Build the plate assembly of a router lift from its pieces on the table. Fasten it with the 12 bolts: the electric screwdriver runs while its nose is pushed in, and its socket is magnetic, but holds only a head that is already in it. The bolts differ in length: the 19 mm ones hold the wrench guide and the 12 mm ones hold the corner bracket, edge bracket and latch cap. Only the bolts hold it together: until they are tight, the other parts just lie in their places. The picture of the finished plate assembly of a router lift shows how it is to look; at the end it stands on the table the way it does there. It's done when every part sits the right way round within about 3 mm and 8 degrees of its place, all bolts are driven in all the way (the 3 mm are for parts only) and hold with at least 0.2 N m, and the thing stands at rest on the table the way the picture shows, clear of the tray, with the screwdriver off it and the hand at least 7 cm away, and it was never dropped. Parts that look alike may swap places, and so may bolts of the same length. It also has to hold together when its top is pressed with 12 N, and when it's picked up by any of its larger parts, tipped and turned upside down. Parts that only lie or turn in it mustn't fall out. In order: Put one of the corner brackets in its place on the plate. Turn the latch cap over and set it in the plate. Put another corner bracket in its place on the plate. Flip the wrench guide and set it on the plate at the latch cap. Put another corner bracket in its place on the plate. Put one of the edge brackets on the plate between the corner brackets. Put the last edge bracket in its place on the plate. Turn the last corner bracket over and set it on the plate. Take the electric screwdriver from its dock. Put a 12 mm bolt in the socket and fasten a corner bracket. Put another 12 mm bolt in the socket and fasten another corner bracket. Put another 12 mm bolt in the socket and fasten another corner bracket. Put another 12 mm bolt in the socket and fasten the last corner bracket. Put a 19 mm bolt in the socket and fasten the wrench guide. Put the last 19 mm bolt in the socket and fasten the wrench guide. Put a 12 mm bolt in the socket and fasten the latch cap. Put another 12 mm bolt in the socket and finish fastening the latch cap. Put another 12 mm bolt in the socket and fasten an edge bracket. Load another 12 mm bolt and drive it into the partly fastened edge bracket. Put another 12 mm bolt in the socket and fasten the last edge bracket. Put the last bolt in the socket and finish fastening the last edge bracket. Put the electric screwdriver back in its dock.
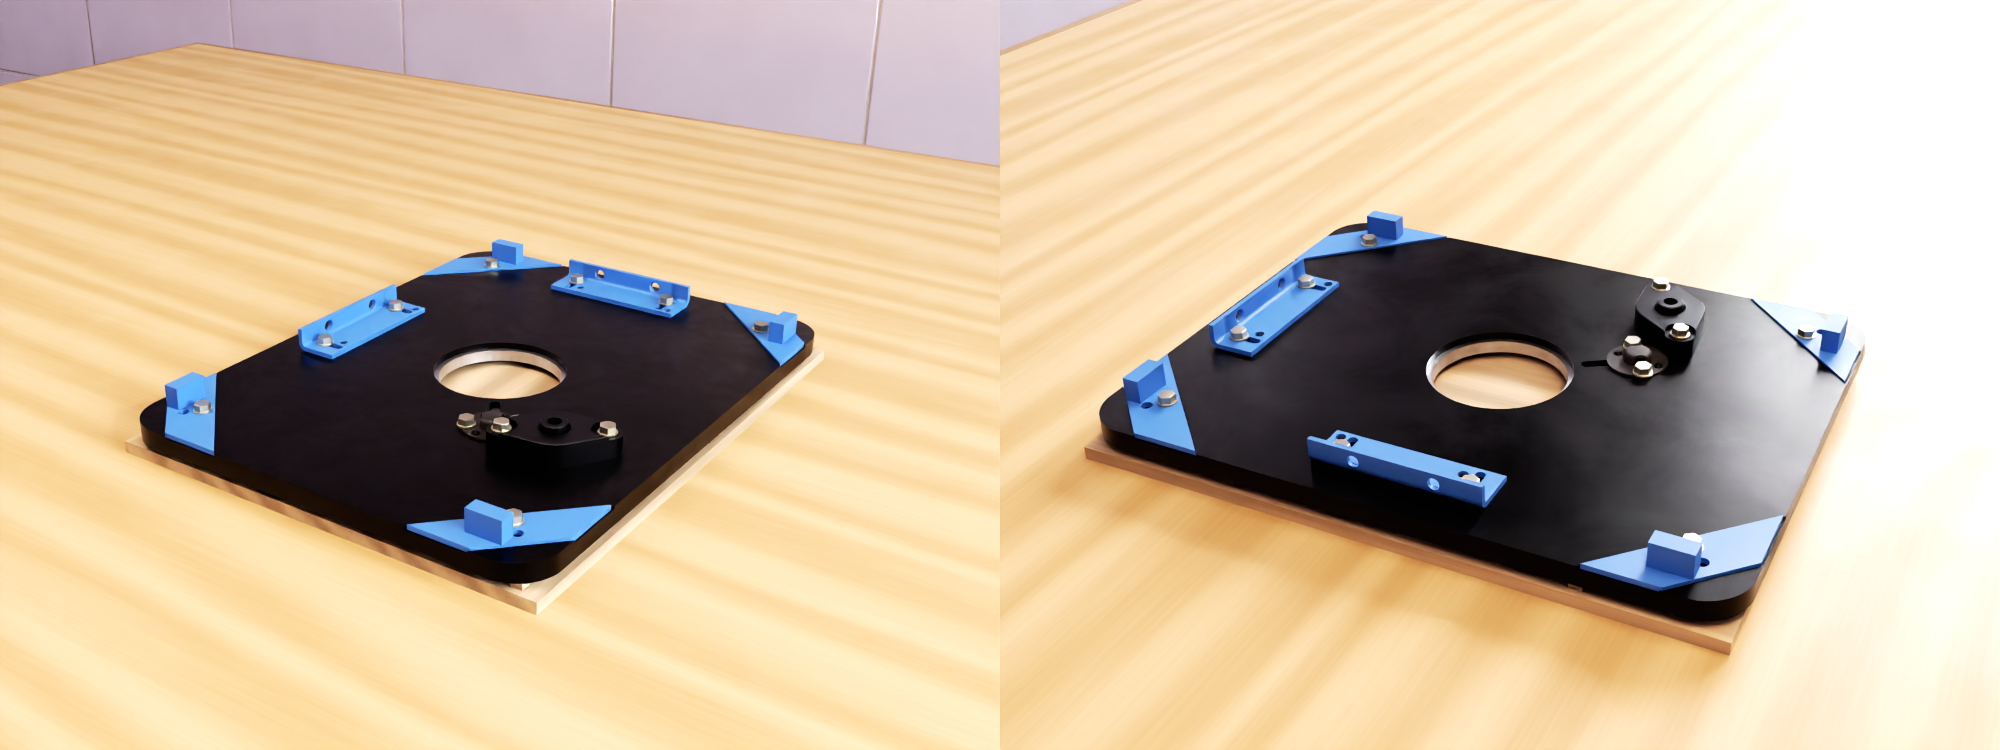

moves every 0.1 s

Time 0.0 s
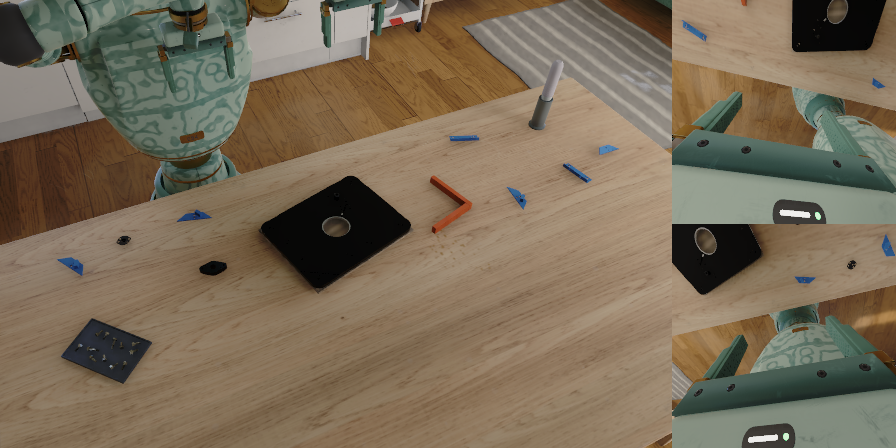C549 R436666490500600499409500458110e380614444 L514663527500600500410500457110e510605599

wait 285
R500500501500501500500
R500500501501503500500
R501500502502505500500
R501500503503508500500e499500499
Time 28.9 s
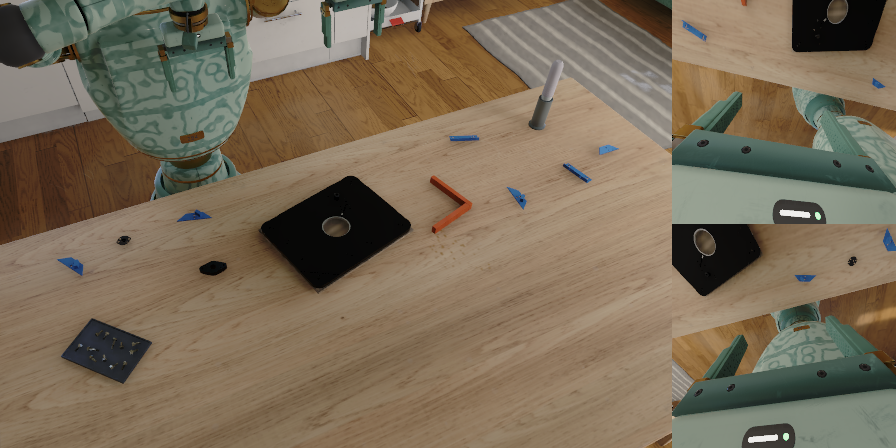C549 R436666490500600501407501462110e380614444 L514663527500600500410500457110e510605599

R501500505504511500500
R501500506506514500500e498500499 L499499501
R503500507507517500500
R503499508508520501500e498501499
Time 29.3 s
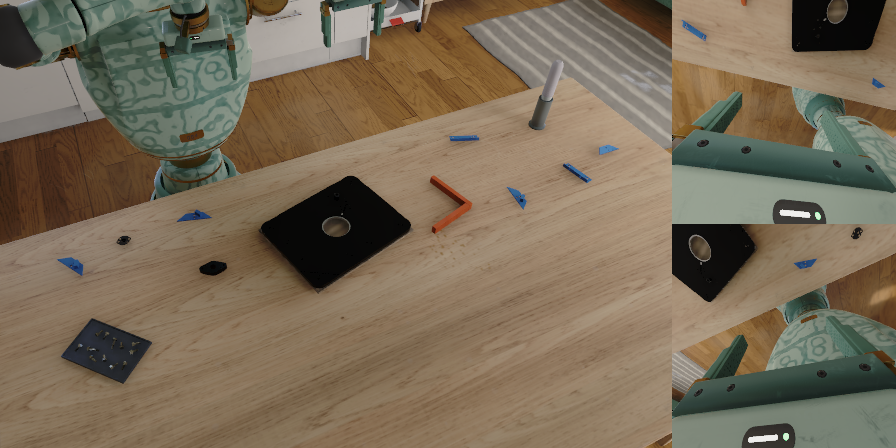C549 R437666492501600508402502481110e379615444 L513663527500600500410500457110e510604599

R504499509509522502500e498501499
R505499510509525503500e498501499
R505498511511527504500e498503498
R506497512512529505500e497504497
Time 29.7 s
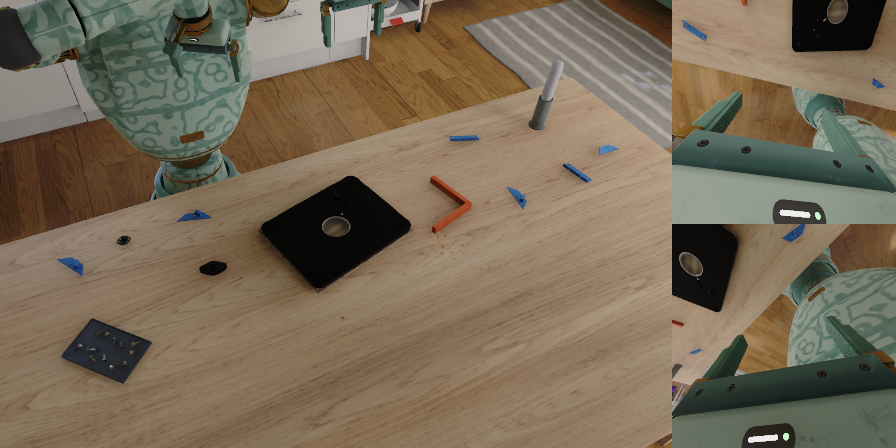C549 R439666497501598521401498517110e379615443 L513663527500600500410500457110e509605599

R507496511513531506500e497504497
R508495512514534508500e497504496
R509493515517536509500e496504496
R511490522522535510500e496505496
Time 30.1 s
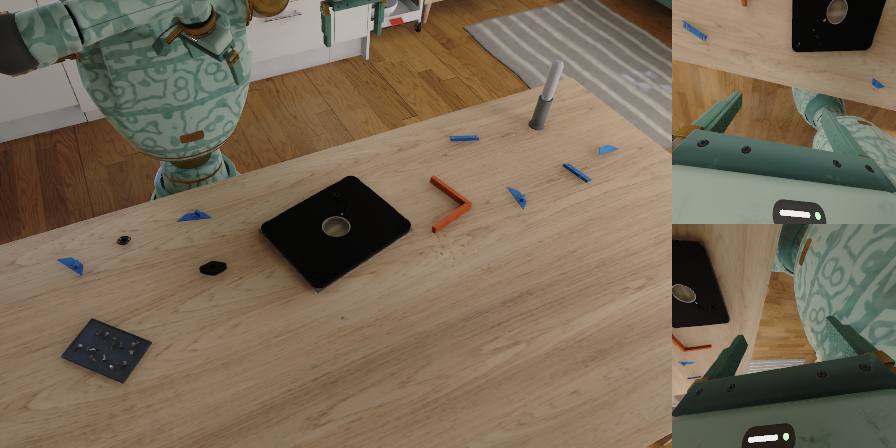C549 R442664502505592539422479559110e378616442 L514662527500600500410500457110e510604599

R511486533530533512500e496508494
R513478540536531512500e496510494
R516472541539530512500e496512493
R521468534541531514500e496514492
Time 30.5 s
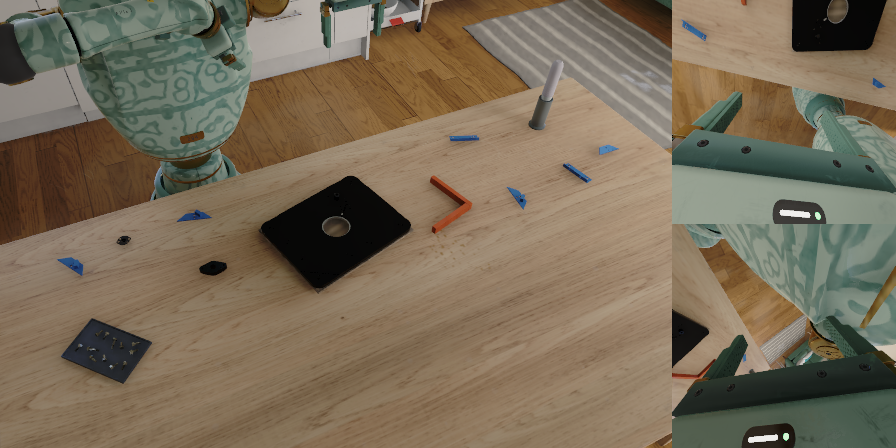C549 R448656517516567573461436566110e376620440 L513663527500600501410500457110e510605599

R526464523542533517500e495512493 Le500499500
R530467512543534521500e495515493
R535471497543536525500
R538478483543537528500e495514493
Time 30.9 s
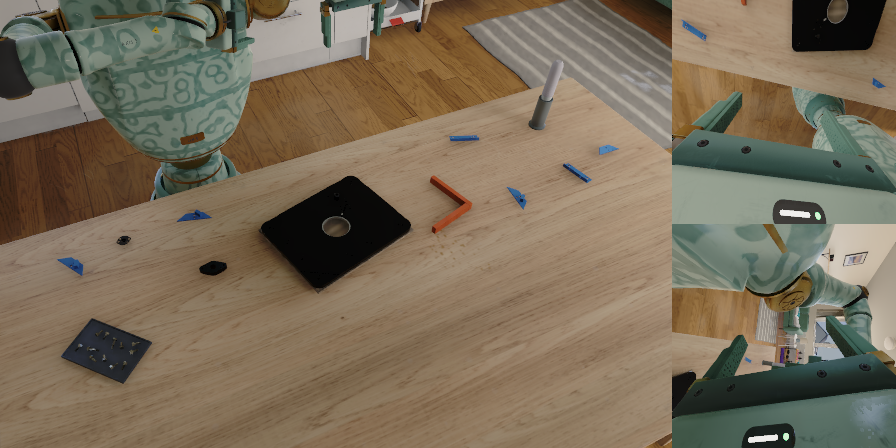C549 R461642523543526586512403523110e375625437 L513663527500600500410500457110e509605599

R538490473541537530500
R536505466540537532500
R532519458539537534500
R524533453537537536500e495513495
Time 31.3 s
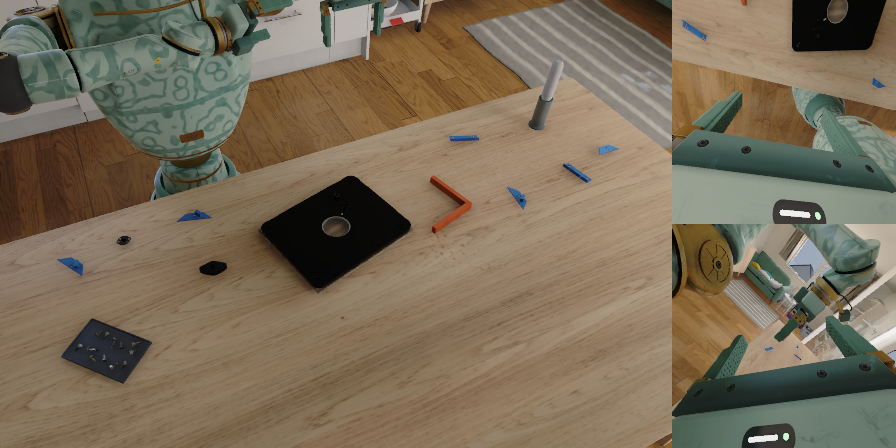C549 R476643509577511563549427453110e373630435 L513663527500600500410500457110e510604599

R513545453534536537500
R502556457530535537500e496512496
R491563460527534537500
R480566465524533537500e497510497
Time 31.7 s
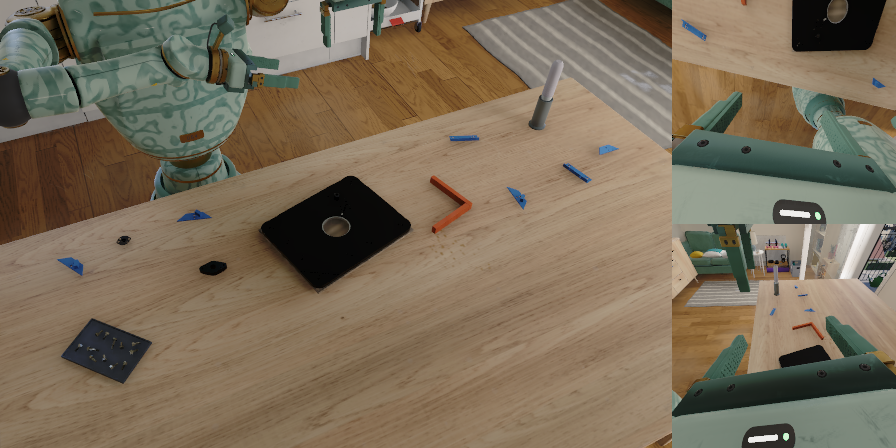C549 R479665491589536530537485408110e371635433 L513663527500600500410500457110e510605599

R470565472520531536500e497510497
R460563479517529536500e498510498
R454558484514527534500e498507498
R450551489511524532500e498506499
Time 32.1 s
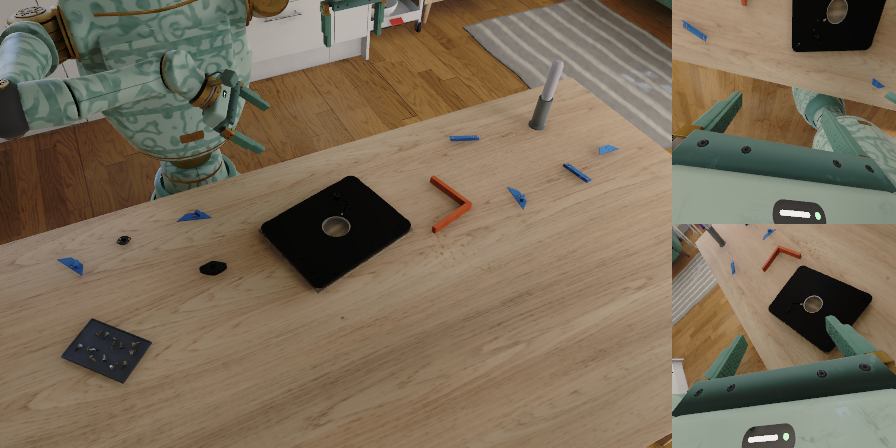C549 R464691480569572509493519402110e369640432 L513662527500600500410500457110e509605599

R448545493508521531500e499506499 L500500500
R448535496506517529500e499505500
R449530499504515527500e500506499
R453523500503513524500e500504499
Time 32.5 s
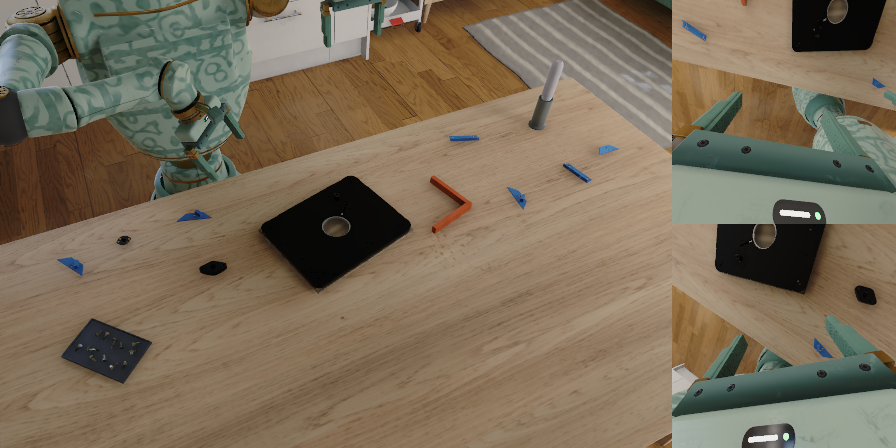C549 R445705478540592503462519409110e368643431 L513663527500600500410500457110e510605599

R458518501501510521500e500504500
R463512501501508518500e500503500
R468508502500506516500e500503500
R474507501500504513500
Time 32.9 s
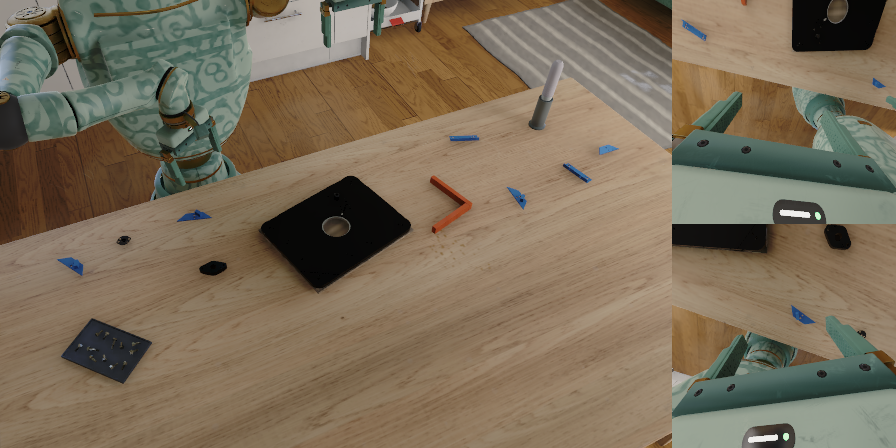C549 R427713478511599501444507417110e367645431 L513663527500600500410500457110e510605599

R481503500500503509500e501501500
R487503501500502506500
R493501500500501504500
hold
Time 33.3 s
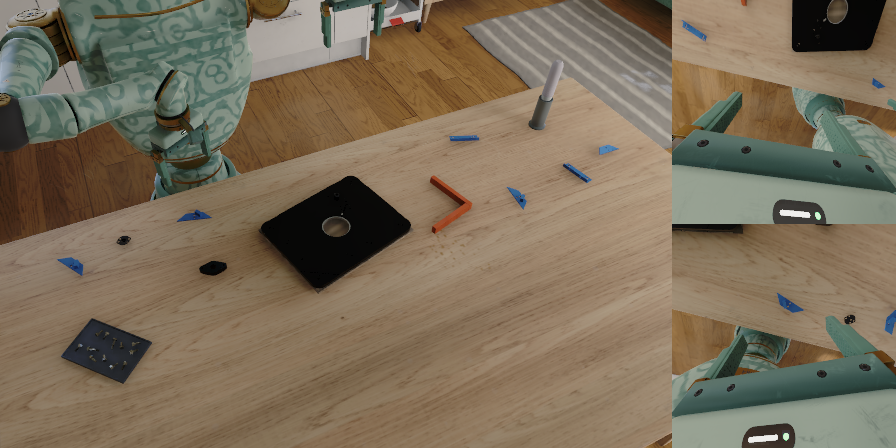C549 R421714478501600500441501419110e367645431 L514663527500600500410500457110e509605599

hold
hold
hold
hold
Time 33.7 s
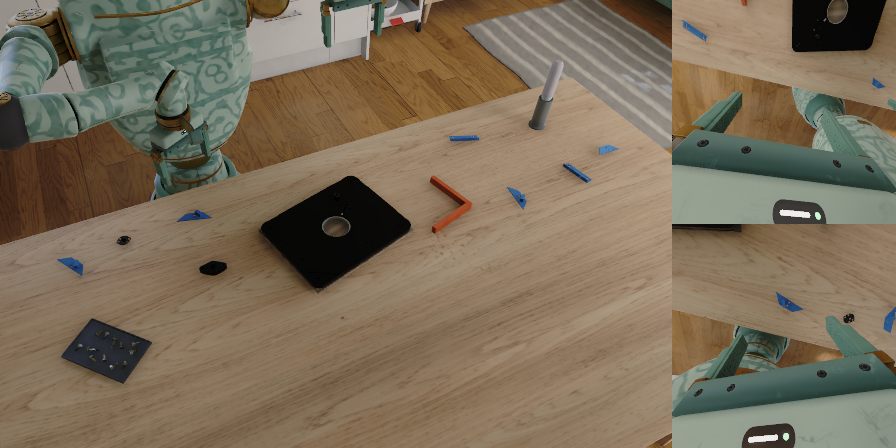C549 R421714478500600500441501419110e368645431 L514663527500600500410500457110e509605599

hold
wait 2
R500500501500500500460
R499502501500500500460
R499507500500500500460
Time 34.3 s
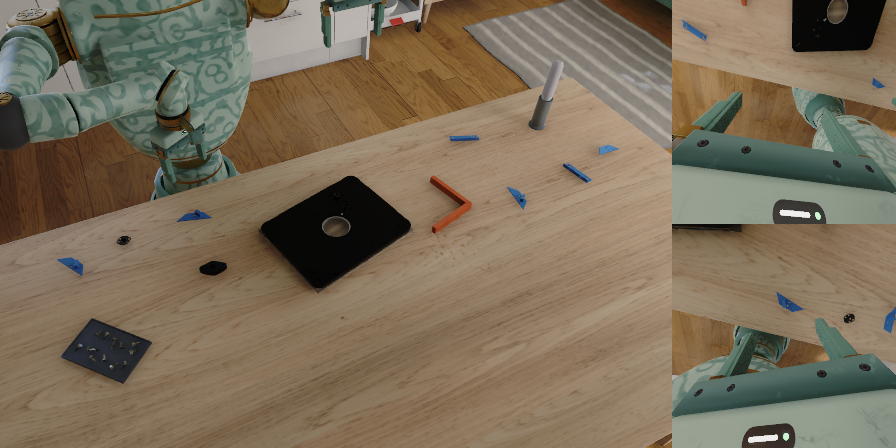C549 R421714478500600500441500419070e368645431 L514663527500600500410500457110e509605599

R499520500500500500460e499520500
R500535500500500500465
R500545501
R499550501
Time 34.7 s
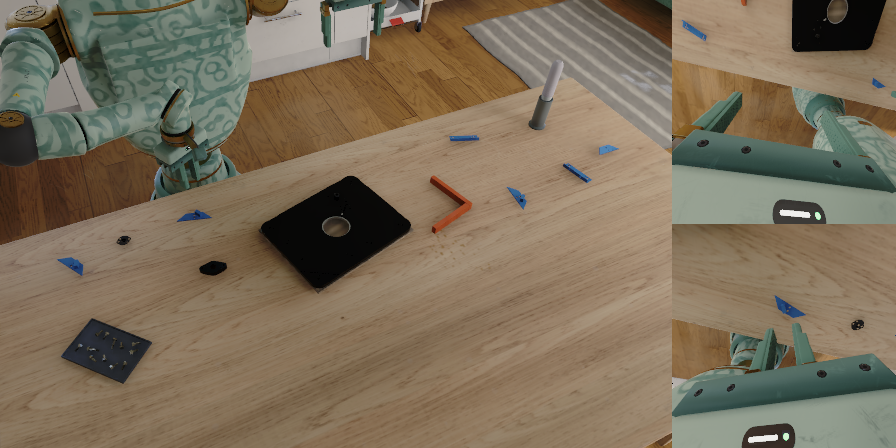C549 R421727478500600501441500419023e368656431 L513663527500600500410500457110e510604599

R500543501499499499500
R500532501
R500518501
Re497510500
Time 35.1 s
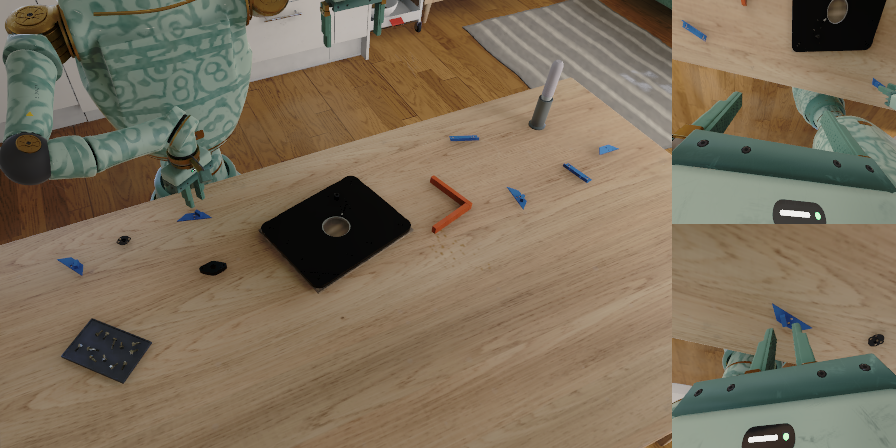C549 R421741478500600500442500419023e368667433 L513663527500600500410500457110e510604599

hold
hold
hold
hold
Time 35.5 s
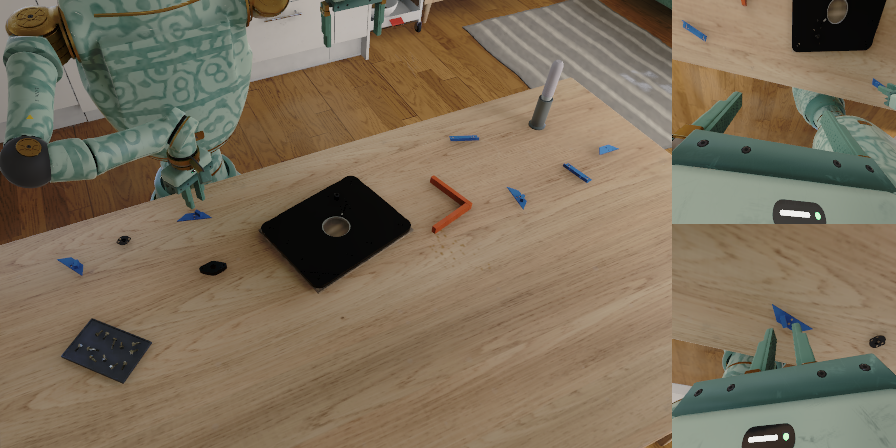C549 R421741478501600500442500419023e368668432 L514663527500600500410500457110e509605599

hold
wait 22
R499501500
R499503500
R499507500
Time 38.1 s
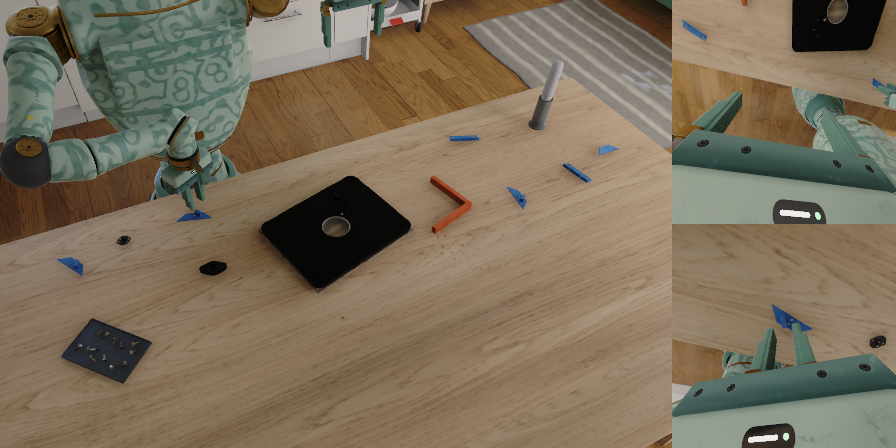C549 R421742478501600500442500419023e367669432 L514663527500600500410500457110e509605599

R499512501
R499515501501501499500
R499516502
R499513501
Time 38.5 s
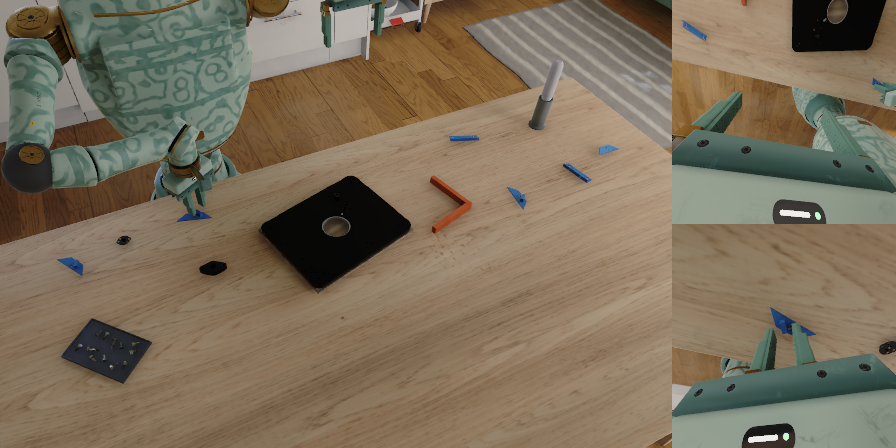C549 R420748478501600501441501419023e366673433 L514663527500600500410500457110e509605599

R499509501
R500505500
R500503500
R500504500
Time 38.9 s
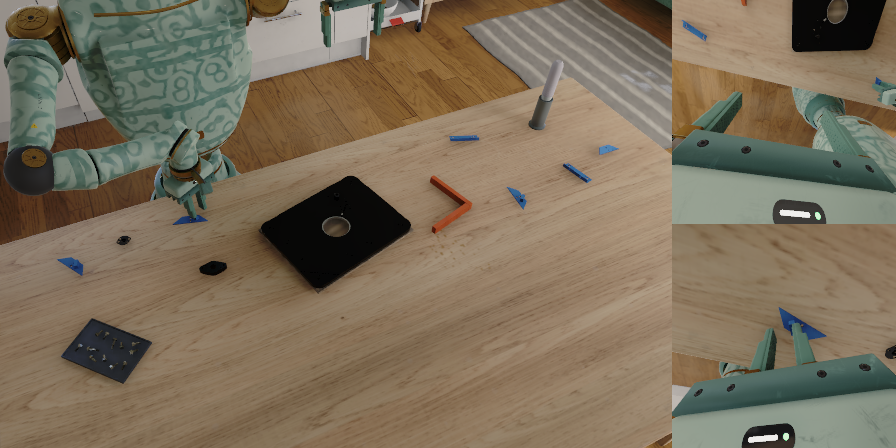C549 R420750479501600500441501419024e366675434 L513663527500600500410500457110e509605599

R500505500
R500506500
R500506500500500500476
hold
R500506501
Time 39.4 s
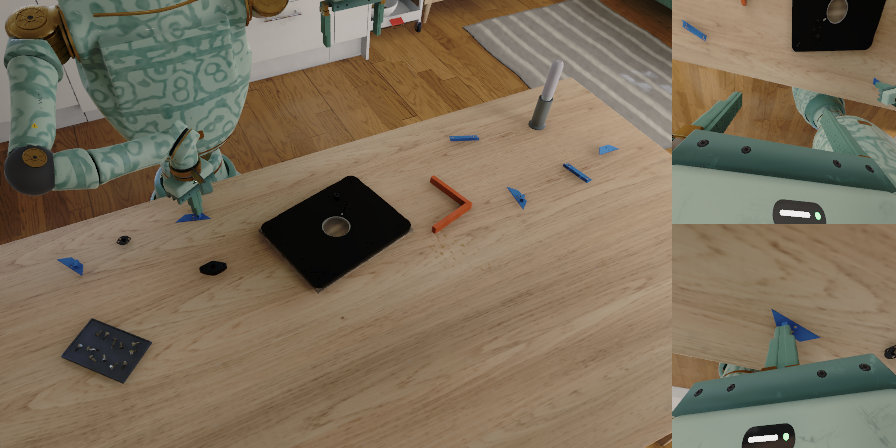C549 R420750478501600500441501419000e366675434 L513663527500600500410500457110e510605599

R499506501501500500500
hold
R500503501
R499499501
R500488501
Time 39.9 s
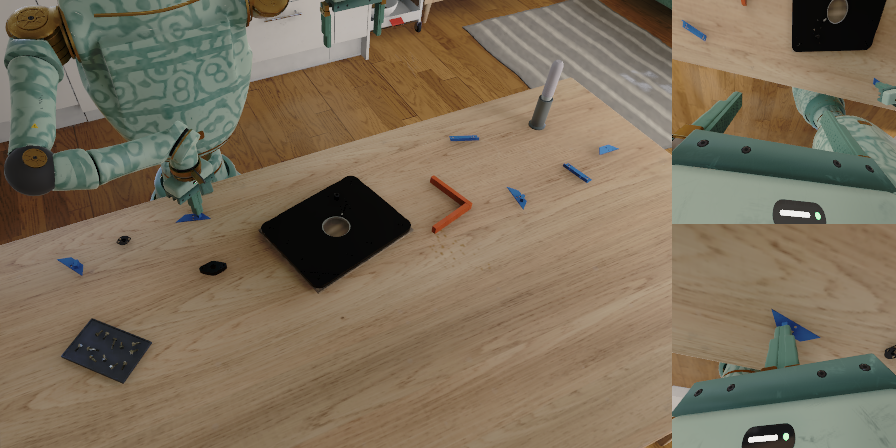C549 R420750478501600500441501419000e366675434 L514663527500600500410500457110e509605599

R500475501
R500474501
R500482501
R500491500
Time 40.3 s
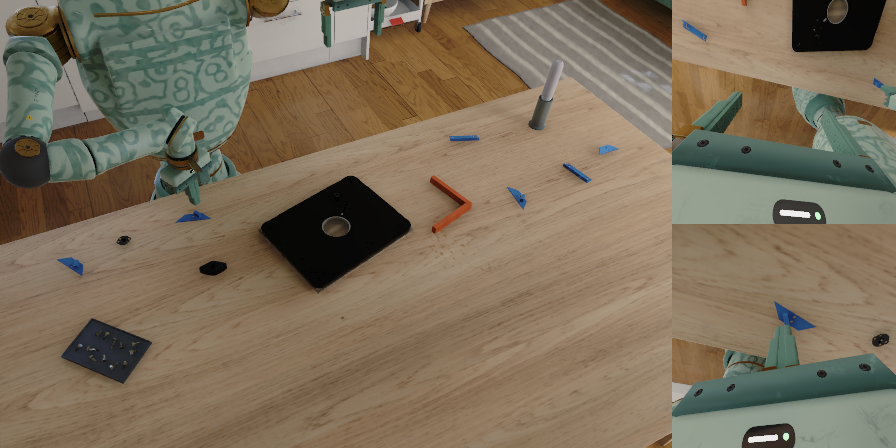C549 R420741479501600500441501419000e367668432 L514663527500600500410500457110e509605599

hold
hold
hold
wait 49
R500502500500500500524
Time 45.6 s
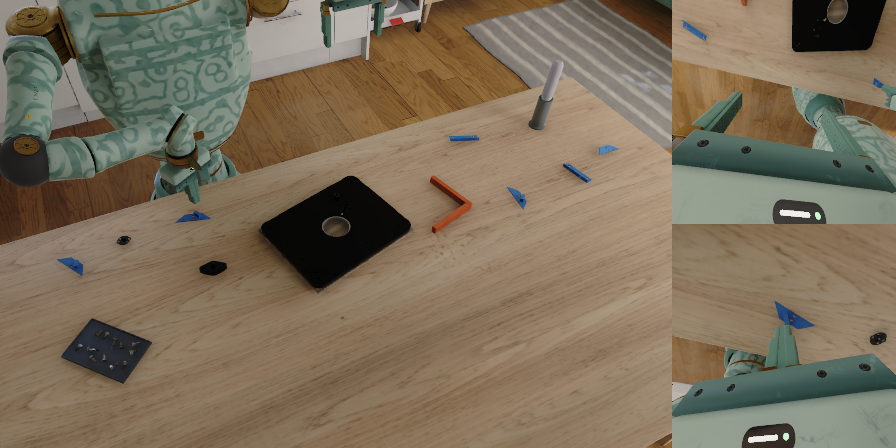C549 R420741479501600501441501419000e367668432 L514663527500600500410500457110e509605599

R500506499
R499509498
R498510498
R498508499
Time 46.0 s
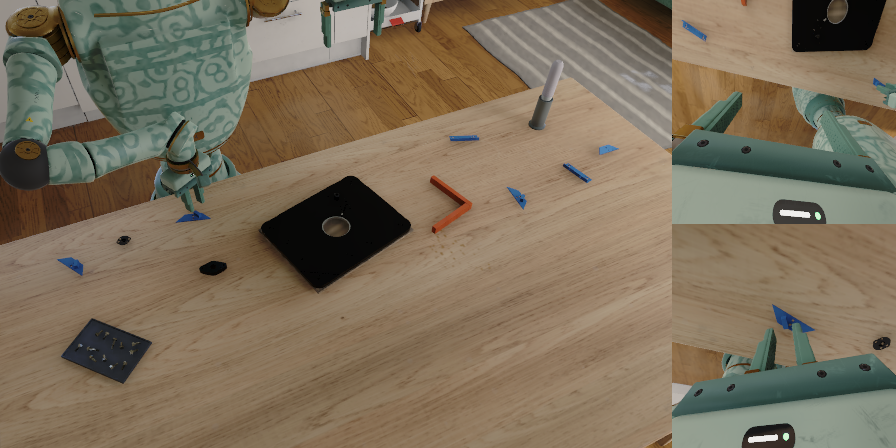C549 R420744478501600501441501419024e366670433 L514663527500600500410500457110e509605599

hold
hold
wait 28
R500501500
R500505499
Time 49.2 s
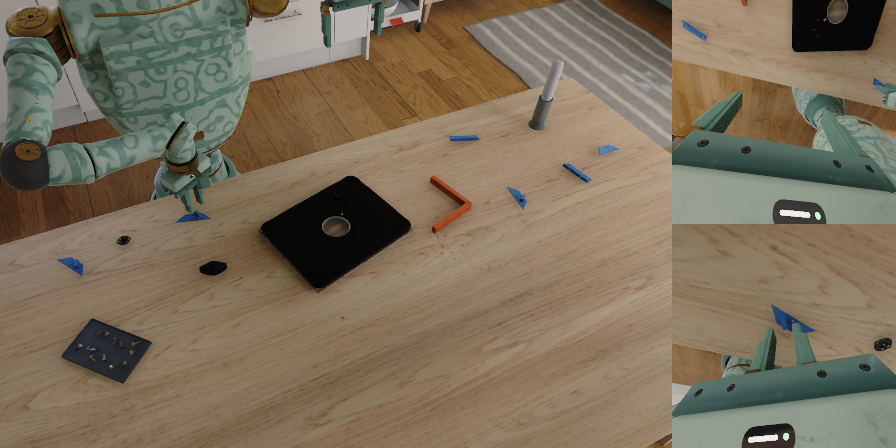C549 R420745478501600501441501419024e366671433 L514663527500600500410500457110e509605599

R500509499
R499513499
R499513500
R499509501
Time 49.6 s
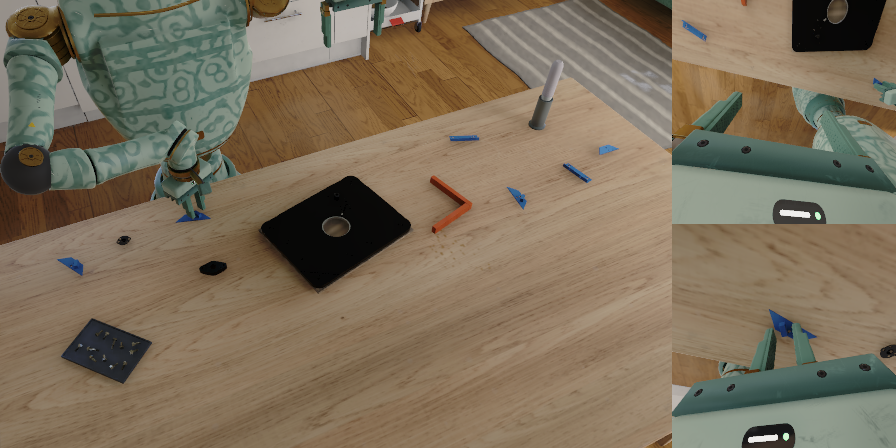C549 R420750477501600501441501419024e365674434 L514663527500600500410500457110e509605599

R500504500
R500503500
R500502500
hold
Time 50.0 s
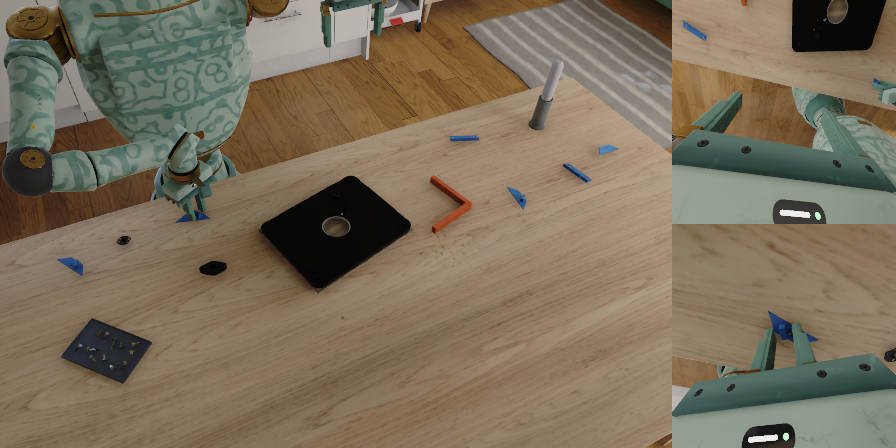C549 R420752477501600501441501419024e365675434 L514663527500600500410500457110e509605599

R500501501
R500501501500500500476
hold
hold
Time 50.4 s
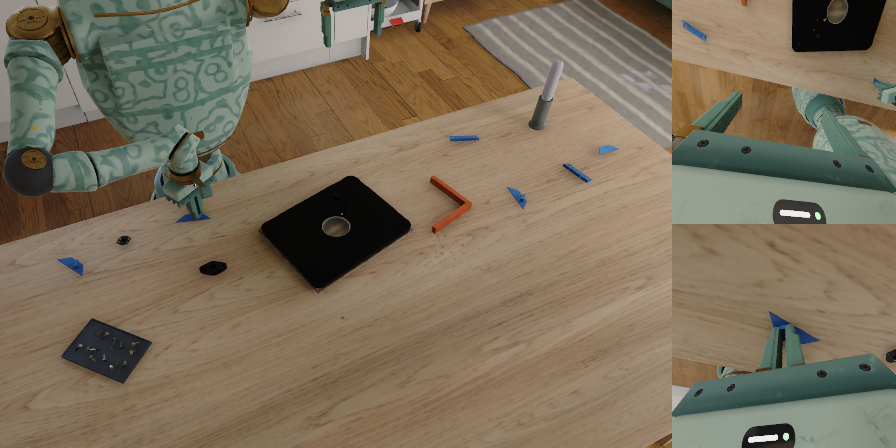C549 R420752478501600501441501419007e365676434 L514663527500600500410500457110e509605599

hold
R499498500
R499494500
R499487500
R499477500
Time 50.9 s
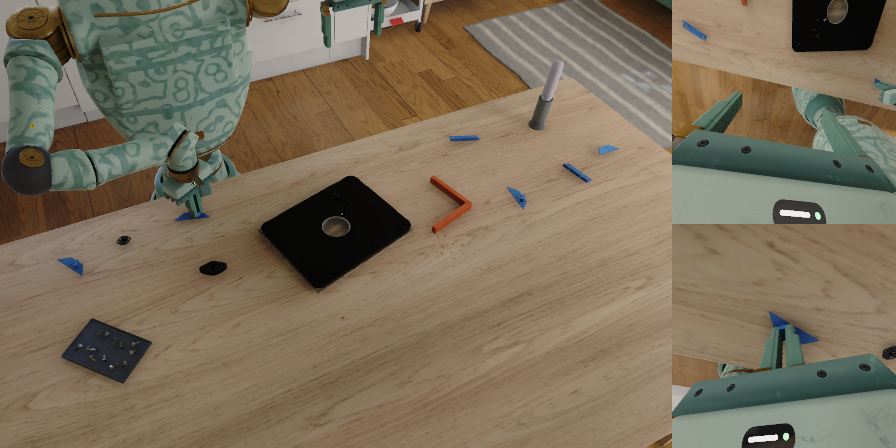C549 R419749478501600501441501419007e365674433 L514663527500600500410500457110e509605599

R499474500
R500480500
R500488500
hold
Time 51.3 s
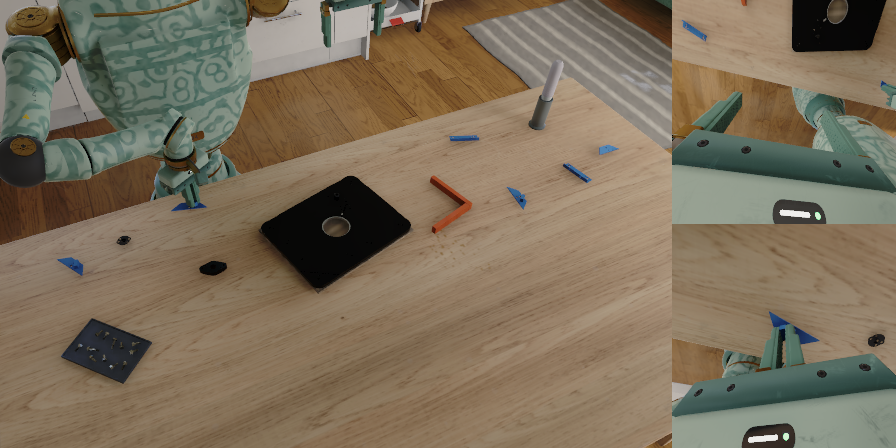C549 R419741477501600501441501419007e366667432 L514663527500600500410500457110e509605599

hold
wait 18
R500499501
R506494499500498500500
R514488496499494500500
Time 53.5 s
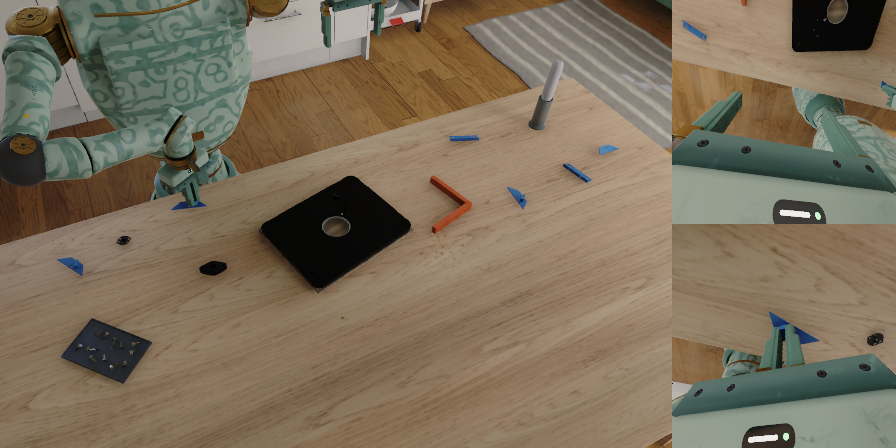C549 R420740477501600501442501419007e366667432 L513663527500600500410500457110e509605599

R529488491499488500500e518495503
R544493487500482500500
R553496484500477500500
R557498483500474500500
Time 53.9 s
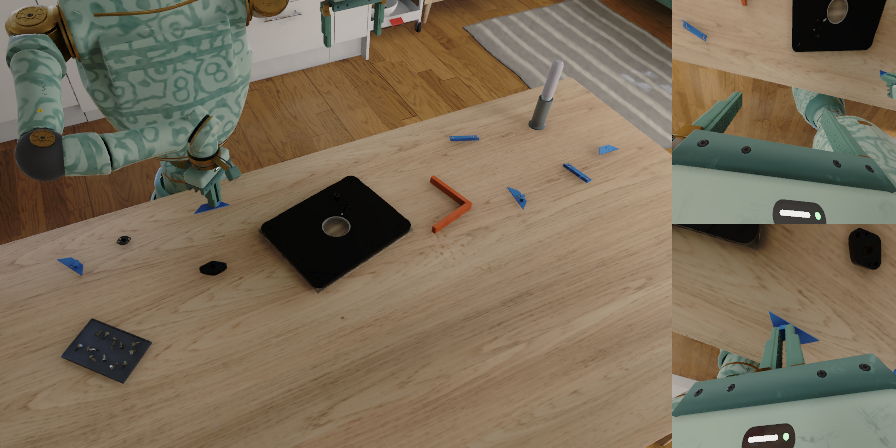C549 R437737473500600501463501407007e377666435 L513663527500600500410500457110e510605599

R556499484499470499500
R555499487499466499500
R547499491499462499500
R537501495499459499500
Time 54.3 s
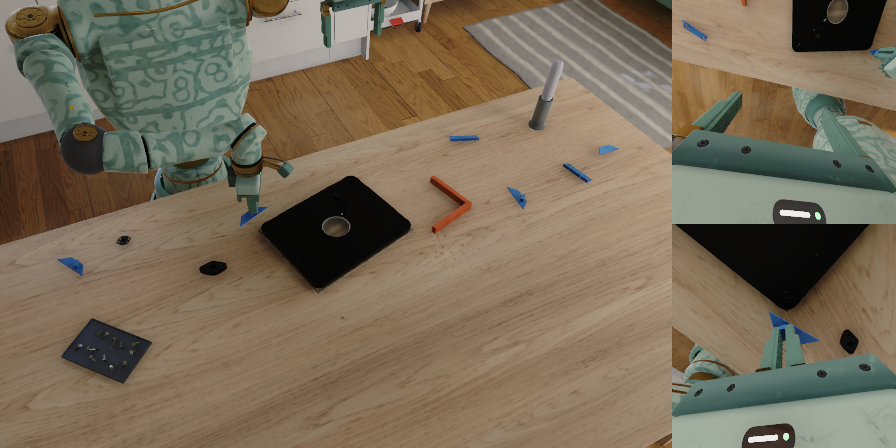C549 R459736468500600501511501401007e393669443 L514663527500600501410500457110e510605599

R523502499499460499500
R511503502499463499500
R504509503499473499500
R501517503500484500500
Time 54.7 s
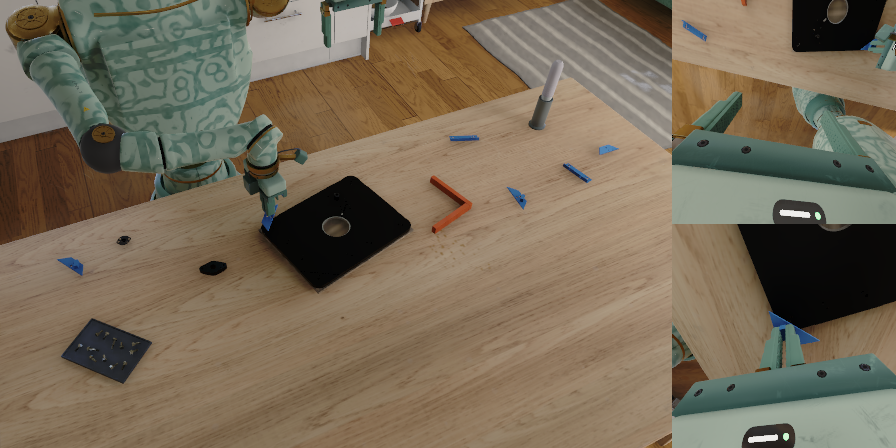C549 R465738468501600501558500419007e397673447 L514663527500600500410500457110e510605599

R500519502500493500500
R500514500
R499508499
R499504500
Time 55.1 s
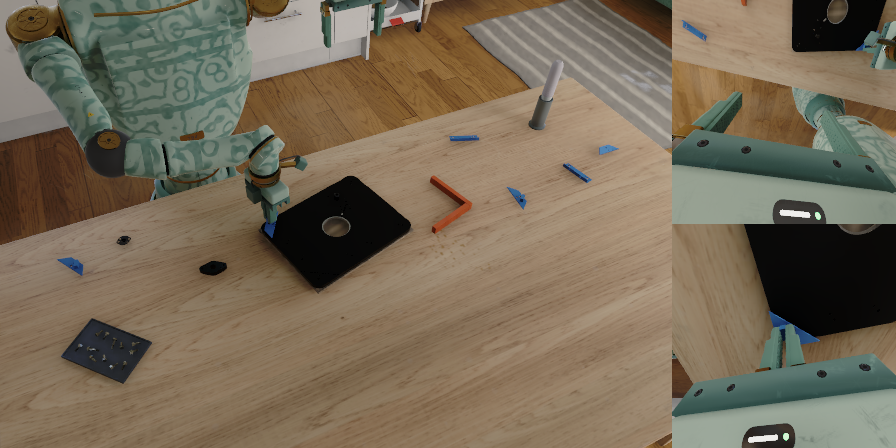C549 R466745468500600501563500423007e397677449 L514663527500600500410500457110e510605599

hold
R500500500
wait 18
R500500500
R501501500
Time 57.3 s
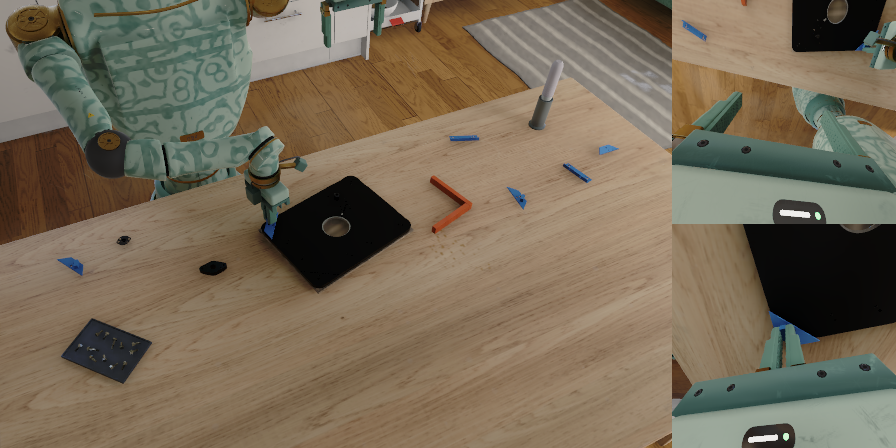C549 R466745468500600501563500422007e397678449 L514663527500600500410500457110e510605599

R502501501
R501501501
R500501500
R500501500
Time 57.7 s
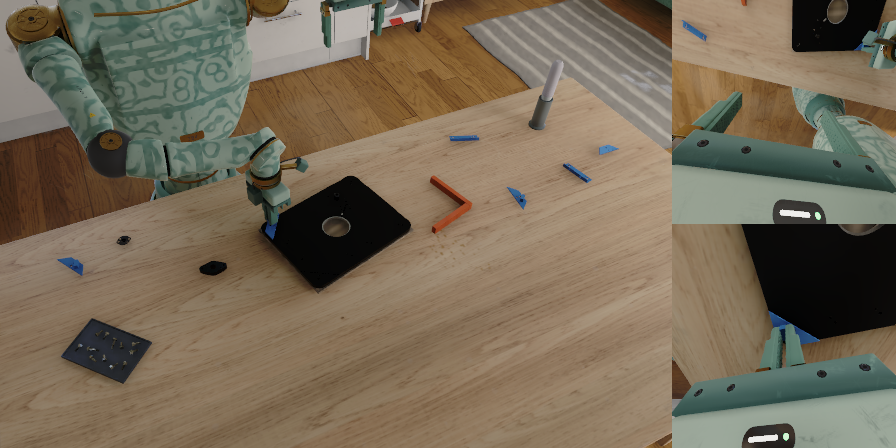C549 R466746468500600501563500422007e397678449 L514663527500600500410500457110e510605599

R500501500
R500501500
R499501500
R499501500
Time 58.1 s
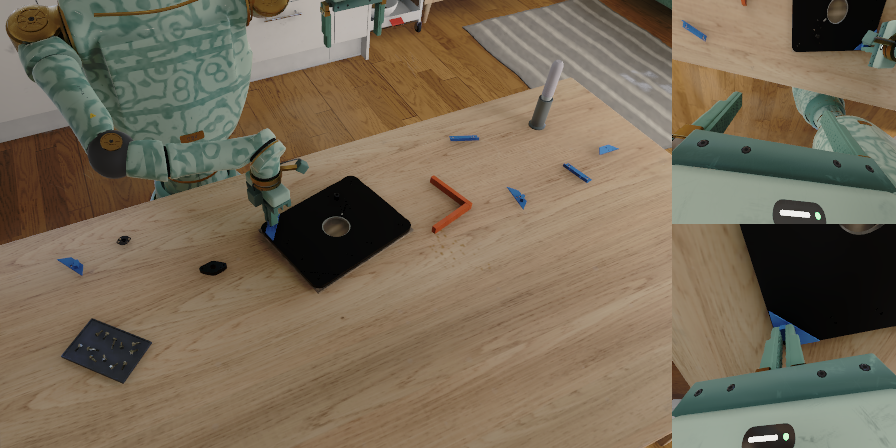C549 R466747468500600501563500422007e397679450 L514663527500600500410500457110e510605599

R499502501
hold
R499501500
R499501500
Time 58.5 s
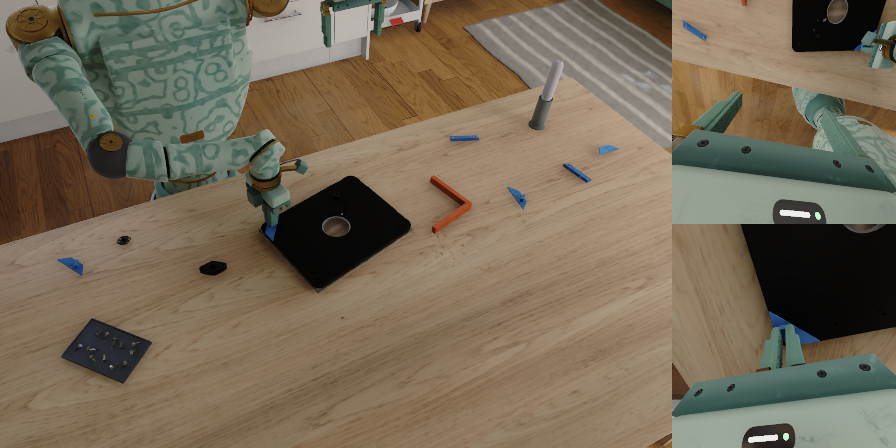C549 R466747468501600501563500422007e397679450 L514663527500600500410500457110e510605599

R498501500
hold
R498501500
R498501500
hold
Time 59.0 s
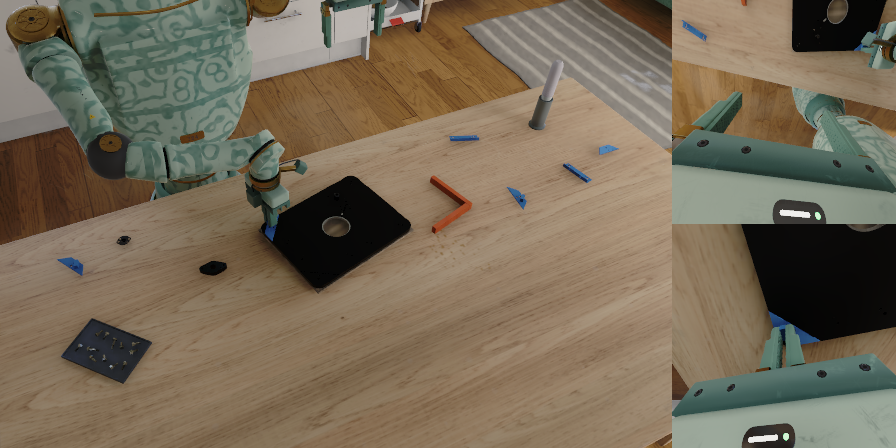C549 R466748468501600501563500422007e397679449 L514663527500600500410500457110e510605599

hold
R498501500
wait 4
Re498506501
hold
hold
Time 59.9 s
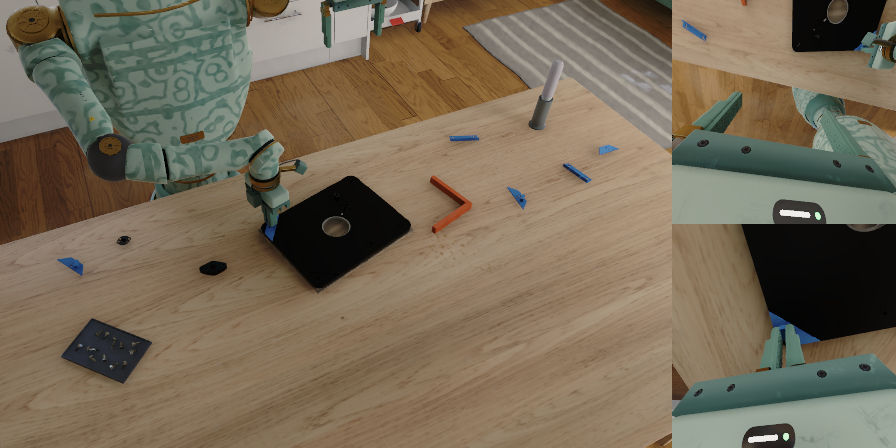C549 R466748468501600501563500423007e396681450 L514663527500600500410500457110e509605599

hold
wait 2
R498501499500500501514
R498501499500500501511
R499501499500500500500
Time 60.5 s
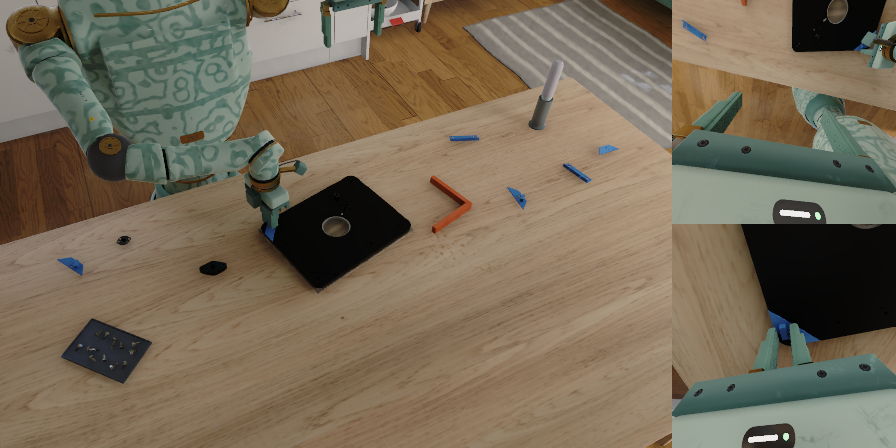C549 R465748468500600501563500423018e396681450 L513663527500600500410500457110e509605599

hold
R500497501
R499494501
R500487500
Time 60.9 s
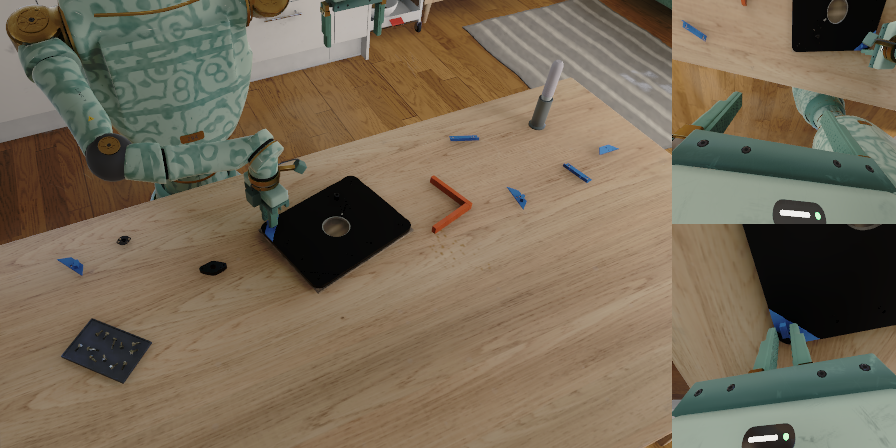C549 R465747468501600501563500423018e396680449 L514663527500600500410500457110e509605599

R501478500
R501474501
R500480501
R499489500
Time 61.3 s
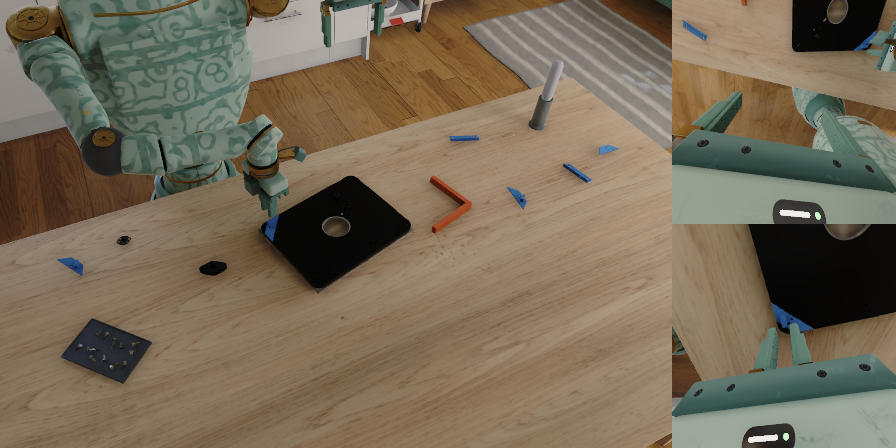C549 R466738468501600501563500423018e397675447 L514663527500600500410500457110e509605599

R499496500
hold
hold
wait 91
B500495500
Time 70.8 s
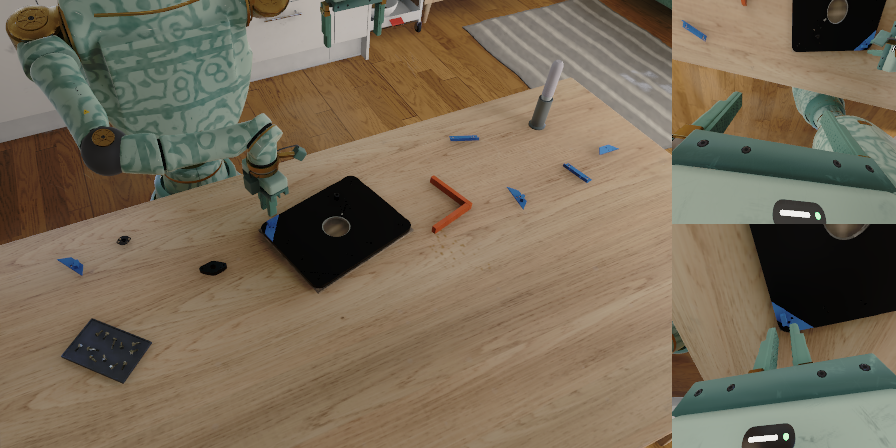C549 R465737468501600501563500423018e397674447 L514663527500600500410500457110e509605599

B499485500
B498473500
B497462500
B496454500
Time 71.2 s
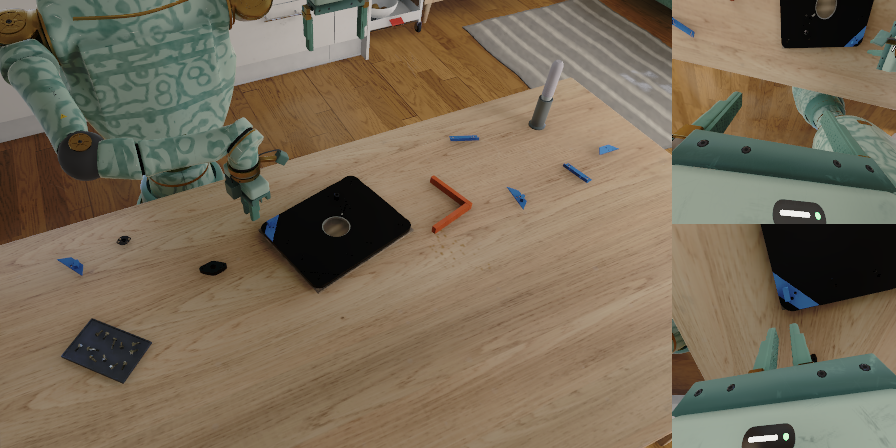C549 R454737464501600501563500423018e387674443 L502663522500600500410500457110e500605596

B495447500
B495442500
B495440501
B495440500
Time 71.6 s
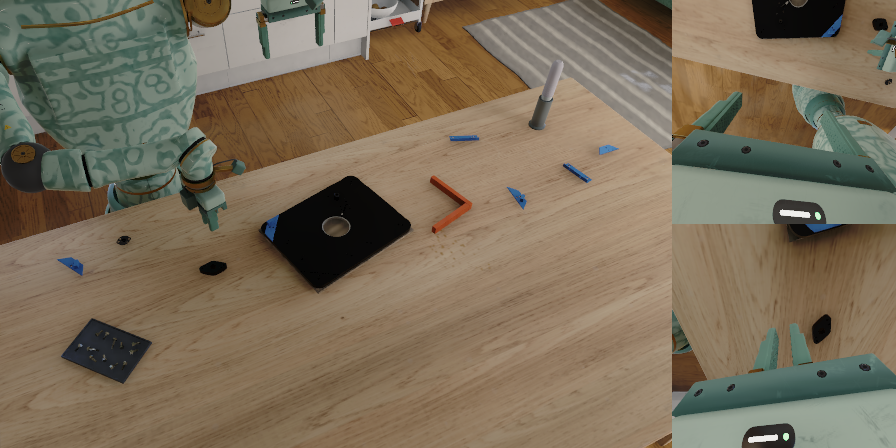C549 R431737455501600501563500423018e365674435 L479662514500600500410500457110e478605588

B495443500
B496450500
B497458500
B498468500
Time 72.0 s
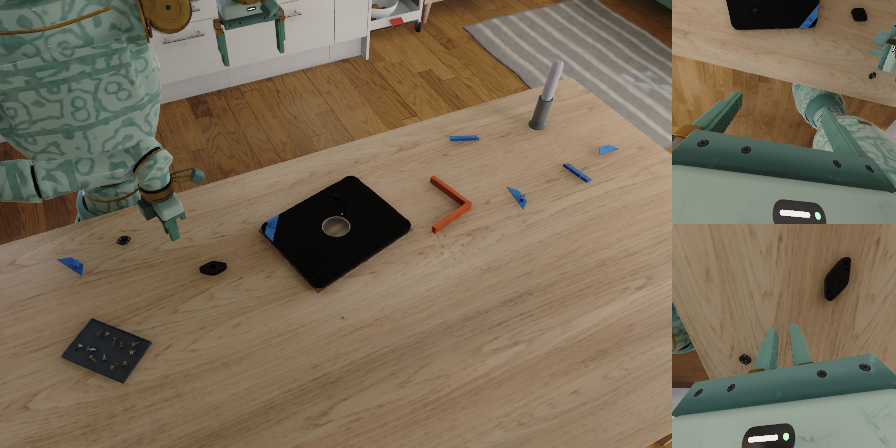C549 R412737448501600501563500423018e345674428 L460662507500600501410500457110e458605580

B498479500
hold
hold
hold
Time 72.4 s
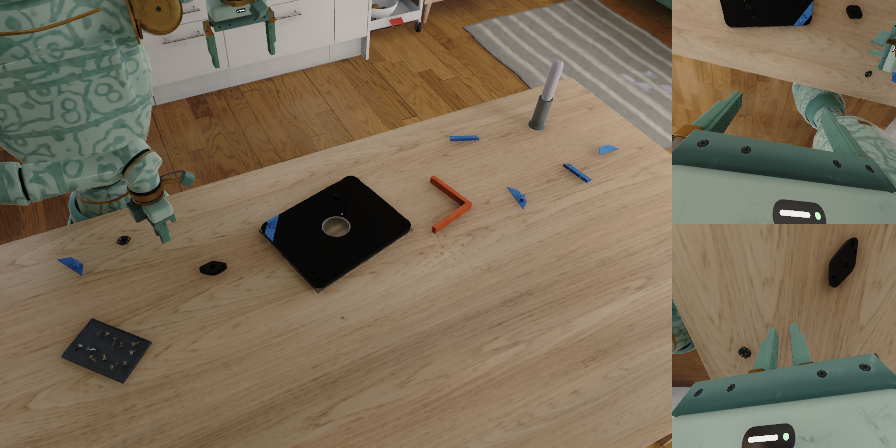C549 R409737447501600501563500423018e340674426 L457663506500600500410500457110e453605578

hold
hold
hold
hold
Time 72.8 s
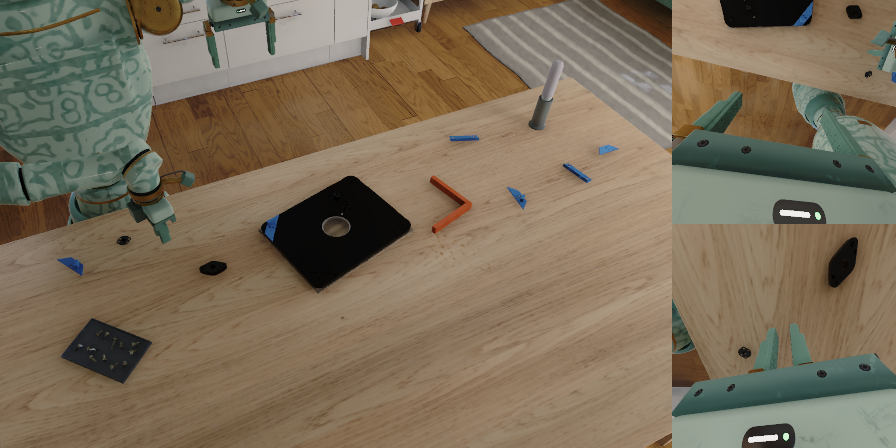C549 R409737447501600501563500423018e340674426 L457663506500600500410500457110e453605578

hold
hold
hold
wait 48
R500500500500500500531
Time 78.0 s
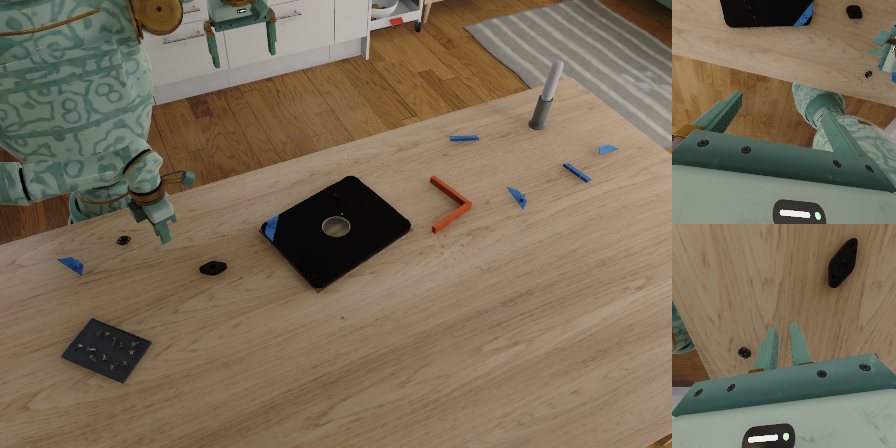C549 R409737447501600501563500423018e340674426 L457663506500600500410500457110e453605578

R498499501500498500500
R496499502500495500500
R488499504500486500500
R479499507500474500500
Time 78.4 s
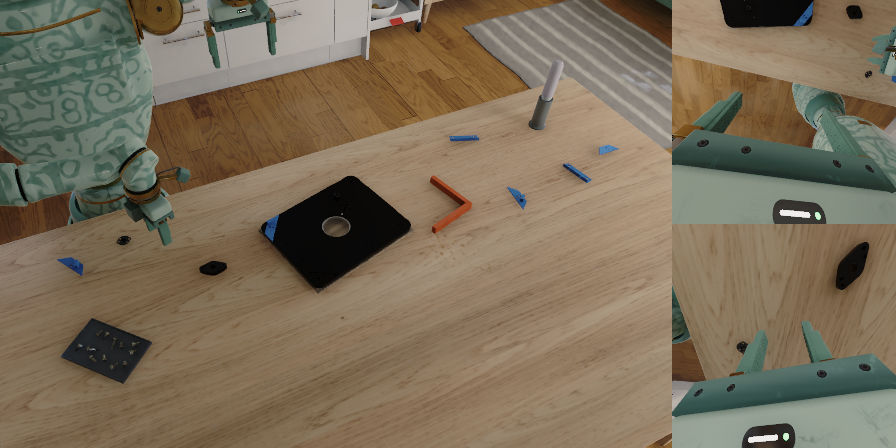C549 R405737448501600501574500433049e338675425 L457663506500600500410500457110e453605578

R472500510500464500500
R468501512500458501500
R466501513500456501500
R465501513501455501500
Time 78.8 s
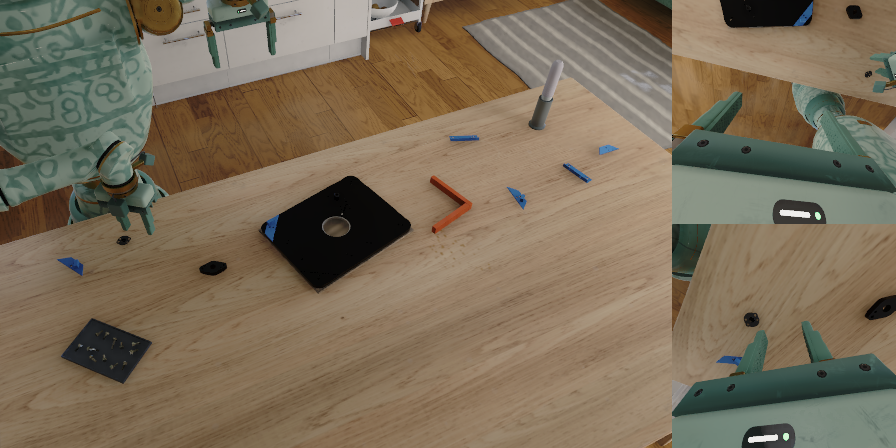C549 R392737453500600501599500487049e329677420 L457663506500600500410500457110e453605578

R466507511501458501500
R468517510500461501500e475521499
R475522508500470501500
R485519505500482501500
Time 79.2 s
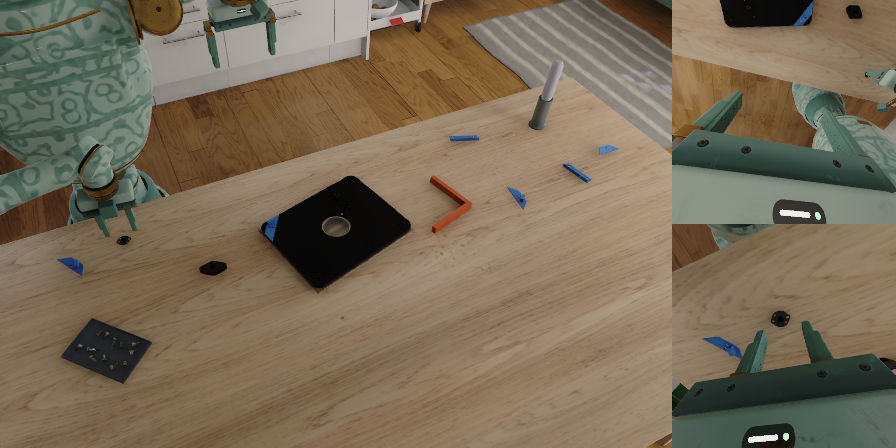C549 R381743456499600501594500533049e319685419 L457663506500600500410500457110e453605578

R494512502500492500500
R498505501
hold
hold
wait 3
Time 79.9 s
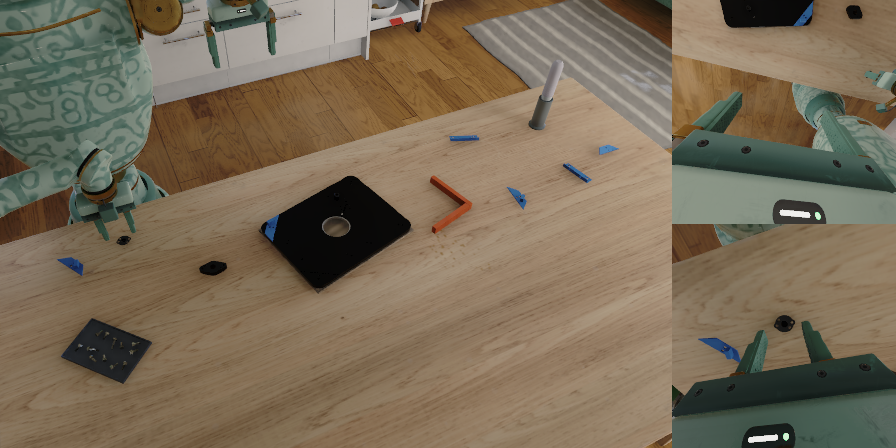C549 R379746457499600501592500539049e317687420 L457663506500600500410500457110e453605578

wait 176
R500503500
R500507501
R500512501501499501500
R500514501
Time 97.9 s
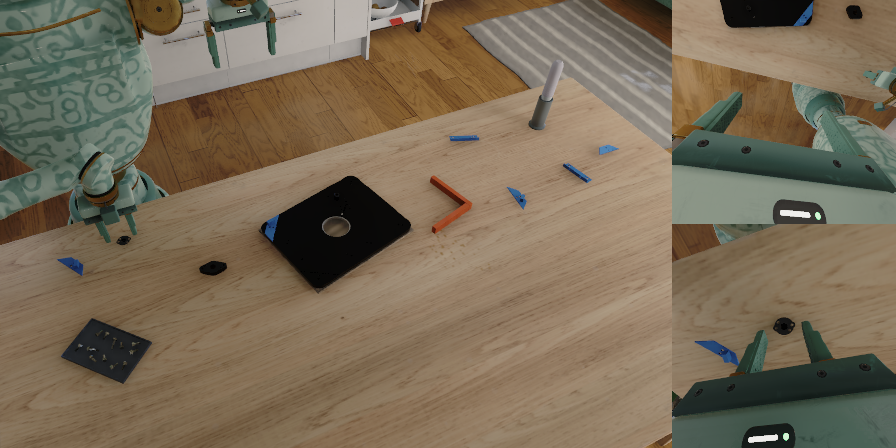C549 R380749457499600502592500540049e317689421 L457663506500600500410500457110e453605578

R500511501500500500500
R500505501
R500502500
R500501499
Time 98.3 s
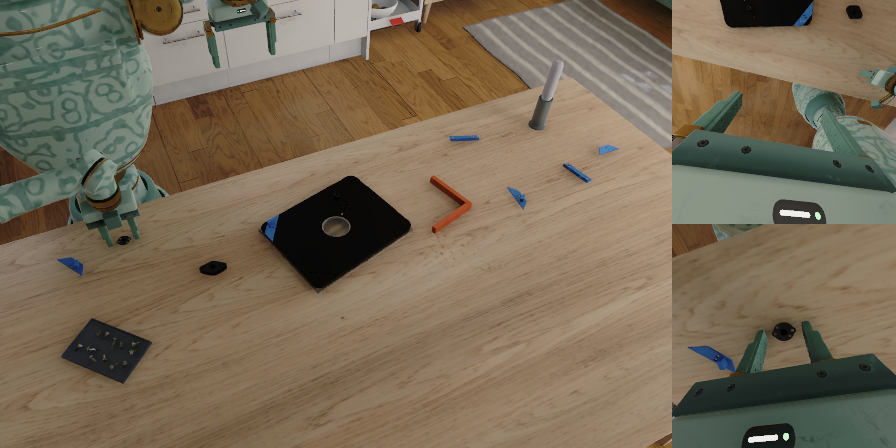C549 R380752457499600502592501540049e317691422 L457663506500600500410500457110e453605578

R500501500
hold
hold
R500500500500500500460
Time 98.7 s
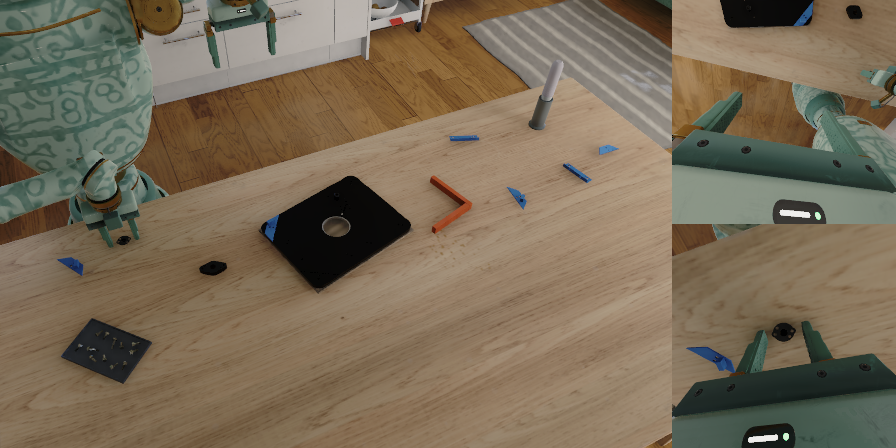C549 R380753457499600502592501540048e317691422 L457663506500600500410500457110e453605578

R500500500500500500460
R500500500500500500466
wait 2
R500496500
R500491500
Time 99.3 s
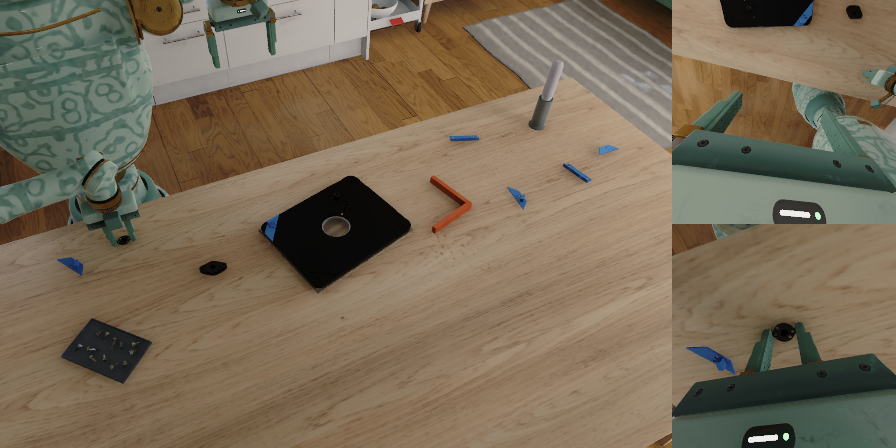C549 R380752457499600502592501540032e317691422 L457663506500600500410500457110e453605578

R500481500
R499473501
R499475500
R499484500
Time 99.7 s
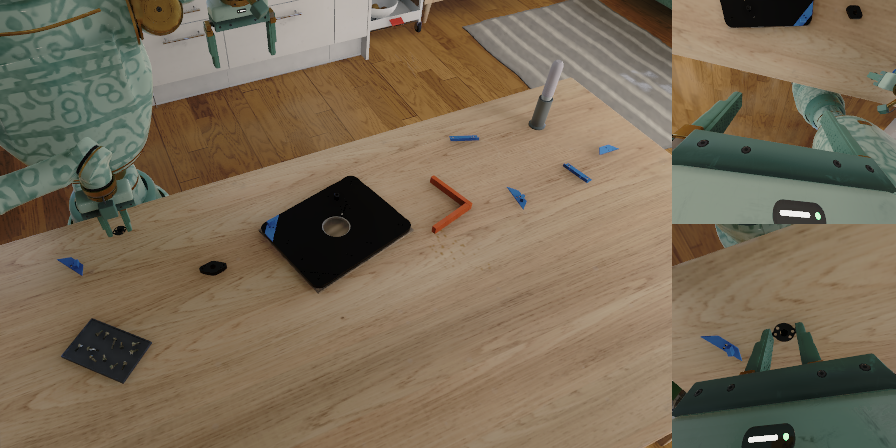C549 R380743457499600502592500540032e318684419 L457663506500600500410500457110e453605578

R499493500
hold
hold
hold
hold
hold
hold
R500499500
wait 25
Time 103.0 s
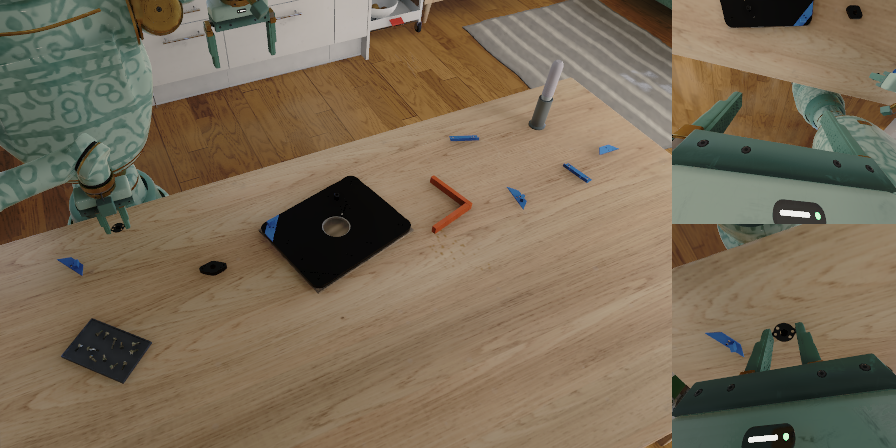C549 R380741457499600502592501540032e318683418 L457663506500600500410500457110e453605578

R500500500501501499500 L499501499499499501460
R501499500502503498500 L498503496498498502460
R504497499505508496500 L495508489496493505460
R509495496510515493500e483511501 L490517478491487509460
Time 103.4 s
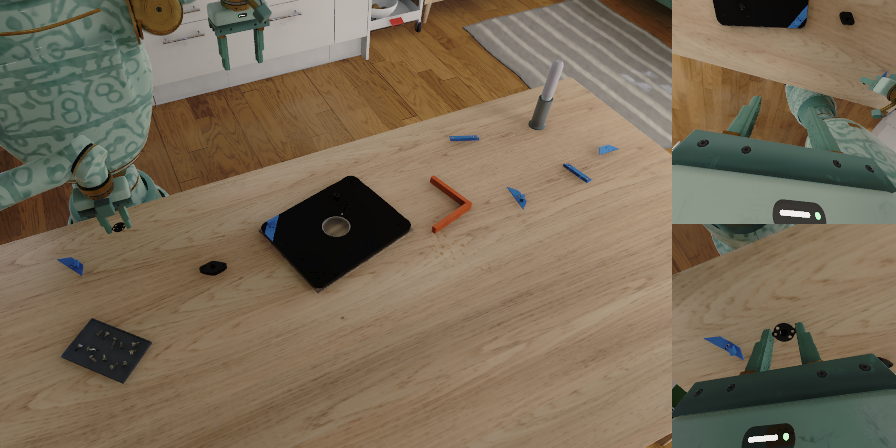C549 R380741457502600506594497535032e316684418 L456664504496600497412495453062e454606578

R512493494515521491500 L486525468488481514460
R514492494519526490500 L483531462486478519488
R516491493523528491500 L481534459486476522500
R516490492525528492500 L480535458487476523500
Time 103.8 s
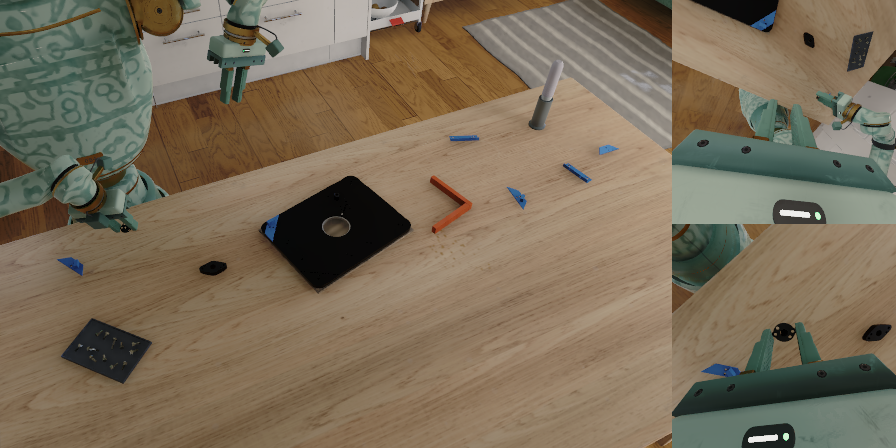C549 R387737454522592531597480491032e306690419 L448679487473592472439461431020e465616575

R516489492526527494500 L479534457488477525500
R515489492528526495500 L479533456489479526500
R515489492529525497500 L480533456490480528500
R515488492530523499500 L481531456492481529500
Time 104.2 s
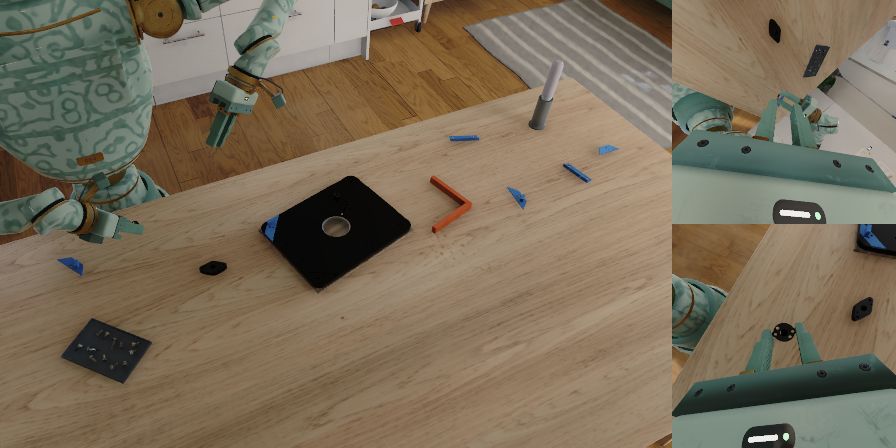C549 R394732450542573553585488449032e299695421 L440693468453572449481436426020e476636568

R515487492532521500500 L481530457493482530500
R515486492533519501500 L480530457494483532500e503587482
R514486491534517503500 L476531460495486533500
R515486491535515504500 L471531466496488533500
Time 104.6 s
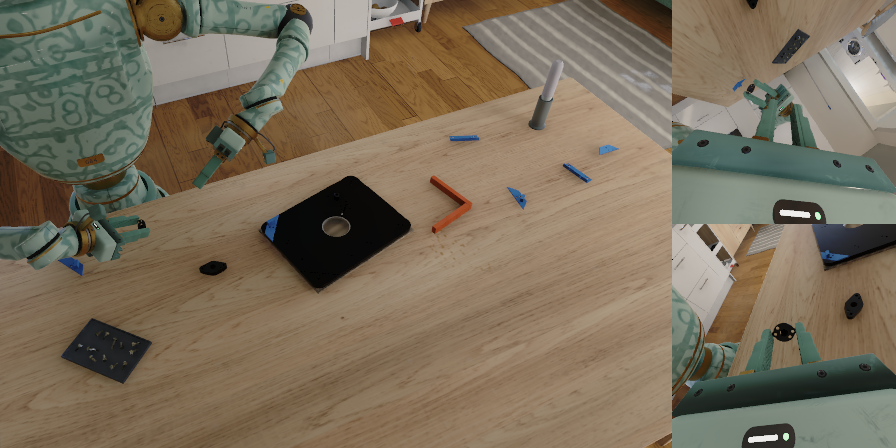C549 R401727446556545569568522430032e298700424 L430706451439542433528432432020e478671560

R515485491536513504500 L466530474497490532500
R514485492536510505500 L464527483498492530500
R513485490537507506500e521508514 L469522490498495525500
R512485489537505506500e526512519 L480514496499497516500
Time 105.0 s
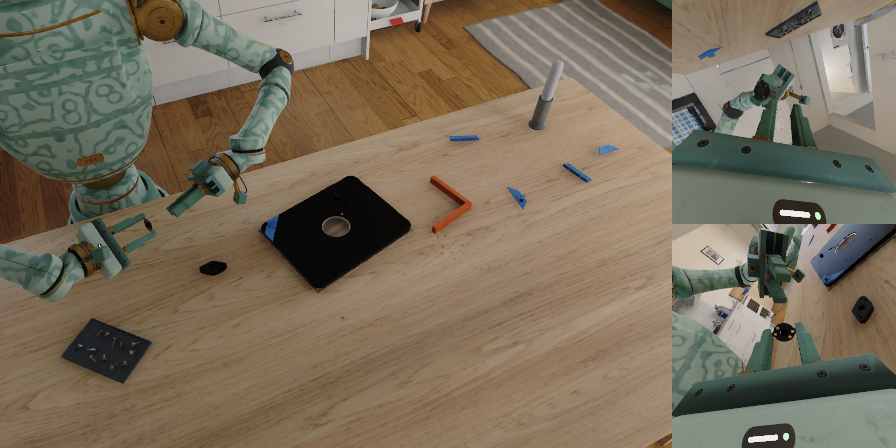C549 R407720442564511576555563445032e305704428 L417716444434514426559448438020e465698556

R512487491536503506500e529514522 L489506499500499508500
R511489492533500506500e531512521 L496502500500499503500
R509490494526499505500e528507517 L499500500
R505493497516499503500
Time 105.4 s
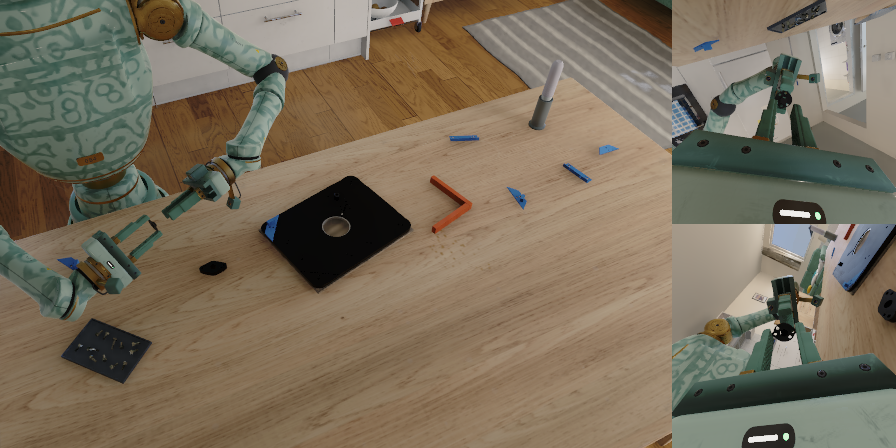C549 R411716438564484575548584477032e317708437 L415717444435511425562450439020e461702557

R502496500508499501500
hold
hold
hold
hold
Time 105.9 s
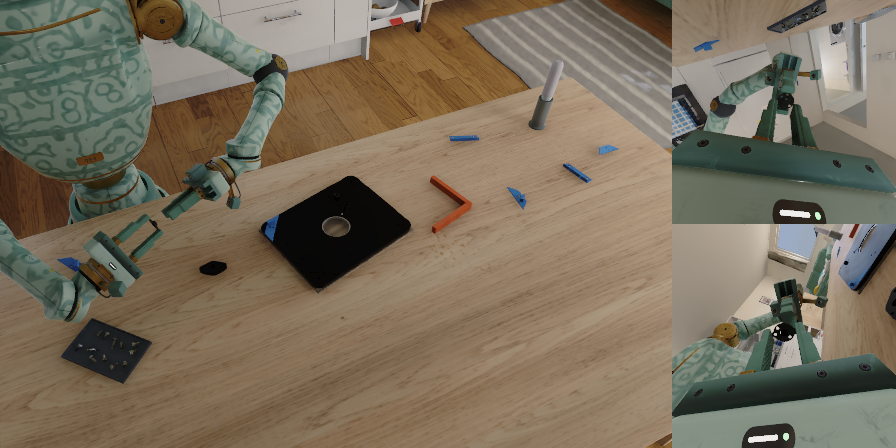C549 R411715438564481574548585481032e319708438 L415717444435511425562450439020e461702557

R500500500
hold
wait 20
L499500499
L497499497
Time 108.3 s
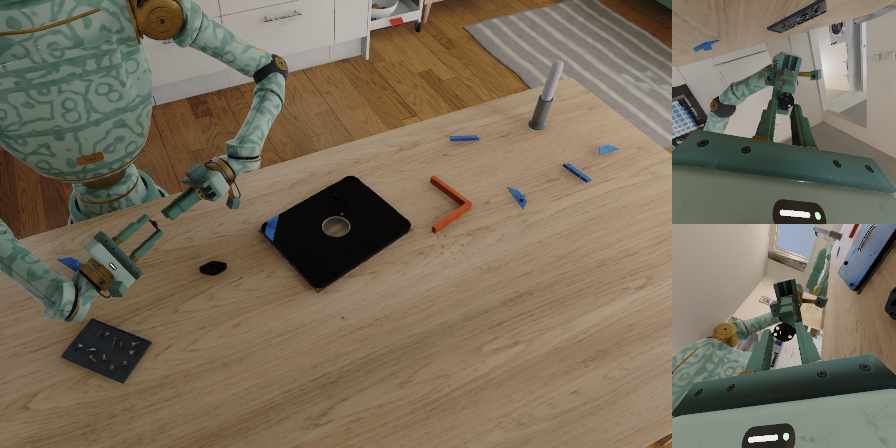C549 R411715438564481575548585480032e319708438 L415717444435511425562450439020e461702556

L493499492
L490499489
L491500489
L494500492
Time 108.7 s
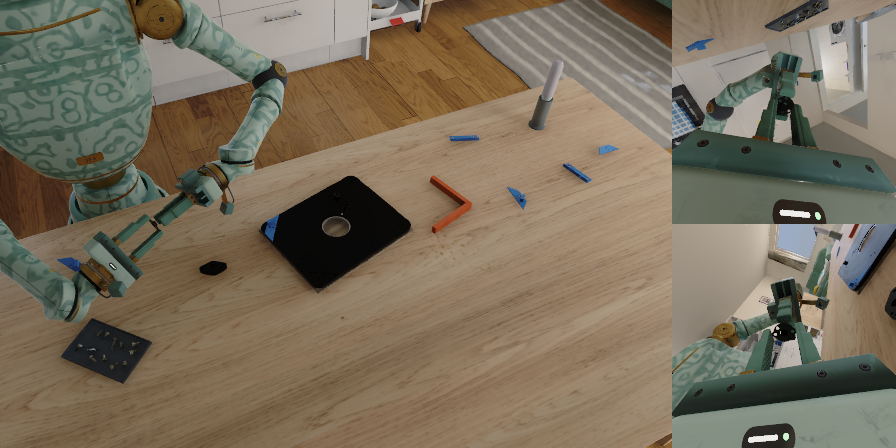C549 R411715438564481575548585480032e319708438 L411717439435511425562450439020e461704552

L496500496
L498500498
L498500499
L499500499
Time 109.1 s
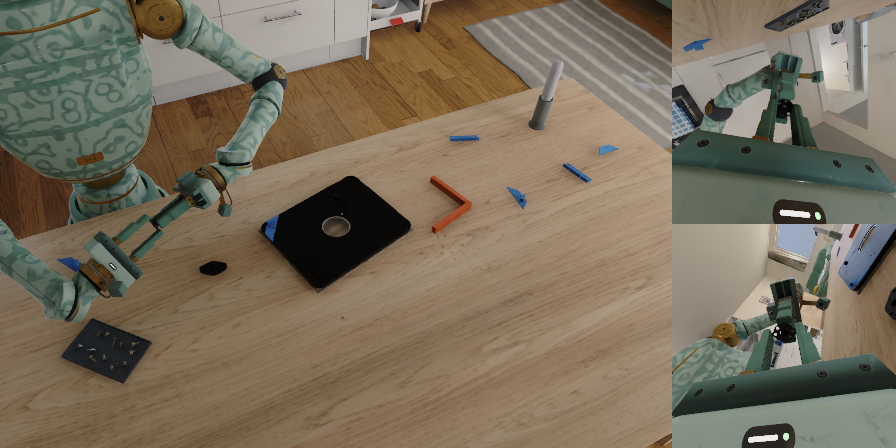C549 R411715438564481575548585480032e319708438 L411717438435511425562450439020e461704550

L499499499
hold
hold
L499500500500499500480
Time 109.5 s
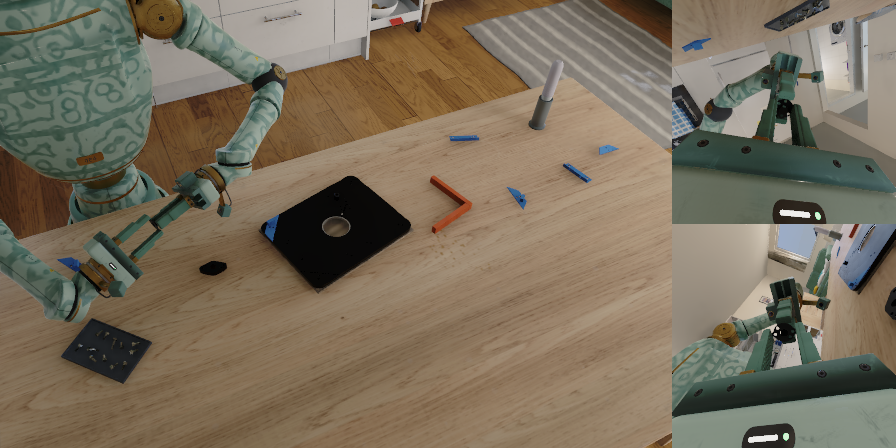C549 R411715438564481575548585480032e319708438 L410717438435511425562450439020e461704550

hold
L500500501500500500500
hold
hold
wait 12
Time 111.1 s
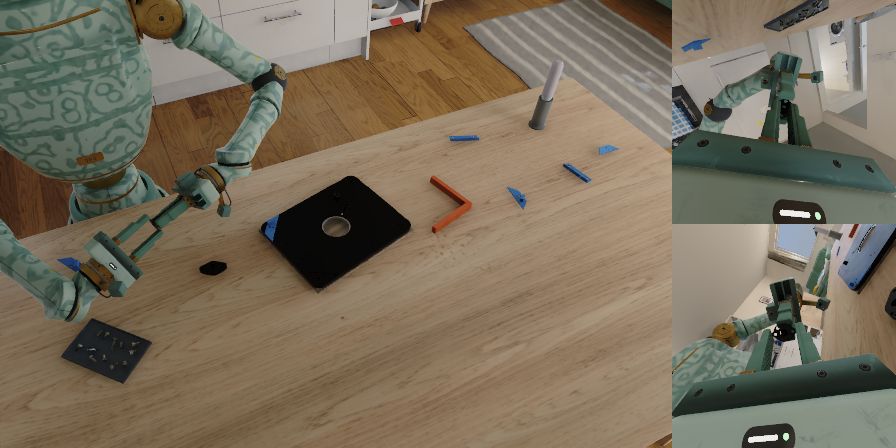C549 R411715438564481575548585480032e319708438 L410717438435511425562450439012e461704550

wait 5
R499499500500500500514
R499499500500500500509
hold
hold
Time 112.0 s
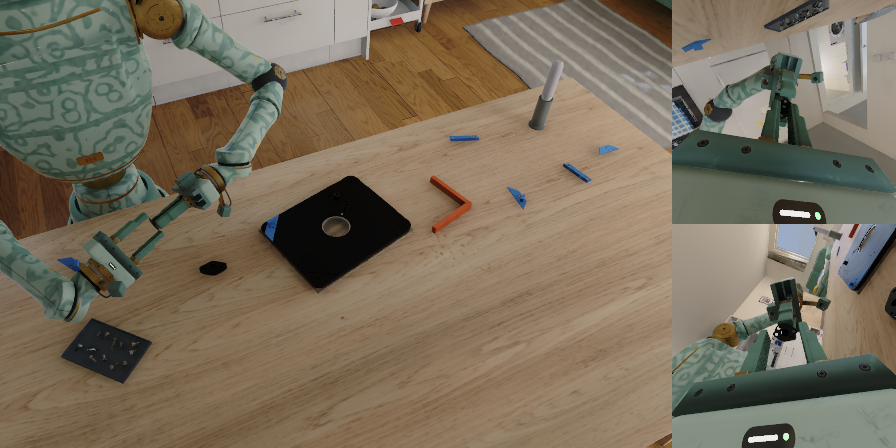C549 R411715438564481575548585480041e319708438 L410717438435511425562450439012e461704550

R499500499e501503502
R494501494
R490502490e500502502
R488502486
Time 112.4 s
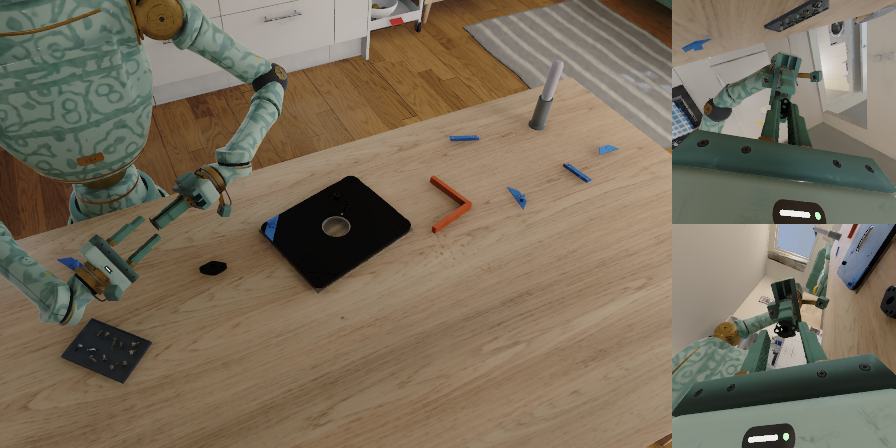C549 R409716436564481575548585480041e318709438 L410717438435511425562450439012e461704550

R489504488e503499501
hold
R498501499
R500499500
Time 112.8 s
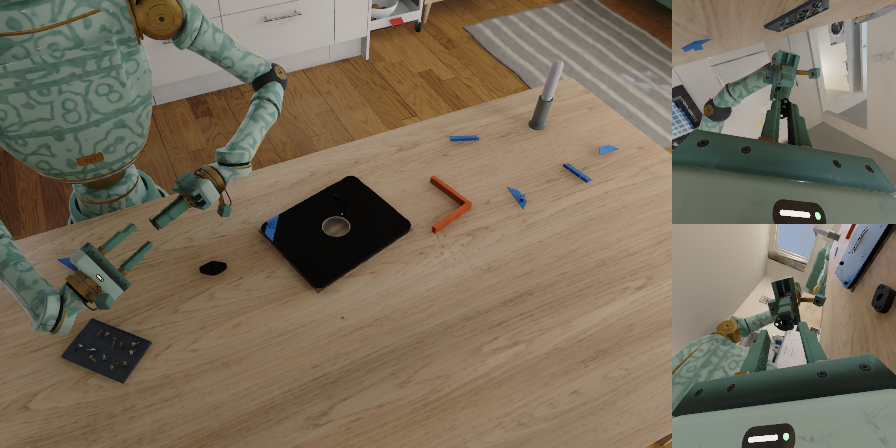C549 R406717432564481575548585480041e319709438 L410717438435511425562450439012e461704550

hold
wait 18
L501499500500500499500
L505500500501500498500
L514502500502500496500
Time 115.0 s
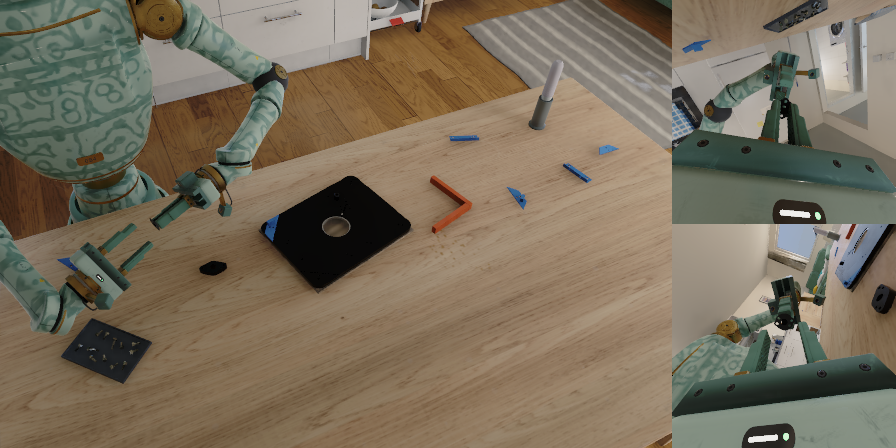C549 R406717432564481575548585480041e319708438 L411717438435513425561450439012e462704550

L529506501504501491500
L542508502506502486500
L550509505508502483500
L553510508508502481500
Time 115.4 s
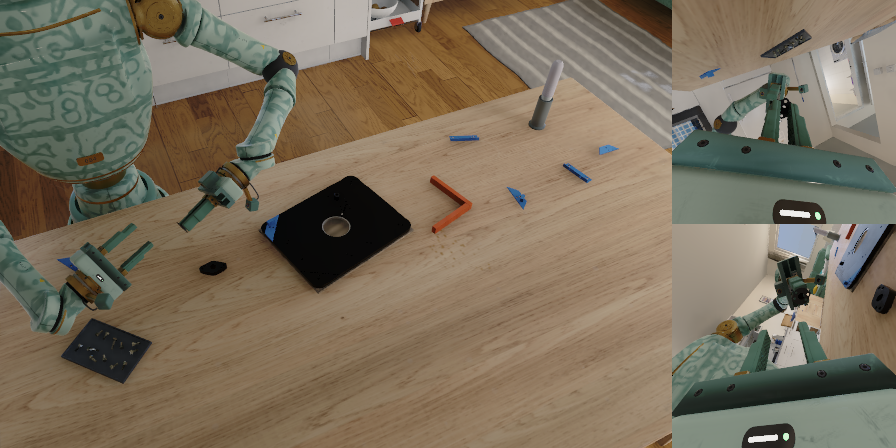C549 R406717432564481575548585480041e319708438 L427721439437530428550445433012e470694550

L554511511509503481500
L555511514509504481500
L555511517510505481500
L553511519510505481500
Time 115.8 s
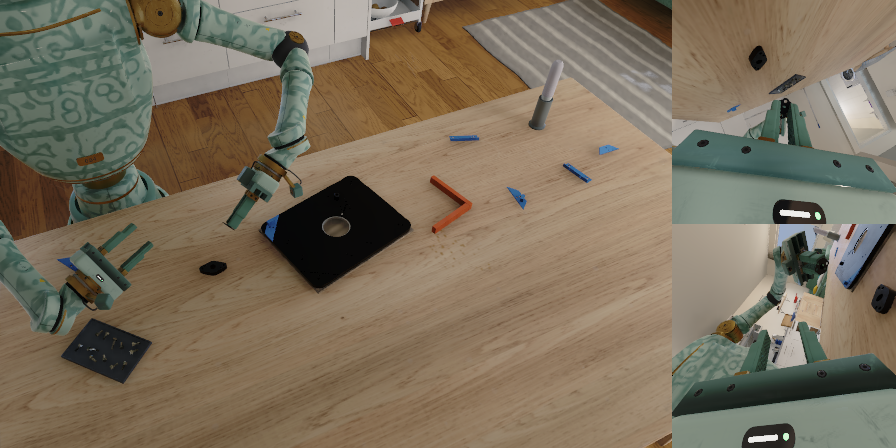C549 R406717432564481575548585480041e319708438 L451725445445555437531444424012e476682551

L551512520511506480500
L550512523512507480500
L548512525512507481500
L547512527512508481500
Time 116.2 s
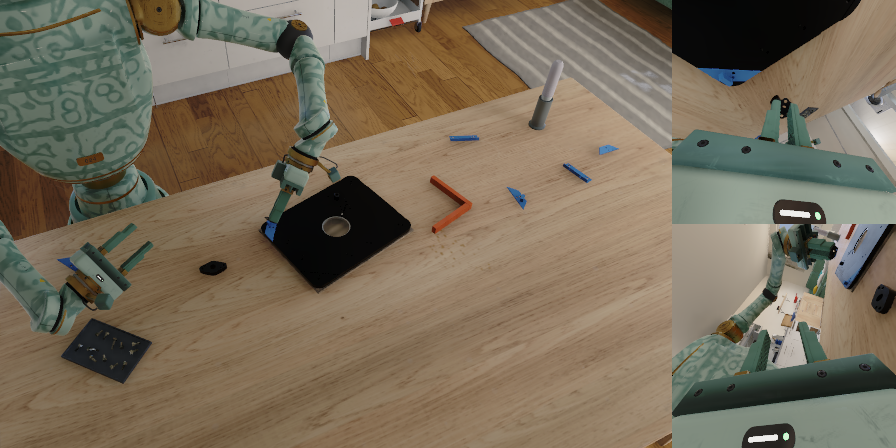C549 R406717432564481575548585480041e319708438 L472730455459578452509451413012e478675551

L543512528513508481500
L542511529513509481500
L541510529514509482500
L541510529514509483500
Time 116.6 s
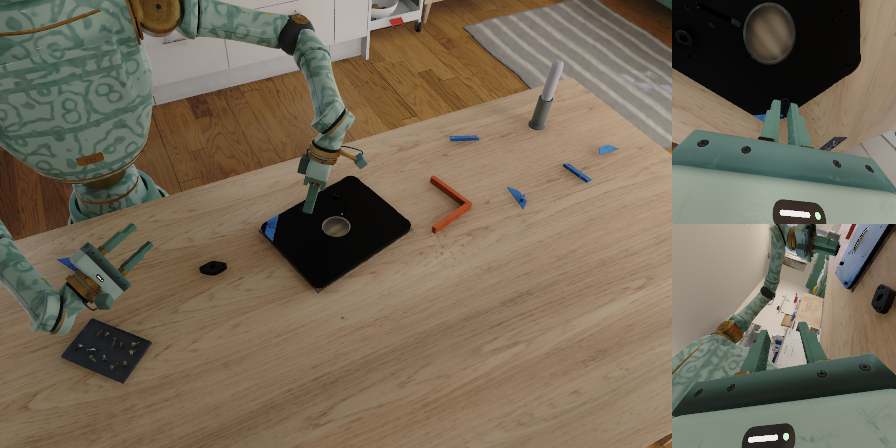C549 R406717432564481575548585480041e319708438 L491735468476593473487469406012e480672550

L539511529514510484500
L537510529514510485500
L532510526513508487500
L526511519511506489500
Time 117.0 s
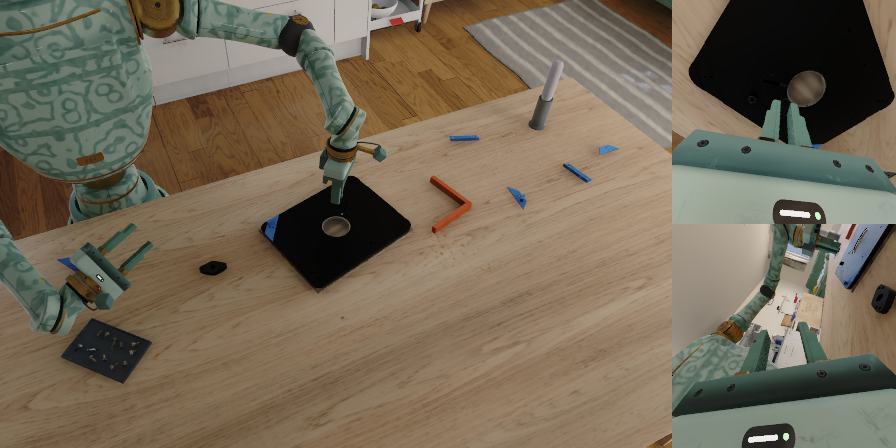C549 R406717432564481575548585480041e319708438 L507739480494600494471492405012e480672548

L515517511507504493500
L506520504503502497500
L501516500
L500509499
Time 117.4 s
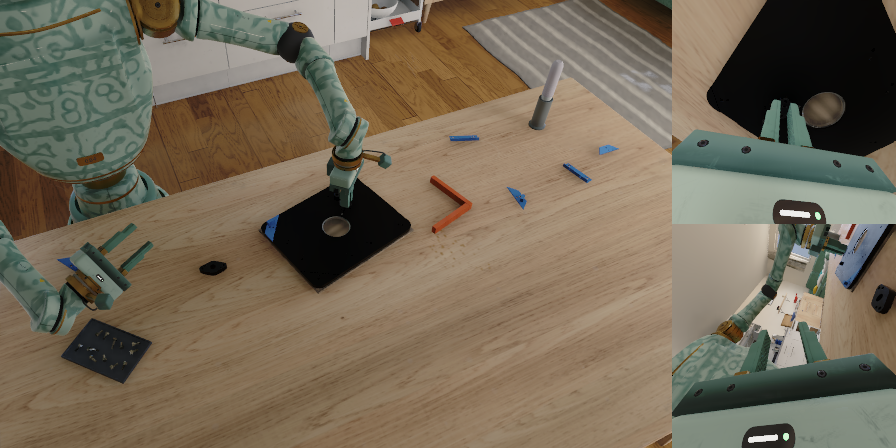C549 R406717432564481575548585480041e319708438 L511745483500600501468500405012e479675545

L499504499
hold
L499500500
hold
hold
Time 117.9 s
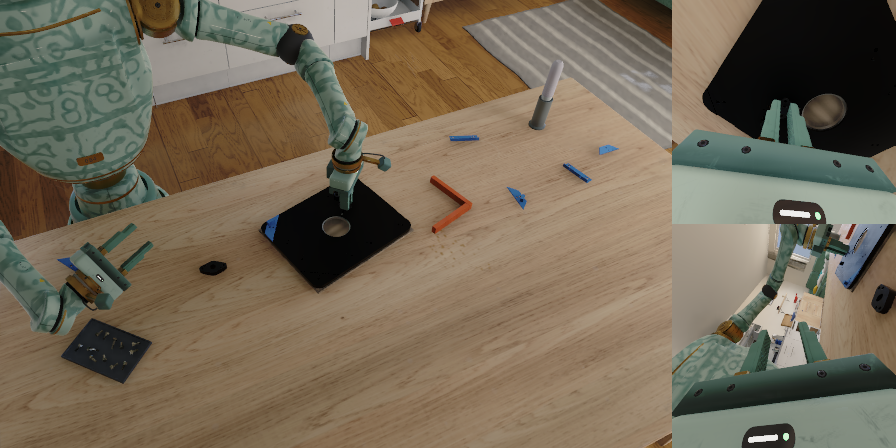C549 R406717432564481575548585480041e319708438 L511747482500600500467500405012e479676545

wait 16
L500500501
L501501501
L501501501500501499500
L500501500
hold
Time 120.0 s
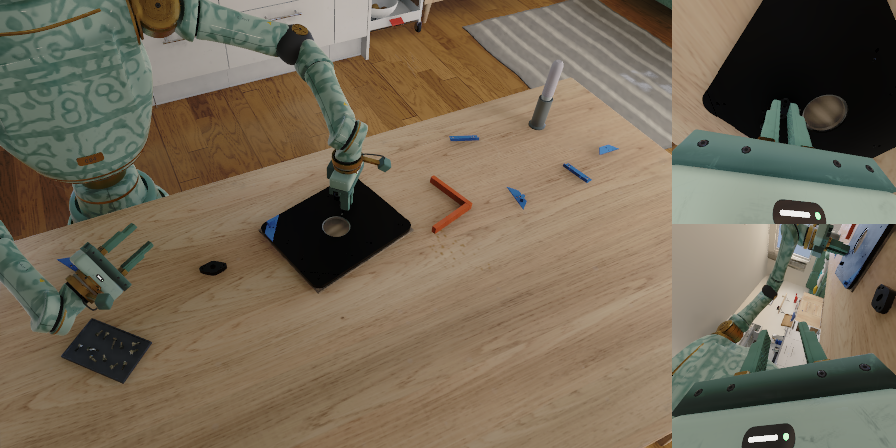C549 R406717432564481575548585480041e319708438 L512747483501600500467501406012e479676545

L500501500
L500501500
L500501501
L499501501
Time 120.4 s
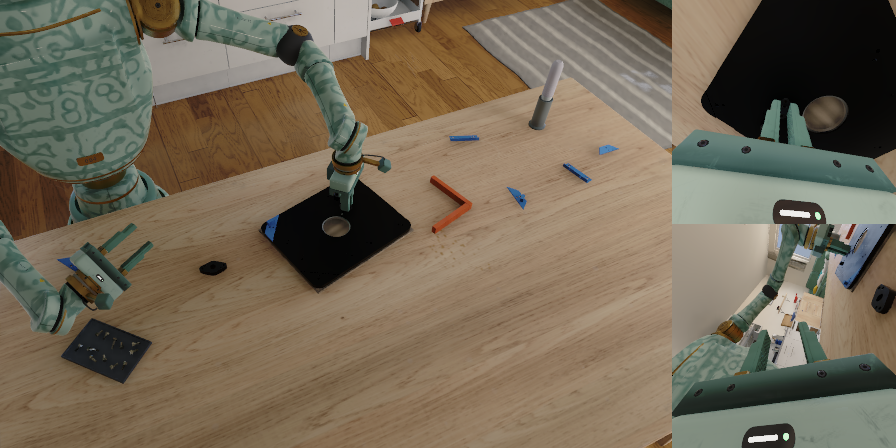C549 R406717432564481575548585480041e319708438 L512748482501600500467501406012e479676545

L500501501
L499501500
L499501500
hold
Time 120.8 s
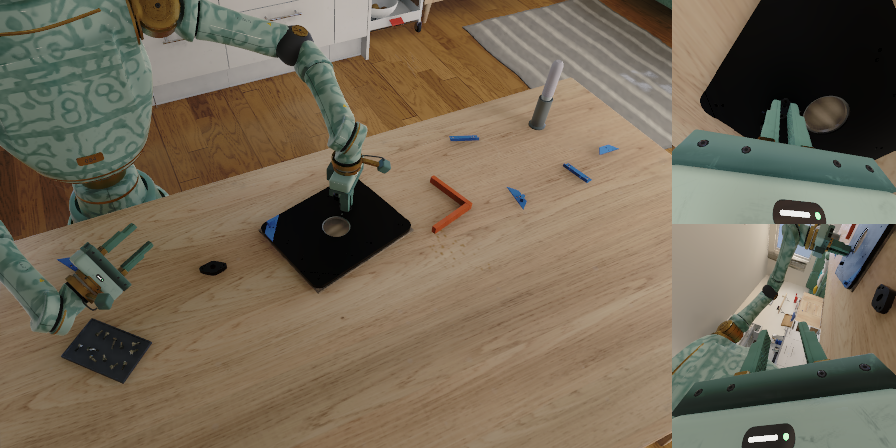C549 R406717432564481575548585480041e319708438 L511749483501600500467501406012e479676545

L499501501
hold
L499501501
hold
L498501501
hold
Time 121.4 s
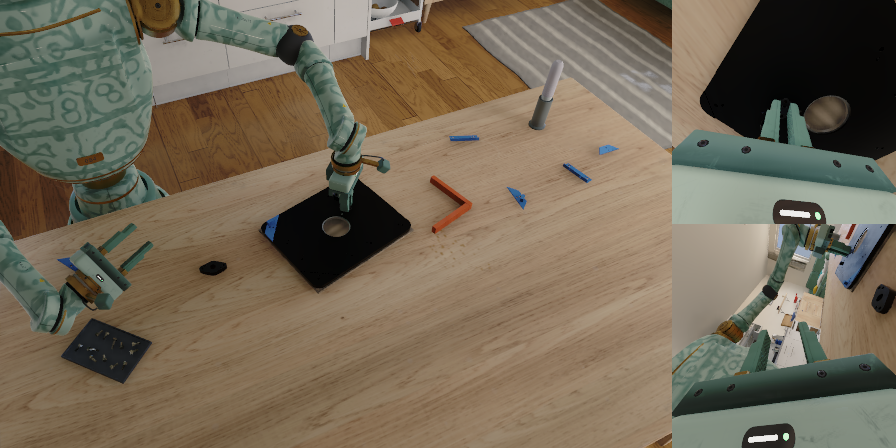C549 R406717432564481575548585480041e319708438 L511749483501600500467500406012e479676545

hold
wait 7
L498501501501500501500
hold
L499501500
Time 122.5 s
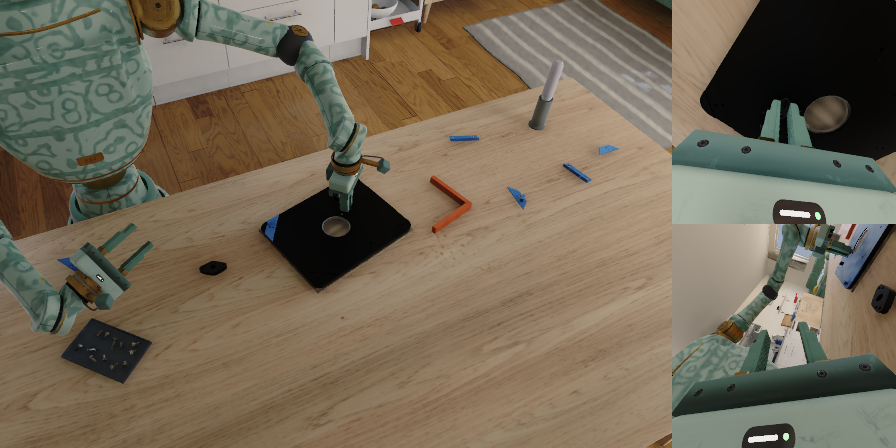C549 R406717432564481575548585480041e319708438 L511749483501600501467501406012e479676545

L499500500500500500514
L499500500500500500508
hold
hold
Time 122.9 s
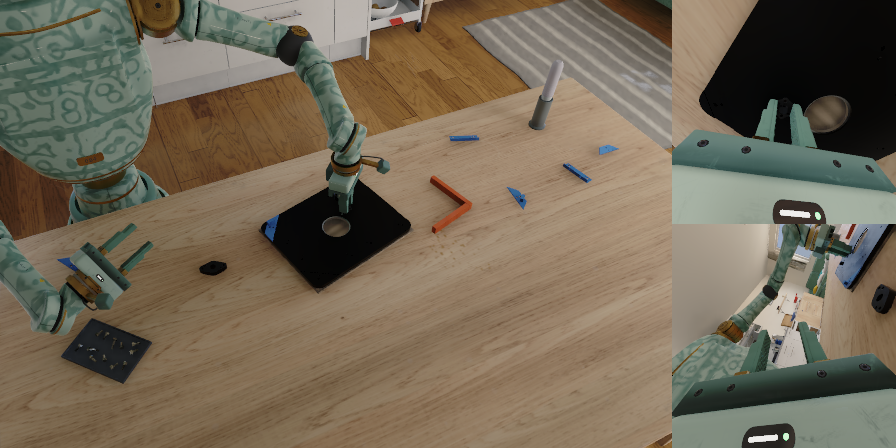C549 R406717432564481575548585480041e319708438 L511749483501600501467501406020e479677545

hold
L500497501
L500494501
L500485501
L500476501
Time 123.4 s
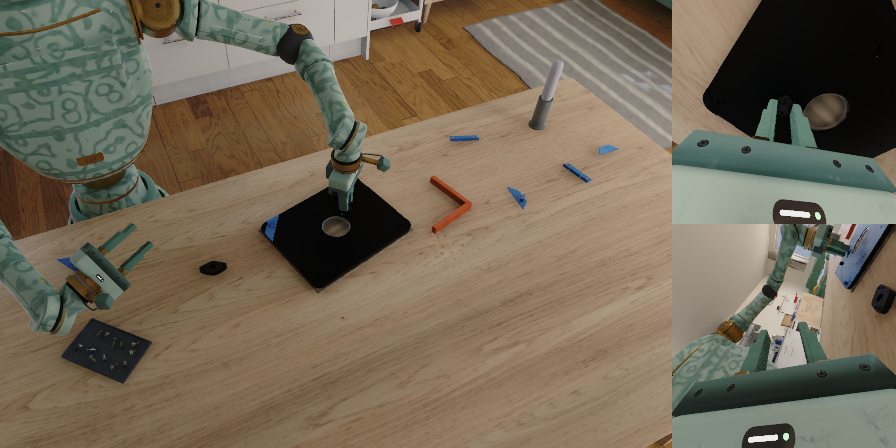C549 R406717432564481575548585480041e319708438 L511746483501600501467501406020e479675546

L500475501
L500482500
L500491500
L500496500
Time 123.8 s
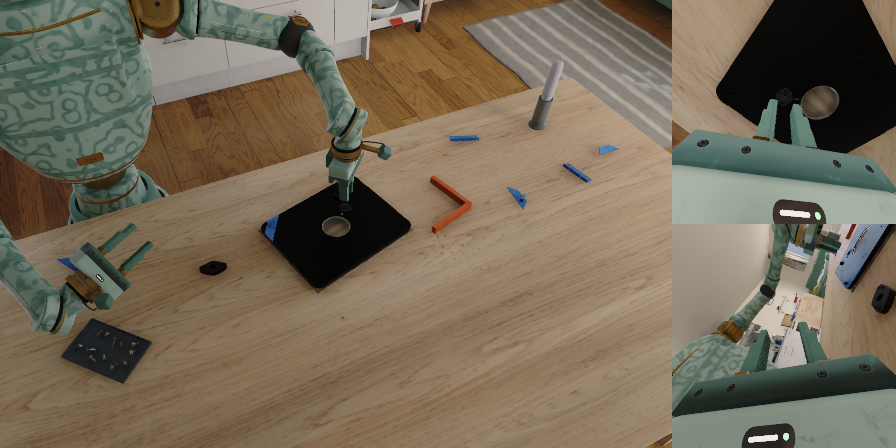C549 R406717432564481575548585480041e319708438 L511739483501600501467501406020e480672547

hold
hold
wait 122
B501499500
B503497500
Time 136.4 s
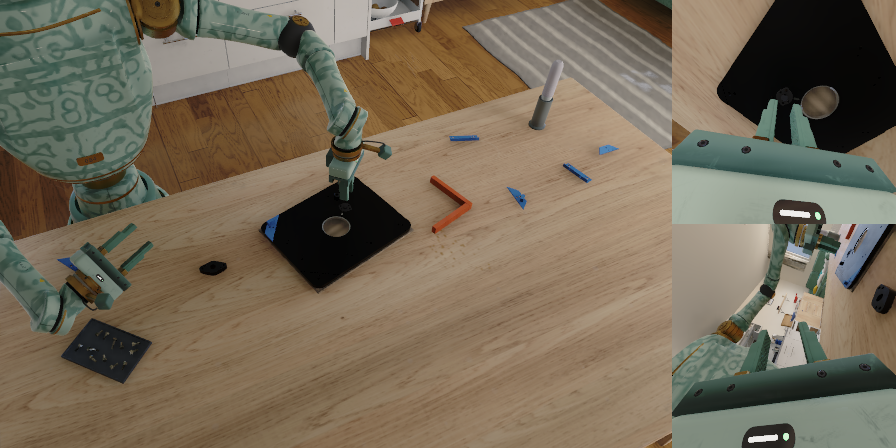C549 R406717432564481575548585480041e319708438 L511738483501600501467501406020e480672547

B504496500
B505496500
B506495500
L500500500 B507494500
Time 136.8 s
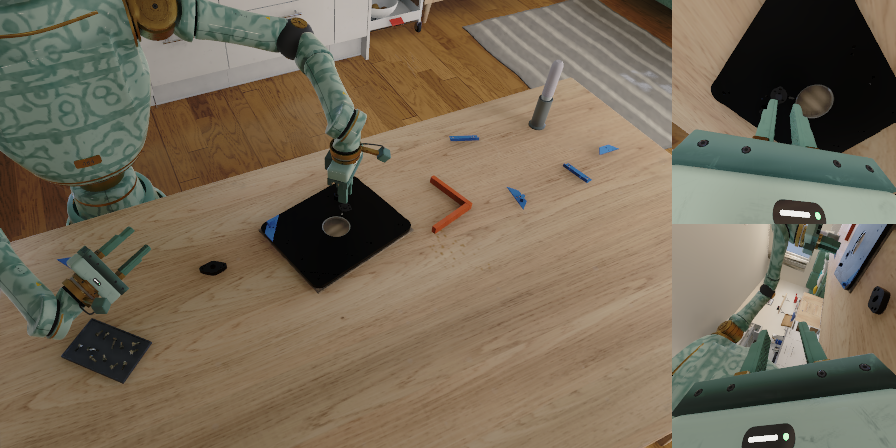C549 R405717430564481575548585480041e319708435 L510738480501600501467501406020e479672544

B508494500
B508493500
B508493500
B508493500
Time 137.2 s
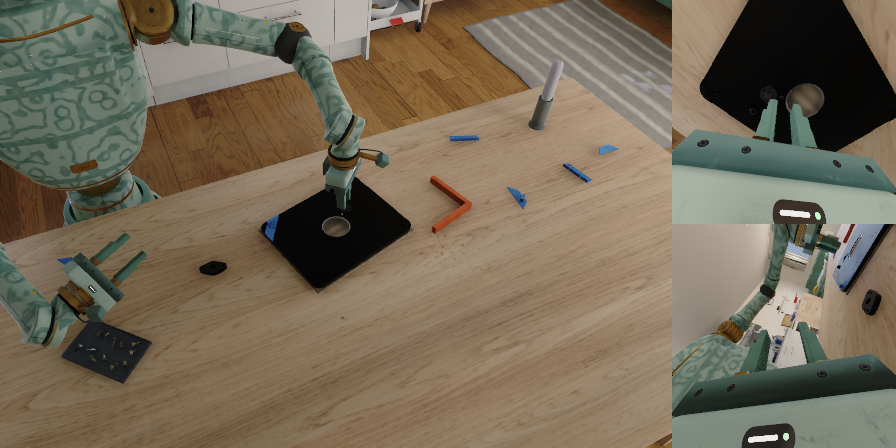C549 R404717425564481575548585480041e317708431 L509738476501600501467501406020e478672540

B508494500
B507494500
B506495500
B505495500
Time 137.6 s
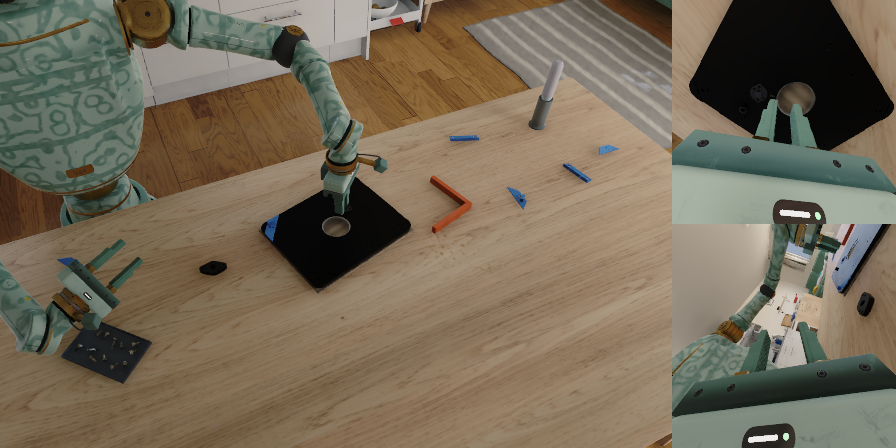C549 R403717421564481575548585480041e316708427 L508738472501600501467501406020e477672536

B504496499
B503498500
hold
hold
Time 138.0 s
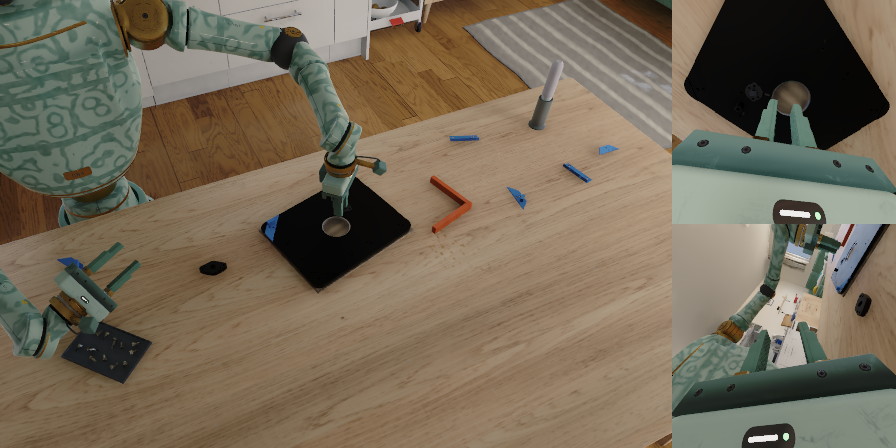C549 R403717420564481575548585480041e316708426 L508738470501600501467501406020e477672534

hold
hold
hold
hold
hold
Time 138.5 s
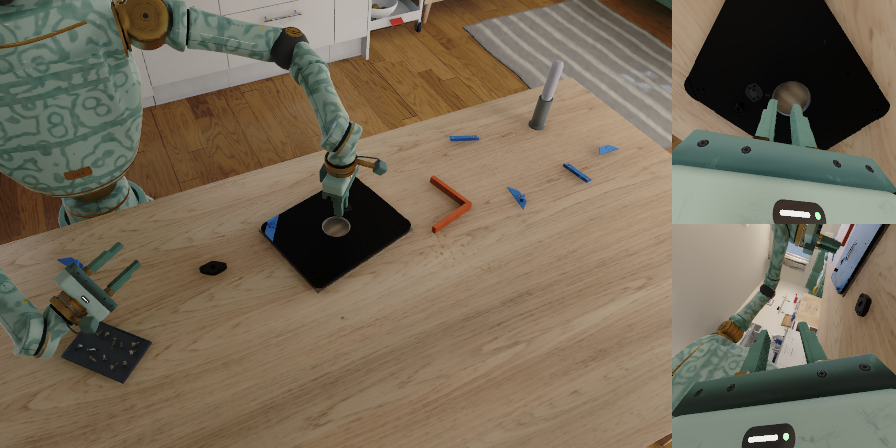C549 R403717420564481575548585480041e316708426 L508738471501600501467501406020e477672534

hold
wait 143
R499498500 L498499500500501500504
R499494500 L496499499500504500500
R497485499e496504503 L490499495500512500500
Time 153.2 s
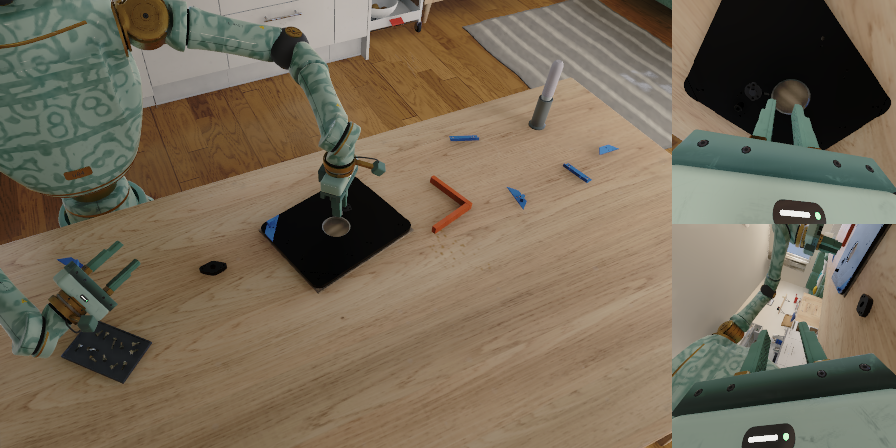C549 R403715420564481575548585480041e315709426 L507738470501600501463501407024e477672535

R493472498e493507505 L480498488500523500500
R490460497 L470498483500533500500
R489452495e487502497 L465498480500539501500
R489447494 L462498479501542501500
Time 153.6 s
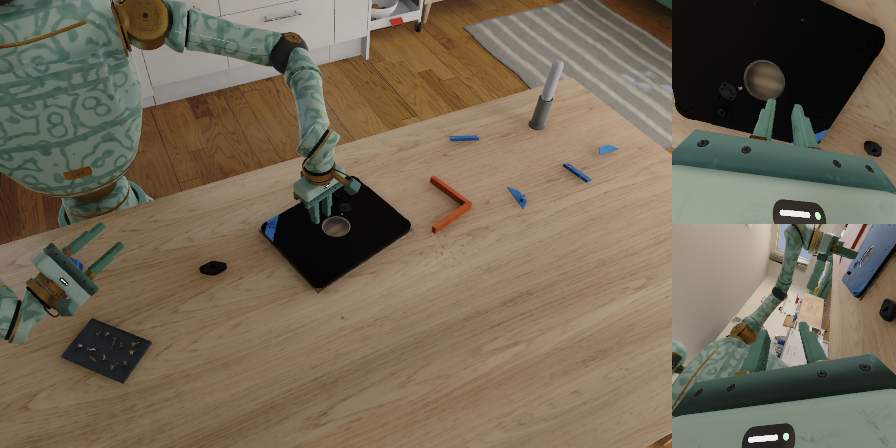C549 R399698418564482575548585480041e311710426 L495738462500600501423501436024e476674532

R489446495 L459498477501542501500
R488446496 L456498477500542500500
R487445496 L453498476500542501500
R488447495 L450498476501542501500
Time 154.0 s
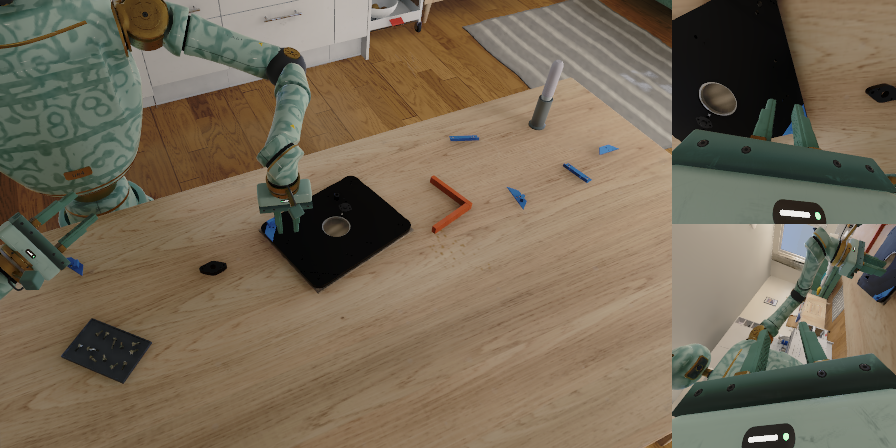C549 R394675416564482575548586480041e307707421 L476737451501600501400501493024e475679525

R490452495 L449498476501541501500
R493462496 L447497478500541501500
R495476499 L446497479500540501500
R498489500 L446497481500539500500
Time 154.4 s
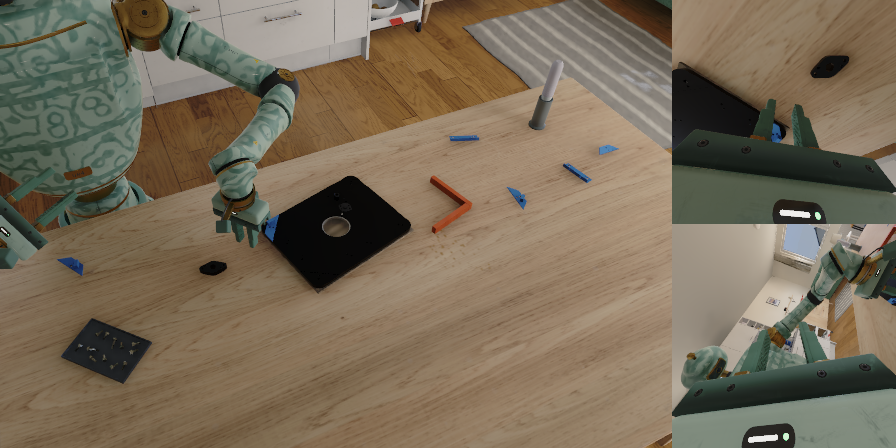C549 R391662415564482575548585480041e305702415 L454736441501600502414500550024e472685513

R499496500 L446498482500538500500
L445498485500537501500e482515469
L444499488500536501500
L443499492500536501500
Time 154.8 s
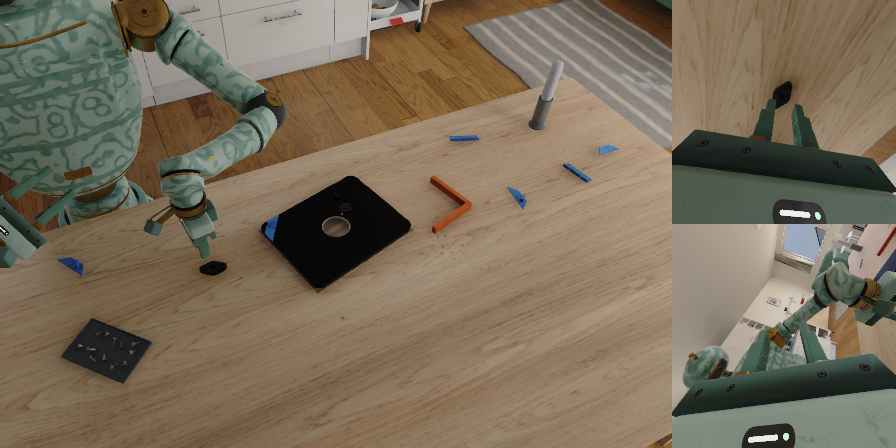C549 R391662415564481575548585480041e305701415 L430736434501600501452500588024e465690500

L443498494500536500500
L443497496500537500500e475510471
L442498498500537501500
L441499501500538501500
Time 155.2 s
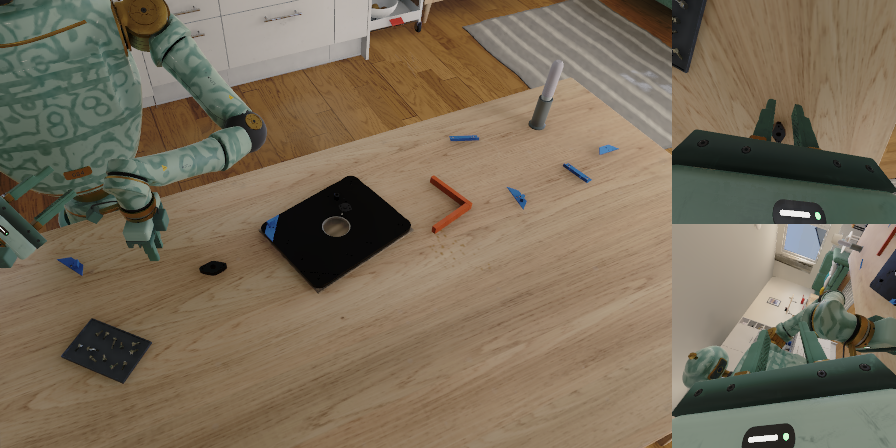C549 R391662415564481575548585481041e305701415 L405735433501600501505499600024e455694487

L442498502500539501500
L444498504500540501500e466510475
L446498506500541501500
L446498508500542501500e468502477
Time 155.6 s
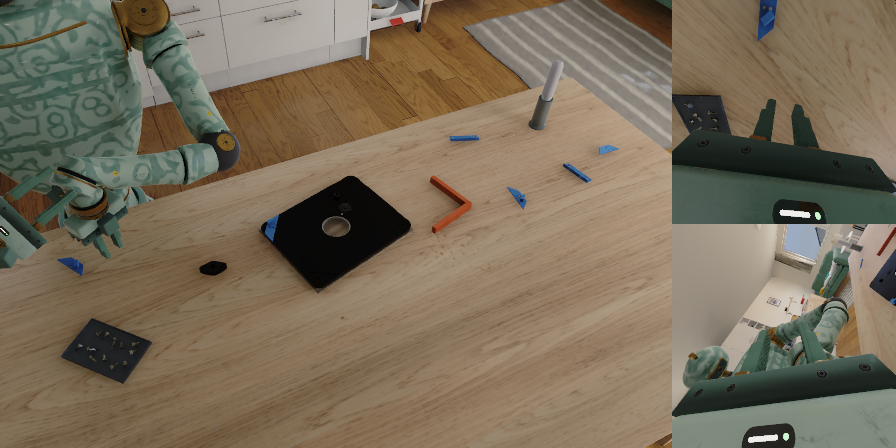C549 R391662414564481575548585481041e305701415 L381735434501600501560499580024e441698476

L448498507499542500500
L451502507499540500500e466500482
L456511508500537501500
L465517506500530501500
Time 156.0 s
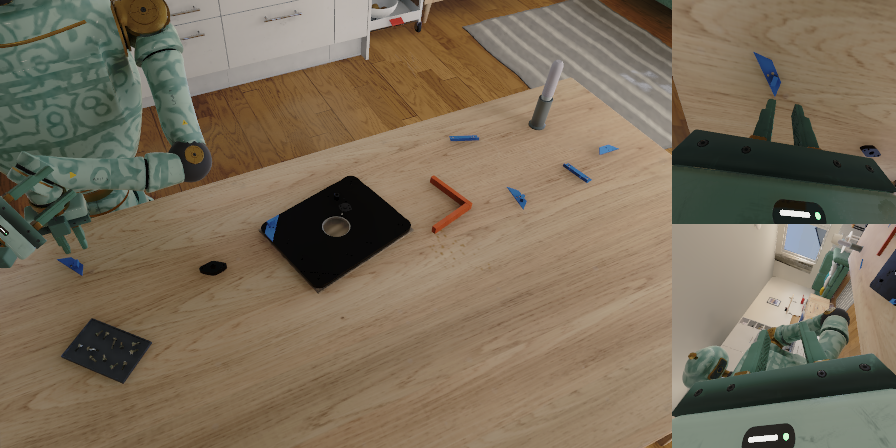C549 R391662414564481575548585481041e305701415 L361737438501600500594499534024e427699468

L479519504500519501500
L490514502500509501500
L497507501
hold
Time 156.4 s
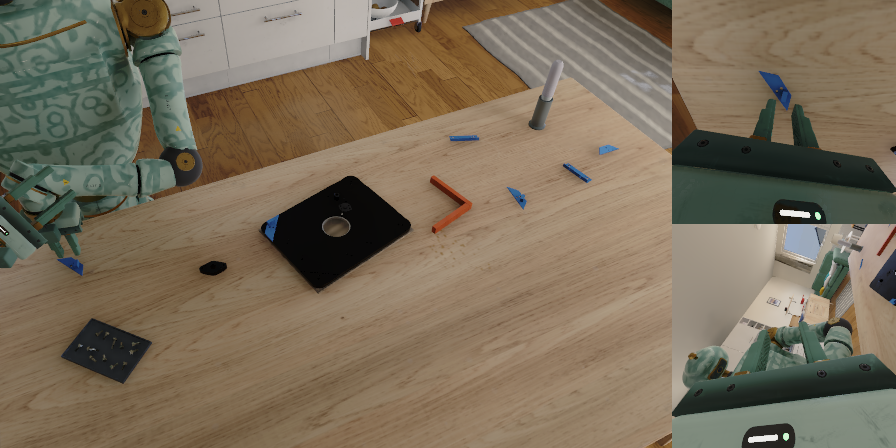C549 R391662415564481575548585480041e305701415 L357742438500600500598500522024e420704471

L501500500499500500500
hold
hold
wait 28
L500502501
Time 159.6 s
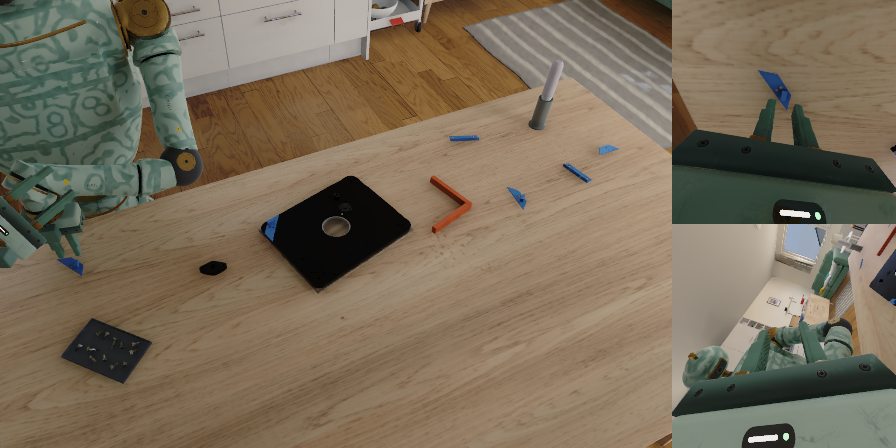C549 R391662414564481575548585480041e305701415 L357742438500600499598500522024e420705471

L500505501
L499511501500499500500
L499515502
L498516502500499500500
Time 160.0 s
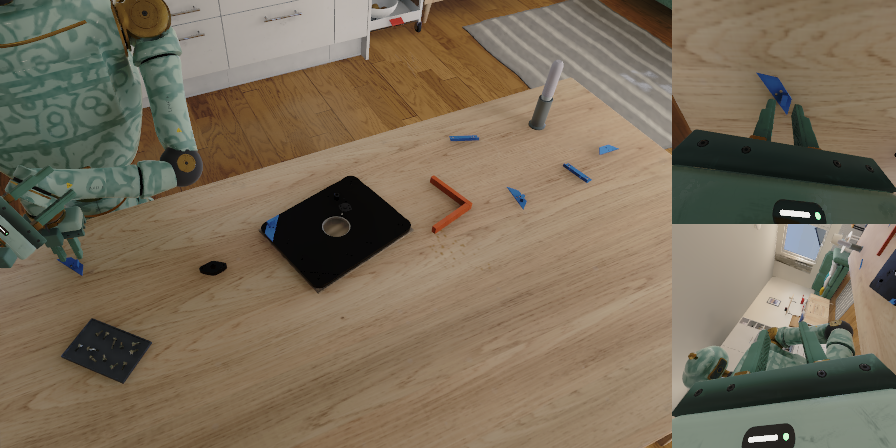C549 R391662414564481575548585480041e305701415 L357746439500600499597500523024e419707473

L499514501
L499510501
L500506501
L500504501
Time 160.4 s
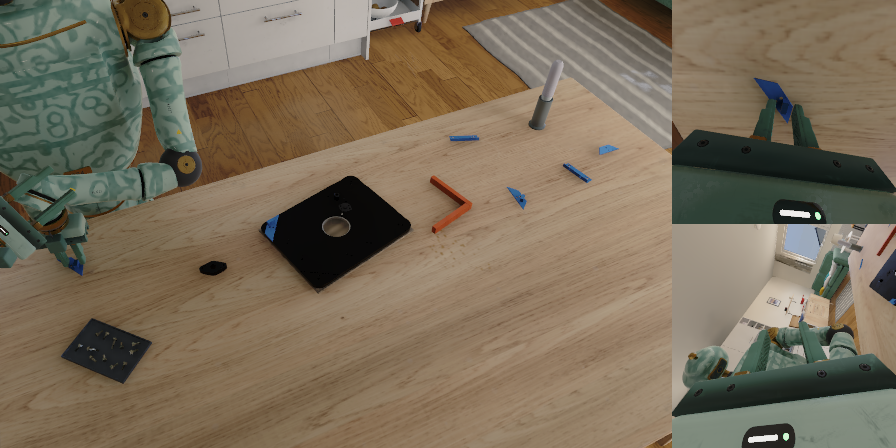C549 R391662414564481575548585480041e305701415 L357751439500600499597500523024e418710476

L501503500
L501502500
L500502500
hold
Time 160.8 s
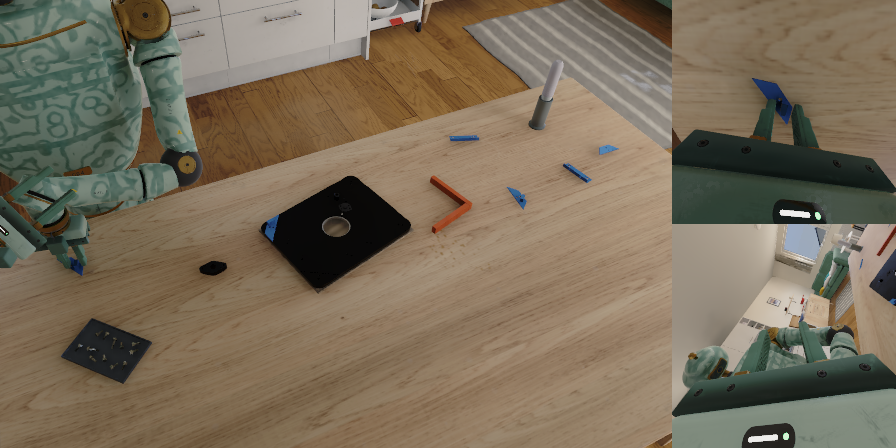C549 R391662414564481575548585480041e305701415 L357752439500600499597500523024e418711477

hold
L500499500500500500476
hold
hold
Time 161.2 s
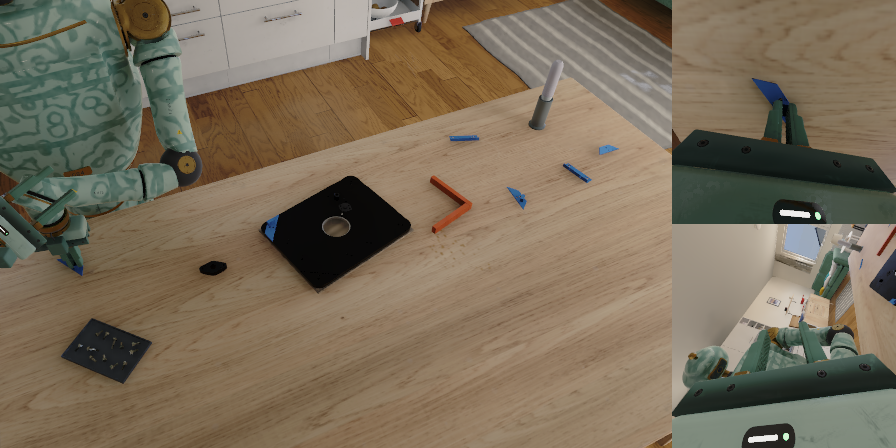C549 R391662415564481575548585480041e305701415 L357752439500600499597500523007e418710477

hold
hold
L500496501
L500491501
L500481500
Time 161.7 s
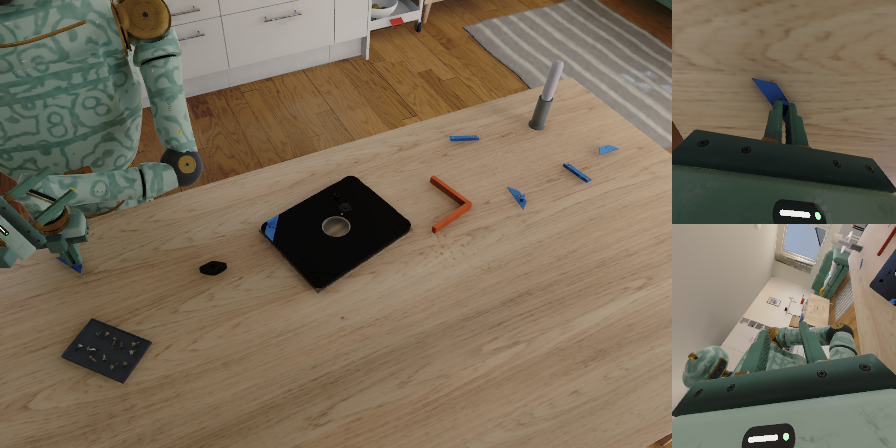C549 R391662415564481575548585480041e305701415 L357750439500600499597500523007e419710476

L500474499e504486485
L500476499
L500484500
L500492501
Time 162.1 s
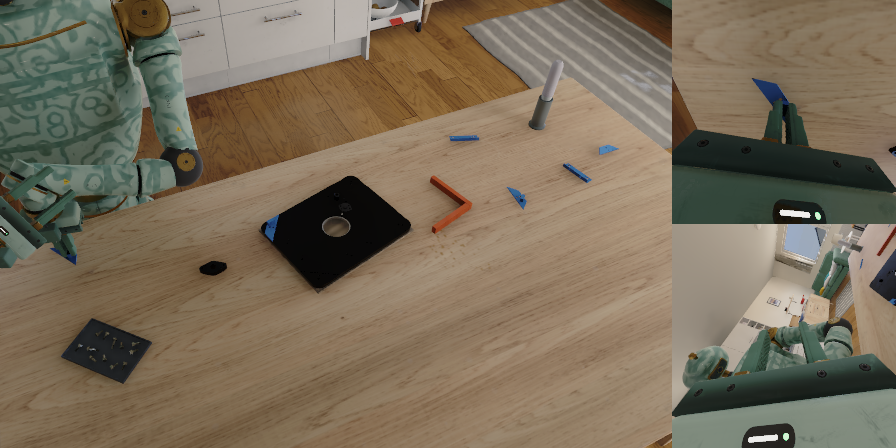C549 R391662414564481575548585481041e305701415 L357742438500600499597500523007e420704471

hold
hold
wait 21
L501498500500499500500
L504493500500497500500
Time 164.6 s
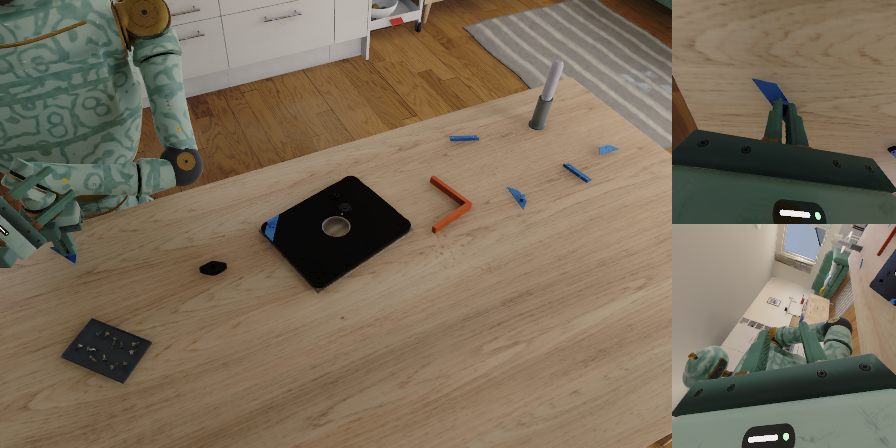C549 R391662415564481575548585480041e305701415 L357741439500600499597500524007e421704470

L509488499500492500500
L522489497501482500500
L536493495501472500500e530490505
L547496493501465500500
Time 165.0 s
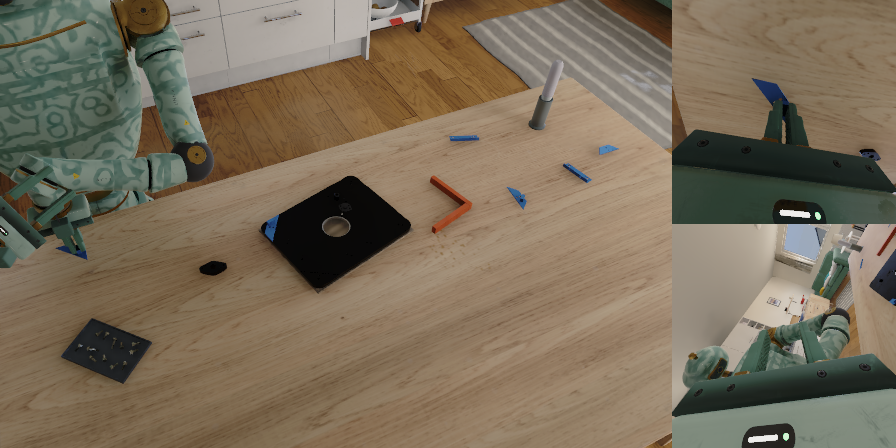C549 R391662414564481575548585480041e305701415 L366737437500600500588500547007e429699470

L551498492500461499500
L553499492500459499500e538491517
L553500493500458499500
L554500494501458500500
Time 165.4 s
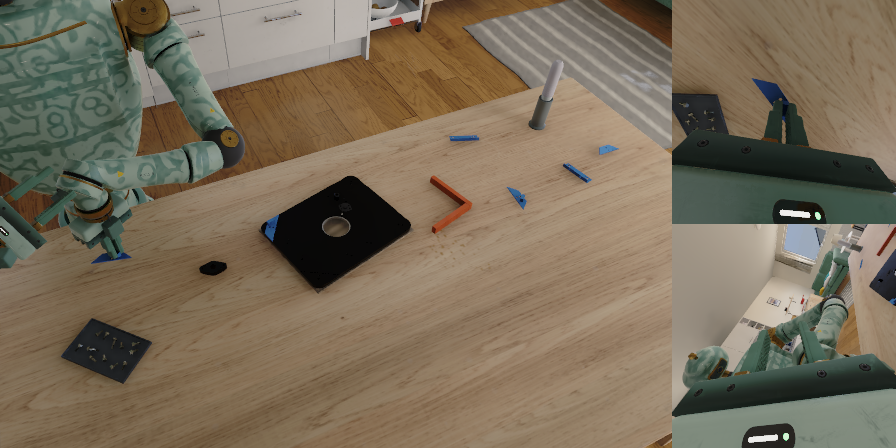C549 R391662414564481575548585480041e305702415 L388737434500600500547500588007e445696477

L555499493501459500500e531490523
L555499494500460499500
L555500496500459499500
L554501497500459499500
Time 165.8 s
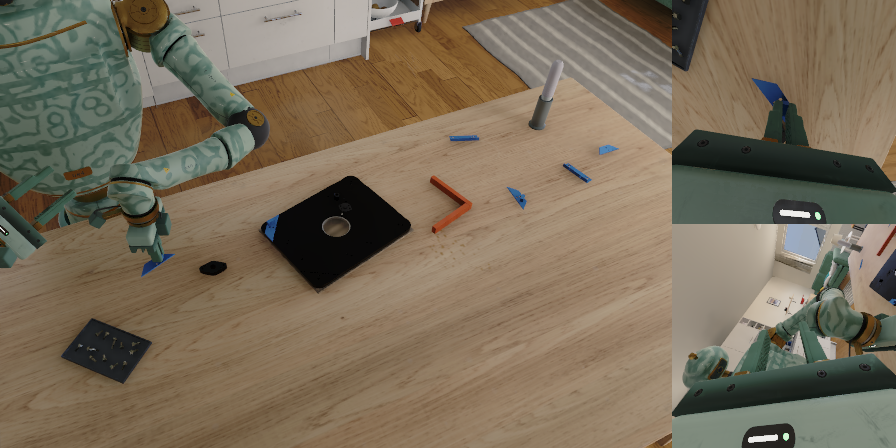C549 R391662414564481575548585480041e305701415 L412737431500600501489499599007e458691488

L555502498500459499500
L554502497500460499500e516493521
L554501496500459499500
L554500496500459499500
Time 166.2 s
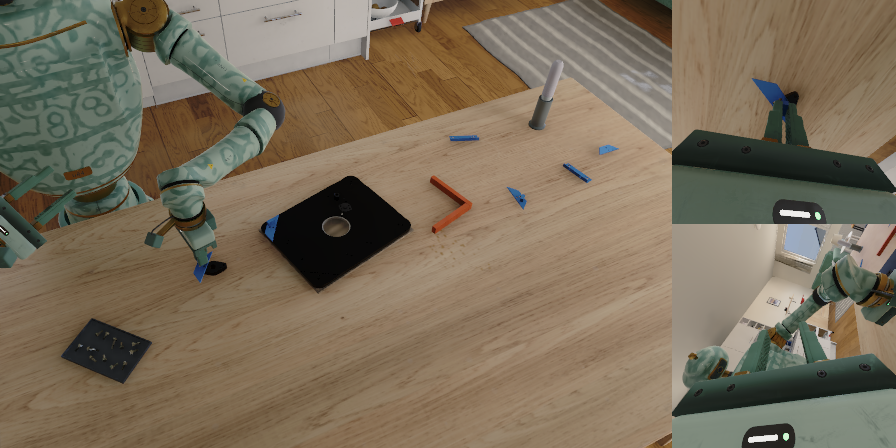C549 R391662415564481575548585480041e305701415 L436738430500600502434499575007e465687496

L554499497500459499500
L553500497500459499500
L553501496500459499500
L553501497499460499500
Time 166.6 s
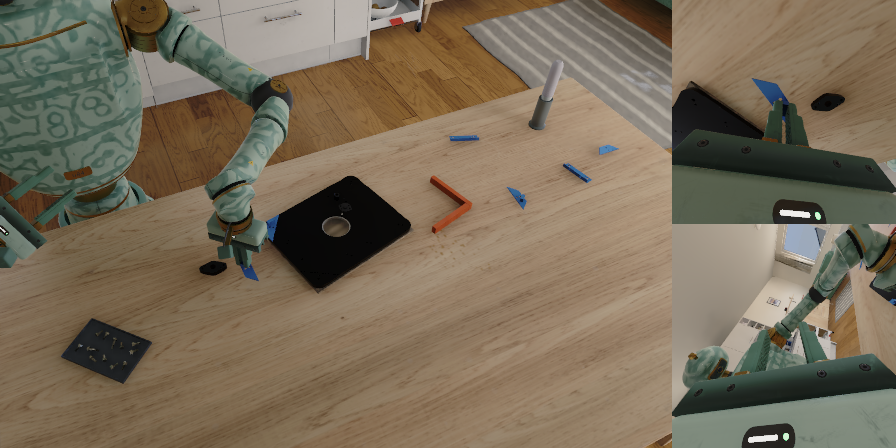C549 R391662415564481575548585480041e305701415 L459738429500600502403499524007e469683500

L553499498499460499500
L551498499499459499500
L550499499500459499500
L545500498500463498500
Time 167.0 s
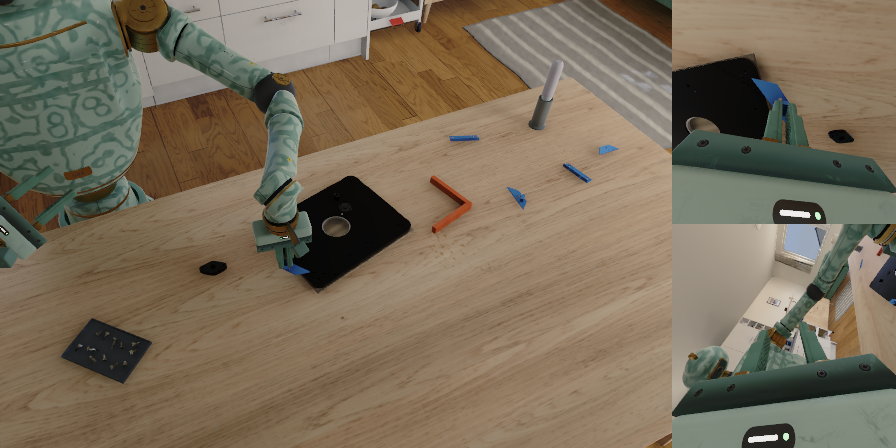C549 R391662415564481575548585480041e305701415 L481738429499600501406499465007e470680500

L539503498500468498500
L526510498499479499500
L514517500500490499500
L505517500500497499500
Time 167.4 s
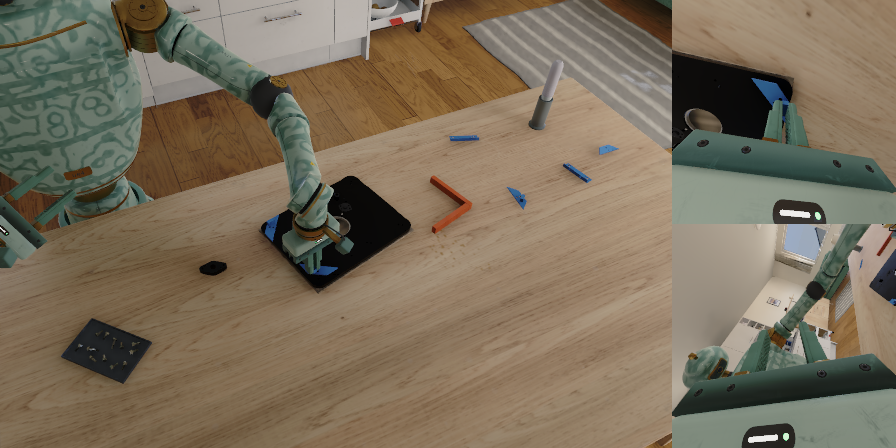C549 R391662415564481575548585480041e305701415 L494742429499600501423500436007e469679496

L500512500
L499506500
L499503500
L499501500500500500500
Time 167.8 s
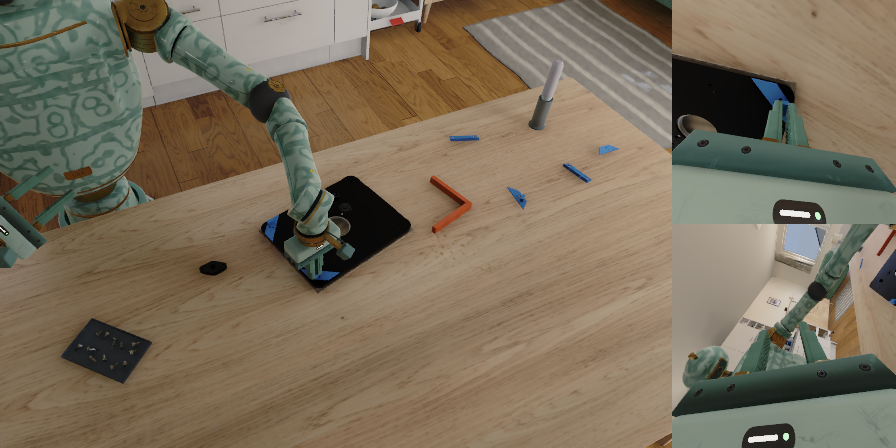C549 R391662415564481575548585480041e305701415 L494746429500600501423501436007e468681496

L499500501
hold
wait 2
L500499500
hold
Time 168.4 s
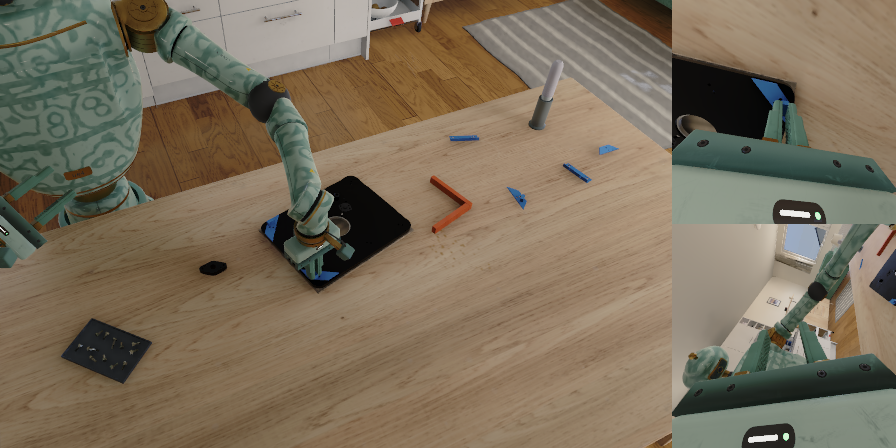C549 R391662415564481575548585480041e305701415 L494746429500600501423501436007e468681496

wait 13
L500500501
L500500502
L500501502
hold
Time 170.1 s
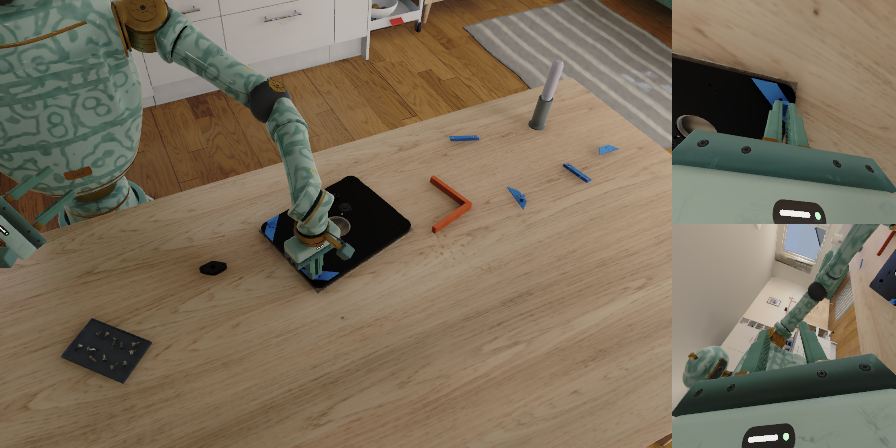C549 R391662415564481575548585480041e305701415 L494747430500600501423501436007e468681496

L499501501
L499501500
L500501500
L500501500
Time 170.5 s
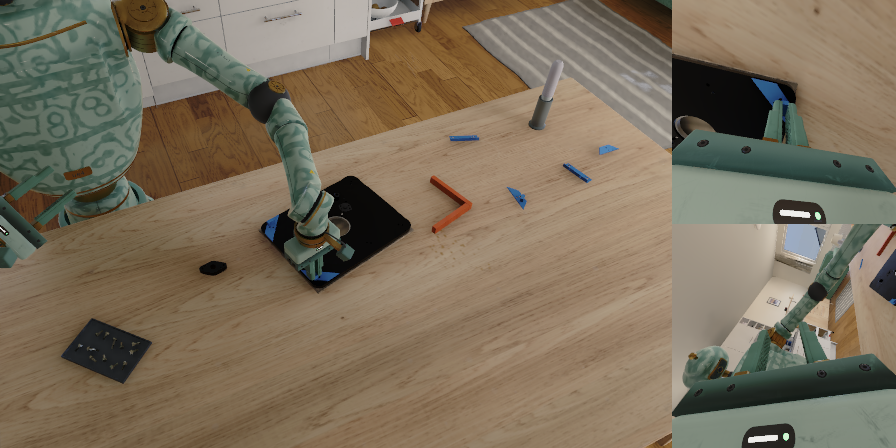C549 R391662414564481575548585480041e305701415 L494747430500600501423501436007e468681496

L500501501
L500501501
L500501500
L499502499
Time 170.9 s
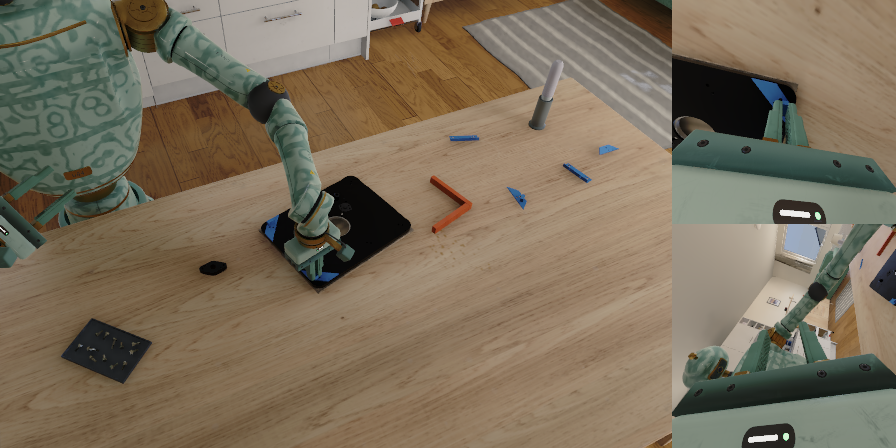C549 R391662415564481575548585480041e305701415 L494748430500600502424501436007e468682496

R500500500
L499501499
L499501498
hold
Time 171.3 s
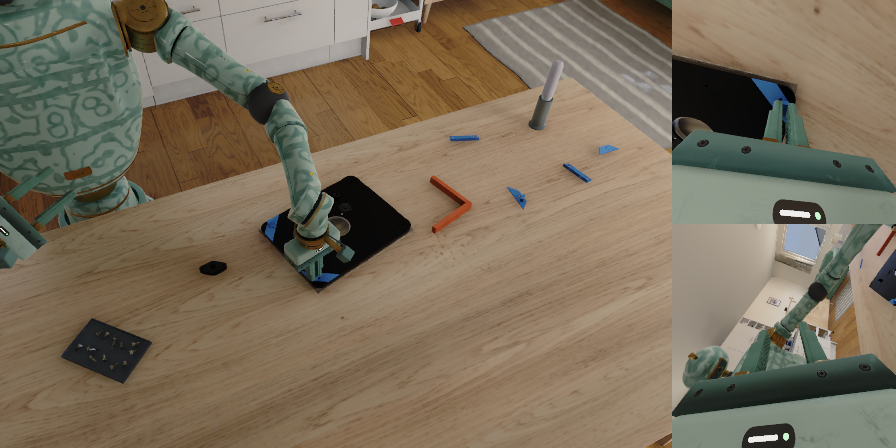C549 R391662415564481575548585480041e305701415 L494748429500600502424501436007e467682496

hold
L500500498
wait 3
L499501498
hold
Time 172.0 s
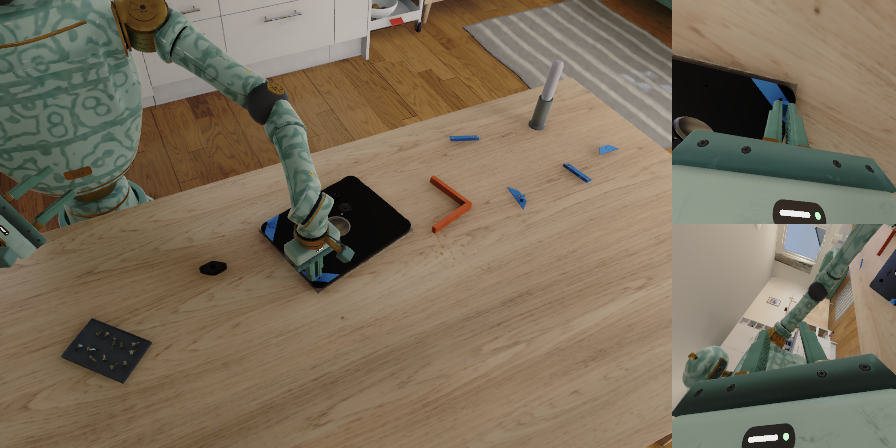C549 R391662415564481575548585480041e305701415 L494748429500600502424501435007e467682495

hold
hold
Le493512498
hold
hold
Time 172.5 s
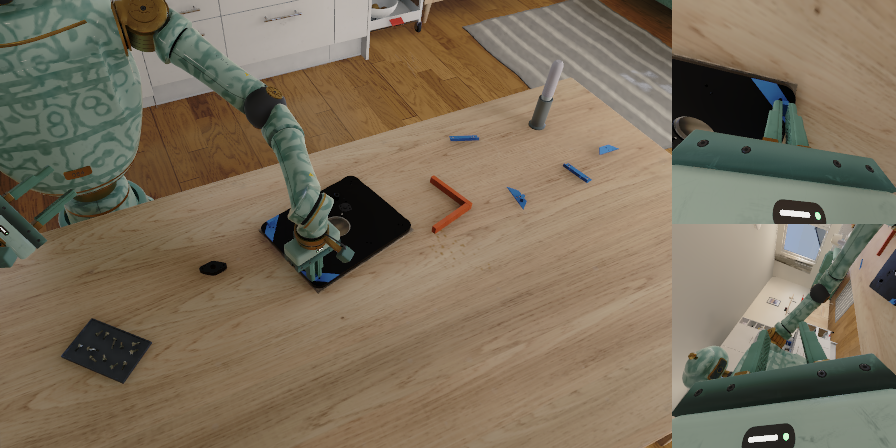C549 R391662415564481575548585480041e305701415 L494748429500600502424501435007e466685495

L499500498
L499500499
L499500499499500500514
L499500499499500500511
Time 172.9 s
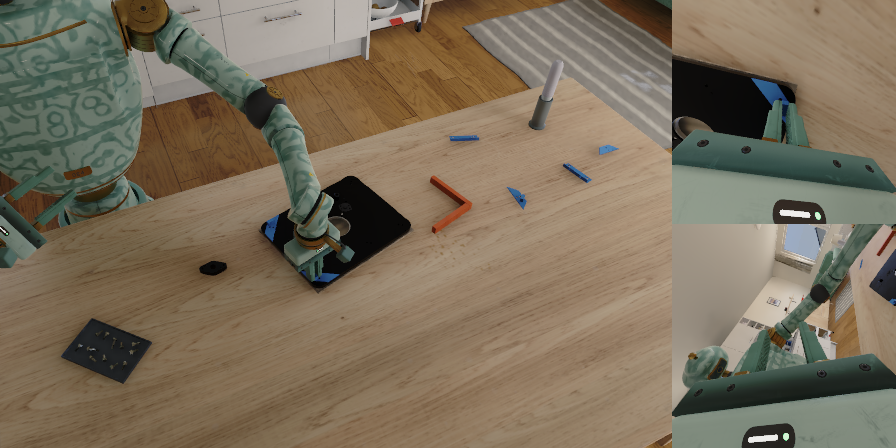C549 R391662414564481575548585480041e305701415 L494748429500600502424501435020e466685495

hold
L501496501
L501492501
L501484500
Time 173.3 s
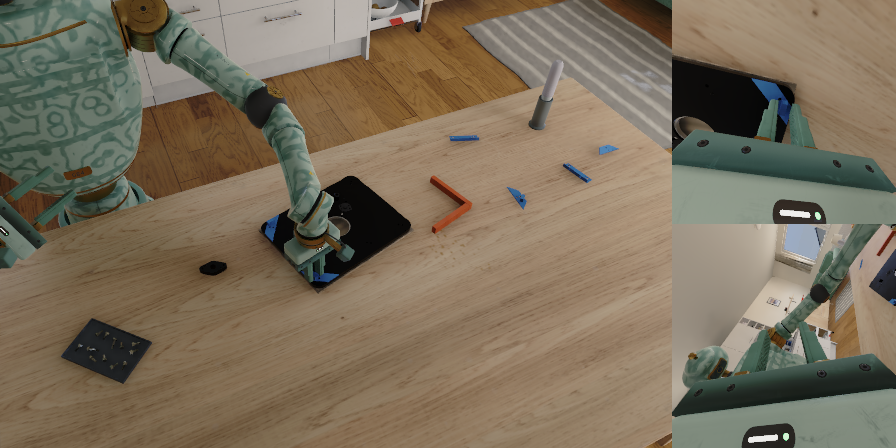C549 R391662414564481575548585480041e305701415 L494747429500600501424501436018e466684495

L500476500
L500476501
L500483501
L500492501
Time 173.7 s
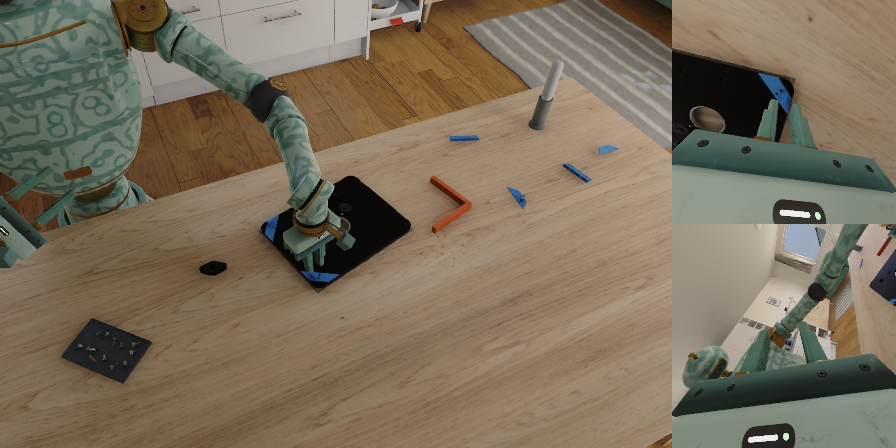C549 R391662414564481575548585480041e305701415 L494739429500600501424501435018e468681497

L500496500
hold
hold
hold
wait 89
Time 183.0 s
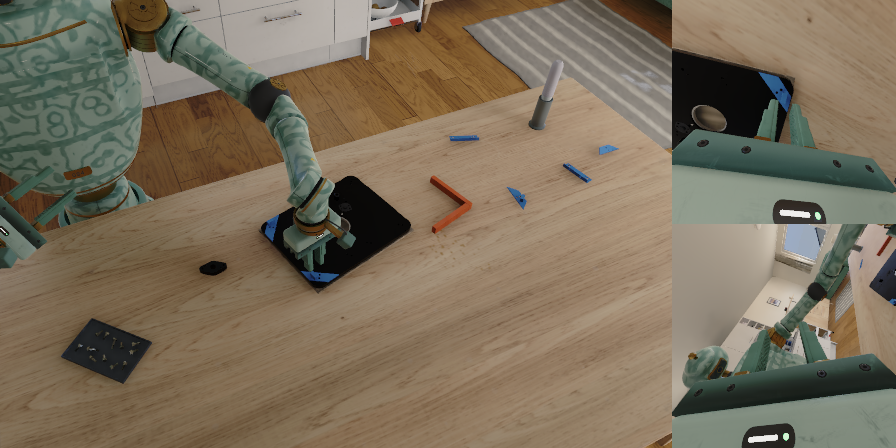C549 R391662414564481575548585480041e305701415 L494738429500600501424501435018e468681497

B499504500
B498512500
B496521500
B495530500
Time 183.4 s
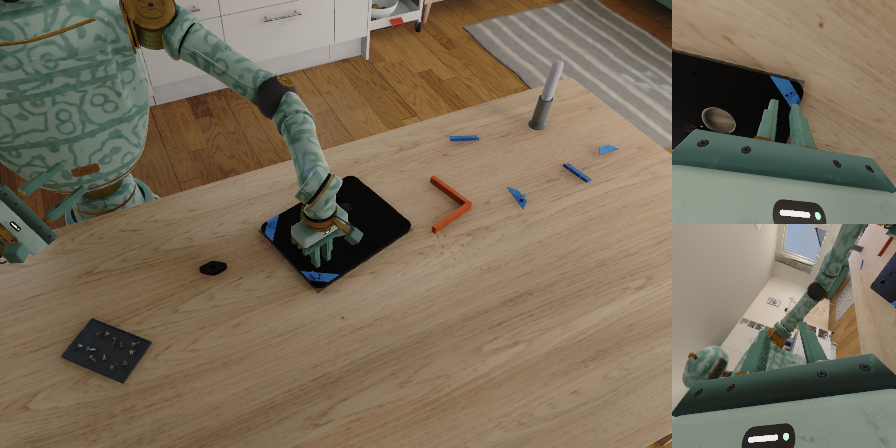C549 R396662418564481575548585481041e309701418 L499738433500600501424501435018e472681499

B493538500
L500500501 B492545500
B491549500
B491551500
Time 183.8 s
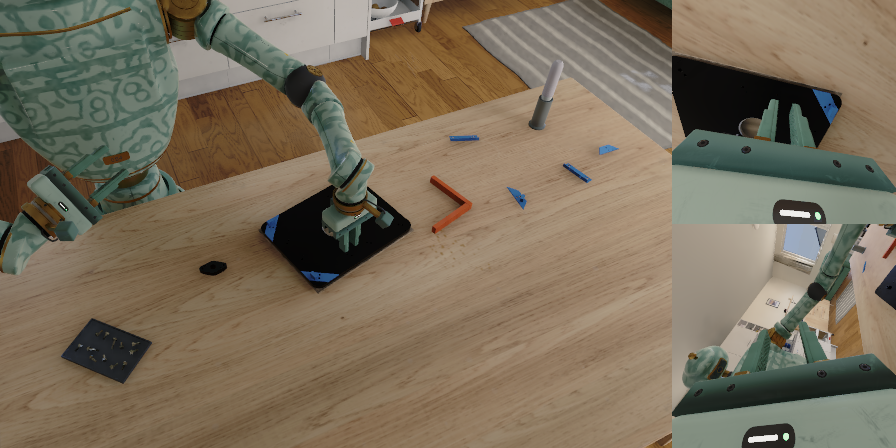C549 R412662429564481575548585480041e324701428 L515738444500600501424501435018e487681510

B491552500
B491550500
B492545500
B493539500
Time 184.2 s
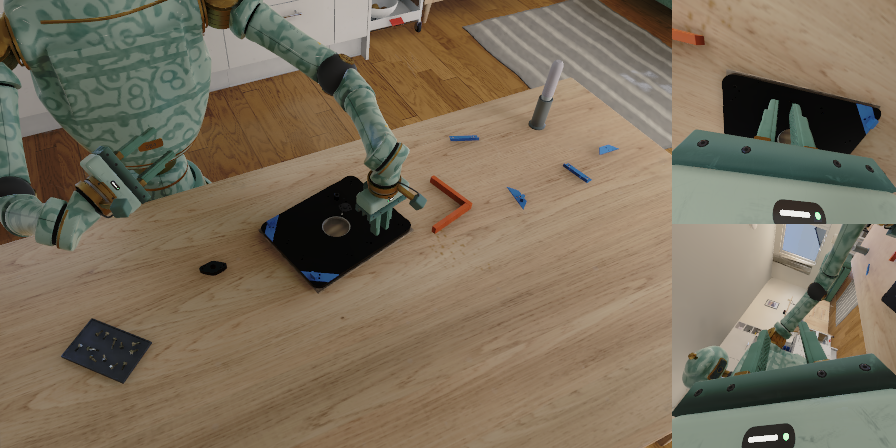C549 R429662441564481575548585480041e341701441 L532738456500600501424500435018e504681522

B494531500
B496523500
B498513500
hold
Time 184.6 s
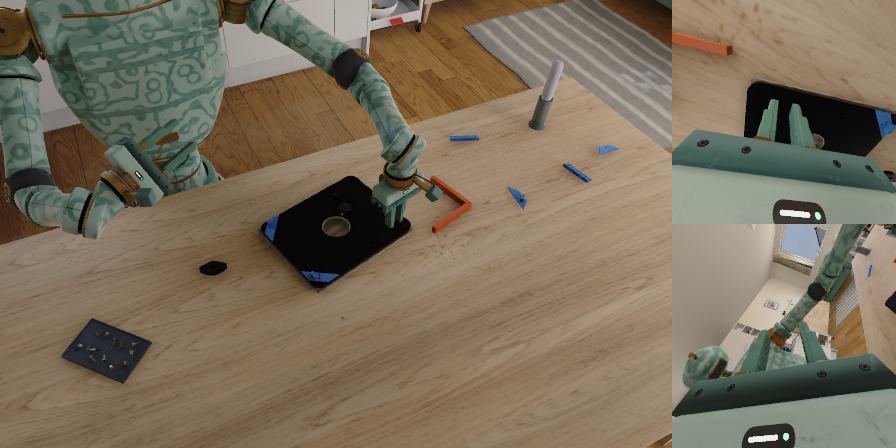C549 R436662446564481575548585480041e350701446 L538738461500600501424500435018e512681528

hold
hold
hold
hold
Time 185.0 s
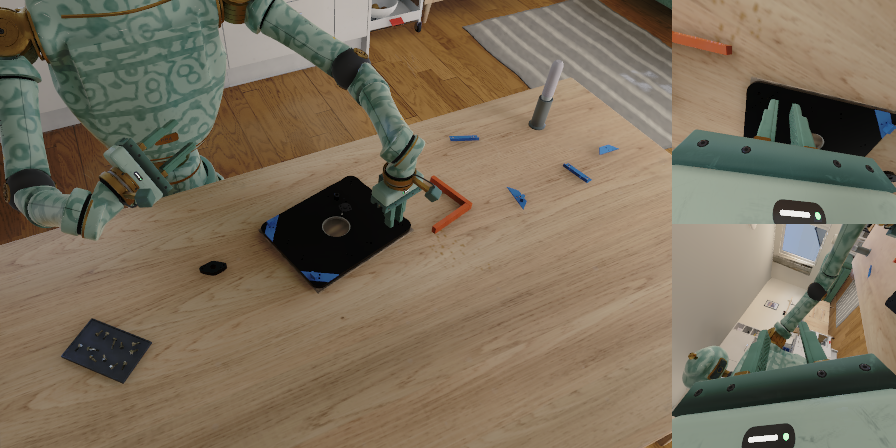C549 R436662446564481575548585480041e350701446 L538738461500600501424501435018e512681528

hold
hold
hold
hold
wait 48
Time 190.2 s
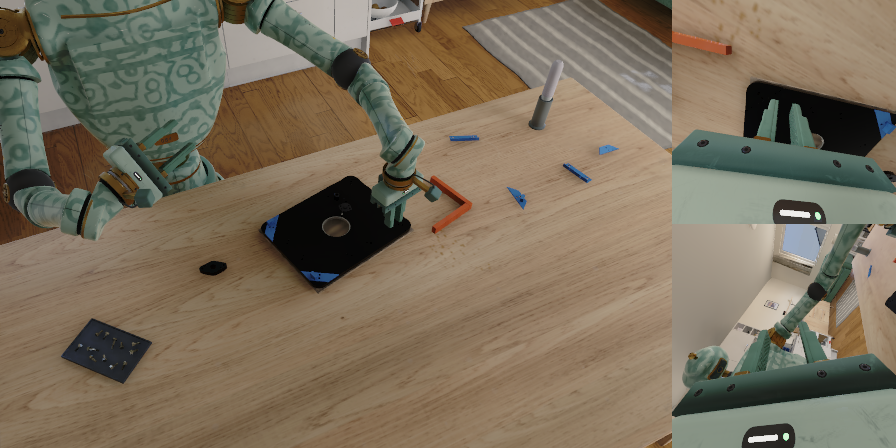C549 R435662446564481575548585480041e350701446 L538738460500600501424501435018e512681528

R500500501500500500537
R500502500499500502500
R500506500499500505500
R500518500497499513500
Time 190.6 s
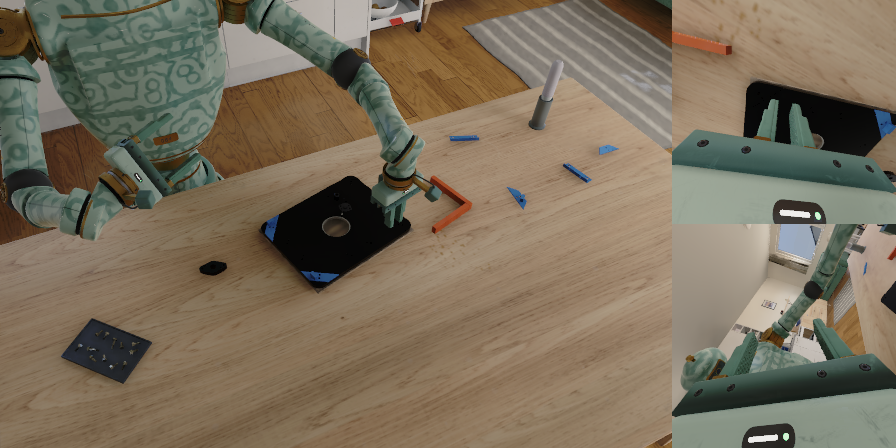C549 R436664446564485575544588480078e349701446 L538738460500600501424501435018e512681528

R501532500494499521500
R502542498492500529500
R502547498490502533500
R502548498489504534500
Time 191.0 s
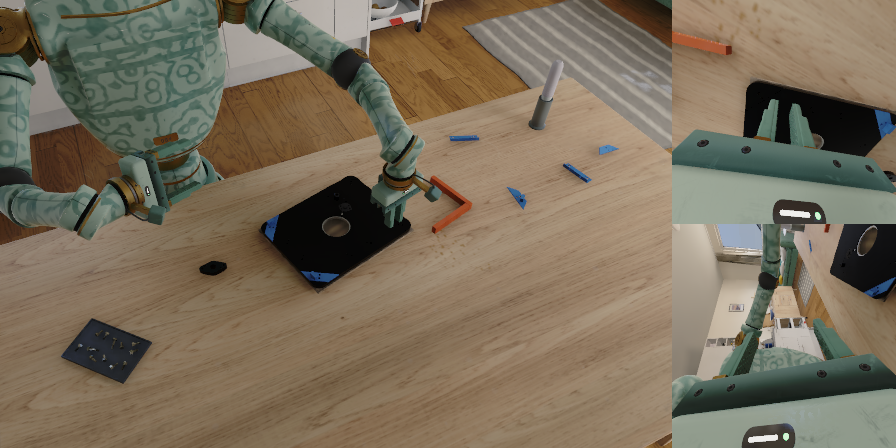C549 R437682445563522574504595468078e344694440 L538738460500600501424501435018e512681528

R501549497489506534500
R500549496489509534500
R499548496488511533500
R499547496487512532500e506487494
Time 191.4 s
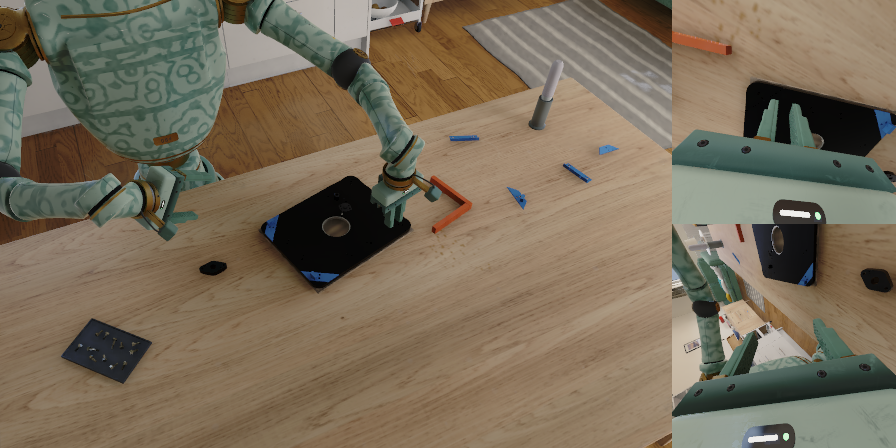C549 R437703443551562559456578456078e343687436 L538738460500600501424501435018e512681528

R499546496487514531500
R499546494485516530500
R498545491484517528500
R498544492483518526500
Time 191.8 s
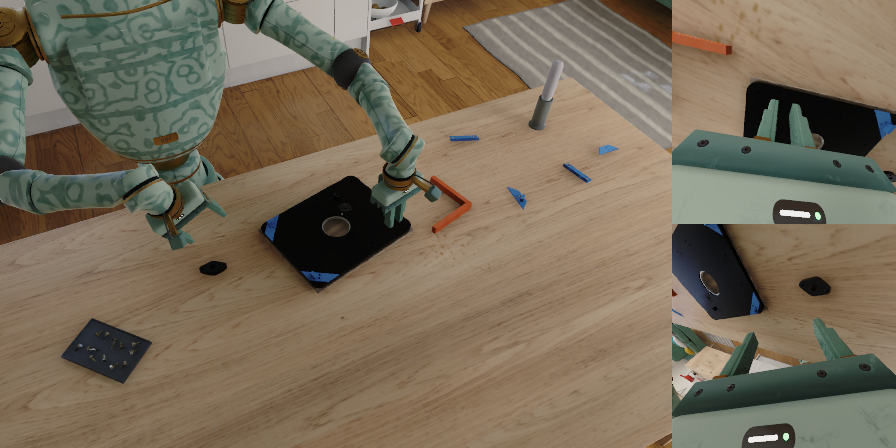C549 R437723440529590533419541458078e349682434 L538738460500600501424501435018e512681528

R498543493482518525500
R498539493482518522500
R498535493483517519500
R498525495487512513500
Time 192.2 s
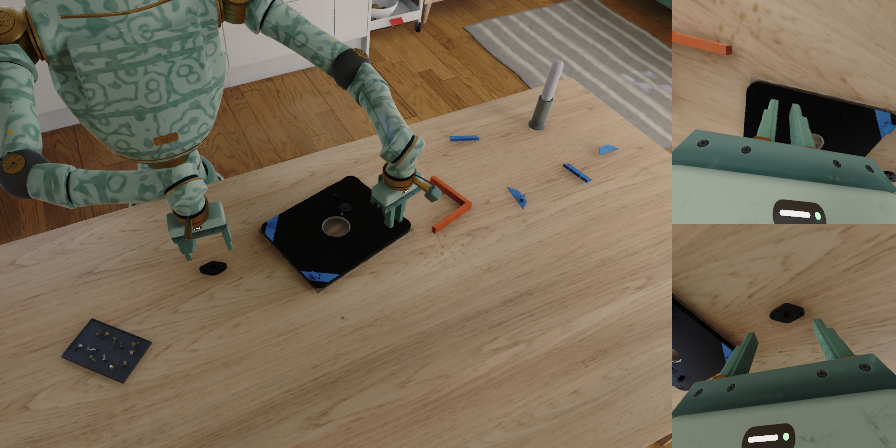C549 R436740437504600505403505475078e360679436 L538738460500600501424501435018e512681528

R499514498492507507500
R499505499496503503500
hold
hold
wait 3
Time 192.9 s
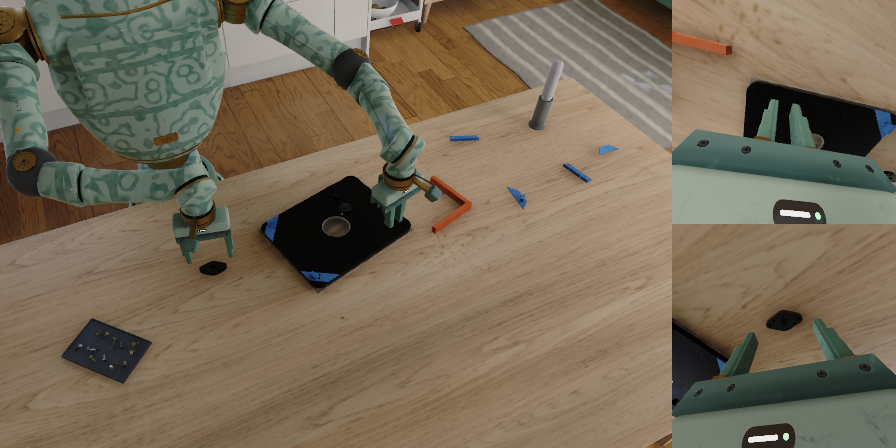C549 R436742437500600500402500478078e364679437 L538738460500600501424501435018e512681528

hold
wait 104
R500502501
R499505501
R499510501
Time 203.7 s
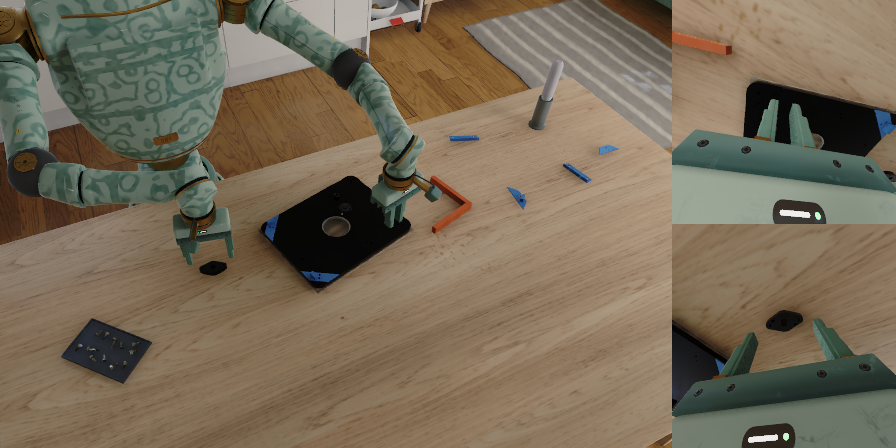C549 R436743437500600500402500478078e364680438 L538738460500600501424501435018e512681528

R498514501
R499517501
R499517500500500499500
R500512501
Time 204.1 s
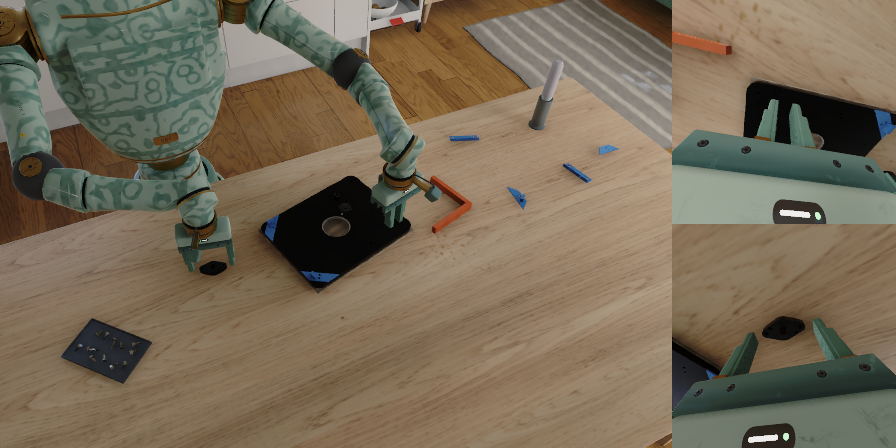C549 R435750437501600500402501478078e364684439 L538738460500600501424501435018e512681528

R500506500
R500504501
R500503501
R500502501
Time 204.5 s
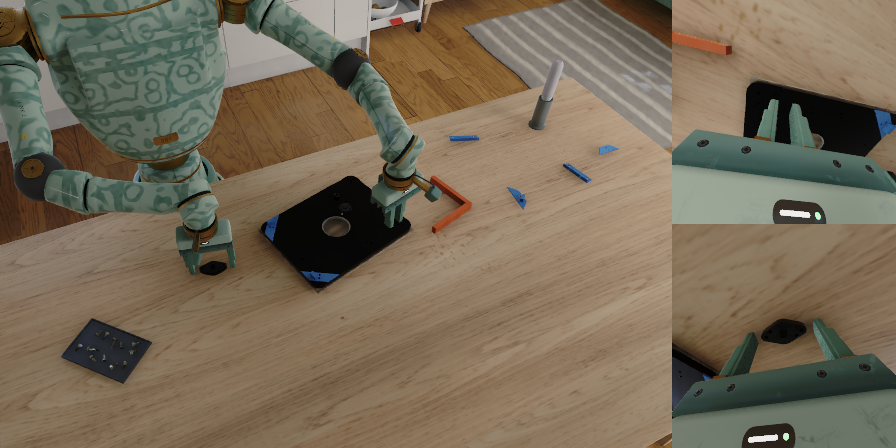C549 R436752437501600500402501479078e364685440 L538738460500600501424501435018e512681528

R500501500
R500501500
hold
hold
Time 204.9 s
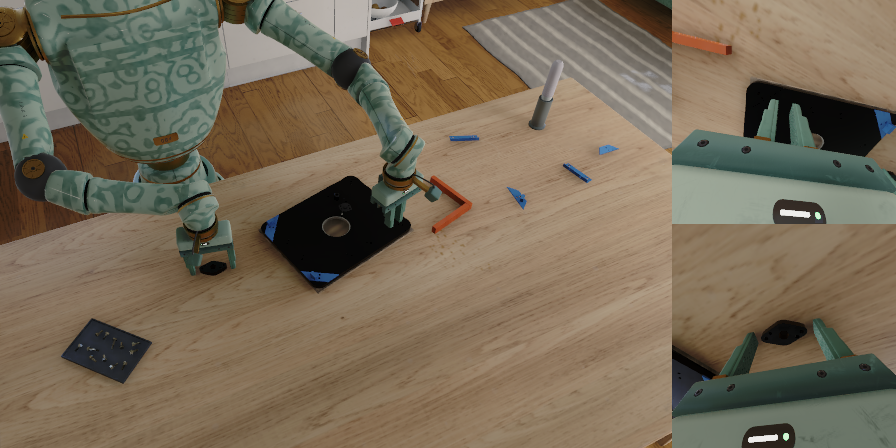C549 R436753437501600500402501479078e364685440 L538738460500600501424501435018e512681528

R499499501500500500460
R499499501500500500460
R500499500500500500460
R500500500500500500490
R500499500500500500490
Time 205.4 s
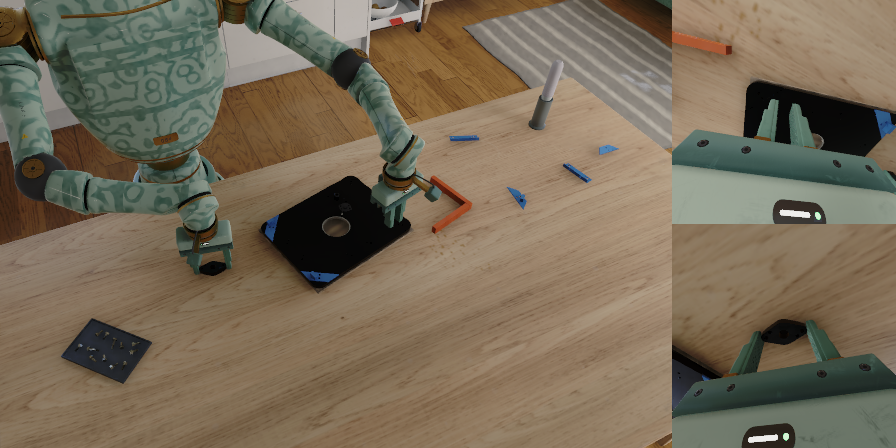C549 R436753437501600500402501479060e364685440 L538738460500600501424501435018e512681528

R500495500500500500490
R500489501
R499479501
R499472501
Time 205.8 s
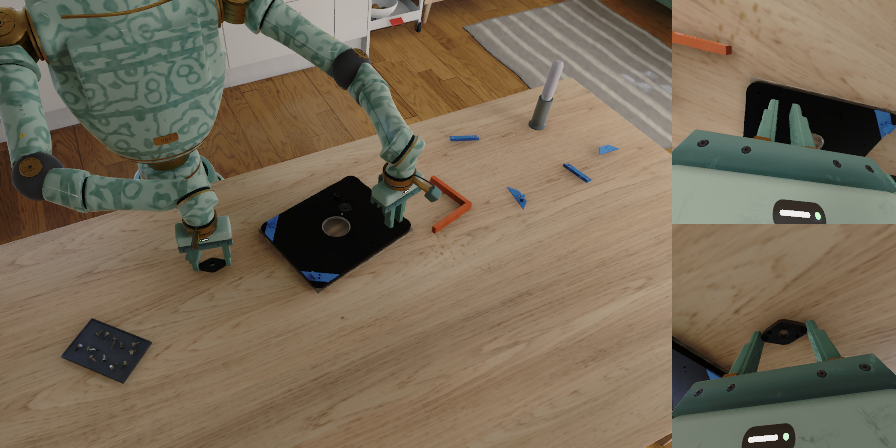C549 R435748437501600500402501478060e363683439 L538738460500600501424501435018e512681528

R499476501
R499485501
R500493500
R500497500e500503501
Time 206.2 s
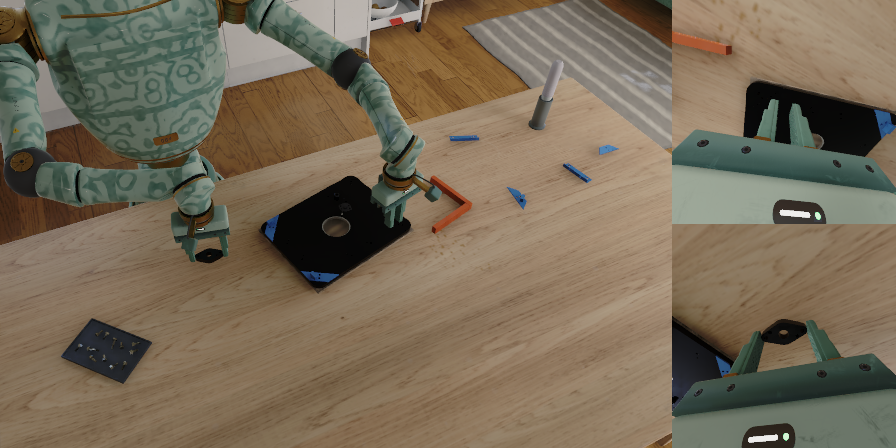C549 R435741437501600500402501479060e363679437 L538738460500600501424501435018e512681528

hold
hold
hold
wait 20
L500499500500500500526
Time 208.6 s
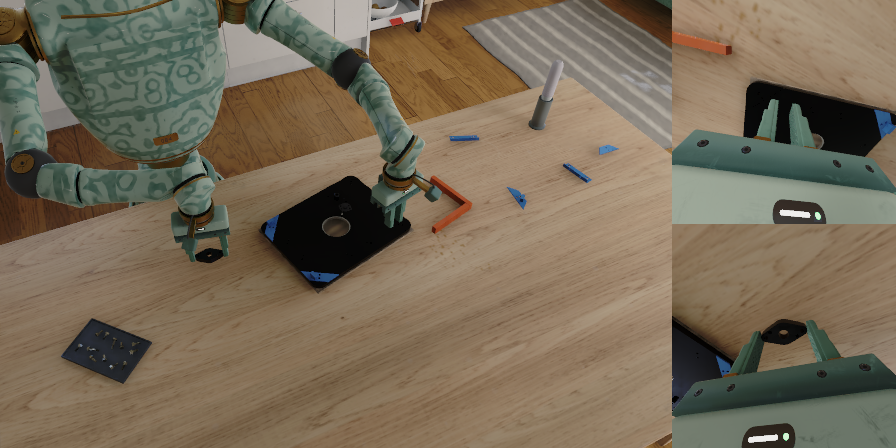C549 R435741437501600500402501479060e363680437 L538738460500600501424501435018e512681528

R500498501500500498500 L497499500500499501500
R500495502501499496500 L493497500499499503500
R500489504504498490500 L482493499497496507500
R501480507508497482500 L467488497495492514500
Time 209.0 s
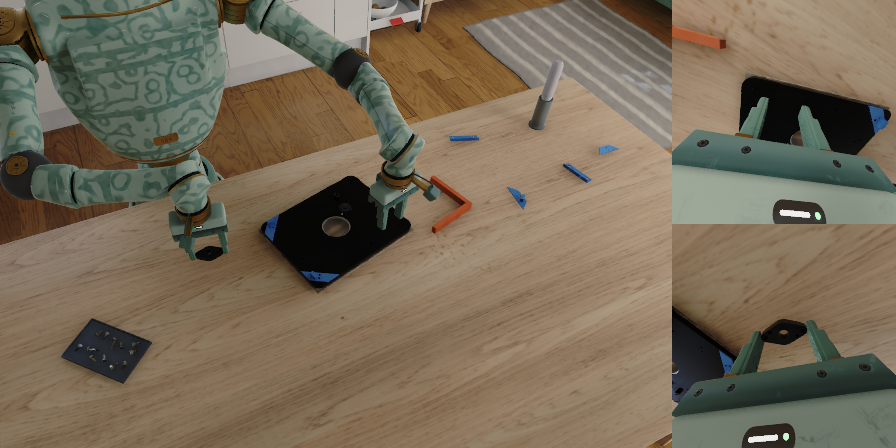C549 R436739438508600502403508477060e359681436 L535737460495600499426496433044e513681529

R500472509511496475500 L454485496493489519500
R498467509513496471500 L447482495493488523500
R497464509513496469500 L445479495494488525500
R498461508512496467500 L444478495495488527500
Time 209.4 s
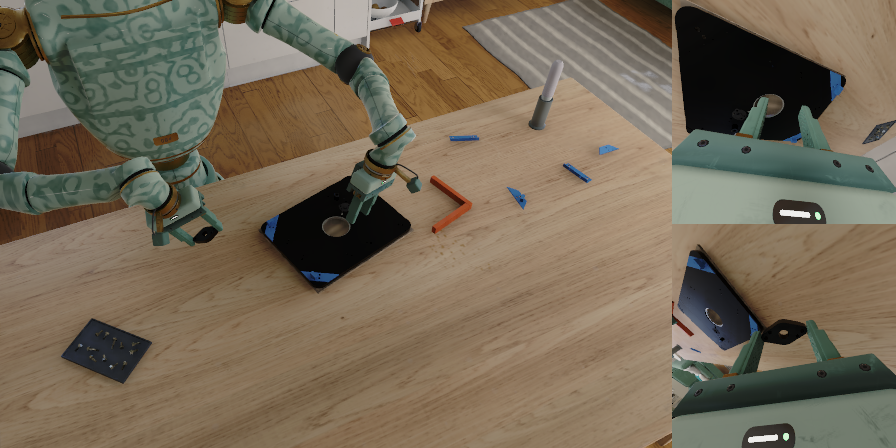C549 R435726442544587520416548477060e339687436 L514730457467593486443469424044e514682535

R498461508511496467500 L444477495496488527500
R497461508511496466500 L444476495496489528500
R496461508511497466500 L445476496497489528500
R496460507511498466500 L445477497499490529500
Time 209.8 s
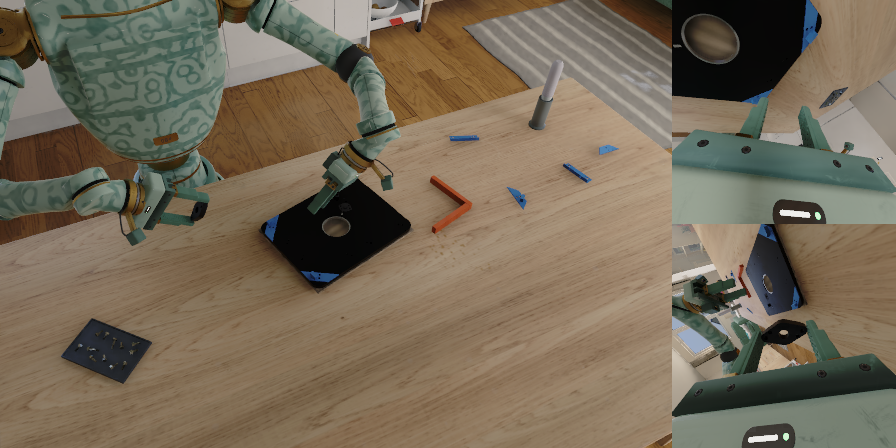C549 R434712444574558534444581483060e323696442 L493722455441577475468449420044e514686541

R495461507510498468500e485529528 L445476496499491529500
R494464506509499471500 L446475495499492529500
R495471504507500477500 L446475496500494529500
R497482502504500486500 L448476496501495529500e482527503
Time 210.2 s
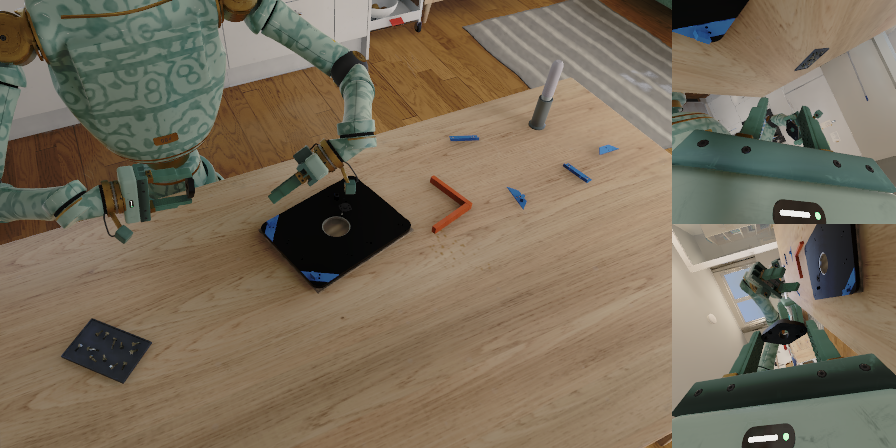C549 R432695447590514541486599495060e318707453 L467711453418544464504442419044e511693544

R499491501502500493500 L448476496502495530500
R500497501 L448475496502496530500
L451475497501498528500
L457477498501499526500
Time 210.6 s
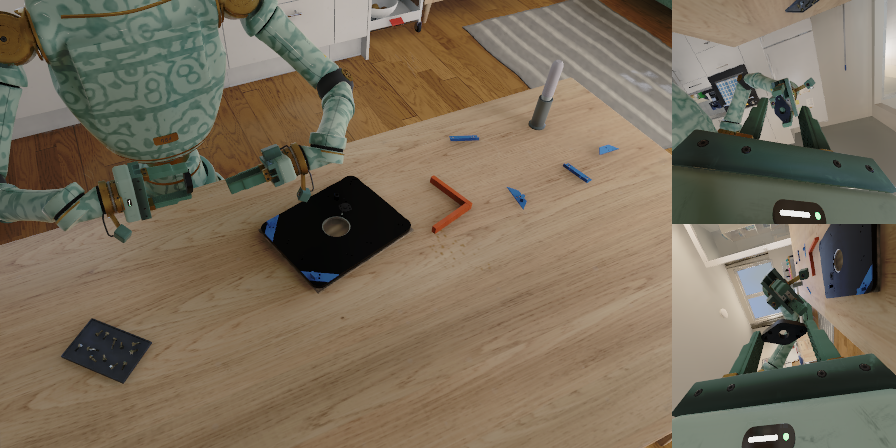C549 R431693447591508541492600497060e319708455 L446700451409508460531451418044e502705544

L468483499501499520500
L480490500501500512500
L491495501500500505500
L497498501500500502500
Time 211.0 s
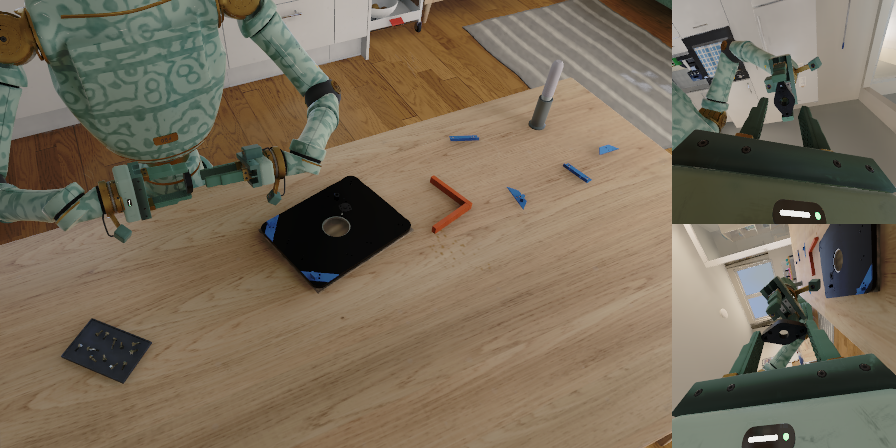C549 R431693447591508541492600497060e319708455 L436695450409491460541459418044e495711543

hold
hold
hold
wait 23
L498499500
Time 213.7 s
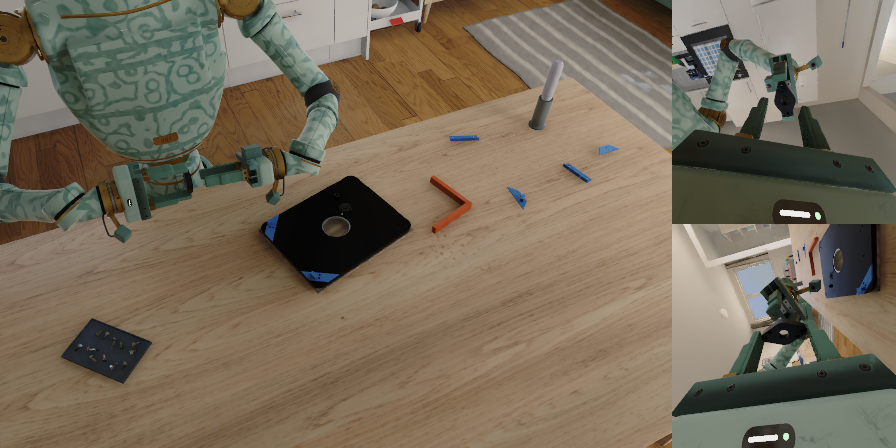C549 R432693447591508541492600497060e319708455 L436695450409490460541460418044e495711543

L496499499
L493498497
L488498494
L487497494
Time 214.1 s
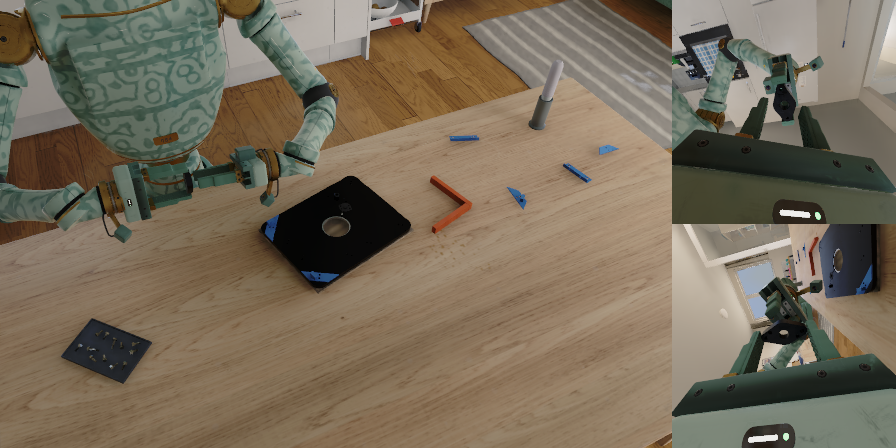C549 R432693447591508541492600497060e319708455 L432694448409490460541460418044e494711541

L490498495
L493498497
L496499499
L498499500
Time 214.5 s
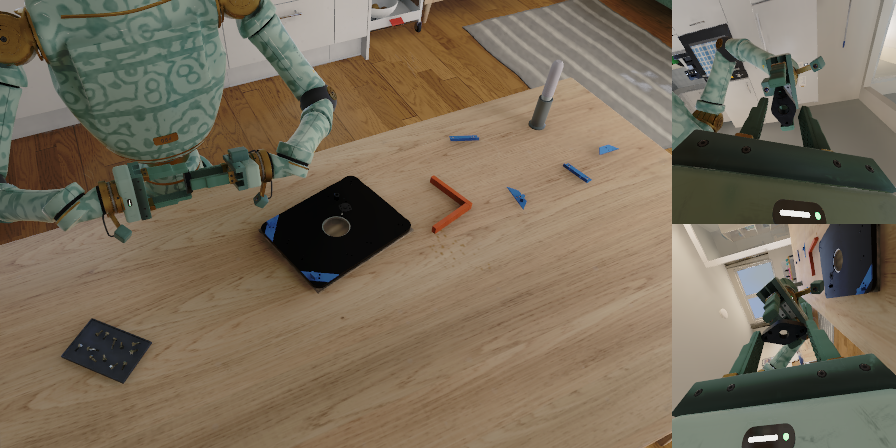C549 R432693447591508541492600497060e319708455 L430694447409490460541460418044e492712539

L498500500
hold
L499500500
L499500500501500500460
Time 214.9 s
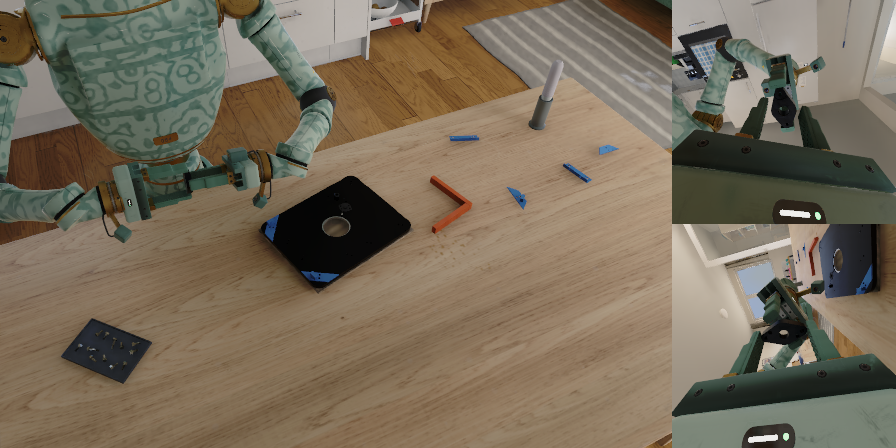C549 R431693447591508541492600497060e319708455 L429694447409490460541460418044e492712539

L499499500501500500460
L500499500500500500461
hold
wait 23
R500500501500500500514
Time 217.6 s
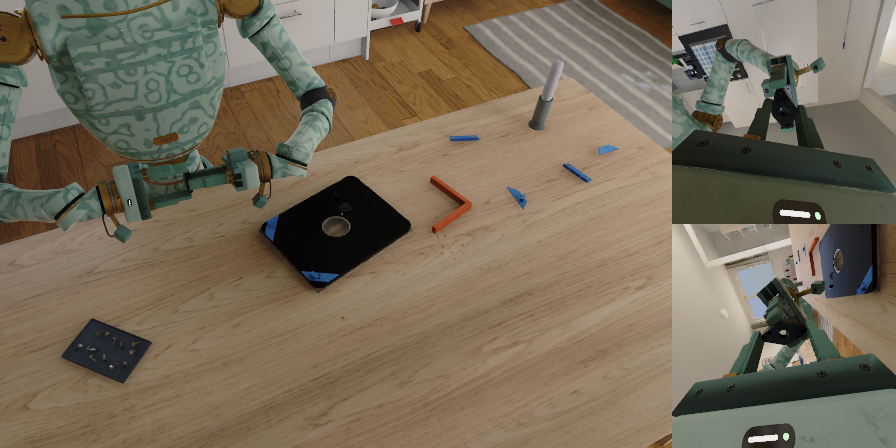C549 R432693447591508541492600497060e319708455 L429694447409490460541460418033e492712539

R500500501500500500509
hold
hold
R499499500
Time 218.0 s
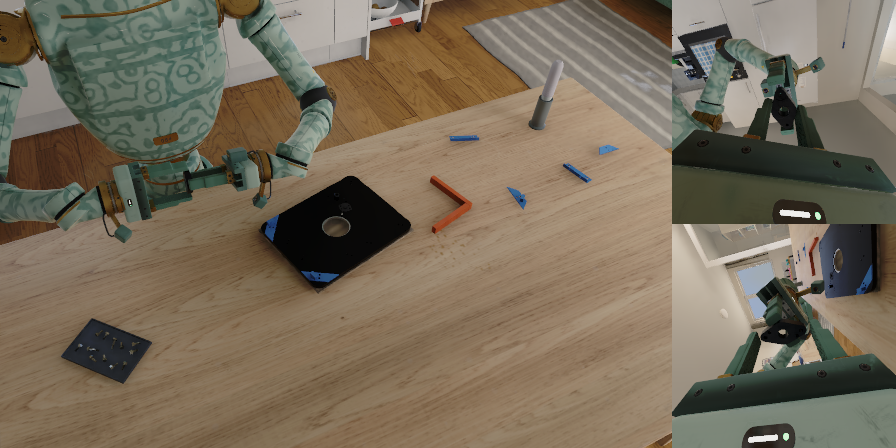C549 R432693447591508541492600497069e319708455 L429694446409490460541460418033e492712539

R494499498
R488498496
R484498494
R484498493
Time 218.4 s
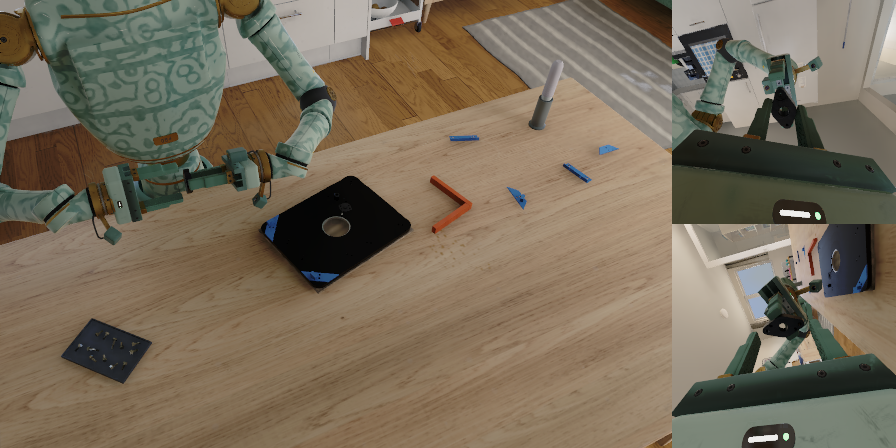C549 R427693445591508541492600497069e315707455 L429694447409490460541460418033e492712539

R490499495
R496499498
hold
hold
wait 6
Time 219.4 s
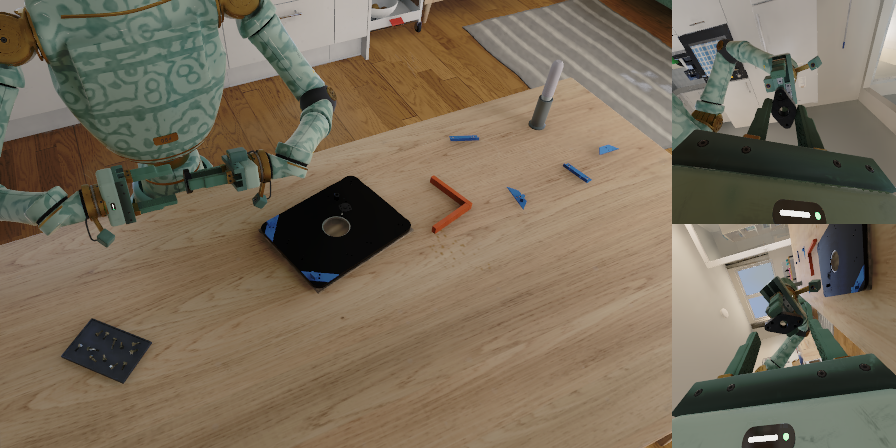C549 R425693444591508541492600497069e313707455 L429694446409490460541460418033e492712539

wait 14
L502501502500500498500
L506504505500501495500
L516510510500503489500
R500500501 L526516516501505482500
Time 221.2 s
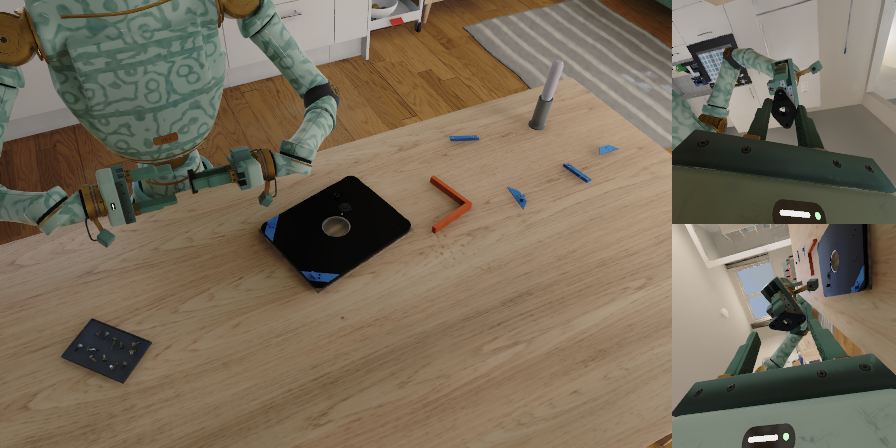C549 R425693444591508541492600497069e313707455 L433696449408498461536457417033e496709540

L536522521501506476500
L541525524501508473500
L544526525502509472500
L545527525502510472500
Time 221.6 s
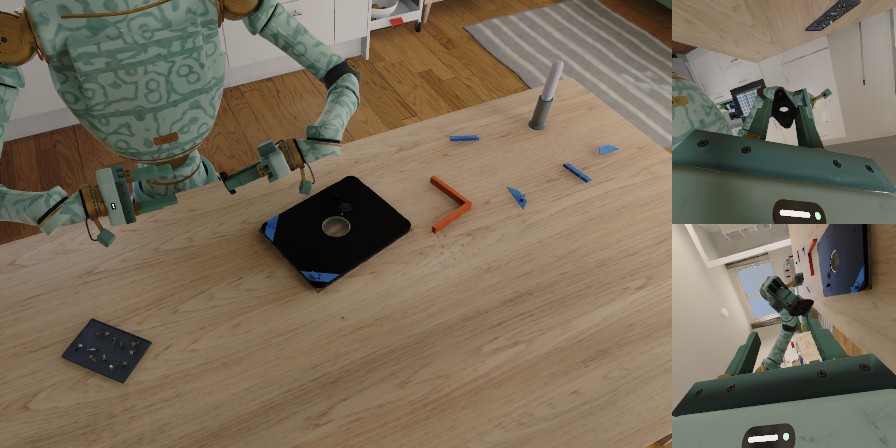C549 R425693444591508541492600497069e313707455 L449707458410533471510451414033e509697545

L545526524502511473500
L545526524502512473500e514478504
L546526525503513473500
L547525526504513473500
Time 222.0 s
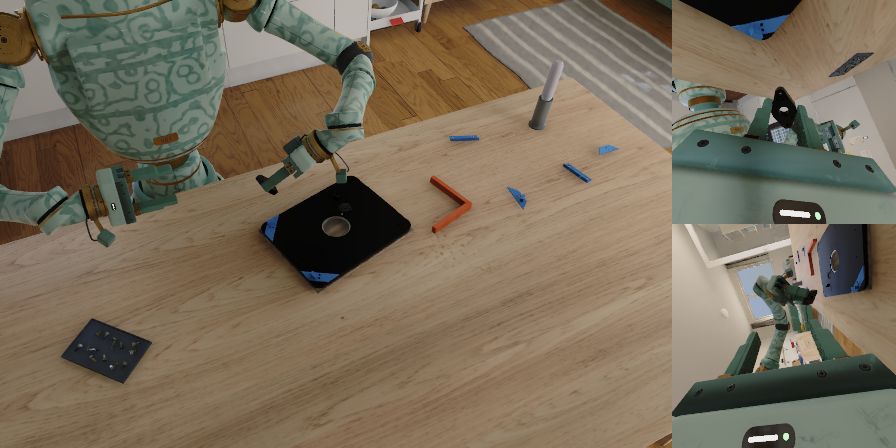C549 R425693444591508541492600497069e313707455 L468718469426565486477456413033e515687548

L548524527504514474500
L549524527505514474500
L550524526506515474500
L549522525506515475500
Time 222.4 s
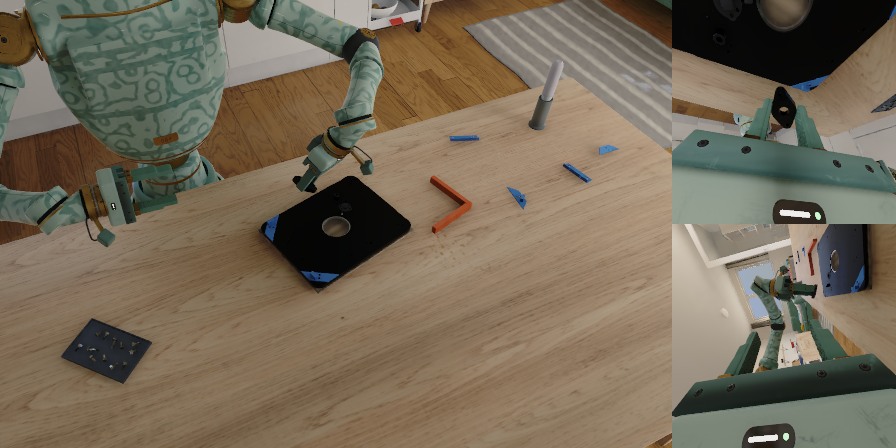C549 R425693444591508541492600497069e313707455 L489728480453588504448476418033e518680550

L545520523506514478500e501497503
L539519520505512481500
L526522514504508487500
L513524508502504493500
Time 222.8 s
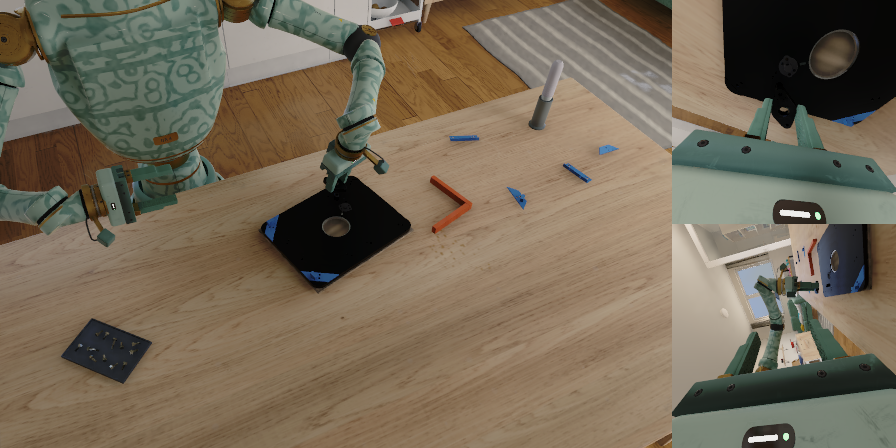C549 R425693444591508541492600497069e313707455 L505737488480596517431498427033e519679551

L504520503
L501512501
L500505500500500500500
hold
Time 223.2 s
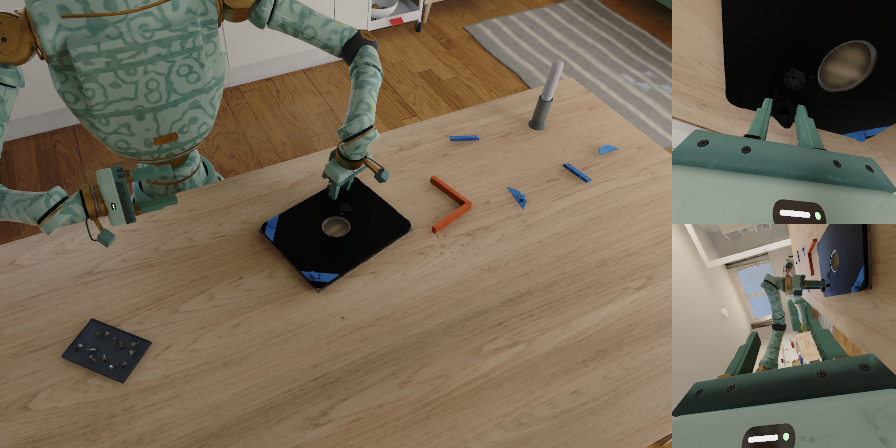C549 R425693444591508541492600497069e313707455 L507743489482597517431500428033e518682551

hold
L500500500
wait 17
L499500501
L499501501
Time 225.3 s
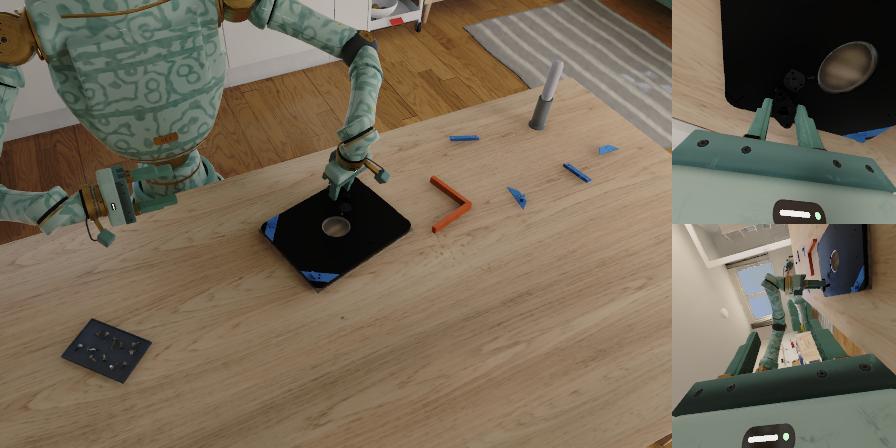C549 R425693444591508541492600497069e313707455 L507743489482597518430500428033e517682551

L500502501
hold
L500501500
L500502500
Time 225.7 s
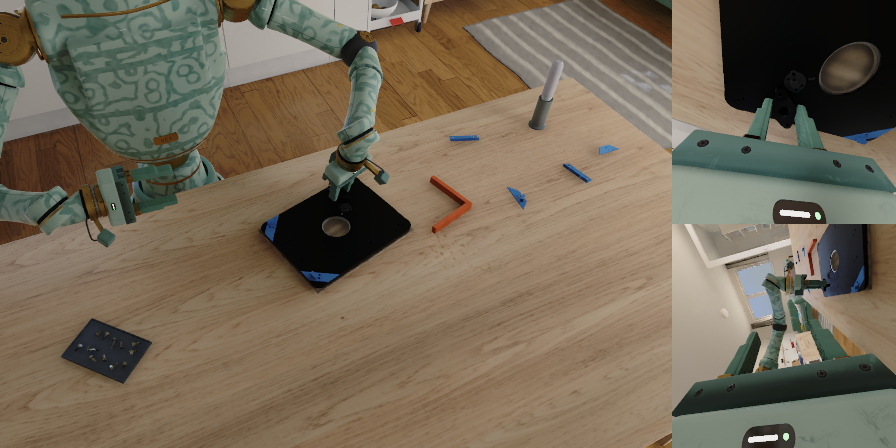C549 R425693444591508541492600497069e313707455 L507744489482597518430500428033e517683551

L499502501
L499502501
hold
L499500501
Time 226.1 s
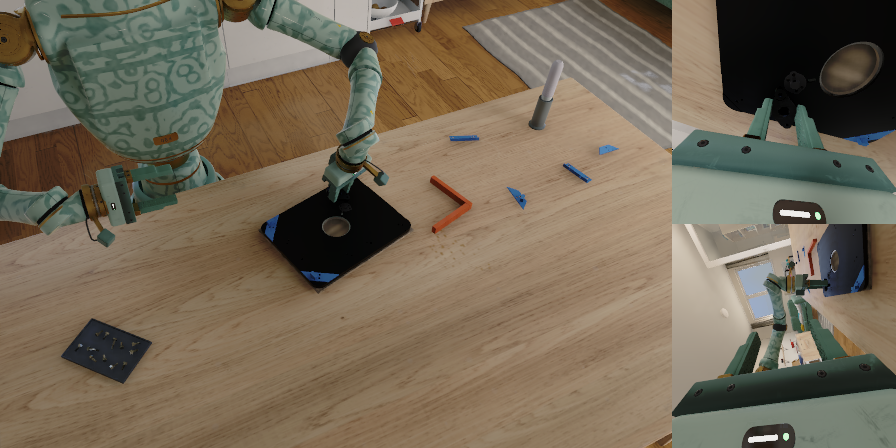C549 R425693444591508541492600497069e313707455 L507745489482597518430500428033e517683551

L498500502
hold
L498500502
L498500502500500499500
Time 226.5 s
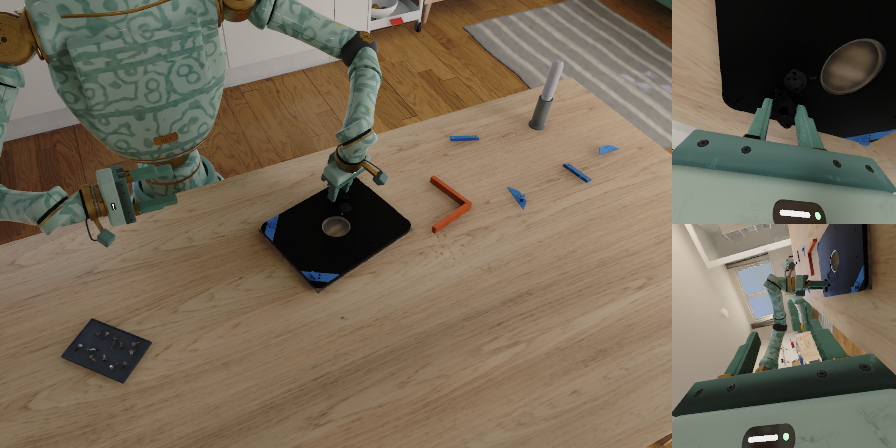C549 R425693444591508541492600497069e313707455 L506745490482597518430500428033e517683552

L499499501497500496500
L499499501493501494500
L499499501491501492500
L500499501491500492500
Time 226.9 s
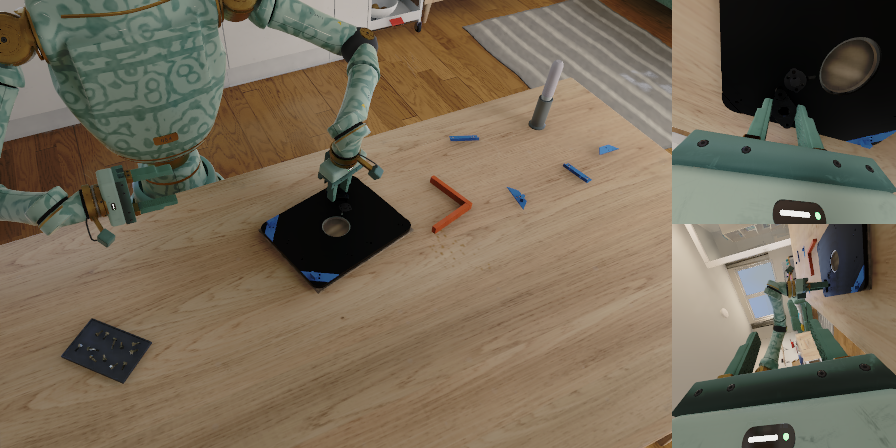C549 R425693444591508541492600497069e313707455 L506745490491599510430500429033e517683556

L500499501493500493500
L500499501494500494500
hold
L500499500
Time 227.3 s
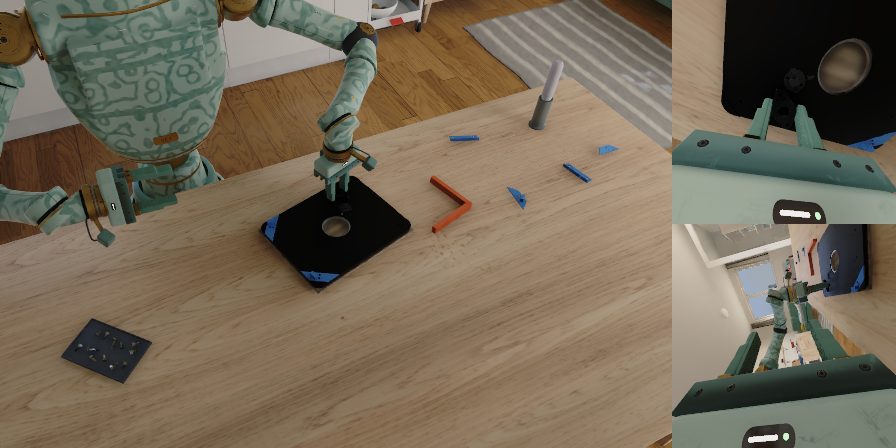C549 R425693444591508541492600497069e313707455 L506745490499600501430500429033e518682560

hold
hold
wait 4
L500500501
L500502500
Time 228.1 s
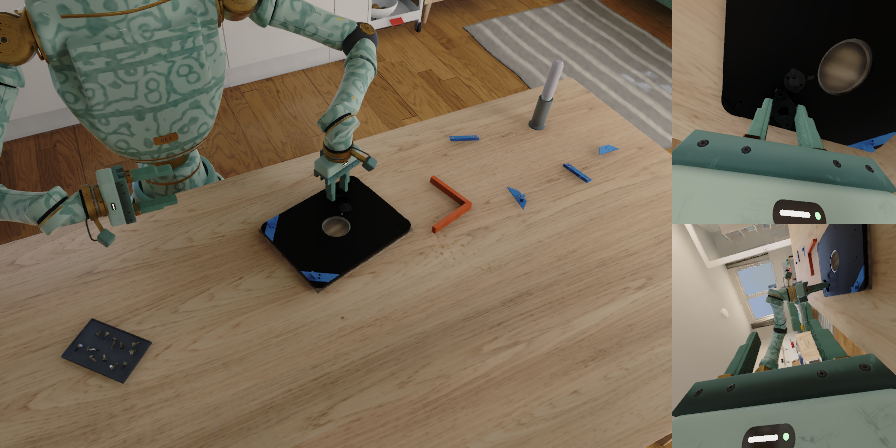C549 R425693444591508541492600497069e313707455 L506746490499600501430500429033e518682560

L500504500
L500505500
L500505500
L500504500
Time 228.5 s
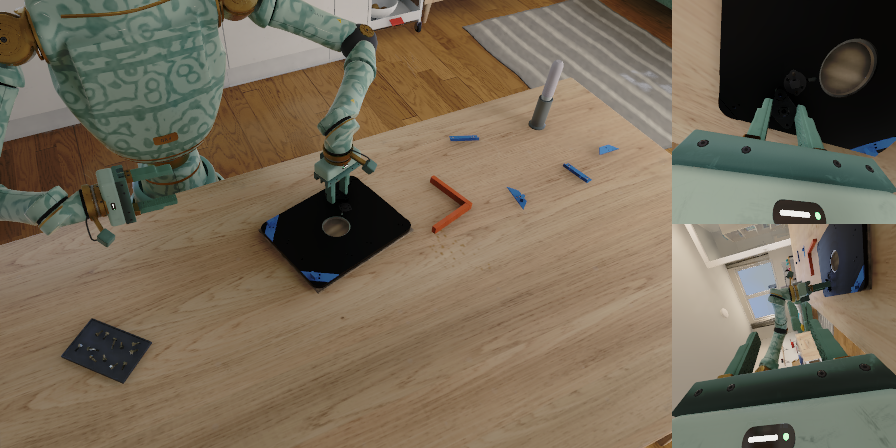C549 R425693444591508541492600497069e313707455 L506748490499600501430500429033e517683560

L500504500
L500503500
L500502500
hold
L500502500500500500500
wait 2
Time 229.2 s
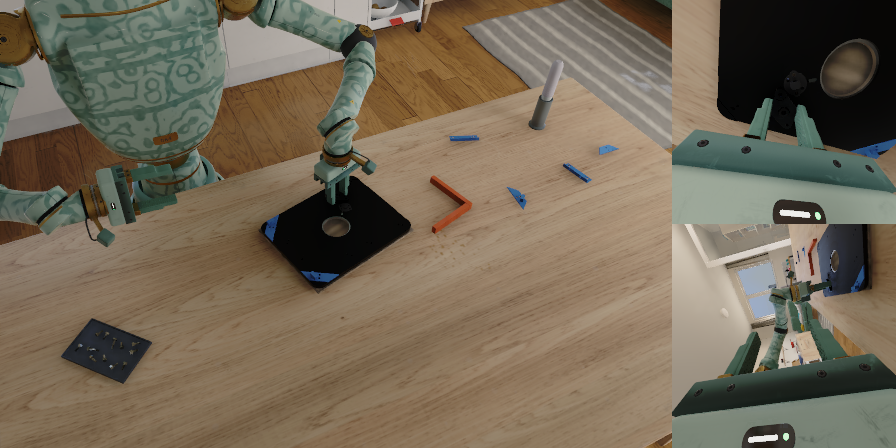C549 R425693444591508541493600497069e313707455 L506748490499600501430500428033e517683560

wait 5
L499501500
L499501501500500500515
L499501501500500500511
hold
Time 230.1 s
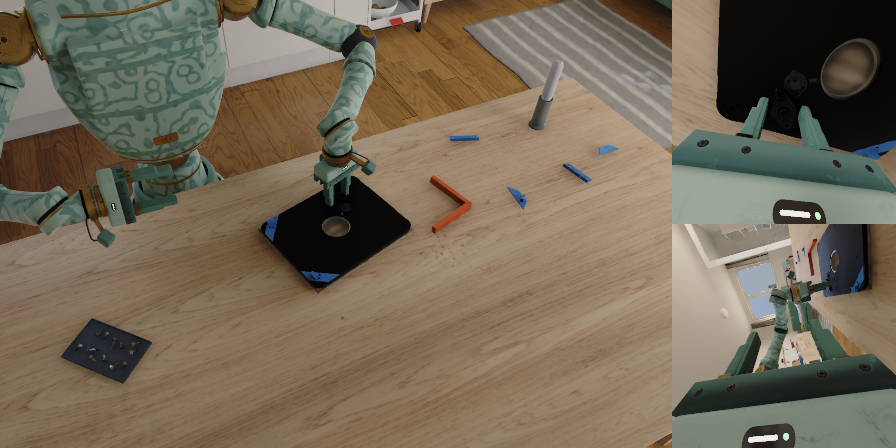C549 R425693444591508541492600497069e313707455 L506749490500600501430501428044e517684560

hold
L500499500
L500496500
L500490500
L500482500
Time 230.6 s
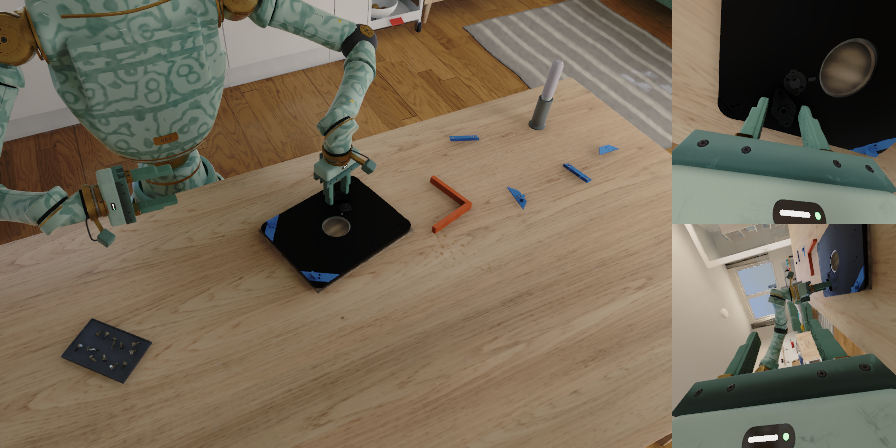C549 R425693444591508541492600497069e313707455 L506747490500600501430500428044e517683560

L500476500
L500478500
L500486501
L500493501
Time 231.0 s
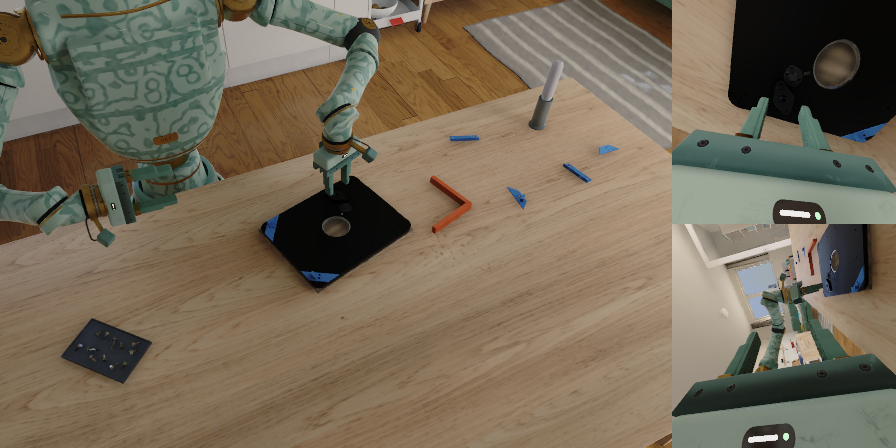C549 R425693444591508541492600497069e313707455 L506739490500600501430500428044e519679560

hold
hold
hold
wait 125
B501504500
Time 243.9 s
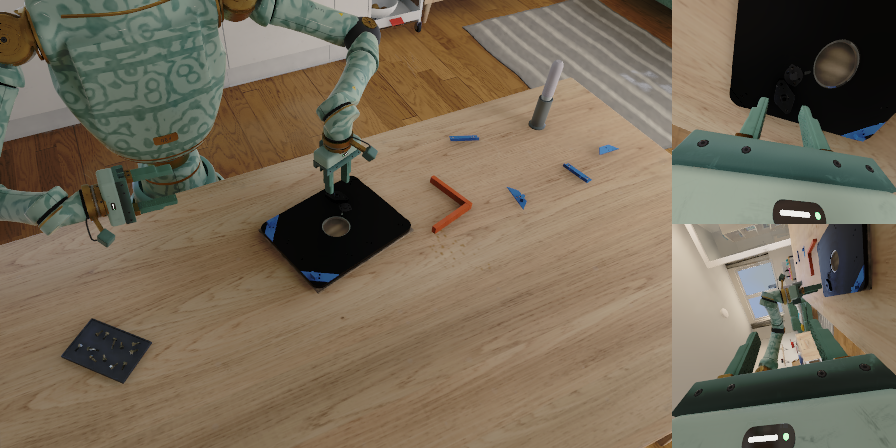C549 R425693444591508541492600497069e313707455 L506738490500600501430501428044e519679560

B504514500
B508527500
B511538500
B514548500
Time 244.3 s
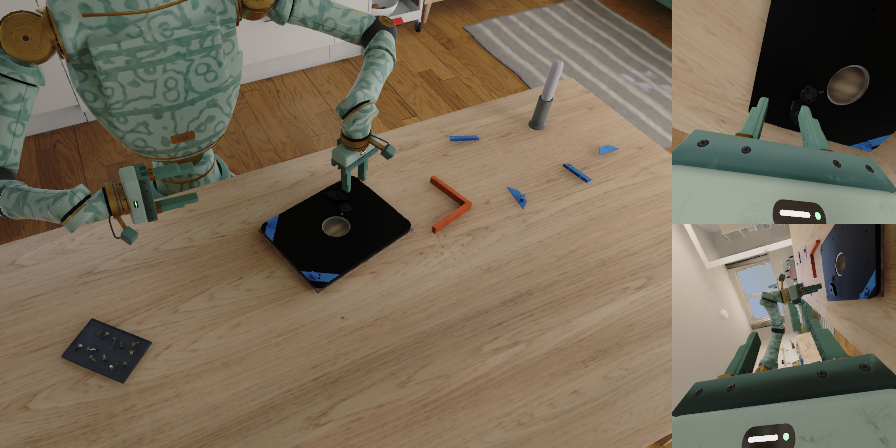C549 R438693446591508541492600497069e324707457 L519738492500600501430501428044e529679561

B516556500
B518561500
B518562500
B517561500
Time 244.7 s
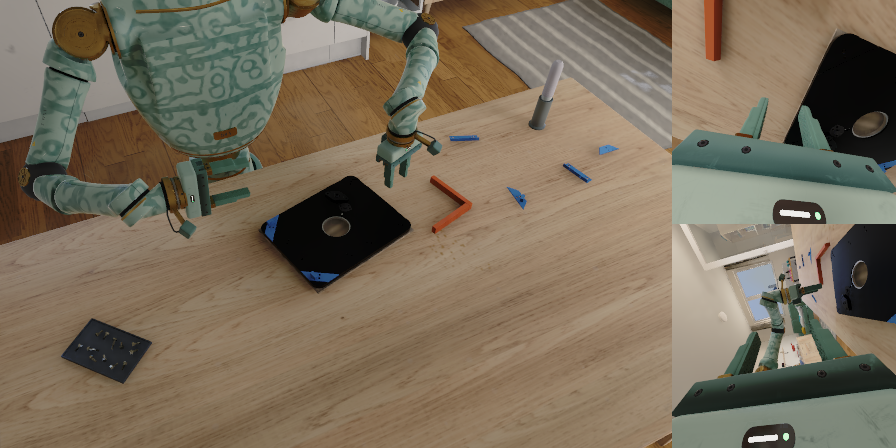C549 R464693450591508541492600497069e349707461 L545739496499600501430500428044e555679565

B516557500
B515550501
B512541501
B508530500
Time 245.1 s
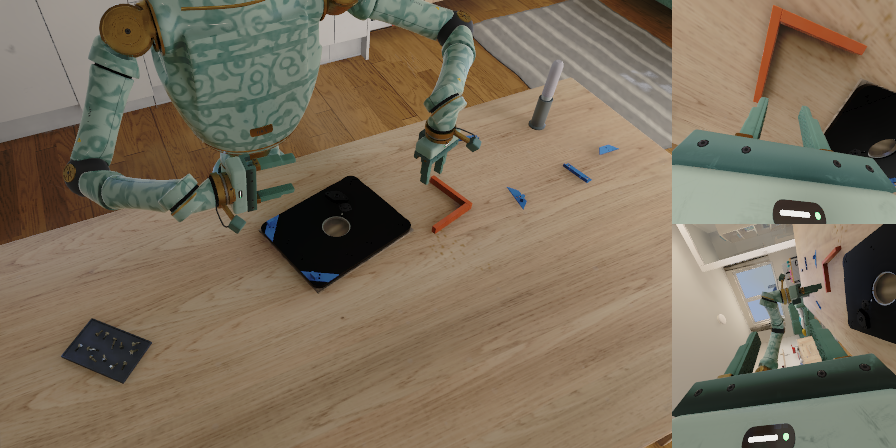C549 R485693453591508541492600497069e371707464 L565739499499600501430500428044e576679569

B505516500
hold
hold
hold
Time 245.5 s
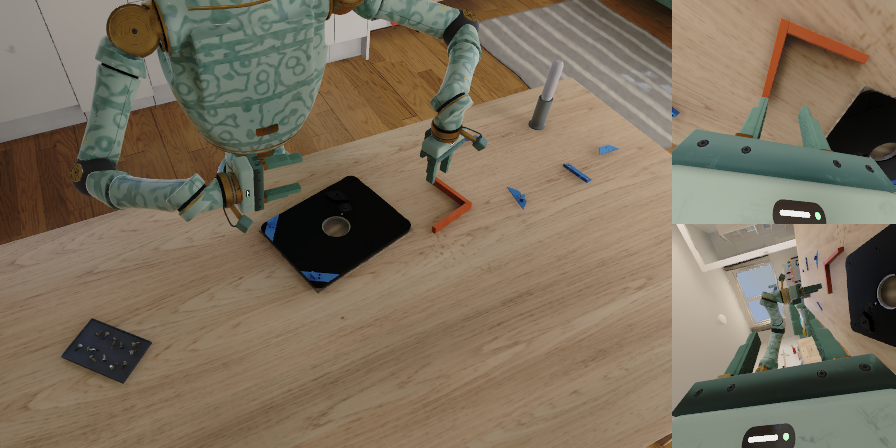C549 R486693453591508541493600497069e375707464 L567738500500600501430501428044e581679570

hold
hold
hold
hold
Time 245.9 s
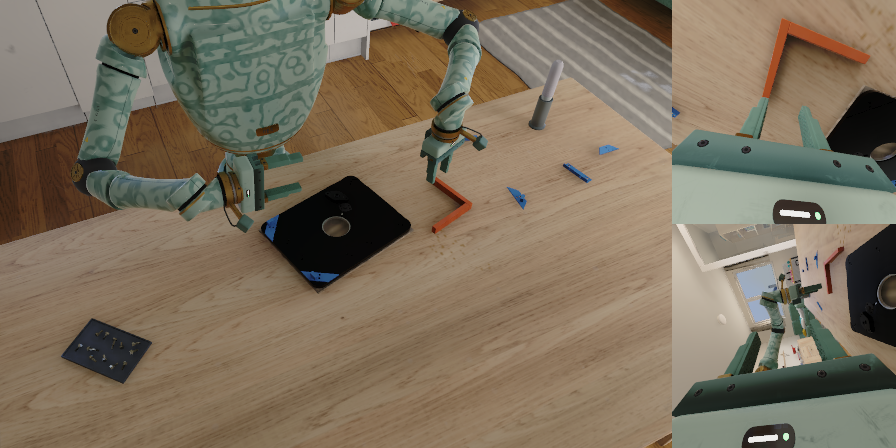C549 R487693454591508541492600497069e375707464 L568738500500600501430501428044e581679570

hold
hold
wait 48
L500499500500500500480
L503499500500502500500
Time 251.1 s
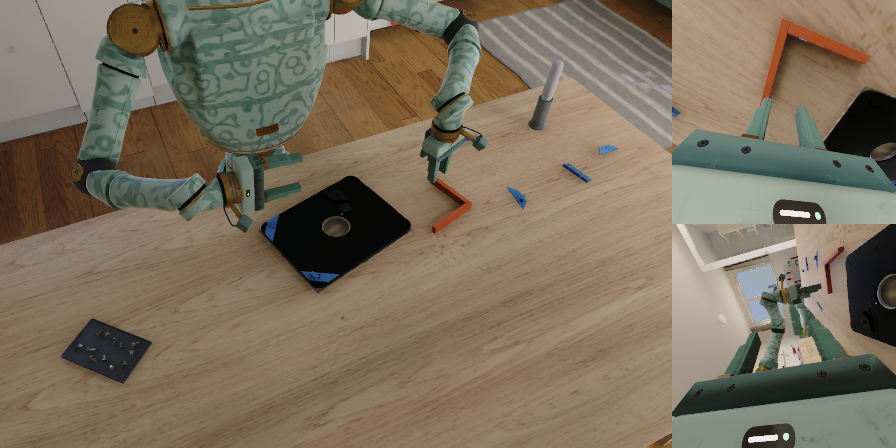C549 R487693454591508541492600497069e375707464 L568738500499600501430500428035e581679570

L508499499500506500500
L522497496500514500500
L535495493500523500500
L545494493499530500500
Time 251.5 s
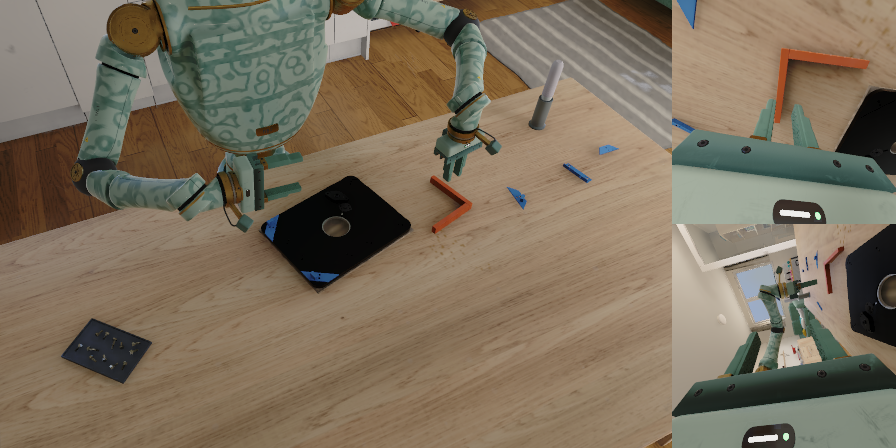C549 R487693454591508541492600497069e375707464 L579737497499600501415500448024e581678569

L549494494499534501500
L552494493499536500500
L553495492499536500500
L553497492500536499500
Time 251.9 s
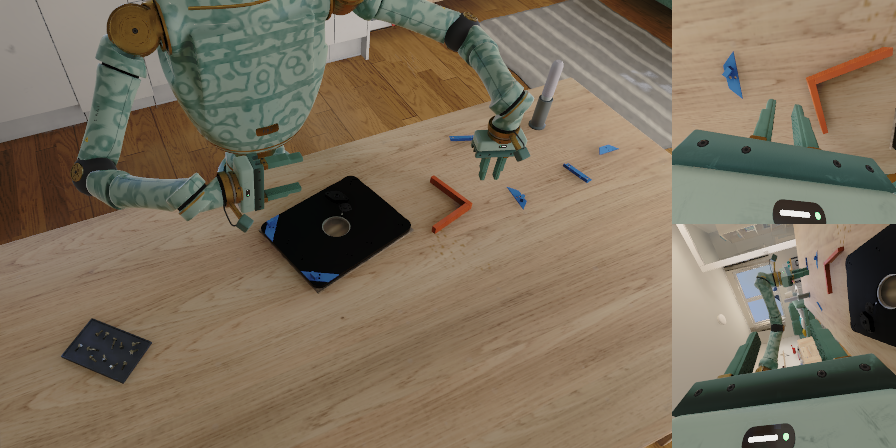C549 R487693454591508541492600497069e375707464 L601735494498600501400498497024e581678565

L551500494499536499500
L545507496499533499500
L539515497499529499500
L527518498499521498500
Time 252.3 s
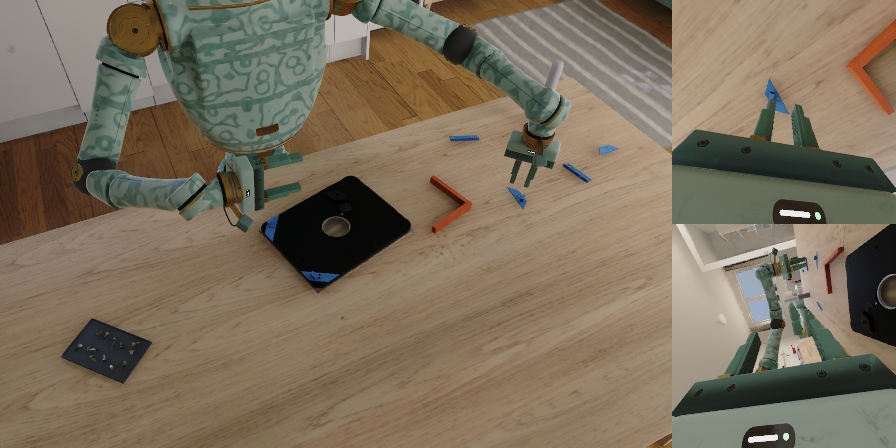C549 R487693454591508541492600497069e375707464 L618739492498600500409498541024e579681555

L515516499500512498500
L507508500
L502502500500501499500
hold
hold
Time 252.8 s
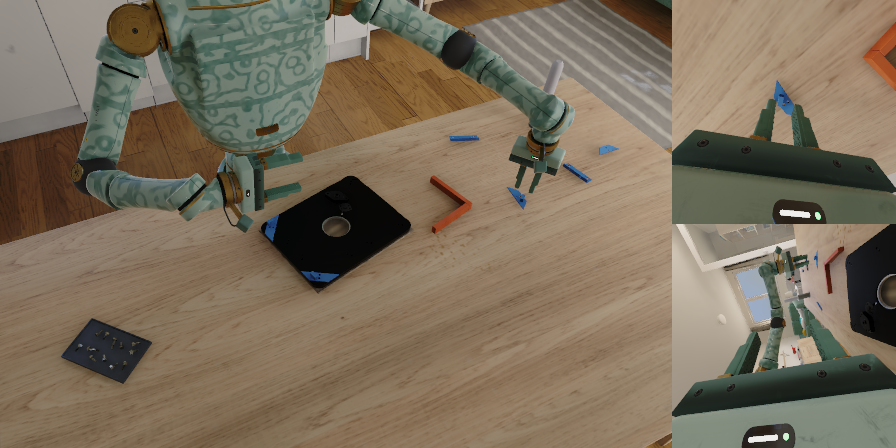C549 R487693454591508541492600497069e375707464 L621742492499600501412499547024e578682551

hold
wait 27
L501503501
L502508502
L503516503500499499500
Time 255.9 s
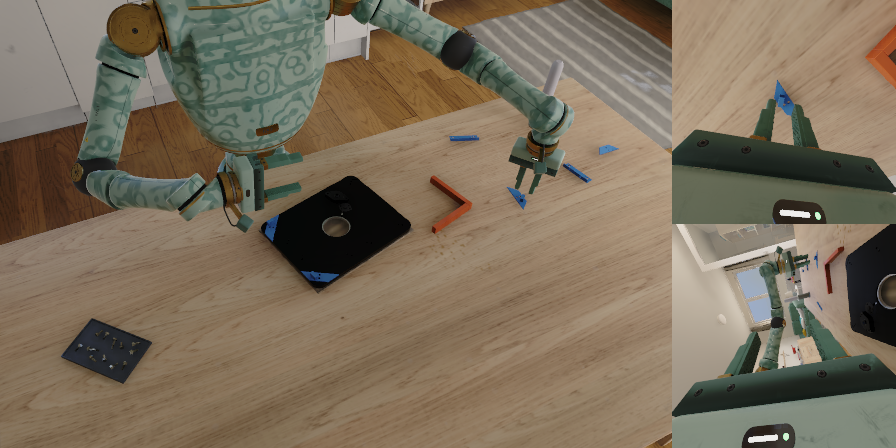C549 R487693454591508541492600497069e375707464 L621744492500600500412499547024e578682551

L504523503500498499500
L503521503
L501512502
L500504501
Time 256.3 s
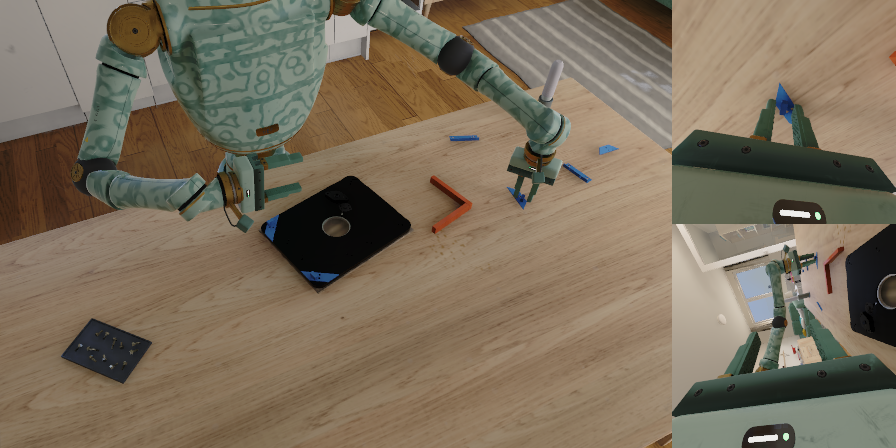C549 R487693454591508541492600497069e375707464 L623752493500600501411500546024e576685549

L500502500
L500502500
hold
hold
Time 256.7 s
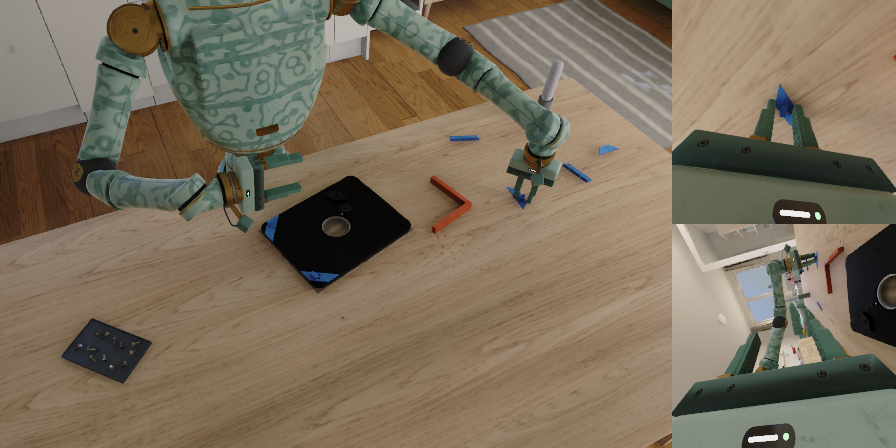C549 R487693454591508541492600497069e375707464 L623753493500600501411500545024e576685549

L500499501500500500476
hold
hold
hold
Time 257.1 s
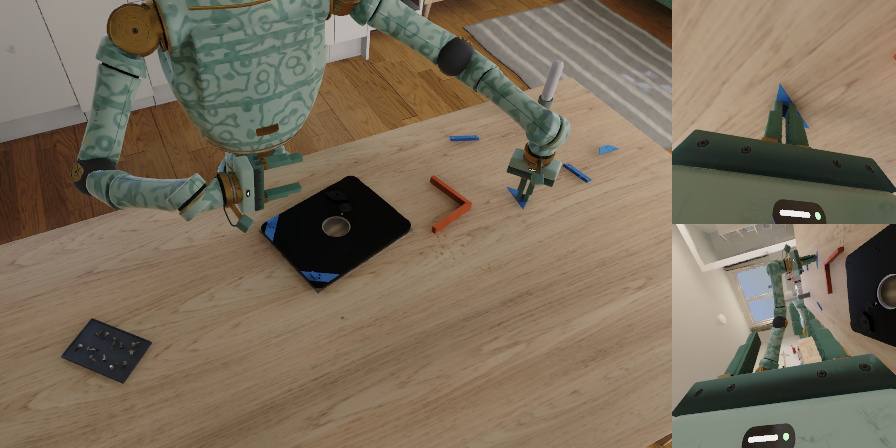C549 R487693454591508541492600497069e375707464 L623753494500600501411500545007e576685549

L500498500
L500495500
L500489500
L500479500
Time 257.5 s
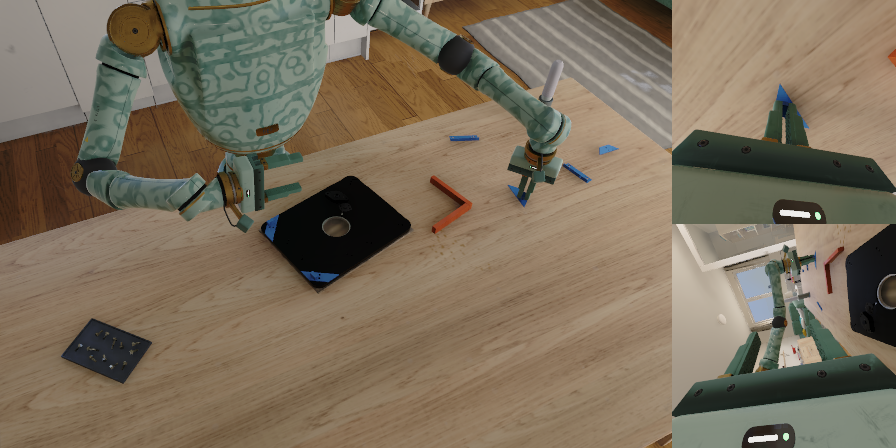C549 R487693454591508541492600497069e375707464 L623750493500600501411500545007e576684550

L500472501
L499476501
L499485501
hold
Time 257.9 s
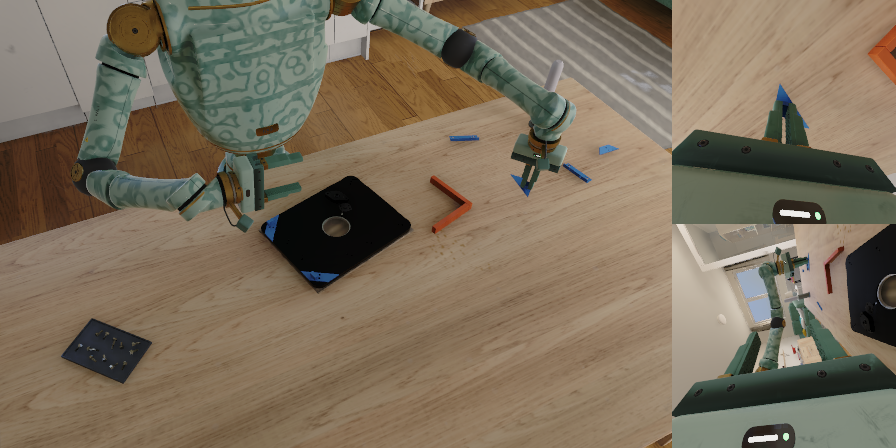C549 R487693454591508541492600497069e375707464 L623741494500600501411500545007e578682552

hold
hold
L500499501
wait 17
L499498500
L496493499
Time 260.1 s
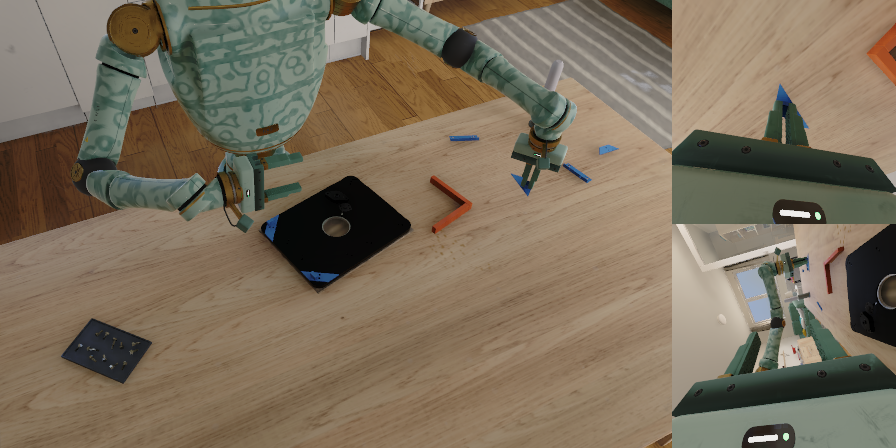C549 R487693454591508541492600497069e375707464 L622741494500600501411500546007e578681552

L491489498500501500500
L479489493500503500500
L466492489500505500500
L457495485500507500500
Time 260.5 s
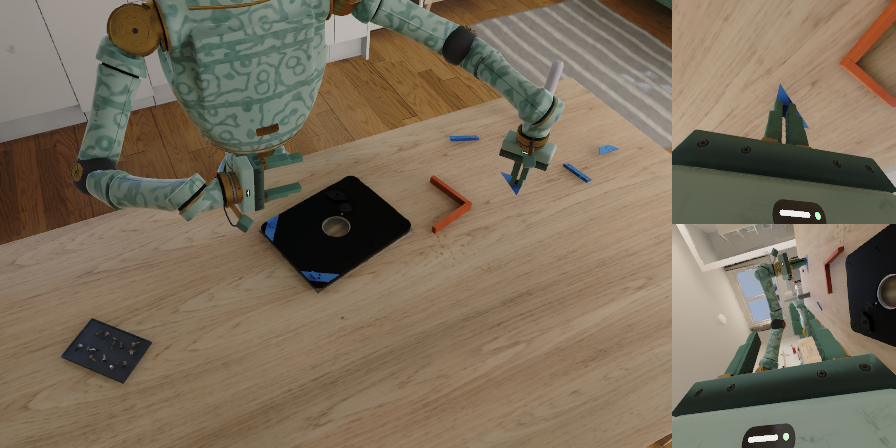C549 R487693454591508541492600497069e375707464 L612737490501600500413501550007e579681555

L452498484500507501500
L450500482500507501500
L450501482500507501500
L450501482500507501500
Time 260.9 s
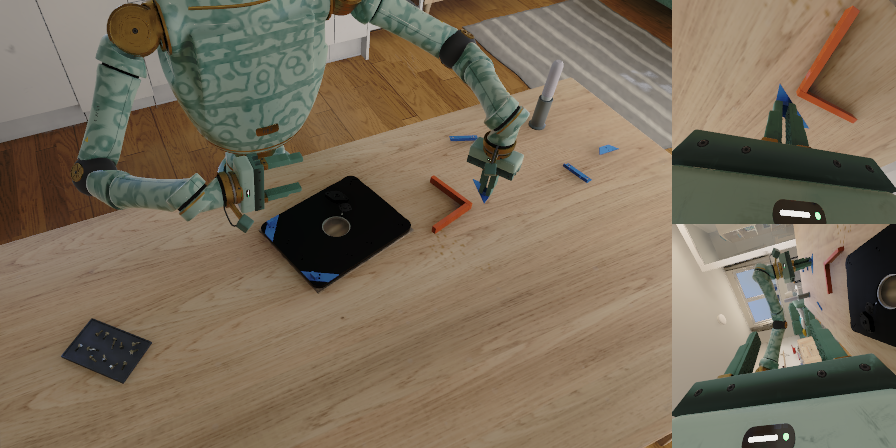C549 R487693454591508541492600497069e375707464 L592737482501600500419501559007e578684555

L450500482500508501500
L451501483501508501500
L451501484501507501500
L450500483500507500500
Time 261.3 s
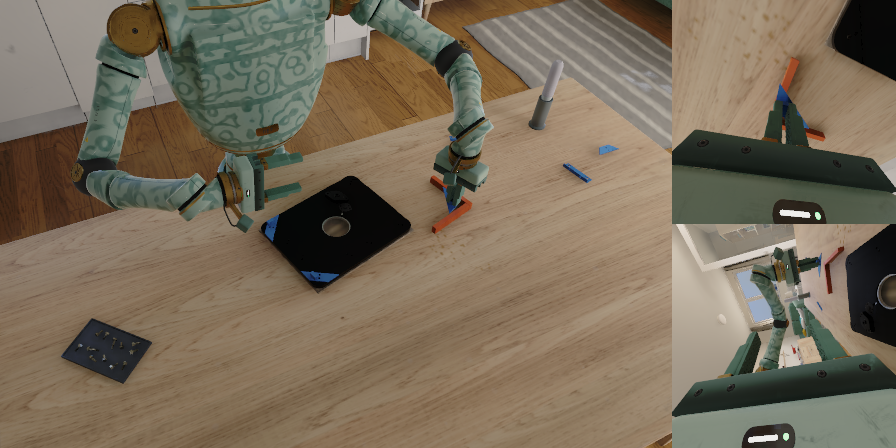C549 R487693454591508541492600497069e375707464 L571738475500600501426500567007e575687549

L449499483500507500500
L450500484500507500500e486510477
L453501484500507501500
L459504487500506501500
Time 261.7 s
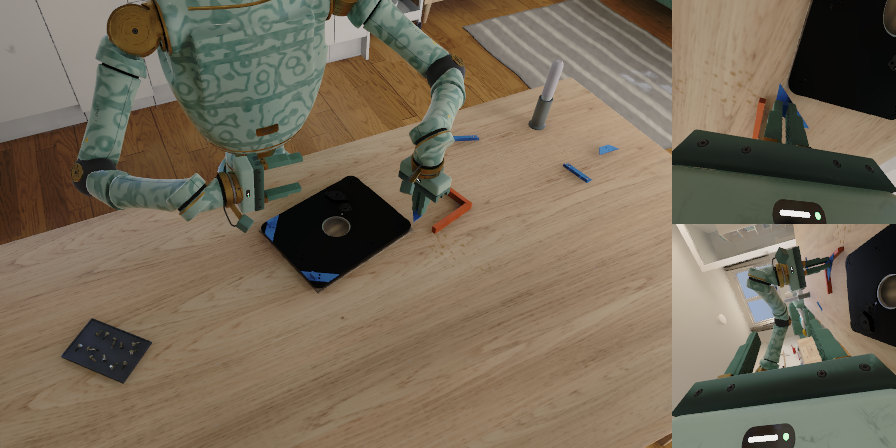C549 R487693454591508541492600497069e375707464 L551738467500600501433499574007e569690539

L468506489500505501500
L481513494499503500500
L491518497
L498516500
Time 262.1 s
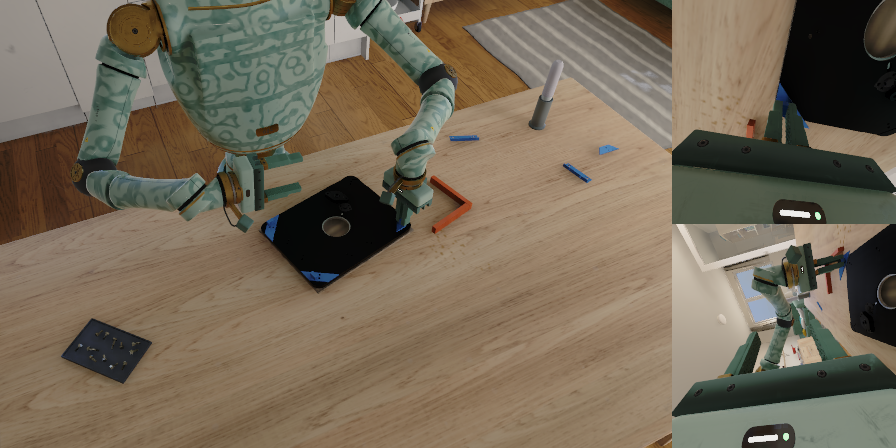C549 R487693454591508541492600497069e375707464 L544744465500600501436500577007e565694535

L500509501
L500504501
hold
L501500500
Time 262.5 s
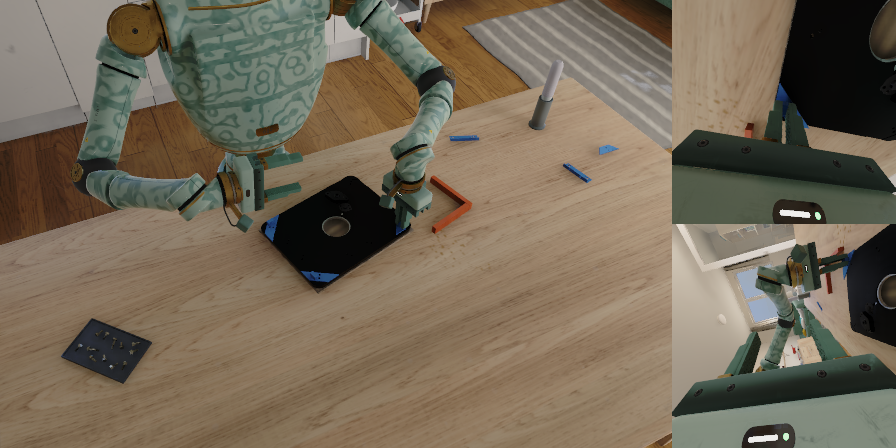C549 R487693454591508541492600497069e375707464 L544746465500600500436500577007e564695535

hold
hold
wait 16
L499500501
L498501501500500501500
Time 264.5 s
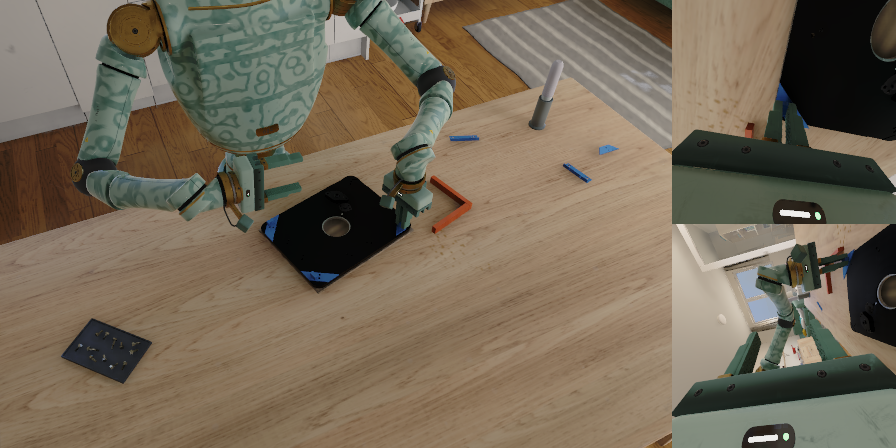C549 R487693454591508541492600497069e375707464 L544746465500600500436500577007e564695535

L498501501
L499501500
L499501500
hold
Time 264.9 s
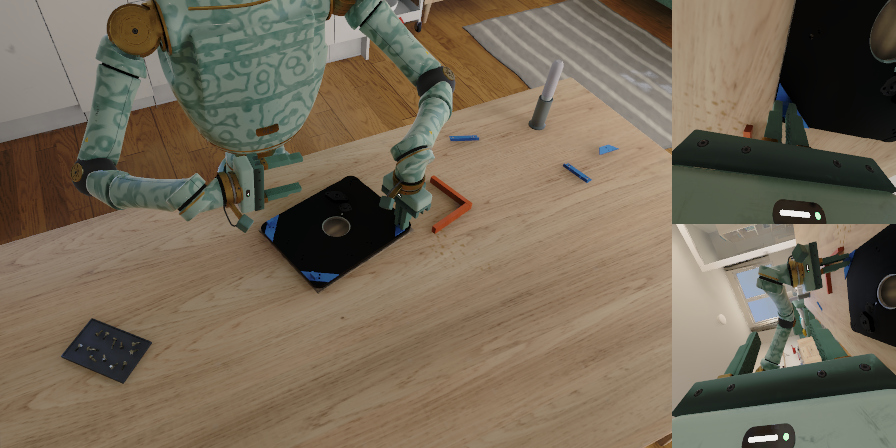C549 R487693454591508541492600497069e375707464 L543747465500600500436499577007e564696535

L500501501
L500502501
hold
L500501500
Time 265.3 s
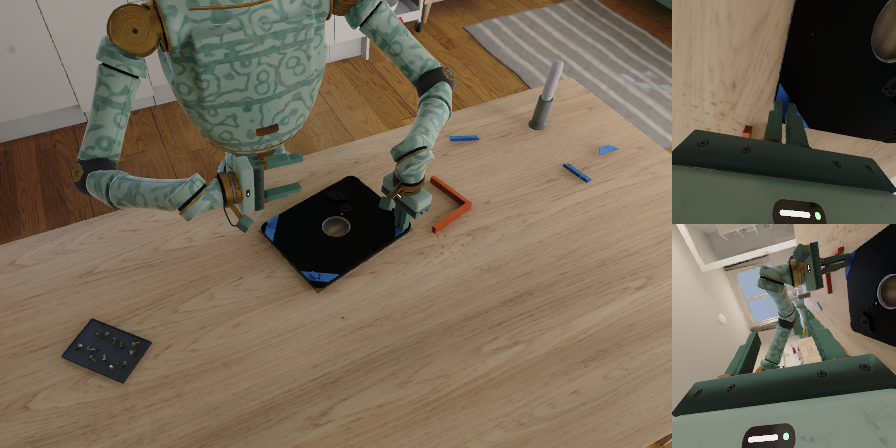C549 R487693454591508541492600497069e375707464 L543748465500600500436499577007e564696535

L500501500
L500502500
hold
L501502500
hold
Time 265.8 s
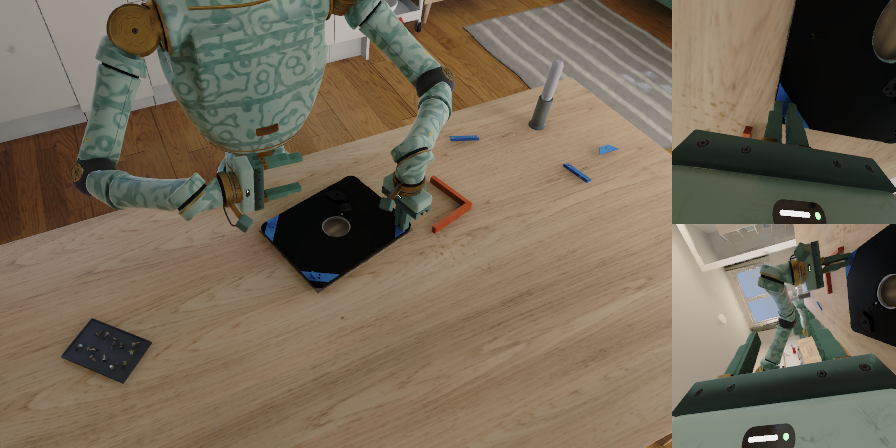C549 R487693454591508541492600497069e375707464 L543748465499600501436499577007e564696535

L502501500
hold
L502501501
hold
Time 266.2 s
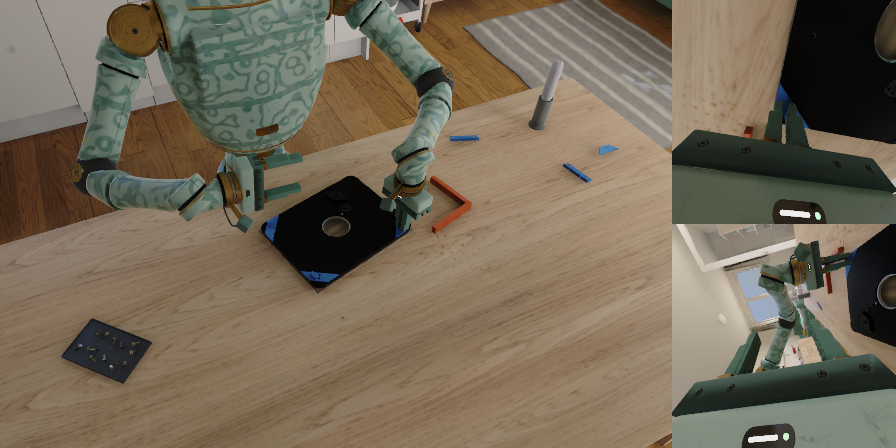C549 R487693454591508541493600497069e375707464 L544748465499600500436499577007e564696536

hold
L502501500
hold
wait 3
Le513480498
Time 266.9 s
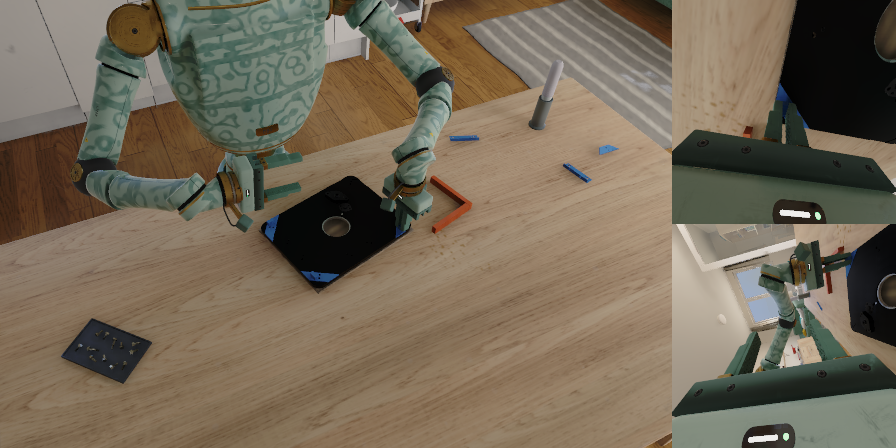C549 R486693454591508541493600497069e375707464 L544748465499600501436499577007e564696535

hold
hold
hold
hold
L501500501
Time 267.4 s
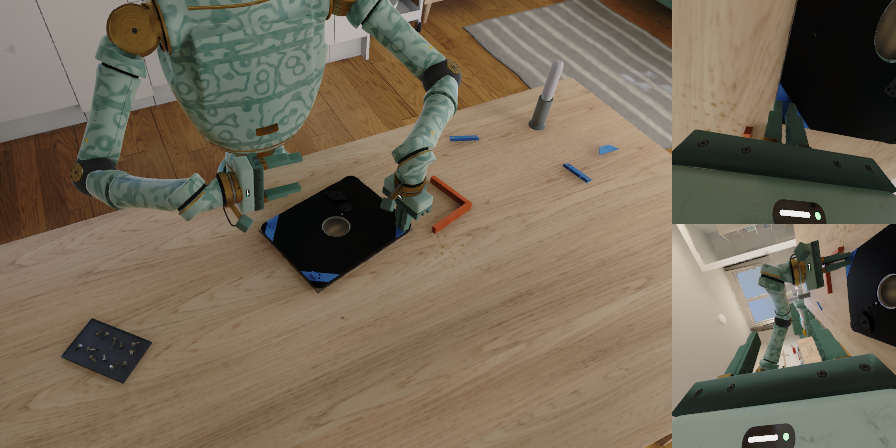C549 R486693454591508541493600497069e375707465 L544748465499600500436499577007e567691535

L501500501500501500514
L501500500500501500511
hold
hold
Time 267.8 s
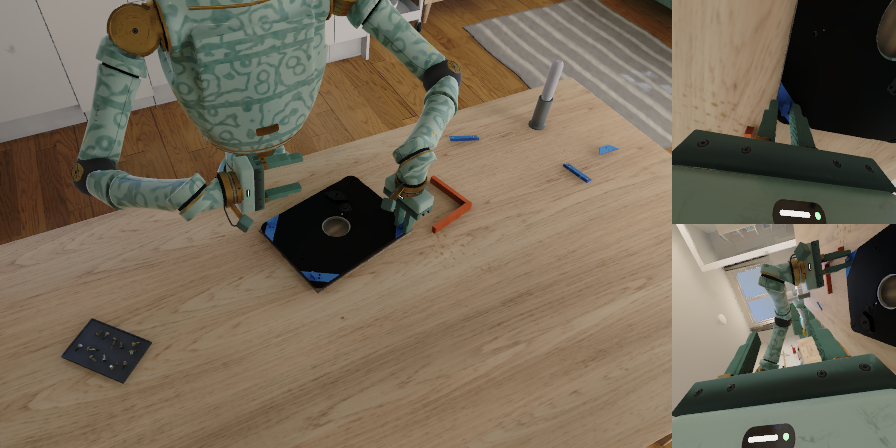C549 R487693454591508541492600497069e375707464 L544749465499600500436499577018e567691535

L500498501
L500495501
L500490500
L500480501
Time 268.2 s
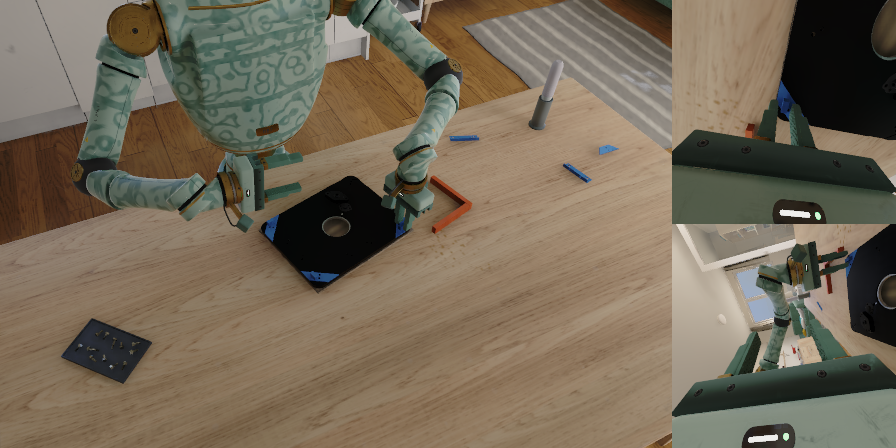C549 R487693454591508541492600497069e375707464 L544746465499600500436499577018e567690535

L500474501
L500478501
L499487500
L499494500
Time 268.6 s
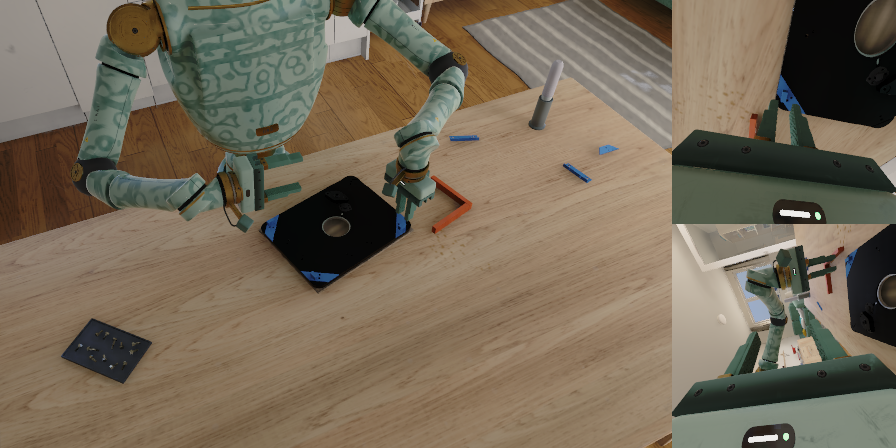C549 R487693454591508541492600497069e375707464 L544738465499600500436499577018e570686534

hold
hold
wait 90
L500497500
L500493500
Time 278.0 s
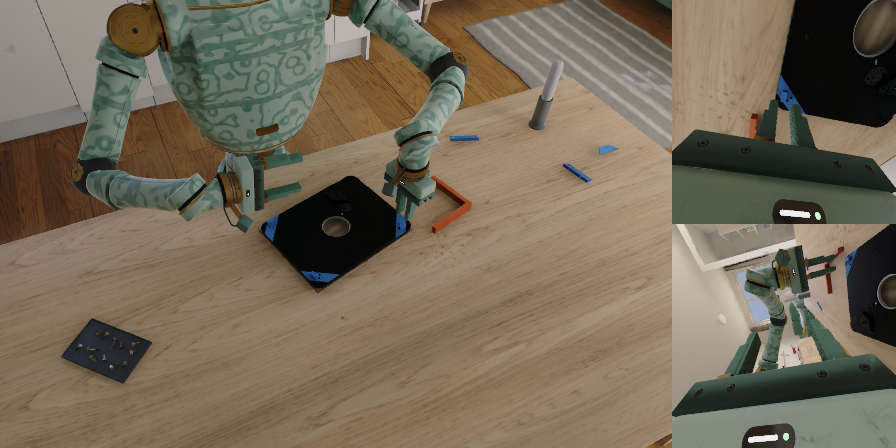C549 R487693454591508541492600497069e375707464 L544737465499600500436499577018e570685534

L499489500
L499488501
L500490501
hold
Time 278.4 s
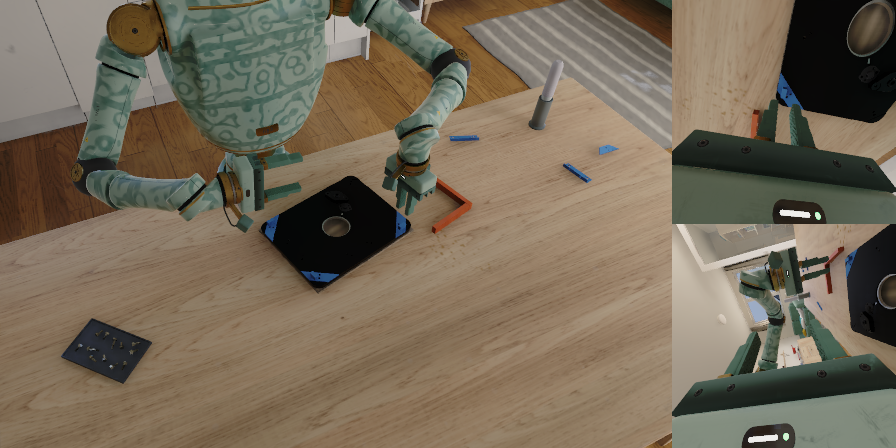C549 R487693454591508541492600497069e375707464 L544733465499600500436499577018e571683533

hold
hold
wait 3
B500502500
B499506500
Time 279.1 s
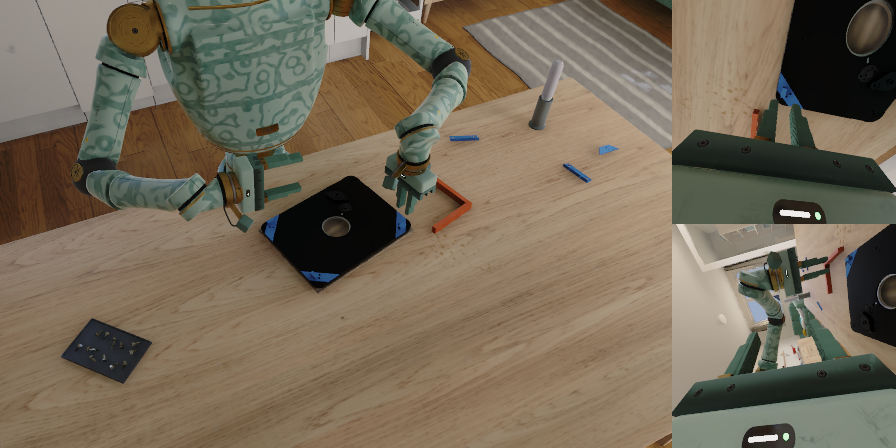C549 R487693454591508541493600497069e375707465 L544733465499600500436499577018e571683533

B498512500
B497518500
B497524500
B496530500
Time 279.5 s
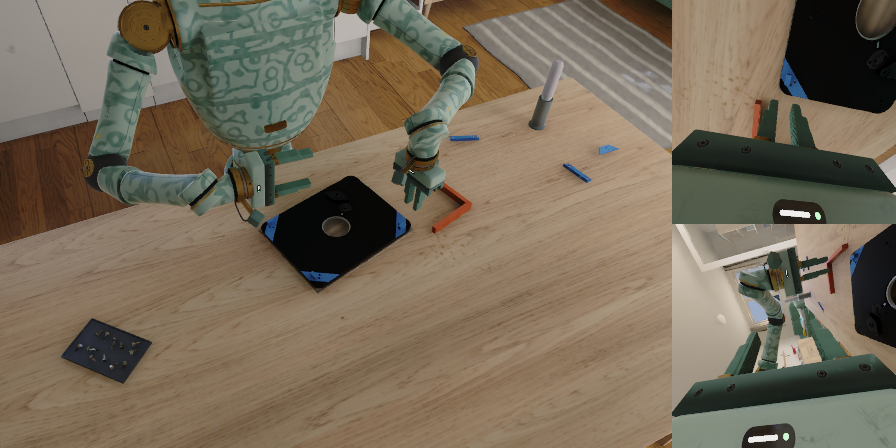C549 R493693458591508541493600497069e381707469 L550733469499600500436499577018e577683537

B495536500
B494541500
B493546500
B493550500
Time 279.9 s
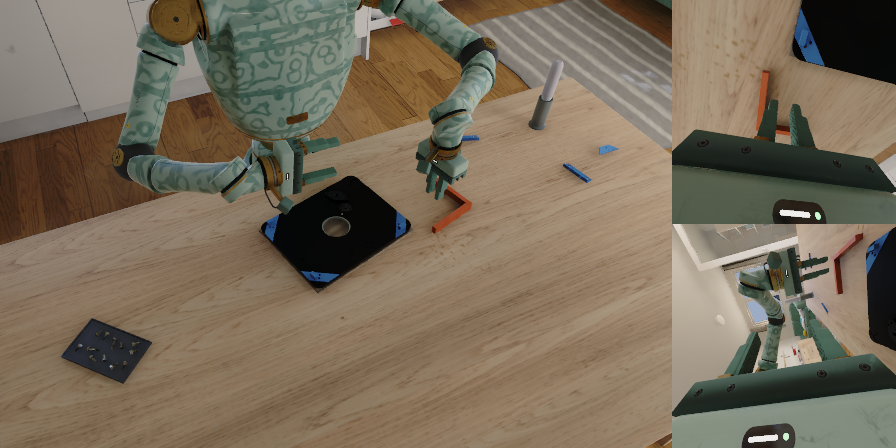C549 R507693467591508541493600497069e396707478 L564733478499600500436499577018e591683547

B493554500
B492557500
B491559500
B491560500
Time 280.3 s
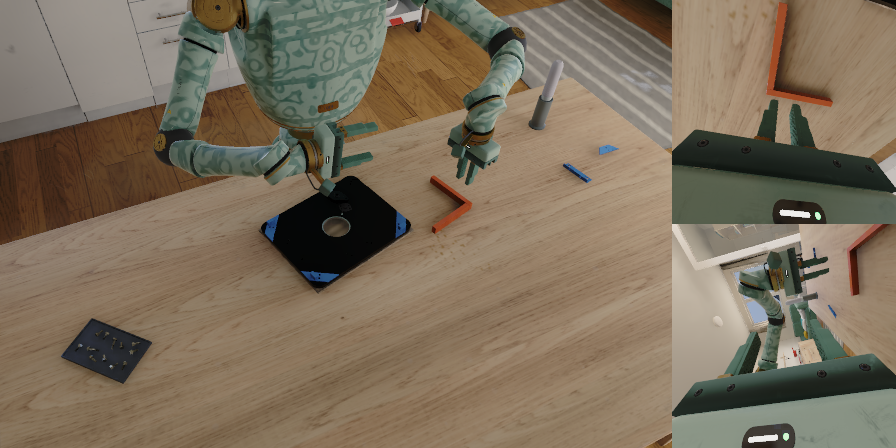C549 R527693480591508541492600497069e415707491 L584733491499600500436499577018e611683560

B491561500
B491562500
B491561501
B492559501
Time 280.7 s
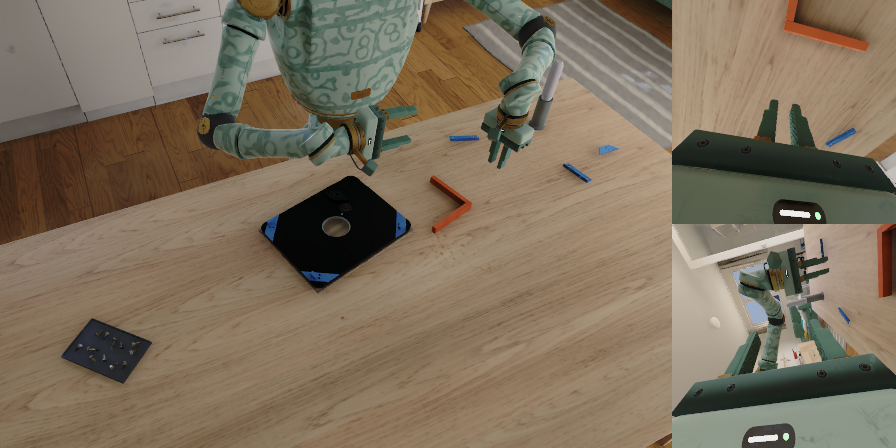C549 R549693495591508541492600497069e437707505 L606733506499600500436499577018e633683574

B492557500
B492555500
B493552500
B493548500
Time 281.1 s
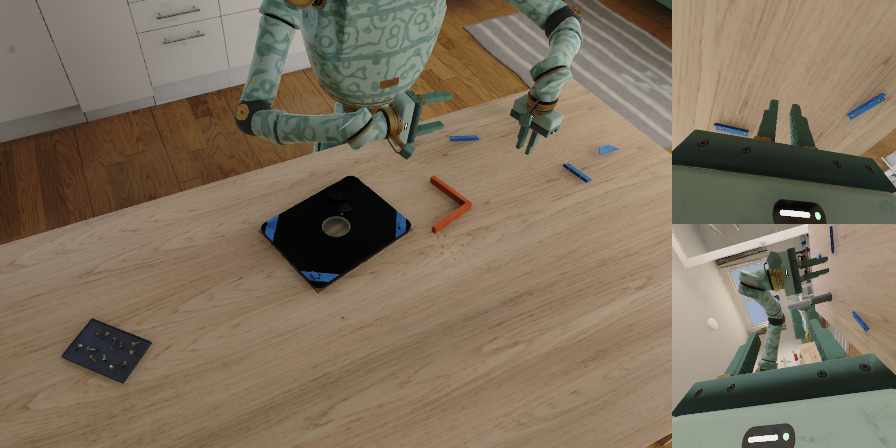C549 R568693508591508541492600497069e457707518 L626733519499600500436499577018e652683587

B494543500
B495538500
B495533500
B496526500
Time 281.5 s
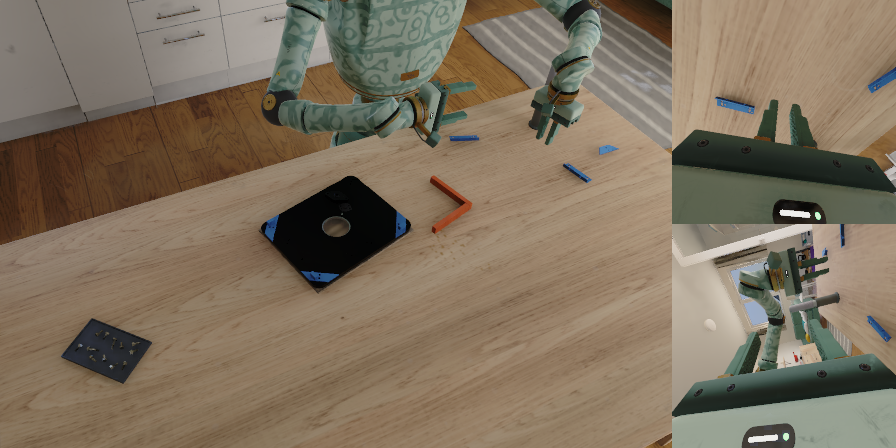C549 R582693517591508541492600497069e471707527 L640733528499600500436499577018e666683596

B497520500
B498514500
B499508500
hold
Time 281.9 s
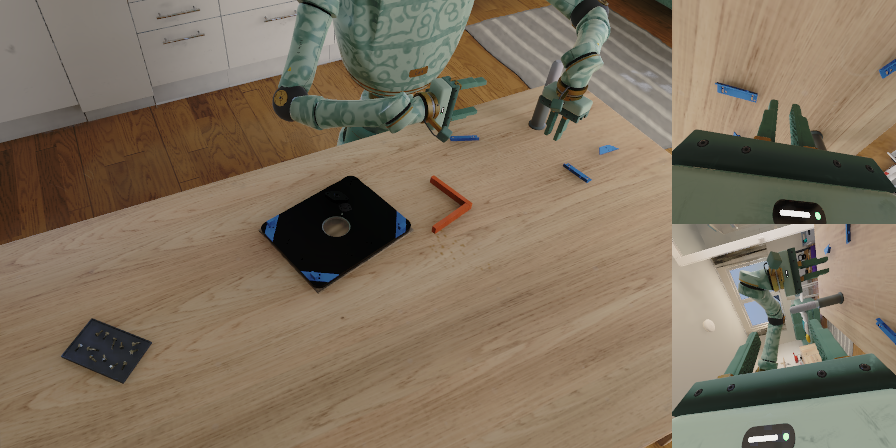C549 R588693520591508541492600497069e476707531 L645733531499600500436499577018e672683600

hold
hold
hold
hold
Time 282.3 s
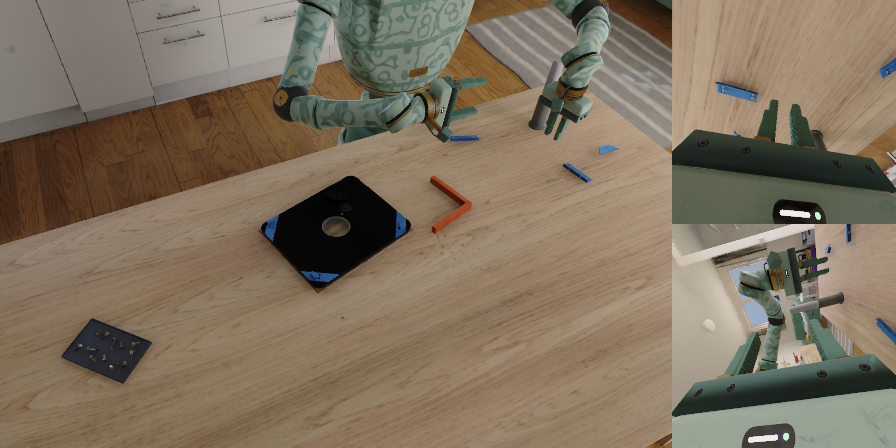C549 R588693520591508541492600497069e476707531 L645733531499600500436499577018e672683600

hold
hold
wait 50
R500501501499500501460
R501502502496500502460
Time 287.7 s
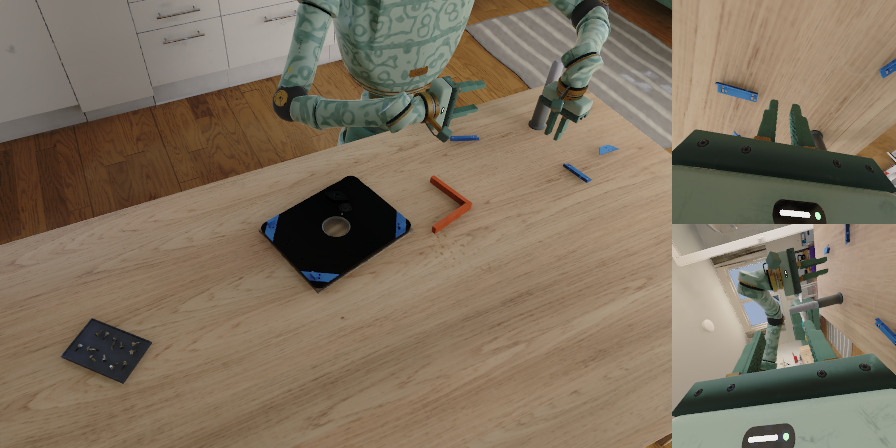C549 R588693520591509541492600496039e476706531 L645733531499600500436499577018e672683600

R504508504490499505463
R508516507482497509500
R511523509475495514500
R513526510471493516500
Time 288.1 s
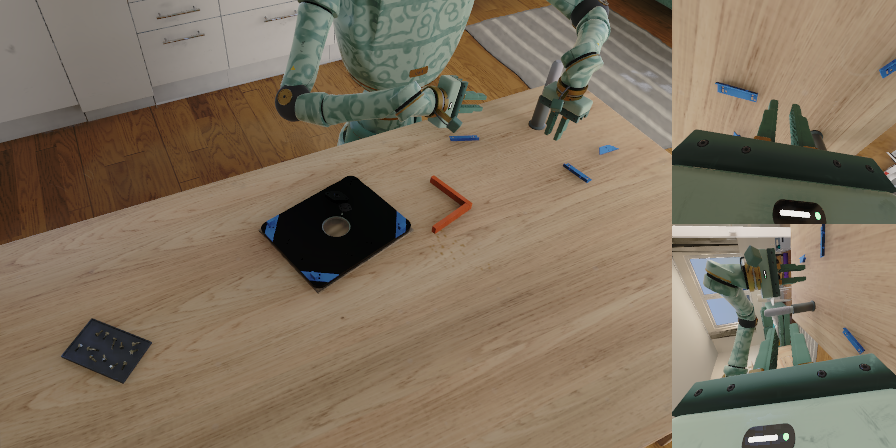C549 R591701523585534539479592467018e478703526 L645733531499600500436499577018e672683600

R515528511469491518500
R516529512470489519500
R516529514471486520500
R515529517473484520500
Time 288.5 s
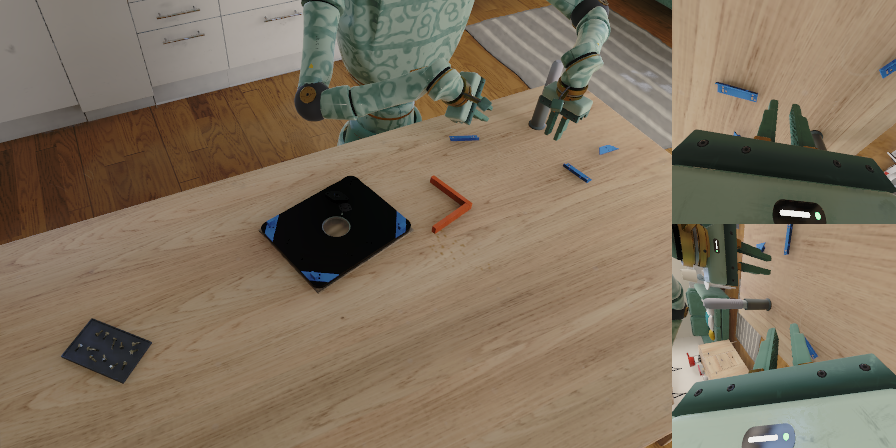C549 R598713529565569531468562428018e491696517 L645733531499600500436499577018e672683600

R512527522474483521500e549484488
R509526527476482521500
R503525532478480522500
R496525533480478523500
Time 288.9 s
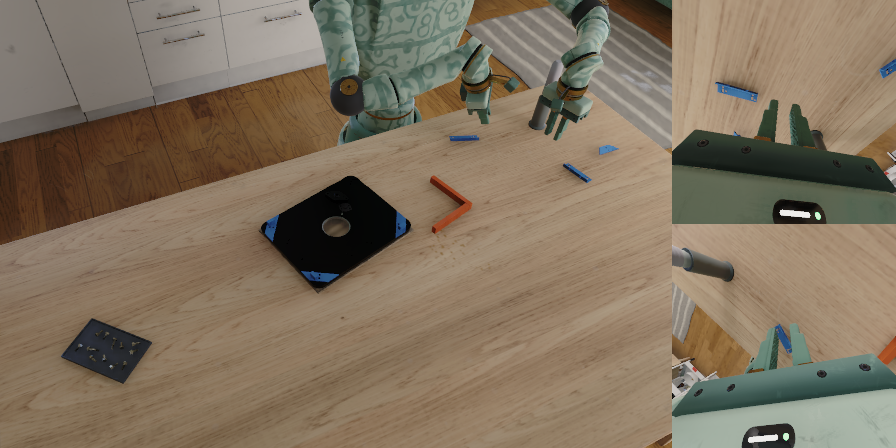C549 R601725541533593516479524405018e512689514 L645733531499600500436499577018e672683600

R489529532482479523500
R485536529485480522500
R485536522490484518500
R490528513494490511500
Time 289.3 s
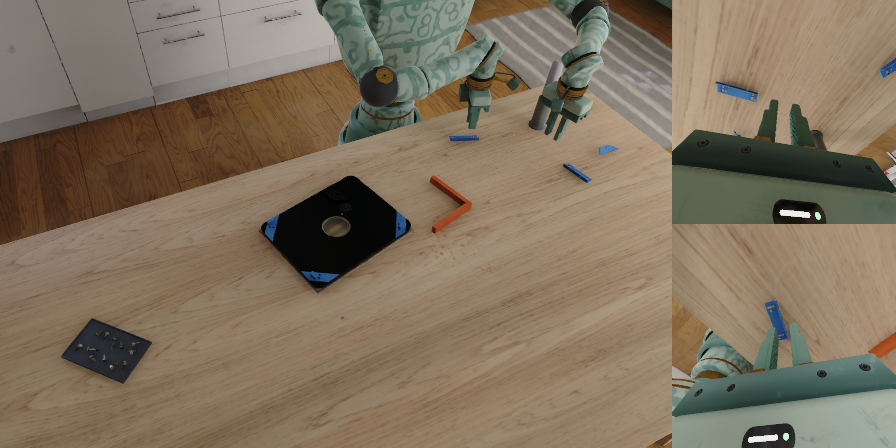C549 R595739551504600502501502400018e528685517 L645733531499600500436499577018e672683600

R495516506498496505500
R498506503
R499501501
R500500500500500500500
hold
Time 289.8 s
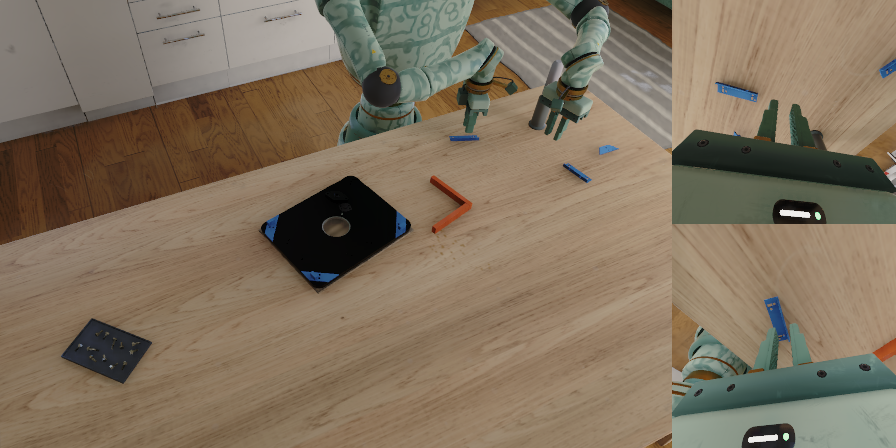C549 R594742552501600501503501400018e530686518 L645733531499600500436499577018e672683600

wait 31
R499500501
R499502501
R500506500500499500500
R501511500e499511505
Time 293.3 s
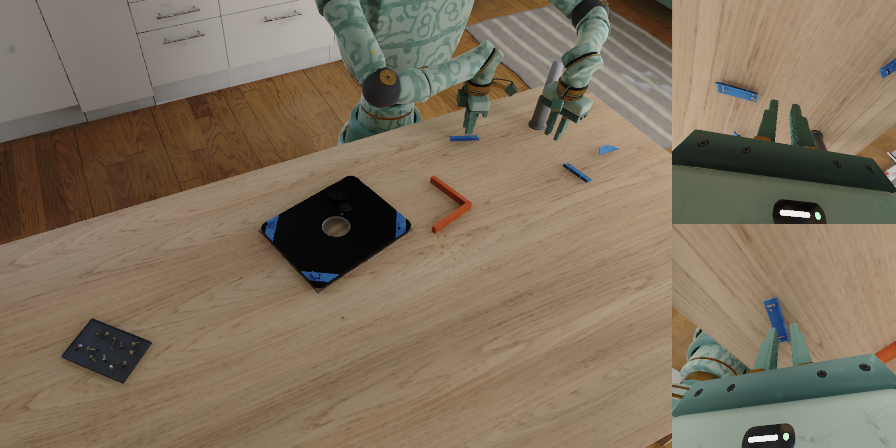C549 R595744552501600501504501400018e530687519 L645733531499600500436499577018e672683600

R501514501500499500500
R501516501500498500500
R500514501
R499510501
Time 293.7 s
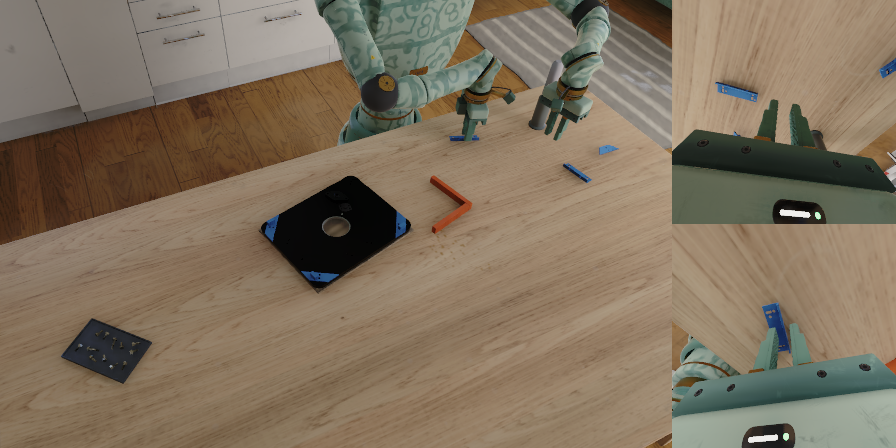C549 R595750552501600501506501400018e529692521 L645733531499600500436499577018e672683600

R499506500
R500503500
R500502500
R500502501
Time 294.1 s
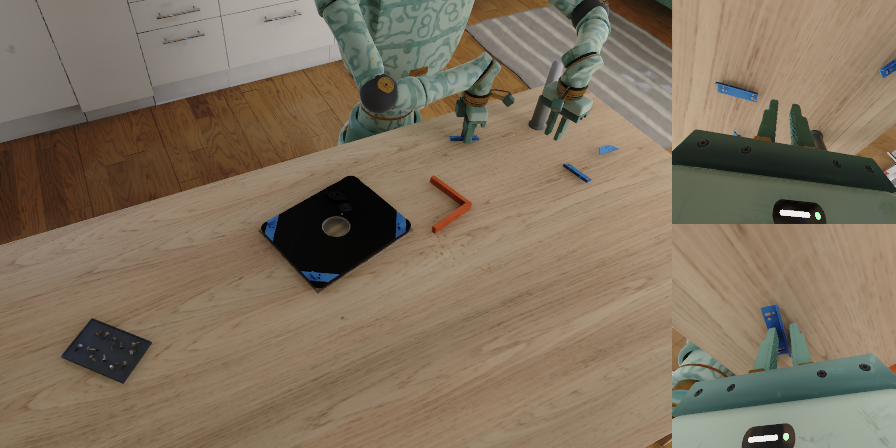C549 R595752552501600501506501400018e529693522 L645733531499600500436499577018e672683600

hold
hold
R500500500499500500482
hold
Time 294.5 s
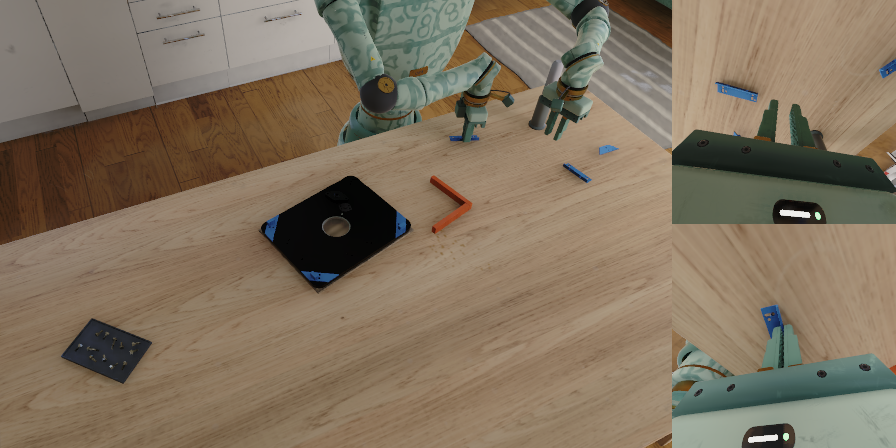C549 R595752552501600500506500400002e529693522 L645733531499600500436499577018e672683600

hold
R499497501
R499492501
R499484500
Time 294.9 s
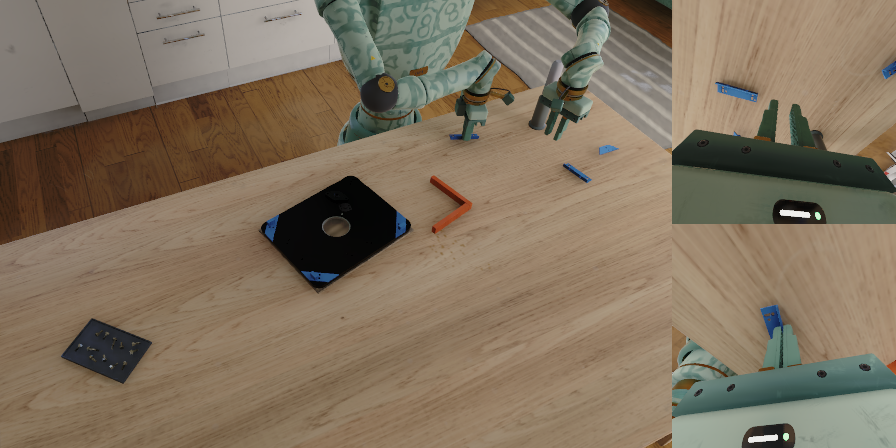C549 R595750552501600500506500400001e529692522 L645733531499600500436499577018e672683600

R500474499
R500474499
R499481500
R499490501
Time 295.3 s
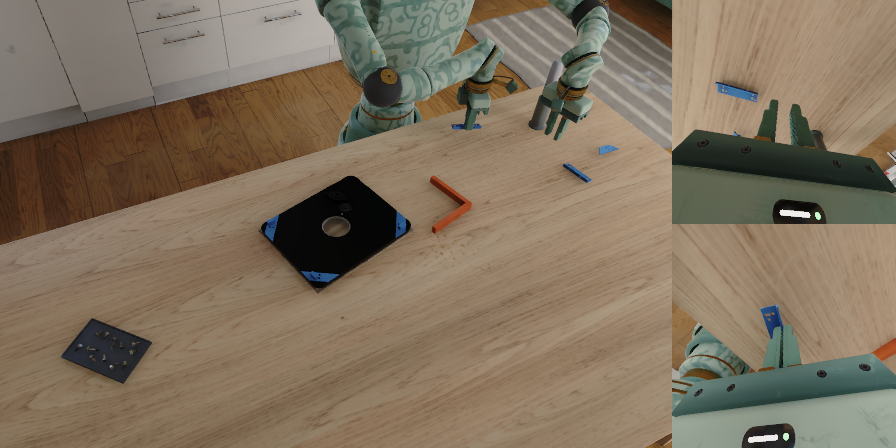C549 R594741552501600500506500400001e530686518 L645733531499600500436499577018e672683600

hold
hold
R500499500
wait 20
R499498500
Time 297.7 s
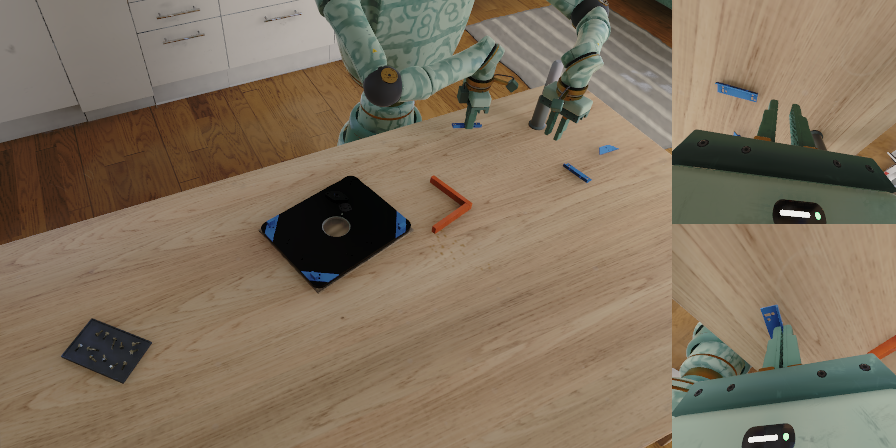C549 R594741552501600500506500400001e531685518 L645733531499600500436499577018e672683600

R497492498
R493487492500502500500
R483488482501505500500e480494489
R474492473501507500500
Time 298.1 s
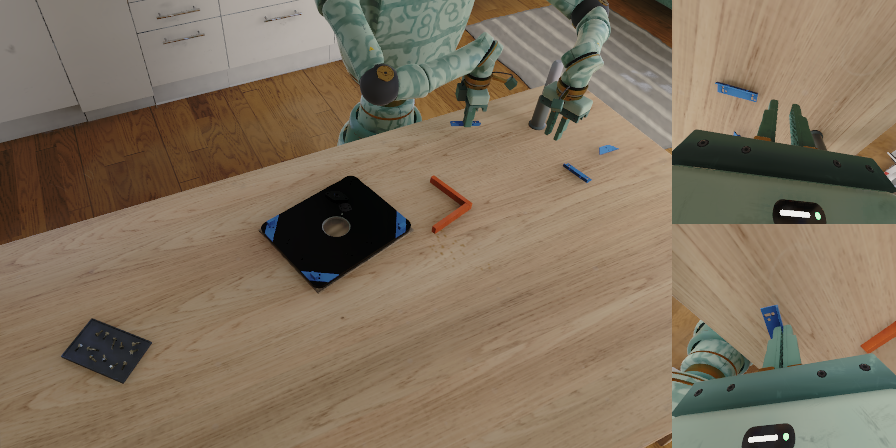C549 R591737548501600501503501400001e527683515 L645733531499600500436499577018e672683600

R467497467500508500500
R465499463500509500500
R464500462500509501500
R464499462500509501500e456497494
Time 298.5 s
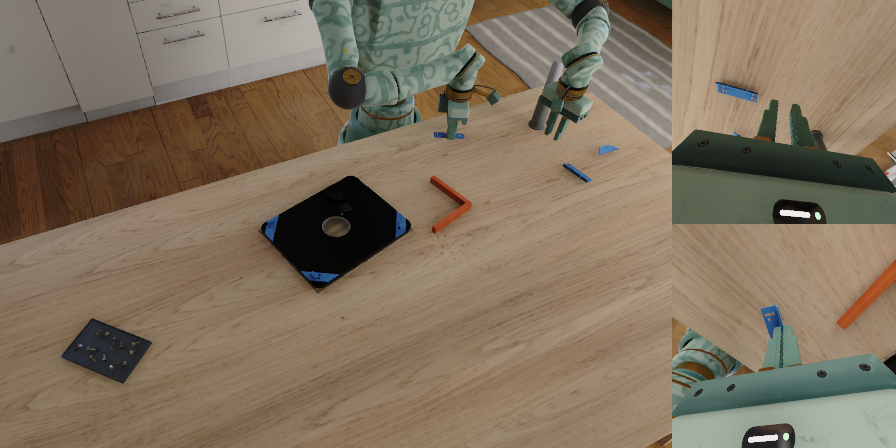C549 R577736533502600501490501400001e508681509 L645733531499600500436499577018e672683600

R463499461500509501500
R461500461500509500500
R461500460500510500500
R460501460500510500500
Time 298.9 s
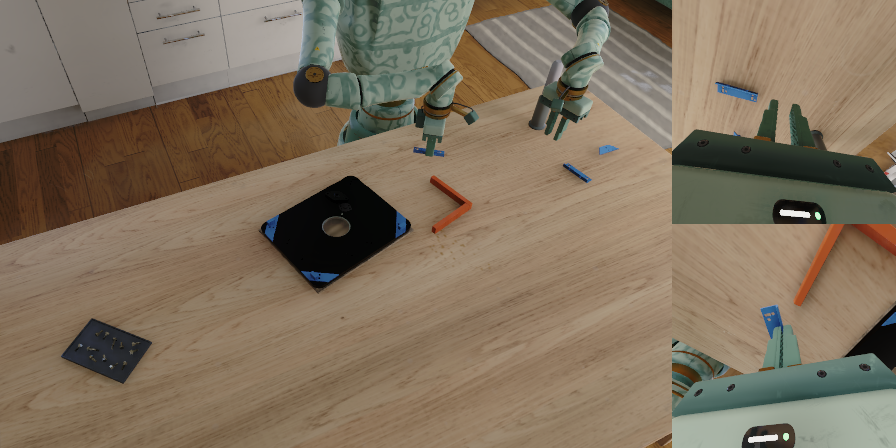C549 R562736516502600501477502403001e489679508 L645733531499600500436499577018e672683600

R459501461500509501500
R458501461500509501500
R458499462500509500500
R458498462500509500500
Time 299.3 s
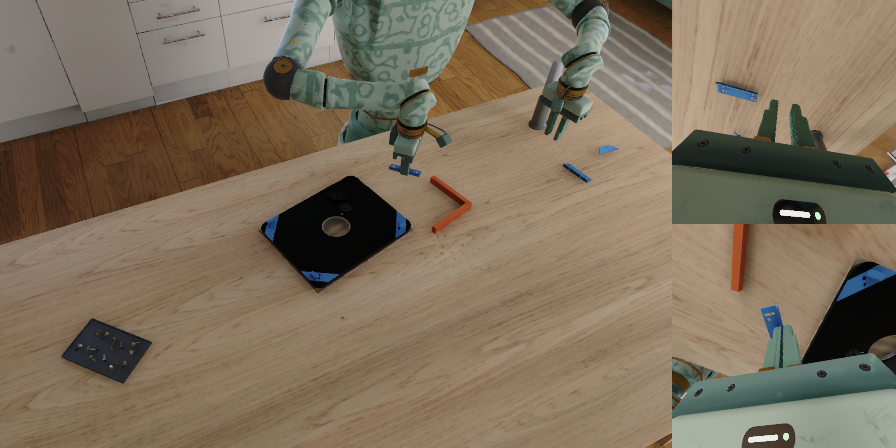C549 R545736499502600502464502407001e473676511 L645733531499600500436499577018e672683600

R457499463500510500500
R456501464500510501500
R456501465500509501500
R457501466500509500500
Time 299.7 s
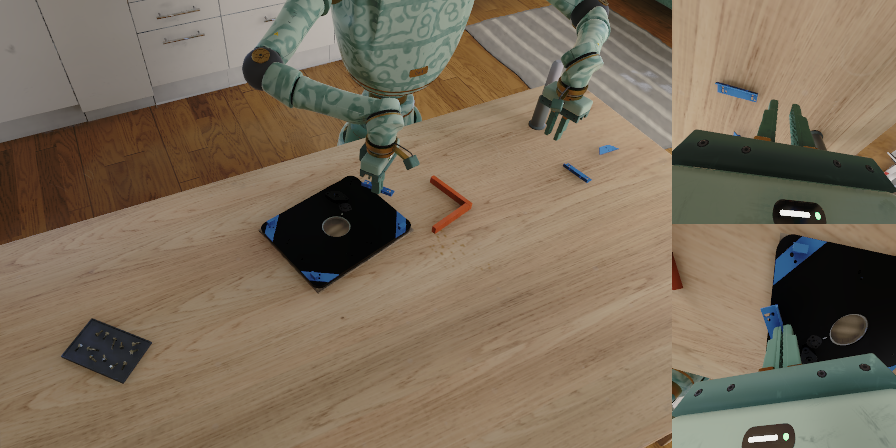C549 R527737483501600502451503413001e463672515 L645733531499600500436499577018e672683600

R457500468499509500500
R456499469499509501500
R457500469500510501500
R459501468500510500500
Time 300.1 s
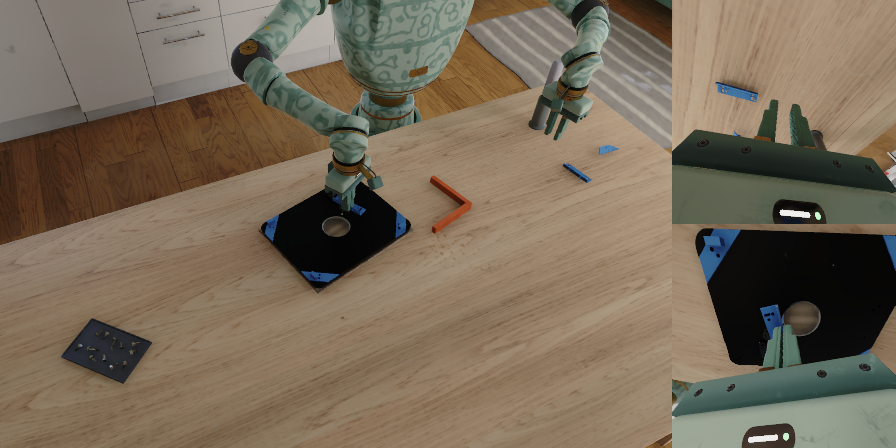C549 R509737469501600502440503420001e457670518 L645733531499600500436499577018e672683600

R459501468499509500500
R460500469499509501500
R460499471500509501500
R463499472500509501500
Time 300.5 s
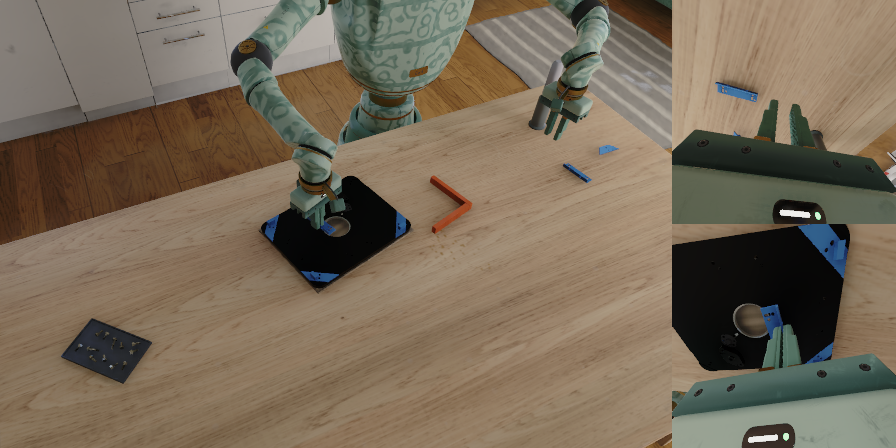C549 R494737457502600502431503428001e458670517 L645733531499600500436499577018e672683600

R466500475499509501500
R473504479499507501500
R484512486499504500500
R494518493
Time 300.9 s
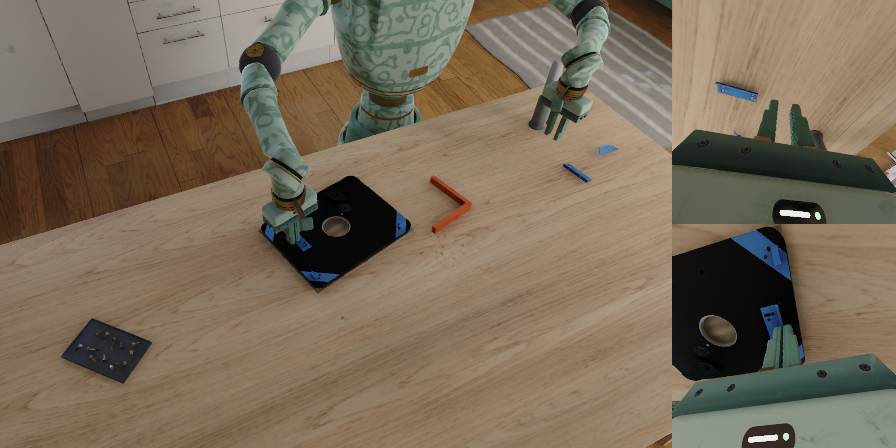C549 R481740447502600502423503436001e463671515 L645733531499600500436499577018e672683600

R498516497
R500510499
hold
R501501501
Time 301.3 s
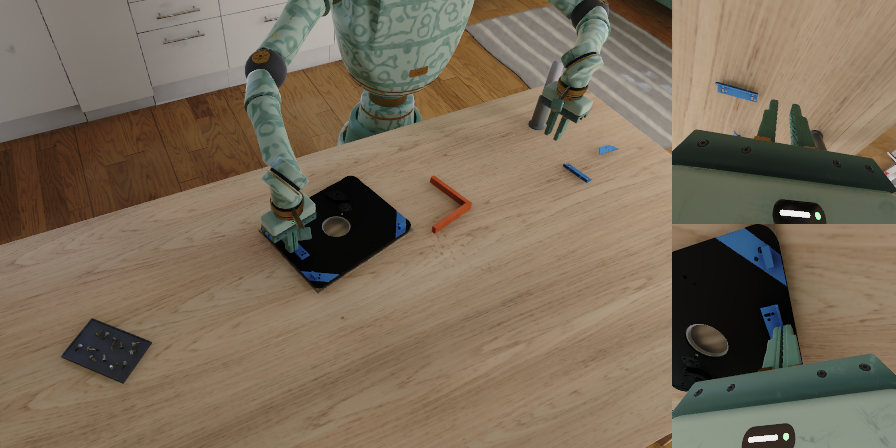C549 R480745446502600501423502437001e465674514 L645733531499600500436499577018e672683600

R500500501
hold
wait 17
R500500500
R500500499
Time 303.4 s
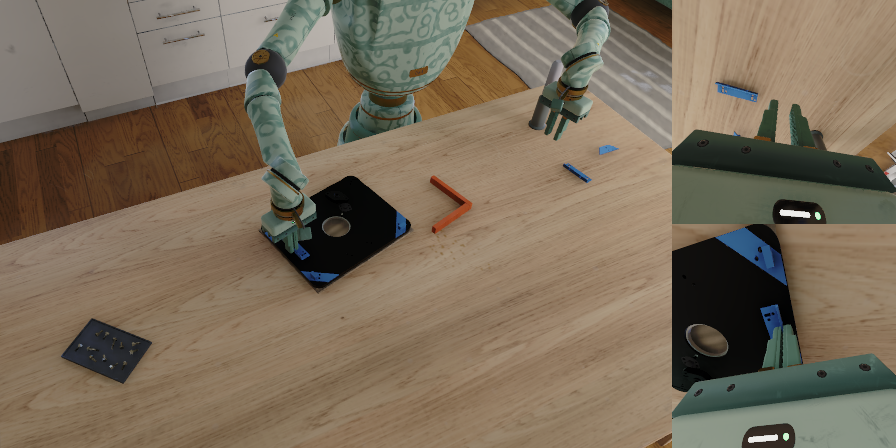C549 R480745446502600501423502437001e465674514 L645733531499600500436499577018e672683600

R500501499500500501500
R499501500
R499501500
R499501501
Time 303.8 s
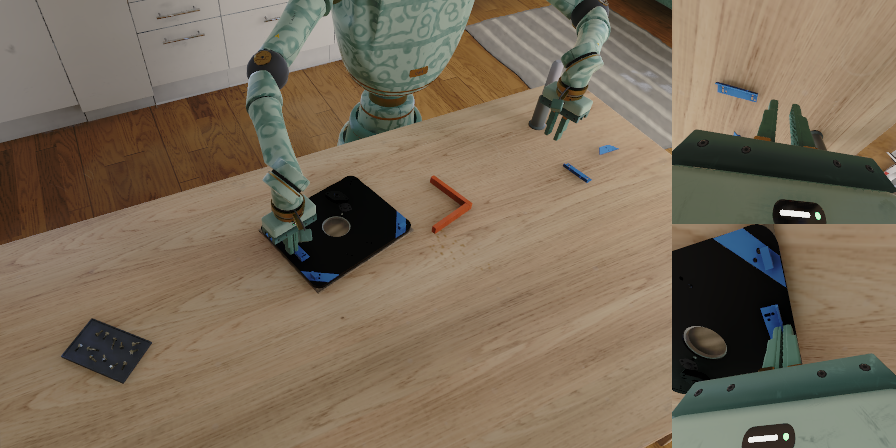C549 R480746446501600501423501437001e466674514 L645733531499600500436499577018e672683600

R500502501
hold
R500501500
R500501500
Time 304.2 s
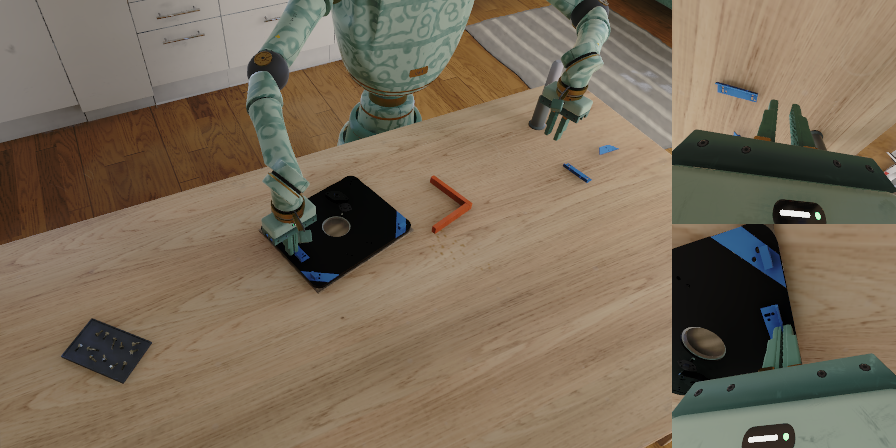C549 R480747446501600501423501437001e466674514 L645733531499600500436499577018e672683600

R500501500
R500501501
R500501501
R499502501
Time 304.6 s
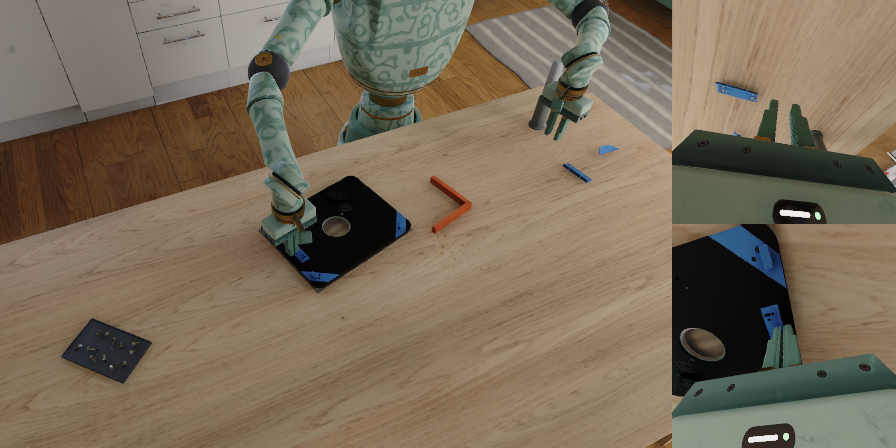C549 R480747446501600501423501437001e466675514 L645733531499600500436499577018e672683600

R499502501
R499502502
hold
hold
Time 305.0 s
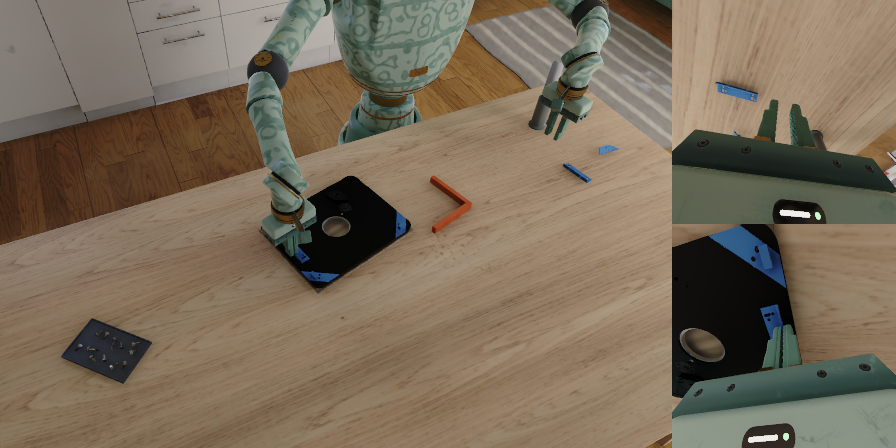C549 R480748446501600501423501437001e466675514 L645733531499600500436499577018e672683600

R498501502
hold
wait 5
Re505518505
hold
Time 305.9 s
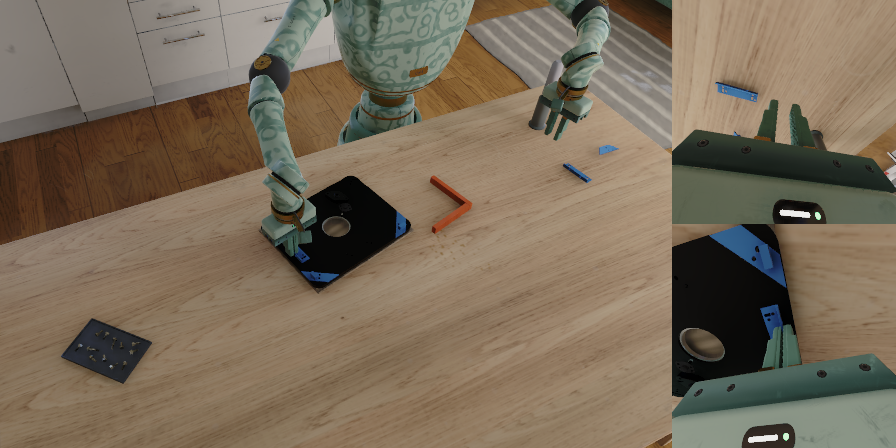C549 R480748446501600501423502437001e467677515 L645733531499600500436499577018e672683600

hold
R499501502
R499501501501500501515
R499501501501500500510
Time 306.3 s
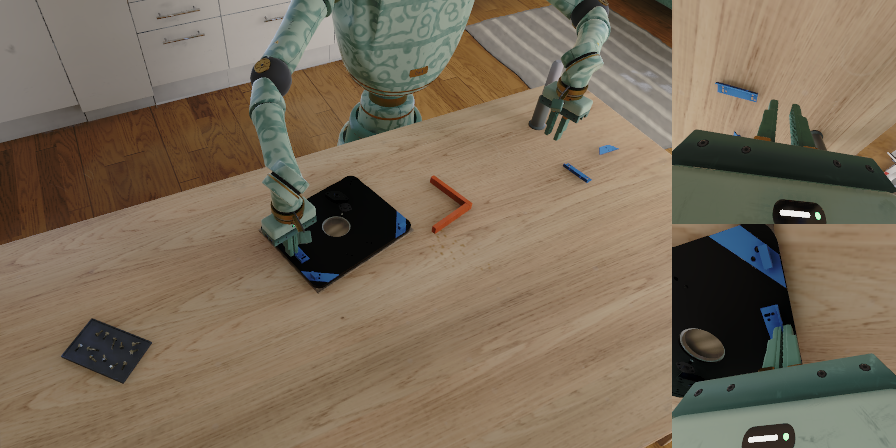C549 R480748446501600501423502437012e467679515 L645733531499600500436499577018e672683600

hold
R500500501
R500498501
R500494501
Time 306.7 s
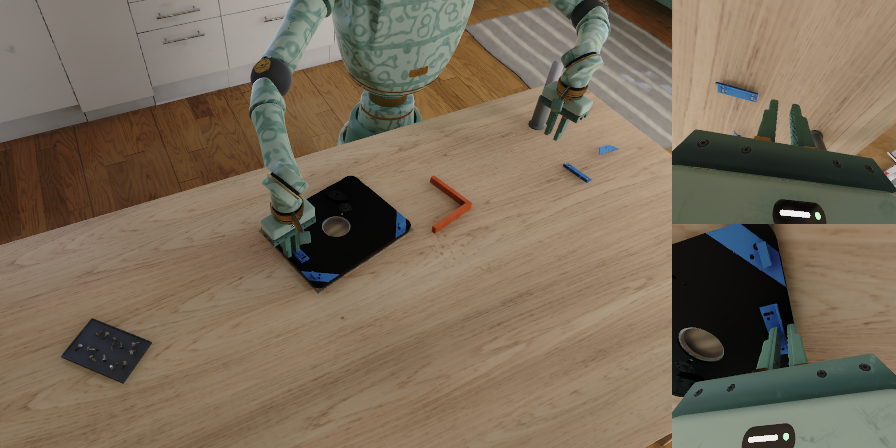C549 R479748446501600502423502437011e467679515 L645733531499600500436499577018e672683600

R500487501
R500479501
R500476501
R500481500
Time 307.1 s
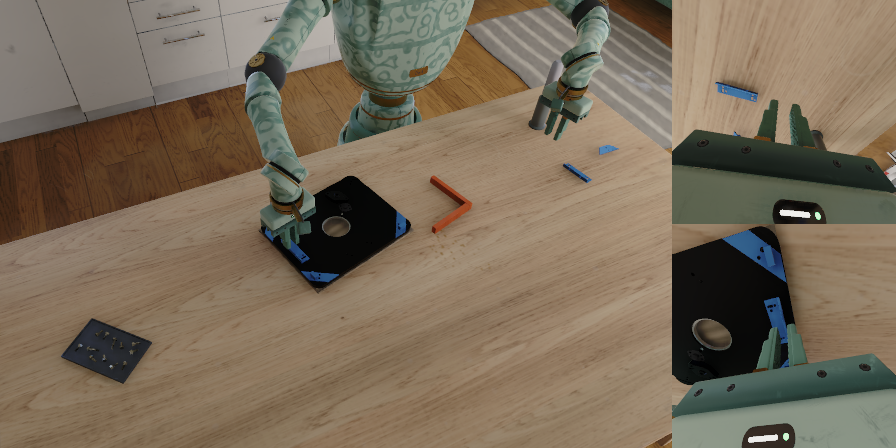C549 R480741446501600501423502437011e464677516 L645733531499600500436499577018e672683600

R500488500500500500500
R500495500
hold
hold
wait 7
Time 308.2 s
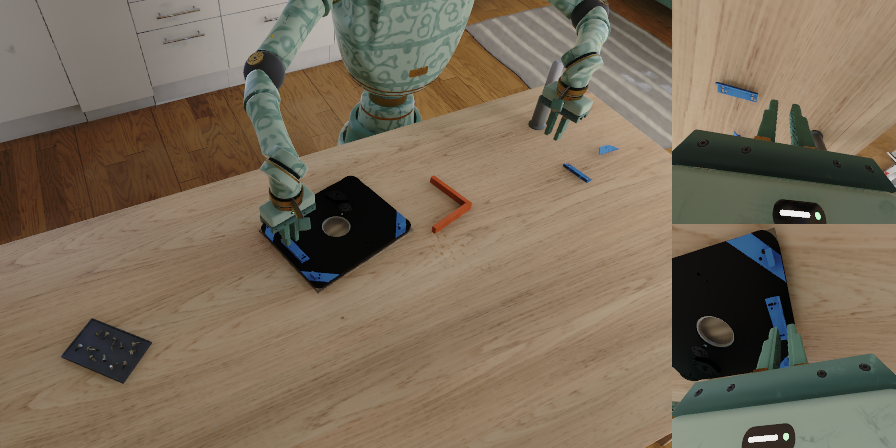C549 R480738446501600501423502437011e464676515 L645733531499600500436499577018e672683600

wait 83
B501501500
B504504500
R500499500 B509508500
B514512500
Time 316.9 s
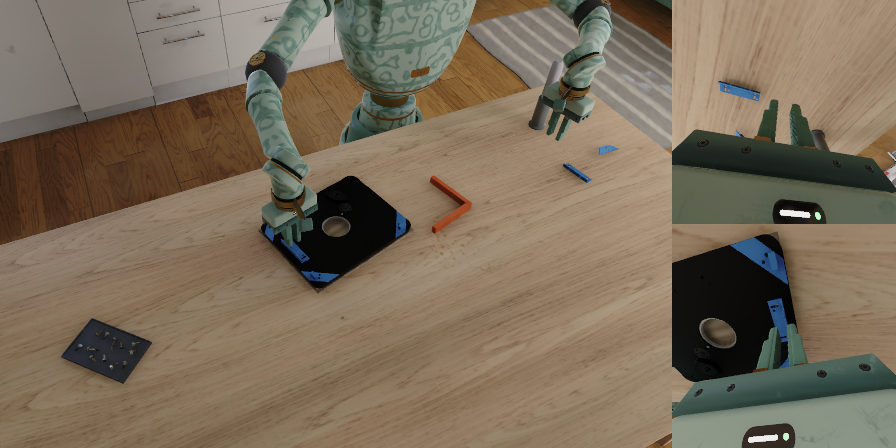C549 R481738445501600501423502437011e466676515 L647733531499600500436499577018e674683599

B517516500
B520518499
B521519499
B522519500
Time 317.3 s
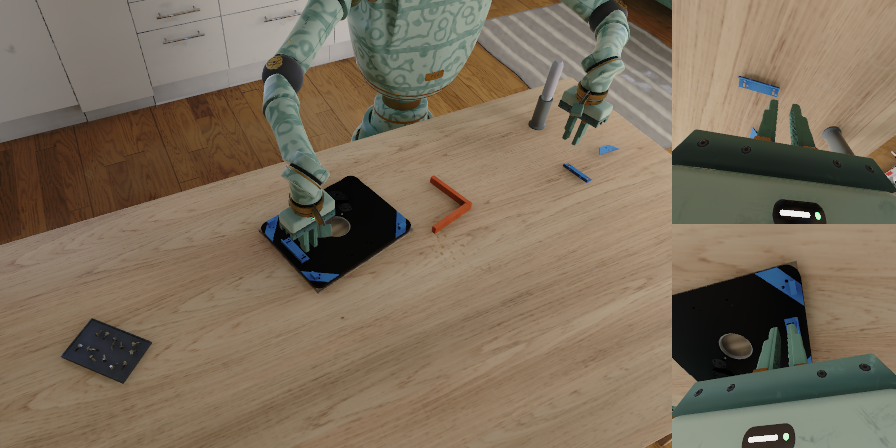C549 R491738441501600501423502437011e476676511 L657733526499600500436499577018e684683594

B520518500
B517515499
B512511499
B507507500
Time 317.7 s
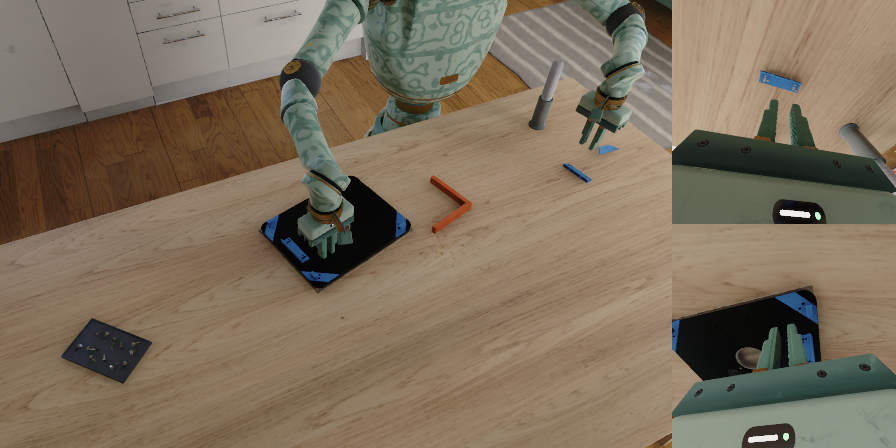C549 R500738437501600502423502437011e484676507 L666733522499600500437499577018e692683590

hold
hold
hold
hold
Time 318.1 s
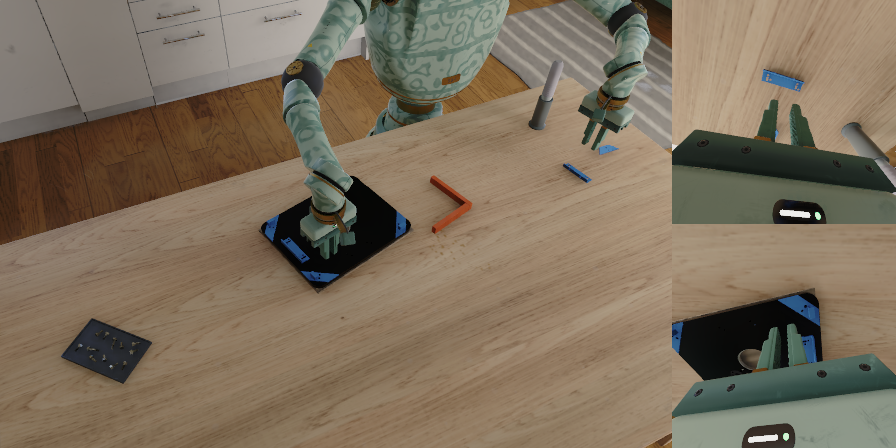C549 R501738437501600501423502437011e485676507 L666733522499600500436499577018e693683590

hold
hold
hold
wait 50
L500500500500502500500
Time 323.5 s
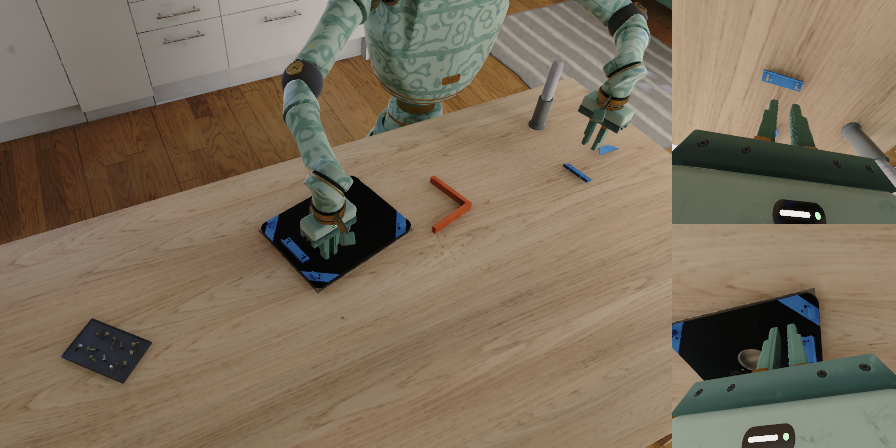C549 R501738437501600501423502437011e485676507 L666733522499600500436499577018e693683590

L499501500500506500500
L498505499500516500500
L497508498499528500500
L496510497499537500500
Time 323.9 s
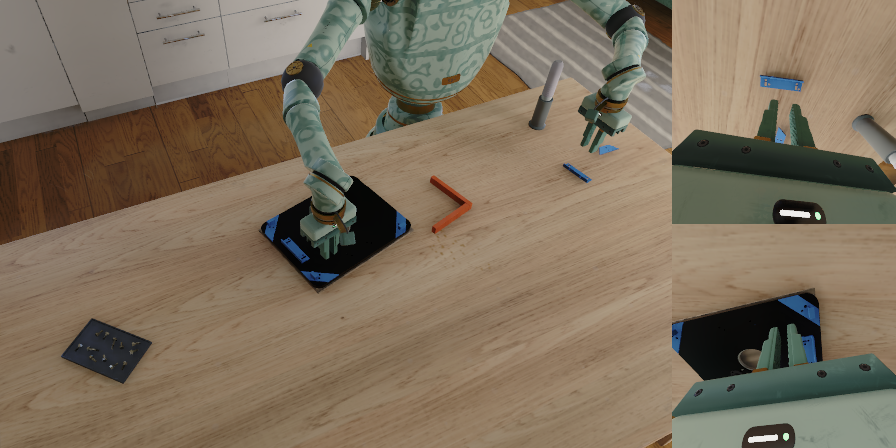C549 R501738437501600501423502437011e485676507 L665735521499600500456499590018e692685590

L497511497499542499500
L497512497499544499500
L496511496499545499500
L496512496500545499500
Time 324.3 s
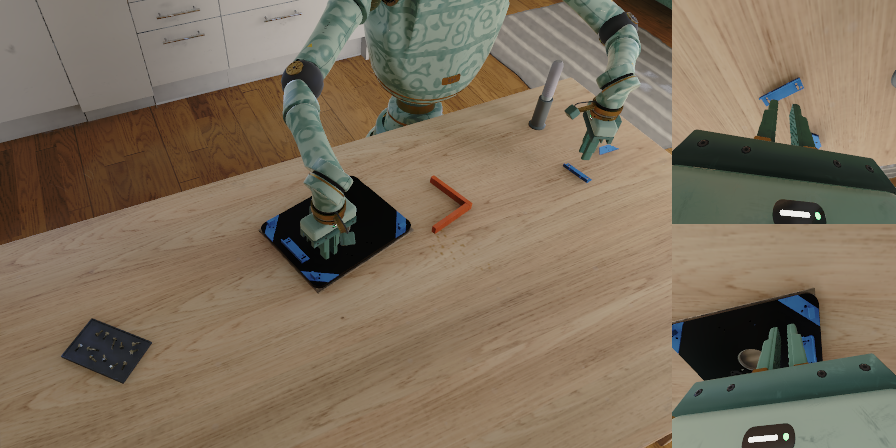C549 R501738437501600501423502437011e485676507 L663740520500600500517500599018e689689589

L495512496500545499500e489514498
L496512497499543500500
L497510497499539500500
L498507497499529499500
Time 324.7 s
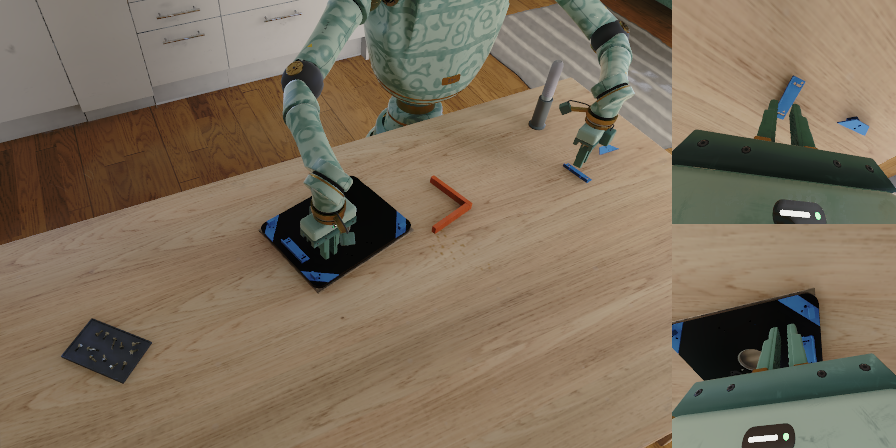C549 R501738437501600501423502437011e485676507 L662745519500600499566500575018e685694588

L498504499500517499500
L499502500500508500500
hold
hold
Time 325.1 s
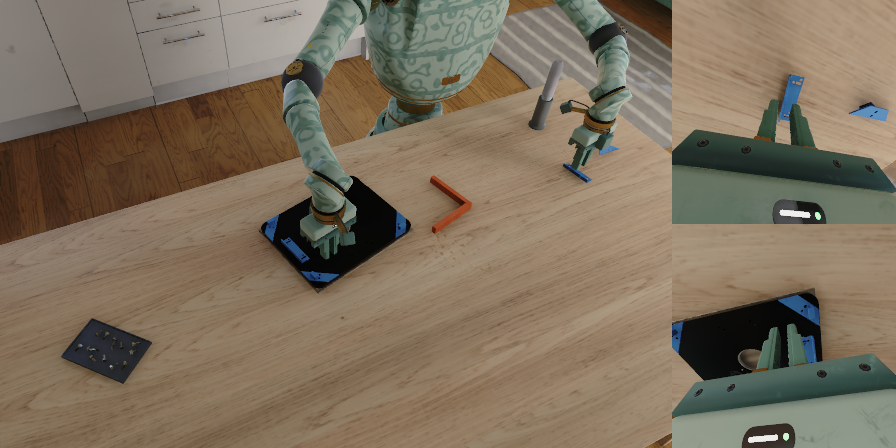C549 R501738437501600501423502437011e485676507 L661746518501600499582500558018e684695588

hold
hold
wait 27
L500503501
L500507501
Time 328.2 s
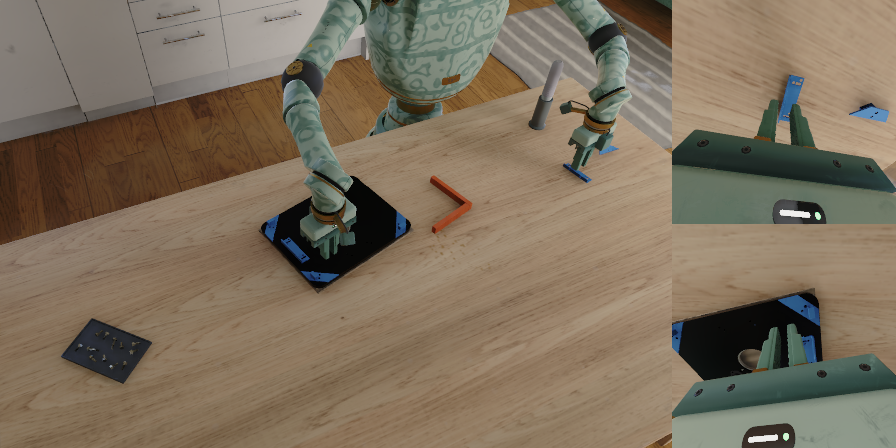C549 R501738437501600501423502437011e485676507 L661747518501600499581500558018e684695588

L500511501
L500513500
L500511500501500501500
L499506501
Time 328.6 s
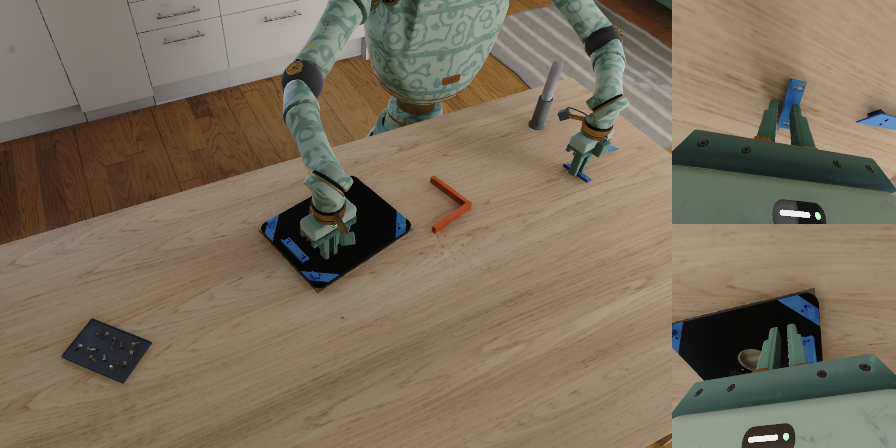C549 R501738437501600501423502437011e485676507 L661752518500600500581500558018e683697588

L499502501500500500500
L499502500
hold
hold
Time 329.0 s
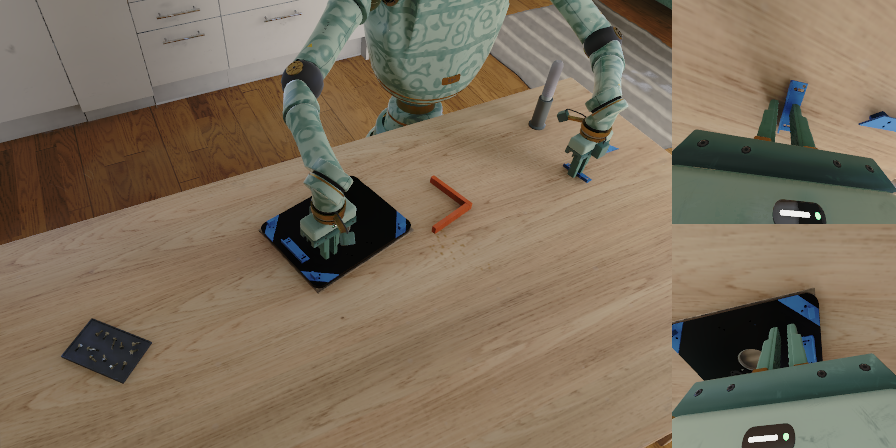C549 R501738437501600501423502437011e485676507 L661753518500600500581500558018e682698588

L500499500500500500482
hold
hold
L500497501
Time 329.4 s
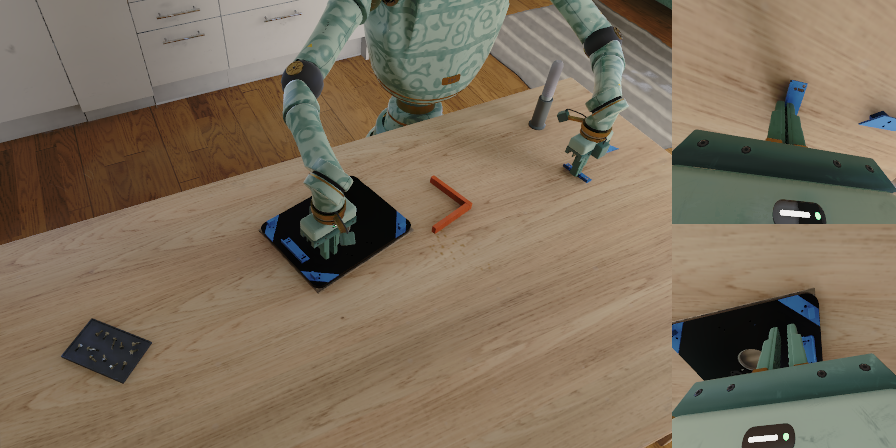C549 R501738437501600501423502437011e485676507 L661753518500600500581500558001e682698588

L500493501
L500481500
L500468500
L501457500
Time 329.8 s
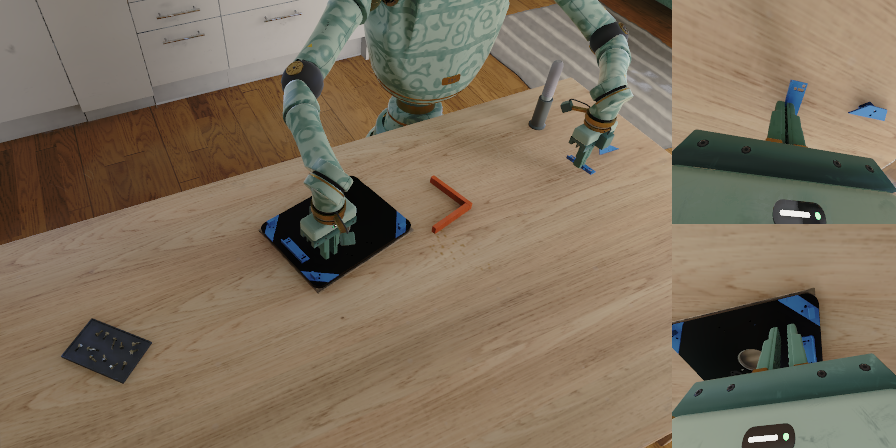C549 R501738437501600501423502437011e485676507 L661743518500600500581500558001e684694587

L501451501
L500452501
L500456500
L499469500
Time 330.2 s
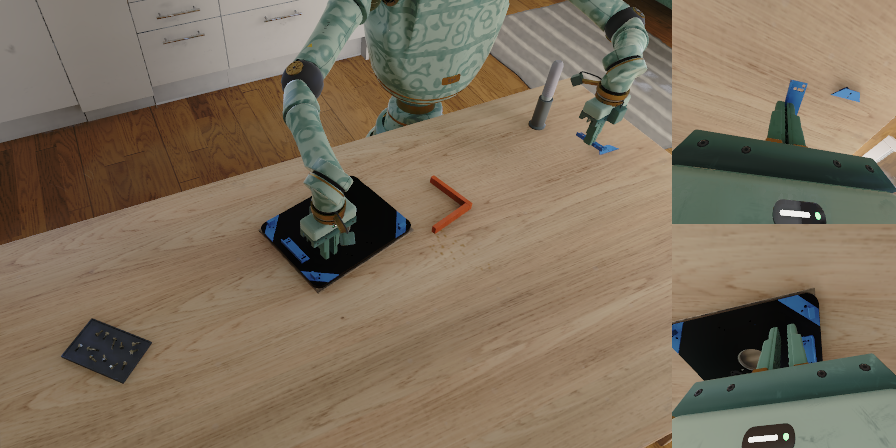C549 R501738437501600501423502437011e485676507 L661724518500600499582500558001e690683584

L500481500
L500492501
hold
hold
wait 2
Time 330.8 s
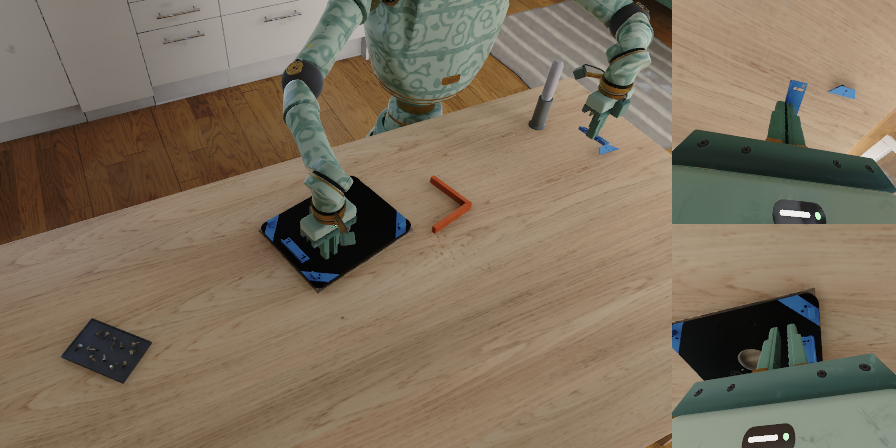C549 R501738437501600501423502437011e485676507 L661722518500600500581500558001e691680583

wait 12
B500499500
B500495500
B500490500
B500483500
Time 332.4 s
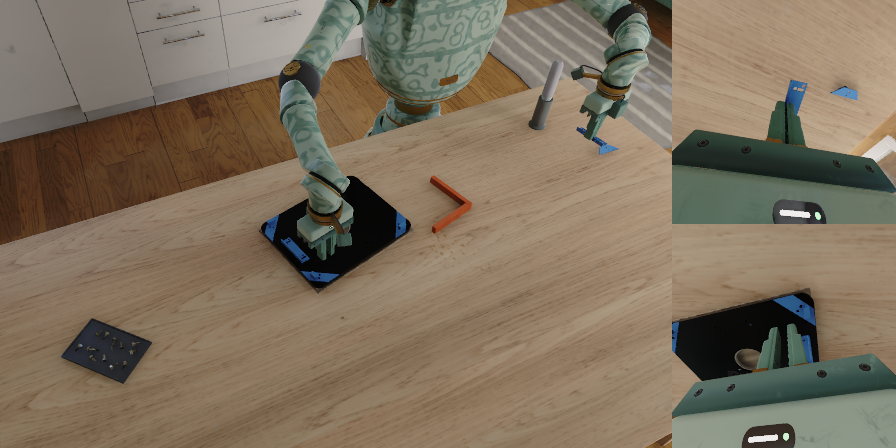C549 R498738436501600501423502437011e483676506 L658722517500600500581500558001e689680583

B500476500
B500470500
B500465499
B500459499
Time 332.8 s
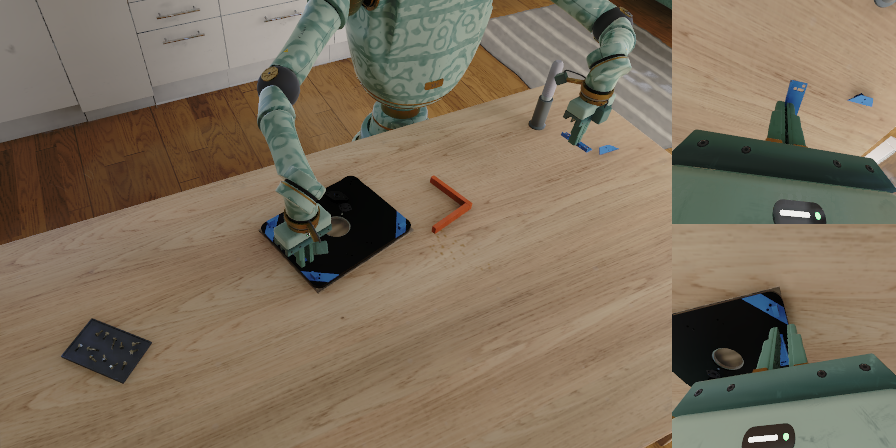C549 R486737430501600501422502437011e473676501 L646722511500600500582500558001e678680577

B500454499
B500450499
B500446500
B500443500
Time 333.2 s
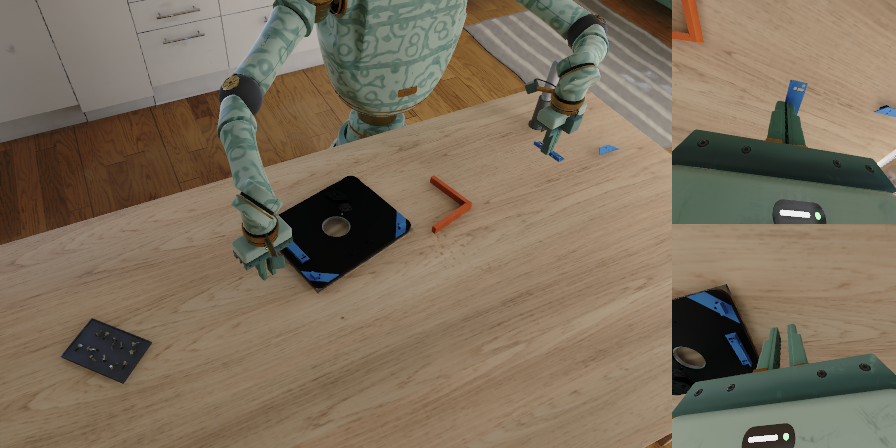C549 R466738421501600501422502437011e453676492 L627722502500600500582500558001e659680568

B500441499
B500439499
B500438499
B500437499
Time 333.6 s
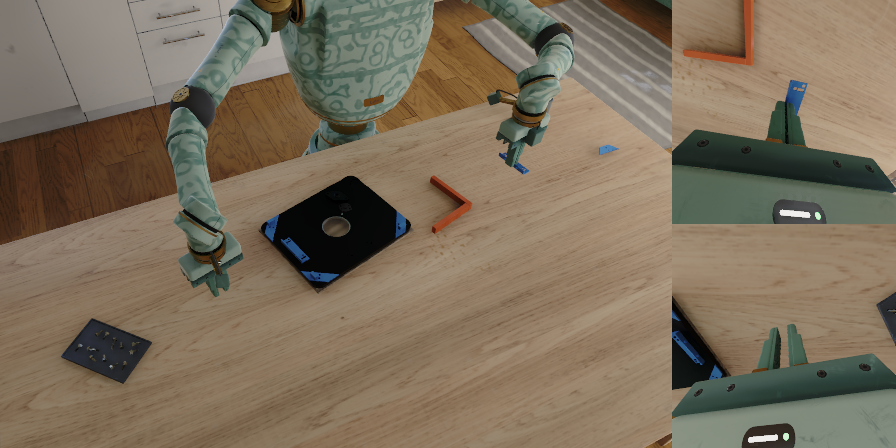C549 R442738411501600501422502437011e430676482 L603722491500600500582500557001e636680557

B499438499
B499438500
B500441500
B500443499
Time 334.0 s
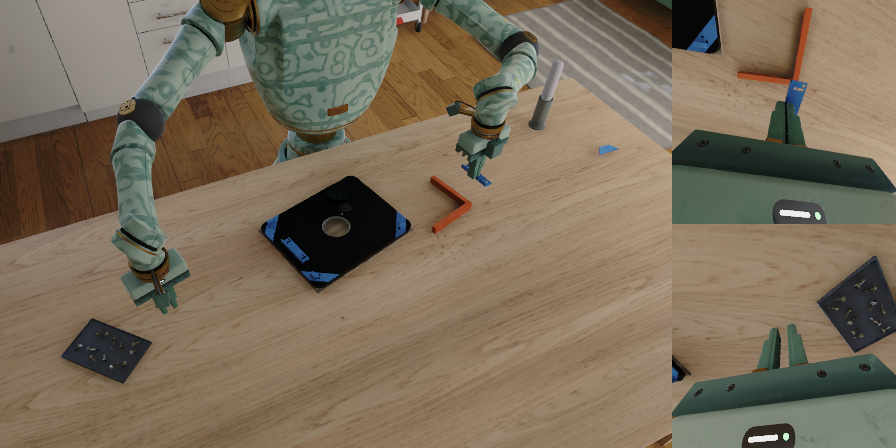C549 R419738400501600501422502437011e406676471 L579721480500600500582500557001e613680546

B500446499
B500450499
B500454499
B500459499
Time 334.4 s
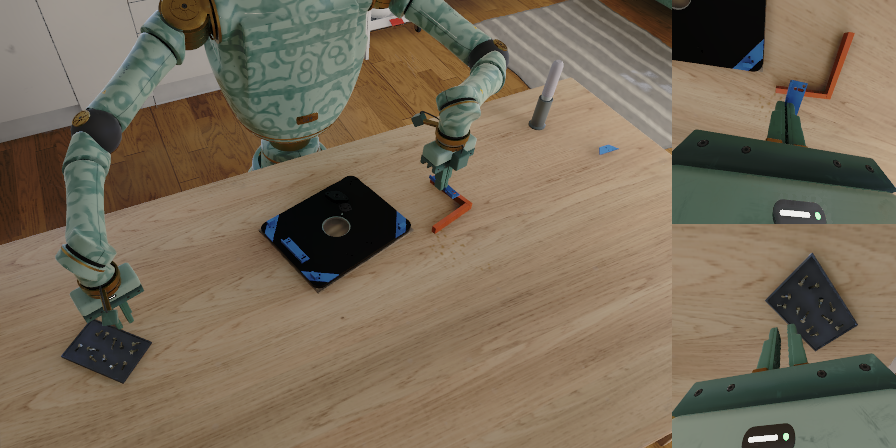C549 R399738392501600501422502438011e387676462 L560722471500600500582500557001e593680537

B500464500
B500470500
B500476500
B500482500
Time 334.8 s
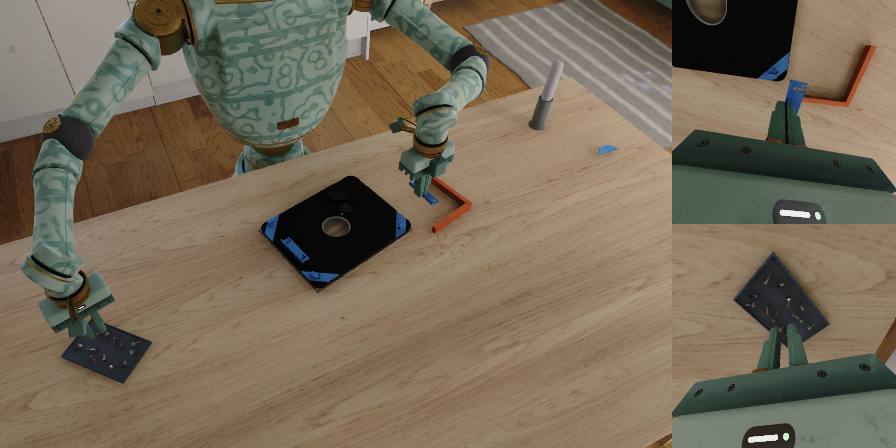C549 R388738387501600502422502438011e375676457 L549722466500600500582500557001e581680532

B500489500
hold
hold
hold
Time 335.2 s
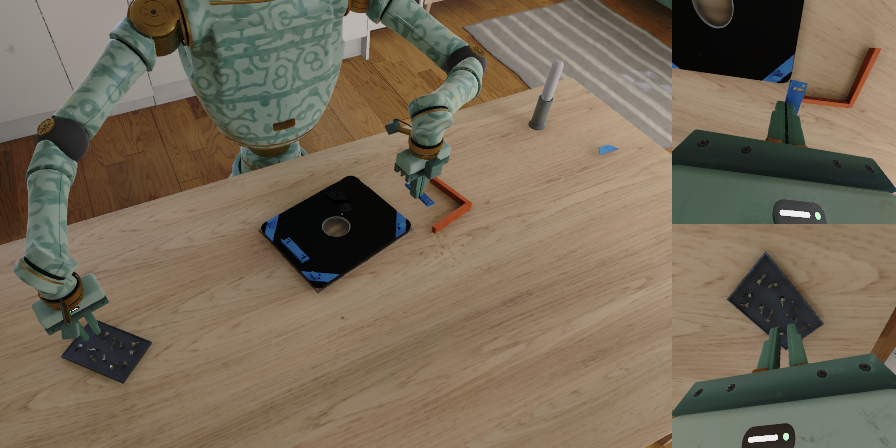C549 R387738386501600501422502438011e372676456 L548722466500600500582500557001e578680530

hold
hold
hold
hold
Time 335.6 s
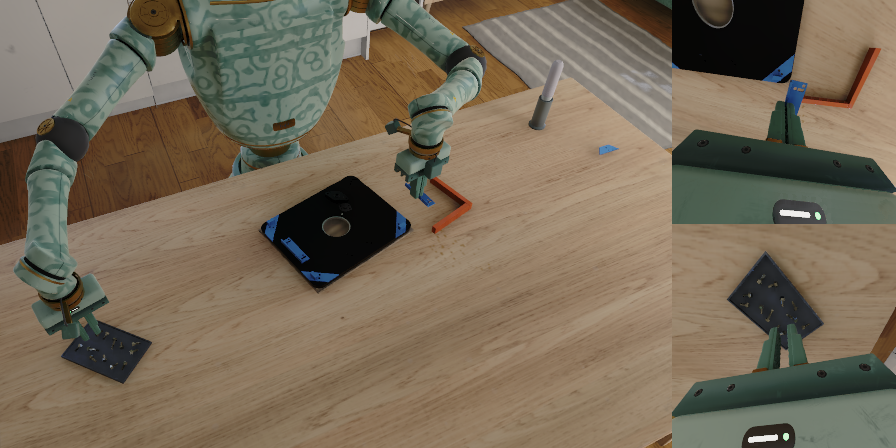C549 R387738386501600501422502438011e372676456 L548722466500600500582500557001e579680530

hold
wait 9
L499500499500498500500
L496501498500494500500
L490504495500484500500
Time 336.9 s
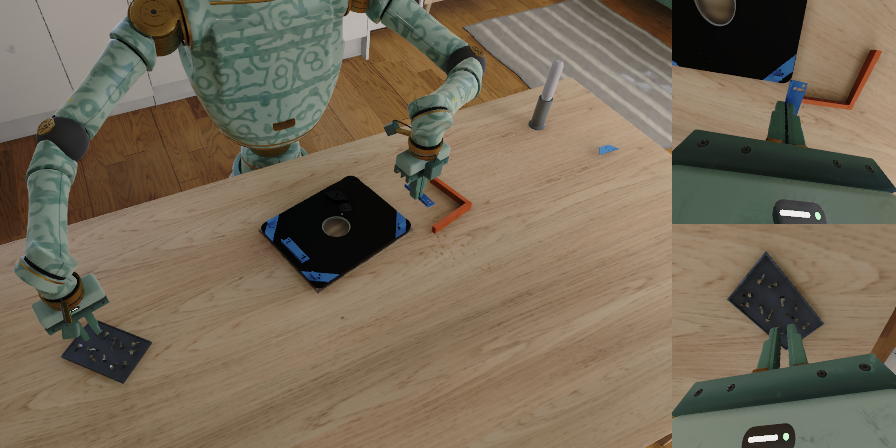C549 R387738386501600501422502438011e372676456 L547722465500600500580500560001e578680530

L484507491500475500500
L480511488500467499500
L477513486500461499500
L476513485500459499500
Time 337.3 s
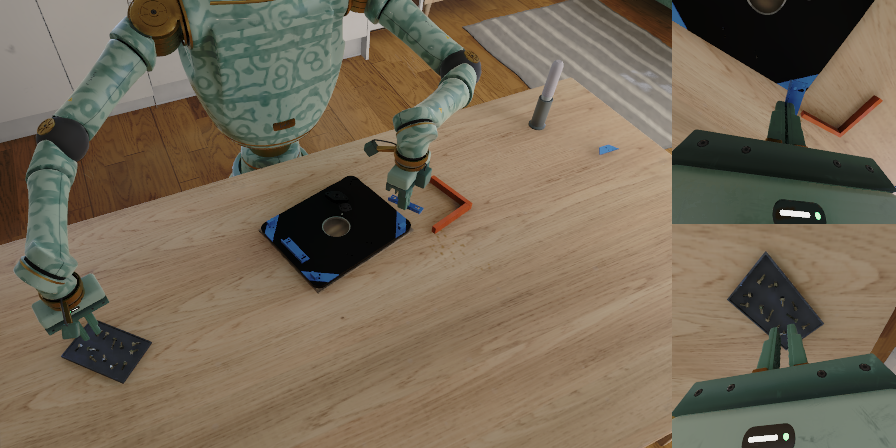C549 R387738386501600501422502438011e372676456 L540726460501600501545499589001e574679524

L475513485500459500500
L475513485500459500500e480504483
L475513485500459499500
L475514486500460499500
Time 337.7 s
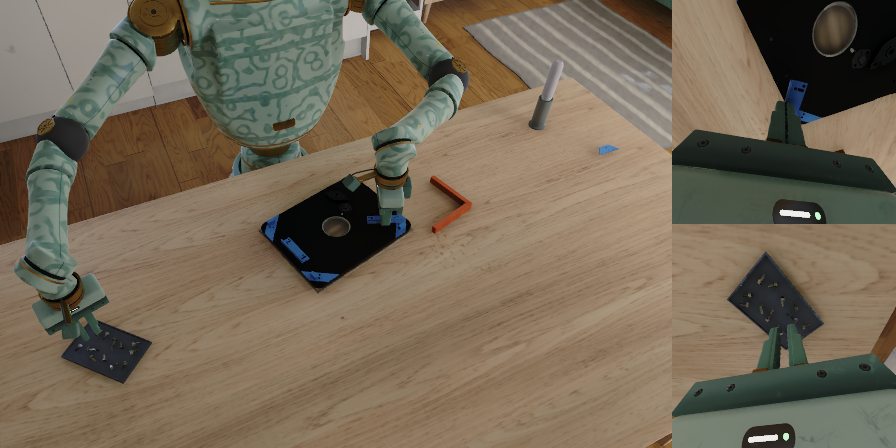C549 R387738386501600501422502438011e372676456 L530732453501600502487498599001e566680516

L475514487499460499500
L479514489499466500500
L484513491499473500500
L490517495500483500500
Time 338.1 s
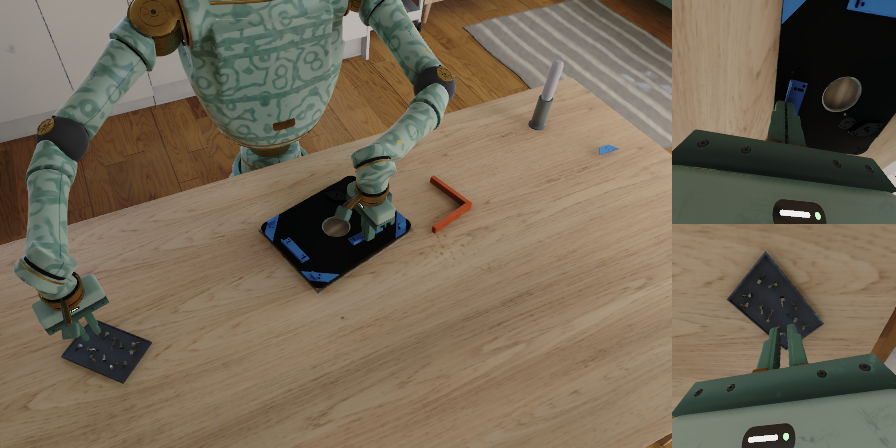C549 R387738386501600501422502438011e372676456 L523738448501600502444499583001e558681511

L495520498500493500500
L498516500
L500509501
L500503501499500500500
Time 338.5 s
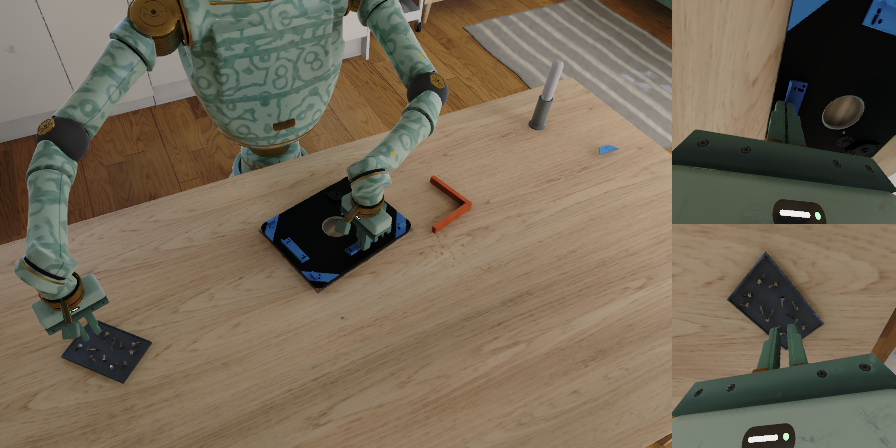C549 R387738386501600501422502438011e372676456 L521745447500600502436499577001e555684511

hold
hold
L499500501
hold
hold
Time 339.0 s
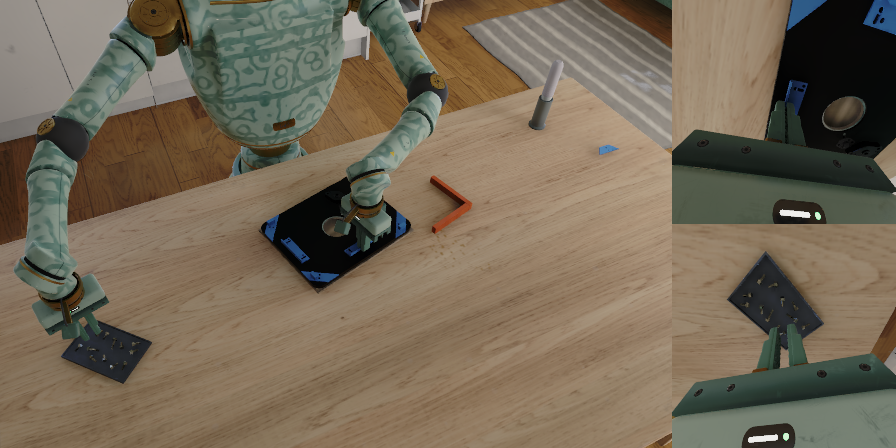C549 R387738386501600501422502438011e372676456 L520746447501600502436499577001e555685511

L500499500
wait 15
L500500500
L500501499
hold
L500501500
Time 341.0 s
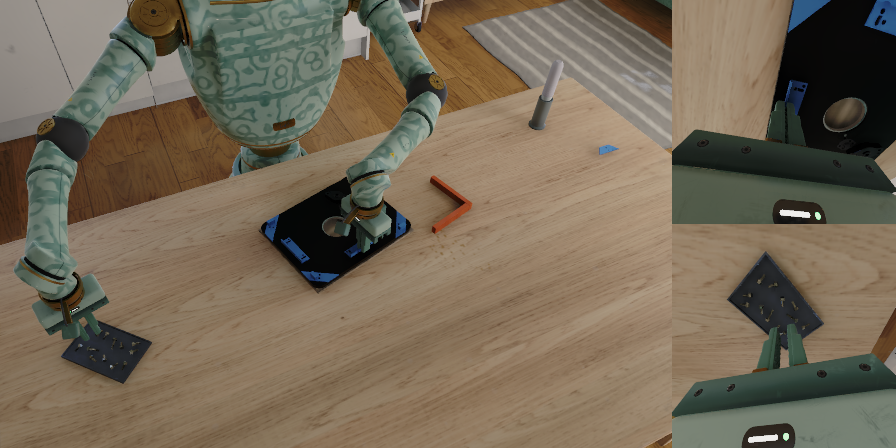C549 R387738386501600501422502438011e372676456 L520746446501600502436499577001e554685511

L500502501
L500502501501500500500
hold
L500501500
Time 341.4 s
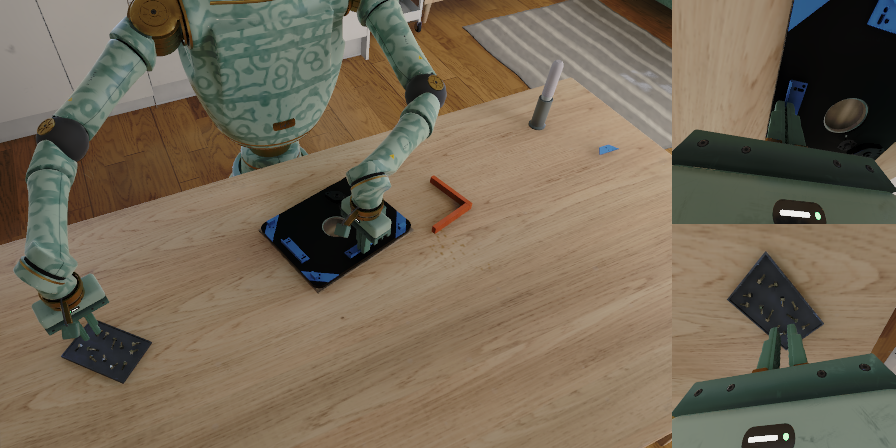C549 R387738386501600501422502438011e372676456 L520747447500600503436498577001e554685510

hold
L500501501
L500501501
L500502501
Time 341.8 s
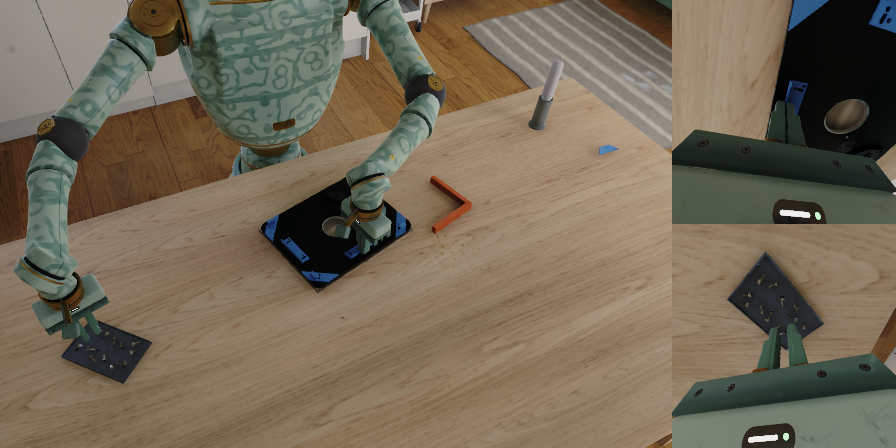C549 R387738386501600501422502438011e372676456 L521748447500600502436498577001e554685511

L500502501
L501501501
hold
L501501502
hold
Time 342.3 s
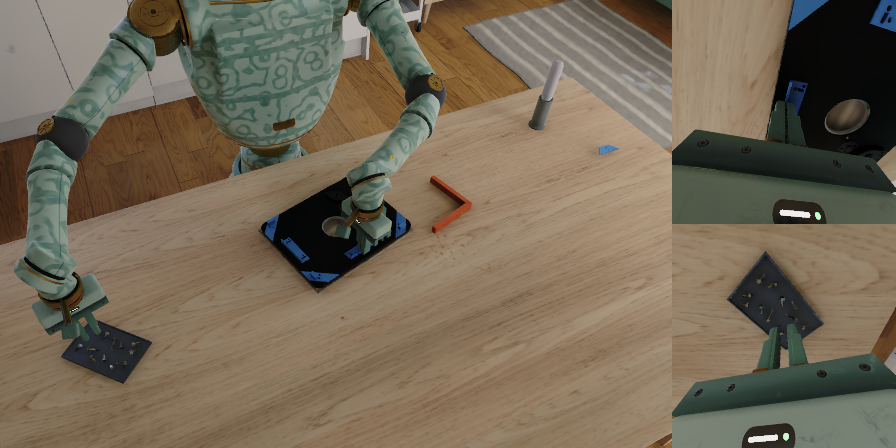C549 R387738386501600501422502438011e372676456 L521748447500600502436499576001e554686511

L501501502
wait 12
L501501501500500499514
L501501501500500499511
L501500501
hold
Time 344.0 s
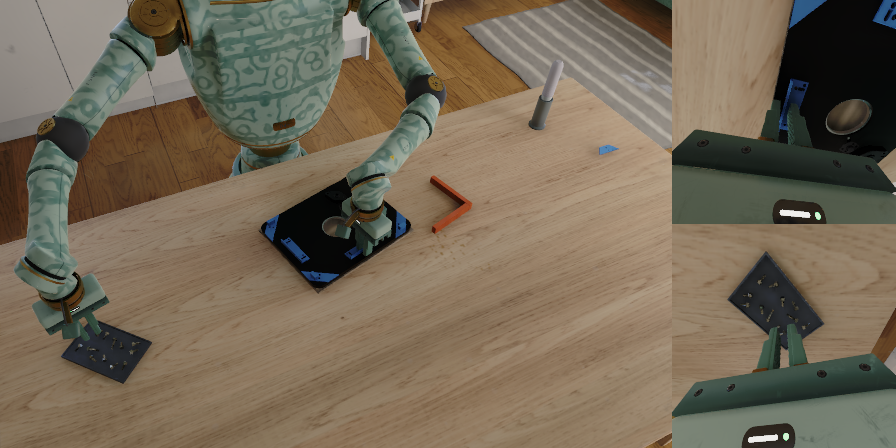C549 R387738386501600501422502438011e372676456 L521749447501600502436499576012e554686511

L500498500
L500495500
L500490500
L500482501
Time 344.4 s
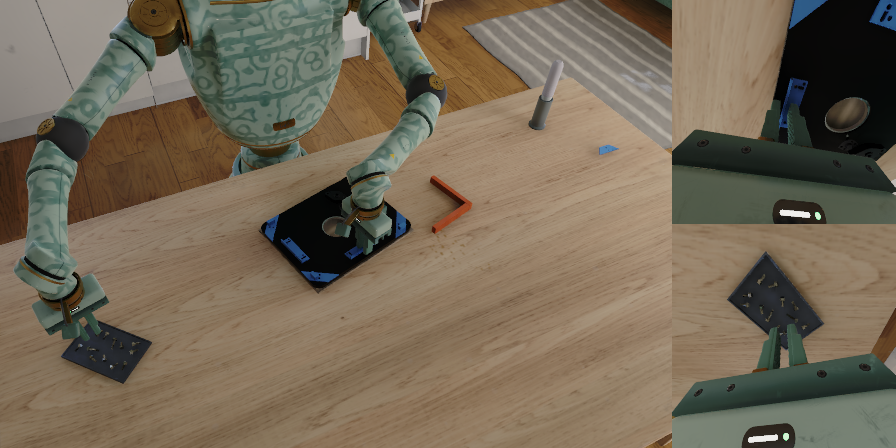C549 R387738386501600501422502438011e372676456 L521746447501600502436499577012e555685511

L500475501
L501478501
L500486500
L500494500
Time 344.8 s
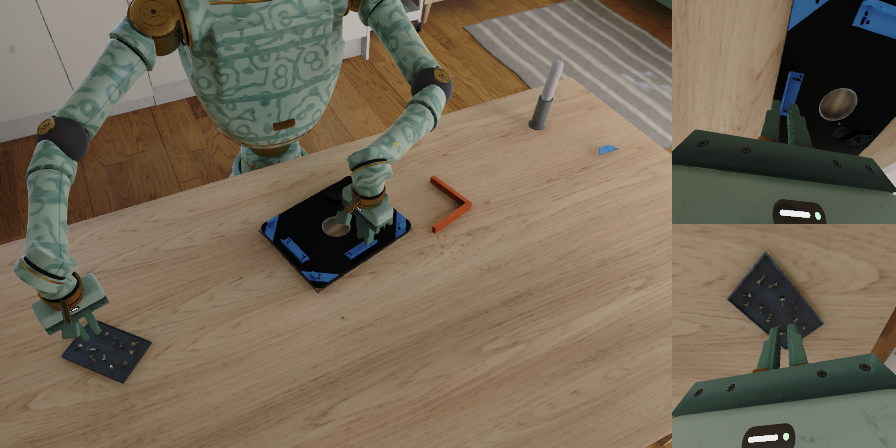C549 R387738386501600501422502438011e372676456 L521738447501600502436499576012e557681510

hold
hold
hold
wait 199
B500501500
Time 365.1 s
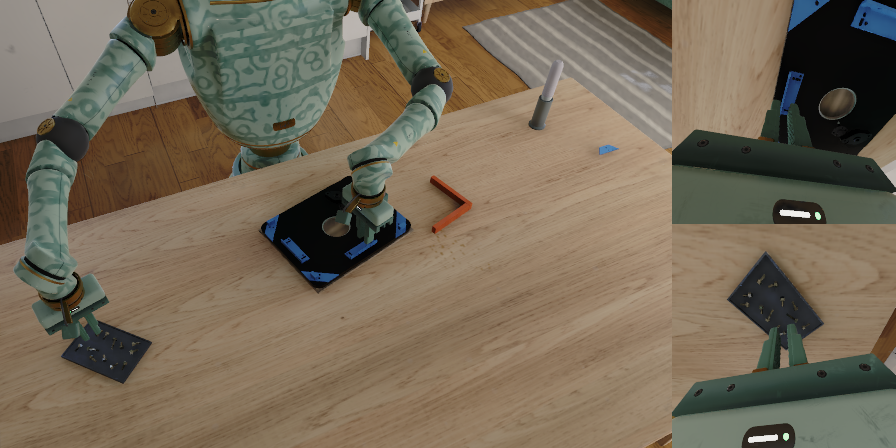C549 R387738386501600501422502438011e372676456 L521738447501600502436499576012e557680510

B500508500
B500518500
B500530500
B500540500
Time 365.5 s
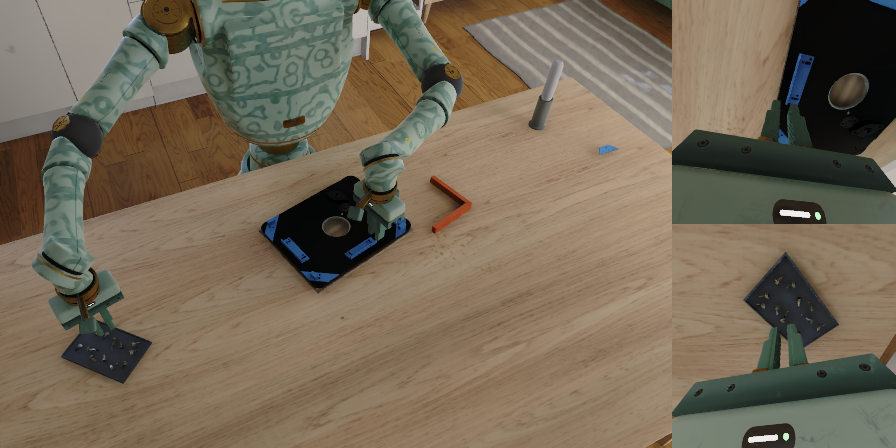C549 R395738390501600502422502438011e379676459 L529738451501600502436499576012e563680513

B500550500
B500558500
B500563500
B500567500
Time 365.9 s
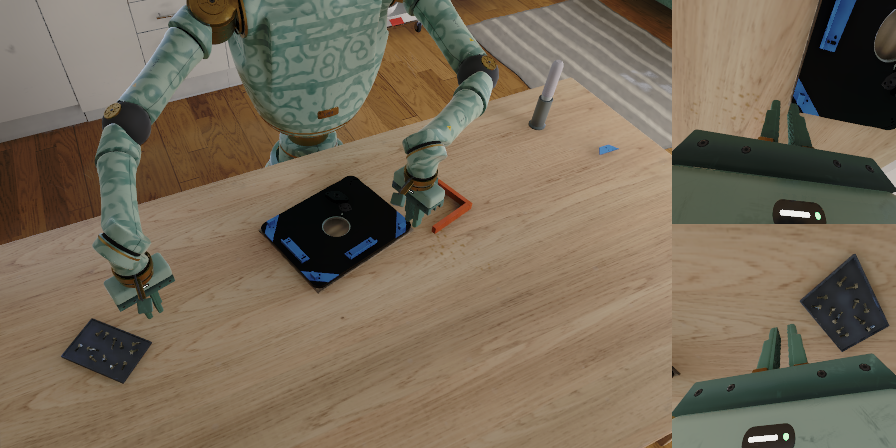C549 R418738400501600501422502438011e400676468 L552738461501600502436499576012e584680522

B500568500
B500567500
B500564500
B500559500
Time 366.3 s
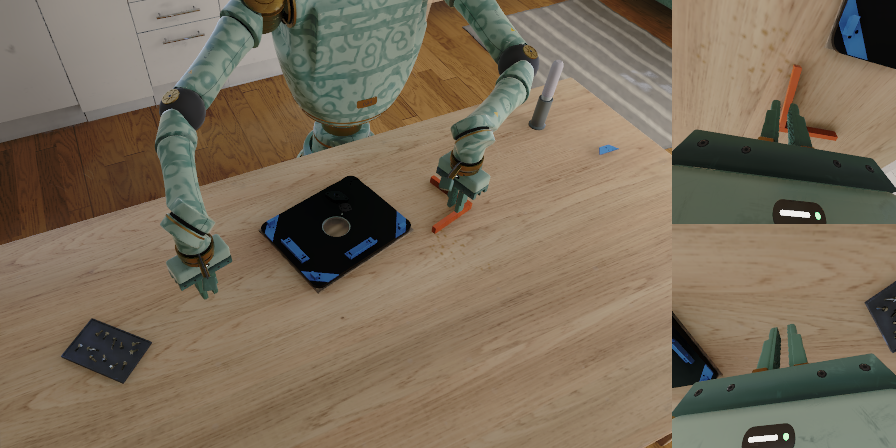C549 R443738412501600501422502438011e425676480 L577738472501600502436499576012e610680534

B499552500
B499543500
B500532500
B500520500
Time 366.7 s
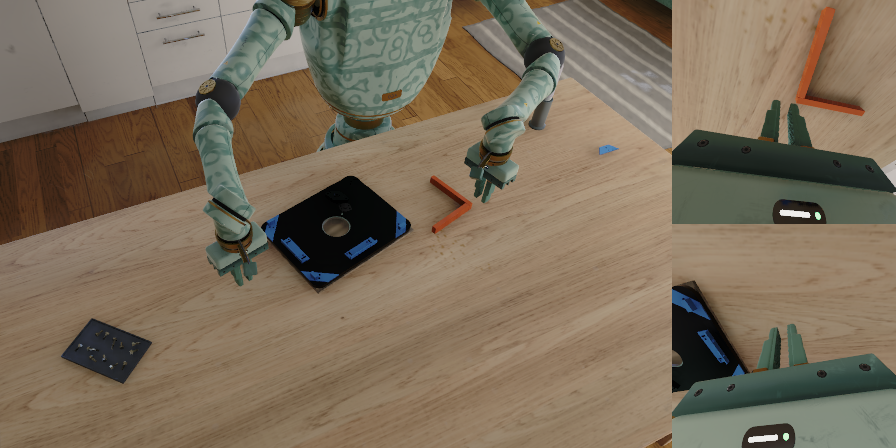C549 R458737419501600501422501438011e442676488 L592738479501600502436499576012e626681542

B500509501
hold
hold
hold
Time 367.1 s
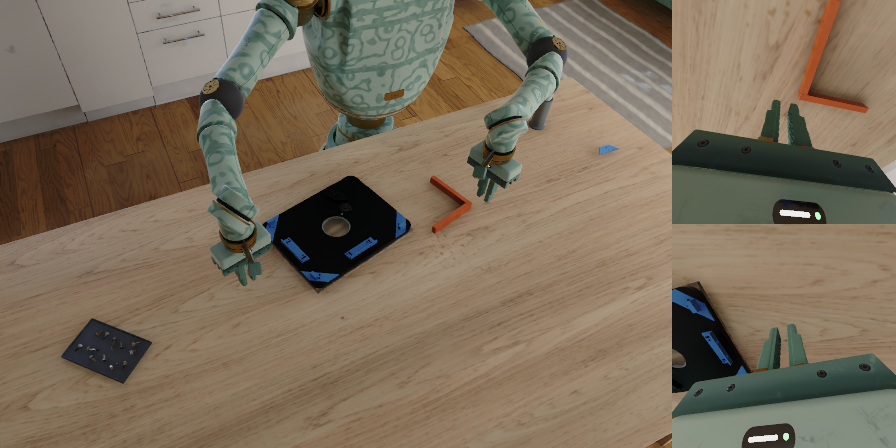C549 R459738419501600501422502437011e444676489 L593738480501600502435499576012e629681543

hold
hold
hold
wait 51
L501499501500500500524
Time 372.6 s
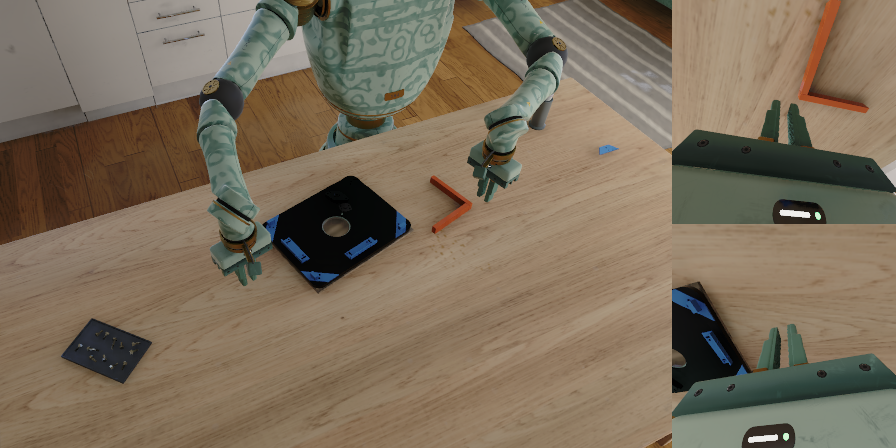C549 R459738419501600501422502437011e444676489 L593738480501600502435499576012e628680543

L504499503
L511499507500501500500
L522498514
L533497521500502500500
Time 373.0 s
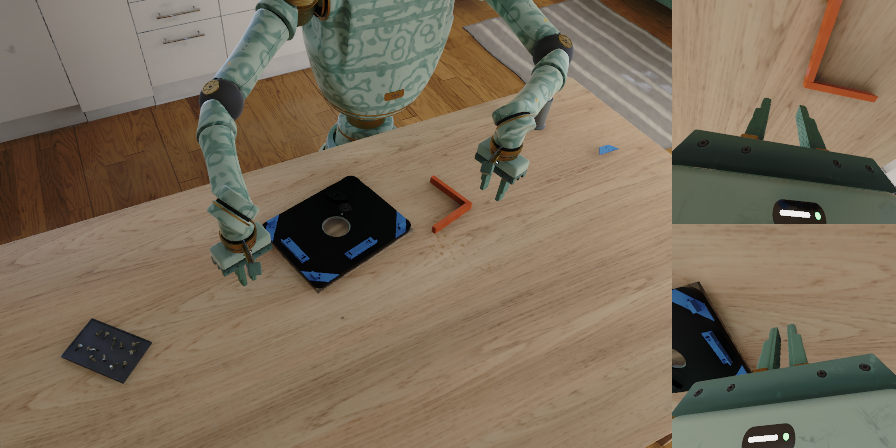C549 R459738419501600502422502437011e444676489 L599737484501600502436499577036e633681546

L541498525500503500500
L544499526500503500500
L544499526500503500500
L543499527500503500500
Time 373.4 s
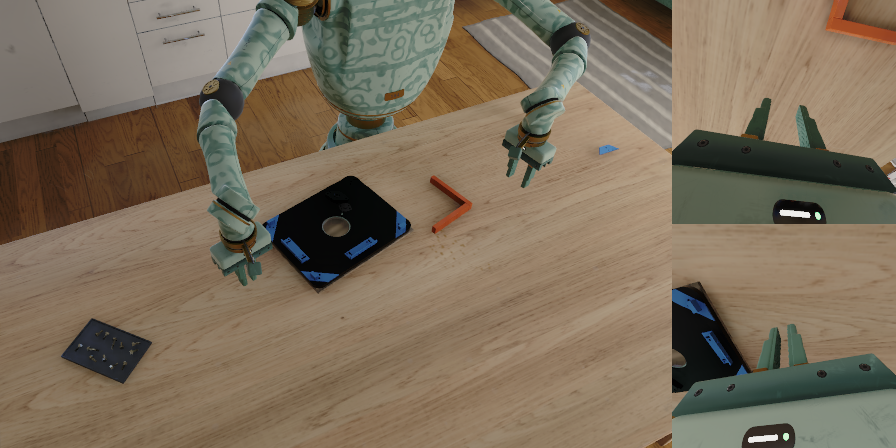C549 R459738419501600501422502437011e444676489 L617737495501600501440500580036e647680559

L543499527
L544500527501502500500
L545500527501503501500
L545498527500503500500
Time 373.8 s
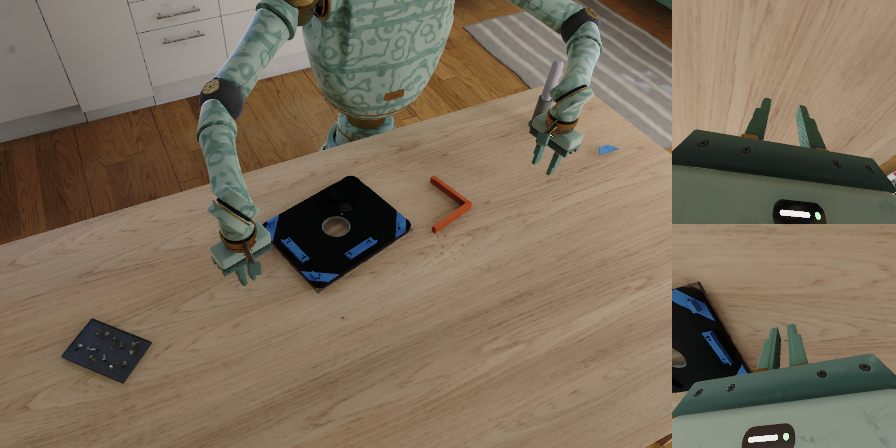C549 R459738419501600501422502437011e444676489 L636737506500600501443499582036e657679574

L545497528500503500500
L544497527500503500500
L545498526500503500500
L545499526500503500500
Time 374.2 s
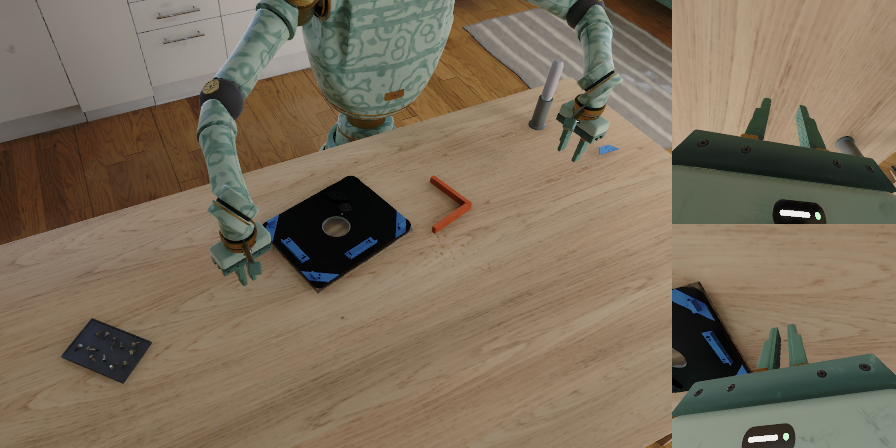C549 R459738419501600501422502437011e444676489 L654736518501600501447500585036e663675589

L545498527500503500500
L544498527500502500500
L545497528500502500500
L544498528500503500500
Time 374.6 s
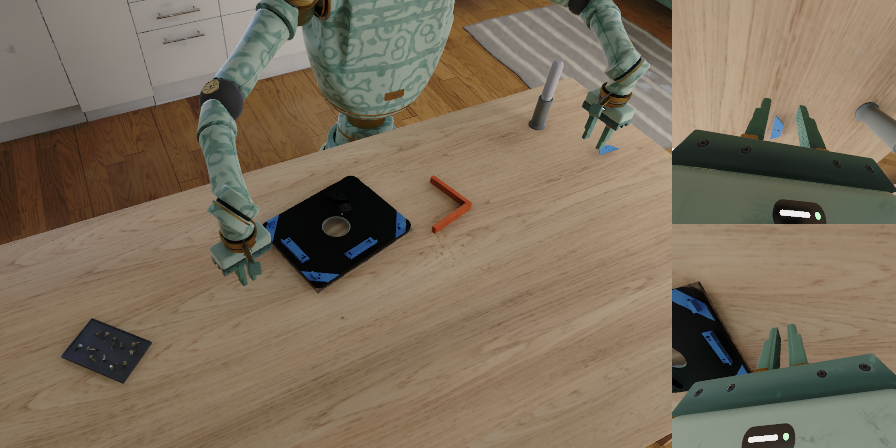C549 R459738419501600501422502437011e444676489 L673735529500600501450499587036e665672601

L543498527500503499500
L541503525500503499500
L538512523500502500500
L532519519500502500500
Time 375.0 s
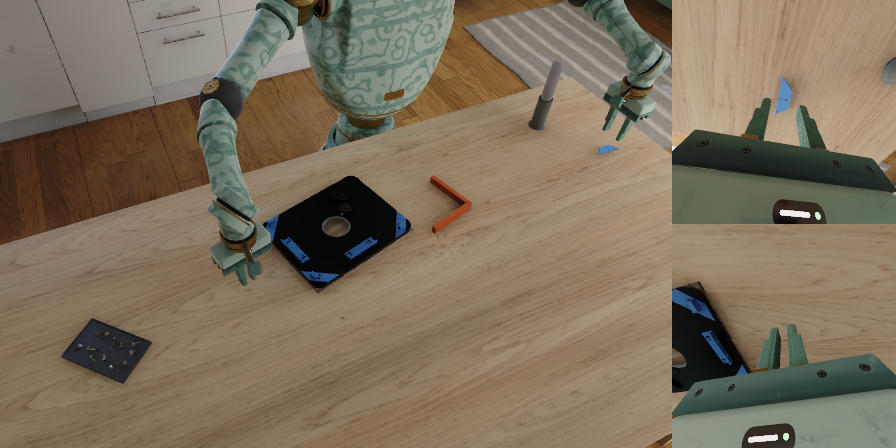C549 R459738419501600501422502437011e444676489 L690738540500600501454499589036e666669608

L521519512
L510514507
L503506503
hold
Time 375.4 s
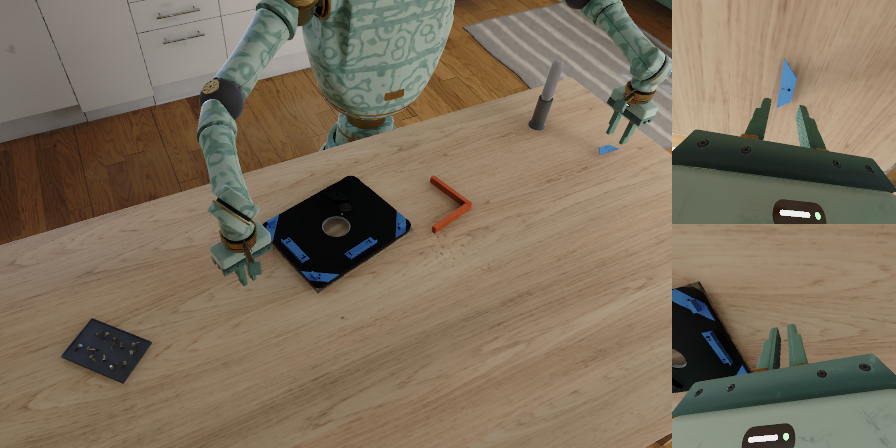C549 R459738419501600501422502437011e444676489 L694743543501600501454500589036e665671608

hold
hold
hold
L500500500
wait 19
L500502501
L500506501
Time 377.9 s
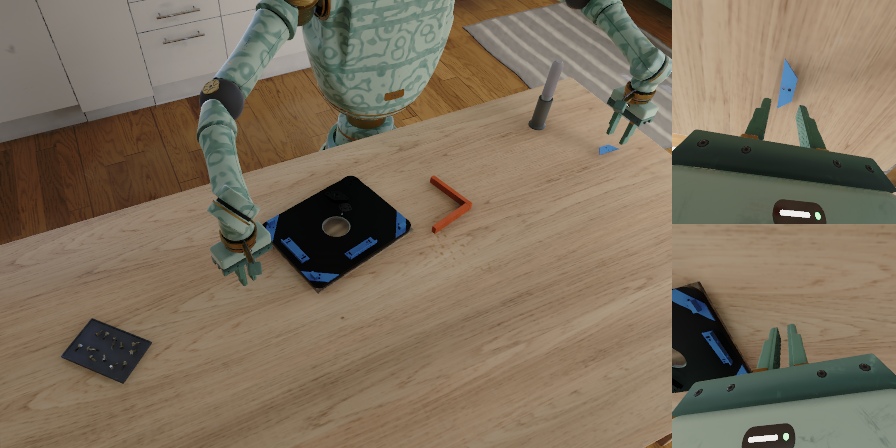C549 R459738419501600501422502437011e444676489 L694744542501600501454500589036e665671608

L500512501500499500500
L499516501500498501500
L499518501
L499515501499498500500
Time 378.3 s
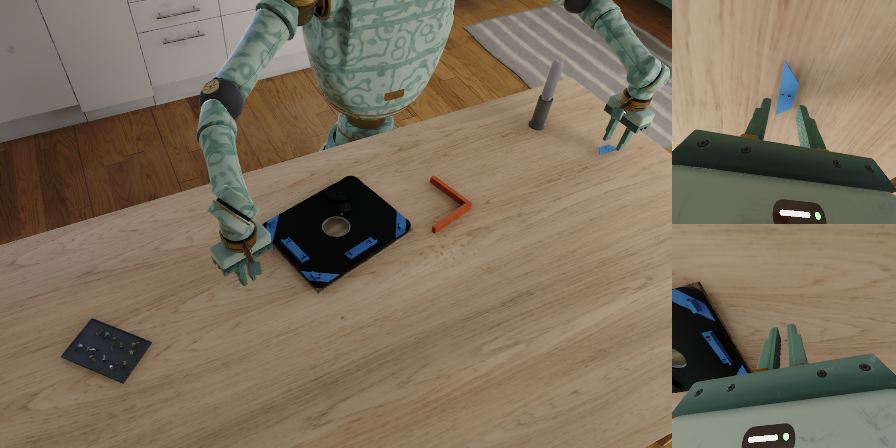C549 R459738419501600501422502437011e444676489 L694750543500600501453499588036e665674607

L500510501
L500506502
L500503501
L500502500
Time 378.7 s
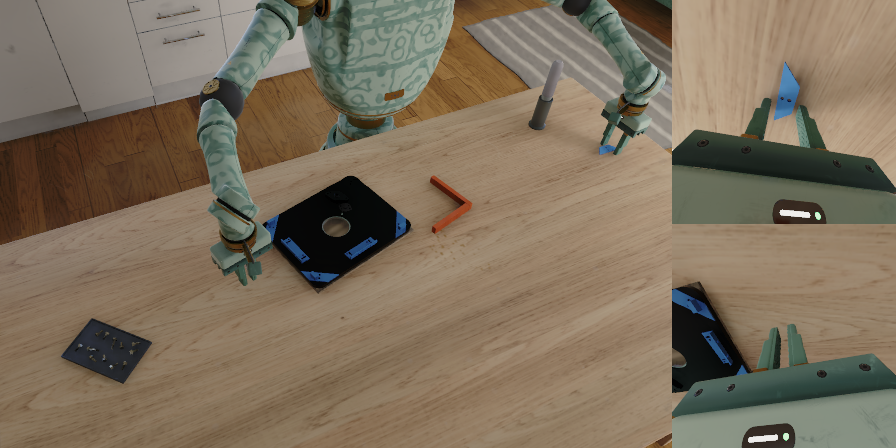C549 R459738419501600501422502437011e444676489 L694753543500600500452500588036e664675607

L500502500
hold
L500501501
L500500501500500500464
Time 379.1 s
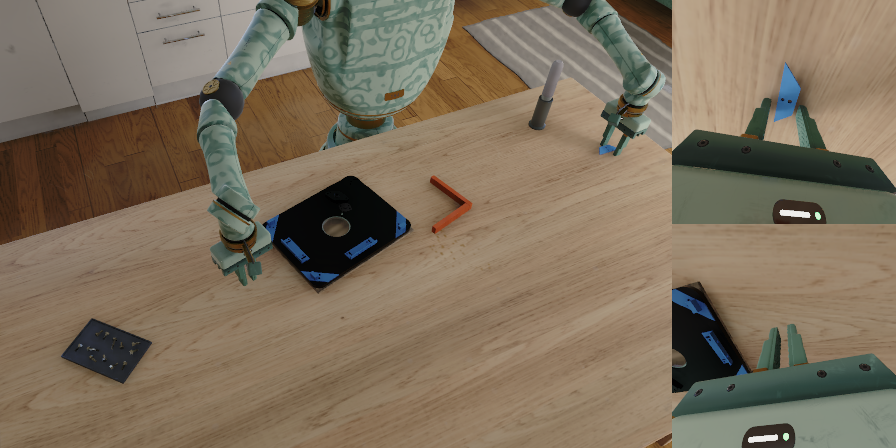C549 R459738419501600501422502437011e444676489 L694754543500600500452500588036e664676606

hold
hold
hold
L499498500
L499493501
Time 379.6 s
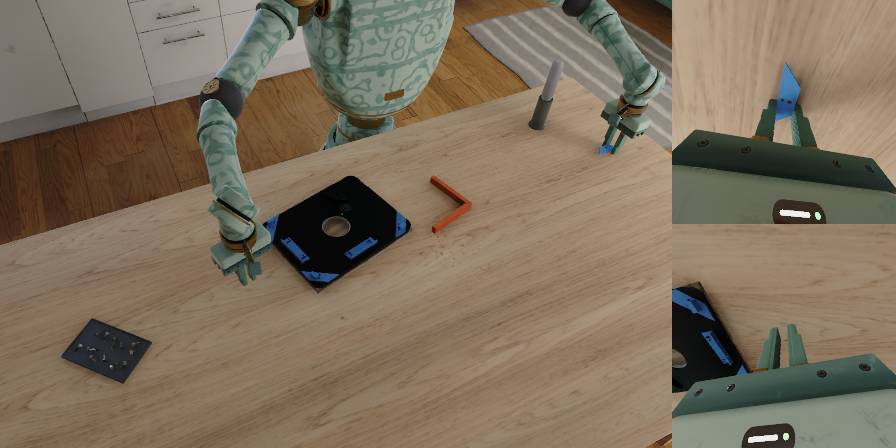C549 R459738419501600501422502437011e444676489 L694754543500600500452500588021e664676606

L500485501
L501471501
L500462500
L500468501
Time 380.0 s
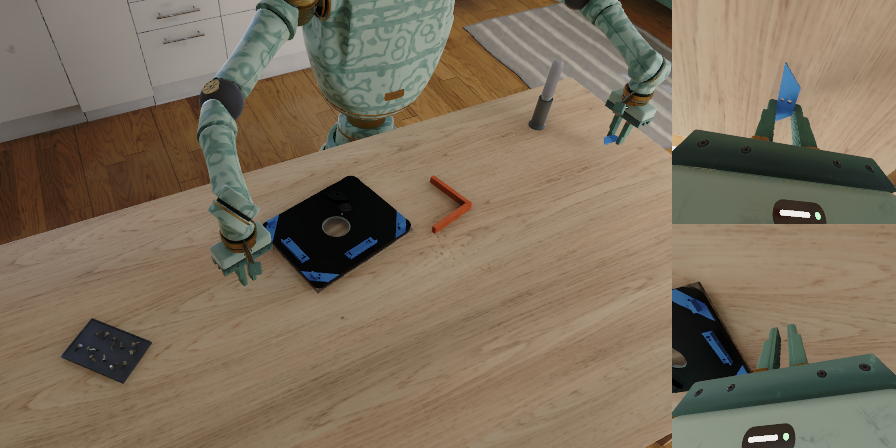C549 R459738419501600501422502437011e444676489 L694743543500600500452500588021e665671609

L500480500
L500491500
hold
hold
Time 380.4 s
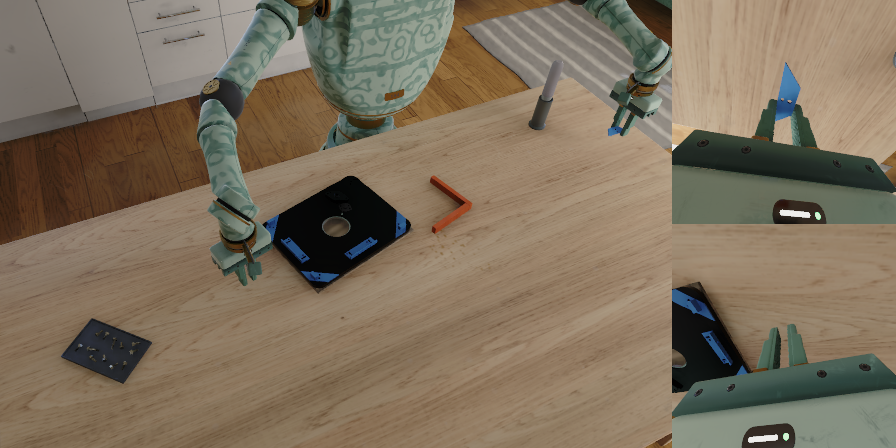C549 R459738419501600501422502437011e444676489 L694738543500600500452500588021e666669610

hold
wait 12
B500498500
B500490500
B500478500
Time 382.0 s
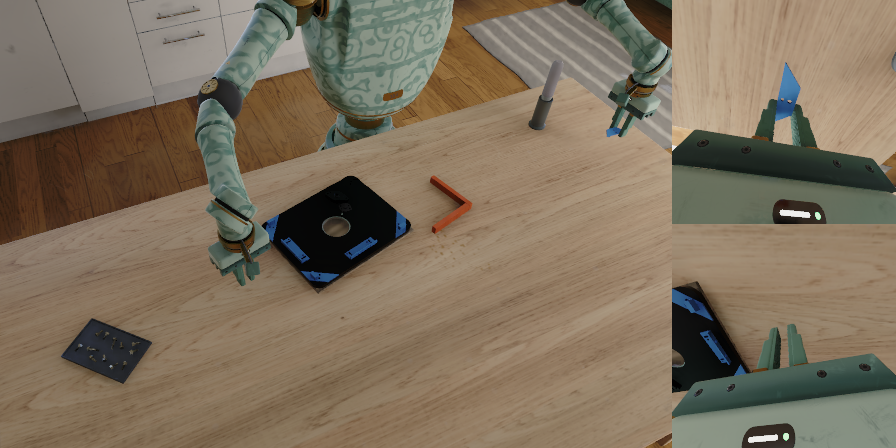C549 R457737418501600501422501437011e443676488 L692739542500600500452500588021e664669609

B500466500
B501455500
B501448500
L499499500 B501445501
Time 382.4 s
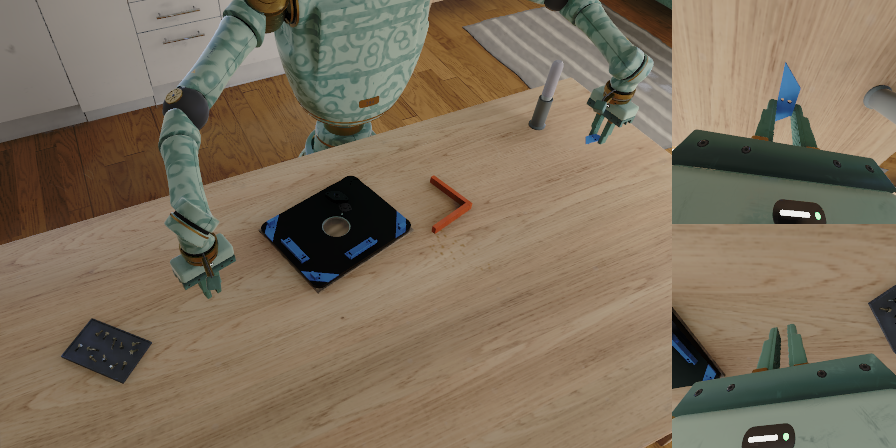C549 R439738410501600501422502437011e427676480 L674738534500600500452500588021e648669602

B500445501
B500448500
B500456500
B501466500
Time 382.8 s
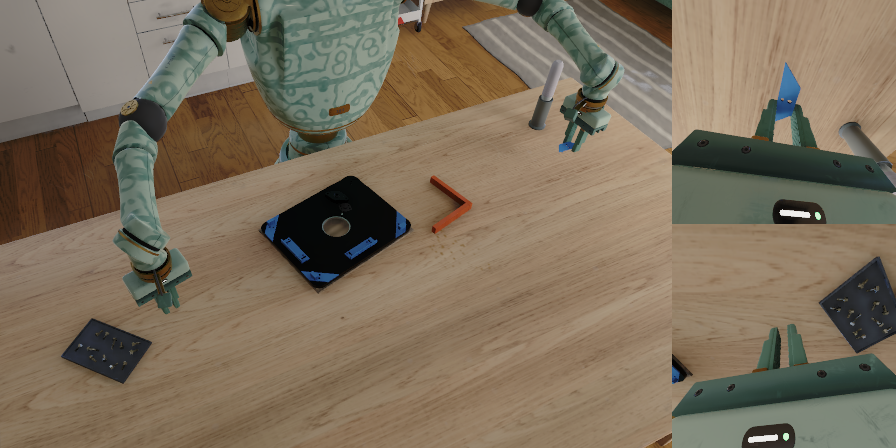C549 R421738401501600502422502437011e408676471 L655738525500600500452500587021e629669593

B500479500
hold
hold
hold
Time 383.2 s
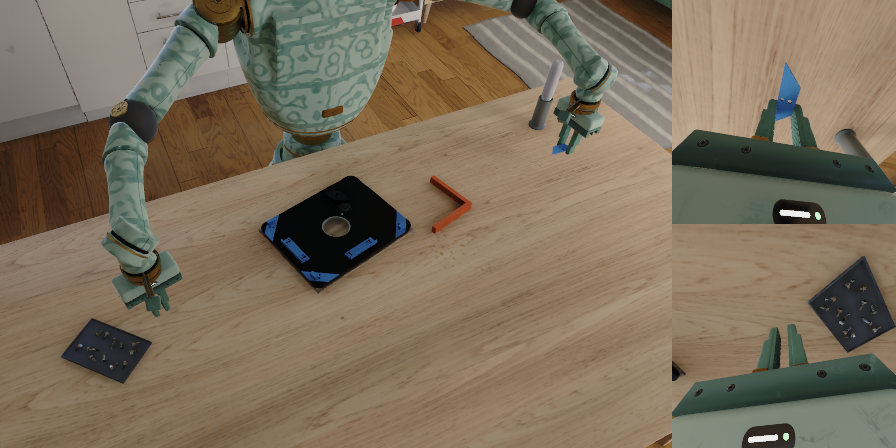C549 R418737400501600501422502437011e403676469 L653738524500600500452500587021e624669591

hold
hold
hold
hold
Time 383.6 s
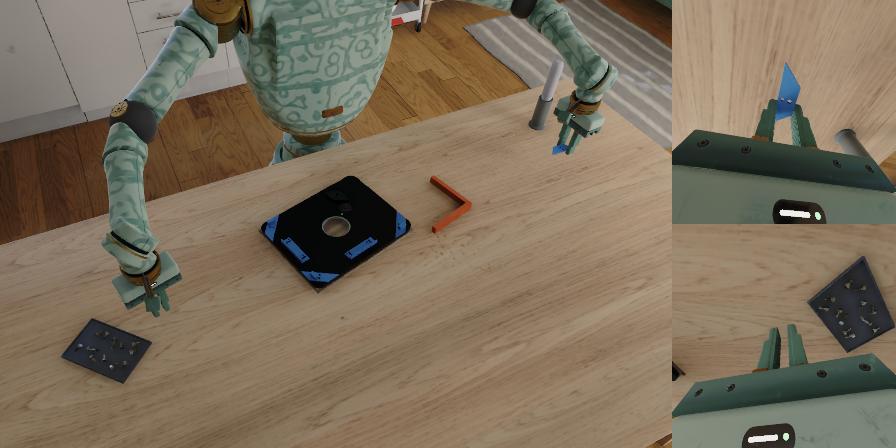C549 R418738400501600501422502437011e403676469 L653738524500600500452500587021e624669591

hold
hold
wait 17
R500499501500500500507
R503499502501500499500 L498499499499499501500
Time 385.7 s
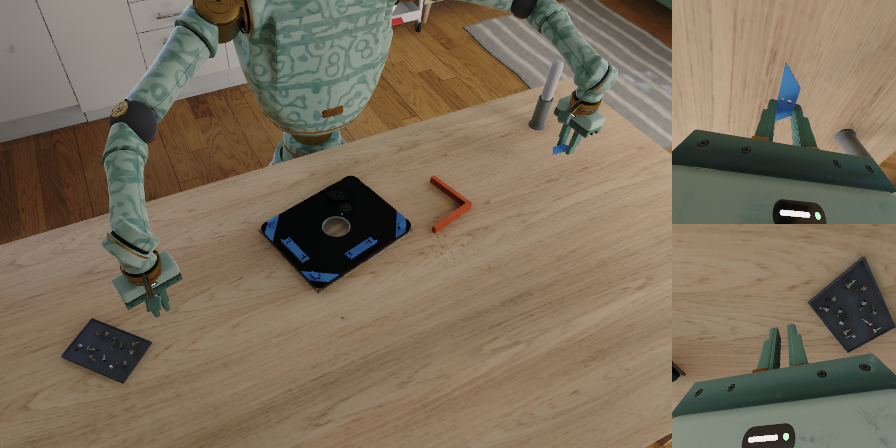C549 R418738400501600501422502437018e403676469 L653738524500600500452500587021e624669591

R506498505 L494498496498498502500
R519496512504498496500 L486497490495496505500
R532494521507497493500 L477494484491493509500
R543493525509497490500 L469492478488490512500
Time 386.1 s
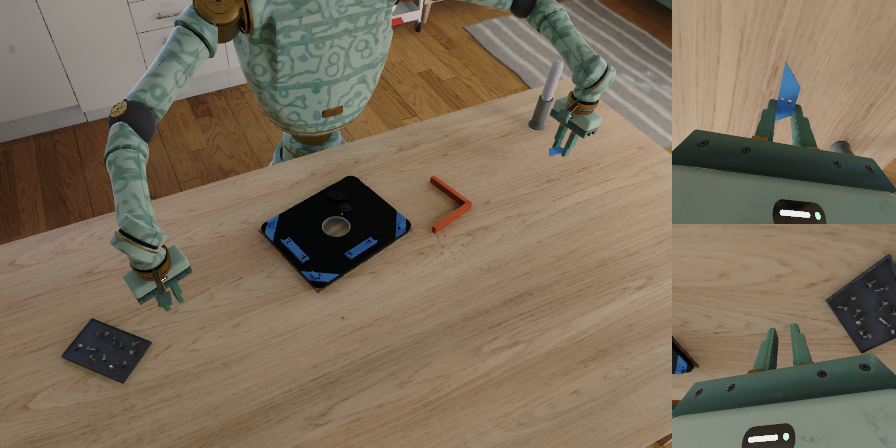C549 R426736405506600507424509436018e402676470 L647737520493600493446503584021e624669592

R548492527510496489500 L463491475486488515500
R550491528510496489500 L460491474486487517500
R550490528510496489500 L458491473486488518500
R550489529510496488500 L455490474487488518500
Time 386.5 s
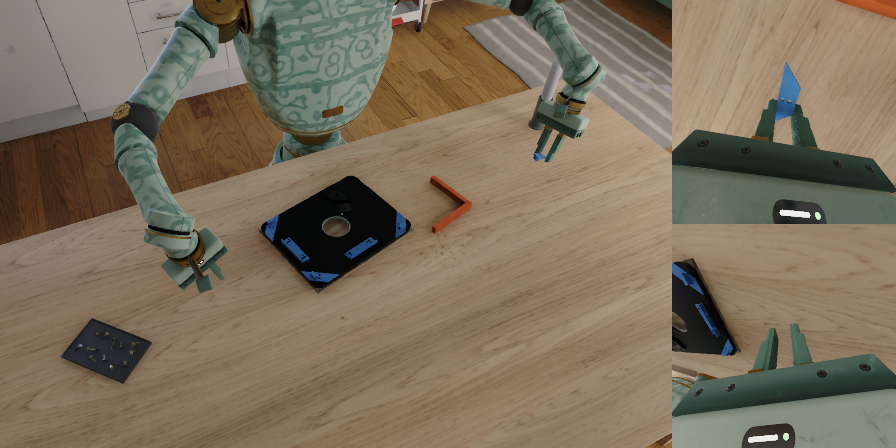C549 R443733415518596519429526435018e404677470 L633734510477594474433505574021e624669594

R549490529510496487500 L453489474487488519500
R549490529510497488500 L453488475488489520500
R551488528510497488500 L453489475489490520500
R552487528510497487500 L452489476489491521500
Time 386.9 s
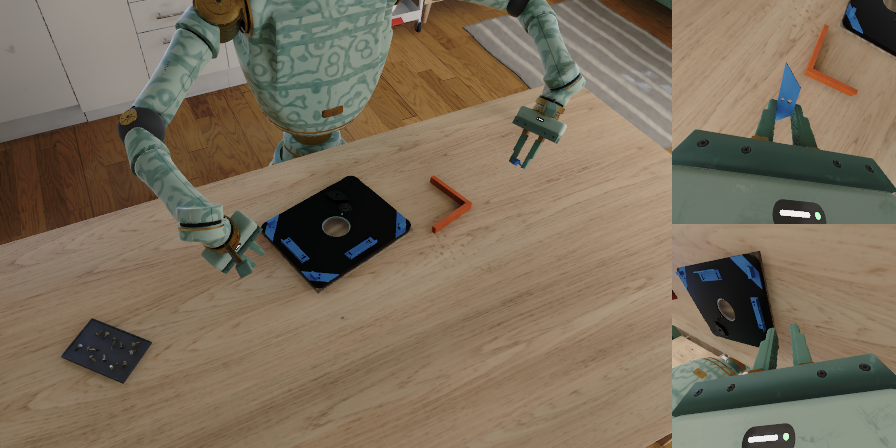C549 R464729427532589533438546436018e407679469 L614730499460579453422497562021e623672596

R551488528510497487500 L450489478489491521500
R549489528509497487500 L448487480490492521500e496512500
R549488527509497487500 L447486481490492522500
R549487527509497487500 L446487483491493522500
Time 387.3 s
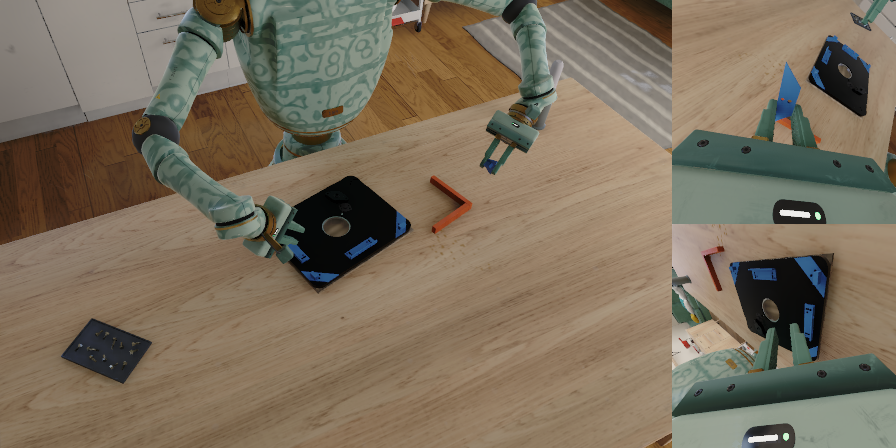C549 R484724439545576546451565441018e414683468 L594725490447557437418482553021e621677596

R549487528508497487500 L446489487492495521500
R548487529508497487500 L446489490492496521500
R548488529508498487500 L445488493492496521500
R548488529508498486500 L448489496493497520500e481533500
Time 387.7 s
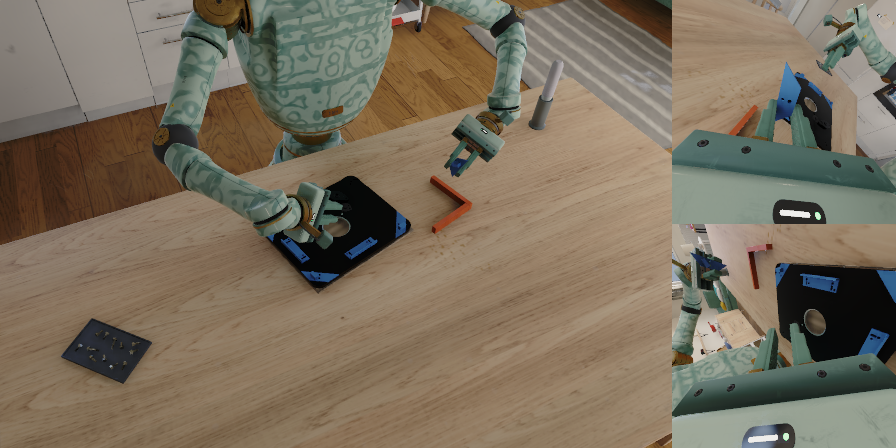C549 R507718452556558558469580450018e423689468 L568720483438528427423461551021e616689595

R548488529508498486500 L452490499493498518500
R548488528508499487500 L465493501495498513500
R548488527508499487500 L480494502497499508500
R548488527508499486500 L491497501
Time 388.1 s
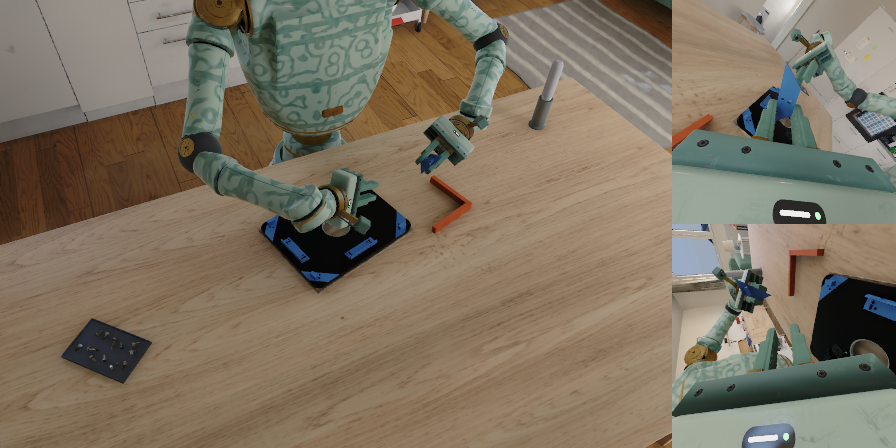C549 R528713464564539566486590459018e434696471 L553717483436510424431450552021e608700595

R547487527508499486500
R543489525507500488500
R539490523506500489500 L500499501
R528493517504500492500
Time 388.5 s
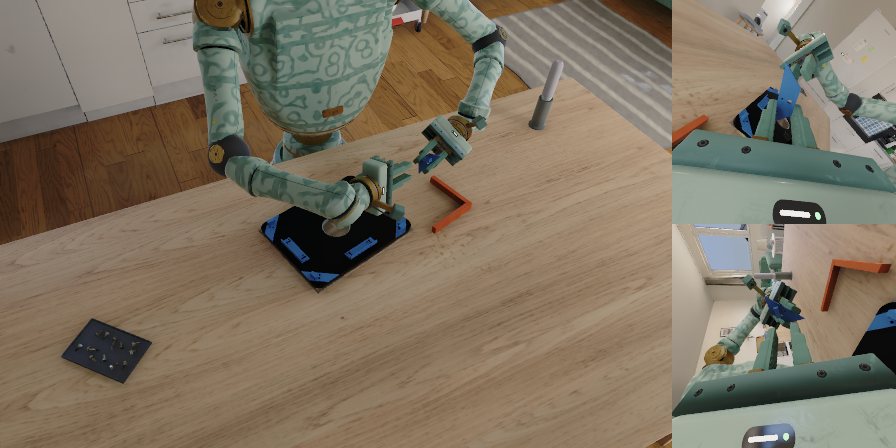C549 R546709475569520570503595470018e448702476 L553716483436509424431450552021e608701595

R516496510503501495500
R507498504
R502500501500500499500
hold
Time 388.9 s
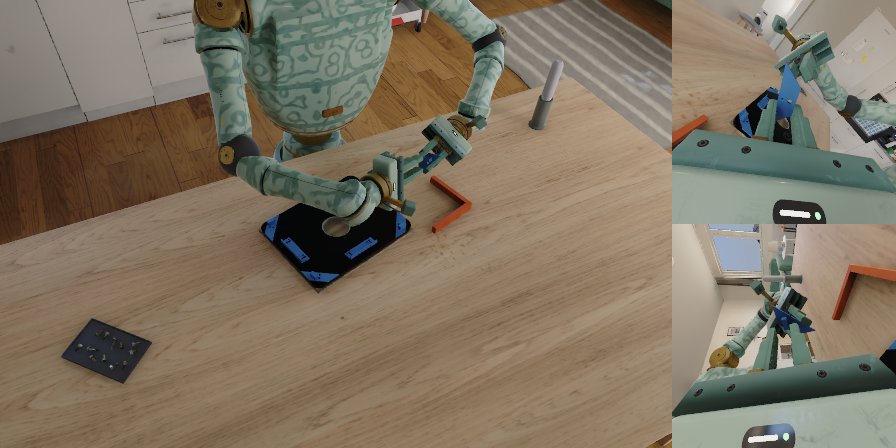C549 R550708478570515570508596472018e451703478 L553716483436509424431450552021e608701595

hold
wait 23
R500500501
R502500503
R505501506
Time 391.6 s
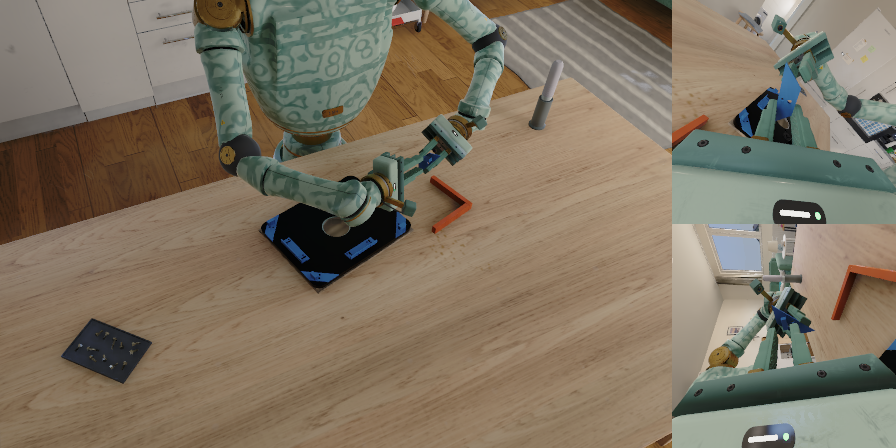C549 R551708478570515570508596472018e452703478 L553716483436509424431450552021e608701595

R509502511
R510503513
R508503511
R505501507
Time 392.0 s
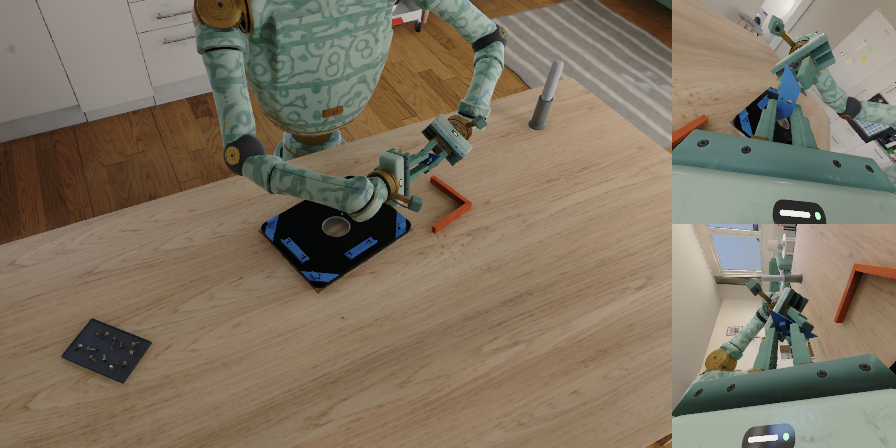C549 R554709482569515570508596472018e454705480 L553716483436509424431450552021e608701595

R503500504
R502500502
R502500501
R501500501
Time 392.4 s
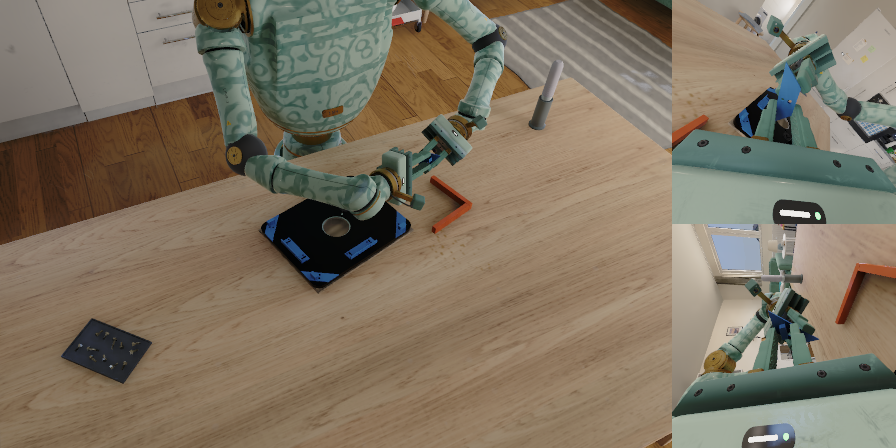C549 R556709484569515570508596472018e455705480 L553716483436509424431450552021e608701595

hold
hold
R500500500500501500481
hold
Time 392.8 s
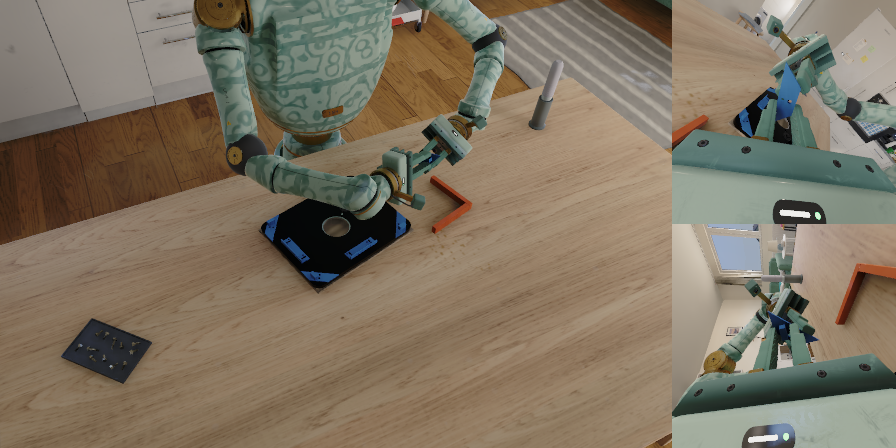C549 R556709484570515570508596472007e455705480 L553716483436509424431450552021e608701595

hold
hold
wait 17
L500499500500500500515
L500499500500500500509
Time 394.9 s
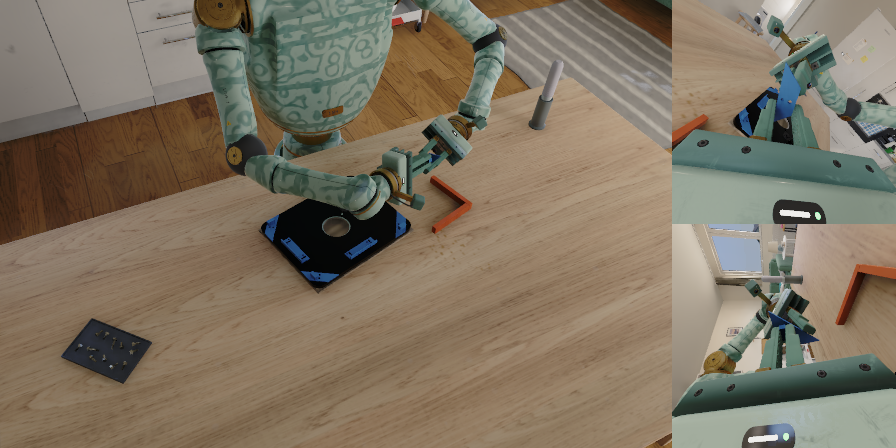C549 R556710484570515570508596472007e455705481 L553716483436509424431449552036e608701595

hold
L500500501
hold
L503499505
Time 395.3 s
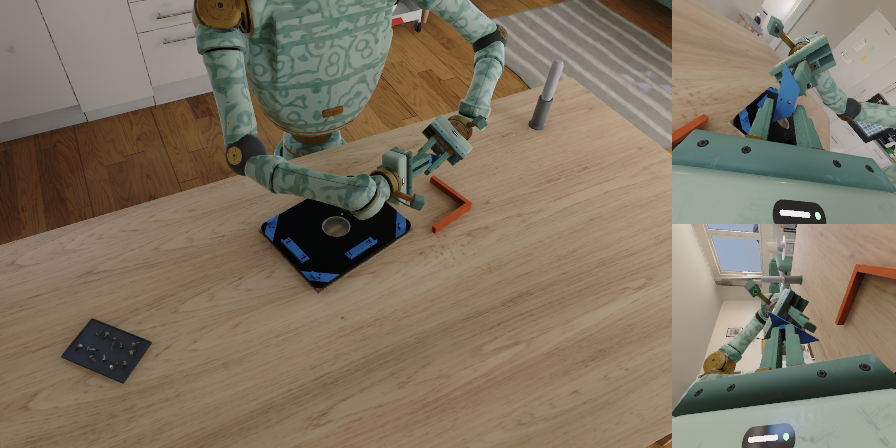C549 R556710484570515570507596472007e454705481 L553716483436509424431449552030e608701595

L507499510
L510499514
L512498514
L509498509
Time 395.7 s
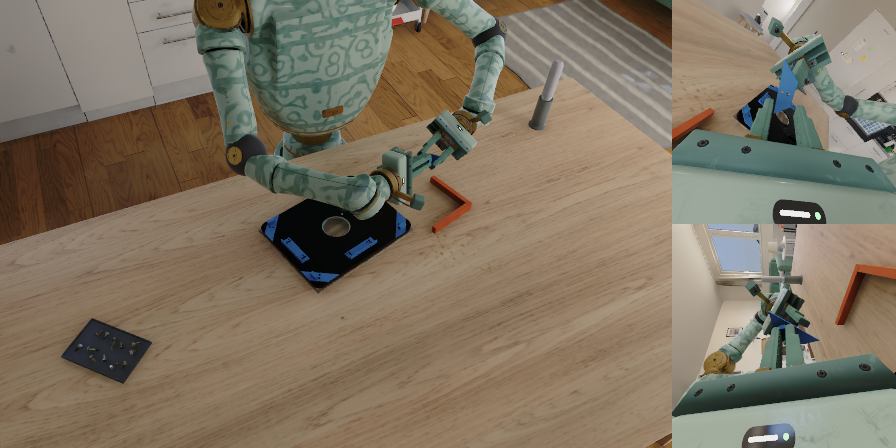C549 R556710484570515570507596472007e454705481 L557716488436510424431449552030e608699601

hold
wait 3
L500499501
hold
hold
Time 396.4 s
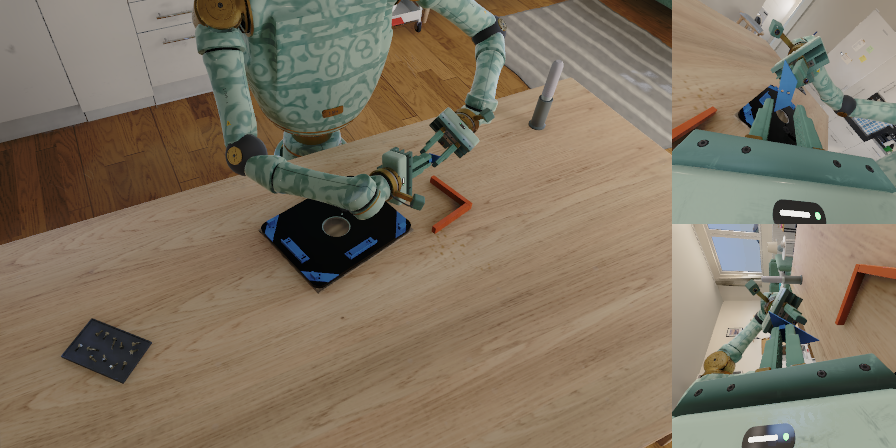C549 R556710484570515570507596472007e454705481 L558716489436509424431449552030e608698602

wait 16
R499500501499500501500
R498502501498500503500
R497506501495500508500
R494513501490501516500
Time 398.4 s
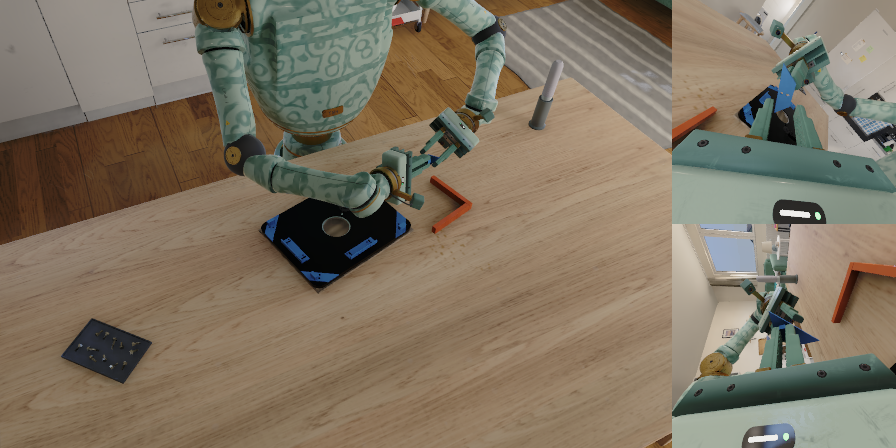C549 R555711484569521569502595469007e453704479 L558716489436509424431449552030e608698602

R491519501486502523500
R488523501483504528500e492481482
R485525504481505529500
R483524509480505529500
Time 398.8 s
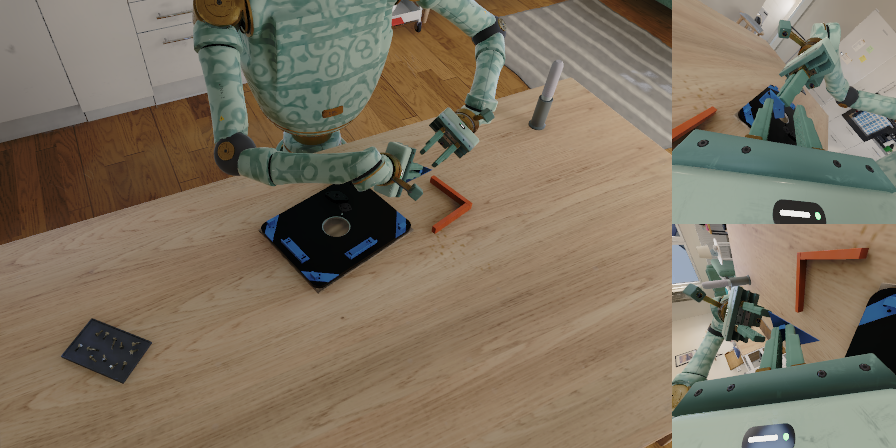C549 R552719484559555559472582451007e450697472 L558716489436509424431449552030e608699602

R479523515480506529500
R472523521480507529500
R465521526480508527500
R459518529481508525500
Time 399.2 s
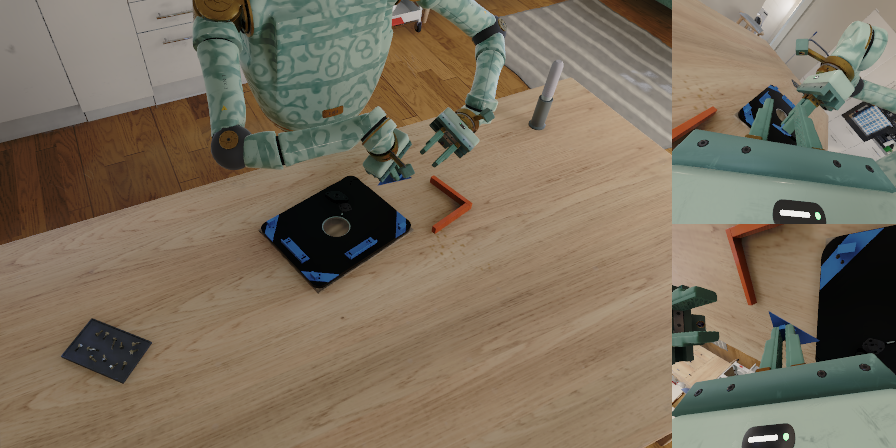C549 R539731493530591528436541435007e452687466 L558716489436509424431449552030e608699602

R454516529482507522500e511481493
R453516528484506520500
R459517523487505516500
R473521514492503510500
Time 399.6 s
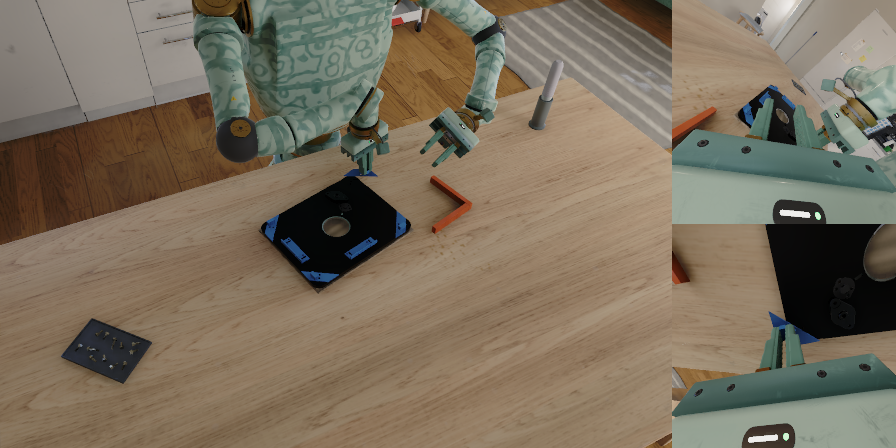C549 R521738503506600503424506436007e456680464 L558716489436509424431449552030e608699602

R486521508496502506500
R494517505
R499510502
R499505501
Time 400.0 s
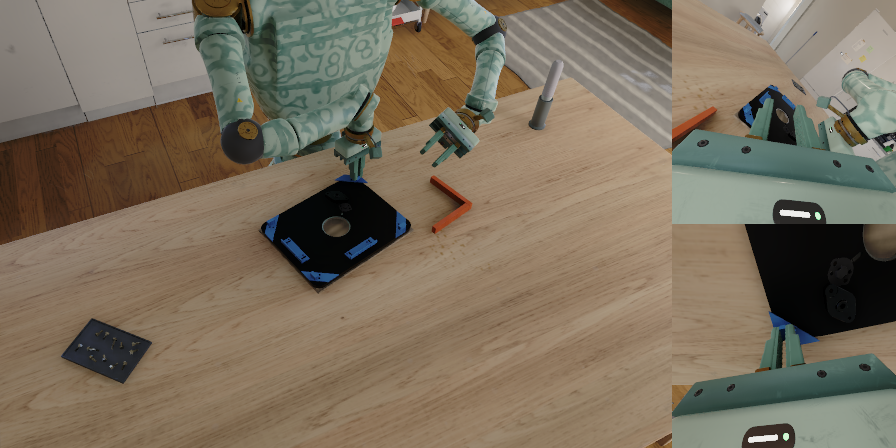C549 R517745505500600499422499437007e457683466 L558716489436509424431449552030e608699602

hold
hold
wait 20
R500500500
R500501499500499499500
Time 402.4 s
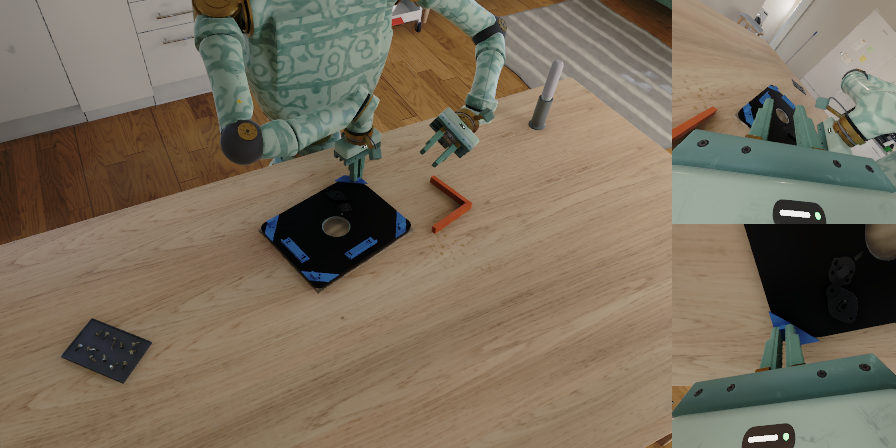C549 R517746505500600499422500437007e457683466 L558716489436509424431449552030e608699602

R500501498
R499501499
R500501500
R500502500
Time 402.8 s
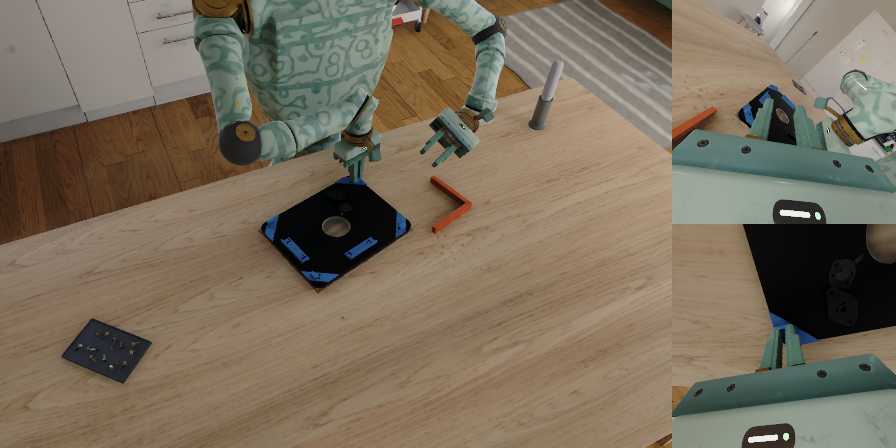C549 R517746505501600499423500436007e456684466 L558716489436509424431449552030e608699602

hold
R499501500
R499501500
R500501500
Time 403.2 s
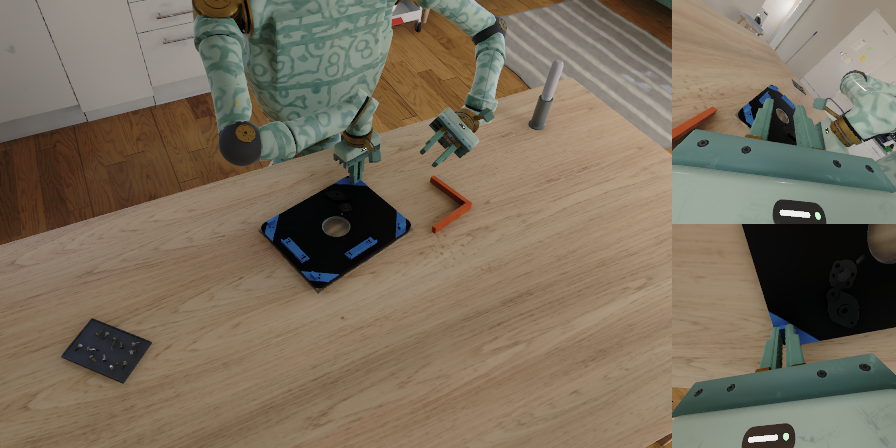C549 R517747505501600499423500436007e456685466 L558716489436509424431449552030e608699602

R500501501
R500501501
R500502502
hold
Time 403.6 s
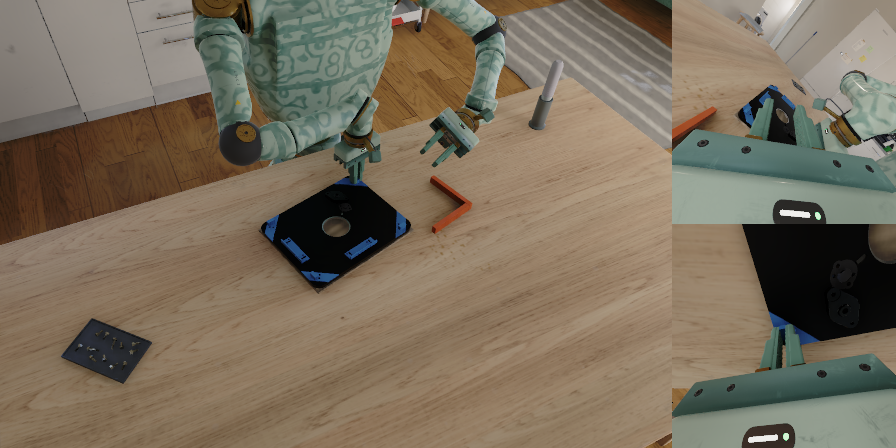C549 R517747505501600499423500436007e456685466 L558715489436509424431449552030e608698602

hold
R500501502
hold
R500500503
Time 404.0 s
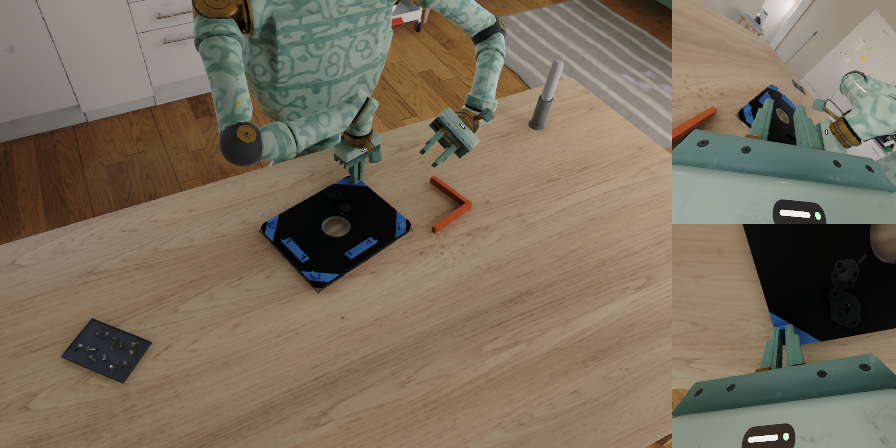C549 R517748505501600499423500436007e456685466 L558716489436509424431449552030e608699602

R500501503
hold
hold
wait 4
Re514466489
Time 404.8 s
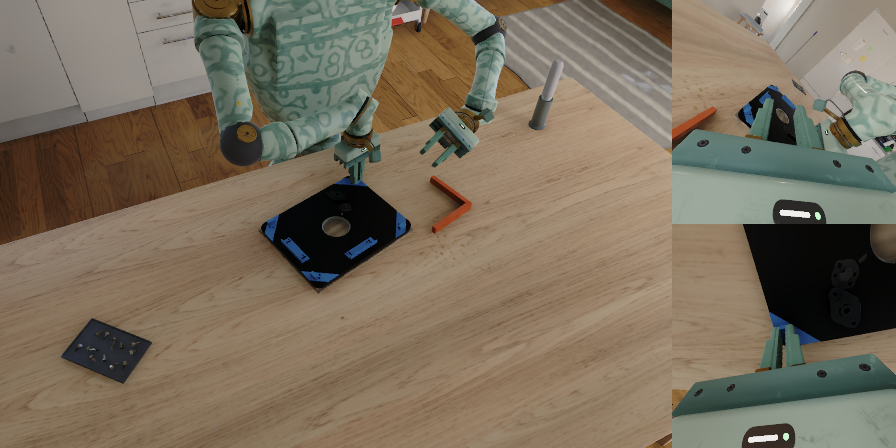C549 R517748505501600498423500436007e457685466 L558716489436509424431449552030e608699602

hold
hold
hold
R499500503
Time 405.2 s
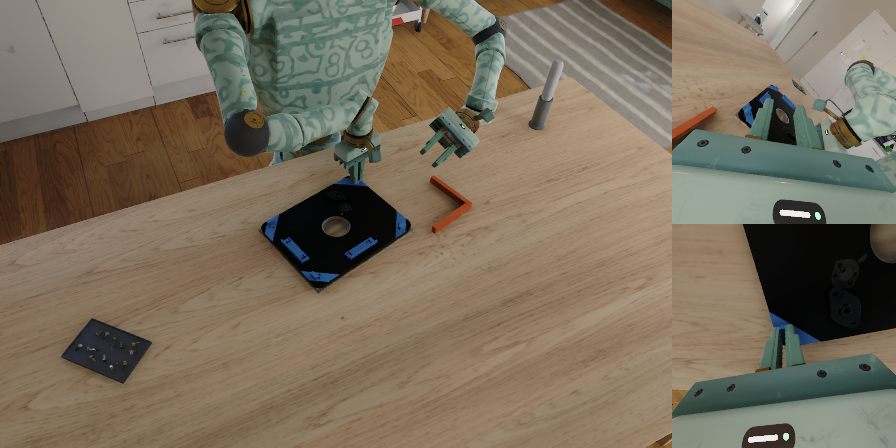C549 R517748505501600498423500436007e460676464 L558716489436509424431449552030e608699602

hold
R498500502
hold
R499500502501500500515
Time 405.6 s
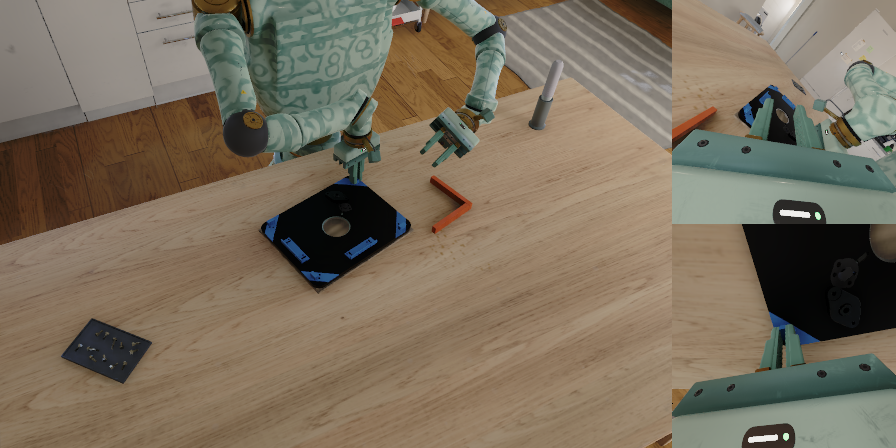C549 R517748505502600498423500436007e460676463 L558716489436509424431449552030e608699602

R499500502501500500511
hold
hold
R500498499
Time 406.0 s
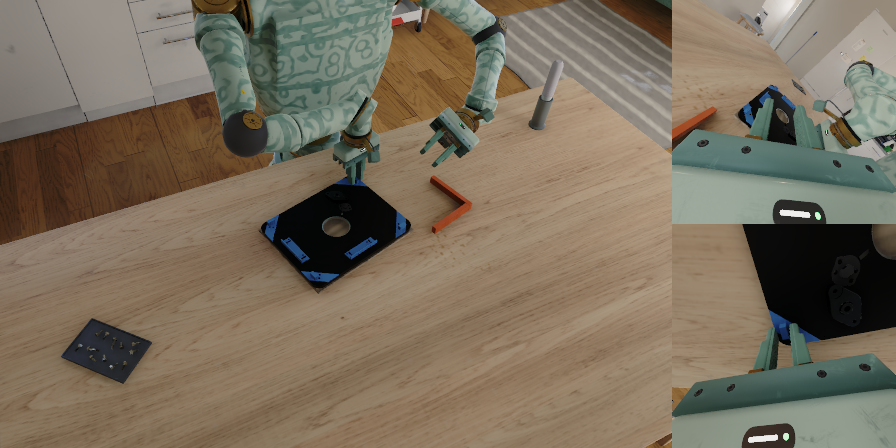C549 R517748505502600499423501436018e460676463 L558716489436509424431449552030e608699602

R500495500
R500489500
R499480501
R499475500
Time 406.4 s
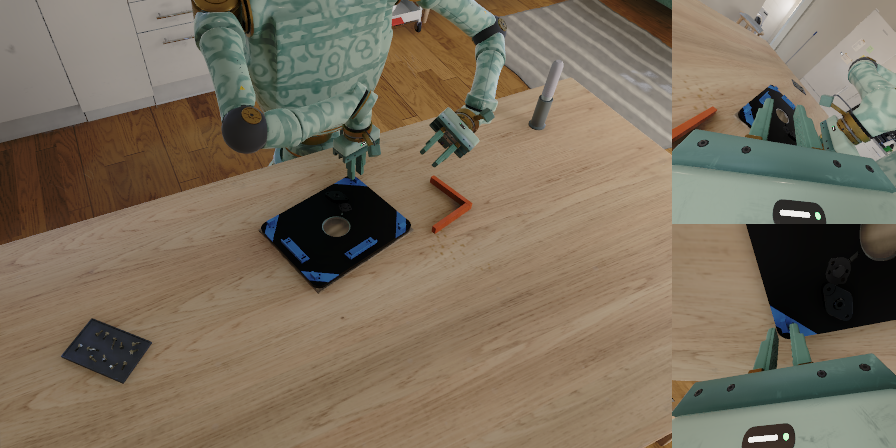C549 R516742505502600499423501436018e460673462 L558716489436509424431449552030e608699602

R500479500
R500487500
R500495501
hold
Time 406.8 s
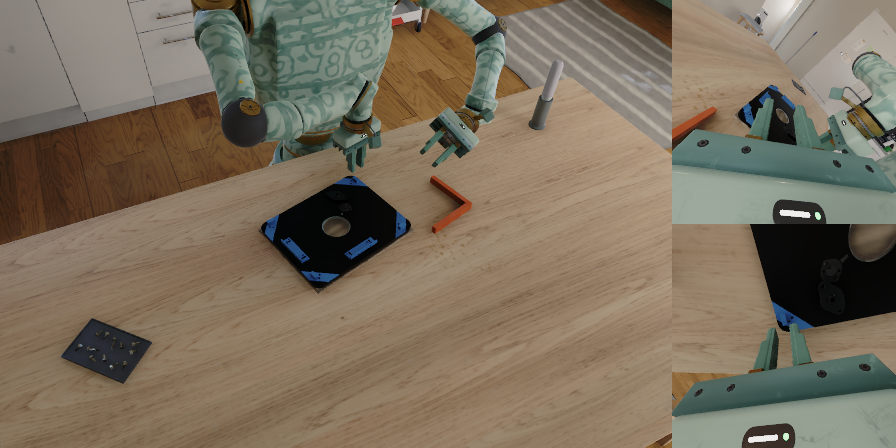C549 R517737505502600499423501436018e460668461 L558716489436509424431449552030e608699602

hold
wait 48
L501499500500500498500
L504498500500500495500
L510494500500502487500
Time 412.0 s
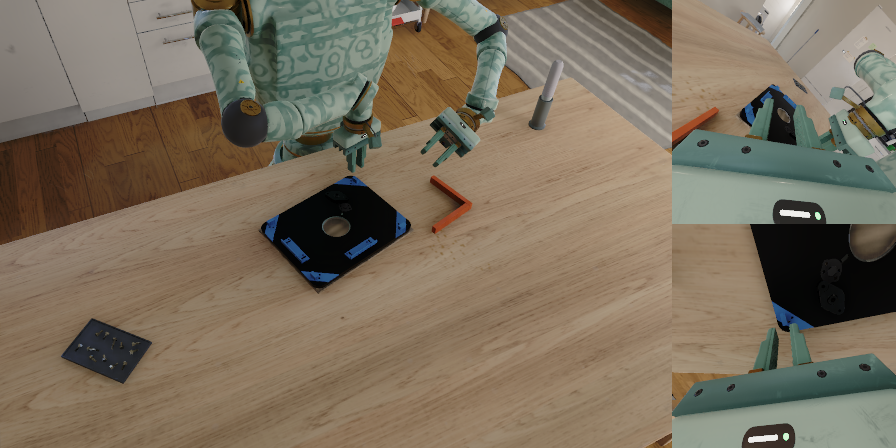C549 R517737505502600499423501436018e461668461 L559715489436512424430452552030e610697602

L518490500500504477500
L525486502500506469500
L529483507500509465500
L529482512501511463500
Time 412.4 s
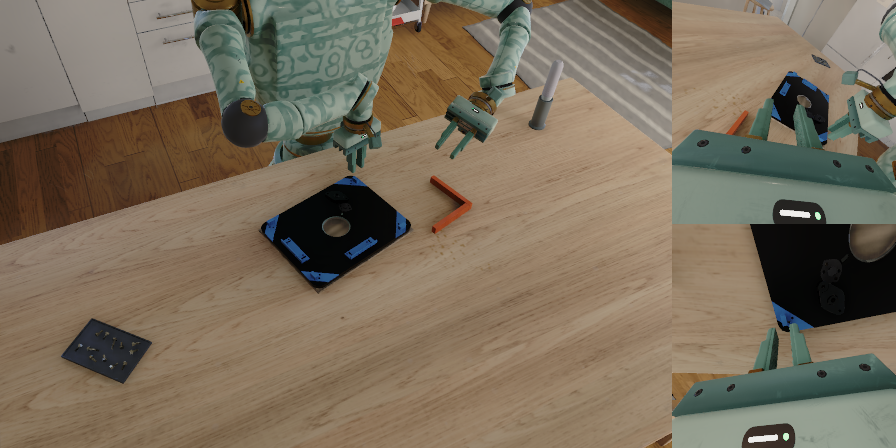C549 R517737505502600499423501436018e461668461 L568710490439537430421483559030e621677599

L527483514502513463500
L526483515503516465500
L525482515504519466500
L523481516505522467500
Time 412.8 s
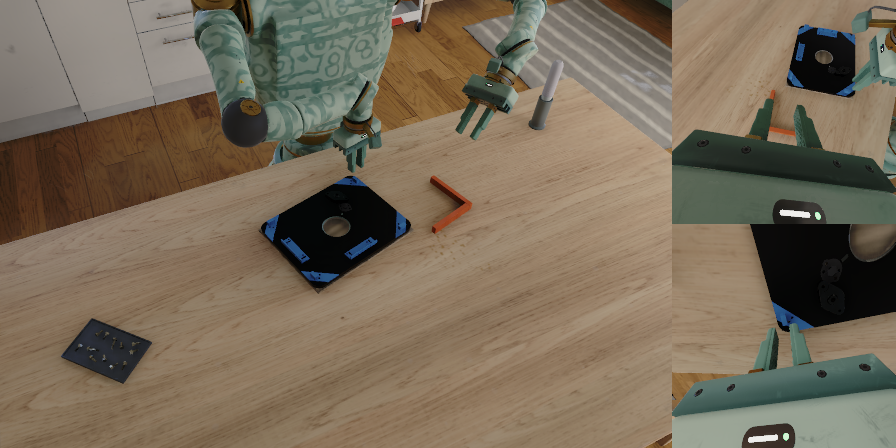C549 R517737505502600499423501436018e461668461 L578704495451565442432514572030e624665599

L522480517507524468500
L521480518509525470500
L519479520510527472500
L516479524512529474500
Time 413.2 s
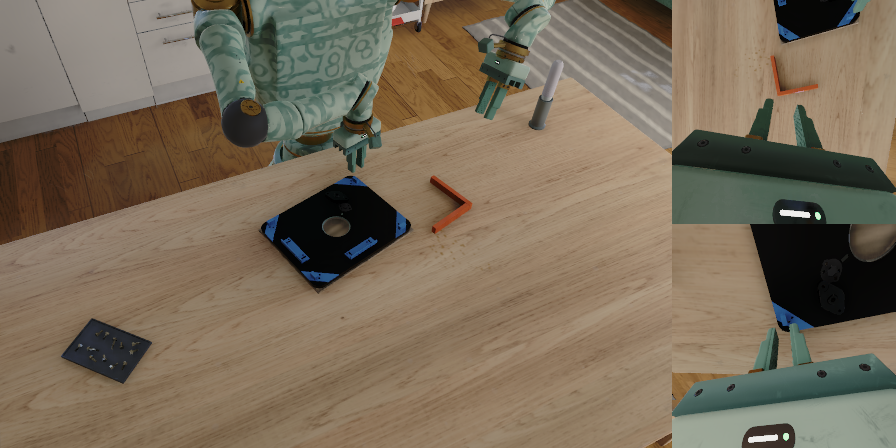C549 R517737505502600499423501436018e461668461 L588694504473590466477528593030e626661591

L513480527513530476500
L511481529514529479500
L508481530515527482500
L505485524513521487500
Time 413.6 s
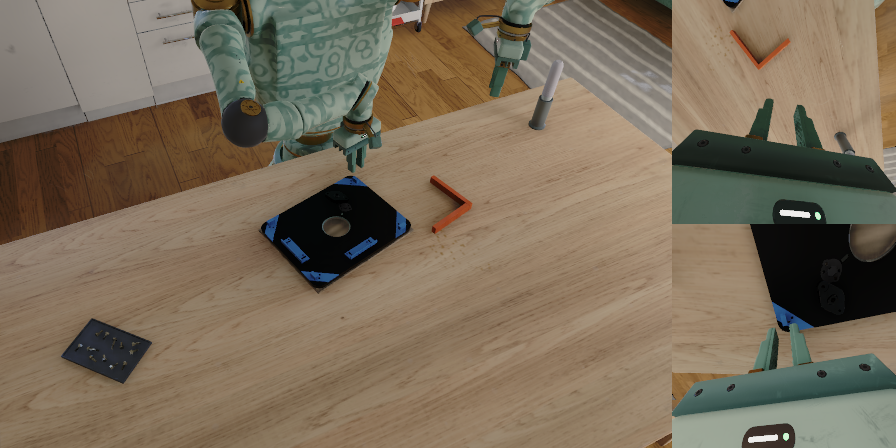C549 R517737505502600499423501436018e461668461 L593688515492599488517513598030e627655584

L502491515509513493500
L500496508505507497500
hold
hold
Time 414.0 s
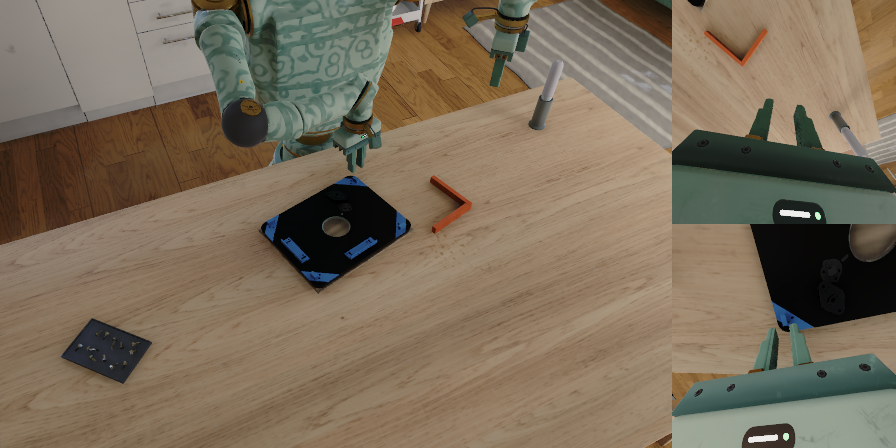C549 R517737505502600499423501436018e461668461 L594684520501600499533500594030e627652582

hold
hold
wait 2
B499502500
B495506500
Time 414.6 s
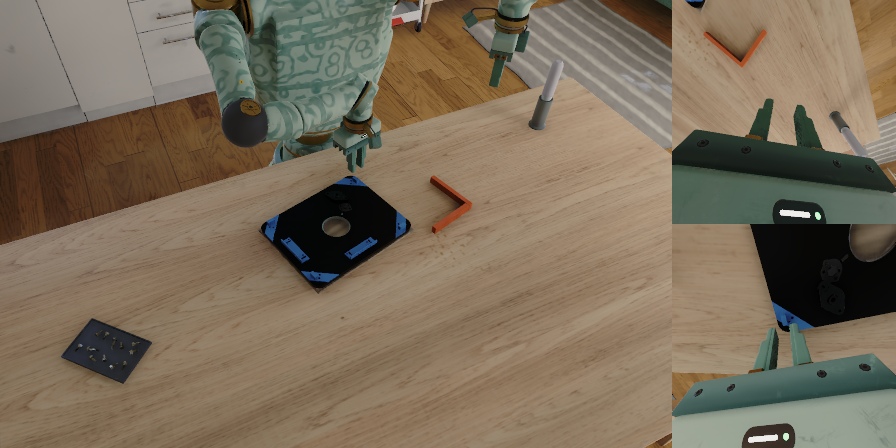C549 R517737505502600499423501436018e461668462 L594684520501600500533500594030e627652582

B490512500
B485518500
B480523501
B476528501
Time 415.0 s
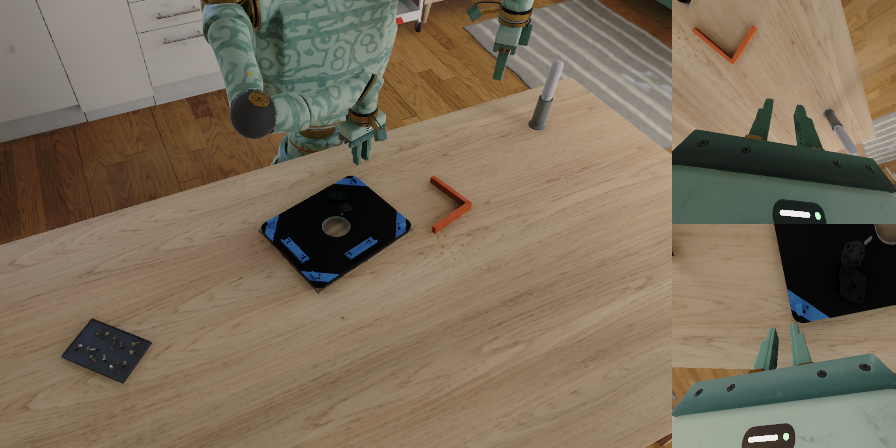C549 R521737514502600499423501436018e465668470 L598684529501600500533500594030e631652590

B473532500
B471535500
B469536501
B469537501
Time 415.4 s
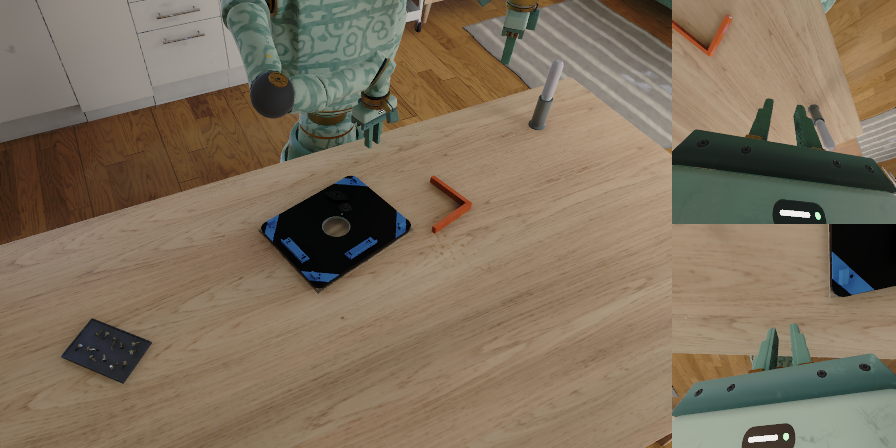C549 R529737531502600499423501436018e473668487 L606684546501600500533500594030e639652607

B469537500
B470535500
B473532501
B476528501
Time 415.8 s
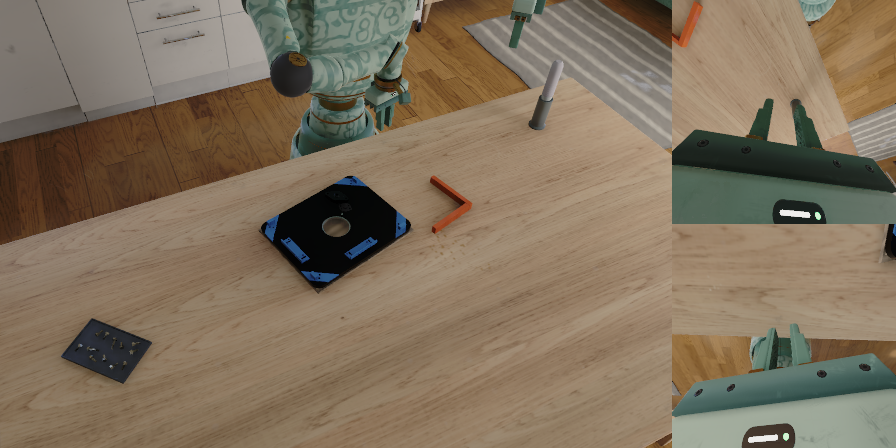C549 R537737548502600499423501436018e481668504 L614684564501600500533500594030e647652625

B480523500
B485518500
B490513500
hold
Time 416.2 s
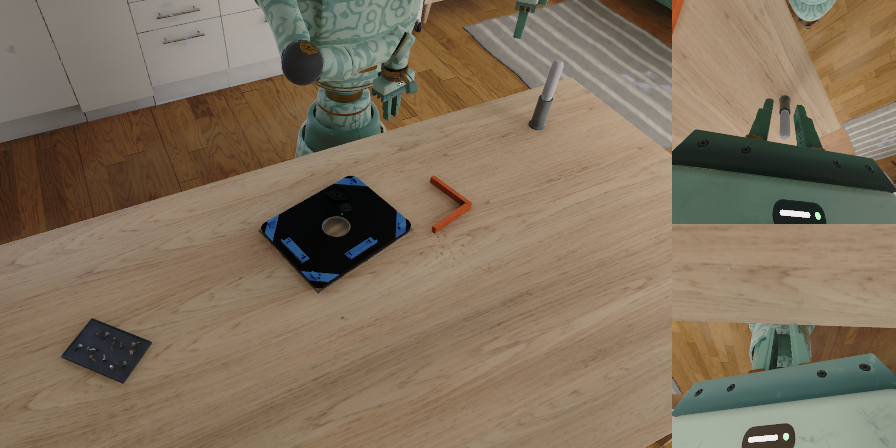C549 R541737558501600499423501436018e485668513 L618684573501600500533500594030e651652634

hold
R499500499500500500500
hold
R500499501
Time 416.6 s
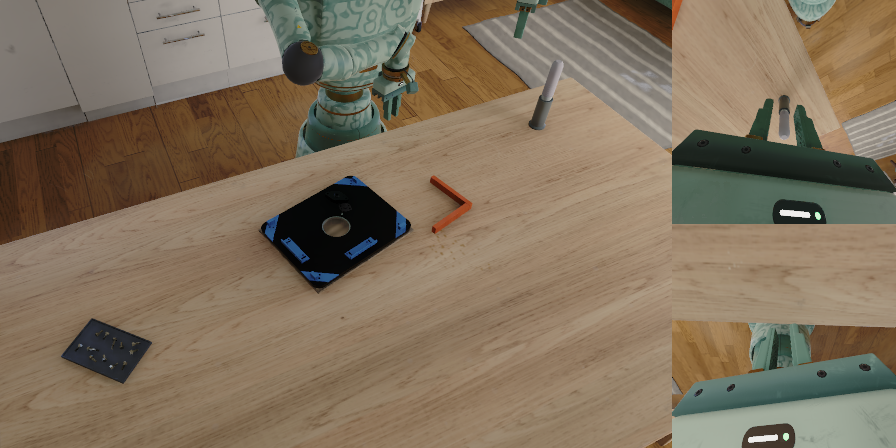C549 R541737558501600499423500436018e486668514 L619684573501600500533500594030e651652635

hold
hold
hold
hold
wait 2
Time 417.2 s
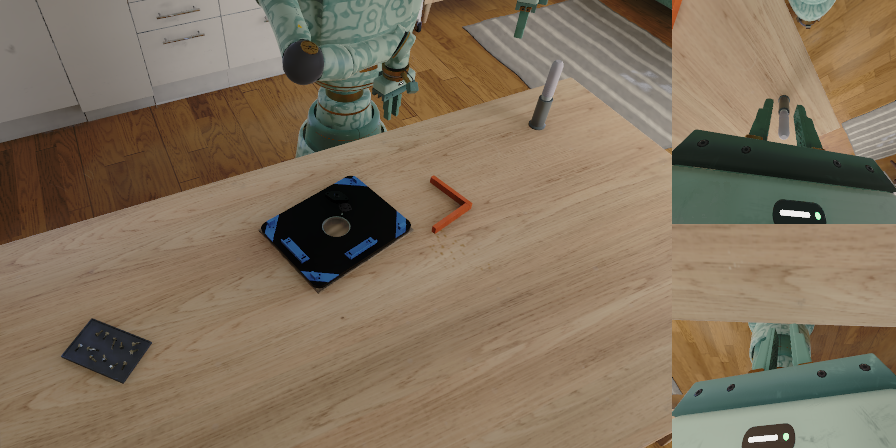C549 R541737558501600499423500436018e486668514 L619684573501600500533500594030e651652635

hold
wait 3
L500500500500500500522
L503500499500499500500
L507501496500497500500
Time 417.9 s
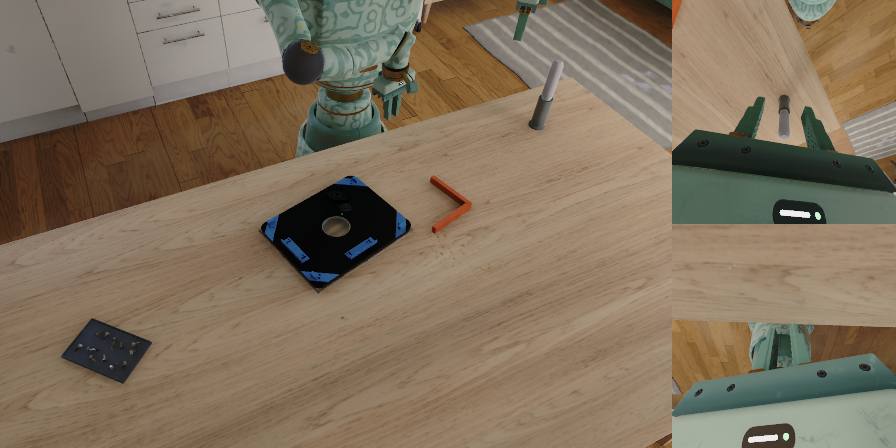C549 R541737558501600499423500436018e486668514 L619684573501600500533500595052e651652635

L518503489500492500500
L530506482500487500500
L539508479500482500500
L543509480500479500500
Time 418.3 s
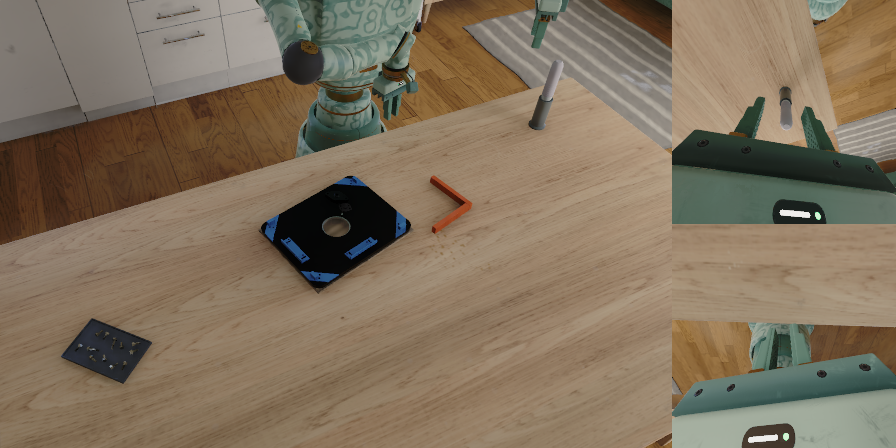C549 R541737558501600499423500436018e486668514 L631687567500600500516500599052e651654633

L543510488499475499500
L541512498499471499500
L532511509499470499500
L519511516500473499500
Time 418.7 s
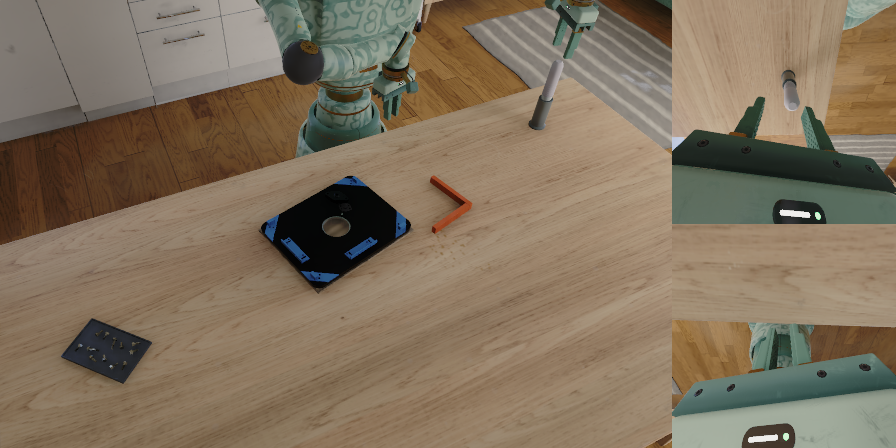C549 R542737558501600499423500436018e486668514 L647692565500600500476500597052e651655636

L508508516500480499500
L502505511500488499500
L500503506500495500500
L499501502
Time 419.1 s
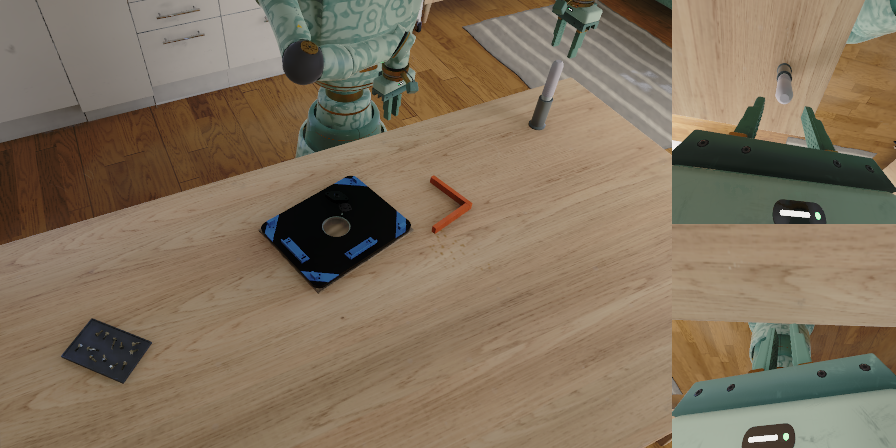C549 R541737558501600499423500436018e486668514 L650695570501600501457500590052e651655641

hold
hold
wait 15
L500501500
L500504500
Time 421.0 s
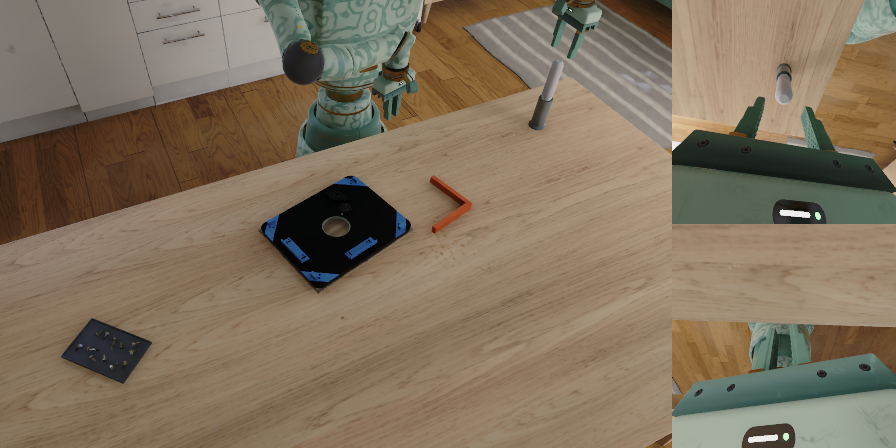C549 R541737558501600499423500436018e486668514 L650695570501600501458500591052e651655641

L500511500
L500520501
L500528501
L500532500
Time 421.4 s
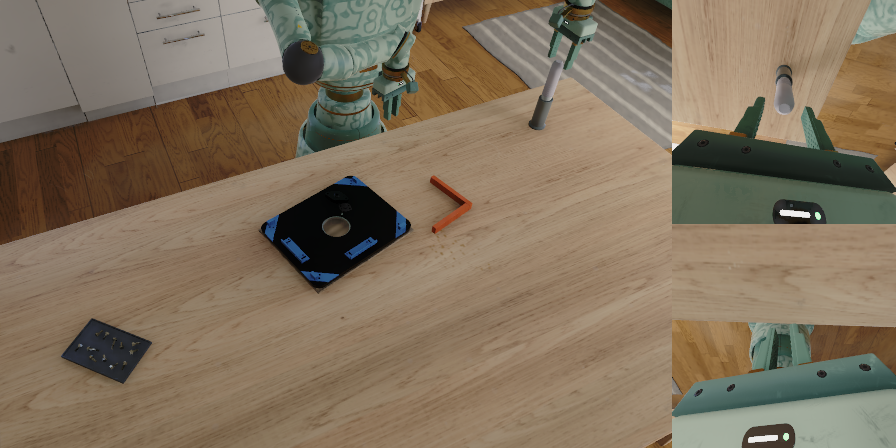C549 R541737558501600499423500436018e486668514 L650704570500600501458499591052e651658642

L500532499
L500531499
L500525500
L499517501
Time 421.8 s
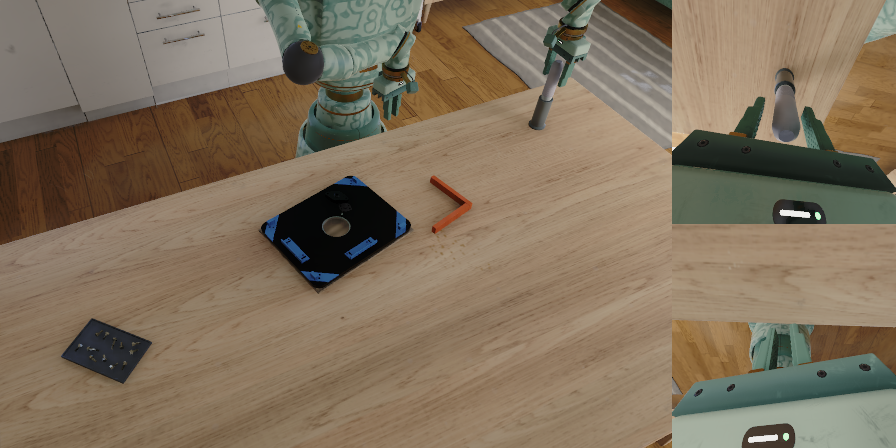C549 R541737558501600499423500436018e486668514 L650716569500600501458500591052e650662643

L499509501
L499505501
L499503501
L499502501
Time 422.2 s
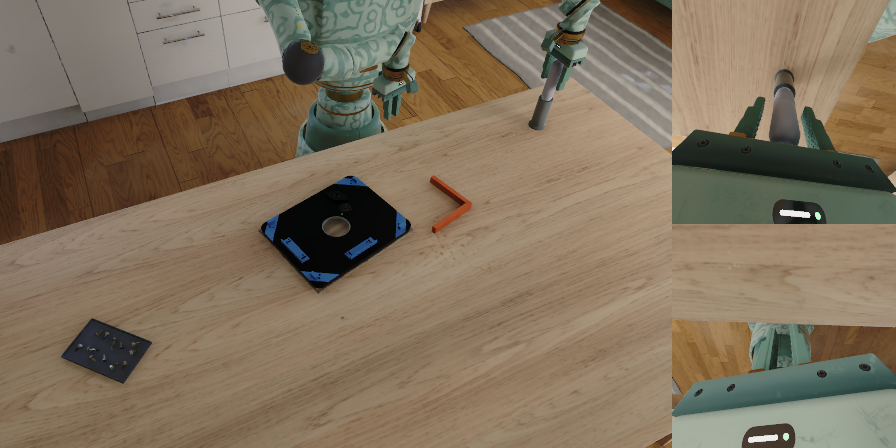C549 R541737558501600499423500436018e486668514 L650719570501600501458500591052e650663643

L499501500
L499501500
L499500500500499500460
L500500501500499500460
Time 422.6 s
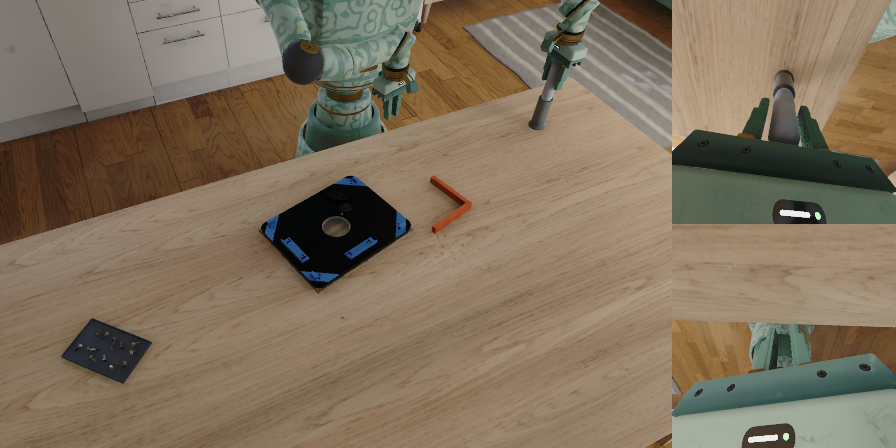C549 R541737558501600499423500436018e486668514 L649719570501600501457500590030e650663643

L500499501500500500460
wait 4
L500498500
L500494500
L500486500
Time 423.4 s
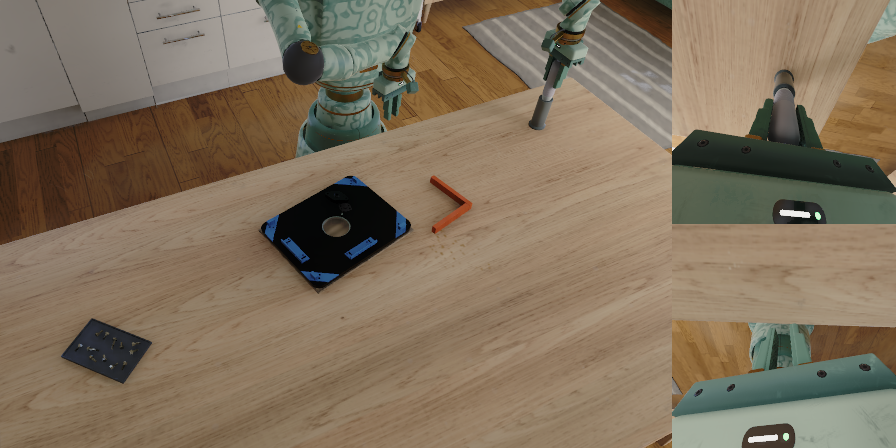C549 R542737558501600499423500436018e486668514 L650718570500600501457499590030e650663643

L499477501
L499469500
L500464500
L499461499
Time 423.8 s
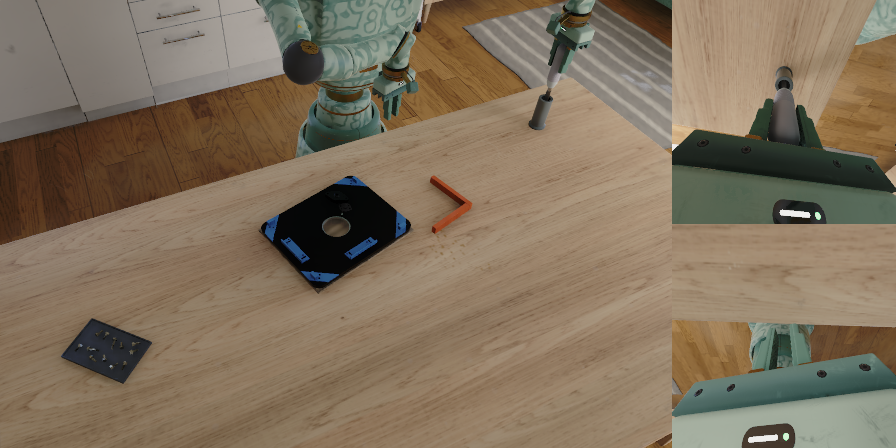C549 R542737558501600499423500436018e486668514 L650705570501600501457500590030e651659643

L499460499
L499462499
L499467500
L499477500
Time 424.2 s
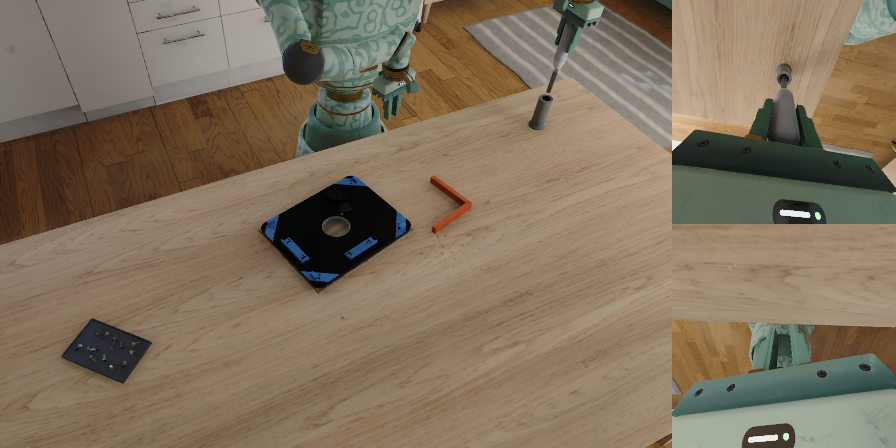C549 R541737558501600499423500436018e486668514 L649691569501600501457500590030e651654640

L500488500
L500495500
hold
hold
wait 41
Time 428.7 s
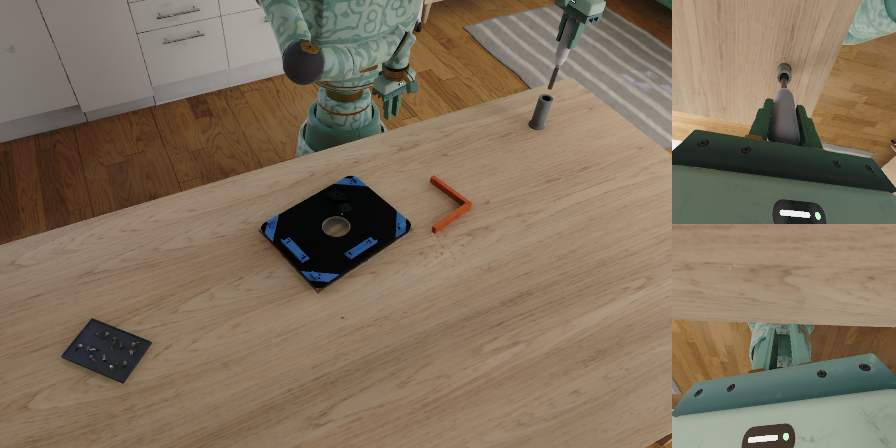C549 R541737558501600499423500436018e486668514 L649689569501600501457500590030e651653640

B501497500
B502490500
B503480500
B505471499
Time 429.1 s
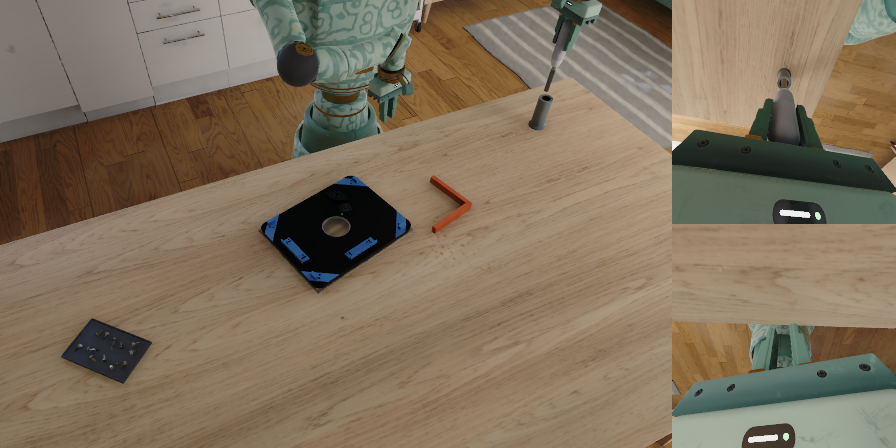C549 R538737556501600499423500436018e482668511 L647689567500600501457500590030e648653637

B507463499
B508455500
B509448500
B510442499
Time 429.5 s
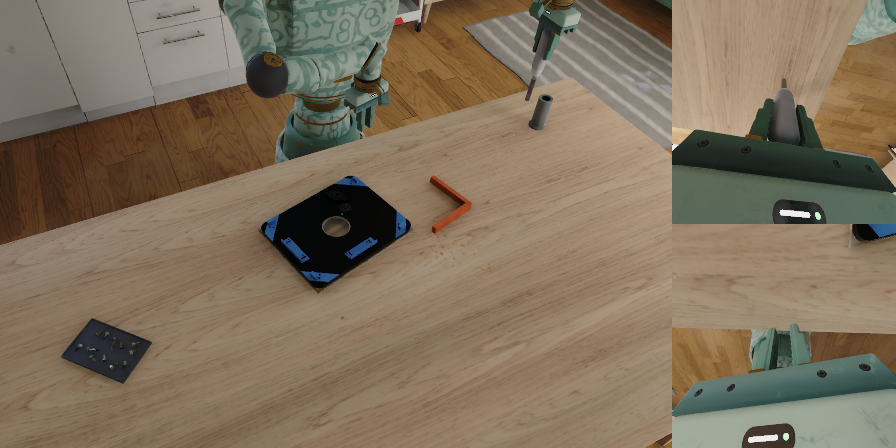C549 R520737543501600499423500436018e467668501 L628689554500600501457500590030e633653627

B511437499
B512433499
B513430499
B513429499
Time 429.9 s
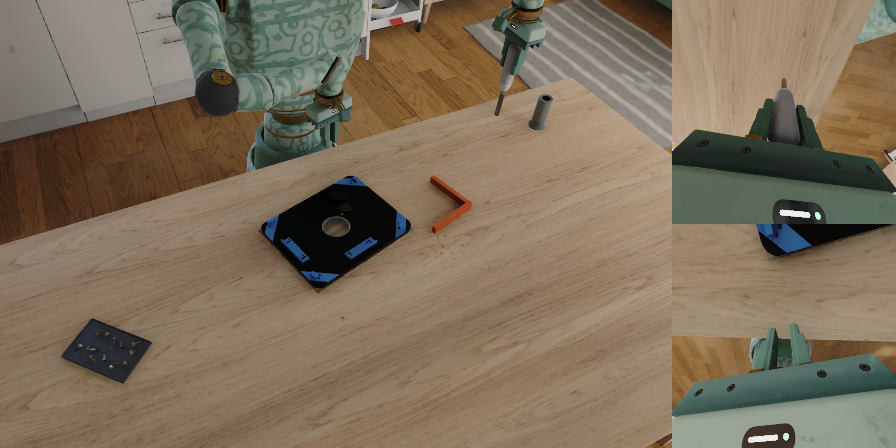C549 R497737526501600499423500436018e444668485 L604689537500600501458500591030e610653610

B513430499
B513430499
B512432499
B511435499
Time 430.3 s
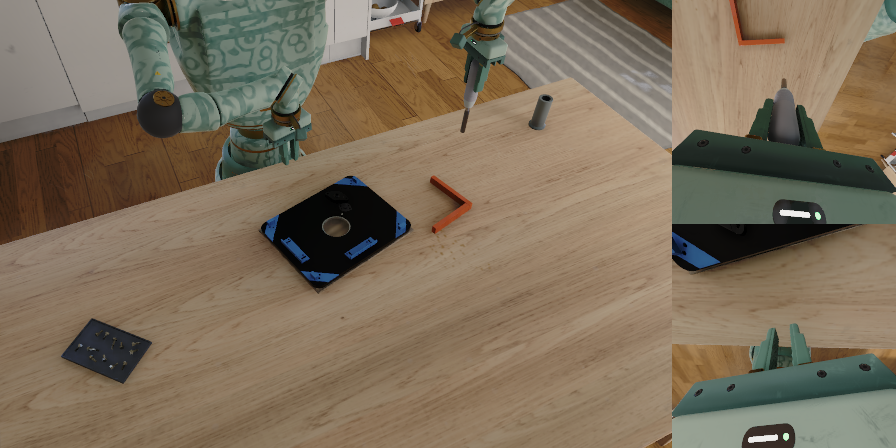C549 R472737509501600499423501437018e419668468 L580689520501600501458500591030e585653593

B511440499
B510446499
B509453499
B507460500
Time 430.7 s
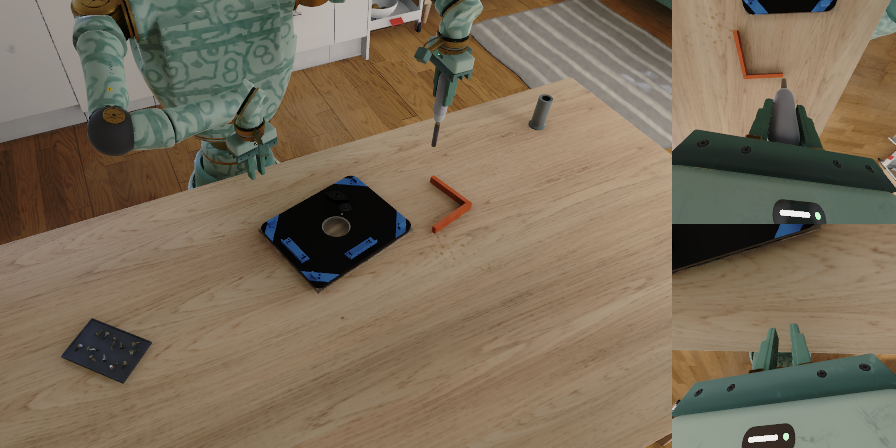C549 R454737497501600499423501437018e399668454 L562689507501600501458500591030e566653579

B506468500
B504477499
B502486499
hold
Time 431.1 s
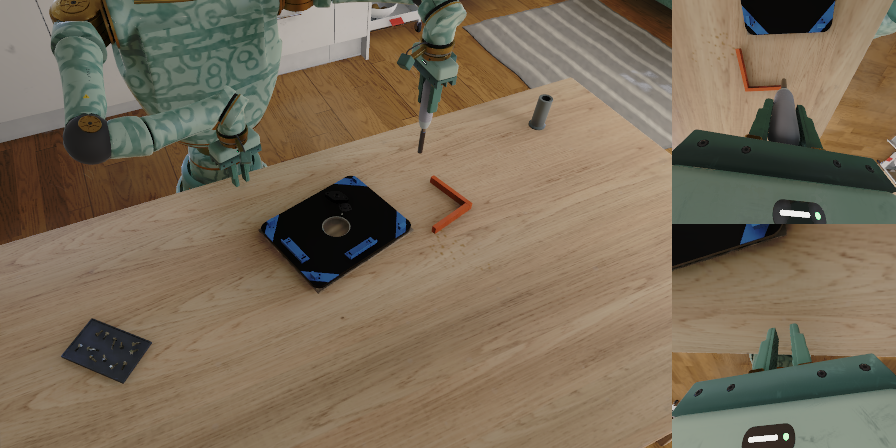C549 R446737492502600499422501437018e390668449 L554689502501600501458500591030e558653573

hold
hold
hold
hold
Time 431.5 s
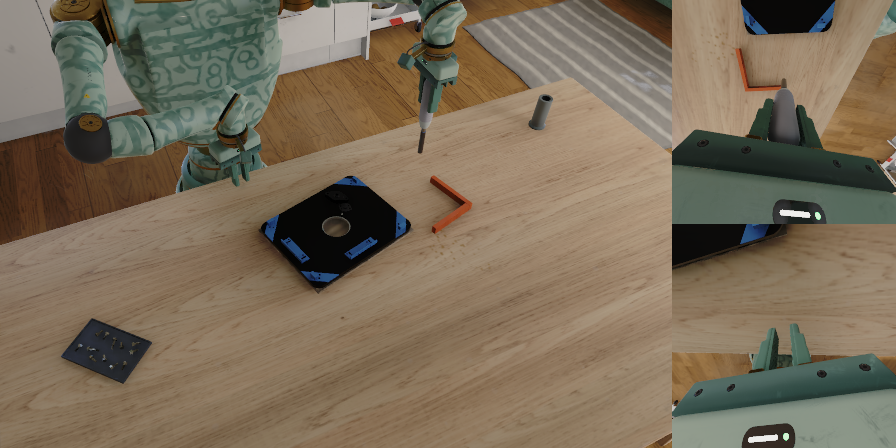C549 R446737492501600499422500437018e390668449 L555689502501600501458500591030e557653573

hold
hold
hold
hold
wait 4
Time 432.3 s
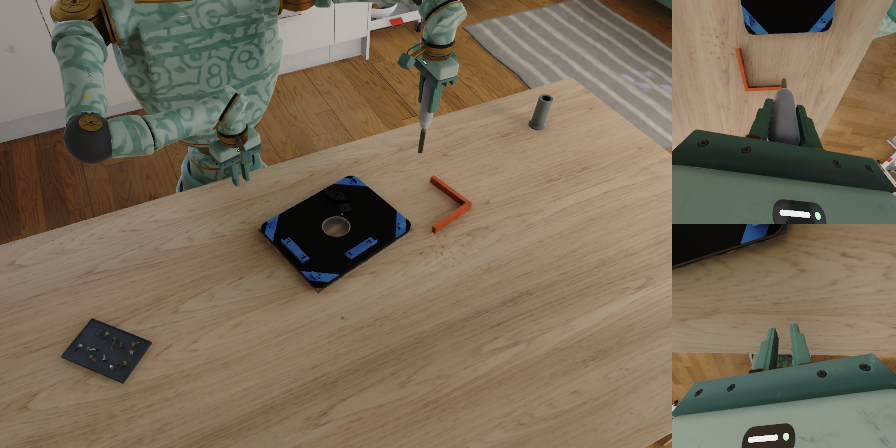C549 R447737492501600499422500437018e390668449 L555689502501600501458500591030e557653573

L499498501
R500498500 L499497501
Re503502496 Le501505498
Le502510497
Re505506492 L500500500e503512496
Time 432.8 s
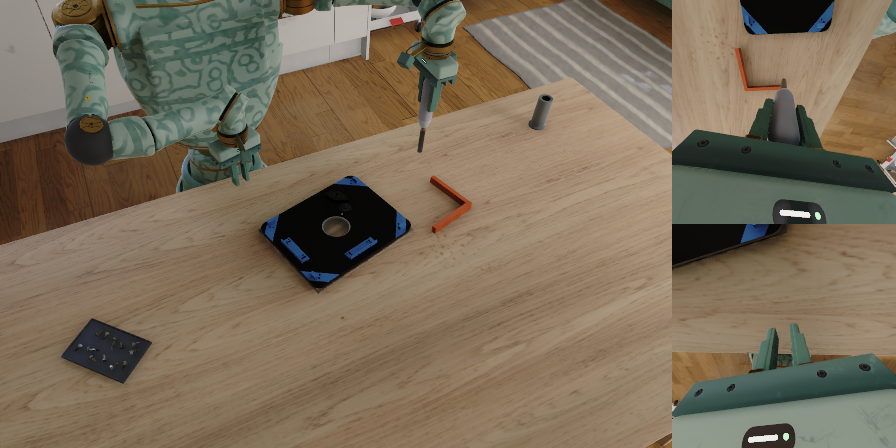C549 R446737492501600499422500437018e391669447 L554689502501600501458500591030e558655572

R500499500
Re505504494 Le502508497
R499500501 L499498500
R499501501
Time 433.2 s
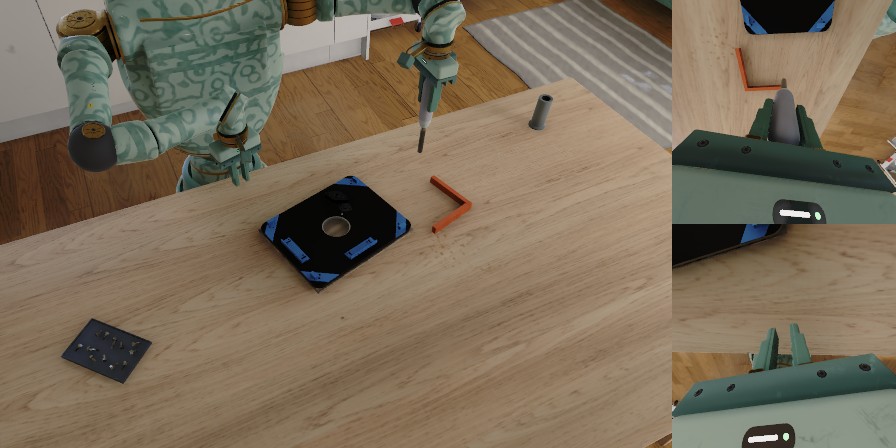C549 R446738492501600499422500437018e393671445 L554689502501600501458500591030e559659571

hold
hold
hold
hold
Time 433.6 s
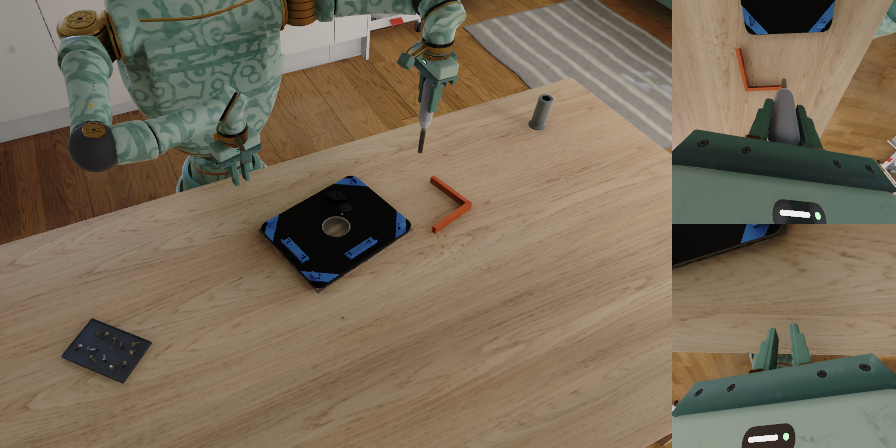C549 R447737492501600499422500437018e393670445 L555689502501600501458500591030e559658571

hold
hold
hold
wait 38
R500500498500501500491 L498499500
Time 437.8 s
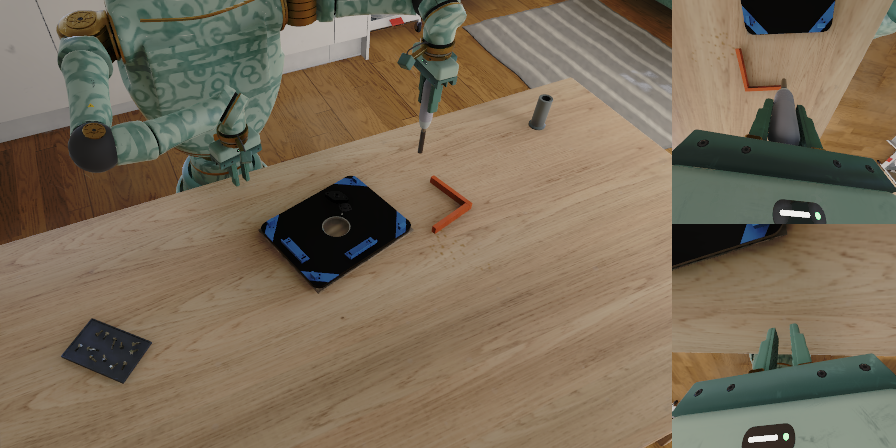C549 R447737492501600499422500437018e393670445 L555689502500600501458500591030e559658571

R500500494 L495499498
R501500481500504500500 L487500492500499500500
R502501465500508500500 L477500483500498500500
R501502451500510500500 L467500475500497500500
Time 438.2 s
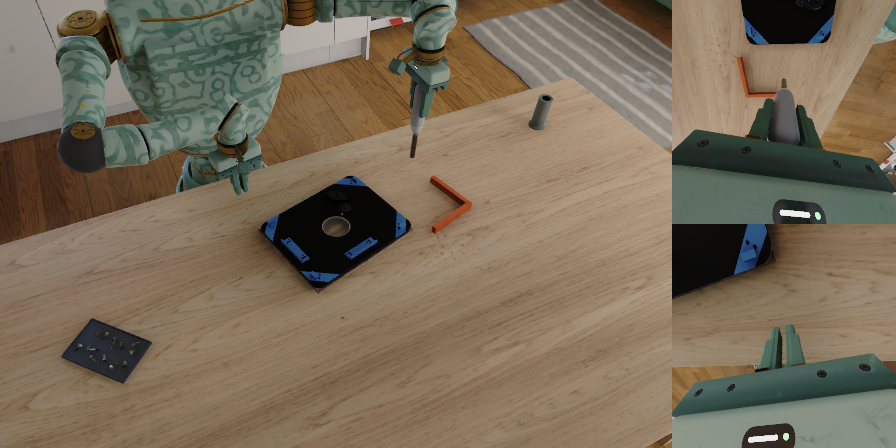C549 R448738482501600499418500443007e388670444 L548690497500600501456499590030e559658567

R499502445500510500500e473503494 L460499470500497500500
R496500443500511499500 L456499469500496500500
R493499444500511500500 L456500468500496500500
R489498444499510500500 L457500469499496500500
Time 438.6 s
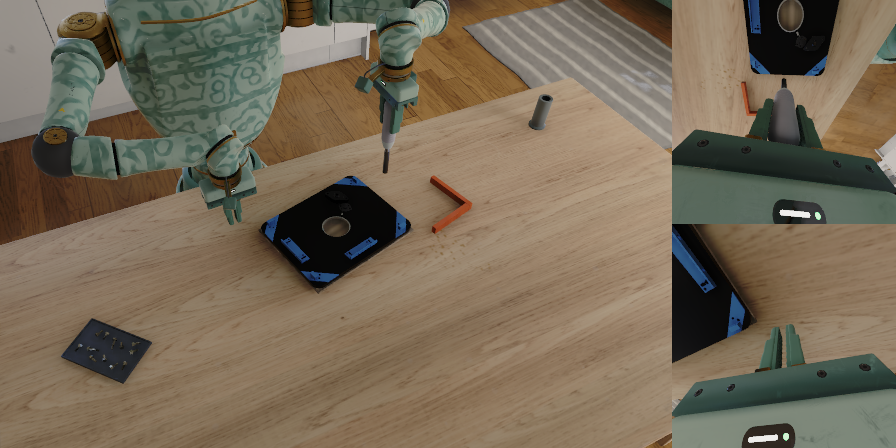C549 R446738458501600500410501457007e377671442 L530690483501600501451499587030e556657550

R485500445499510500500 L457502470499497500500
R482501446499510500500 L457503470499497500500
R479502446500510500500 L457502469500496500500
R476503447500510500500 L457500469500496500500e477498458
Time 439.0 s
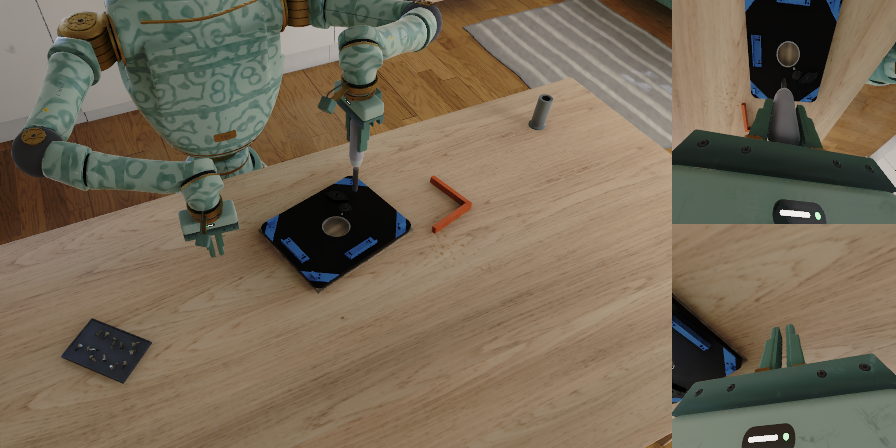C549 R439739434501600500405501470007e368670441 L513692470501600502447499585030e550655533

R473503448499510500500 L457498469499496500500
R469502450499510500500 L459499470499497500500
R465501452499511500500 L462499471499497500500
R462501455499511500500 L471500478
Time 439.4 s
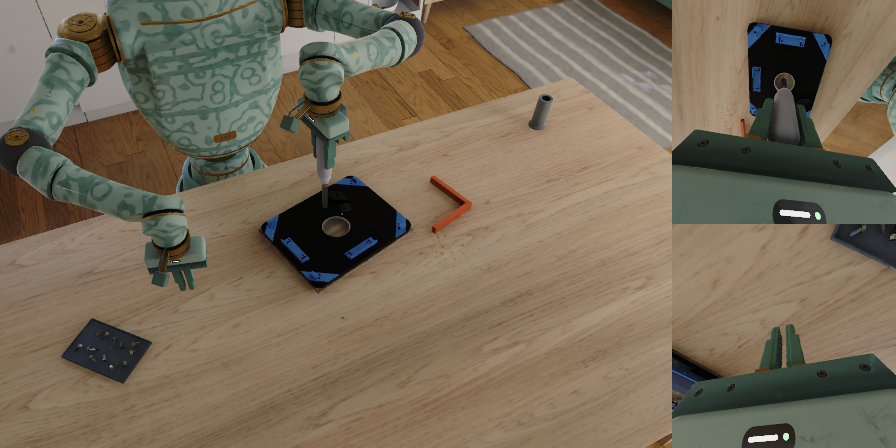C549 R426740413501600500401501485007e361671442 L497692457502600501443500582030e538653516

R460500456499511500500 L482500486499498501500
R458500459499512500500 L492499494
R457500463500513500500
R455501468500513500500
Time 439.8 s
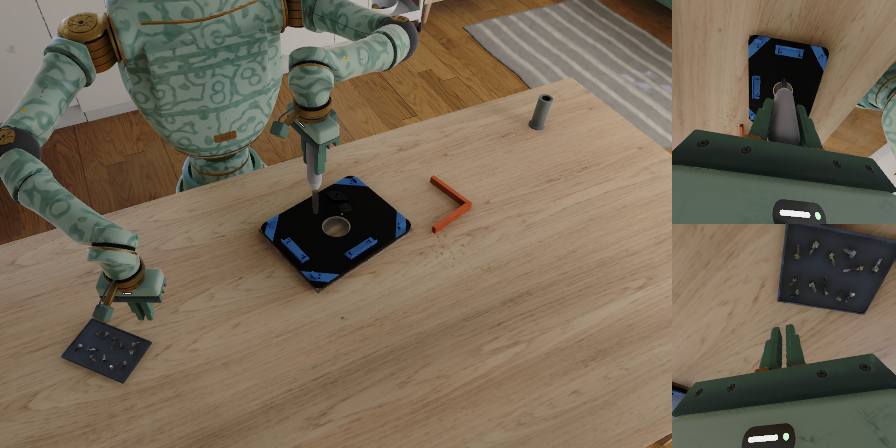C549 R408740396501600500400501503007e355672443 L493692455501600501442500581030e535653512

R455501473499513500500
R456501477499513500500
R457501481499513501500
R459502486500513501500
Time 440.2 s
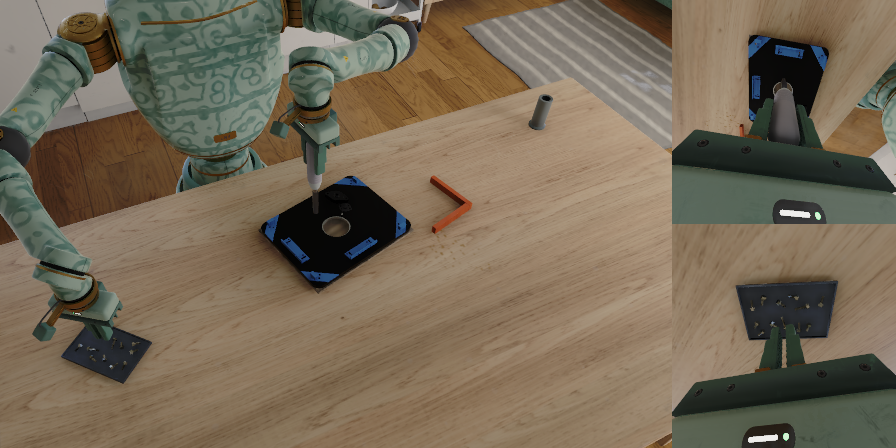C549 R392741387501600499402501519007e349672444 L493692455501600501442500581030e535653513

R460502490500514500500
R463504493500513500500
R468506495499512500500
R476509497499509501500
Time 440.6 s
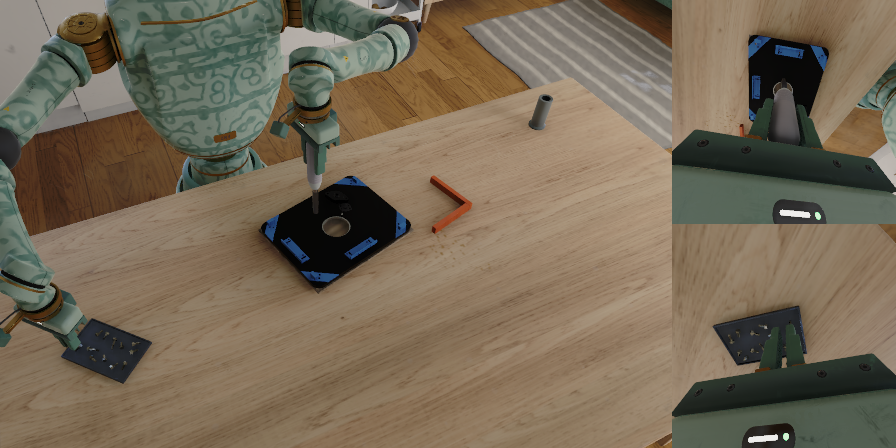C549 R377743383501600499407501538007e344673446 L493692455501600501442500581030e535653513

R485513498500506501500
R492512499500503500500
hold
hold
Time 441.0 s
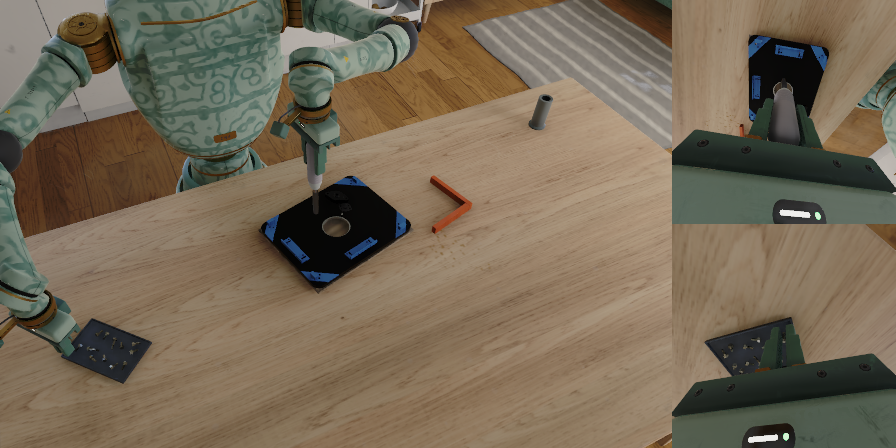C549 R373747382501600499410501543007e343675447 L494692455501600501442500581030e535653513

R500499501
hold
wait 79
R501501502
R503505503500498500500
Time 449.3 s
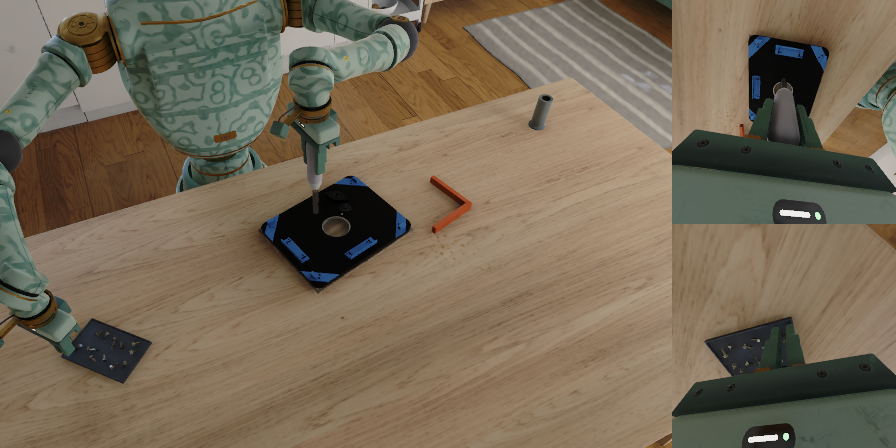C549 R373748382500600499410501543007e343675447 L494692455501600501442500581030e535653513

R503508503
R504510503500498500500
R503508502500498500500
hold
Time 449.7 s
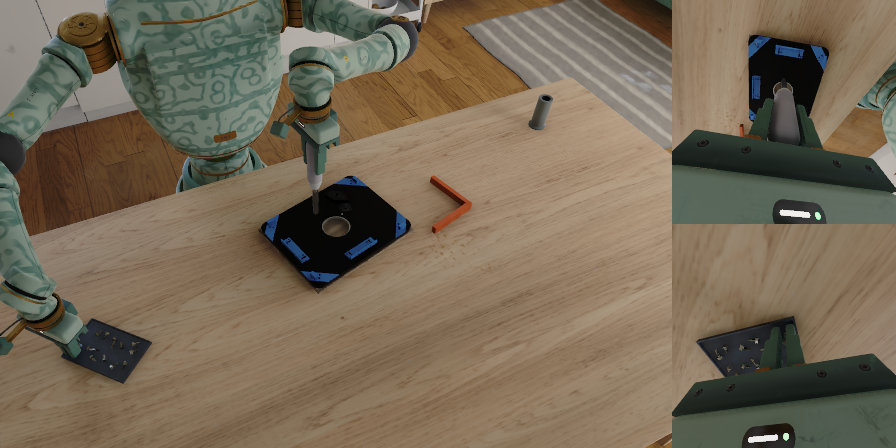C549 R374752383500600499408501540007e344677447 L494692455501600501442500581030e535653513

R500500501
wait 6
R500500501
hold
R500501500
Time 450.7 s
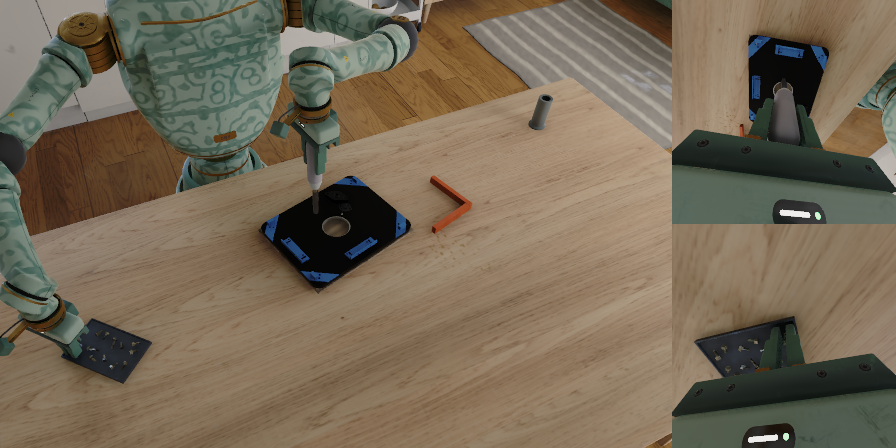C549 R374752384500600499408501540007e344677447 L494692455501600501442500581030e535653513

R500502500
R500502501
R500501501
R500502501
R500499501
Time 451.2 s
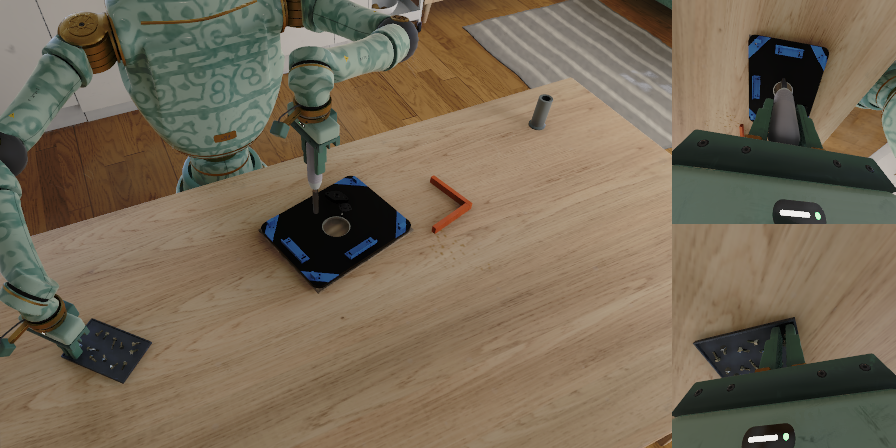C549 R374753384500600499408501540007e345678447 L494692455501600501442500581030e535653513

hold
hold
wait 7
R500500501
R500499502
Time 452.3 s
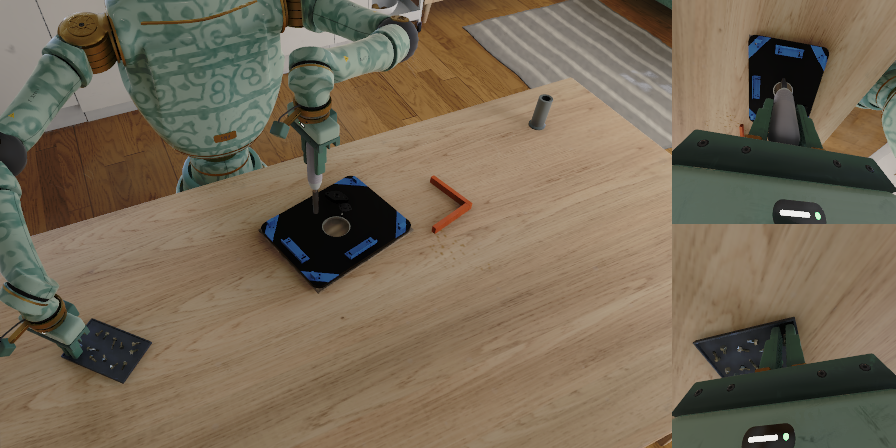C549 R374753384500600499408501540007e344678447 L494692455501600501442500581030e535653513

hold
R500499502
R501500501500500500493
hold
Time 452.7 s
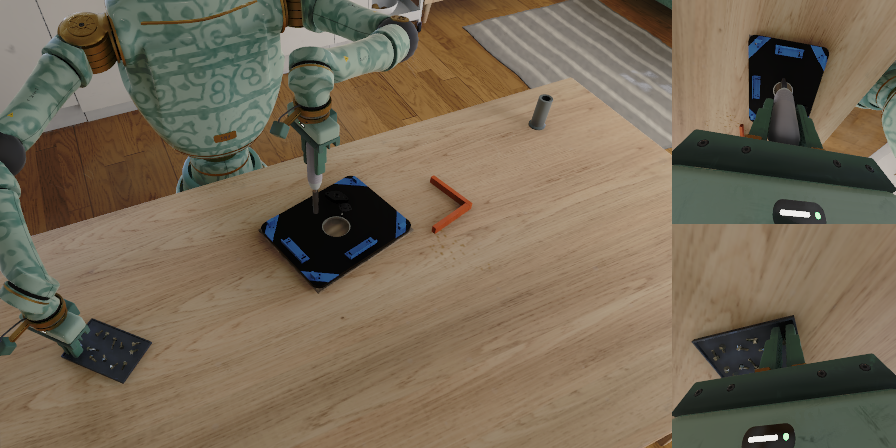C549 R374753384500600499408501540002e344678447 L494692455501600501442500581030e535653513

hold
R500495501
R500488501
R499484500
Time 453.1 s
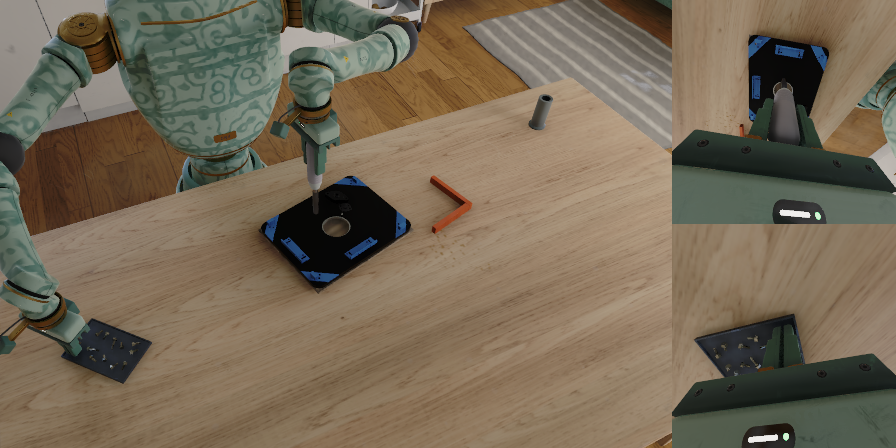C549 R375751384500600499408501540003e343677447 L494692455501600501442500581030e535653513

R499483500
R499487500
hold
hold
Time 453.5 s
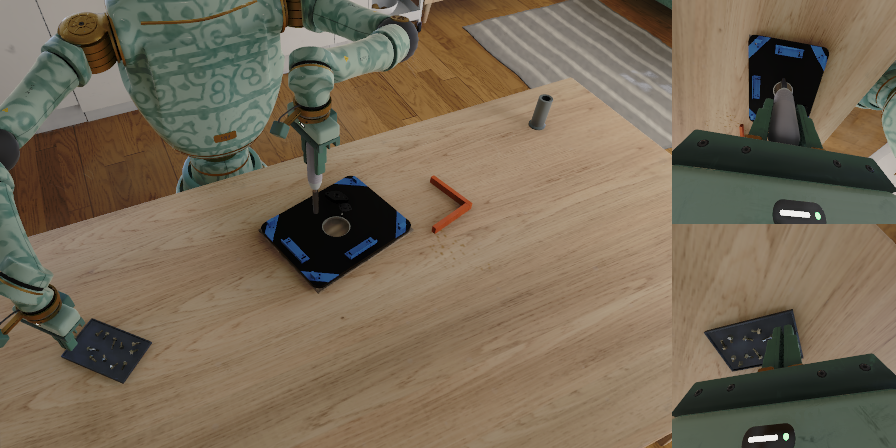C549 R374746384500600499408501540003e342674447 L494692455501600501442500581030e535653513

hold
R500499501
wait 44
R500497501 L499498500
R501491502 L496498497
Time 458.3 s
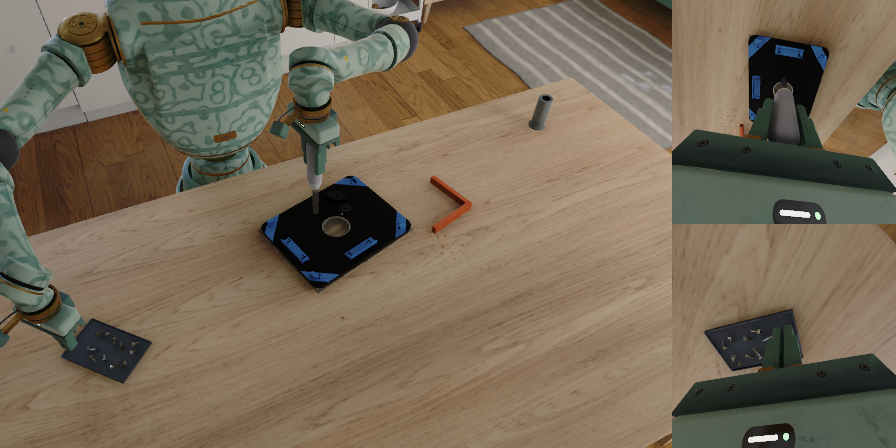C549 R374746384500600499408500539003e342674447 L493692454501600501442500581030e535653512

R507484504501502498500 L490497492
R519477509504504494500 L480495482
R531476515507506490500 L471494472
R542484520510507487500 L464493466
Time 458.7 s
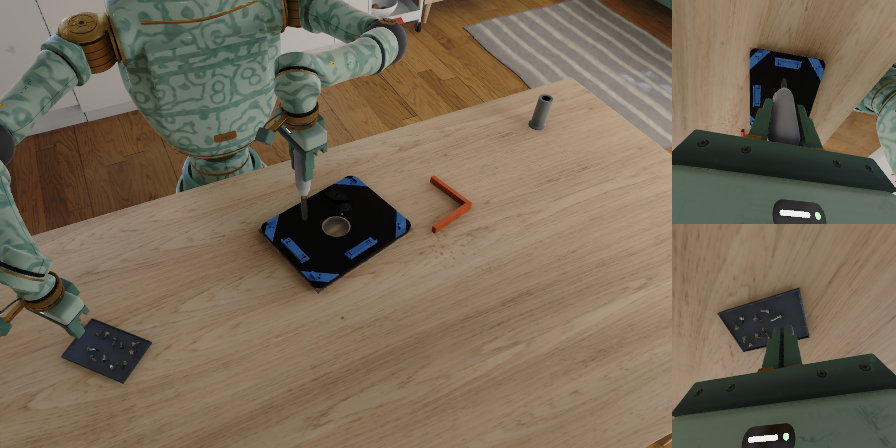C549 R380739387506600502410504543003e341671447 L488691449500600501442499581030e526651506

R549493523513509485500 L462493465
R553497524514509485500 L464494467
R555497525514509485500 L470498473
R555497525514509485500 L480505484
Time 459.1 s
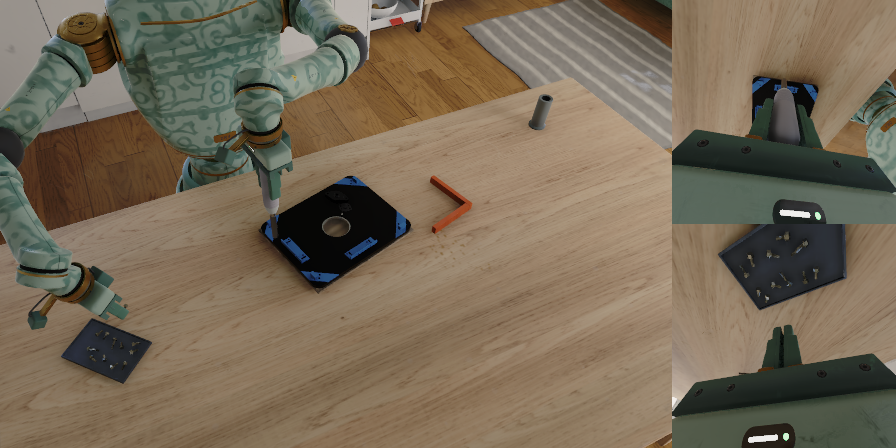C549 R403735397529594520419513557003e346674445 L472689433501600502442499581030e506649495

R553497525515509485500 L490508493
R553497525516509486500e516510497 L497505498
R553497525516508486500
R553496525516508486500
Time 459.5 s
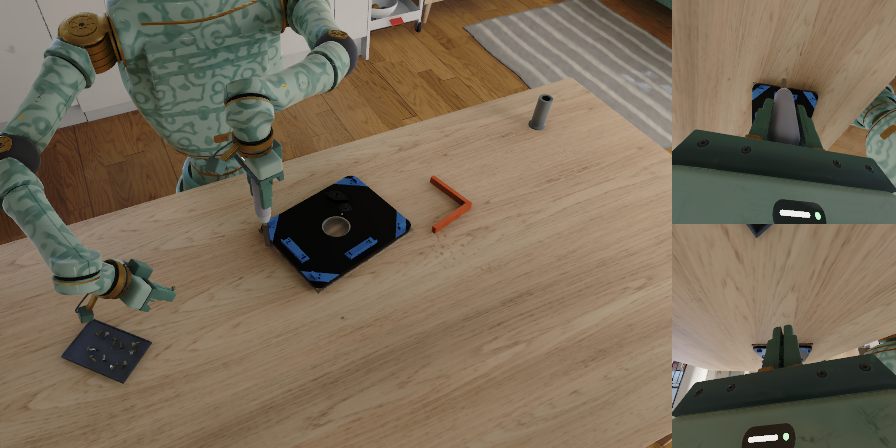C549 R422734407547582533428514568003e353678444 L469692431501600501442500581030e503651494

R553495525517508486500e521525503
R553495526517507487500e524532506
R552496526517506488500e526535509
R552497526516505489500e528532510
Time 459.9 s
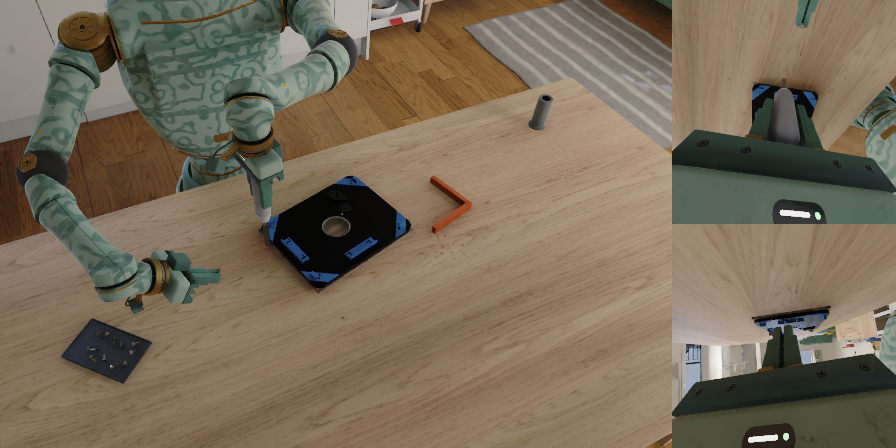C549 R447732419566559546439507579003e363690447 L469692431501600501442500581030e503651494

R551497526514504490500e529529511
R548496527511504492500
R539497524507503495500
R525499517
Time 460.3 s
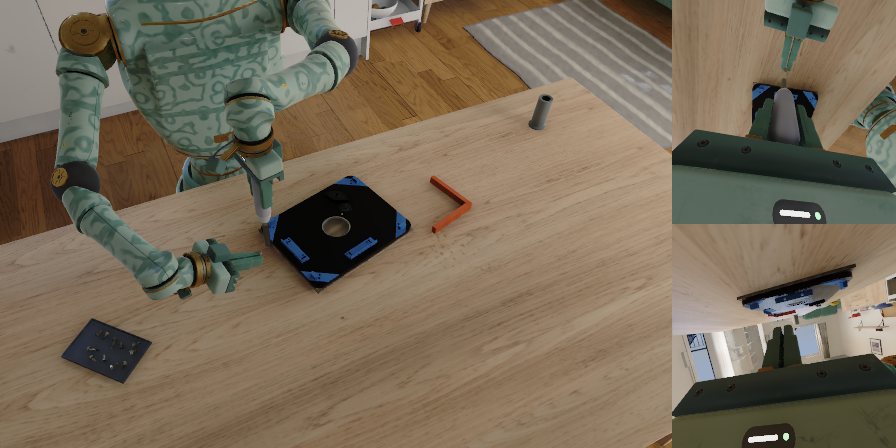C549 R466731429574543552443499582003e373699450 L469692431501600501442500581030e503651494

R513500509501500499500
hold
R501499501
hold
hold
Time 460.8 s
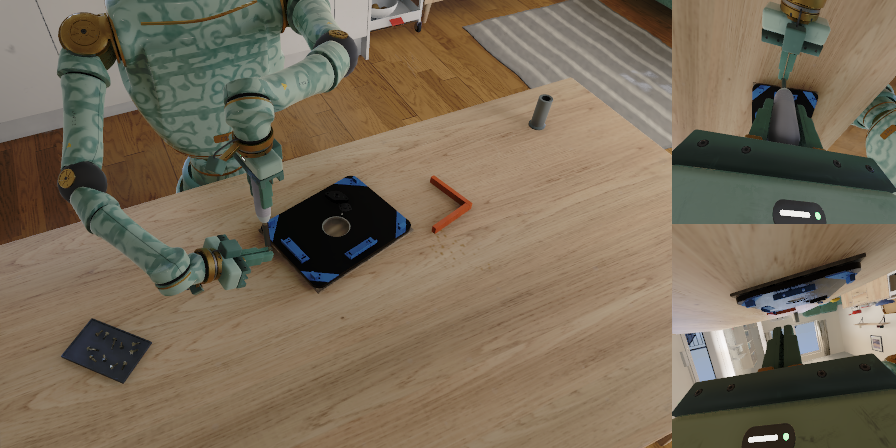C549 R470731432574542552443499582003e375700451 L469692431501600501442500581030e503651494

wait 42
R499498501
R499497501
R499495501
R498493501
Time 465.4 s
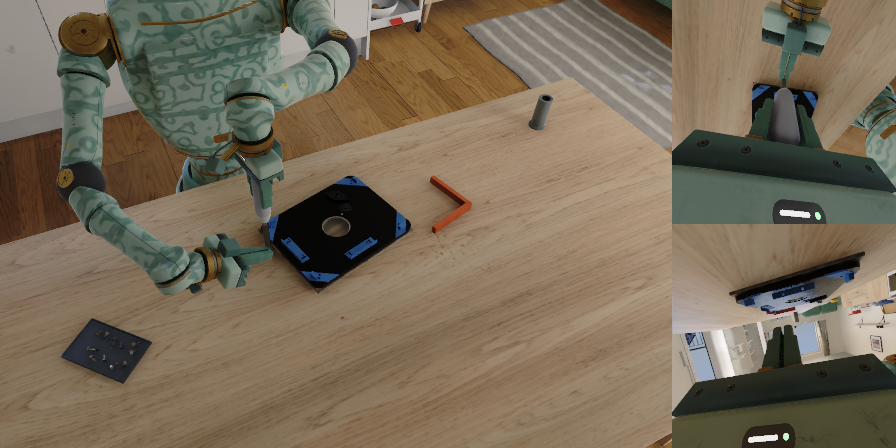C549 R470731432574542552443499582003e375699451 L469692431501600501442500581030e503651494

R498494501
R499496501
R500496501
R499495500
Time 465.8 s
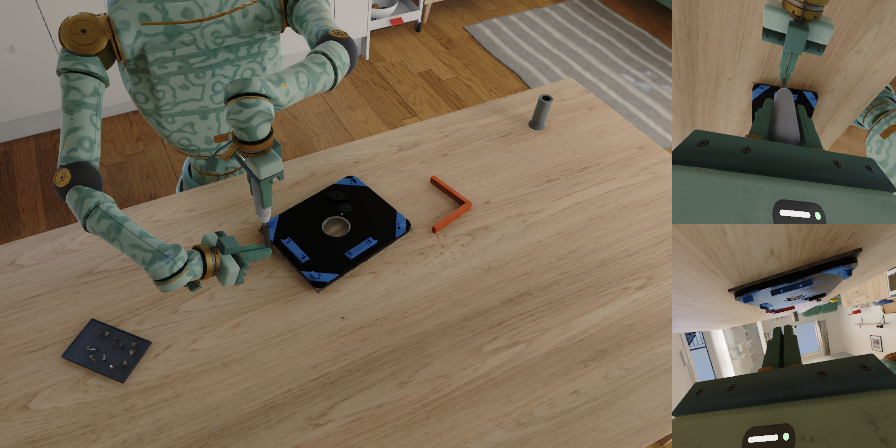C549 R469729432574542552443499582003e374699450 L469691431501600501442500581030e503651494

R499495500
R498496499
R498496499
R498497499501500498500 L500502501500502499500
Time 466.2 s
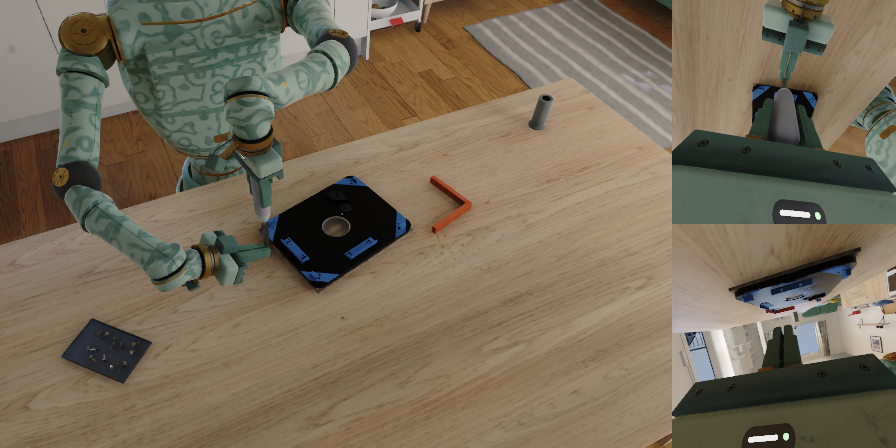C549 R469728431574543552443499582003e373698450 L469691431500600500442500581030e503651494

R500497500504501493500 L501502501501506499500
R501498501507501489500e507516510 L501502501501512499500
R502498502508500488500 L501502501501520499500
R502498503507500489500e513516512 L501502501501526499500
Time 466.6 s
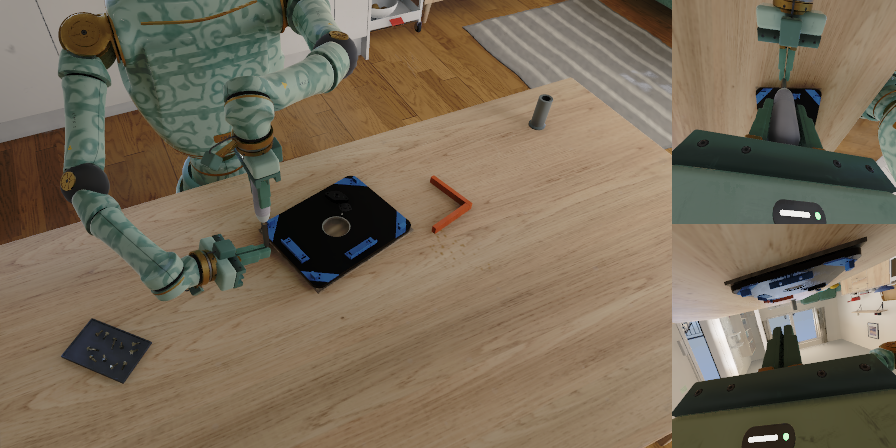C549 R469728432578529554443499582003e376703453 L469691431500600500457500590030e503652494

R502497502504500493500 L501502501500530499500
L500502501500533499500
Re503504502 L500501501500534500500e498513498
L500500501500534500500
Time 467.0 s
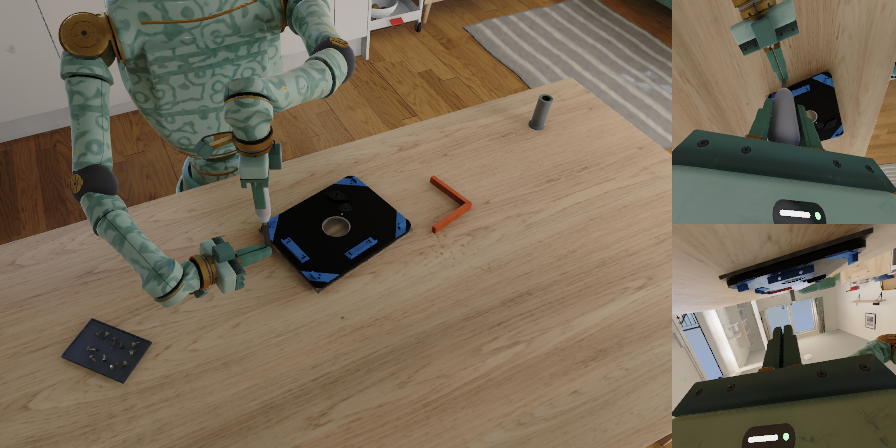C549 R470728432580523555443500582002e378706456 L469691431501600500501500600030e502656493

L500500501500533500500
R500498501e503503503 L500500501499530500500
L500501501499525500500
R500498502 L500501501500515500500e502500501
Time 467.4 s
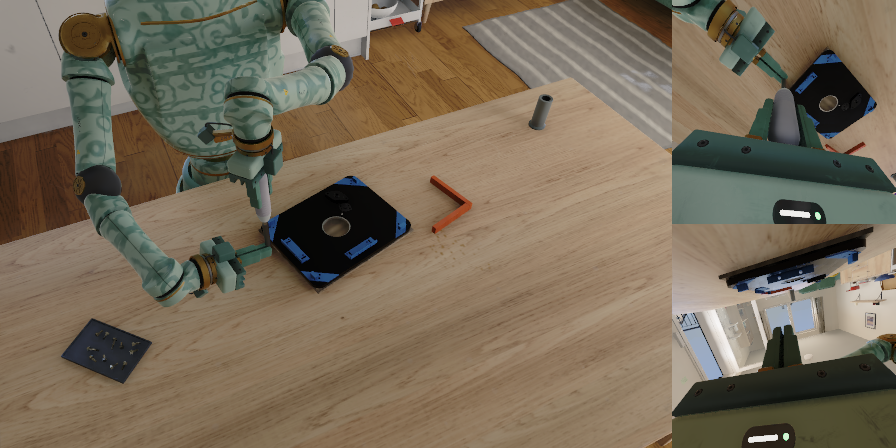C549 R470728432580523555443500582003e379707457 L468691431501600500539500592030e501659493

L500501500500494500500
L500500500499476500500
L500500501499467500500
L500500501499469500500
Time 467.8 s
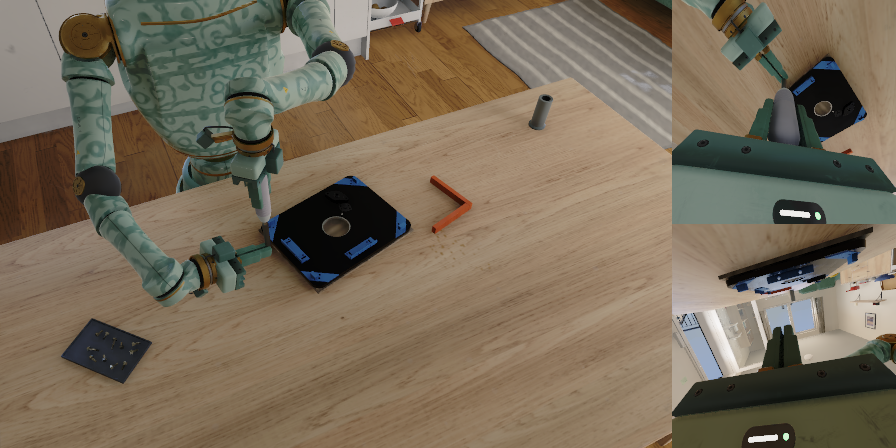C549 R470728432580523555443499582003e379708457 L469691431501600500521500598030e502656493

L500501500499482500500
hold
hold
hold
L500500501499499500500
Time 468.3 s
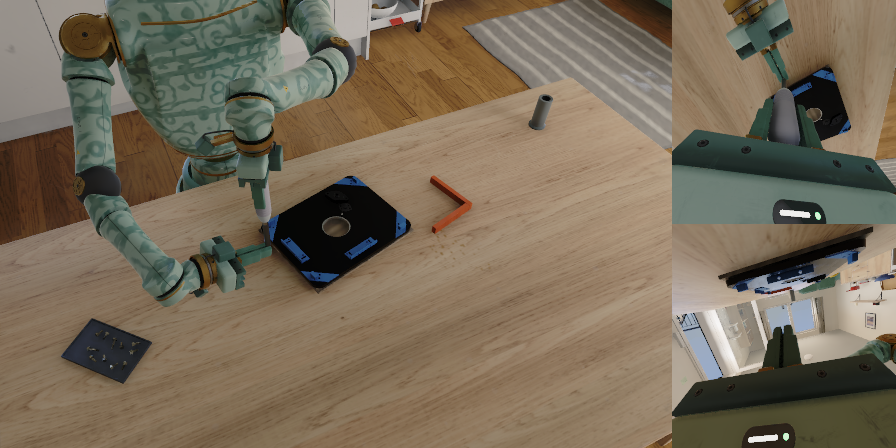C549 R470728432580523555443499582002e379708457 L469691431501600500505500600030e502655494

hold
hold
hold
hold
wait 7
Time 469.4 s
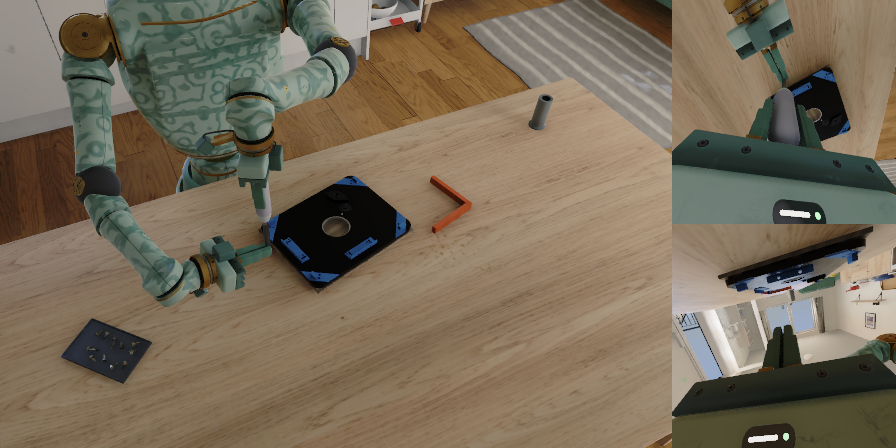C549 R470728432580523555443499582002e379708457 L469691431501600500505500600030e503655494

L499500500
hold
hold
hold
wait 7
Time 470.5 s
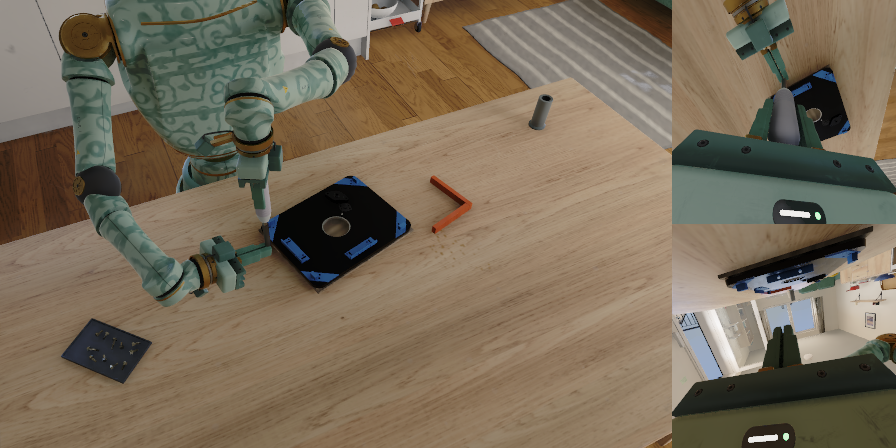C549 R470728432580523555443500582002e379708457 L469692431501600500505500600030e502655494

hold
hold
hold
hold
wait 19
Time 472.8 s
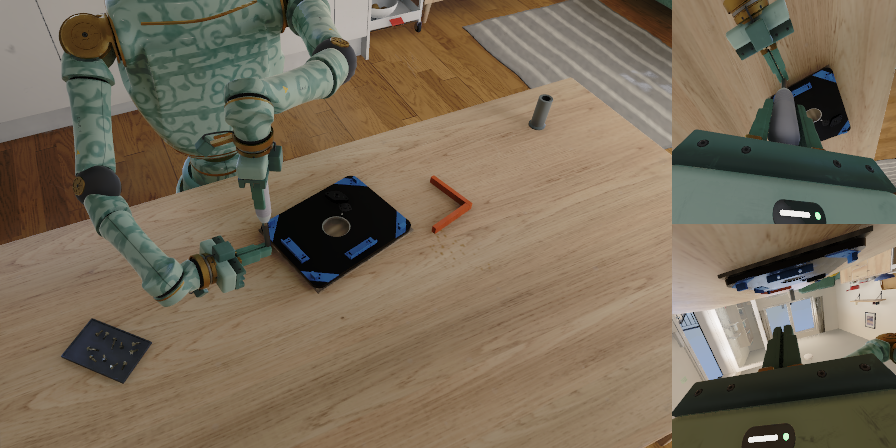C549 R470728432580523555443500582002e379708457 L469692431501600500505500600030e502655494

hold
hold
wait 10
R500499501501500500514
R500499501500500500511
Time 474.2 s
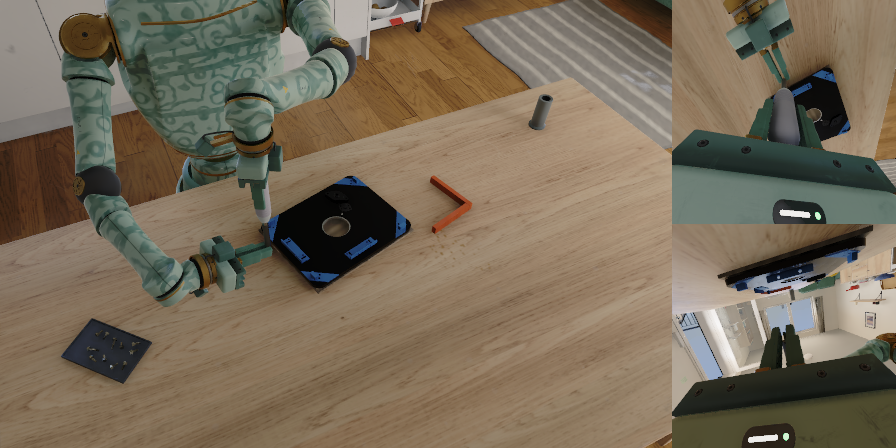C549 R470727432580522556443499582016e379708457 L469692431501600500505500600030e502655494

hold
R499500501500500500500
hold
hold
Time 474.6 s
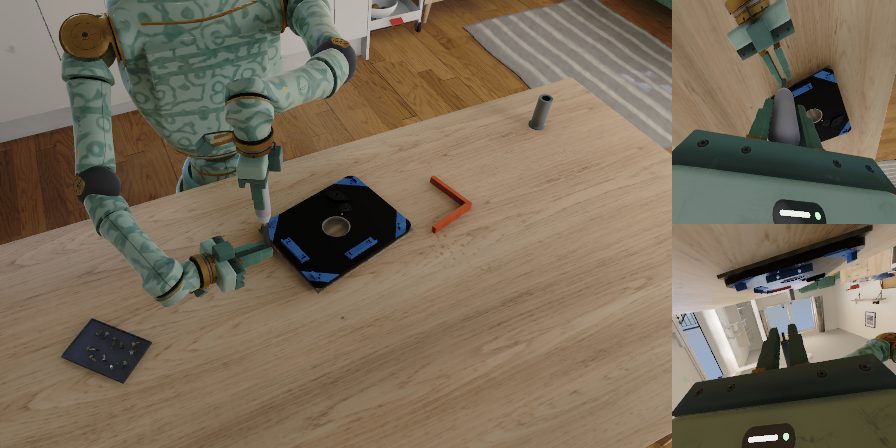C549 R470728432580522556443499582013e379708457 L469692431501600500505500600030e503655494

R500500500
R500501500
R499501500
R493502497 L500499502
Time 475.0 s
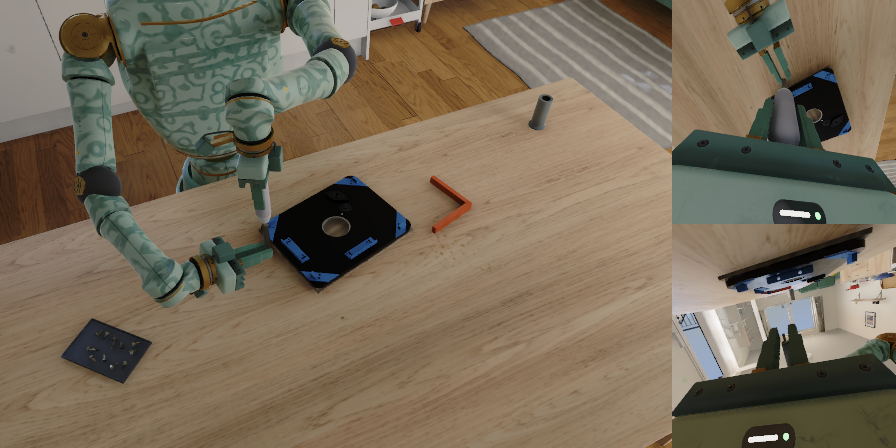C549 R469728432580522556443499582013e379708457 L469692431501600500505500600030e503655494

R485502491 L500499504
R477503485497499500500e497497498 L501503512500500501500
R470505482493499500500 L503508523501500502500
R465507481484496500500 L504513534501500504500
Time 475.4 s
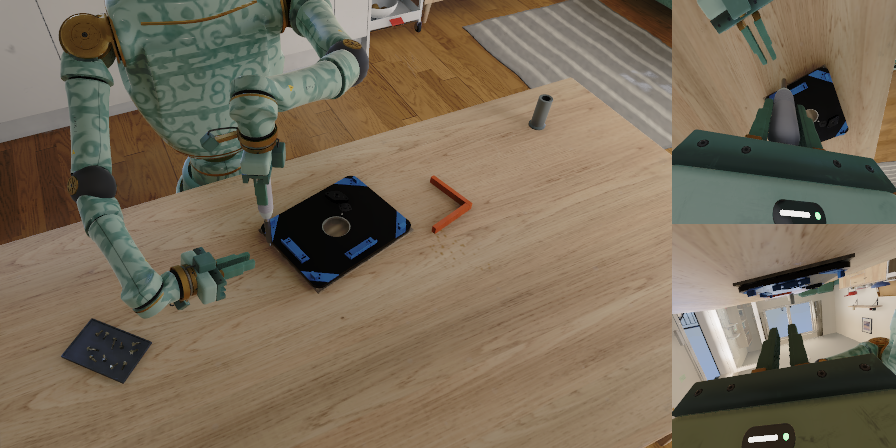C549 R459731425580526555442505582013e377707456 L470695437499600499504501600030e509657496

R461507479474493501500 L502517543501500506500
R460508478467489502500 L503518547502500506500
R460509477464486502500 L505519548502500506500
R460509477464484502500 L505521541502500505500
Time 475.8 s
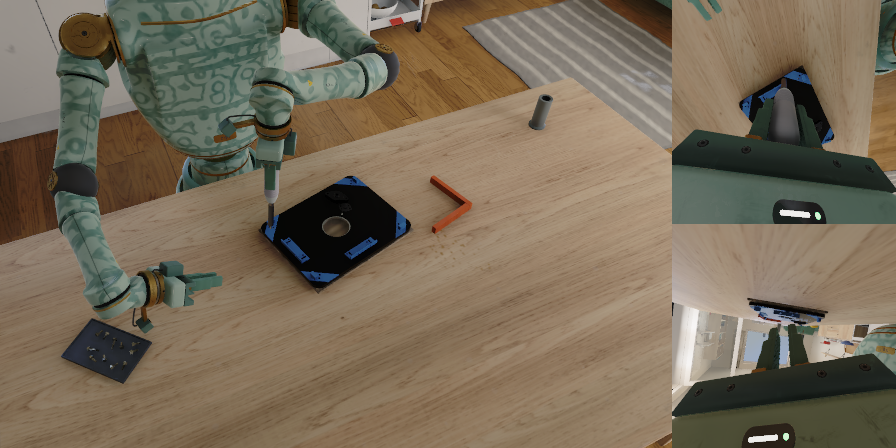C549 R444734417572549550432535564013e369702452 L470701454492600500504501600030e525665504

R460509477465481503500 L504524533502500504500e521526519
R459509478466479505500 L502521522
R459508477467477506500 L501514511
R458508476469475507500 L500506504
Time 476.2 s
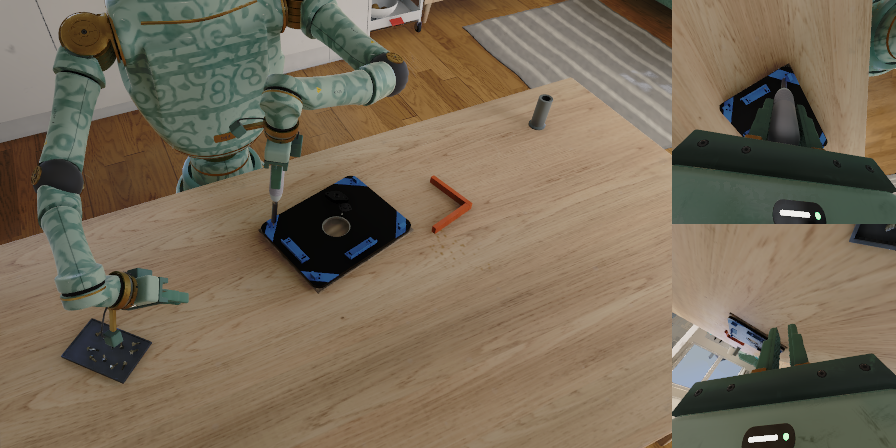C549 R425738405553577536416553511013e364698450 L472711463488599501504499600030e531673510

R458508476471473508500 L499502502
R458507476473472509500 L500500501
R459506477475471511500
R459506477477470512500
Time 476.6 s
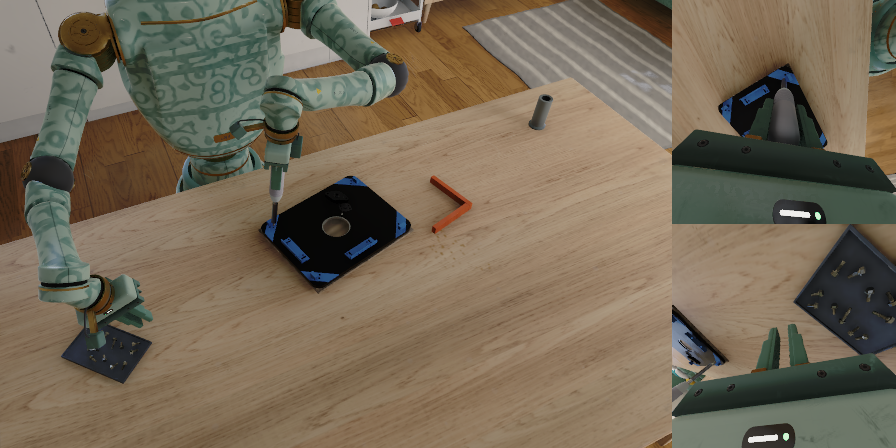C549 R408741395530593520417536458013e360694449 L472711464488599502504499600030e531674511

R458505476479468513495
R460504476482469514500
R463504478485472515500
R472503484489478512500
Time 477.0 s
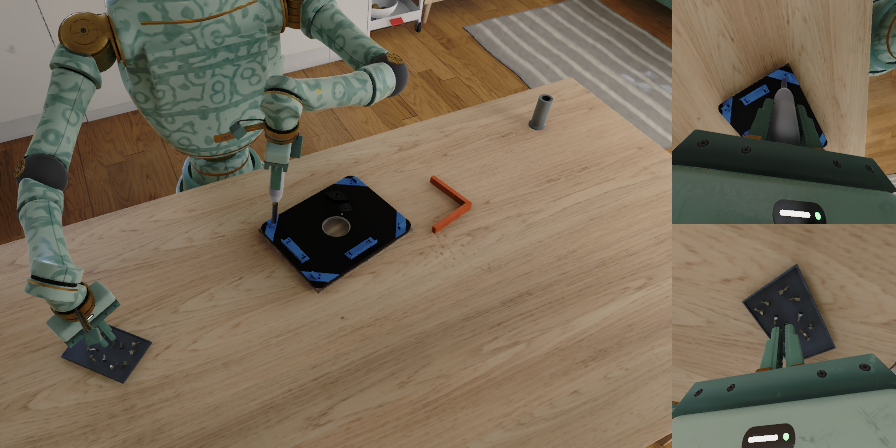C549 R393743386509599505436510423006e358693448 L472711463488599502504499600030e531674511

R483501491493487507500
R493501496497494503500
R498500499499498502500
hold
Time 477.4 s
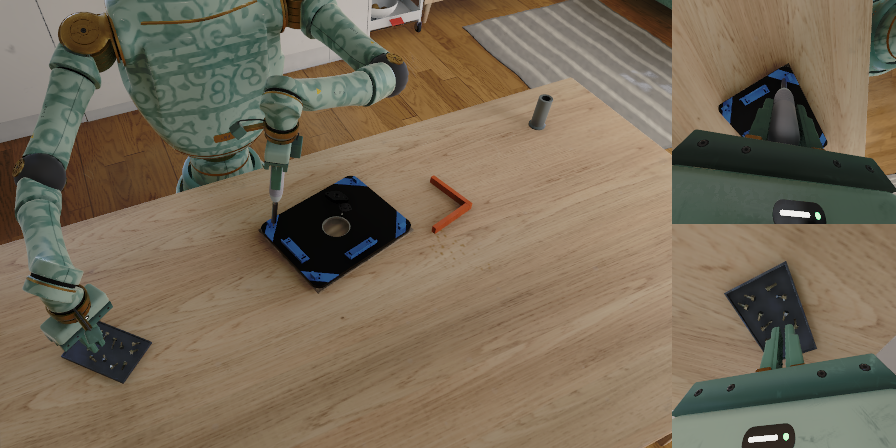C549 R389744383502600500447501415006e357692448 L472711463488599502504499600030e531674511

hold
hold
hold
hold
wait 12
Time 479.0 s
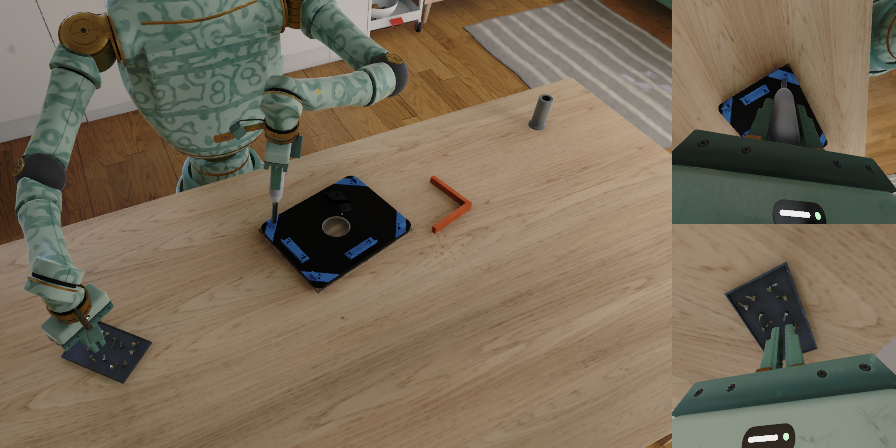C549 R389744383502600500446501416006e358692448 L472711463488599502504499600030e531674511

hold
hold
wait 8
L499500501499500501500
L498501502
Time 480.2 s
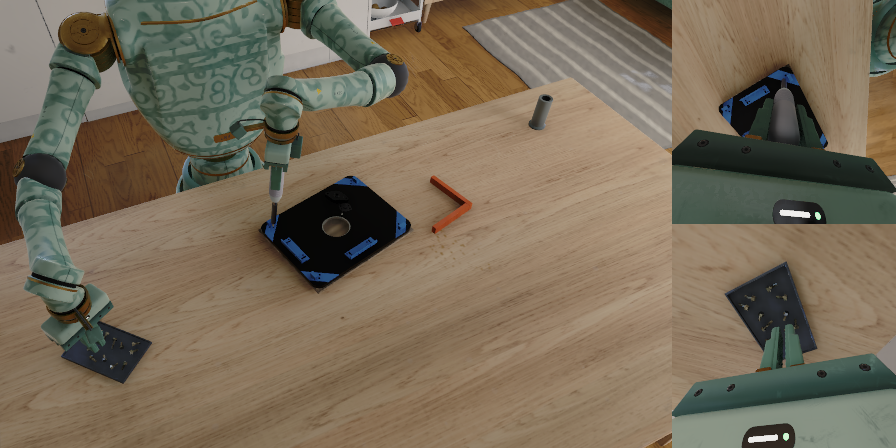C549 R389744383502600500446501416006e357692448 L471711464487599501504500600030e532674511

L499502502
L500502501
L500503501
L500503501
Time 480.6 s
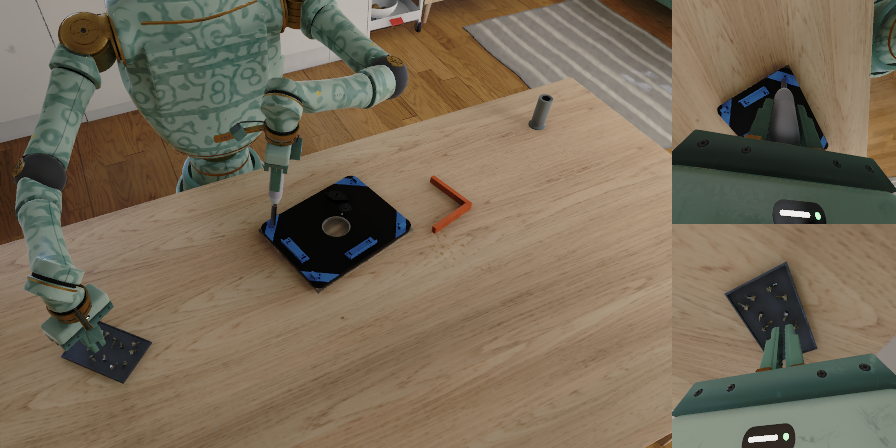C549 R389744383502600500446501416006e357692448 L471713464487599501504500600030e532675511

hold
L500501500
hold
hold
L501500501
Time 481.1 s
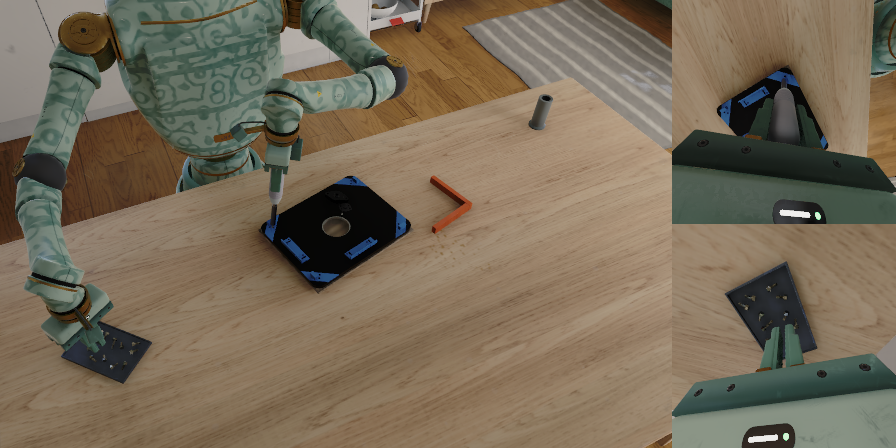C549 R389744383502600500446501416006e358692448 L471713464487599501504500600030e532676511

hold
L502500500
L502500500
L500499500500500498500
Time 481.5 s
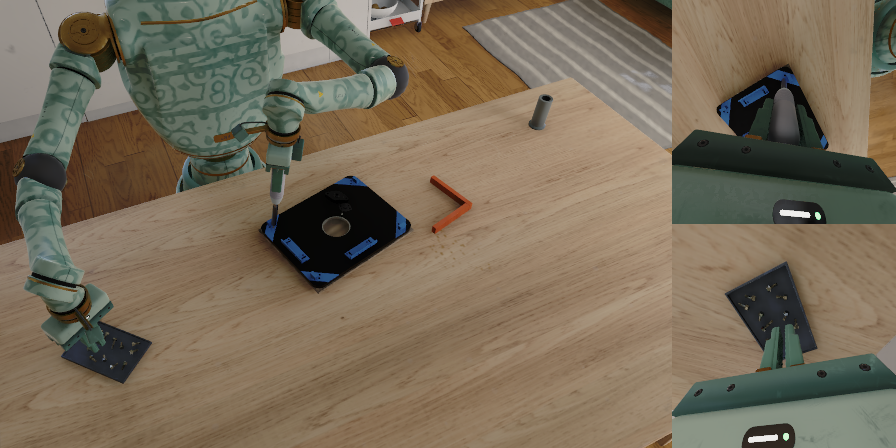C549 R389744383502600500446501416006e358692448 L472713464487599501504500600030e532676512

L496498501500500497500
L494498501499500495500
L493499501499500495500
L493499501499500495500
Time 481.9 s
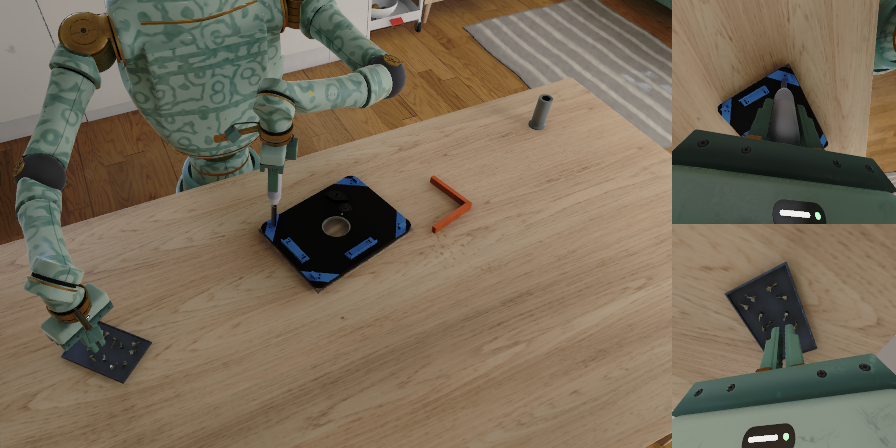C549 R389744383502600500446501416006e357692448 L470713464493600500504500600030e530673509

L493500502499500495500
L493500502499500495500
L493500502500500496500
L495500501500501497500
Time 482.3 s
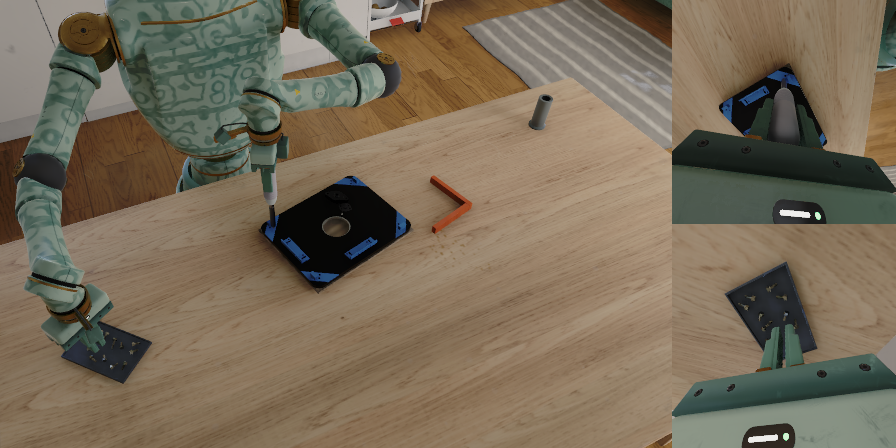C549 R389744383502600500446501416006e358692448 L467714464500600500504500600030e527671506

L498501501
L499501501500500500500
L500500501
hold
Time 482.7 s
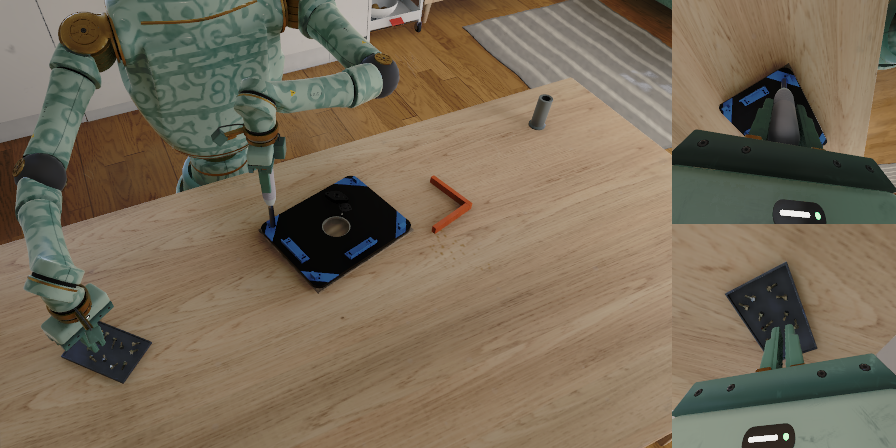C549 R389744383502600500446501416006e358692448 L467714464501600500505500600030e526671506

hold
hold
Le504453500
hold
R499499501
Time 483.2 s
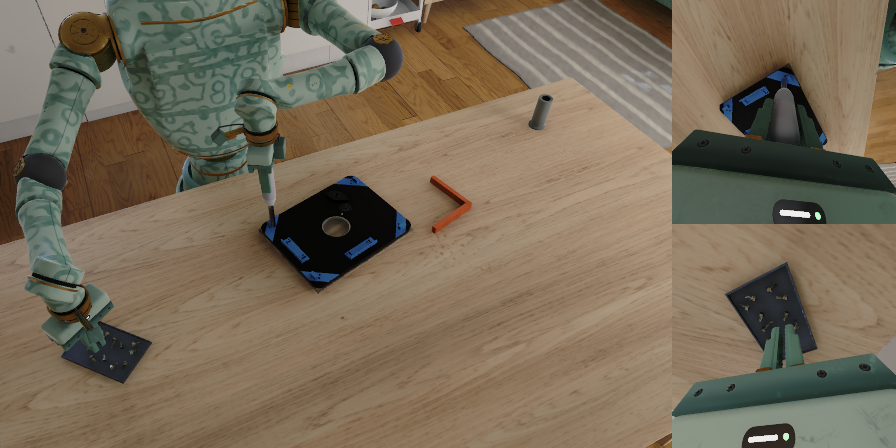C549 R389744383502600500446501416006e358692448 L467714464501600500505500600030e527659506

L500502501
hold
L499503501
hold
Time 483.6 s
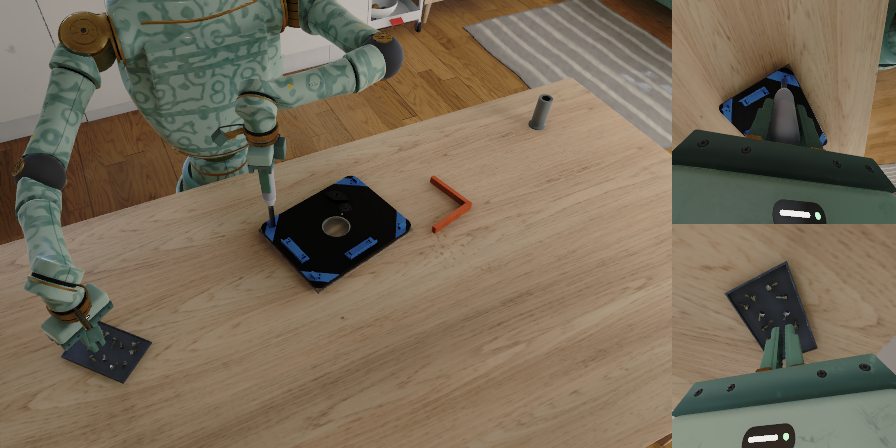C549 R389744383502600500446501416006e357692449 L467715464501600499505501600030e527659506

hold
hold
hold
hold
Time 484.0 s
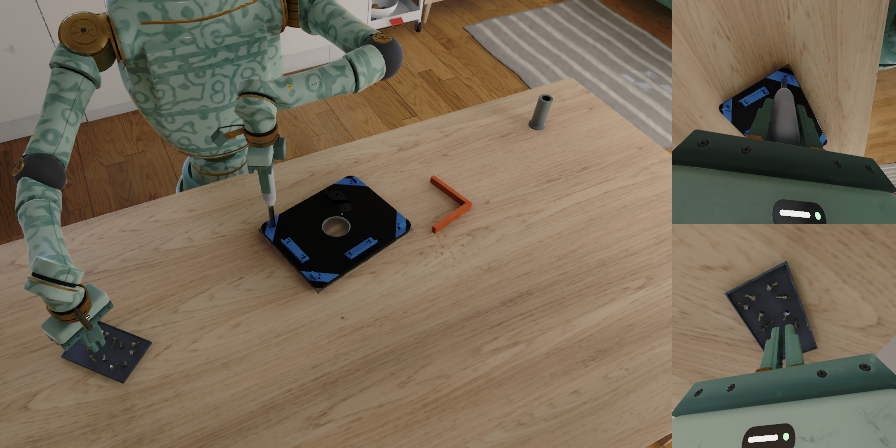C549 R389744383502600500446501416006e357692449 L467715464502600499505500600030e527659506

L500502501e500497500
L500503501
hold
L499503501
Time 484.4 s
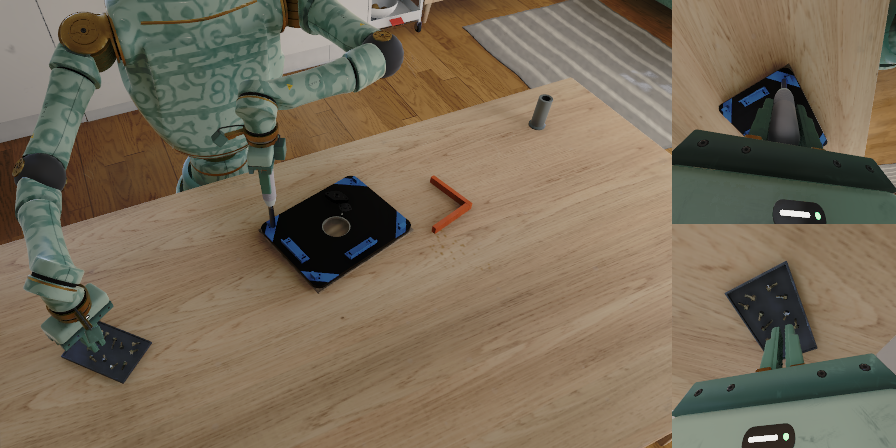C549 R389744383502600500446501416006e357692448 L467715464501600499505501600030e527658506

hold
L500503501
L500503501
hold
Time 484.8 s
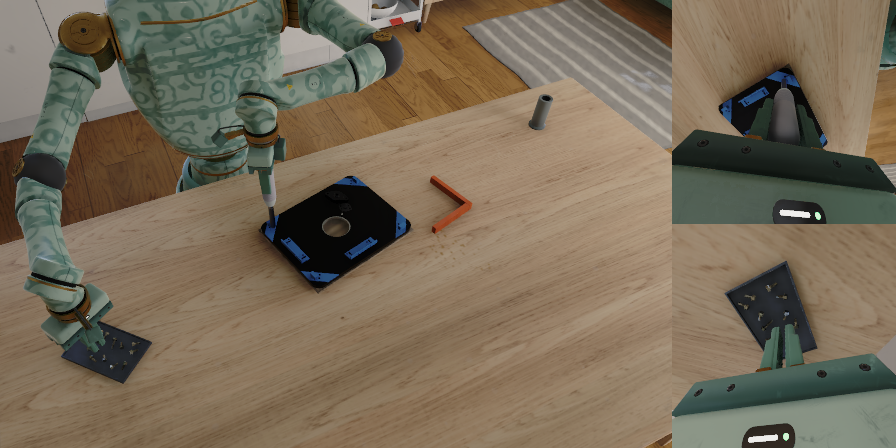C549 R389744383502600500446501416006e357692448 L467715464501600499505501600030e527658506

hold
L499503501
L499504501
hold
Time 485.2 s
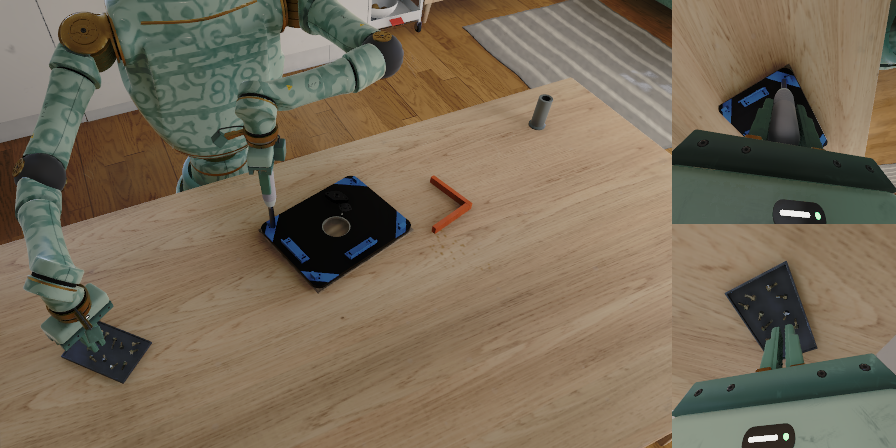C549 R389744383502600500446501416006e357692448 L467716464502600499505501600030e527658506

hold
hold
L500503501
hold
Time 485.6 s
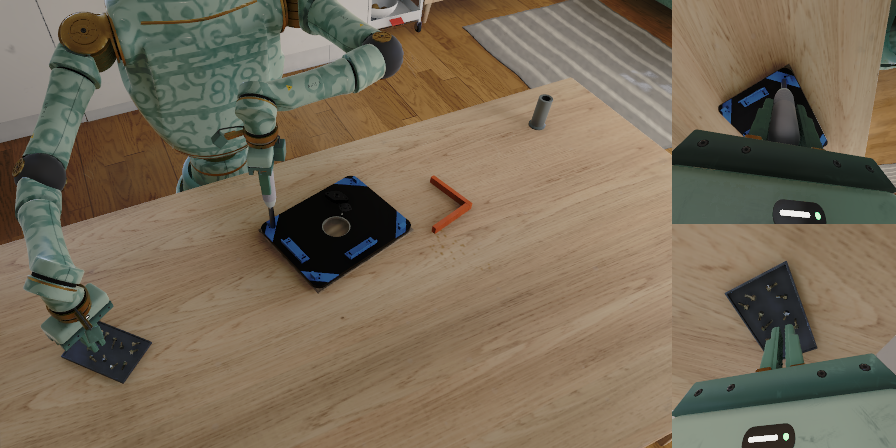C549 R389744383502600500446501416006e357692448 L467716464502600499505501600030e527658506

hold
L500504501
hold
hold
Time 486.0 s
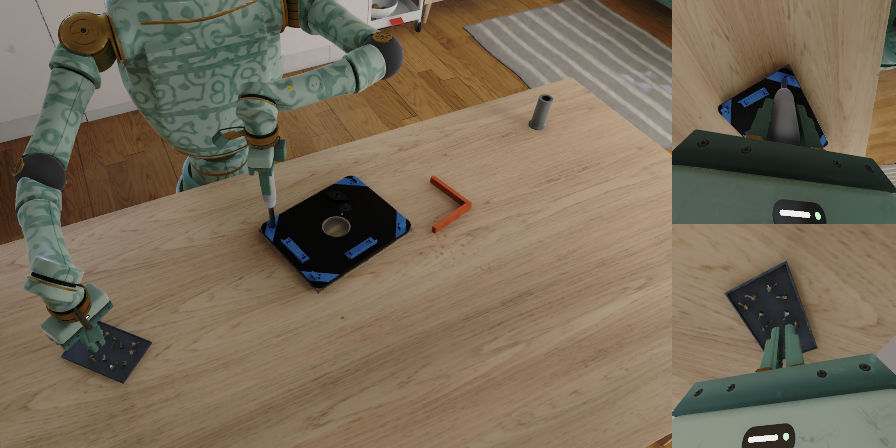C549 R389744383502600500446501416006e357692448 L467716464501600499505501600030e527659506

hold
hold
L499504501
hold
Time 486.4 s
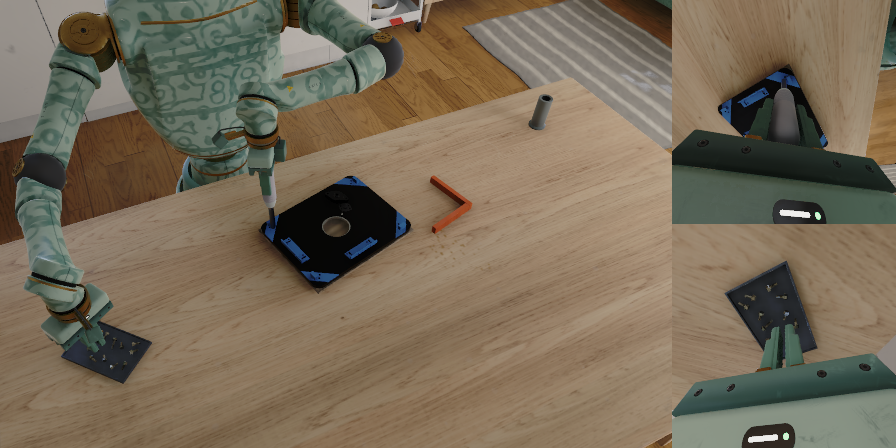C549 R389744383502600500446501416006e357692448 L467716464501600499505501600030e527659506

hold
hold
hold
hold
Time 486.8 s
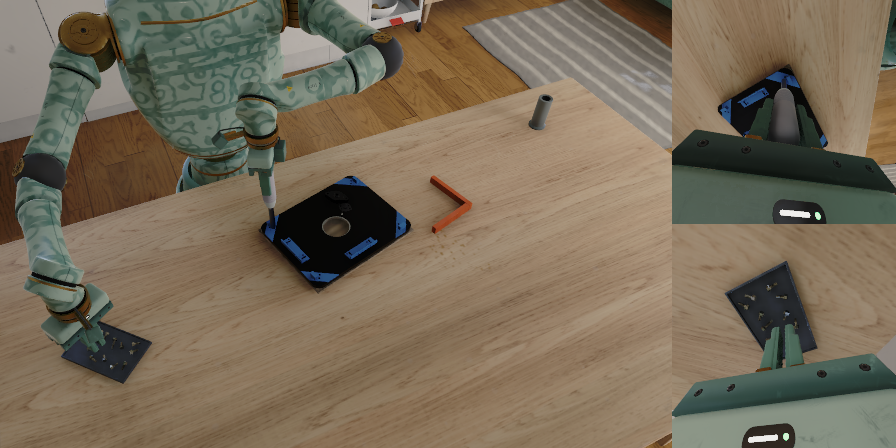C549 R389744383502600500446501416006e357692448 L467716464502600499505501600030e527659506

L500504501
hold
hold
hold
hold
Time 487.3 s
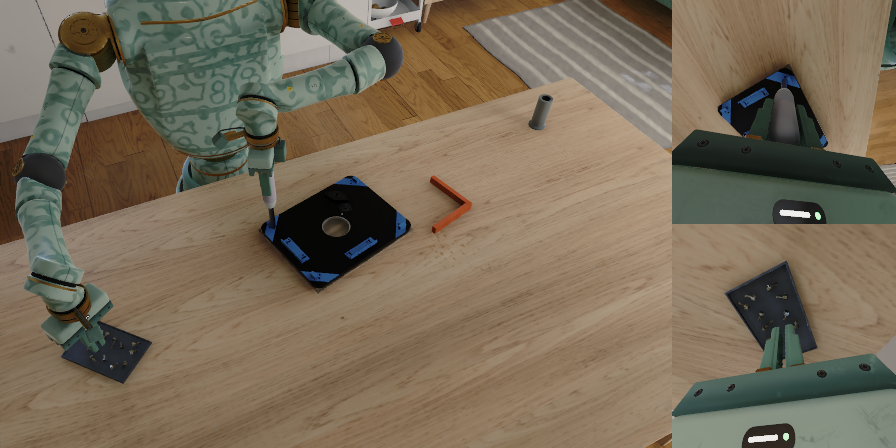C549 R389744383502600500446501416006e357692448 L467717464501600499505501600030e527659506

hold
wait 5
R500500500500498500500
R500500500500493500500
R500500500500484500500
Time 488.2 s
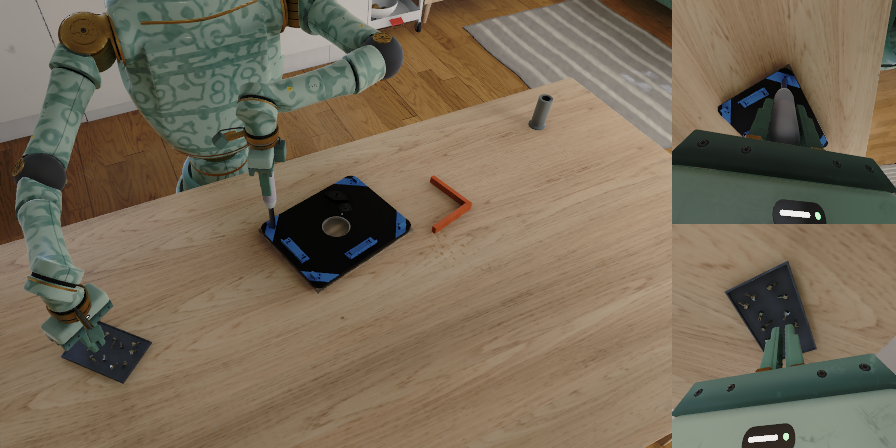C549 R389744383502600500450501413006e357692448 L467717464501600499505501600030e527659506

R500500500500476500500
R500501500500470500500
R500501500500466500500
R501501500500464500500
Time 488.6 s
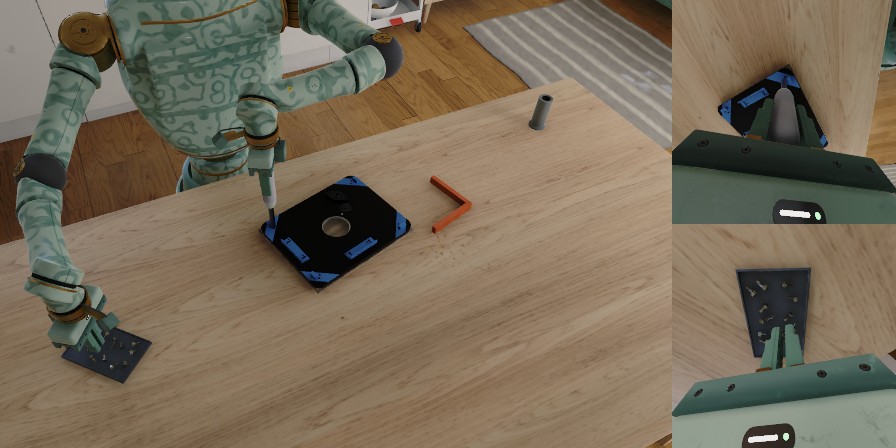C549 R389744383502600501489501401006e358693449 L467717464501600499505501600030e527659506

R501501500500464500500
R500501500500465499500
R500501501500465499500
R500501501500464500500
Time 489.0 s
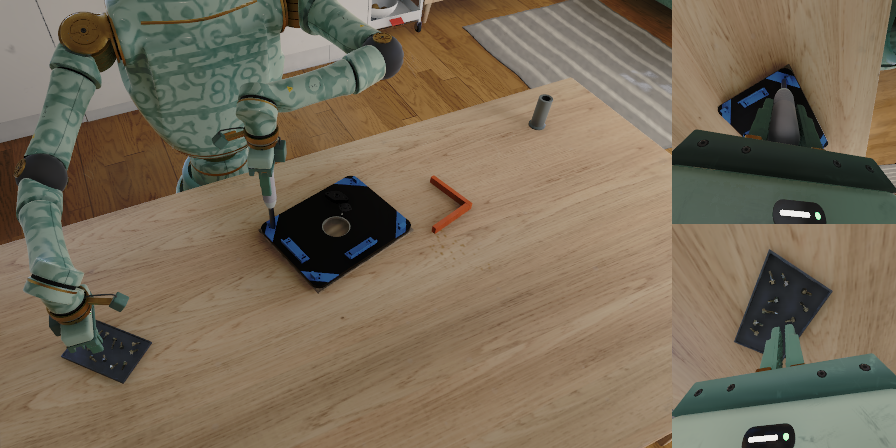C549 R389745383502600501534501406006e358693449 L467717464501600499505501600030e527659506

R501501500499464500500
R501501500500464500500
R500502500500464500500
R500501500500464500500
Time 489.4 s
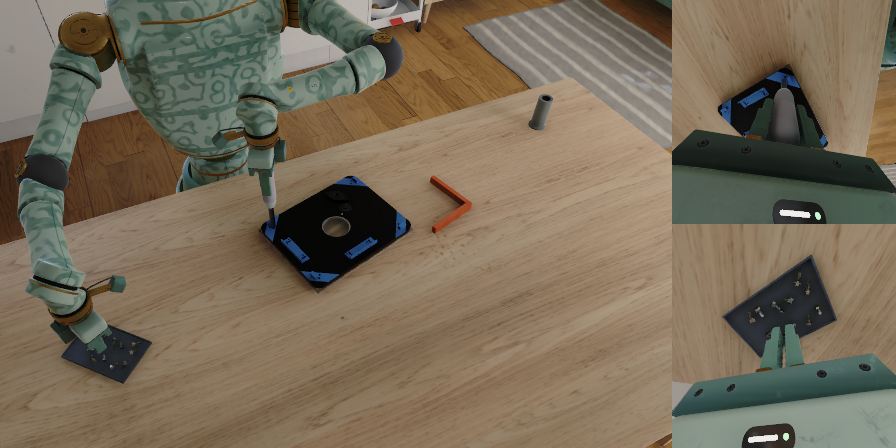C549 R389746383501600502581500441006e358693449 L467717464501600499505501600030e527659506

R499501500500465500500
R499501500500465500500
R500501500500464500500
R500501500500464500500
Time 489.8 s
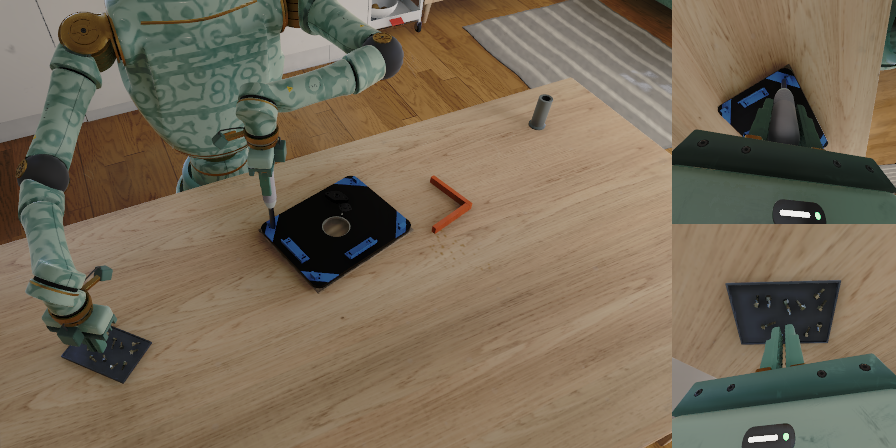C549 R389746383500600502599500489006e359693449 L467717464501600499505501600030e527659506

R500501500499465500500
R500501500499467500500
R500501500500471500500
R500501500500480500500
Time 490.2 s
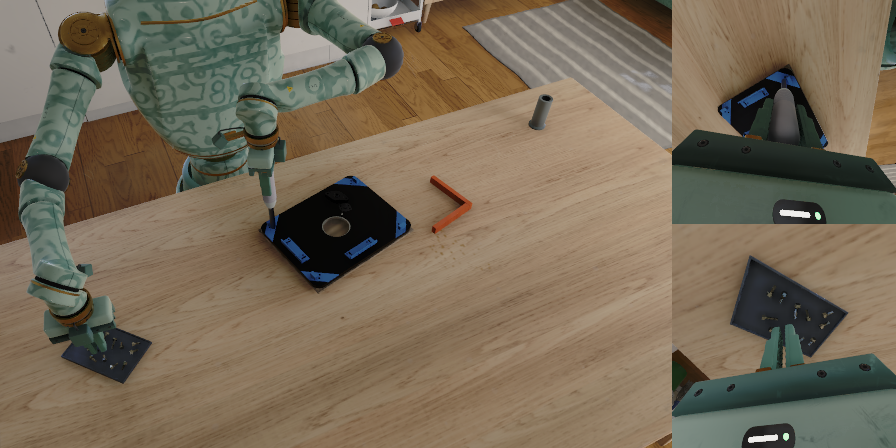C549 R389747383499600501595500531006e359694449 L467717464501600499505501600030e527659506

R500500500500489500500
hold
hold
hold
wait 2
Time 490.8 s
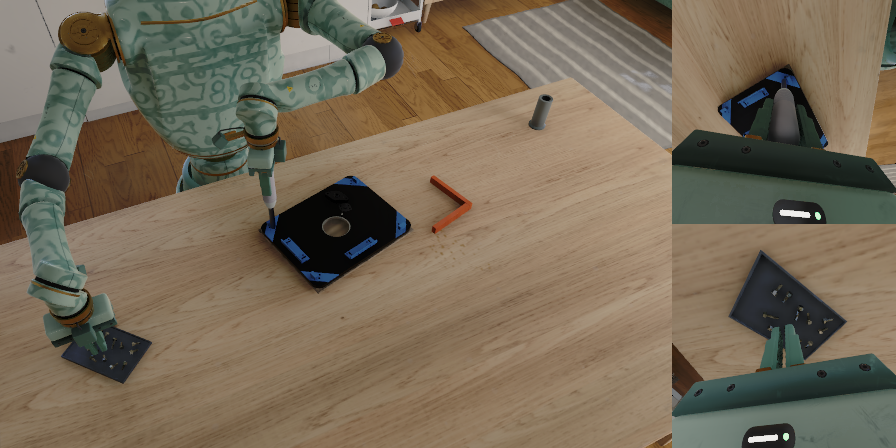C549 R389747383499600501589500545006e359694449 L467717464501600499505501600030e527659506

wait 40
R500503501500499500500
R500508501500498500500
R501512501500498500500
R501512500500498500500
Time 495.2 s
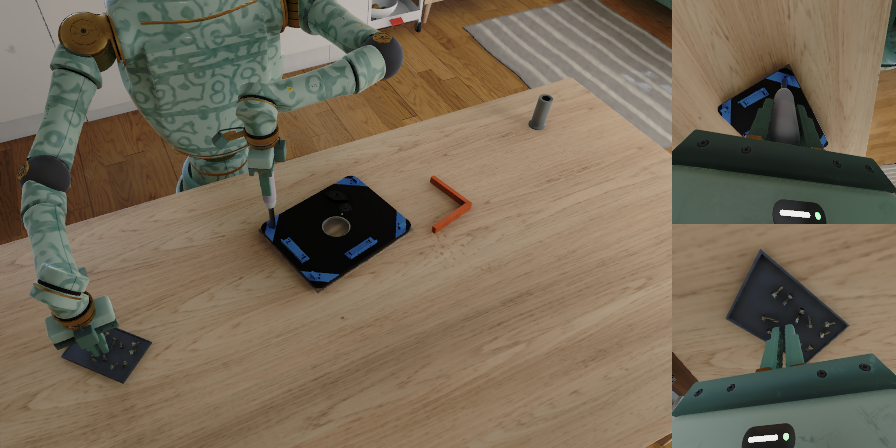C549 R389749383499600501589500546006e359695449 L467717464501600499505501600030e527659506

R500509500
R500505500500499500500
hold
R501500501
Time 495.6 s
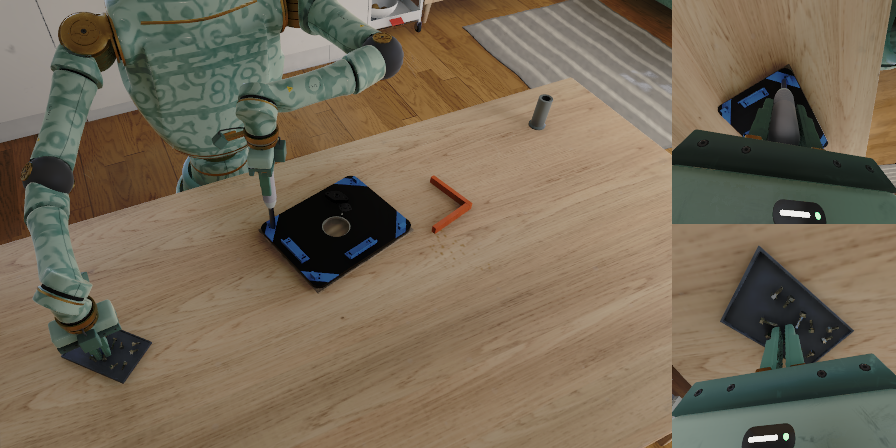C549 R389752383499600501588500548006e360695449 L467717464501600499505501600030e527659506

hold
R500500500
R500500498
R501500498
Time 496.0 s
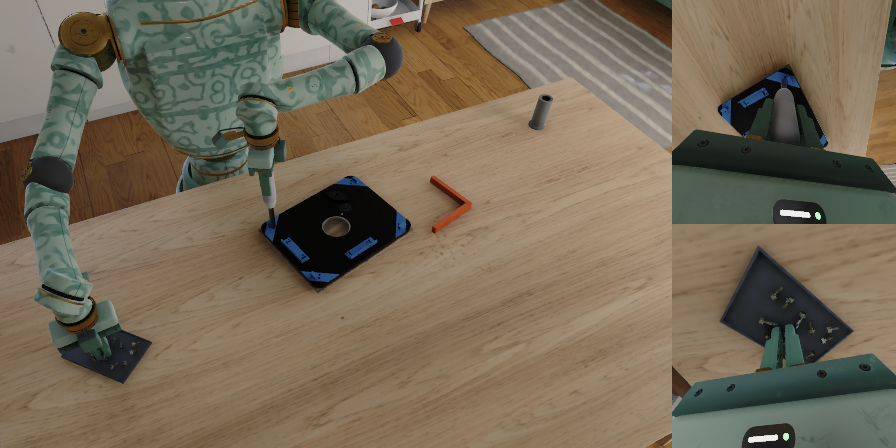C549 R389753383499600501588500548006e360695449 L467717464501600499505501600030e527659506

R501500499
R500500499
hold
hold
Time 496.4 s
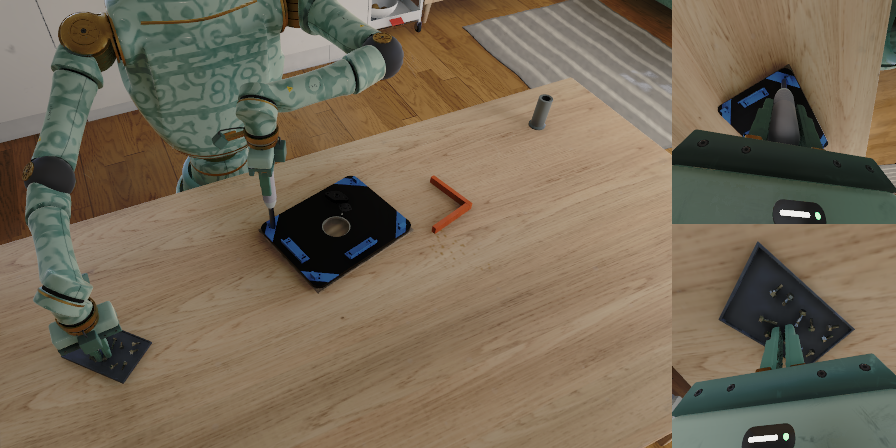C549 R389753382499600501588500548006e361695449 L467717464501600499505501600030e527659506

hold
R500500500500500500494
hold
hold
hold
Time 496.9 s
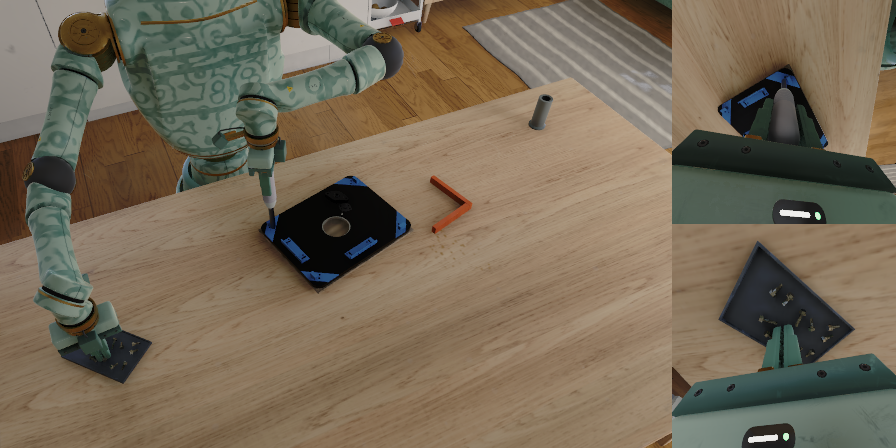C549 R389753382499600501588500548003e361695449 L467717464501600499505501600030e527659506

R500496501
R500489501
R499484501
R500483500
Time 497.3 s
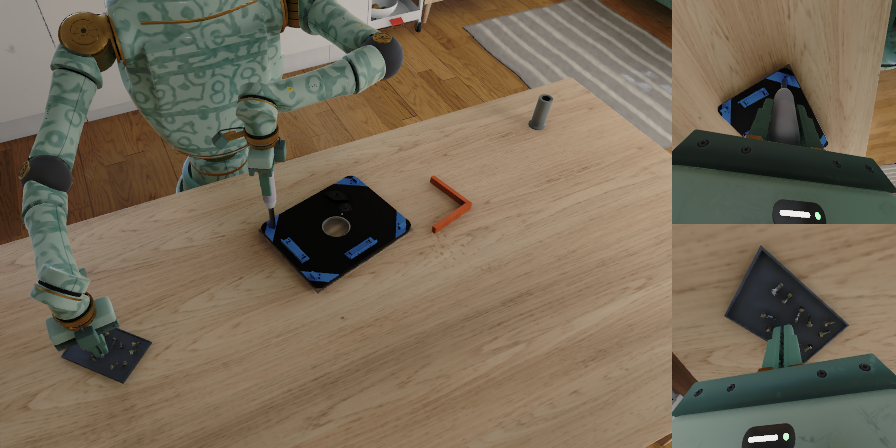C549 R389748383499600501588500548003e360694449 L467717464501600499505501600030e527659506

R500487500500502500500
R500493500500505500500
R500498500500513500500
R500500500500524500500
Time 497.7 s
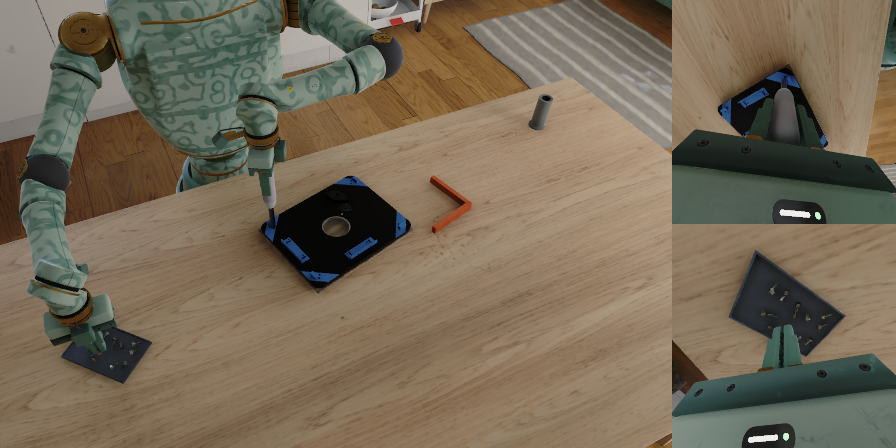C549 R389746383499600501594500535003e359693448 L467717464501600499505501600030e527659506

R500500500500535500500
R500499501500541500500
R500499501500543500500
R500499500500544500500 L499504501
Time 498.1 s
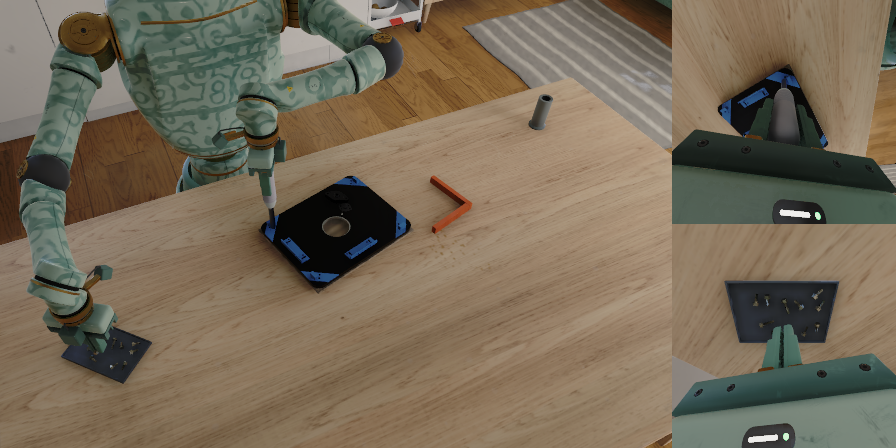C549 R389746383500600501597500477003e359693449 L467717464501600499505501600030e527659506

R500500500500545500500
R500500500500545500500
R500500500500544500500
R500500500500544500500
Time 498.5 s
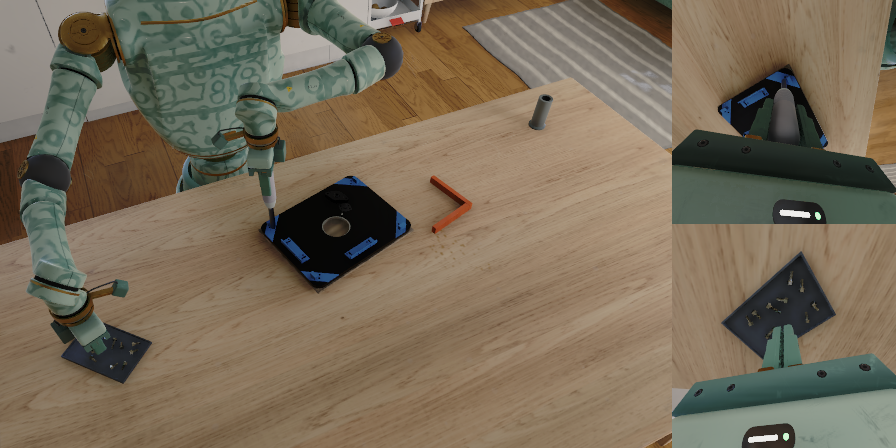C549 R389746383501600501564500423003e359693449 L467717464502600499505501600030e527659506

R500500501500544500500
R500500501500545500500
R500499500500545500500
R500499500500545500500
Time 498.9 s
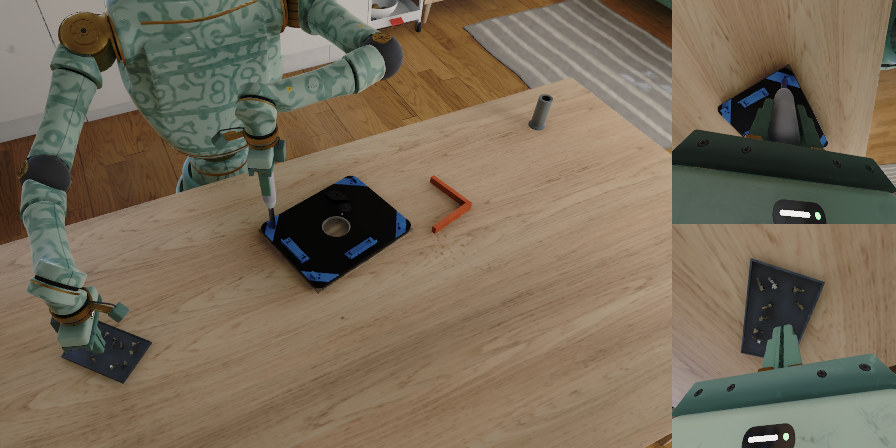C549 R389746383502600500512500401003e359694449 L467717464502600499505501600030e527659506

R500500500500545500500
R500500501500545500500
R500500501500543500500
R500500500500539500500
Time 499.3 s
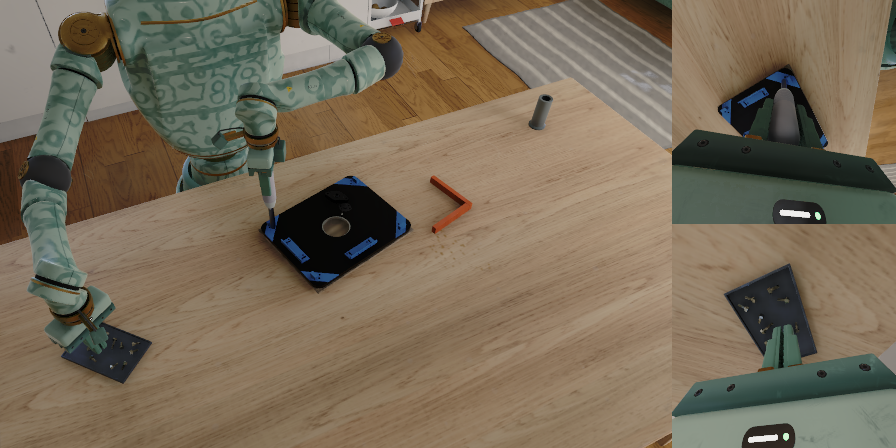C549 R389746383501600499443500418003e359694449 L467717464502600499505501600030e527659506

R500500500500531500500
R500499500500519500500
R500499500500509500500
hold
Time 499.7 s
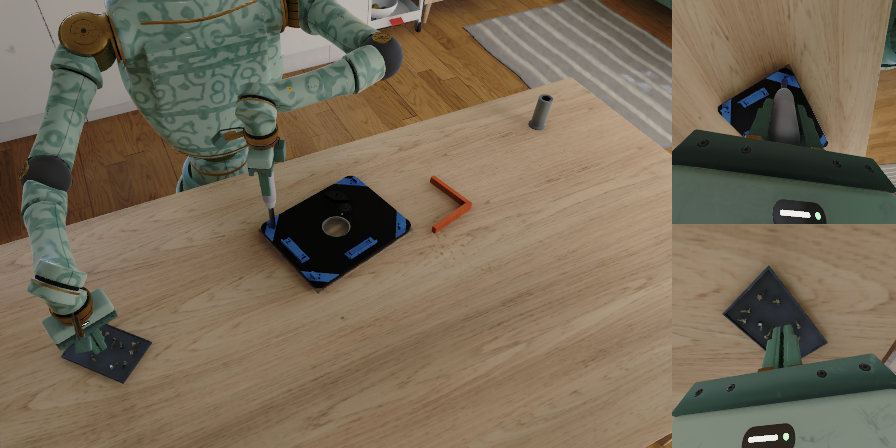C549 R390745383501600499425500434003e360694449 L467717464502600499505501600030e527659506

R500500500500501500500
hold
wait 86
R500498501 L500503501
R501492502500501499500 L500501500
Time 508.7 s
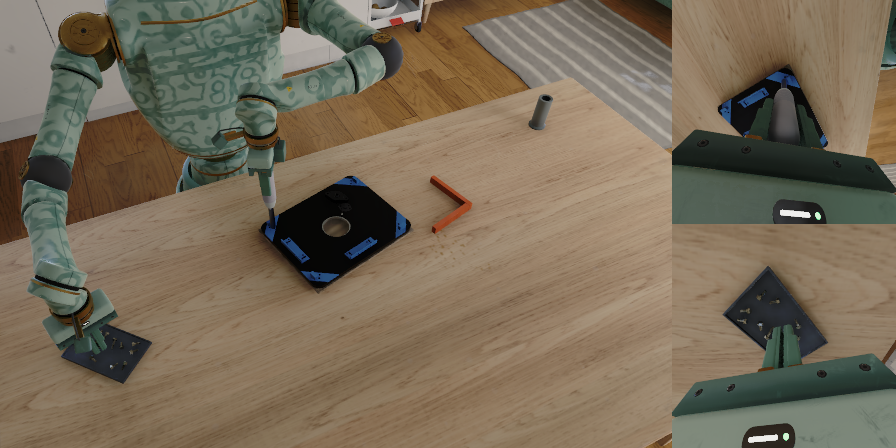C549 R390745383501600499424500435003e359694449 L467717464502600499505501600030e527659506

R505485504502504498500 L500498500
R516478510505511494500 L500492500
R529477517509518490500 L499484498500498500500
R540484524513526487500 L500470491500494500500
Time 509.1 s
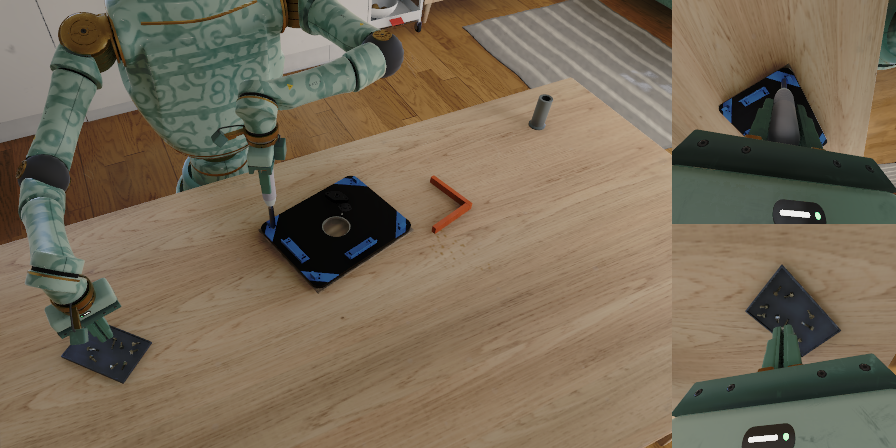C549 R396738387509599505416510447003e359693448 L467714464501600500504500600030e527657505

R548492528517530486500 L500463482499489500500
R552497530521532486500 L501466469499482500500
R554498530523532487500 L501471459500477500500
R552498530525530488500 L501472453500474500500
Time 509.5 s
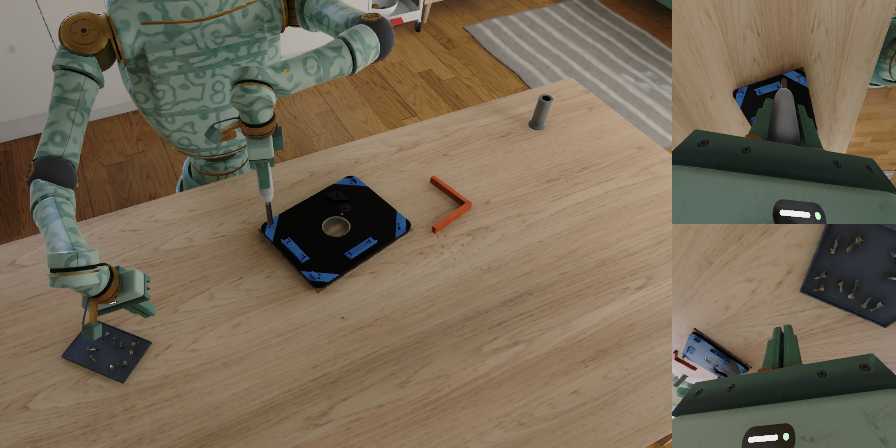C549 R416735399533592522407535494003e363695449 L467700452501600501480499598030e520646502

R551496530527529490500 L502473453499474500500
R549495530529528491500 L502476458499476500500
R550495530531527492500 L502483465499479499500
R551495530533525494500 L501495477499486499500
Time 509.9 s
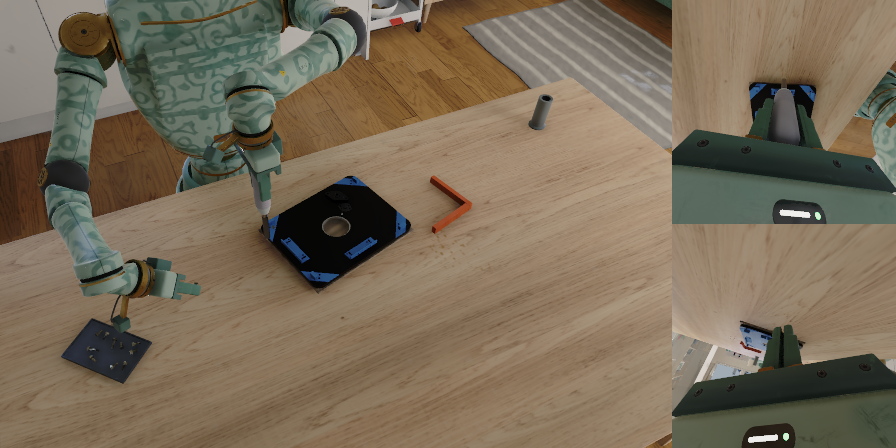C549 R437734411556574538419537546003e367699451 L469691434501600502448499585030e505641497

R550495529533522495500 L501504488498493499500
R551495530532519496500 L501505496
R550496531528515497500
R547496530523511498500 L499499501500500500500
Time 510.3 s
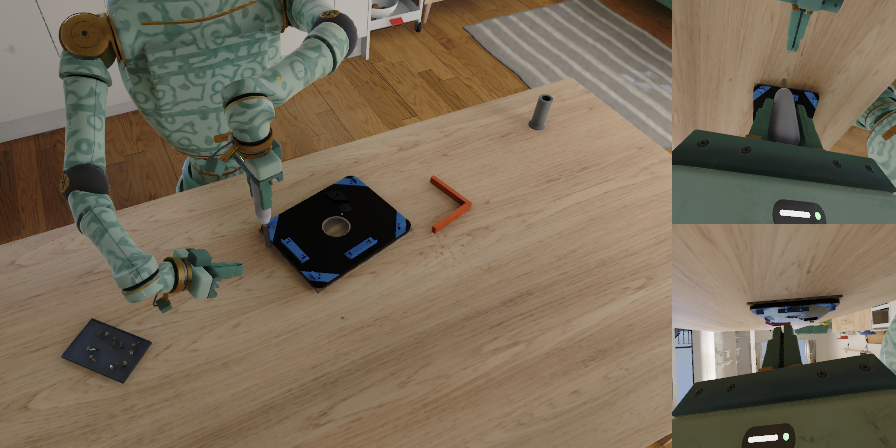C549 R458732424570551550438511577003e375704454 L469692430501600500442501582030e502642496

R540496526516507498500 L500499501
R527498518509504499500
R514499511
R504499505
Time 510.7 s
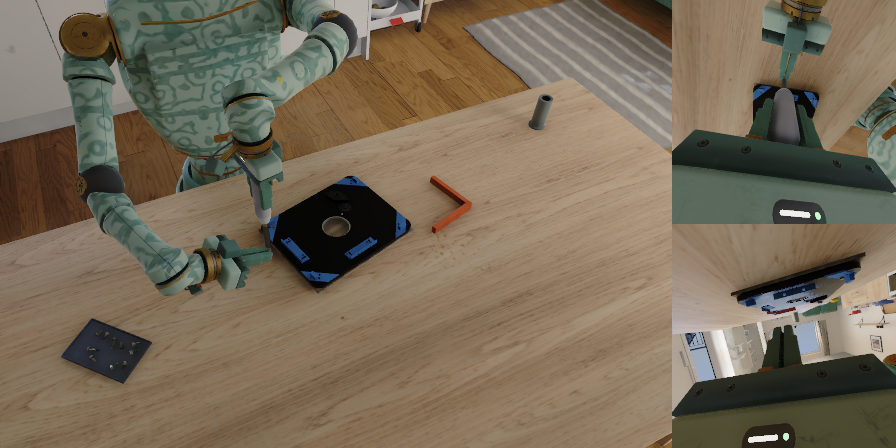C549 R470731432574542552443499582003e380707457 L469692430501600500442501582030e502642496

R501499502
hold
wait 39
R499499500
R498497500
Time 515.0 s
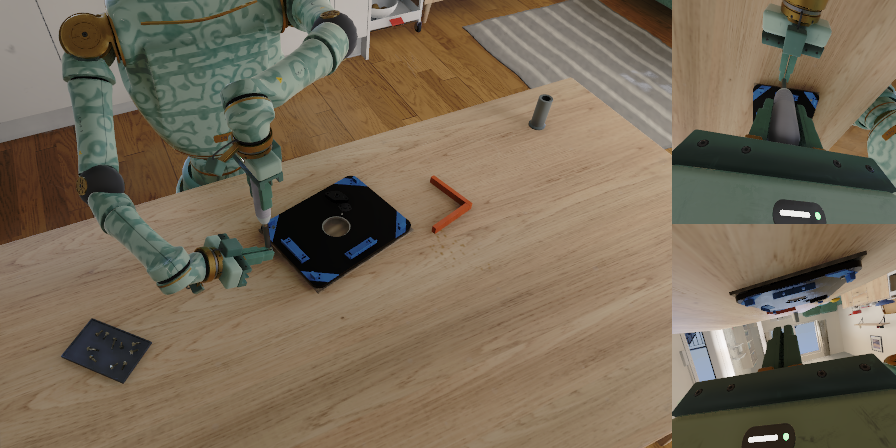C549 R470731432574542552443499582003e380708457 L469692430501600500442501582030e502642496

R498495499
R498494499
R498493499
R498494499
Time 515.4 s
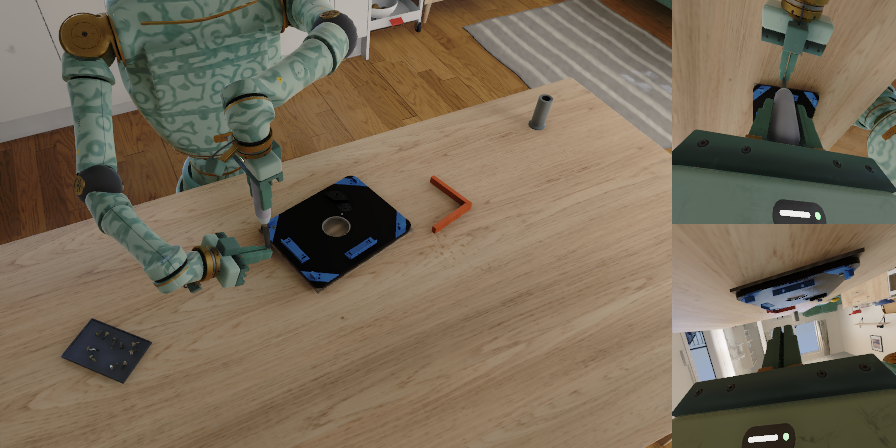C549 R470729431574542552443499582003e379707456 L469692430501600500442500582030e502642496

R499496500
R500495500
R500494500
R499493499
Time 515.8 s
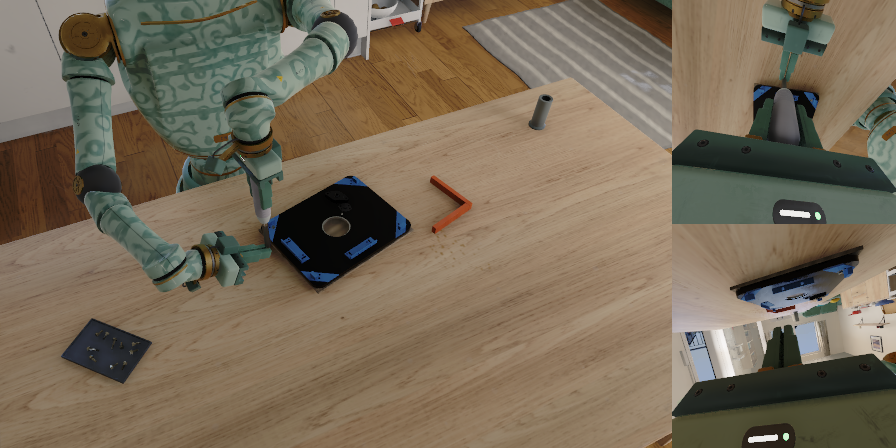C549 R469728431574543552443499582003e379706456 L469691430501600500442501582030e503642496

R497495499
R497496498
R497497498
R498497499503500495500 L501502502502503499500
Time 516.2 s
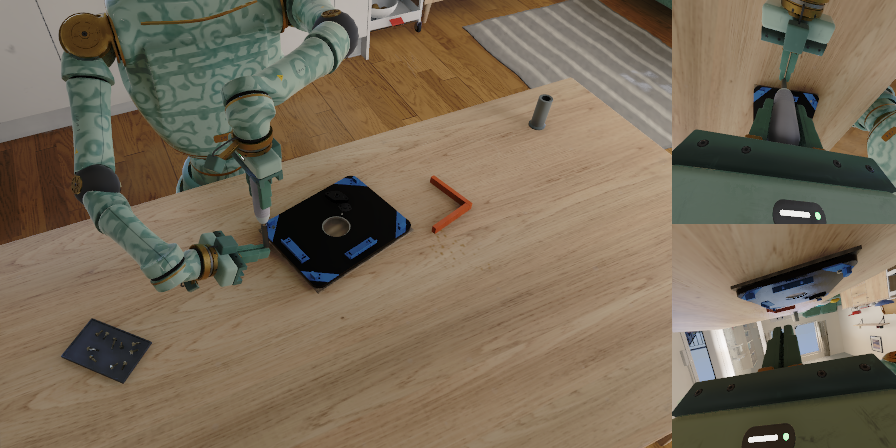C549 R469727430574543552443499582003e379706456 L469691430500600499442501582030e503642496

R499497501506500491500 L501502502502508498500
R501497502508501488500 L501503502501516498500
R501497502509501487500 L502503502501524497500
R501497502507500490500 L502502501501529498500
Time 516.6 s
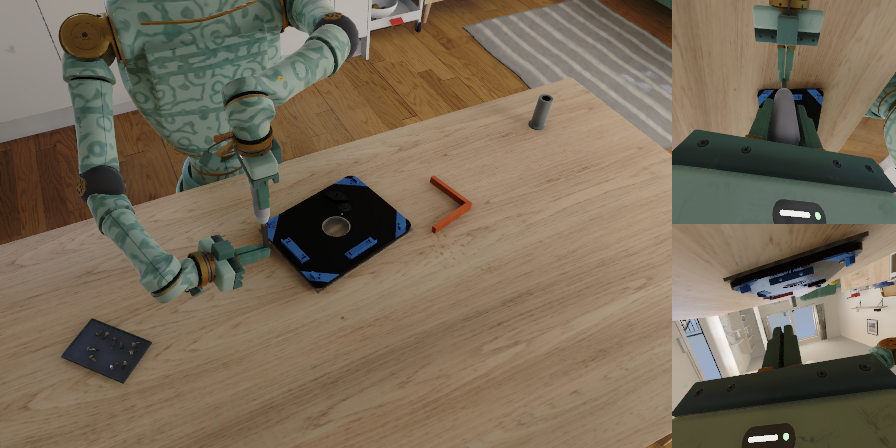C549 R469727431579526555443499582002e381709458 L469691430500600499461501592030e503643496

R501497501 L502501501500532497500
L501501502499533497500
L501501502499534498500
L501502501500534498500
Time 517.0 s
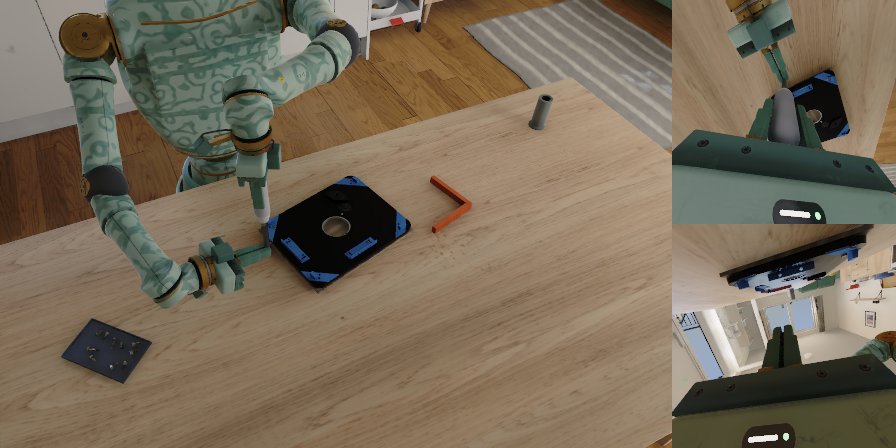C549 R469727431580522556443499582003e382709458 L468691431501600498507502600030e504647495

L501502500499532498500
L501501500499528498500
R500497502 L501501500499523498500
L501501500499505499500
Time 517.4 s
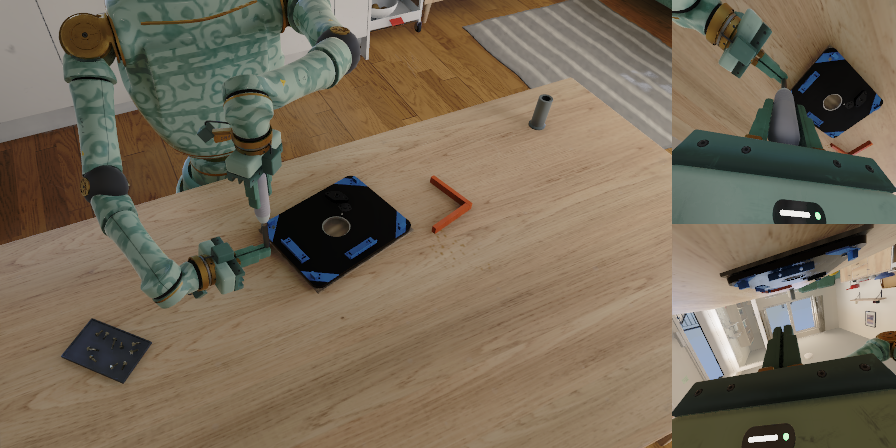C549 R469727431580522556443499582002e382709458 L468691431501600497543502590030e504650495

R500498501 L501502500499483499500
L501501500499470500500
L501501500500467500500
L501501501500476500500
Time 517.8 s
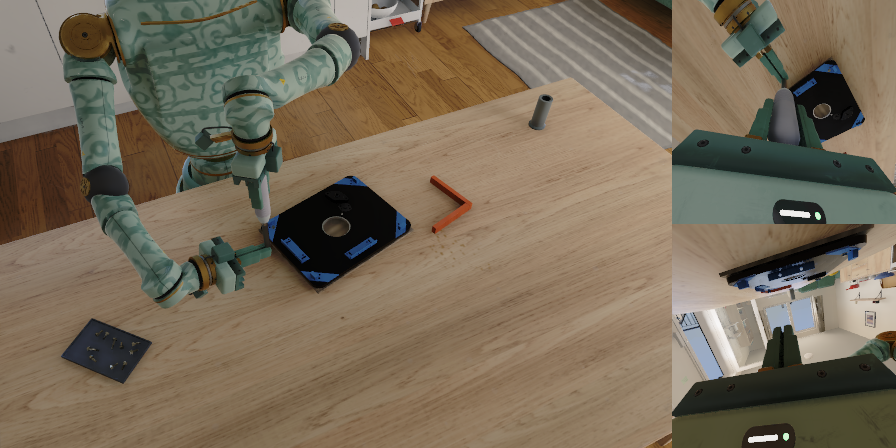C549 R470727431580522556443499582003e382709458 L468691431501600498515502599030e504648495

R499498501 L500502501500489499500
hold
hold
hold
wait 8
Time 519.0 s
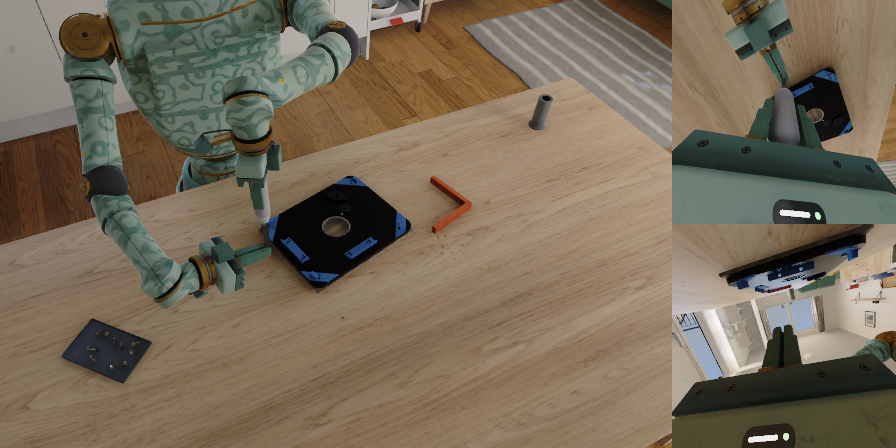C549 R470727431580522556443499582003e382709458 L468691431502600498505502600030e504647495

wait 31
R499498500499500500500
R499498500498500502500
R499499500496500506500
R499500500495500508500
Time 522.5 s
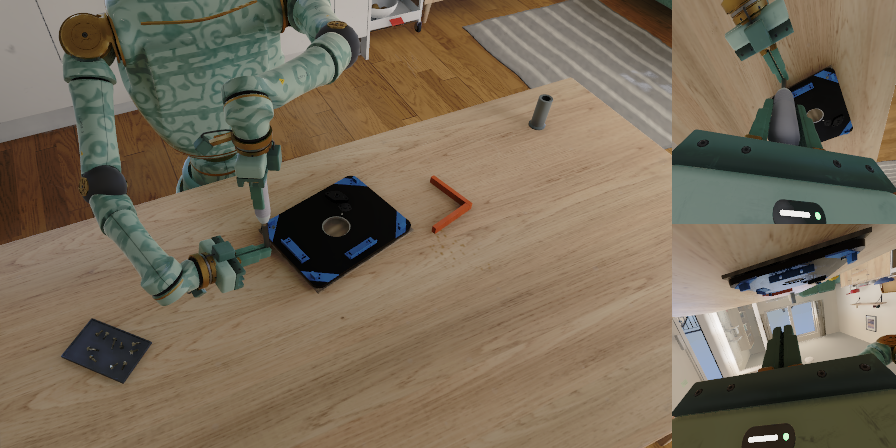C549 R469727431579526555443499582003e381708458 L468691431502600498505502600030e504647495

R498501499494500509500
R498501499494500508500
R498500500496500506500
R499498501498500503500
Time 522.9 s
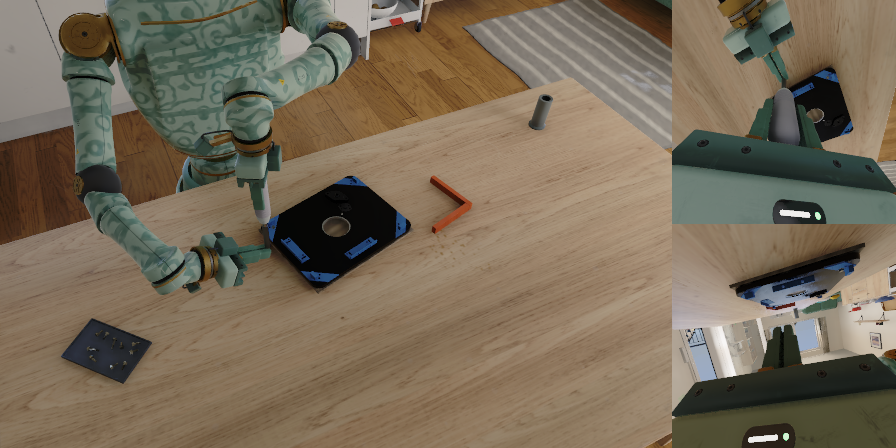C549 R469728431575541552443499582003e379707456 L468692431502600498505502600030e504647495

R499496501
R499494501
R498494500
hold
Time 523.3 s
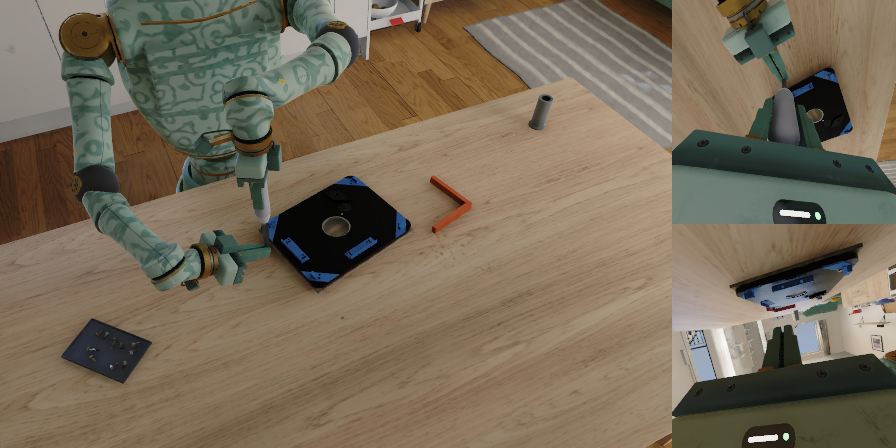C549 R469727431575542552443499582003e378706456 L468691431501600498505502600030e504647495

R497497499
R497497499501500498500 L501501501500498499500
R498497499504500494500 L502501501500494498500
R500497500507500490500 L502502501501488498500
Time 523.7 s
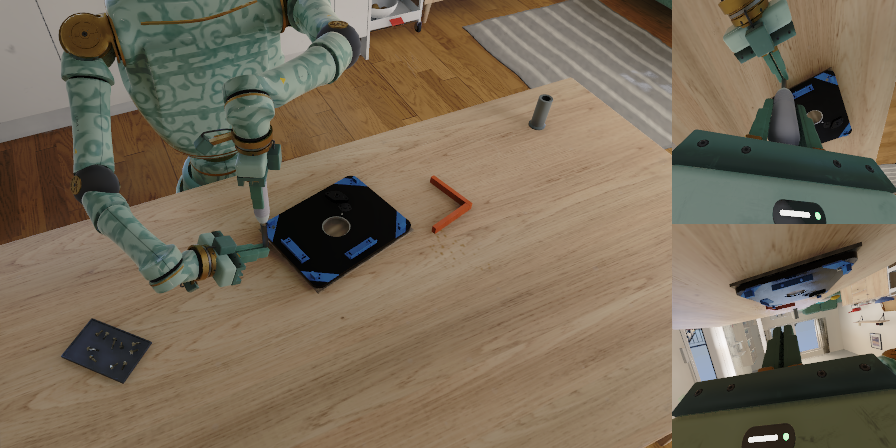C549 R468727430576539553443499582003e379706456 L468691431500600497502503600030e504647495

R502497501508500487500 L502502501501480498500
R502498502508500488500 L502502501502473498500
L501502502502469499500
L501502502502467499500
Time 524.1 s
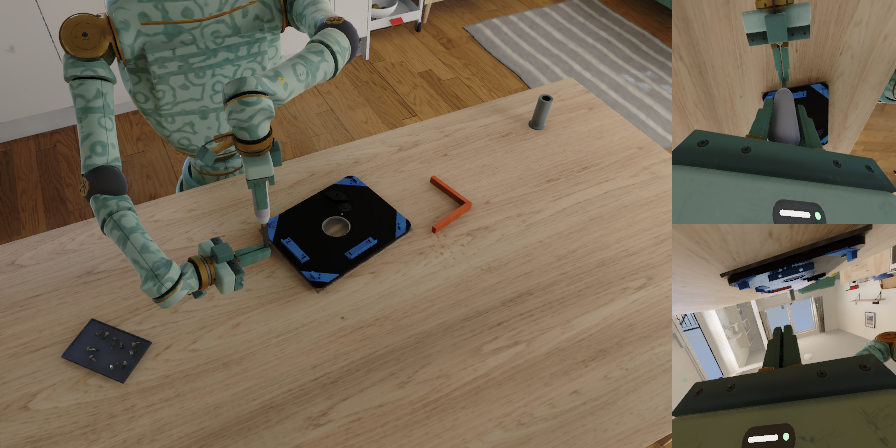C549 R469727431580523556443499582002e382709458 L469691430501600499467501594030e503645495

R499497500 L500502502502466500500
R499497500 L500502502502466500500
L500502502502468500500e495491501
R500496500 L499502502502470500500
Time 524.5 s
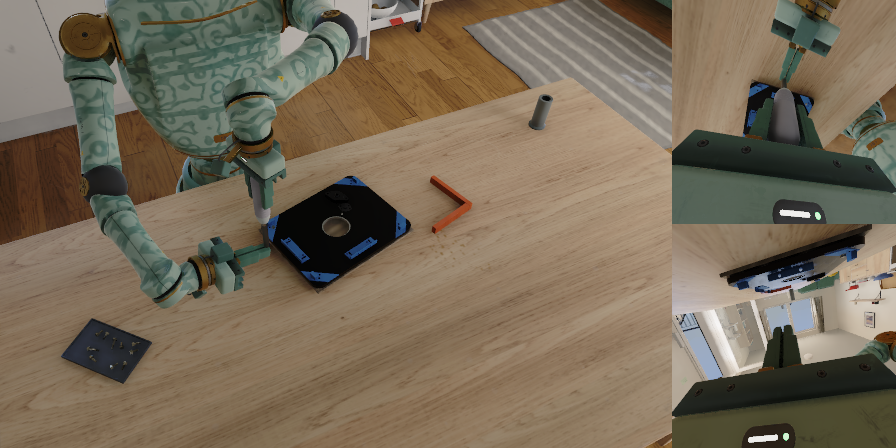C549 R469727431580523556443499582002e382708458 L469692430500600500427500568030e503641496

L499501502502474500500
L499502502502485500500
L499502502502506500500
L500502502501524500500
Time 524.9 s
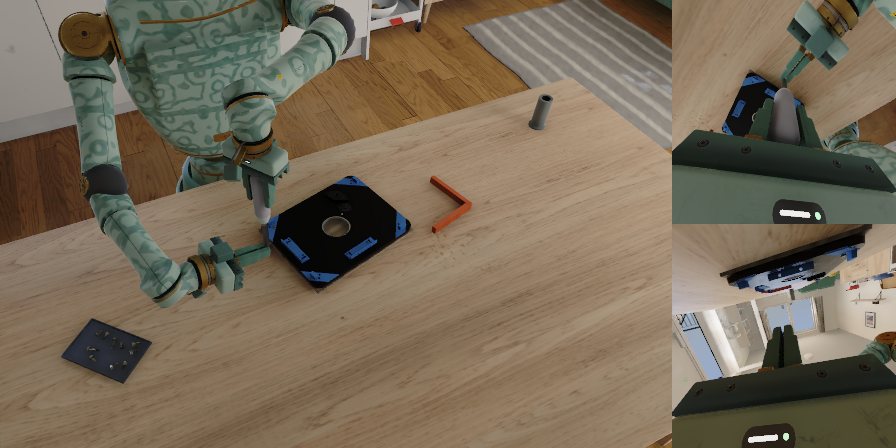C549 R469727431580523556443499582003e382708458 L470691430500600500414500550030e501640496

R500497501 L500502502501532500500
L499503502501530499500
L499503502500518499500
L499502502
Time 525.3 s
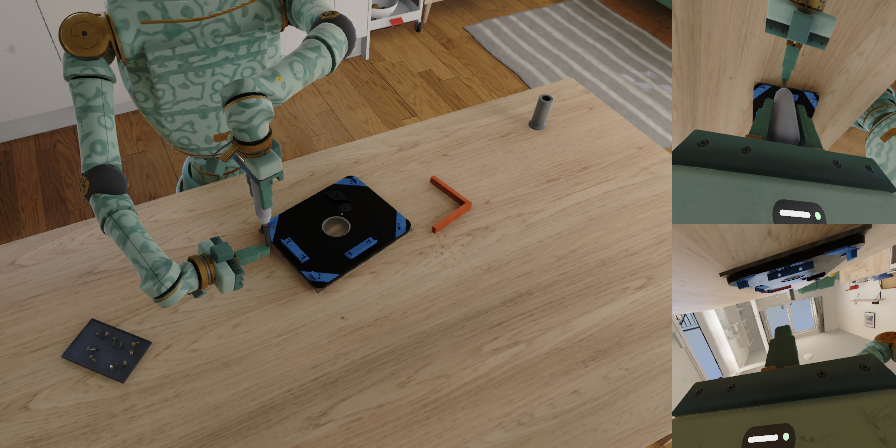C549 R469727431580523556443499582000e382708458 L469692430502600500441501581030e502642496

hold
hold
R500499501500500500500 L500499501500500500500
hold
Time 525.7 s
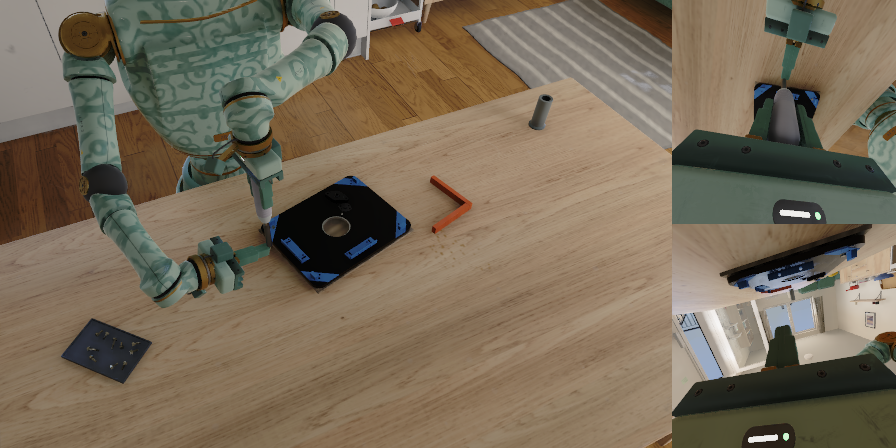C549 R469727431580523556443499582000e381708458 L470691430503600500442501581030e502642496

hold
hold
hold
R499499500
hold
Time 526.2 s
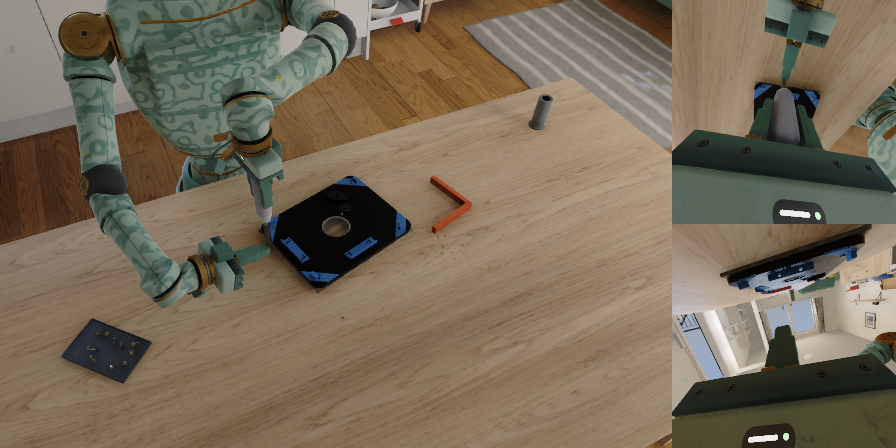C549 R469727431580523556443499582000e381708458 L470691430502600500442501581030e502642496

R499499500500500500514
R497501499500500500508
R494503497 L499499501
R489507494
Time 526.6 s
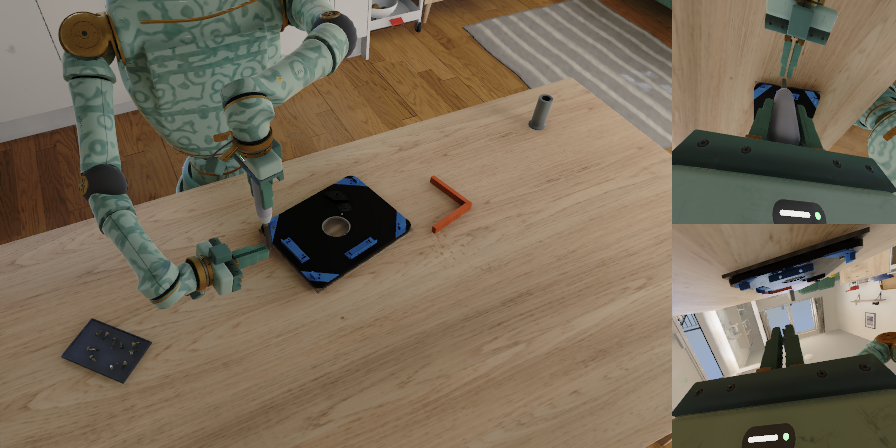C549 R468727430580523556443499582006e381708458 L470692431502600500442501581030e502642496

R489507494
R492506496
R496503498
hold
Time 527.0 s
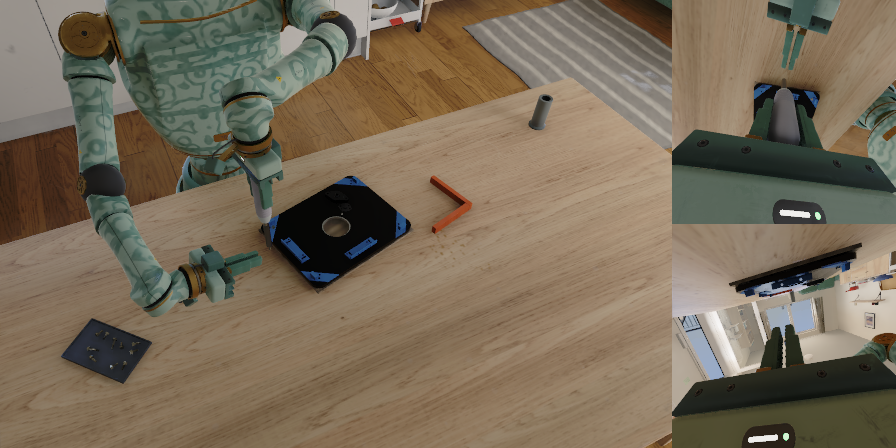C549 R465730428580523556443499582006e381707457 L470692431502600500442501581030e502642496

hold
hold
hold
hold
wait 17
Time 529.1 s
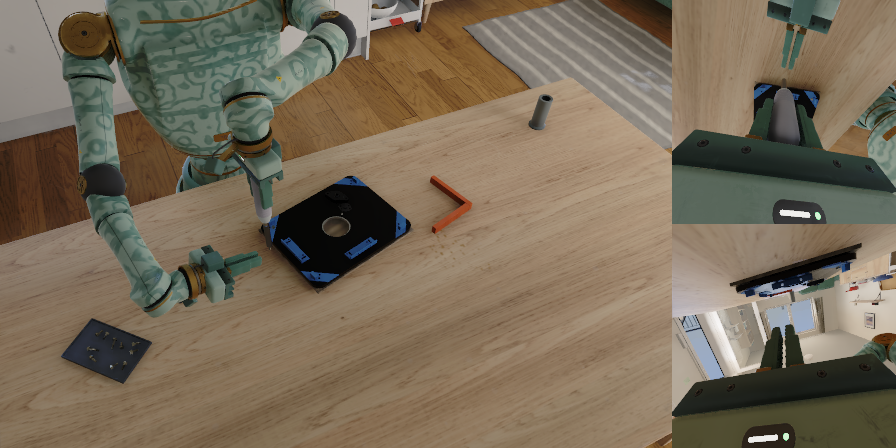C549 R465730428580523556443499582006e381707457 L470691430502600500442501581030e502642496

hold
hold
hold
hold
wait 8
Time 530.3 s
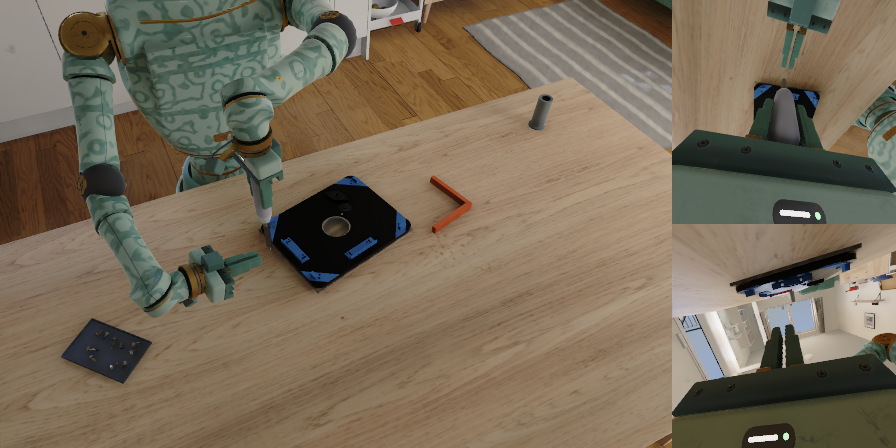C549 R465730428580523556443499582006e381707457 L470691430502600500442501581030e502642496

hold
hold
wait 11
R496501499499500499500 L502500501
R490503494497499499500 L505502501499500500500
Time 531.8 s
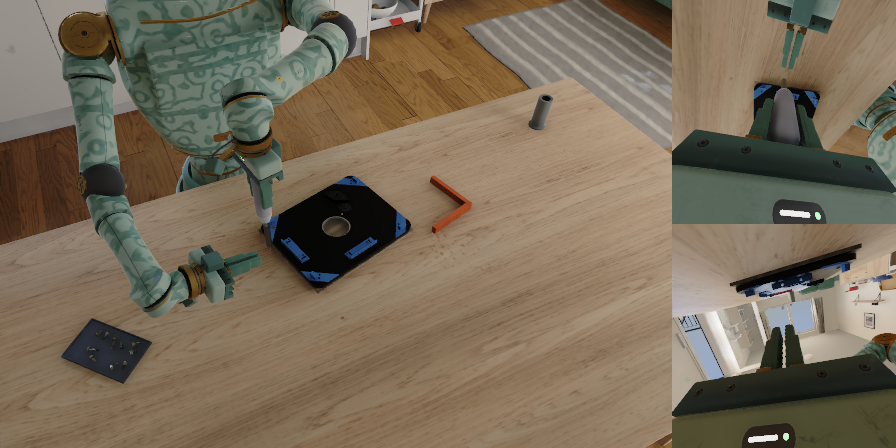C549 R464730427580523556443499582006e381707457 L470692431502600500442501581030e502642496

R480506487490497500500 L514506503498500500500
R468509480480495500500 L524512505497500500500
R460510476472492500500 L536518506496500500500
R459509476467488500500 L542522507495500501500
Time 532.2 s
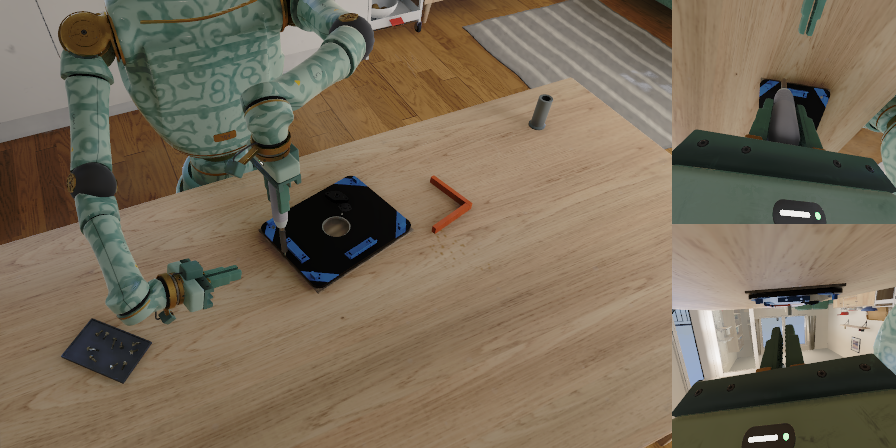C549 R452734420576536553438520576006e377703454 L479697432503600496442505581030e513646499

R461506477464485500500 L542525507495500501500
R462505478464483501500 L537529507496500501500
R461505479465481502500 L526526505498500500500
R461505479467479502500 L514518503
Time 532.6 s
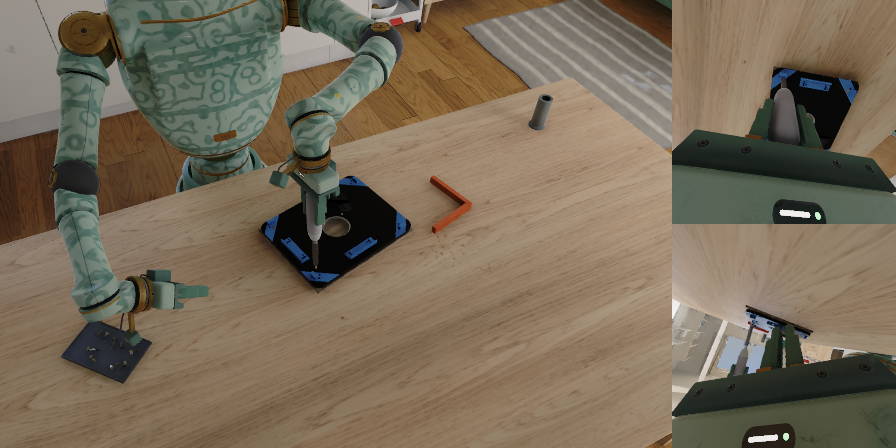C549 R436737410565562544424551540006e370698451 L495709434501599490442509581030e527654506

R461505478469476503500 L505509501
R460505477470475505500 L501503500499500500500
R461505477471474506500 L500501500
R462504477473472507500
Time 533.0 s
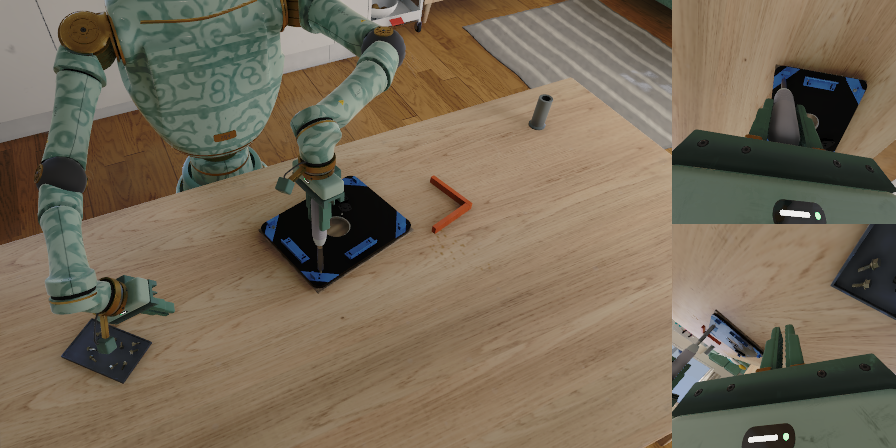C549 R420739400547582532416553486006e366695449 L496712434502599489442510581030e528656507

R462503476475470508500
R462502477477470509500 L500498501
R461502477478469511500
R461501477480468512500
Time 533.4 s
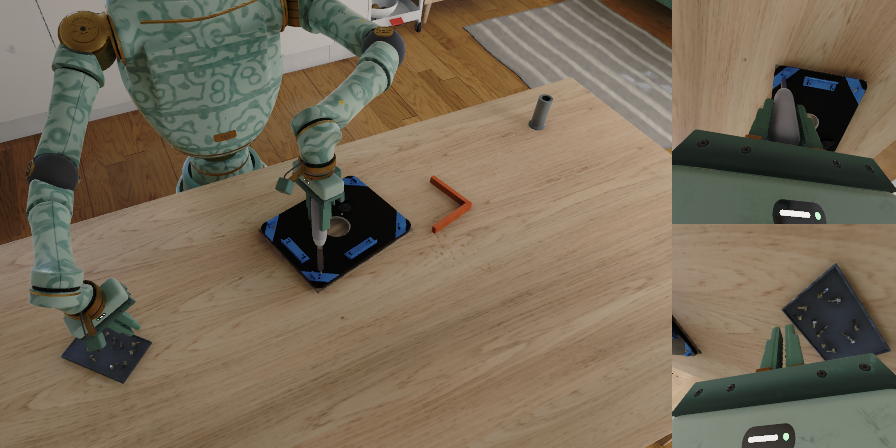C549 R404741389525595517429530436006e364691447 L496712434502599489442510581030e528656507

R462504478483469513503
R465508480486471513500
R474512485490478511500
R484514491494486507500
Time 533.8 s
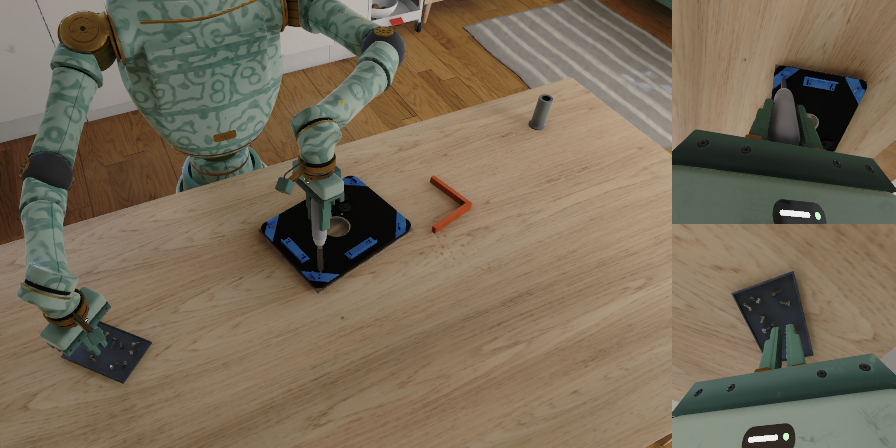C549 R389744381505600503458504409008e362690447 L496712434502599489442510581030e528656507

R493512496497493503500
hold
hold
hold
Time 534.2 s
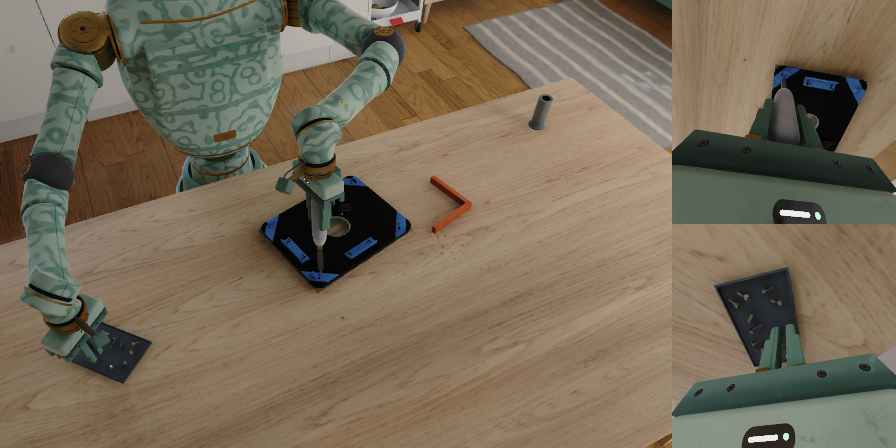C549 R388747380502600500464501407008e362691448 L496712434502599489442510581030e528656507

hold
hold
hold
hold
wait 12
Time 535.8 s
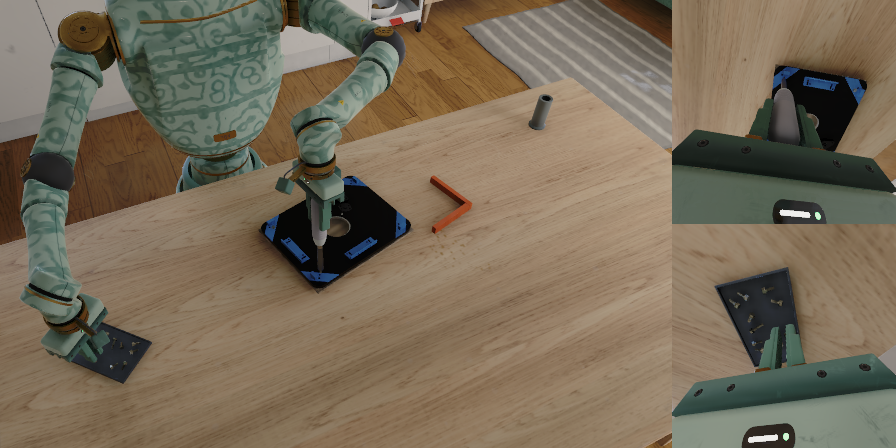C549 R388747380502600500464501407008e362691448 L496712434502599489442510581030e528656507

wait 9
L500499501
hold
L500500501
L500502501
L500503501
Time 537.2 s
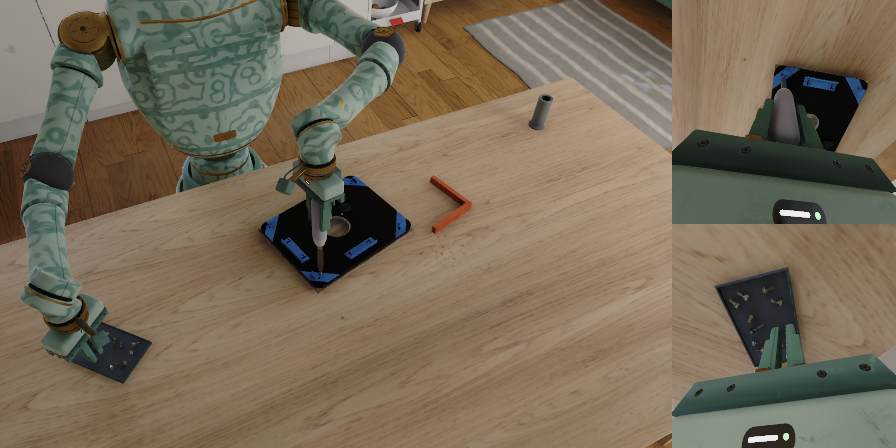C549 R388747380502600500464501407008e362691448 L496713434502599489442510581030e528656507

L500502500
L500502500
hold
L500501501
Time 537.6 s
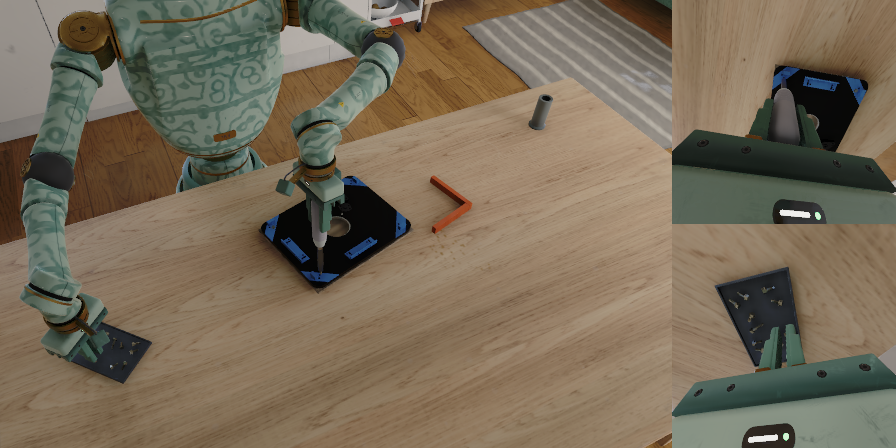C549 R388747380502600500464501407008e362691448 L496713434502599489442510581030e528657507

L500500501
L500500502
L501500502
L501500502
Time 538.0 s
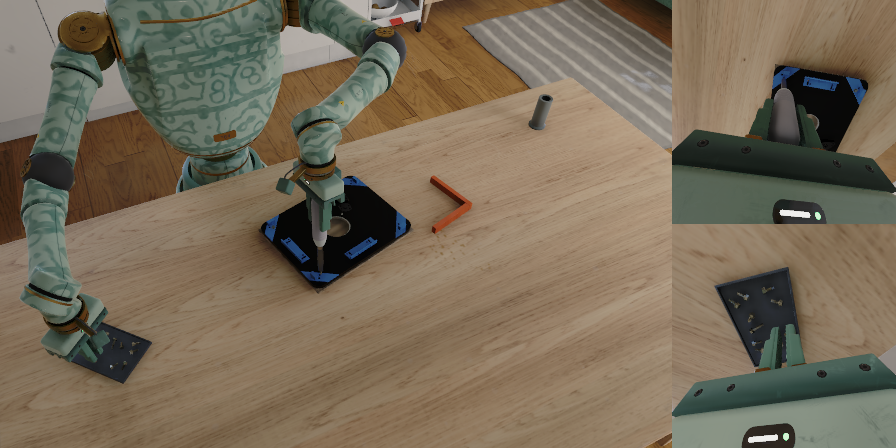C549 R388747380502600500464501407008e362691448 L496713435501599489442510581030e529657507

L500500502
L500500501501500499500
L500499499503500499500
L500499496505500499500
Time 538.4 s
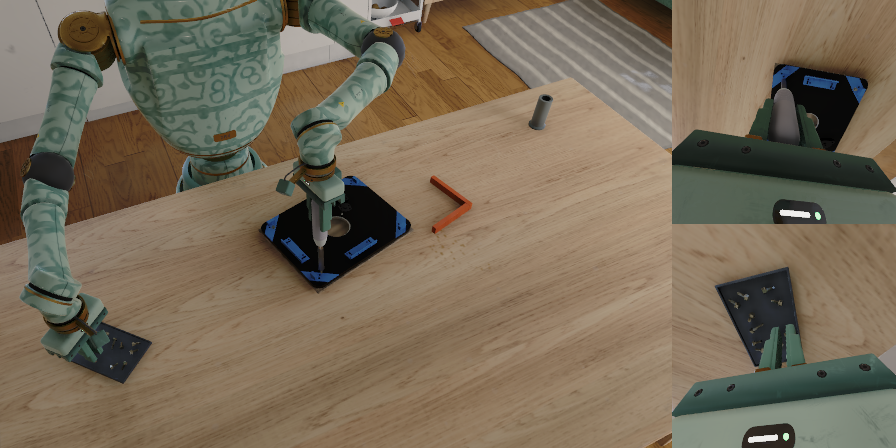C549 R388747380502600500464501407008e362691448 L496713435502599490442509581030e528656506

L499499494505500499500
L498500494504500499500
L499500494504500500500
L499500493504500500500
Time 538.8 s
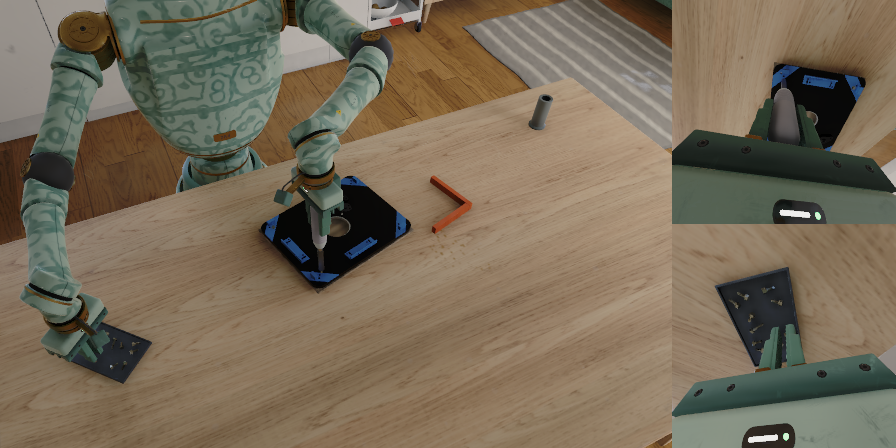C549 R388747380502600500464501407008e362691448 L496713432502600499442502581030e521656502

L499500493504500500500
L499500494503500499500
L499500497
hold
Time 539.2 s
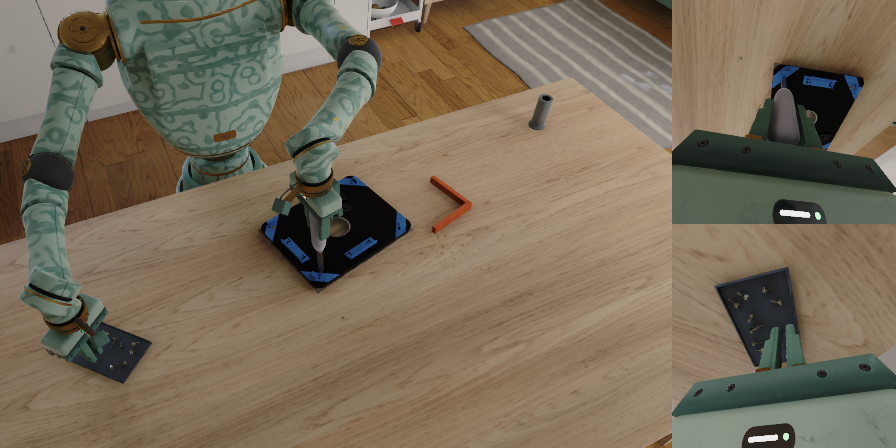C549 R388747380502600500464501407008e362691448 L496713430503600503442499581030e515656499

hold
hold
hold
hold
Le500514500
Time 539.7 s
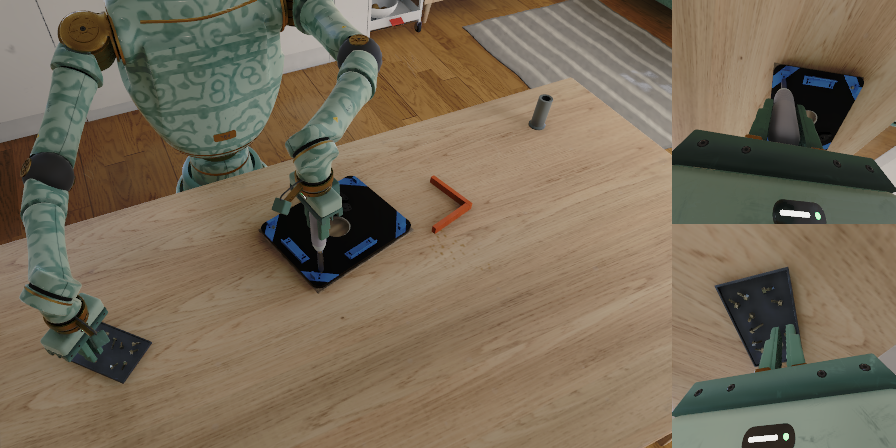C549 R388747380502600500464501407008e362691448 L496713430503600503442499582030e516656499

hold
hold
L500499500
L499497500500500499500
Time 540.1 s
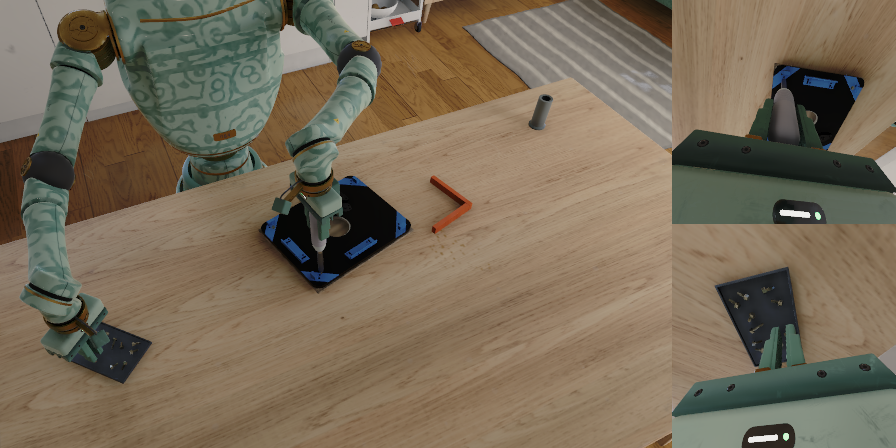C549 R388747380502600500464501407008e363690448 L496713430503600503442500581030e515660499

L496497501500500496500
L493497502499500494500
L490498502499500492500
L490498502499500492500
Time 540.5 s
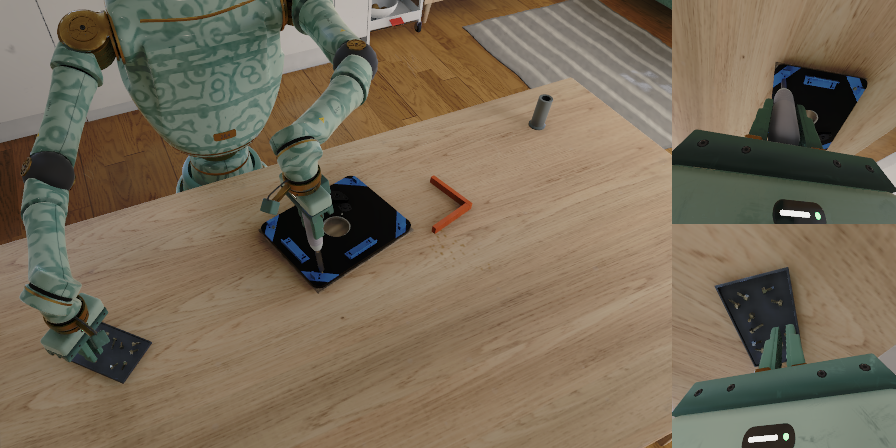C549 R388747380502600500464501407008e363690448 L493712430513599502442506581030e513658498

L493498501499500494500
L496497501
L498498501500500499500
hold
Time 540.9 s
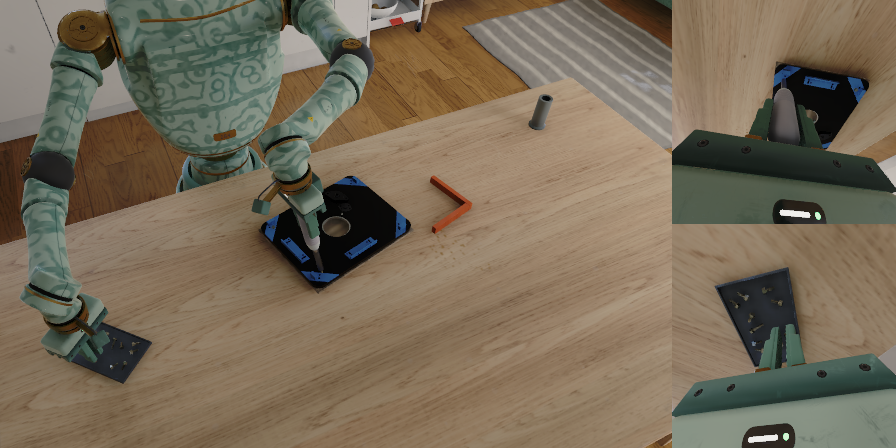C549 R388747380502600500464501407008e363690448 L491712430517599502442509581030e511658497

hold
hold
hold
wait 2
L500500501
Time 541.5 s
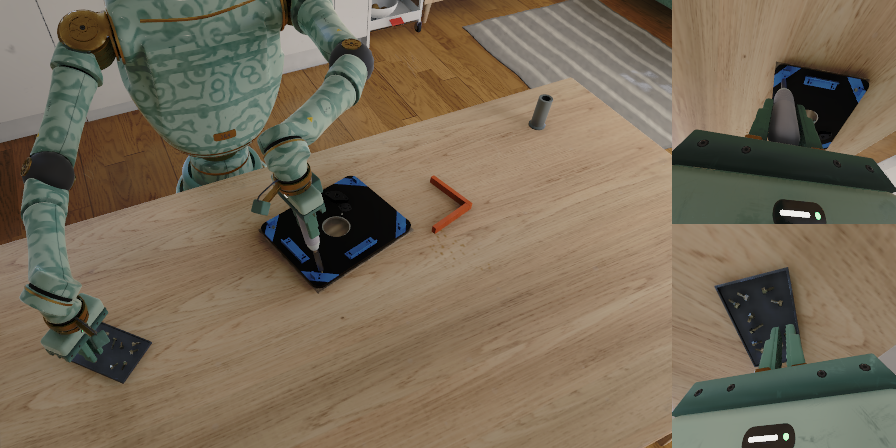C549 R388747380502600500464501407008e363690448 L491712430517599502442509581030e511658497

L500501501
L500502501
L500501500
L500501500
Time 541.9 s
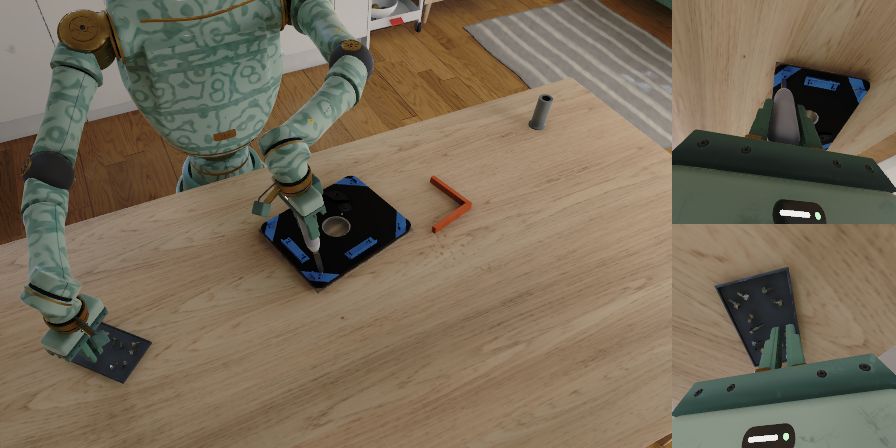C549 R388747380502600500464501407008e363690448 L492713430517599502442508581030e511658497

hold
L499501501
L498500501
L498500501
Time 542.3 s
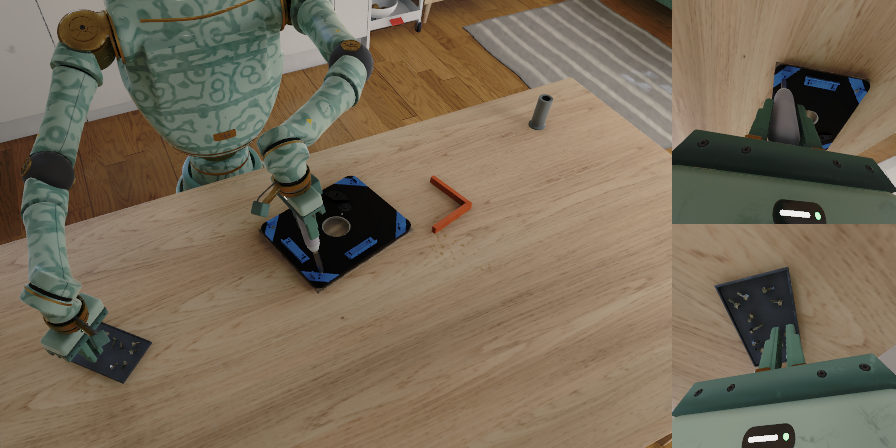C549 R388747380502600500464501407008e363690448 L491713430518598502442509581030e511658497

L497500501
L497500501
hold
L501499500500500503500
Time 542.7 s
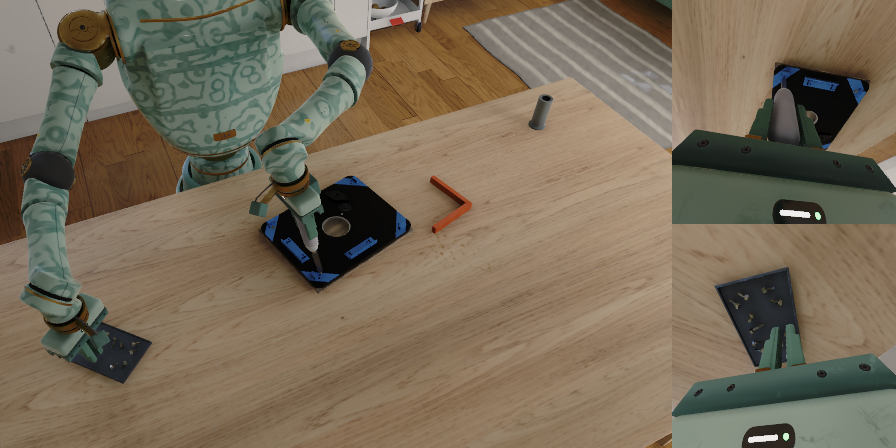C549 R388747380502600500464501407008e363691448 L491713430518598502443509581030e511658497

L504499500501500505500
L506499500501500506500
L506500500500500505500
L507500500500500505500
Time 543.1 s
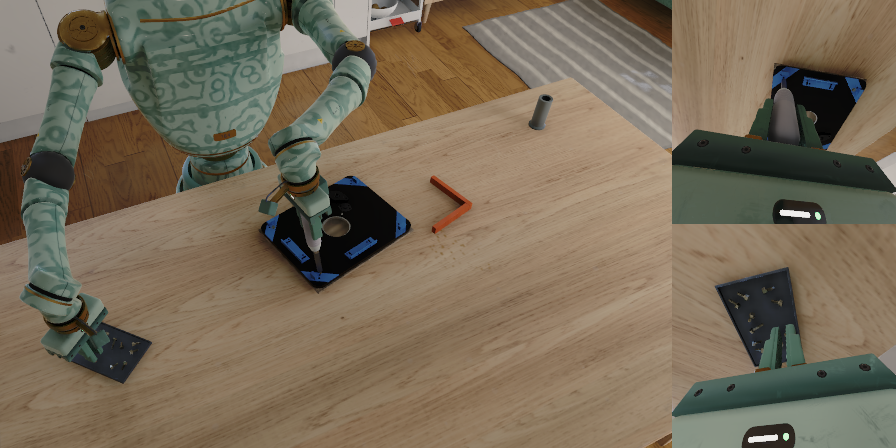C549 R388747380502600500464501407008e363690448 L493713430511599502442505581030e513659498

L507500500500500505500
L507500500500500505500
L507500500500500504500
L504501500500500503500
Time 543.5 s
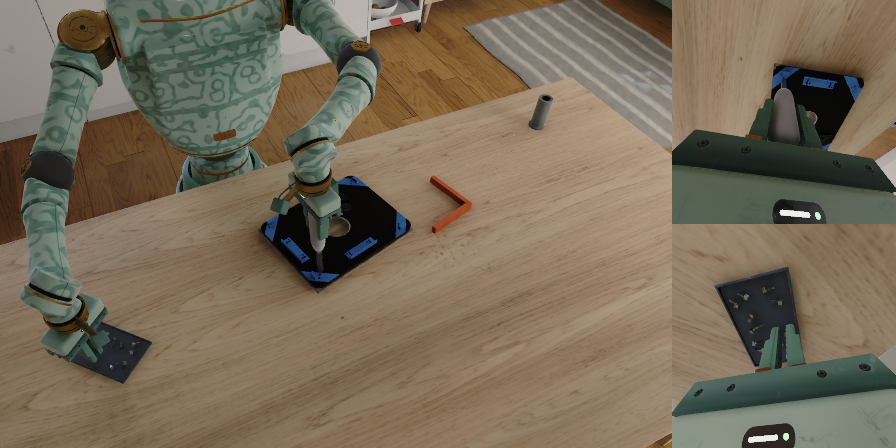C549 R388747380502600500464501407008e363691448 L495713430504600503442500582030e515660499

L502501500
hold
hold
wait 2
Le499512499
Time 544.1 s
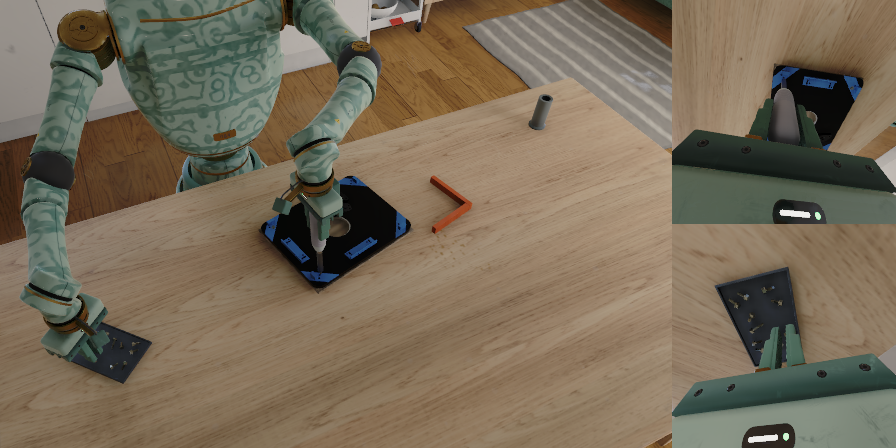C549 R388747380502600500464501407008e363690448 L496713430503600503442499582030e515660499

hold
hold
L500499500500500499500
L500498499501500499500
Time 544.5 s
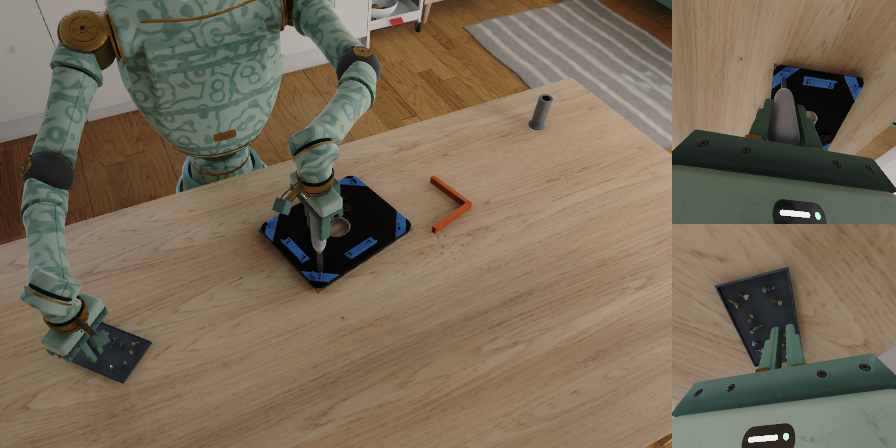C549 R388747380502600500464501407008e362691448 L496713430503600503442499582030e515663499

L500497496504500499500
L499497492506500499500
L499496488507500498500
L498497491507500498500
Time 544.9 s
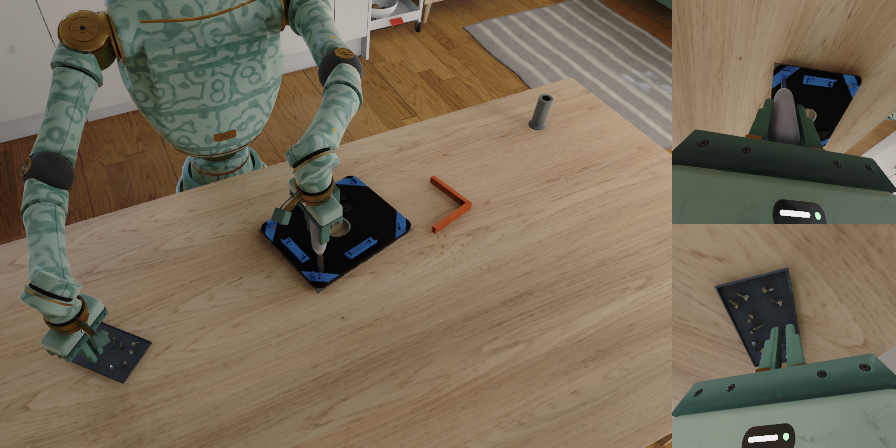C549 R388747380502600500464501407008e362691448 L496712426503599511442493581030e502661494

L498497497505500499500
L499497501e466495496
L501498501
hold
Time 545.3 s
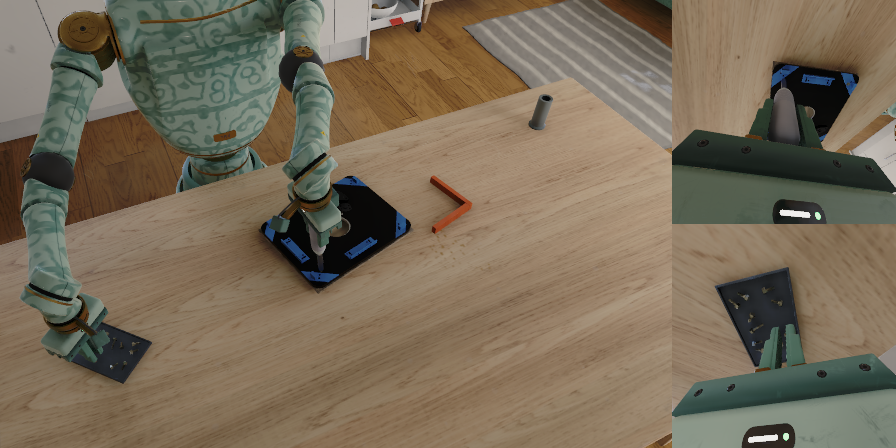C549 R388747380502600500464501407008e362691448 L496712426504599516442489581030e486658491

L499498501
hold
hold
hold
hold
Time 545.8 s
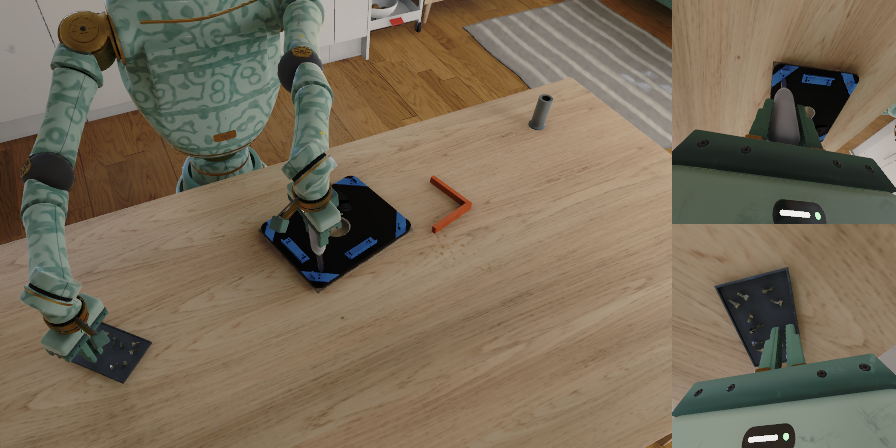C549 R388747380502600500464501407008e362691448 L496712426504599516442489581030e486658491

hold
L500500501
L500501501
L500501501500500499500
L500501501
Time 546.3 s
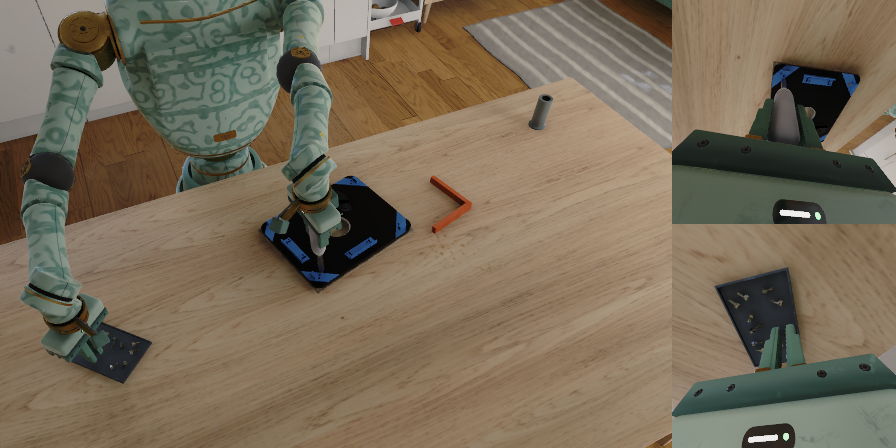C549 R388747380502600500464501407008e362691448 L496713426505599516442490581030e485659491

L500501501
L500501501
L501501501
hold
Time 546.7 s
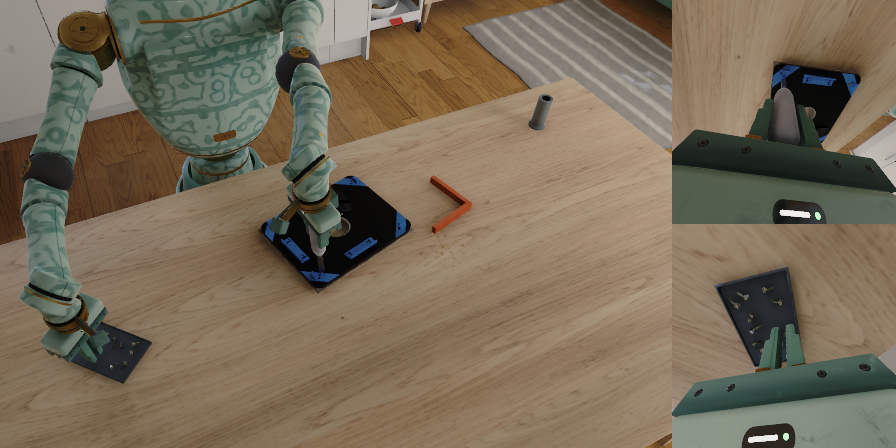C549 R388747380502600500464501407008e362691448 L496713426505599516442490581030e485659491

hold
hold
hold
hold
Le513509501
Le513509501
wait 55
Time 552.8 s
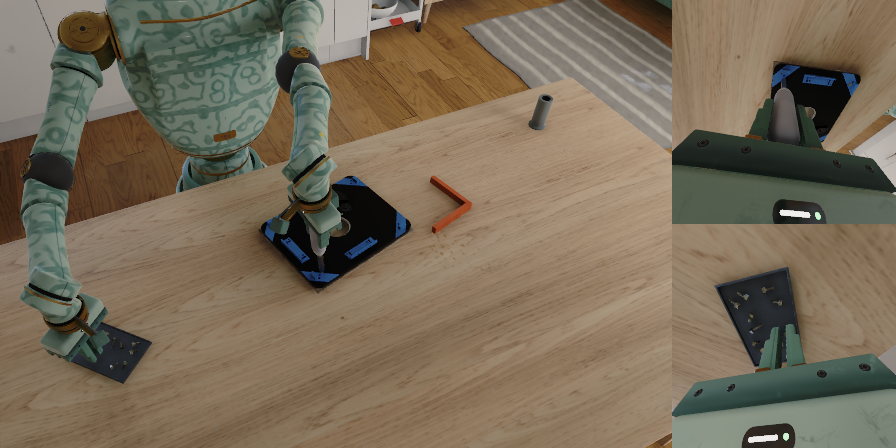C549 R388747380502600500464501407008e362691448 L496713426505599516442490581030e485659491

hold
hold
hold
hold
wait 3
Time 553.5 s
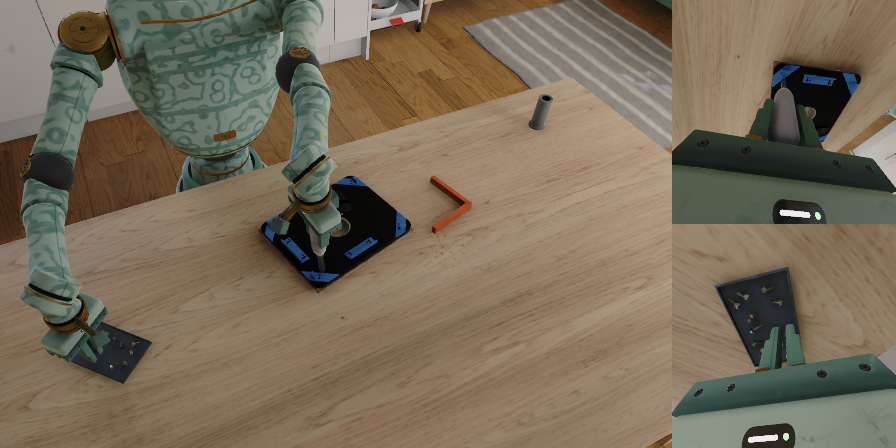C549 R388747380502600500464501407008e362691448 L496713426505599516442490581030e485659491

hold
hold
hold
hold
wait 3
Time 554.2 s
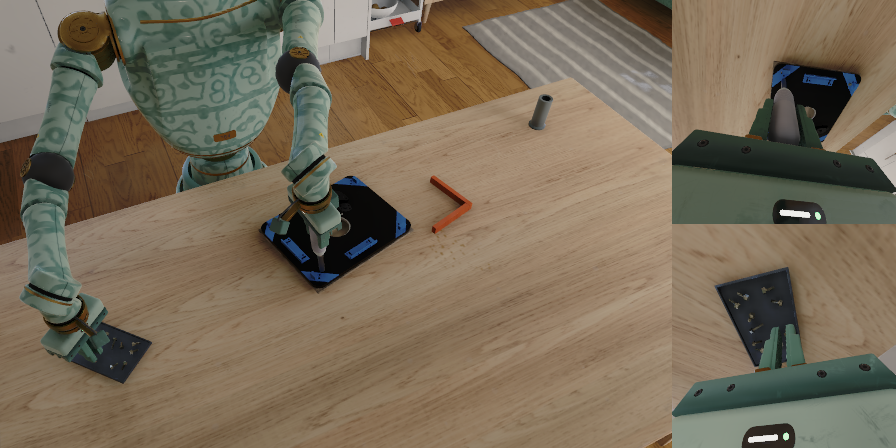C549 R388747380502600500464501407008e362691448 L496713426505599516442490581030e485659490

hold
hold
hold
hold
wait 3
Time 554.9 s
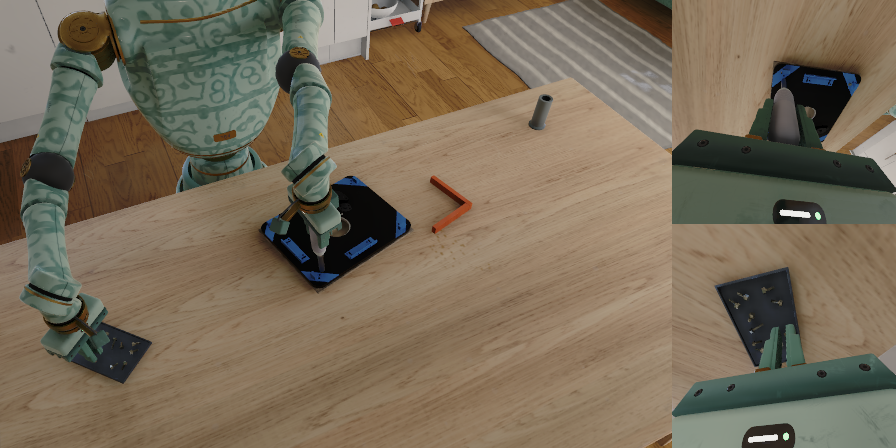C549 R388747380502600500464501407008e362691448 L496713426505599516442490581030e485659490

hold
hold
hold
hold
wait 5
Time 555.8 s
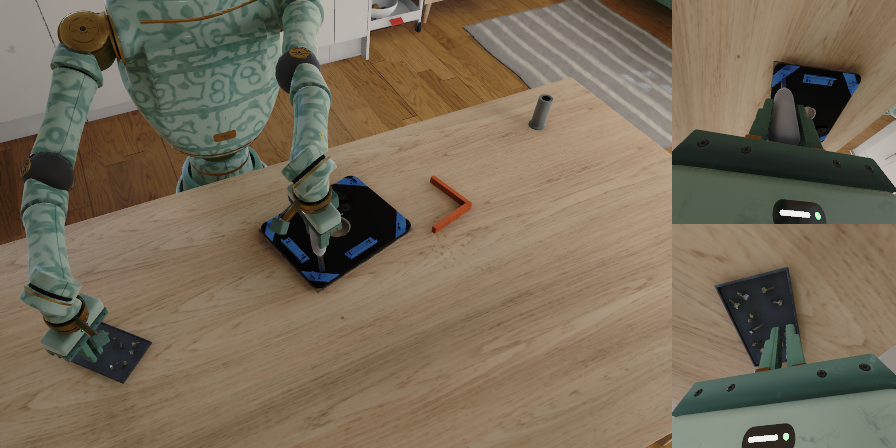C549 R388747380502600500464501407008e362691448 L496713426505599516442490581030e485659490

hold
hold
hold
hold
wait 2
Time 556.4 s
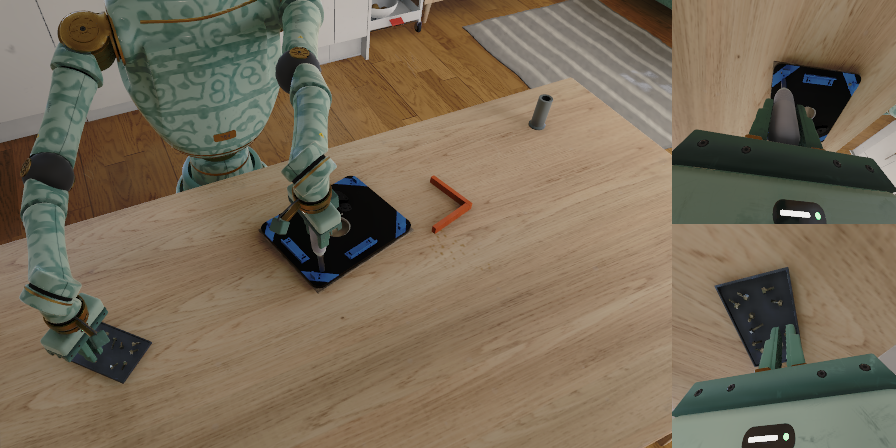C549 R388747380502600500464501407008e362691448 L496713426505599516442490581030e485659490

hold
hold
hold
hold
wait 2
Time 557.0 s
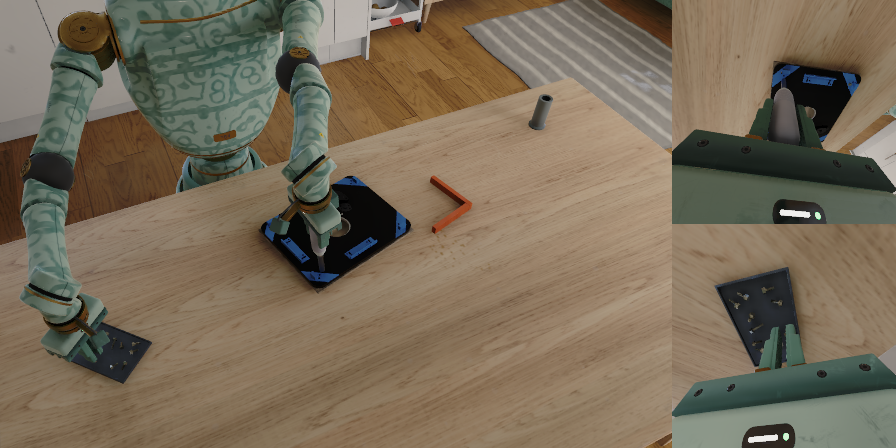C549 R388747380502600500464501407008e362691448 L496713426505599516442490581030e485659490

hold
hold
hold
hold
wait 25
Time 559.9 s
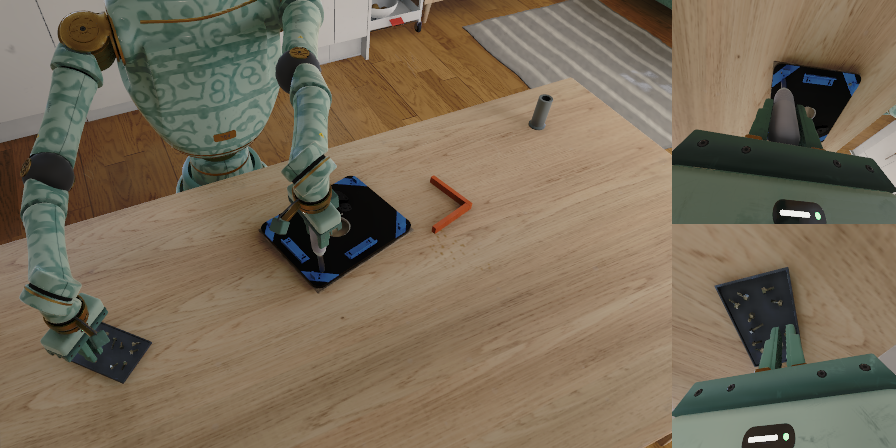C549 R388747380502600500464501407008e362691448 L496713426505599516442490581030e485659490

hold
hold
hold
hold
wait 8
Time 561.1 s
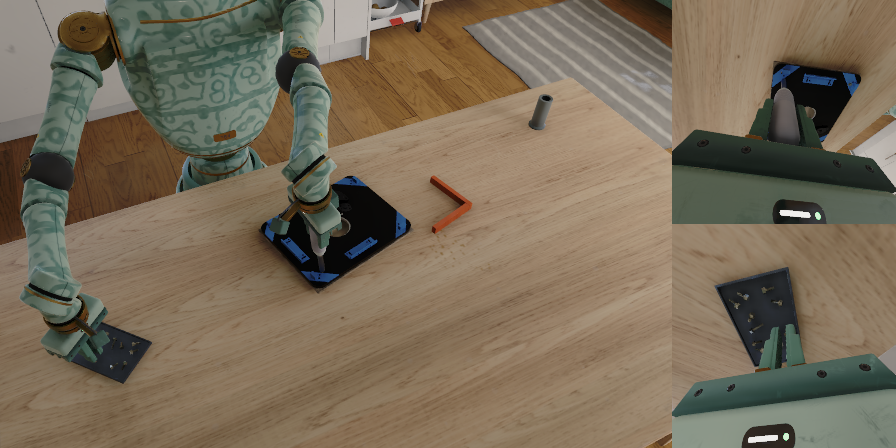C549 R388747380502600500464501407008e362691448 L496713426505599516442490581030e485659490

hold
hold
hold
hold
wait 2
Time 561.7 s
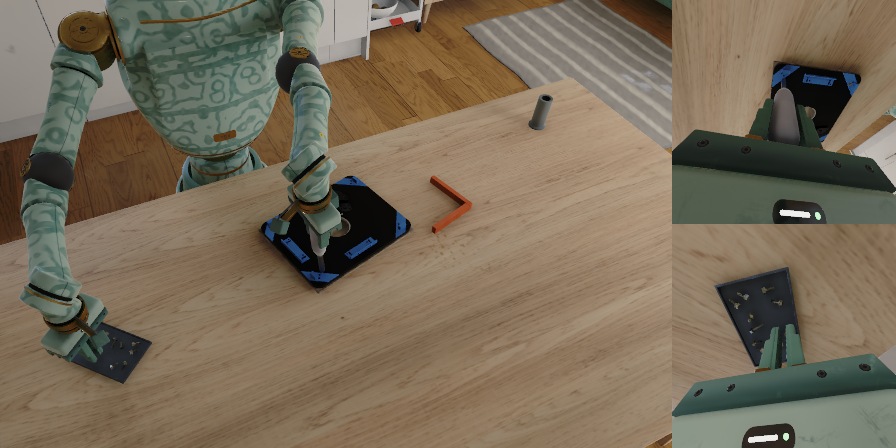C549 R388747380502600500464501407008e362691448 L496713426505599516442490581030e485659490

hold
hold
hold
hold
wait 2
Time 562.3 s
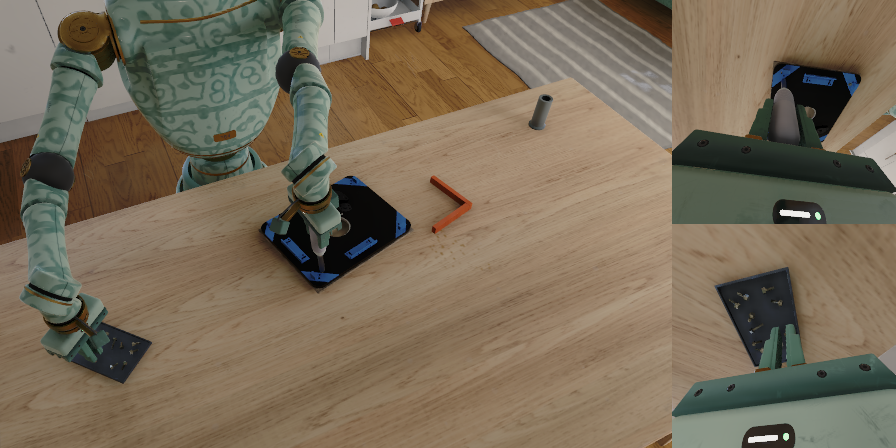C549 R388747380502600500464501407008e362691448 L496713426505599516442490581030e485659490

hold
L499500500e511502501
Le523503502
L500498502499500501500
L500495504497500502500e540505507
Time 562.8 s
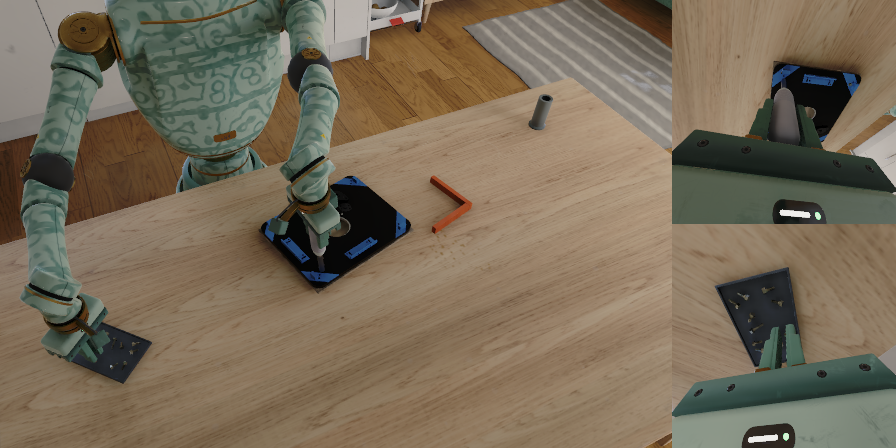C549 R388747380502600500464501407008e362692447 L496713426505599516442490581030e493660491

L501493505496500501500
L501492505496500501500
L500496505497500501500
L500497505496500501500
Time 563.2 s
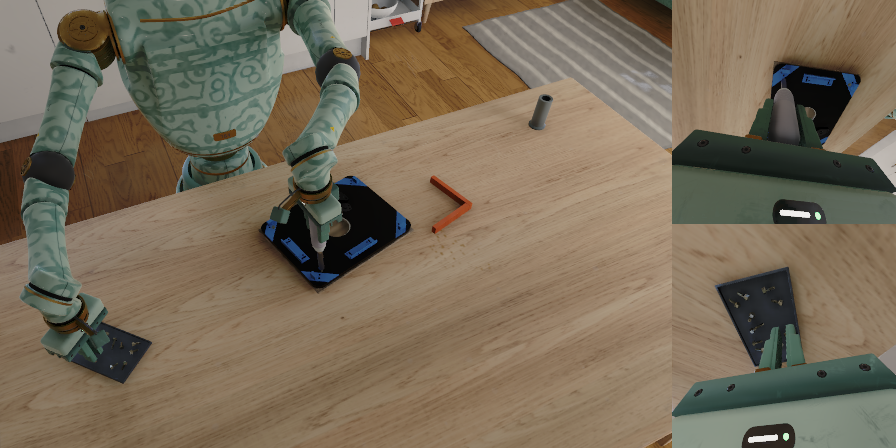C549 R388747380502600500464501407008e363690448 L496711428504599510442494581030e505661495

L501497509492500502500
L502497513489500503500
L502497514488500503500
L501497512489500503500
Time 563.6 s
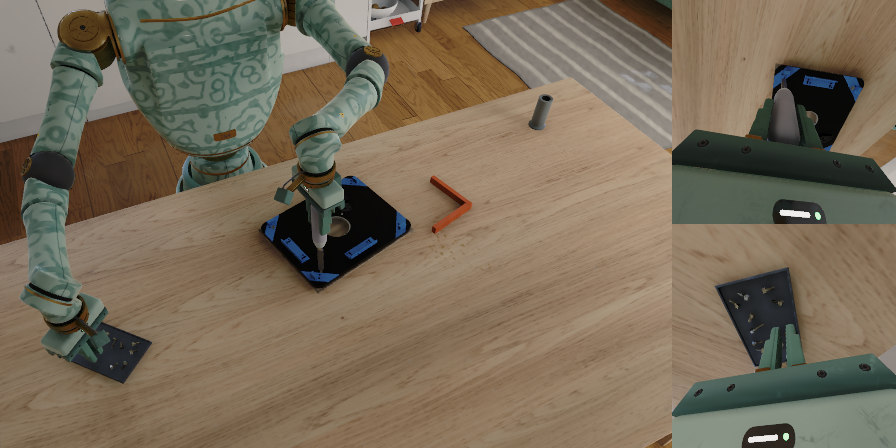C549 R388747380502600500464501407008e363690448 L496711432502600495442505581030e522665503

L500497508492500502500
L499499505496500502500
L499500503
L499501501
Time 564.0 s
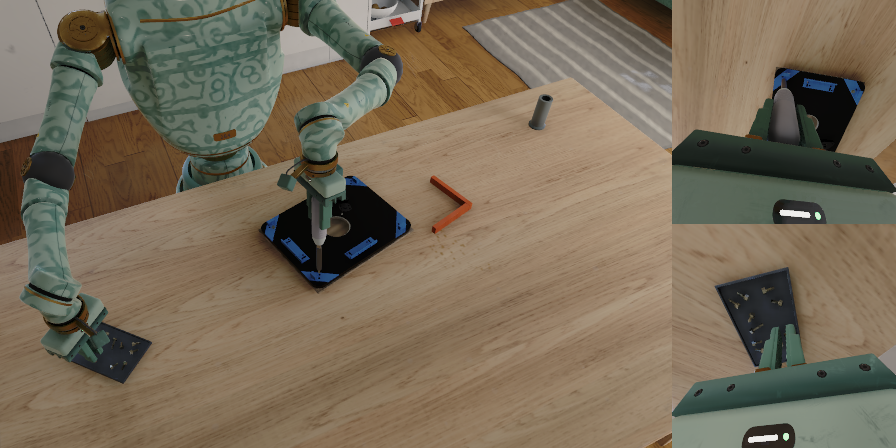C549 R388747380502600500464501407008e363691448 L496711434499599488442510581030e528667507

L499502501
L499502501
L500501501
hold
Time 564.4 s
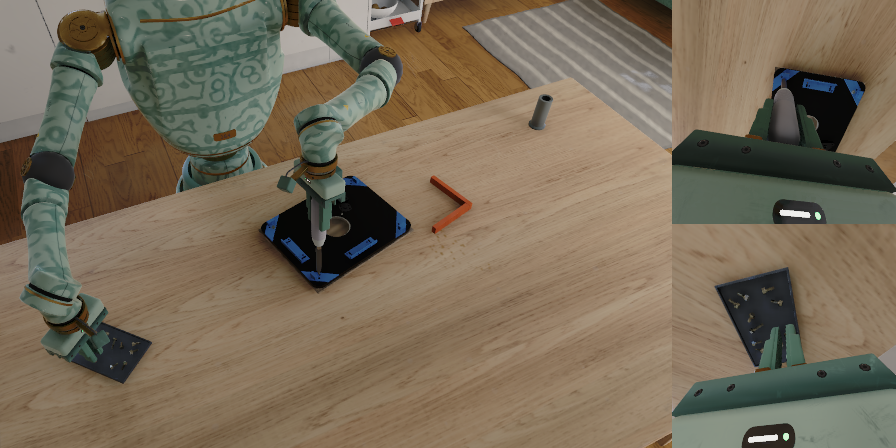C549 R388747380502600500464501407008e363691448 L496712434499599488442509581030e528667507

hold
hold
hold
hold
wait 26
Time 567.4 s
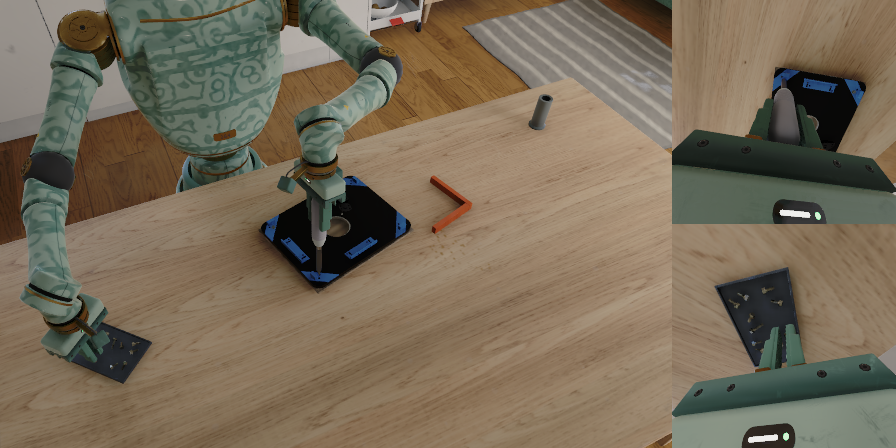C549 R388747380502600500464501407008e363691448 L496712434499599488442509581030e528667507

hold
hold
hold
hold
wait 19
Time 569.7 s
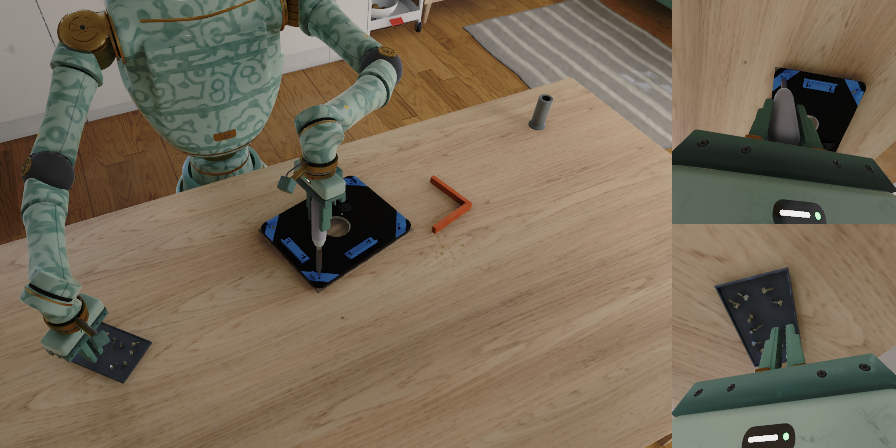C549 R388747380502600500464501407008e363691448 L496712434499599488442509581030e528667507

hold
hold
hold
hold
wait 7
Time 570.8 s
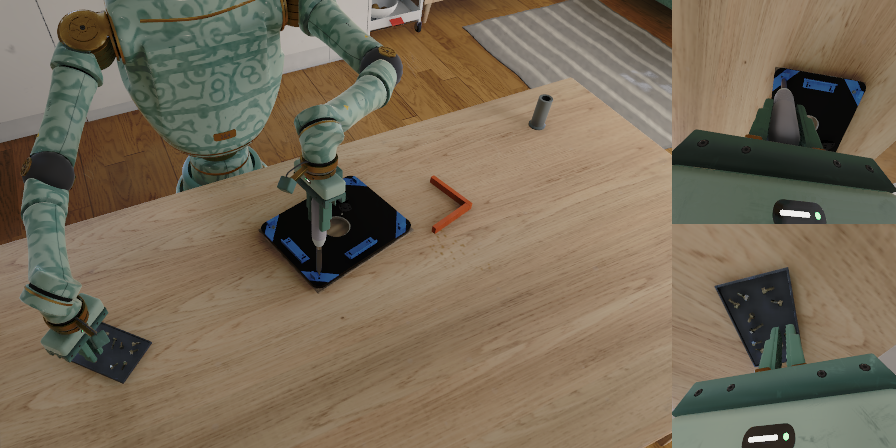C549 R388747380502600500464501407008e363691448 L496712434499599488442509581030e528667507

hold
hold
hold
hold
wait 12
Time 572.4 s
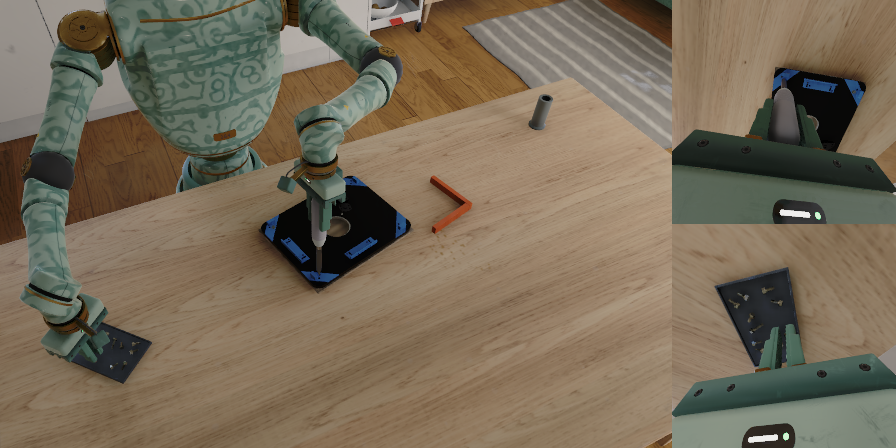C549 R388747380502600500464501407008e363691448 L496712434499599488442509581030e528667507

hold
hold
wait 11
L500499501
L500500501499500499500
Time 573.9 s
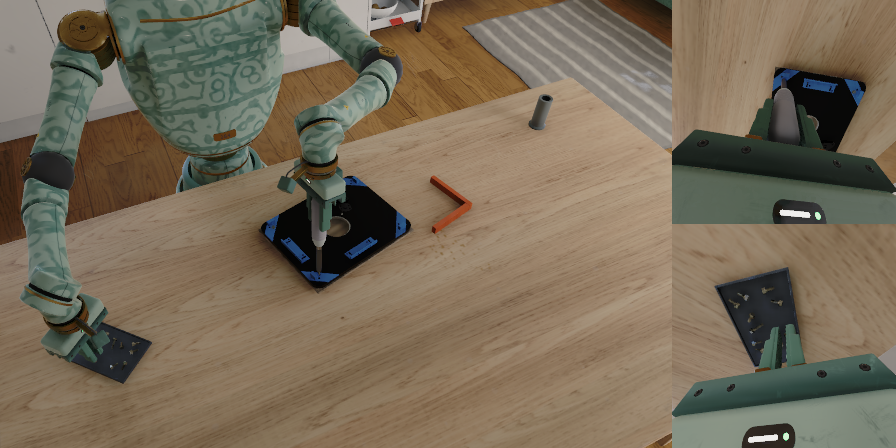C549 R388747380502600500464501407008e363691448 L496712434499599488442510581030e528667507

L500502501
L500503501
L500502501
L500502501
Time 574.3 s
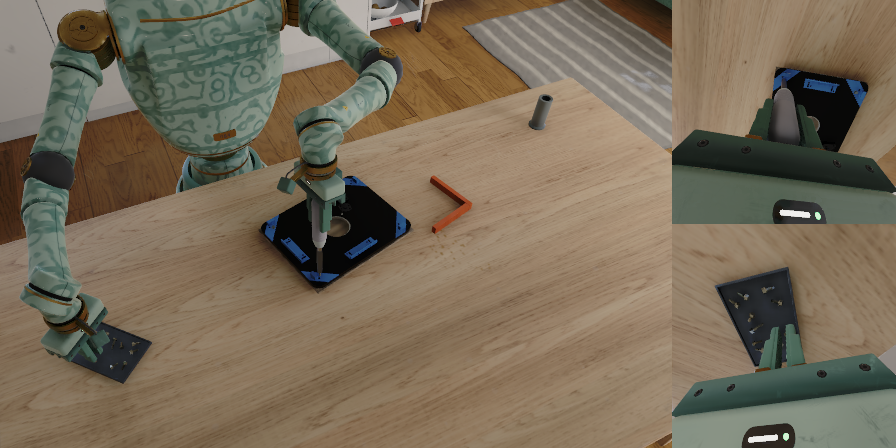C549 R388747380502600500464501407008e363690448 L496713434500599487442511581030e528668507

hold
L500501500
L500500501
hold
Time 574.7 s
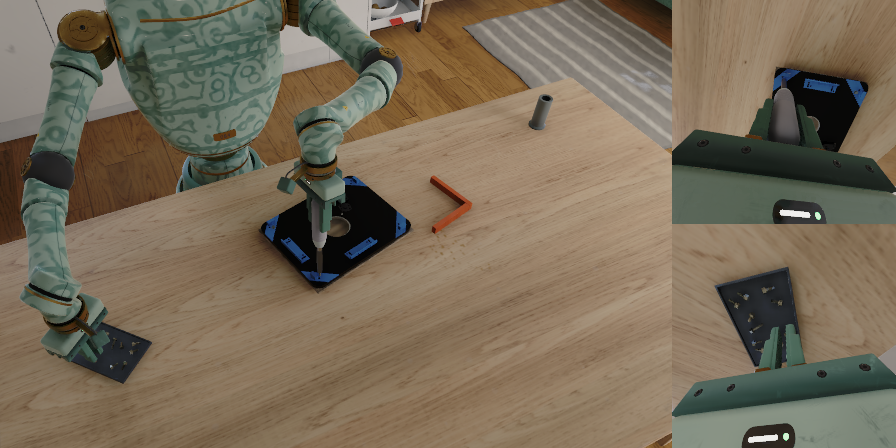C549 R388747380502600500464501407008e363691448 L496713434500599487442511581030e528668507

L500500502
L500500502
L500500502
L500500502
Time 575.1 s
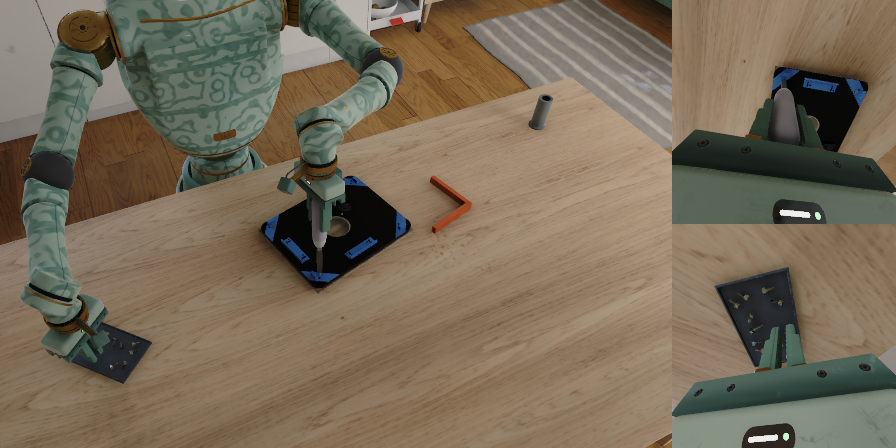C549 R388747380502600500464501407008e363691448 L496713435500599487442511581030e528668508

L500498499502500500500
L499498497504500500500
L499498495505500499500
L499499494505500499500
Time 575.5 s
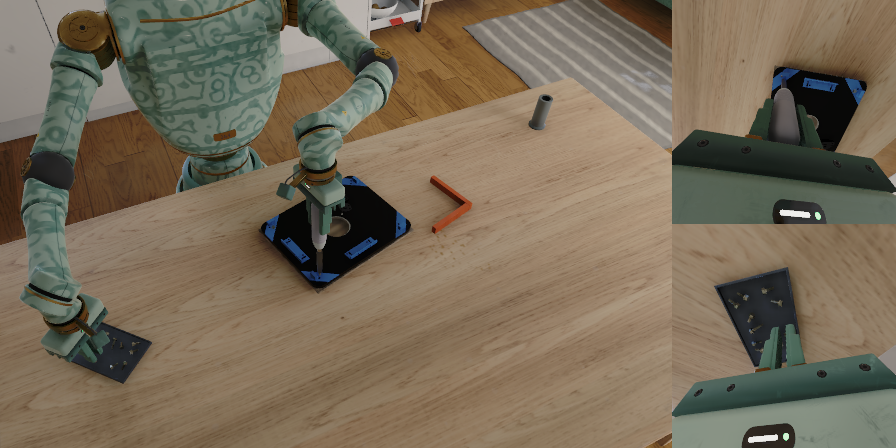C549 R388747380502600500464501407008e363691448 L496713433500600492442506581030e525667505

L499500494505500499500
L499500495504500499500
L499500495504500499500
L499499494504500499500
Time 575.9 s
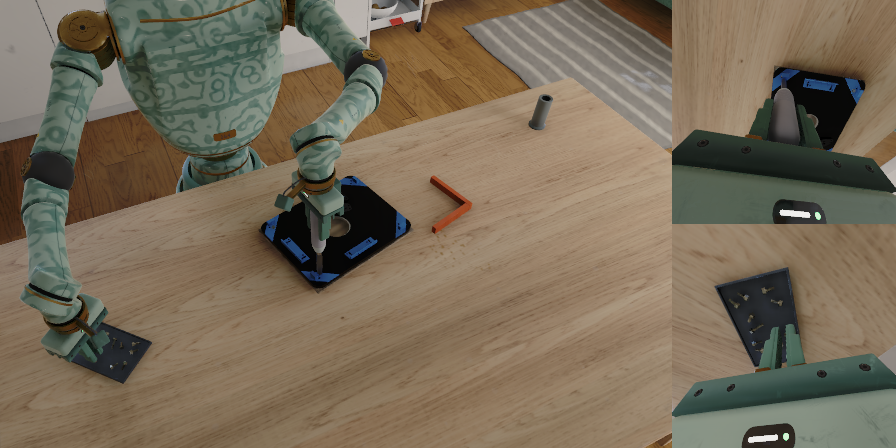C549 R388747380502600500464501407008e363691448 L496714430501600499442501581030e519666501

L499500496503500500500
L499501499
hold
L500500501
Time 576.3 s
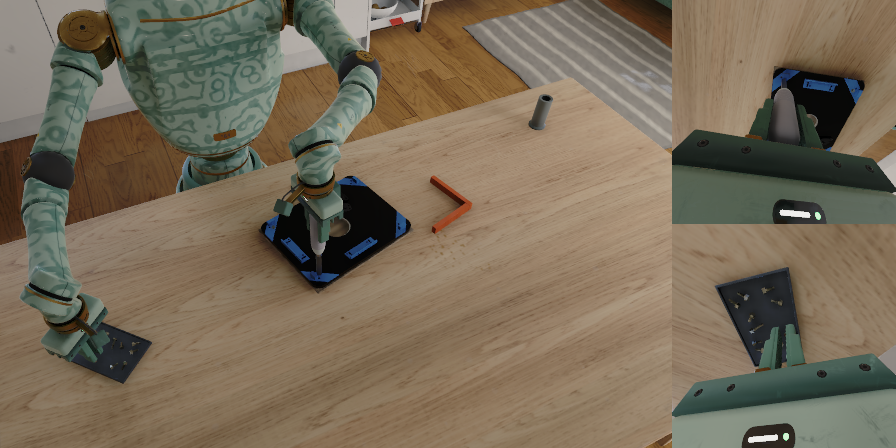C549 R388747380502600500464501407008e363691448 L496714430501600501442500582030e516665499

hold
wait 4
L500502501
L500503501
hold
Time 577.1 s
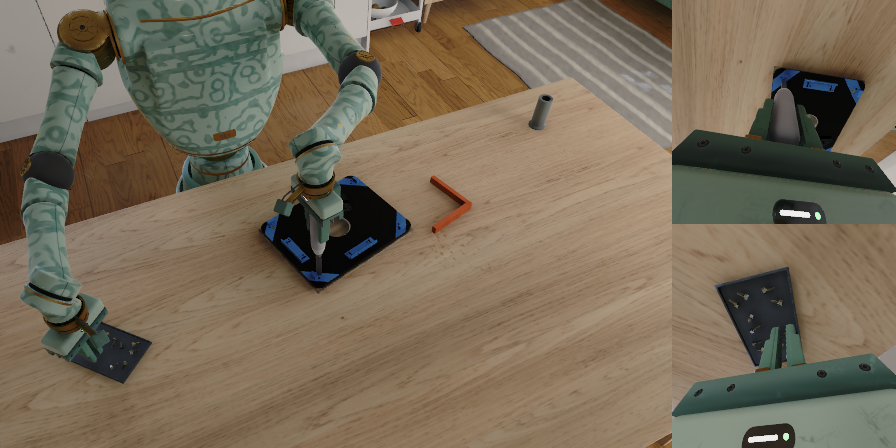C549 R388747380502600500464501407008e363691448 L496715430501600501442500581030e516666499

L500503500
hold
hold
hold
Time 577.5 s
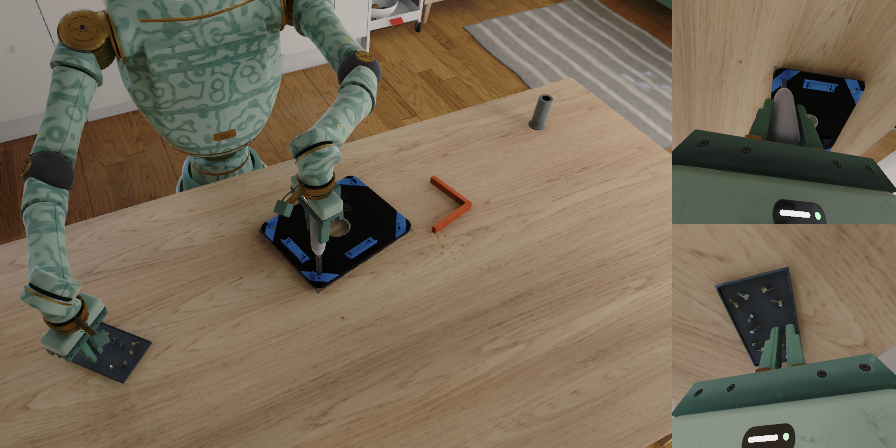C549 R388747380502600500464501407008e363691448 L496715430501600501442500581030e516666499

hold
hold
L500503501
hold
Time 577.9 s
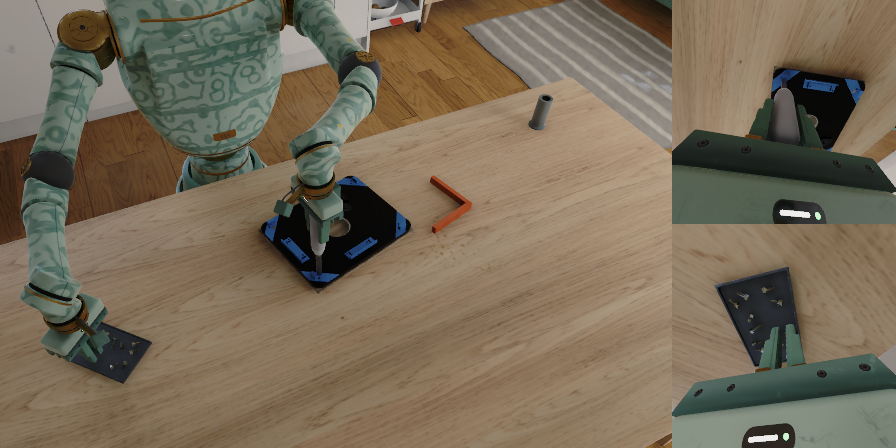C549 R388747380502600500464501407008e363691448 L496715430501600501442500581030e516666499

L500503500
L500503500
L500504500
hold
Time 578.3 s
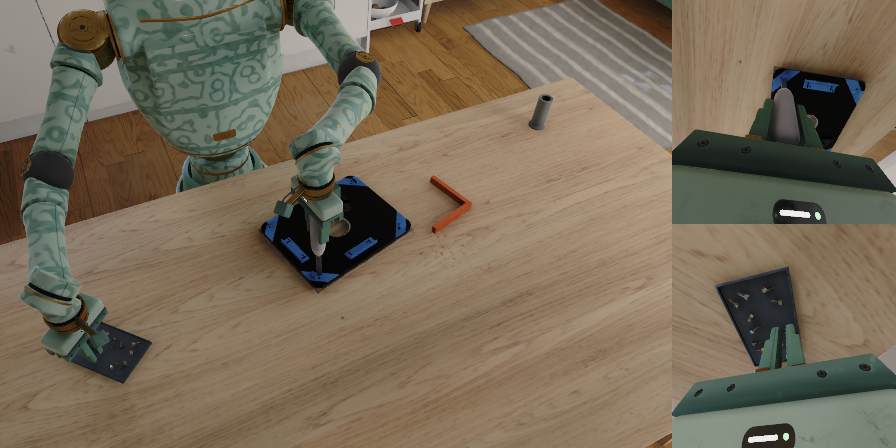C549 R388747380502600500464501407008e363691448 L496716430501600501442500581030e516666499

hold
hold
L500503501
L500504501
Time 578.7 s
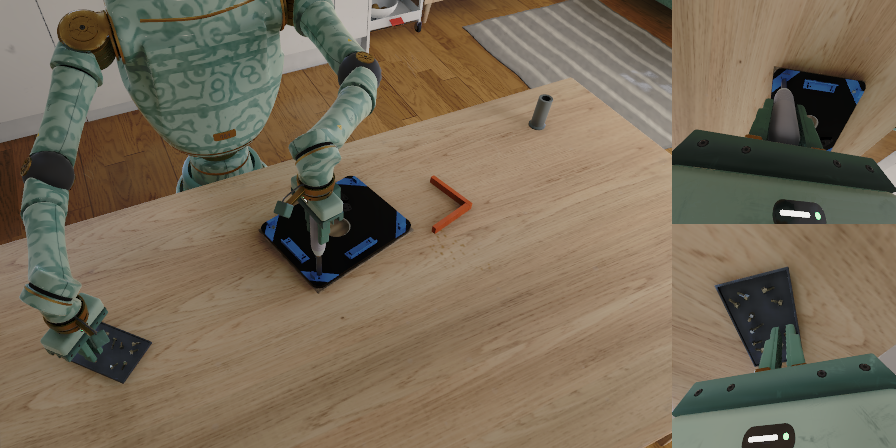C549 R388747380502600500464501407008e363691448 L496716430501600501442500581030e516666499

hold
L500503500
L500503500
hold
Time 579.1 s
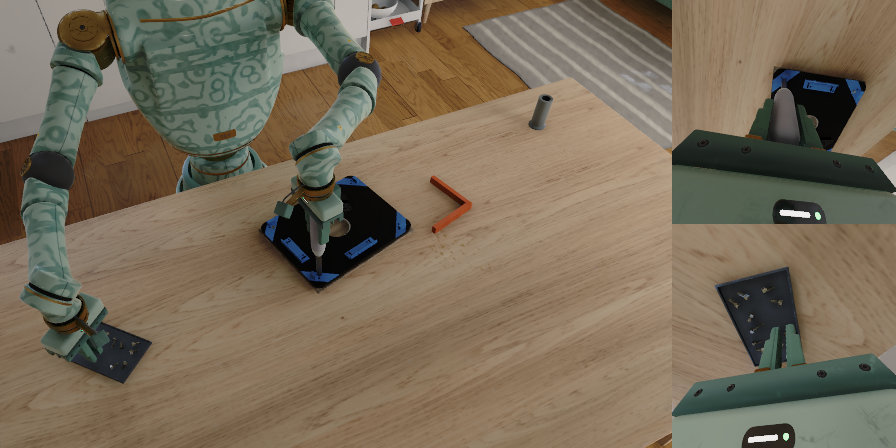C549 R388747380502600500464501407008e363691448 L496716430501600501442500581030e516666499

L500504500
hold
hold
hold
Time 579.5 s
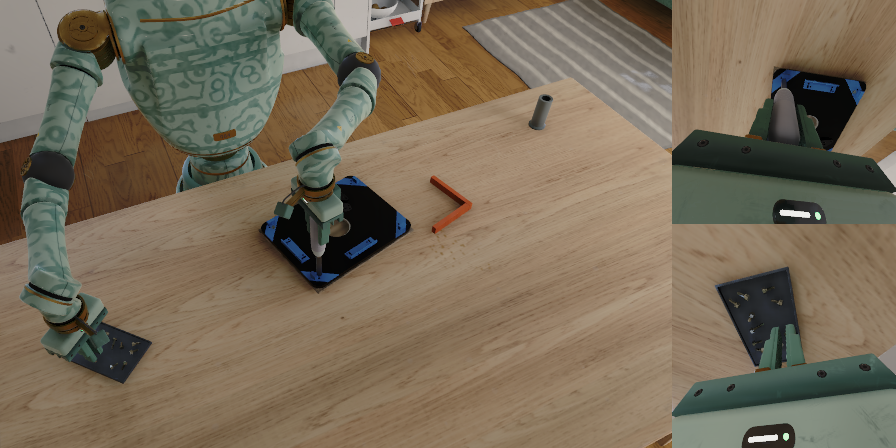C549 R388747380502600500464501407008e363691448 L496716430501600501442500581030e516667499

hold
L500504501
hold
hold
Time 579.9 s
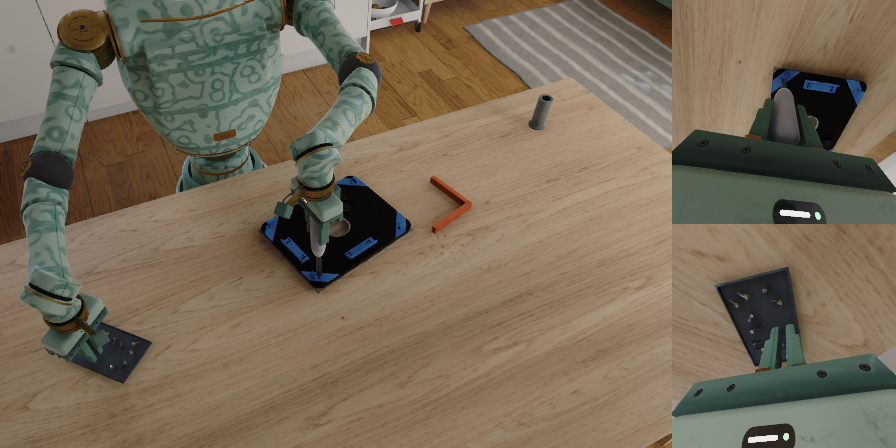C549 R388747380502600500464501407008e363691448 L496716430501600501442500581030e516667500

hold
hold
L500504500
hold
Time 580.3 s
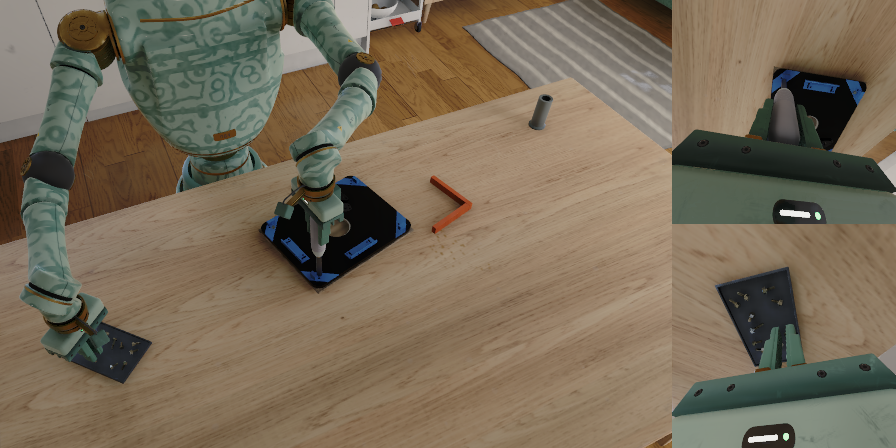C549 R388747380502600500464501407008e363691448 L496717430501600501442500581030e516667500

hold
hold
hold
hold
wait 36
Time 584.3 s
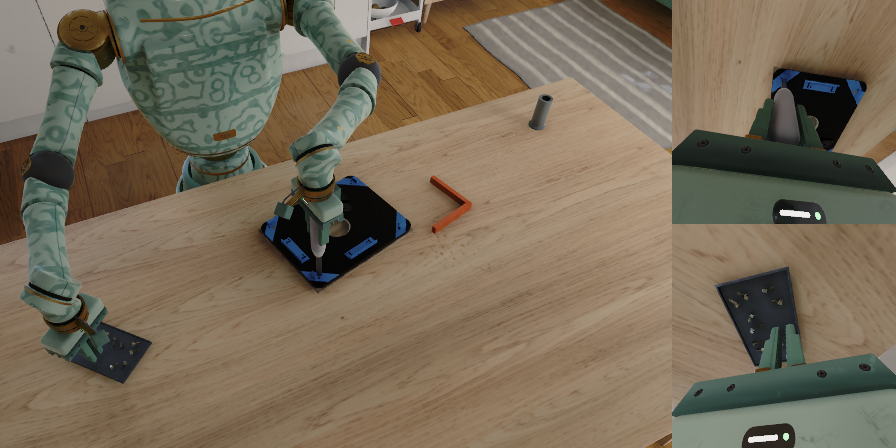C549 R388747380502600500464501407008e363691448 L496717430501600501442500581030e516667499

hold
hold
hold
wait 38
R500500500500500501503
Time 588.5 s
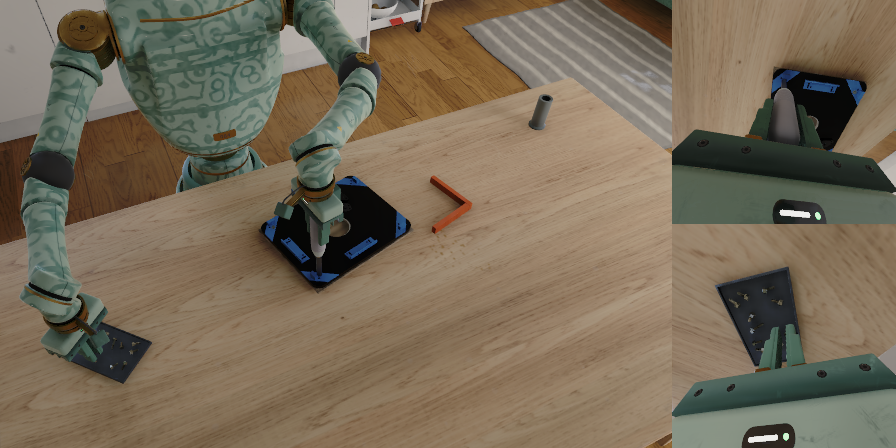C549 R388747380502600500464501407008e363691448 L496717430501600501442500581030e516667499

R500500500500500501503
R500500500500500500497
R500500500500501500500
R500501500500502500500
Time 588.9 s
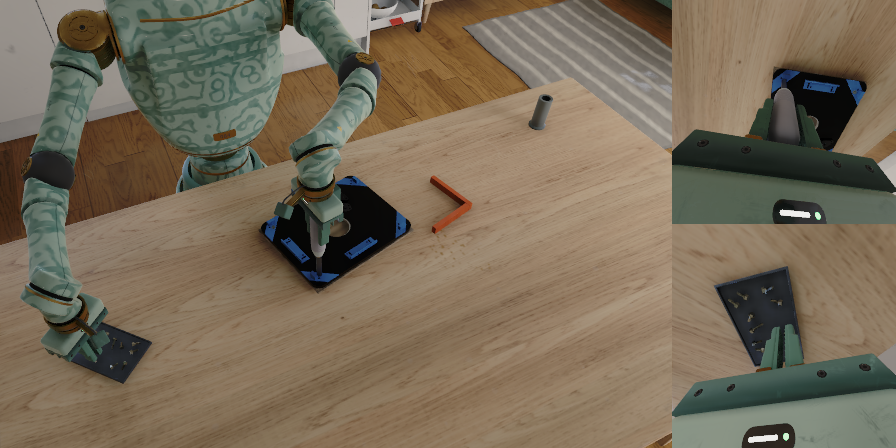C549 R388747380501600500463501407005e363690448 L496717430501600501442500581030e516667499

R500502499500506500500
R499503499500511500500
R499504498500514500500
R499504498500515500500
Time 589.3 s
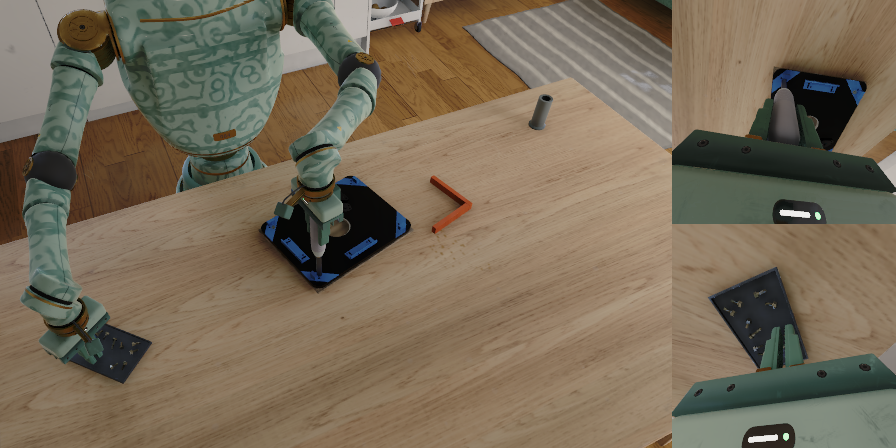C549 R387748379501600500449501414005e364690447 L496717430501600501442500581030e516667499

R499505498500514500500
R499506499499512500500
R499506500499508500500
R500506500
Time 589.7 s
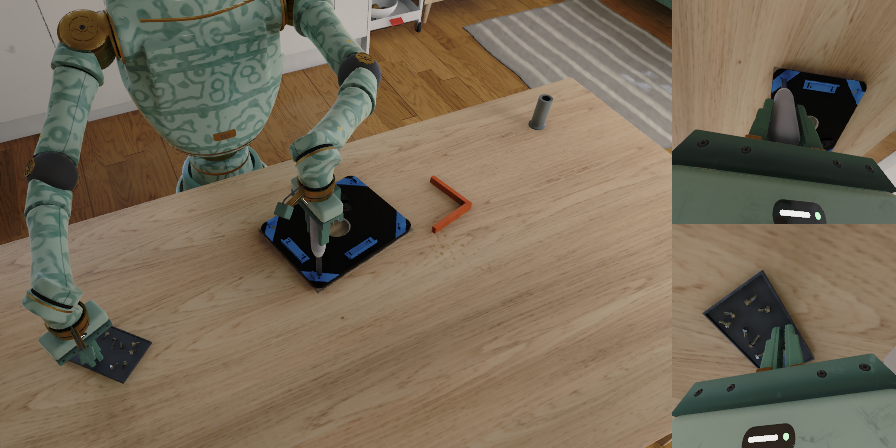C549 R387751379501600499436500423005e364691448 L496717430501600501442500581030e516667499

R500504500
hold
R499500501
R498500502
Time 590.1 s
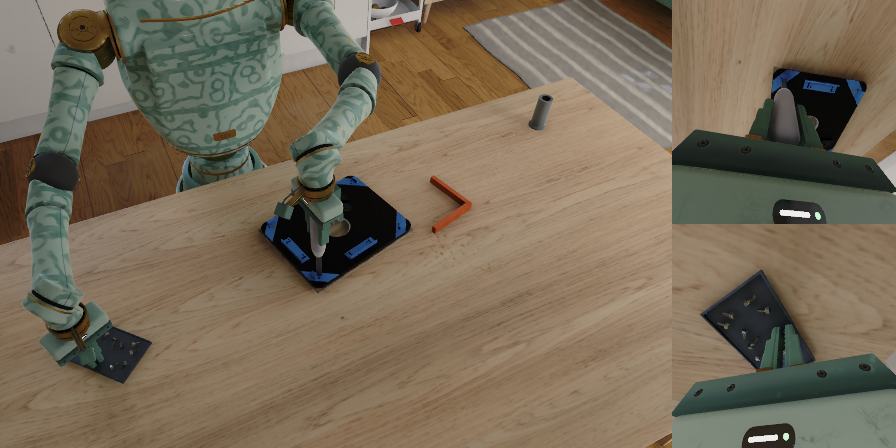C549 R387752379501600499437500423005e364691448 L496717430501600501442500581030e516667499

R497500503
R496500503
R497500503 L500504500
R497500503
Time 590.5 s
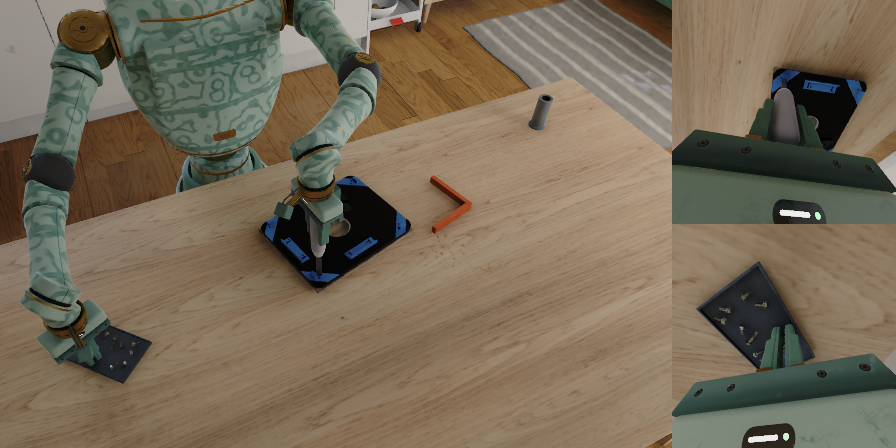C549 R385752380501600499437500423005e362693449 L496717430501600501442500581030e516667499

R498499502
hold
R499501501
hold
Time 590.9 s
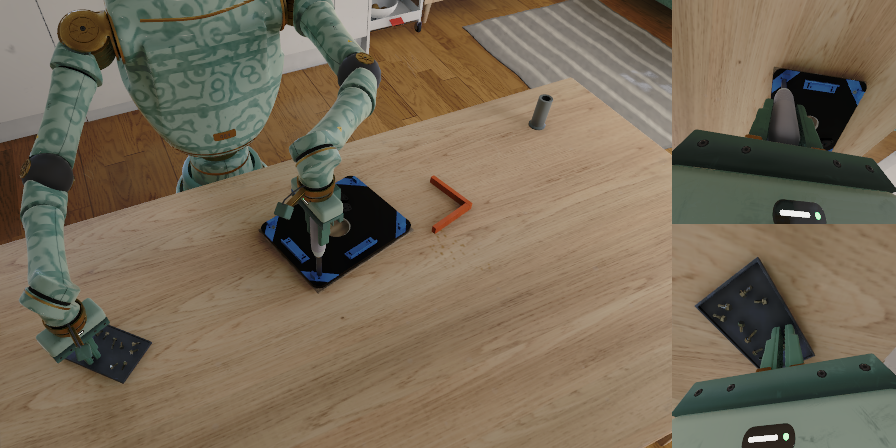C549 R385752381501600499437500423005e361693449 L496717430501600501442500581030e516667499

R499502500
R500502500
hold
R500501500
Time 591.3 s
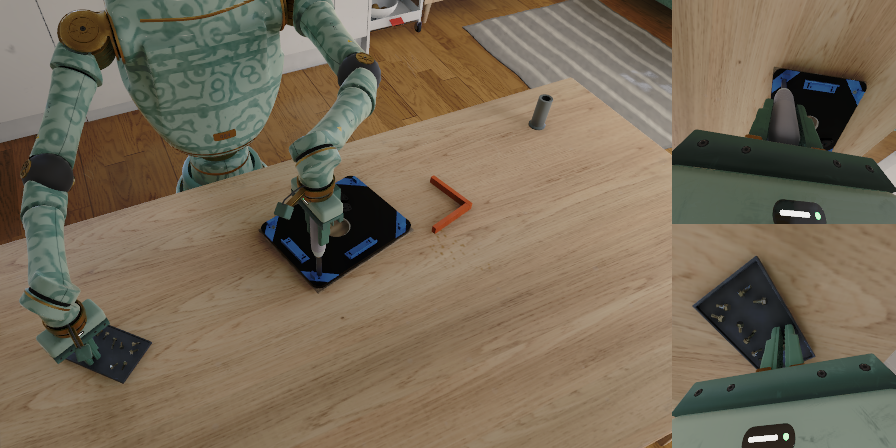C549 R385752381501600499437500423005e361693449 L496717430501600501442500581030e516667499

R499501500500500500494
hold
hold
R501495500
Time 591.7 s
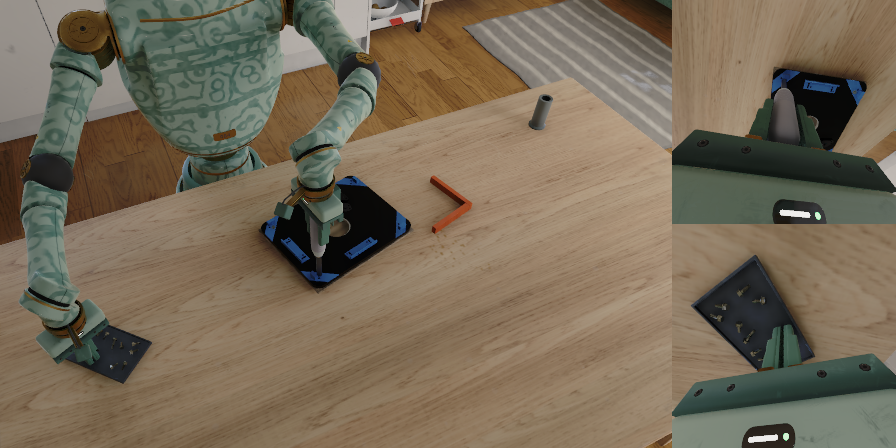C549 R384753381501600499437500423003e360693449 L496717430501600501442500581030e516667499

R501488500
R501483500
R501483500
R500488499
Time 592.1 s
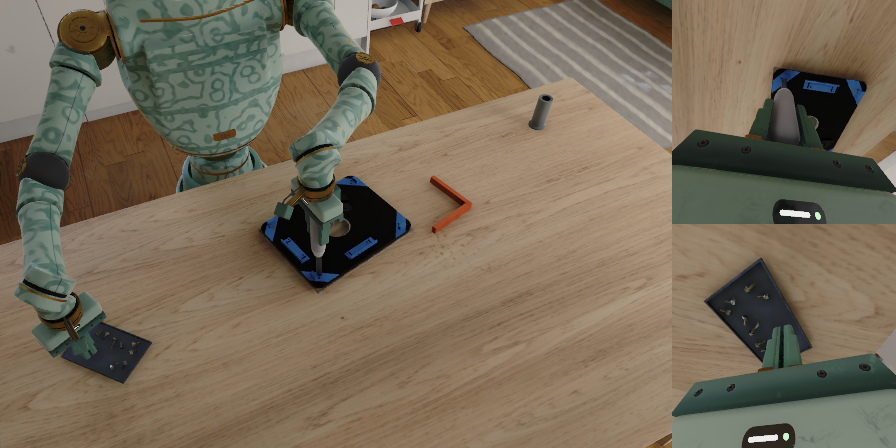C549 R385746381501600499437500423003e359692449 L496717430501600501442500581030e516667499

hold
R500499500
hold
hold
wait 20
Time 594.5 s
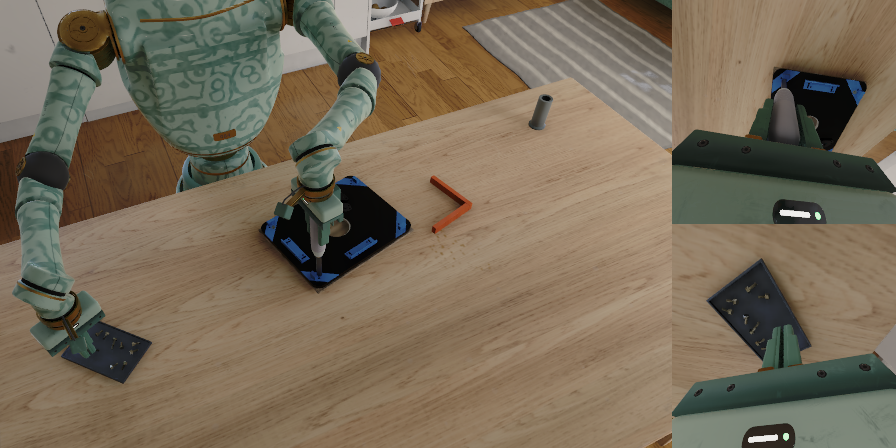C549 R385746381501600499437500423003e359692449 L496717430501600501442500581030e516667499

hold
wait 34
L500502501
L500500500
L500499500
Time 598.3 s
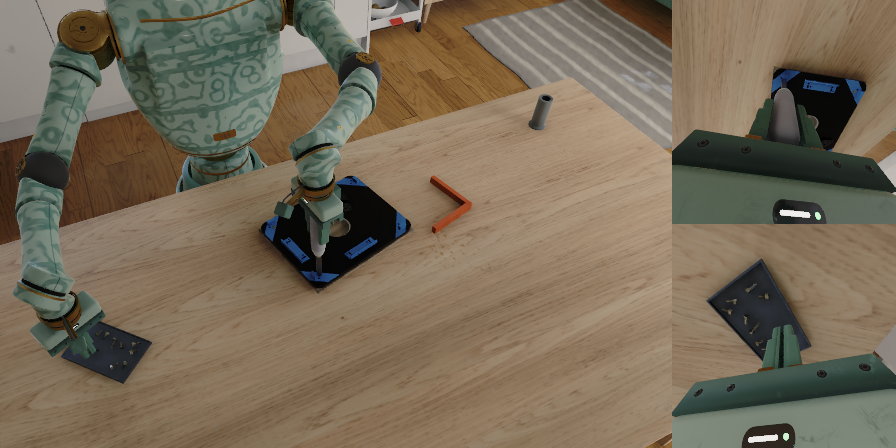C549 R385746381501600499437500423003e359692449 L496716430501600501442499581030e516667499

L500499500
L500499501
L500499501
hold
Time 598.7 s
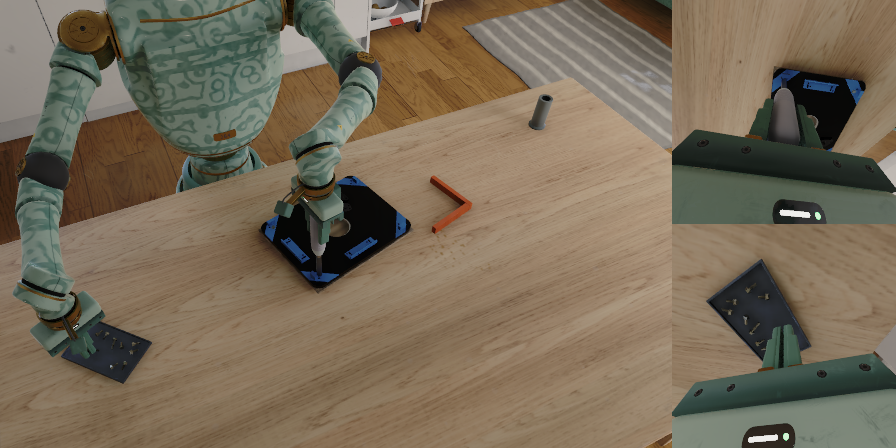C549 R385746380501600499437500423003e359692449 L496716430501600501442500581030e516666500

hold
hold
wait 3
L500502500
L500503500
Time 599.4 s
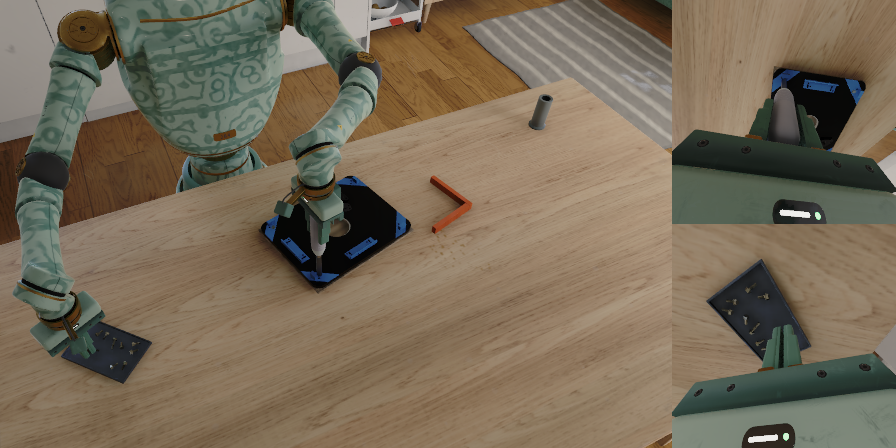C549 R385746381501600499437500423003e359692449 L496716430501600501442500581030e516666499

hold
L500503501
L500504501
hold
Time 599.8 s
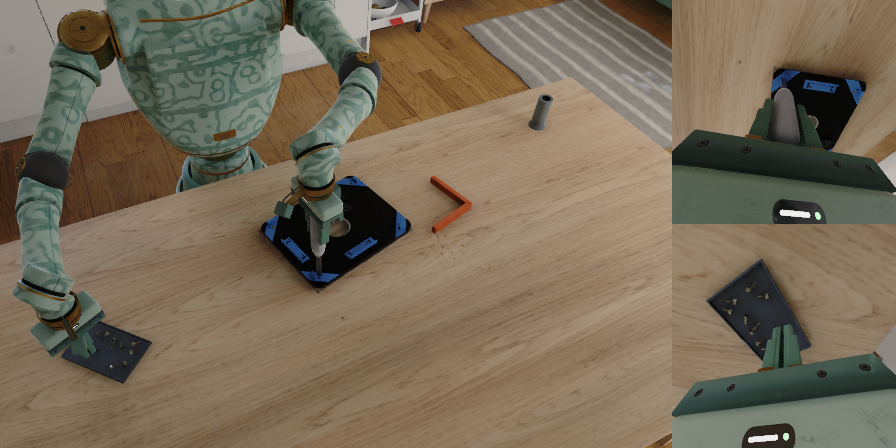C549 R385746381501600499437500423003e359692449 L496716430501600501442500581030e516667500

L500503500
L500504500
hold
hold
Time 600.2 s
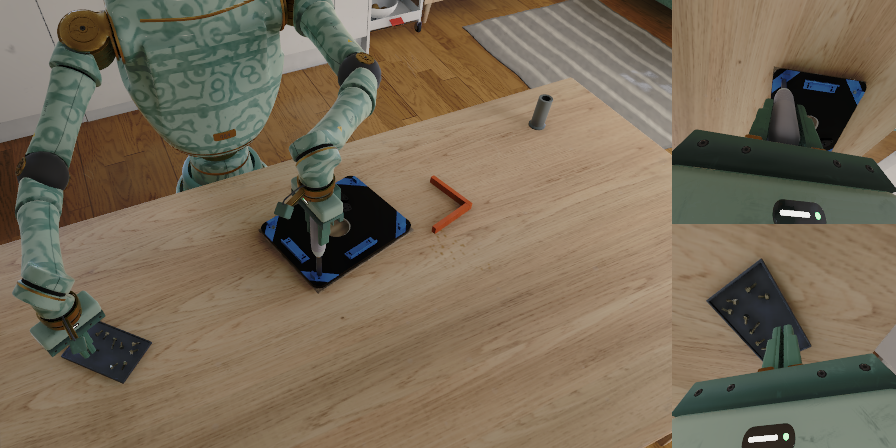C549 R385746381501600499437500423003e359692449 L496717430501600501442500581030e516667499

hold
hold
hold
hold
hold
hold
L500504500
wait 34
L500504501
hold
hold
L500504500
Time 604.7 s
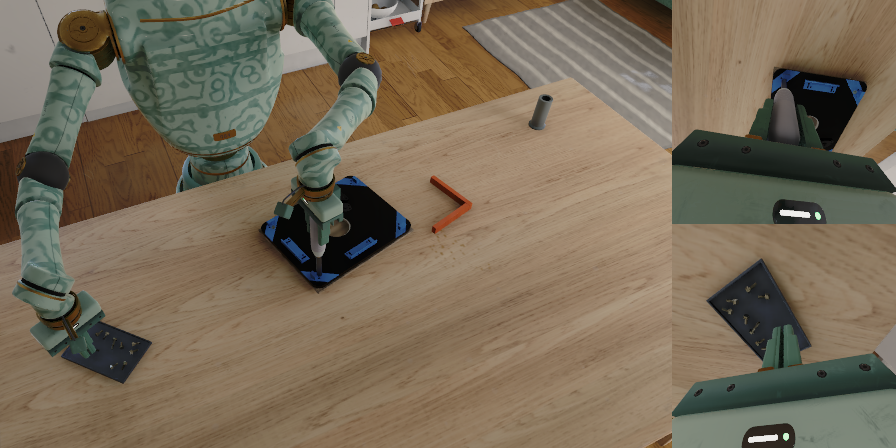C549 R385746381501600499437500423003e359692449 L496717430501600501442500581030e516667500

hold
hold
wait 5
R500498500
R502493501501501500500 L500502501
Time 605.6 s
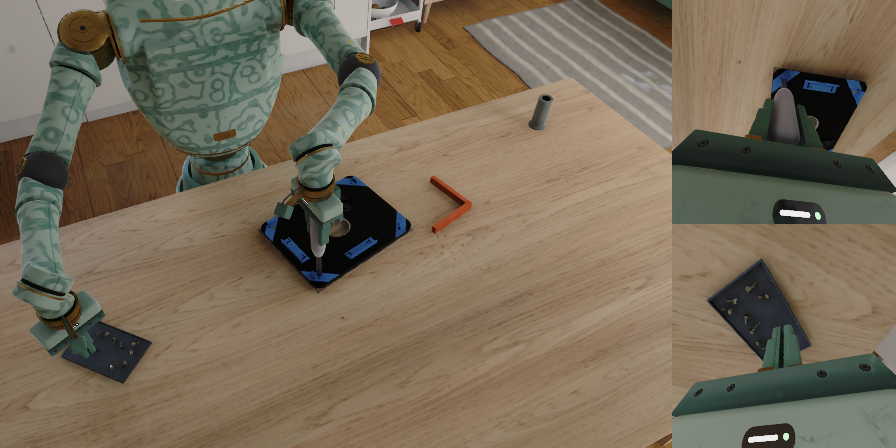C549 R385745381501600499436500423003e359692449 L496717430501600501442500581030e516667499

R505487502501503499500 L500500501
R514480508504509495500 L500495500
R524477515507516492500 L498488500
R536482522511524489500 L493476501
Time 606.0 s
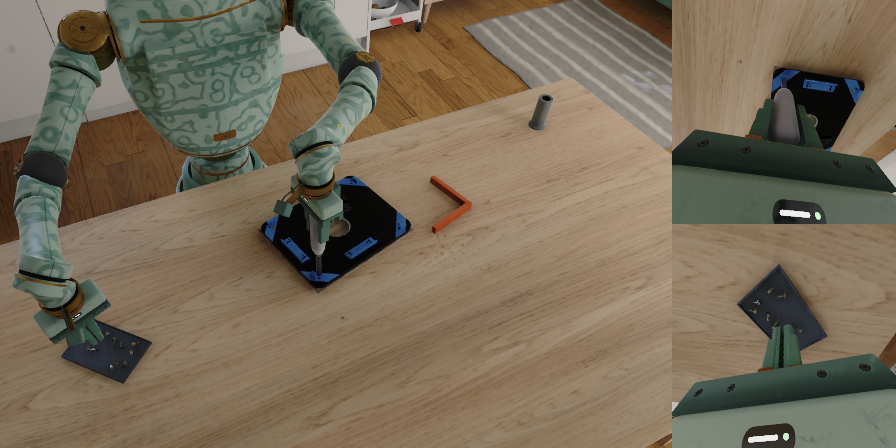C549 R392737385510599505425511435003e359691448 L495714429501600501442499581030e516666499

R544490527515529487500 L486464502
R548496529518531487500 L476462502
R549498528521531487500 L468466502
R549498528523531488500 L462470503
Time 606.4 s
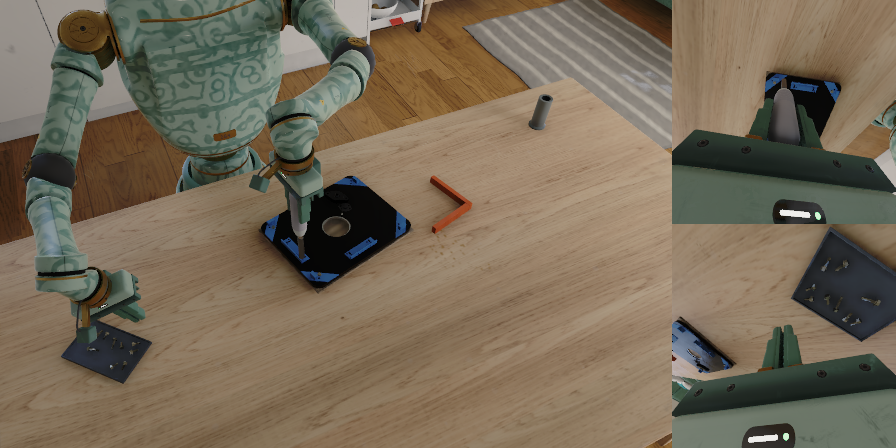C549 R412735396532592522409537479003e362692449 L485699430501600501442500582030e512657497

R548497529524530490500 L460473504
R547497530526528492500 L464477503
R547497530528527492500 L471483502
R548497528529526493500 L481494501
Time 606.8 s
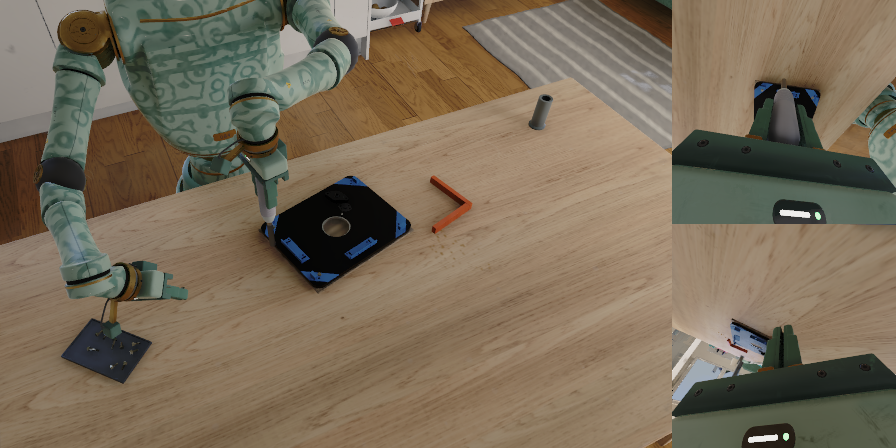C549 R431734408553576537416544531003e365696450 L471691431501600501442500581030e503650495

R549496527531525495500 L490502501
R548495527532522496500 L497503501
R548493528533520497500
R547495530531517498500
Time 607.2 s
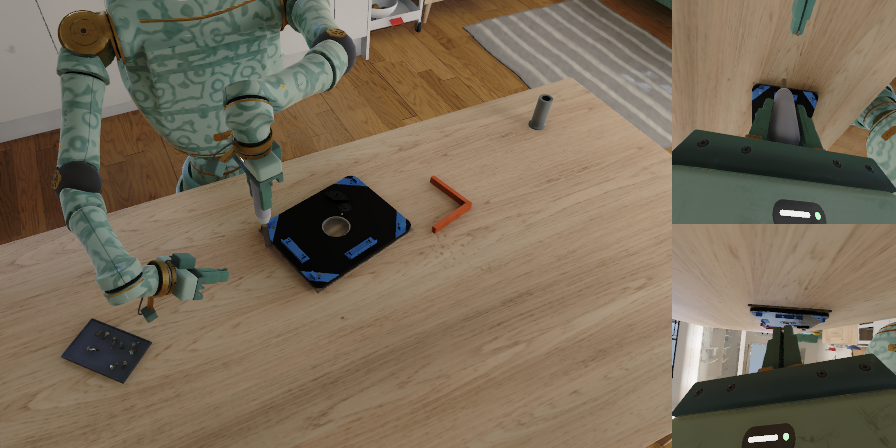C549 R451732420569554548433522571003e372701453 L469692431501600501442500582030e502650494

R547496530528514498500
R545496528522510498500
R539496525516506499500
R526497518508503500500
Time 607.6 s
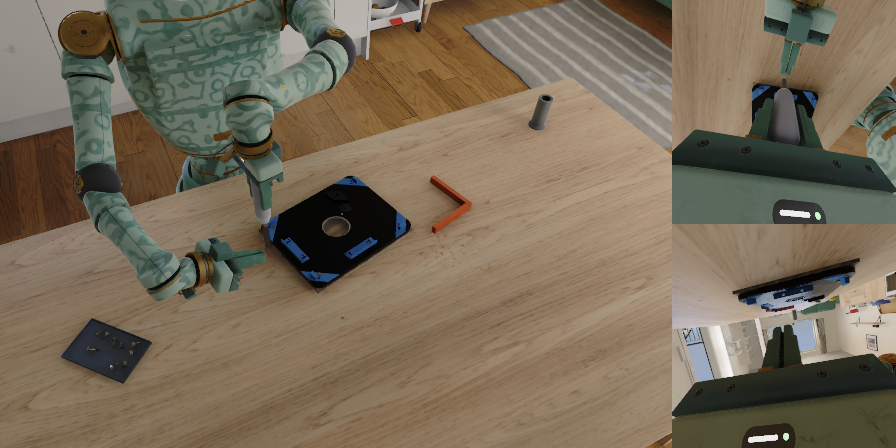C549 R468731431575539553442500582003e379706457 L469692431501600501442500581030e502650494

R514499510503502500500
R505499504
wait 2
R500500501
hold
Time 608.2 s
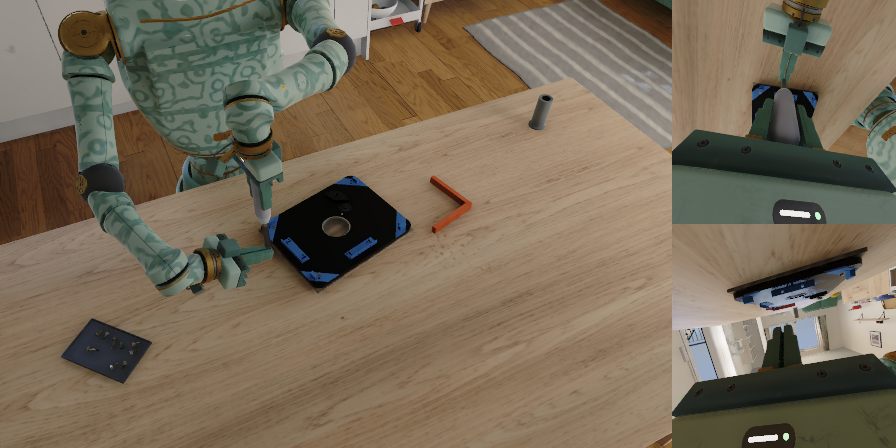C549 R470731432576538552443499582003e380707458 L469692431501600501442500581030e502651494

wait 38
R499498500
R499496500
R499495500
R499495500
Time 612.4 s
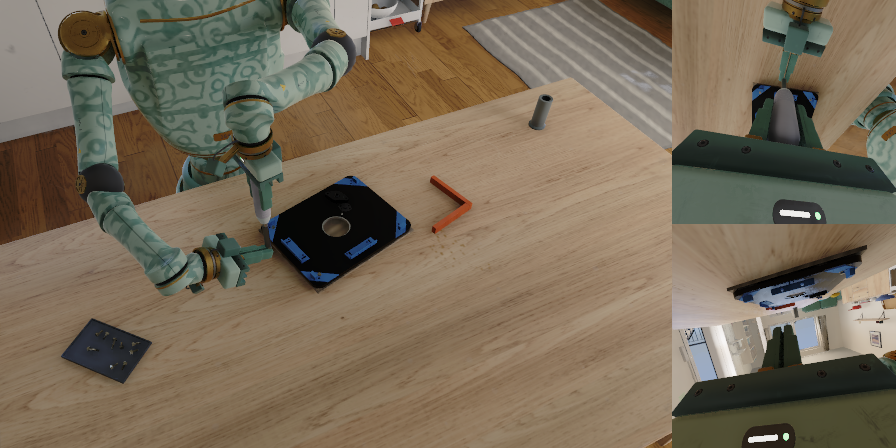C549 R470730432576538552443499582003e380707458 L469692431501600501442500581030e502651494

R499495500
R499495501
R498496500
R497497500
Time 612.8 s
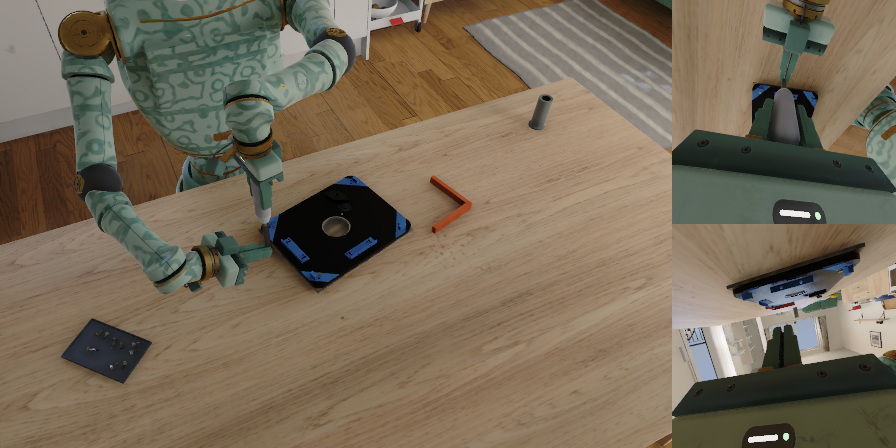C549 R469729432576539552443499582003e379707457 L469692431501600501442499581030e502650494

R497497499
R497498499
R499498500503500495500 L501500501500504499500
R500498501506500490500 L501500501500510499500
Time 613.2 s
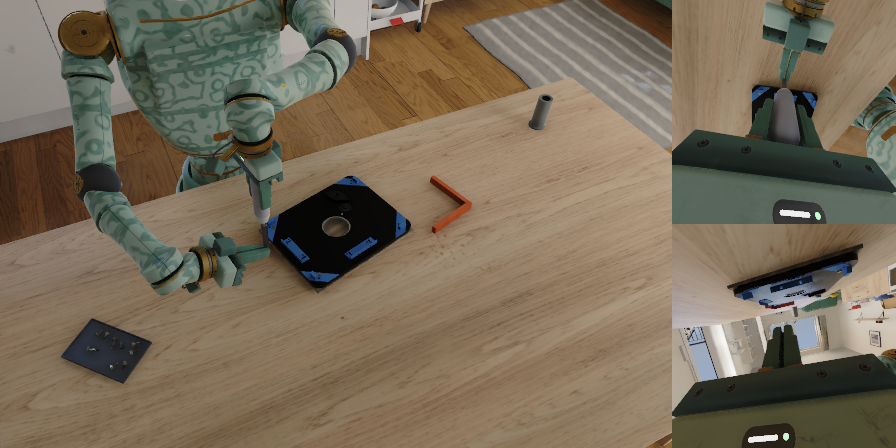C549 R469728432577536553443500582003e379707458 L469692431500600501444499583030e502651494

R502498502508500488500 L501501501500518498500
R502498502508500488500 L501501501500525498500
R502498502505500492500 L501501501500530498500
L501501500500532499500
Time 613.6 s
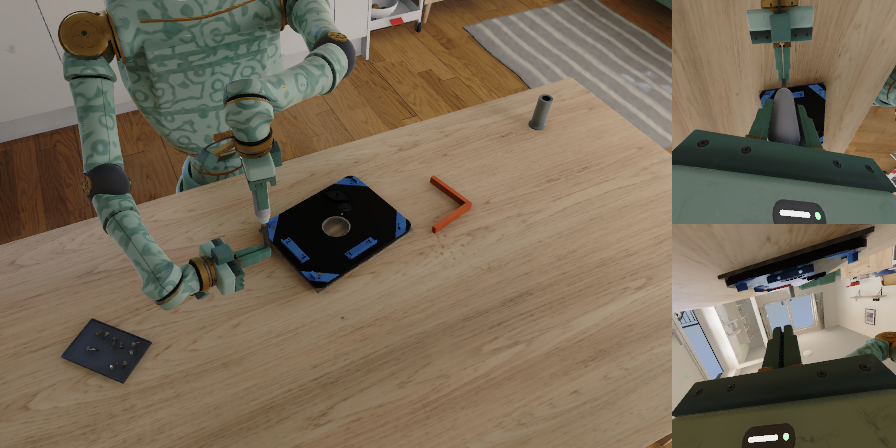C549 R470728432581519556443500583003e382709460 L469692431501600500473500596030e502653494

R500498502 L500501500500534499500
L500501501500534499500
L500500501499533499500e499513498
R500499501 L500500500499531500500
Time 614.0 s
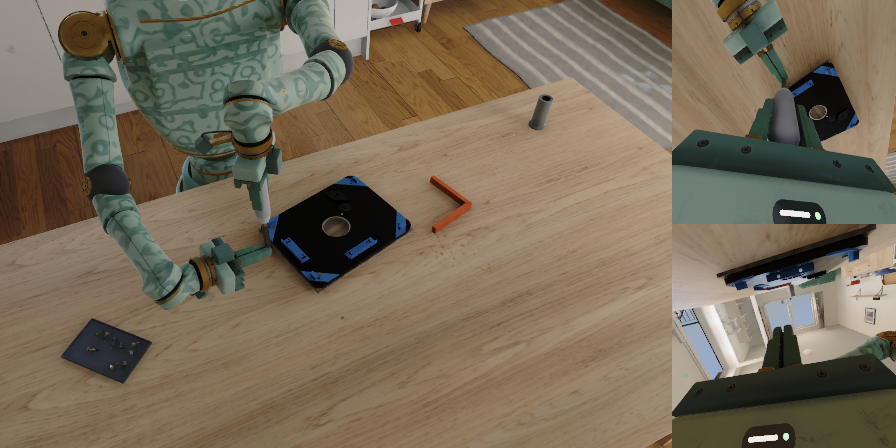C549 R470728432581519555444500583002e382709460 L468692431501600500522499598030e501657493

L501500499499526500500
R500497501500499499500 L500499500498520500500
L500499501498500500500
L500499500499480499500
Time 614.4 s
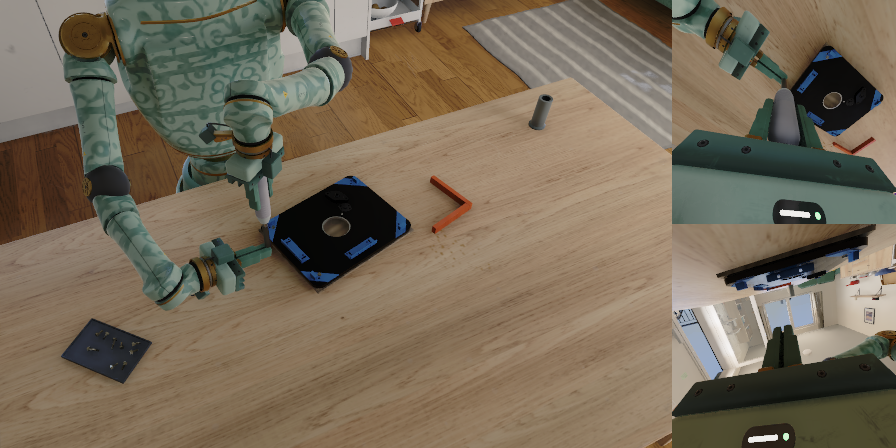C549 R470728432581519556443500582003e382710459 L468692431501600500545500590030e501659493

L500500500499469499500
R500498501 L500500500499467499500
L500500501499478500500
L500500500499491500500
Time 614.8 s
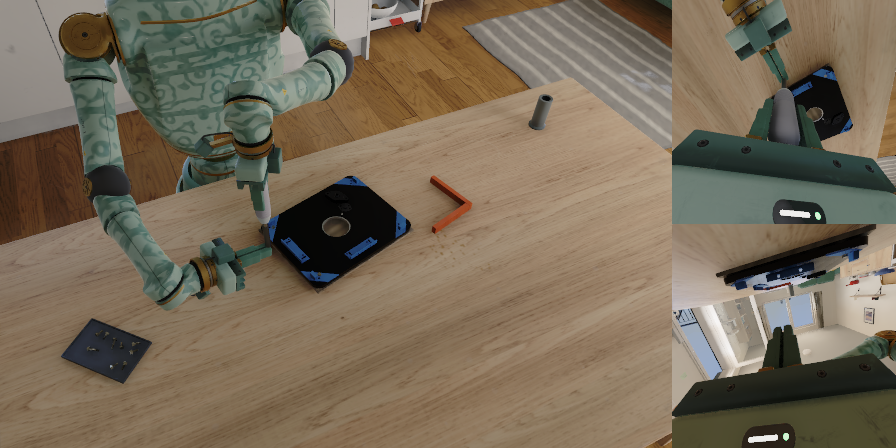C549 R470728432581519556443500582002e382710459 L469692431501600501506499600030e501656493

L500500500
hold
hold
hold
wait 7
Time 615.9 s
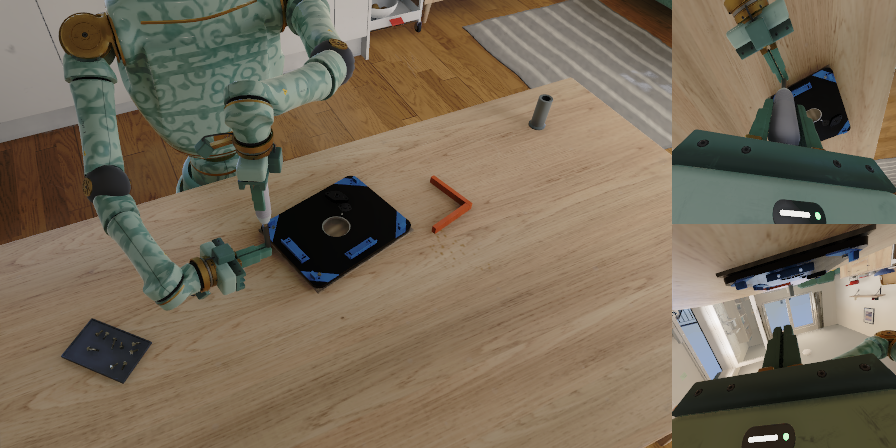C549 R470728432581519556443500582002e382710459 L469692431501600501505499600030e501655493

hold
hold
hold
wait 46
R500498501500500500514
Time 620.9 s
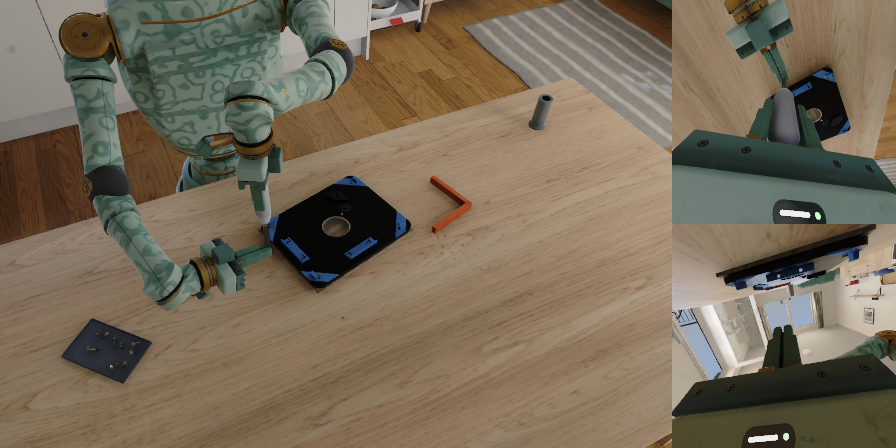C549 R470728432581519556443500582002e382710459 L469692431501600501505499600030e501655493

R500498501500500500511
hold
hold
hold
hold
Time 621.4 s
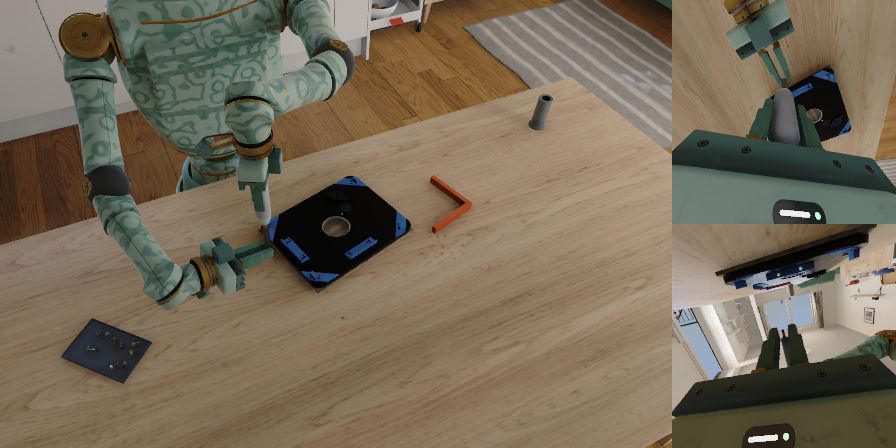C549 R470728432581518556443500582013e382710459 L469693431501600500505500600030e502656493

L500498501499500499500
R499500501
R499501501
L500498500
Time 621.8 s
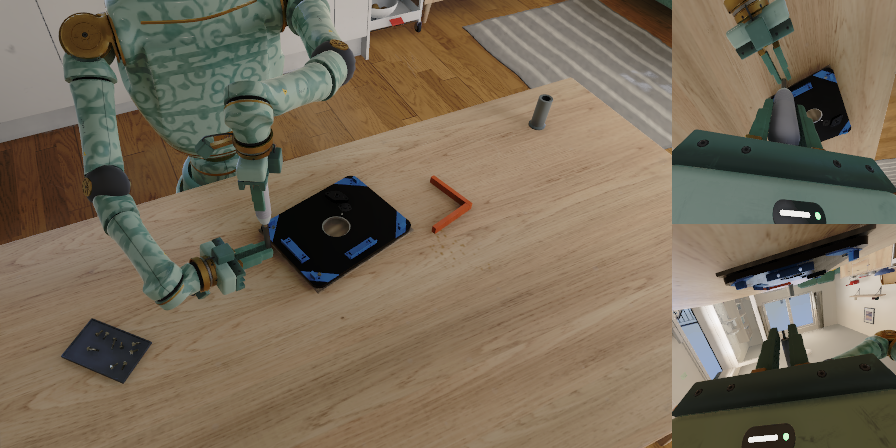C549 R470728432581518556443500582013e382710459 L469693431501600500505500600030e502656493

R498502500
R494502497 L502498502
R488501493 L506500504
R481501487 L518502510500500499500
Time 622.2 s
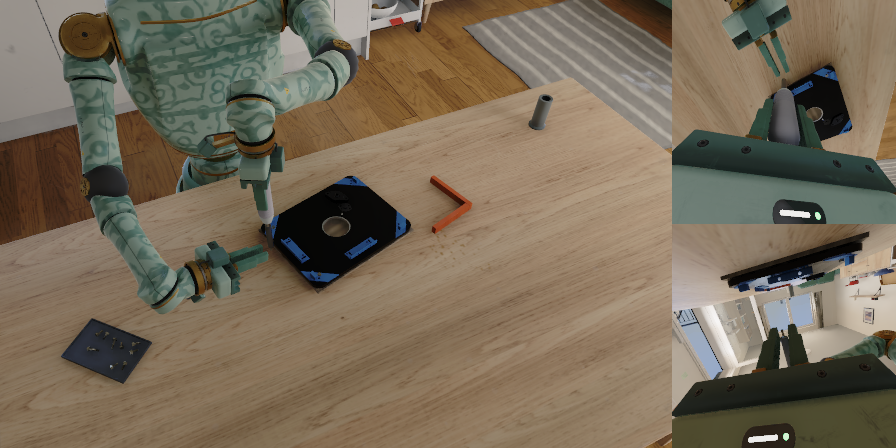C549 R466729430581518556443500582013e382709459 L471693432502600499505501600030e503656494

R475503483498500501500 L531504516
R467506481493499505500 L541506522500500498500
R460508480486498509500 L545509526500500497500
R455509480481497513500 L547509528500500497500
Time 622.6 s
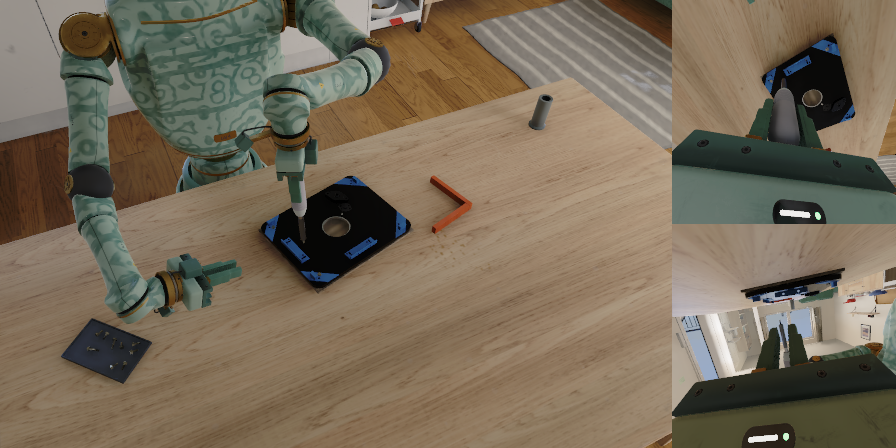C549 R452732421578533554442506581013e376705455 L487697441506600498505501600030e520659501

R452510480477495515500 L548509528501500497500e540511527
R451509479475494517500 L550508527501500497500
R451509479476493518500 L548508527501500497500
R449508478476492518500 L548507527500500497500
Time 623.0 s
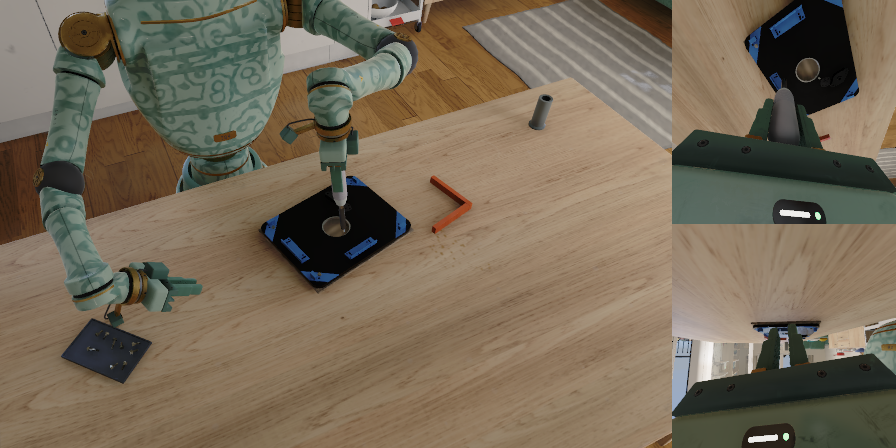C549 R431736412561567542432518571013e363700452 L508700452510600499505501600030e536663513

R449507478477491518500 L548508528500500497500
R448506477478489519500e483488498 L548509528500500497500
R449506476479489520500 L547510527500500497500e522514535
R449506476480489521500 L543513524
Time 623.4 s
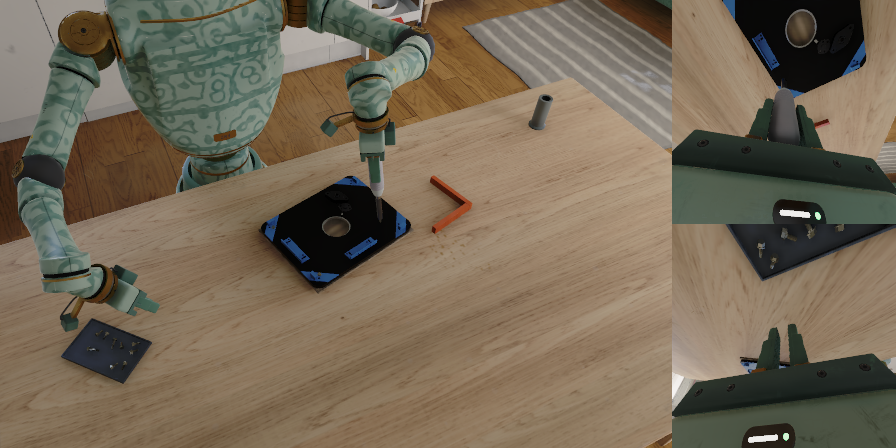C549 R410739401535591523417518553013e355695451 L527705464514599498505502600030e547668528

R448507477480488522496 L537517521500499498500
R451509478482488521500 L526516514
R455511480485490519500 L513512507
R467514485490493514500 L504506502
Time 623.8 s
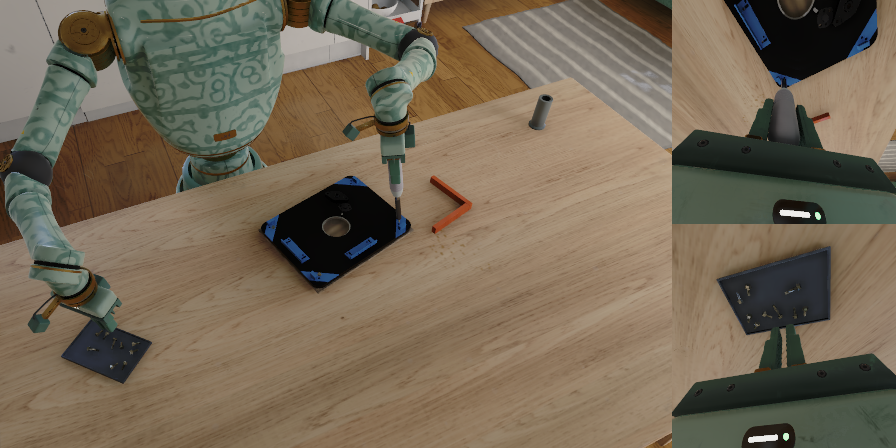C549 R390743392505600503407504537008e349693451 L537712469515599498504501600030e551674537

R480515491494495508500 L501503500500500499500
R492511496497498504500
hold
hold
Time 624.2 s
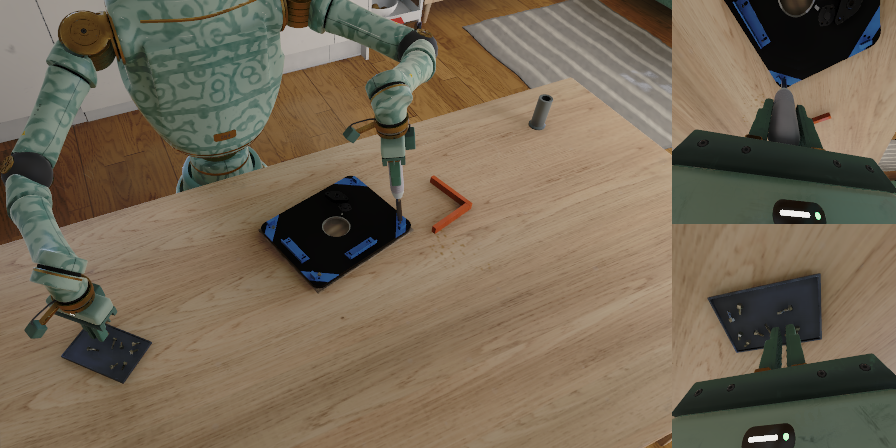C549 R387747390500600499406500534008e349694452 L537712468516599498504501600030e551674537

hold
hold
hold
hold
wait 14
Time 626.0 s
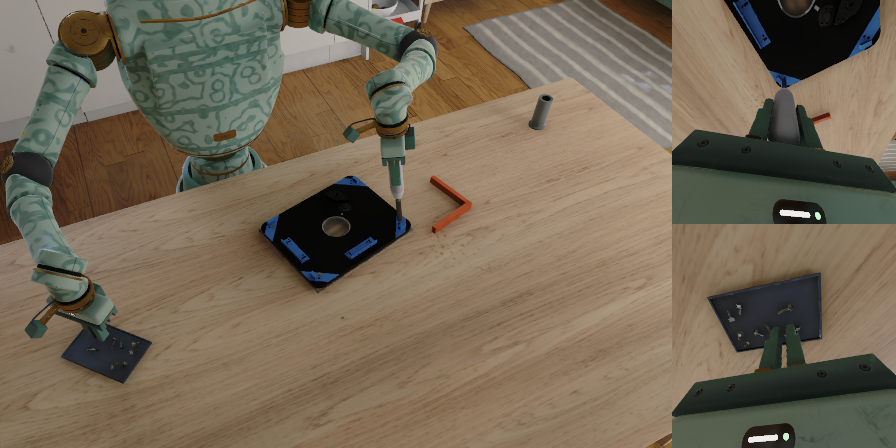C549 R387747390500600499406500534008e349694452 L537712468516599498504501600030e551674537

hold
hold
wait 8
L499499501501500500500
L499501501
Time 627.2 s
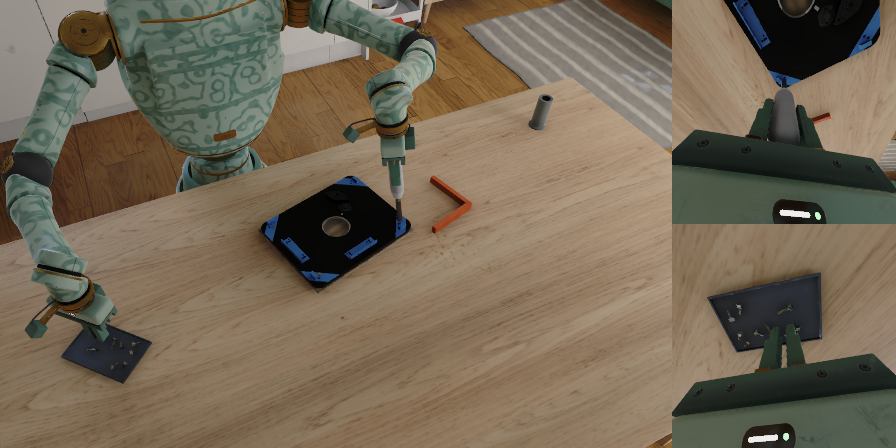C549 R387747390500600499406500534008e349694452 L537712468516599499504501600030e551674537

L499502501
L500502501
L500502501
L500503500
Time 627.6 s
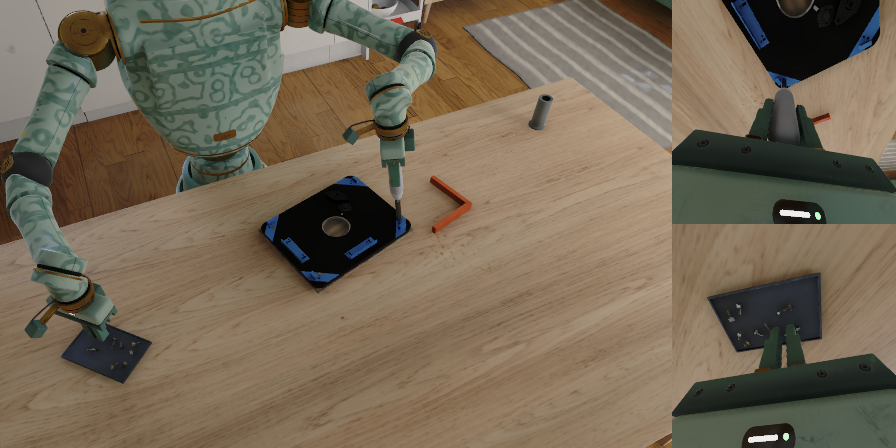C549 R387747390500600499406500534008e349694452 L537713469516599499504501600030e550675537

L500502500
hold
L499500501
hold
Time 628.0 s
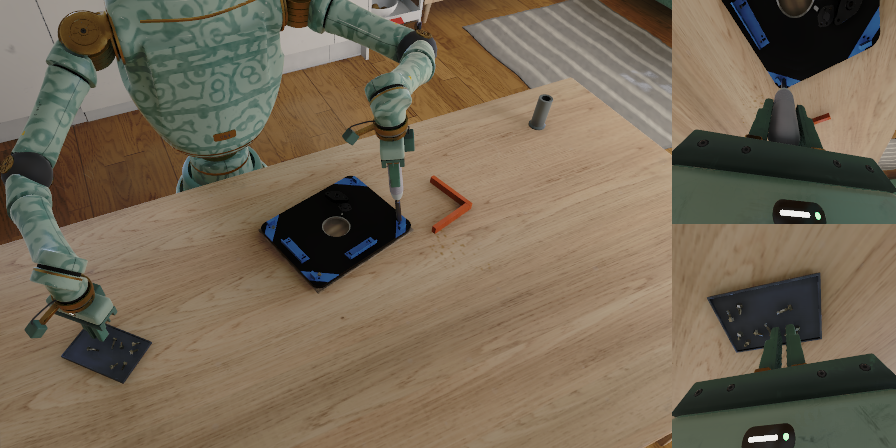C549 R387747390500600499406500534008e349694452 L537713468516599499504500600030e550675537

L498501501
hold
L498500501
hold
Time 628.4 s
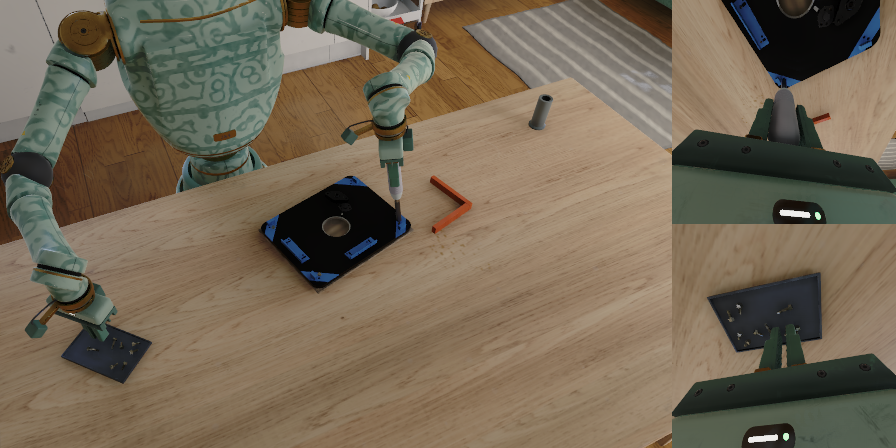C549 R387747390500600499406500534008e349694452 L536713469516599499504501600030e550675537

L501500500500500503500
L504499500500500504500
L506498500500500505500
L506499500501500505500
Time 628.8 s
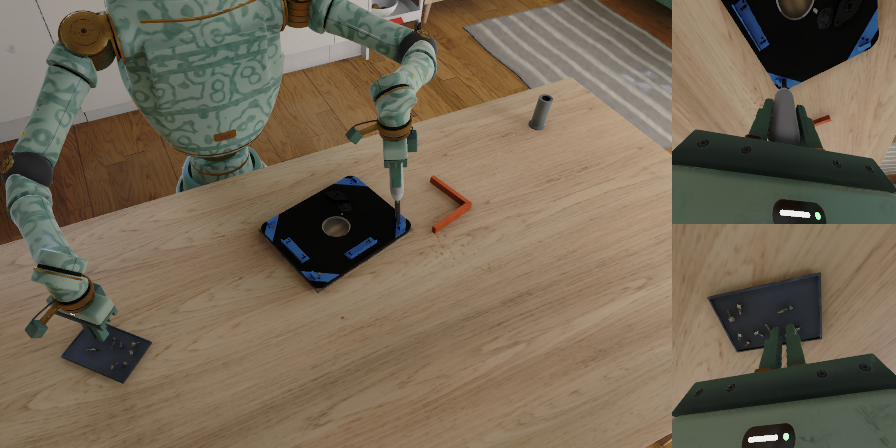C549 R387747390500600499406500534008e349694452 L537714468511599499504501600030e551675538

L506500500501500505500
L506500500500500505500
L506500500500500505500
L506500500500500504500
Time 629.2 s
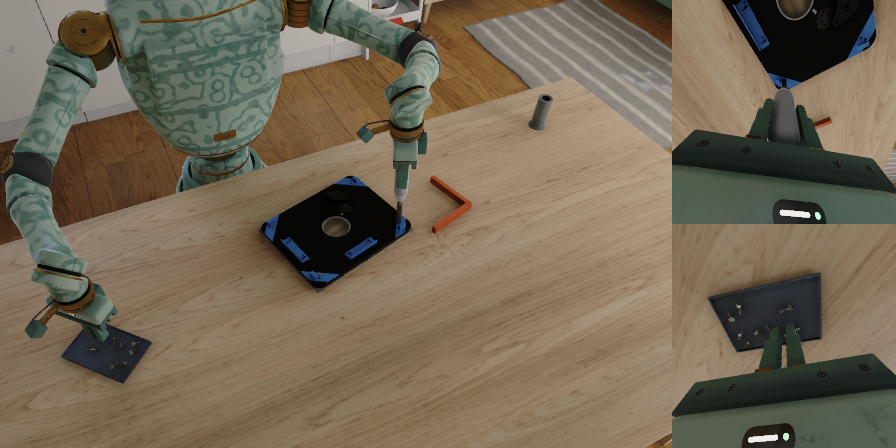C549 R387747390500600499406500534008e349694452 L540714468504600500504500600030e551676539

L504501500
L501501501
L500501501500500500500
hold
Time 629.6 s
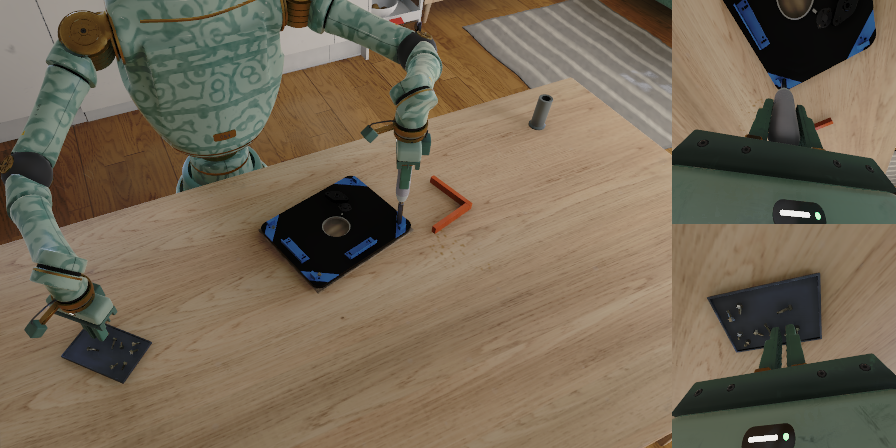C549 R387747390500600499406500534008e349694452 L541714468502600499504501600030e551677539

hold
hold
Le507475504
hold
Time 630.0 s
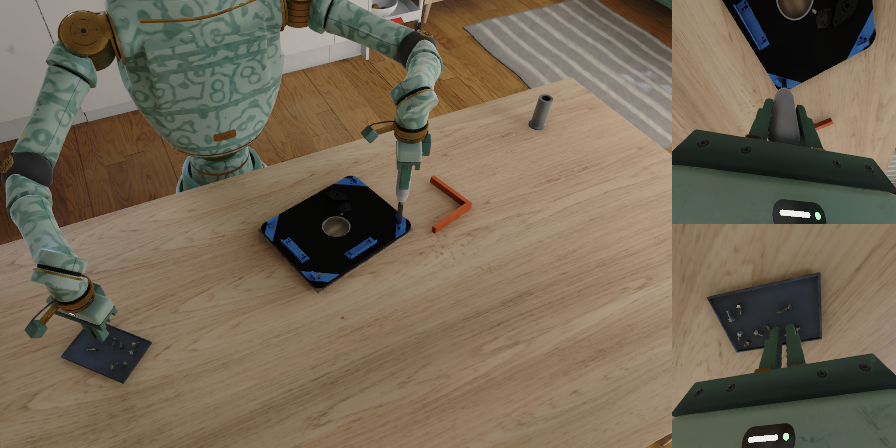C549 R387747390500600499406500534008e349694452 L541715468502600500505500600030e552673539

hold
hold
L500500502
hold
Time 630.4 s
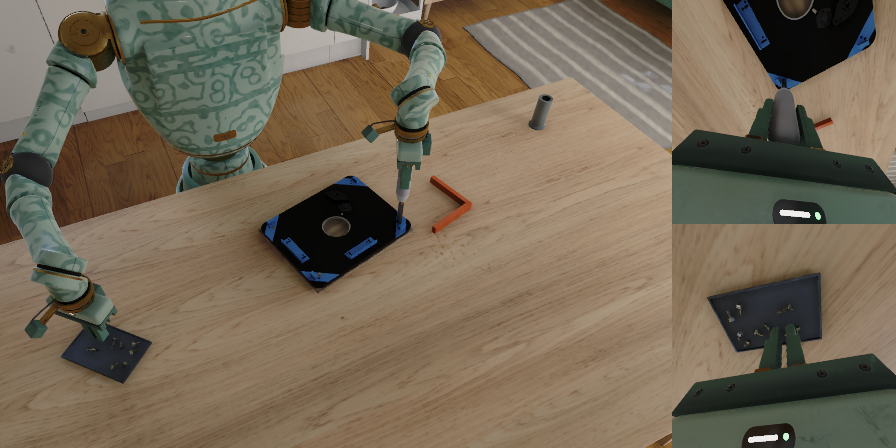C549 R387747390500600499406500534008e349694452 L541714468502600499504501600030e553670540

L500500502
hold
L500500501
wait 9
L500502501
L500503501
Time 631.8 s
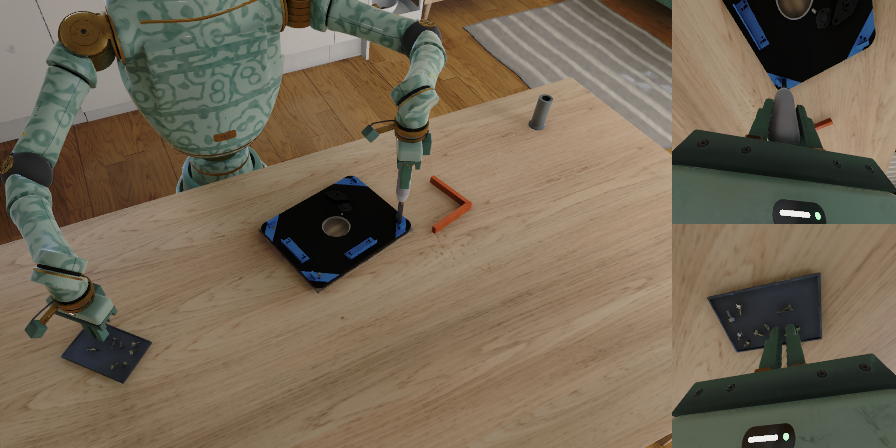C549 R387747390500600499406500534008e349694452 L541715468501600499504501600030e553670541

hold
L500503500
hold
hold
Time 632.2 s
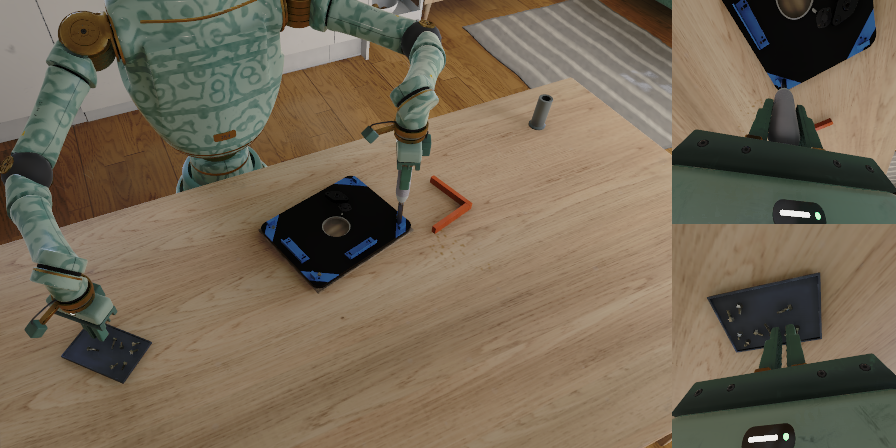C549 R387747390500600499406500534008e349694452 L541715468502600499504500600030e553670540

L500502501
hold
Le500497500
L500503501
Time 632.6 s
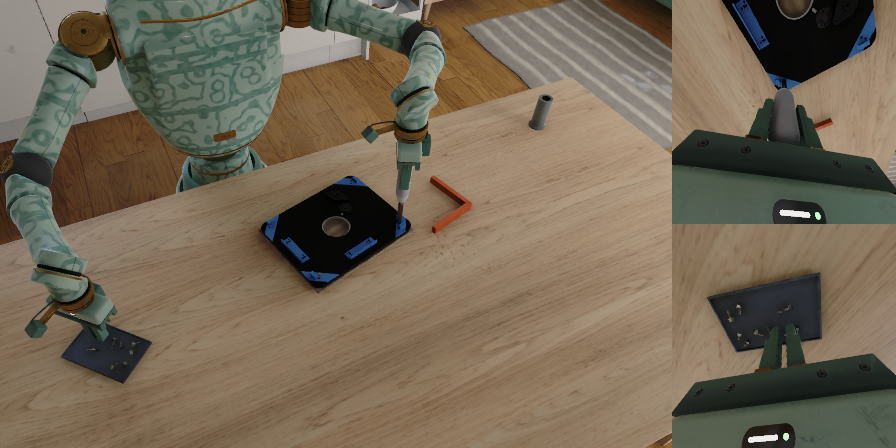C549 R387747390500600499406500534008e349694452 L541715468502600499504501600030e553670540

L500503501
L500504501
hold
hold
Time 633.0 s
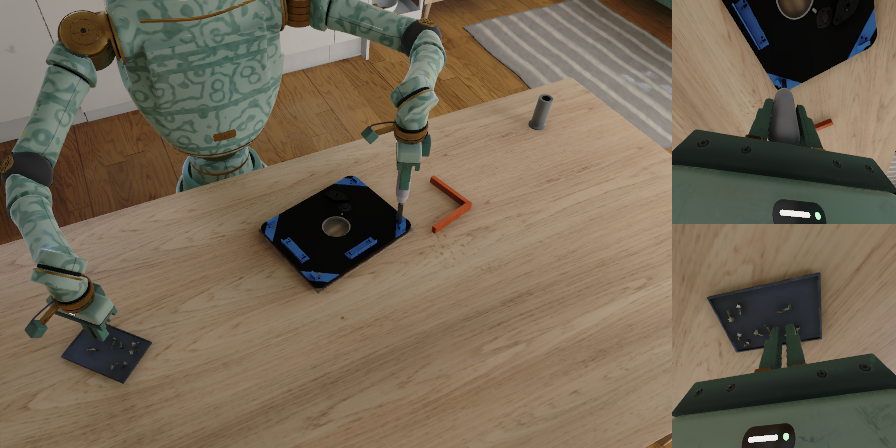C549 R387747390500600499406500534008e349694452 L541715468502600499504501600030e553670541

L500504501
hold
hold
hold
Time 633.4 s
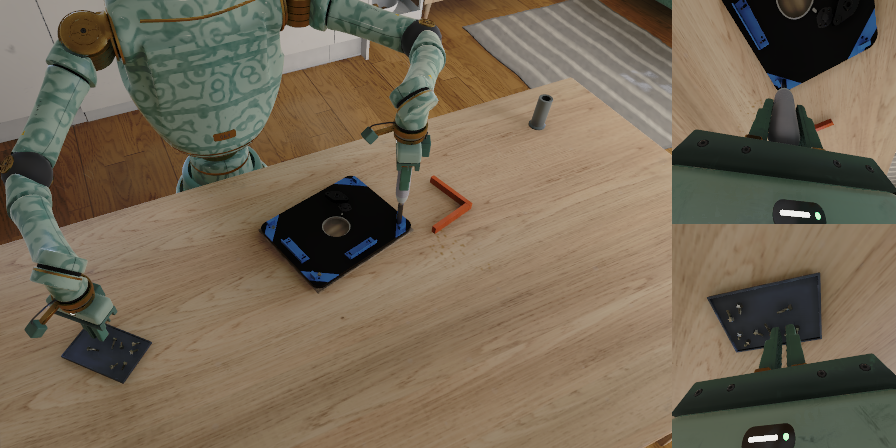C549 R387747390500600499406500534008e349694452 L541716468502600499504501600030e553670541

hold
L500504501
hold
hold
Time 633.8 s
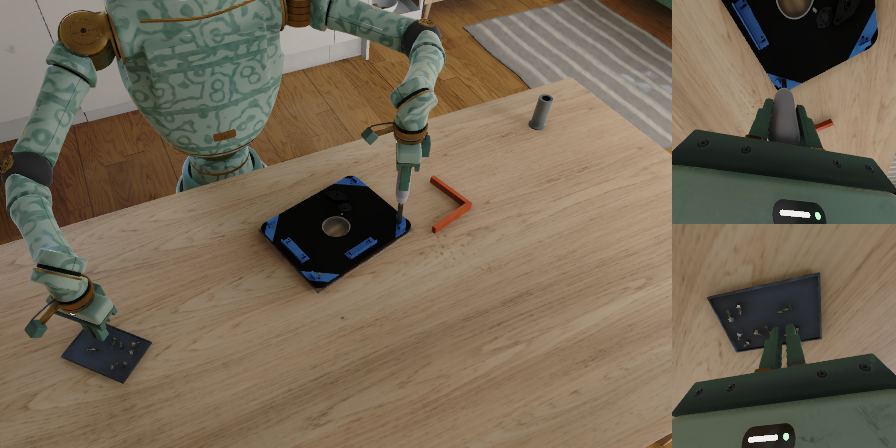C549 R387747390500600499406500534008e349694452 L541716468502600499504501600030e553670541

hold
hold
L500504501
hold
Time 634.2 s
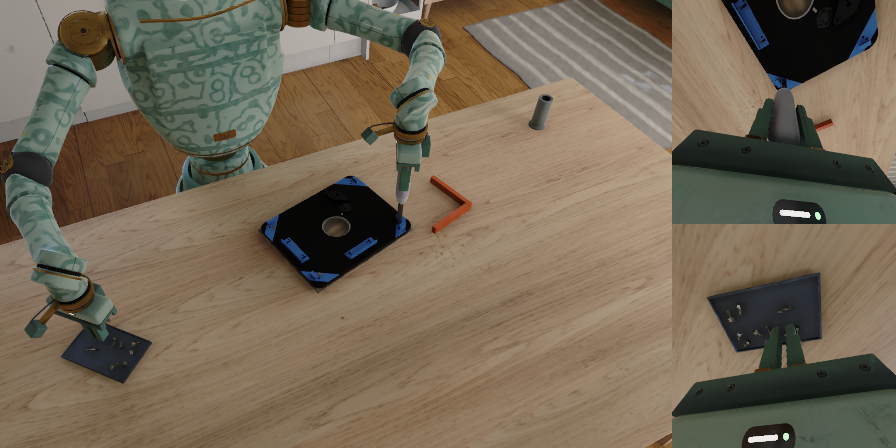C549 R387747390500600499406500534008e349694452 L541716468502600499504501600030e553670541

hold
hold
L500504501
hold
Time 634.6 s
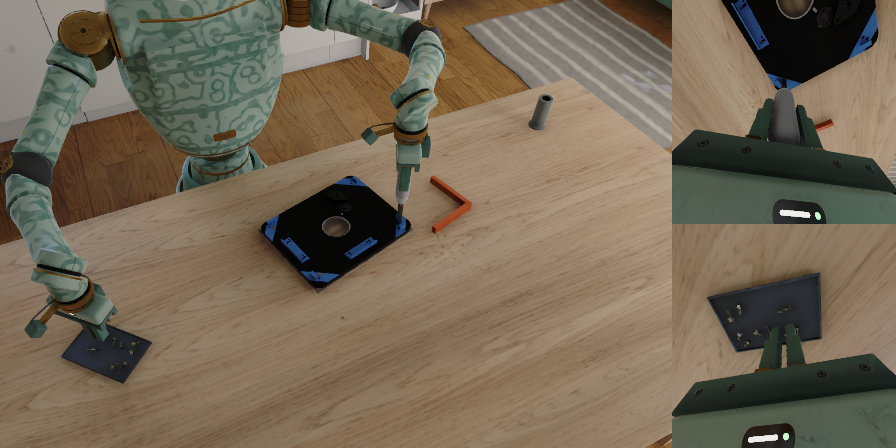C549 R387747390500600499406500534008e349694452 L541716468502600499504501600030e553670541

hold
hold
hold
L500504501
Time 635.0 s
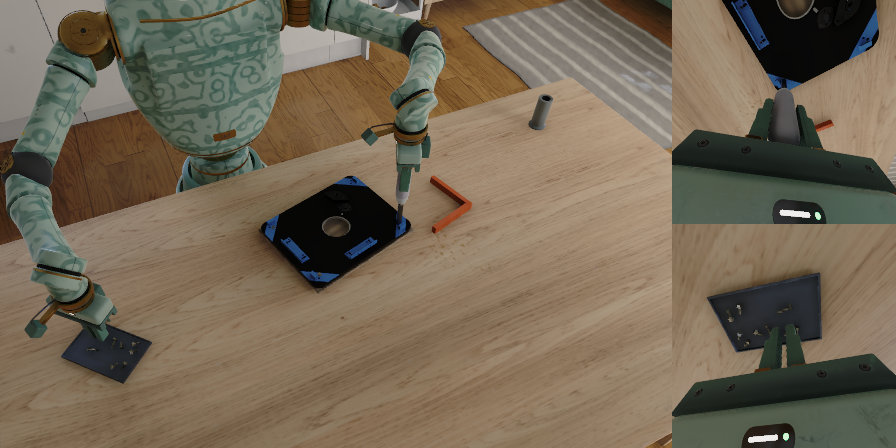C549 R387747390500600499406500534008e349694452 L541716468502600499503501600030e553670541

hold
hold
hold
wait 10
R500501500500499500500
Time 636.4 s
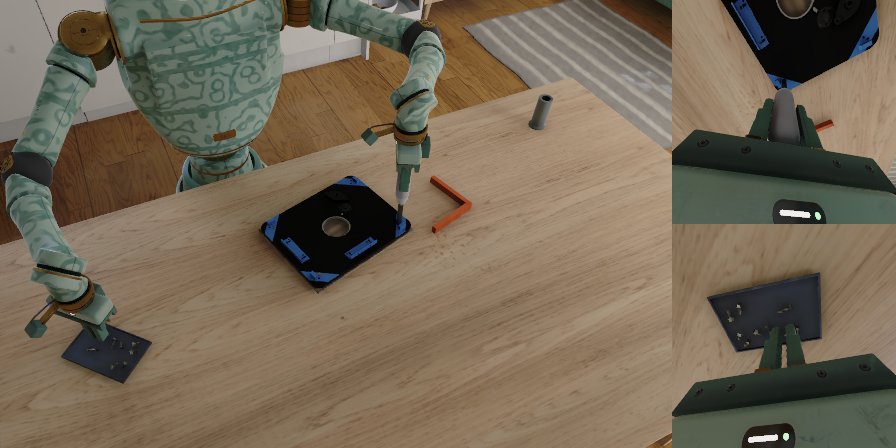C549 R387747390500600499406500534008e349694452 L541717468502600499504501600030e553670541

R500504499500497500500
R499508498500495500500
R498511497500494500500
R498511497500495500500
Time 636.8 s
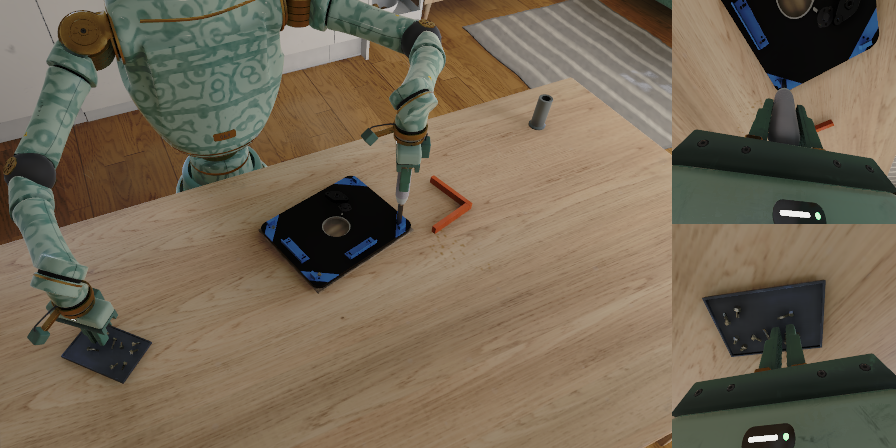C549 R386750389500600499404500528008e350695452 L541717468502600499504501600030e553670541

R499508498500497500500
R500504499
hold
R501500501
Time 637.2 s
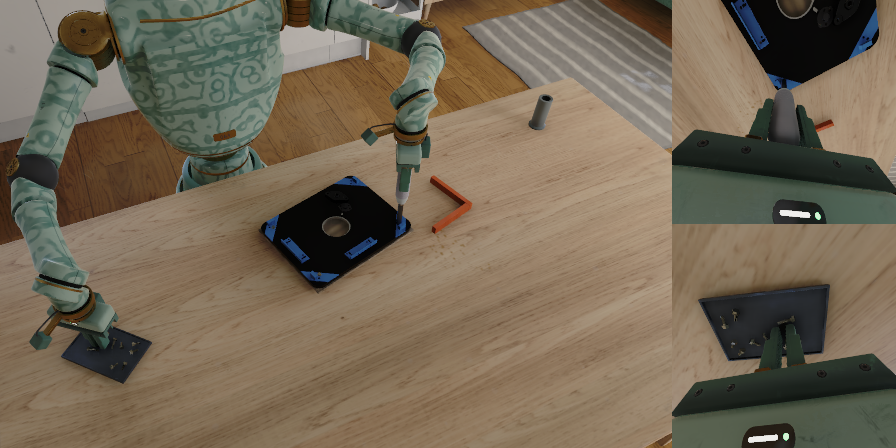C549 R386753389500600499403501526008e351696452 L541717468502600499504501600030e553670541

R500500502
R500500502
R501500503 L500504501
R501499504
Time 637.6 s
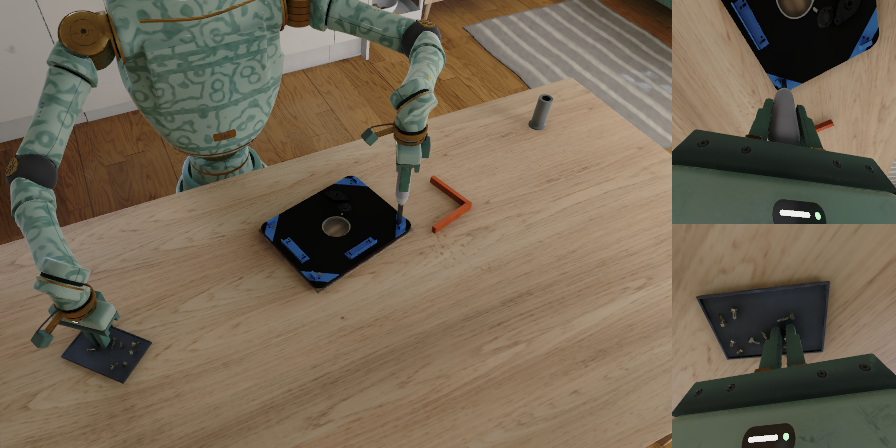C549 R386753390500600499403501526008e350696453 L541717468502600499504501600030e553670541

R501499504
R501500503
R501501503
hold
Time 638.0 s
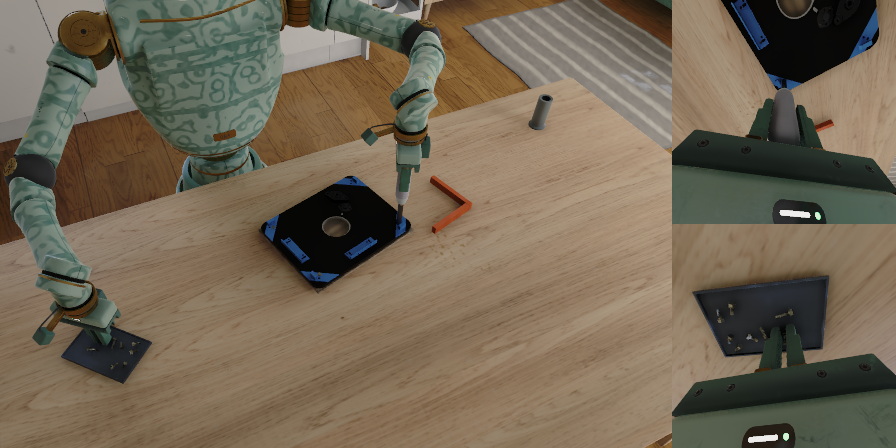C549 R387753391500600499403500526008e349697453 L541717468502600499504501600030e553670541

hold
R501500501500500500492
hold
hold
hold
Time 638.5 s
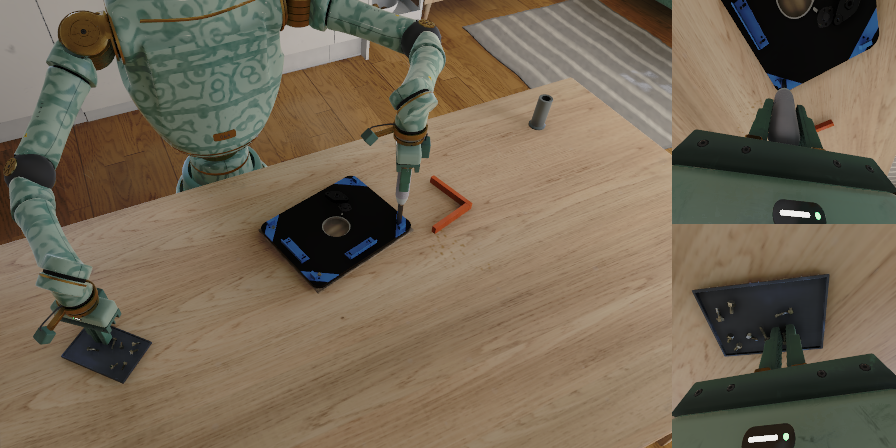C549 R387753391500600499403500526008e349697453 L541717468502600499504501600030e553670541

hold
hold
hold
R500496500
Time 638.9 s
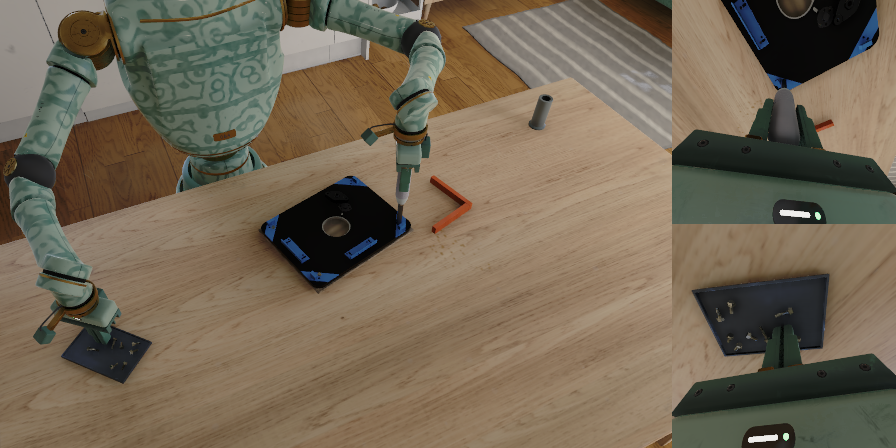C549 R387753391500600499403500526003e349697453 L541717468502600499504501600030e553670541

R500489500
R500483499
R499482499
R499487499
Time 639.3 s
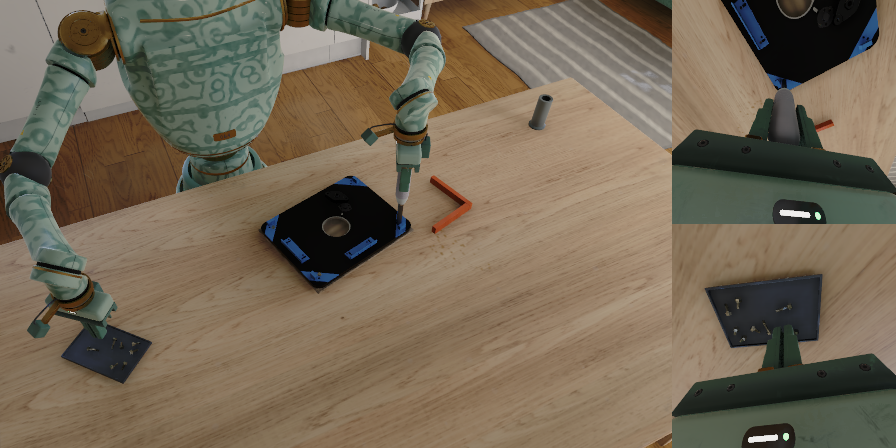C549 R386746391500600499403501526003e348694453 L541717468502600499504501600030e553670541

hold
hold
hold
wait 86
R501498501
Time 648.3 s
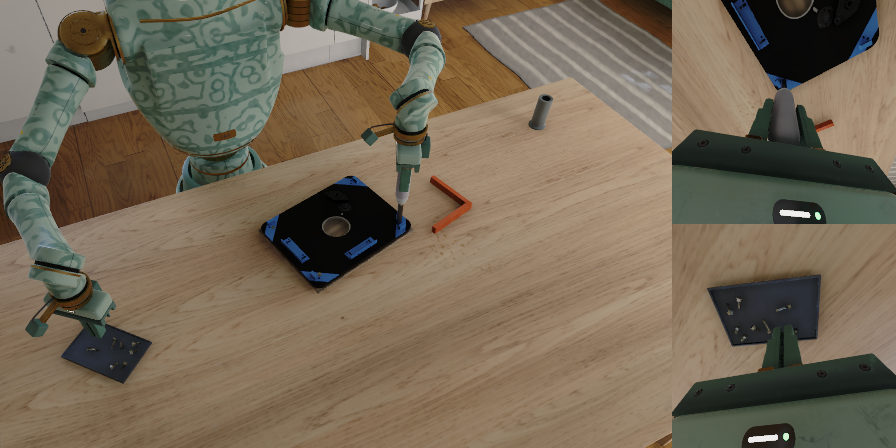C549 R386746391500600499403501526003e348694452 L541717468502600499504501600030e553670541

R502492501500500499500 L500501501
R507486503501501497500 L500498501
R518478508504504494500 L500491500
R529476513508508490500 L497484499
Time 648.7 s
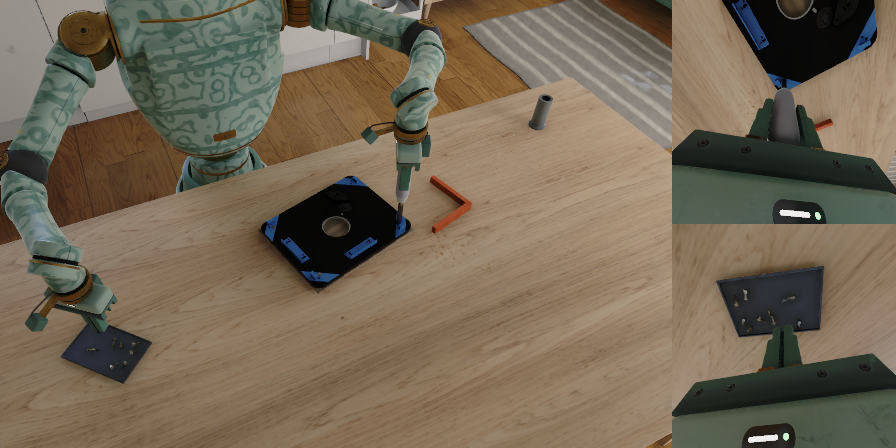C549 R390741393505600501404504528003e347692452 L541715468502600499504500600030e553670540

R540482519512511486500 L490472495501498500500
R548492524515513483500e514506498 L480468491500495500500
R551497526517513483500 L469473485500491500500
R552498526518513483500 L460481481500489500500
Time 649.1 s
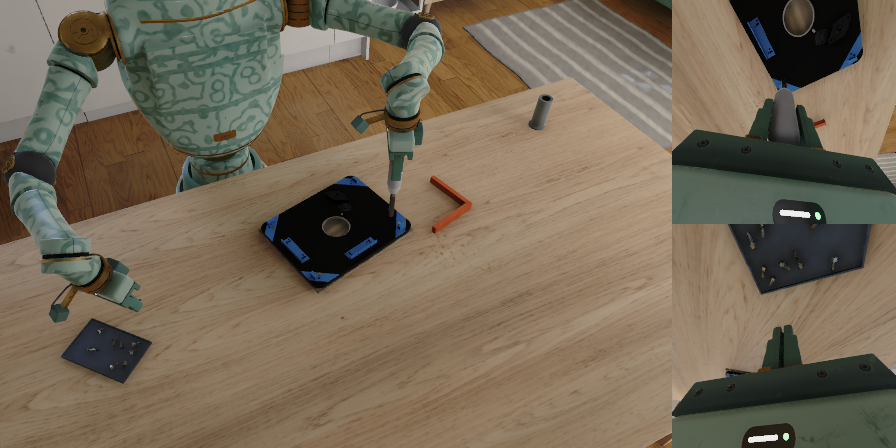C549 R409736402527595518413516546003e352693450 L534705464501600500497500600030e551663534

R552497524519513483500 L454485478500488500500
R552497524519513483500 L451488477500488500500
R553496523520512484500 L451488477499488500500
R554495522521511485500 L452488477499488500500
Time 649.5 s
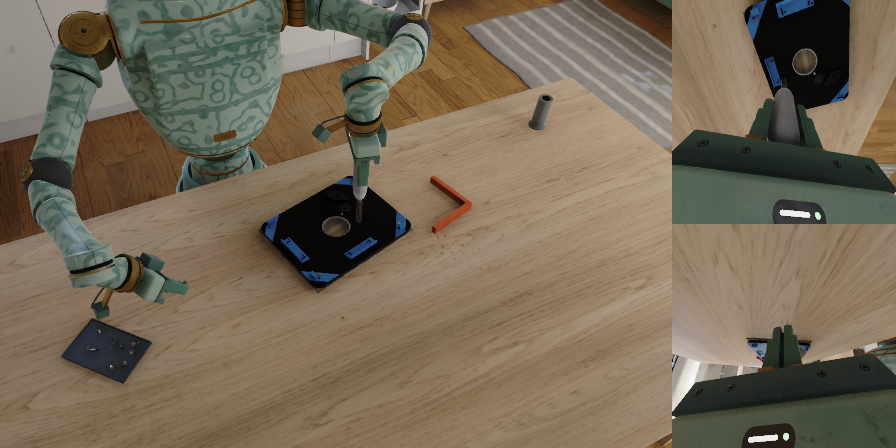C549 R430734412552578536427518566003e360697451 L514699454502600501480500598030e542656521

R553494522522510486500 L452487478500488500500
R551494523522509487500e528516507 L451487478500488500500
R550495524520508488500 L452486479499488500500
R551496527518507490500 L453487479499488500500
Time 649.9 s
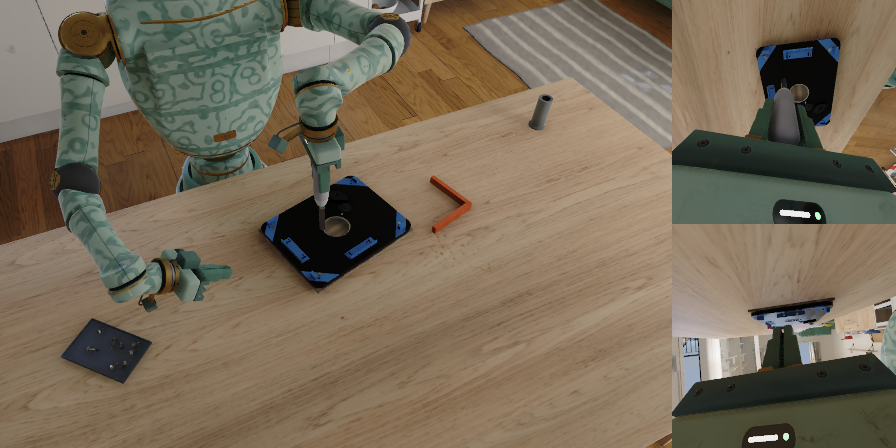C549 R452732422569553549439507579003e371703454 L494695444502600502463499593030e528649508

R550496527514505492500 L455487478499488501500
R543497524510503494500 L457488478499488501500
R528499517 L459490479499489500500
R514500510501501499500 L465494482499491500500
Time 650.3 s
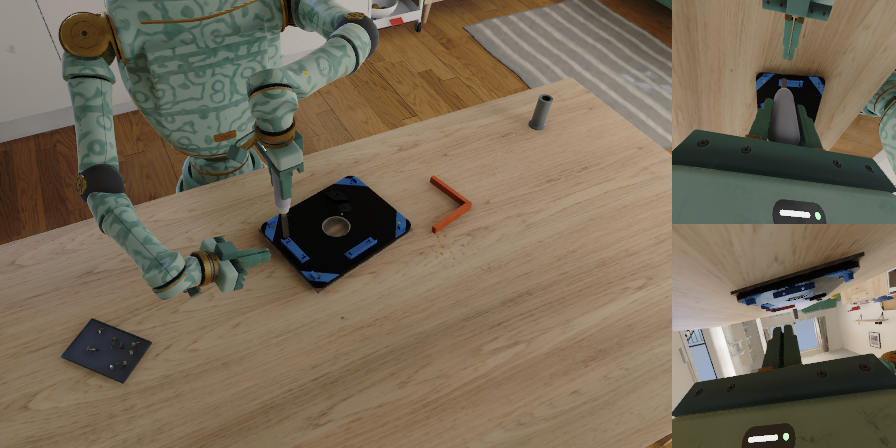C549 R470731431576539553443499582003e381707457 L476690435501600502447499585030e511644498

L476501488499494500500
R501499501500500500500 L488506493
L496506498500499500500
hold
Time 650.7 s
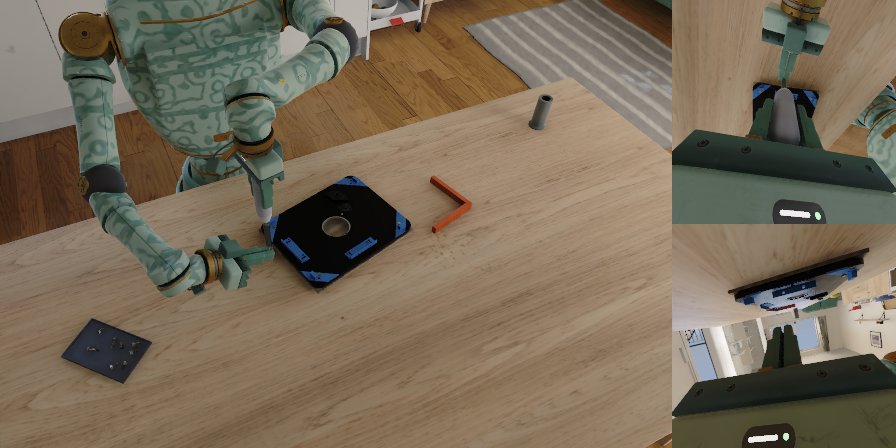C549 R471731432576539553443499582003e381708458 L470692431501600501442500582030e503645495

hold
hold
hold
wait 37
R499497501
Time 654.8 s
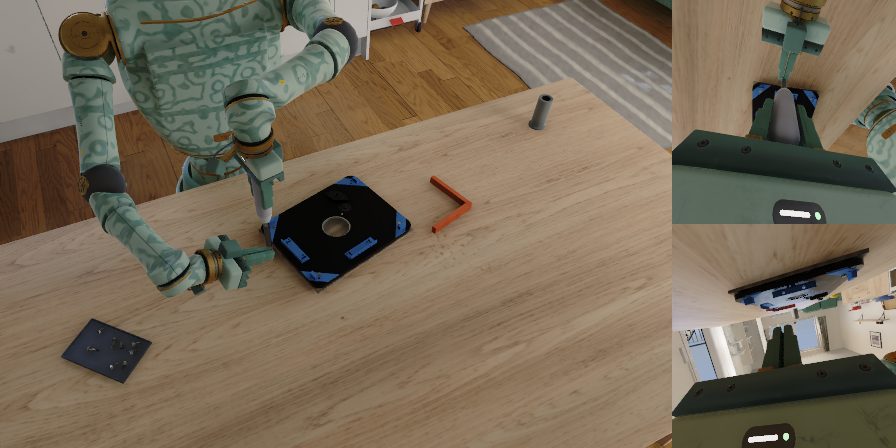C549 R471731432576539553443499582003e381708458 L470692431501600501442500582030e503645495

R499495502
R499494502
R499495501
R499494501
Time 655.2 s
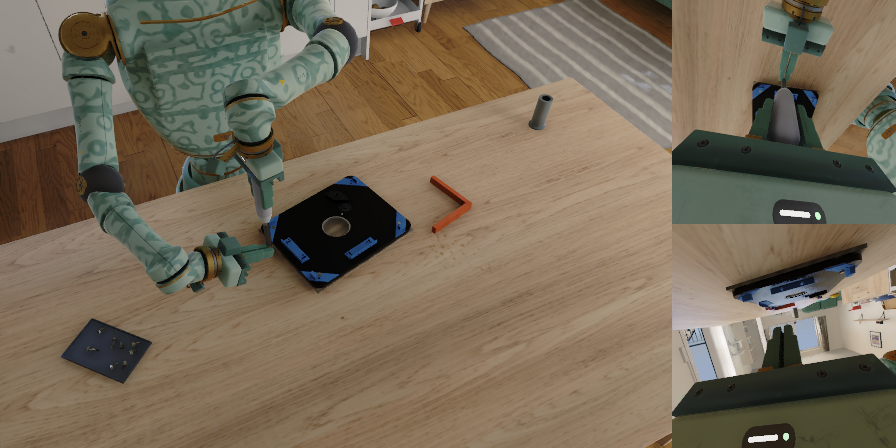C549 R470729432576539553443499582003e380708457 L470692431501600501442500582030e503645495

R499494501
R499495500
R498496499
R497497499
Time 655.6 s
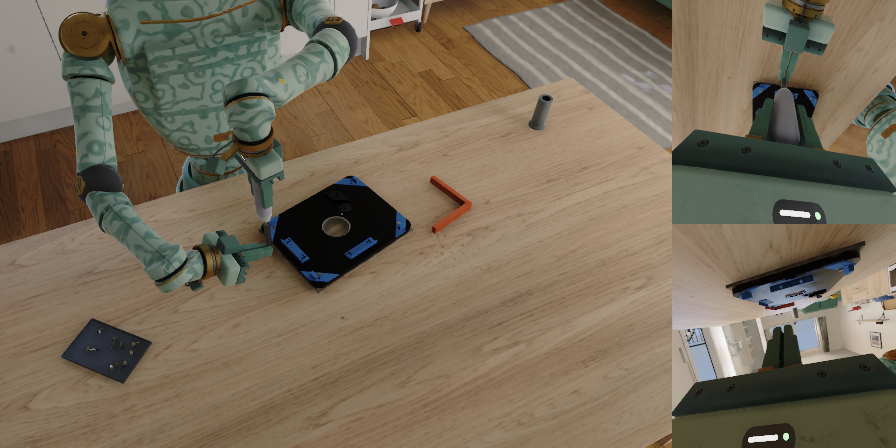C549 R470728432575539552443499582003e379707457 L470692431501600501442500582030e503645495

R497497499
R499497500503500495500 L501500501500504500500
R501497501506500490500 L501501501500509499500
R502498502508500488500 L501502500500517499500
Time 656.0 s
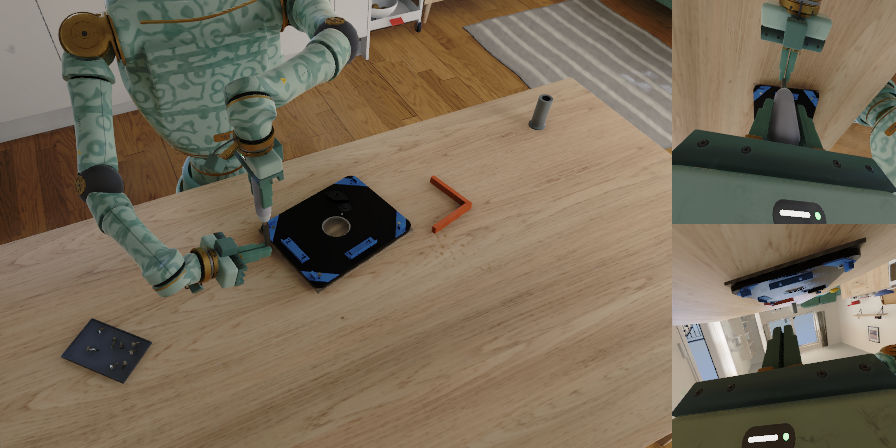C549 R470728432578532554443499582003e380708458 L470691431500600501447500585030e503645495

R501498502508500488500 L500501500500524499500
R501498502506500491500 L500501501500529499500
R501500502 L500500501500532500500
R501499502 L500500501500534500500
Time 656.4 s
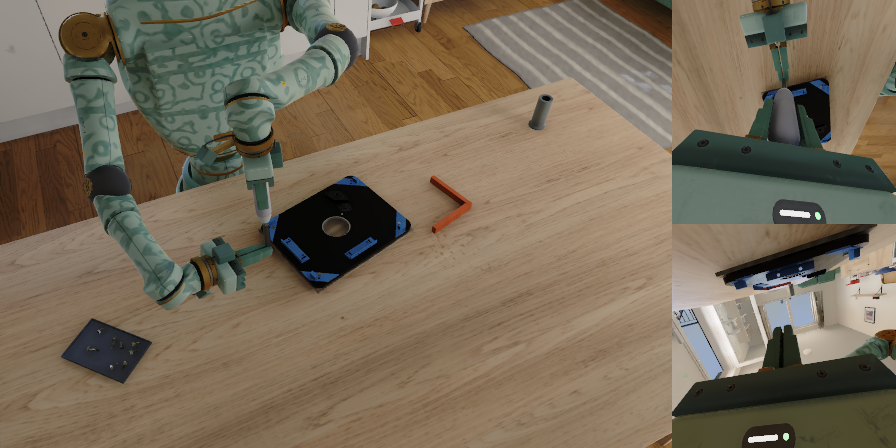C549 R470728432581518556443499582002e383710459 L469692431501600501484499599030e503649495

L499500501500534500500
R500498501 L499499500499533500500
L499499500499531500500
L499499500499527500500
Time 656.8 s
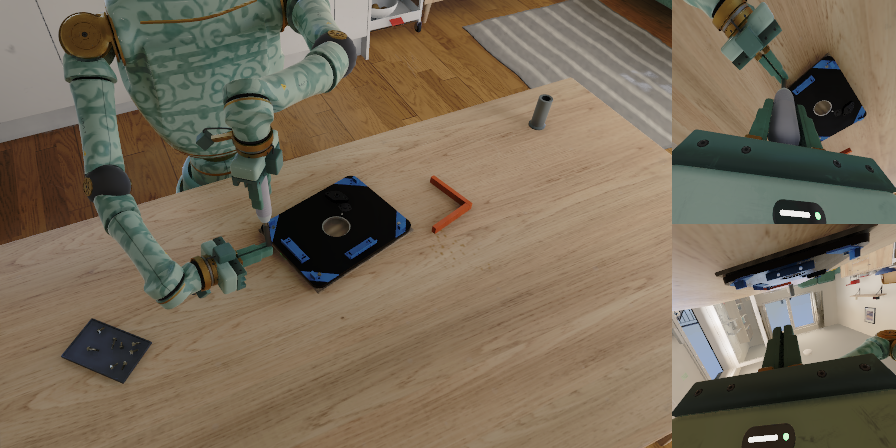C549 R470728432581519556443499582003e383710459 L469692431502600500532499595030e502652494

L499500500499521500500
L499500500499502501500
L499500500499481501500
L500499500499469500500
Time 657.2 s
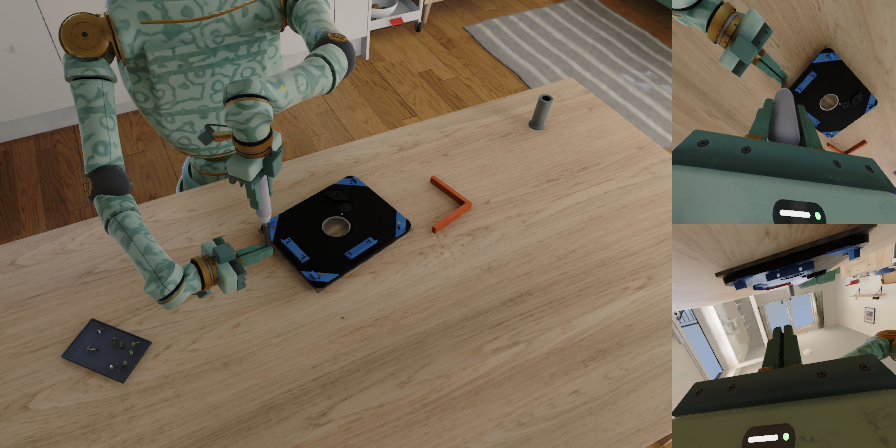C549 R470728432581519556443499582003e383710459 L468692431502600501536499593030e502652494

L500499500499467500500
L500500500499477500500
hold
hold
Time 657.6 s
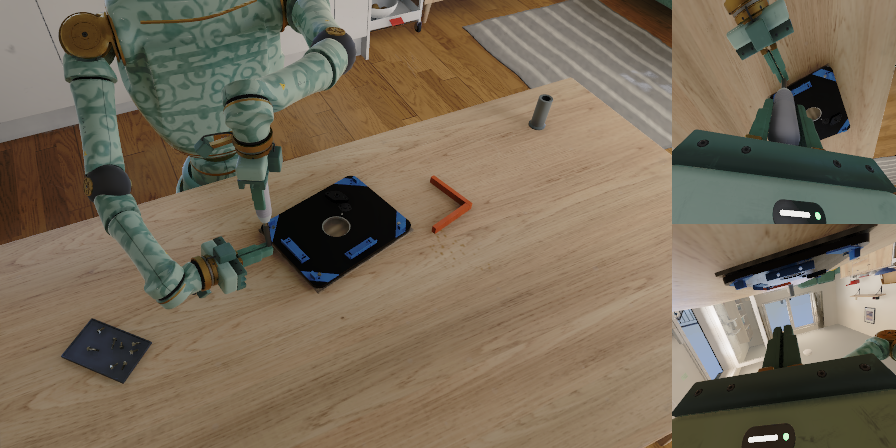C549 R470728432581519556443499582002e383710459 L469692431502600501505499600030e502650494

L499499501
hold
L500500501499500501500
L500500500
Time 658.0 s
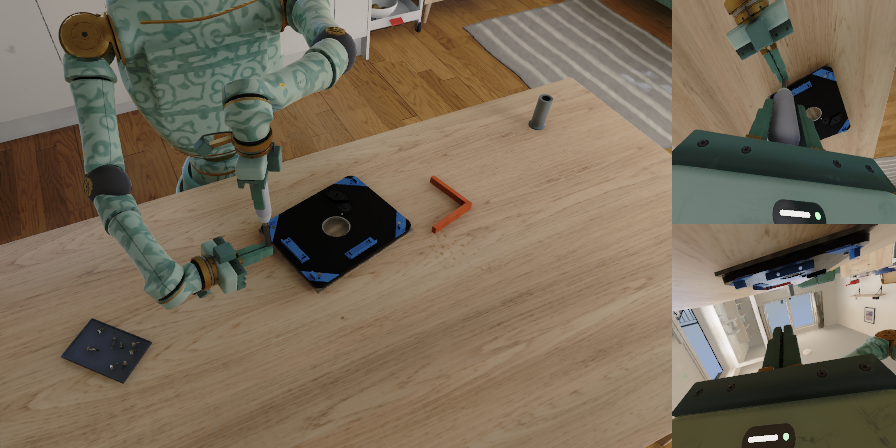C549 R470728432581519556443499582002e383710459 L469692431502600501505499600030e502650494

hold
hold
hold
hold
hold
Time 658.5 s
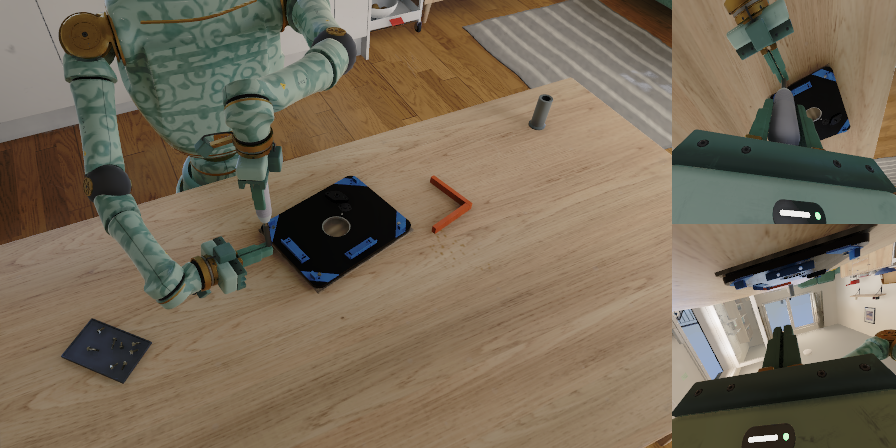C549 R470728432581519556443499582002e383710459 L469692431502600501505499600030e502650494

hold
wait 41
R500499501500500500514
R500499501500500500511
hold
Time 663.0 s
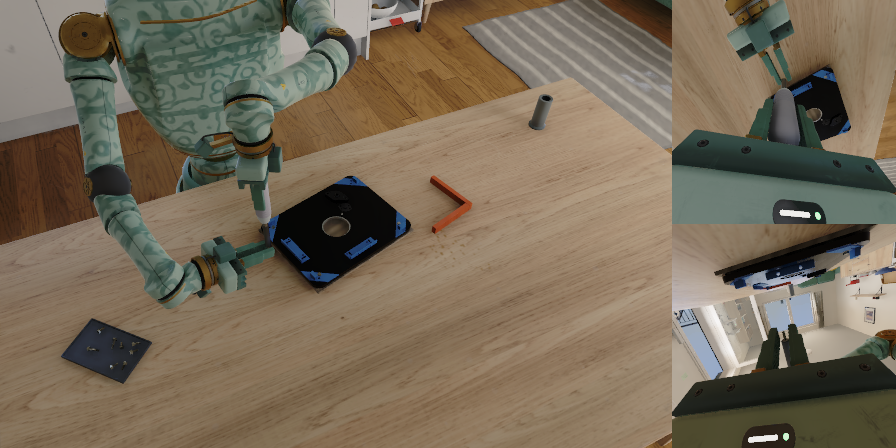C549 R471727432581519556443499582013e383710459 L469692431501600500505500600030e503650494

hold
hold
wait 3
R499500501
R499501500
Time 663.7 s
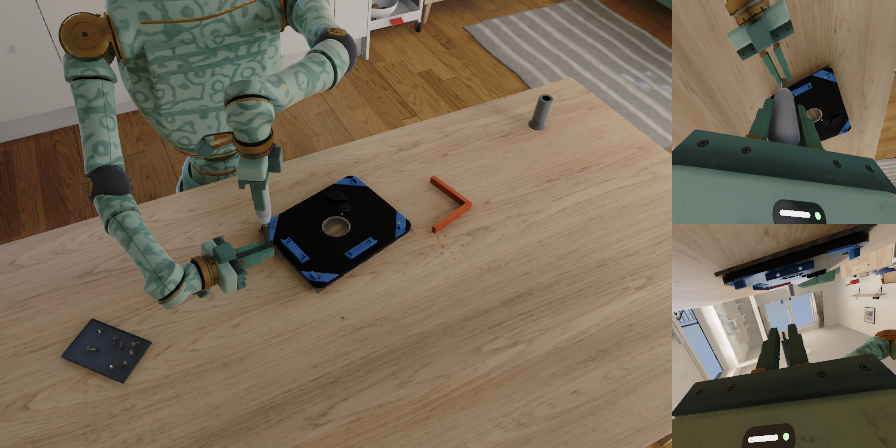C549 R470728433581519556443499582013e383710460 L469692431501600500505499600030e503650494

R496502498 L500498501
R489502493 L501498502
R480502488499500500500 L505500505
R473503484496499500500 L512503510501500500500
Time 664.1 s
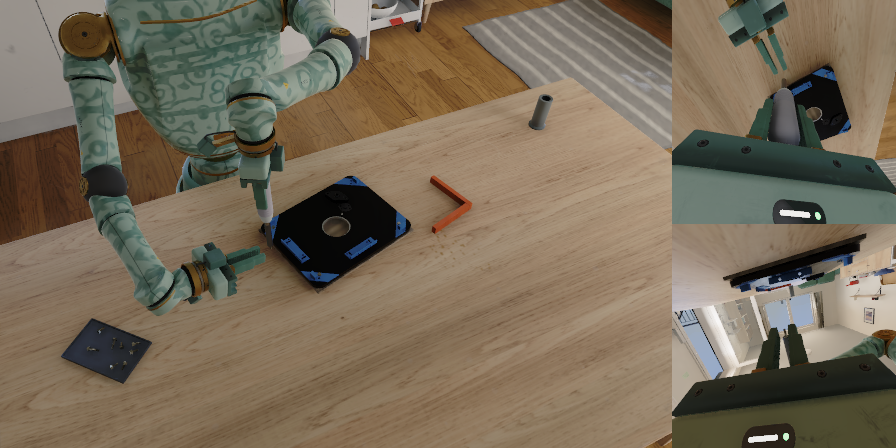C549 R465729429581519556443500582013e381709458 L470692432501600500505500600030e504650495

R469505481490498499500 L520506514502500500500
R466505480480495499500 L526507519503500499500
R463506481470492499500 L529508524503500499500
R463506482464489498500 L531508528503500500500
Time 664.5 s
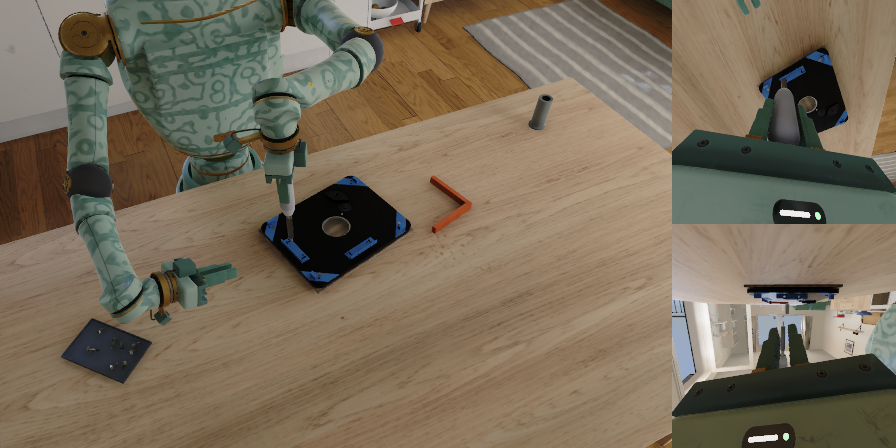C549 R450732420577535553437527573013e375705455 L481696440502600503505497600030e516652499

R463506483462486498500 L532508532503500500500
R463506483462483499500 L534509538503500500500
R462507483463480500500 L534509543504500500500
R461507482464478501500 L531508547504500500500
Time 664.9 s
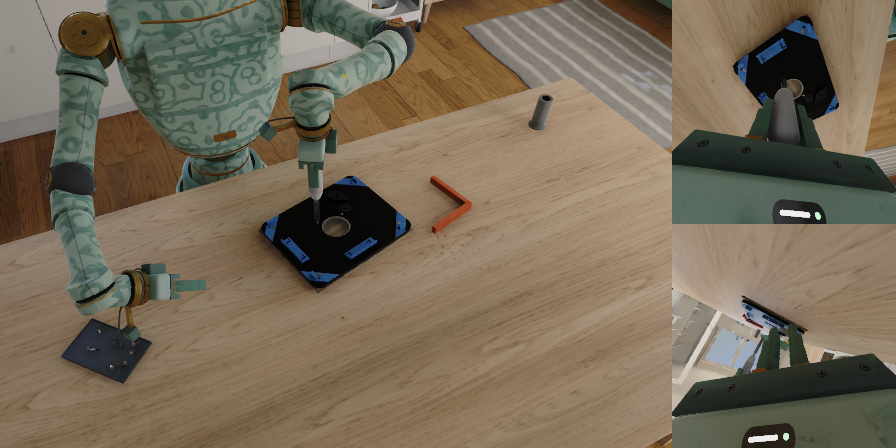C549 R436734413567558546426557536013e368702453 L493700454502600507505493600030e533654511

R460507480465476502500 L529507548503500499500
R461507480467474503500 L526507551503500499500
R462506481469473504500e494496498 L524506552503500500500
R461505481471471506500 L523506553503499500500
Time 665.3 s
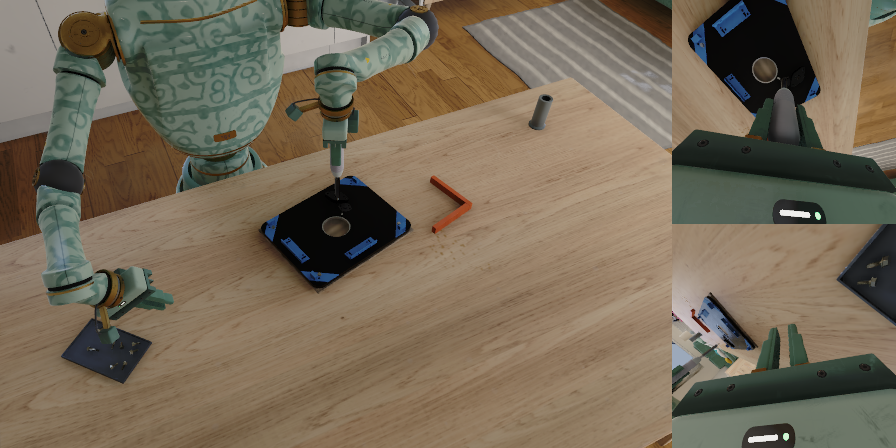C549 R418738403548582532423557471013e363699452 L505704478503599510505490599030e547655528

R461505481473469507500 L521507552503500500500
R461505480475468508500 L518512548503500500500
R460505479476467510500 L514516541503500500500
R459504478478465511500 L509514526
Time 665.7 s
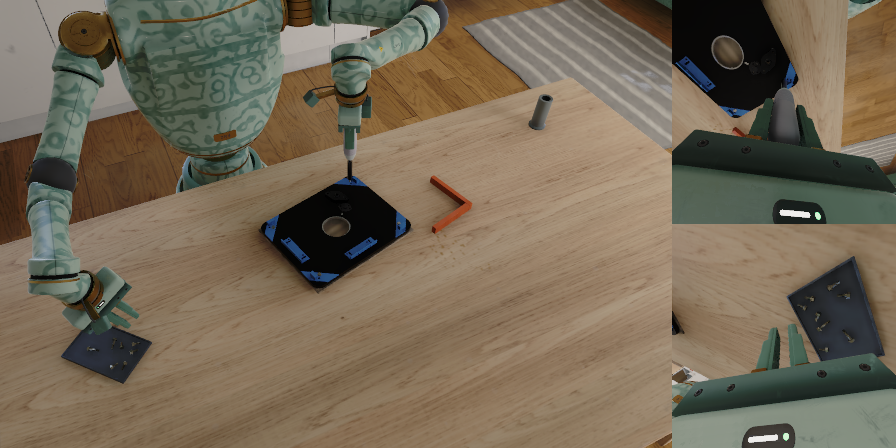C549 R401740394526595517444529422013e360698451 L512709496503599513505487599030e555658546

R460504479481465512500 L504509512e503510510
R462507482485468513500 L500504504
R467511485488472512496 L499502501
R478513490492480509500
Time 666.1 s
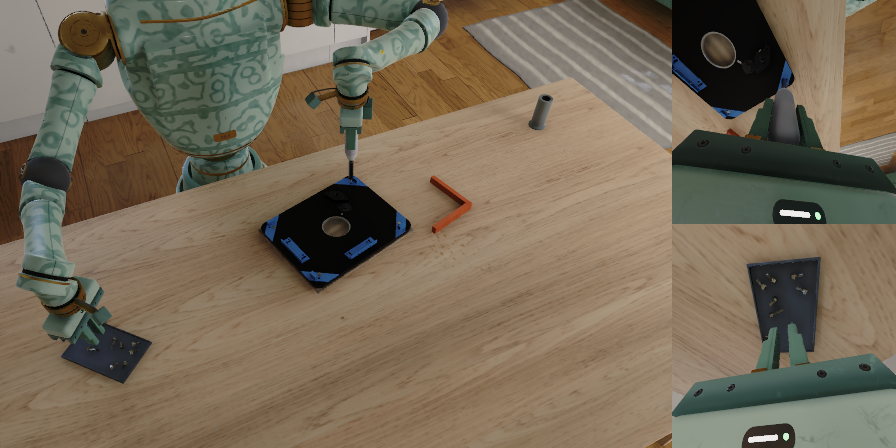C549 R387743387505600503481504402008e357697451 L512712498503599514504486599030e556661548

R489514494495489505500 L500500500
R497509498
hold
R500500501
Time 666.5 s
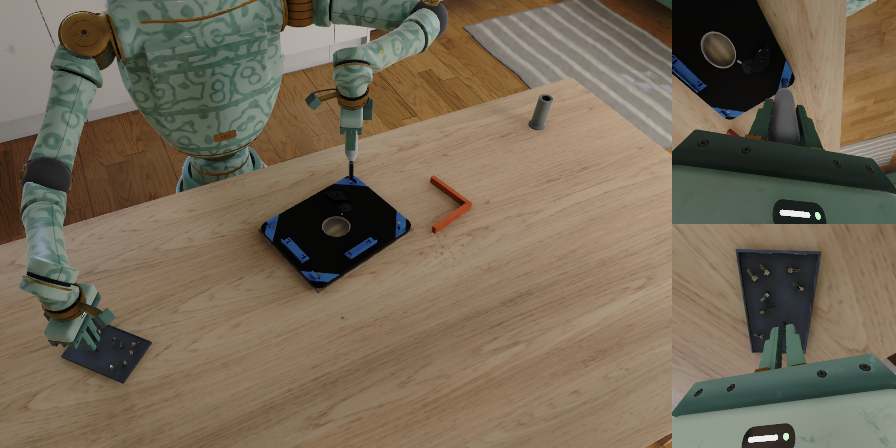C549 R385746386502600501487501401008e357698452 L513712498503599514504486599030e556661548

hold
hold
hold
hold
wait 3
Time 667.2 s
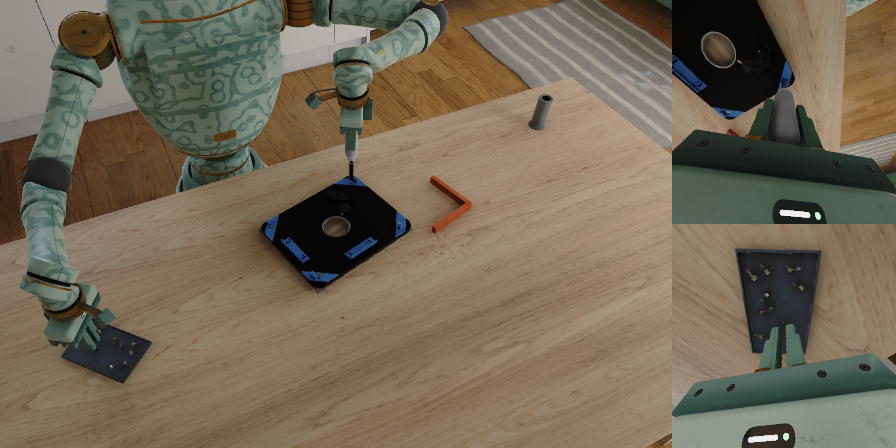C549 R385747386502600501487501401008e357698452 L513712498503599514505486599030e556661548

hold
hold
hold
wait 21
L499501501
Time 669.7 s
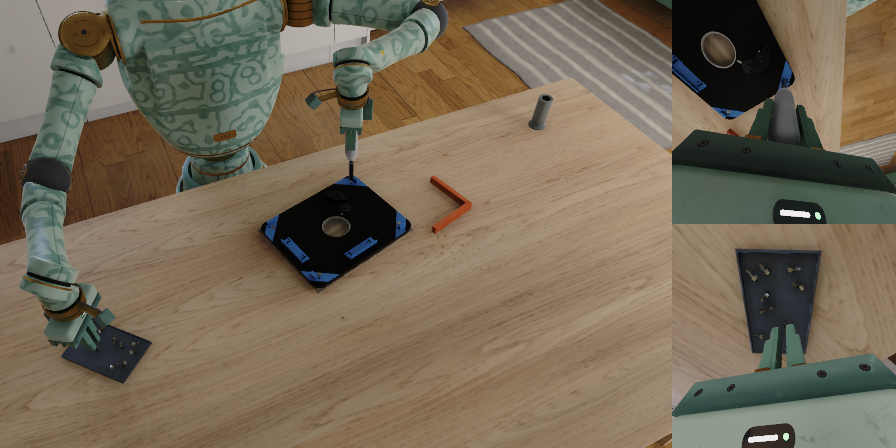C549 R385747386502600501487501401008e357698452 L512712498503599514504486599030e556661548

L499502501
L499503501
L499502501
L500502501
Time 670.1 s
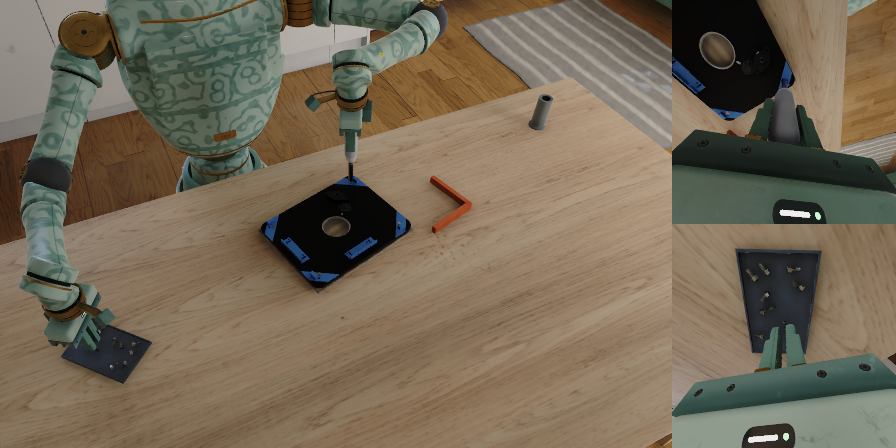C549 R385747386502600501487501401008e357698452 L512713498503599514505486599030e556662548

L500502501
hold
L500501500
L500500500
L500500500
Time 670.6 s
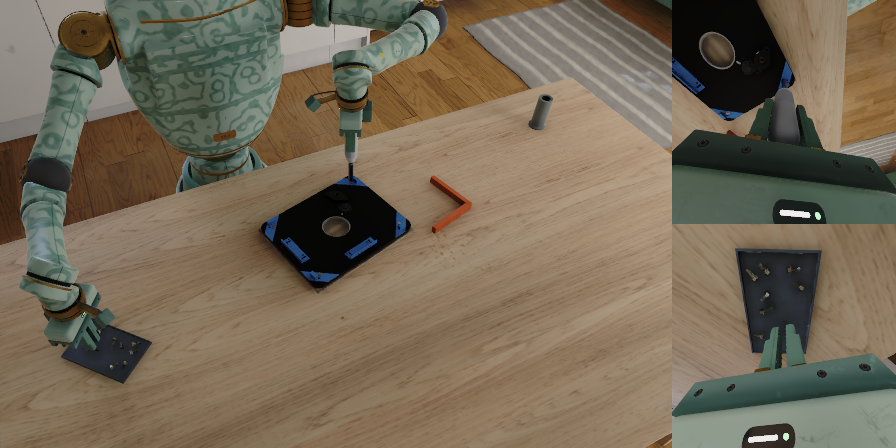C549 R385747386502600501487501401008e357698452 L512713498503599514505486599030e556662548

L500500499500500500500
hold
L499500499
L499499500
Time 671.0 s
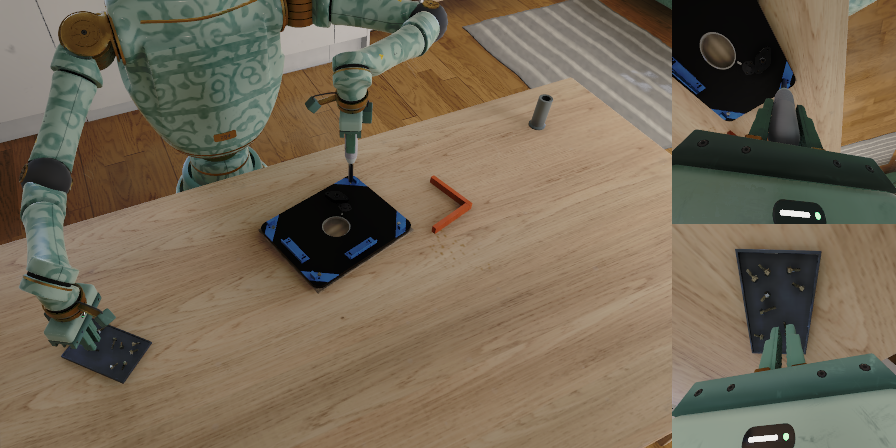C549 R385747386502600501487501401008e357698452 L512714497503599514505486599030e556662548

L500499502498500500500
L500499505496500501500
L501499507495500501500
L501499507495500501500
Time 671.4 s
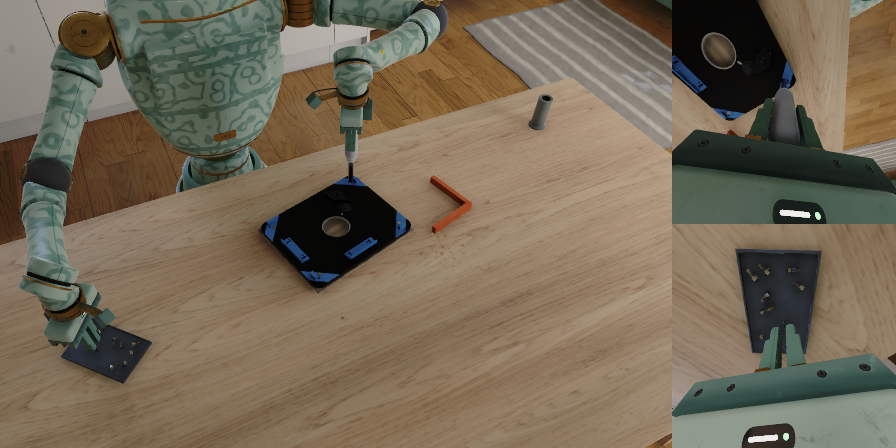C549 R385747386502600501487501401008e357698452 L513714499502600509505491599030e557663551

L500500507495500500500
L500500507495500500500
L500500507495500501500
L501500507496500501500
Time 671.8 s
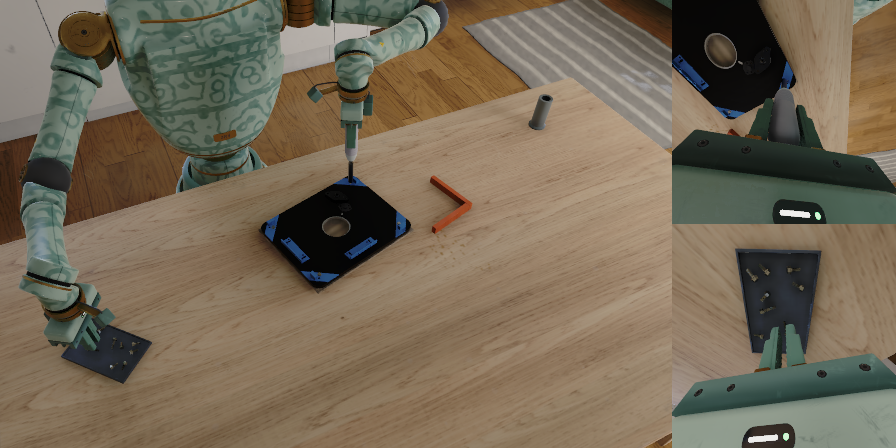C549 R385747386502600501487501401008e357698452 L513714502501600502505498600030e558664557

L500501505
L500501502499500500500
hold
hold
hold
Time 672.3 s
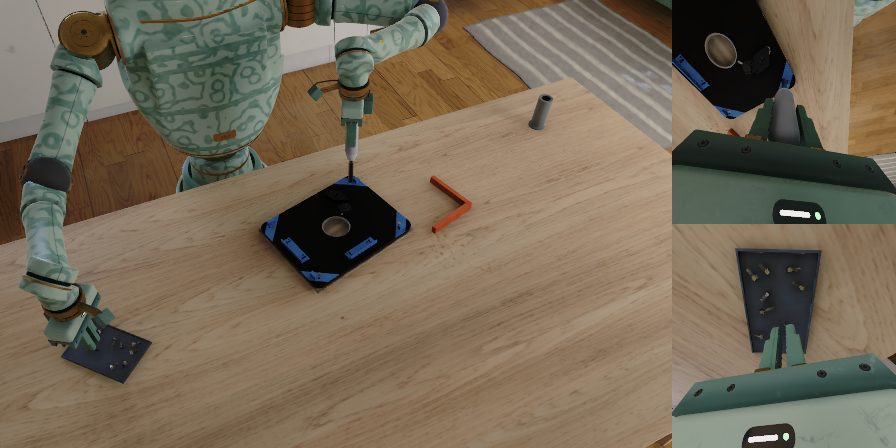C549 R385747386502600501487501401008e357698452 L513714502501600500505500600030e558665560

hold
Le500491500
hold
hold
L500502501
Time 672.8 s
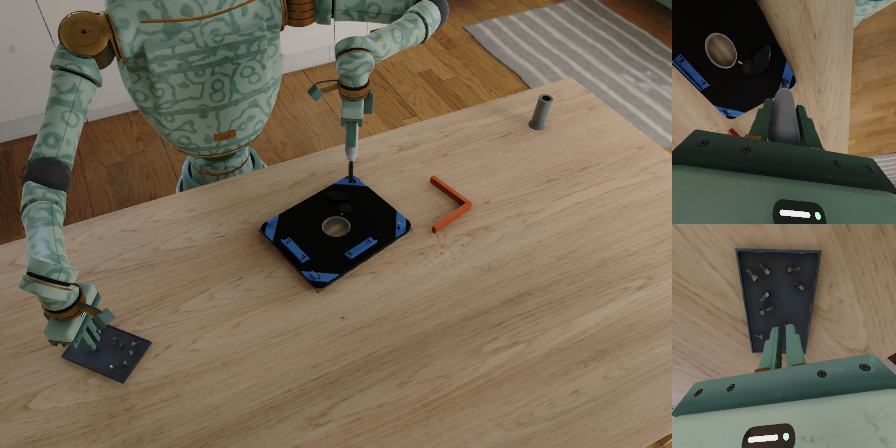C549 R385747386502600501487501401008e357698452 L513714502501600500505500600030e558662560

L500503501
hold
L500502500
hold
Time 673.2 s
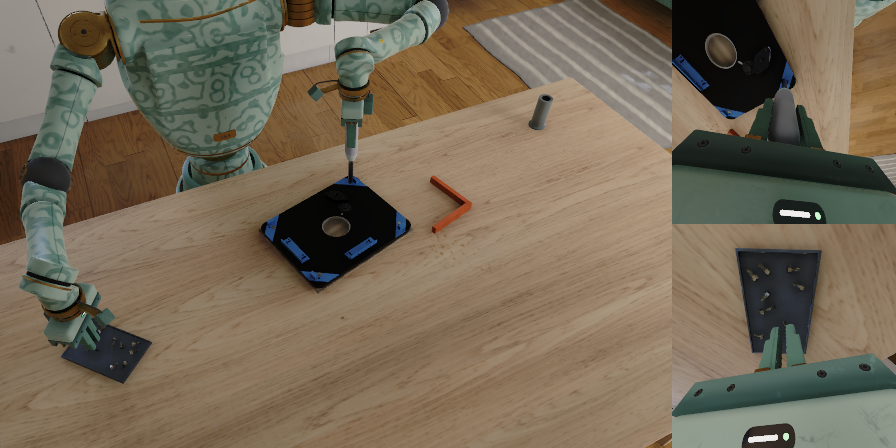C549 R385747386502600501487501401008e357698452 L513715502501600500505500600030e558662560

hold
L500502501
hold
hold
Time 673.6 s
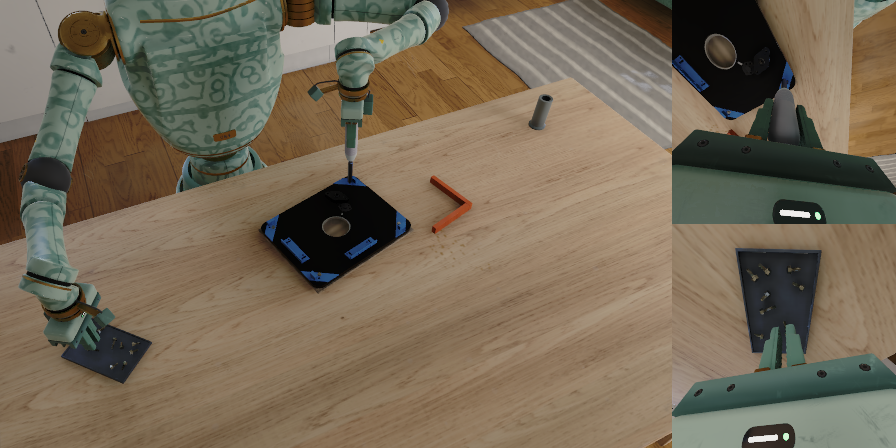C549 R385747386502600501487501401008e357698452 L512715502501600500505500600030e558662560

hold
L501503500
hold
hold
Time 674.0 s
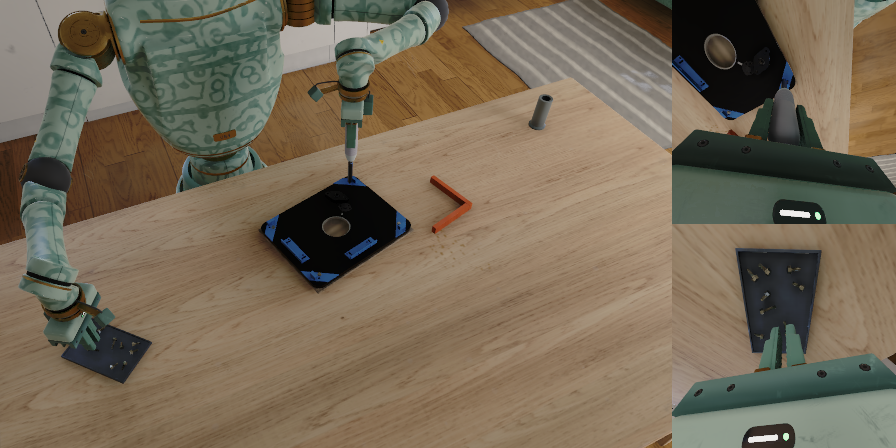C549 R385747386502600501487501401008e357698452 L513715502501600500505500600030e558663560

hold
L500503500
hold
hold
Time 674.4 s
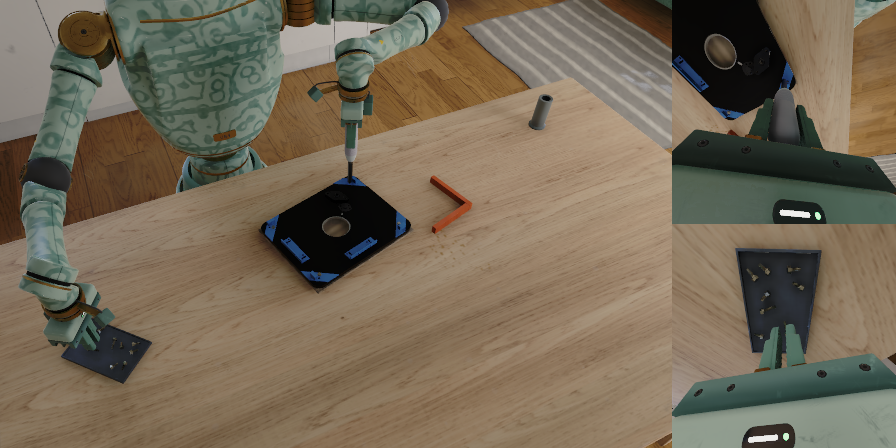C549 R385747386502600501487501401008e357698452 L512715502501600500505500600030e558663560

L501503501
hold
hold
hold
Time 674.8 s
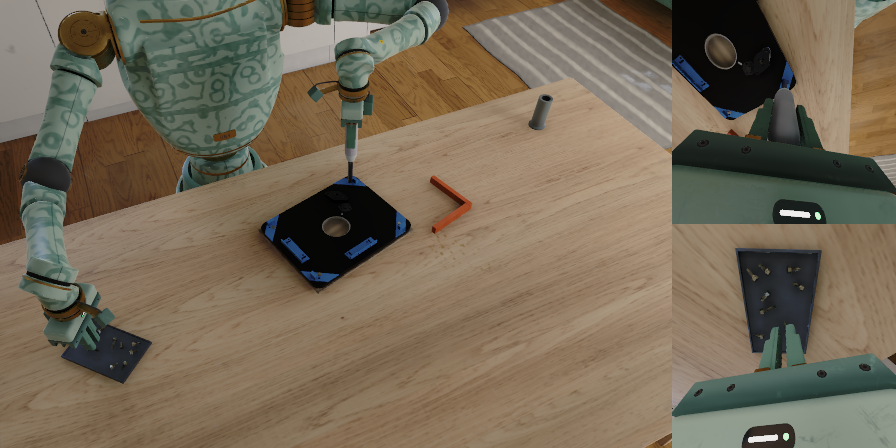C549 R385747386502600501487501401008e357698452 L512715502501600500505500600030e558663560

L501504500
hold
hold
L500503501
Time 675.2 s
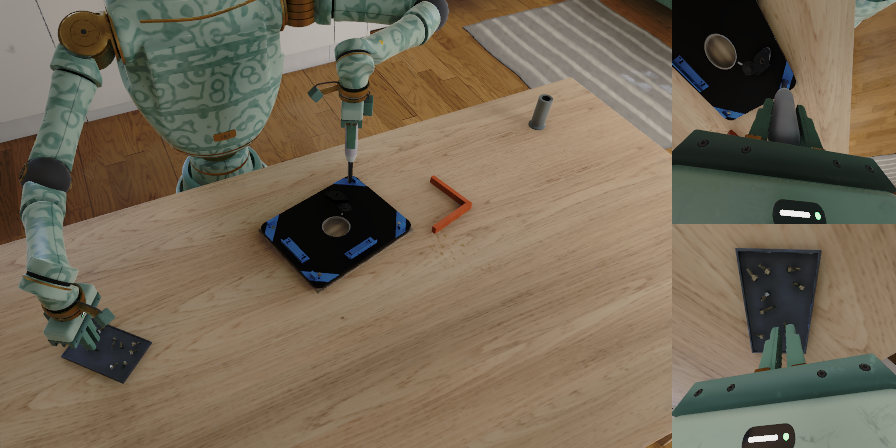C549 R385747386502600501487501401008e357698452 L512715502501600500505500600030e558663560

hold
hold
hold
L501504501
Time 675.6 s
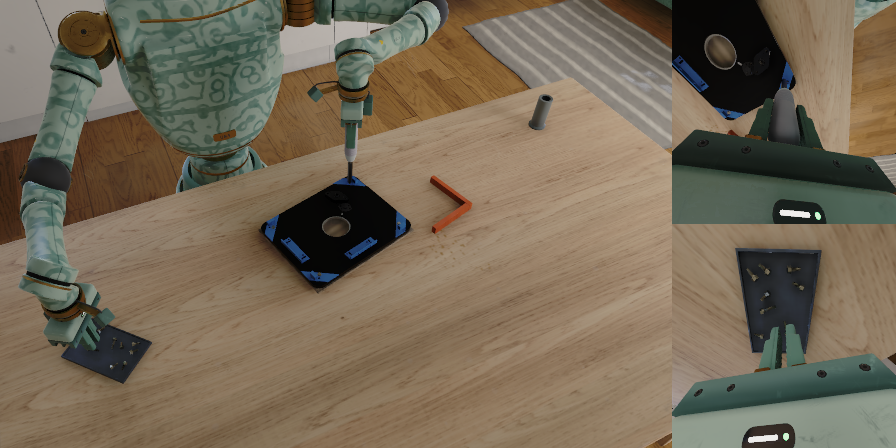C549 R385747386502600501487501401008e357698452 L512715502501600500505500600030e558663560

hold
hold
hold
L501504500
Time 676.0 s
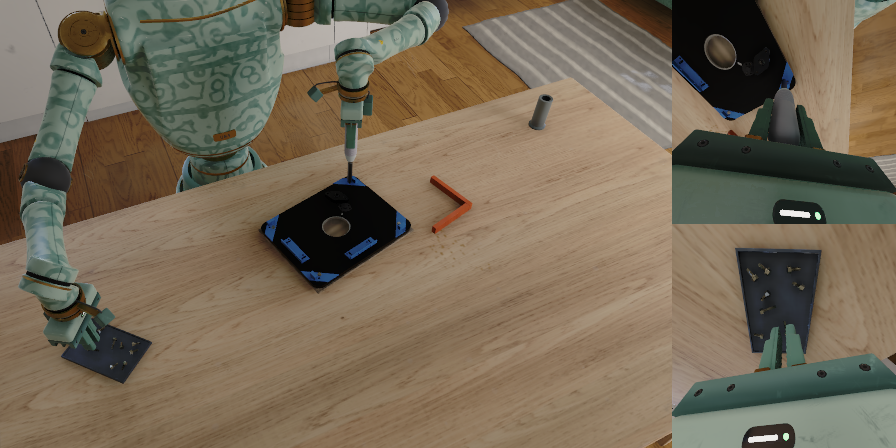C549 R385747386502600501487501401008e357698452 L512715502501600500505500600030e558663560

L501503500
L501503500
hold
hold
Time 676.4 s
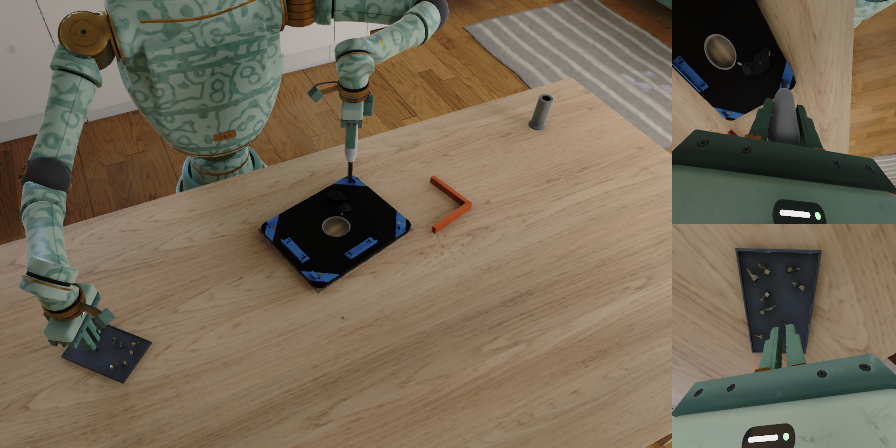C549 R385747386502600501487501401008e357698452 L512715502501600500505500600030e558663560

hold
hold
L501504500
hold
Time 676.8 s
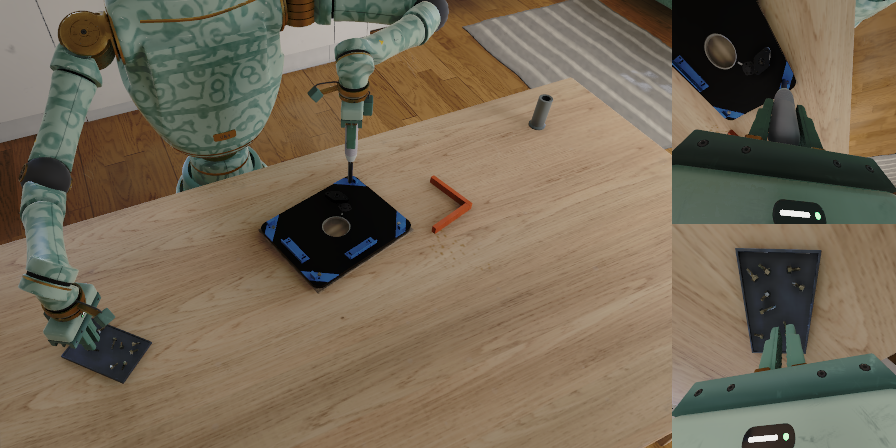C549 R385747386502600501487501401008e357698452 L513715502501600500505500600030e558663560

hold
hold
hold
hold
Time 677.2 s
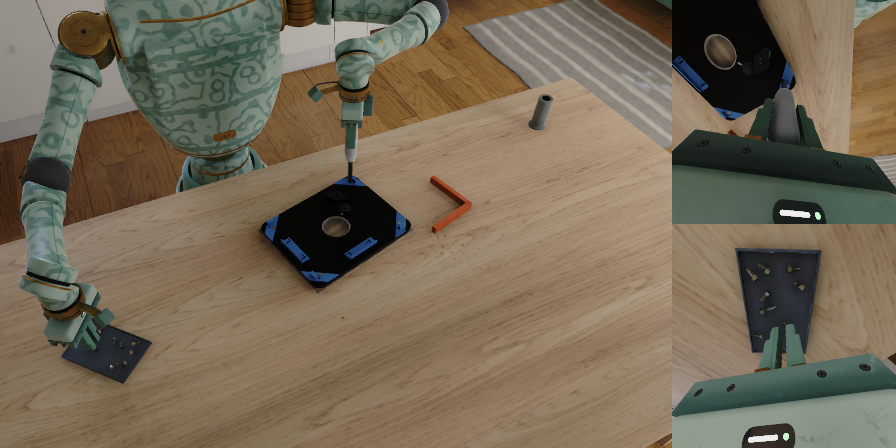C549 R385747386502600501487501401008e357698452 L512715502501600500505500600030e558663560

hold
hold
R500502500
R500507499500499501500
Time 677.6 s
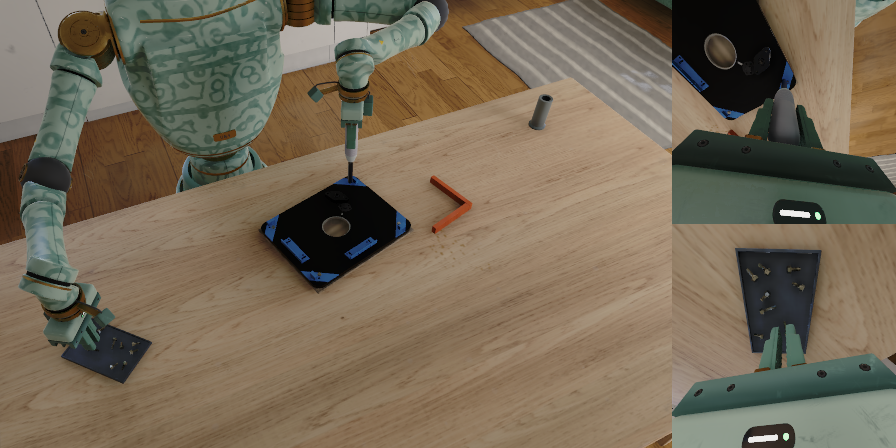C549 R385747386502600500487501401008e357698452 L513715502501600500505500600030e558663560

R500511499
R501511499 L501503501
R500509500
R501505500
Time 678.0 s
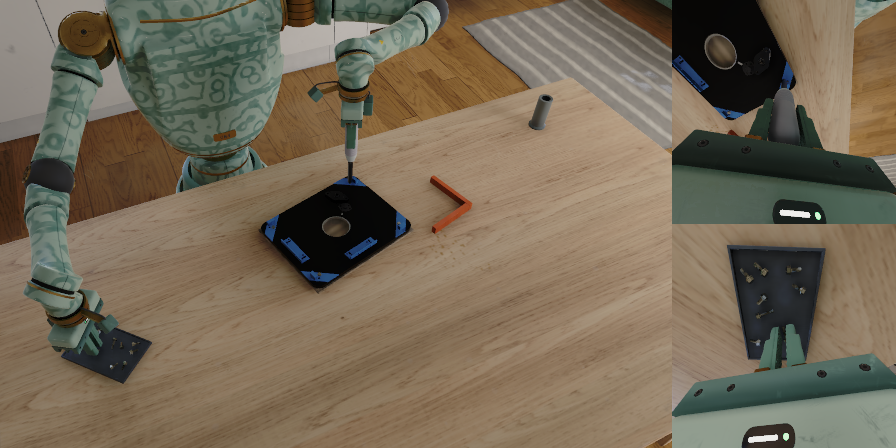C549 R385751385501600501488501401008e358699452 L512715502501600500505500600030e558663560

R501503500
L501504500
R500501500
R499500501
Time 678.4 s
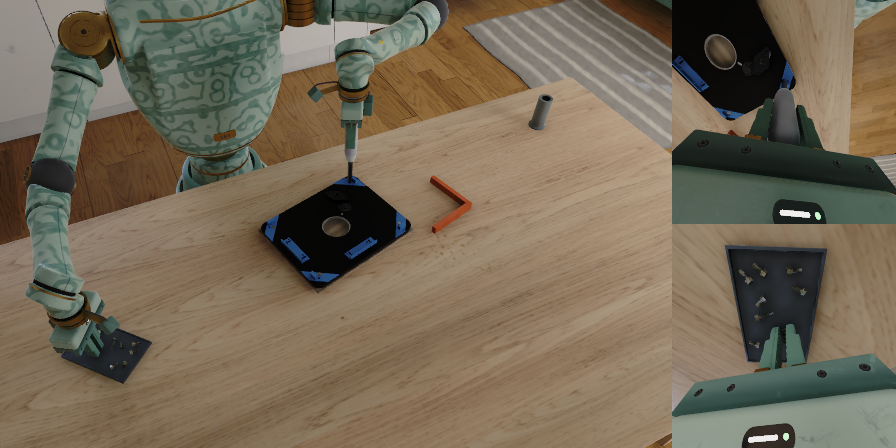C549 R385752385501600501488501401008e358699452 L512715502501600500505500600030e558663560

R499500501
R498500500
hold
R499501500
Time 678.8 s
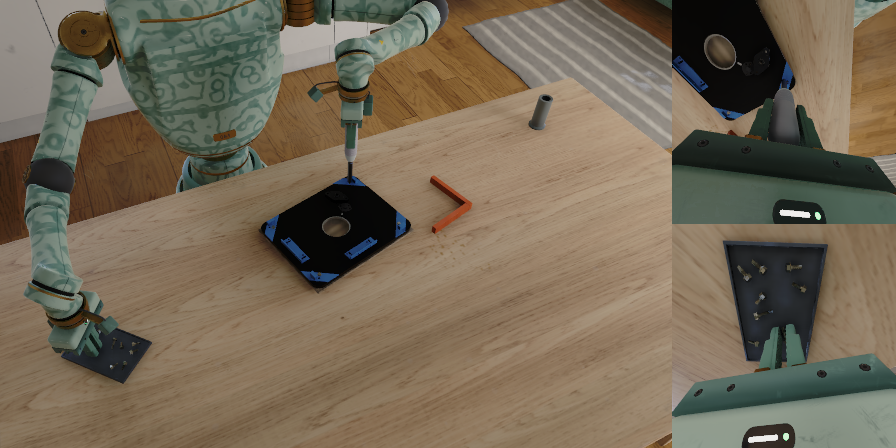C549 R384753385501600501488501401008e358699453 L512715502501600500505500600030e558663560

R500500500500500500492
hold
R500500501
hold
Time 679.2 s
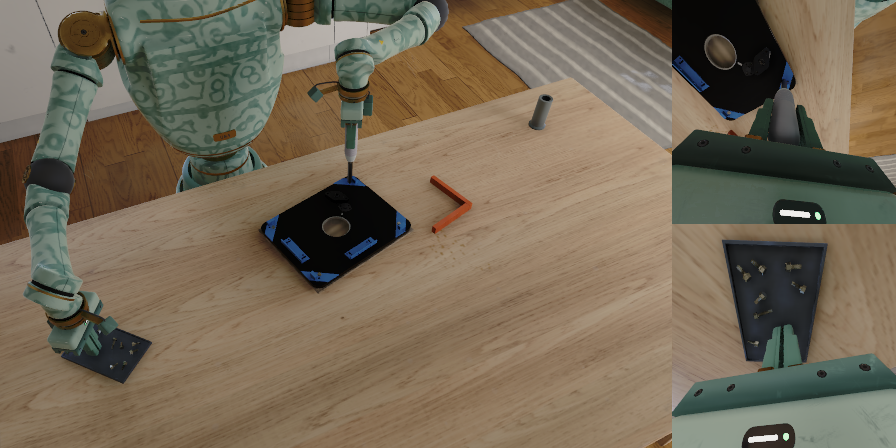C549 R384753385501600501488501401003e358700453 L512715502501600500505500600030e558663560

R500499500
R500494500
R501487500
R501483500
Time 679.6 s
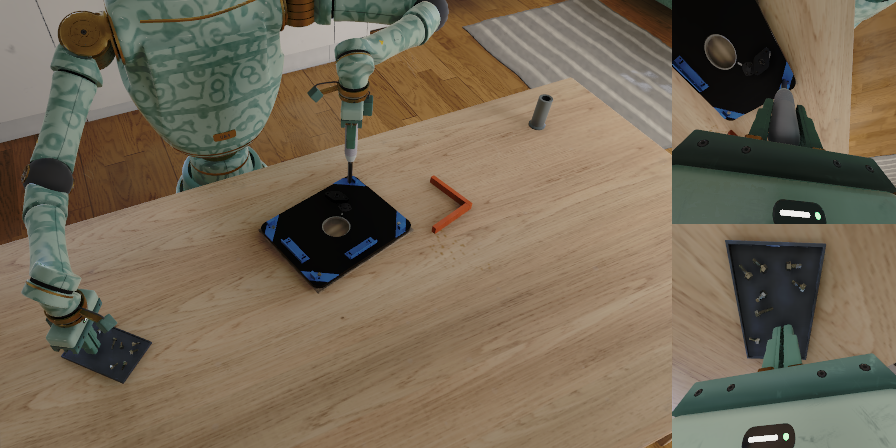C549 R384750386501600500488501401003e357699453 L512715502500600500505500600030e558663560

R501484500
R500490500
R500495500
R500499500
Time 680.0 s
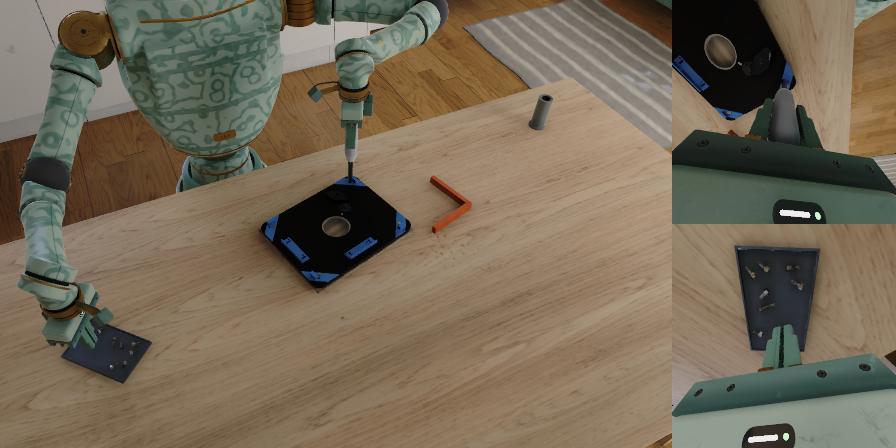C549 R384746385501600500488501401003e357698452 L512715502501600500505500600030e558663560

L501503501
hold
L501504501
hold
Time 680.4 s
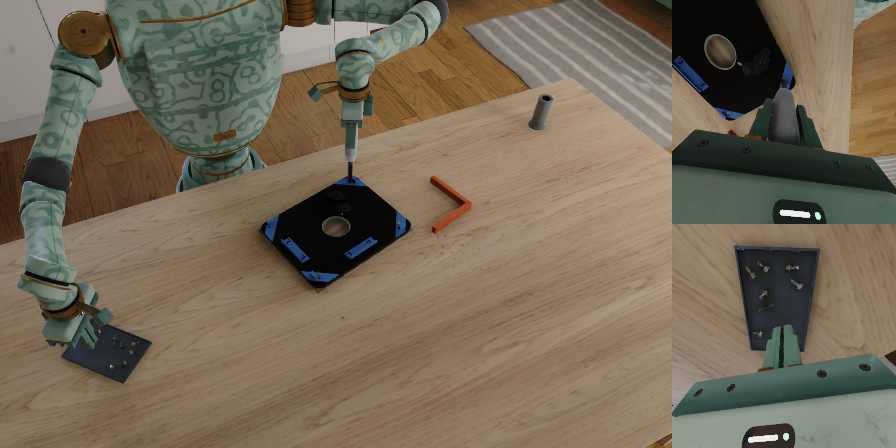C549 R384746385501600501488501401003e357698452 L512715502500600500505500600030e558663560

hold
hold
hold
hold
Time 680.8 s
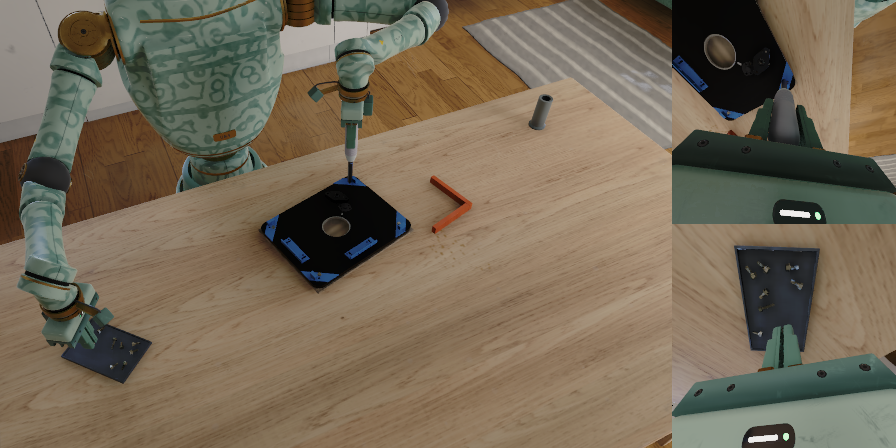C549 R384746385501600501488501401003e357698452 L512715502500600500505500600030e558663560

hold
hold
hold
hold
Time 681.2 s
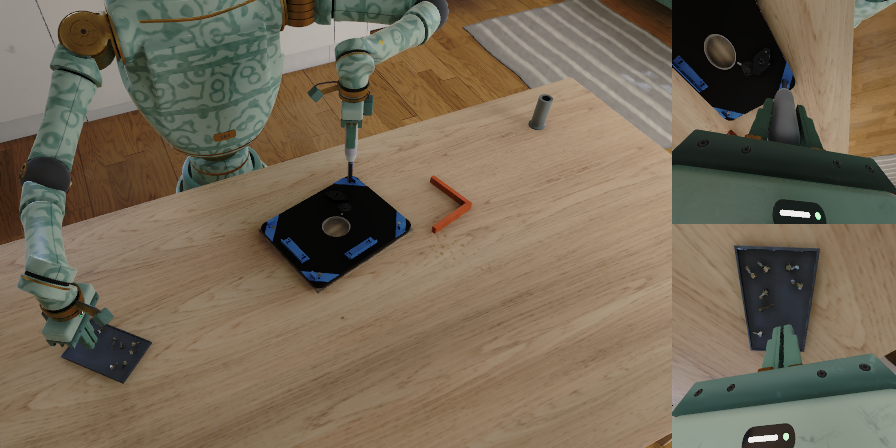C549 R384746385501600501488501401003e357698452 L512715502500600500505500600030e558663560

hold
hold
hold
hold
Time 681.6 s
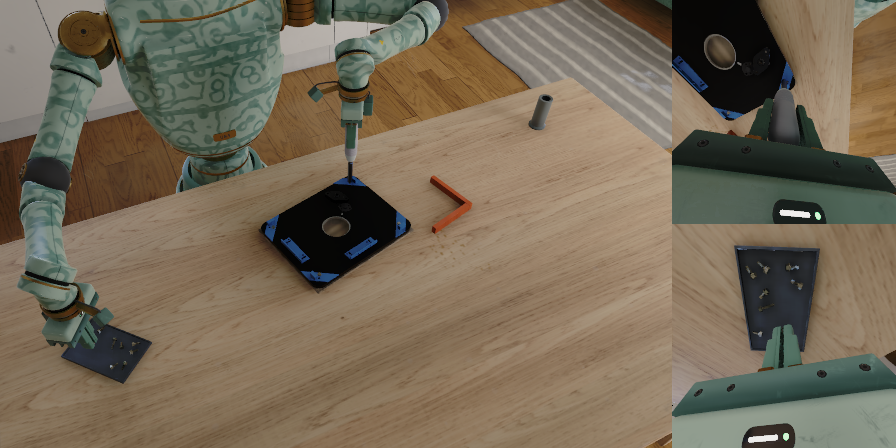C549 R384746385501600501488501401003e357698452 L512715502500600500505500600030e558663560

hold
hold
hold
hold
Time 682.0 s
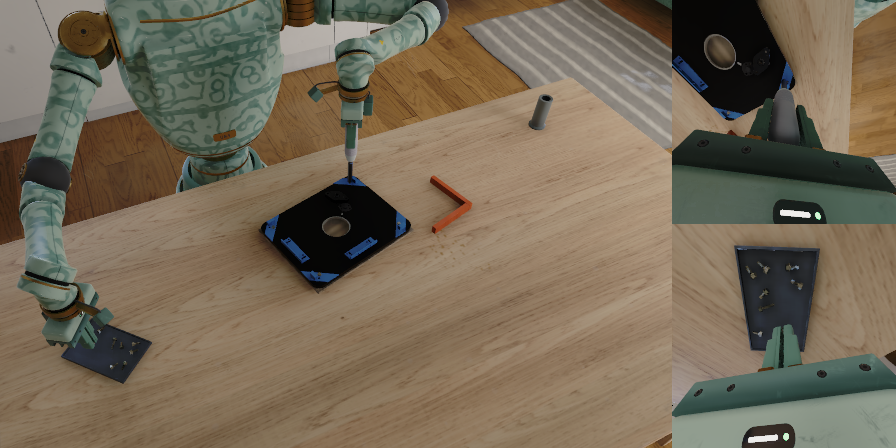C549 R384746385501600501488501401003e357698452 L512715502500600500505500600030e558663560

hold
hold
hold
hold
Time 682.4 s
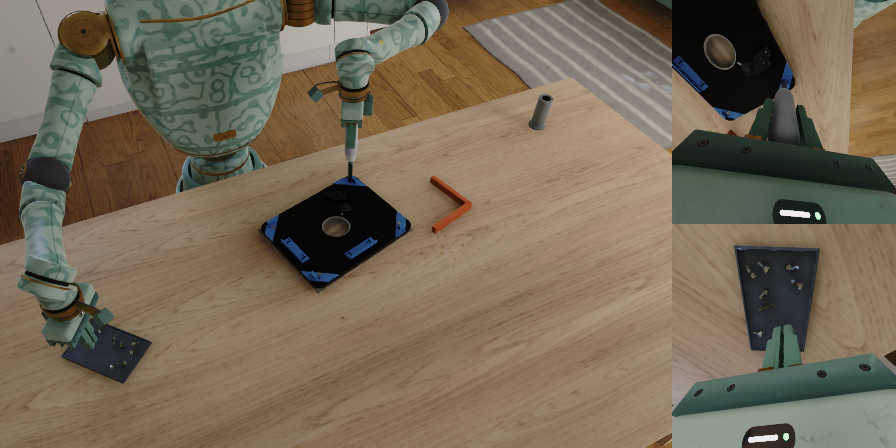C549 R384746385501600501488501401003e357698452 L512715502500600500505500600030e558663560

hold
hold
hold
hold
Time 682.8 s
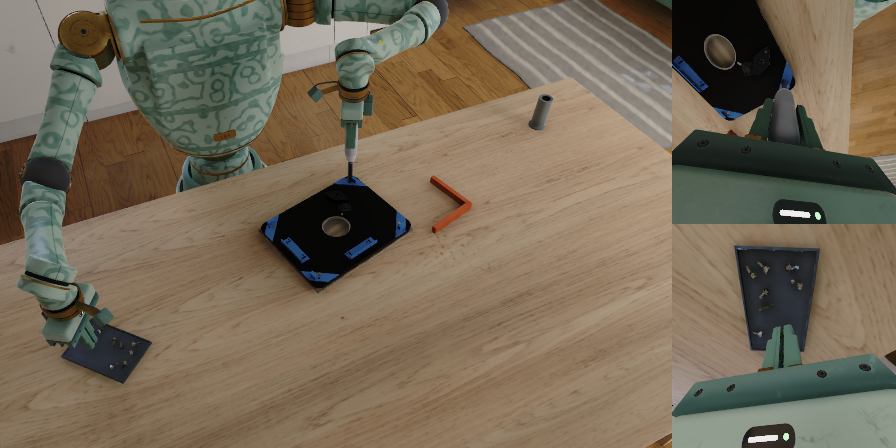C549 R384746385501600501488501401003e357698452 L512715502500600500505500600030e558663560

hold
hold
hold
hold
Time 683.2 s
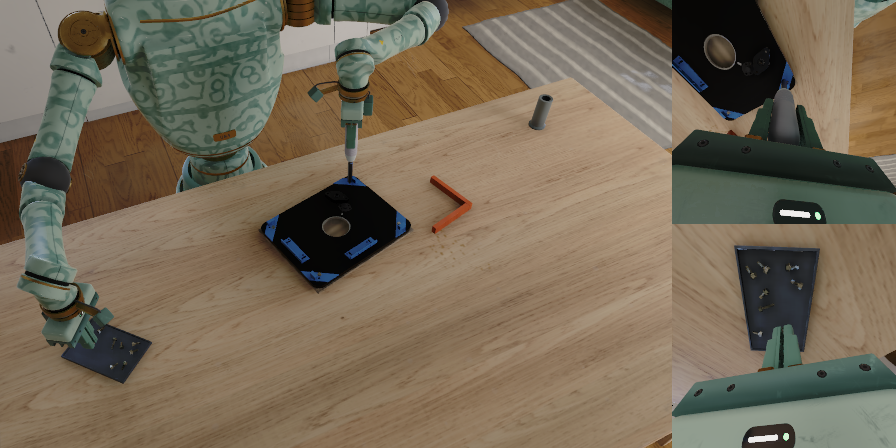C549 R384746385501600501488501401003e357698452 L512715502500600500505500600030e558663560

hold
hold
hold
hold
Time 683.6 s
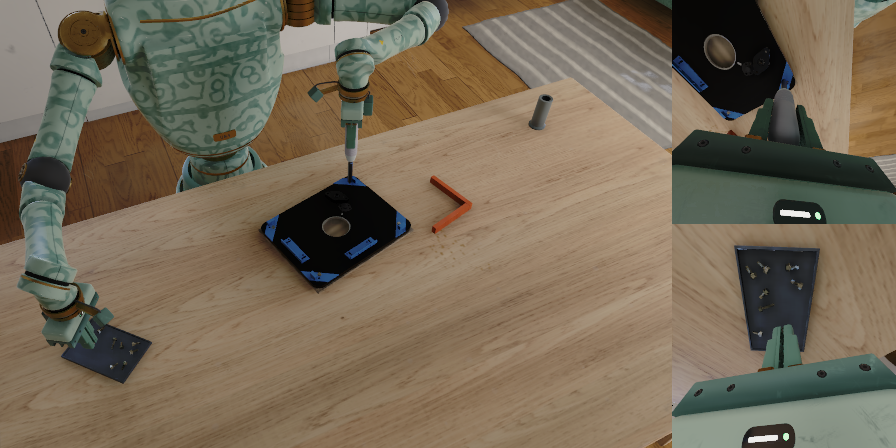C549 R384746385501600501488501401003e357698452 L512715502500600500505500600030e558663560

hold
hold
hold
hold
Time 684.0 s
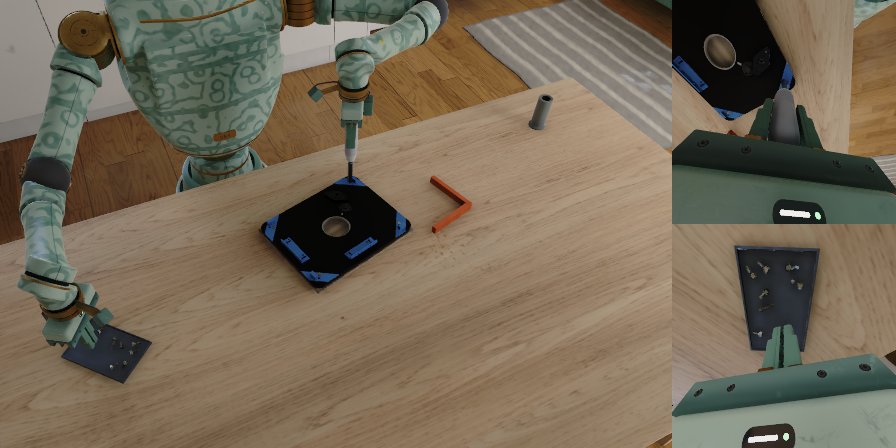C549 R384746385501600501488501401003e357698452 L512715502500600500505500600030e558663560

hold
hold
hold
hold
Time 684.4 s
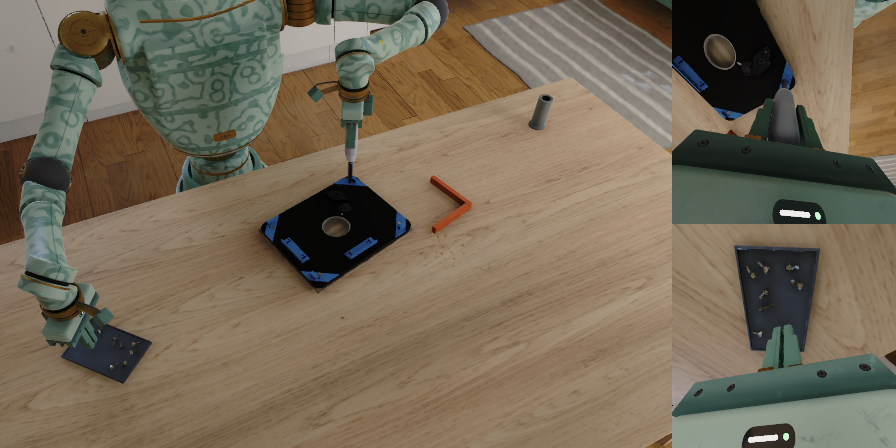C549 R384746385501600501488501401003e357698452 L512715502500600500505500600030e558663560

hold
hold
hold
hold
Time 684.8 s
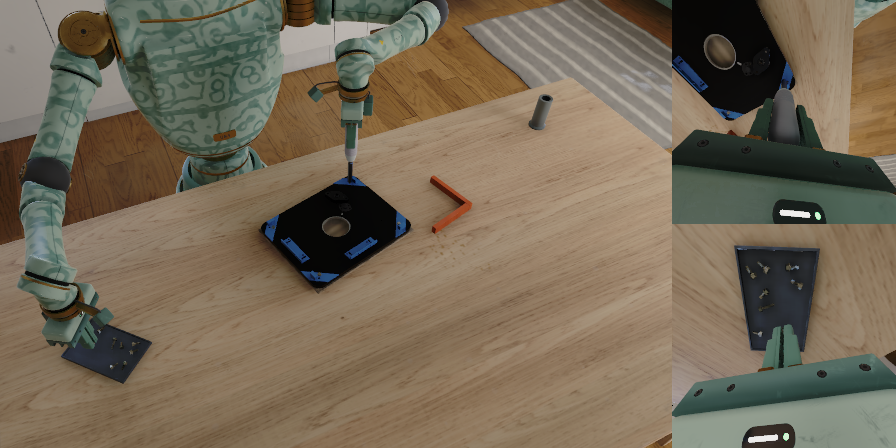C549 R384746385501600501488501401003e357698452 L512715502500600500505500600030e558663560

hold
hold
hold
hold
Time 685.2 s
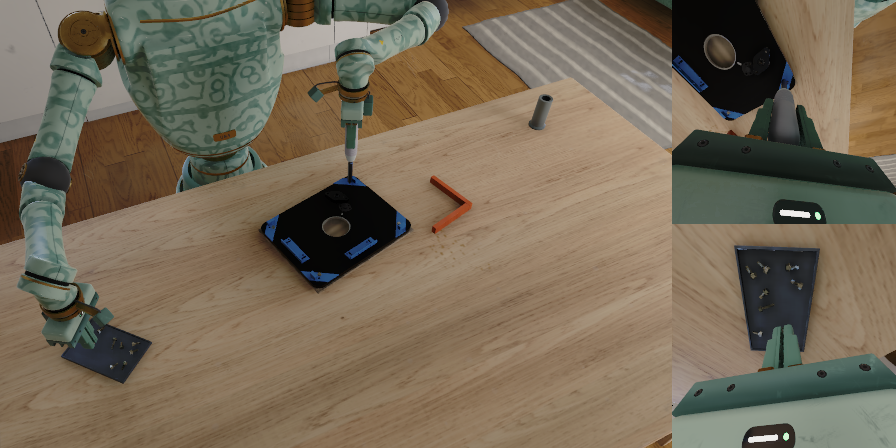C549 R384746385501600501488501401003e357698452 L512715502500600500505500600030e558663560

hold
hold
hold
hold
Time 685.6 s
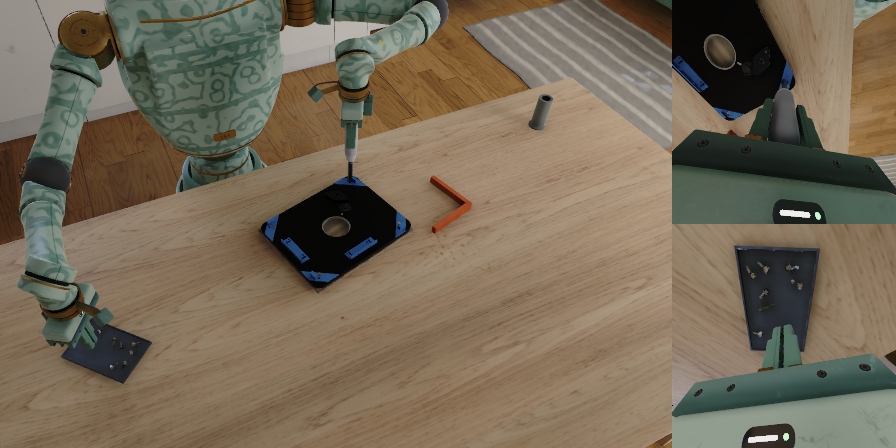C549 R384746385501600501488501401003e357698452 L512715502500600500505500600030e558663560

hold
hold
hold
hold
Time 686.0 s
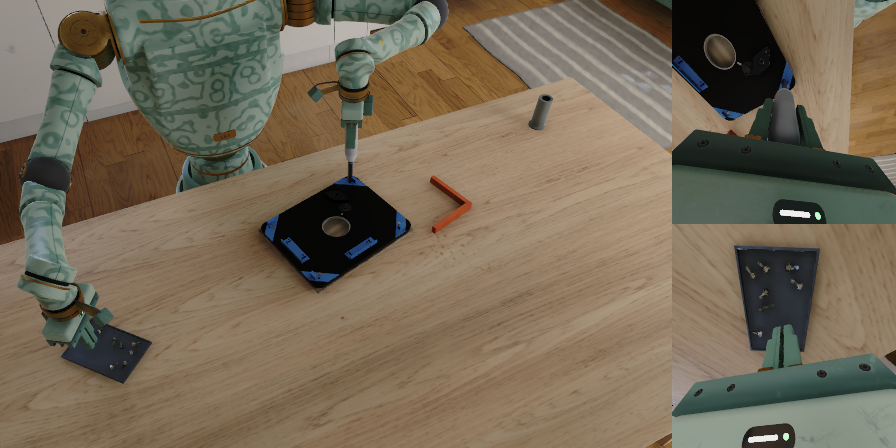C549 R384746385501600501488501401003e357698452 L512715502501600500505500600030e558663560

hold
hold
hold
hold
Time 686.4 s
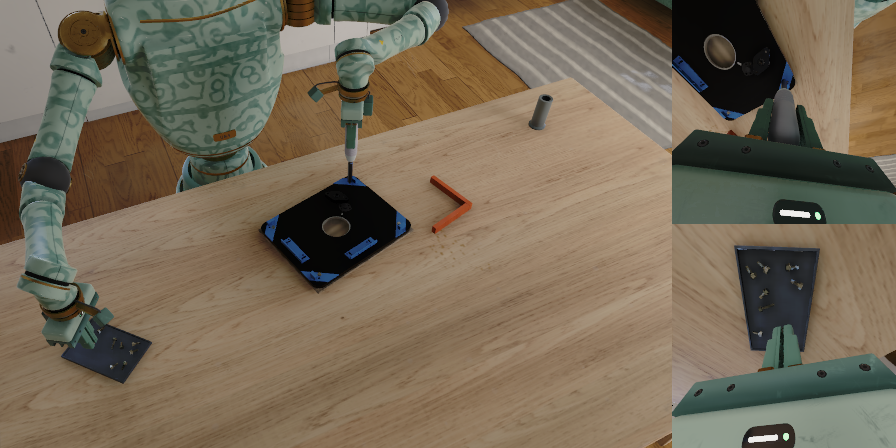C549 R384746385501600501488501401003e357698452 L512715502500600500505500600030e558663560

hold
hold
hold
hold
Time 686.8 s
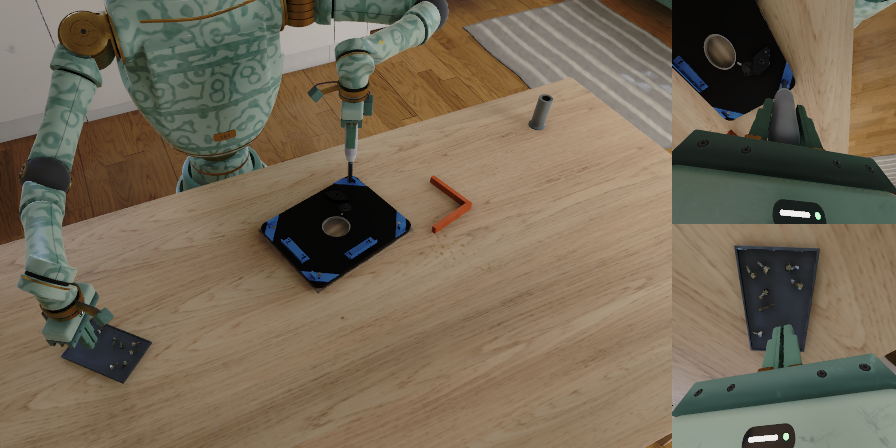C549 R384746385501600501488501401003e357698452 L512715502500600500505500600030e558663560

hold
hold
hold
hold
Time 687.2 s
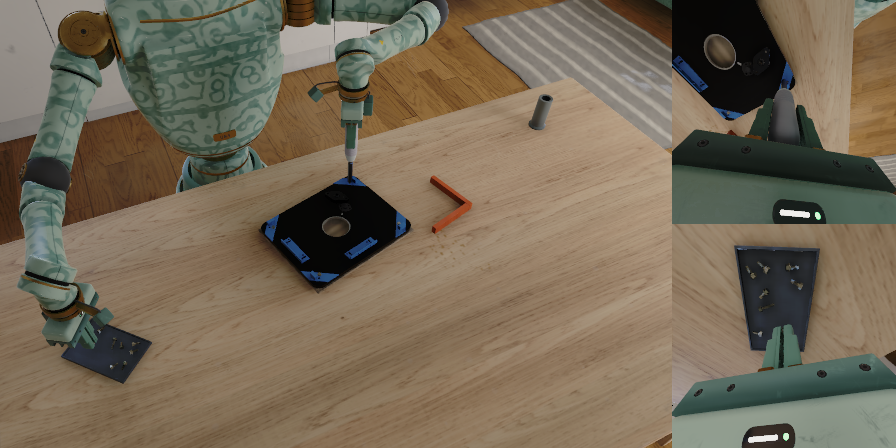C549 R384746385501600501488501401003e357698452 L512715502500600500505500600030e558663560

hold
hold
hold
hold
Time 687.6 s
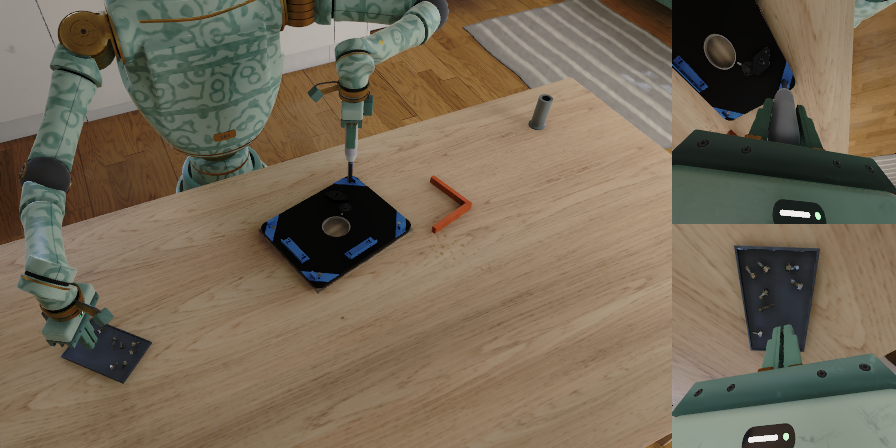C549 R384746385501600501488501401003e357698452 L512715502501600500505500600030e558663560

L500503500
L500501500
L501500500
L501500501
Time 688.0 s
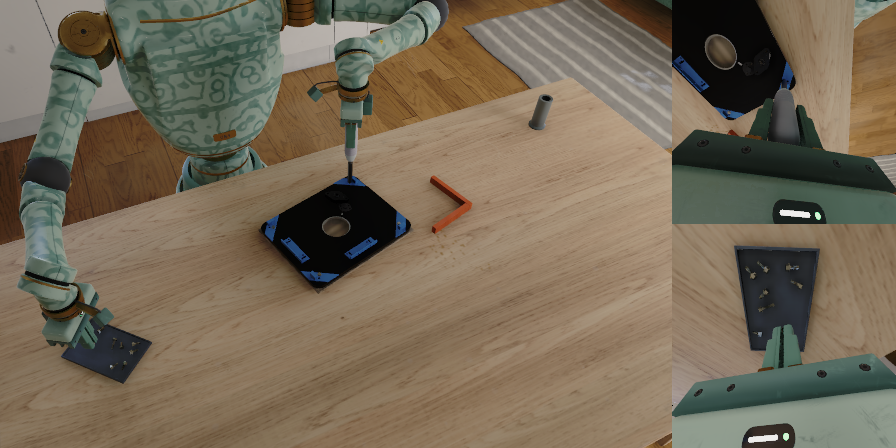C549 R384746385501600501488501401003e357698452 L512715502501600500505500600030e558663560

L501500501
hold
hold
L501501500
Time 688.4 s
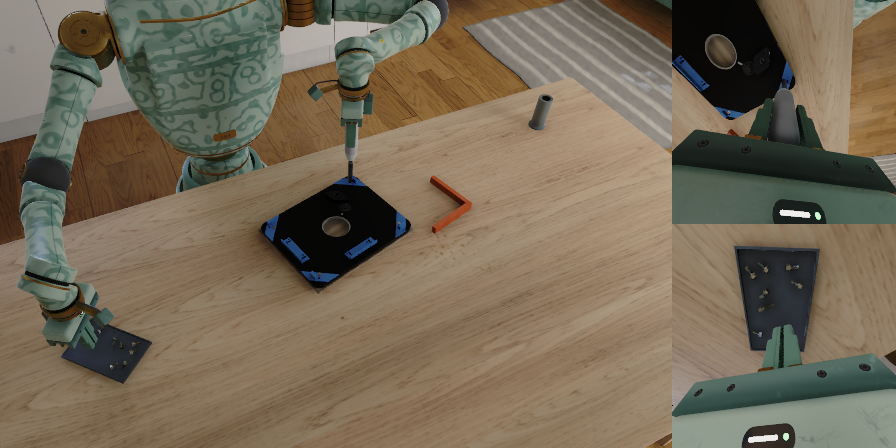C549 R384746385501600501488501401003e357698452 L513715502501600500505500600030e558662560

hold
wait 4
L502501500
L503500500
L503500500
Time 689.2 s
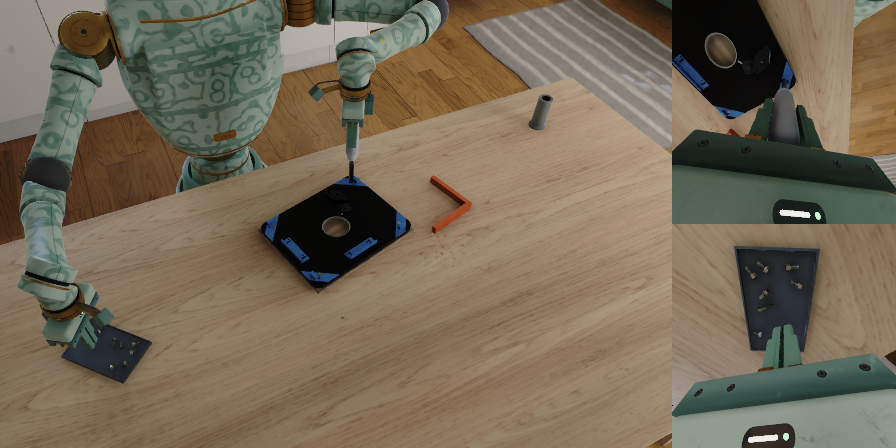C549 R384746385501600501488501401003e357698452 L513715502500600500505500600030e558662560

L502500500
hold
L501501500
L500501500
L499501501
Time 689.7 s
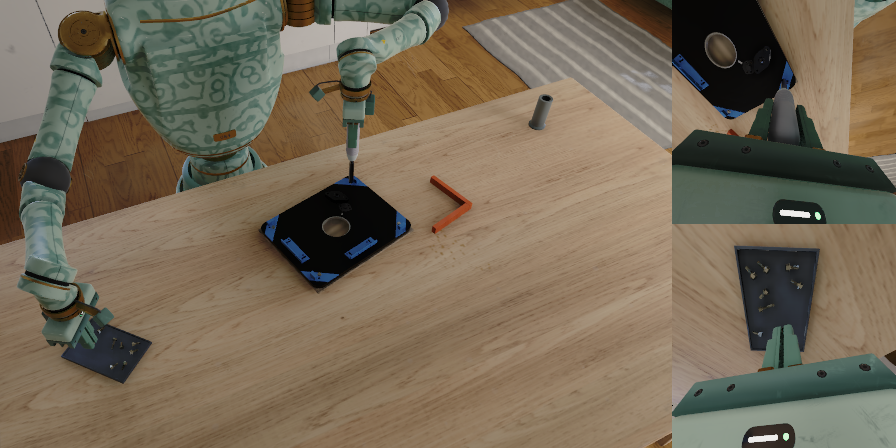C549 R384746385501600501488501401003e357698452 L513715502500600500505500600030e558662560

L498500501
L498500501
L499501502
hold
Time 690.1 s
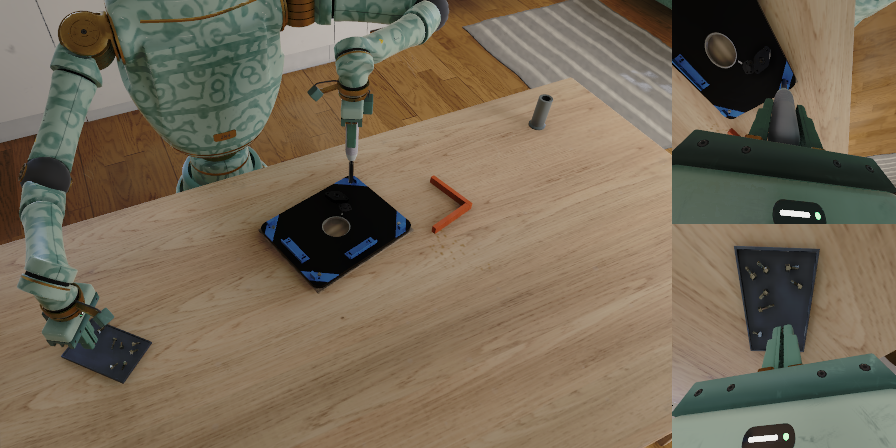C549 R384746385501600501488501401003e357698452 L513715502502600500505500600030e558662560

L501500501
hold
L501501500
hold
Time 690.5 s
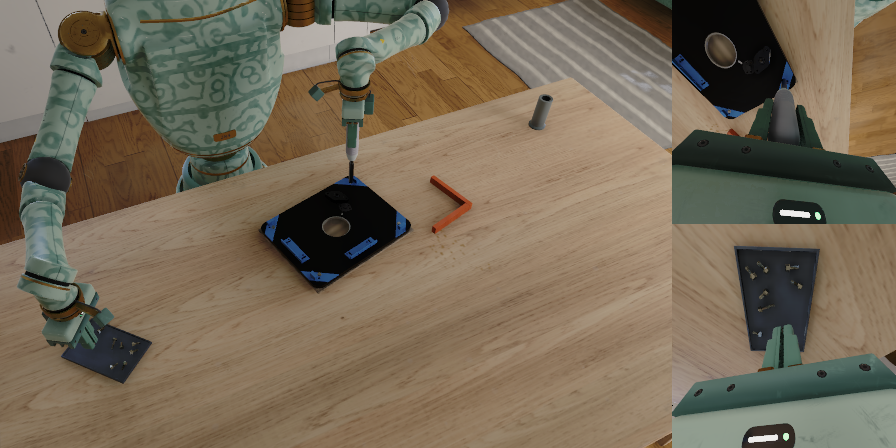C549 R384746385501600501488501401003e357698452 L513715502501600500505500600030e558662560

hold
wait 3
Le500505498
hold
hold
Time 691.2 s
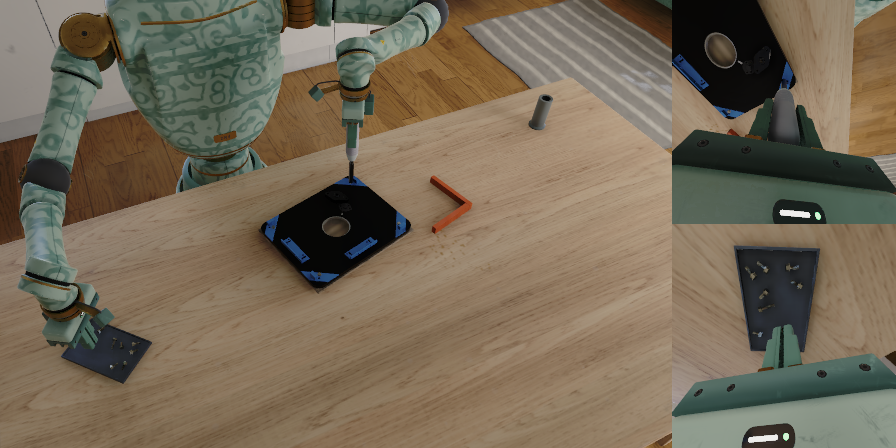C549 R384746385501600501487501401003e356699452 L513715502501600500505500600030e558664560

L500502501
L500503501
hold
L501503500
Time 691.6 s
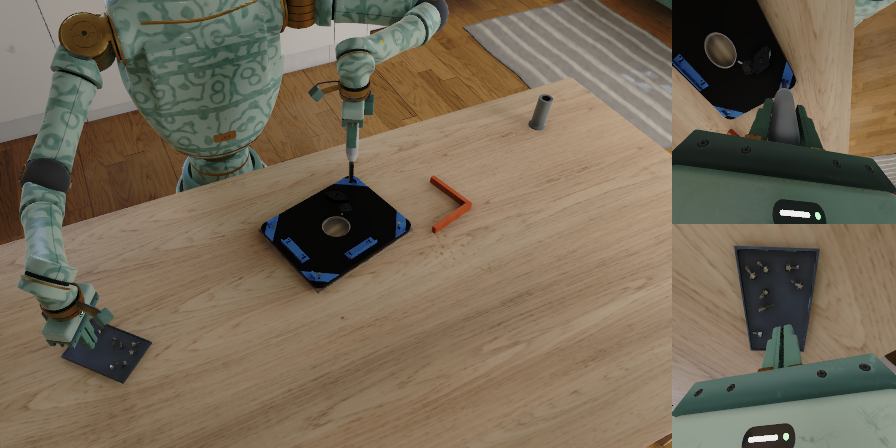C549 R384746385501600501488501401003e356699452 L513715502501600500505500600030e558664560

hold
hold
L500503501
hold
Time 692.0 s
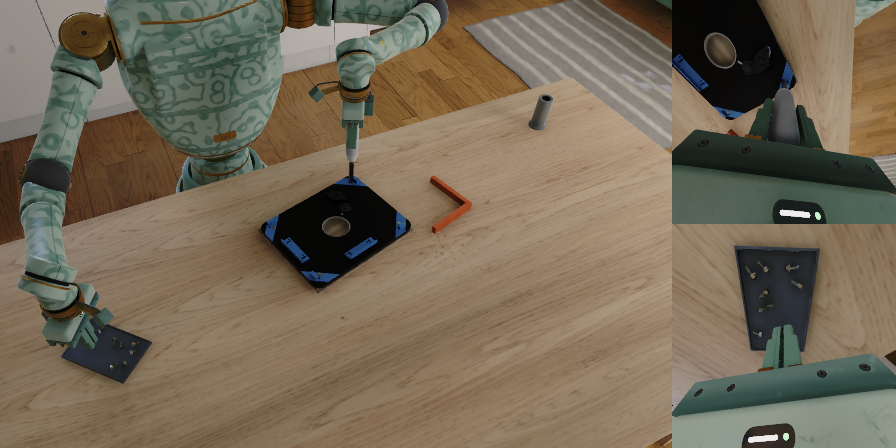C549 R384746385501600501488501401003e356699452 L513715502501600500505500600030e558664560

hold
hold
L501503500
hold
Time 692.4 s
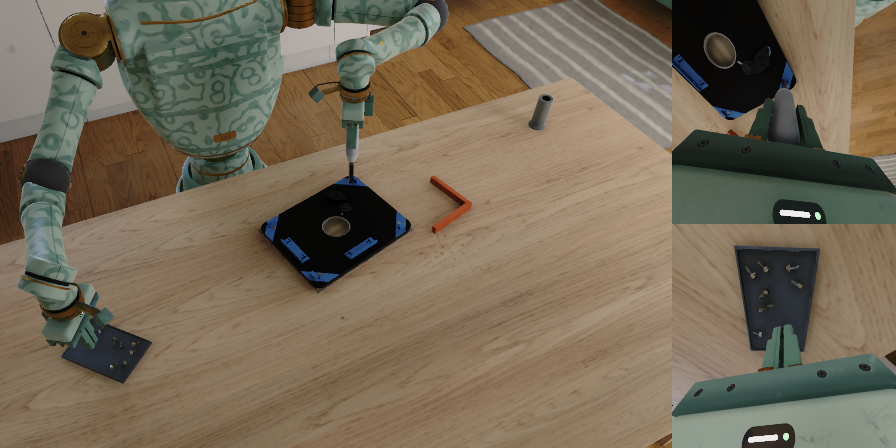C549 R384746385501600501488501401003e356699452 L513716502501600500505500600030e558664560

hold
hold
hold
hold
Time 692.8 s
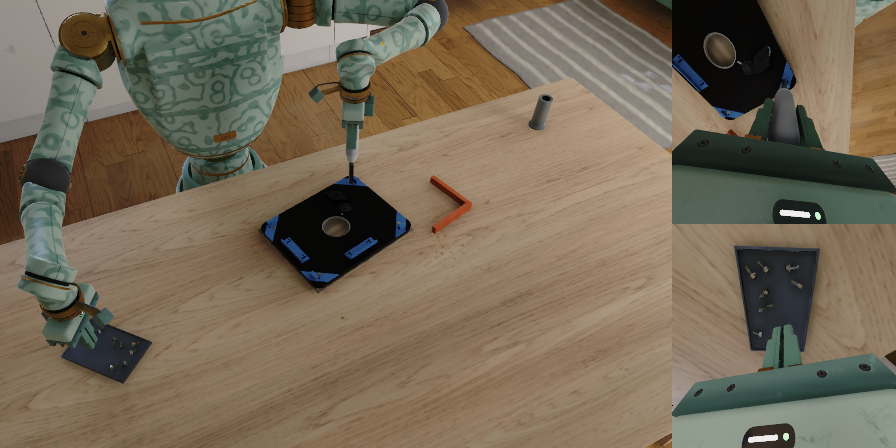C549 R384746385501600501488501401003e356699452 L513716502501600500505500600030e558664560

hold
L500503501
hold
hold
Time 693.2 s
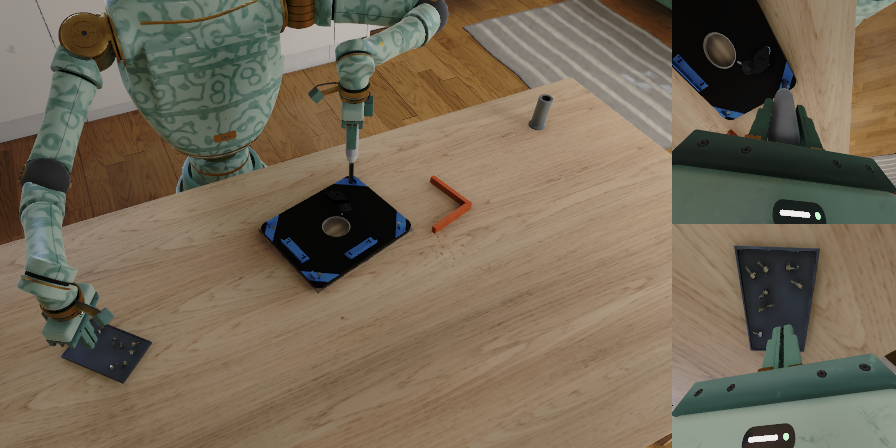C549 R384746385501600501488501401003e356699452 L513716502501600500505500600030e558664560

hold
L501503501
hold
hold
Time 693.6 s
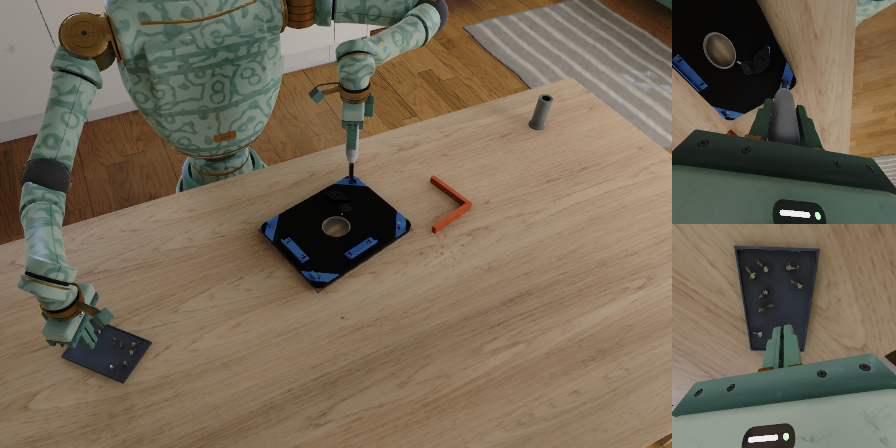C549 R384746385501600501488501401003e356699452 L513716502501600500505500600030e558664560

L500503500
hold
hold
L501503501
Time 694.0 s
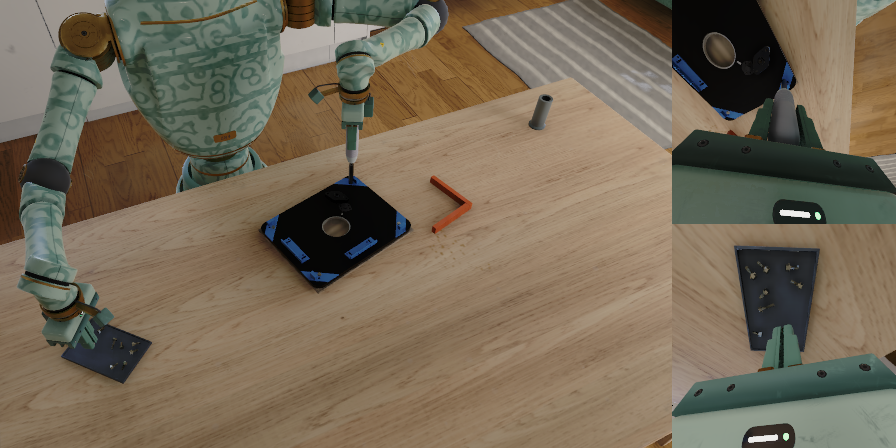C549 R384746385501600501488501401003e356699452 L513716502501600500505500600030e558664560

hold
hold
hold
L500503501
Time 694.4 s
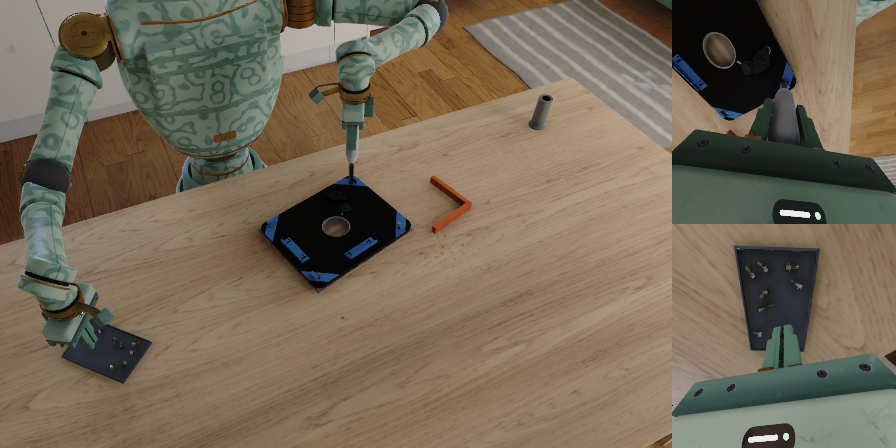C549 R384746385501600501488501401003e356699452 L513716502501600500504500600030e558665560

hold
hold
hold
L501504501
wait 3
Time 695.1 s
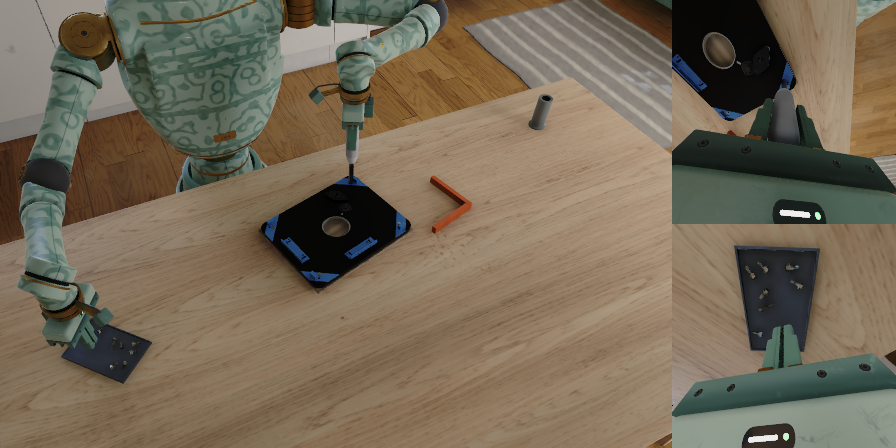C549 R384746385501600501488501401003e356699452 L513717502501600500505500600030e558665560

hold
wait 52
R501496501 L500502500
R502490501500501499500 L500500500
R508482503502507497500 L500495500
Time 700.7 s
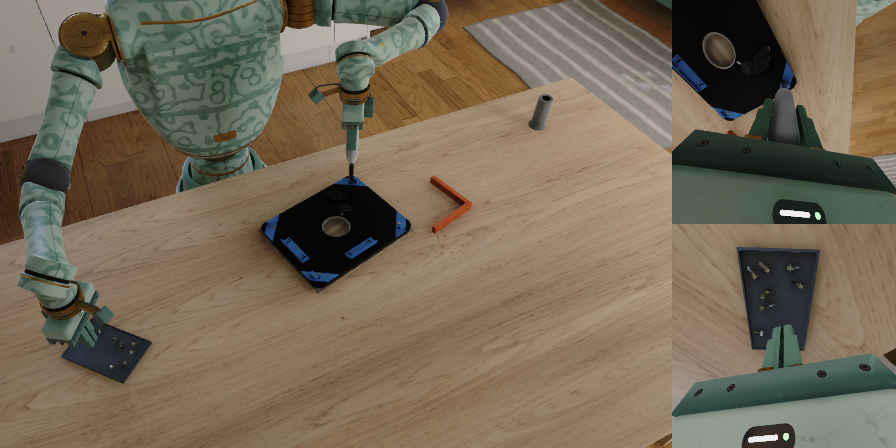C549 R385744386502600500487501401003e356698452 L513716502501600500505500600030e558665560

R516475508505514495500 L500490500
R527477514508522492500 L499482494500499500500
R534487518512530489500 L496471484500497500500
R538496520516534488500 L491471470500494499500
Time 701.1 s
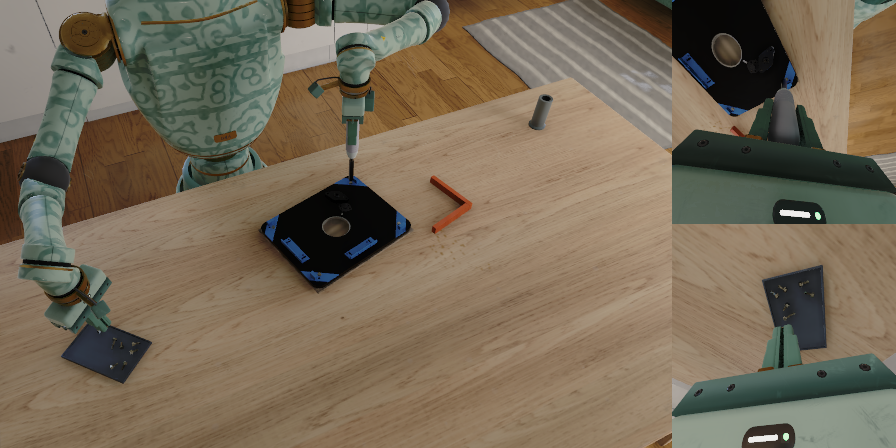C549 R395736391514599509459514410003e358696450 L513709499501600501503499600030e558661556

R541499521518536489500 L487478456500493499500
R542499522520535490500e511503502 L484485448499492500500
R542499523522534491500 L481488448499491500500
R541498523524533493500 L478490450499490500500
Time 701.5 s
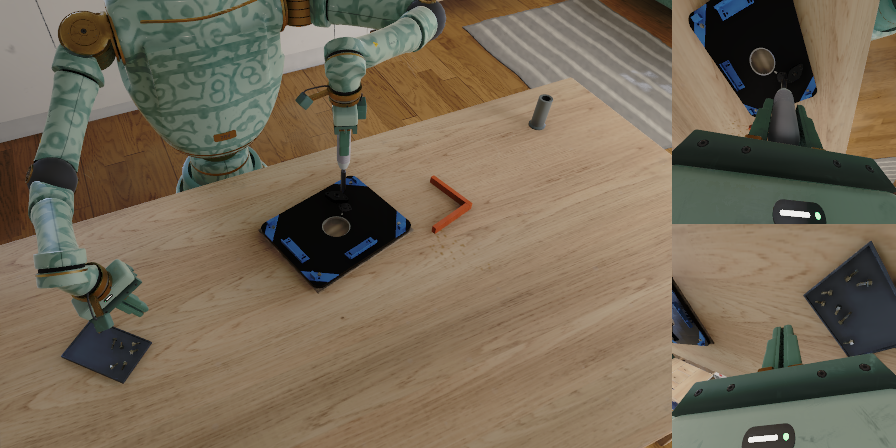C549 R412735400535591523426542448003e361697451 L507702479501600501491499600030e551655536

R541499523526533495500 L475490450499490500500
R541499522528531496500 L474490450499490500500
R542498523530529496500 L473490452499490500500e466495458
R542498522531528497500 L471489455499489500500
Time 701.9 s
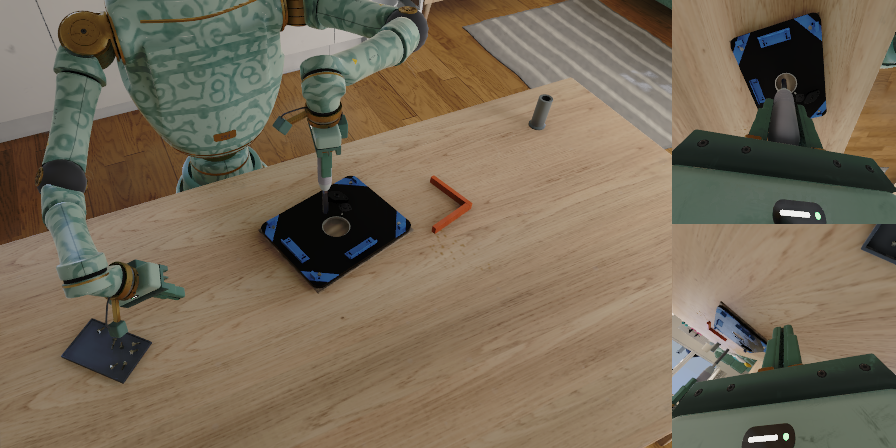C549 R429735409553576537417556505003e365700452 L497698458501600502477498597030e538652517

R541498521532527499500 L468488457499489500500
R541496521533524500500 L467486461498488500500
R540496522535522500500 L467487467498488500500
R542496523535520501500 L469488472499488500500
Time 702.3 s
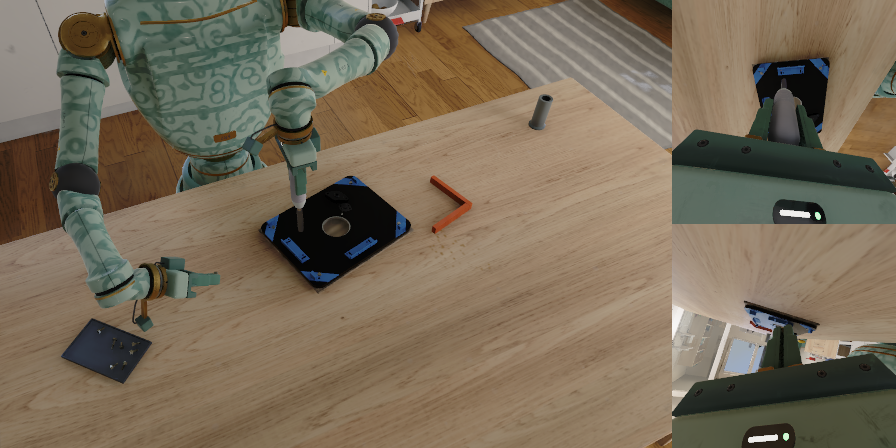C549 R446733418568556548428539557003e371703453 L484694441501600502461499592030e521647503

R545495524535518502500 L470489476499488500500
R547495526531514502500e524511511 L472490481499489500500
R544495526524510502500 L476492486499490500500
R535496523515506501500 L482496490499492500500
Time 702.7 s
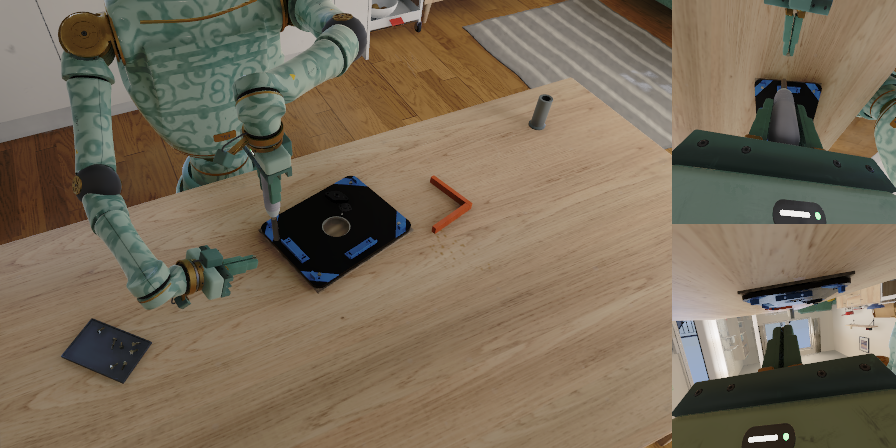C549 R465732428577536553441505581003e380707457 L472690432501600502446499584030e506644496

R521497514 L490504494499495500500
R510499506502501500500 L495508497499497500500
R503500502
L500500500500500500500
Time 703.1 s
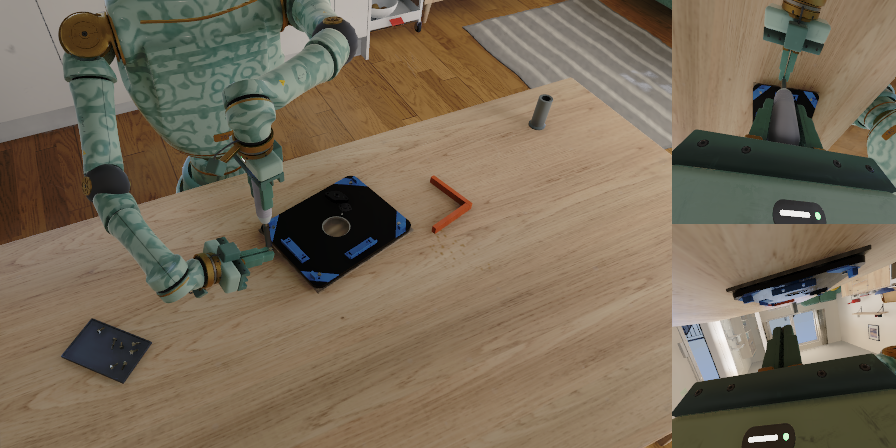C549 R471731432578533554443499582003e382709459 L470692430501600501442500582030e503645495

L500498501
hold
hold
R500499501
hold
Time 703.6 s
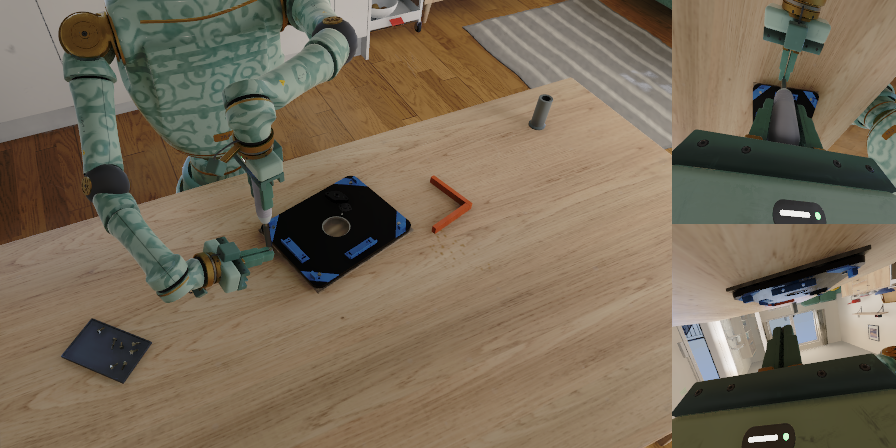C549 R471731432578533554443499582003e382709459 L470692431501600501442500582030e503645495

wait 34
R500497501
R500495501
R499494501
R499494501
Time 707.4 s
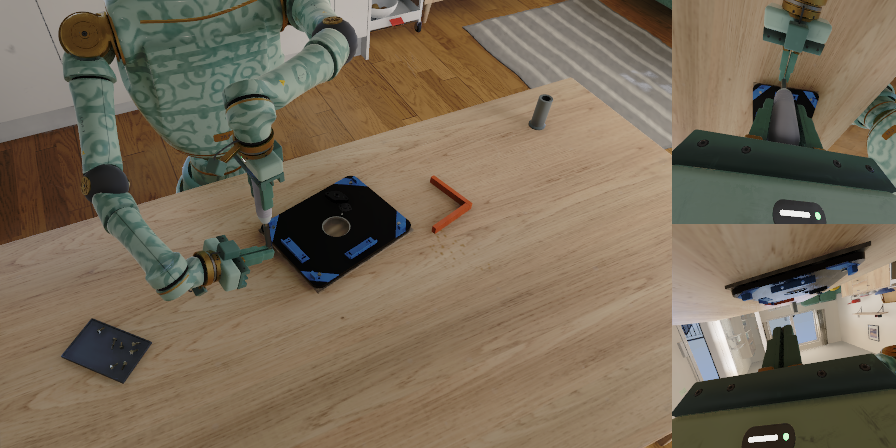C549 R471730432578533554443499582003e382709459 L470692431501600501442500582030e503645495

R499494500
R499494500
R498496500
R498497500
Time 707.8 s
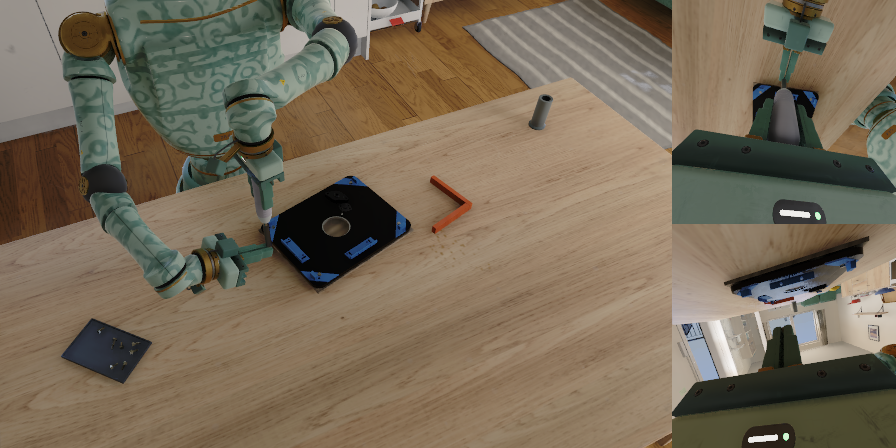C549 R470728432578533554443499582003e381708458 L470692431501600501442499582030e502645495

R498498499
R498498499501499498500 L500500500500501500500
R500498501504500494500 L500499501500506500500
R501498502506500490500 L500499501500512499500
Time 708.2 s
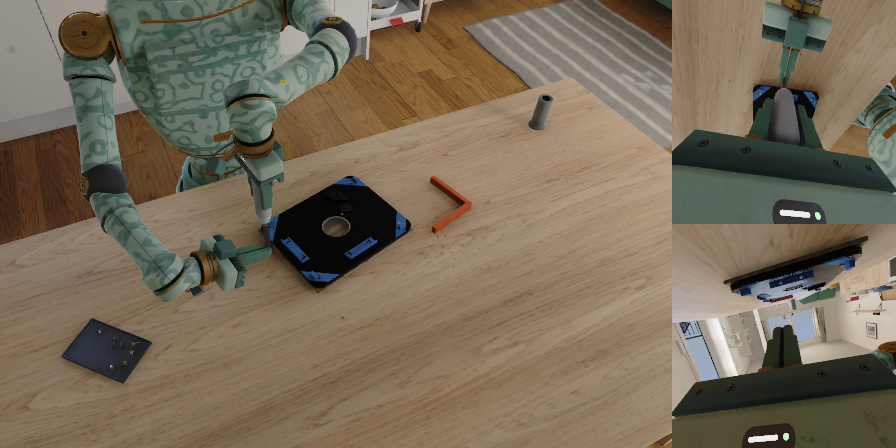C549 R470728432578529555443499582003e382708459 L470692430500600501445499584030e503645495

R502498503508500488500 L499500501500520499500
R502498503507500489500 L500500501500526499500
R502499502504500494500 L500499501500530500500
L500498501500533500500
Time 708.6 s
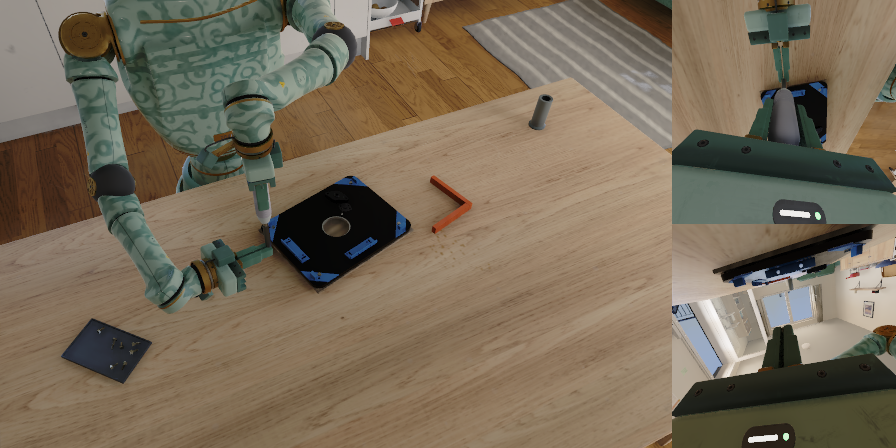C549 R470728432582513556443500582003e385710460 L469692430501600501472499596030e502648495

L500498501500533500500
L499499501499533500500
R499499502 L499499501499532501500
R500499502 L500498501500530501500
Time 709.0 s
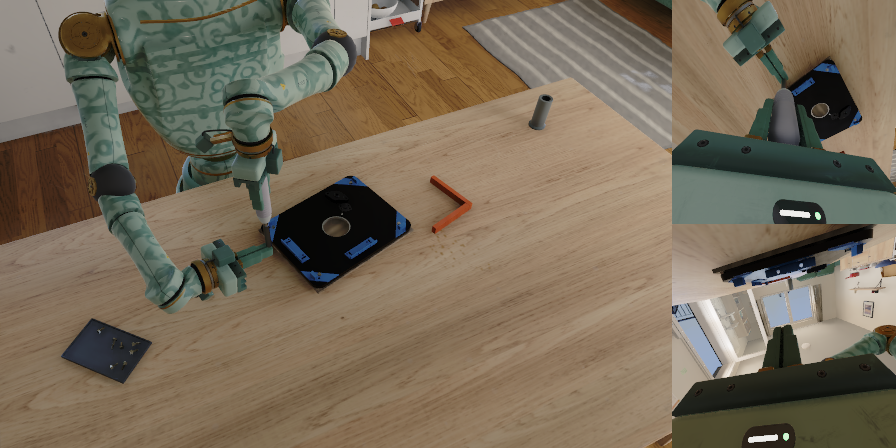C549 R470728432582513556443500582002e385710460 L469692431501600500526499597030e502651494

L500498500500525500500
L499499500499514500500
L499499501499493500500
L499499501499476500500
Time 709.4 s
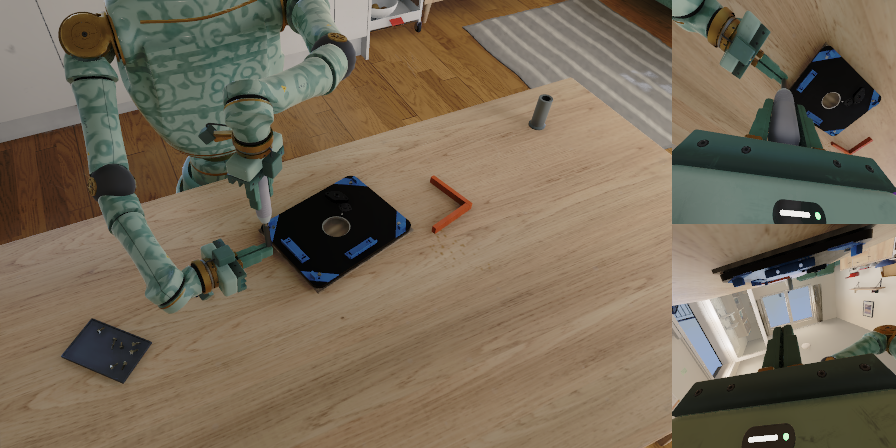C549 R470728432581513557443499582002e385710460 L468692431502600500542499591030e502652494

R500498501 L500498500499468500500
R501498500 L500498500499470500500
L500499500499482500500
L499499501
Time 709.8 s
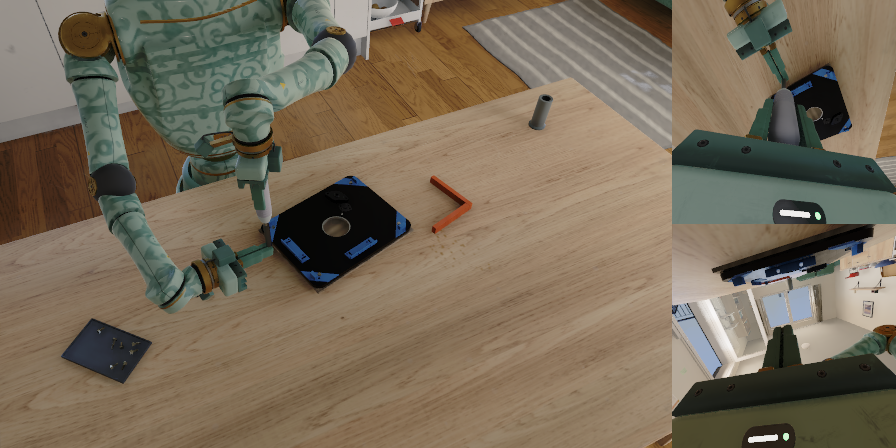C549 R471727432581513557443500582002e385709460 L469692431502600501505499600030e502649494

hold
hold
hold
R500499501
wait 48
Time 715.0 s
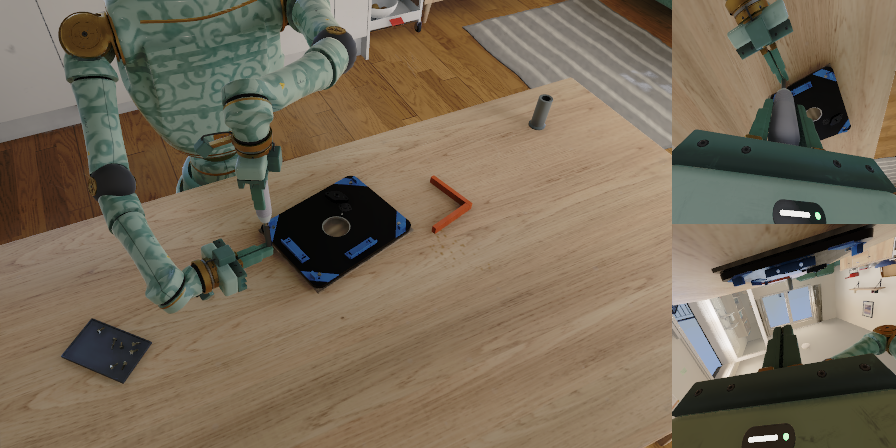C549 R471727432581513557443500582002e385709460 L469692431502600500505499600030e502649494

R500499501500500500515
R500499501500500500511
hold
hold
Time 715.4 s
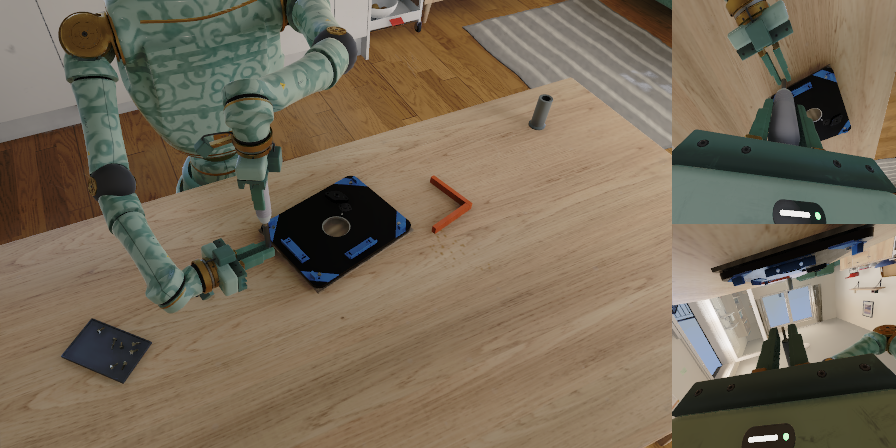C549 R471727432581513557443500582013e385709460 L469692431502600500505500600030e503650494

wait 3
R500500501
R499501500
R499502500
R496501498 L501499501
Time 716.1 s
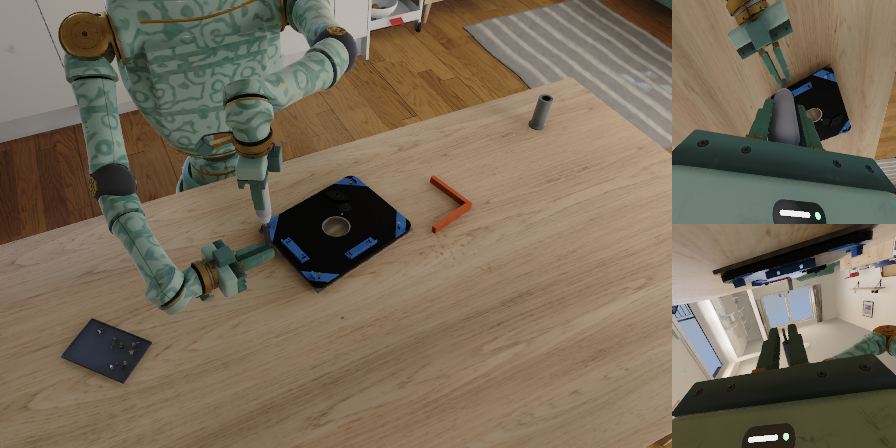C549 R470728432581513557443499582013e385709460 L469692431502600500505500600030e503650494

R491501495 L502499503
R484501490 L508500509500500501500
R477503486499500500500 L516501518501500502500
R471505483495499502500 L525503527501500502500
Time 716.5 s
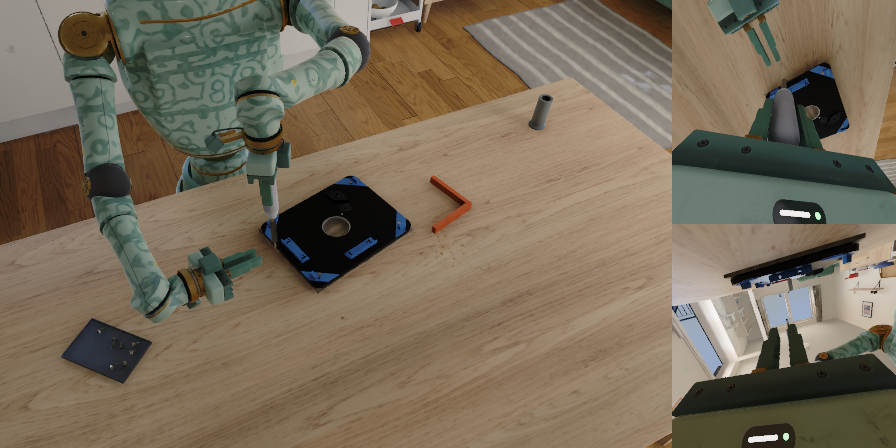C549 R463729427581514556443500582013e383708458 L473693436500600500505500600030e509650497

R465506481488499506500 L531505533501500502500
R460507479481497509500 L533506537502500503500
R457509478475495512500 L533506539502500503500
R455510476471493515500 L533507540502500503500
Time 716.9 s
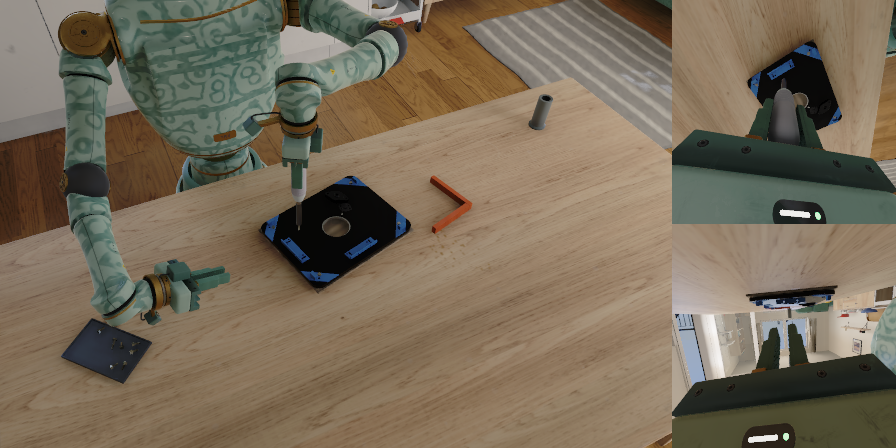C549 R446733417575541552438516577013e374703454 L487696451496600501505499600030e529653508

R454510475470491516500 L534506540502500503500
R453510474470489517500 L534506541502500503500
R452509474471488518500 L535505542502500502500
R451509474473487518500 L535505542502500502500
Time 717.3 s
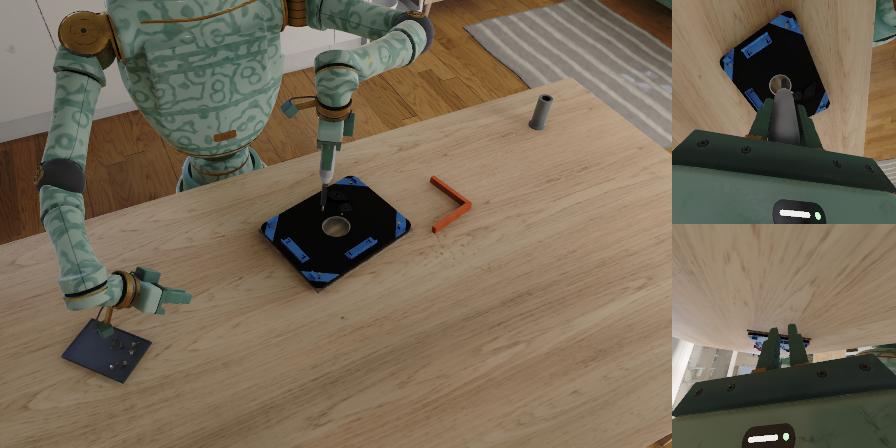C549 R426737406553577536421528555013e365698451 L501699468493600503505497600030e544656524

R451507474475486519500 L534506542502500503500
R451506474476484520500 L531510538502500503500
R451505473477483521500e490495499 L526514532501500502500
R453507473479484521496 L518515524501500501500
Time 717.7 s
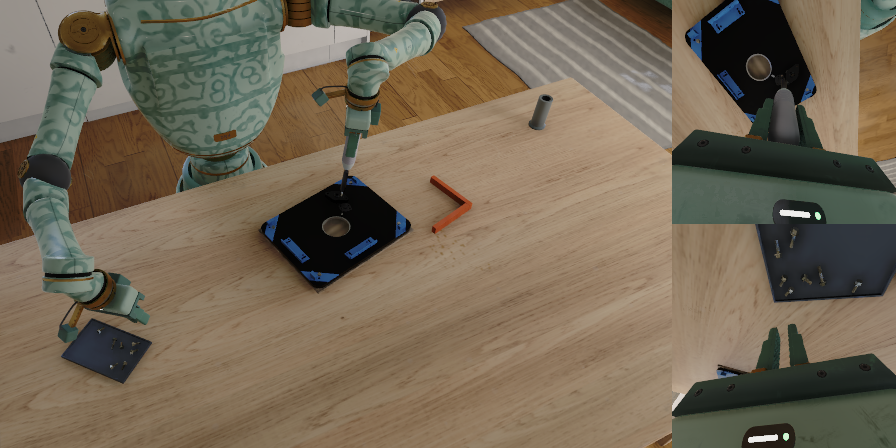C549 R406740394522596515405518526012e359694449 L512704483489599504505496600030e554660542

R456510475482485520500 L509512514
R465512480487488517500 L503507505
R478514489492492511500
R490512496496496505500 L500500500
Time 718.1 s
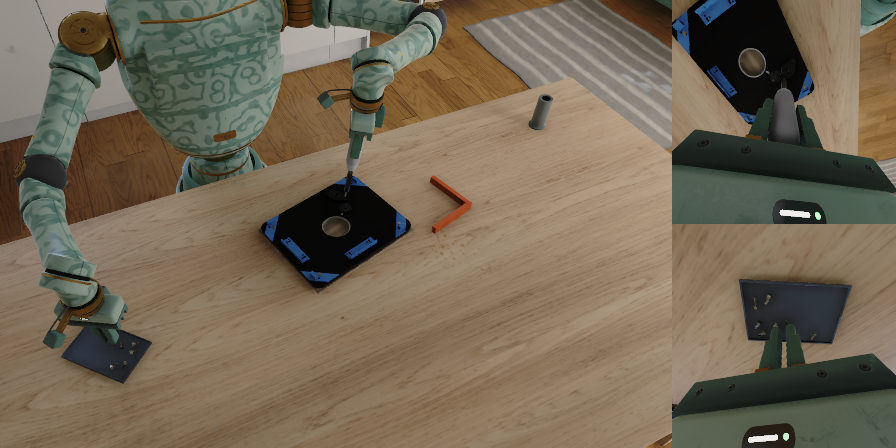C549 R393746387501600500400501510008e357694449 L514707485489599505505495600030e555663546

R497507499
hold
L500499501
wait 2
R500499501
hold
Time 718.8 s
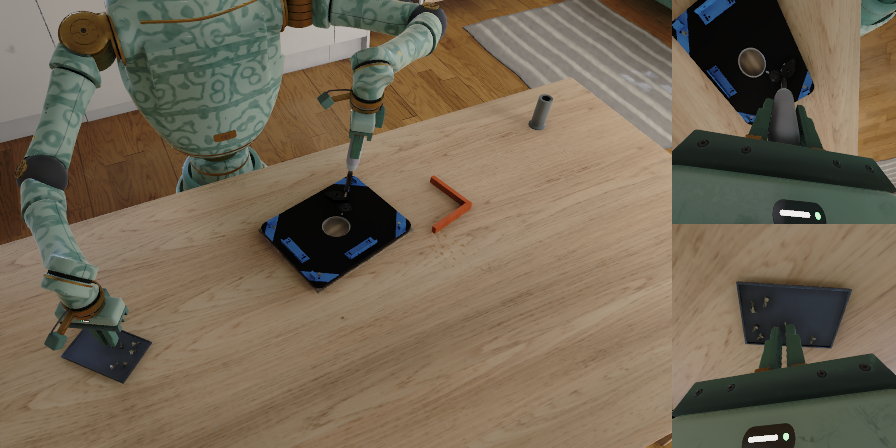C549 R393747387501600499400501509008e357694450 L514707485489599505505495600030e555663546

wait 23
L499500500
L499501500
L499502500
L500502501
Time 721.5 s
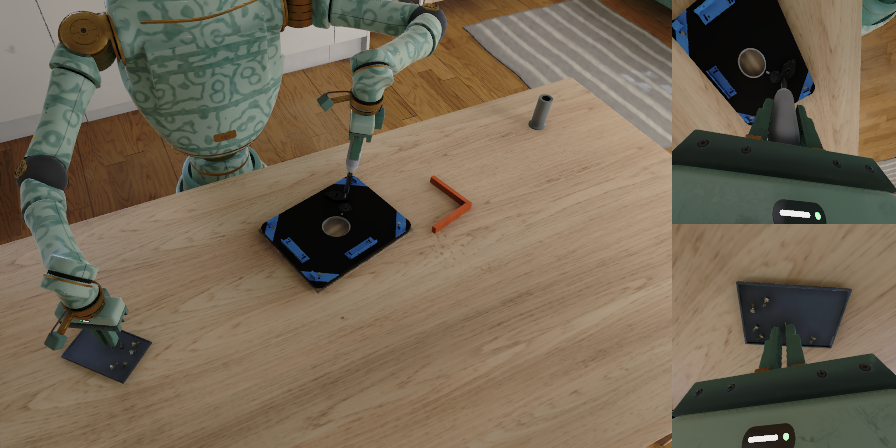C549 R393747387501600499400501509008e357694450 L514709485489599505505495600030e555663546

L500502501
L500502501
hold
L499502501
L500501500
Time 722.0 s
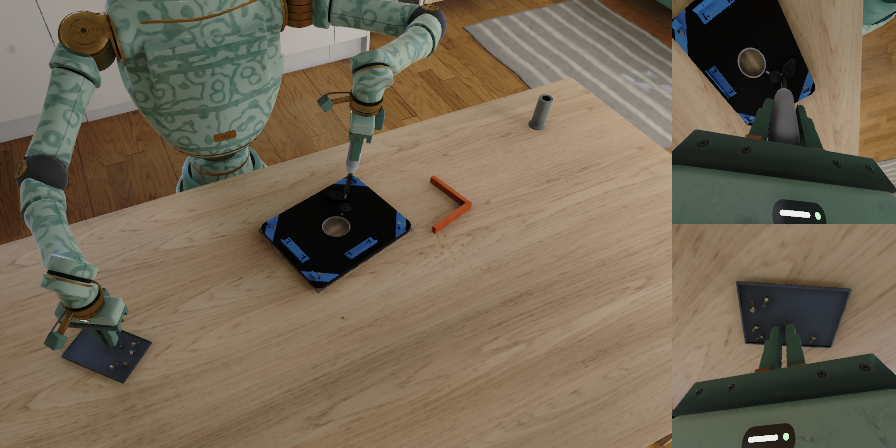C549 R393747387501600499400501509008e357694450 L514709485489599505505495600030e555664546

hold
L501500500
hold
L501500500
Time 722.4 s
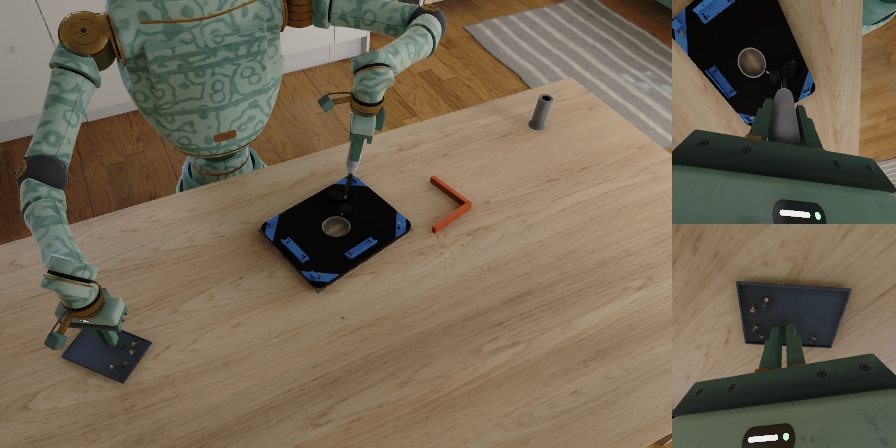C549 R393747387501600499400501509008e357695450 L514709485488599505505495600030e555664546

L502500500
L500500501499500499500
L497499502499500497500
L494498503498500496500
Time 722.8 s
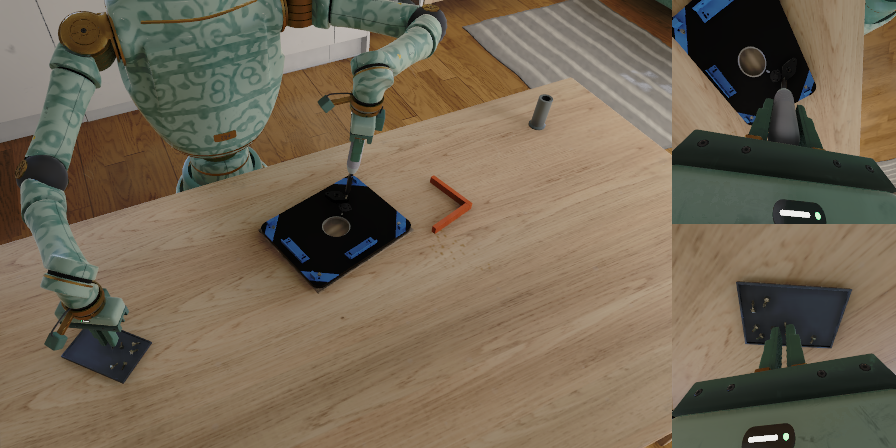C549 R393747387501600499400501509008e357695450 L514709485490599504505496600030e555664546

L493498503498500495500
L493499503498500496500
L493500503499500496500
L493500503499500496500
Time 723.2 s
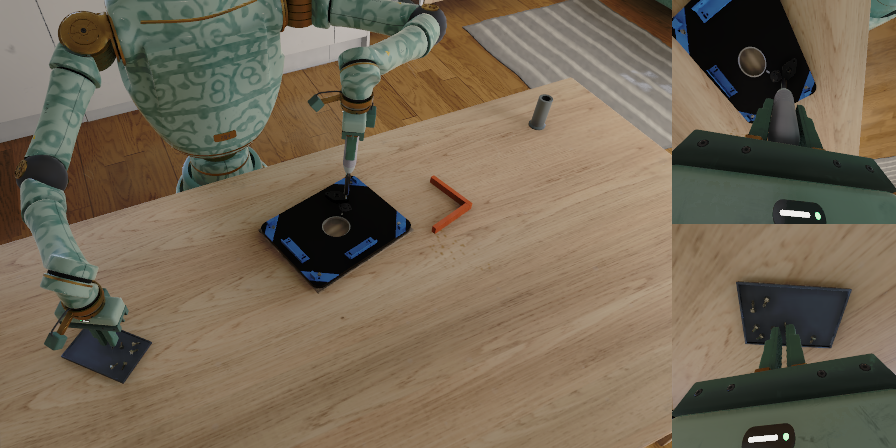C549 R393747387501600499400501509008e357694450 L511710486496600502505498600030e555663545

L493500503498500496500
L495500503498500497500
L497501502
hold
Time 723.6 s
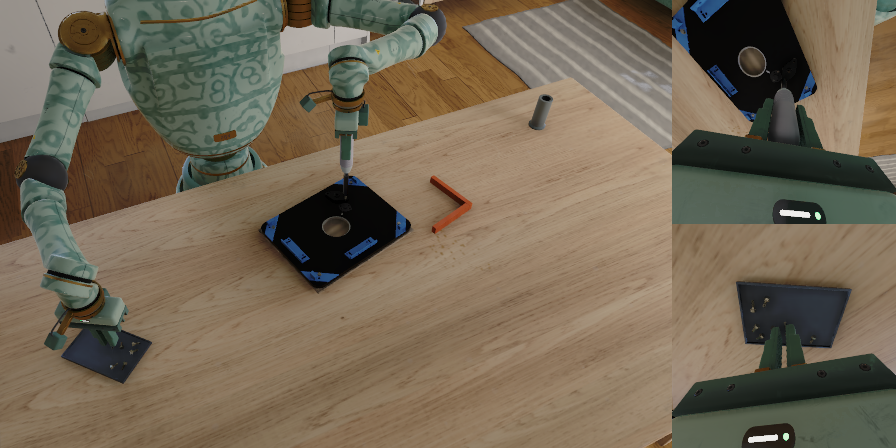C549 R393747387501600499400501509008e357694450 L509710487501600500505500600030e555663544

hold
hold
L499499500500500500500
hold
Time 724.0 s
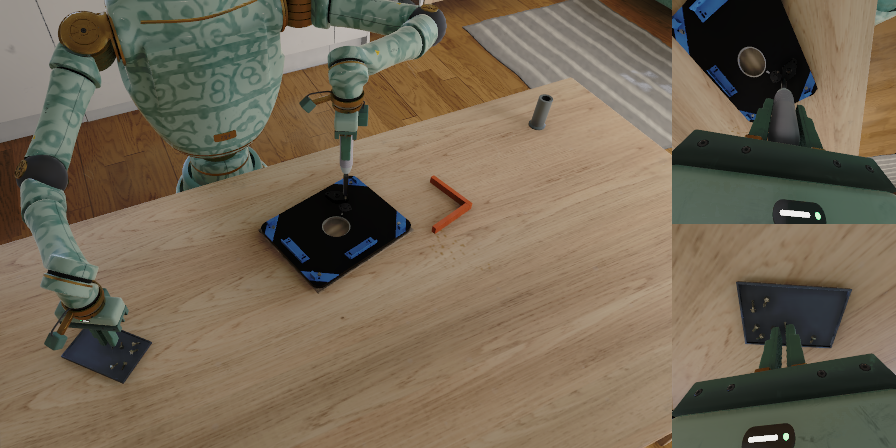C549 R393747387501600499400501509008e357694450 L509711487501600500505500600030e555663544

hold
Le501493501
hold
L500499501
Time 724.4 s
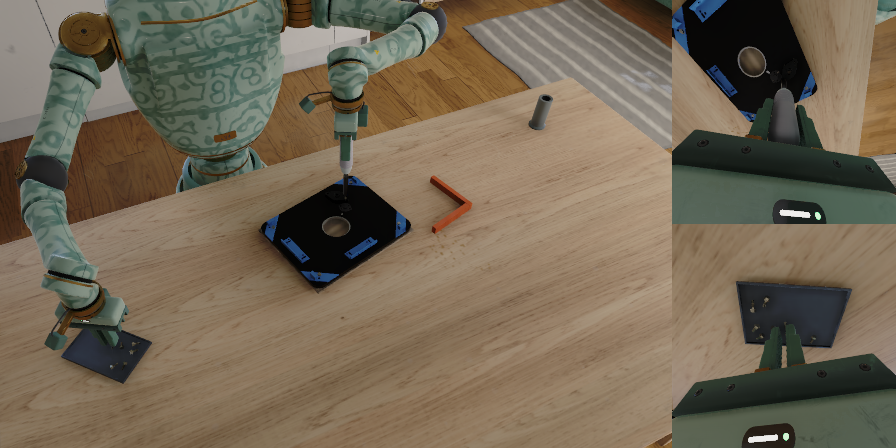C549 R393747387501600499400501509008e357695450 L509711487502600500505500600030e555661544

L500501501
L500503501
L499504501
L499503501
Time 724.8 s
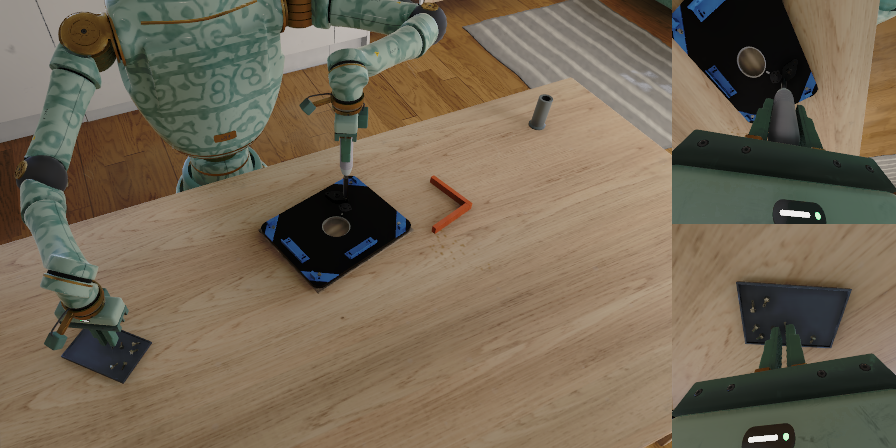C549 R393747387501600499400501509008e357695450 L509712487502600500504500600030e555662544

hold
hold
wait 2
L500502500
L500503500
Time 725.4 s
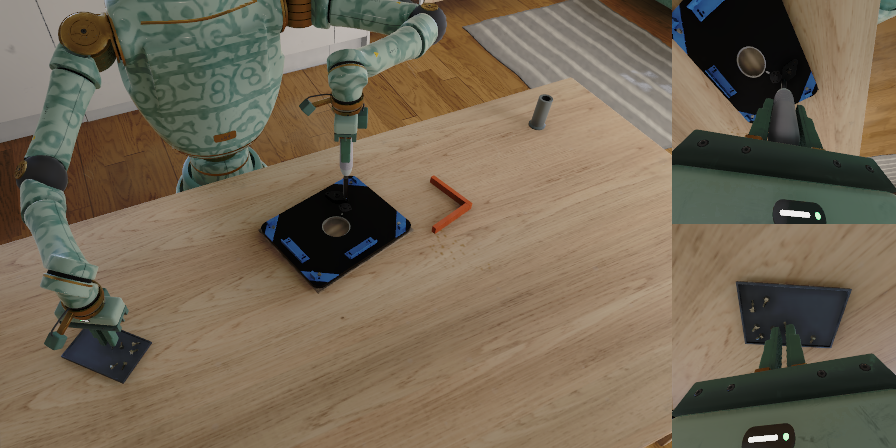C549 R393747387501600499400501509008e357695450 L509712487502600500505500600030e555662544

hold
L499503501
hold
L499503501
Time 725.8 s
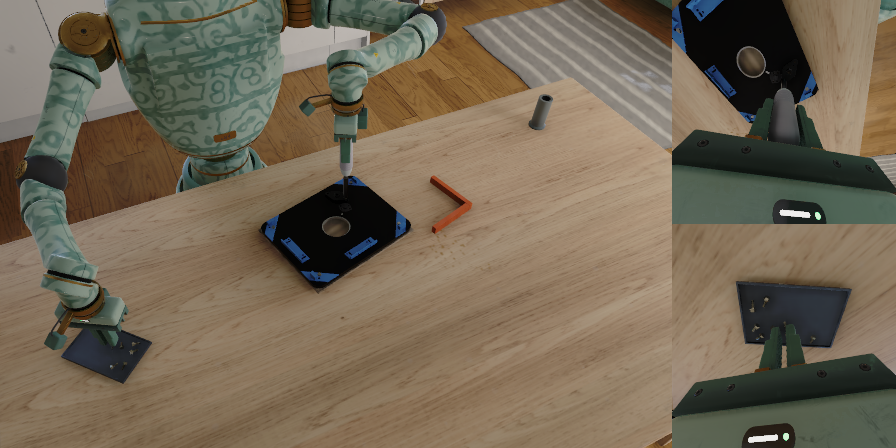C549 R393747387501600499400501509008e357695450 L509713487502600500504500600030e555662544

hold
L500503501
L500503501
hold
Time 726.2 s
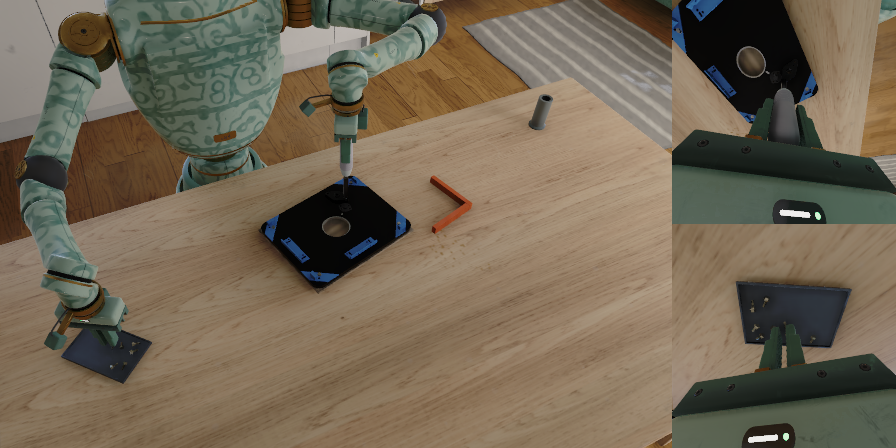C549 R393747387501600499400501509008e357695450 L509713487502600500505500600030e555662544

L499503500
hold
L499503501
L500503501
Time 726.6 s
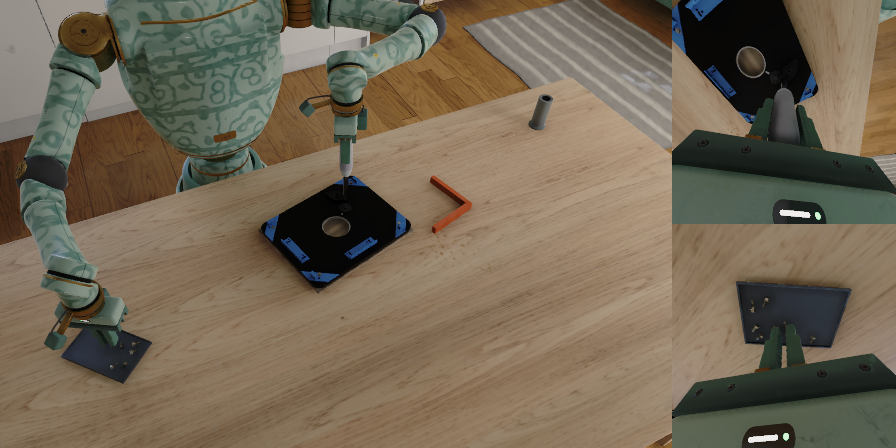C549 R393747387501600499400501509008e357695450 L509713487502600500505500600030e555662544

hold
L500503500
hold
L499504501
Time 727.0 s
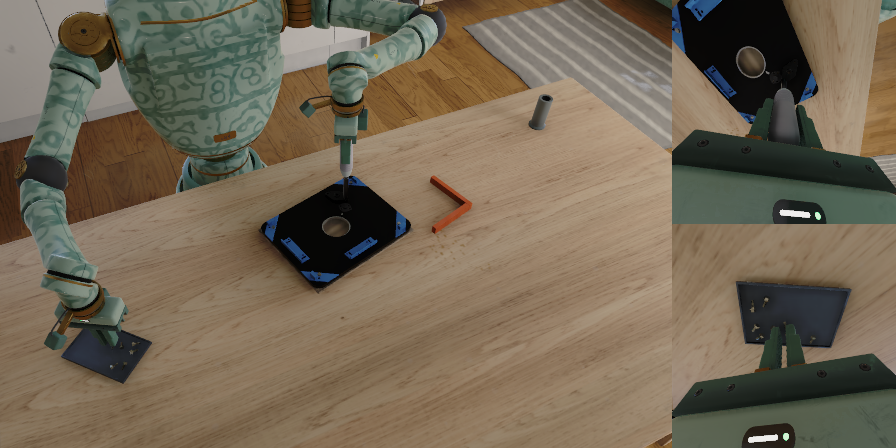C549 R393747387501600499400501509008e357695450 L509713487502600500505500600030e555663544

hold
hold
hold
hold
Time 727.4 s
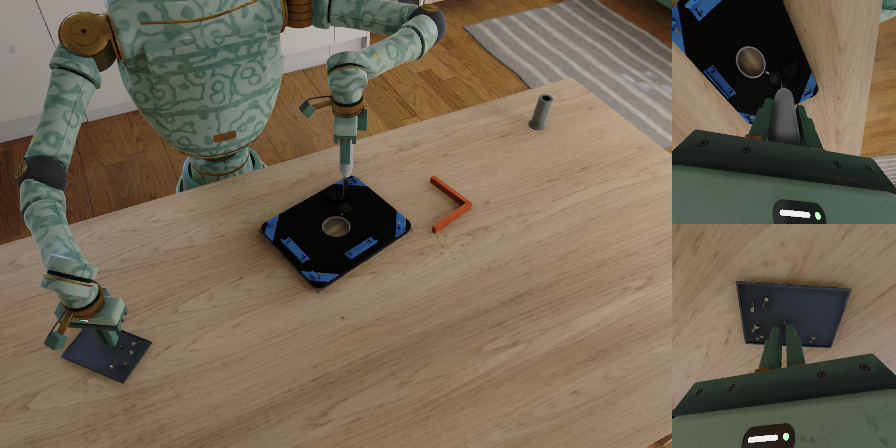C549 R393747387501600499400501509008e357695450 L509713487502600500505500600030e555663544

hold
hold
L500504500
hold
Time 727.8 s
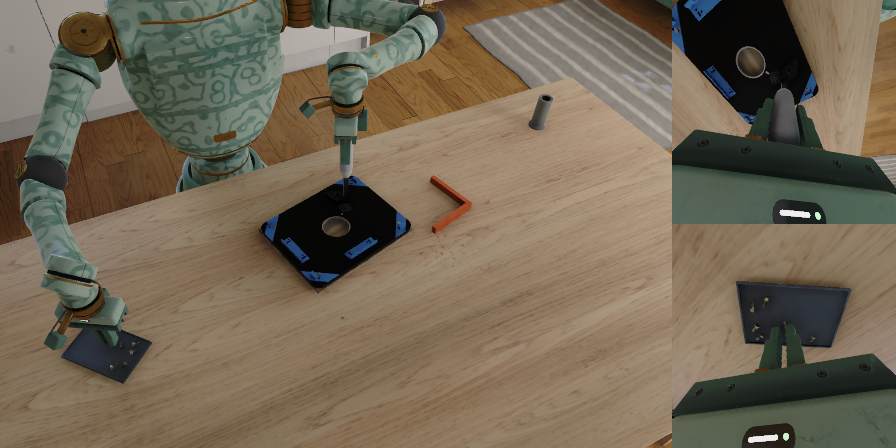C549 R393747387501600499400501509008e357695450 L509714487502600500504500600030e555663544

hold
L499503501
hold
hold
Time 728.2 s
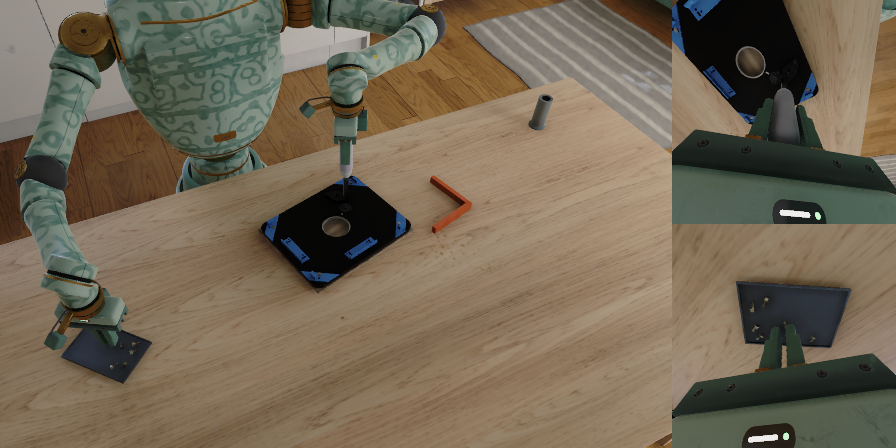C549 R393747387501600499400501509008e357695450 L509714487502600500505500600030e555663544

hold
L500504501
hold
hold
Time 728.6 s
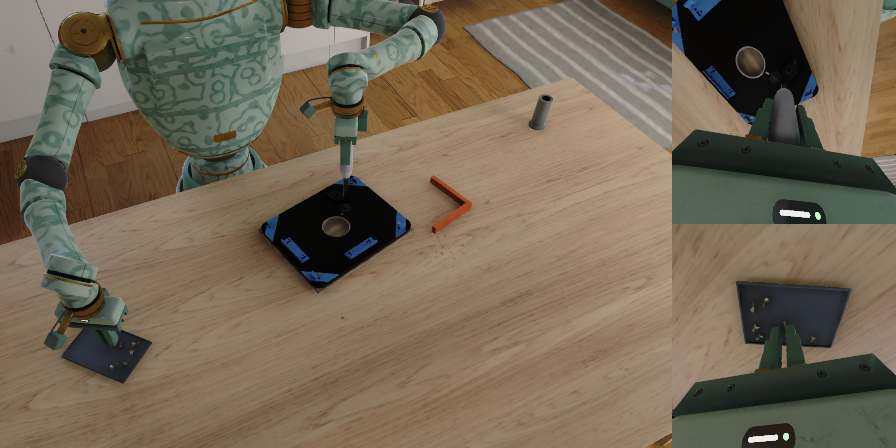C549 R393747387501600499400501509008e357695450 L509714487502600500505500600030e555663544

hold
hold
L499504501
hold
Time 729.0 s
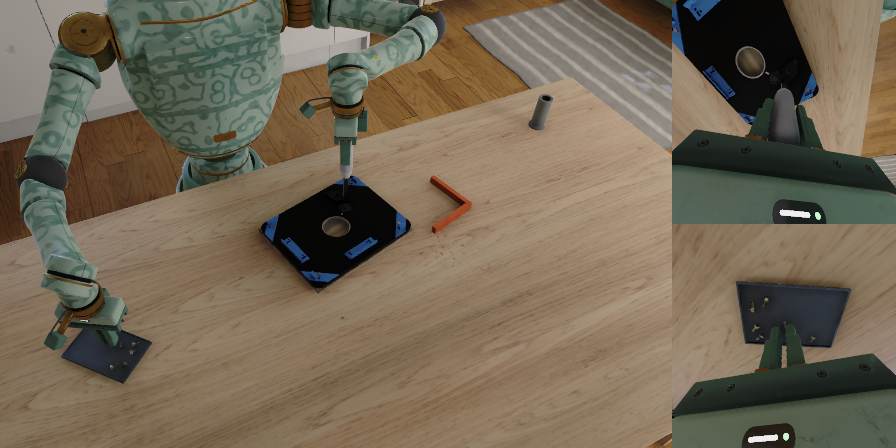C549 R393747387501600499400501509008e357695450 L509714487502600500504500600030e555663544

R500500500
R499504499500499501500
R499508498500498501500
R498511497499497500500
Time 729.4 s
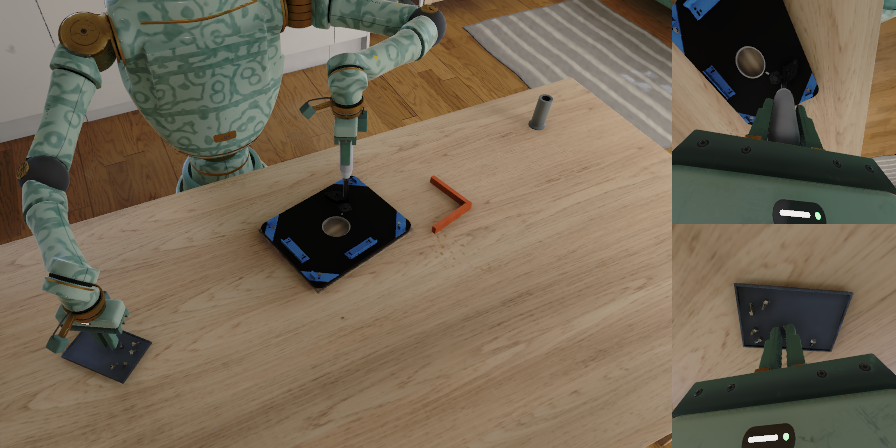C549 R393749386500600499400500507008e358695450 L509714487502600500504500600030e555663544

R498512497 L499504500
R499509498500499500500
R500505499
R500502500
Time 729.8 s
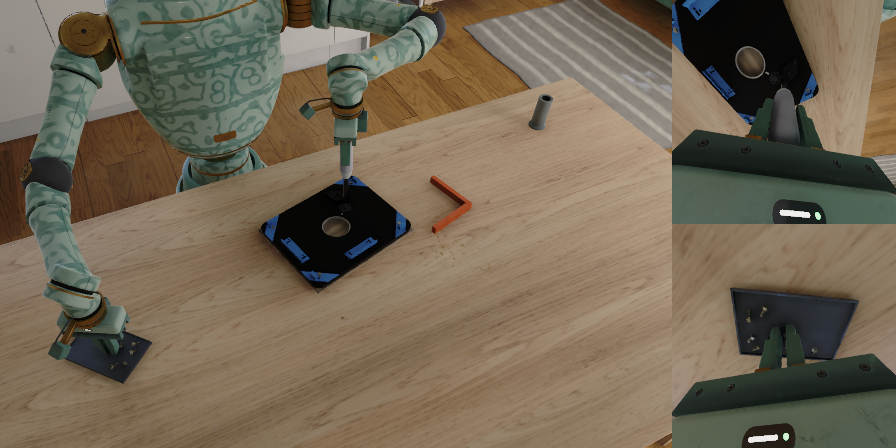C549 R392752385500600499400501506008e359696450 L509715487502600500504500600030e555663544

hold
R500500501
R500500502
R500500503
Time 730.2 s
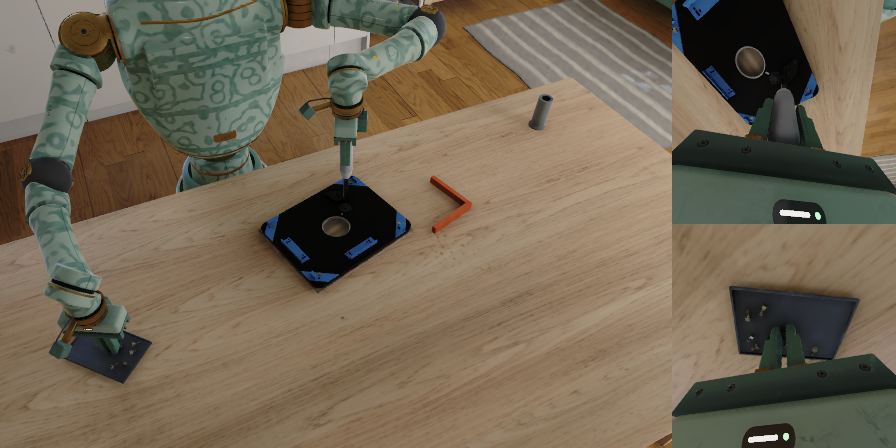C549 R392752386500600499400500506008e359696450 L509715487502600500504500600030e555663544

R500500504
R500500504
R500500503
R501500503
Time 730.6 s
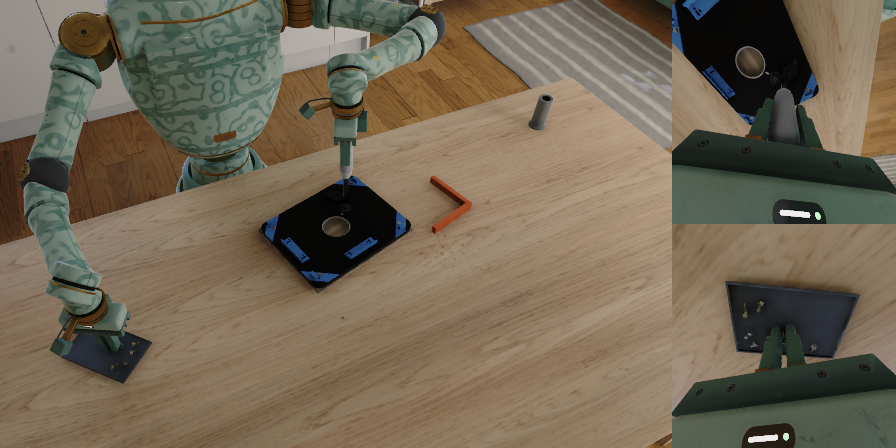C549 R392753387500600499400501506008e357697451 L509715487502600500504500600030e555663544

hold
R500500502
R499500501500500500492
hold
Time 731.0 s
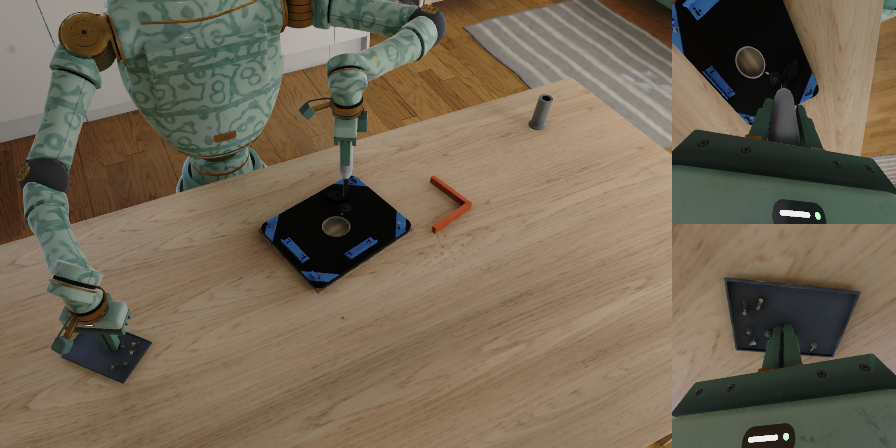C549 R392753388501600499400501506002e356697451 L509715487502600500504500600030e555663544

hold
R500494500
R500488500
R500483500
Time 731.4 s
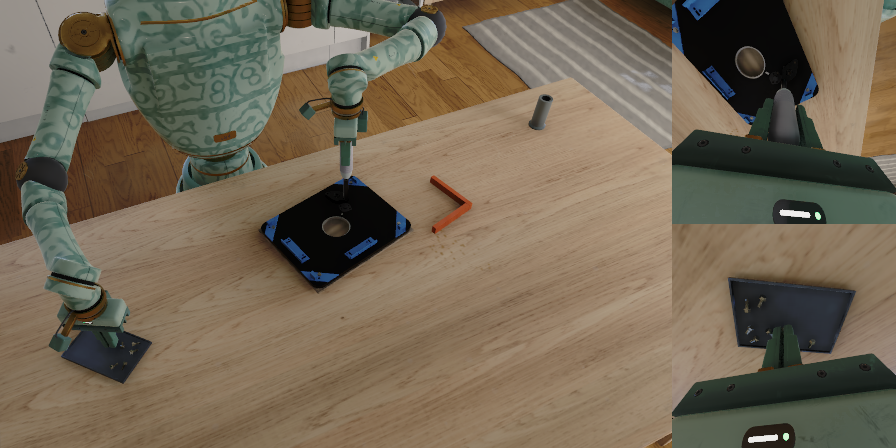C549 R392750388501600499400501506003e356697451 L509714487502600500505500600030e555663544

R500484500
R500489500
hold
hold
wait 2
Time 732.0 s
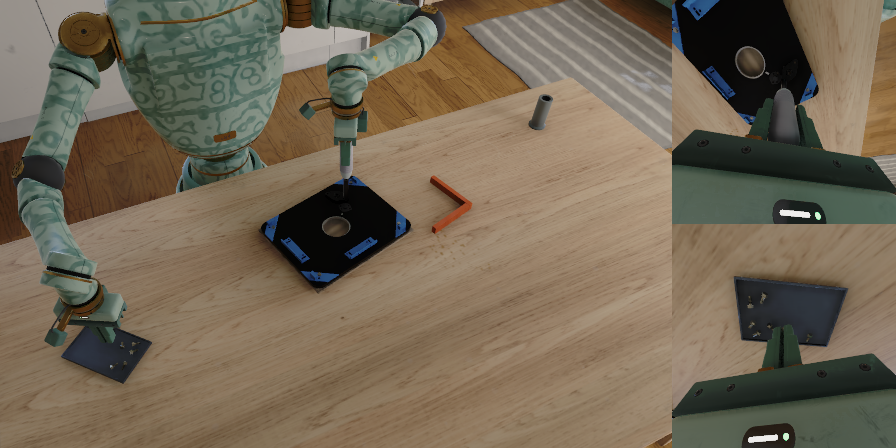C549 R392746388501600499400501506003e355695450 L509714487502600500505500600030e555663544

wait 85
R500498500
R501493501 L500501501
R504486503501501498500 L499498500
R513478507504505494500 L498490498500499501500
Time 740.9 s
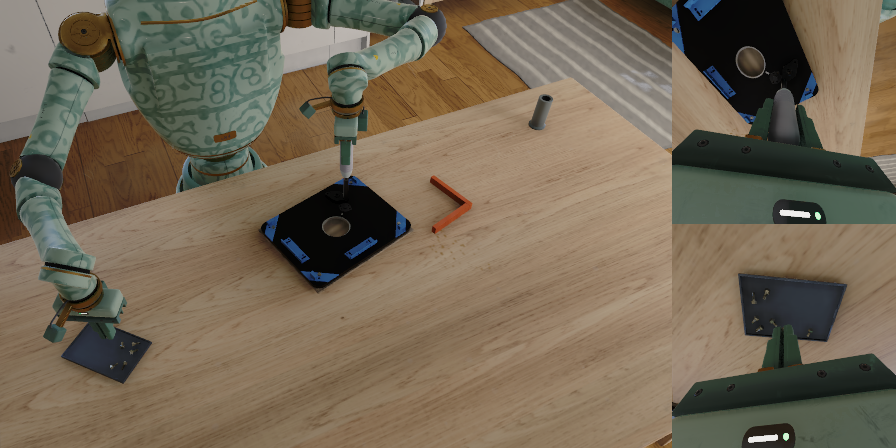C549 R394742389503600500400503507003e354694450 L509713486502600500504500600030e555663544

R524475512508509490500 L496483491500498501500
R536481519513513486500 L489474477499495501500
R545490525516516483500 L483472466500492500500
R550495527518518482500 L479478458500490500500
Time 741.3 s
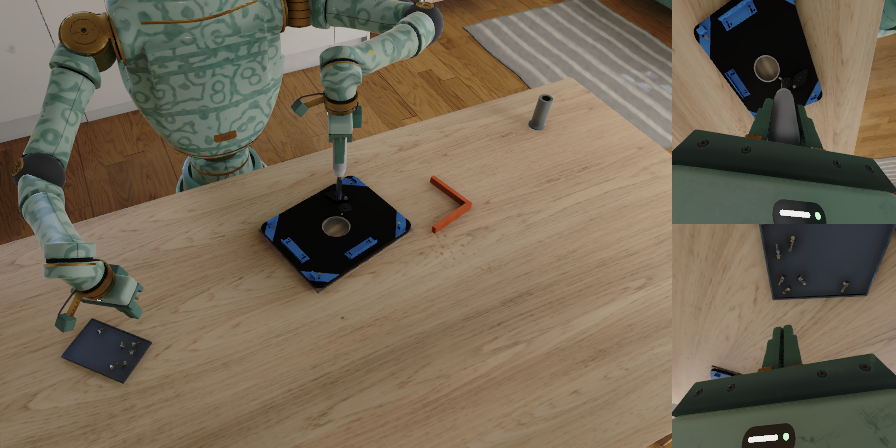C549 R409735397524596516406519529003e357692449 L505704476501600501496499600030e551657535

R551496527520518482500 L477485454499489500500
R550497528522517483500 L474488453499488500500
R549498529523516484500 L471489454499487500500
R549498528524515484500e518515507 L469489456499487499500
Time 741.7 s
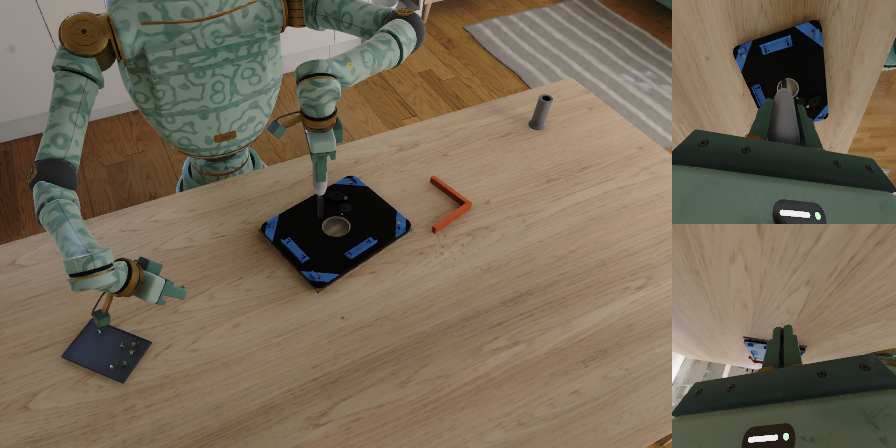C549 R430734409550579535422524557003e362696450 L494699456500600501478499598030e538651517

R550495526525514485500 L468488459499487499500
R550494527526513486500 L467486462499486500500
R550495527526512488500 L467486465499486500500
R549496527524509489500 L468486470499486500500
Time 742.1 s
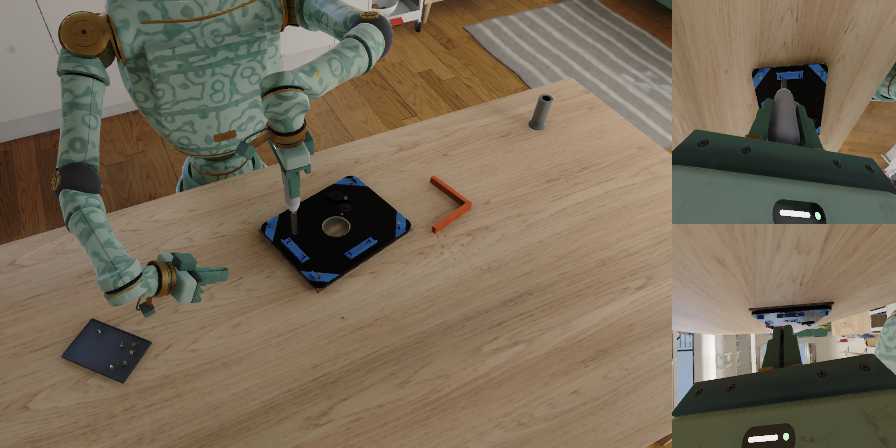C549 R451732420570552549437512577003e371702453 L481694440501600502459499591030e521646503

R548495527521507490500 L469487475499486500500
R544496527516505493500 L473489480499487500500
R538497524511504495500 L477492485499489500500
R526499517506502497500 L485500491499493500500
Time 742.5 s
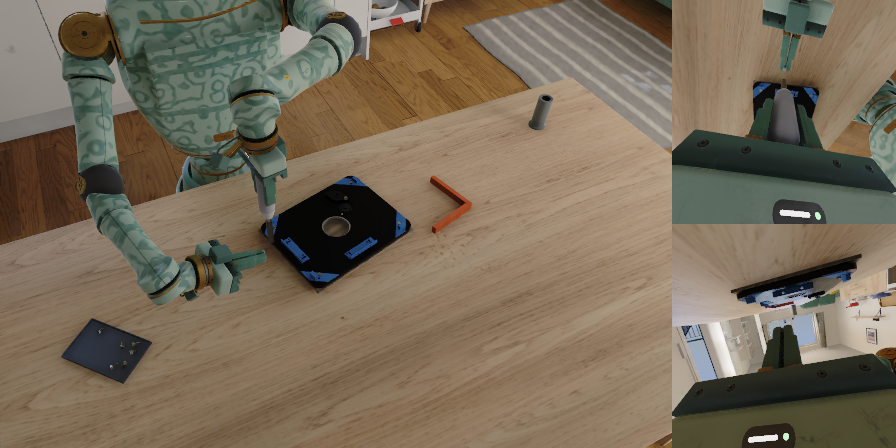C549 R467731430577535554443500582003e380707458 L471691432500600502445499583030e505643496

R514500509 L492505496499496499500
R505500504 L497505499
R501499501500500500500
hold
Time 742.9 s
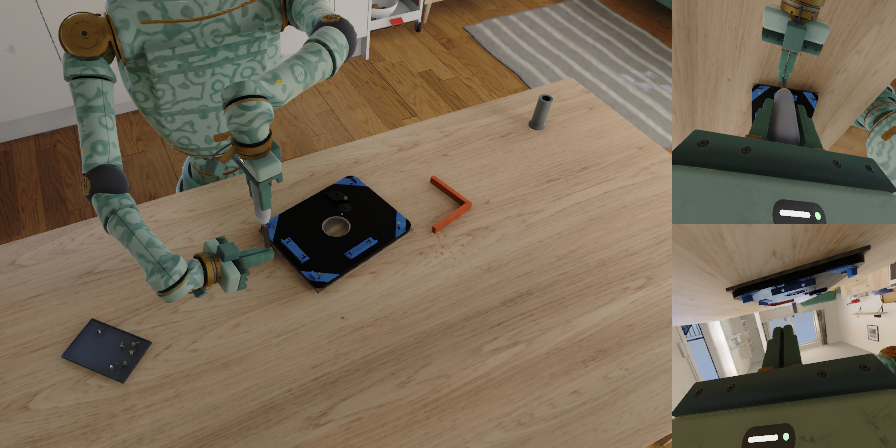C549 R470731432577533554443499582003e382708459 L469693431501600501442500582030e502644495

hold
R500500501
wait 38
R499497501
R498496501
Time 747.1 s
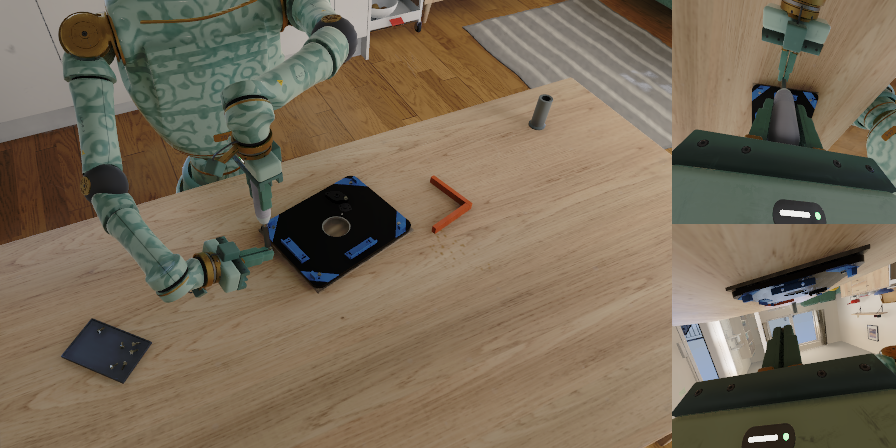C549 R470731432577533554443499582003e382708458 L469693431501600501442500582030e502644495

R498496502
R498495502
R499495501
R500495501
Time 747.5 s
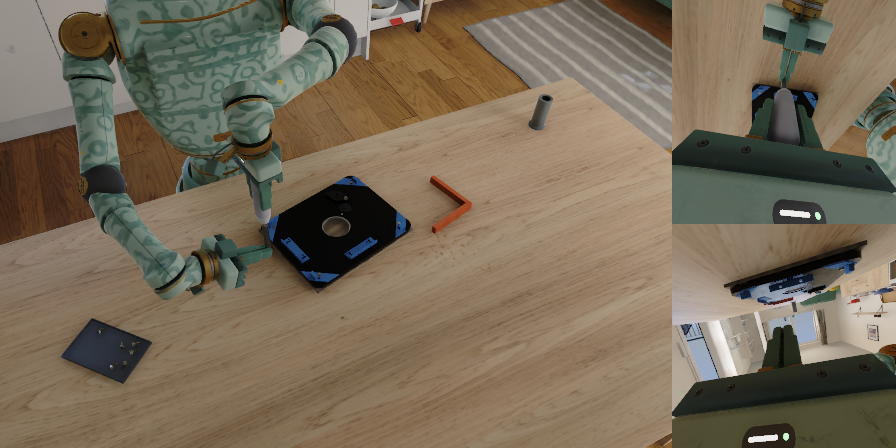C549 R470729432577533554443499582003e381708458 L469693431501600501442500582030e502644495

R499496500
R498496499
R497497499
R498497499501500499500 L500500501500501500500
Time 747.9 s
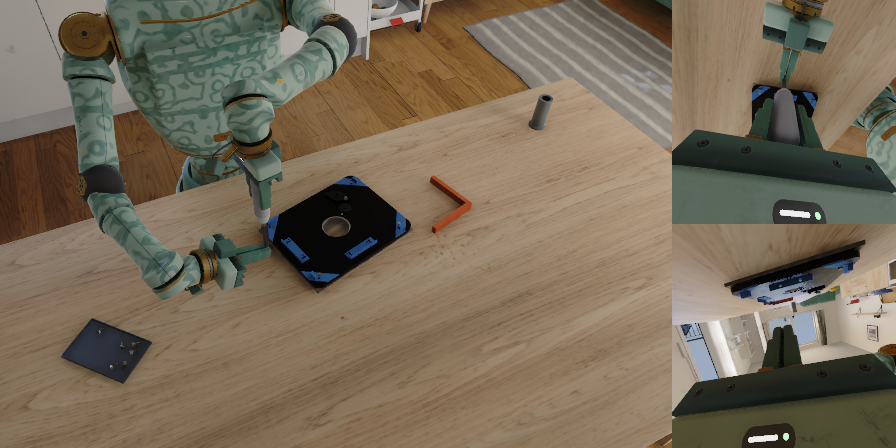C549 R469729432577534554443499582003e380708458 L469692431500600501442500582030e502644495

R499498500504500495500 L501500501500505500500
R501498501507500490500 L501500501500510499500
R502498503508500488500 L501500501501518499500
R502498503507500488500 L501500501501525499500
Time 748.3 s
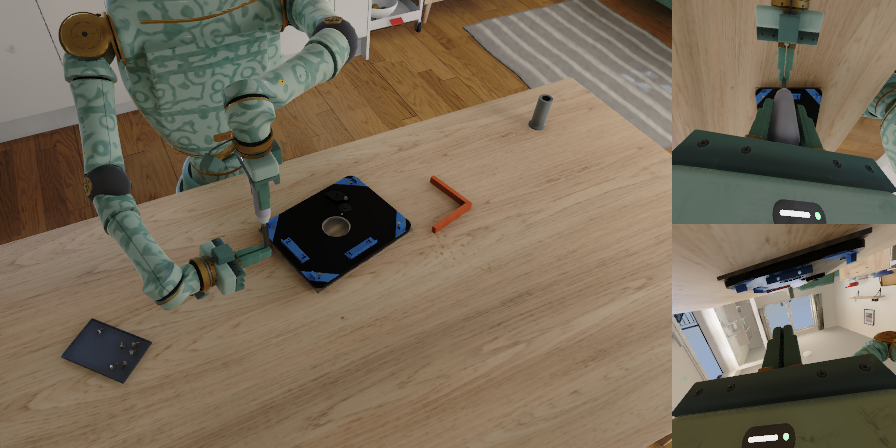C549 R470728432581518556443499582003e383709459 L469692431500600501459499591030e503645495

R501498502505500493500 L501500501500530499500
R501498502502500497500 L501500501499533500500
L500499501500533500500
L500498500500533499500
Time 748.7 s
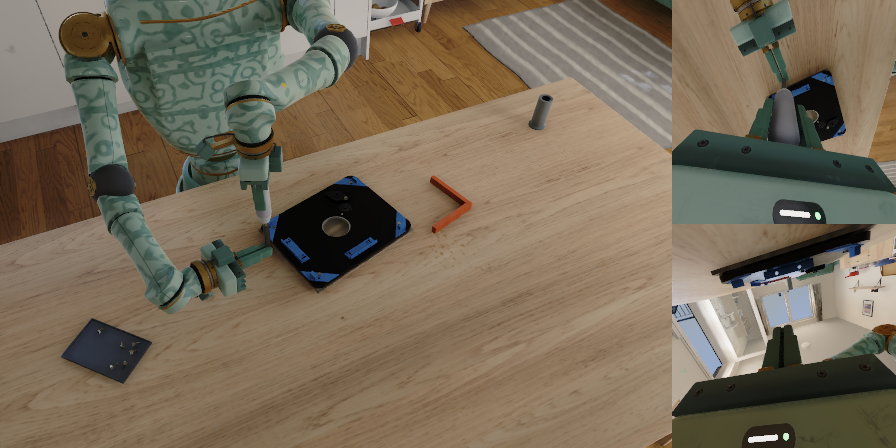C549 R470728433581512557443499582003e384710460 L469692431501600501505499600030e503648495

L499498500499533499500
R500499500 L500498500499531500500
R500499501 L501498501499526500500
L500498501499518500500
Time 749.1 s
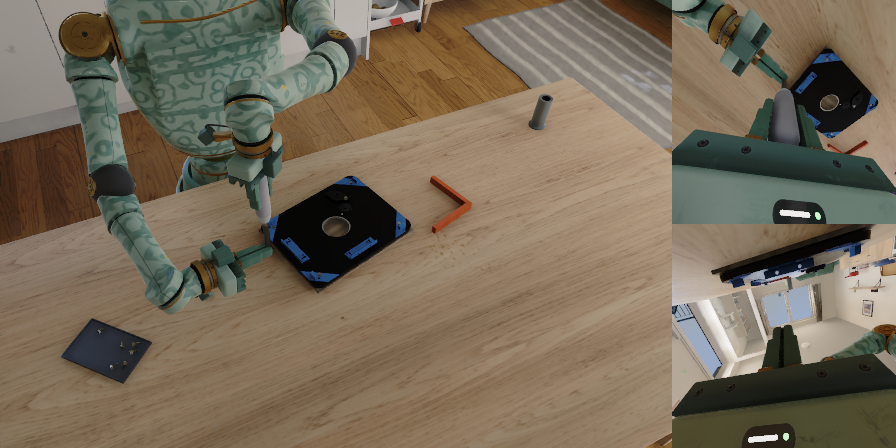C549 R470728432581513557443499582003e384710460 L468692431501600500545499589030e502651494

L500499500499498500500
L500498500499478500500
L500498500499468499500
L500498500499468499500
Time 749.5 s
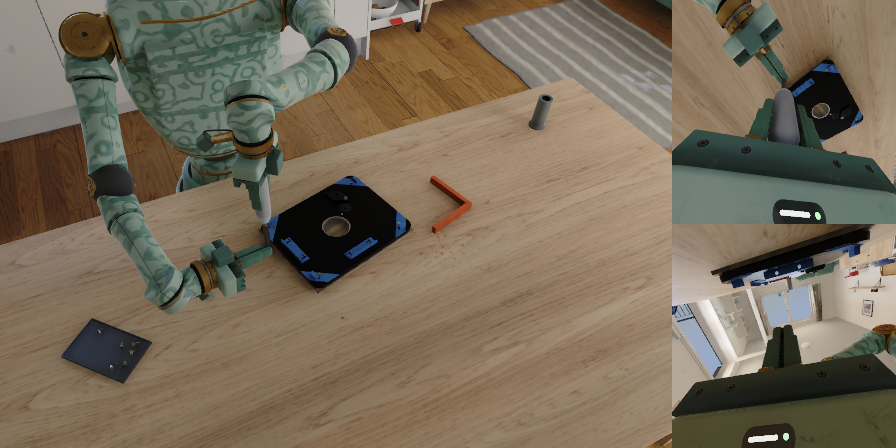C549 R470728433581512557443499582003e384710460 L468692431501600501517499599030e503650494

R500499501 L500498500499480499500
hold
L500499500499499500500
hold
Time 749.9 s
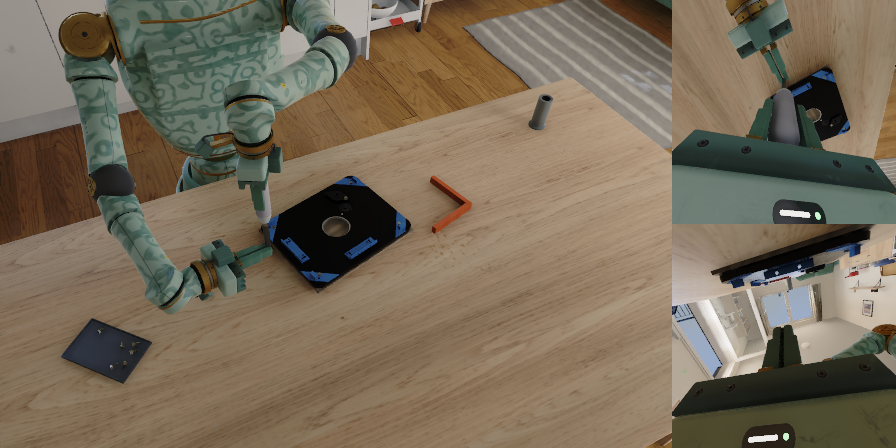C549 R470728433581513557443499582003e384710460 L469692431501600501505499600030e503649494

hold
hold
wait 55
R500499501500500500515
R500499501500500500510
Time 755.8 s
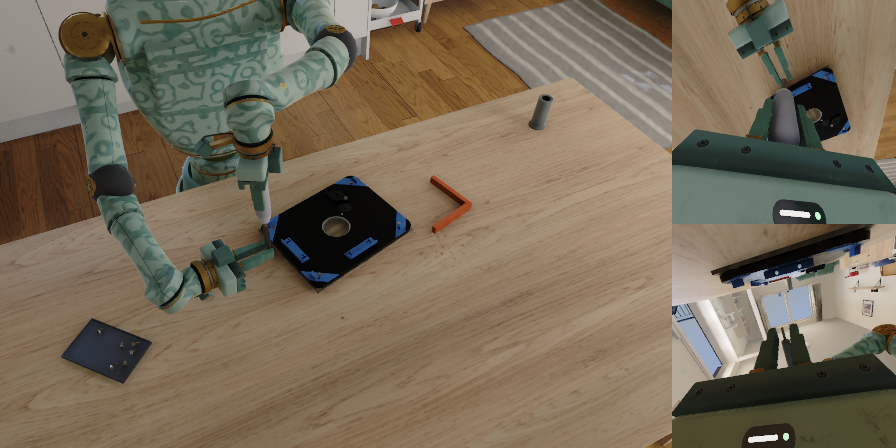C549 R470728433581513557443499582018e384710460 L469692431501600500505500600030e503649494

L500498501
hold
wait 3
R499500501
R499501501
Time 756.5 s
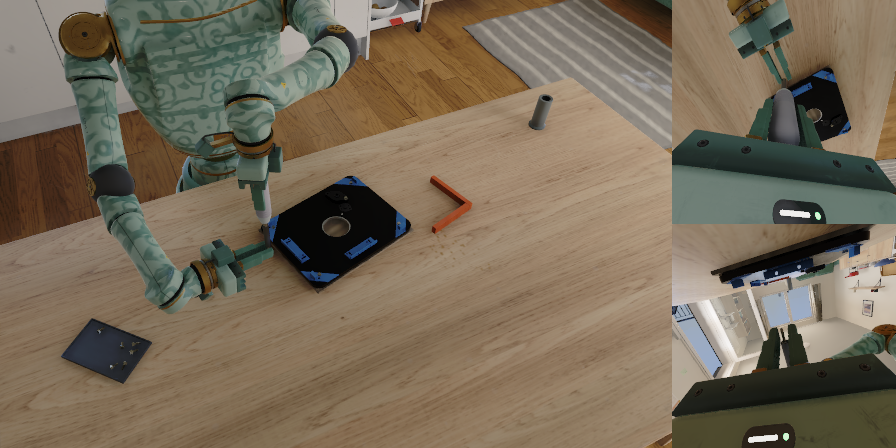C549 R470728433581513557443499582013e384710460 L469692431501600500505500600030e503649495

R499502500
R497502499
R491502495 L500499502
R484502490 L502500504500500499500
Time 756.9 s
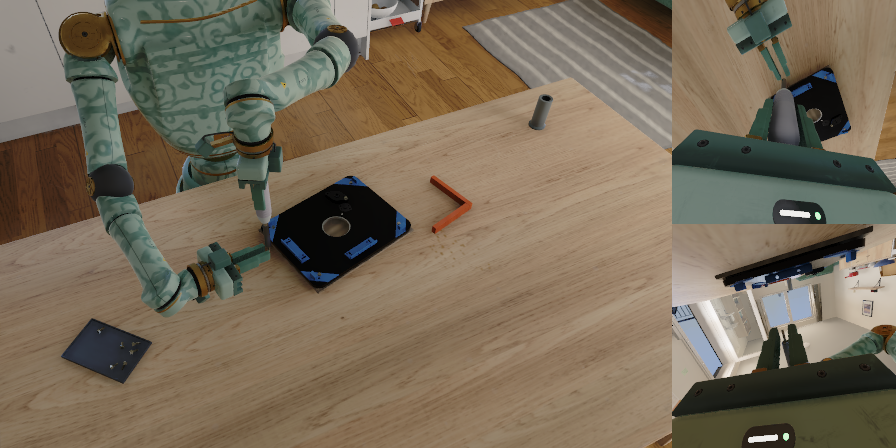C549 R467729431581513557443499582013e384709460 L469692431501600500505500600030e503649495

R477501485497500500500 L507502510
R472503483493499500500 L512503516499500498500
R470505483484497500500 L517504522499500498500
R469507483475495500500 L519506526499500497500
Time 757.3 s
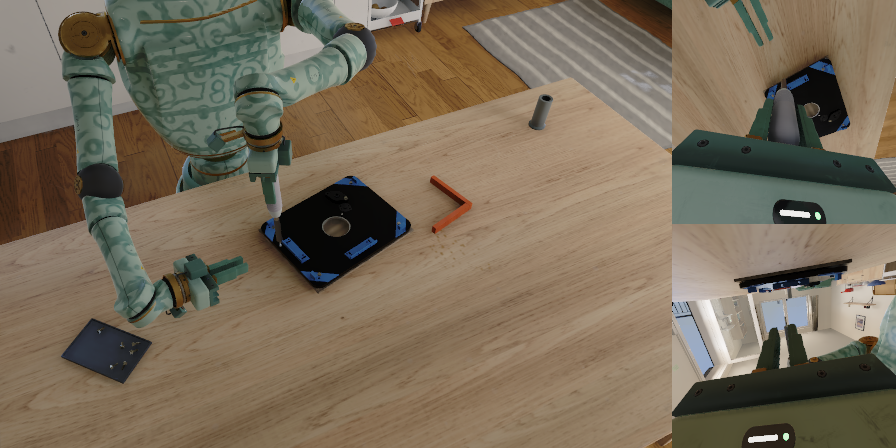C549 R456731423580522556441513580013e380706456 L474694438504600498505501600030e512649498

R468509484467493501500 L521506533500500497500
R468509484464490501500 L521506539500500497500
R468507484463487502500 L521506545500500497500
R467507484463484502500 L520507550500500497500
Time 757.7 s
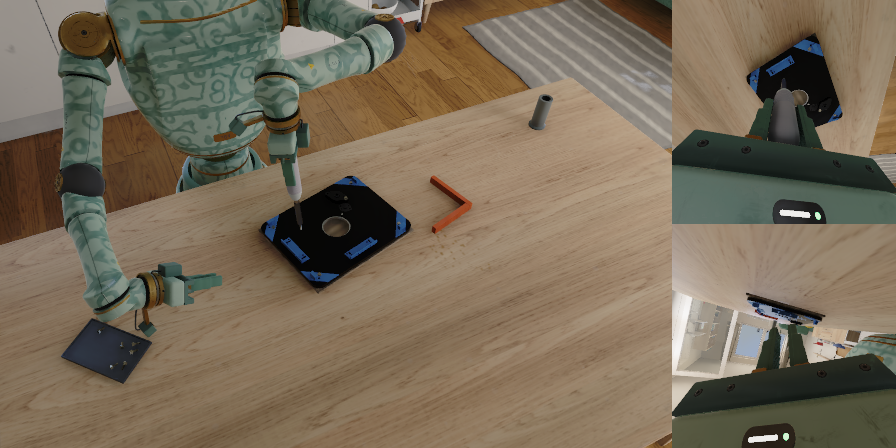C549 R442735416571550549430548553013e372704454 L483698455509600497505503600030e528649507

R466507484464482503500e488496497 L519507553500500498500
R466508483466480504500 L518506555500500498500
R467507483468478505500 L518505556500500498500
R467507483469476506500 L518505555500500498500
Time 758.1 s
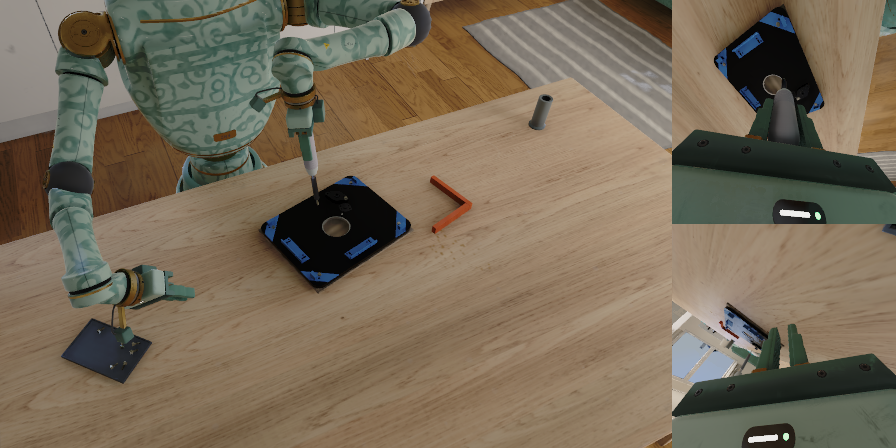C549 R428738409555575537419559503013e367702453 L490701477512599495505504600030e542649521

R467506483471474507500 L515510550500500498500
R466506482472472508500 L512515544500500498500
R466506481475471510500 L507514528
R465506481477470511500 L502509513501500499500
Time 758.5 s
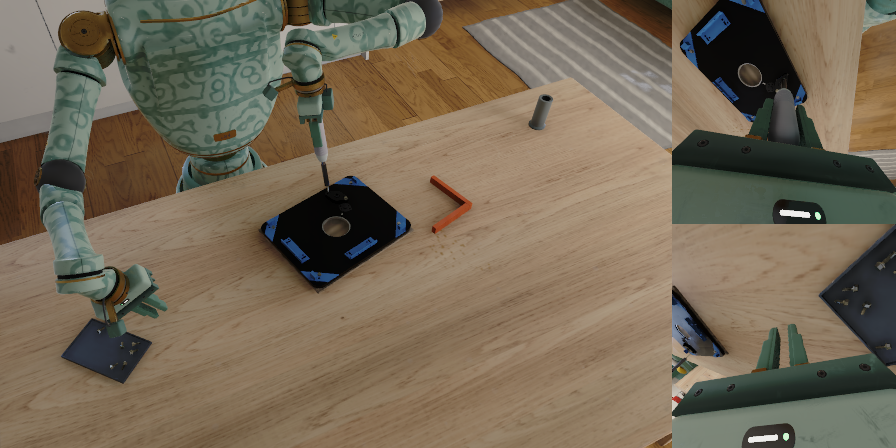C549 R414741401533592522424540449013e363700452 L494706492514599495505505600030e549651533

R463505480478469512500 L500504503
R463504480480469513496 L499501501
R468503482484470514500 L500500501
R473503485487474513500 L500500501
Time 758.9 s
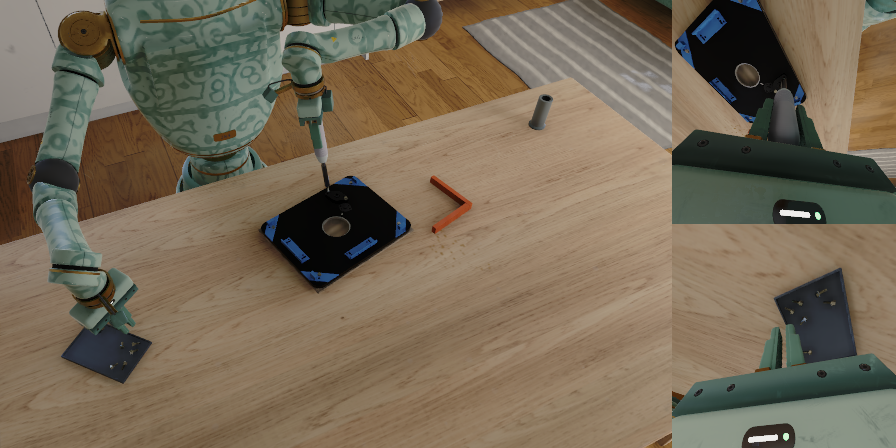C549 R400743392509599506450510414007e361699452 L494708493514599495505504600030e549651533

R482502490491482510500
R490501495495490506500
R496500498
R499500500
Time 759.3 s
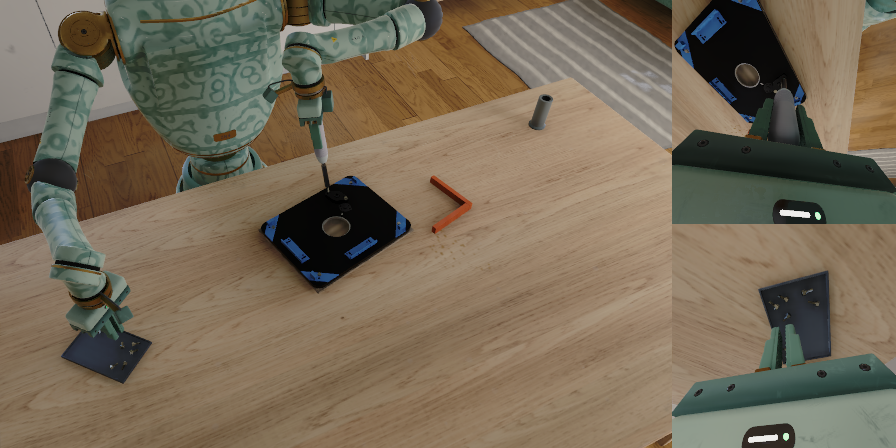C549 R396744390502600500462500408007e359699452 L494708493514599495505504600030e549652533

R500500501500500500500
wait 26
L500500500
L499502500
L499503501
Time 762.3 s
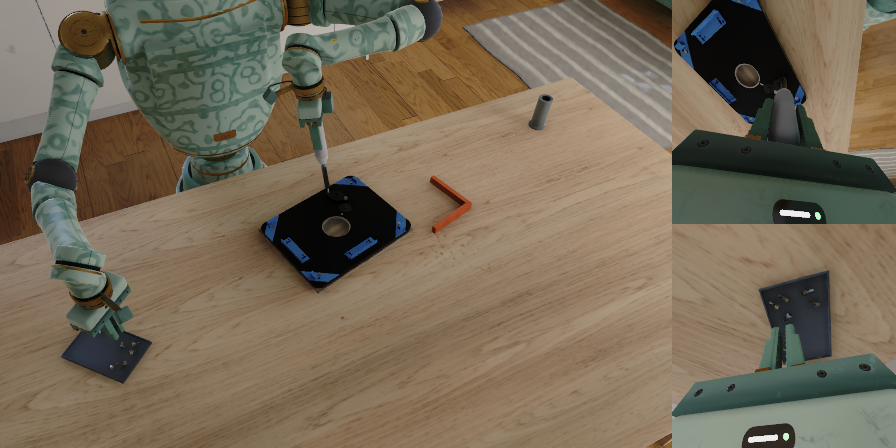C549 R396744390502600500462501408007e359699452 L494709492514599495505504600030e549652533

L500503501
L500502501
L500502500
hold
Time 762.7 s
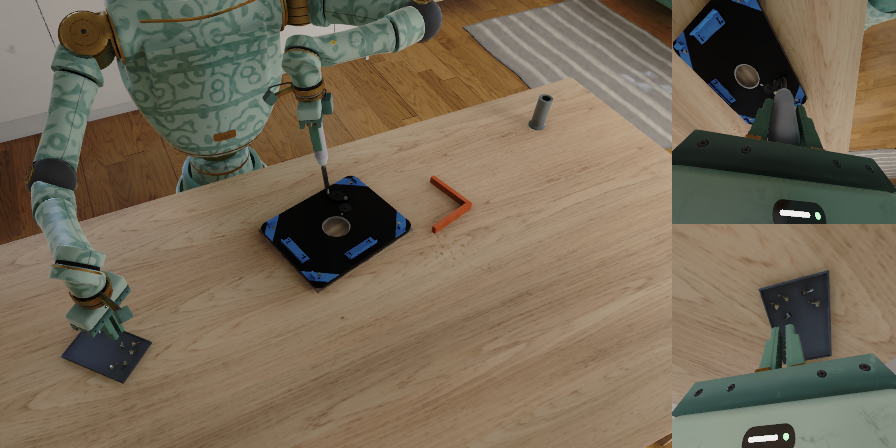C549 R396744390502600500462500408007e359699452 L494709492514599495505504600030e549653533

L500501501
L499500501
L499500501500499500500
hold
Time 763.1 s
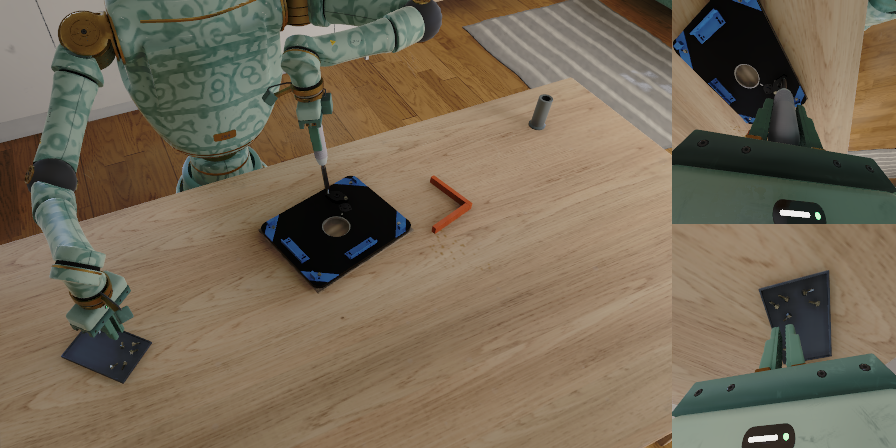C549 R396744390502600500462501408007e359699452 L494709492515599495504504600030e549652532

L498500501
L498500502
hold
L501499501501500502500
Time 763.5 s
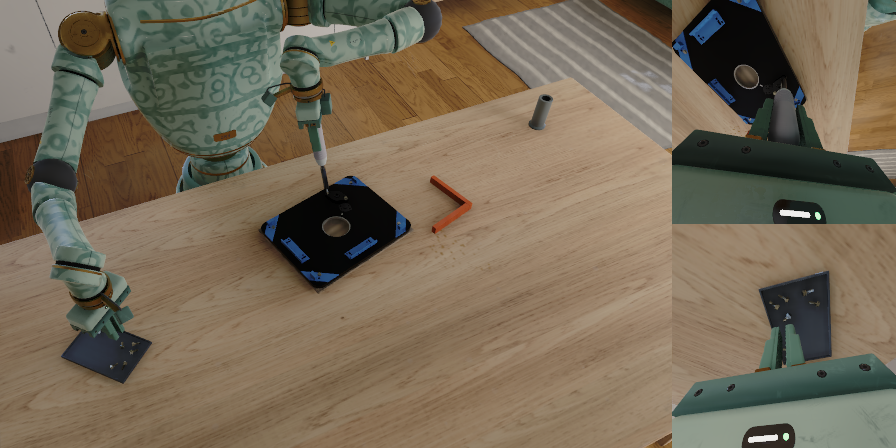C549 R396744390502600500462501408007e359699452 L493710493514599495504504600030e549652532

L503499499502500504500
L505499499502500505500
L506499498502500505500
L506499498502500504500
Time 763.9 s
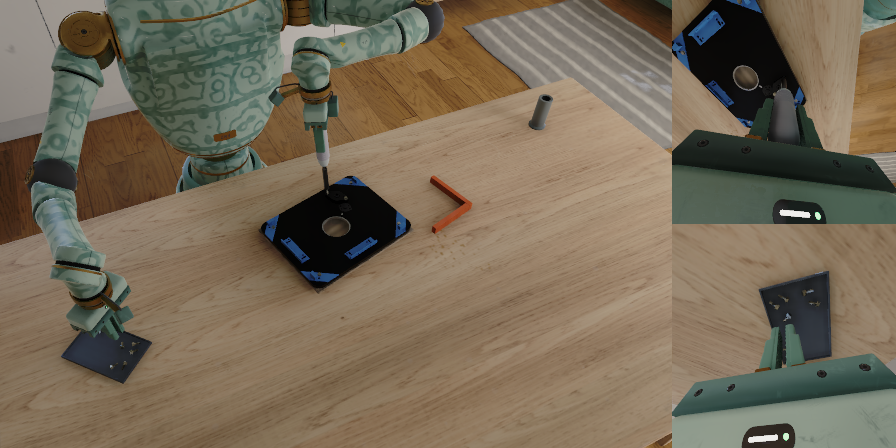C549 R396744390502600500462501408007e359699452 L496710492508600498504502600030e551655536

L506500498502500504500
L506500498502500504500
L506500499502500505500
L504500500
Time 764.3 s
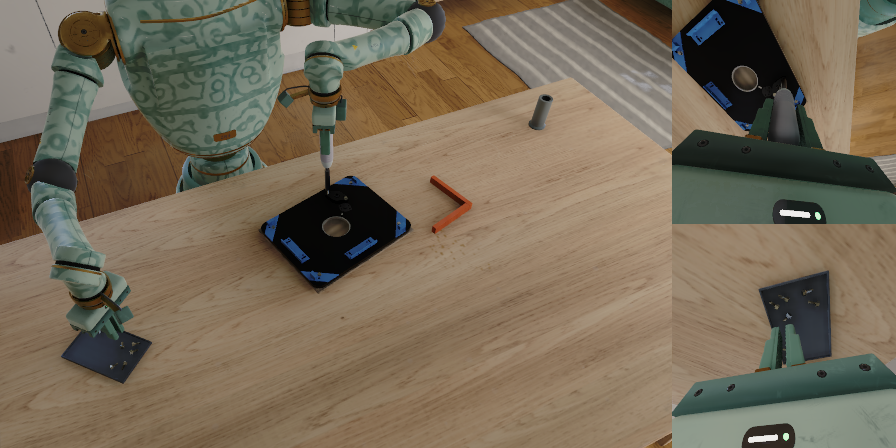C549 R396744390502600500462501408007e359699452 L498710491501600500504500600030e553657539

L502501500
hold
hold
hold
hold
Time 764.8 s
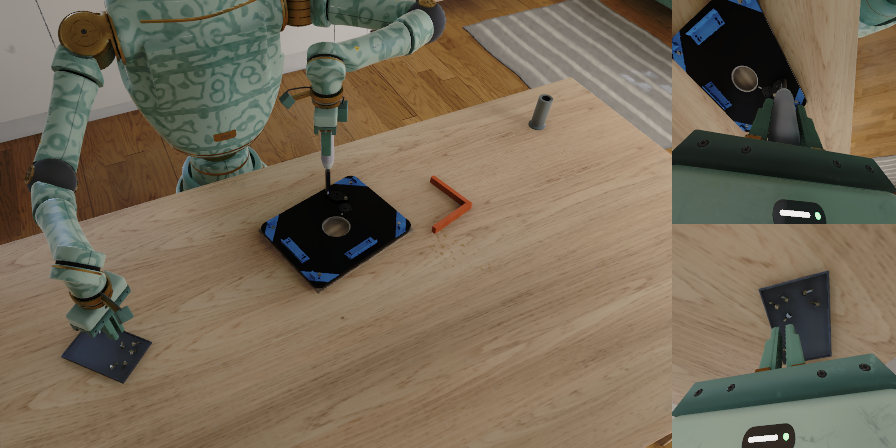C549 R396744390502600500462501408007e359699452 L499711491501600500504500600030e553658540

Le499479501
hold
L500498501
L500501501
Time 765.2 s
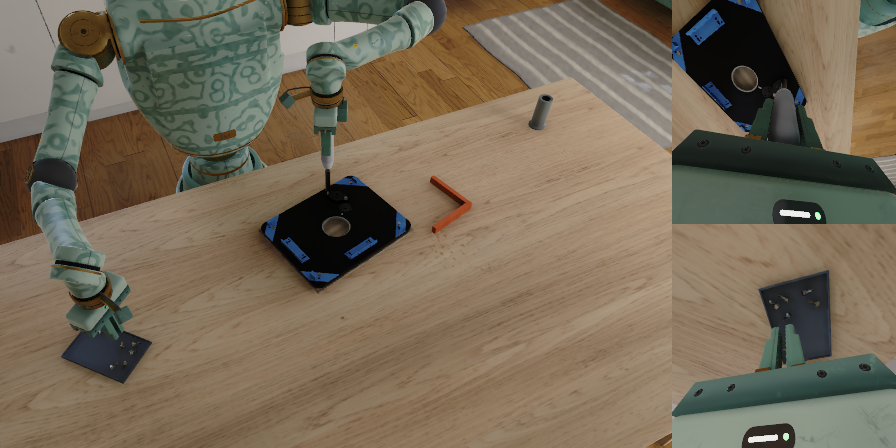C549 R396744390502600500462501408007e359699452 L498711491501600500504500600030e553653540

L500503501
L499504501
L499504501
hold
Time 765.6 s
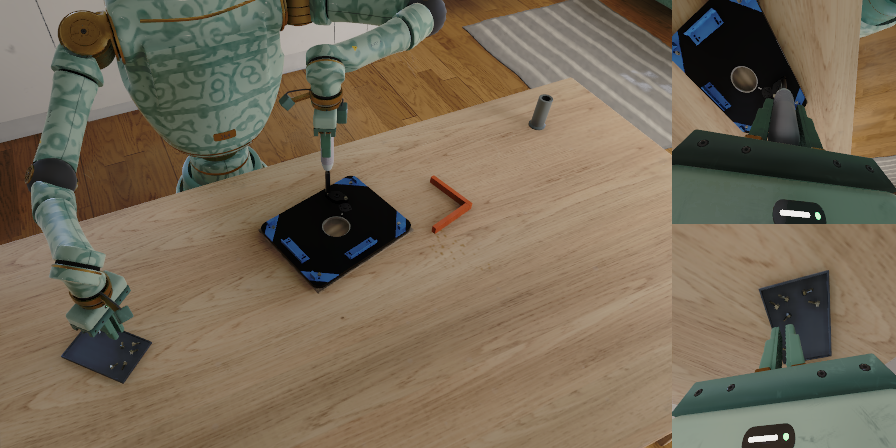C549 R396744390502600500462500408007e359699452 L498712491502600500504500600030e553653540

hold
L500502501
hold
hold
L500503501
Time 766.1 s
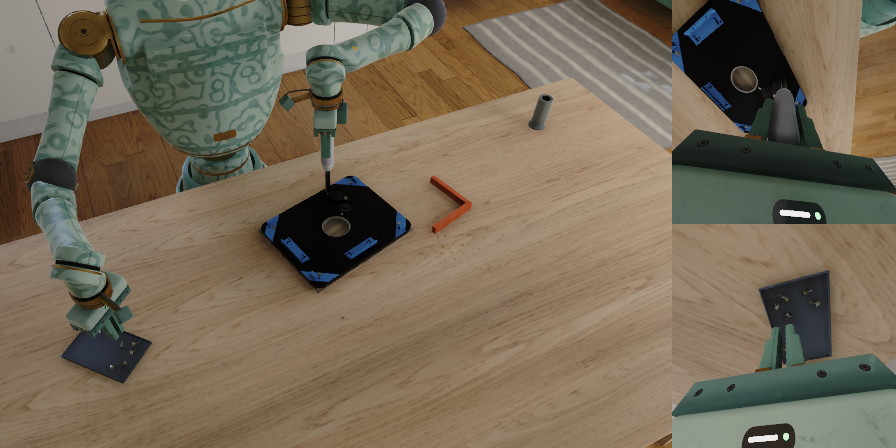C549 R396744390502600500462501408007e359699452 L498712491502600500504500600030e553654540

L500504501
hold
hold
hold
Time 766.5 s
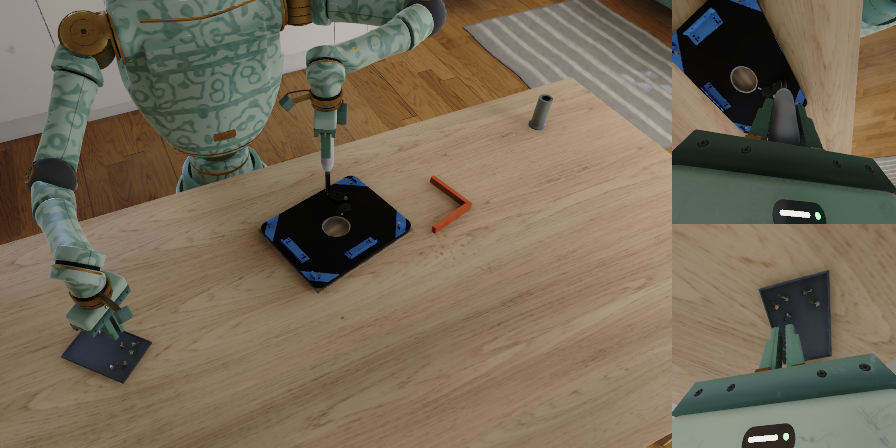C549 R396744390502600500462501408007e359699452 L498713491502600500504500600030e553654540

L500503501
hold
L500503501
L500504501
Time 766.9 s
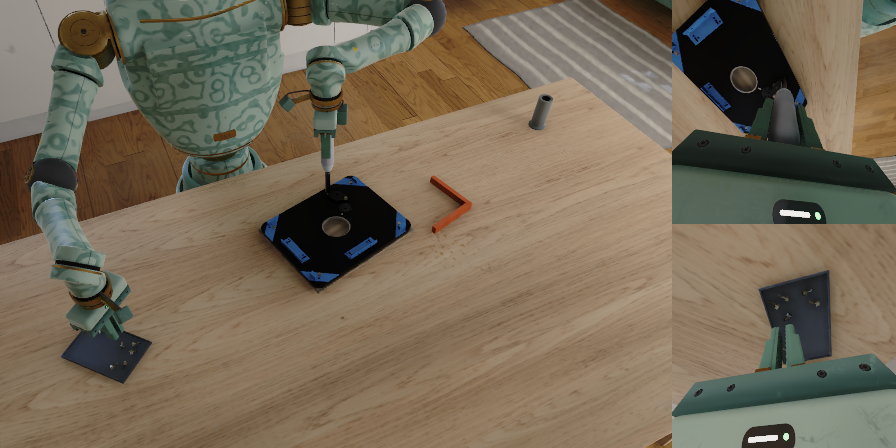C549 R396744390502600500462501408007e359699452 L498713491501600500504500600030e553654540

hold
hold
hold
hold
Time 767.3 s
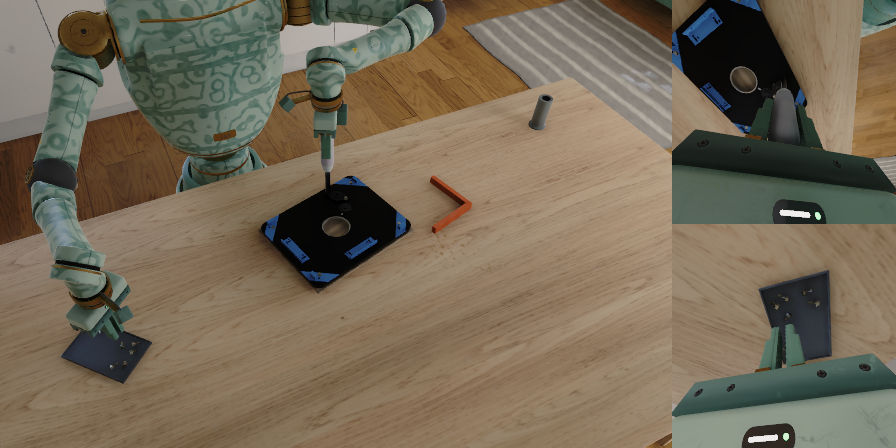C549 R396744390502600500462501408007e359699452 L498713491501600500504500600030e553654540

L500503501
hold
L500504501
hold
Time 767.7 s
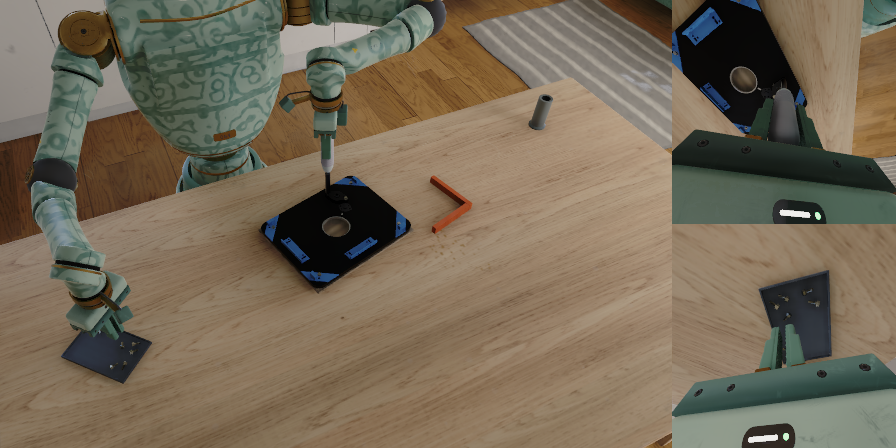C549 R396744390502600500462500408007e359699452 L498714491501600500504500600030e553654540

L500503501
hold
L500503501
hold
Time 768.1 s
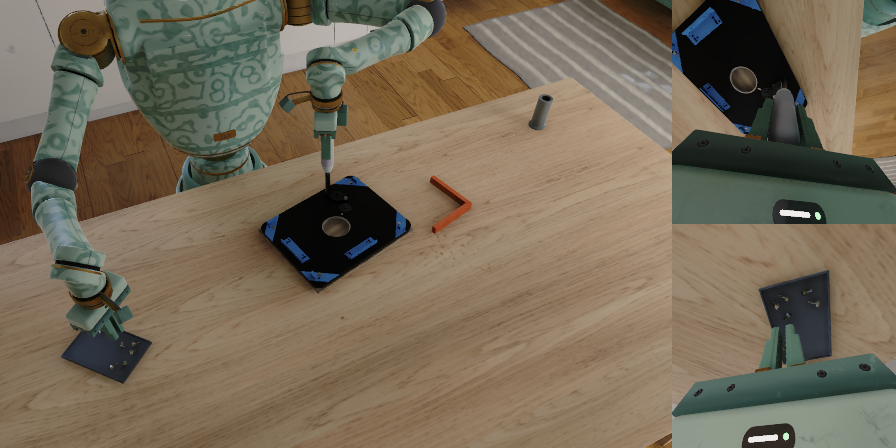C549 R396744390502600500462500408007e359699452 L498714491501600500504500600030e553654540

hold
L500504501
hold
L500503501
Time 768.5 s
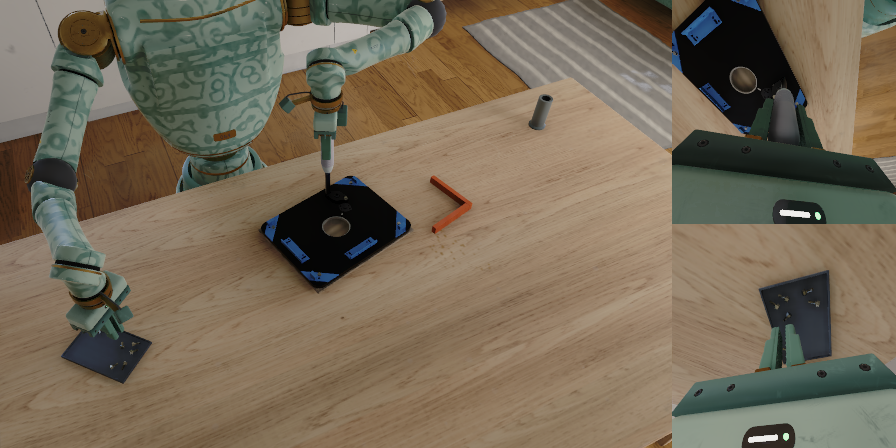C549 R396744390502600500462500408007e359699452 L498714491501600500504500600030e553655540

L500503501
hold
hold
L500504501
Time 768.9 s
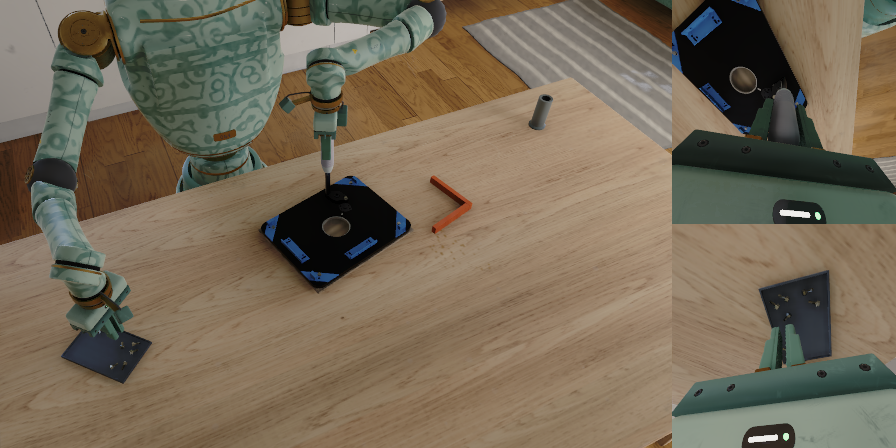C549 R396744390502600500462500408007e359699452 L498714491501600500504500600030e553655540

hold
L500503501
L500503501
hold
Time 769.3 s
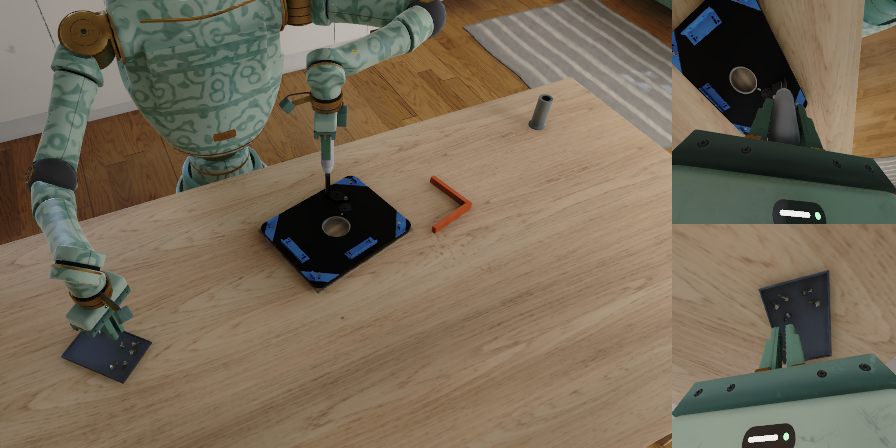C549 R396744390502600500462500408007e359699452 L498714491501600500504500600030e553655540

hold
L500504501
hold
hold
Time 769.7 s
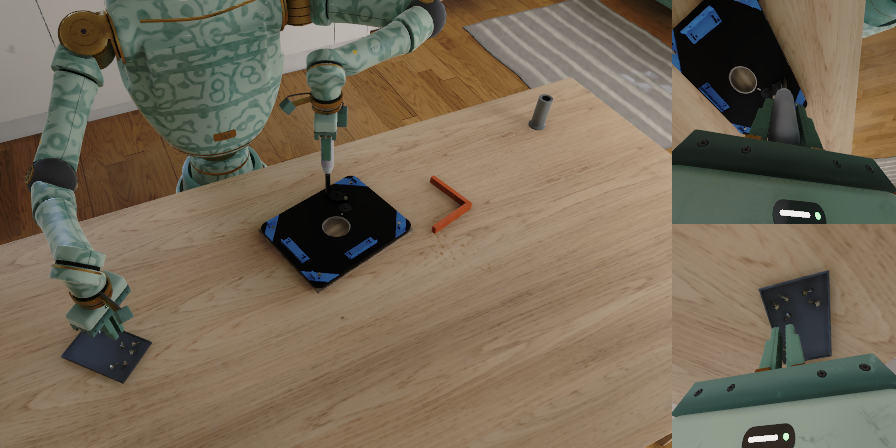C549 R396744390502600500462500408007e359699452 L498714491501600500503500600030e553655540

hold
hold
R500499500500498500500
R499500500500494500500 L500504501
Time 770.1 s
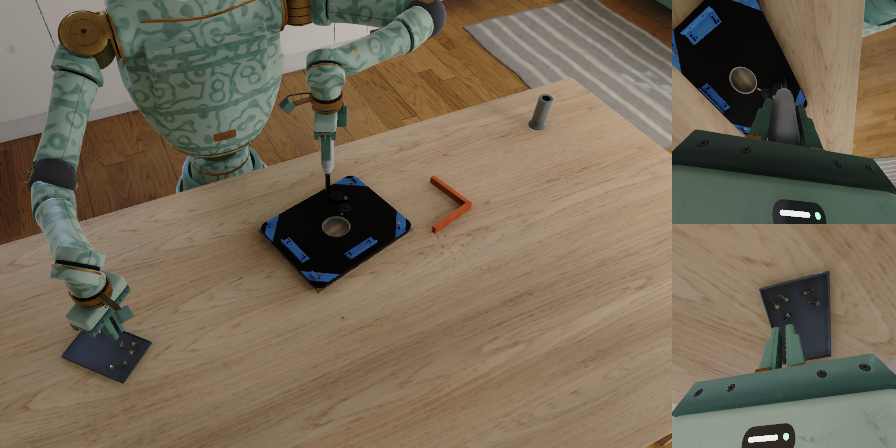C549 R396744390502600500464500407007e359699452 L498714491501600500504500600030e553655540

R500500501500485500500
R500501501500477500500e501504501
R500501501500471500500
R500502500500467500500
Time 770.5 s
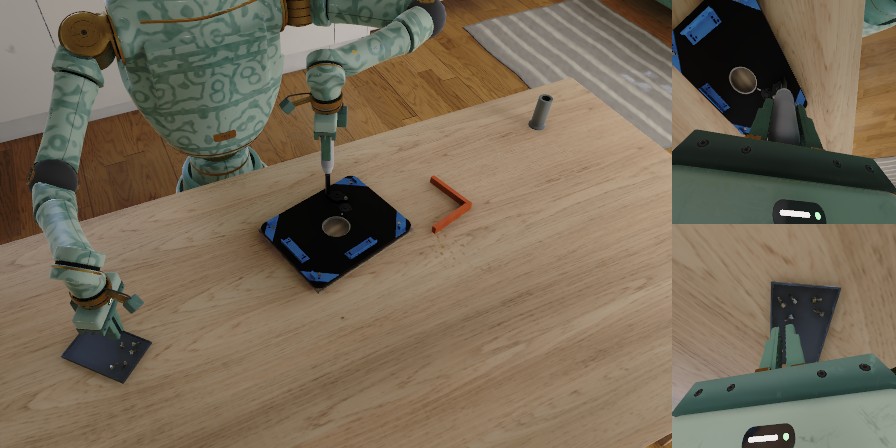C549 R396744391502600500498500400007e360700452 L498715491501600500504500600030e553655539

R500501500500466500500
R500501500500466500500
R500501500500465500500
R500501500500465500500
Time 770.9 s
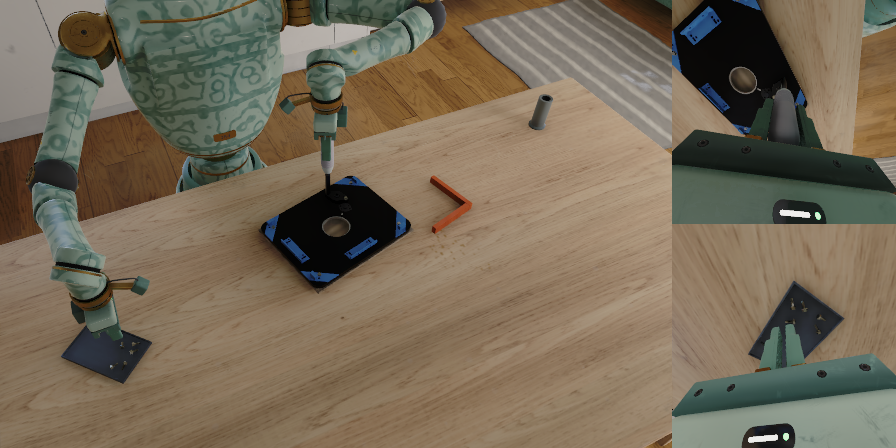C549 R396745390502600501541500409007e360700452 L498715491502600500504500600030e553655539

R501501501500465500500
R501501501500466500500
R500502500500466500500
R500502500500466500500
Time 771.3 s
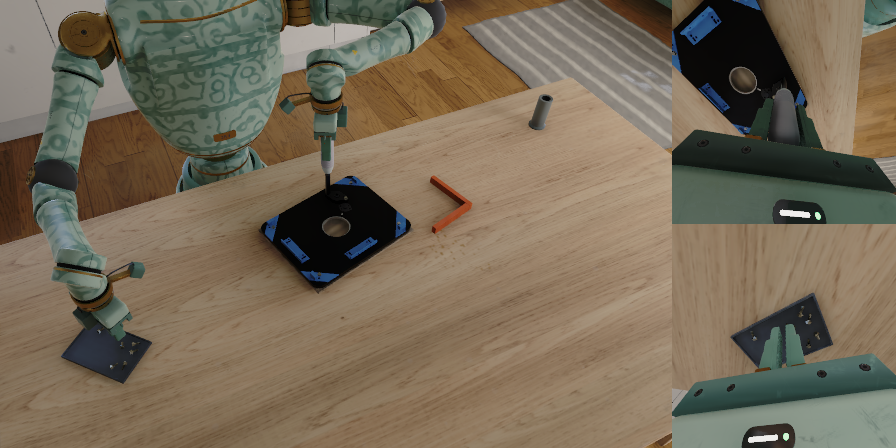C549 R396746391501600502584500445007e360700452 L498715491502600500504500600030e553655539

R500501500499465500500
R500501500499466500500
R500501500500466500500
R500501499500466500500
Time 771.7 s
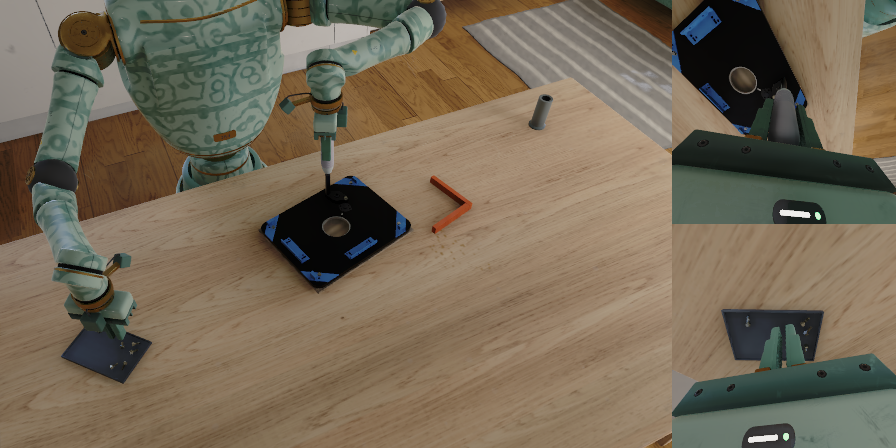C549 R396746390500600501600500493007e359700452 L498715491502600500504500600030e553655539

R500501500500468500500
R500501500500473500500
R500500500500482500500
R500500500500490500500
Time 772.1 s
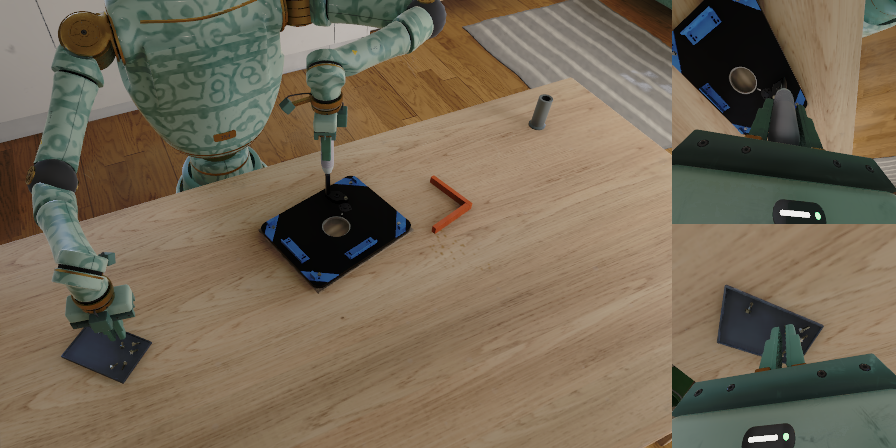C549 R396747390500600501597500526007e359700452 L498715491502600500504500600030e553655539

hold
R500500500500499500500
hold
hold
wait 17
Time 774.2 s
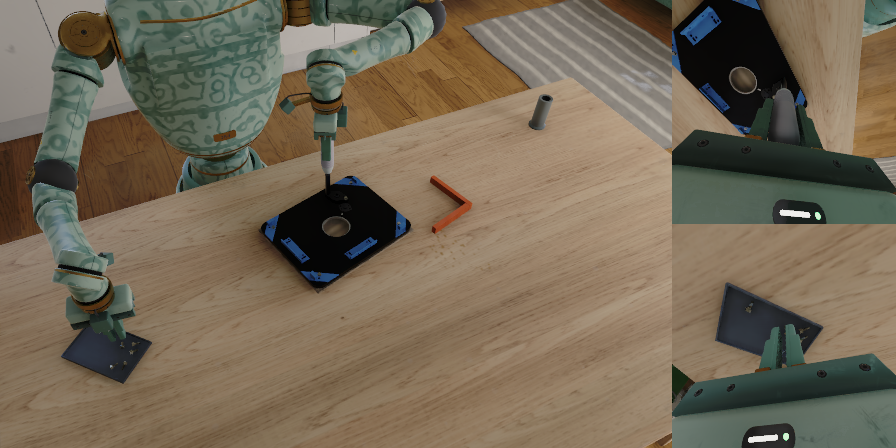C549 R396747390500600501596500528007e359700452 L498715491502600500504500600030e553655539

hold
hold
hold
hold
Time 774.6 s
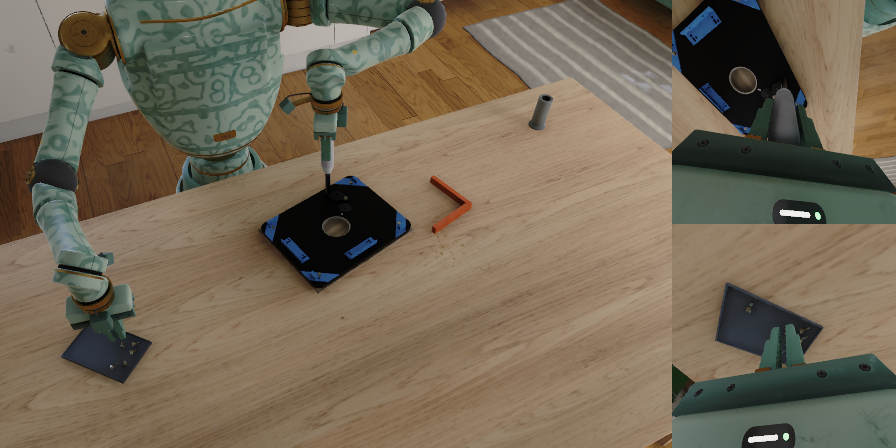C549 R396747390500600501596500528007e359700452 L498715491502600500504500600030e553655539

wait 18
R500501501
R501506501500498500500
R501510501500497500500
R501511501500497500500
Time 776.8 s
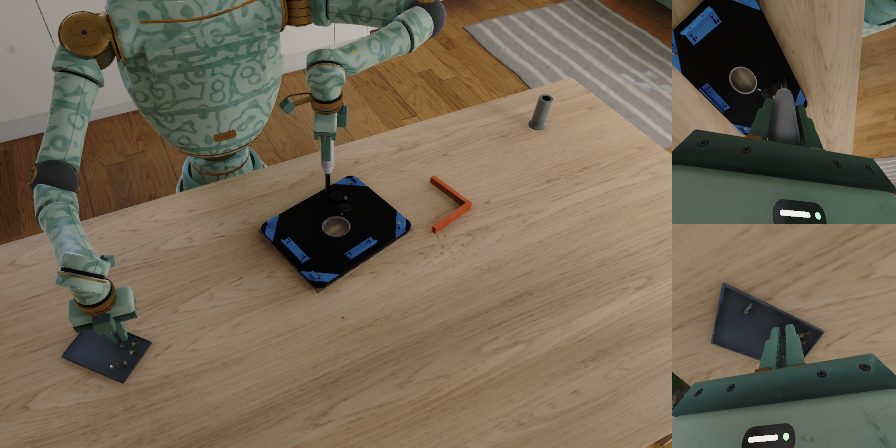C549 R396750390500600501595500531007e360700453 L498715491502600500504500600030e553655539

R500509501
R501506501
R501503500
R500502500
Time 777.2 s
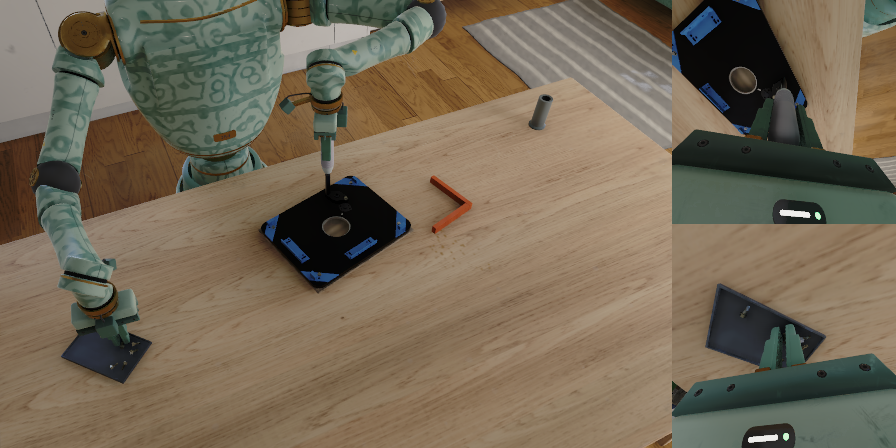C549 R396752391500600501595500532007e360701453 L498715491501600500504500600030e553655539

R500501500
R500500499
hold
R501500499
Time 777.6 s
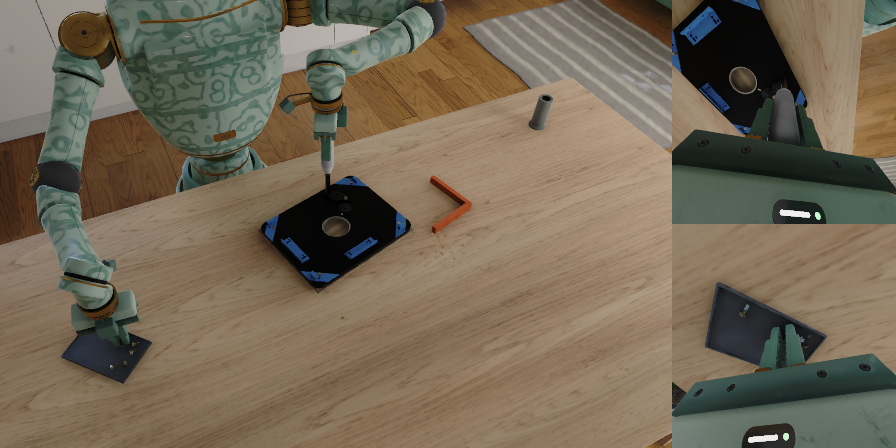C549 R396752390500600501595500532007e360701453 L498715491502600500504500600030e553655539

hold
R500500499
R500500499500500500493
hold
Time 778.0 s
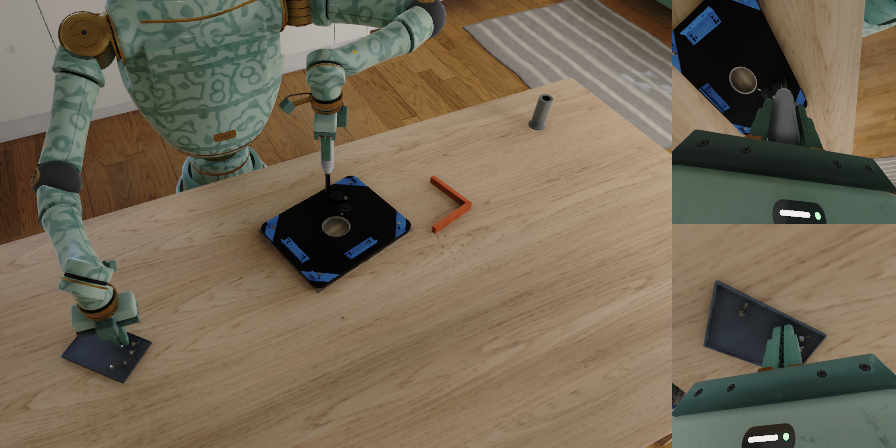C549 R397753390500600501595500532003e361701453 L498715491502600500504500600030e553655539

hold
R500495501
R499489501
R499485501
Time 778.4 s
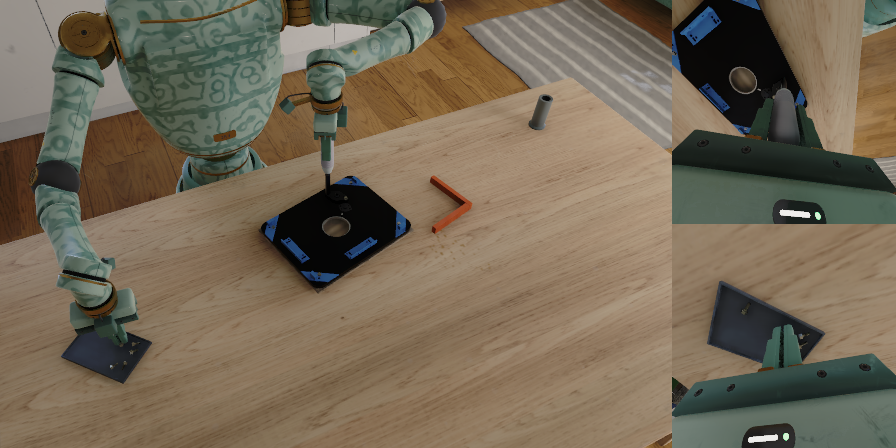C549 R396750390500600501595500532003e360701453 L498715491502600500504500600030e553655539

R500483500
R500487500500502500500
R500494500500505500500
R500499500501515500500
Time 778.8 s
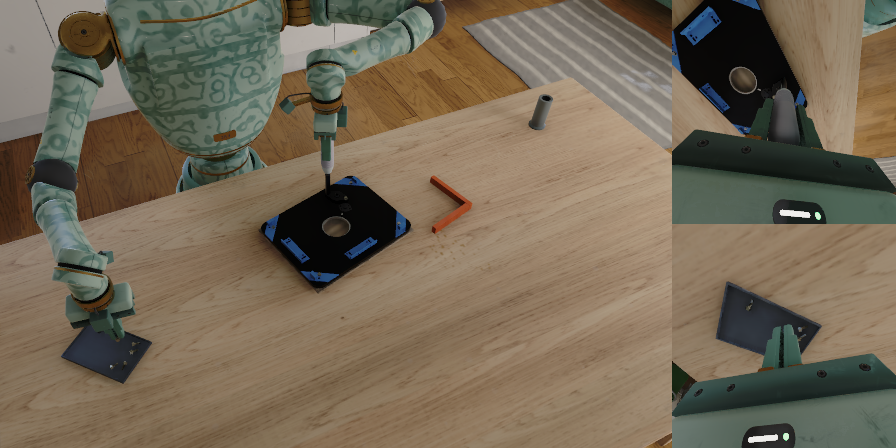C549 R396746390500600501596500529003e359699452 L498715491501600500504500600030e553655539

R500500500500527500500
R500500500500536500500
R500499500500541500500e502503501
R501499500500543500500
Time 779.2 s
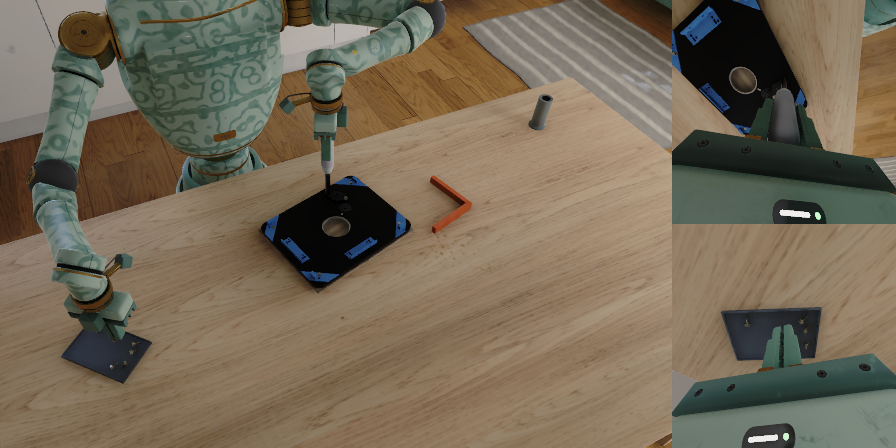C549 R396746390501600501596500473003e360699452 L498715491502600500504500600030e553655539

R501500501500544500500
R500500501500544500500
R500499501500544500500
R500499500500545500500
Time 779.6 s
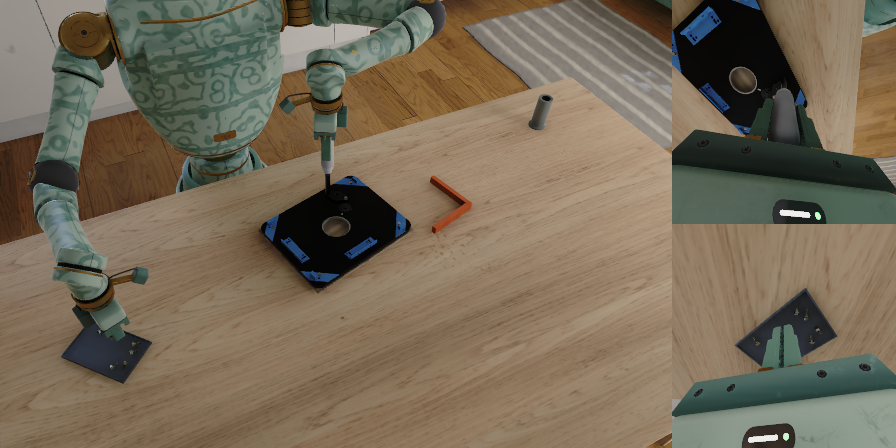C549 R397746390501600501561500421003e360700452 L498715491502600500504500600030e553655539

R500500500500545500500
R500500500500544500500
R500500500501544500500
R500500500501544500500
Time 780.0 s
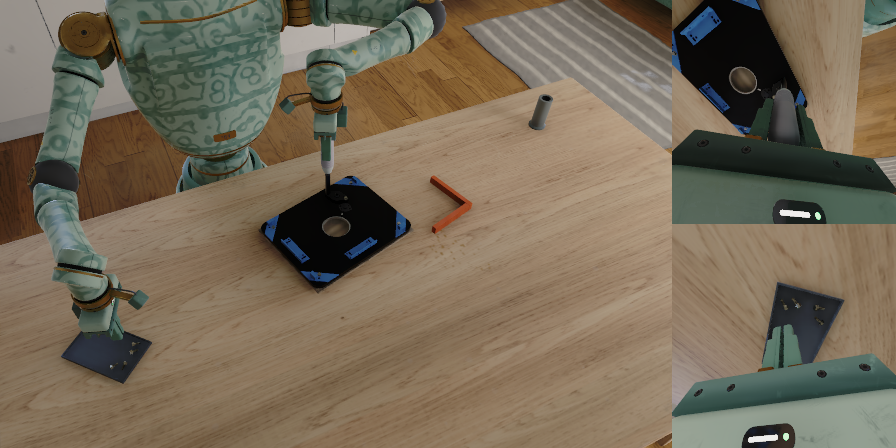C549 R397746390502600501501501400003e360700452 L498715491502600500504500600030e553655539

R501500501500544500500
R501500501500542500500
R500499500500539500500e503502502
R500499500500529500500
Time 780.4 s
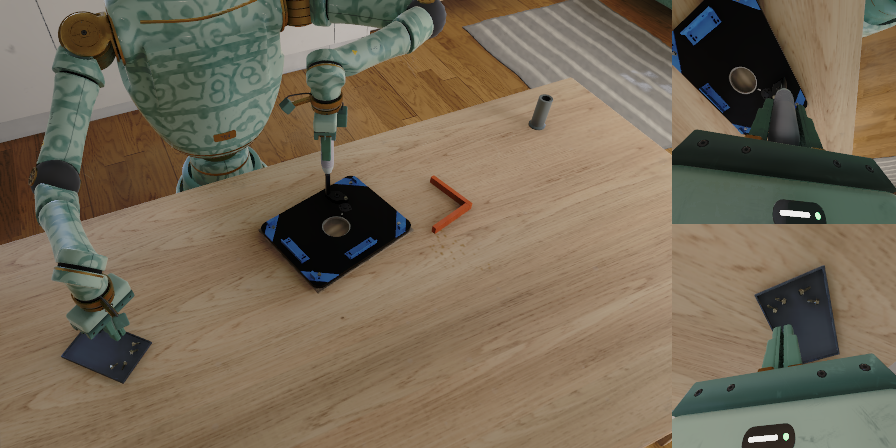C549 R397746390502600500445501416003e361700452 L498714491502600500504500600030e553655539

R500500501500517500500
R500500500500507500500
R500499500500503500500
hold
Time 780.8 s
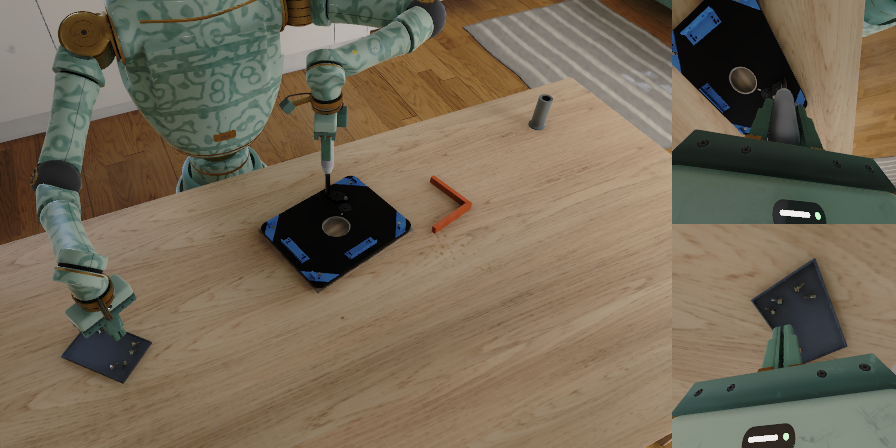C549 R397746390502600500436501423003e361701453 L498715491502600500504500600030e553655539

hold
hold
hold
hold
hold
hold
hold
hold
hold
hold
hold
hold
hold
hold
hold
hold
hold
hold
R500500500
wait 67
R500499500
R501494501500501500500 L500502501
R503488502501502499500 L500500501
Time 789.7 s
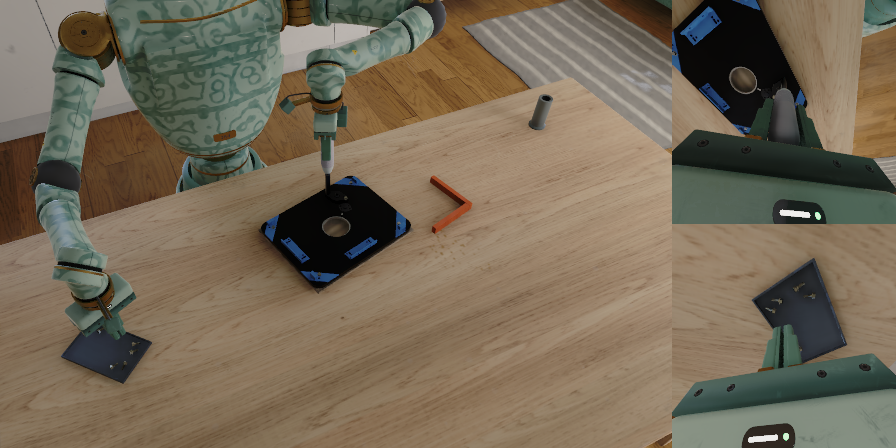C549 R397744390502600500436501423003e361700453 L498714491501600500504500600030e553655539

R511480506504508496500 L499493498
R522475511507517492500 L498486493500498500500
R532480518512525488500 L494478479500496500500
R538490523516531486500 L489473465499493500500
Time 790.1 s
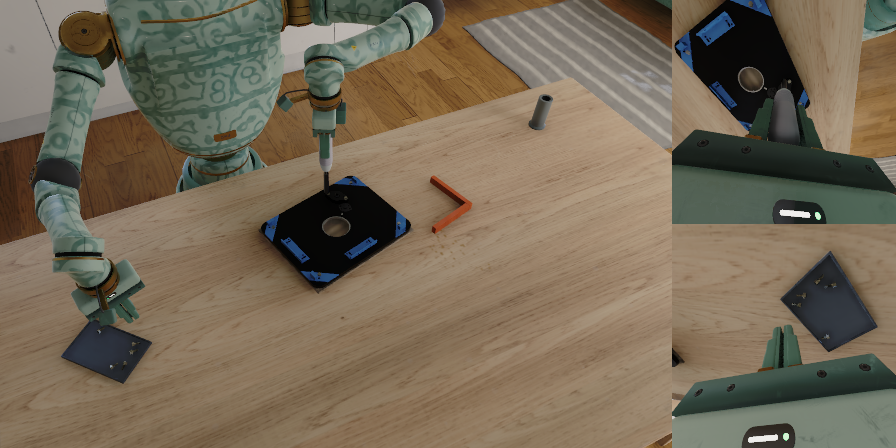C549 R407736396516598510419518445003e362698451 L497708485501600501500499600030e551651536

R542497525520534486500 L485477455499491500500
R544498525522534487500 L484484451499489500500
R545497525525533489500 L482487449499489500500
R545497525527532490500 L480487449499488500500
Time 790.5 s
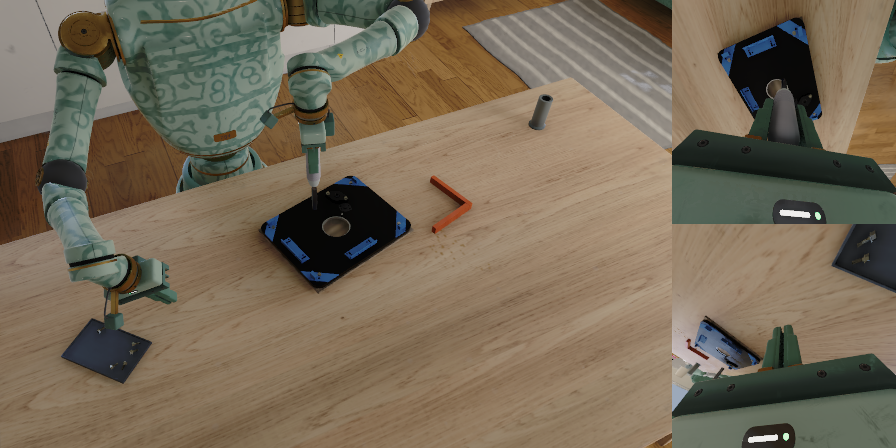C549 R425735406540588527409542498003e365699451 L491701464501600501485499599030e540645521

R544496524529530492500 L477488451499487500500
R545496524531529493500e516511506 L476488453499487500500
R544496523533527494500 L475487458499486500500
R544498524534525495500 L475486462499485500500
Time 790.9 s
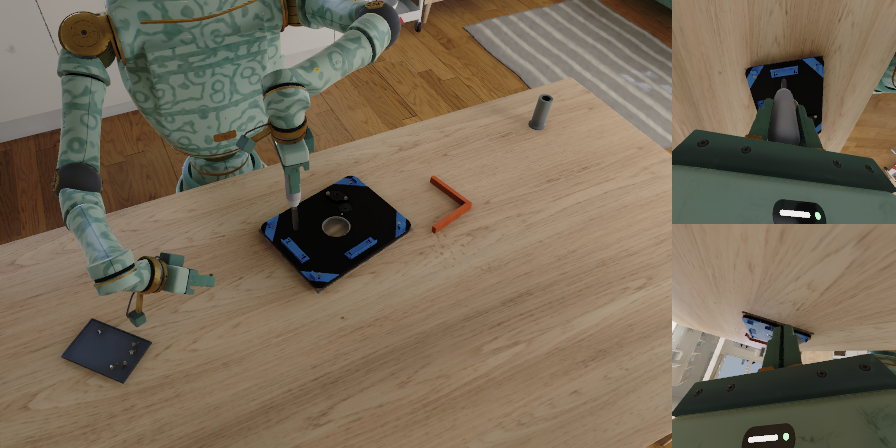C549 R441733415558570541420539546003e371702453 L482697447501600502468499595030e524642506

R544497525535522497500 L475485468499485500500
R546496526535519498500 L476485473499486500500
R547495528530515498500 L479487478499487499500
R545496528523511499500 L482491483499488499500
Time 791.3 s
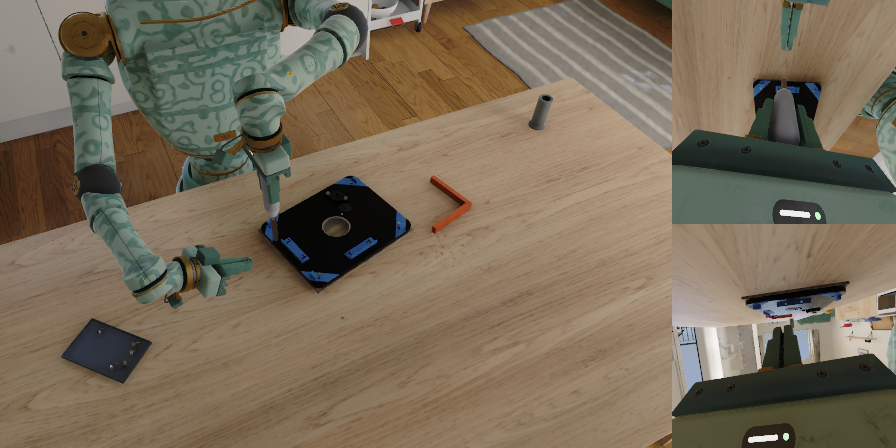C549 R462732427573544552440506580003e379707457 L472691433501600502448499585030e507639498

R535497523514506500500 L487497490499491500500
R521498514 L493504495499495500500
R509499506 L498506498
R503500503500500499500 L499502500500499500500
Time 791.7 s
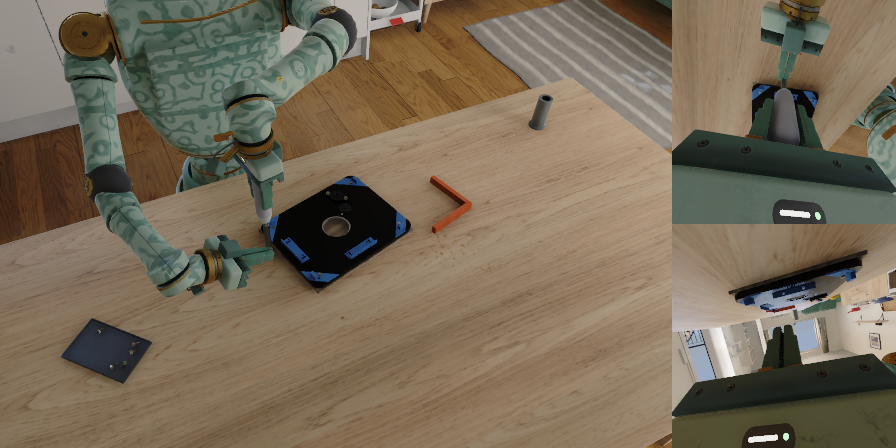C549 R470731432575540553443499582003e383709459 L469693431501600501442500582030e502640496

R500499501
R499500501 L500498501
hold
hold
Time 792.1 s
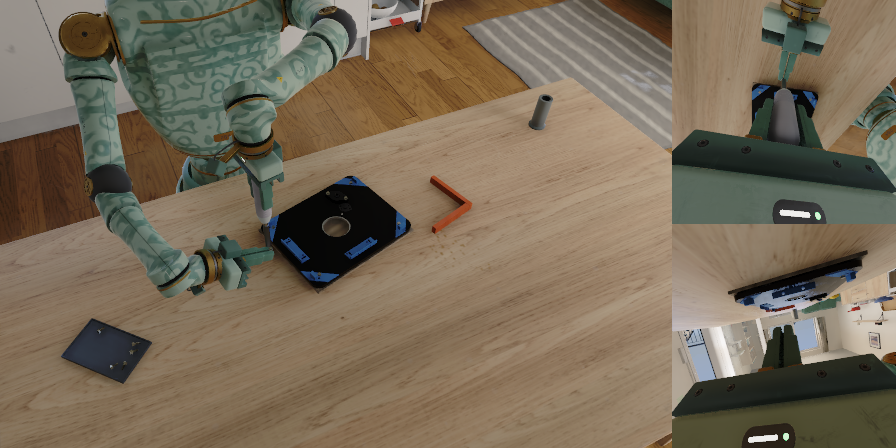C549 R470731432575539553443500582003e383709459 L469693431501600501442499581030e502640496

R500499500
hold
hold
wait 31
R499498501
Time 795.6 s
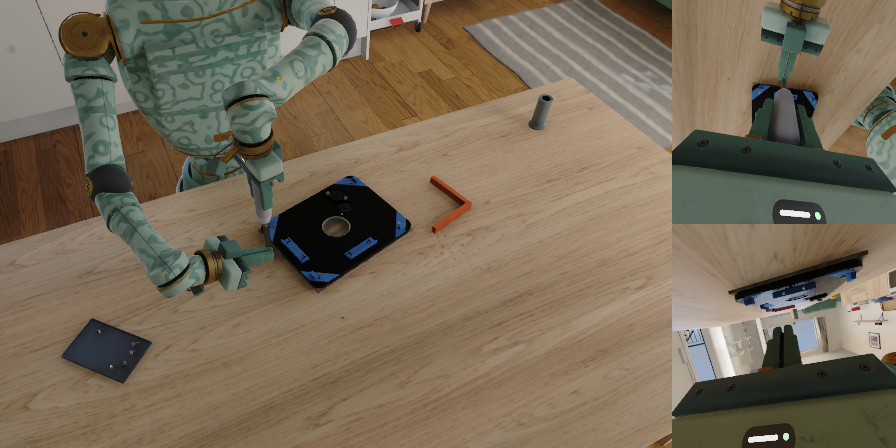C549 R470731432575539553443500582003e383709459 L469693431501600501442499581030e502640496

R499496502
R499496502
R500495502
R500495502
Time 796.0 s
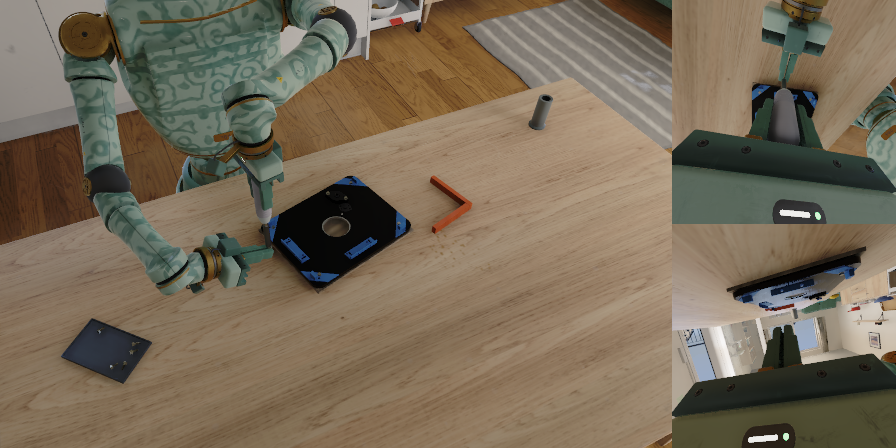C549 R470730432575539553443500582003e382709459 L469693431501600501442499581030e502640496

R500494501
R499496500
R498496499
R497497499
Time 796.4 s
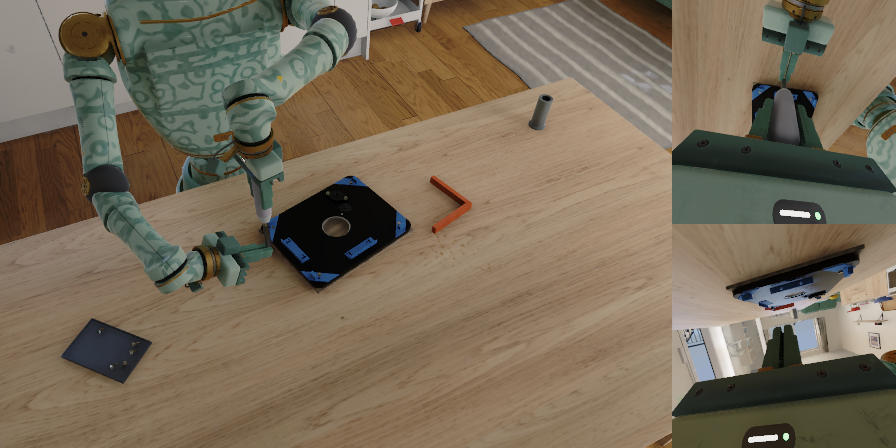C549 R470729432575540553443499582003e382709459 L469692431501600501442500581030e502640496

R496497499
R497498499502500497500 L500500501500503500500
R500498500505500492500 L500500501500507500500
R502498502507500489500 L500501501500514499500
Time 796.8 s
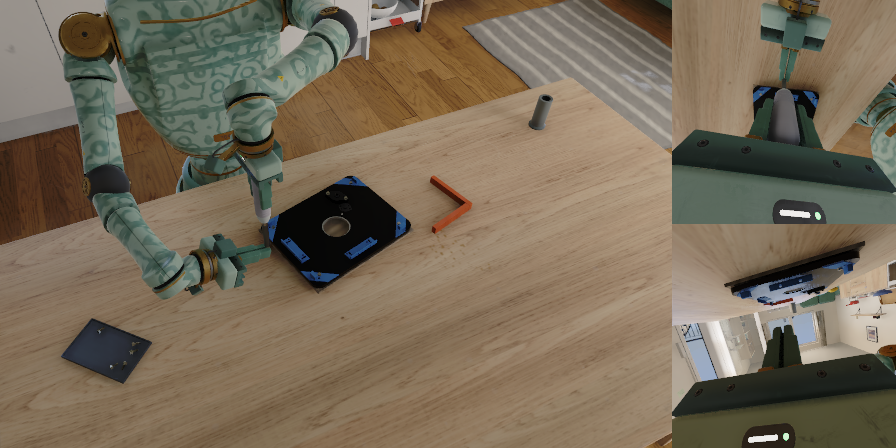C549 R469729432578532554443500582003e382709459 L469692431500600500448500585030e503640496

R502498502508501488500 L500500501500522499500
R502498502507500491500 L500500501500528499500
R501498501504500495500 L500500501500532500500
R501498501 L501500501500533500500
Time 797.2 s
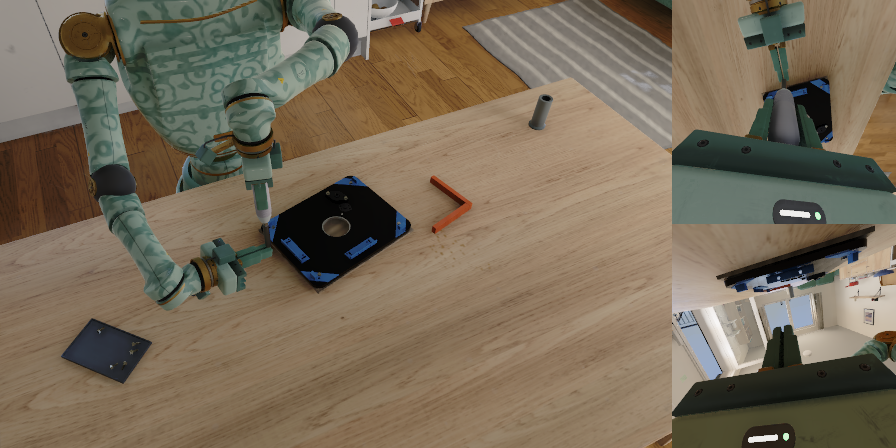C549 R470729432580520556443499582003e385710461 L469692431501600500481500598030e503643496

R500498501 L500500501500534500500
L500499501500533500500e500505499
Re502502502 L500498500500532500500
R500499502 L500498500500528500500
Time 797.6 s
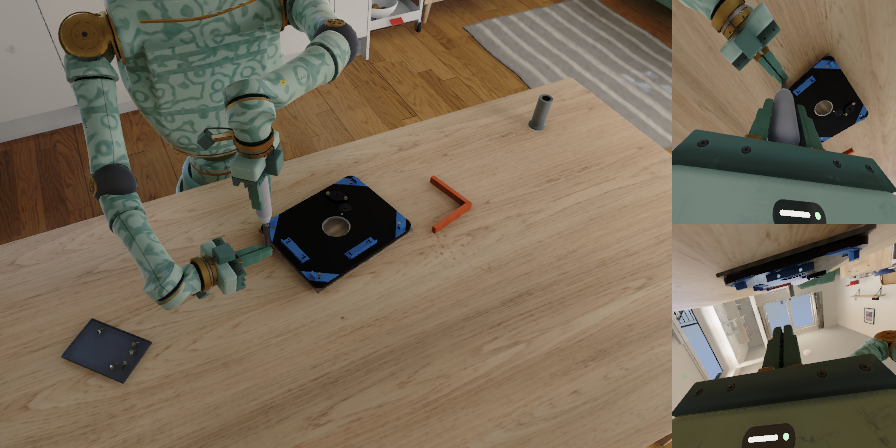C549 R470728432581519556443499582002e385710461 L469692431501600500534499594030e503646495

L500499500499524500500
L499498500499509500500
L499498500499487500500
R500499502 L499498500499472500500
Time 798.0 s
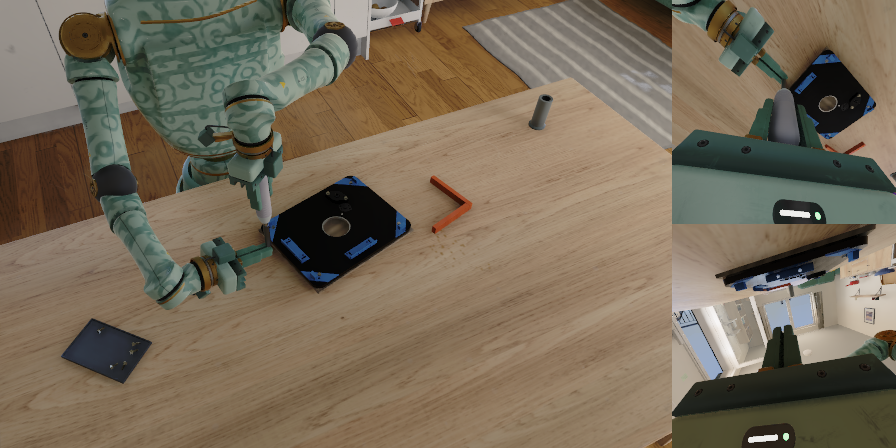C549 R470728432581519556443499582003e385711461 L468692431501600501534499594030e503647495

L500499500499467500500
L500499500499473500500
L500498500499486500500
hold
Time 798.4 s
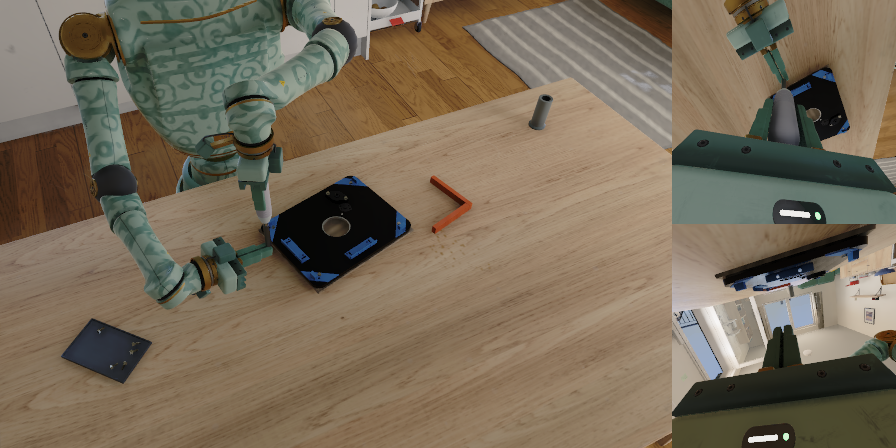C549 R470728433581519556443499582002e385711461 L469692431501600501504499600030e502645495

hold
hold
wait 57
R500500501499500500515
R500500501499500500510
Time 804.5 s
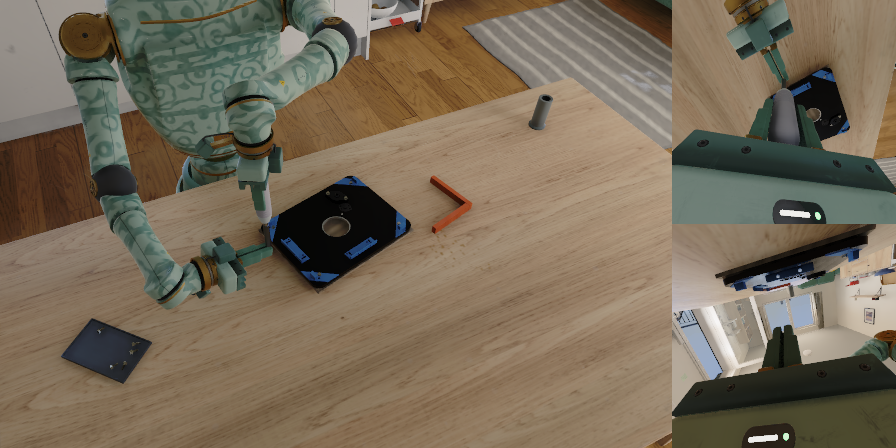C549 R470728433581519556443499582004e385711462 L469692431501600501505499600030e502645495

hold
L499499501499500500500
hold
hold
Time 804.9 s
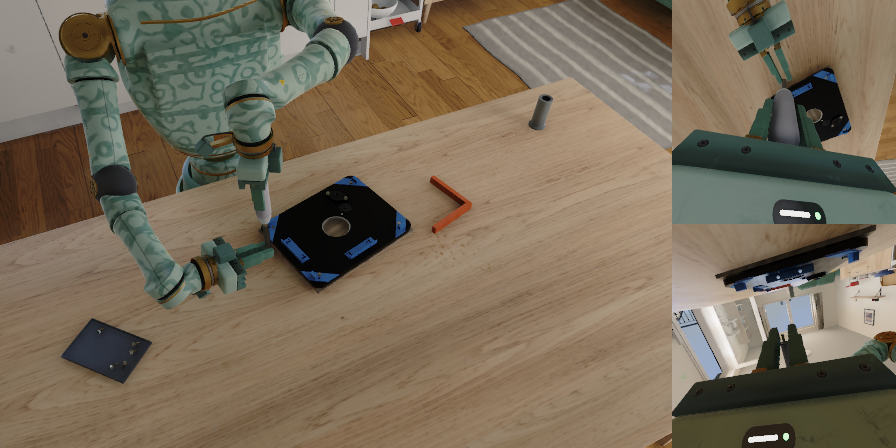C549 R470728433581520556443500582013e385711462 L469692431501600500504500600030e503645495

L500498501
hold
R500500501
R499501500
R496502498 L500499502
R490502494 L501500503
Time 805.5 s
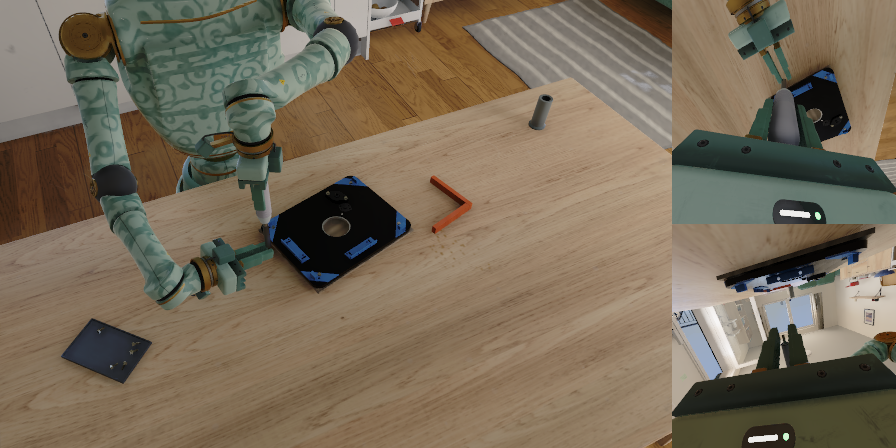C549 R470729432581519556443500582013e385711461 L469692431501600500505500600030e503645495

R483502490 L506501507
R476503485498499500500 L514503514501500501500
R471504484493498500500 L522505523501500502500
R467505484483496500500 L530507530501500503500e545501521
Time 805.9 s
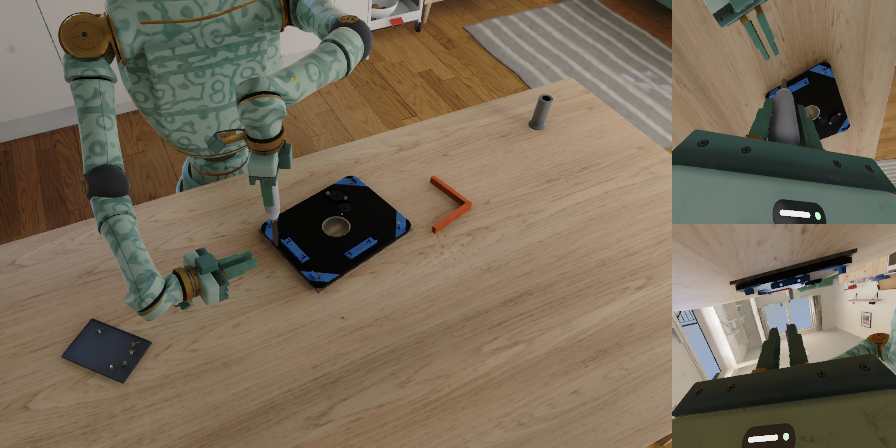C549 R460730426580522556442503582013e381709458 L474694436500600500505500600030e513646499

R465506486474494500500 L534509535502500503500
R463507487467491500500 L536509537502500503500
R461509488465487501500 L537509538502500503500
R461508487464484501500 L537509537502500503500
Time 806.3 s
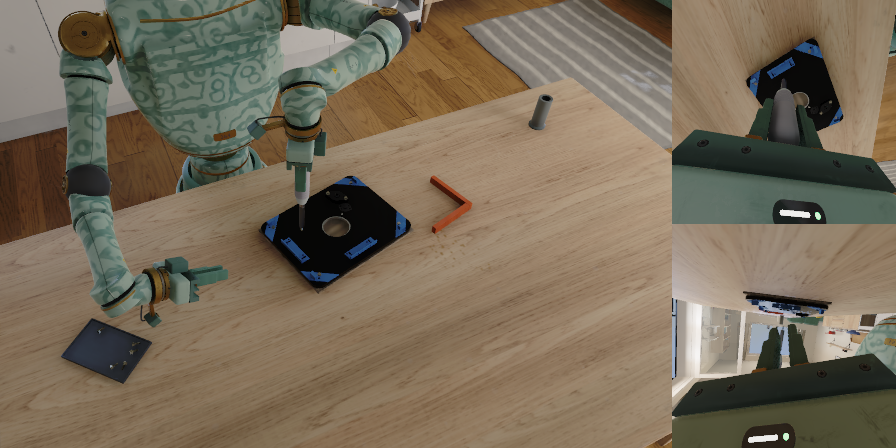C549 R447733421575542551435532569013e372707457 L486698449496600501505499600030e532648511

R461508488464482502500 L538509537502500503500
R460508488466480503500e481501500 L537509536502500503500
R459508488468478504500 L536508535
R459509488469476505500 L536509535501500502500
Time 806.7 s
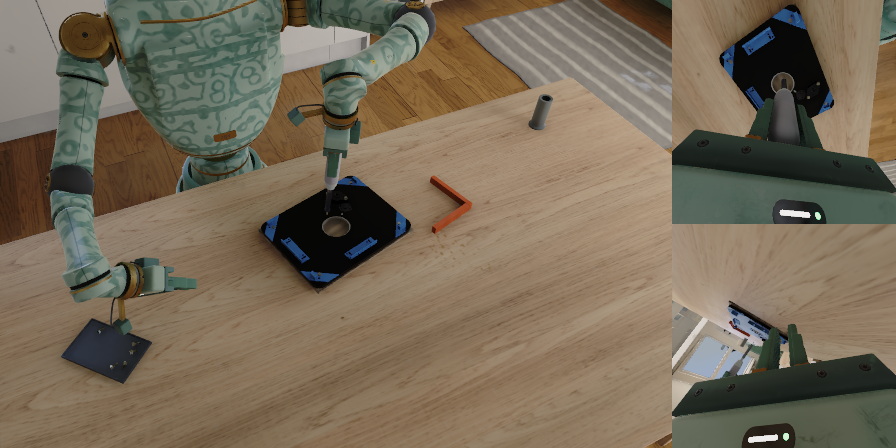C549 R428738414559570540420556519013e364707456 L504703466492600503505497600030e546652527

R459507489470474505500 L534511533501500503500
R459506488472473507500 L528516528
R458507487474471508500e489500503 L521518521502500501500
R459507486476470510500 L511514511501500501500
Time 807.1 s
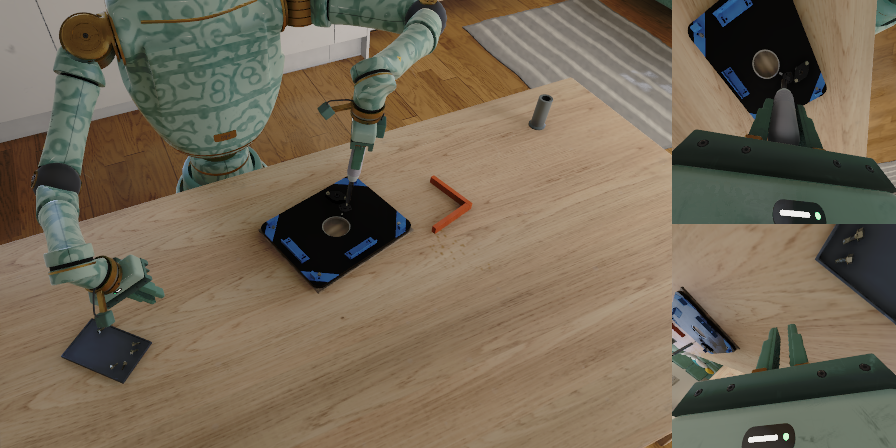C549 R411741409539588526419546464013e357706457 L515709478489599504505496600030e554658542

R459506486478469511500 L504508504
R459504486480468512500
R460505487482469513495e493505505 L499500501
R464504488485471514500
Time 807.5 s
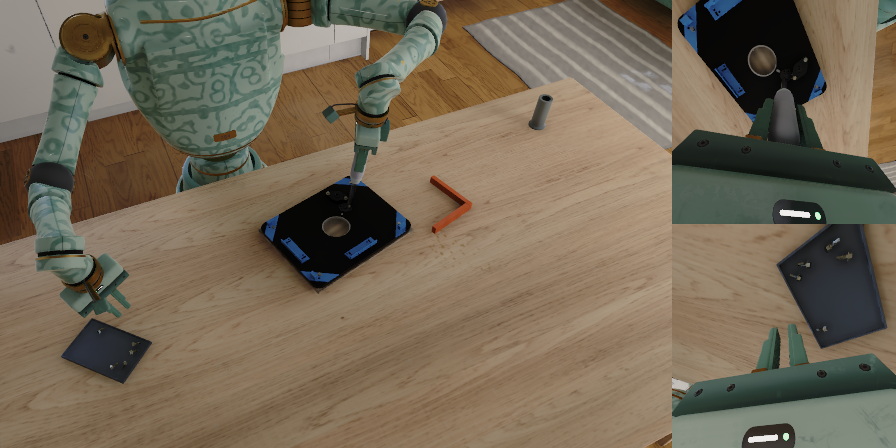C549 R394743402516598509441517421006e353707459 L516712479488599504505496600030e554659543

R471504490489476512500
R481502494494484508500
R490500497497492504500
hold
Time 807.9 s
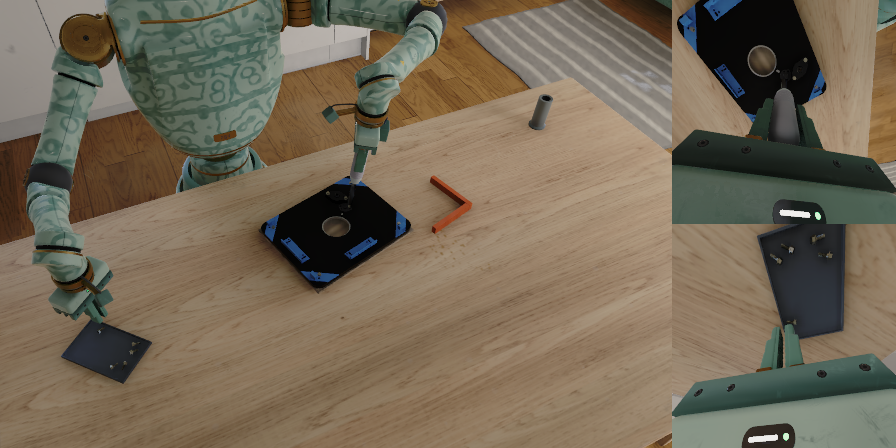C549 R385744399502600500462501408005e351708460 L516712479488599504505496600030e554659543

hold
R500500501
hold
hold
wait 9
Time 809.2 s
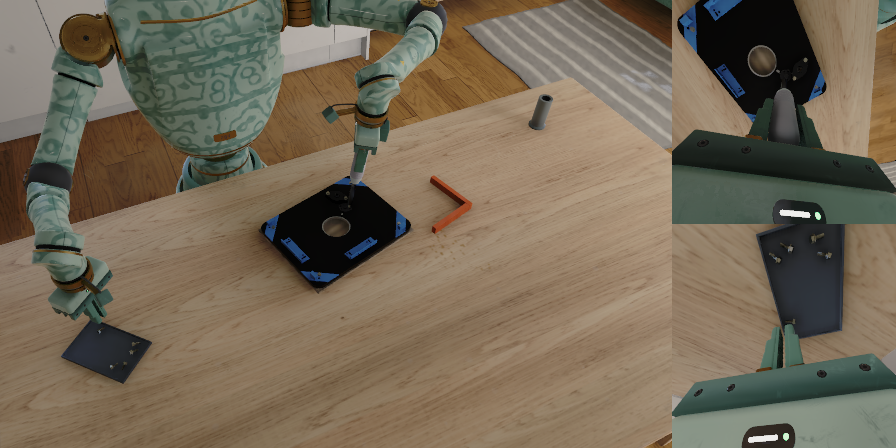C549 R385744399502600500462501408005e351708460 L516712479488599504505496600030e554659543

hold
hold
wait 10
L500500500
L500501500
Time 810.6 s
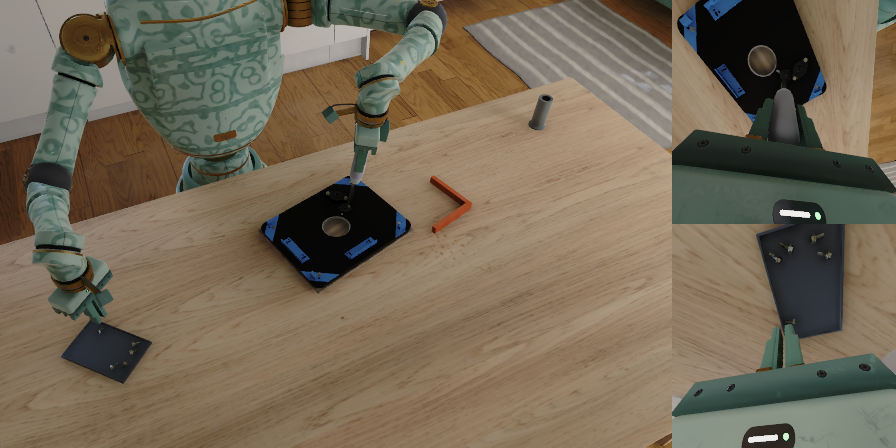C549 R385744399502600500462501408005e351708460 L516712479488599504505496600030e554659543

L499501500
L499502501
L500502501
L500502501
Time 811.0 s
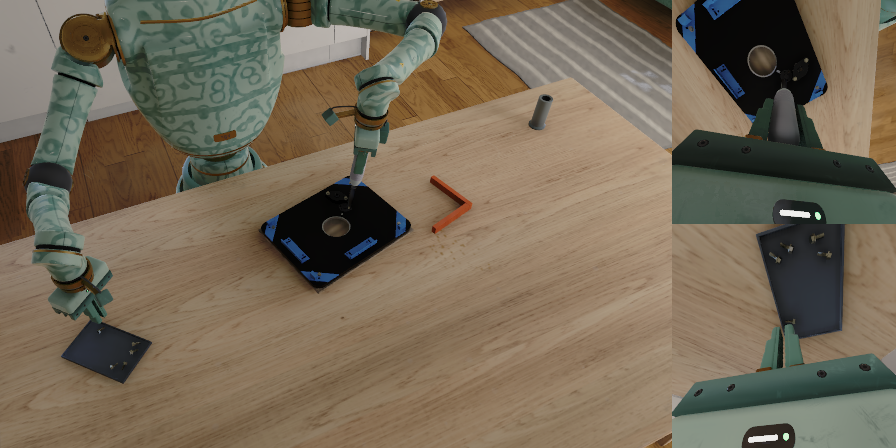C549 R385744399502600500462501408005e351708460 L516713479488599504505496600030e554660543

hold
hold
L500501500
L501501500
L501500500
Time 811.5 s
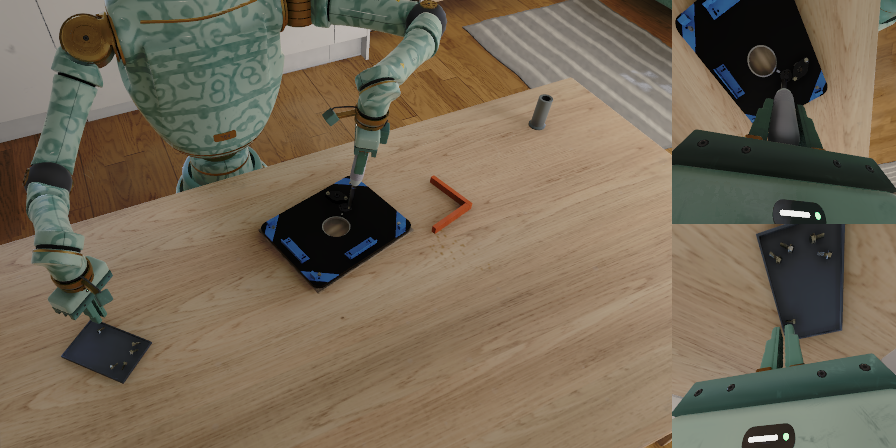C549 R385744399502600500462501408005e351708460 L516713479488599505505496600030e554660543

L501500500500500499500
L502500500
hold
L499499501499500498500
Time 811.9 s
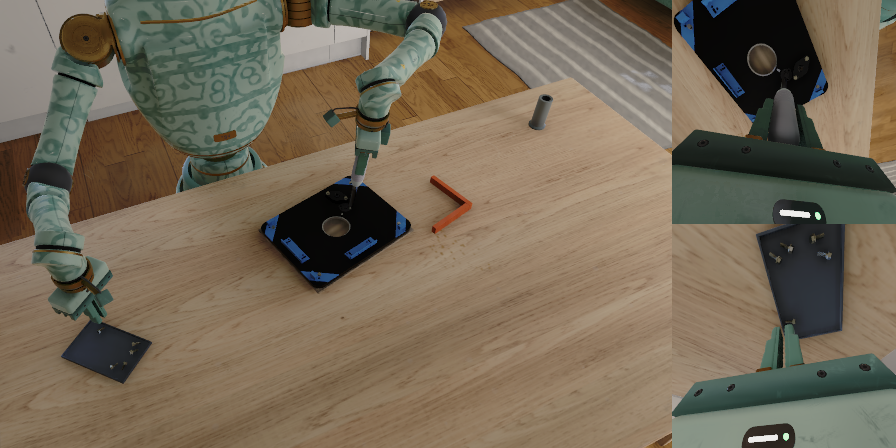C549 R385744399502600500462501408005e351708460 L517714478488599505505496600030e554660543

L496499502498500496500
L494499503498500495500
L494499503498500495500
L494500503498500496500
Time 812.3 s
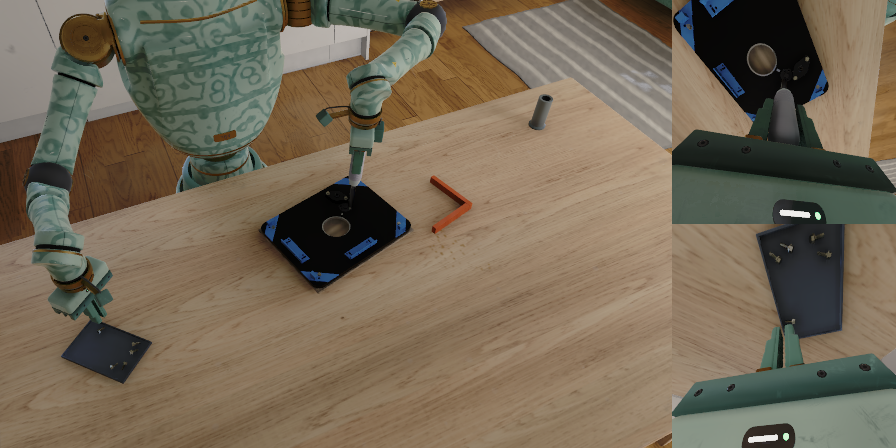C549 R385744399502600500462501408005e351708460 L515714479494600503505498600030e554659542

L494500502498500496500
L494500502499500495500
L493499503499500495500
L495500502
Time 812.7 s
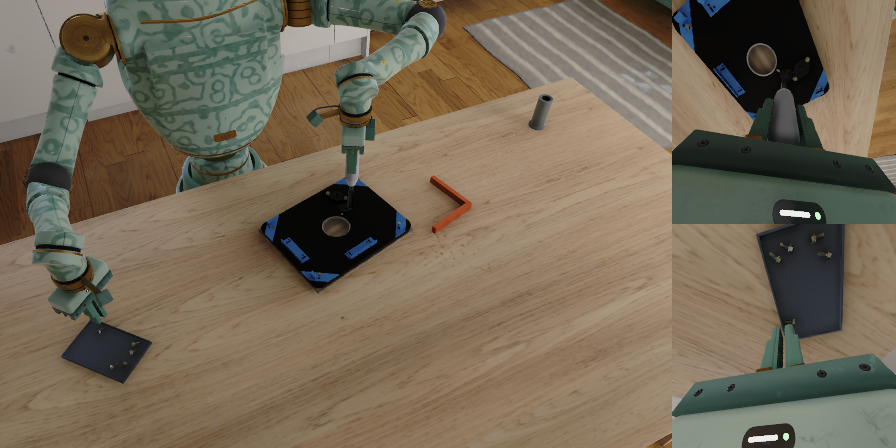C549 R385744399502600500462501408005e351708460 L512714480501600501504499600030e554659541

L498501501
L500501501500500500500
hold
hold
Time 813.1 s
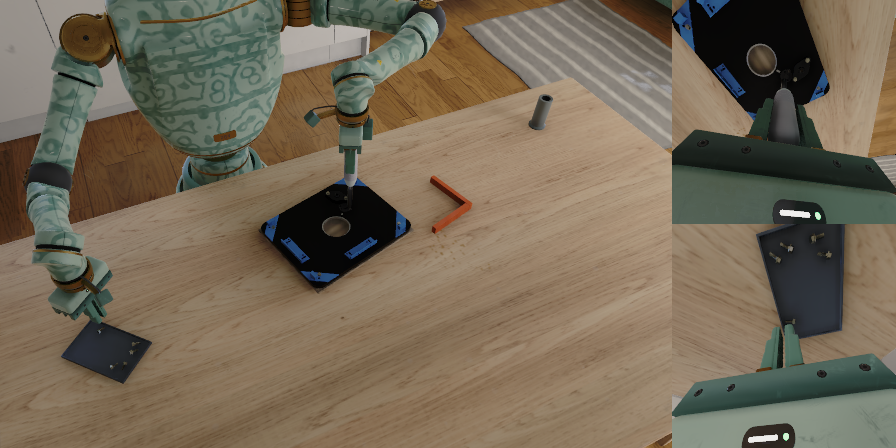C549 R385744399502600500462501408005e351708460 L512715480502600500504500600030e553659541

hold
Le500507500
hold
hold
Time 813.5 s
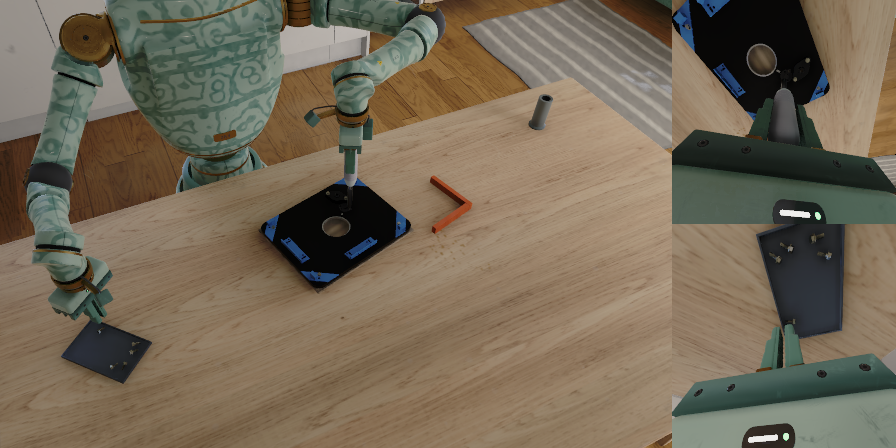C549 R385744399502600500462501408005e351708460 L512715480502600500504500600030e553660541

L500501501
L500503501
hold
hold
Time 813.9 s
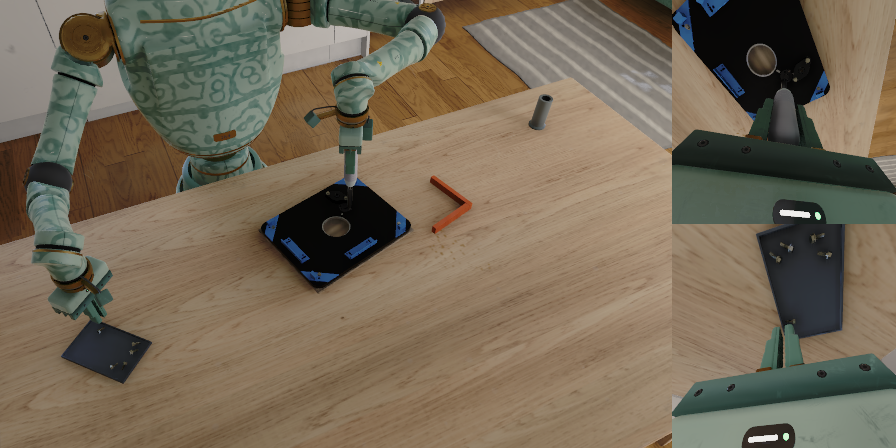C549 R385744399502600500462501408005e351708460 L512715480502600500504500600030e553661541

L500502500
hold
hold
L500502501
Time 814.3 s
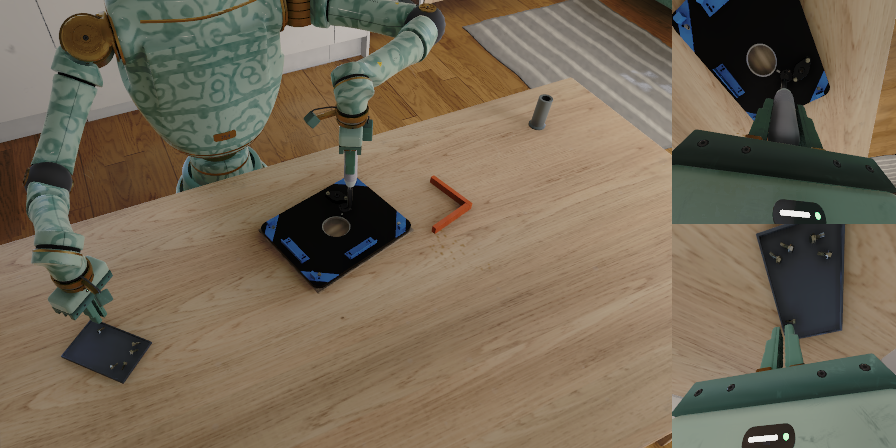C549 R385744399502600500462501408005e351708460 L512715480502600500504500600030e553661540

hold
L500503501
hold
L500503501
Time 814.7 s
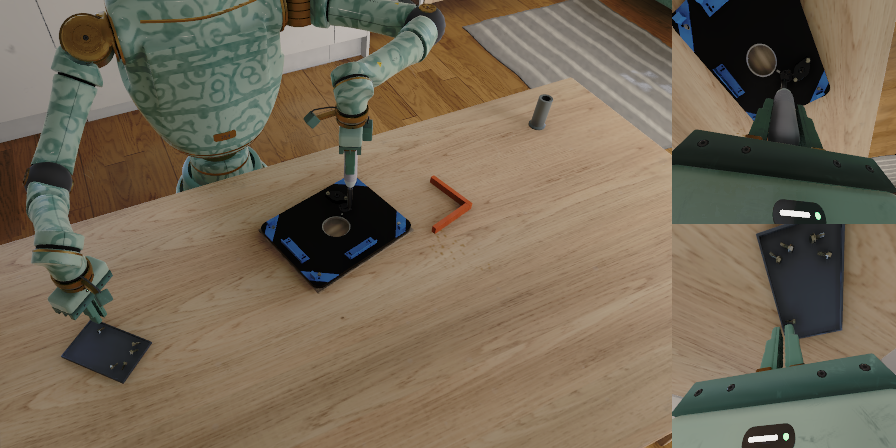C549 R385744399502600500462501408005e351708460 L512715480502600500504500600030e553661541

L500503501
hold
L500503501
hold
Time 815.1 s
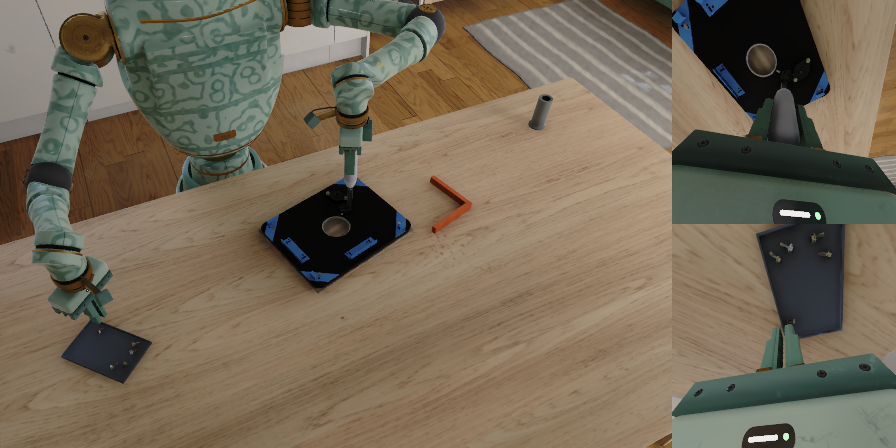C549 R385744399502600500462501408005e351708460 L512716480502600500504500600030e553661541

L500504501
hold
hold
hold
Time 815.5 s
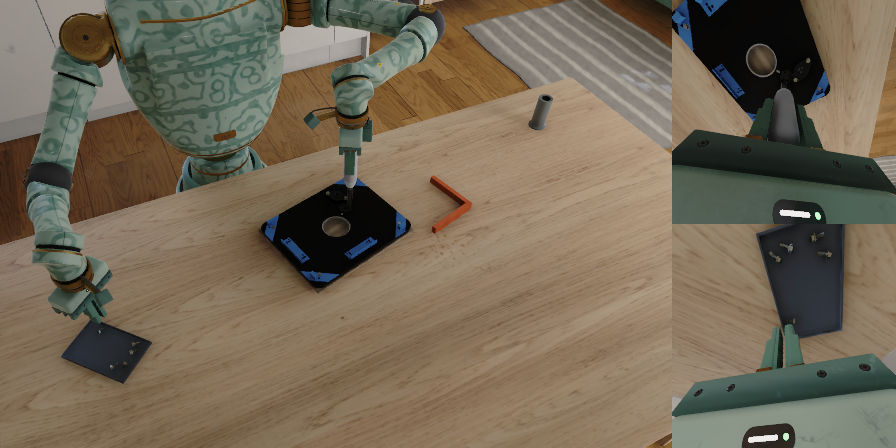C549 R385744399502600500462501408005e351708460 L512716480502600500504500600030e553661541

hold
L500504501
hold
hold
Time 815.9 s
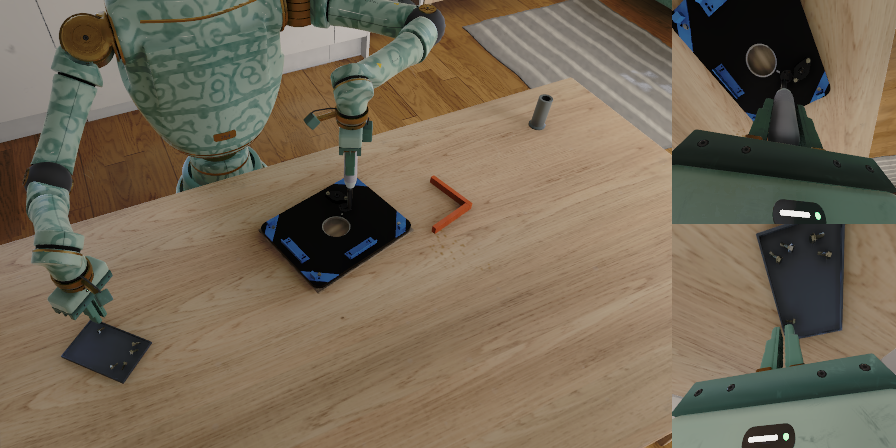C549 R385744399502600500462501408005e351708460 L512716480502600500504500600030e553661541

hold
hold
L500504501
hold
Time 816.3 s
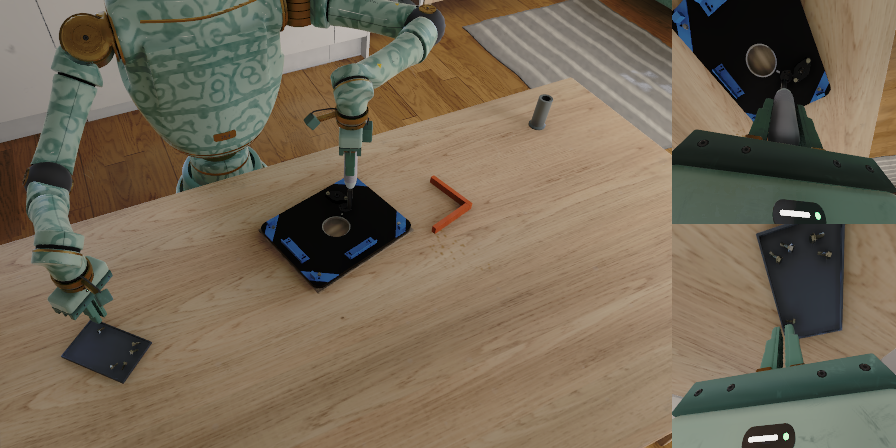C549 R385744399502600500462501408005e351708460 L512716480502600500504500600030e553661541

hold
hold
hold
L500504501
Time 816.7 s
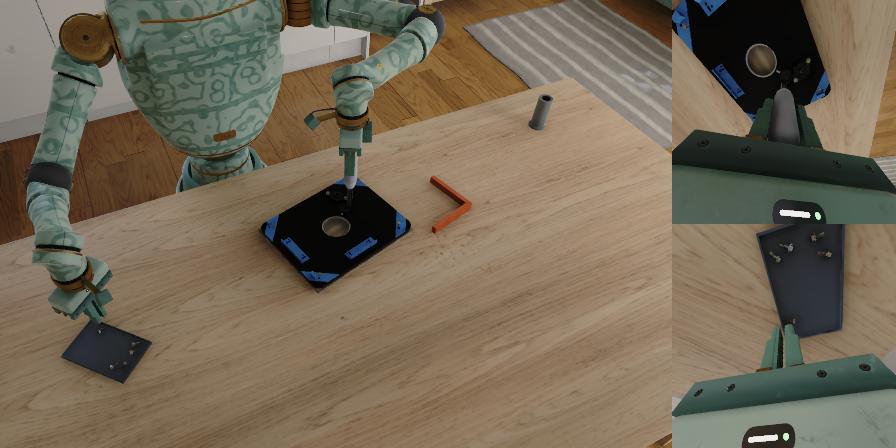C549 R385744399502600500462501408005e351708460 L512716480502600500504500600030e553662541

hold
hold
hold
hold
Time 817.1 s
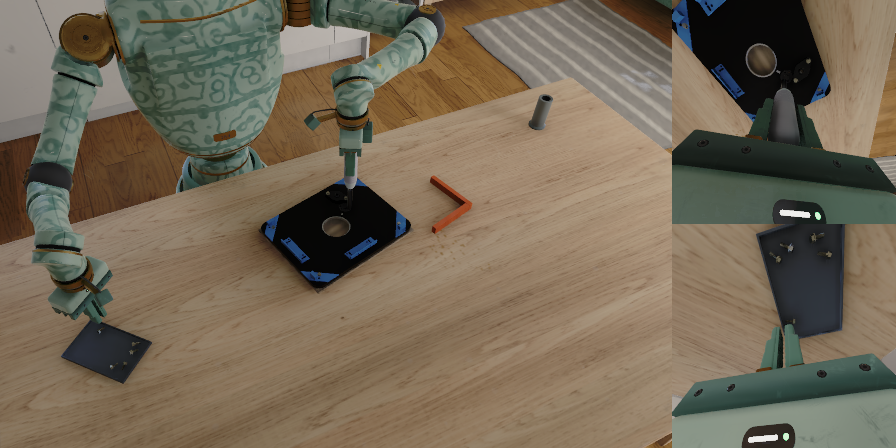C549 R385744399502600500462501408005e351708460 L512717480502600500504500600030e553662541

L500504501
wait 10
R500500500500499501500
R500500500500497501500
R500500500500492500500
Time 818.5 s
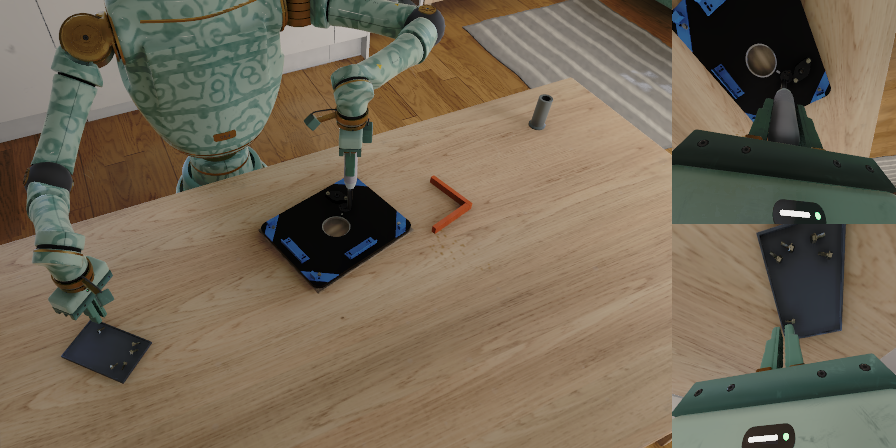C549 R385744399501600500464501407005e351708460 L512717480502600500504500600030e553662541

R500500500500484500500
R500501500500477500500e503504502
R501502500500472500500
R501502500500468500500
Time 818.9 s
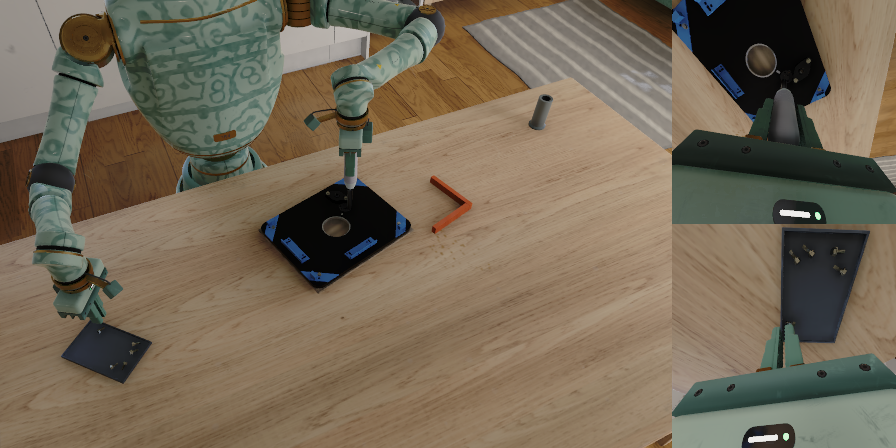C549 R385745399502600501493501400005e352709461 L512717480502600500504500600030e553662541

R501501500499467500500
R500501501499467500500
R500502501500467500500e503503502
R500503500500467500500
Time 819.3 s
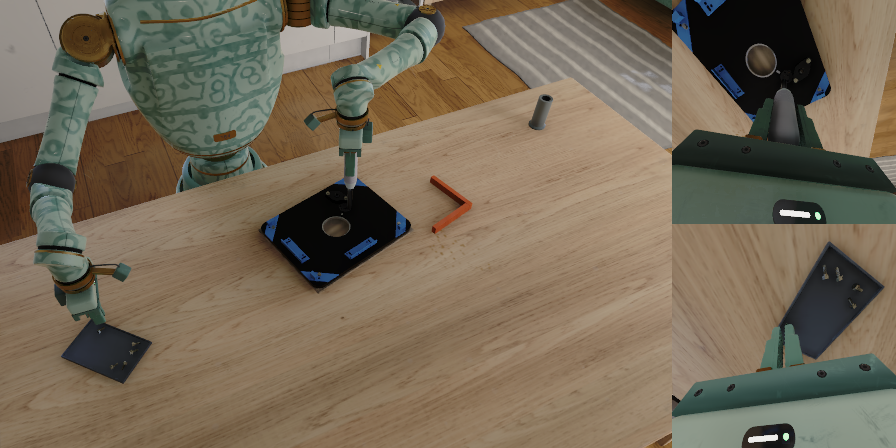C549 R385746399501600501541500409005e353710461 L512717480502600500504500600030e553662541

R501503500500467500500
R500501500500468500500 L500504501
R500501500500471500500
R500501500500477500500e503502501
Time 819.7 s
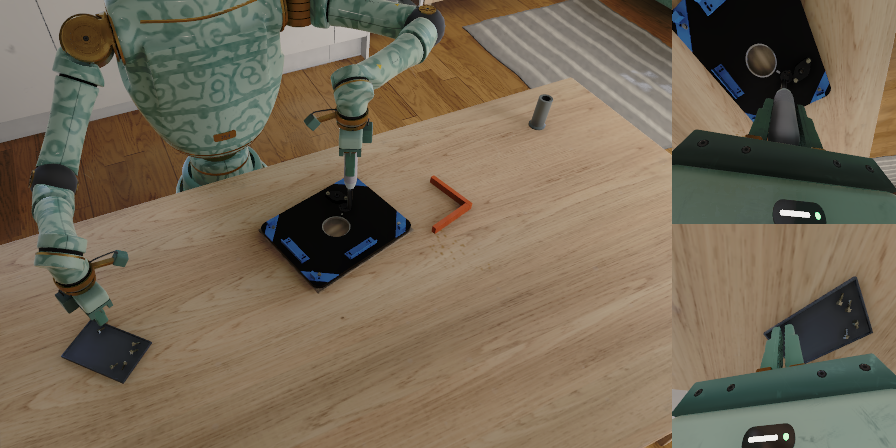C549 R385747399501600501577500436005e353710461 L512717480502600500504500600030e553662541

R500501500500485500500
R500500500500493500500
hold
hold
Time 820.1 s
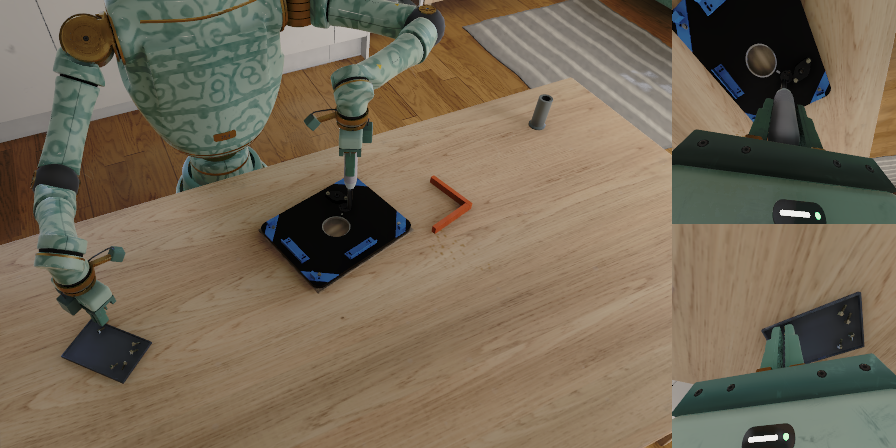C549 R385747399501600501585500448005e354711462 L512717480502600500504500600030e553662541

hold
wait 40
R501503500500499500500
R502508500
R502511500
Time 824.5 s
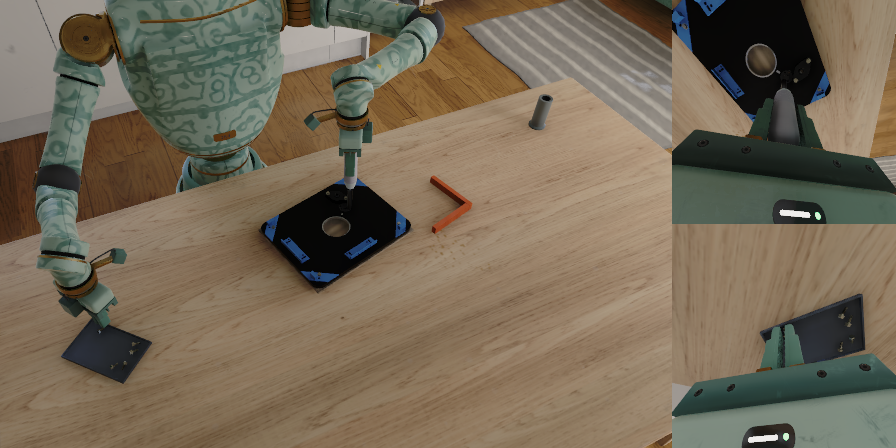C549 R386749399501600501586500448005e354711462 L512717480502600500504500600030e553662541

R500510500
R499507500
hold
R500500499
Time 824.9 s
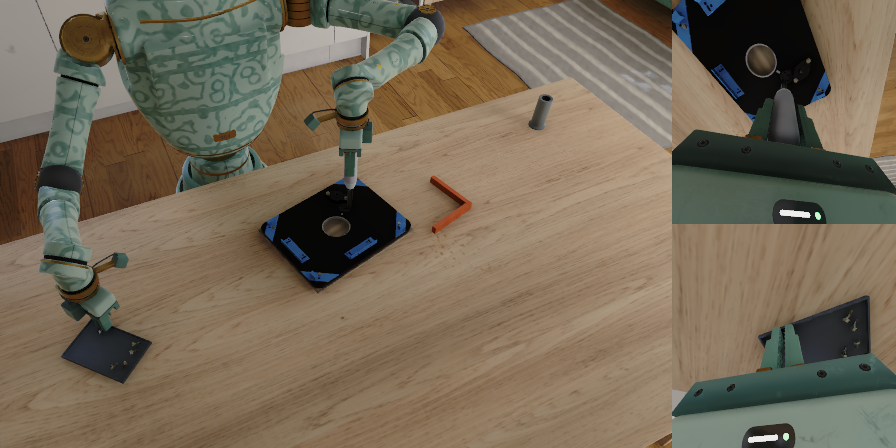C549 R385752399501600502586500448005e355712463 L512717480502600500504500600030e553662541

R499500498
R498500497
R497500496
R497499495
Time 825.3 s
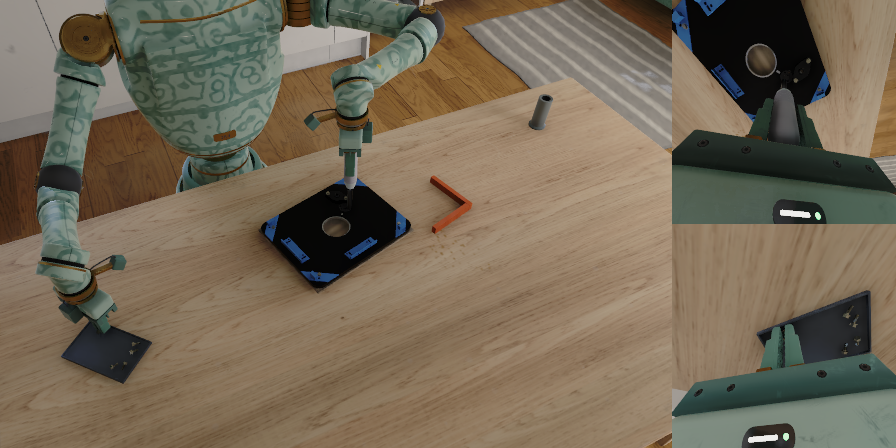C549 R385752398501600502586500448005e355712462 L512717480502600500504500600030e553662541

R498499496
R498500497
hold
R500500499
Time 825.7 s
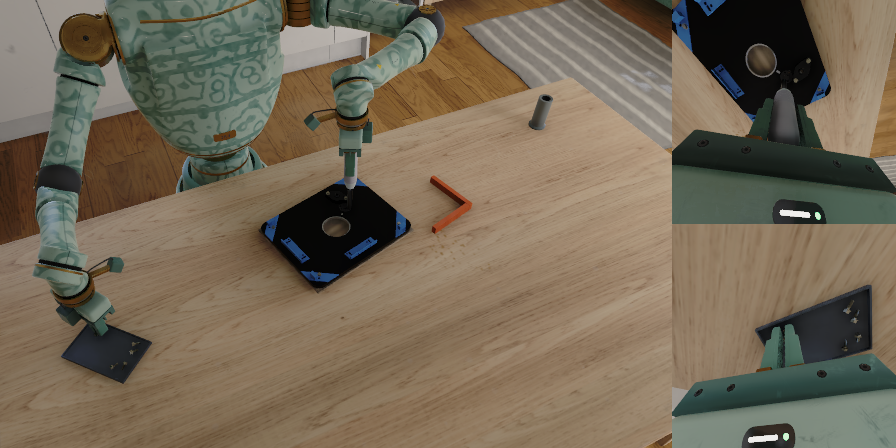C549 R384752397501600502586500448005e355711461 L512717480502600500504500600030e553662541

R500501500
R500502500
hold
R500501500
hold
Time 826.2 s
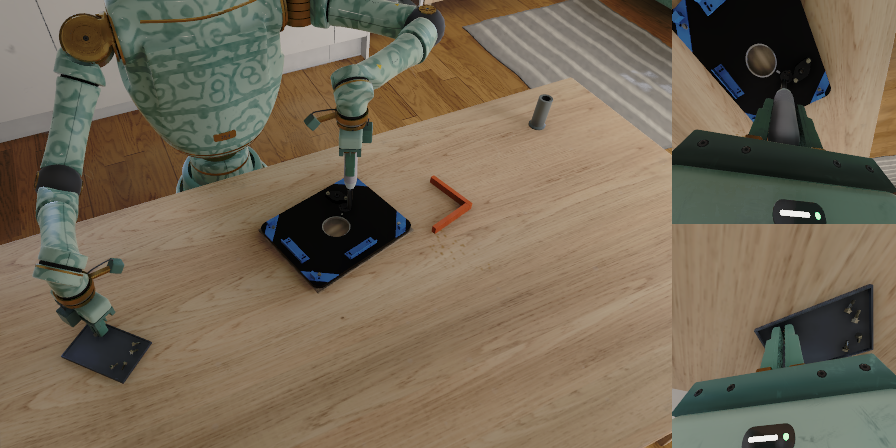C549 R384753396501600501586500448005e355711461 L512717480502600500504500600030e553662541

R500501500500500500495
hold
hold
hold
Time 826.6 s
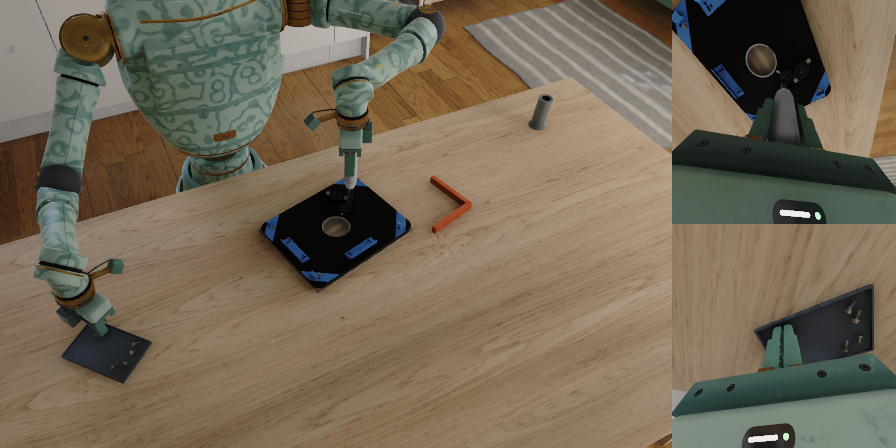C549 R384753396501600501586500448002e355711462 L512717480502600500504500600030e553662541

R500496500
R500489501
R500483501
R500482501
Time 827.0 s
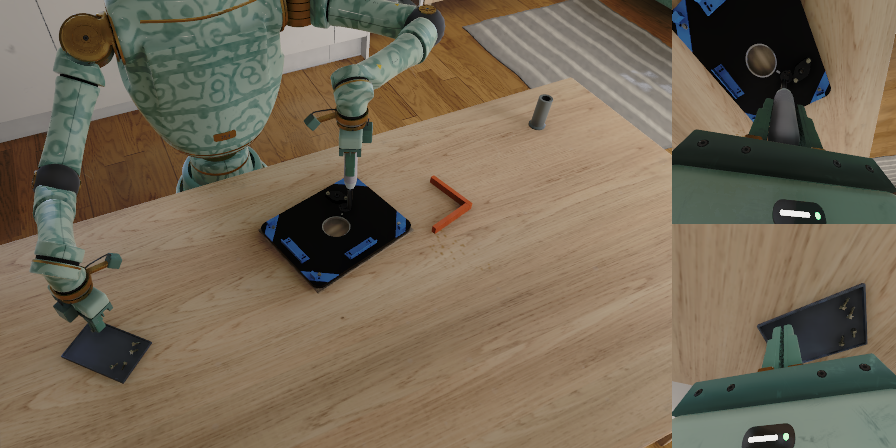C549 R384748397501600501586500448003e355710461 L512717480502600500504500600030e553662541

R500486500500502501500
R500494500500505501500
R500499500500515500500e503501500
R500500500500527500500
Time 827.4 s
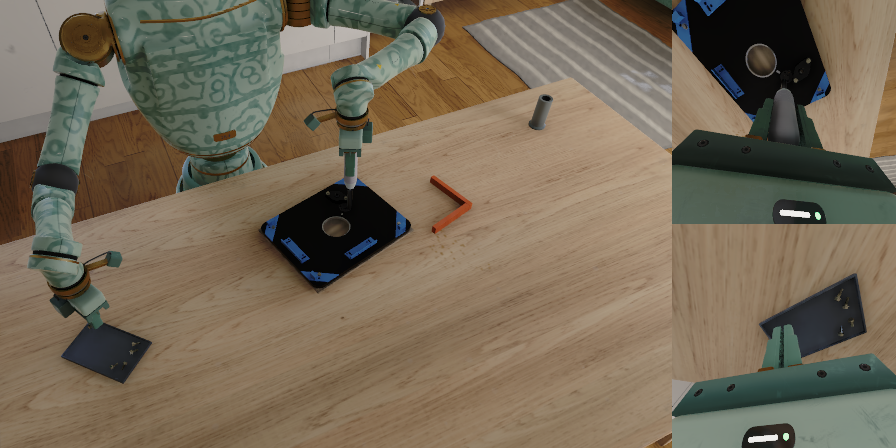C549 R384745397501600501577500436003e354709460 L512717480502600500504500600030e553662541

R500500501500537500500
R500500500500542500500
R500500500500545500500
R500500500500546500500e503502500
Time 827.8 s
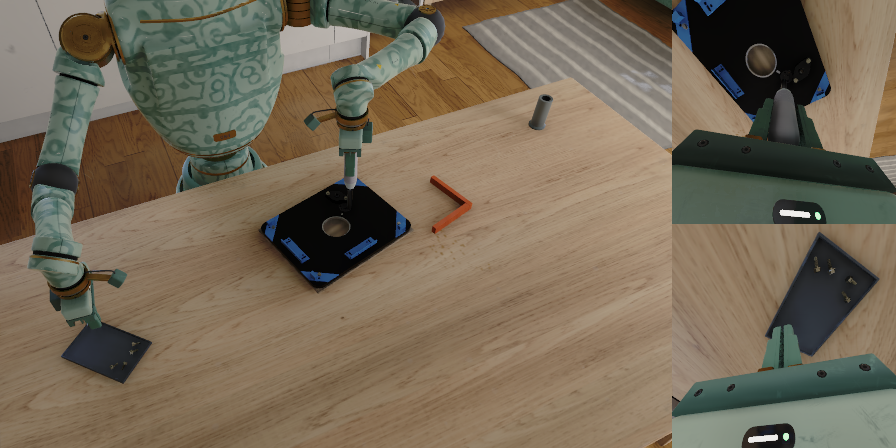C549 R384746397501600500525500403003e354709460 L512717480502600500504500600030e553662541

R500500500500546500500
R501500501500545500500
R501499501500543500500
R500499500500541500500
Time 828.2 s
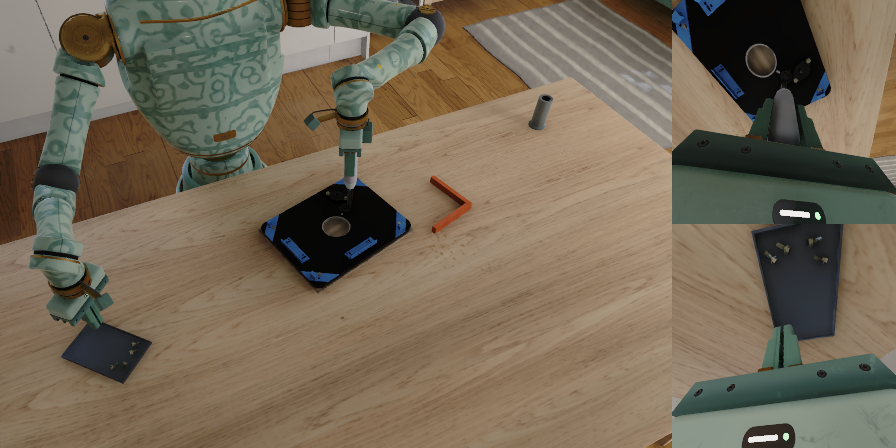C549 R384746397501600500462500408003e355710460 L512717480502600500504500600030e553662541

R500499499500533500500e503501500
R500500500500520500500
R501500500500510500500
hold
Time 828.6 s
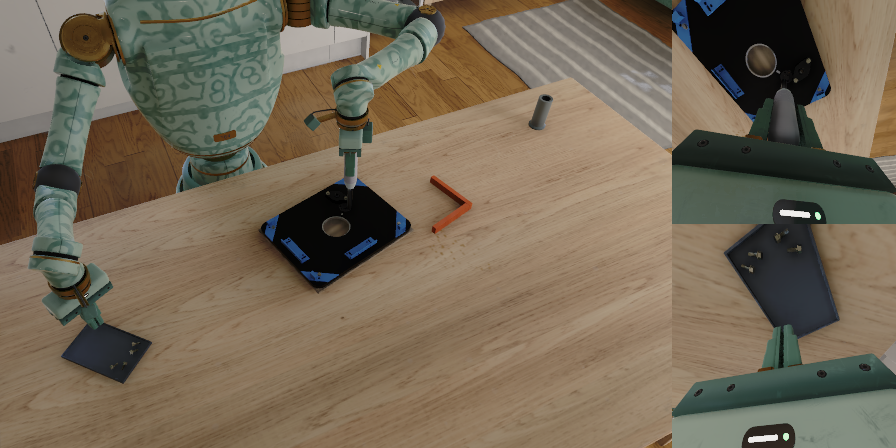C549 R384746396501600500439500421003e356710460 L512717480502600500504500600030e553662541

hold
hold
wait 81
R500498501
R501492501500501499500 L500502501
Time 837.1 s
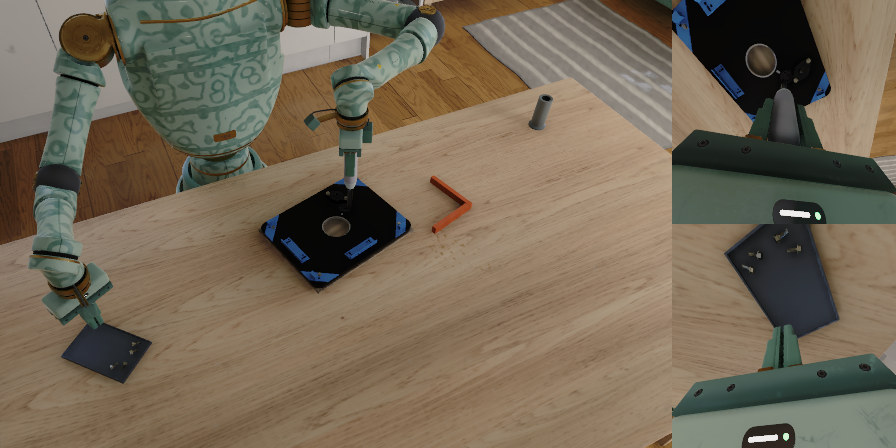C549 R384745396501600500439500421003e355710460 L512717480502600500504500600030e553662541

R505485502502504498500e492489494 L500498501
R516477505504510495500e487479488 L499493500
R527476509508518491500e486474486 L497486498500499500500
R537484515512525488500e492478488 L492474492500497500500
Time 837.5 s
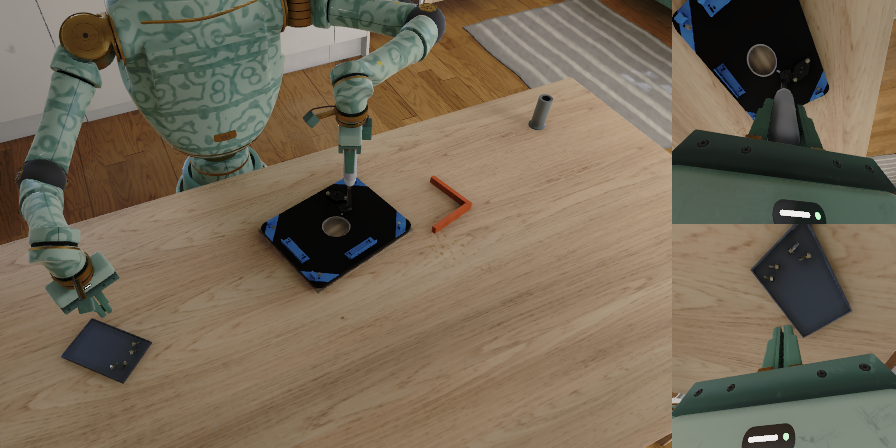C549 R392737399510599506425512435003e351703456 L511713479502600500503500600030e553660540

R543493518516530486500 L486468484499494500500
R547497519518532486500 L478473473500491500500
R549498519520531488500 L472479465500488500500
R550498519522530489500 L468483460500486500500
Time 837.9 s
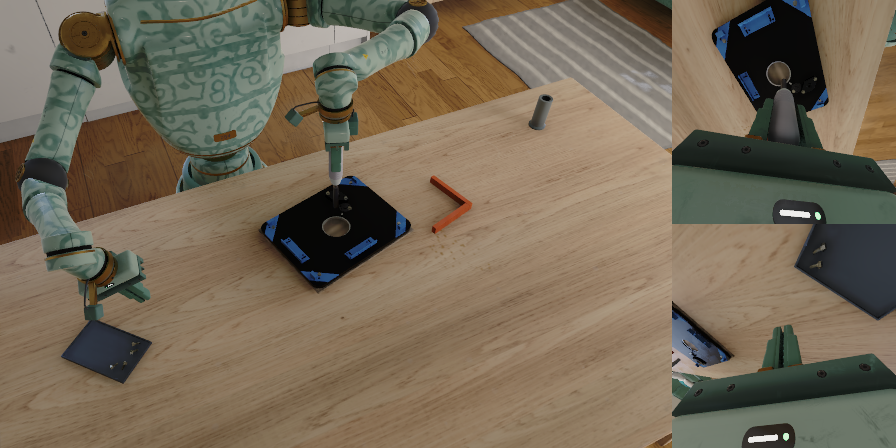C549 R409735406530593520410535473003e354700454 L503703469501600501491499600030e547652528

R550497518524530490500e518507500 L467485459499486500500
R548496518526529492500 L466485461499486500500
R547496518528527493500 L467485463499486500500
R547496518529526494500 L466486463499485500500
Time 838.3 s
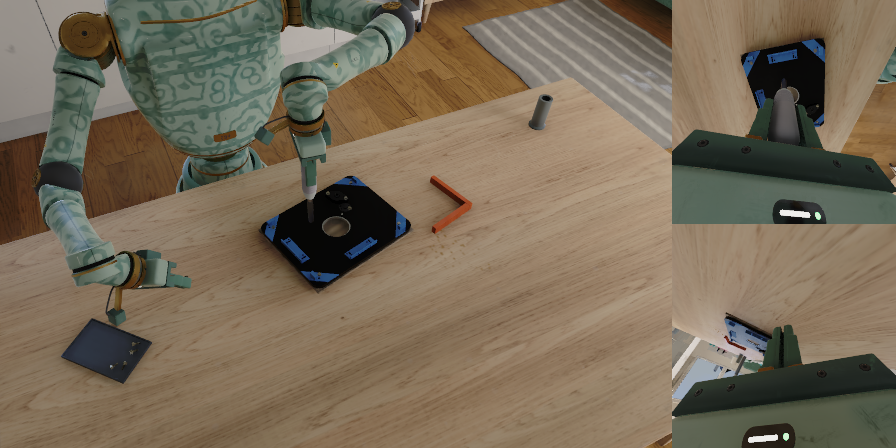C549 R429734414551578536414544526003e361702453 L490697452501600502471499596030e532645512

R547497519530524495500e523512505 L466486464499485500500
R547497519531522496500 L466486466499485500500
R549497520532520497500 L467486469499486500500
R550496520531517498500 L470487473498487500500
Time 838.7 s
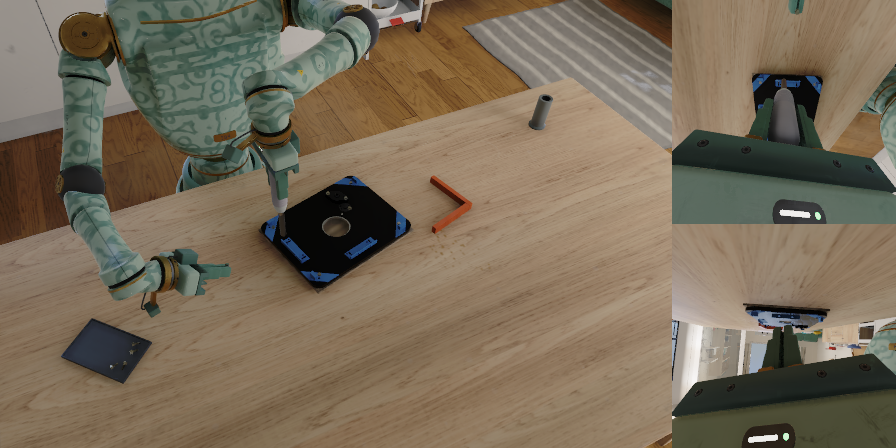C549 R451733423569553549433522571003e371706455 L475691436501600502450498586030e513641500

R551496521528513498500e531508509 L476492479498490500500
R548496522522510499500 L486500486499493500500
R539497521515506500500 L494506493
R524498514507503500500
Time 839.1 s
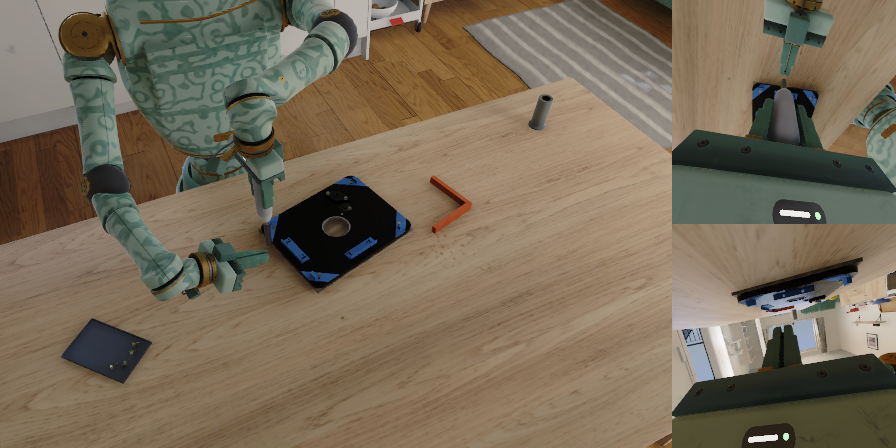C549 R469732431575538553442500582003e382709459 L470692431501600501442499582030e502642496

R511499508 L499501500
hold
hold
hold
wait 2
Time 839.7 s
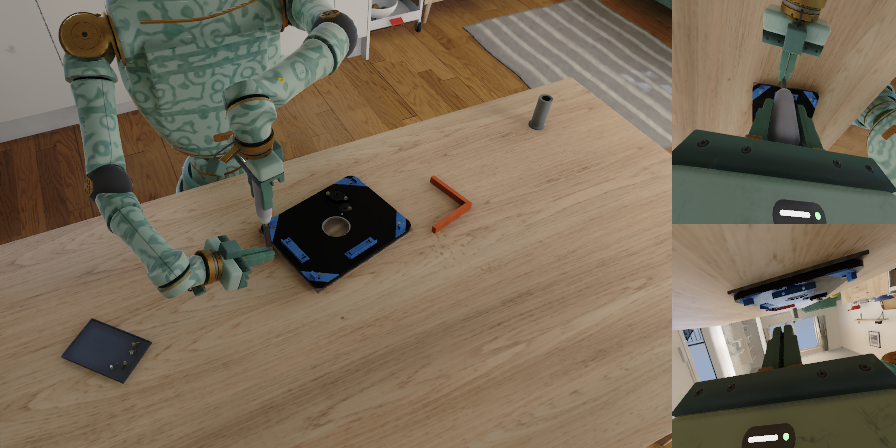C549 R471732432576538553443500582003e383710460 L470692431501600501442499582030e502642496

L500498501
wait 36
R500497501
R500494501
R499493501
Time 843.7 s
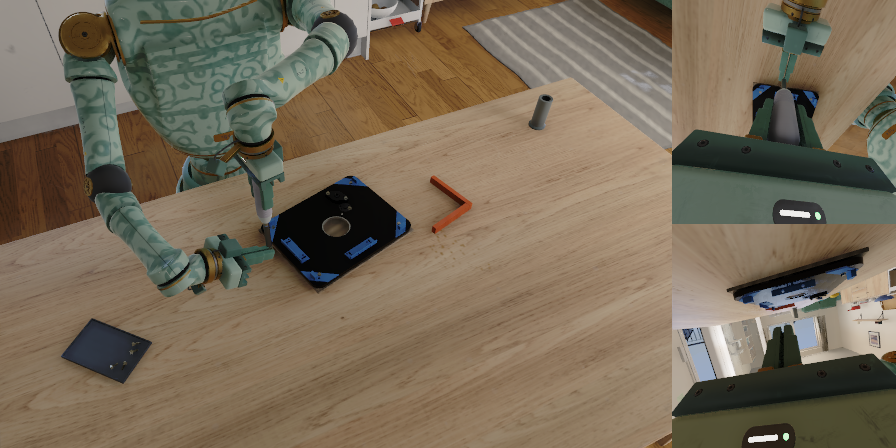C549 R471730432576538553443500582003e383709460 L470692431501600501442499582030e502642496

R499494501
R499494501
R500494500
R499496500
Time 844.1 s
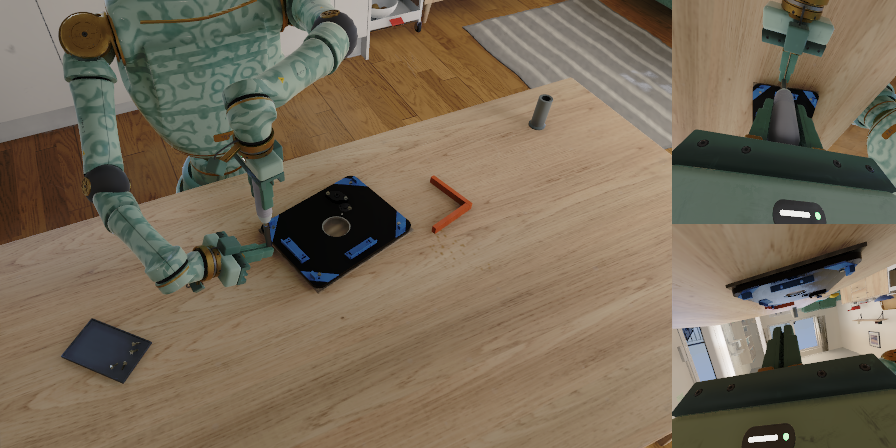C549 R470728432576538553443500582003e382709459 L470692431501600501442500582030e502642496

R498497500
R497497499
R497497499501500498500 L500500501500501499500
R499499500504500494500 L499500501500505500500
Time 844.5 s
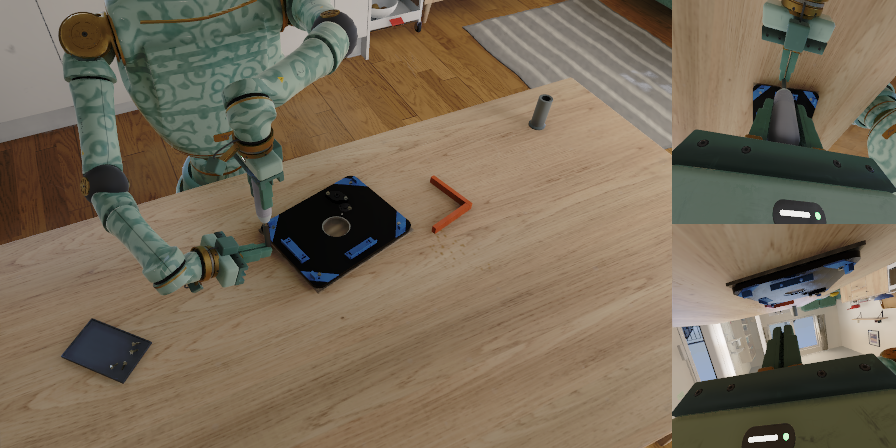C549 R469728432576536553443500582003e382709459 L469692431501600501443500582030e502642496

R501499501507500490500 L500500501500512500500
R502499502508500488500 L500500501500520499500
R502499502507500490500 L500499501500526499500
R501499502504500494500 L500499501500531499500
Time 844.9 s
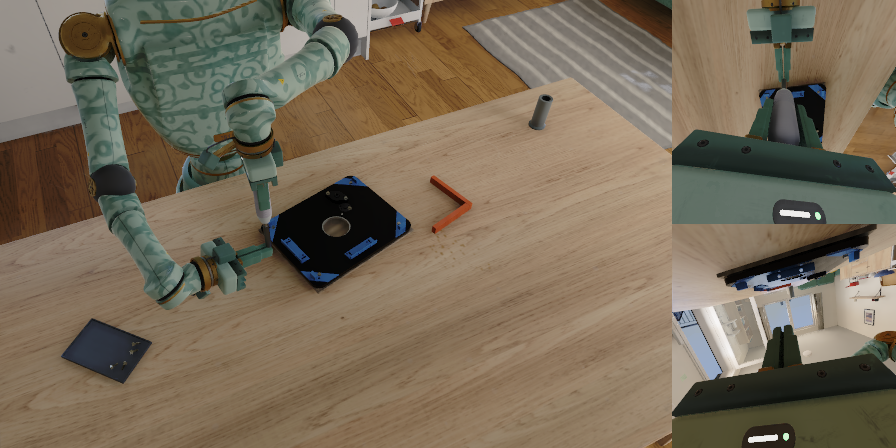C549 R470728432581519556443499582002e385710461 L469692431501600500472500596030e503644495

R500498502 L500499501500533500500
L500499500500533500500
R500499501 L499499500500533500500
L499499500499532500500
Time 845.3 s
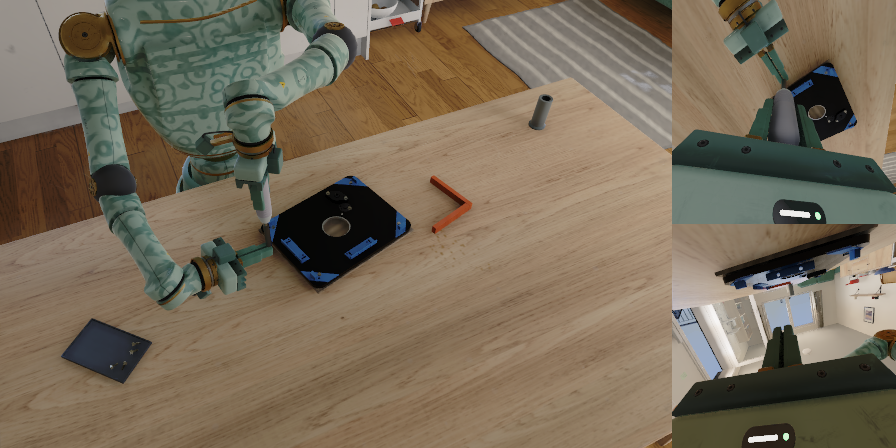C549 R470728432581518556443500582003e385711461 L469692431502600501520499598030e502647495

L500499500499530500500
R501498502 L500499500499525501500
L500499500499515500500
R500499501 L499500500498493500500
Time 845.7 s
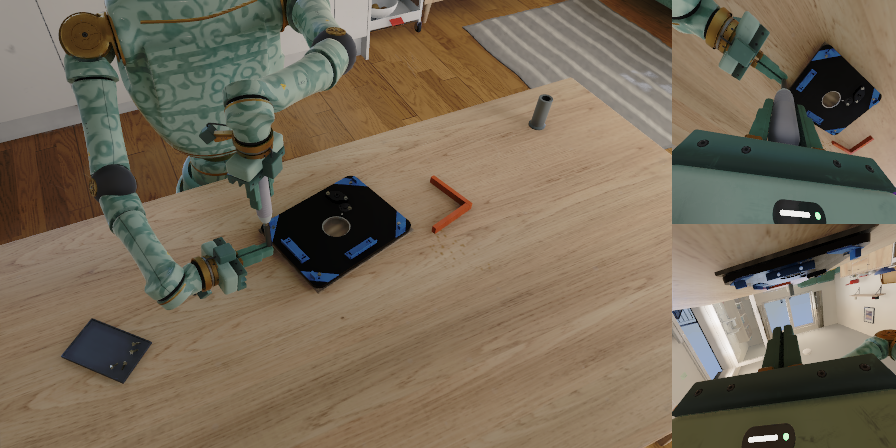C549 R471728432581518556443500582003e385711461 L469692431502600501547498588030e502650494

L499500500498475500500
L499499500499467500500
L499499500499470500500
R500498501 L499499500499482500500
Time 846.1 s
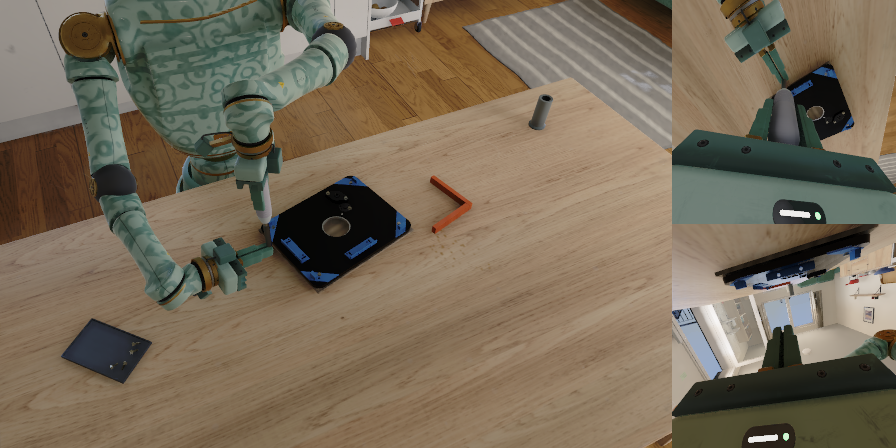C549 R470728432581518556443500582003e385710461 L469692431502600501507499600030e502647495

hold
L500499500499499501500
hold
hold
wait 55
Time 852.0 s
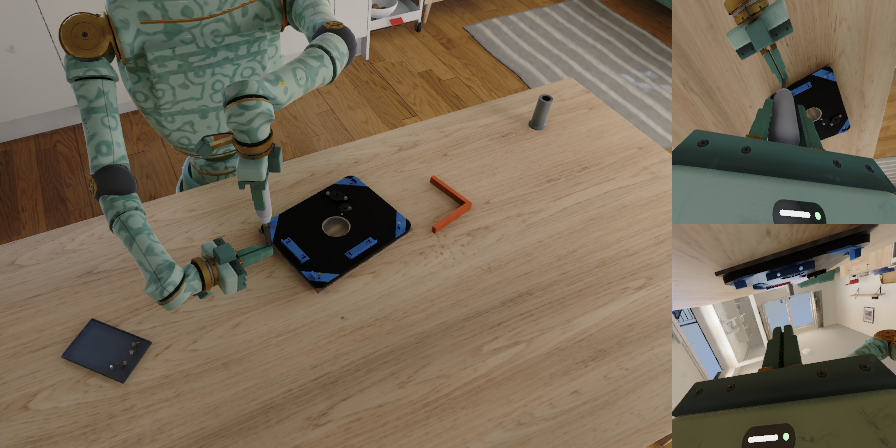C549 R470728432581518556443500582003e385710461 L469692431502600501505499600030e502647495

R500499501500500500515
R500499501500500500510
hold
hold
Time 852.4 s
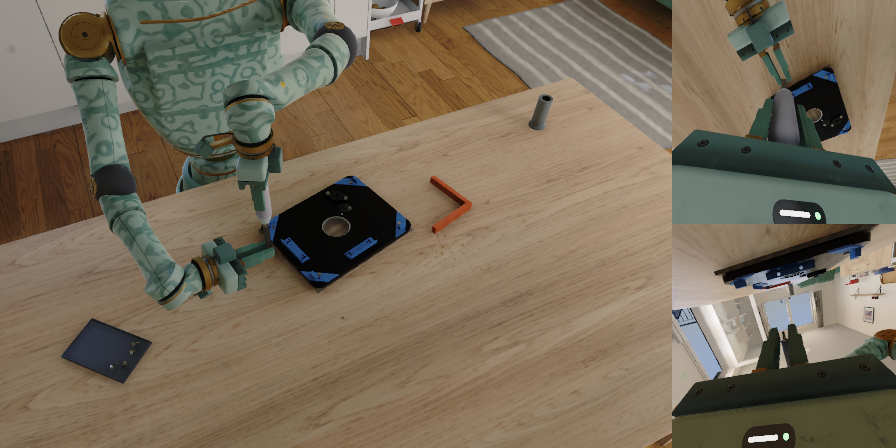C549 R471727432581518556443500582013e385710461 L469692431501600500505500600030e503647495

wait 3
R500500501
R500501501
R500502500
R497502499
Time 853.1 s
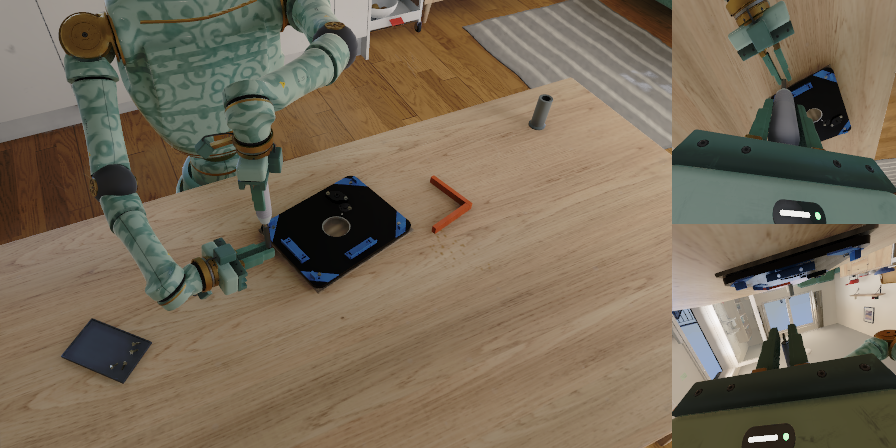C549 R471728432581518556443499582013e385710461 L469692431501600500505500600030e503647495

R491501495 L501499502
R484501490 L503500504
R477501485498500500500 L509503508499500499500e514498505
R474502483494499499500e493491492 L515506513499500498500
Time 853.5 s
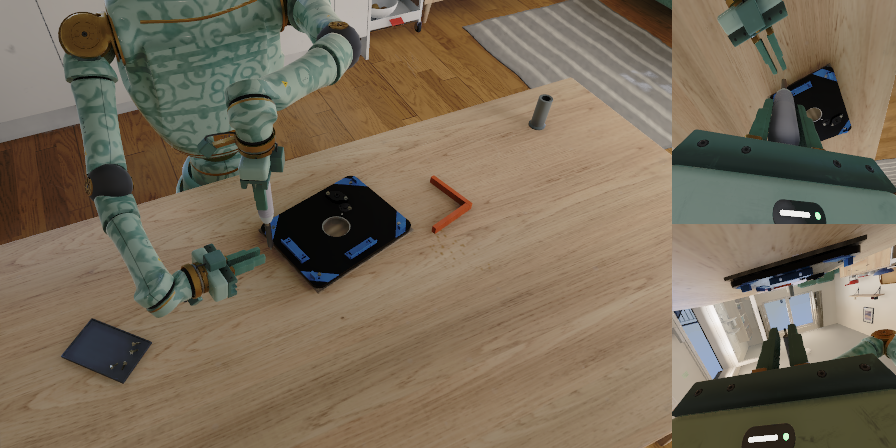C549 R465729428581518556443500582013e383708459 L470693432502600500505500600030e506647496

R474503484485497498500 L522507519499500497500
R476506485476494497500 L526509523500500497500
R477505485468491496500 L528508527500500497500
R477506487464488496500 L529510533500500497500
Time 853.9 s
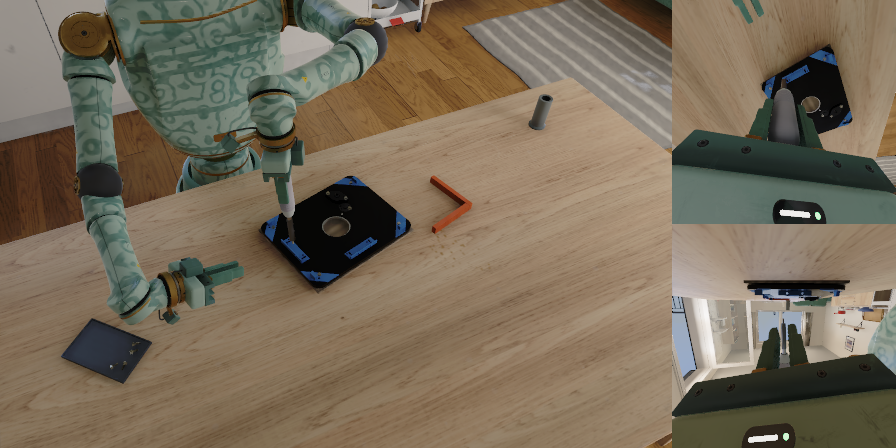C549 R454731421578532554438528573013e380705456 L481697441506600498505502600030e520648502

R477506488463486496500 L529510539499500497500
R477506487463484496500 L528510544499500497500
R477506486464482497500 L526509547500500497500
R477506486465480498500 L523508549500500497500
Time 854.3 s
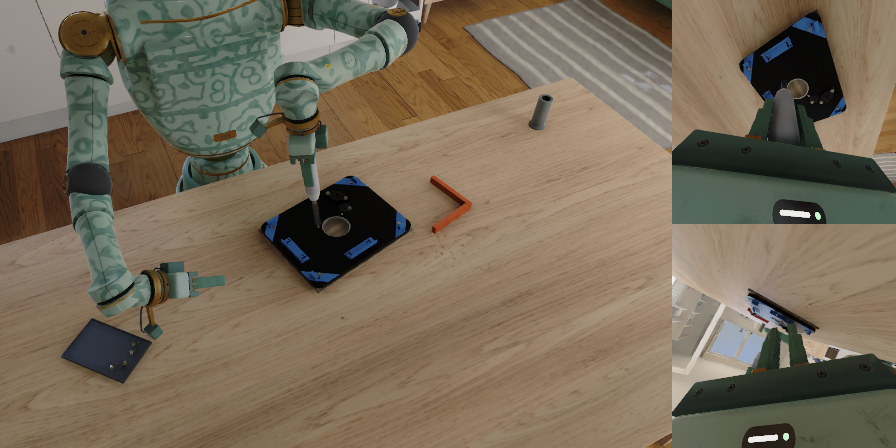C549 R445734415569555547429562532013e375704454 L492702458510599496505504600030e536650515

R477506486466478499500 L522507550
R477506486467476499500 L521509549500500498500
R476505486469474500500 L517515545
R476505486471472502500 L512518536501500498500
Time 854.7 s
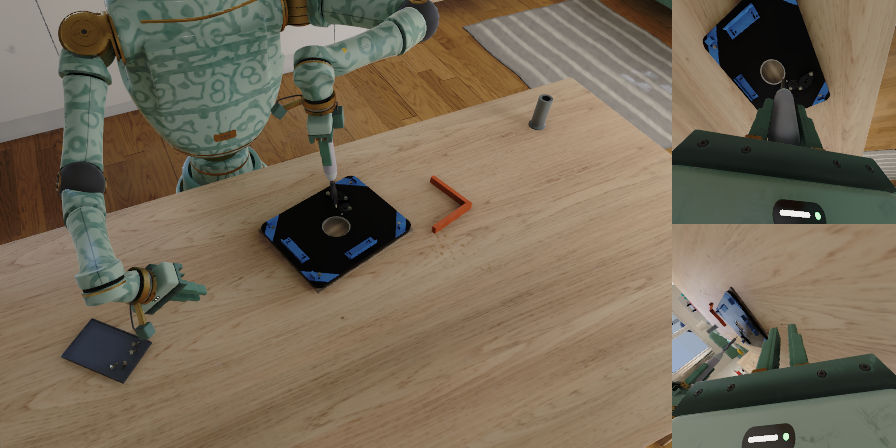C549 R435737409556574537429566475013e373702453 L500707478513599495505505600030e548651530

R475505485472471503500 L507513521
R476504485473469503500e500499499 L503507509
R475504485475468504500 L501503503
R476504486477468506500 L500501501
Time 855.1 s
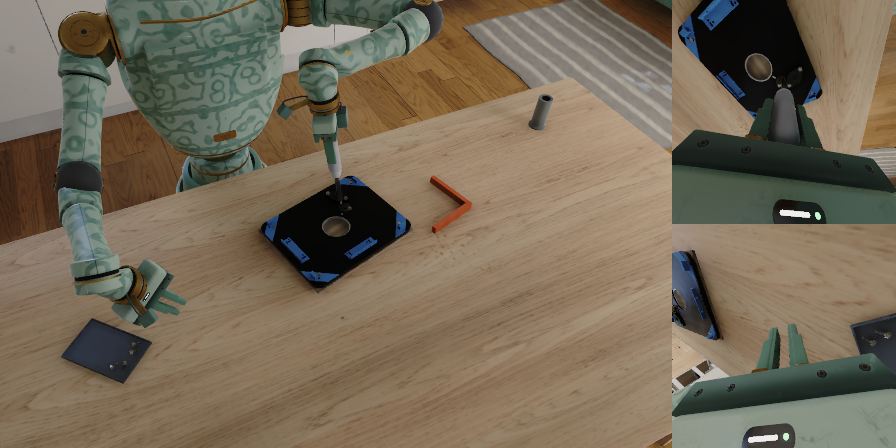C549 R425739402539588526450544425013e372701452 L502711484514599496505503600030e550654534

R476503485478467507500 L500500500
R476503485480465508500
R476503485482465510500
R476503486484465511495
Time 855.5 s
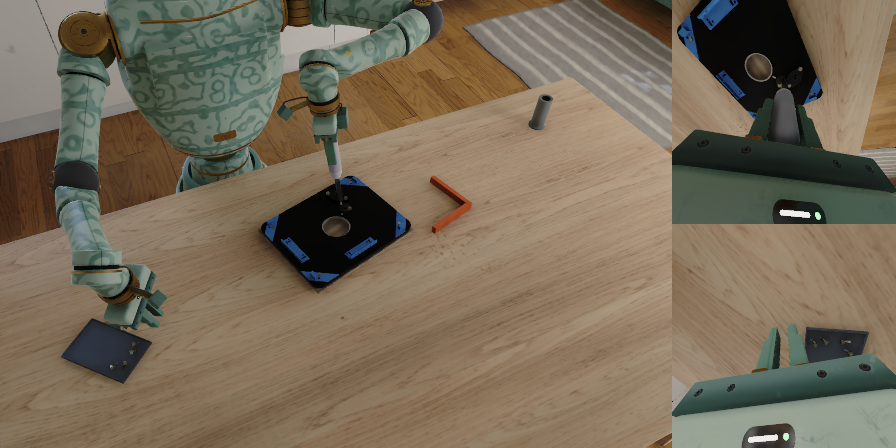C549 R415741396518597513492514401013e371700452 L502712484514599496505503600030e550654534

R478505487487468511500
R481509489491473510500
R488513493494482507500
R494513496497491503500
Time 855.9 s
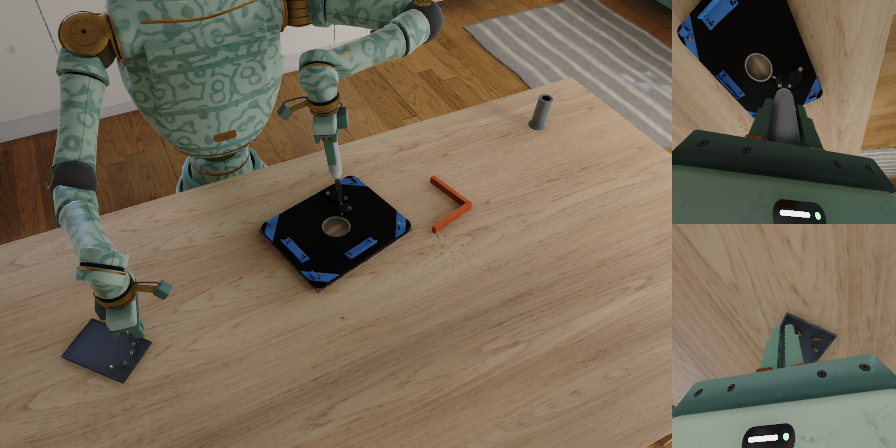C549 R407745391503600502529501404005e370700452 L502712484514599496505503600030e550654534

R498507499499496501500
hold
hold
hold
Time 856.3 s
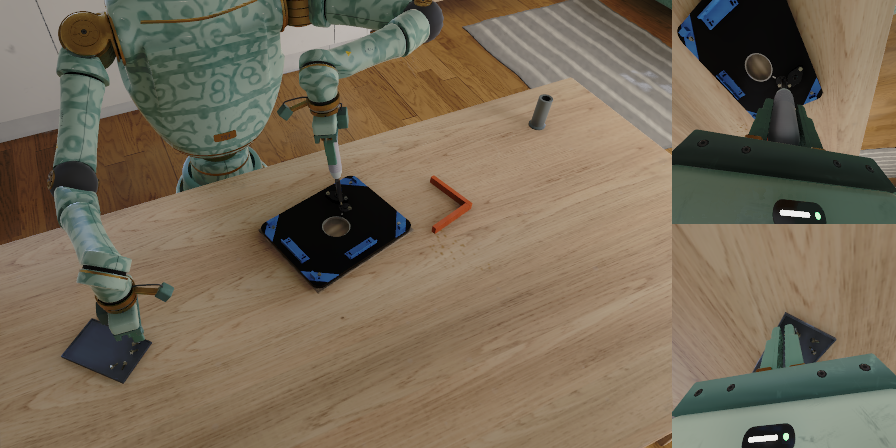C549 R407747390502600501532501405005e370701452 L502712484514599496505503600030e550654534

hold
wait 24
L500500501499500500500
L500501501
L499502501
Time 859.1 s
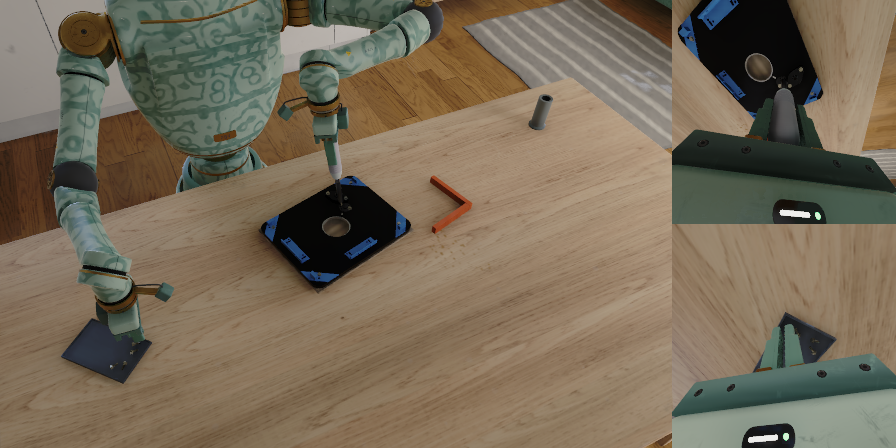C549 R407747390502600501532501405005e370701452 L502712484514599495505504600030e551655534

L499503500
L499503500
L500502500
hold
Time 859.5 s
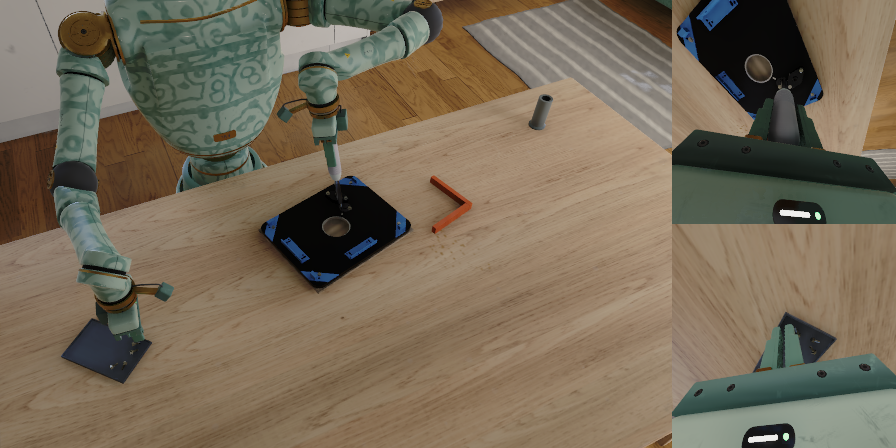C549 R407747390502600501532501405005e370701452 L502713484514599495505504600030e550655534

R500500500
L500500501
L499500501
hold
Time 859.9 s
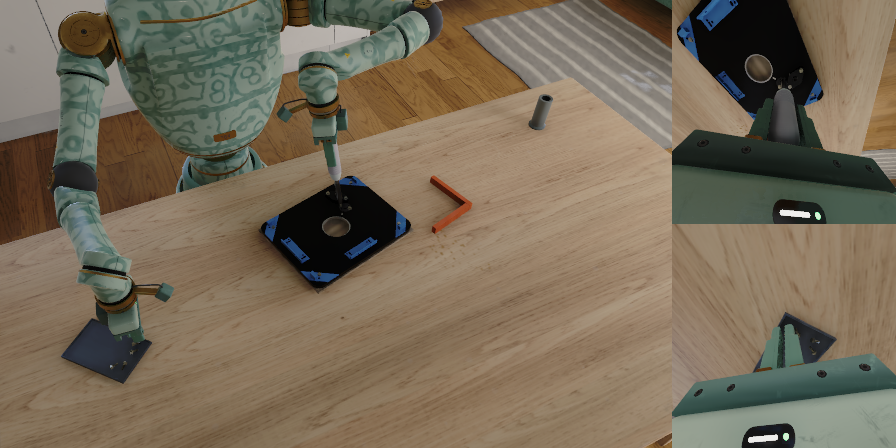C549 R407747390502600501532501405005e370701452 L502713484514599495505504600030e550655534

L499500501
L499499501
L498499502
L500499501500500501500
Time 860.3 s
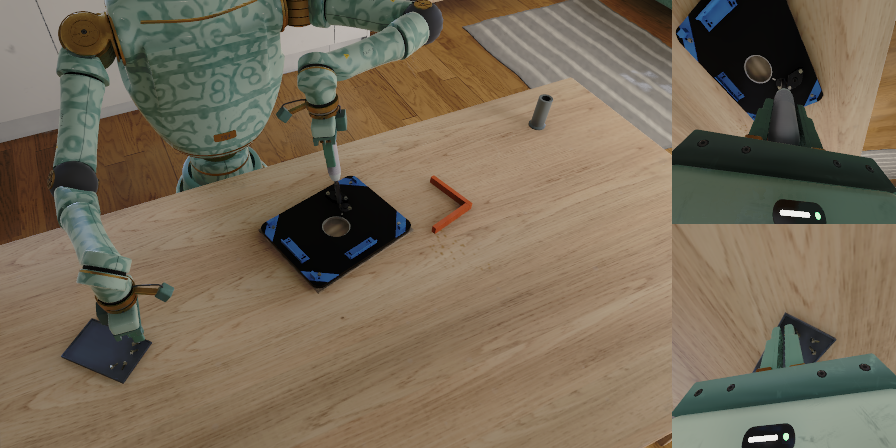C549 R407747390502600501532501405005e370701452 L501714484515599495505505600030e550655534

L503499499501500503500
L505499498502500505500
L505500498502500505500
L506500499502500505500
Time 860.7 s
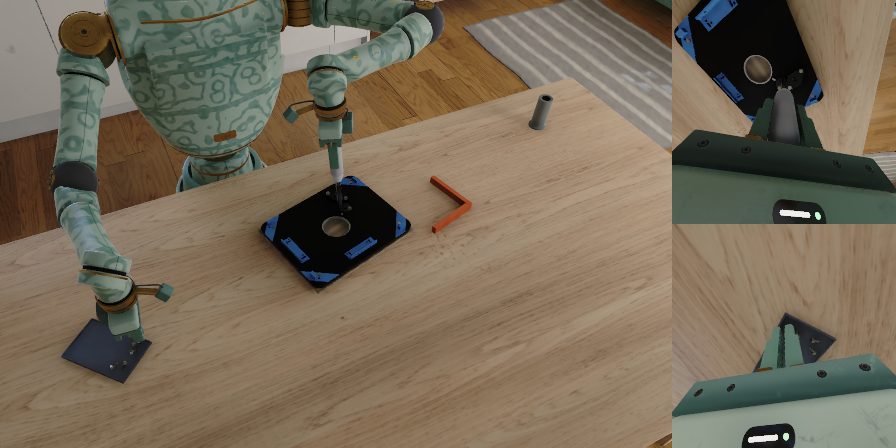C549 R407747390502600501532501405005e370701452 L504714483509600497505502600030e551657536

L506500499502500505500
L506500499501500505500
L505500498501500504500
L504500499501499502500
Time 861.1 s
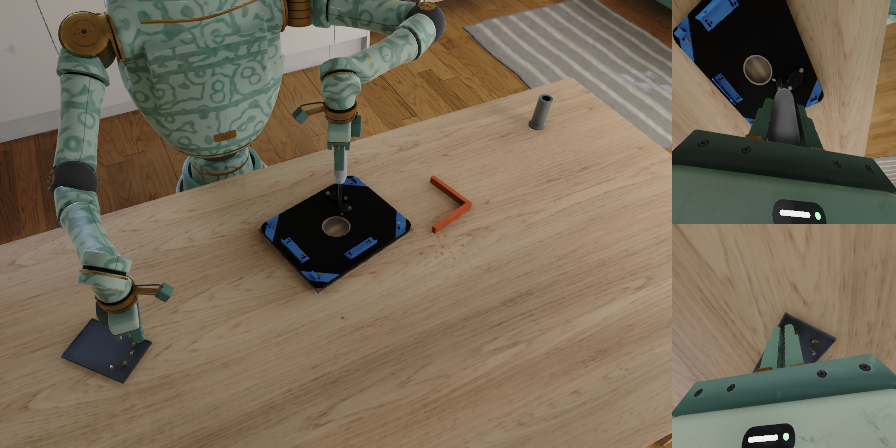C549 R407747390502600501532501405005e370701452 L506715482502600499505501600030e553659539

L502501500
L500501500500500500500
hold
hold
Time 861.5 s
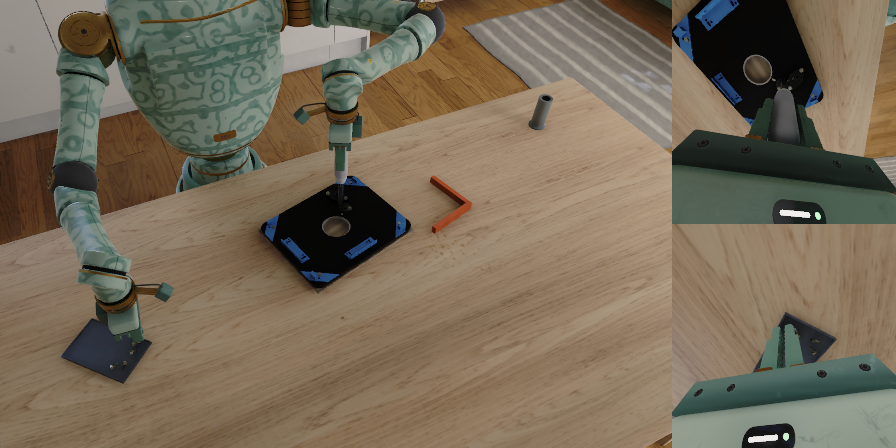C549 R407747390502600501532501405005e370701452 L506715482501600500504500600030e553659539

L500501501
Le500490500
hold
hold
hold
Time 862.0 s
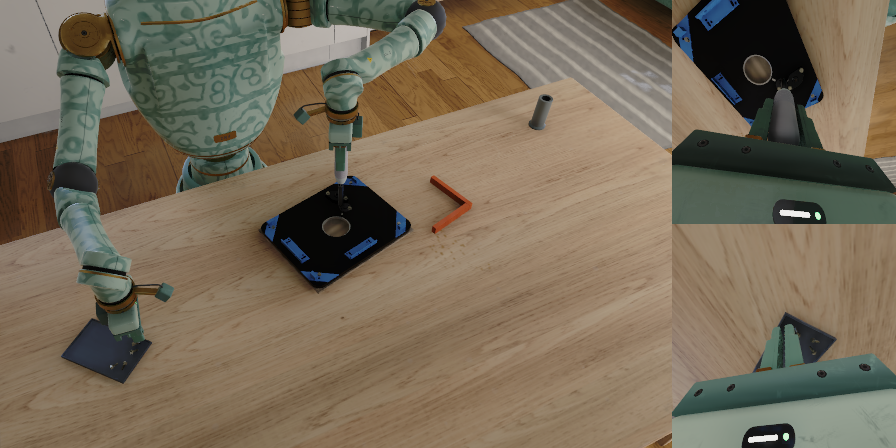C549 R407747390502600501532501405005e370701452 L506715482501600500504500600030e553656539

L500503501
hold
L500503500
hold
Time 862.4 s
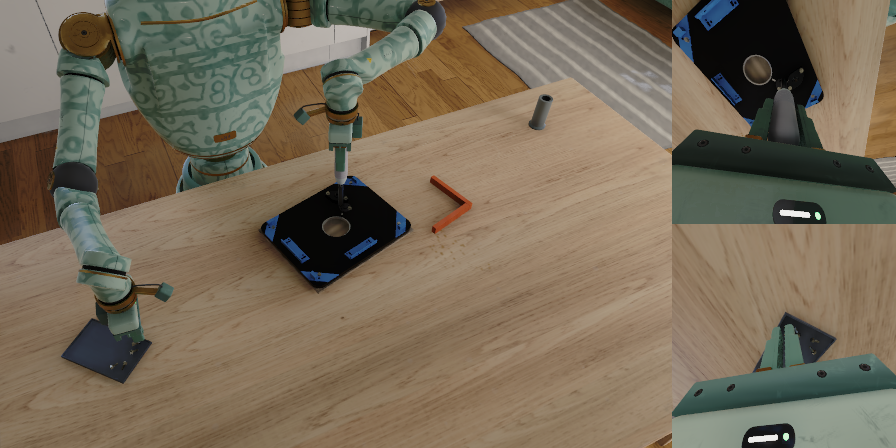C549 R407747390502600501532501405005e370701452 L506715482501600500504500600030e553657539

hold
hold
hold
hold
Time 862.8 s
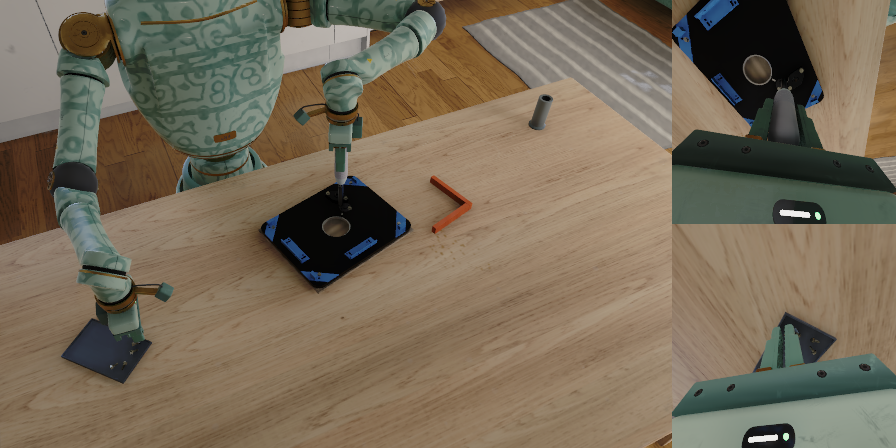C549 R407747390502600501532501405005e370701452 L506715482501600500504500600030e553657539

hold
L500503501
hold
L500503501
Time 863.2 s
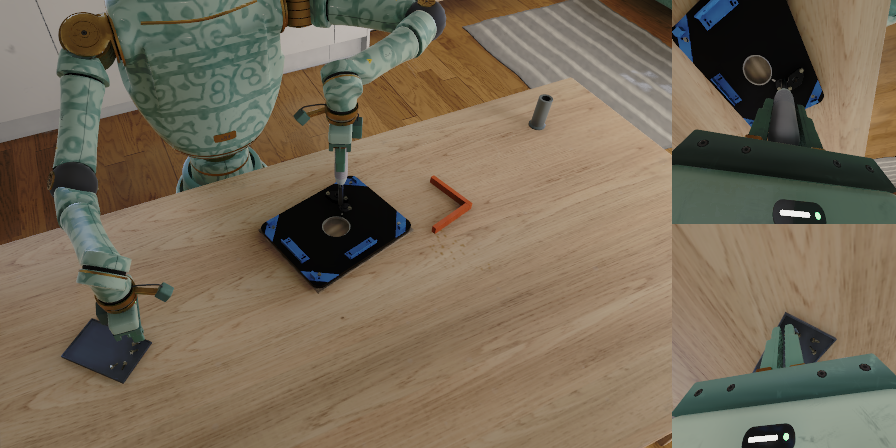C549 R407747390502600501532501405005e370701452 L506715482501600499504500600030e553657539

L500503500
hold
L500503500
hold
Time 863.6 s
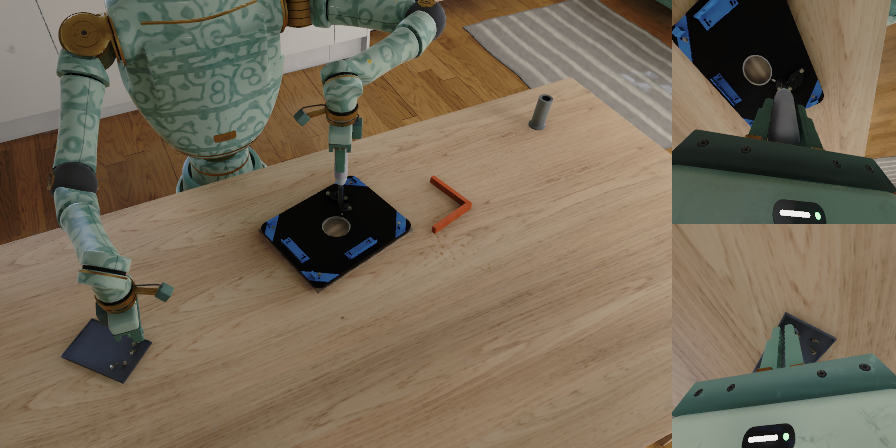C549 R407747390502600501532501405005e370701452 L506716482501600500504500600030e553657539

L500503501
hold
L500504501
hold
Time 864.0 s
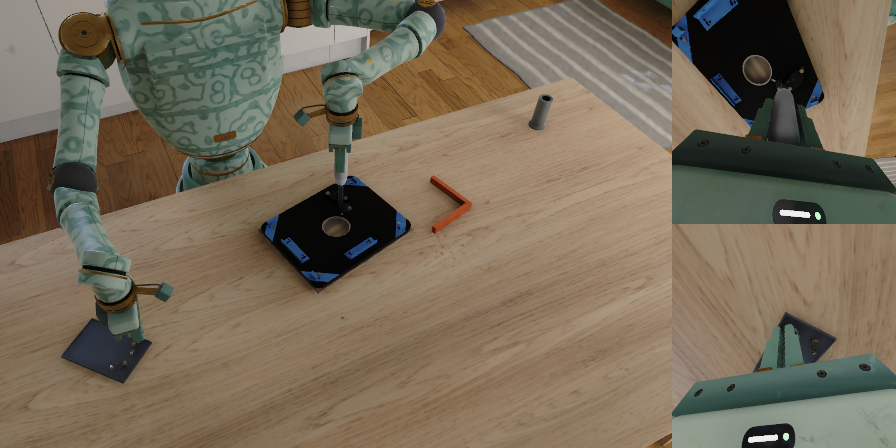C549 R407747390502600501532501405005e370701452 L506716482501600499504500600030e553657539

L500503500
hold
hold
L500503501
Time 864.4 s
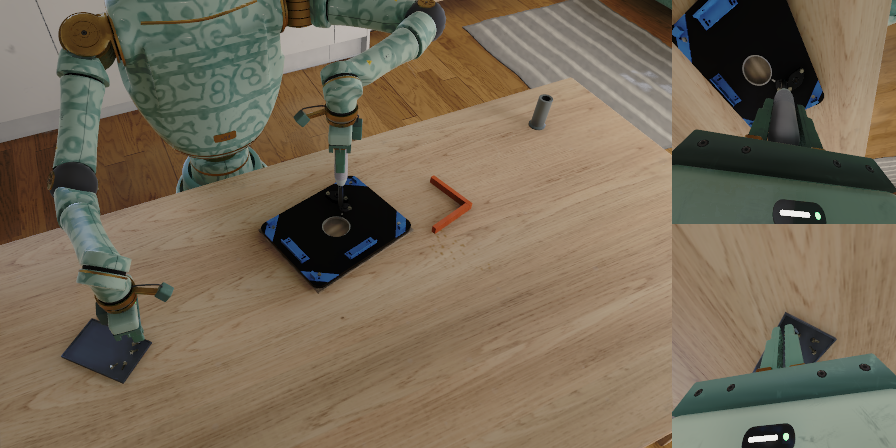C549 R407747390502600501532501405005e370701452 L506716482501600500504500600030e553657539

L500504501
hold
hold
hold
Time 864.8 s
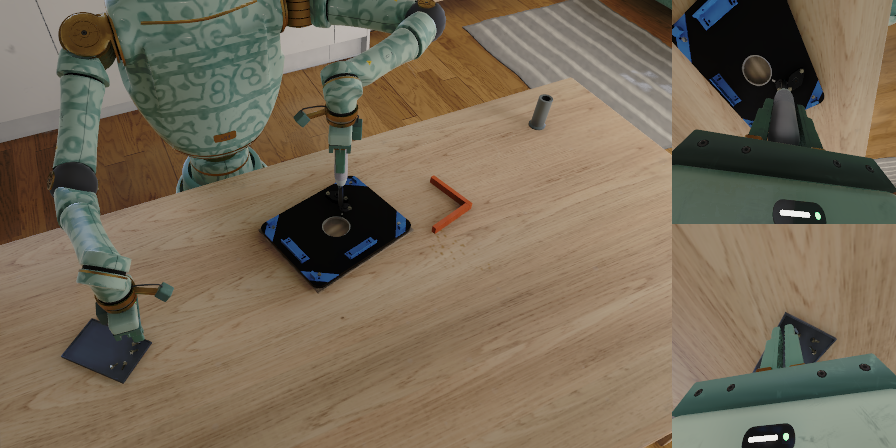C549 R407747390502600501532501405005e370701452 L506716482501600499504500600030e553657539

hold
hold
L500504500
hold
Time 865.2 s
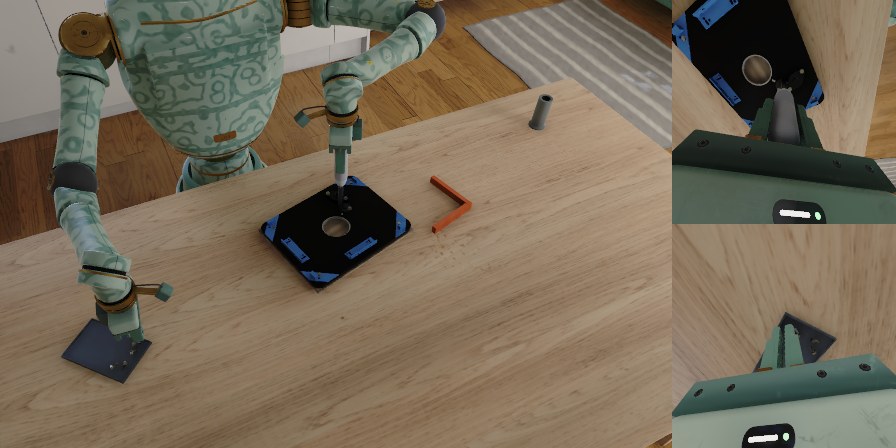C549 R407747390502600501532501405005e370701452 L506717482501600500504500600030e553657539

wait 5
L500504501
hold
hold
hold
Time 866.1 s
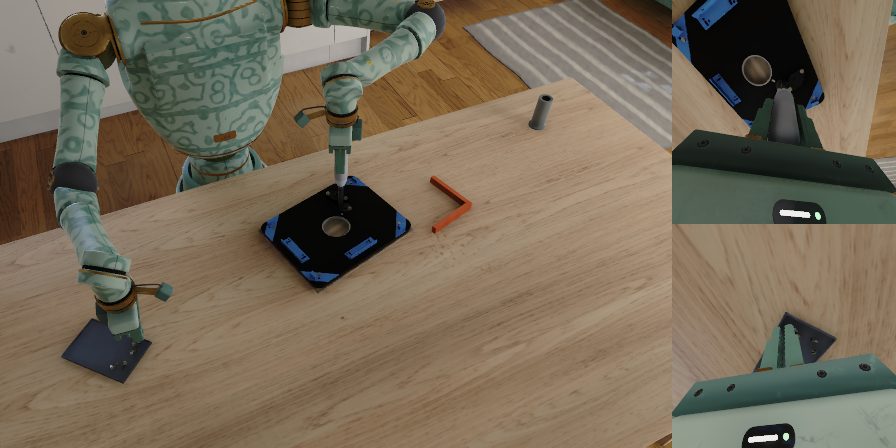C549 R407747390502600501532501405005e370701452 L506717482501600500504500600030e553658539

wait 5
R500501500
R500505500
R500510499
R500511499
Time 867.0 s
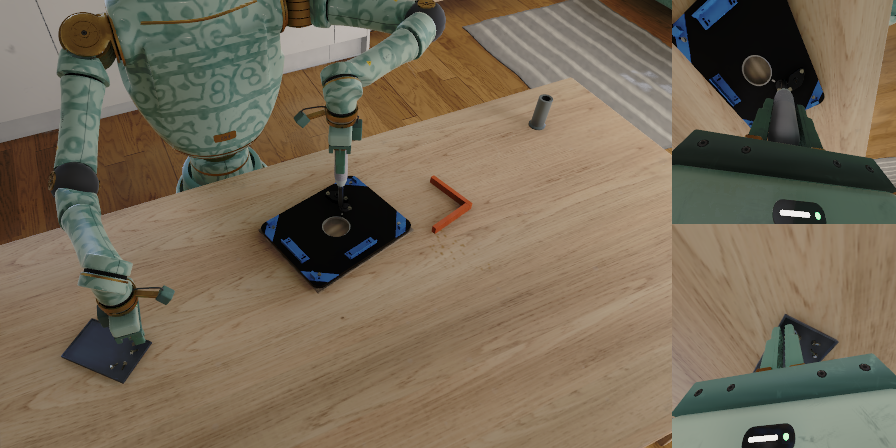C549 R407749390502600501532501405005e370702452 L506717482501600500504500600030e553658539

R500509500
R500505500499499500500
R500502500
R499500500
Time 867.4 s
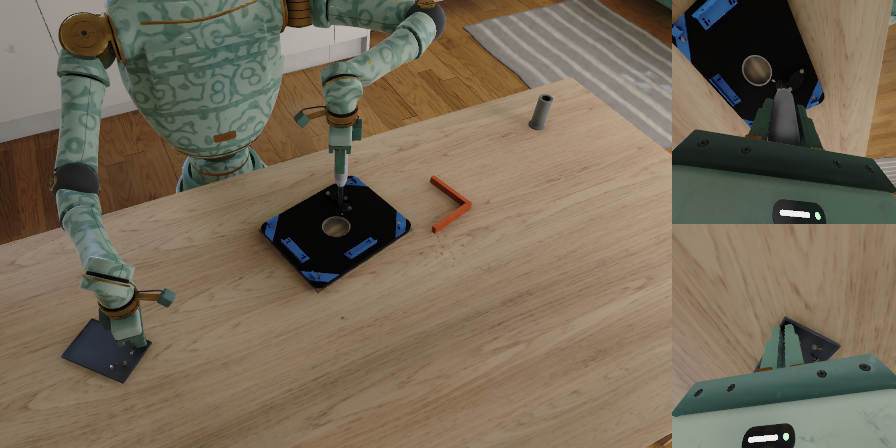C549 R406752390502600501533500406005e370702453 L506717482501600500504500600030e553658539

R498500499
R496500499
R495499498
R495500499
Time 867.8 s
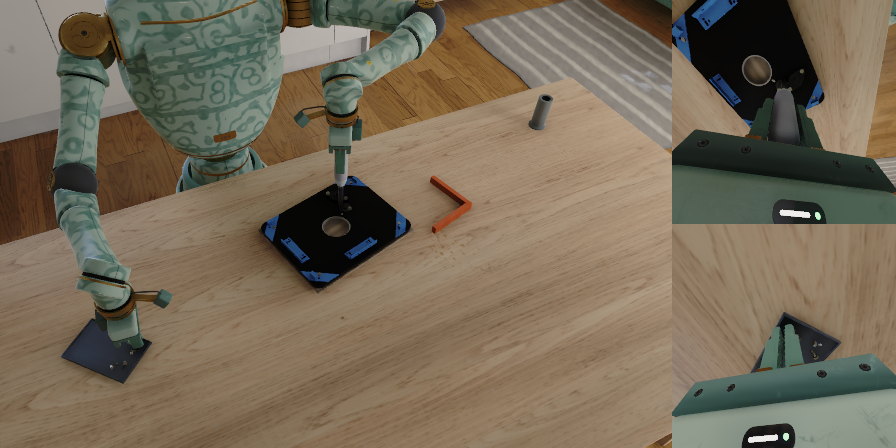C549 R405751389502600501533500406005e369702452 L506717482501600500504500600030e553658539

R495500499
R494500499
R494500498
R495500498
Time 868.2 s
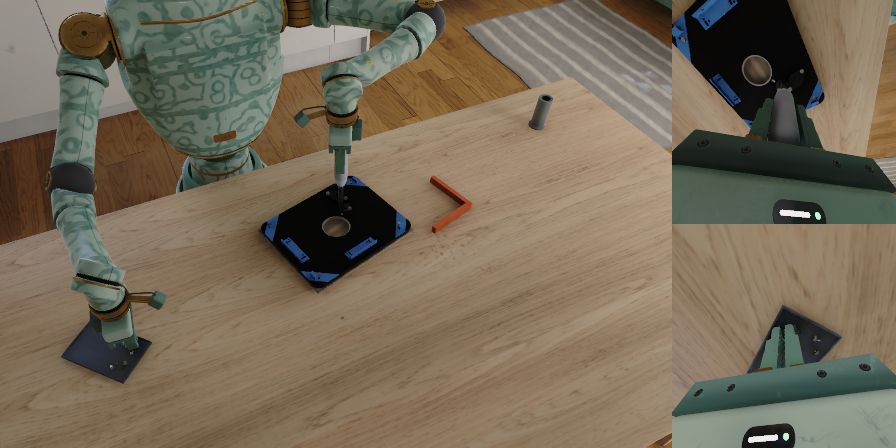C549 R402752389502600501533500406005e368702452 L506717482501600500504500600030e553658539

R497500498
R498500499
hold
R500501501
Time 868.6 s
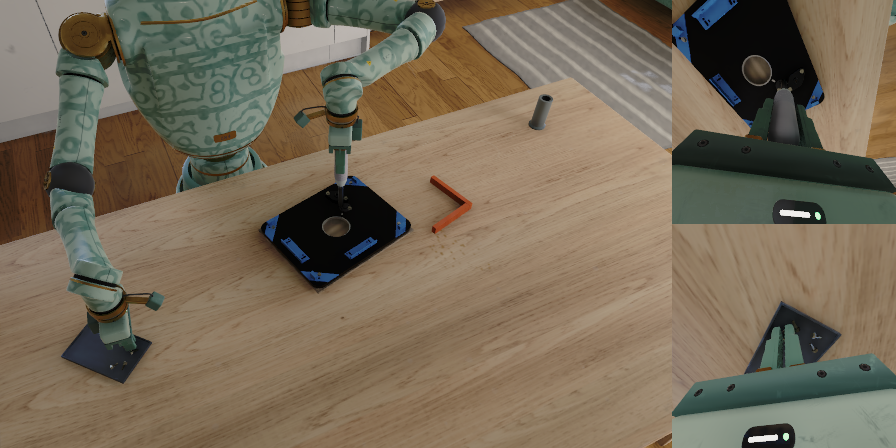C549 R402752388502600501533500406005e368702452 L506717482501600500504500600030e553658539

hold
R500502500
hold
R500501500
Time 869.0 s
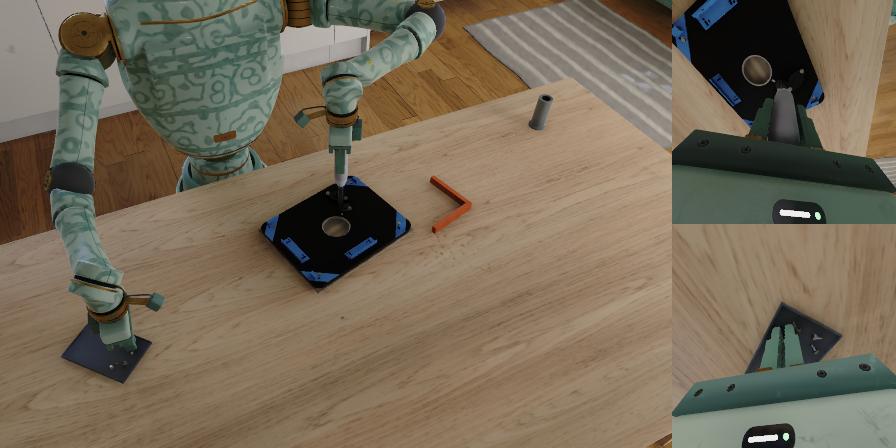C549 R402752388502600501533500406005e368702452 L506717482501600500504500600030e553658539

R500500500500500500495
hold
hold
R500496500
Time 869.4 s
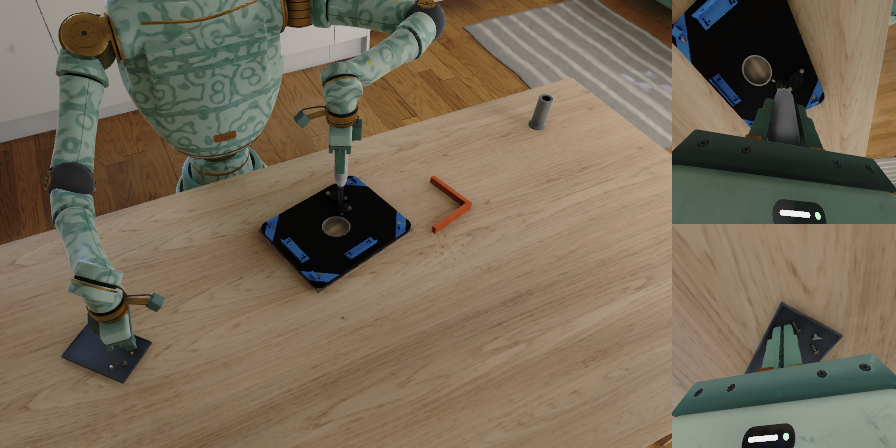C549 R402752388502600501533500406003e368702452 L506717482501600500504500600030e553658539

R500489500
R501484500
R502483500
R502488500
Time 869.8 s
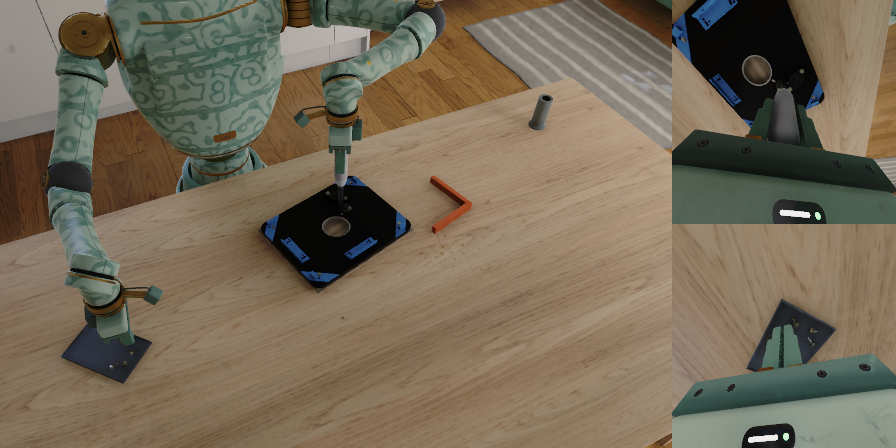C549 R402746388502600500533500406003e367701452 L506717482501600500504500600030e553658539

hold
R500499500
hold
hold
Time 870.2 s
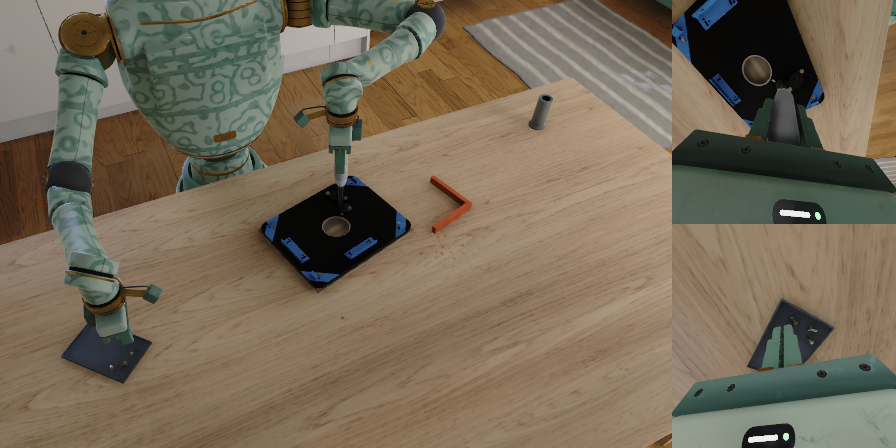C549 R402746388502600501533500406003e367700451 L506717482501600500504500600030e553658539

hold
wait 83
R500498500
R501493501500501500500 L500502500
R503486502501504499500 L500499500
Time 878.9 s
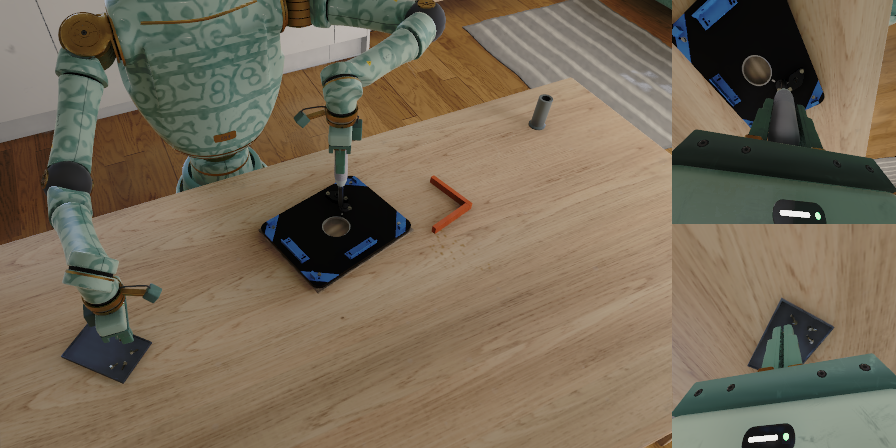C549 R402745388502600501533500405003e367700451 L506717482501600500504500600030e553657539

R508479505503511497500 L500494500
R514475510506519494500 L499488499
R521482514509528492500 L495477492500498500500
R525491517512535491500 L491468483499495500500
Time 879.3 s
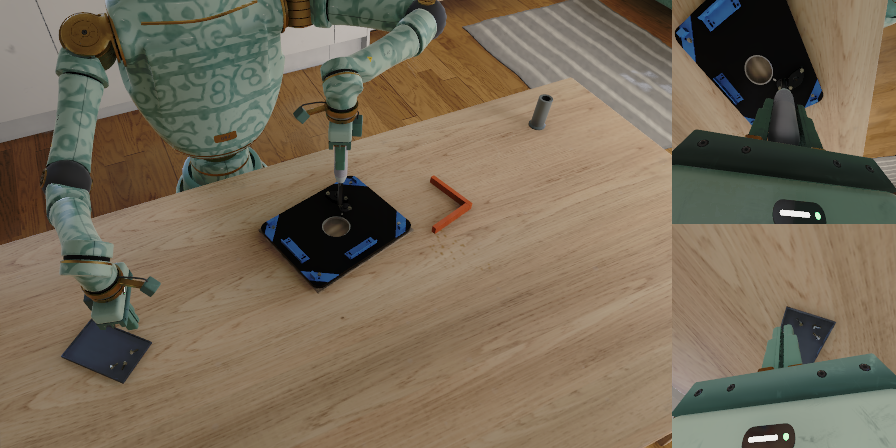C549 R408736392510599506507506400003e368698450 L506712481501600500503500600030e552654538

R527498518515538491500e507501502 L485470470500492499500
R528499518516538492500 L480477459500489499500
R528499518518537493500 L475482455500487500500
R528498518520536494500 L473484456499486500500
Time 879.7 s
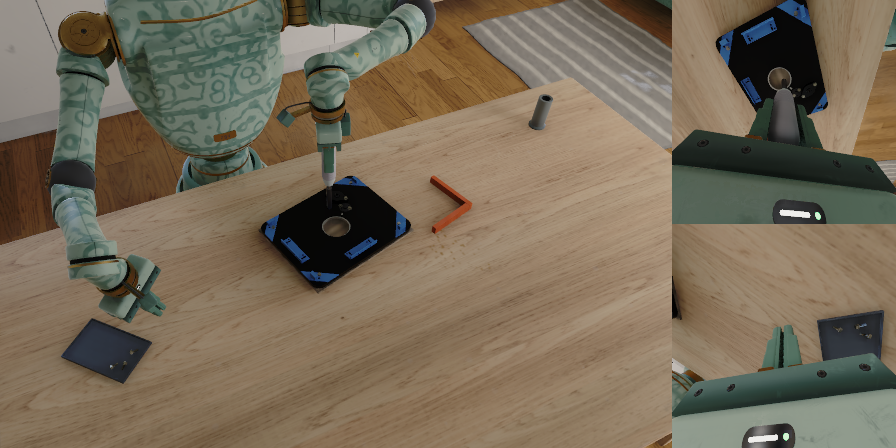C549 R419736399528594519457530415003e370699451 L498702465502600501489499599030e543646523

R528497518522536496500 L472485457499486500500
R529497517523535497500 L471485458499486500500
R528497517524534498500 L469485461499485500500
R527498517526533498500 L468486464498485500500
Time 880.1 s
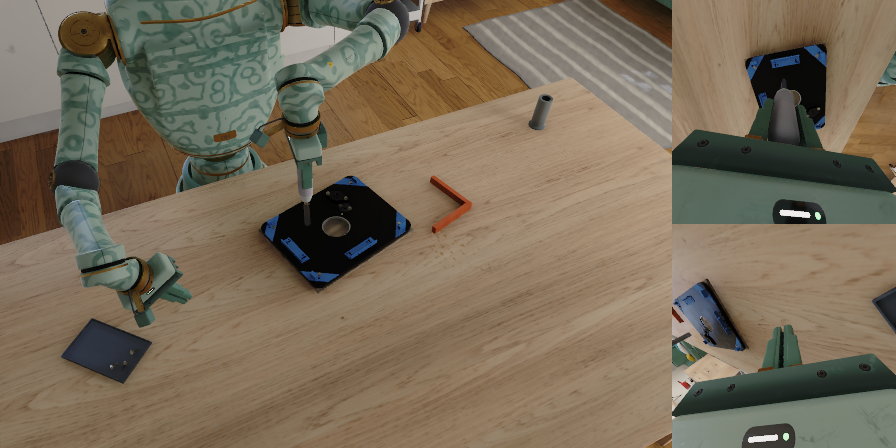C549 R432735407544585530425553460003e371700451 L487696447501600502468499595030e526641508

R527497517527532499500e506507505 L468486468498485500500
R528497518529530501500 L468486471499485500500
R528497519531528502500 L471488475499486500500
R526497519532527503500 L476492480499488500500
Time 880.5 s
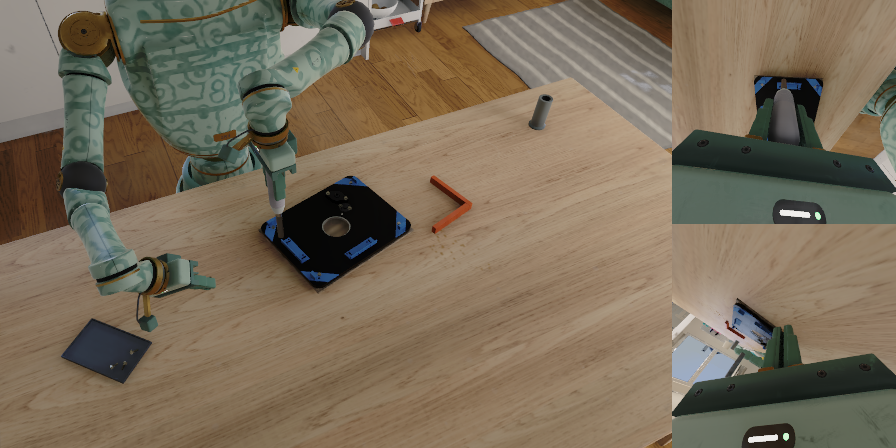C549 R443734414558571541419555519003e374702453 L474690435501600501449499586030e508638499

R527495519533526503500 L483499487499492500500
R528495519534524504500 L491506494499495500500
R531496520534522505500 L497506498
R534496521533519506500
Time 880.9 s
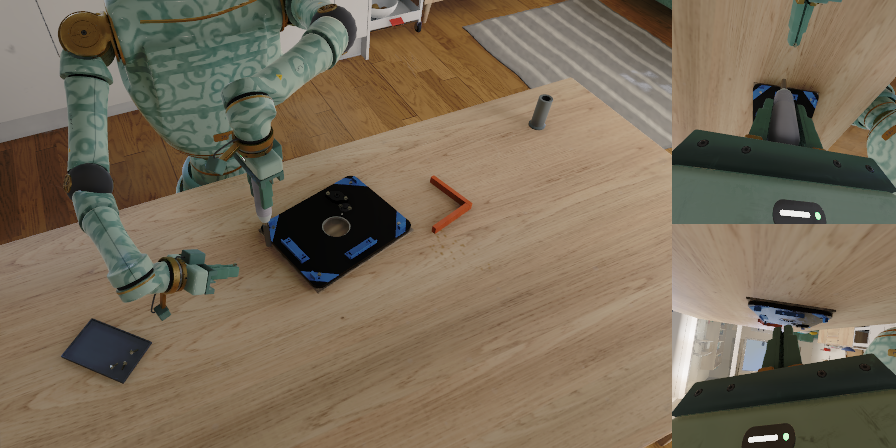C549 R453732421568555548430532563003e376705455 L470692431501600500442500581030e502639496

R536496524528514505500
R535497524520510503500
R526498518511506501500
R515498510
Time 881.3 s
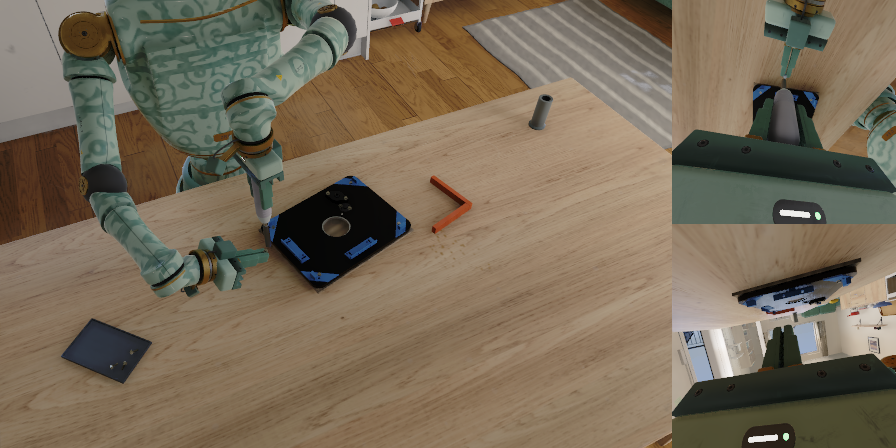C549 R469731431575541552443500582003e381708459 L470692431501600500442500581030e502639496

R505499504501501500500
R501499502
hold
hold
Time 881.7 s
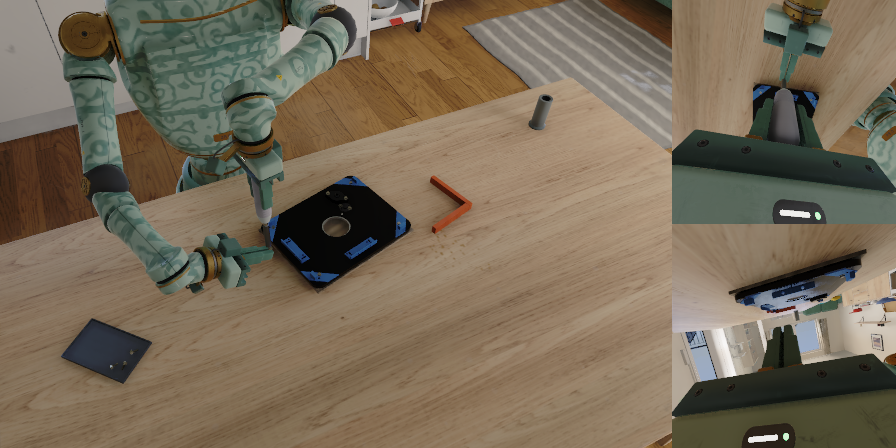C549 R470731432575541552444499583003e382709459 L470692431501600500442500581030e502639496

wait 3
B503500500
B507500500
B511500500
B514500500
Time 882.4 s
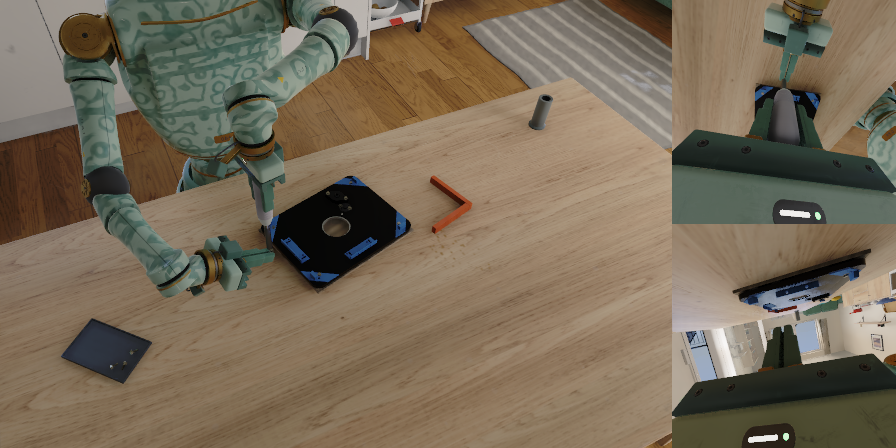C549 R471731430575541552444499583003e383709457 L471692428501600500442500581030e503639494

B517500500
B517500500
B515500500
B511501500
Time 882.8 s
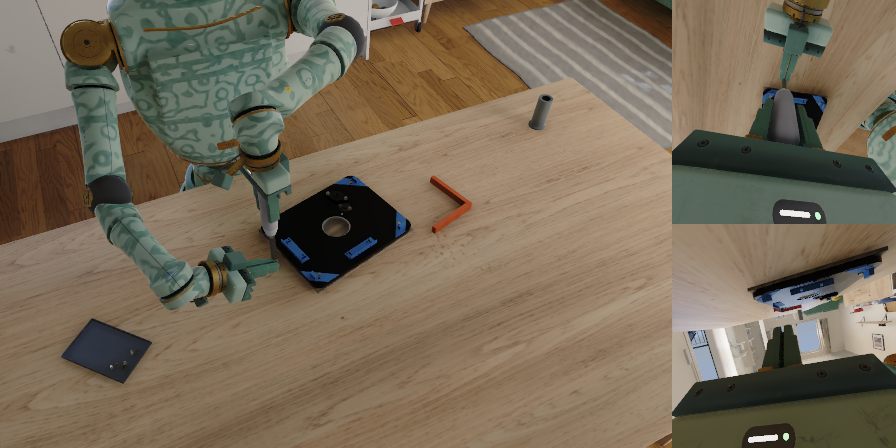C549 R474731424575541552443499583003e386709451 L473692423501600500442500581030e506639488

B507501500
hold
hold
hold
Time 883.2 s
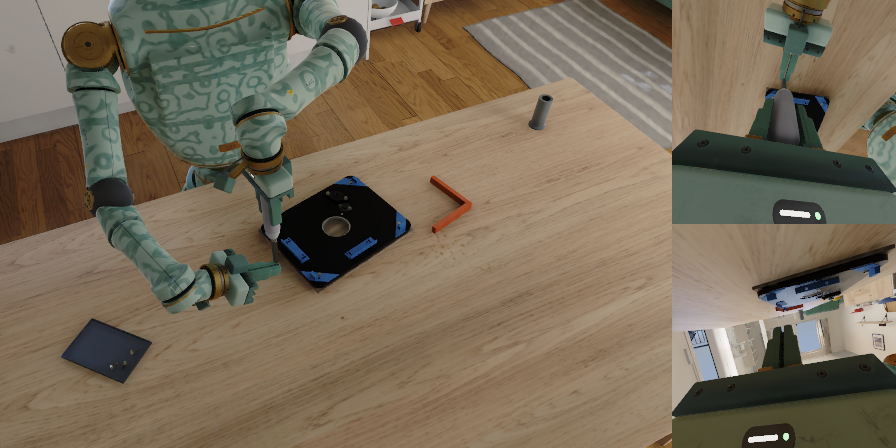C549 R475731422575541552443499582003e387709449 L474692421501600500442500581030e507639486

hold
hold
hold
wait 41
R500498501
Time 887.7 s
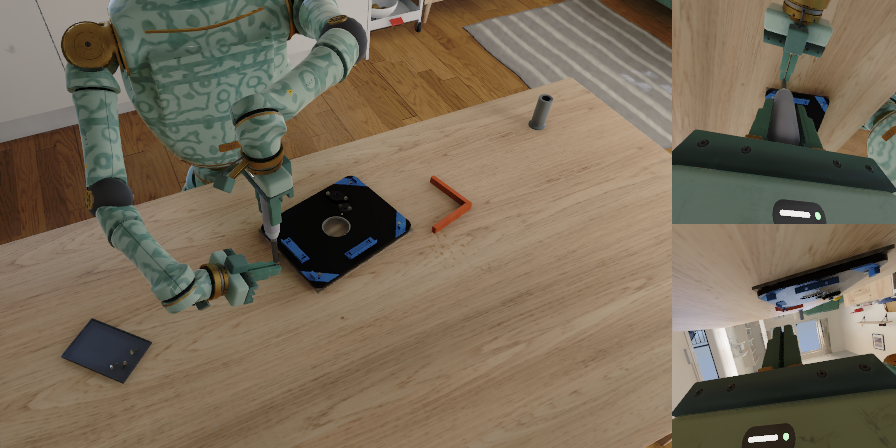C549 R475731422575541552443499582003e387709449 L474692421501600500442500581030e507639486

R500496501
R499495500
R499495500
R500494500
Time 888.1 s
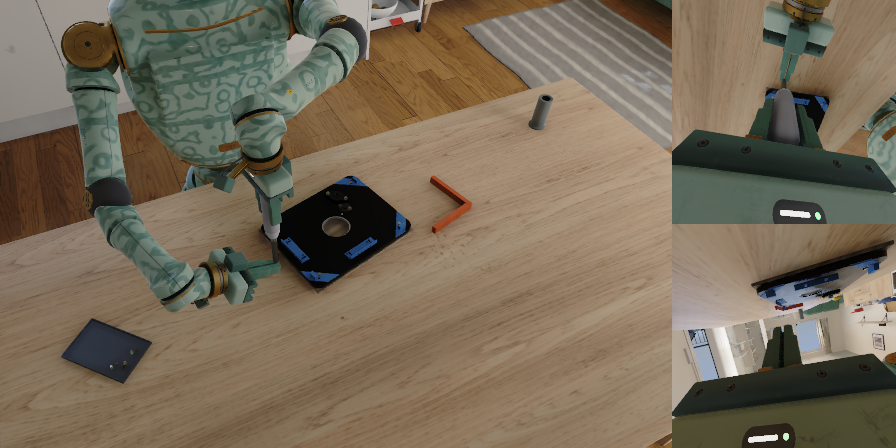C549 R475729422575541552443499583003e386709449 L474692421501600500442500581030e507639486

R500494501499499500500
R499495501
R498496500
R497497499
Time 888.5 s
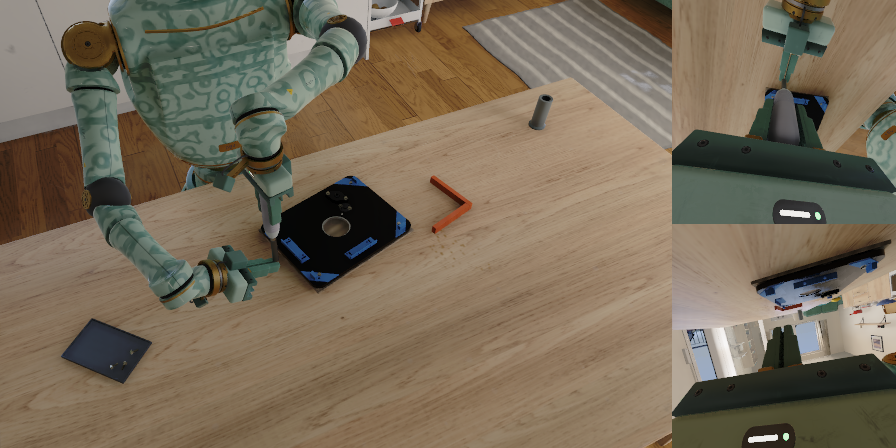C549 R474728422574542552443500582003e386708448 L474691421500600501442500581030e507639486

R497497498501500499500
R498498499503500496500 L500500501500503500500
R501498501506500491500 L500500501500508499500
R502499502508500489500 L500501501500516499500
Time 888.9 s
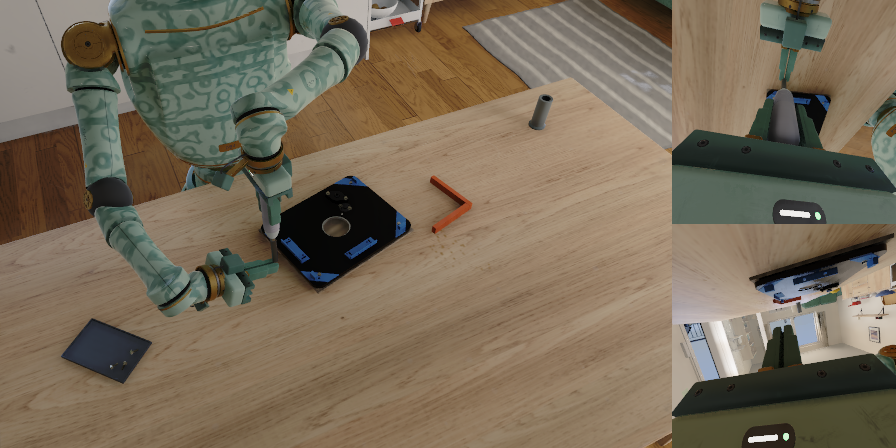C549 R474728421577533554443499582003e387708449 L474691421500600500449500586030e507640486

R503498503508500488500 L500500501500524499500
R502499503505501492500 L500499501500529499500
R501499502502500496500 L500499501500532500500
R500499501 L499499501499533500500
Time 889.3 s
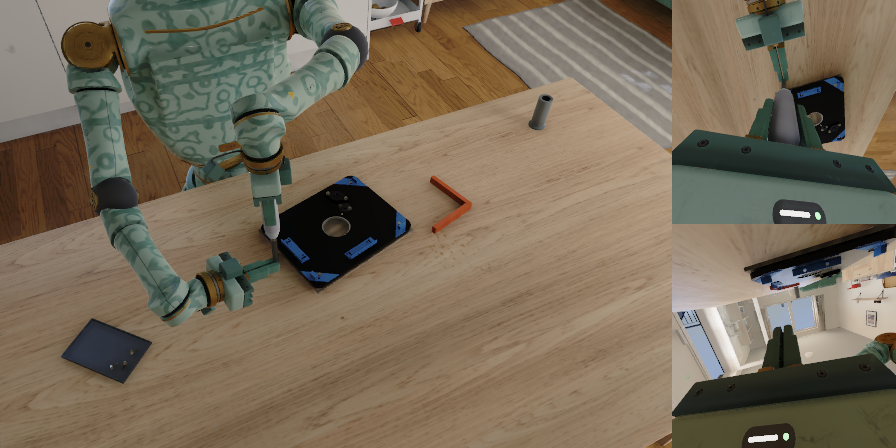C549 R475727422580521556443500582002e389710450 L474692421501600500489500599030e507643486

L500499501499533500500
L500499500499532500500
L499498500500532500500
R500498501 L499499500499528500500
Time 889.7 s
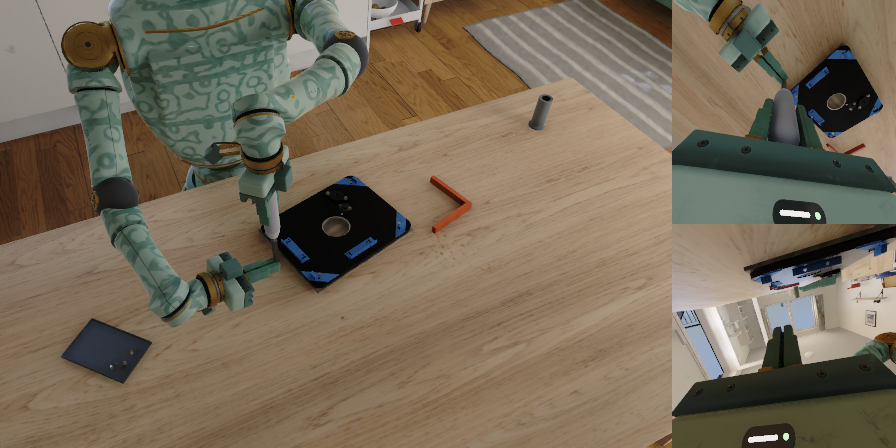C549 R475727422580521556443500582003e389710450 L473692421502600500535499594030e508647485

L499499500499522500500
L500499500499504501500
L500499501499483500500
L500499500499470500500
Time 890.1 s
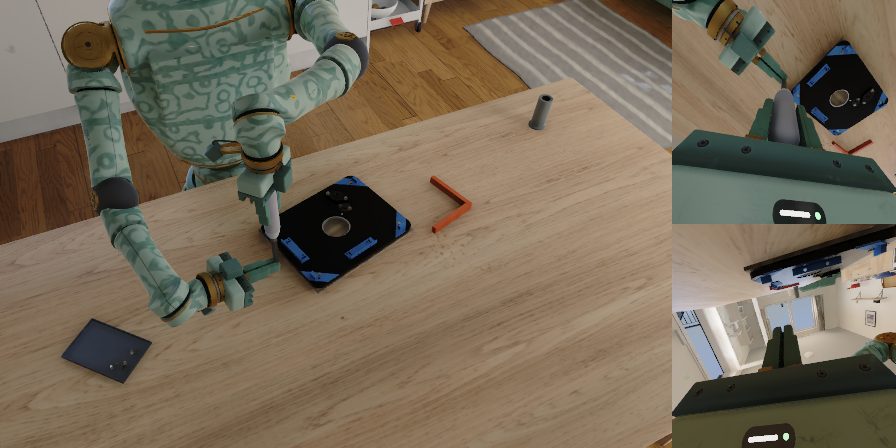C549 R475727422580521556443500582003e389710450 L473692421501600500531500595030e508647485

L500499500499467500500e501489502
Re500501501 L500499500499476500500
hold
R500497502500500500500 L500498501499498500500
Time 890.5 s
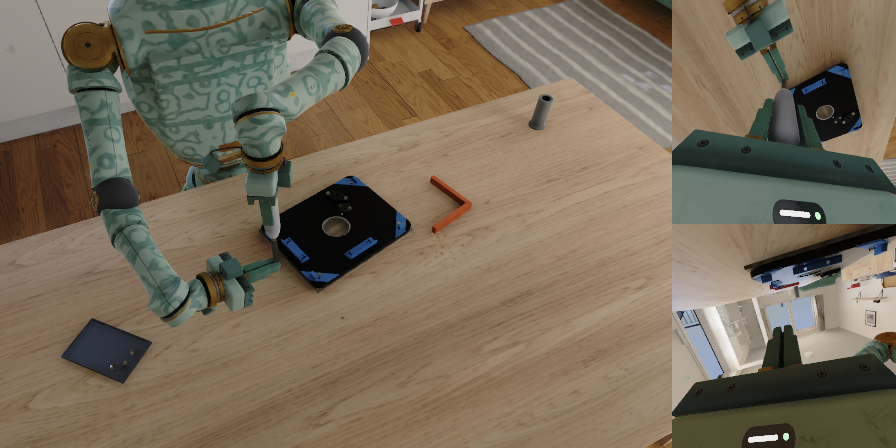C549 R475727422580521556443500582003e389710450 L474691421501600500505500600030e508643486

hold
hold
R500499500
hold
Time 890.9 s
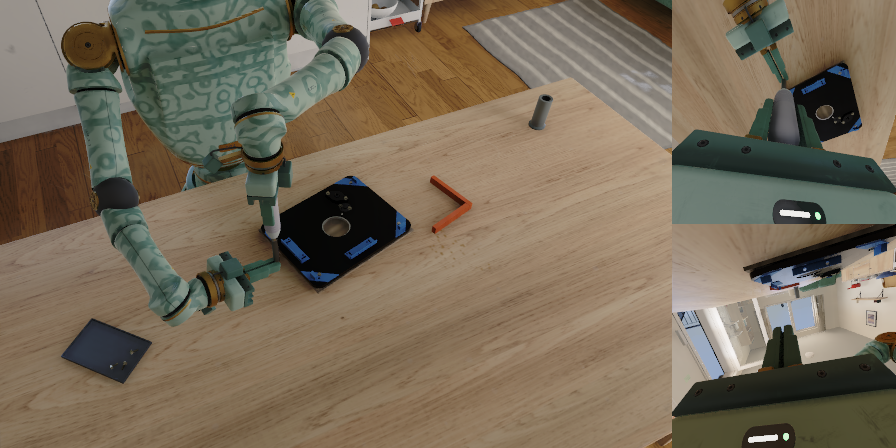C549 R475727422580522556443499582003e389710450 L474692421501600500504500600030e508644486

hold
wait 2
L499499500
hold
hold
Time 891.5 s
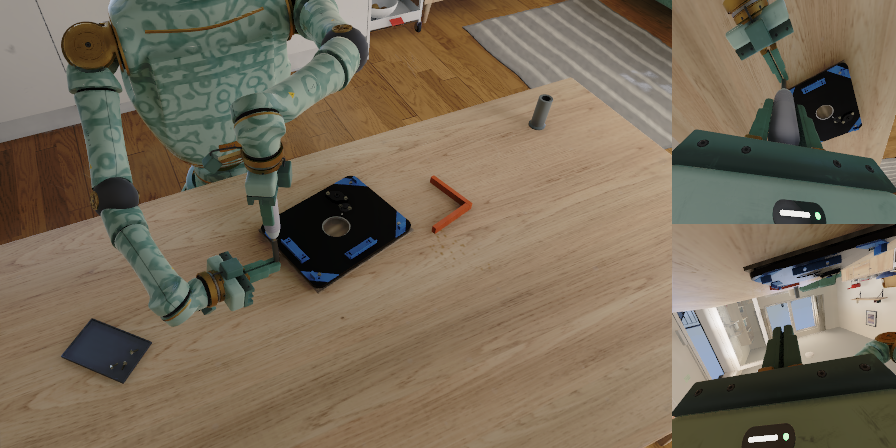C549 R475727422580522556443500582003e389710450 L474692421501600500504500600030e507644486

hold
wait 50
R500499501500500500515
R500499501500500500510
hold
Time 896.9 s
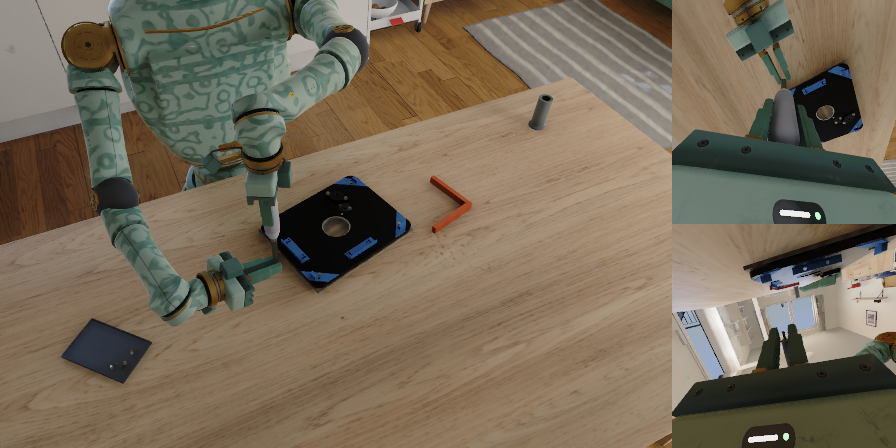C549 R475727422580521556443499582012e389710450 L474692421501600500504500600030e508644486

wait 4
R500500501
hold
R499501500
R496502499 L500499501
R490502494 L502499503
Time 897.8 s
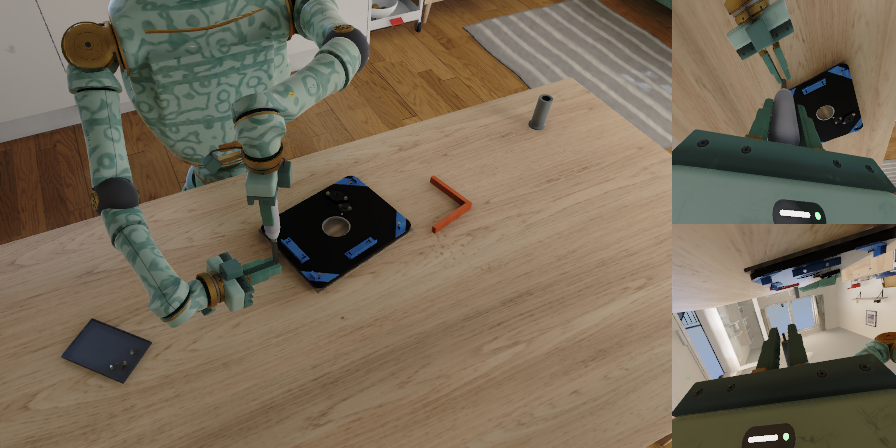C549 R475728422580522556443499582013e389710450 L474692421501600499504500600030e508644486

R483503489 L506501506
R474503484497500501500 L516503512499500499500
R466505480493499504500 L526506520498500498500
R460507476486498509500 L534507527498500498500
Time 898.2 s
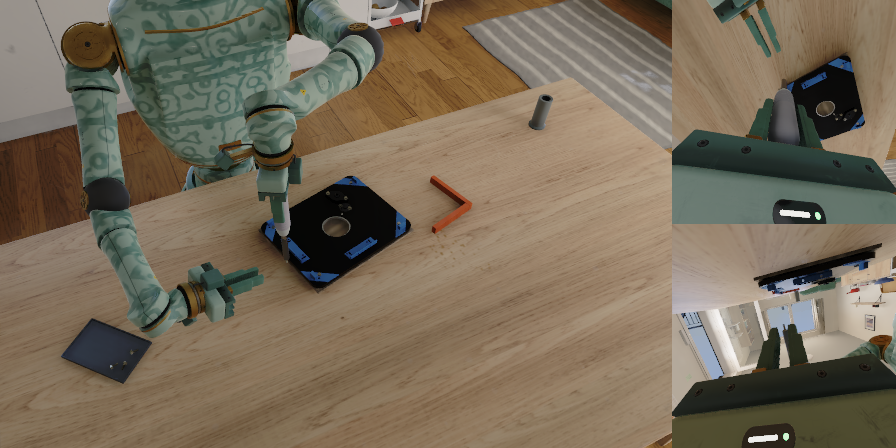C549 R464730415579526555443502582013e385707447 L480694425503600497504502600030e517644489

R456509473480496513500 L539509531498500498500
R453510471476494516500 L541510532498500498500
R452511470473493518500 L541511532498500498500
R451511470473491520500 L541511531499500498500
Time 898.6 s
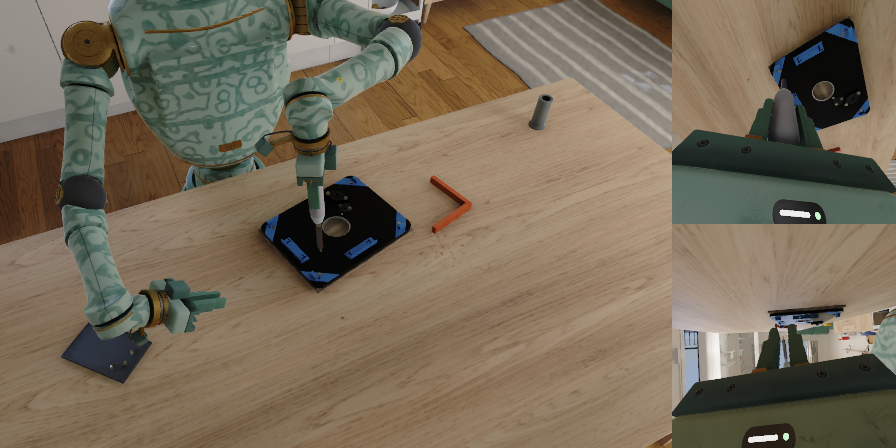C549 R445734402567559546435516574013e376700442 L496698438506600493505507600030e537646501

R451510470474490521500 L542511531499500498500
R450508468474489521500 L542511532498500498500
R449507468475488521500 L540512531498500498500
R449507468477487522500 L534515527498500498500
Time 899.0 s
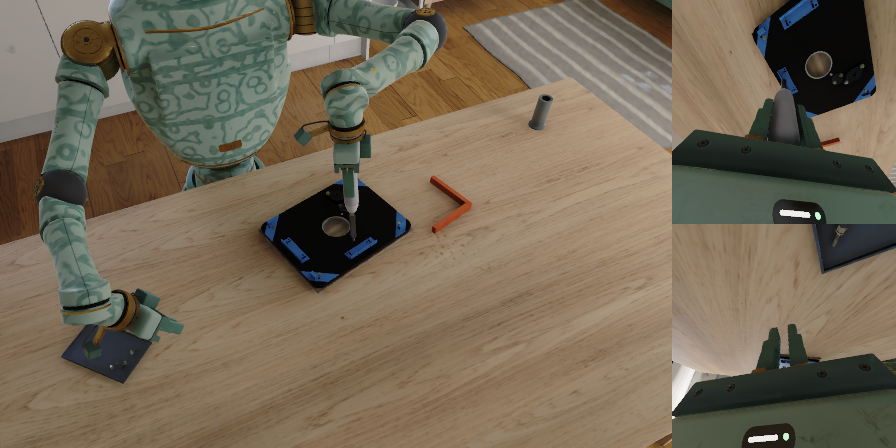C549 R427738391543585529421520559013e370694439 L511703450508599490505509599030e551651517

R449507467479487523495 L526517520
R452510469481487522500 L516515512500500499500
R458512474484489520500 L507509505
R471514483489493514500 L501505502
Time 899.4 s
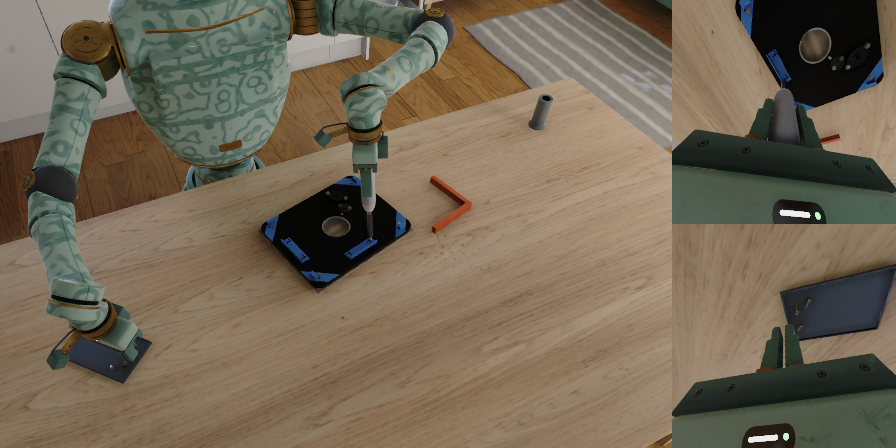C549 R405743376507600504407505536005e367690437 L521710457510599489505510599030e555655525

R484514491494496507500
R494509497497498503500 L500500500
hold
R500500501
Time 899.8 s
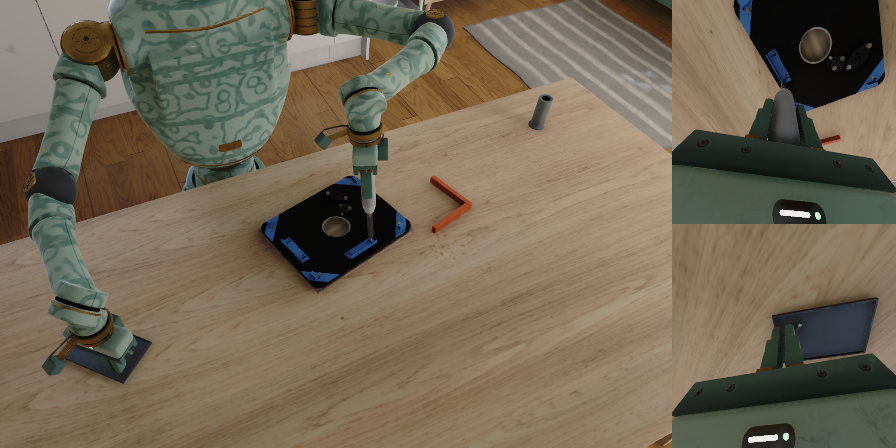C549 R401747373500600499405501533005e367691438 L521711457510599489505510599030e555656525

hold
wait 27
L500499501
L500500501
L500502501
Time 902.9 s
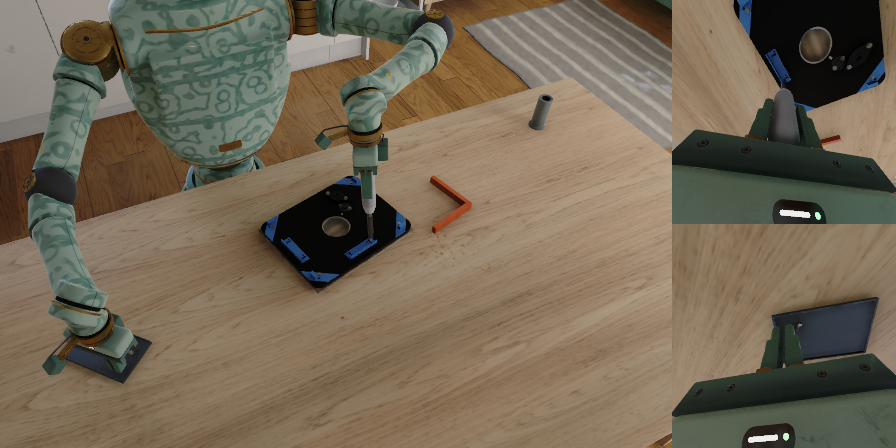C549 R401747373500600499406501533005e367692438 L521711457510599489505510599030e556656525

L500503501
L500503501
L500502501499499499500
L500502501
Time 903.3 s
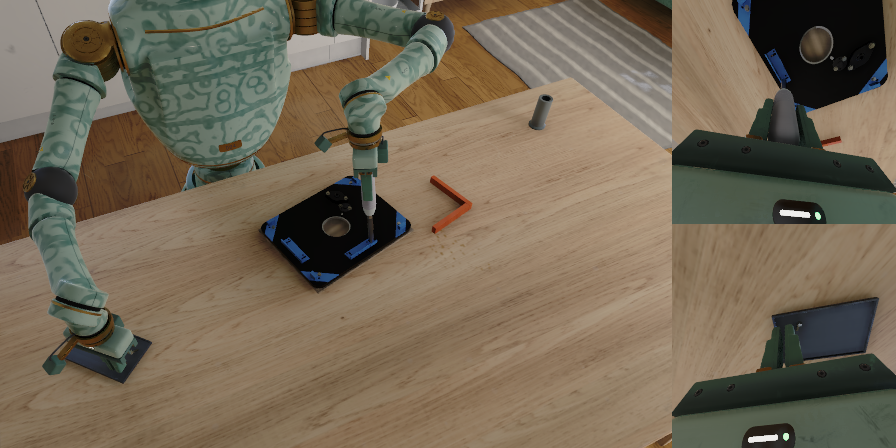C549 R401747373500600499406501533005e367692438 L521713457510599489504511599030e556657525

L500501500500500500500
L500502500
L499501501
hold
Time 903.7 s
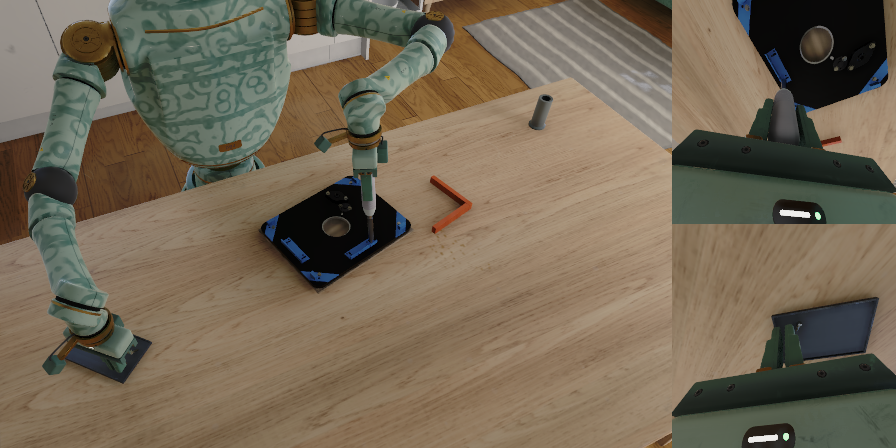C549 R401747373500600499406501533005e367692438 L521713457511599489505511599030e556657525

L498500502
R500499500
L499500502
hold
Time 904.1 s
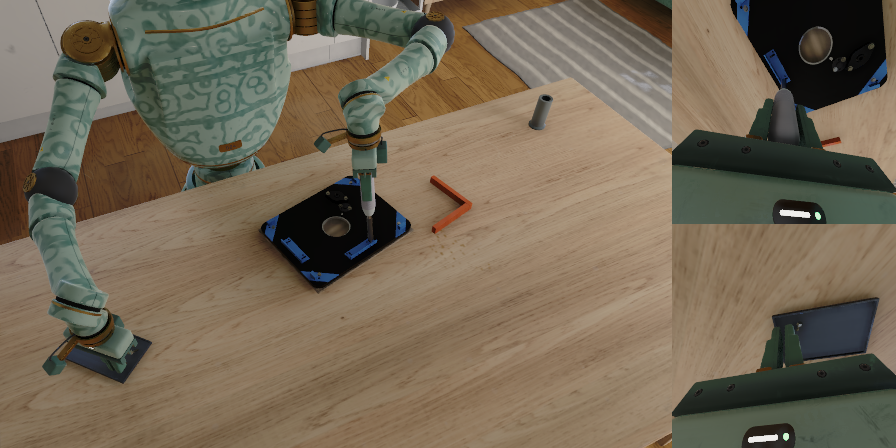C549 R401747373500600499406501533005e367692438 L521713457510599489505511599030e556657525

L501499499502500501500
L502499497504500503500
L503500496504500503500
L503500496503500503500
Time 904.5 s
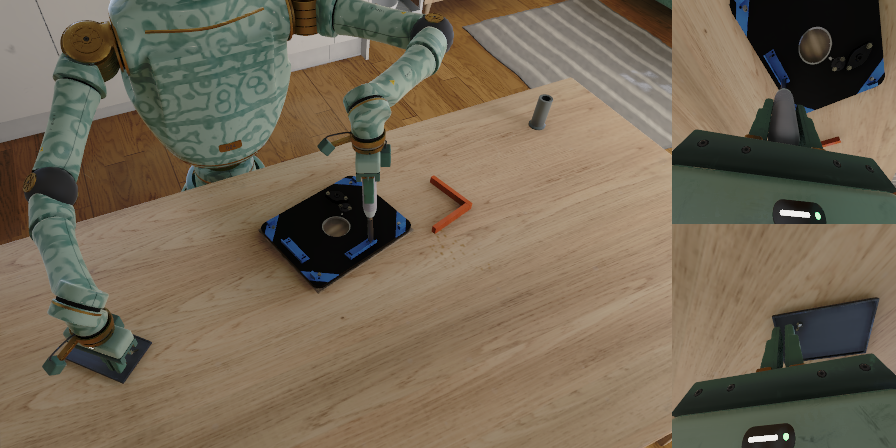C549 R401747373500600499406501533005e367692438 L522714456507600493504506600030e555657524

L504500496504500503500
L504499496504500503500
L504500495504500503500
L503500496503500503500
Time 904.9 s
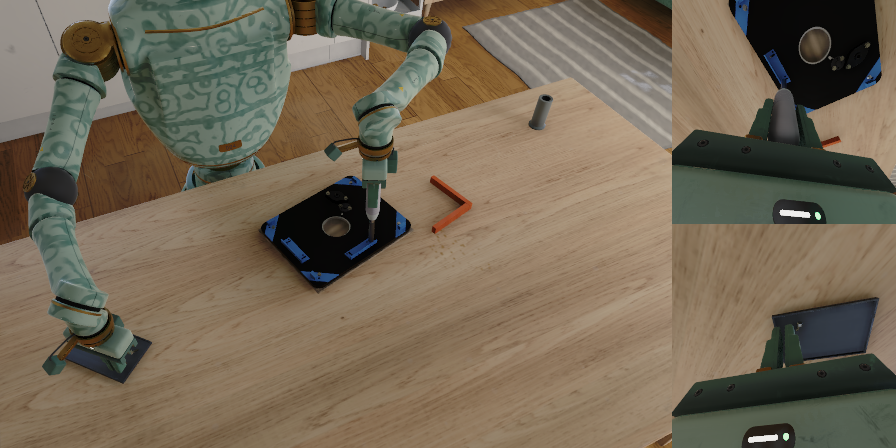C549 R401747373500600499406501533005e367692438 L524714453502600499504501600030e554658521

L502501498
hold
hold
hold
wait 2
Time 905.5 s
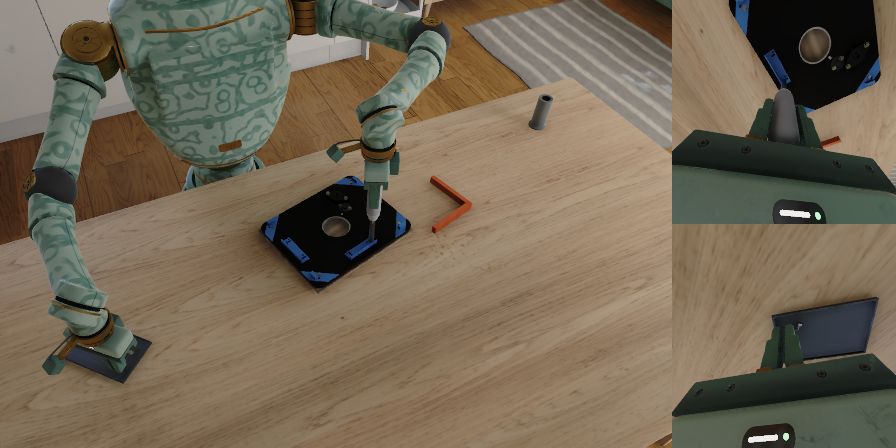C549 R401747373500600499406501533005e367692438 L524714453501600500504500600030e553658521

Le500507500
hold
L500502500
hold
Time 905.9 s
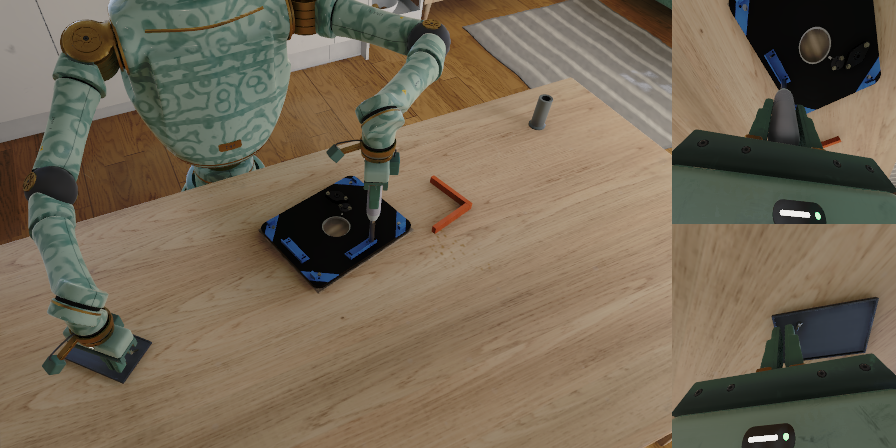C549 R401747373500600499406501533005e367691438 L524714453501600500504500600030e553660521

L500503500
hold
L500503501
hold
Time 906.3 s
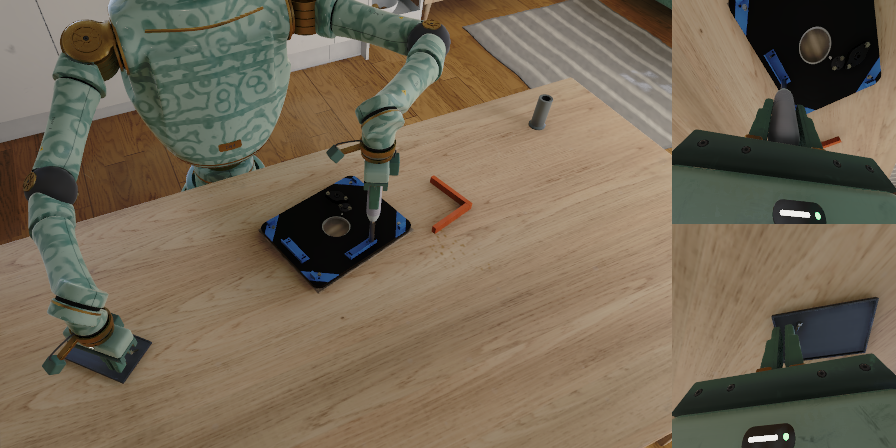C549 R401747373500600499406501533005e367691438 L524715453502600500504500600030e553660521

hold
hold
hold
hold
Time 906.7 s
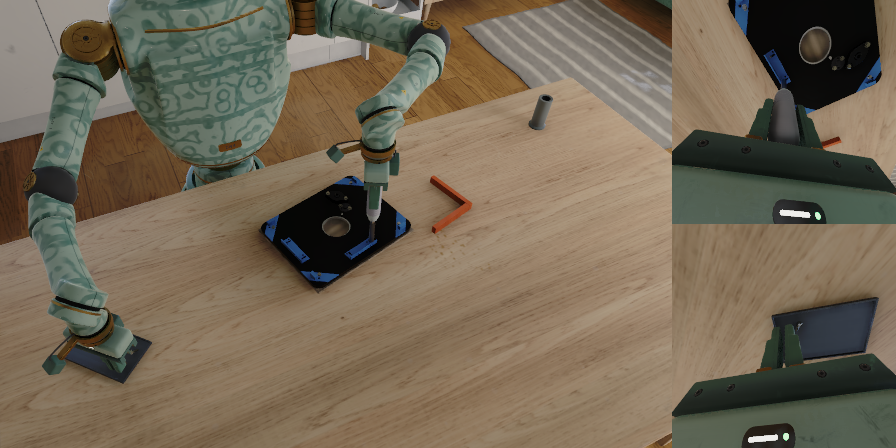C549 R401747373500600499406501533005e367691438 L524715453502600500504500600030e554660521

L500503500
L500504500
hold
hold
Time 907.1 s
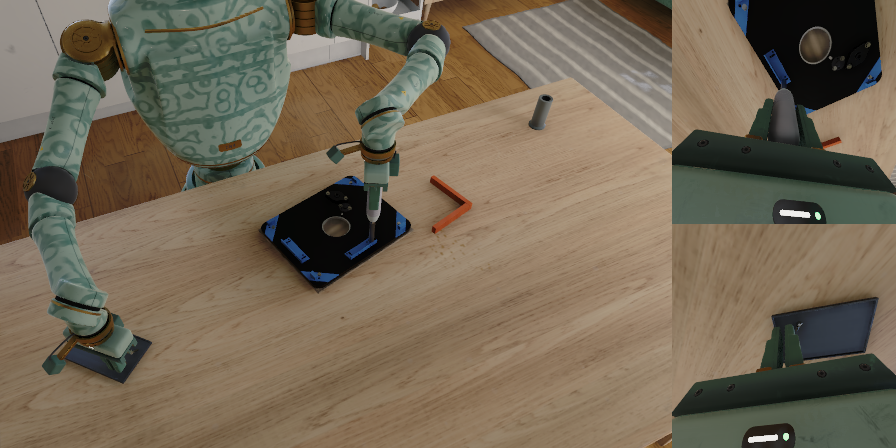C549 R401747373500600499406501533005e367691438 L524715453502600500504500600030e553660521

L500503501
L500504501
hold
hold
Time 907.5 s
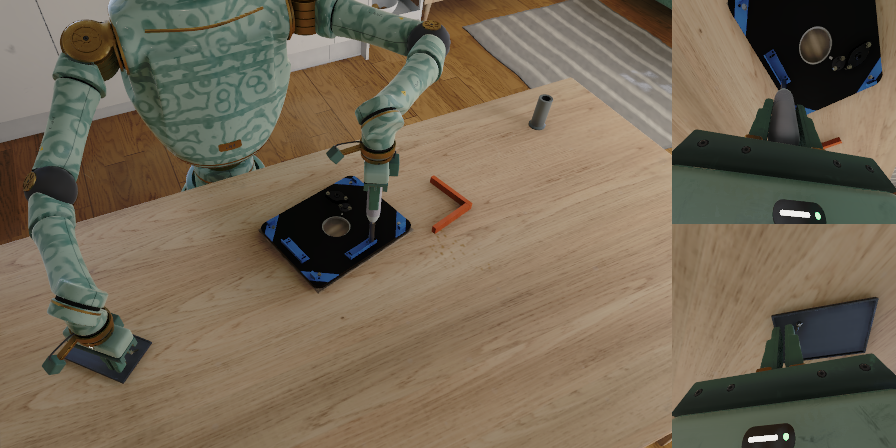C549 R401747373500600499406501533005e367691438 L524715453502600499504500600030e554660521

L500503500
L500504500
hold
hold
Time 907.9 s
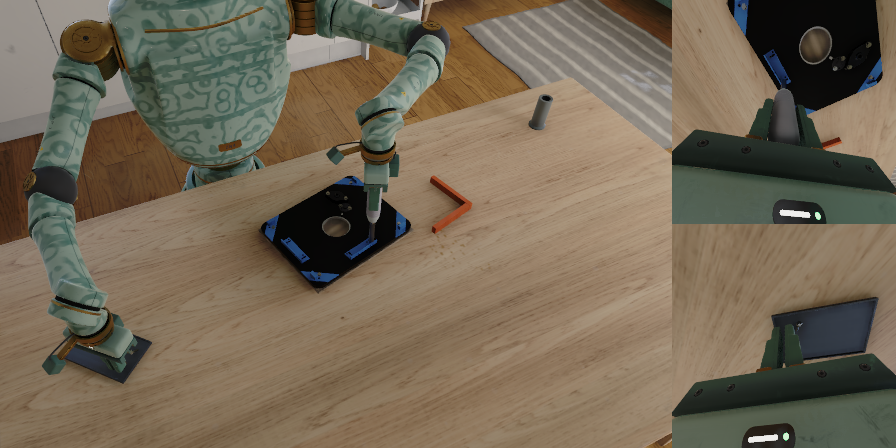C549 R401747373500600499406501533005e367691438 L524716453502600500504500600030e553660521

hold
L500504500
hold
hold
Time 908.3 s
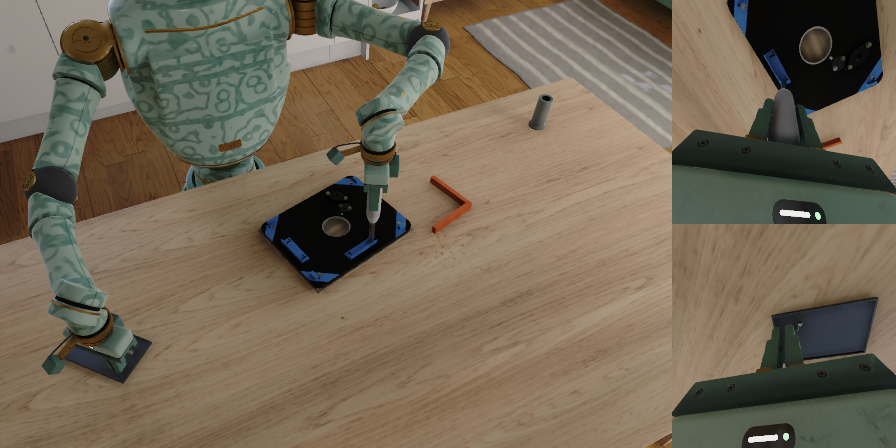C549 R401747373500600499406501533005e367691438 L524716453502600500504500600030e553661521

hold
L500504501
hold
hold
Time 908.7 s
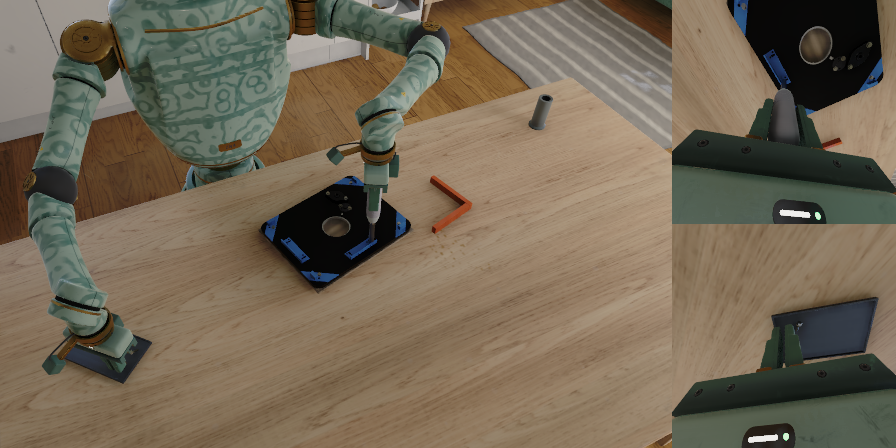C549 R401747373500600499406501533005e367691438 L524716453502600499504500600030e554661521

hold
hold
L500504500
hold
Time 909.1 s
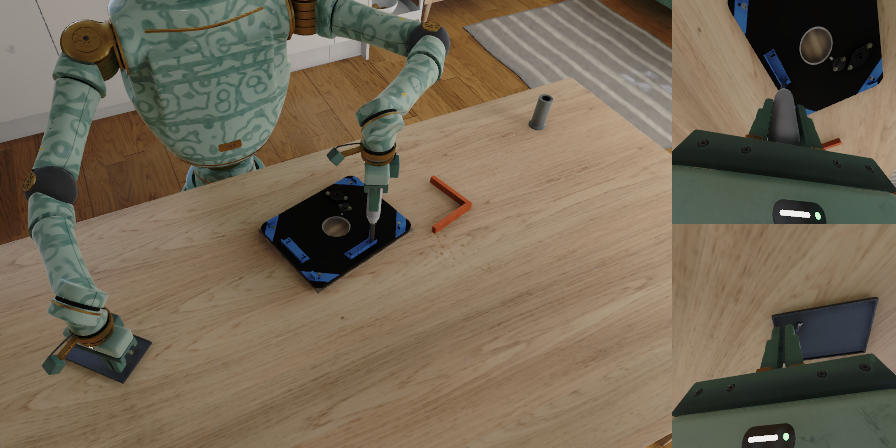C549 R401747373500600499406501533005e367691438 L524716453501600500504500600030e554661521

hold
hold
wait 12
R500503500
R499507500
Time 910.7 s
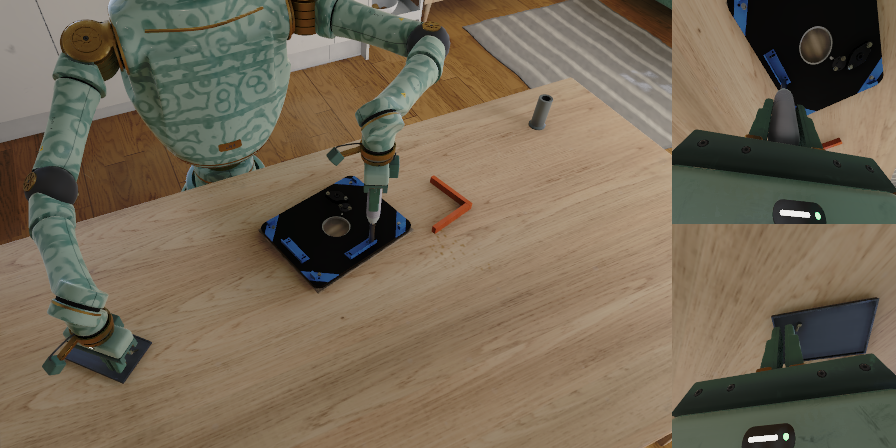C549 R401747373500600499406501533005e367691438 L524716453502600500504500600030e553661521

R498511501
R498512500
R499510500 L500504501
hold
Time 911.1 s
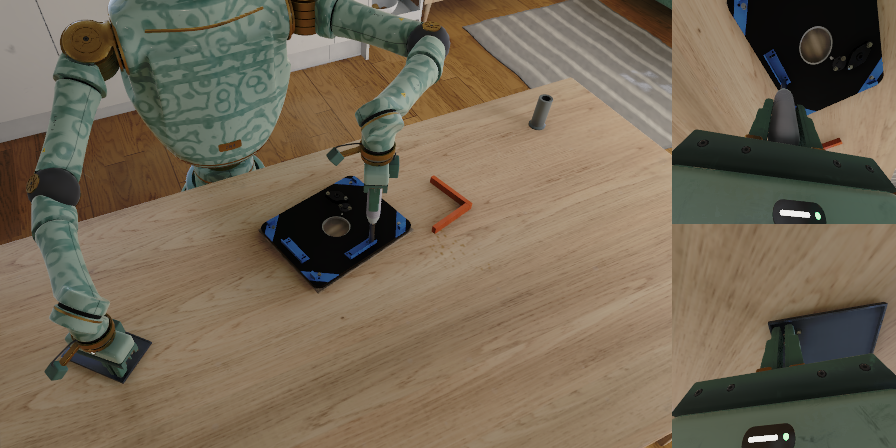C549 R400752373500600499406501533005e368693439 L524716453502600500504500600030e553661521

R501502501
R501501501
R500501502 L500504500
R501500503
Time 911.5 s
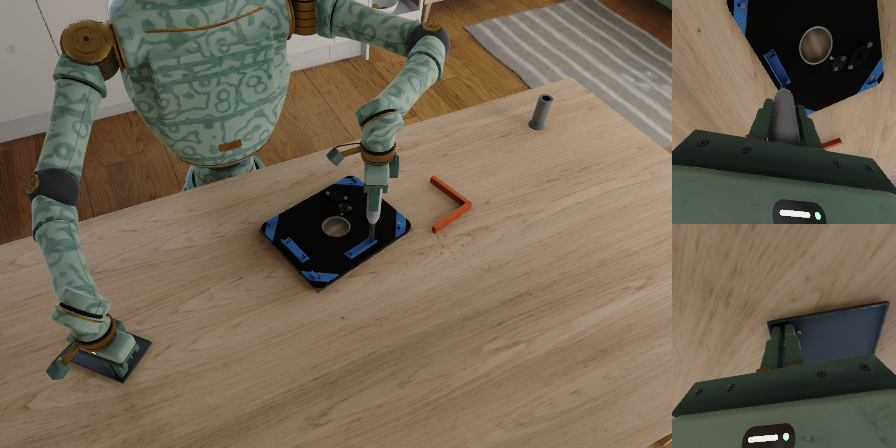C549 R400752374500600499406501533005e367693439 L524716453501600500504500600030e554661521

R501500503
R501500502
R501500502501500500500
hold
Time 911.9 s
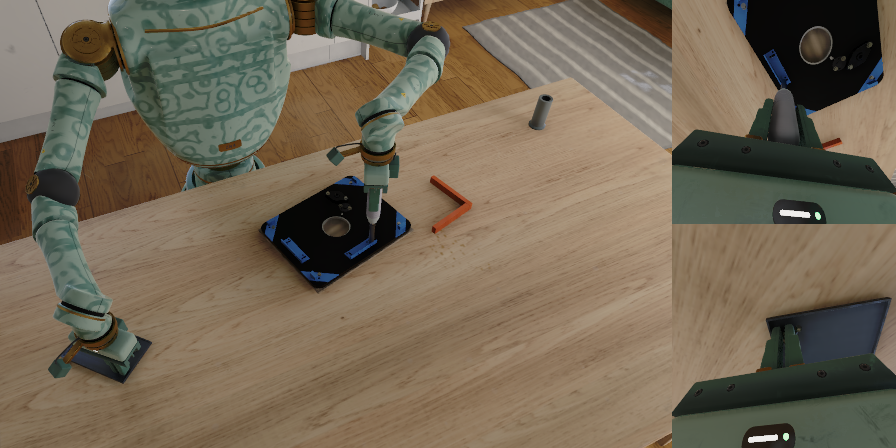C549 R400753375500600499406501533005e367694439 L524716453502600500504500600030e553661521

R500500501
hold
R500500500500500500495
hold
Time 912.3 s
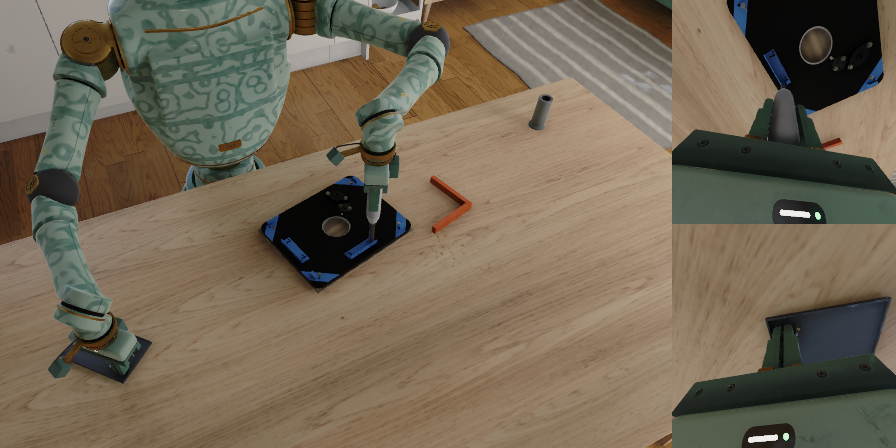C549 R400753375500600499406501533002e367694439 L524716453502600500504500600030e553661521

hold
hold
R500496500
R501490500
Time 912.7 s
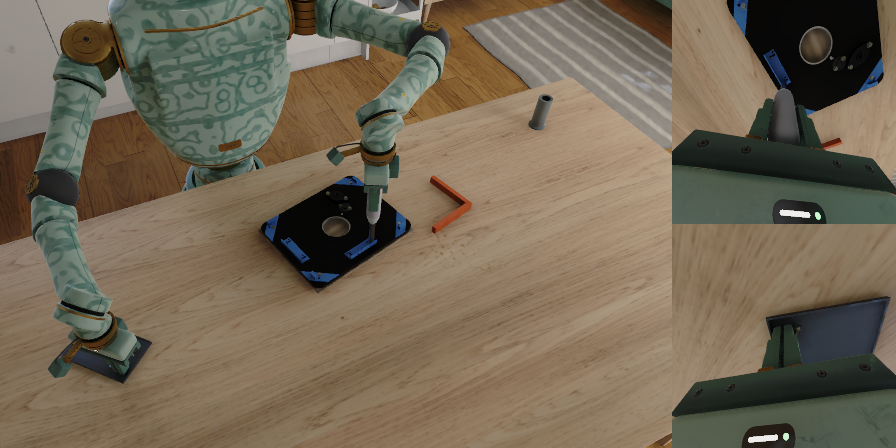C549 R400752375500600499405501533003e367694439 L524716453502600500504500600030e553661521

R501485500
R500483500
R500486500
R500493500
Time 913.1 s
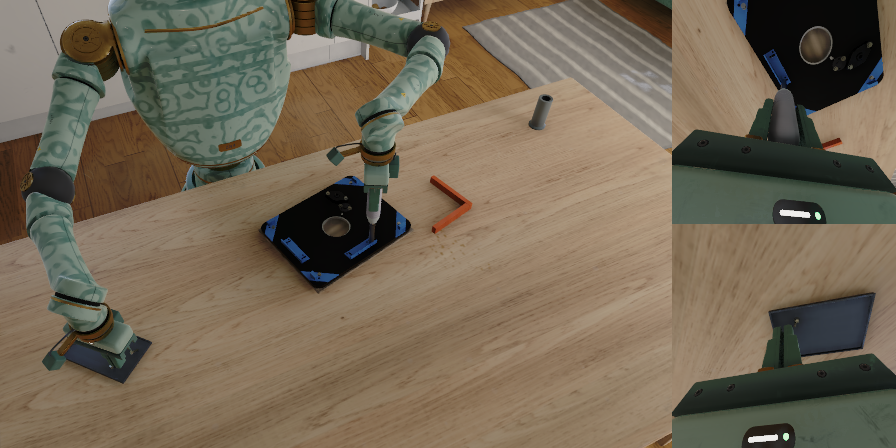C549 R401745375501600499405501533003e365692438 L524716453502600500504500600030e553661521

hold
hold
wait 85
R501498500
R502493501 L499501501
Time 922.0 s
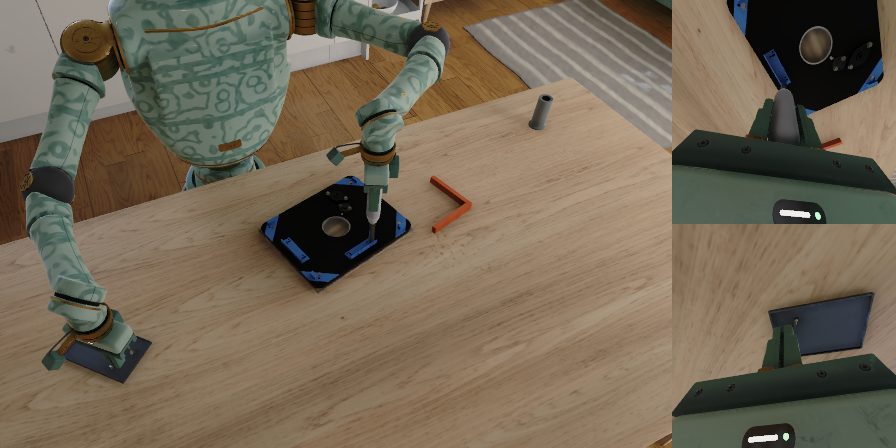C549 R400745375500600499406501533003e365692438 L524716453502600500504500600030e553661521

R505486504501502498500 L499498501
R512478511504504494500 L499492501
R522476519508507490500 L496483499500499500500
R533483528512509486500 L487471496500496500500
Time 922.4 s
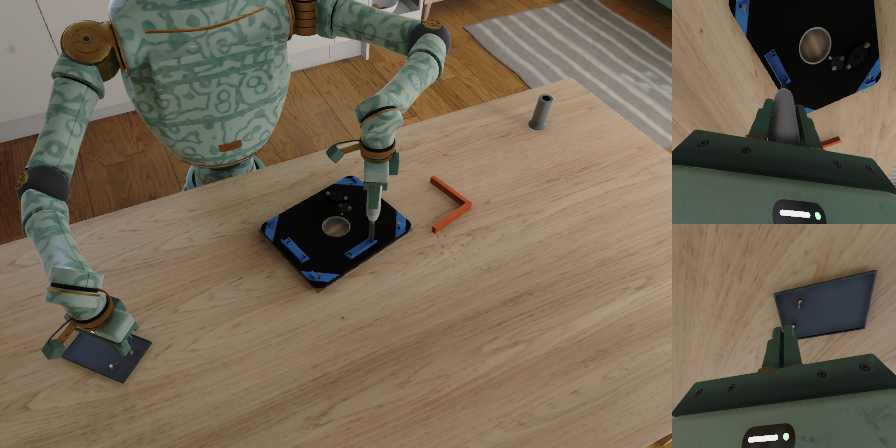C549 R406738379508600504408506538003e363691438 L523713453502600500504500600030e553659520

R539491534514511483500 L476466492500492500500
R542497536516512482500 L464472488500488500500
R544498536518512482500e503516507 L456478484500485500500
R544497535519512483500 L452482482500484500500
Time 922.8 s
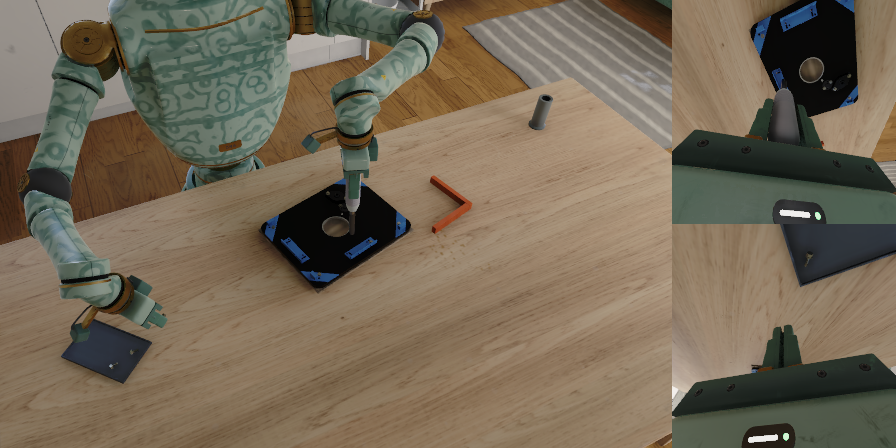C549 R422735394533592522418516555003e363695440 L510702448502600500488500599030e546649511

R544496535520511483500 L451483482500484500500
R544495536520510484500 L451485483499484500500
R544495537520510484500 L451486483499484500500
R543495537521510485500 L451485482499484500500
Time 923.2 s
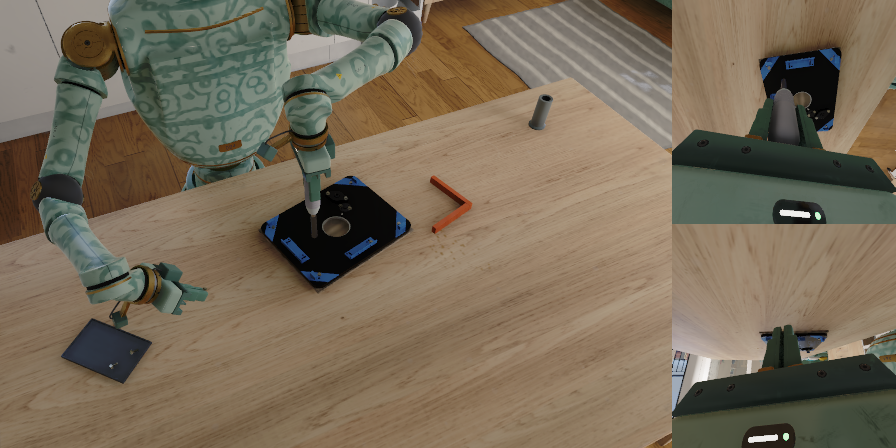C549 R438734407553576537430515570003e365702444 L492696441502600501467500595030e532641499

R543496536521509486500e513524516 L452484482500484500500
R544496536520507487500 L455485483499485501500
R544496535518505489500 L463490487499487501500
R543496533514504492500 L476500491499492500500
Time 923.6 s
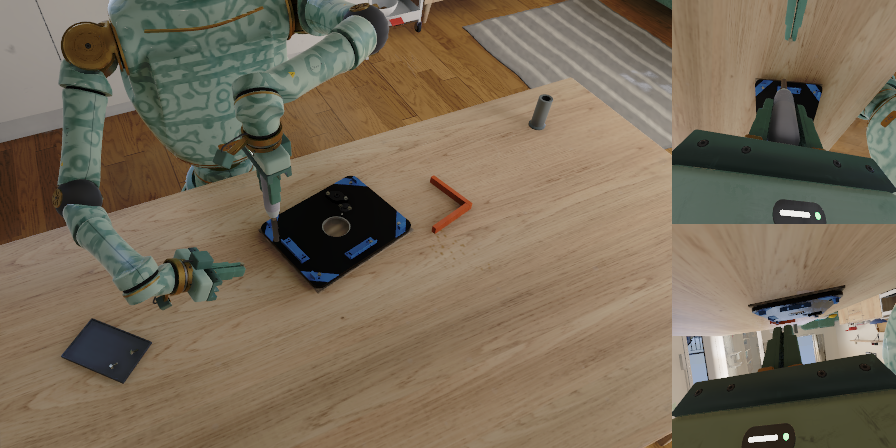C549 R458732423571549550441503581003e371711450 L472690432501600501445500584030e515636491

R537496529509503494500 L488505495500496500500
R524498519 L496504498
R512499510
R504499504501500499500
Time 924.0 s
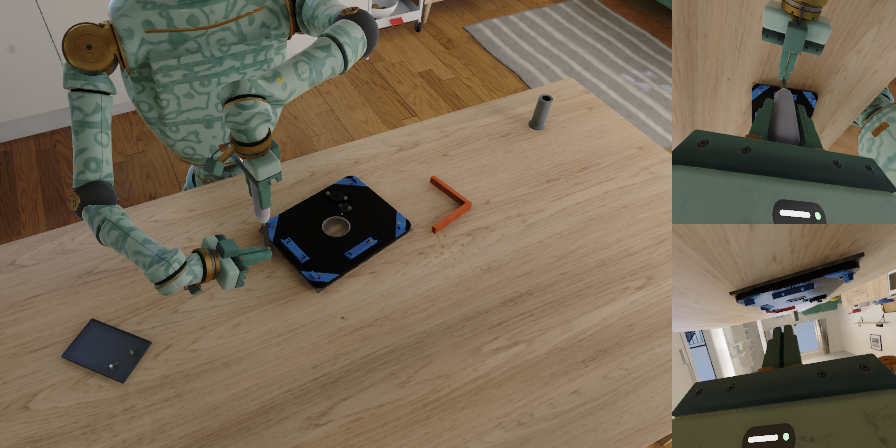C549 R470731432575541552443500582003e376715453 L469692431501600501442500582030e512637489

R501500501 L500499501
R500500500500500500500
hold
hold
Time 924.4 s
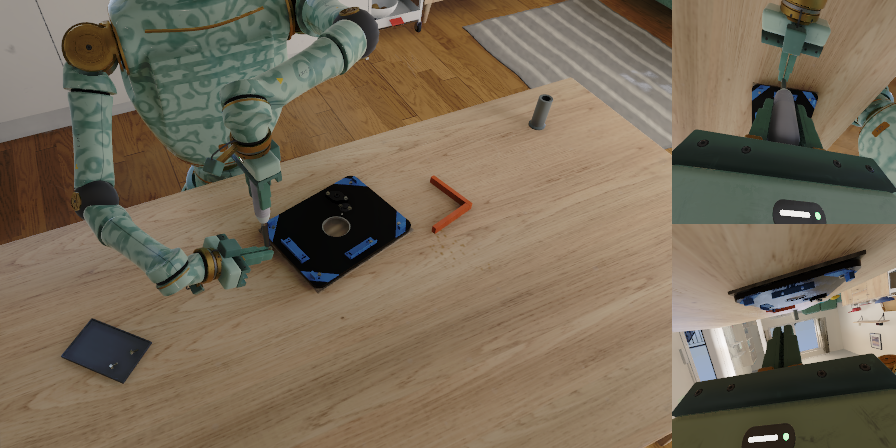C549 R470731432575540552443499582003e376715453 L469692431501600501442500582030e512637489

hold
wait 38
R499497501
R498495501
R498494501
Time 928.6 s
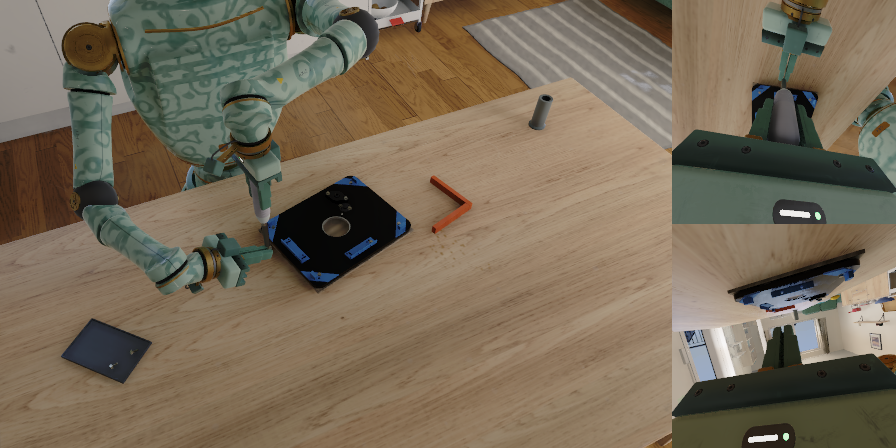C549 R470730432575540552443499582003e376715453 L469692431501600501442500582030e512637489

R499494502
R500495502
R499496501e501502501
R498496500
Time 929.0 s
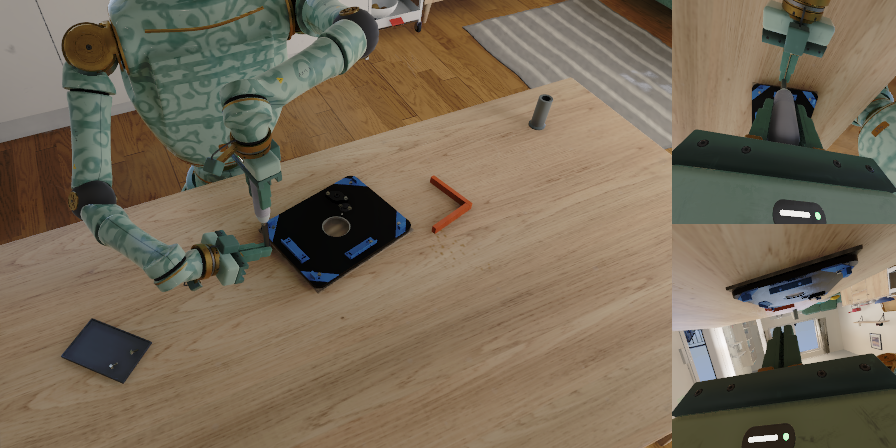C549 R469729432575541552443499582003e375715453 L469692431501600501442500582030e512637489

R498497499
R498497499
R498498499501500498500 L500500501499501500500
R499498500504500494500 L500500501499506500500
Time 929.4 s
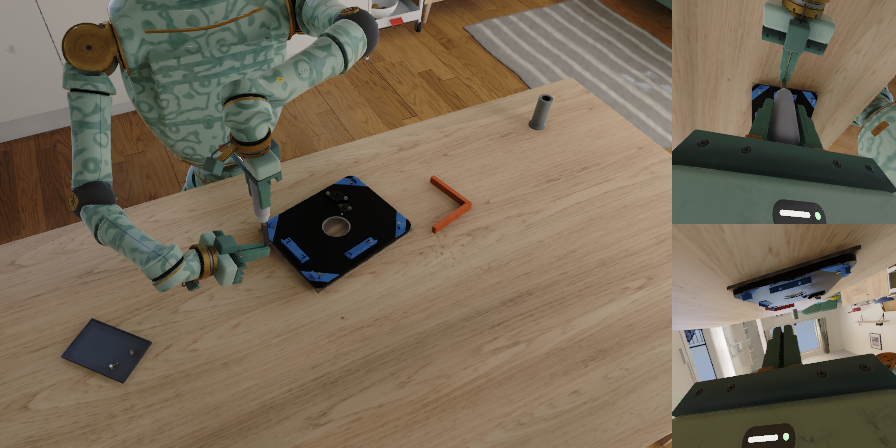C549 R468728432575540552443499582003e375715453 L469692431501600501443500582030e512637489

R501498502506500490500 L501500500500512499500
R502498503508500488500 L501500500501520499500
R502498503507500489500 L501500500500526499500
R502498502504500493500 L501500500499531500500
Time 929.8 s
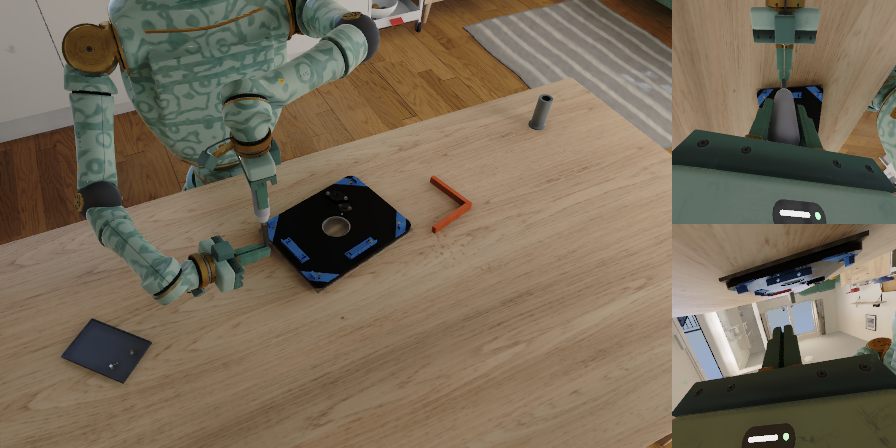C549 R469728432580523555443499582003e377718456 L468692431501600501466499594030e513639488

L501500500499533500500
L501501500499533500500
R500498502 L500501500499533500500
L501501500499533500500
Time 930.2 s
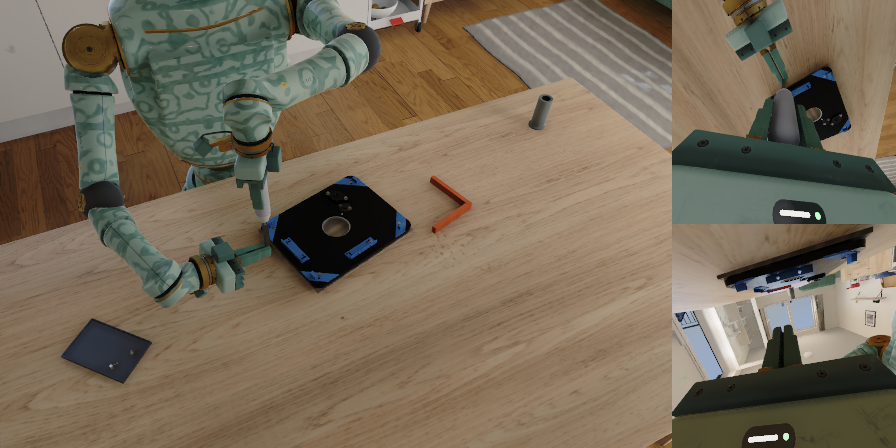C549 R469728432581521555444500583003e377718457 L468692431501600501513499599030e514644488

L501500500498530500500
L500501499498525500500
L500500499498515500500
R501498501 L500501499498494499500
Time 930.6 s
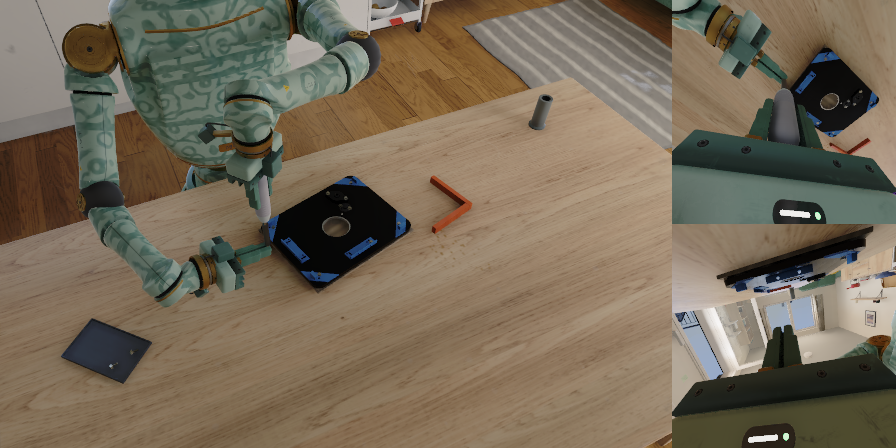C549 R469728433581521555444500583003e377718457 L468692431501600501546498589030e514648487

L500500500498476499500
L500500500498468499500
L500500500498471500500
L500500500498482500500
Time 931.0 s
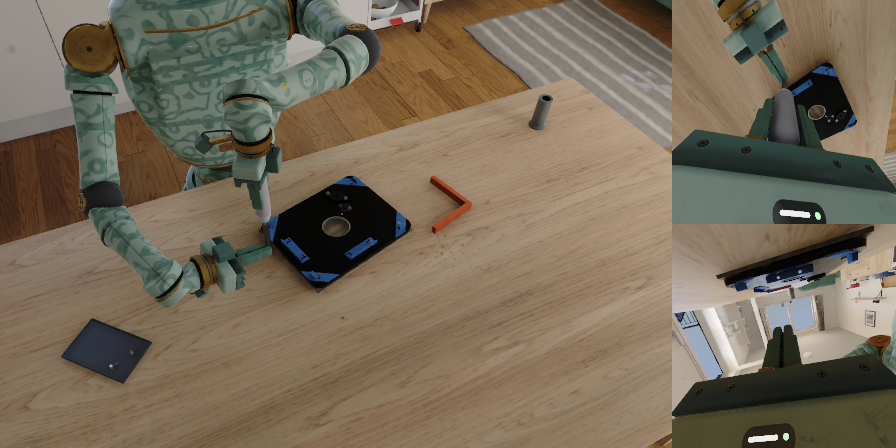C549 R470728433581521555443500582002e378718457 L468692431501600501515499599030e514644488

hold
hold
hold
hold
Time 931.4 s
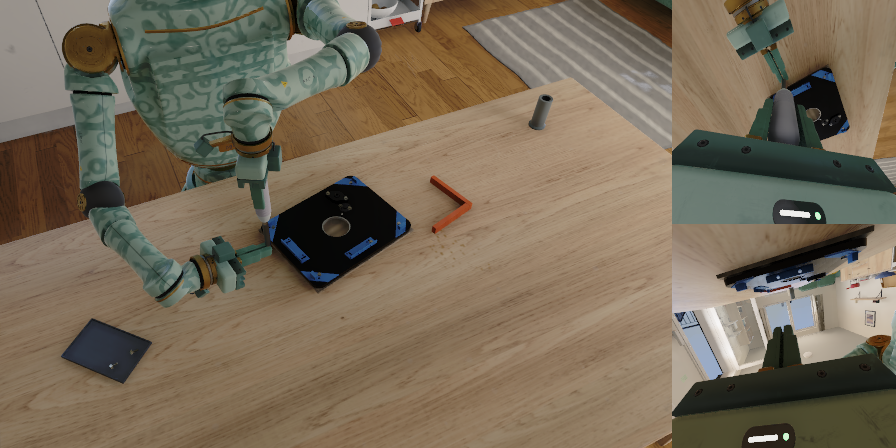C549 R470728433581521555443500582002e377718457 L468692431501600501505499600030e514643488

hold
hold
hold
hold
hold
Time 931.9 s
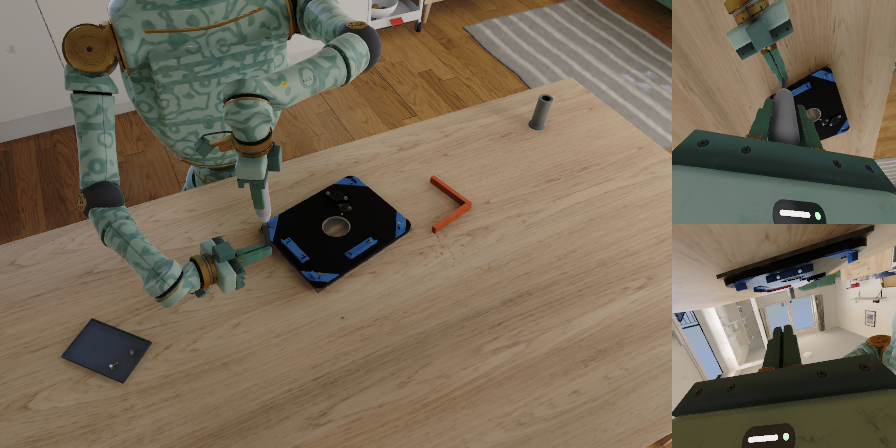C549 R470728433581521555443500582002e377718457 L468692431501600501505499600030e514643488

hold
hold
hold
hold
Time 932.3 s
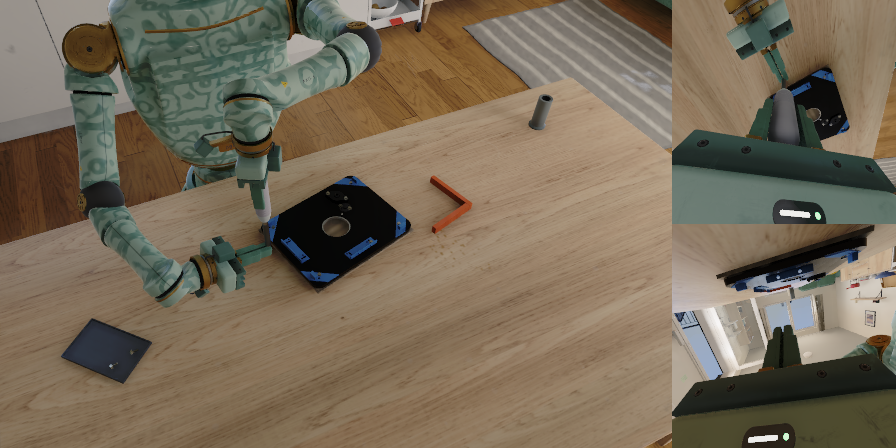C549 R470728433581521555443500582002e377718457 L468692431501600501505499600030e514643488

hold
hold
hold
hold
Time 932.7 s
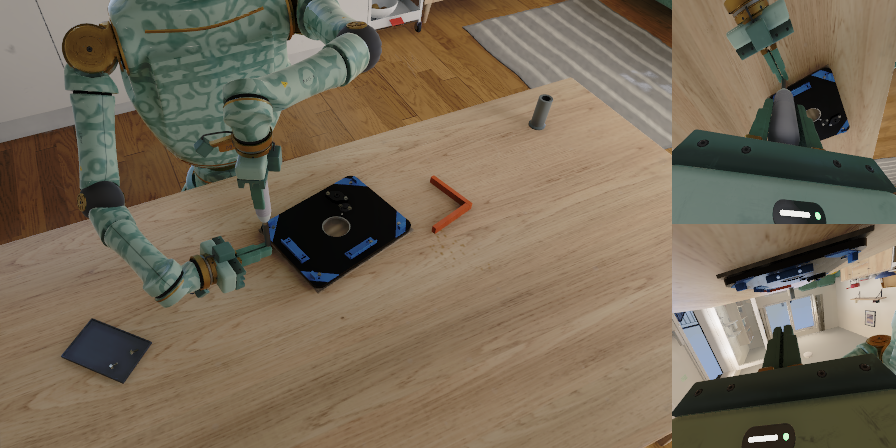C549 R470728433581521555443500582002e377718457 L468692431501600501505499600030e514643488

hold
hold
hold
hold
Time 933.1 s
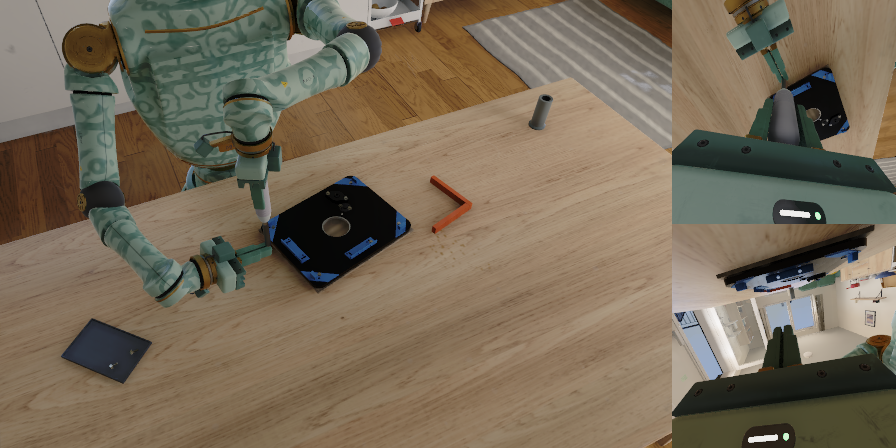C549 R470728433581521555443500582002e377718457 L468692431501600501505499600030e514643488

hold
hold
hold
hold
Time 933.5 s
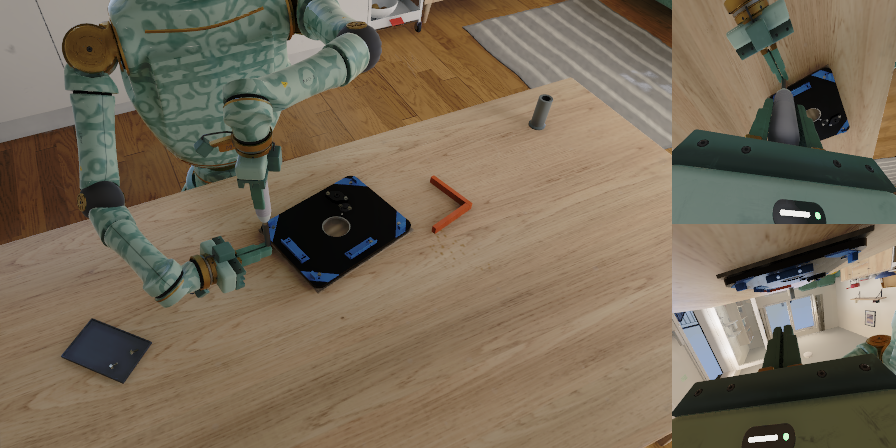C549 R470728433581521555443500582002e377718457 L468692431501600501505499600030e514643488

hold
hold
hold
hold
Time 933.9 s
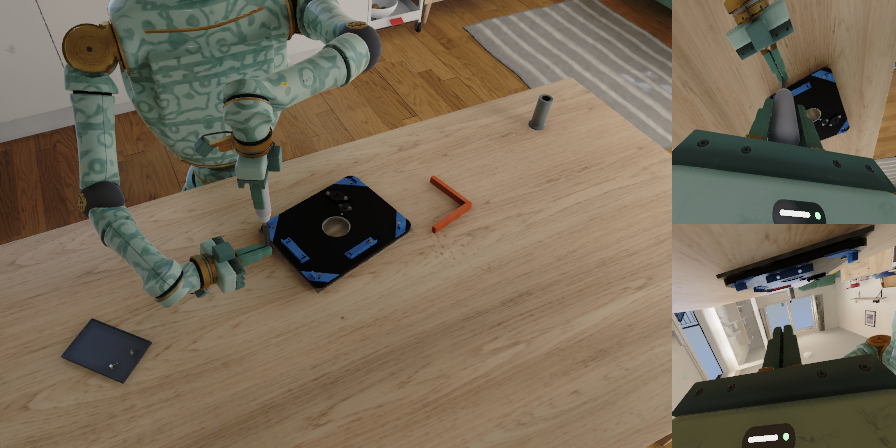C549 R470728433581521555443500582002e377718457 L468692431501600501505499600030e514643488

hold
hold
hold
hold
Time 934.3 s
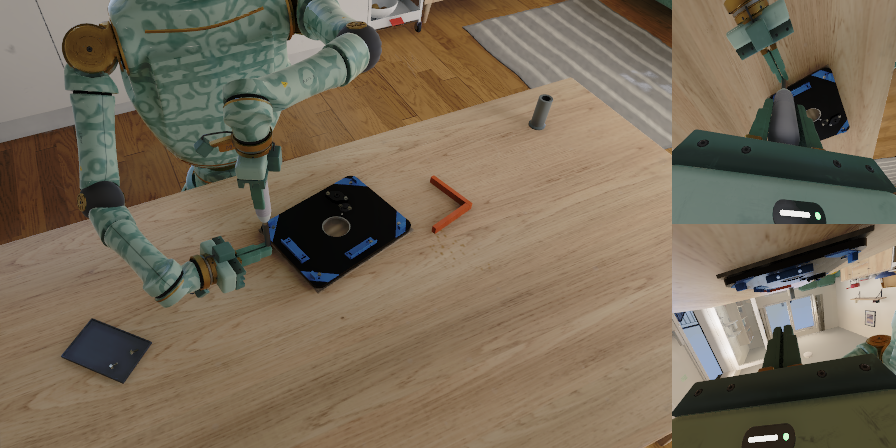C549 R470728433581521555443500582002e377718457 L468692431501600501505499600030e514643488

hold
hold
hold
hold
hold
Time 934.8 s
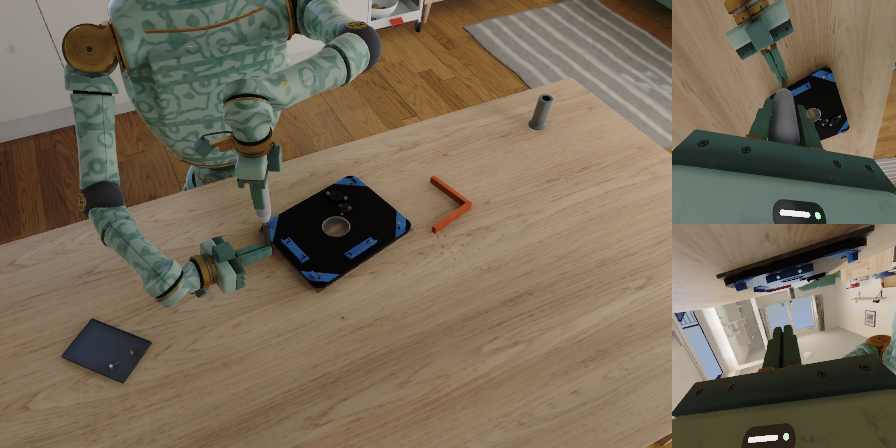C549 R470728433581521555443500582002e377718457 L468692431501600501505499600030e514643488

hold
hold
L500500500499498500500
L500500500499488500500
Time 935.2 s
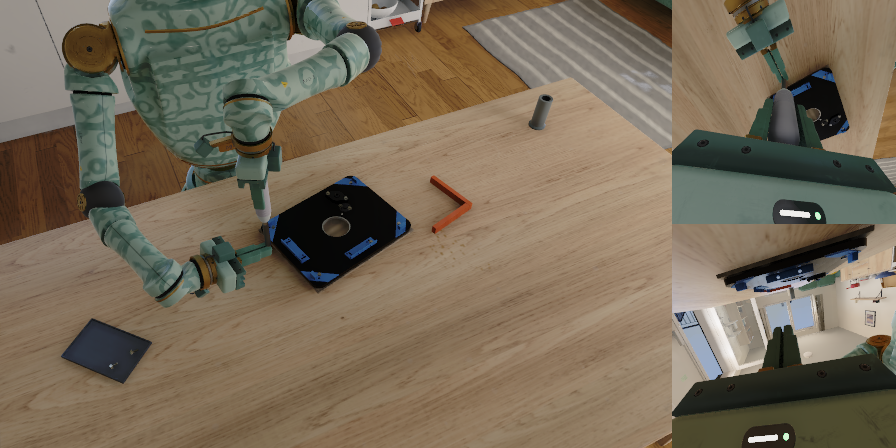C549 R470728433581521555443500582002e377718457 L469692431501600501504499600030e514643488

R500499502 L500500499499478500500
L500500500498470499500
L500500500498468499500
R500498501 L500499500498467499500
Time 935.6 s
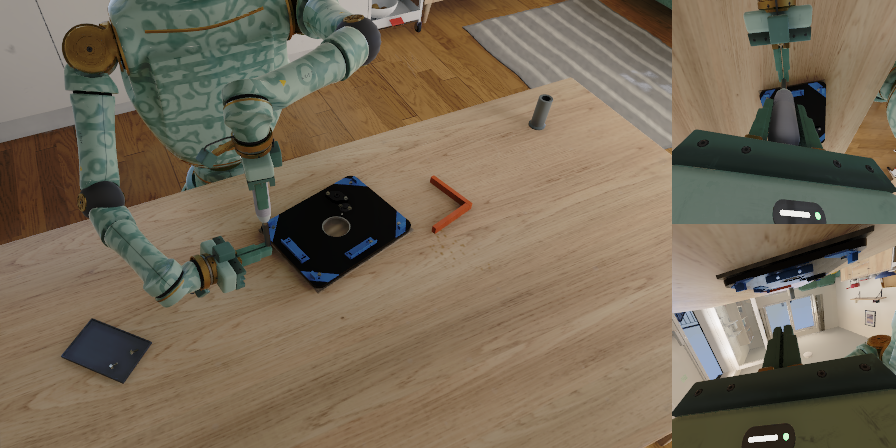C549 R470728433581521555443500582002e377718457 L469692431501600501466499594030e513640489

L500499500499466499500
L500500500499466499500
L499500500499468500500
L499500500499473500500
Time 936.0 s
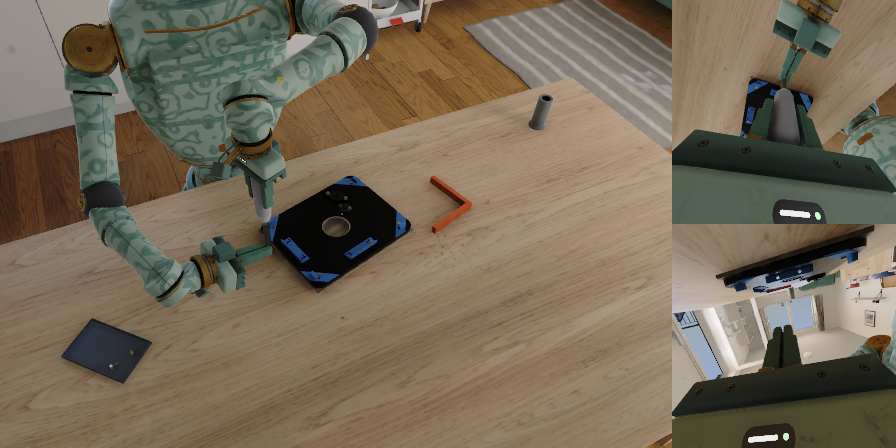C549 R470728433581521555443500582002e378718457 L470692431501600502426499567030e512635489

L499499500499481500500
L499499500499502500500
L499499500499523501500
L500499501499536501500
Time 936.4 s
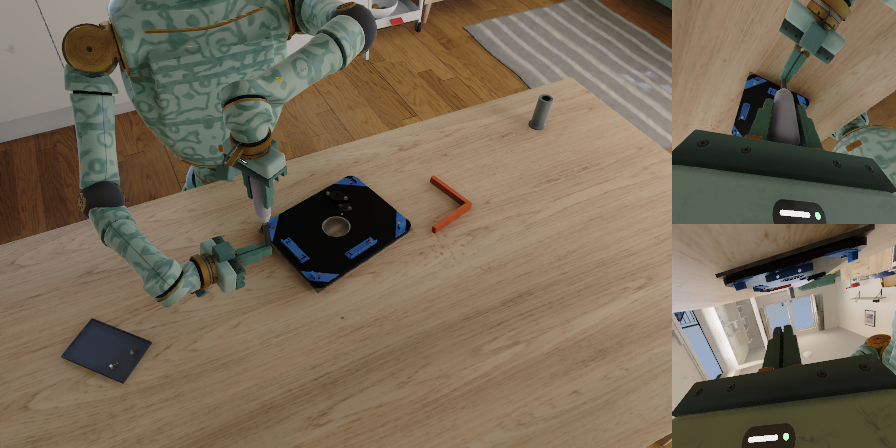C549 R470728433581521555443500582002e377718457 L469692431502600502425500566030e511635489

L500499501499541501500
L500499500499543501500
L500499500499540501500
L500499500499526500500e503506499
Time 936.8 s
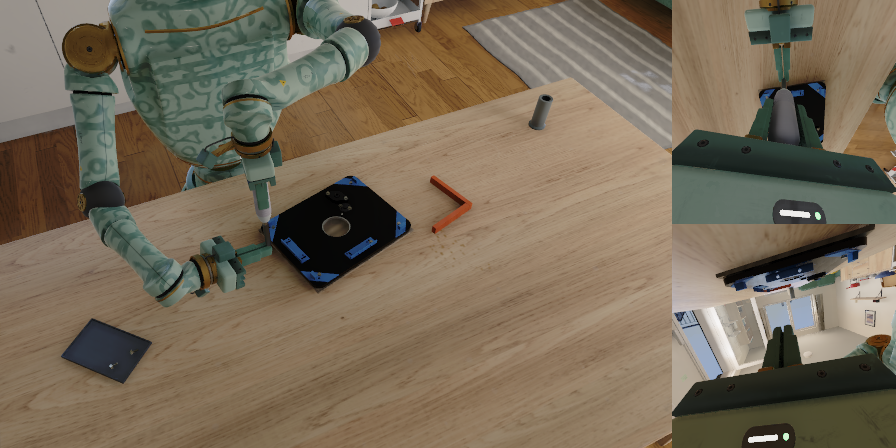C549 R470728433581521555443500582002e377718457 L469692431501600501475499597030e513641488

Re502500500
L500499499499501500500
hold
hold
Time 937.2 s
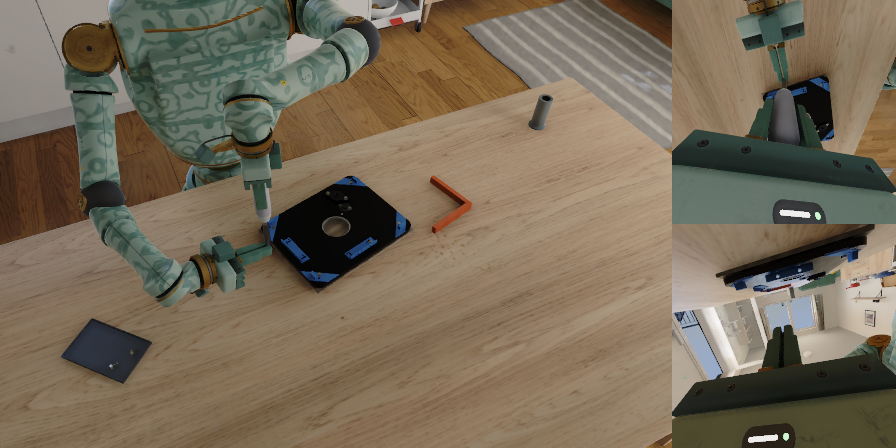C549 R470728433581521555443500582003e378718457 L469692431501600502484498599030e513641488

hold
hold
hold
hold
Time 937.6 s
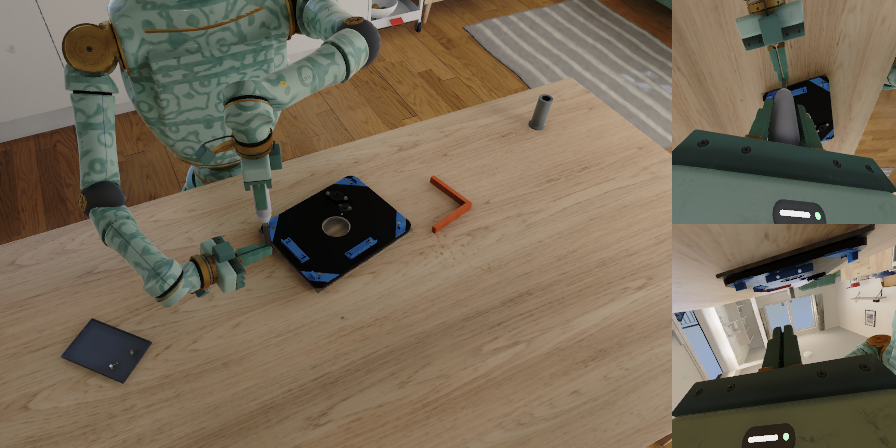C549 R470728433581521555443500582003e378718457 L469692431501600502484498599030e513641488

hold
hold
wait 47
R500500501500500500514
R500500501500500500510
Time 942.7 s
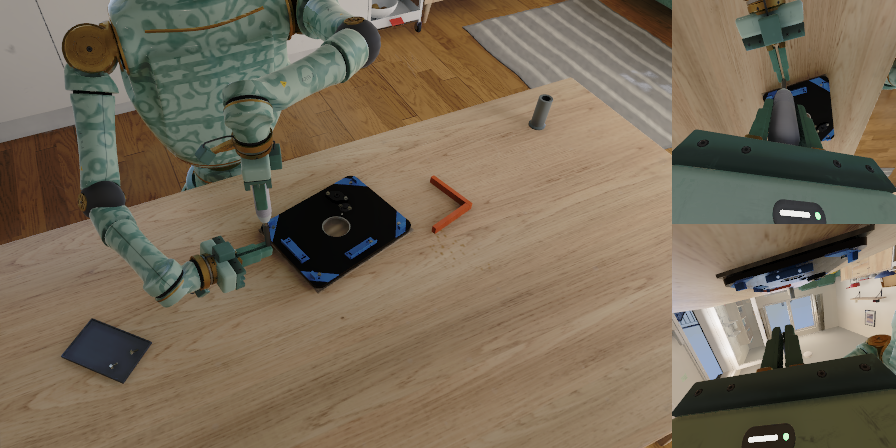C549 R470728433581521555443500582017e378718457 L469692431501600501484499599030e513641488

hold
hold
hold
R500499501500500500506
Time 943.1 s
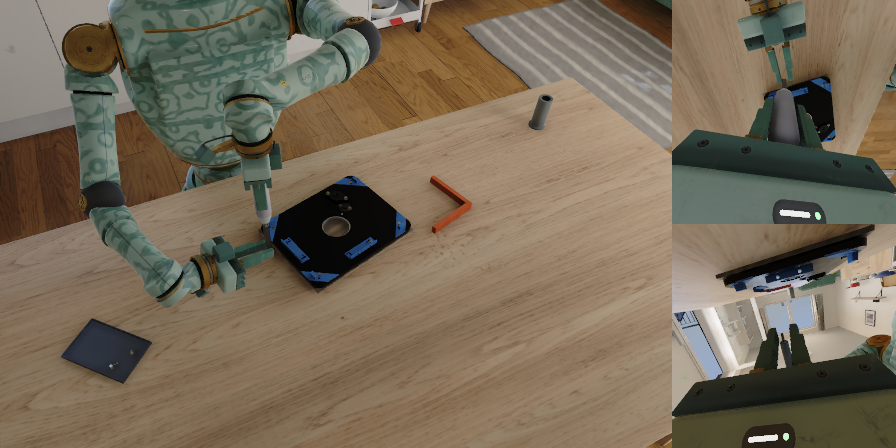C549 R470728433581521555443500582015e378718457 L469692431502600500484500599030e514641488

hold
R500500501
R499501500
R498501500
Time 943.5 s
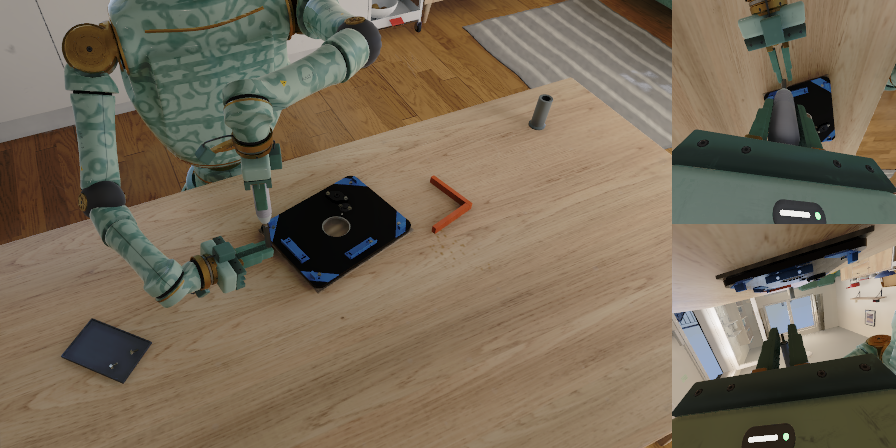C549 R470728433581521555443499582013e378718457 L469692431502600500484500599030e514641488

R496501498
R489502493 L501499502
R481503487499499500500 L506501503499500500500
R473504482496499500500 L516504506498500499500
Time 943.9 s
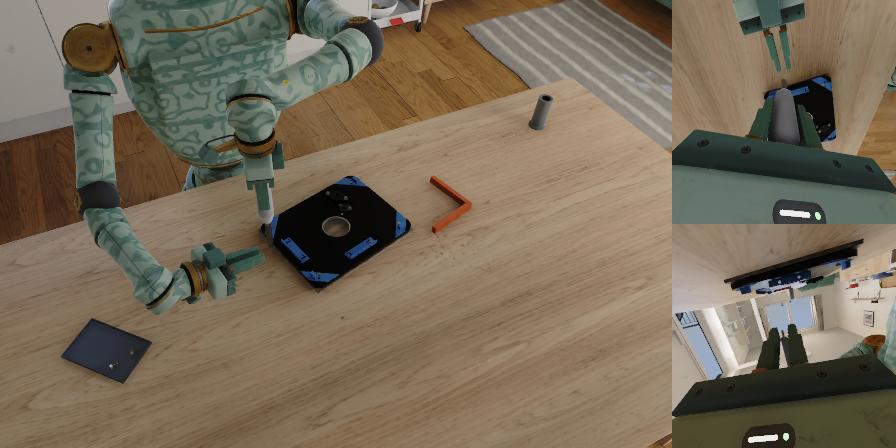C549 R464730429580521556443500582013e376717456 L471693431502600499484501599030e515641489

R469505479490498500500 L526508510498500498500
R467506477480495501500 L536511515498500498500
R466507475471492502500 L541513518497500498500
R466509475465489502500 L545514519497500497500
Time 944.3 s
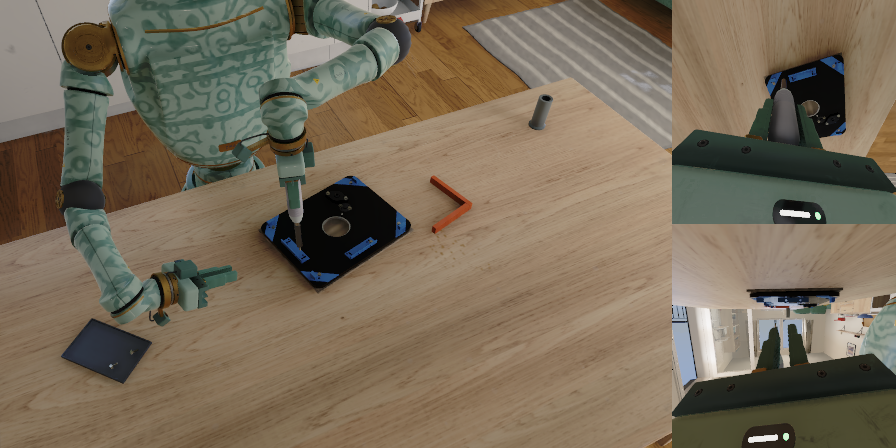C549 R450733418576539552437525573013e370712451 L486698438505600495484506598030e529644496

R465510475463485502500 L546514520497500497500
R464511474463482504500e494489491 L546514519497500497500
R464510474465481505500 L544515518498500497500
R464509474466479505500 L537518514498500498500
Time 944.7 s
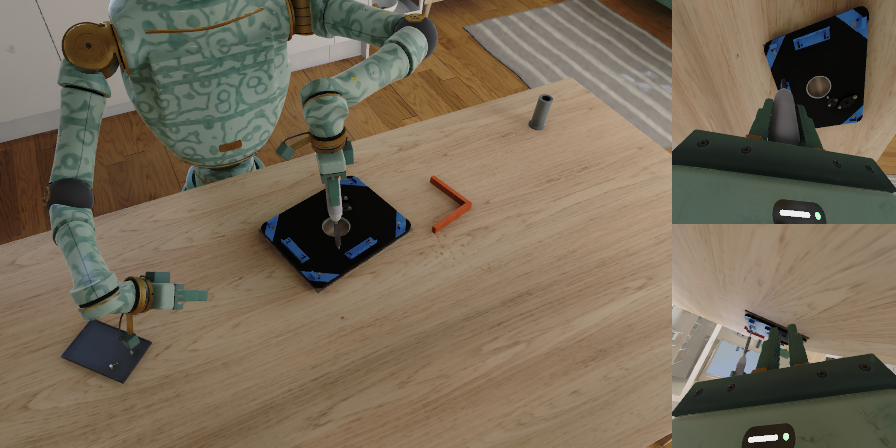C549 R435737407561567541421552533013e367707447 L505705445509599491484511598030e543649508

R464508475468476506500 L526519510
R464507475470474508500 L513514506499500499500
R463507474471473509500 L505508502
R463506473473471510500 L500503501
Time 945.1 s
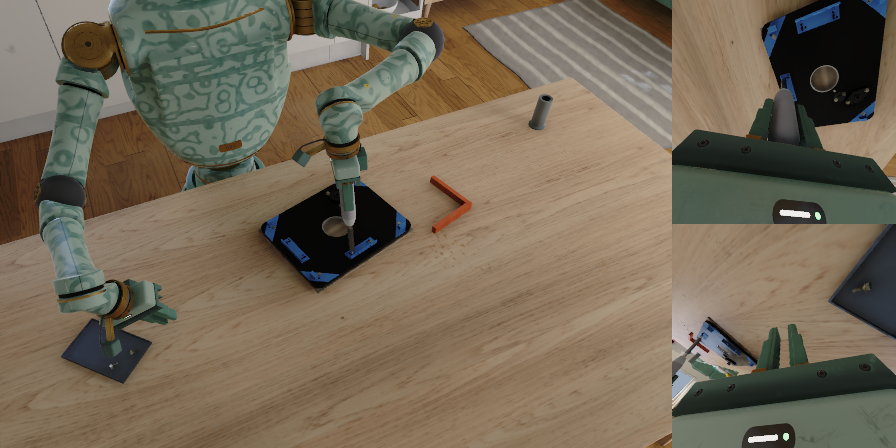C549 R420741396540588527414546478013e365703444 L510711447510599489484512598030e548654513

R462506473475470512500e502495497
R462505474477469514500
R464506475480469514496 L500499501
R467505476483470515500
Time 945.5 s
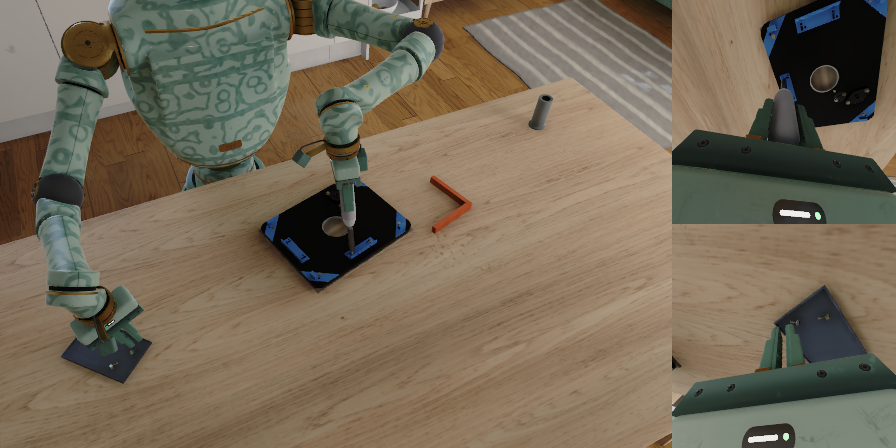C549 R405743384515598509429517431007e365701443 L510711447510599489484512598030e548654513

R472503480487475514500
R482501487491483509500
R491501493495491505500
R496500498
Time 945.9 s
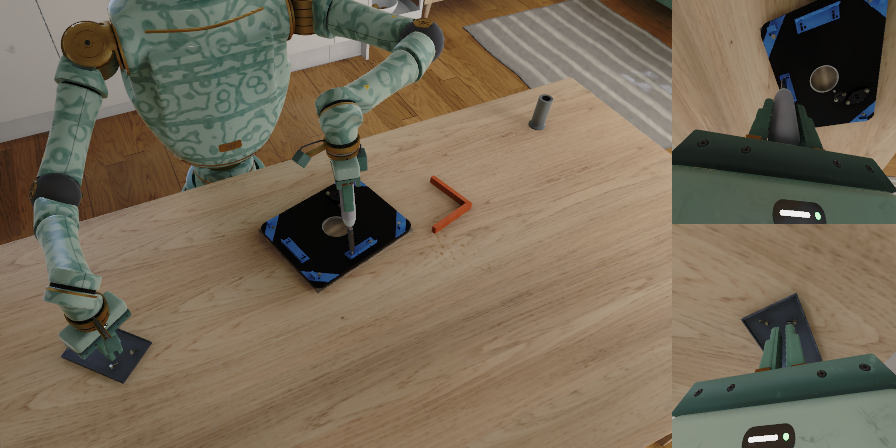C549 R398744379502600500445501416007e364700443 L510711447510599489484512598030e548655513

hold
hold
hold
hold
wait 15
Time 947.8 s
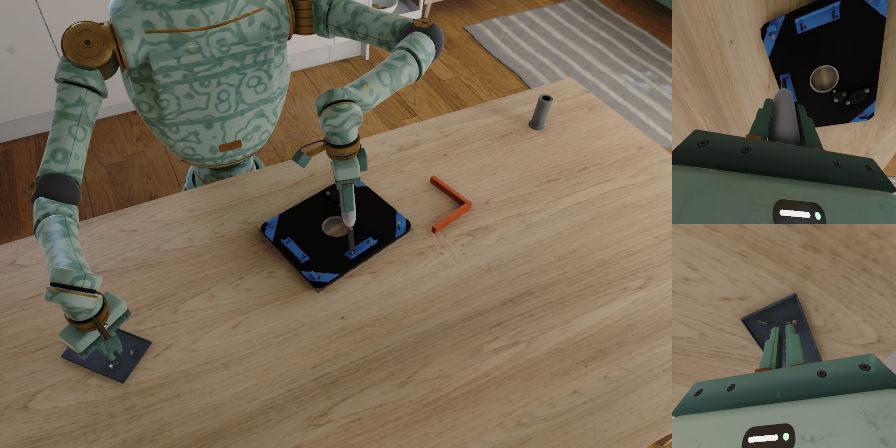C549 R398744379502600500445501417007e364700443 L510711447510599489484512598030e548655513

hold
hold
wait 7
L499500501
L498501500
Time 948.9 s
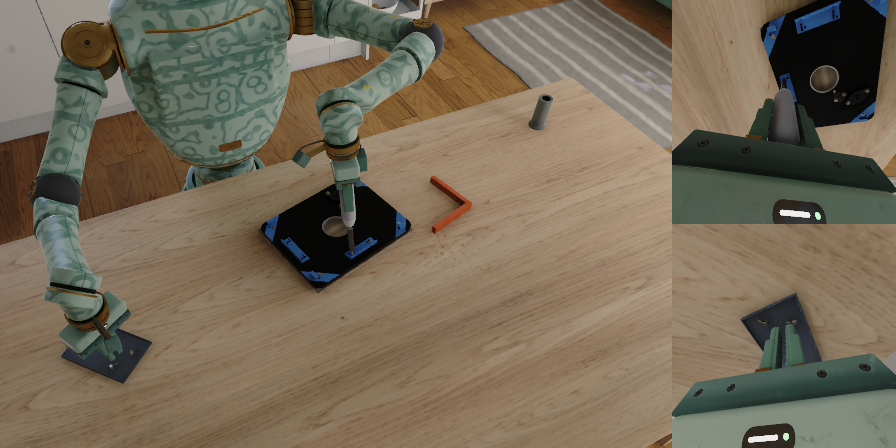C549 R398744379502600500445501417007e364700443 L510712447510599489484512598030e548655513

L499501500
L500502501
L500502501
L499502501
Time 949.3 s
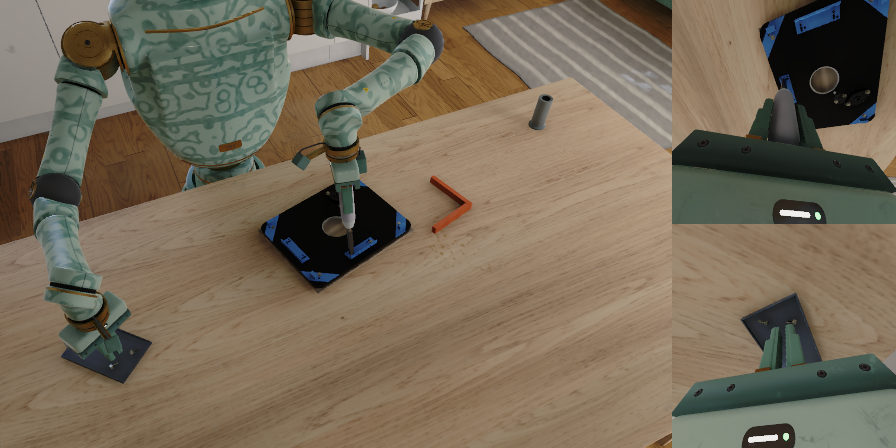C549 R398744379502600500445501417007e364700443 L510713447510599489484512598030e548655513

L499502500
R500500500
L500501501
L500500501
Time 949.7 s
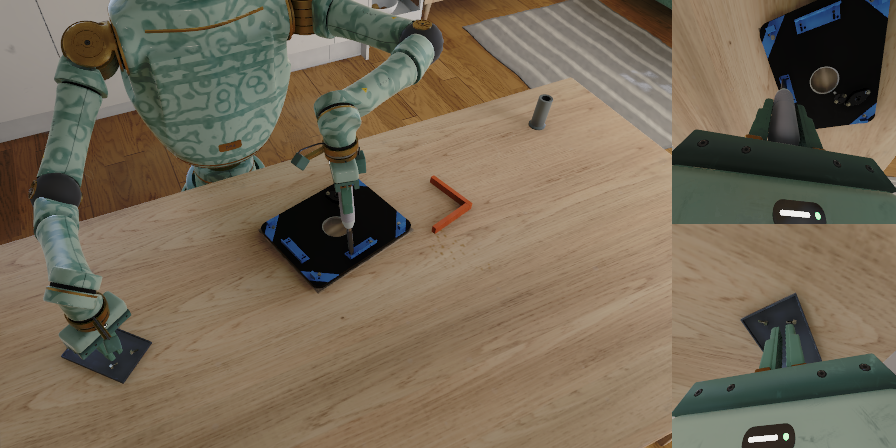C549 R398744379502600500445501417007e364700443 L510713447510599489484512598030e548655512

L499500501
L499500502
L499500502
L499499502
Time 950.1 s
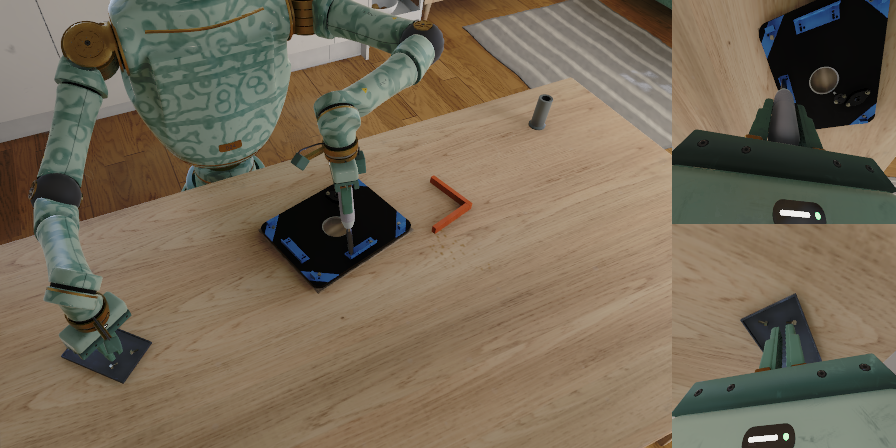C549 R398744379502600500445501417007e364700443 L510713448510599489484512598030e548656513

L499499500501500501500
L501499498503500502500
L503500496504500503500
L504500496504500504500
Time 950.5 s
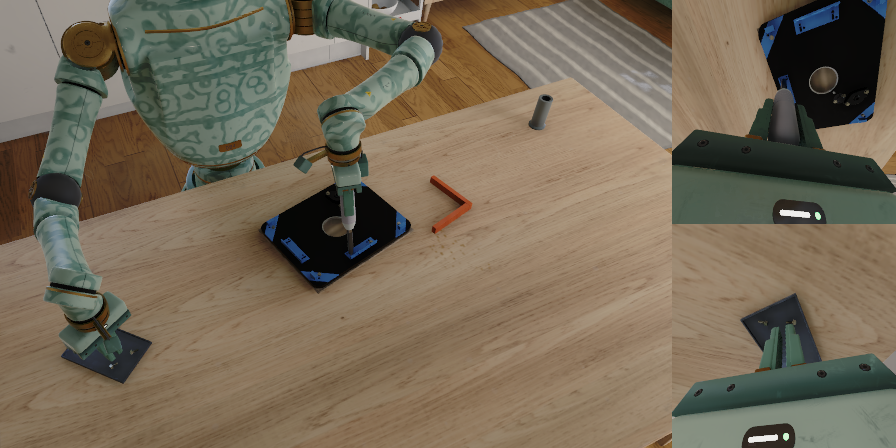C549 R398744379502600500445501417007e364700443 L510714446508599493484508598030e548656512

L504500496504500503500
L503500496504500503500
L503500496504500503500
L503500496503500503500
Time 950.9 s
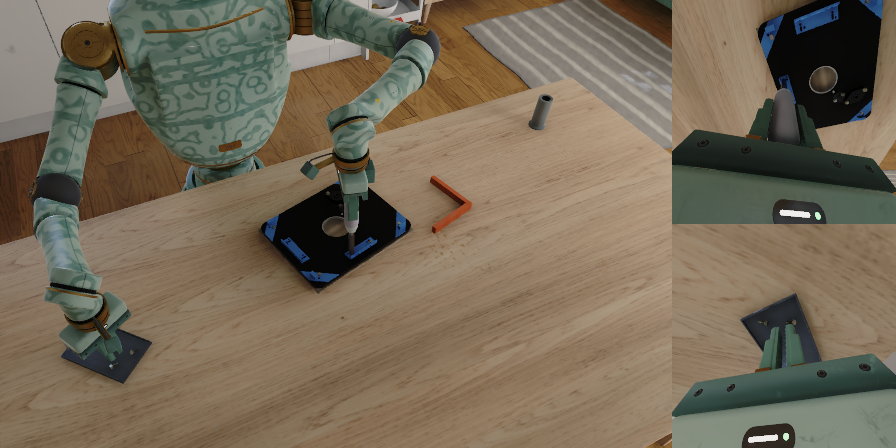C549 R398744379502600500445501417007e364700443 L512714444503600498484502599030e546657510

L503500497502500502500
L501501499501500501500
hold
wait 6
L500502500
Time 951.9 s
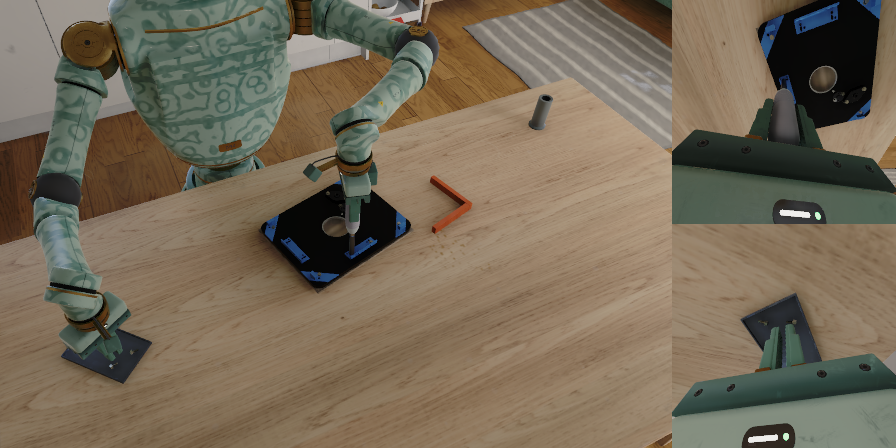C549 R398744379502600500445501417007e364700443 L513714444502600500484500599030e546657509

L500503500
L500503500
L500503501
L500503501
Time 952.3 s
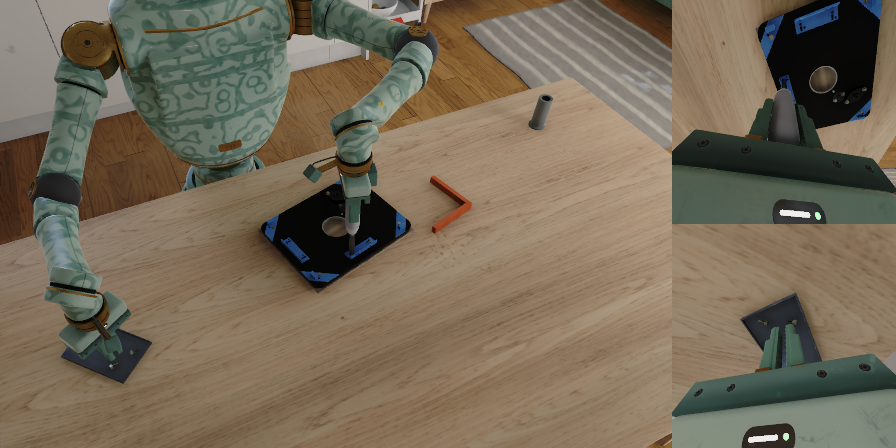C549 R398744379502600500445501417007e364700443 L513715444502600500484500599030e546657509

hold
hold
hold
hold
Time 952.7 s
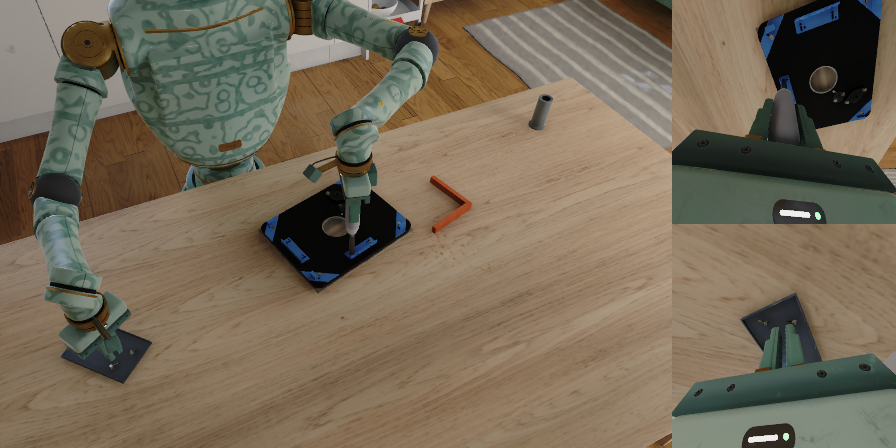C549 R398744379502600500445501417007e364700443 L513715444502600500484500599030e546657509

L500503500
hold
L500504500
hold
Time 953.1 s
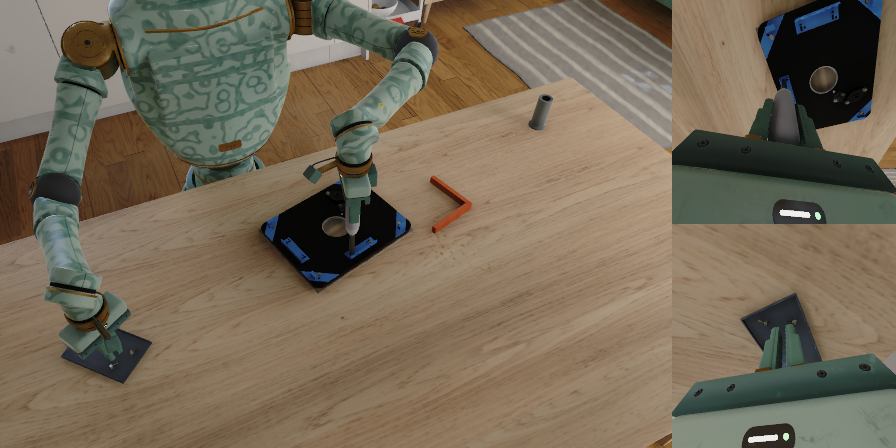C549 R398744379502600500445501417007e364700443 L513715444502600500484500599030e546658509

L500503501
L500503501
L500504501
hold
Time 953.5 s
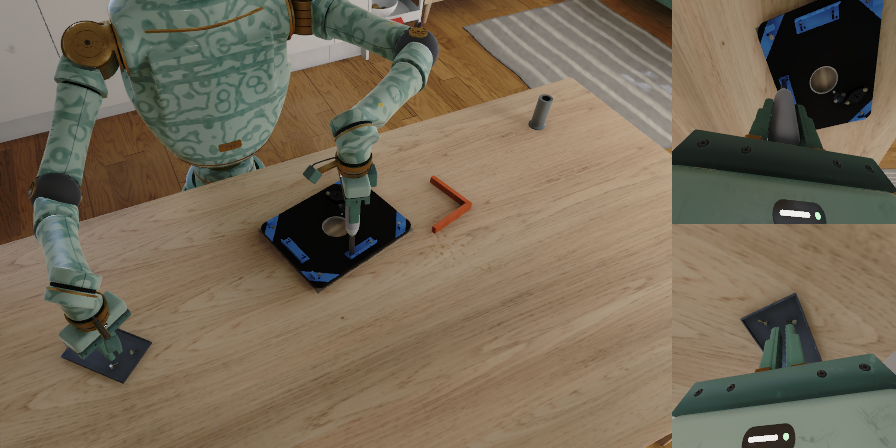C549 R398744379502600500445501417007e364700443 L513715444502600500484500599030e546658509

hold
hold
L500504500
hold
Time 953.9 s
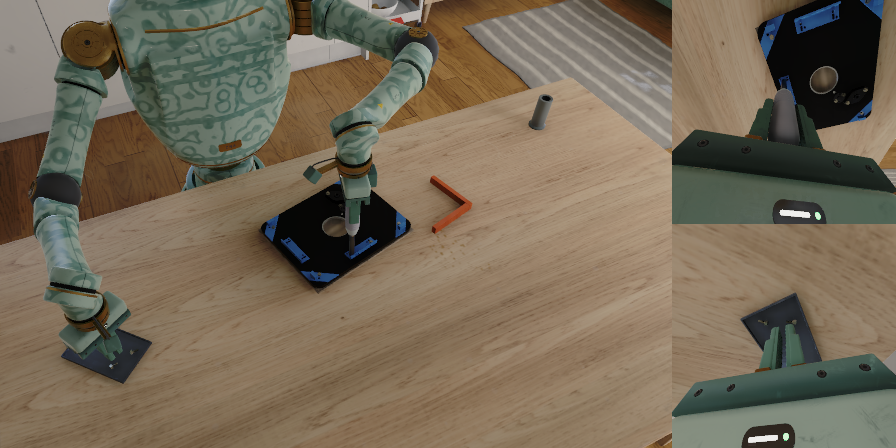C549 R398744379502600500445501417007e364700443 L513716444502600500484500599030e546658509

hold
hold
L500504501
hold
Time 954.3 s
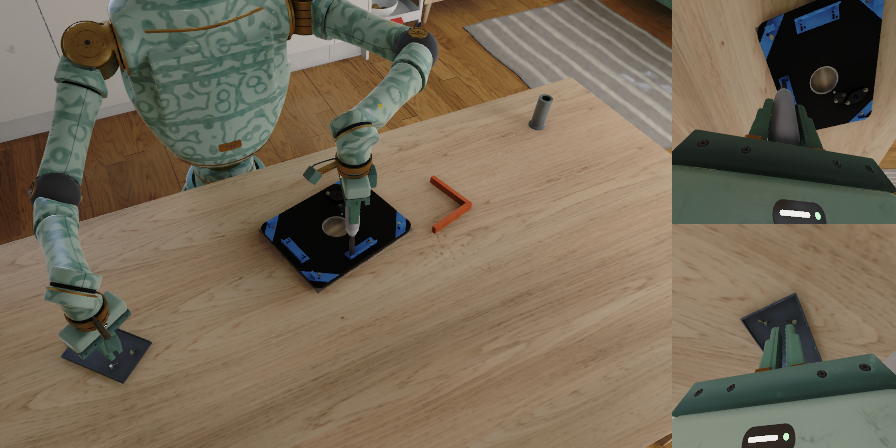C549 R398744379502600500445501417007e364700443 L513716444502600500484500599030e546658509

hold
L500504500
hold
hold
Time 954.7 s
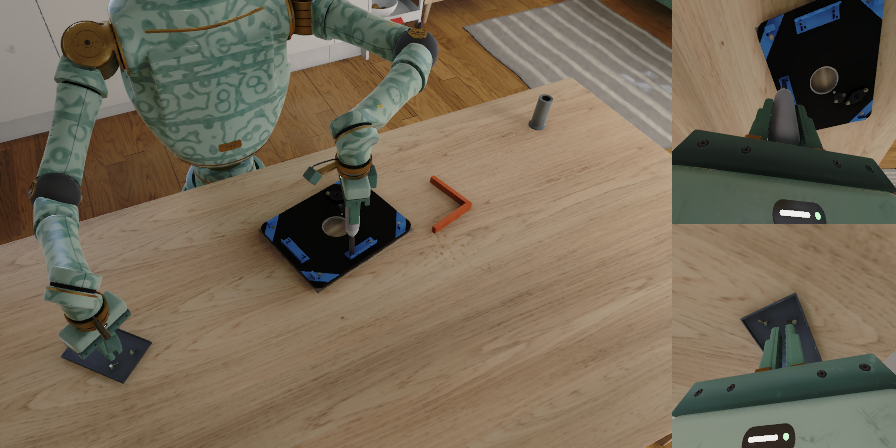C549 R398744379502600500445501417007e364700443 L513716444502600500484500599030e545658509

L500504501
hold
hold
L500504500
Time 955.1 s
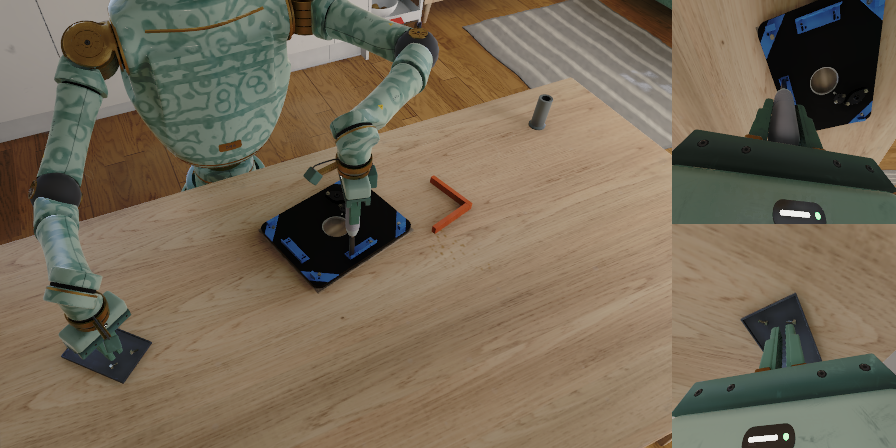C549 R398744379502600500445501417007e364700443 L513716444502600500483500599030e546658509

hold
hold
L500504501
hold
hold
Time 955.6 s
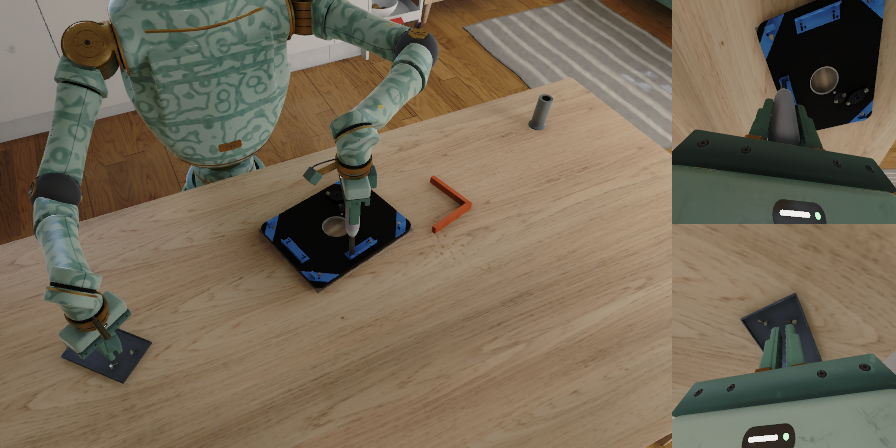C549 R398744379502600500445501417007e364700443 L513716444502600500484500599030e546658509

hold
L500505500
hold
L500504501
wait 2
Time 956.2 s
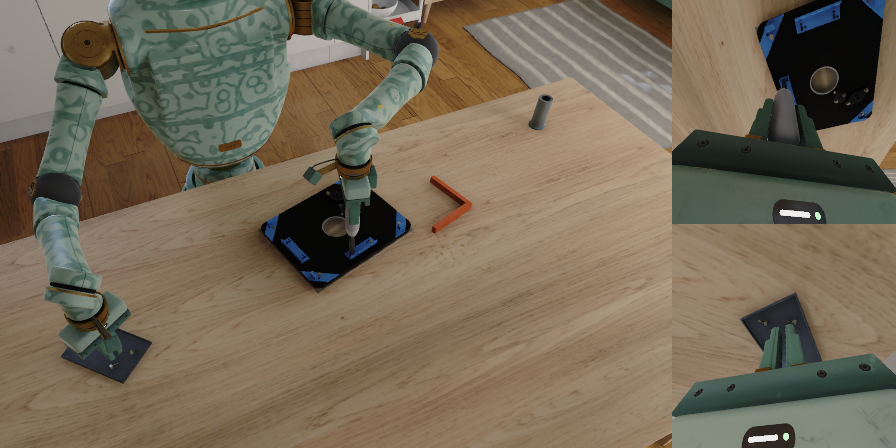C549 R398744379502600500445501417007e364700443 L513716444502600500484500599030e546658509

hold
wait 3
R500500500500497500500
R500500500500494500500
R500500500500486500500
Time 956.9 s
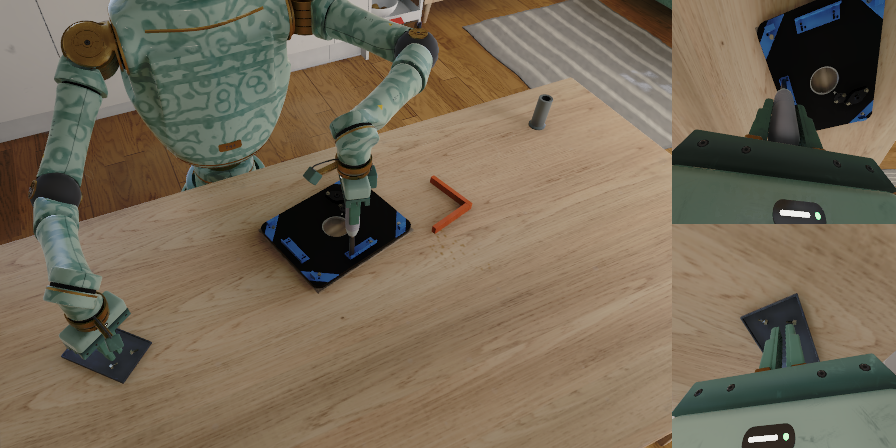C549 R398744379502600500450501413007e364700443 L513716444502600500484500599030e546658509

R500501501500478500500
R500502501500471500500
R499502500500468500500
R499502500500467500500
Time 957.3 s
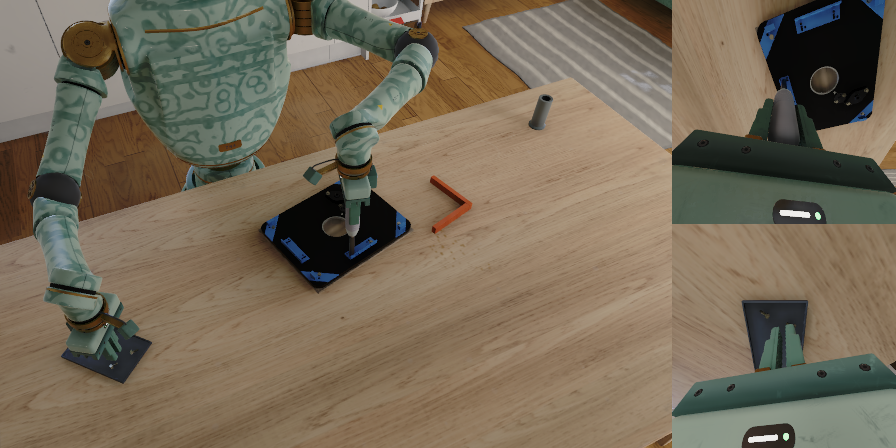C549 R398745379502600501490501400007e364700443 L513716444502600500484500599030e546658509

R499502500500466500500
R500502501500465500500
R500502500500466500500
R500502500500466500500
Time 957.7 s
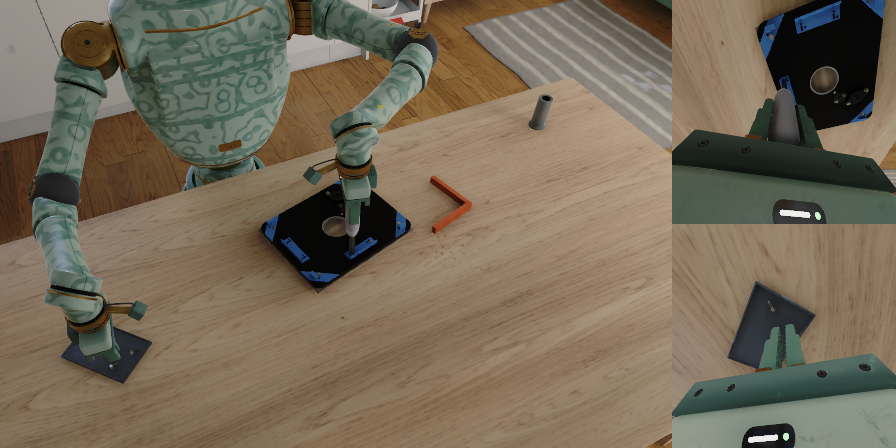C549 R398746379502600501534501406007e364700443 L513716444502600500484500599030e546658509

R500502500499466500500
R500502500499469500500
R499502500500474500500
R500501500500482500500
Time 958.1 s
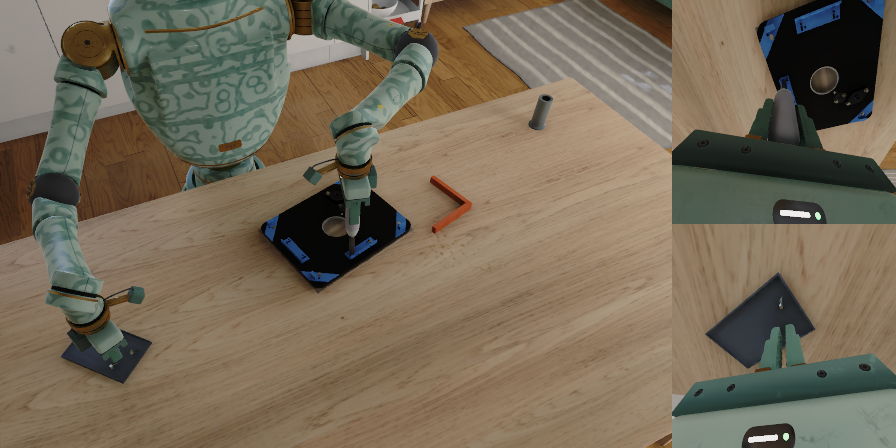C549 R397747379501600502574500432007e363700443 L513716444502600500484500599030e546658509

R500500500500490500500
hold
hold
hold
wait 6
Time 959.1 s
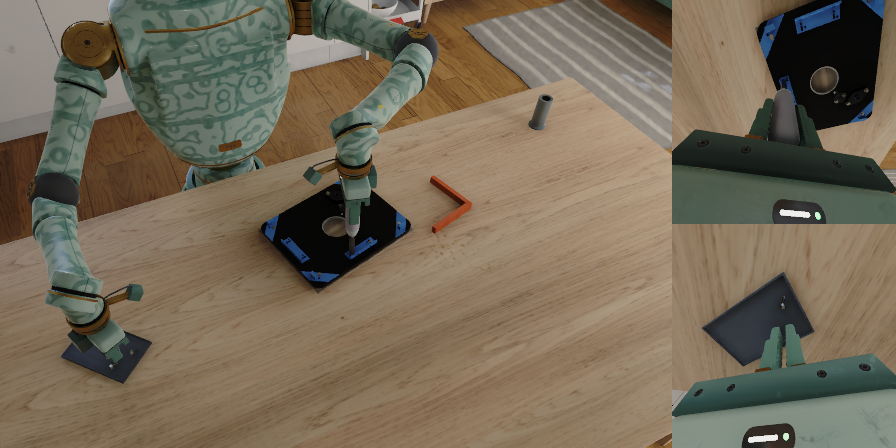C549 R397747379501600502577500436007e363700443 L513716444502600500484500599030e546658509

hold
hold
hold
hold
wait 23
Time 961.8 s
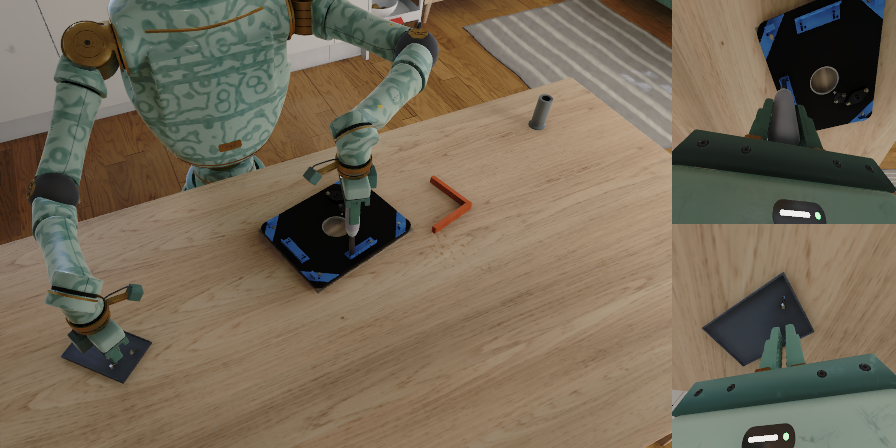C549 R397747379501600502577500436007e363700443 L513716444502600500484500599030e546658509

hold
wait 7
R500502500
R500506500
R501510500
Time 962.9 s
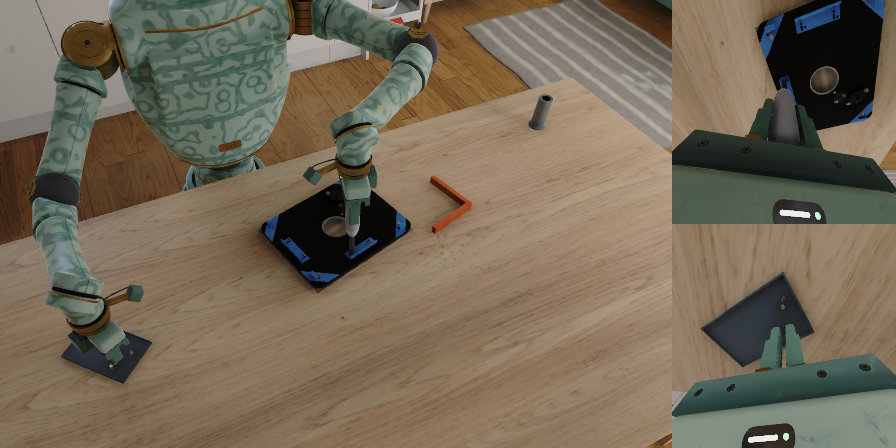C549 R397748379501600501577500436007e364700443 L513716444502600500484500599030e546658509

R501512500
R500511499500499501500
R500507500
R501503500
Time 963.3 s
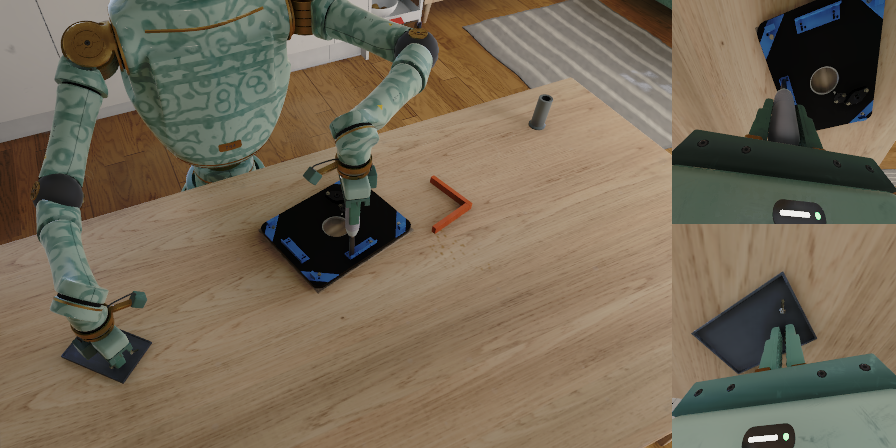C549 R398752379500600502578501437007e365701443 L513716444502600500484500599030e546658509

hold
R500500500
hold
R499500499
R499501499
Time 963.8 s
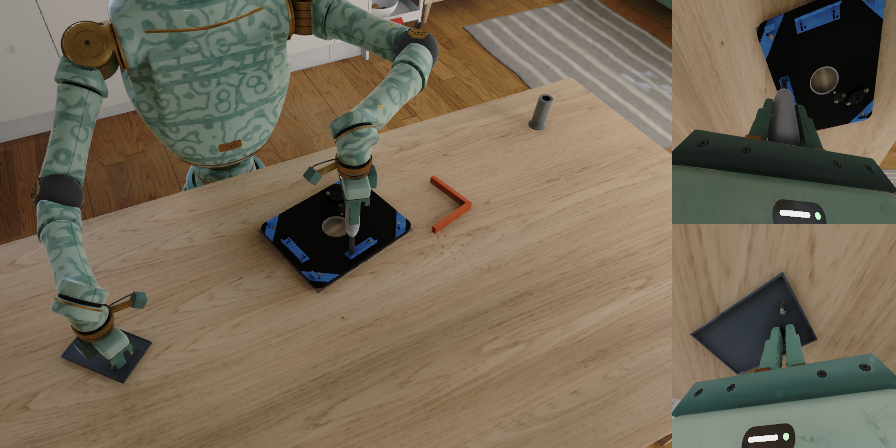C549 R397752379500600502578501437007e365701443 L513716444502600500484500599030e546658509

R499501499
hold
hold
R500499500500500500493
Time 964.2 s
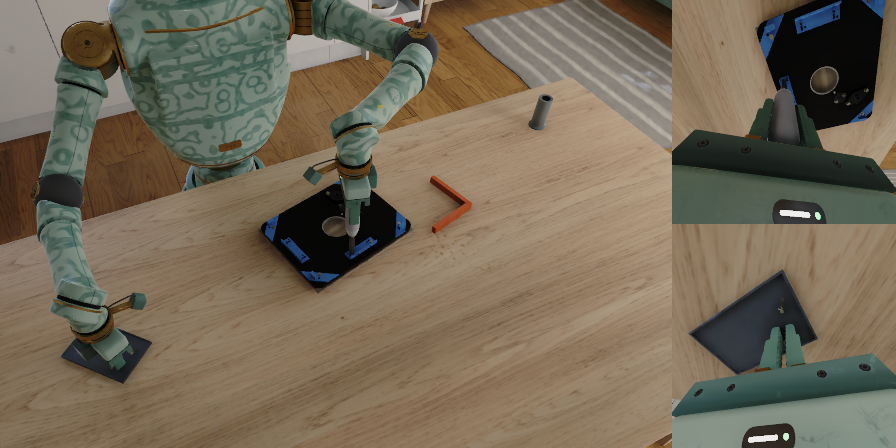C549 R397753379500600502578501437007e365701443 L513716444502600500484500599030e546658509

hold
hold
R500495500
R500488500
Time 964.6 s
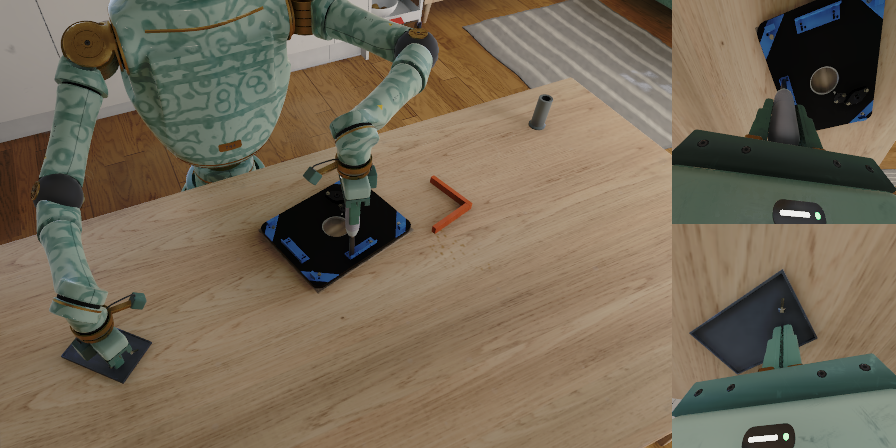C549 R397752379500600502578501437002e365701443 L513716444502600500484500599030e546658509

R500484500
R501484501
R501488501500503500500
R500494500500508500500 L500505500
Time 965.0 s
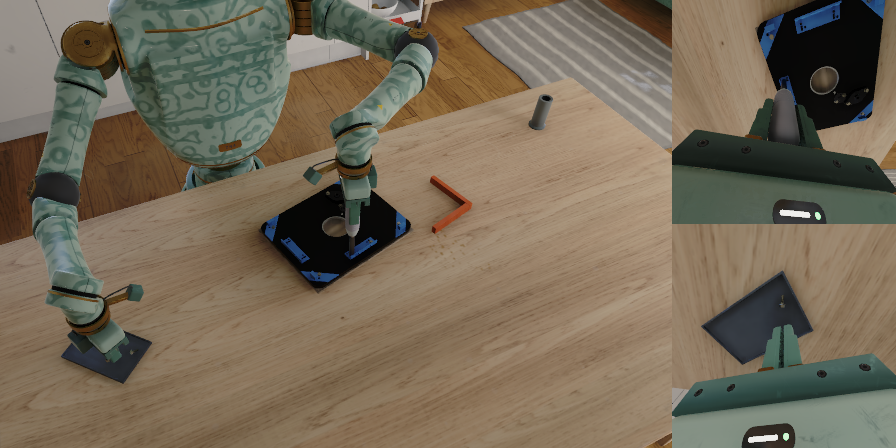C549 R397746379501600501577500436003e364699442 L513716444502600500484500599030e546658509

R500499499500518500500
R500500499500530500500
R500500500500539500500
R500500500500544500500e503503501
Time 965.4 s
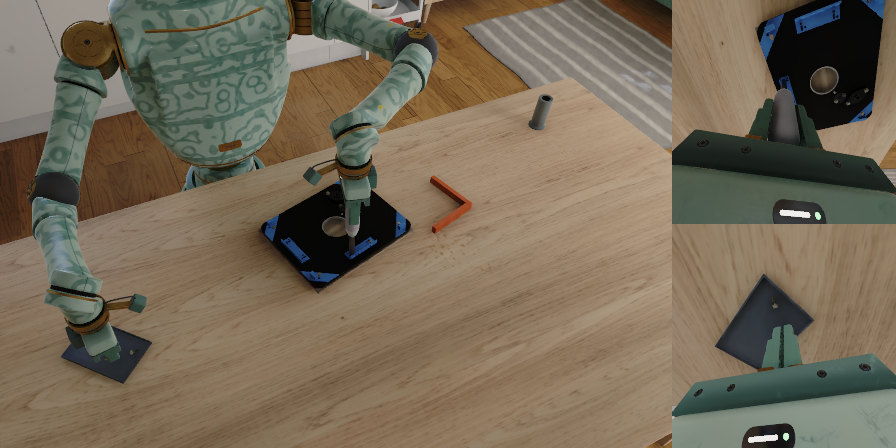C549 R397745379501600501546500411003e364699442 L513716444502600500484500599030e545658509

R500500500500546500500 L500504501
R501500500500546500500
R501500500500546500500
R500500500500546500500
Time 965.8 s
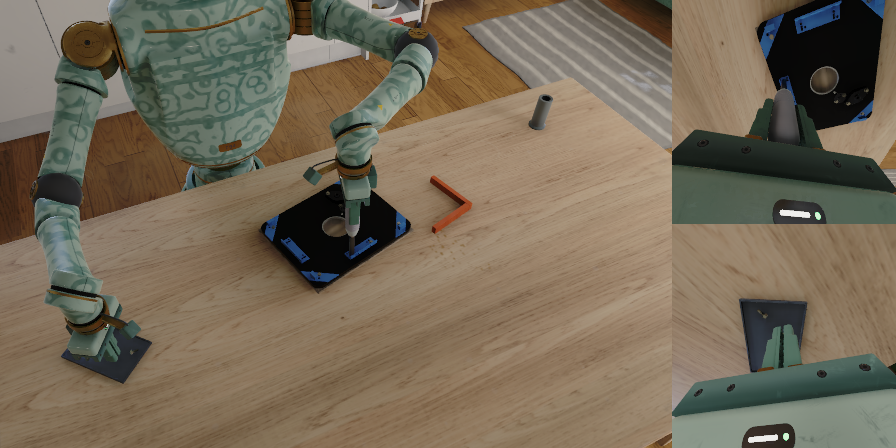C549 R398746379501600500481500402003e365700443 L513716444502600500484500599030e546658509

R500500500500544500500
R500499500500541500500
R500499500500530500500
R500500500500518500500
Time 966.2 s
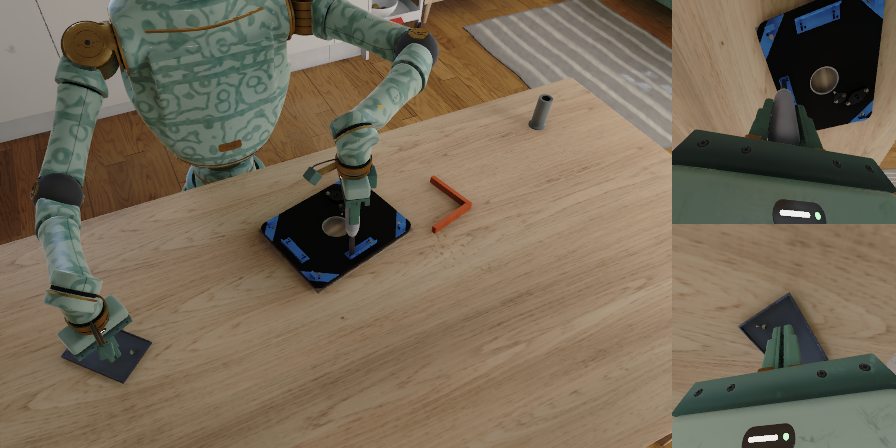C549 R398745378501600500431501427003e365700443 L513716444502600500484500599030e546658509

R500500500500508500500
R499500500500503500500
hold
hold
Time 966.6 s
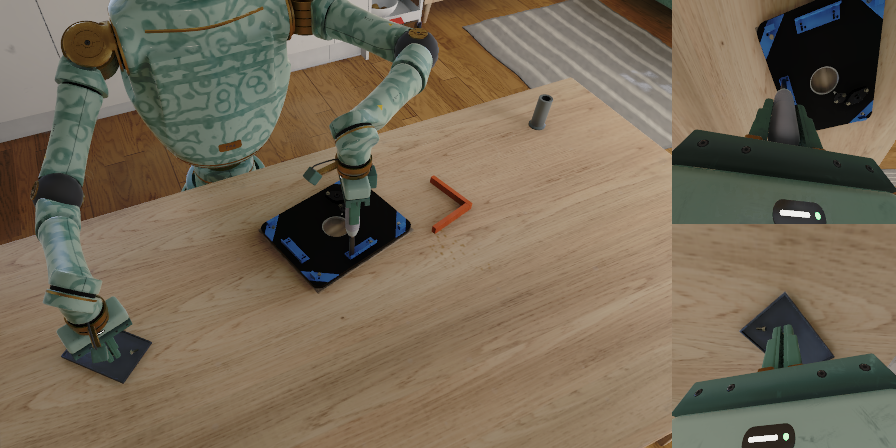C549 R397746378501600500426501433003e365700443 L513716444502600500484500599030e546658509

hold
hold
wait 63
R501495501500501499500 L500503500
R503488503501502499500 L500501500
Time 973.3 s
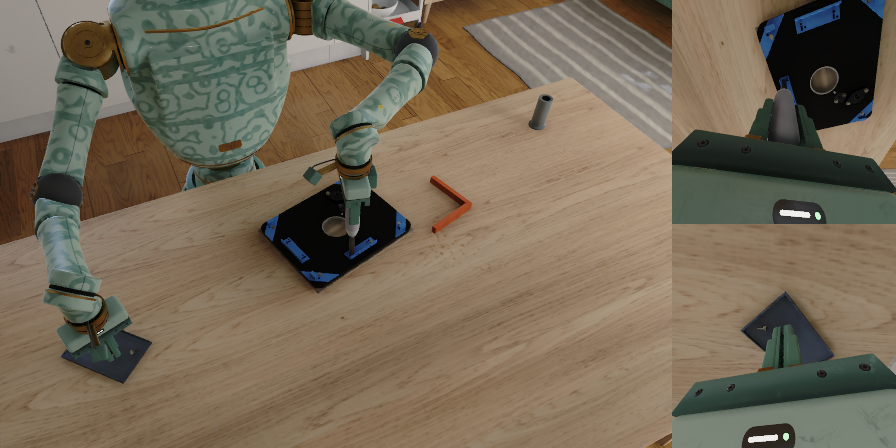C549 R398744379502600500425501434003e365700443 L513716444502600500484500599030e546658509

R511481508504507496500 L500495501
R522476514507514492500 L499489501
R532481522511522489500 L493479499500498501500
R540490529516529486500 L483466495500495500500
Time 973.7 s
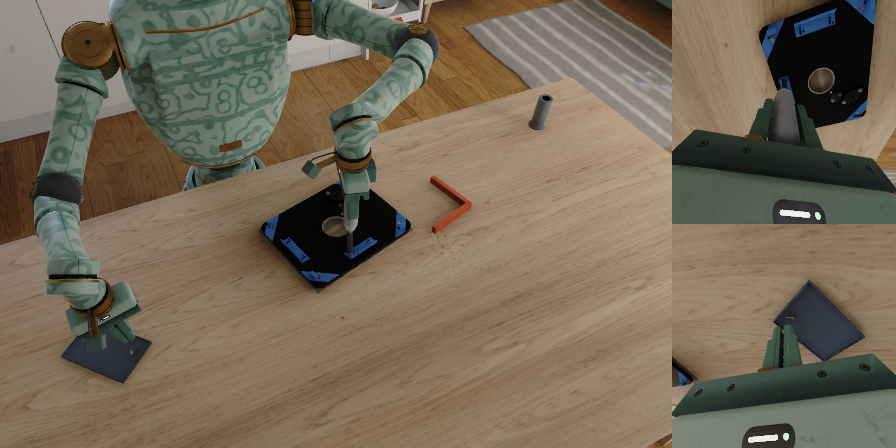C549 R408736386515598509413517455003e365699442 L511710443501600500482500598030e545656509

R543496533520532485500 L472466492500492500500
R544498533522532486500e503510506 L461473490500489500500
R544498533524531487500 L456478489500487500500
R545497534527530488500 L453479489500486500500
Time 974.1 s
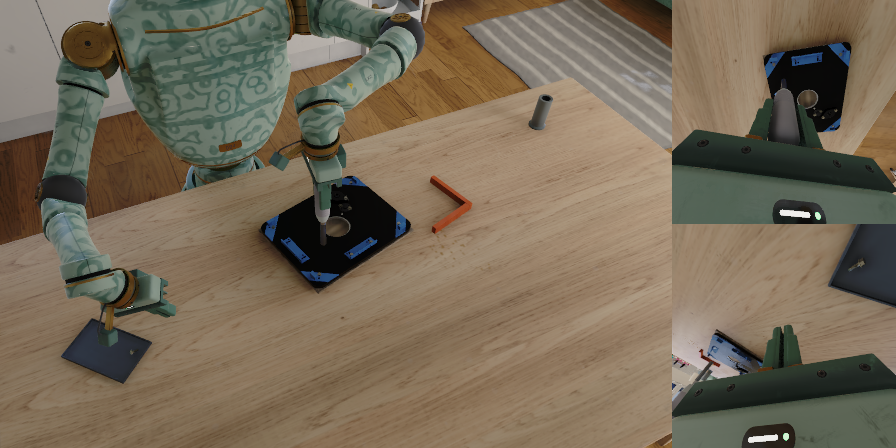C549 R426735399540587527409540506003e366702444 L495699438501600501466500594030e536646501

R544497533529528490500 L452479489499486500500
R545496533531526492500e509515509 L452480489499486500500
R544495532532525493500 L455483489500487500500
R544494532533523494500 L459486490500488500500
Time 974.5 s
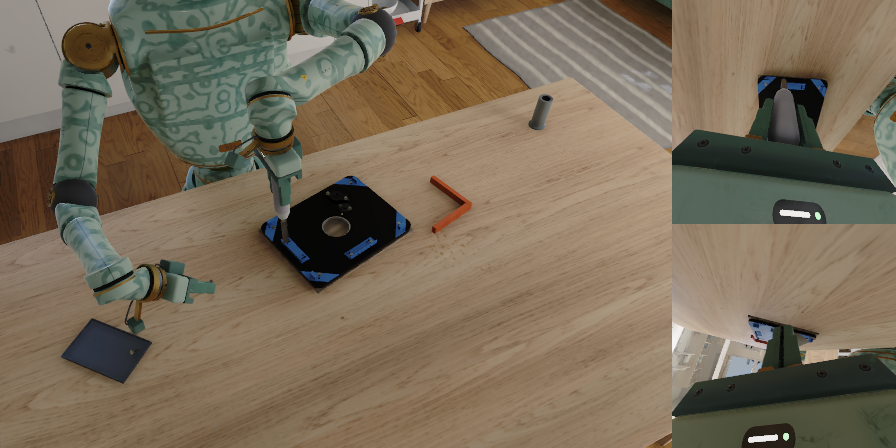C549 R444734413561566543424534556003e369708447 L476692433501600501448499585030e521638493

R544494533534520495500 L469493492499491500500
R546495535533517496500e516519517 L483501496499495500500
R546497535528513497500 L494505498
R545497532522509498500
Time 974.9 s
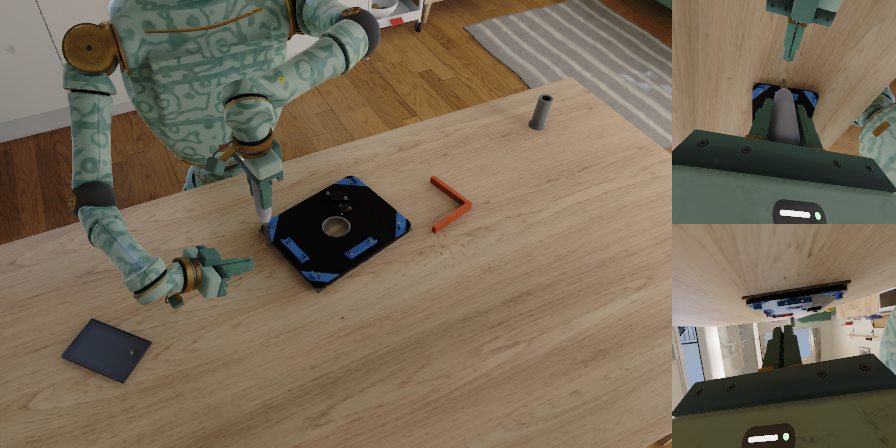C549 R460732425573545551439509579003e375715453 L469692431501600501442500581030e513637489

R534497524514505499500
R520498514
R509499506501501500500
hold
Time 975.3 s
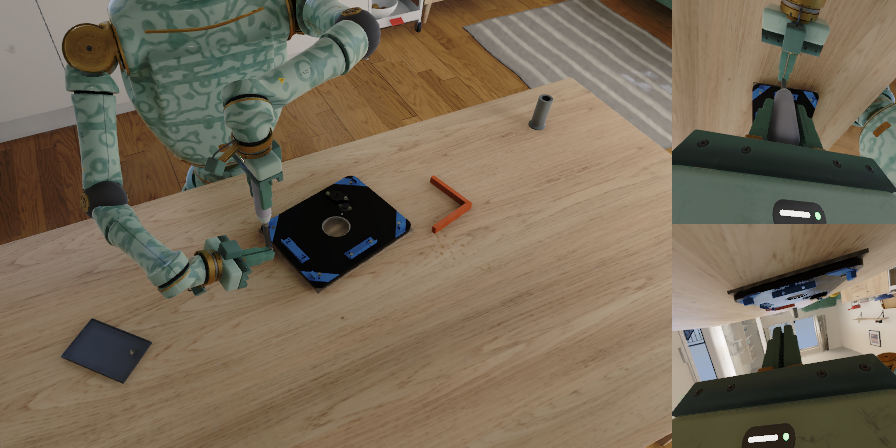C549 R471731432576538553443499582003e380717456 L469692431501600501442500582030e513637489

hold
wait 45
R500498501
R499496502
R499495502
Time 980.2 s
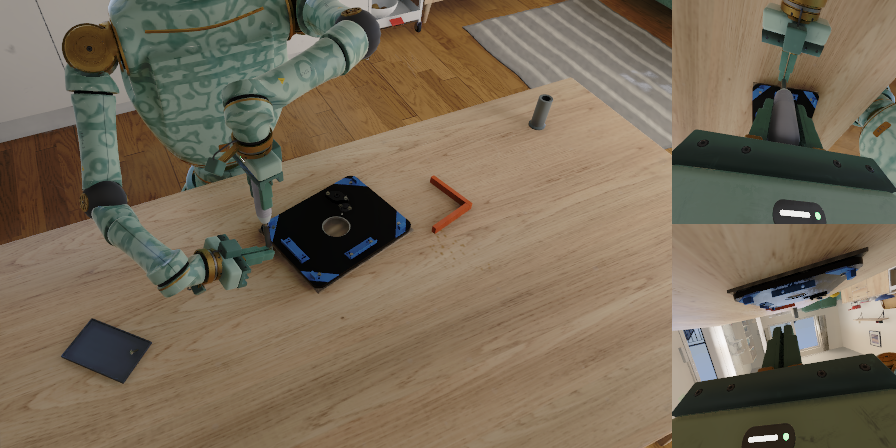C549 R470731432576538553443499582003e379717456 L469692431501600501442500582030e513637489

R500496501
R500495501500500499500
R500494501
R499495500
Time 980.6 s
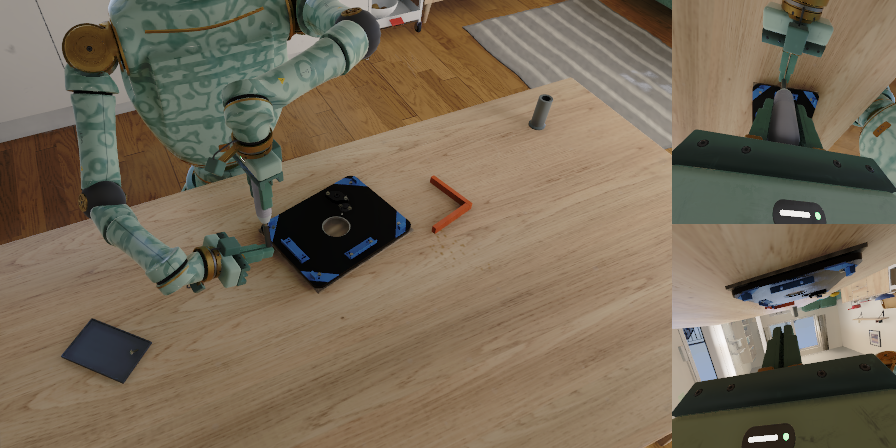C549 R470729432576538553443499582003e379717456 L469692431501600501442500582030e513637489

R498496499
R497497498
R497497498
R498498499502500496500e503503504 L500500501500503500500
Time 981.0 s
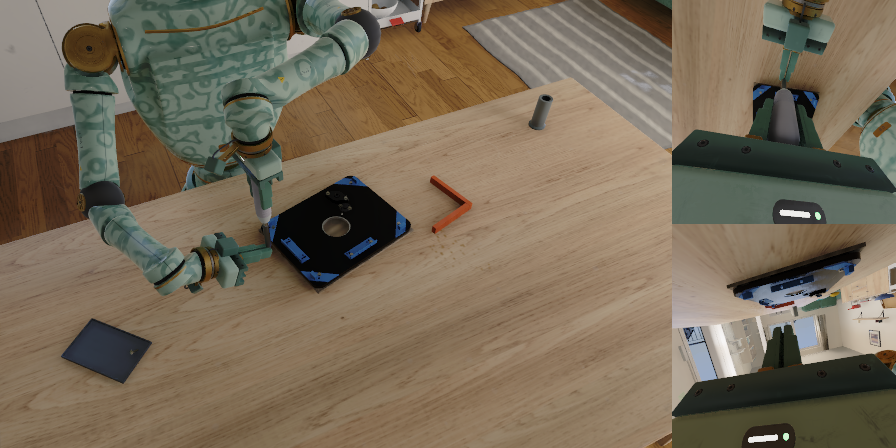C549 R469729432576537553443500582003e378717455 L469692431501600500443501582030e513637489

R500498501506500492500 L500500501501508500500
R502499503508500489500 L500500501501516500500
R502500502508500488500 L500499501501524500500
R501499502506500491500 L500499501500529500500
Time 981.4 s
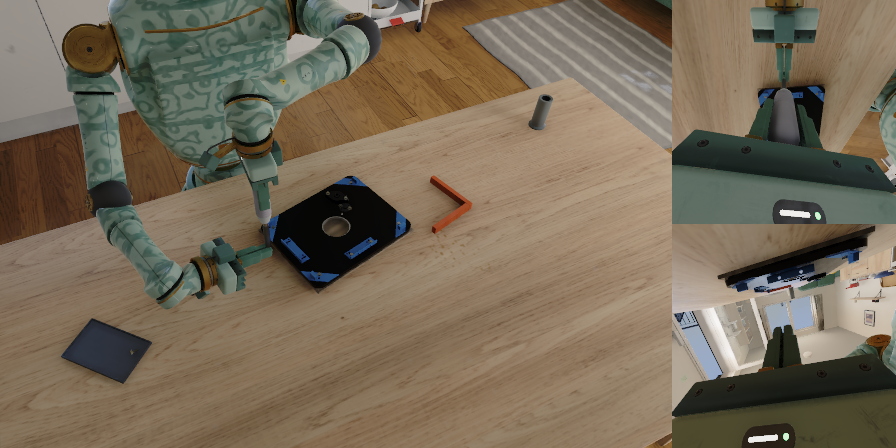C549 R470728432581519556443499582002e381719458 L469692431501600500467500594030e514639489

R501499502 L500498501500532500500
L500498501500533500500
L499499500500533500500
L499499500500532500500
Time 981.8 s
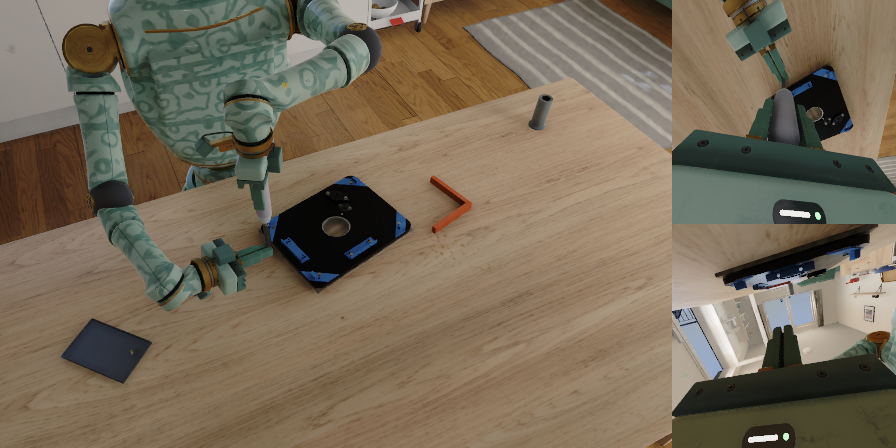C549 R470728432581517556443499582003e381720459 L469692431502600501514499599030e514644488

L500499500500531500500
L500499501499528501500
R501499501 L500499501499522501500
L500499500499504500500
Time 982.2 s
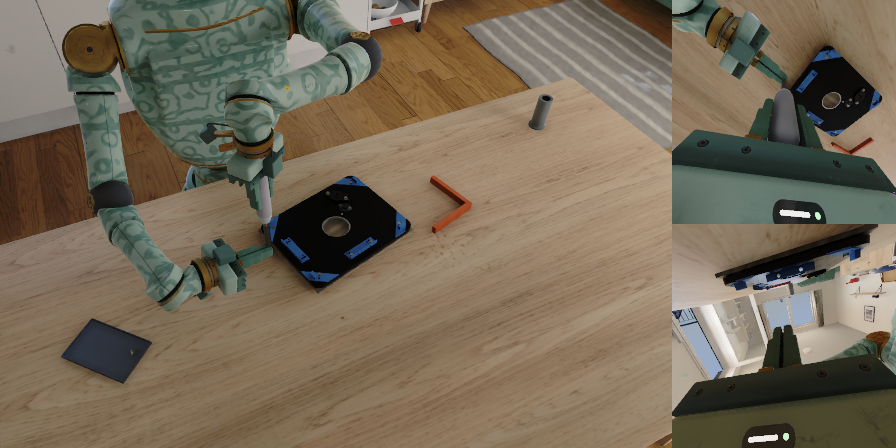C549 R470728432581517556443499582002e381720459 L469692431501600500547499588030e514648487

R500498501 L499498500499483500500
L499498500499470500500
L499499501499467500500
L499499500499476500500
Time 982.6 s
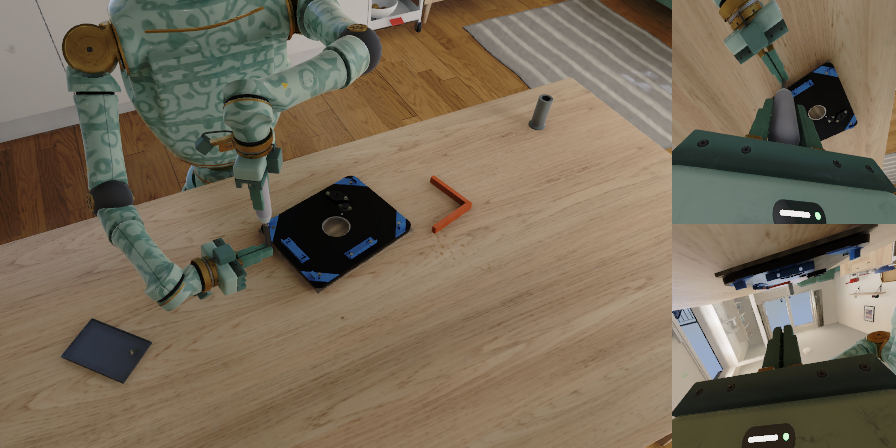C549 R470728432581517556443499582002e381720459 L469692431502600500514499599030e514645488

hold
L500499500
L500499501499500501500
hold
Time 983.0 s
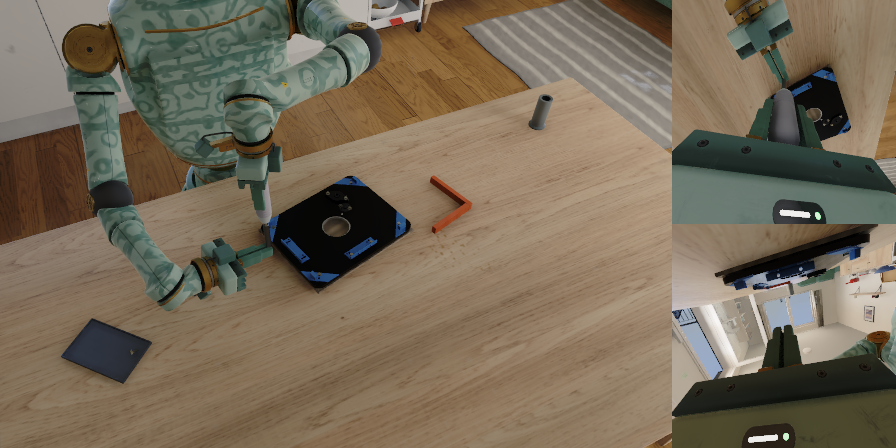C549 R470728432581517556443499582003e381720459 L469692431501600500505500600030e514644488

hold
R500499501 L499499500
hold
hold
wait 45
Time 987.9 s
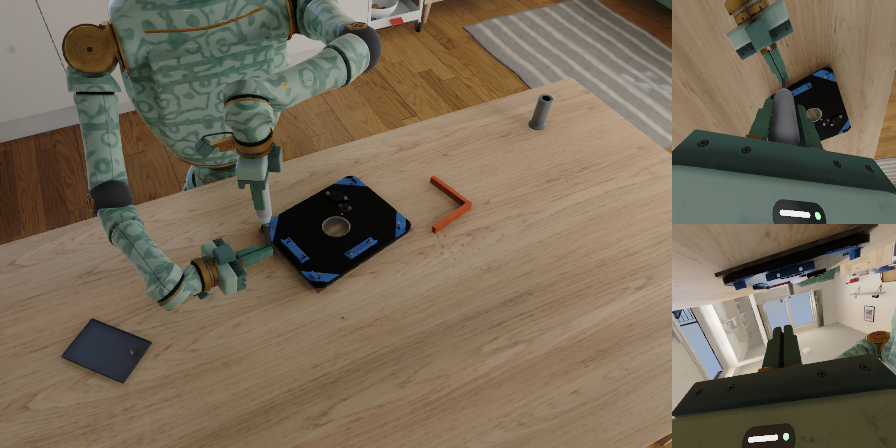C549 R470728432581517556443499582003e381720459 L469692431502600501505499600030e514644488

R501499501500500500514
R501499501500500500510
hold
hold
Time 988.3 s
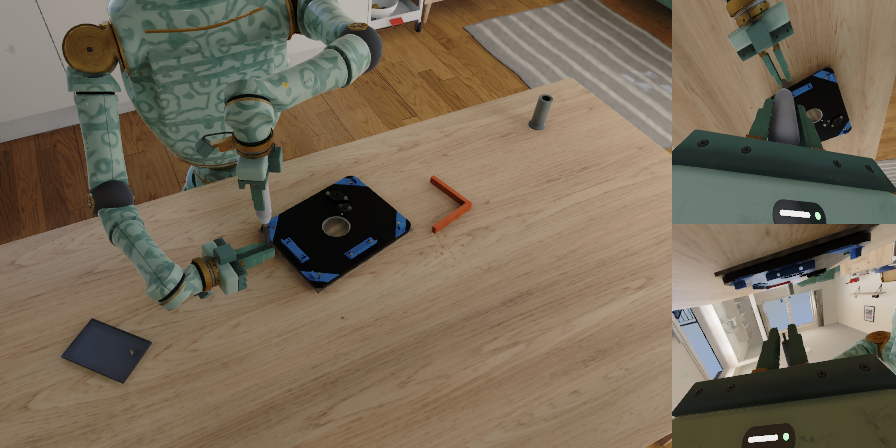C549 R471728432581517556443499582013e382720459 L469692431501600500505500600030e514644488

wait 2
R499500501
hold
R499501501
R498502500
R494503497 L501499501
R486502491 L503501502
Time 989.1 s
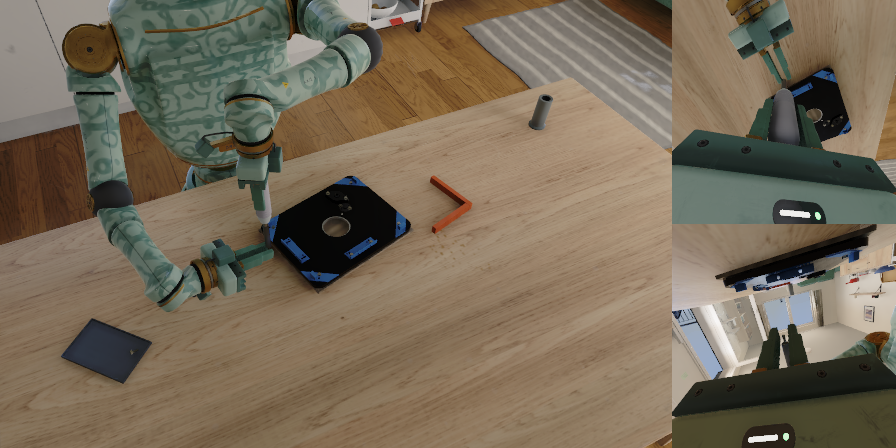C549 R469729432581517556443499582013e381720459 L469692431501600500505500600030e514644488

R479502486498500500500 L509505507499500501500
R474503483494499499500 L518511513498500503500
R474504482487497498500 L528518518497500505500
R476505483476495496500 L534523522496500506500
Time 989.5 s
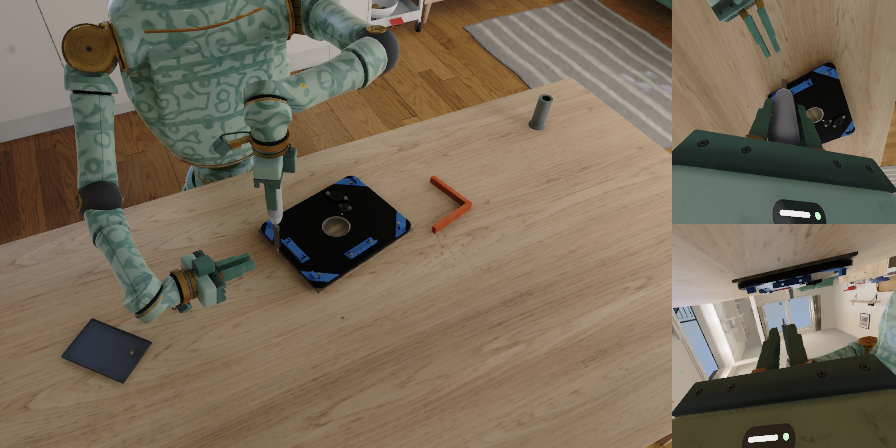C549 R460731425580521556442507581013e376717455 L476697435497600496505504600030e525648493

R477505484468491495500e495494494 L533526522496500505500
R478505485463488494500 L528528520497500504500
R478506485461486494500 L519525514499500503500
R478506485461484495500 L510517508500500502500
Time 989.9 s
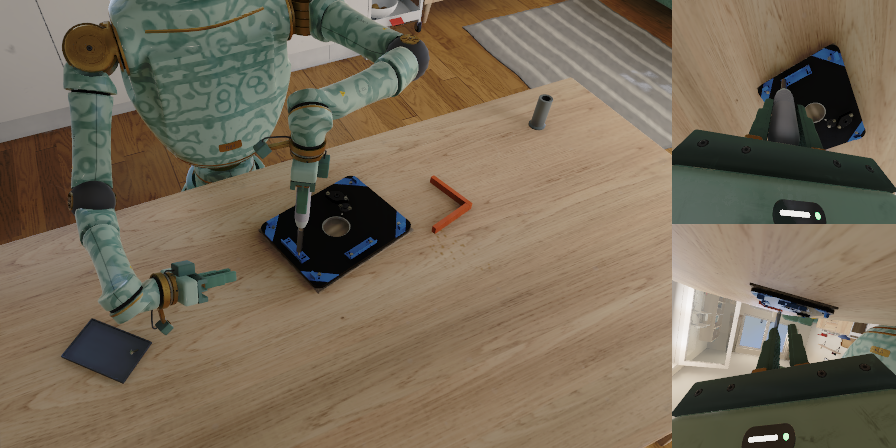C549 R450733418575542551434550556013e374715453 L487709443491599491504509599030e541659503

R477505485462481496500 L503508503
R477505485464479496500 L500503501
R477505485465477497500e500495495
R477505485466475498500 L500499501
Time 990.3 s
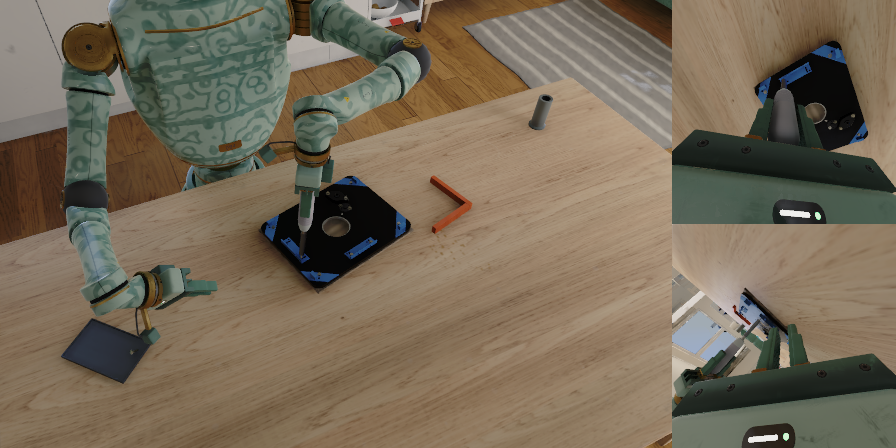C549 R441736411564563544430571502013e372712450 L488712444490599492504509600030e541661504

R478504485467473499500 L500499501499500500500
R477504485469472500500
R477504485471470501500e503496497
R476504484472469502500e498494496
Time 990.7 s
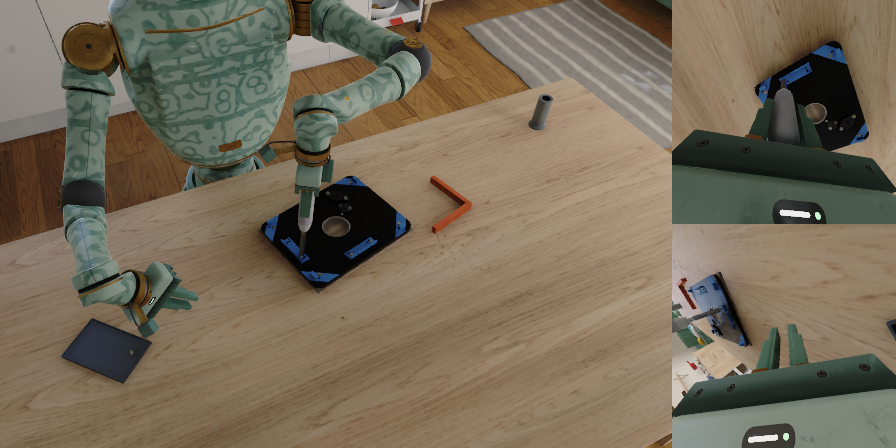C549 R431738405550580534442560444013e373710449 L488712444490599491504510599030e542661505

R476503484473467503500
R476503484475466504500e491491494
R476504484477465505500
R476505483479464507500e494493496
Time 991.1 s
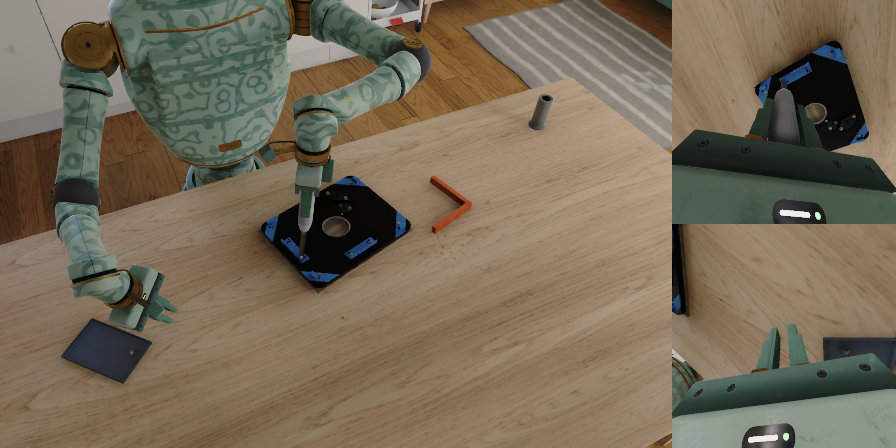C549 R421740397532592522479530407013e370707447 L488712444490599491504510599030e542661505

R476504483481463508500
R476503483483463509500
R478504485485464510495
R480506487487466510500
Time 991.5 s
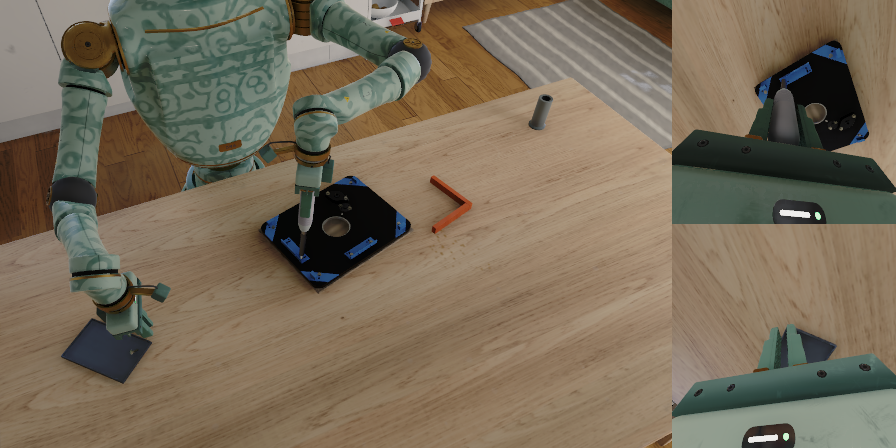C549 R411742390512599509529505404005e370706446 L488712444490599491504510599030e542661505

R483510490491473509500
R488514493495483506500
R495512497497492503500
R498506499
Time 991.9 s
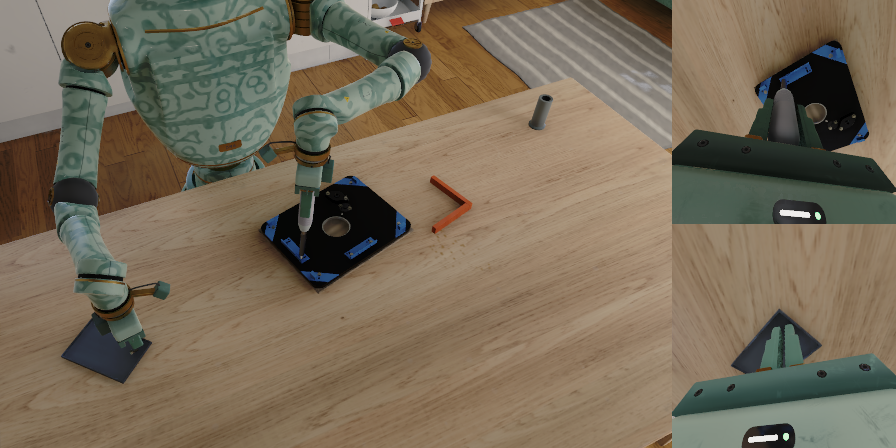C549 R406747387501600502554501416005e370707447 L488712444490599491504510599030e542661505

hold
hold
R500499501
hold
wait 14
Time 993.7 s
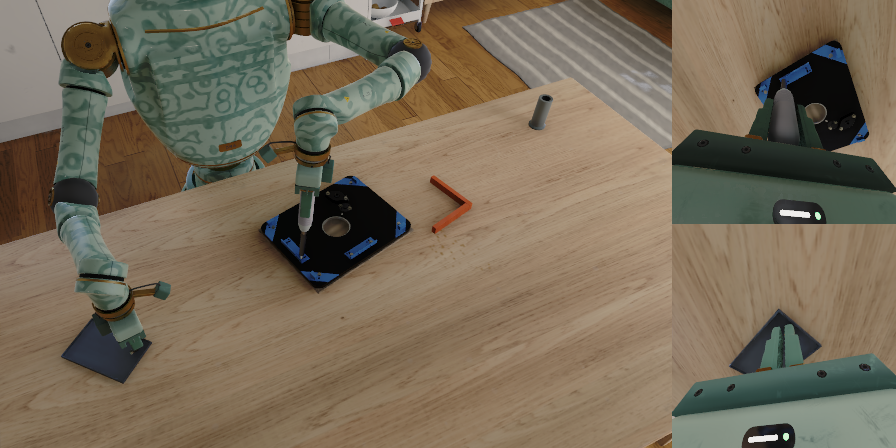C549 R406747386501600501554500416005e369707447 L488712444490599491504510599030e542661505

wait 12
L500500501
L500501501
L500502501
L500502500
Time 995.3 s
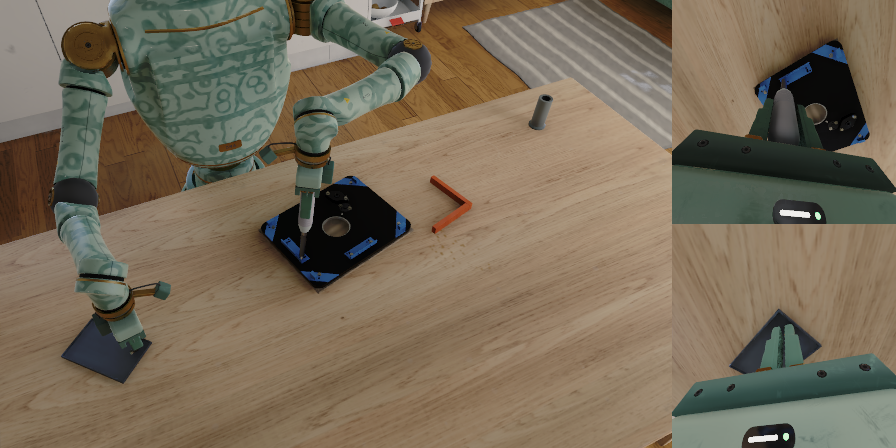C549 R406747386501600501554500416005e369707447 L488713444490599491504510599030e542662505

L499502500
hold
hold
L500501501
L501500502
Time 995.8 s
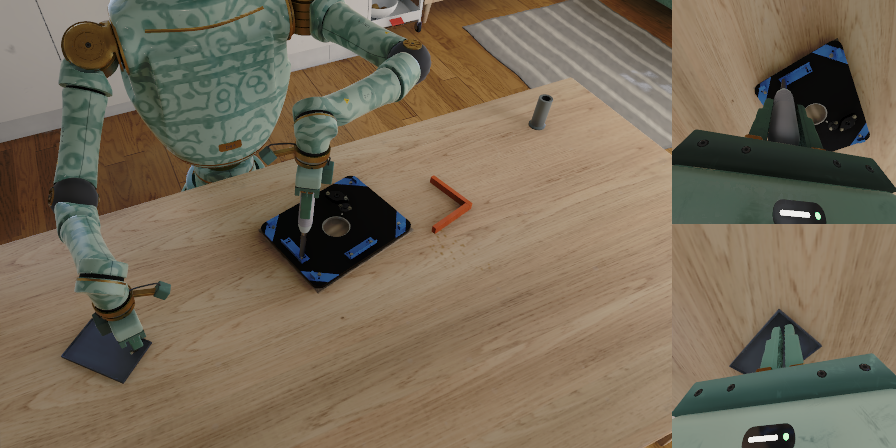C549 R406747387501600501554500416005e369707447 L488713444490599491504510599030e542662505

hold
hold
L501500502
L501500501501500499500
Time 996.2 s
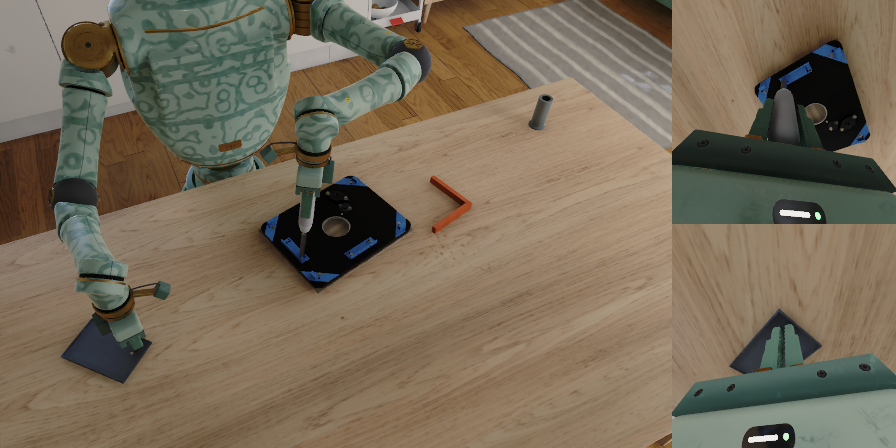C549 R406747386501600501554500416005e369707447 L489713444490599490504510599030e542662505

L499500499502500498500
L496498497503500497500
L494498497503500496500
L494499497503500496500
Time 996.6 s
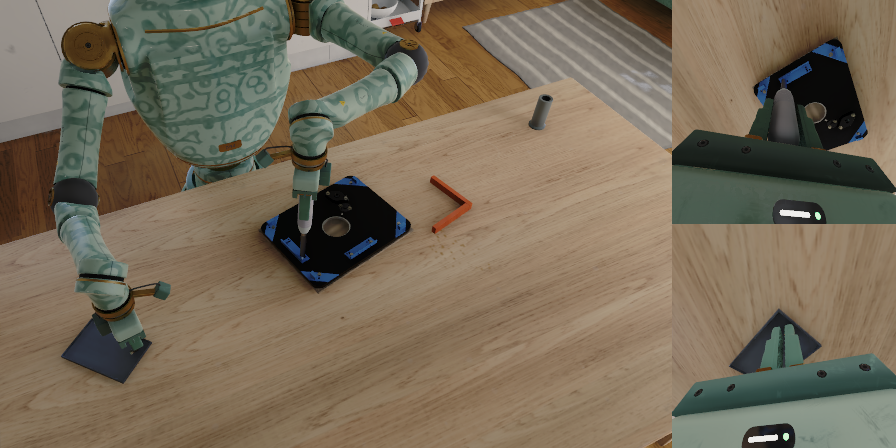C549 R406747386501600501554500416005e369707447 L487713443494600494504506600030e539661502

L495500497503500496500
L495500497503500496500
L494500497503500496500
L495500497502500497500
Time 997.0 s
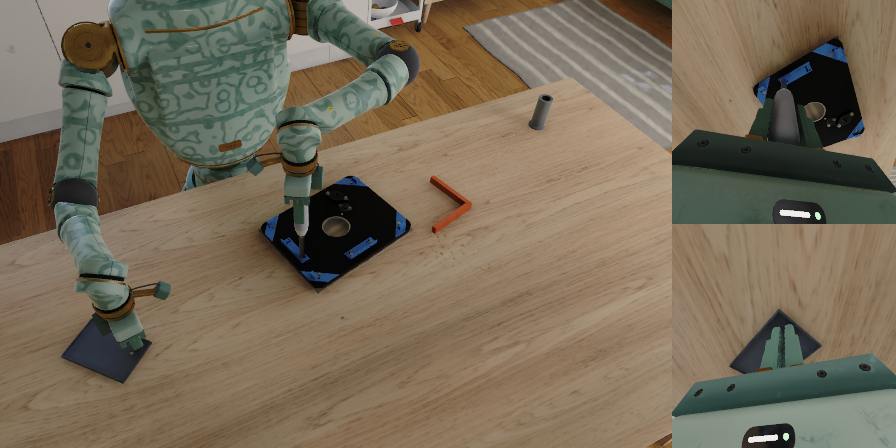C549 R406747386501600501554500416005e369707447 L486714442499600498505502600030e534659498

L497500498501500498500
L499501500
hold
hold
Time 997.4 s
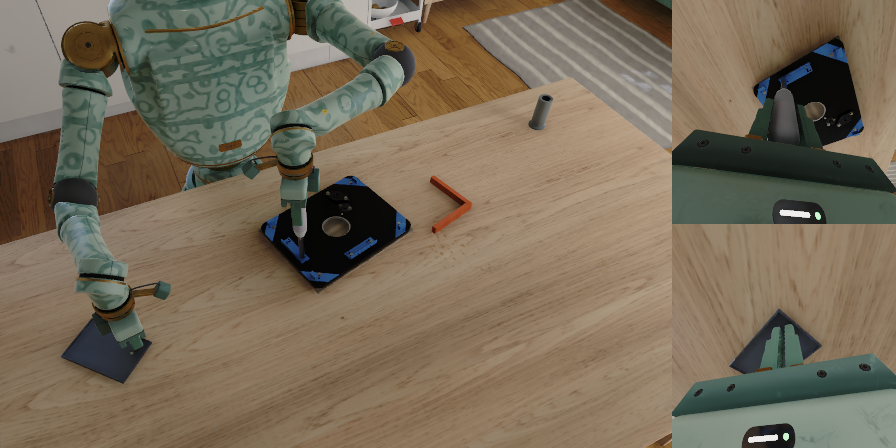C549 R406747386501600501554500416005e369707447 L485714441501600500505500600030e533658497

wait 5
L500501501
L500503501
hold
L499503500
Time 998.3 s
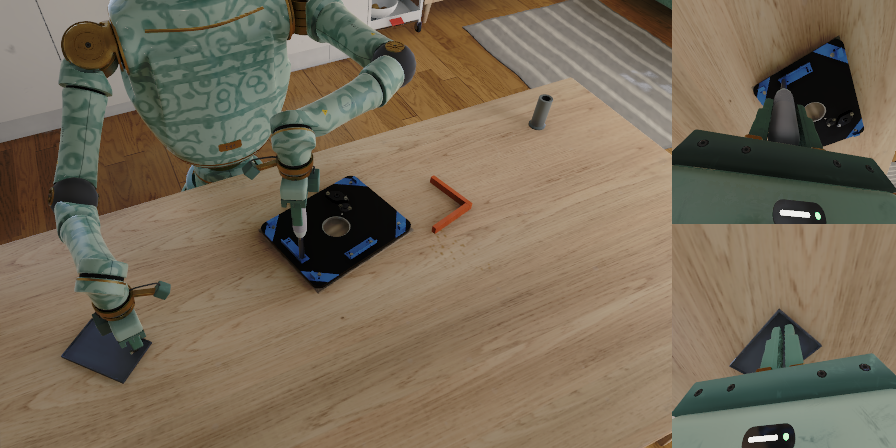C549 R406747387501600501554500416005e369707447 L485715441501600500505500600030e533659497

hold
hold
hold
hold
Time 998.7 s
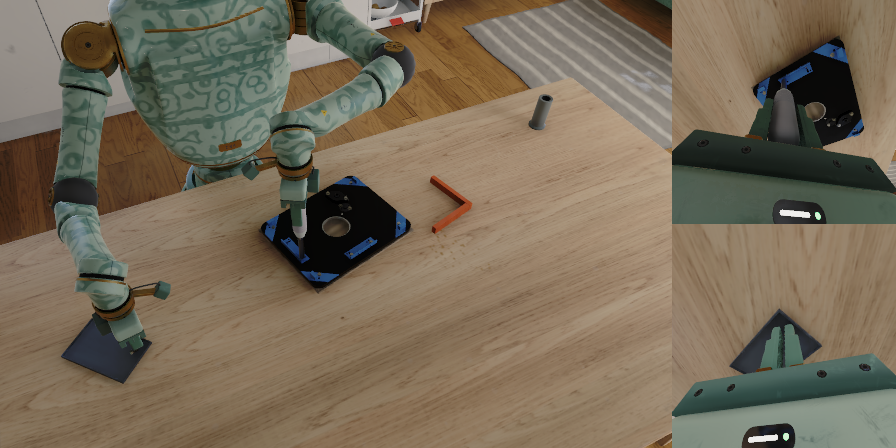C549 R406747387501600501554500416005e369707447 L485715441502600500505500600030e532659496

Le501499501
L500503500
hold
hold
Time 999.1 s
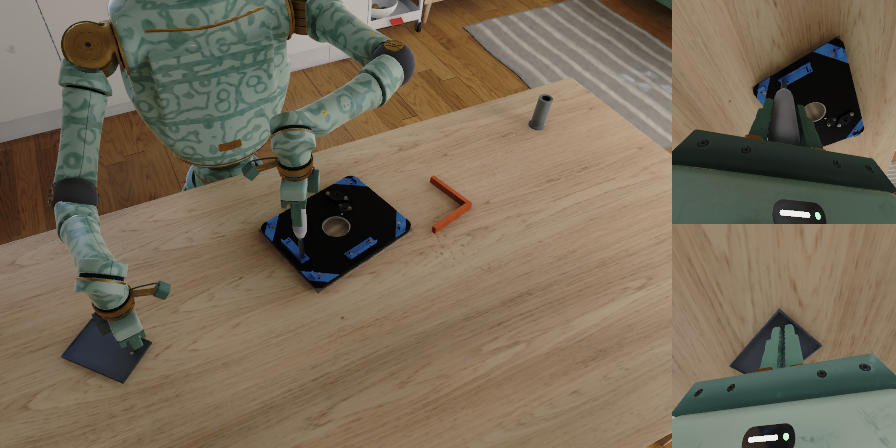C549 R406747387501600501554500416005e369707447 L485715441501600500505500600030e532658496

L500504501
hold
hold
hold
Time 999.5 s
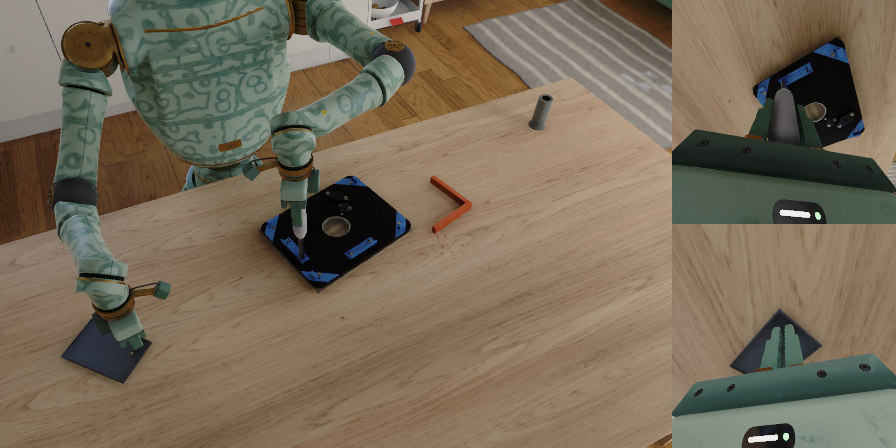C549 R406747387501600501554500416005e369707447 L485715441501600500505500600030e533658497

hold
L500504500
hold
hold
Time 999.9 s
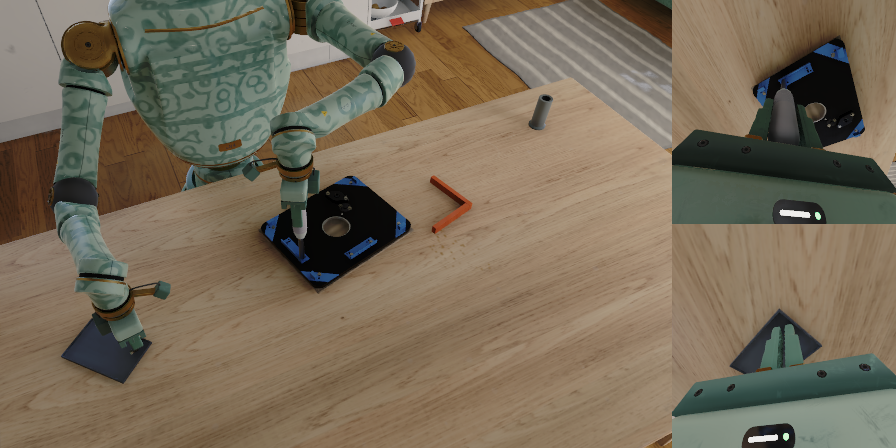C549 R406747387501600501554500416005e369707447 L485715441501600500505500600030e533658497

hold
hold
L499504500
hold
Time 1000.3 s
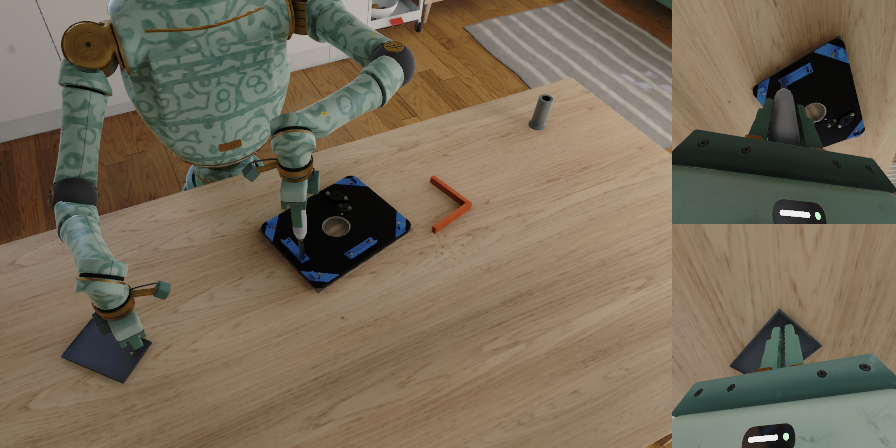C549 R406747387501600501554500416005e369707447 L485716441502600500505500600030e532658496

hold
L500503501
hold
L500504500
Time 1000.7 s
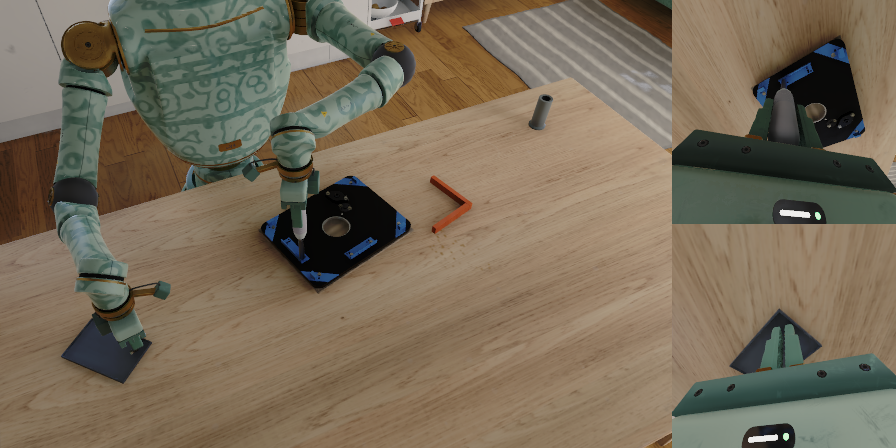C549 R406747387501600501554500416005e369707447 L485716441501600500505500600030e533659497

hold
hold
hold
hold
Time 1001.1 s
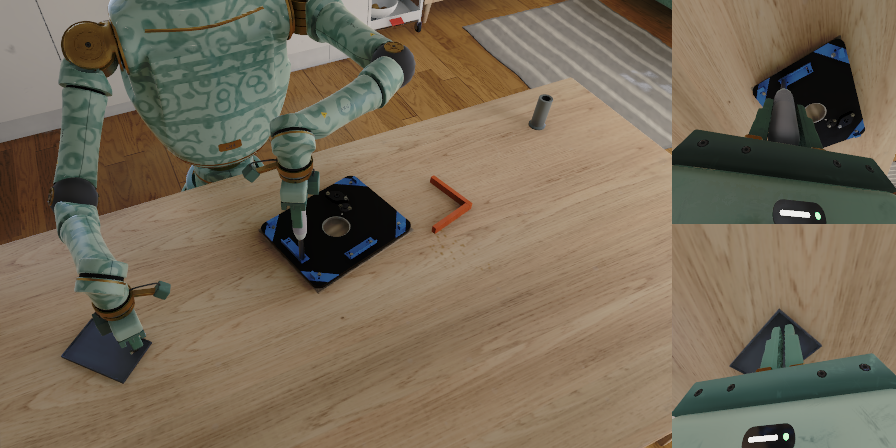C549 R406747387501600501554500416005e369707447 L485716441501600500505500600030e532659496

L500504501
hold
hold
hold
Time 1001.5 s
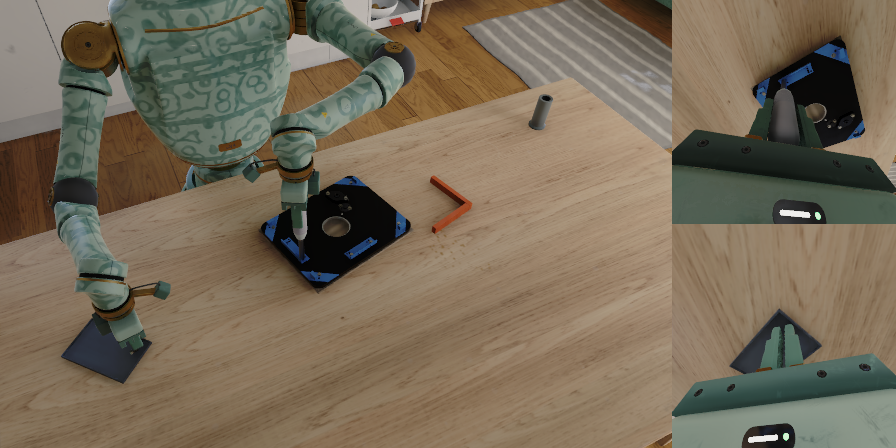C549 R406747387501600501554500416005e369707447 L485716441501600500504500600030e533659497

hold
L499504500
hold
hold
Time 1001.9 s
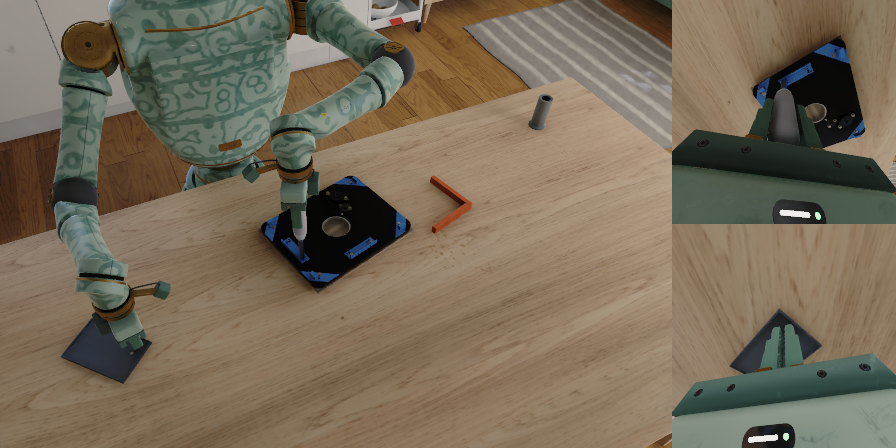C549 R406747387501600501554500416005e369707447 L485716441502600500505500600030e532659496

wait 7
R500503500
R500507499
R500510499
R500510499
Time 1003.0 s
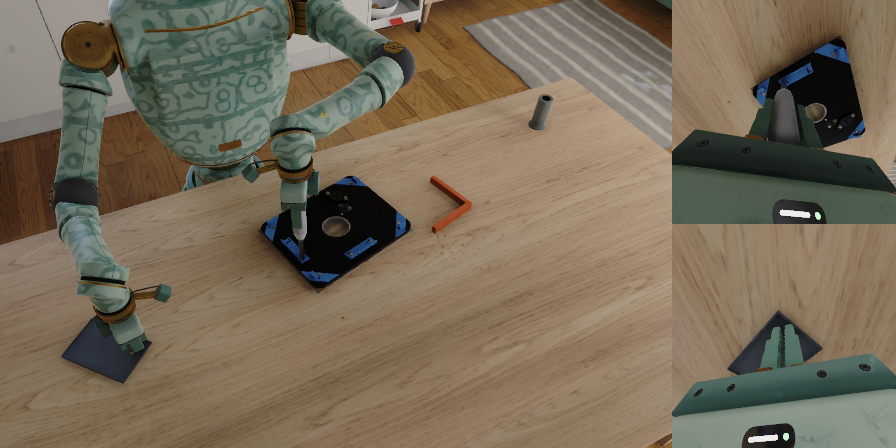C549 R406749386501600501554500416005e370708447 L485716441502600500505500600030e532659496

R500508500
hold
hold
R499499499
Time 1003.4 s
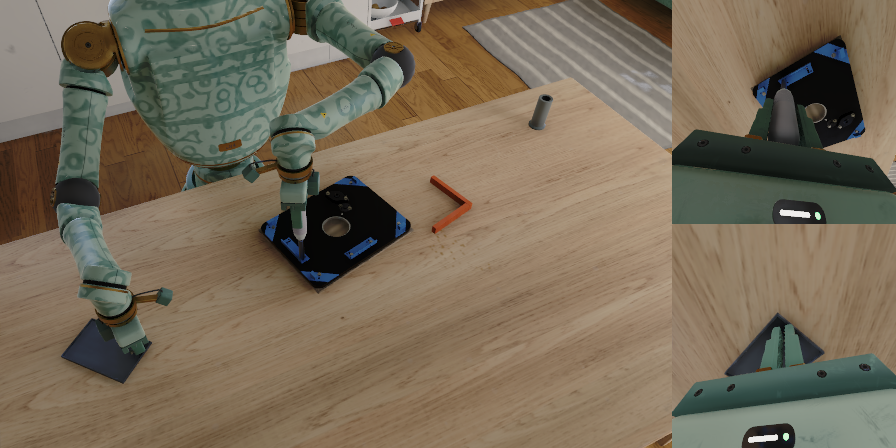C549 R406752386501600501554500416005e370708448 L485716441502600500505500600030e532659496

R497500499
R496500498
R496500497
R496499497
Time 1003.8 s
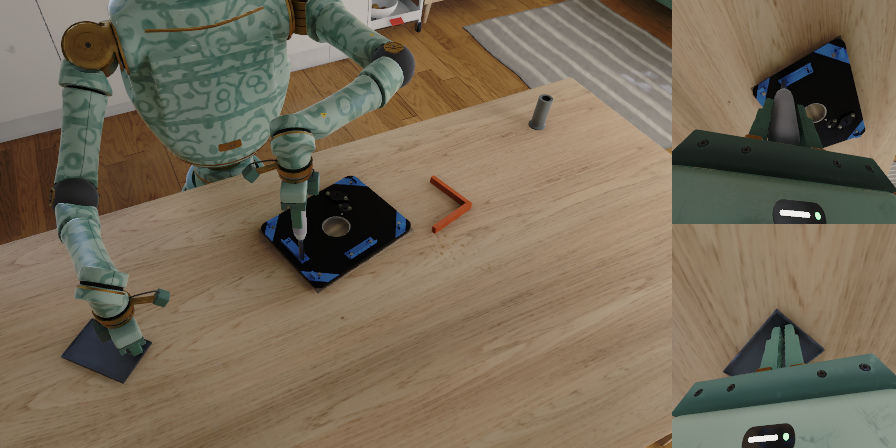C549 R405752385501600501554500416005e369708448 L485716441502600500505500600030e532659496

R496499497
R496500498
hold
R499500499
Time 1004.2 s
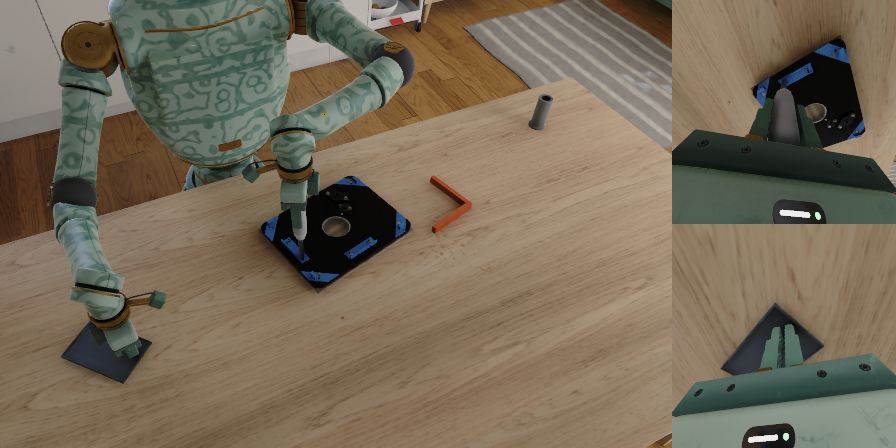C549 R403752384501600501554500416005e369707447 L485716441502600500505500600030e532659496

R499501500
R500501500
R500502500
hold
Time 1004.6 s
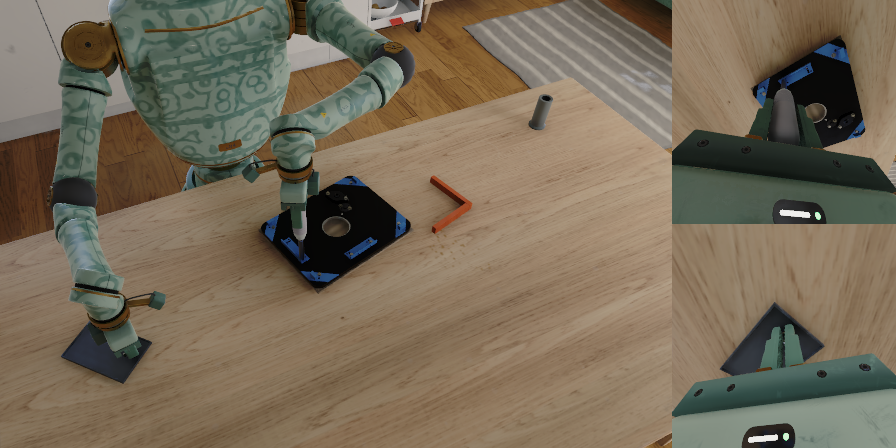C549 R403752384501600501554500416005e369707447 L485716441502600500505500600030e532659496

R500501500
R500501500
R500501500500500500495
hold
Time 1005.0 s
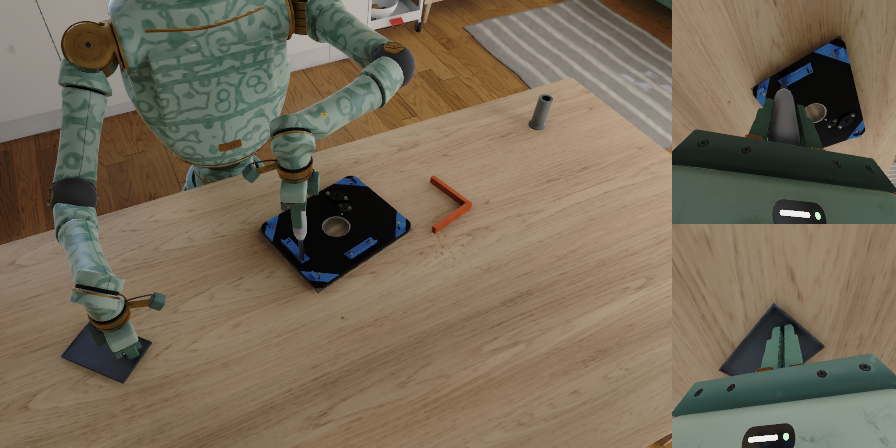C549 R403753384501600501554500416003e369707447 L485716441502600500505500600030e532659496

hold
hold
R499496500
R499490500
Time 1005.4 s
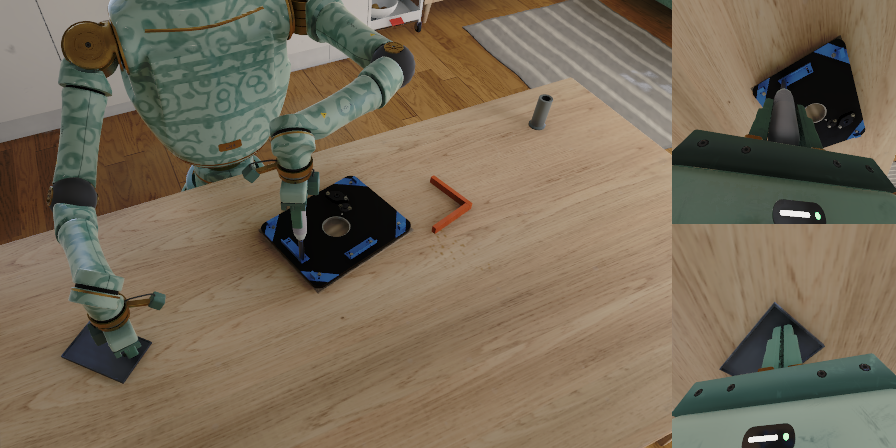C549 R403752384501600501554500416003e369707447 L485716441502600500505500600030e532659496

R499484500
R500482500
R500486500
hold
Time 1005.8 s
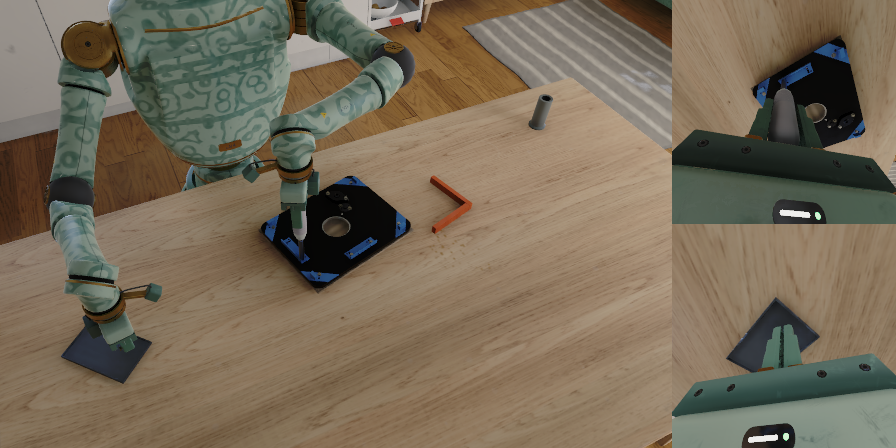C549 R403745384501600501554500416003e368706446 L485716441502600500505500600030e532659496

R500499500
hold
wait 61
R501495500 L500502501
R502489501501501499500 L500500500
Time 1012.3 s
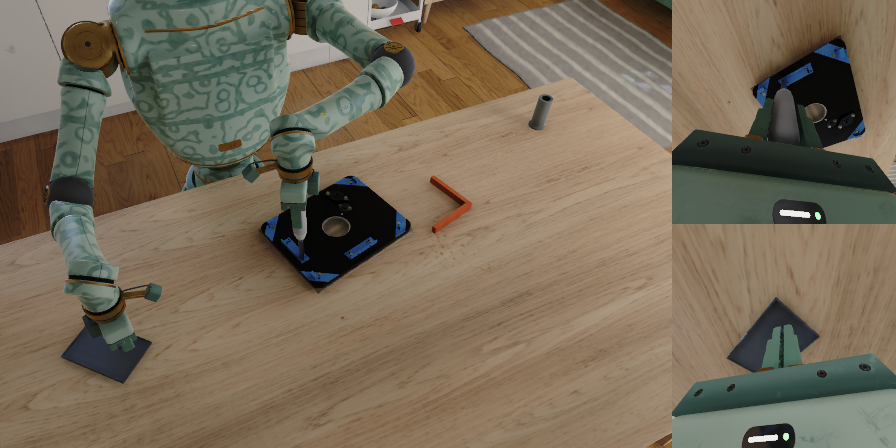C549 R403745384501600501554500416003e368705446 L485716441502600500505500600030e532659496

R506482504502508497500 L499495500
R511477508504516495500e495490493 L499490500500499501500
R517480513507525493500 L495478498500494501500
R521488517510533492500 L488462495499488501500
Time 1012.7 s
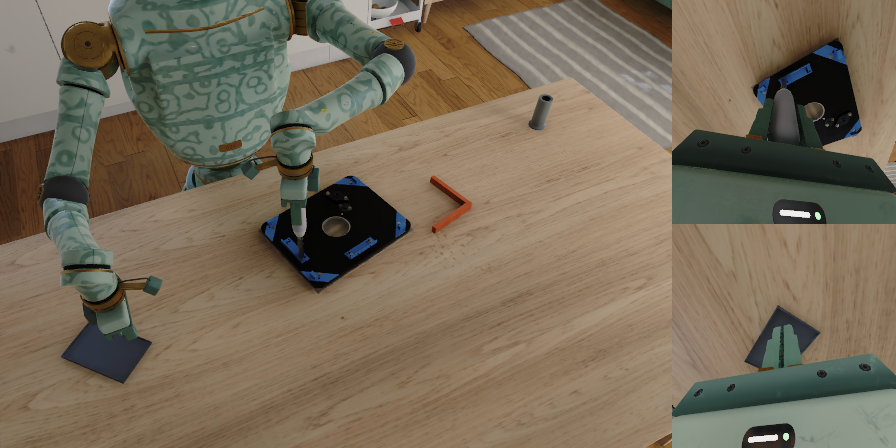C549 R408737387508600505535502406003e367702444 L484712440501600501501499600030e532656496

R524495518513537491500 L479456489499479500500
R526498519515538491500 L473458485500470500500
R527499519517538493500 L471464483500467500500
R526499519519537494500 L473471484500469500500
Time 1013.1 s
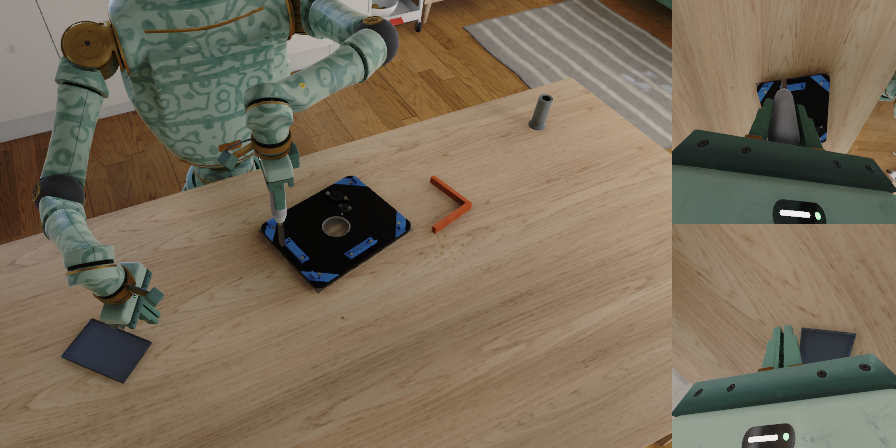C549 R418736395524596517483521404003e365701443 L474695434501600501463499593030e520641491

R526497519520536495500 L480483488499476500500
R526498520521536496500 L488496494499486500500
R526498520523535497500e500506504 L496502498499494500500
R526498519524534498500
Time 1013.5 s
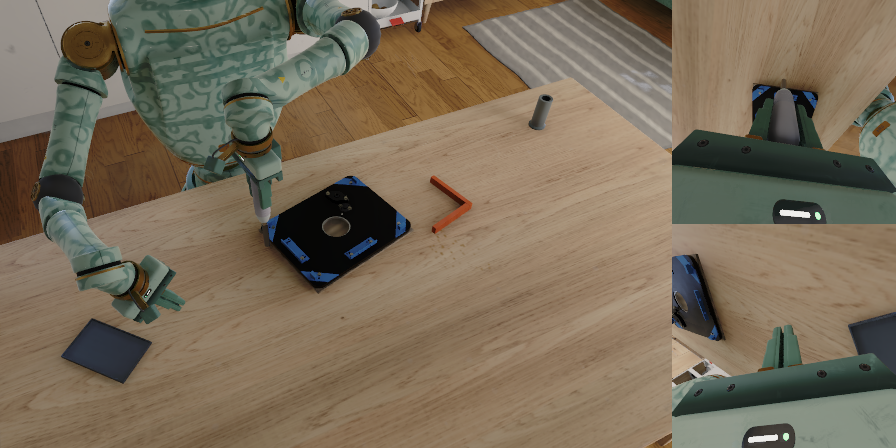C549 R427735402538589526445545429003e365702444 L469692431501600500443500582030e513637489

R526498518526533499500
R525499519527532500500 L500499501
R525498519528530501500
R525497518529529502500
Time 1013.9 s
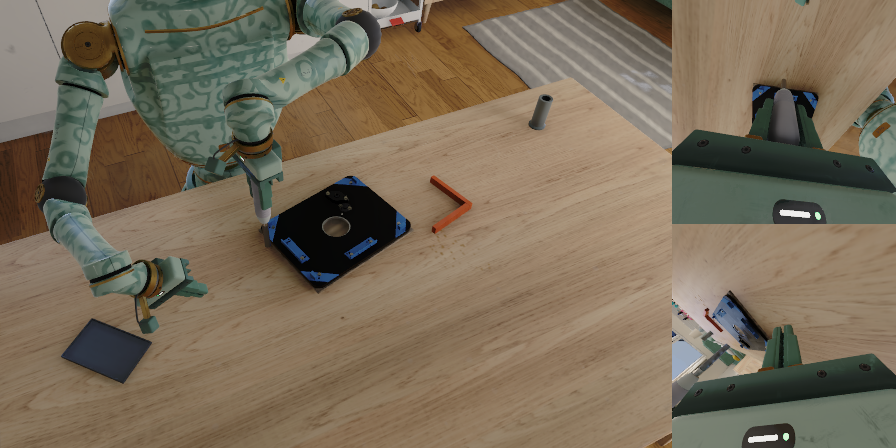C549 R439734410555575537422562490003e365704446 L469692431501600500442500582030e513638489

R525497517531527503500e506509505
R525497518532526504500e509512508
R525497518533524504500
R525496517533523505500
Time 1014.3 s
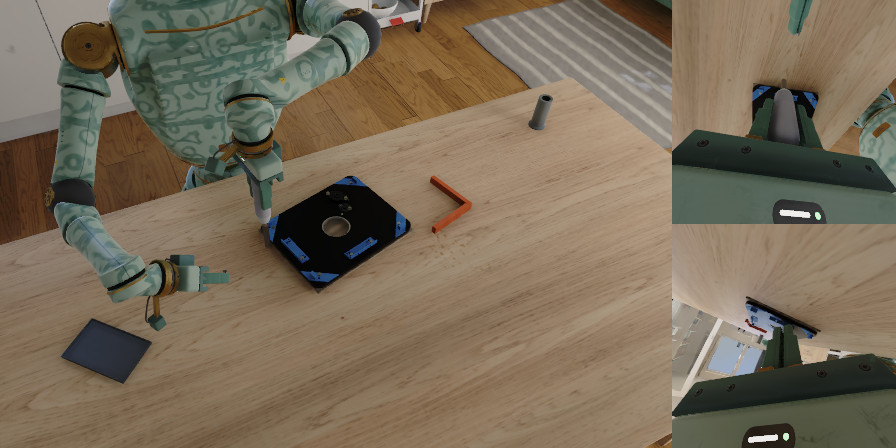C549 R450733418566560546425548545003e368708448 L469692431500600500442500582030e513637489

R527497519534521506500
R531497521534518506500
R534497523529514505500
R536498524522510504500
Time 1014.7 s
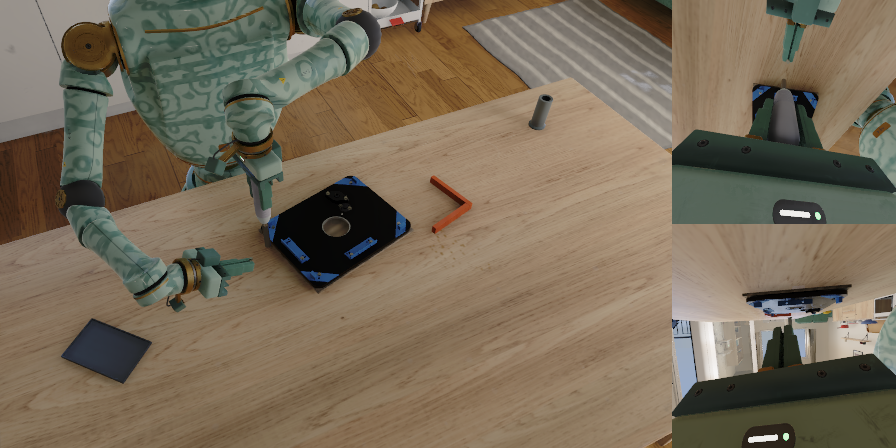C549 R462732426574543552439511578003e372711450 L469692431501600500442500582030e513638489

R528498519513506503500e514510508
R516499512506503501500
R506499506
hold
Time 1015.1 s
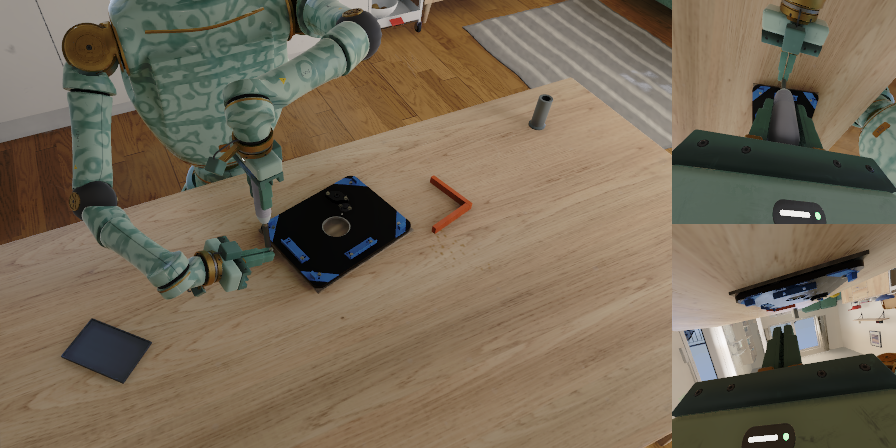C549 R471732432576538553443499582003e376714452 L469692431500600500442500582030e513638489

hold
hold
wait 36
R499498500
R499496500
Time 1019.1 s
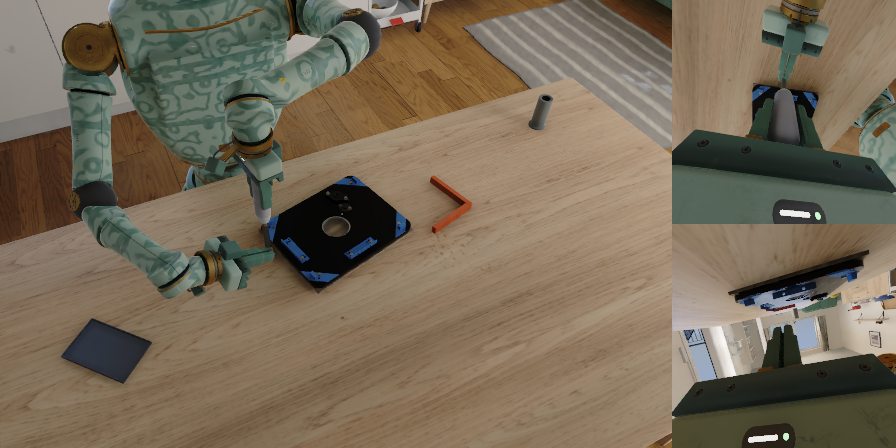C549 R470732432576538553443499582003e376714452 L469692431500600500442500582030e513638489

R498494501
R497494501
R498495501
R499494501
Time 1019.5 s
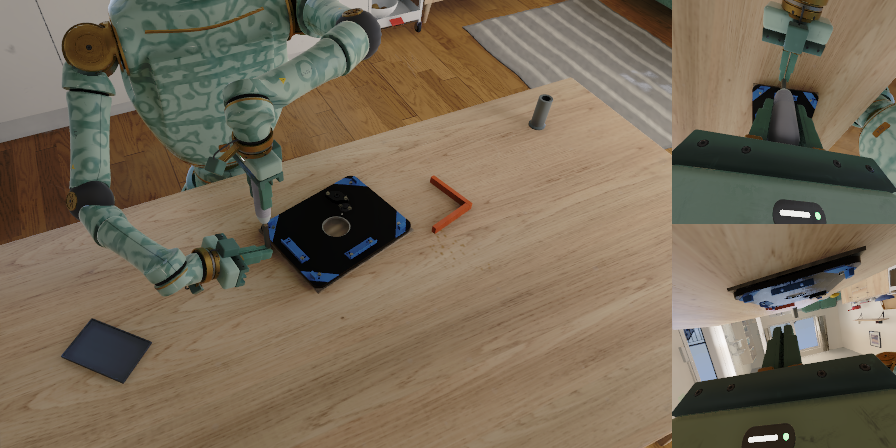C549 R470730432576538553443499582003e375714452 L469692431500600500442500582030e513638489

R499495501
R498496499
R497497499
R497498498
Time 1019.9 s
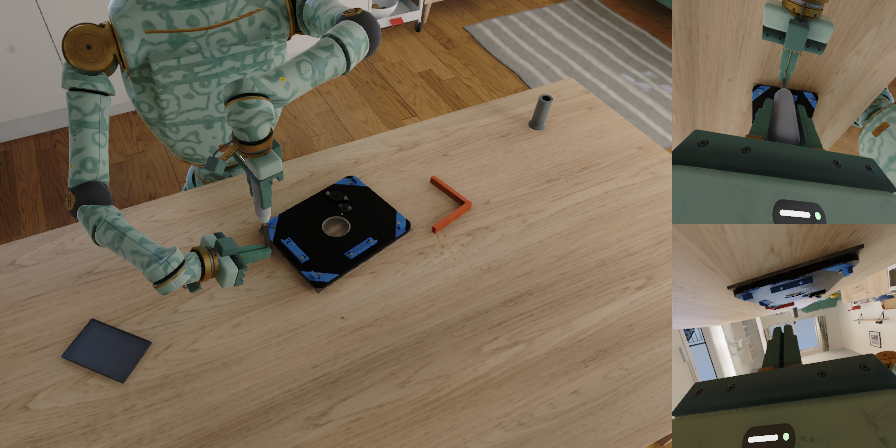C549 R469729432576539553443499582003e374713452 L469692431500600500442500582030e513637489

R499498500502500496500 L500500501500503500500
R501498501505500492500 L500500501501508499500
R502498502508500489500 L500500501501516499500
R501497502508500488500 L500500501500524499500
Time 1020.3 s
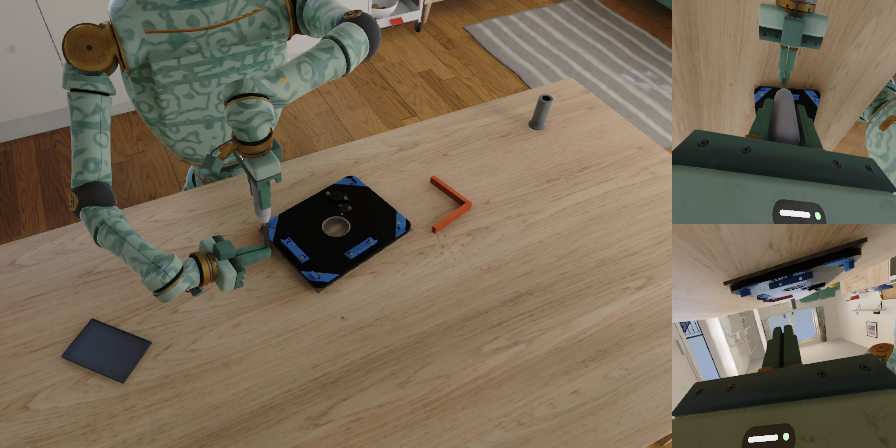C549 R469729432579528555443499582003e375715453 L469692431500600500452500588030e513639489

R502497502506500491500 L501500501500529500500
L501500500500532499500
L500499500500533499500
L500499500500533500500
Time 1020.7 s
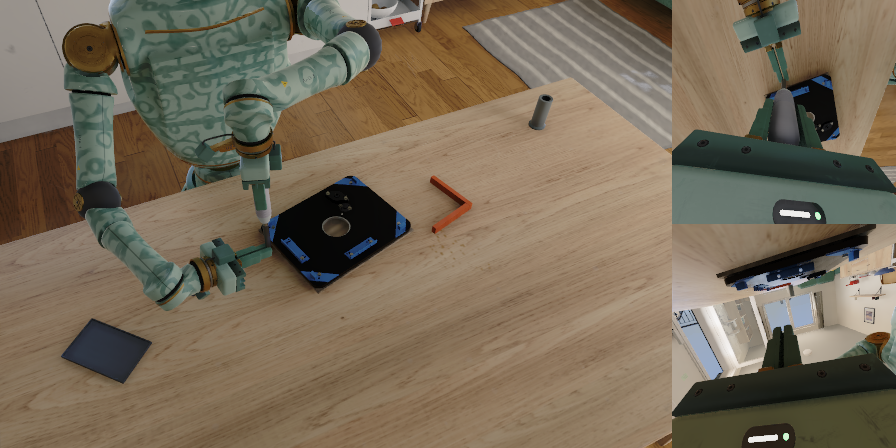C549 R470728432581519556443499582003e376716455 L469692431501600500496500600030e514643488

L500499501499532500500
R501500501 L501499501499532500500
L500499500499528500500
L500499500499522500500
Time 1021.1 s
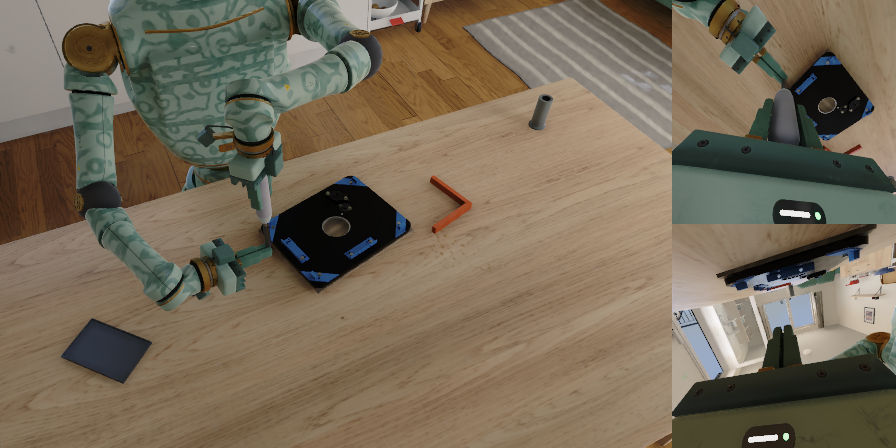C549 R470728432581519556443499582002e377716455 L469692431501600500540500592030e514648487

L500499500499504500500
R500499502 L500498501499483500500
L500498501499470500500
L499498500499467500500
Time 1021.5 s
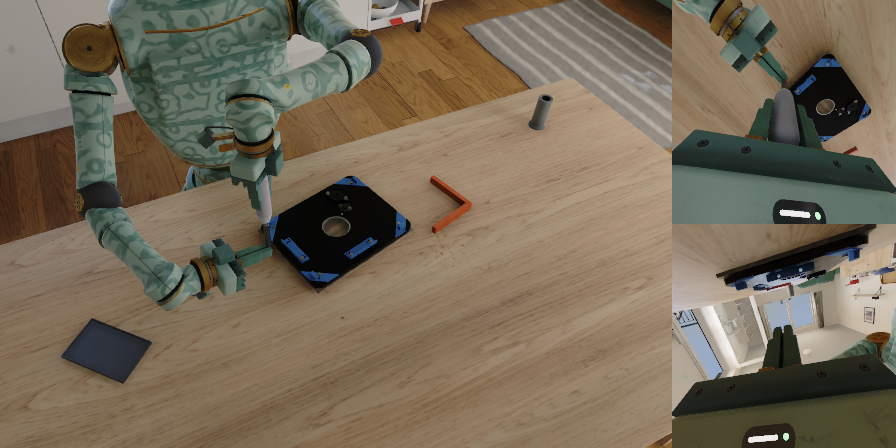C549 R470728432581519556443499582002e377717455 L469692431501600500526500597030e515646488

R500499501 L499498500499476500500
L499498500499489500500
hold
hold
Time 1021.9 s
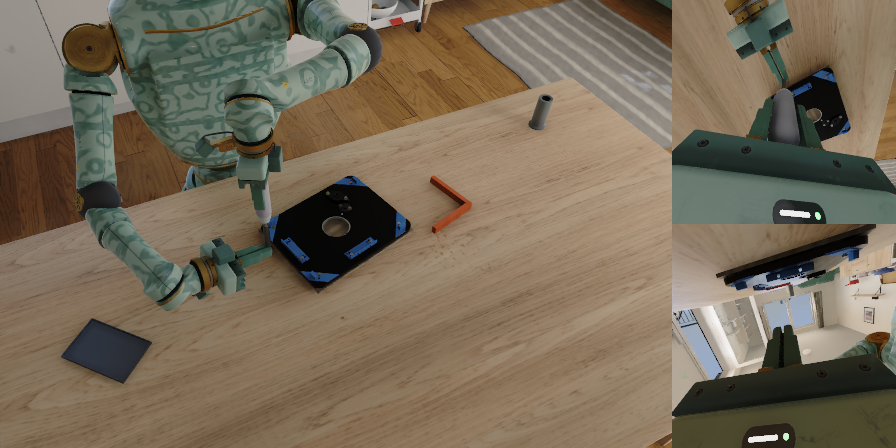C549 R470728432581519556443499582003e377716455 L469692431501600500505500600030e514644488

hold
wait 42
R500500501500500500514
R500500501500500500510
hold
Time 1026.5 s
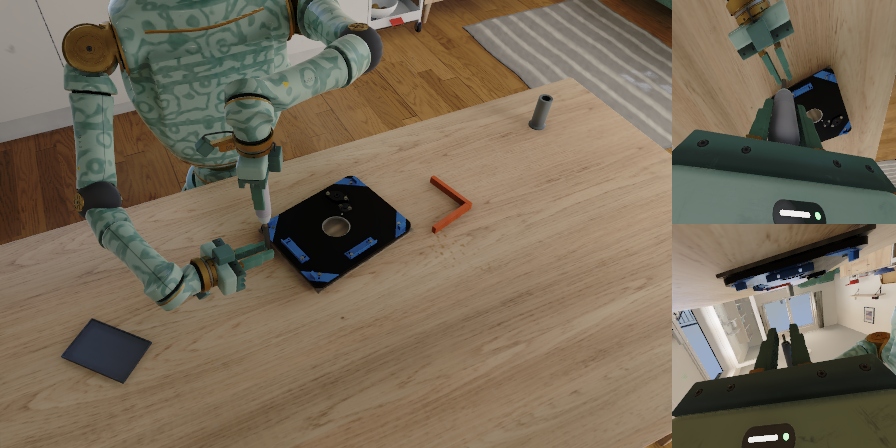C549 R470728432581519556443499582013e377717455 L469692431501600499505501600030e514644488

L500499501
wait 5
R500500501
R499501501
R495502498 L501500504
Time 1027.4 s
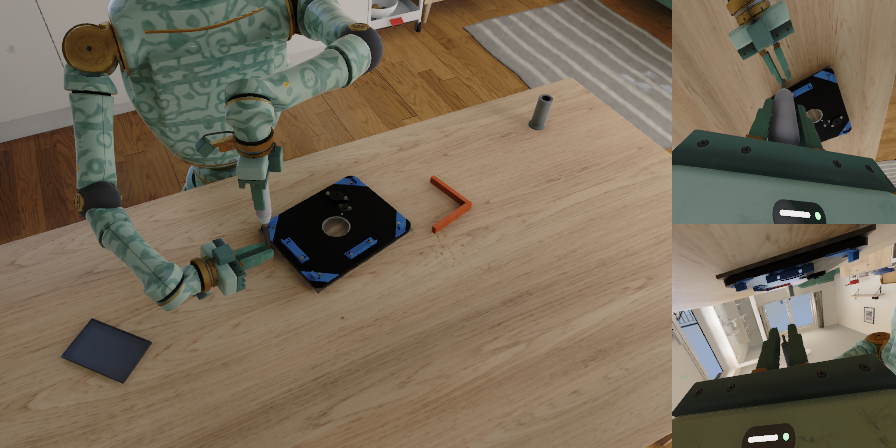C549 R470729432581519556443499582013e377717455 L469692431501600500505500600030e515644488

R490502494 L503502508
R483501489 L507508517499500502500
R478500485 L512514527497500504500
R475493484 L517520536496500505500
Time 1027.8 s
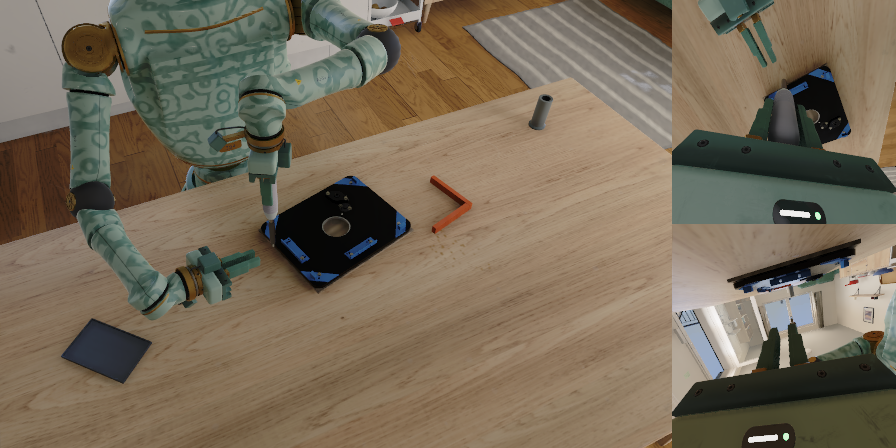C549 R462729427581519556443499582013e374715453 L472697439497600496505504600030e524647492

R475483486 L518522541497500505500
R476470489 L515525539498500505500
R478460491 L512527533498500504500
R481459492 L508523522
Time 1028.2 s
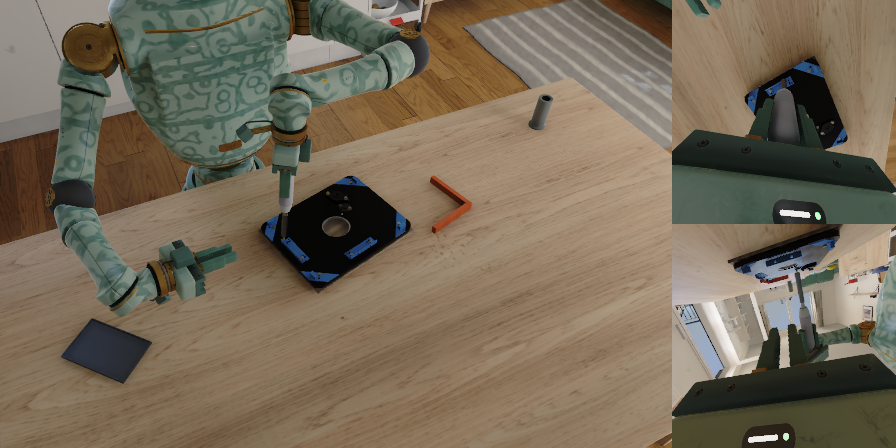C549 R453716422581519556443499582013e366710450 L478708454491599491504509599030e540656503

R485463493 L504515512500500501500
R489474496 L501507504
R494485498 L500502501
R498493500
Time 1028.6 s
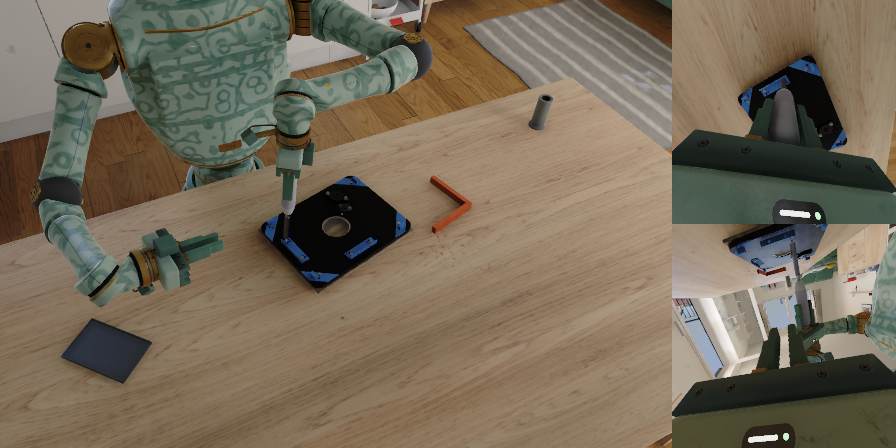C549 R449707420581519556443499582013e361706447 L479711455491599492504509600030e542659505

L500499501
hold
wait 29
L500499501
L500501501
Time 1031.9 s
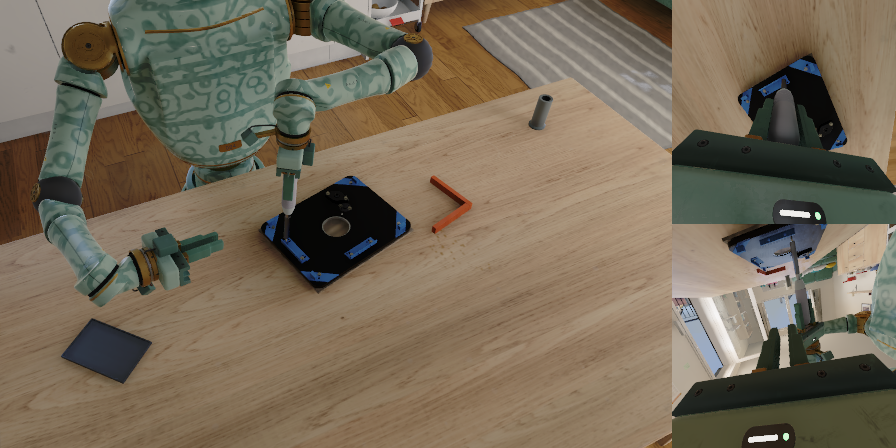C549 R449706420581519556443499582013e361705447 L479711455491599492504509600030e542659505

L500502500
L500503500
L500502501
L500502501
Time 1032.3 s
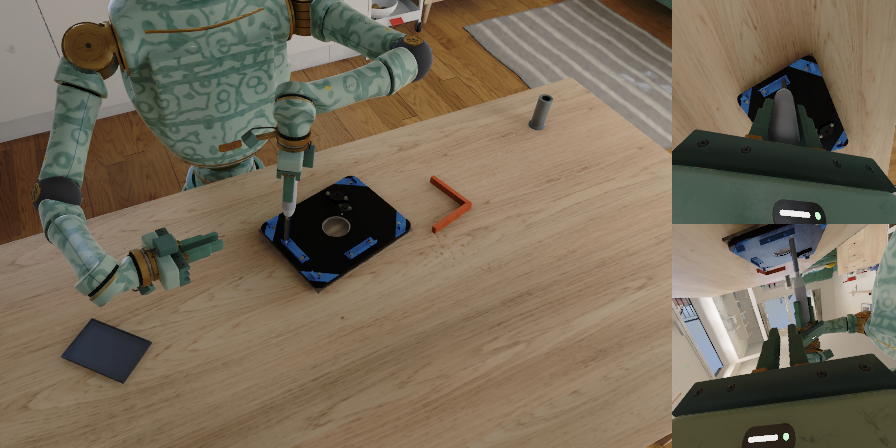C549 R449706420581519556443499582013e361705447 L479713455491599491504509599030e542660505

L500502501
hold
L500501501
L500500501500500500500
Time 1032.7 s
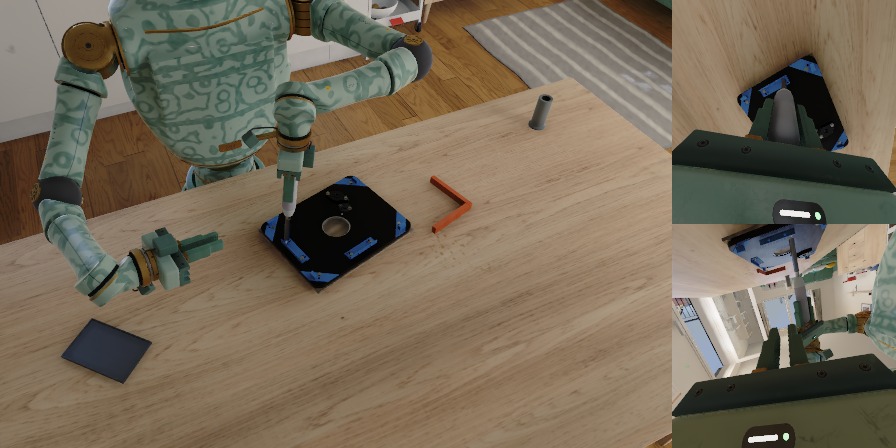C549 R449706420581519556443499582013e362705447 L479713455490599491504509599030e542660505

L501500502
hold
hold
L501499501
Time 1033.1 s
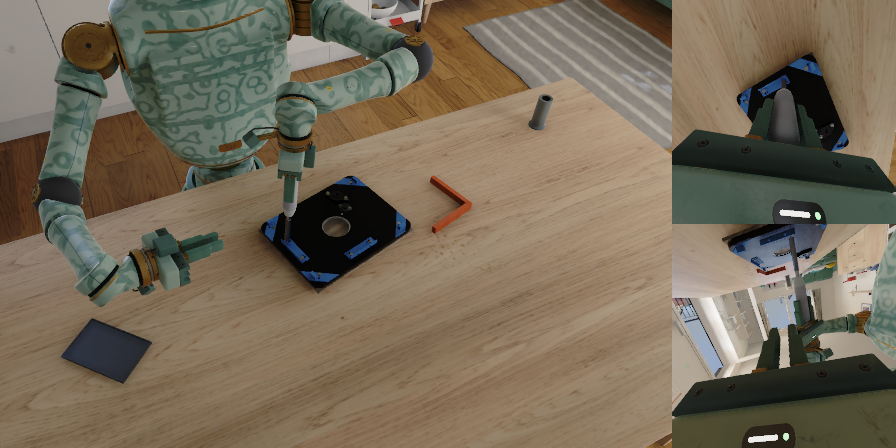C549 R449707420581519556443499582013e361706447 L479713456490599491504509599030e543660506

L500499501501500499500
L497499499502500498500
L495500497503500496500
L494500497503500496500
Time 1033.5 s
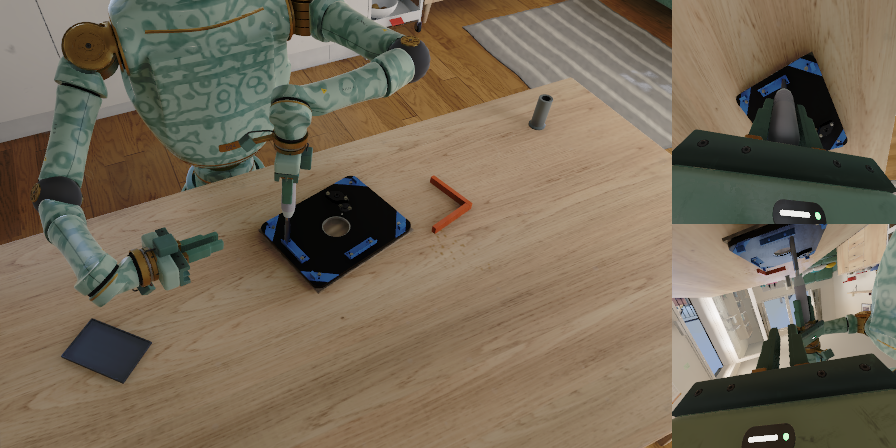C549 R449706420581519556443499582013e361705447 L478713455493600493504507600030e541659504

L495500497503500496500
L495499497503500496500
L495500496503500496500
L494500497503500496500
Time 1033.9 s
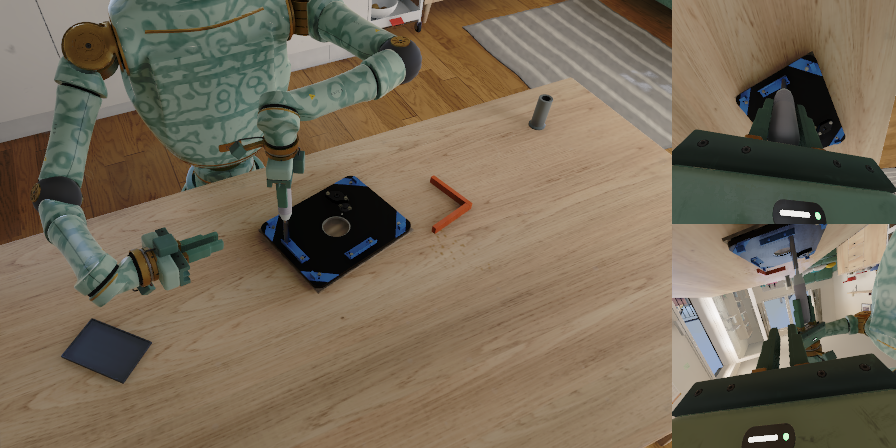C549 R449706420581519556443499582013e361705447 L476714453499600499505501600030e536657499

L496500498502500497500
L498501499
hold
L500501501
hold
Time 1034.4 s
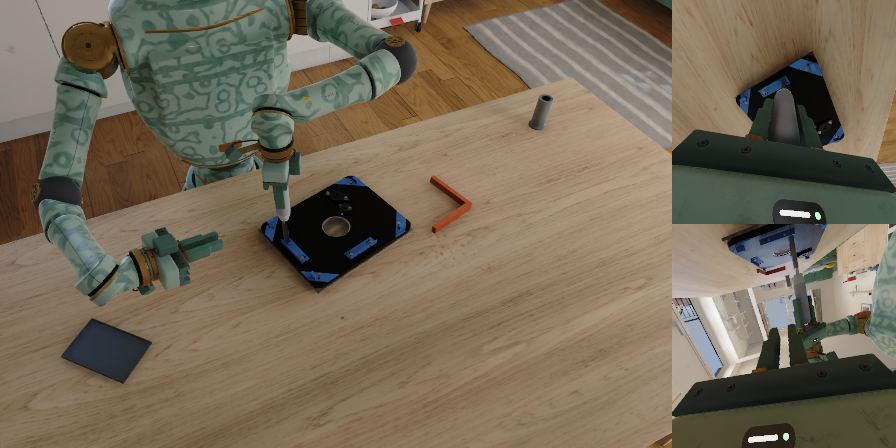C549 R449706420581519556443499582013e362705447 L475714452502600500504500600030e533656497

hold
hold
Le499487501
hold
L500501501
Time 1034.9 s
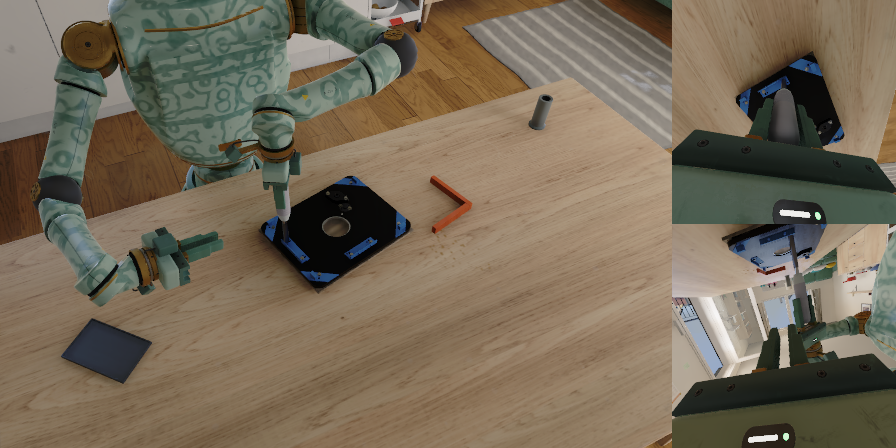C549 R449706420581519556443499582013e362705447 L475714452501600500505500600030e533652497

R500500500 L500503501
L500503500
L500503500
hold
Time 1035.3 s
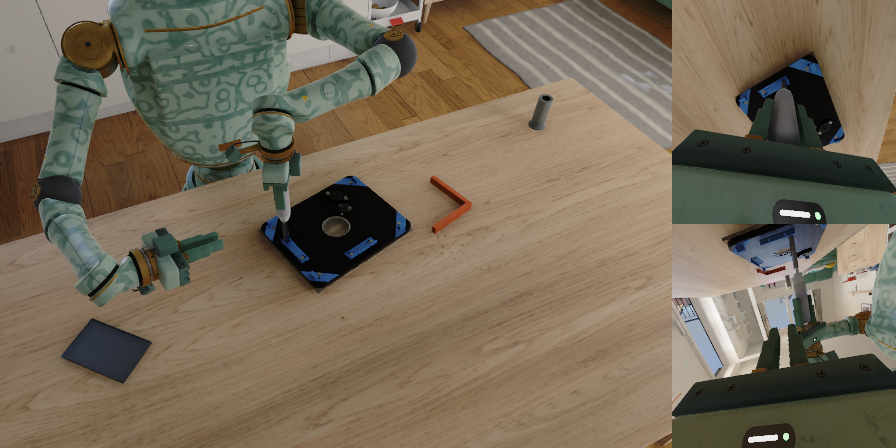C549 R449706420581519556443499582013e362705447 L475715452501600500505500600030e533653497

hold
hold
hold
hold
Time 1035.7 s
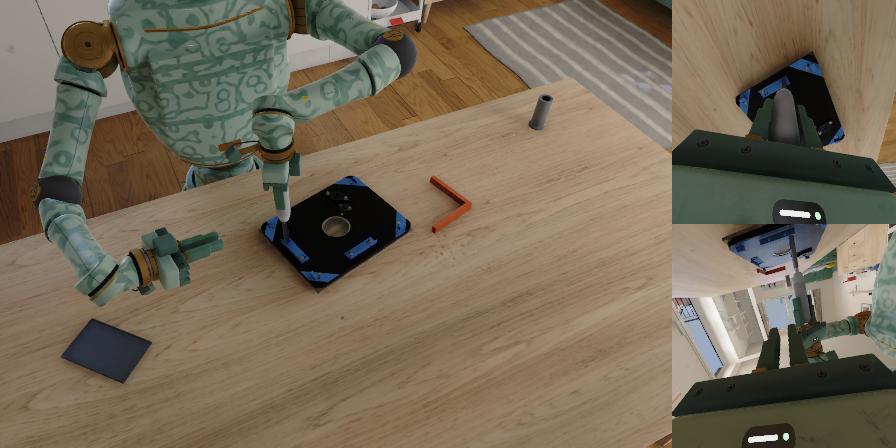C549 R449706420581519556443499582013e362705447 L475715452501600500505500600030e533653497

Re502504501 L500503501
hold
hold
L500503500
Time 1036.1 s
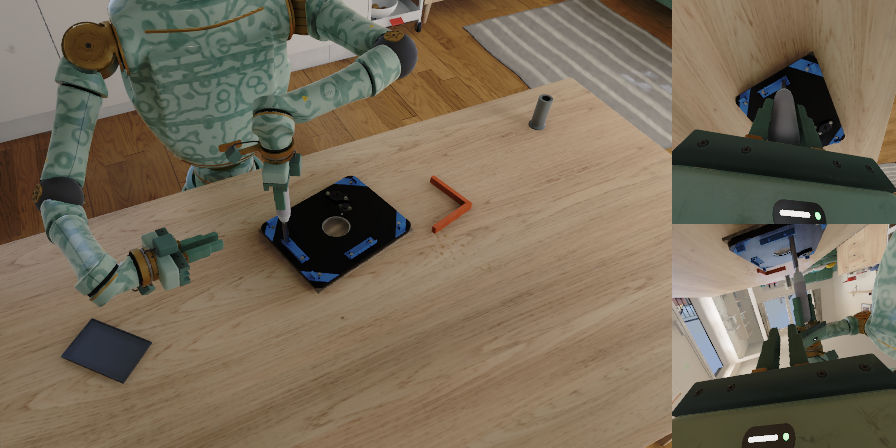C549 R449706420581519556443499582013e362706447 L475715452501600500505500600030e533653497

hold
hold
L500503501
hold
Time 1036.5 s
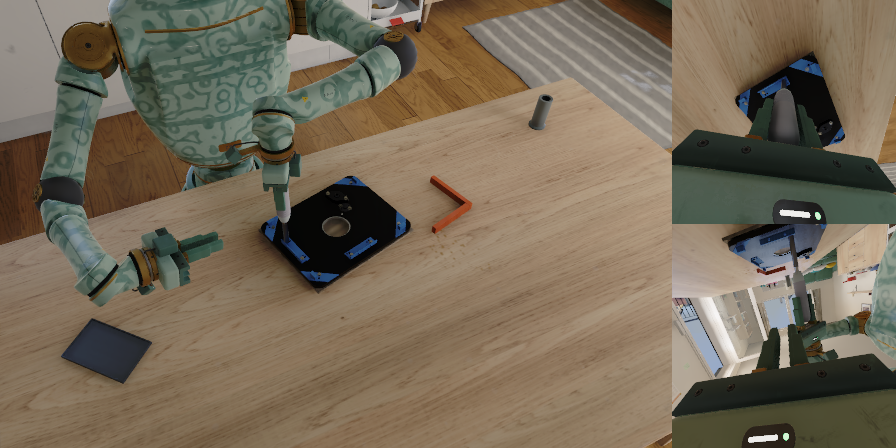C549 R449706420581519556443499582013e362706447 L475715452501600500505500600030e533653497

L500503501
L500504500
hold
hold
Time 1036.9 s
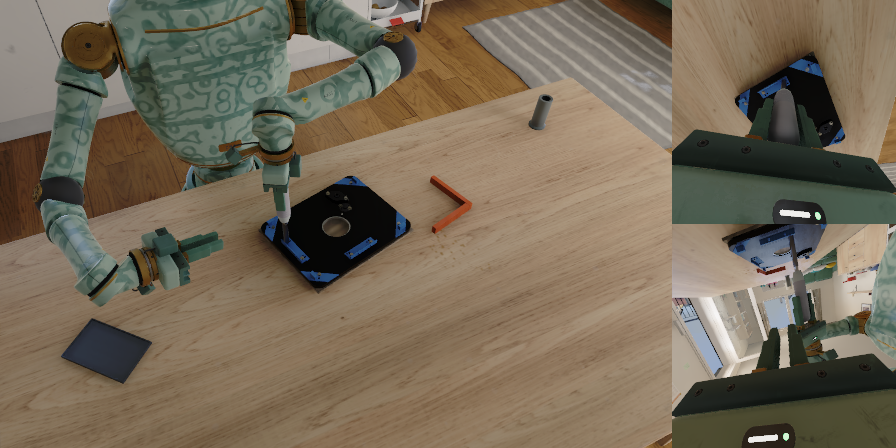C549 R449706420581519556443499582013e362706447 L475716452501600500504500600030e533654497

L500503501
hold
hold
L500504500
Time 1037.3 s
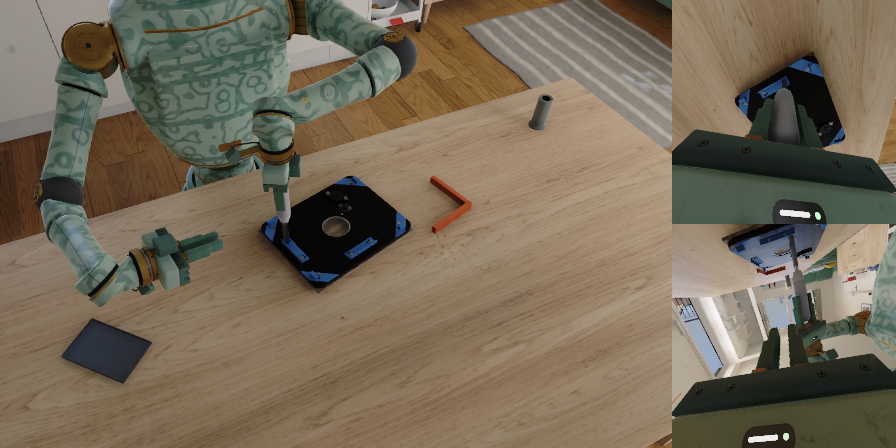C549 R449706420581519556443499582013e362706447 L475716452501600500504500600030e533654497

hold
hold
L500503501
hold
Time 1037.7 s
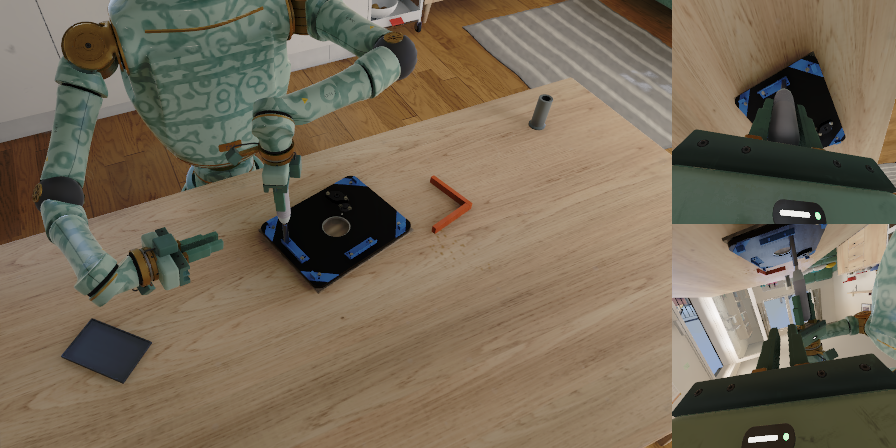C549 R449706420581519556443499582013e362706447 L475716452501600500504500600030e533654497

L500504501
hold
hold
hold
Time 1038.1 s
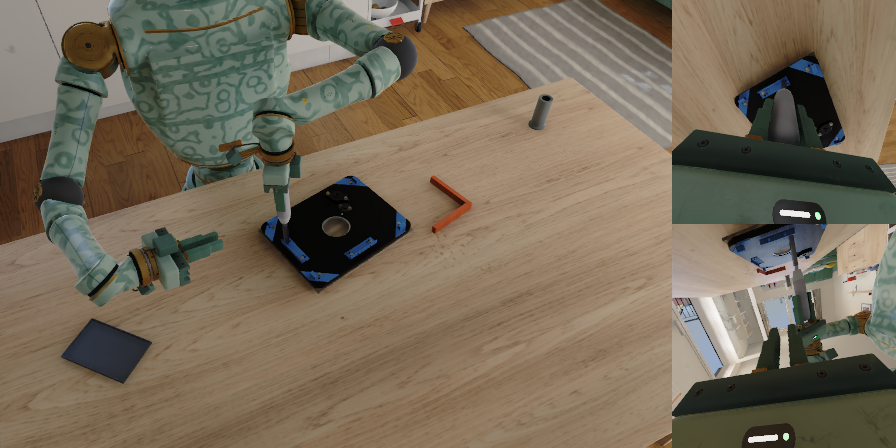C549 R449706420581519556443499582013e362706447 L475716452501600500504500600030e533654497

hold
hold
L500504501
hold
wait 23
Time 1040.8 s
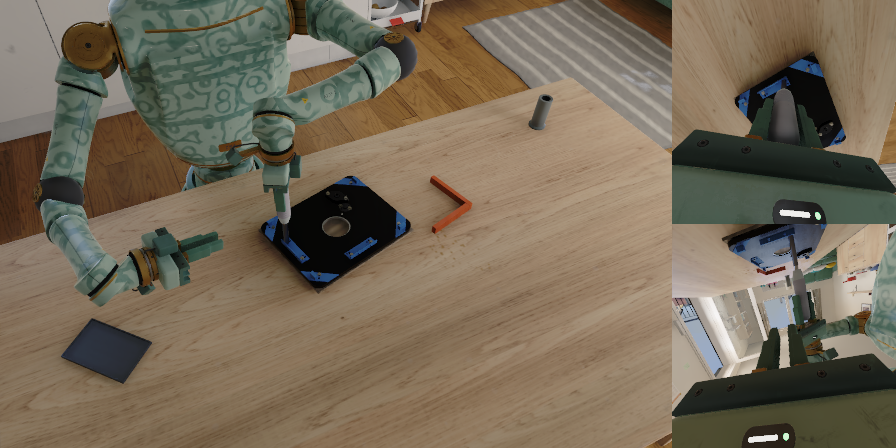C549 R449706420581519556443499582013e362706447 L475716452501600499504500600030e533654497

hold
hold
hold
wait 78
L500502500
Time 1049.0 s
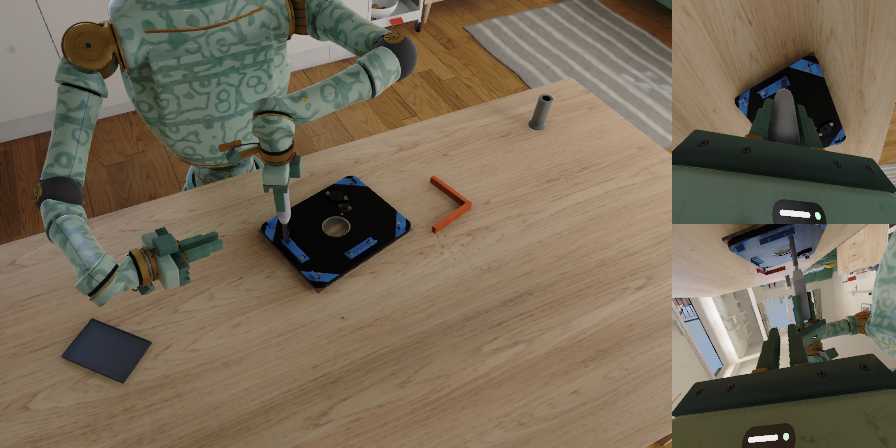C549 R449706420581519556443499582013e362706447 L475716452501600499504500600030e533654497

L500500500
L500494500
L500488501
L501475501
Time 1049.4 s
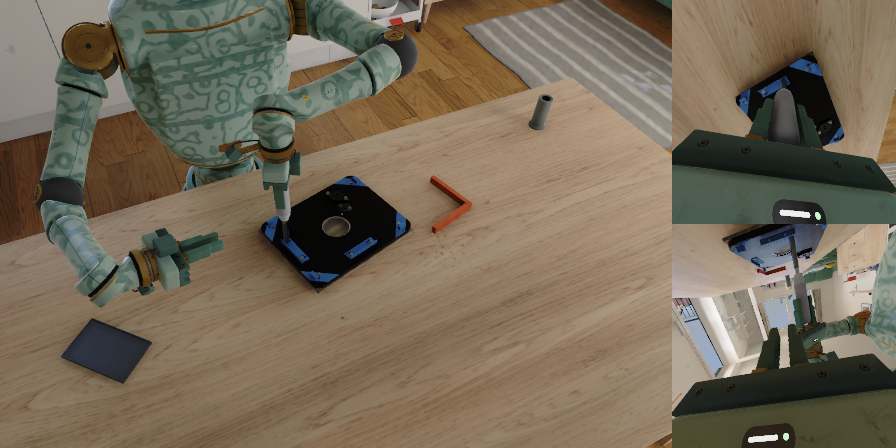C549 R449707420581519556443499582013e362706447 L475714452501600500505500600030e533653497

L501459501
L500451501
L499450501
L499461501
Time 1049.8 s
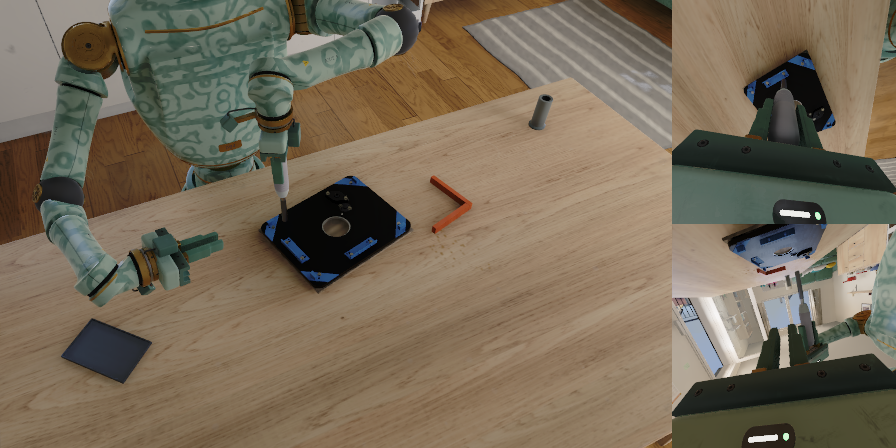C549 R449706420581519556443499582013e362706447 L475694453501600500504500600030e532640499

L499476500
L500488500
L500495500
hold
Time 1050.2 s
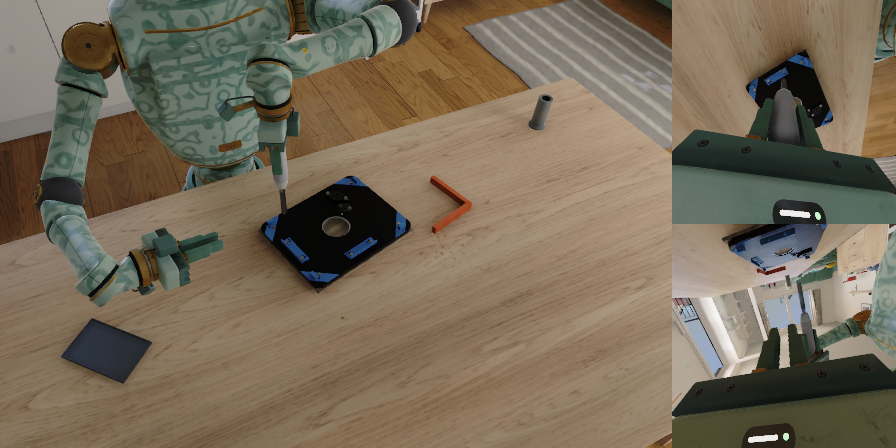C549 R449706420581519556443499582013e362706447 L475690452501600500504500600030e531636500

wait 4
B499502500
B496508500
B492517500
B489525500
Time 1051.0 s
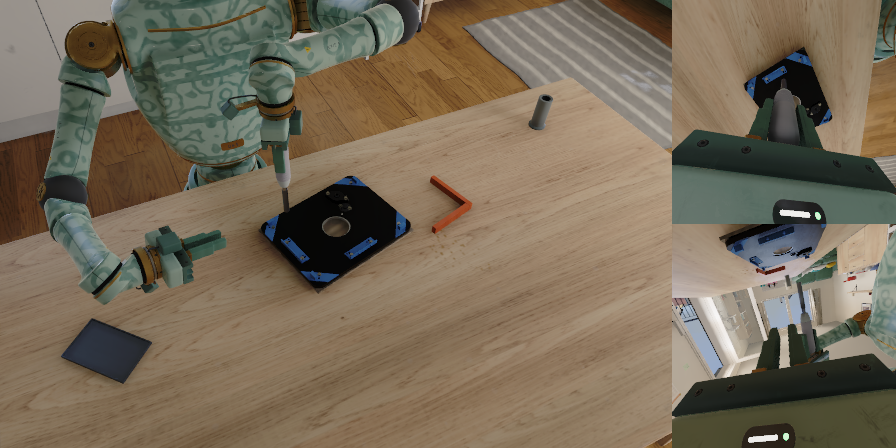C549 R451707422581518556443499582013e365706450 L477690455501600500504500600030e534636503

B485532501
B482539501
B479544500
B477549500
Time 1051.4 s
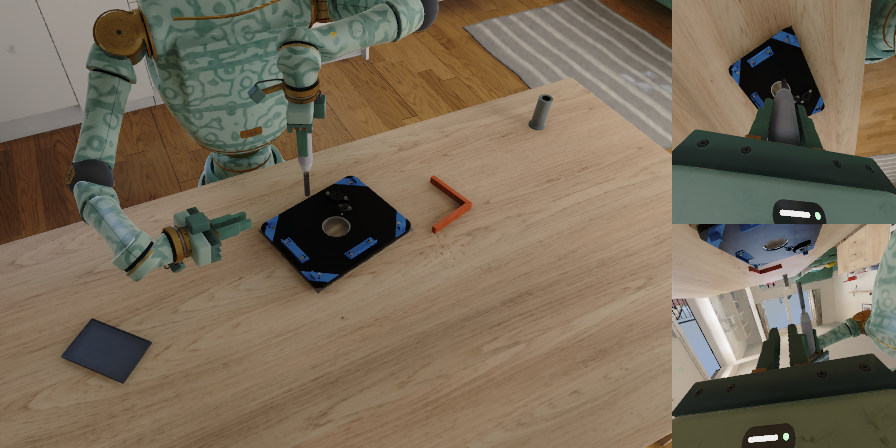C549 R463706435580518556443499582013e376706463 L489690468501600500504500600030e545636516

B476551501
B475553501
B476553500
B476552500
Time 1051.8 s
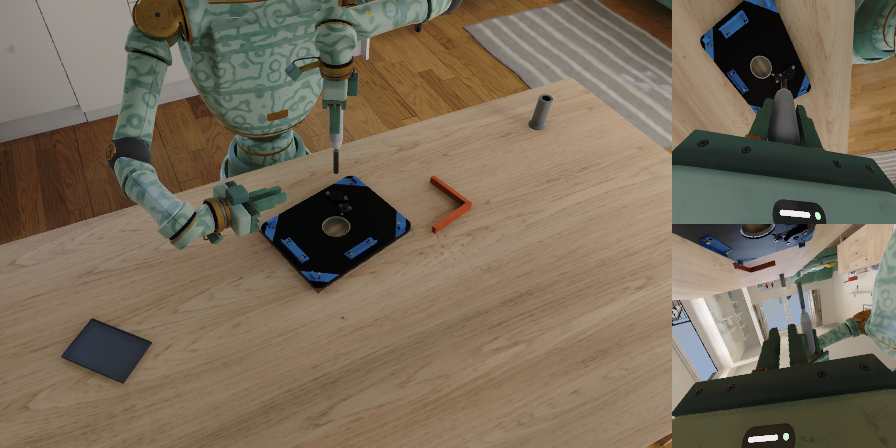C549 R479706454580519556443499582013e392706481 L505690487501600500504500600030e561636535

B477549501
B479544501
B482538500
B485532500
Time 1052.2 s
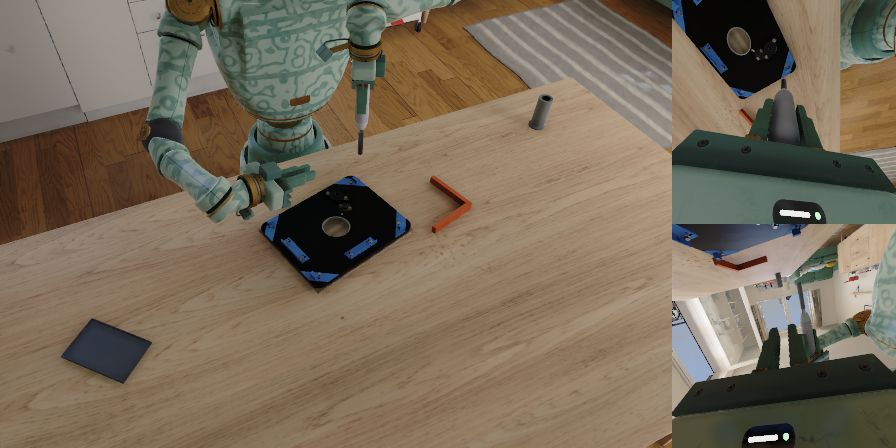C549 R493706470580519557443499582013e406706497 L519690503501600500504500600030e574636551

B489525501
B492517500
hold
hold
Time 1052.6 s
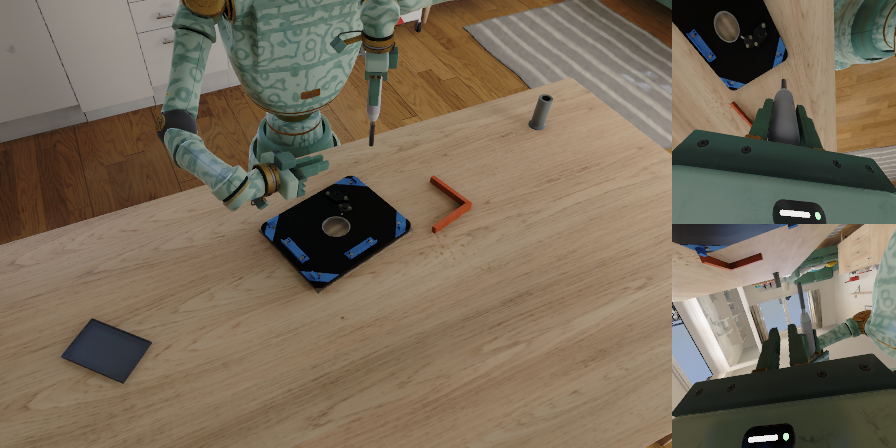C549 R498706477580519557443499582013e411706503 L525690509501600500504500600030e580636557

hold
hold
hold
hold
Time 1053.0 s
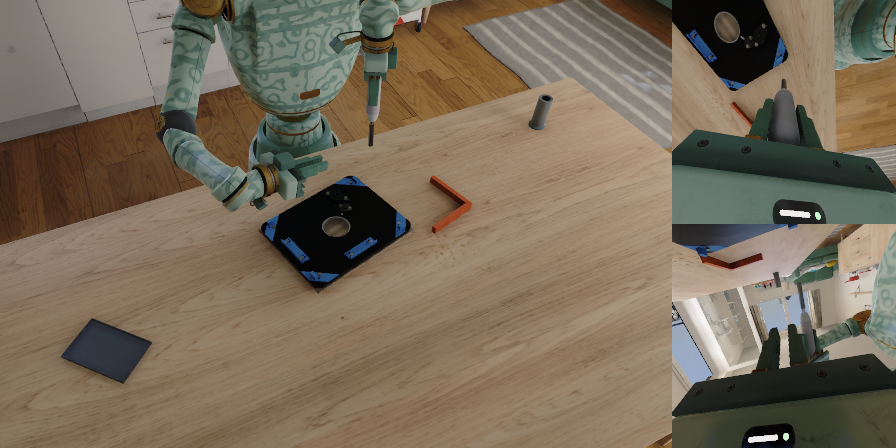C549 R498706476580519557443499582013e411706503 L524690509501600500504500600030e580636557

hold
hold
hold
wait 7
L501499501
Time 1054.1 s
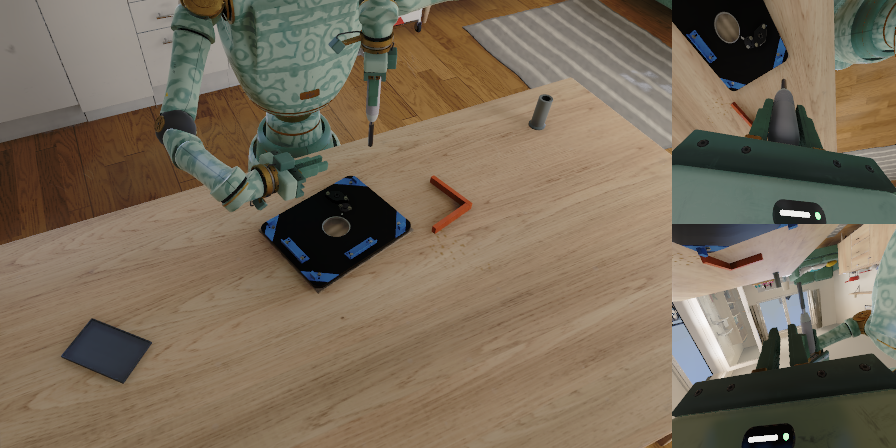C549 R498706476580519557443499582013e411706503 L524690509501600500504500600030e579636557

L504499503500498500500
L511499506500494500500
L524499512500488500500
L537499517500483500500
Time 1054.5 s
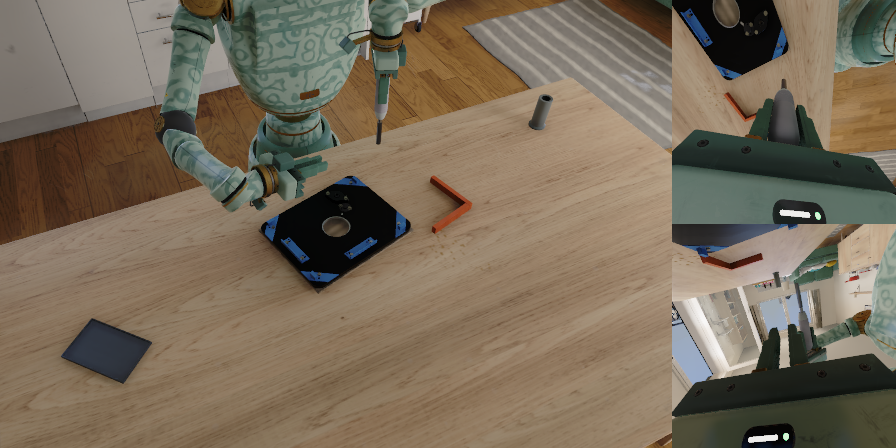C549 R498706476580519557443499582013e411706503 L531690512501600500492500600030e584636561

L546498521500480500500
L550497522500477500500
L551497522501476500500
L550498522501477500500
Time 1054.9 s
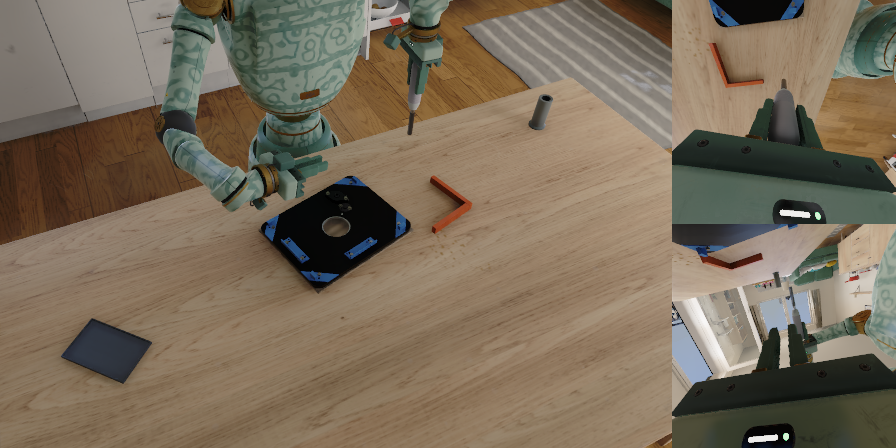C549 R498706476580519557443499582013e411706503 L549690520501600500464500593030e596635577

L550498522500477500500
L550498523500477500500
L551499523501476499500
L552499523501476499500
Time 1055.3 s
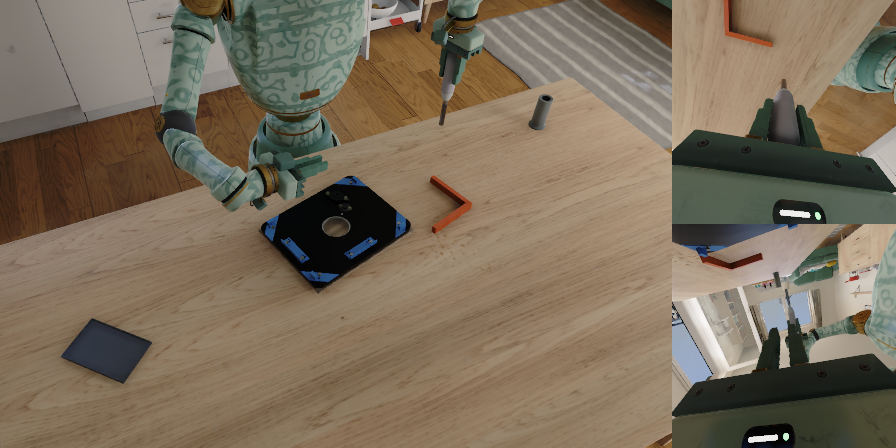C549 R498706476580519557443499582013e411706503 L573690531500600500432500573030e605637594

L551499523500476500500
L551499523500477500500
L551499524501477499500
L550498524501476499500
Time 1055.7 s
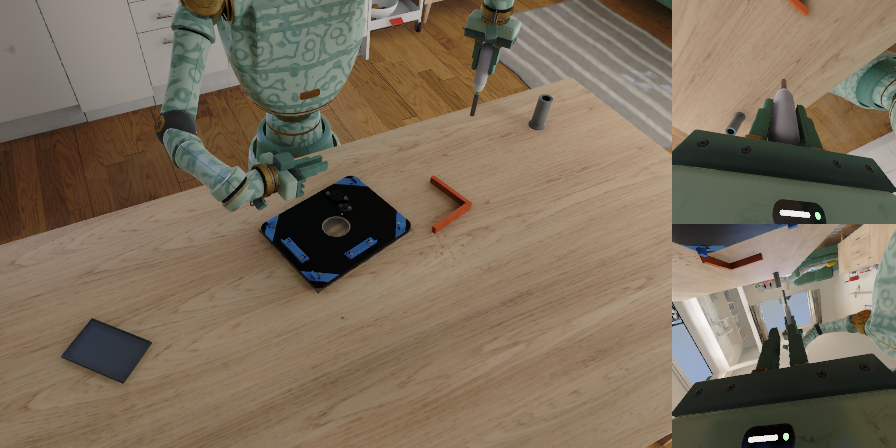C549 R498706476580519557443499582013e411706503 L592690540500600501414500550030e609641610

L550498525500476500500
L551499527500477500500
L551499527500477499500
L550499527501476499500
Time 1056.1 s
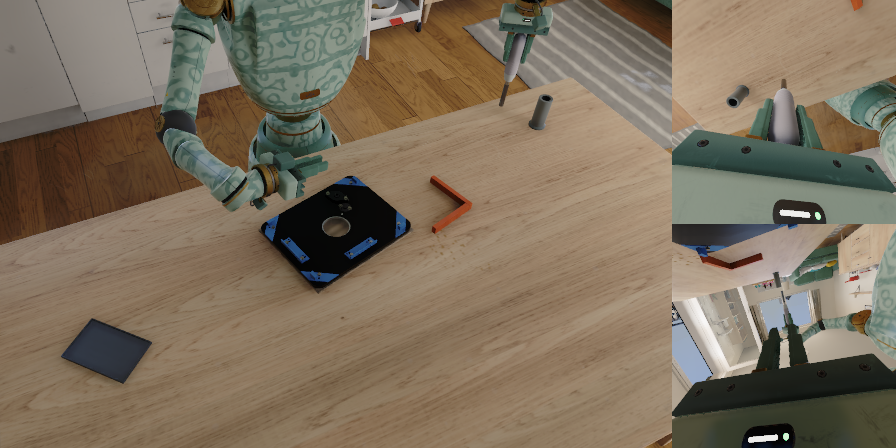C549 R498706476580519557443499582013e411706503 L616690552500600500401500514030e610646623

L549499526501476500500
L549498526500476500500
L548497526500477499500
L547496526501477499500
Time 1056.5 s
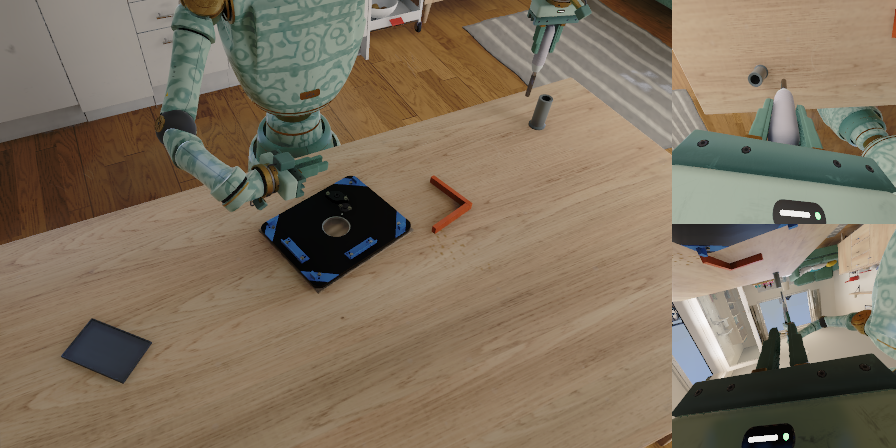C549 R498706476580519557443499582013e411706503 L636690563499600501402499480030e610650629

L544496524501478499500
L537497519500482499500
L525498513500488499500
L513498507500493499500
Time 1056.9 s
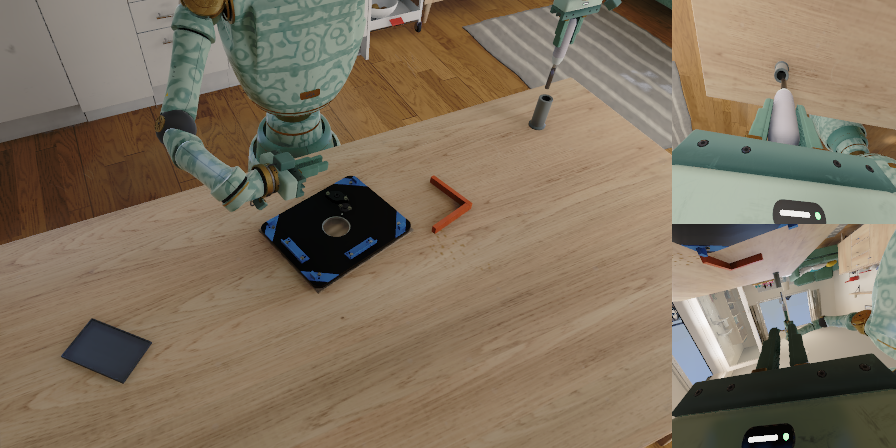C549 R498706476580519557443499582013e411706503 L649689571499600501409499458030e610650629

hold
L501498500
L500498500
hold
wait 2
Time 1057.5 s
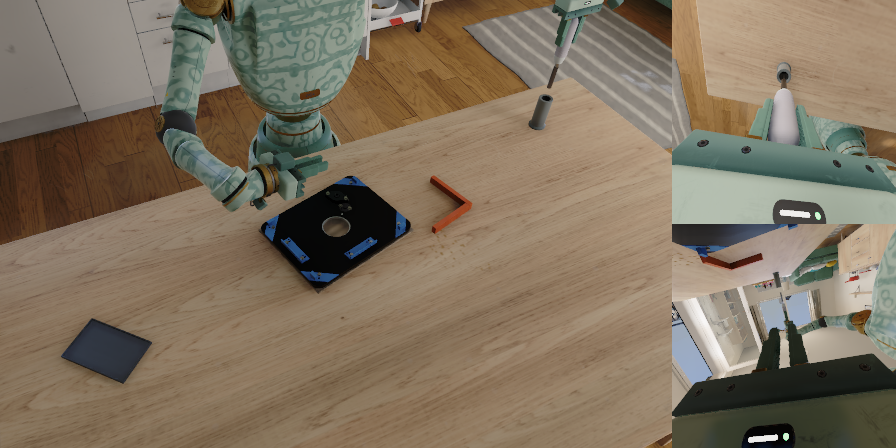C549 R498706476580519557443499582013e411706503 L650689571499600501410500457030e610650629

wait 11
L500499501
L500503500
L499508500
L499511500
L500513500
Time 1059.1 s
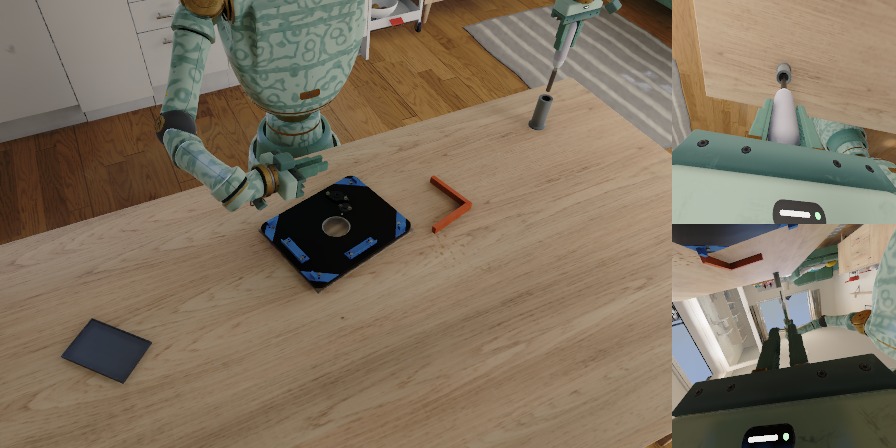C549 R498706476580519557443499582013e411706503 L650692571499600501410500457030e610651630

L500515500
L500517500
L500521501
L500526501
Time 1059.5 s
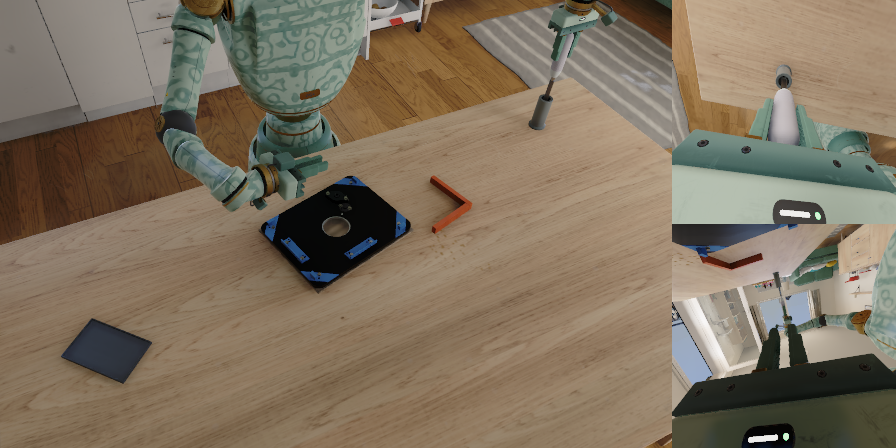C549 R498706476580519557443499582013e411706503 L650700571499600501410500457030e610653630

L500528501
L499528501
L498525501e500502502
L498521501
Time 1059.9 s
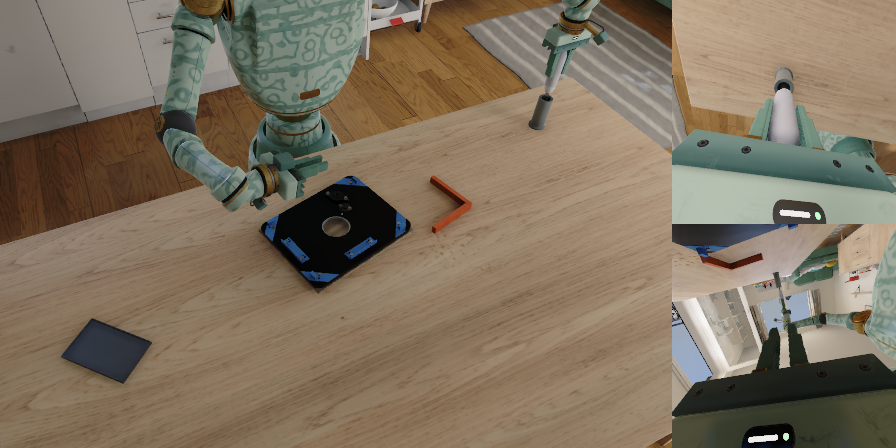C549 R498706476580519557443499582013e411706503 L650713571499600501410500457030e610656631

L499513500
L500507500
L500501500
hold
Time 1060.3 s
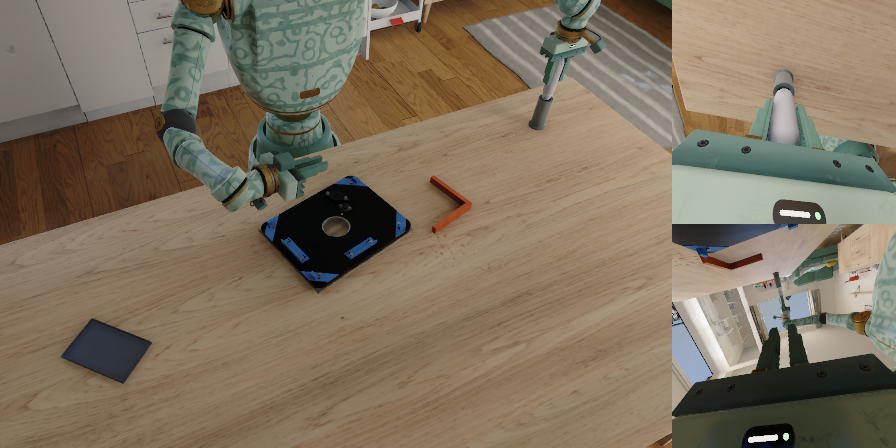C549 R498707476580519557443499582013e411705503 L650717571499600501410500457030e610656631

hold
hold
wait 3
L499499500
L499500500
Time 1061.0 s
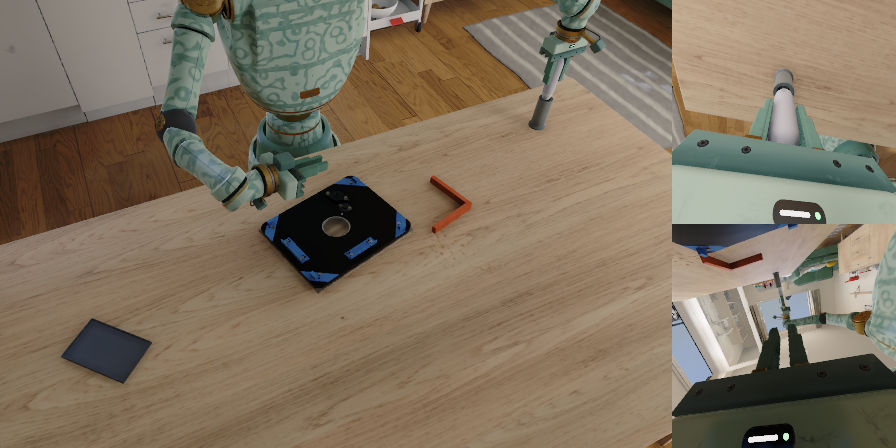C549 R498706476580519557443499582013e411705503 L650717571499600501410500457030e610656631

L500501500
L500502500
L499503500
L499503500
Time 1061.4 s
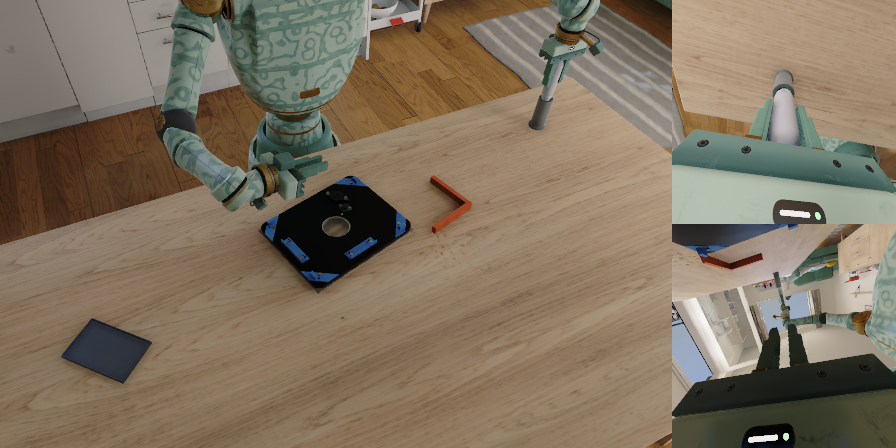C549 R498706476580519557443499582013e411705503 L650719571500600501410500457030e610656631

L499503500
L499498500500500500500
hold
hold
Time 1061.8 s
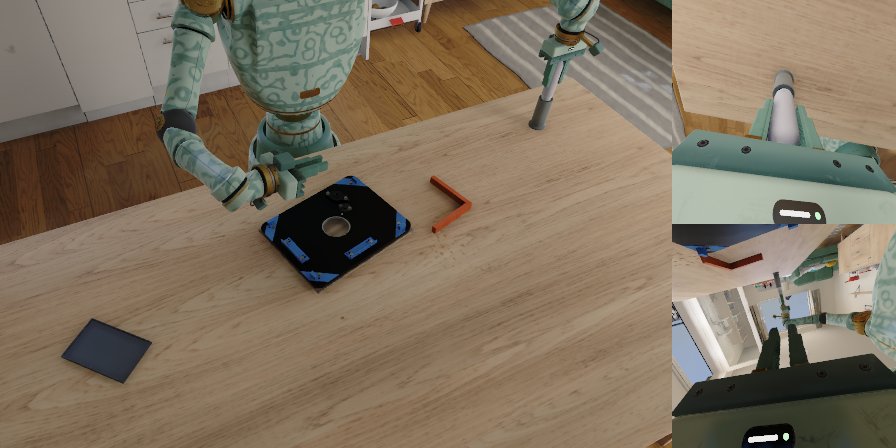C549 R498706476580519557443499582013e411705503 L650719570500600501410500457030e610656631

hold
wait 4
L499500500500500500522
hold
hold
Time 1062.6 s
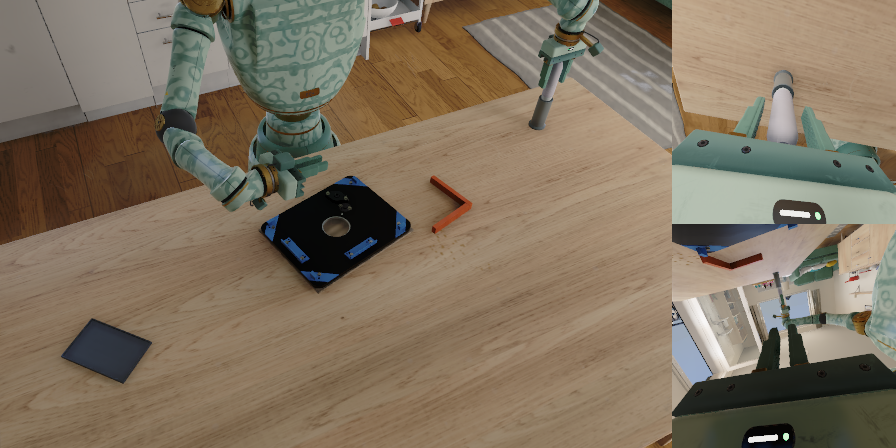C549 R498706476580519557443499582013e411705503 L650719570500600501410500457052e610656631

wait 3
L500498501
L500495501
L500489500
L500474500
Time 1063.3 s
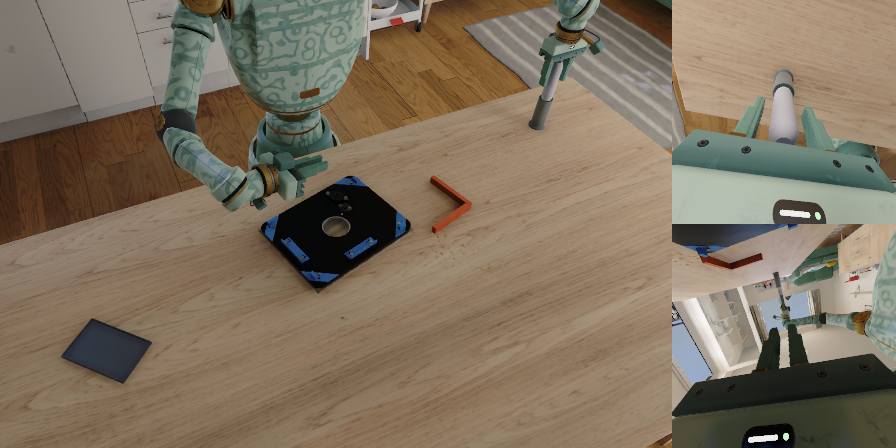C549 R498706476580519557443499582013e411705503 L650717570500600501410500457052e610656631

L500459500
L500451501
L499451501
L500463501
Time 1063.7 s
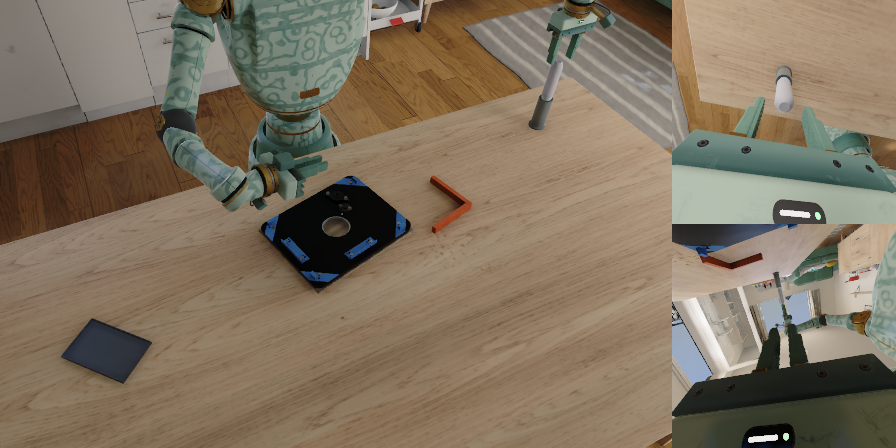C549 R498706476580519557443499582013e411705503 L650698571500600500410500457052e610653631

L500478500
L500491500
hold
L500499501
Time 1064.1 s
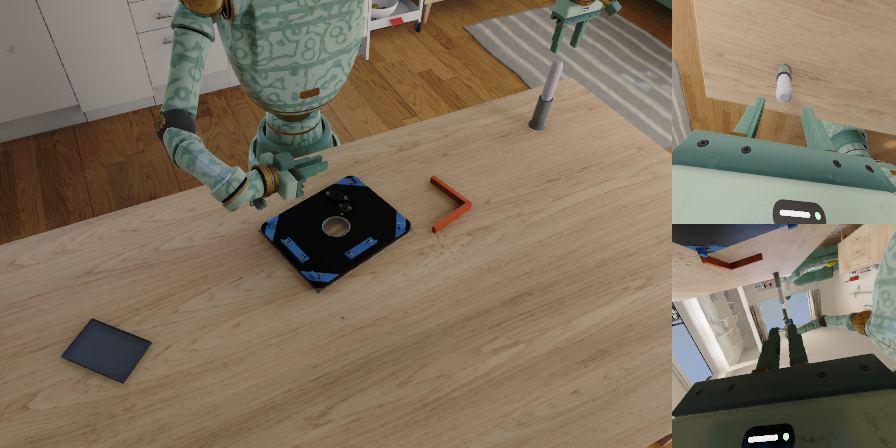C549 R498706476580519557443499582013e411705503 L650693570500600501410500457052e610651629

hold
hold
hold
hold
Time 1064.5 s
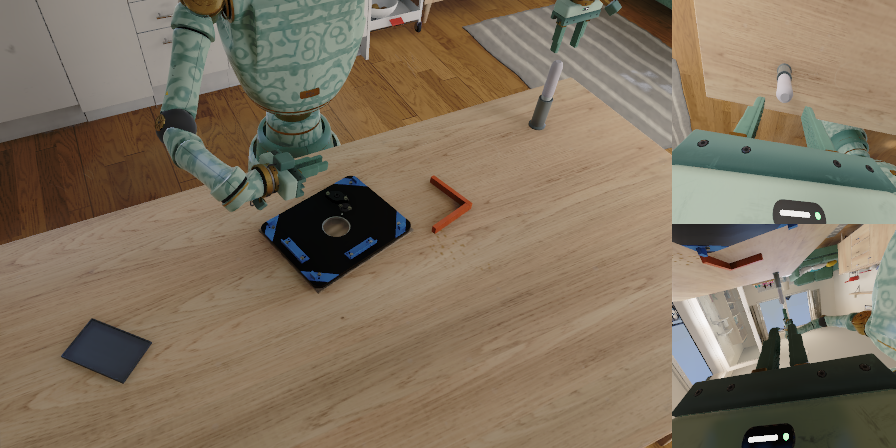C549 R498706476580519557443499582013e411705503 L650693571500600501410500457052e610651629

hold
hold
hold
hold
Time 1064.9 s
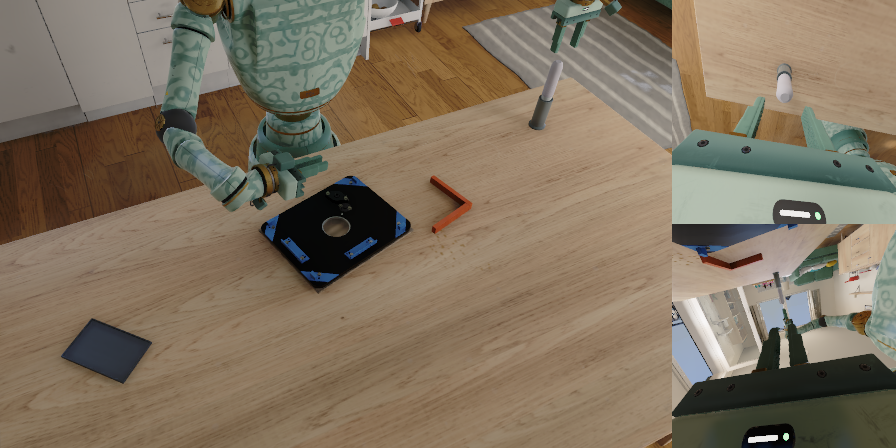C549 R498706476580519557443499582013e411705503 L650693571500600501410500457052e610651629

done
